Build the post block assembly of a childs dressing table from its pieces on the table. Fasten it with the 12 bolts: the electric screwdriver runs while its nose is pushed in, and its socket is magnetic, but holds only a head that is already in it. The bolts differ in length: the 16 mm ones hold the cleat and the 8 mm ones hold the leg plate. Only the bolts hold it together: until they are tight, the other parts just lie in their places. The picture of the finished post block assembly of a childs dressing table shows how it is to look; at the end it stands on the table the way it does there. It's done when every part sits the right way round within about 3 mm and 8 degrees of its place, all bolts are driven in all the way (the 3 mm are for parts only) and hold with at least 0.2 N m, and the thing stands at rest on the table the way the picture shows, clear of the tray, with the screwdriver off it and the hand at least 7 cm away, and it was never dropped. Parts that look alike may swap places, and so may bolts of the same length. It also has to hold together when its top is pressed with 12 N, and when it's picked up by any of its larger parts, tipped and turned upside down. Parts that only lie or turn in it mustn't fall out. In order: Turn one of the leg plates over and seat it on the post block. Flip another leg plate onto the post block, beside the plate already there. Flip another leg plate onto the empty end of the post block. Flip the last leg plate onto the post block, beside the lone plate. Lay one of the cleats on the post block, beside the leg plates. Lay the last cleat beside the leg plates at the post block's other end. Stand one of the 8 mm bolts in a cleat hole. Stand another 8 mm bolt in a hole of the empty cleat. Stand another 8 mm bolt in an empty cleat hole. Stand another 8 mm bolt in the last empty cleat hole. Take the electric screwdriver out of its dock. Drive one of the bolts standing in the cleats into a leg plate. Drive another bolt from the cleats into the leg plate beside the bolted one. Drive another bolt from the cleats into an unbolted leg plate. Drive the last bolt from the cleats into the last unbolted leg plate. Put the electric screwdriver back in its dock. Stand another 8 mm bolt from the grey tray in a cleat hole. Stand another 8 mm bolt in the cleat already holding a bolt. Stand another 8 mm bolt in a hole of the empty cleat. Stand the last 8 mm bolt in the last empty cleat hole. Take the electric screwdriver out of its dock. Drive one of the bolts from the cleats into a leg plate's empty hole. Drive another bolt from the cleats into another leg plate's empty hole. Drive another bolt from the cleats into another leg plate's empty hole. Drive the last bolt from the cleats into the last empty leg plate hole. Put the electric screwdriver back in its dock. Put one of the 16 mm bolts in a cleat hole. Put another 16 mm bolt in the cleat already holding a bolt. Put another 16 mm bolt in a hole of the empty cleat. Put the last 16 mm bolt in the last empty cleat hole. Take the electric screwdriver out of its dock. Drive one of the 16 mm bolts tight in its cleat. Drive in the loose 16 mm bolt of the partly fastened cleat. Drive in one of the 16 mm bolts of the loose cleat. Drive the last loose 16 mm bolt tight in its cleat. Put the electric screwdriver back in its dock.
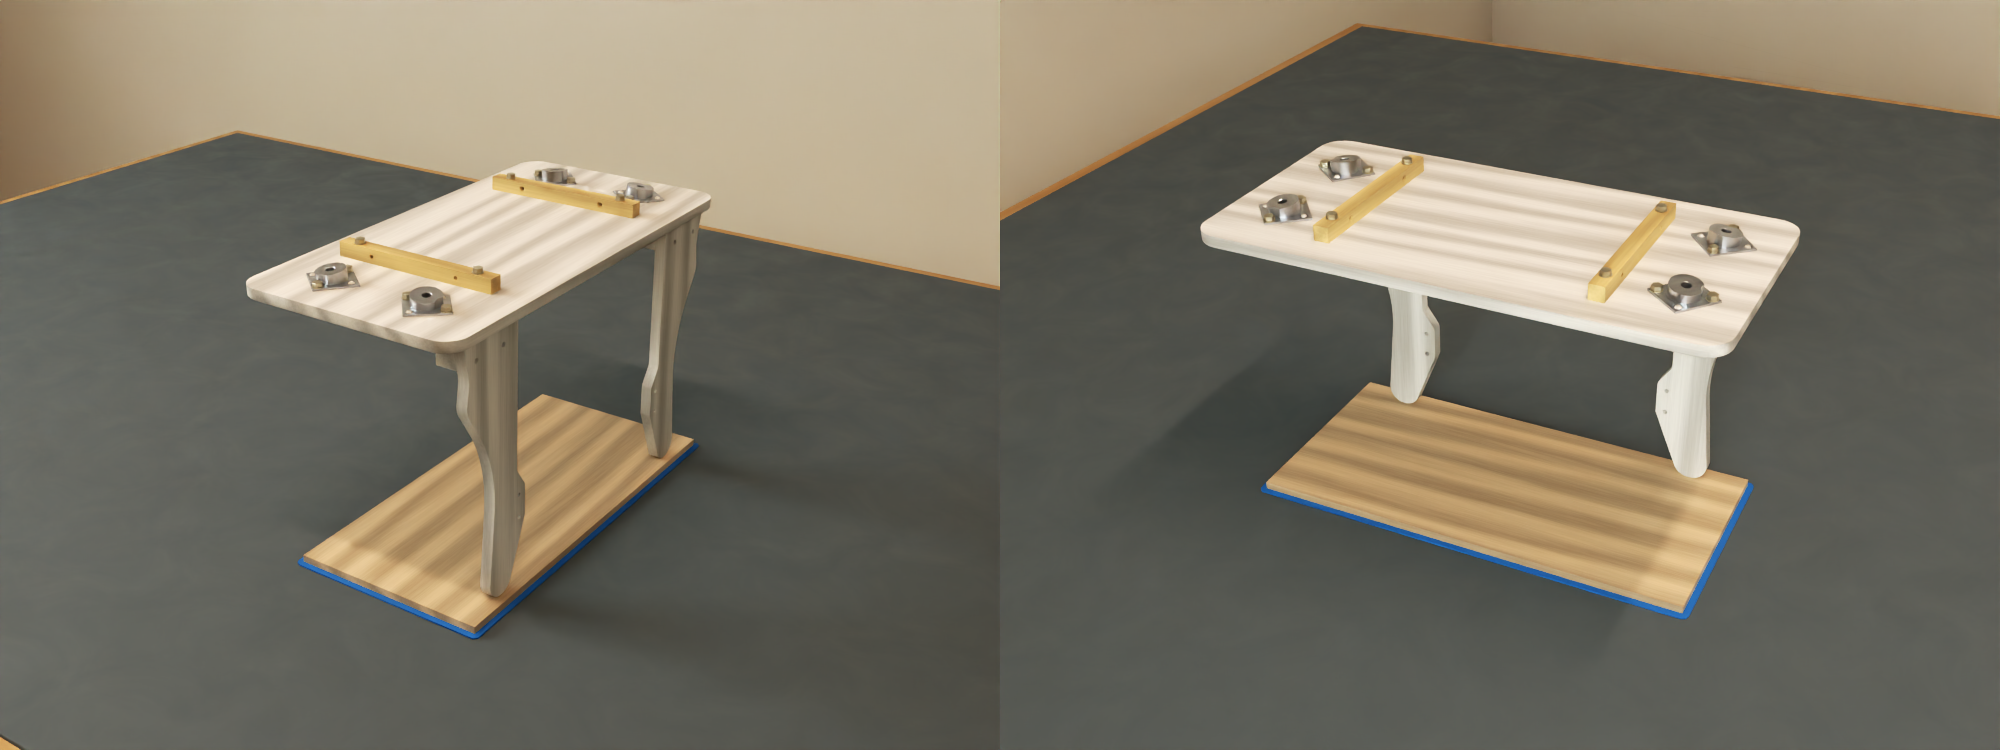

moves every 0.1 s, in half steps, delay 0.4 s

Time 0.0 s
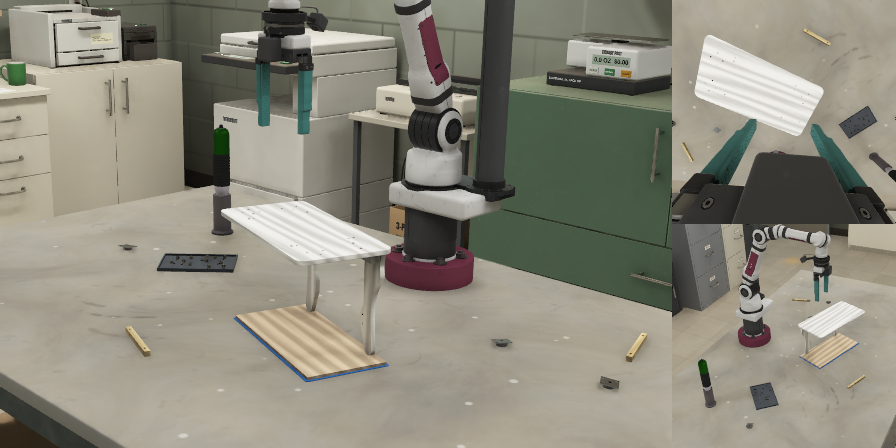C515 R479572649499600500428500570080

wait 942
R502502499500500500462
R510508492503496497500
R522516480509490494500
R542530466513482490500
R560542456518476486500
R570550455524472484500
R575554455524472484500
R580558457524472484500
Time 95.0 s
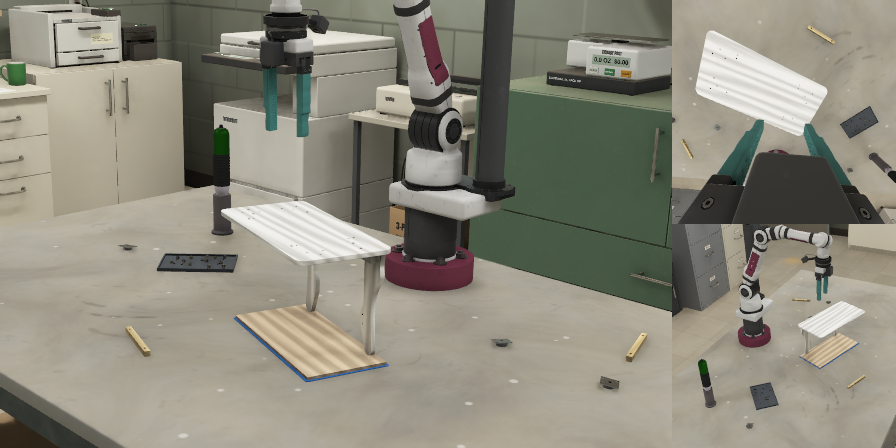C515 R481574647501600503426499567052

R581560461524472484500
R583560465524474486500
R585562470525476488500
R583562475525476488500
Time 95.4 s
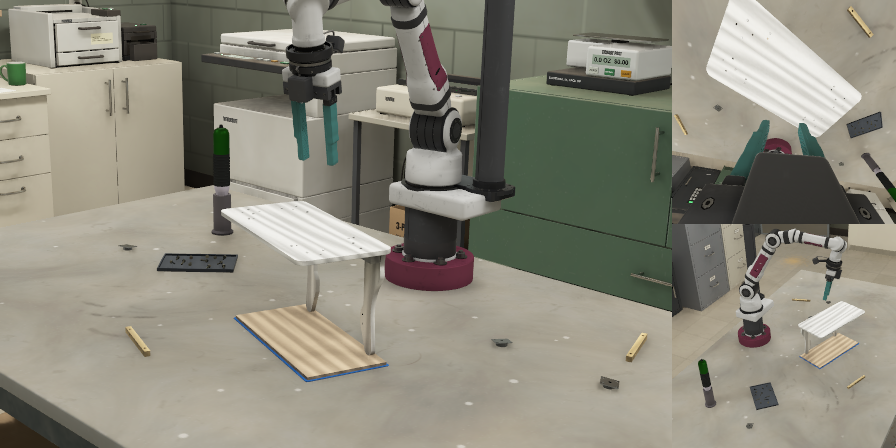C515 R495584638509598520415497552042

R582562480524476490500
R584562484522478491500
R586564489523478493500
R586564494521480494500
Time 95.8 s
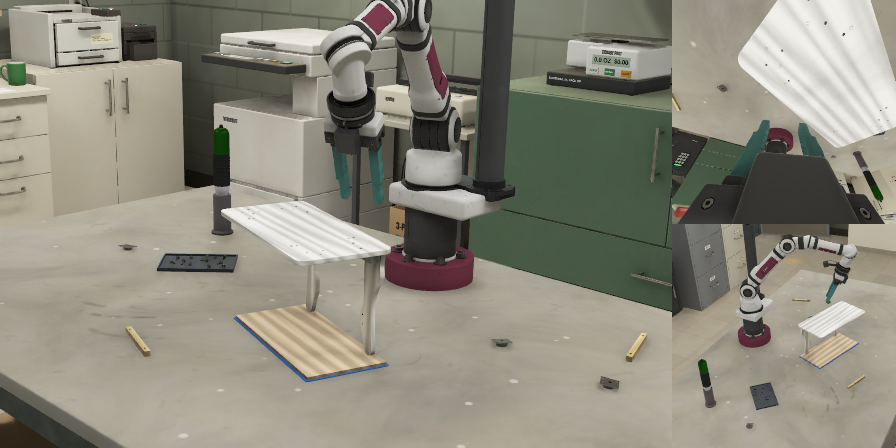C515 R513597630512591541406497534042

R585564498522480496500
R582562500520482496500
R580564500518482497500
R579568503516484498500
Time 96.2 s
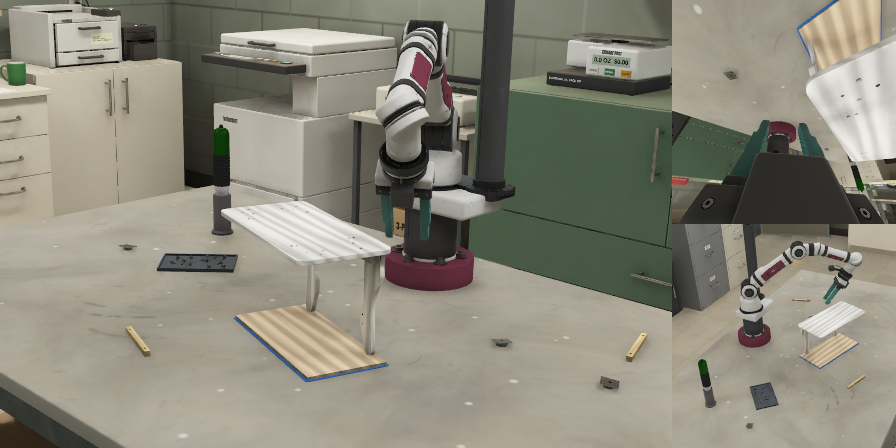C515 R530610627508581558401498517042

R578572507514484498500
R575570509513484499500
R568566509508486499500
R553562509506492498500
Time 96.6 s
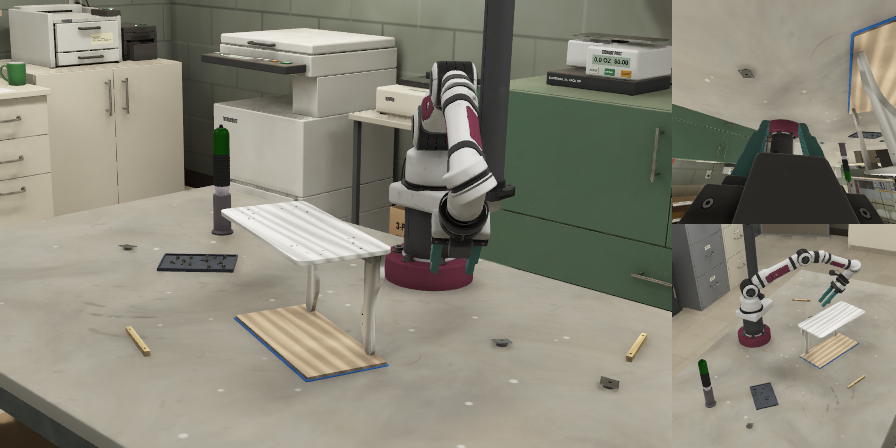C515 R548623627500571571400499502042

R535556506504496499500
R518544501502498499500
R506528500
R502514499
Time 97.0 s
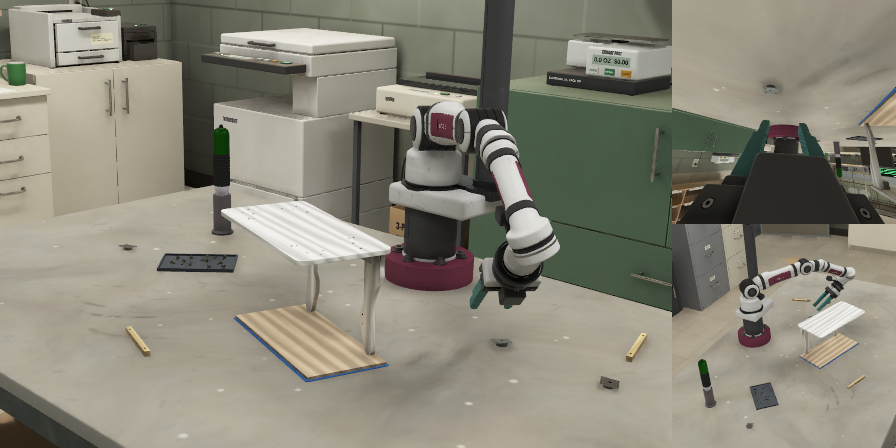C515 R563638629491563577401499490042

hold
hold
hold
hold
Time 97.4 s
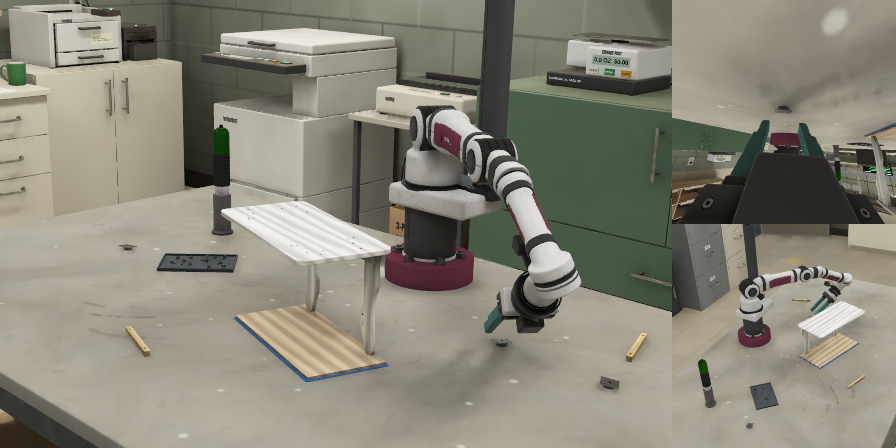C515 R568647630489561578401499487042

hold
hold
hold
hold
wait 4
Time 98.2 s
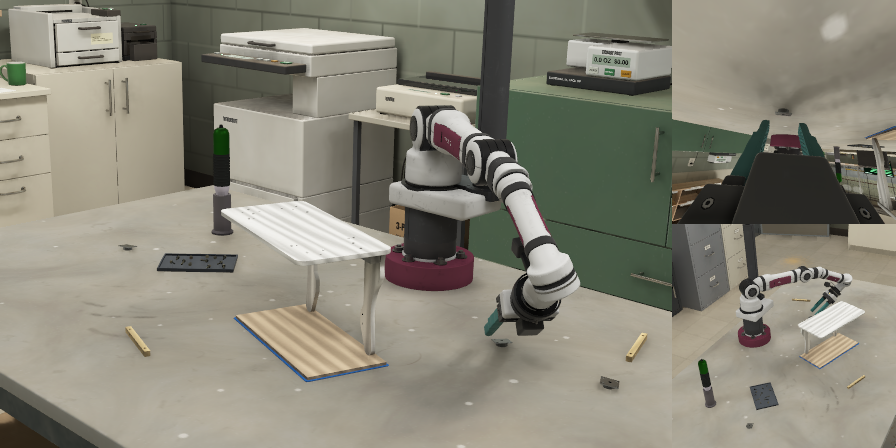C515 R568647630490562578401500488042

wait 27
R500502500500500500497
R500510506
R501522513
R501524513
R502522510498502501500
hold
R500504500
R500500500500500500503
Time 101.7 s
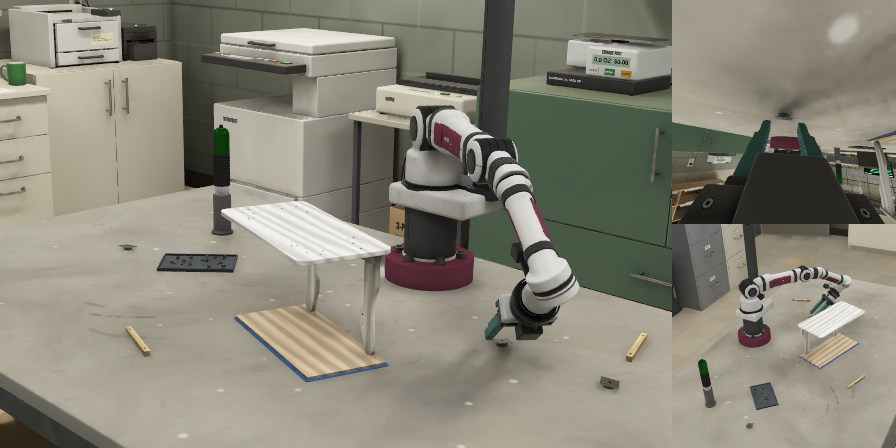C515 R568651632490561578401499488039

R500500500500500500497
hold
hold
R500500500500500500497
hold
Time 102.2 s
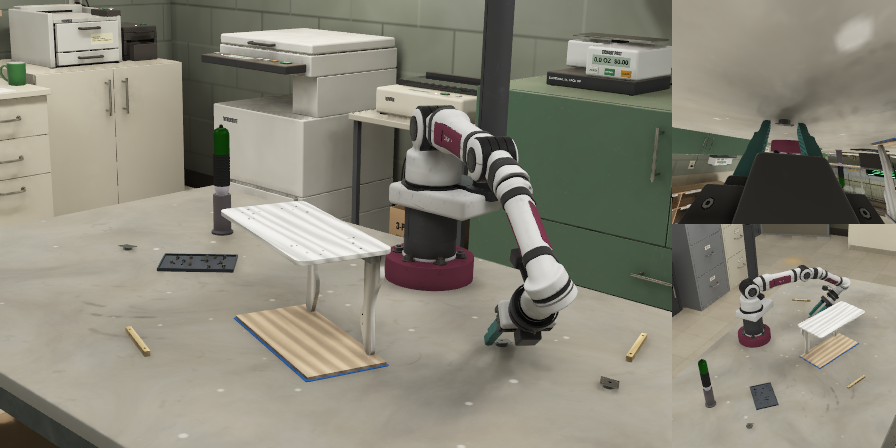C515 R569653633490562578401499488039

R500500500500500500497
hold
R500500500500500500497
hold
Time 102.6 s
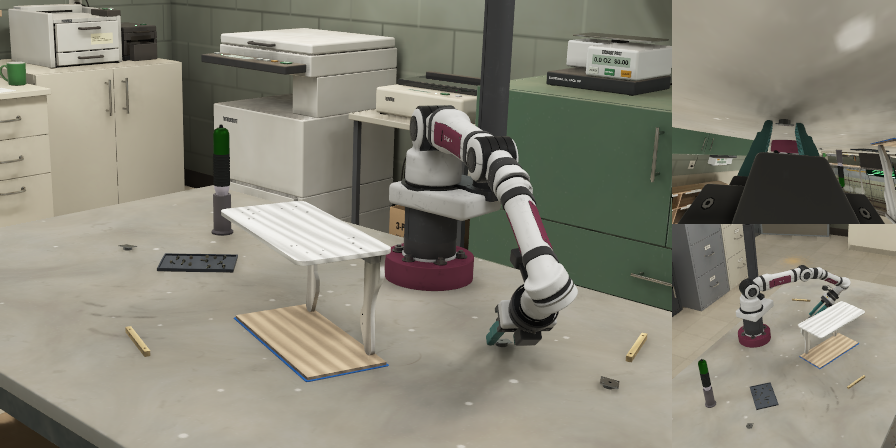C515 R569653633490562578401499488033

R500500500500500500497
hold
hold
hold
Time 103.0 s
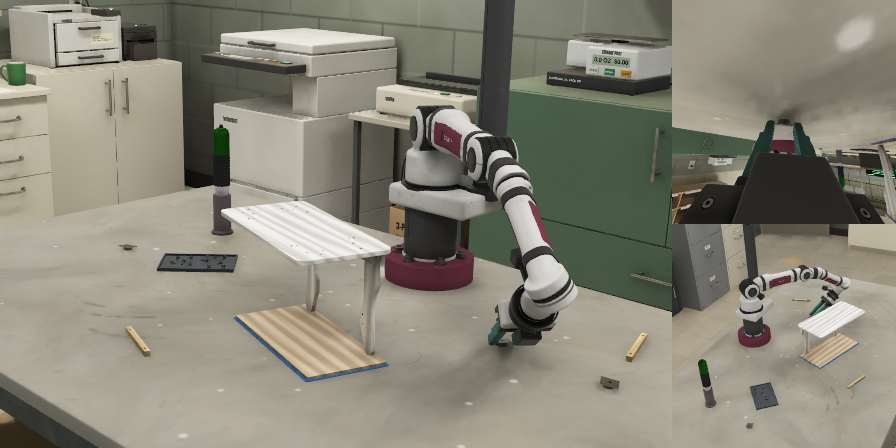C515 R569653633490562578401499488027

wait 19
R500496500500500500492
R500488500
R497474499499500503500
R489454494496502510500
R476436488489506522500
R459424484482510535500
R447418485477514544500
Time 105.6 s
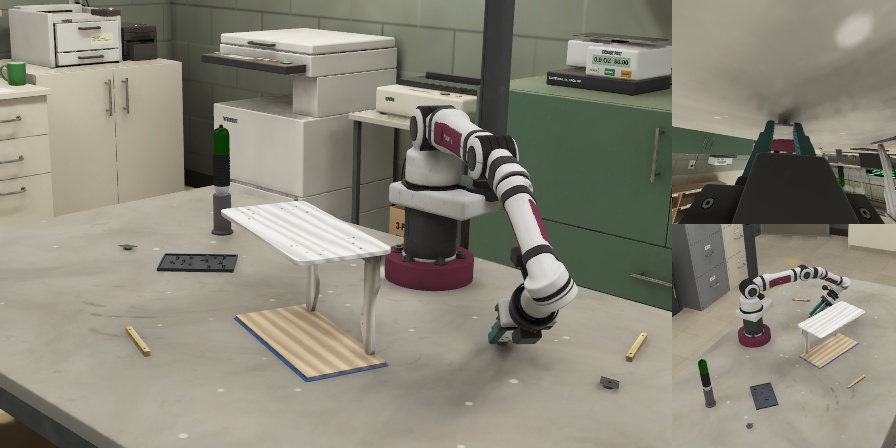C515 R569652633490562578401499488027

R439414483471518551500
R436414485467520552500
R431418484464520551500
R430422487464522549500
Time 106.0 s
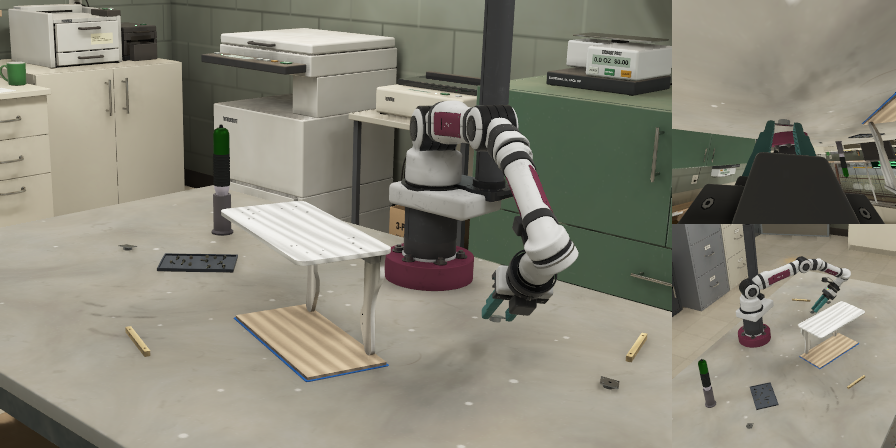C515 R564639630484567573402484494027

R429426490463524547500
R428432492460526546500
R426440493458526545500
R423446496457528543500
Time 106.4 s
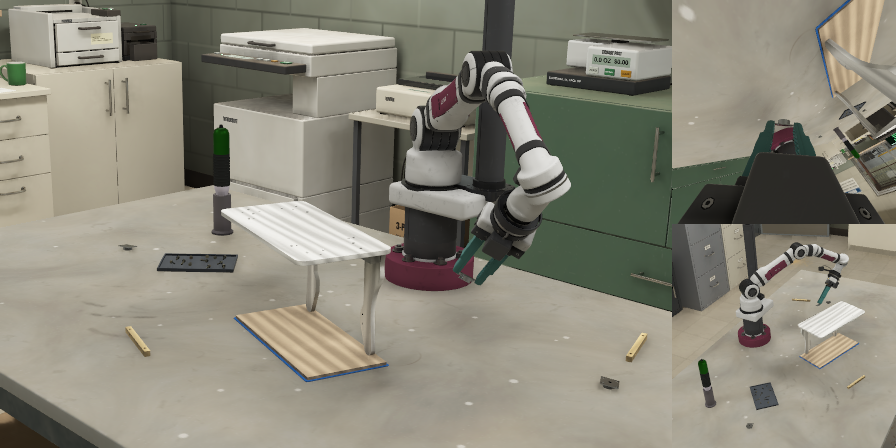C515 R550621626469575559414452516027

R421450502458528541500
R420454504456528541500
R419462507455530539500
R416468510455532538500
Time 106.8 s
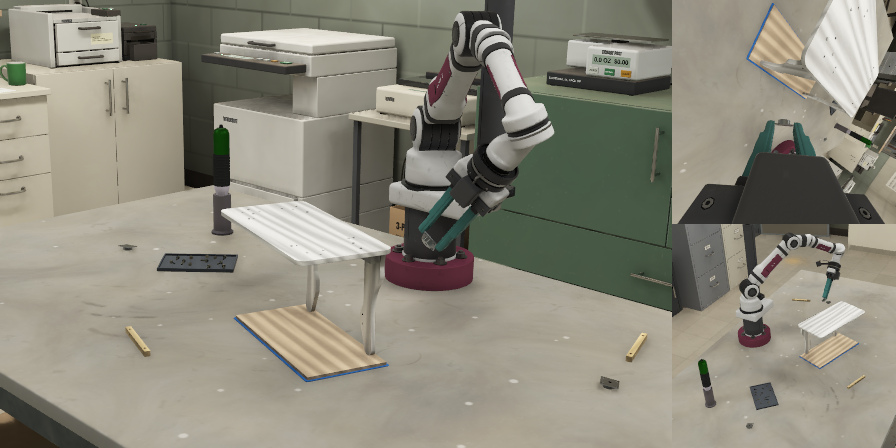C515 R535607625453577544439436547027

R416476516454532536500
R414482522454532536500
R412490527453532534500
R411498531454532531500
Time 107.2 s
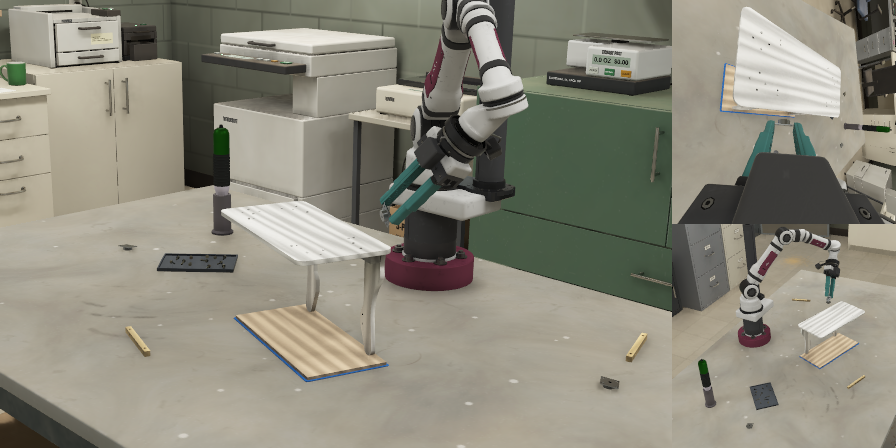C515 R518597626440574531469443576027

R417508535455532527500
R432516534461528522500
R453528528474518515500
R473534517486510508500
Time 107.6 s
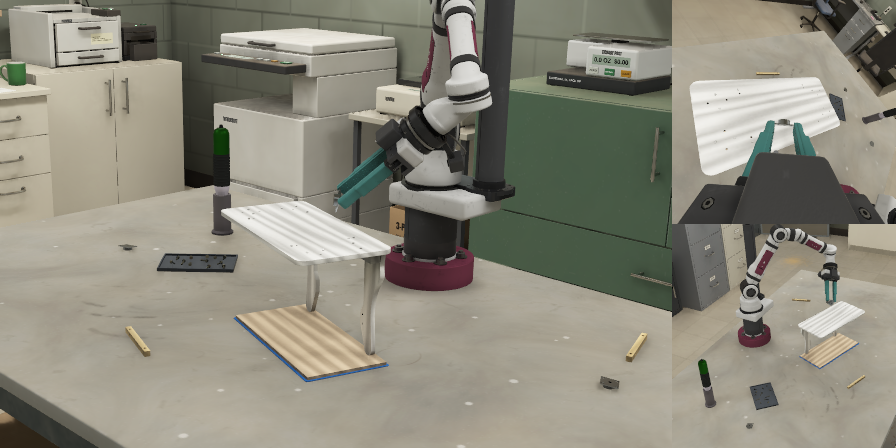C515 R500594630429566522501469595027

R490528506
R498518501498502501500
hold
hold
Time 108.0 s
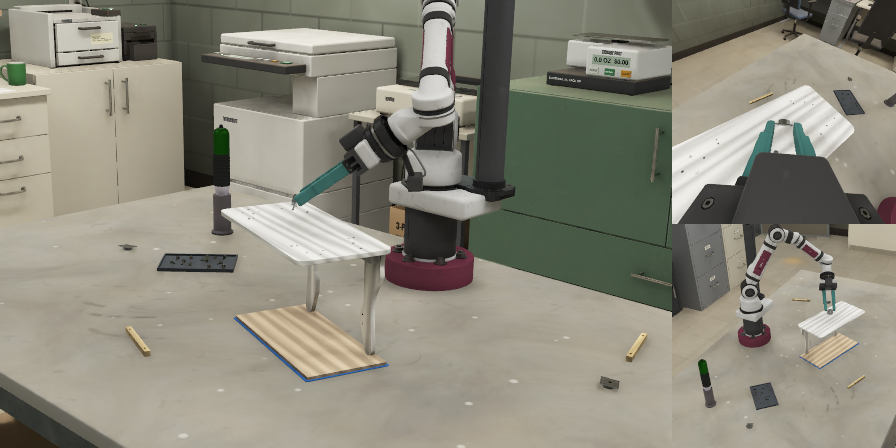C515 R485597637423560519522497597027

hold
hold
hold
hold
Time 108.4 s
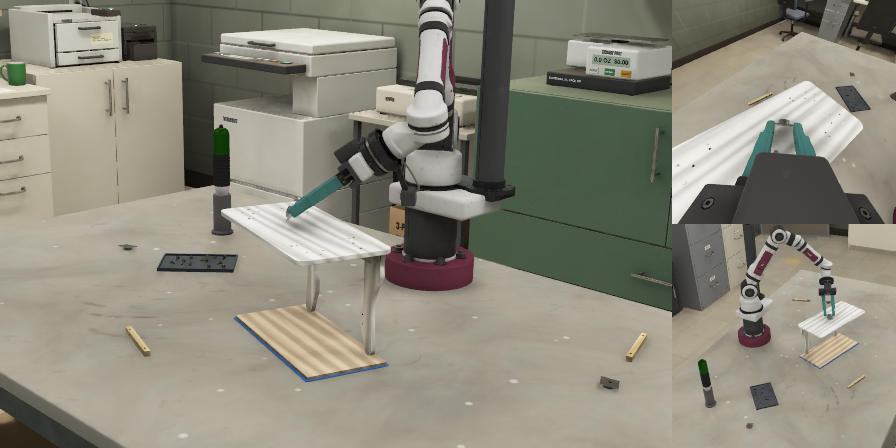C515 R484601638422560520524500597027

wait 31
R500500500500500500507
R499504503
R499508503
R501510502498500494500
R503512501496500484500
R507510501495500476500
R509510501492500469507
R508508499493500466500
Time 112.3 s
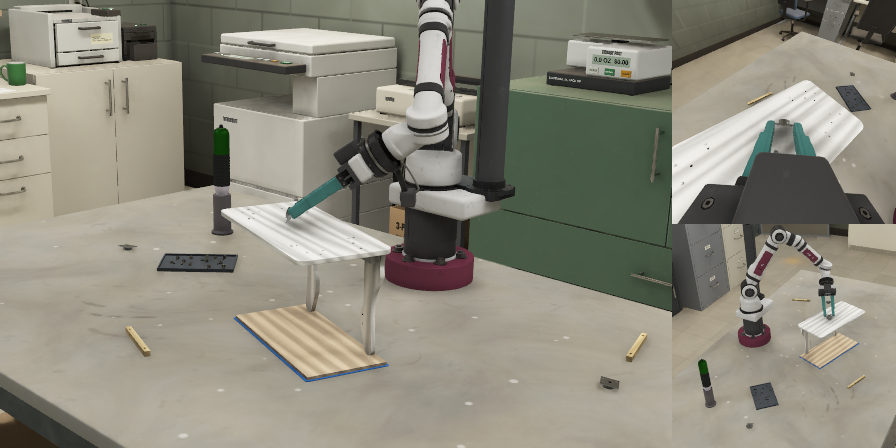C515 R484602638422560520524500597027

R506506498492500464500
R506506498490500465500
R506504498491500467500
R506504498491500467500
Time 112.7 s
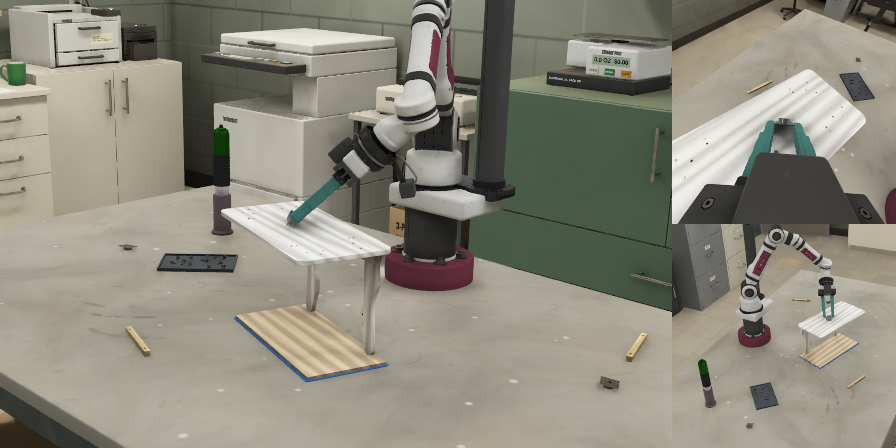C515 R485604638432572517525500597027

R506504498491500467500
R504506499491500467500
R504506499491500467500
R502506499493500466500
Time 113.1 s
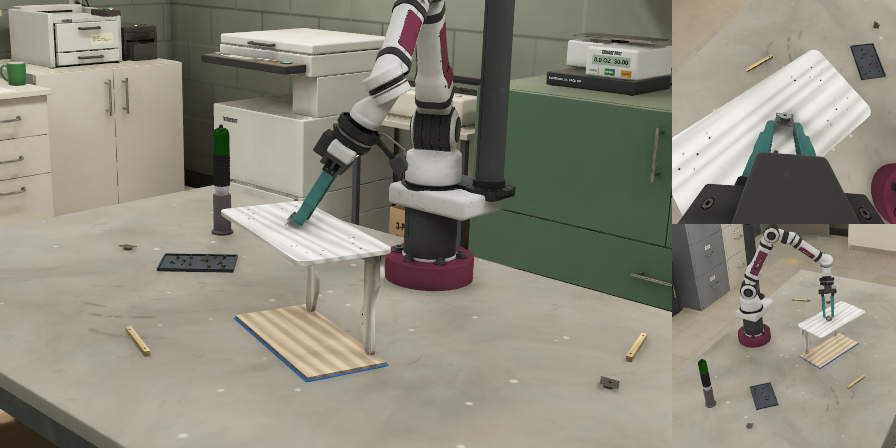C515 R486605638453587512525500597027

R502504499493500466500
R502502499492500469500
R502502499492500475500
R500502500494500485500
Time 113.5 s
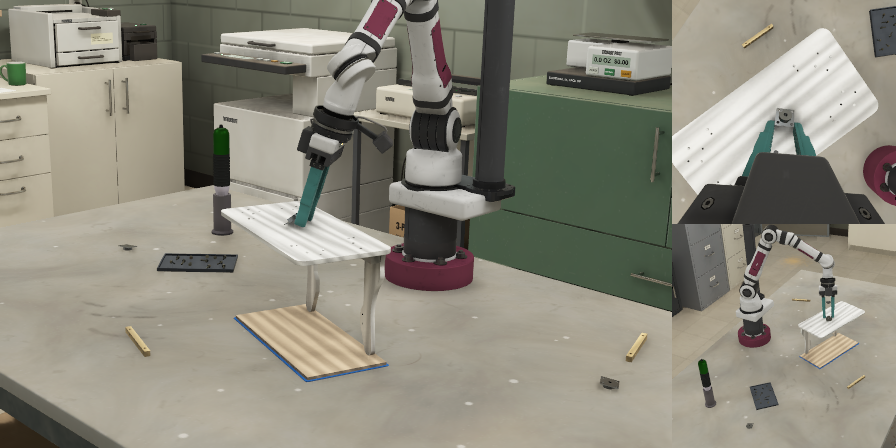C515 R487606638475597506525500597027

R500500500498500494514
R500500500500500500510
hold
hold
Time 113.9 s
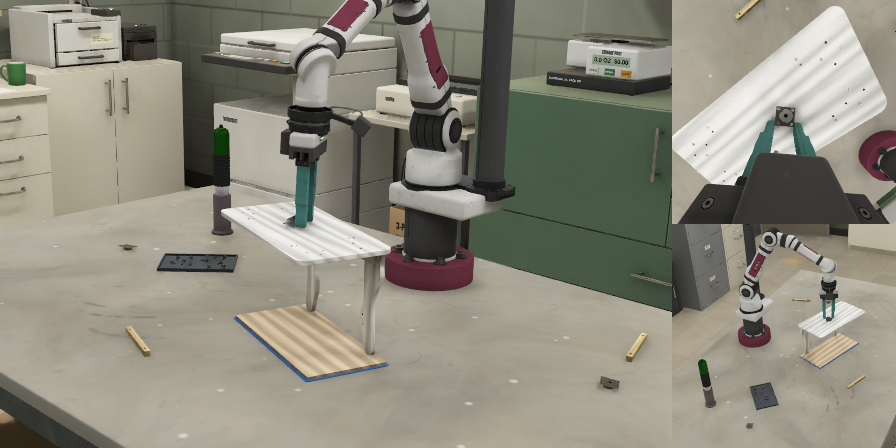C515 R488607638497600501525500597027

hold
R496500501
R491498504
R484498504
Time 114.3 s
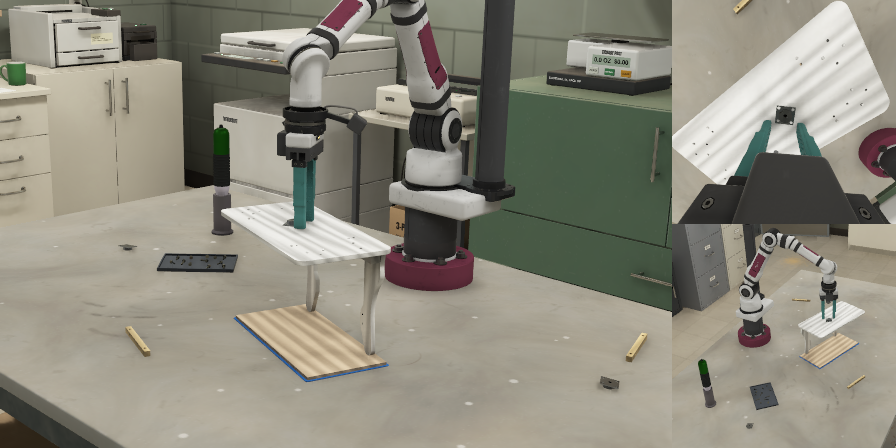C515 R488607638500600500525500597037

R484498504
R489498504
hold
hold
hold
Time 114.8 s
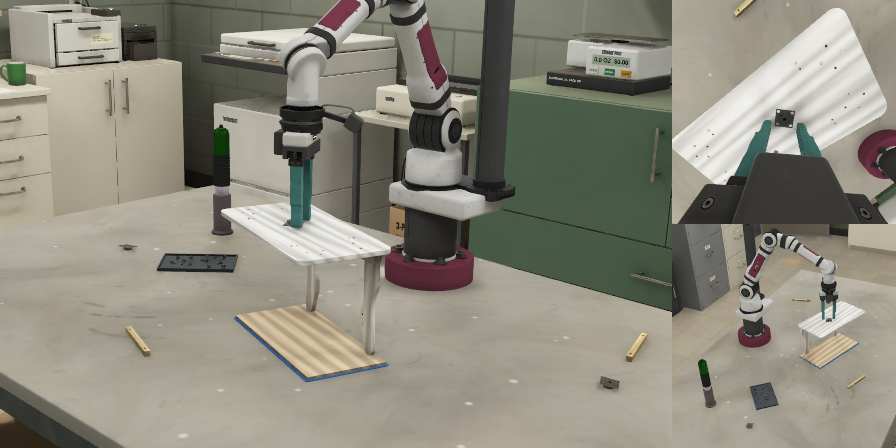C515 R486607638500600500525500597037

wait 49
R497500499
R494500500502504499500
R492500501502506499500
hold
hold
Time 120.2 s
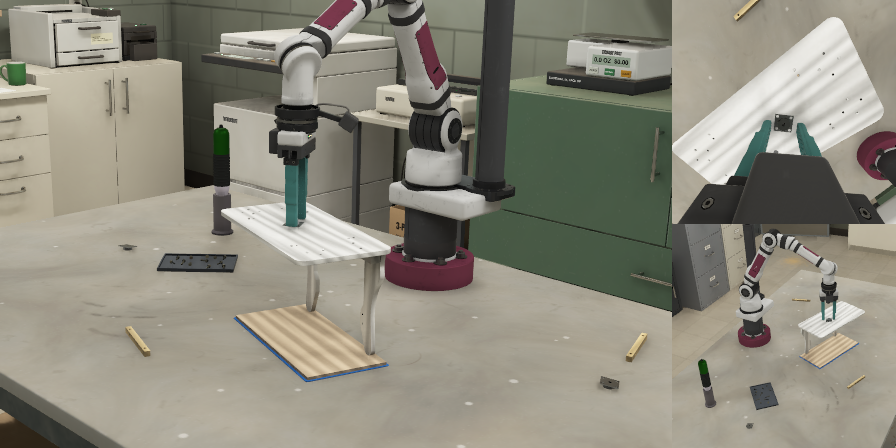C515 R485607639500600500525500597037

R500500500500500500496
hold
hold
R500500500500500500496
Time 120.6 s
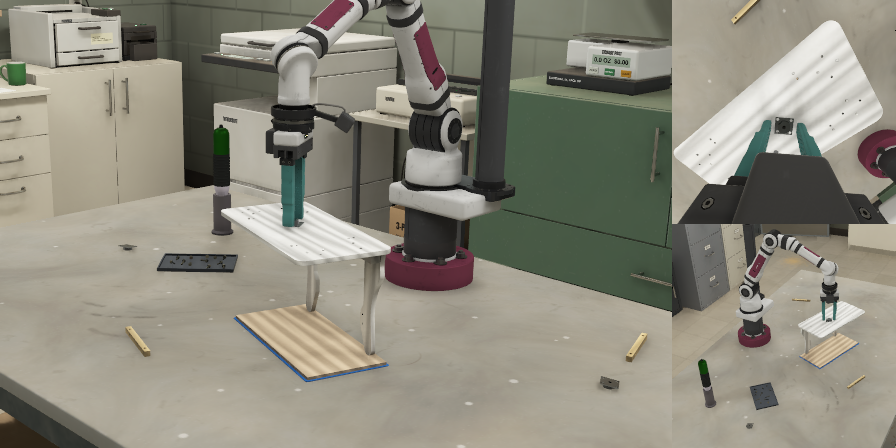C515 R483607639500600501527499596037

hold
R500500500500500500496
hold
R500500500500500500496
hold
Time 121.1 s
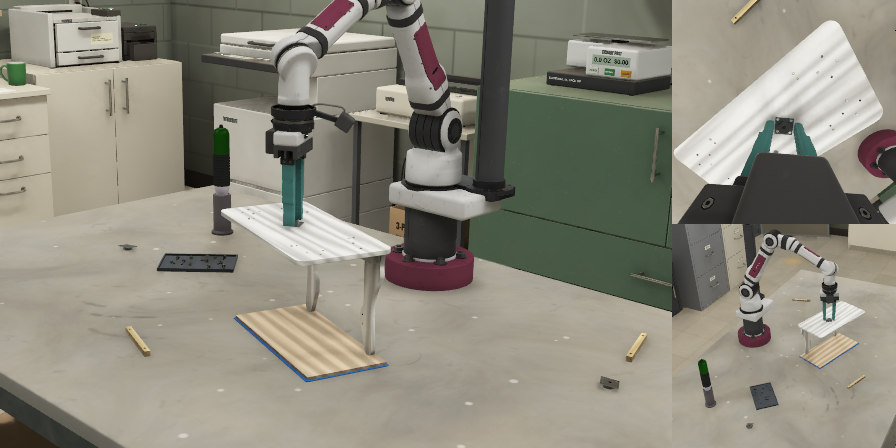C515 R483607639500600501527499596029

R500500500500500500496
hold
R500500500500500500496
hold
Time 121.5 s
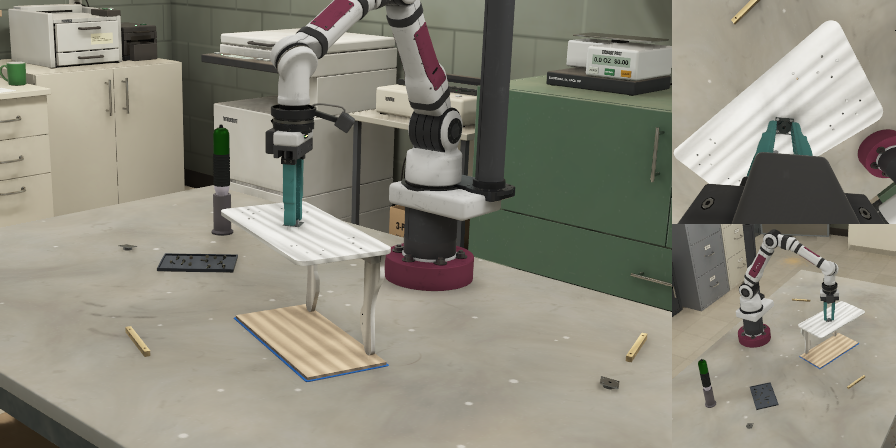C515 R483607639500600501527499596021

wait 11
R500500500500500500492
R499494503
R496486506
R481474516499504503500
R461466531497508503500
R441474547499510503500
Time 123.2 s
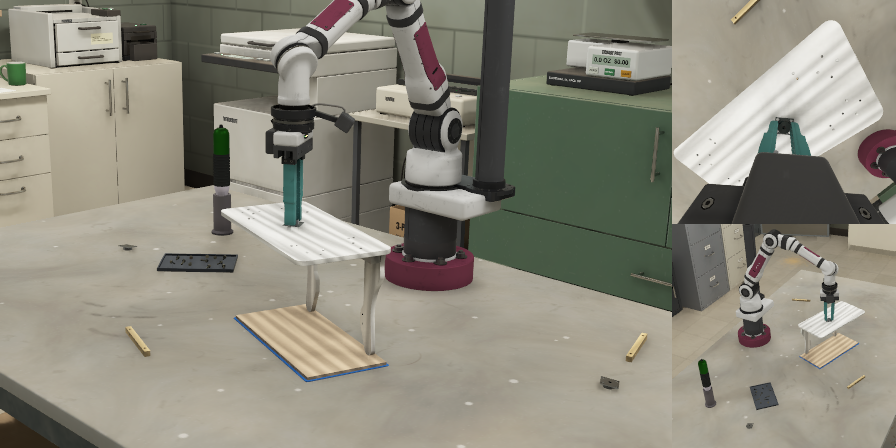C515 R483607639500600501527499596018

R431492560501512502500
R436510560502512499500
R452522552504510499500
R472524533504506500500
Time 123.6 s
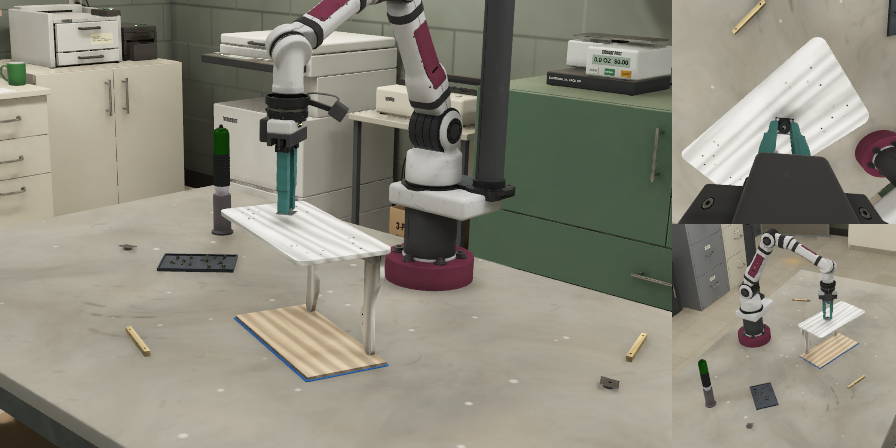C515 R479602642499600499530501595017

R487518516503504501500
R498510505
hold
hold
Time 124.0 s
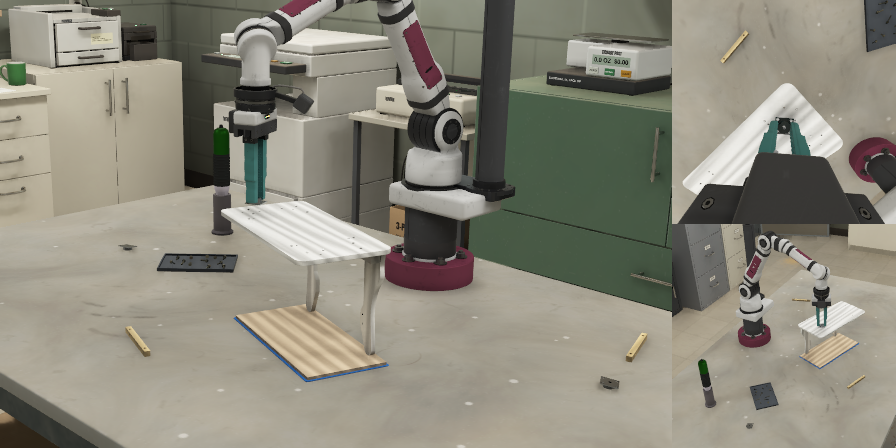C515 R467603654500600500538500593017

hold
hold
hold
hold
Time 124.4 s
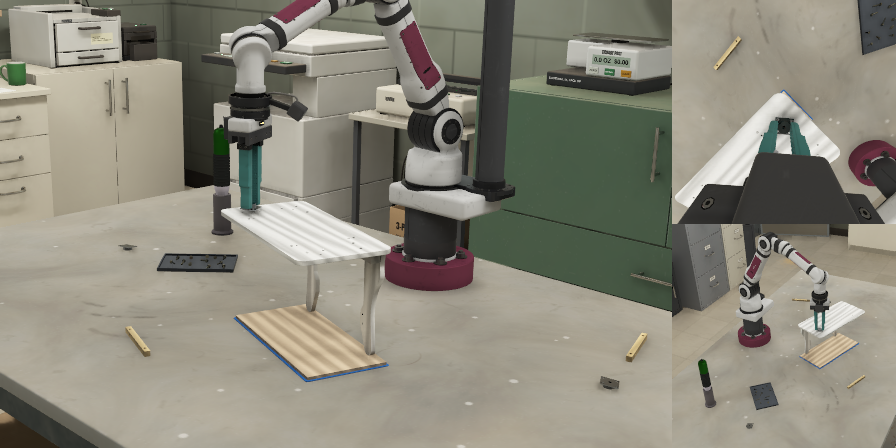C515 R465605656499600501539500592017

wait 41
R500504500
R499506498499498498500
R499506498
R500506500
R500504500
hold
hold
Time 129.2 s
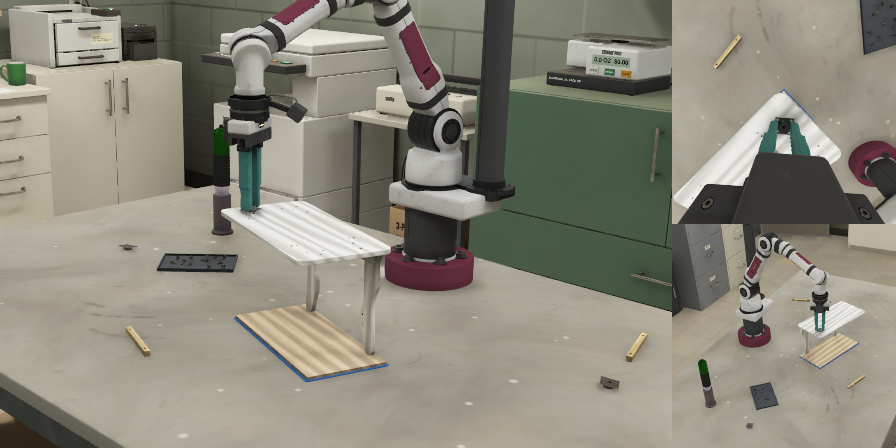C515 R465606656500600500538499592017

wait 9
R502502499
hold
hold
hold
hold
hold
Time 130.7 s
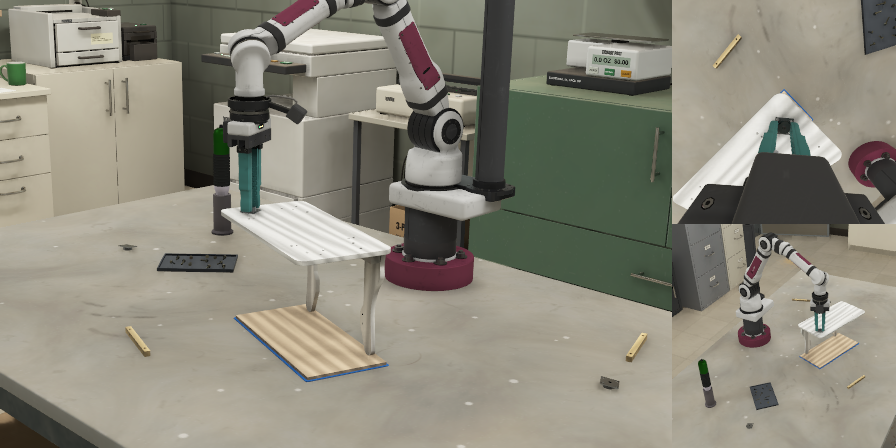C515 R465606656500600500538499592017

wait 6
R500502500
R500504500
hold
R500504500500500500515
hold
hold
hold
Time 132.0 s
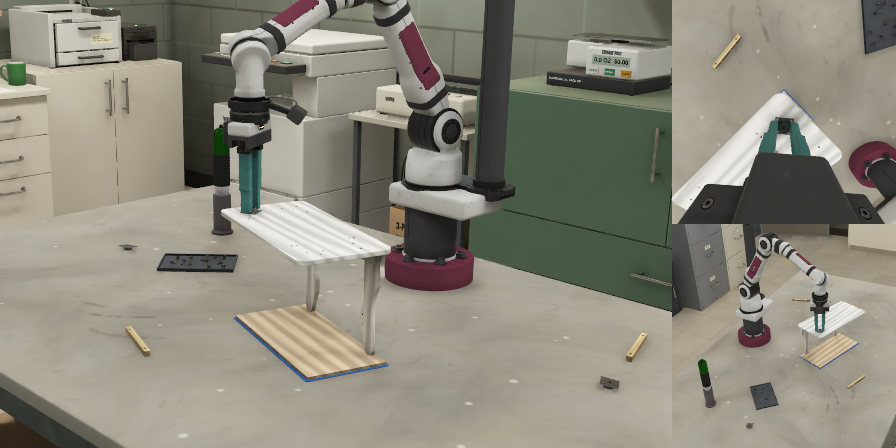C515 R465607656500600500538500592017

hold
hold
hold
hold
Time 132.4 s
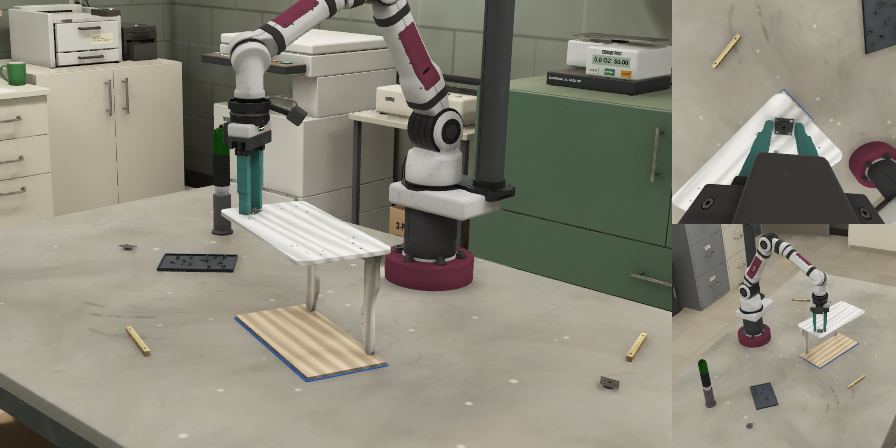C515 R465607656500600500538499592032

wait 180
R500492500
R498484501498498501509
R491478506497490503500
R480476510494480507500
R465482516492466512500
R453492523489452520500
R443500529491446525500
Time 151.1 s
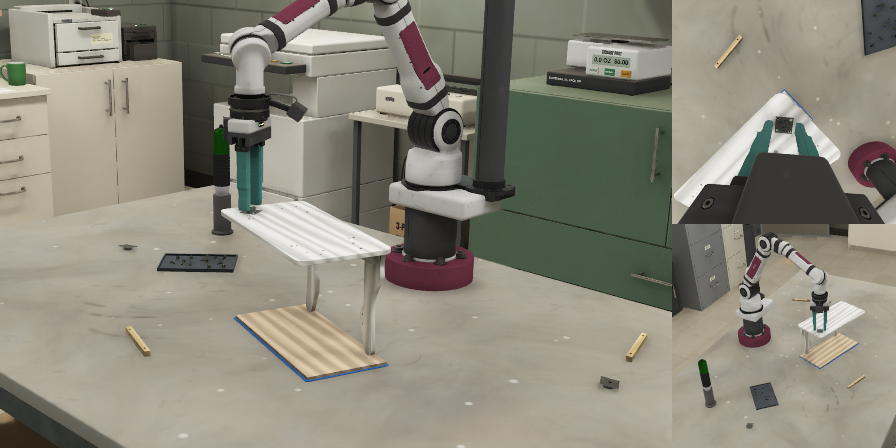C515 R465605656500600499537501593039

R439506535494444528500
R438510540497442531500
R437512542503444533500
R437512547508446536500
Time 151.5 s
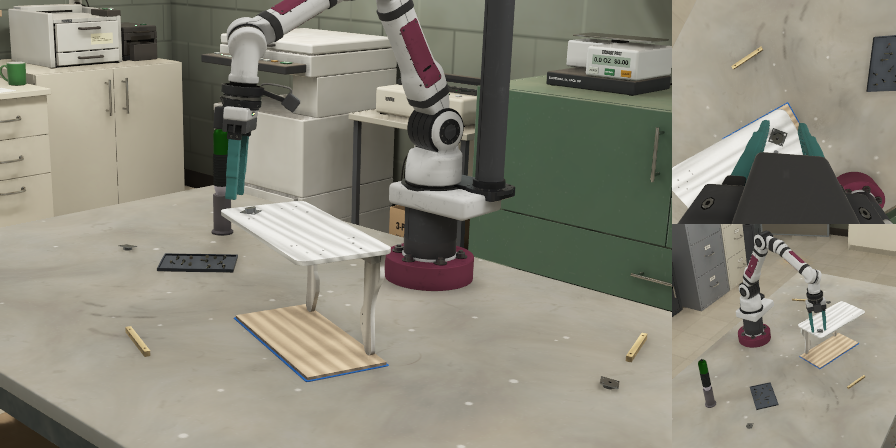C515 R457602660490599491509510599041

R438512549512446536500
R439514552517448536500
R443518557520450535500
R445520561525452535500
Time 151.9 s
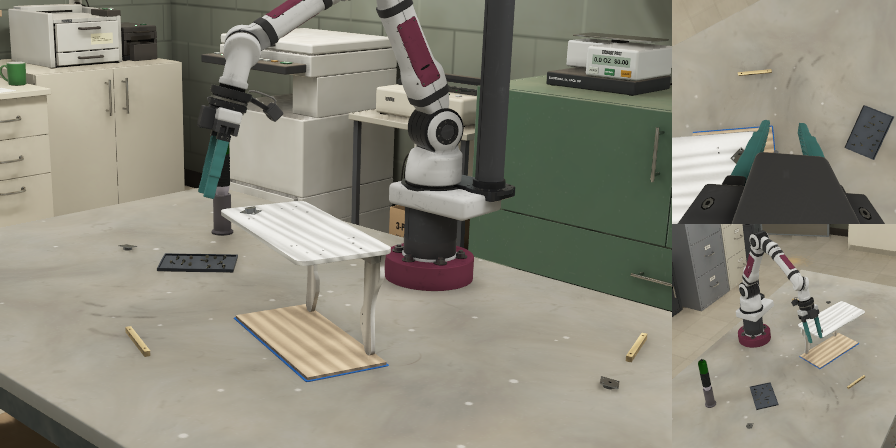C515 R444604669474595483466508594041

R443522562529454536500
R444524565533458534500
R446526569538460534500
R448528570542460530500
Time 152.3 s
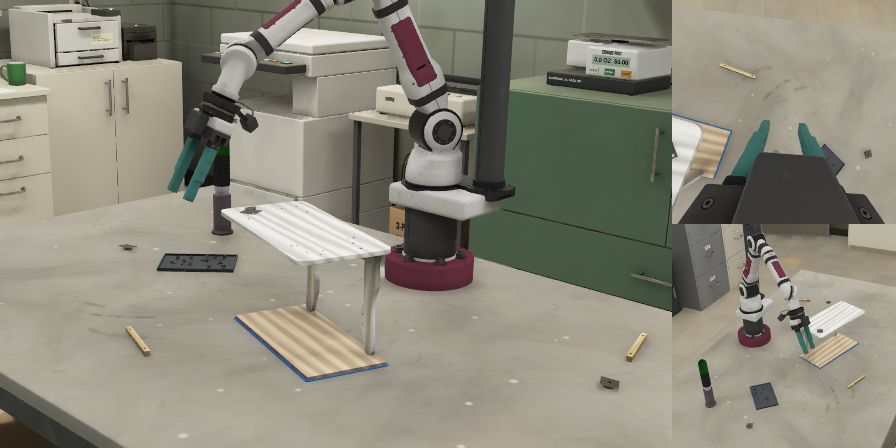C515 R431607680458589481434484574041

R453528571546462529500
R456532574547464526500
R460534578550466523500
R461536585554468521500
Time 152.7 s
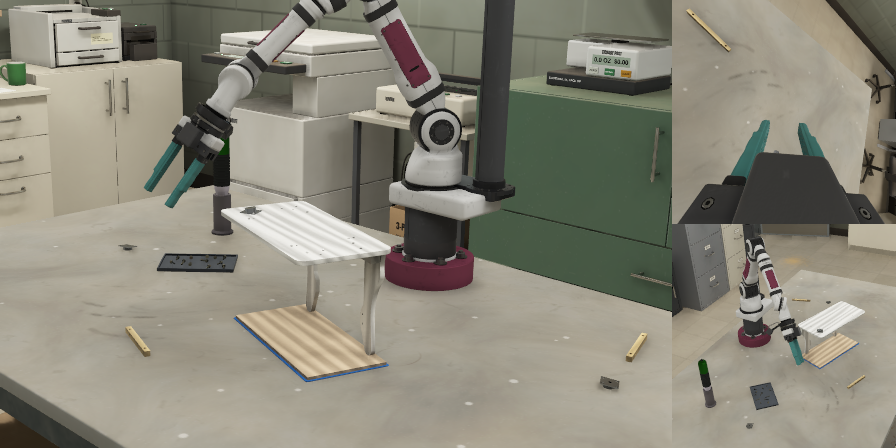C515 R420612693443581486423453543041

R461538587557472518500
R466540582558474516500
R469538579559474513500
R473538578560476510500
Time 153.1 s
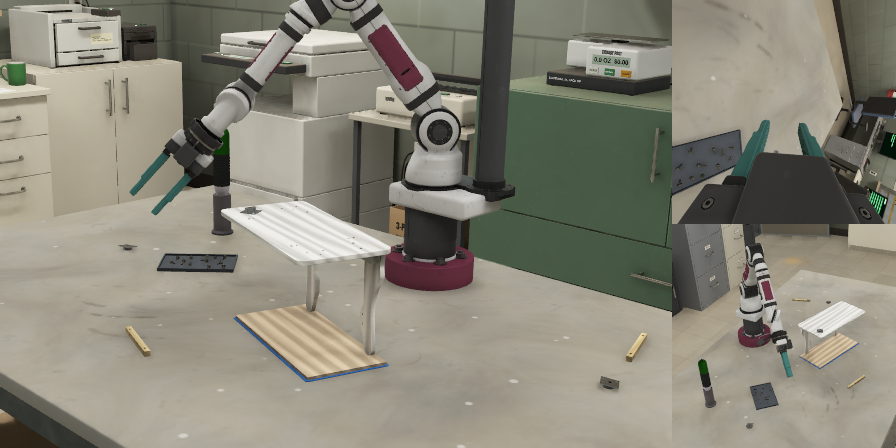C515 R411619708432573496427432501041

R477538578561478508500
R482538578562480505500
R484540578563482501500
R486542572562484499500
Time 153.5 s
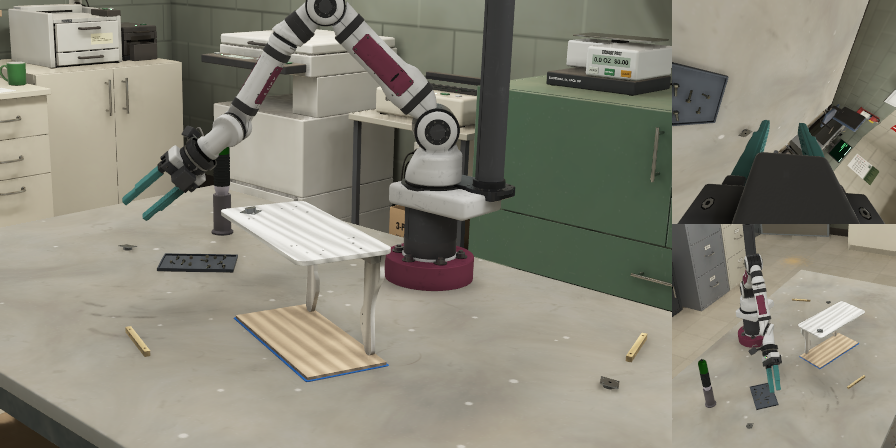C515 R404627725424564510438434458041

R486544568558486498500
R490546556547490498500
R495546541533494497500
R498540522519498499500
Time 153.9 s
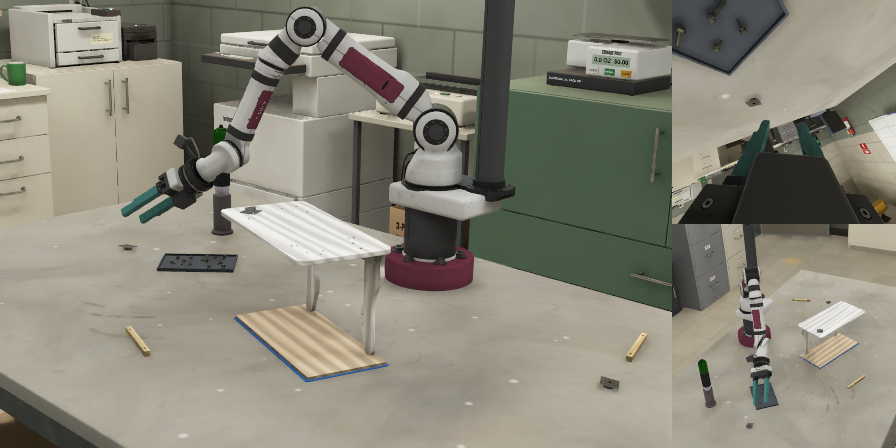C515 R400635742420555525448459425041

R500530506
R501516497
R501506497500500500500
hold
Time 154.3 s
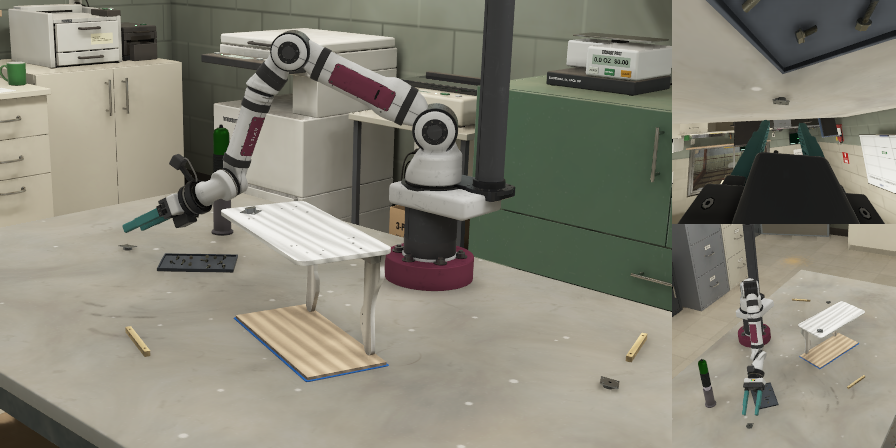C515 R398644753419547535453485413041

hold
hold
hold
hold
hold
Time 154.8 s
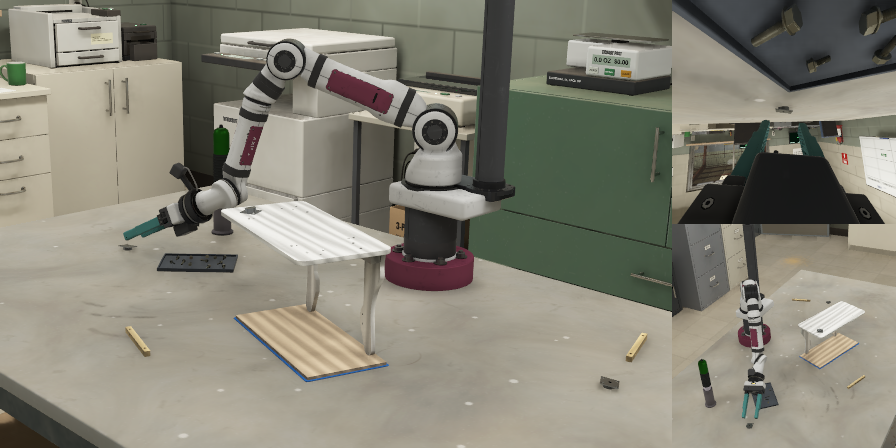C515 R398647753419546536453487413041

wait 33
R500502500500500500497
R494510502
R487522505
R488526507500500500497
R491522504
R496514501
hold
hold
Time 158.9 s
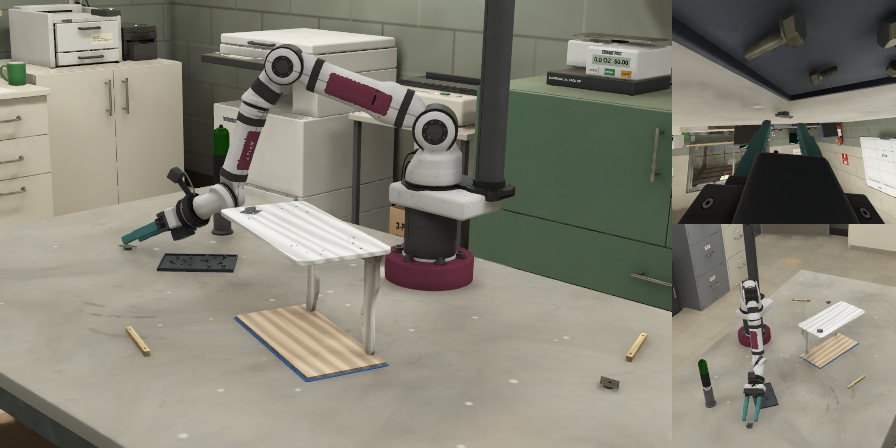C515 R396650754419546536453487413035

R500500500500502500497
hold
R500500500500500500497
hold
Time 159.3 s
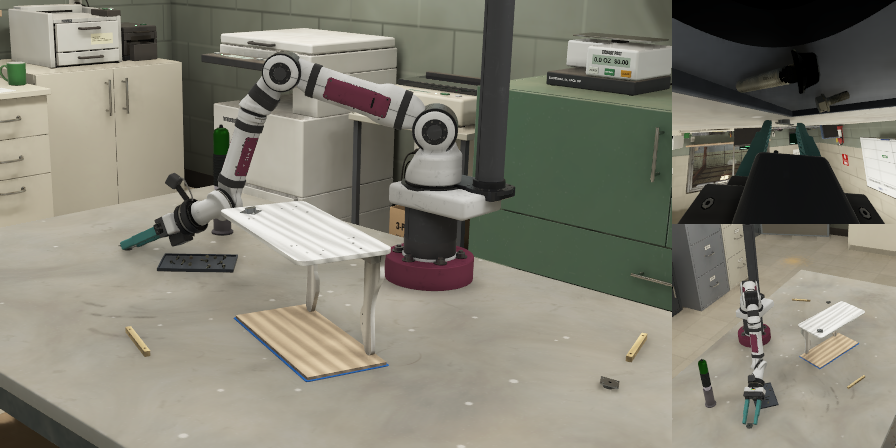C515 R395653754419546536453487413035

R500500500500500500497
hold
R500500500500500500497
hold
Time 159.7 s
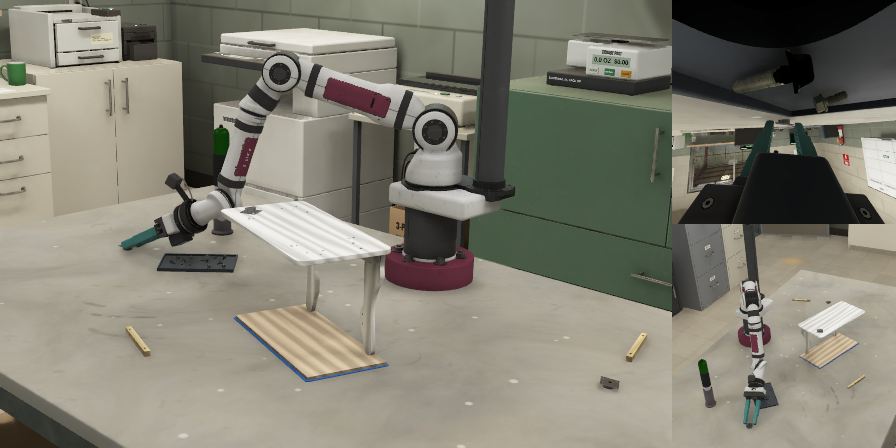C515 R395653754419546537453487413029

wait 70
R500498500500500500492
R500490500
R500476496499500498500
R500462483495498498500
R503450464490498496500
R507442441483496494500
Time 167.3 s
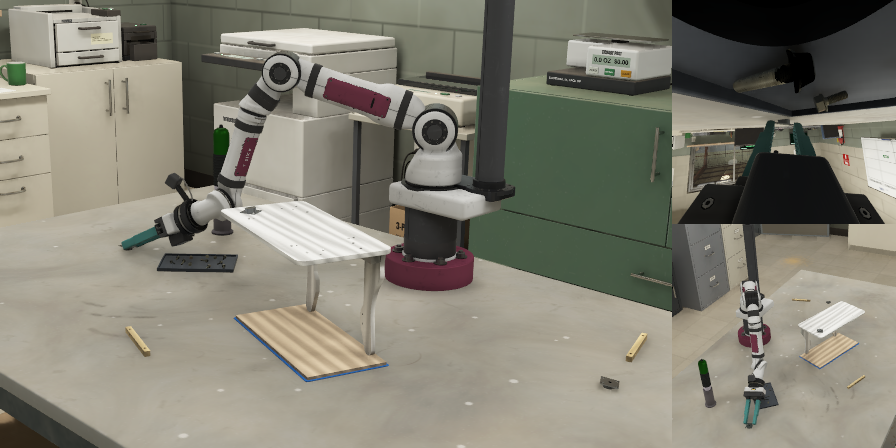C515 R395653754419546537453487413027

R510440423477494492500
R515438408474492489500
R519438402473490487500
R521440403473490487500
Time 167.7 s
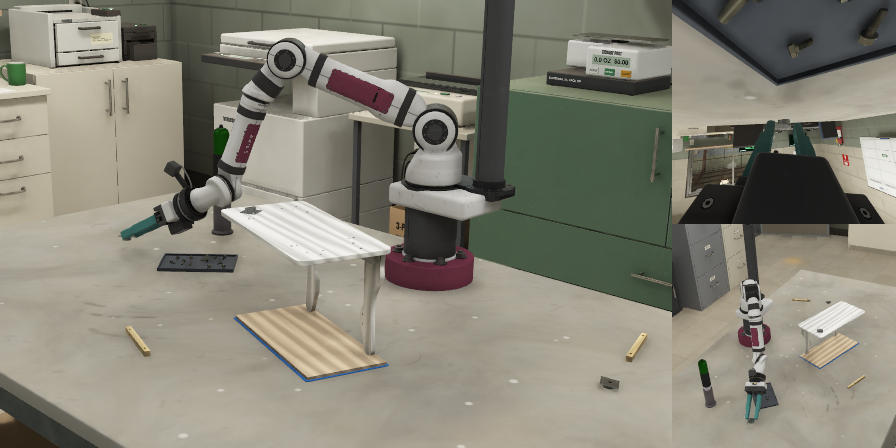C515 R396645750420549534453484413027

R525442406471492488500
R529440406471490486500
R534440407472490483500
R537444405472490483500
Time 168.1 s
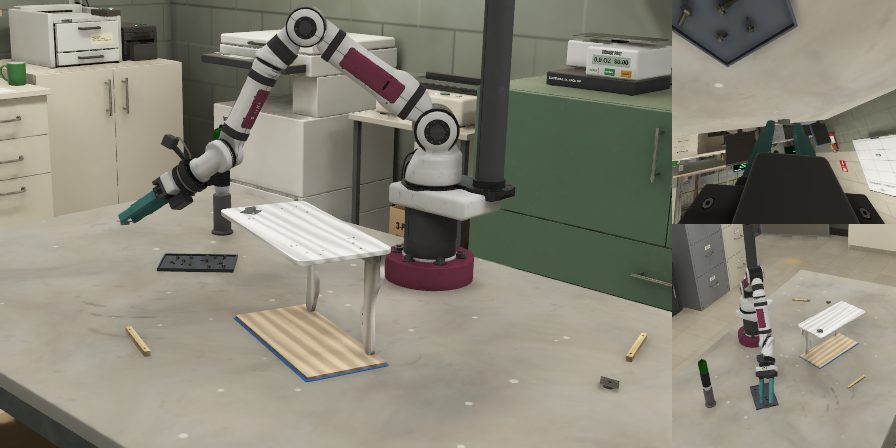C515 R399632732422559521456472415027

R539448405472488483500
R539456415475488482500
R538462429478490483500
R540464428480492482500
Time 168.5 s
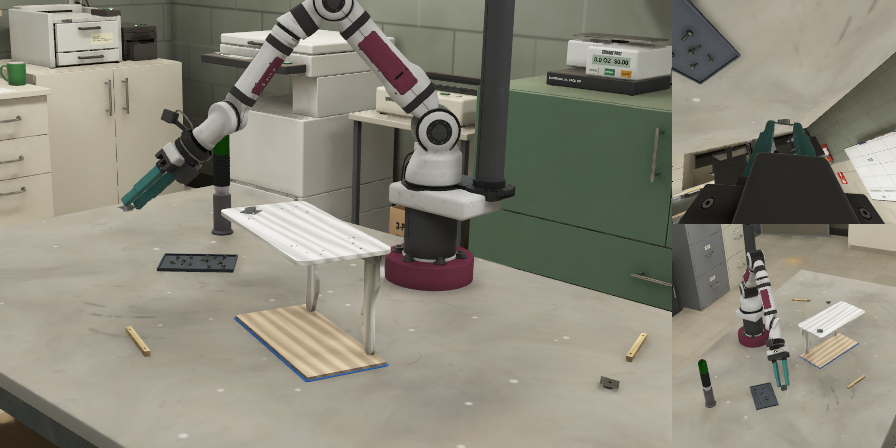C515 R405620713428569504457460419027

R550460415476490477500
R560458407474486472500
R566458407472484468500
R574462410473484465500
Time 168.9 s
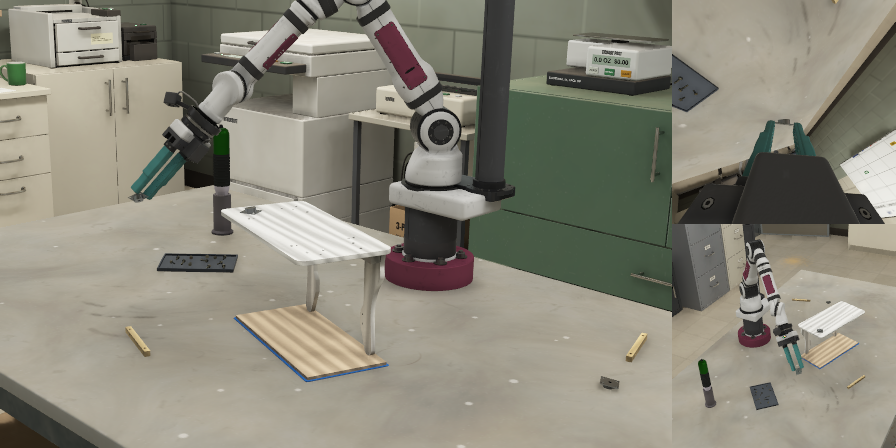C515 R414610695436576486458451424027

R583464413475486460500
R591470416478484455500
R597478420477484449500
R599484426480486444500
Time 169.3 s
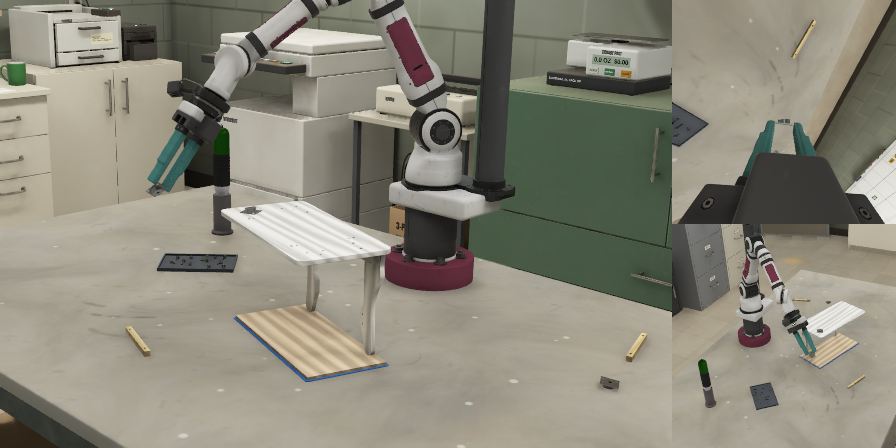C515 R426602677452582468454446429027

R600488432484486438500
R599492441487486436500
R598498450490488433500
R592502456493490434500
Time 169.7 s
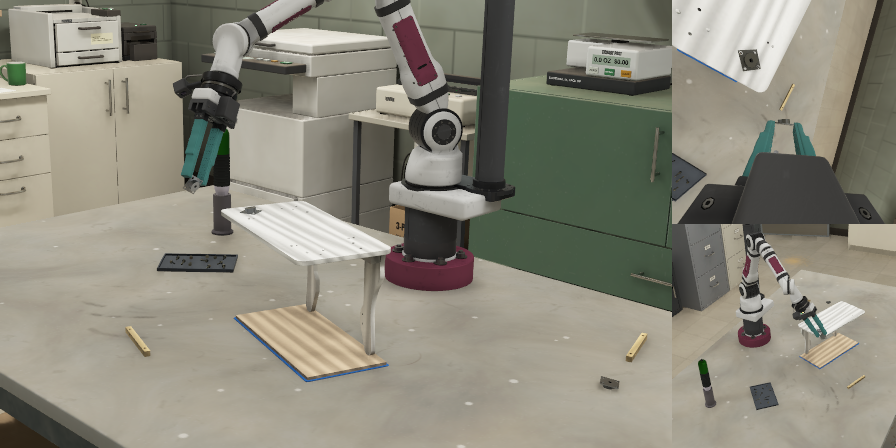C515 R445596660482586451445450433027

R581508465496492437500
R563516475500494446500
R543526485500496463500
R525530492500498478500
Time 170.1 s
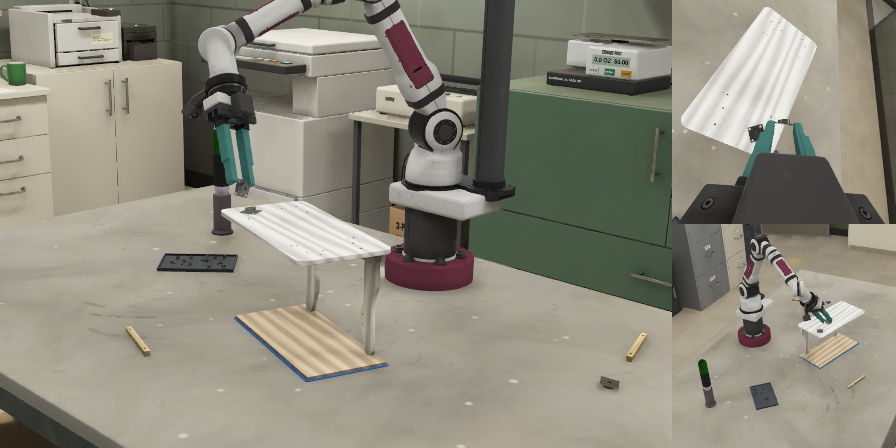C515 R465594647524579444433472431027

R512526497
R502518499
hold
hold
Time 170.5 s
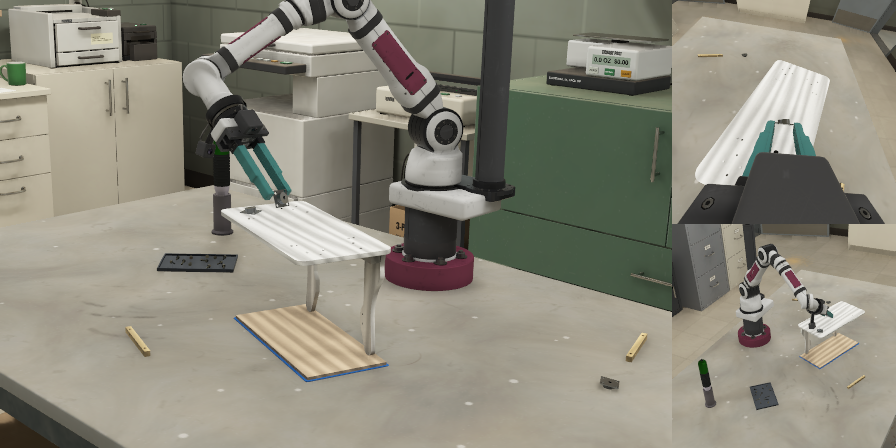C515 R479597641553564445430497429027

R500500500
hold
hold
hold
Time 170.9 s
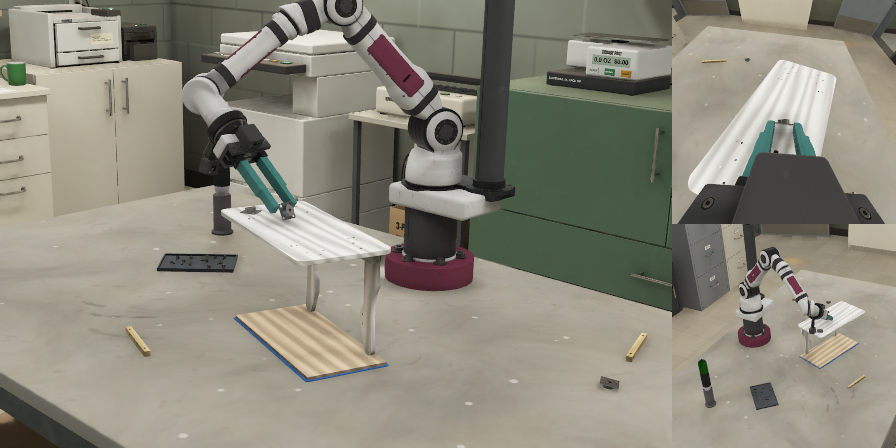C515 R481601641556562445430500428027

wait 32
R500502500500500500507
R497508499
R496512500506500504500
R493512503514500514500
R492510507522500522500
R494508507525500524507
R494506507526500526500
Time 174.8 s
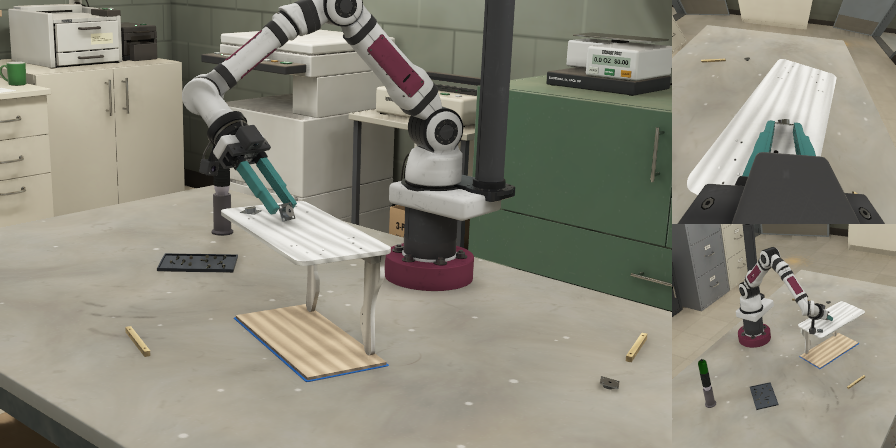C515 R480602641556562445430500429027

R495506504526500528500
R495506504526500528500
R497506503528500527500
R497506503528500526500
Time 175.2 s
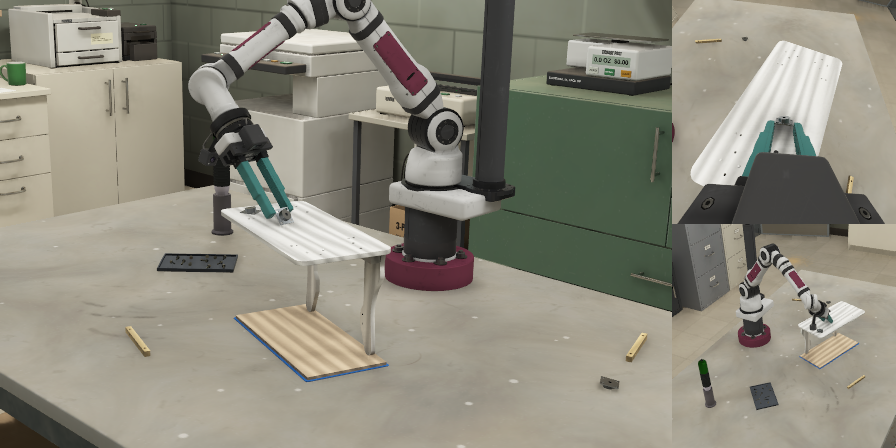C515 R479604642547576454430500429027

R497504503526500526500
R497504503526500528500
R499504503526500528497
R499504503523500525500
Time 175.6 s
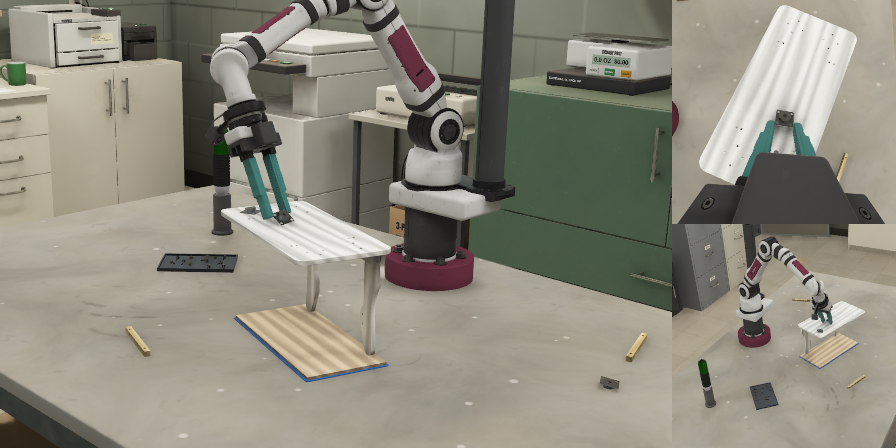C515 R478606643530591471430500429027

R500498500495500493500
R501496497485500484500
R499498498491500493497
hold
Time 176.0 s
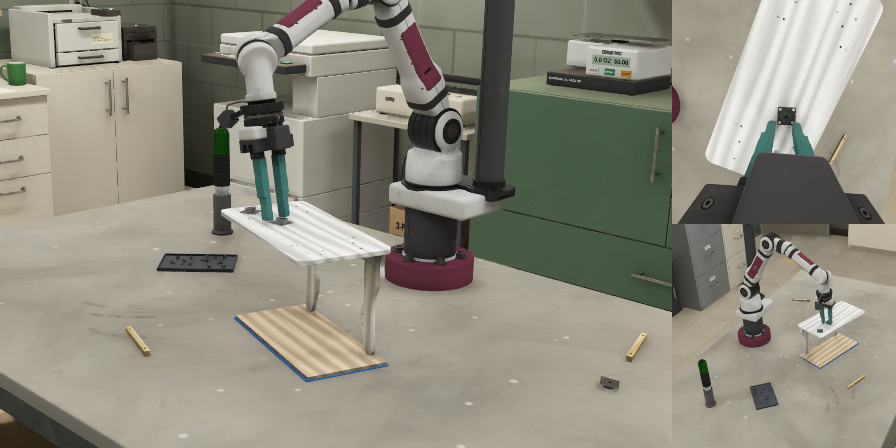C515 R477607643511599489430500429024

R500500500499500498497
hold
R500500500500500500497
hold
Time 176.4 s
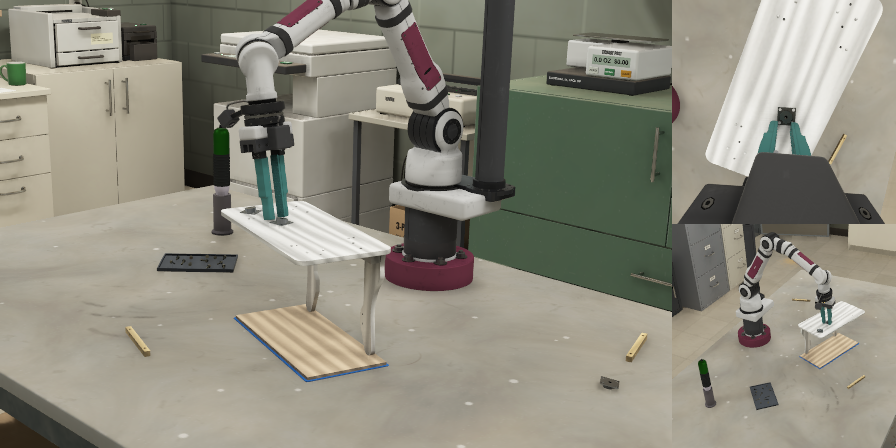C515 R477606643513598487430500429018

R500500500500500500497
R500500500500500500532
R500496500500502500500
R500492500502506499500
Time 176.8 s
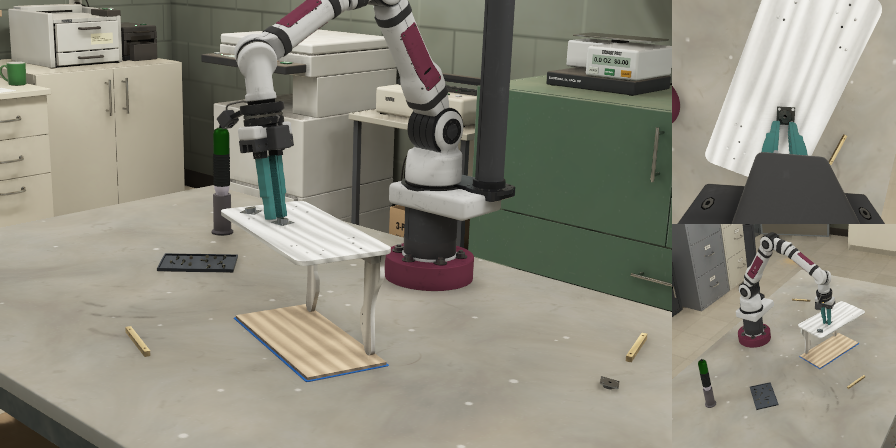C515 R477606643513598487430500429012

R502488499503518501500
R504488499504530500500
R504490499506544500500
R501496497508554499500
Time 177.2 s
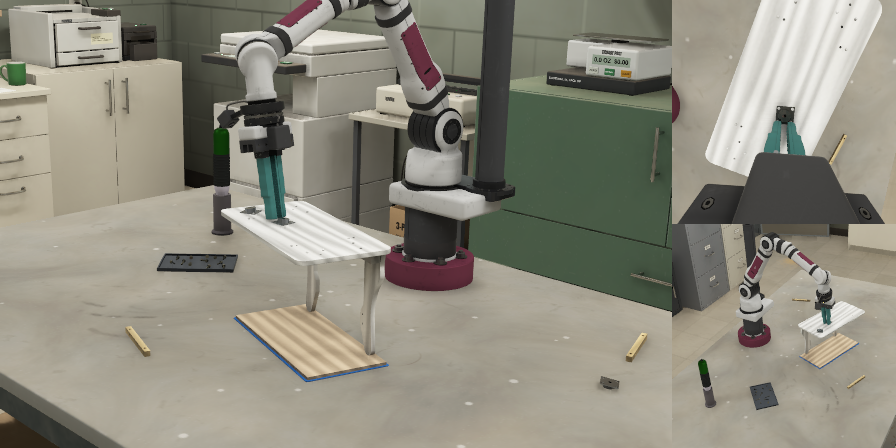C515 R477606643513598487430500429008

R501498497508560499500
R503498497508562499500
R504496499509562501500
R504498499509560501500
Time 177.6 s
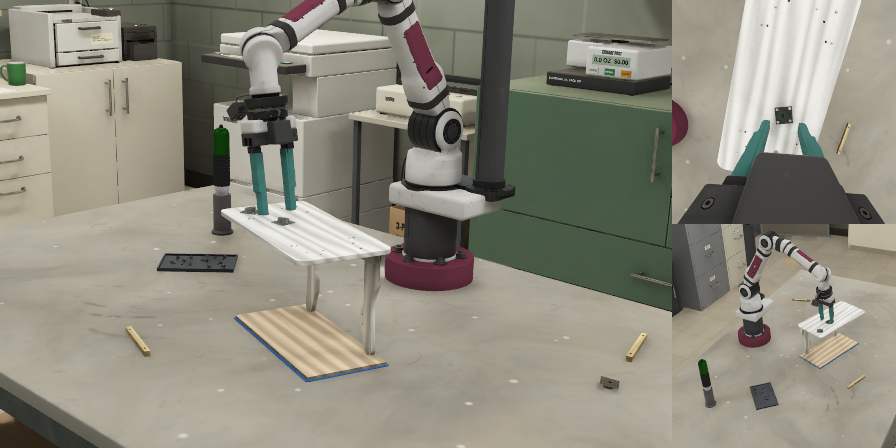C515 R478604643510599487416502445044

R503498497506560500500
R501498497506562500500
R503496497508562499500
R503498497508560499500
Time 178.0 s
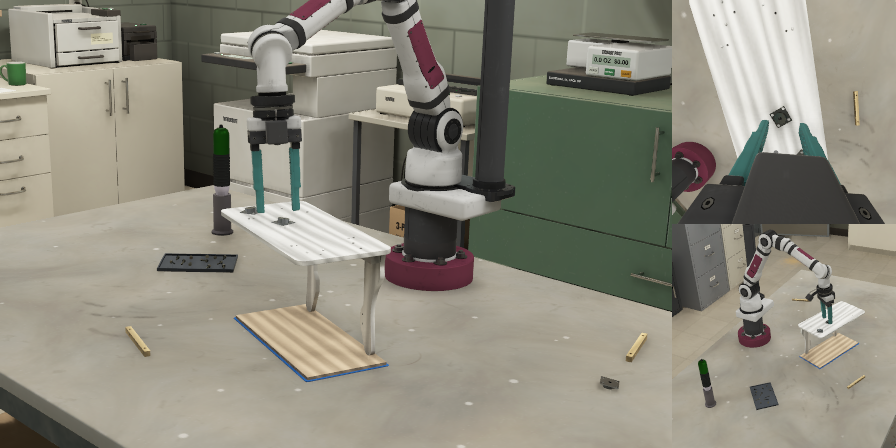C515 R478603642505599490401504488044

R503500497508558499500
R504500499507554501500
R502498499504542500500
R502498499504528499500
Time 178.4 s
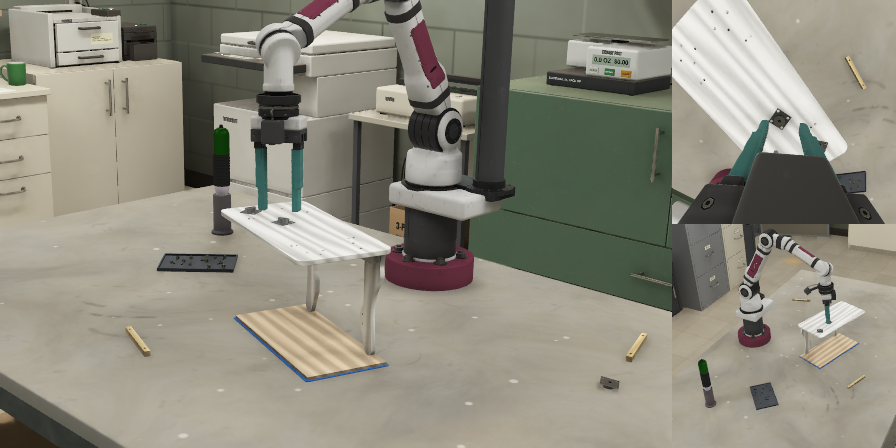C515 R478603642501600494405503532044

R500500500502514499500
hold
hold
hold
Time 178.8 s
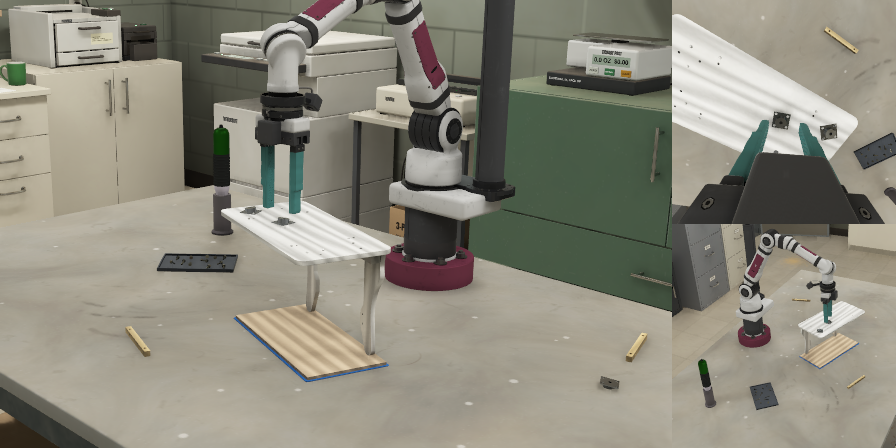C515 R479603641499600498424501565044

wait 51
R502502499
R505510496502500499500
R507518495
R505520496
R502518499
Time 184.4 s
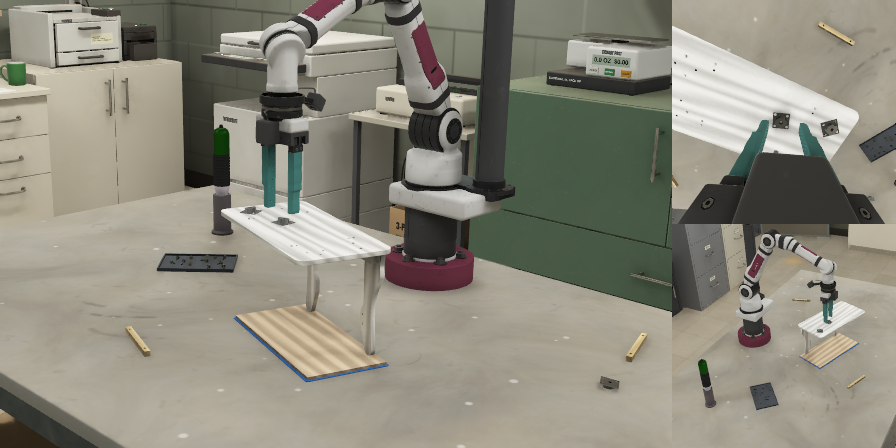C515 R479603641500600499428500570044

hold
R500502500
R499500498500500500496
hold
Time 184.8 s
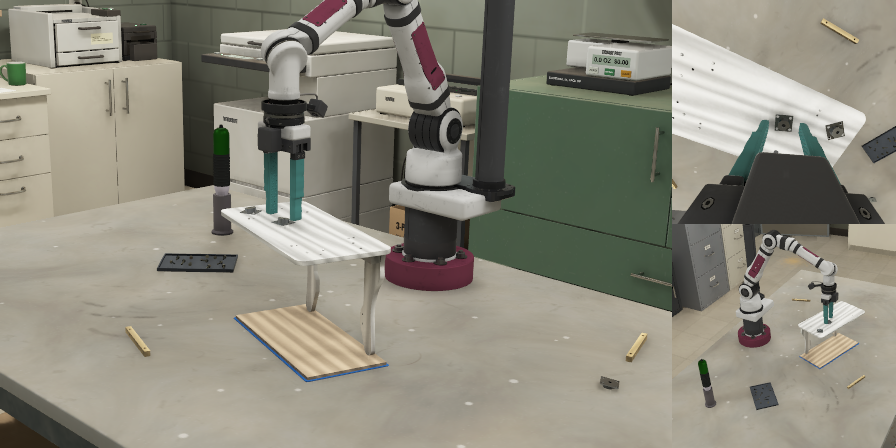C515 R480606641500600500428500570044

hold
R500498500500500500496
hold
R500500500500500500496
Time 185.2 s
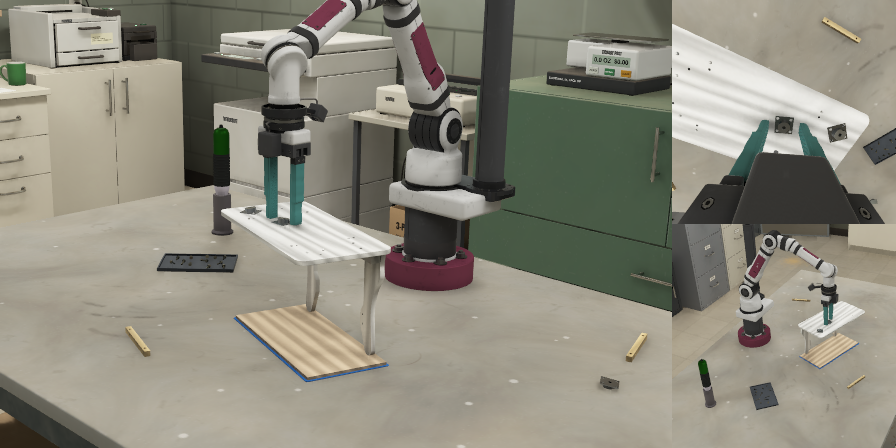C515 R480607640500600500428500570044

hold
R501500502500500500496
hold
R500500500500500500496
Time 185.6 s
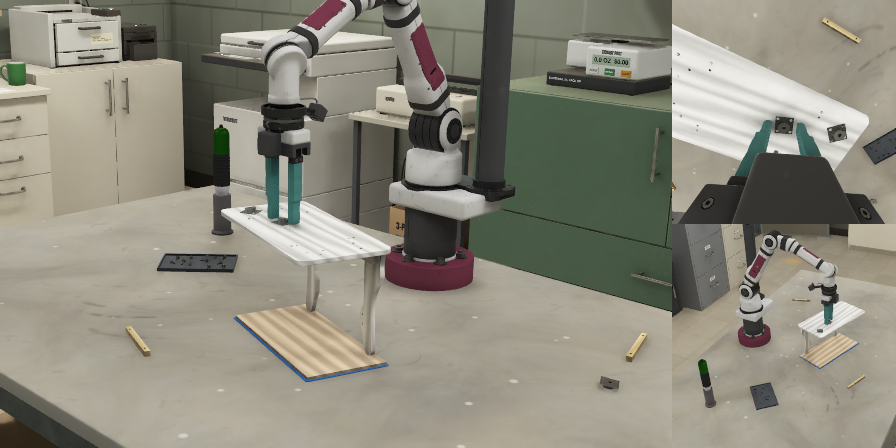C515 R480607640500600500428500570036

hold
R500500500500500500496
hold
R500500500500500500496
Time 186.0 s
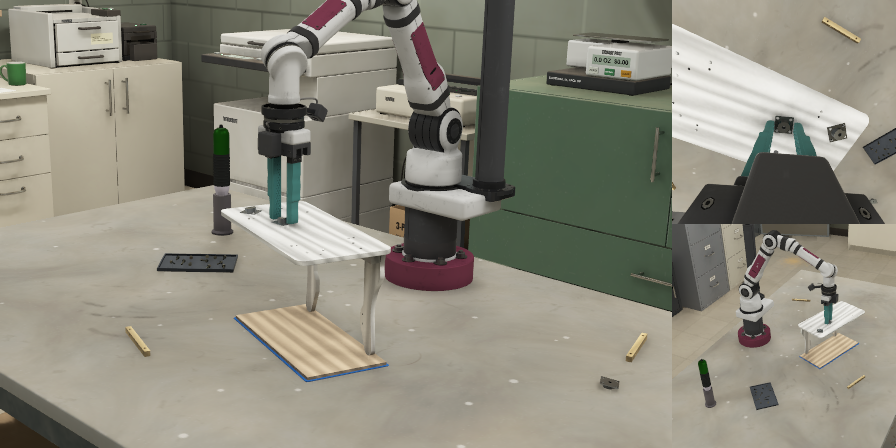C515 R480607641500600500428500570028

hold
R500500500500500500496
hold
hold
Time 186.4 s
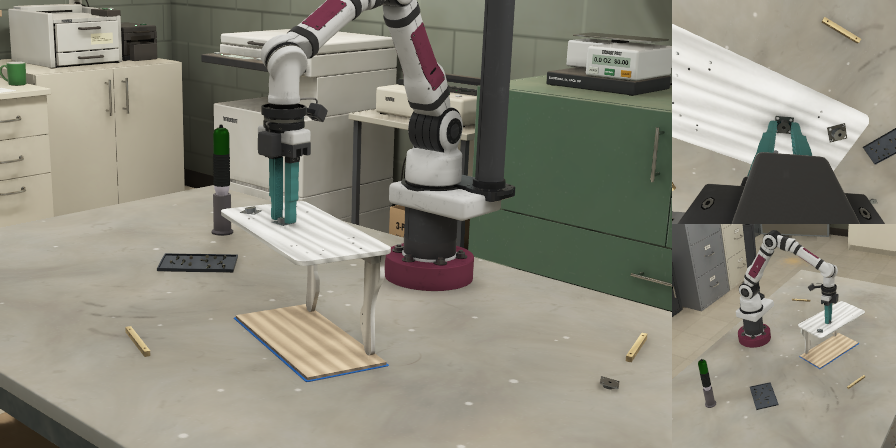C515 R480607641500600500428500570020

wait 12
R500496500500500500492
R501490502500498500500
R501480513500492500500
R499470535499478503500
R498468559497462503500
R500478580499448503500
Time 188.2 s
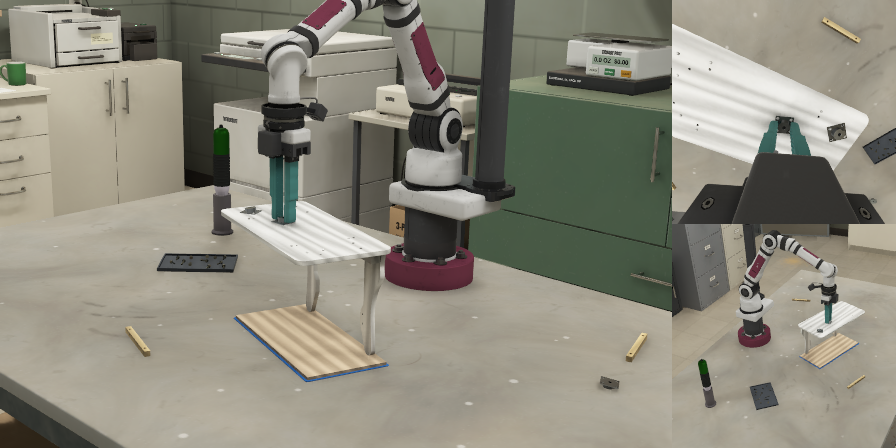C515 R480606641500600500428500570018

R504496585503442501500
R508516572506450498500
R508524553506464498500
R506522530504478499500
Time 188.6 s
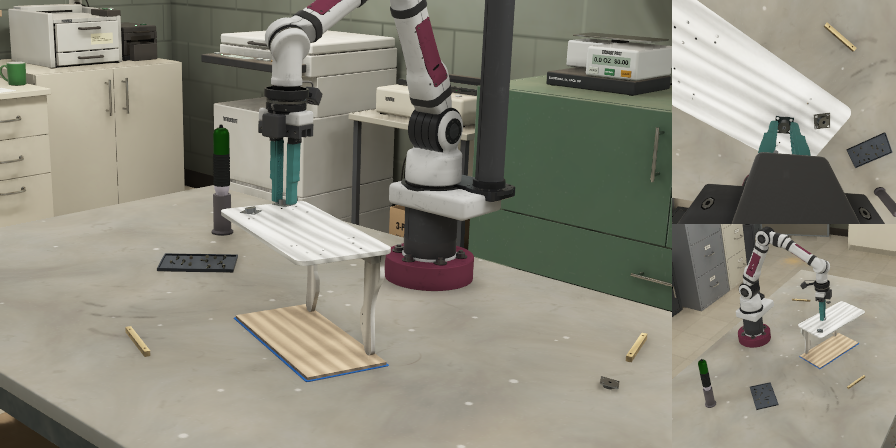C515 R480600649498600497416500554017

R503516514
hold
hold
hold
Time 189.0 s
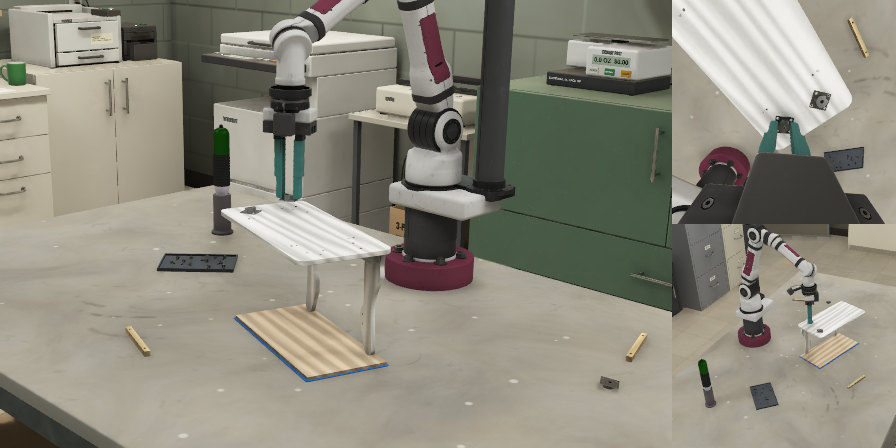C515 R481603663499600499403500524017

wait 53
R497504499502500499500
R496508500504500499500
R497508499
R498506501
R500504500
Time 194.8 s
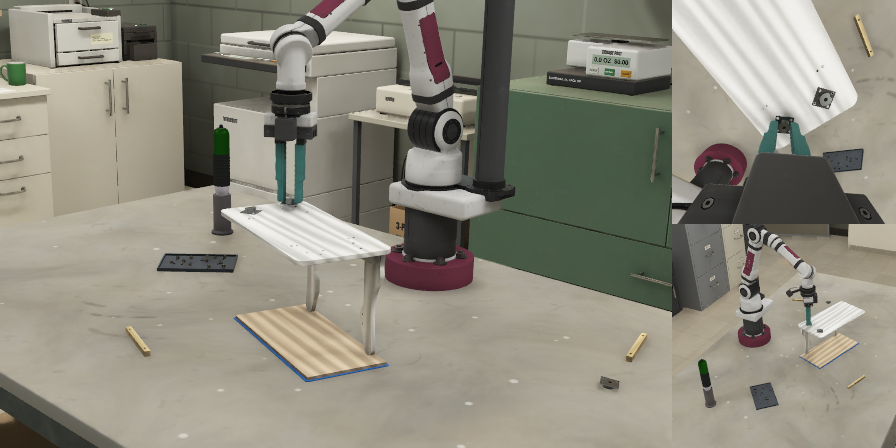C515 R482605664500600499403500522017

hold
hold
hold
hold
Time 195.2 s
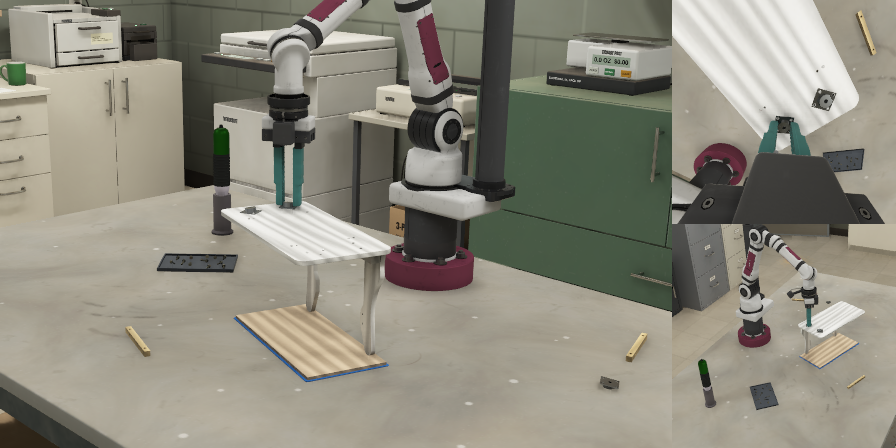C515 R481606664501600501403500522017

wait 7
R500504500
hold
R500504500500500500515
hold
hold
hold
hold
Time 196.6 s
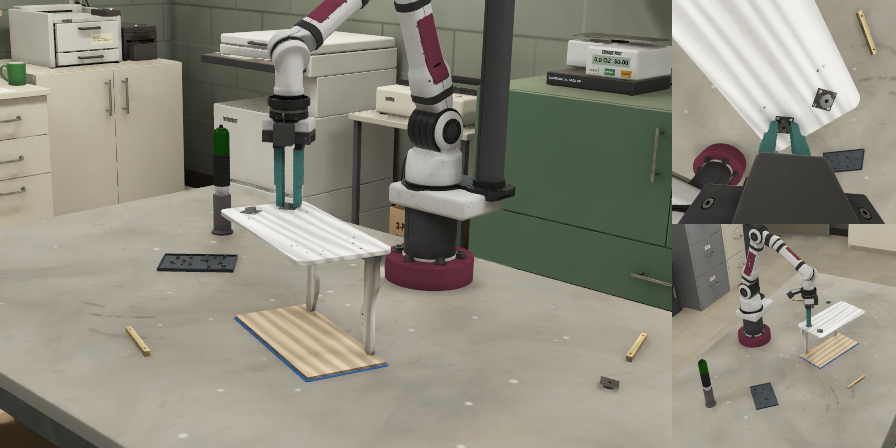C515 R481607664500600501403500522017

hold
hold
hold
hold
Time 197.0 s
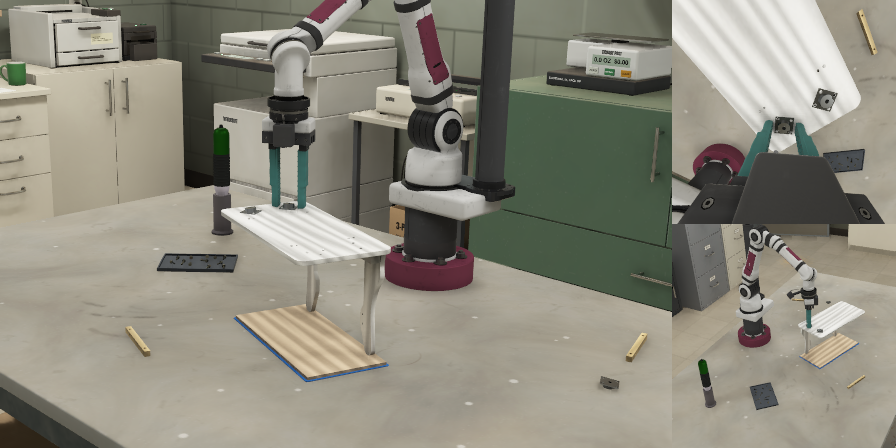C515 R481607664501600501403500522032

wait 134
R498496501
R498488501
R491480506503500501510
R480474521507502506500
R465472542512506513500
R448478564520508518500
R438486581525510520500
R435492595530510520500
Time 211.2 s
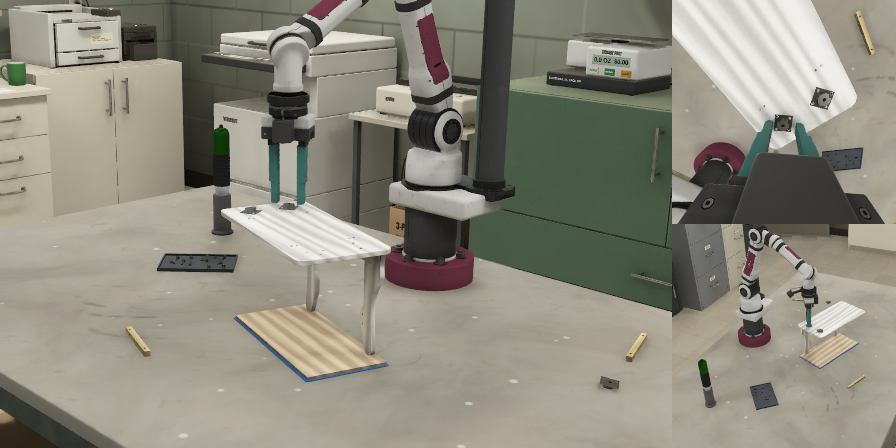C515 R480605664500600502403500522032

R440498604533510519500
R448506607535512516500
R457512608536512514500
R467518610538510508500
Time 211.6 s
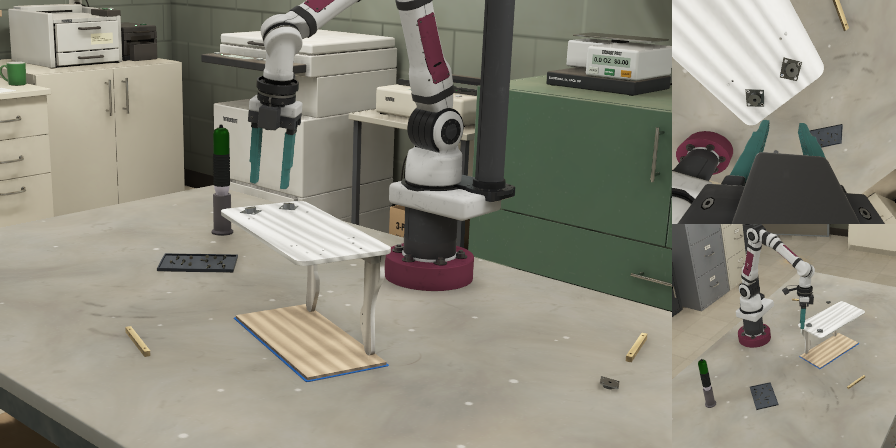C515 R470600677490598514405486527042

R474522612539508506500
R482526611538506502500
R489530608536506498500
R496532609535506495500
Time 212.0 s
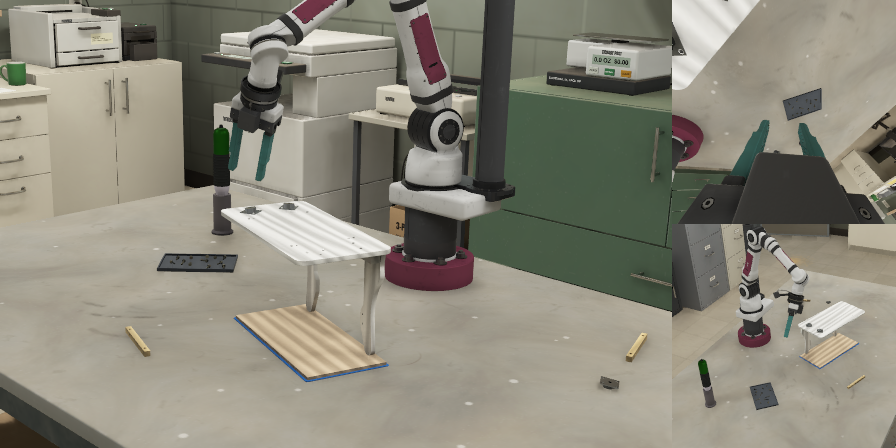C515 R459601699482591537409470529042

R502536611533506491500
R509540608532504489500
R515542602529502486500
R521546600526502485500
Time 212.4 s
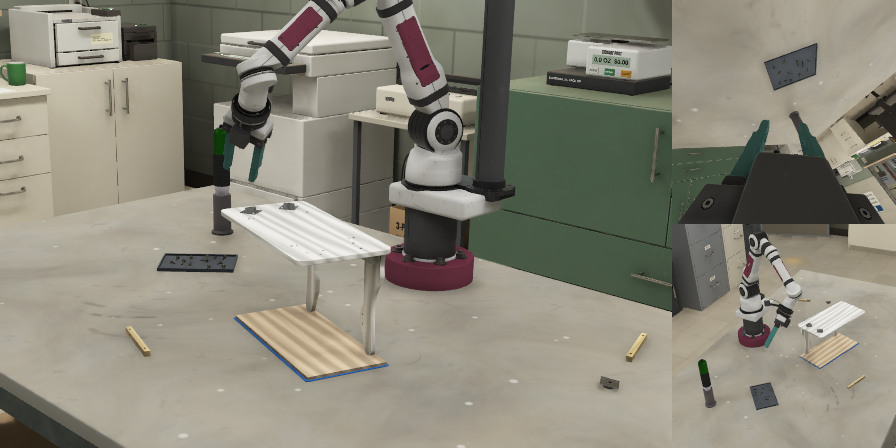C515 R455607722484579560411463525042

R525550595524502484500
R531556593521502483500
R537558591517502483500
R539558588512502482500
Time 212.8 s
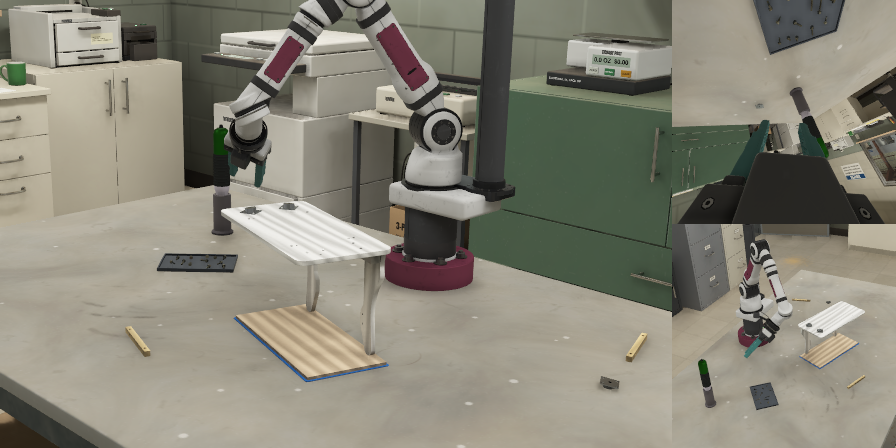C515 R457615745492565576408465520042

R544558582510502483500
R545560575509502484500
R542562563506504487500
R533560545503502490500
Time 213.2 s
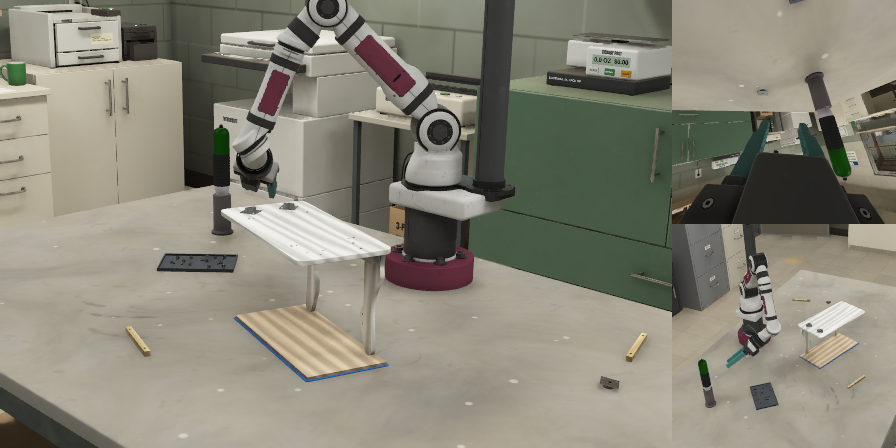C515 R463626765501554584405474518042

R522552528
R510536513501500497500
R501522504
hold
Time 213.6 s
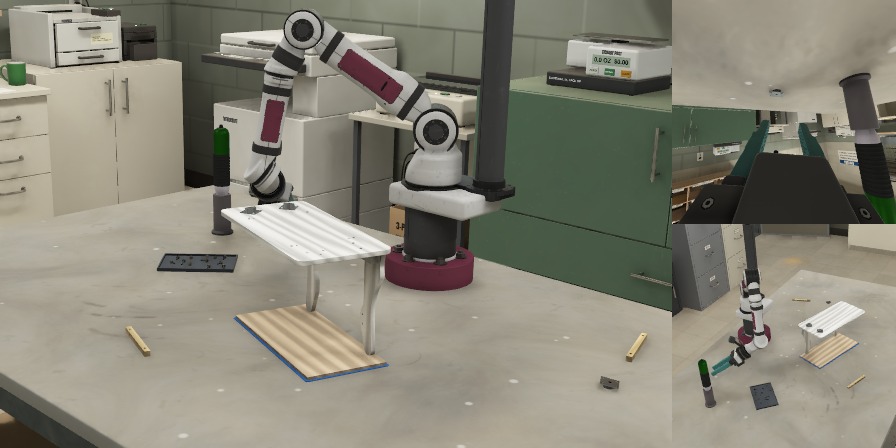C515 R472639781509548587403484519042

hold
hold
hold
hold
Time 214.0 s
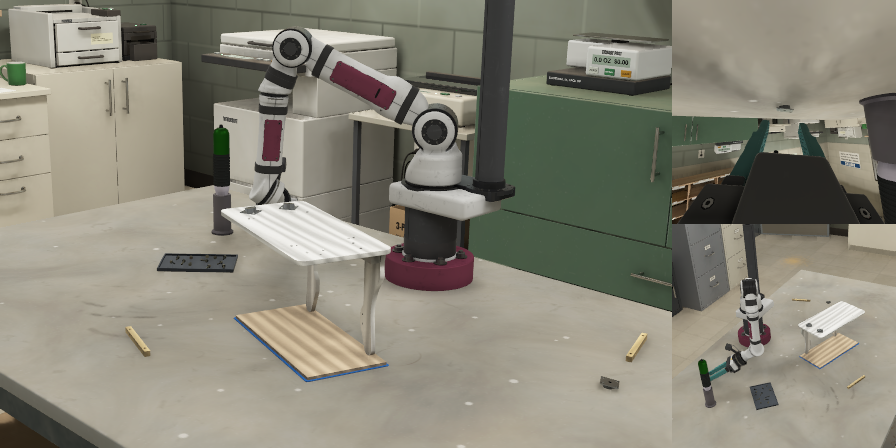C515 R475647785511547588403487519042

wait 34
R501504502500500500497
R499514509
R497524514
R498524512498500501497
R501520508
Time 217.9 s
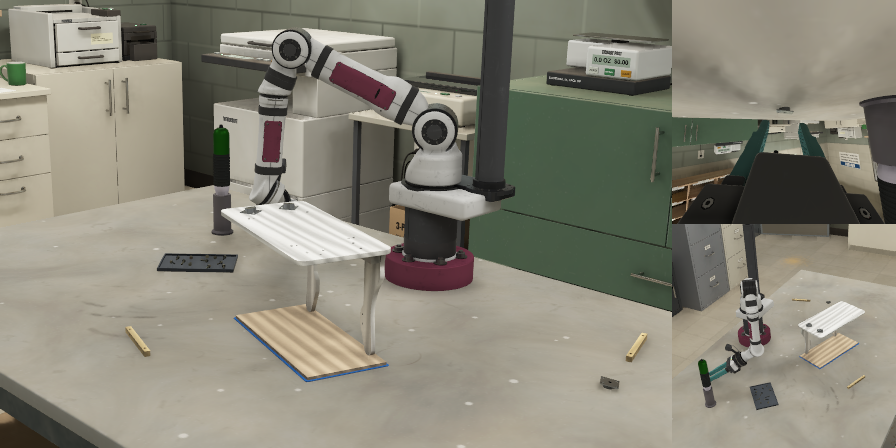C515 R475647785511547588403487519042

R500512504500500500497
hold
R500500500500500500497
hold
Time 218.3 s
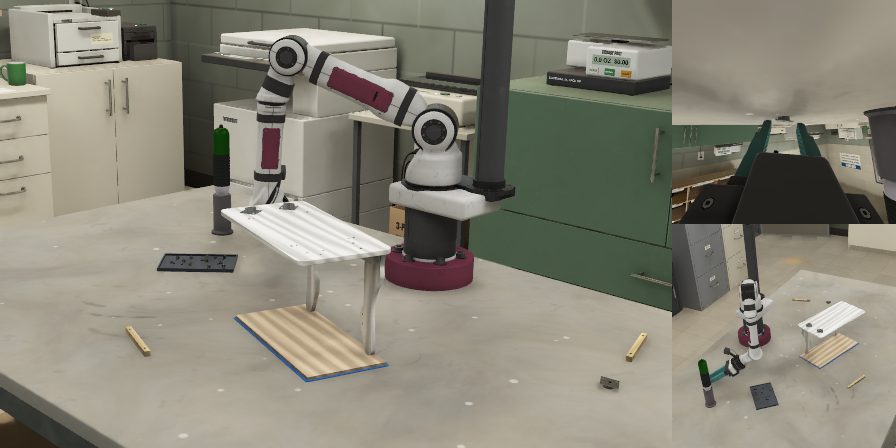C515 R475652787511547587403487520036

R500500500498500501497
hold
R500500500500498500497
hold
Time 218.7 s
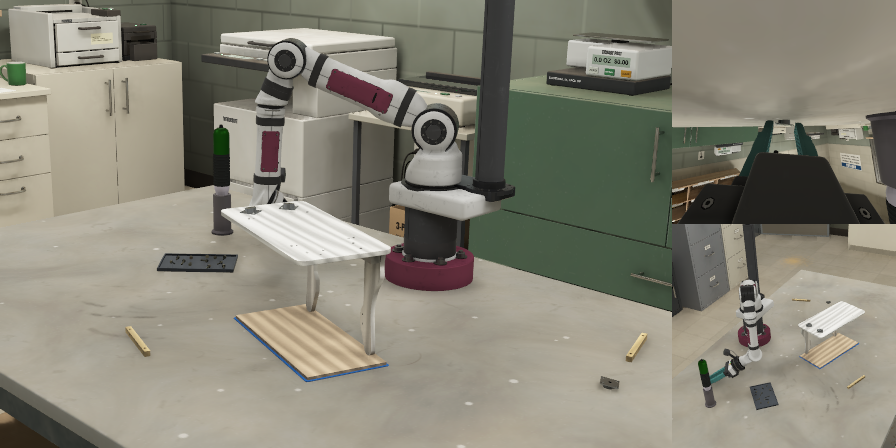C515 R475653788512547588403487520030

hold
hold
hold
hold
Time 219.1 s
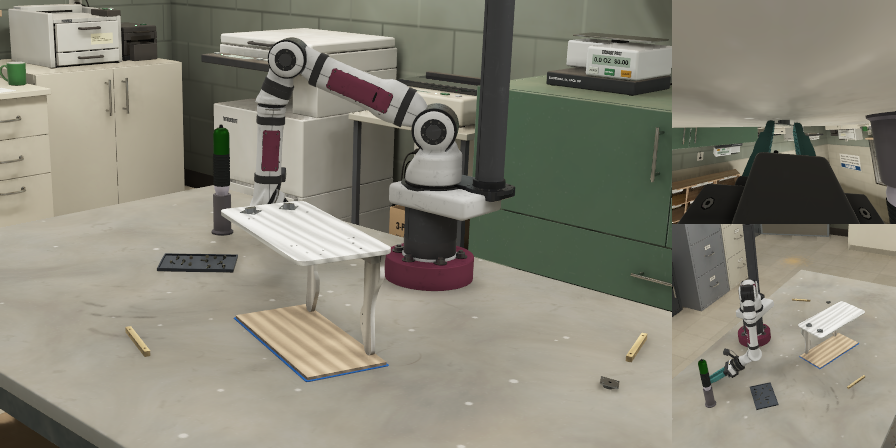C515 R475653788511547587403487519027

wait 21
R500500500500502500492
R500494500
R497486499500500500500
R491472493
R483456485499500503500
R470446469498502505500
R455440451496502506500
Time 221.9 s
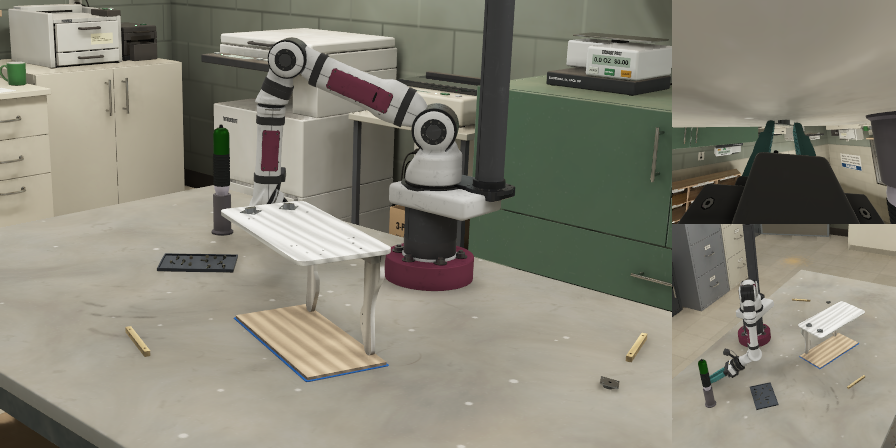C515 R475652788512547587403487520027

R446440435490504506500
R443440428485504510500
R445442421481504512500
R449444417477504512500
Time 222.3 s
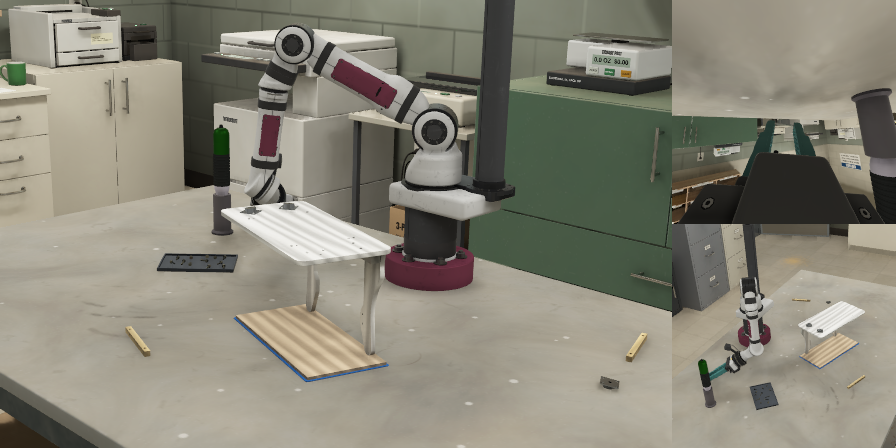C515 R471644784510549587403485520026

R454446413472502511500
R455446410468500513500
R458448407466498512500
R464448405463496510500
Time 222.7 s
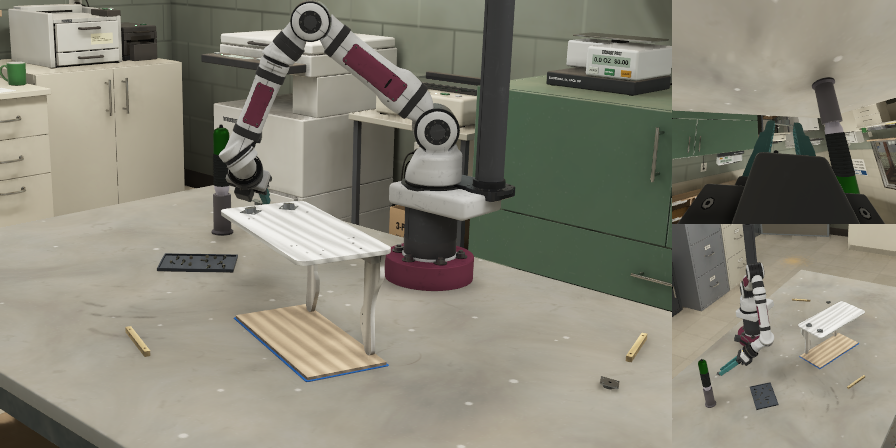C515 R459631769509558581405481524026

R471450400458494508500
R475452394455490507500
R479456390455488507500
R488460389455486505500
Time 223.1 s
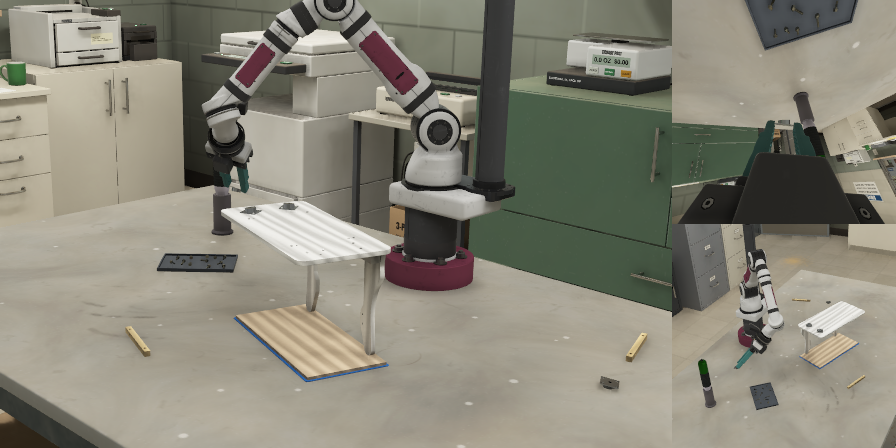C515 R450619750503574567407478528026

R494462384454482503500
R500462382453478502500
R506466381452476500500
R513472383452476498500
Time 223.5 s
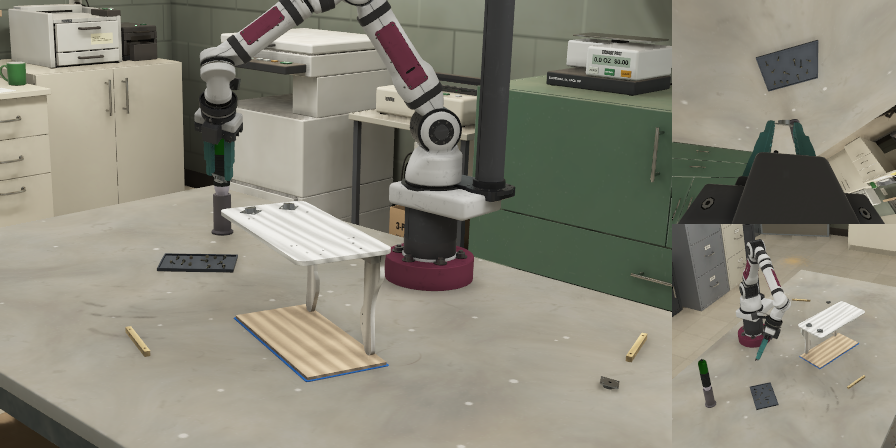C515 R444609728494590543406481528026

R521478380452476498500
R528480377452474498500
R536482380453474495500
R543482386455474494500
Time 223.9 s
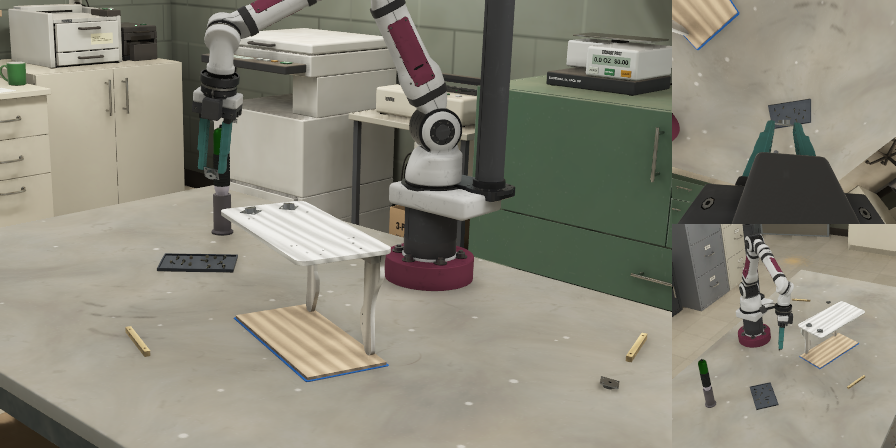C515 R444601704488599511403486519026

R550484389455474494500
R556488391456476492500
R563494395458478491500
R572498400460480490500
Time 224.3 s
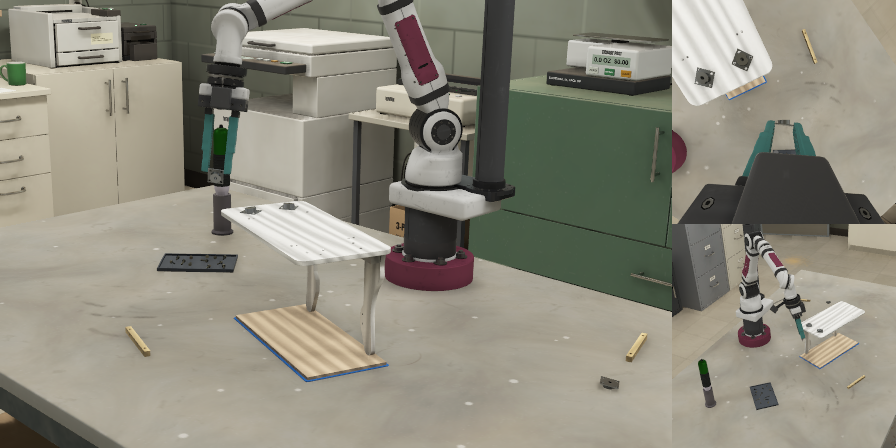C515 R450597678491597477400492505026

R579500406461480490500
R585502410462482487500
R582506420467486487500
R577512428471488488500
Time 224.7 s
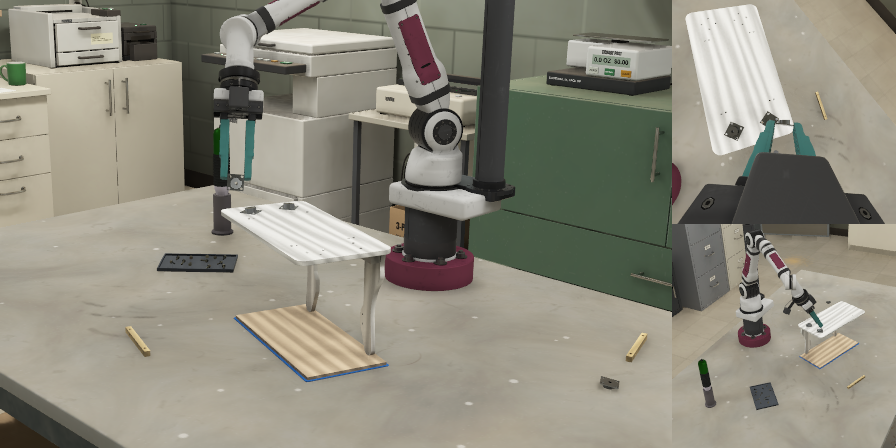C515 R461594655502586449401496489026

R563520447477490490500
R543528468484494493500
R524528484
R510524494
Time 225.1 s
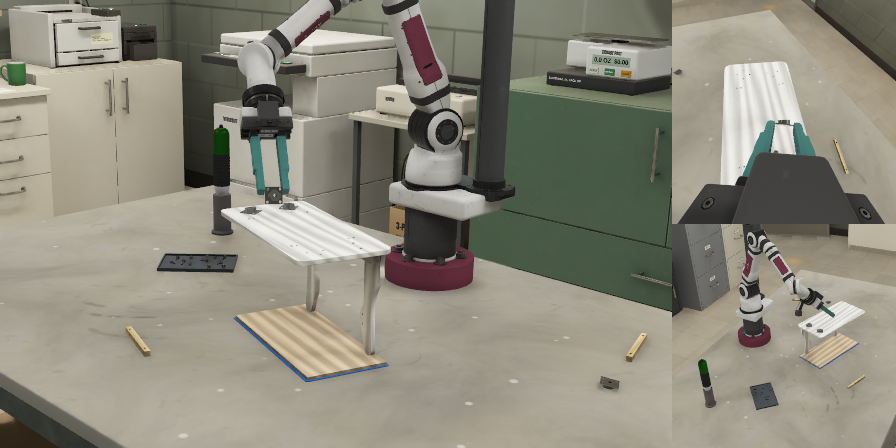C515 R478595636515570430403498478026

R504514499
hold
hold
hold
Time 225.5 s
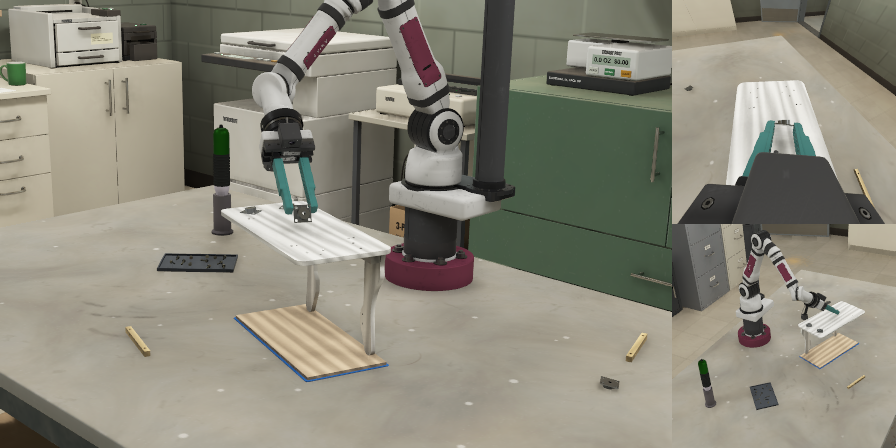C515 R488600628521561423404500473026

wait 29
R498504501500500500507
R497508499
R496512501507498501500
R498512505517498506500
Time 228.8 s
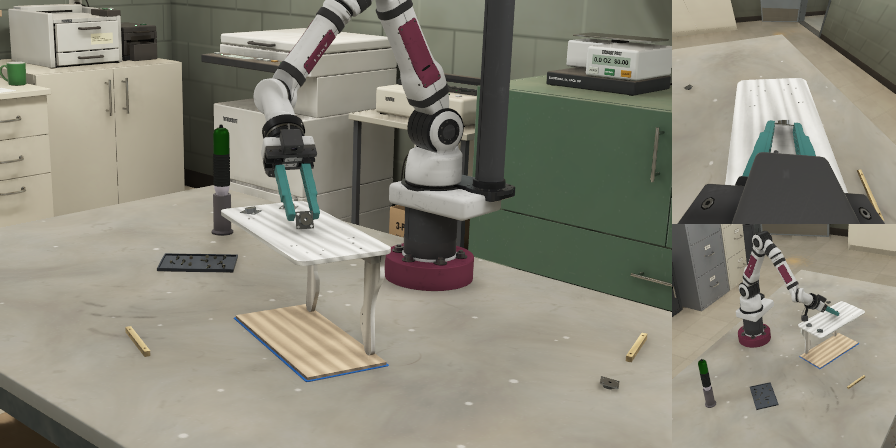C515 R488601628521561424404500473026

R497510508527500509500
R497510510534500510507
R499508509536500509500
R499506507537500511500
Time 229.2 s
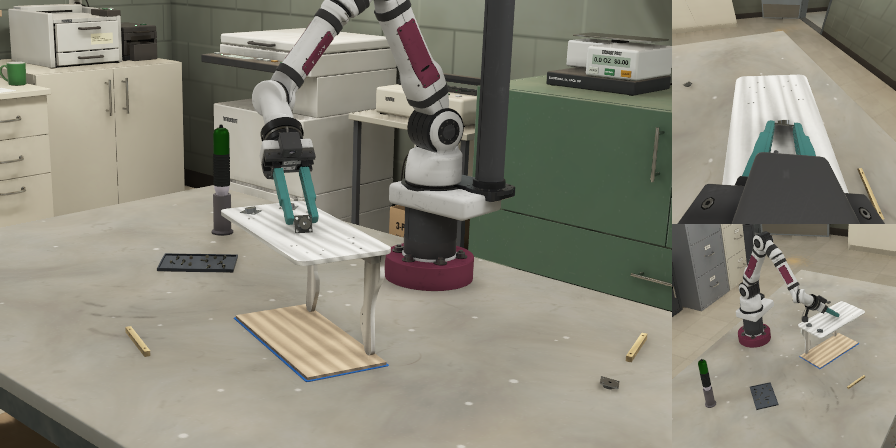C515 R488603628522563426404501472027

R498504505539500510500
R497504503539502510500
R497504503537502511500
R500506504537500511500
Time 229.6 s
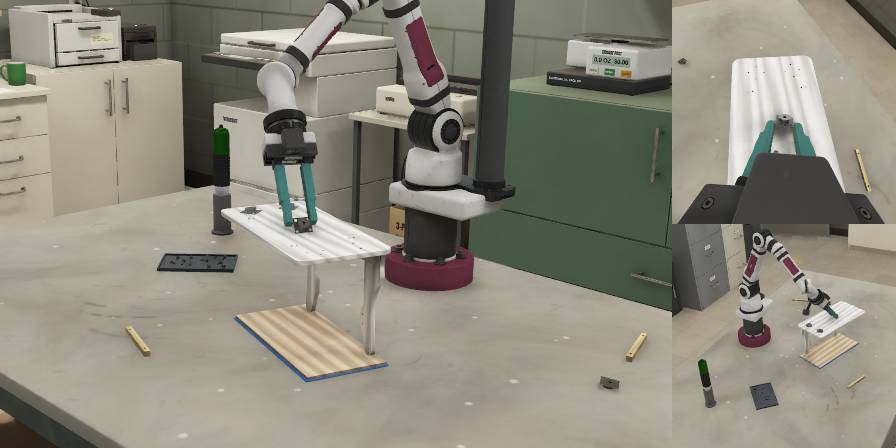C515 R488605630517581443404501472027

R498506505537500511500
R498506505537500511497
R499504503534500510500
R500500500492500497500
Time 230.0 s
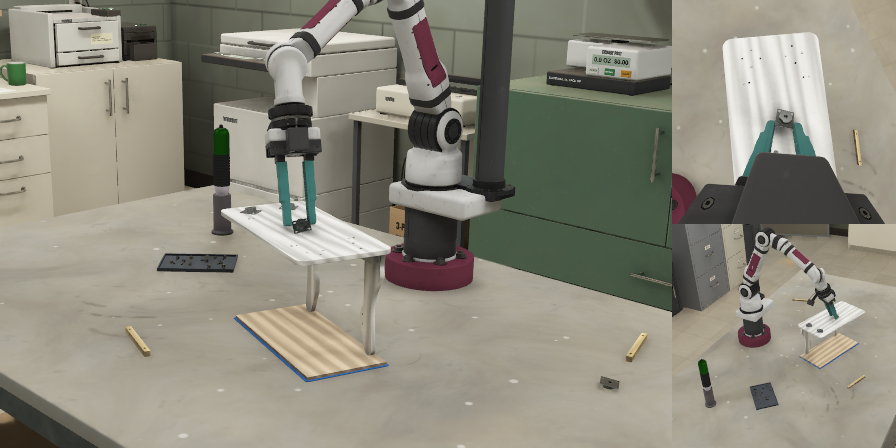C515 R487606631509594468404500473026

R499498498478500494497
hold
R500500500500500500497
hold
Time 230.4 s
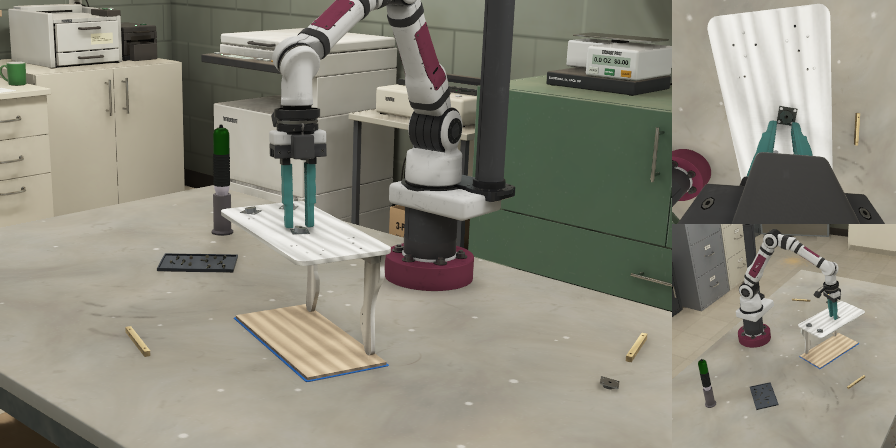C515 R487607631503599490404500473021

R500500500500500500497
hold
R500500500500500500497
hold
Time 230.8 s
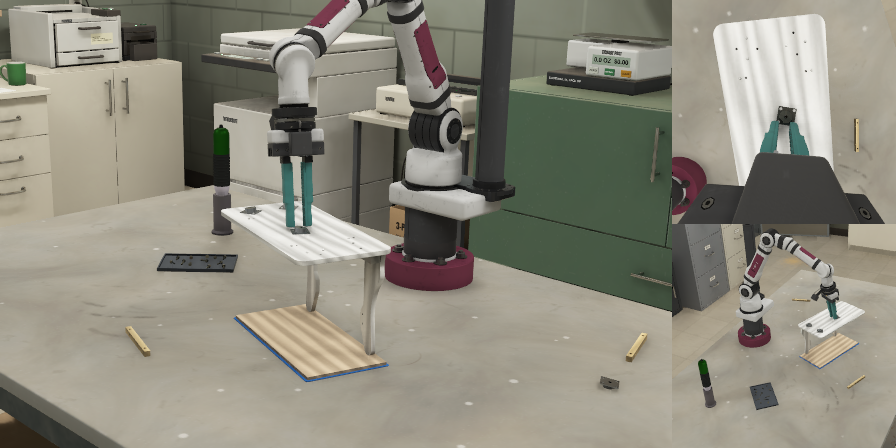C515 R487606632506598481404500473015

R500498500500500500536
R500494500500498500500
R502490499500494500500
R502488499501482502500
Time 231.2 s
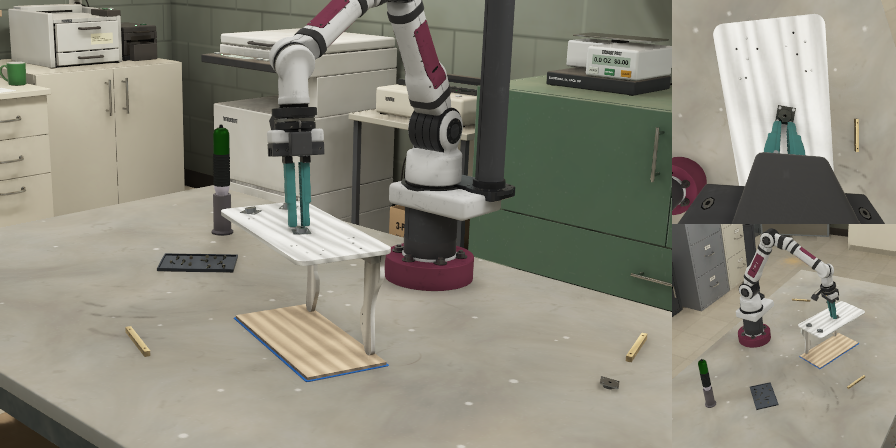C515 R487606632506598481404500473008

R502488499501468504500
R501492497503454507500
R502496495503444507500
R500498496503440507500
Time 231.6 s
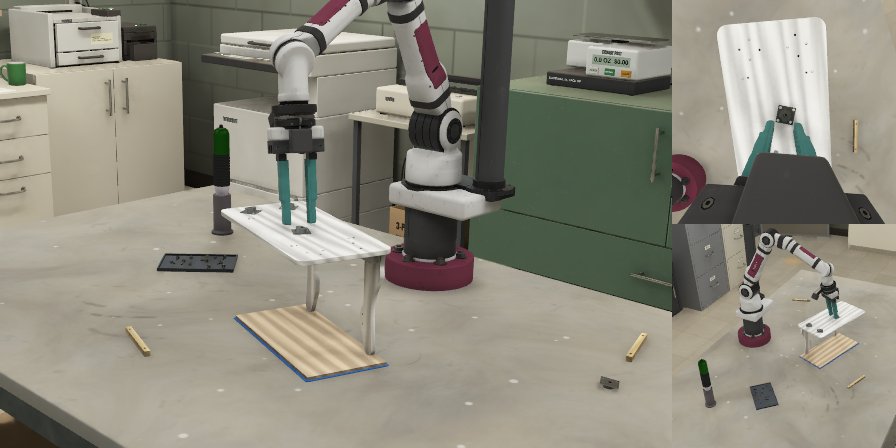C515 R487605631506598481405500470035

R501498497503440507500
R501498497503440507500
R503498497506438509500
R503498497506438509500
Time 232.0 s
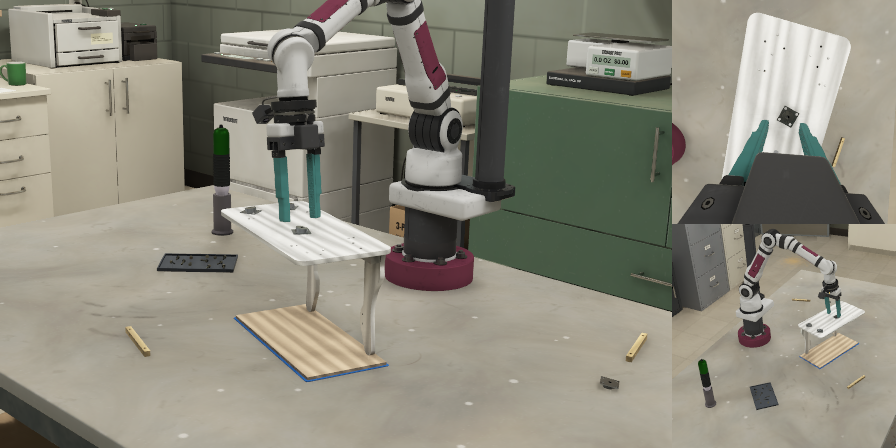C515 R487603631507599486421497438044

R502498495503438507500
R500500496503440507500
R500500496503440507500
R500498496503442507500
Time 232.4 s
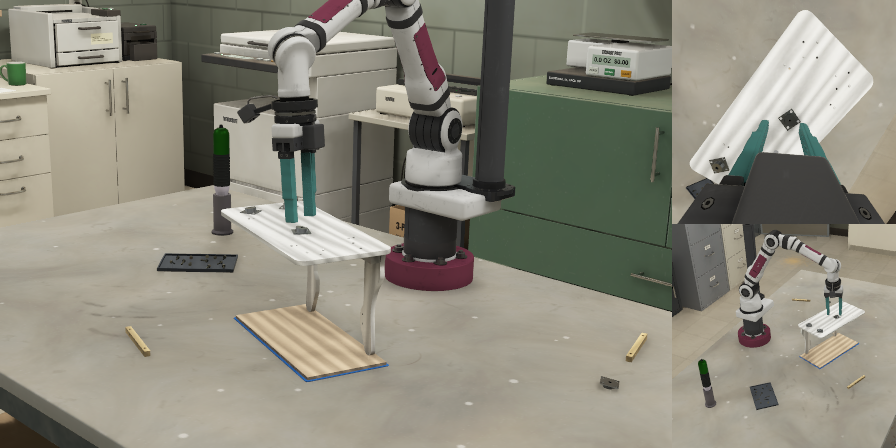C515 R488603630506600493457496410044

R501498497503446507500
R501498497502460506500
R501498497501474504500
hold
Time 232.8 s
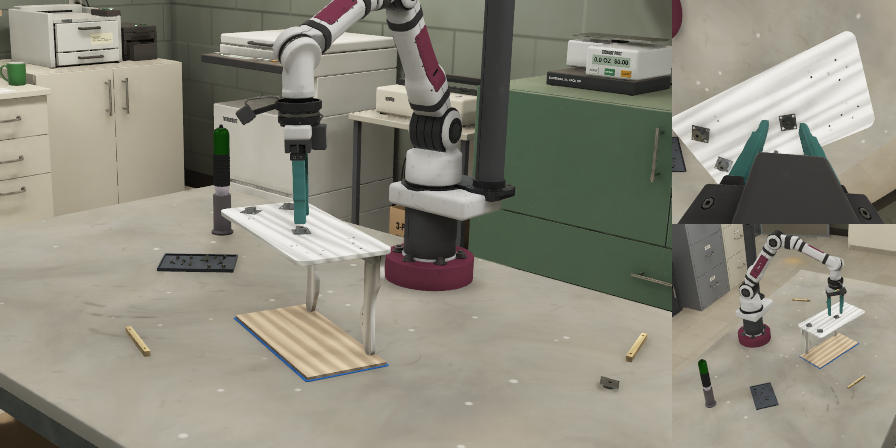C515 R488603630503600498500498400044

hold
R498500501500500500500
hold
hold
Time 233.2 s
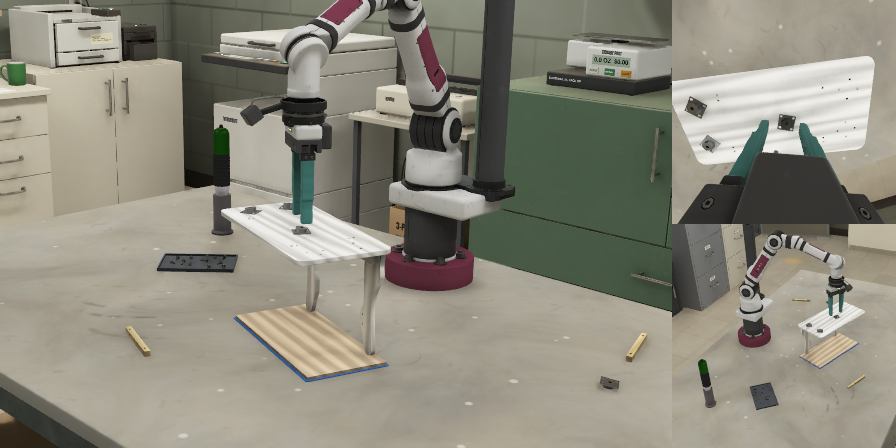C515 R488602629500600500527500404044

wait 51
R501504497500504500500
R500514494500512500500
R500520494500516500500
R500520496
R502514499500504500500
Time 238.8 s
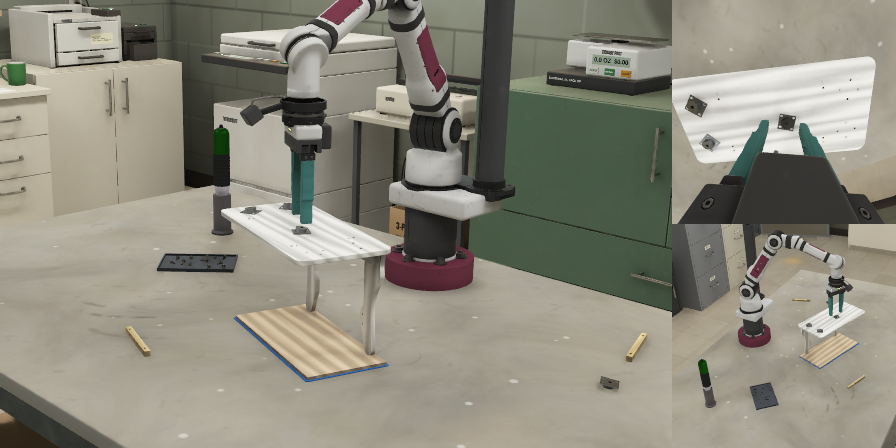C515 R488602629500600500527500404044

hold
R500502500
hold
R500500500500500500496
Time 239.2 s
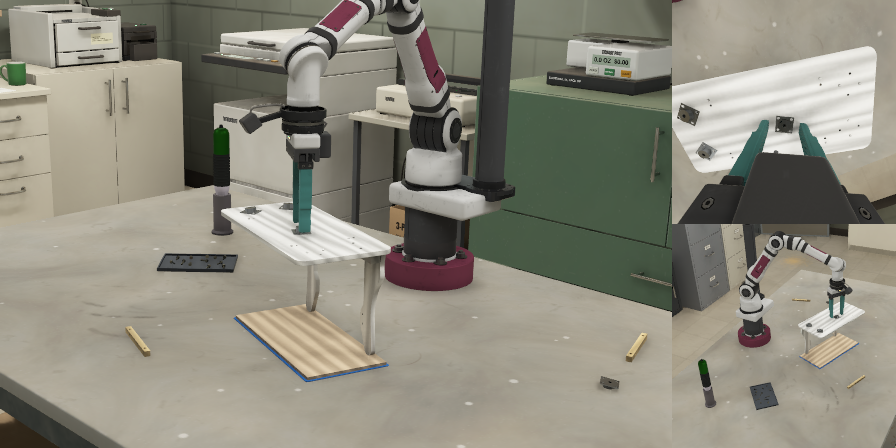C515 R488606628500600500519500402044

hold
hold
R500500500500500500496
hold
R500500500500500500496
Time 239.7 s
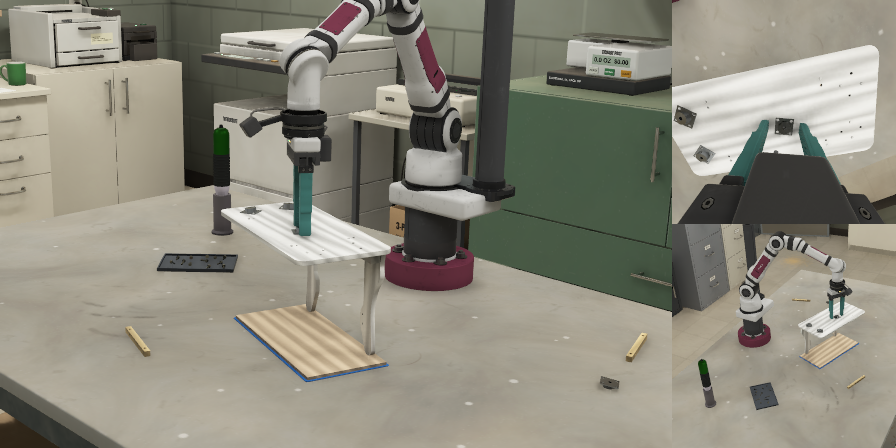C515 R488607628500600500518500402044

hold
R500500500500500500496
hold
R500500500500500500496
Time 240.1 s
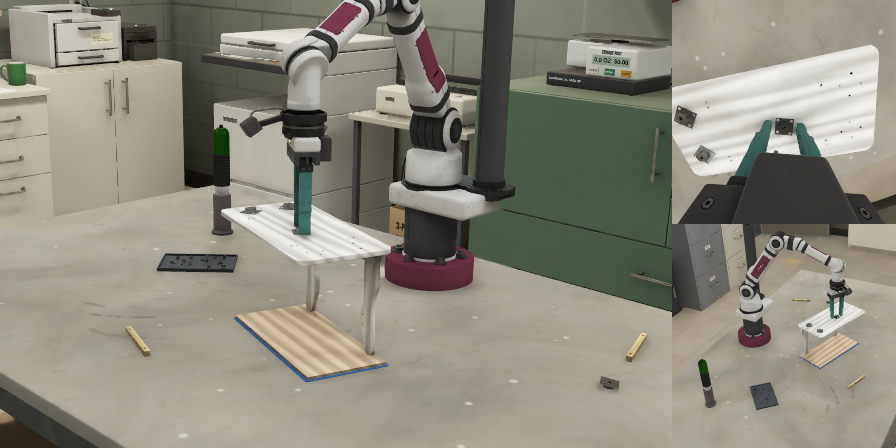C515 R488607628500600500518500402036

hold
R500500500500500500496
hold
R500500500500500500496
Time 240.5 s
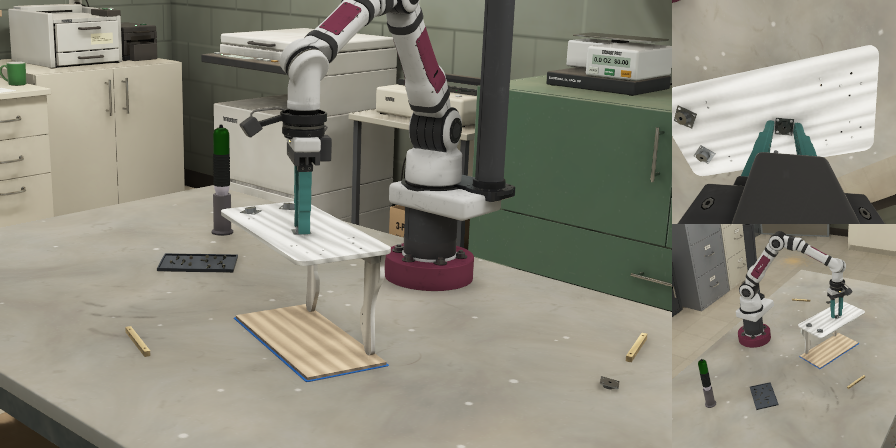C515 R488607628500600500518500402028

hold
R500500500500500500496
hold
hold
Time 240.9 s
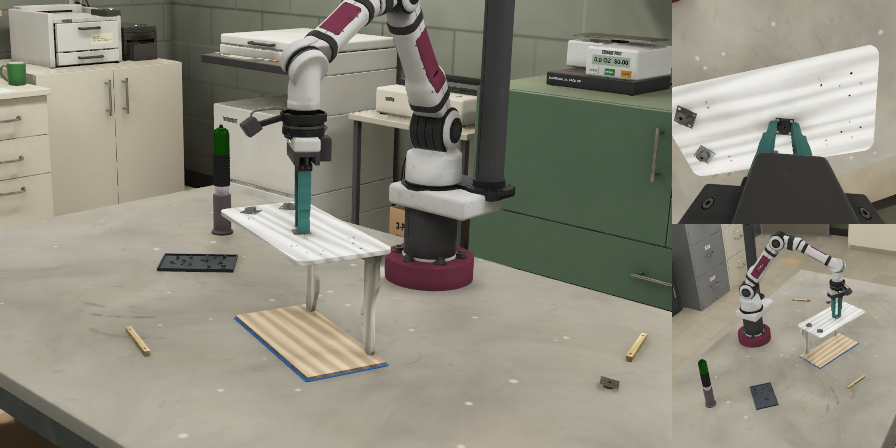C515 R488607628500600500518500402020

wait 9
R500500500500500500492
R501494497500502500500
R504484494500504500500
R519474482498516501500
R537466464496532501500
R559472448496548501500
R574488438497560499500
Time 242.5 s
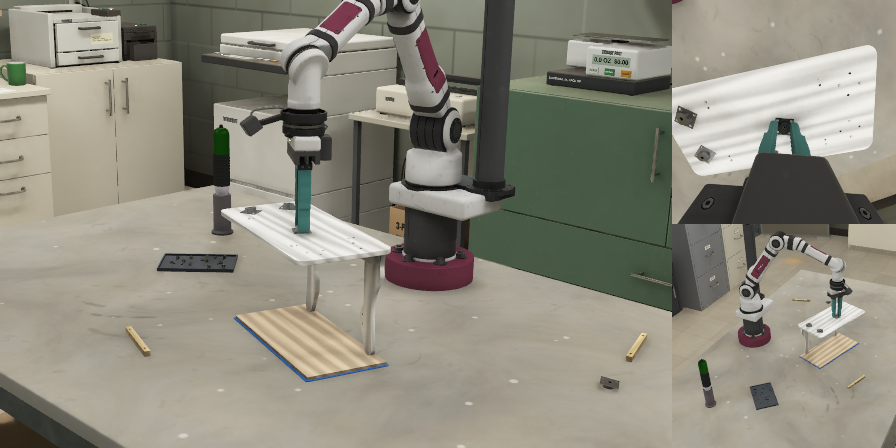C515 R488606628500600500517500402017

R573508440501556497500
R562522451501546497500
R541526468501530497500
R522522485499514498500
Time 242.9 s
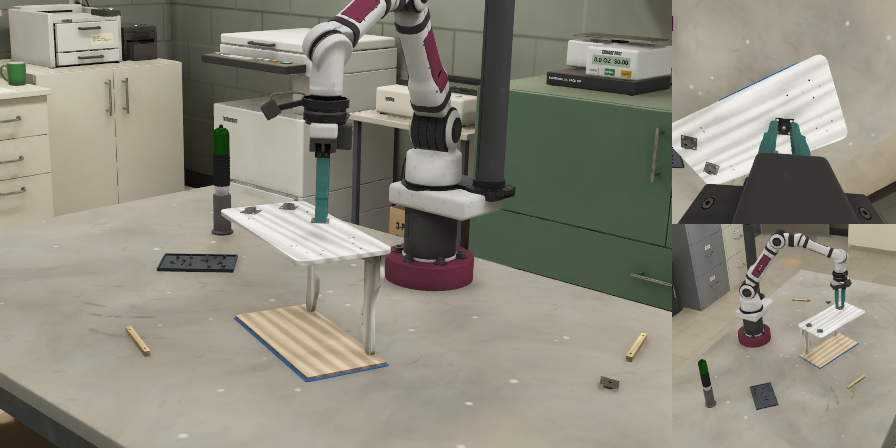C515 R497600619498600498490498400017

R509514494499504498500
hold
hold
hold
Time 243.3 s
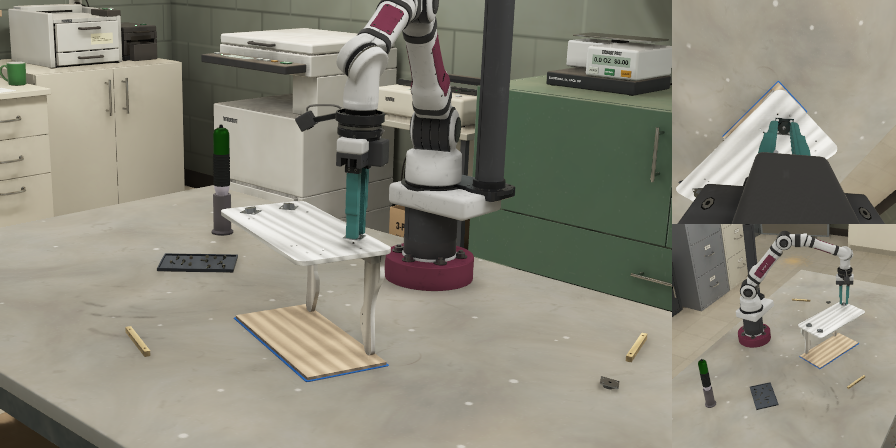C515 R509604610499600500462500407017

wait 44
R501502502
R500504504
R500506504502500499500
R501506502
R500504500
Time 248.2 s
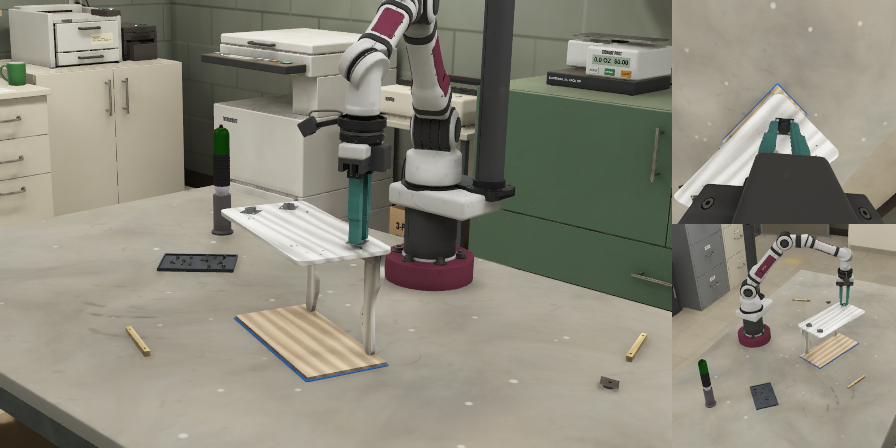C515 R509605610499600500461500408017

R500502500
hold
hold
hold
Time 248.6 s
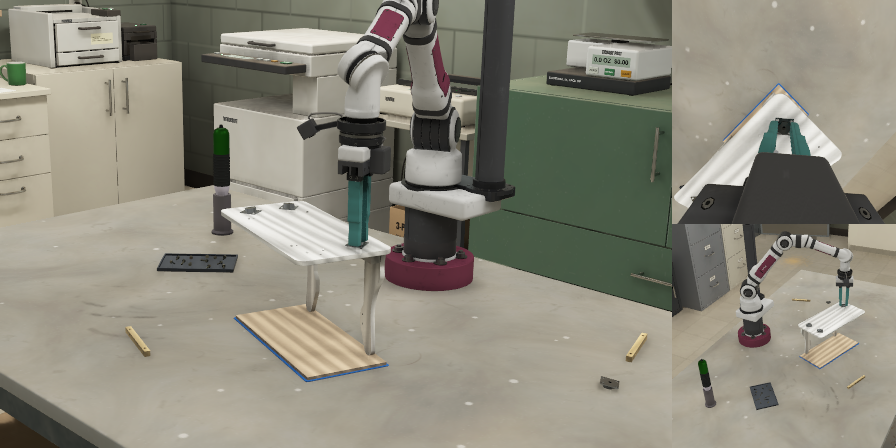C515 R509606611500600501461500408017

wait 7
R501502502
hold
hold
R501502502502500499515
hold
hold
R500500500500500500500
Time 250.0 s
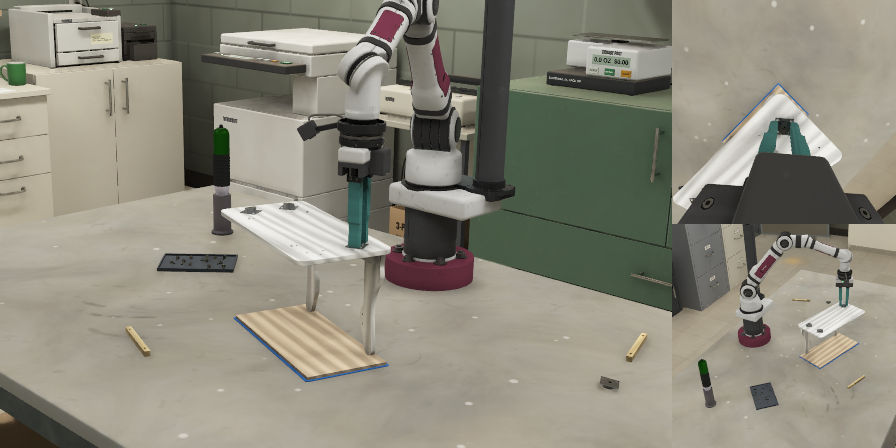C515 R509607611499600500461500408017

hold
hold
hold
hold
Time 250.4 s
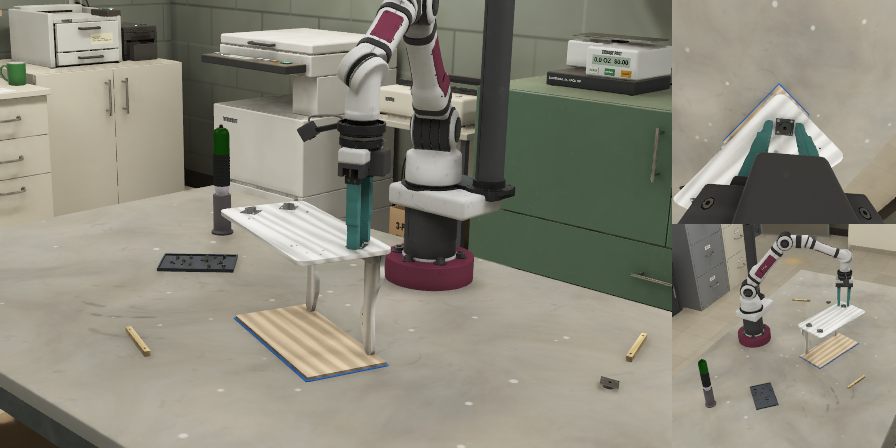C515 R509607611500600501461501408032

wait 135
R502492499
R504480500499502498510
R513462501494512496500
R526446500490522491500
R541432501484534483500
R554424500481544475500
R559424502480550471500
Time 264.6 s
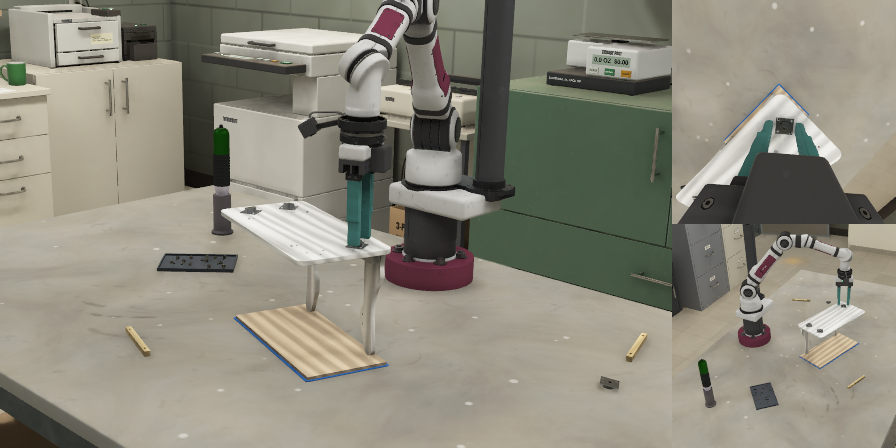C515 R510605611500600500461500408032

R559426502483552468500
R559432502486552465500
R558438500489550461500
R558446500492548458500
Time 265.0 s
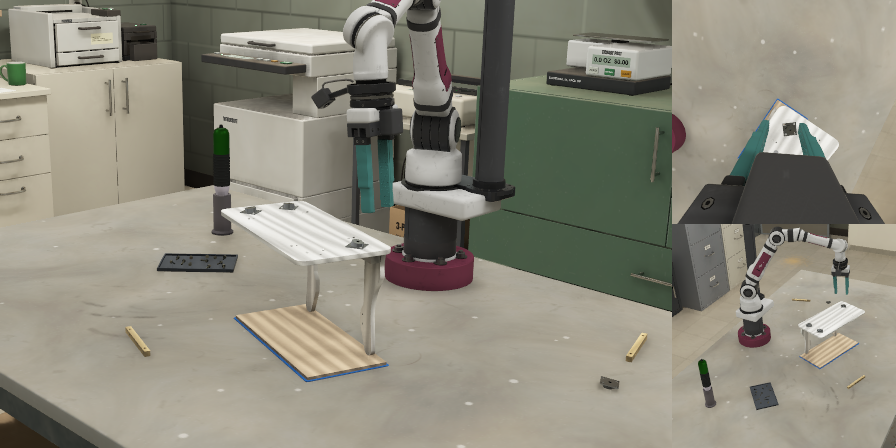C515 R518591611510599488440496420042

R558456500497548456500
R556468499503546454500
R556478499507544452500
R555490497513540452500
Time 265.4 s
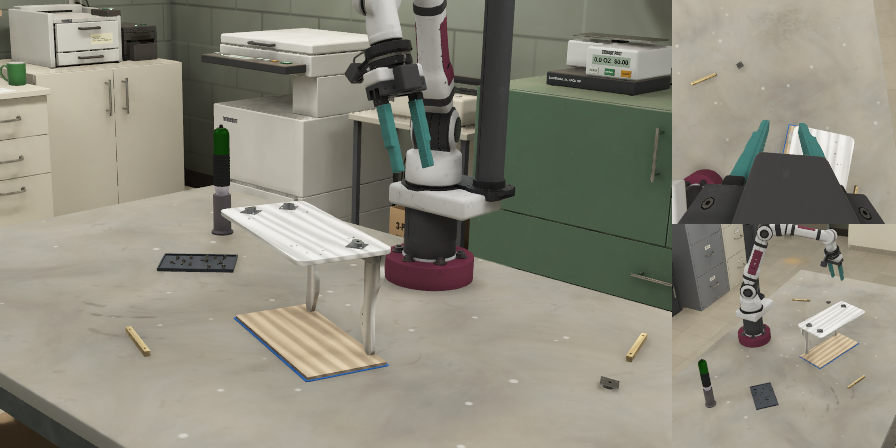C515 R530577611525592470415506448042

R554500495517538452500
R553510492521538451500
R552520490526536451500
R553530487531532453500
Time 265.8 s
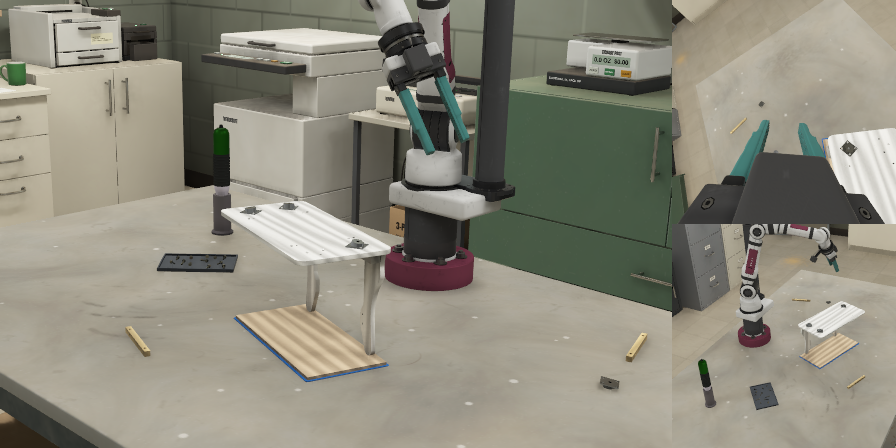C515 R542569611540582459409535479042

R553538487535532454500
R550548486538530455500
R548556485539528458500
R550564484542528459500
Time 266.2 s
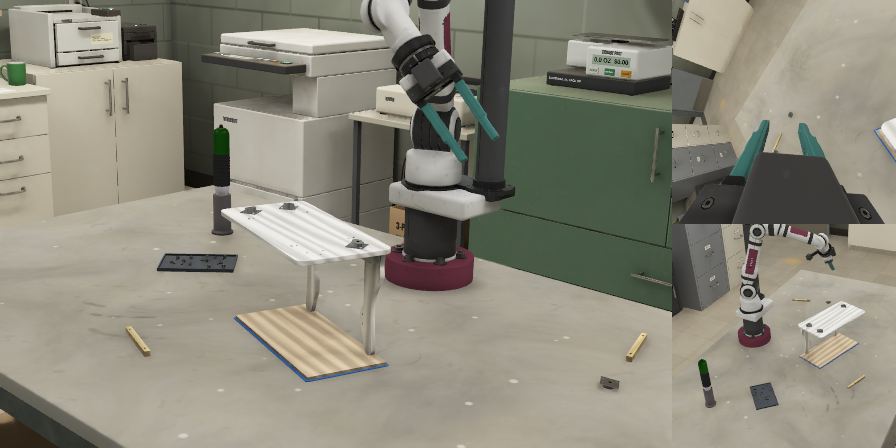C515 R553571609555571457424565510042

R550570484545528462500
R550576484546526464500
R552582484547526466500
R553588483549526467500
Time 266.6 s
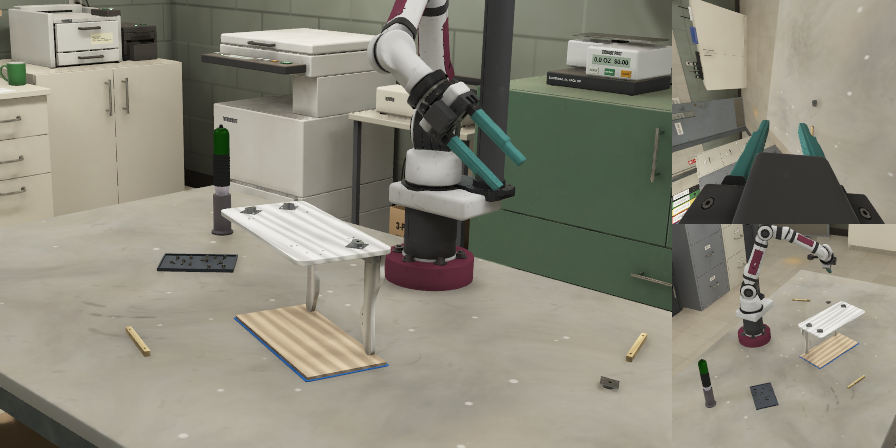C515 R564581606568562461453577543042

R553590483549526472500
R550594484548524474500
R546596486545522478500
R546600486544522480500
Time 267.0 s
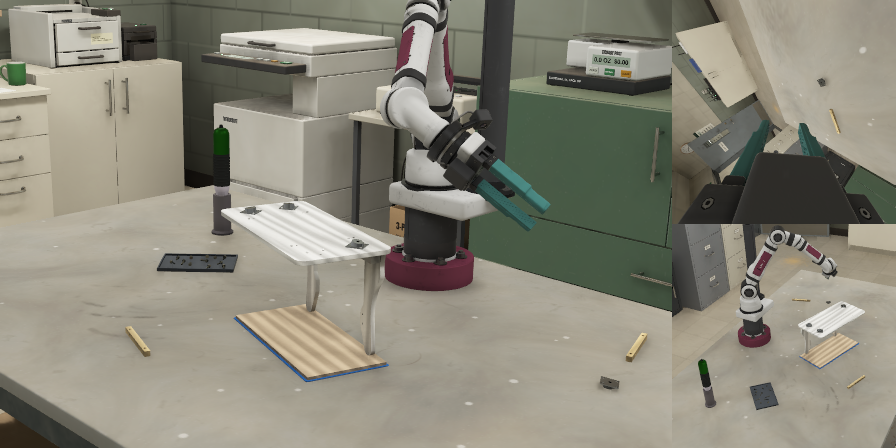C515 R575596603577555467484566574042

R546600486543522483500
R546598490539520484500
R543594494533518487500
R535584495525514492500
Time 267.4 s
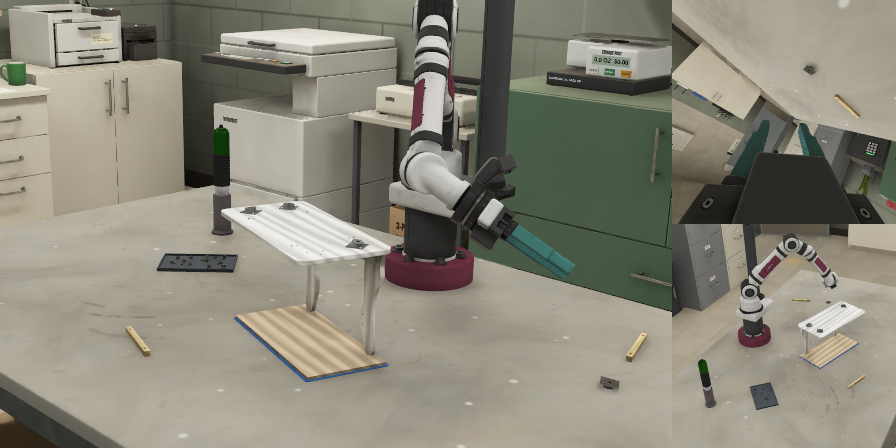C515 R586615599582550472509537592042

R525572497516510496500
R513552499508506499500
R504532500
R500516500
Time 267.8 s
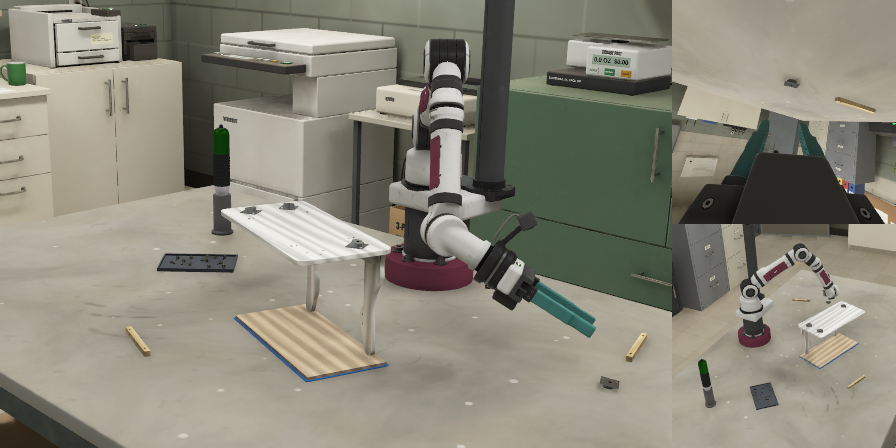C515 R595635597584547475525508597042

hold
R498502501
hold
hold
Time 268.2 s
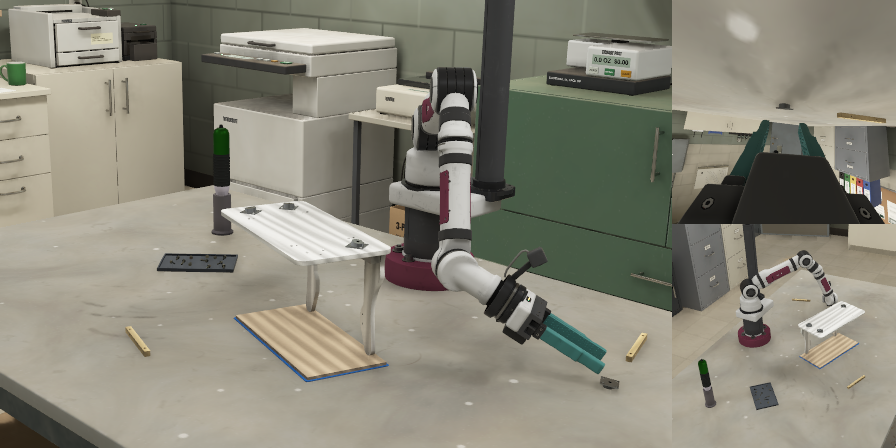C515 R599647597584548475529500596042

hold
hold
hold
hold
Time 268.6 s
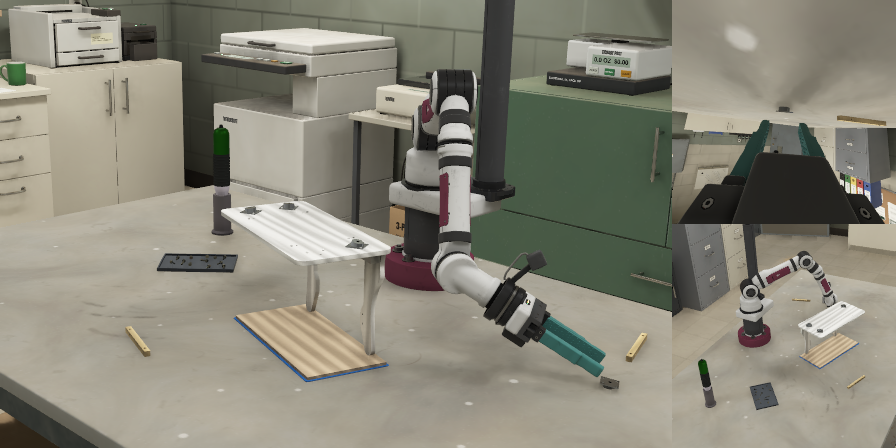C515 R599647597584548475529500596042

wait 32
R502504499500500500497
R507514497500502500500
R511522496500504500500
R509522496
R506518498
hold
hold
R500500500500500500497
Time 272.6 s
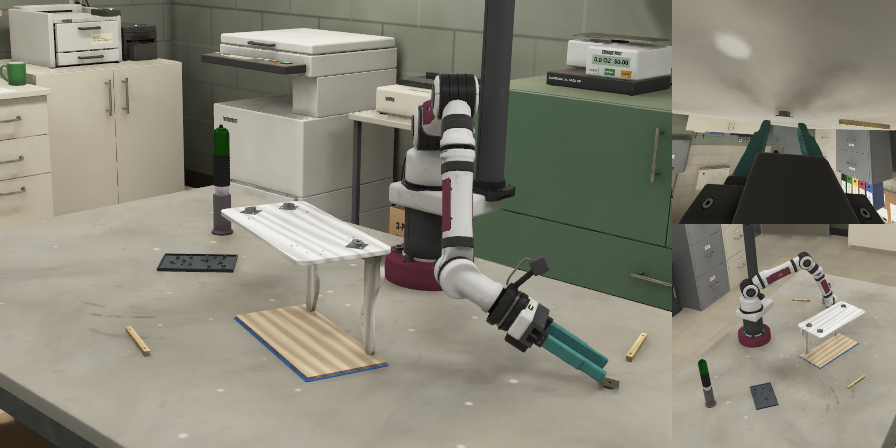C515 R600650596584548474530500595039

hold
hold
R500500500500500500497
hold
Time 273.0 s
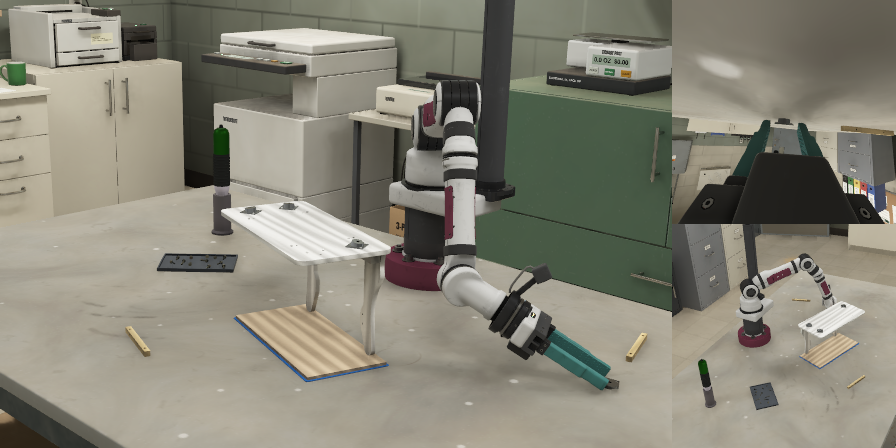C515 R601652596584548473531500595039

R500500500500500500497
hold
R500500500500500500497
hold
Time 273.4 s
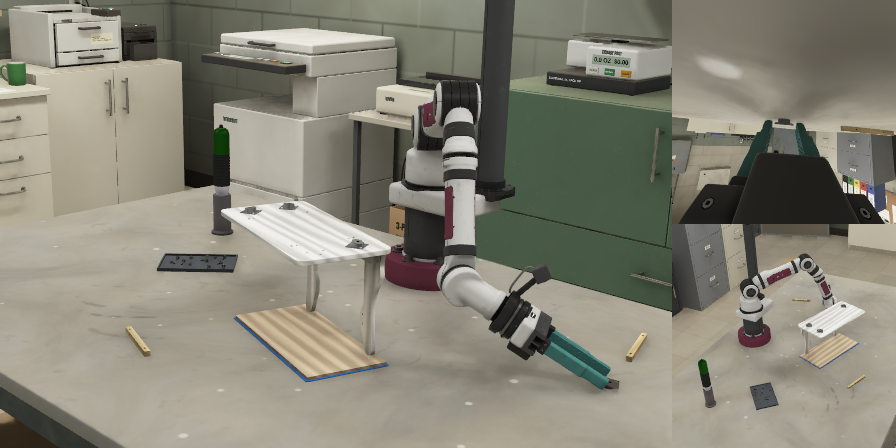C515 R601652596584548473531500595034

R500500500500500500497
hold
hold
hold
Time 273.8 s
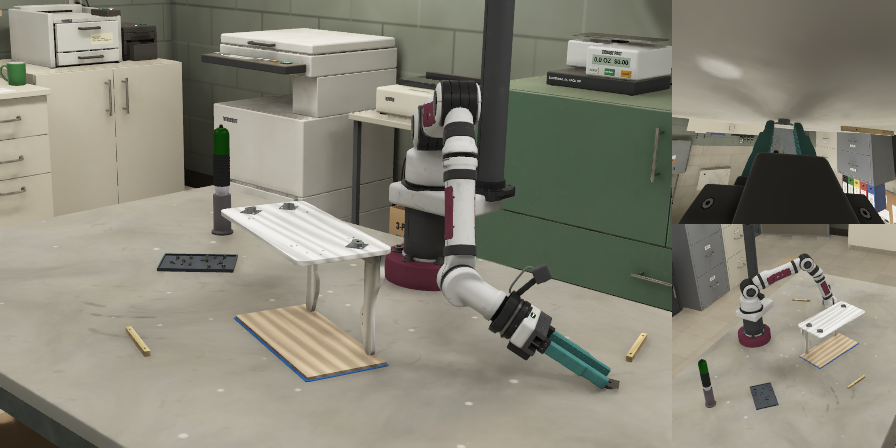C515 R601652596584548473531500595028

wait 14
R500496500500500500492
R497486499
R494470500498500501500
R488450503494500502500
R477432503487498505500
R465418503480496510500
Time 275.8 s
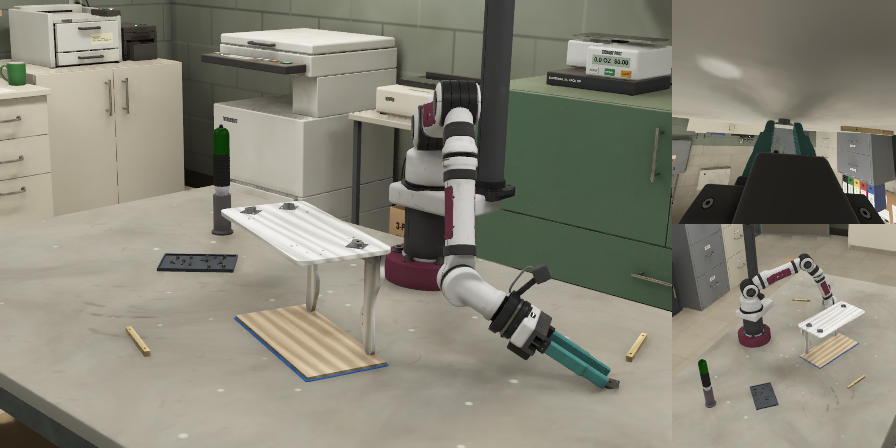C515 R601652596584548473531500595027

R453410506475496512500
R445408509471496514500
R440408511467496515500
R438410512466494518500
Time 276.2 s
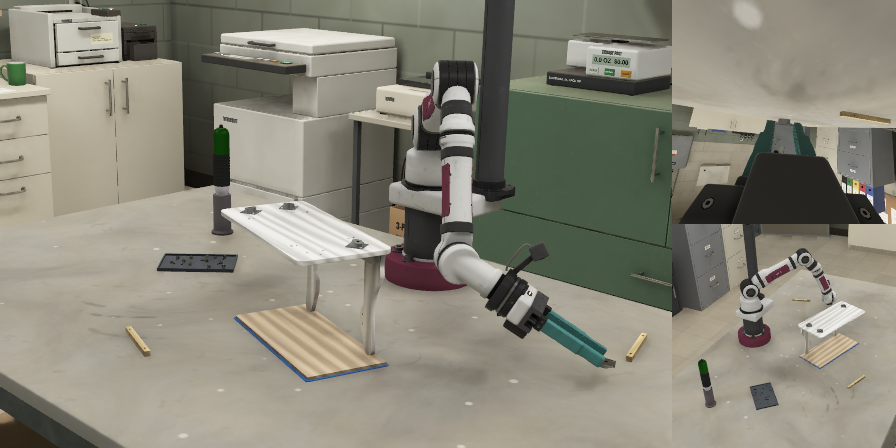C515 R598642596582548471531505595027

R437410515464494523500
R436412517463494526500
R434412518459494527500
R430414519459494532500
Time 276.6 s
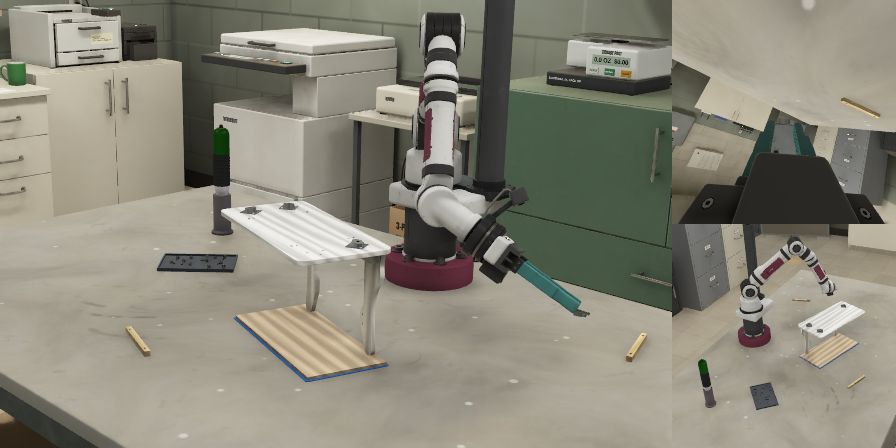C515 R587623598578550462527528592027

R426418521457494537500
R421424523456494541500
R417432525458494545500
R418440526461494548500
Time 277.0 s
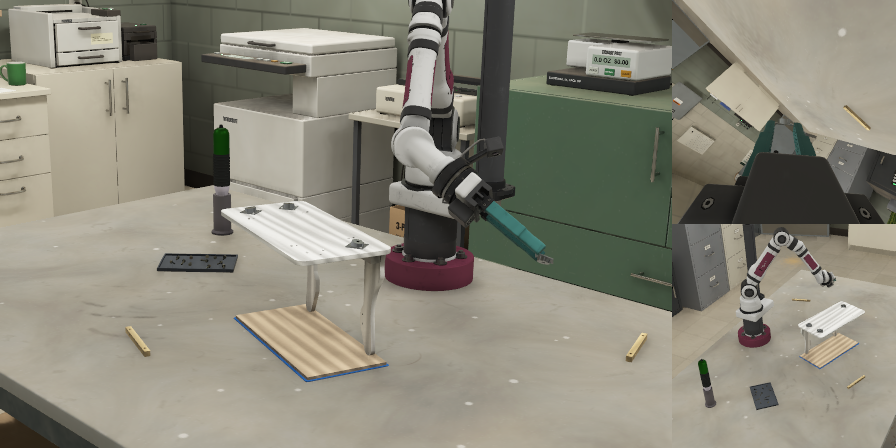C515 R573604601570551451516556581027

R419450528463494552500
R418458526464492555500
R418470526469492558500
R413482526474492560500
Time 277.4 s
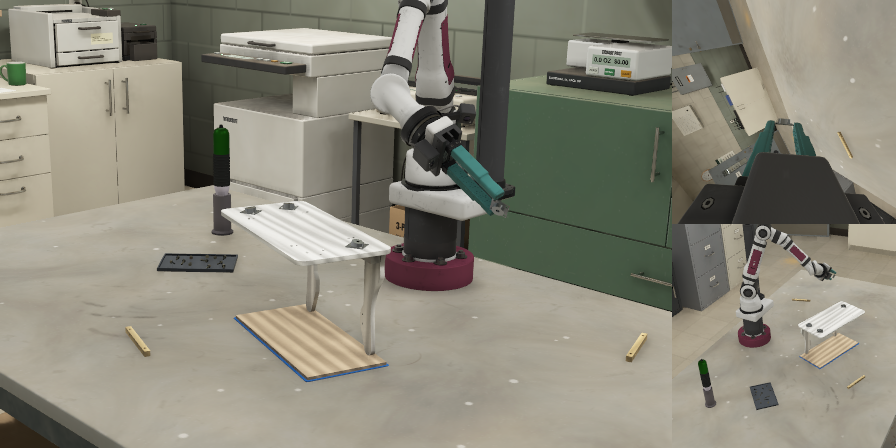C515 R556588606557552437493580559027

R413494526480490562500
R413504526487488564500
R411518529491486564500
R406528529496484564500
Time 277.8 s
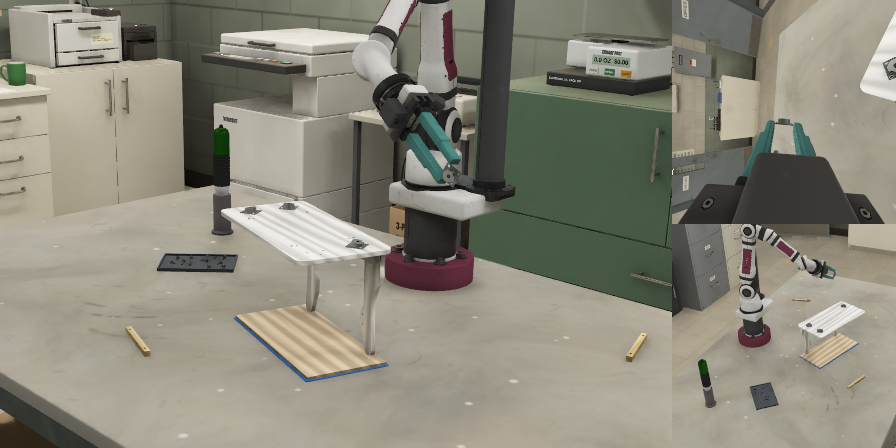C515 R539578612541553426458583537027

R400538529502482564500
R395546529507480562500
R399552528510478556500
R408558524512478551500
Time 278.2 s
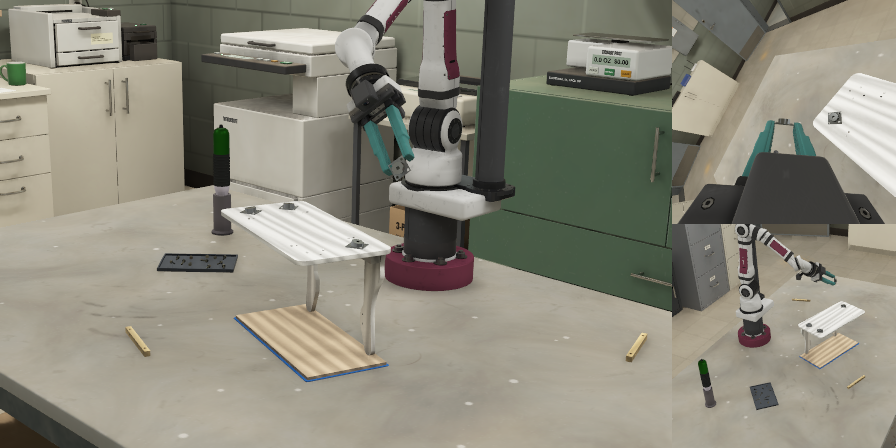C515 R521579618523559422423559522027

R426556521512482540500
R451552518509490527500
R472544511506494515500
R489532504502498506500
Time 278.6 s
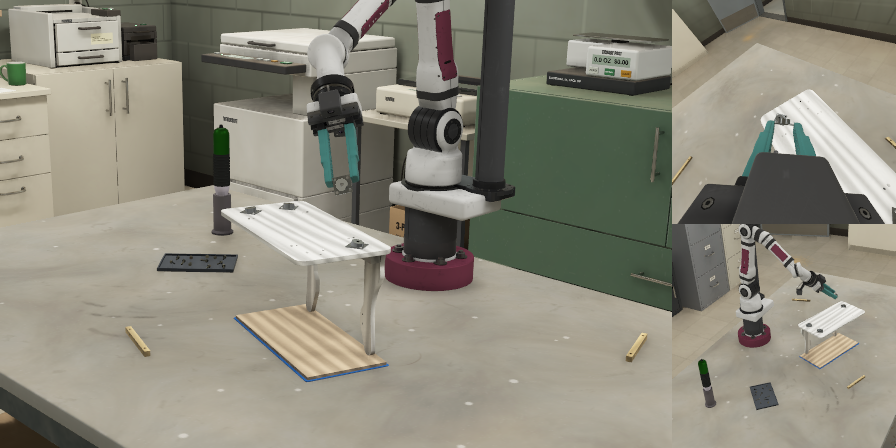C515 R500588624508567426403521509027

R498518501
hold
hold
R500500500
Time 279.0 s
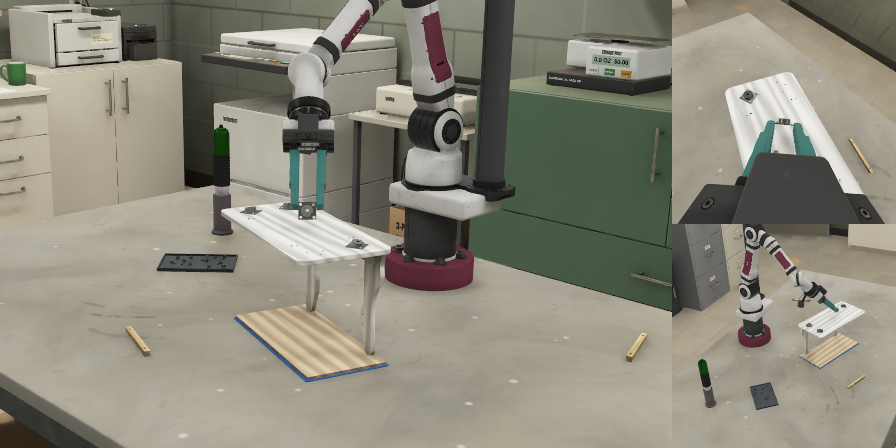C515 R489599628501573431400500499027

hold
hold
hold
hold
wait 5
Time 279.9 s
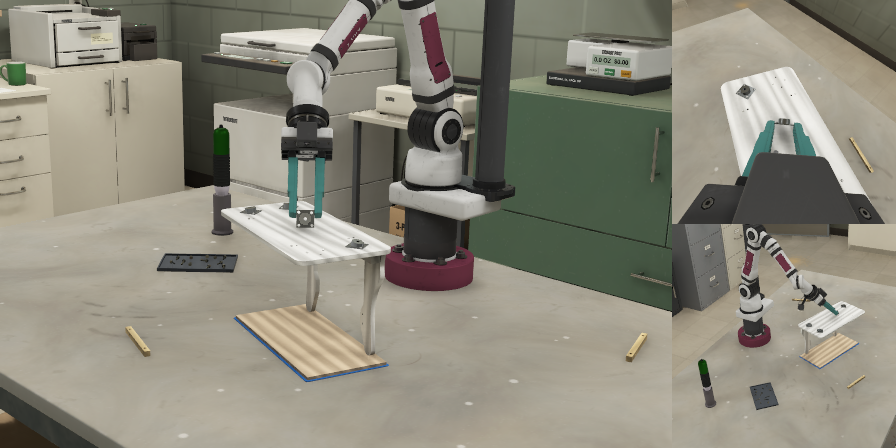C515 R489601628500573431400500499027

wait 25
R500500500500500500507
R500504500
R499510498
R498514501509500501500
R500512506520500501500
R500510511529500501500
R499508509534500499500
R499508509537500500500
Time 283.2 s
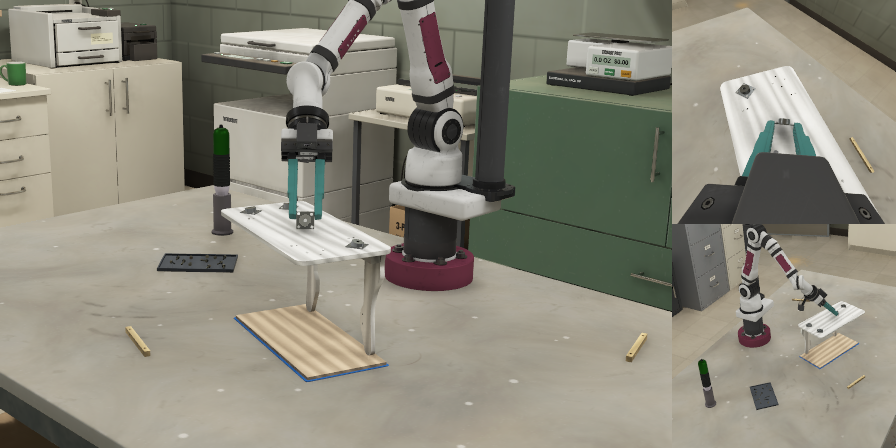C515 R489602628500573431400500499027

R499508507538500502500
R500508506539500501500
R500510506539500501500
R499508507539500501500
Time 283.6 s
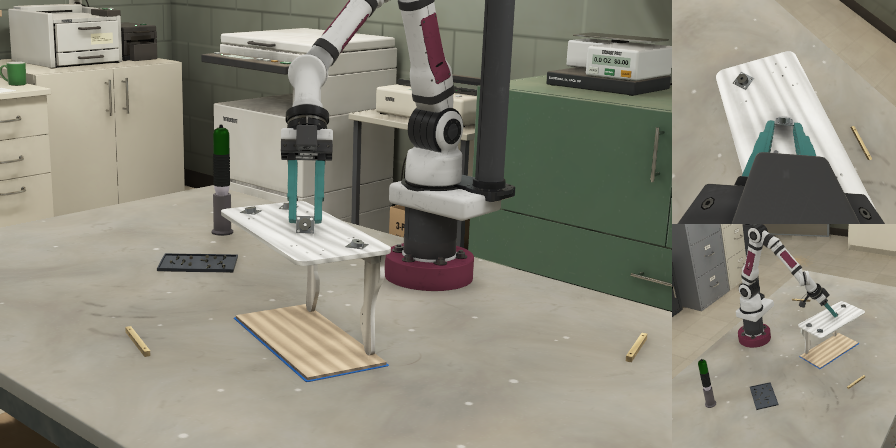C515 R489604630501584446400500499027

R498506505539500501500
R499506503535500501500
R499506503529500501500
R498504501518500501500
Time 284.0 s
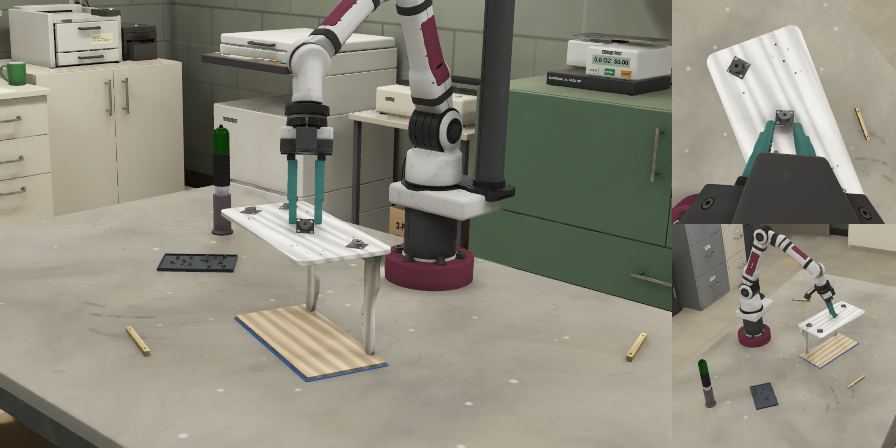C515 R489606631500596471400500499027

R500502500506500500514
R500500500500500500510
R500500500500500500500
hold
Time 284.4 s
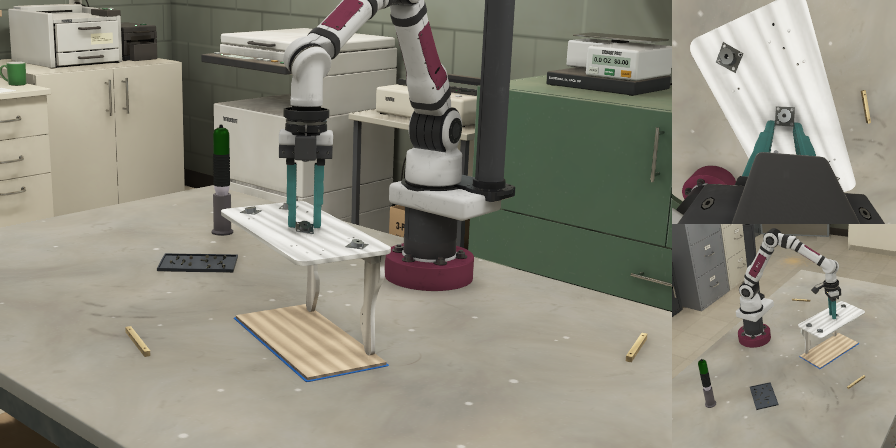C515 R488607632499600496400499499027

hold
R500500496
R502498488
R502498484
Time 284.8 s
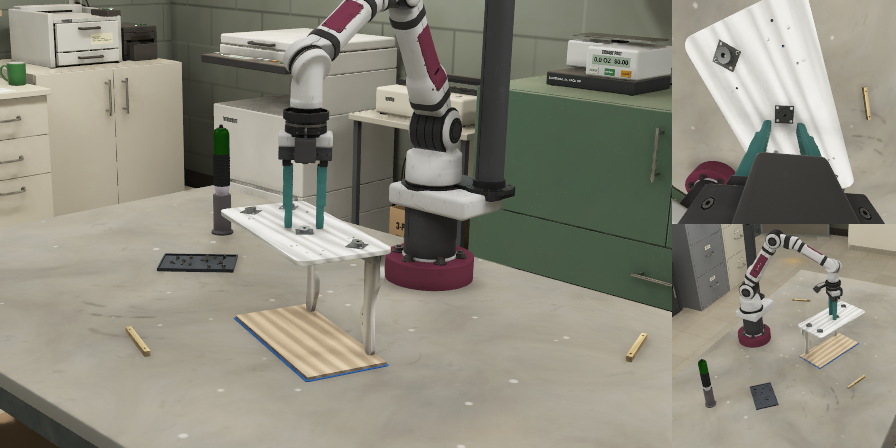C515 R488607632499600500400499499037

R500498485
R500498489
hold
R499500498
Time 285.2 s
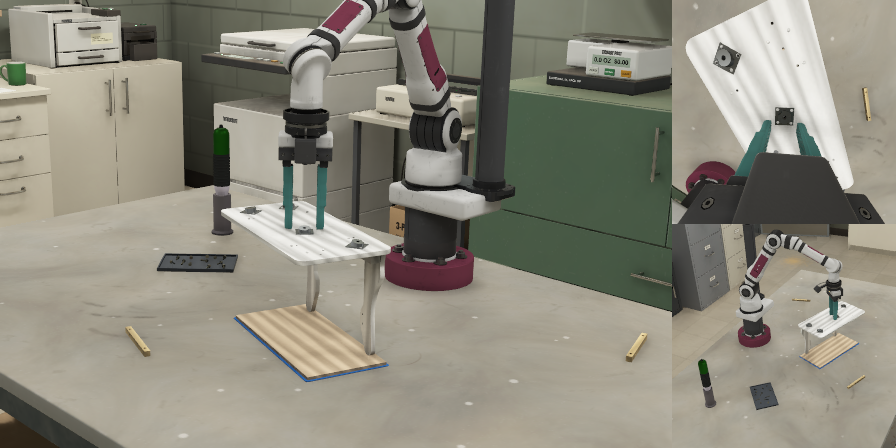C515 R489607631499600500400499499037

hold
hold
hold
hold
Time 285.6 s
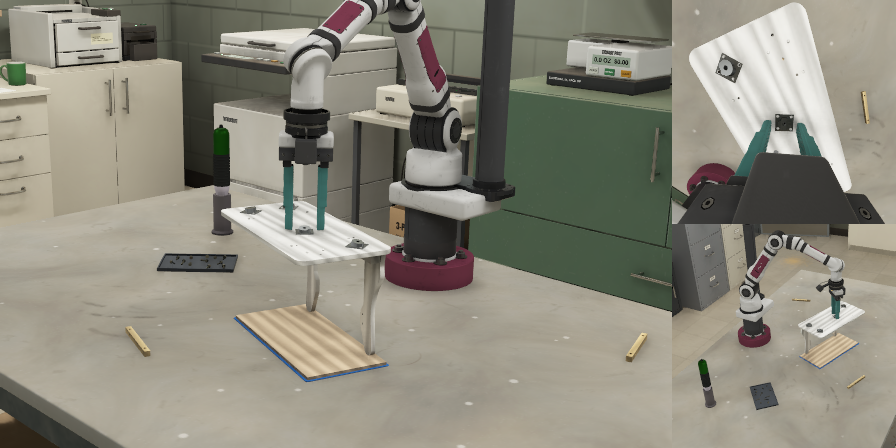C515 R489607629499600500400499499037

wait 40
R500502496501494497500
R501502493501490497500
R501502493499492498500
hold
hold
R500500500500500500496
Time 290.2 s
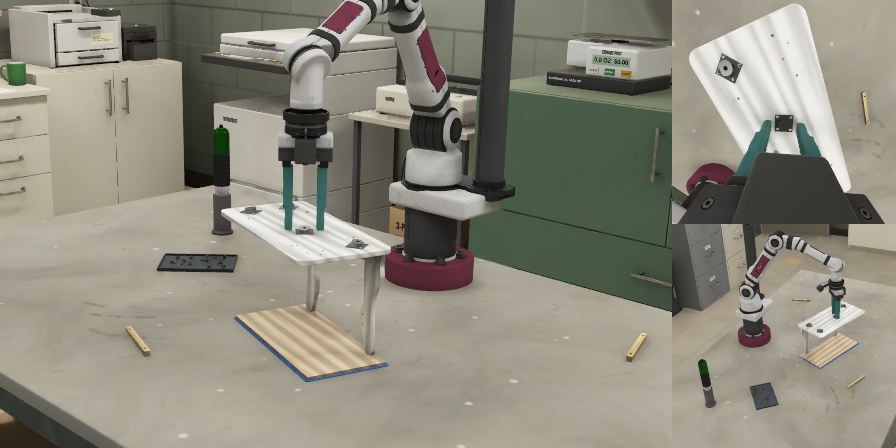C515 R489607628500600500400500497037

hold
hold
R500500500500500500496
hold
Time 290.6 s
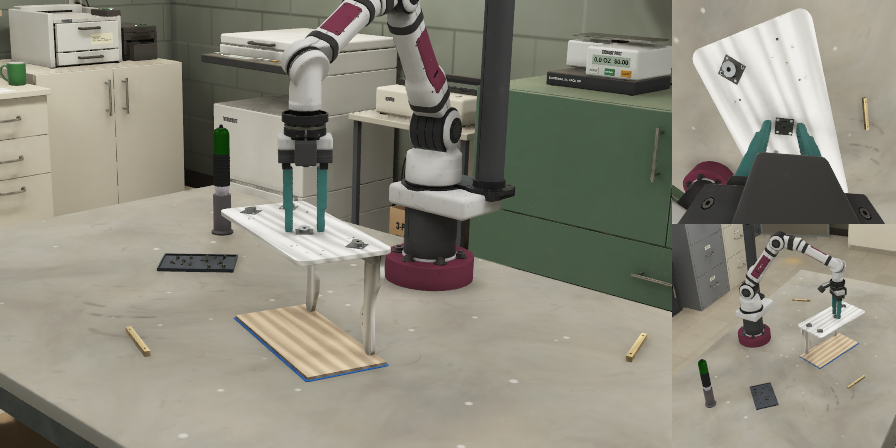C515 R489607627501600500400501494037

R500500500500500500496
hold
R500500500500500500496
hold
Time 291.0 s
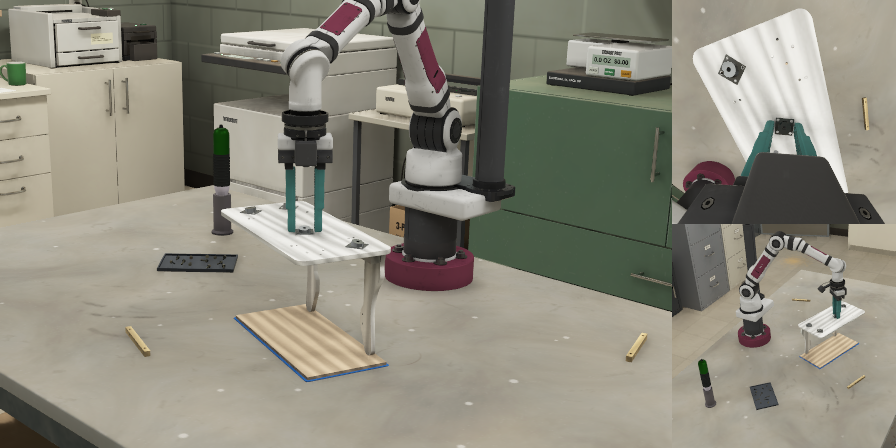C515 R489607627501600500400501494028

R500500500500500500496
hold
R500500500500500500496
hold
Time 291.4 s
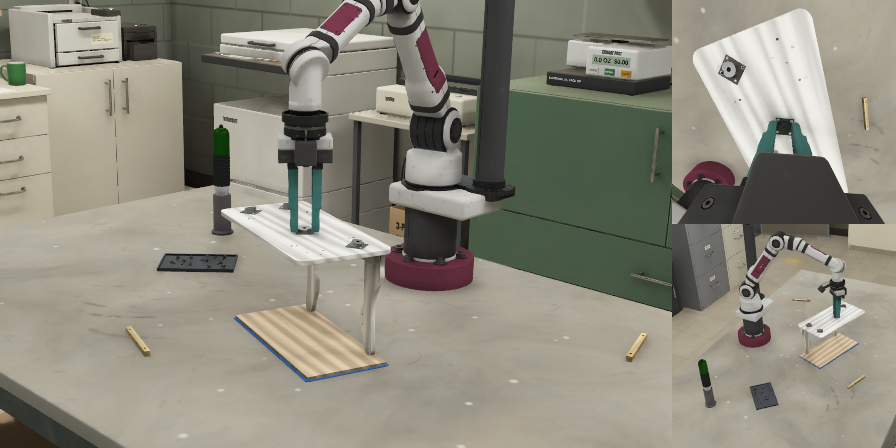C515 R489607627501600500400501494020

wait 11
R500500500500500500492
R500494500
R500488496
R502478484501506502500
R504472468499512503500
R507472448498518501500
R511478431497522499500
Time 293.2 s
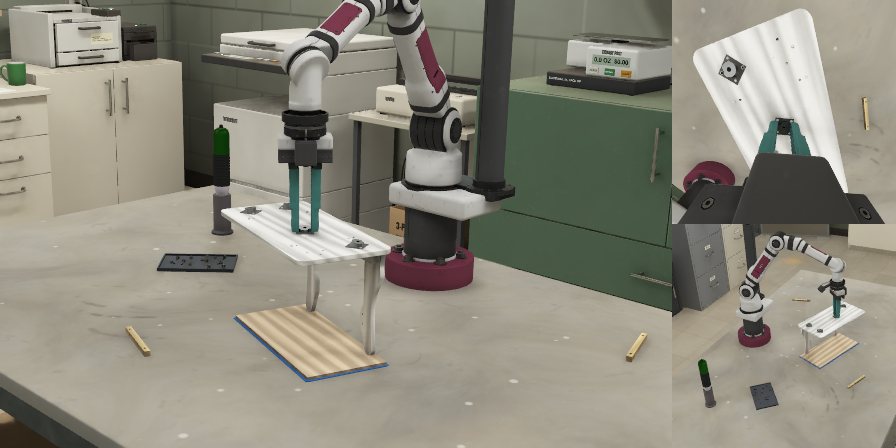C515 R489607627501600500400501494018

R514494423498524501500
R517510424498524501500
R516520438497520499500
R512526454497514499500
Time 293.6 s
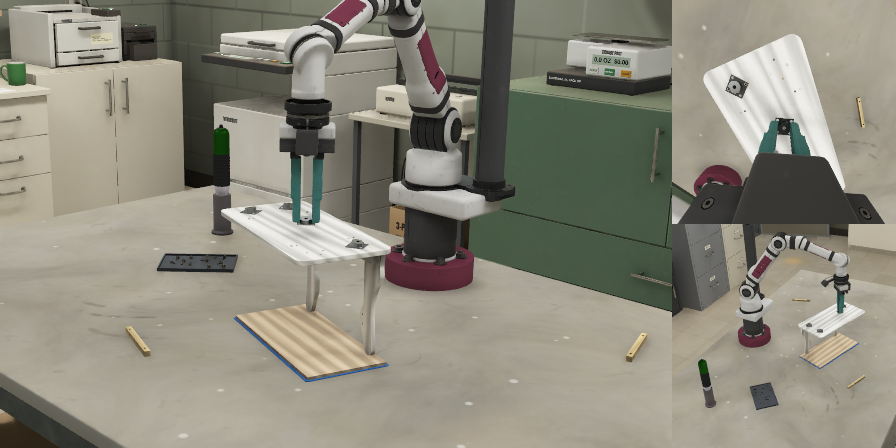C515 R490601621499600500400499502017

R506524472497508499500
R501518487
hold
R500502500500500500500
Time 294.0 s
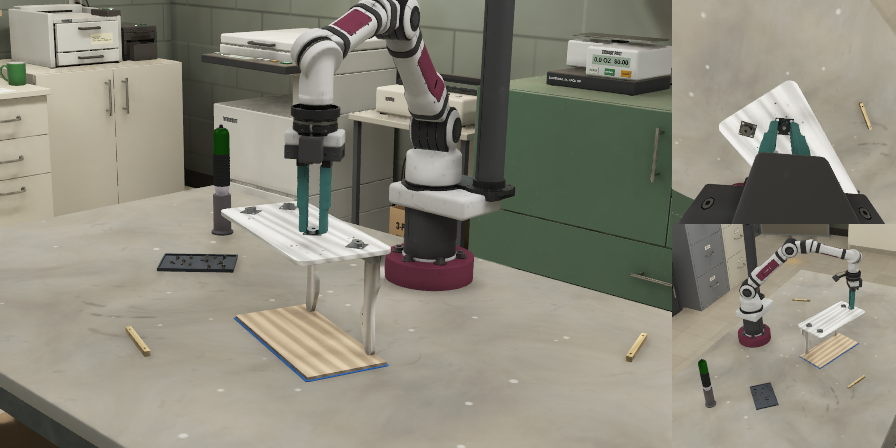C515 R493602606500600500402500518017

hold
hold
hold
hold
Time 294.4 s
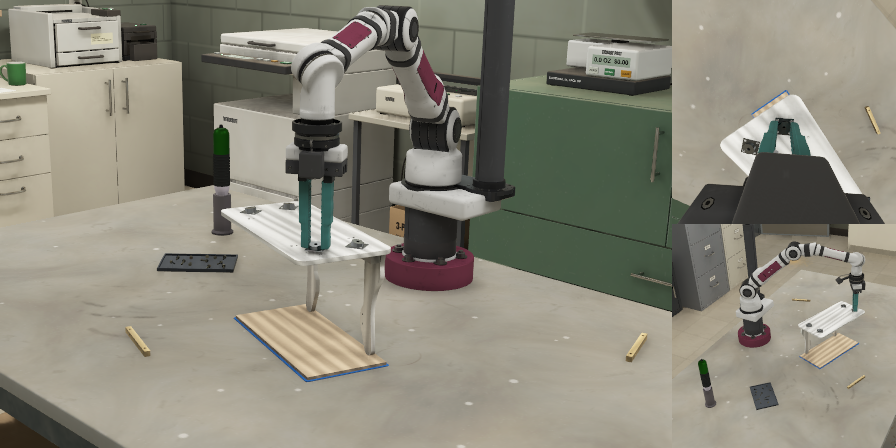C515 R493606602500600499402500522017

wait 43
R500502500
R500506500502500499500
R498506501
hold
hold
hold
hold
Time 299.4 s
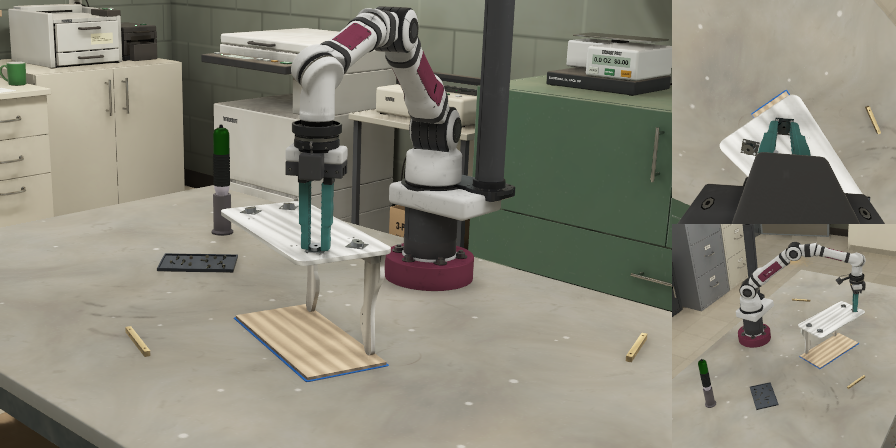C515 R493607602500600500402500522017

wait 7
R500502500
R500504500
hold
R500502500500500500515
hold
hold
hold
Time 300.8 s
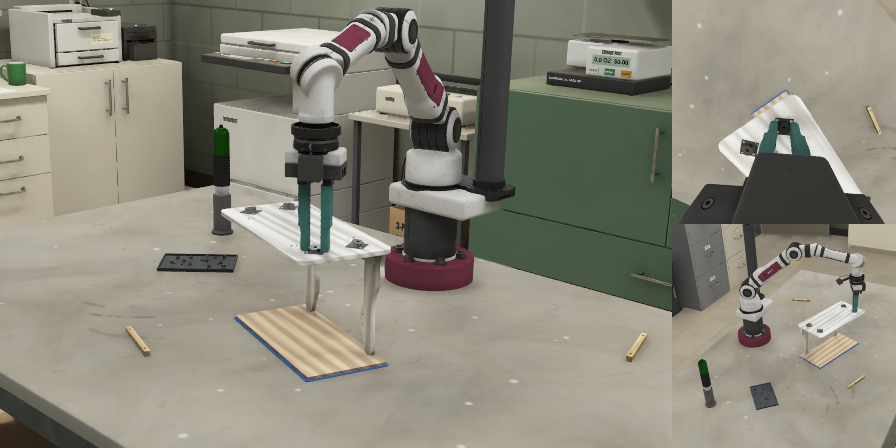C515 R493607602500600500402500522017

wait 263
R500496500
R498488501
R491478499498498501503
R472470500494492500500
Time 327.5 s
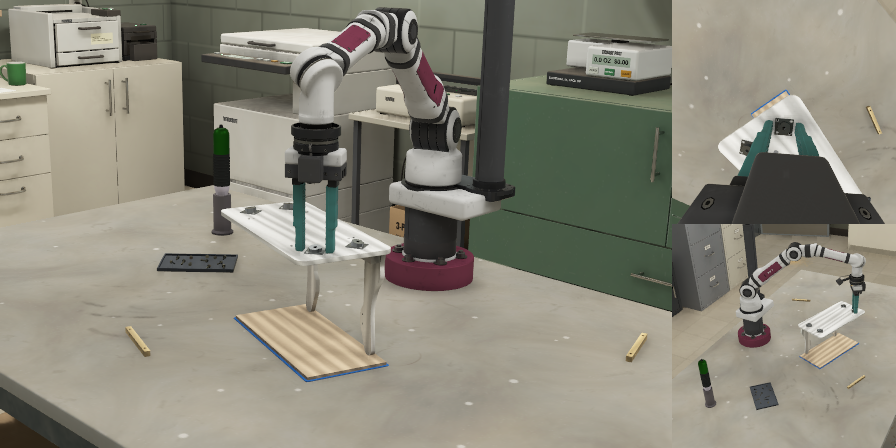C515 R493607602500600500402500522032

R448468506491484499500
R421478512487478499495
R401492516484472502500
R393506519484470504500
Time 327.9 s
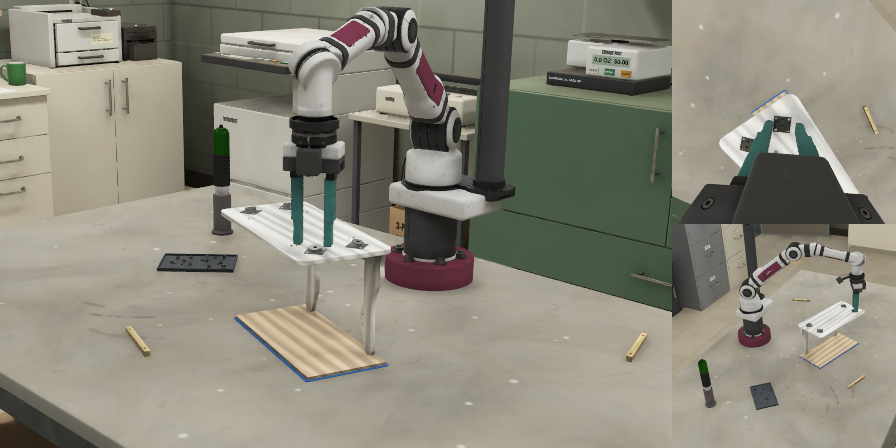C515 R492604602500600499402500521032

R393518524486470503500
R397530528487472505500
R402542531489474504500
R409554532491476504500
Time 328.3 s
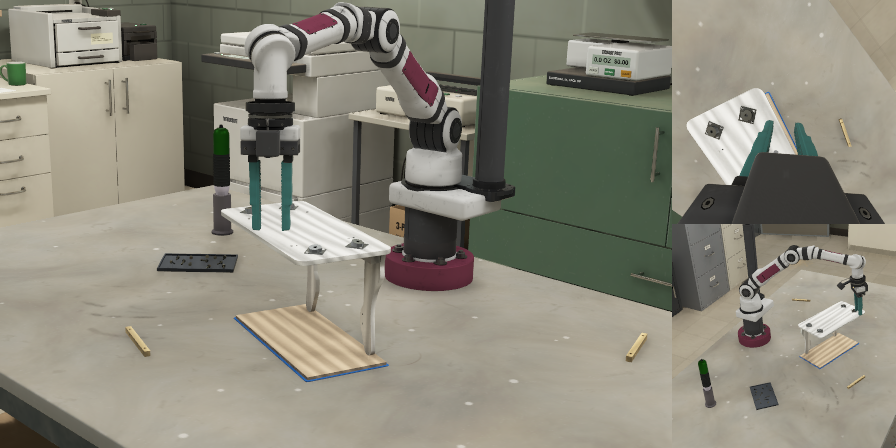C515 R474600605501599489400502503030

R414564532491478506500
R419572535491480506500
R422576538493480505500
R427578538494480507500
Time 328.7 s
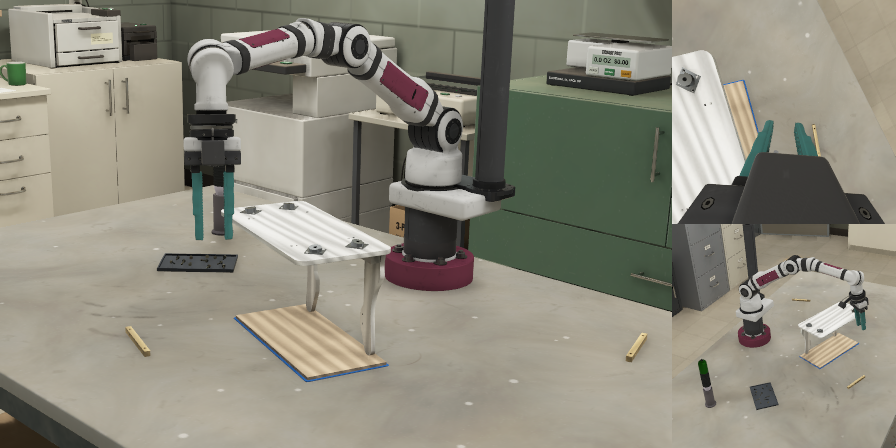C515 R454607611503598481402500483030

R431580536492482507500
R438580533492486507500
R447578530494488507500
R462572524496492506500
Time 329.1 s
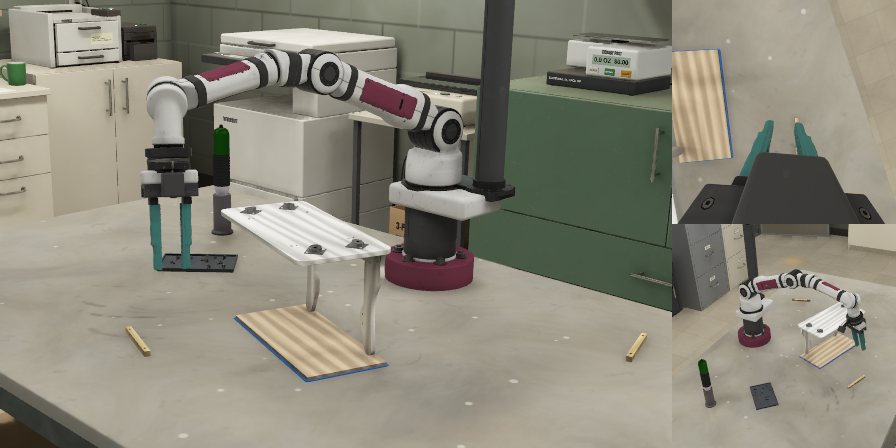C515 R437622619504597477405496468030

R476562514498494505500
R490544506
R494528502
hold
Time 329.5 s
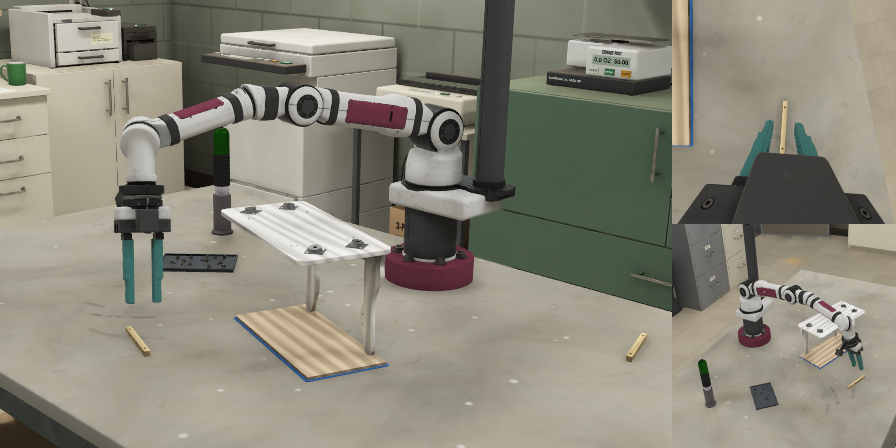C515 R425639626503596473410491458030

R500504500
hold
hold
hold
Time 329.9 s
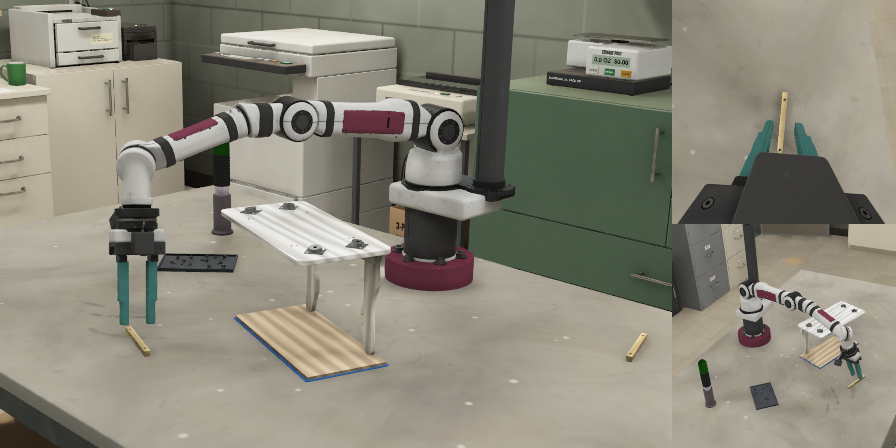C515 R423647628502596472411489456030

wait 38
R500500500500500500495
R498506501
R498514501500500500495
R500522500500500500495
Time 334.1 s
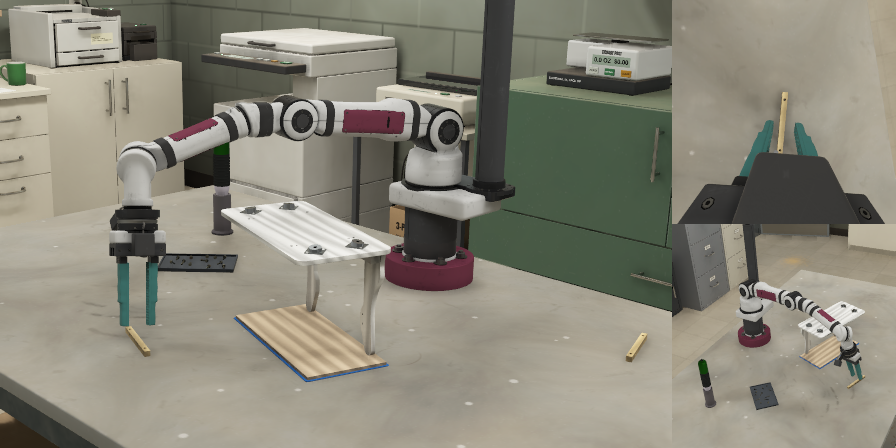C515 R423647628502596472411489456030

R500524500
R500522500
R500518500
R500510500
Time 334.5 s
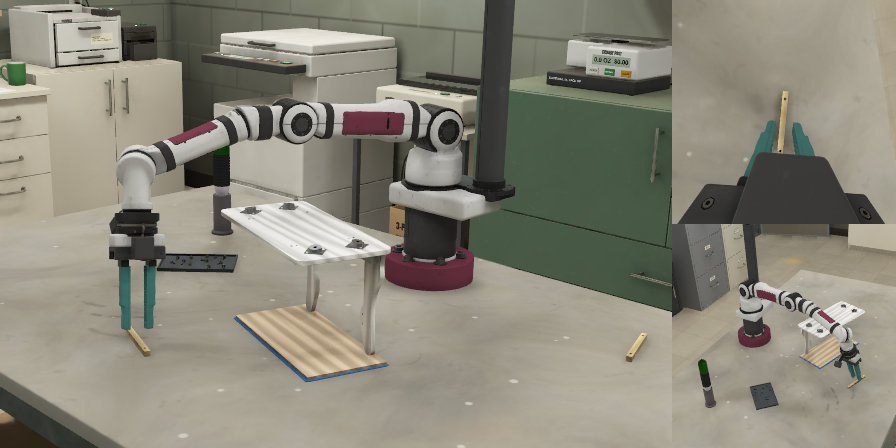C515 R423649628502596472411489456020

hold
R500500500500500500495
hold
R500500500500500500495
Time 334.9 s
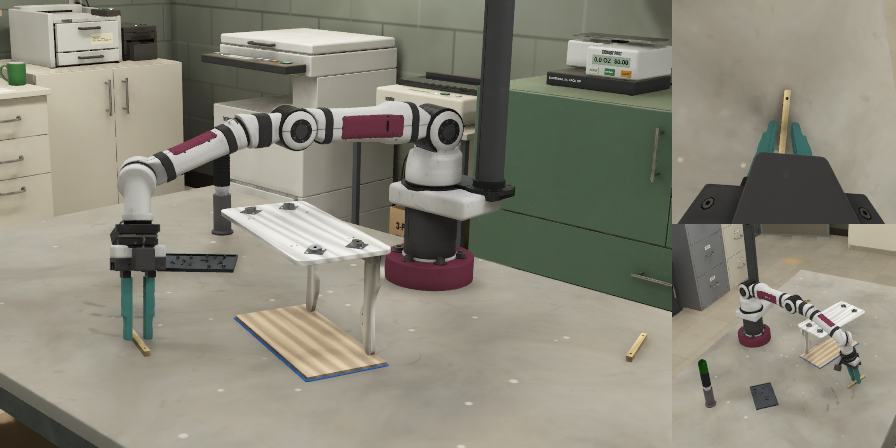C515 R423653628502596472411489456020

hold
R500500500500500500497
hold
hold
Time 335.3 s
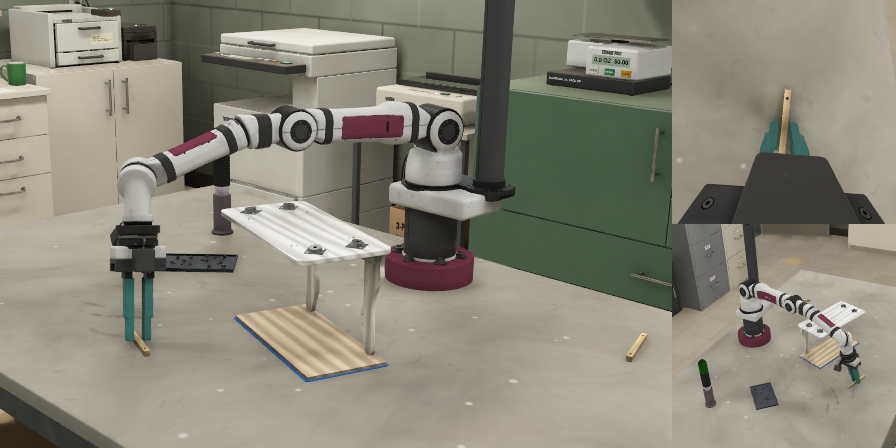C515 R423654628502596472411489456011

hold
R500500500500500500497
hold
hold
hold
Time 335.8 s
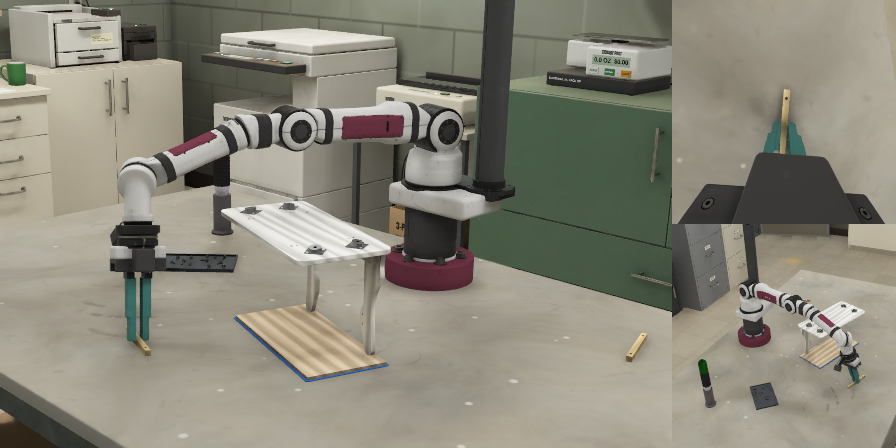C515 R423654628502596472411489456009

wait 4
R500500500500500500497
R500494500500502500497
R500484500500502500497
R507464495499504498497
R516442491501508497497
R530424488505518496497
R540410486507526495497
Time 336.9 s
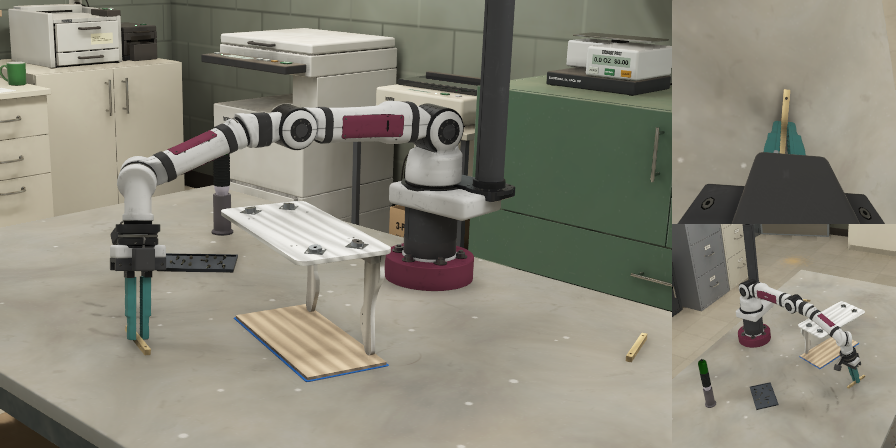C515 R423653628502596472410489457008

R551404482507530495497
R556402480507532497497
R562404477506536498497
R566406476504538499497
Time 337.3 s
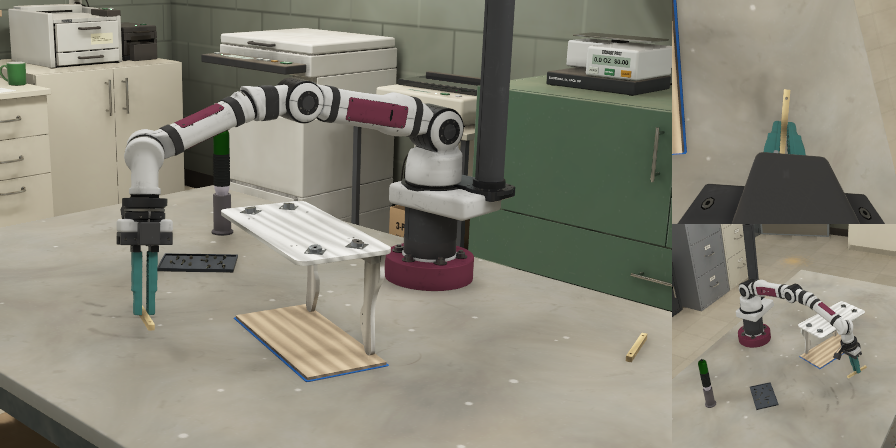C515 R427640626501596474406491466008

R570412476502542499497
R575418477501544497497
R582426480499550498497
R588436482499554498497
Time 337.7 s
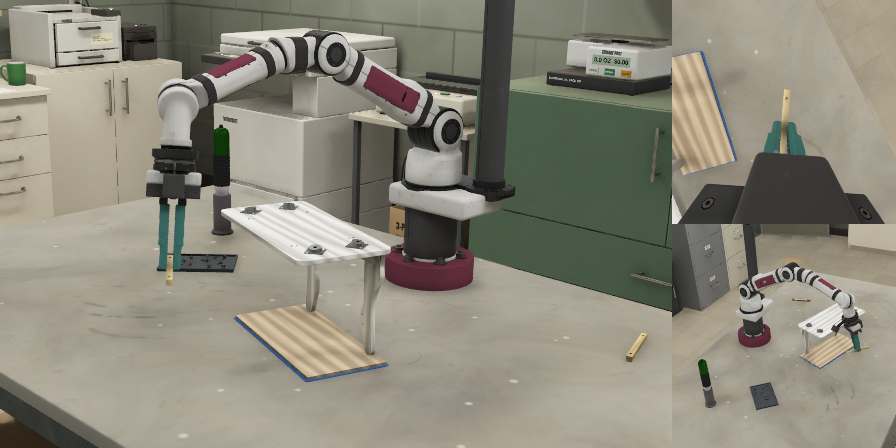C515 R439619621495597477401493490008

R594450482497558497497
R599464484496560495497
R601480489496562495497
R604494495496564495497
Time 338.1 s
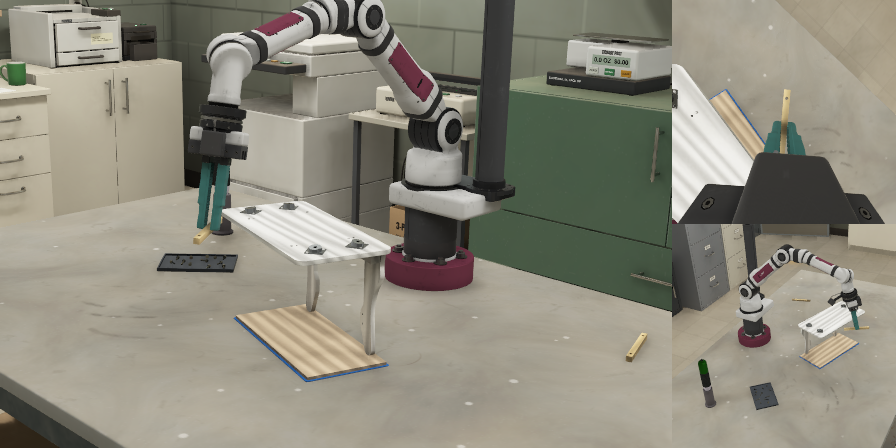C515 R455602617487597479403492524008

R601508500496560495497
R594518503496556495497
R575526504497544497497
R548532502497530499497
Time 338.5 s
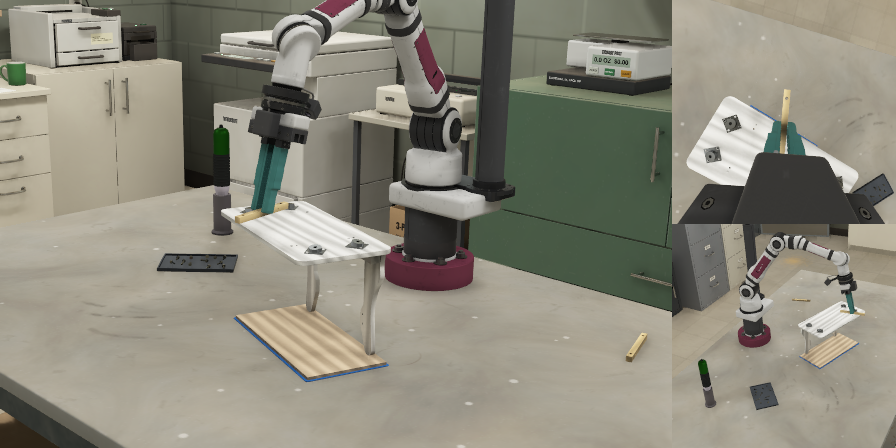C515 R476596614480597483423495564008

R529530501499516498500
R511524500
R502514499
R500506500
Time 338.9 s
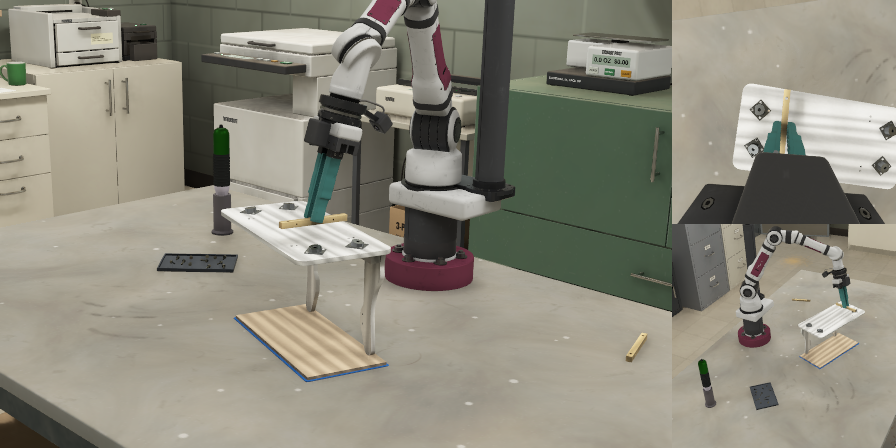C515 R493600614476596488450499587008

hold
hold
hold
hold
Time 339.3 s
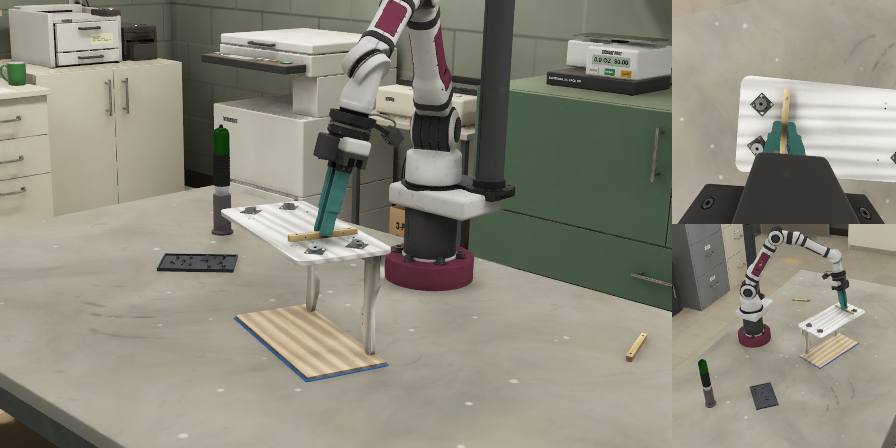C515 R495604614476596488454500589008

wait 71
R500500500500500500497
R500500500500500500497
R500500500500500500497
R500500500500500500497
R500500500500500500497
R500500500500500500497
R500500500500500500497
R500500500500500500497
R500500500500500500497
R500500500500500500497
R500500500500500500497
R500500500500500500497
R500500500500500500497
R501502502499500498497
R499504503499500498497
R499506503
R500506500500500500497
R499504498500500500497
R500502500500500500497
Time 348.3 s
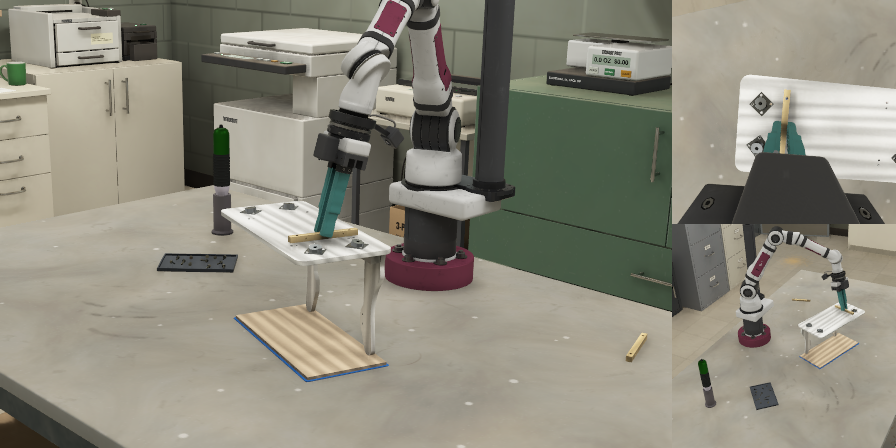C515 R495605615477597488454500589008

R500500500500500500497
R500500500500500500497
R500500500500500500497
R500500500500500500497
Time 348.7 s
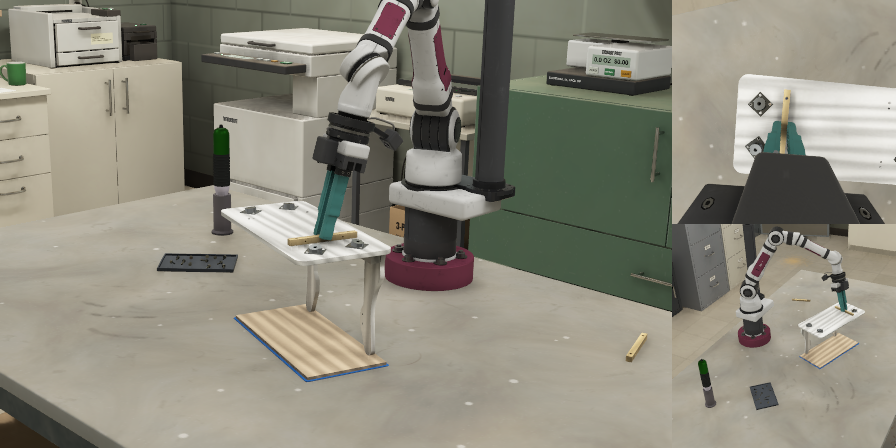C515 R495606615477597488454500589008

R500500500500500500497
R500500500500500500497
R500500500500500500497
R500500500500500500497
R500500500500500500497
R500502500500500500497
R500504500500500500497
hold
R500502500500500500515
R500502500500500500514
hold
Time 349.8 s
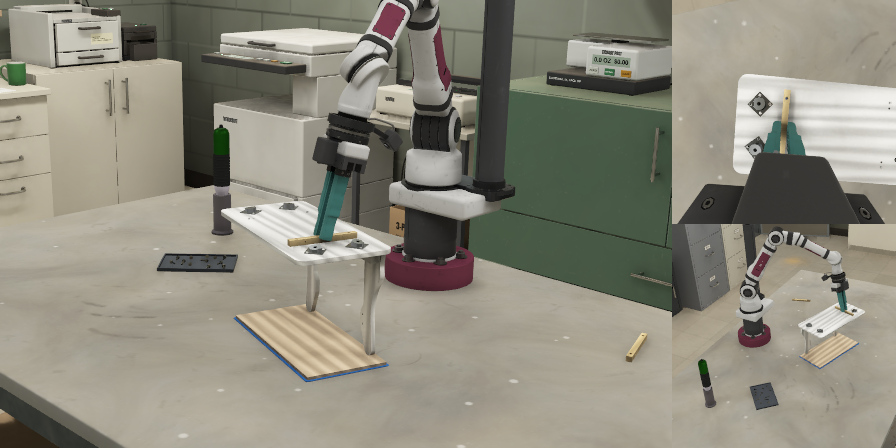C515 R495606615477597488454500589008

hold
hold
hold
hold
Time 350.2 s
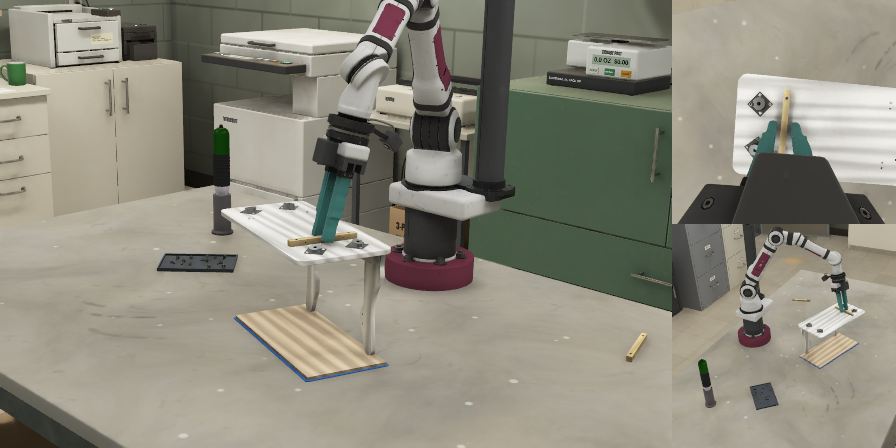C515 R495606615477597488454500589023

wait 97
R502498499
R502490499
R507480497500500500508
R522470489497496499500
R542468481495492498500
R567476473494490496500
R587486469494488496500
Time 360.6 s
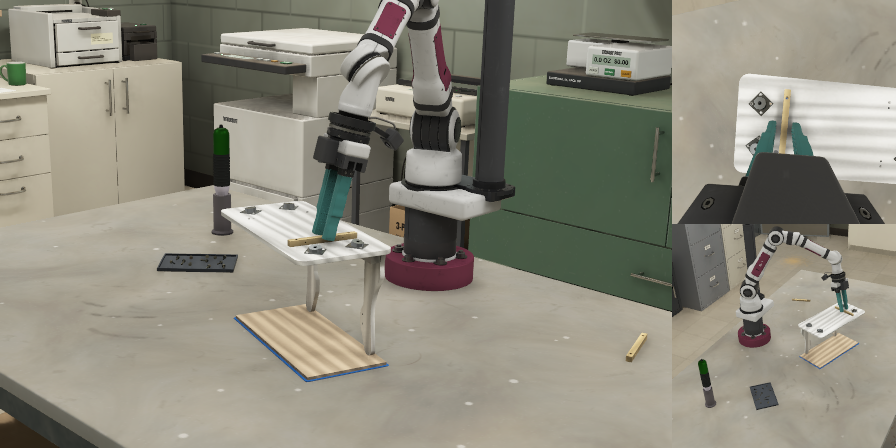C515 R496605615477597488454500589022

R599492467494486496500
R604498469495484493500
R608504474496484491500
R612508479496484491500
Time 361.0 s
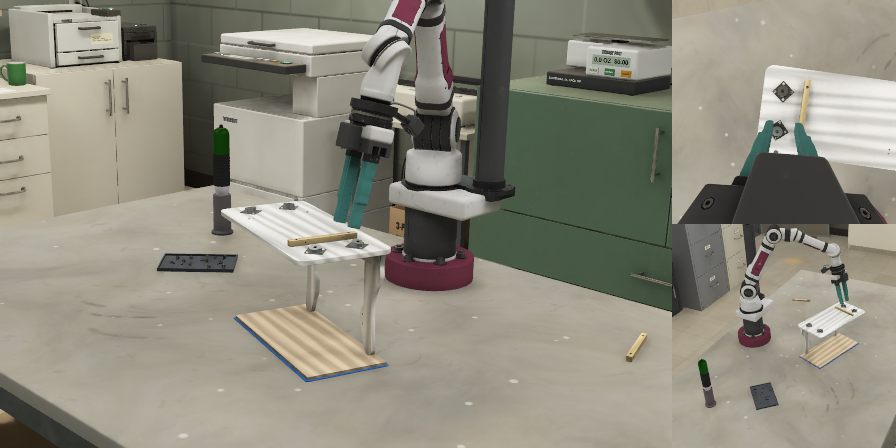C515 R506599610479596484450504586030

R613512485499484492500
R614516493501484491500
R614520499501484491500
R614524504501484493500
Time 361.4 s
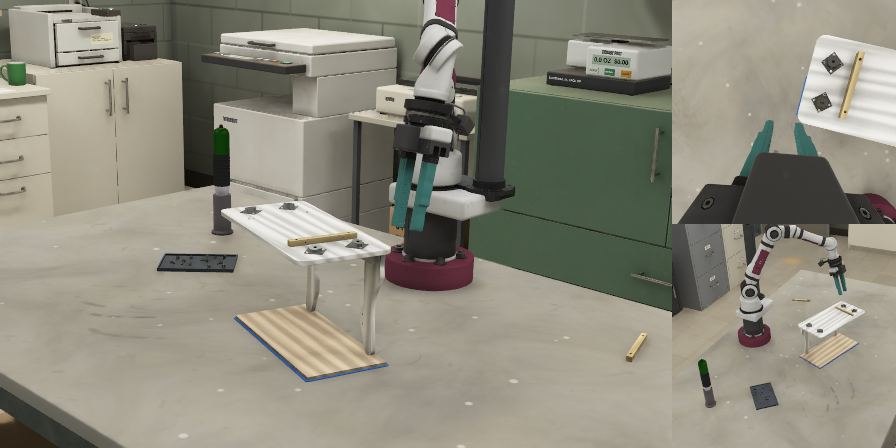C515 R529599604485597479441509580030

R611530507503484492500
R606534511505486491500
R604536518508486493500
R602540524509486494500
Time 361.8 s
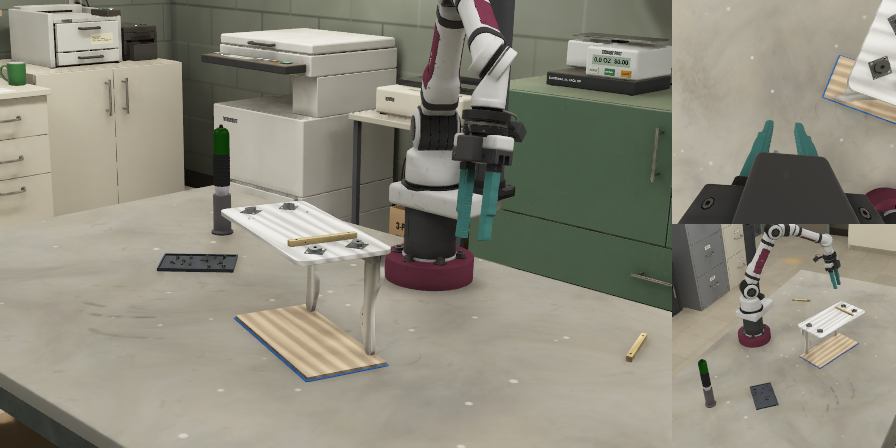C515 R552602602492597477432511573030

R598544530509486494500
R595548533509486494500
R592552536509486496500
R589554540510488498500
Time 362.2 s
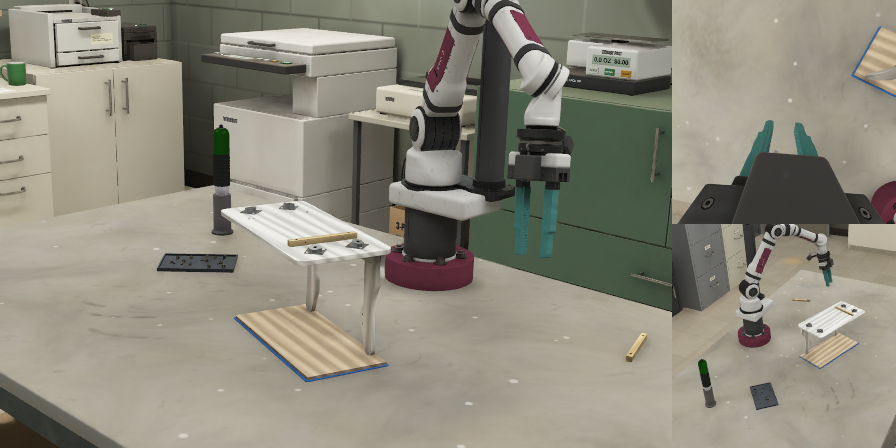C515 R575609605497598481426510566030

R584556544510488498500
R583558546510488498500
R580560548511488500500
R574562550511488500500
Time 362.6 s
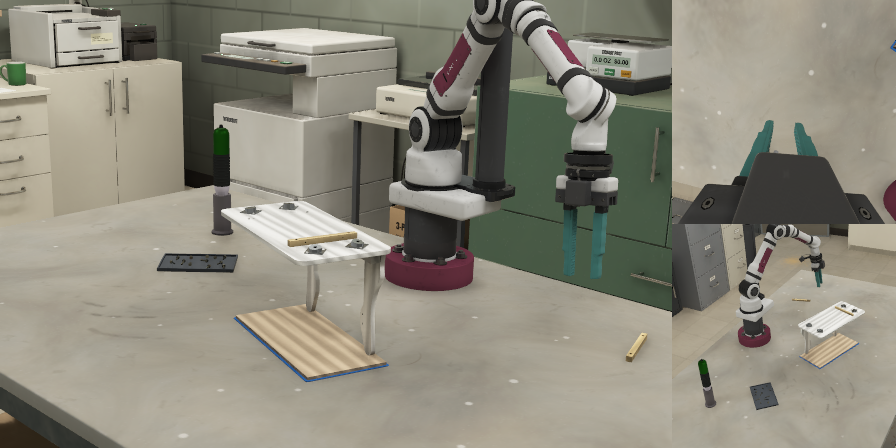C515 R595620612500599487420508559030

R564564547509490501500
R551562542506492500500
R533558530504494499500
R518548519504496499500
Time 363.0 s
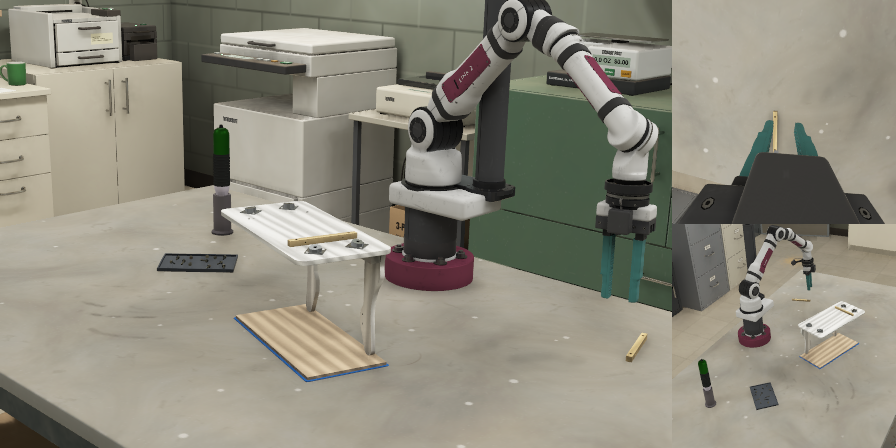C515 R612632622500600495415502552030

R507534508
R503520501
R500510500
hold
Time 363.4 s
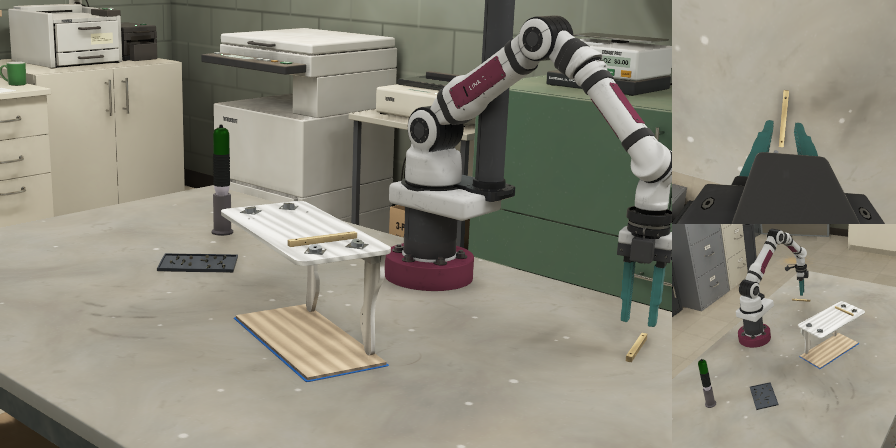C515 R621644630499600499412500548030

R500500500
hold
hold
hold
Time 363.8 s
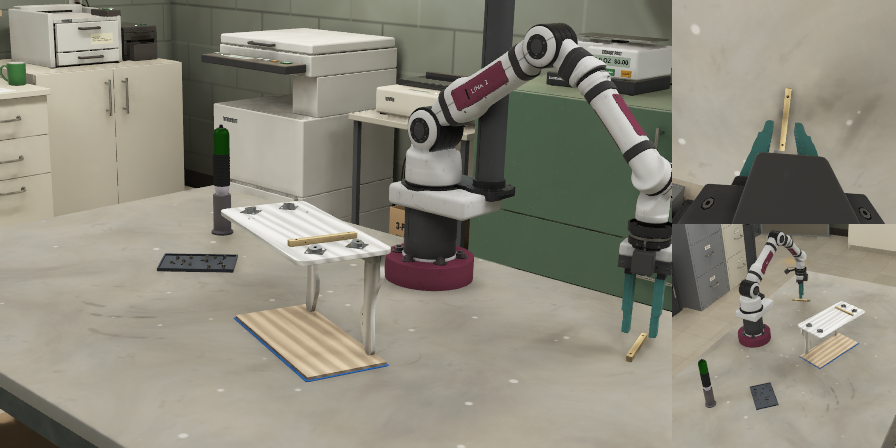C515 R622648630499600500412500547030

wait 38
R500502500
R500508500
R499516503500502500500
R499522503
R501526502
R501522502
R501516502
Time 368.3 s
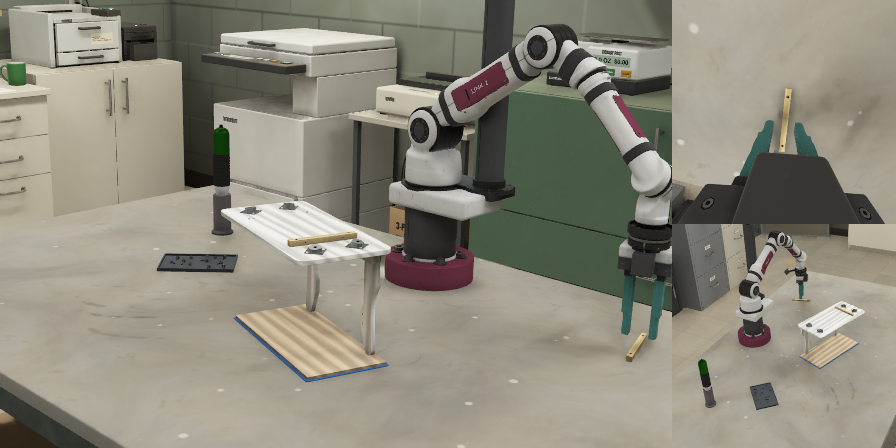C515 R622649630500600500412500548030

R500508500
hold
R500500500
R500500500500500500495
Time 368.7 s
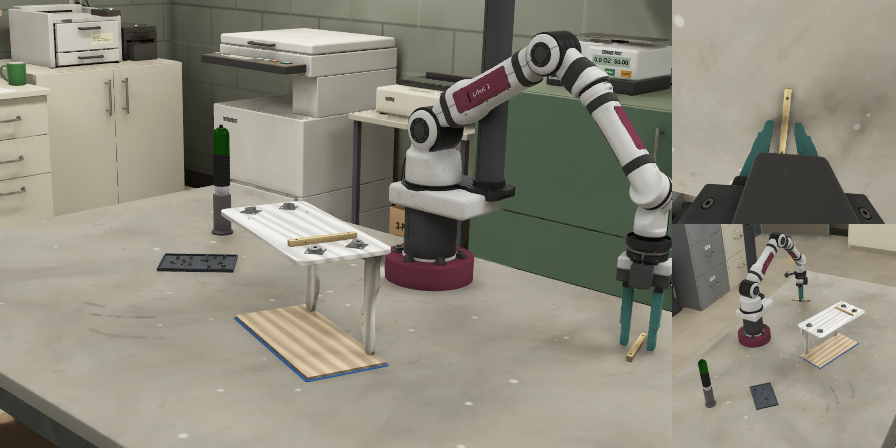C515 R622654631499600500412500548030

hold
R500500500500500500495
R500500500500500500495
R500500500500500500495
R500500500500500500495
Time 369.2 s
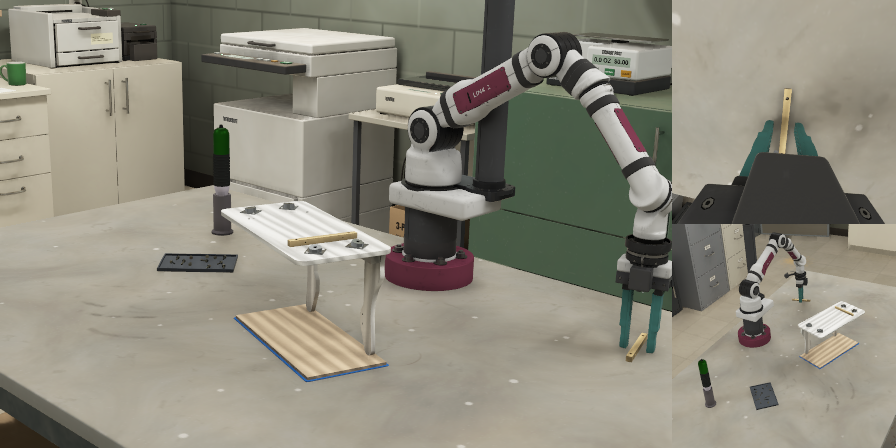C515 R622655631500600500412500548028

R500500500500500500495
R500500500500500500495
R500500500500500500496
R500500500500500500497
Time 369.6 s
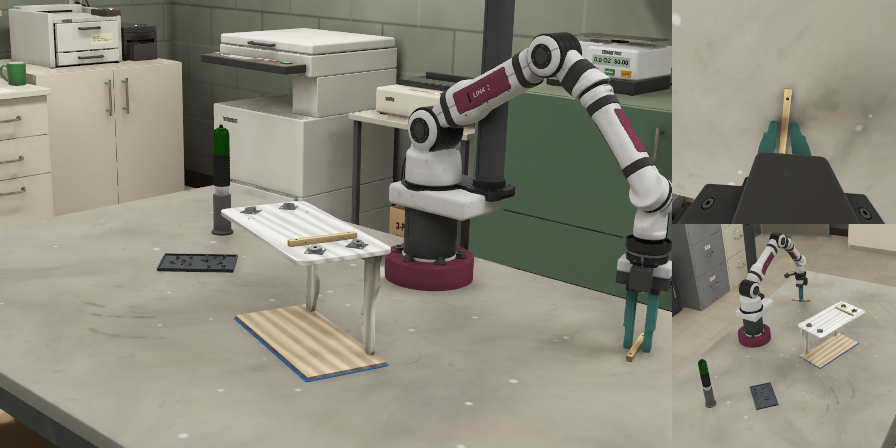C515 R622655631499600500412500548018

hold
hold
R500500500500500500497
hold
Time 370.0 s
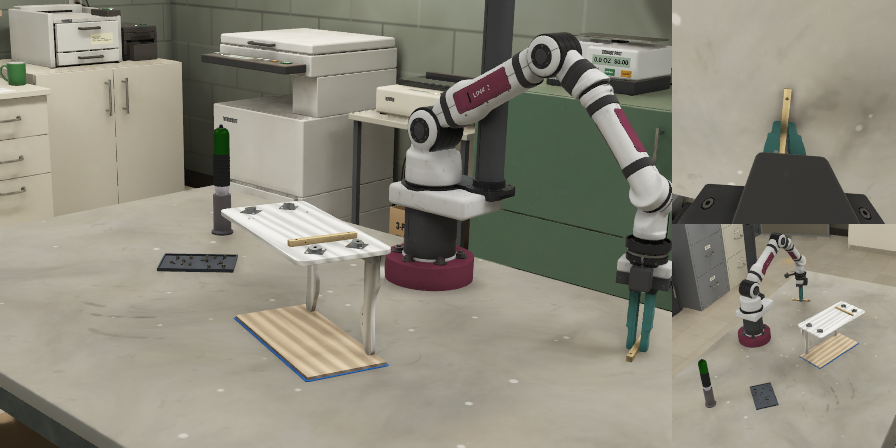C515 R622655631500600500412500548009

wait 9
R500498500500500500497
R500490500500500500497
R497476497500500500497
R487458488499502498497
R470444480497504499497
R451432470495506498497
R436428463495508498497
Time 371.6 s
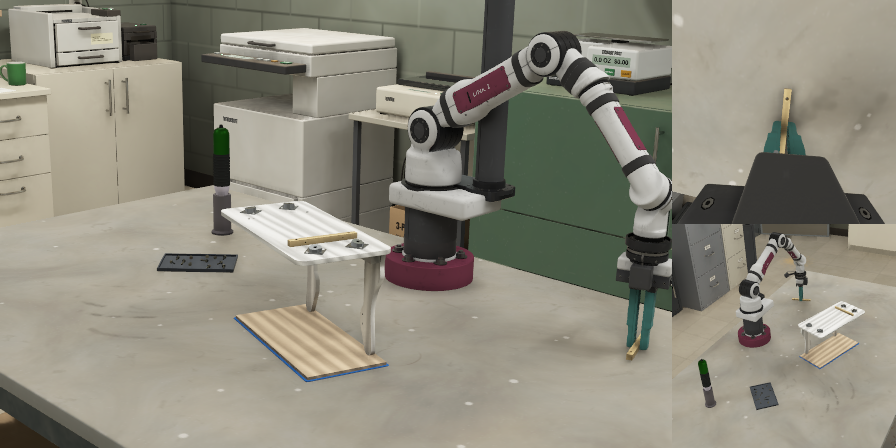C515 R622653631500600500412500548008

R427428463495508498497
R422430462495508498497
R419432464494508500497
R414434463494510500497
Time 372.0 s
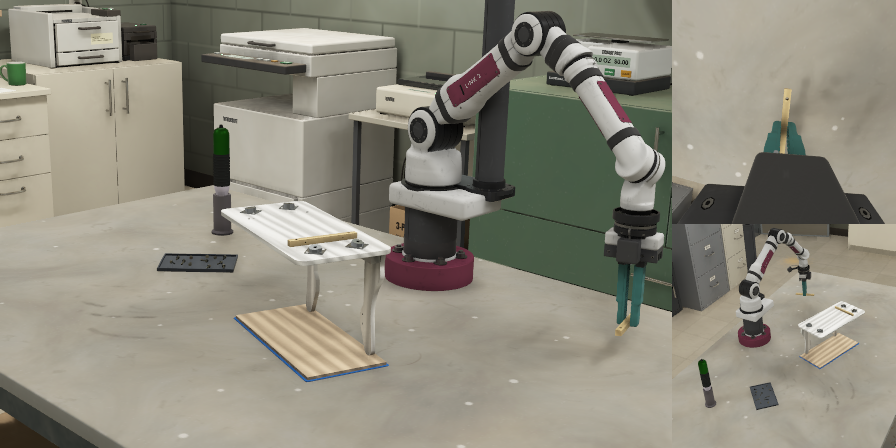C515 R614641626502600497414503551008

R410440465494510500497
R404442470494510500497
R399444474494510502497
R397446479494510502497
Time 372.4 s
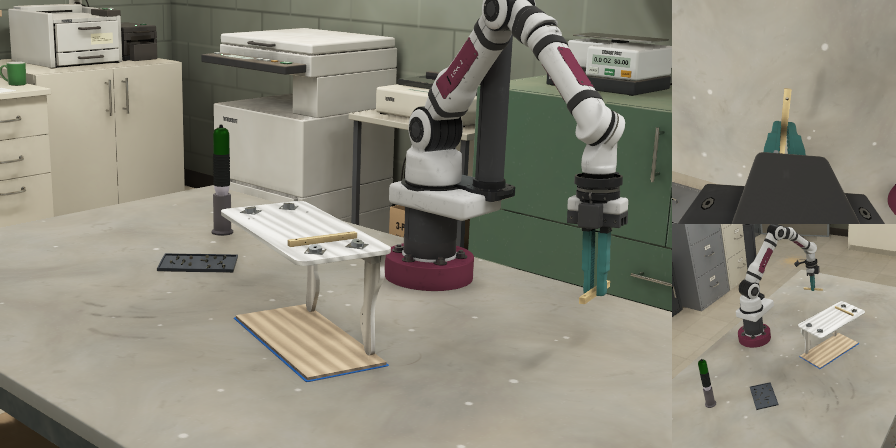C515 R598626618504600492417508556008

R397450485493510505497
R396454492493512505497
R394458499496512506497
R393462506498512505497
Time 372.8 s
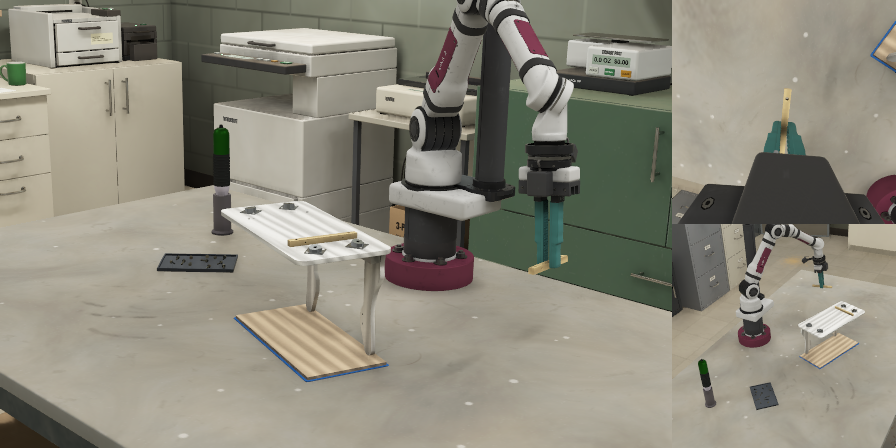C515 R577613612504599487422511561008

R390468510500512504500
R387474515500512506500
R387478519500512506497
R386480526502514506497
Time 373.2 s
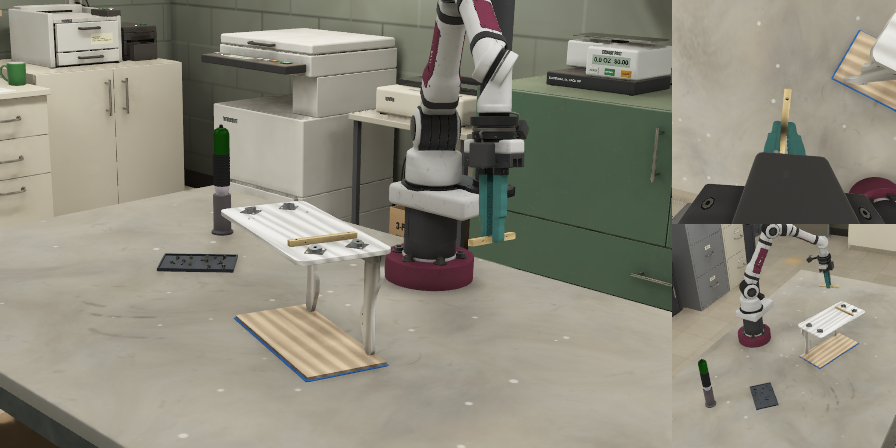C515 R555604611501599483427512567008

R386484533506514504500
R388490538507514506500
R392496543507514506497
R397500550508514503497
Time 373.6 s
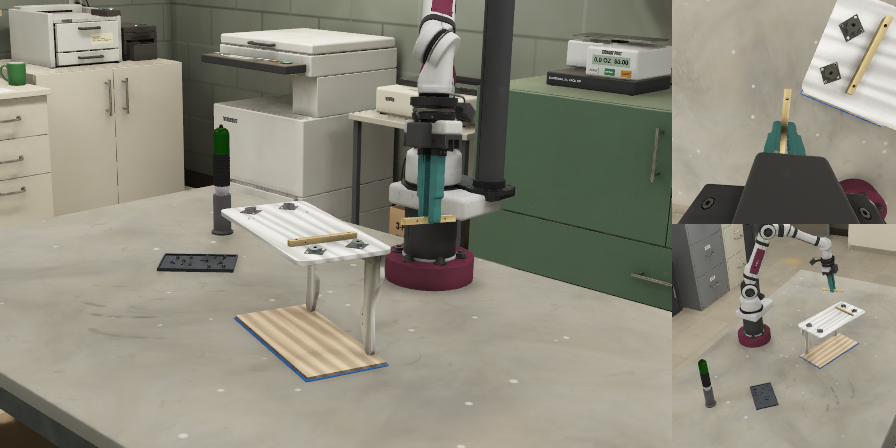C515 R532598615498598483432512573008

R402504557509514501497
R405508564511514500497
R409510569513514499497
R414512571512514497497
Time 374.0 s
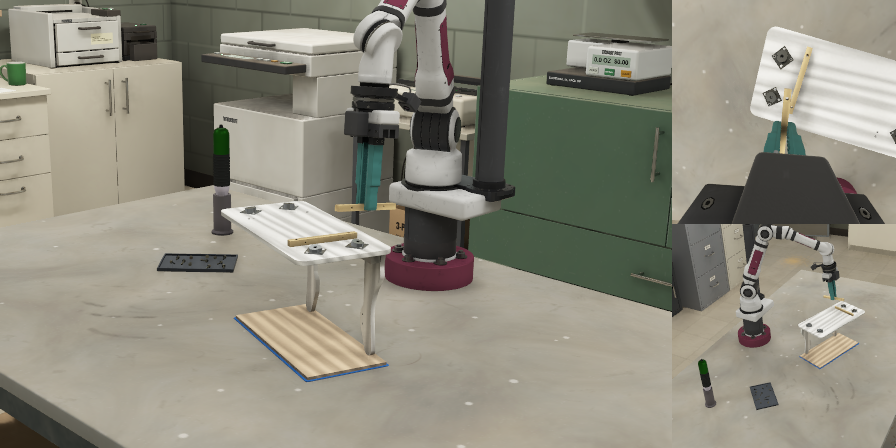C515 R509597623495599487440508579008

R422516570510512498497
R435520565510510498500
R455526550507508497500
R473530535
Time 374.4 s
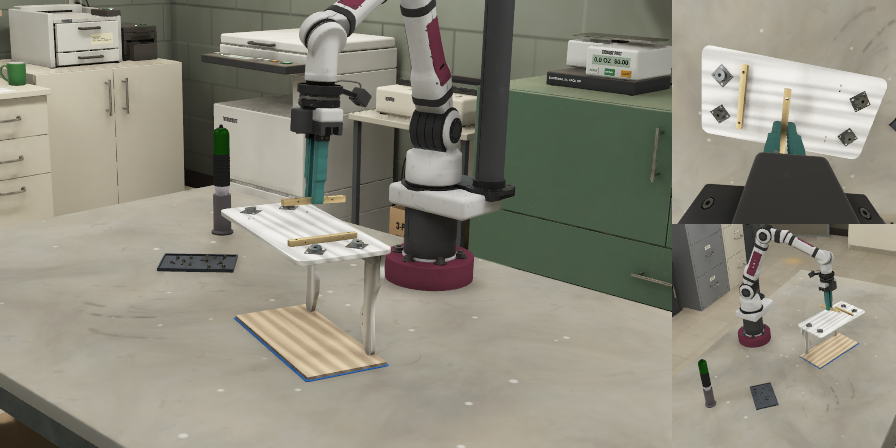C515 R489598637496600494448503585008

R490524517503502501500
R498516505
hold
hold
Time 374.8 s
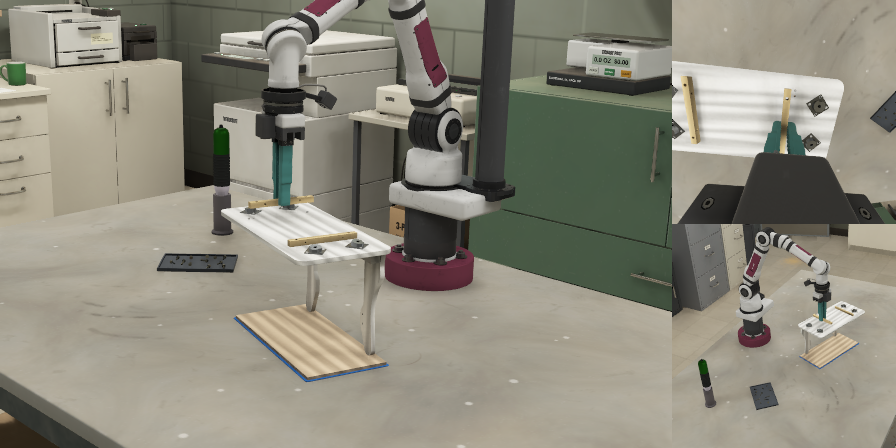C515 R478603649499600499454500589008

hold
R500500500500500500497
R500500500500500500497
R500500500500500500497
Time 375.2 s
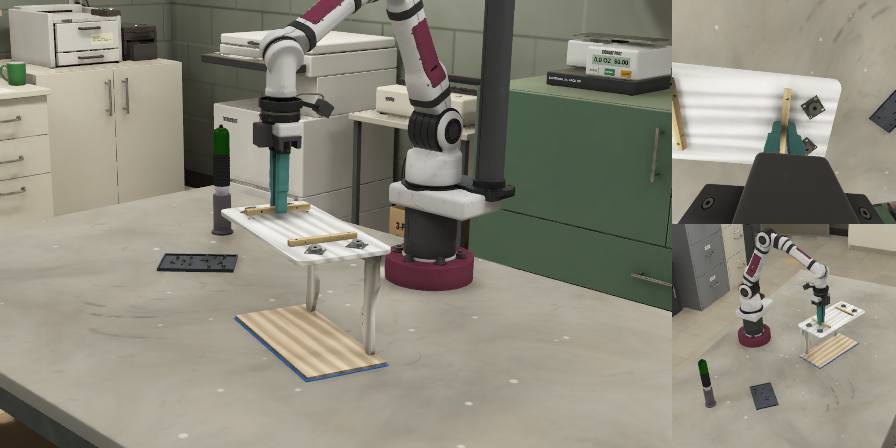C515 R477606650498600500454499589008

R500500500500500500497
R500500500500500500497
R500500500500500500497
R500500500500500500497
R500500500500500500497
R500500500500500500497
R500500500500500500497
R500500500500500500497
R500500500500500500497
R500500500500500500497
R500500500500500500497
R500500500500500500497
R500500500500500500497
R500500500500500500497
R500500500500500500497
R500500500500500500497
R500500500500500500497
R500500500500500500497
R500500500500500500497
R500500500500500500497
R500500500500500500497
R500500500500500500497
R500500500500500500497
R500500500500500500497
R500500500500500500497
R500500500500500500497
R500500500500500500497
R500500500500500500497
R500500500500500500497
R500500500500500500497
R500500500500500500497
R500500500500500500497
R500500500500500500497
R500500500500500500497
R500500500500500500497
R500500500500500500497
R500500500500500500497
R500500500500500500497
R500500500500500500497
R500500500500500500497
R500500500500500500497
R500500500500500500497
R500500500500500500497
R500500500500500500497
R500500500500500500497
R500500500500500500497
R500500500500500500497
R500500500500500500497
R500500500500500500497
R500500500500500500497
R500500500500500500497
R500498500500500500497
R500498500500500500497
R500500500500500500497
R500500500500500500497
R500500500500500500497
R500500500500500500497
R500500500500500500497
R500500500500500500497
R500500500500500500497
R500500500500500500497
R500500500500500500497
R500500500500500500497
R500500500500500500497
R500500500500500500497
R500500500500500500497
R500500500500500500497
R500500500500500500497
R500500500500500500497
R500500500500500500497
R500500500500500500497
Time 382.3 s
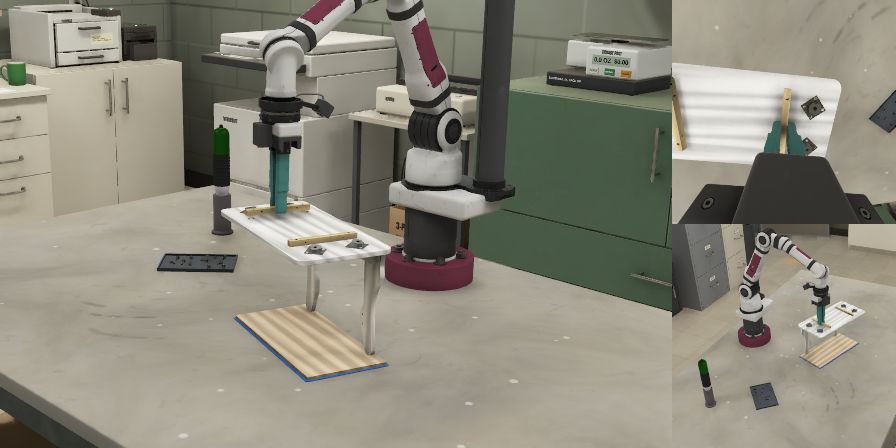C515 R477606650498600500454499589008

R500500500500500500497
R500500500500500500497
R500500500500500500497
R500500500500500500497
R500500500500500500497
R500500500500500500497
R500500500499500498497
R500500500499500498497
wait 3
R500500500500500500497
R501502502500502500497
R501506504500502500497
R501508504500502500497
R501506502
hold
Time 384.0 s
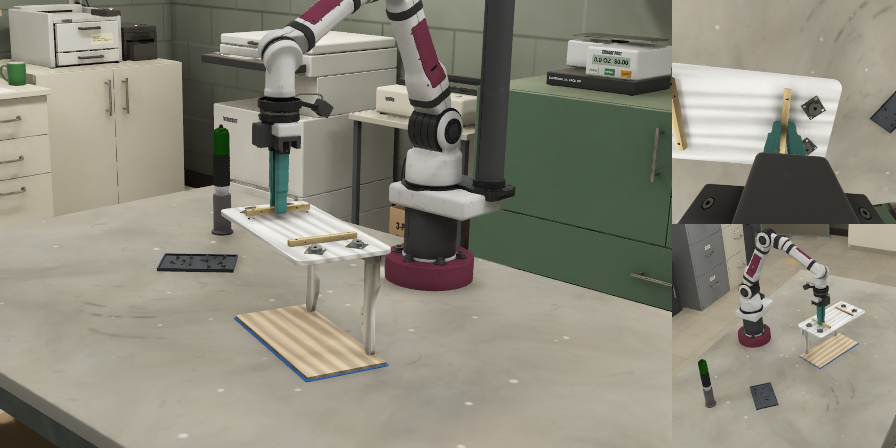C515 R477606650499600499454500589008

hold
hold
hold
hold
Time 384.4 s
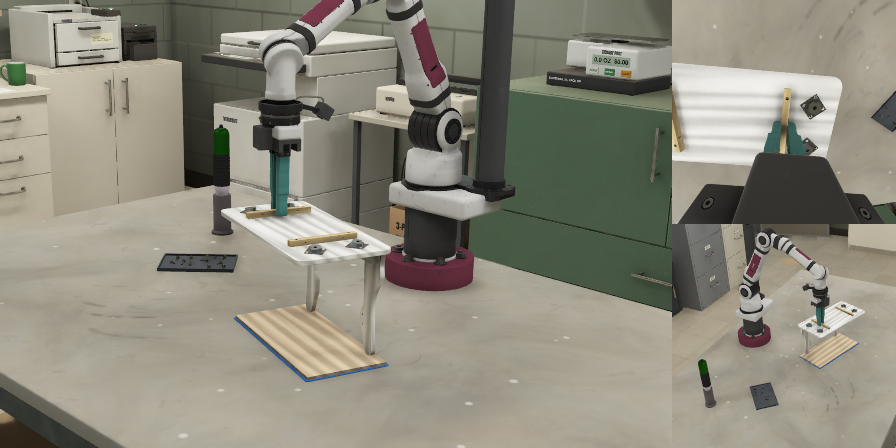C515 R477607651499600499455500589008

R500502500500500500497
R500502500500500500497
hold
hold
R500500500
R500500500500500500497
R500502500500500500497
R500504500500500500497
hold
R500502500500500500514
hold
R500502500
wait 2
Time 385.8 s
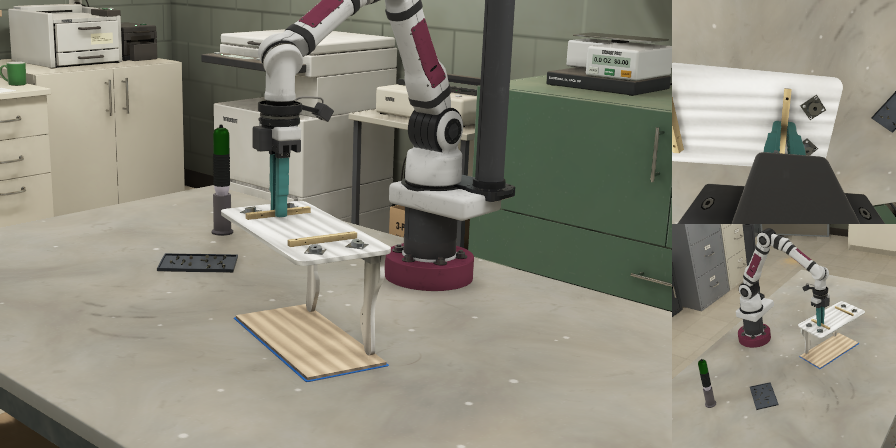C515 R477607651499600500455500589008

hold
hold
hold
hold
hold
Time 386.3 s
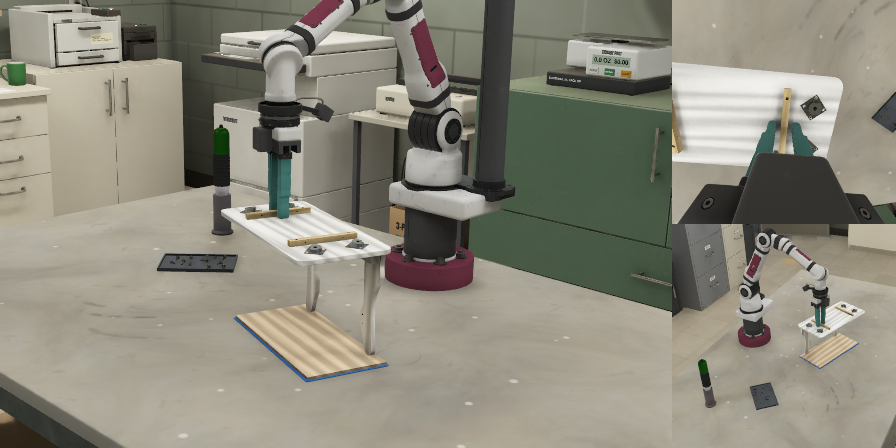C515 R477608651499600500455500589022

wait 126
R500496500
R500488500
R491478506498498501495
R479468517499496503500
R462468535499490507500
R444476555497484510500
R433488570500482511500
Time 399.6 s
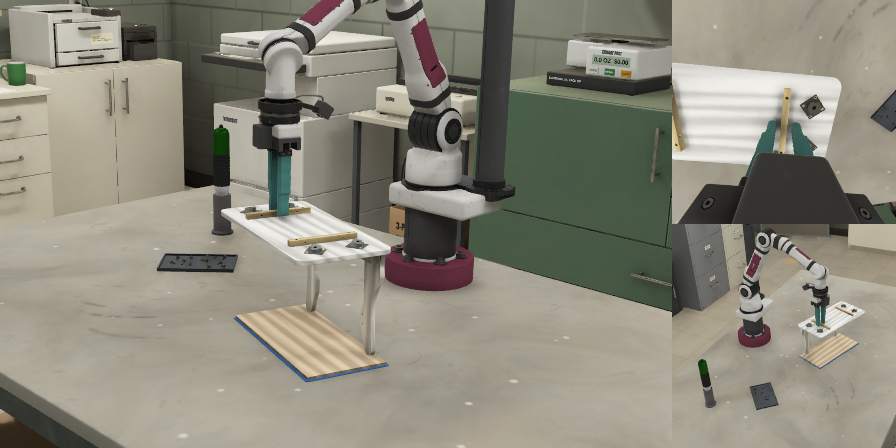C515 R477606651499600499455500589022

R430498582503482512500
R432512588506480510500
R439524589509480507500
R445536589510482503500
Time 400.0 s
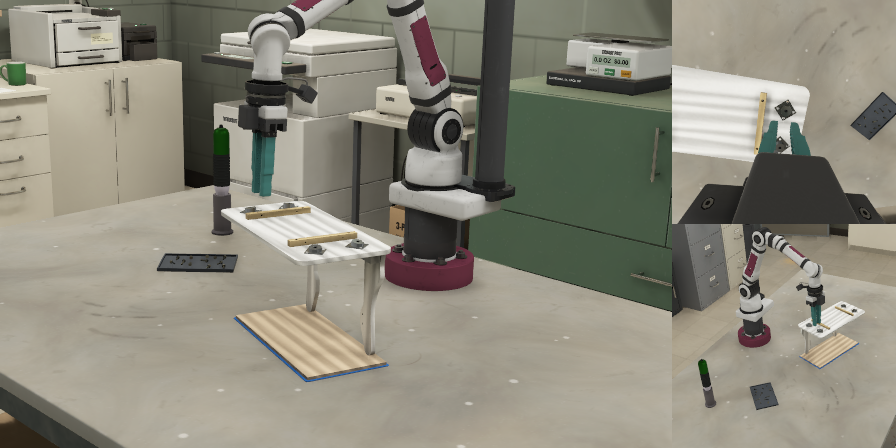C515 R468600660494600497447499585017

R451546588511482500500
R456556589510482498500
R463560586511484496500
R469564584510484494500
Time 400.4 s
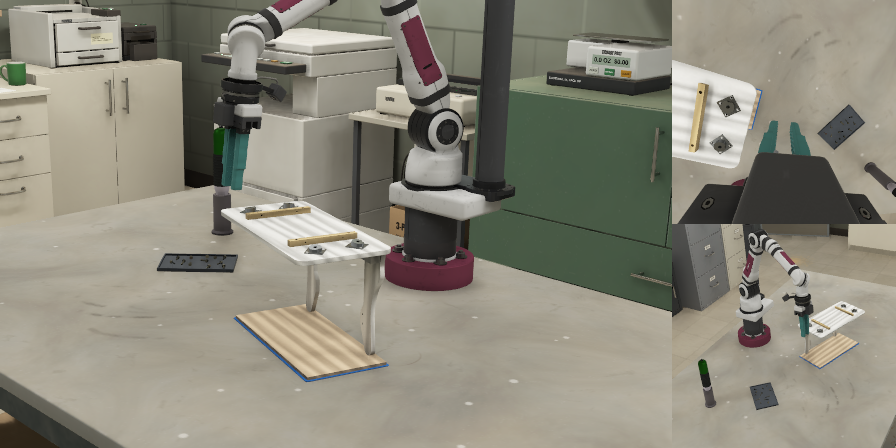C515 R454603678489599499436494577017

R473570584508486493500
R479574582507486491500
R484576578506486489500
R487580576504486490500
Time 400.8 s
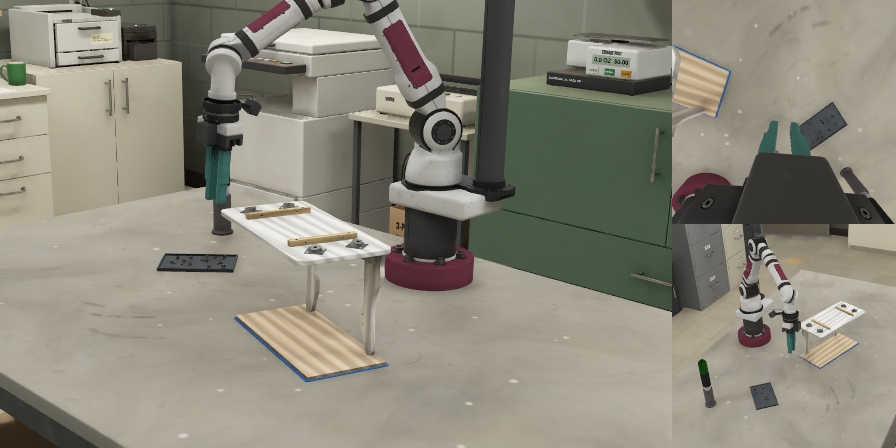C515 R446615696493600504427492568017

R492582570503488492500
R494578556503490492500
R498568538502494495500
R500554522502496499500
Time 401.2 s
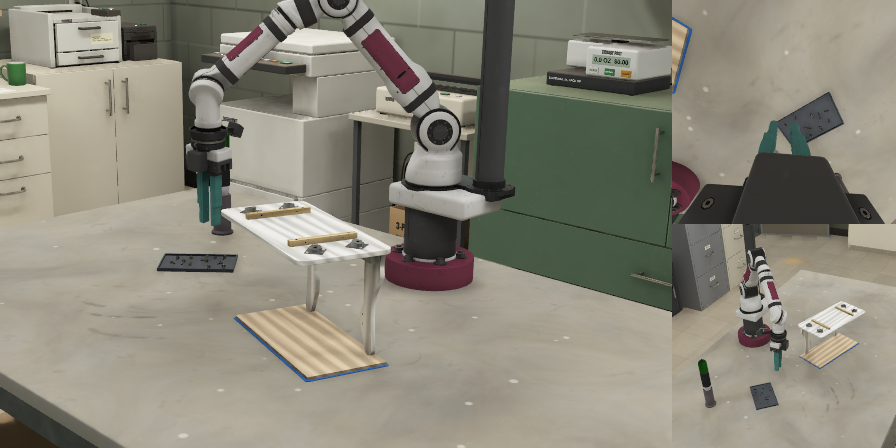C515 R442631713500600507419496559017

R500538511
R501522504
hold
hold
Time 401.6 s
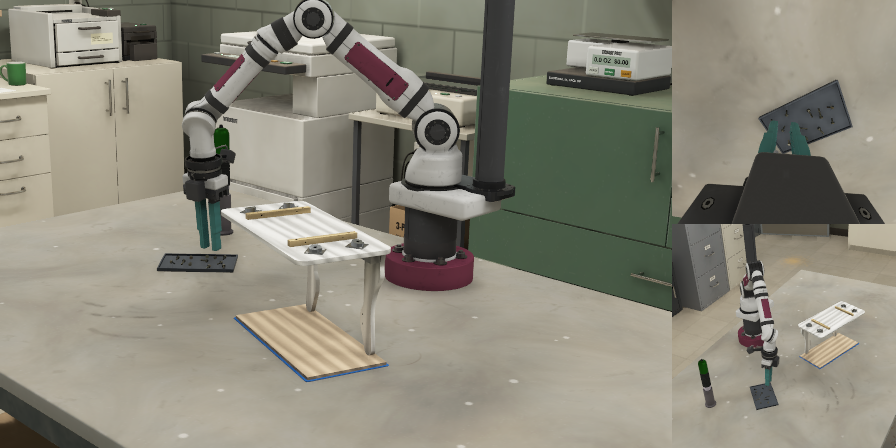C515 R441646724505600508416500554017

hold
hold
hold
hold
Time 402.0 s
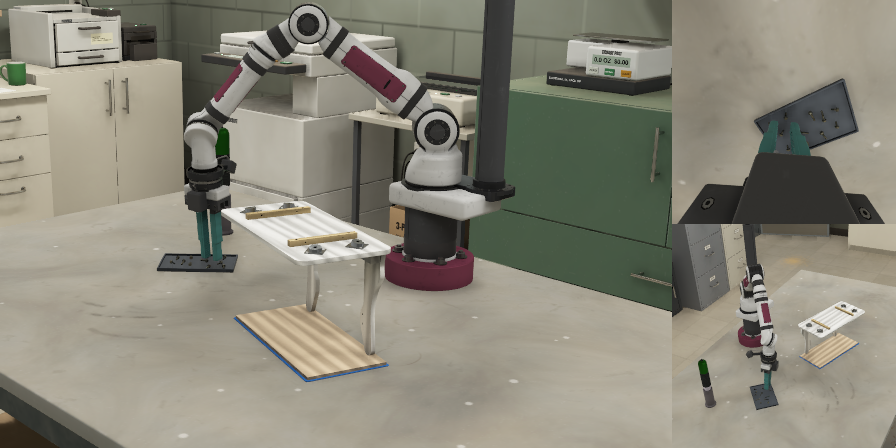C515 R441650725505600509415499553017

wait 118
R500500500500500500495
R498502501499498498500
R498504501499496498500
R498506501502496499500
R498506501502494499500
R498510501500494500500
R499512503500494500500
R499514503
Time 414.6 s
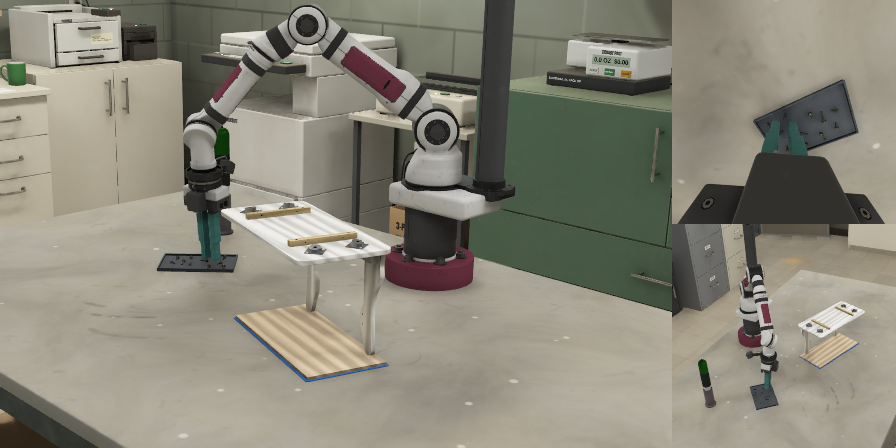C515 R441650725505599509415500552012

R500514500
hold
R500502500
hold
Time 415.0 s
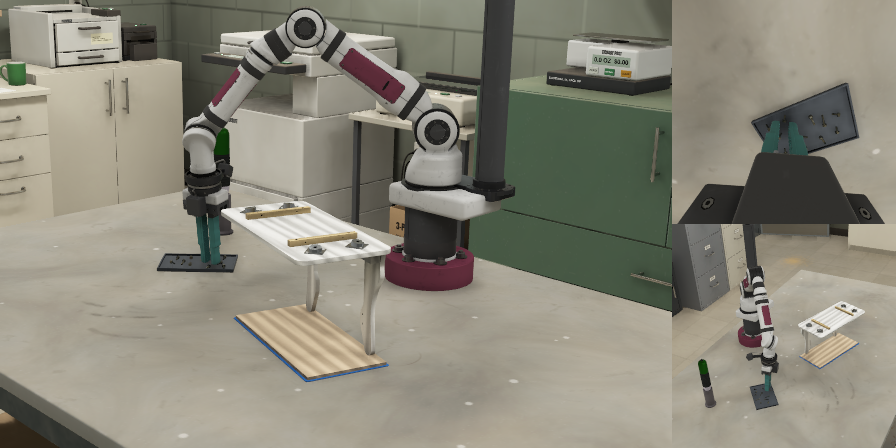C515 R441652725505599509413500549012

R500500500500500500487
hold
hold
hold
hold
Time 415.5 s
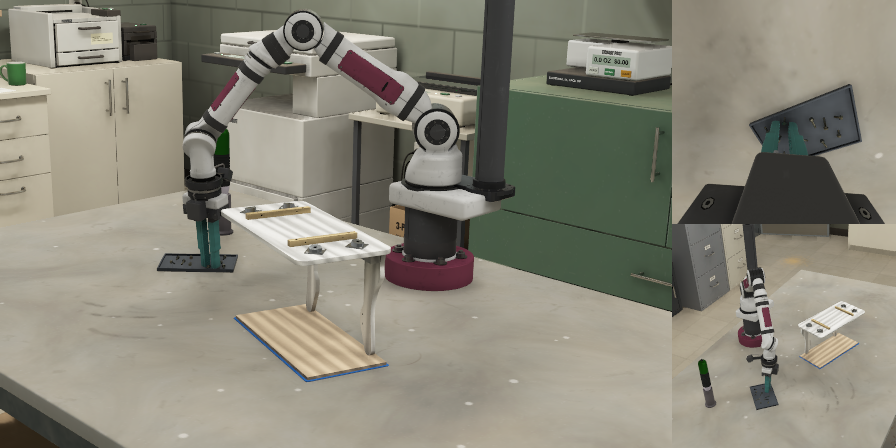C515 R441654725505599510412500548012

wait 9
R500498500
R498490501
R497482499
R499478496500502500500
R497472488499504498500
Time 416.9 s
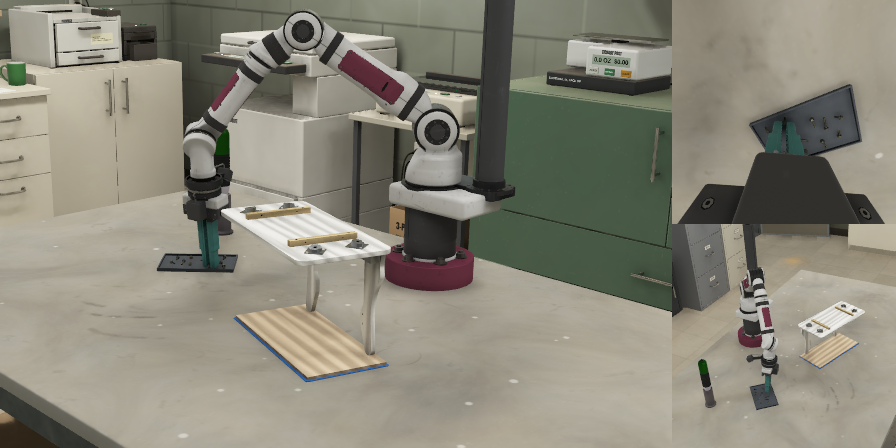C515 R441654725505599510412500548006

R496458474497512499500
R495442455494520500500
R493432434492526501500
R492428421488532498500
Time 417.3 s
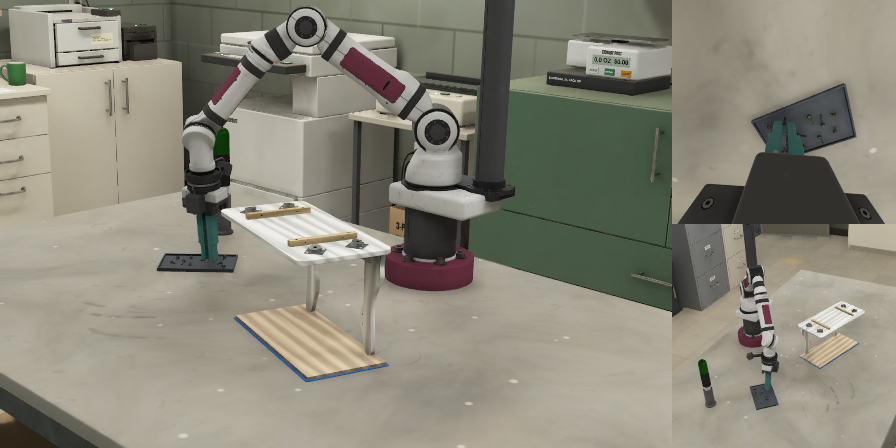C515 R440650724505599510413500549006

R494428416486534497500
R498430415485534495500
R502432413484534493500
R507434411483536490500
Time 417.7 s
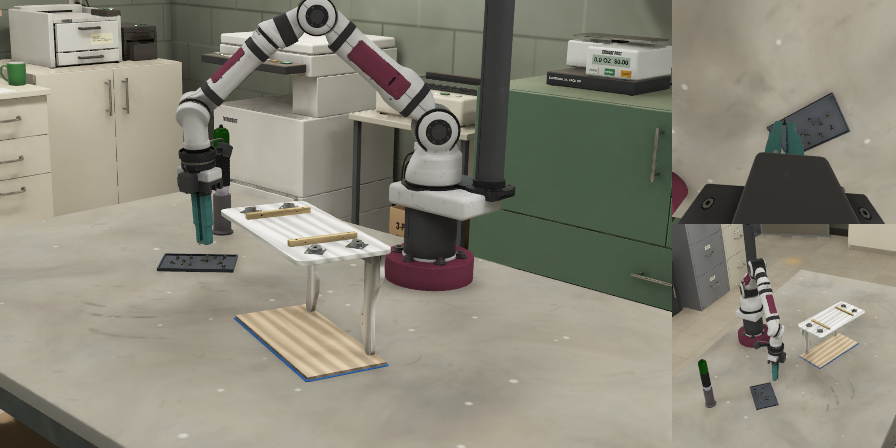C515 R439637714505600505421501562006

R511434409480536487500
R514438406480534482500
R520442406480534478500
R525446402481534473500
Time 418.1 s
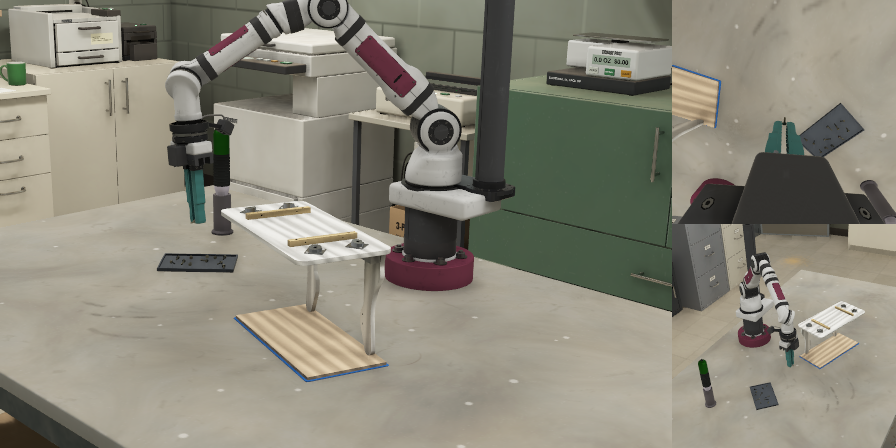C515 R438623696508599494440510579006

R526448399481532469500
R531452399482530466500
R541456397484528459500
R549464401486526454500
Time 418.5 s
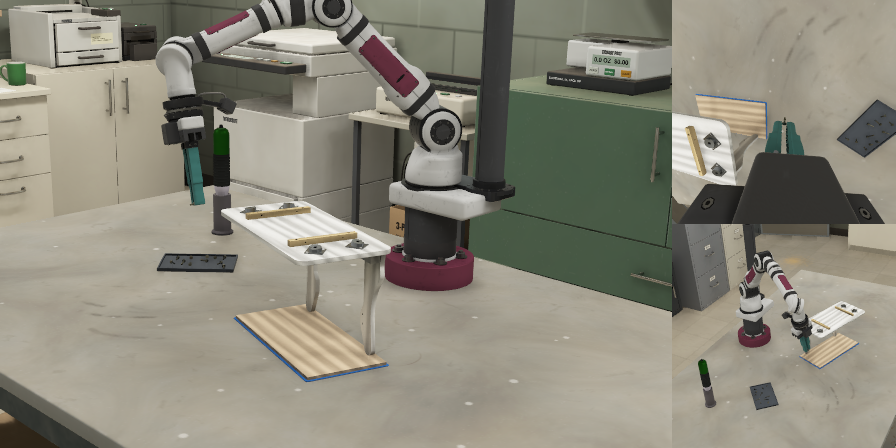C515 R442609676517596478464527589006

R557470400489524451500
R562476402491522445500
R565482405496518441500
R566486411499514438500
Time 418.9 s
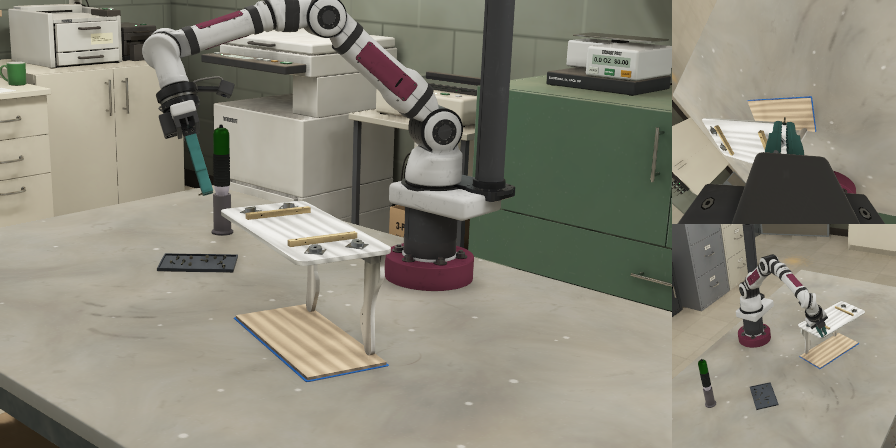C515 R449600655535586463493542590006

R569490414504512436500
R572494417509508436500
R574498421511504437500
R573502430512502439500
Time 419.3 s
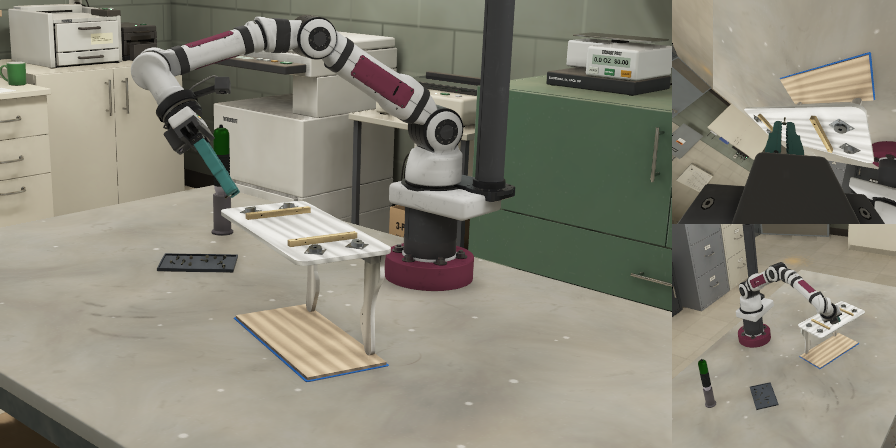C515 R462595635559566454522542588006

R568510443514498445500
R554518457514498454500
R535526473510498470500
R518530486504500483500
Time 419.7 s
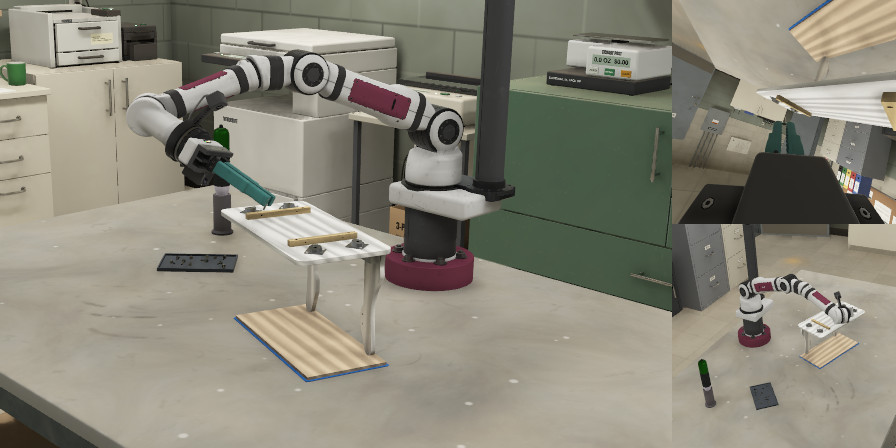C515 R478594618580538454541520589006

R506526493
R499518498
hold
hold
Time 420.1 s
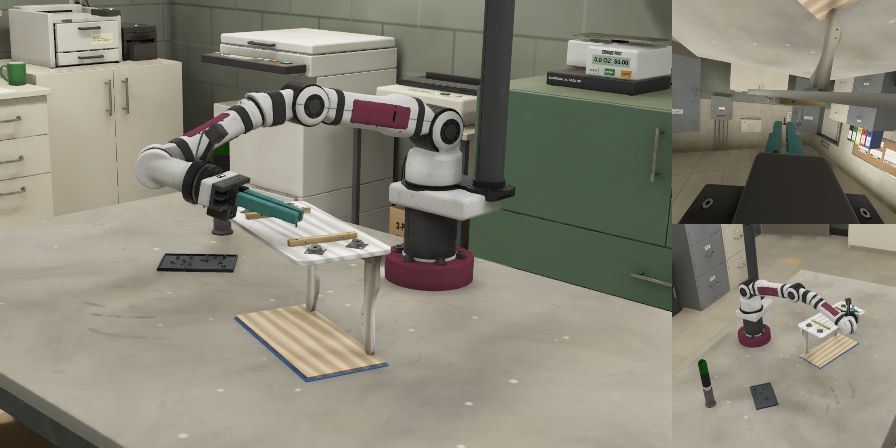C515 R488598610589518458542501591006

R500500500
hold
hold
hold
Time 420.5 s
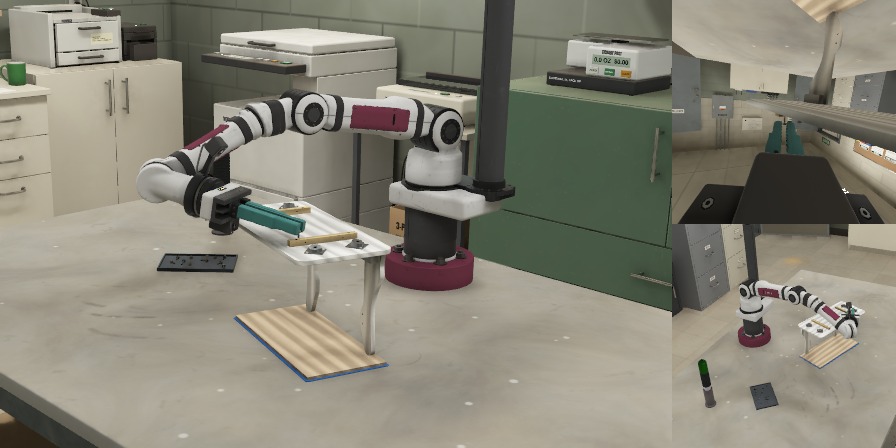C515 R488601610589517458543500590006

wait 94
R498502501
R496504500
R496504500499500498500
R498506501
hold
hold
hold
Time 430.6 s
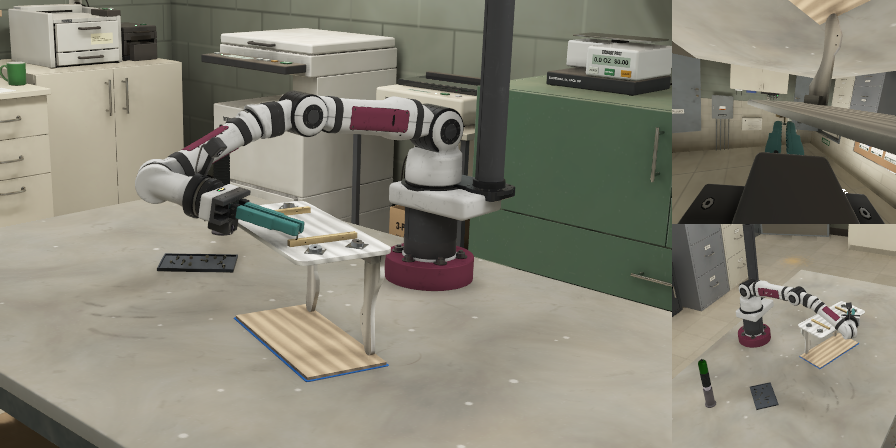C515 R488601610589517458543500590006

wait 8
R498502501
R498506501
R500508500
hold
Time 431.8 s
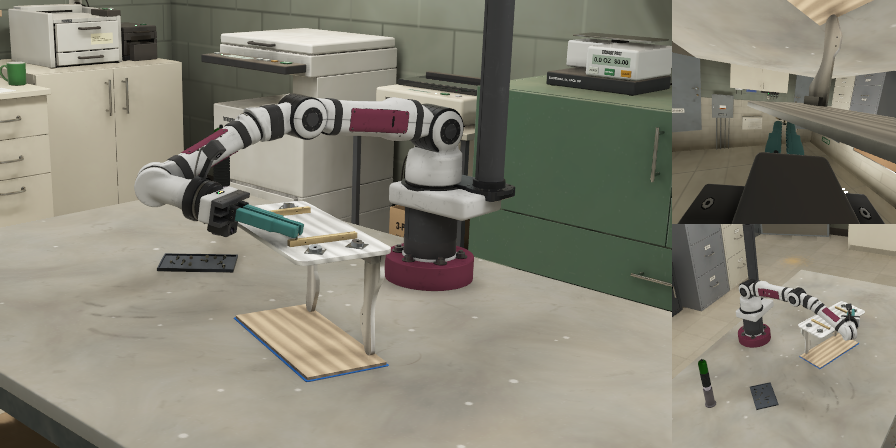C515 R487602610589516458543500590006

R500500500500500500514
R500500500500500500505
hold
hold
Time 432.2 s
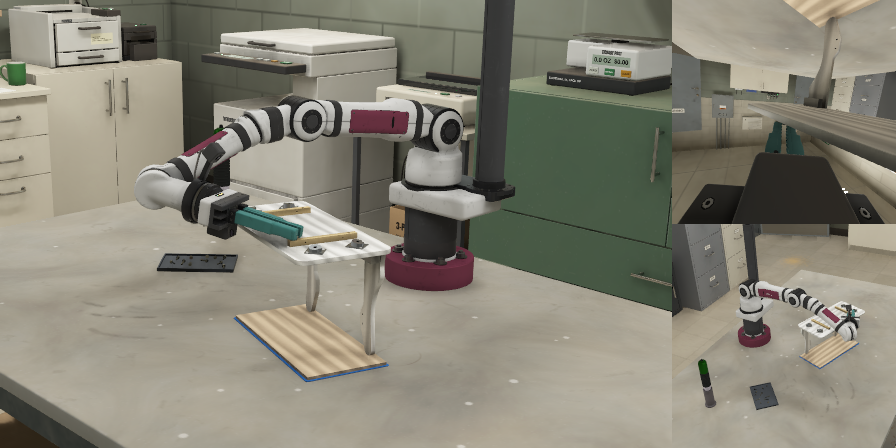C515 R487603610589516458543500590006

hold
hold
hold
hold
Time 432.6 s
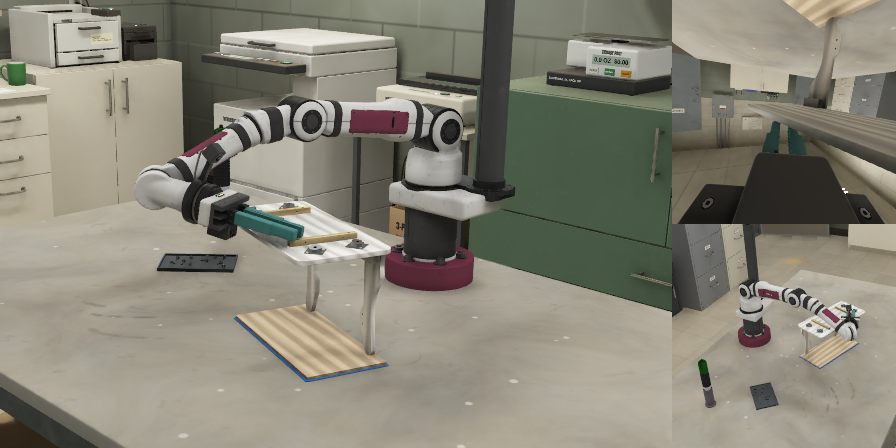C515 R487603610589516458543500590011

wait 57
R500498500
R500492500
R500486500
R498482501
R495480504499500503507
R482478514497500514500
R465474527493502526500
R445478546489502541500
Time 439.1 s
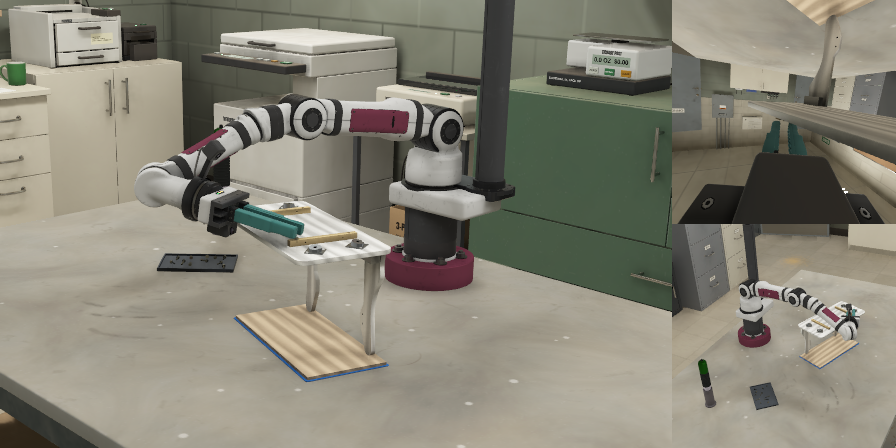C515 R487602610589516458543500590011

R430488562486502555500
R422494574487500564500
R421496583490496566500
R424500591496490566500
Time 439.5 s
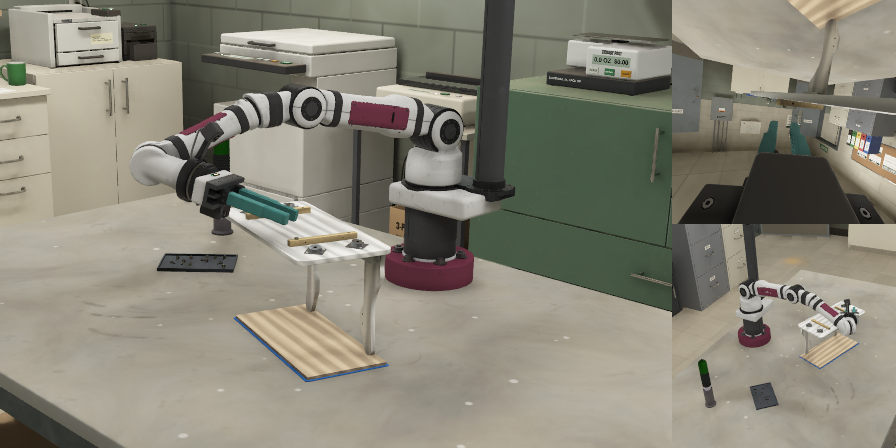C515 R483597613587524457543507590018

R428506596500486565500
R434512600503482561500
R438516603509478559500
R442520603513474555500
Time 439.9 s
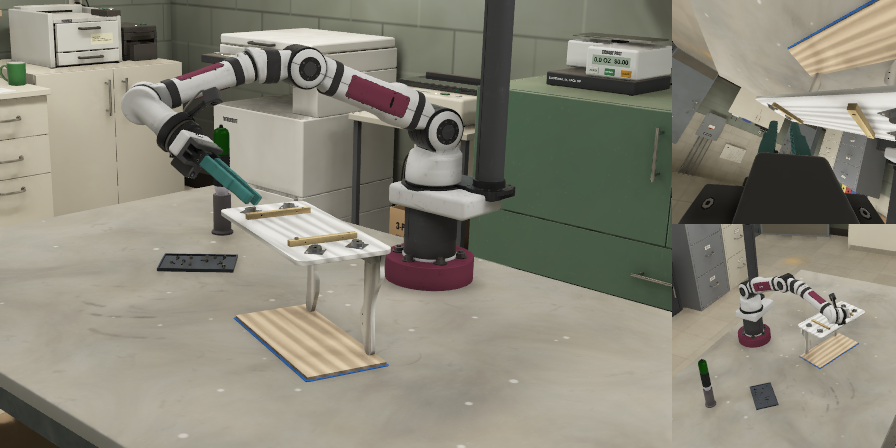C515 R467595628570554453535533588018

R448526607516470550500
R453530609518466545500
R459534611522464539500
R466540615524460533500
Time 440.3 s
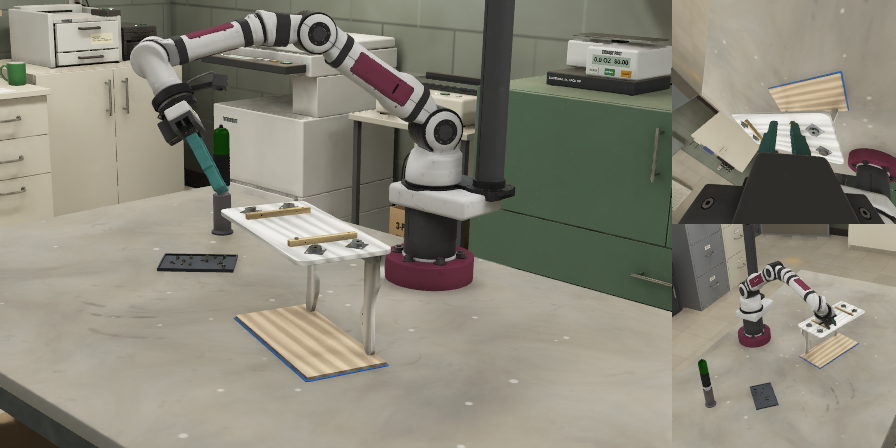C515 R453597649545580460507541591018

R473544616525458529500
R481548613526458522500
R489550612526458516500
R496554607525456509500
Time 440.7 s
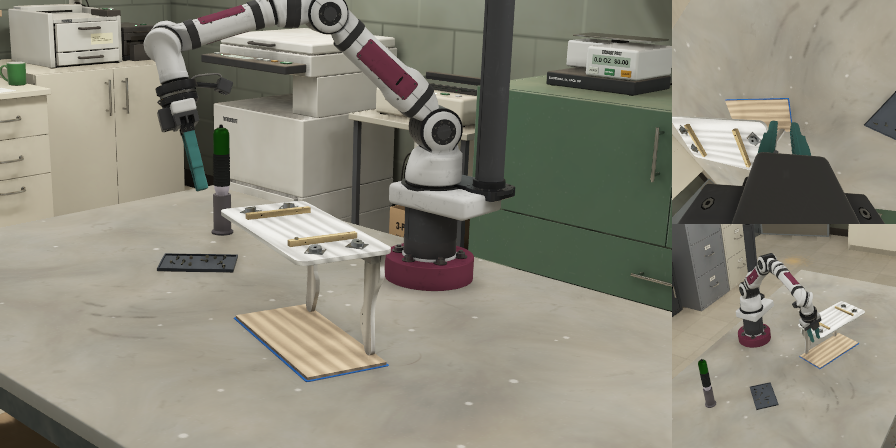C515 R443603671524595478474528593018

R502556603524454506500
R508560600522454502500
R513564596521454498500
R516566595519456494500
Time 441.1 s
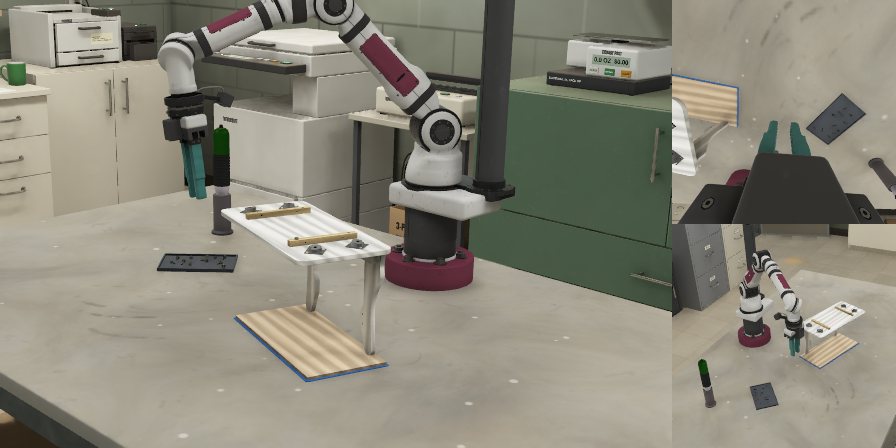C515 R439613695511599499444507583018

R520568593517456493500
R522570588513458490500
R521568578511462489500
R515564559507470491500
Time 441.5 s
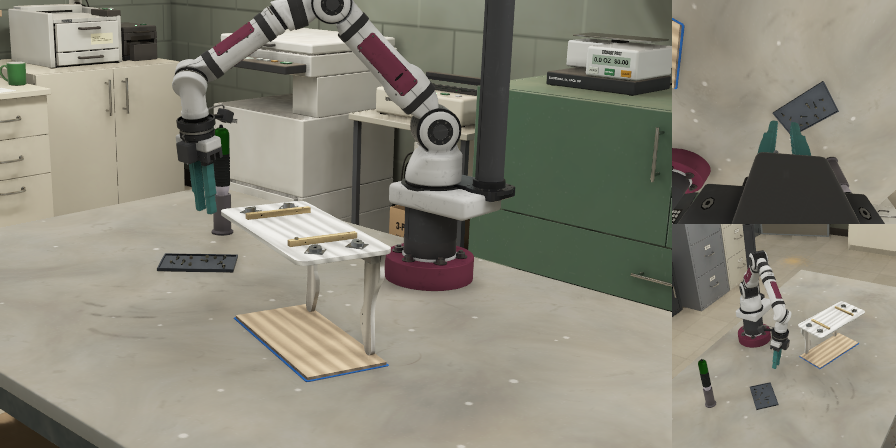C515 R441625716507598517420495560018

R510558537504480494500
R507544519503490497500
R502530506
R501516502
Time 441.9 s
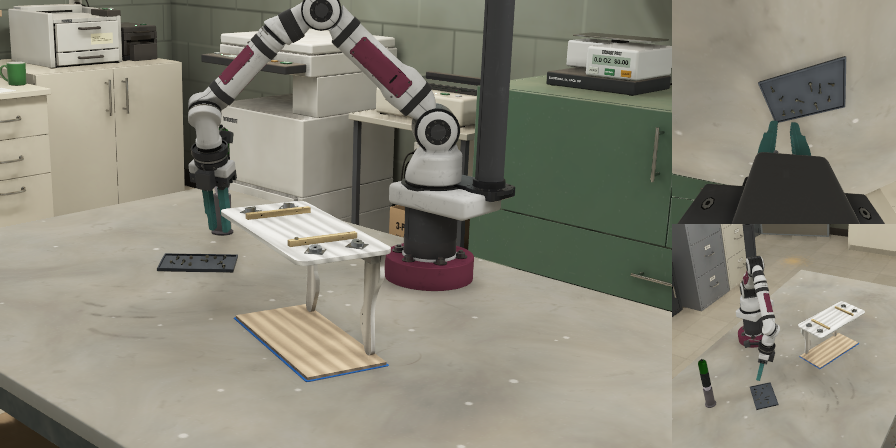C515 R445639735507596527406497534018

hold
hold
hold
hold
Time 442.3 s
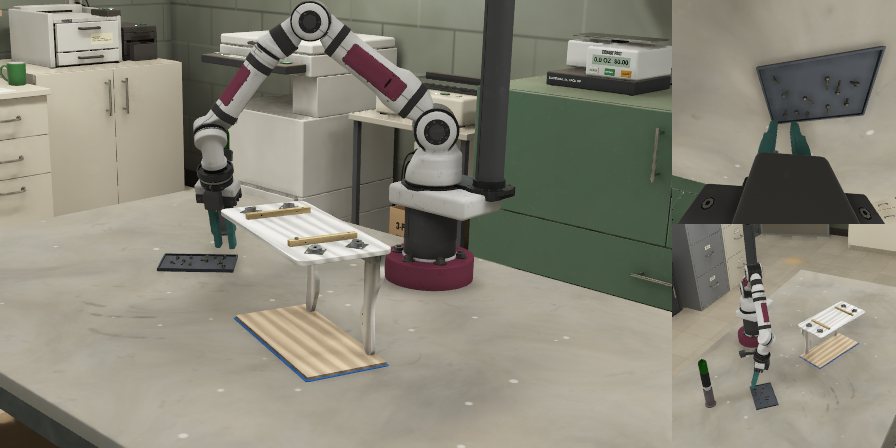C515 R446649740507595530403500525018

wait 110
R500500500500500500495
R500502500
R500504500
R500506500500498500500
R500508500
R500510500
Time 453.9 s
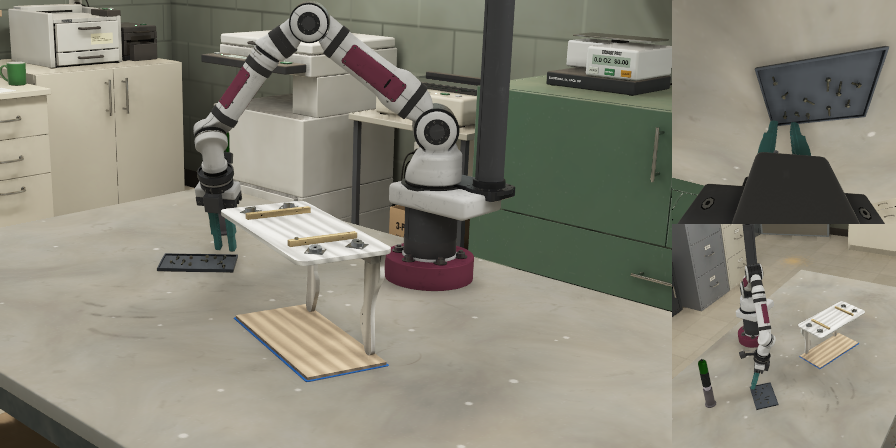C515 R446650740507595530403499525018

R500512500
R500514500
R500512500
hold
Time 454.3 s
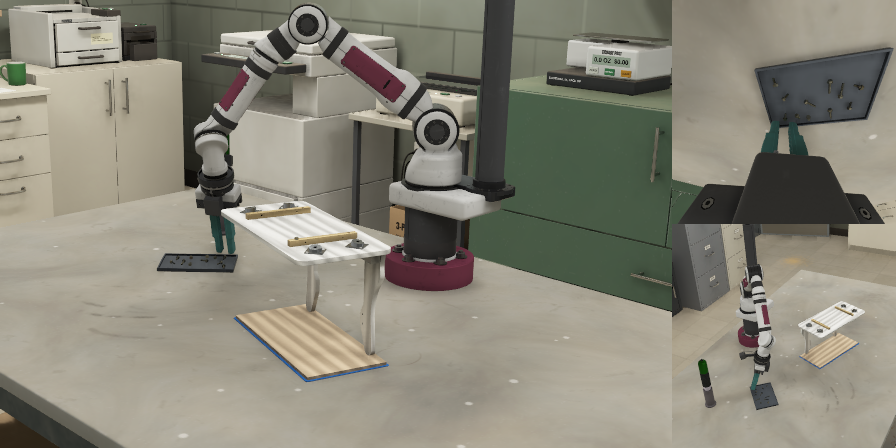C515 R447651740507595530403499524013

hold
R500500500500500500487
hold
hold
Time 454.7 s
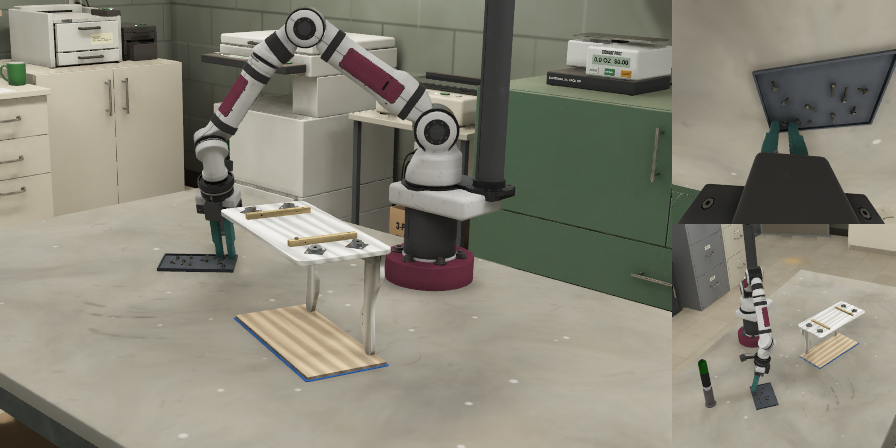C515 R447654740507595530403499524013

hold
hold
hold
hold
hold
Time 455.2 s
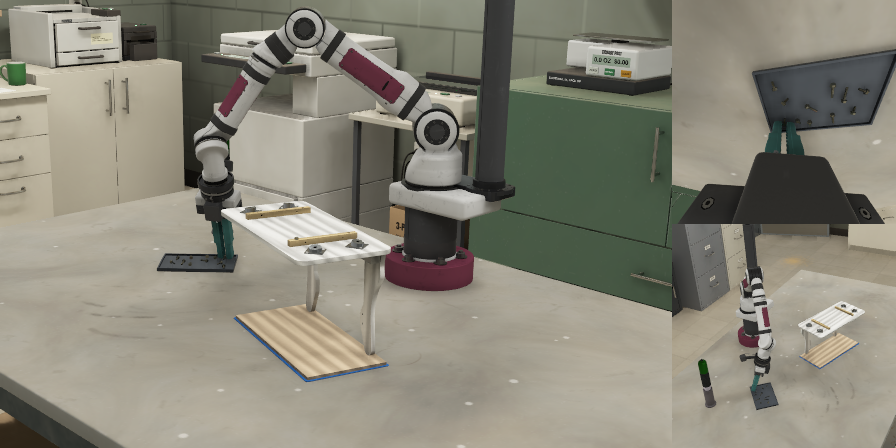C515 R446654740507595530403499524006

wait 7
R500496500
R498488501
R497482499
R499480498500502500500
R497470488499508503500
R491452473497518503500
R488436453495530504500
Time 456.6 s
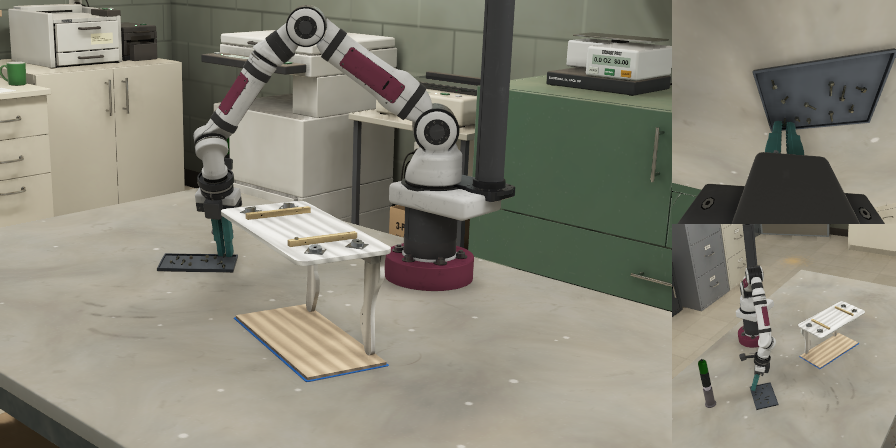C515 R446652740507595530403499524006

R489428435491542506500
R491426424488548507500
R491428419484552504500
R494428416480554499500
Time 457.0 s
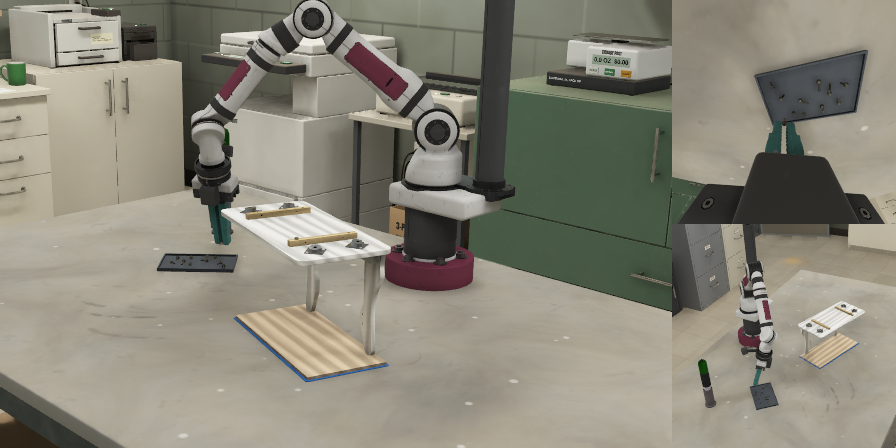C515 R445644736507596528406497533006

R497430411479556496500
R502434409475556491500
R507438405473556485500
R511442405472556479500
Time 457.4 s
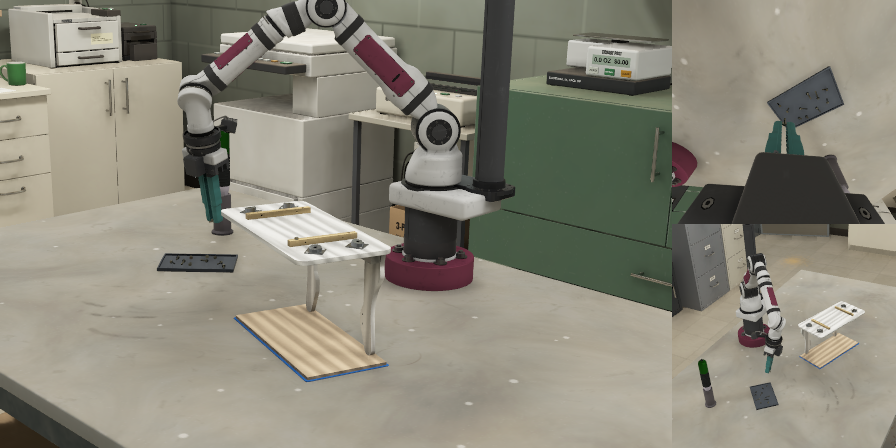C515 R443628720511598517423498564006

R515446410472554474500
R519452413470550469500
R524458415472546462500
R527464418474542457500
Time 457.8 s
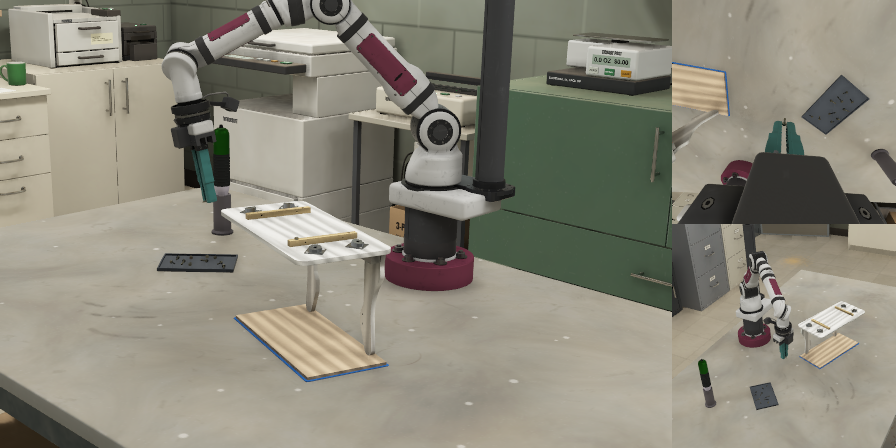C515 R444614701520598494455515588006

R528466420475538454500
R528470424478536451500
R532474429478532446500
R533480433481528441500
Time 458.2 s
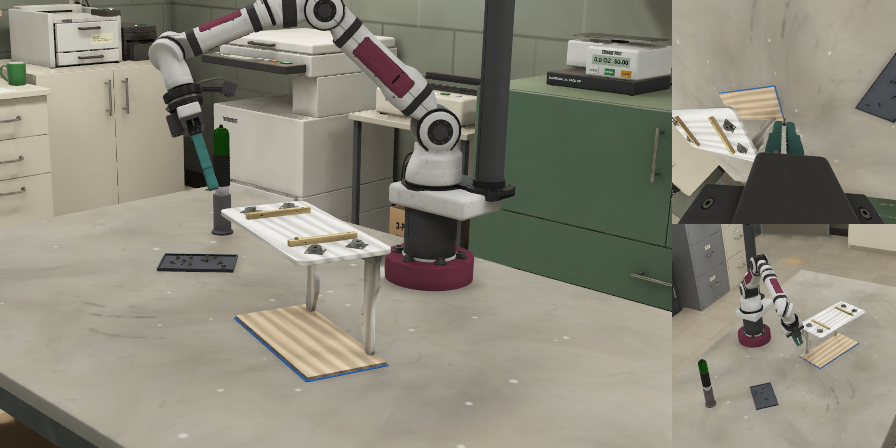C515 R448605683535588467493537592006

R533484437484524439500
R533486442486520439500
R532488446488518438500
R530492451492514437500
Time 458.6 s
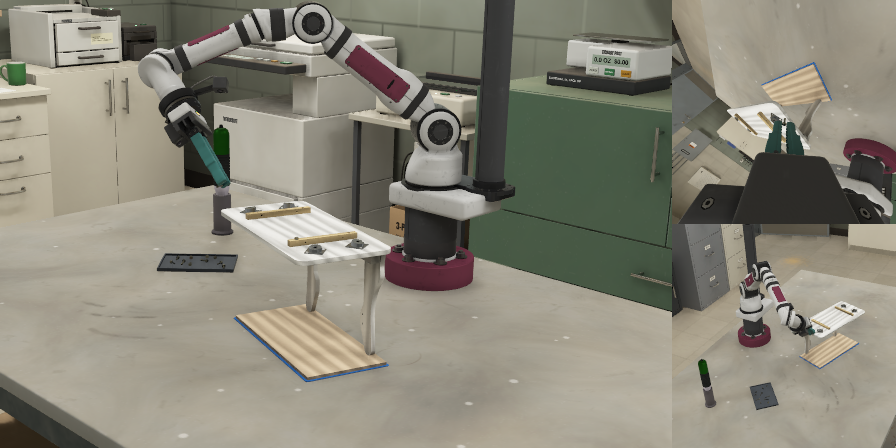C515 R455599667552565445531546583006

R529496454494512436500
R529500458495510439500
R525504466497508445500
R519512477498506458500
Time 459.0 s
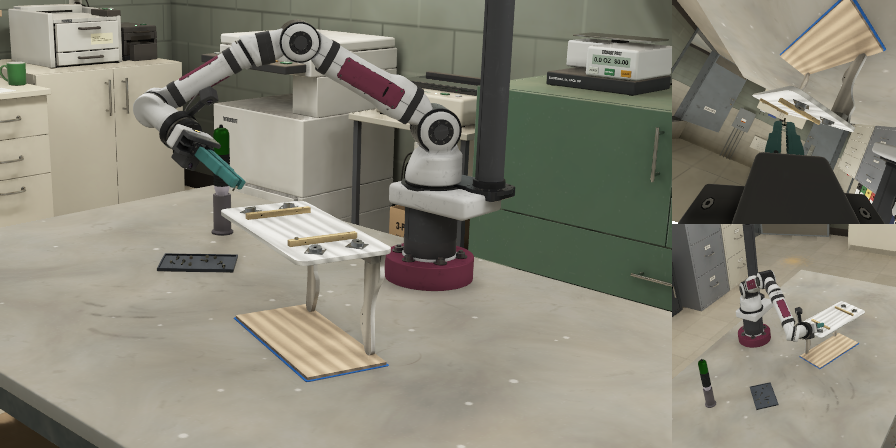C515 R462596655565533432560532573006

R511522485500504474500
R506524493501502487500
R503520497
R502514499
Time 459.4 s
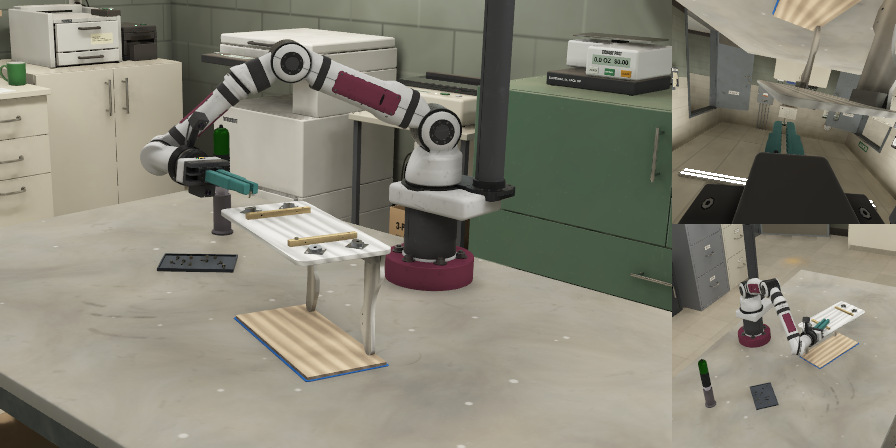C515 R467596647569502427573506569006

hold
hold
hold
hold
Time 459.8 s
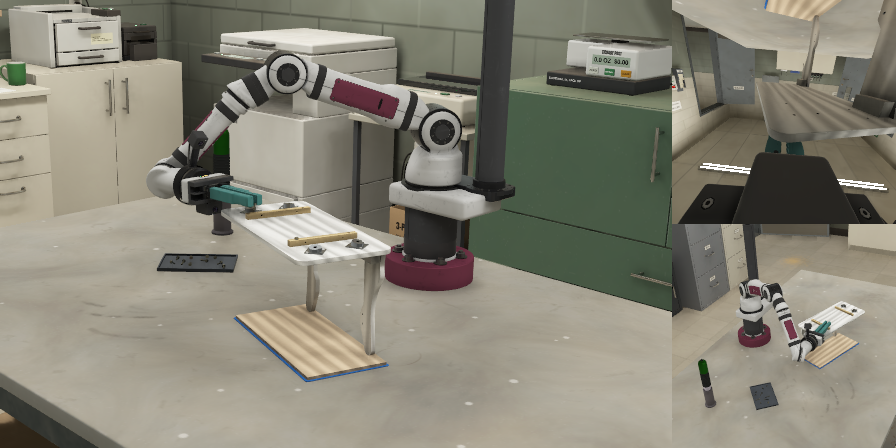C515 R469600645567496426574499567006

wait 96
R498502501
R496502501497500499500
R496504501
R498504501
hold
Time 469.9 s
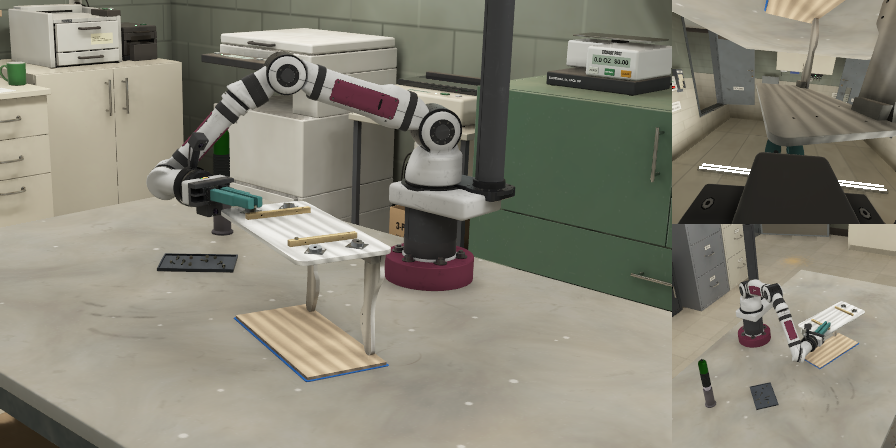C515 R469601645567496426574500568006

hold
hold
hold
hold
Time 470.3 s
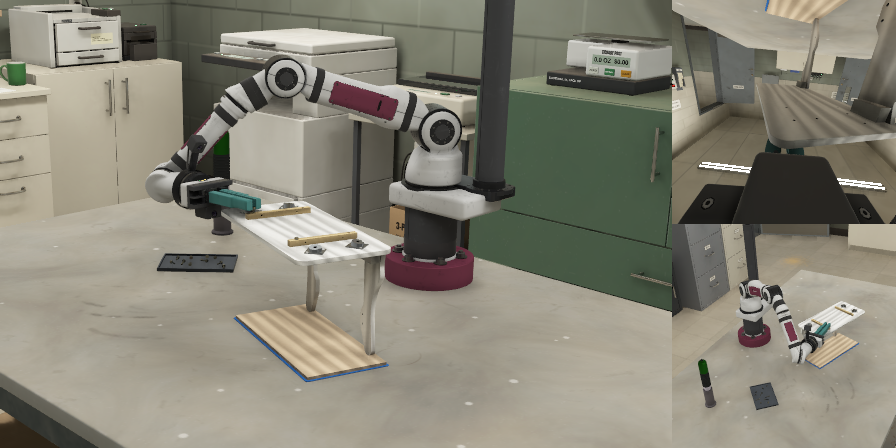C515 R468602645568495426574500568006

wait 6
R501502502
R501506502
hold
R502502499500500500514
R502500499500500500505
R500500500
hold
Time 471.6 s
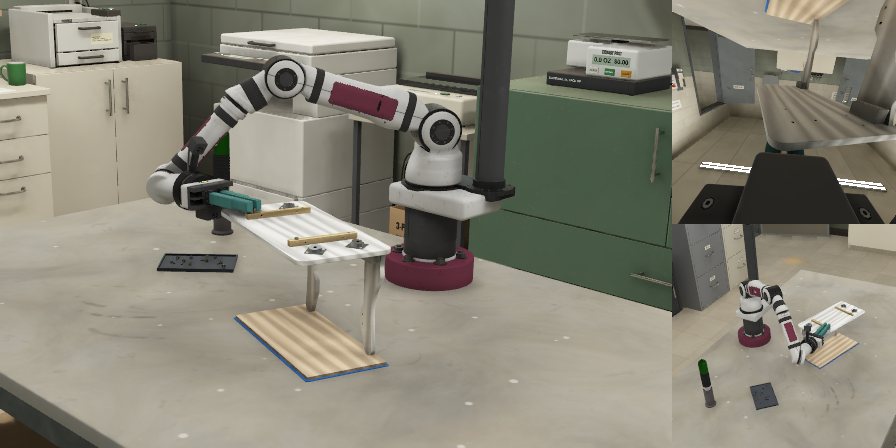C515 R468603646567495426574500567006

hold
hold
hold
hold
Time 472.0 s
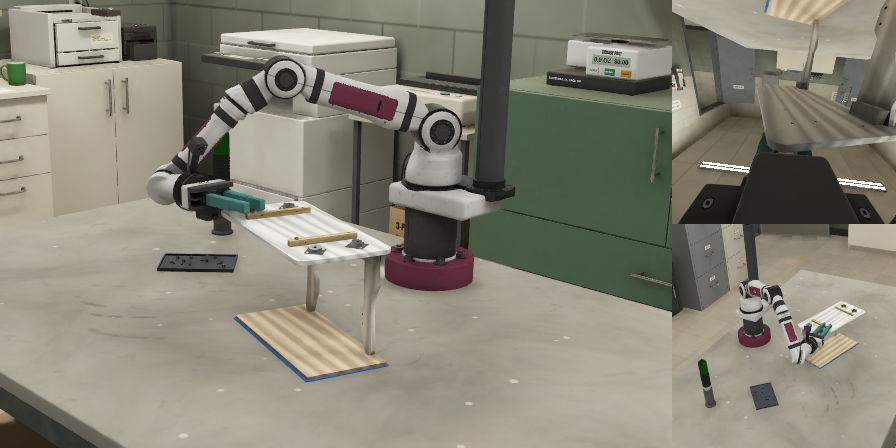C515 R468603646567495426574500568020

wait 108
R500496500
R500488500
R500482500
R498480501499500503507
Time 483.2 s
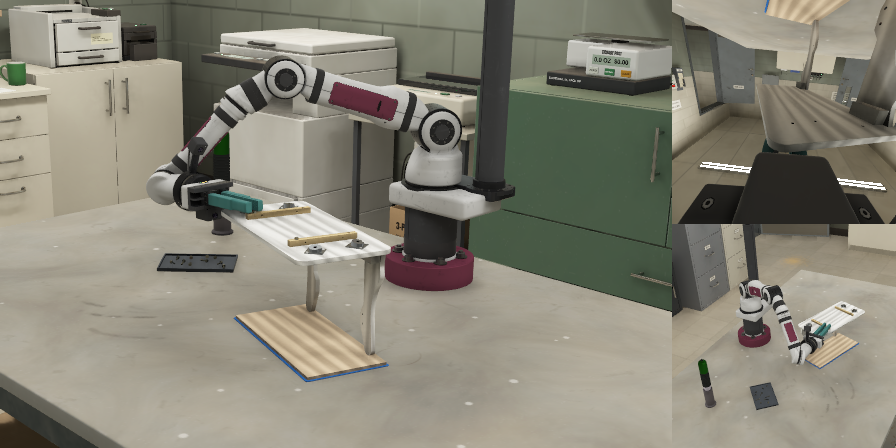C515 R468603646567495426574500568011

R493480505498500512500
R487482510496498521500
R479486517495498536500
R471496525494498550500
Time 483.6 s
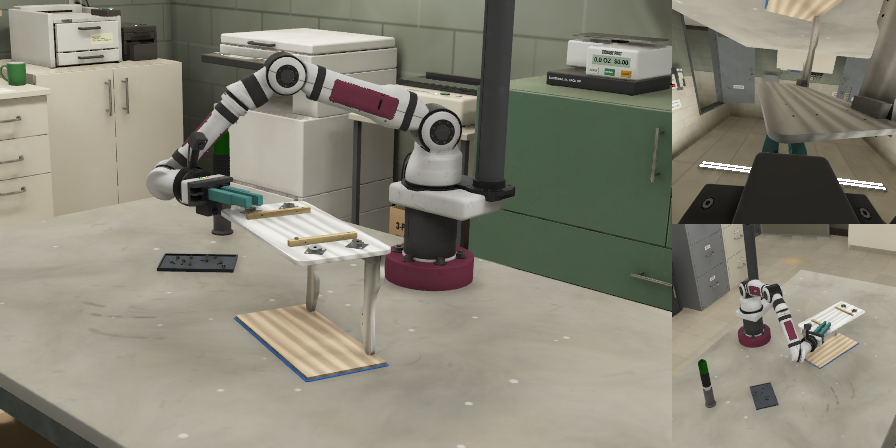C515 R468600646567495426574500567011

R463502532493496559500
R460504535495494562500
R459504538496492564500
R458506541497490564500
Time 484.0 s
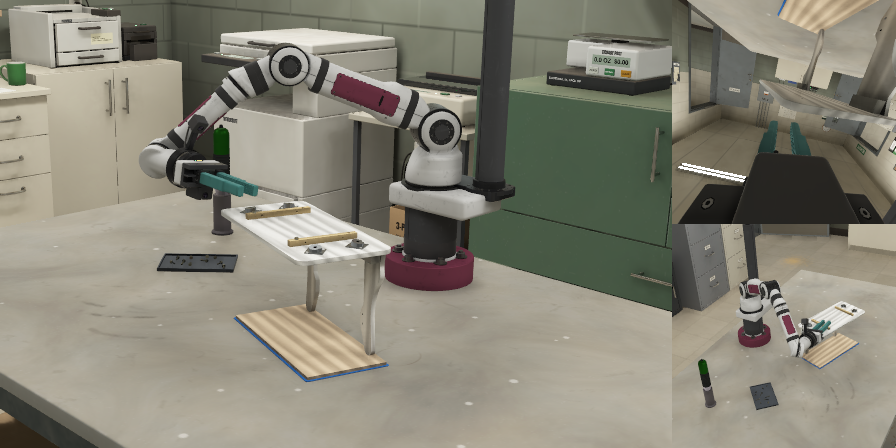C515 R465597648568507427571517568018

R458510545499488563500
R455512550501486562500
R456518557503484561500
R457522558505480561500
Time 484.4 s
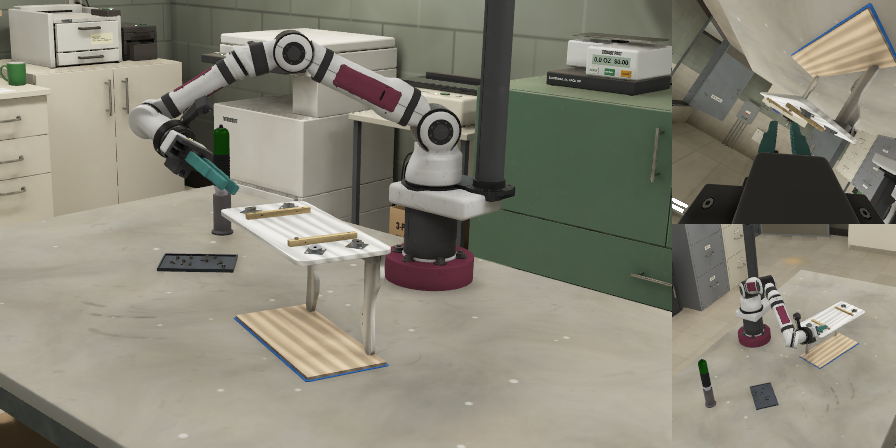C515 R456598656562534429552549570018

R456526563509476559500
R454528568510474558500
R454532574513470555500
R454536579516468552500
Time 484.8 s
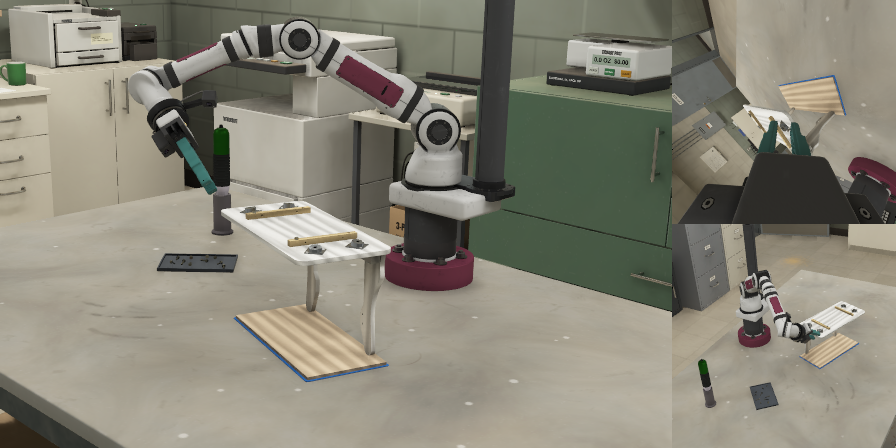C515 R447601668548560436518565574018

R457544586518464549500
R461552591520460546500
R466556593523458542500
R471556594524456538500
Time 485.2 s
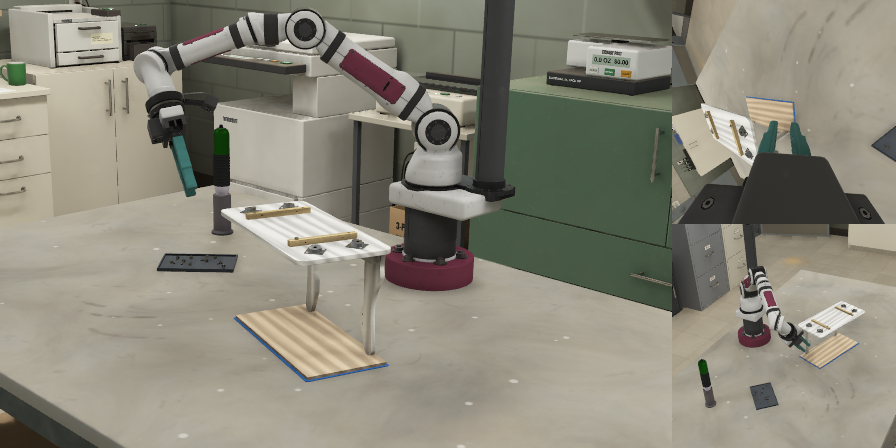C515 R437607682530581449476558578018

R473556593523456532500
R475558594523456525500
R482562594523456521500
R487564591523456519500
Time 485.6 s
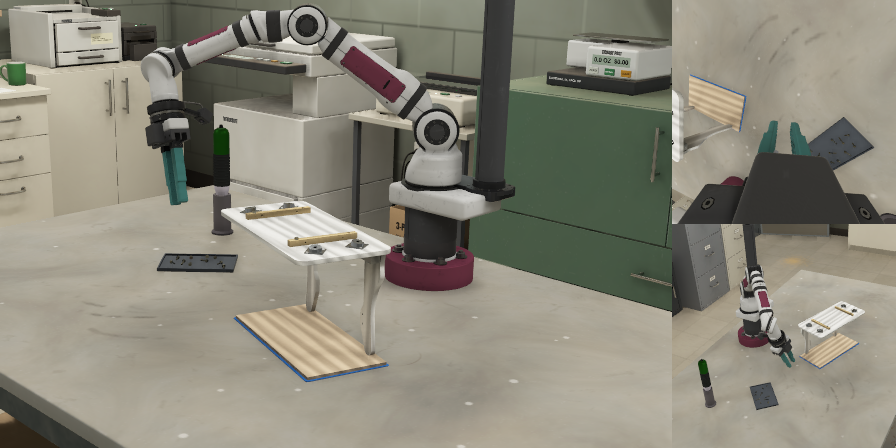C515 R429617702514594468439534572018

R491568585521458515500
R493568580519462510500
R497568564516470507500
R501564540510480504500
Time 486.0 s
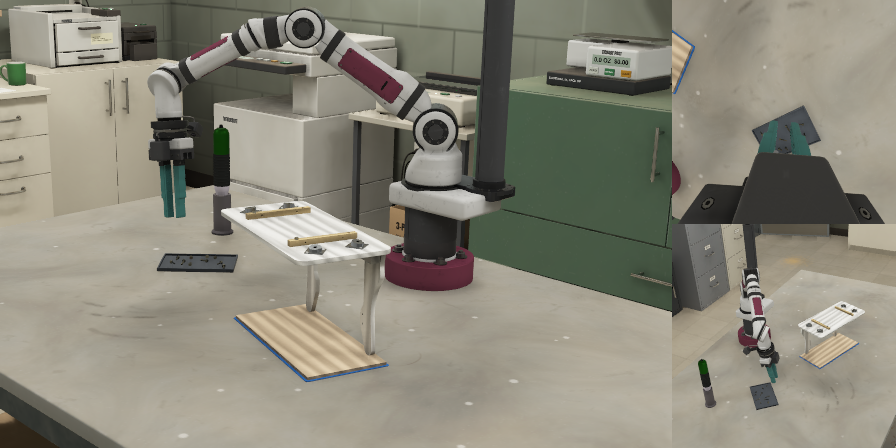C515 R424630721505599486414511550018

R503550518507490501500
R502534506
R503518501
hold
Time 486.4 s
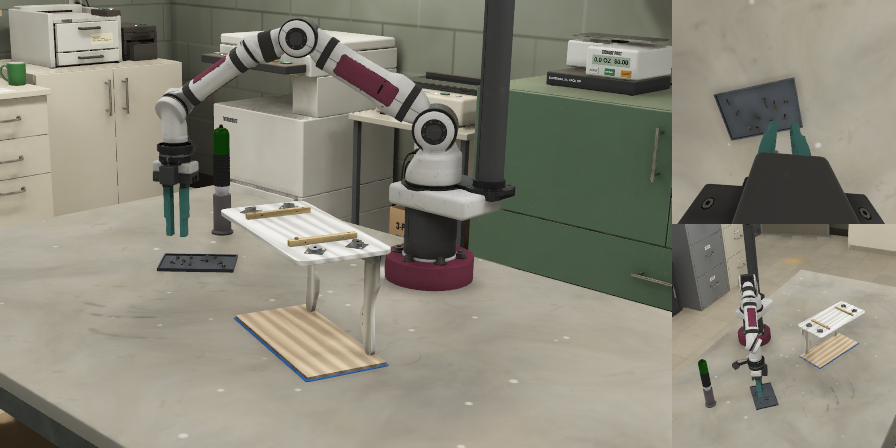C515 R423643736500600498404501528018

R500502500
hold
hold
hold
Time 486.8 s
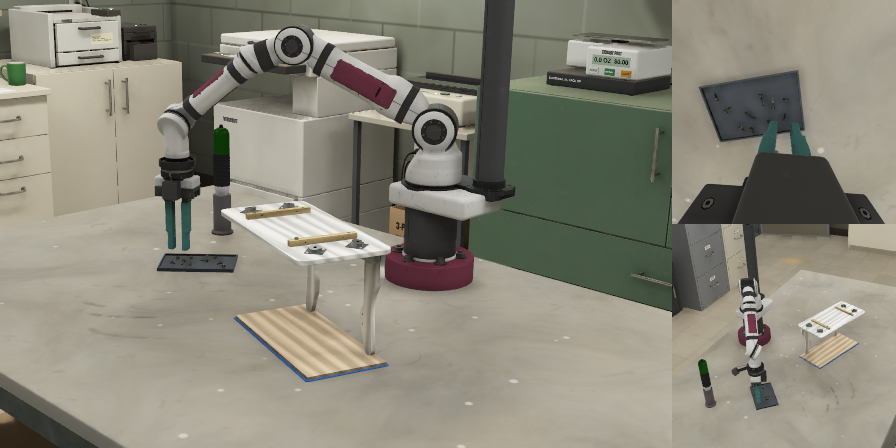C515 R423650738500600500403500525018

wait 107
R500500500500500500495
R500502500500498500500
R500504500
R500508500500496500500
R499510503500494500500
R499510503
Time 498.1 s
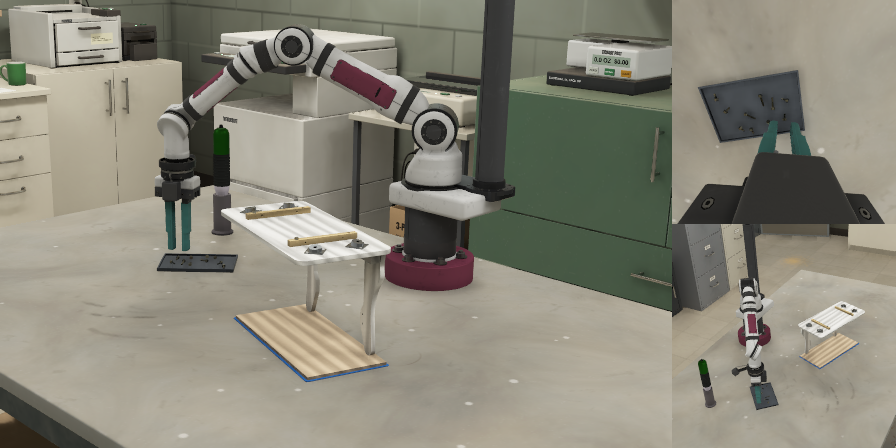C515 R423650738500600500403500525018

R501512502500498500500
R501514502
R500514500
hold
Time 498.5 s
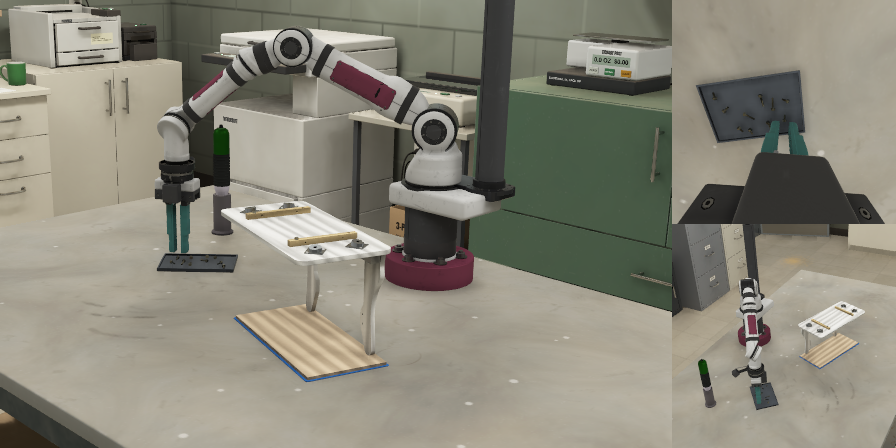C515 R423651738500600500403500522013

hold
R500500500501498502487
hold
R500500500500500500500
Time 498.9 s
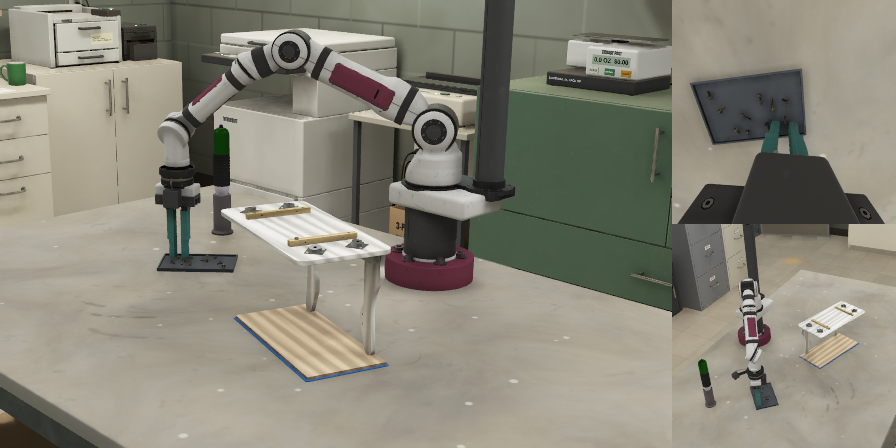C515 R423654738500600500402500522013

hold
hold
hold
hold
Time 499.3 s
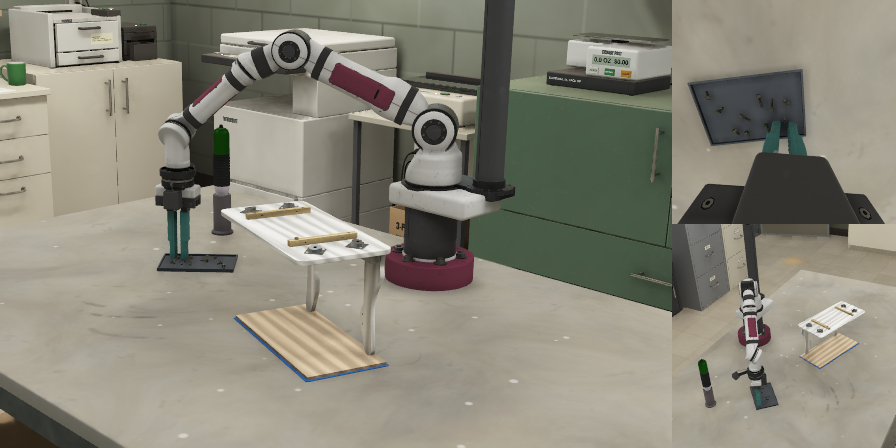C515 R423654738499600500402499521007

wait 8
R500496500
R500488500
R501482497
R500480494498502501500
R500474483497504499500
R498460464496510500500
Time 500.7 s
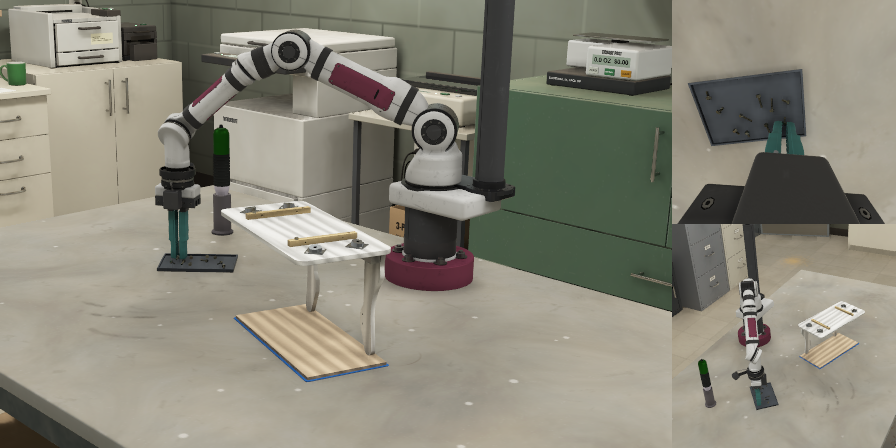C515 R423654738499600500402499521006

R498446442493516499500
R501438426488522498500
R505436416488526496500
R509436410485528495500
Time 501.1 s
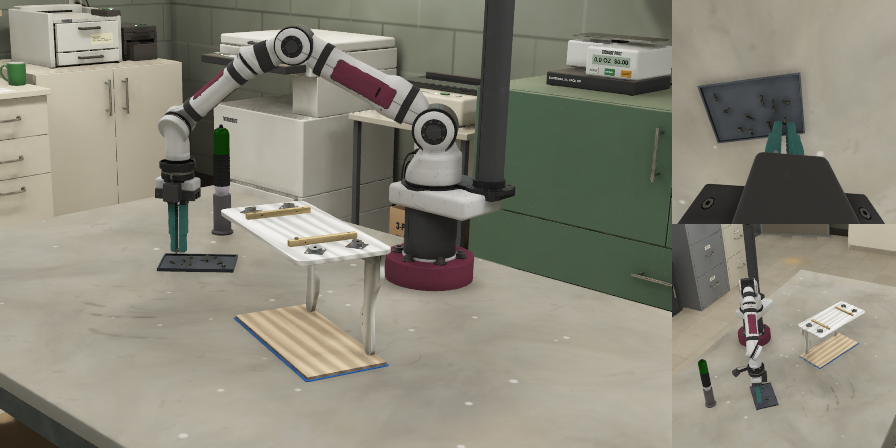C515 R423650737499600499403499522006

R514436406484528493500
R516438405484528491500
R520440404483526490500
R526442403482526488500
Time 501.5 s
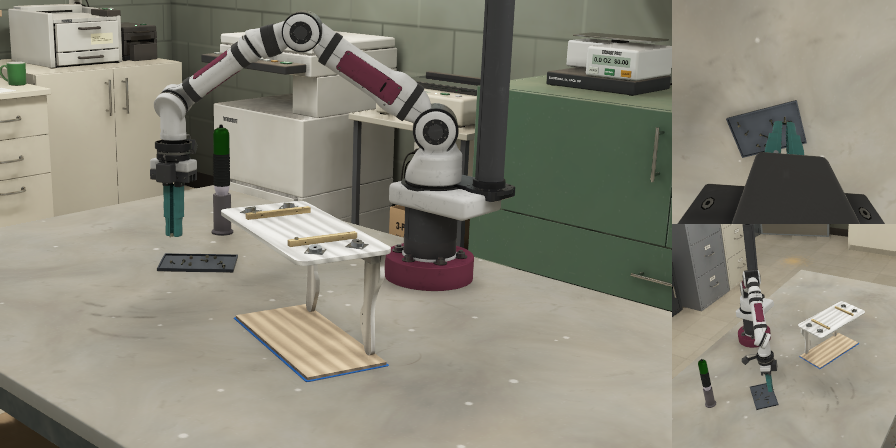C515 R423637722499600494407501537006

R531444406483528485500
R536446406484528483500
R541448404483528479500
R545450402484528476500
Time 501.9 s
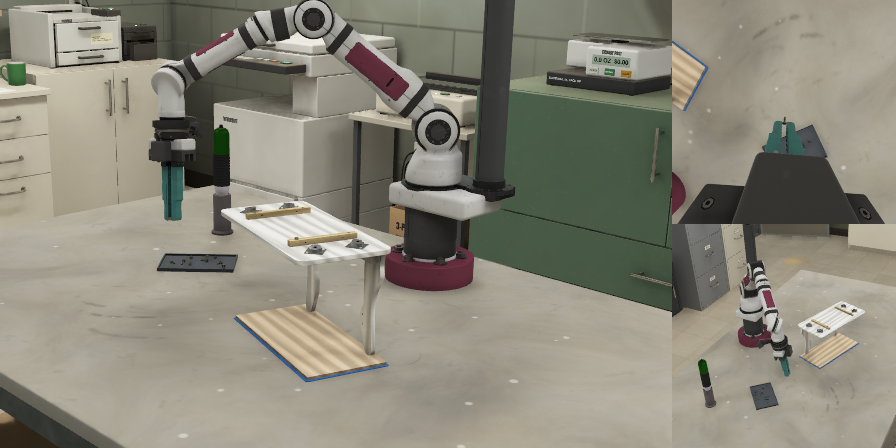C515 R426624702501599483417510554006

R549454403485526474500
R556458402486526471500
R562462406487526467500
R567464409489526461500
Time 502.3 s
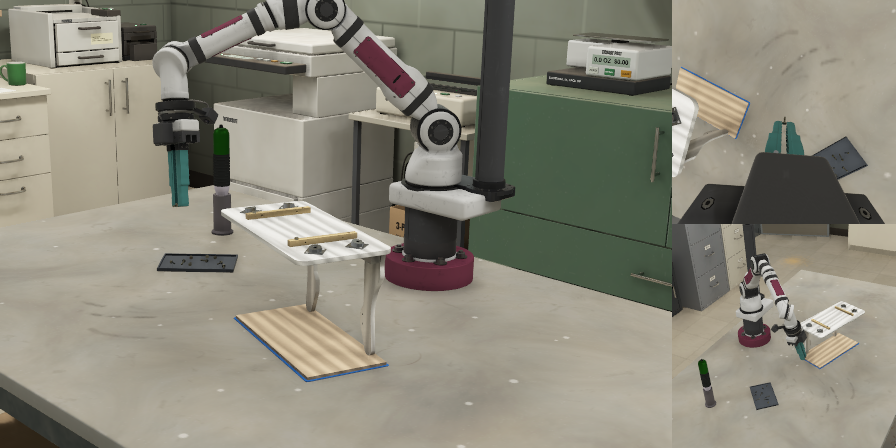C515 R433612682508596472431525568006

R570466412492524458500
R576470416495524455500
R581474422497524449500
R587478426502522445500
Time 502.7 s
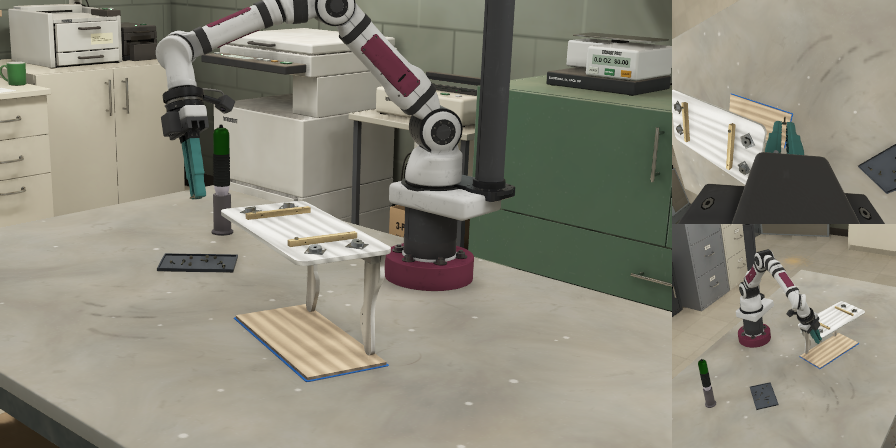C515 R445603662520590461453543577006

R589482432507520443500
R591488436512518439500
R590492440516516438500
R591496448520514438500
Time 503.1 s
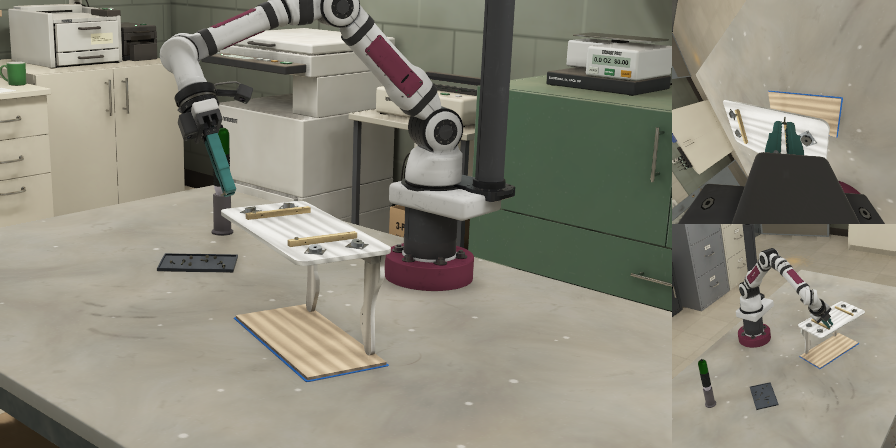C515 R461597645538579453483556581006

R590498455523512439500
R588500462526510440500
R582504469527508444500
R570508476527504448500
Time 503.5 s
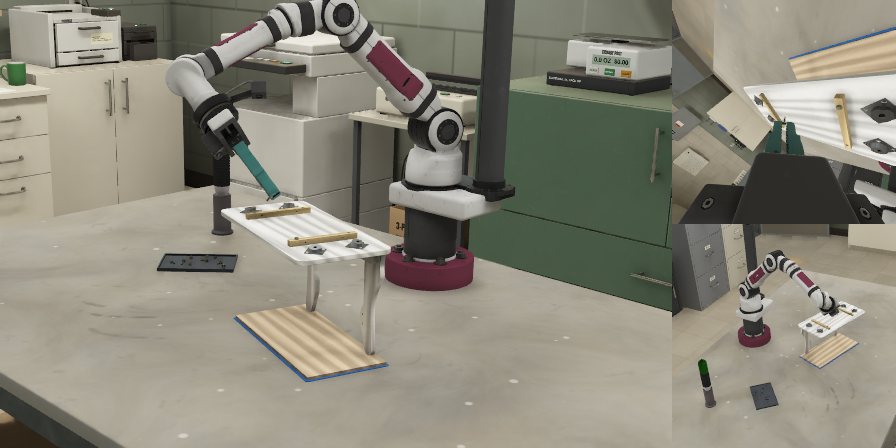C515 R480594631562562452517549586006

R555516482524502458500
R536526488516502474500
R521530494507502486500
R509526496
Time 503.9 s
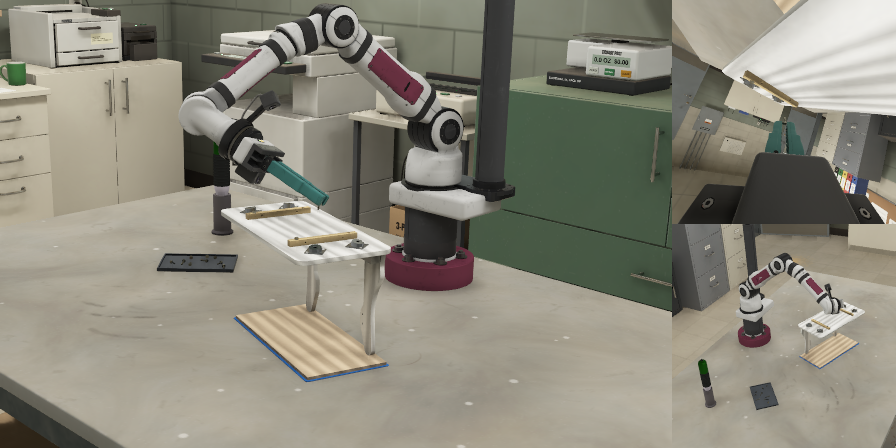C515 R498594623580541456539520590006

R504518499502500499500
hold
hold
hold
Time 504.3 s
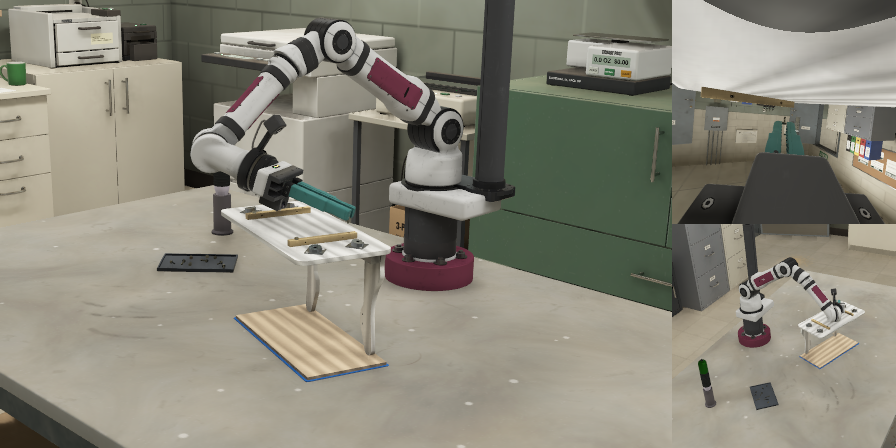C515 R507599620587527459542500591006

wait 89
R498502501
hold
R497504499499500498500
R497506499
hold
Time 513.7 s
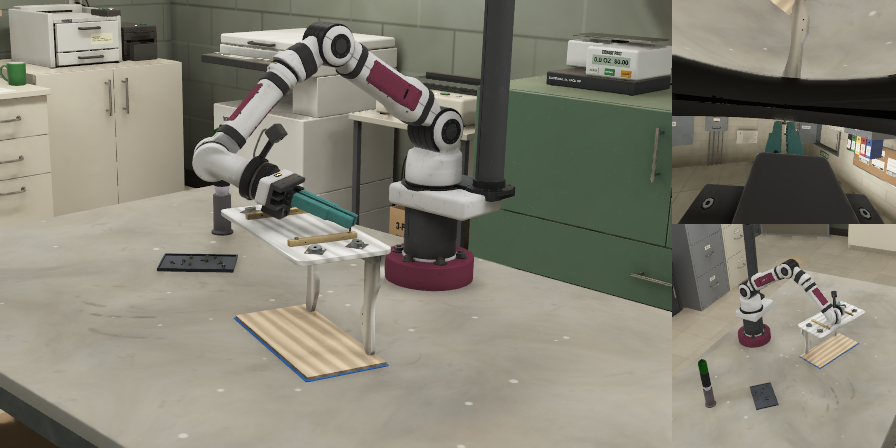C515 R507601620587527459542500591006

R500502500
hold
hold
hold
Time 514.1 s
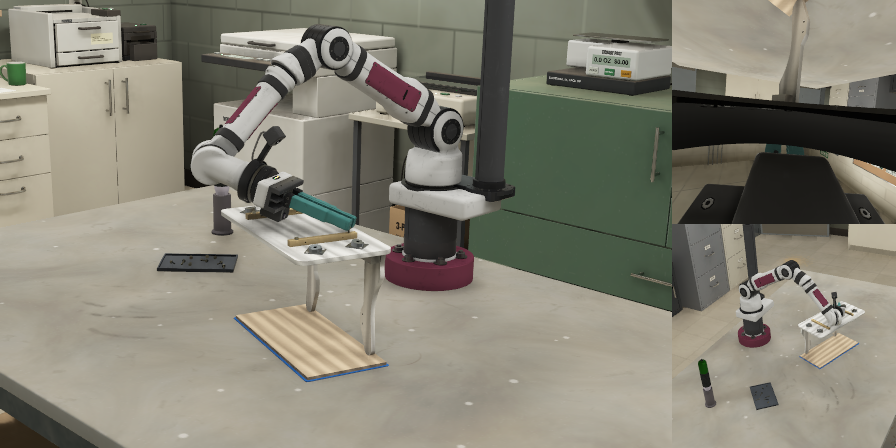C515 R507602619587527460542499591006

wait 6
R500502500
R500504500
R500506500
hold
R500502500500500500514
R500500500500500500505
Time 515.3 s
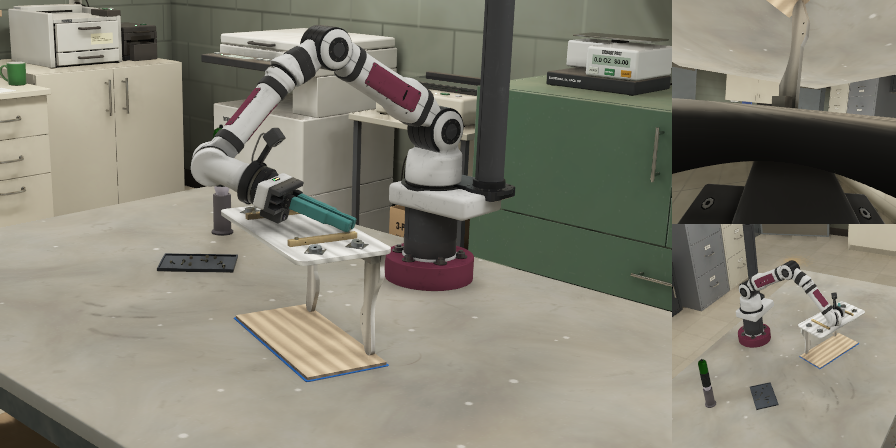C515 R507603619587527459542500591006

hold
hold
hold
hold
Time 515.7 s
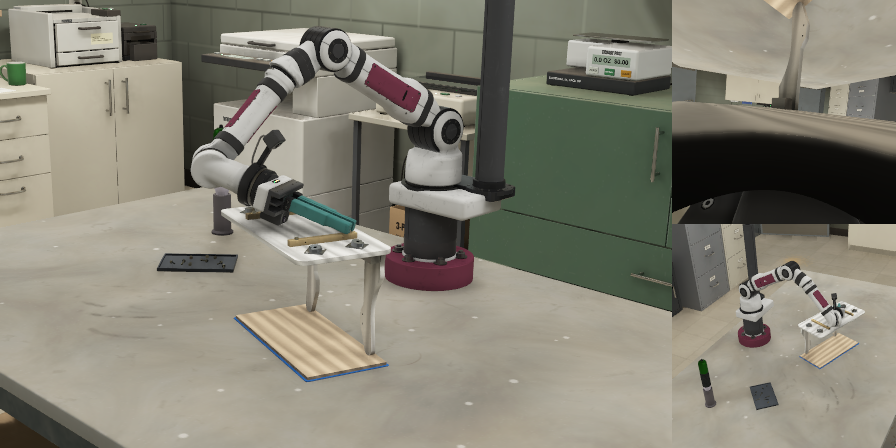C515 R507603619587527459542500591013

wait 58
R500494500
R500486500
R500482500
R498480501499500503507
R490478502494498511500
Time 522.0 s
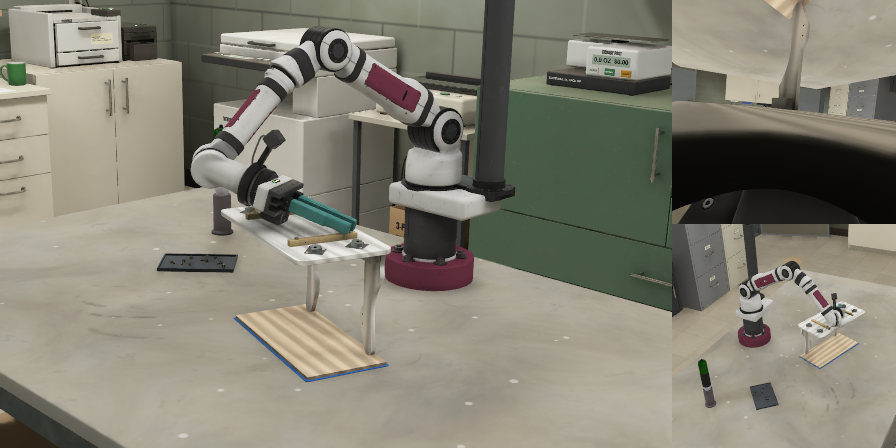C515 R507603619587527459542500591011

R479478506485496521500
R465482510477494535500
R453488512471490546500
R447494517469486551500
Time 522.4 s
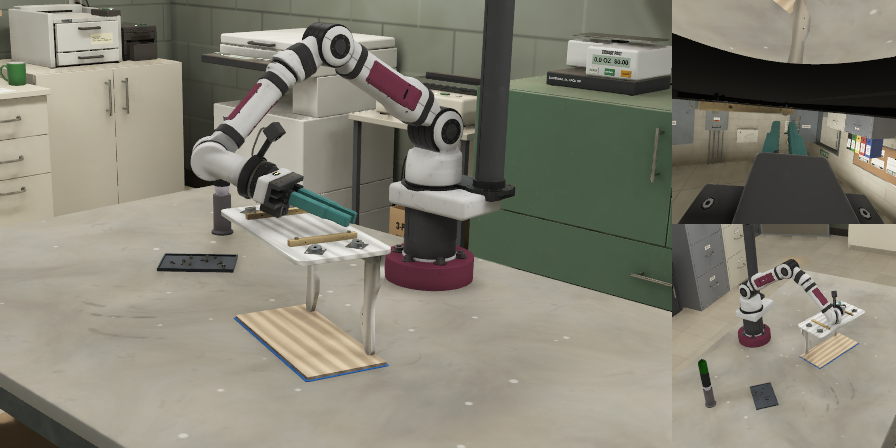C515 R507600620587527459542500591011

R444496520470486553500
R442496521472484554500
R439498525473480556500
R438500527476478557500
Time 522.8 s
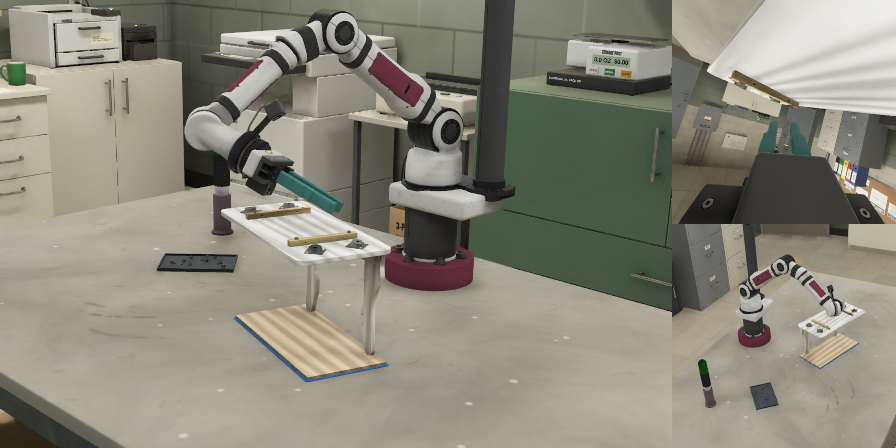C515 R500596621581541458535523591018

R437500532479476556500
R436502534481474555500
R438504538484472556500
R435508543488468556500
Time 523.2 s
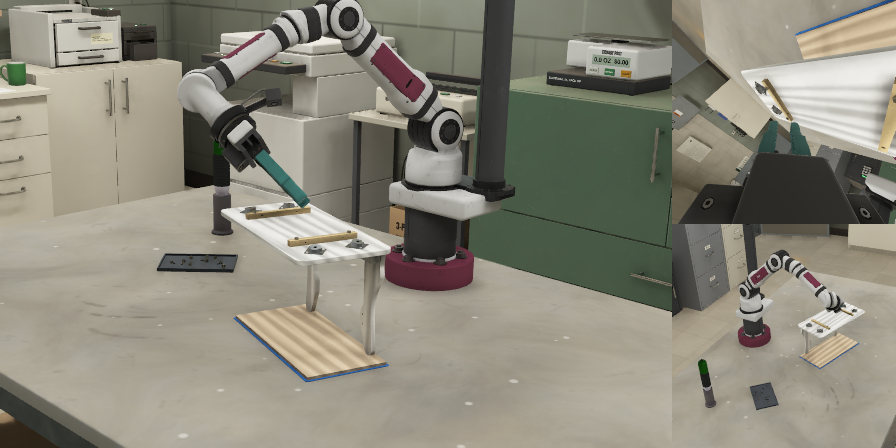C515 R487595626566561456509552585018

R434508546492466555500
R433508548496464553500
R432512551499462552500
R434518557503458551500
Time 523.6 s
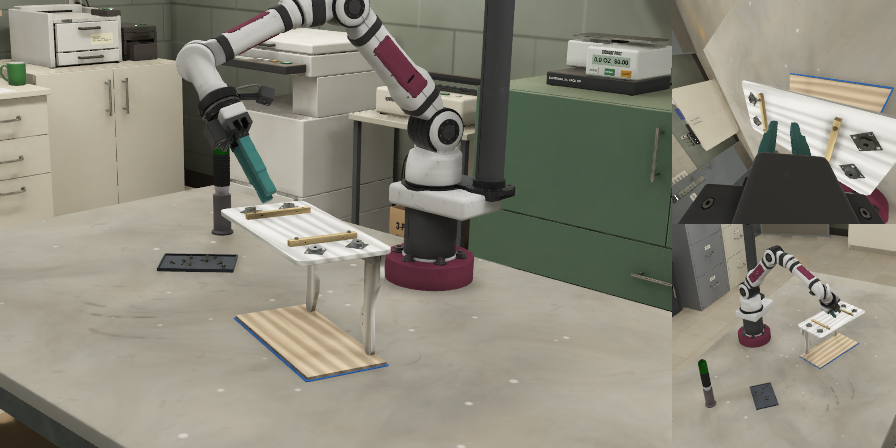C515 R473595633545578456470559575018

R437524562507458549500
R440526570510456546500
R441528573513454542500
R441532578516450541500
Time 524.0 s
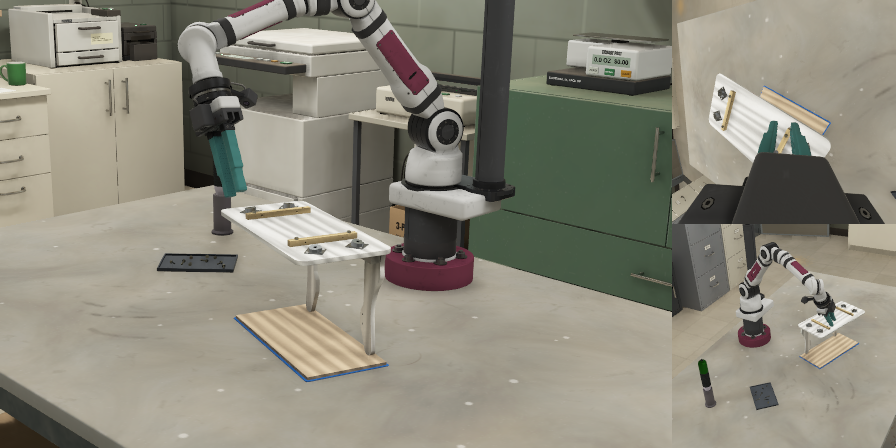C515 R459597644524589462431543558018

R441536580519450537500
R444538585522448534500
R447542588525448531500
R452546590528448526500
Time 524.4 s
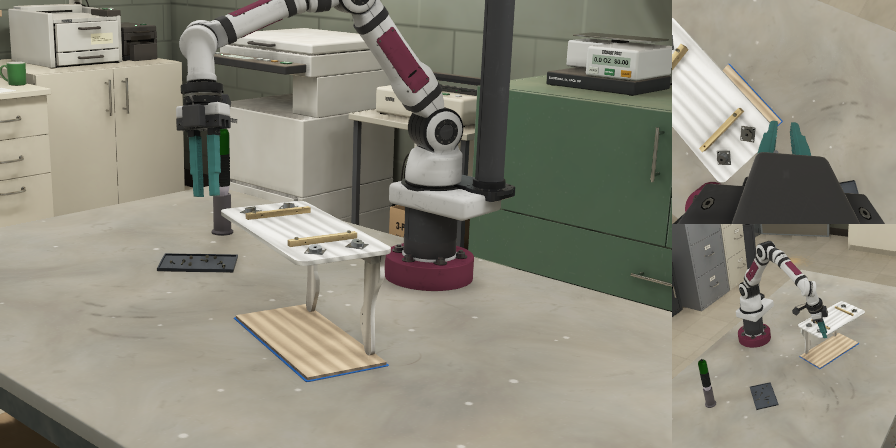C515 R446602658504596471406514533018

R456550593528446521500
R460552594529446519500
R463556595530448516500
R469556594529450512500
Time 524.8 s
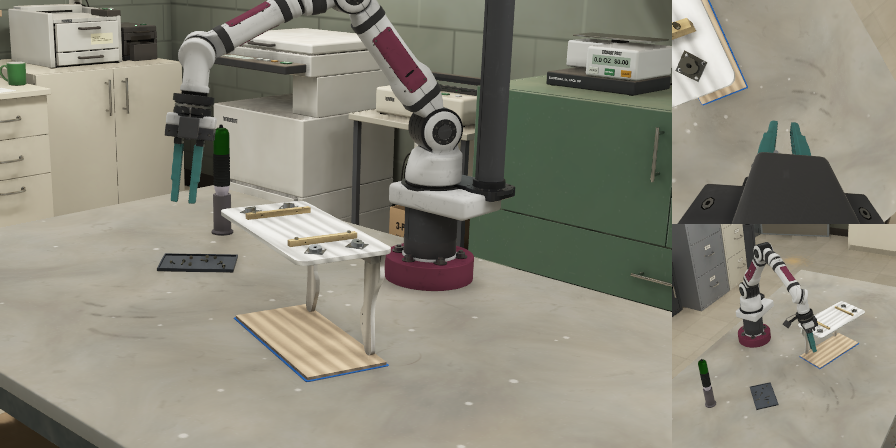C515 R434610675488598484401487495018

R476556596529450508500
R482558595528450506500
R487562596527452504500
R488564593524454501500
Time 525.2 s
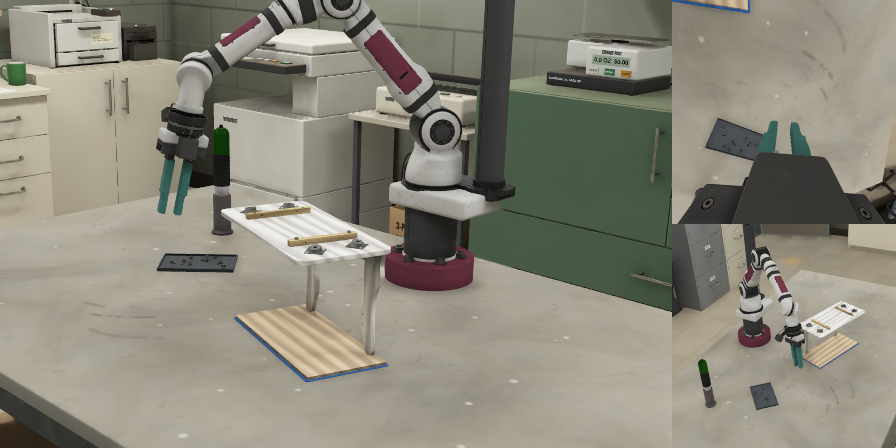C515 R425620695479598497413480454018

R492564583522460500500
R495562562517470500500
R499556539513480499500
R501544519506490500500
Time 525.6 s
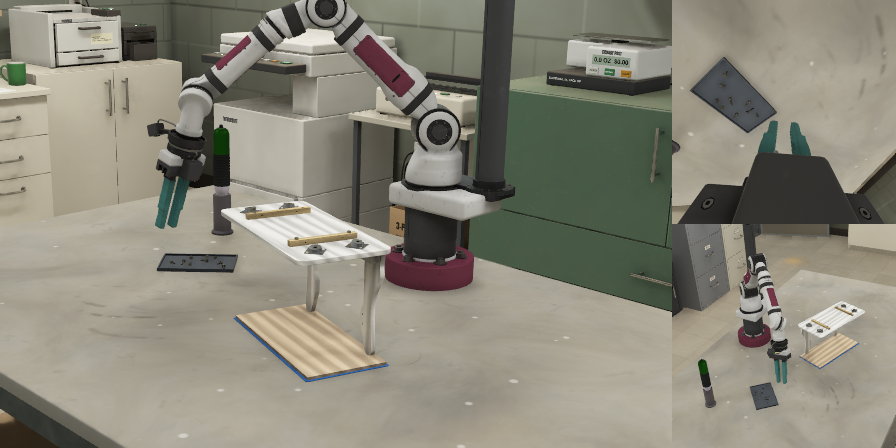C515 R421632715474596507437488423018

R503530507
R501516502
R500506500
hold
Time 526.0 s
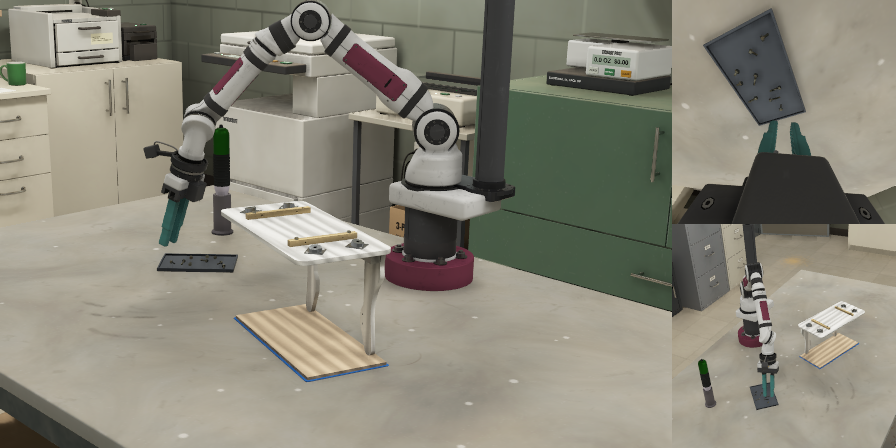C515 R419645729472595512457499410018

hold
hold
hold
hold
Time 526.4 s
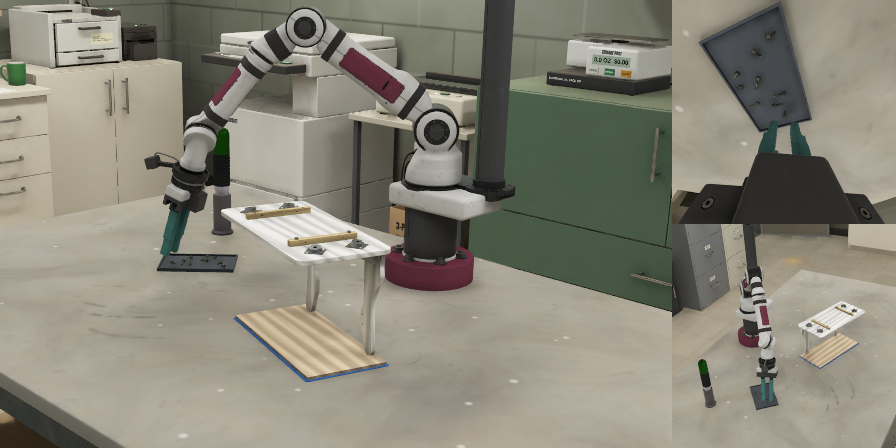C515 R420649730472595512458500409018

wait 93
R500500500500500500495
R500502500
R500504500
R499506503
R499508503501500502500
R498510501
R500512500
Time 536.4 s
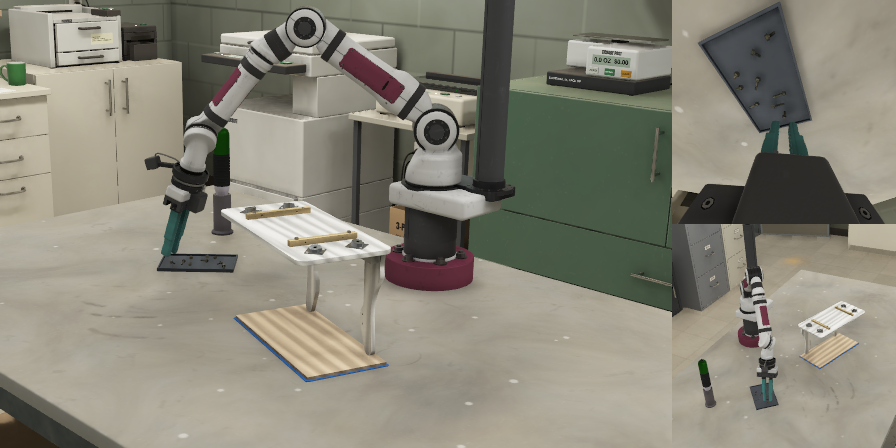C515 R420649730472595513458500409013

R500512500
R500514500
R500510500
hold
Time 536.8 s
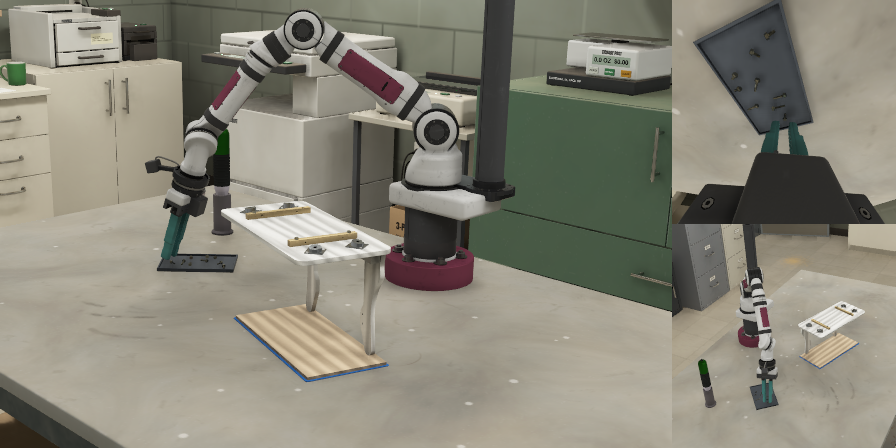C515 R419651730471595513458500409013

hold
R500500500500500500487
hold
hold
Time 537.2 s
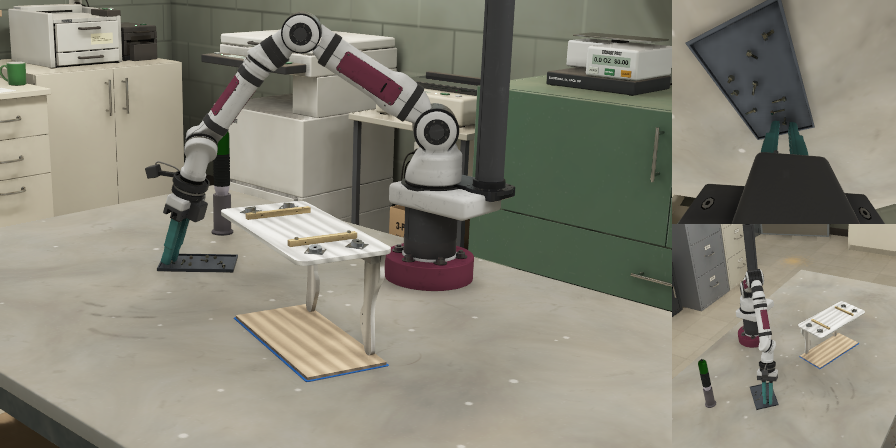C515 R419654730471595513458500409013

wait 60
R500496500
R500488500
R499482498
R499480496501498502500
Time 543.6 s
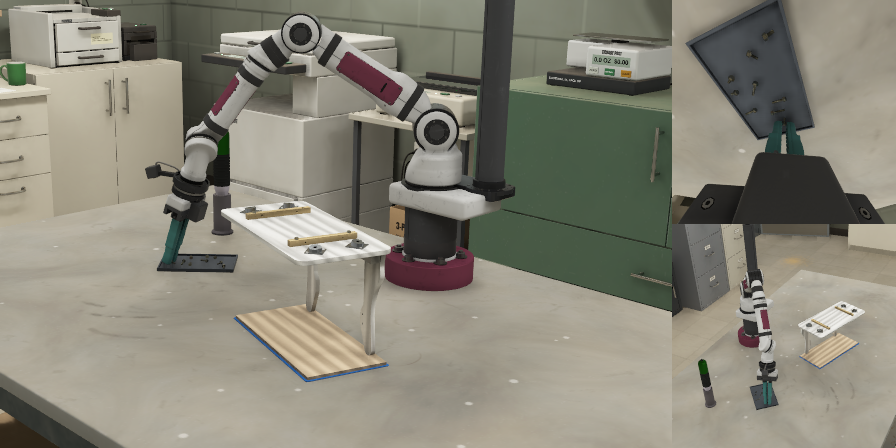C515 R419654730471595513458500409006

R497468488502492506500
R495450472503482512500
R493434455503472518500
R491420441503464525500
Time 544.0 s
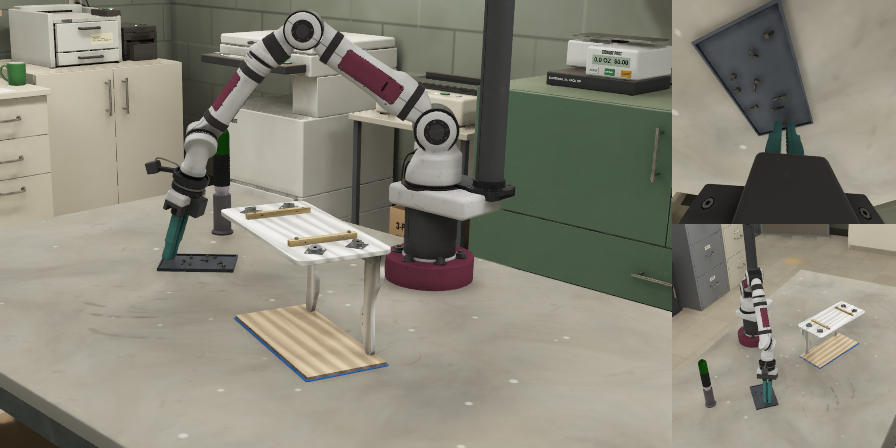C515 R419651730471595513458500409006

R494414431501458530500
R501414428500456532500
R505416422500456532500
R510418416498454533500
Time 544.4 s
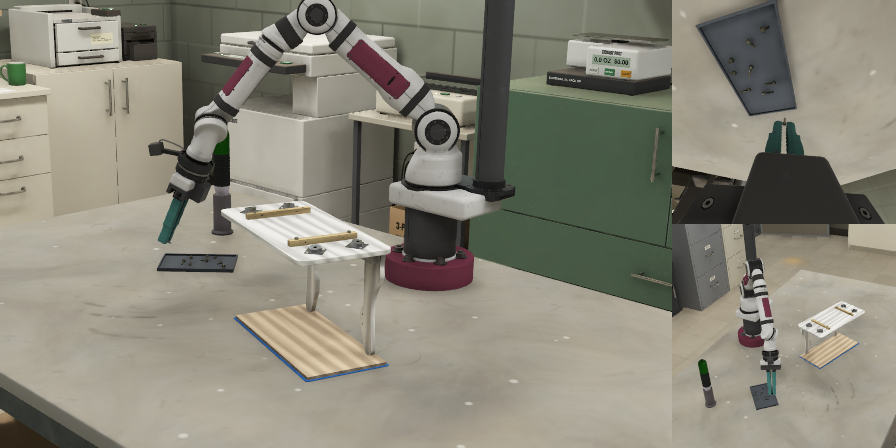C515 R418639723459591510473498404006

R517422413496452534500
R525426412494450535500
R531428412494450535500
R536430412494448535500
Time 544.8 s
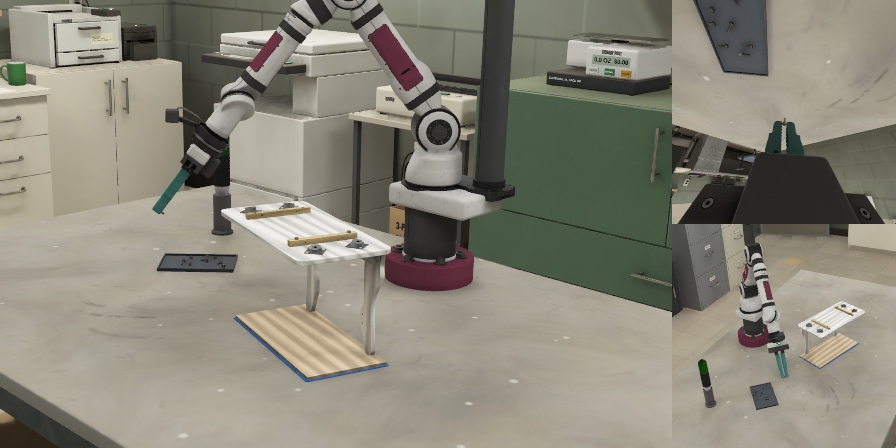C515 R418620708438579495505497400006

R545436413492446533500
R556442413489444532500
R568450417488444529500
R580456420487442527500
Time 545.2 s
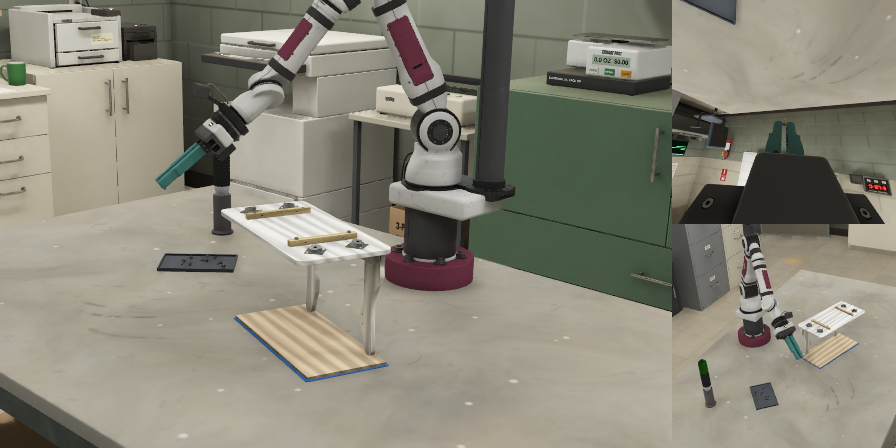C515 R423604690427561469539501408006

R589466427484440524500
R599478435482440520500
R607492444480440515500
R612504453476440510500
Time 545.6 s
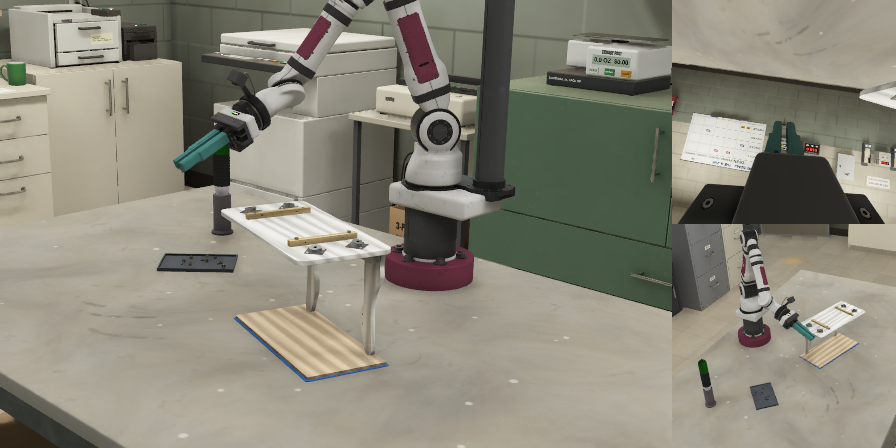C515 R436592672433542438570508429006

R614516467473442502500
R614522478470444495500
R605526488470450490500
R593530495471456488500
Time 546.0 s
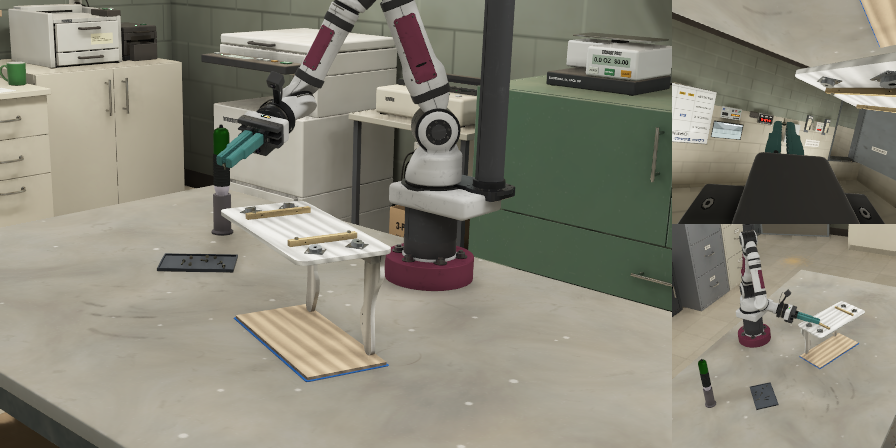C515 R457588659460525412592512462006

R567532501476468488500
R540536503486480491500
R519534503494490496500
R507526501
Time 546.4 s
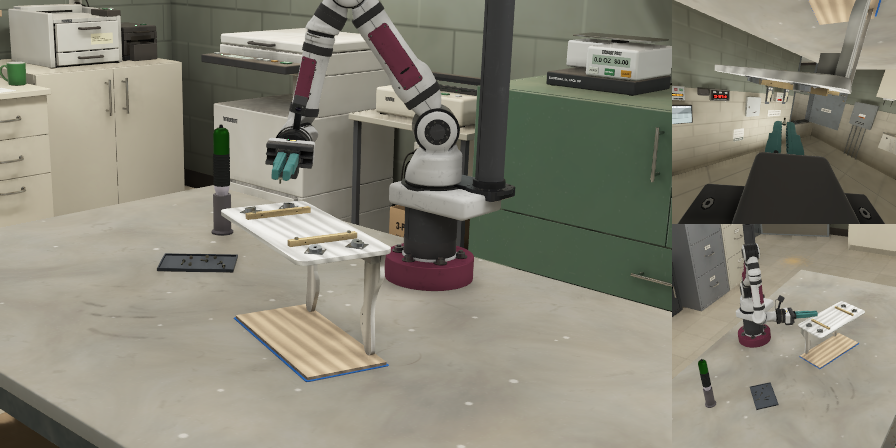C515 R480592655496505400600505496006

R500514500500498500500
R499506498
hold
hold
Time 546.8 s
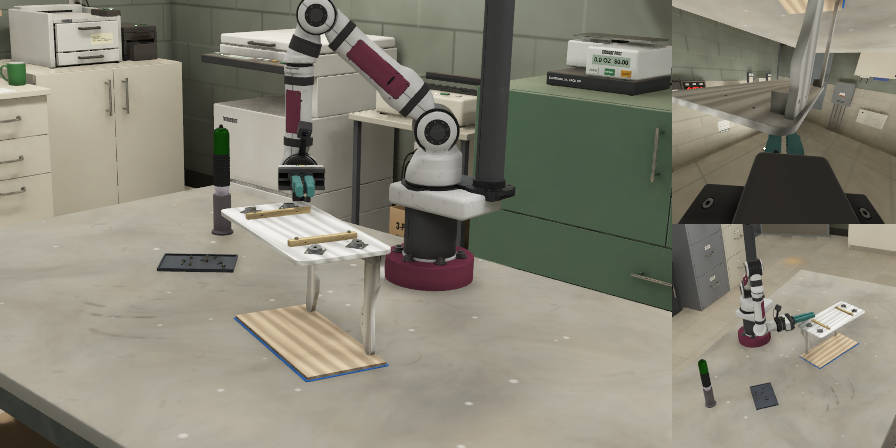C515 R488599655509495400600500509006

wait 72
R498502501504502500500
R494506502509502501500
R494508502512502502500
R496508501
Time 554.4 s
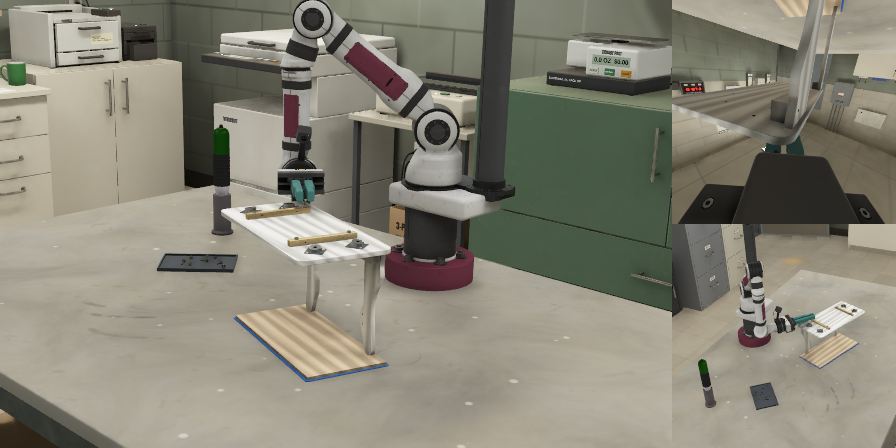C515 R488600655509495401600500509006

hold
R500502500
hold
hold
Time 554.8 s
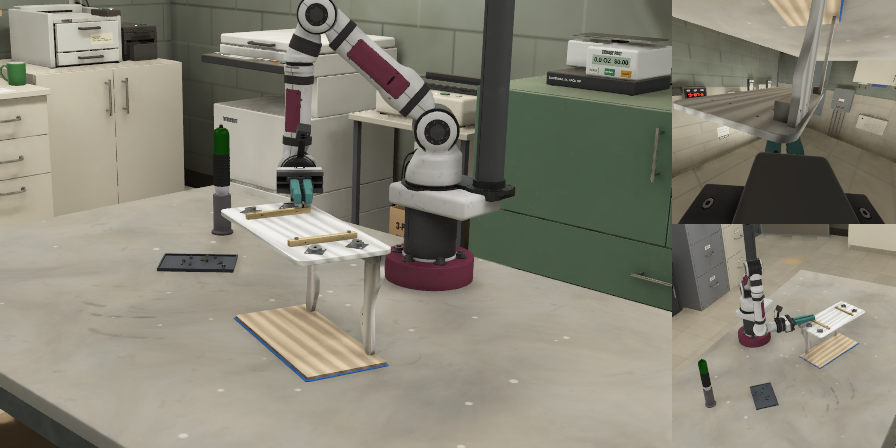C515 R487602655508501400600500508006

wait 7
R499502498
R499506498
R499508498
hold
R500500500500500500514
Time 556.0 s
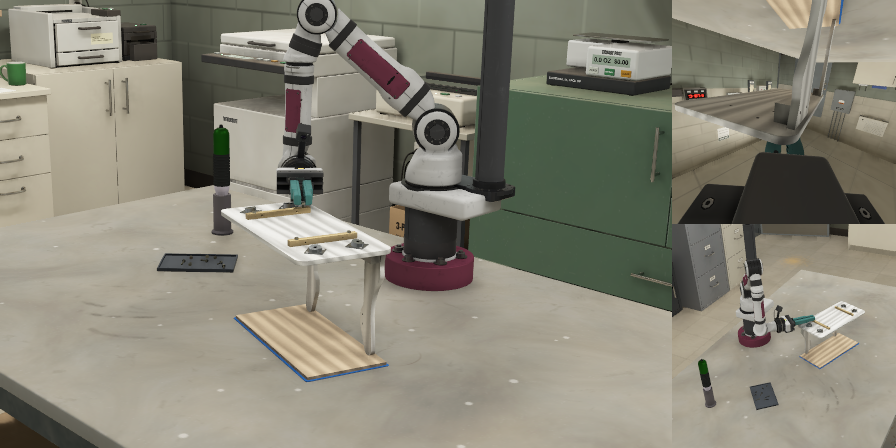C515 R487602655508501400600500508006

R498500501500500500505
hold
R500500500
hold
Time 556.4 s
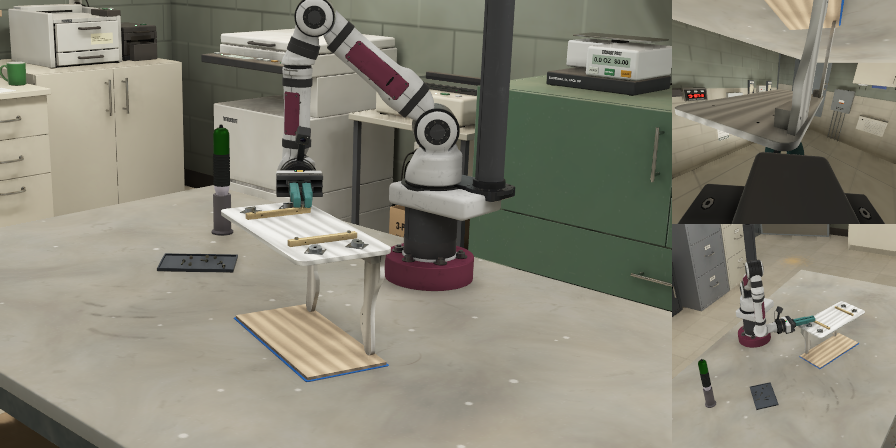C515 R487603655508501400600500508006

hold
hold
hold
hold
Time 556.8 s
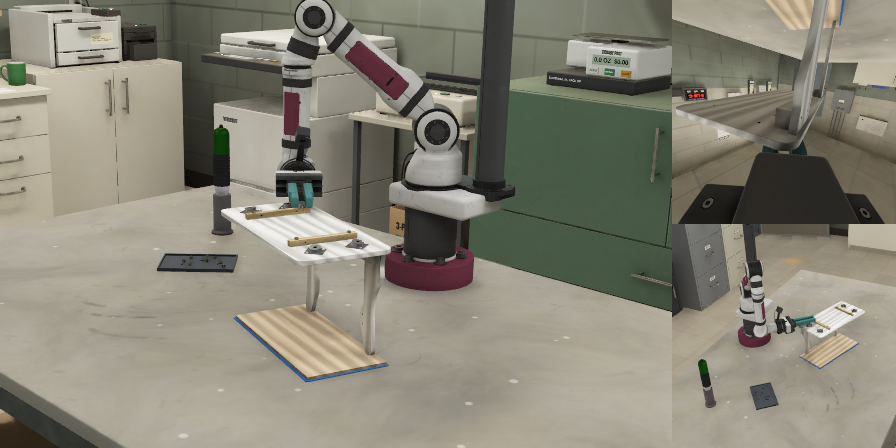C515 R487603655508501400600500508011

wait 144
R500494500
R499486498
R497480499
R498476501
R501458502
R501438502500500500540
R492424501503506497540
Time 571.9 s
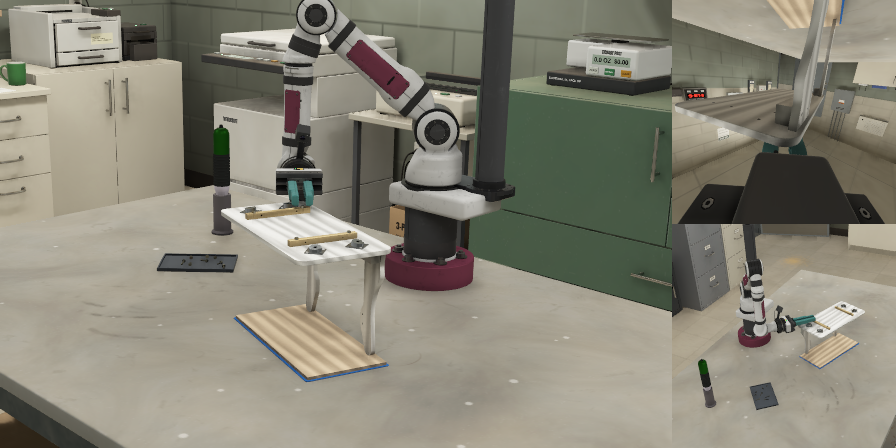C515 R487602655508501400600500508011

R479420502506514493540
R457434506510528487540
R436452513511540480540
R420464521511550474540
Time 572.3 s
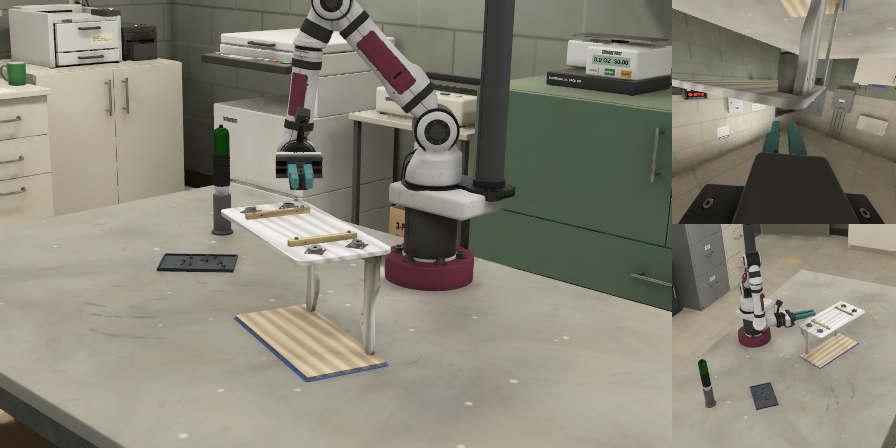C515 R487593655508502400600500508011

R410470528508558471538
R408474535504560468500
R411476540499560466500
R414478548493558466500
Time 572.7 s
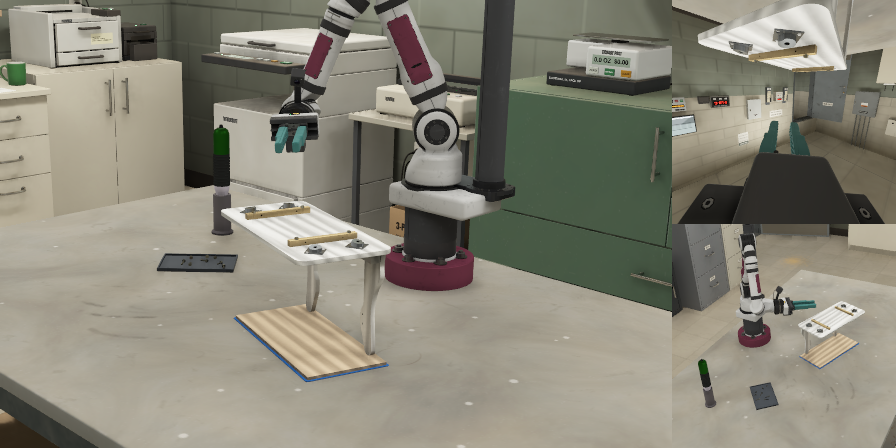C515 R479580656491510401599491490023

R416480553488558466500
R421484560487558467500
R427488564482558466500
R432490566478558468500
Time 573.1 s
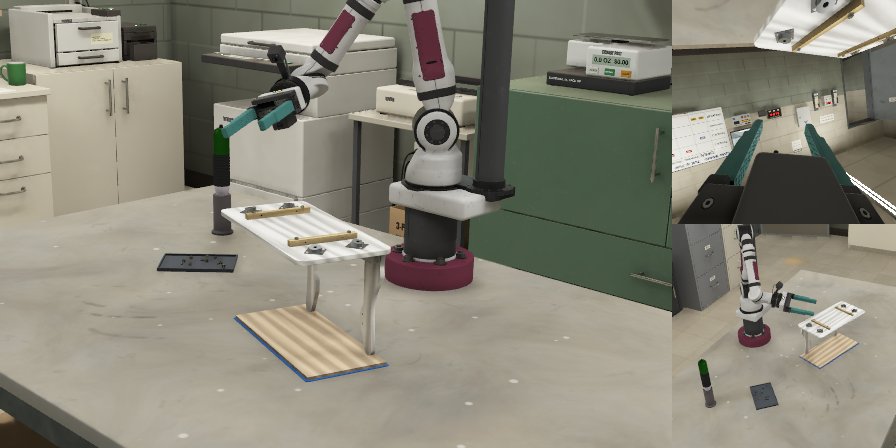C515 R460574663456520413582470451061

R439494568477556468500
R445496572475556469500
R449496577473556470500
R454498579472556473500
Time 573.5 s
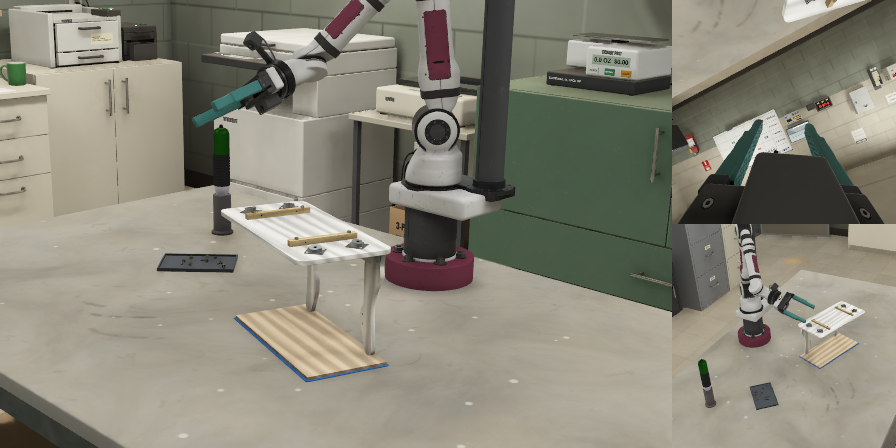C515 R443571675430527433548448429061

R457500580470556473500
R461502580468556474500
R467504580469554476500
R473506584468556478500
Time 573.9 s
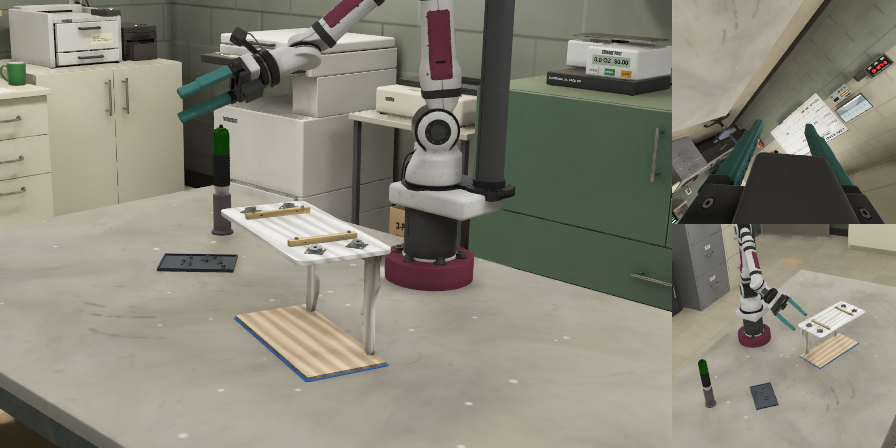C515 R431570690416534458505428431061

R480506584468556478500
R484508584466556479500
R489510586467556481500
R492512587467556483500
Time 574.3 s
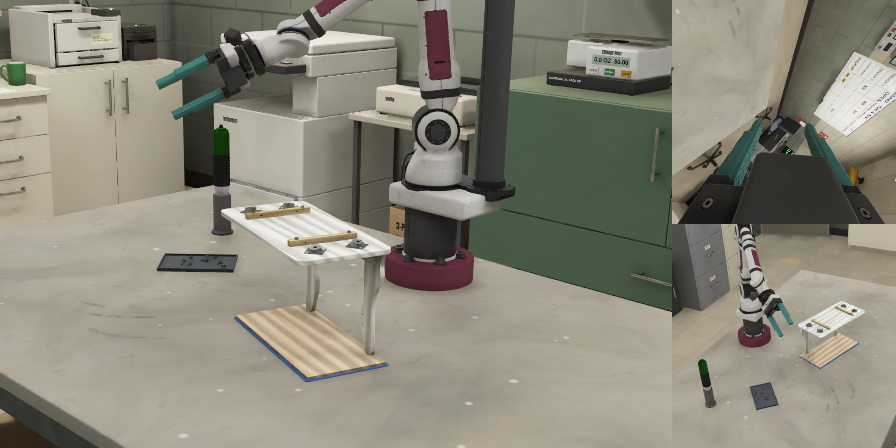C515 R423570706412544483468417454061

R496514588468556485500
R502516585466558486500
R508518583466558486500
R508518579467558487500
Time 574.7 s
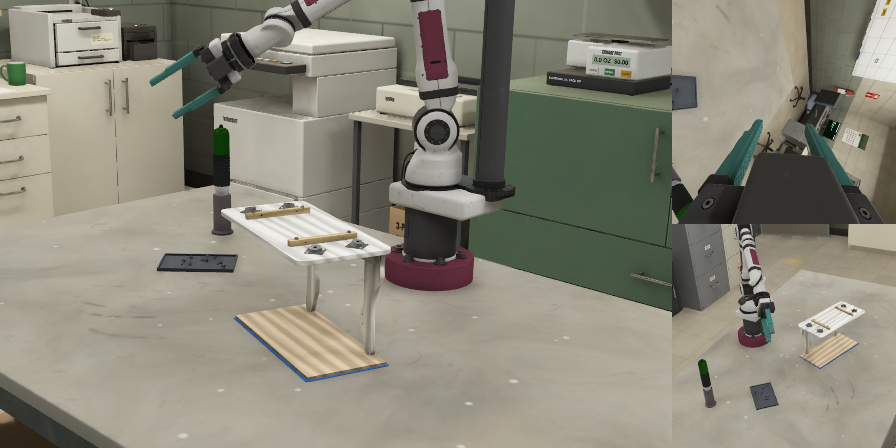C515 R420573723417555505445417493061

R509518576467558487500
R513520575468558489500
R516524571468558489500
R519526568468558491500
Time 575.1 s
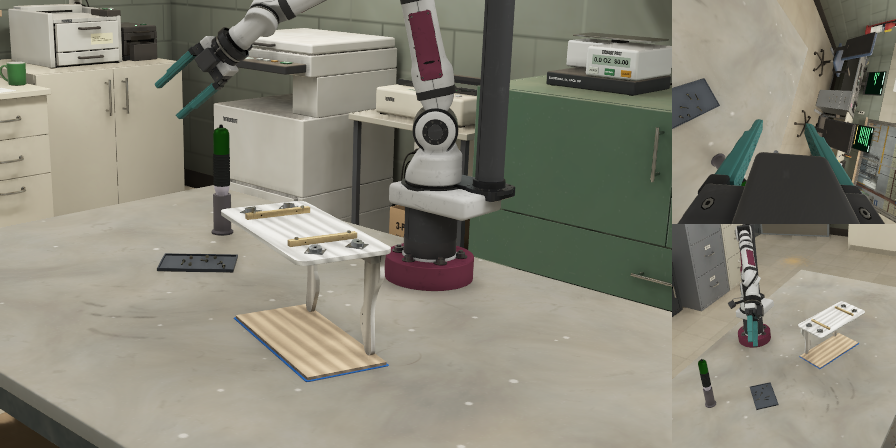C515 R420576740429567521442427536061

R522526566468558491500
R524526566468558491500
R524524566469558493500
R528524564469558493500
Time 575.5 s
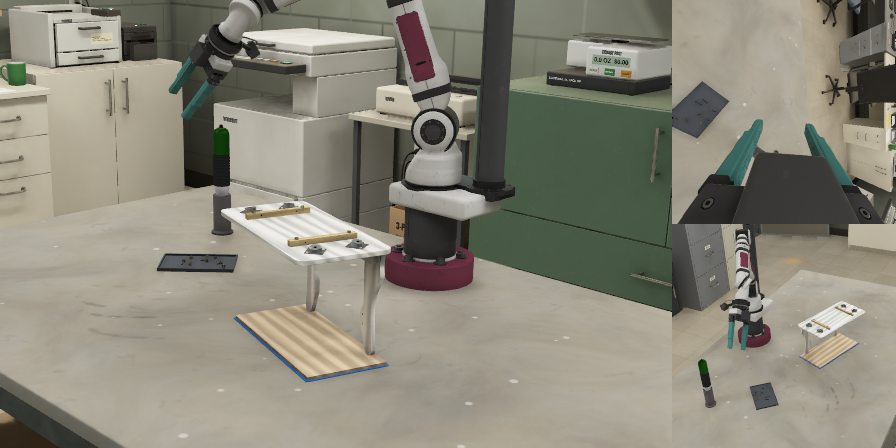C515 R422580756445578529460445573061

R531524561469558493500
R530526559470558495500
R529528557470558495500
R529534551473552496500
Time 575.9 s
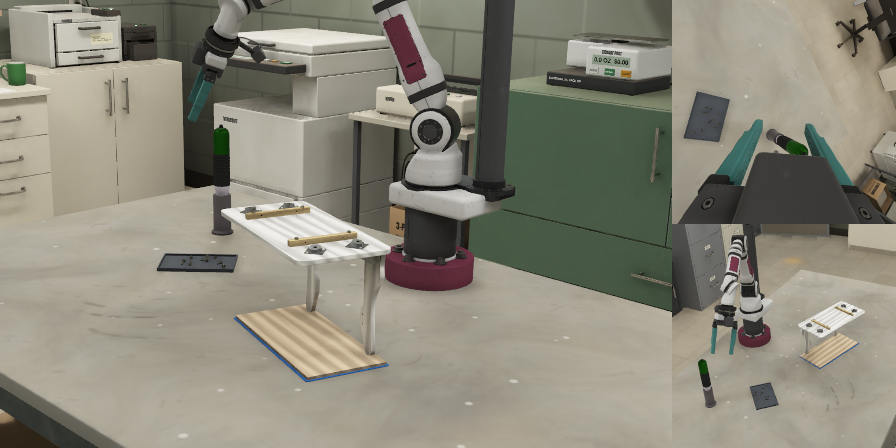C515 R427585770462588529493467594061

R528542543477544496500
R517558527484530498500
R508576514493516499500
R501584504497506499500
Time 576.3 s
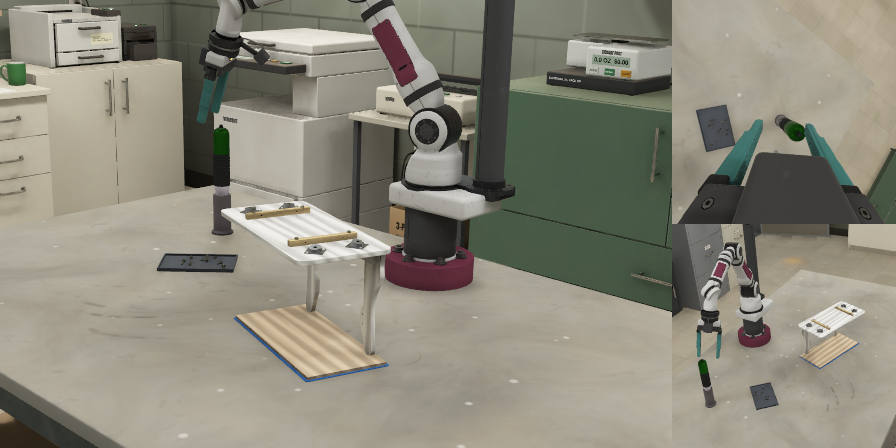C515 R434591783476595520534489594061

R501582497
R501570497
R502558499
R503540501
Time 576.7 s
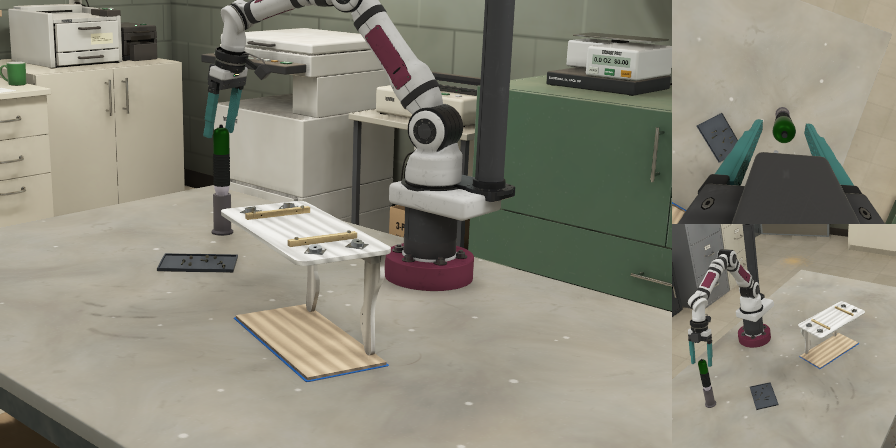C515 R438603789482598512554500584061

R503526501
R501512502
hold
hold
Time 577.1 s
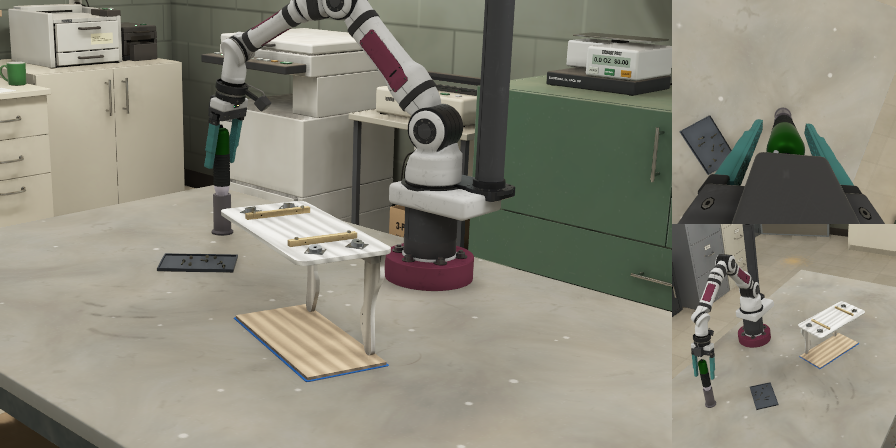C515 R438618789482598512555500584061

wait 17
R500500500500500500460
R500500500500500500460
R500500500500500500460
R500500500500500500460
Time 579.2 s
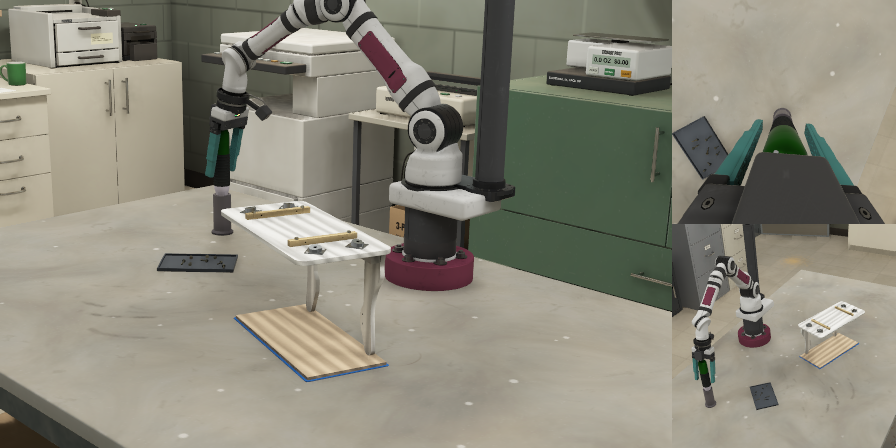C515 R438622789482598512555500584061

R501500502500500500465
hold
hold
R500500500502500499500
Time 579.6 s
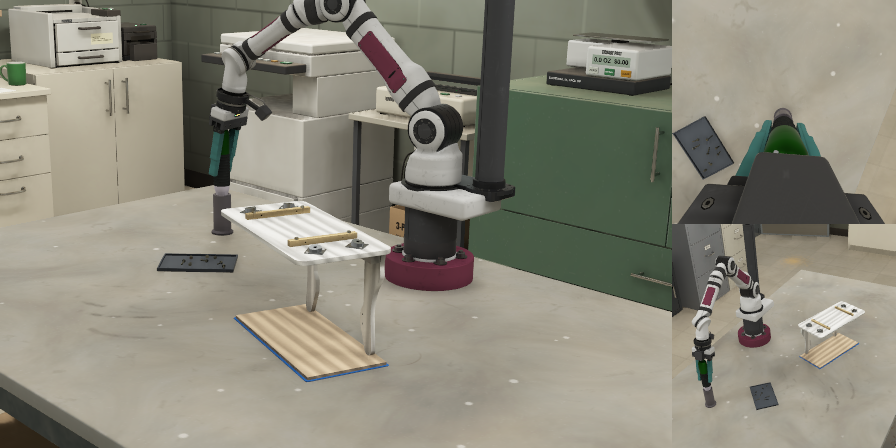C515 R438622789482598512555500584035

hold
hold
hold
hold
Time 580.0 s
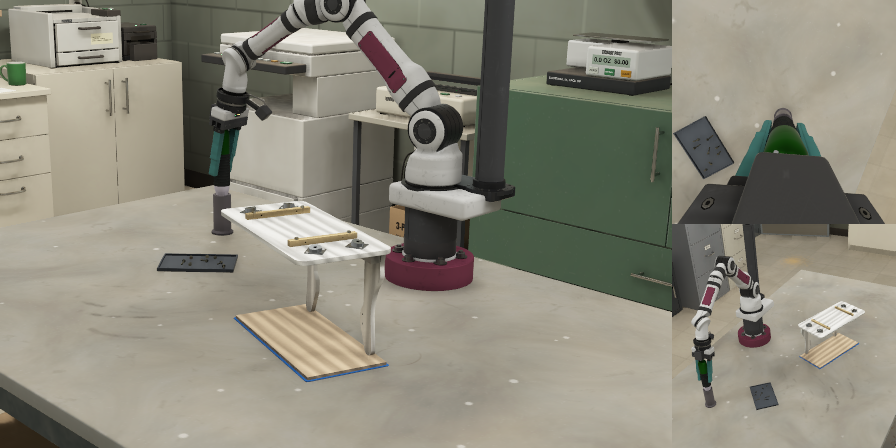C515 R438622789482598511555500584035

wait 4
R501496502
R501488502
R501468502
R500446500
R497430499
R500422500
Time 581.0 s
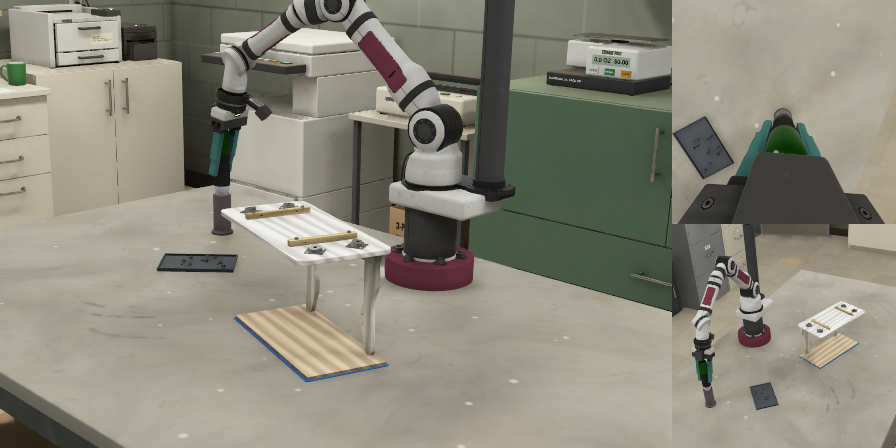C515 R438622789482598512555500584035

R499416496
R496416491500498500500
R490428470500492500500
R483442447500486500500
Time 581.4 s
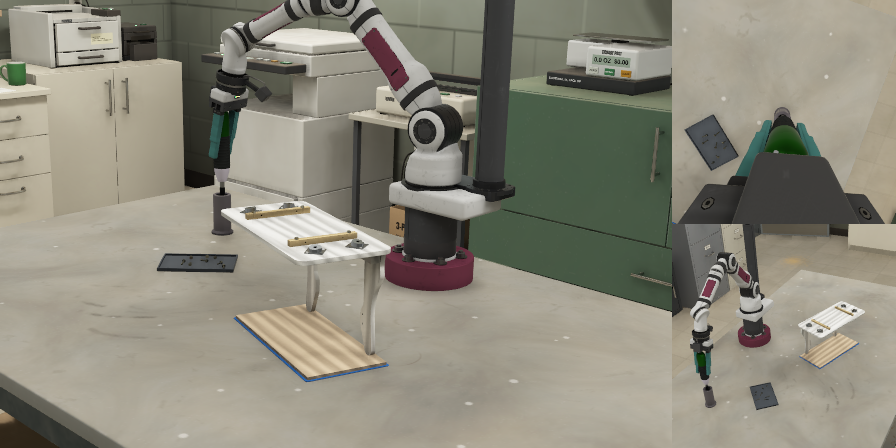C515 R438610789482598512555499584035

R479458422499480498500
R476472404497476499500
R479478394497472499500
R483478393499472498500
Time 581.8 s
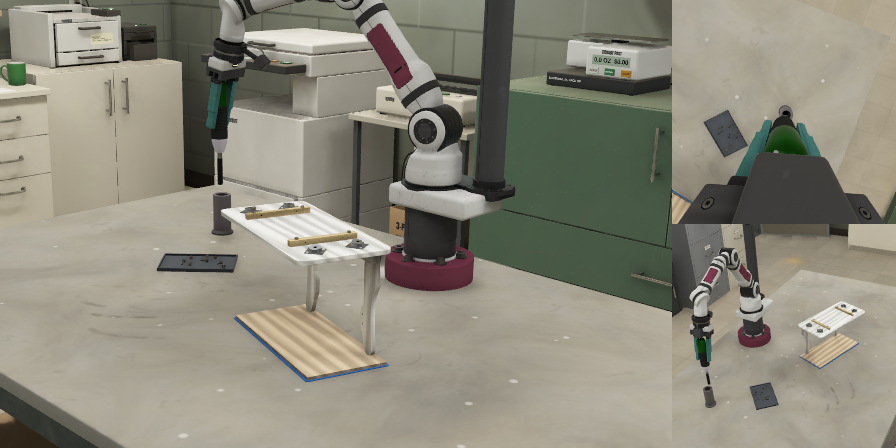C515 R437594784482598512552499586035

R488478390499472498500
R492482389497470499500
R498482389497470499500
R505480390497470499500
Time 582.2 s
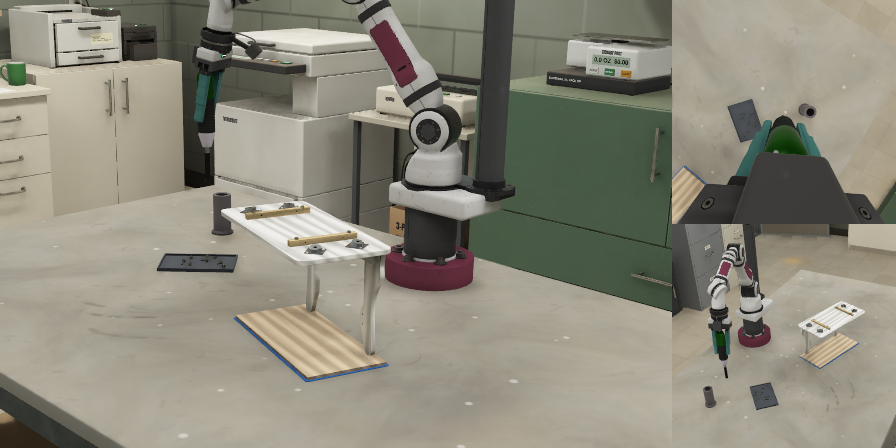C515 R432588764481598508536499593035

R512478390497470499500
R515476388497470499500
R521476386497470499500
R526478388499468498500
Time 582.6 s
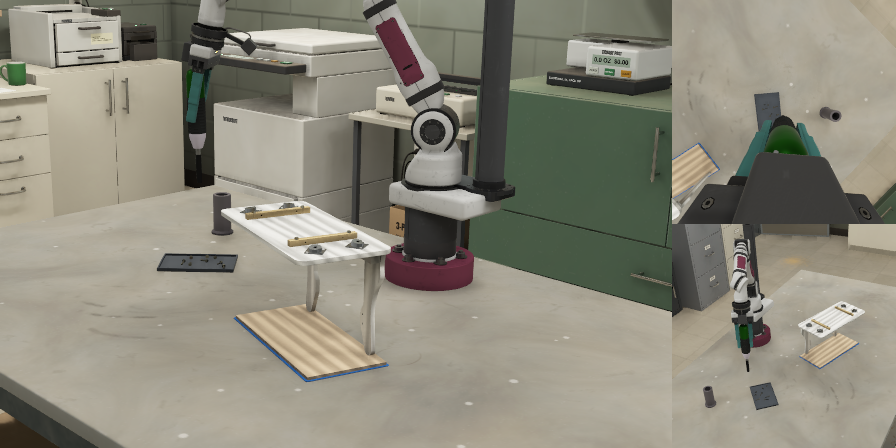C515 R431585741481598505515498599035

R535478393499468498500
R541478397497468499500
R544478400497468499500
R549478401497468499500
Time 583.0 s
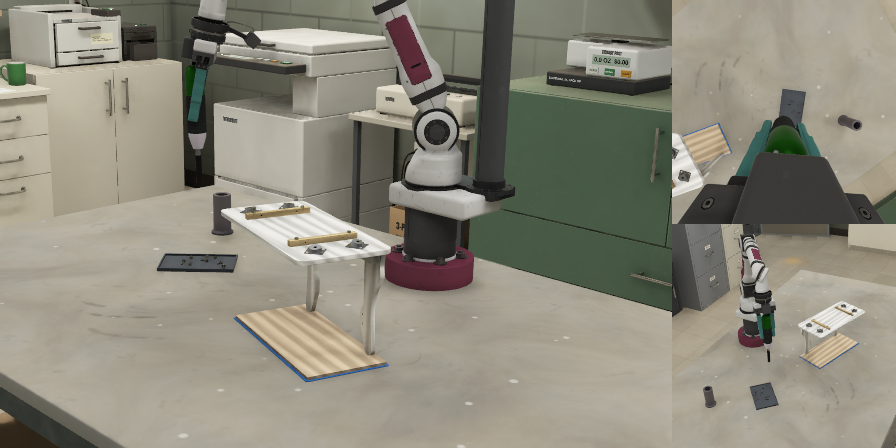C515 R435580718481598500494498600035

R554476403497468499500
R558476408497466499500
R564476412497466499500
R567476415498466501500
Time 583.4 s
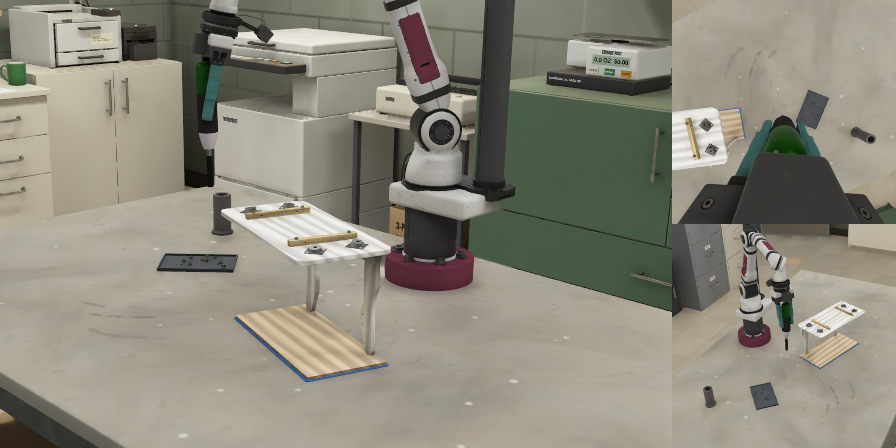C515 R443576697482598496471498596035

R573474419498466501500
R579476423497464499500
R586476429496464500500
R591476438496464500500
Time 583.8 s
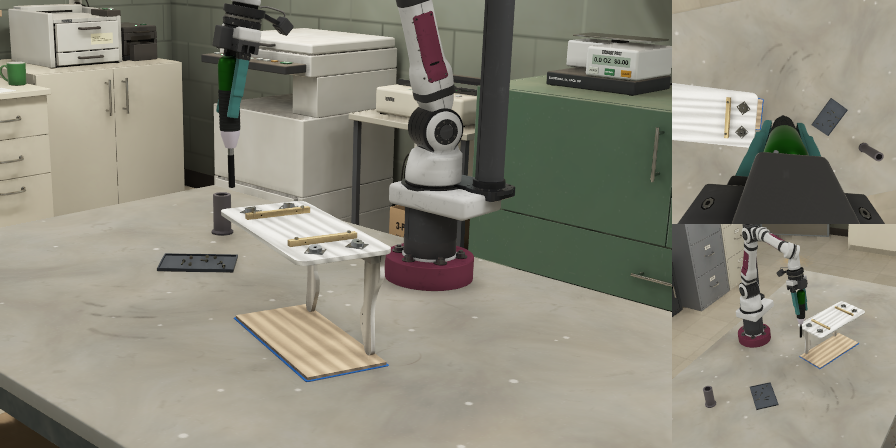C515 R455571677483598492449499586035

R585484449497468499500
R572494460497474499500
R550502474497482499500
R527506487497490499500
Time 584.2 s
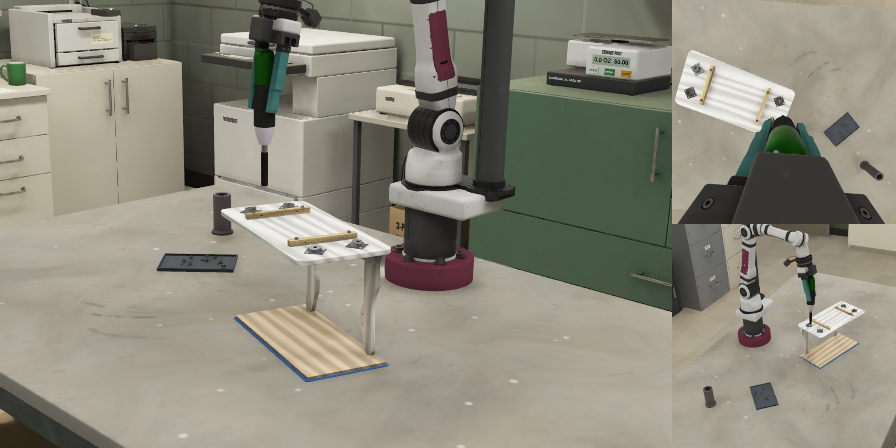C515 R472566662484598486429498571035

R511504496
hold
hold
hold
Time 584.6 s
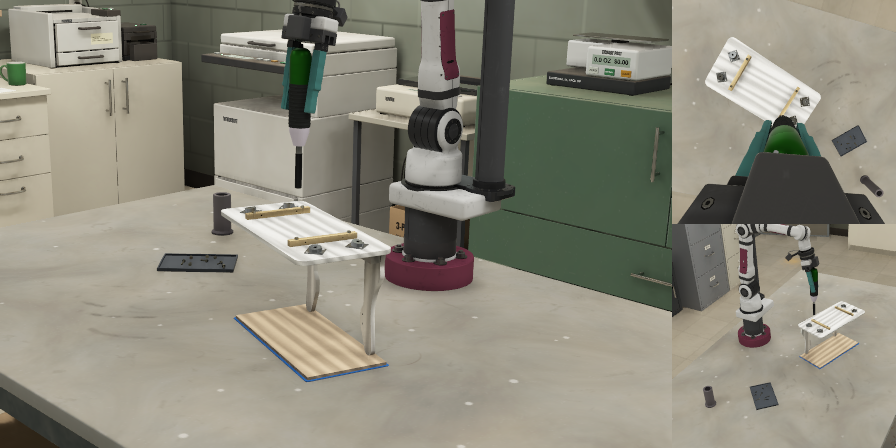C515 R485566654487598483419499558035

hold
hold
hold
hold
hold
R500498500
hold
hold
hold
R500498500
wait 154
R501502502
R501512502
R501518504
R503522503
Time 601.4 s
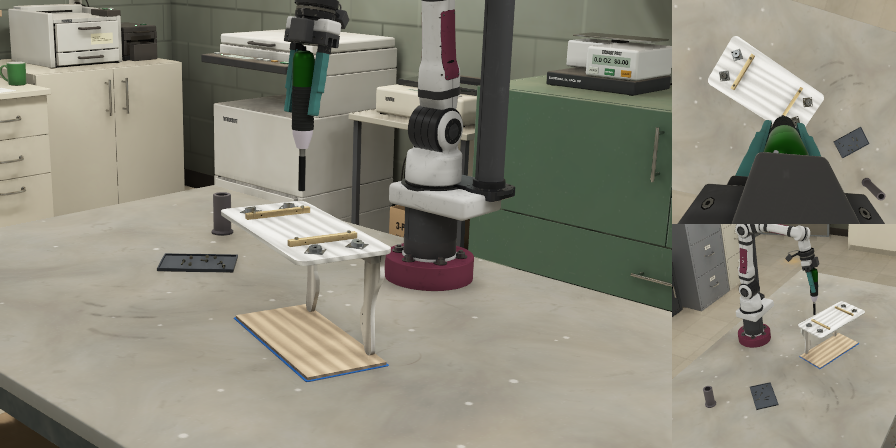C515 R486566654487598482418500557035

R503520503
R501512502
R500506500
R500506500
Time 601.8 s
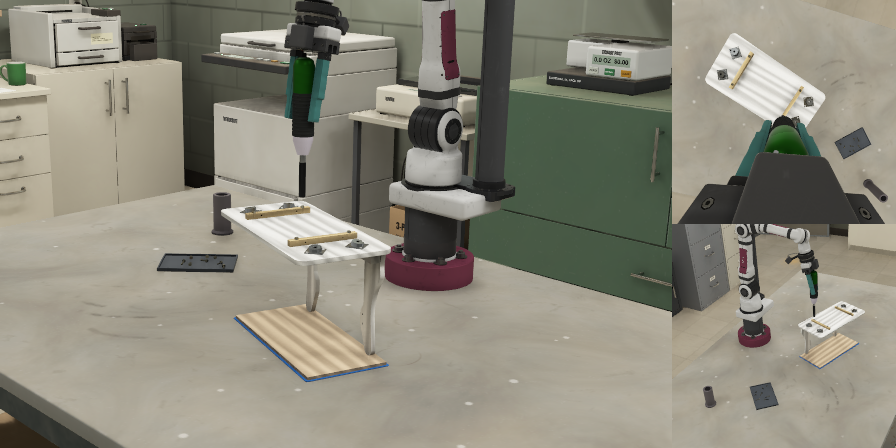C515 R486569654487598482418500557035

R501506502
R501506502
R501508502
R501506502
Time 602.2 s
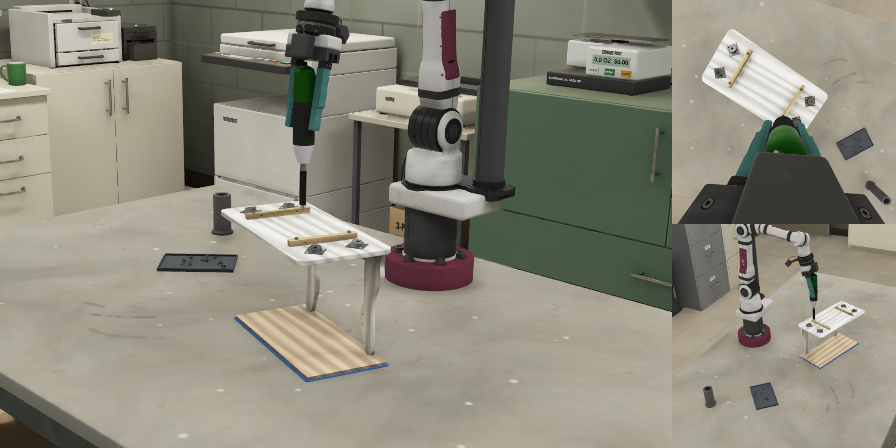C515 R486573655487598482418500557035

R503508501
hold
R500504500
hold
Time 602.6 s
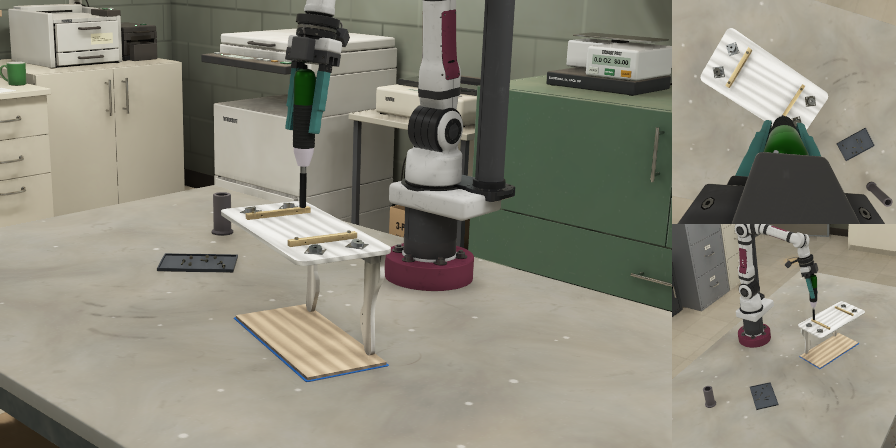C515 R486574655487597482418500557035

hold
hold
hold
hold
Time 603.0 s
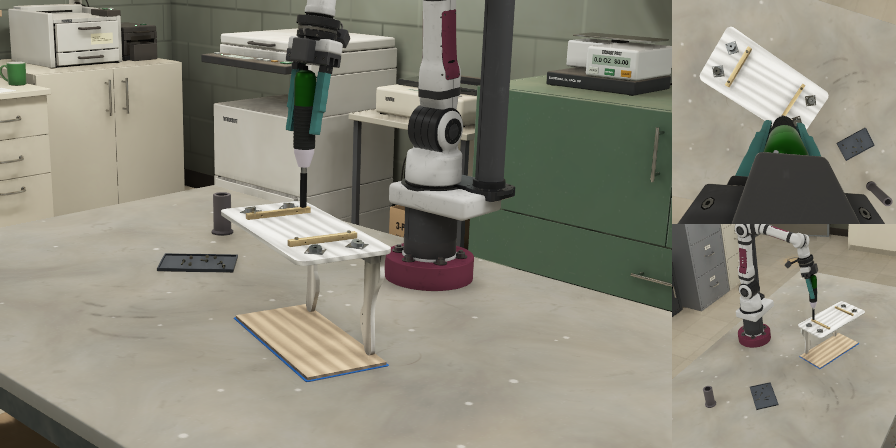C515 R486574655487598482418499557035

hold
hold
hold
hold
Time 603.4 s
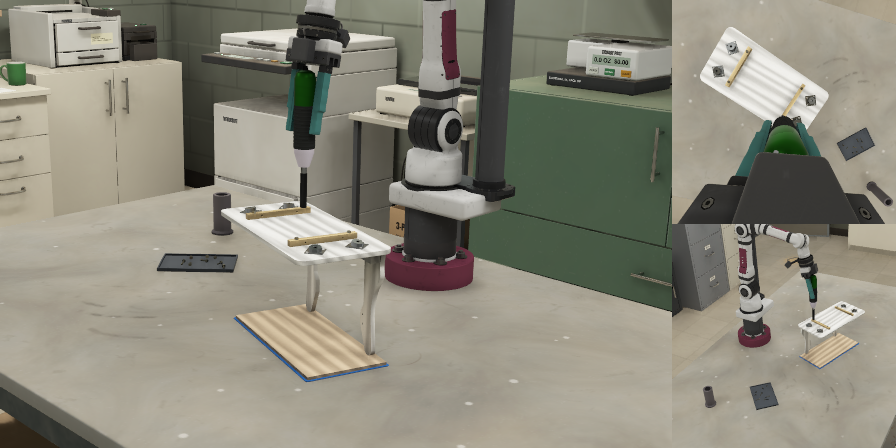C515 R487574655487598482418500557035

hold
hold
hold
hold
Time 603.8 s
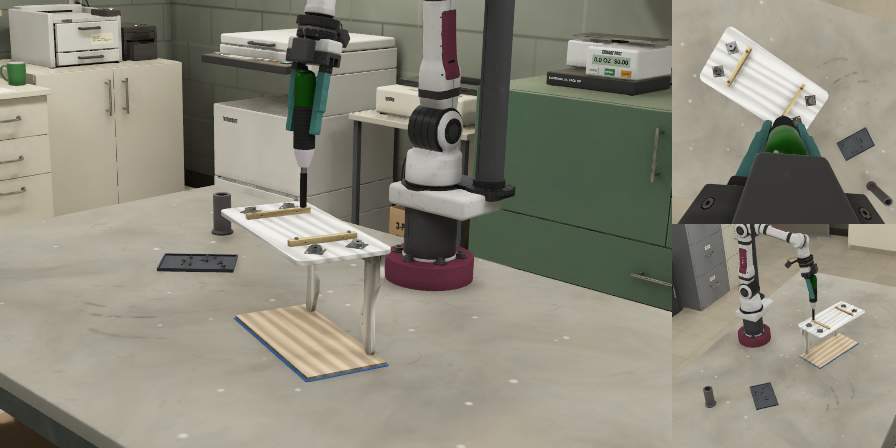C515 R487574655487598482418500557035

hold
hold
hold
R499500498
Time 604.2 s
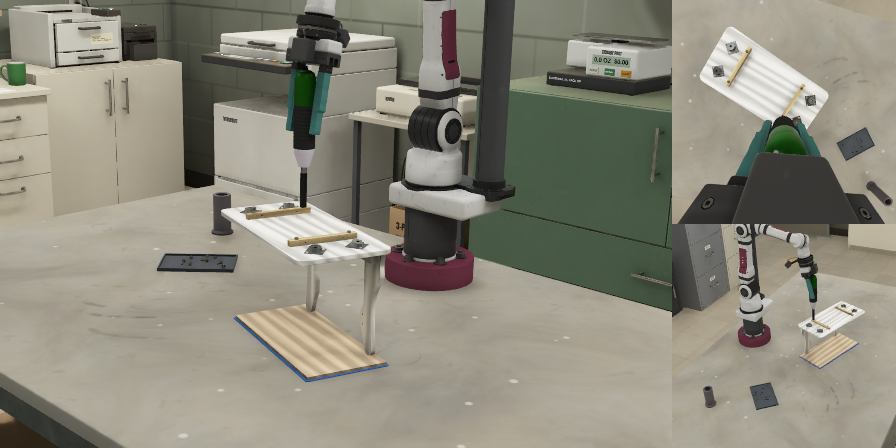C515 R487574655487598482418500557035

R499490498
R500482500
R498476501
R496474501
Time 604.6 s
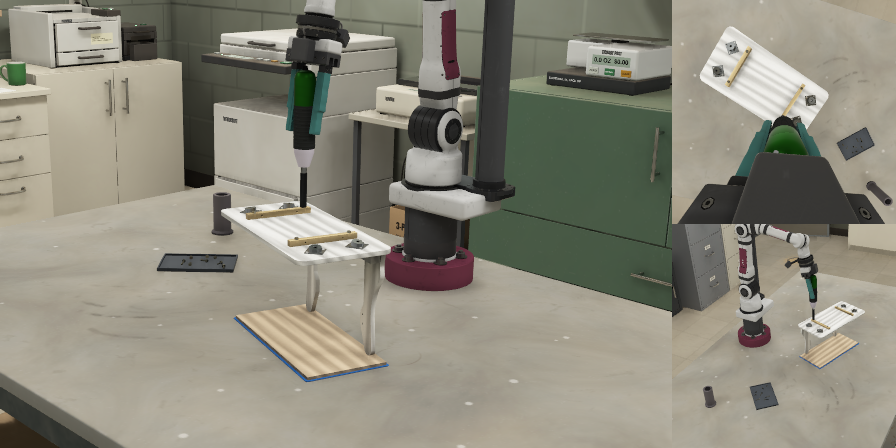C515 R487574655487598482418500557035

R494478507
R488484513
R479492523
R479498523
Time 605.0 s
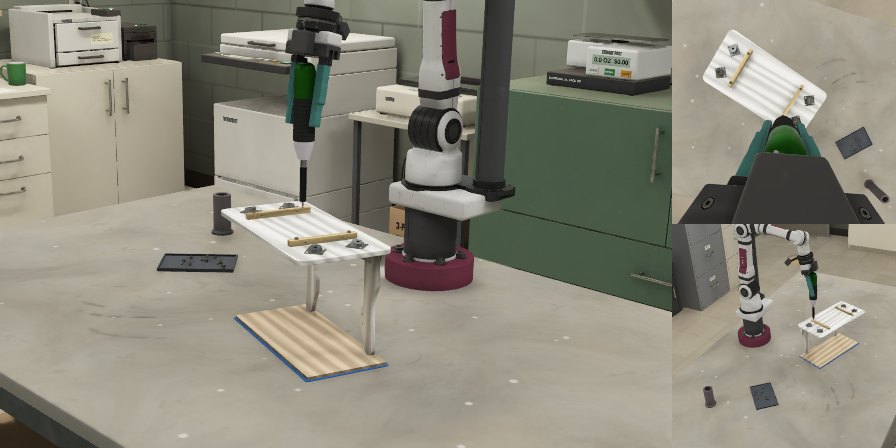C515 R486570655487598482418500557035

R488498513
hold
R500498500
hold
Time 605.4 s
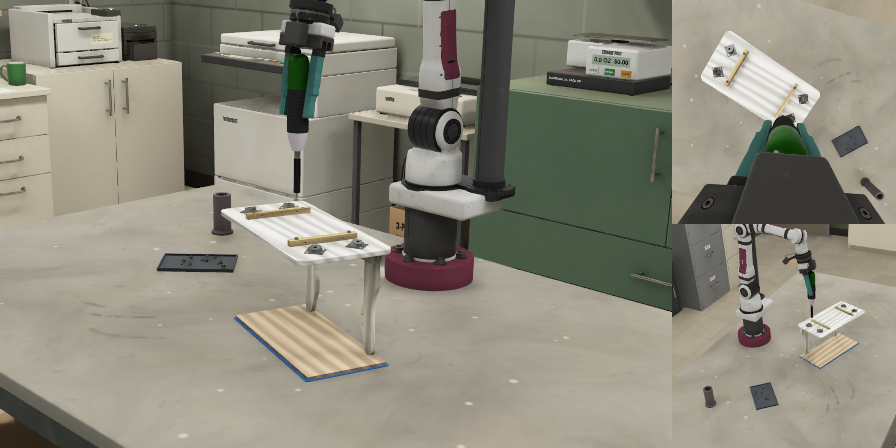C515 R483568659487598482418500557035

hold
hold
hold
hold
hold
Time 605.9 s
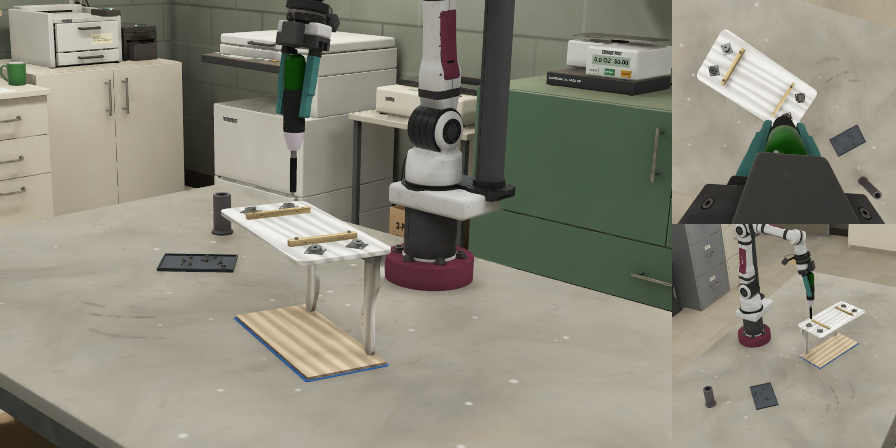C515 R482568660487598482418500557035

hold
hold
hold
hold
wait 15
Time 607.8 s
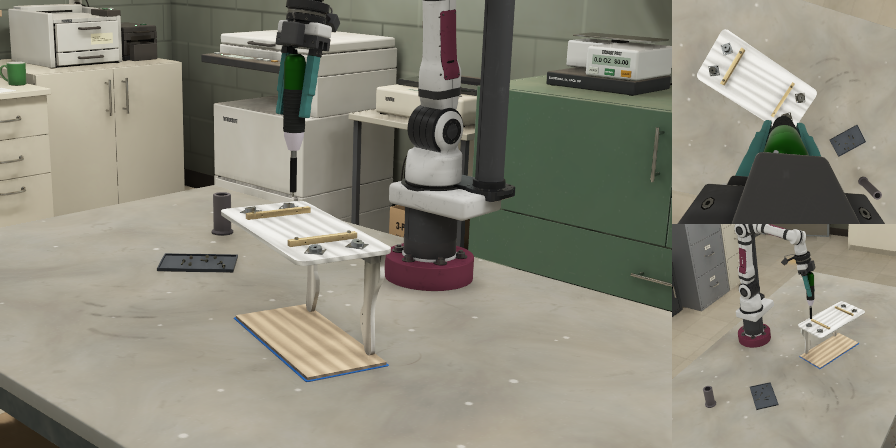C515 R482568660487598482418500557035

hold
hold
hold
hold
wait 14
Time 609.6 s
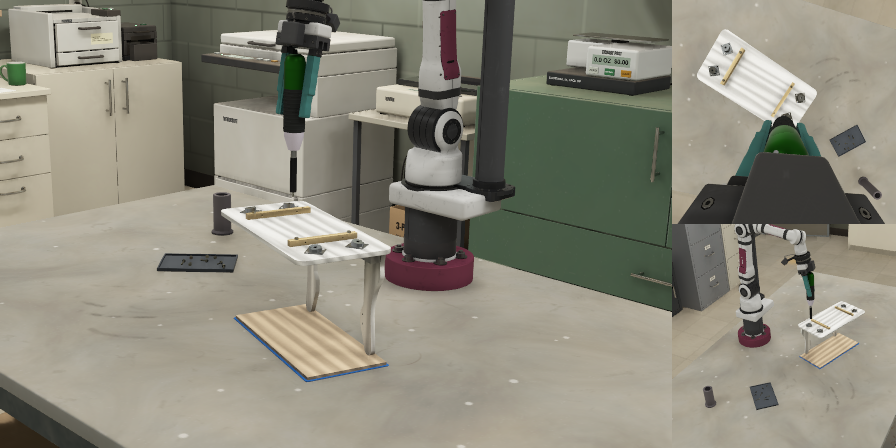C515 R482568660487598482418500557035

hold
hold
hold
hold
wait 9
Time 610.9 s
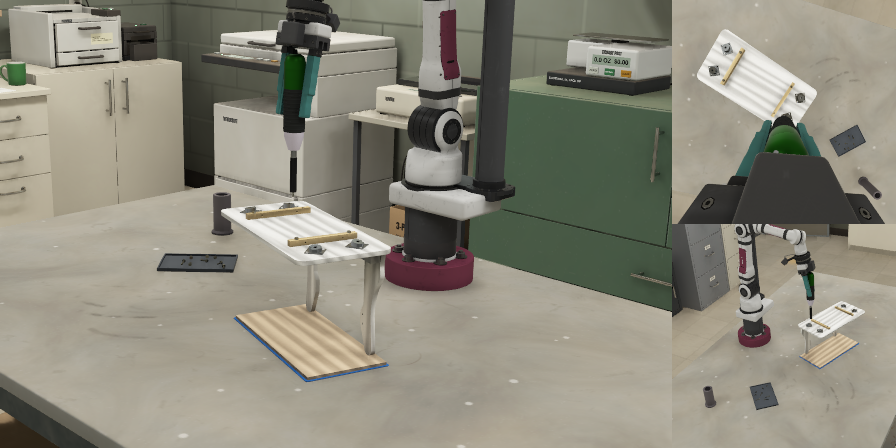C515 R482568660487598482418500557035

hold
hold
hold
hold
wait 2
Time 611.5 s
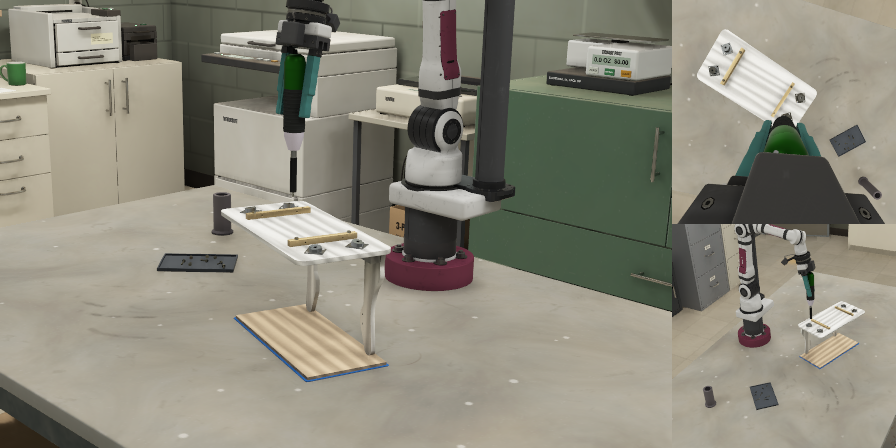C515 R482568660487598482418500557035

hold
hold
hold
hold
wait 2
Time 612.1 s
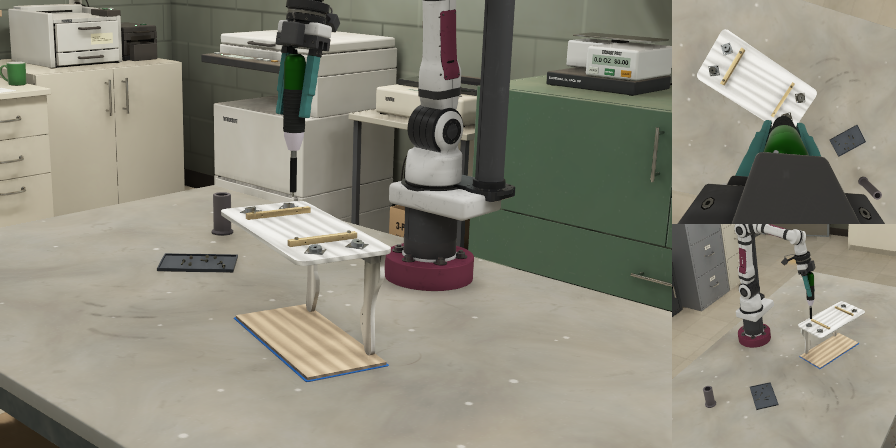C515 R482568660487598482418500557035

hold
hold
hold
hold
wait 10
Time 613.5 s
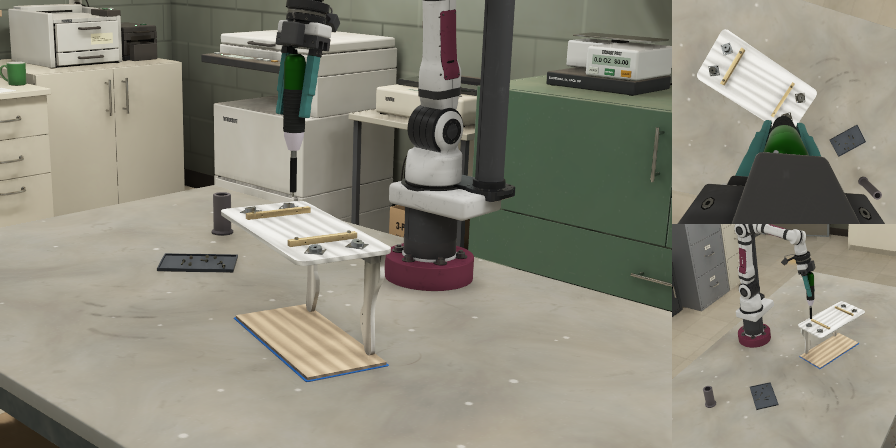C515 R482568660487598482418500557035

hold
hold
hold
hold
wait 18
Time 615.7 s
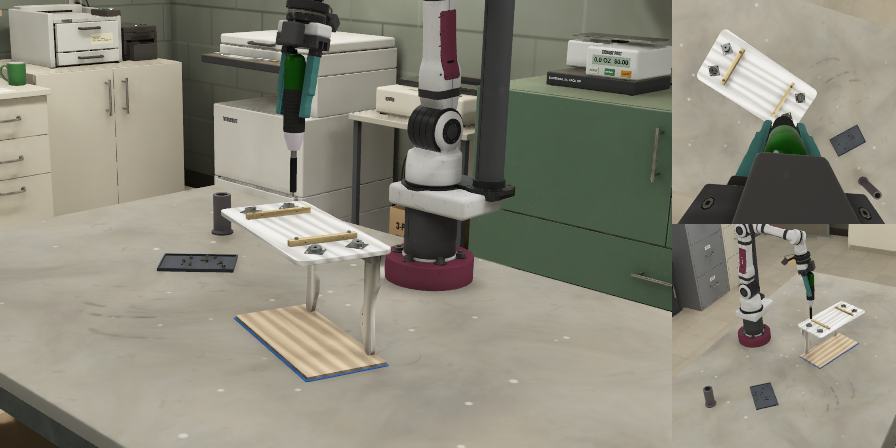C515 R482568660487598482418500557035

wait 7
R501506502
R501516502
R501520502
R501516502
R501510502
R500506500
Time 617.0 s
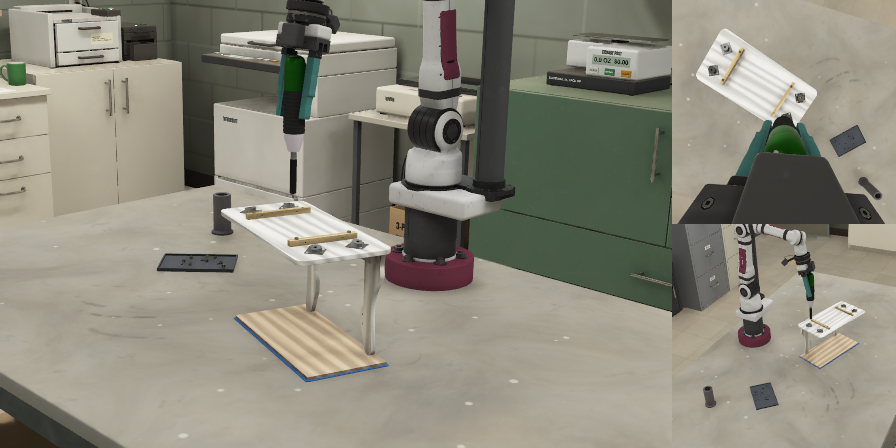C515 R482569660487598482418500557035

R500506500
R500506500
hold
R500500500
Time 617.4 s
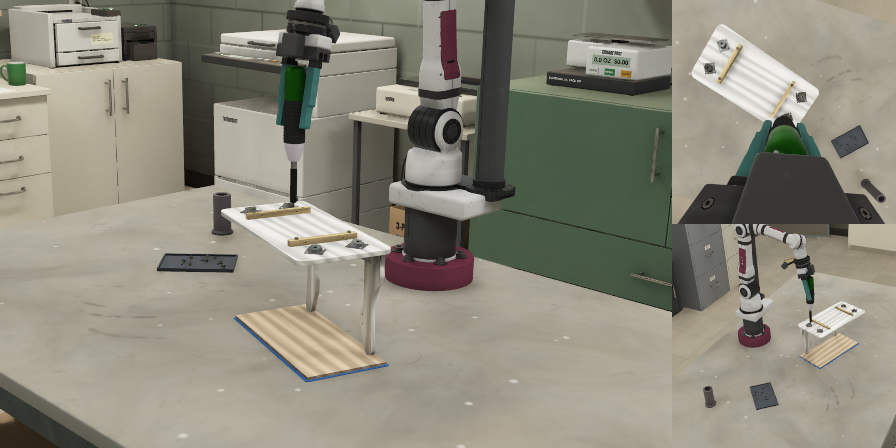C515 R482573660487598482418500557035

hold
hold
hold
hold
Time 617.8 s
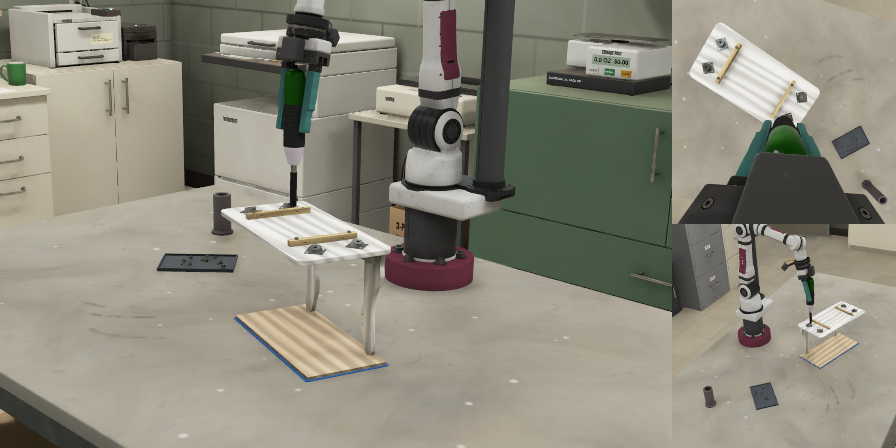C515 R482574660487598482418500557035

hold
hold
hold
hold
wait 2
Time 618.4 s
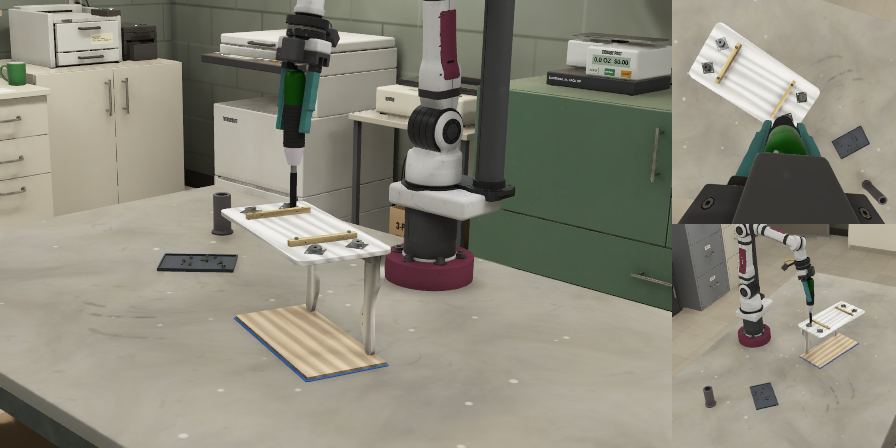C515 R482574660487598482418500557035

hold
hold
hold
hold
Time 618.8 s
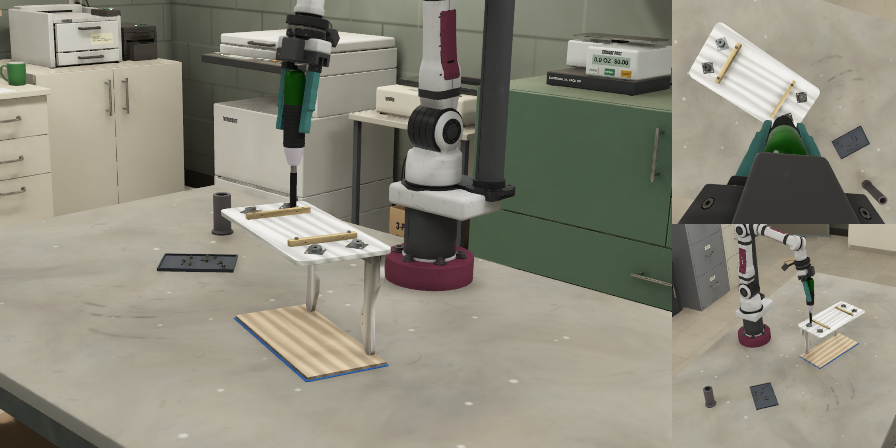C515 R482574660487598482418500557035

hold
hold
R502500499
R502504499
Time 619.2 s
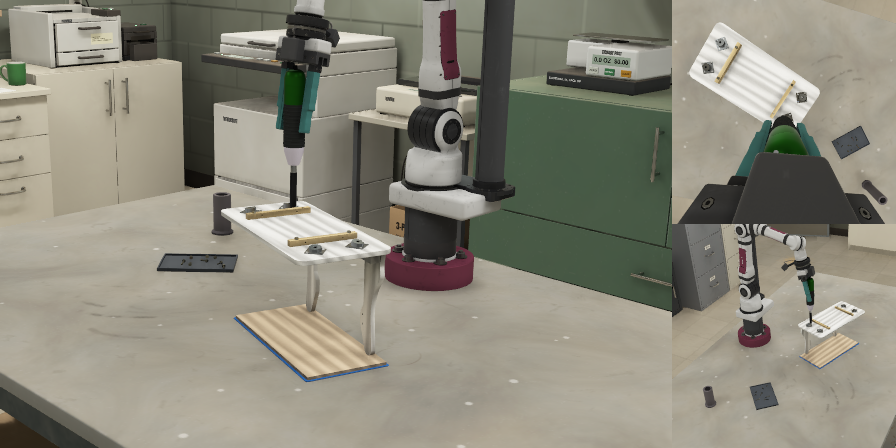C515 R482574660487598482418500557035

R500506500
R500508500
R502508499
hold
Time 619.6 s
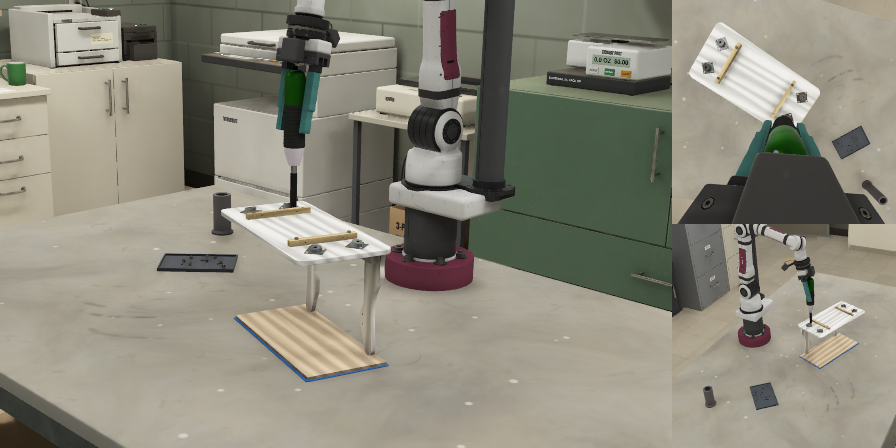C515 R482575660487598482418499557035

R500506500
hold
R500506500
hold
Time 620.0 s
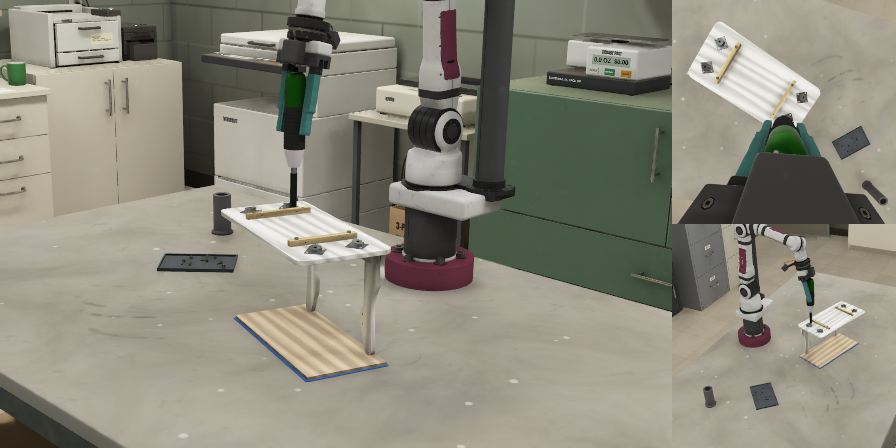C515 R482575660487598482418499557035

hold
hold
R502506499
hold
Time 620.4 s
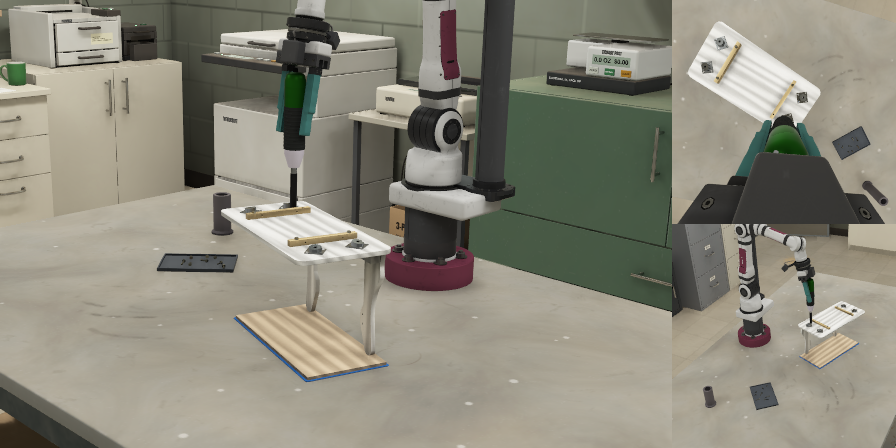C515 R482575660487598482418499557035

R499506498
R499506498
hold
hold
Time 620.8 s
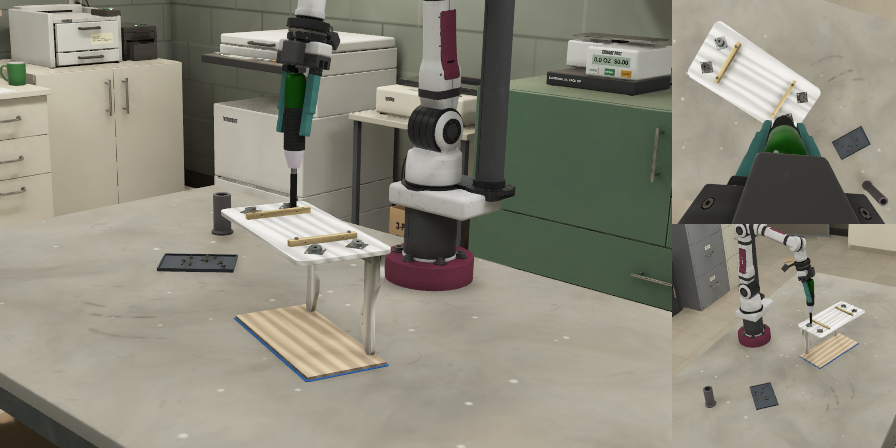C515 R482576660487598482418499557035

R502506499
hold
R502506499
hold
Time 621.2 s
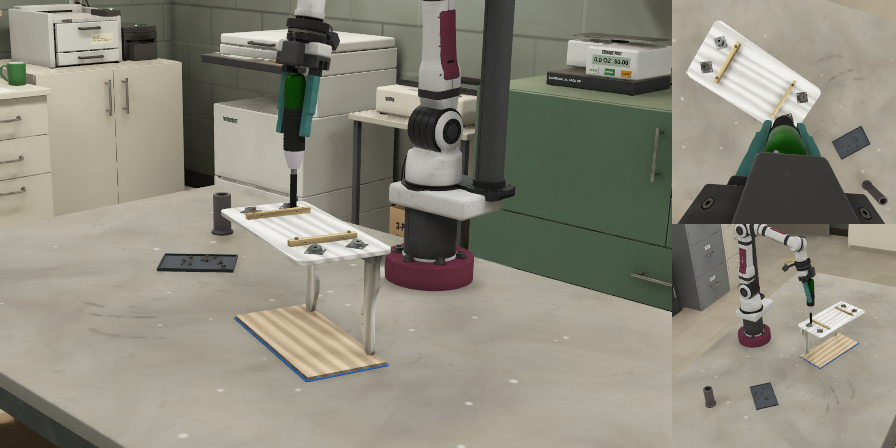C515 R482576659487598483418499557035

hold
R500506500
hold
hold
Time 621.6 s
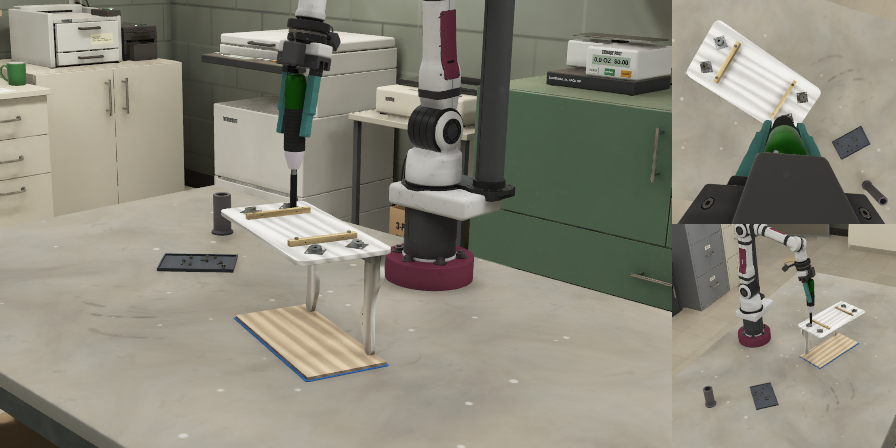C515 R482576659487598483418499557035

R502506499
hold
hold
hold
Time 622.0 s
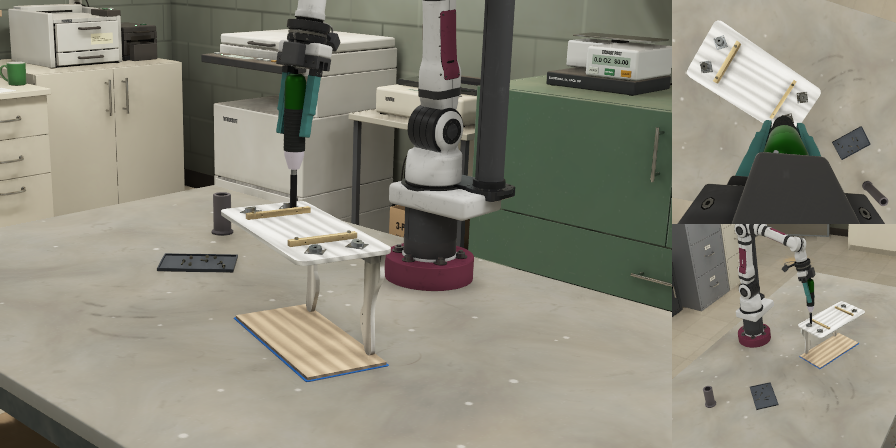C515 R482576660487598483418499557035

hold
hold
hold
hold
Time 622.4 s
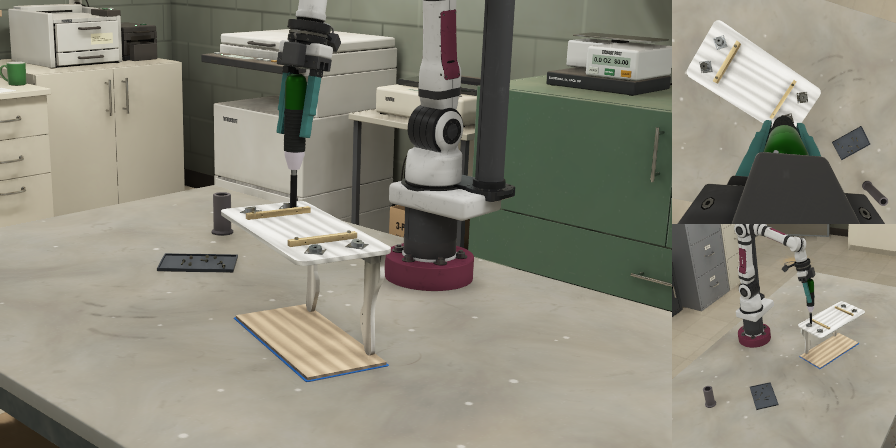C515 R483576660486598483418499557035

R502508499
R502506499
hold
hold
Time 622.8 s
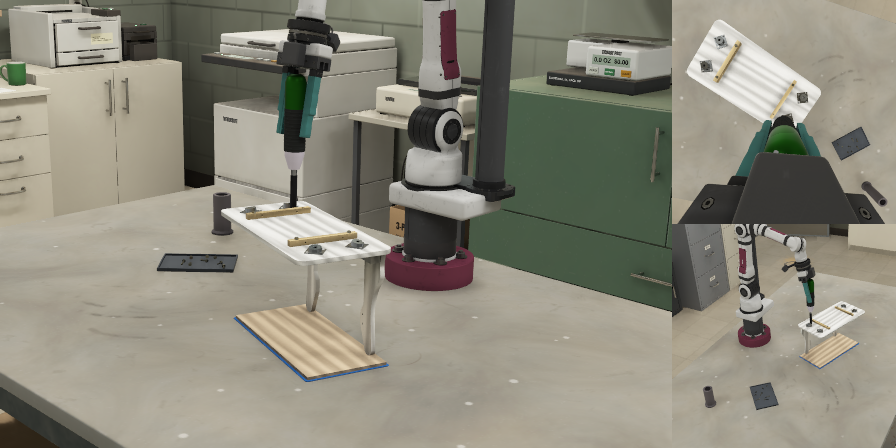C515 R483576660487598483418499557035

hold
hold
hold
hold
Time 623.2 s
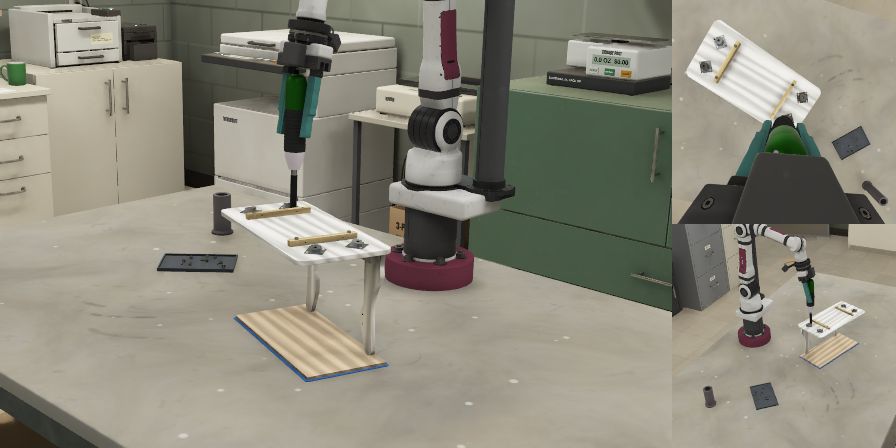C515 R483576660486598483418499557035

hold
hold
hold
hold
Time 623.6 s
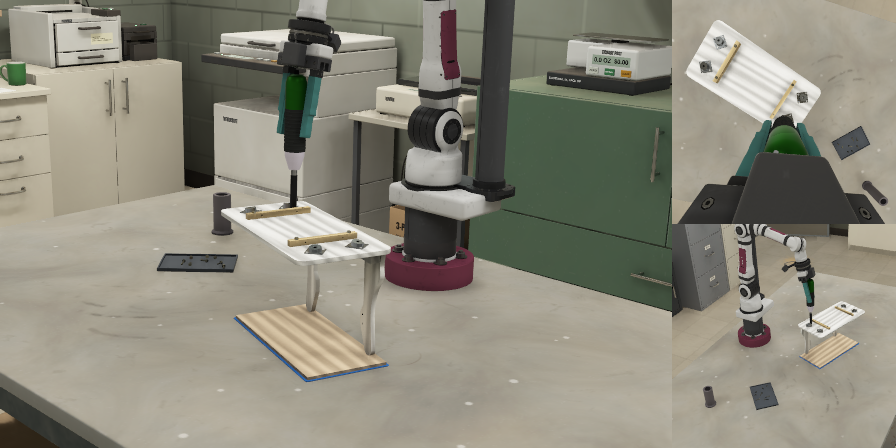C515 R483576660486598483418499557035

hold
hold
hold
hold
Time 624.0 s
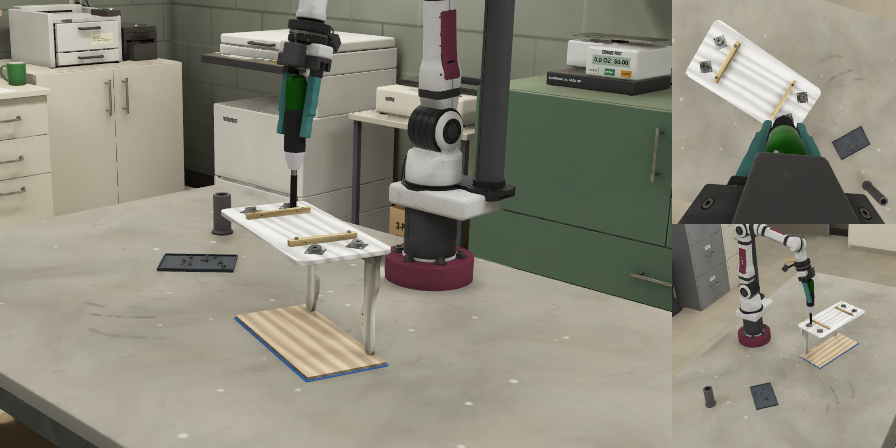C515 R483576660486598483418499557035

hold
hold
hold
hold
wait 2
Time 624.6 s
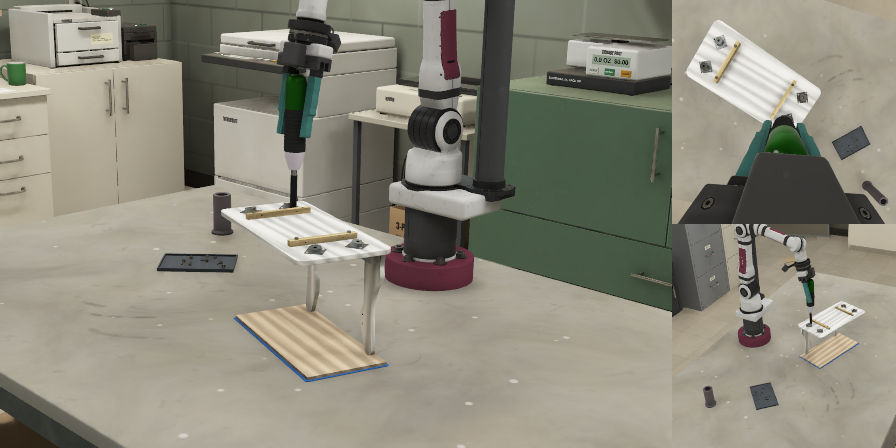C515 R483576660486598483418499557035

hold
hold
hold
hold
hold
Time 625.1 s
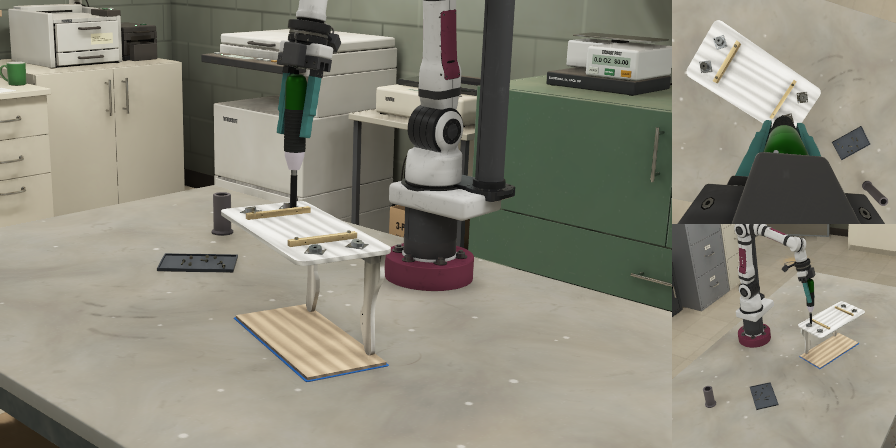C515 R483576660486598483418499557035

hold
hold
hold
hold
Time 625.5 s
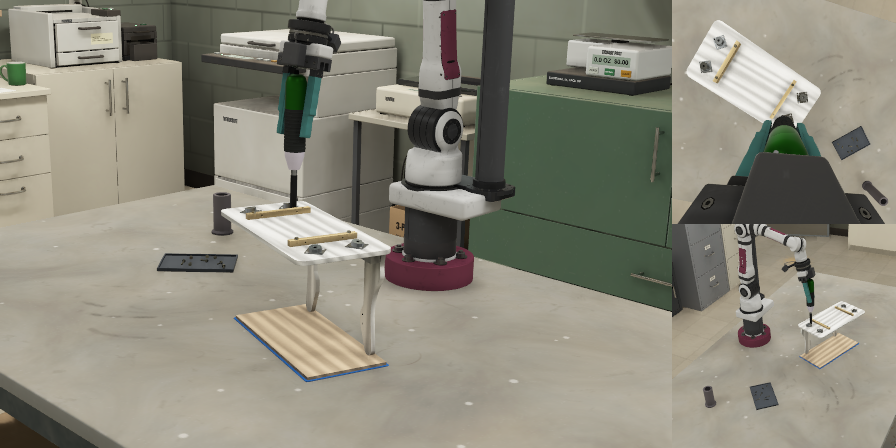C515 R483576660486598483418499557035

hold
hold
hold
hold
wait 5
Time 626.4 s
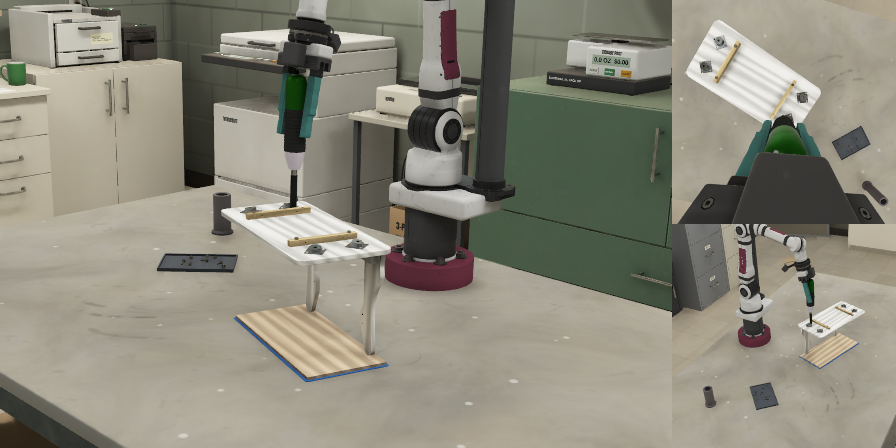C515 R483576660486598483418499557035

hold
hold
hold
hold
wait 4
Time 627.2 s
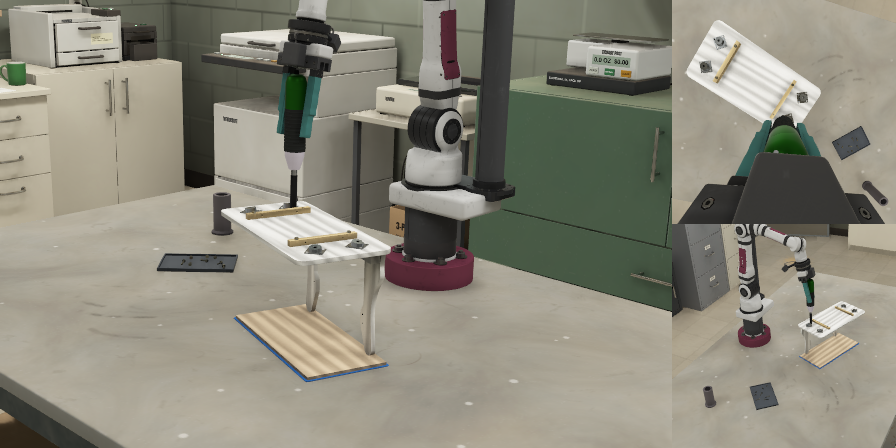C515 R483576660486598483418499557035

hold
hold
hold
hold
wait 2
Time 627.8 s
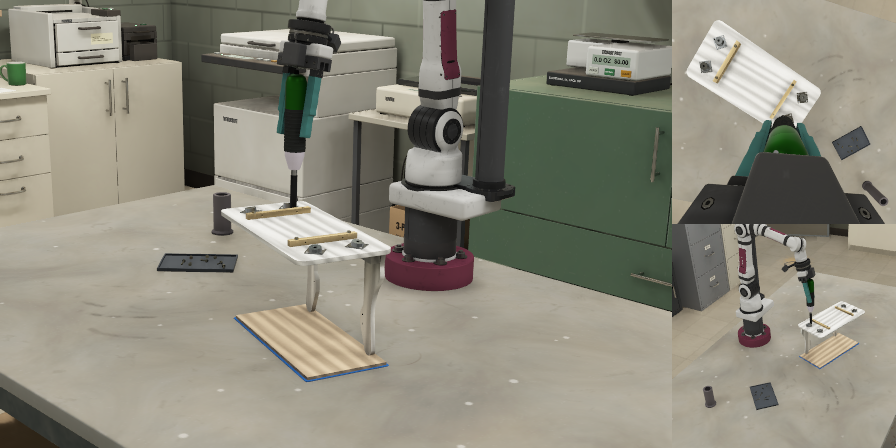C515 R483576660486598483418499557035

hold
hold
hold
hold
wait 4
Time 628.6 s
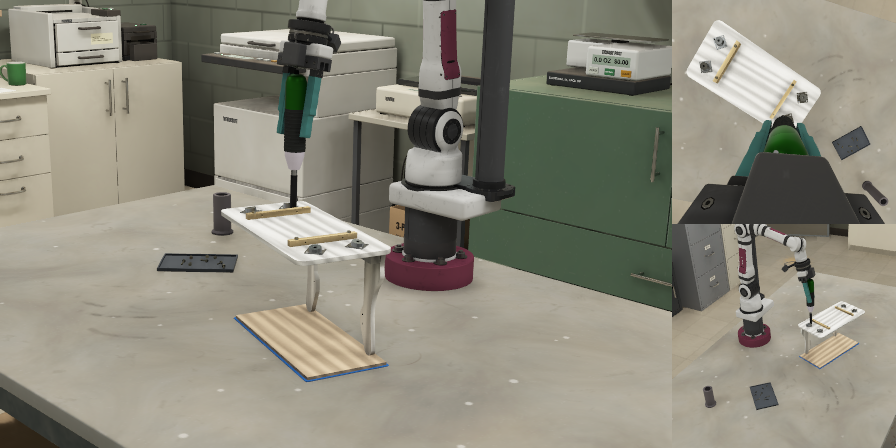C515 R483576660486598483418499557035

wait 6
R500504500
R502498499
R502492499
R502490499
R502484499
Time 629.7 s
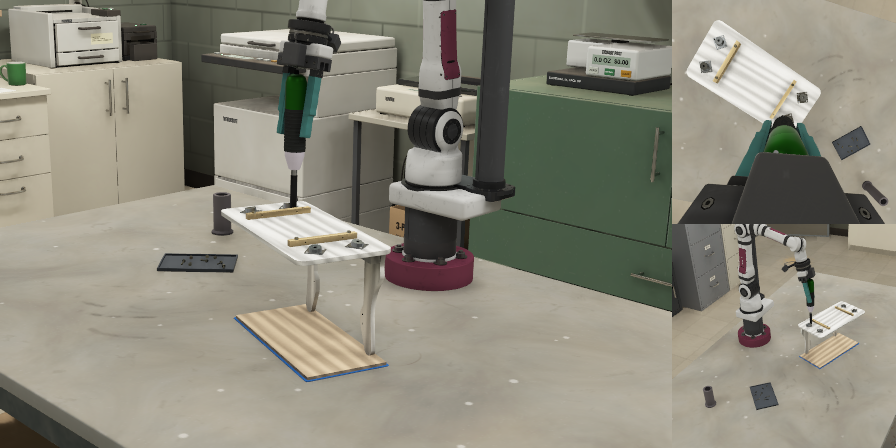C515 R483576660486598483418499557035

R502474499
R494468496
R483466483
R468468468
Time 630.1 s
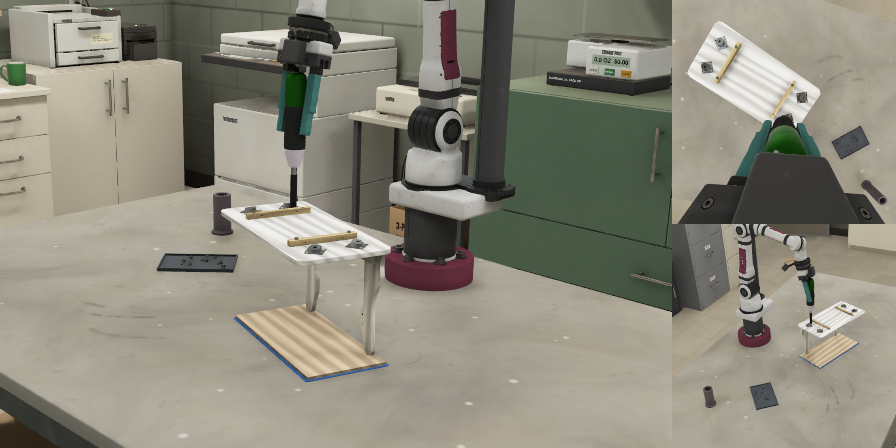C515 R483575659487598483418499557035

R448480445
R436490437
R444496447
R461496466
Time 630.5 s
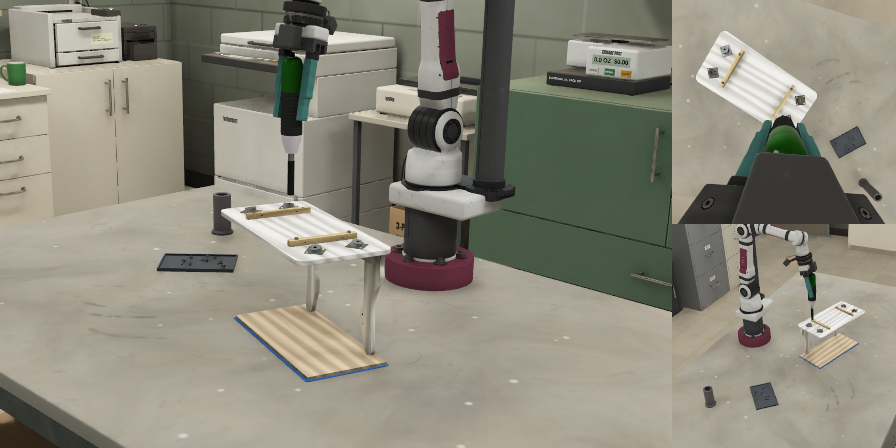C515 R480568657488598483418500557035

R479498485
hold
R500498500
hold
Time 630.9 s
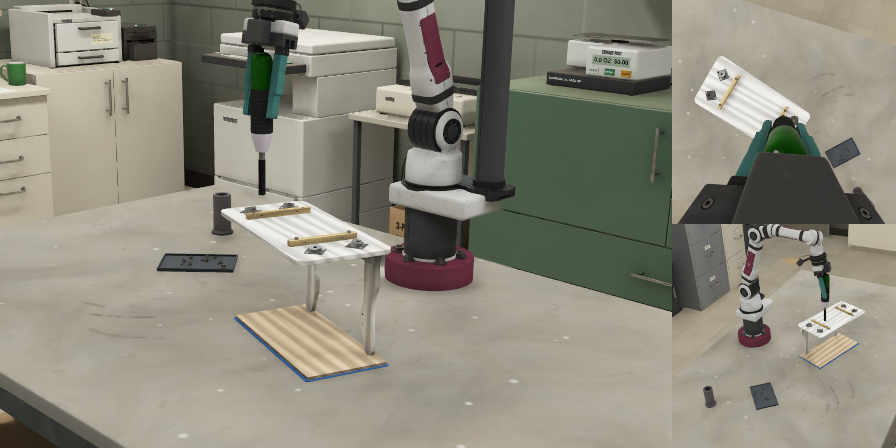C515 R469566646488598483418500557035

hold
hold
hold
hold
hold
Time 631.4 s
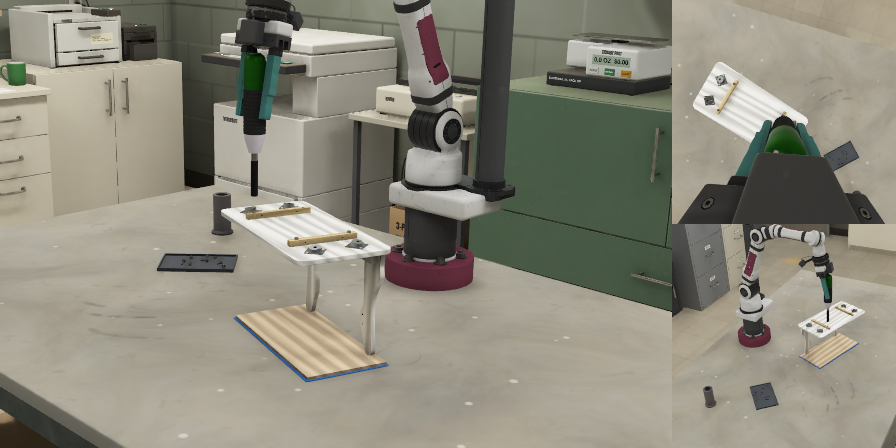C515 R467566645487598482418500557035

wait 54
R500498500
R498506501
R498514501
R501520502
R501522502
R501516502
R501510502
R500506500
R500506500
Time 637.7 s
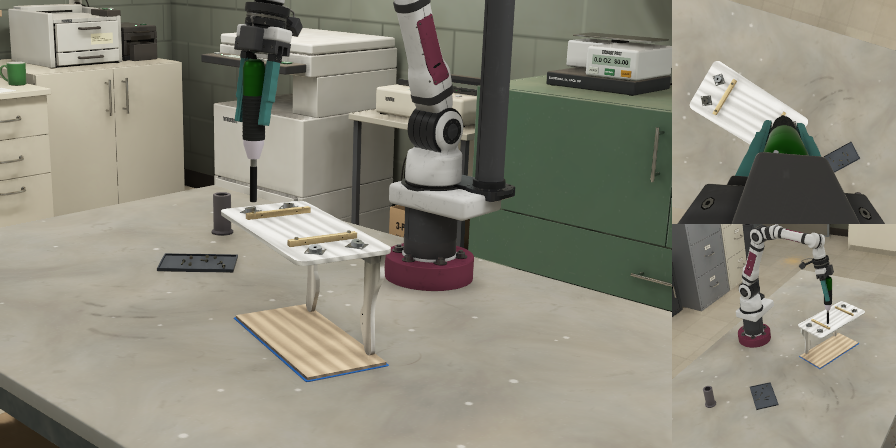C515 R467570645487598482418500557035

R500506500
R500506500
R500506500
R500508500
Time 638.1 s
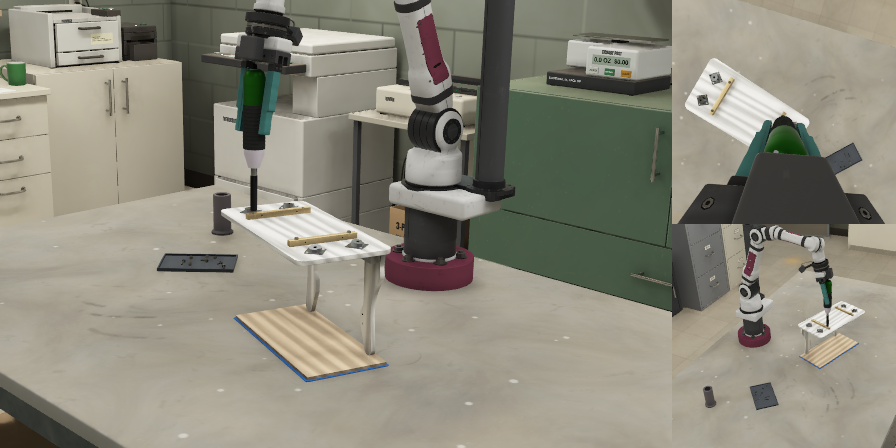C515 R467573645487598482418500557035

hold
hold
hold
hold
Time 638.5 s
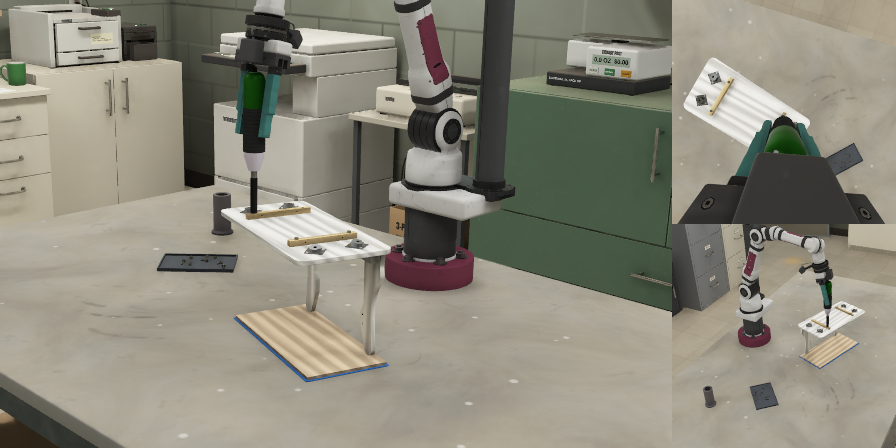C515 R467574645487598482418500557035

hold
hold
hold
hold
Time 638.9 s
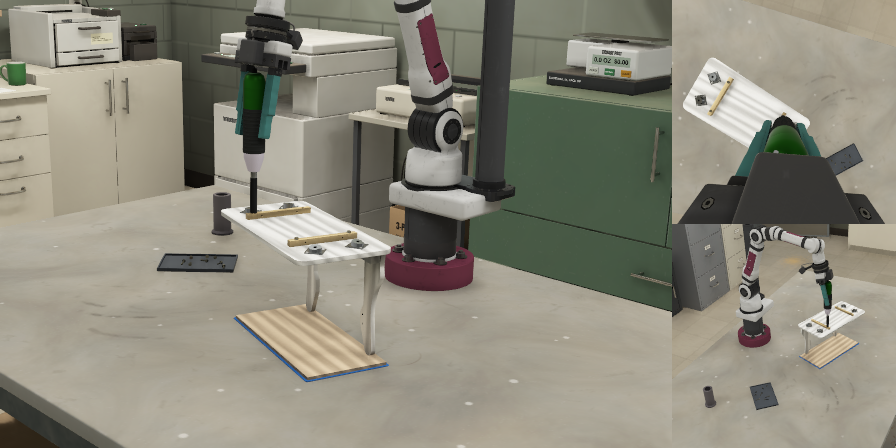C515 R467574645487598482418499557035

hold
hold
hold
hold
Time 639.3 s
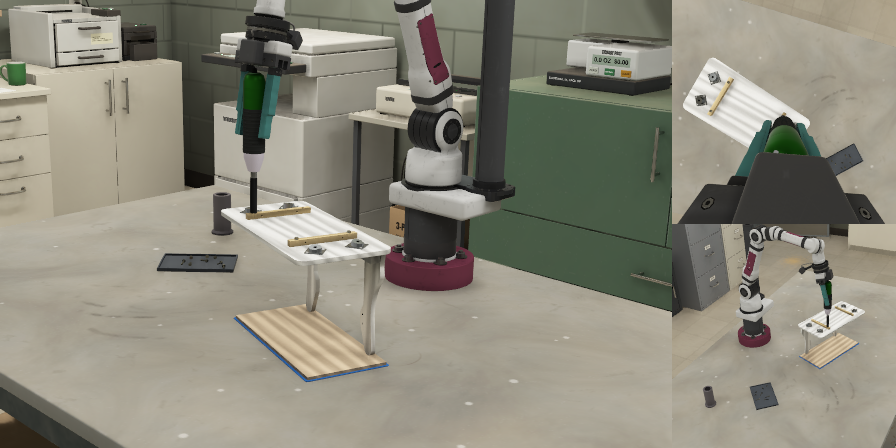C515 R467574645487598482418500557035

hold
hold
hold
hold
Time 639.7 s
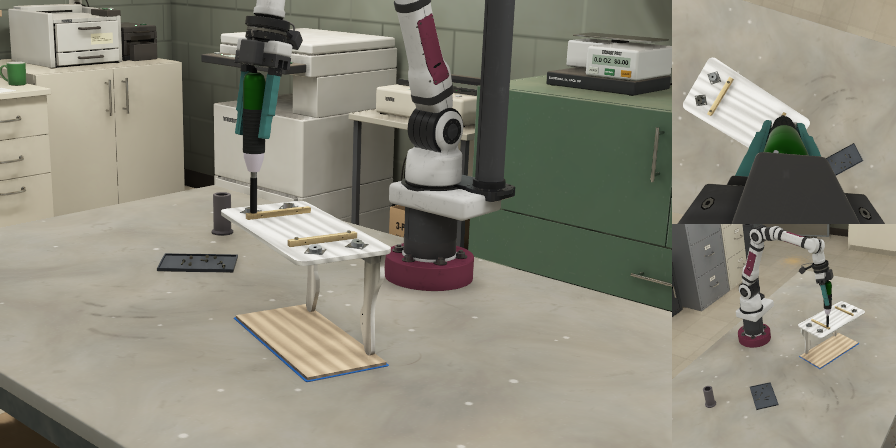C515 R467574645487598482418499557035

hold
hold
hold
R500498500
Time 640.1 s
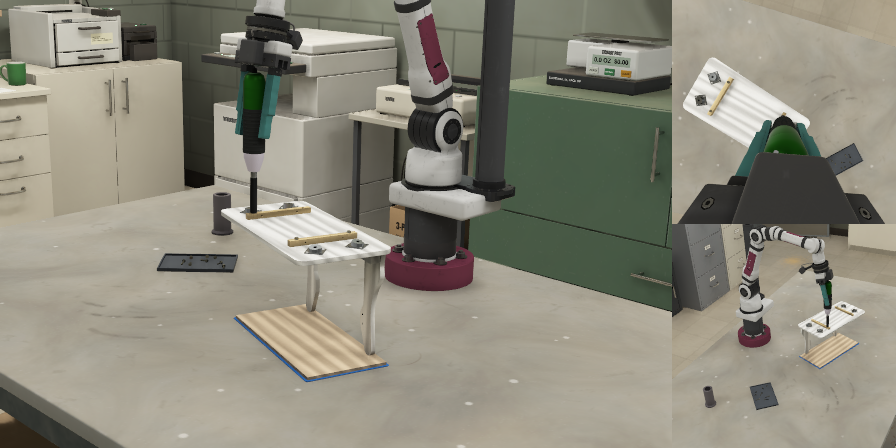C515 R467574645487598482418499557035

R502488499
R500480500
R499472498
R498476501
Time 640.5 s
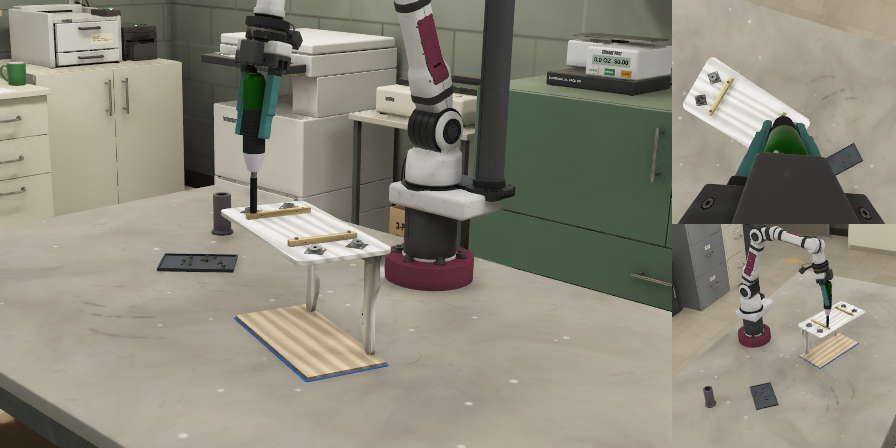C515 R467574645487598482418499557035

R497482503
R489488515
R478492530
R474496536
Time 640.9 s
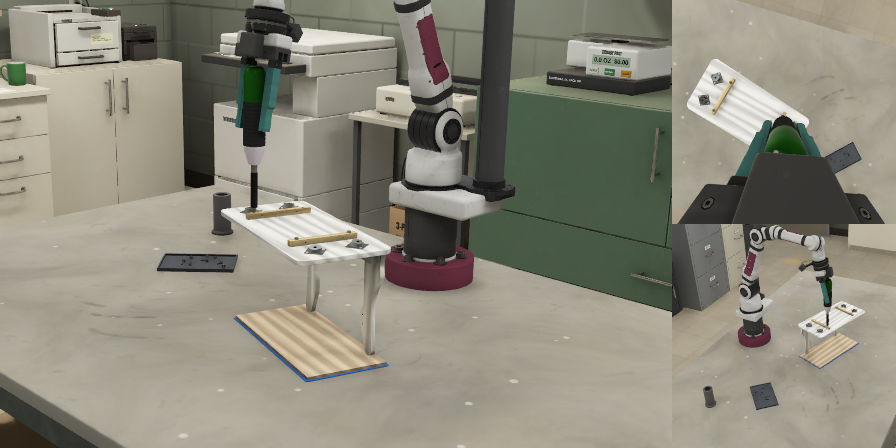C515 R467570645487598482418500557035

R479500534
R488500524
hold
R499498503
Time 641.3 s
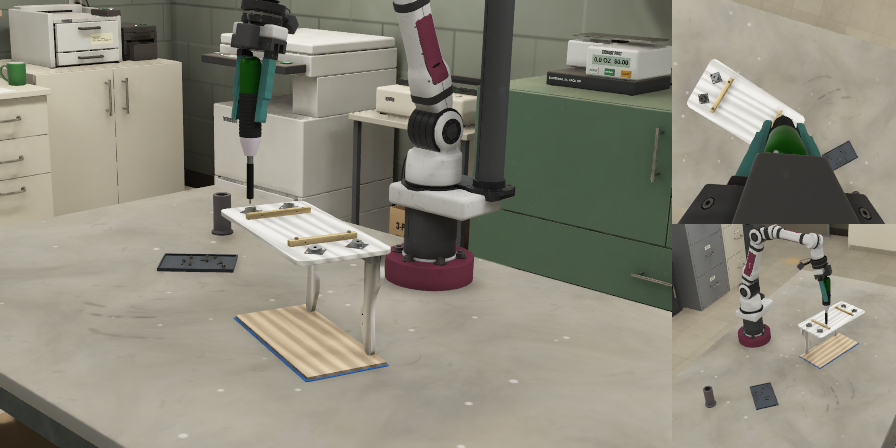C515 R465568648487598482418500557035

hold
hold
hold
hold
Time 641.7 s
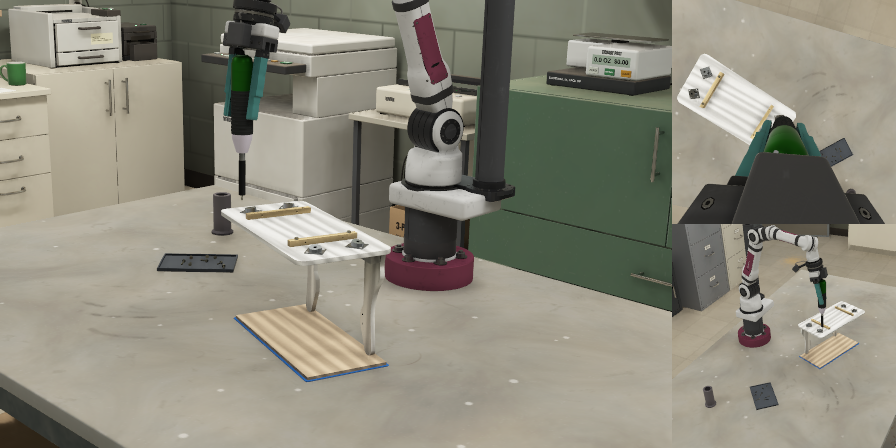C515 R462568653487598482418500557035

hold
hold
hold
hold
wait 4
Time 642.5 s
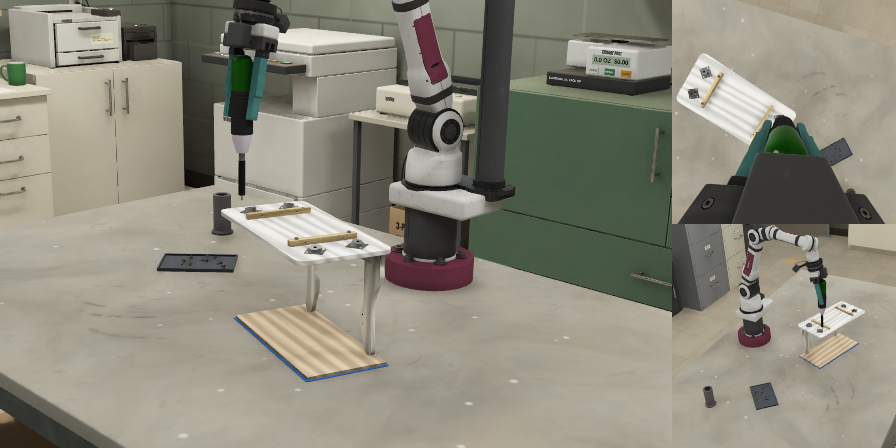C515 R462568653487598482418500557035

hold
hold
hold
hold
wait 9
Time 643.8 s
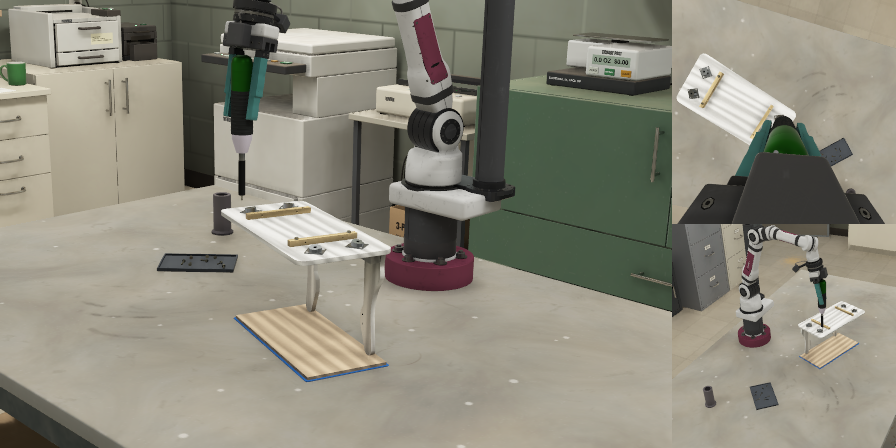C515 R462568653487598482418500557035

hold
hold
hold
hold
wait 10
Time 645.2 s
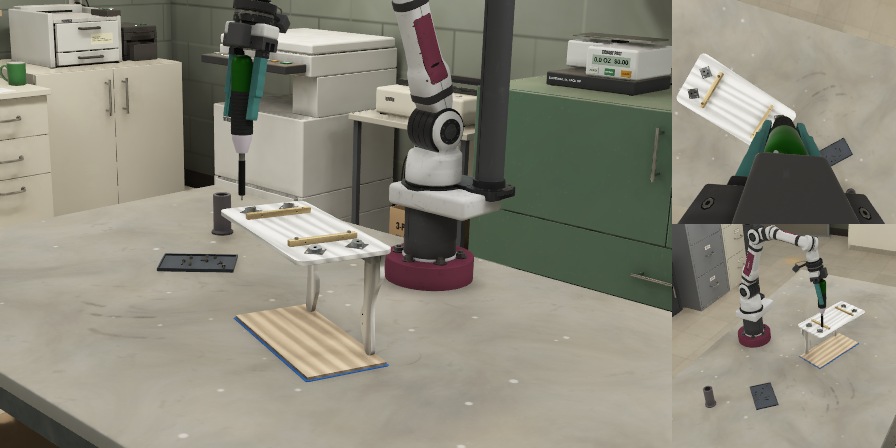C515 R462568653487598482418500557035

hold
hold
hold
hold
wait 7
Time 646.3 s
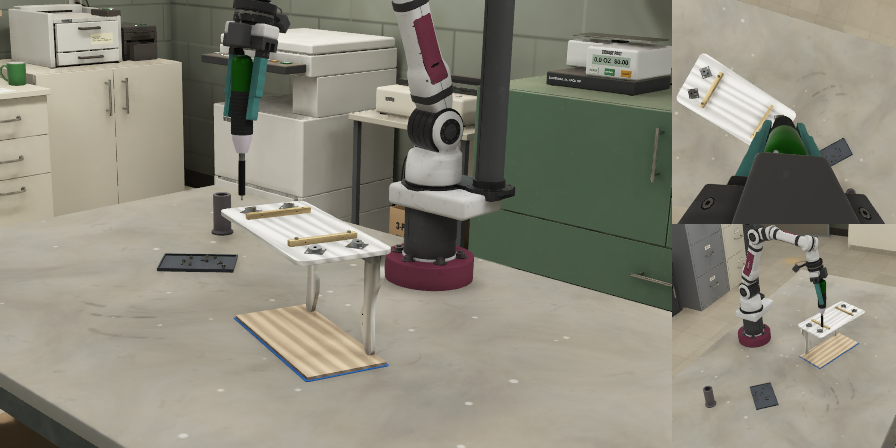C515 R462568653487598482418500557035

hold
hold
hold
hold
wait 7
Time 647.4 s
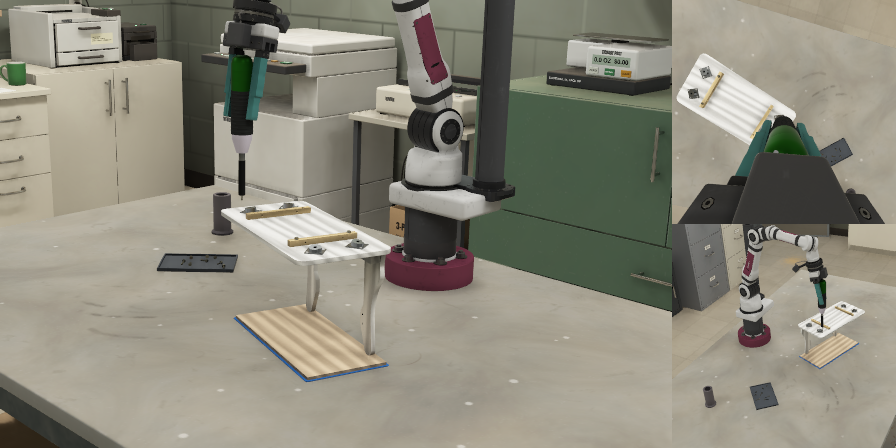C515 R462568653487598482418500557035

hold
hold
hold
hold
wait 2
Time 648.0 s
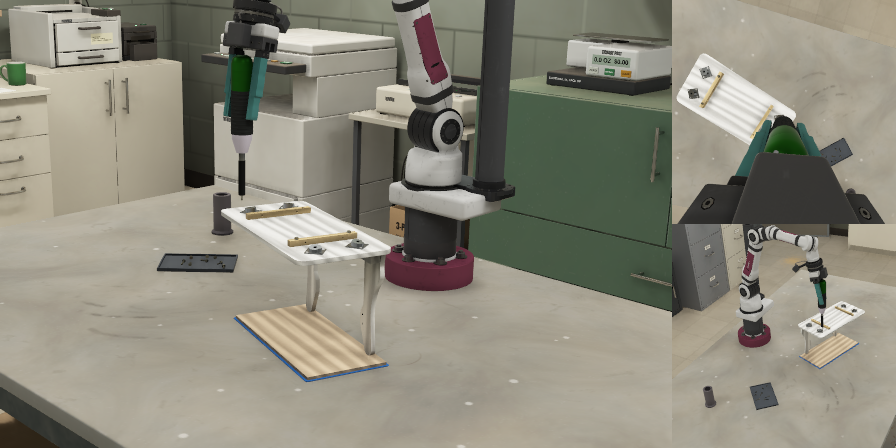C515 R462568653487598482418500557035

hold
hold
hold
hold
hold
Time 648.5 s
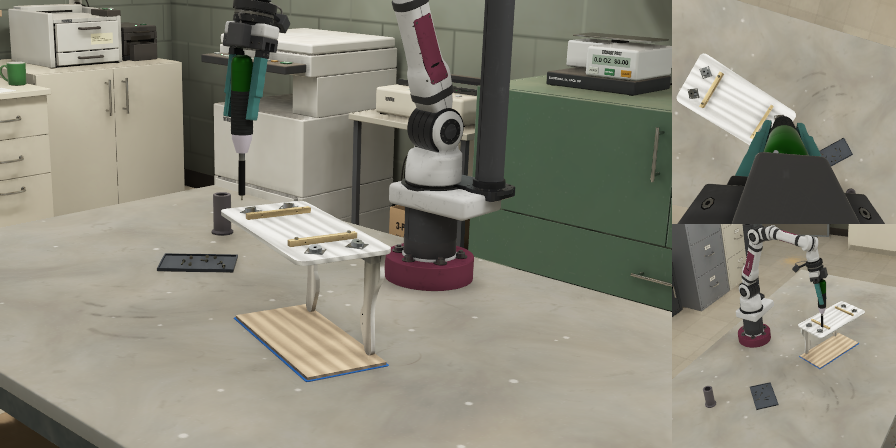C515 R462568653487598482418500557035

hold
hold
hold
hold
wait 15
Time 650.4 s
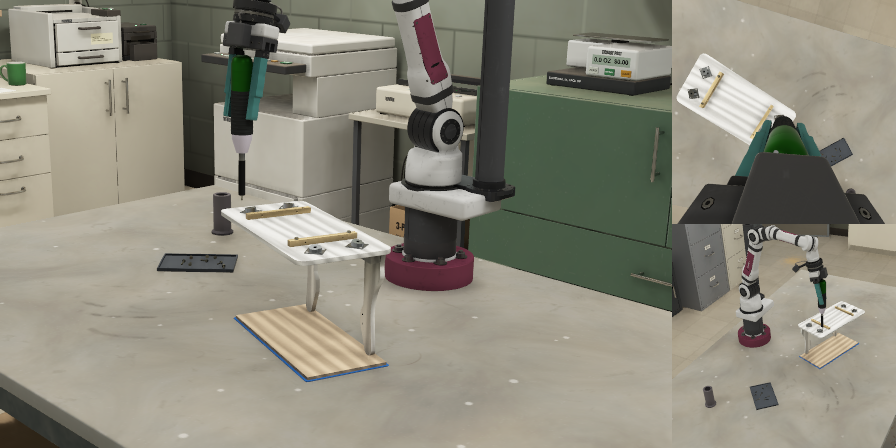C515 R462568653487598482418500557035

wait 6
R500504500
R501514502
R501518502
R501516502
R502512499
R502508499
R501506502
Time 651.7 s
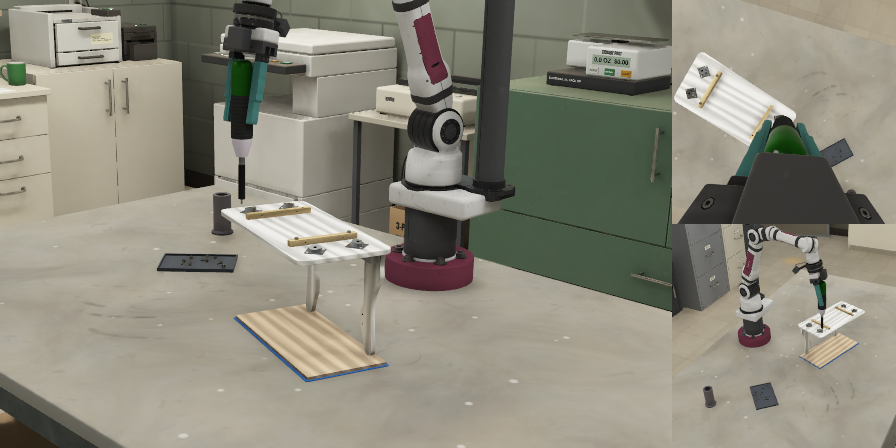C515 R462571654487598482418500557035

R501504502
hold
hold
R500498500
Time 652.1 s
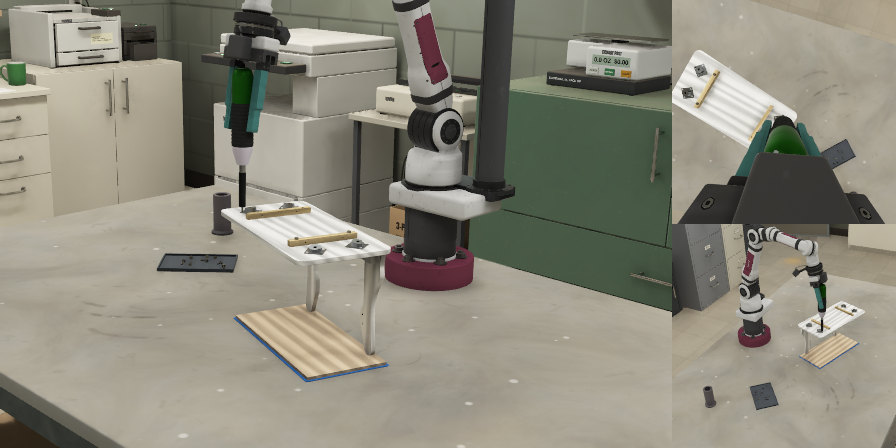C515 R462573653487598482418500557035

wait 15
R502502499
R502504499
R502504499
R500506500
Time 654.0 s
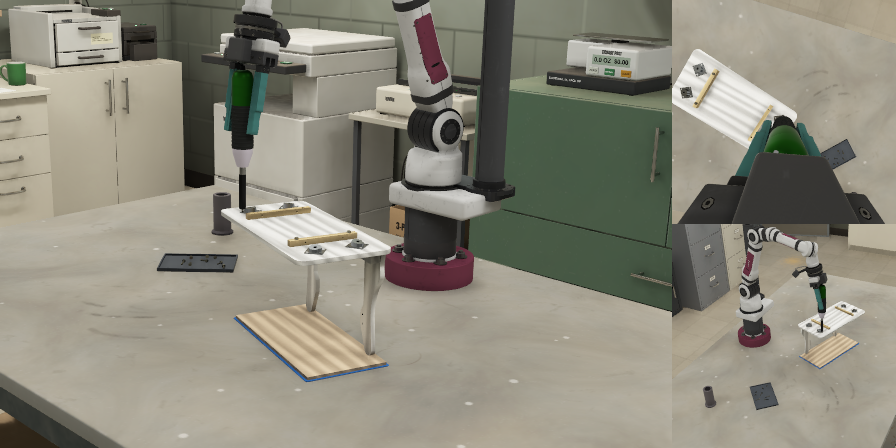C515 R462574654487598482418500557035

R500508500
R500508500
hold
R502506499
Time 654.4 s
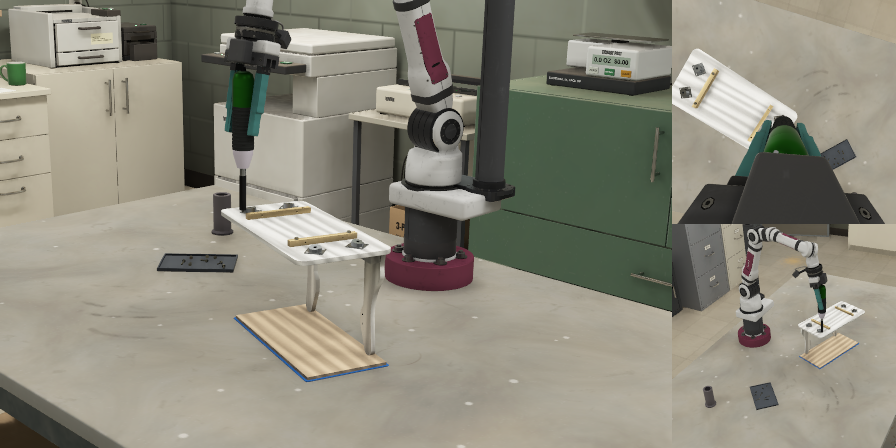C515 R462575653487598482418499557035

hold
hold
hold
R500506500
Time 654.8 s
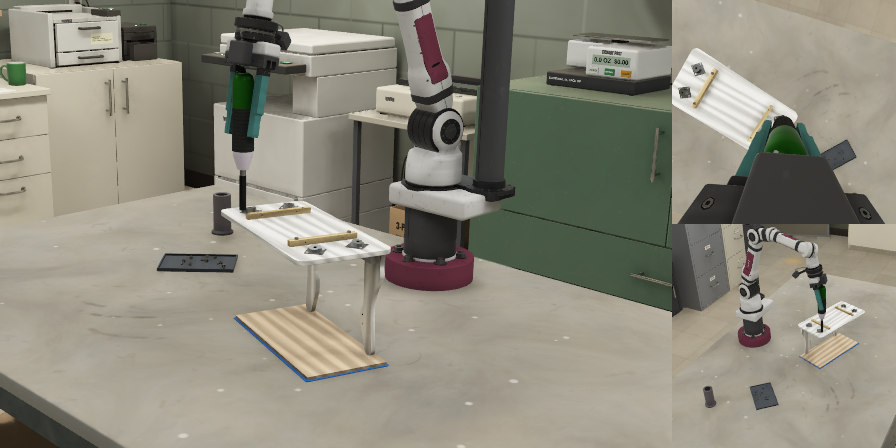C515 R462575653487598482418499557035

hold
hold
R500506500
hold
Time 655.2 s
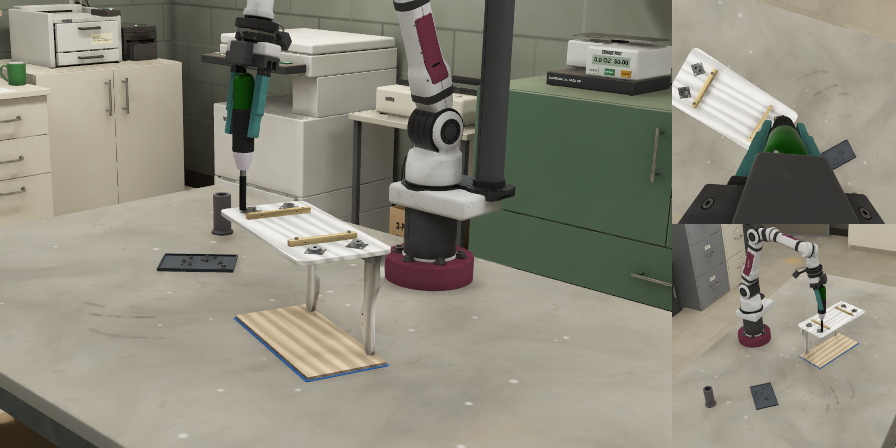C515 R462575653486598483418499557035

hold
R500506500
hold
hold
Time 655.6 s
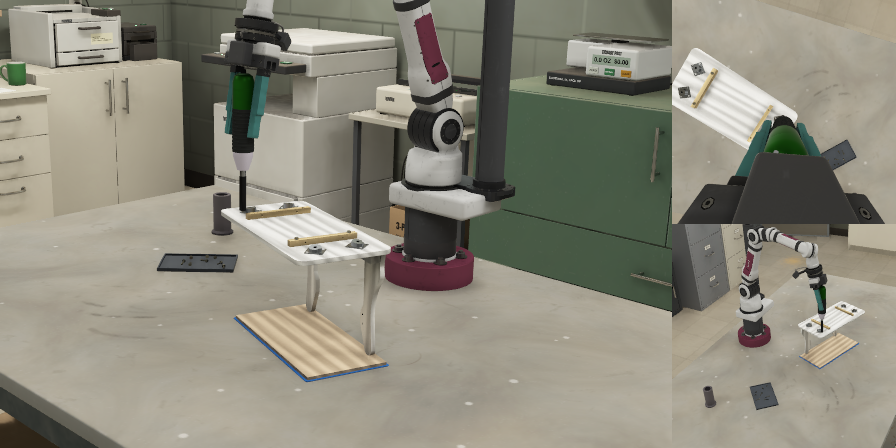C515 R462576653487598482418499557035

R502506499
hold
R500506500
hold
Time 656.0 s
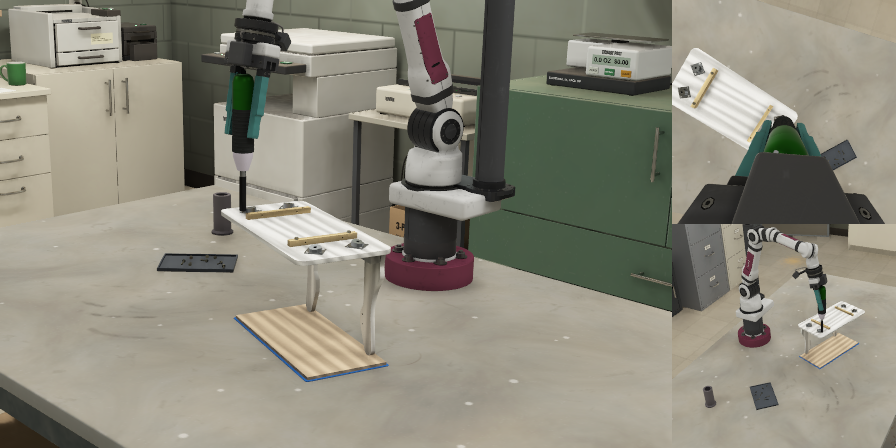C515 R462576653487598482418499557035

R500508500
hold
hold
hold
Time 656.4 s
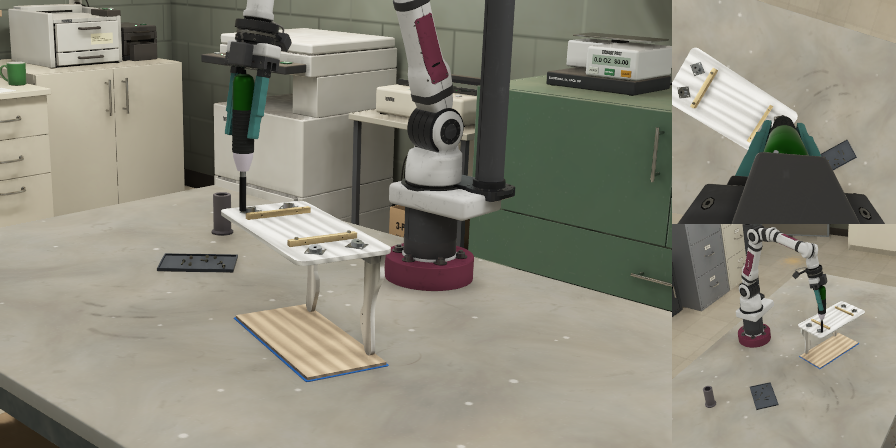C515 R462576653487598482418499557035

hold
hold
hold
hold
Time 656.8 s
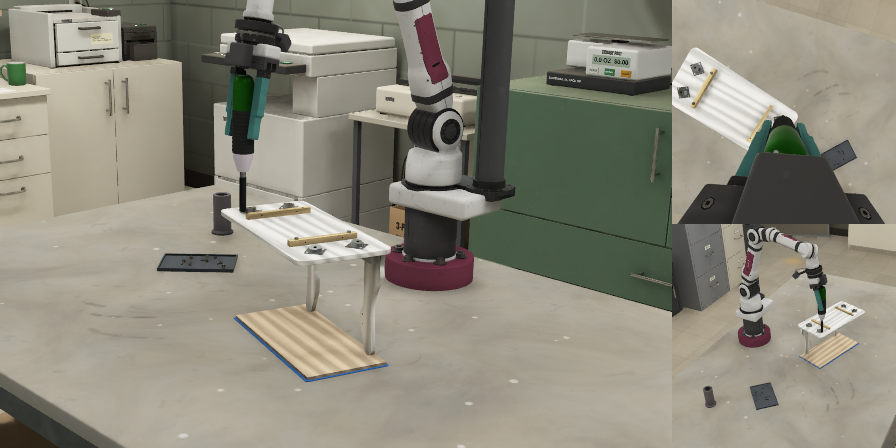C515 R462576653487598482418499557035

hold
hold
hold
hold
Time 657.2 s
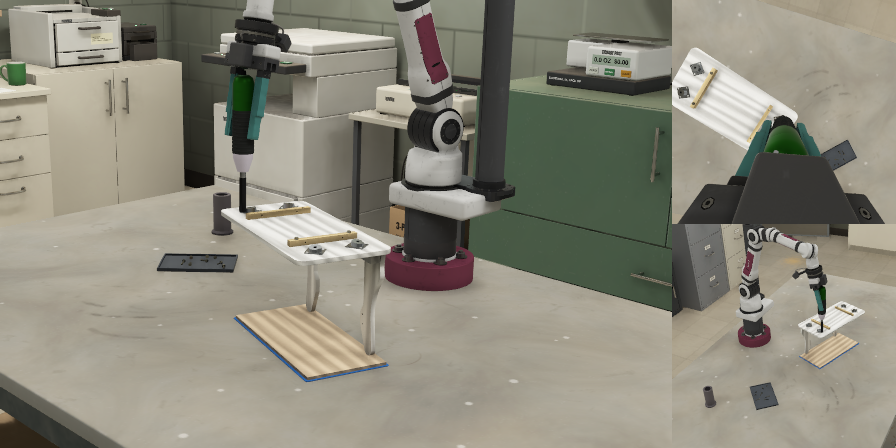C515 R462576653487598482418499557035

hold
hold
hold
hold
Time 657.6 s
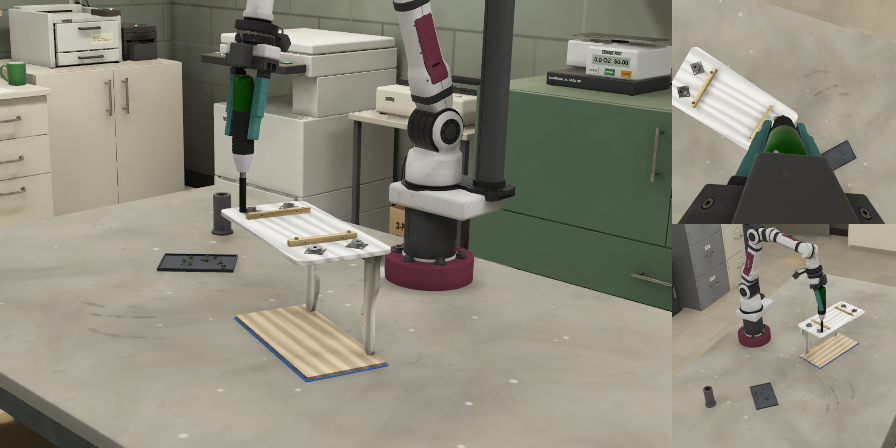C515 R462576653487598482417499556035

hold
hold
hold
hold
hold
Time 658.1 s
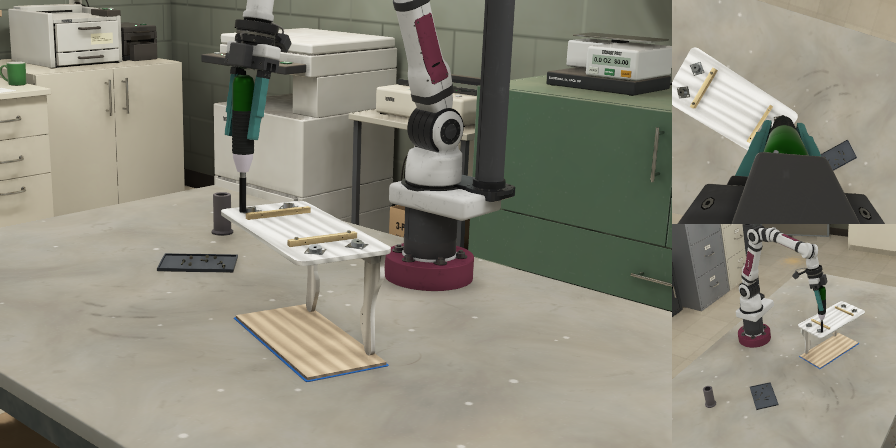C515 R462576653487598482418499557035

hold
hold
hold
hold
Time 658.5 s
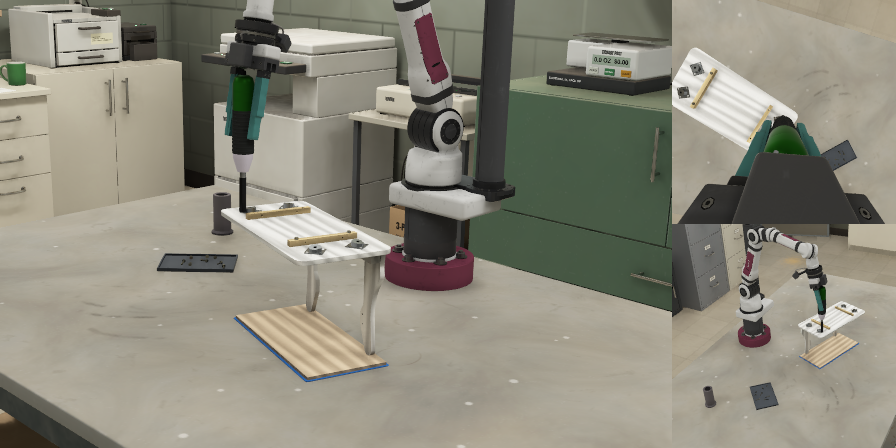C515 R462576653487598482418499557035

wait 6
R500500500
R500494500
R501490502
R503486501
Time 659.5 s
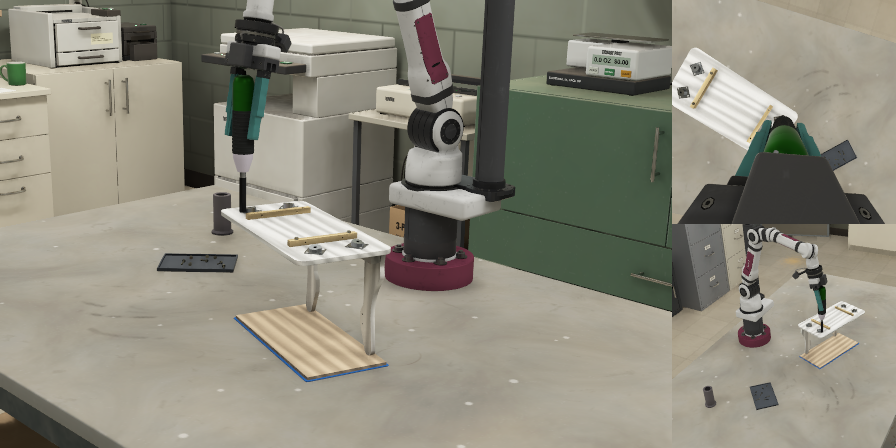C515 R462576653487598482418499557035

R503478501
R504476499
R506470487
R511466474
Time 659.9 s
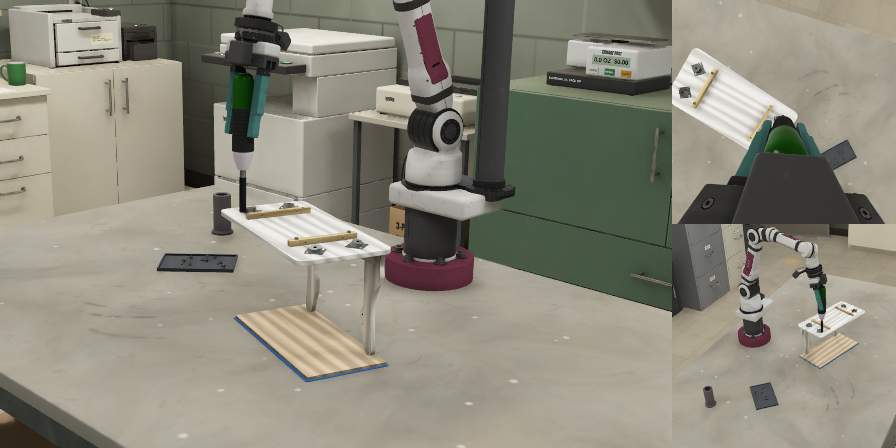C515 R462575654487598482418499557035

R523474450
R536488428
R546494417
R549496413
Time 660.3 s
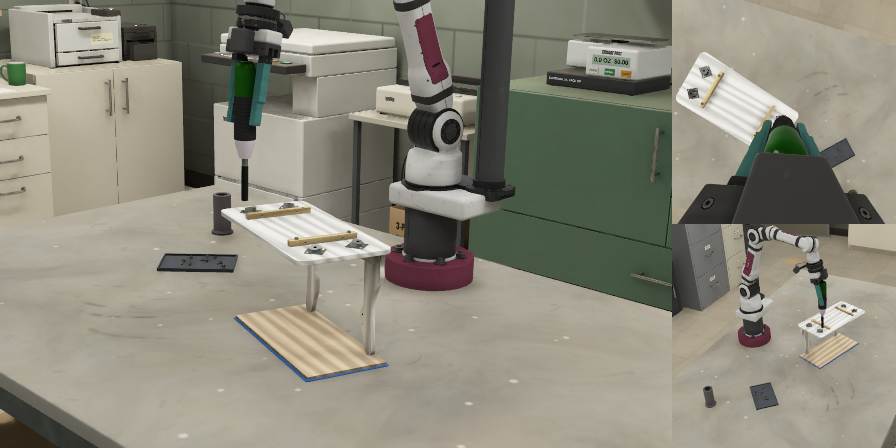C515 R463569652487598483418499557035

R551496413
R550496411
R547496412
R546496415
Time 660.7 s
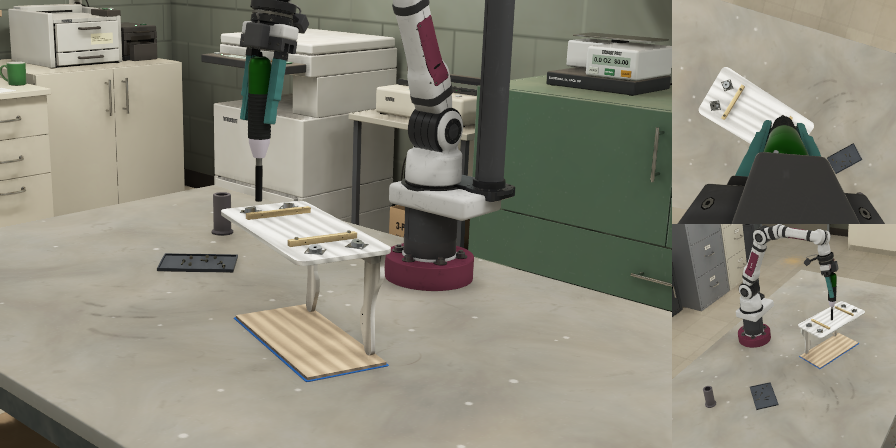C515 R471567637487598483418499557035

R536496429
R527496448
R516498470
hold
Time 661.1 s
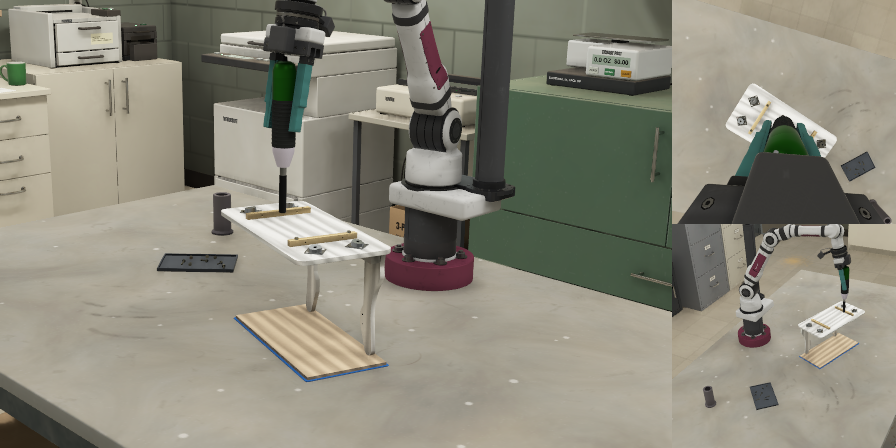C515 R481567618487598483418499557035

hold
hold
hold
hold
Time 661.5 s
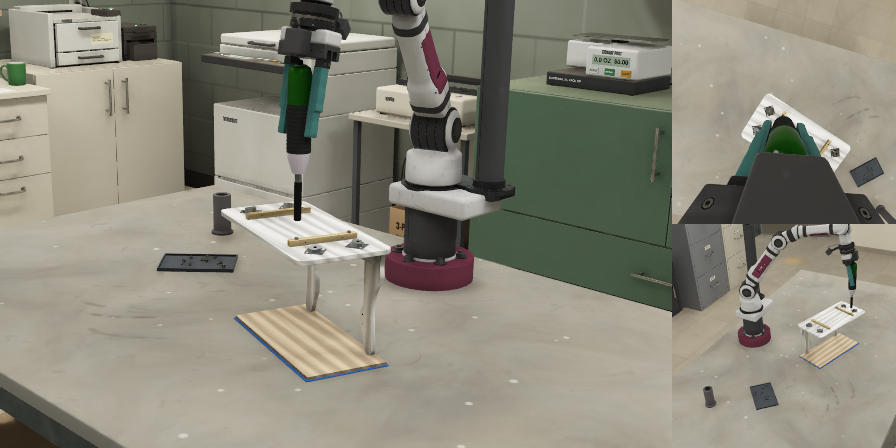C515 R486566609487598482418499557035

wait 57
R500500500
R498508501
R499516503
R499520503
R499520503
R499514503
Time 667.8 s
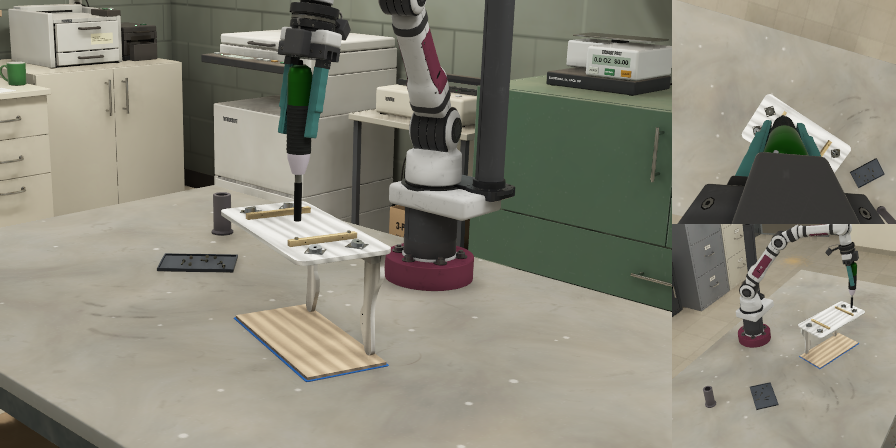C515 R486567609487598482418500557035

R501508502
R503506501
R502508499
R499506498
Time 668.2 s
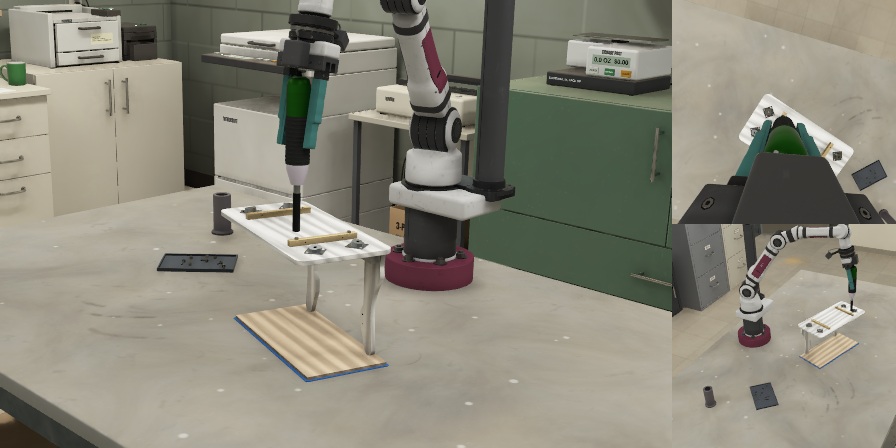C515 R485571609487598482418500557035

R499508498
R500510500
R502510499
hold
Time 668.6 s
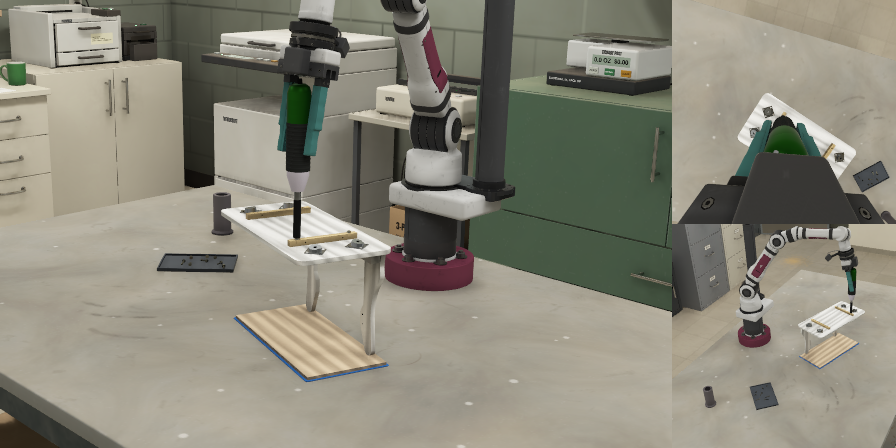C515 R486573609487598482418500557035

R502504499502500499500
hold
hold
R500506500
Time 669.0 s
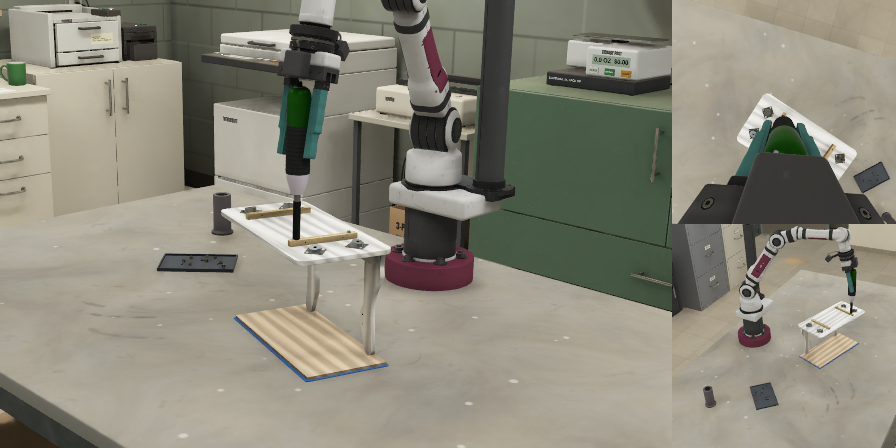C515 R486574609487597482418499557035

hold
hold
hold
hold
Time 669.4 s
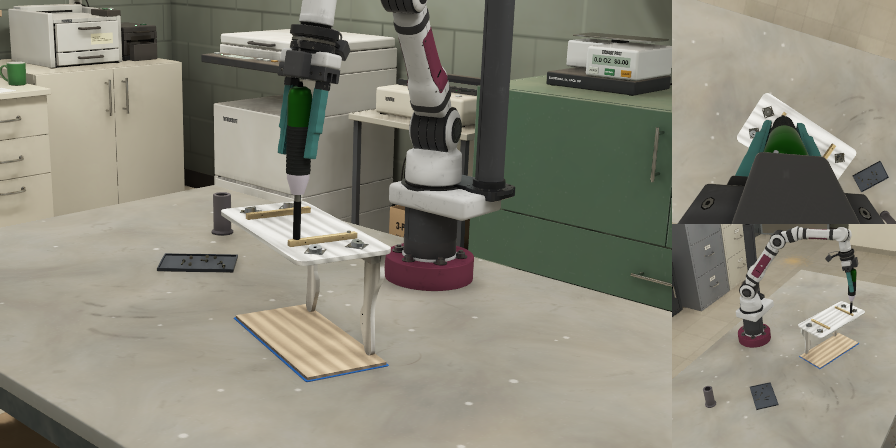C515 R486574609487598483418499557035

hold
hold
hold
hold
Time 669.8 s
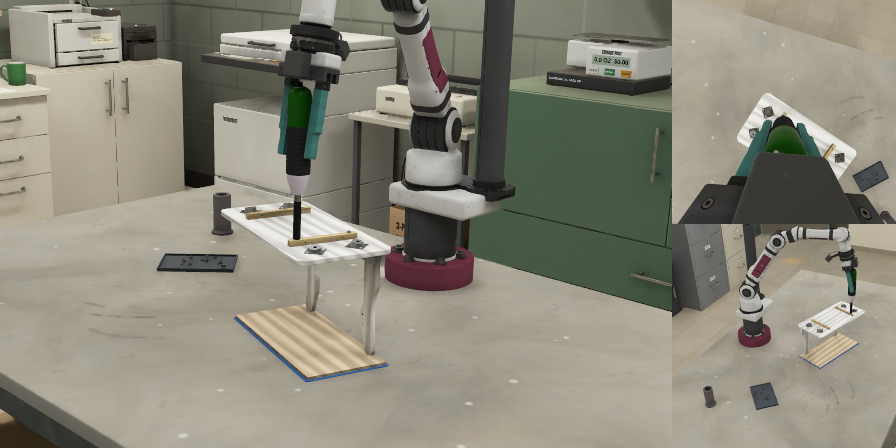C515 R486574609487598483418499557035

hold
hold
hold
hold
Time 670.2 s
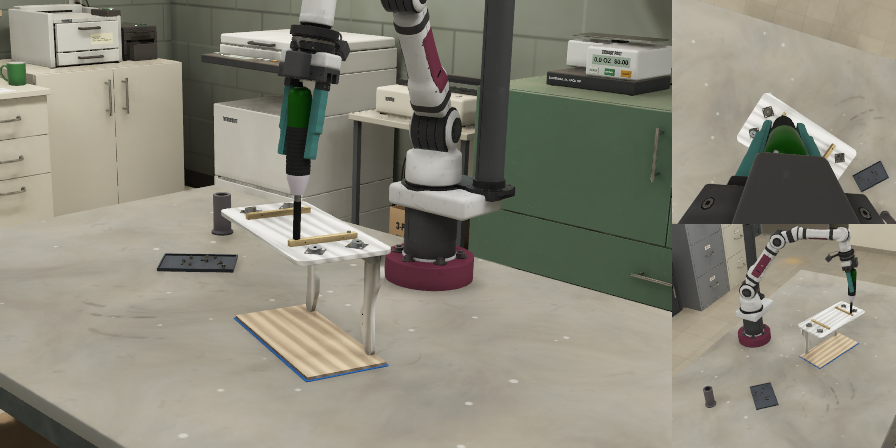C515 R486574609487598483418499557035

hold
R500504500
R500496500
R500486500
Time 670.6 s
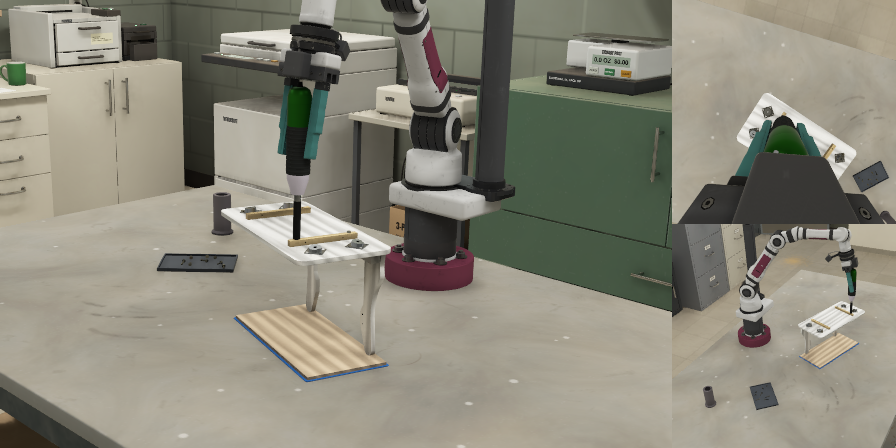C515 R486574609487598483418499557035

R500478500
R500472500
R505476496
R509482490
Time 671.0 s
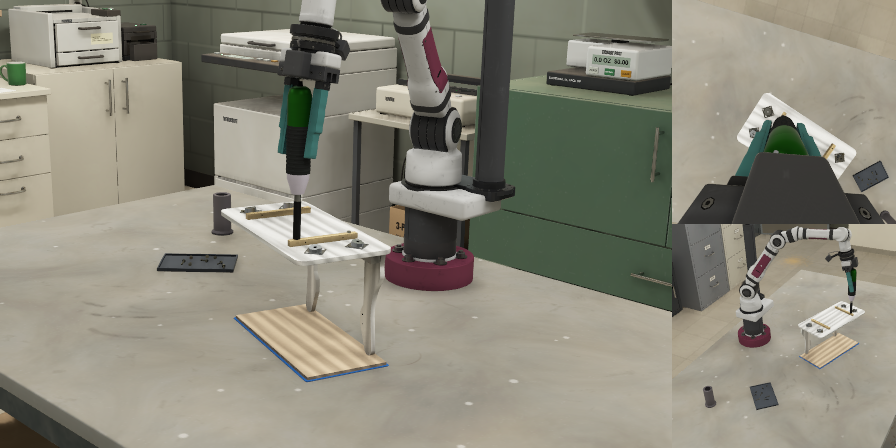C515 R486573609487598483418499557035

R518490480
R526496474
R520498481
hold
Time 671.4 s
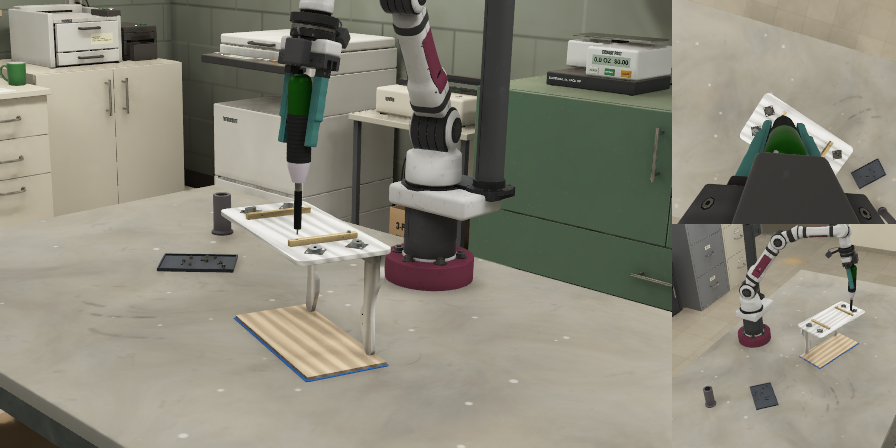C515 R486569609487598483418499557035

R502498499
hold
hold
hold
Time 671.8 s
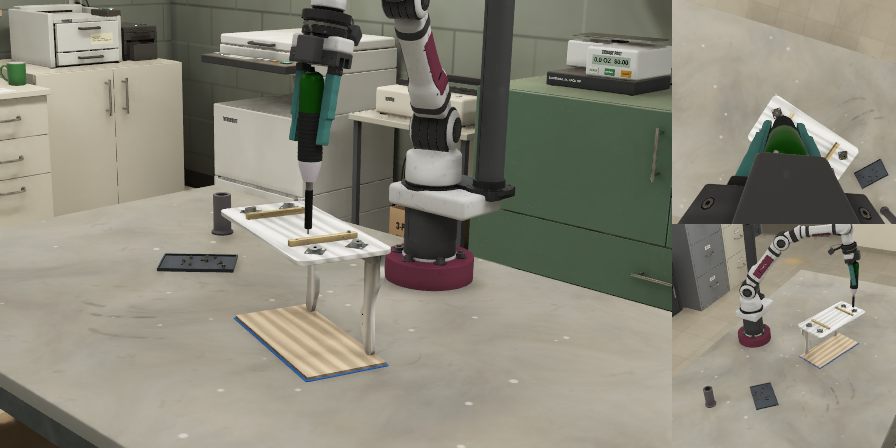C515 R490568605487598483418499557035

hold
hold
hold
hold
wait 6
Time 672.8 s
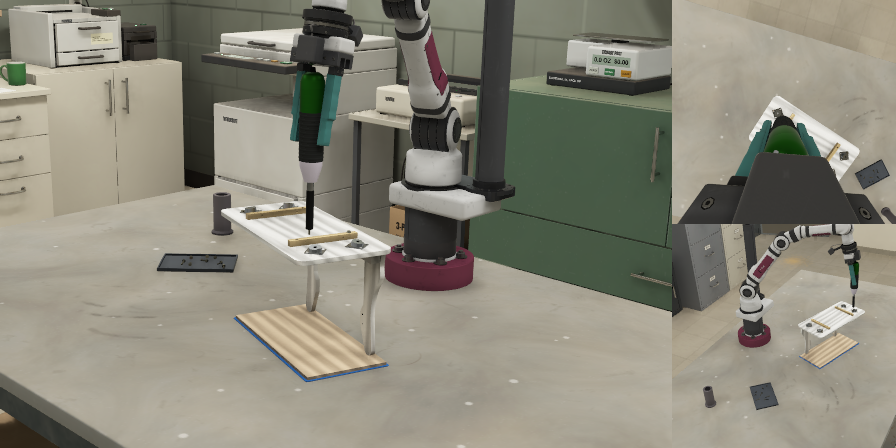C515 R490568604487598483418499557035

hold
hold
hold
hold
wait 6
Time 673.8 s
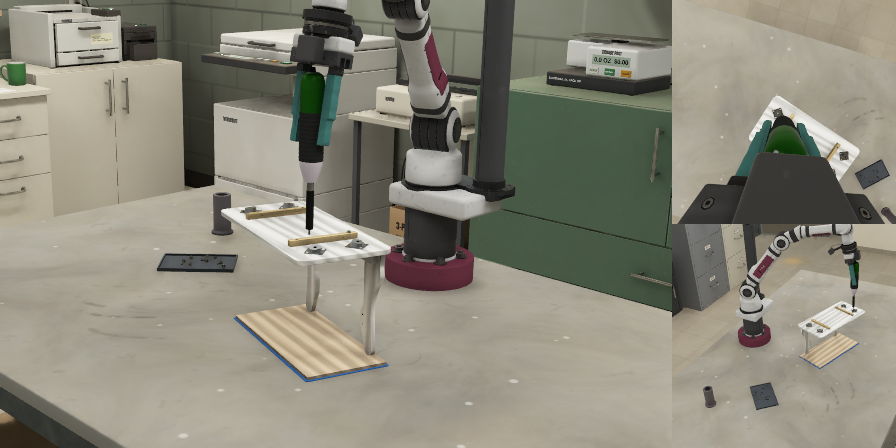C515 R490568604487598483418499557035

hold
hold
hold
hold
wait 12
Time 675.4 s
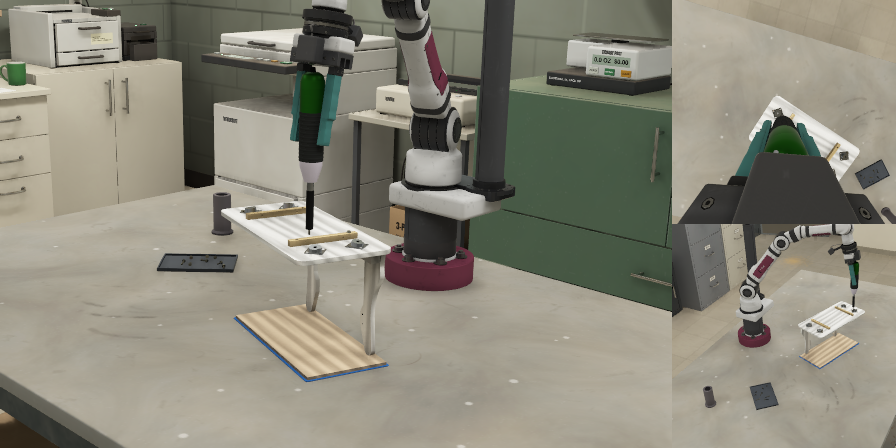C515 R490568604487598483418499557035

hold
hold
hold
hold
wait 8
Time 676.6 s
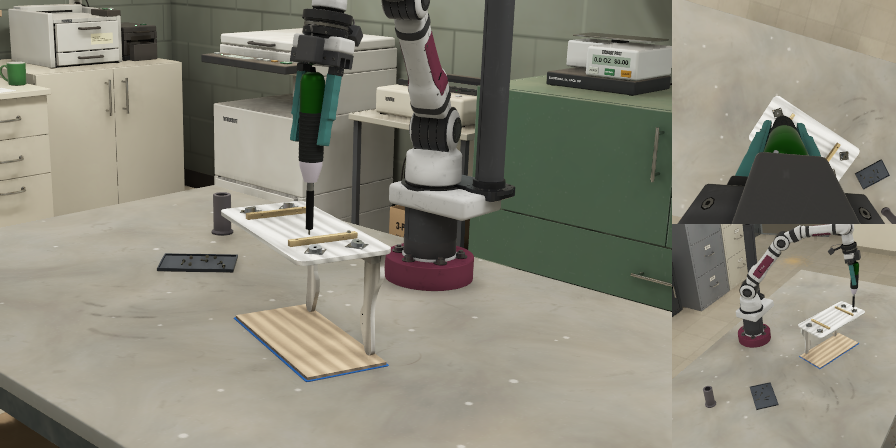C515 R490568604487598483418499557035

hold
hold
hold
hold
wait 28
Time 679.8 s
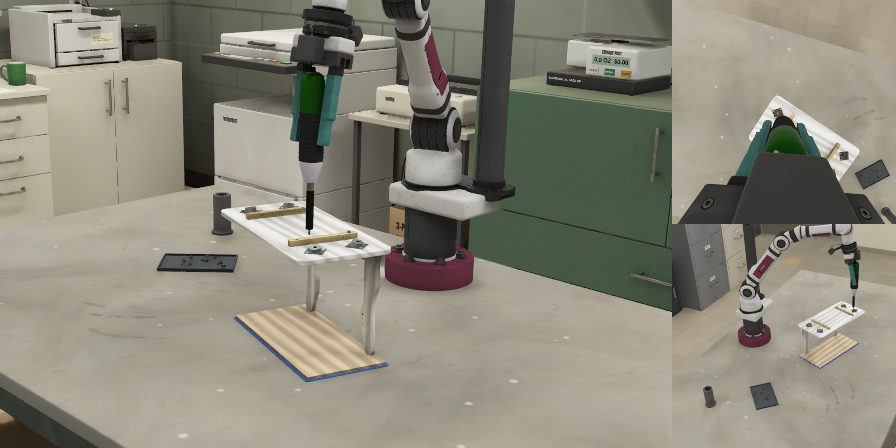C515 R490568604487598483418499557035

hold
hold
hold
hold
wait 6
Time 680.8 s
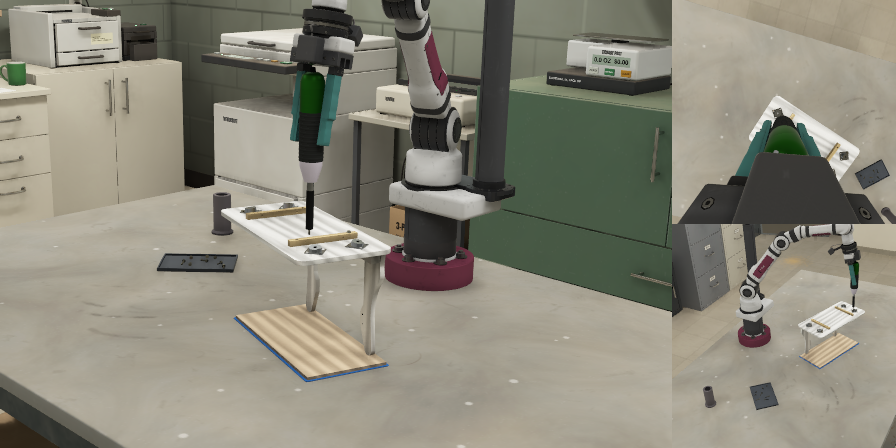C515 R490568604487598483418499557035

hold
hold
hold
hold
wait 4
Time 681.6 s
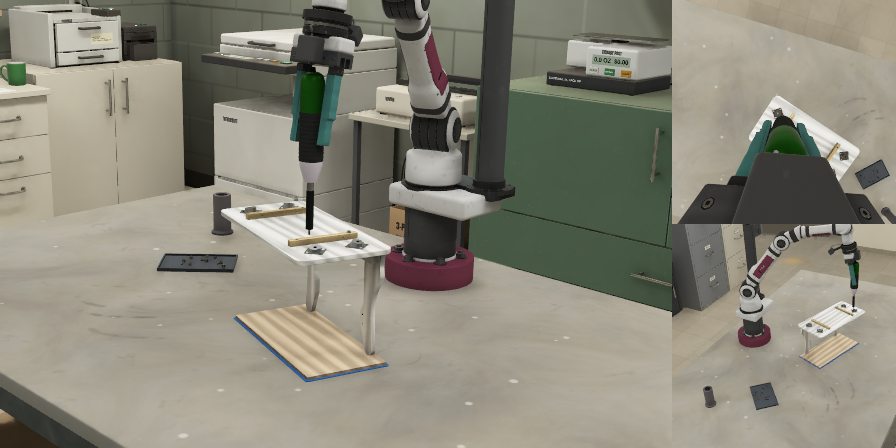C515 R490568604487598483418499557035

hold
R500500500
R502508499
R503516501
R501518504
R501516504
R501512502
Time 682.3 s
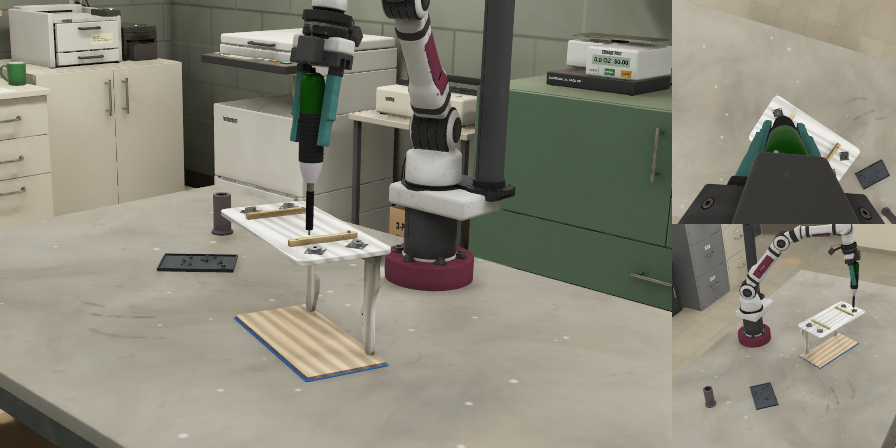C515 R490569604487598483418499557035

R501508502
R501504502
R500502500
hold
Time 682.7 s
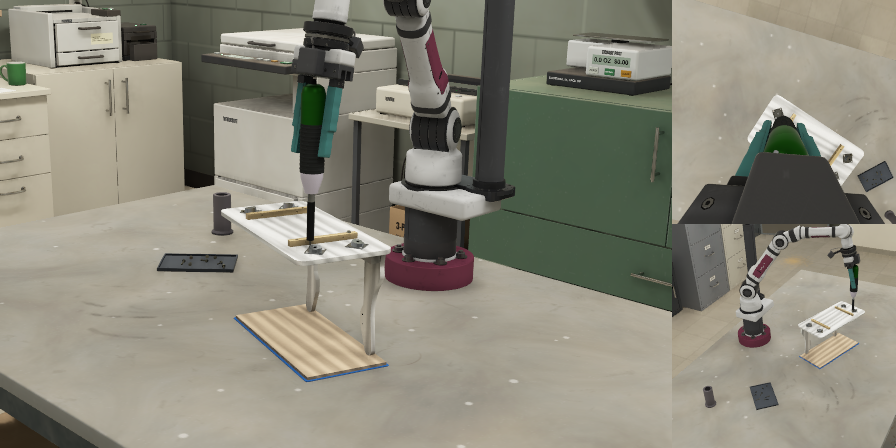C515 R491573605487598483418499557035

hold
hold
hold
hold
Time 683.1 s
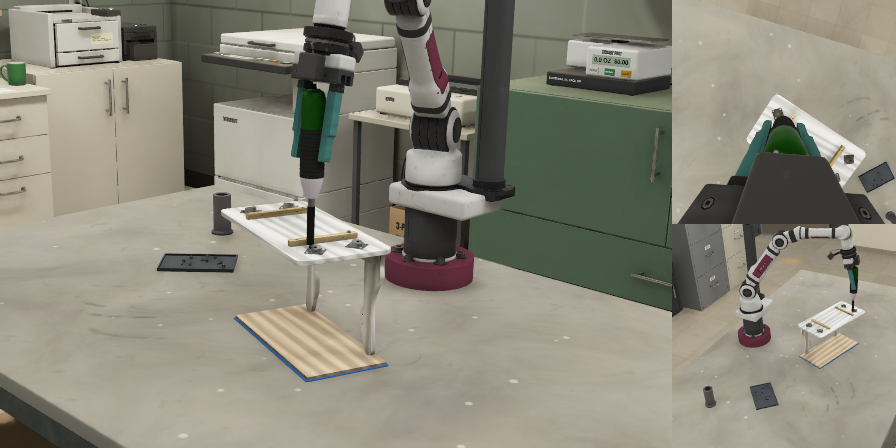C515 R491574605487598483418499557035

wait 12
R500500500
R502504499
R502506499
R502506499
R500508500
R500508500
hold
R500506500
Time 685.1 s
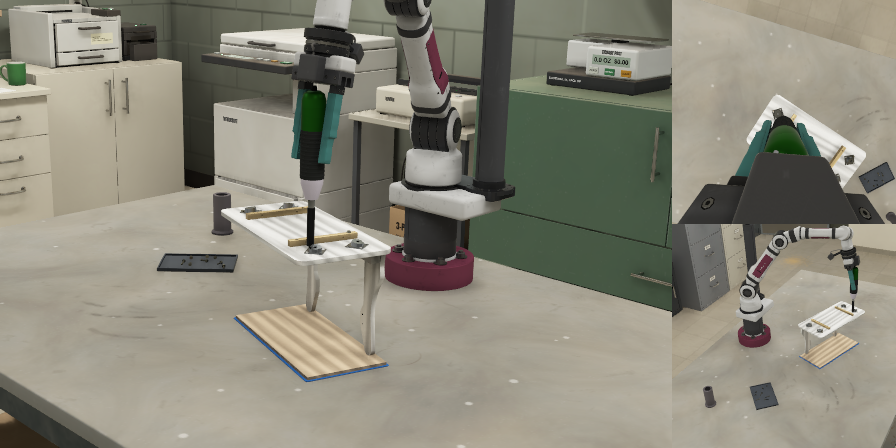C515 R491575605487598483418499557035

hold
R500506500
hold
R500506500
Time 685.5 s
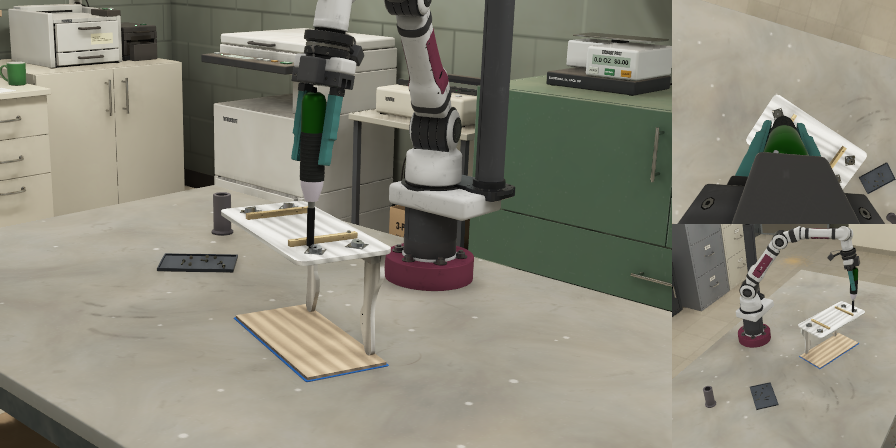C515 R491575605487598483418499557035

hold
hold
R501506502
hold
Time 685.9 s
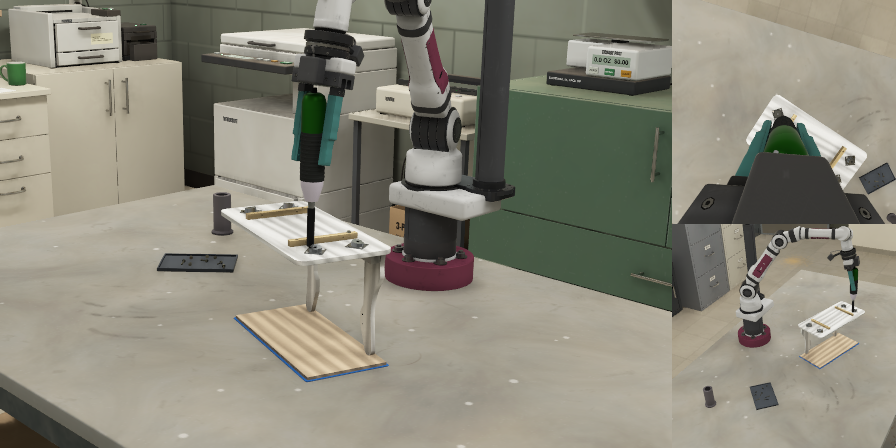C515 R491575605487598483418499557035

R500506500
hold
R502508499
hold
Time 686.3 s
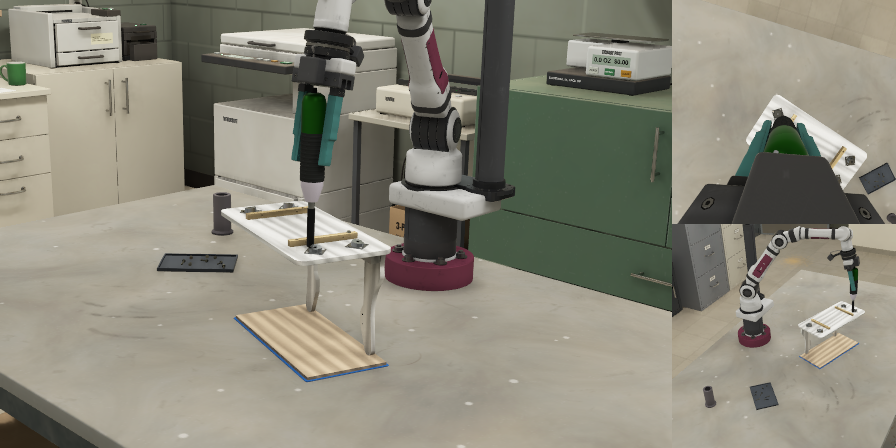C515 R491576605487598482418499557035

hold
hold
hold
R500508500
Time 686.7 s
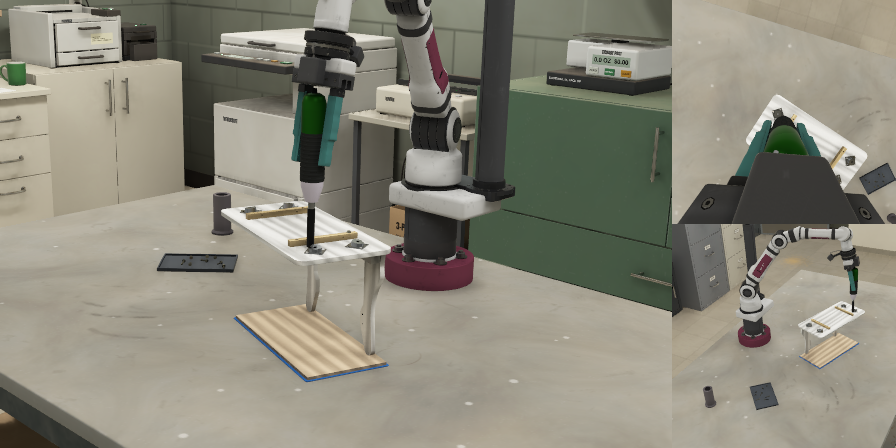C515 R491576605486598482418499557035

hold
R501506502
hold
hold
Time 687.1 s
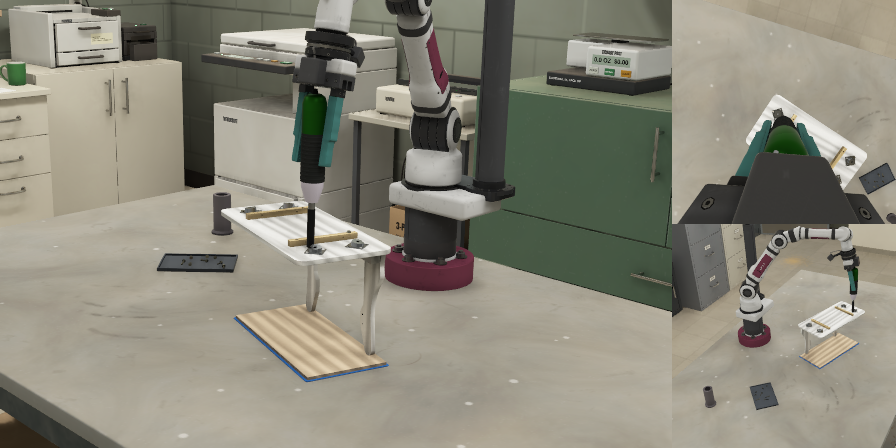C515 R491576605486598483418499557035

hold
hold
R500508500
hold
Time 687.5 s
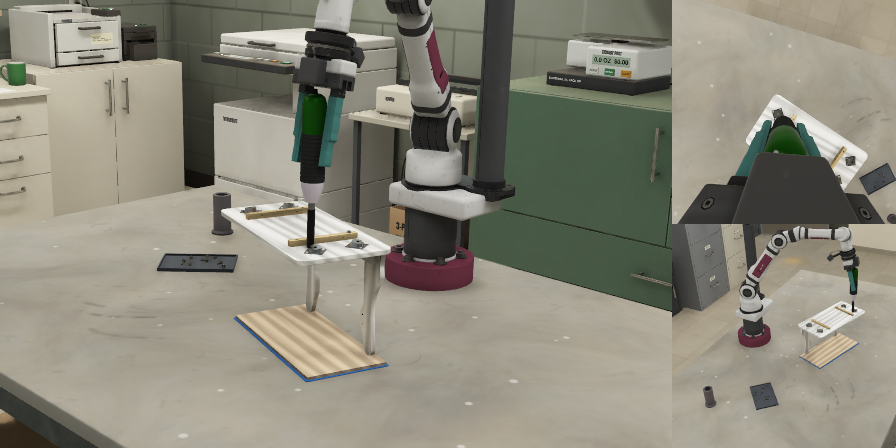C515 R491576605486597482418499557035

hold
hold
hold
hold
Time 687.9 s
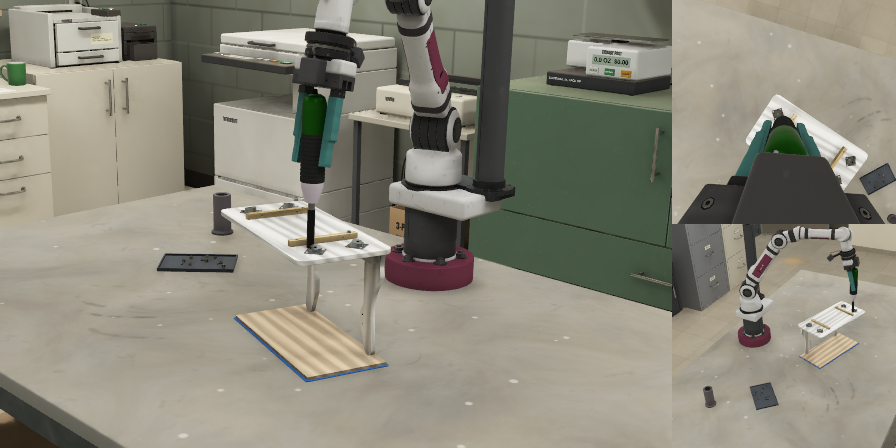C515 R491576605486597482418499557035

hold
hold
hold
hold
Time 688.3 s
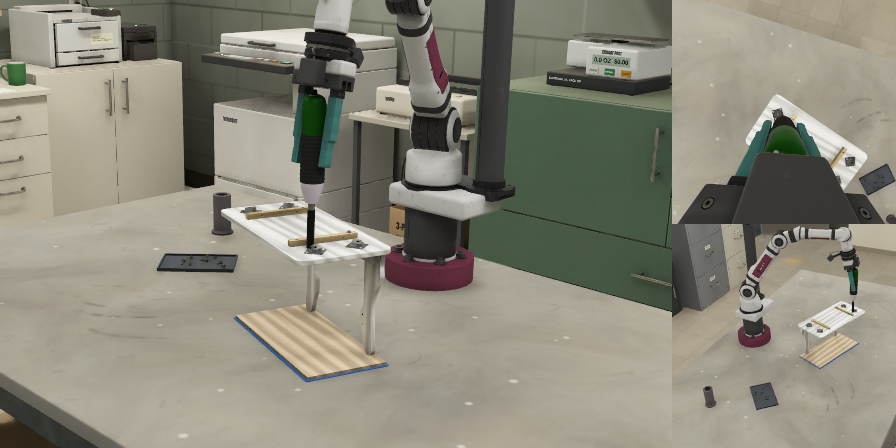C515 R491576605487598482417499556035

hold
hold
hold
hold
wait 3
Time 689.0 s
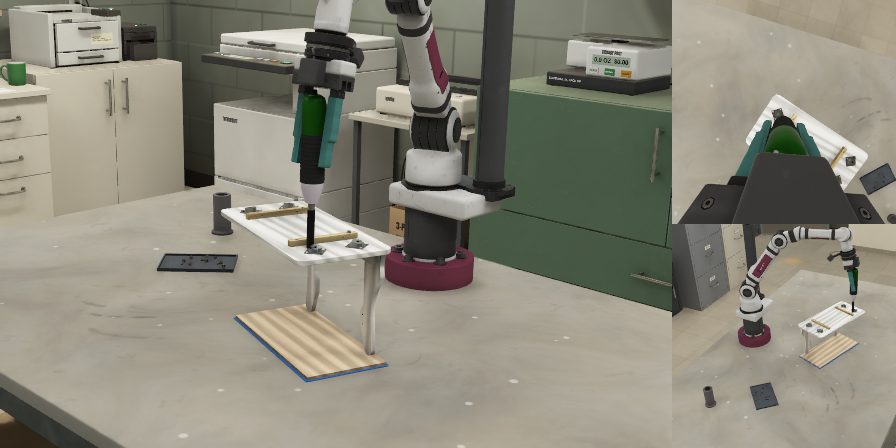C515 R491576605486598482418499557035

hold
hold
hold
hold
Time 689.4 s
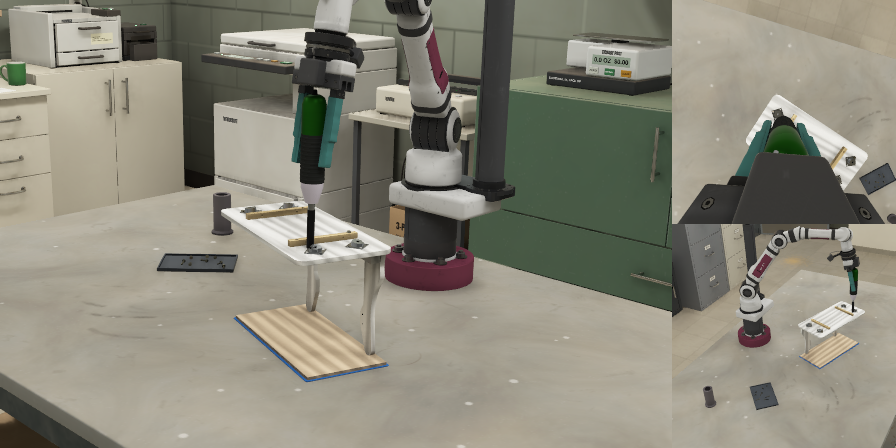C515 R491576605486598482418499557035

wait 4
R502502499
R502496499
R500492500
R501490502
R501482502
R500478500
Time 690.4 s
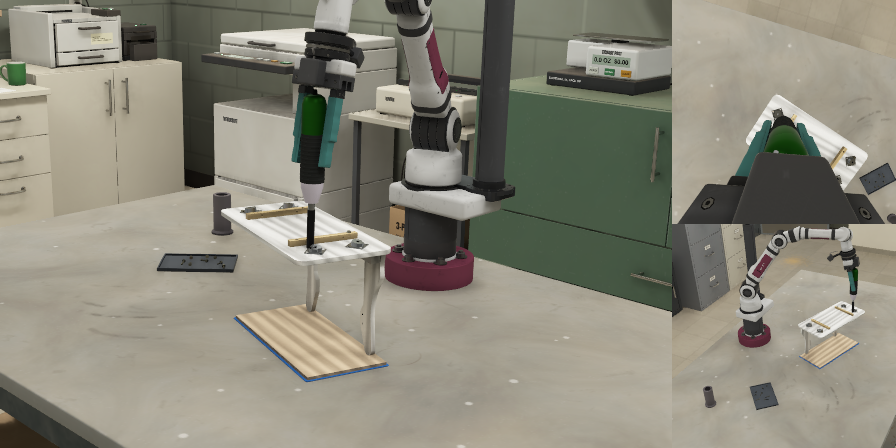C515 R491576605486598483418499557035

R501474502
R504470505
R517470515
R530480527
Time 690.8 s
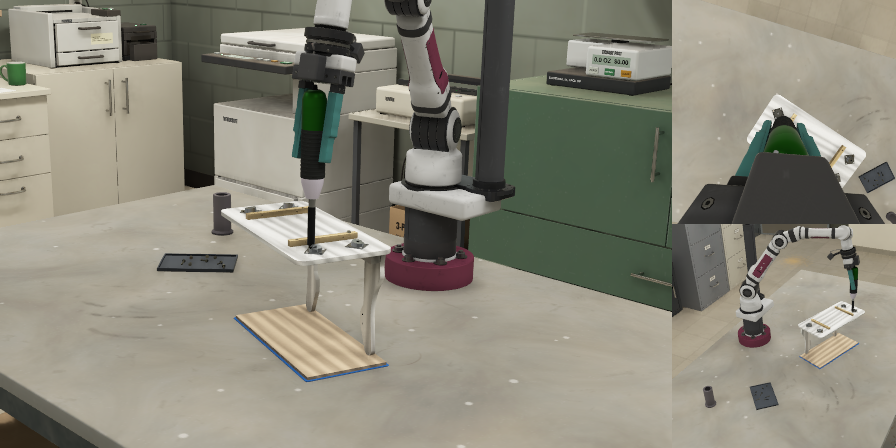C515 R491574605487598483418499557035

R540488540
R546492550
R545494549
R537494539
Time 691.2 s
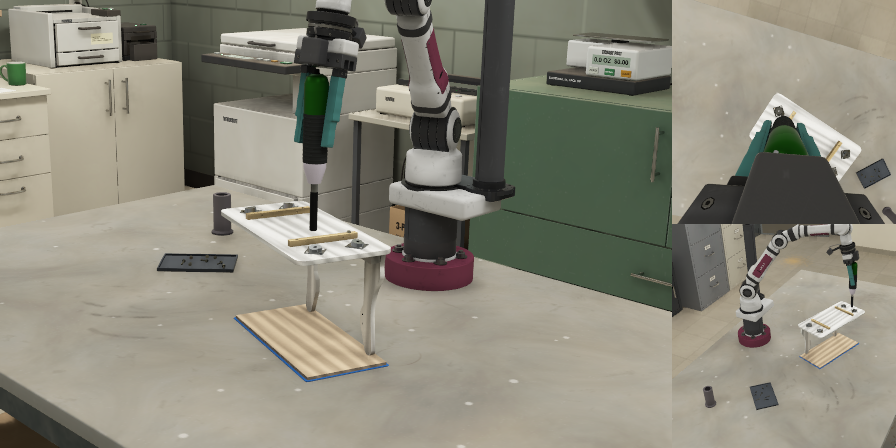C515 R493568606487598483418499557035

R525496524
R513496512
R503498503
hold
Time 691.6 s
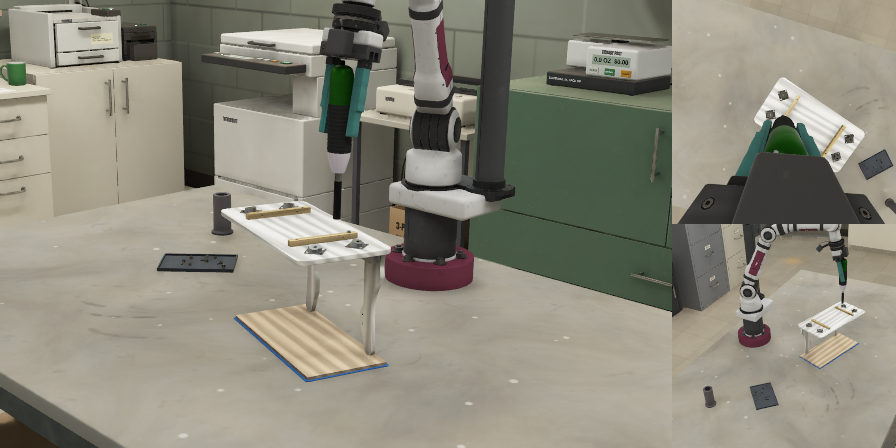C515 R501567615486597482418499557035

hold
hold
hold
hold
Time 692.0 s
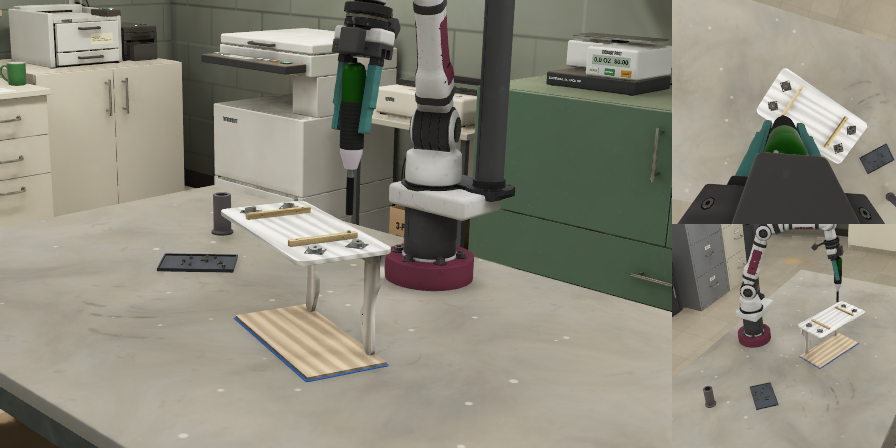C515 R505566619487598483418499557035

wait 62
R501504502
R501514502
R501520502
R503522501
R503516501
R501510502
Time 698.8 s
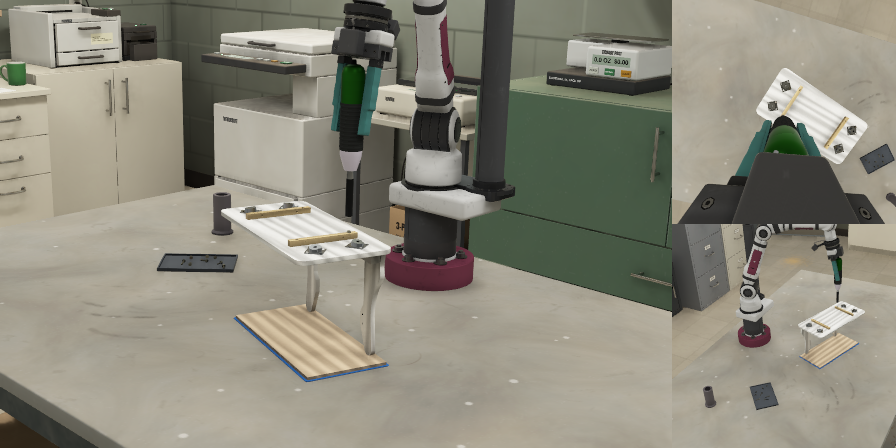C515 R505568619487598483418499557035

R501506502
R500506500
R500504500
R500508500
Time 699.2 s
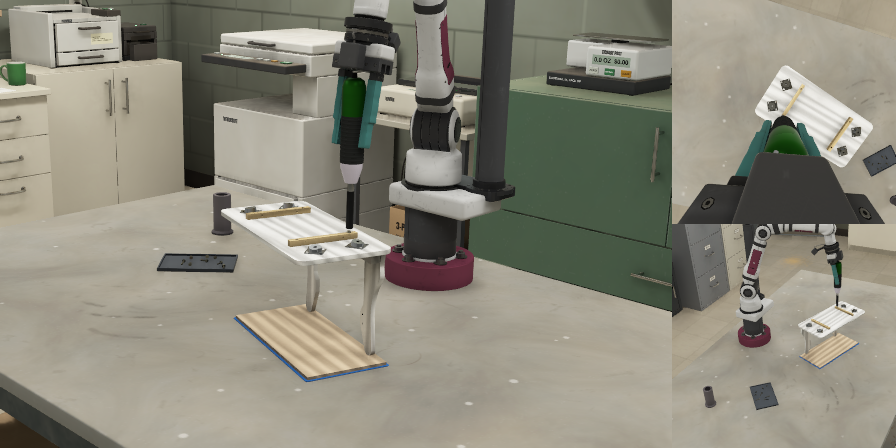C515 R505572619487598483418499557035

R500510500
R500508500
R500506500
hold
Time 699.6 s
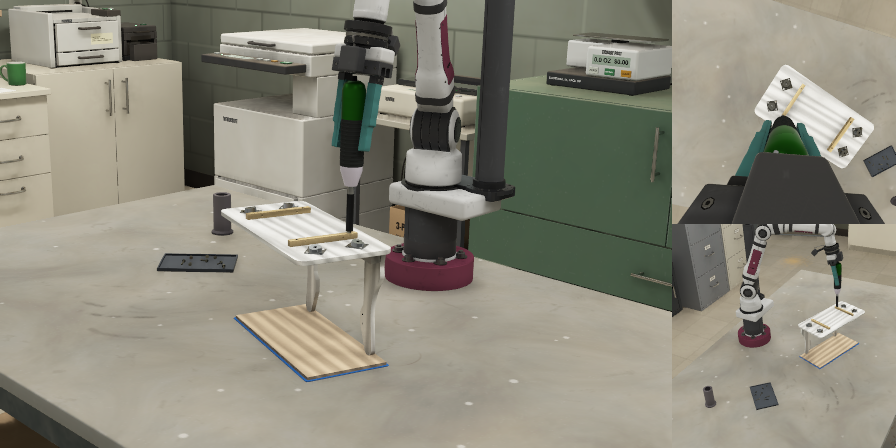C515 R505573619487598483418499557035

hold
hold
R500504500
hold
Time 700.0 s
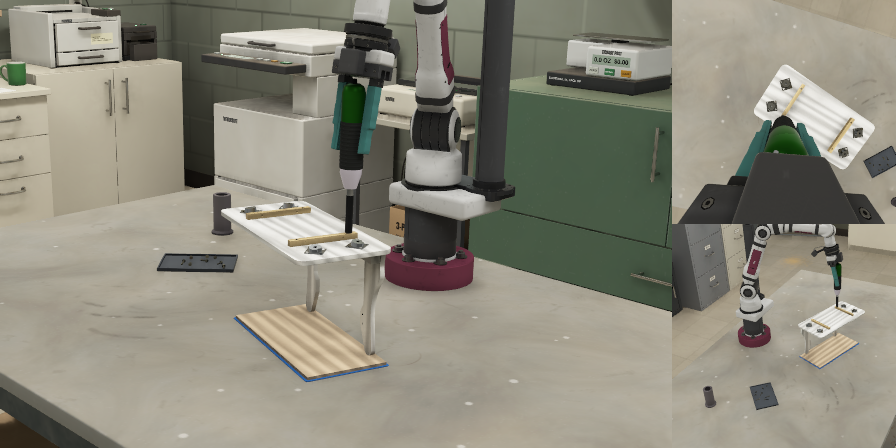C515 R505574619487598483418499557035

hold
hold
hold
hold
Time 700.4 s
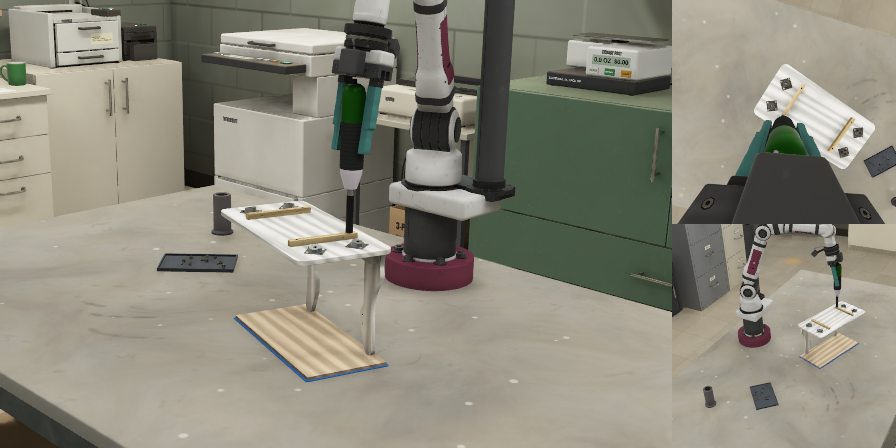C515 R505574619487598483418499557035

hold
hold
hold
hold
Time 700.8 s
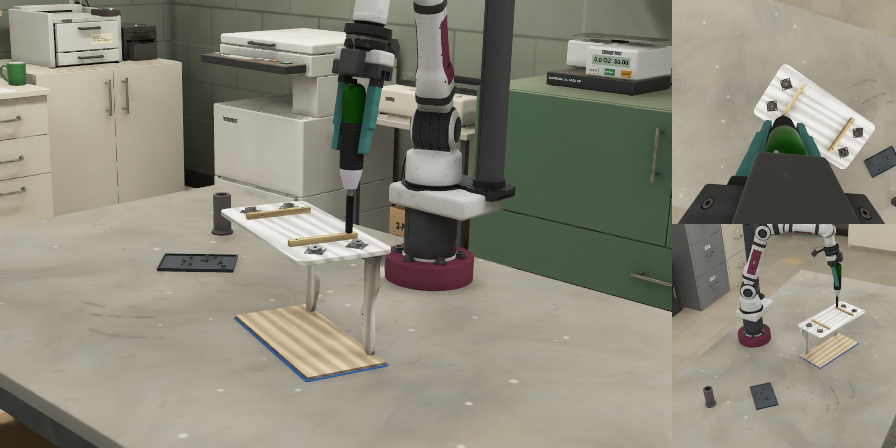C515 R505574619487598483418499557035

hold
hold
hold
hold
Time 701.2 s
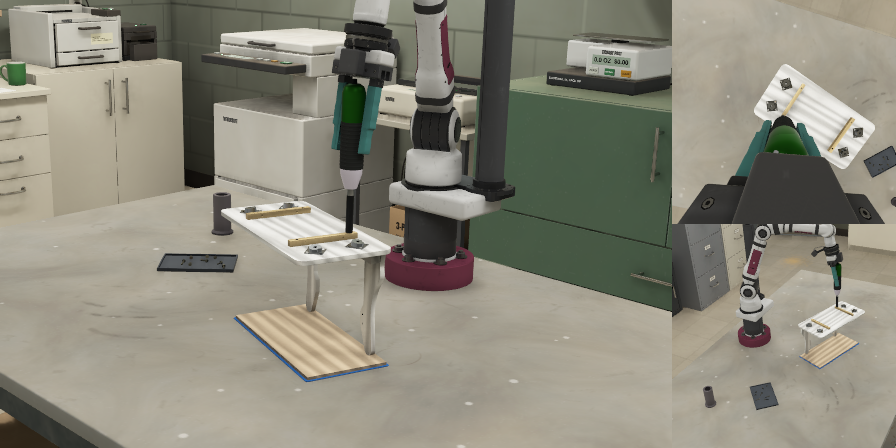C515 R505574619487598483418499557035

hold
R500498500
R500486500
R499478498
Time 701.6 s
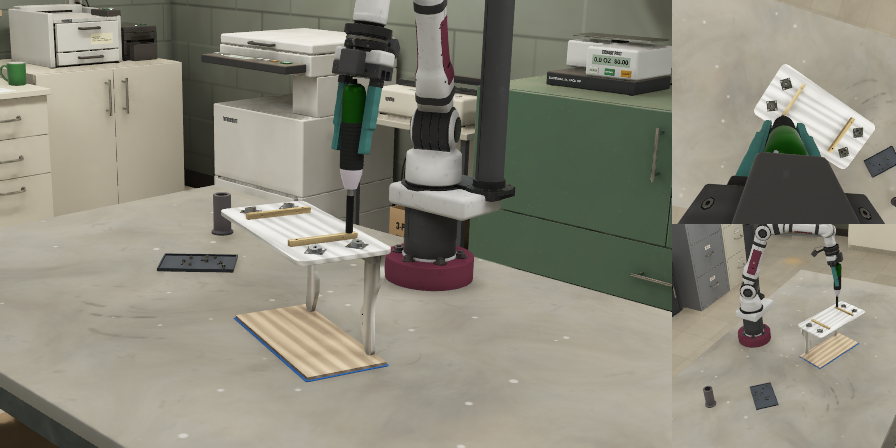C515 R505574619487598483418499557035

R499472498
R501476497
R503480497
R511486485
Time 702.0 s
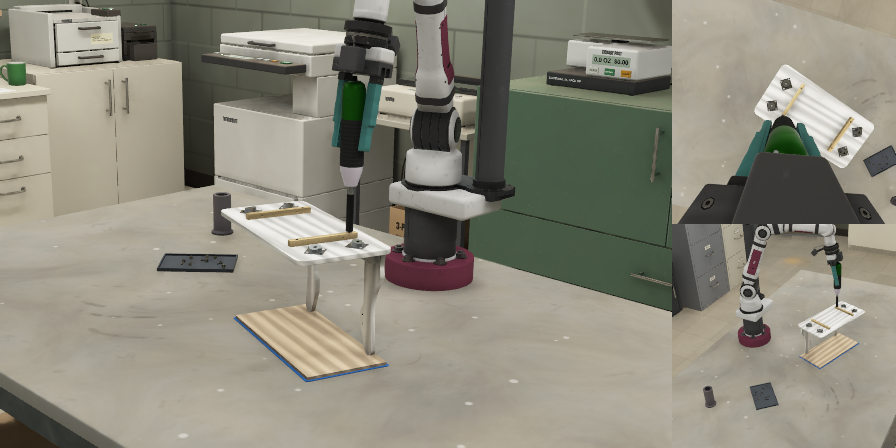C515 R505572619487598483418499557035

R523492467
R527498461
R525502466
R517502478
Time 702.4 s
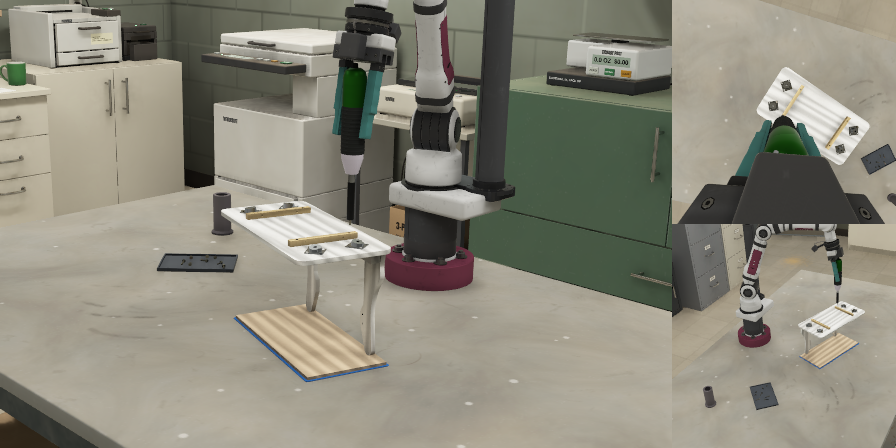C515 R506568618487598483418499557035

hold
hold
hold
hold
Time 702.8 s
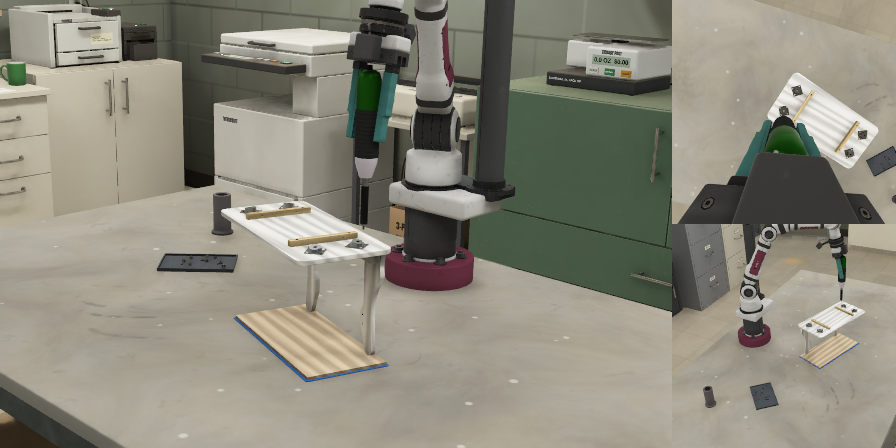C515 R511568611487598483418499557035

hold
hold
hold
hold
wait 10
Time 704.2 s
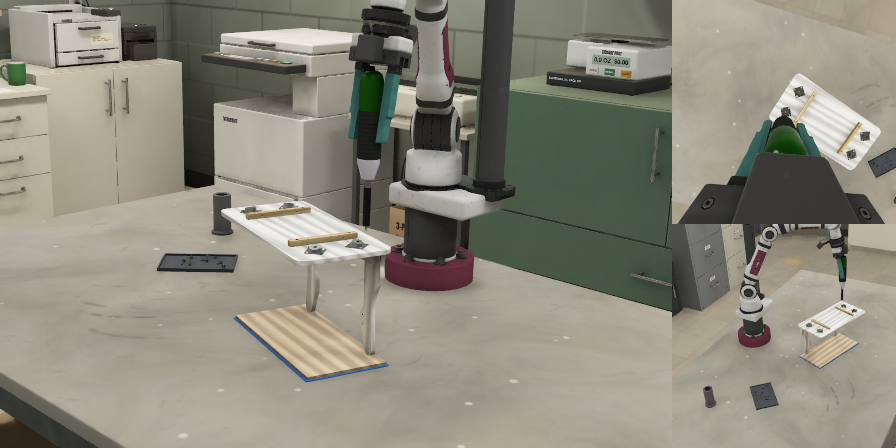C515 R511568610487598483418499557035

hold
hold
hold
hold
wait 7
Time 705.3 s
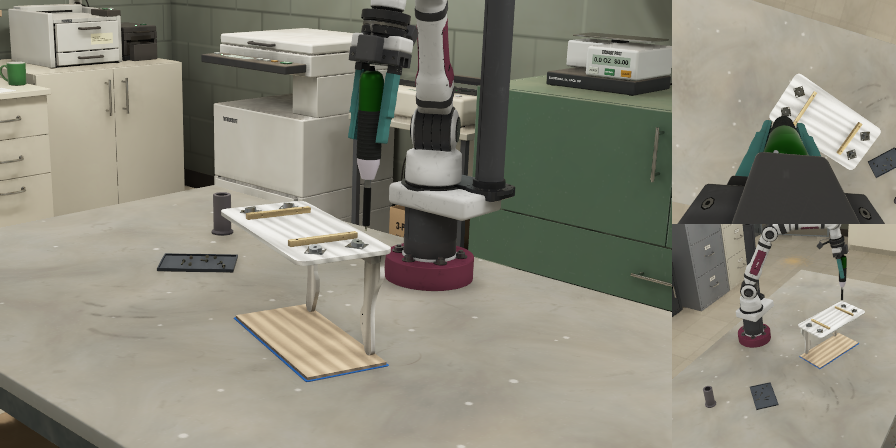C515 R511568610487598483418499557035

hold
hold
hold
hold
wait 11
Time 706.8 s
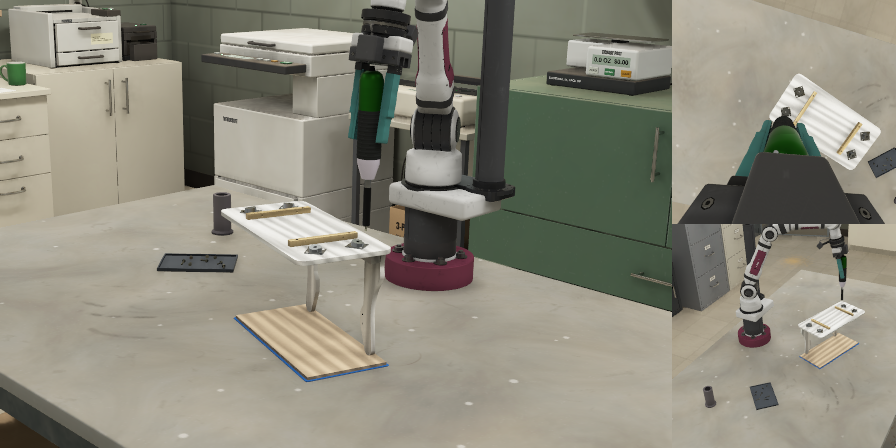C515 R511568610487598483418499557035

hold
hold
hold
hold
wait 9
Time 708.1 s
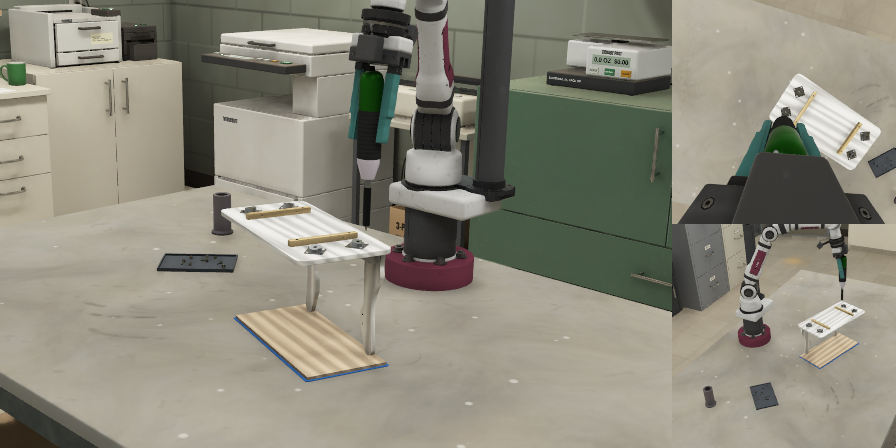C515 R511568610487598483418499557035

hold
hold
hold
hold
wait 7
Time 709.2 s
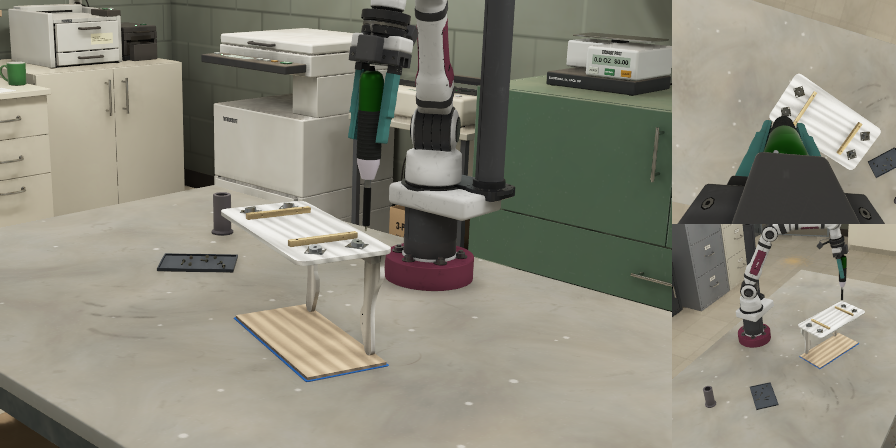C515 R511568610487598483418499557035

hold
hold
hold
hold
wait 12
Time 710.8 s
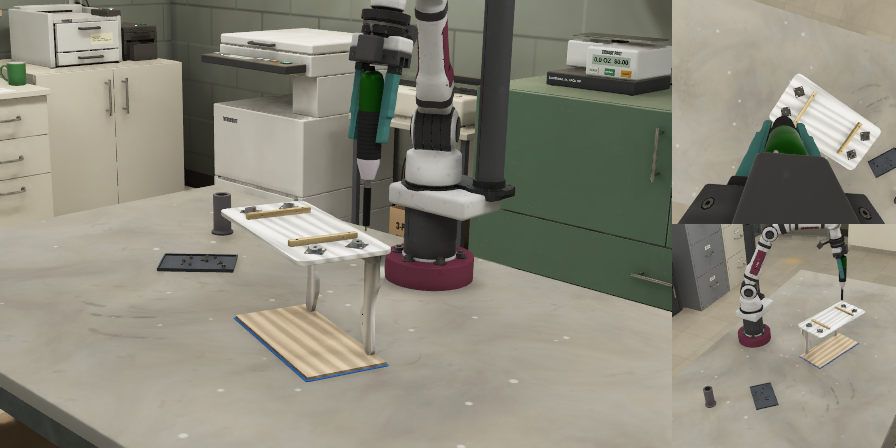C515 R511568610487598483418499557035

hold
hold
hold
hold
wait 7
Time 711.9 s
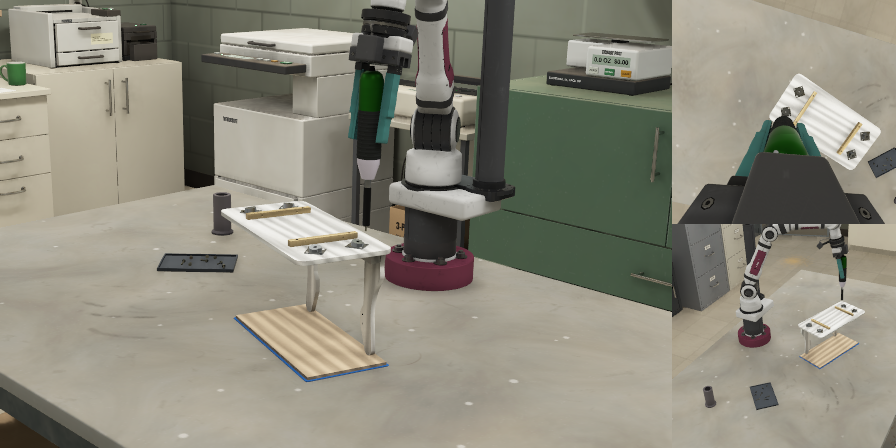C515 R511568610487598483418499557035

hold
hold
hold
hold
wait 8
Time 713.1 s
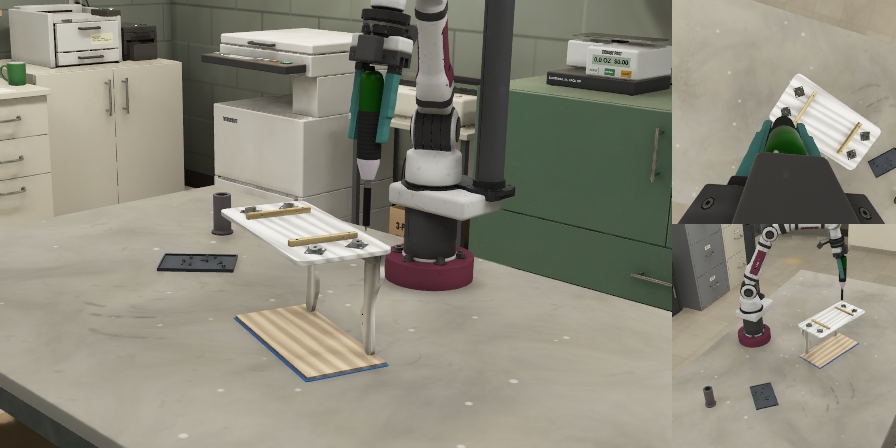C515 R511568610487598483418499557035

hold
hold
hold
hold
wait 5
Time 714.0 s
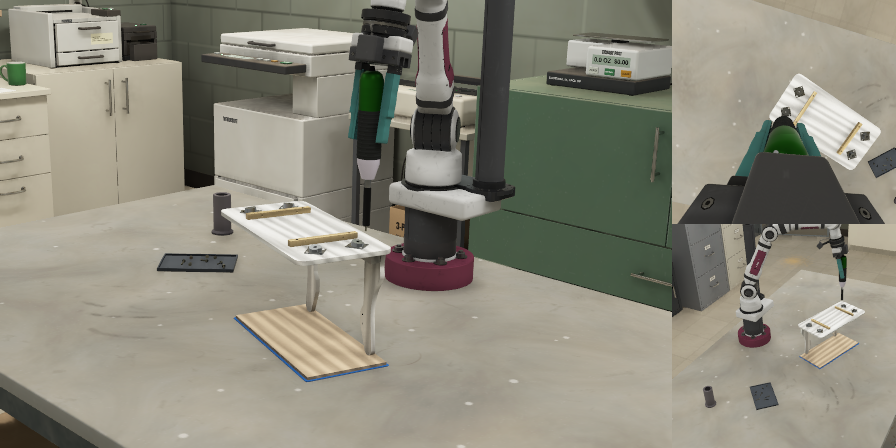C515 R511568610487598483418499557035

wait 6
R500504500
R501514502
R501518504
R501516504
R501512502
R503510501
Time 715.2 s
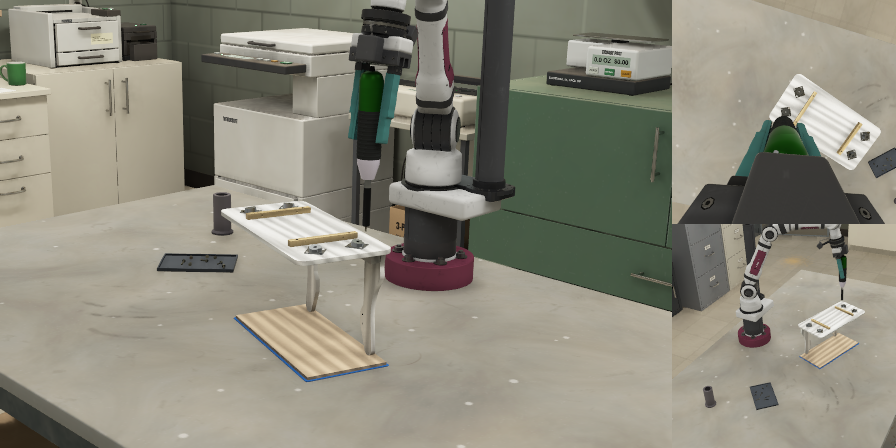C515 R511569610487598483418499557035

R502508499
R500506500
R500504500
hold
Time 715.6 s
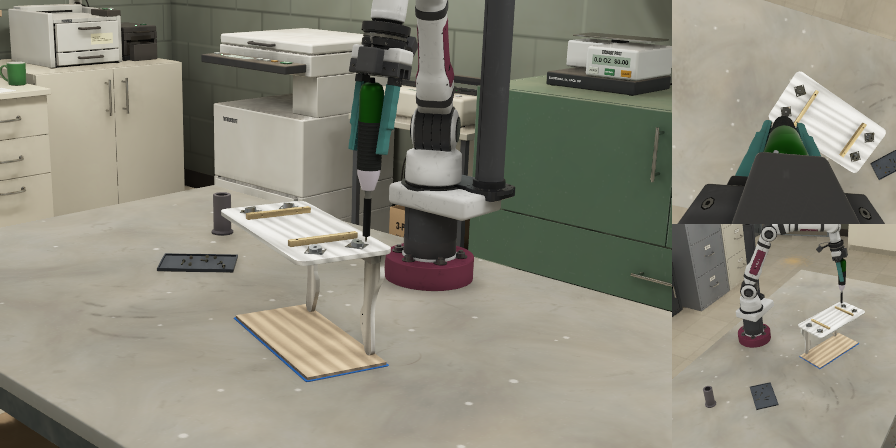C515 R511573611487598483418499557035

hold
hold
hold
hold
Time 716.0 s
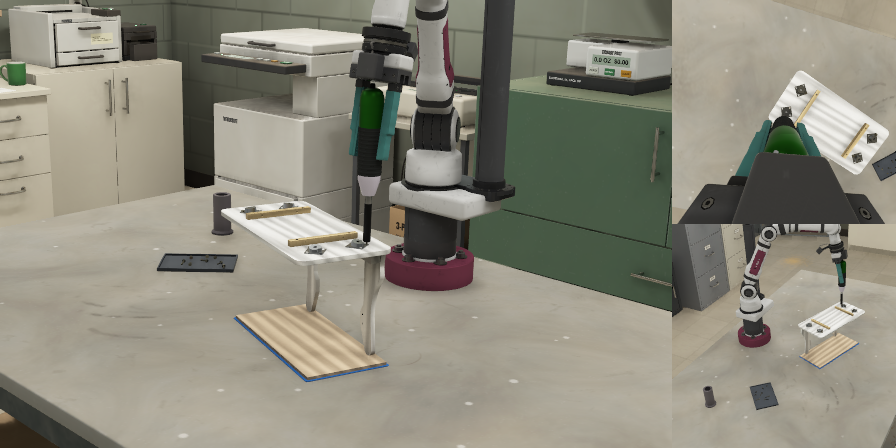C515 R511575611487598483418499557035

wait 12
R498502501
R498504501
R498506501
R498508501
R498508501
hold
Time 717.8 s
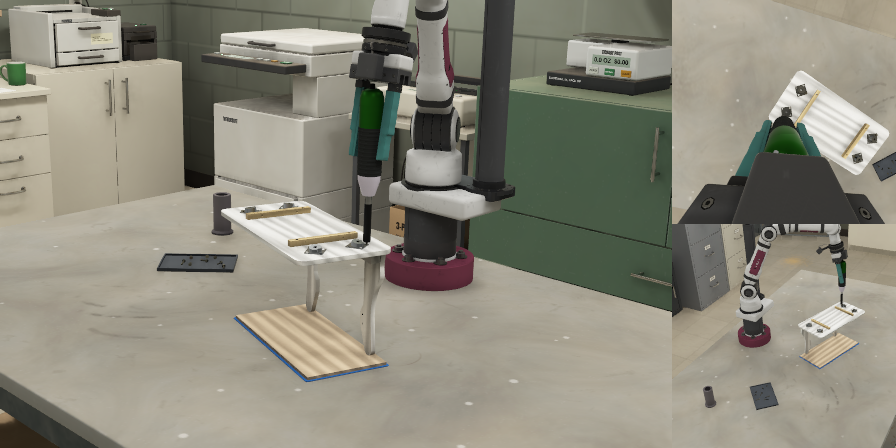C515 R511575611487598482418500557035

R500506500
hold
R500506500
hold
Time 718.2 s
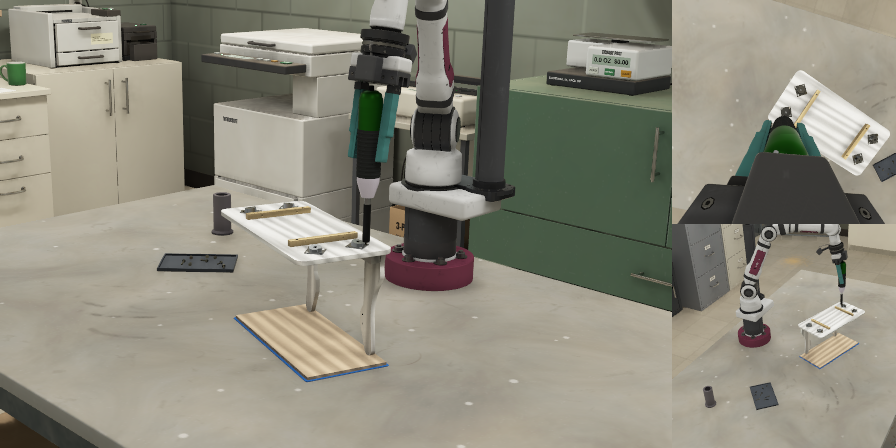C515 R511575611487598483418500557035

hold
R500506500
hold
R500506500
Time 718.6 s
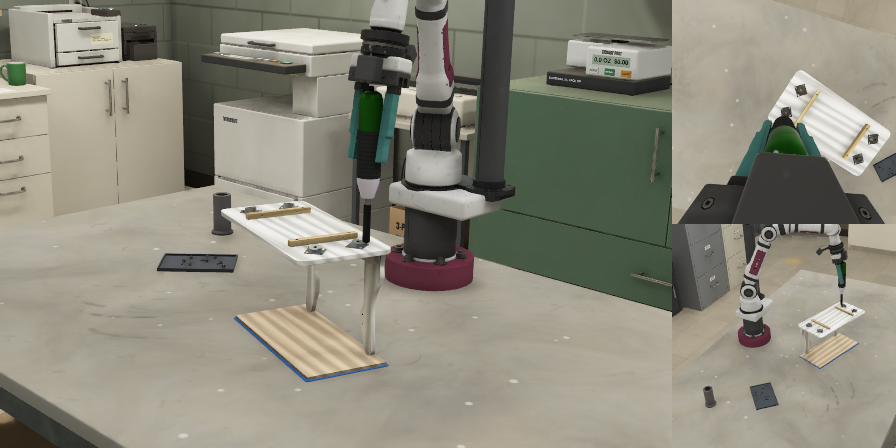C515 R511575611487598482418500557035

hold
hold
R500506500
hold
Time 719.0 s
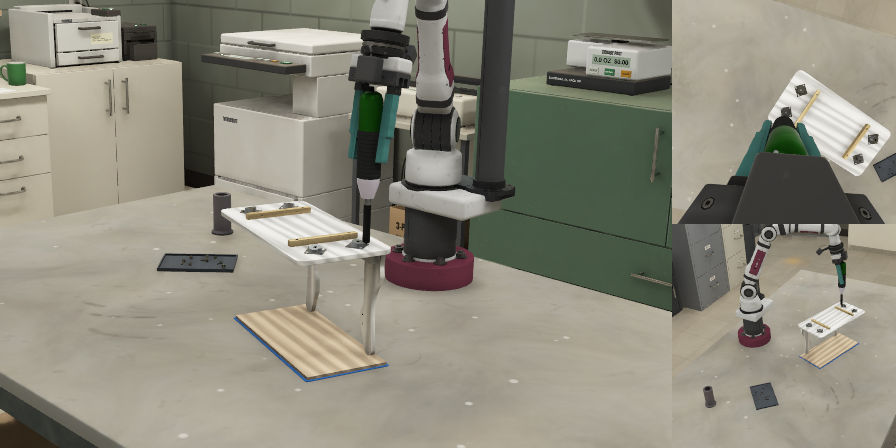C515 R511576611487598482418500557035

R500508500
hold
hold
hold
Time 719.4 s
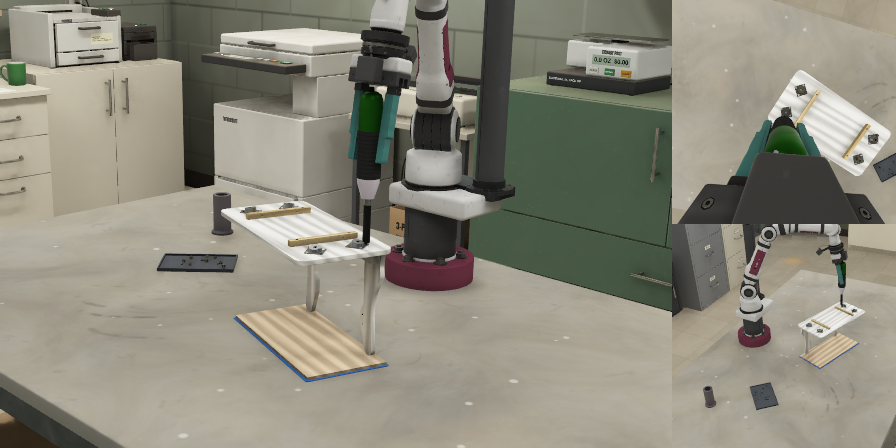C515 R511576611487598482418500557035

hold
hold
R500506500
R500508500
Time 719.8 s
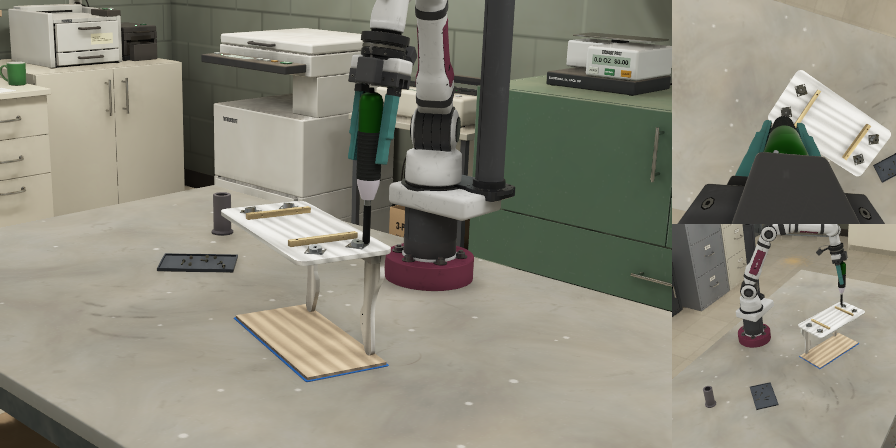C515 R511576611487598482418500557035

hold
hold
hold
hold
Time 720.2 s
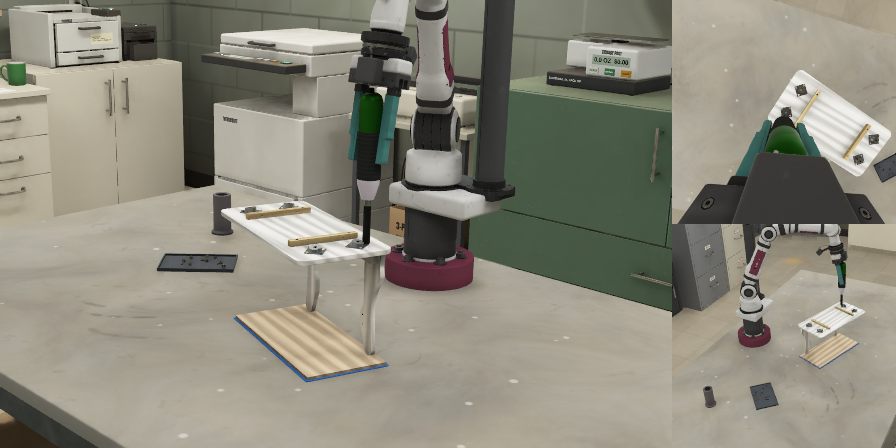C515 R511576611487598482418500557035

hold
hold
hold
hold
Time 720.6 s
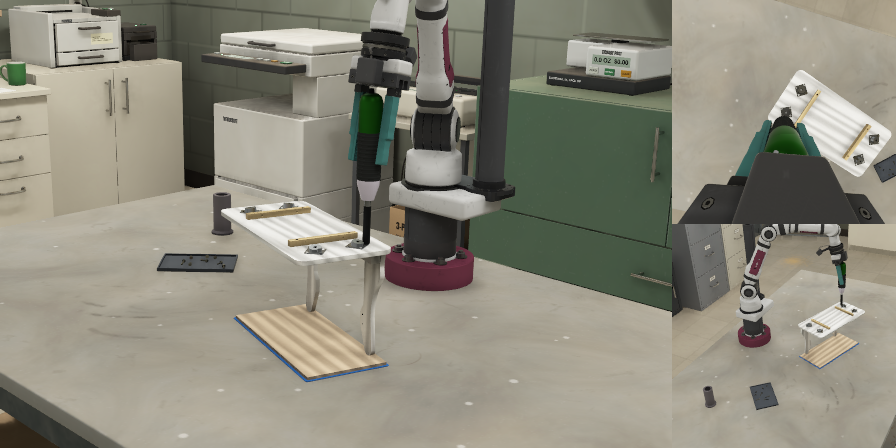C515 R511576611487598482418500557035

hold
hold
hold
hold
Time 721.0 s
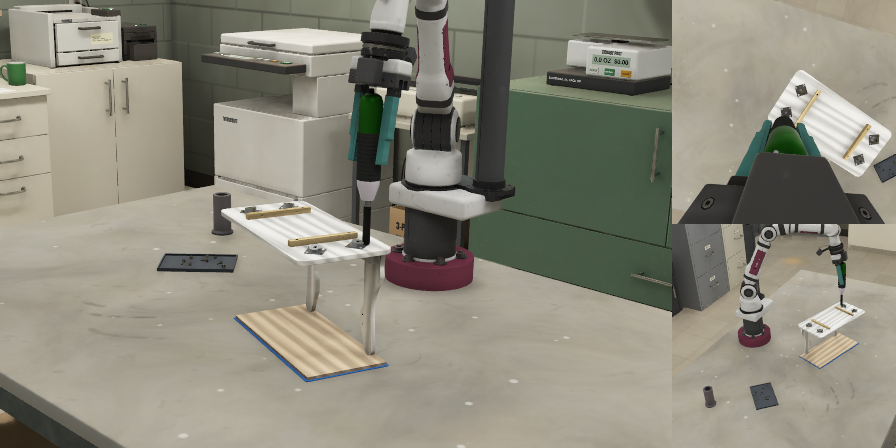C515 R511576611487598482418499557035

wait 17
R500502500
R500496500
R500492500
R500488500
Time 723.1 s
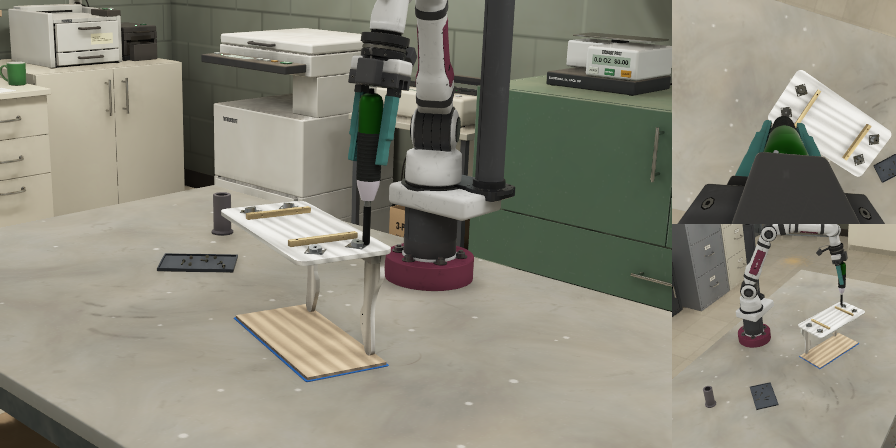C515 R511576611487598482418500557036

R500482500
R500476500500500500500
R496474500
R484468502500504500500
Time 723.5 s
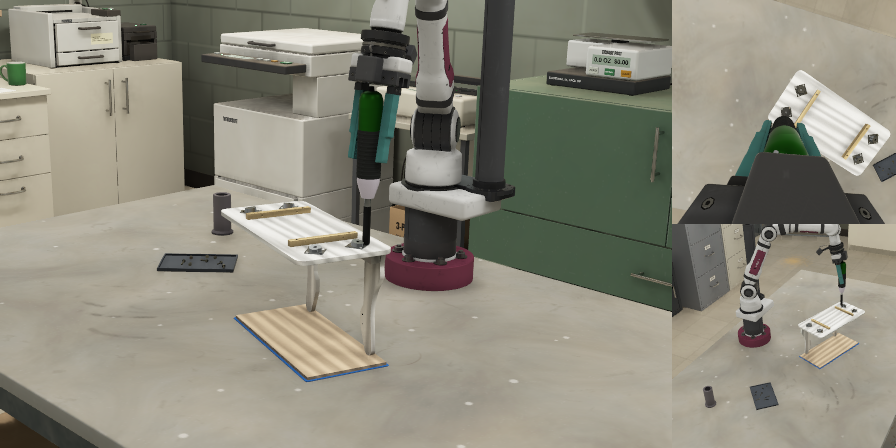C515 R511575611487598483418499557036

R463470510498508501500
R435478520498514501500
R412488529498520501500
R401496538499522503500
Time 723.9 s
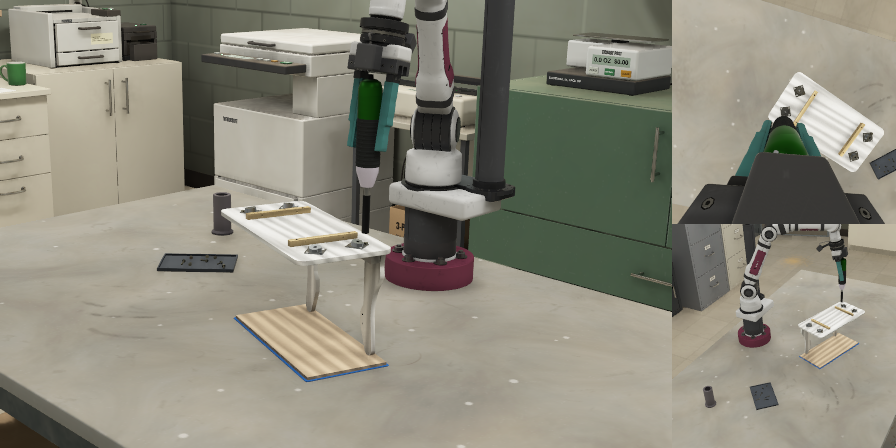C515 R510571611487598483418499557036

R397498544497524503500
R395496551499524503500
R400496557499524503500
R403500565500524504500
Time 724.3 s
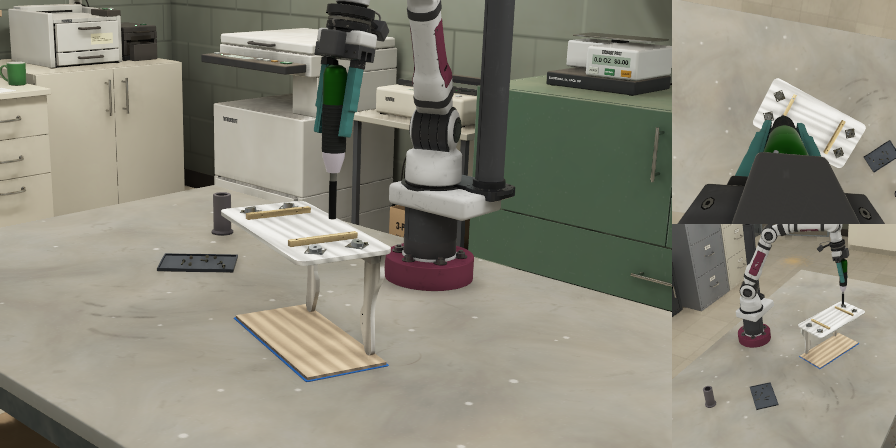C515 R496567616486598483425501566036

R407504570500524504500
R410506571501524502500
R416508575501524502500
R420510580501524504500
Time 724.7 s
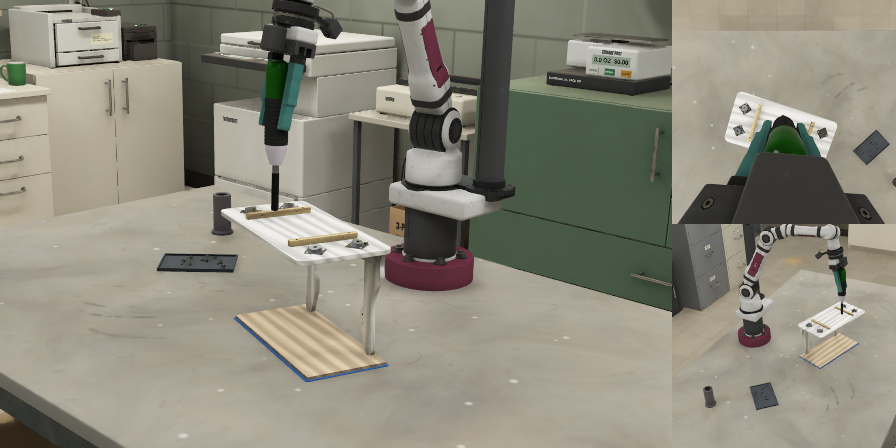C515 R474567627482597484437501578036

R426512584501524504500
R429512587501524502500
R433512590501524502500
R438512594503524501500
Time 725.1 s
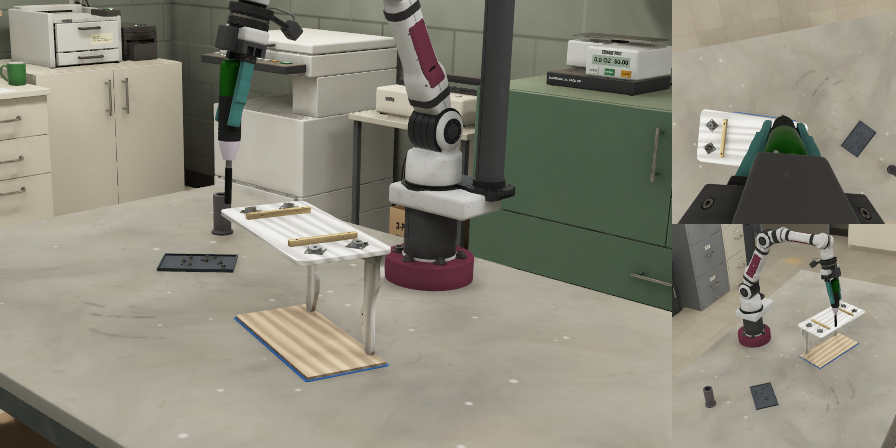C515 R456569643479597487452501588036

R444512596503522501500
R449510598501522502500
R454510600501524502500
R457510603502524499500
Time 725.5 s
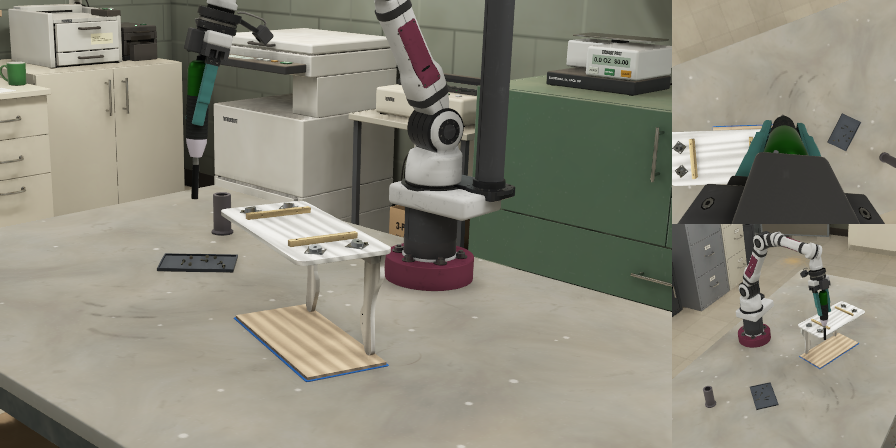C515 R441572661476597491468501595036

R462510604502524499500
R466510604503522501500
R474512607503522501500
R483514613502524499500
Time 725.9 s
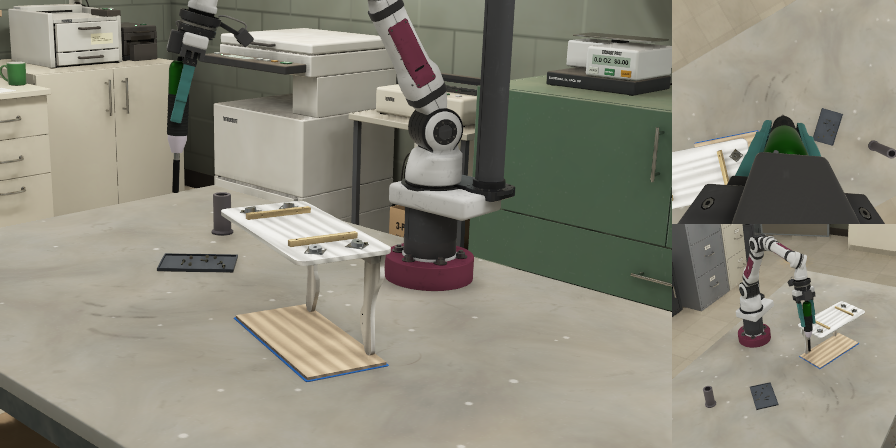C515 R430574682475597495484501599036

R488516615502524499500
R492516613502522499500
R495516612502522499500
R499516610502522499500
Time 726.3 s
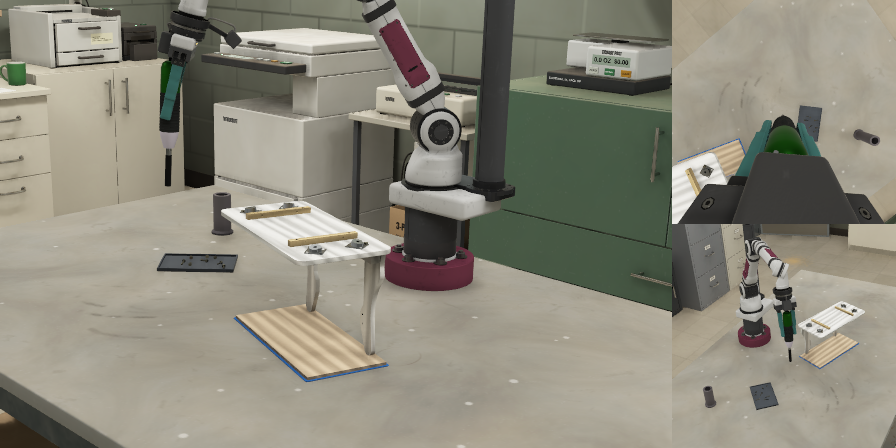C515 R424577705475597499500501600036

R505518610502522499500
R511520612501522497500
R515522613501524497500
R519522613502524499500
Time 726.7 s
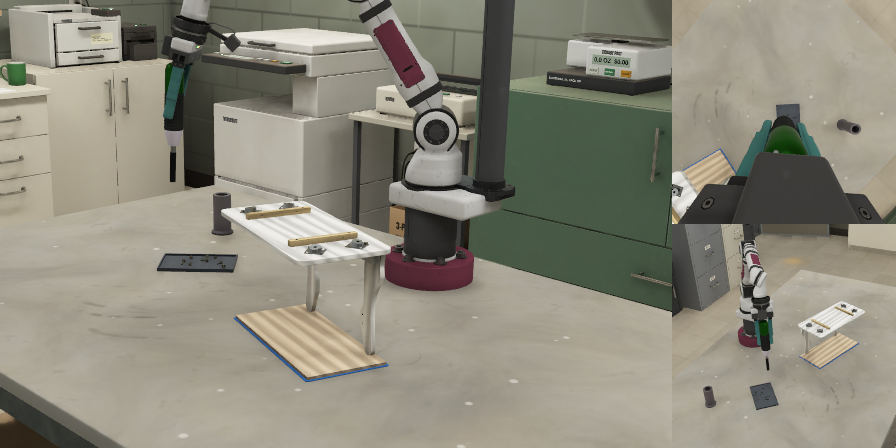C515 R423581729476597503516501599036

R526522613502522499500
R531520608501522497500
R535522604501522497500
R542524599501520497500
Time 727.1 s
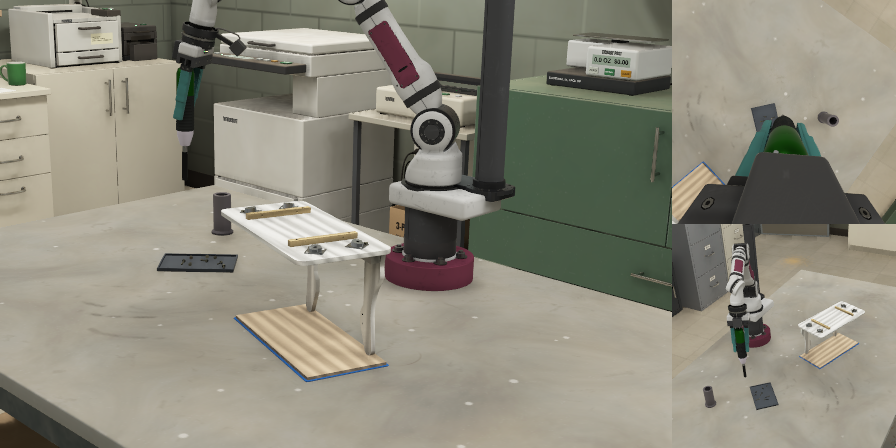C515 R425586752478597507532501595036

R541528587501518497500
R532534569501516497500
R522542549502510499500
R510550526502506499500
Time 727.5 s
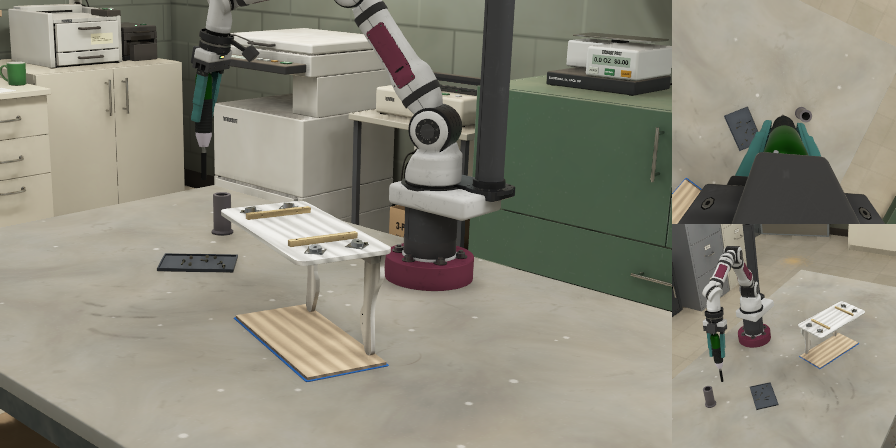C515 R432591775480598510546500589036

R504560509
R501568502
R500568500
R499562498
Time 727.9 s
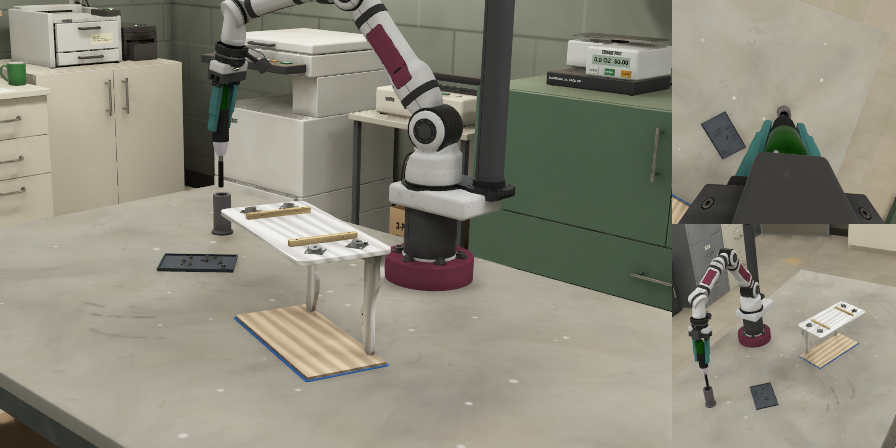C515 R438599788482598512554500584036

R499552498
R501538497
R501524497
R499512498
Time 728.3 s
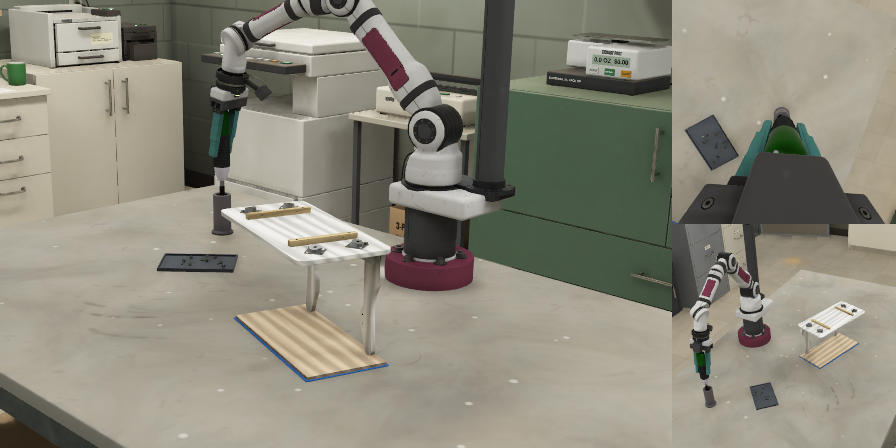C515 R438613789483598512555499583036

R500504500
R500500500
hold
hold
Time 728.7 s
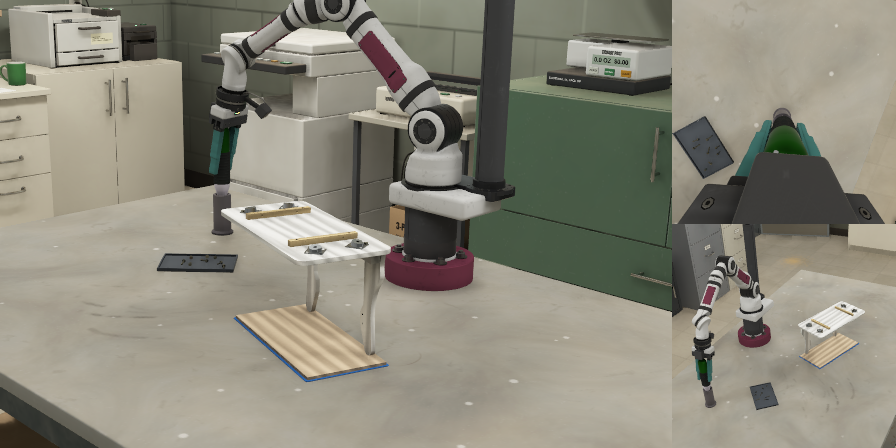C515 R438621789483598512555499583036

hold
hold
hold
hold
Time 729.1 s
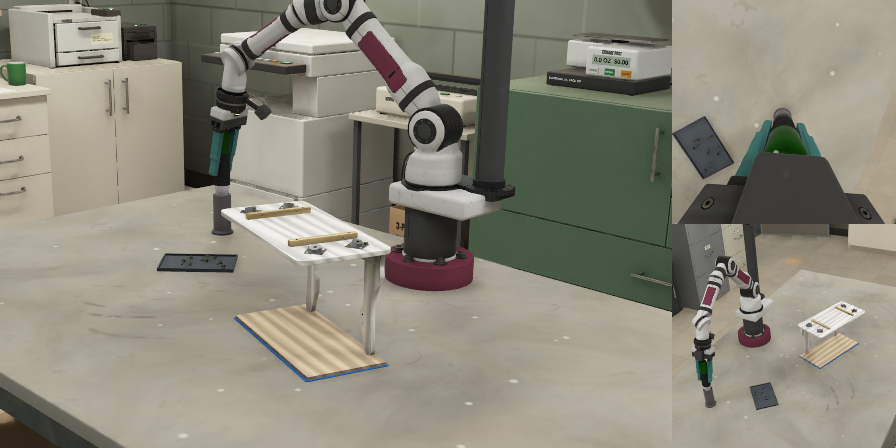C515 R438622789483598512555499583036

hold
hold
R500500500
R500502500
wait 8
R501502502500500500526
hold
hold
hold
hold
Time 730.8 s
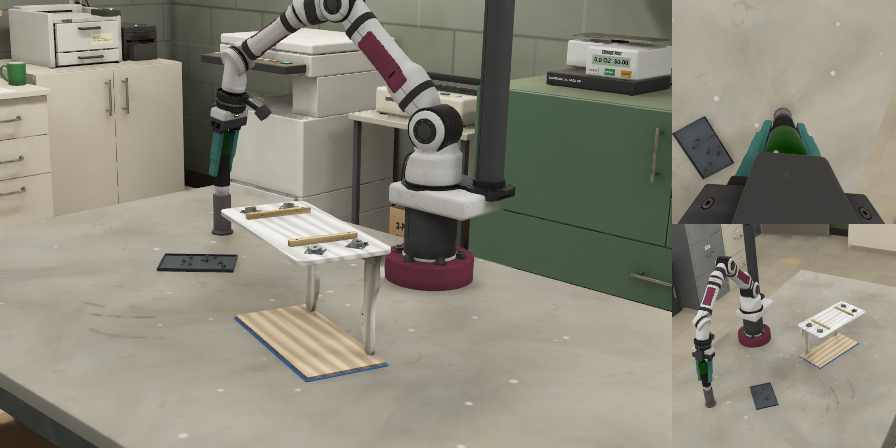C515 R438622789483598512555499583036

hold
R500494500
R500476500
R500454500
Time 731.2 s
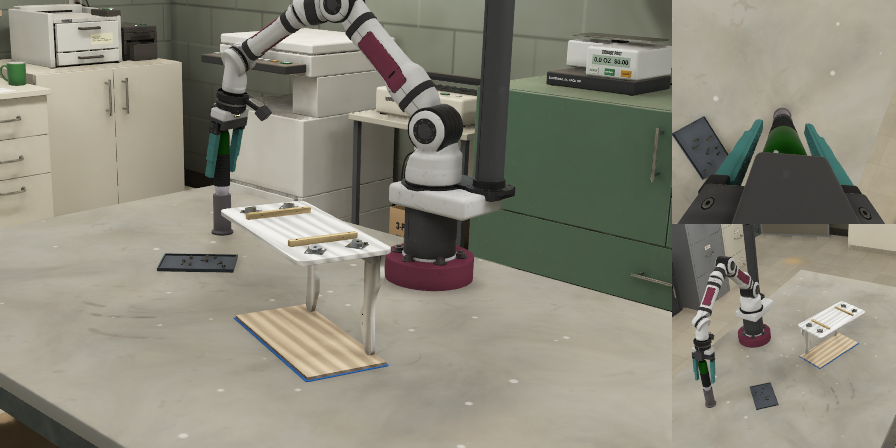C515 R438622789483598512555500583062

R500434500
R500420500
R500414500
R500420500
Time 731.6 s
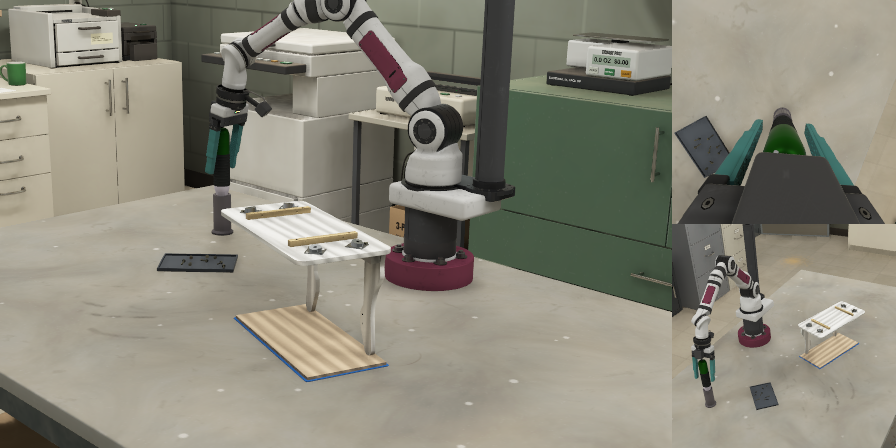C515 R438619789483598512555499583062

R498434501
R497452499
R500476500
R500492500
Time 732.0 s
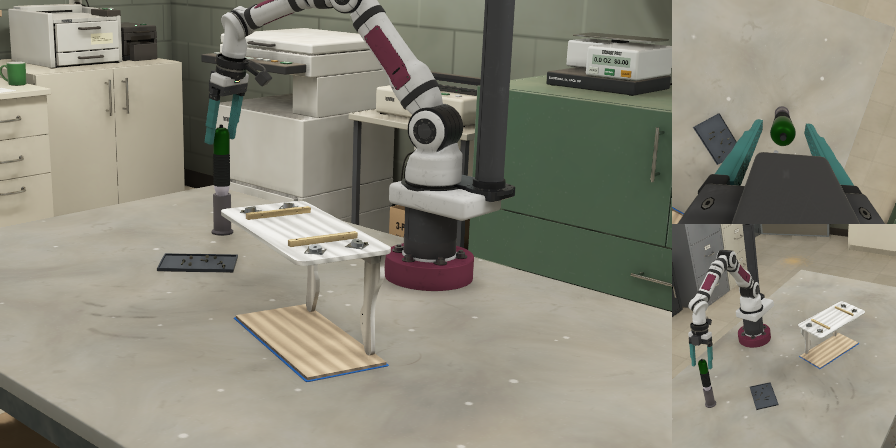C515 R438602789482598512555499583062

hold
hold
hold
hold
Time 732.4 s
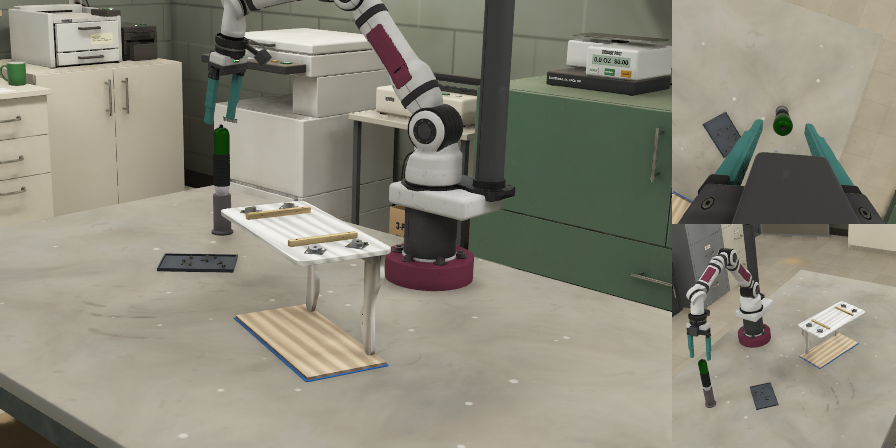C515 R438594789483598512555499583062

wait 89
R501494493501500502460
R503484481500502504460
R506466465499508509460
R510444444496512512460
R514440423493514516473
R517450409489518515500
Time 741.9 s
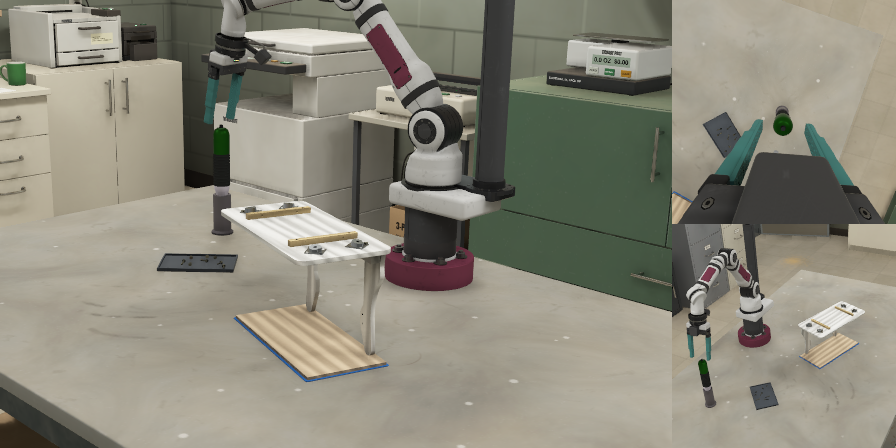C515 R438593788482598512555499583062

R518476405485520510500
R518510405480522504500
R513546415476522494500
R510576427475520486500
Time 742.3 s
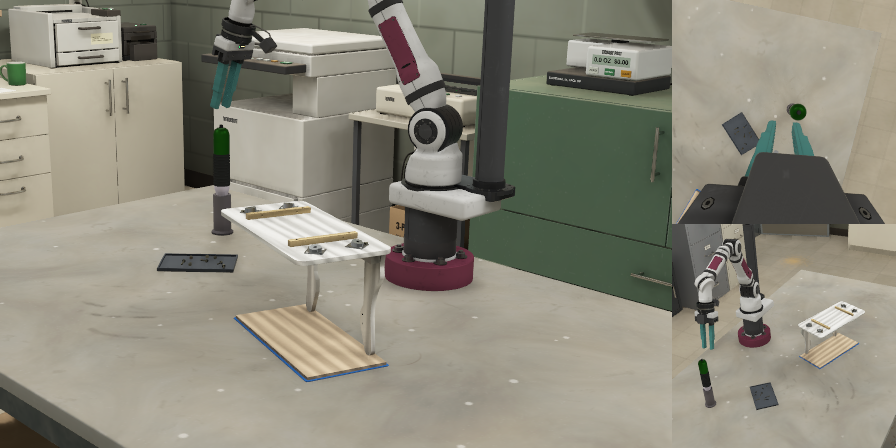C515 R440583777474596512561506579018

R506594439475518482500
R503602447478516478500
R499606455482514477500
R497608460485512478500
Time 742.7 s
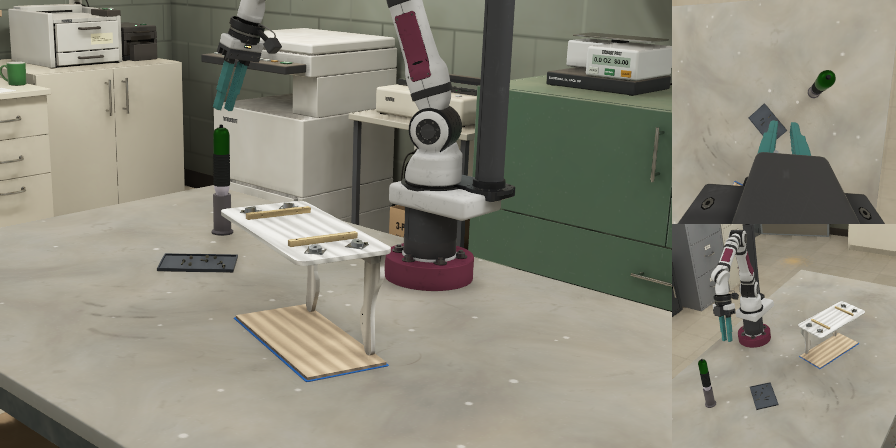C515 R443584758472596505572518567018

R496608467487512477500
R495610472489512478500
R496610474490512480500
R498610475493510481500
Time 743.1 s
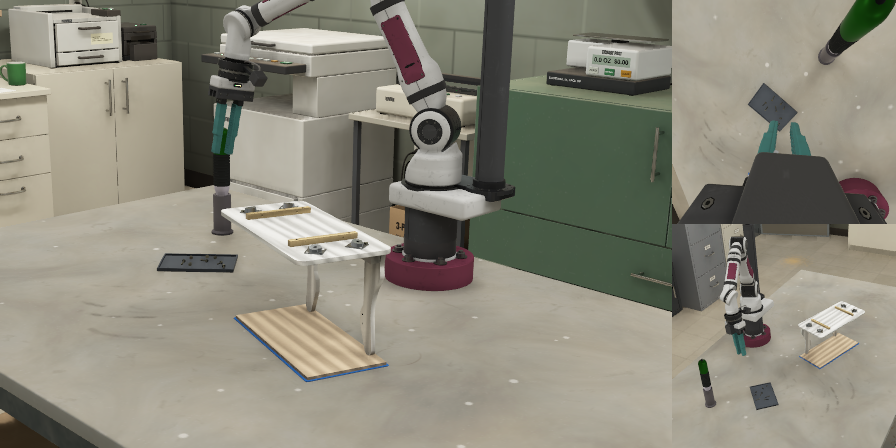C515 R444605747486599493582515555018

R501600480495508487500
R499584487497506493500
R497562493499504496500
R497540497
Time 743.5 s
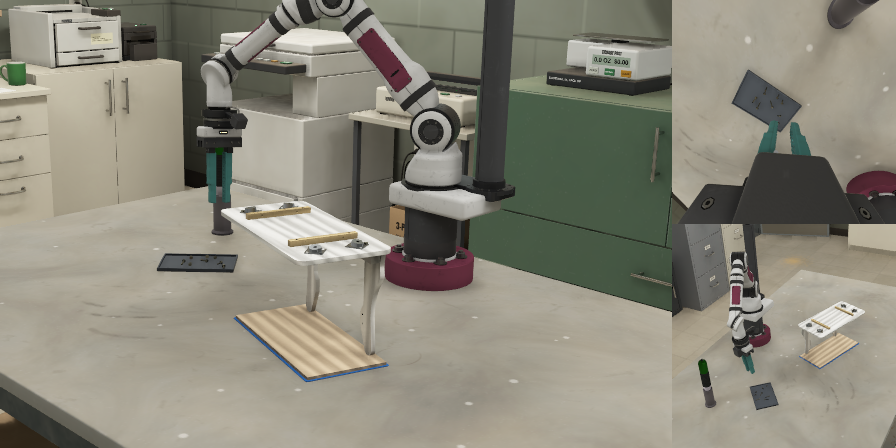C515 R443629740502599485589505546018

R497522499
hold
hold
hold
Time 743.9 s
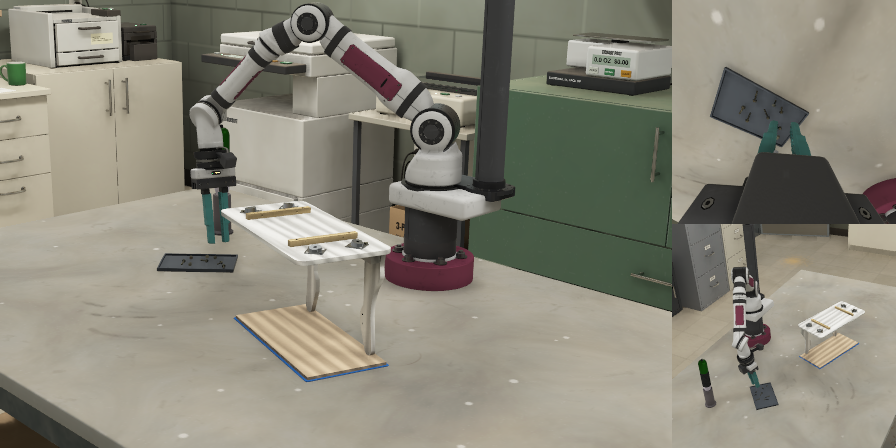C515 R443647737509598482591499542018

hold
hold
hold
hold
hold
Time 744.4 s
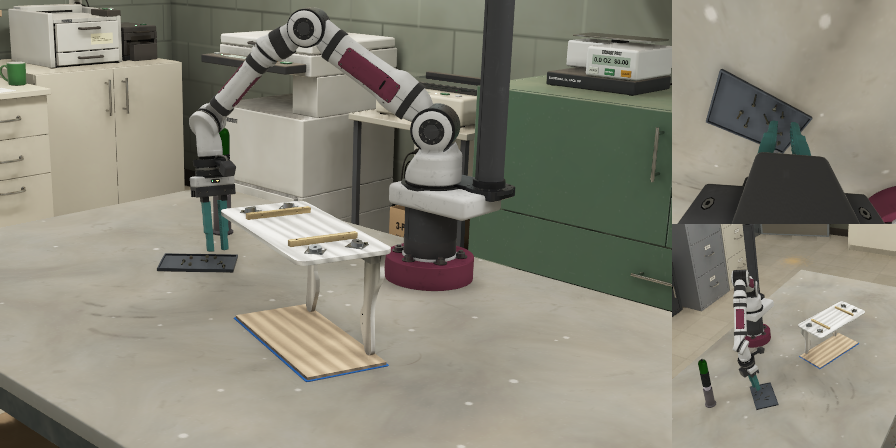C515 R443650737509598482591500542018

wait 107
R500500500500500500494
R500502500
R497506499
R497508497498498501500
R497508497
R497510499
R497512499
R500514500
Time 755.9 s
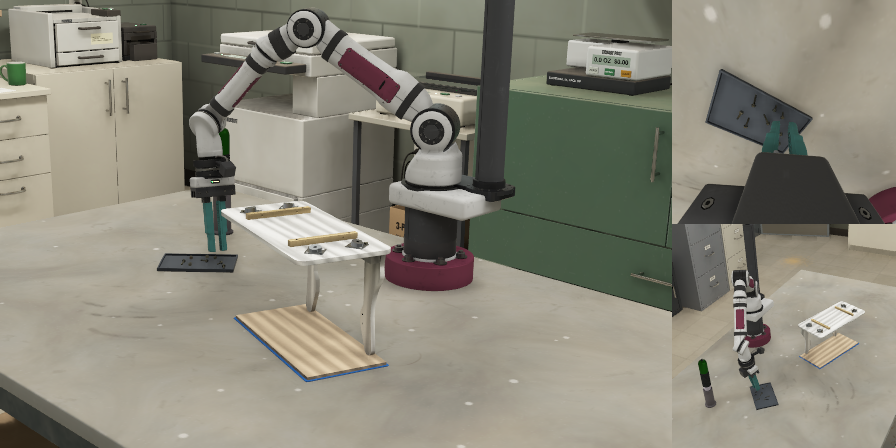C515 R442650737509598482591500542012

R500512500
R500508500
hold
hold
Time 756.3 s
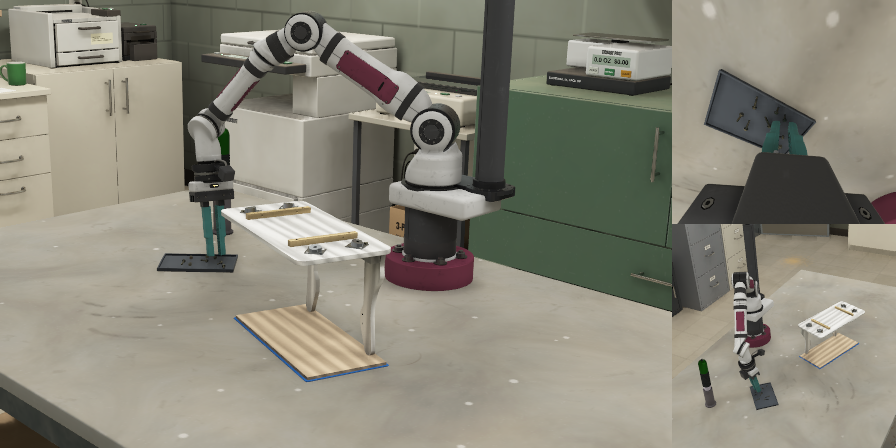C515 R442652736509598481591500542012

R500500500500500500488
hold
hold
hold
hold
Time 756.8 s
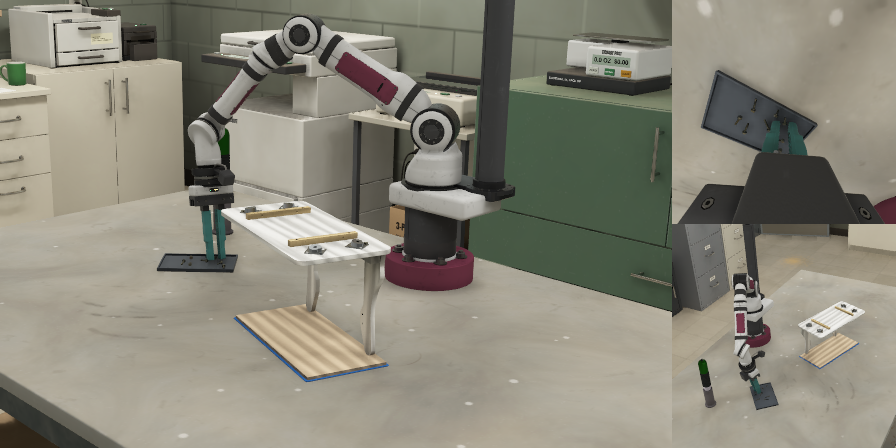C515 R442654736508598482591500543012

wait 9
R500498500
R500492500
R500484500
R500478496498500501500
R498474490
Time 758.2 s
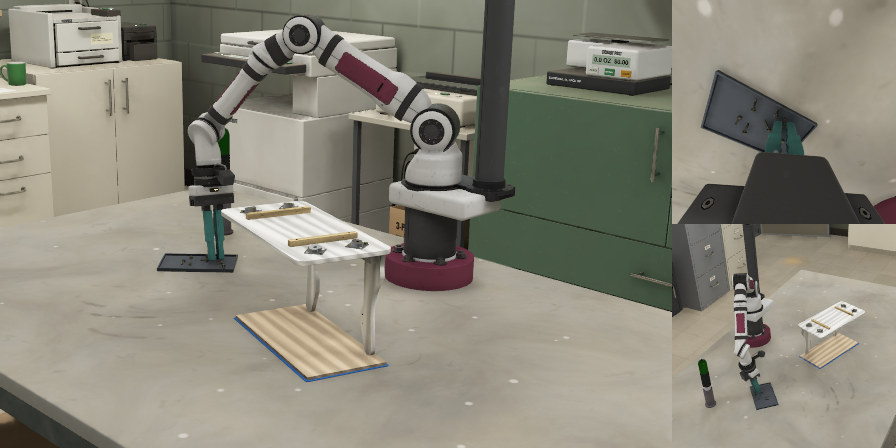C515 R442654736508598482591500543006

R498458475492500501500
R498440458486502502500
R494428438480502504500
R492422421474500504500
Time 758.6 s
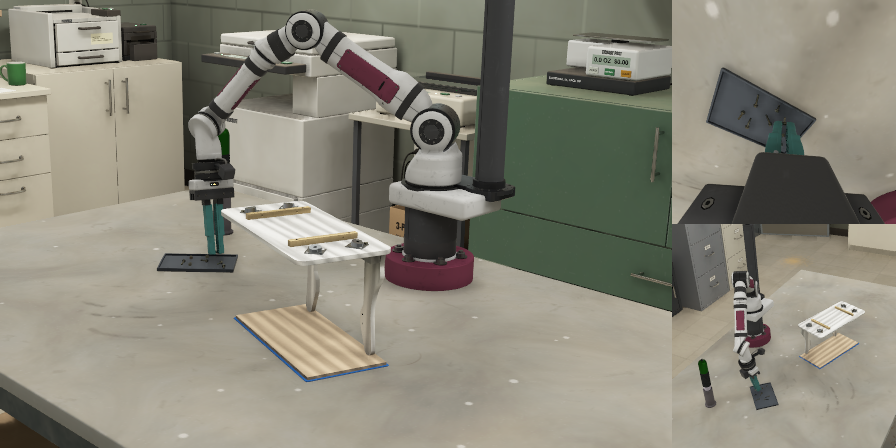C515 R442650736508598481591501542006

R494420410469500504500
R498420404467502503500
R505422401464500502500
R511424399461498499500
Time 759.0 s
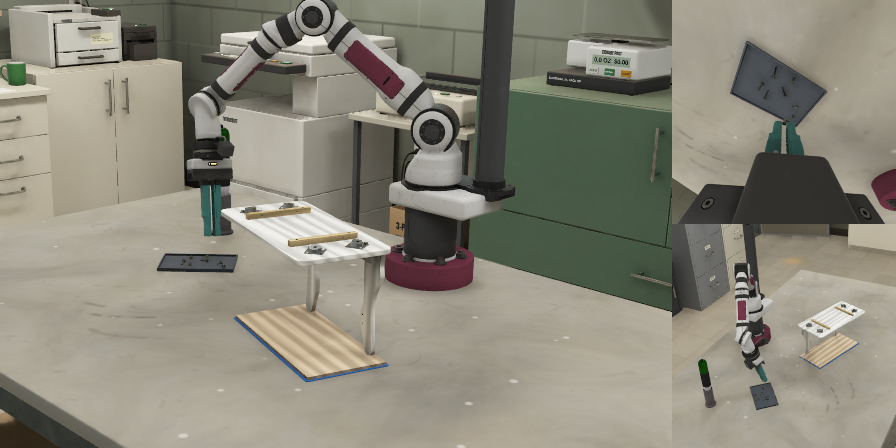C515 R441637725505596471591507541006

R517428398457498496500
R521432397457498494500
R528434394453498491500
R536438391451498485500
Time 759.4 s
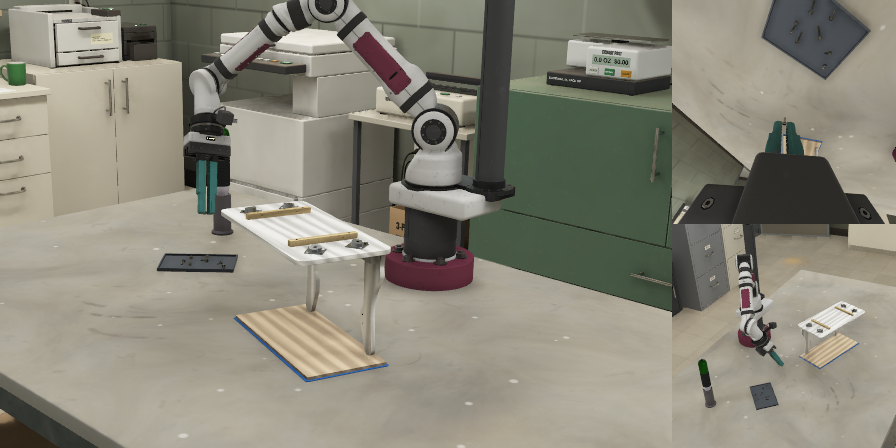C515 R441621705503587450591519538006

R544446390449498481500
R549454392449498475500
R557460395449498469500
R562468402450500466500
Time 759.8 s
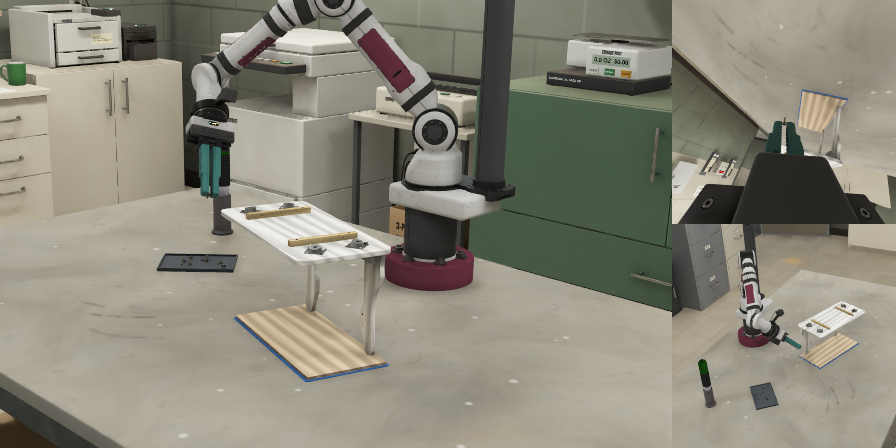C515 R446607683508568427591525532006

R563480410455502464500
R557492423462502464500
R541510447474502472500
R526522468486502482500
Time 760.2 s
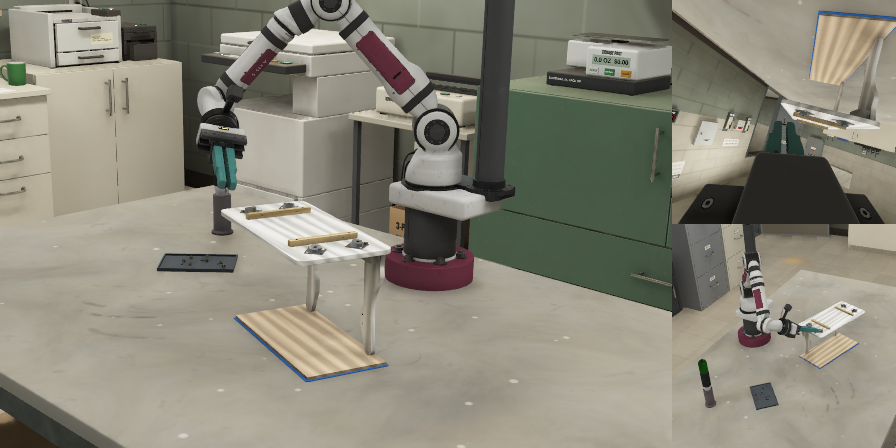C515 R457598660518536408595518526006

R512524487494500491500
R505520496
hold
R500504500
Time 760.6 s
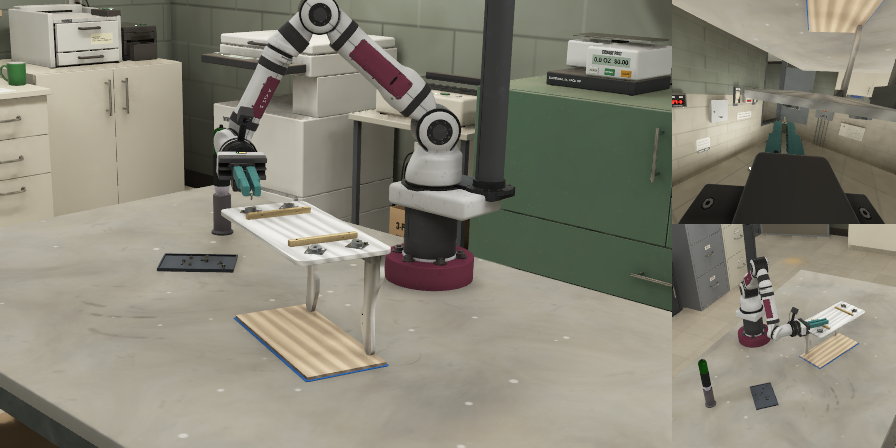C515 R468597646521509403598502522006

hold
hold
hold
hold
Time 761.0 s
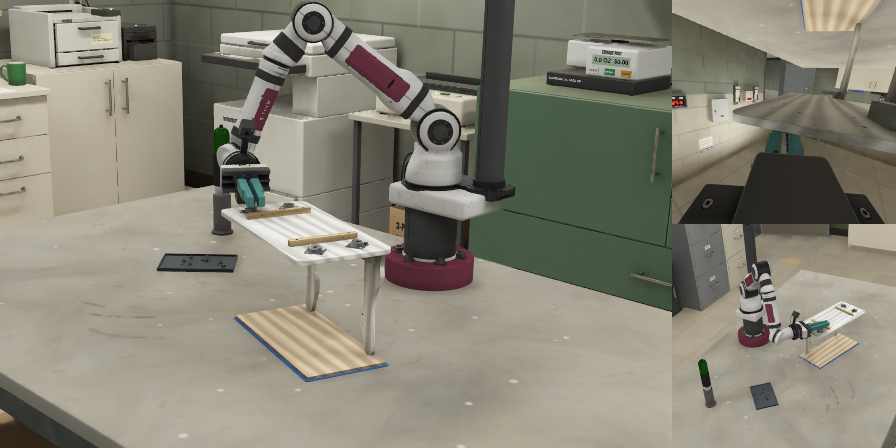C515 R469601645522507403598500522006

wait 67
R496502500497502499500
R496504500
R497506499
hold
R500504500
R500502500
hold
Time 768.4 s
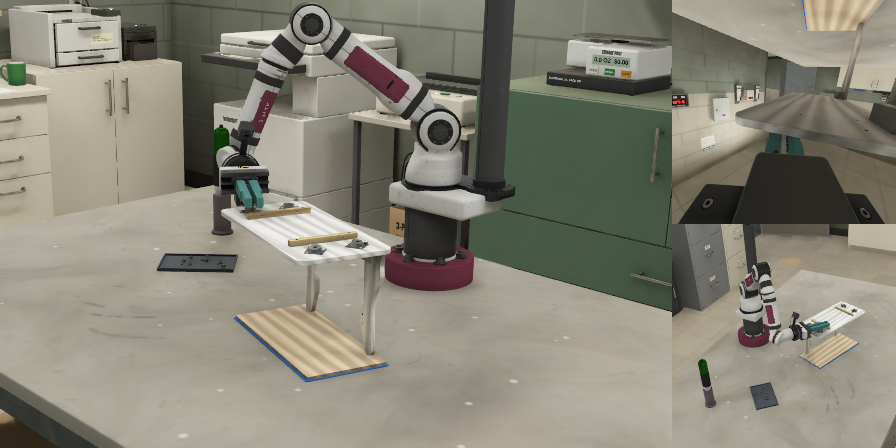C515 R468601645521506402598500521006

hold
hold
hold
hold
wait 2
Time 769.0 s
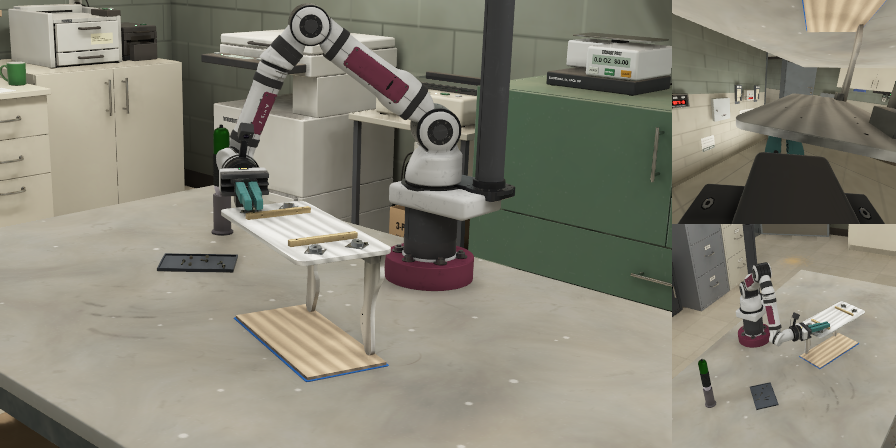C515 R468602645521506402598500521006

hold
hold
R500506500
R500508500
R500506500
R500502500500500500515
R500500500500500500505
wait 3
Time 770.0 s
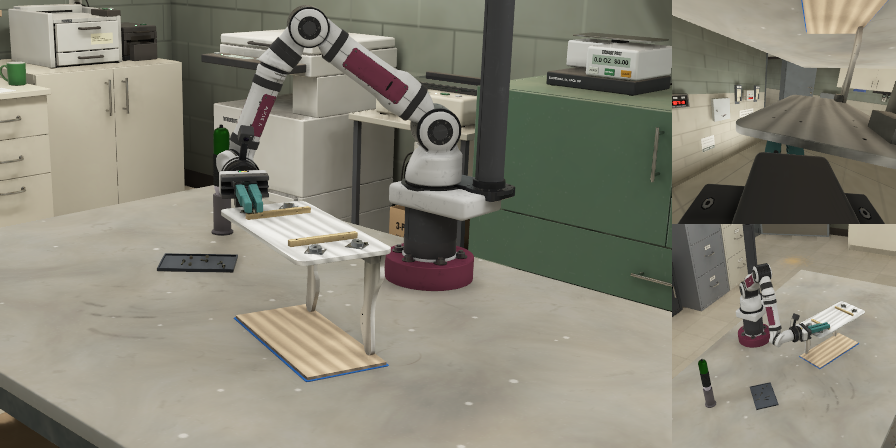C515 R468603645521506402598500521006

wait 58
R500498500
R500492500
R499484503
R499482503
R493482509503500503507
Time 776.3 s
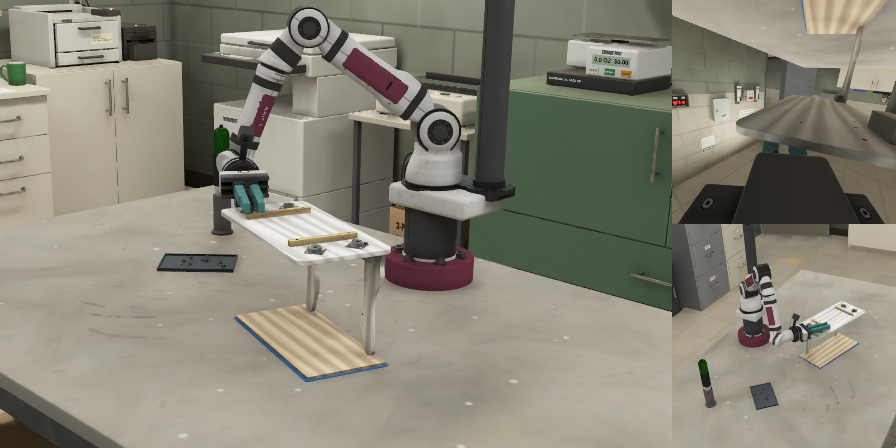C515 R468603645521506402598500521011

R478480522508500510500
R461484542517500515500
R444498564526500522500
R435510580535502527500
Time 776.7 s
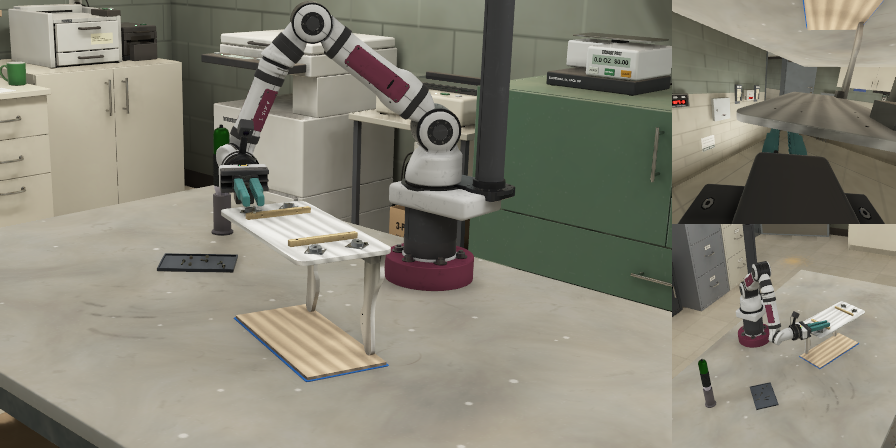C515 R468600645521506402598500521011

R434520593541504527500
R437526601543506521500
R442534603545508516500
R451540604545510514500
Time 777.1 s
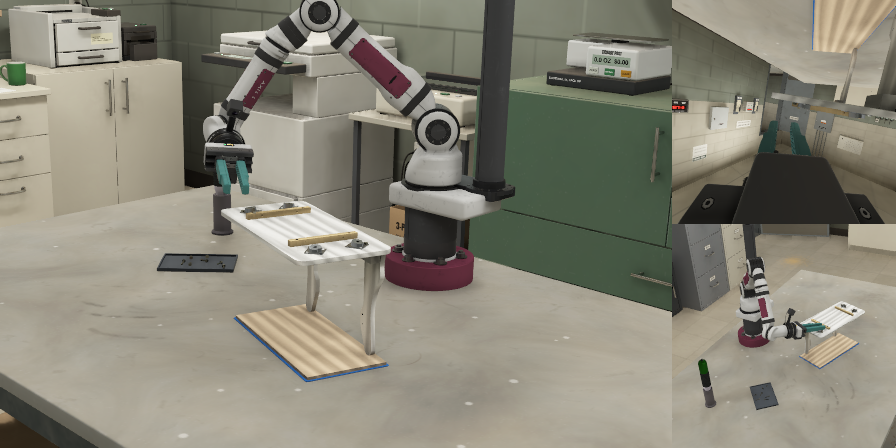C515 R458598656519523405597509522018

R457546608545510510500
R463552607543510506500
R469558605542510503500
R476562602540512499500
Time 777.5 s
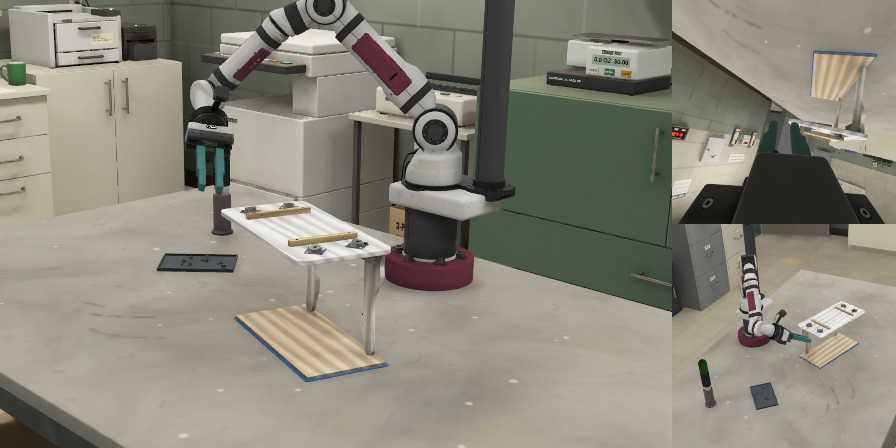C515 R446604678510553416596517522018

R485566601538512498500
R491572601537510496500
R495574599535510495500
R498578596532510494500
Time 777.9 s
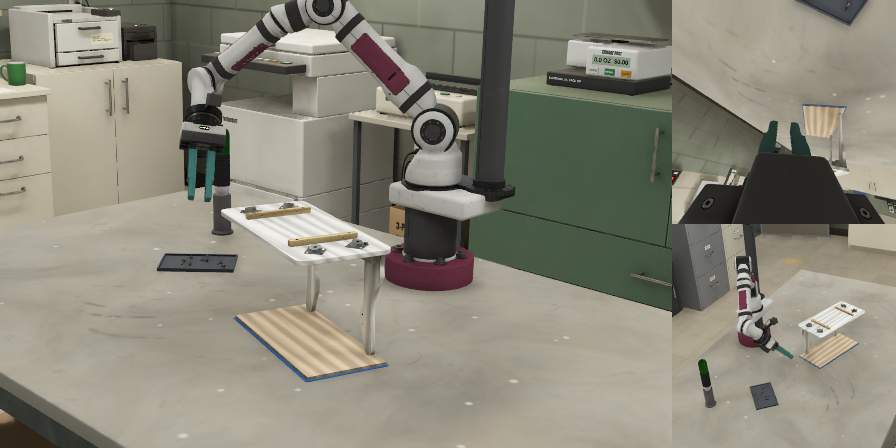C515 R439615700502576435597514519018

R500580591530508494500
R502578579526506494500
R502572559519504494500
R502562538512504497500
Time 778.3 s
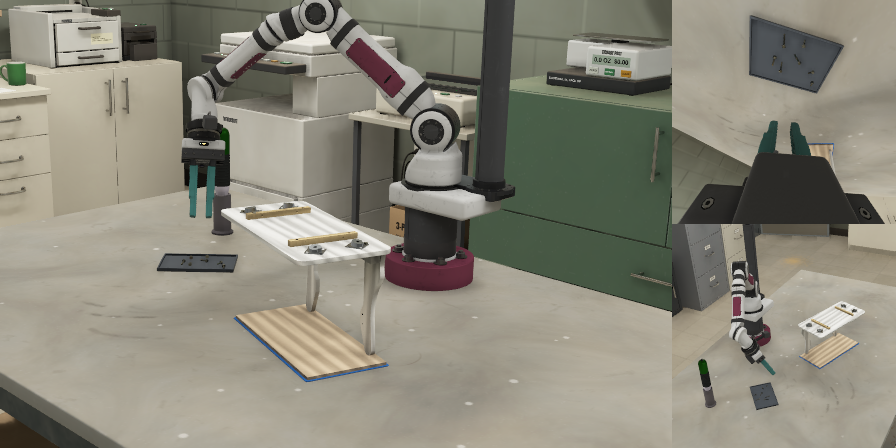C515 R437630721501589454599506514018

R503544518506502500500
R502526506
R501512502
hold
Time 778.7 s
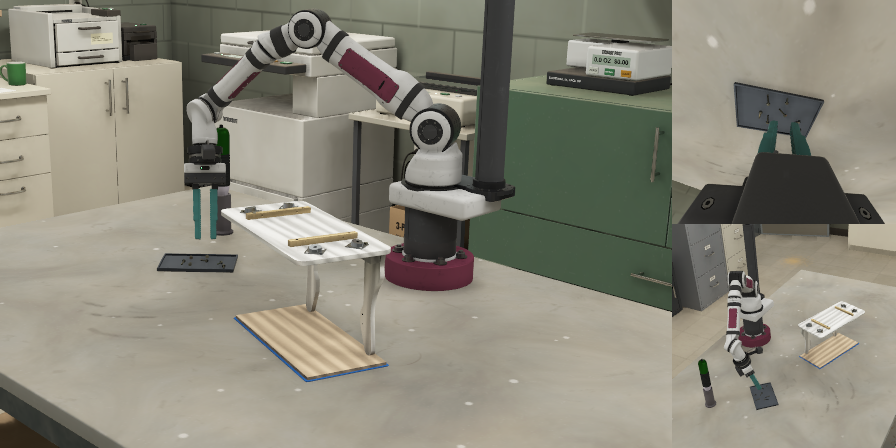C515 R437645736504595468599500511018

hold
hold
hold
hold
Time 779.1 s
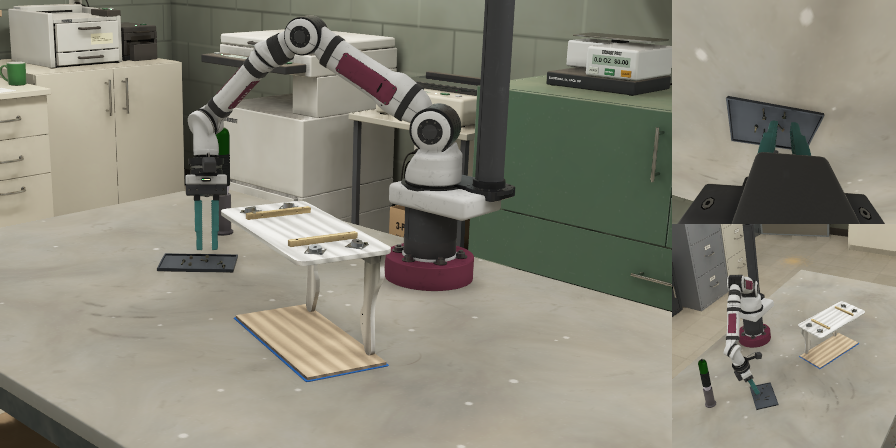C515 R437650738503595470599500510018

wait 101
R499504498
R499514498500502500500
R499518498
R500516500
R498510501
R498506501
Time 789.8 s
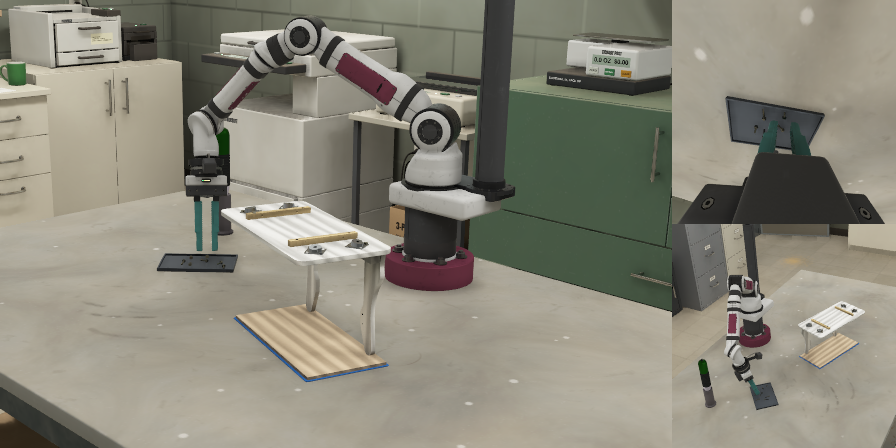C515 R437651738503595470599500510018

R500502500
hold
hold
hold
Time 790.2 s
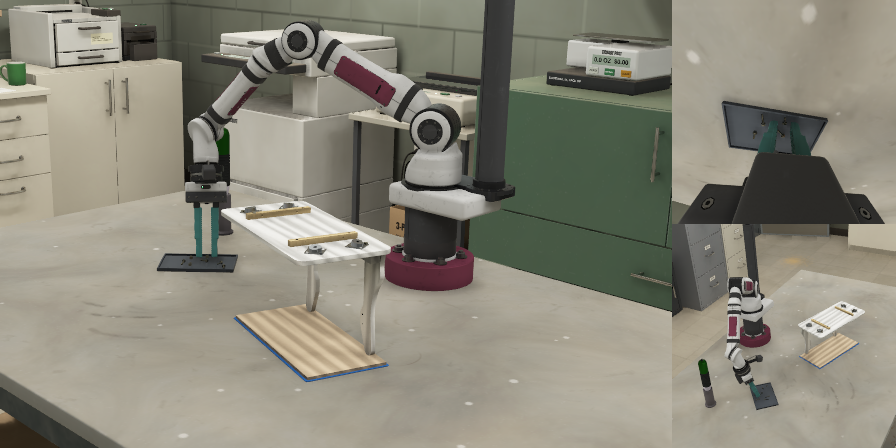C515 R437654738503595470600500509018

R500500500500500500482
hold
hold
hold
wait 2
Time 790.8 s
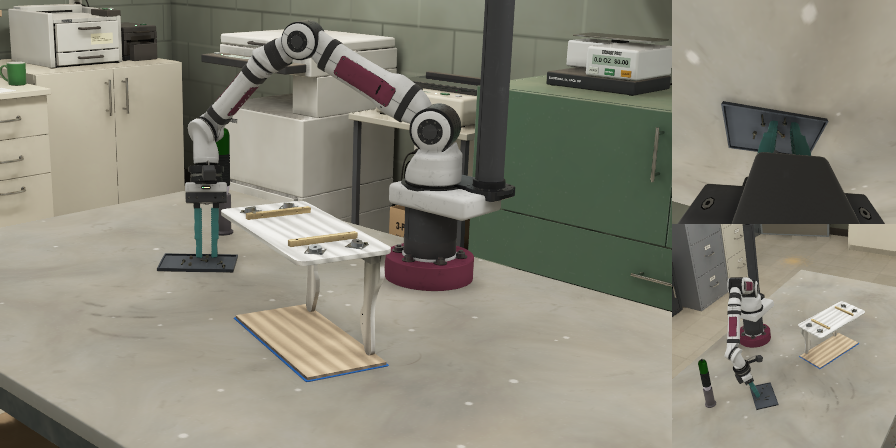C515 R437654738503595470600500509014

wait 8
R500496500
R500488500
R501482497
R500478496
R502470484496498500500
R504456468490494502500
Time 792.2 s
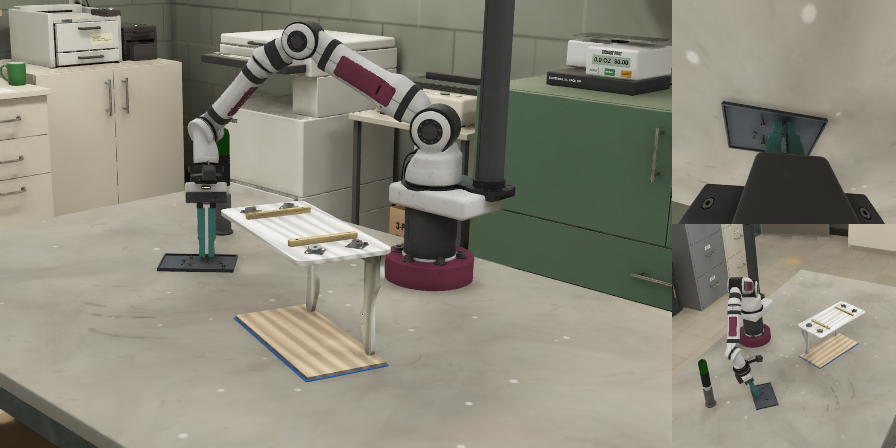C515 R437653738503595470600500509006

R505440448484490504500
R508430428480488504500
R514426417475484503500
R520426410472484505500
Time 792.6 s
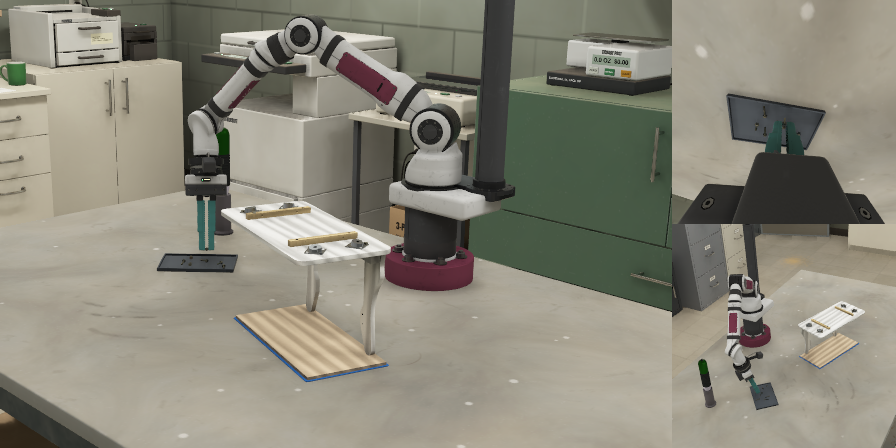C515 R437649736503595469600500510006

R524428409468484506500
R526430410467484504500
R533432411465484503500
R540434411462486502500
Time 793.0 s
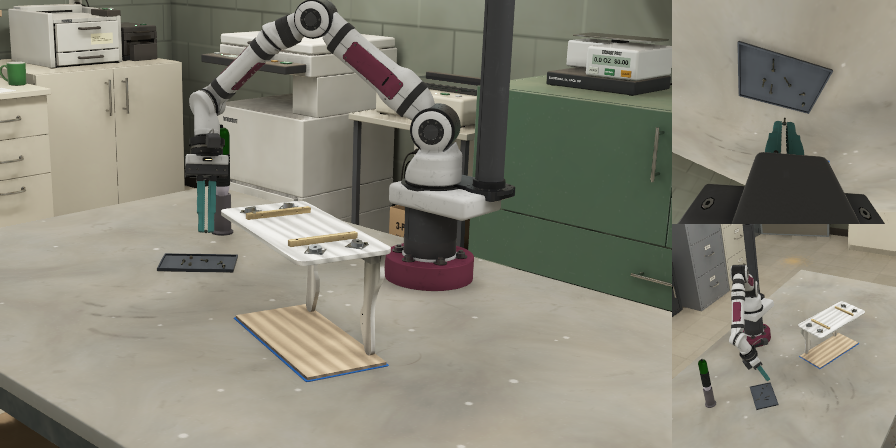C515 R439635722503591458598505518006

R546438410460486501500
R550440409459486499500
R556442409455488496500
R563446410452492493500
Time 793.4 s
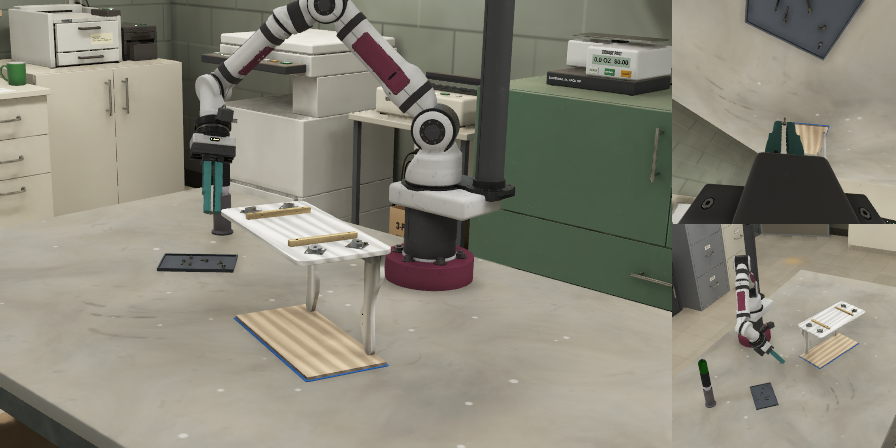C515 R445620703505580440595515527006

R569450414450496488500
R574456421449498481500
R578462426450502477500
R583470432451506470500
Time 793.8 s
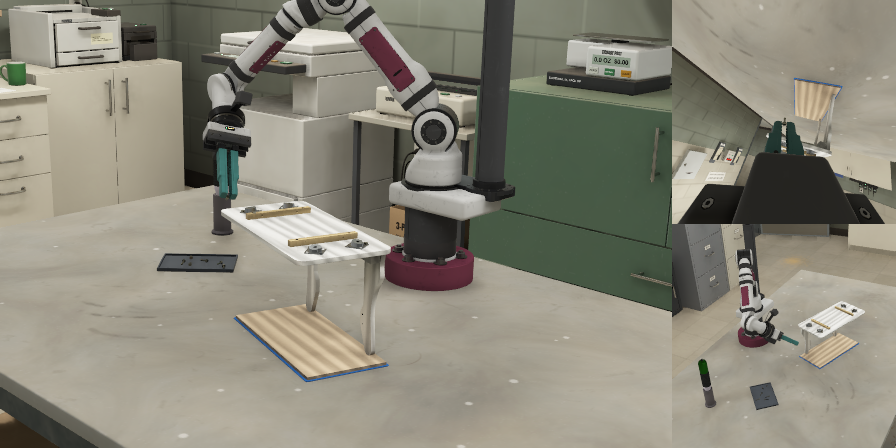C515 R455608684511560421593523530006

R579482440458510465500
R573494451467512466500
R556508467475510471500
R536522481485506480500
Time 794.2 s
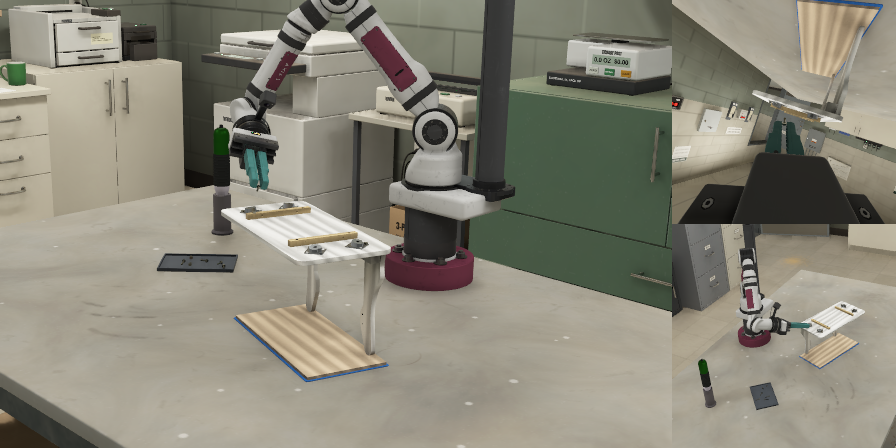C515 R471598667515528405595522522006

R519526493494502490500
R507522497
R502514499
hold
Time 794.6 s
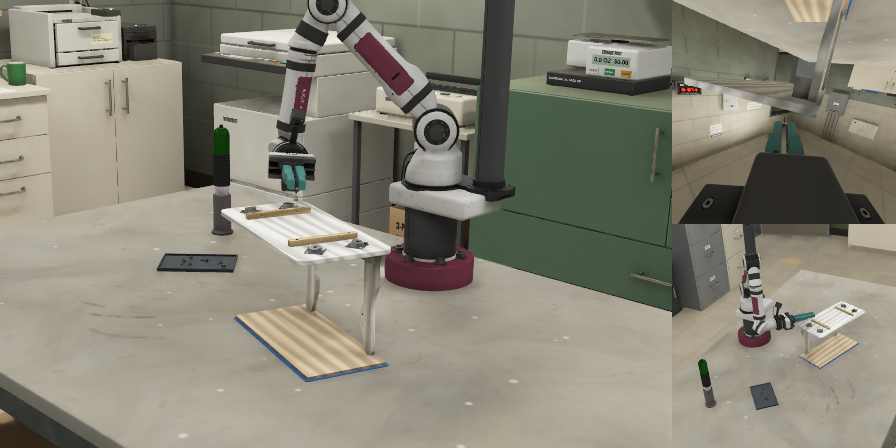C515 R486596656510500401599504510006

hold
hold
hold
hold
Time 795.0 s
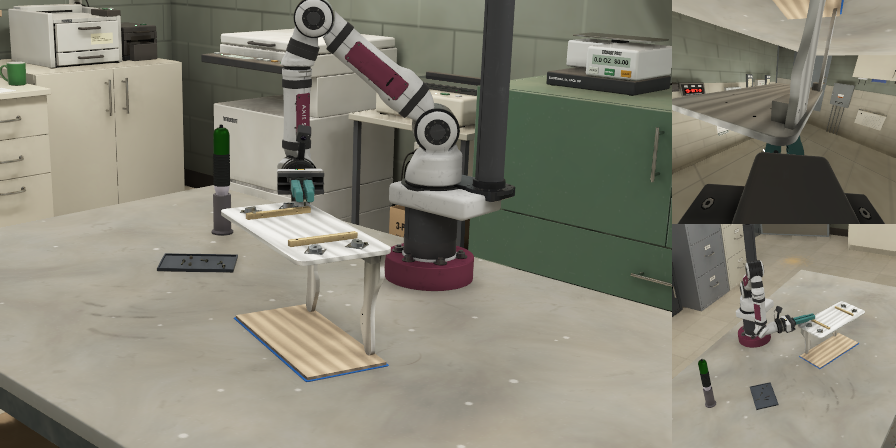C515 R488601655509496400600500509006

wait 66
R498500501
R494502502497502499500
R494504502
R496504501
R498504501
hold
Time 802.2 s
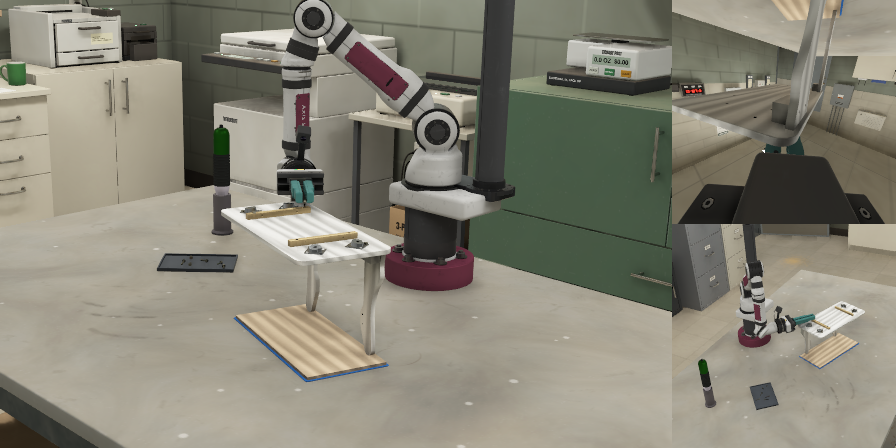C515 R488601655509496400600500509006

hold
hold
hold
hold
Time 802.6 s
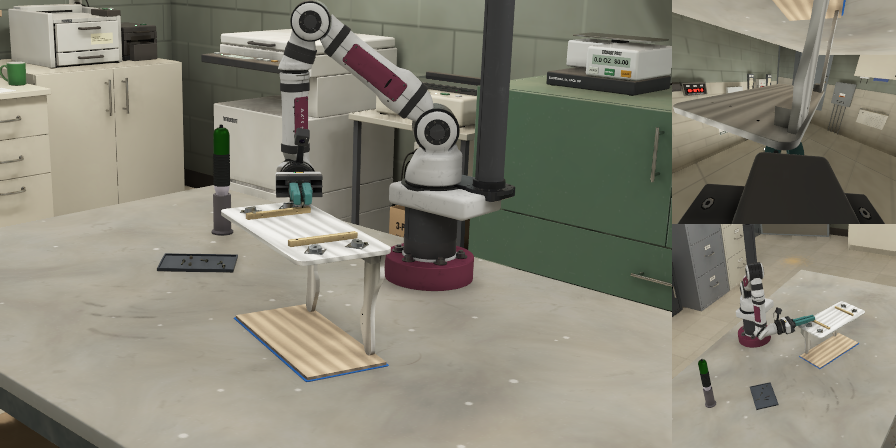C515 R487602655508495400600499508006

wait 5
R500502500
R500504500
R500506500
hold
R500502500500500500514
R500500500500500500505
hold
hold
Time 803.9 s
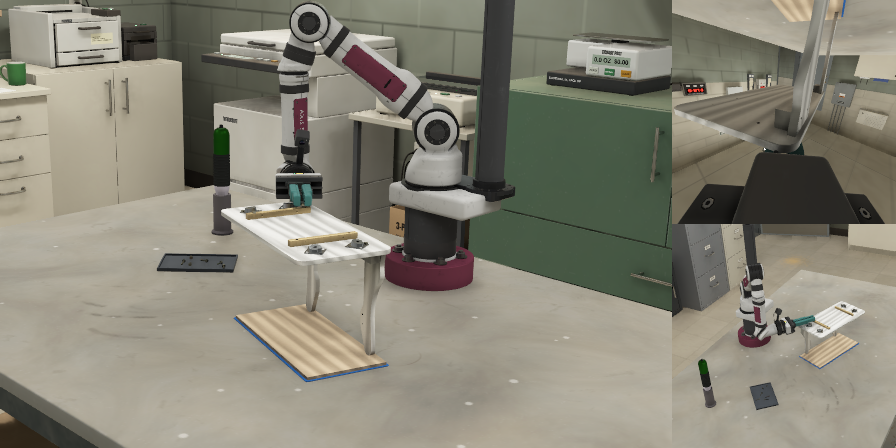C515 R487603655508495400600499508006

hold
hold
hold
hold
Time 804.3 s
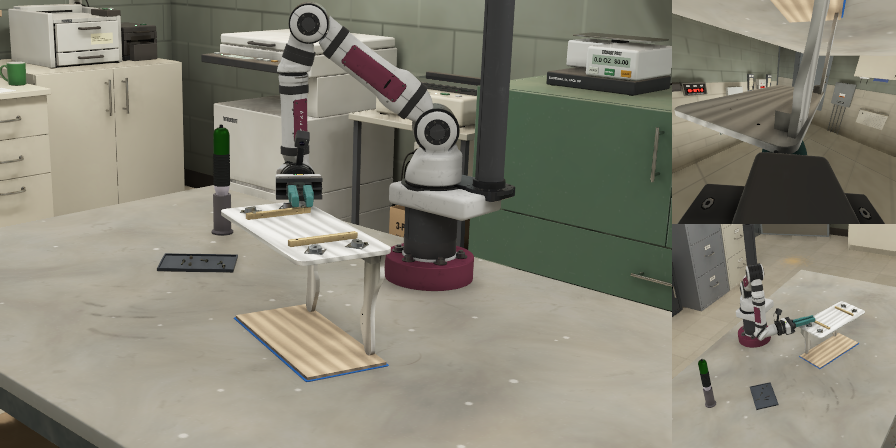C515 R487603655508495400600499508011

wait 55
R500496500
R502488499
R502482499
R500480500
R495480504500498506507
R487478510503494518500
R480482515508490531500
R473492519513486544500
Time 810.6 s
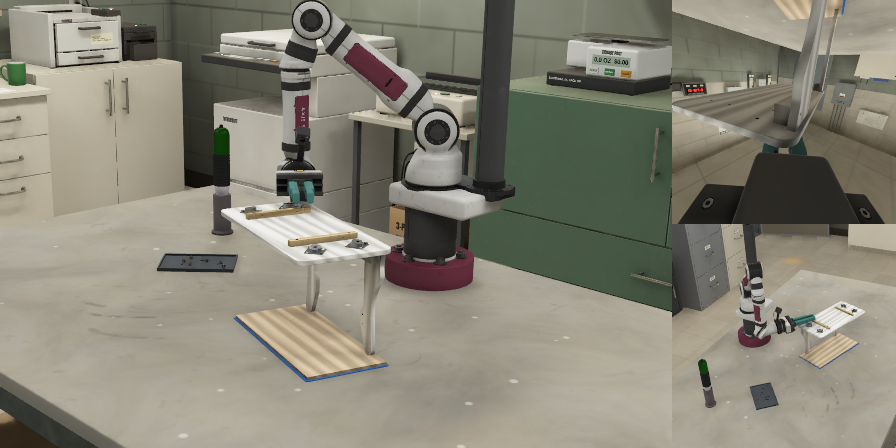C515 R487601655508496400600499508011

R465500527517484553500
R463504532519482557500
R462508535520480556500
R461512537524478555500
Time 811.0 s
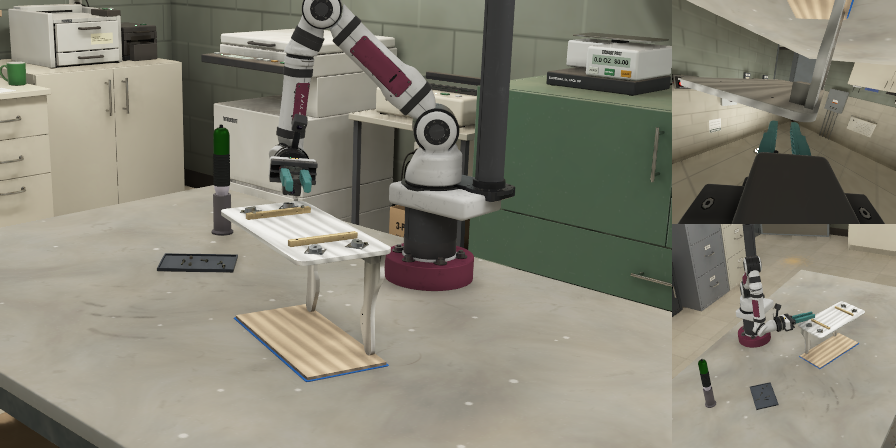C515 R485597657513500401599511513018

R461514537528478553500
R462516539528478553500
R461518543530476553500
R459522549533476549500
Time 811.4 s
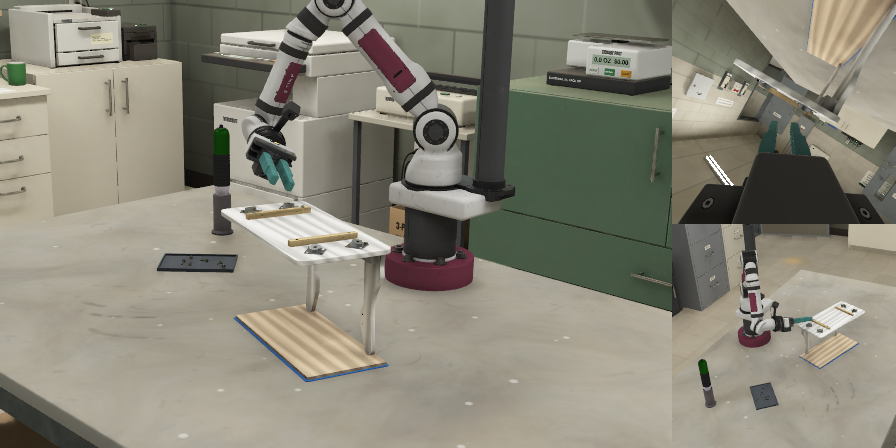C515 R477597664522521405584546529018

R460526551534474547500
R460532555536472546500
R459536559539470545500
R460542566540468540500
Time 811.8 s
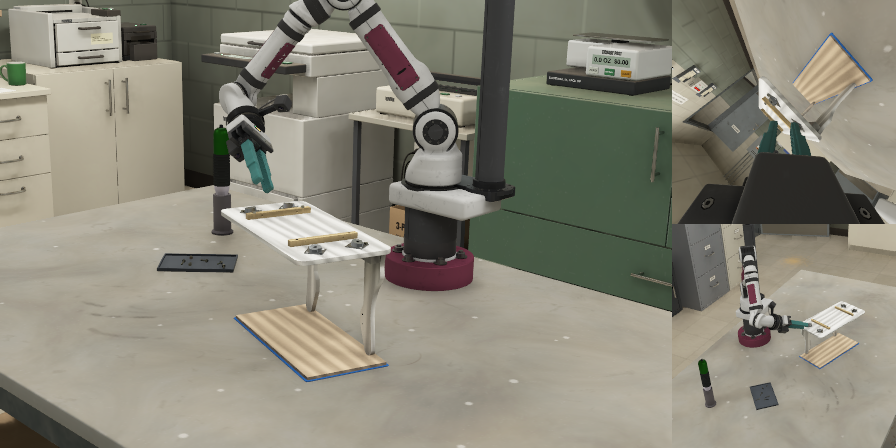C515 R469600673524549416554565553018

R461550574541464537500
R464558581543462532500
R465564585543462528500
R471568589541460522500
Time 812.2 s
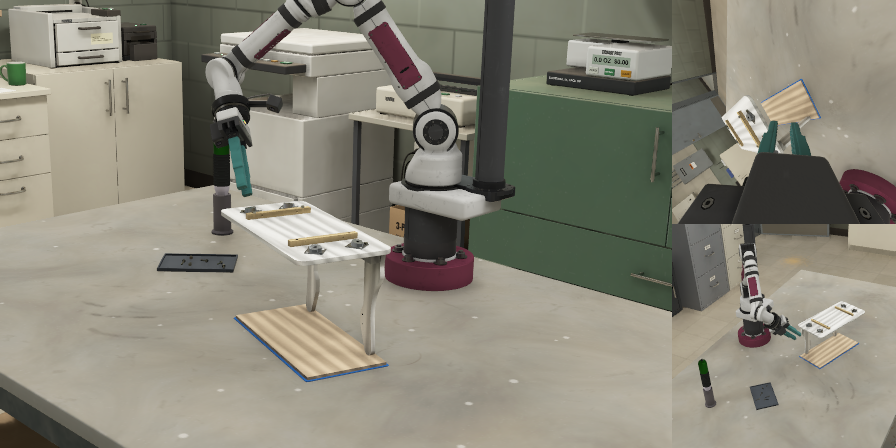C515 R460607685519575437519560577018

R478572591540458519500
R483576593538458513500
R488576589533460508500
R492574581528464506500
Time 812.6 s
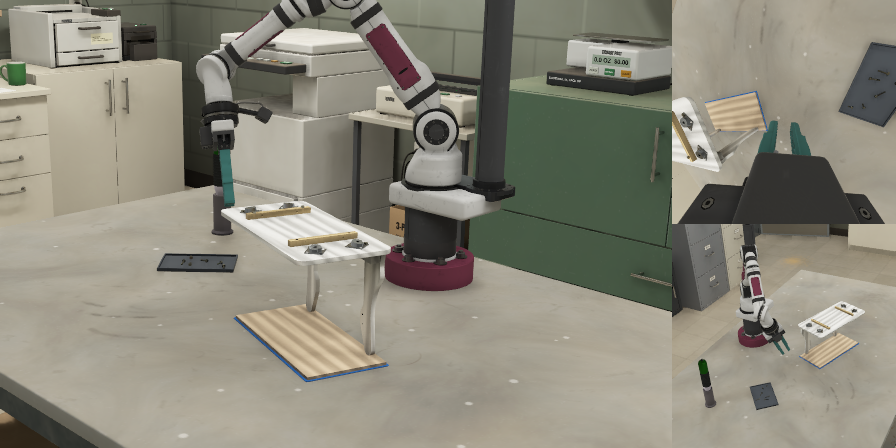C515 R452618701512593466484536592018

R494572565523470504500
R498566544515480500500
R503554525511488500500
R504538509
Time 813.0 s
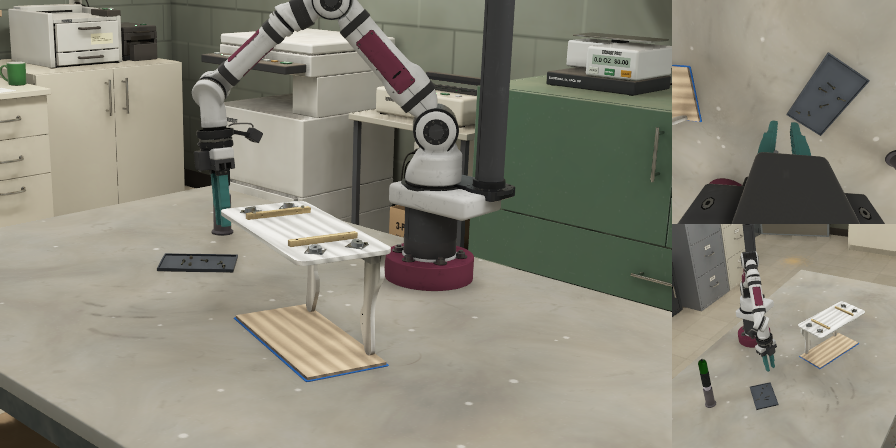C515 R447633721509599493454510588018

R503524501
hold
R502504499
hold
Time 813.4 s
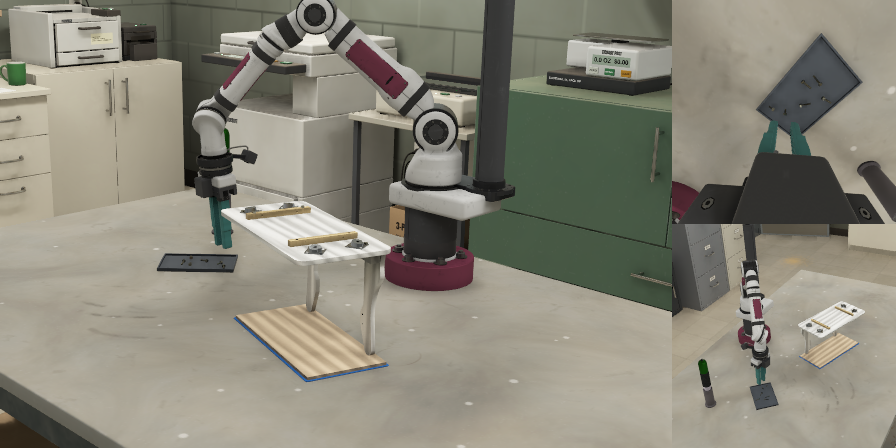C515 R446646731508600506440500580018

hold
hold
hold
hold
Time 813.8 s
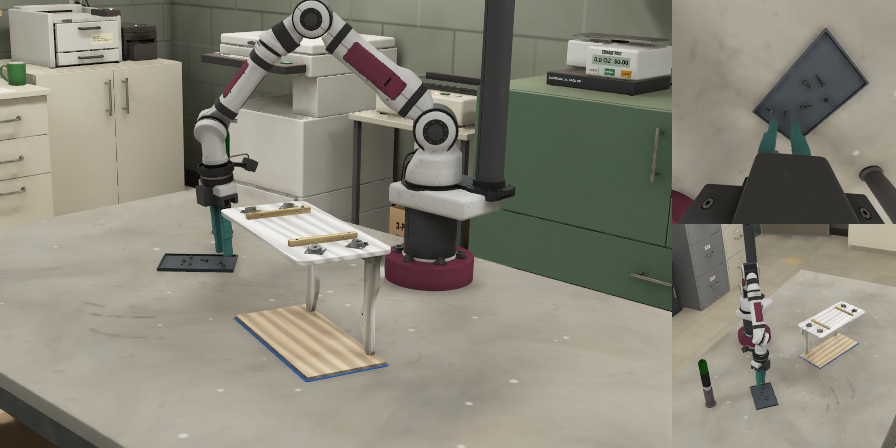C515 R446649731507600507440499580018

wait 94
R500500500500500500495
R500502500
R500504500
R499506498499500498500
R499508498
R500510500
R500512500
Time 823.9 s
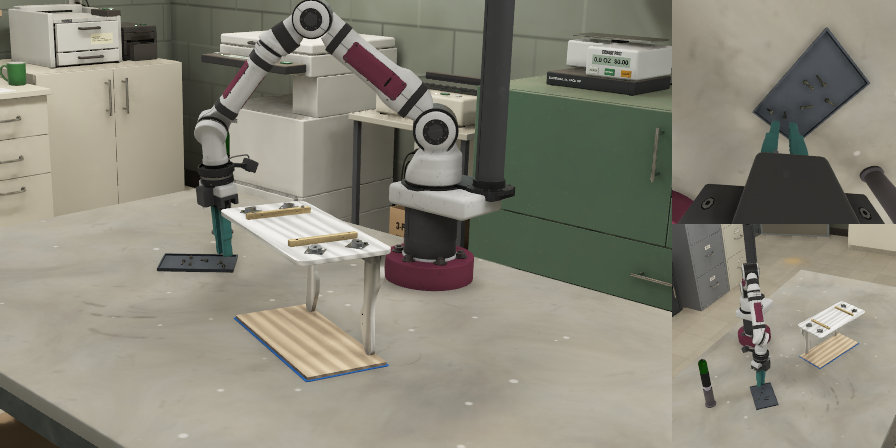C515 R447650731507599507440499580013

R499514498
R499514498
R497510499
hold
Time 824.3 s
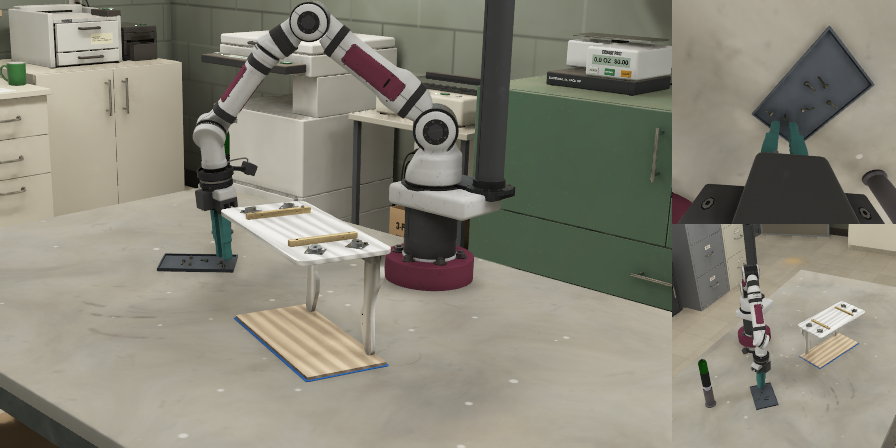C515 R446652731508599506440500580013

R500500500
R500500500500500500487
hold
hold
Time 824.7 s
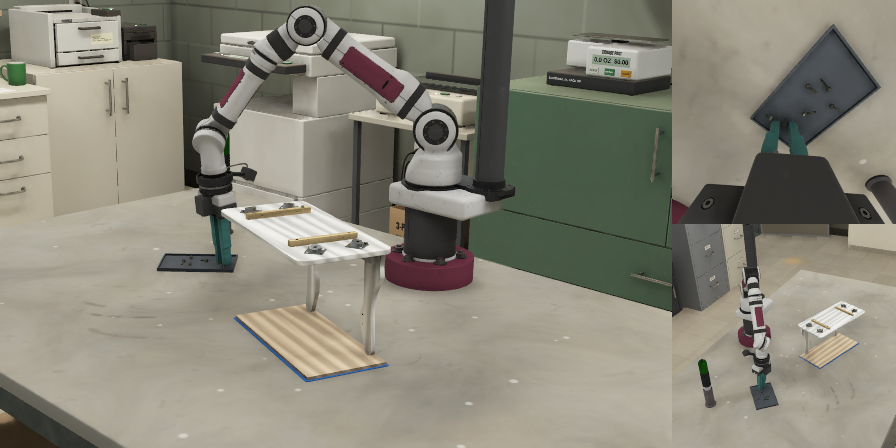C515 R446654731508599506440500580013

hold
hold
hold
hold
hold
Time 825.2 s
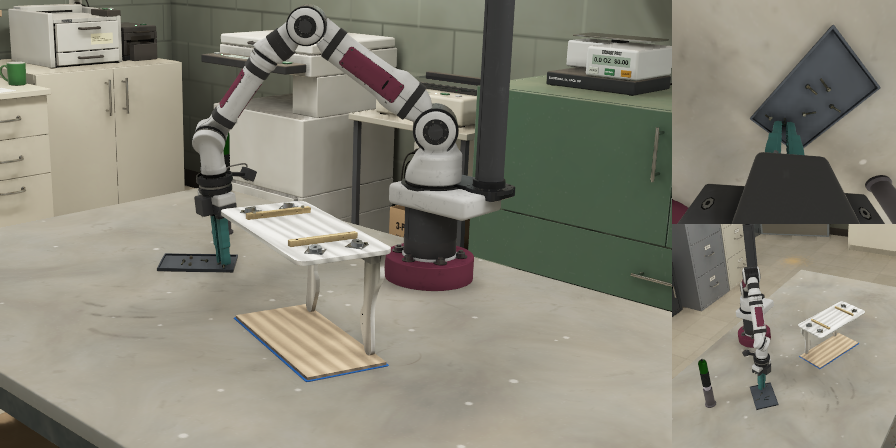C515 R446654730508599506440500580006

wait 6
R500498500
R500492500
R500484500
R499480498
R499476492498502501500
R494460479497508499500
R489444461496514500500
R485434441494520500500
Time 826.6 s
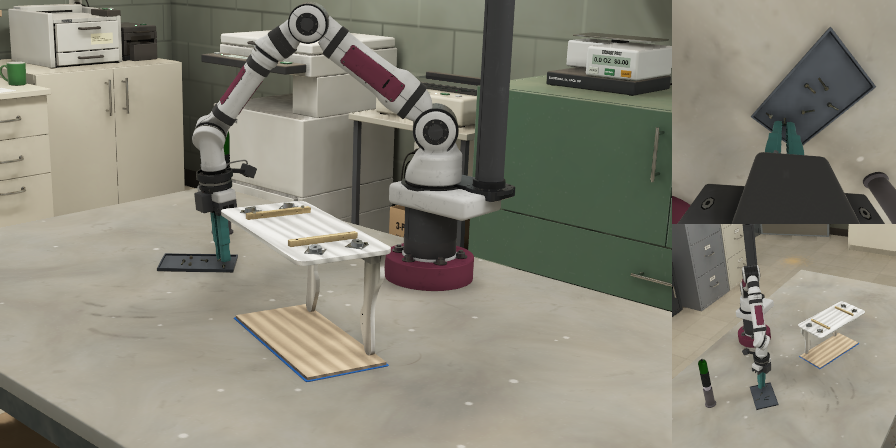C515 R446652730508599506440500580006

R484430429489524500500
R486428422486526497500
R488428416485526495500
R492430411484526493500
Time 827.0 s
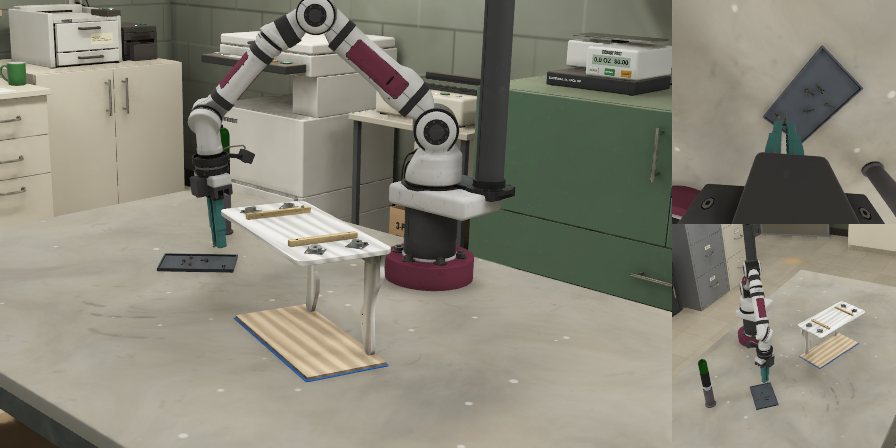C515 R444642725508600504446501584006

R497434406484526491500
R503436406480526489500
R510438406480526487500
R513440402480526482500
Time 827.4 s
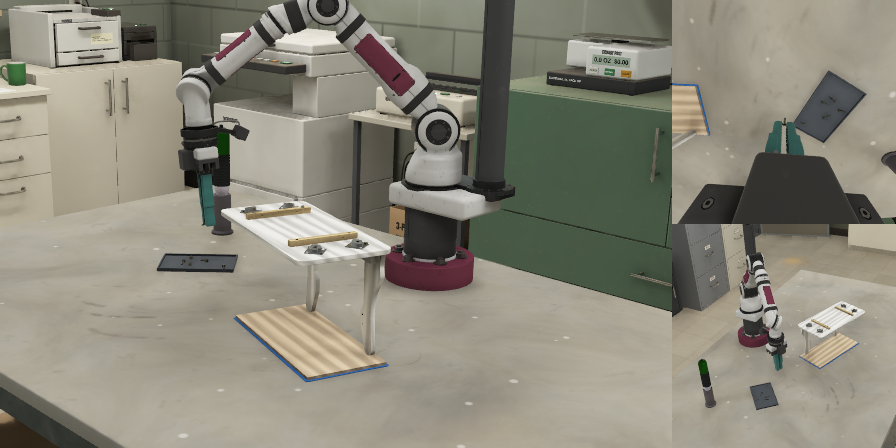C515 R441627708509599494462509592006

R514442402480524478500
R520446399481524473500
R526452397479522470500
R531458395481520464500
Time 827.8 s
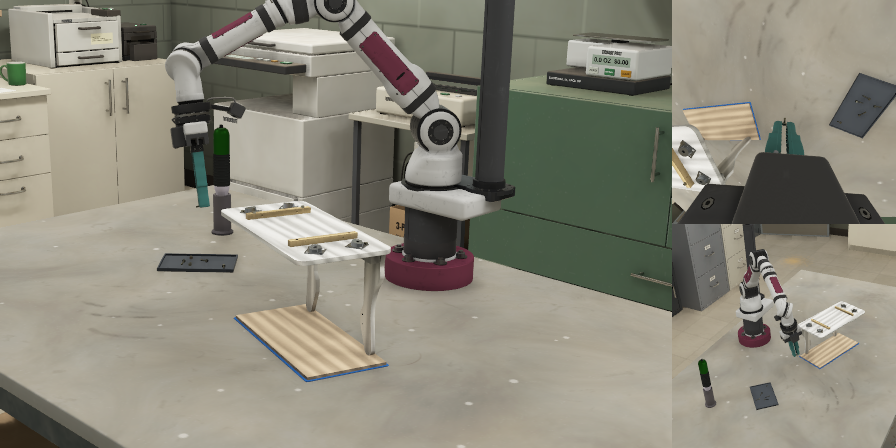C515 R442613688514597480482522596006

R537462393482518460500
R541468393485516457500
R546472395488514453500
R556480398491512450500
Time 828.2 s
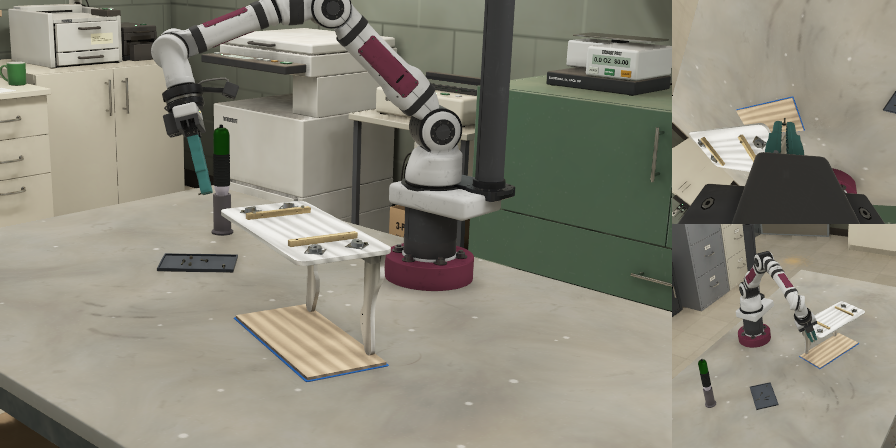C515 R447602667528589465503536593006

R566486402494508447500
R572492406497506443500
R574494410500502440500
R575500414504500440500
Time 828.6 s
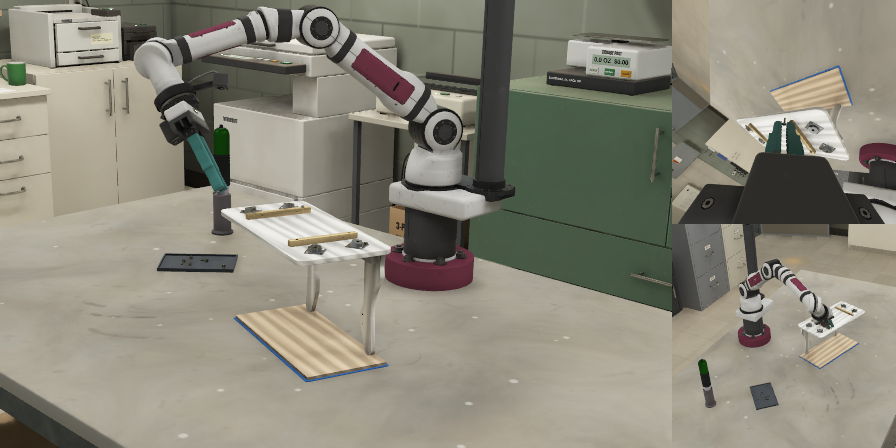C515 R456596645549574454525539589006

R576504420507498441500
R572510432508496445500
R566516443510494451500
R546524460508496467500
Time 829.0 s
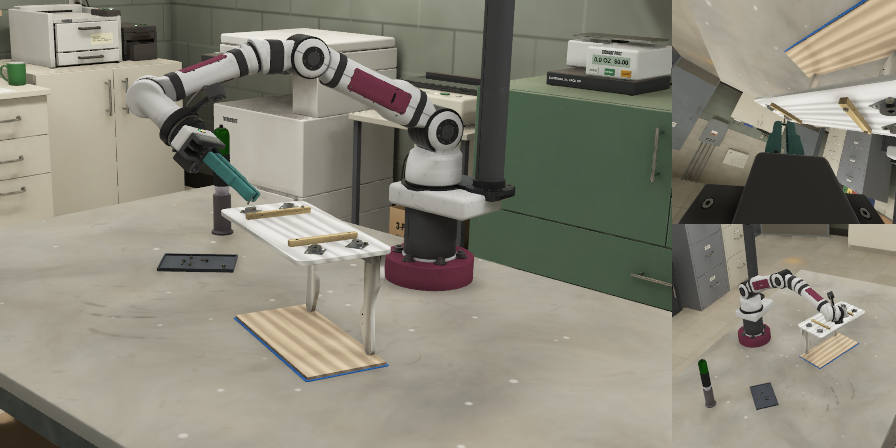C515 R471594625573548452541525588006

R525530477505498481500
R509526490
R503518497
R500510500
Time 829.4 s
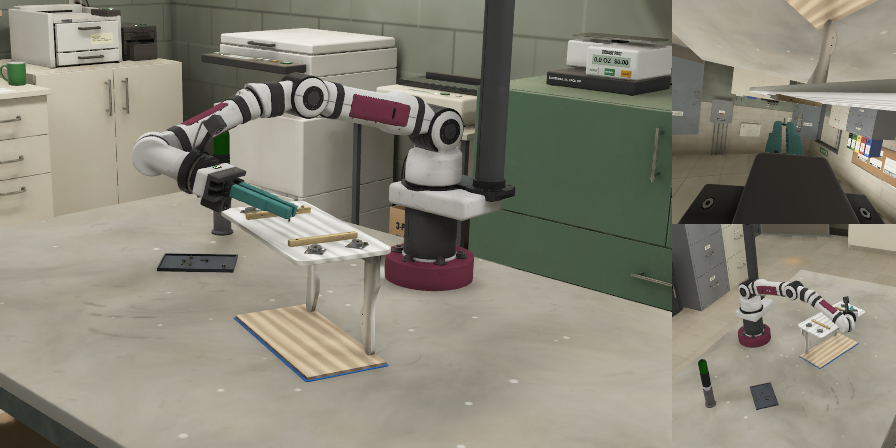C515 R486597612588522458543503590006

R500504500500500500500
hold
hold
hold
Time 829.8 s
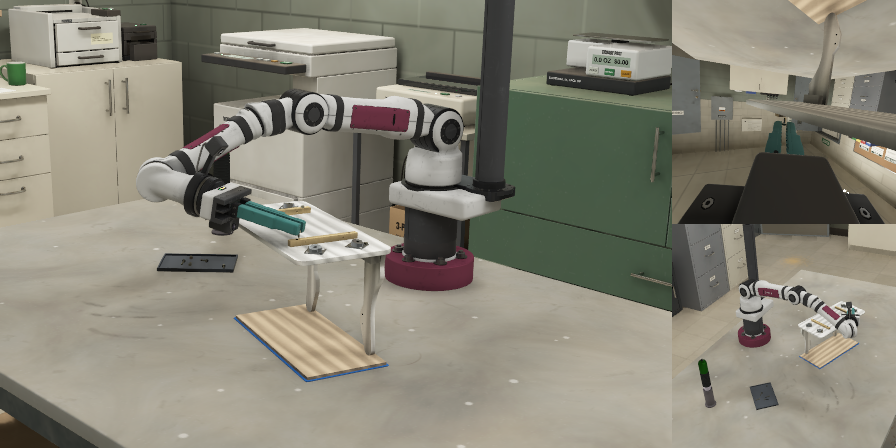C515 R488601610589517458542499591006

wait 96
R498500501
R496502501499500498500
hold
R498504501
hold
hold
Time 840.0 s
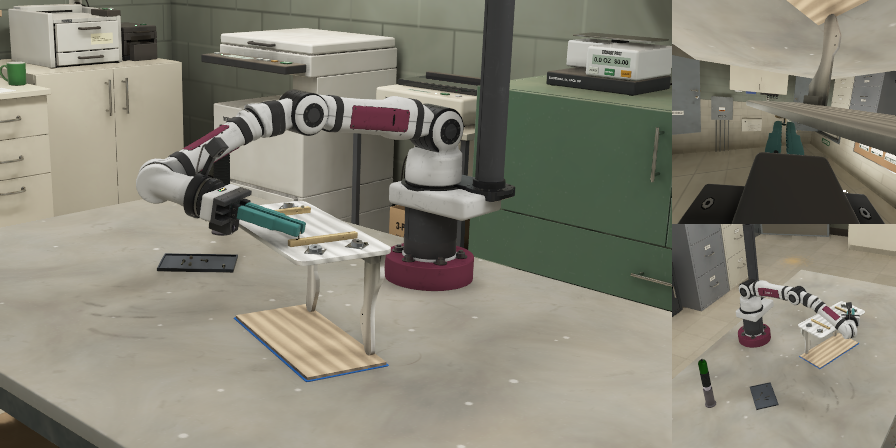C515 R488601610589517458542499591006

hold
hold
hold
hold
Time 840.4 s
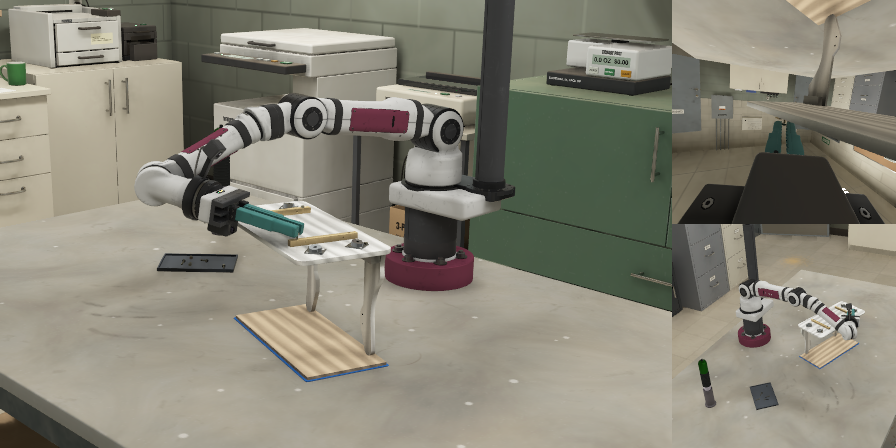C515 R488602610589516458542500591006

hold
hold
hold
hold
hold
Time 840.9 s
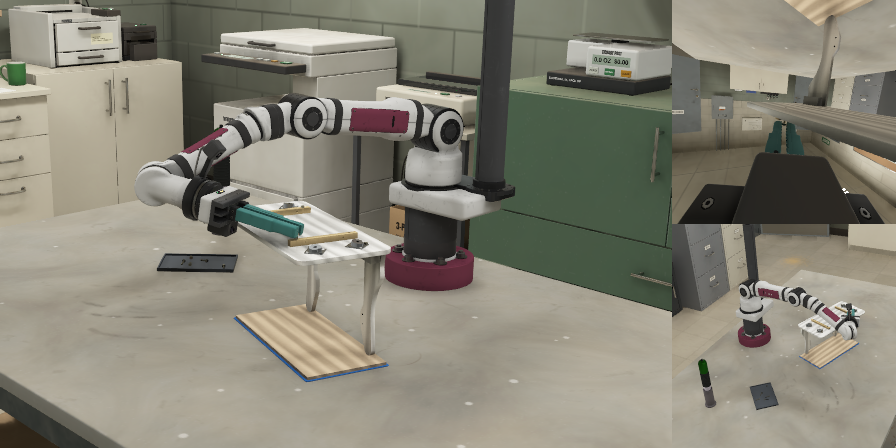C515 R488602610589516458542499591006

R499502498
R499504498
R500506500
hold
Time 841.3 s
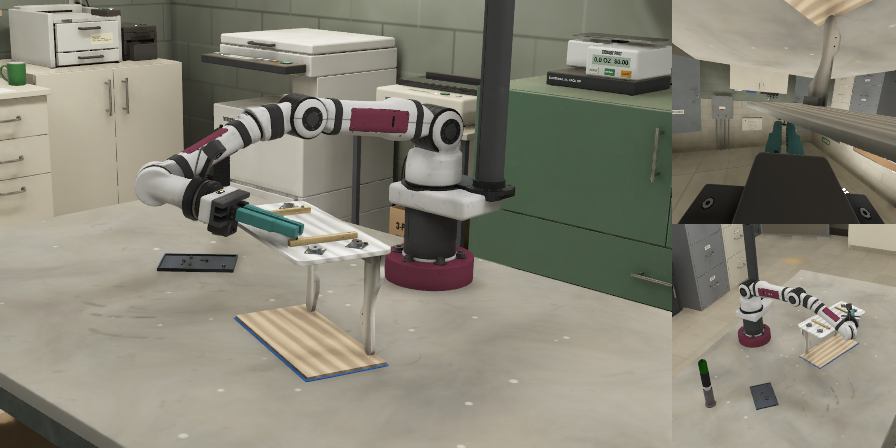C515 R488602610589516458542499591006

R498502501500500500514
R499500498500500500505
hold
R500500500
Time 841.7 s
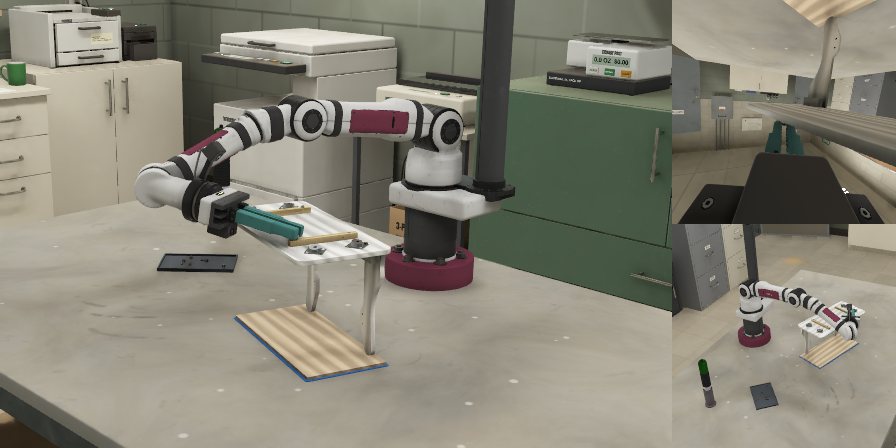C515 R488603610589516458542499591006

hold
hold
hold
hold
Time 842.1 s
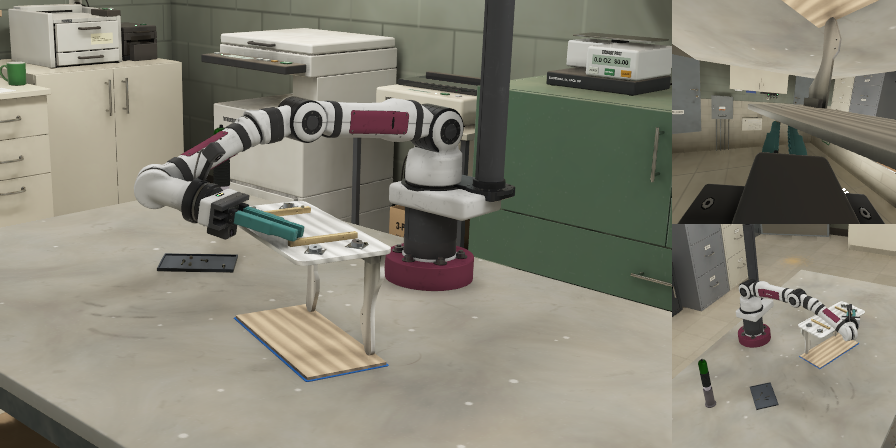C515 R487603609589516458542499591011

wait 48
R500498500
R500490500
R500484500
R498482501
R493480505497500503507
R481476516491502514500
R466474529483504526500
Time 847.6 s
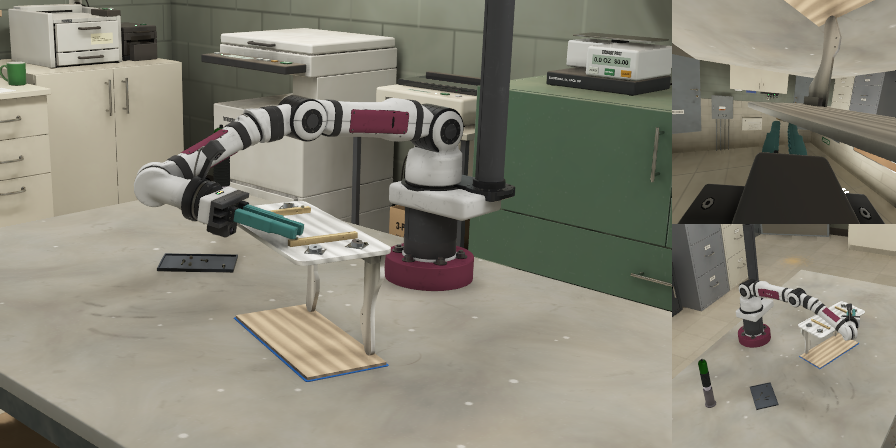C515 R487602610589516458542499591011

R451480544475504540500
R442488554471502552500
R439492563472498559500
R437496568474496560500
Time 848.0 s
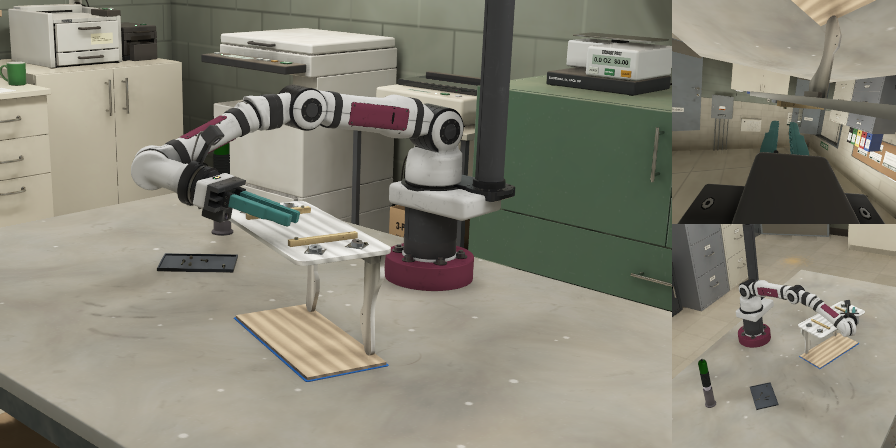C515 R484597612588521456543507590018

R438500572477492561500
R440502576480488562500
R443506579482484561500
R447512584486482562500
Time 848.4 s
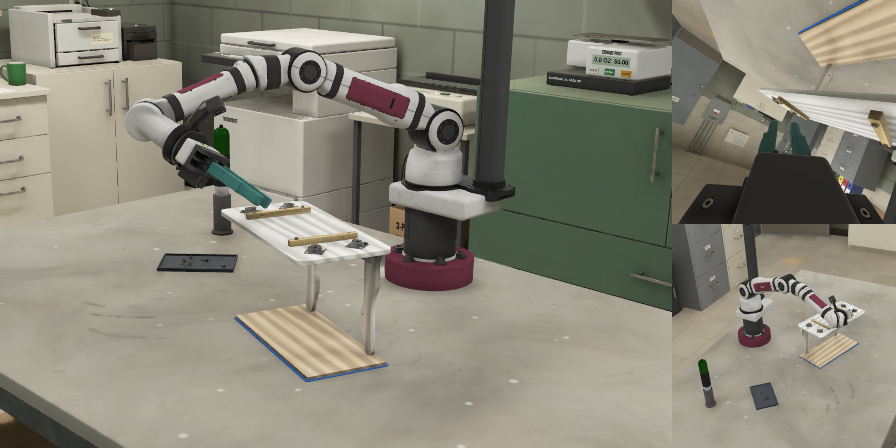C515 R472595624575542449535540585018

R451516588490478562500
R454520594495474562500
R457526597499470561500
R460532600502466558500
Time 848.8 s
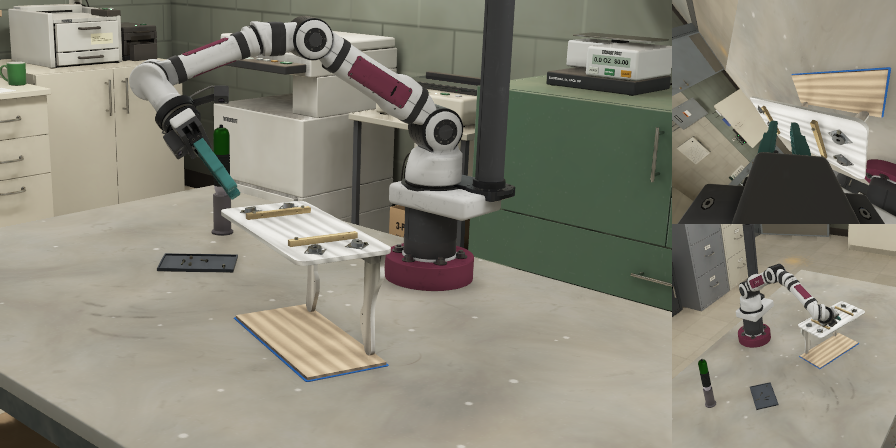C515 R459595640556563446505562578018

R462538604506462553500
R466544604509458550500
R472550602512456547500
R478556601515454542500
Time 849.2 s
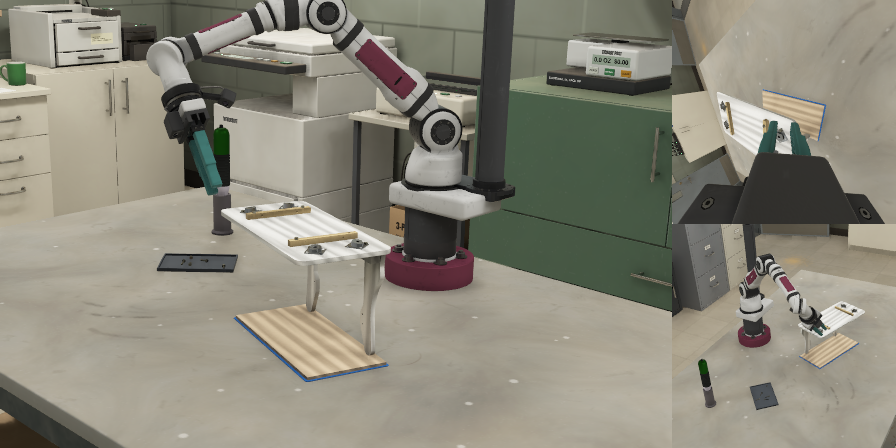C515 R450600660533581451463559572018

R486560600517452536500
R493564600517452532500
R499566600517452527500
R503568598518452523500
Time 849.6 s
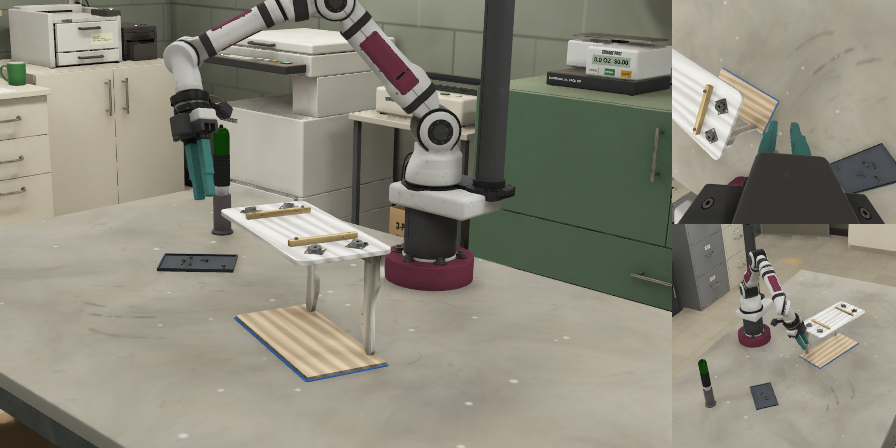C515 R444609681516592463426536557018

R507572592518450519500
R511576586519452516500
R516578582518454512500
R516578573514460507500
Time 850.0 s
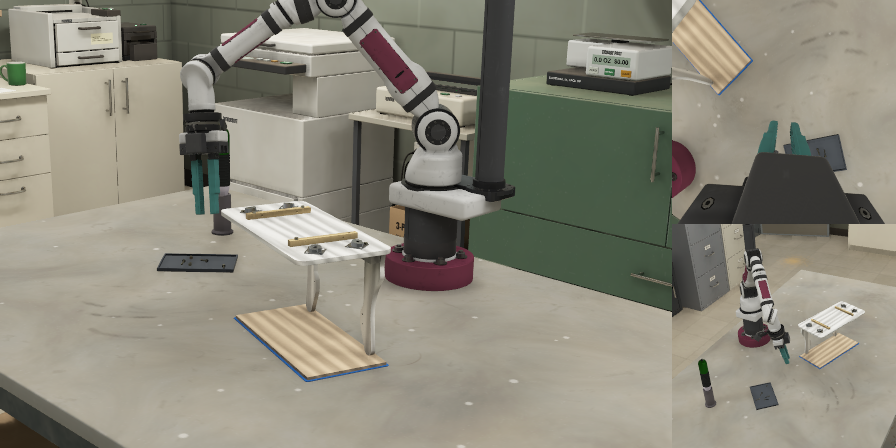C515 R442623703505597477405512529018

R514570550510470504500
R509558529508482503500
R505540513
R501524504503498501500
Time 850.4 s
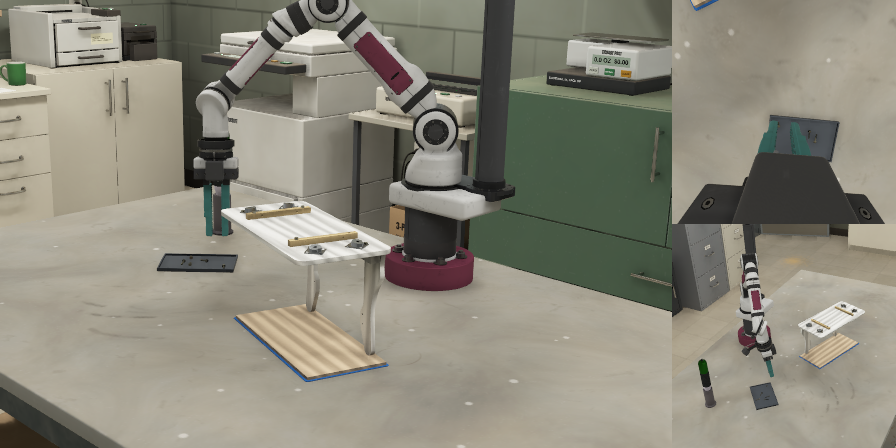C515 R445639721501599489400501496018

R500510500
R502504499500500500500
hold
hold
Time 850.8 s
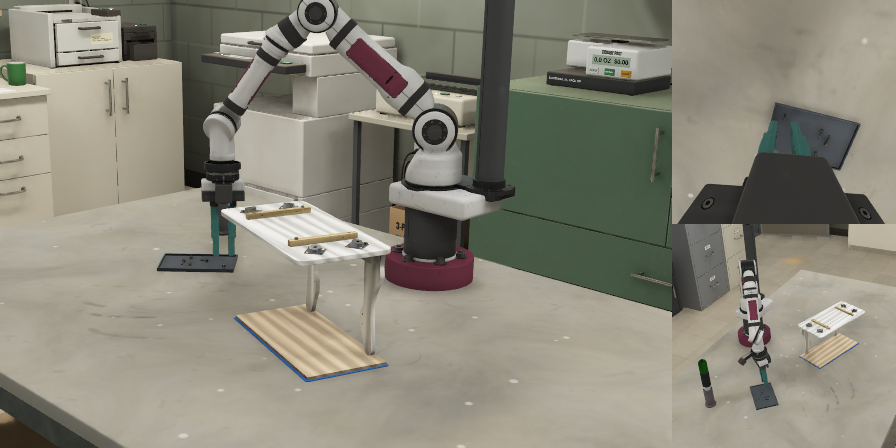C515 R447649726501600493401500485018

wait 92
R500500500500500500492
R498502501
R498504501
R499506498
R499508498
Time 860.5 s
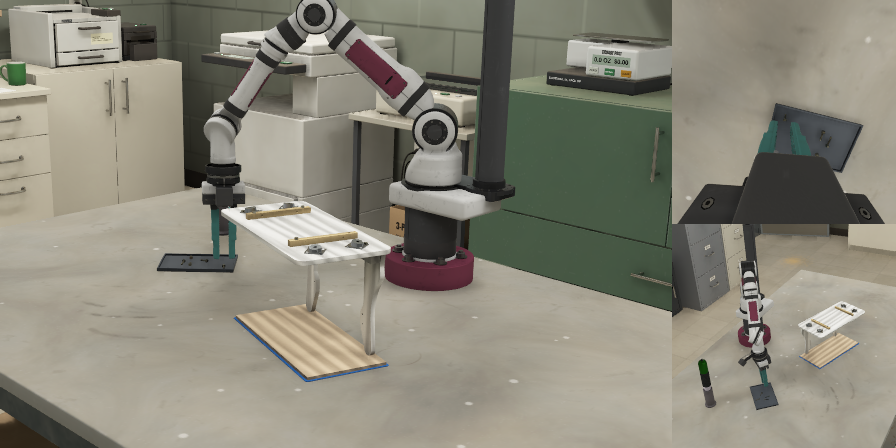C515 R447650726501600493401499485018

R498512501
R498514501
R498514501
R500510500
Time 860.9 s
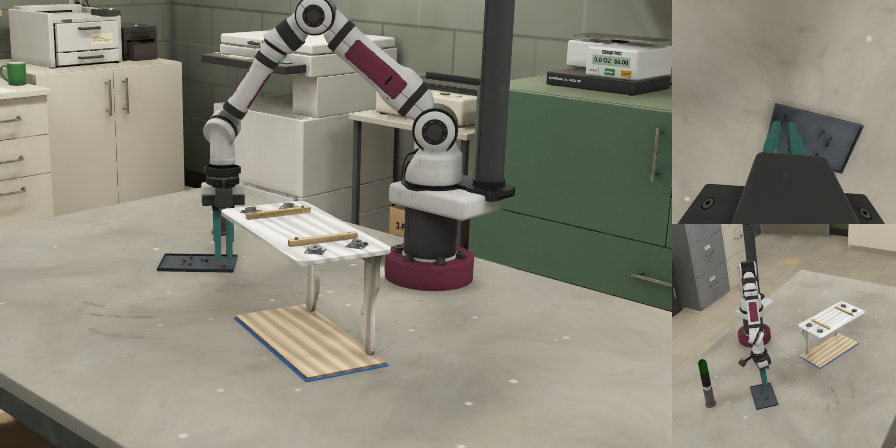C515 R447651726501600493401500485010

hold
hold
hold
R500500500500500500490
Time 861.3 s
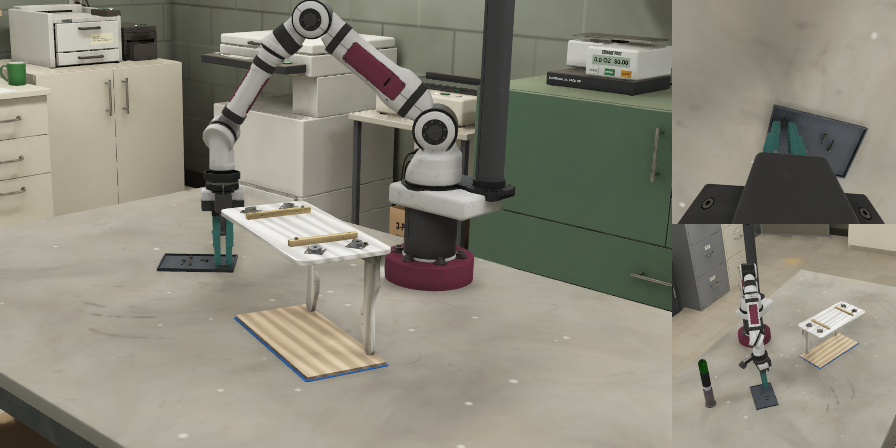C515 R447654726501600493401500485010

hold
hold
hold
hold
hold
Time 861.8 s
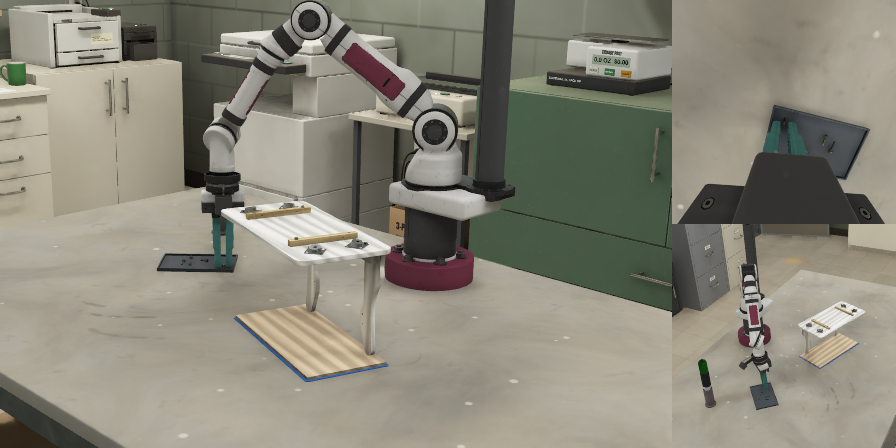C515 R447654726501600493401500485010

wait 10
R500496500
R500490500
R500484500
R499480498
R498470490500504500500
R498452475497510499500
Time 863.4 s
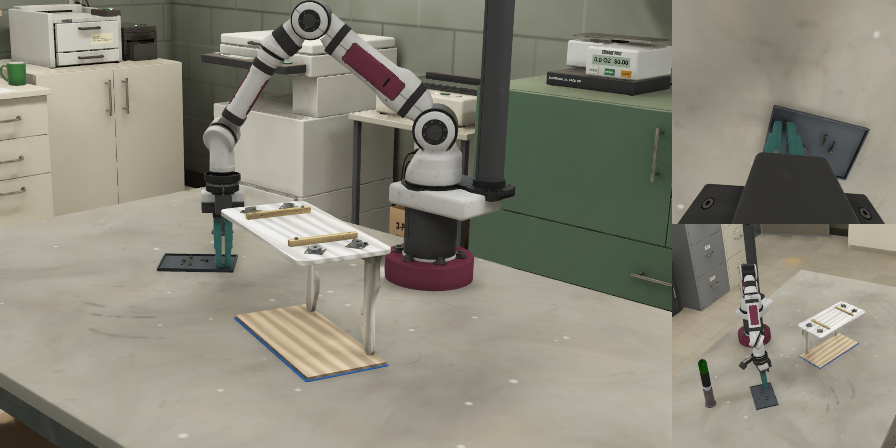C515 R447654726501600493401499485006

R499436460496516500500
R498424447493522499500
R499416434490526497500
R500416425490528496500
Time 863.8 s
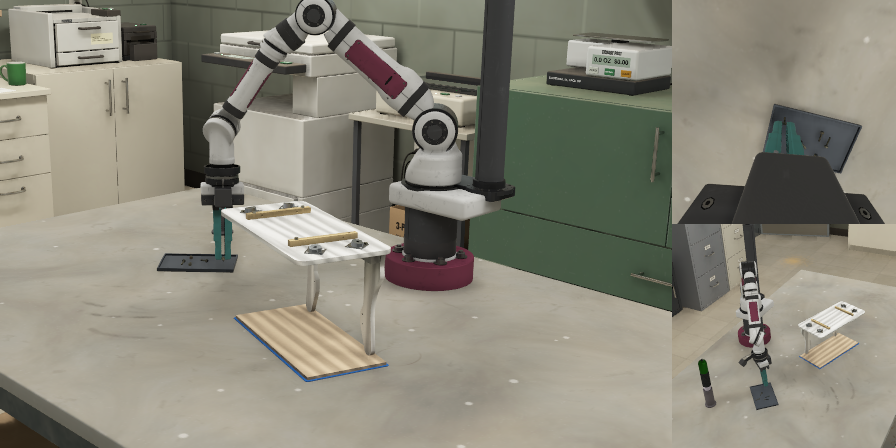C515 R446649725500600493401499486006

R502420419489530494500
R508422419487530490500
R512424418487532488500
R515428414486532486500
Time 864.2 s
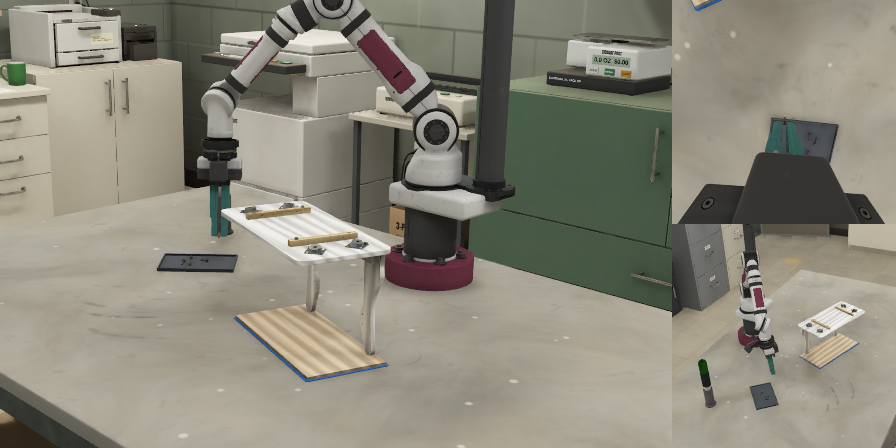C515 R446634714499599489400499501006

R521432412486534482500
R526436410487534477500
R533442405489534472500
R536448402491536467500
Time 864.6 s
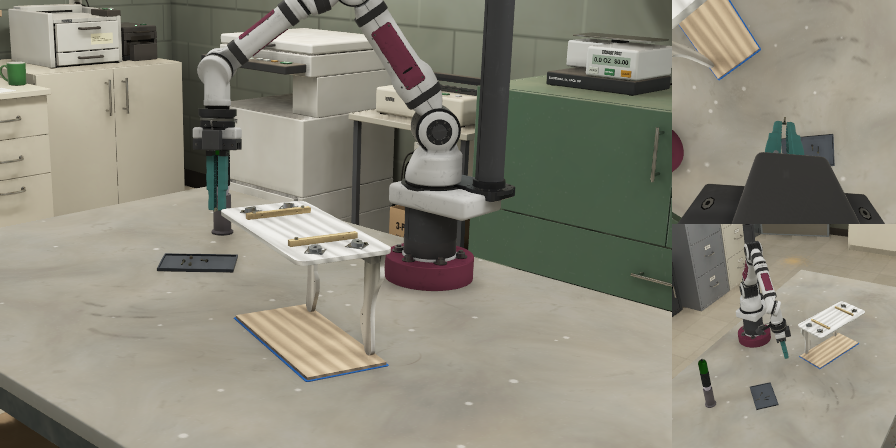C515 R447617698501598482403505523006

R542454401493536462500
R549462401495536457500
R556468402500536451500
R562474408505534448500
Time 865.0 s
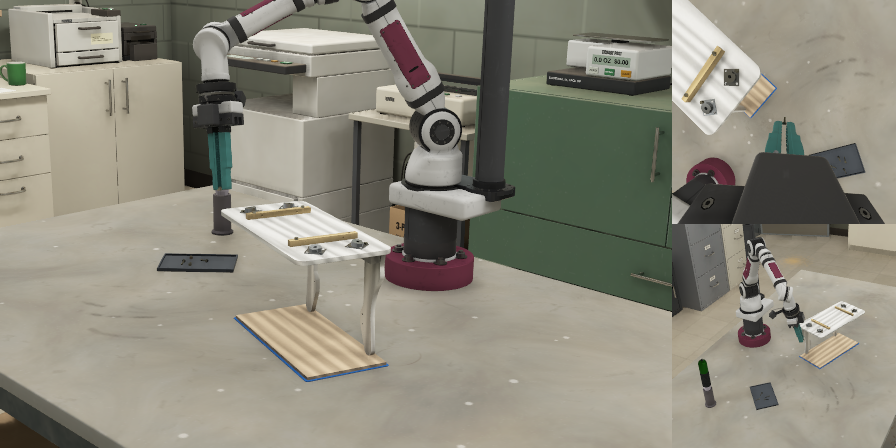C515 R452603679509596474413521545006

R568480412511532446500
R570488418514530445500
R571496424520528442500
R572500432524526443500
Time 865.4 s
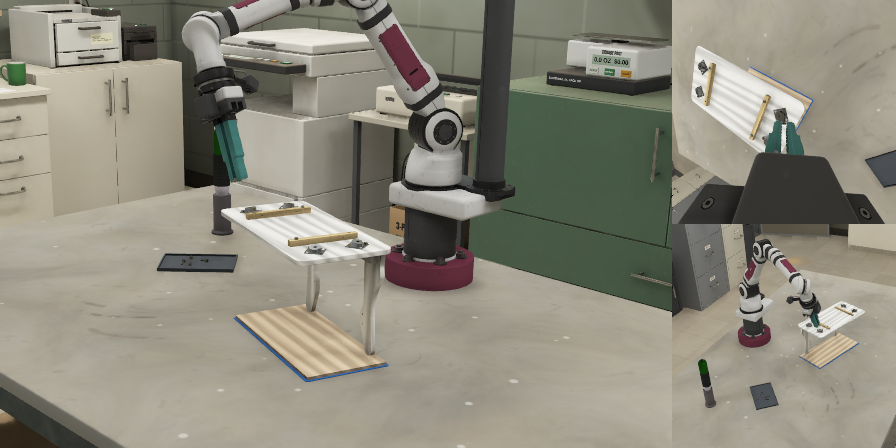C515 R462595658529590468438544565006

R572504439530522445500
R571506441532520446500
R571508446535518447500
R569510453538514450500
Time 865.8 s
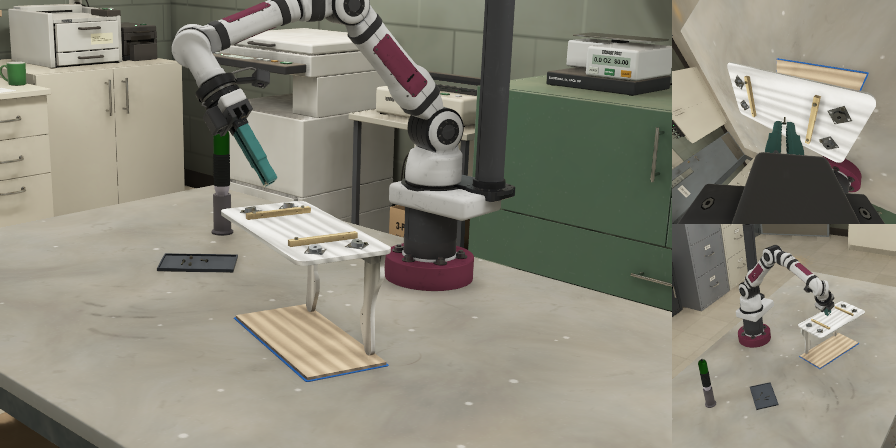C515 R477592641555577468473552581006

R565512459539512452500
R559516464539510457500
R551520471533508465500
R535528484523504476500
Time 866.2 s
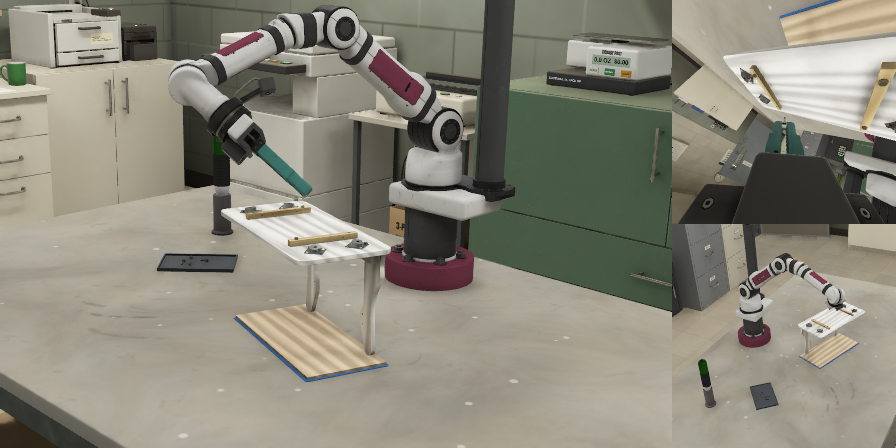C515 R492593629577559475503536593006

R519530493512502487500
R505522496
R501514497
R500508500
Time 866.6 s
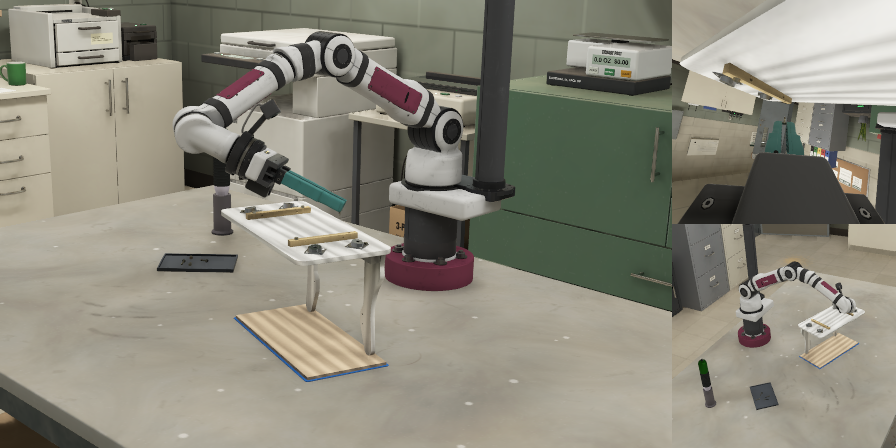C515 R505596621590539483516506598006

hold
hold
hold
hold
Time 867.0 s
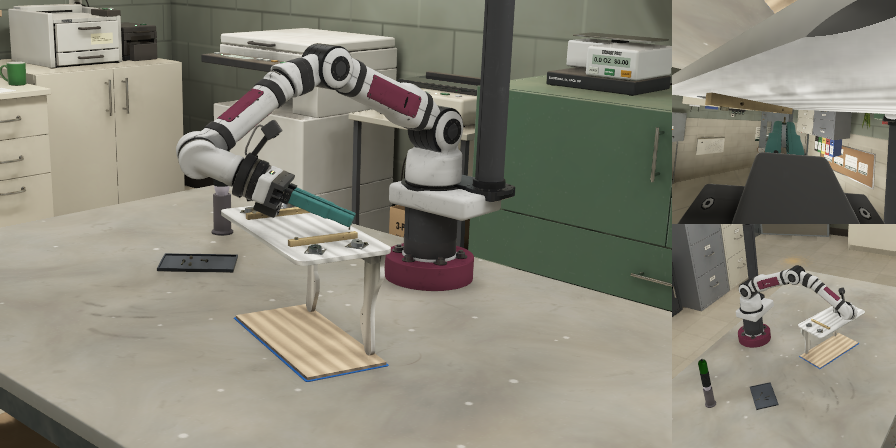C515 R507601620593534484517500598006

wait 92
R498502501
R498504501501502497500
R498506501
R499506498
R499504498
hold
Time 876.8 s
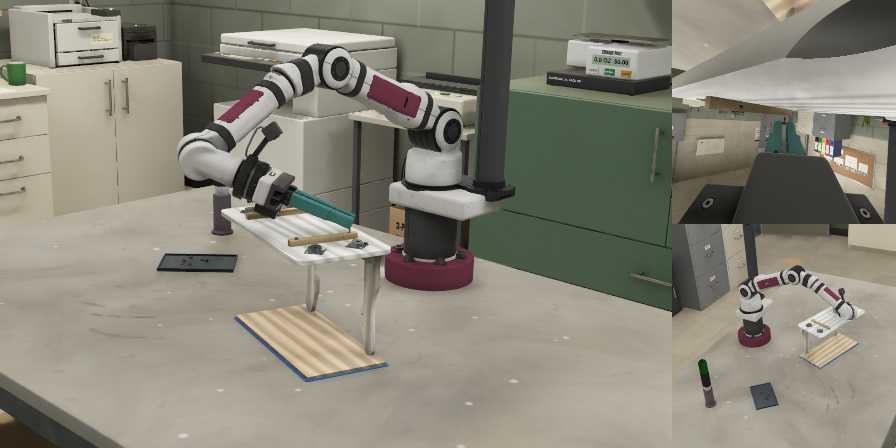C515 R507601620592534484517500598006

hold
hold
hold
hold
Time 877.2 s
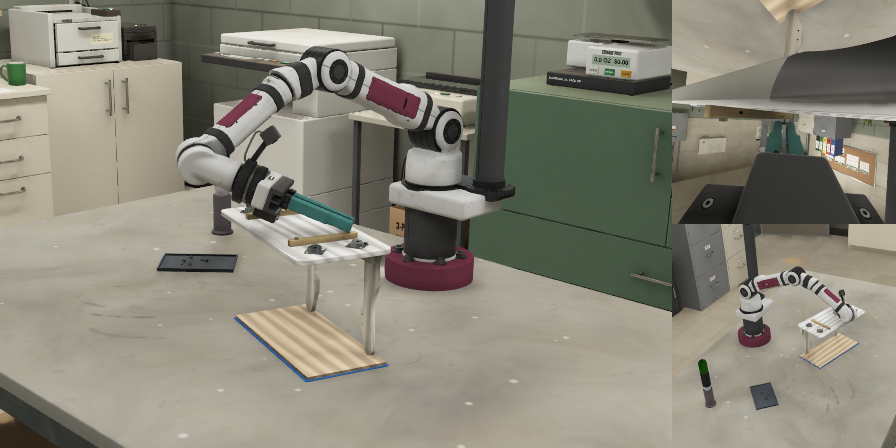C515 R507603620593533483518499598006

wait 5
R500502500
R501504502
R501506502
R500504500
R500502500500500500515
R500500500498500501505
hold
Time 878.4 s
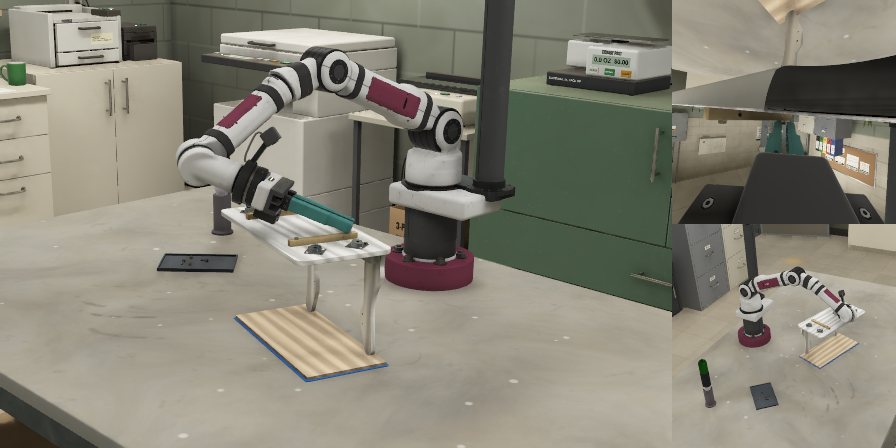C515 R507603620593533483518499598006

hold
hold
hold
hold
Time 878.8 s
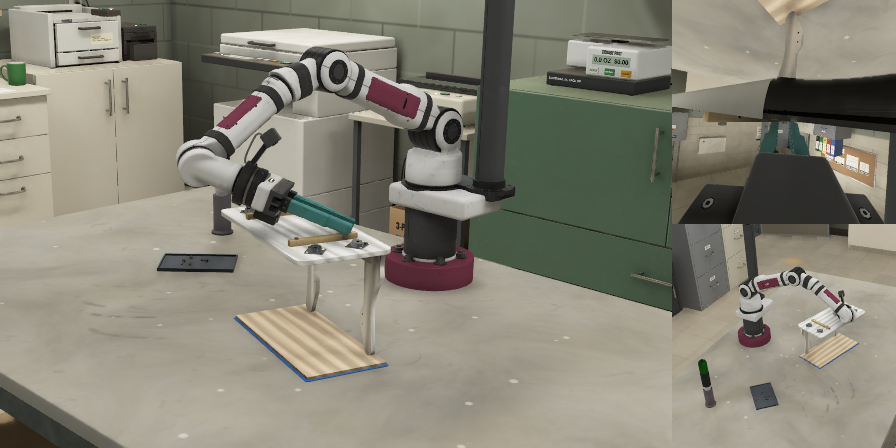C515 R507603620593533483518500598011

hold
hold
hold
hold
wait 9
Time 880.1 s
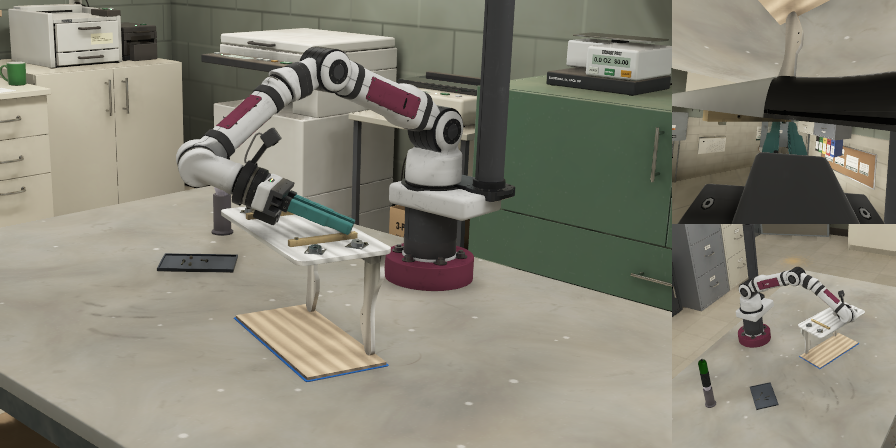C515 R507603620593533483518500598011

hold
hold
hold
hold
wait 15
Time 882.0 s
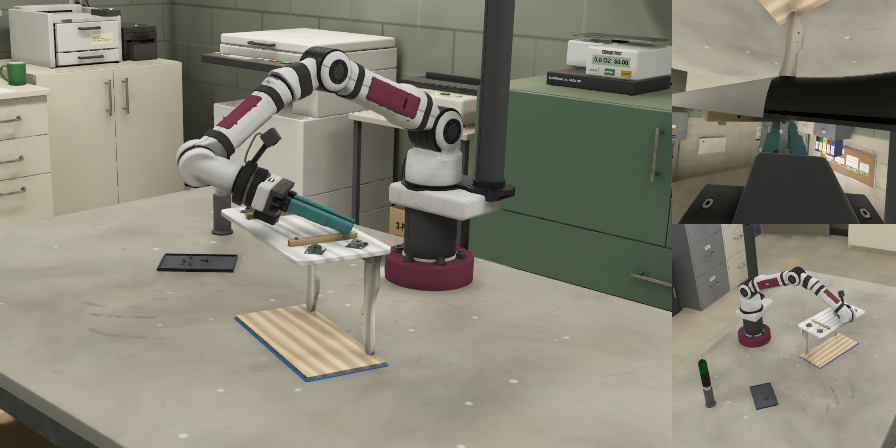C515 R507603620593533483518500598011

hold
hold
hold
hold
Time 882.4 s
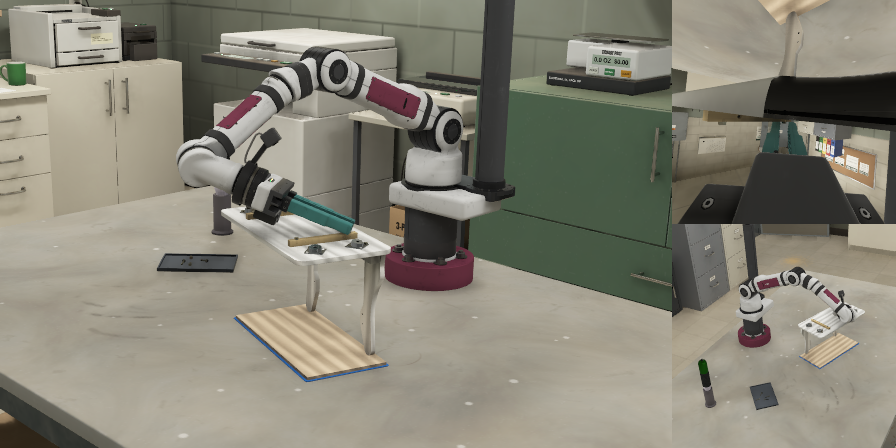C515 R507603620593533483518500598011

hold
hold
hold
hold
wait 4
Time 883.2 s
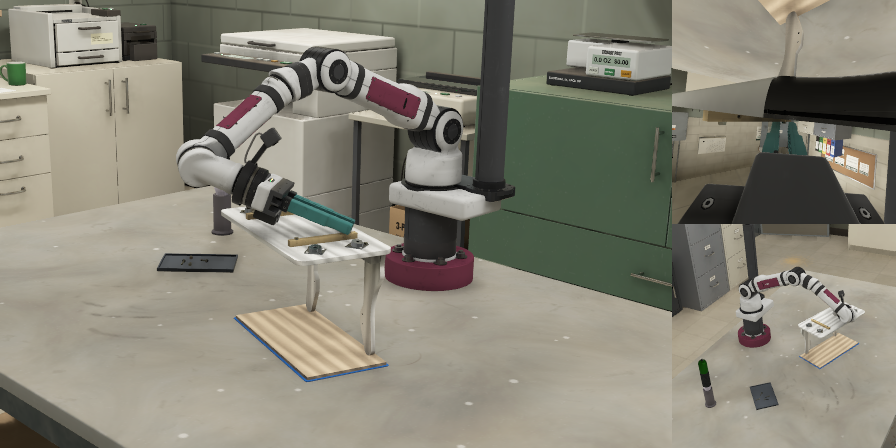C515 R507603620593533483518500598011

hold
hold
hold
hold
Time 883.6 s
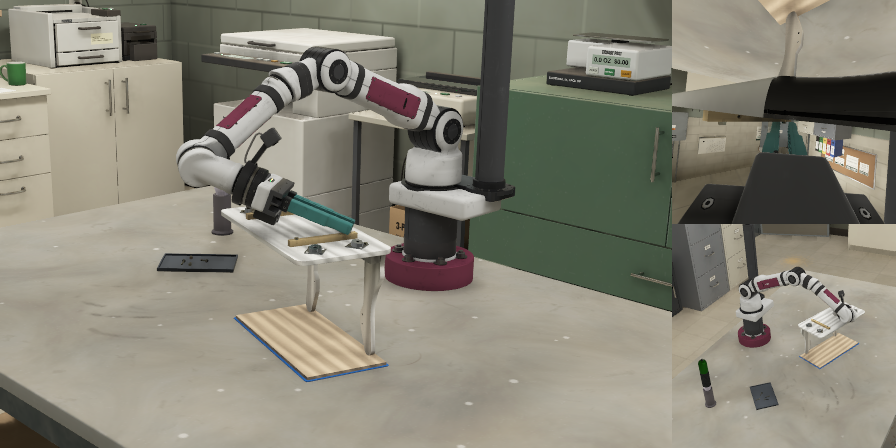C515 R507603620593533483518500598011

hold
hold
hold
hold
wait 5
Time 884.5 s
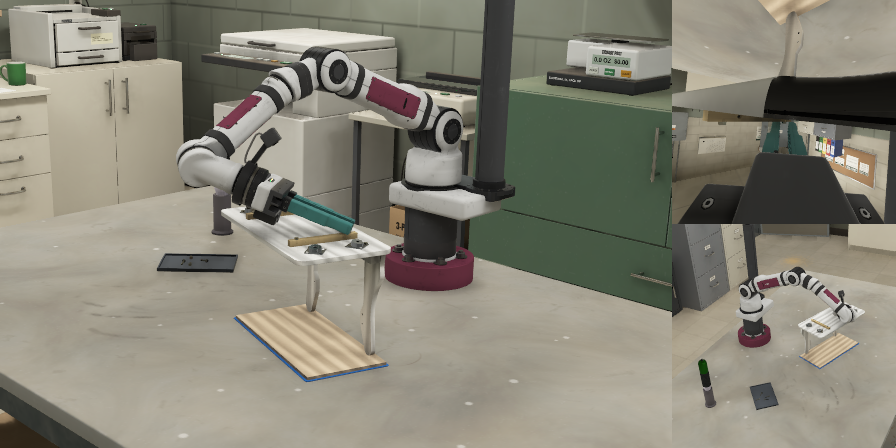C515 R507603620593533483518500598011

hold
hold
hold
hold
hold
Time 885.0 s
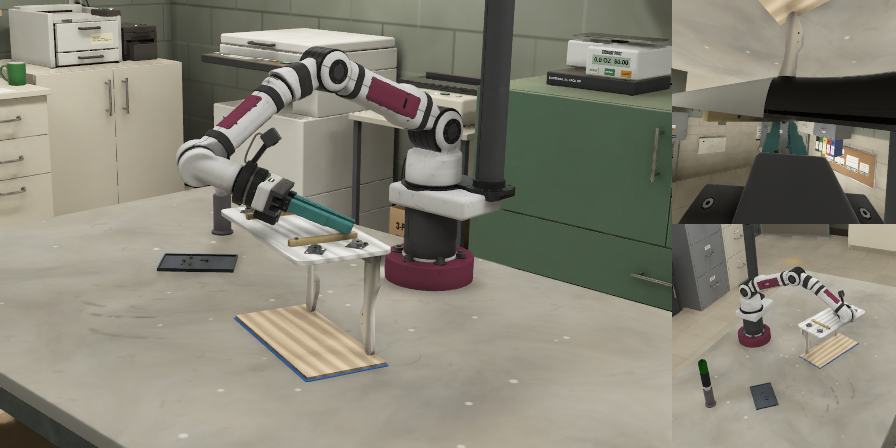C515 R507603620593533483518500598011

hold
hold
hold
hold
hold
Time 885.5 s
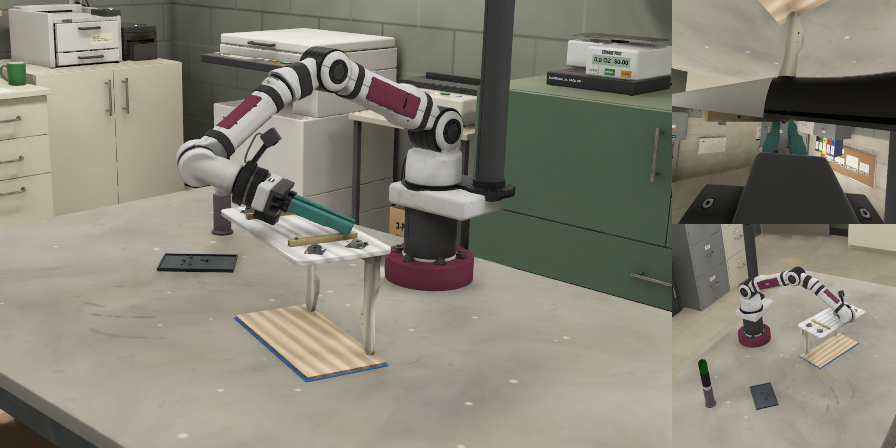C515 R507603620593533483518500598011

hold
hold
hold
hold
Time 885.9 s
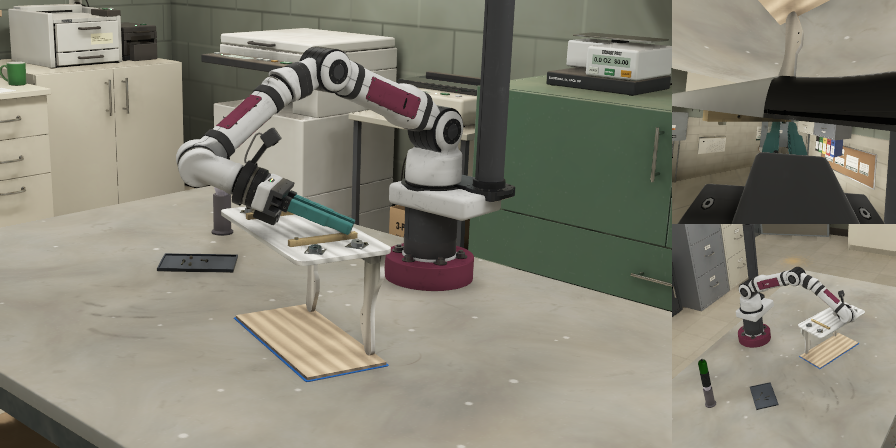C515 R507603620593533483518500598011

hold
hold
hold
hold
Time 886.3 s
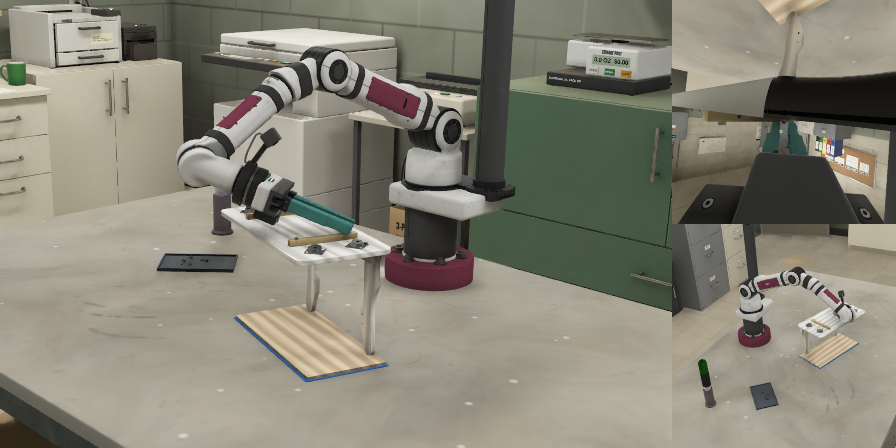C515 R507603620593533483518500598011

hold
hold
hold
hold
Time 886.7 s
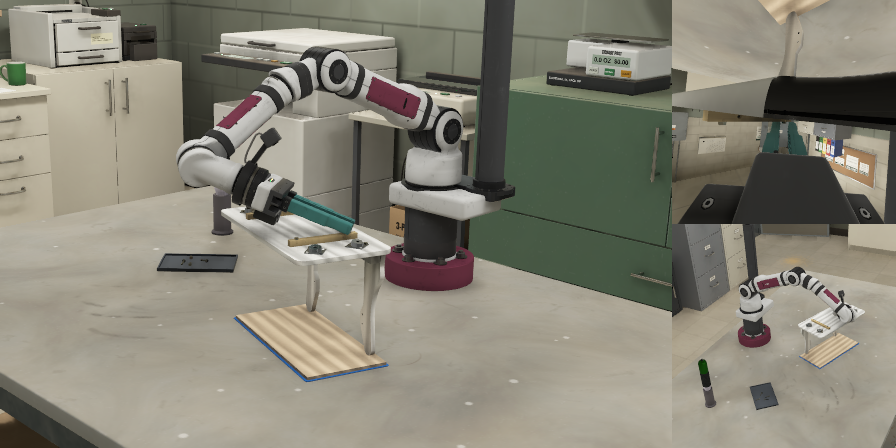C515 R507603620593533483518500598011

hold
hold
hold
hold
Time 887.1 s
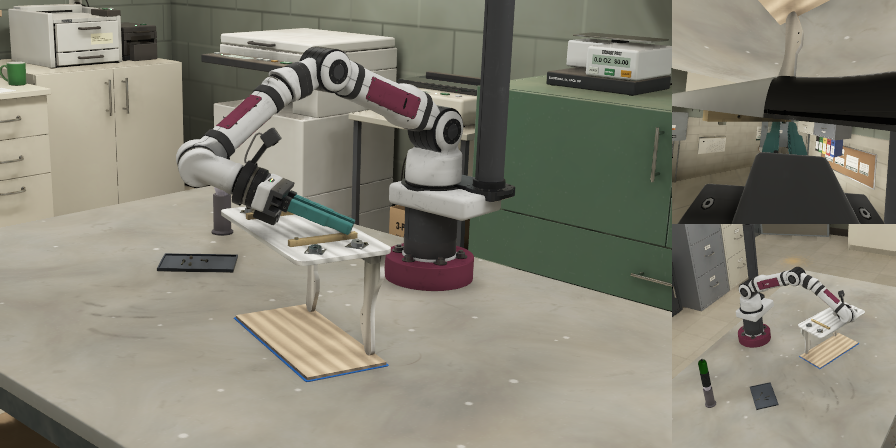C515 R507603620593533483518500598011

hold
hold
hold
hold
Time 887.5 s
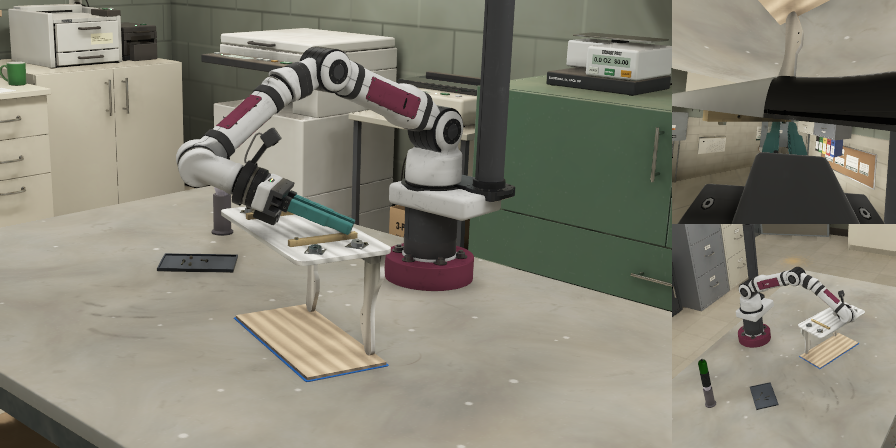C515 R507603620593533483518500598011

hold
hold
hold
hold
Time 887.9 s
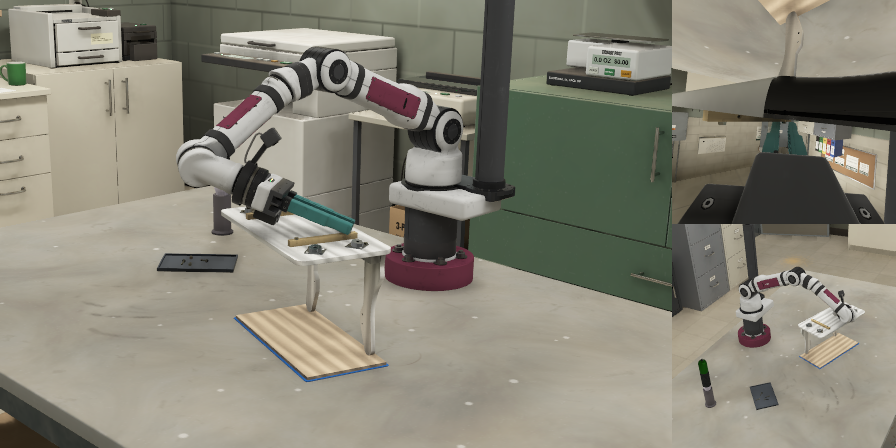C515 R507603620593533483518500598011

hold
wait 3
R500496500
R500490500
R498482501
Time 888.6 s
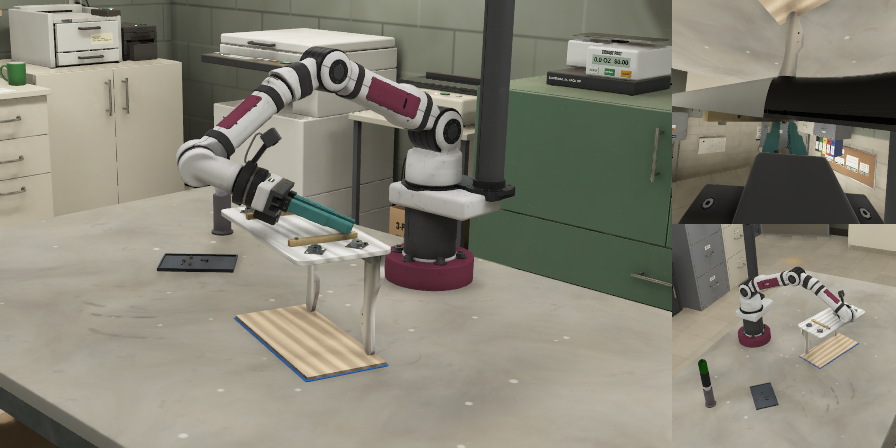C515 R507603620593533483518500598011

R498480501503500501500
R489476511503504503540
R476470527504508505540
R463468547507512508540
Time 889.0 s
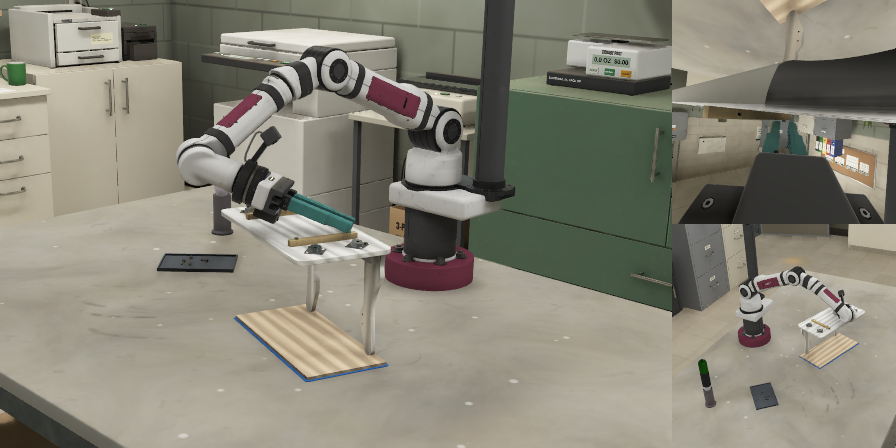C515 R507602620593534483518500598011

R453472564513516510540
R446476580514520514530
R445476589516522517500
R447472594516522519500
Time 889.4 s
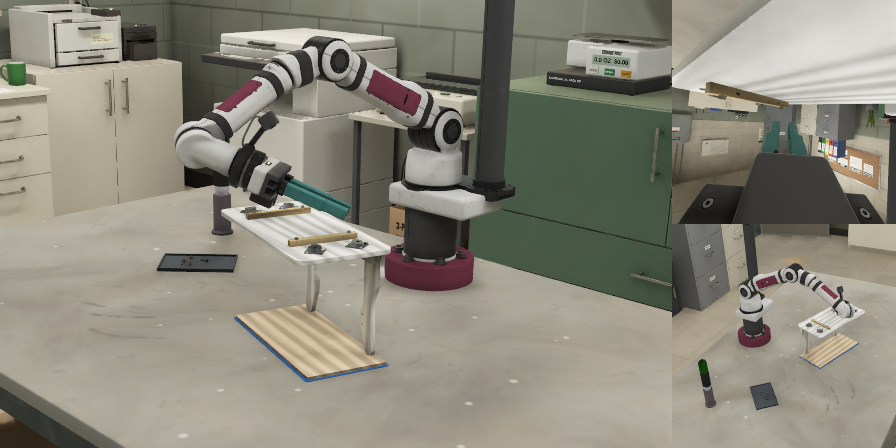C515 R504597623591536481521499598018

R451472599517522521500
R456472600518522523500
R459472601520524524500
R461474602521524526500
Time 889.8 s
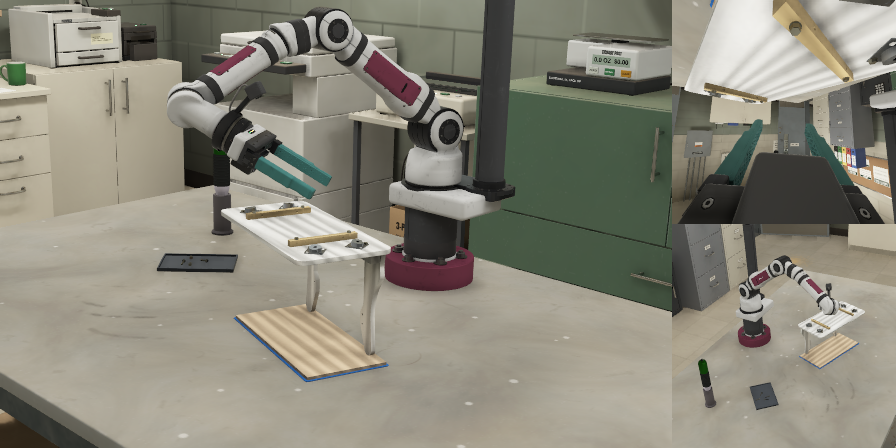C515 R493591639584547471536493593062

R459478603522524528500
R458482605525524529500
R459486607529524529500
R458490610531524529500
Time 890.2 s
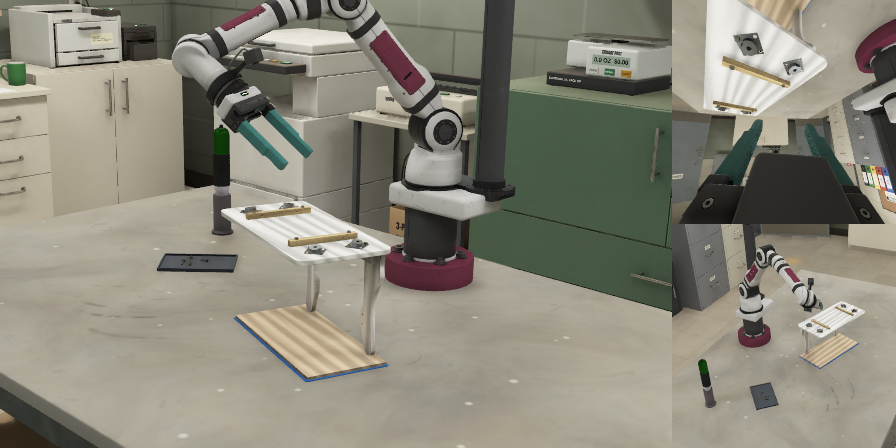C515 R484585660568563463554489583062

R454494611530524527500
R450500613529524525500
R448506611530524522500
R446510608530524520500
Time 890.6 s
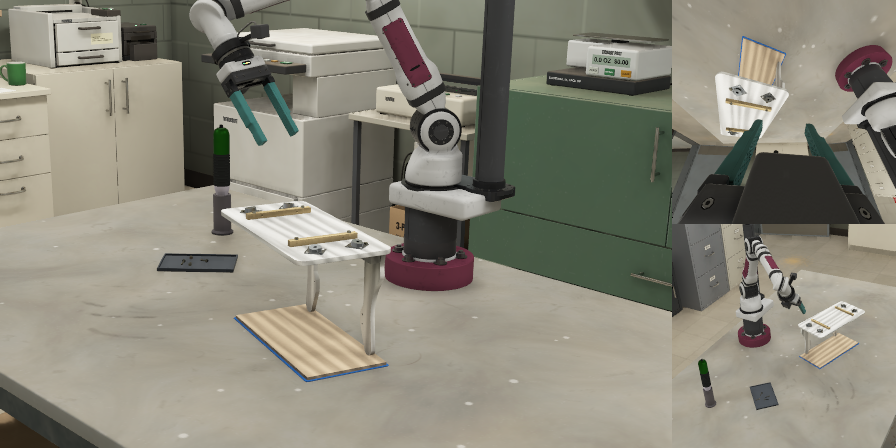C515 R475581682546581464571490569062

R444514607528524517500
R443516605525524514500
R442514603525522514500
R446514606524522512500
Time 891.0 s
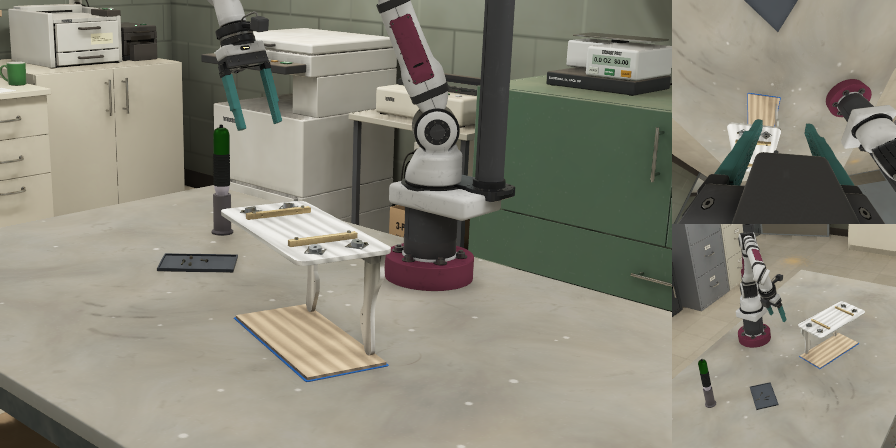C515 R465581705525594476584491553062

R451516608523522510500
R456520610521522509500
R460522611521522509500
R466524613521520509500
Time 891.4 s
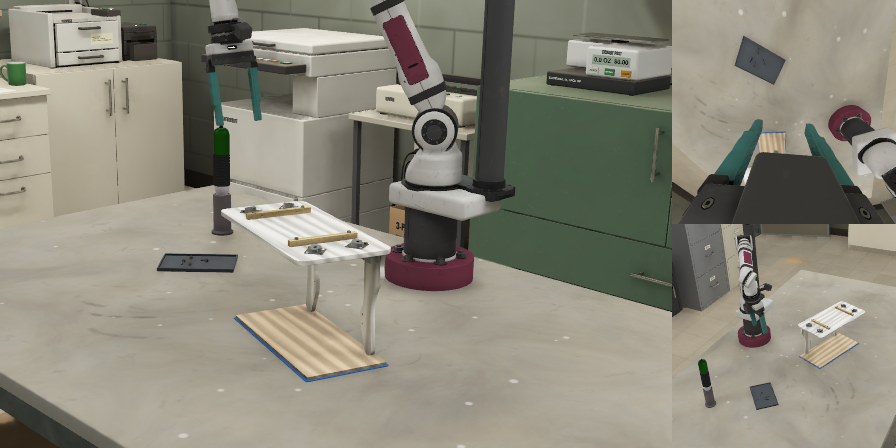C515 R453583727512599489593492536062

R473522614521520509500
R478520617520520507500
R480522616518520508500
R485526607517520506500
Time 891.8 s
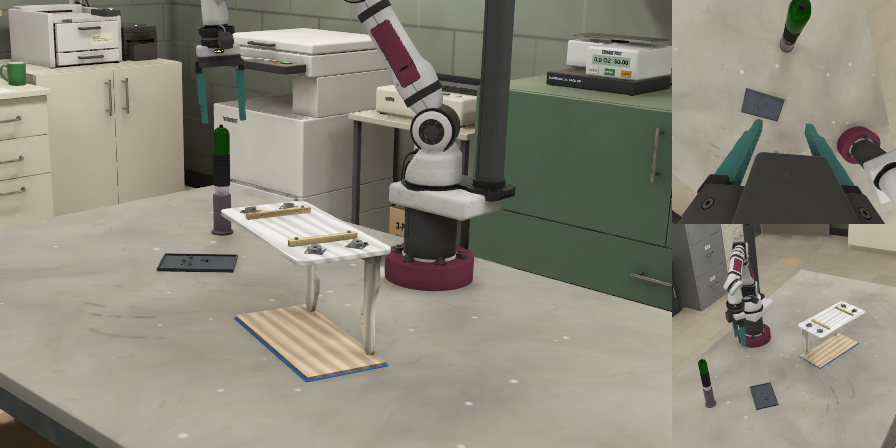C515 R444587750506600502598494519062

R494534593515516505500
R500550571512512504500
R502568542508506503500
R504580520505502502500
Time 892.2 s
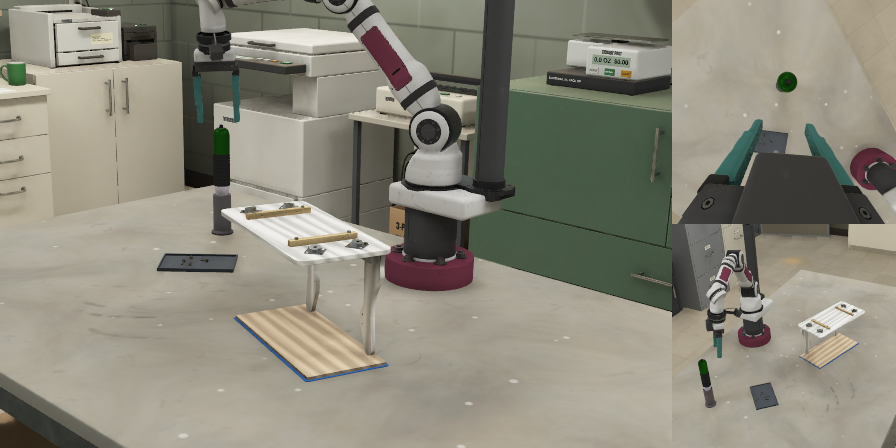C515 R440591775503599513600497504062

R502584506
R499578498
R499566496
R499548498
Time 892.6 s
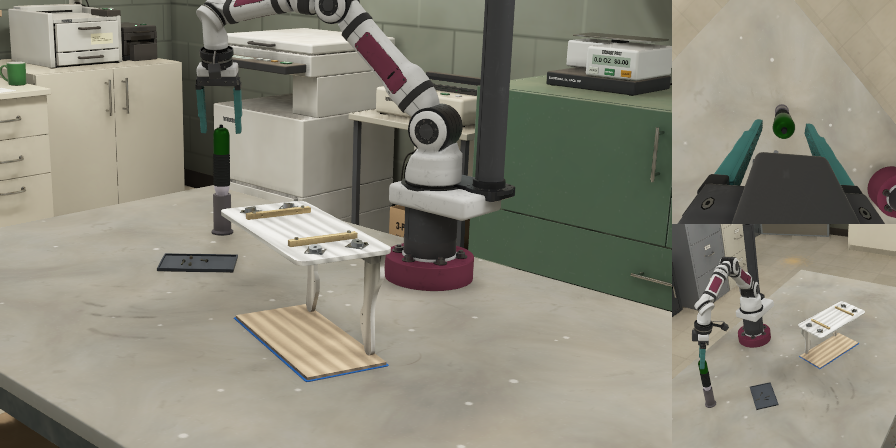C515 R440602789502598520600499495062

R500530500
R500516500
R500506500
hold
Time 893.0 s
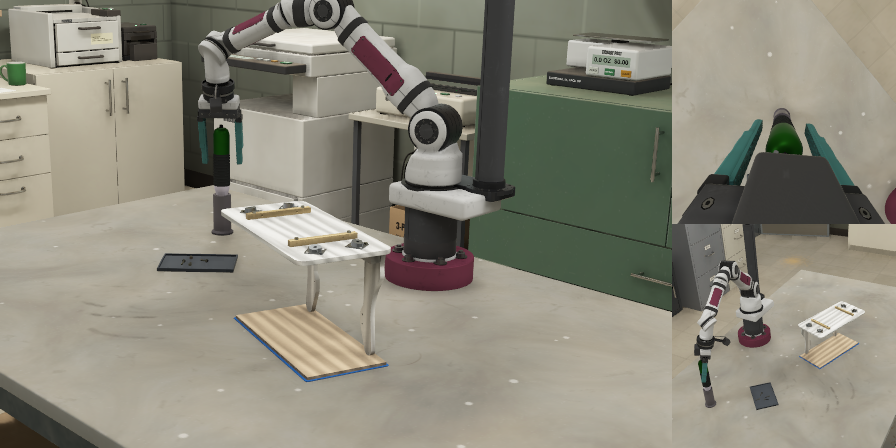C515 R440618790502598522600499494062

hold
hold
hold
hold
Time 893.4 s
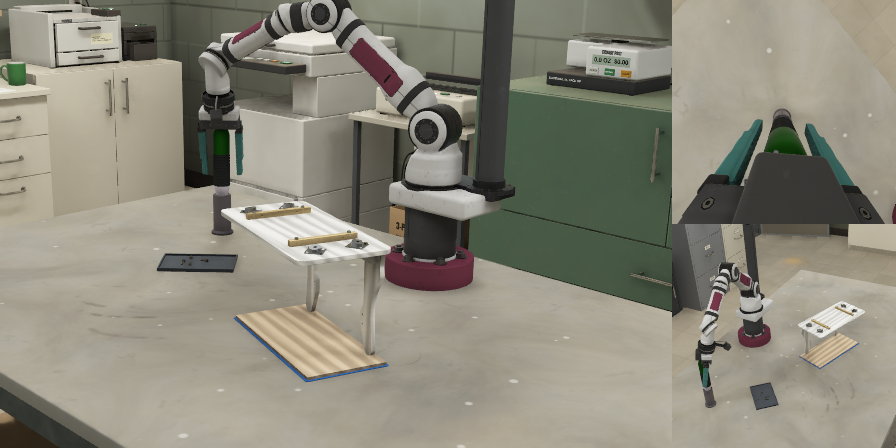C515 R440622790502598522600499495062

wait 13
R500500500500502500460
R500500500500502500460
R500500500500500500460
R500500500500498500460
R502500499500500500490
R502500499500500500490
R502500499499500498490
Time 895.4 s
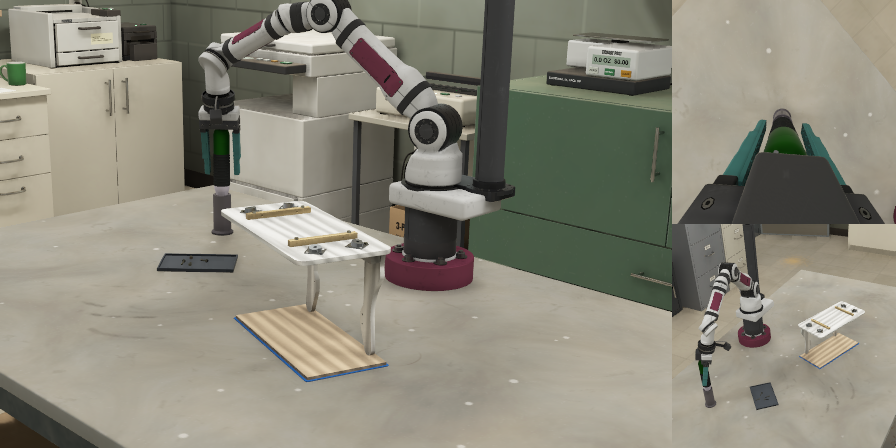C515 R440622790502598522600500494044

R502500499499500498500
hold
hold
hold
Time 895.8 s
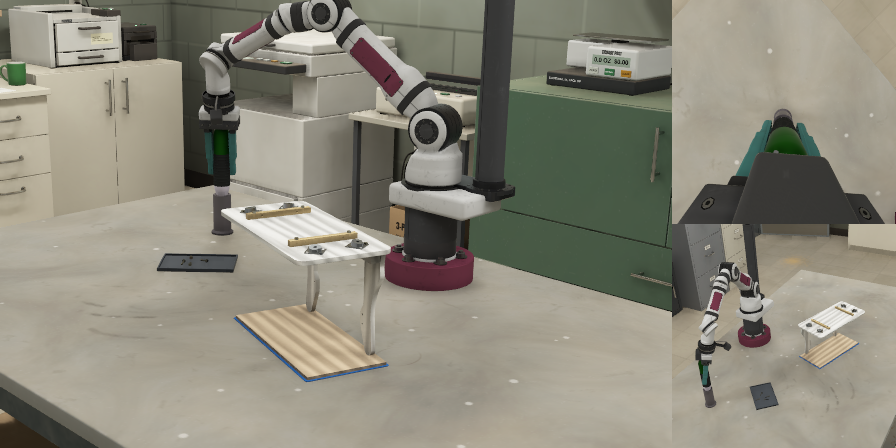C515 R440622790501598522600501494035

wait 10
R502494499
R503486501
R503470501
R500452500
R500434500
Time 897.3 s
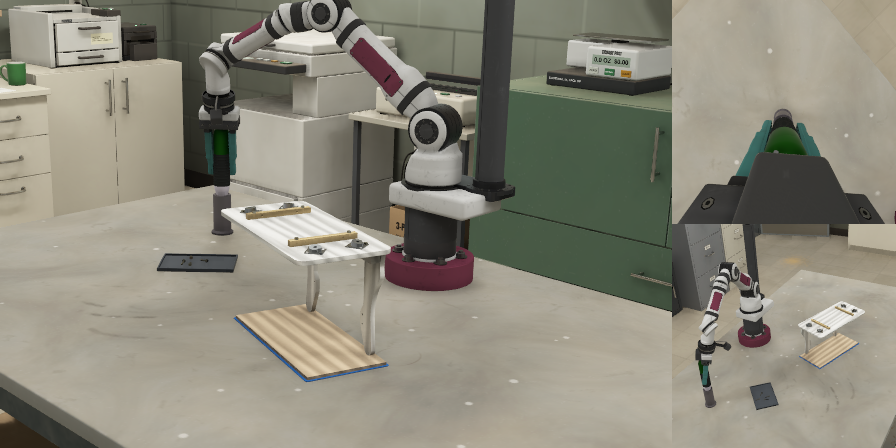C515 R440622790501598522600500494035

R500422500
R499416498500498500500
R496414491500496500500
R490428470499488498500
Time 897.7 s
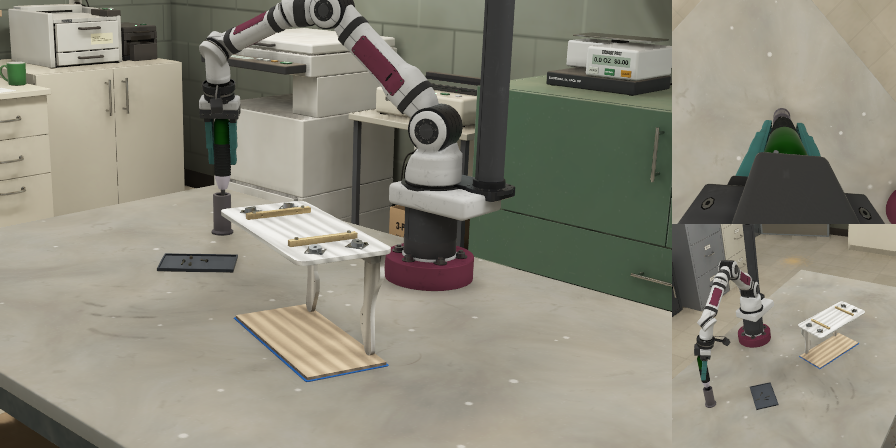C515 R440615790502598521600500494035

R481446447499478498500
R474464424497466499500
R468474405497458497500
R473478395497454497500
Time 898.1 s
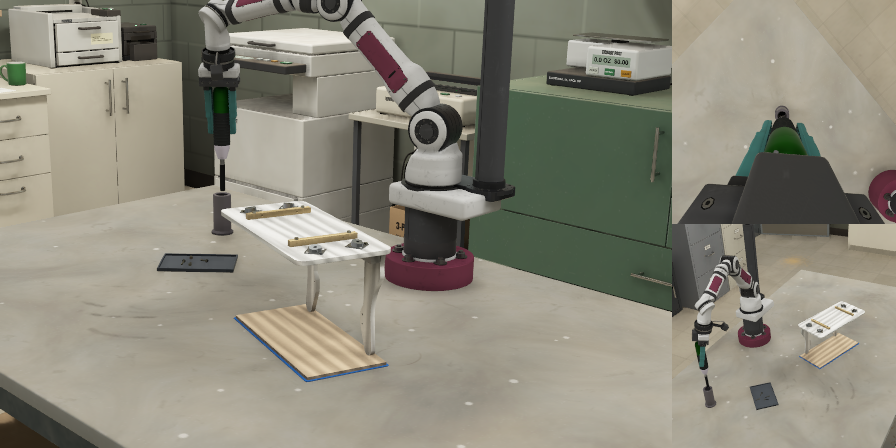C515 R440598788501598521600500497035

R480480392495454498500
R488478389495452498500
R489476388497452497500
R494476388497452497500
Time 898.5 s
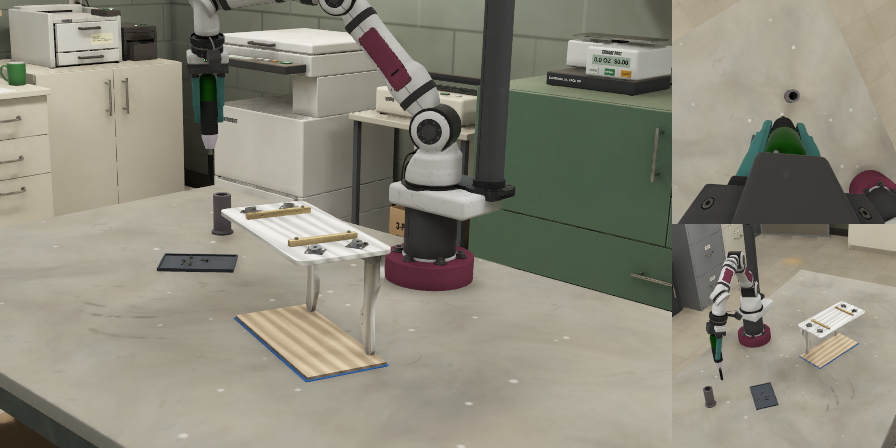C515 R434591771498598520597498522035

R500480388495452498500
R509478389495450498500
R514474391497450497500
R519472391497450497500
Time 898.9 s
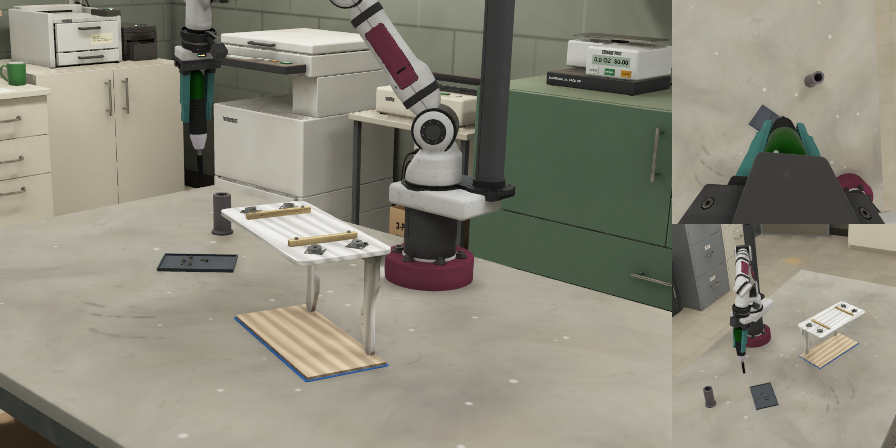C515 R431586748493598517584497554035

R525474391497448497500
R533476394496448500500
R541478393496448500500
R547478397496448500500
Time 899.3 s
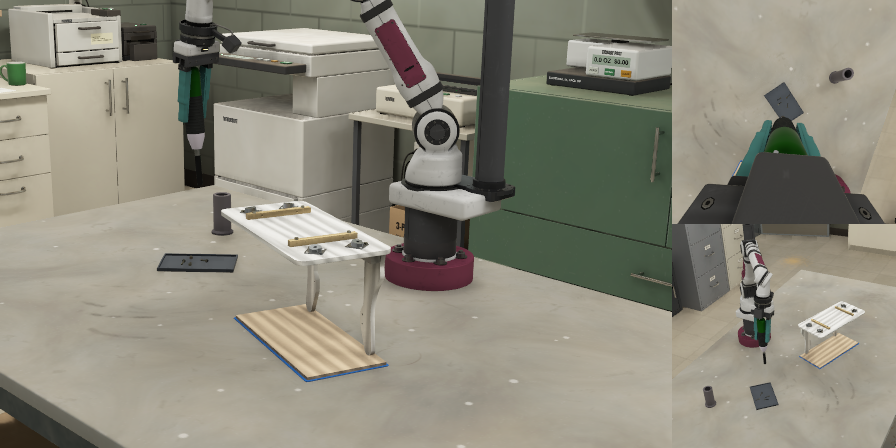C515 R433582725490599512559496581035

R552478399497446499500
R556478404497446499500
R559476405496444500500
R565474409496444501500
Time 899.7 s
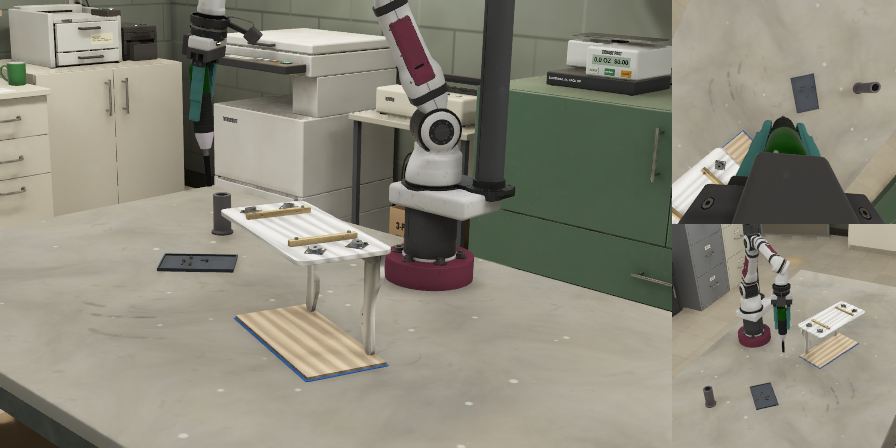C515 R440577702487599506525498597035

R572474415496444501500
R576476422496442501500
R580476425496442501500
R586476429494440502500
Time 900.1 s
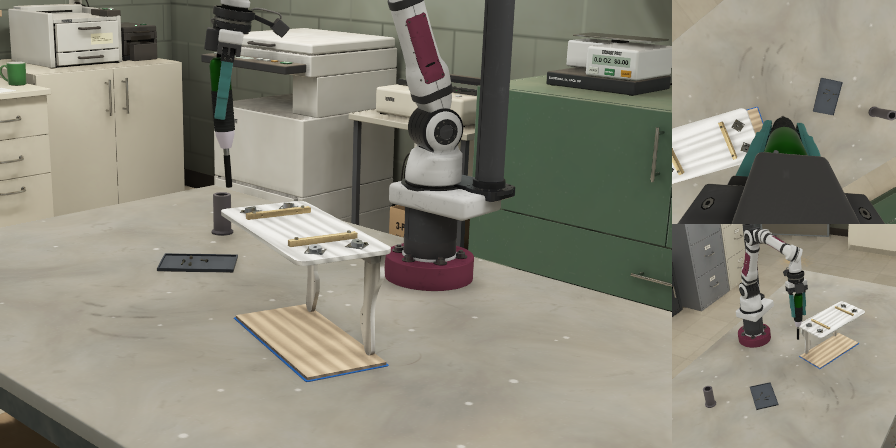C515 R452572682485599499485499599035

R588476435494440502500
R580482446494448502500
R569490457496456501500
R545500473498470501500
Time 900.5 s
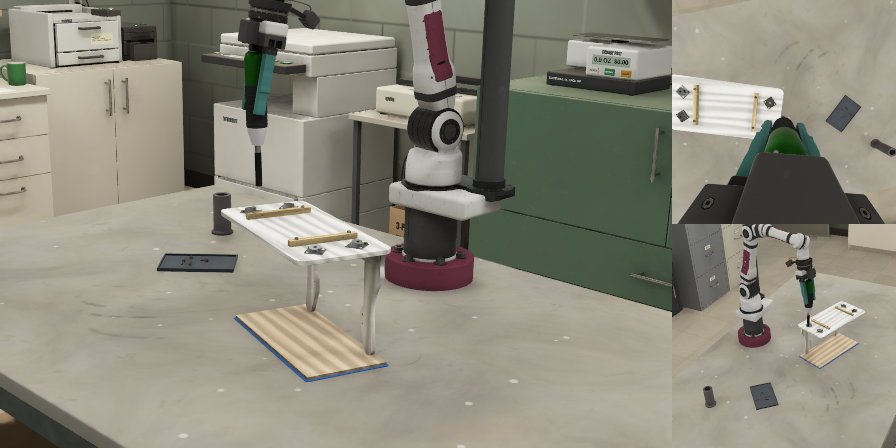C515 R468567665484598491447499585035

R523508487498484501500
R509508496
hold
hold
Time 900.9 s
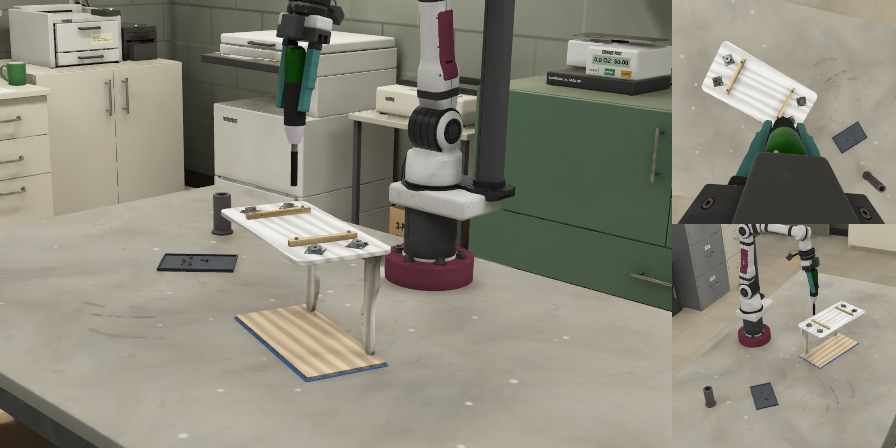C515 R484565654486598484420499560035

hold
hold
hold
hold
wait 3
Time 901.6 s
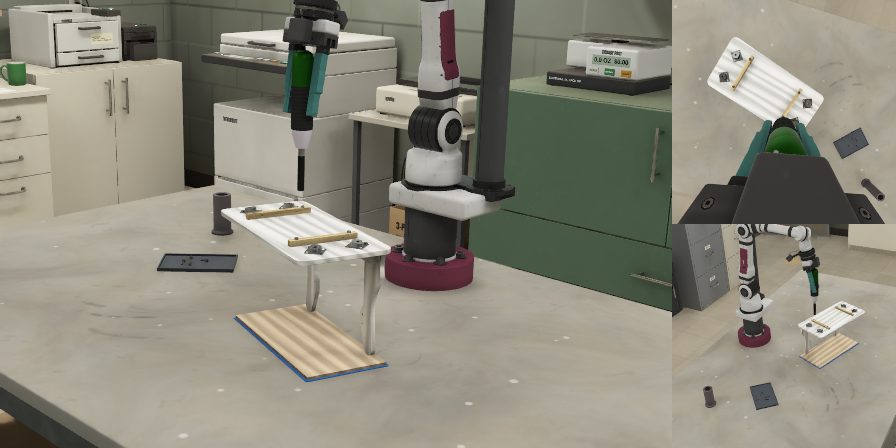C515 R485566653487598482418499557035

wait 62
R503502501
R503510503
R503518503
R503524503
R504522505
R503514503
R501508502
R500506500
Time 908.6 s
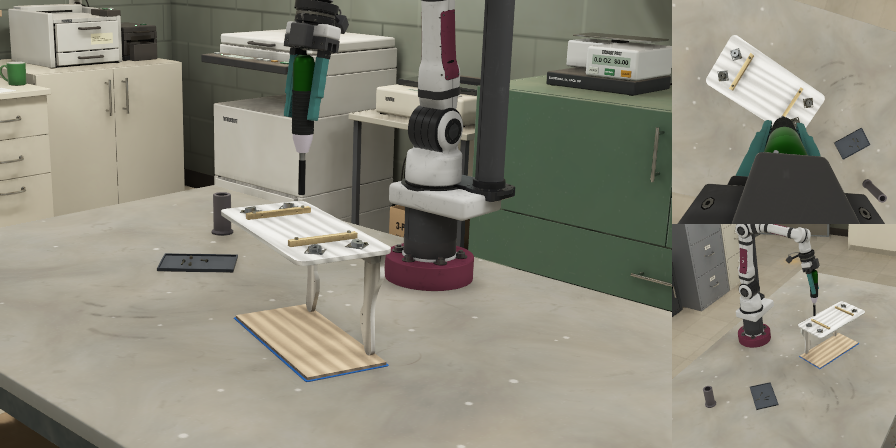C515 R486569654487598482418499557035

R500506500
R500508500
R500508500
R502510499
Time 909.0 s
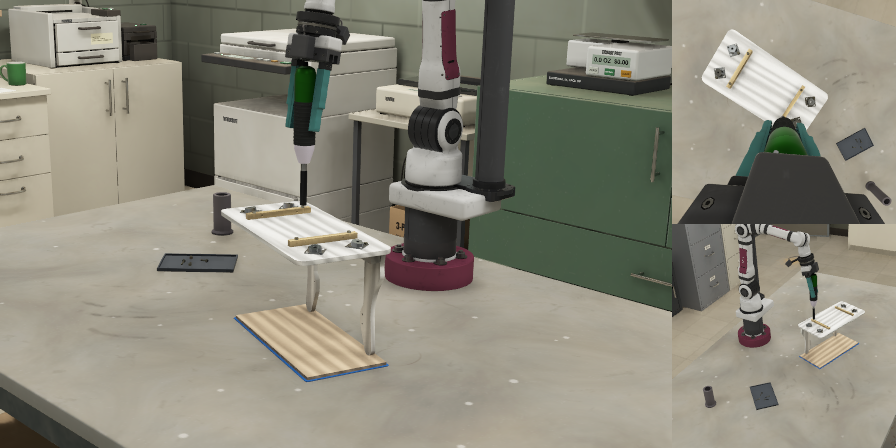C515 R486573654487598482418499557035

hold
hold
R500504500
hold
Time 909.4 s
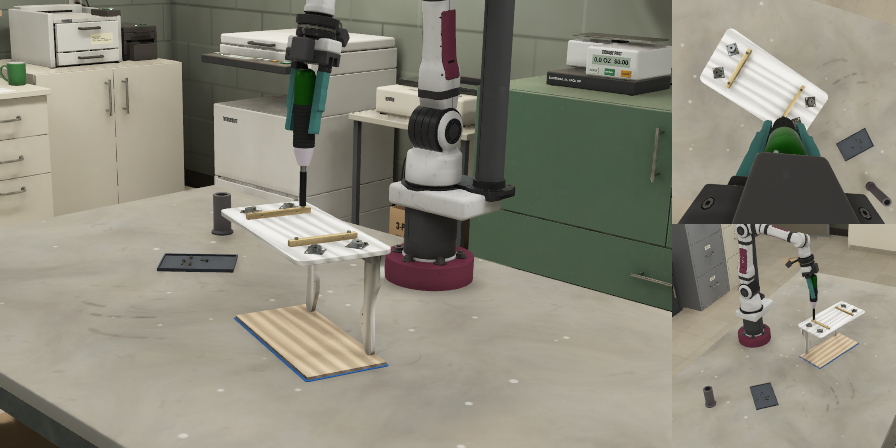C515 R486574654487598483418499557035

hold
hold
hold
hold
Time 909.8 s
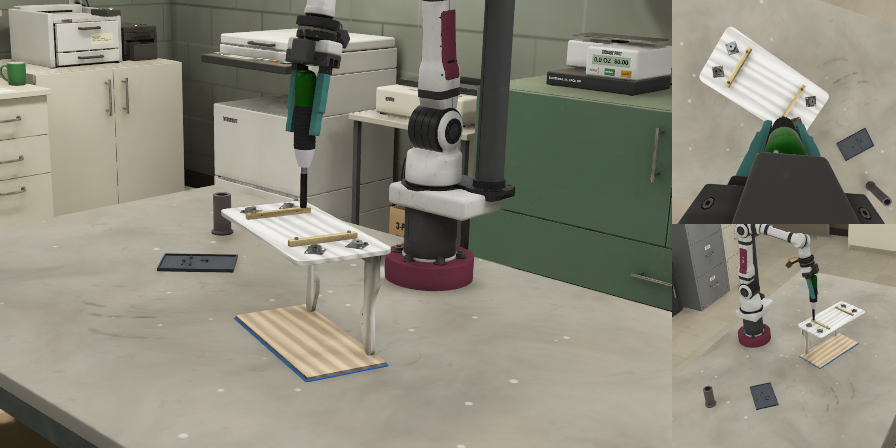C515 R486574654487598483418499557035

hold
hold
hold
hold
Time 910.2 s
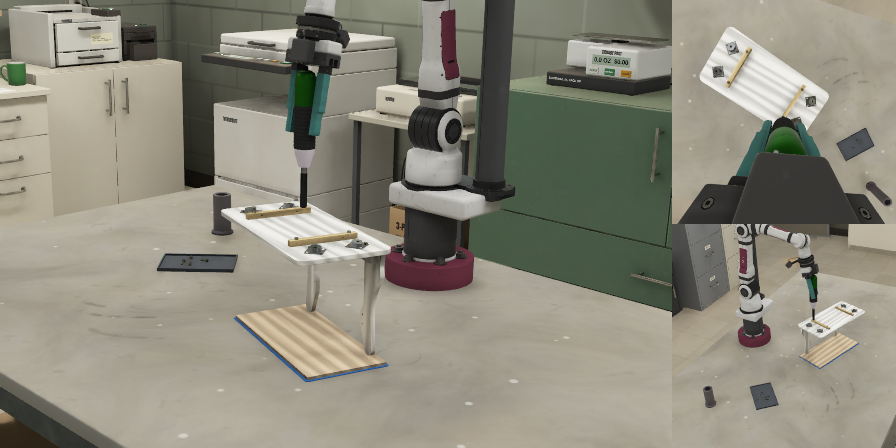C515 R486574654487598483418499557035

hold
hold
hold
hold
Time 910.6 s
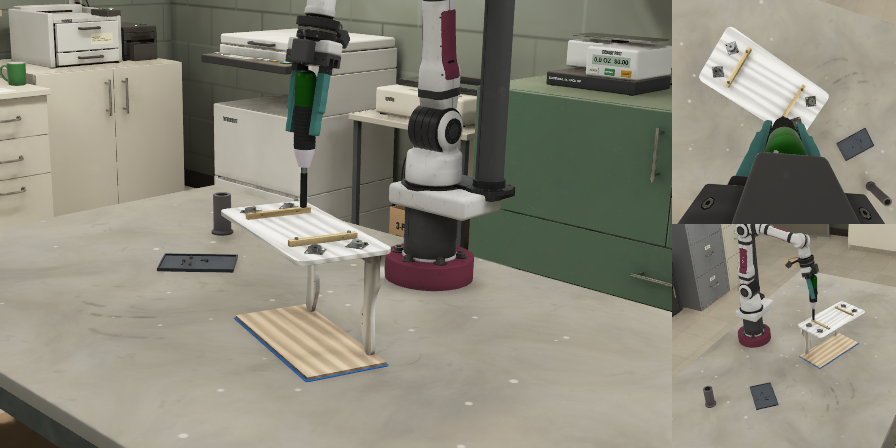C515 R486574654487598483418499557035

hold
hold
hold
R500500500
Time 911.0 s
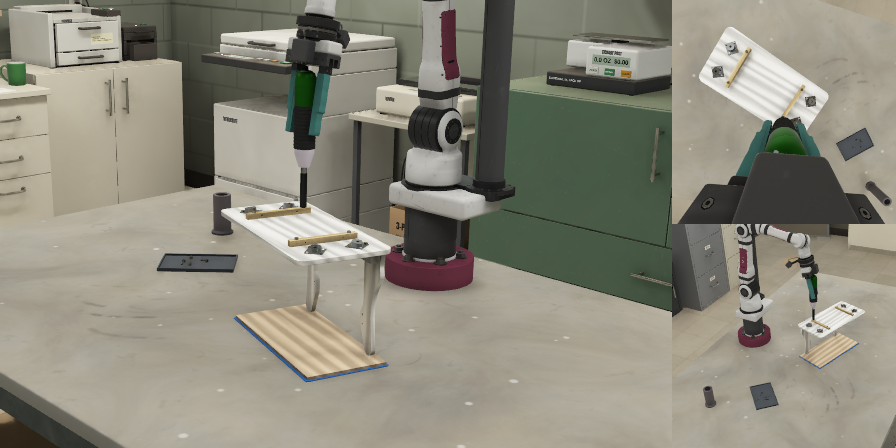C515 R486574654487598483418499557035

R499490498
R499482498
R499476498
R498472501
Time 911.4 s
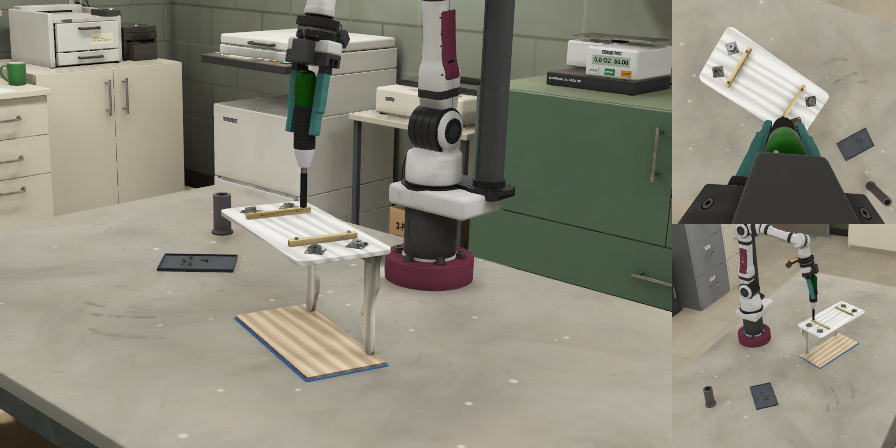C515 R486574654487598483418499557035

R498476505
R489484515
R471492535
R463496547
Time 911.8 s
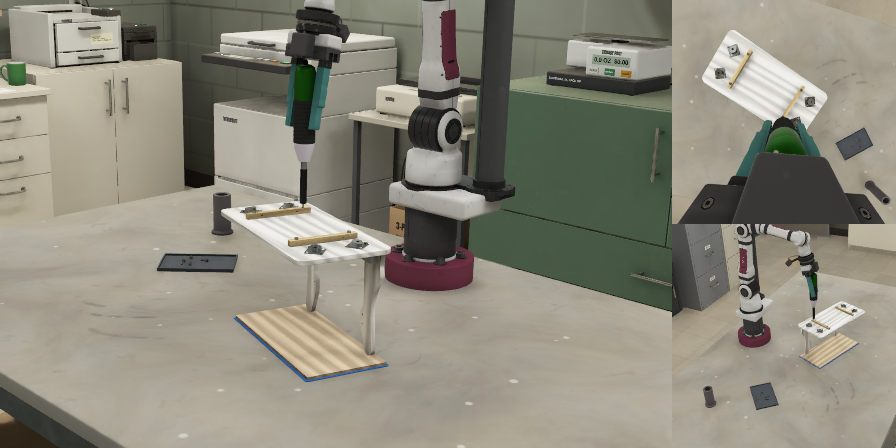C515 R486571654487598482418499557035

R466500544
R475502534
R488502518
hold
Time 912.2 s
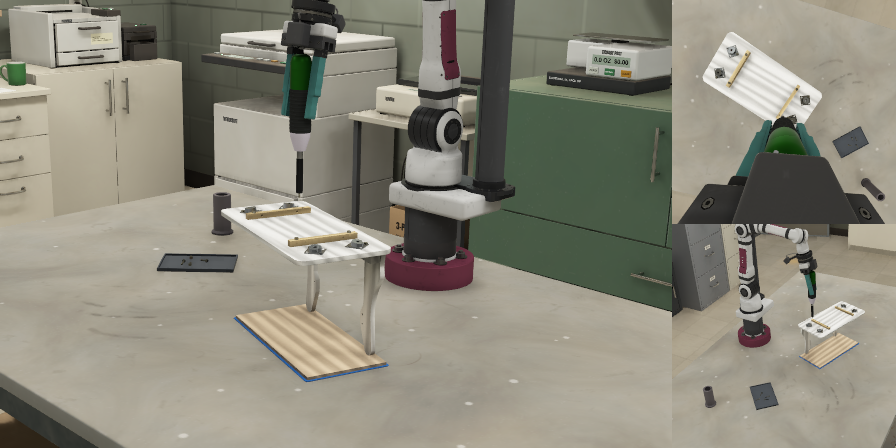C515 R483568658487598482418500557035

R500498500
hold
hold
hold
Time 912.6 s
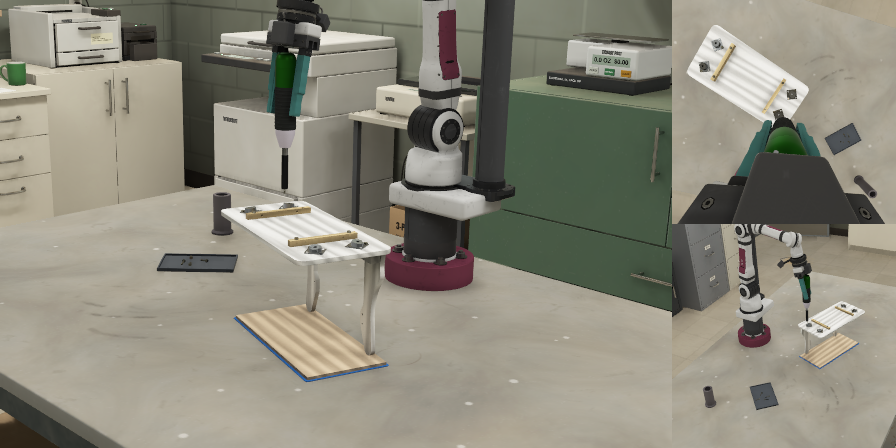C515 R478569665487598482418500557035

hold
hold
hold
hold
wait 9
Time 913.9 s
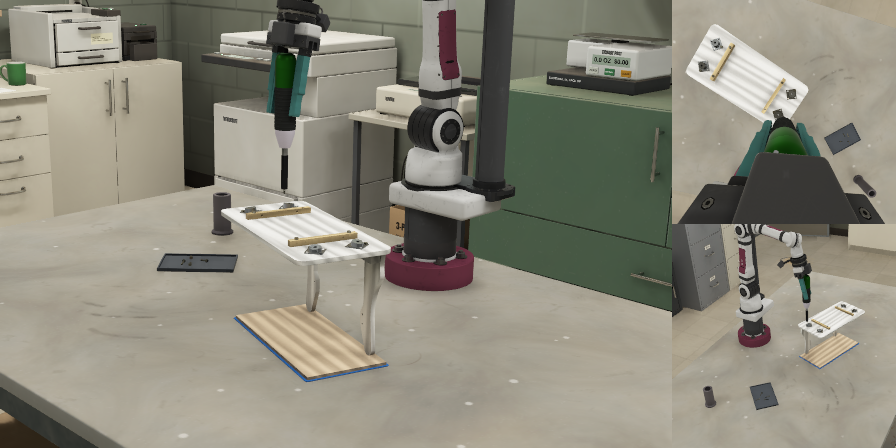C515 R478569665487598482418499557035

hold
hold
hold
hold
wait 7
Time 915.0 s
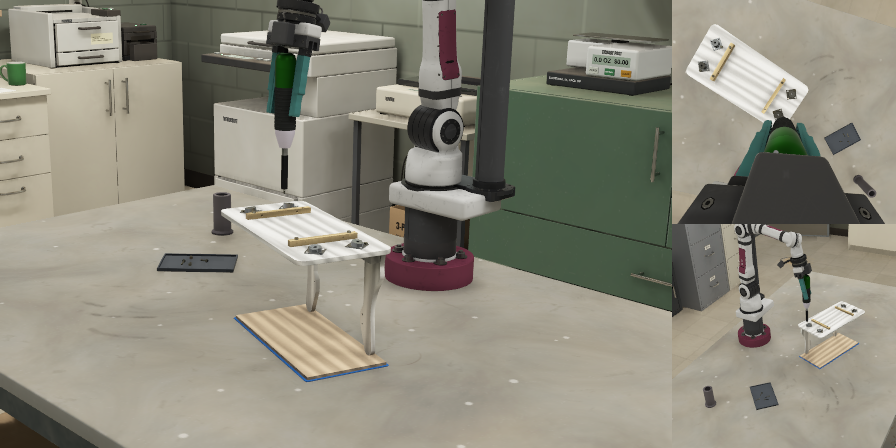C515 R478569665487598482418499557035

hold
hold
hold
hold
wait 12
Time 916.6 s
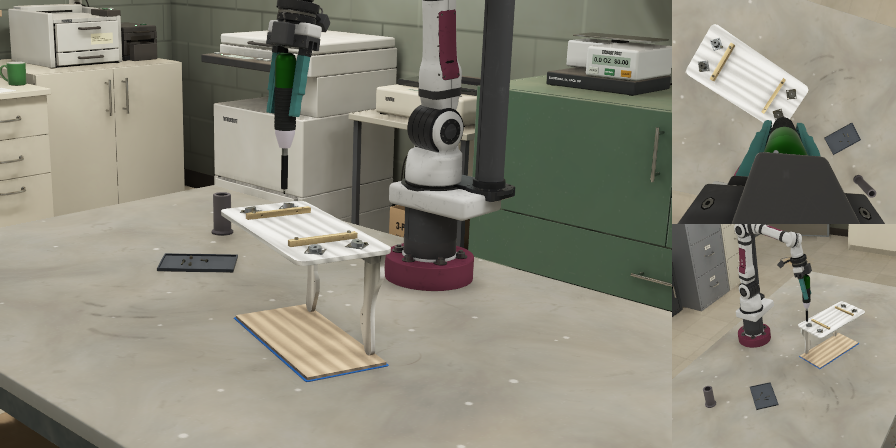C515 R478569665487598482418499557035

hold
hold
hold
hold
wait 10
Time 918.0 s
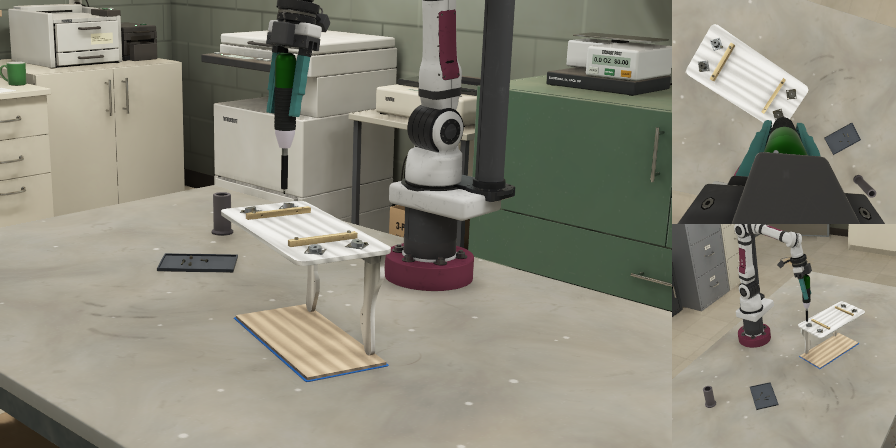C515 R478569665487598482418499557035

hold
hold
hold
hold
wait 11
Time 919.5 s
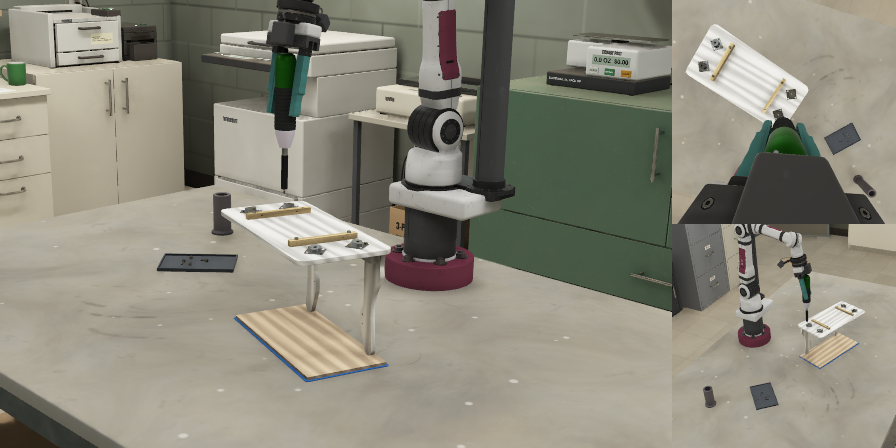C515 R478569665487598482418499557035

hold
hold
hold
hold
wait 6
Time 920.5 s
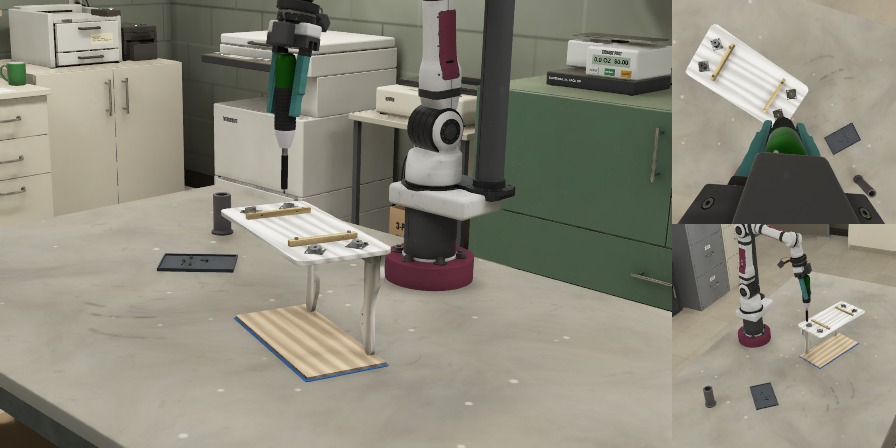C515 R478569665487598482418499557035

hold
hold
hold
hold
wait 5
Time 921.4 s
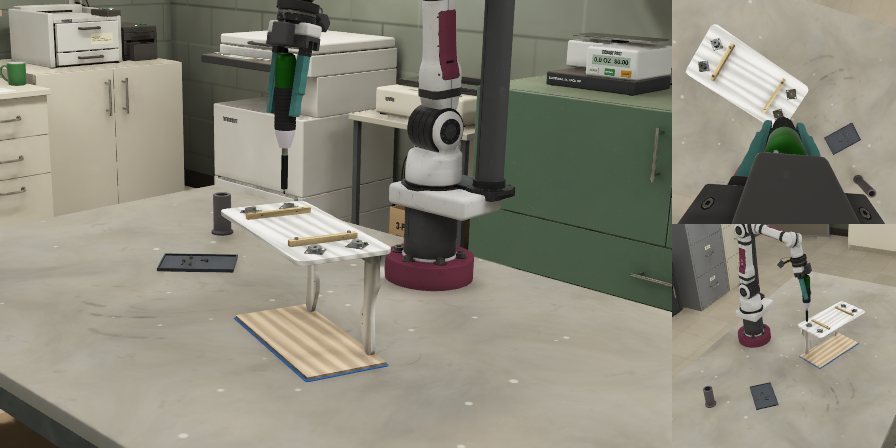C515 R478569665487598482418499557035

hold
hold
hold
hold
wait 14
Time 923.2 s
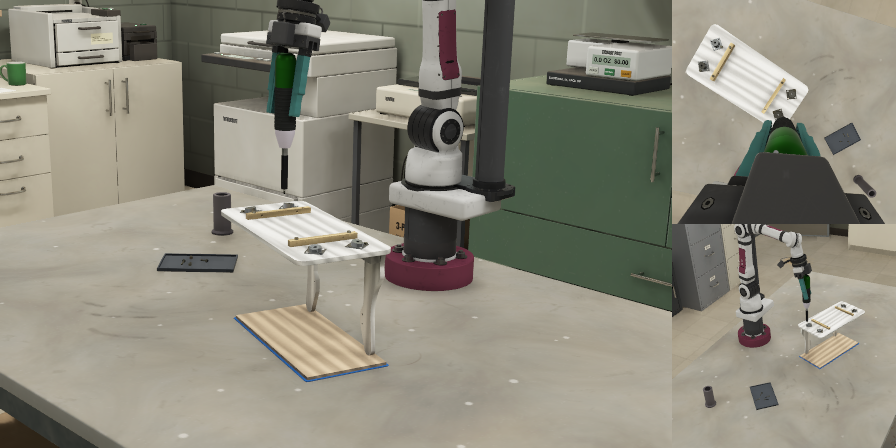C515 R478569665487598482418499557035

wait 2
R500502500
R503512501
R503518501
R503516501
R501512502
R499508503
R499506503
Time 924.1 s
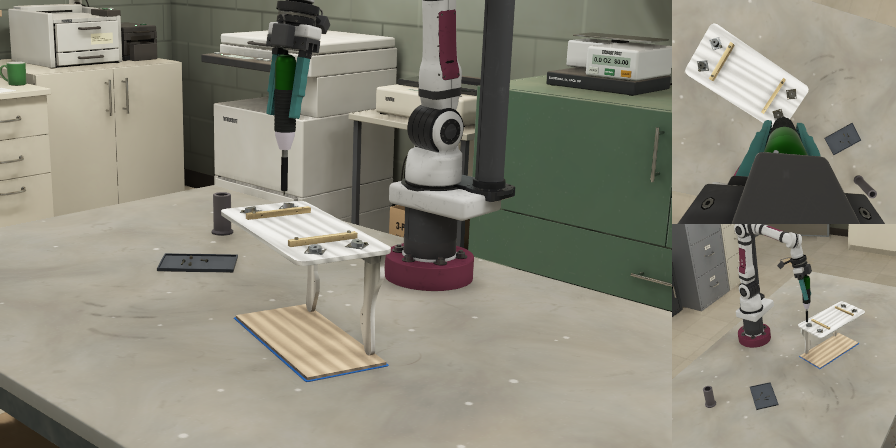C515 R478570665487598482418499557035

R498504501
R500502500
hold
hold
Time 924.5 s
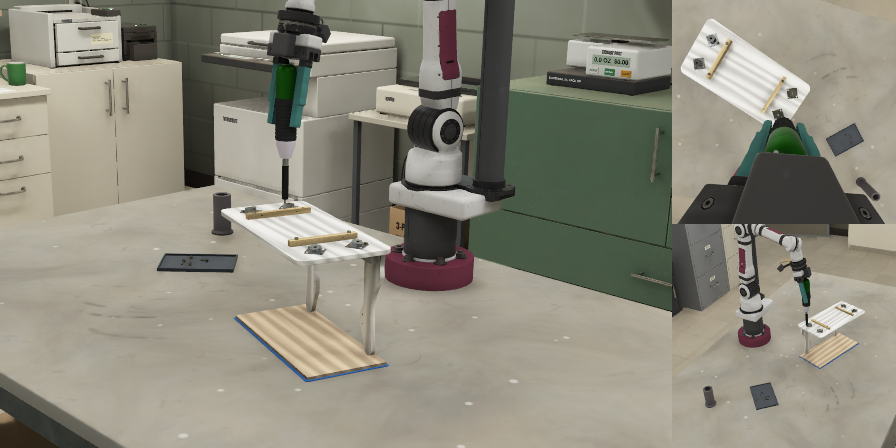C515 R478573665487598482418499557035

hold
hold
hold
hold
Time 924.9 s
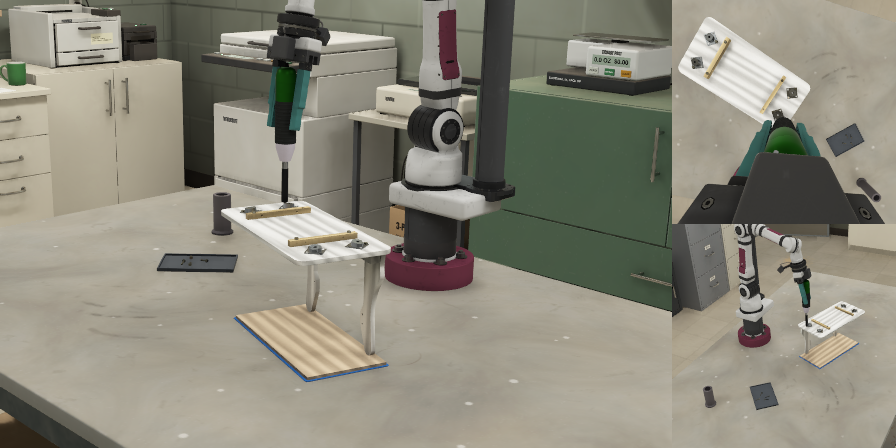C515 R478574665487598482418499557035

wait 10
R500498500
R500502500
R500504500
R500506500
R500506500
R499508498
hold
hold
R500506500
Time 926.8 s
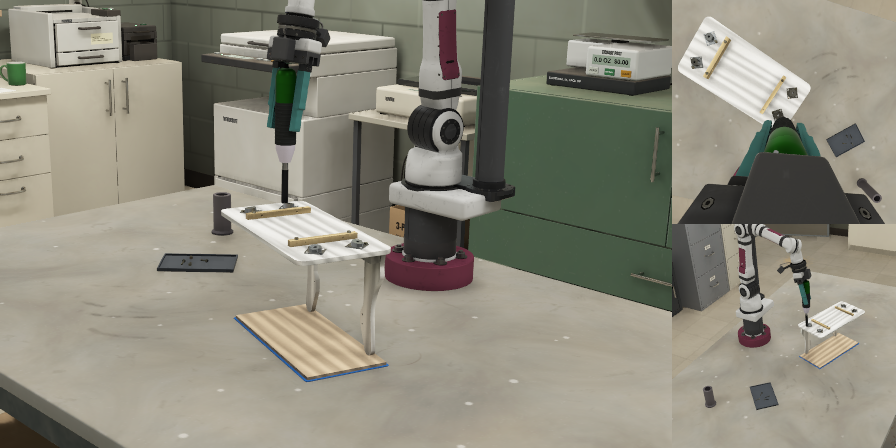C515 R478575665487598482418499557035

hold
hold
R502506499
hold
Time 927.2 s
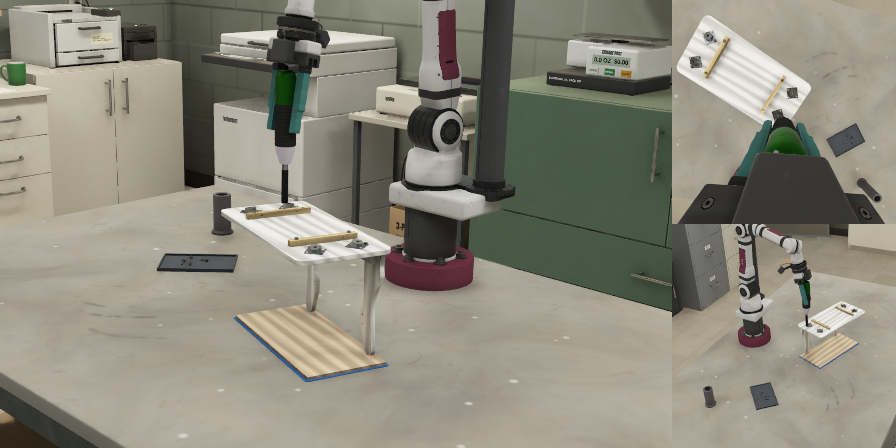C515 R478576665487598483418499557035

hold
hold
hold
hold
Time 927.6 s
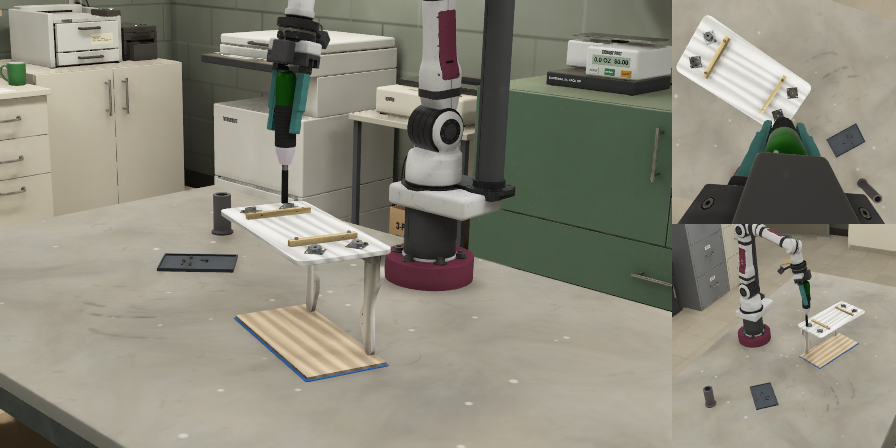C515 R478576665487598483418499557035

hold
hold
hold
hold
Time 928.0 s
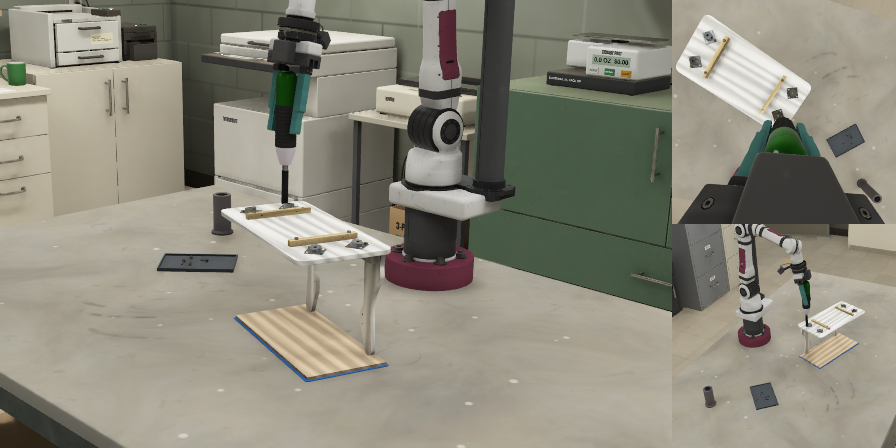C515 R478576665487598483418499557035

R500506500
hold
hold
hold
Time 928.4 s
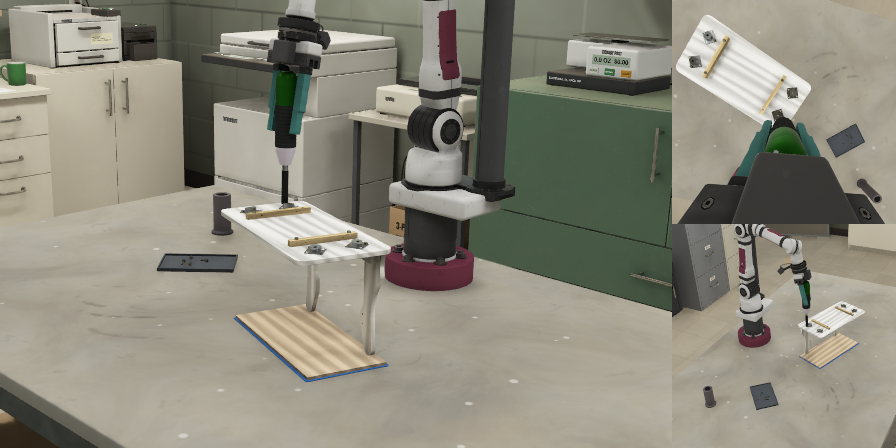C515 R478576665487598483418499557035

hold
hold
R500506500
hold
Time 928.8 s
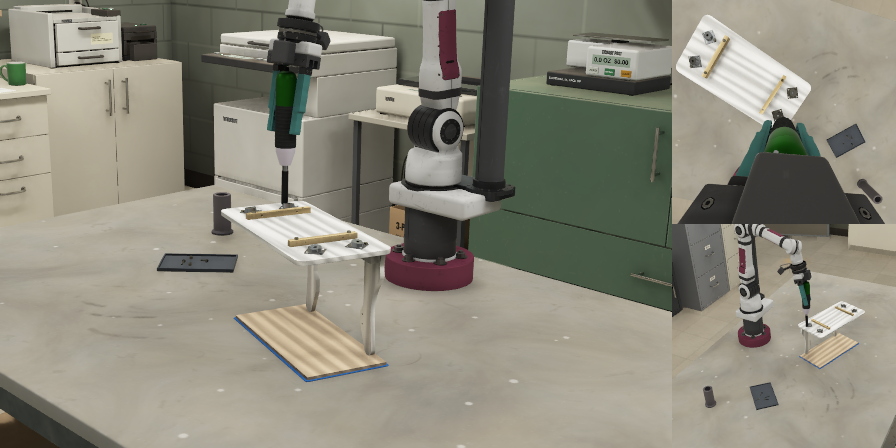C515 R478576665487598482418499557035

hold
hold
hold
hold
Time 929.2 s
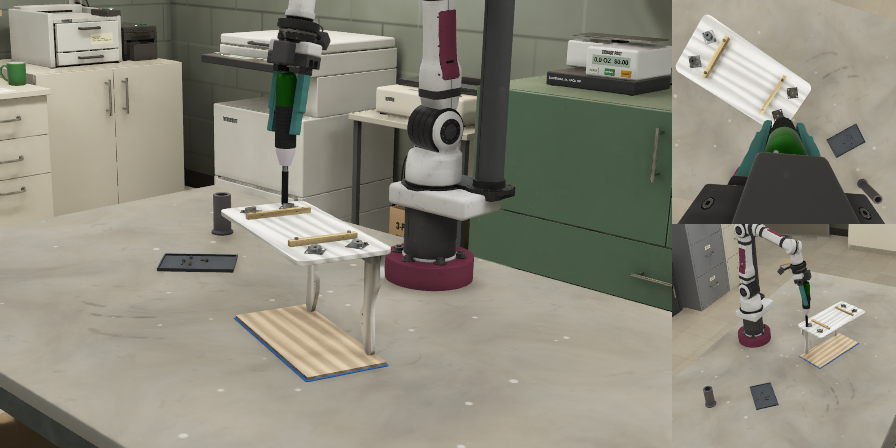C515 R478576665487598482418499557035

hold
hold
hold
hold
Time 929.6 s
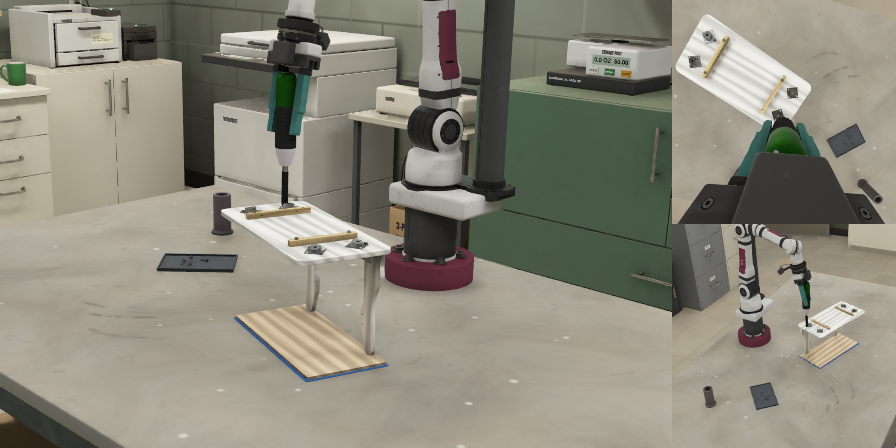C515 R478576665487598482418499557035

hold
hold
hold
hold
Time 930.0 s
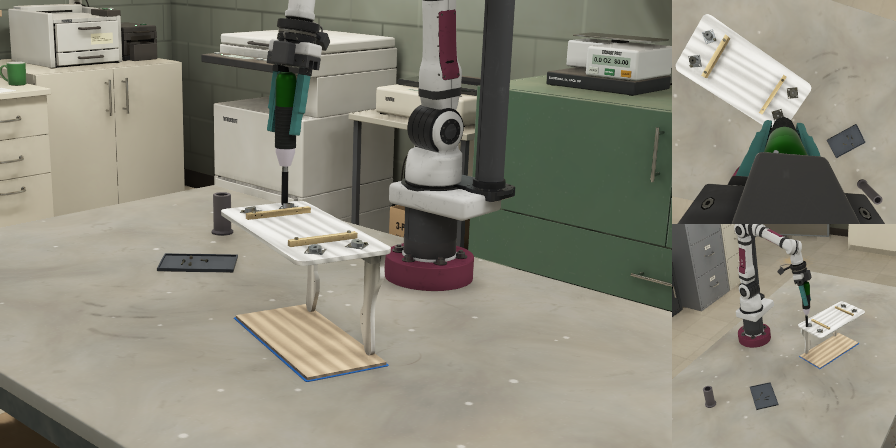C515 R478576665487598482418499557035

hold
hold
hold
hold
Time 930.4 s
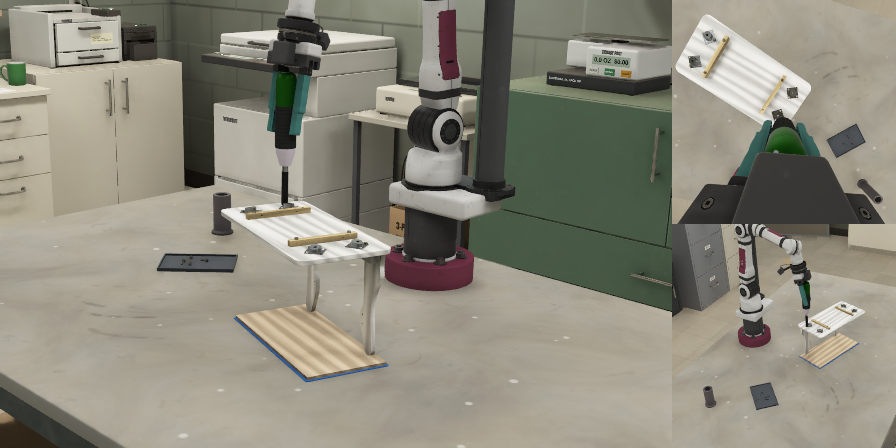C515 R478576665487598482418499557035

hold
hold
hold
hold
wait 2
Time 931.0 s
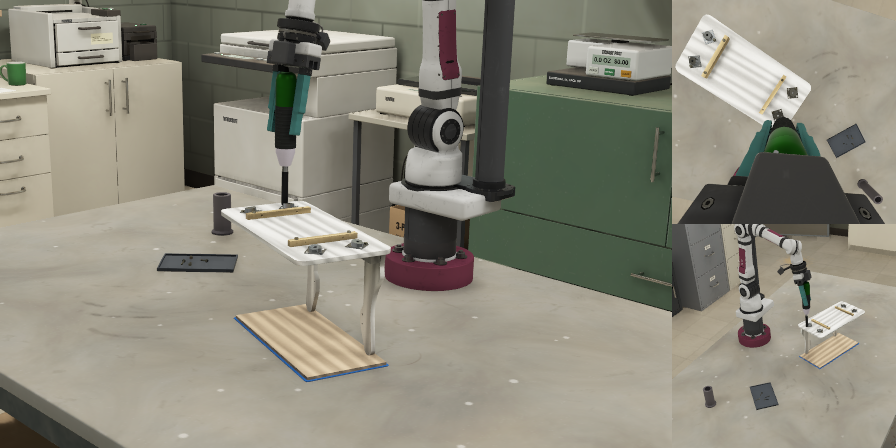C515 R478576665487598482418499557035

hold
hold
hold
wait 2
R500500500
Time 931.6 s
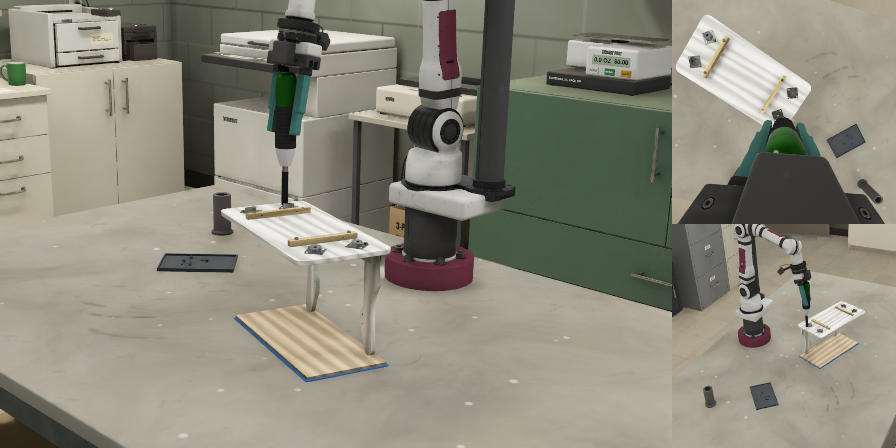C515 R478576665487598482418499557035

R500496500
R500492500
R500488500
R500480500
R500478500
R496472495
R492468486
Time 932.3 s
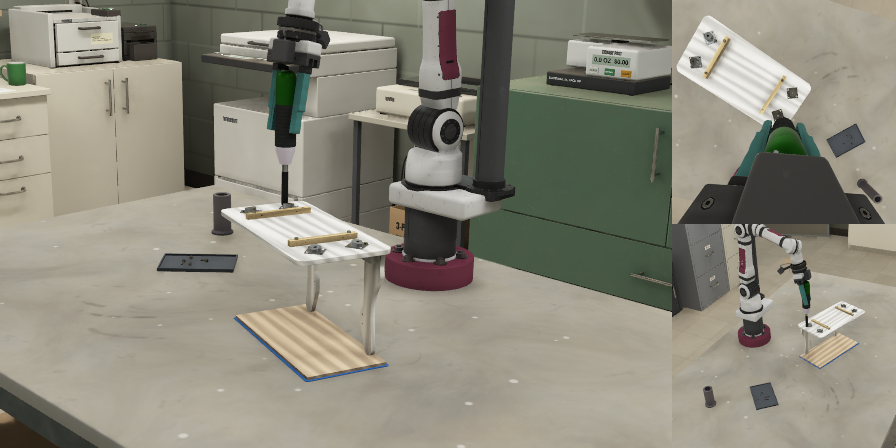C515 R478576665487598482418499557035

R482472466
R472482447
R462490433
R458494427
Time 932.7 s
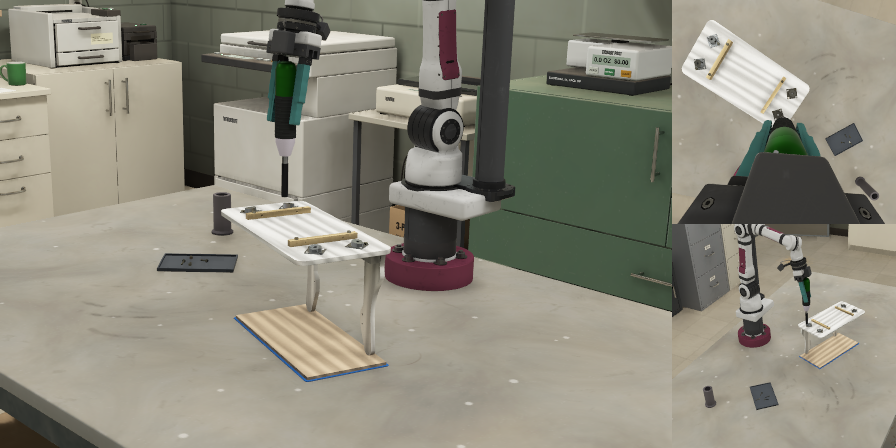C515 R478571665487598483418499557035

R465496434
R474496452
R485498474
hold
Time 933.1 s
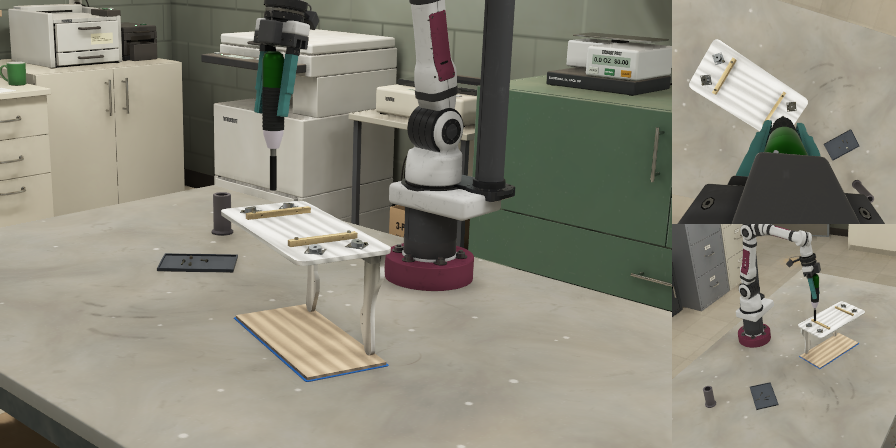C515 R472567655487598483418499557035

R499498498
hold
hold
hold
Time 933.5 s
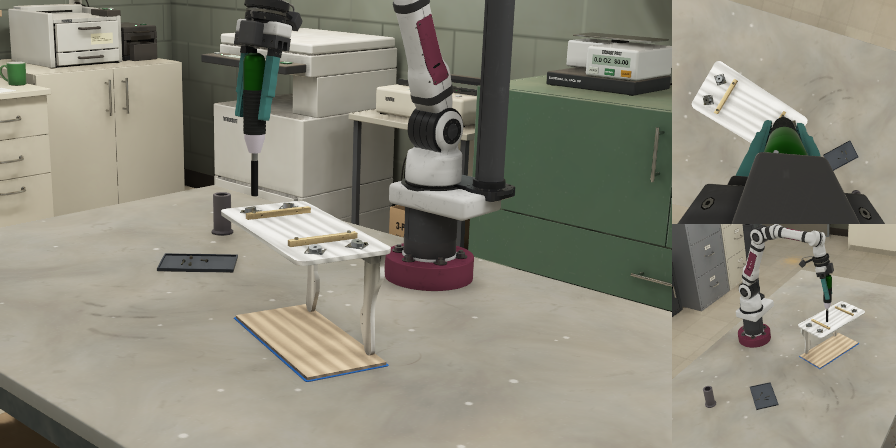C515 R467567644487598483418499557035

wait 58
R500500500
R501508502
R501518502
R501522502
R501522502
R501516502
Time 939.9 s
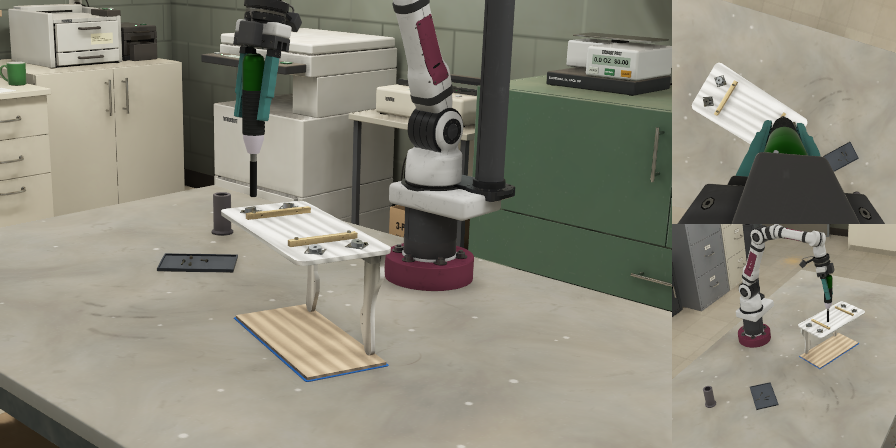C515 R467567644487598482418499557035

R501510502
R503506501
R500508500
R499510498
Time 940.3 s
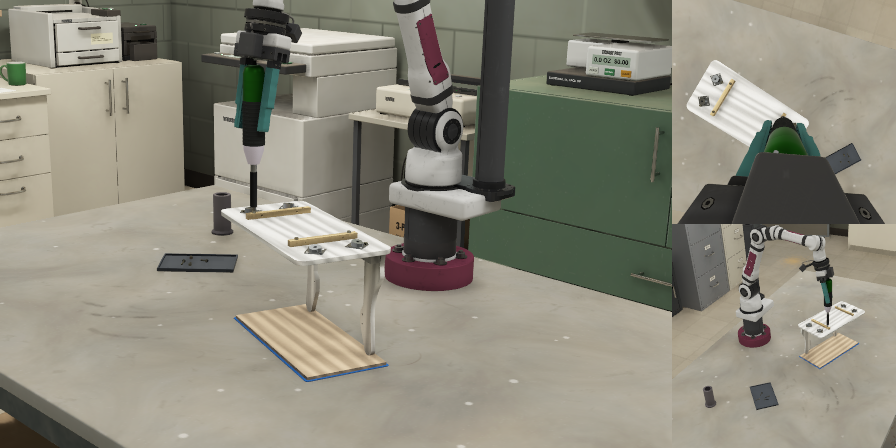C515 R467572644487598482418499557035

R502508499
R502506499
hold
hold
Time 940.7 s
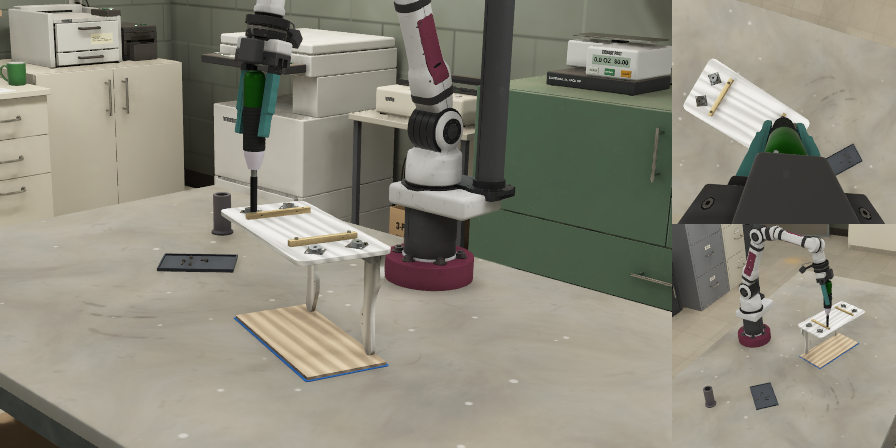C515 R467574645486597482418499557035

hold
hold
hold
hold
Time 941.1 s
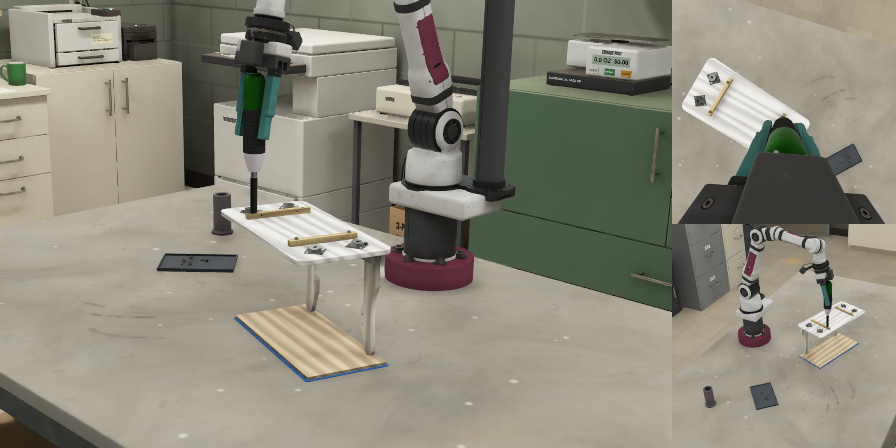C515 R467574645487598483418499557035

hold
hold
hold
hold
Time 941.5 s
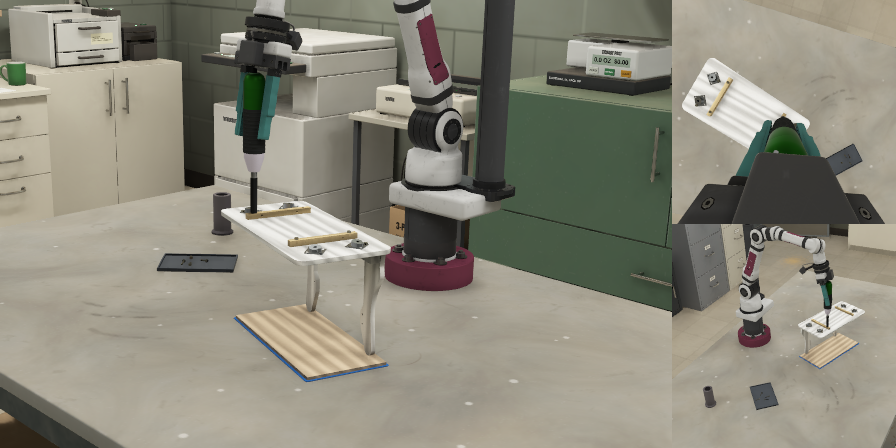C515 R467574645487598483418499557035

hold
hold
hold
hold
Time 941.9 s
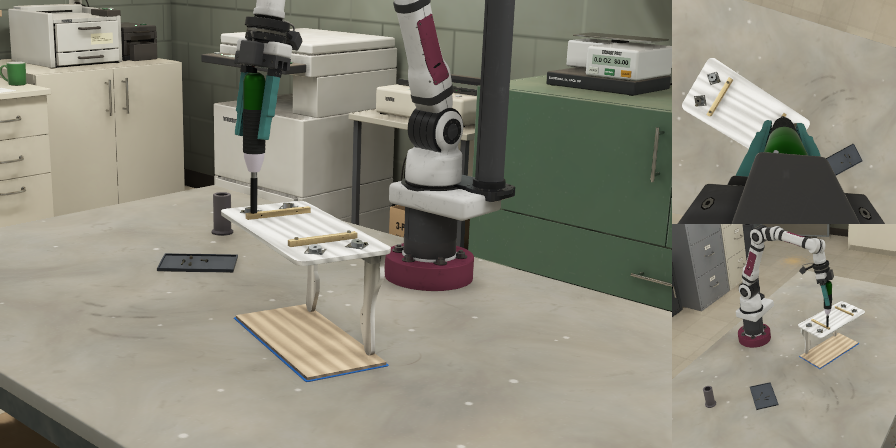C515 R467574645487598483418499557035

hold
hold
hold
hold
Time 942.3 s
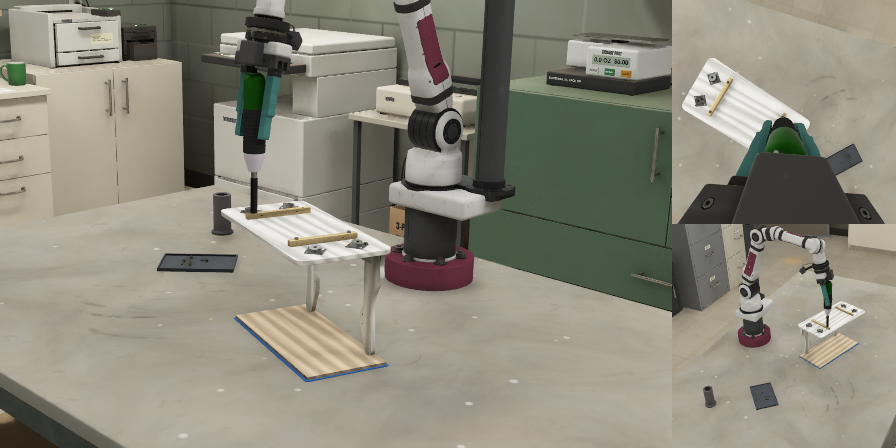C515 R467574645487598483418499557035

R500496500
R500486500
R500480500
R500474500
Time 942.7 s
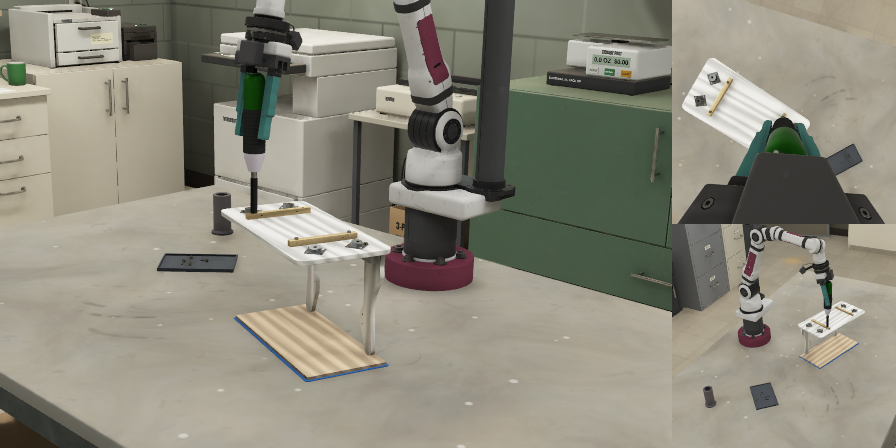C515 R467574645487598483418499557035

R501476502
R500480506
R501486523
R505492543
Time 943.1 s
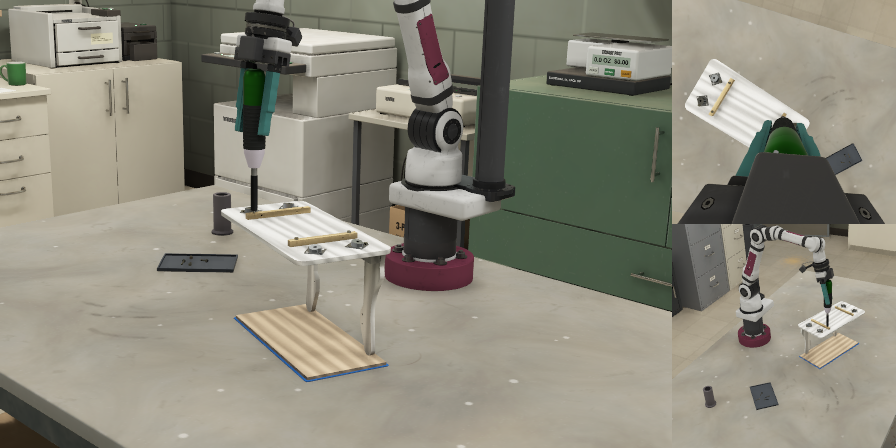C515 R467572645487598482418499557035

R507498549
R505500543
R504500526
hold
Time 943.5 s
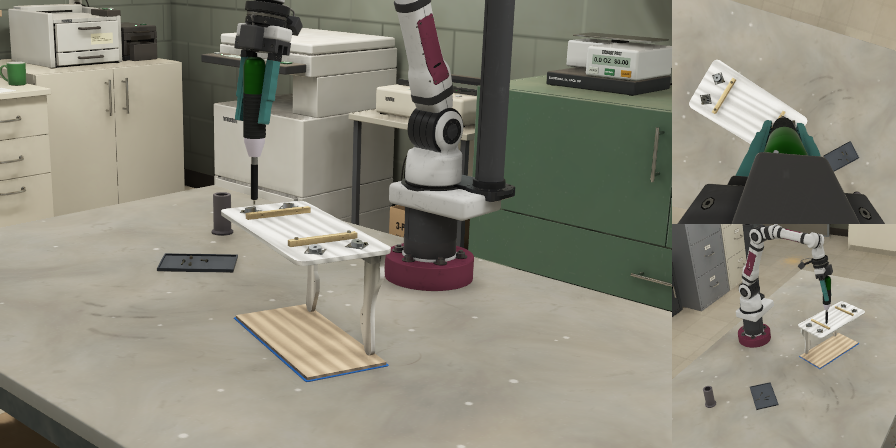C515 R467568647487598482418499557035

R501498502
hold
hold
hold
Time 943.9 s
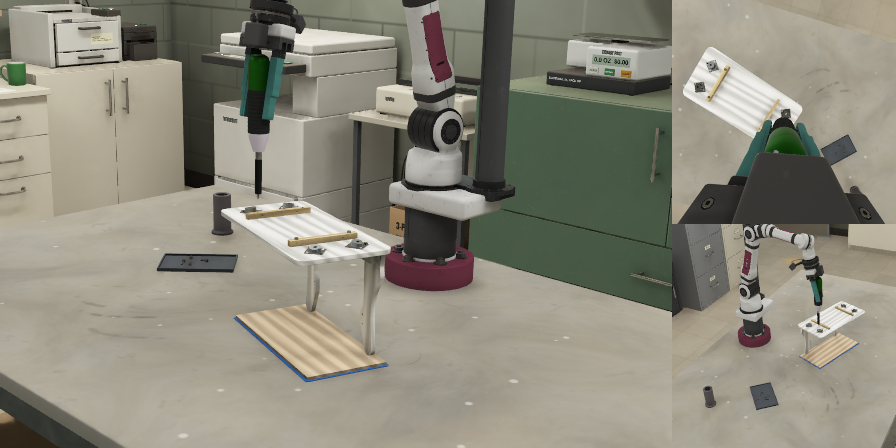C515 R468568655487597482418499557035

hold
hold
hold
hold
hold
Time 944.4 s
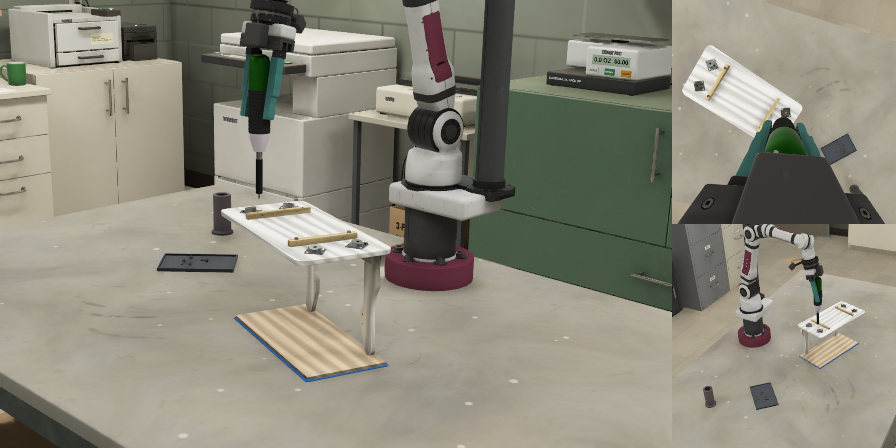C515 R468568655487598482418499557035

hold
hold
hold
hold
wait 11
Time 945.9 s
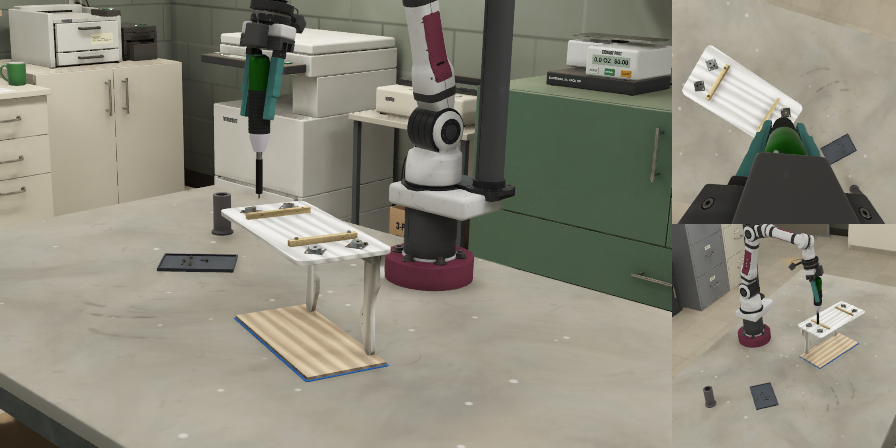C515 R468568655487598482418499557035

hold
hold
hold
hold
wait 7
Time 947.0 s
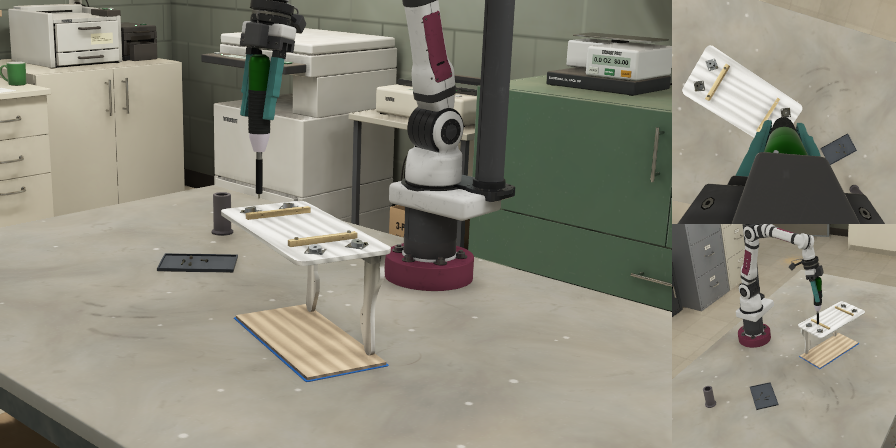C515 R468568655487598482418499557035

hold
hold
hold
hold
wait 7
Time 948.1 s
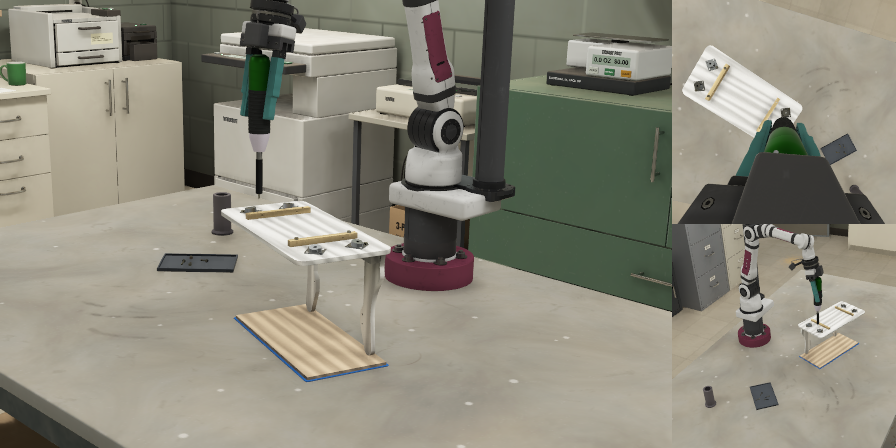C515 R468568655487598482418499557035

hold
hold
hold
hold
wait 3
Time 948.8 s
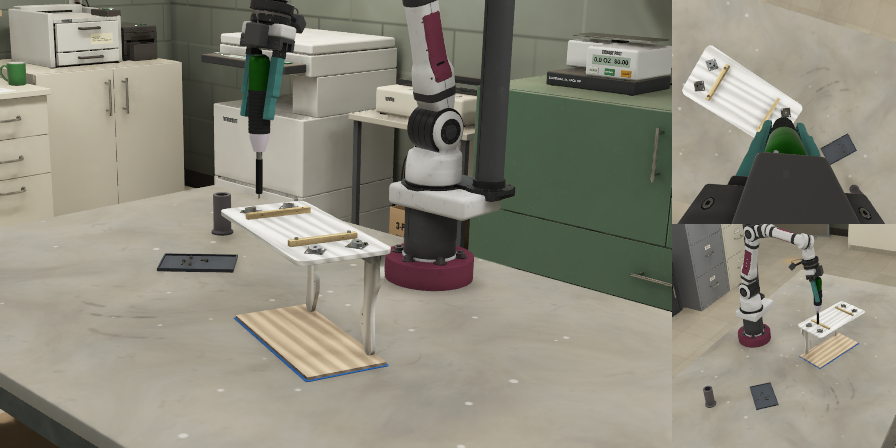C515 R468568655487598482418499557035

hold
hold
hold
hold
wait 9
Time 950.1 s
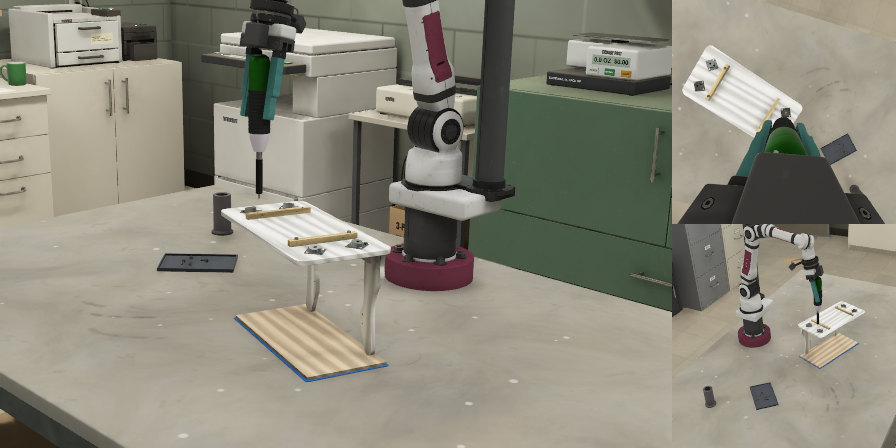C515 R468568655487598482418499557035

hold
hold
hold
hold
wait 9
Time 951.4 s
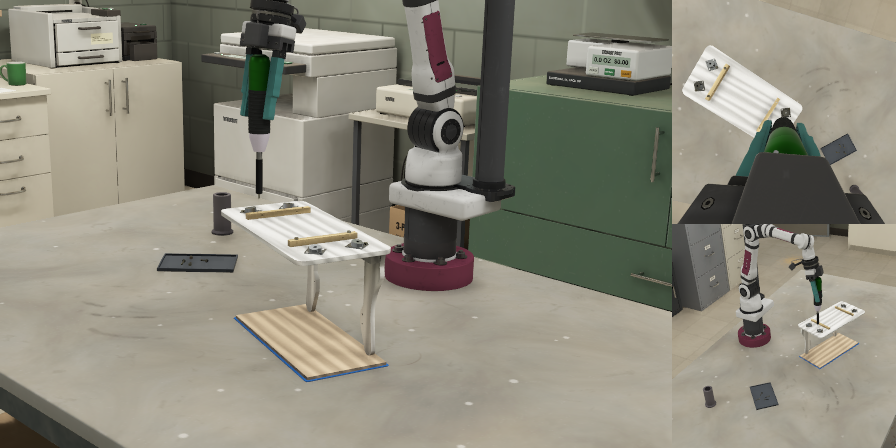C515 R468568655487598482418499557035

hold
hold
hold
hold
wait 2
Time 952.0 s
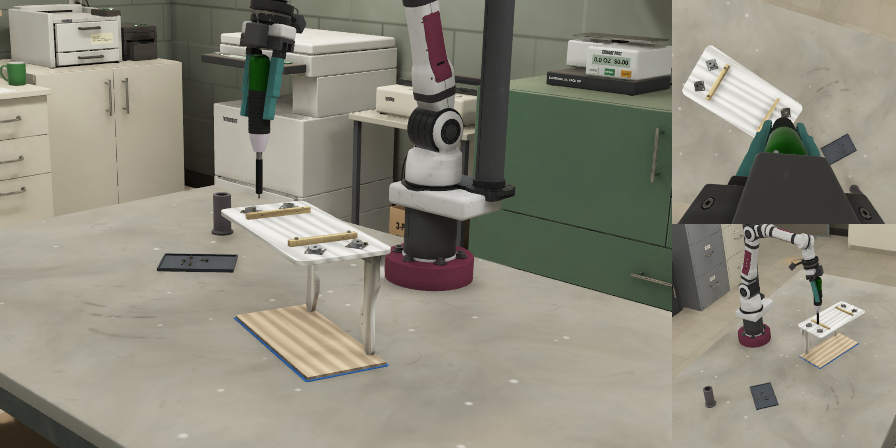C515 R468568655487598482418499557035

hold
hold
hold
hold
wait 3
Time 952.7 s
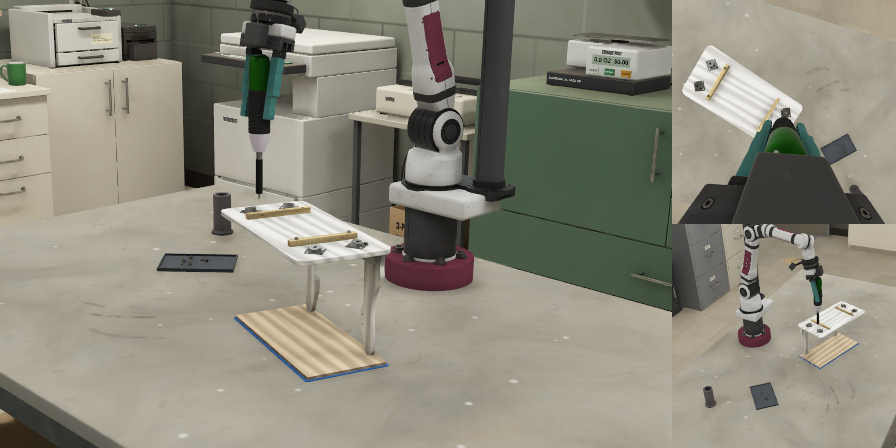C515 R468568655487598482418499557035

hold
hold
hold
hold
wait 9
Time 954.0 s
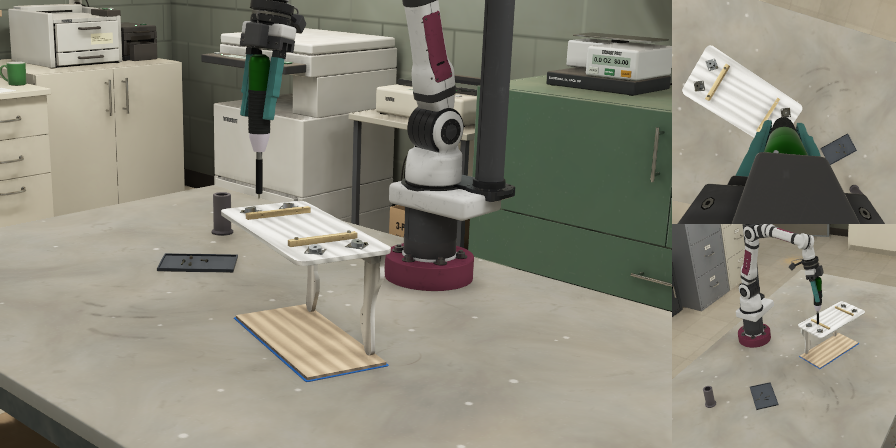C515 R468568655487598482418499557035

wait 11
R500504500
R501514502
R501518504
R501516504
R501512502
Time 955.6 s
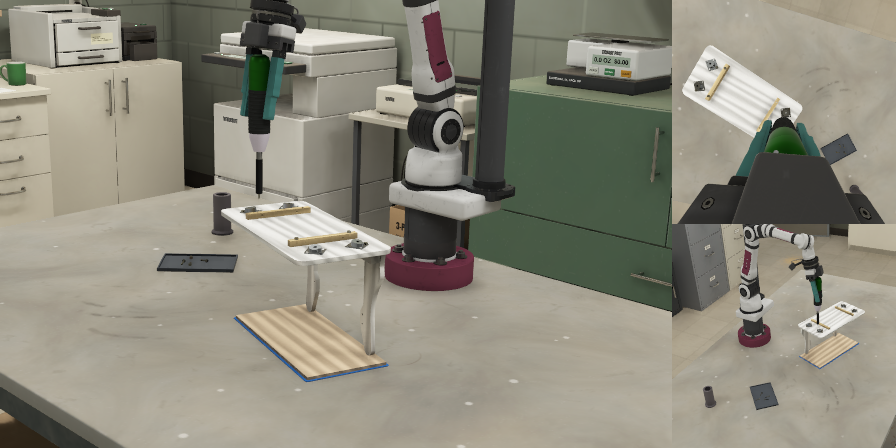C515 R468568655487598482418499557035

R500510500
R500506500
R502506499
hold
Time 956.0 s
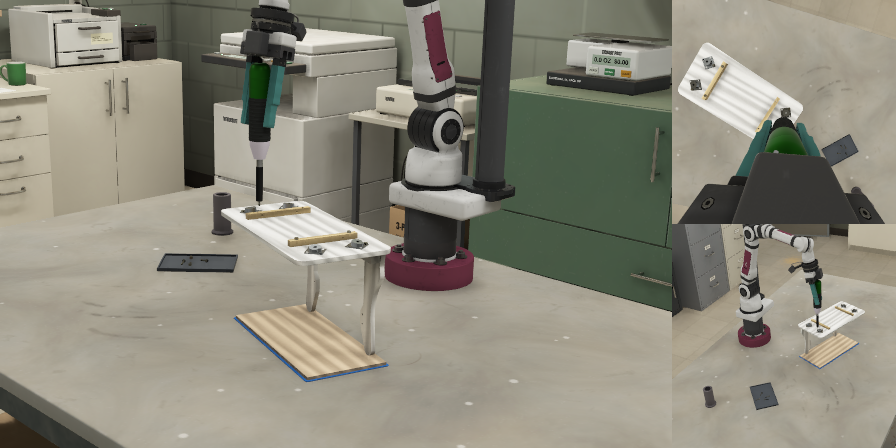C515 R468572656487598482418499557035

hold
hold
hold
hold
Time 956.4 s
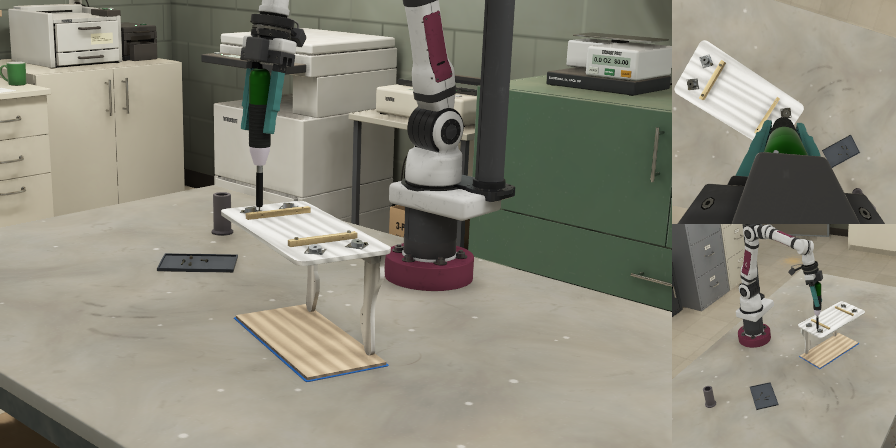C515 R468574656487598482418499557035

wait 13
R500500500
R500504500
R500504500
R500506500
R500508500
R500508500
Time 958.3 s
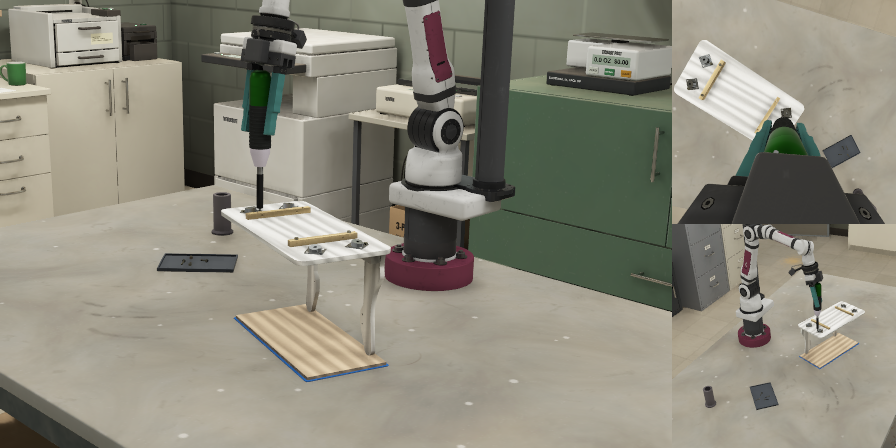C515 R468575656487598482418499557035

hold
hold
hold
R500506500
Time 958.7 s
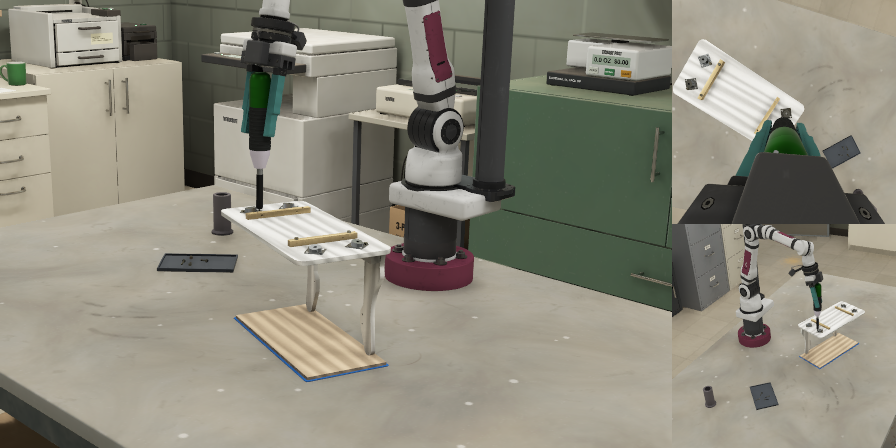C515 R468575656487598482418499557035

hold
R500506500
hold
hold
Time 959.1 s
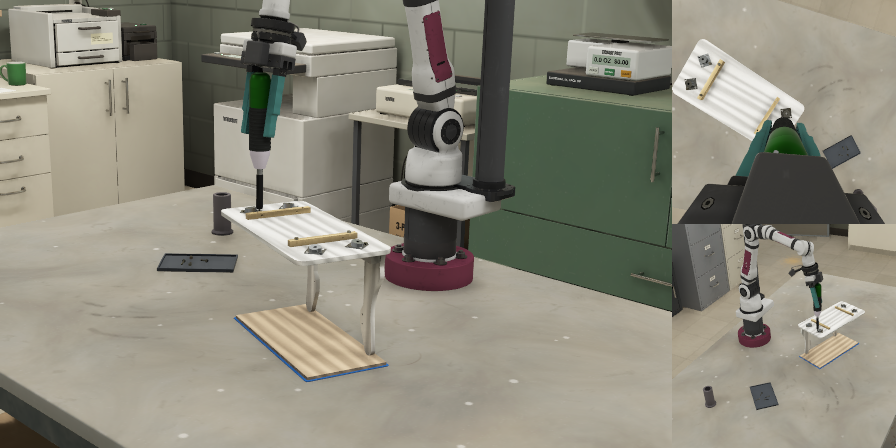C515 R468576656487598482418499557035

R500506500
hold
hold
hold
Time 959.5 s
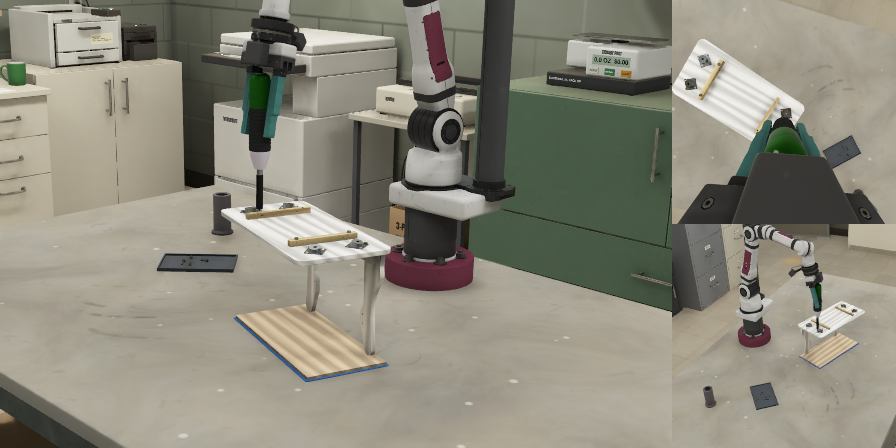C515 R468576656487598482418499557035

R500506500
hold
hold
hold
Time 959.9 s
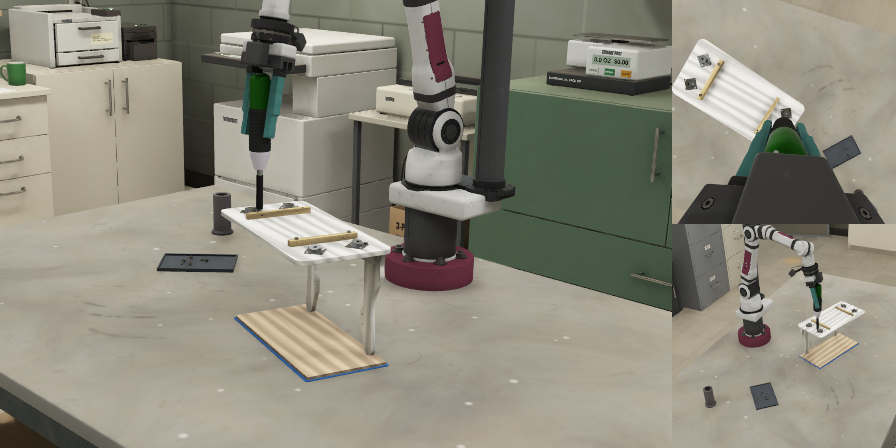C515 R468576656487598482418499557035

R500506500
hold
hold
R500506500
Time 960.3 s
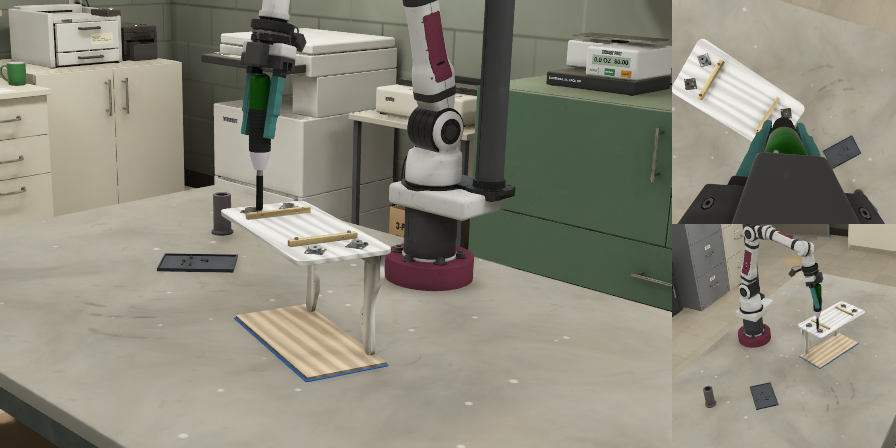C515 R468576656487598482418499557035

hold
hold
R500506500
hold
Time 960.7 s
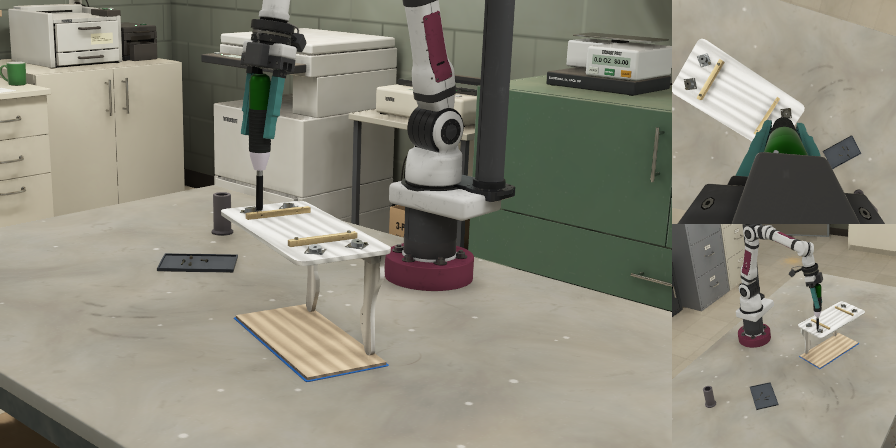C515 R468576656487598482418499557035

hold
hold
hold
hold
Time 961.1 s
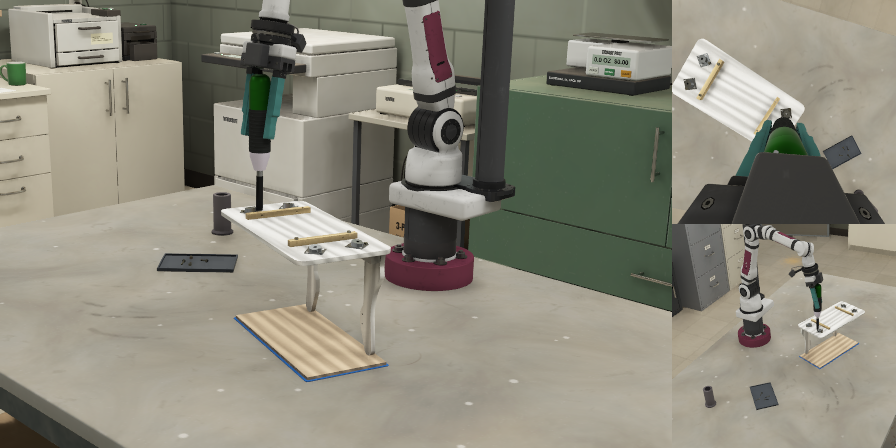C515 R468576656487598482418499557035

hold
hold
hold
hold
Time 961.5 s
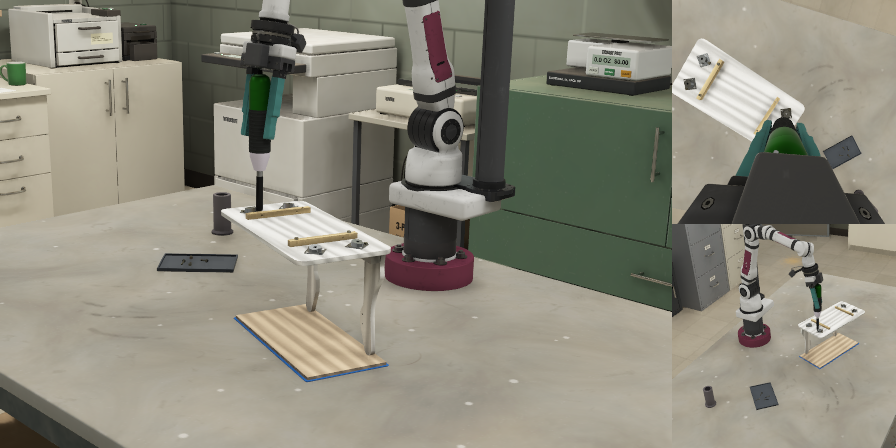C515 R468576656487598482418499557035

hold
hold
hold
hold
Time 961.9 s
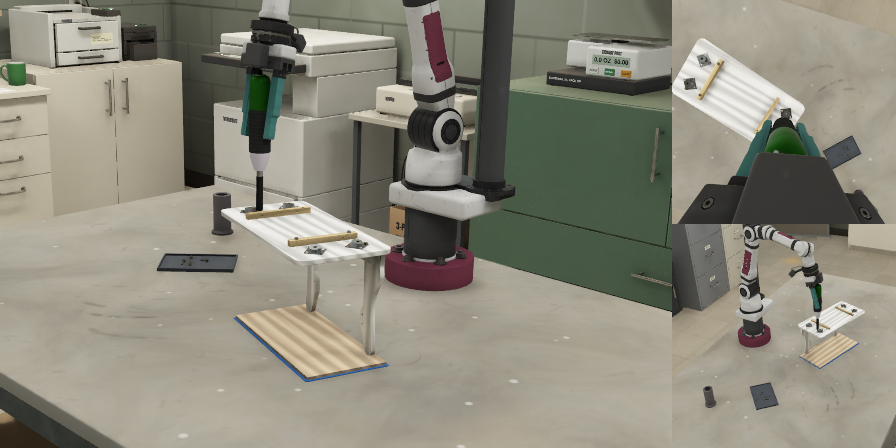C515 R468576656487598482418499557035

hold
hold
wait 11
R500504500
R500498500
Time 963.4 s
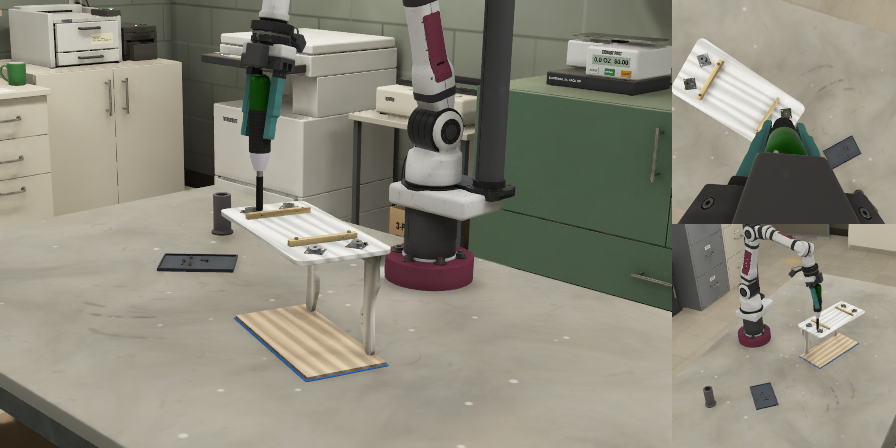C515 R468576656487598482418499557035

R500492500
R500488500
R502482499
R502474499
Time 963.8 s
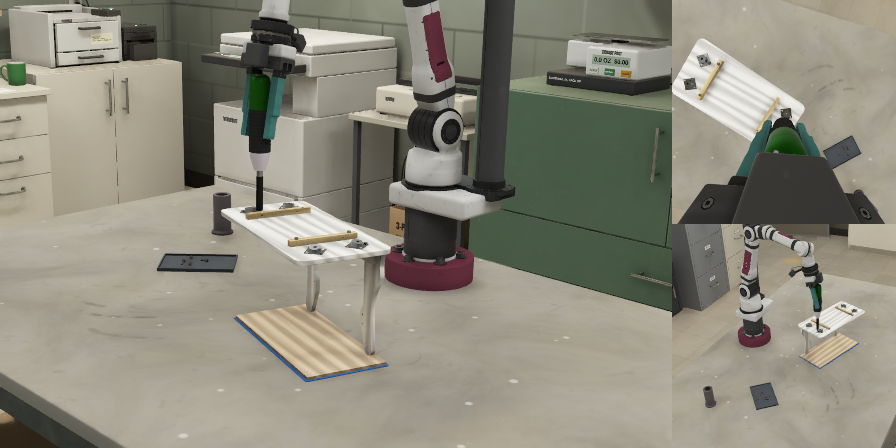C515 R468576656487598482418499557035

R502472495
R506470483
R514472464
R523480439
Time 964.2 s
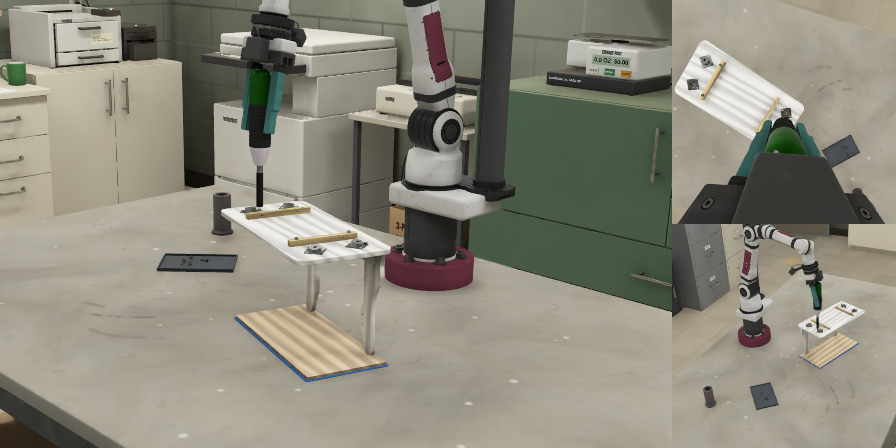C515 R468574656487598482418499557035

R532490418
R536496406
R534496402
R535494404
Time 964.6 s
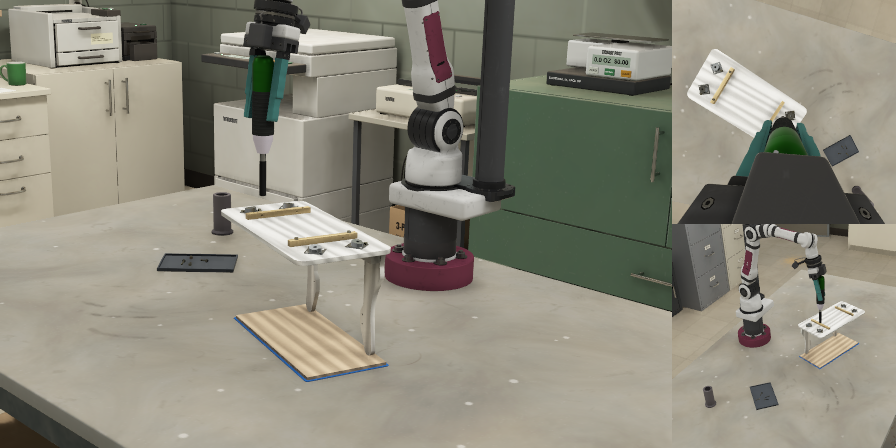C515 R470568650487598483418499557035

R533494405
R532494407
R529496417
R524498436
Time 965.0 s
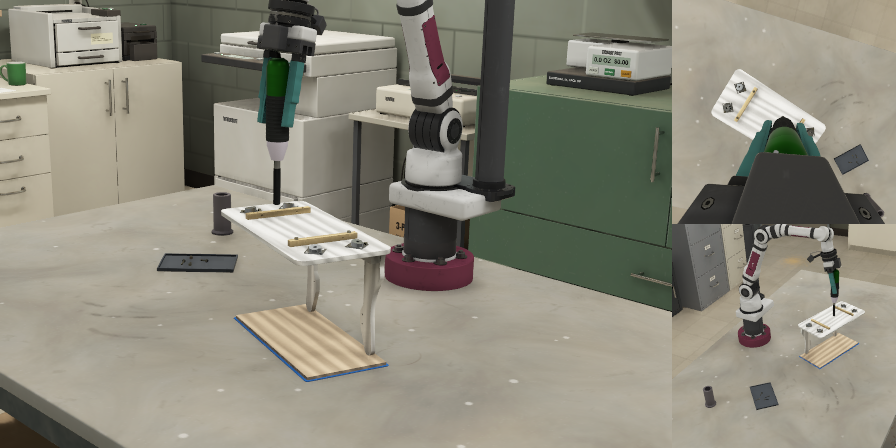C515 R478567630487598483418499557035

R515500457
R505498481
hold
hold
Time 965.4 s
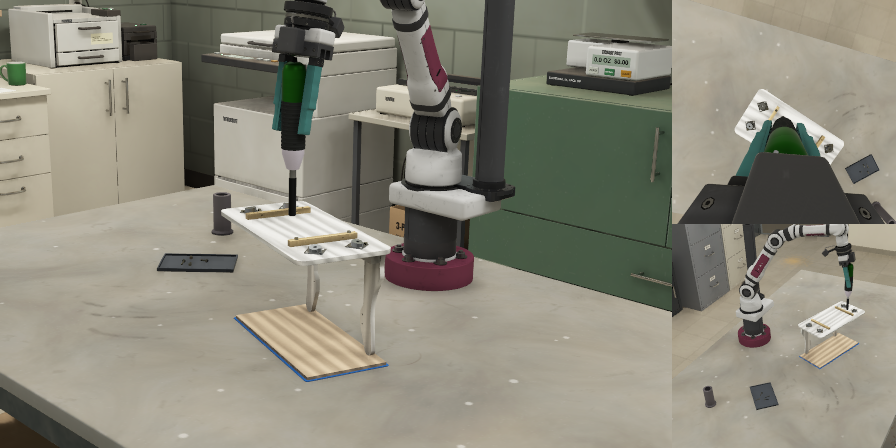C515 R484566612487598483418499557035

R500498500
hold
hold
hold
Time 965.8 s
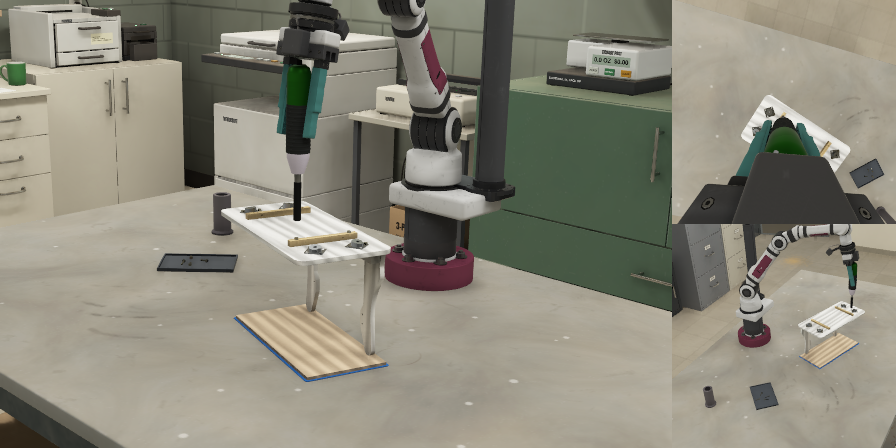C515 R485566608487598482418499557035

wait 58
R500508500
R501516502
R501522502
R500522500
R498516501
R500510500
R501506502
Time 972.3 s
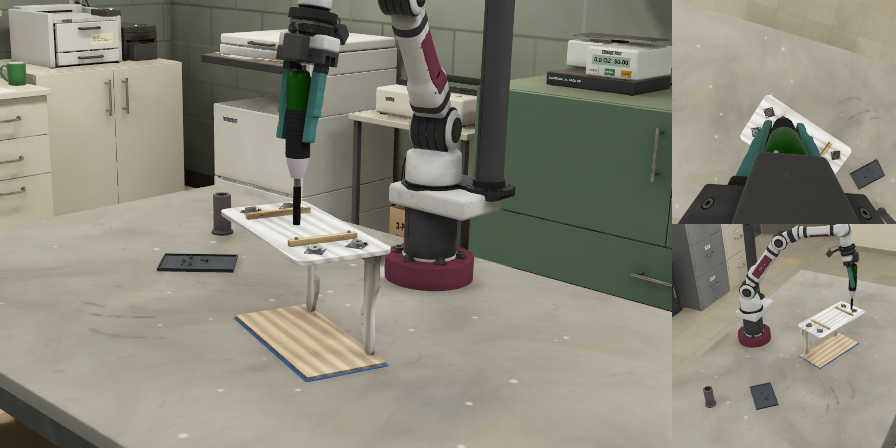C515 R485569608487598482418499557035

R501506502
R500506500
R500510500
R500510500
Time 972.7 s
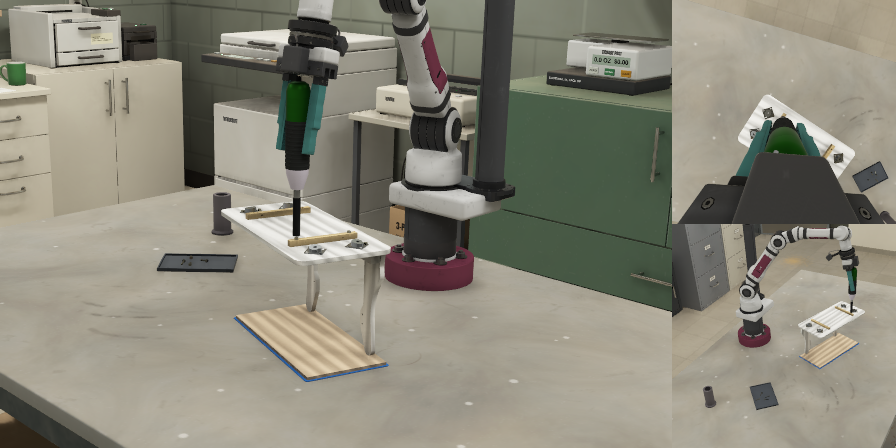C515 R485573608487598482418500557035

R500510500
hold
hold
hold
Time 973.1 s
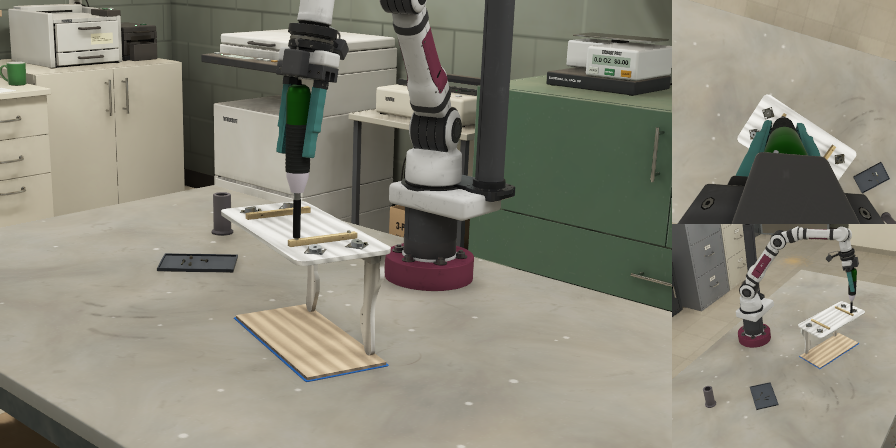C515 R485574608487597482418500557035

hold
hold
hold
hold
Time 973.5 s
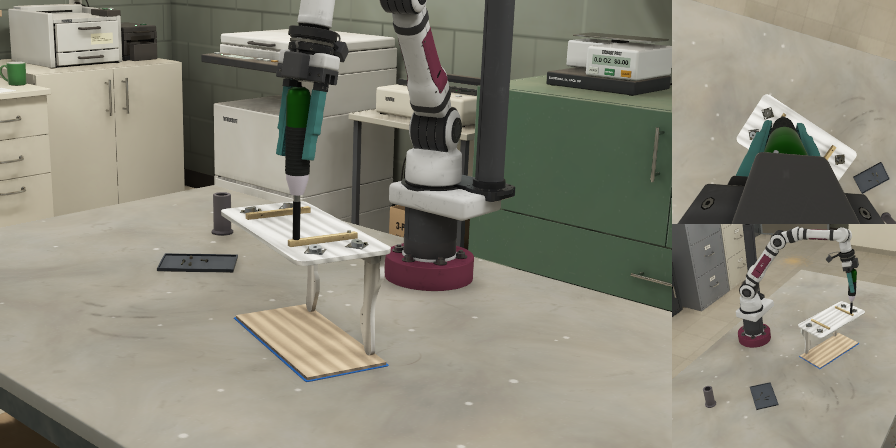C515 R485574609487597482418499557035

hold
hold
hold
hold
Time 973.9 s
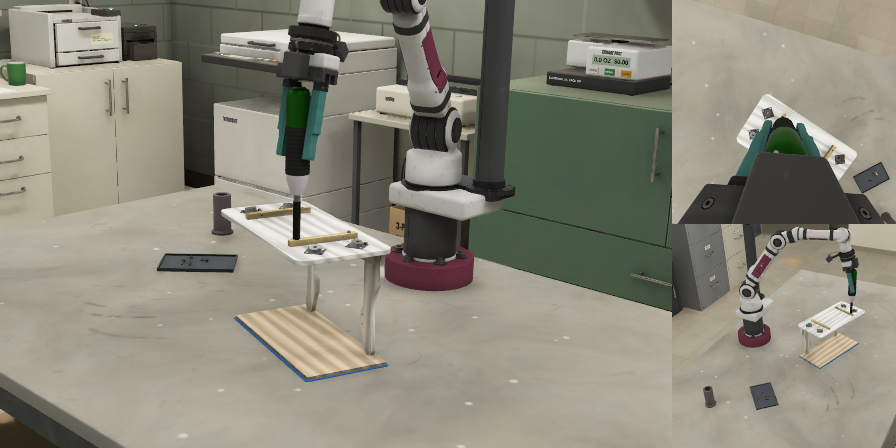C515 R485574609487598482418499557035

hold
hold
hold
hold
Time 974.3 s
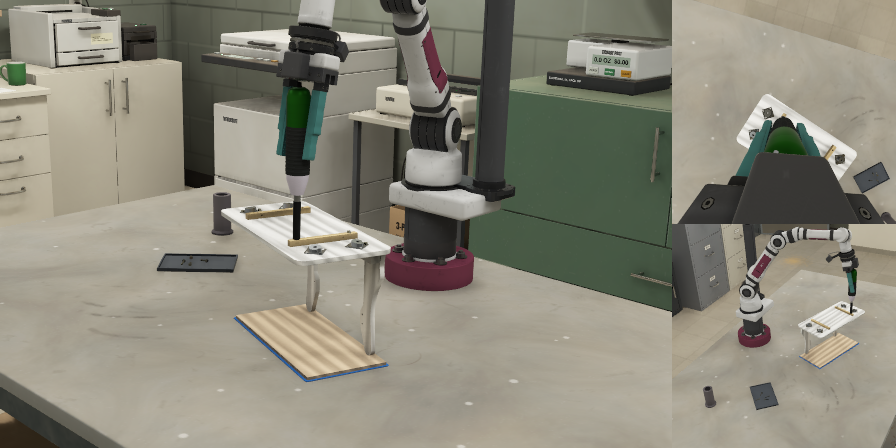C515 R485574609487598482418499557035

hold
hold
hold
hold
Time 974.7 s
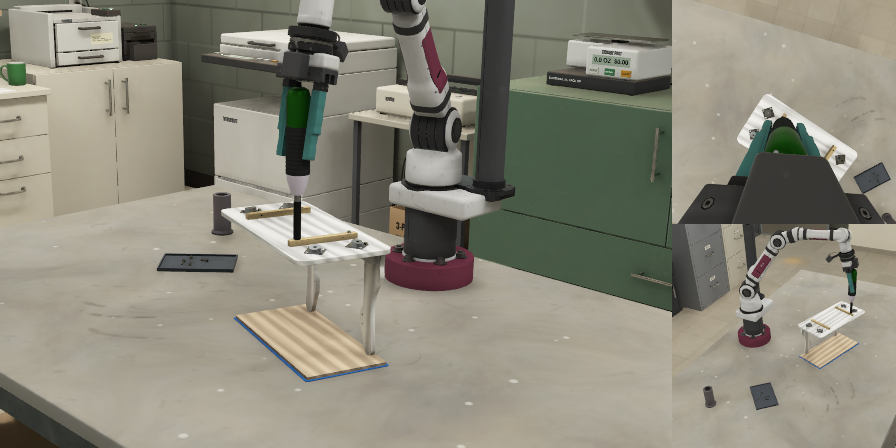C515 R485574609487598482418500557035

R500498500
R499488498
R499482498
R500474500
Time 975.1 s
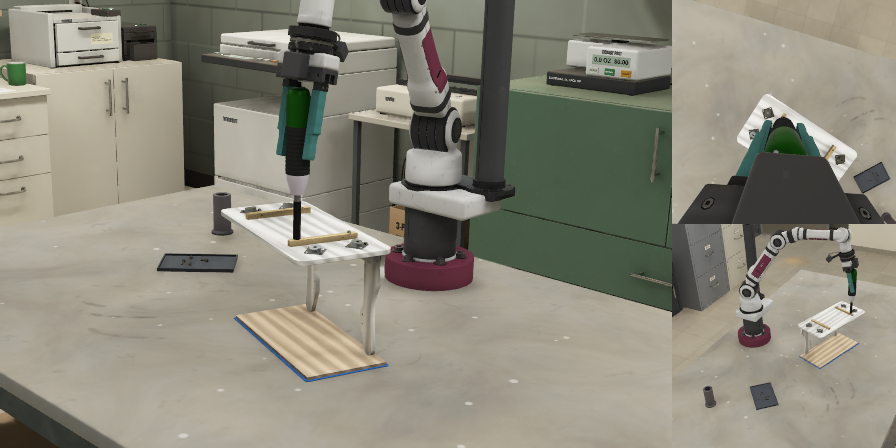C515 R485574609487598482418499557035

R504474499
R506480493
R517486478
R533490459
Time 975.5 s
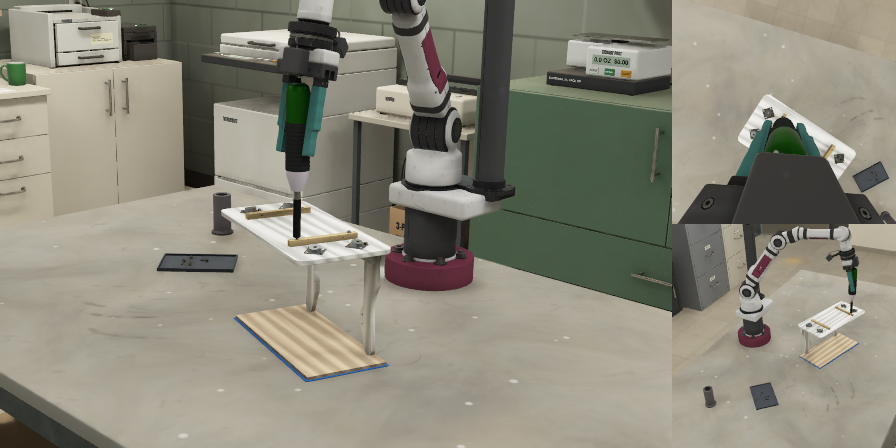C515 R485572608487598482418499557035

R539496452
R533502459
R522502474
hold
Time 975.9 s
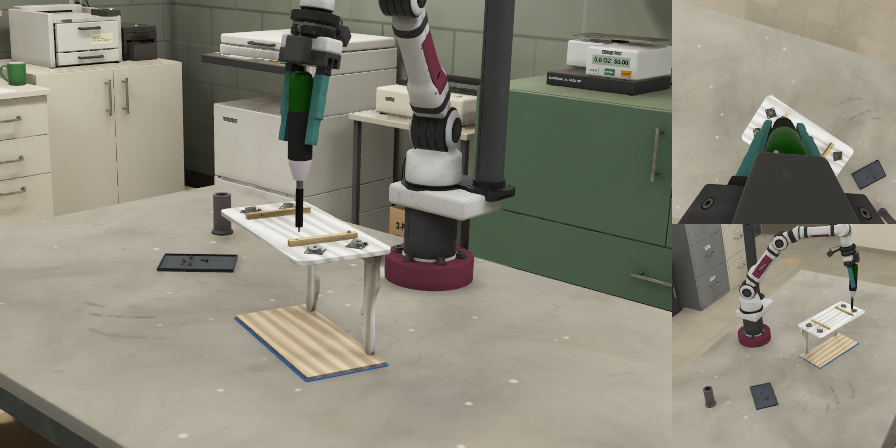C515 R487568606487598482418499557035

R501498497
hold
hold
hold
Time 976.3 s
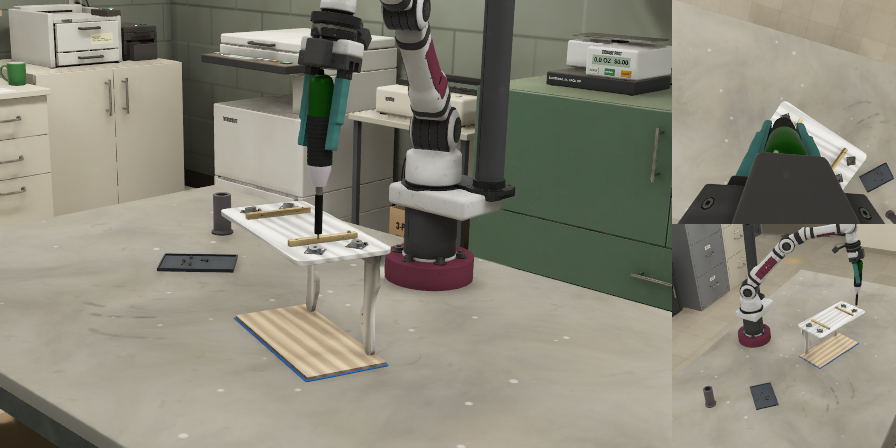C515 R494569598487598482418499557035

hold
hold
hold
hold
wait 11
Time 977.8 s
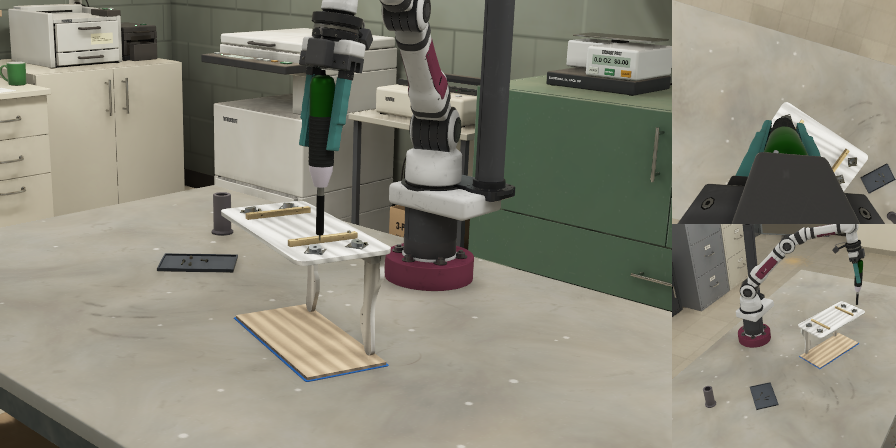C515 R494569598487598482418499557035

hold
hold
hold
hold
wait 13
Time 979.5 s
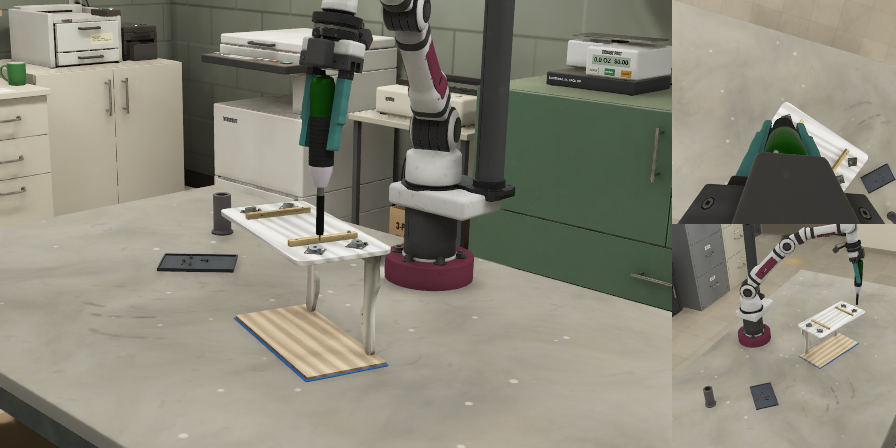C515 R494569598487598482418499557035

hold
hold
hold
hold
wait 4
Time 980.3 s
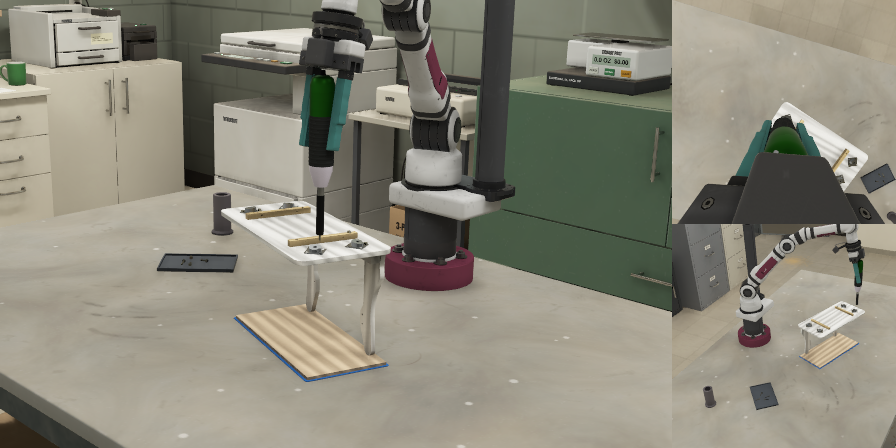C515 R494569598487598482418499557035

hold
hold
hold
hold
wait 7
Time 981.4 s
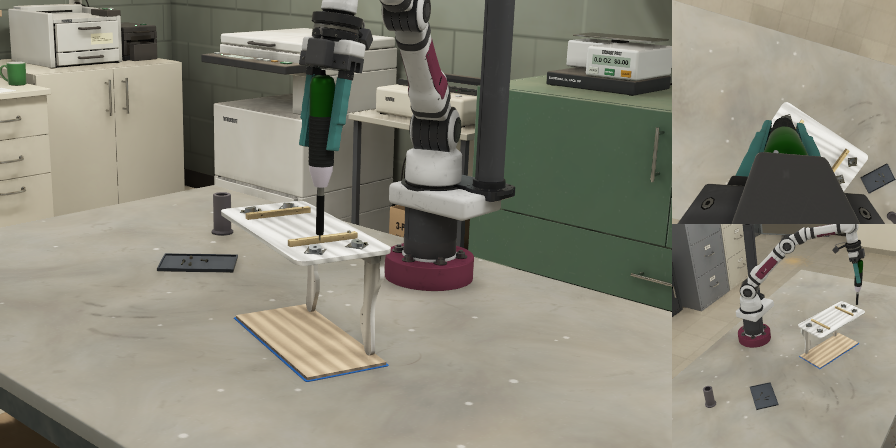C515 R494569598487598482418499557035

hold
hold
hold
hold
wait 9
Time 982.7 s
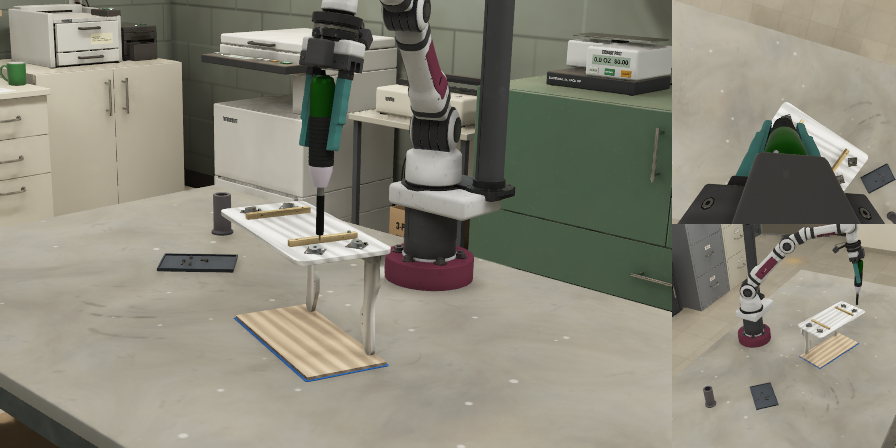C515 R494569598487598482418499557035

hold
hold
hold
hold
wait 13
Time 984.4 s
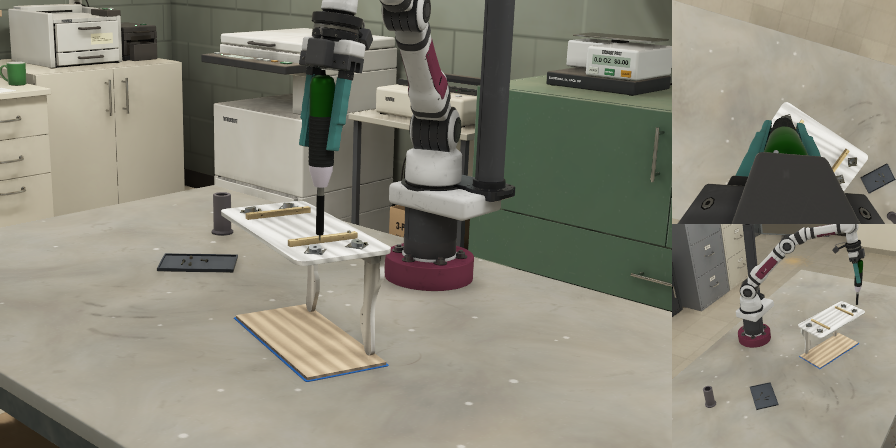C515 R494569598487598482418499557035

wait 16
R501500502
R501508502
R503516501
R503516501
R503514501
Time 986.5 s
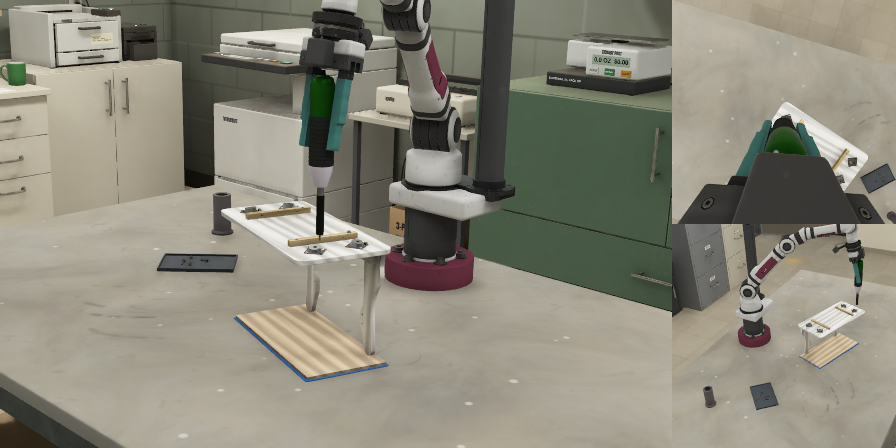C515 R494569598487598482418499557035

R501510502
R501508502
R501504502
R501504502
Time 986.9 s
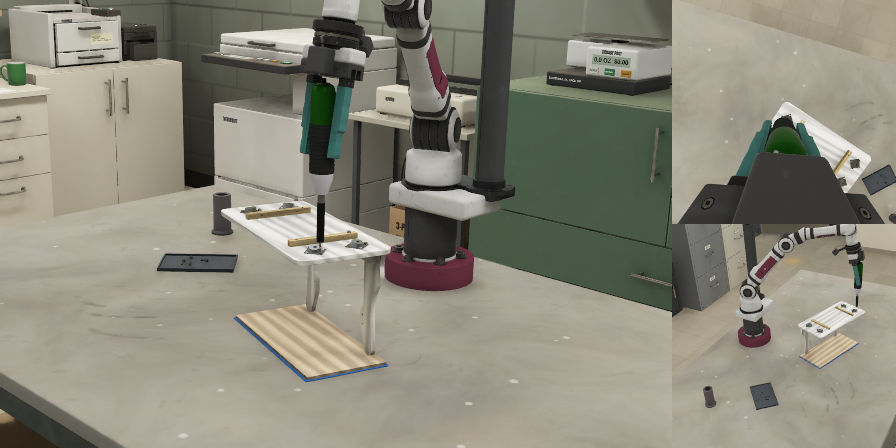C515 R494572598487598482418499557035

hold
hold
R500498500
hold
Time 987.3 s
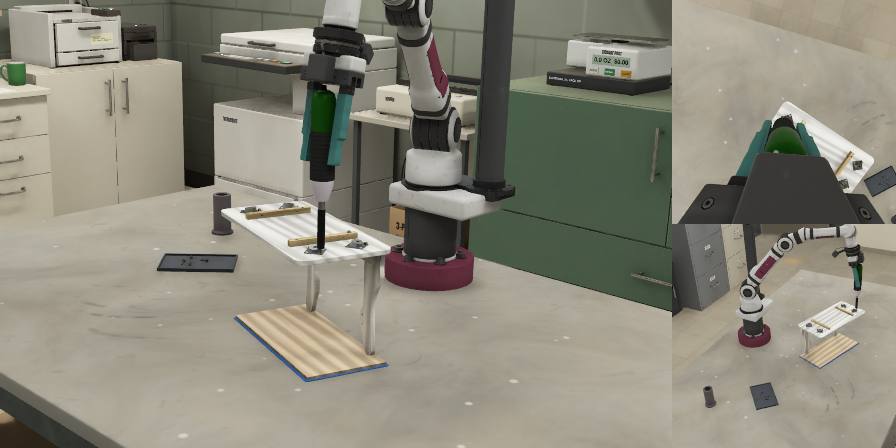C515 R494574598487598482418499557035

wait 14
R500502500
R500504500
R500504500
R500506500
R500508500
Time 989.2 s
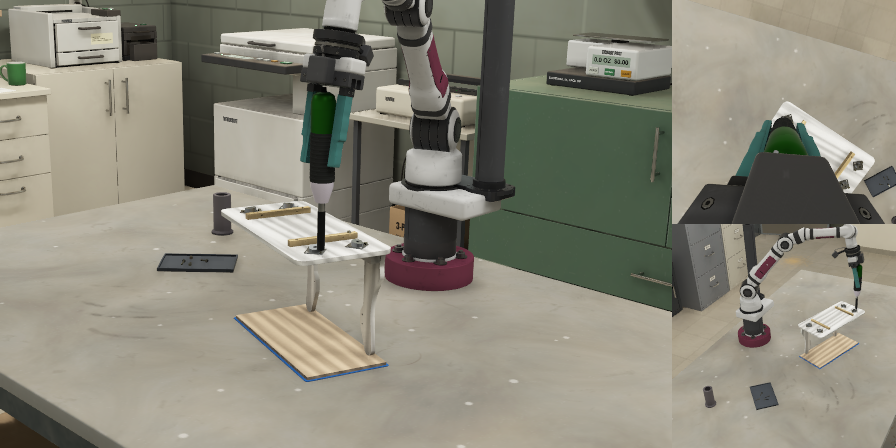C515 R494575598487598482418499557035

R500508500
hold
hold
hold
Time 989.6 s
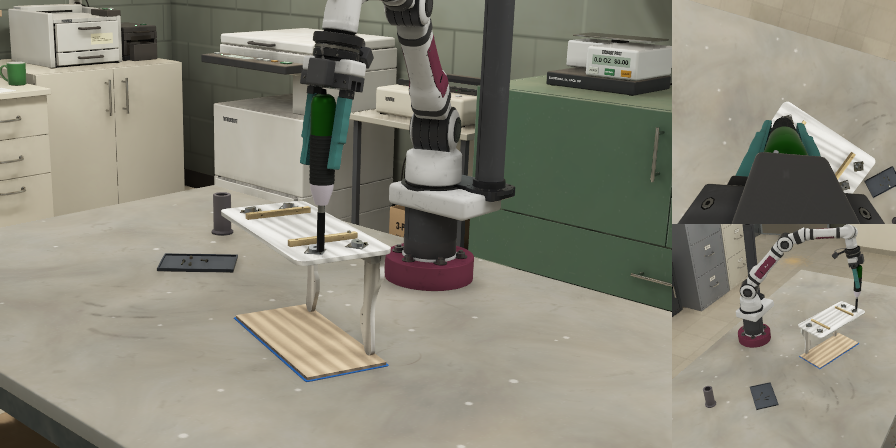C515 R494575598487597482418499557035

hold
hold
R500506500
hold
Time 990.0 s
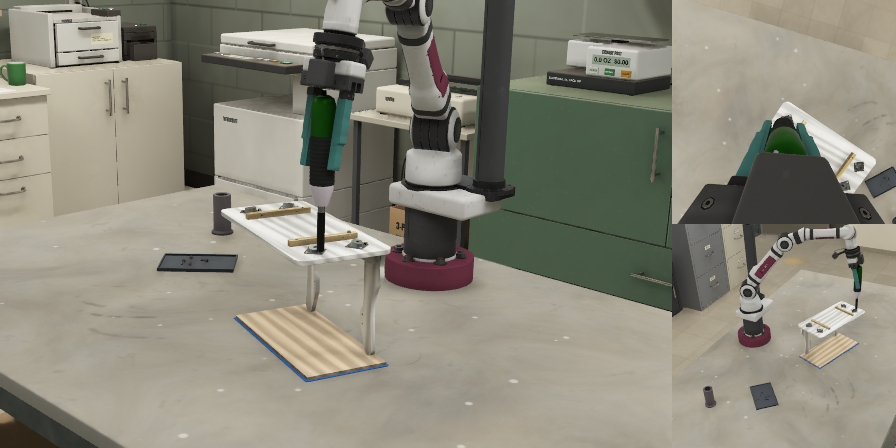C515 R494576598487597482418499557035

R500506500
R500506500500500500500
hold
R500506500
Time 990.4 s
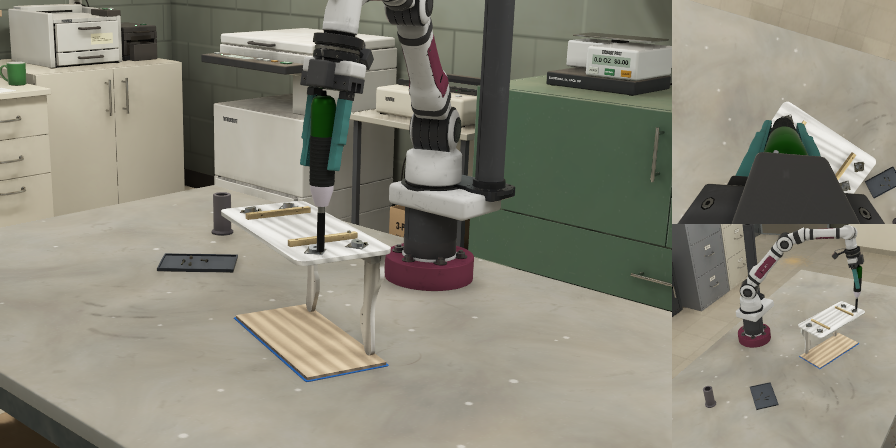C515 R494576598487597482418499557035

hold
hold
hold
hold
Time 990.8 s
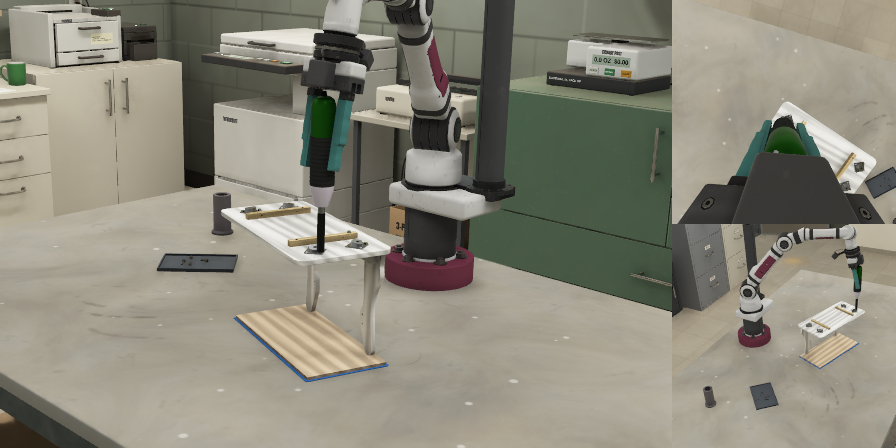C515 R494576598487597482418499557035

R499506498
hold
hold
R500506500
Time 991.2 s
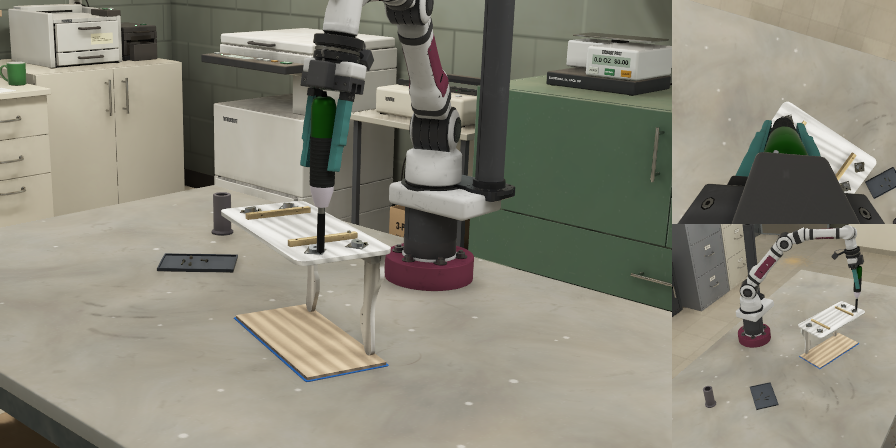C515 R494576598487597482418499557035

hold
R500506500
hold
hold
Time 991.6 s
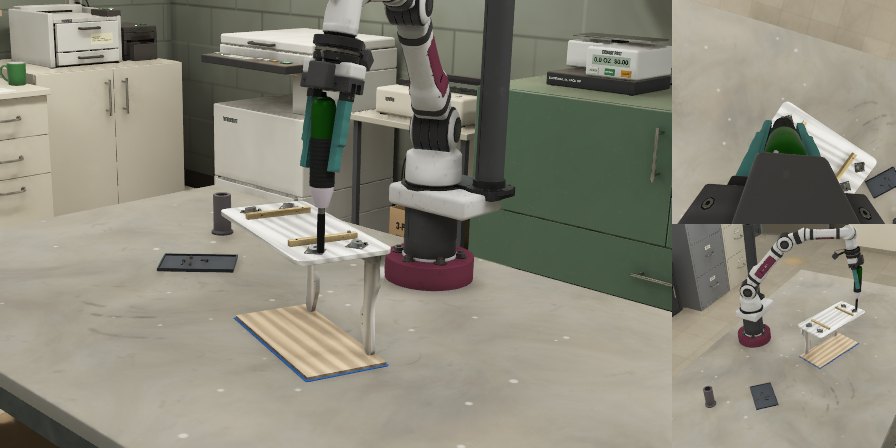C515 R494576598487597482418499557035

R500506500
hold
R500506500
hold
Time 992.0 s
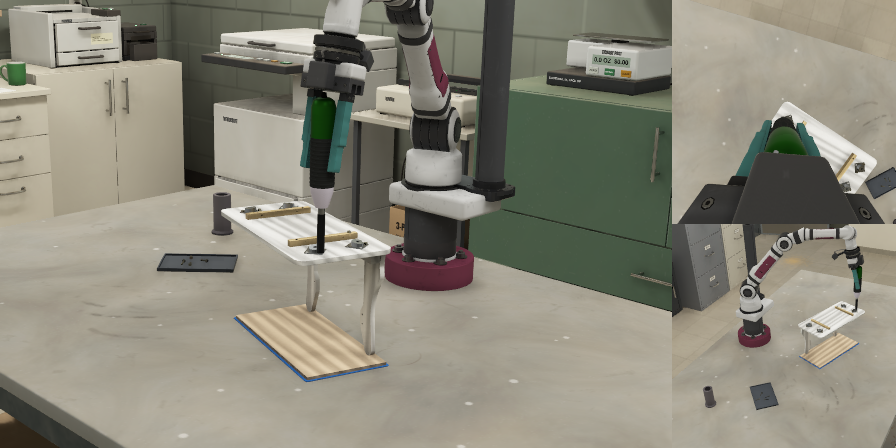C515 R494576598487597482418499557035

hold
hold
hold
hold
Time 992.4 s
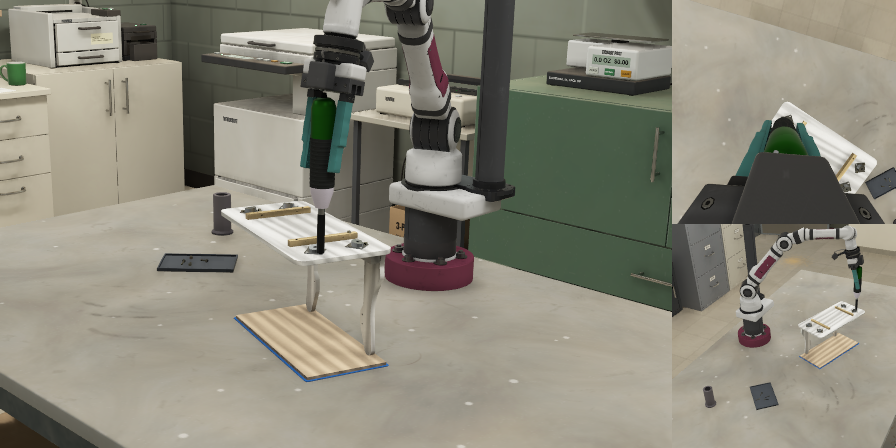C515 R494576598486597482418499557035

hold
hold
hold
hold
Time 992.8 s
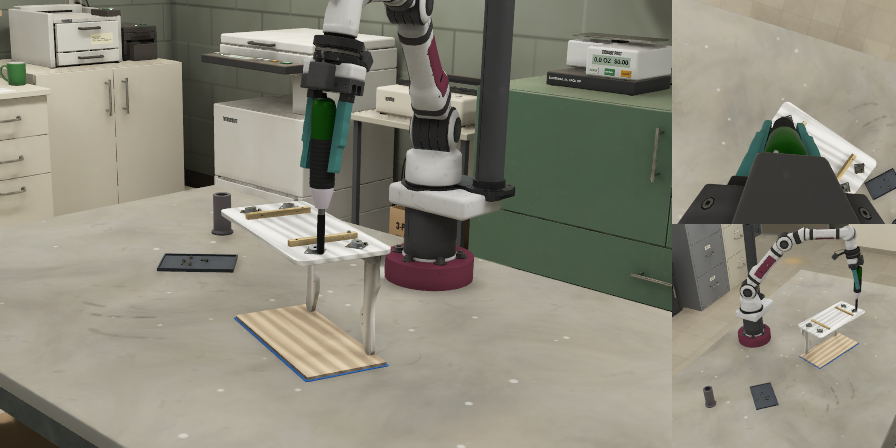C515 R494576598487597482418499557035

hold
hold
hold
hold
hold
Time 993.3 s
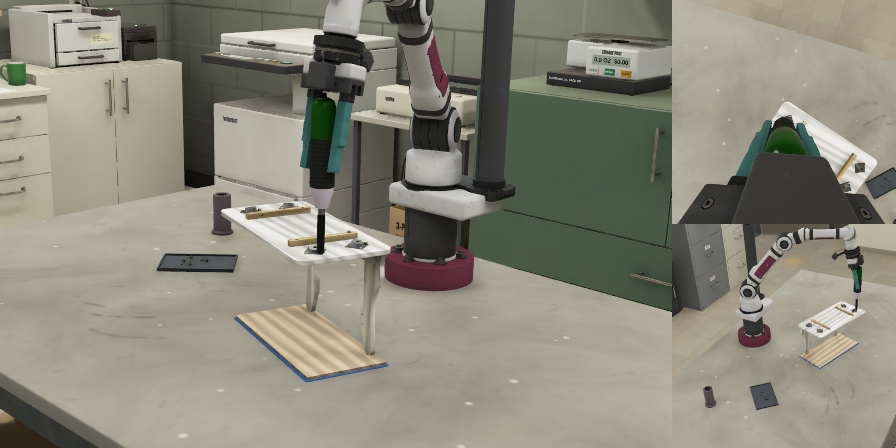C515 R494576598487597482418499557035

hold
hold
hold
hold
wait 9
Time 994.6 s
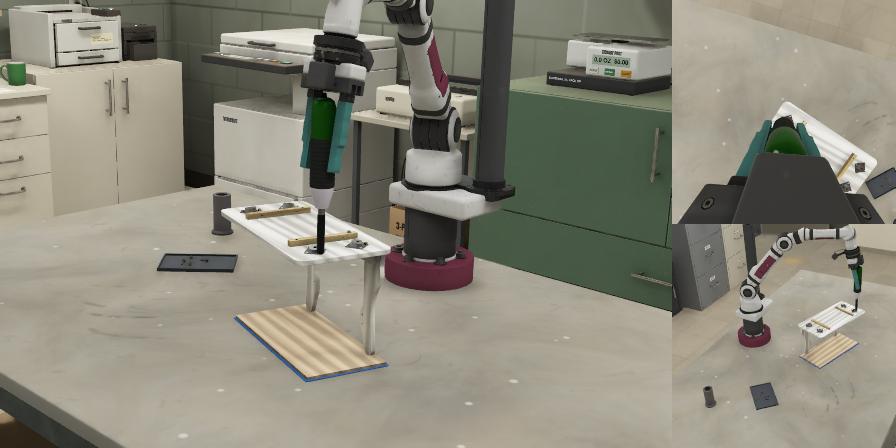C515 R494576598486597482418499557035

hold
hold
hold
hold
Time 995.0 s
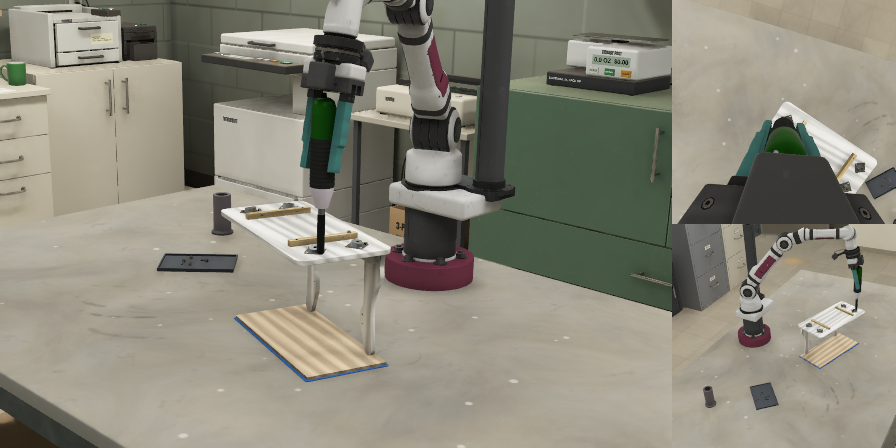C515 R494576598486597482418499557035

hold
hold
hold
hold
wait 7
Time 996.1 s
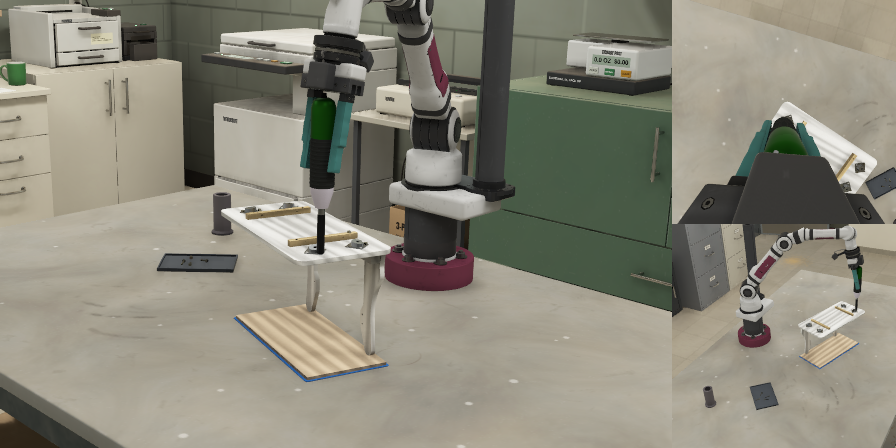C515 R494576598486597482418499557035

hold
hold
hold
hold
hold
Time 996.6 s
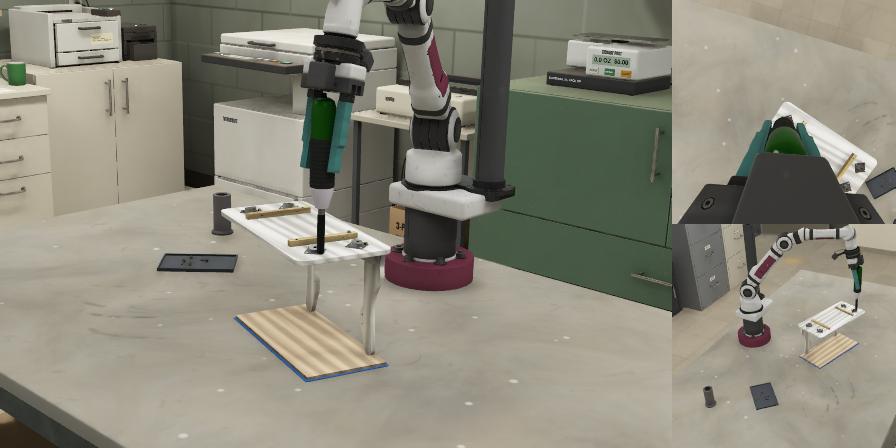C515 R494576598486597482418499557035

hold
hold
hold
hold
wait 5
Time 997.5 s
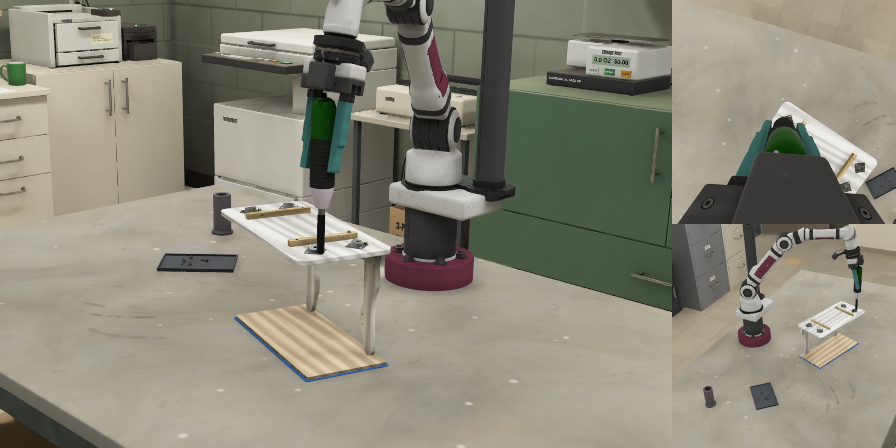C515 R494576598486597482418499557035

hold
hold
hold
hold
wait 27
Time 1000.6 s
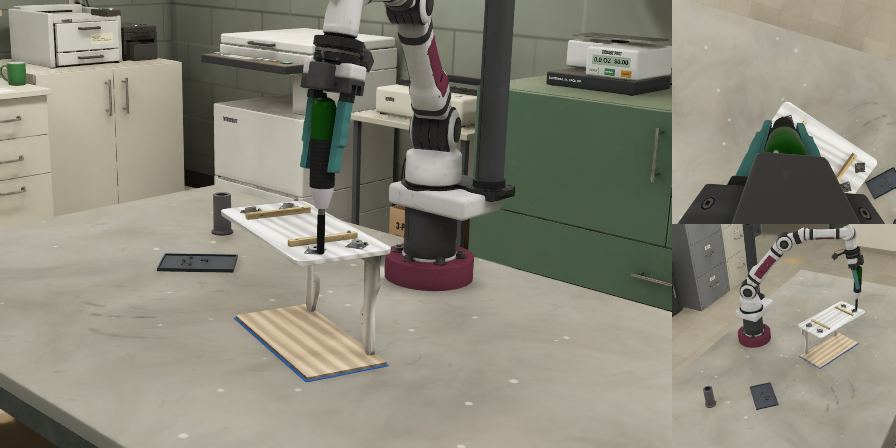C515 R494576598486597482418499557035

hold
hold
hold
hold
hold
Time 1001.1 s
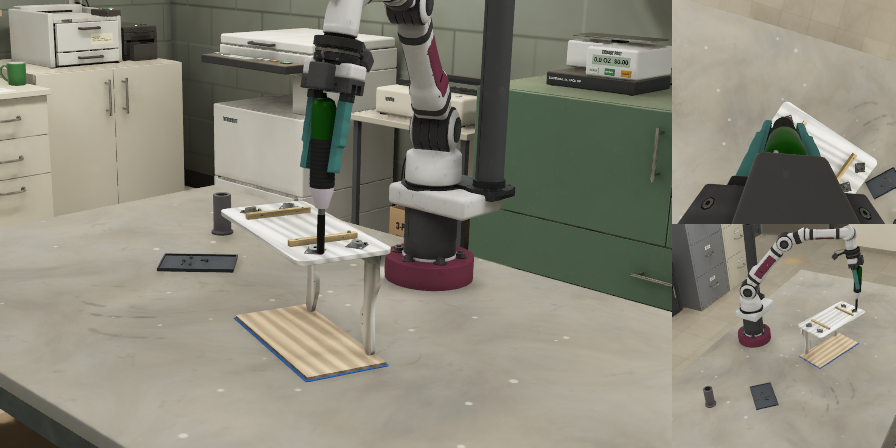C515 R494576598486597482418499557035

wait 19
R500504500
R501498502
R501492502
R500488500
R500482500
R500474500
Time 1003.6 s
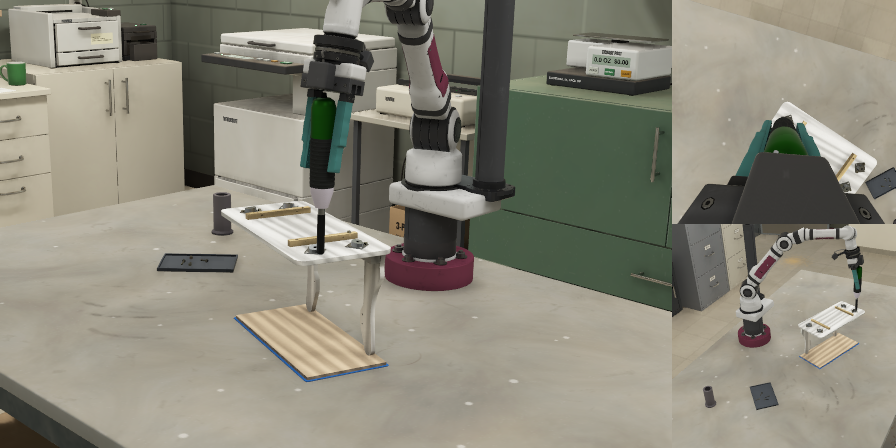C515 R494576598486597482418499557035

R501472502
R504468511
R512470523
R520480539
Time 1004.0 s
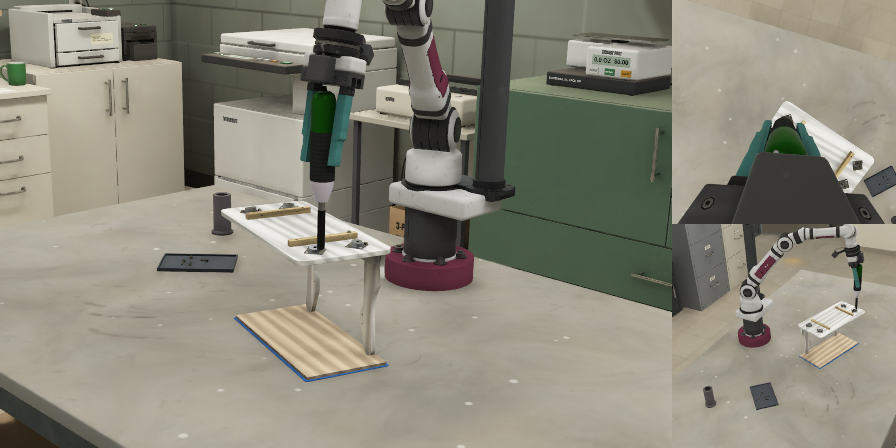C515 R494574598487597482418499557035

R528488553
R533490566
R533492566
R529496557
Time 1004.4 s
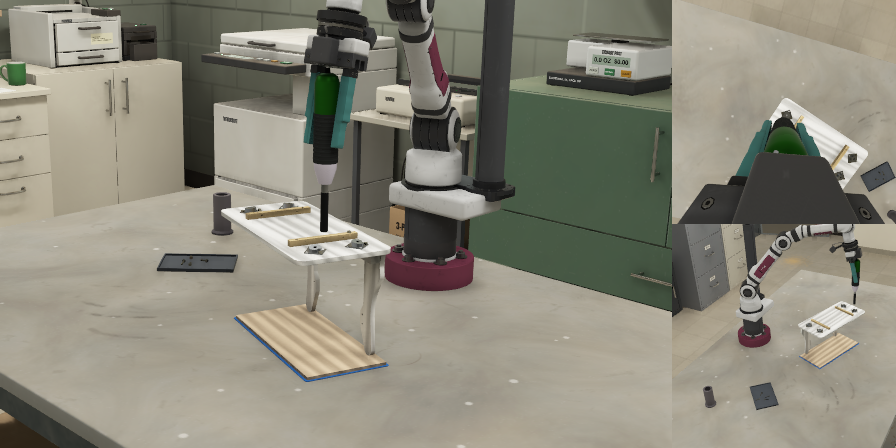C515 R496568601487597482418499557035

R523498542
R513498523
hold
R500498500
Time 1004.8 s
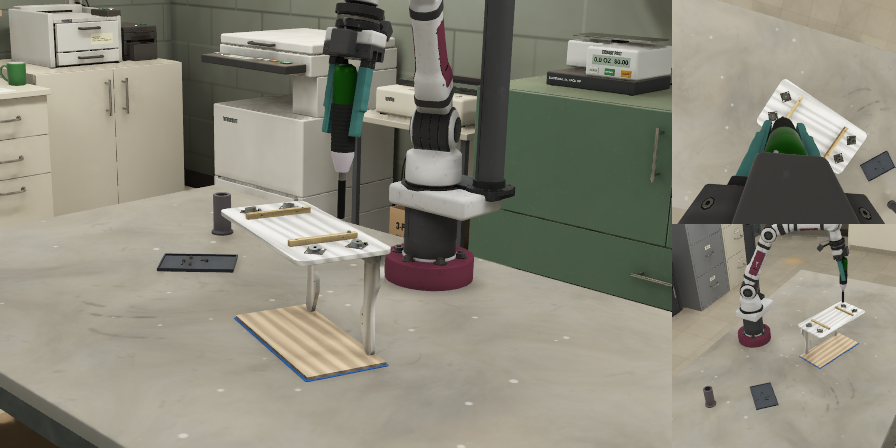C515 R502566614486597481418500557035

hold
hold
hold
hold
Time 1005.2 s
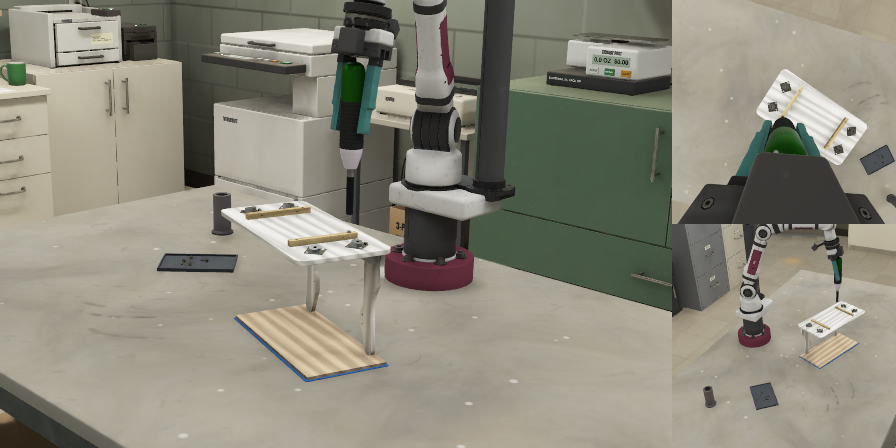C515 R505567618487597482418499557035

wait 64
R500502500
R500510500
R500516500
R500520500
R501520502
R501514502
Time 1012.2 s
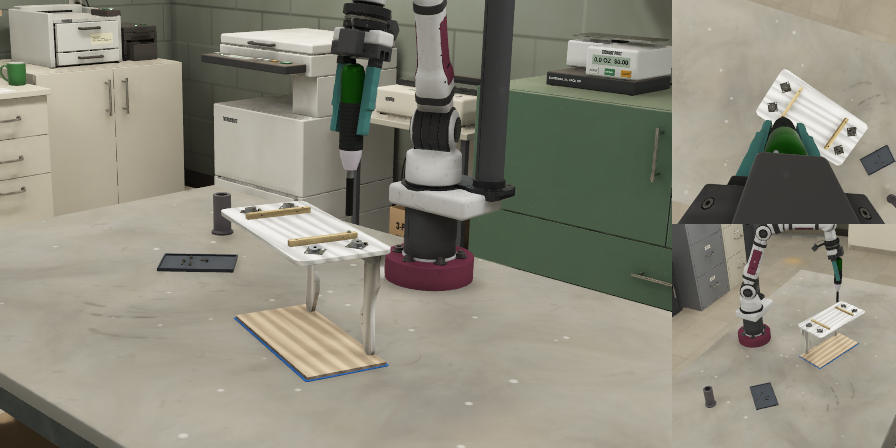C515 R504567618487597482418499557035

R500508500
R500506500
R500506500
R500506500
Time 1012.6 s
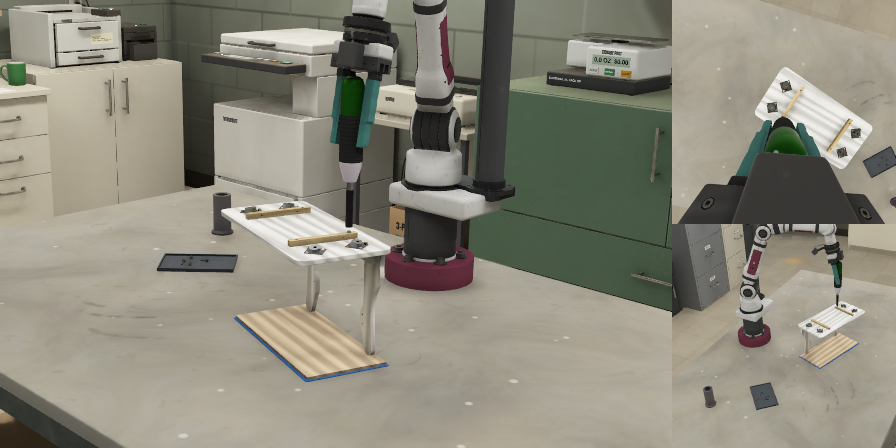C515 R504572618487597482418499557035

R500506500
R500508500
hold
hold
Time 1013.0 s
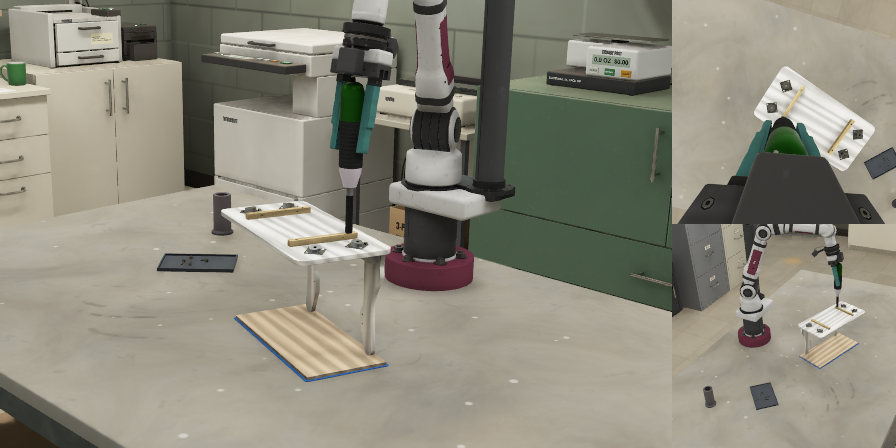C515 R504574618487597482418499557035

hold
hold
hold
hold
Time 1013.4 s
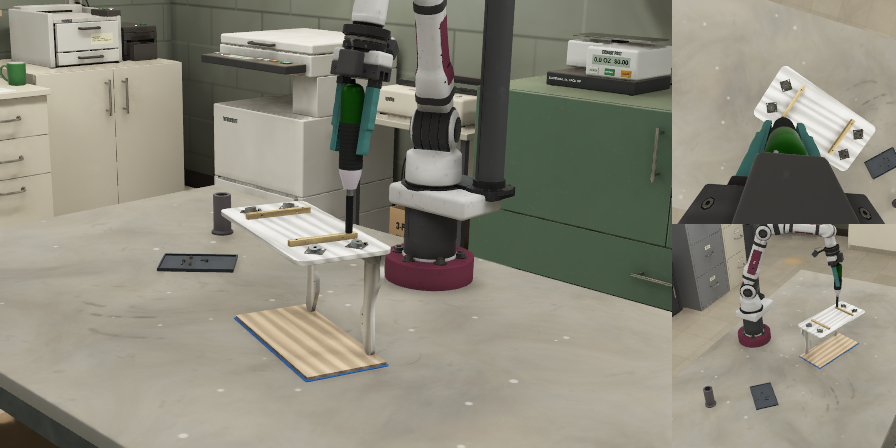C515 R505574618487598482418499557035

hold
hold
hold
hold
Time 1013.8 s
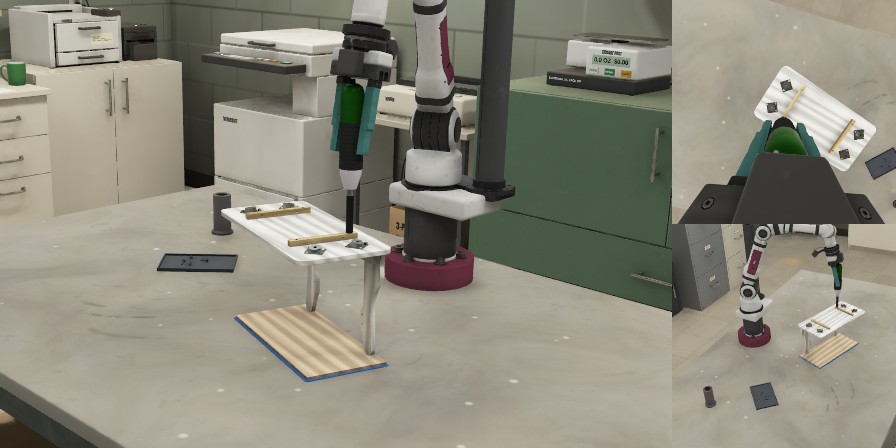C515 R505574618487598482418500557035

hold
hold
hold
hold
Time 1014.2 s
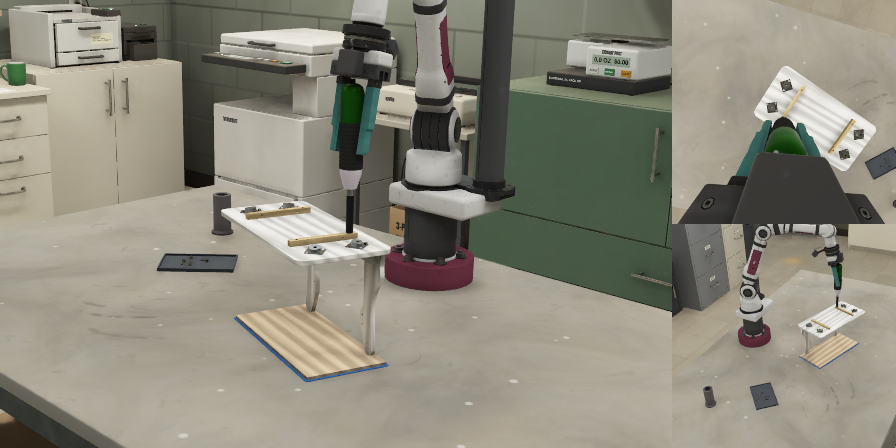C515 R505574618487598482418500557035

hold
hold
hold
R500504500
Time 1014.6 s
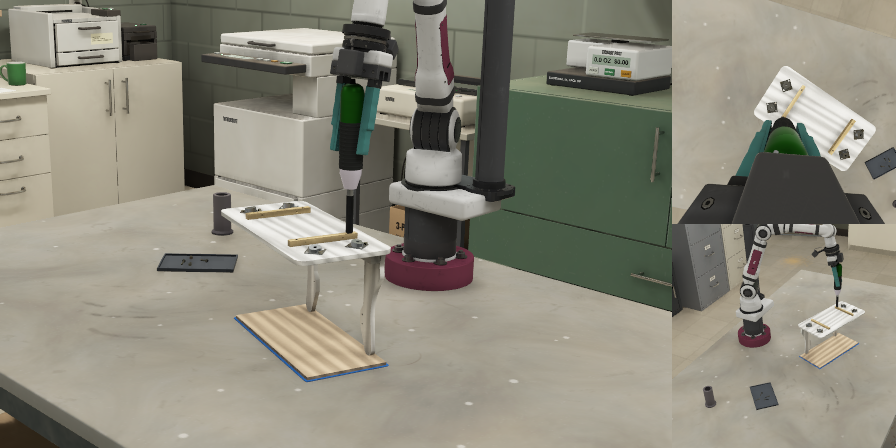C515 R505574618487598482418500557035

hold
hold
R499496498
R500486500
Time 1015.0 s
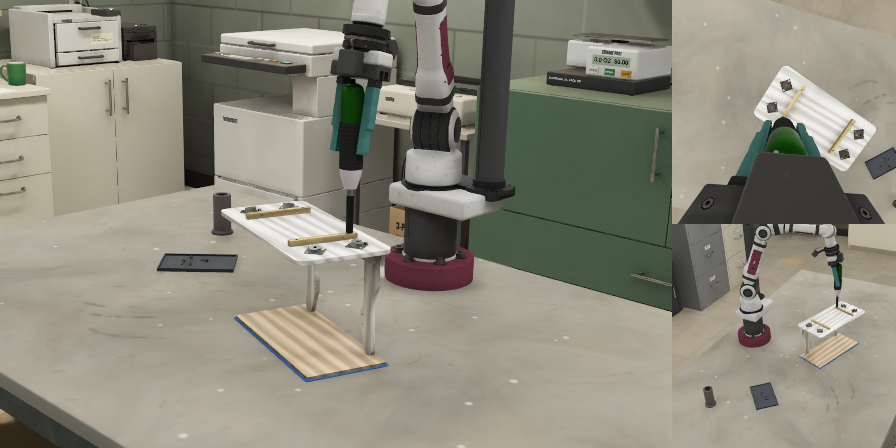C515 R505574618487598482418500557035

R500480500
R500472500
R501476497
R501482491
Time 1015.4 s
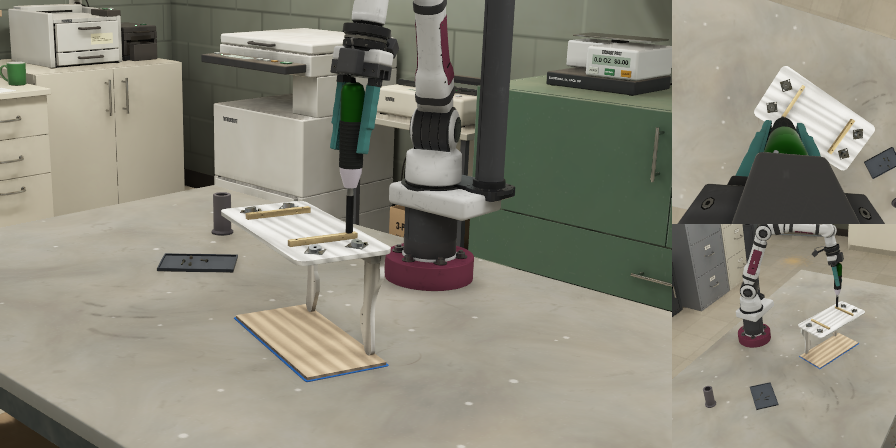C515 R505574618487598482418499557035

R498488473
R497494454
R497498449498500501500
R497500460
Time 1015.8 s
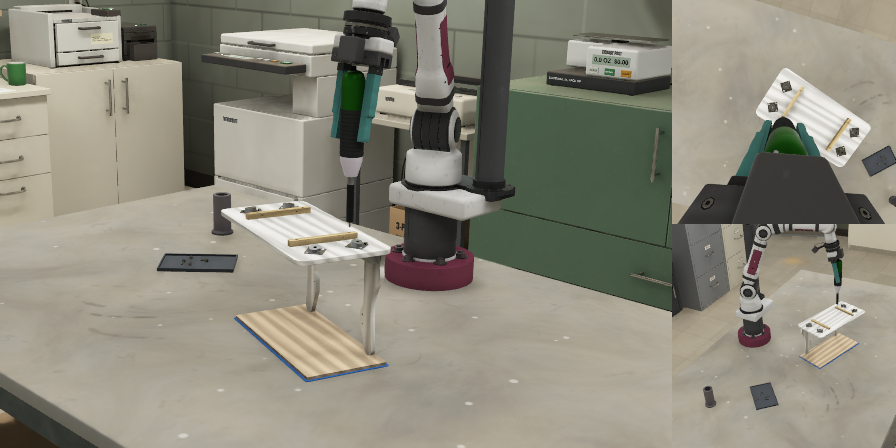C515 R505569618487597482418499557035

R499500477
hold
R501498497
R500498500
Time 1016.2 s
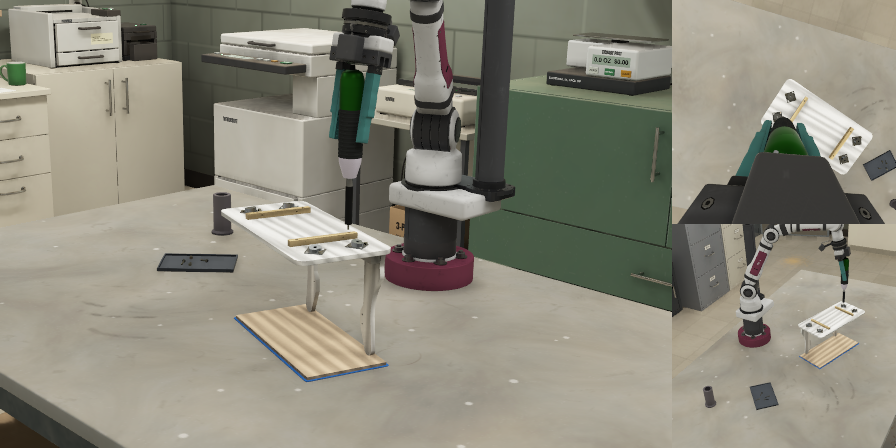C515 R504568609487598482418499557035

hold
hold
hold
hold
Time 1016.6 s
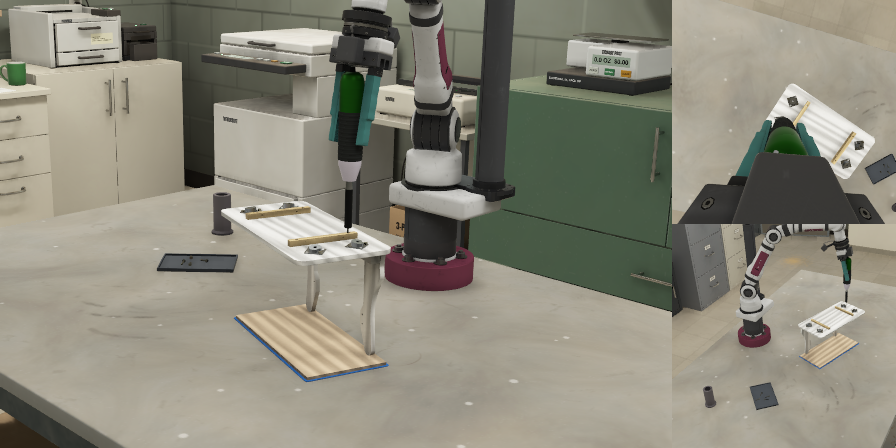C515 R504569607486597482418499557035

hold
hold
hold
hold
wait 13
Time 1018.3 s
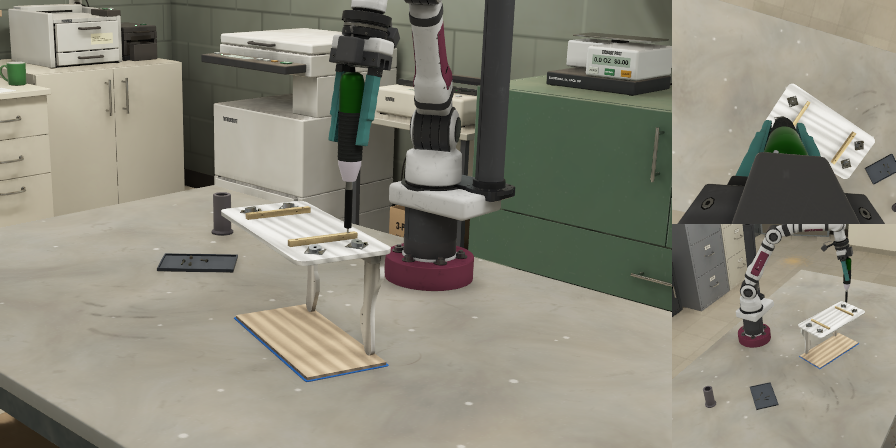C515 R504569607486597482418499557035

hold
hold
hold
hold
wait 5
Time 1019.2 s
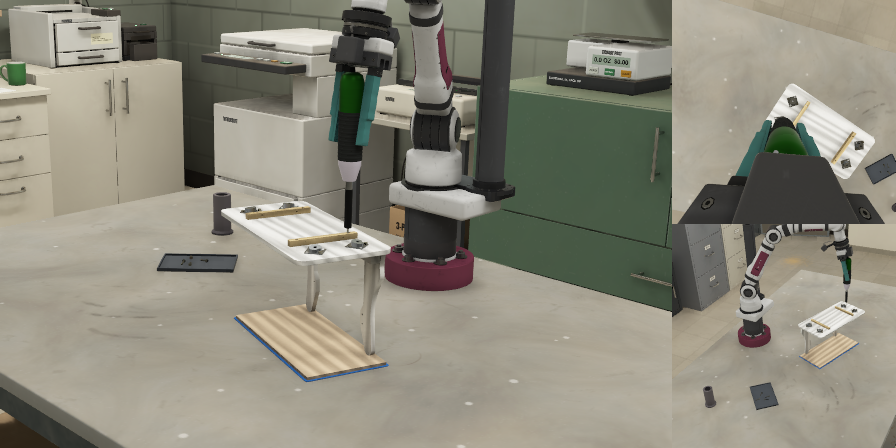C515 R504569607486597482418499557035

hold
hold
hold
hold
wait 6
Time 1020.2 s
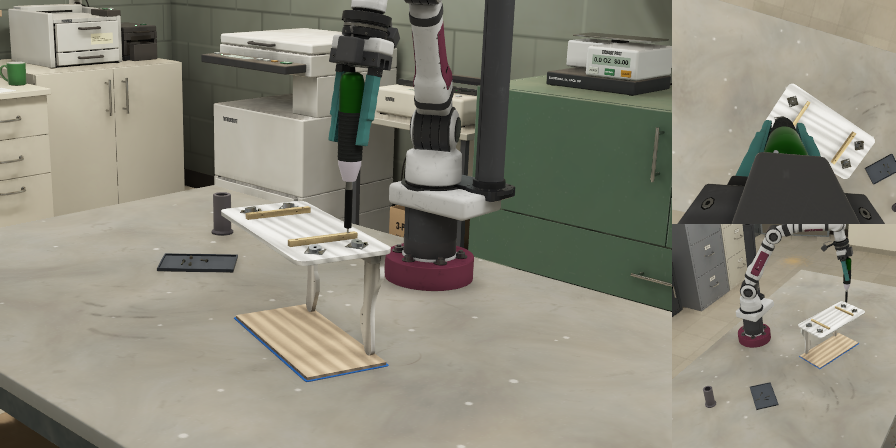C515 R504569607486597482418499557035

hold
hold
hold
hold
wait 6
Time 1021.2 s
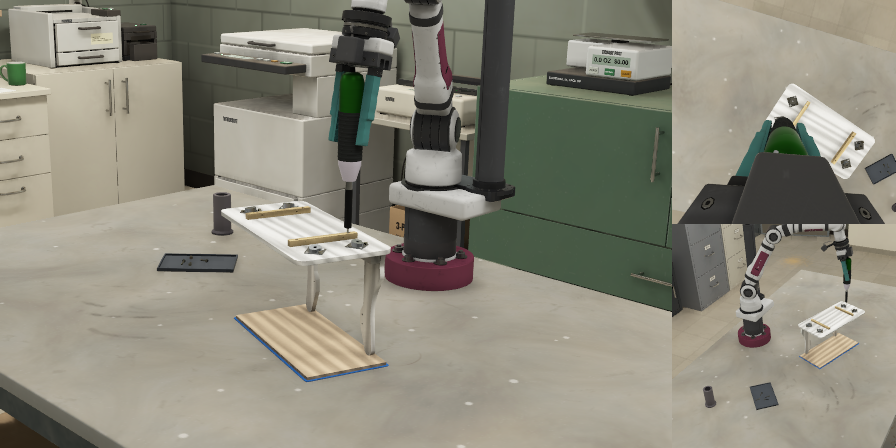C515 R504569607486597482418499557035

hold
hold
hold
hold
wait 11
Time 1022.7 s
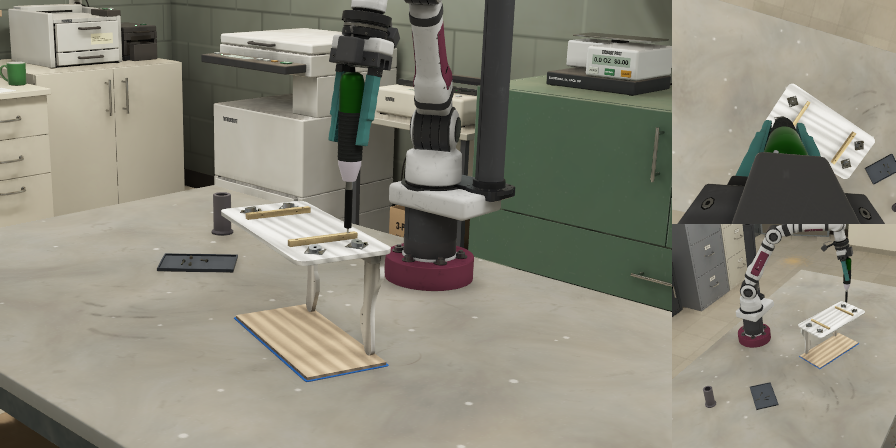C515 R504569607486597482418499557035

hold
hold
hold
hold
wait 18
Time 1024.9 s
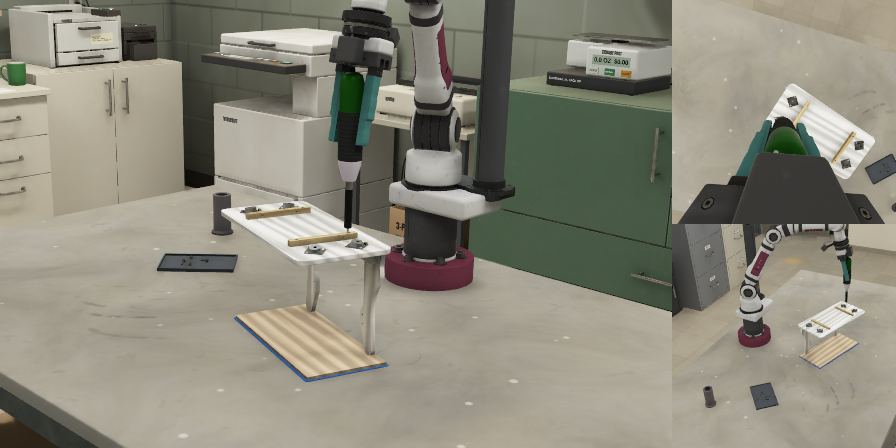C515 R504569607486597482418499557035

hold
hold
hold
hold
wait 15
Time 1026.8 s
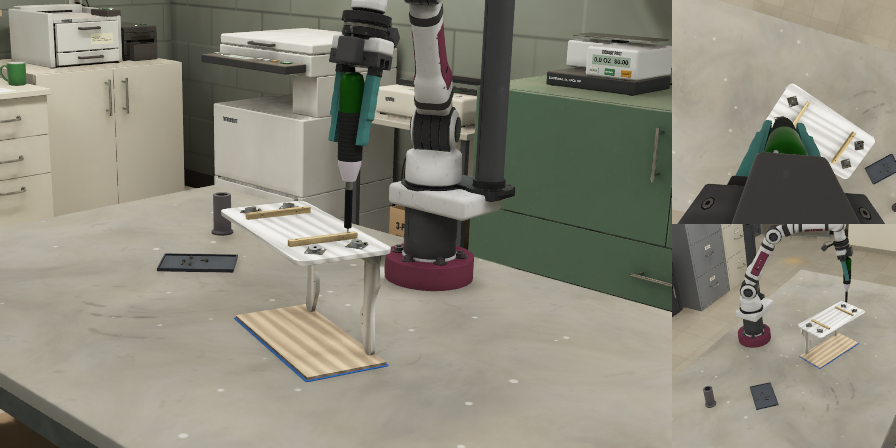C515 R504569607486597482418499557035

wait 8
R501504502
R503514503
R503518503
R501516502
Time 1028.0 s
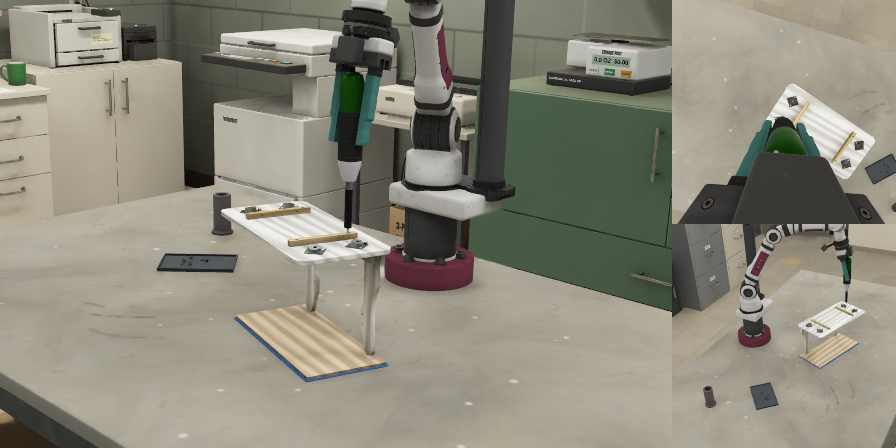C515 R504569607486597481418499557035

R501512502
R500508500
R500506500
R500506500
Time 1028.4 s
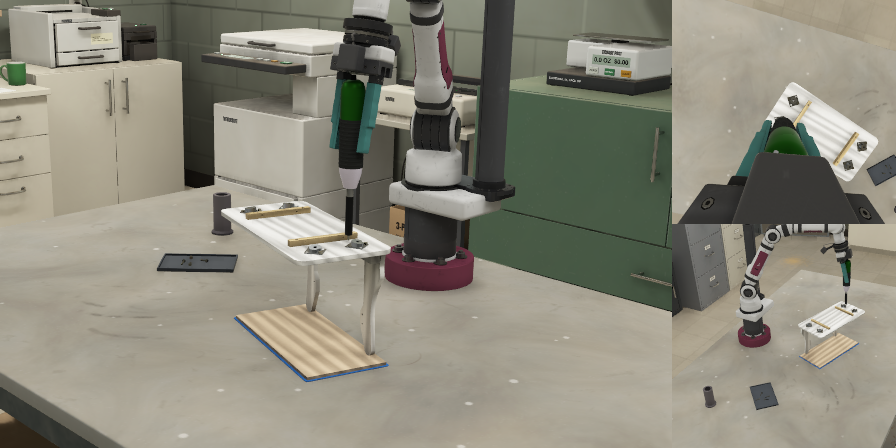C515 R504572608486597481418499557035

hold
R500500500
hold
hold
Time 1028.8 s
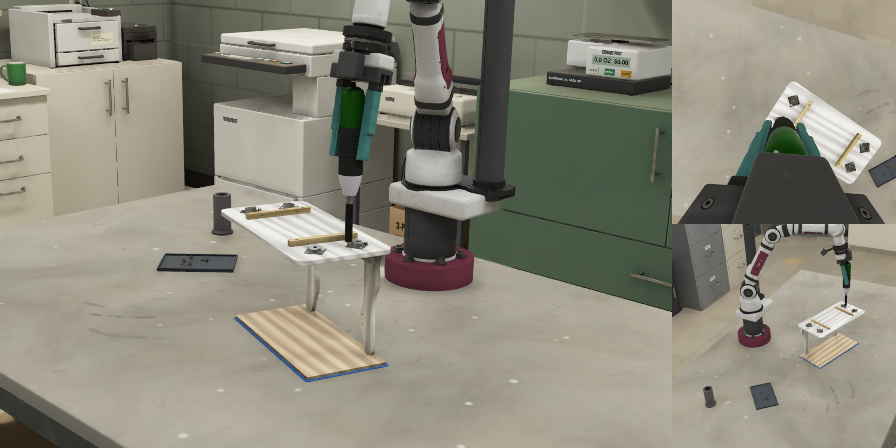C515 R504574608486597481418499557035

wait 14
R500500500
R498502501
R499506503
R501508502
R500508500
hold
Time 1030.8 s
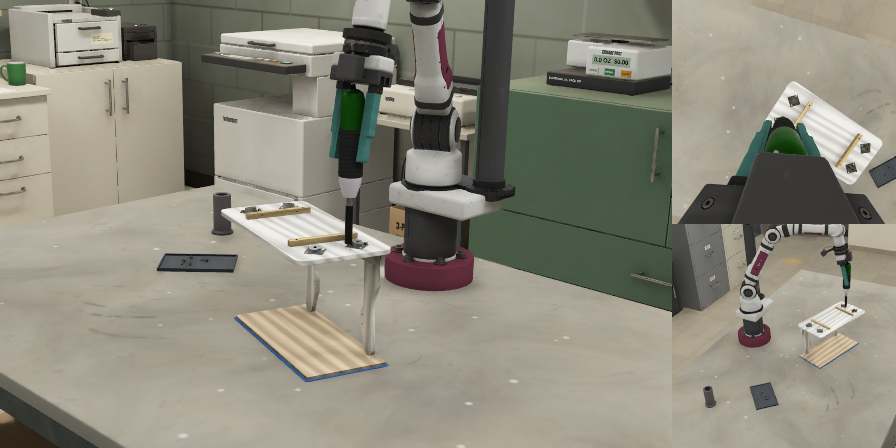C515 R504575608486597481418500557035

hold
R500506500
hold
R500506500
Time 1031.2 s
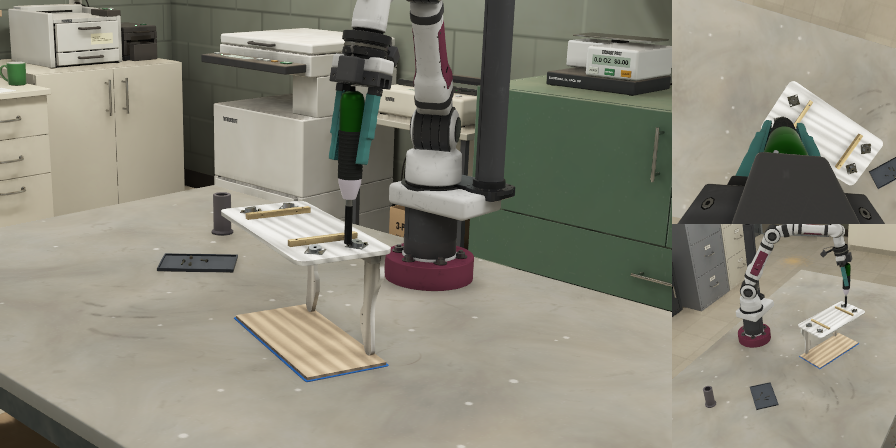C515 R504575608487597481418500557035

R500506500
hold
R500506500
hold
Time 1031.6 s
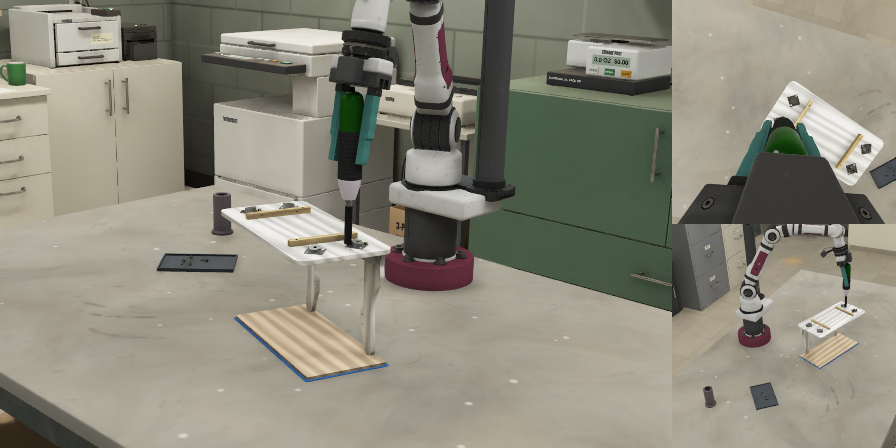C515 R504576608487597481418500557035

hold
R500506500
hold
hold
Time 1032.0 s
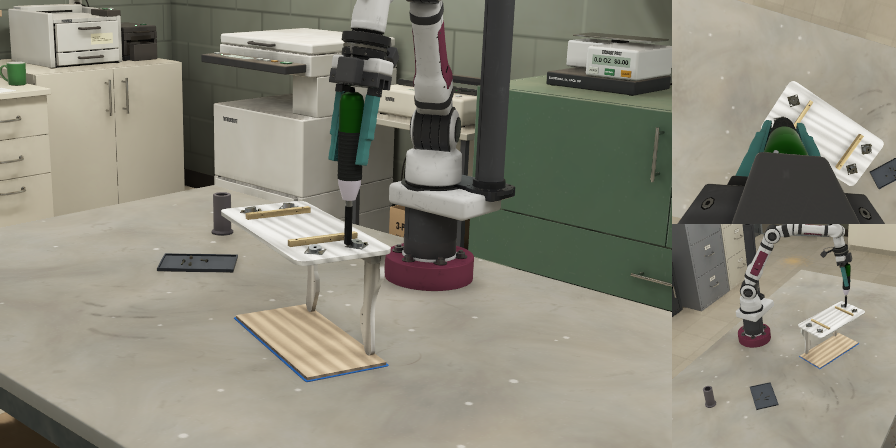C515 R504576608487597481418500557035

R500506500
hold
R500508500
hold
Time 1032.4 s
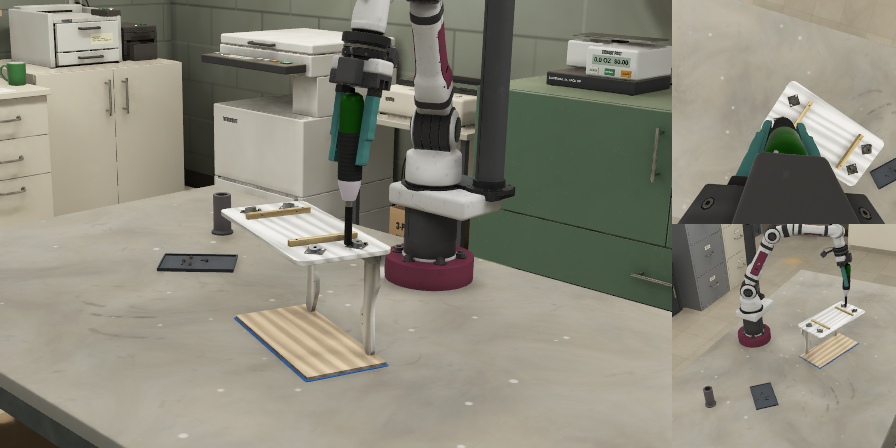C515 R504576608487597481418500557035

hold
hold
hold
hold
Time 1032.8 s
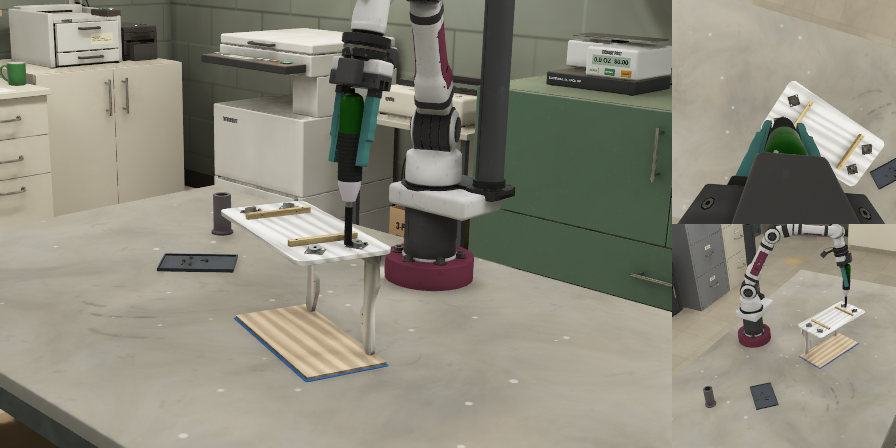C515 R504576608487597481418500557035

hold
hold
hold
R500506500
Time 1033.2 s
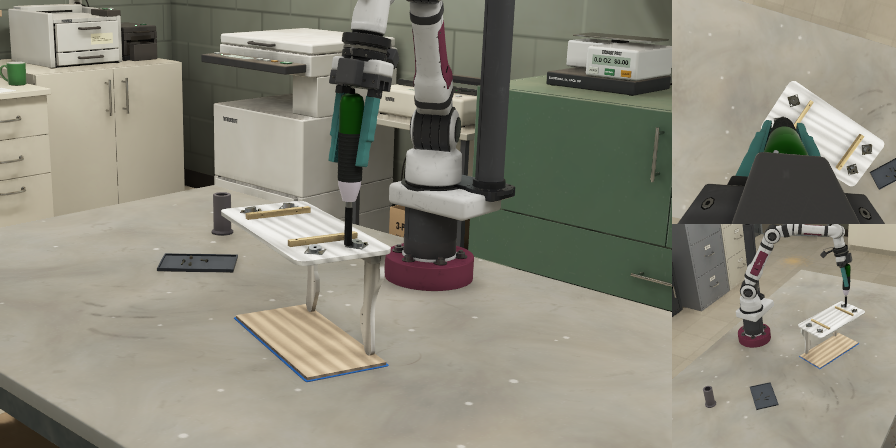C515 R504576608487597481418500557035

hold
hold
hold
hold
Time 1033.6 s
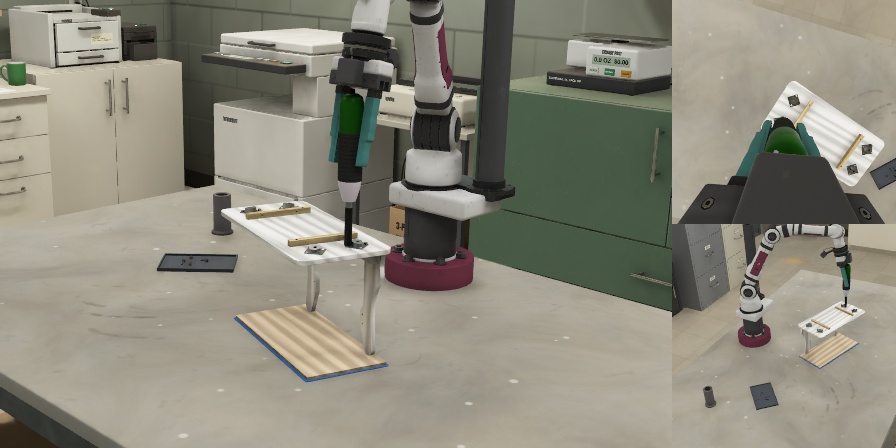C515 R504576608487597481418500557035

hold
hold
hold
R500506500
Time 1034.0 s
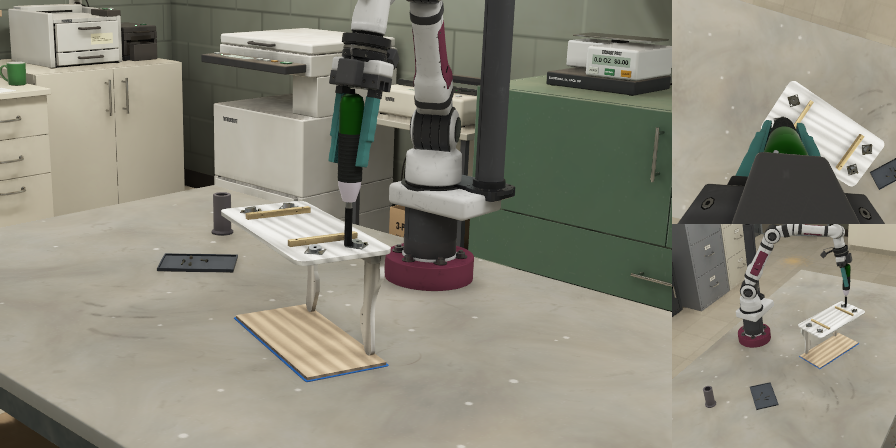C515 R504576608487597481418500557035

hold
hold
hold
hold
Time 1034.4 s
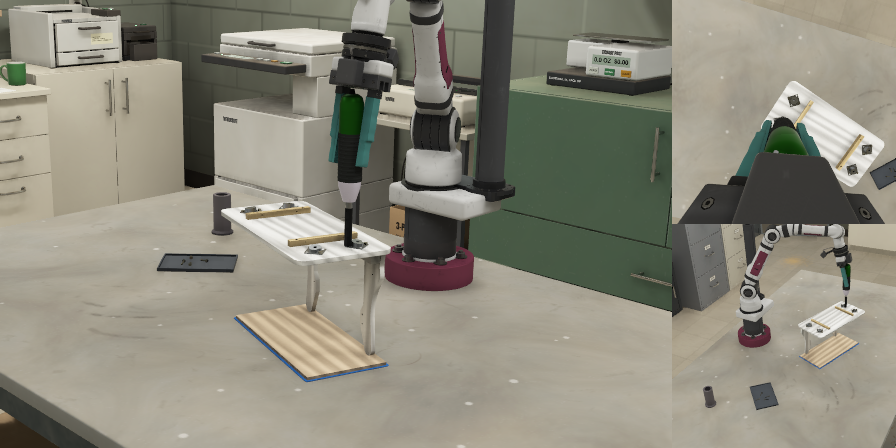C515 R504576608487597481418500557035

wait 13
R500502500
R500496500
R502492499
R502488499
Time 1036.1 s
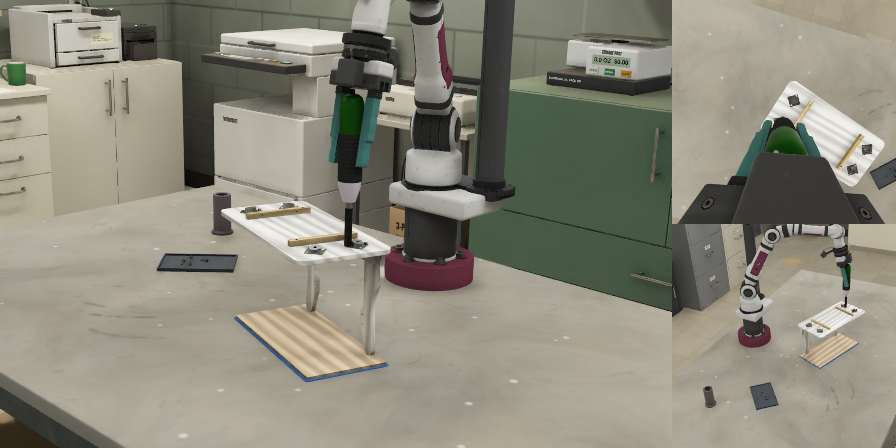C515 R504576608486597481418500557035

R501482502
R501478502
R494474502
R484470504500506500500
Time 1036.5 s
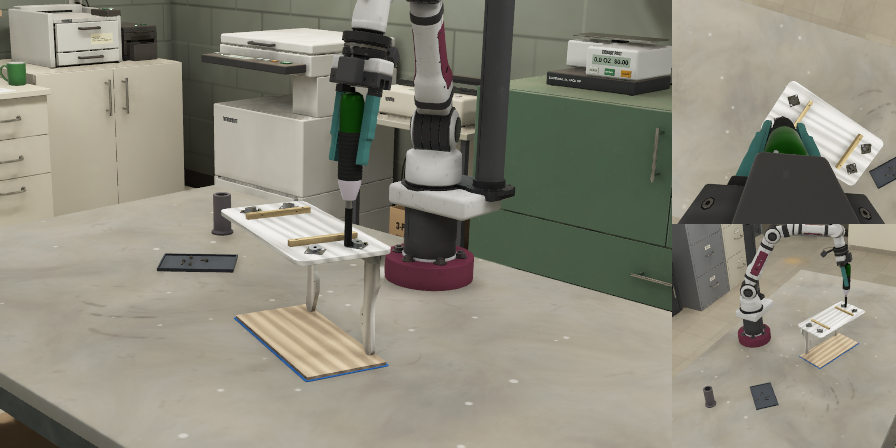C515 R504576608486597482418499557035

R466472512500512500500
R442482521500522500500
R420494532500532500500
R406502546500538500500
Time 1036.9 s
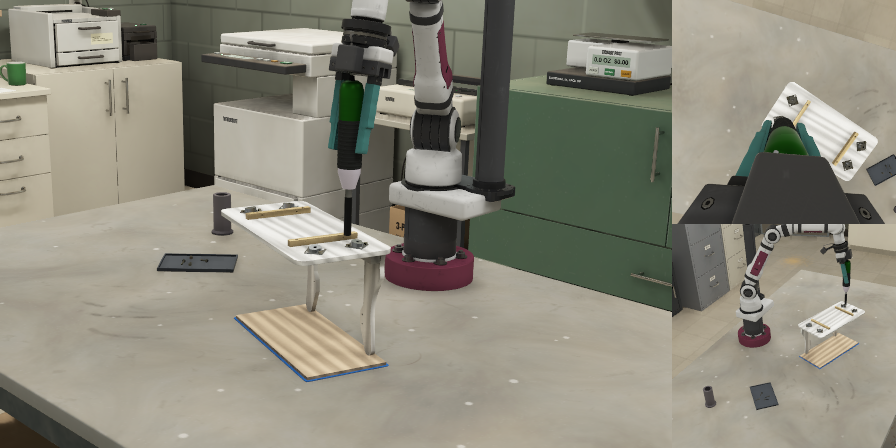C515 R503571608486597482418500558035

R401504555499538503500
R399504560499540503500
R402504563501540502500
R408504567500540500500
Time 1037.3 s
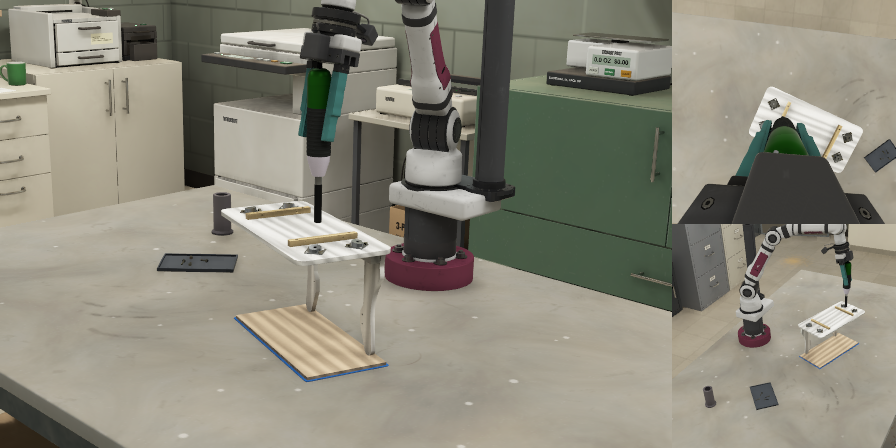C515 R490568614484597484430500572035

R412506572500540500500
R415508577501540502500
R417508583501540502500
R422510585501540502500
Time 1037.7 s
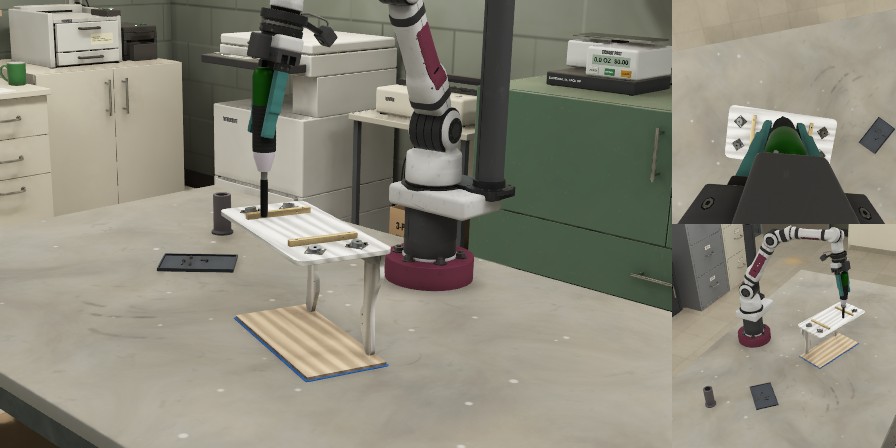C515 R469570627480597489453501588035

R429510587503538501500
R434512589503538501500
R438512592500540500500
R441510595500540500500
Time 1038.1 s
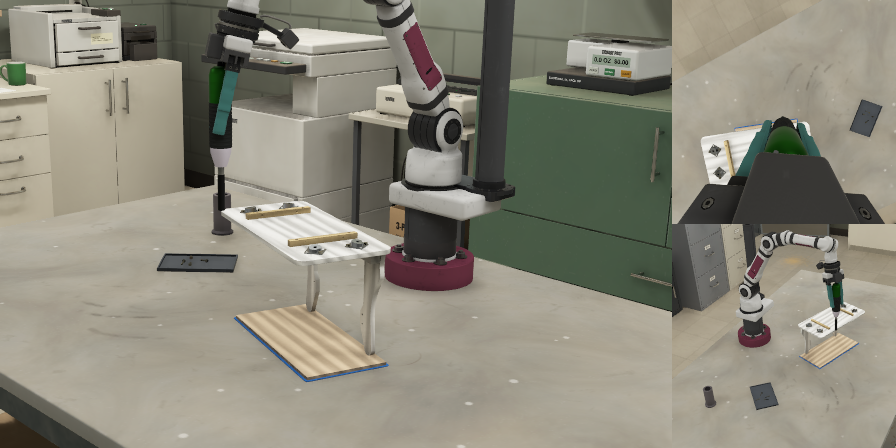C515 R451572643478597494481502598035

R446510597501538502500
R452512601503538501500
R456514604503538501500
R461512606503538501500
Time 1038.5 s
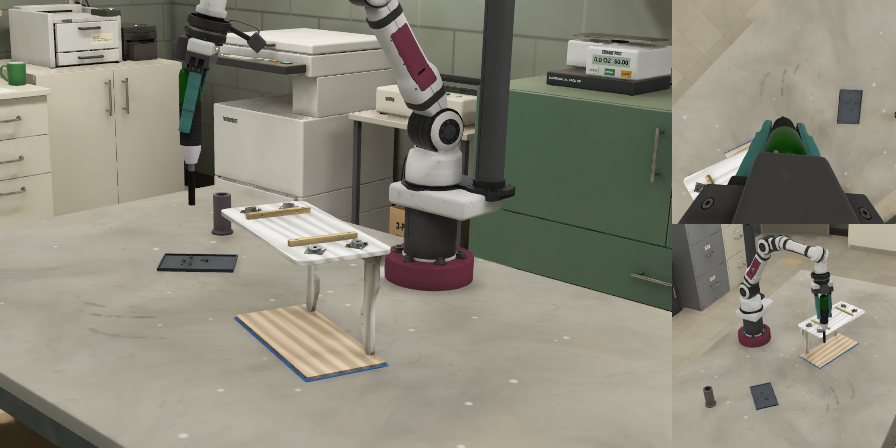C515 R438575663478598500509502600035

R468510608500538500500
R475510609500538500500
R479510610503538501500
R483512613503538501500
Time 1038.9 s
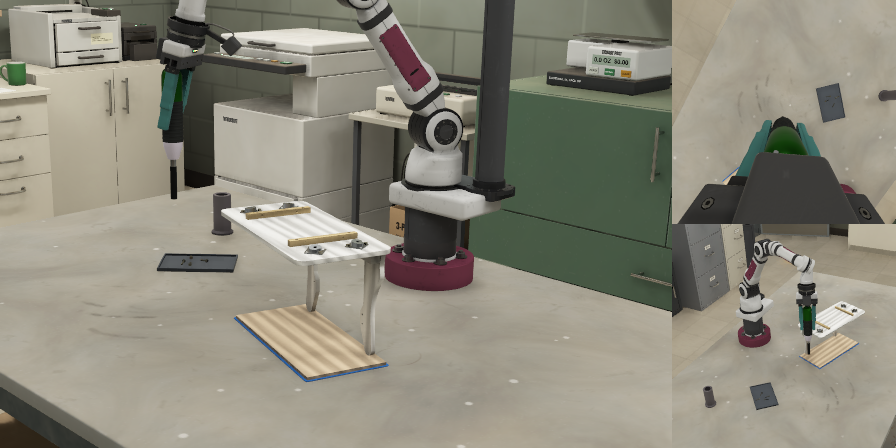C515 R428578684479597507536502593035

R486512611502538499500
R491512611502538499500
R496514609502538499500
R502514611502538499500
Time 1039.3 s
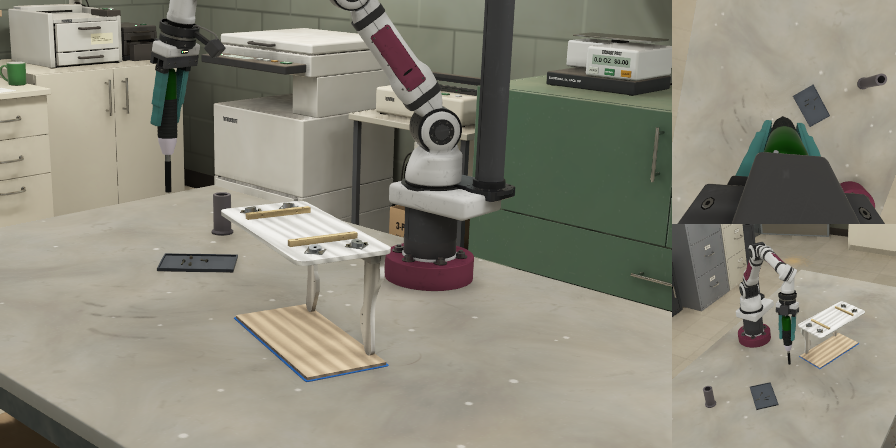C515 R423580707481597512560502580035

R508514611502538499500
R512516610502538499500
R518516609502536499500
R525514606502536499500
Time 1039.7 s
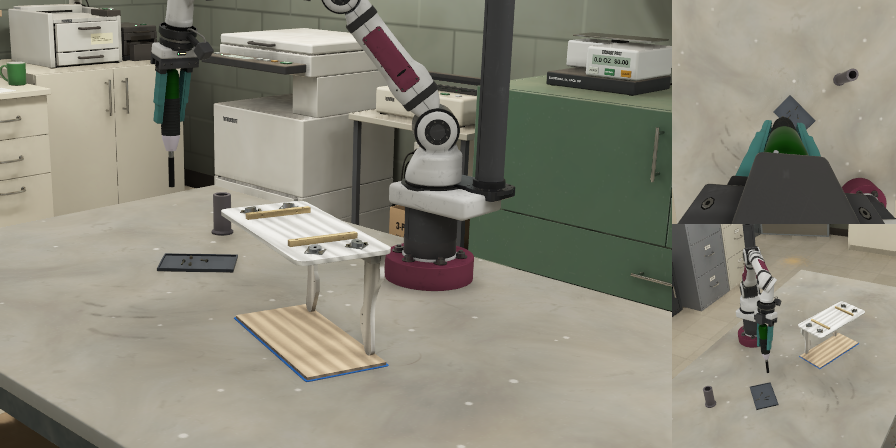C515 R421584731486598516580501560035

R532514606503536501500
R535514604504536499500
R537516604504536499500
R543518601502536499500
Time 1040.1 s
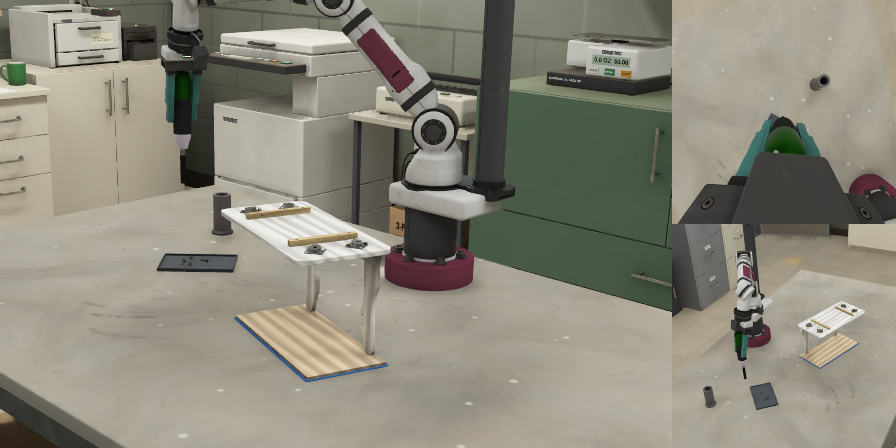C515 R424587754492598520593501537035

R544520592502532499500
R535528572502526499500
R526540548502518499500
R514550524
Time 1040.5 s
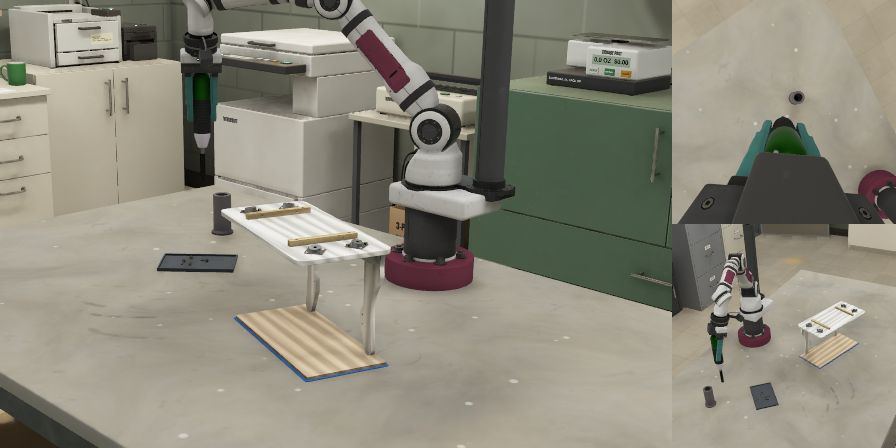C515 R432591776497597522599500511035

R506560509
R500568500500502500500
R499570496
R499564496
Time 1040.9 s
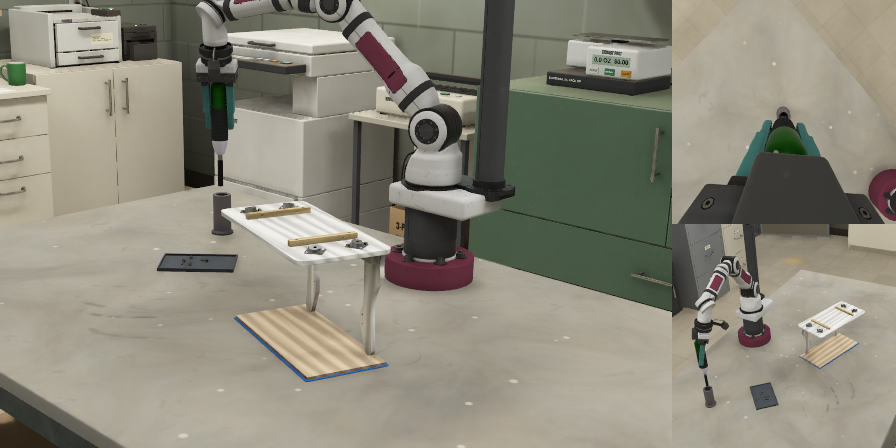C515 R439599790502597523600500495035

R501558497
R501540497
R499524498
R499512498
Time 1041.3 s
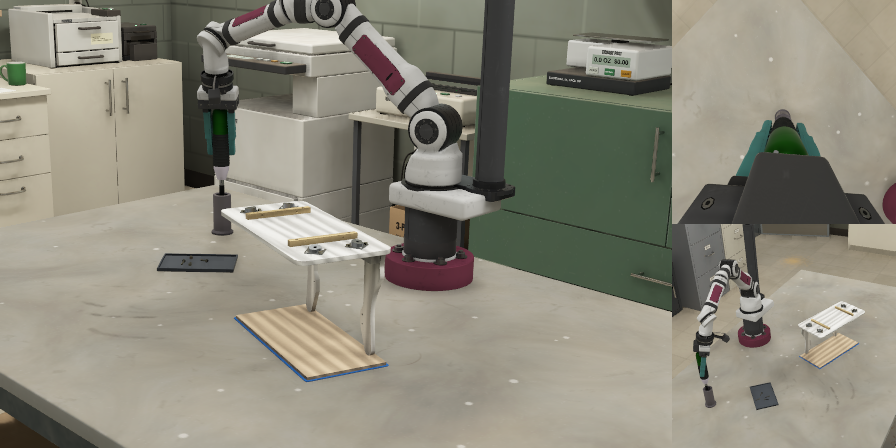C515 R439613791502597523600499493035

R500506500
hold
hold
hold
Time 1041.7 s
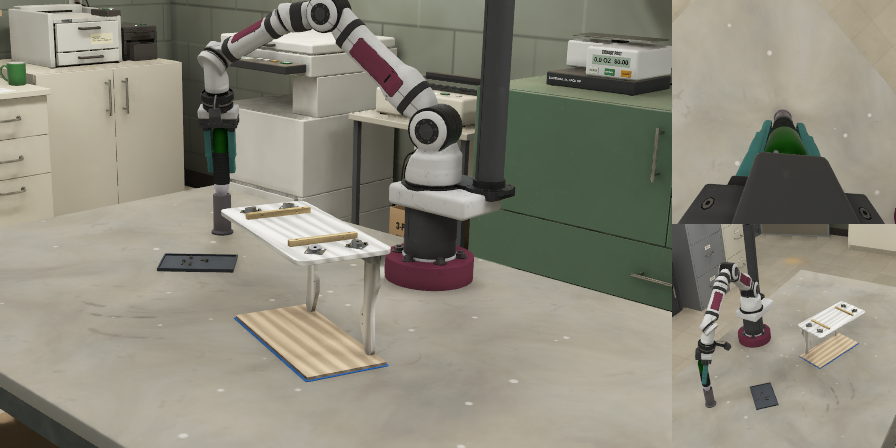C515 R439622790502597523600500494035

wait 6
R500500500
hold
hold
hold
hold
hold
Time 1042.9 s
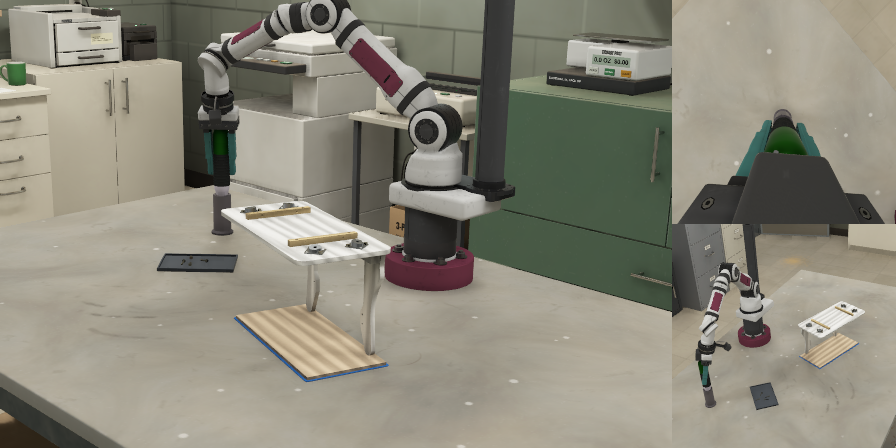C515 R440622790502597522600500494035

hold
hold
hold
hold
hold
R500502500
R500504500
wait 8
R501506502500500500527
hold
hold
hold
hold
hold
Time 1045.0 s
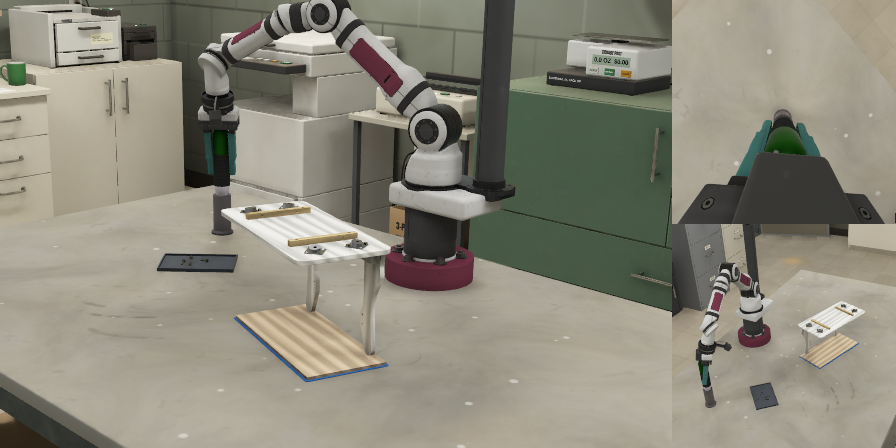C515 R440622790502597523600500494040

R500498500
R500480500
R500456500
R497432499
R497420499
R499416498
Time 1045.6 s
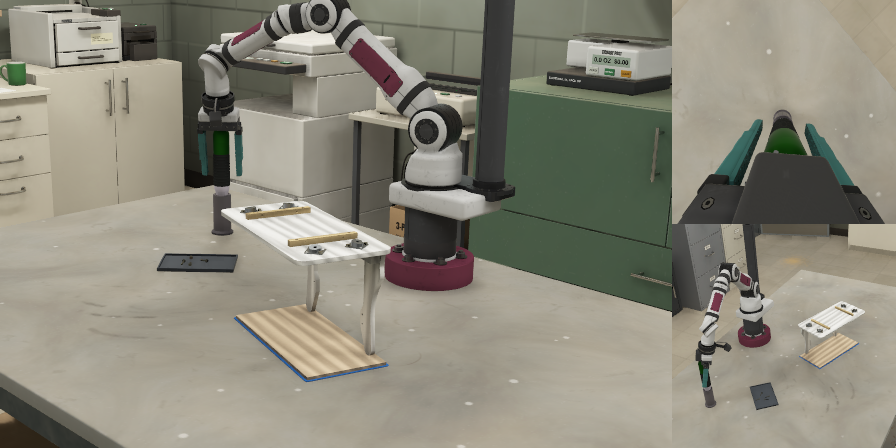C515 R440623790502597523600500494062

R502420499
R502432499
R500450500
R500472500
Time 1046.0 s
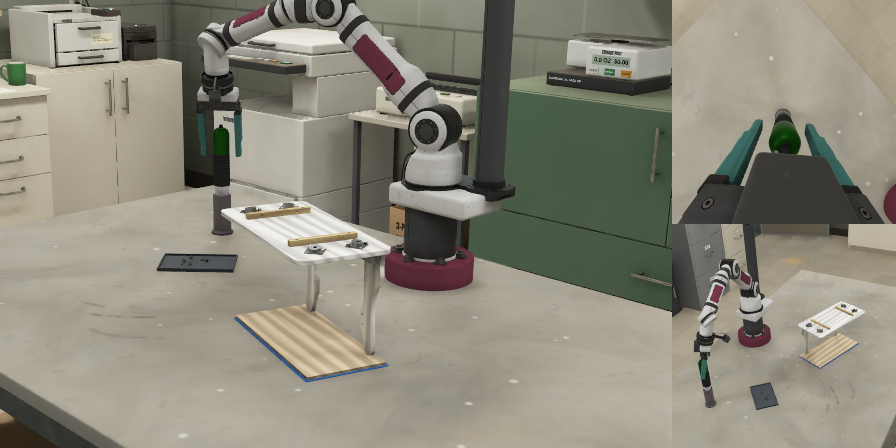C515 R439610790501597523600500494062

hold
hold
hold
hold
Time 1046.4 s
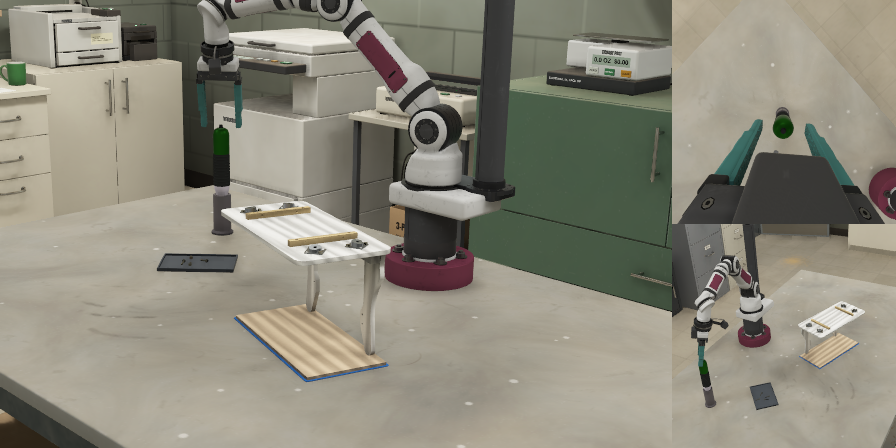C515 R440595790501597523600500494062

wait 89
R500500500500500500460
R500490496501498502460
R502474488500496504460
R504454473499494509470
R508434456500494515500
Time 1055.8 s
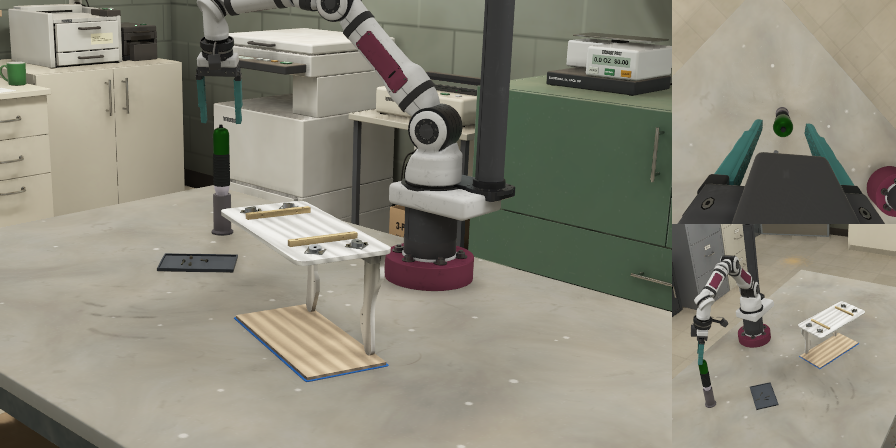C515 R440594790502597523600500494062

R514420443499492518500
R516416438499488520500
R516418433498488522500
R516426427496486523500
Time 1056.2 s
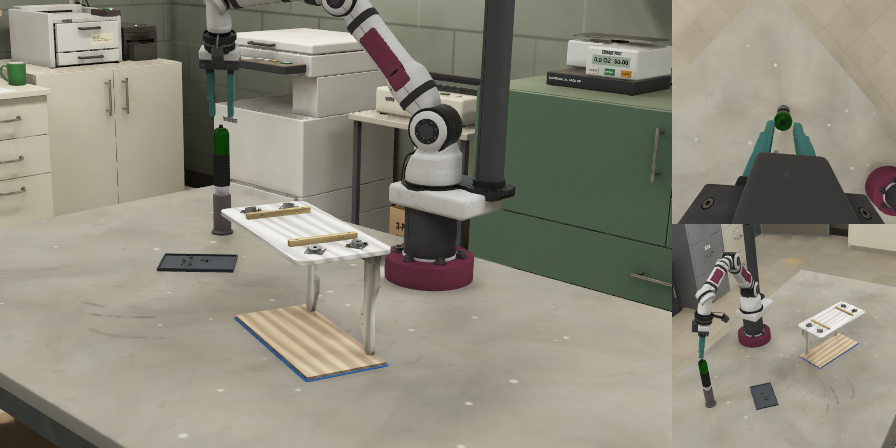C515 R440589787498597523600503496022

R515448419493484520500
R511478414487484516500
R500518418483484507500
R490556431481486497500
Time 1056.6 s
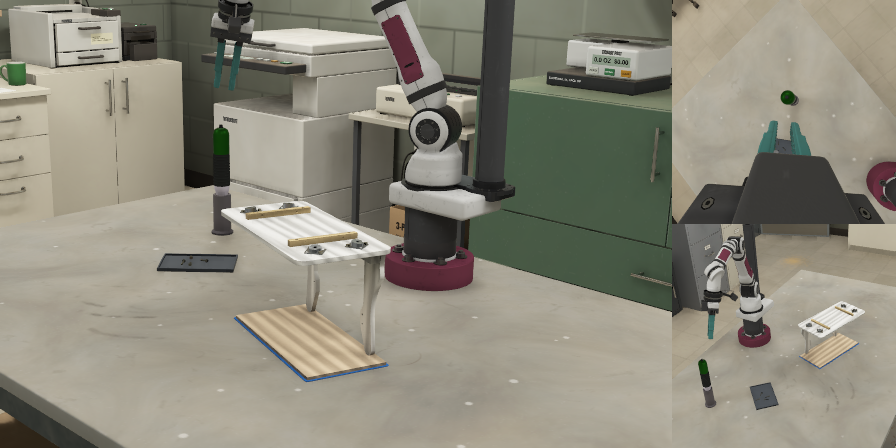C515 R443572774481596522598519504018

R482582445481488490500
R476596456481490486500
R475604465482494481500
R476604473484496481500
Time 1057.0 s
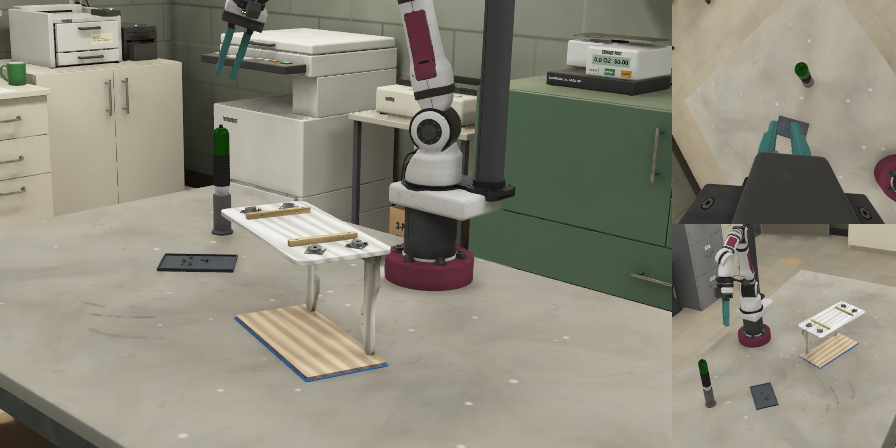C515 R444567757468594513594531513018

R477606475486496482500
R477606475487496484500
R480606478488496486500
R482606481490496485500
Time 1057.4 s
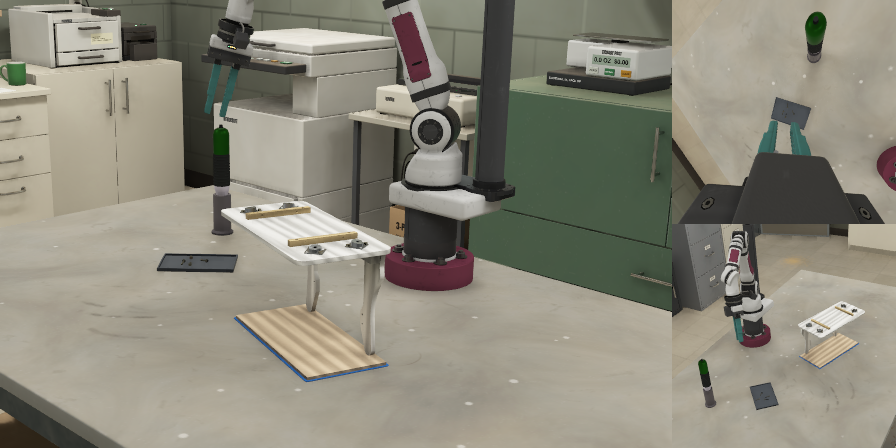C515 R440586747477597499596523516018

R480606482490498487500
R480610482491498488500
R482608481492498490500
R484604483494498491500
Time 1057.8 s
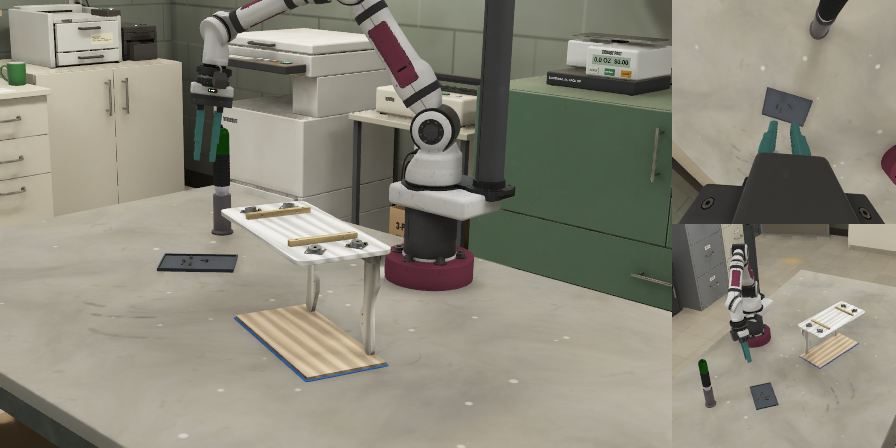C515 R435608742490599490598512517018

R490594485495500493500
R493580488497500497500
R495558493497500499500
R499536496
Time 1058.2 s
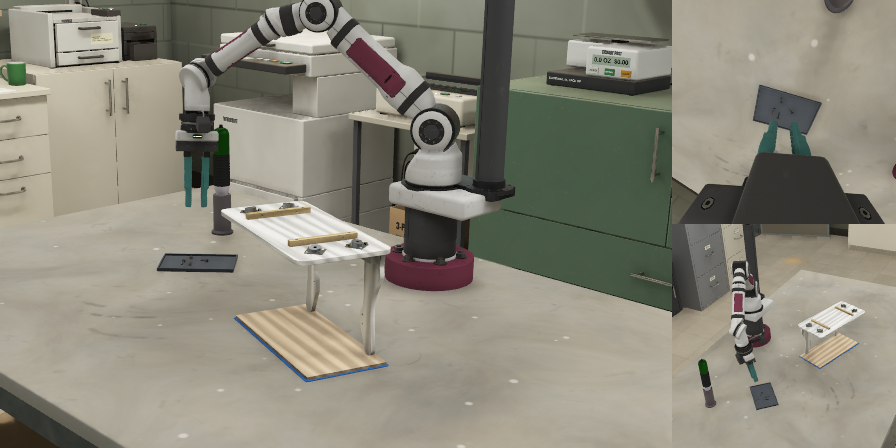C515 R431631739500599483598503518018

R499518498
hold
hold
hold
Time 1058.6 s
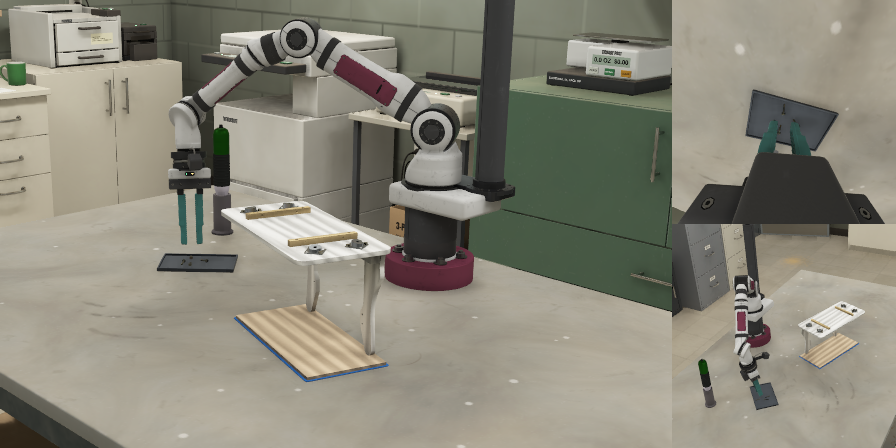C515 R430647736505598480598499519018

hold
hold
hold
hold
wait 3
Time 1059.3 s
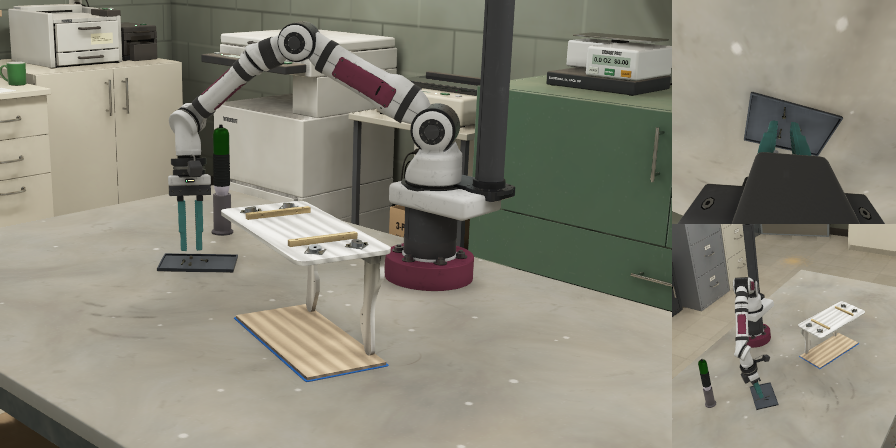C515 R430649736504598480598500519018

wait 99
R500502500500500500493
R500504500
R500506500
R499508498
R499508498
R500510500500498500500
R500512500
R500514500
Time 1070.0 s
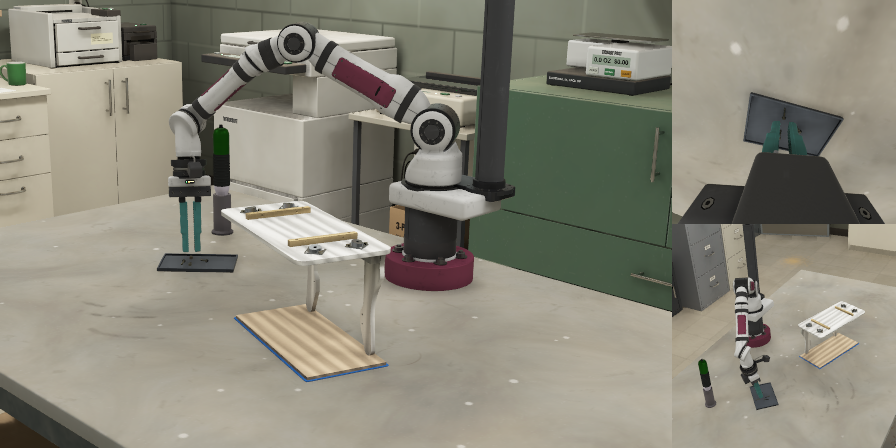C515 R430650736504598480598500519011

R500512500
hold
hold
R500498500500500500489
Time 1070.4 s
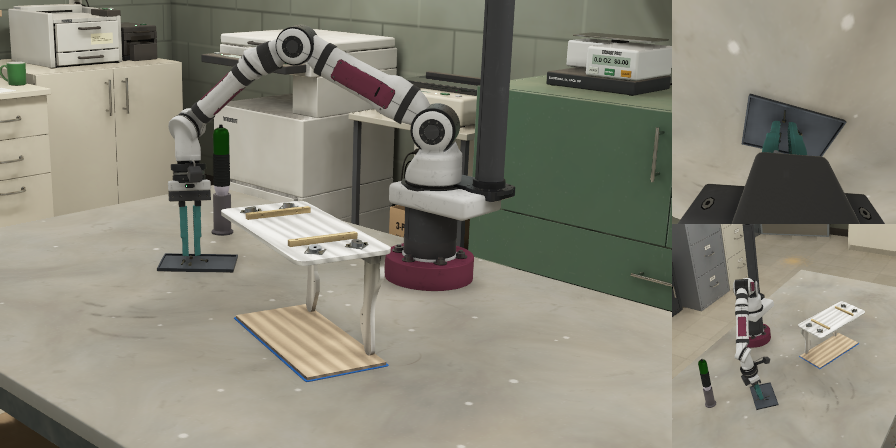C515 R430652735504598480598500520011

hold
R500500500
hold
hold
hold
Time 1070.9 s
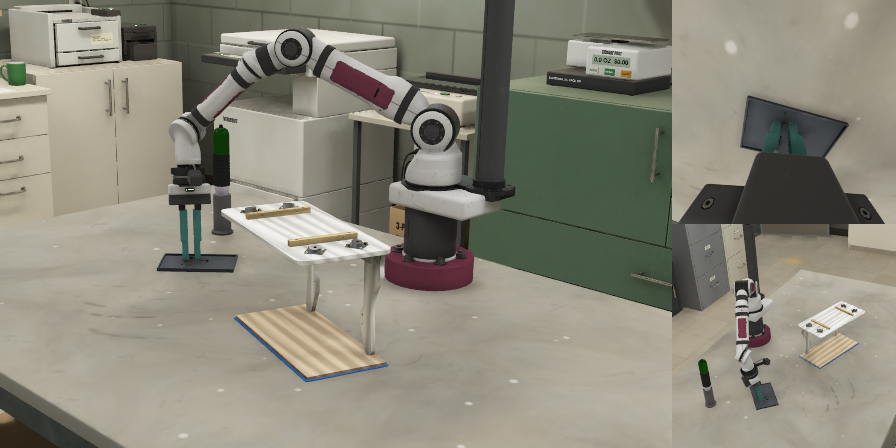C515 R430654735504598480598500519011

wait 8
R500498500
R500490500
R500484500
R499480498
R499472487498498501500
R500456472492496501500
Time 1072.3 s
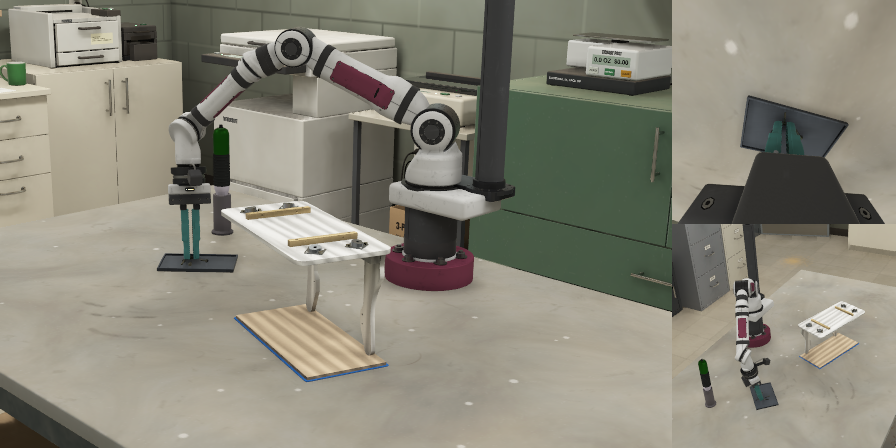C515 R430654735504598480598500520006

R501440454486494502500
R500430435481492501500
R503426421477490501500
R506426413472490500500
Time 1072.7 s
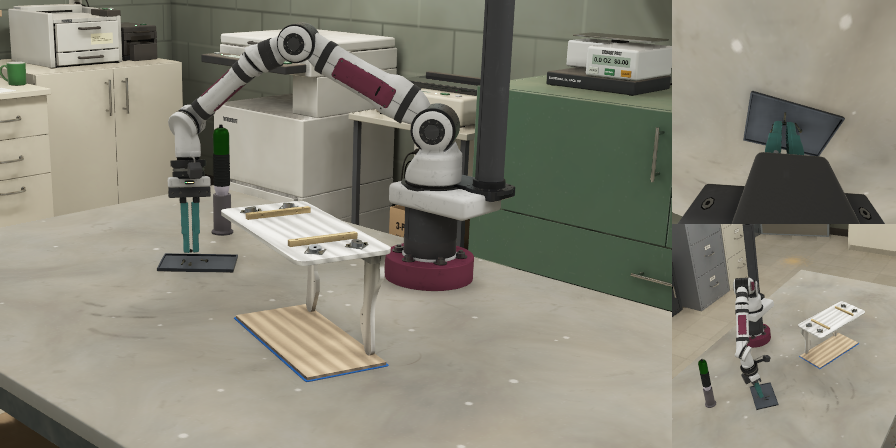C515 R430649734504598480598500520006

R511426409468488502500
R515426410466488501500
R520428410465486499500
R525428406462486498500
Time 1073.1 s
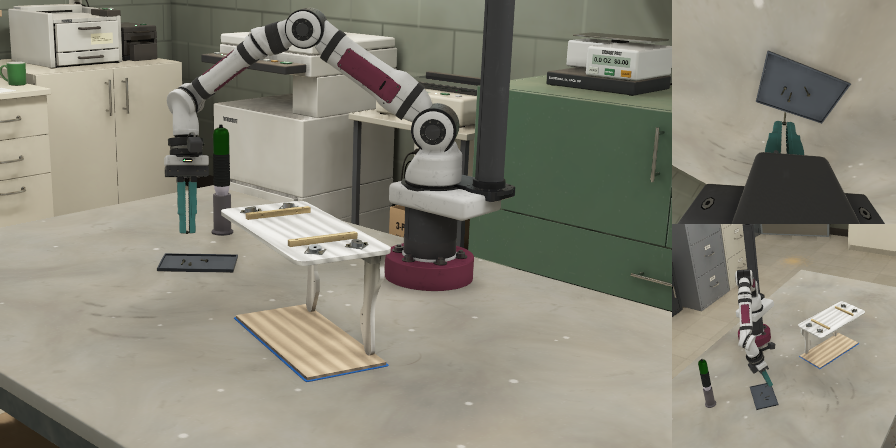C515 R430635722504595469597504525006

R530432404461486494500
R536436402458486493500
R541440399455486490500
R549444401452486487500
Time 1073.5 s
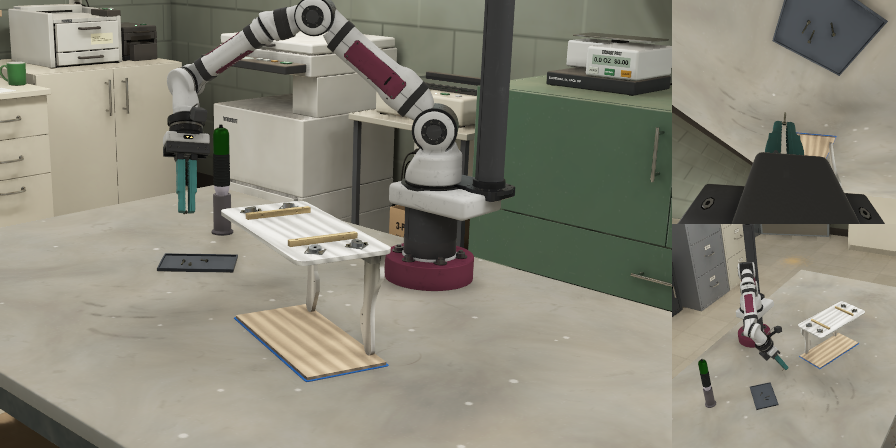C515 R433620703506586449594512532006

R556450402449486481500
R561456404448488478500
R566462407448492471500
R570466412447494465500
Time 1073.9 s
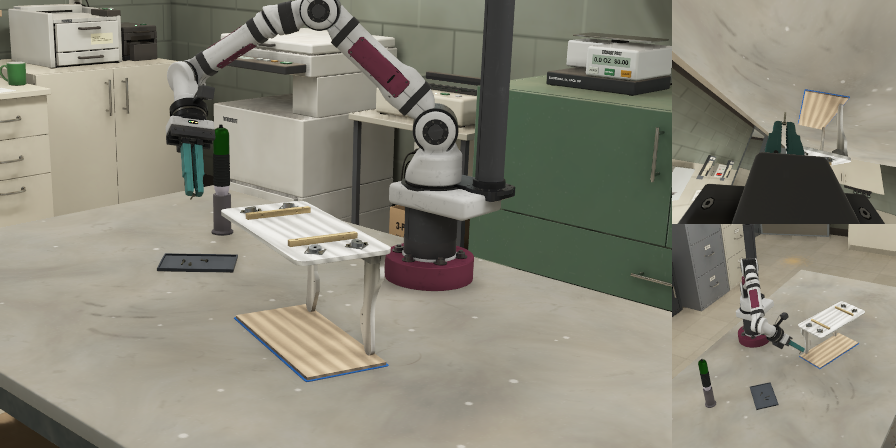C515 R440606682515568428591518536006

R569476420452496461500
R563486432458500461500
R551500449467502466500
R536518471480502476500
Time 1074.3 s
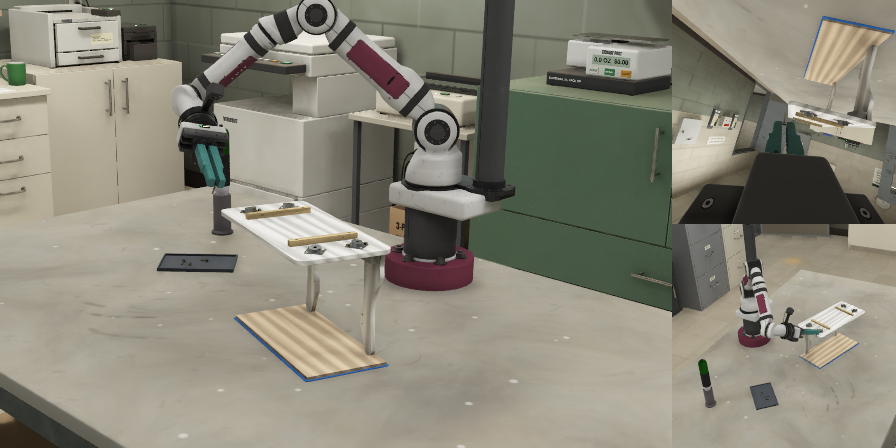C515 R453597661530535411591517537006

R521528487490500487500
R509524496
R502516499
R500508500
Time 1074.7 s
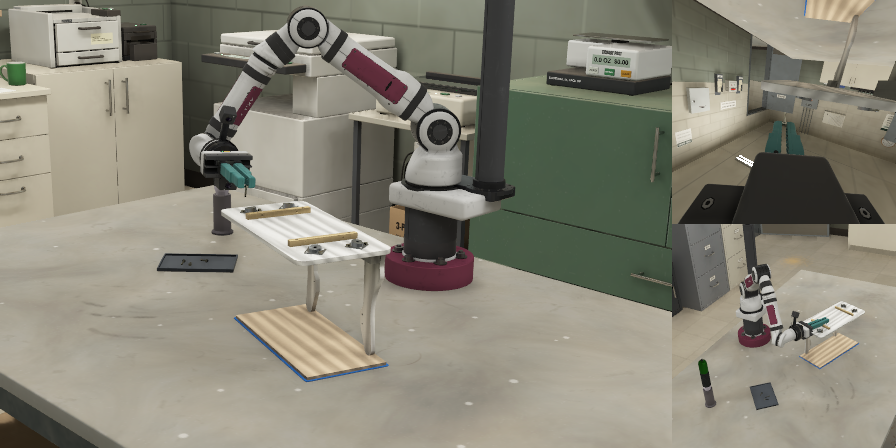C515 R466594647535499406594504535006

hold
hold
hold
hold
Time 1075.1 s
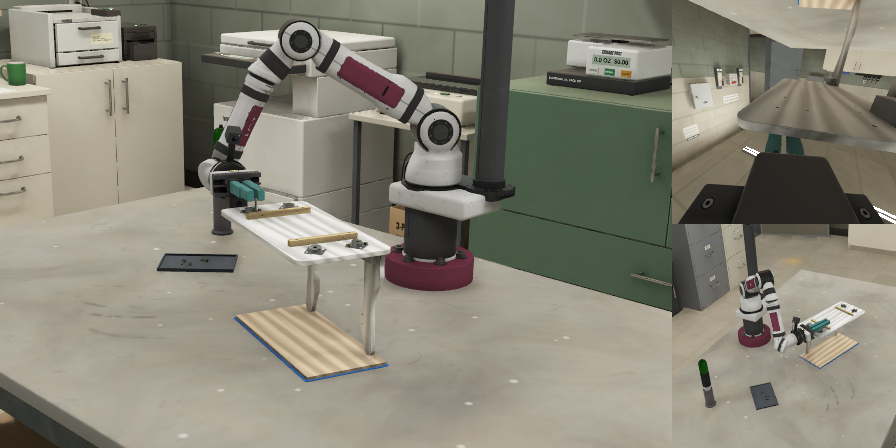C515 R469598645534493406594500534006

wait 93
R496502501497502499500
R494504502
R496506501
R498506501
hold
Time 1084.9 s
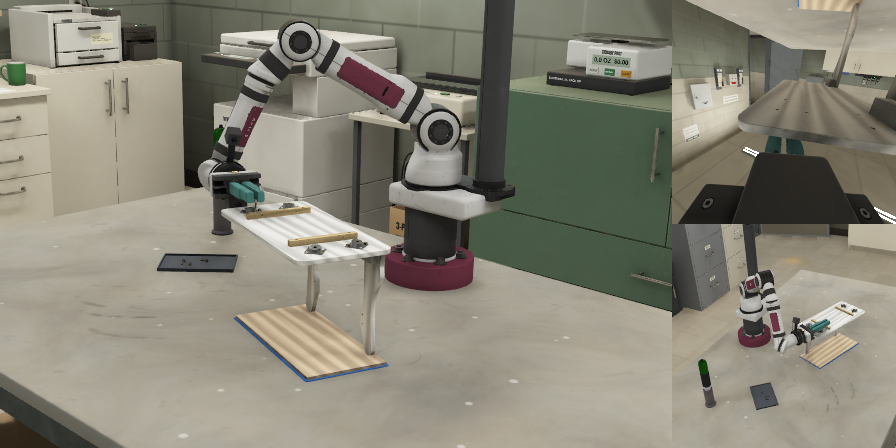C515 R469599645534493406594500534006

hold
hold
hold
hold
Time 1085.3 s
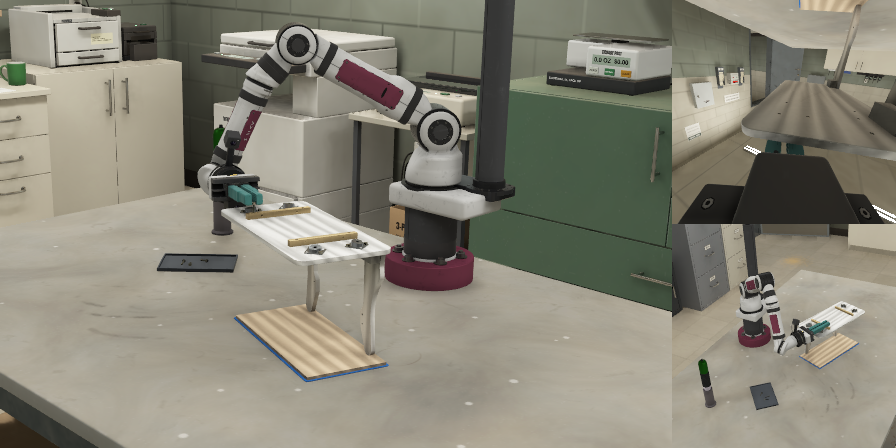C515 R468600645534492406594500534006

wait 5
R500502500
R501506502
R501508502
R501510502
R501508502
R500506500
R500502500500500500515
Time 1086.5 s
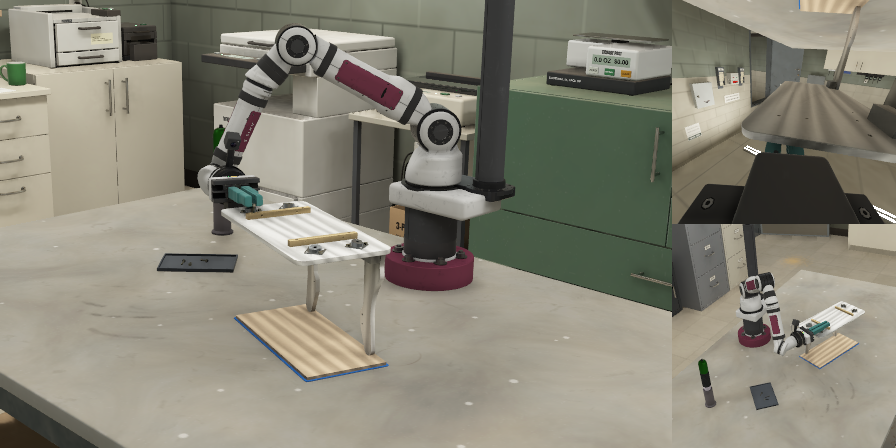C515 R468601646534492406594500534006

R500502500500500500509
hold
hold
hold
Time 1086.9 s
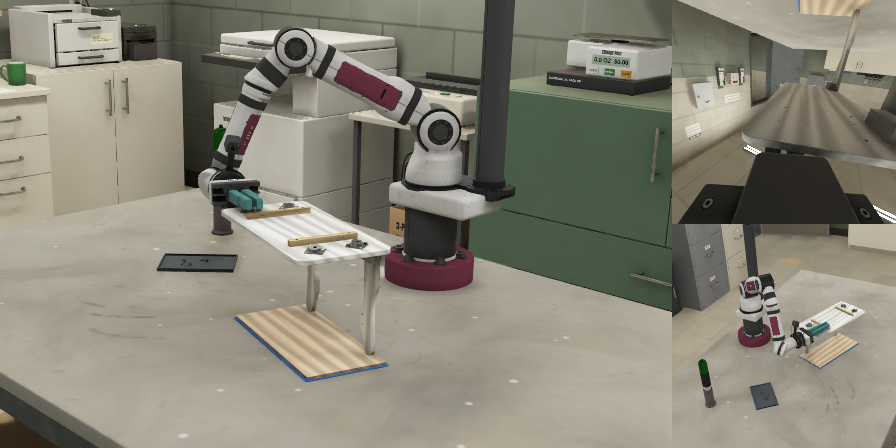C515 R468602646533492406594500534006

hold
hold
hold
hold
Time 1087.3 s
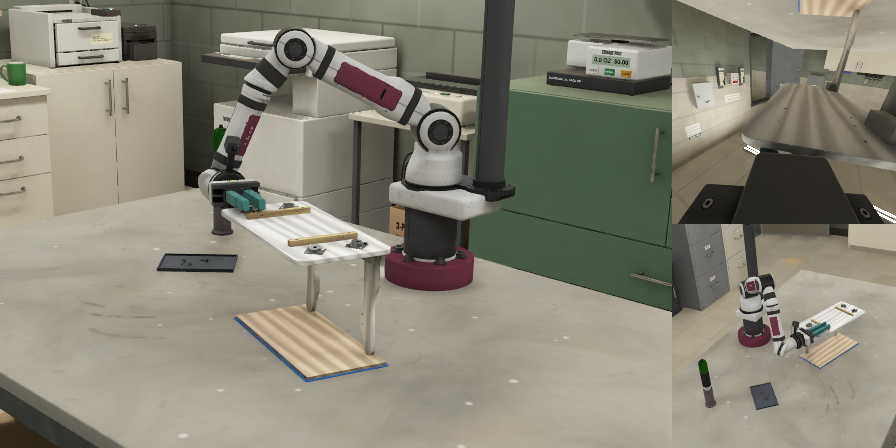C515 R468602646533492406594500534015

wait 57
R500498500
R502490499
R501484502
R499482503
R493480505502500506503
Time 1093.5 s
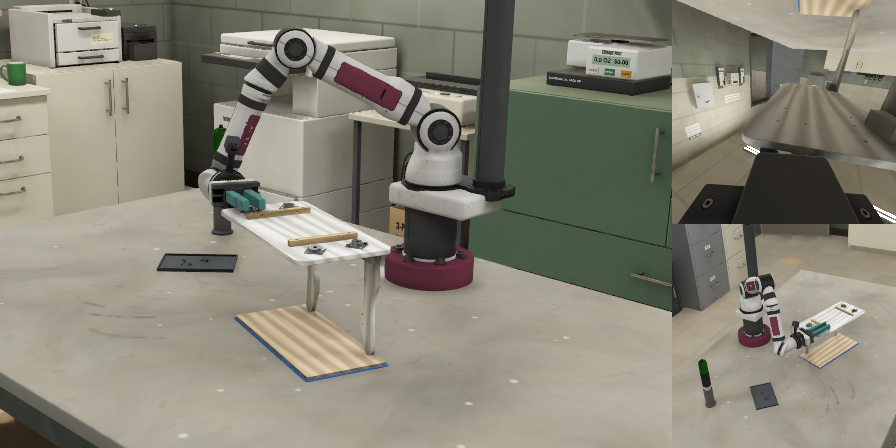C515 R468602646533492406594500534015

R483480517509498516500
R472482533516496528500
R458494551525494540500
R448508568532494548500
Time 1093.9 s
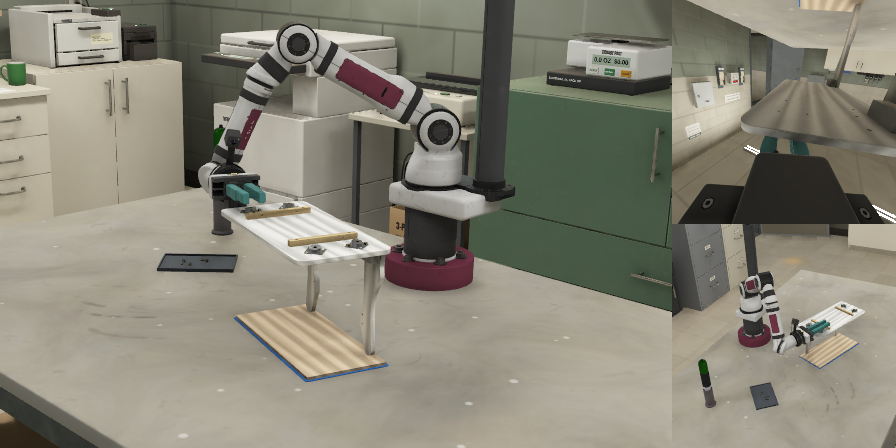C515 R468599646533492406594500534015

R444520581537494550500
R444526587544494549500
R446532595548496545500
R450538600551496540500
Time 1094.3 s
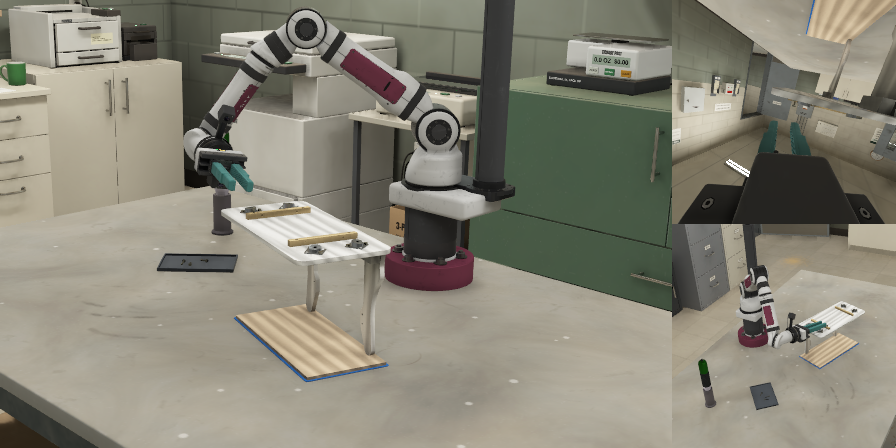C515 R461596655536513408591517538018

R453548603550496534500
R458554605551496529500
R467562606550496523500
R475568605548494517500
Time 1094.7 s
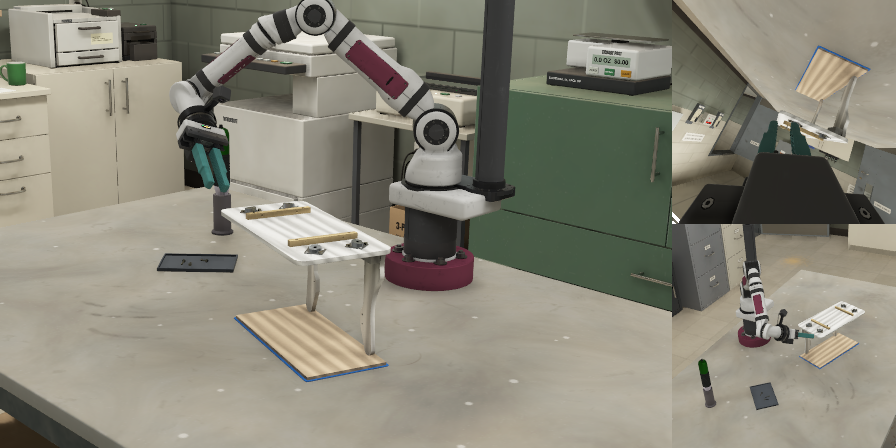C515 R449602674528552419581532549018

R482572600544494513500
R487574596543494511500
R493578595540492508500
R498580591536492503500
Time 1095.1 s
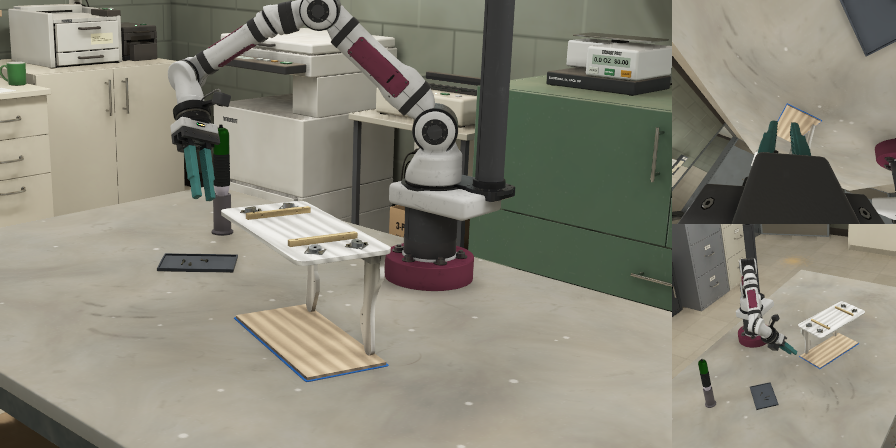C515 R441614697518581444573527562018

R502582585533492502500
R504580574529492501500
R504572552520494501500
R504562533513496499500
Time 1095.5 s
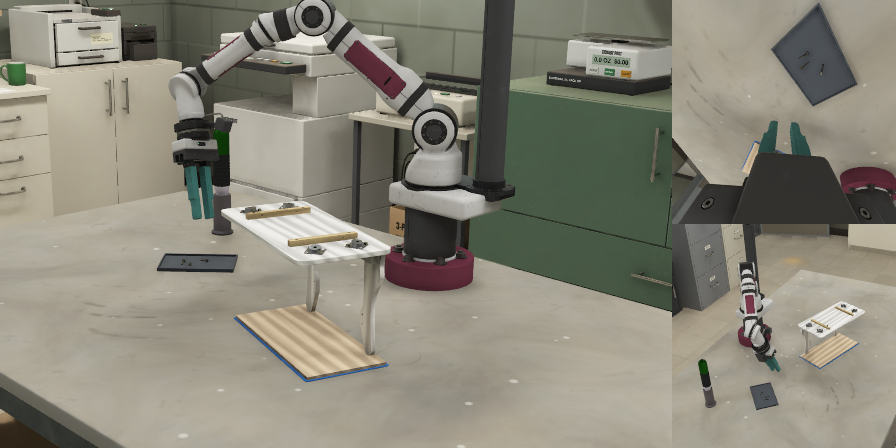C515 R439629717514594469568513572018

R504544516
R501526504
R502512499
hold
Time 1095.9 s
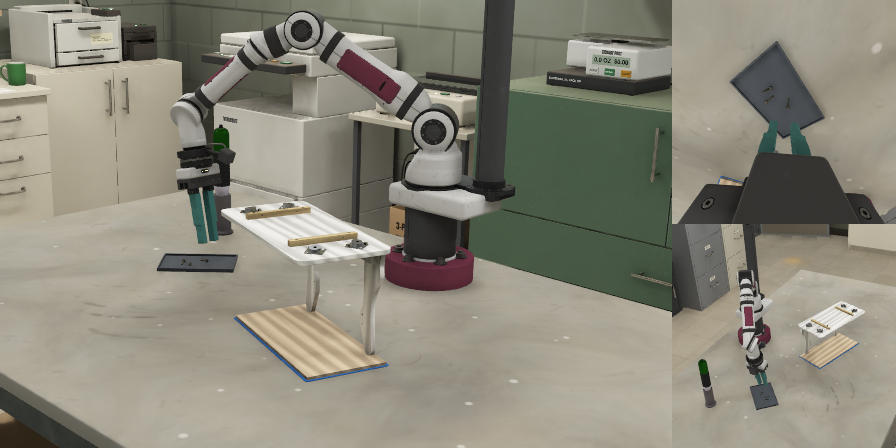C515 R439645731515598485565501576018

hold
hold
hold
hold
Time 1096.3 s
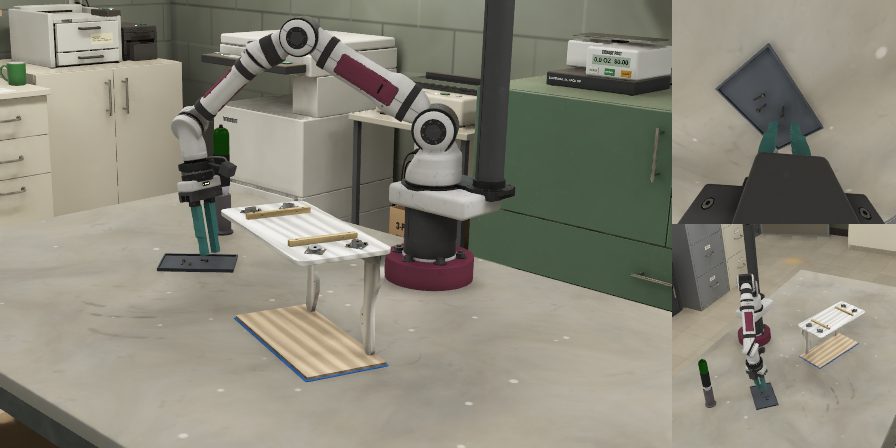C515 R439650732516598487564500576018

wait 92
R497504499
R497514497
R497520497498502501500
R497518499
R499512503
hold
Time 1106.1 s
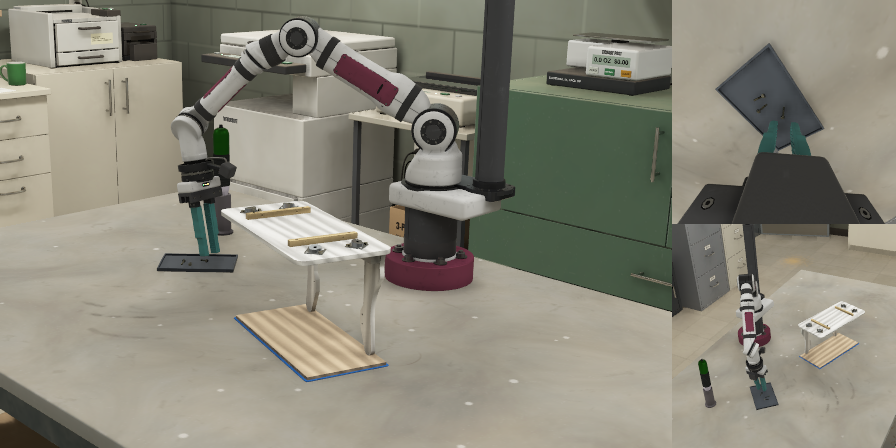C515 R439650732516598487564500576018

R500502500
hold
R500500500500500500482
hold
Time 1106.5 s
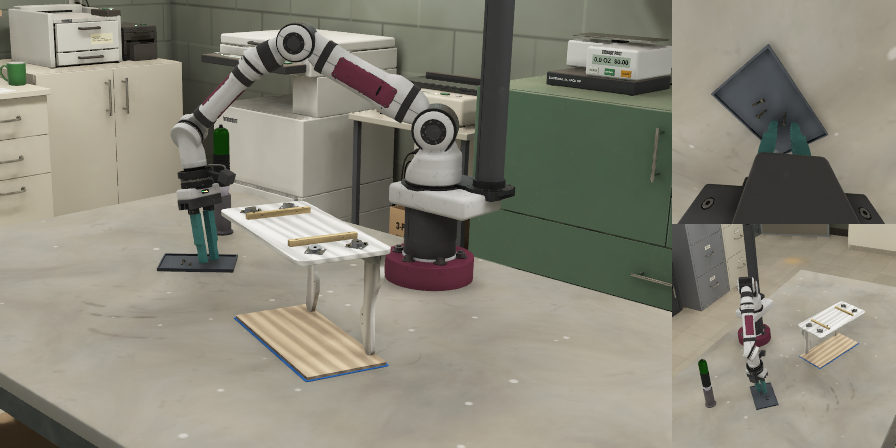C515 R439654732515598486565500576018

hold
hold
hold
hold
hold
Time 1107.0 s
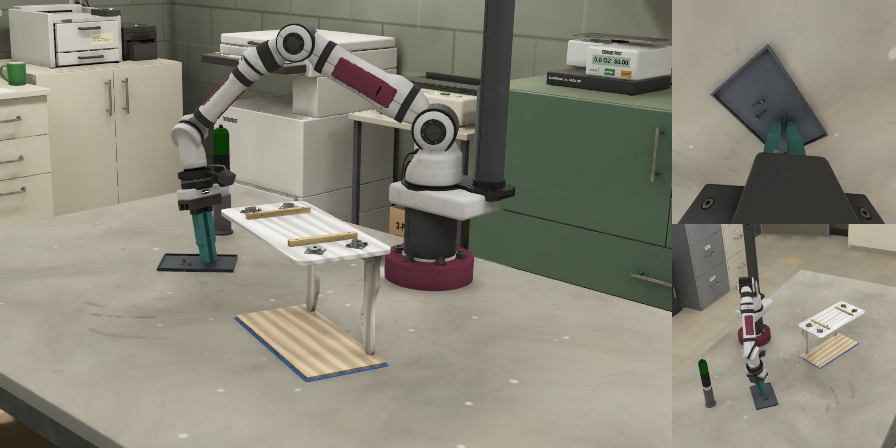C515 R439654732515598486565500576006

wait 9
R499492498
R499486498
R499480498
R500476494
R502460478495498498500
R505444459490498497500
R510428440486496497500
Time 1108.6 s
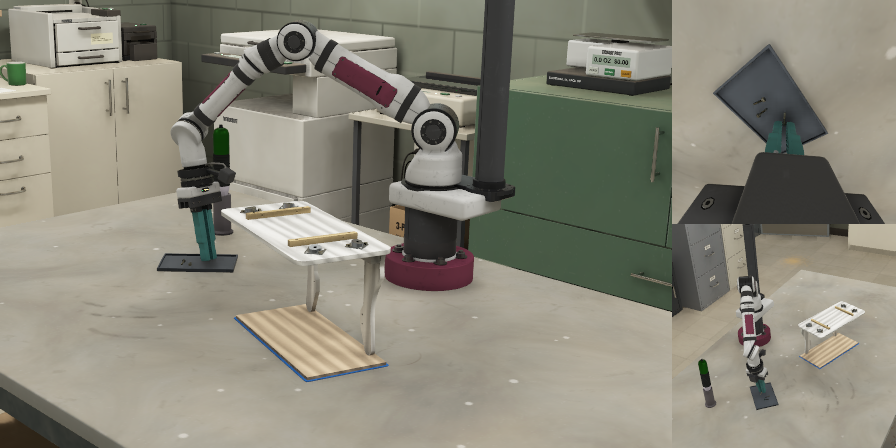C515 R439652731515598486565500576006

R516422427481496495500
R521420418475496493500
R524420415473496491500
R529422415473494491500
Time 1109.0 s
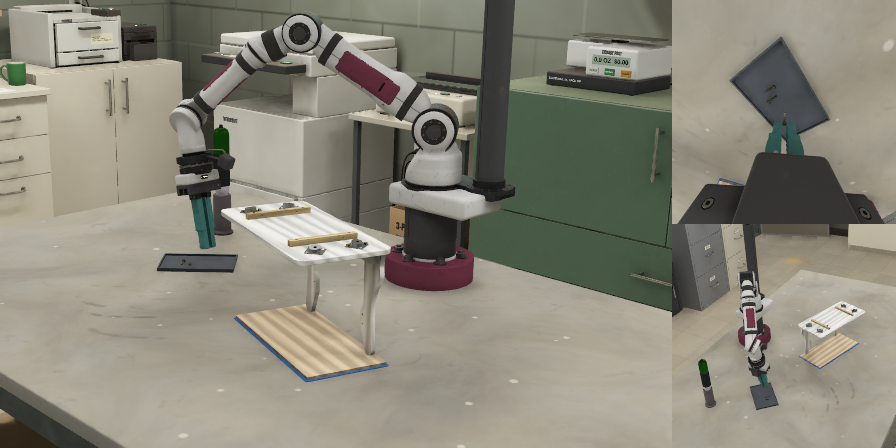C515 R439644727515597484564502576006

R535424415471494488500
R540426413468494485500
R544430411465494484500
R550434409463494478500
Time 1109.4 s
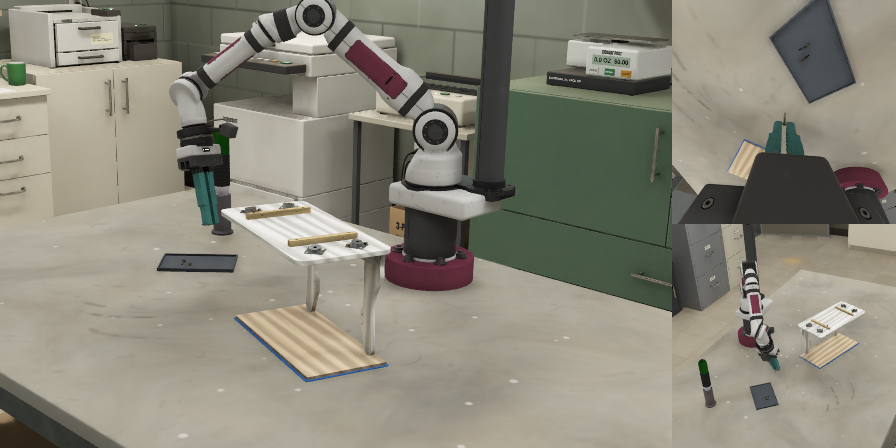C515 R443627710519594470562512577006

R557440410461496473500
R563444410458498465500
R568448412458498459500
R576456420459500452500
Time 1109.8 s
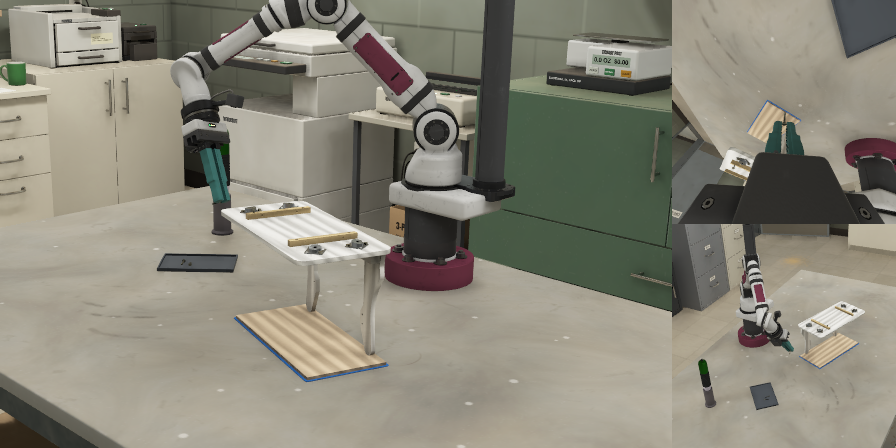C515 R451612692528584453560523576006

R578464432459502447500
R575474444464504441500
R569480453469506439500
R559490464475508443500
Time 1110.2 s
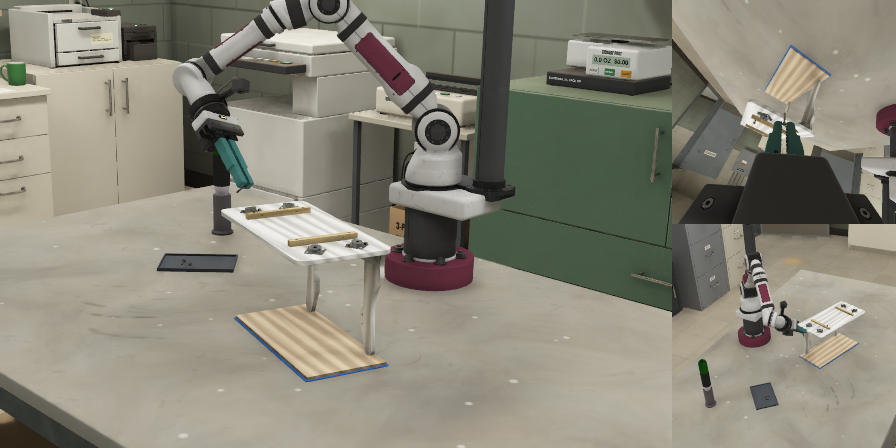C515 R464600673546559434565529571006

R548502470482508449500
R533514480489506461500
R520522490495502476500
R509524496497500488500
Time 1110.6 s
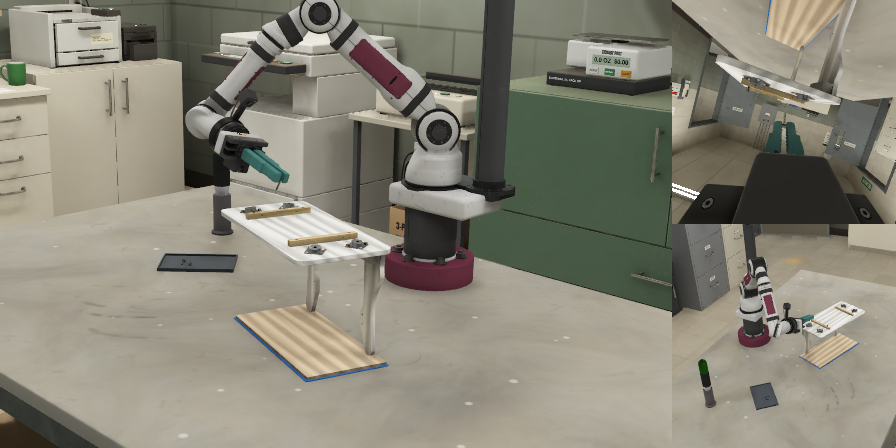C515 R480594660559519422577517562006

R504520499
R500512500
hold
hold
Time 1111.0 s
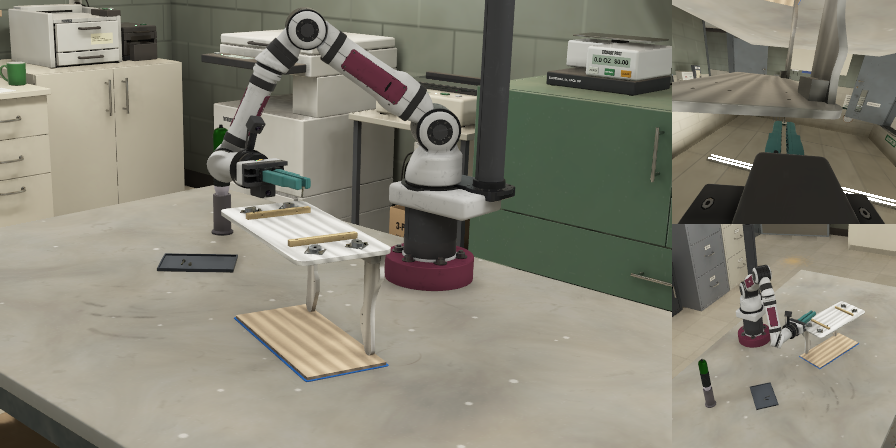C515 R488596656558494418582501558006

hold
hold
hold
hold
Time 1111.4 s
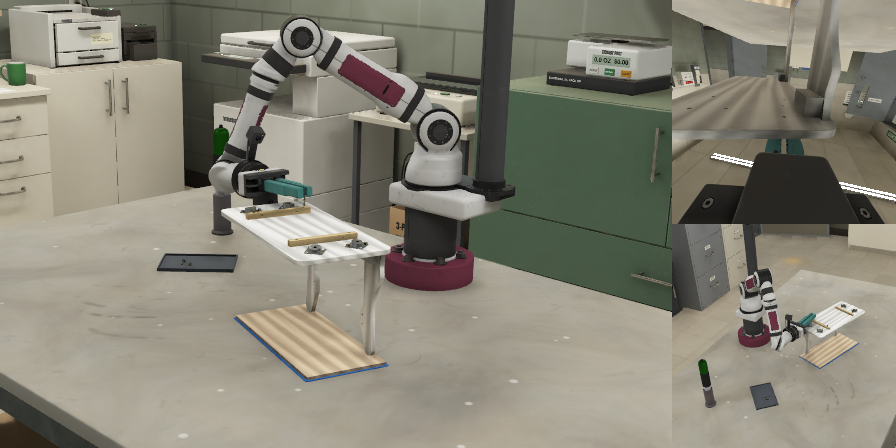C515 R488599655558493419582499558006

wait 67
R497502499501502497500
R496504500502502495500
R496504500502502495500
R496504501
R498504501
hold
hold
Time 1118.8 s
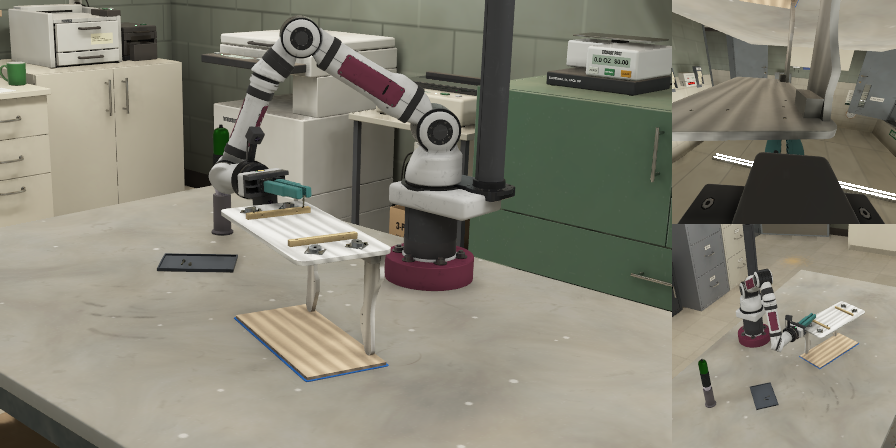C515 R488599655557492418582498557006

hold
hold
hold
hold
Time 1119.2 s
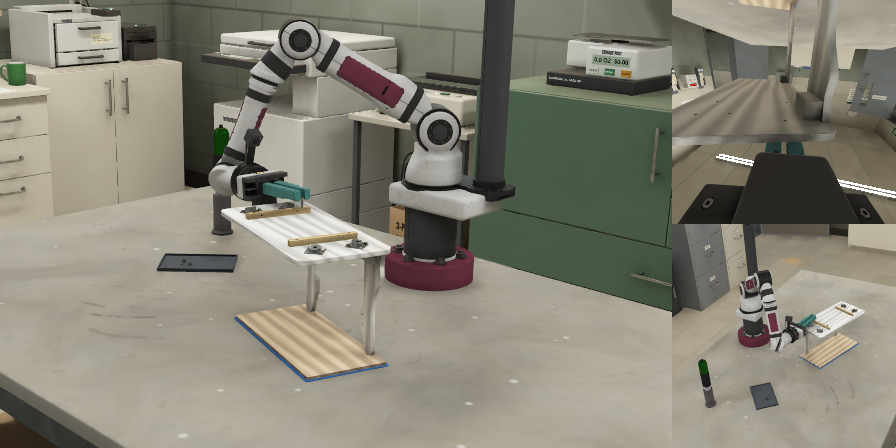C515 R487600655556492418582496557006

hold
hold
hold
hold
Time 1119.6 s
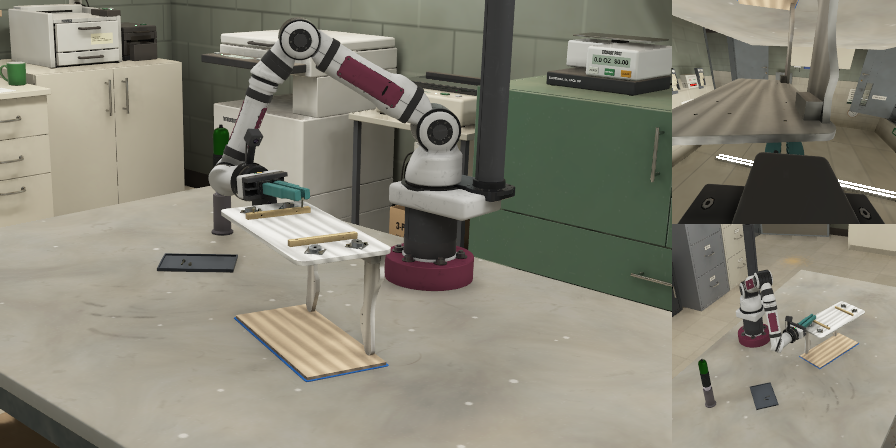C515 R487600655556492418582496557006

R500502500
R500506500
R502508499
R502508499
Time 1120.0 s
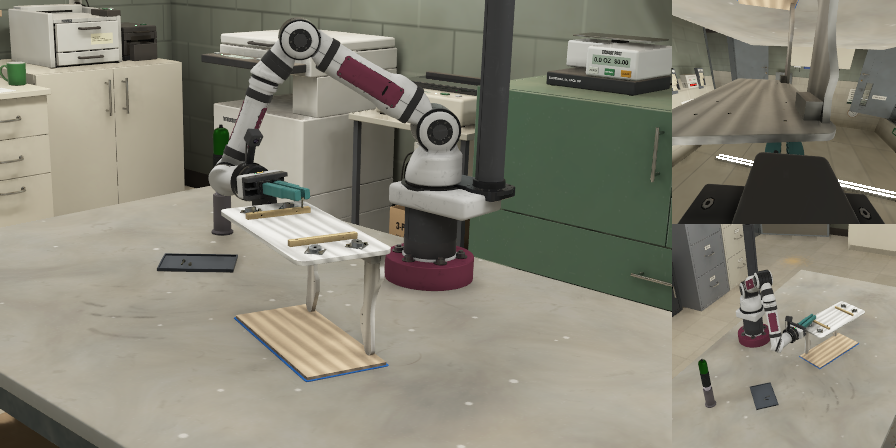C515 R487600655556492418582496557006

R500506500
R500504500
R500502500500500500514
R500500500500500500509
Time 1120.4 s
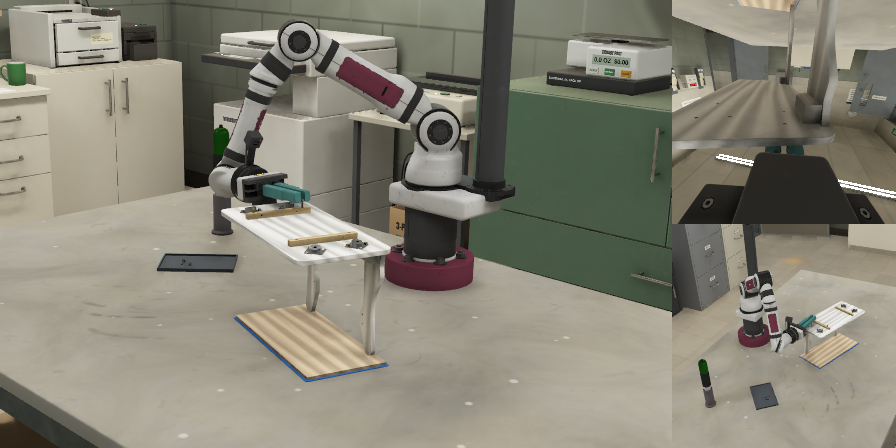C515 R487601655556492418582496557006

R500500500
hold
hold
hold
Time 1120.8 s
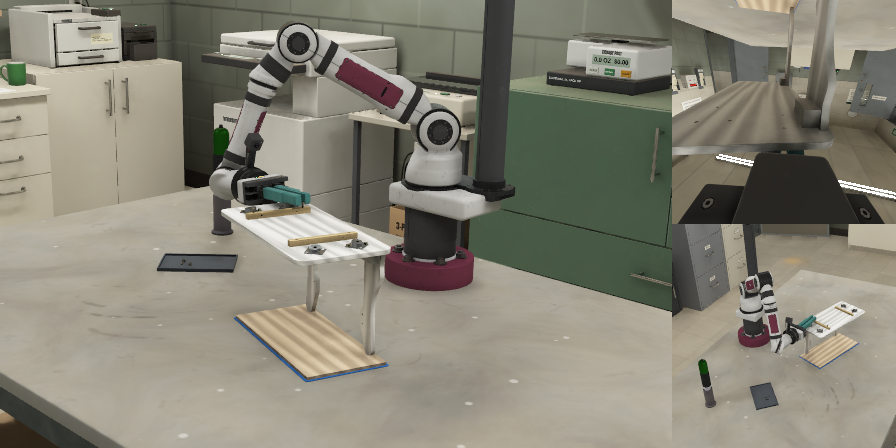C515 R487602655556492418582496557007

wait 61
R500494500
R501486502
R501482502
R498482501501498502503
R491480504506496510500
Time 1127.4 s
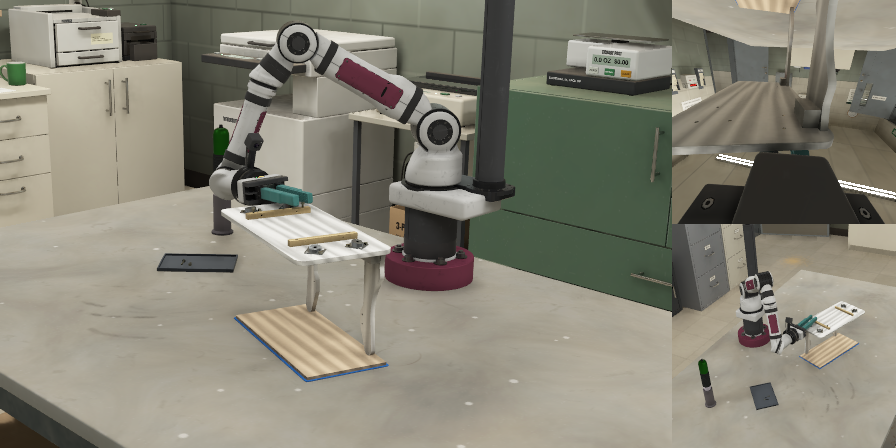C515 R487602655556492418582496557015

R481480507513492521500
R465488516522488532500
R452498521531488544500
R443508529540490546500
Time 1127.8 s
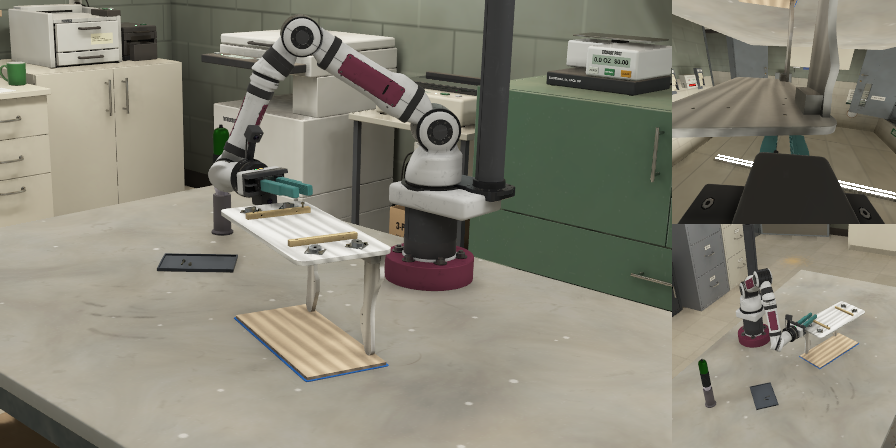C515 R487598656557494418582497557015

R436514534546494544500
R431520543549500543500
R429526550552506539500
R428534557555514536500
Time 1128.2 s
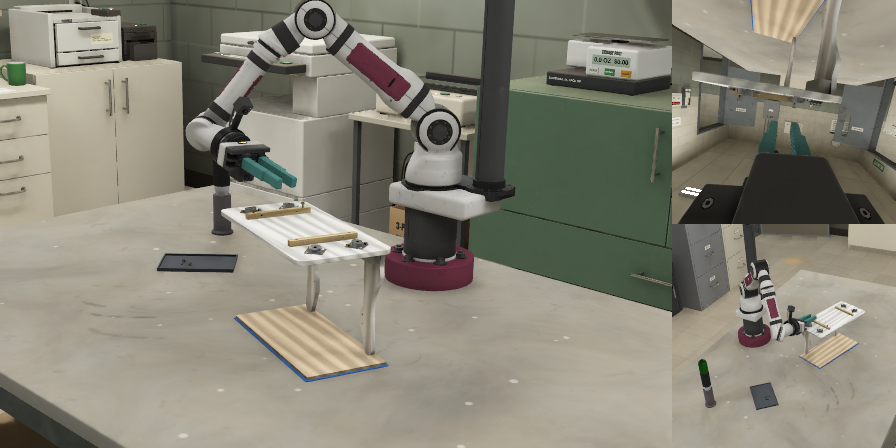C515 R479596660561524425576506564018

R427540564556520532500
R426548573556524527500
R426556579555528525500
R430562584550530523500
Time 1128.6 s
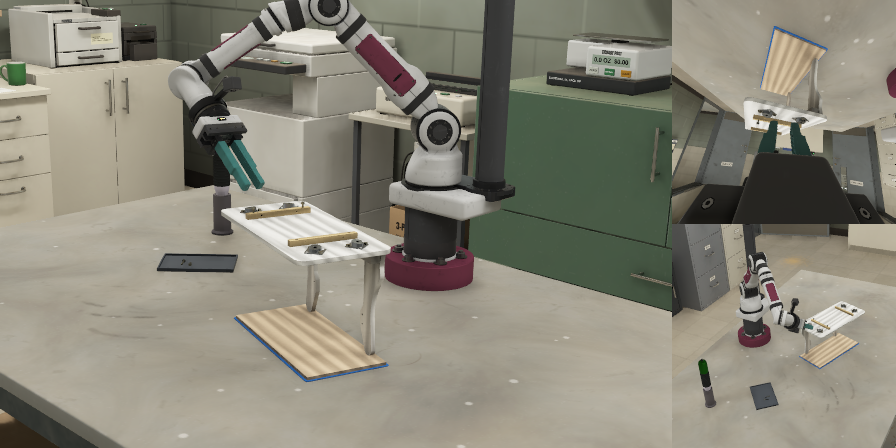C515 R464601670548565441575504566018

R436566588547532520500
R446568591542532518500
R452570590536532516500
R459574590533530513500
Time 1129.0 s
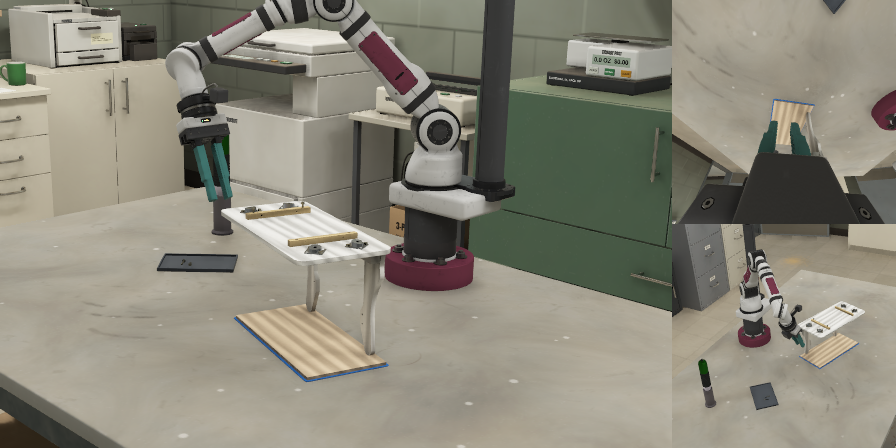C515 R449611685525591466586496551018

R463576590530528511500
R469576584527526513500
R474576575522524513500
R483572559516518509500
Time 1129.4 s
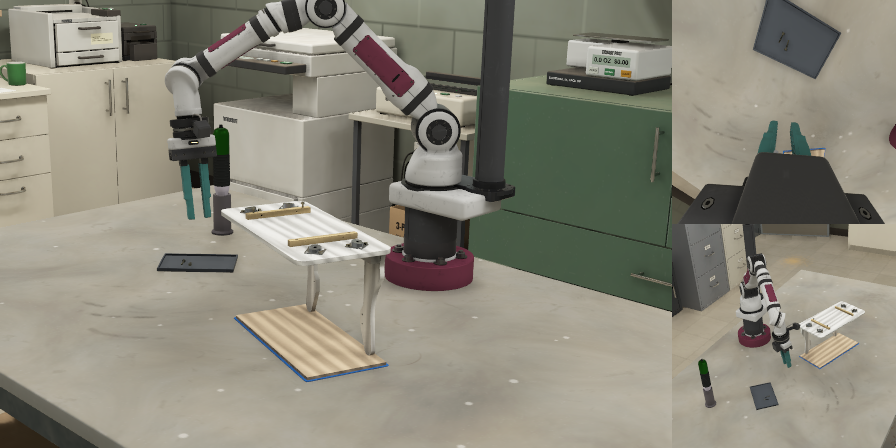C515 R437625704509599489596494529018

R490564540510512504500
R497550520506506504500
R501534508
R503518501
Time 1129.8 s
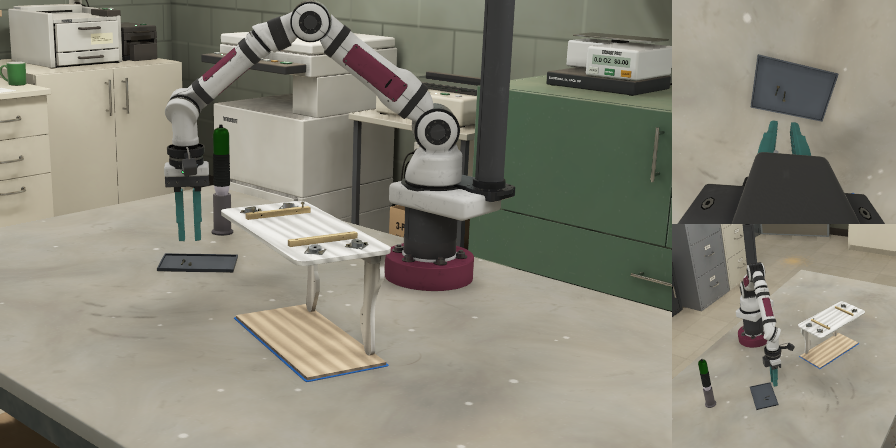C515 R431641721501600504599498510018

hold
hold
hold
hold
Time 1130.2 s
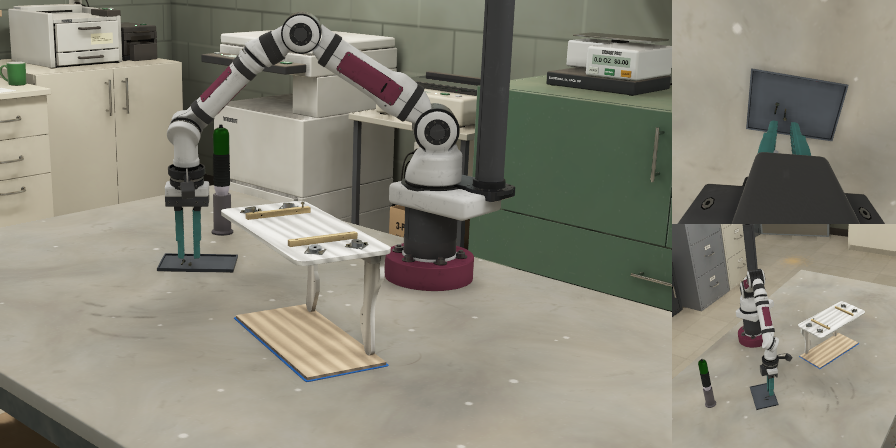C515 R430650725500600508600500506018

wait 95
R500502500
R500512500498500501500
R502520499
R502520499
R500514500500498500500
hold
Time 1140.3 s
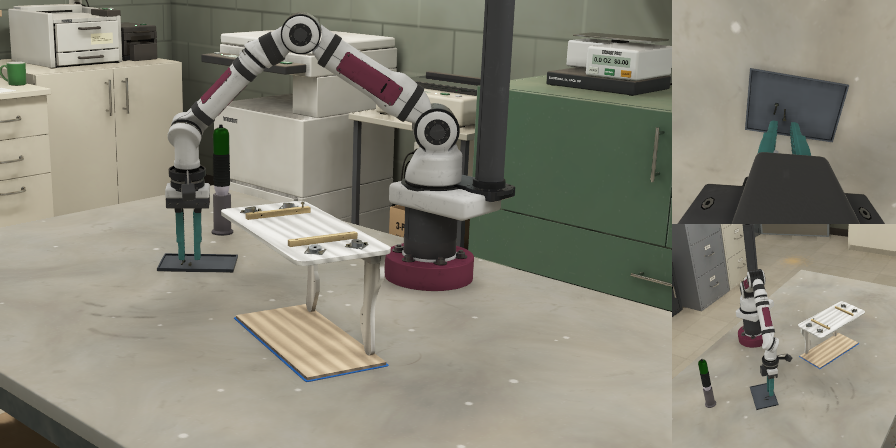C515 R430650725500600508600500506018

hold
R500500500500500500482
hold
hold
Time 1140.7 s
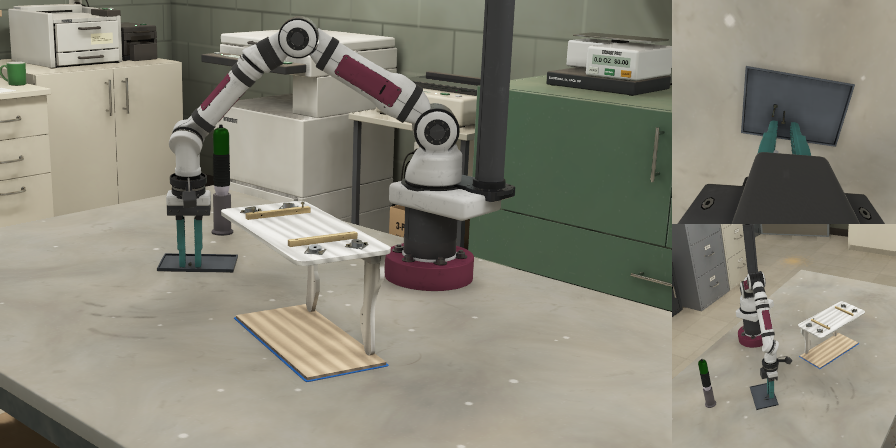C515 R431654725499600507600500507018

hold
hold
hold
hold
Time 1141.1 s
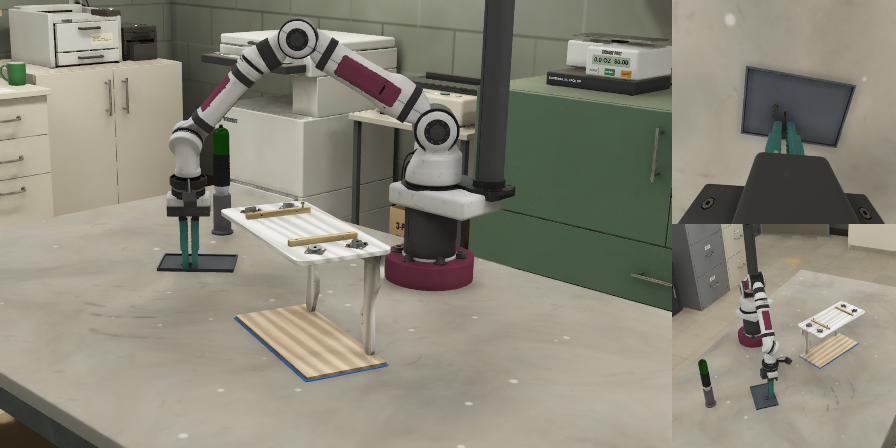C515 R431654725499600507600500507006

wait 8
R500492500
R500484500
R499480498
R500478494498500501500
R499462477496498500500
R497446456491494499500
R497436432487490499500
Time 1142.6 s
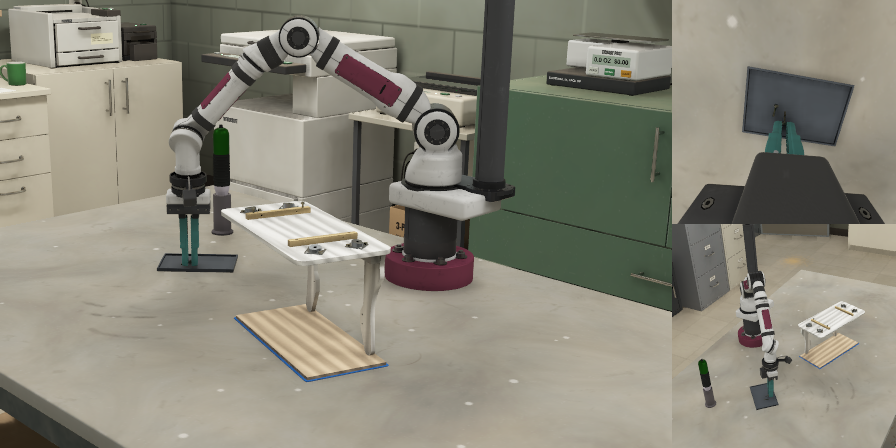C515 R430652725499600507600500507006

R499432416482488499500
R501430407480488497500
R505432401477486496500
R511432399474484495500
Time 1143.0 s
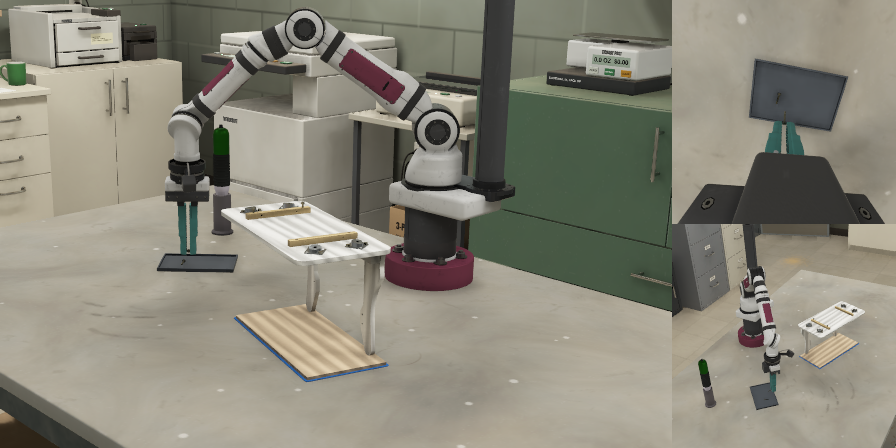C515 R430645720499600504600501509006

R518436400474484495500
R523438400472484494500
R526440399471482492500
R533444399468480491500
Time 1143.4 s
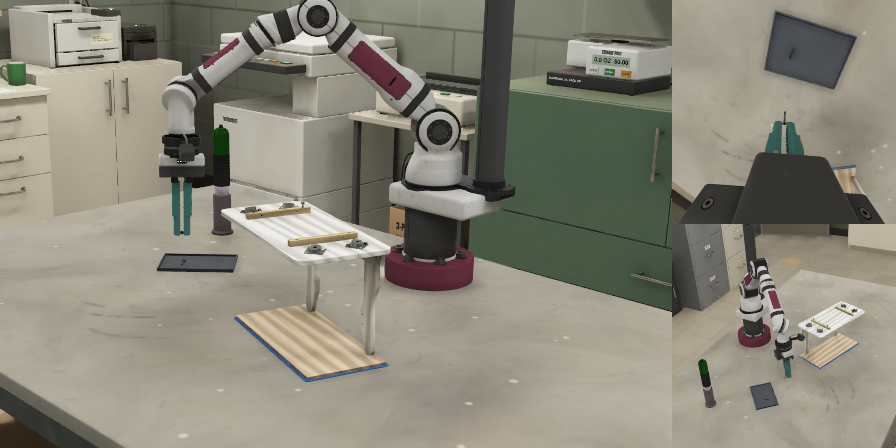C515 R430630701500600491598502518006

R538448396468478489500
R544450394467478487500
R549452396466478486500
R554454399465476484500
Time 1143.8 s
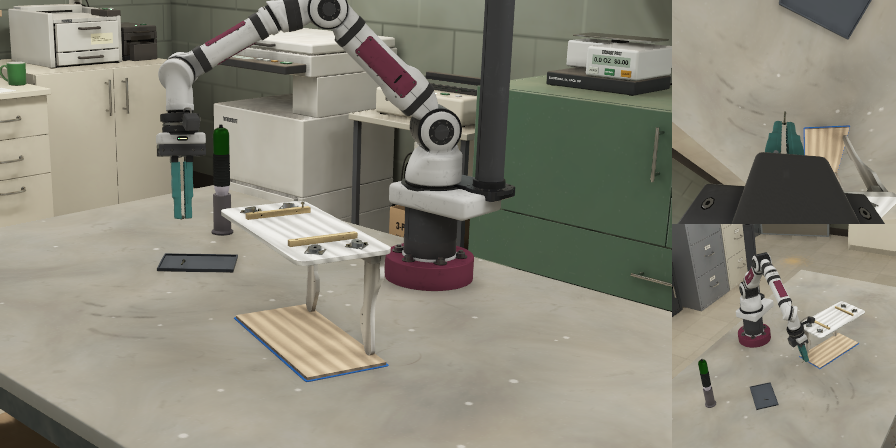C515 R435617680505596474596503529006

R557460402465476482500
R565464403463476478500
R572468404462476476500
R577472407464474474500
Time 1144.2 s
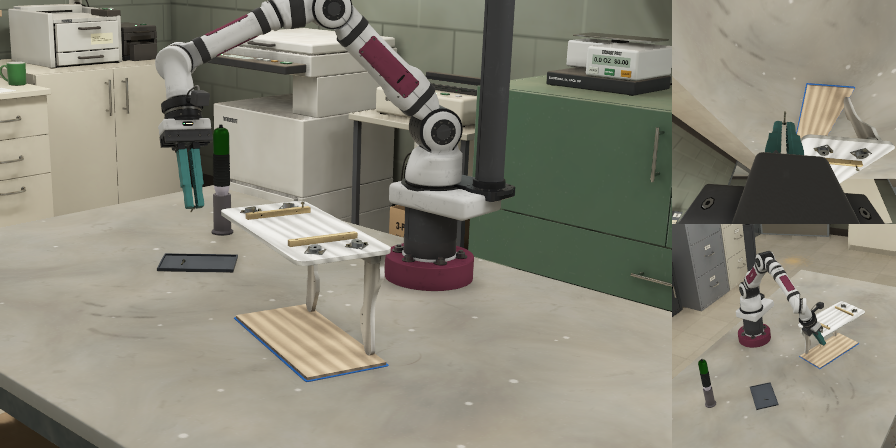C515 R443606658518587455590503543006

R579476412464476469500
R583482417465476467500
R587486422464478465500
R586494431469480465500
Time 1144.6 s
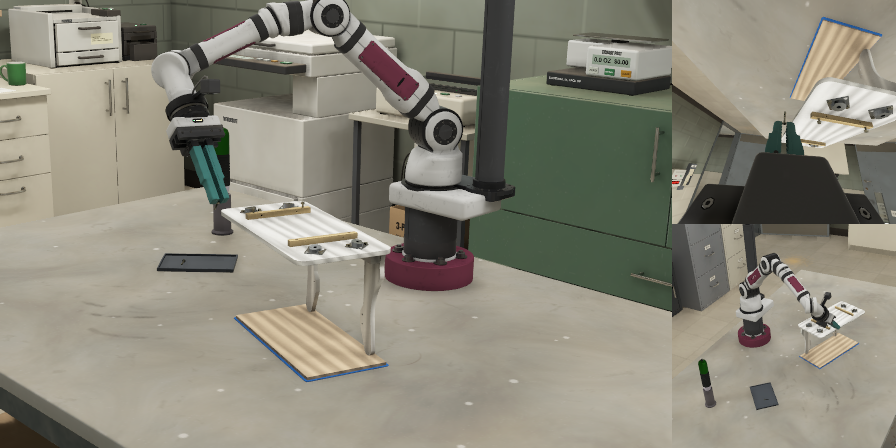C515 R457599638539571441582504558006

R580502442474484467500
R559514459481490475500
R533524476489494483500
R514526488
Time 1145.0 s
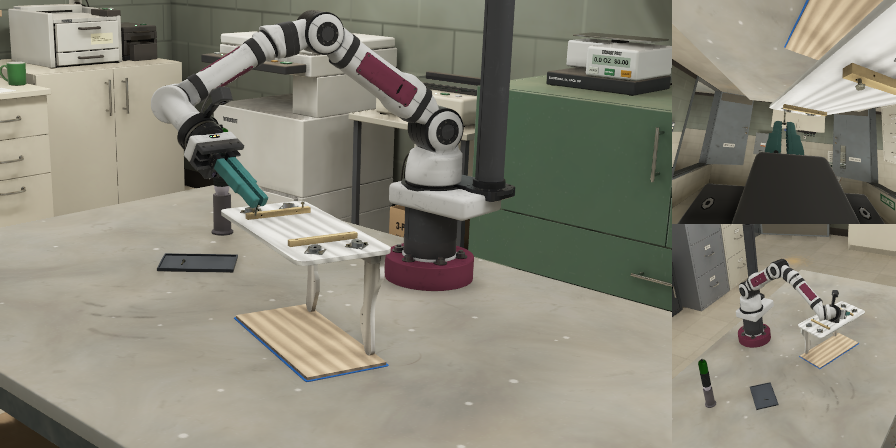C515 R474594620563544435571502570006

R505520496
R500510500500500500500
R500504500
hold
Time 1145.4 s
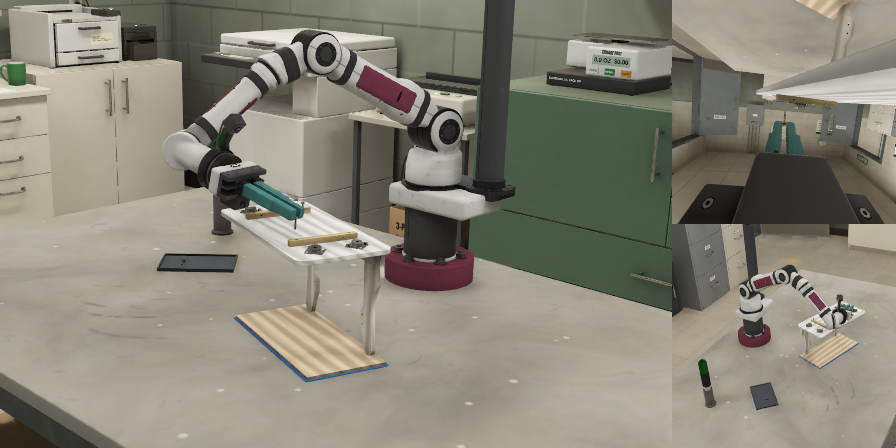C515 R487597610574522437565500576006

hold
hold
hold
hold
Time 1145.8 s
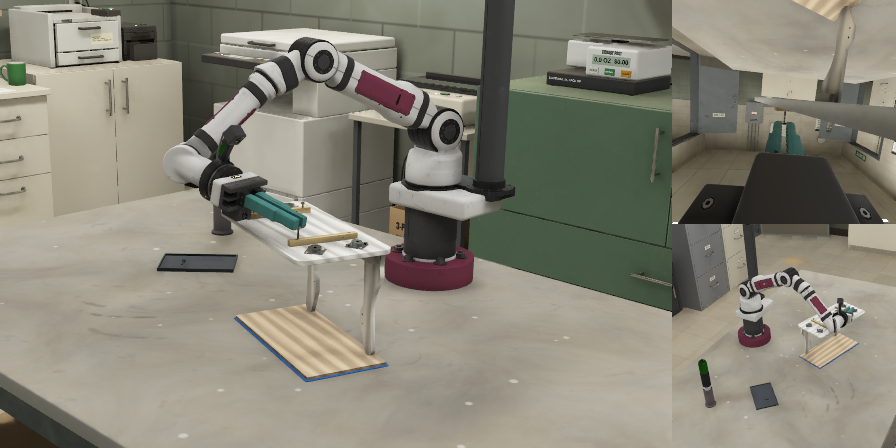C515 R488599610575521437564500576006

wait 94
R497502499499500498500
R496502500500502496500
R496502500
R497504499
hold
hold
hold
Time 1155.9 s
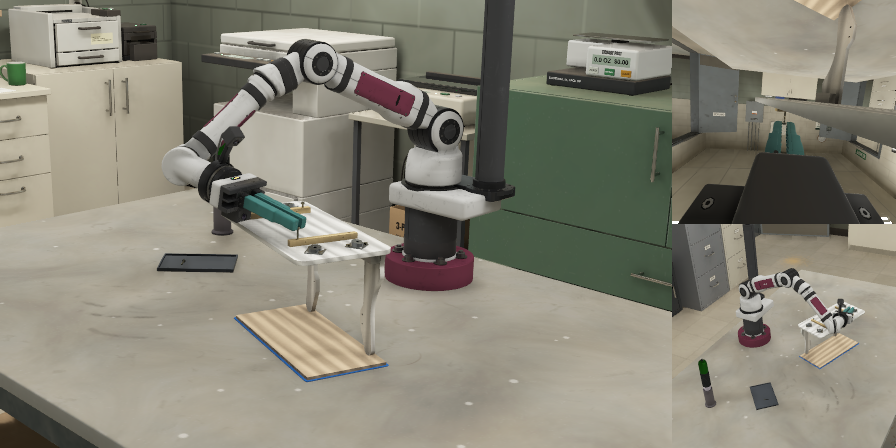C515 R487599610575519437565499576006

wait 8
R500502500
R500504500
R500508500
R500508500
R500508500
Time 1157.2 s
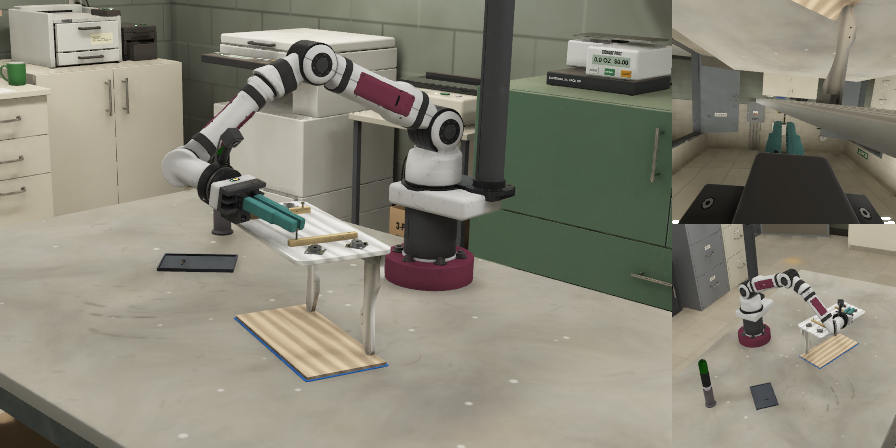C515 R487600609575520436565499576006

hold
R500502500500500500514
R500500500500500500509
hold
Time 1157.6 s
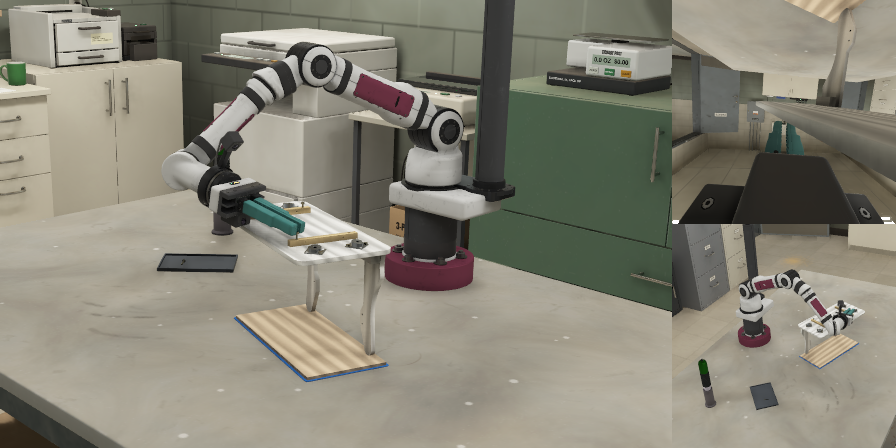C515 R487601609575519436565499576006

hold
hold
hold
hold
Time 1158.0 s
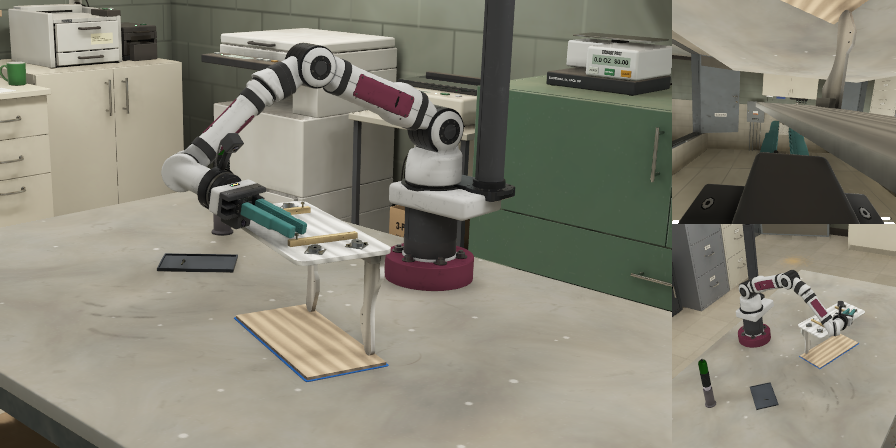C515 R487602609575519436565499576015

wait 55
R500494500
R500488500
R498484501
R497482499500500500503
R489478504497500508500
R476476514493500520500
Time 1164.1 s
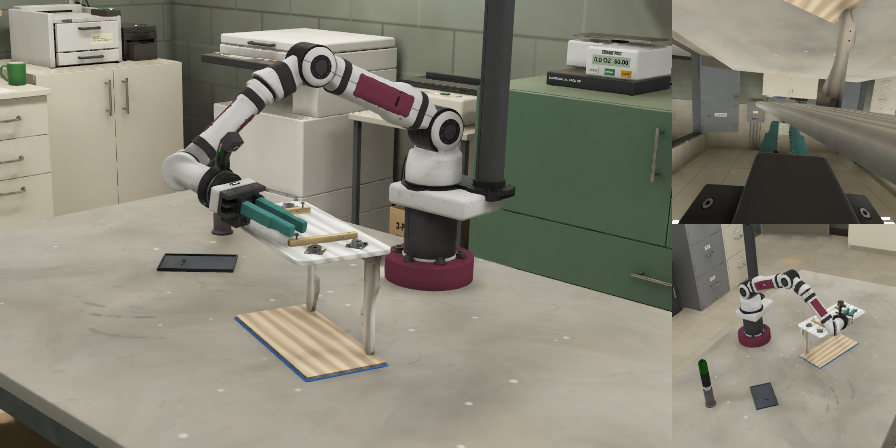C515 R487601609575519436565499576015

R457482526487500533500
R442492538482500546500
R433502548482500557500
R431506554483498561500
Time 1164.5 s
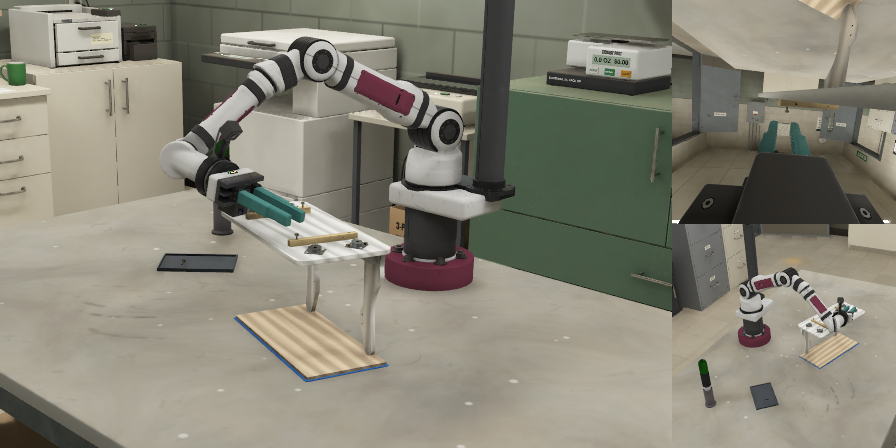C515 R485597610574522436565503576018

R430510561486494562500
R427512566490490562500
R428516572493488563500
R430518573495486562500
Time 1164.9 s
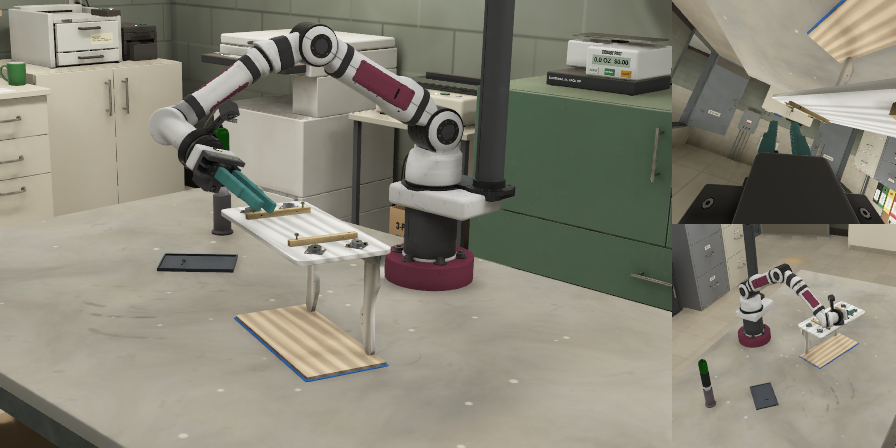C515 R473596619563538432559534574018

R434522578499484561500
R437526584502480559500
R439528589506476558500
R441530590508474557500
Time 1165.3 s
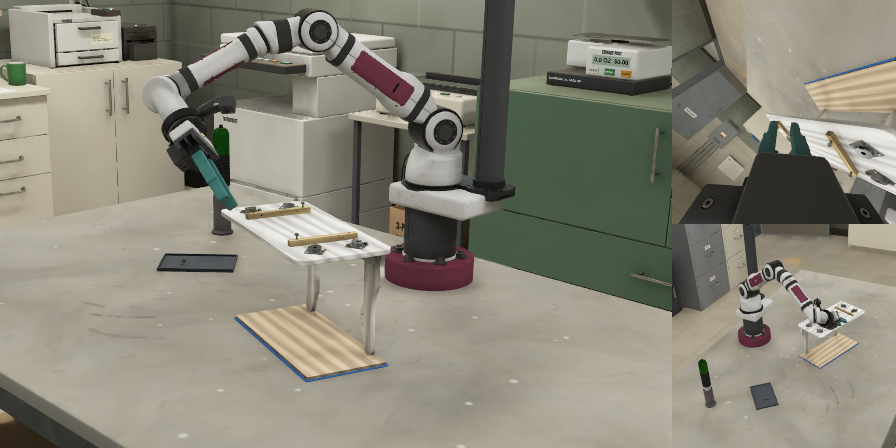C515 R457598633546558433531560573018

R445532593511472554500
R447534599516470550500
R453538603518466545500
R457540603518466540500
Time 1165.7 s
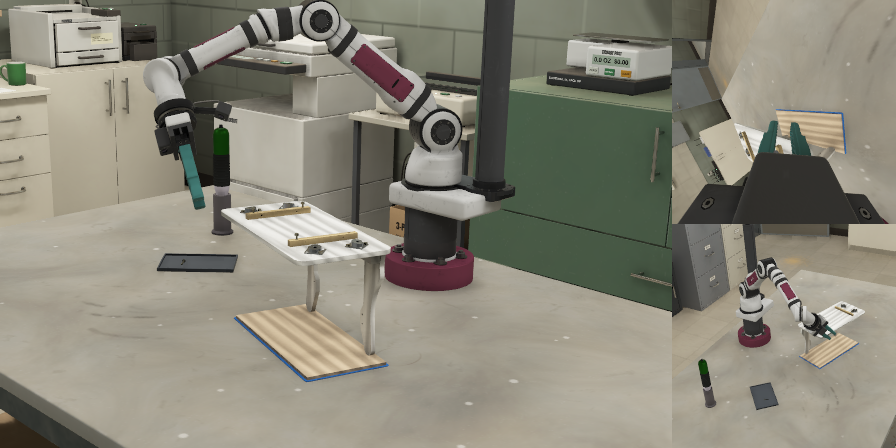C515 R444603651528574439492565576018

R464542603519464537500
R470544603522462534500
R476548602523462530500
R483550602523460525500
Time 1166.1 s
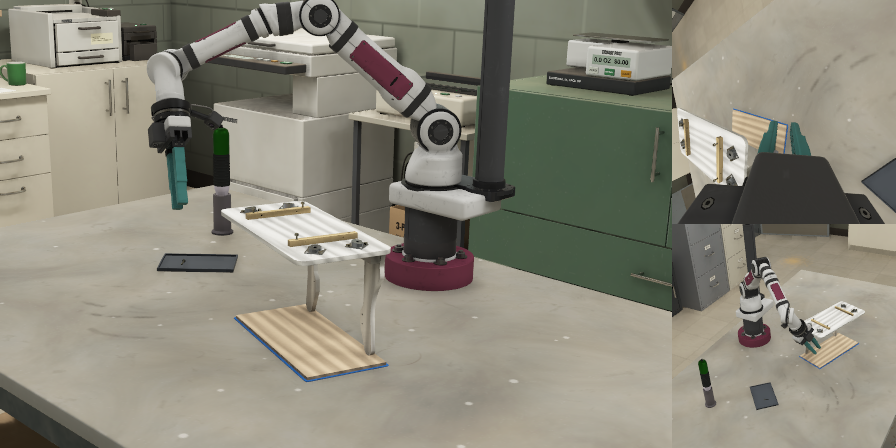C515 R433610672513586451455549575018

R488552600523460521500
R489554601523458519500
R493556600521458515500
R499560600522458513500
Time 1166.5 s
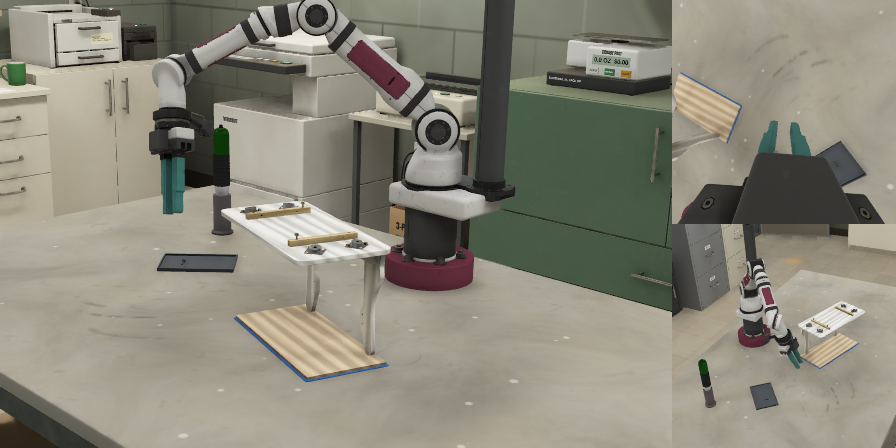C515 R428620694503594466427525563018

R504562591521460509500
R506562584520462507500
R505558567515470505500
R505556543510478503500
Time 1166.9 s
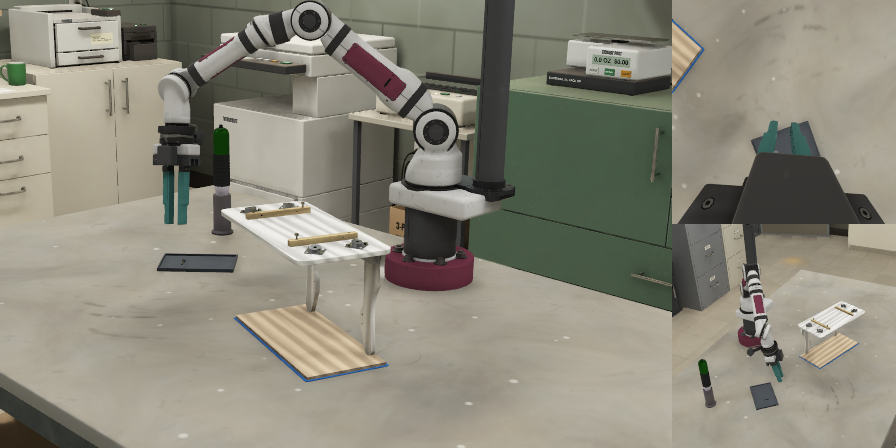C515 R426631715499598480409507540018

R503546523507488501500
R502532510
R501520504
R500508500
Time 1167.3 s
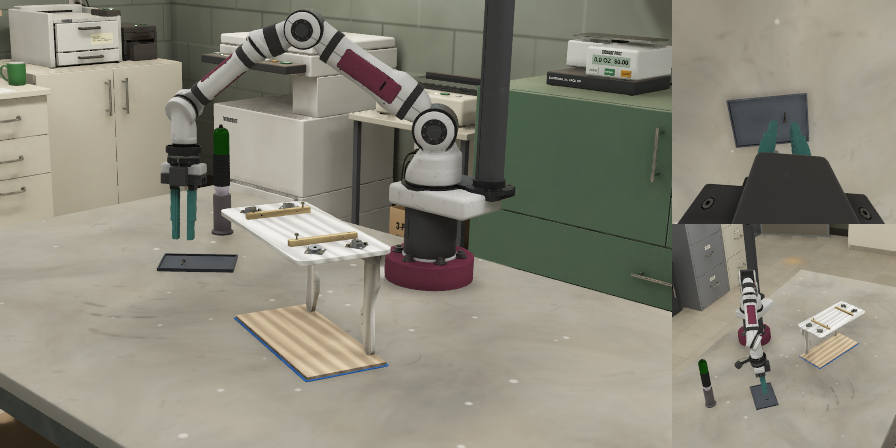C515 R427643731498600491401500517018

hold
hold
hold
hold
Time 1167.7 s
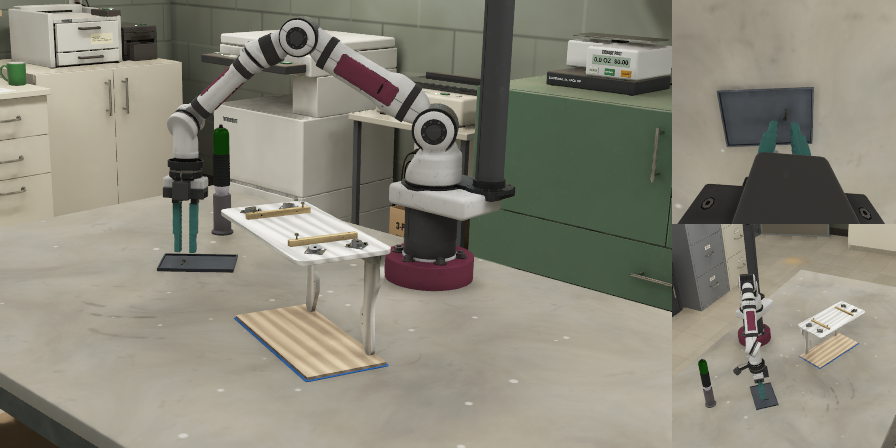C515 R427650733498600493401499513018

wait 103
R500502500
R498512501500498500500
R496520501502496499500
R498520501
R498516501
hold
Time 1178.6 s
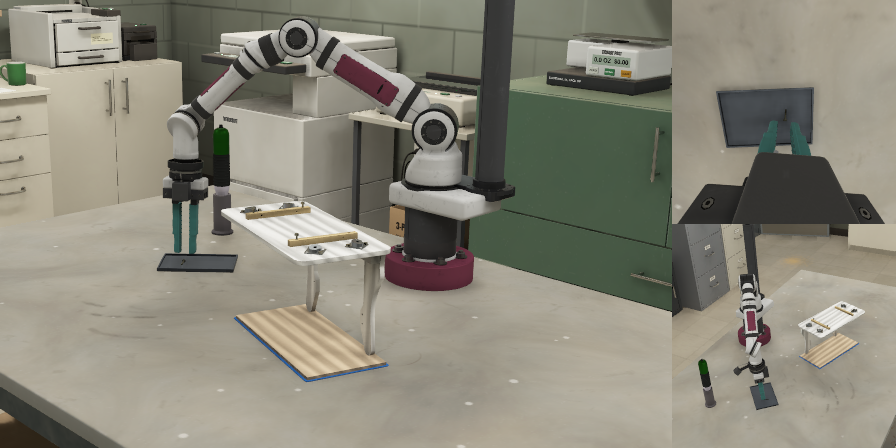C515 R427650733498600493401499513018

hold
hold
R499500498500500500482
hold
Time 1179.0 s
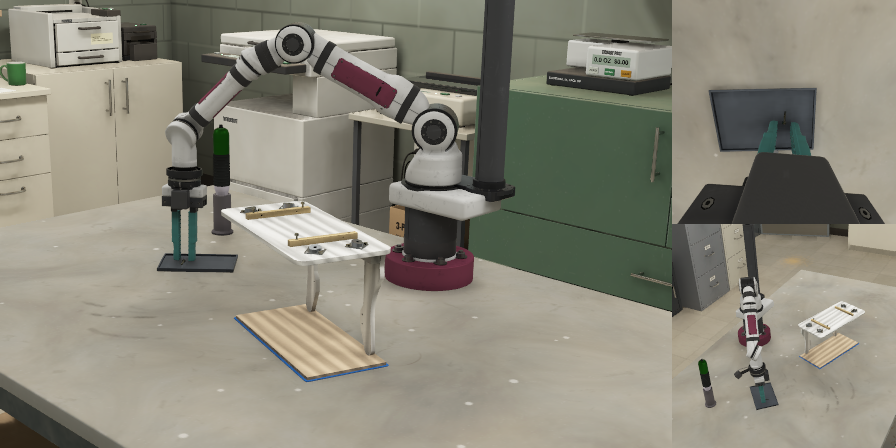C515 R427654733499600494401500512018

hold
hold
hold
hold
hold
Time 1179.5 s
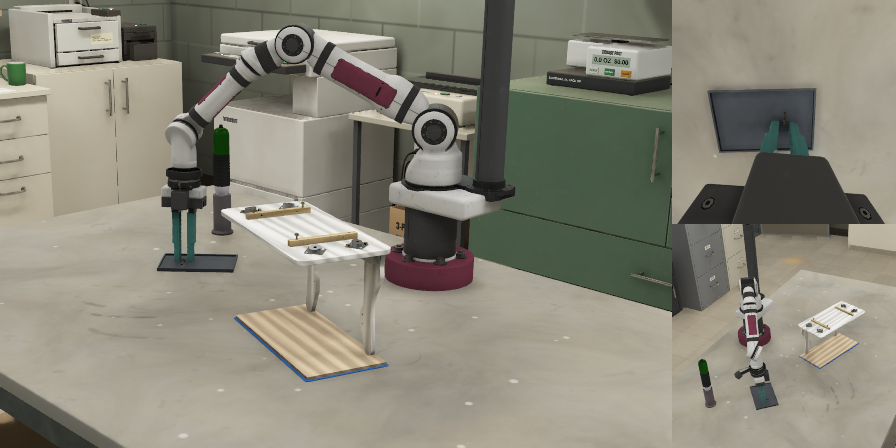C515 R426654733499600494401499512007

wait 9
R501496502
R503488501
R501482497
R500480494499502498500
R498468479497506499500
R500454461495510498500
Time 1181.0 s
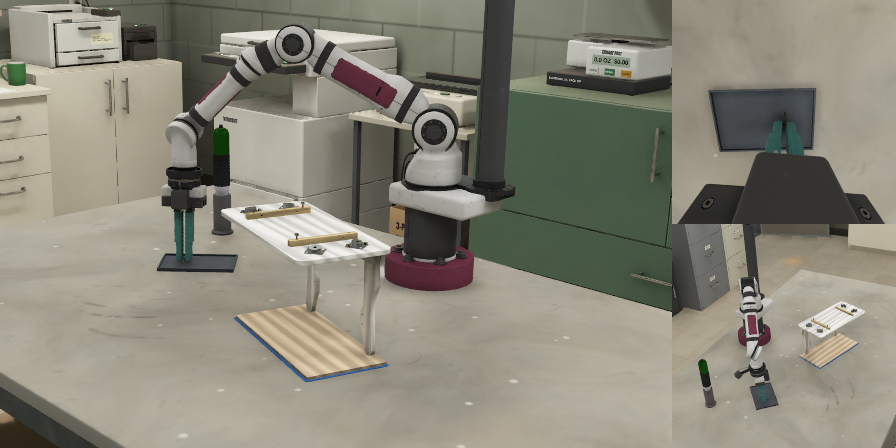C515 R427653733499600494401499512006

R502440441491516495500
R504434425491522493500
R506430413488526492500
R511432409487526490500
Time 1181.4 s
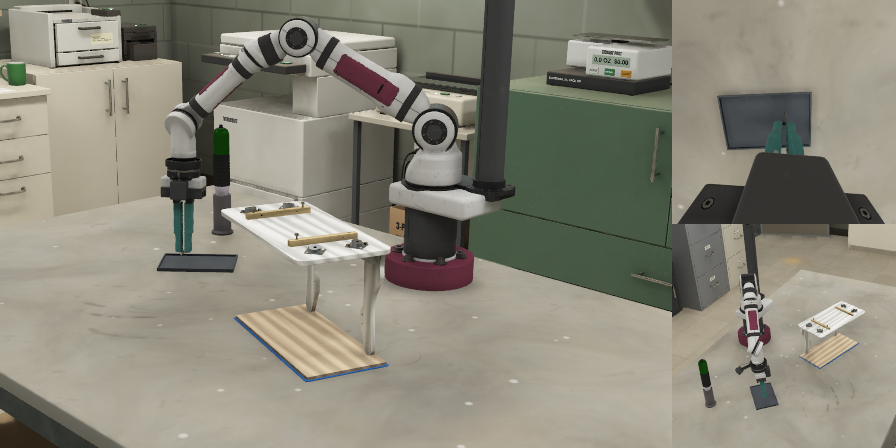C515 R427647730499600493401500515006

R513434409487526488500
R517436409487526488500
R522438409486526486500
R528440409487526484500
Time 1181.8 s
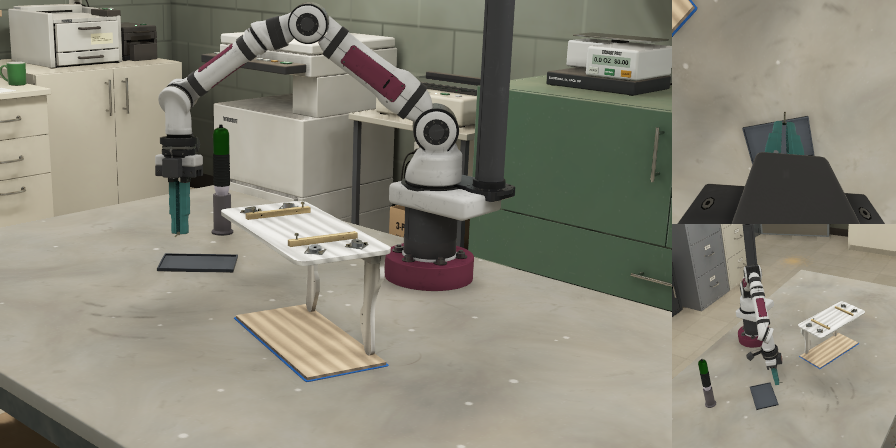C515 R427633714501599486405505531006

R532442407487528479500
R537444410487528477500
R541446410488526475500
R547448408489526472500
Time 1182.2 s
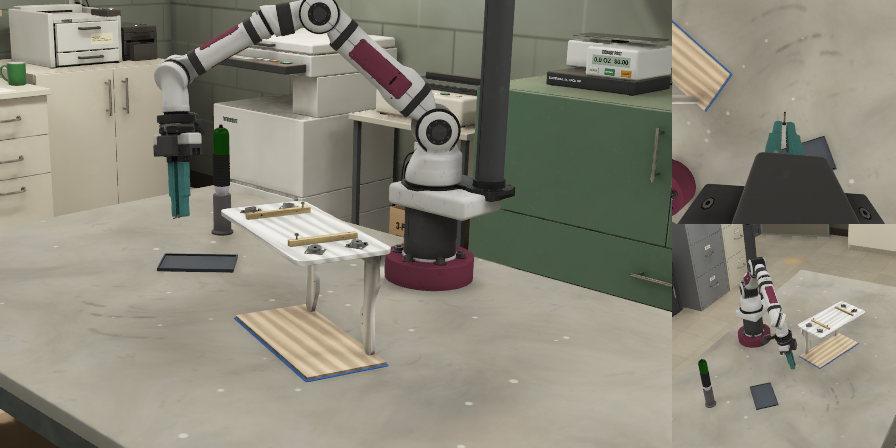C515 R431620695506597478413516547006

R552452408490526470500
R555456411490526465500
R563460415494526459500
R570464416497524456500
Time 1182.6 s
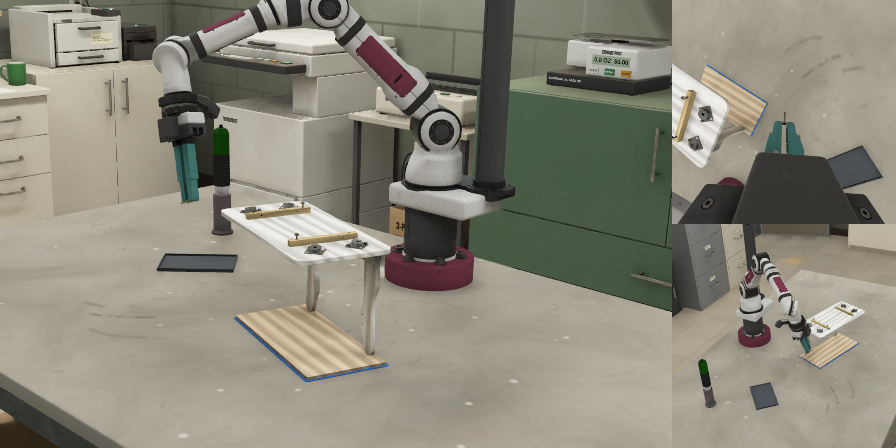C515 R439608676516594468428533561006

R574468416500524452500
R578474419503522449500
R582480424509520447500
R585484427514520443500
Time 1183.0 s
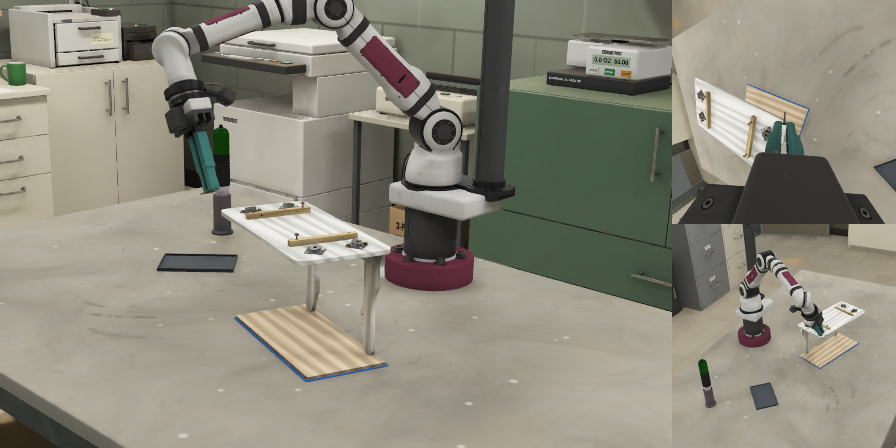C515 R451599657531586460452551571006

R585486433517518441500
R586488442521514440500
R585492449526512440500
R582498452528510441500
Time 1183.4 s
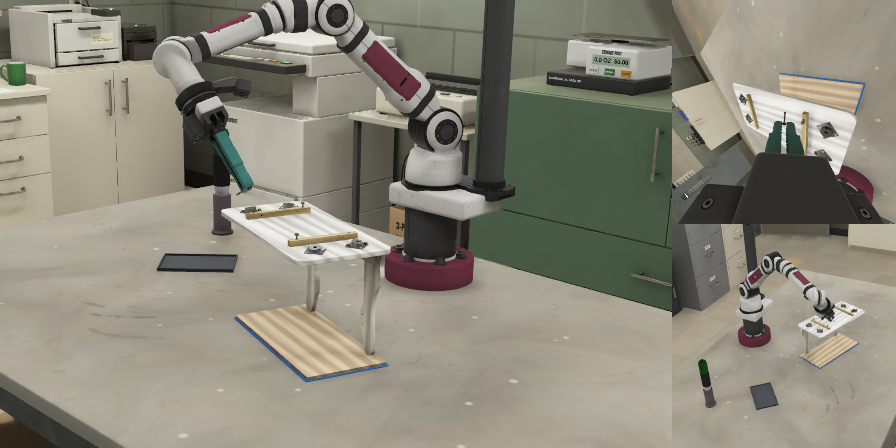C515 R468594640553573457484558580006

R578502458532508444500
R576504463534506445500
R568508471534504450500
R559514476532502455500
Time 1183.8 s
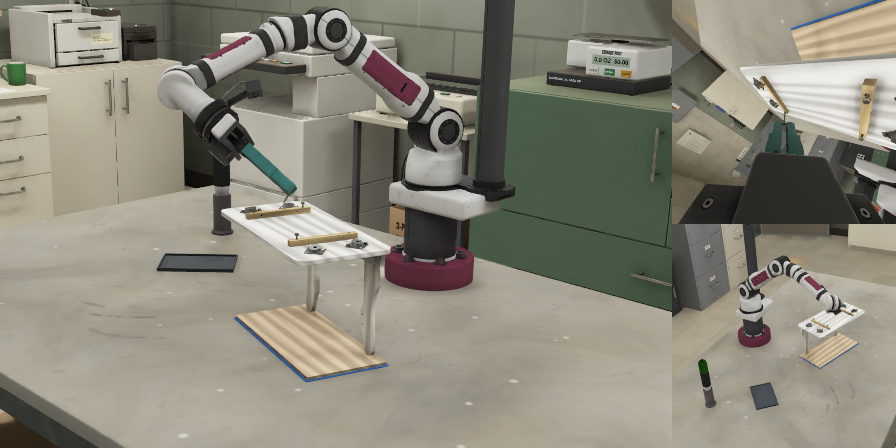C515 R486592628576552461515544589006

R543522485523500467500
R525528492513500480500
R511526496507500491500
R504520499
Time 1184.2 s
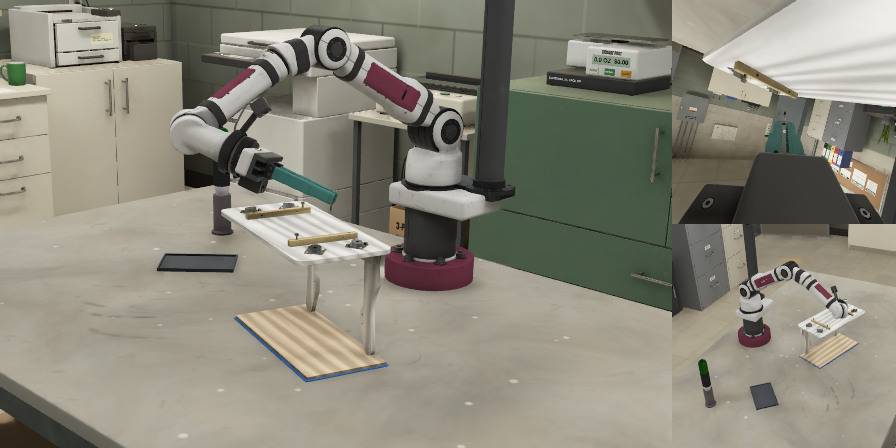C515 R501593621590530468529513595006

R500512500
hold
hold
hold
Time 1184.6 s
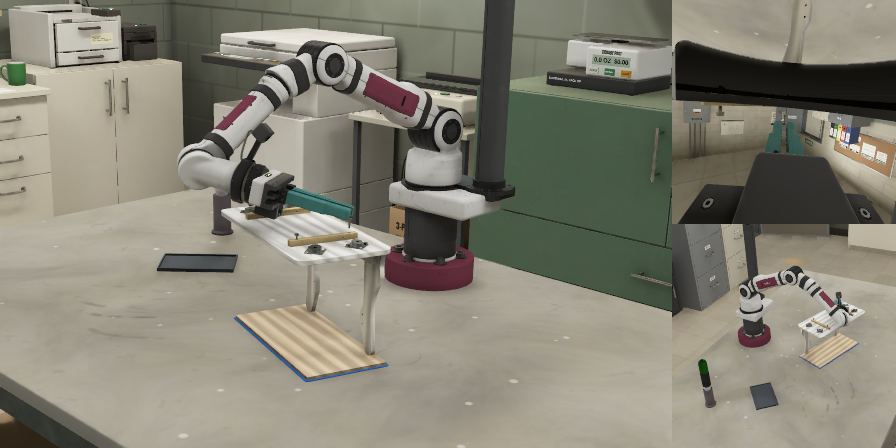C515 R507598619594520471530500595006

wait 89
R500500500503502501500
R500502500508502503500
R498504501509502505500
R500504500
R501504502503500501500
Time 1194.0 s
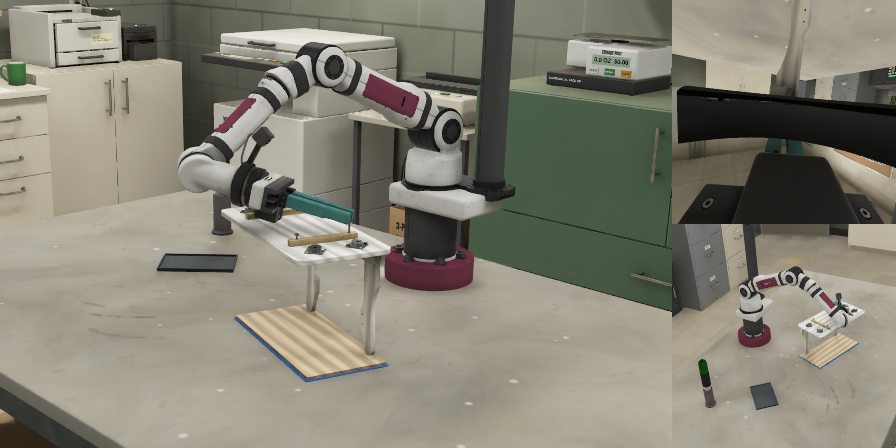C515 R506599619593520471530500595006

hold
hold
hold
hold
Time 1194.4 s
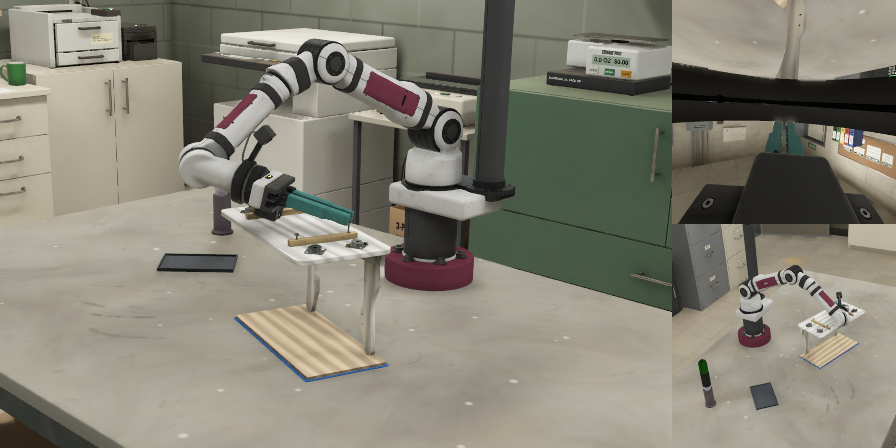C515 R506600620592524470531496595006

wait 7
R500504500
R500508500
R500510500
R500508500
hold
R501502502500500500514
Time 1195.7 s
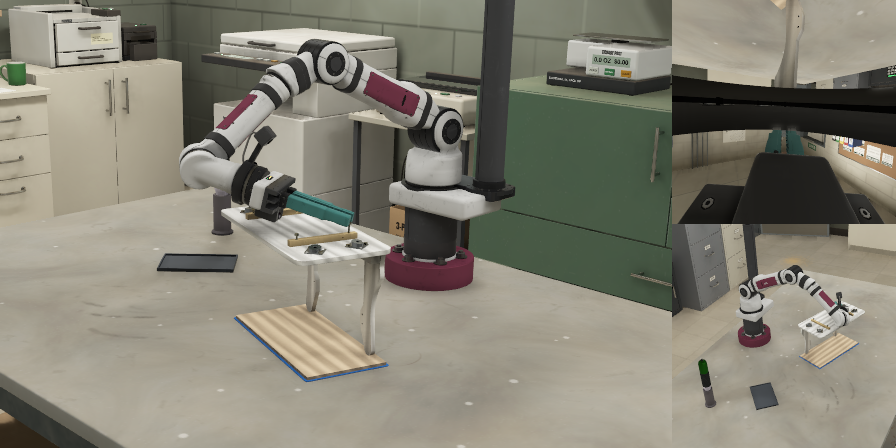C515 R506601620593524471531496595006

R501500502500500500509
R500500500
hold
hold
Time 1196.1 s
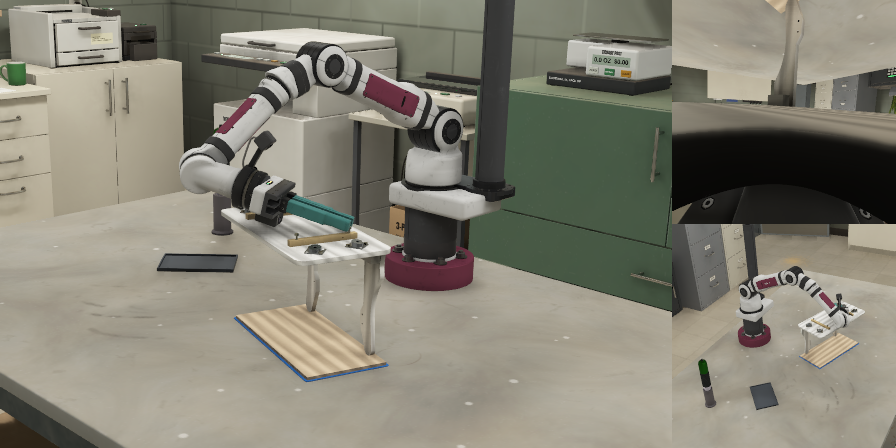C515 R506602620593524471531496595006

hold
hold
hold
hold
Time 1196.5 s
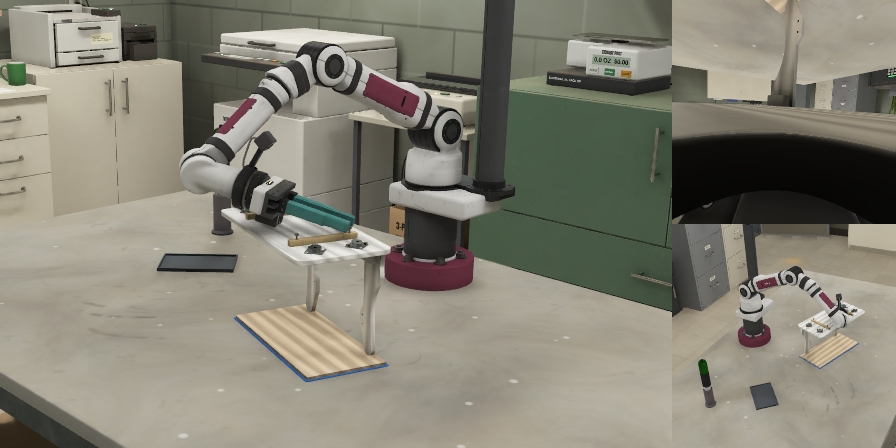C515 R507602620593524471531496595015

hold
hold
hold
hold
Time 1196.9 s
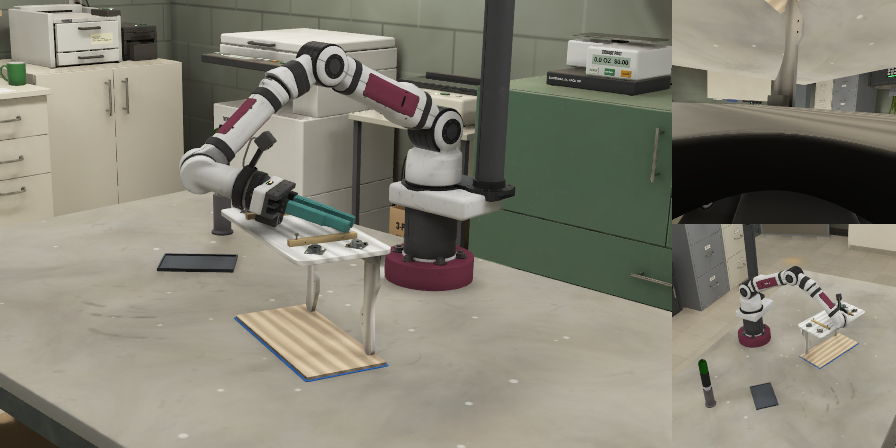C515 R507602620593524471531496595015

hold
hold
hold
hold
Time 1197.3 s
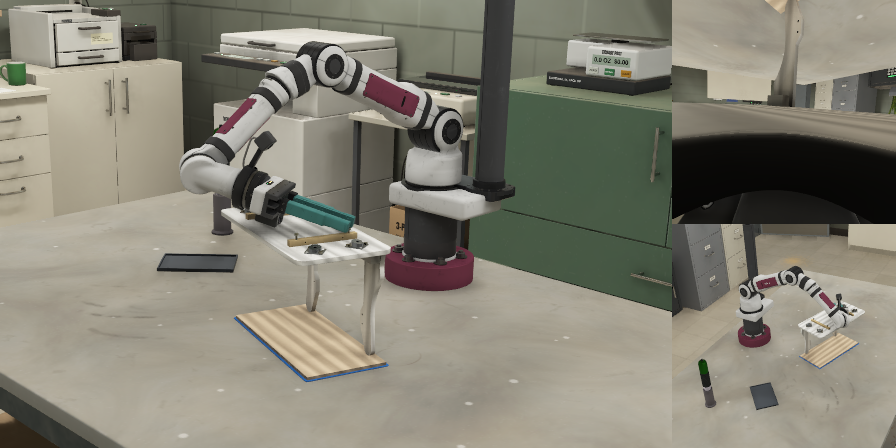C515 R507602620593524471531496595015

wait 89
R500494500
R500486500
R501480502
R498480505501500502540
R487476516503504503540
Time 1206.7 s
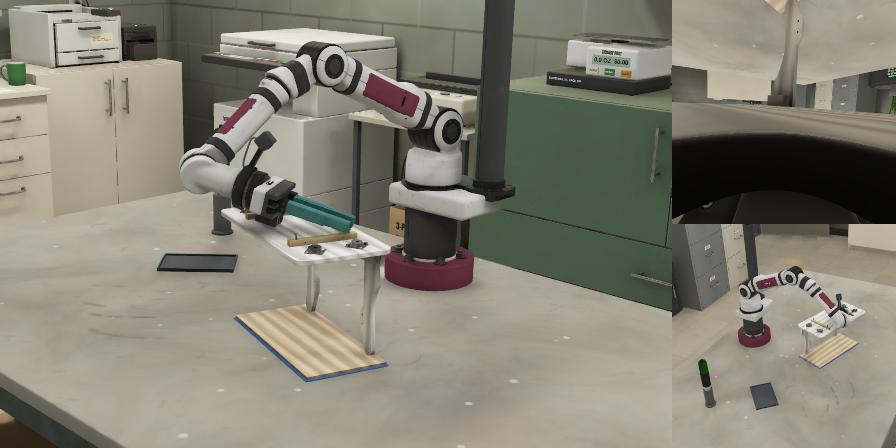C515 R507602620593524471531496595015

R474468532505508507540
R461466554508514510537
R452468573512518514500
R447472584515520516500
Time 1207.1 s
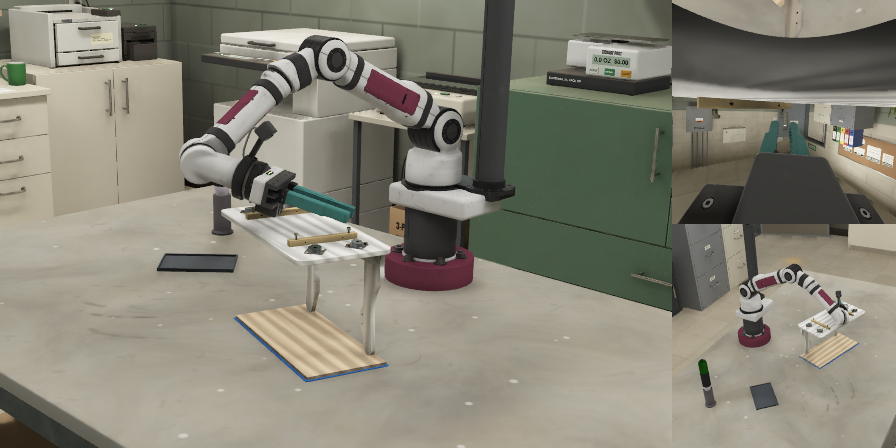C515 R506598621592525471531496595017

R448472590516520519500
R451474593517520521500
R454476596520520522500
R458480599520520524500
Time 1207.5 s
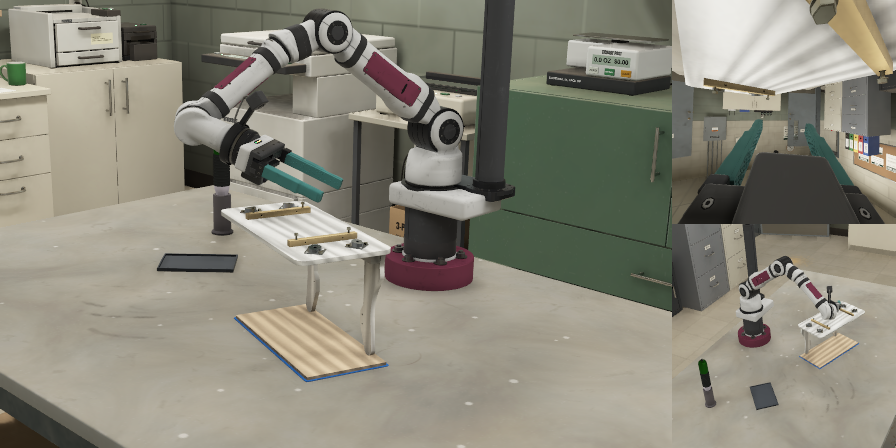C515 R497591633586535462543493590062

R459482603521522526500
R459482603524522527500
R458482605526522528500
R456486606528522532500
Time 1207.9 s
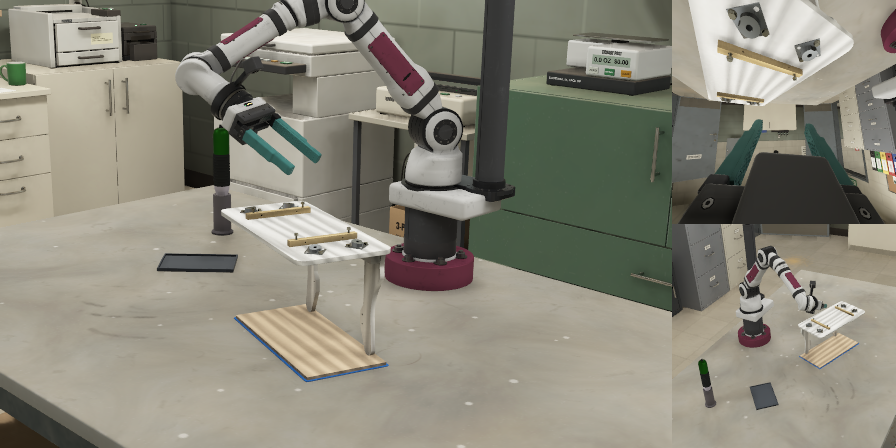C515 R487586653572552454559490580062

R455488608530522531500
R453490609533522528500
R451492608535522527500
R449498609535522523500
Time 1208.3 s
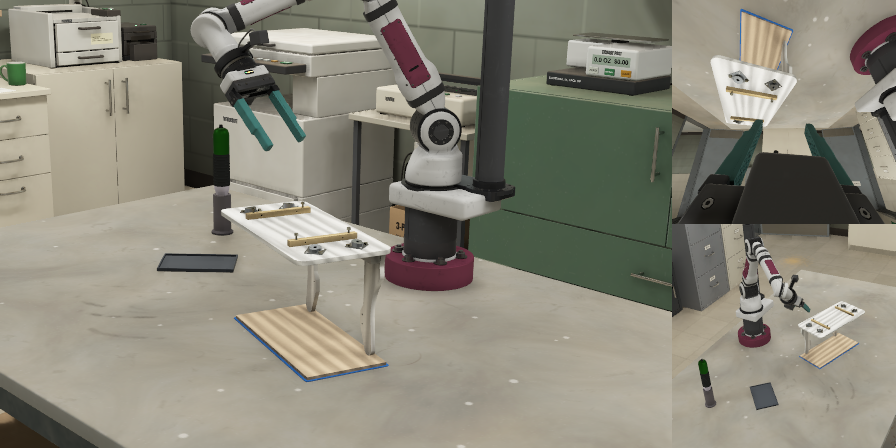C515 R478582675551572453574491567062

R444504609533520519500
R442510607531520518500
R442514607530520516500
R443516609529520512500
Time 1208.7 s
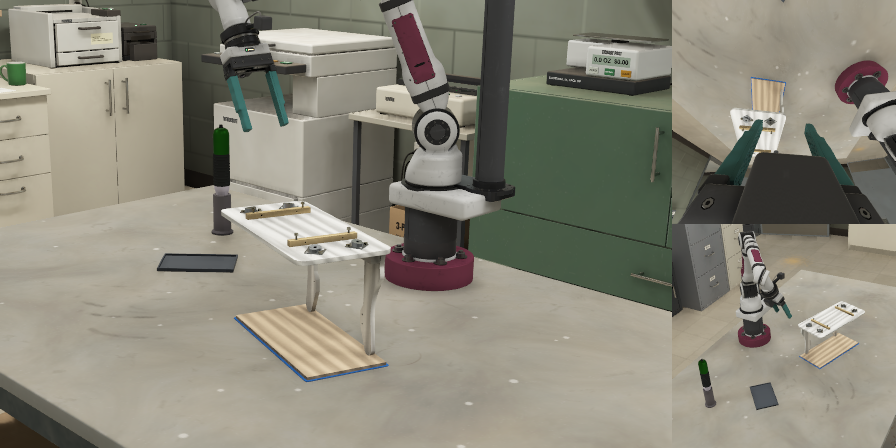C515 R468580698527590465586494551062

R445518610528520510500
R451520610525520509500
R455522608523520510500
R458522610523520508500
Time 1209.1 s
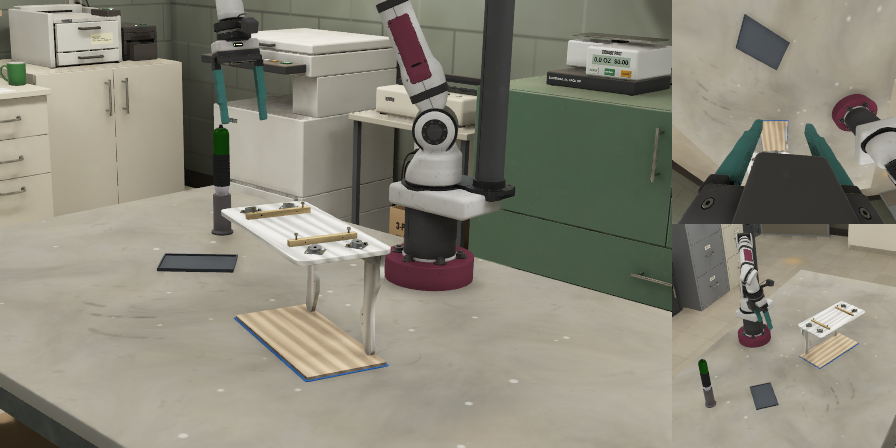C515 R457582721513597481593495537062

R460522611522520506500
R467520612522520506500
R475520616522518506500
R480520616522518506500
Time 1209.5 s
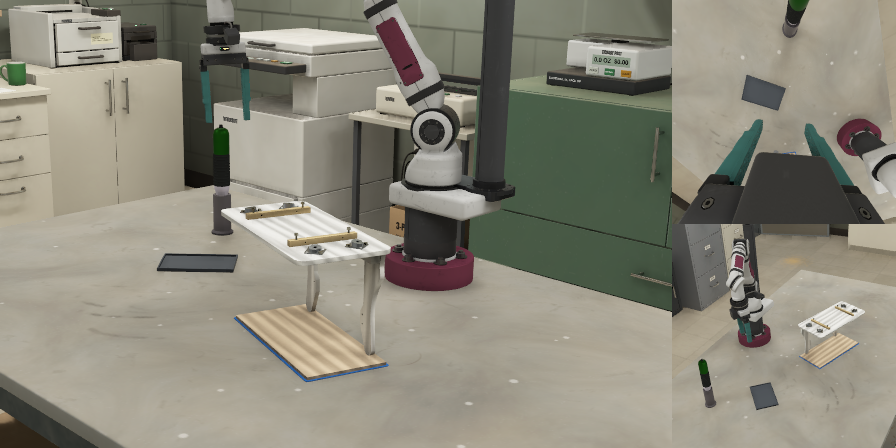C515 R447586744505600496597496522062

R485522614519518505500
R492530603517518506500
R495540588515514505500
R499558561512510502500
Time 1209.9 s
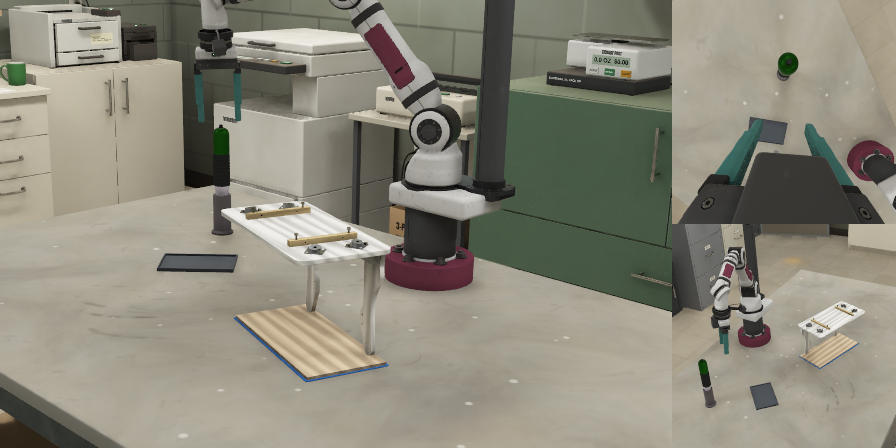C515 R441590768503600509600496507062

R500576532507504501500
R501586513505502502500
R500586504
R498572501
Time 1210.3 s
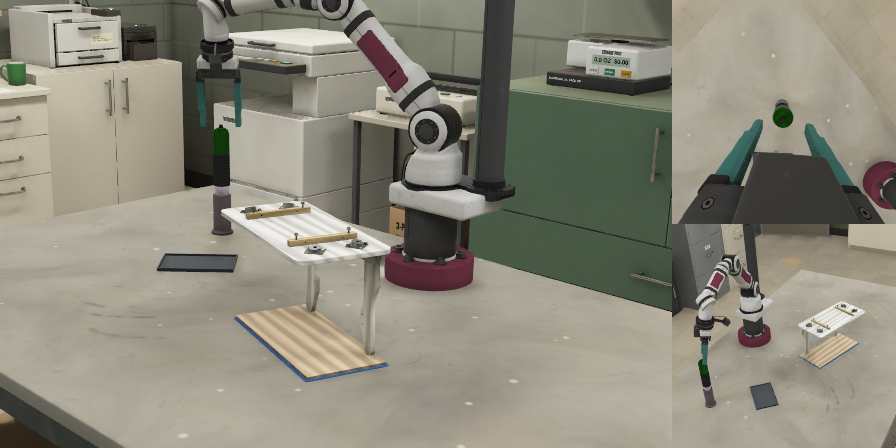C515 R440597787502598519600499496062

R498558501
R497542499
R499528498
R499514498
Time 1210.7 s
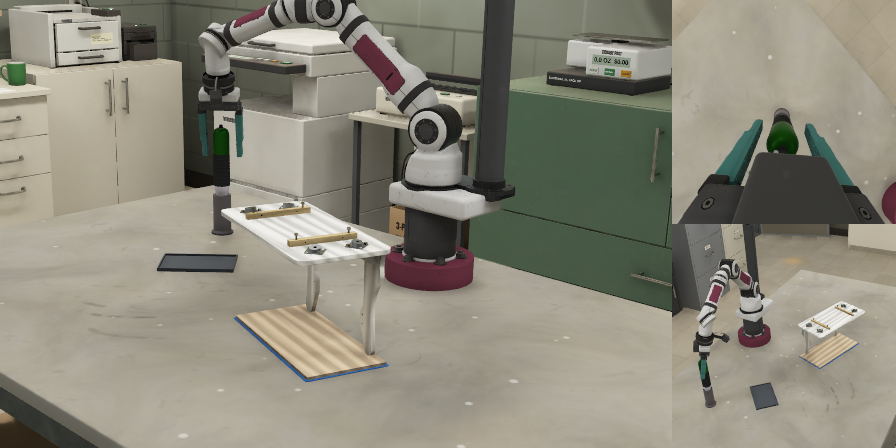C515 R440614790502598522600500494062

hold
hold
hold
hold
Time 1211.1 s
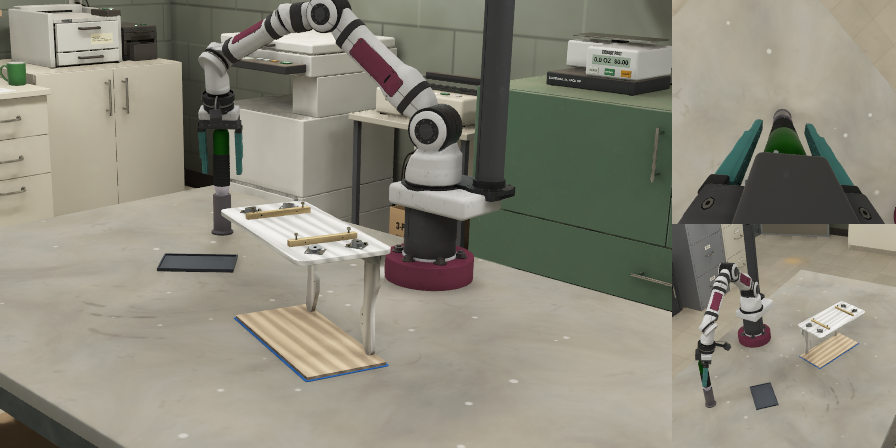C515 R440622790502598522600500494062

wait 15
R500500500500500500460
R500500500500500500460
R500500500500500500460
R500500500500500500460
R500500500500500500462
hold
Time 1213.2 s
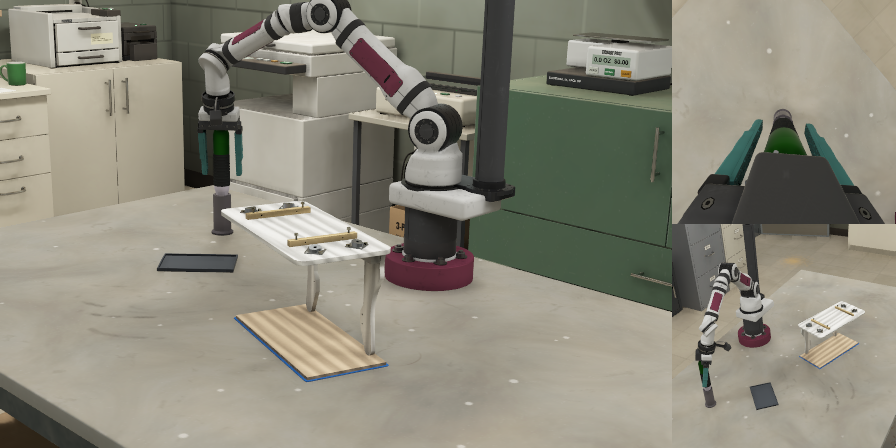C515 R440623790501598522600500494059

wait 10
R500496500
R500490500
R500474500
R500456500
R500438500
R500426500
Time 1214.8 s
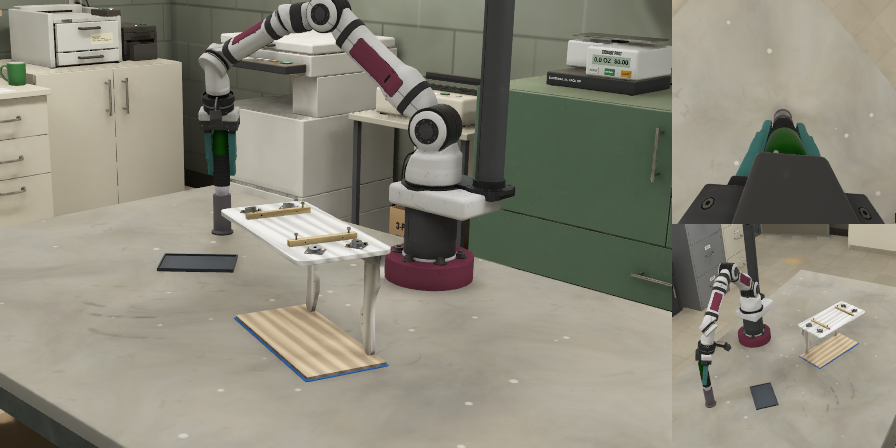C515 R440623790501598522600500494035

R499416496500498500500
R497416493499496498500
R493422481499492498500
R501516502501502502500
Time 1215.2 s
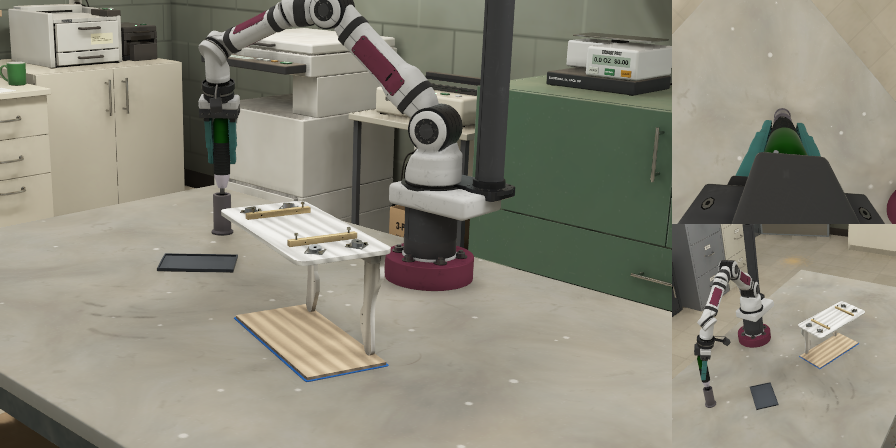C515 R440614790501598522600500494035

hold
R503526507500502500500
hold
hold
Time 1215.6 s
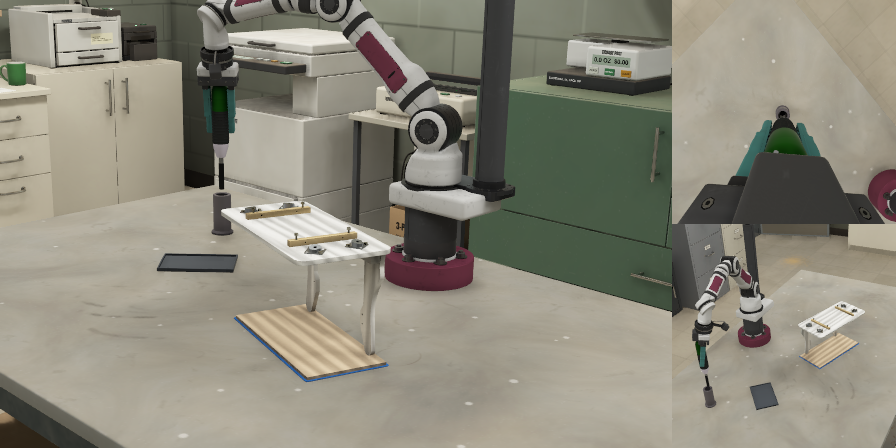C515 R439597788501598521600499497035

R502496499
hold
hold
hold
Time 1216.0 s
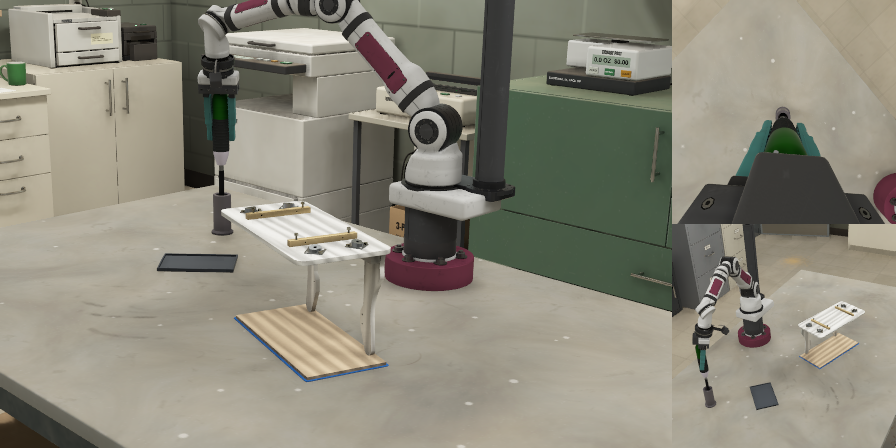C515 R440604790501598522600500495035

R499490498
R497462493500498500500
R493436483498494501500
R488436464497484499500
R483452442497474497500
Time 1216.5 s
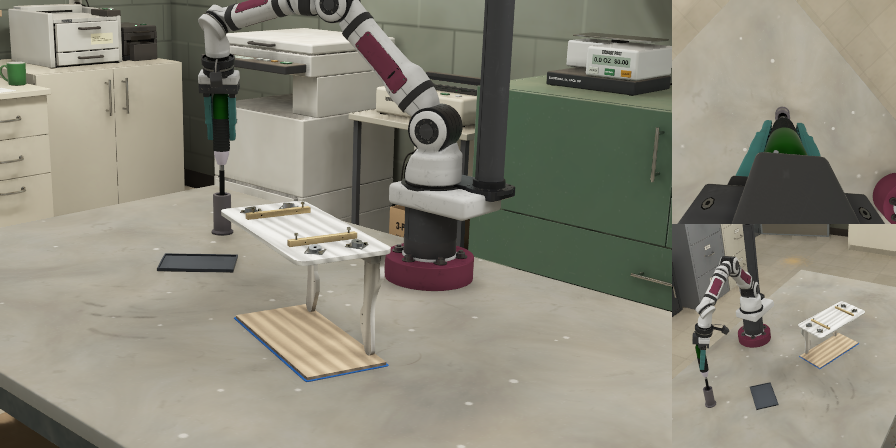C515 R440603789501598522600500495035

R478466418497464497500
R478476401497458497500
R480478396497456497500
R485480394495454498500
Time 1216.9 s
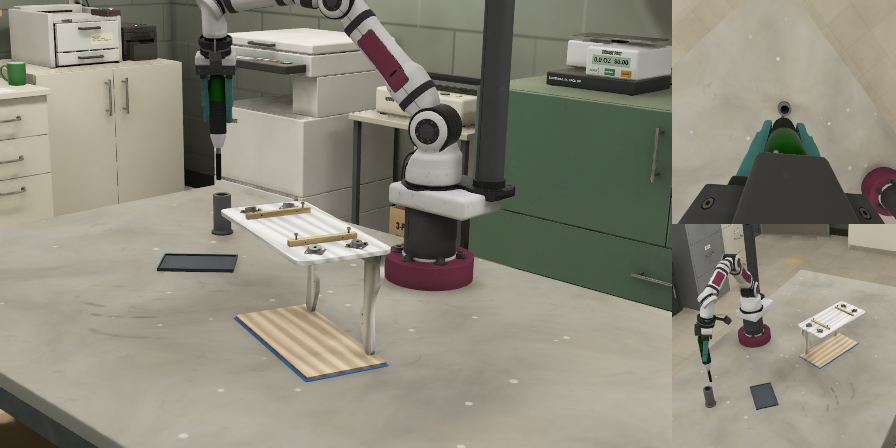C515 R438592784500598521600499503035

R491484392495452498500
R496486387497452497500
R501484385497452497500
R506480386495452498500
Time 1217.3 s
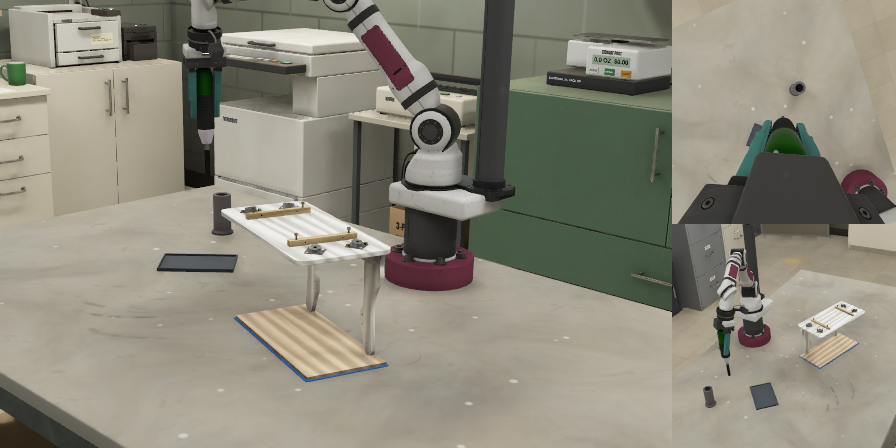C515 R433587764496598519594498533035

R510478386495450498500
R515478388497450497500
R521478392497450497500
R527480394497450497500
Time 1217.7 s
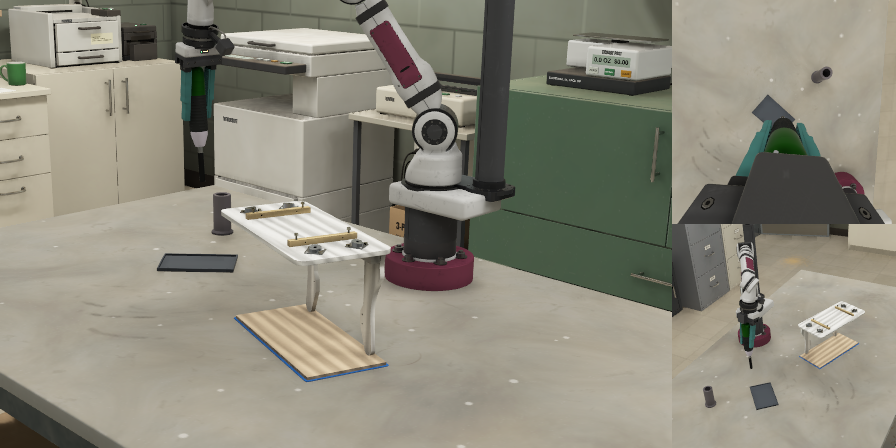C515 R432584740492599515577497564035

R532478397496448500500
R539476398496446500500
R544474400496446500500
R549474403497446499500
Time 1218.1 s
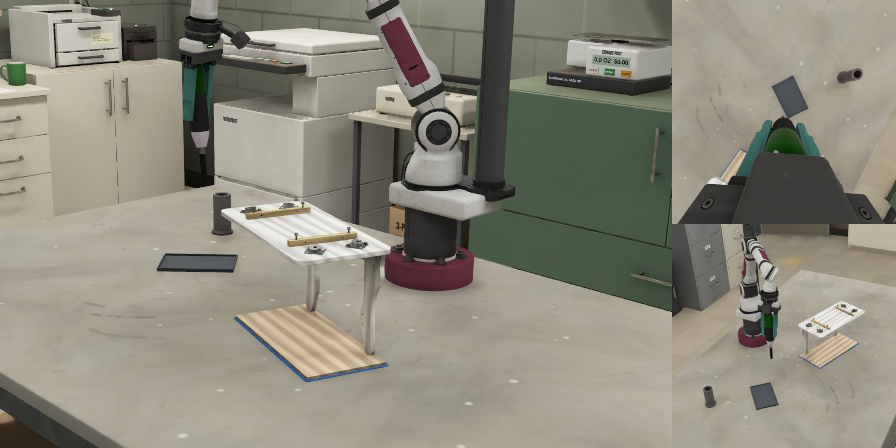C515 R436579717489599510549497587035

R557476406497446499500
R564478407496446500500
R569476410496444501500
R573474414496442501500
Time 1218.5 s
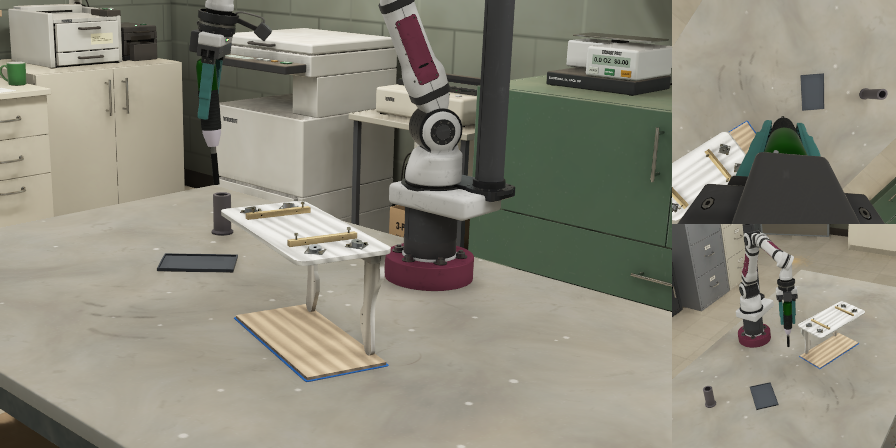C515 R444575695486599503512498599035

R578474421496442501500
R582472426496442501500
R586472431494440502500
R588474439494442502500
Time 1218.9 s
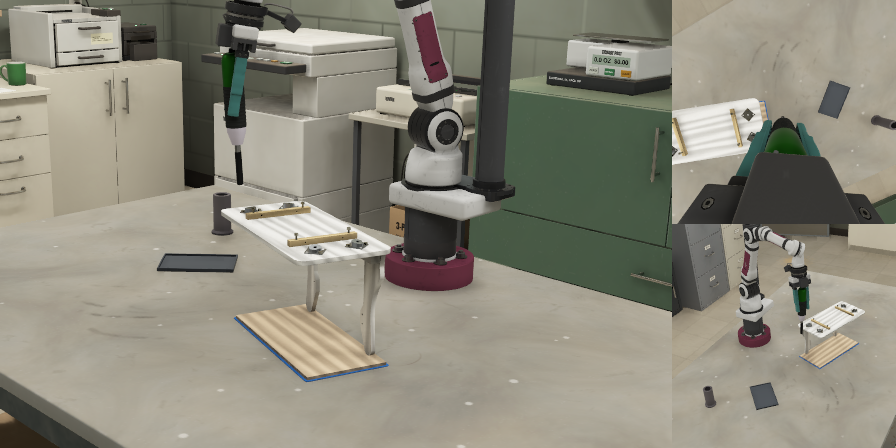C515 R457570676485599497473499596035

R578484452495450504500
R561494465496460501500
R539502478497474499500
R520506490497488499500
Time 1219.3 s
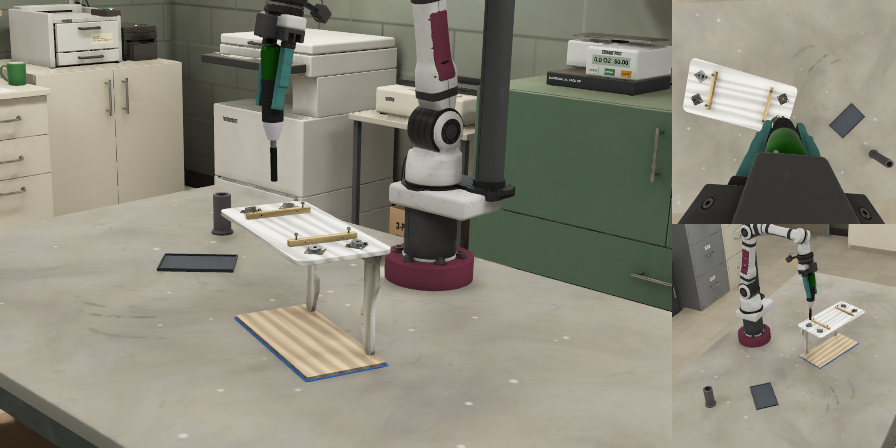C515 R475565660485598488435500576035

hold
hold
hold
hold
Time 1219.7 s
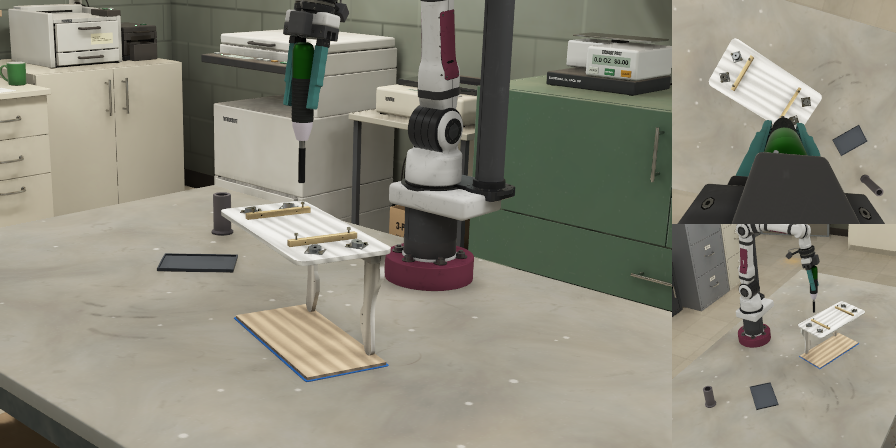C515 R486564654487598483418500558035

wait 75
R500502500
R499512503
R500522504
R500526504
R500524504
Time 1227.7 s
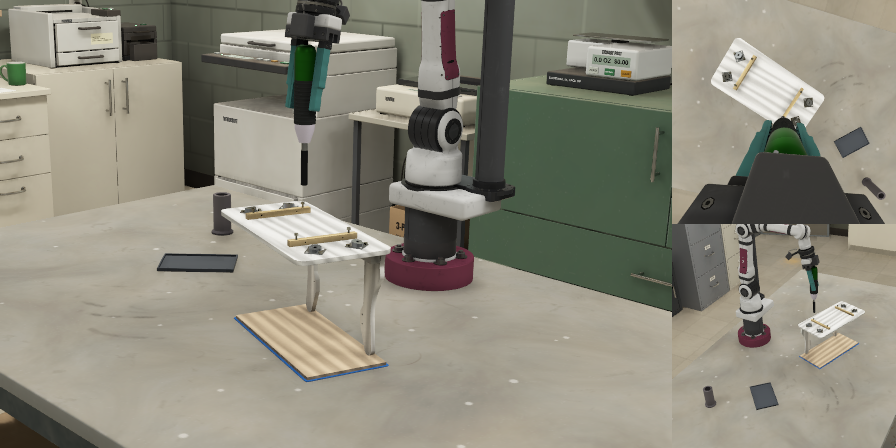C515 R486564654488598482418500557035

R499514503
R499506503
R498504501
hold
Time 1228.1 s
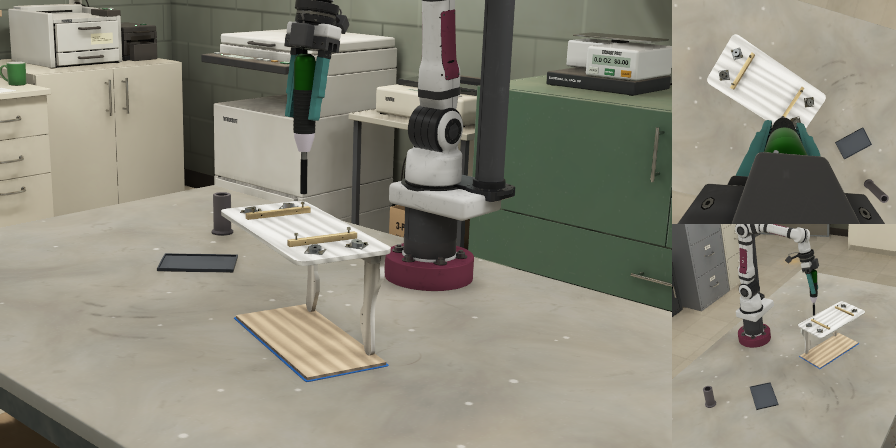C515 R486569654488598482418500557035

R500500500
R500500500
hold
hold
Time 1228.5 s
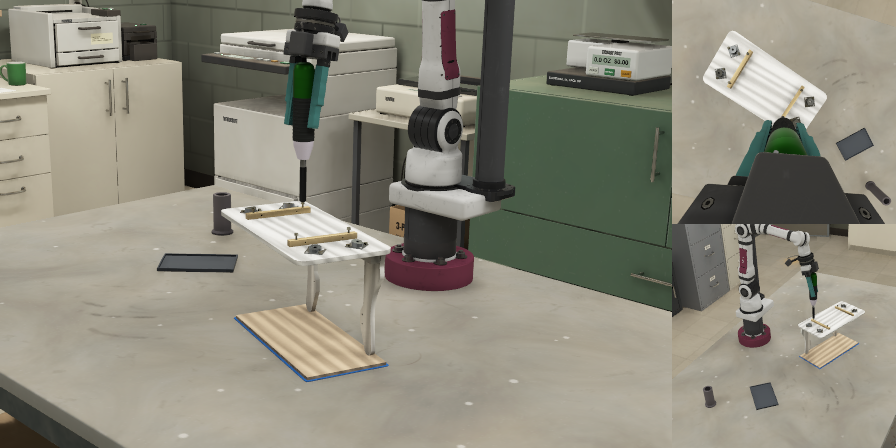C515 R486572654488598482418500557035

hold
hold
hold
hold
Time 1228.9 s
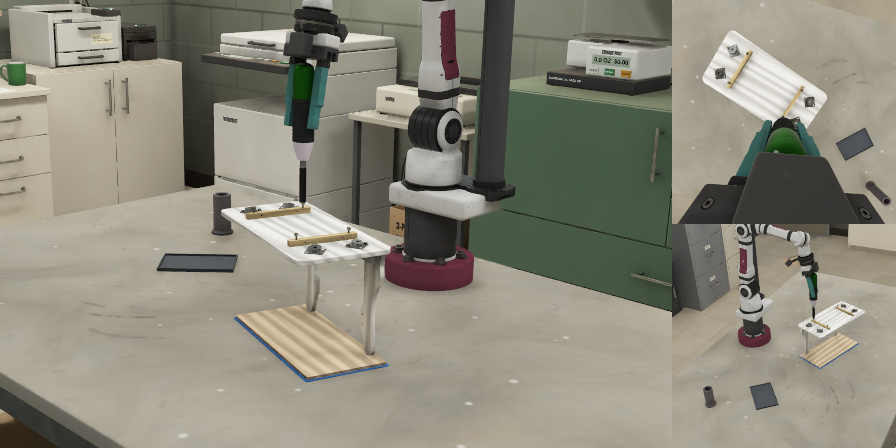C515 R486572654488598482418500557035

hold
hold
hold
hold
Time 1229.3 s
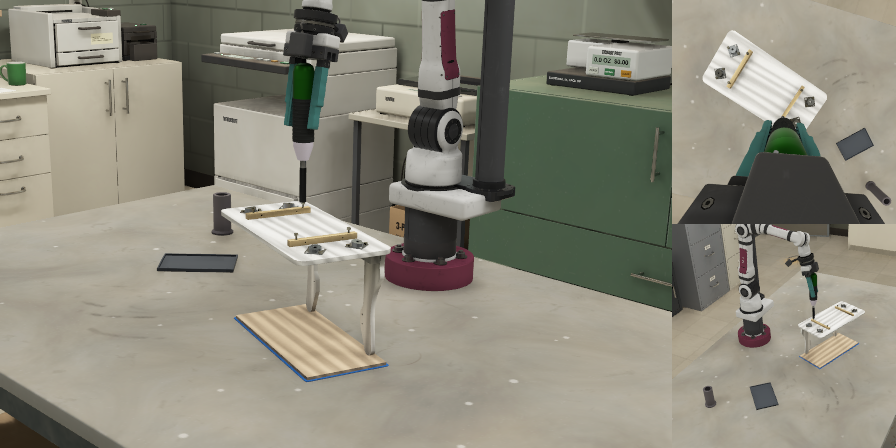C515 R486572654488598482418500557035

hold
hold
R500500500501500502500
hold
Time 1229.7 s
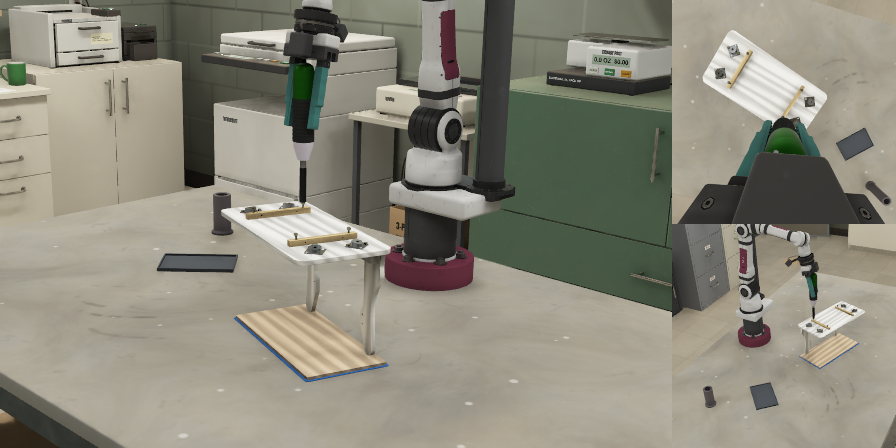C515 R486572654488598482418500557035

hold
hold
hold
R500502500
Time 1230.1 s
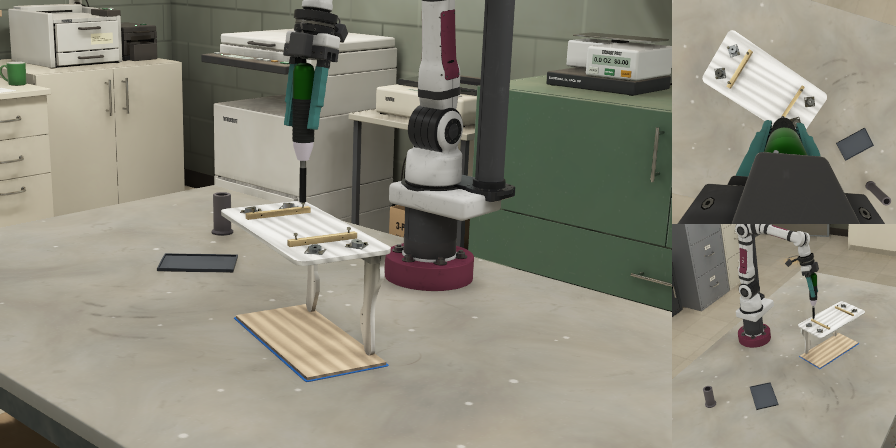C515 R486572654487598482418500557035

R500504500
R500506500
R500506500
R500506500
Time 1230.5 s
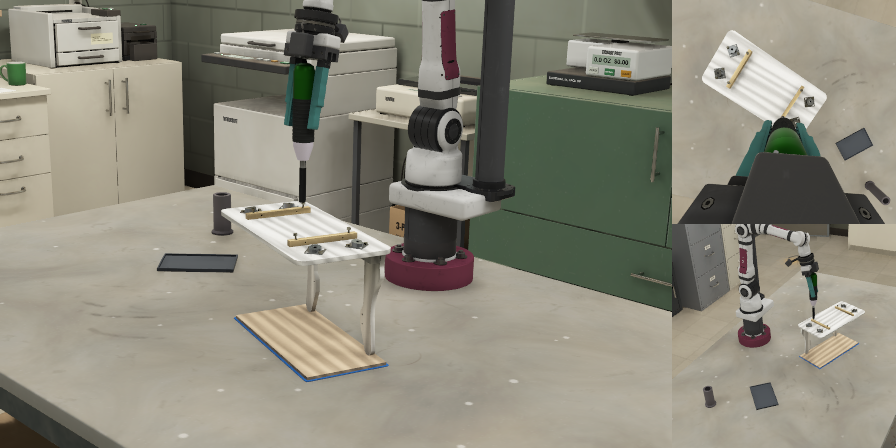C515 R486572654487598482418500557035

R500506500
R500506500
hold
hold
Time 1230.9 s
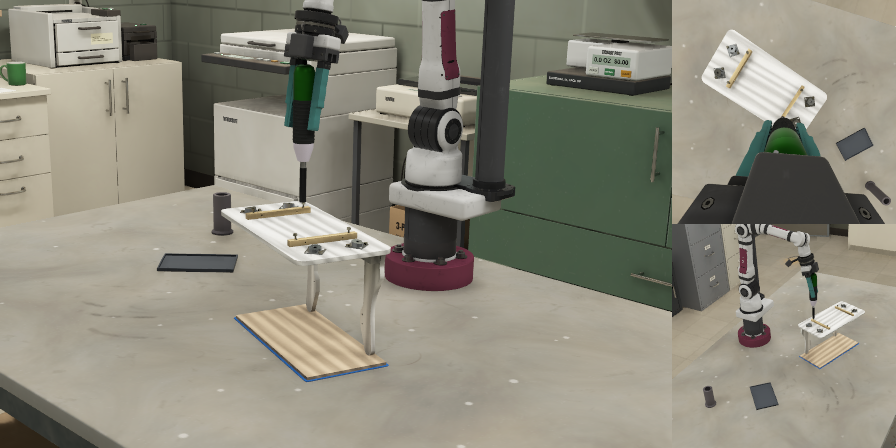C515 R486572654487598482418500557035

R500508500
R502506499
hold
hold
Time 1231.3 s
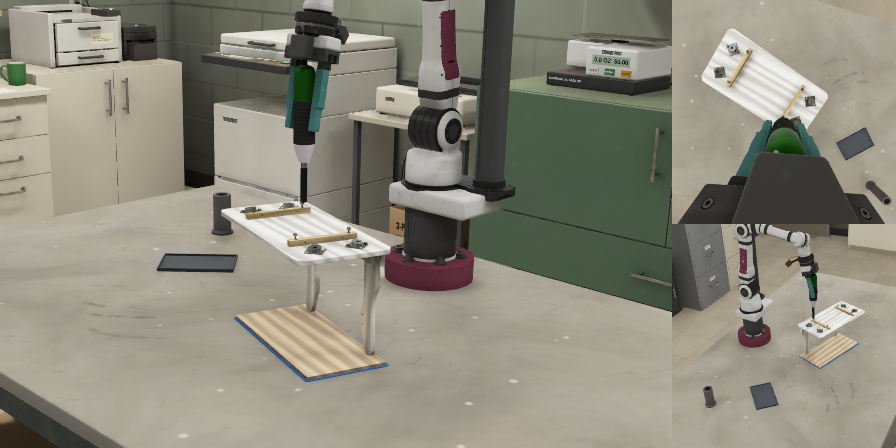C515 R486573654488598482418500557035

R498504501
hold
R497504499
hold
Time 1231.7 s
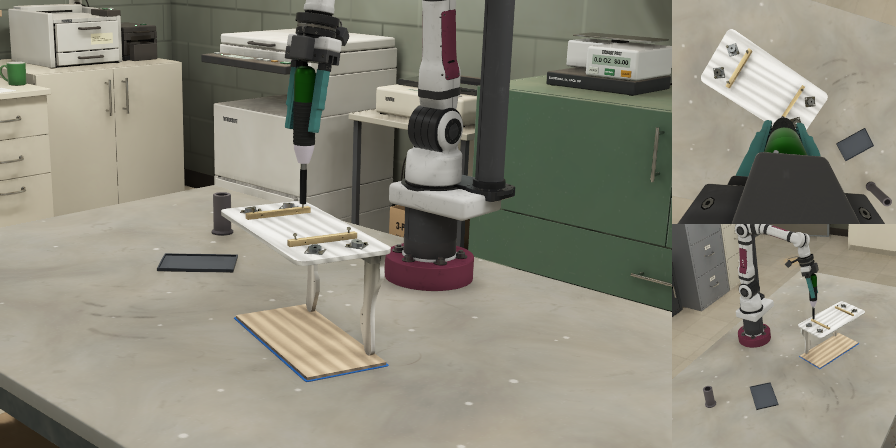C515 R486573654487597482418500557035

R500504500
hold
hold
hold
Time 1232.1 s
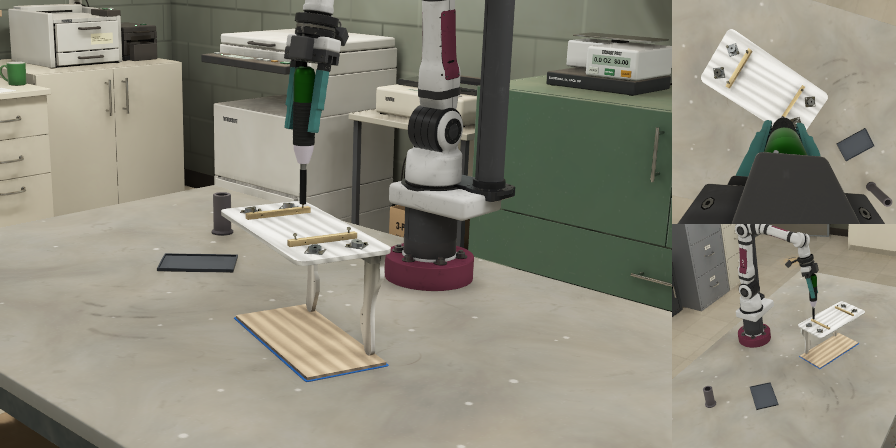C515 R486573654487598482418500557035

R501504502
hold
R500504500
hold
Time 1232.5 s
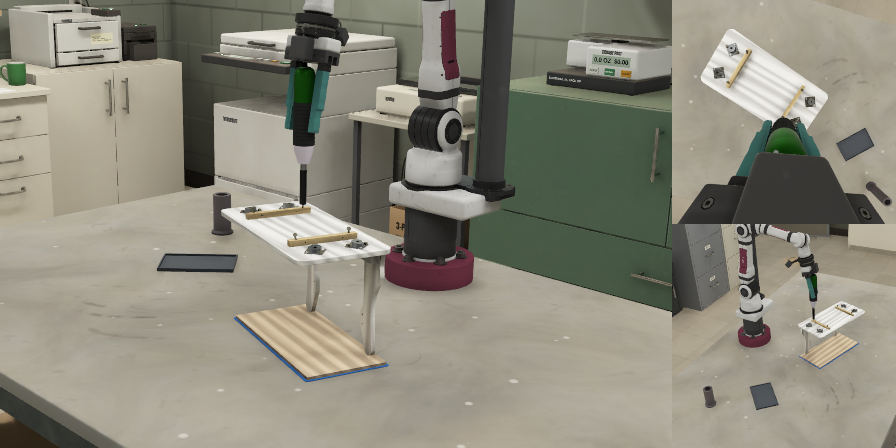C515 R486573654487598482418500557035

hold
R498504501
hold
hold
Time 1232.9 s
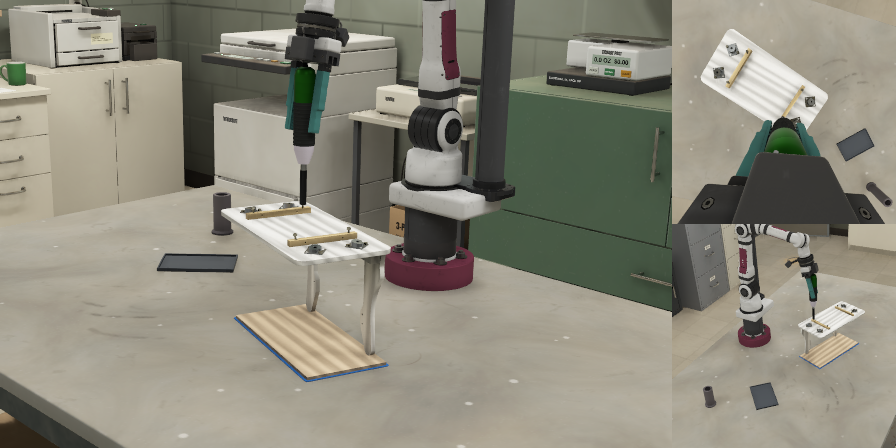C515 R486573654487597482418500557035

hold
hold
R498504501
hold
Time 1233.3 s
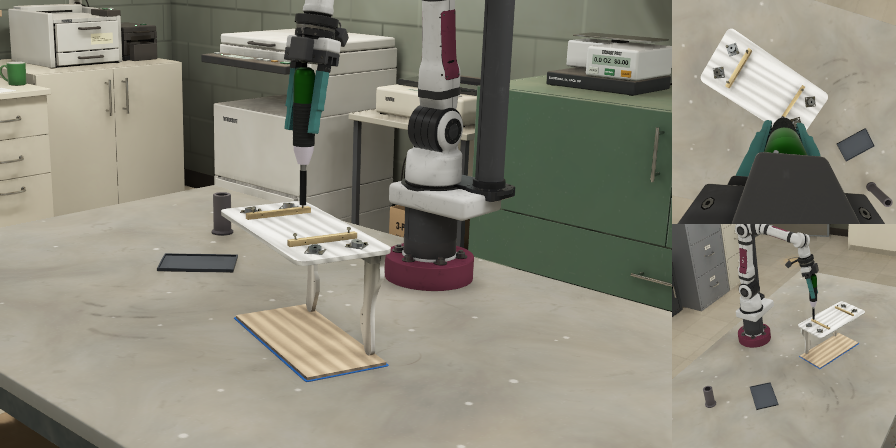C515 R486573654487598482418500557035

R500504500
hold
hold
R498504501
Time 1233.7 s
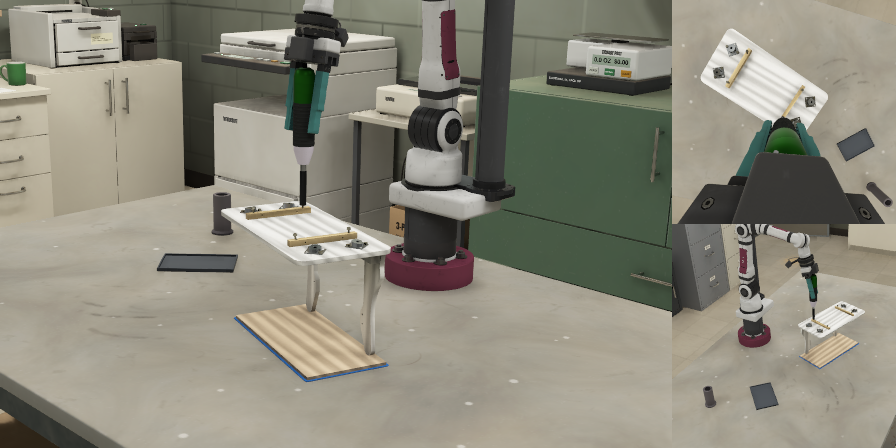C515 R486574654487598482418500557035

hold
R500504500
R500504500
hold
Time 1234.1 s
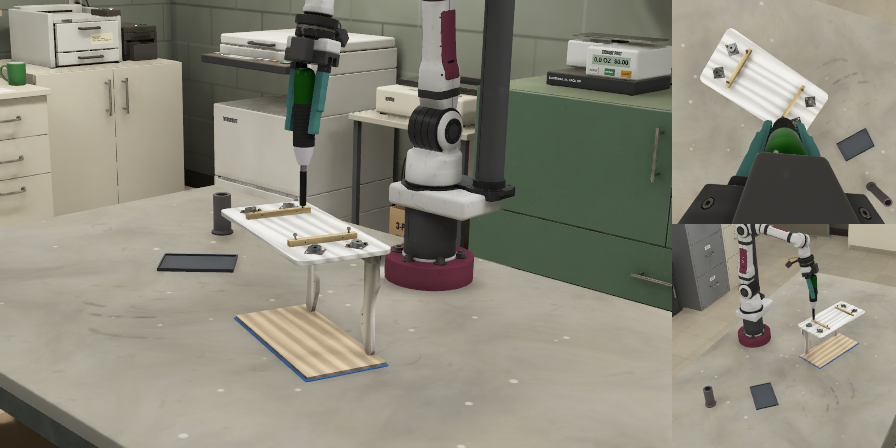C515 R486574654487598482418500557035

hold
hold
R500504500
hold
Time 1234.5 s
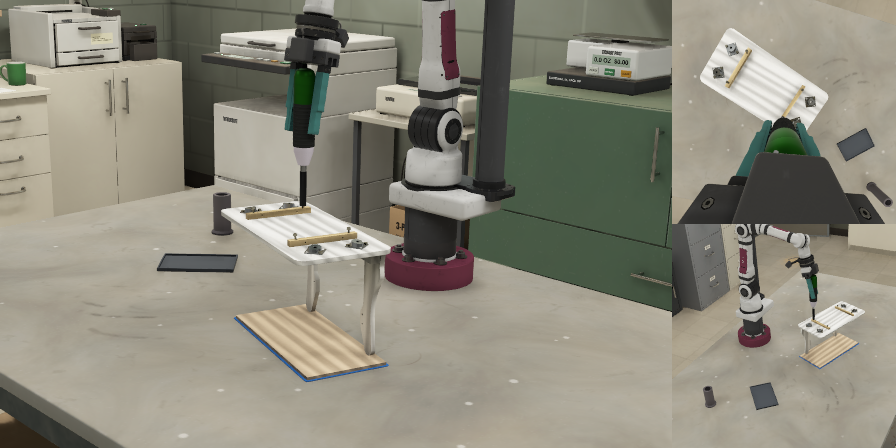C515 R486574654487598482418500557035

R501504502
R499504503
hold
hold
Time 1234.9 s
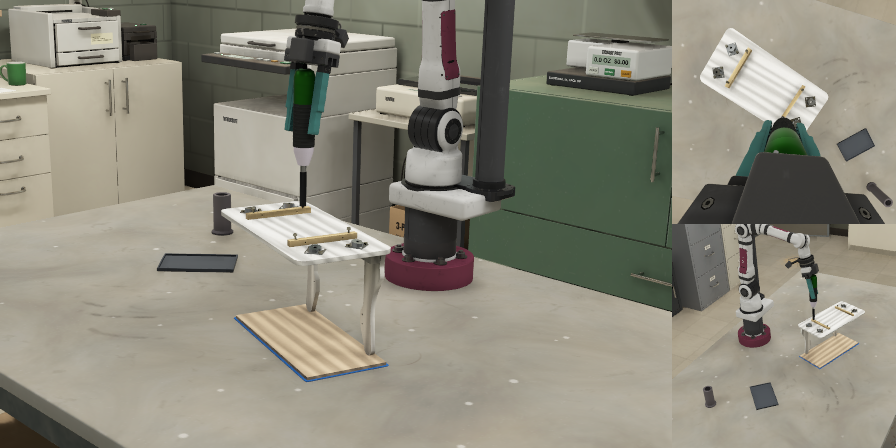C515 R486574654487598482418500557035

R500504500
hold
hold
hold
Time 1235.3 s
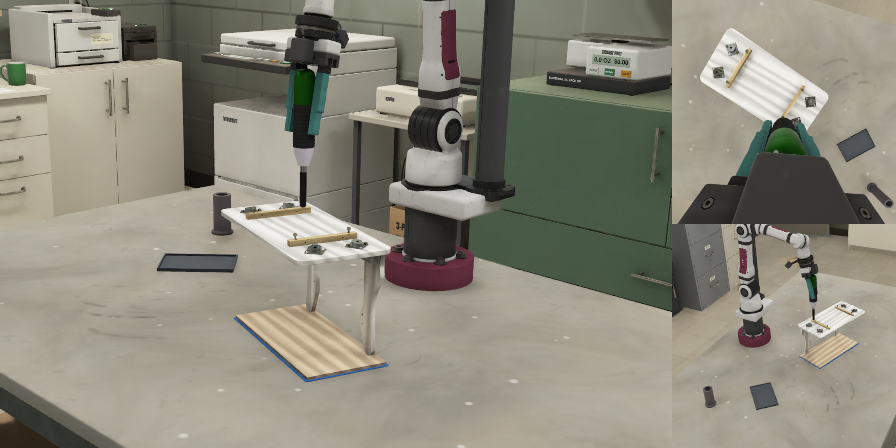C515 R486574655487597482418500557035

R501504502
hold
R498504501
hold
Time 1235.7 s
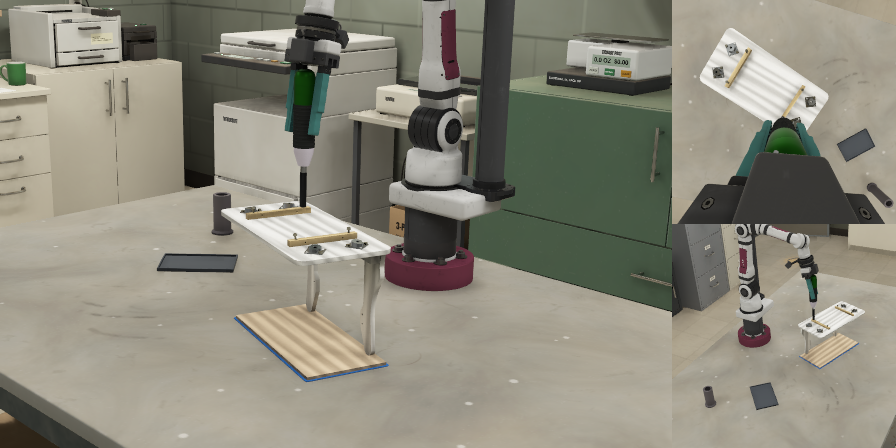C515 R486574654487597482418500557035

hold
R500504500
hold
hold
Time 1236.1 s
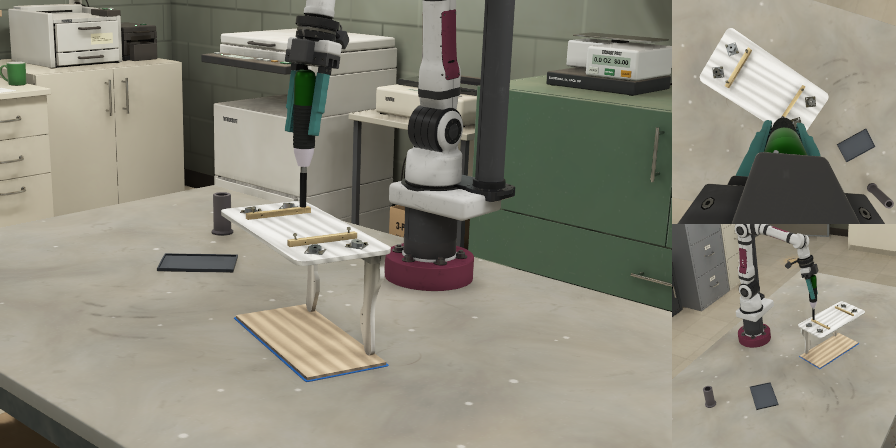C515 R486574655487597482418500557035

R498504501
hold
hold
R500504500
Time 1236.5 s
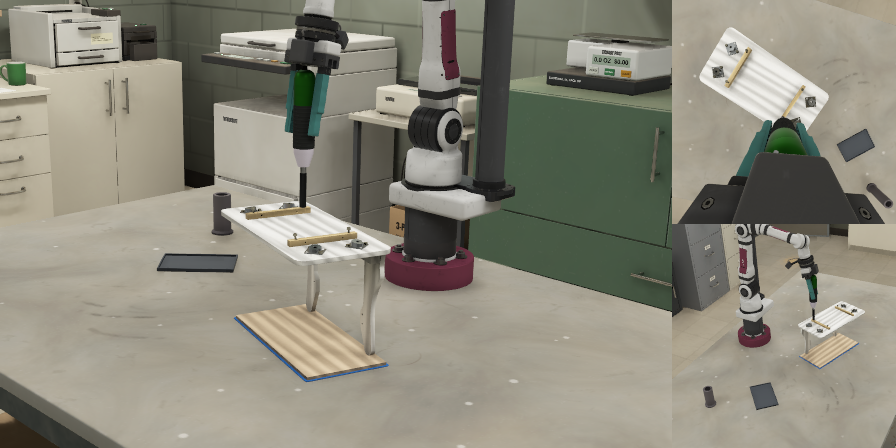C515 R486575654487597482418500557035

R500506500
hold
hold
hold
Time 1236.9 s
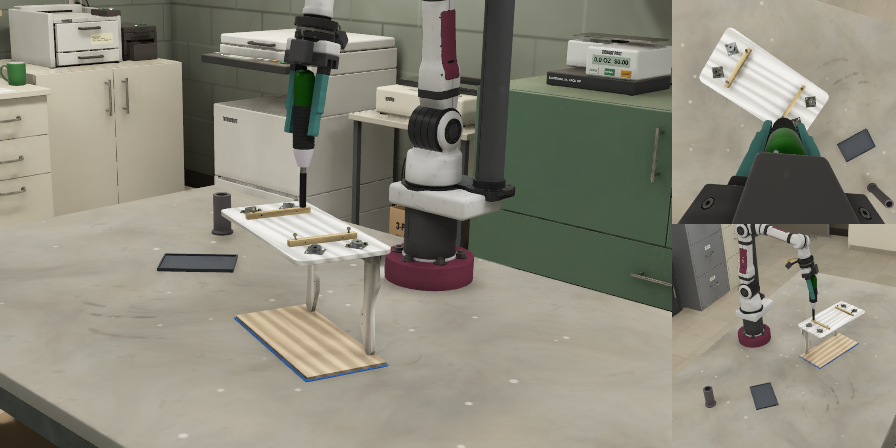C515 R486575654487598482418500557035

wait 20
R500500500
R500494500
R500490500
R498486501
R498478501
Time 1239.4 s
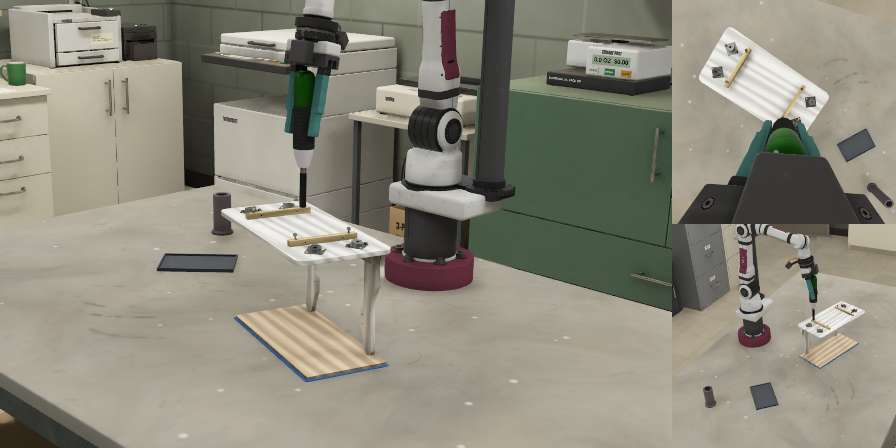C515 R486575654487598482418500557035

R497476499
R486474491
R462470476
R439472466
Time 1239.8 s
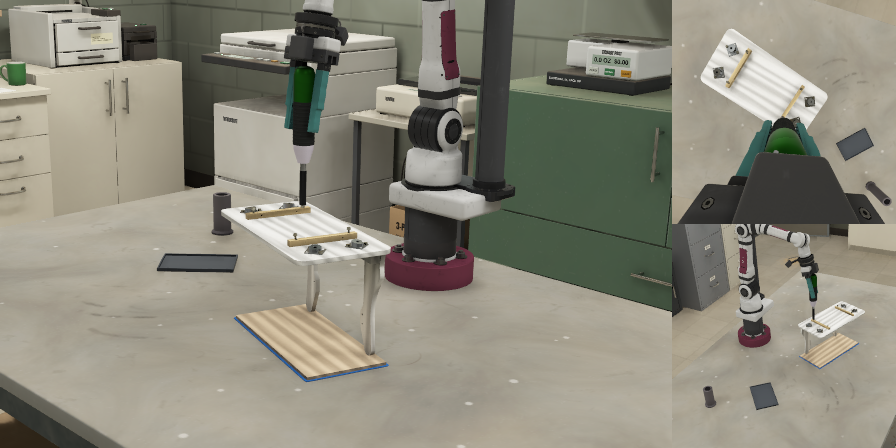C515 R486572655487598482418500557035

R425476459
R429482462
R443488471
R465494484
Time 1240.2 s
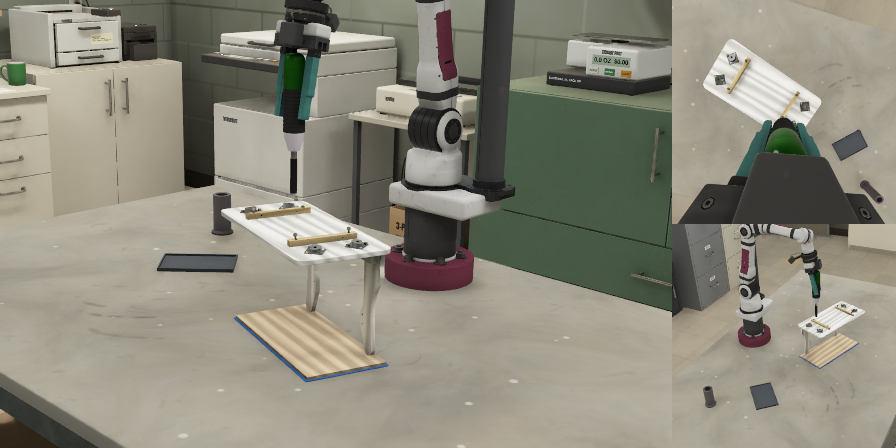C515 R481567651488598483418500557035

R484496493
hold
R498496501500500500500
hold
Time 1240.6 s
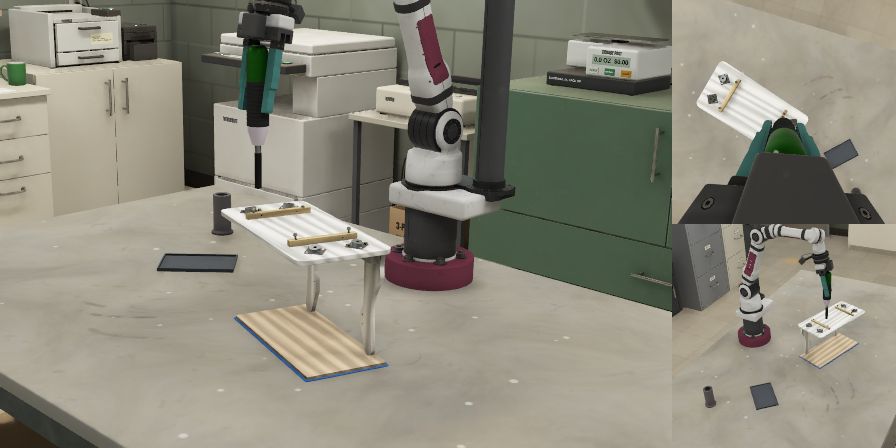C515 R467564644488598483418500557035

hold
hold
hold
hold
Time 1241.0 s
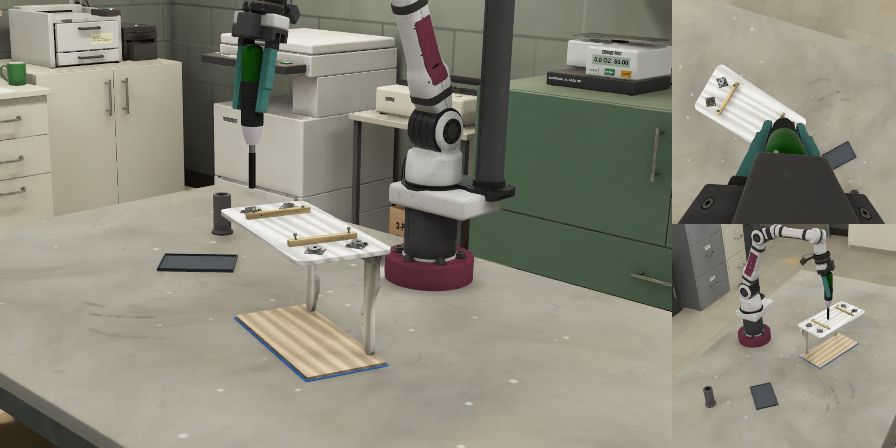C515 R466564644487598483418500557035

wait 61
R502504499
R504514499
R504524500
R504528499
R502526499
R503516501
R501508502
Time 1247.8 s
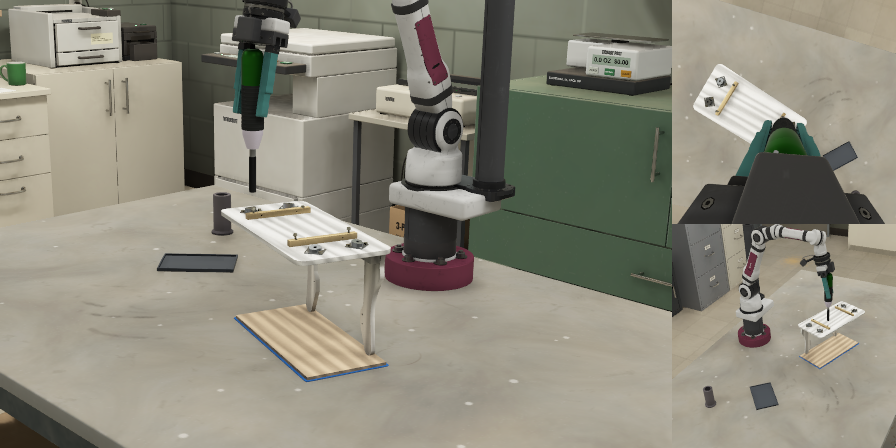C515 R466566644487598483418499557035

R500506500
R500504500
R501502502
R501502504
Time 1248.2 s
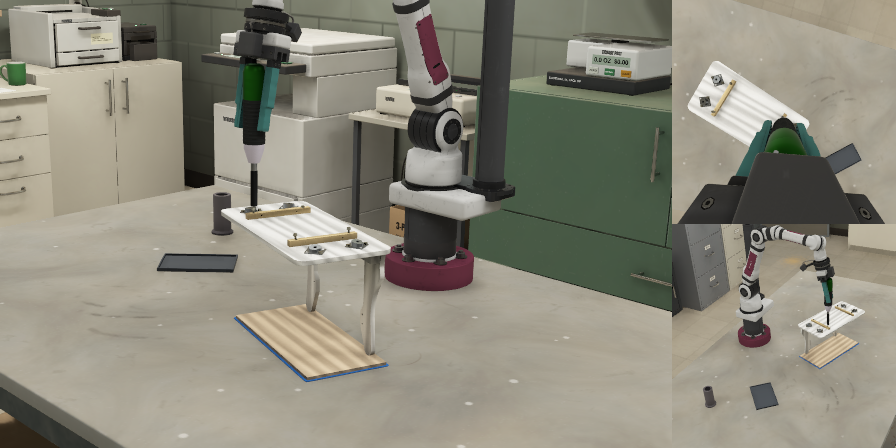C515 R467571644487598482418500557035

hold
hold
R500504500
hold
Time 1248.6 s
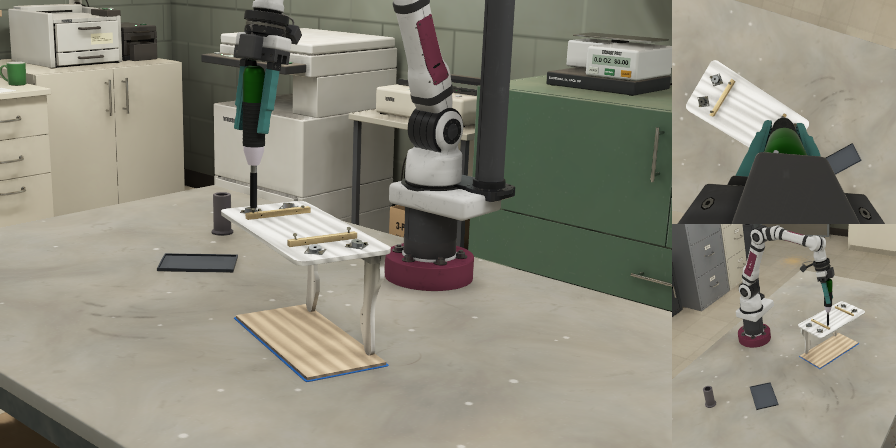C515 R467572644487598483418499557035

hold
hold
hold
hold
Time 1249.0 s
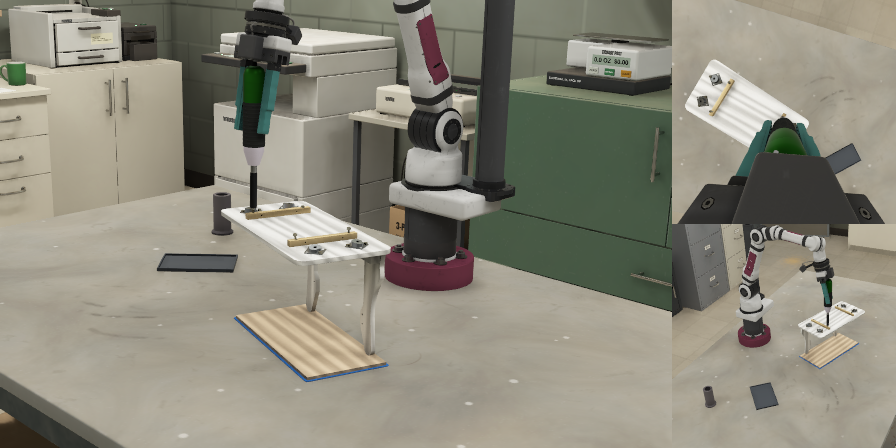C515 R467572644487598483418499557035

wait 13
R502504499
R502506499
R503508501
R504508500
R504508499
hold
R502506499
hold
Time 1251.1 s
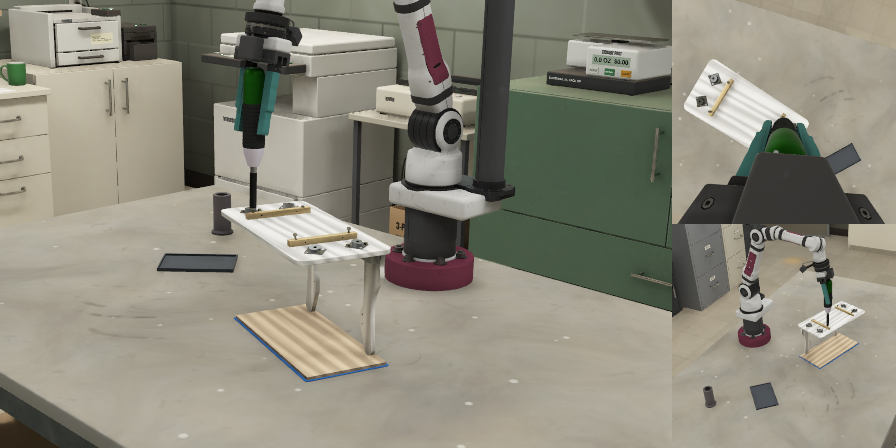C515 R467573644486597483418499557035

hold
R504504500
hold
R503506501
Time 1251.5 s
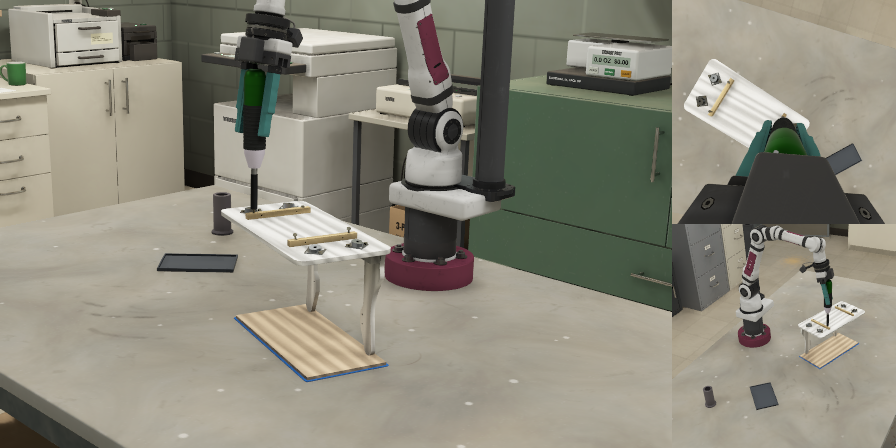C515 R467573644486598483418499557035

hold
R500506500
hold
hold
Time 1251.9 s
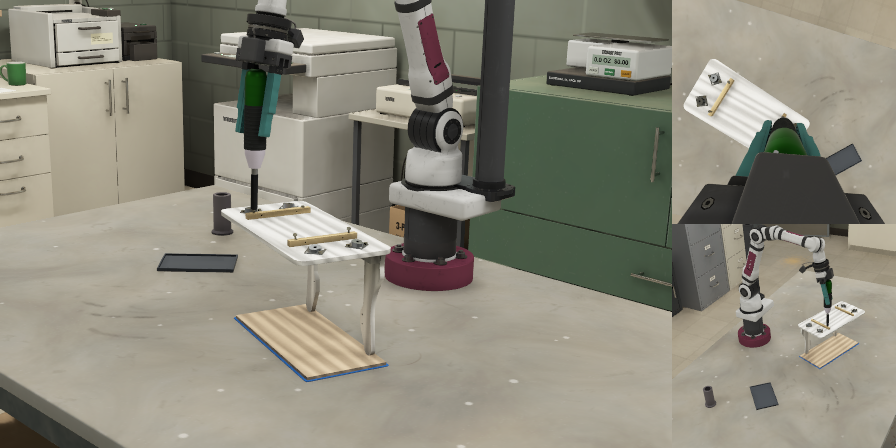C515 R467573644486597482418498557035

hold
R502506499
hold
hold
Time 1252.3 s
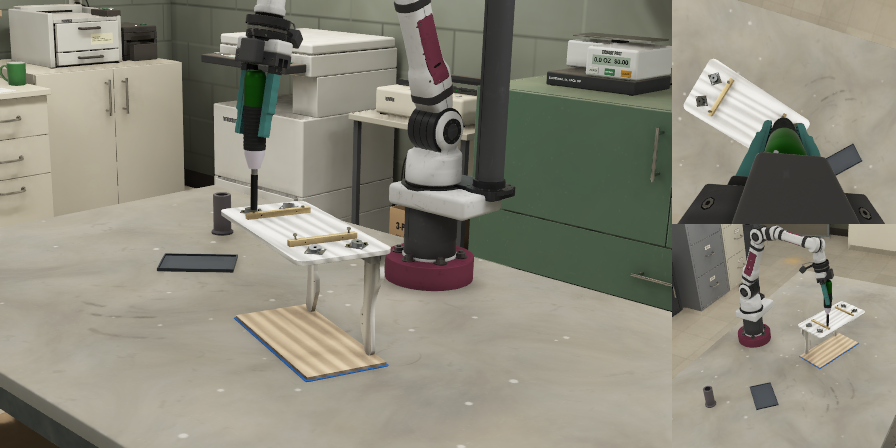C515 R467573644486597482418499557035

hold
hold
R502504499
hold
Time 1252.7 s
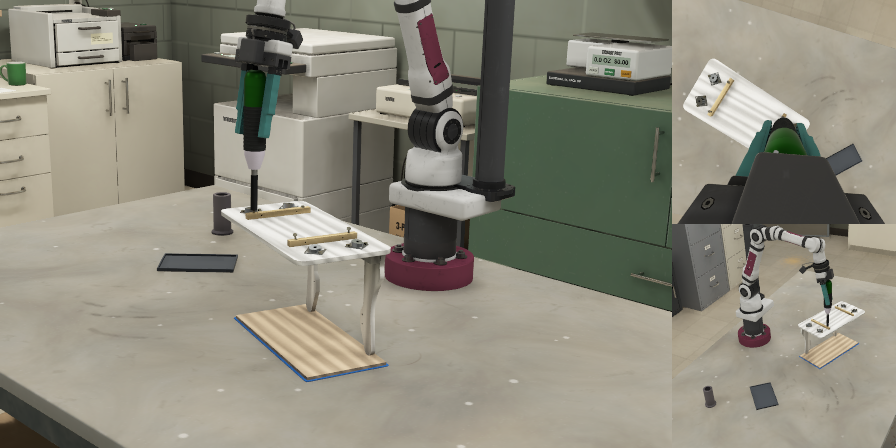C515 R467574644486597482418499557035

hold
R502506499
hold
hold
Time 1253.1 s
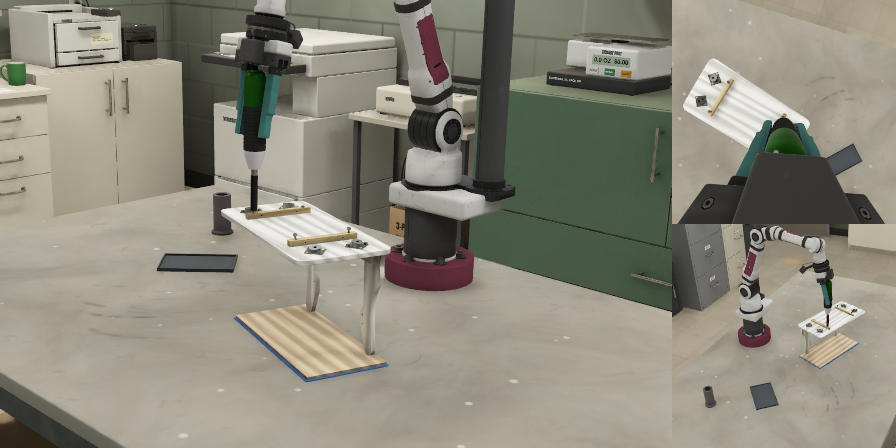C515 R467574644486597482418499557035

hold
hold
hold
hold
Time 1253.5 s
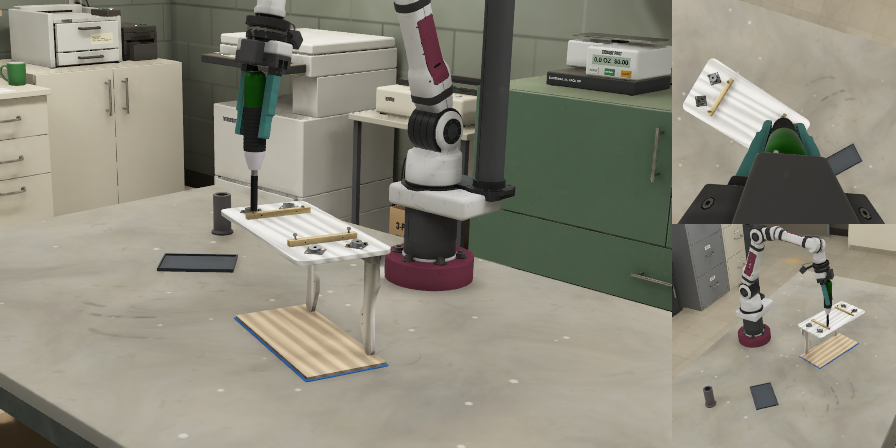C515 R467574644486598483418499557035

hold
hold
hold
R502506499
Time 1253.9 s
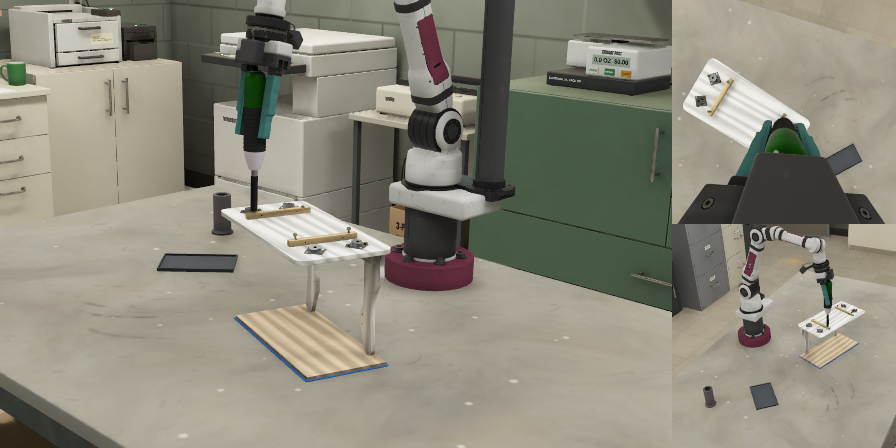C515 R467574644486598483418499557035

hold
hold
hold
hold
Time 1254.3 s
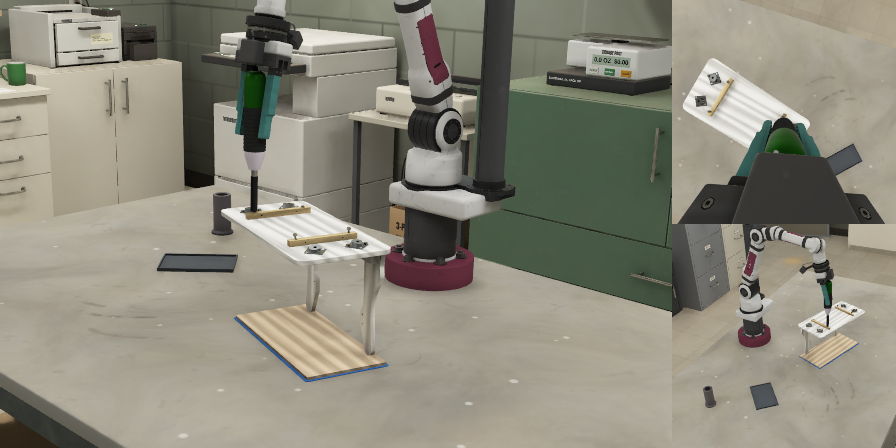C515 R467574644486598483418499557035

hold
hold
R502506499
hold
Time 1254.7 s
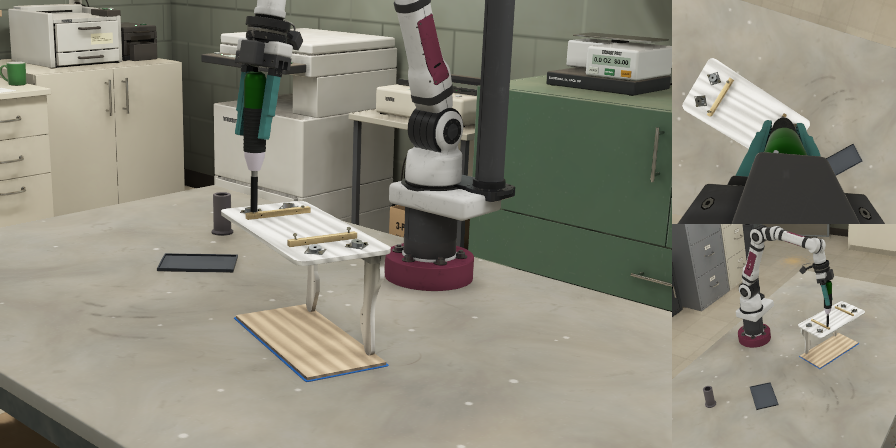C515 R467574644486598483418499557035

hold
hold
hold
hold
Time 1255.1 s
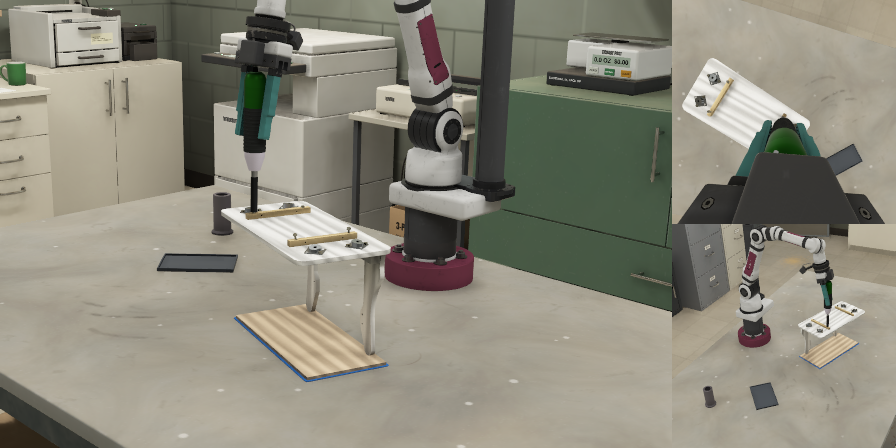C515 R467574644486598483418499557035

hold
hold
R503506501
hold
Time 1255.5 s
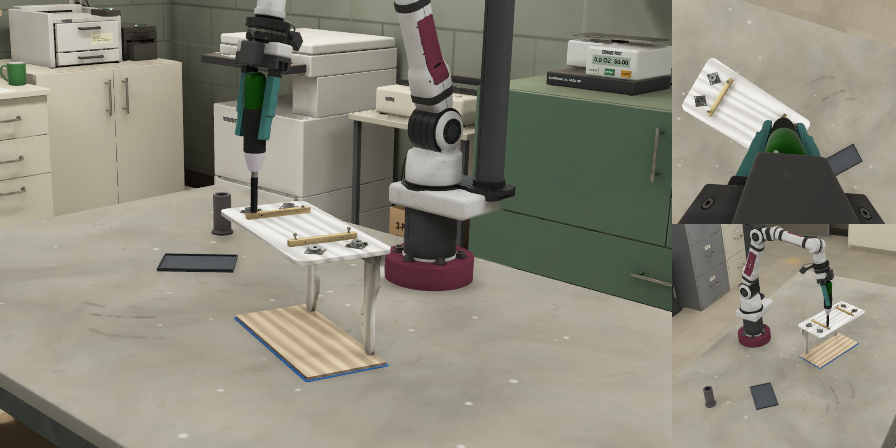C515 R467574644486598483418499557035

hold
hold
hold
hold
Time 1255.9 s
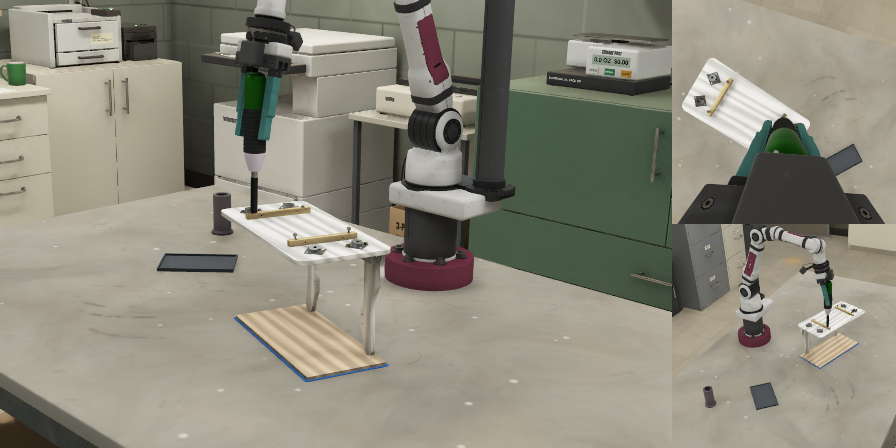C515 R467575644486597482418499557035

hold
R502506499
hold
hold
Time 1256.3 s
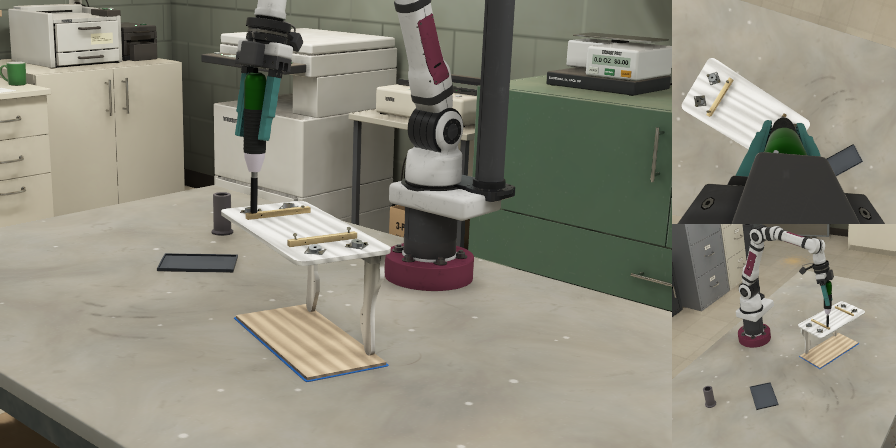C515 R467575644486597482418499557035

R502506499
hold
hold
hold
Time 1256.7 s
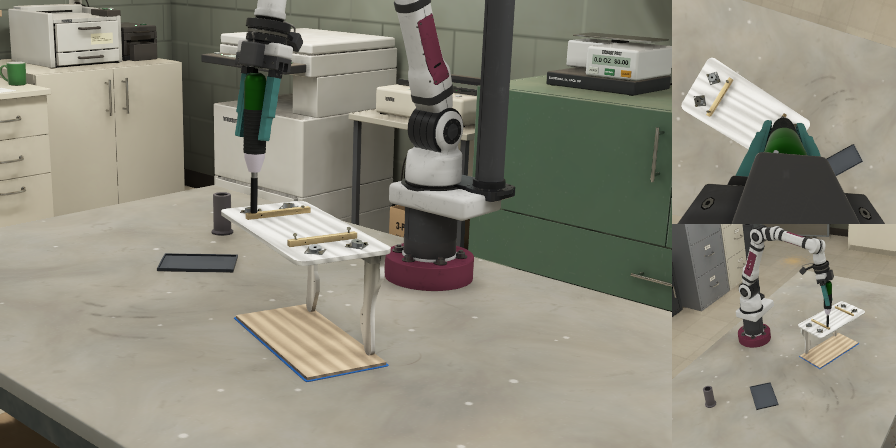C515 R467575644486598483418499557035

hold
R502506499
hold
hold
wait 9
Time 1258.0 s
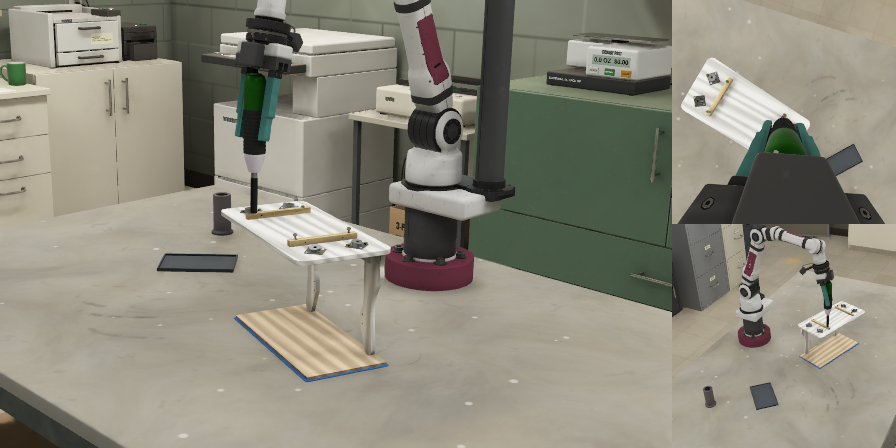C515 R467575644486598483418499557035

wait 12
R503500501
R503494501
R502490499
R504488499
R504480499
R501476497
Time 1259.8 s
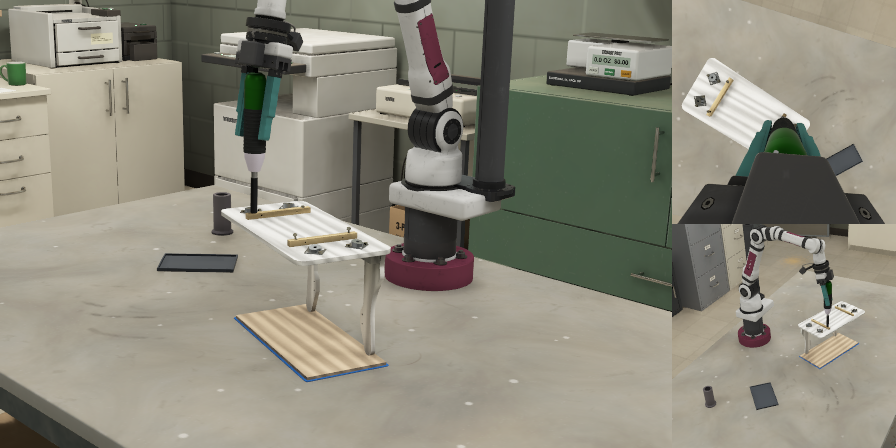C515 R467574644486597482418499557035

R506474483
R516474464
R528478441
R537484425
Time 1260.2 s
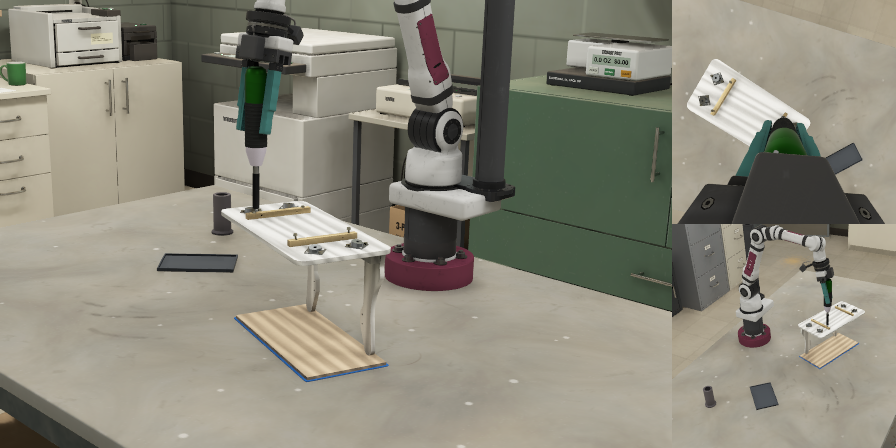C515 R468572644487598483418500557035

R543488418
R544490418
R544490418
R543492420
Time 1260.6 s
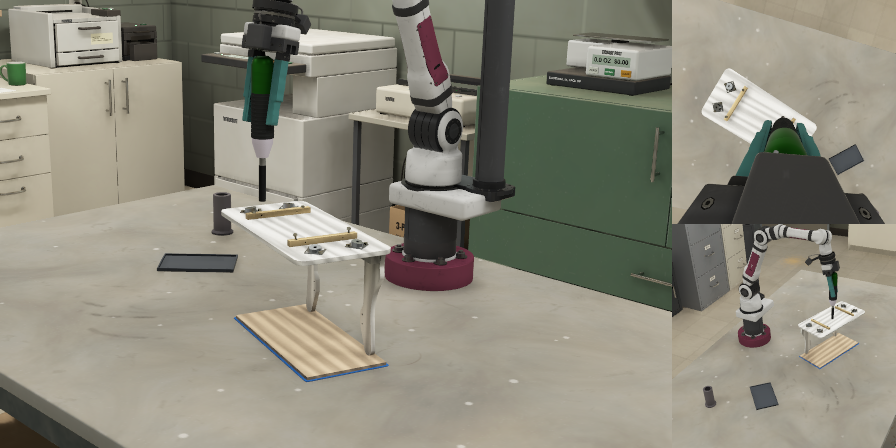C515 R472567635487598483418499557035

R534494435
R526494451
R514496471
hold
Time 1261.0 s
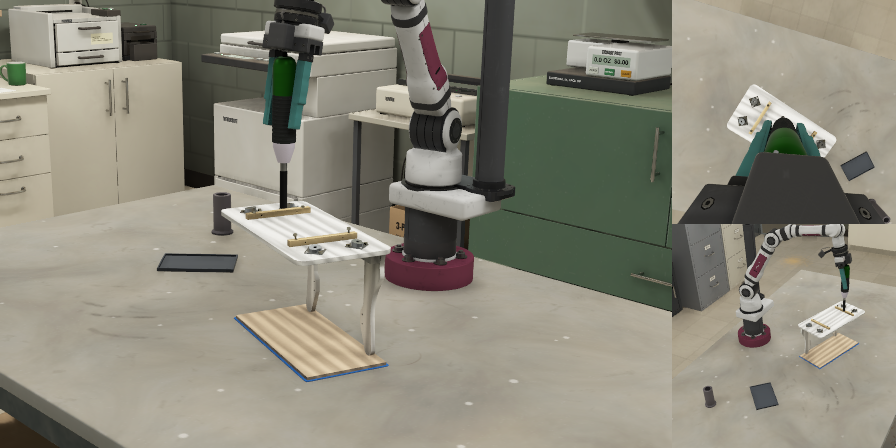C515 R481565618487598483418499557035

hold
hold
hold
hold
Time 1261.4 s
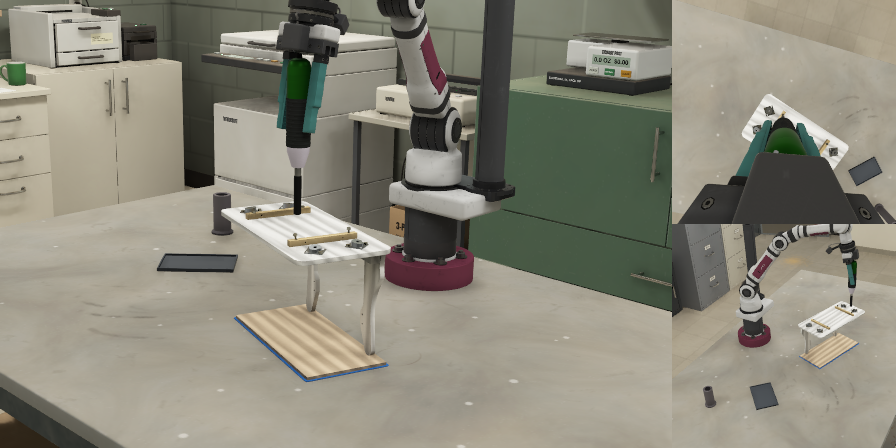C515 R485565609487598483418499557035

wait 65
R500508500
R499520498
R499526498
R498526501
R498518501
R500510500
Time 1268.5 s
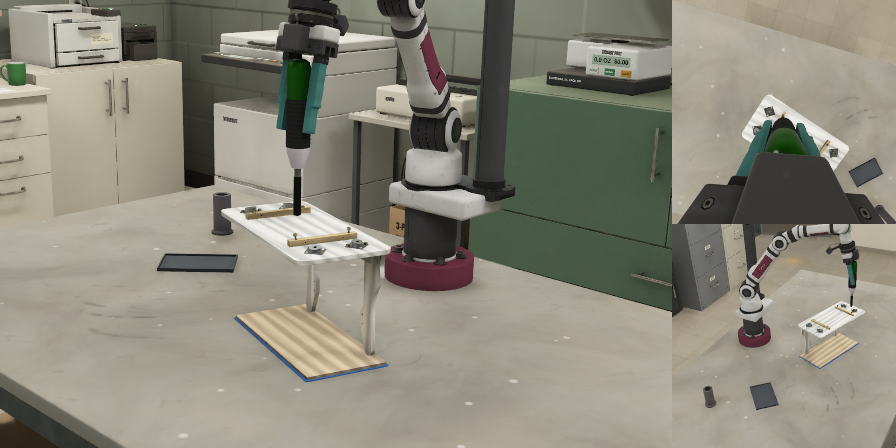C515 R485565609487598482418500557035

R502504499
R502502499
R503500501
hold
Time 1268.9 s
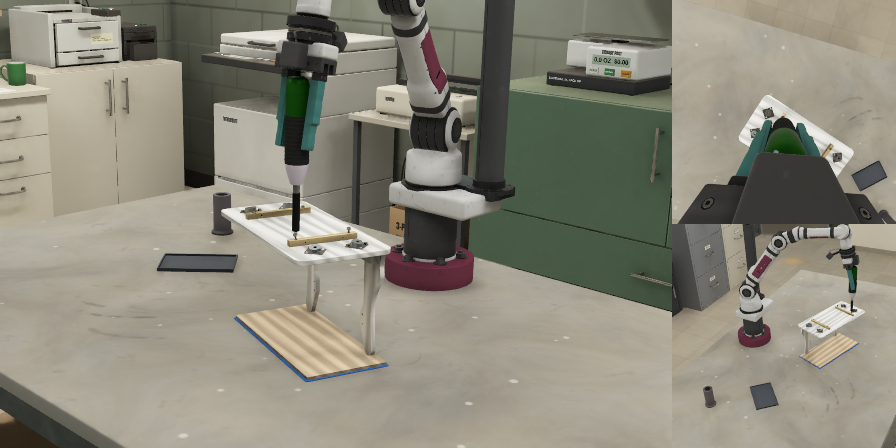C515 R485571608487598482418500557035

R503500501
R503500501
hold
R503502501
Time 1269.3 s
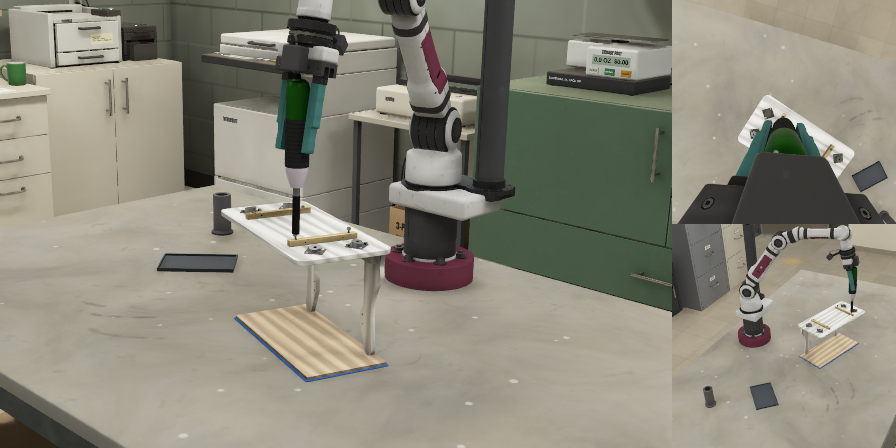C515 R485572608487598482418499557035

hold
R500502500
hold
hold
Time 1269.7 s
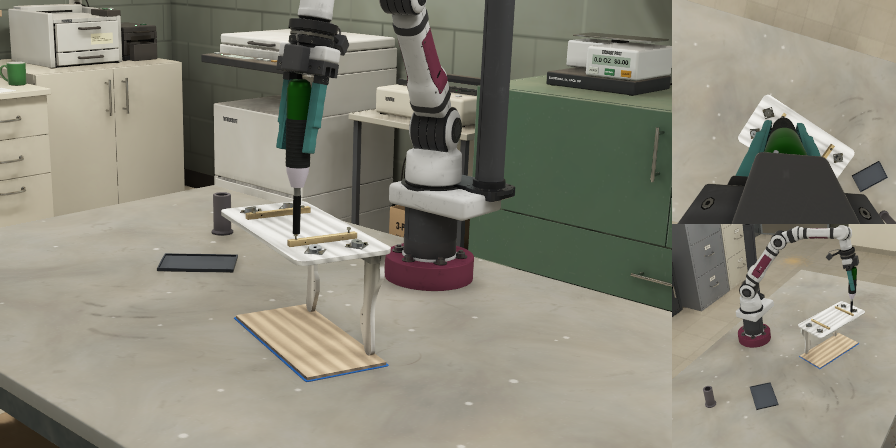C515 R485572608487598482418499557035

hold
hold
hold
hold
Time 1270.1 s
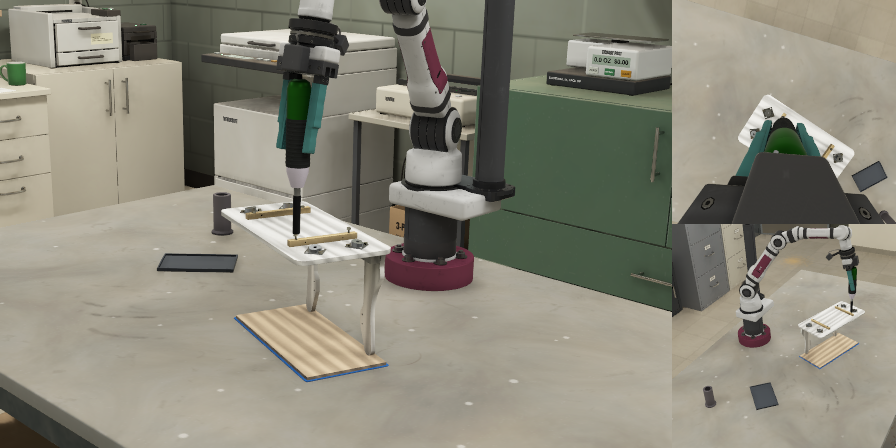C515 R485572608487598482418499557035

hold
hold
hold
hold
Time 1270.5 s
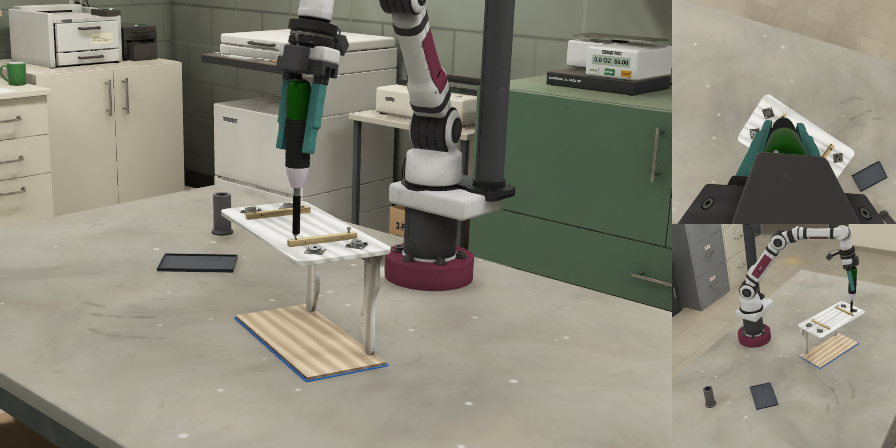C515 R485572608487598482418499557035

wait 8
R500504500
R502506499
R503508501
R503508501
R502508499
hold
hold
hold
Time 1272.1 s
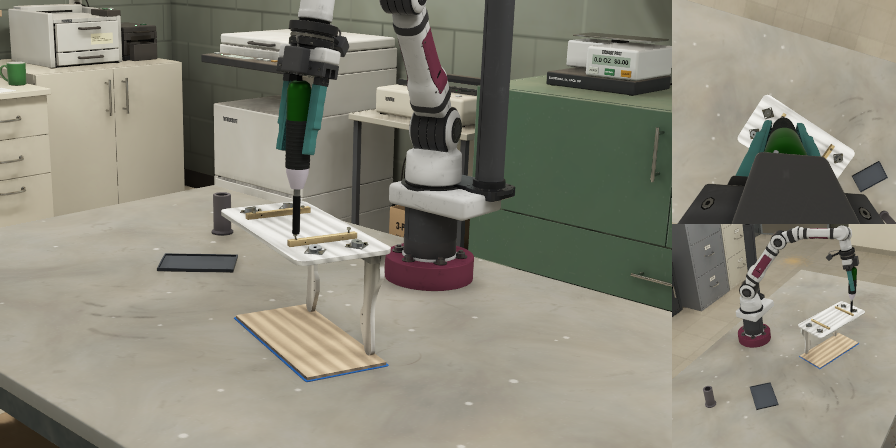C515 R485573608486597482418499557035

R502504499
hold
R503504501
hold
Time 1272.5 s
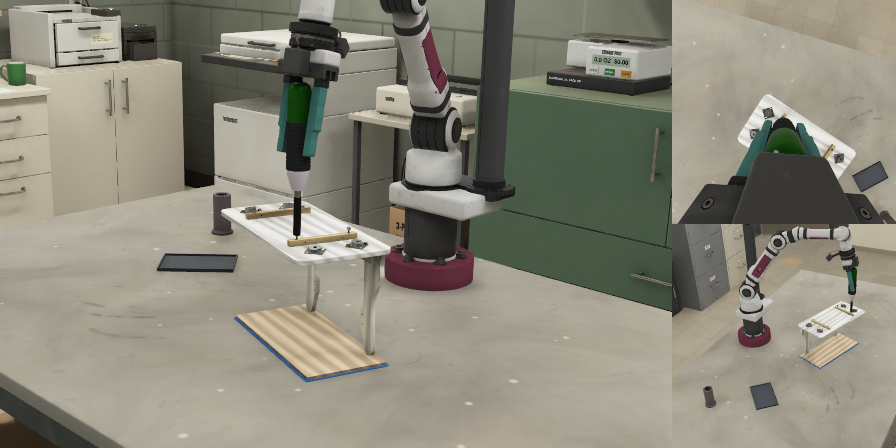C515 R485573608487598483418499557035

R501504502
hold
R500504500
hold
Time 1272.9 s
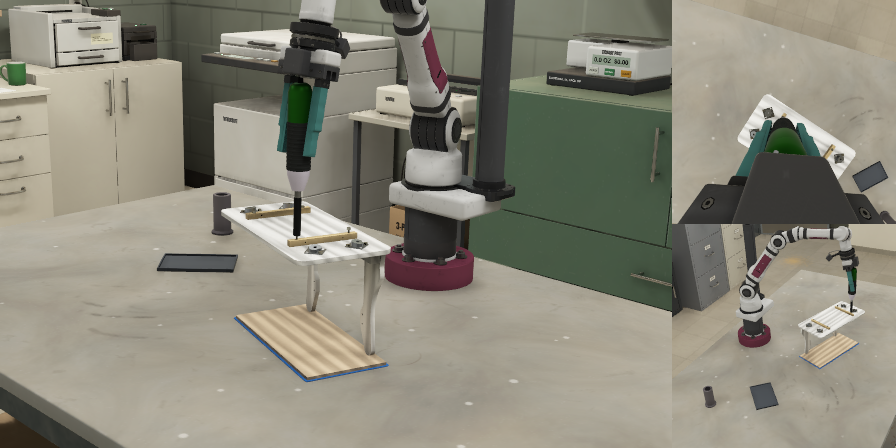C515 R486573608486597482418499557035

R502504499
hold
R502504499
hold
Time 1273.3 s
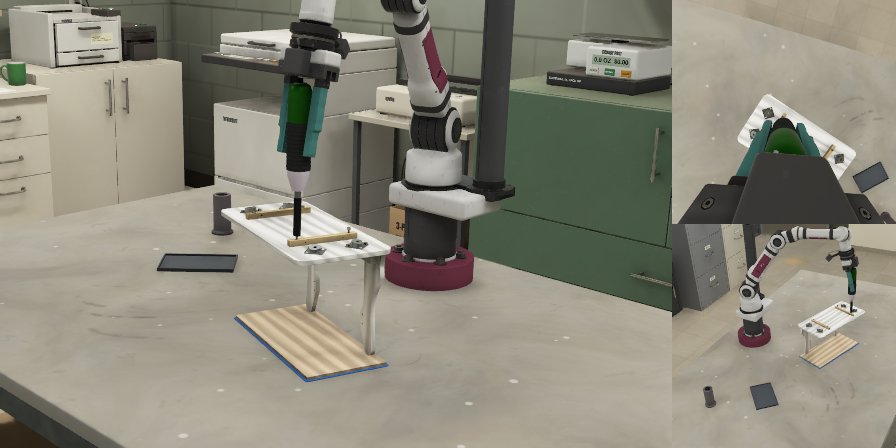C515 R485573608486597482418499557035

hold
hold
hold
hold
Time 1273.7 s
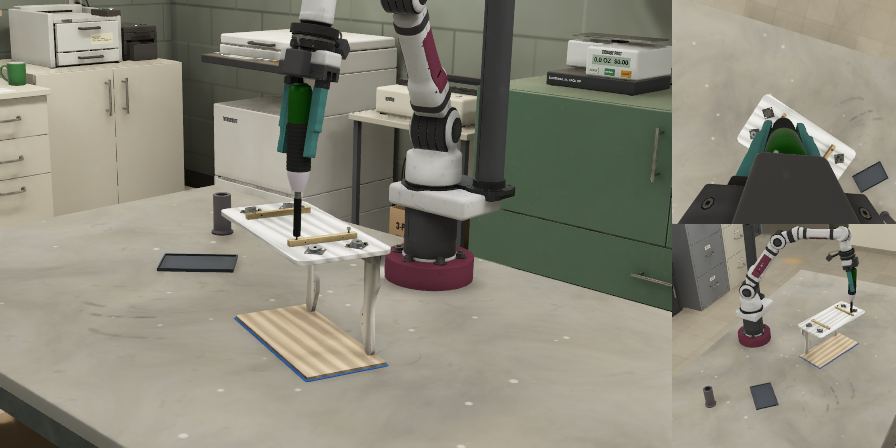C515 R486573608486597482418499557035

R500504500
hold
hold
R500504500
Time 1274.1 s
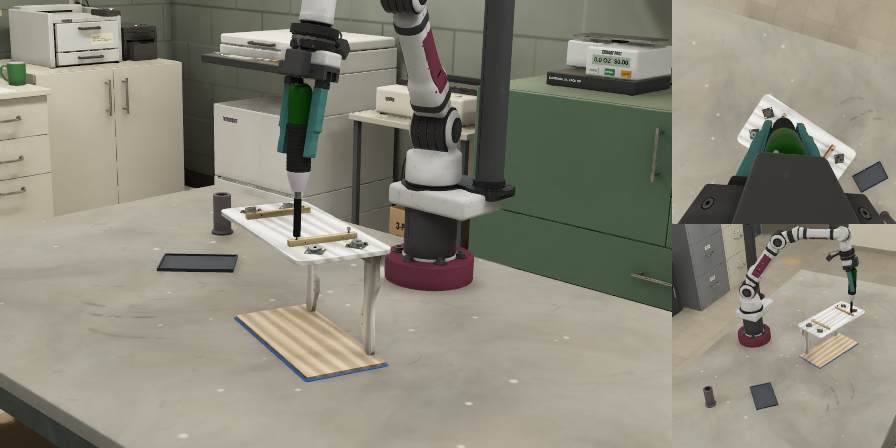C515 R486573608486597483418499557035

hold
R500504500
hold
hold
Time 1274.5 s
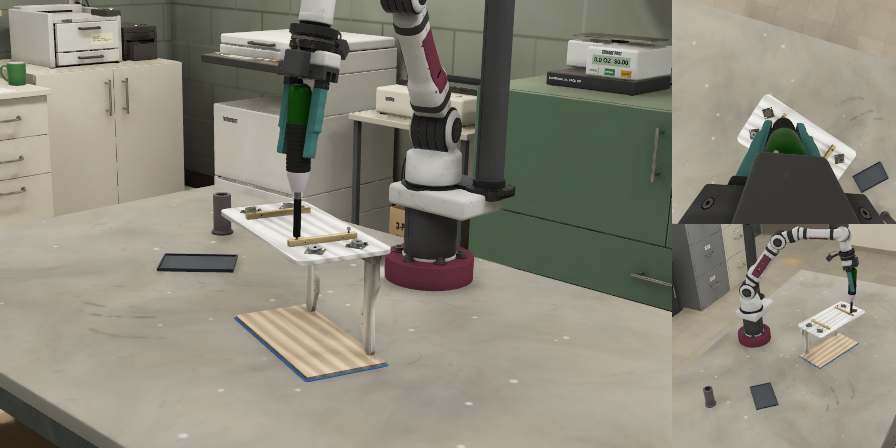C515 R485574608486598482418499557035

hold
hold
R502504499
hold
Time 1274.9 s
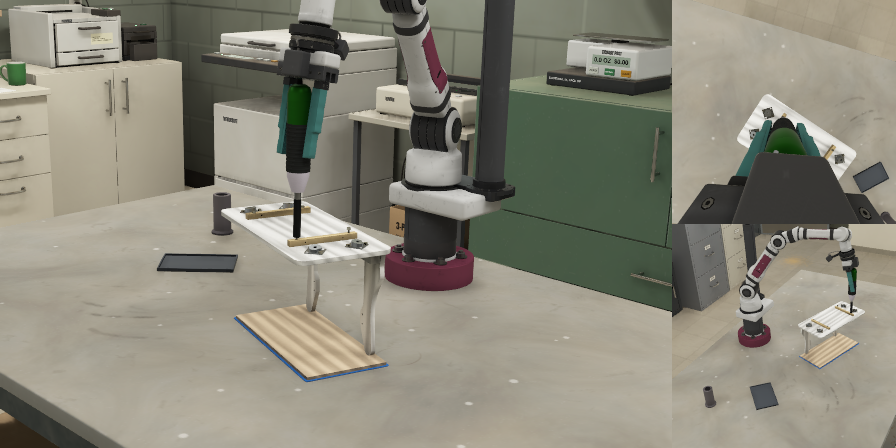C515 R485574608487598482418499557035

hold
R500504500
hold
R500504500
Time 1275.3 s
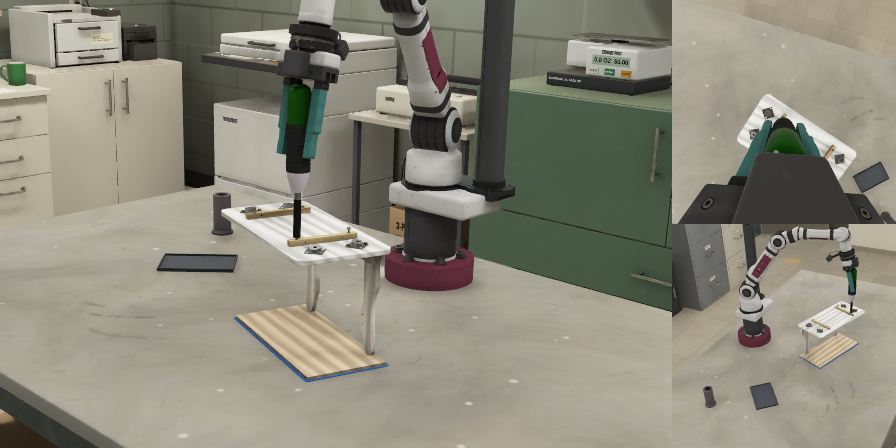C515 R485574608487598482418499557035

hold
R500504500
hold
R502506499
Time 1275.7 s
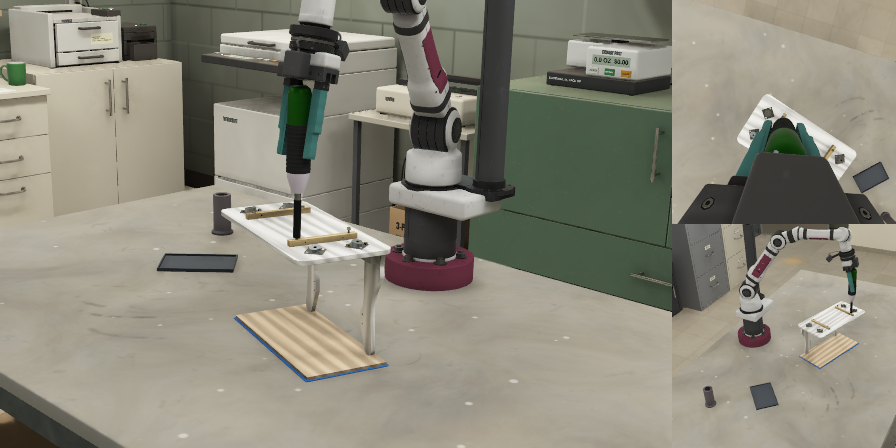C515 R485574608487598482418499557035

hold
hold
hold
hold
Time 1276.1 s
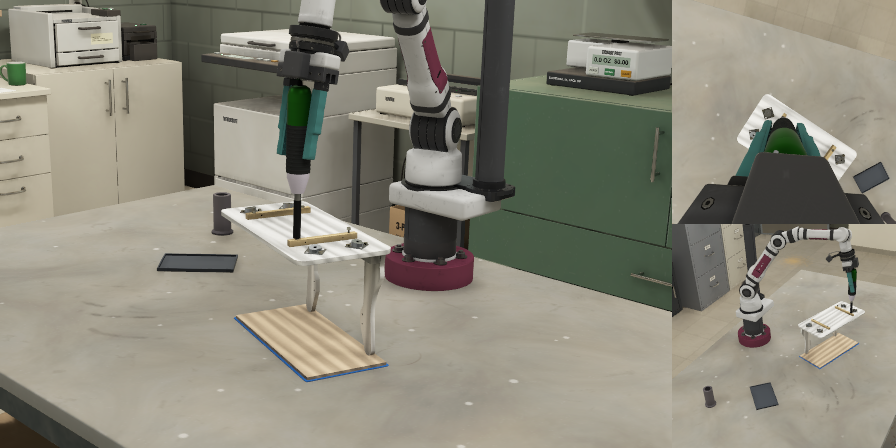C515 R485574608487598482418499557035

R500504500
hold
hold
hold
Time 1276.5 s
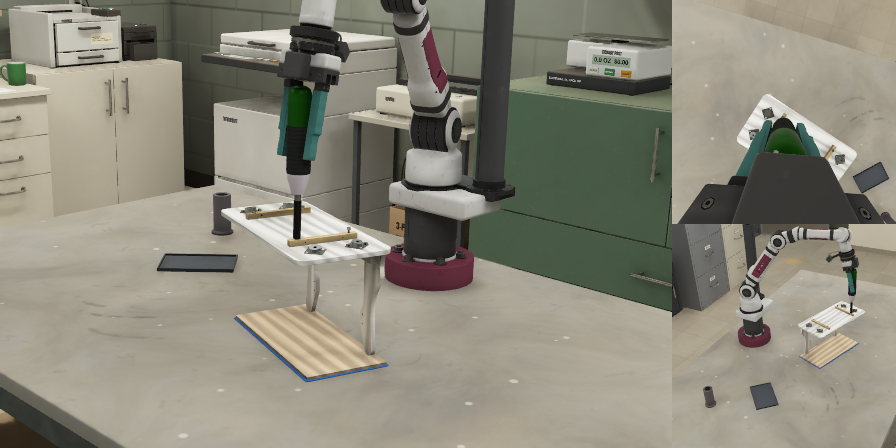C515 R486574608486598483418499557035

hold
hold
hold
hold
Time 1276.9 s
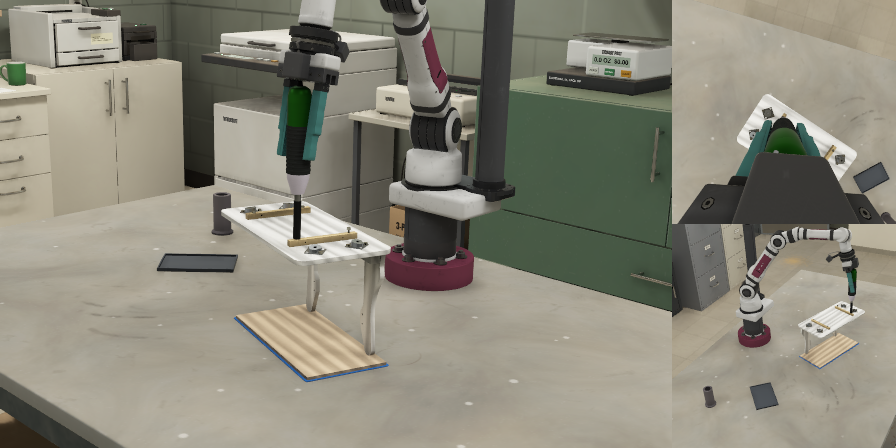C515 R485574608487598482418499557035

R500504500
hold
R501506502
hold
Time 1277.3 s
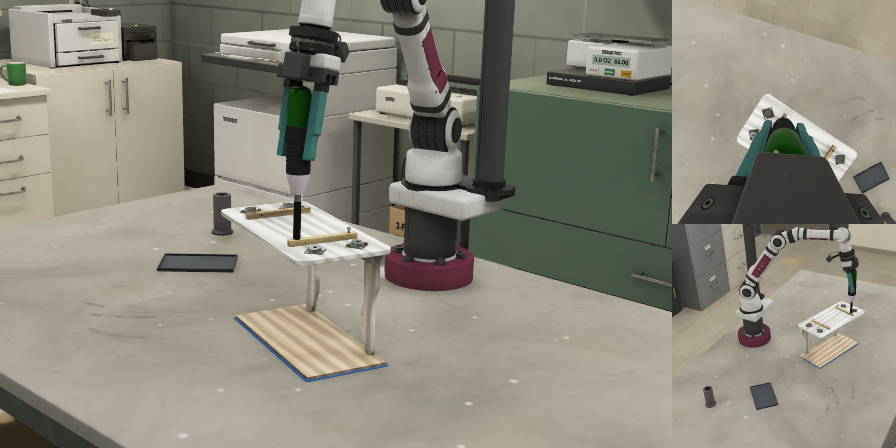C515 R485574608487598482418499557035

hold
hold
hold
R502504499
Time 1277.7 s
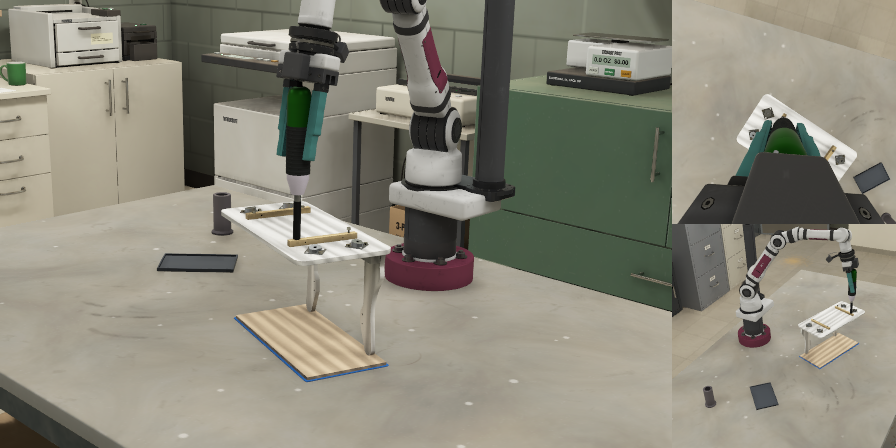C515 R485575608487597482418499557035

hold
hold
hold
hold
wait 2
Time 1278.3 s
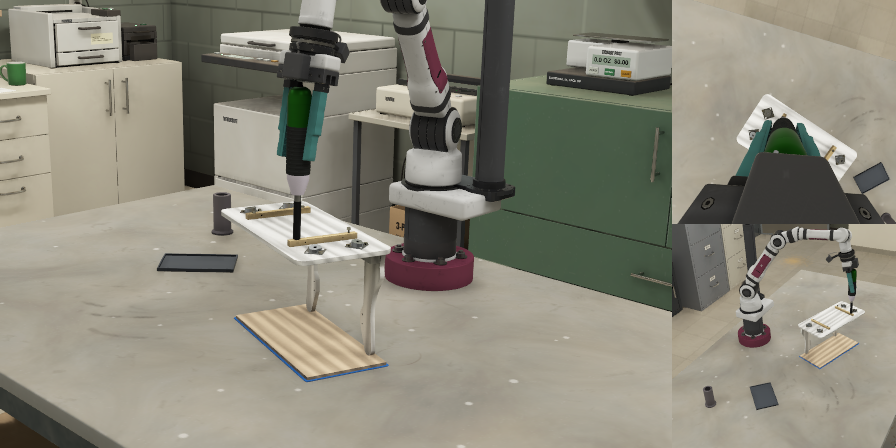C515 R485575608486597482418499557035

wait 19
R500498500
R500492500
R500490500
R502484499
R503478501
R506476504
R522472513
R543472521
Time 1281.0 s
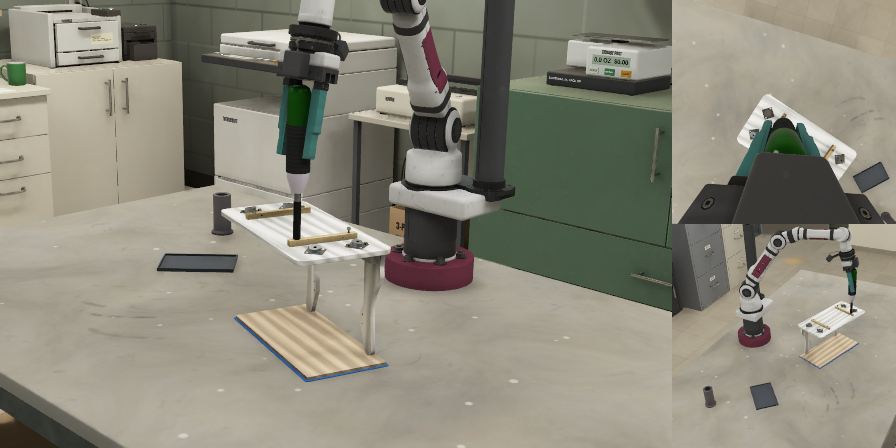C515 R485574608487598483418499557035

R565476532
R575480537
R563484533
R544490523
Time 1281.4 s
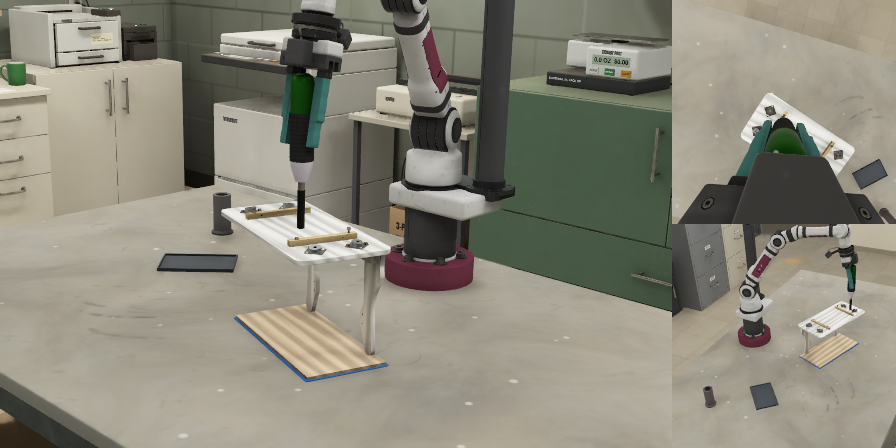C515 R488569609487598482418500557035

R522494513
R509496505
hold
hold
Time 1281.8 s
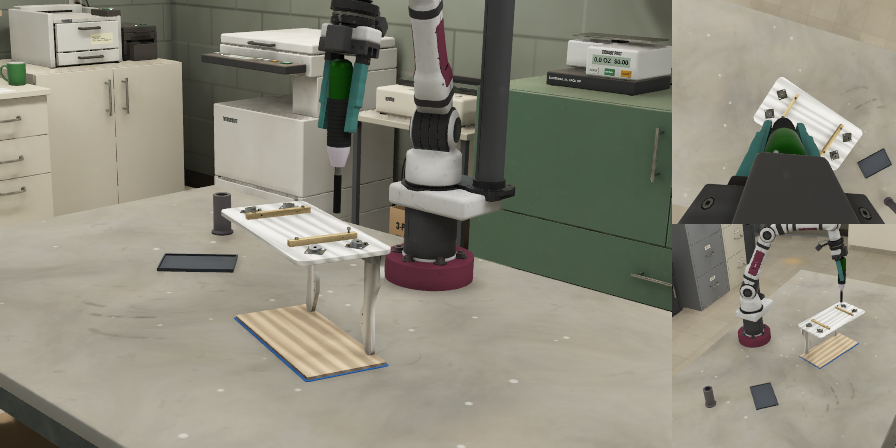C515 R501565616487597482418499557035

hold
hold
hold
hold
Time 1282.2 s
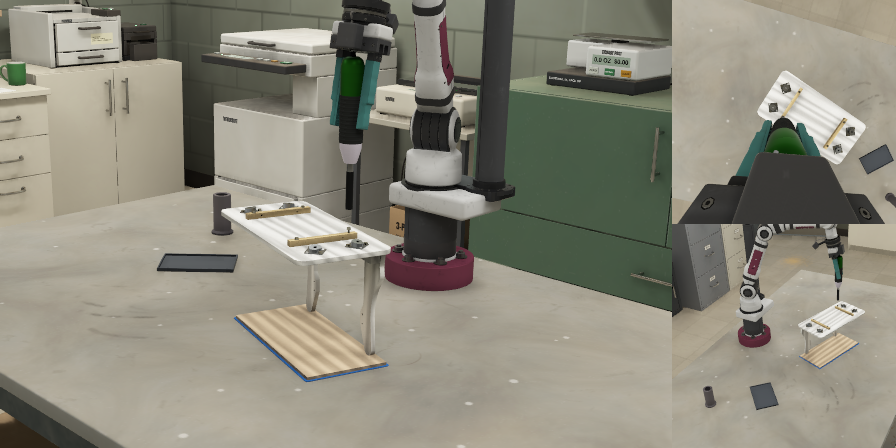C515 R504565618487598482418500557035

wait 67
R500500500
R500512500
R500522500
R501524502
R501520502
R500514500
R502508499
R503504501
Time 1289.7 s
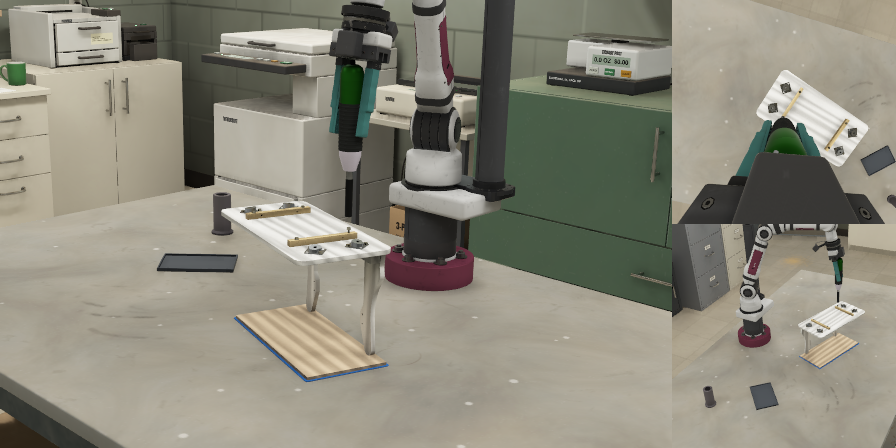C515 R504568617487598482418500557035

R501502504
R501500504
R501498504
R501498504
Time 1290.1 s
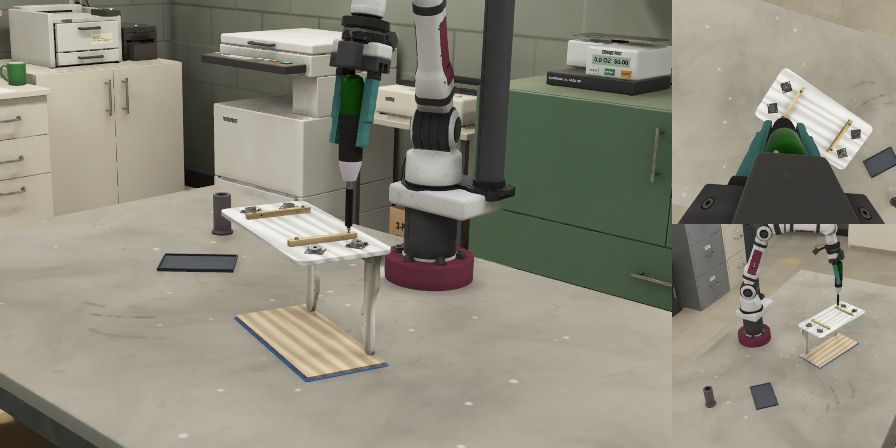C515 R504571618487598482418500557035

hold
hold
R500500500
hold
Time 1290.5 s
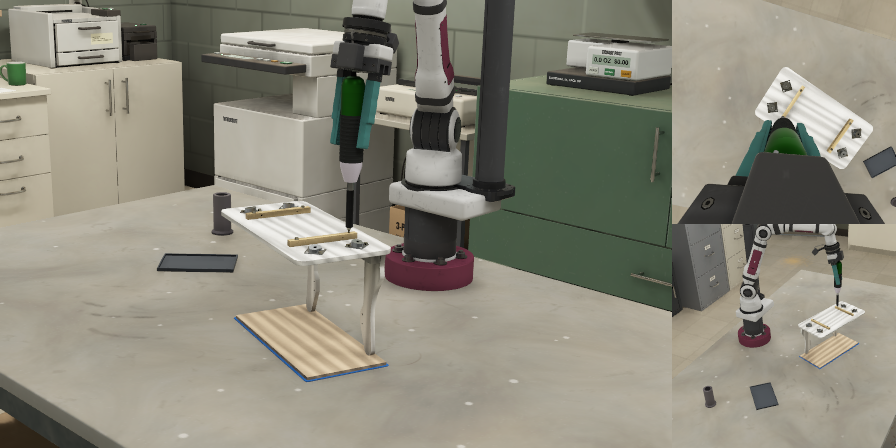C515 R505572618487598482418500557035

hold
hold
hold
hold
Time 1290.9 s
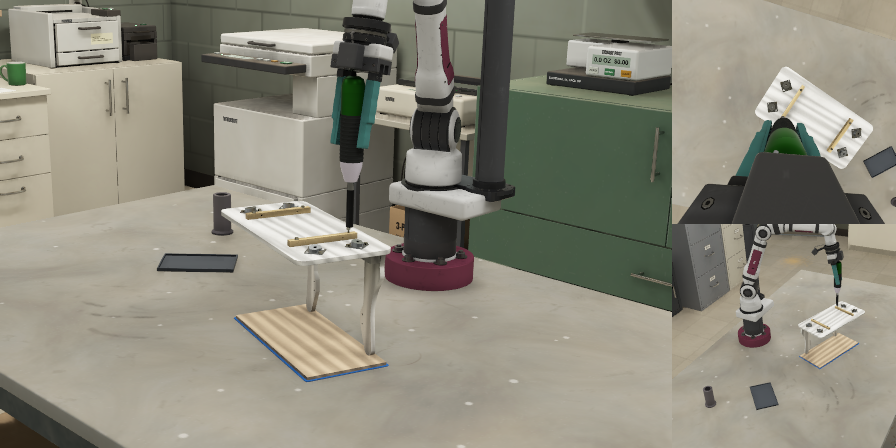C515 R505572618487598482418500557035

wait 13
R500504500
R500506500
R500508500
R500508500
hold
R503506501
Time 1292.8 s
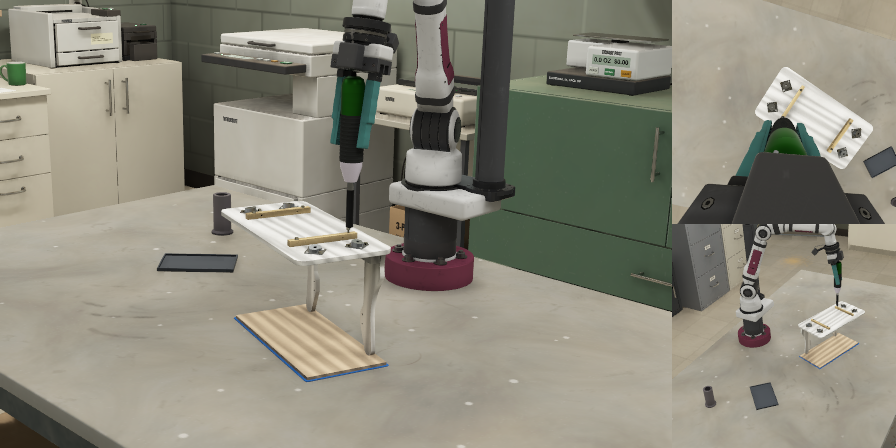C515 R505572618487598482418500557035

R502506499
R502506499
hold
R503504501
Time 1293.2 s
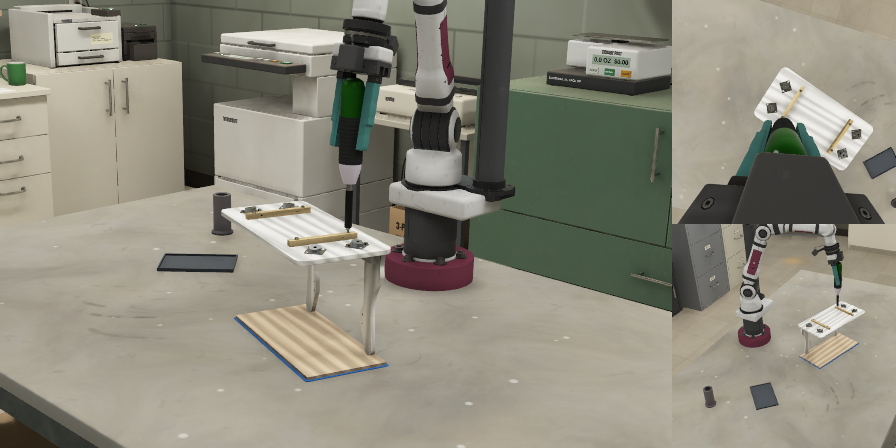C515 R504573618487597482418499557035

hold
hold
R501504502501500497500
hold
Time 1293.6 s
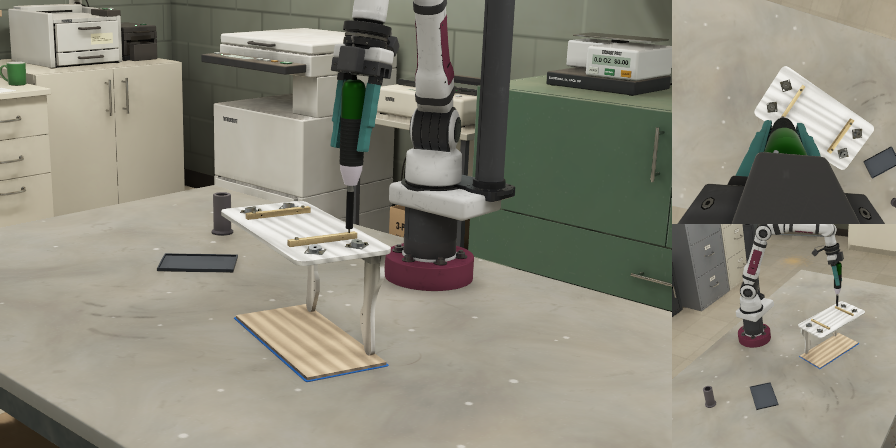C515 R505573618487598482418499557035

R500504500
hold
hold
R500504500
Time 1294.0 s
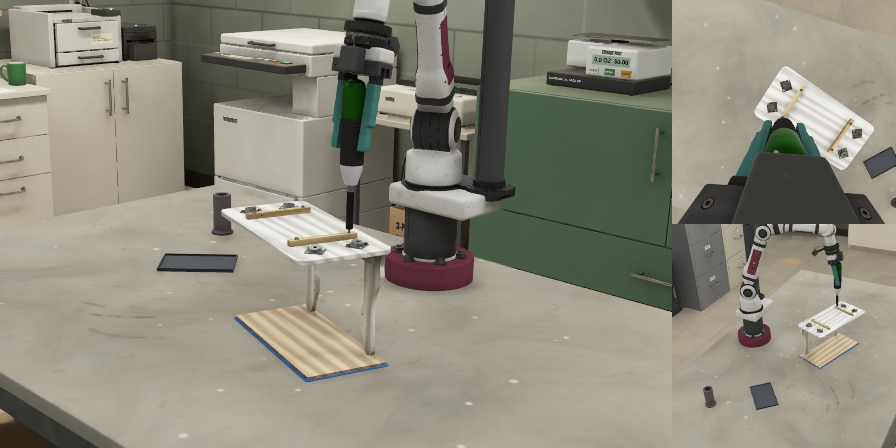C515 R505573618486597482418499557035

hold
hold
hold
hold
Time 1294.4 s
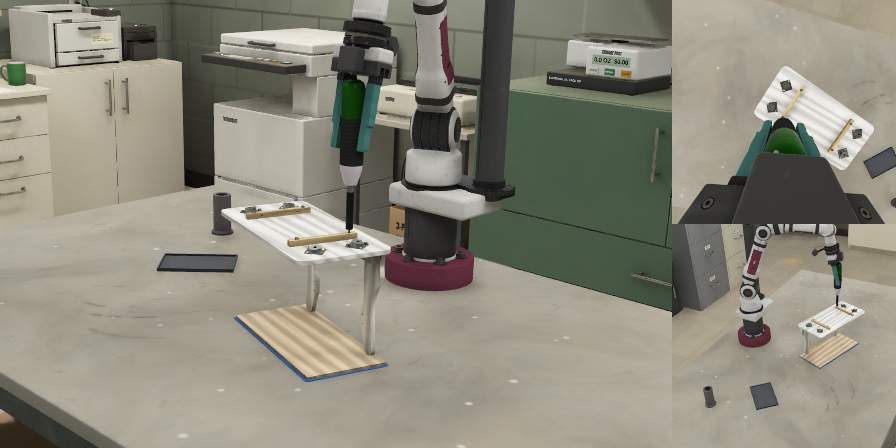C515 R505573618487598482418499557035

hold
hold
hold
R501506502
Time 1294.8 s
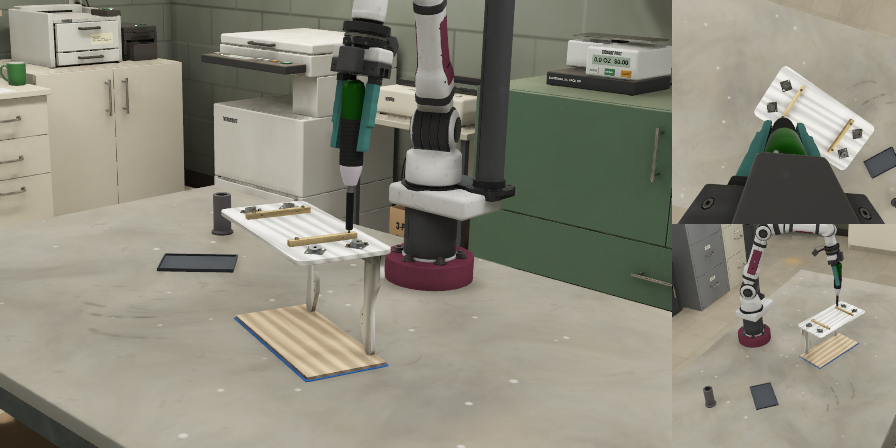C515 R505573618487598482418499557035

hold
hold
hold
R502506499
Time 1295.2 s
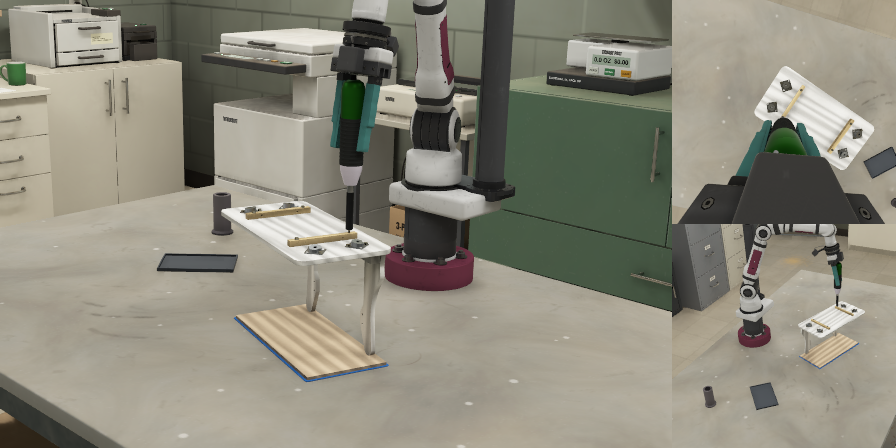C515 R505573618487598482418499557035

hold
hold
hold
hold
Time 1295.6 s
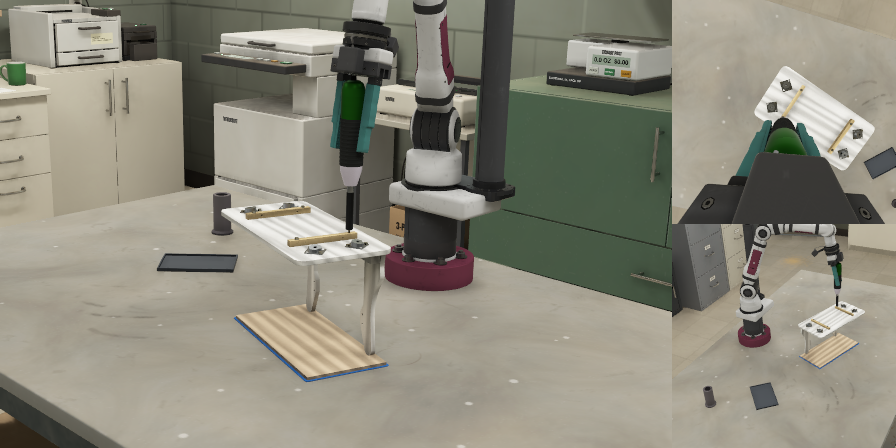C515 R505573618487597482418500557035

R500504500
R500506500
hold
hold
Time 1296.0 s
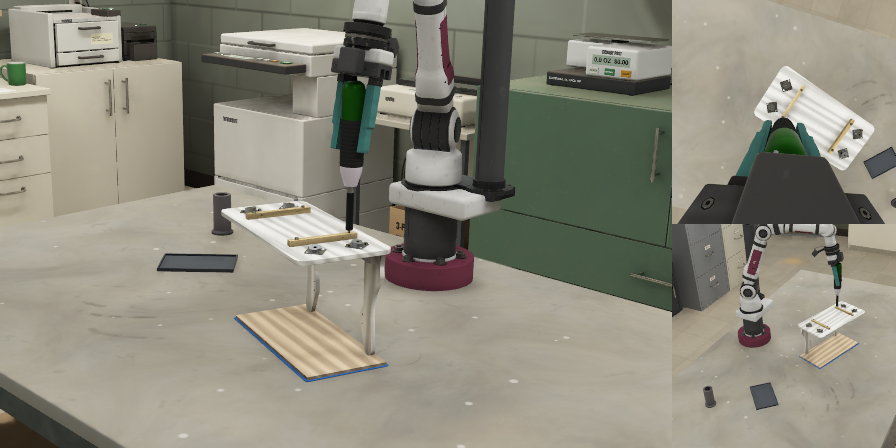C515 R505574618487598482418499557035

hold
hold
hold
hold
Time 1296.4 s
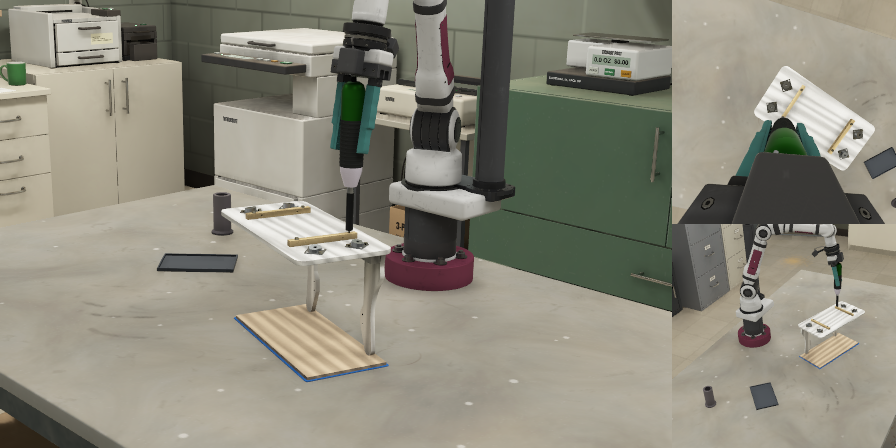C515 R505574618487598482418499557035

hold
hold
hold
hold
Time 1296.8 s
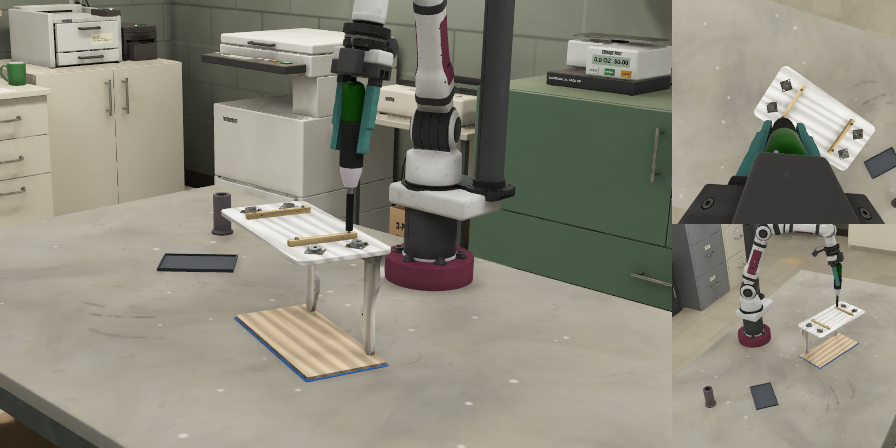C515 R505574618487598482418499557035

hold
hold
hold
R502504499
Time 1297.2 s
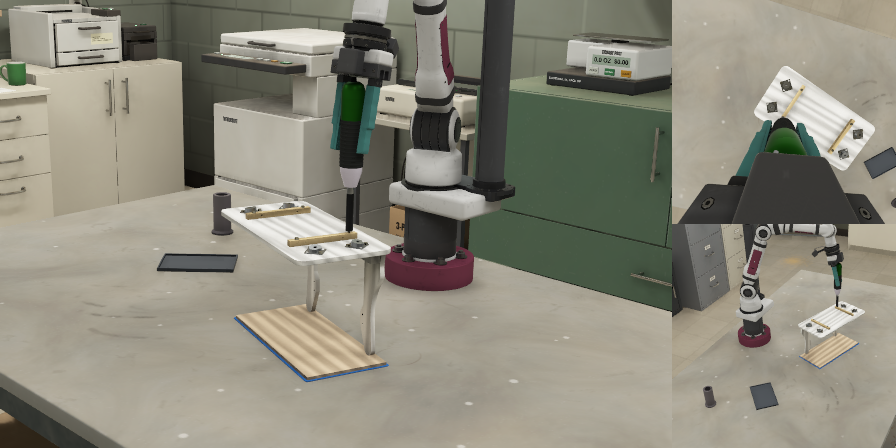C515 R505574618487598482418499557035

R502506499
hold
hold
hold
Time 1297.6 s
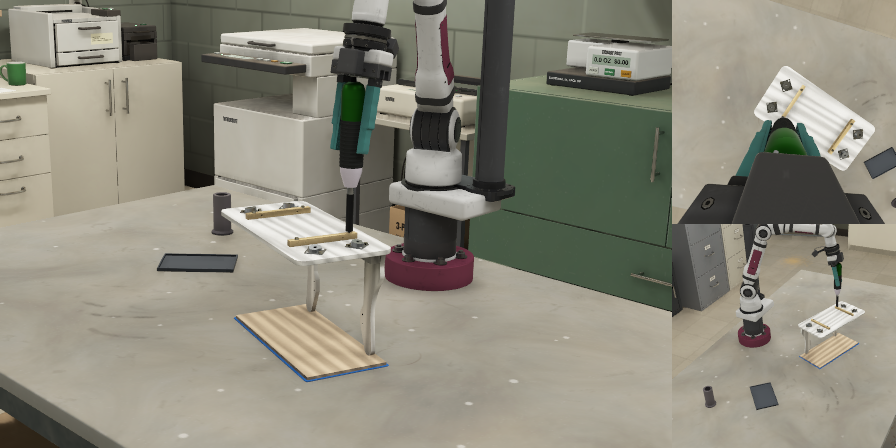C515 R505574618487598482418499557035

R500506500
hold
hold
hold
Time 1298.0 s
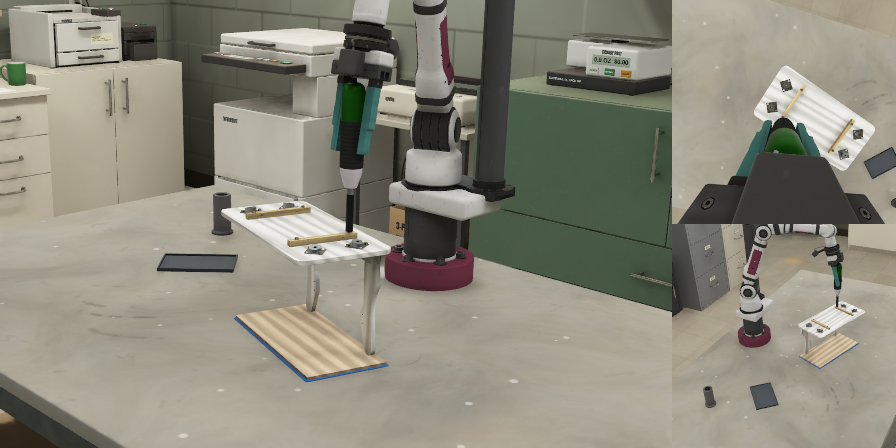C515 R505574618487598483418499557035

R502506499
hold
hold
hold
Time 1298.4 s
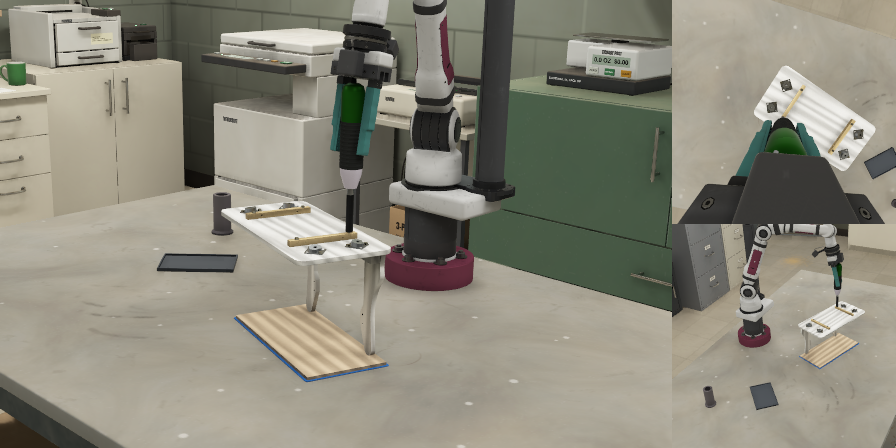C515 R505574618487598483418499557035

hold
R500504500
hold
hold
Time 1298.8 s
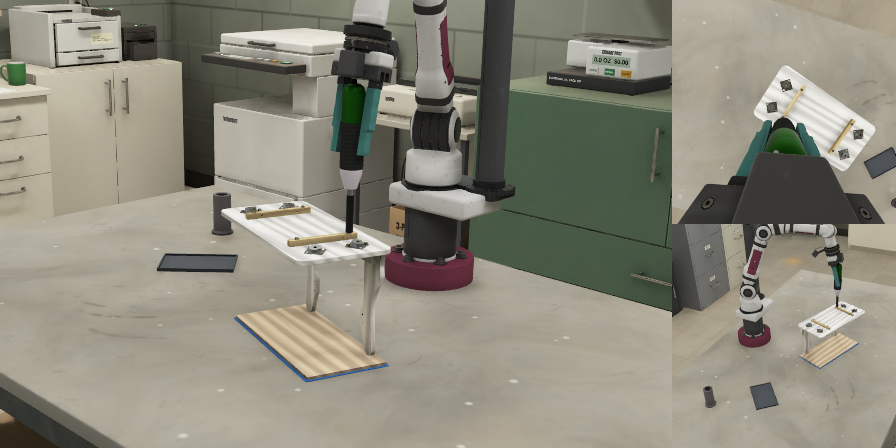C515 R505575618487598483418499557035

hold
hold
hold
hold
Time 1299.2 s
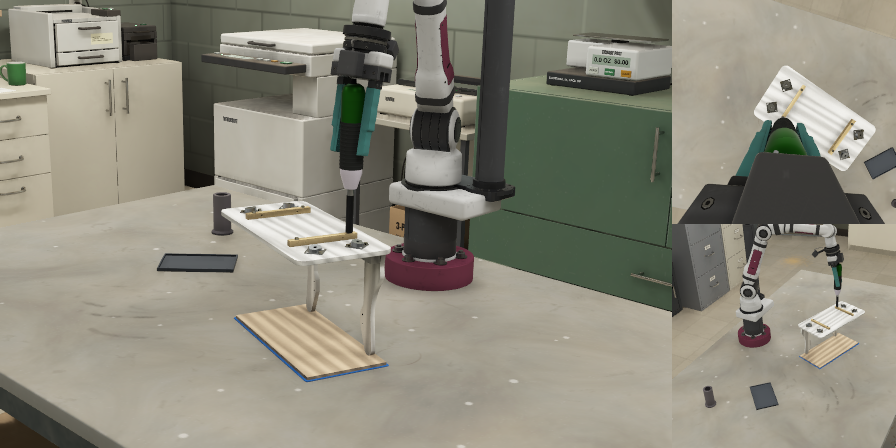C515 R505575618487598483418499557035

hold
hold
hold
hold
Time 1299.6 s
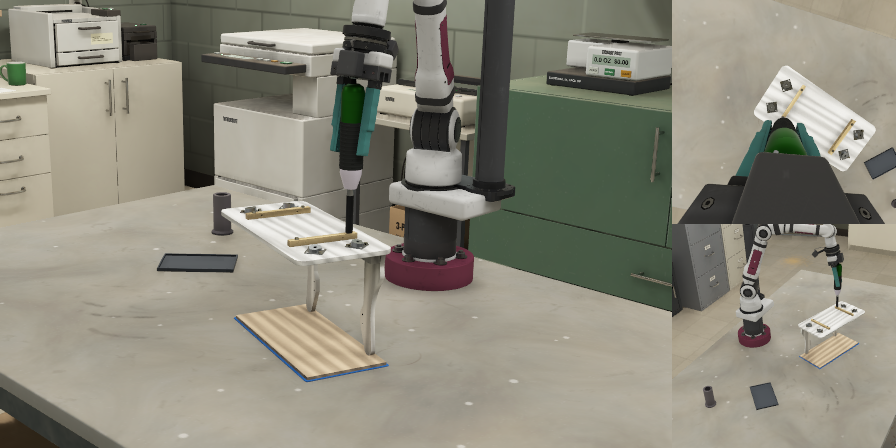C515 R505575618487598483418499557035

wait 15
R500500500
R500494500
R501488502
R501484502
R501478502
R496480501
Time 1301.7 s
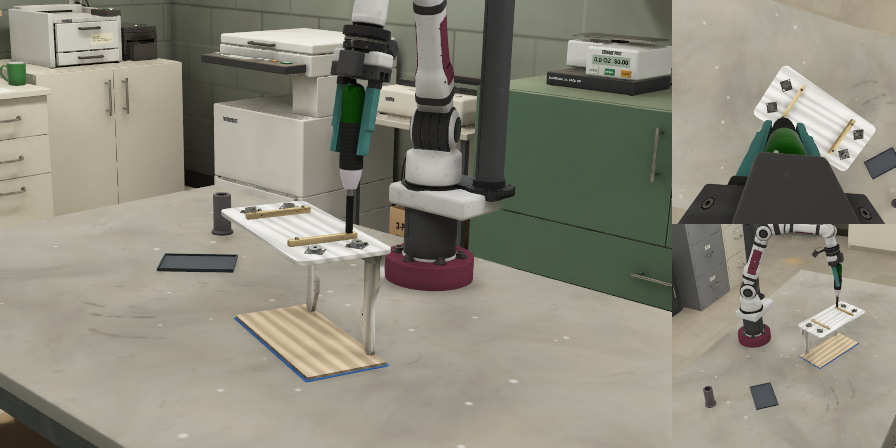C515 R505574618487598483418499557035

R483478505500508500500
R462478513500516500500
R437482525498526501500
R415490536498536501500
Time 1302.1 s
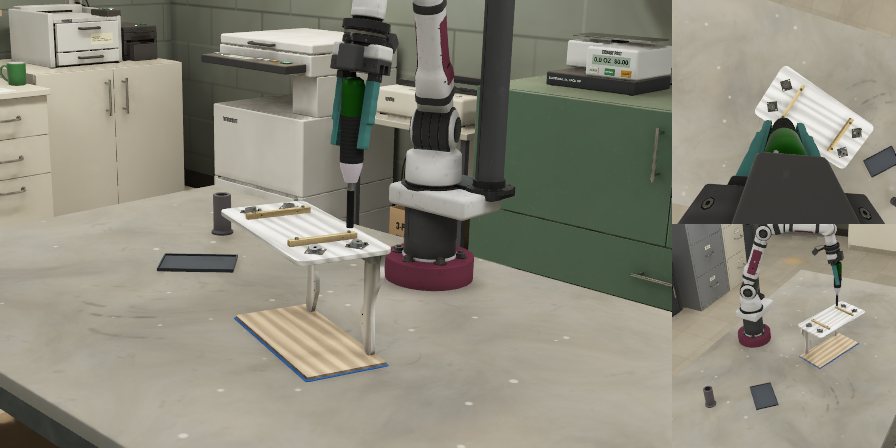C515 R505572619488598483418500557035

R404496545498542501500
R400500551499542503500
R402502557499542503500
R405502560501544502500
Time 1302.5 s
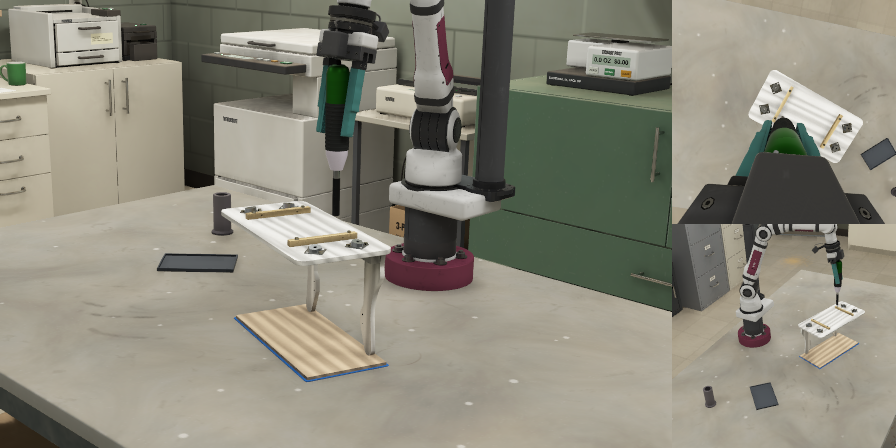C515 R497568621486598483425500566035

R409504564501544502500
R412506570501542502500
R416506575499542503500
R419508578501542502500
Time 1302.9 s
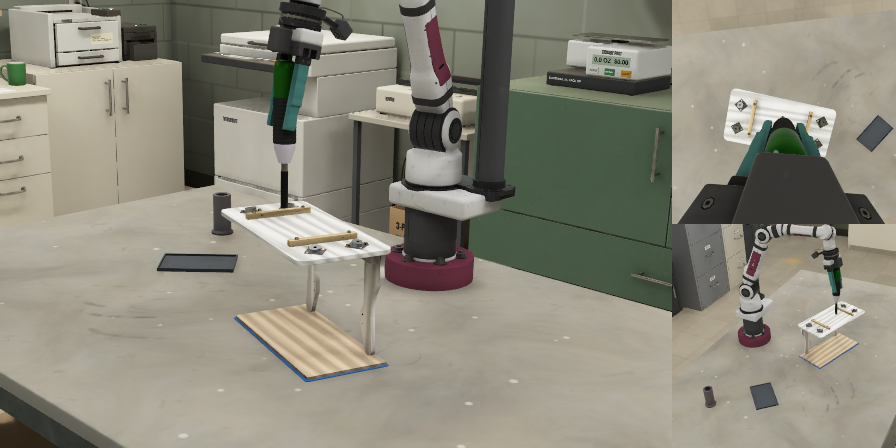C515 R476568632482597487448502585035

R425510582501542502500
R428508585500542500500
R435510591500542500500
R441512595501540502500
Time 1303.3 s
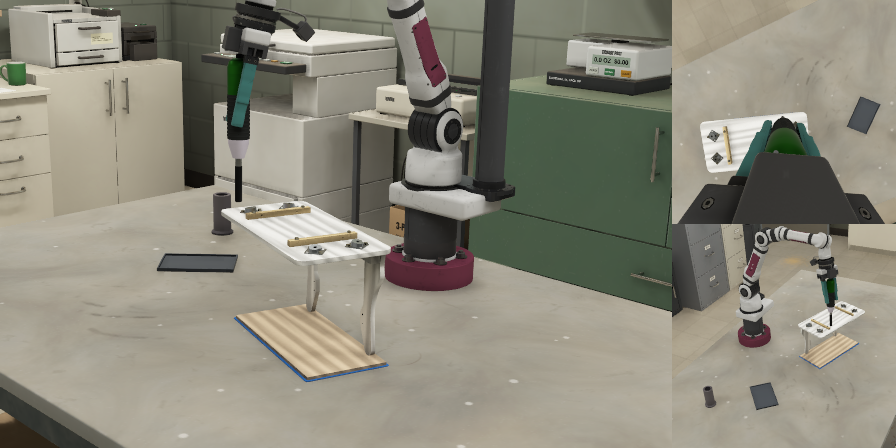C515 R458569647478597492476502597035

R446510597501540502500
R448510601502540499500
R452510601502540499500
R459510603503540501500
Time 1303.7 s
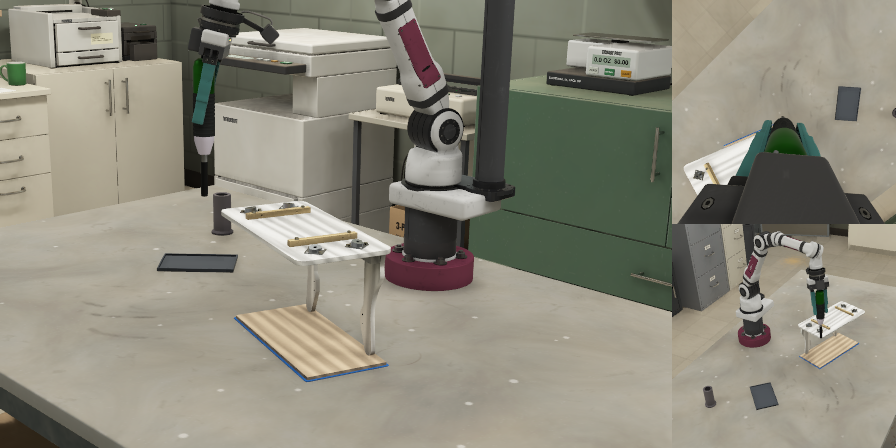C515 R443572665478597499507503600035

R466510604503540501500
R472512606503540501500
R477514608500540500500
R480514607502540499500
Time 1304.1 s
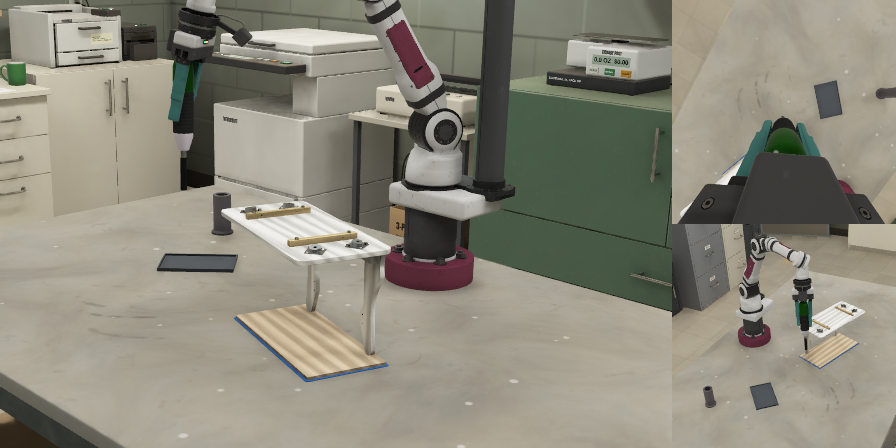C515 R432574686479598505535503594035

R486516609502538499500
R493520611502538499500
R500520612502538499500
R503518615502538499500
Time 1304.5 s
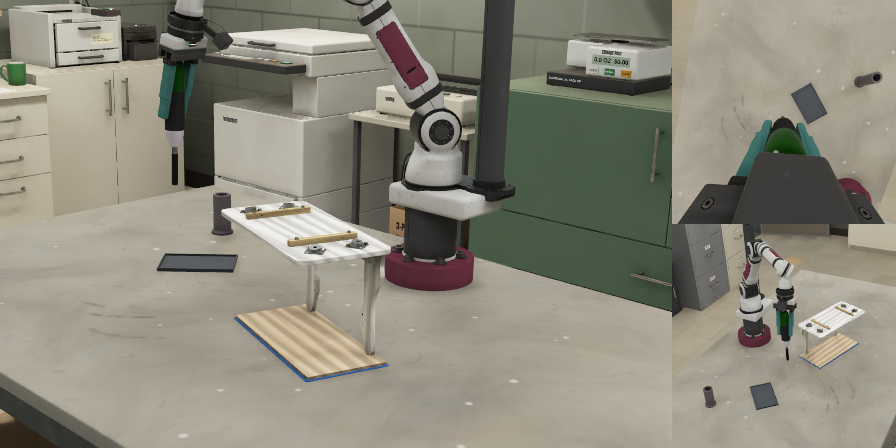C515 R426577709481598511560503580035

R509518613502538499500
R514520611502538499500
R520520608502538499500
R524520609502538499500
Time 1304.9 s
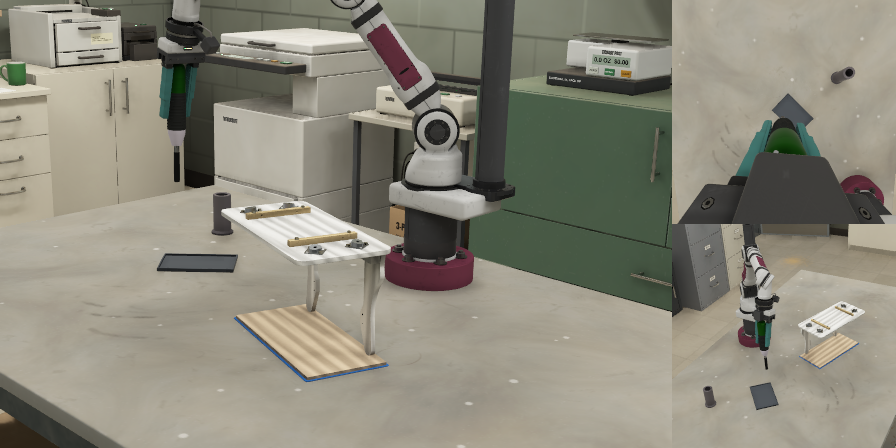C515 R424582732486598516580502560035

R528520607504536499500
R532518606504536499500
R537520602502536499500
R538524595502534499500
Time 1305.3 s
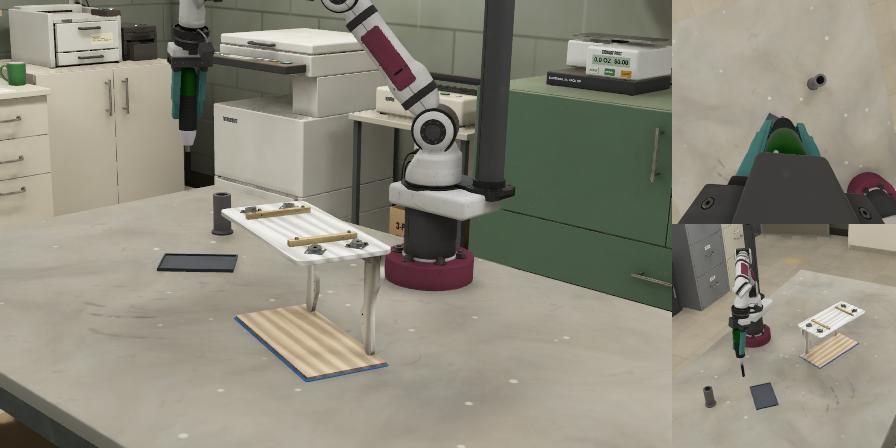C515 R427586756491598519593502536035

R533532577502528499500
R526536554502520499500
R516546530502512499500
R509556512
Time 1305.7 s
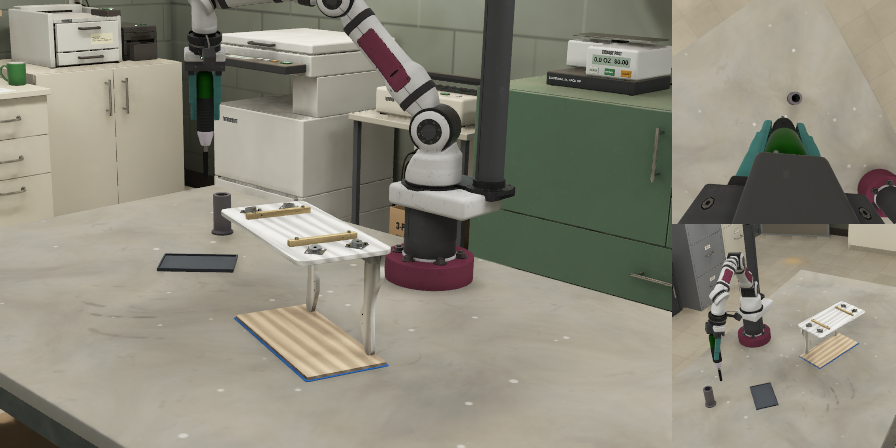C515 R434591778497598521599501510035

R503564501
R499568498
R499566496
R499560496
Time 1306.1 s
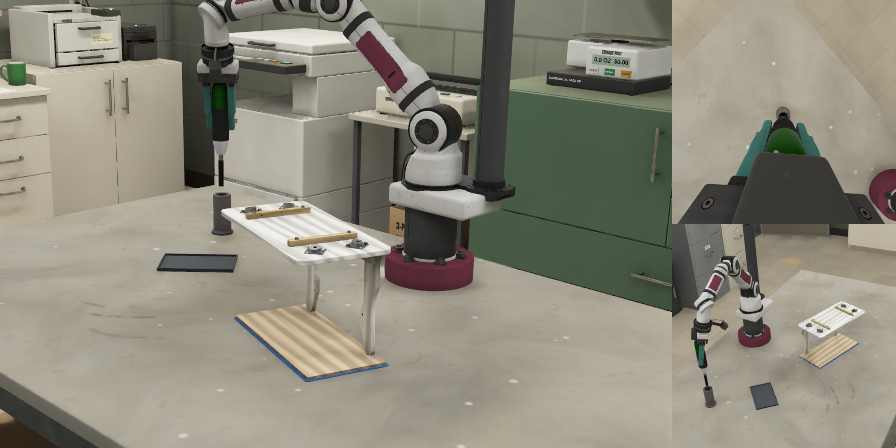C515 R440599790501598522600500494035

R499546496
R501530497
R501518497
R502508499
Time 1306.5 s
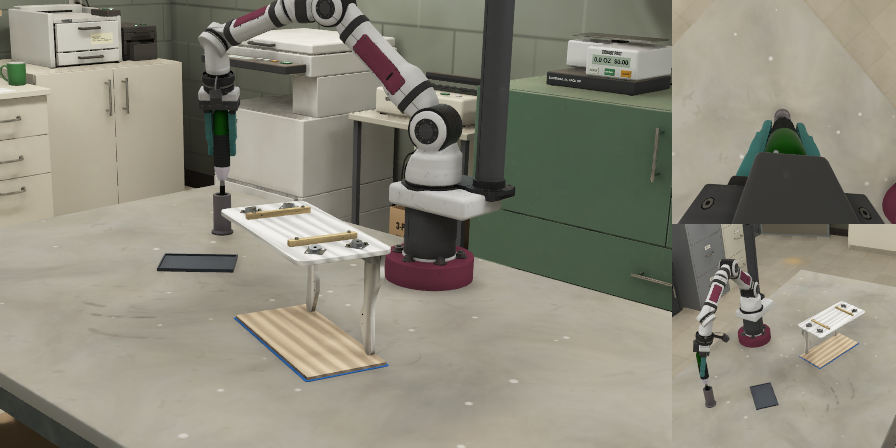C515 R440614790501597522600500494035

R502502499
hold
hold
hold
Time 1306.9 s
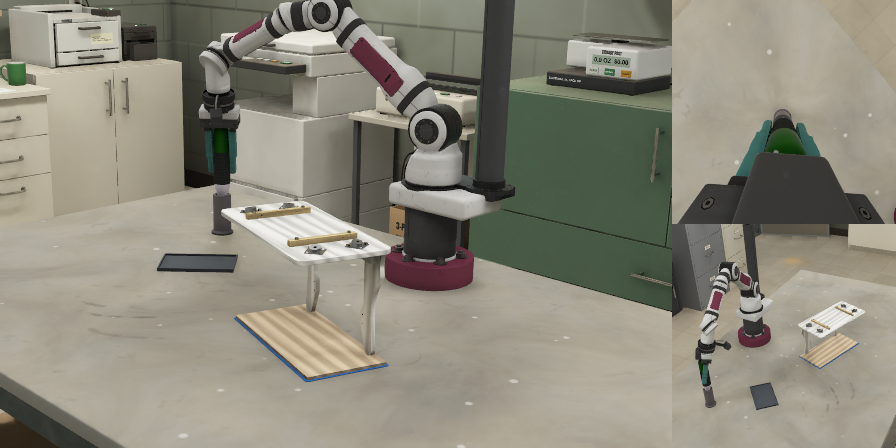C515 R440622790501597522600500494035

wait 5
R500500500
R500502500
hold
hold
hold
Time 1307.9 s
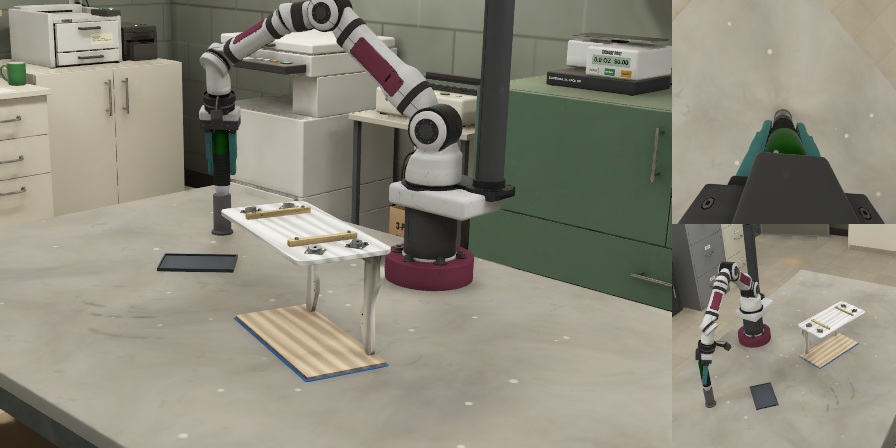C515 R440622790501597522600501494035

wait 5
R500500500499500498527
R500502500
hold
hold
hold
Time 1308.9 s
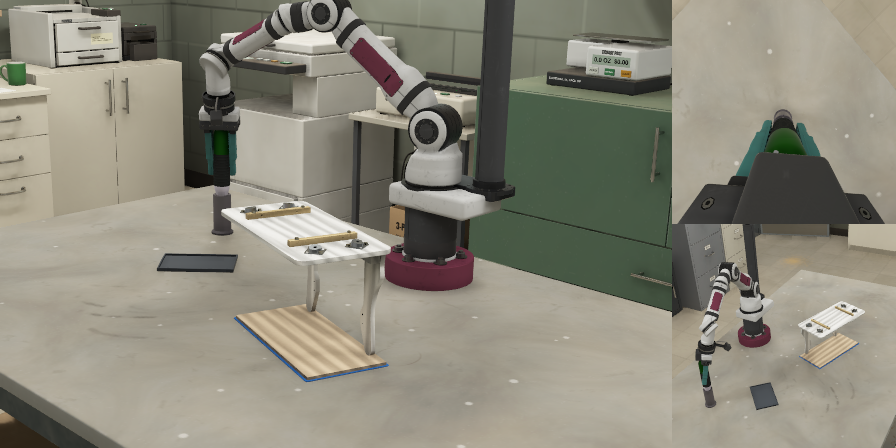C515 R440623790501597522600501494035

hold
hold
R500486500
R500466500
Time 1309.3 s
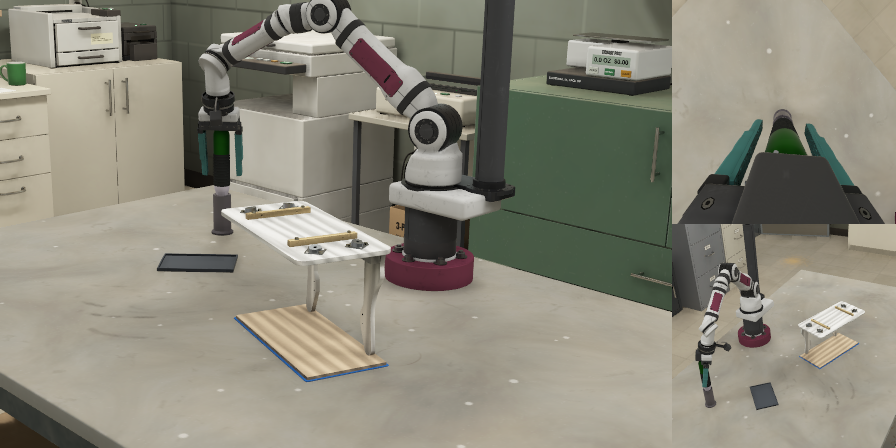C515 R440623790502598522600500494062

R500444500
R501428497
R501418497
R502414499
R502424499
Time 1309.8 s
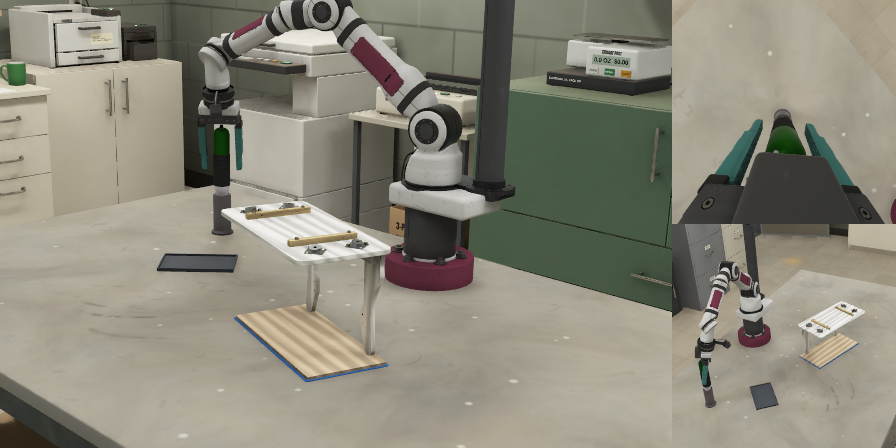C515 R440618790501598522600500494062

R502440499
R500462500
hold
R500498500
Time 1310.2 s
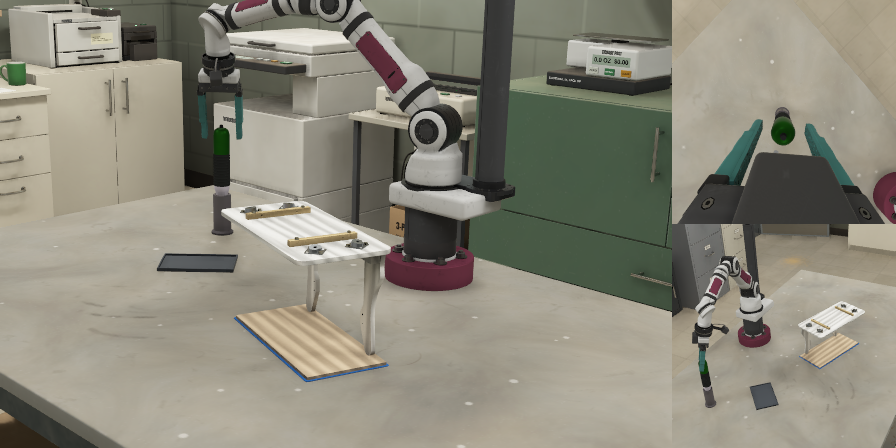C515 R440601790501598522600500494062

hold
hold
hold
hold
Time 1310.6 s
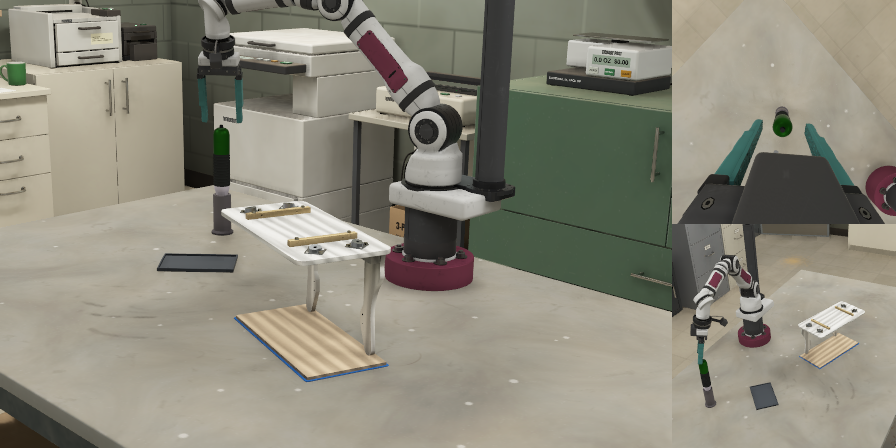C515 R440594790502598522600500494062

hold
hold
hold
hold
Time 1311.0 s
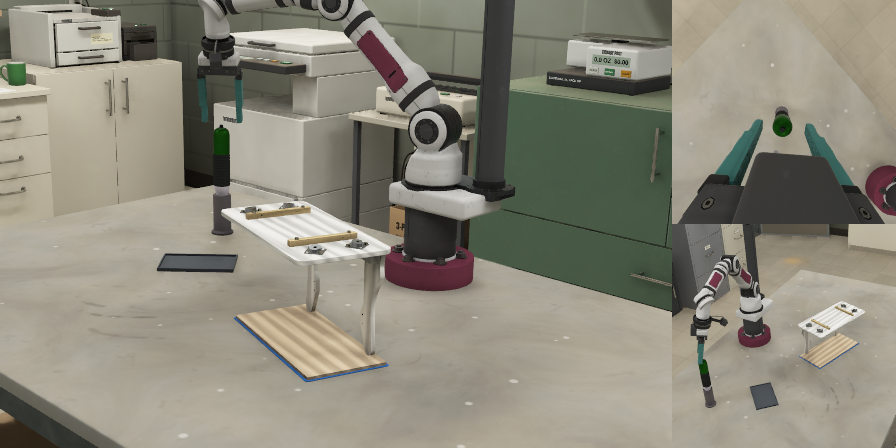C515 R440594790502598522600500494062

hold
hold
hold
hold
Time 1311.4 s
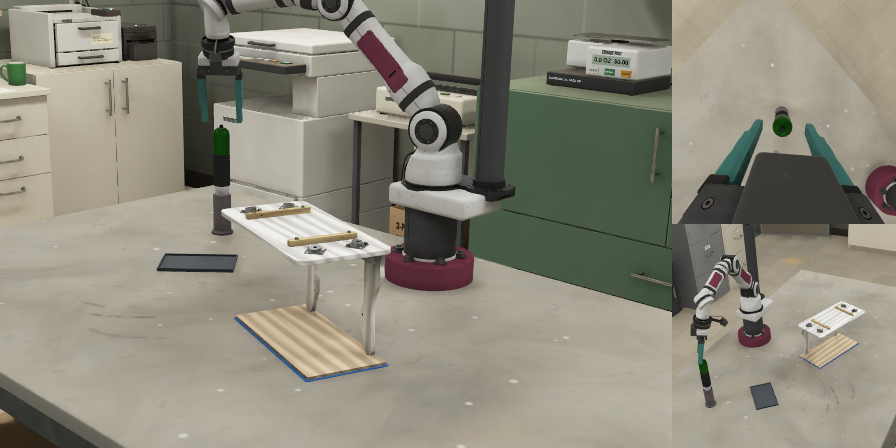C515 R440594790502598522600500494062

done
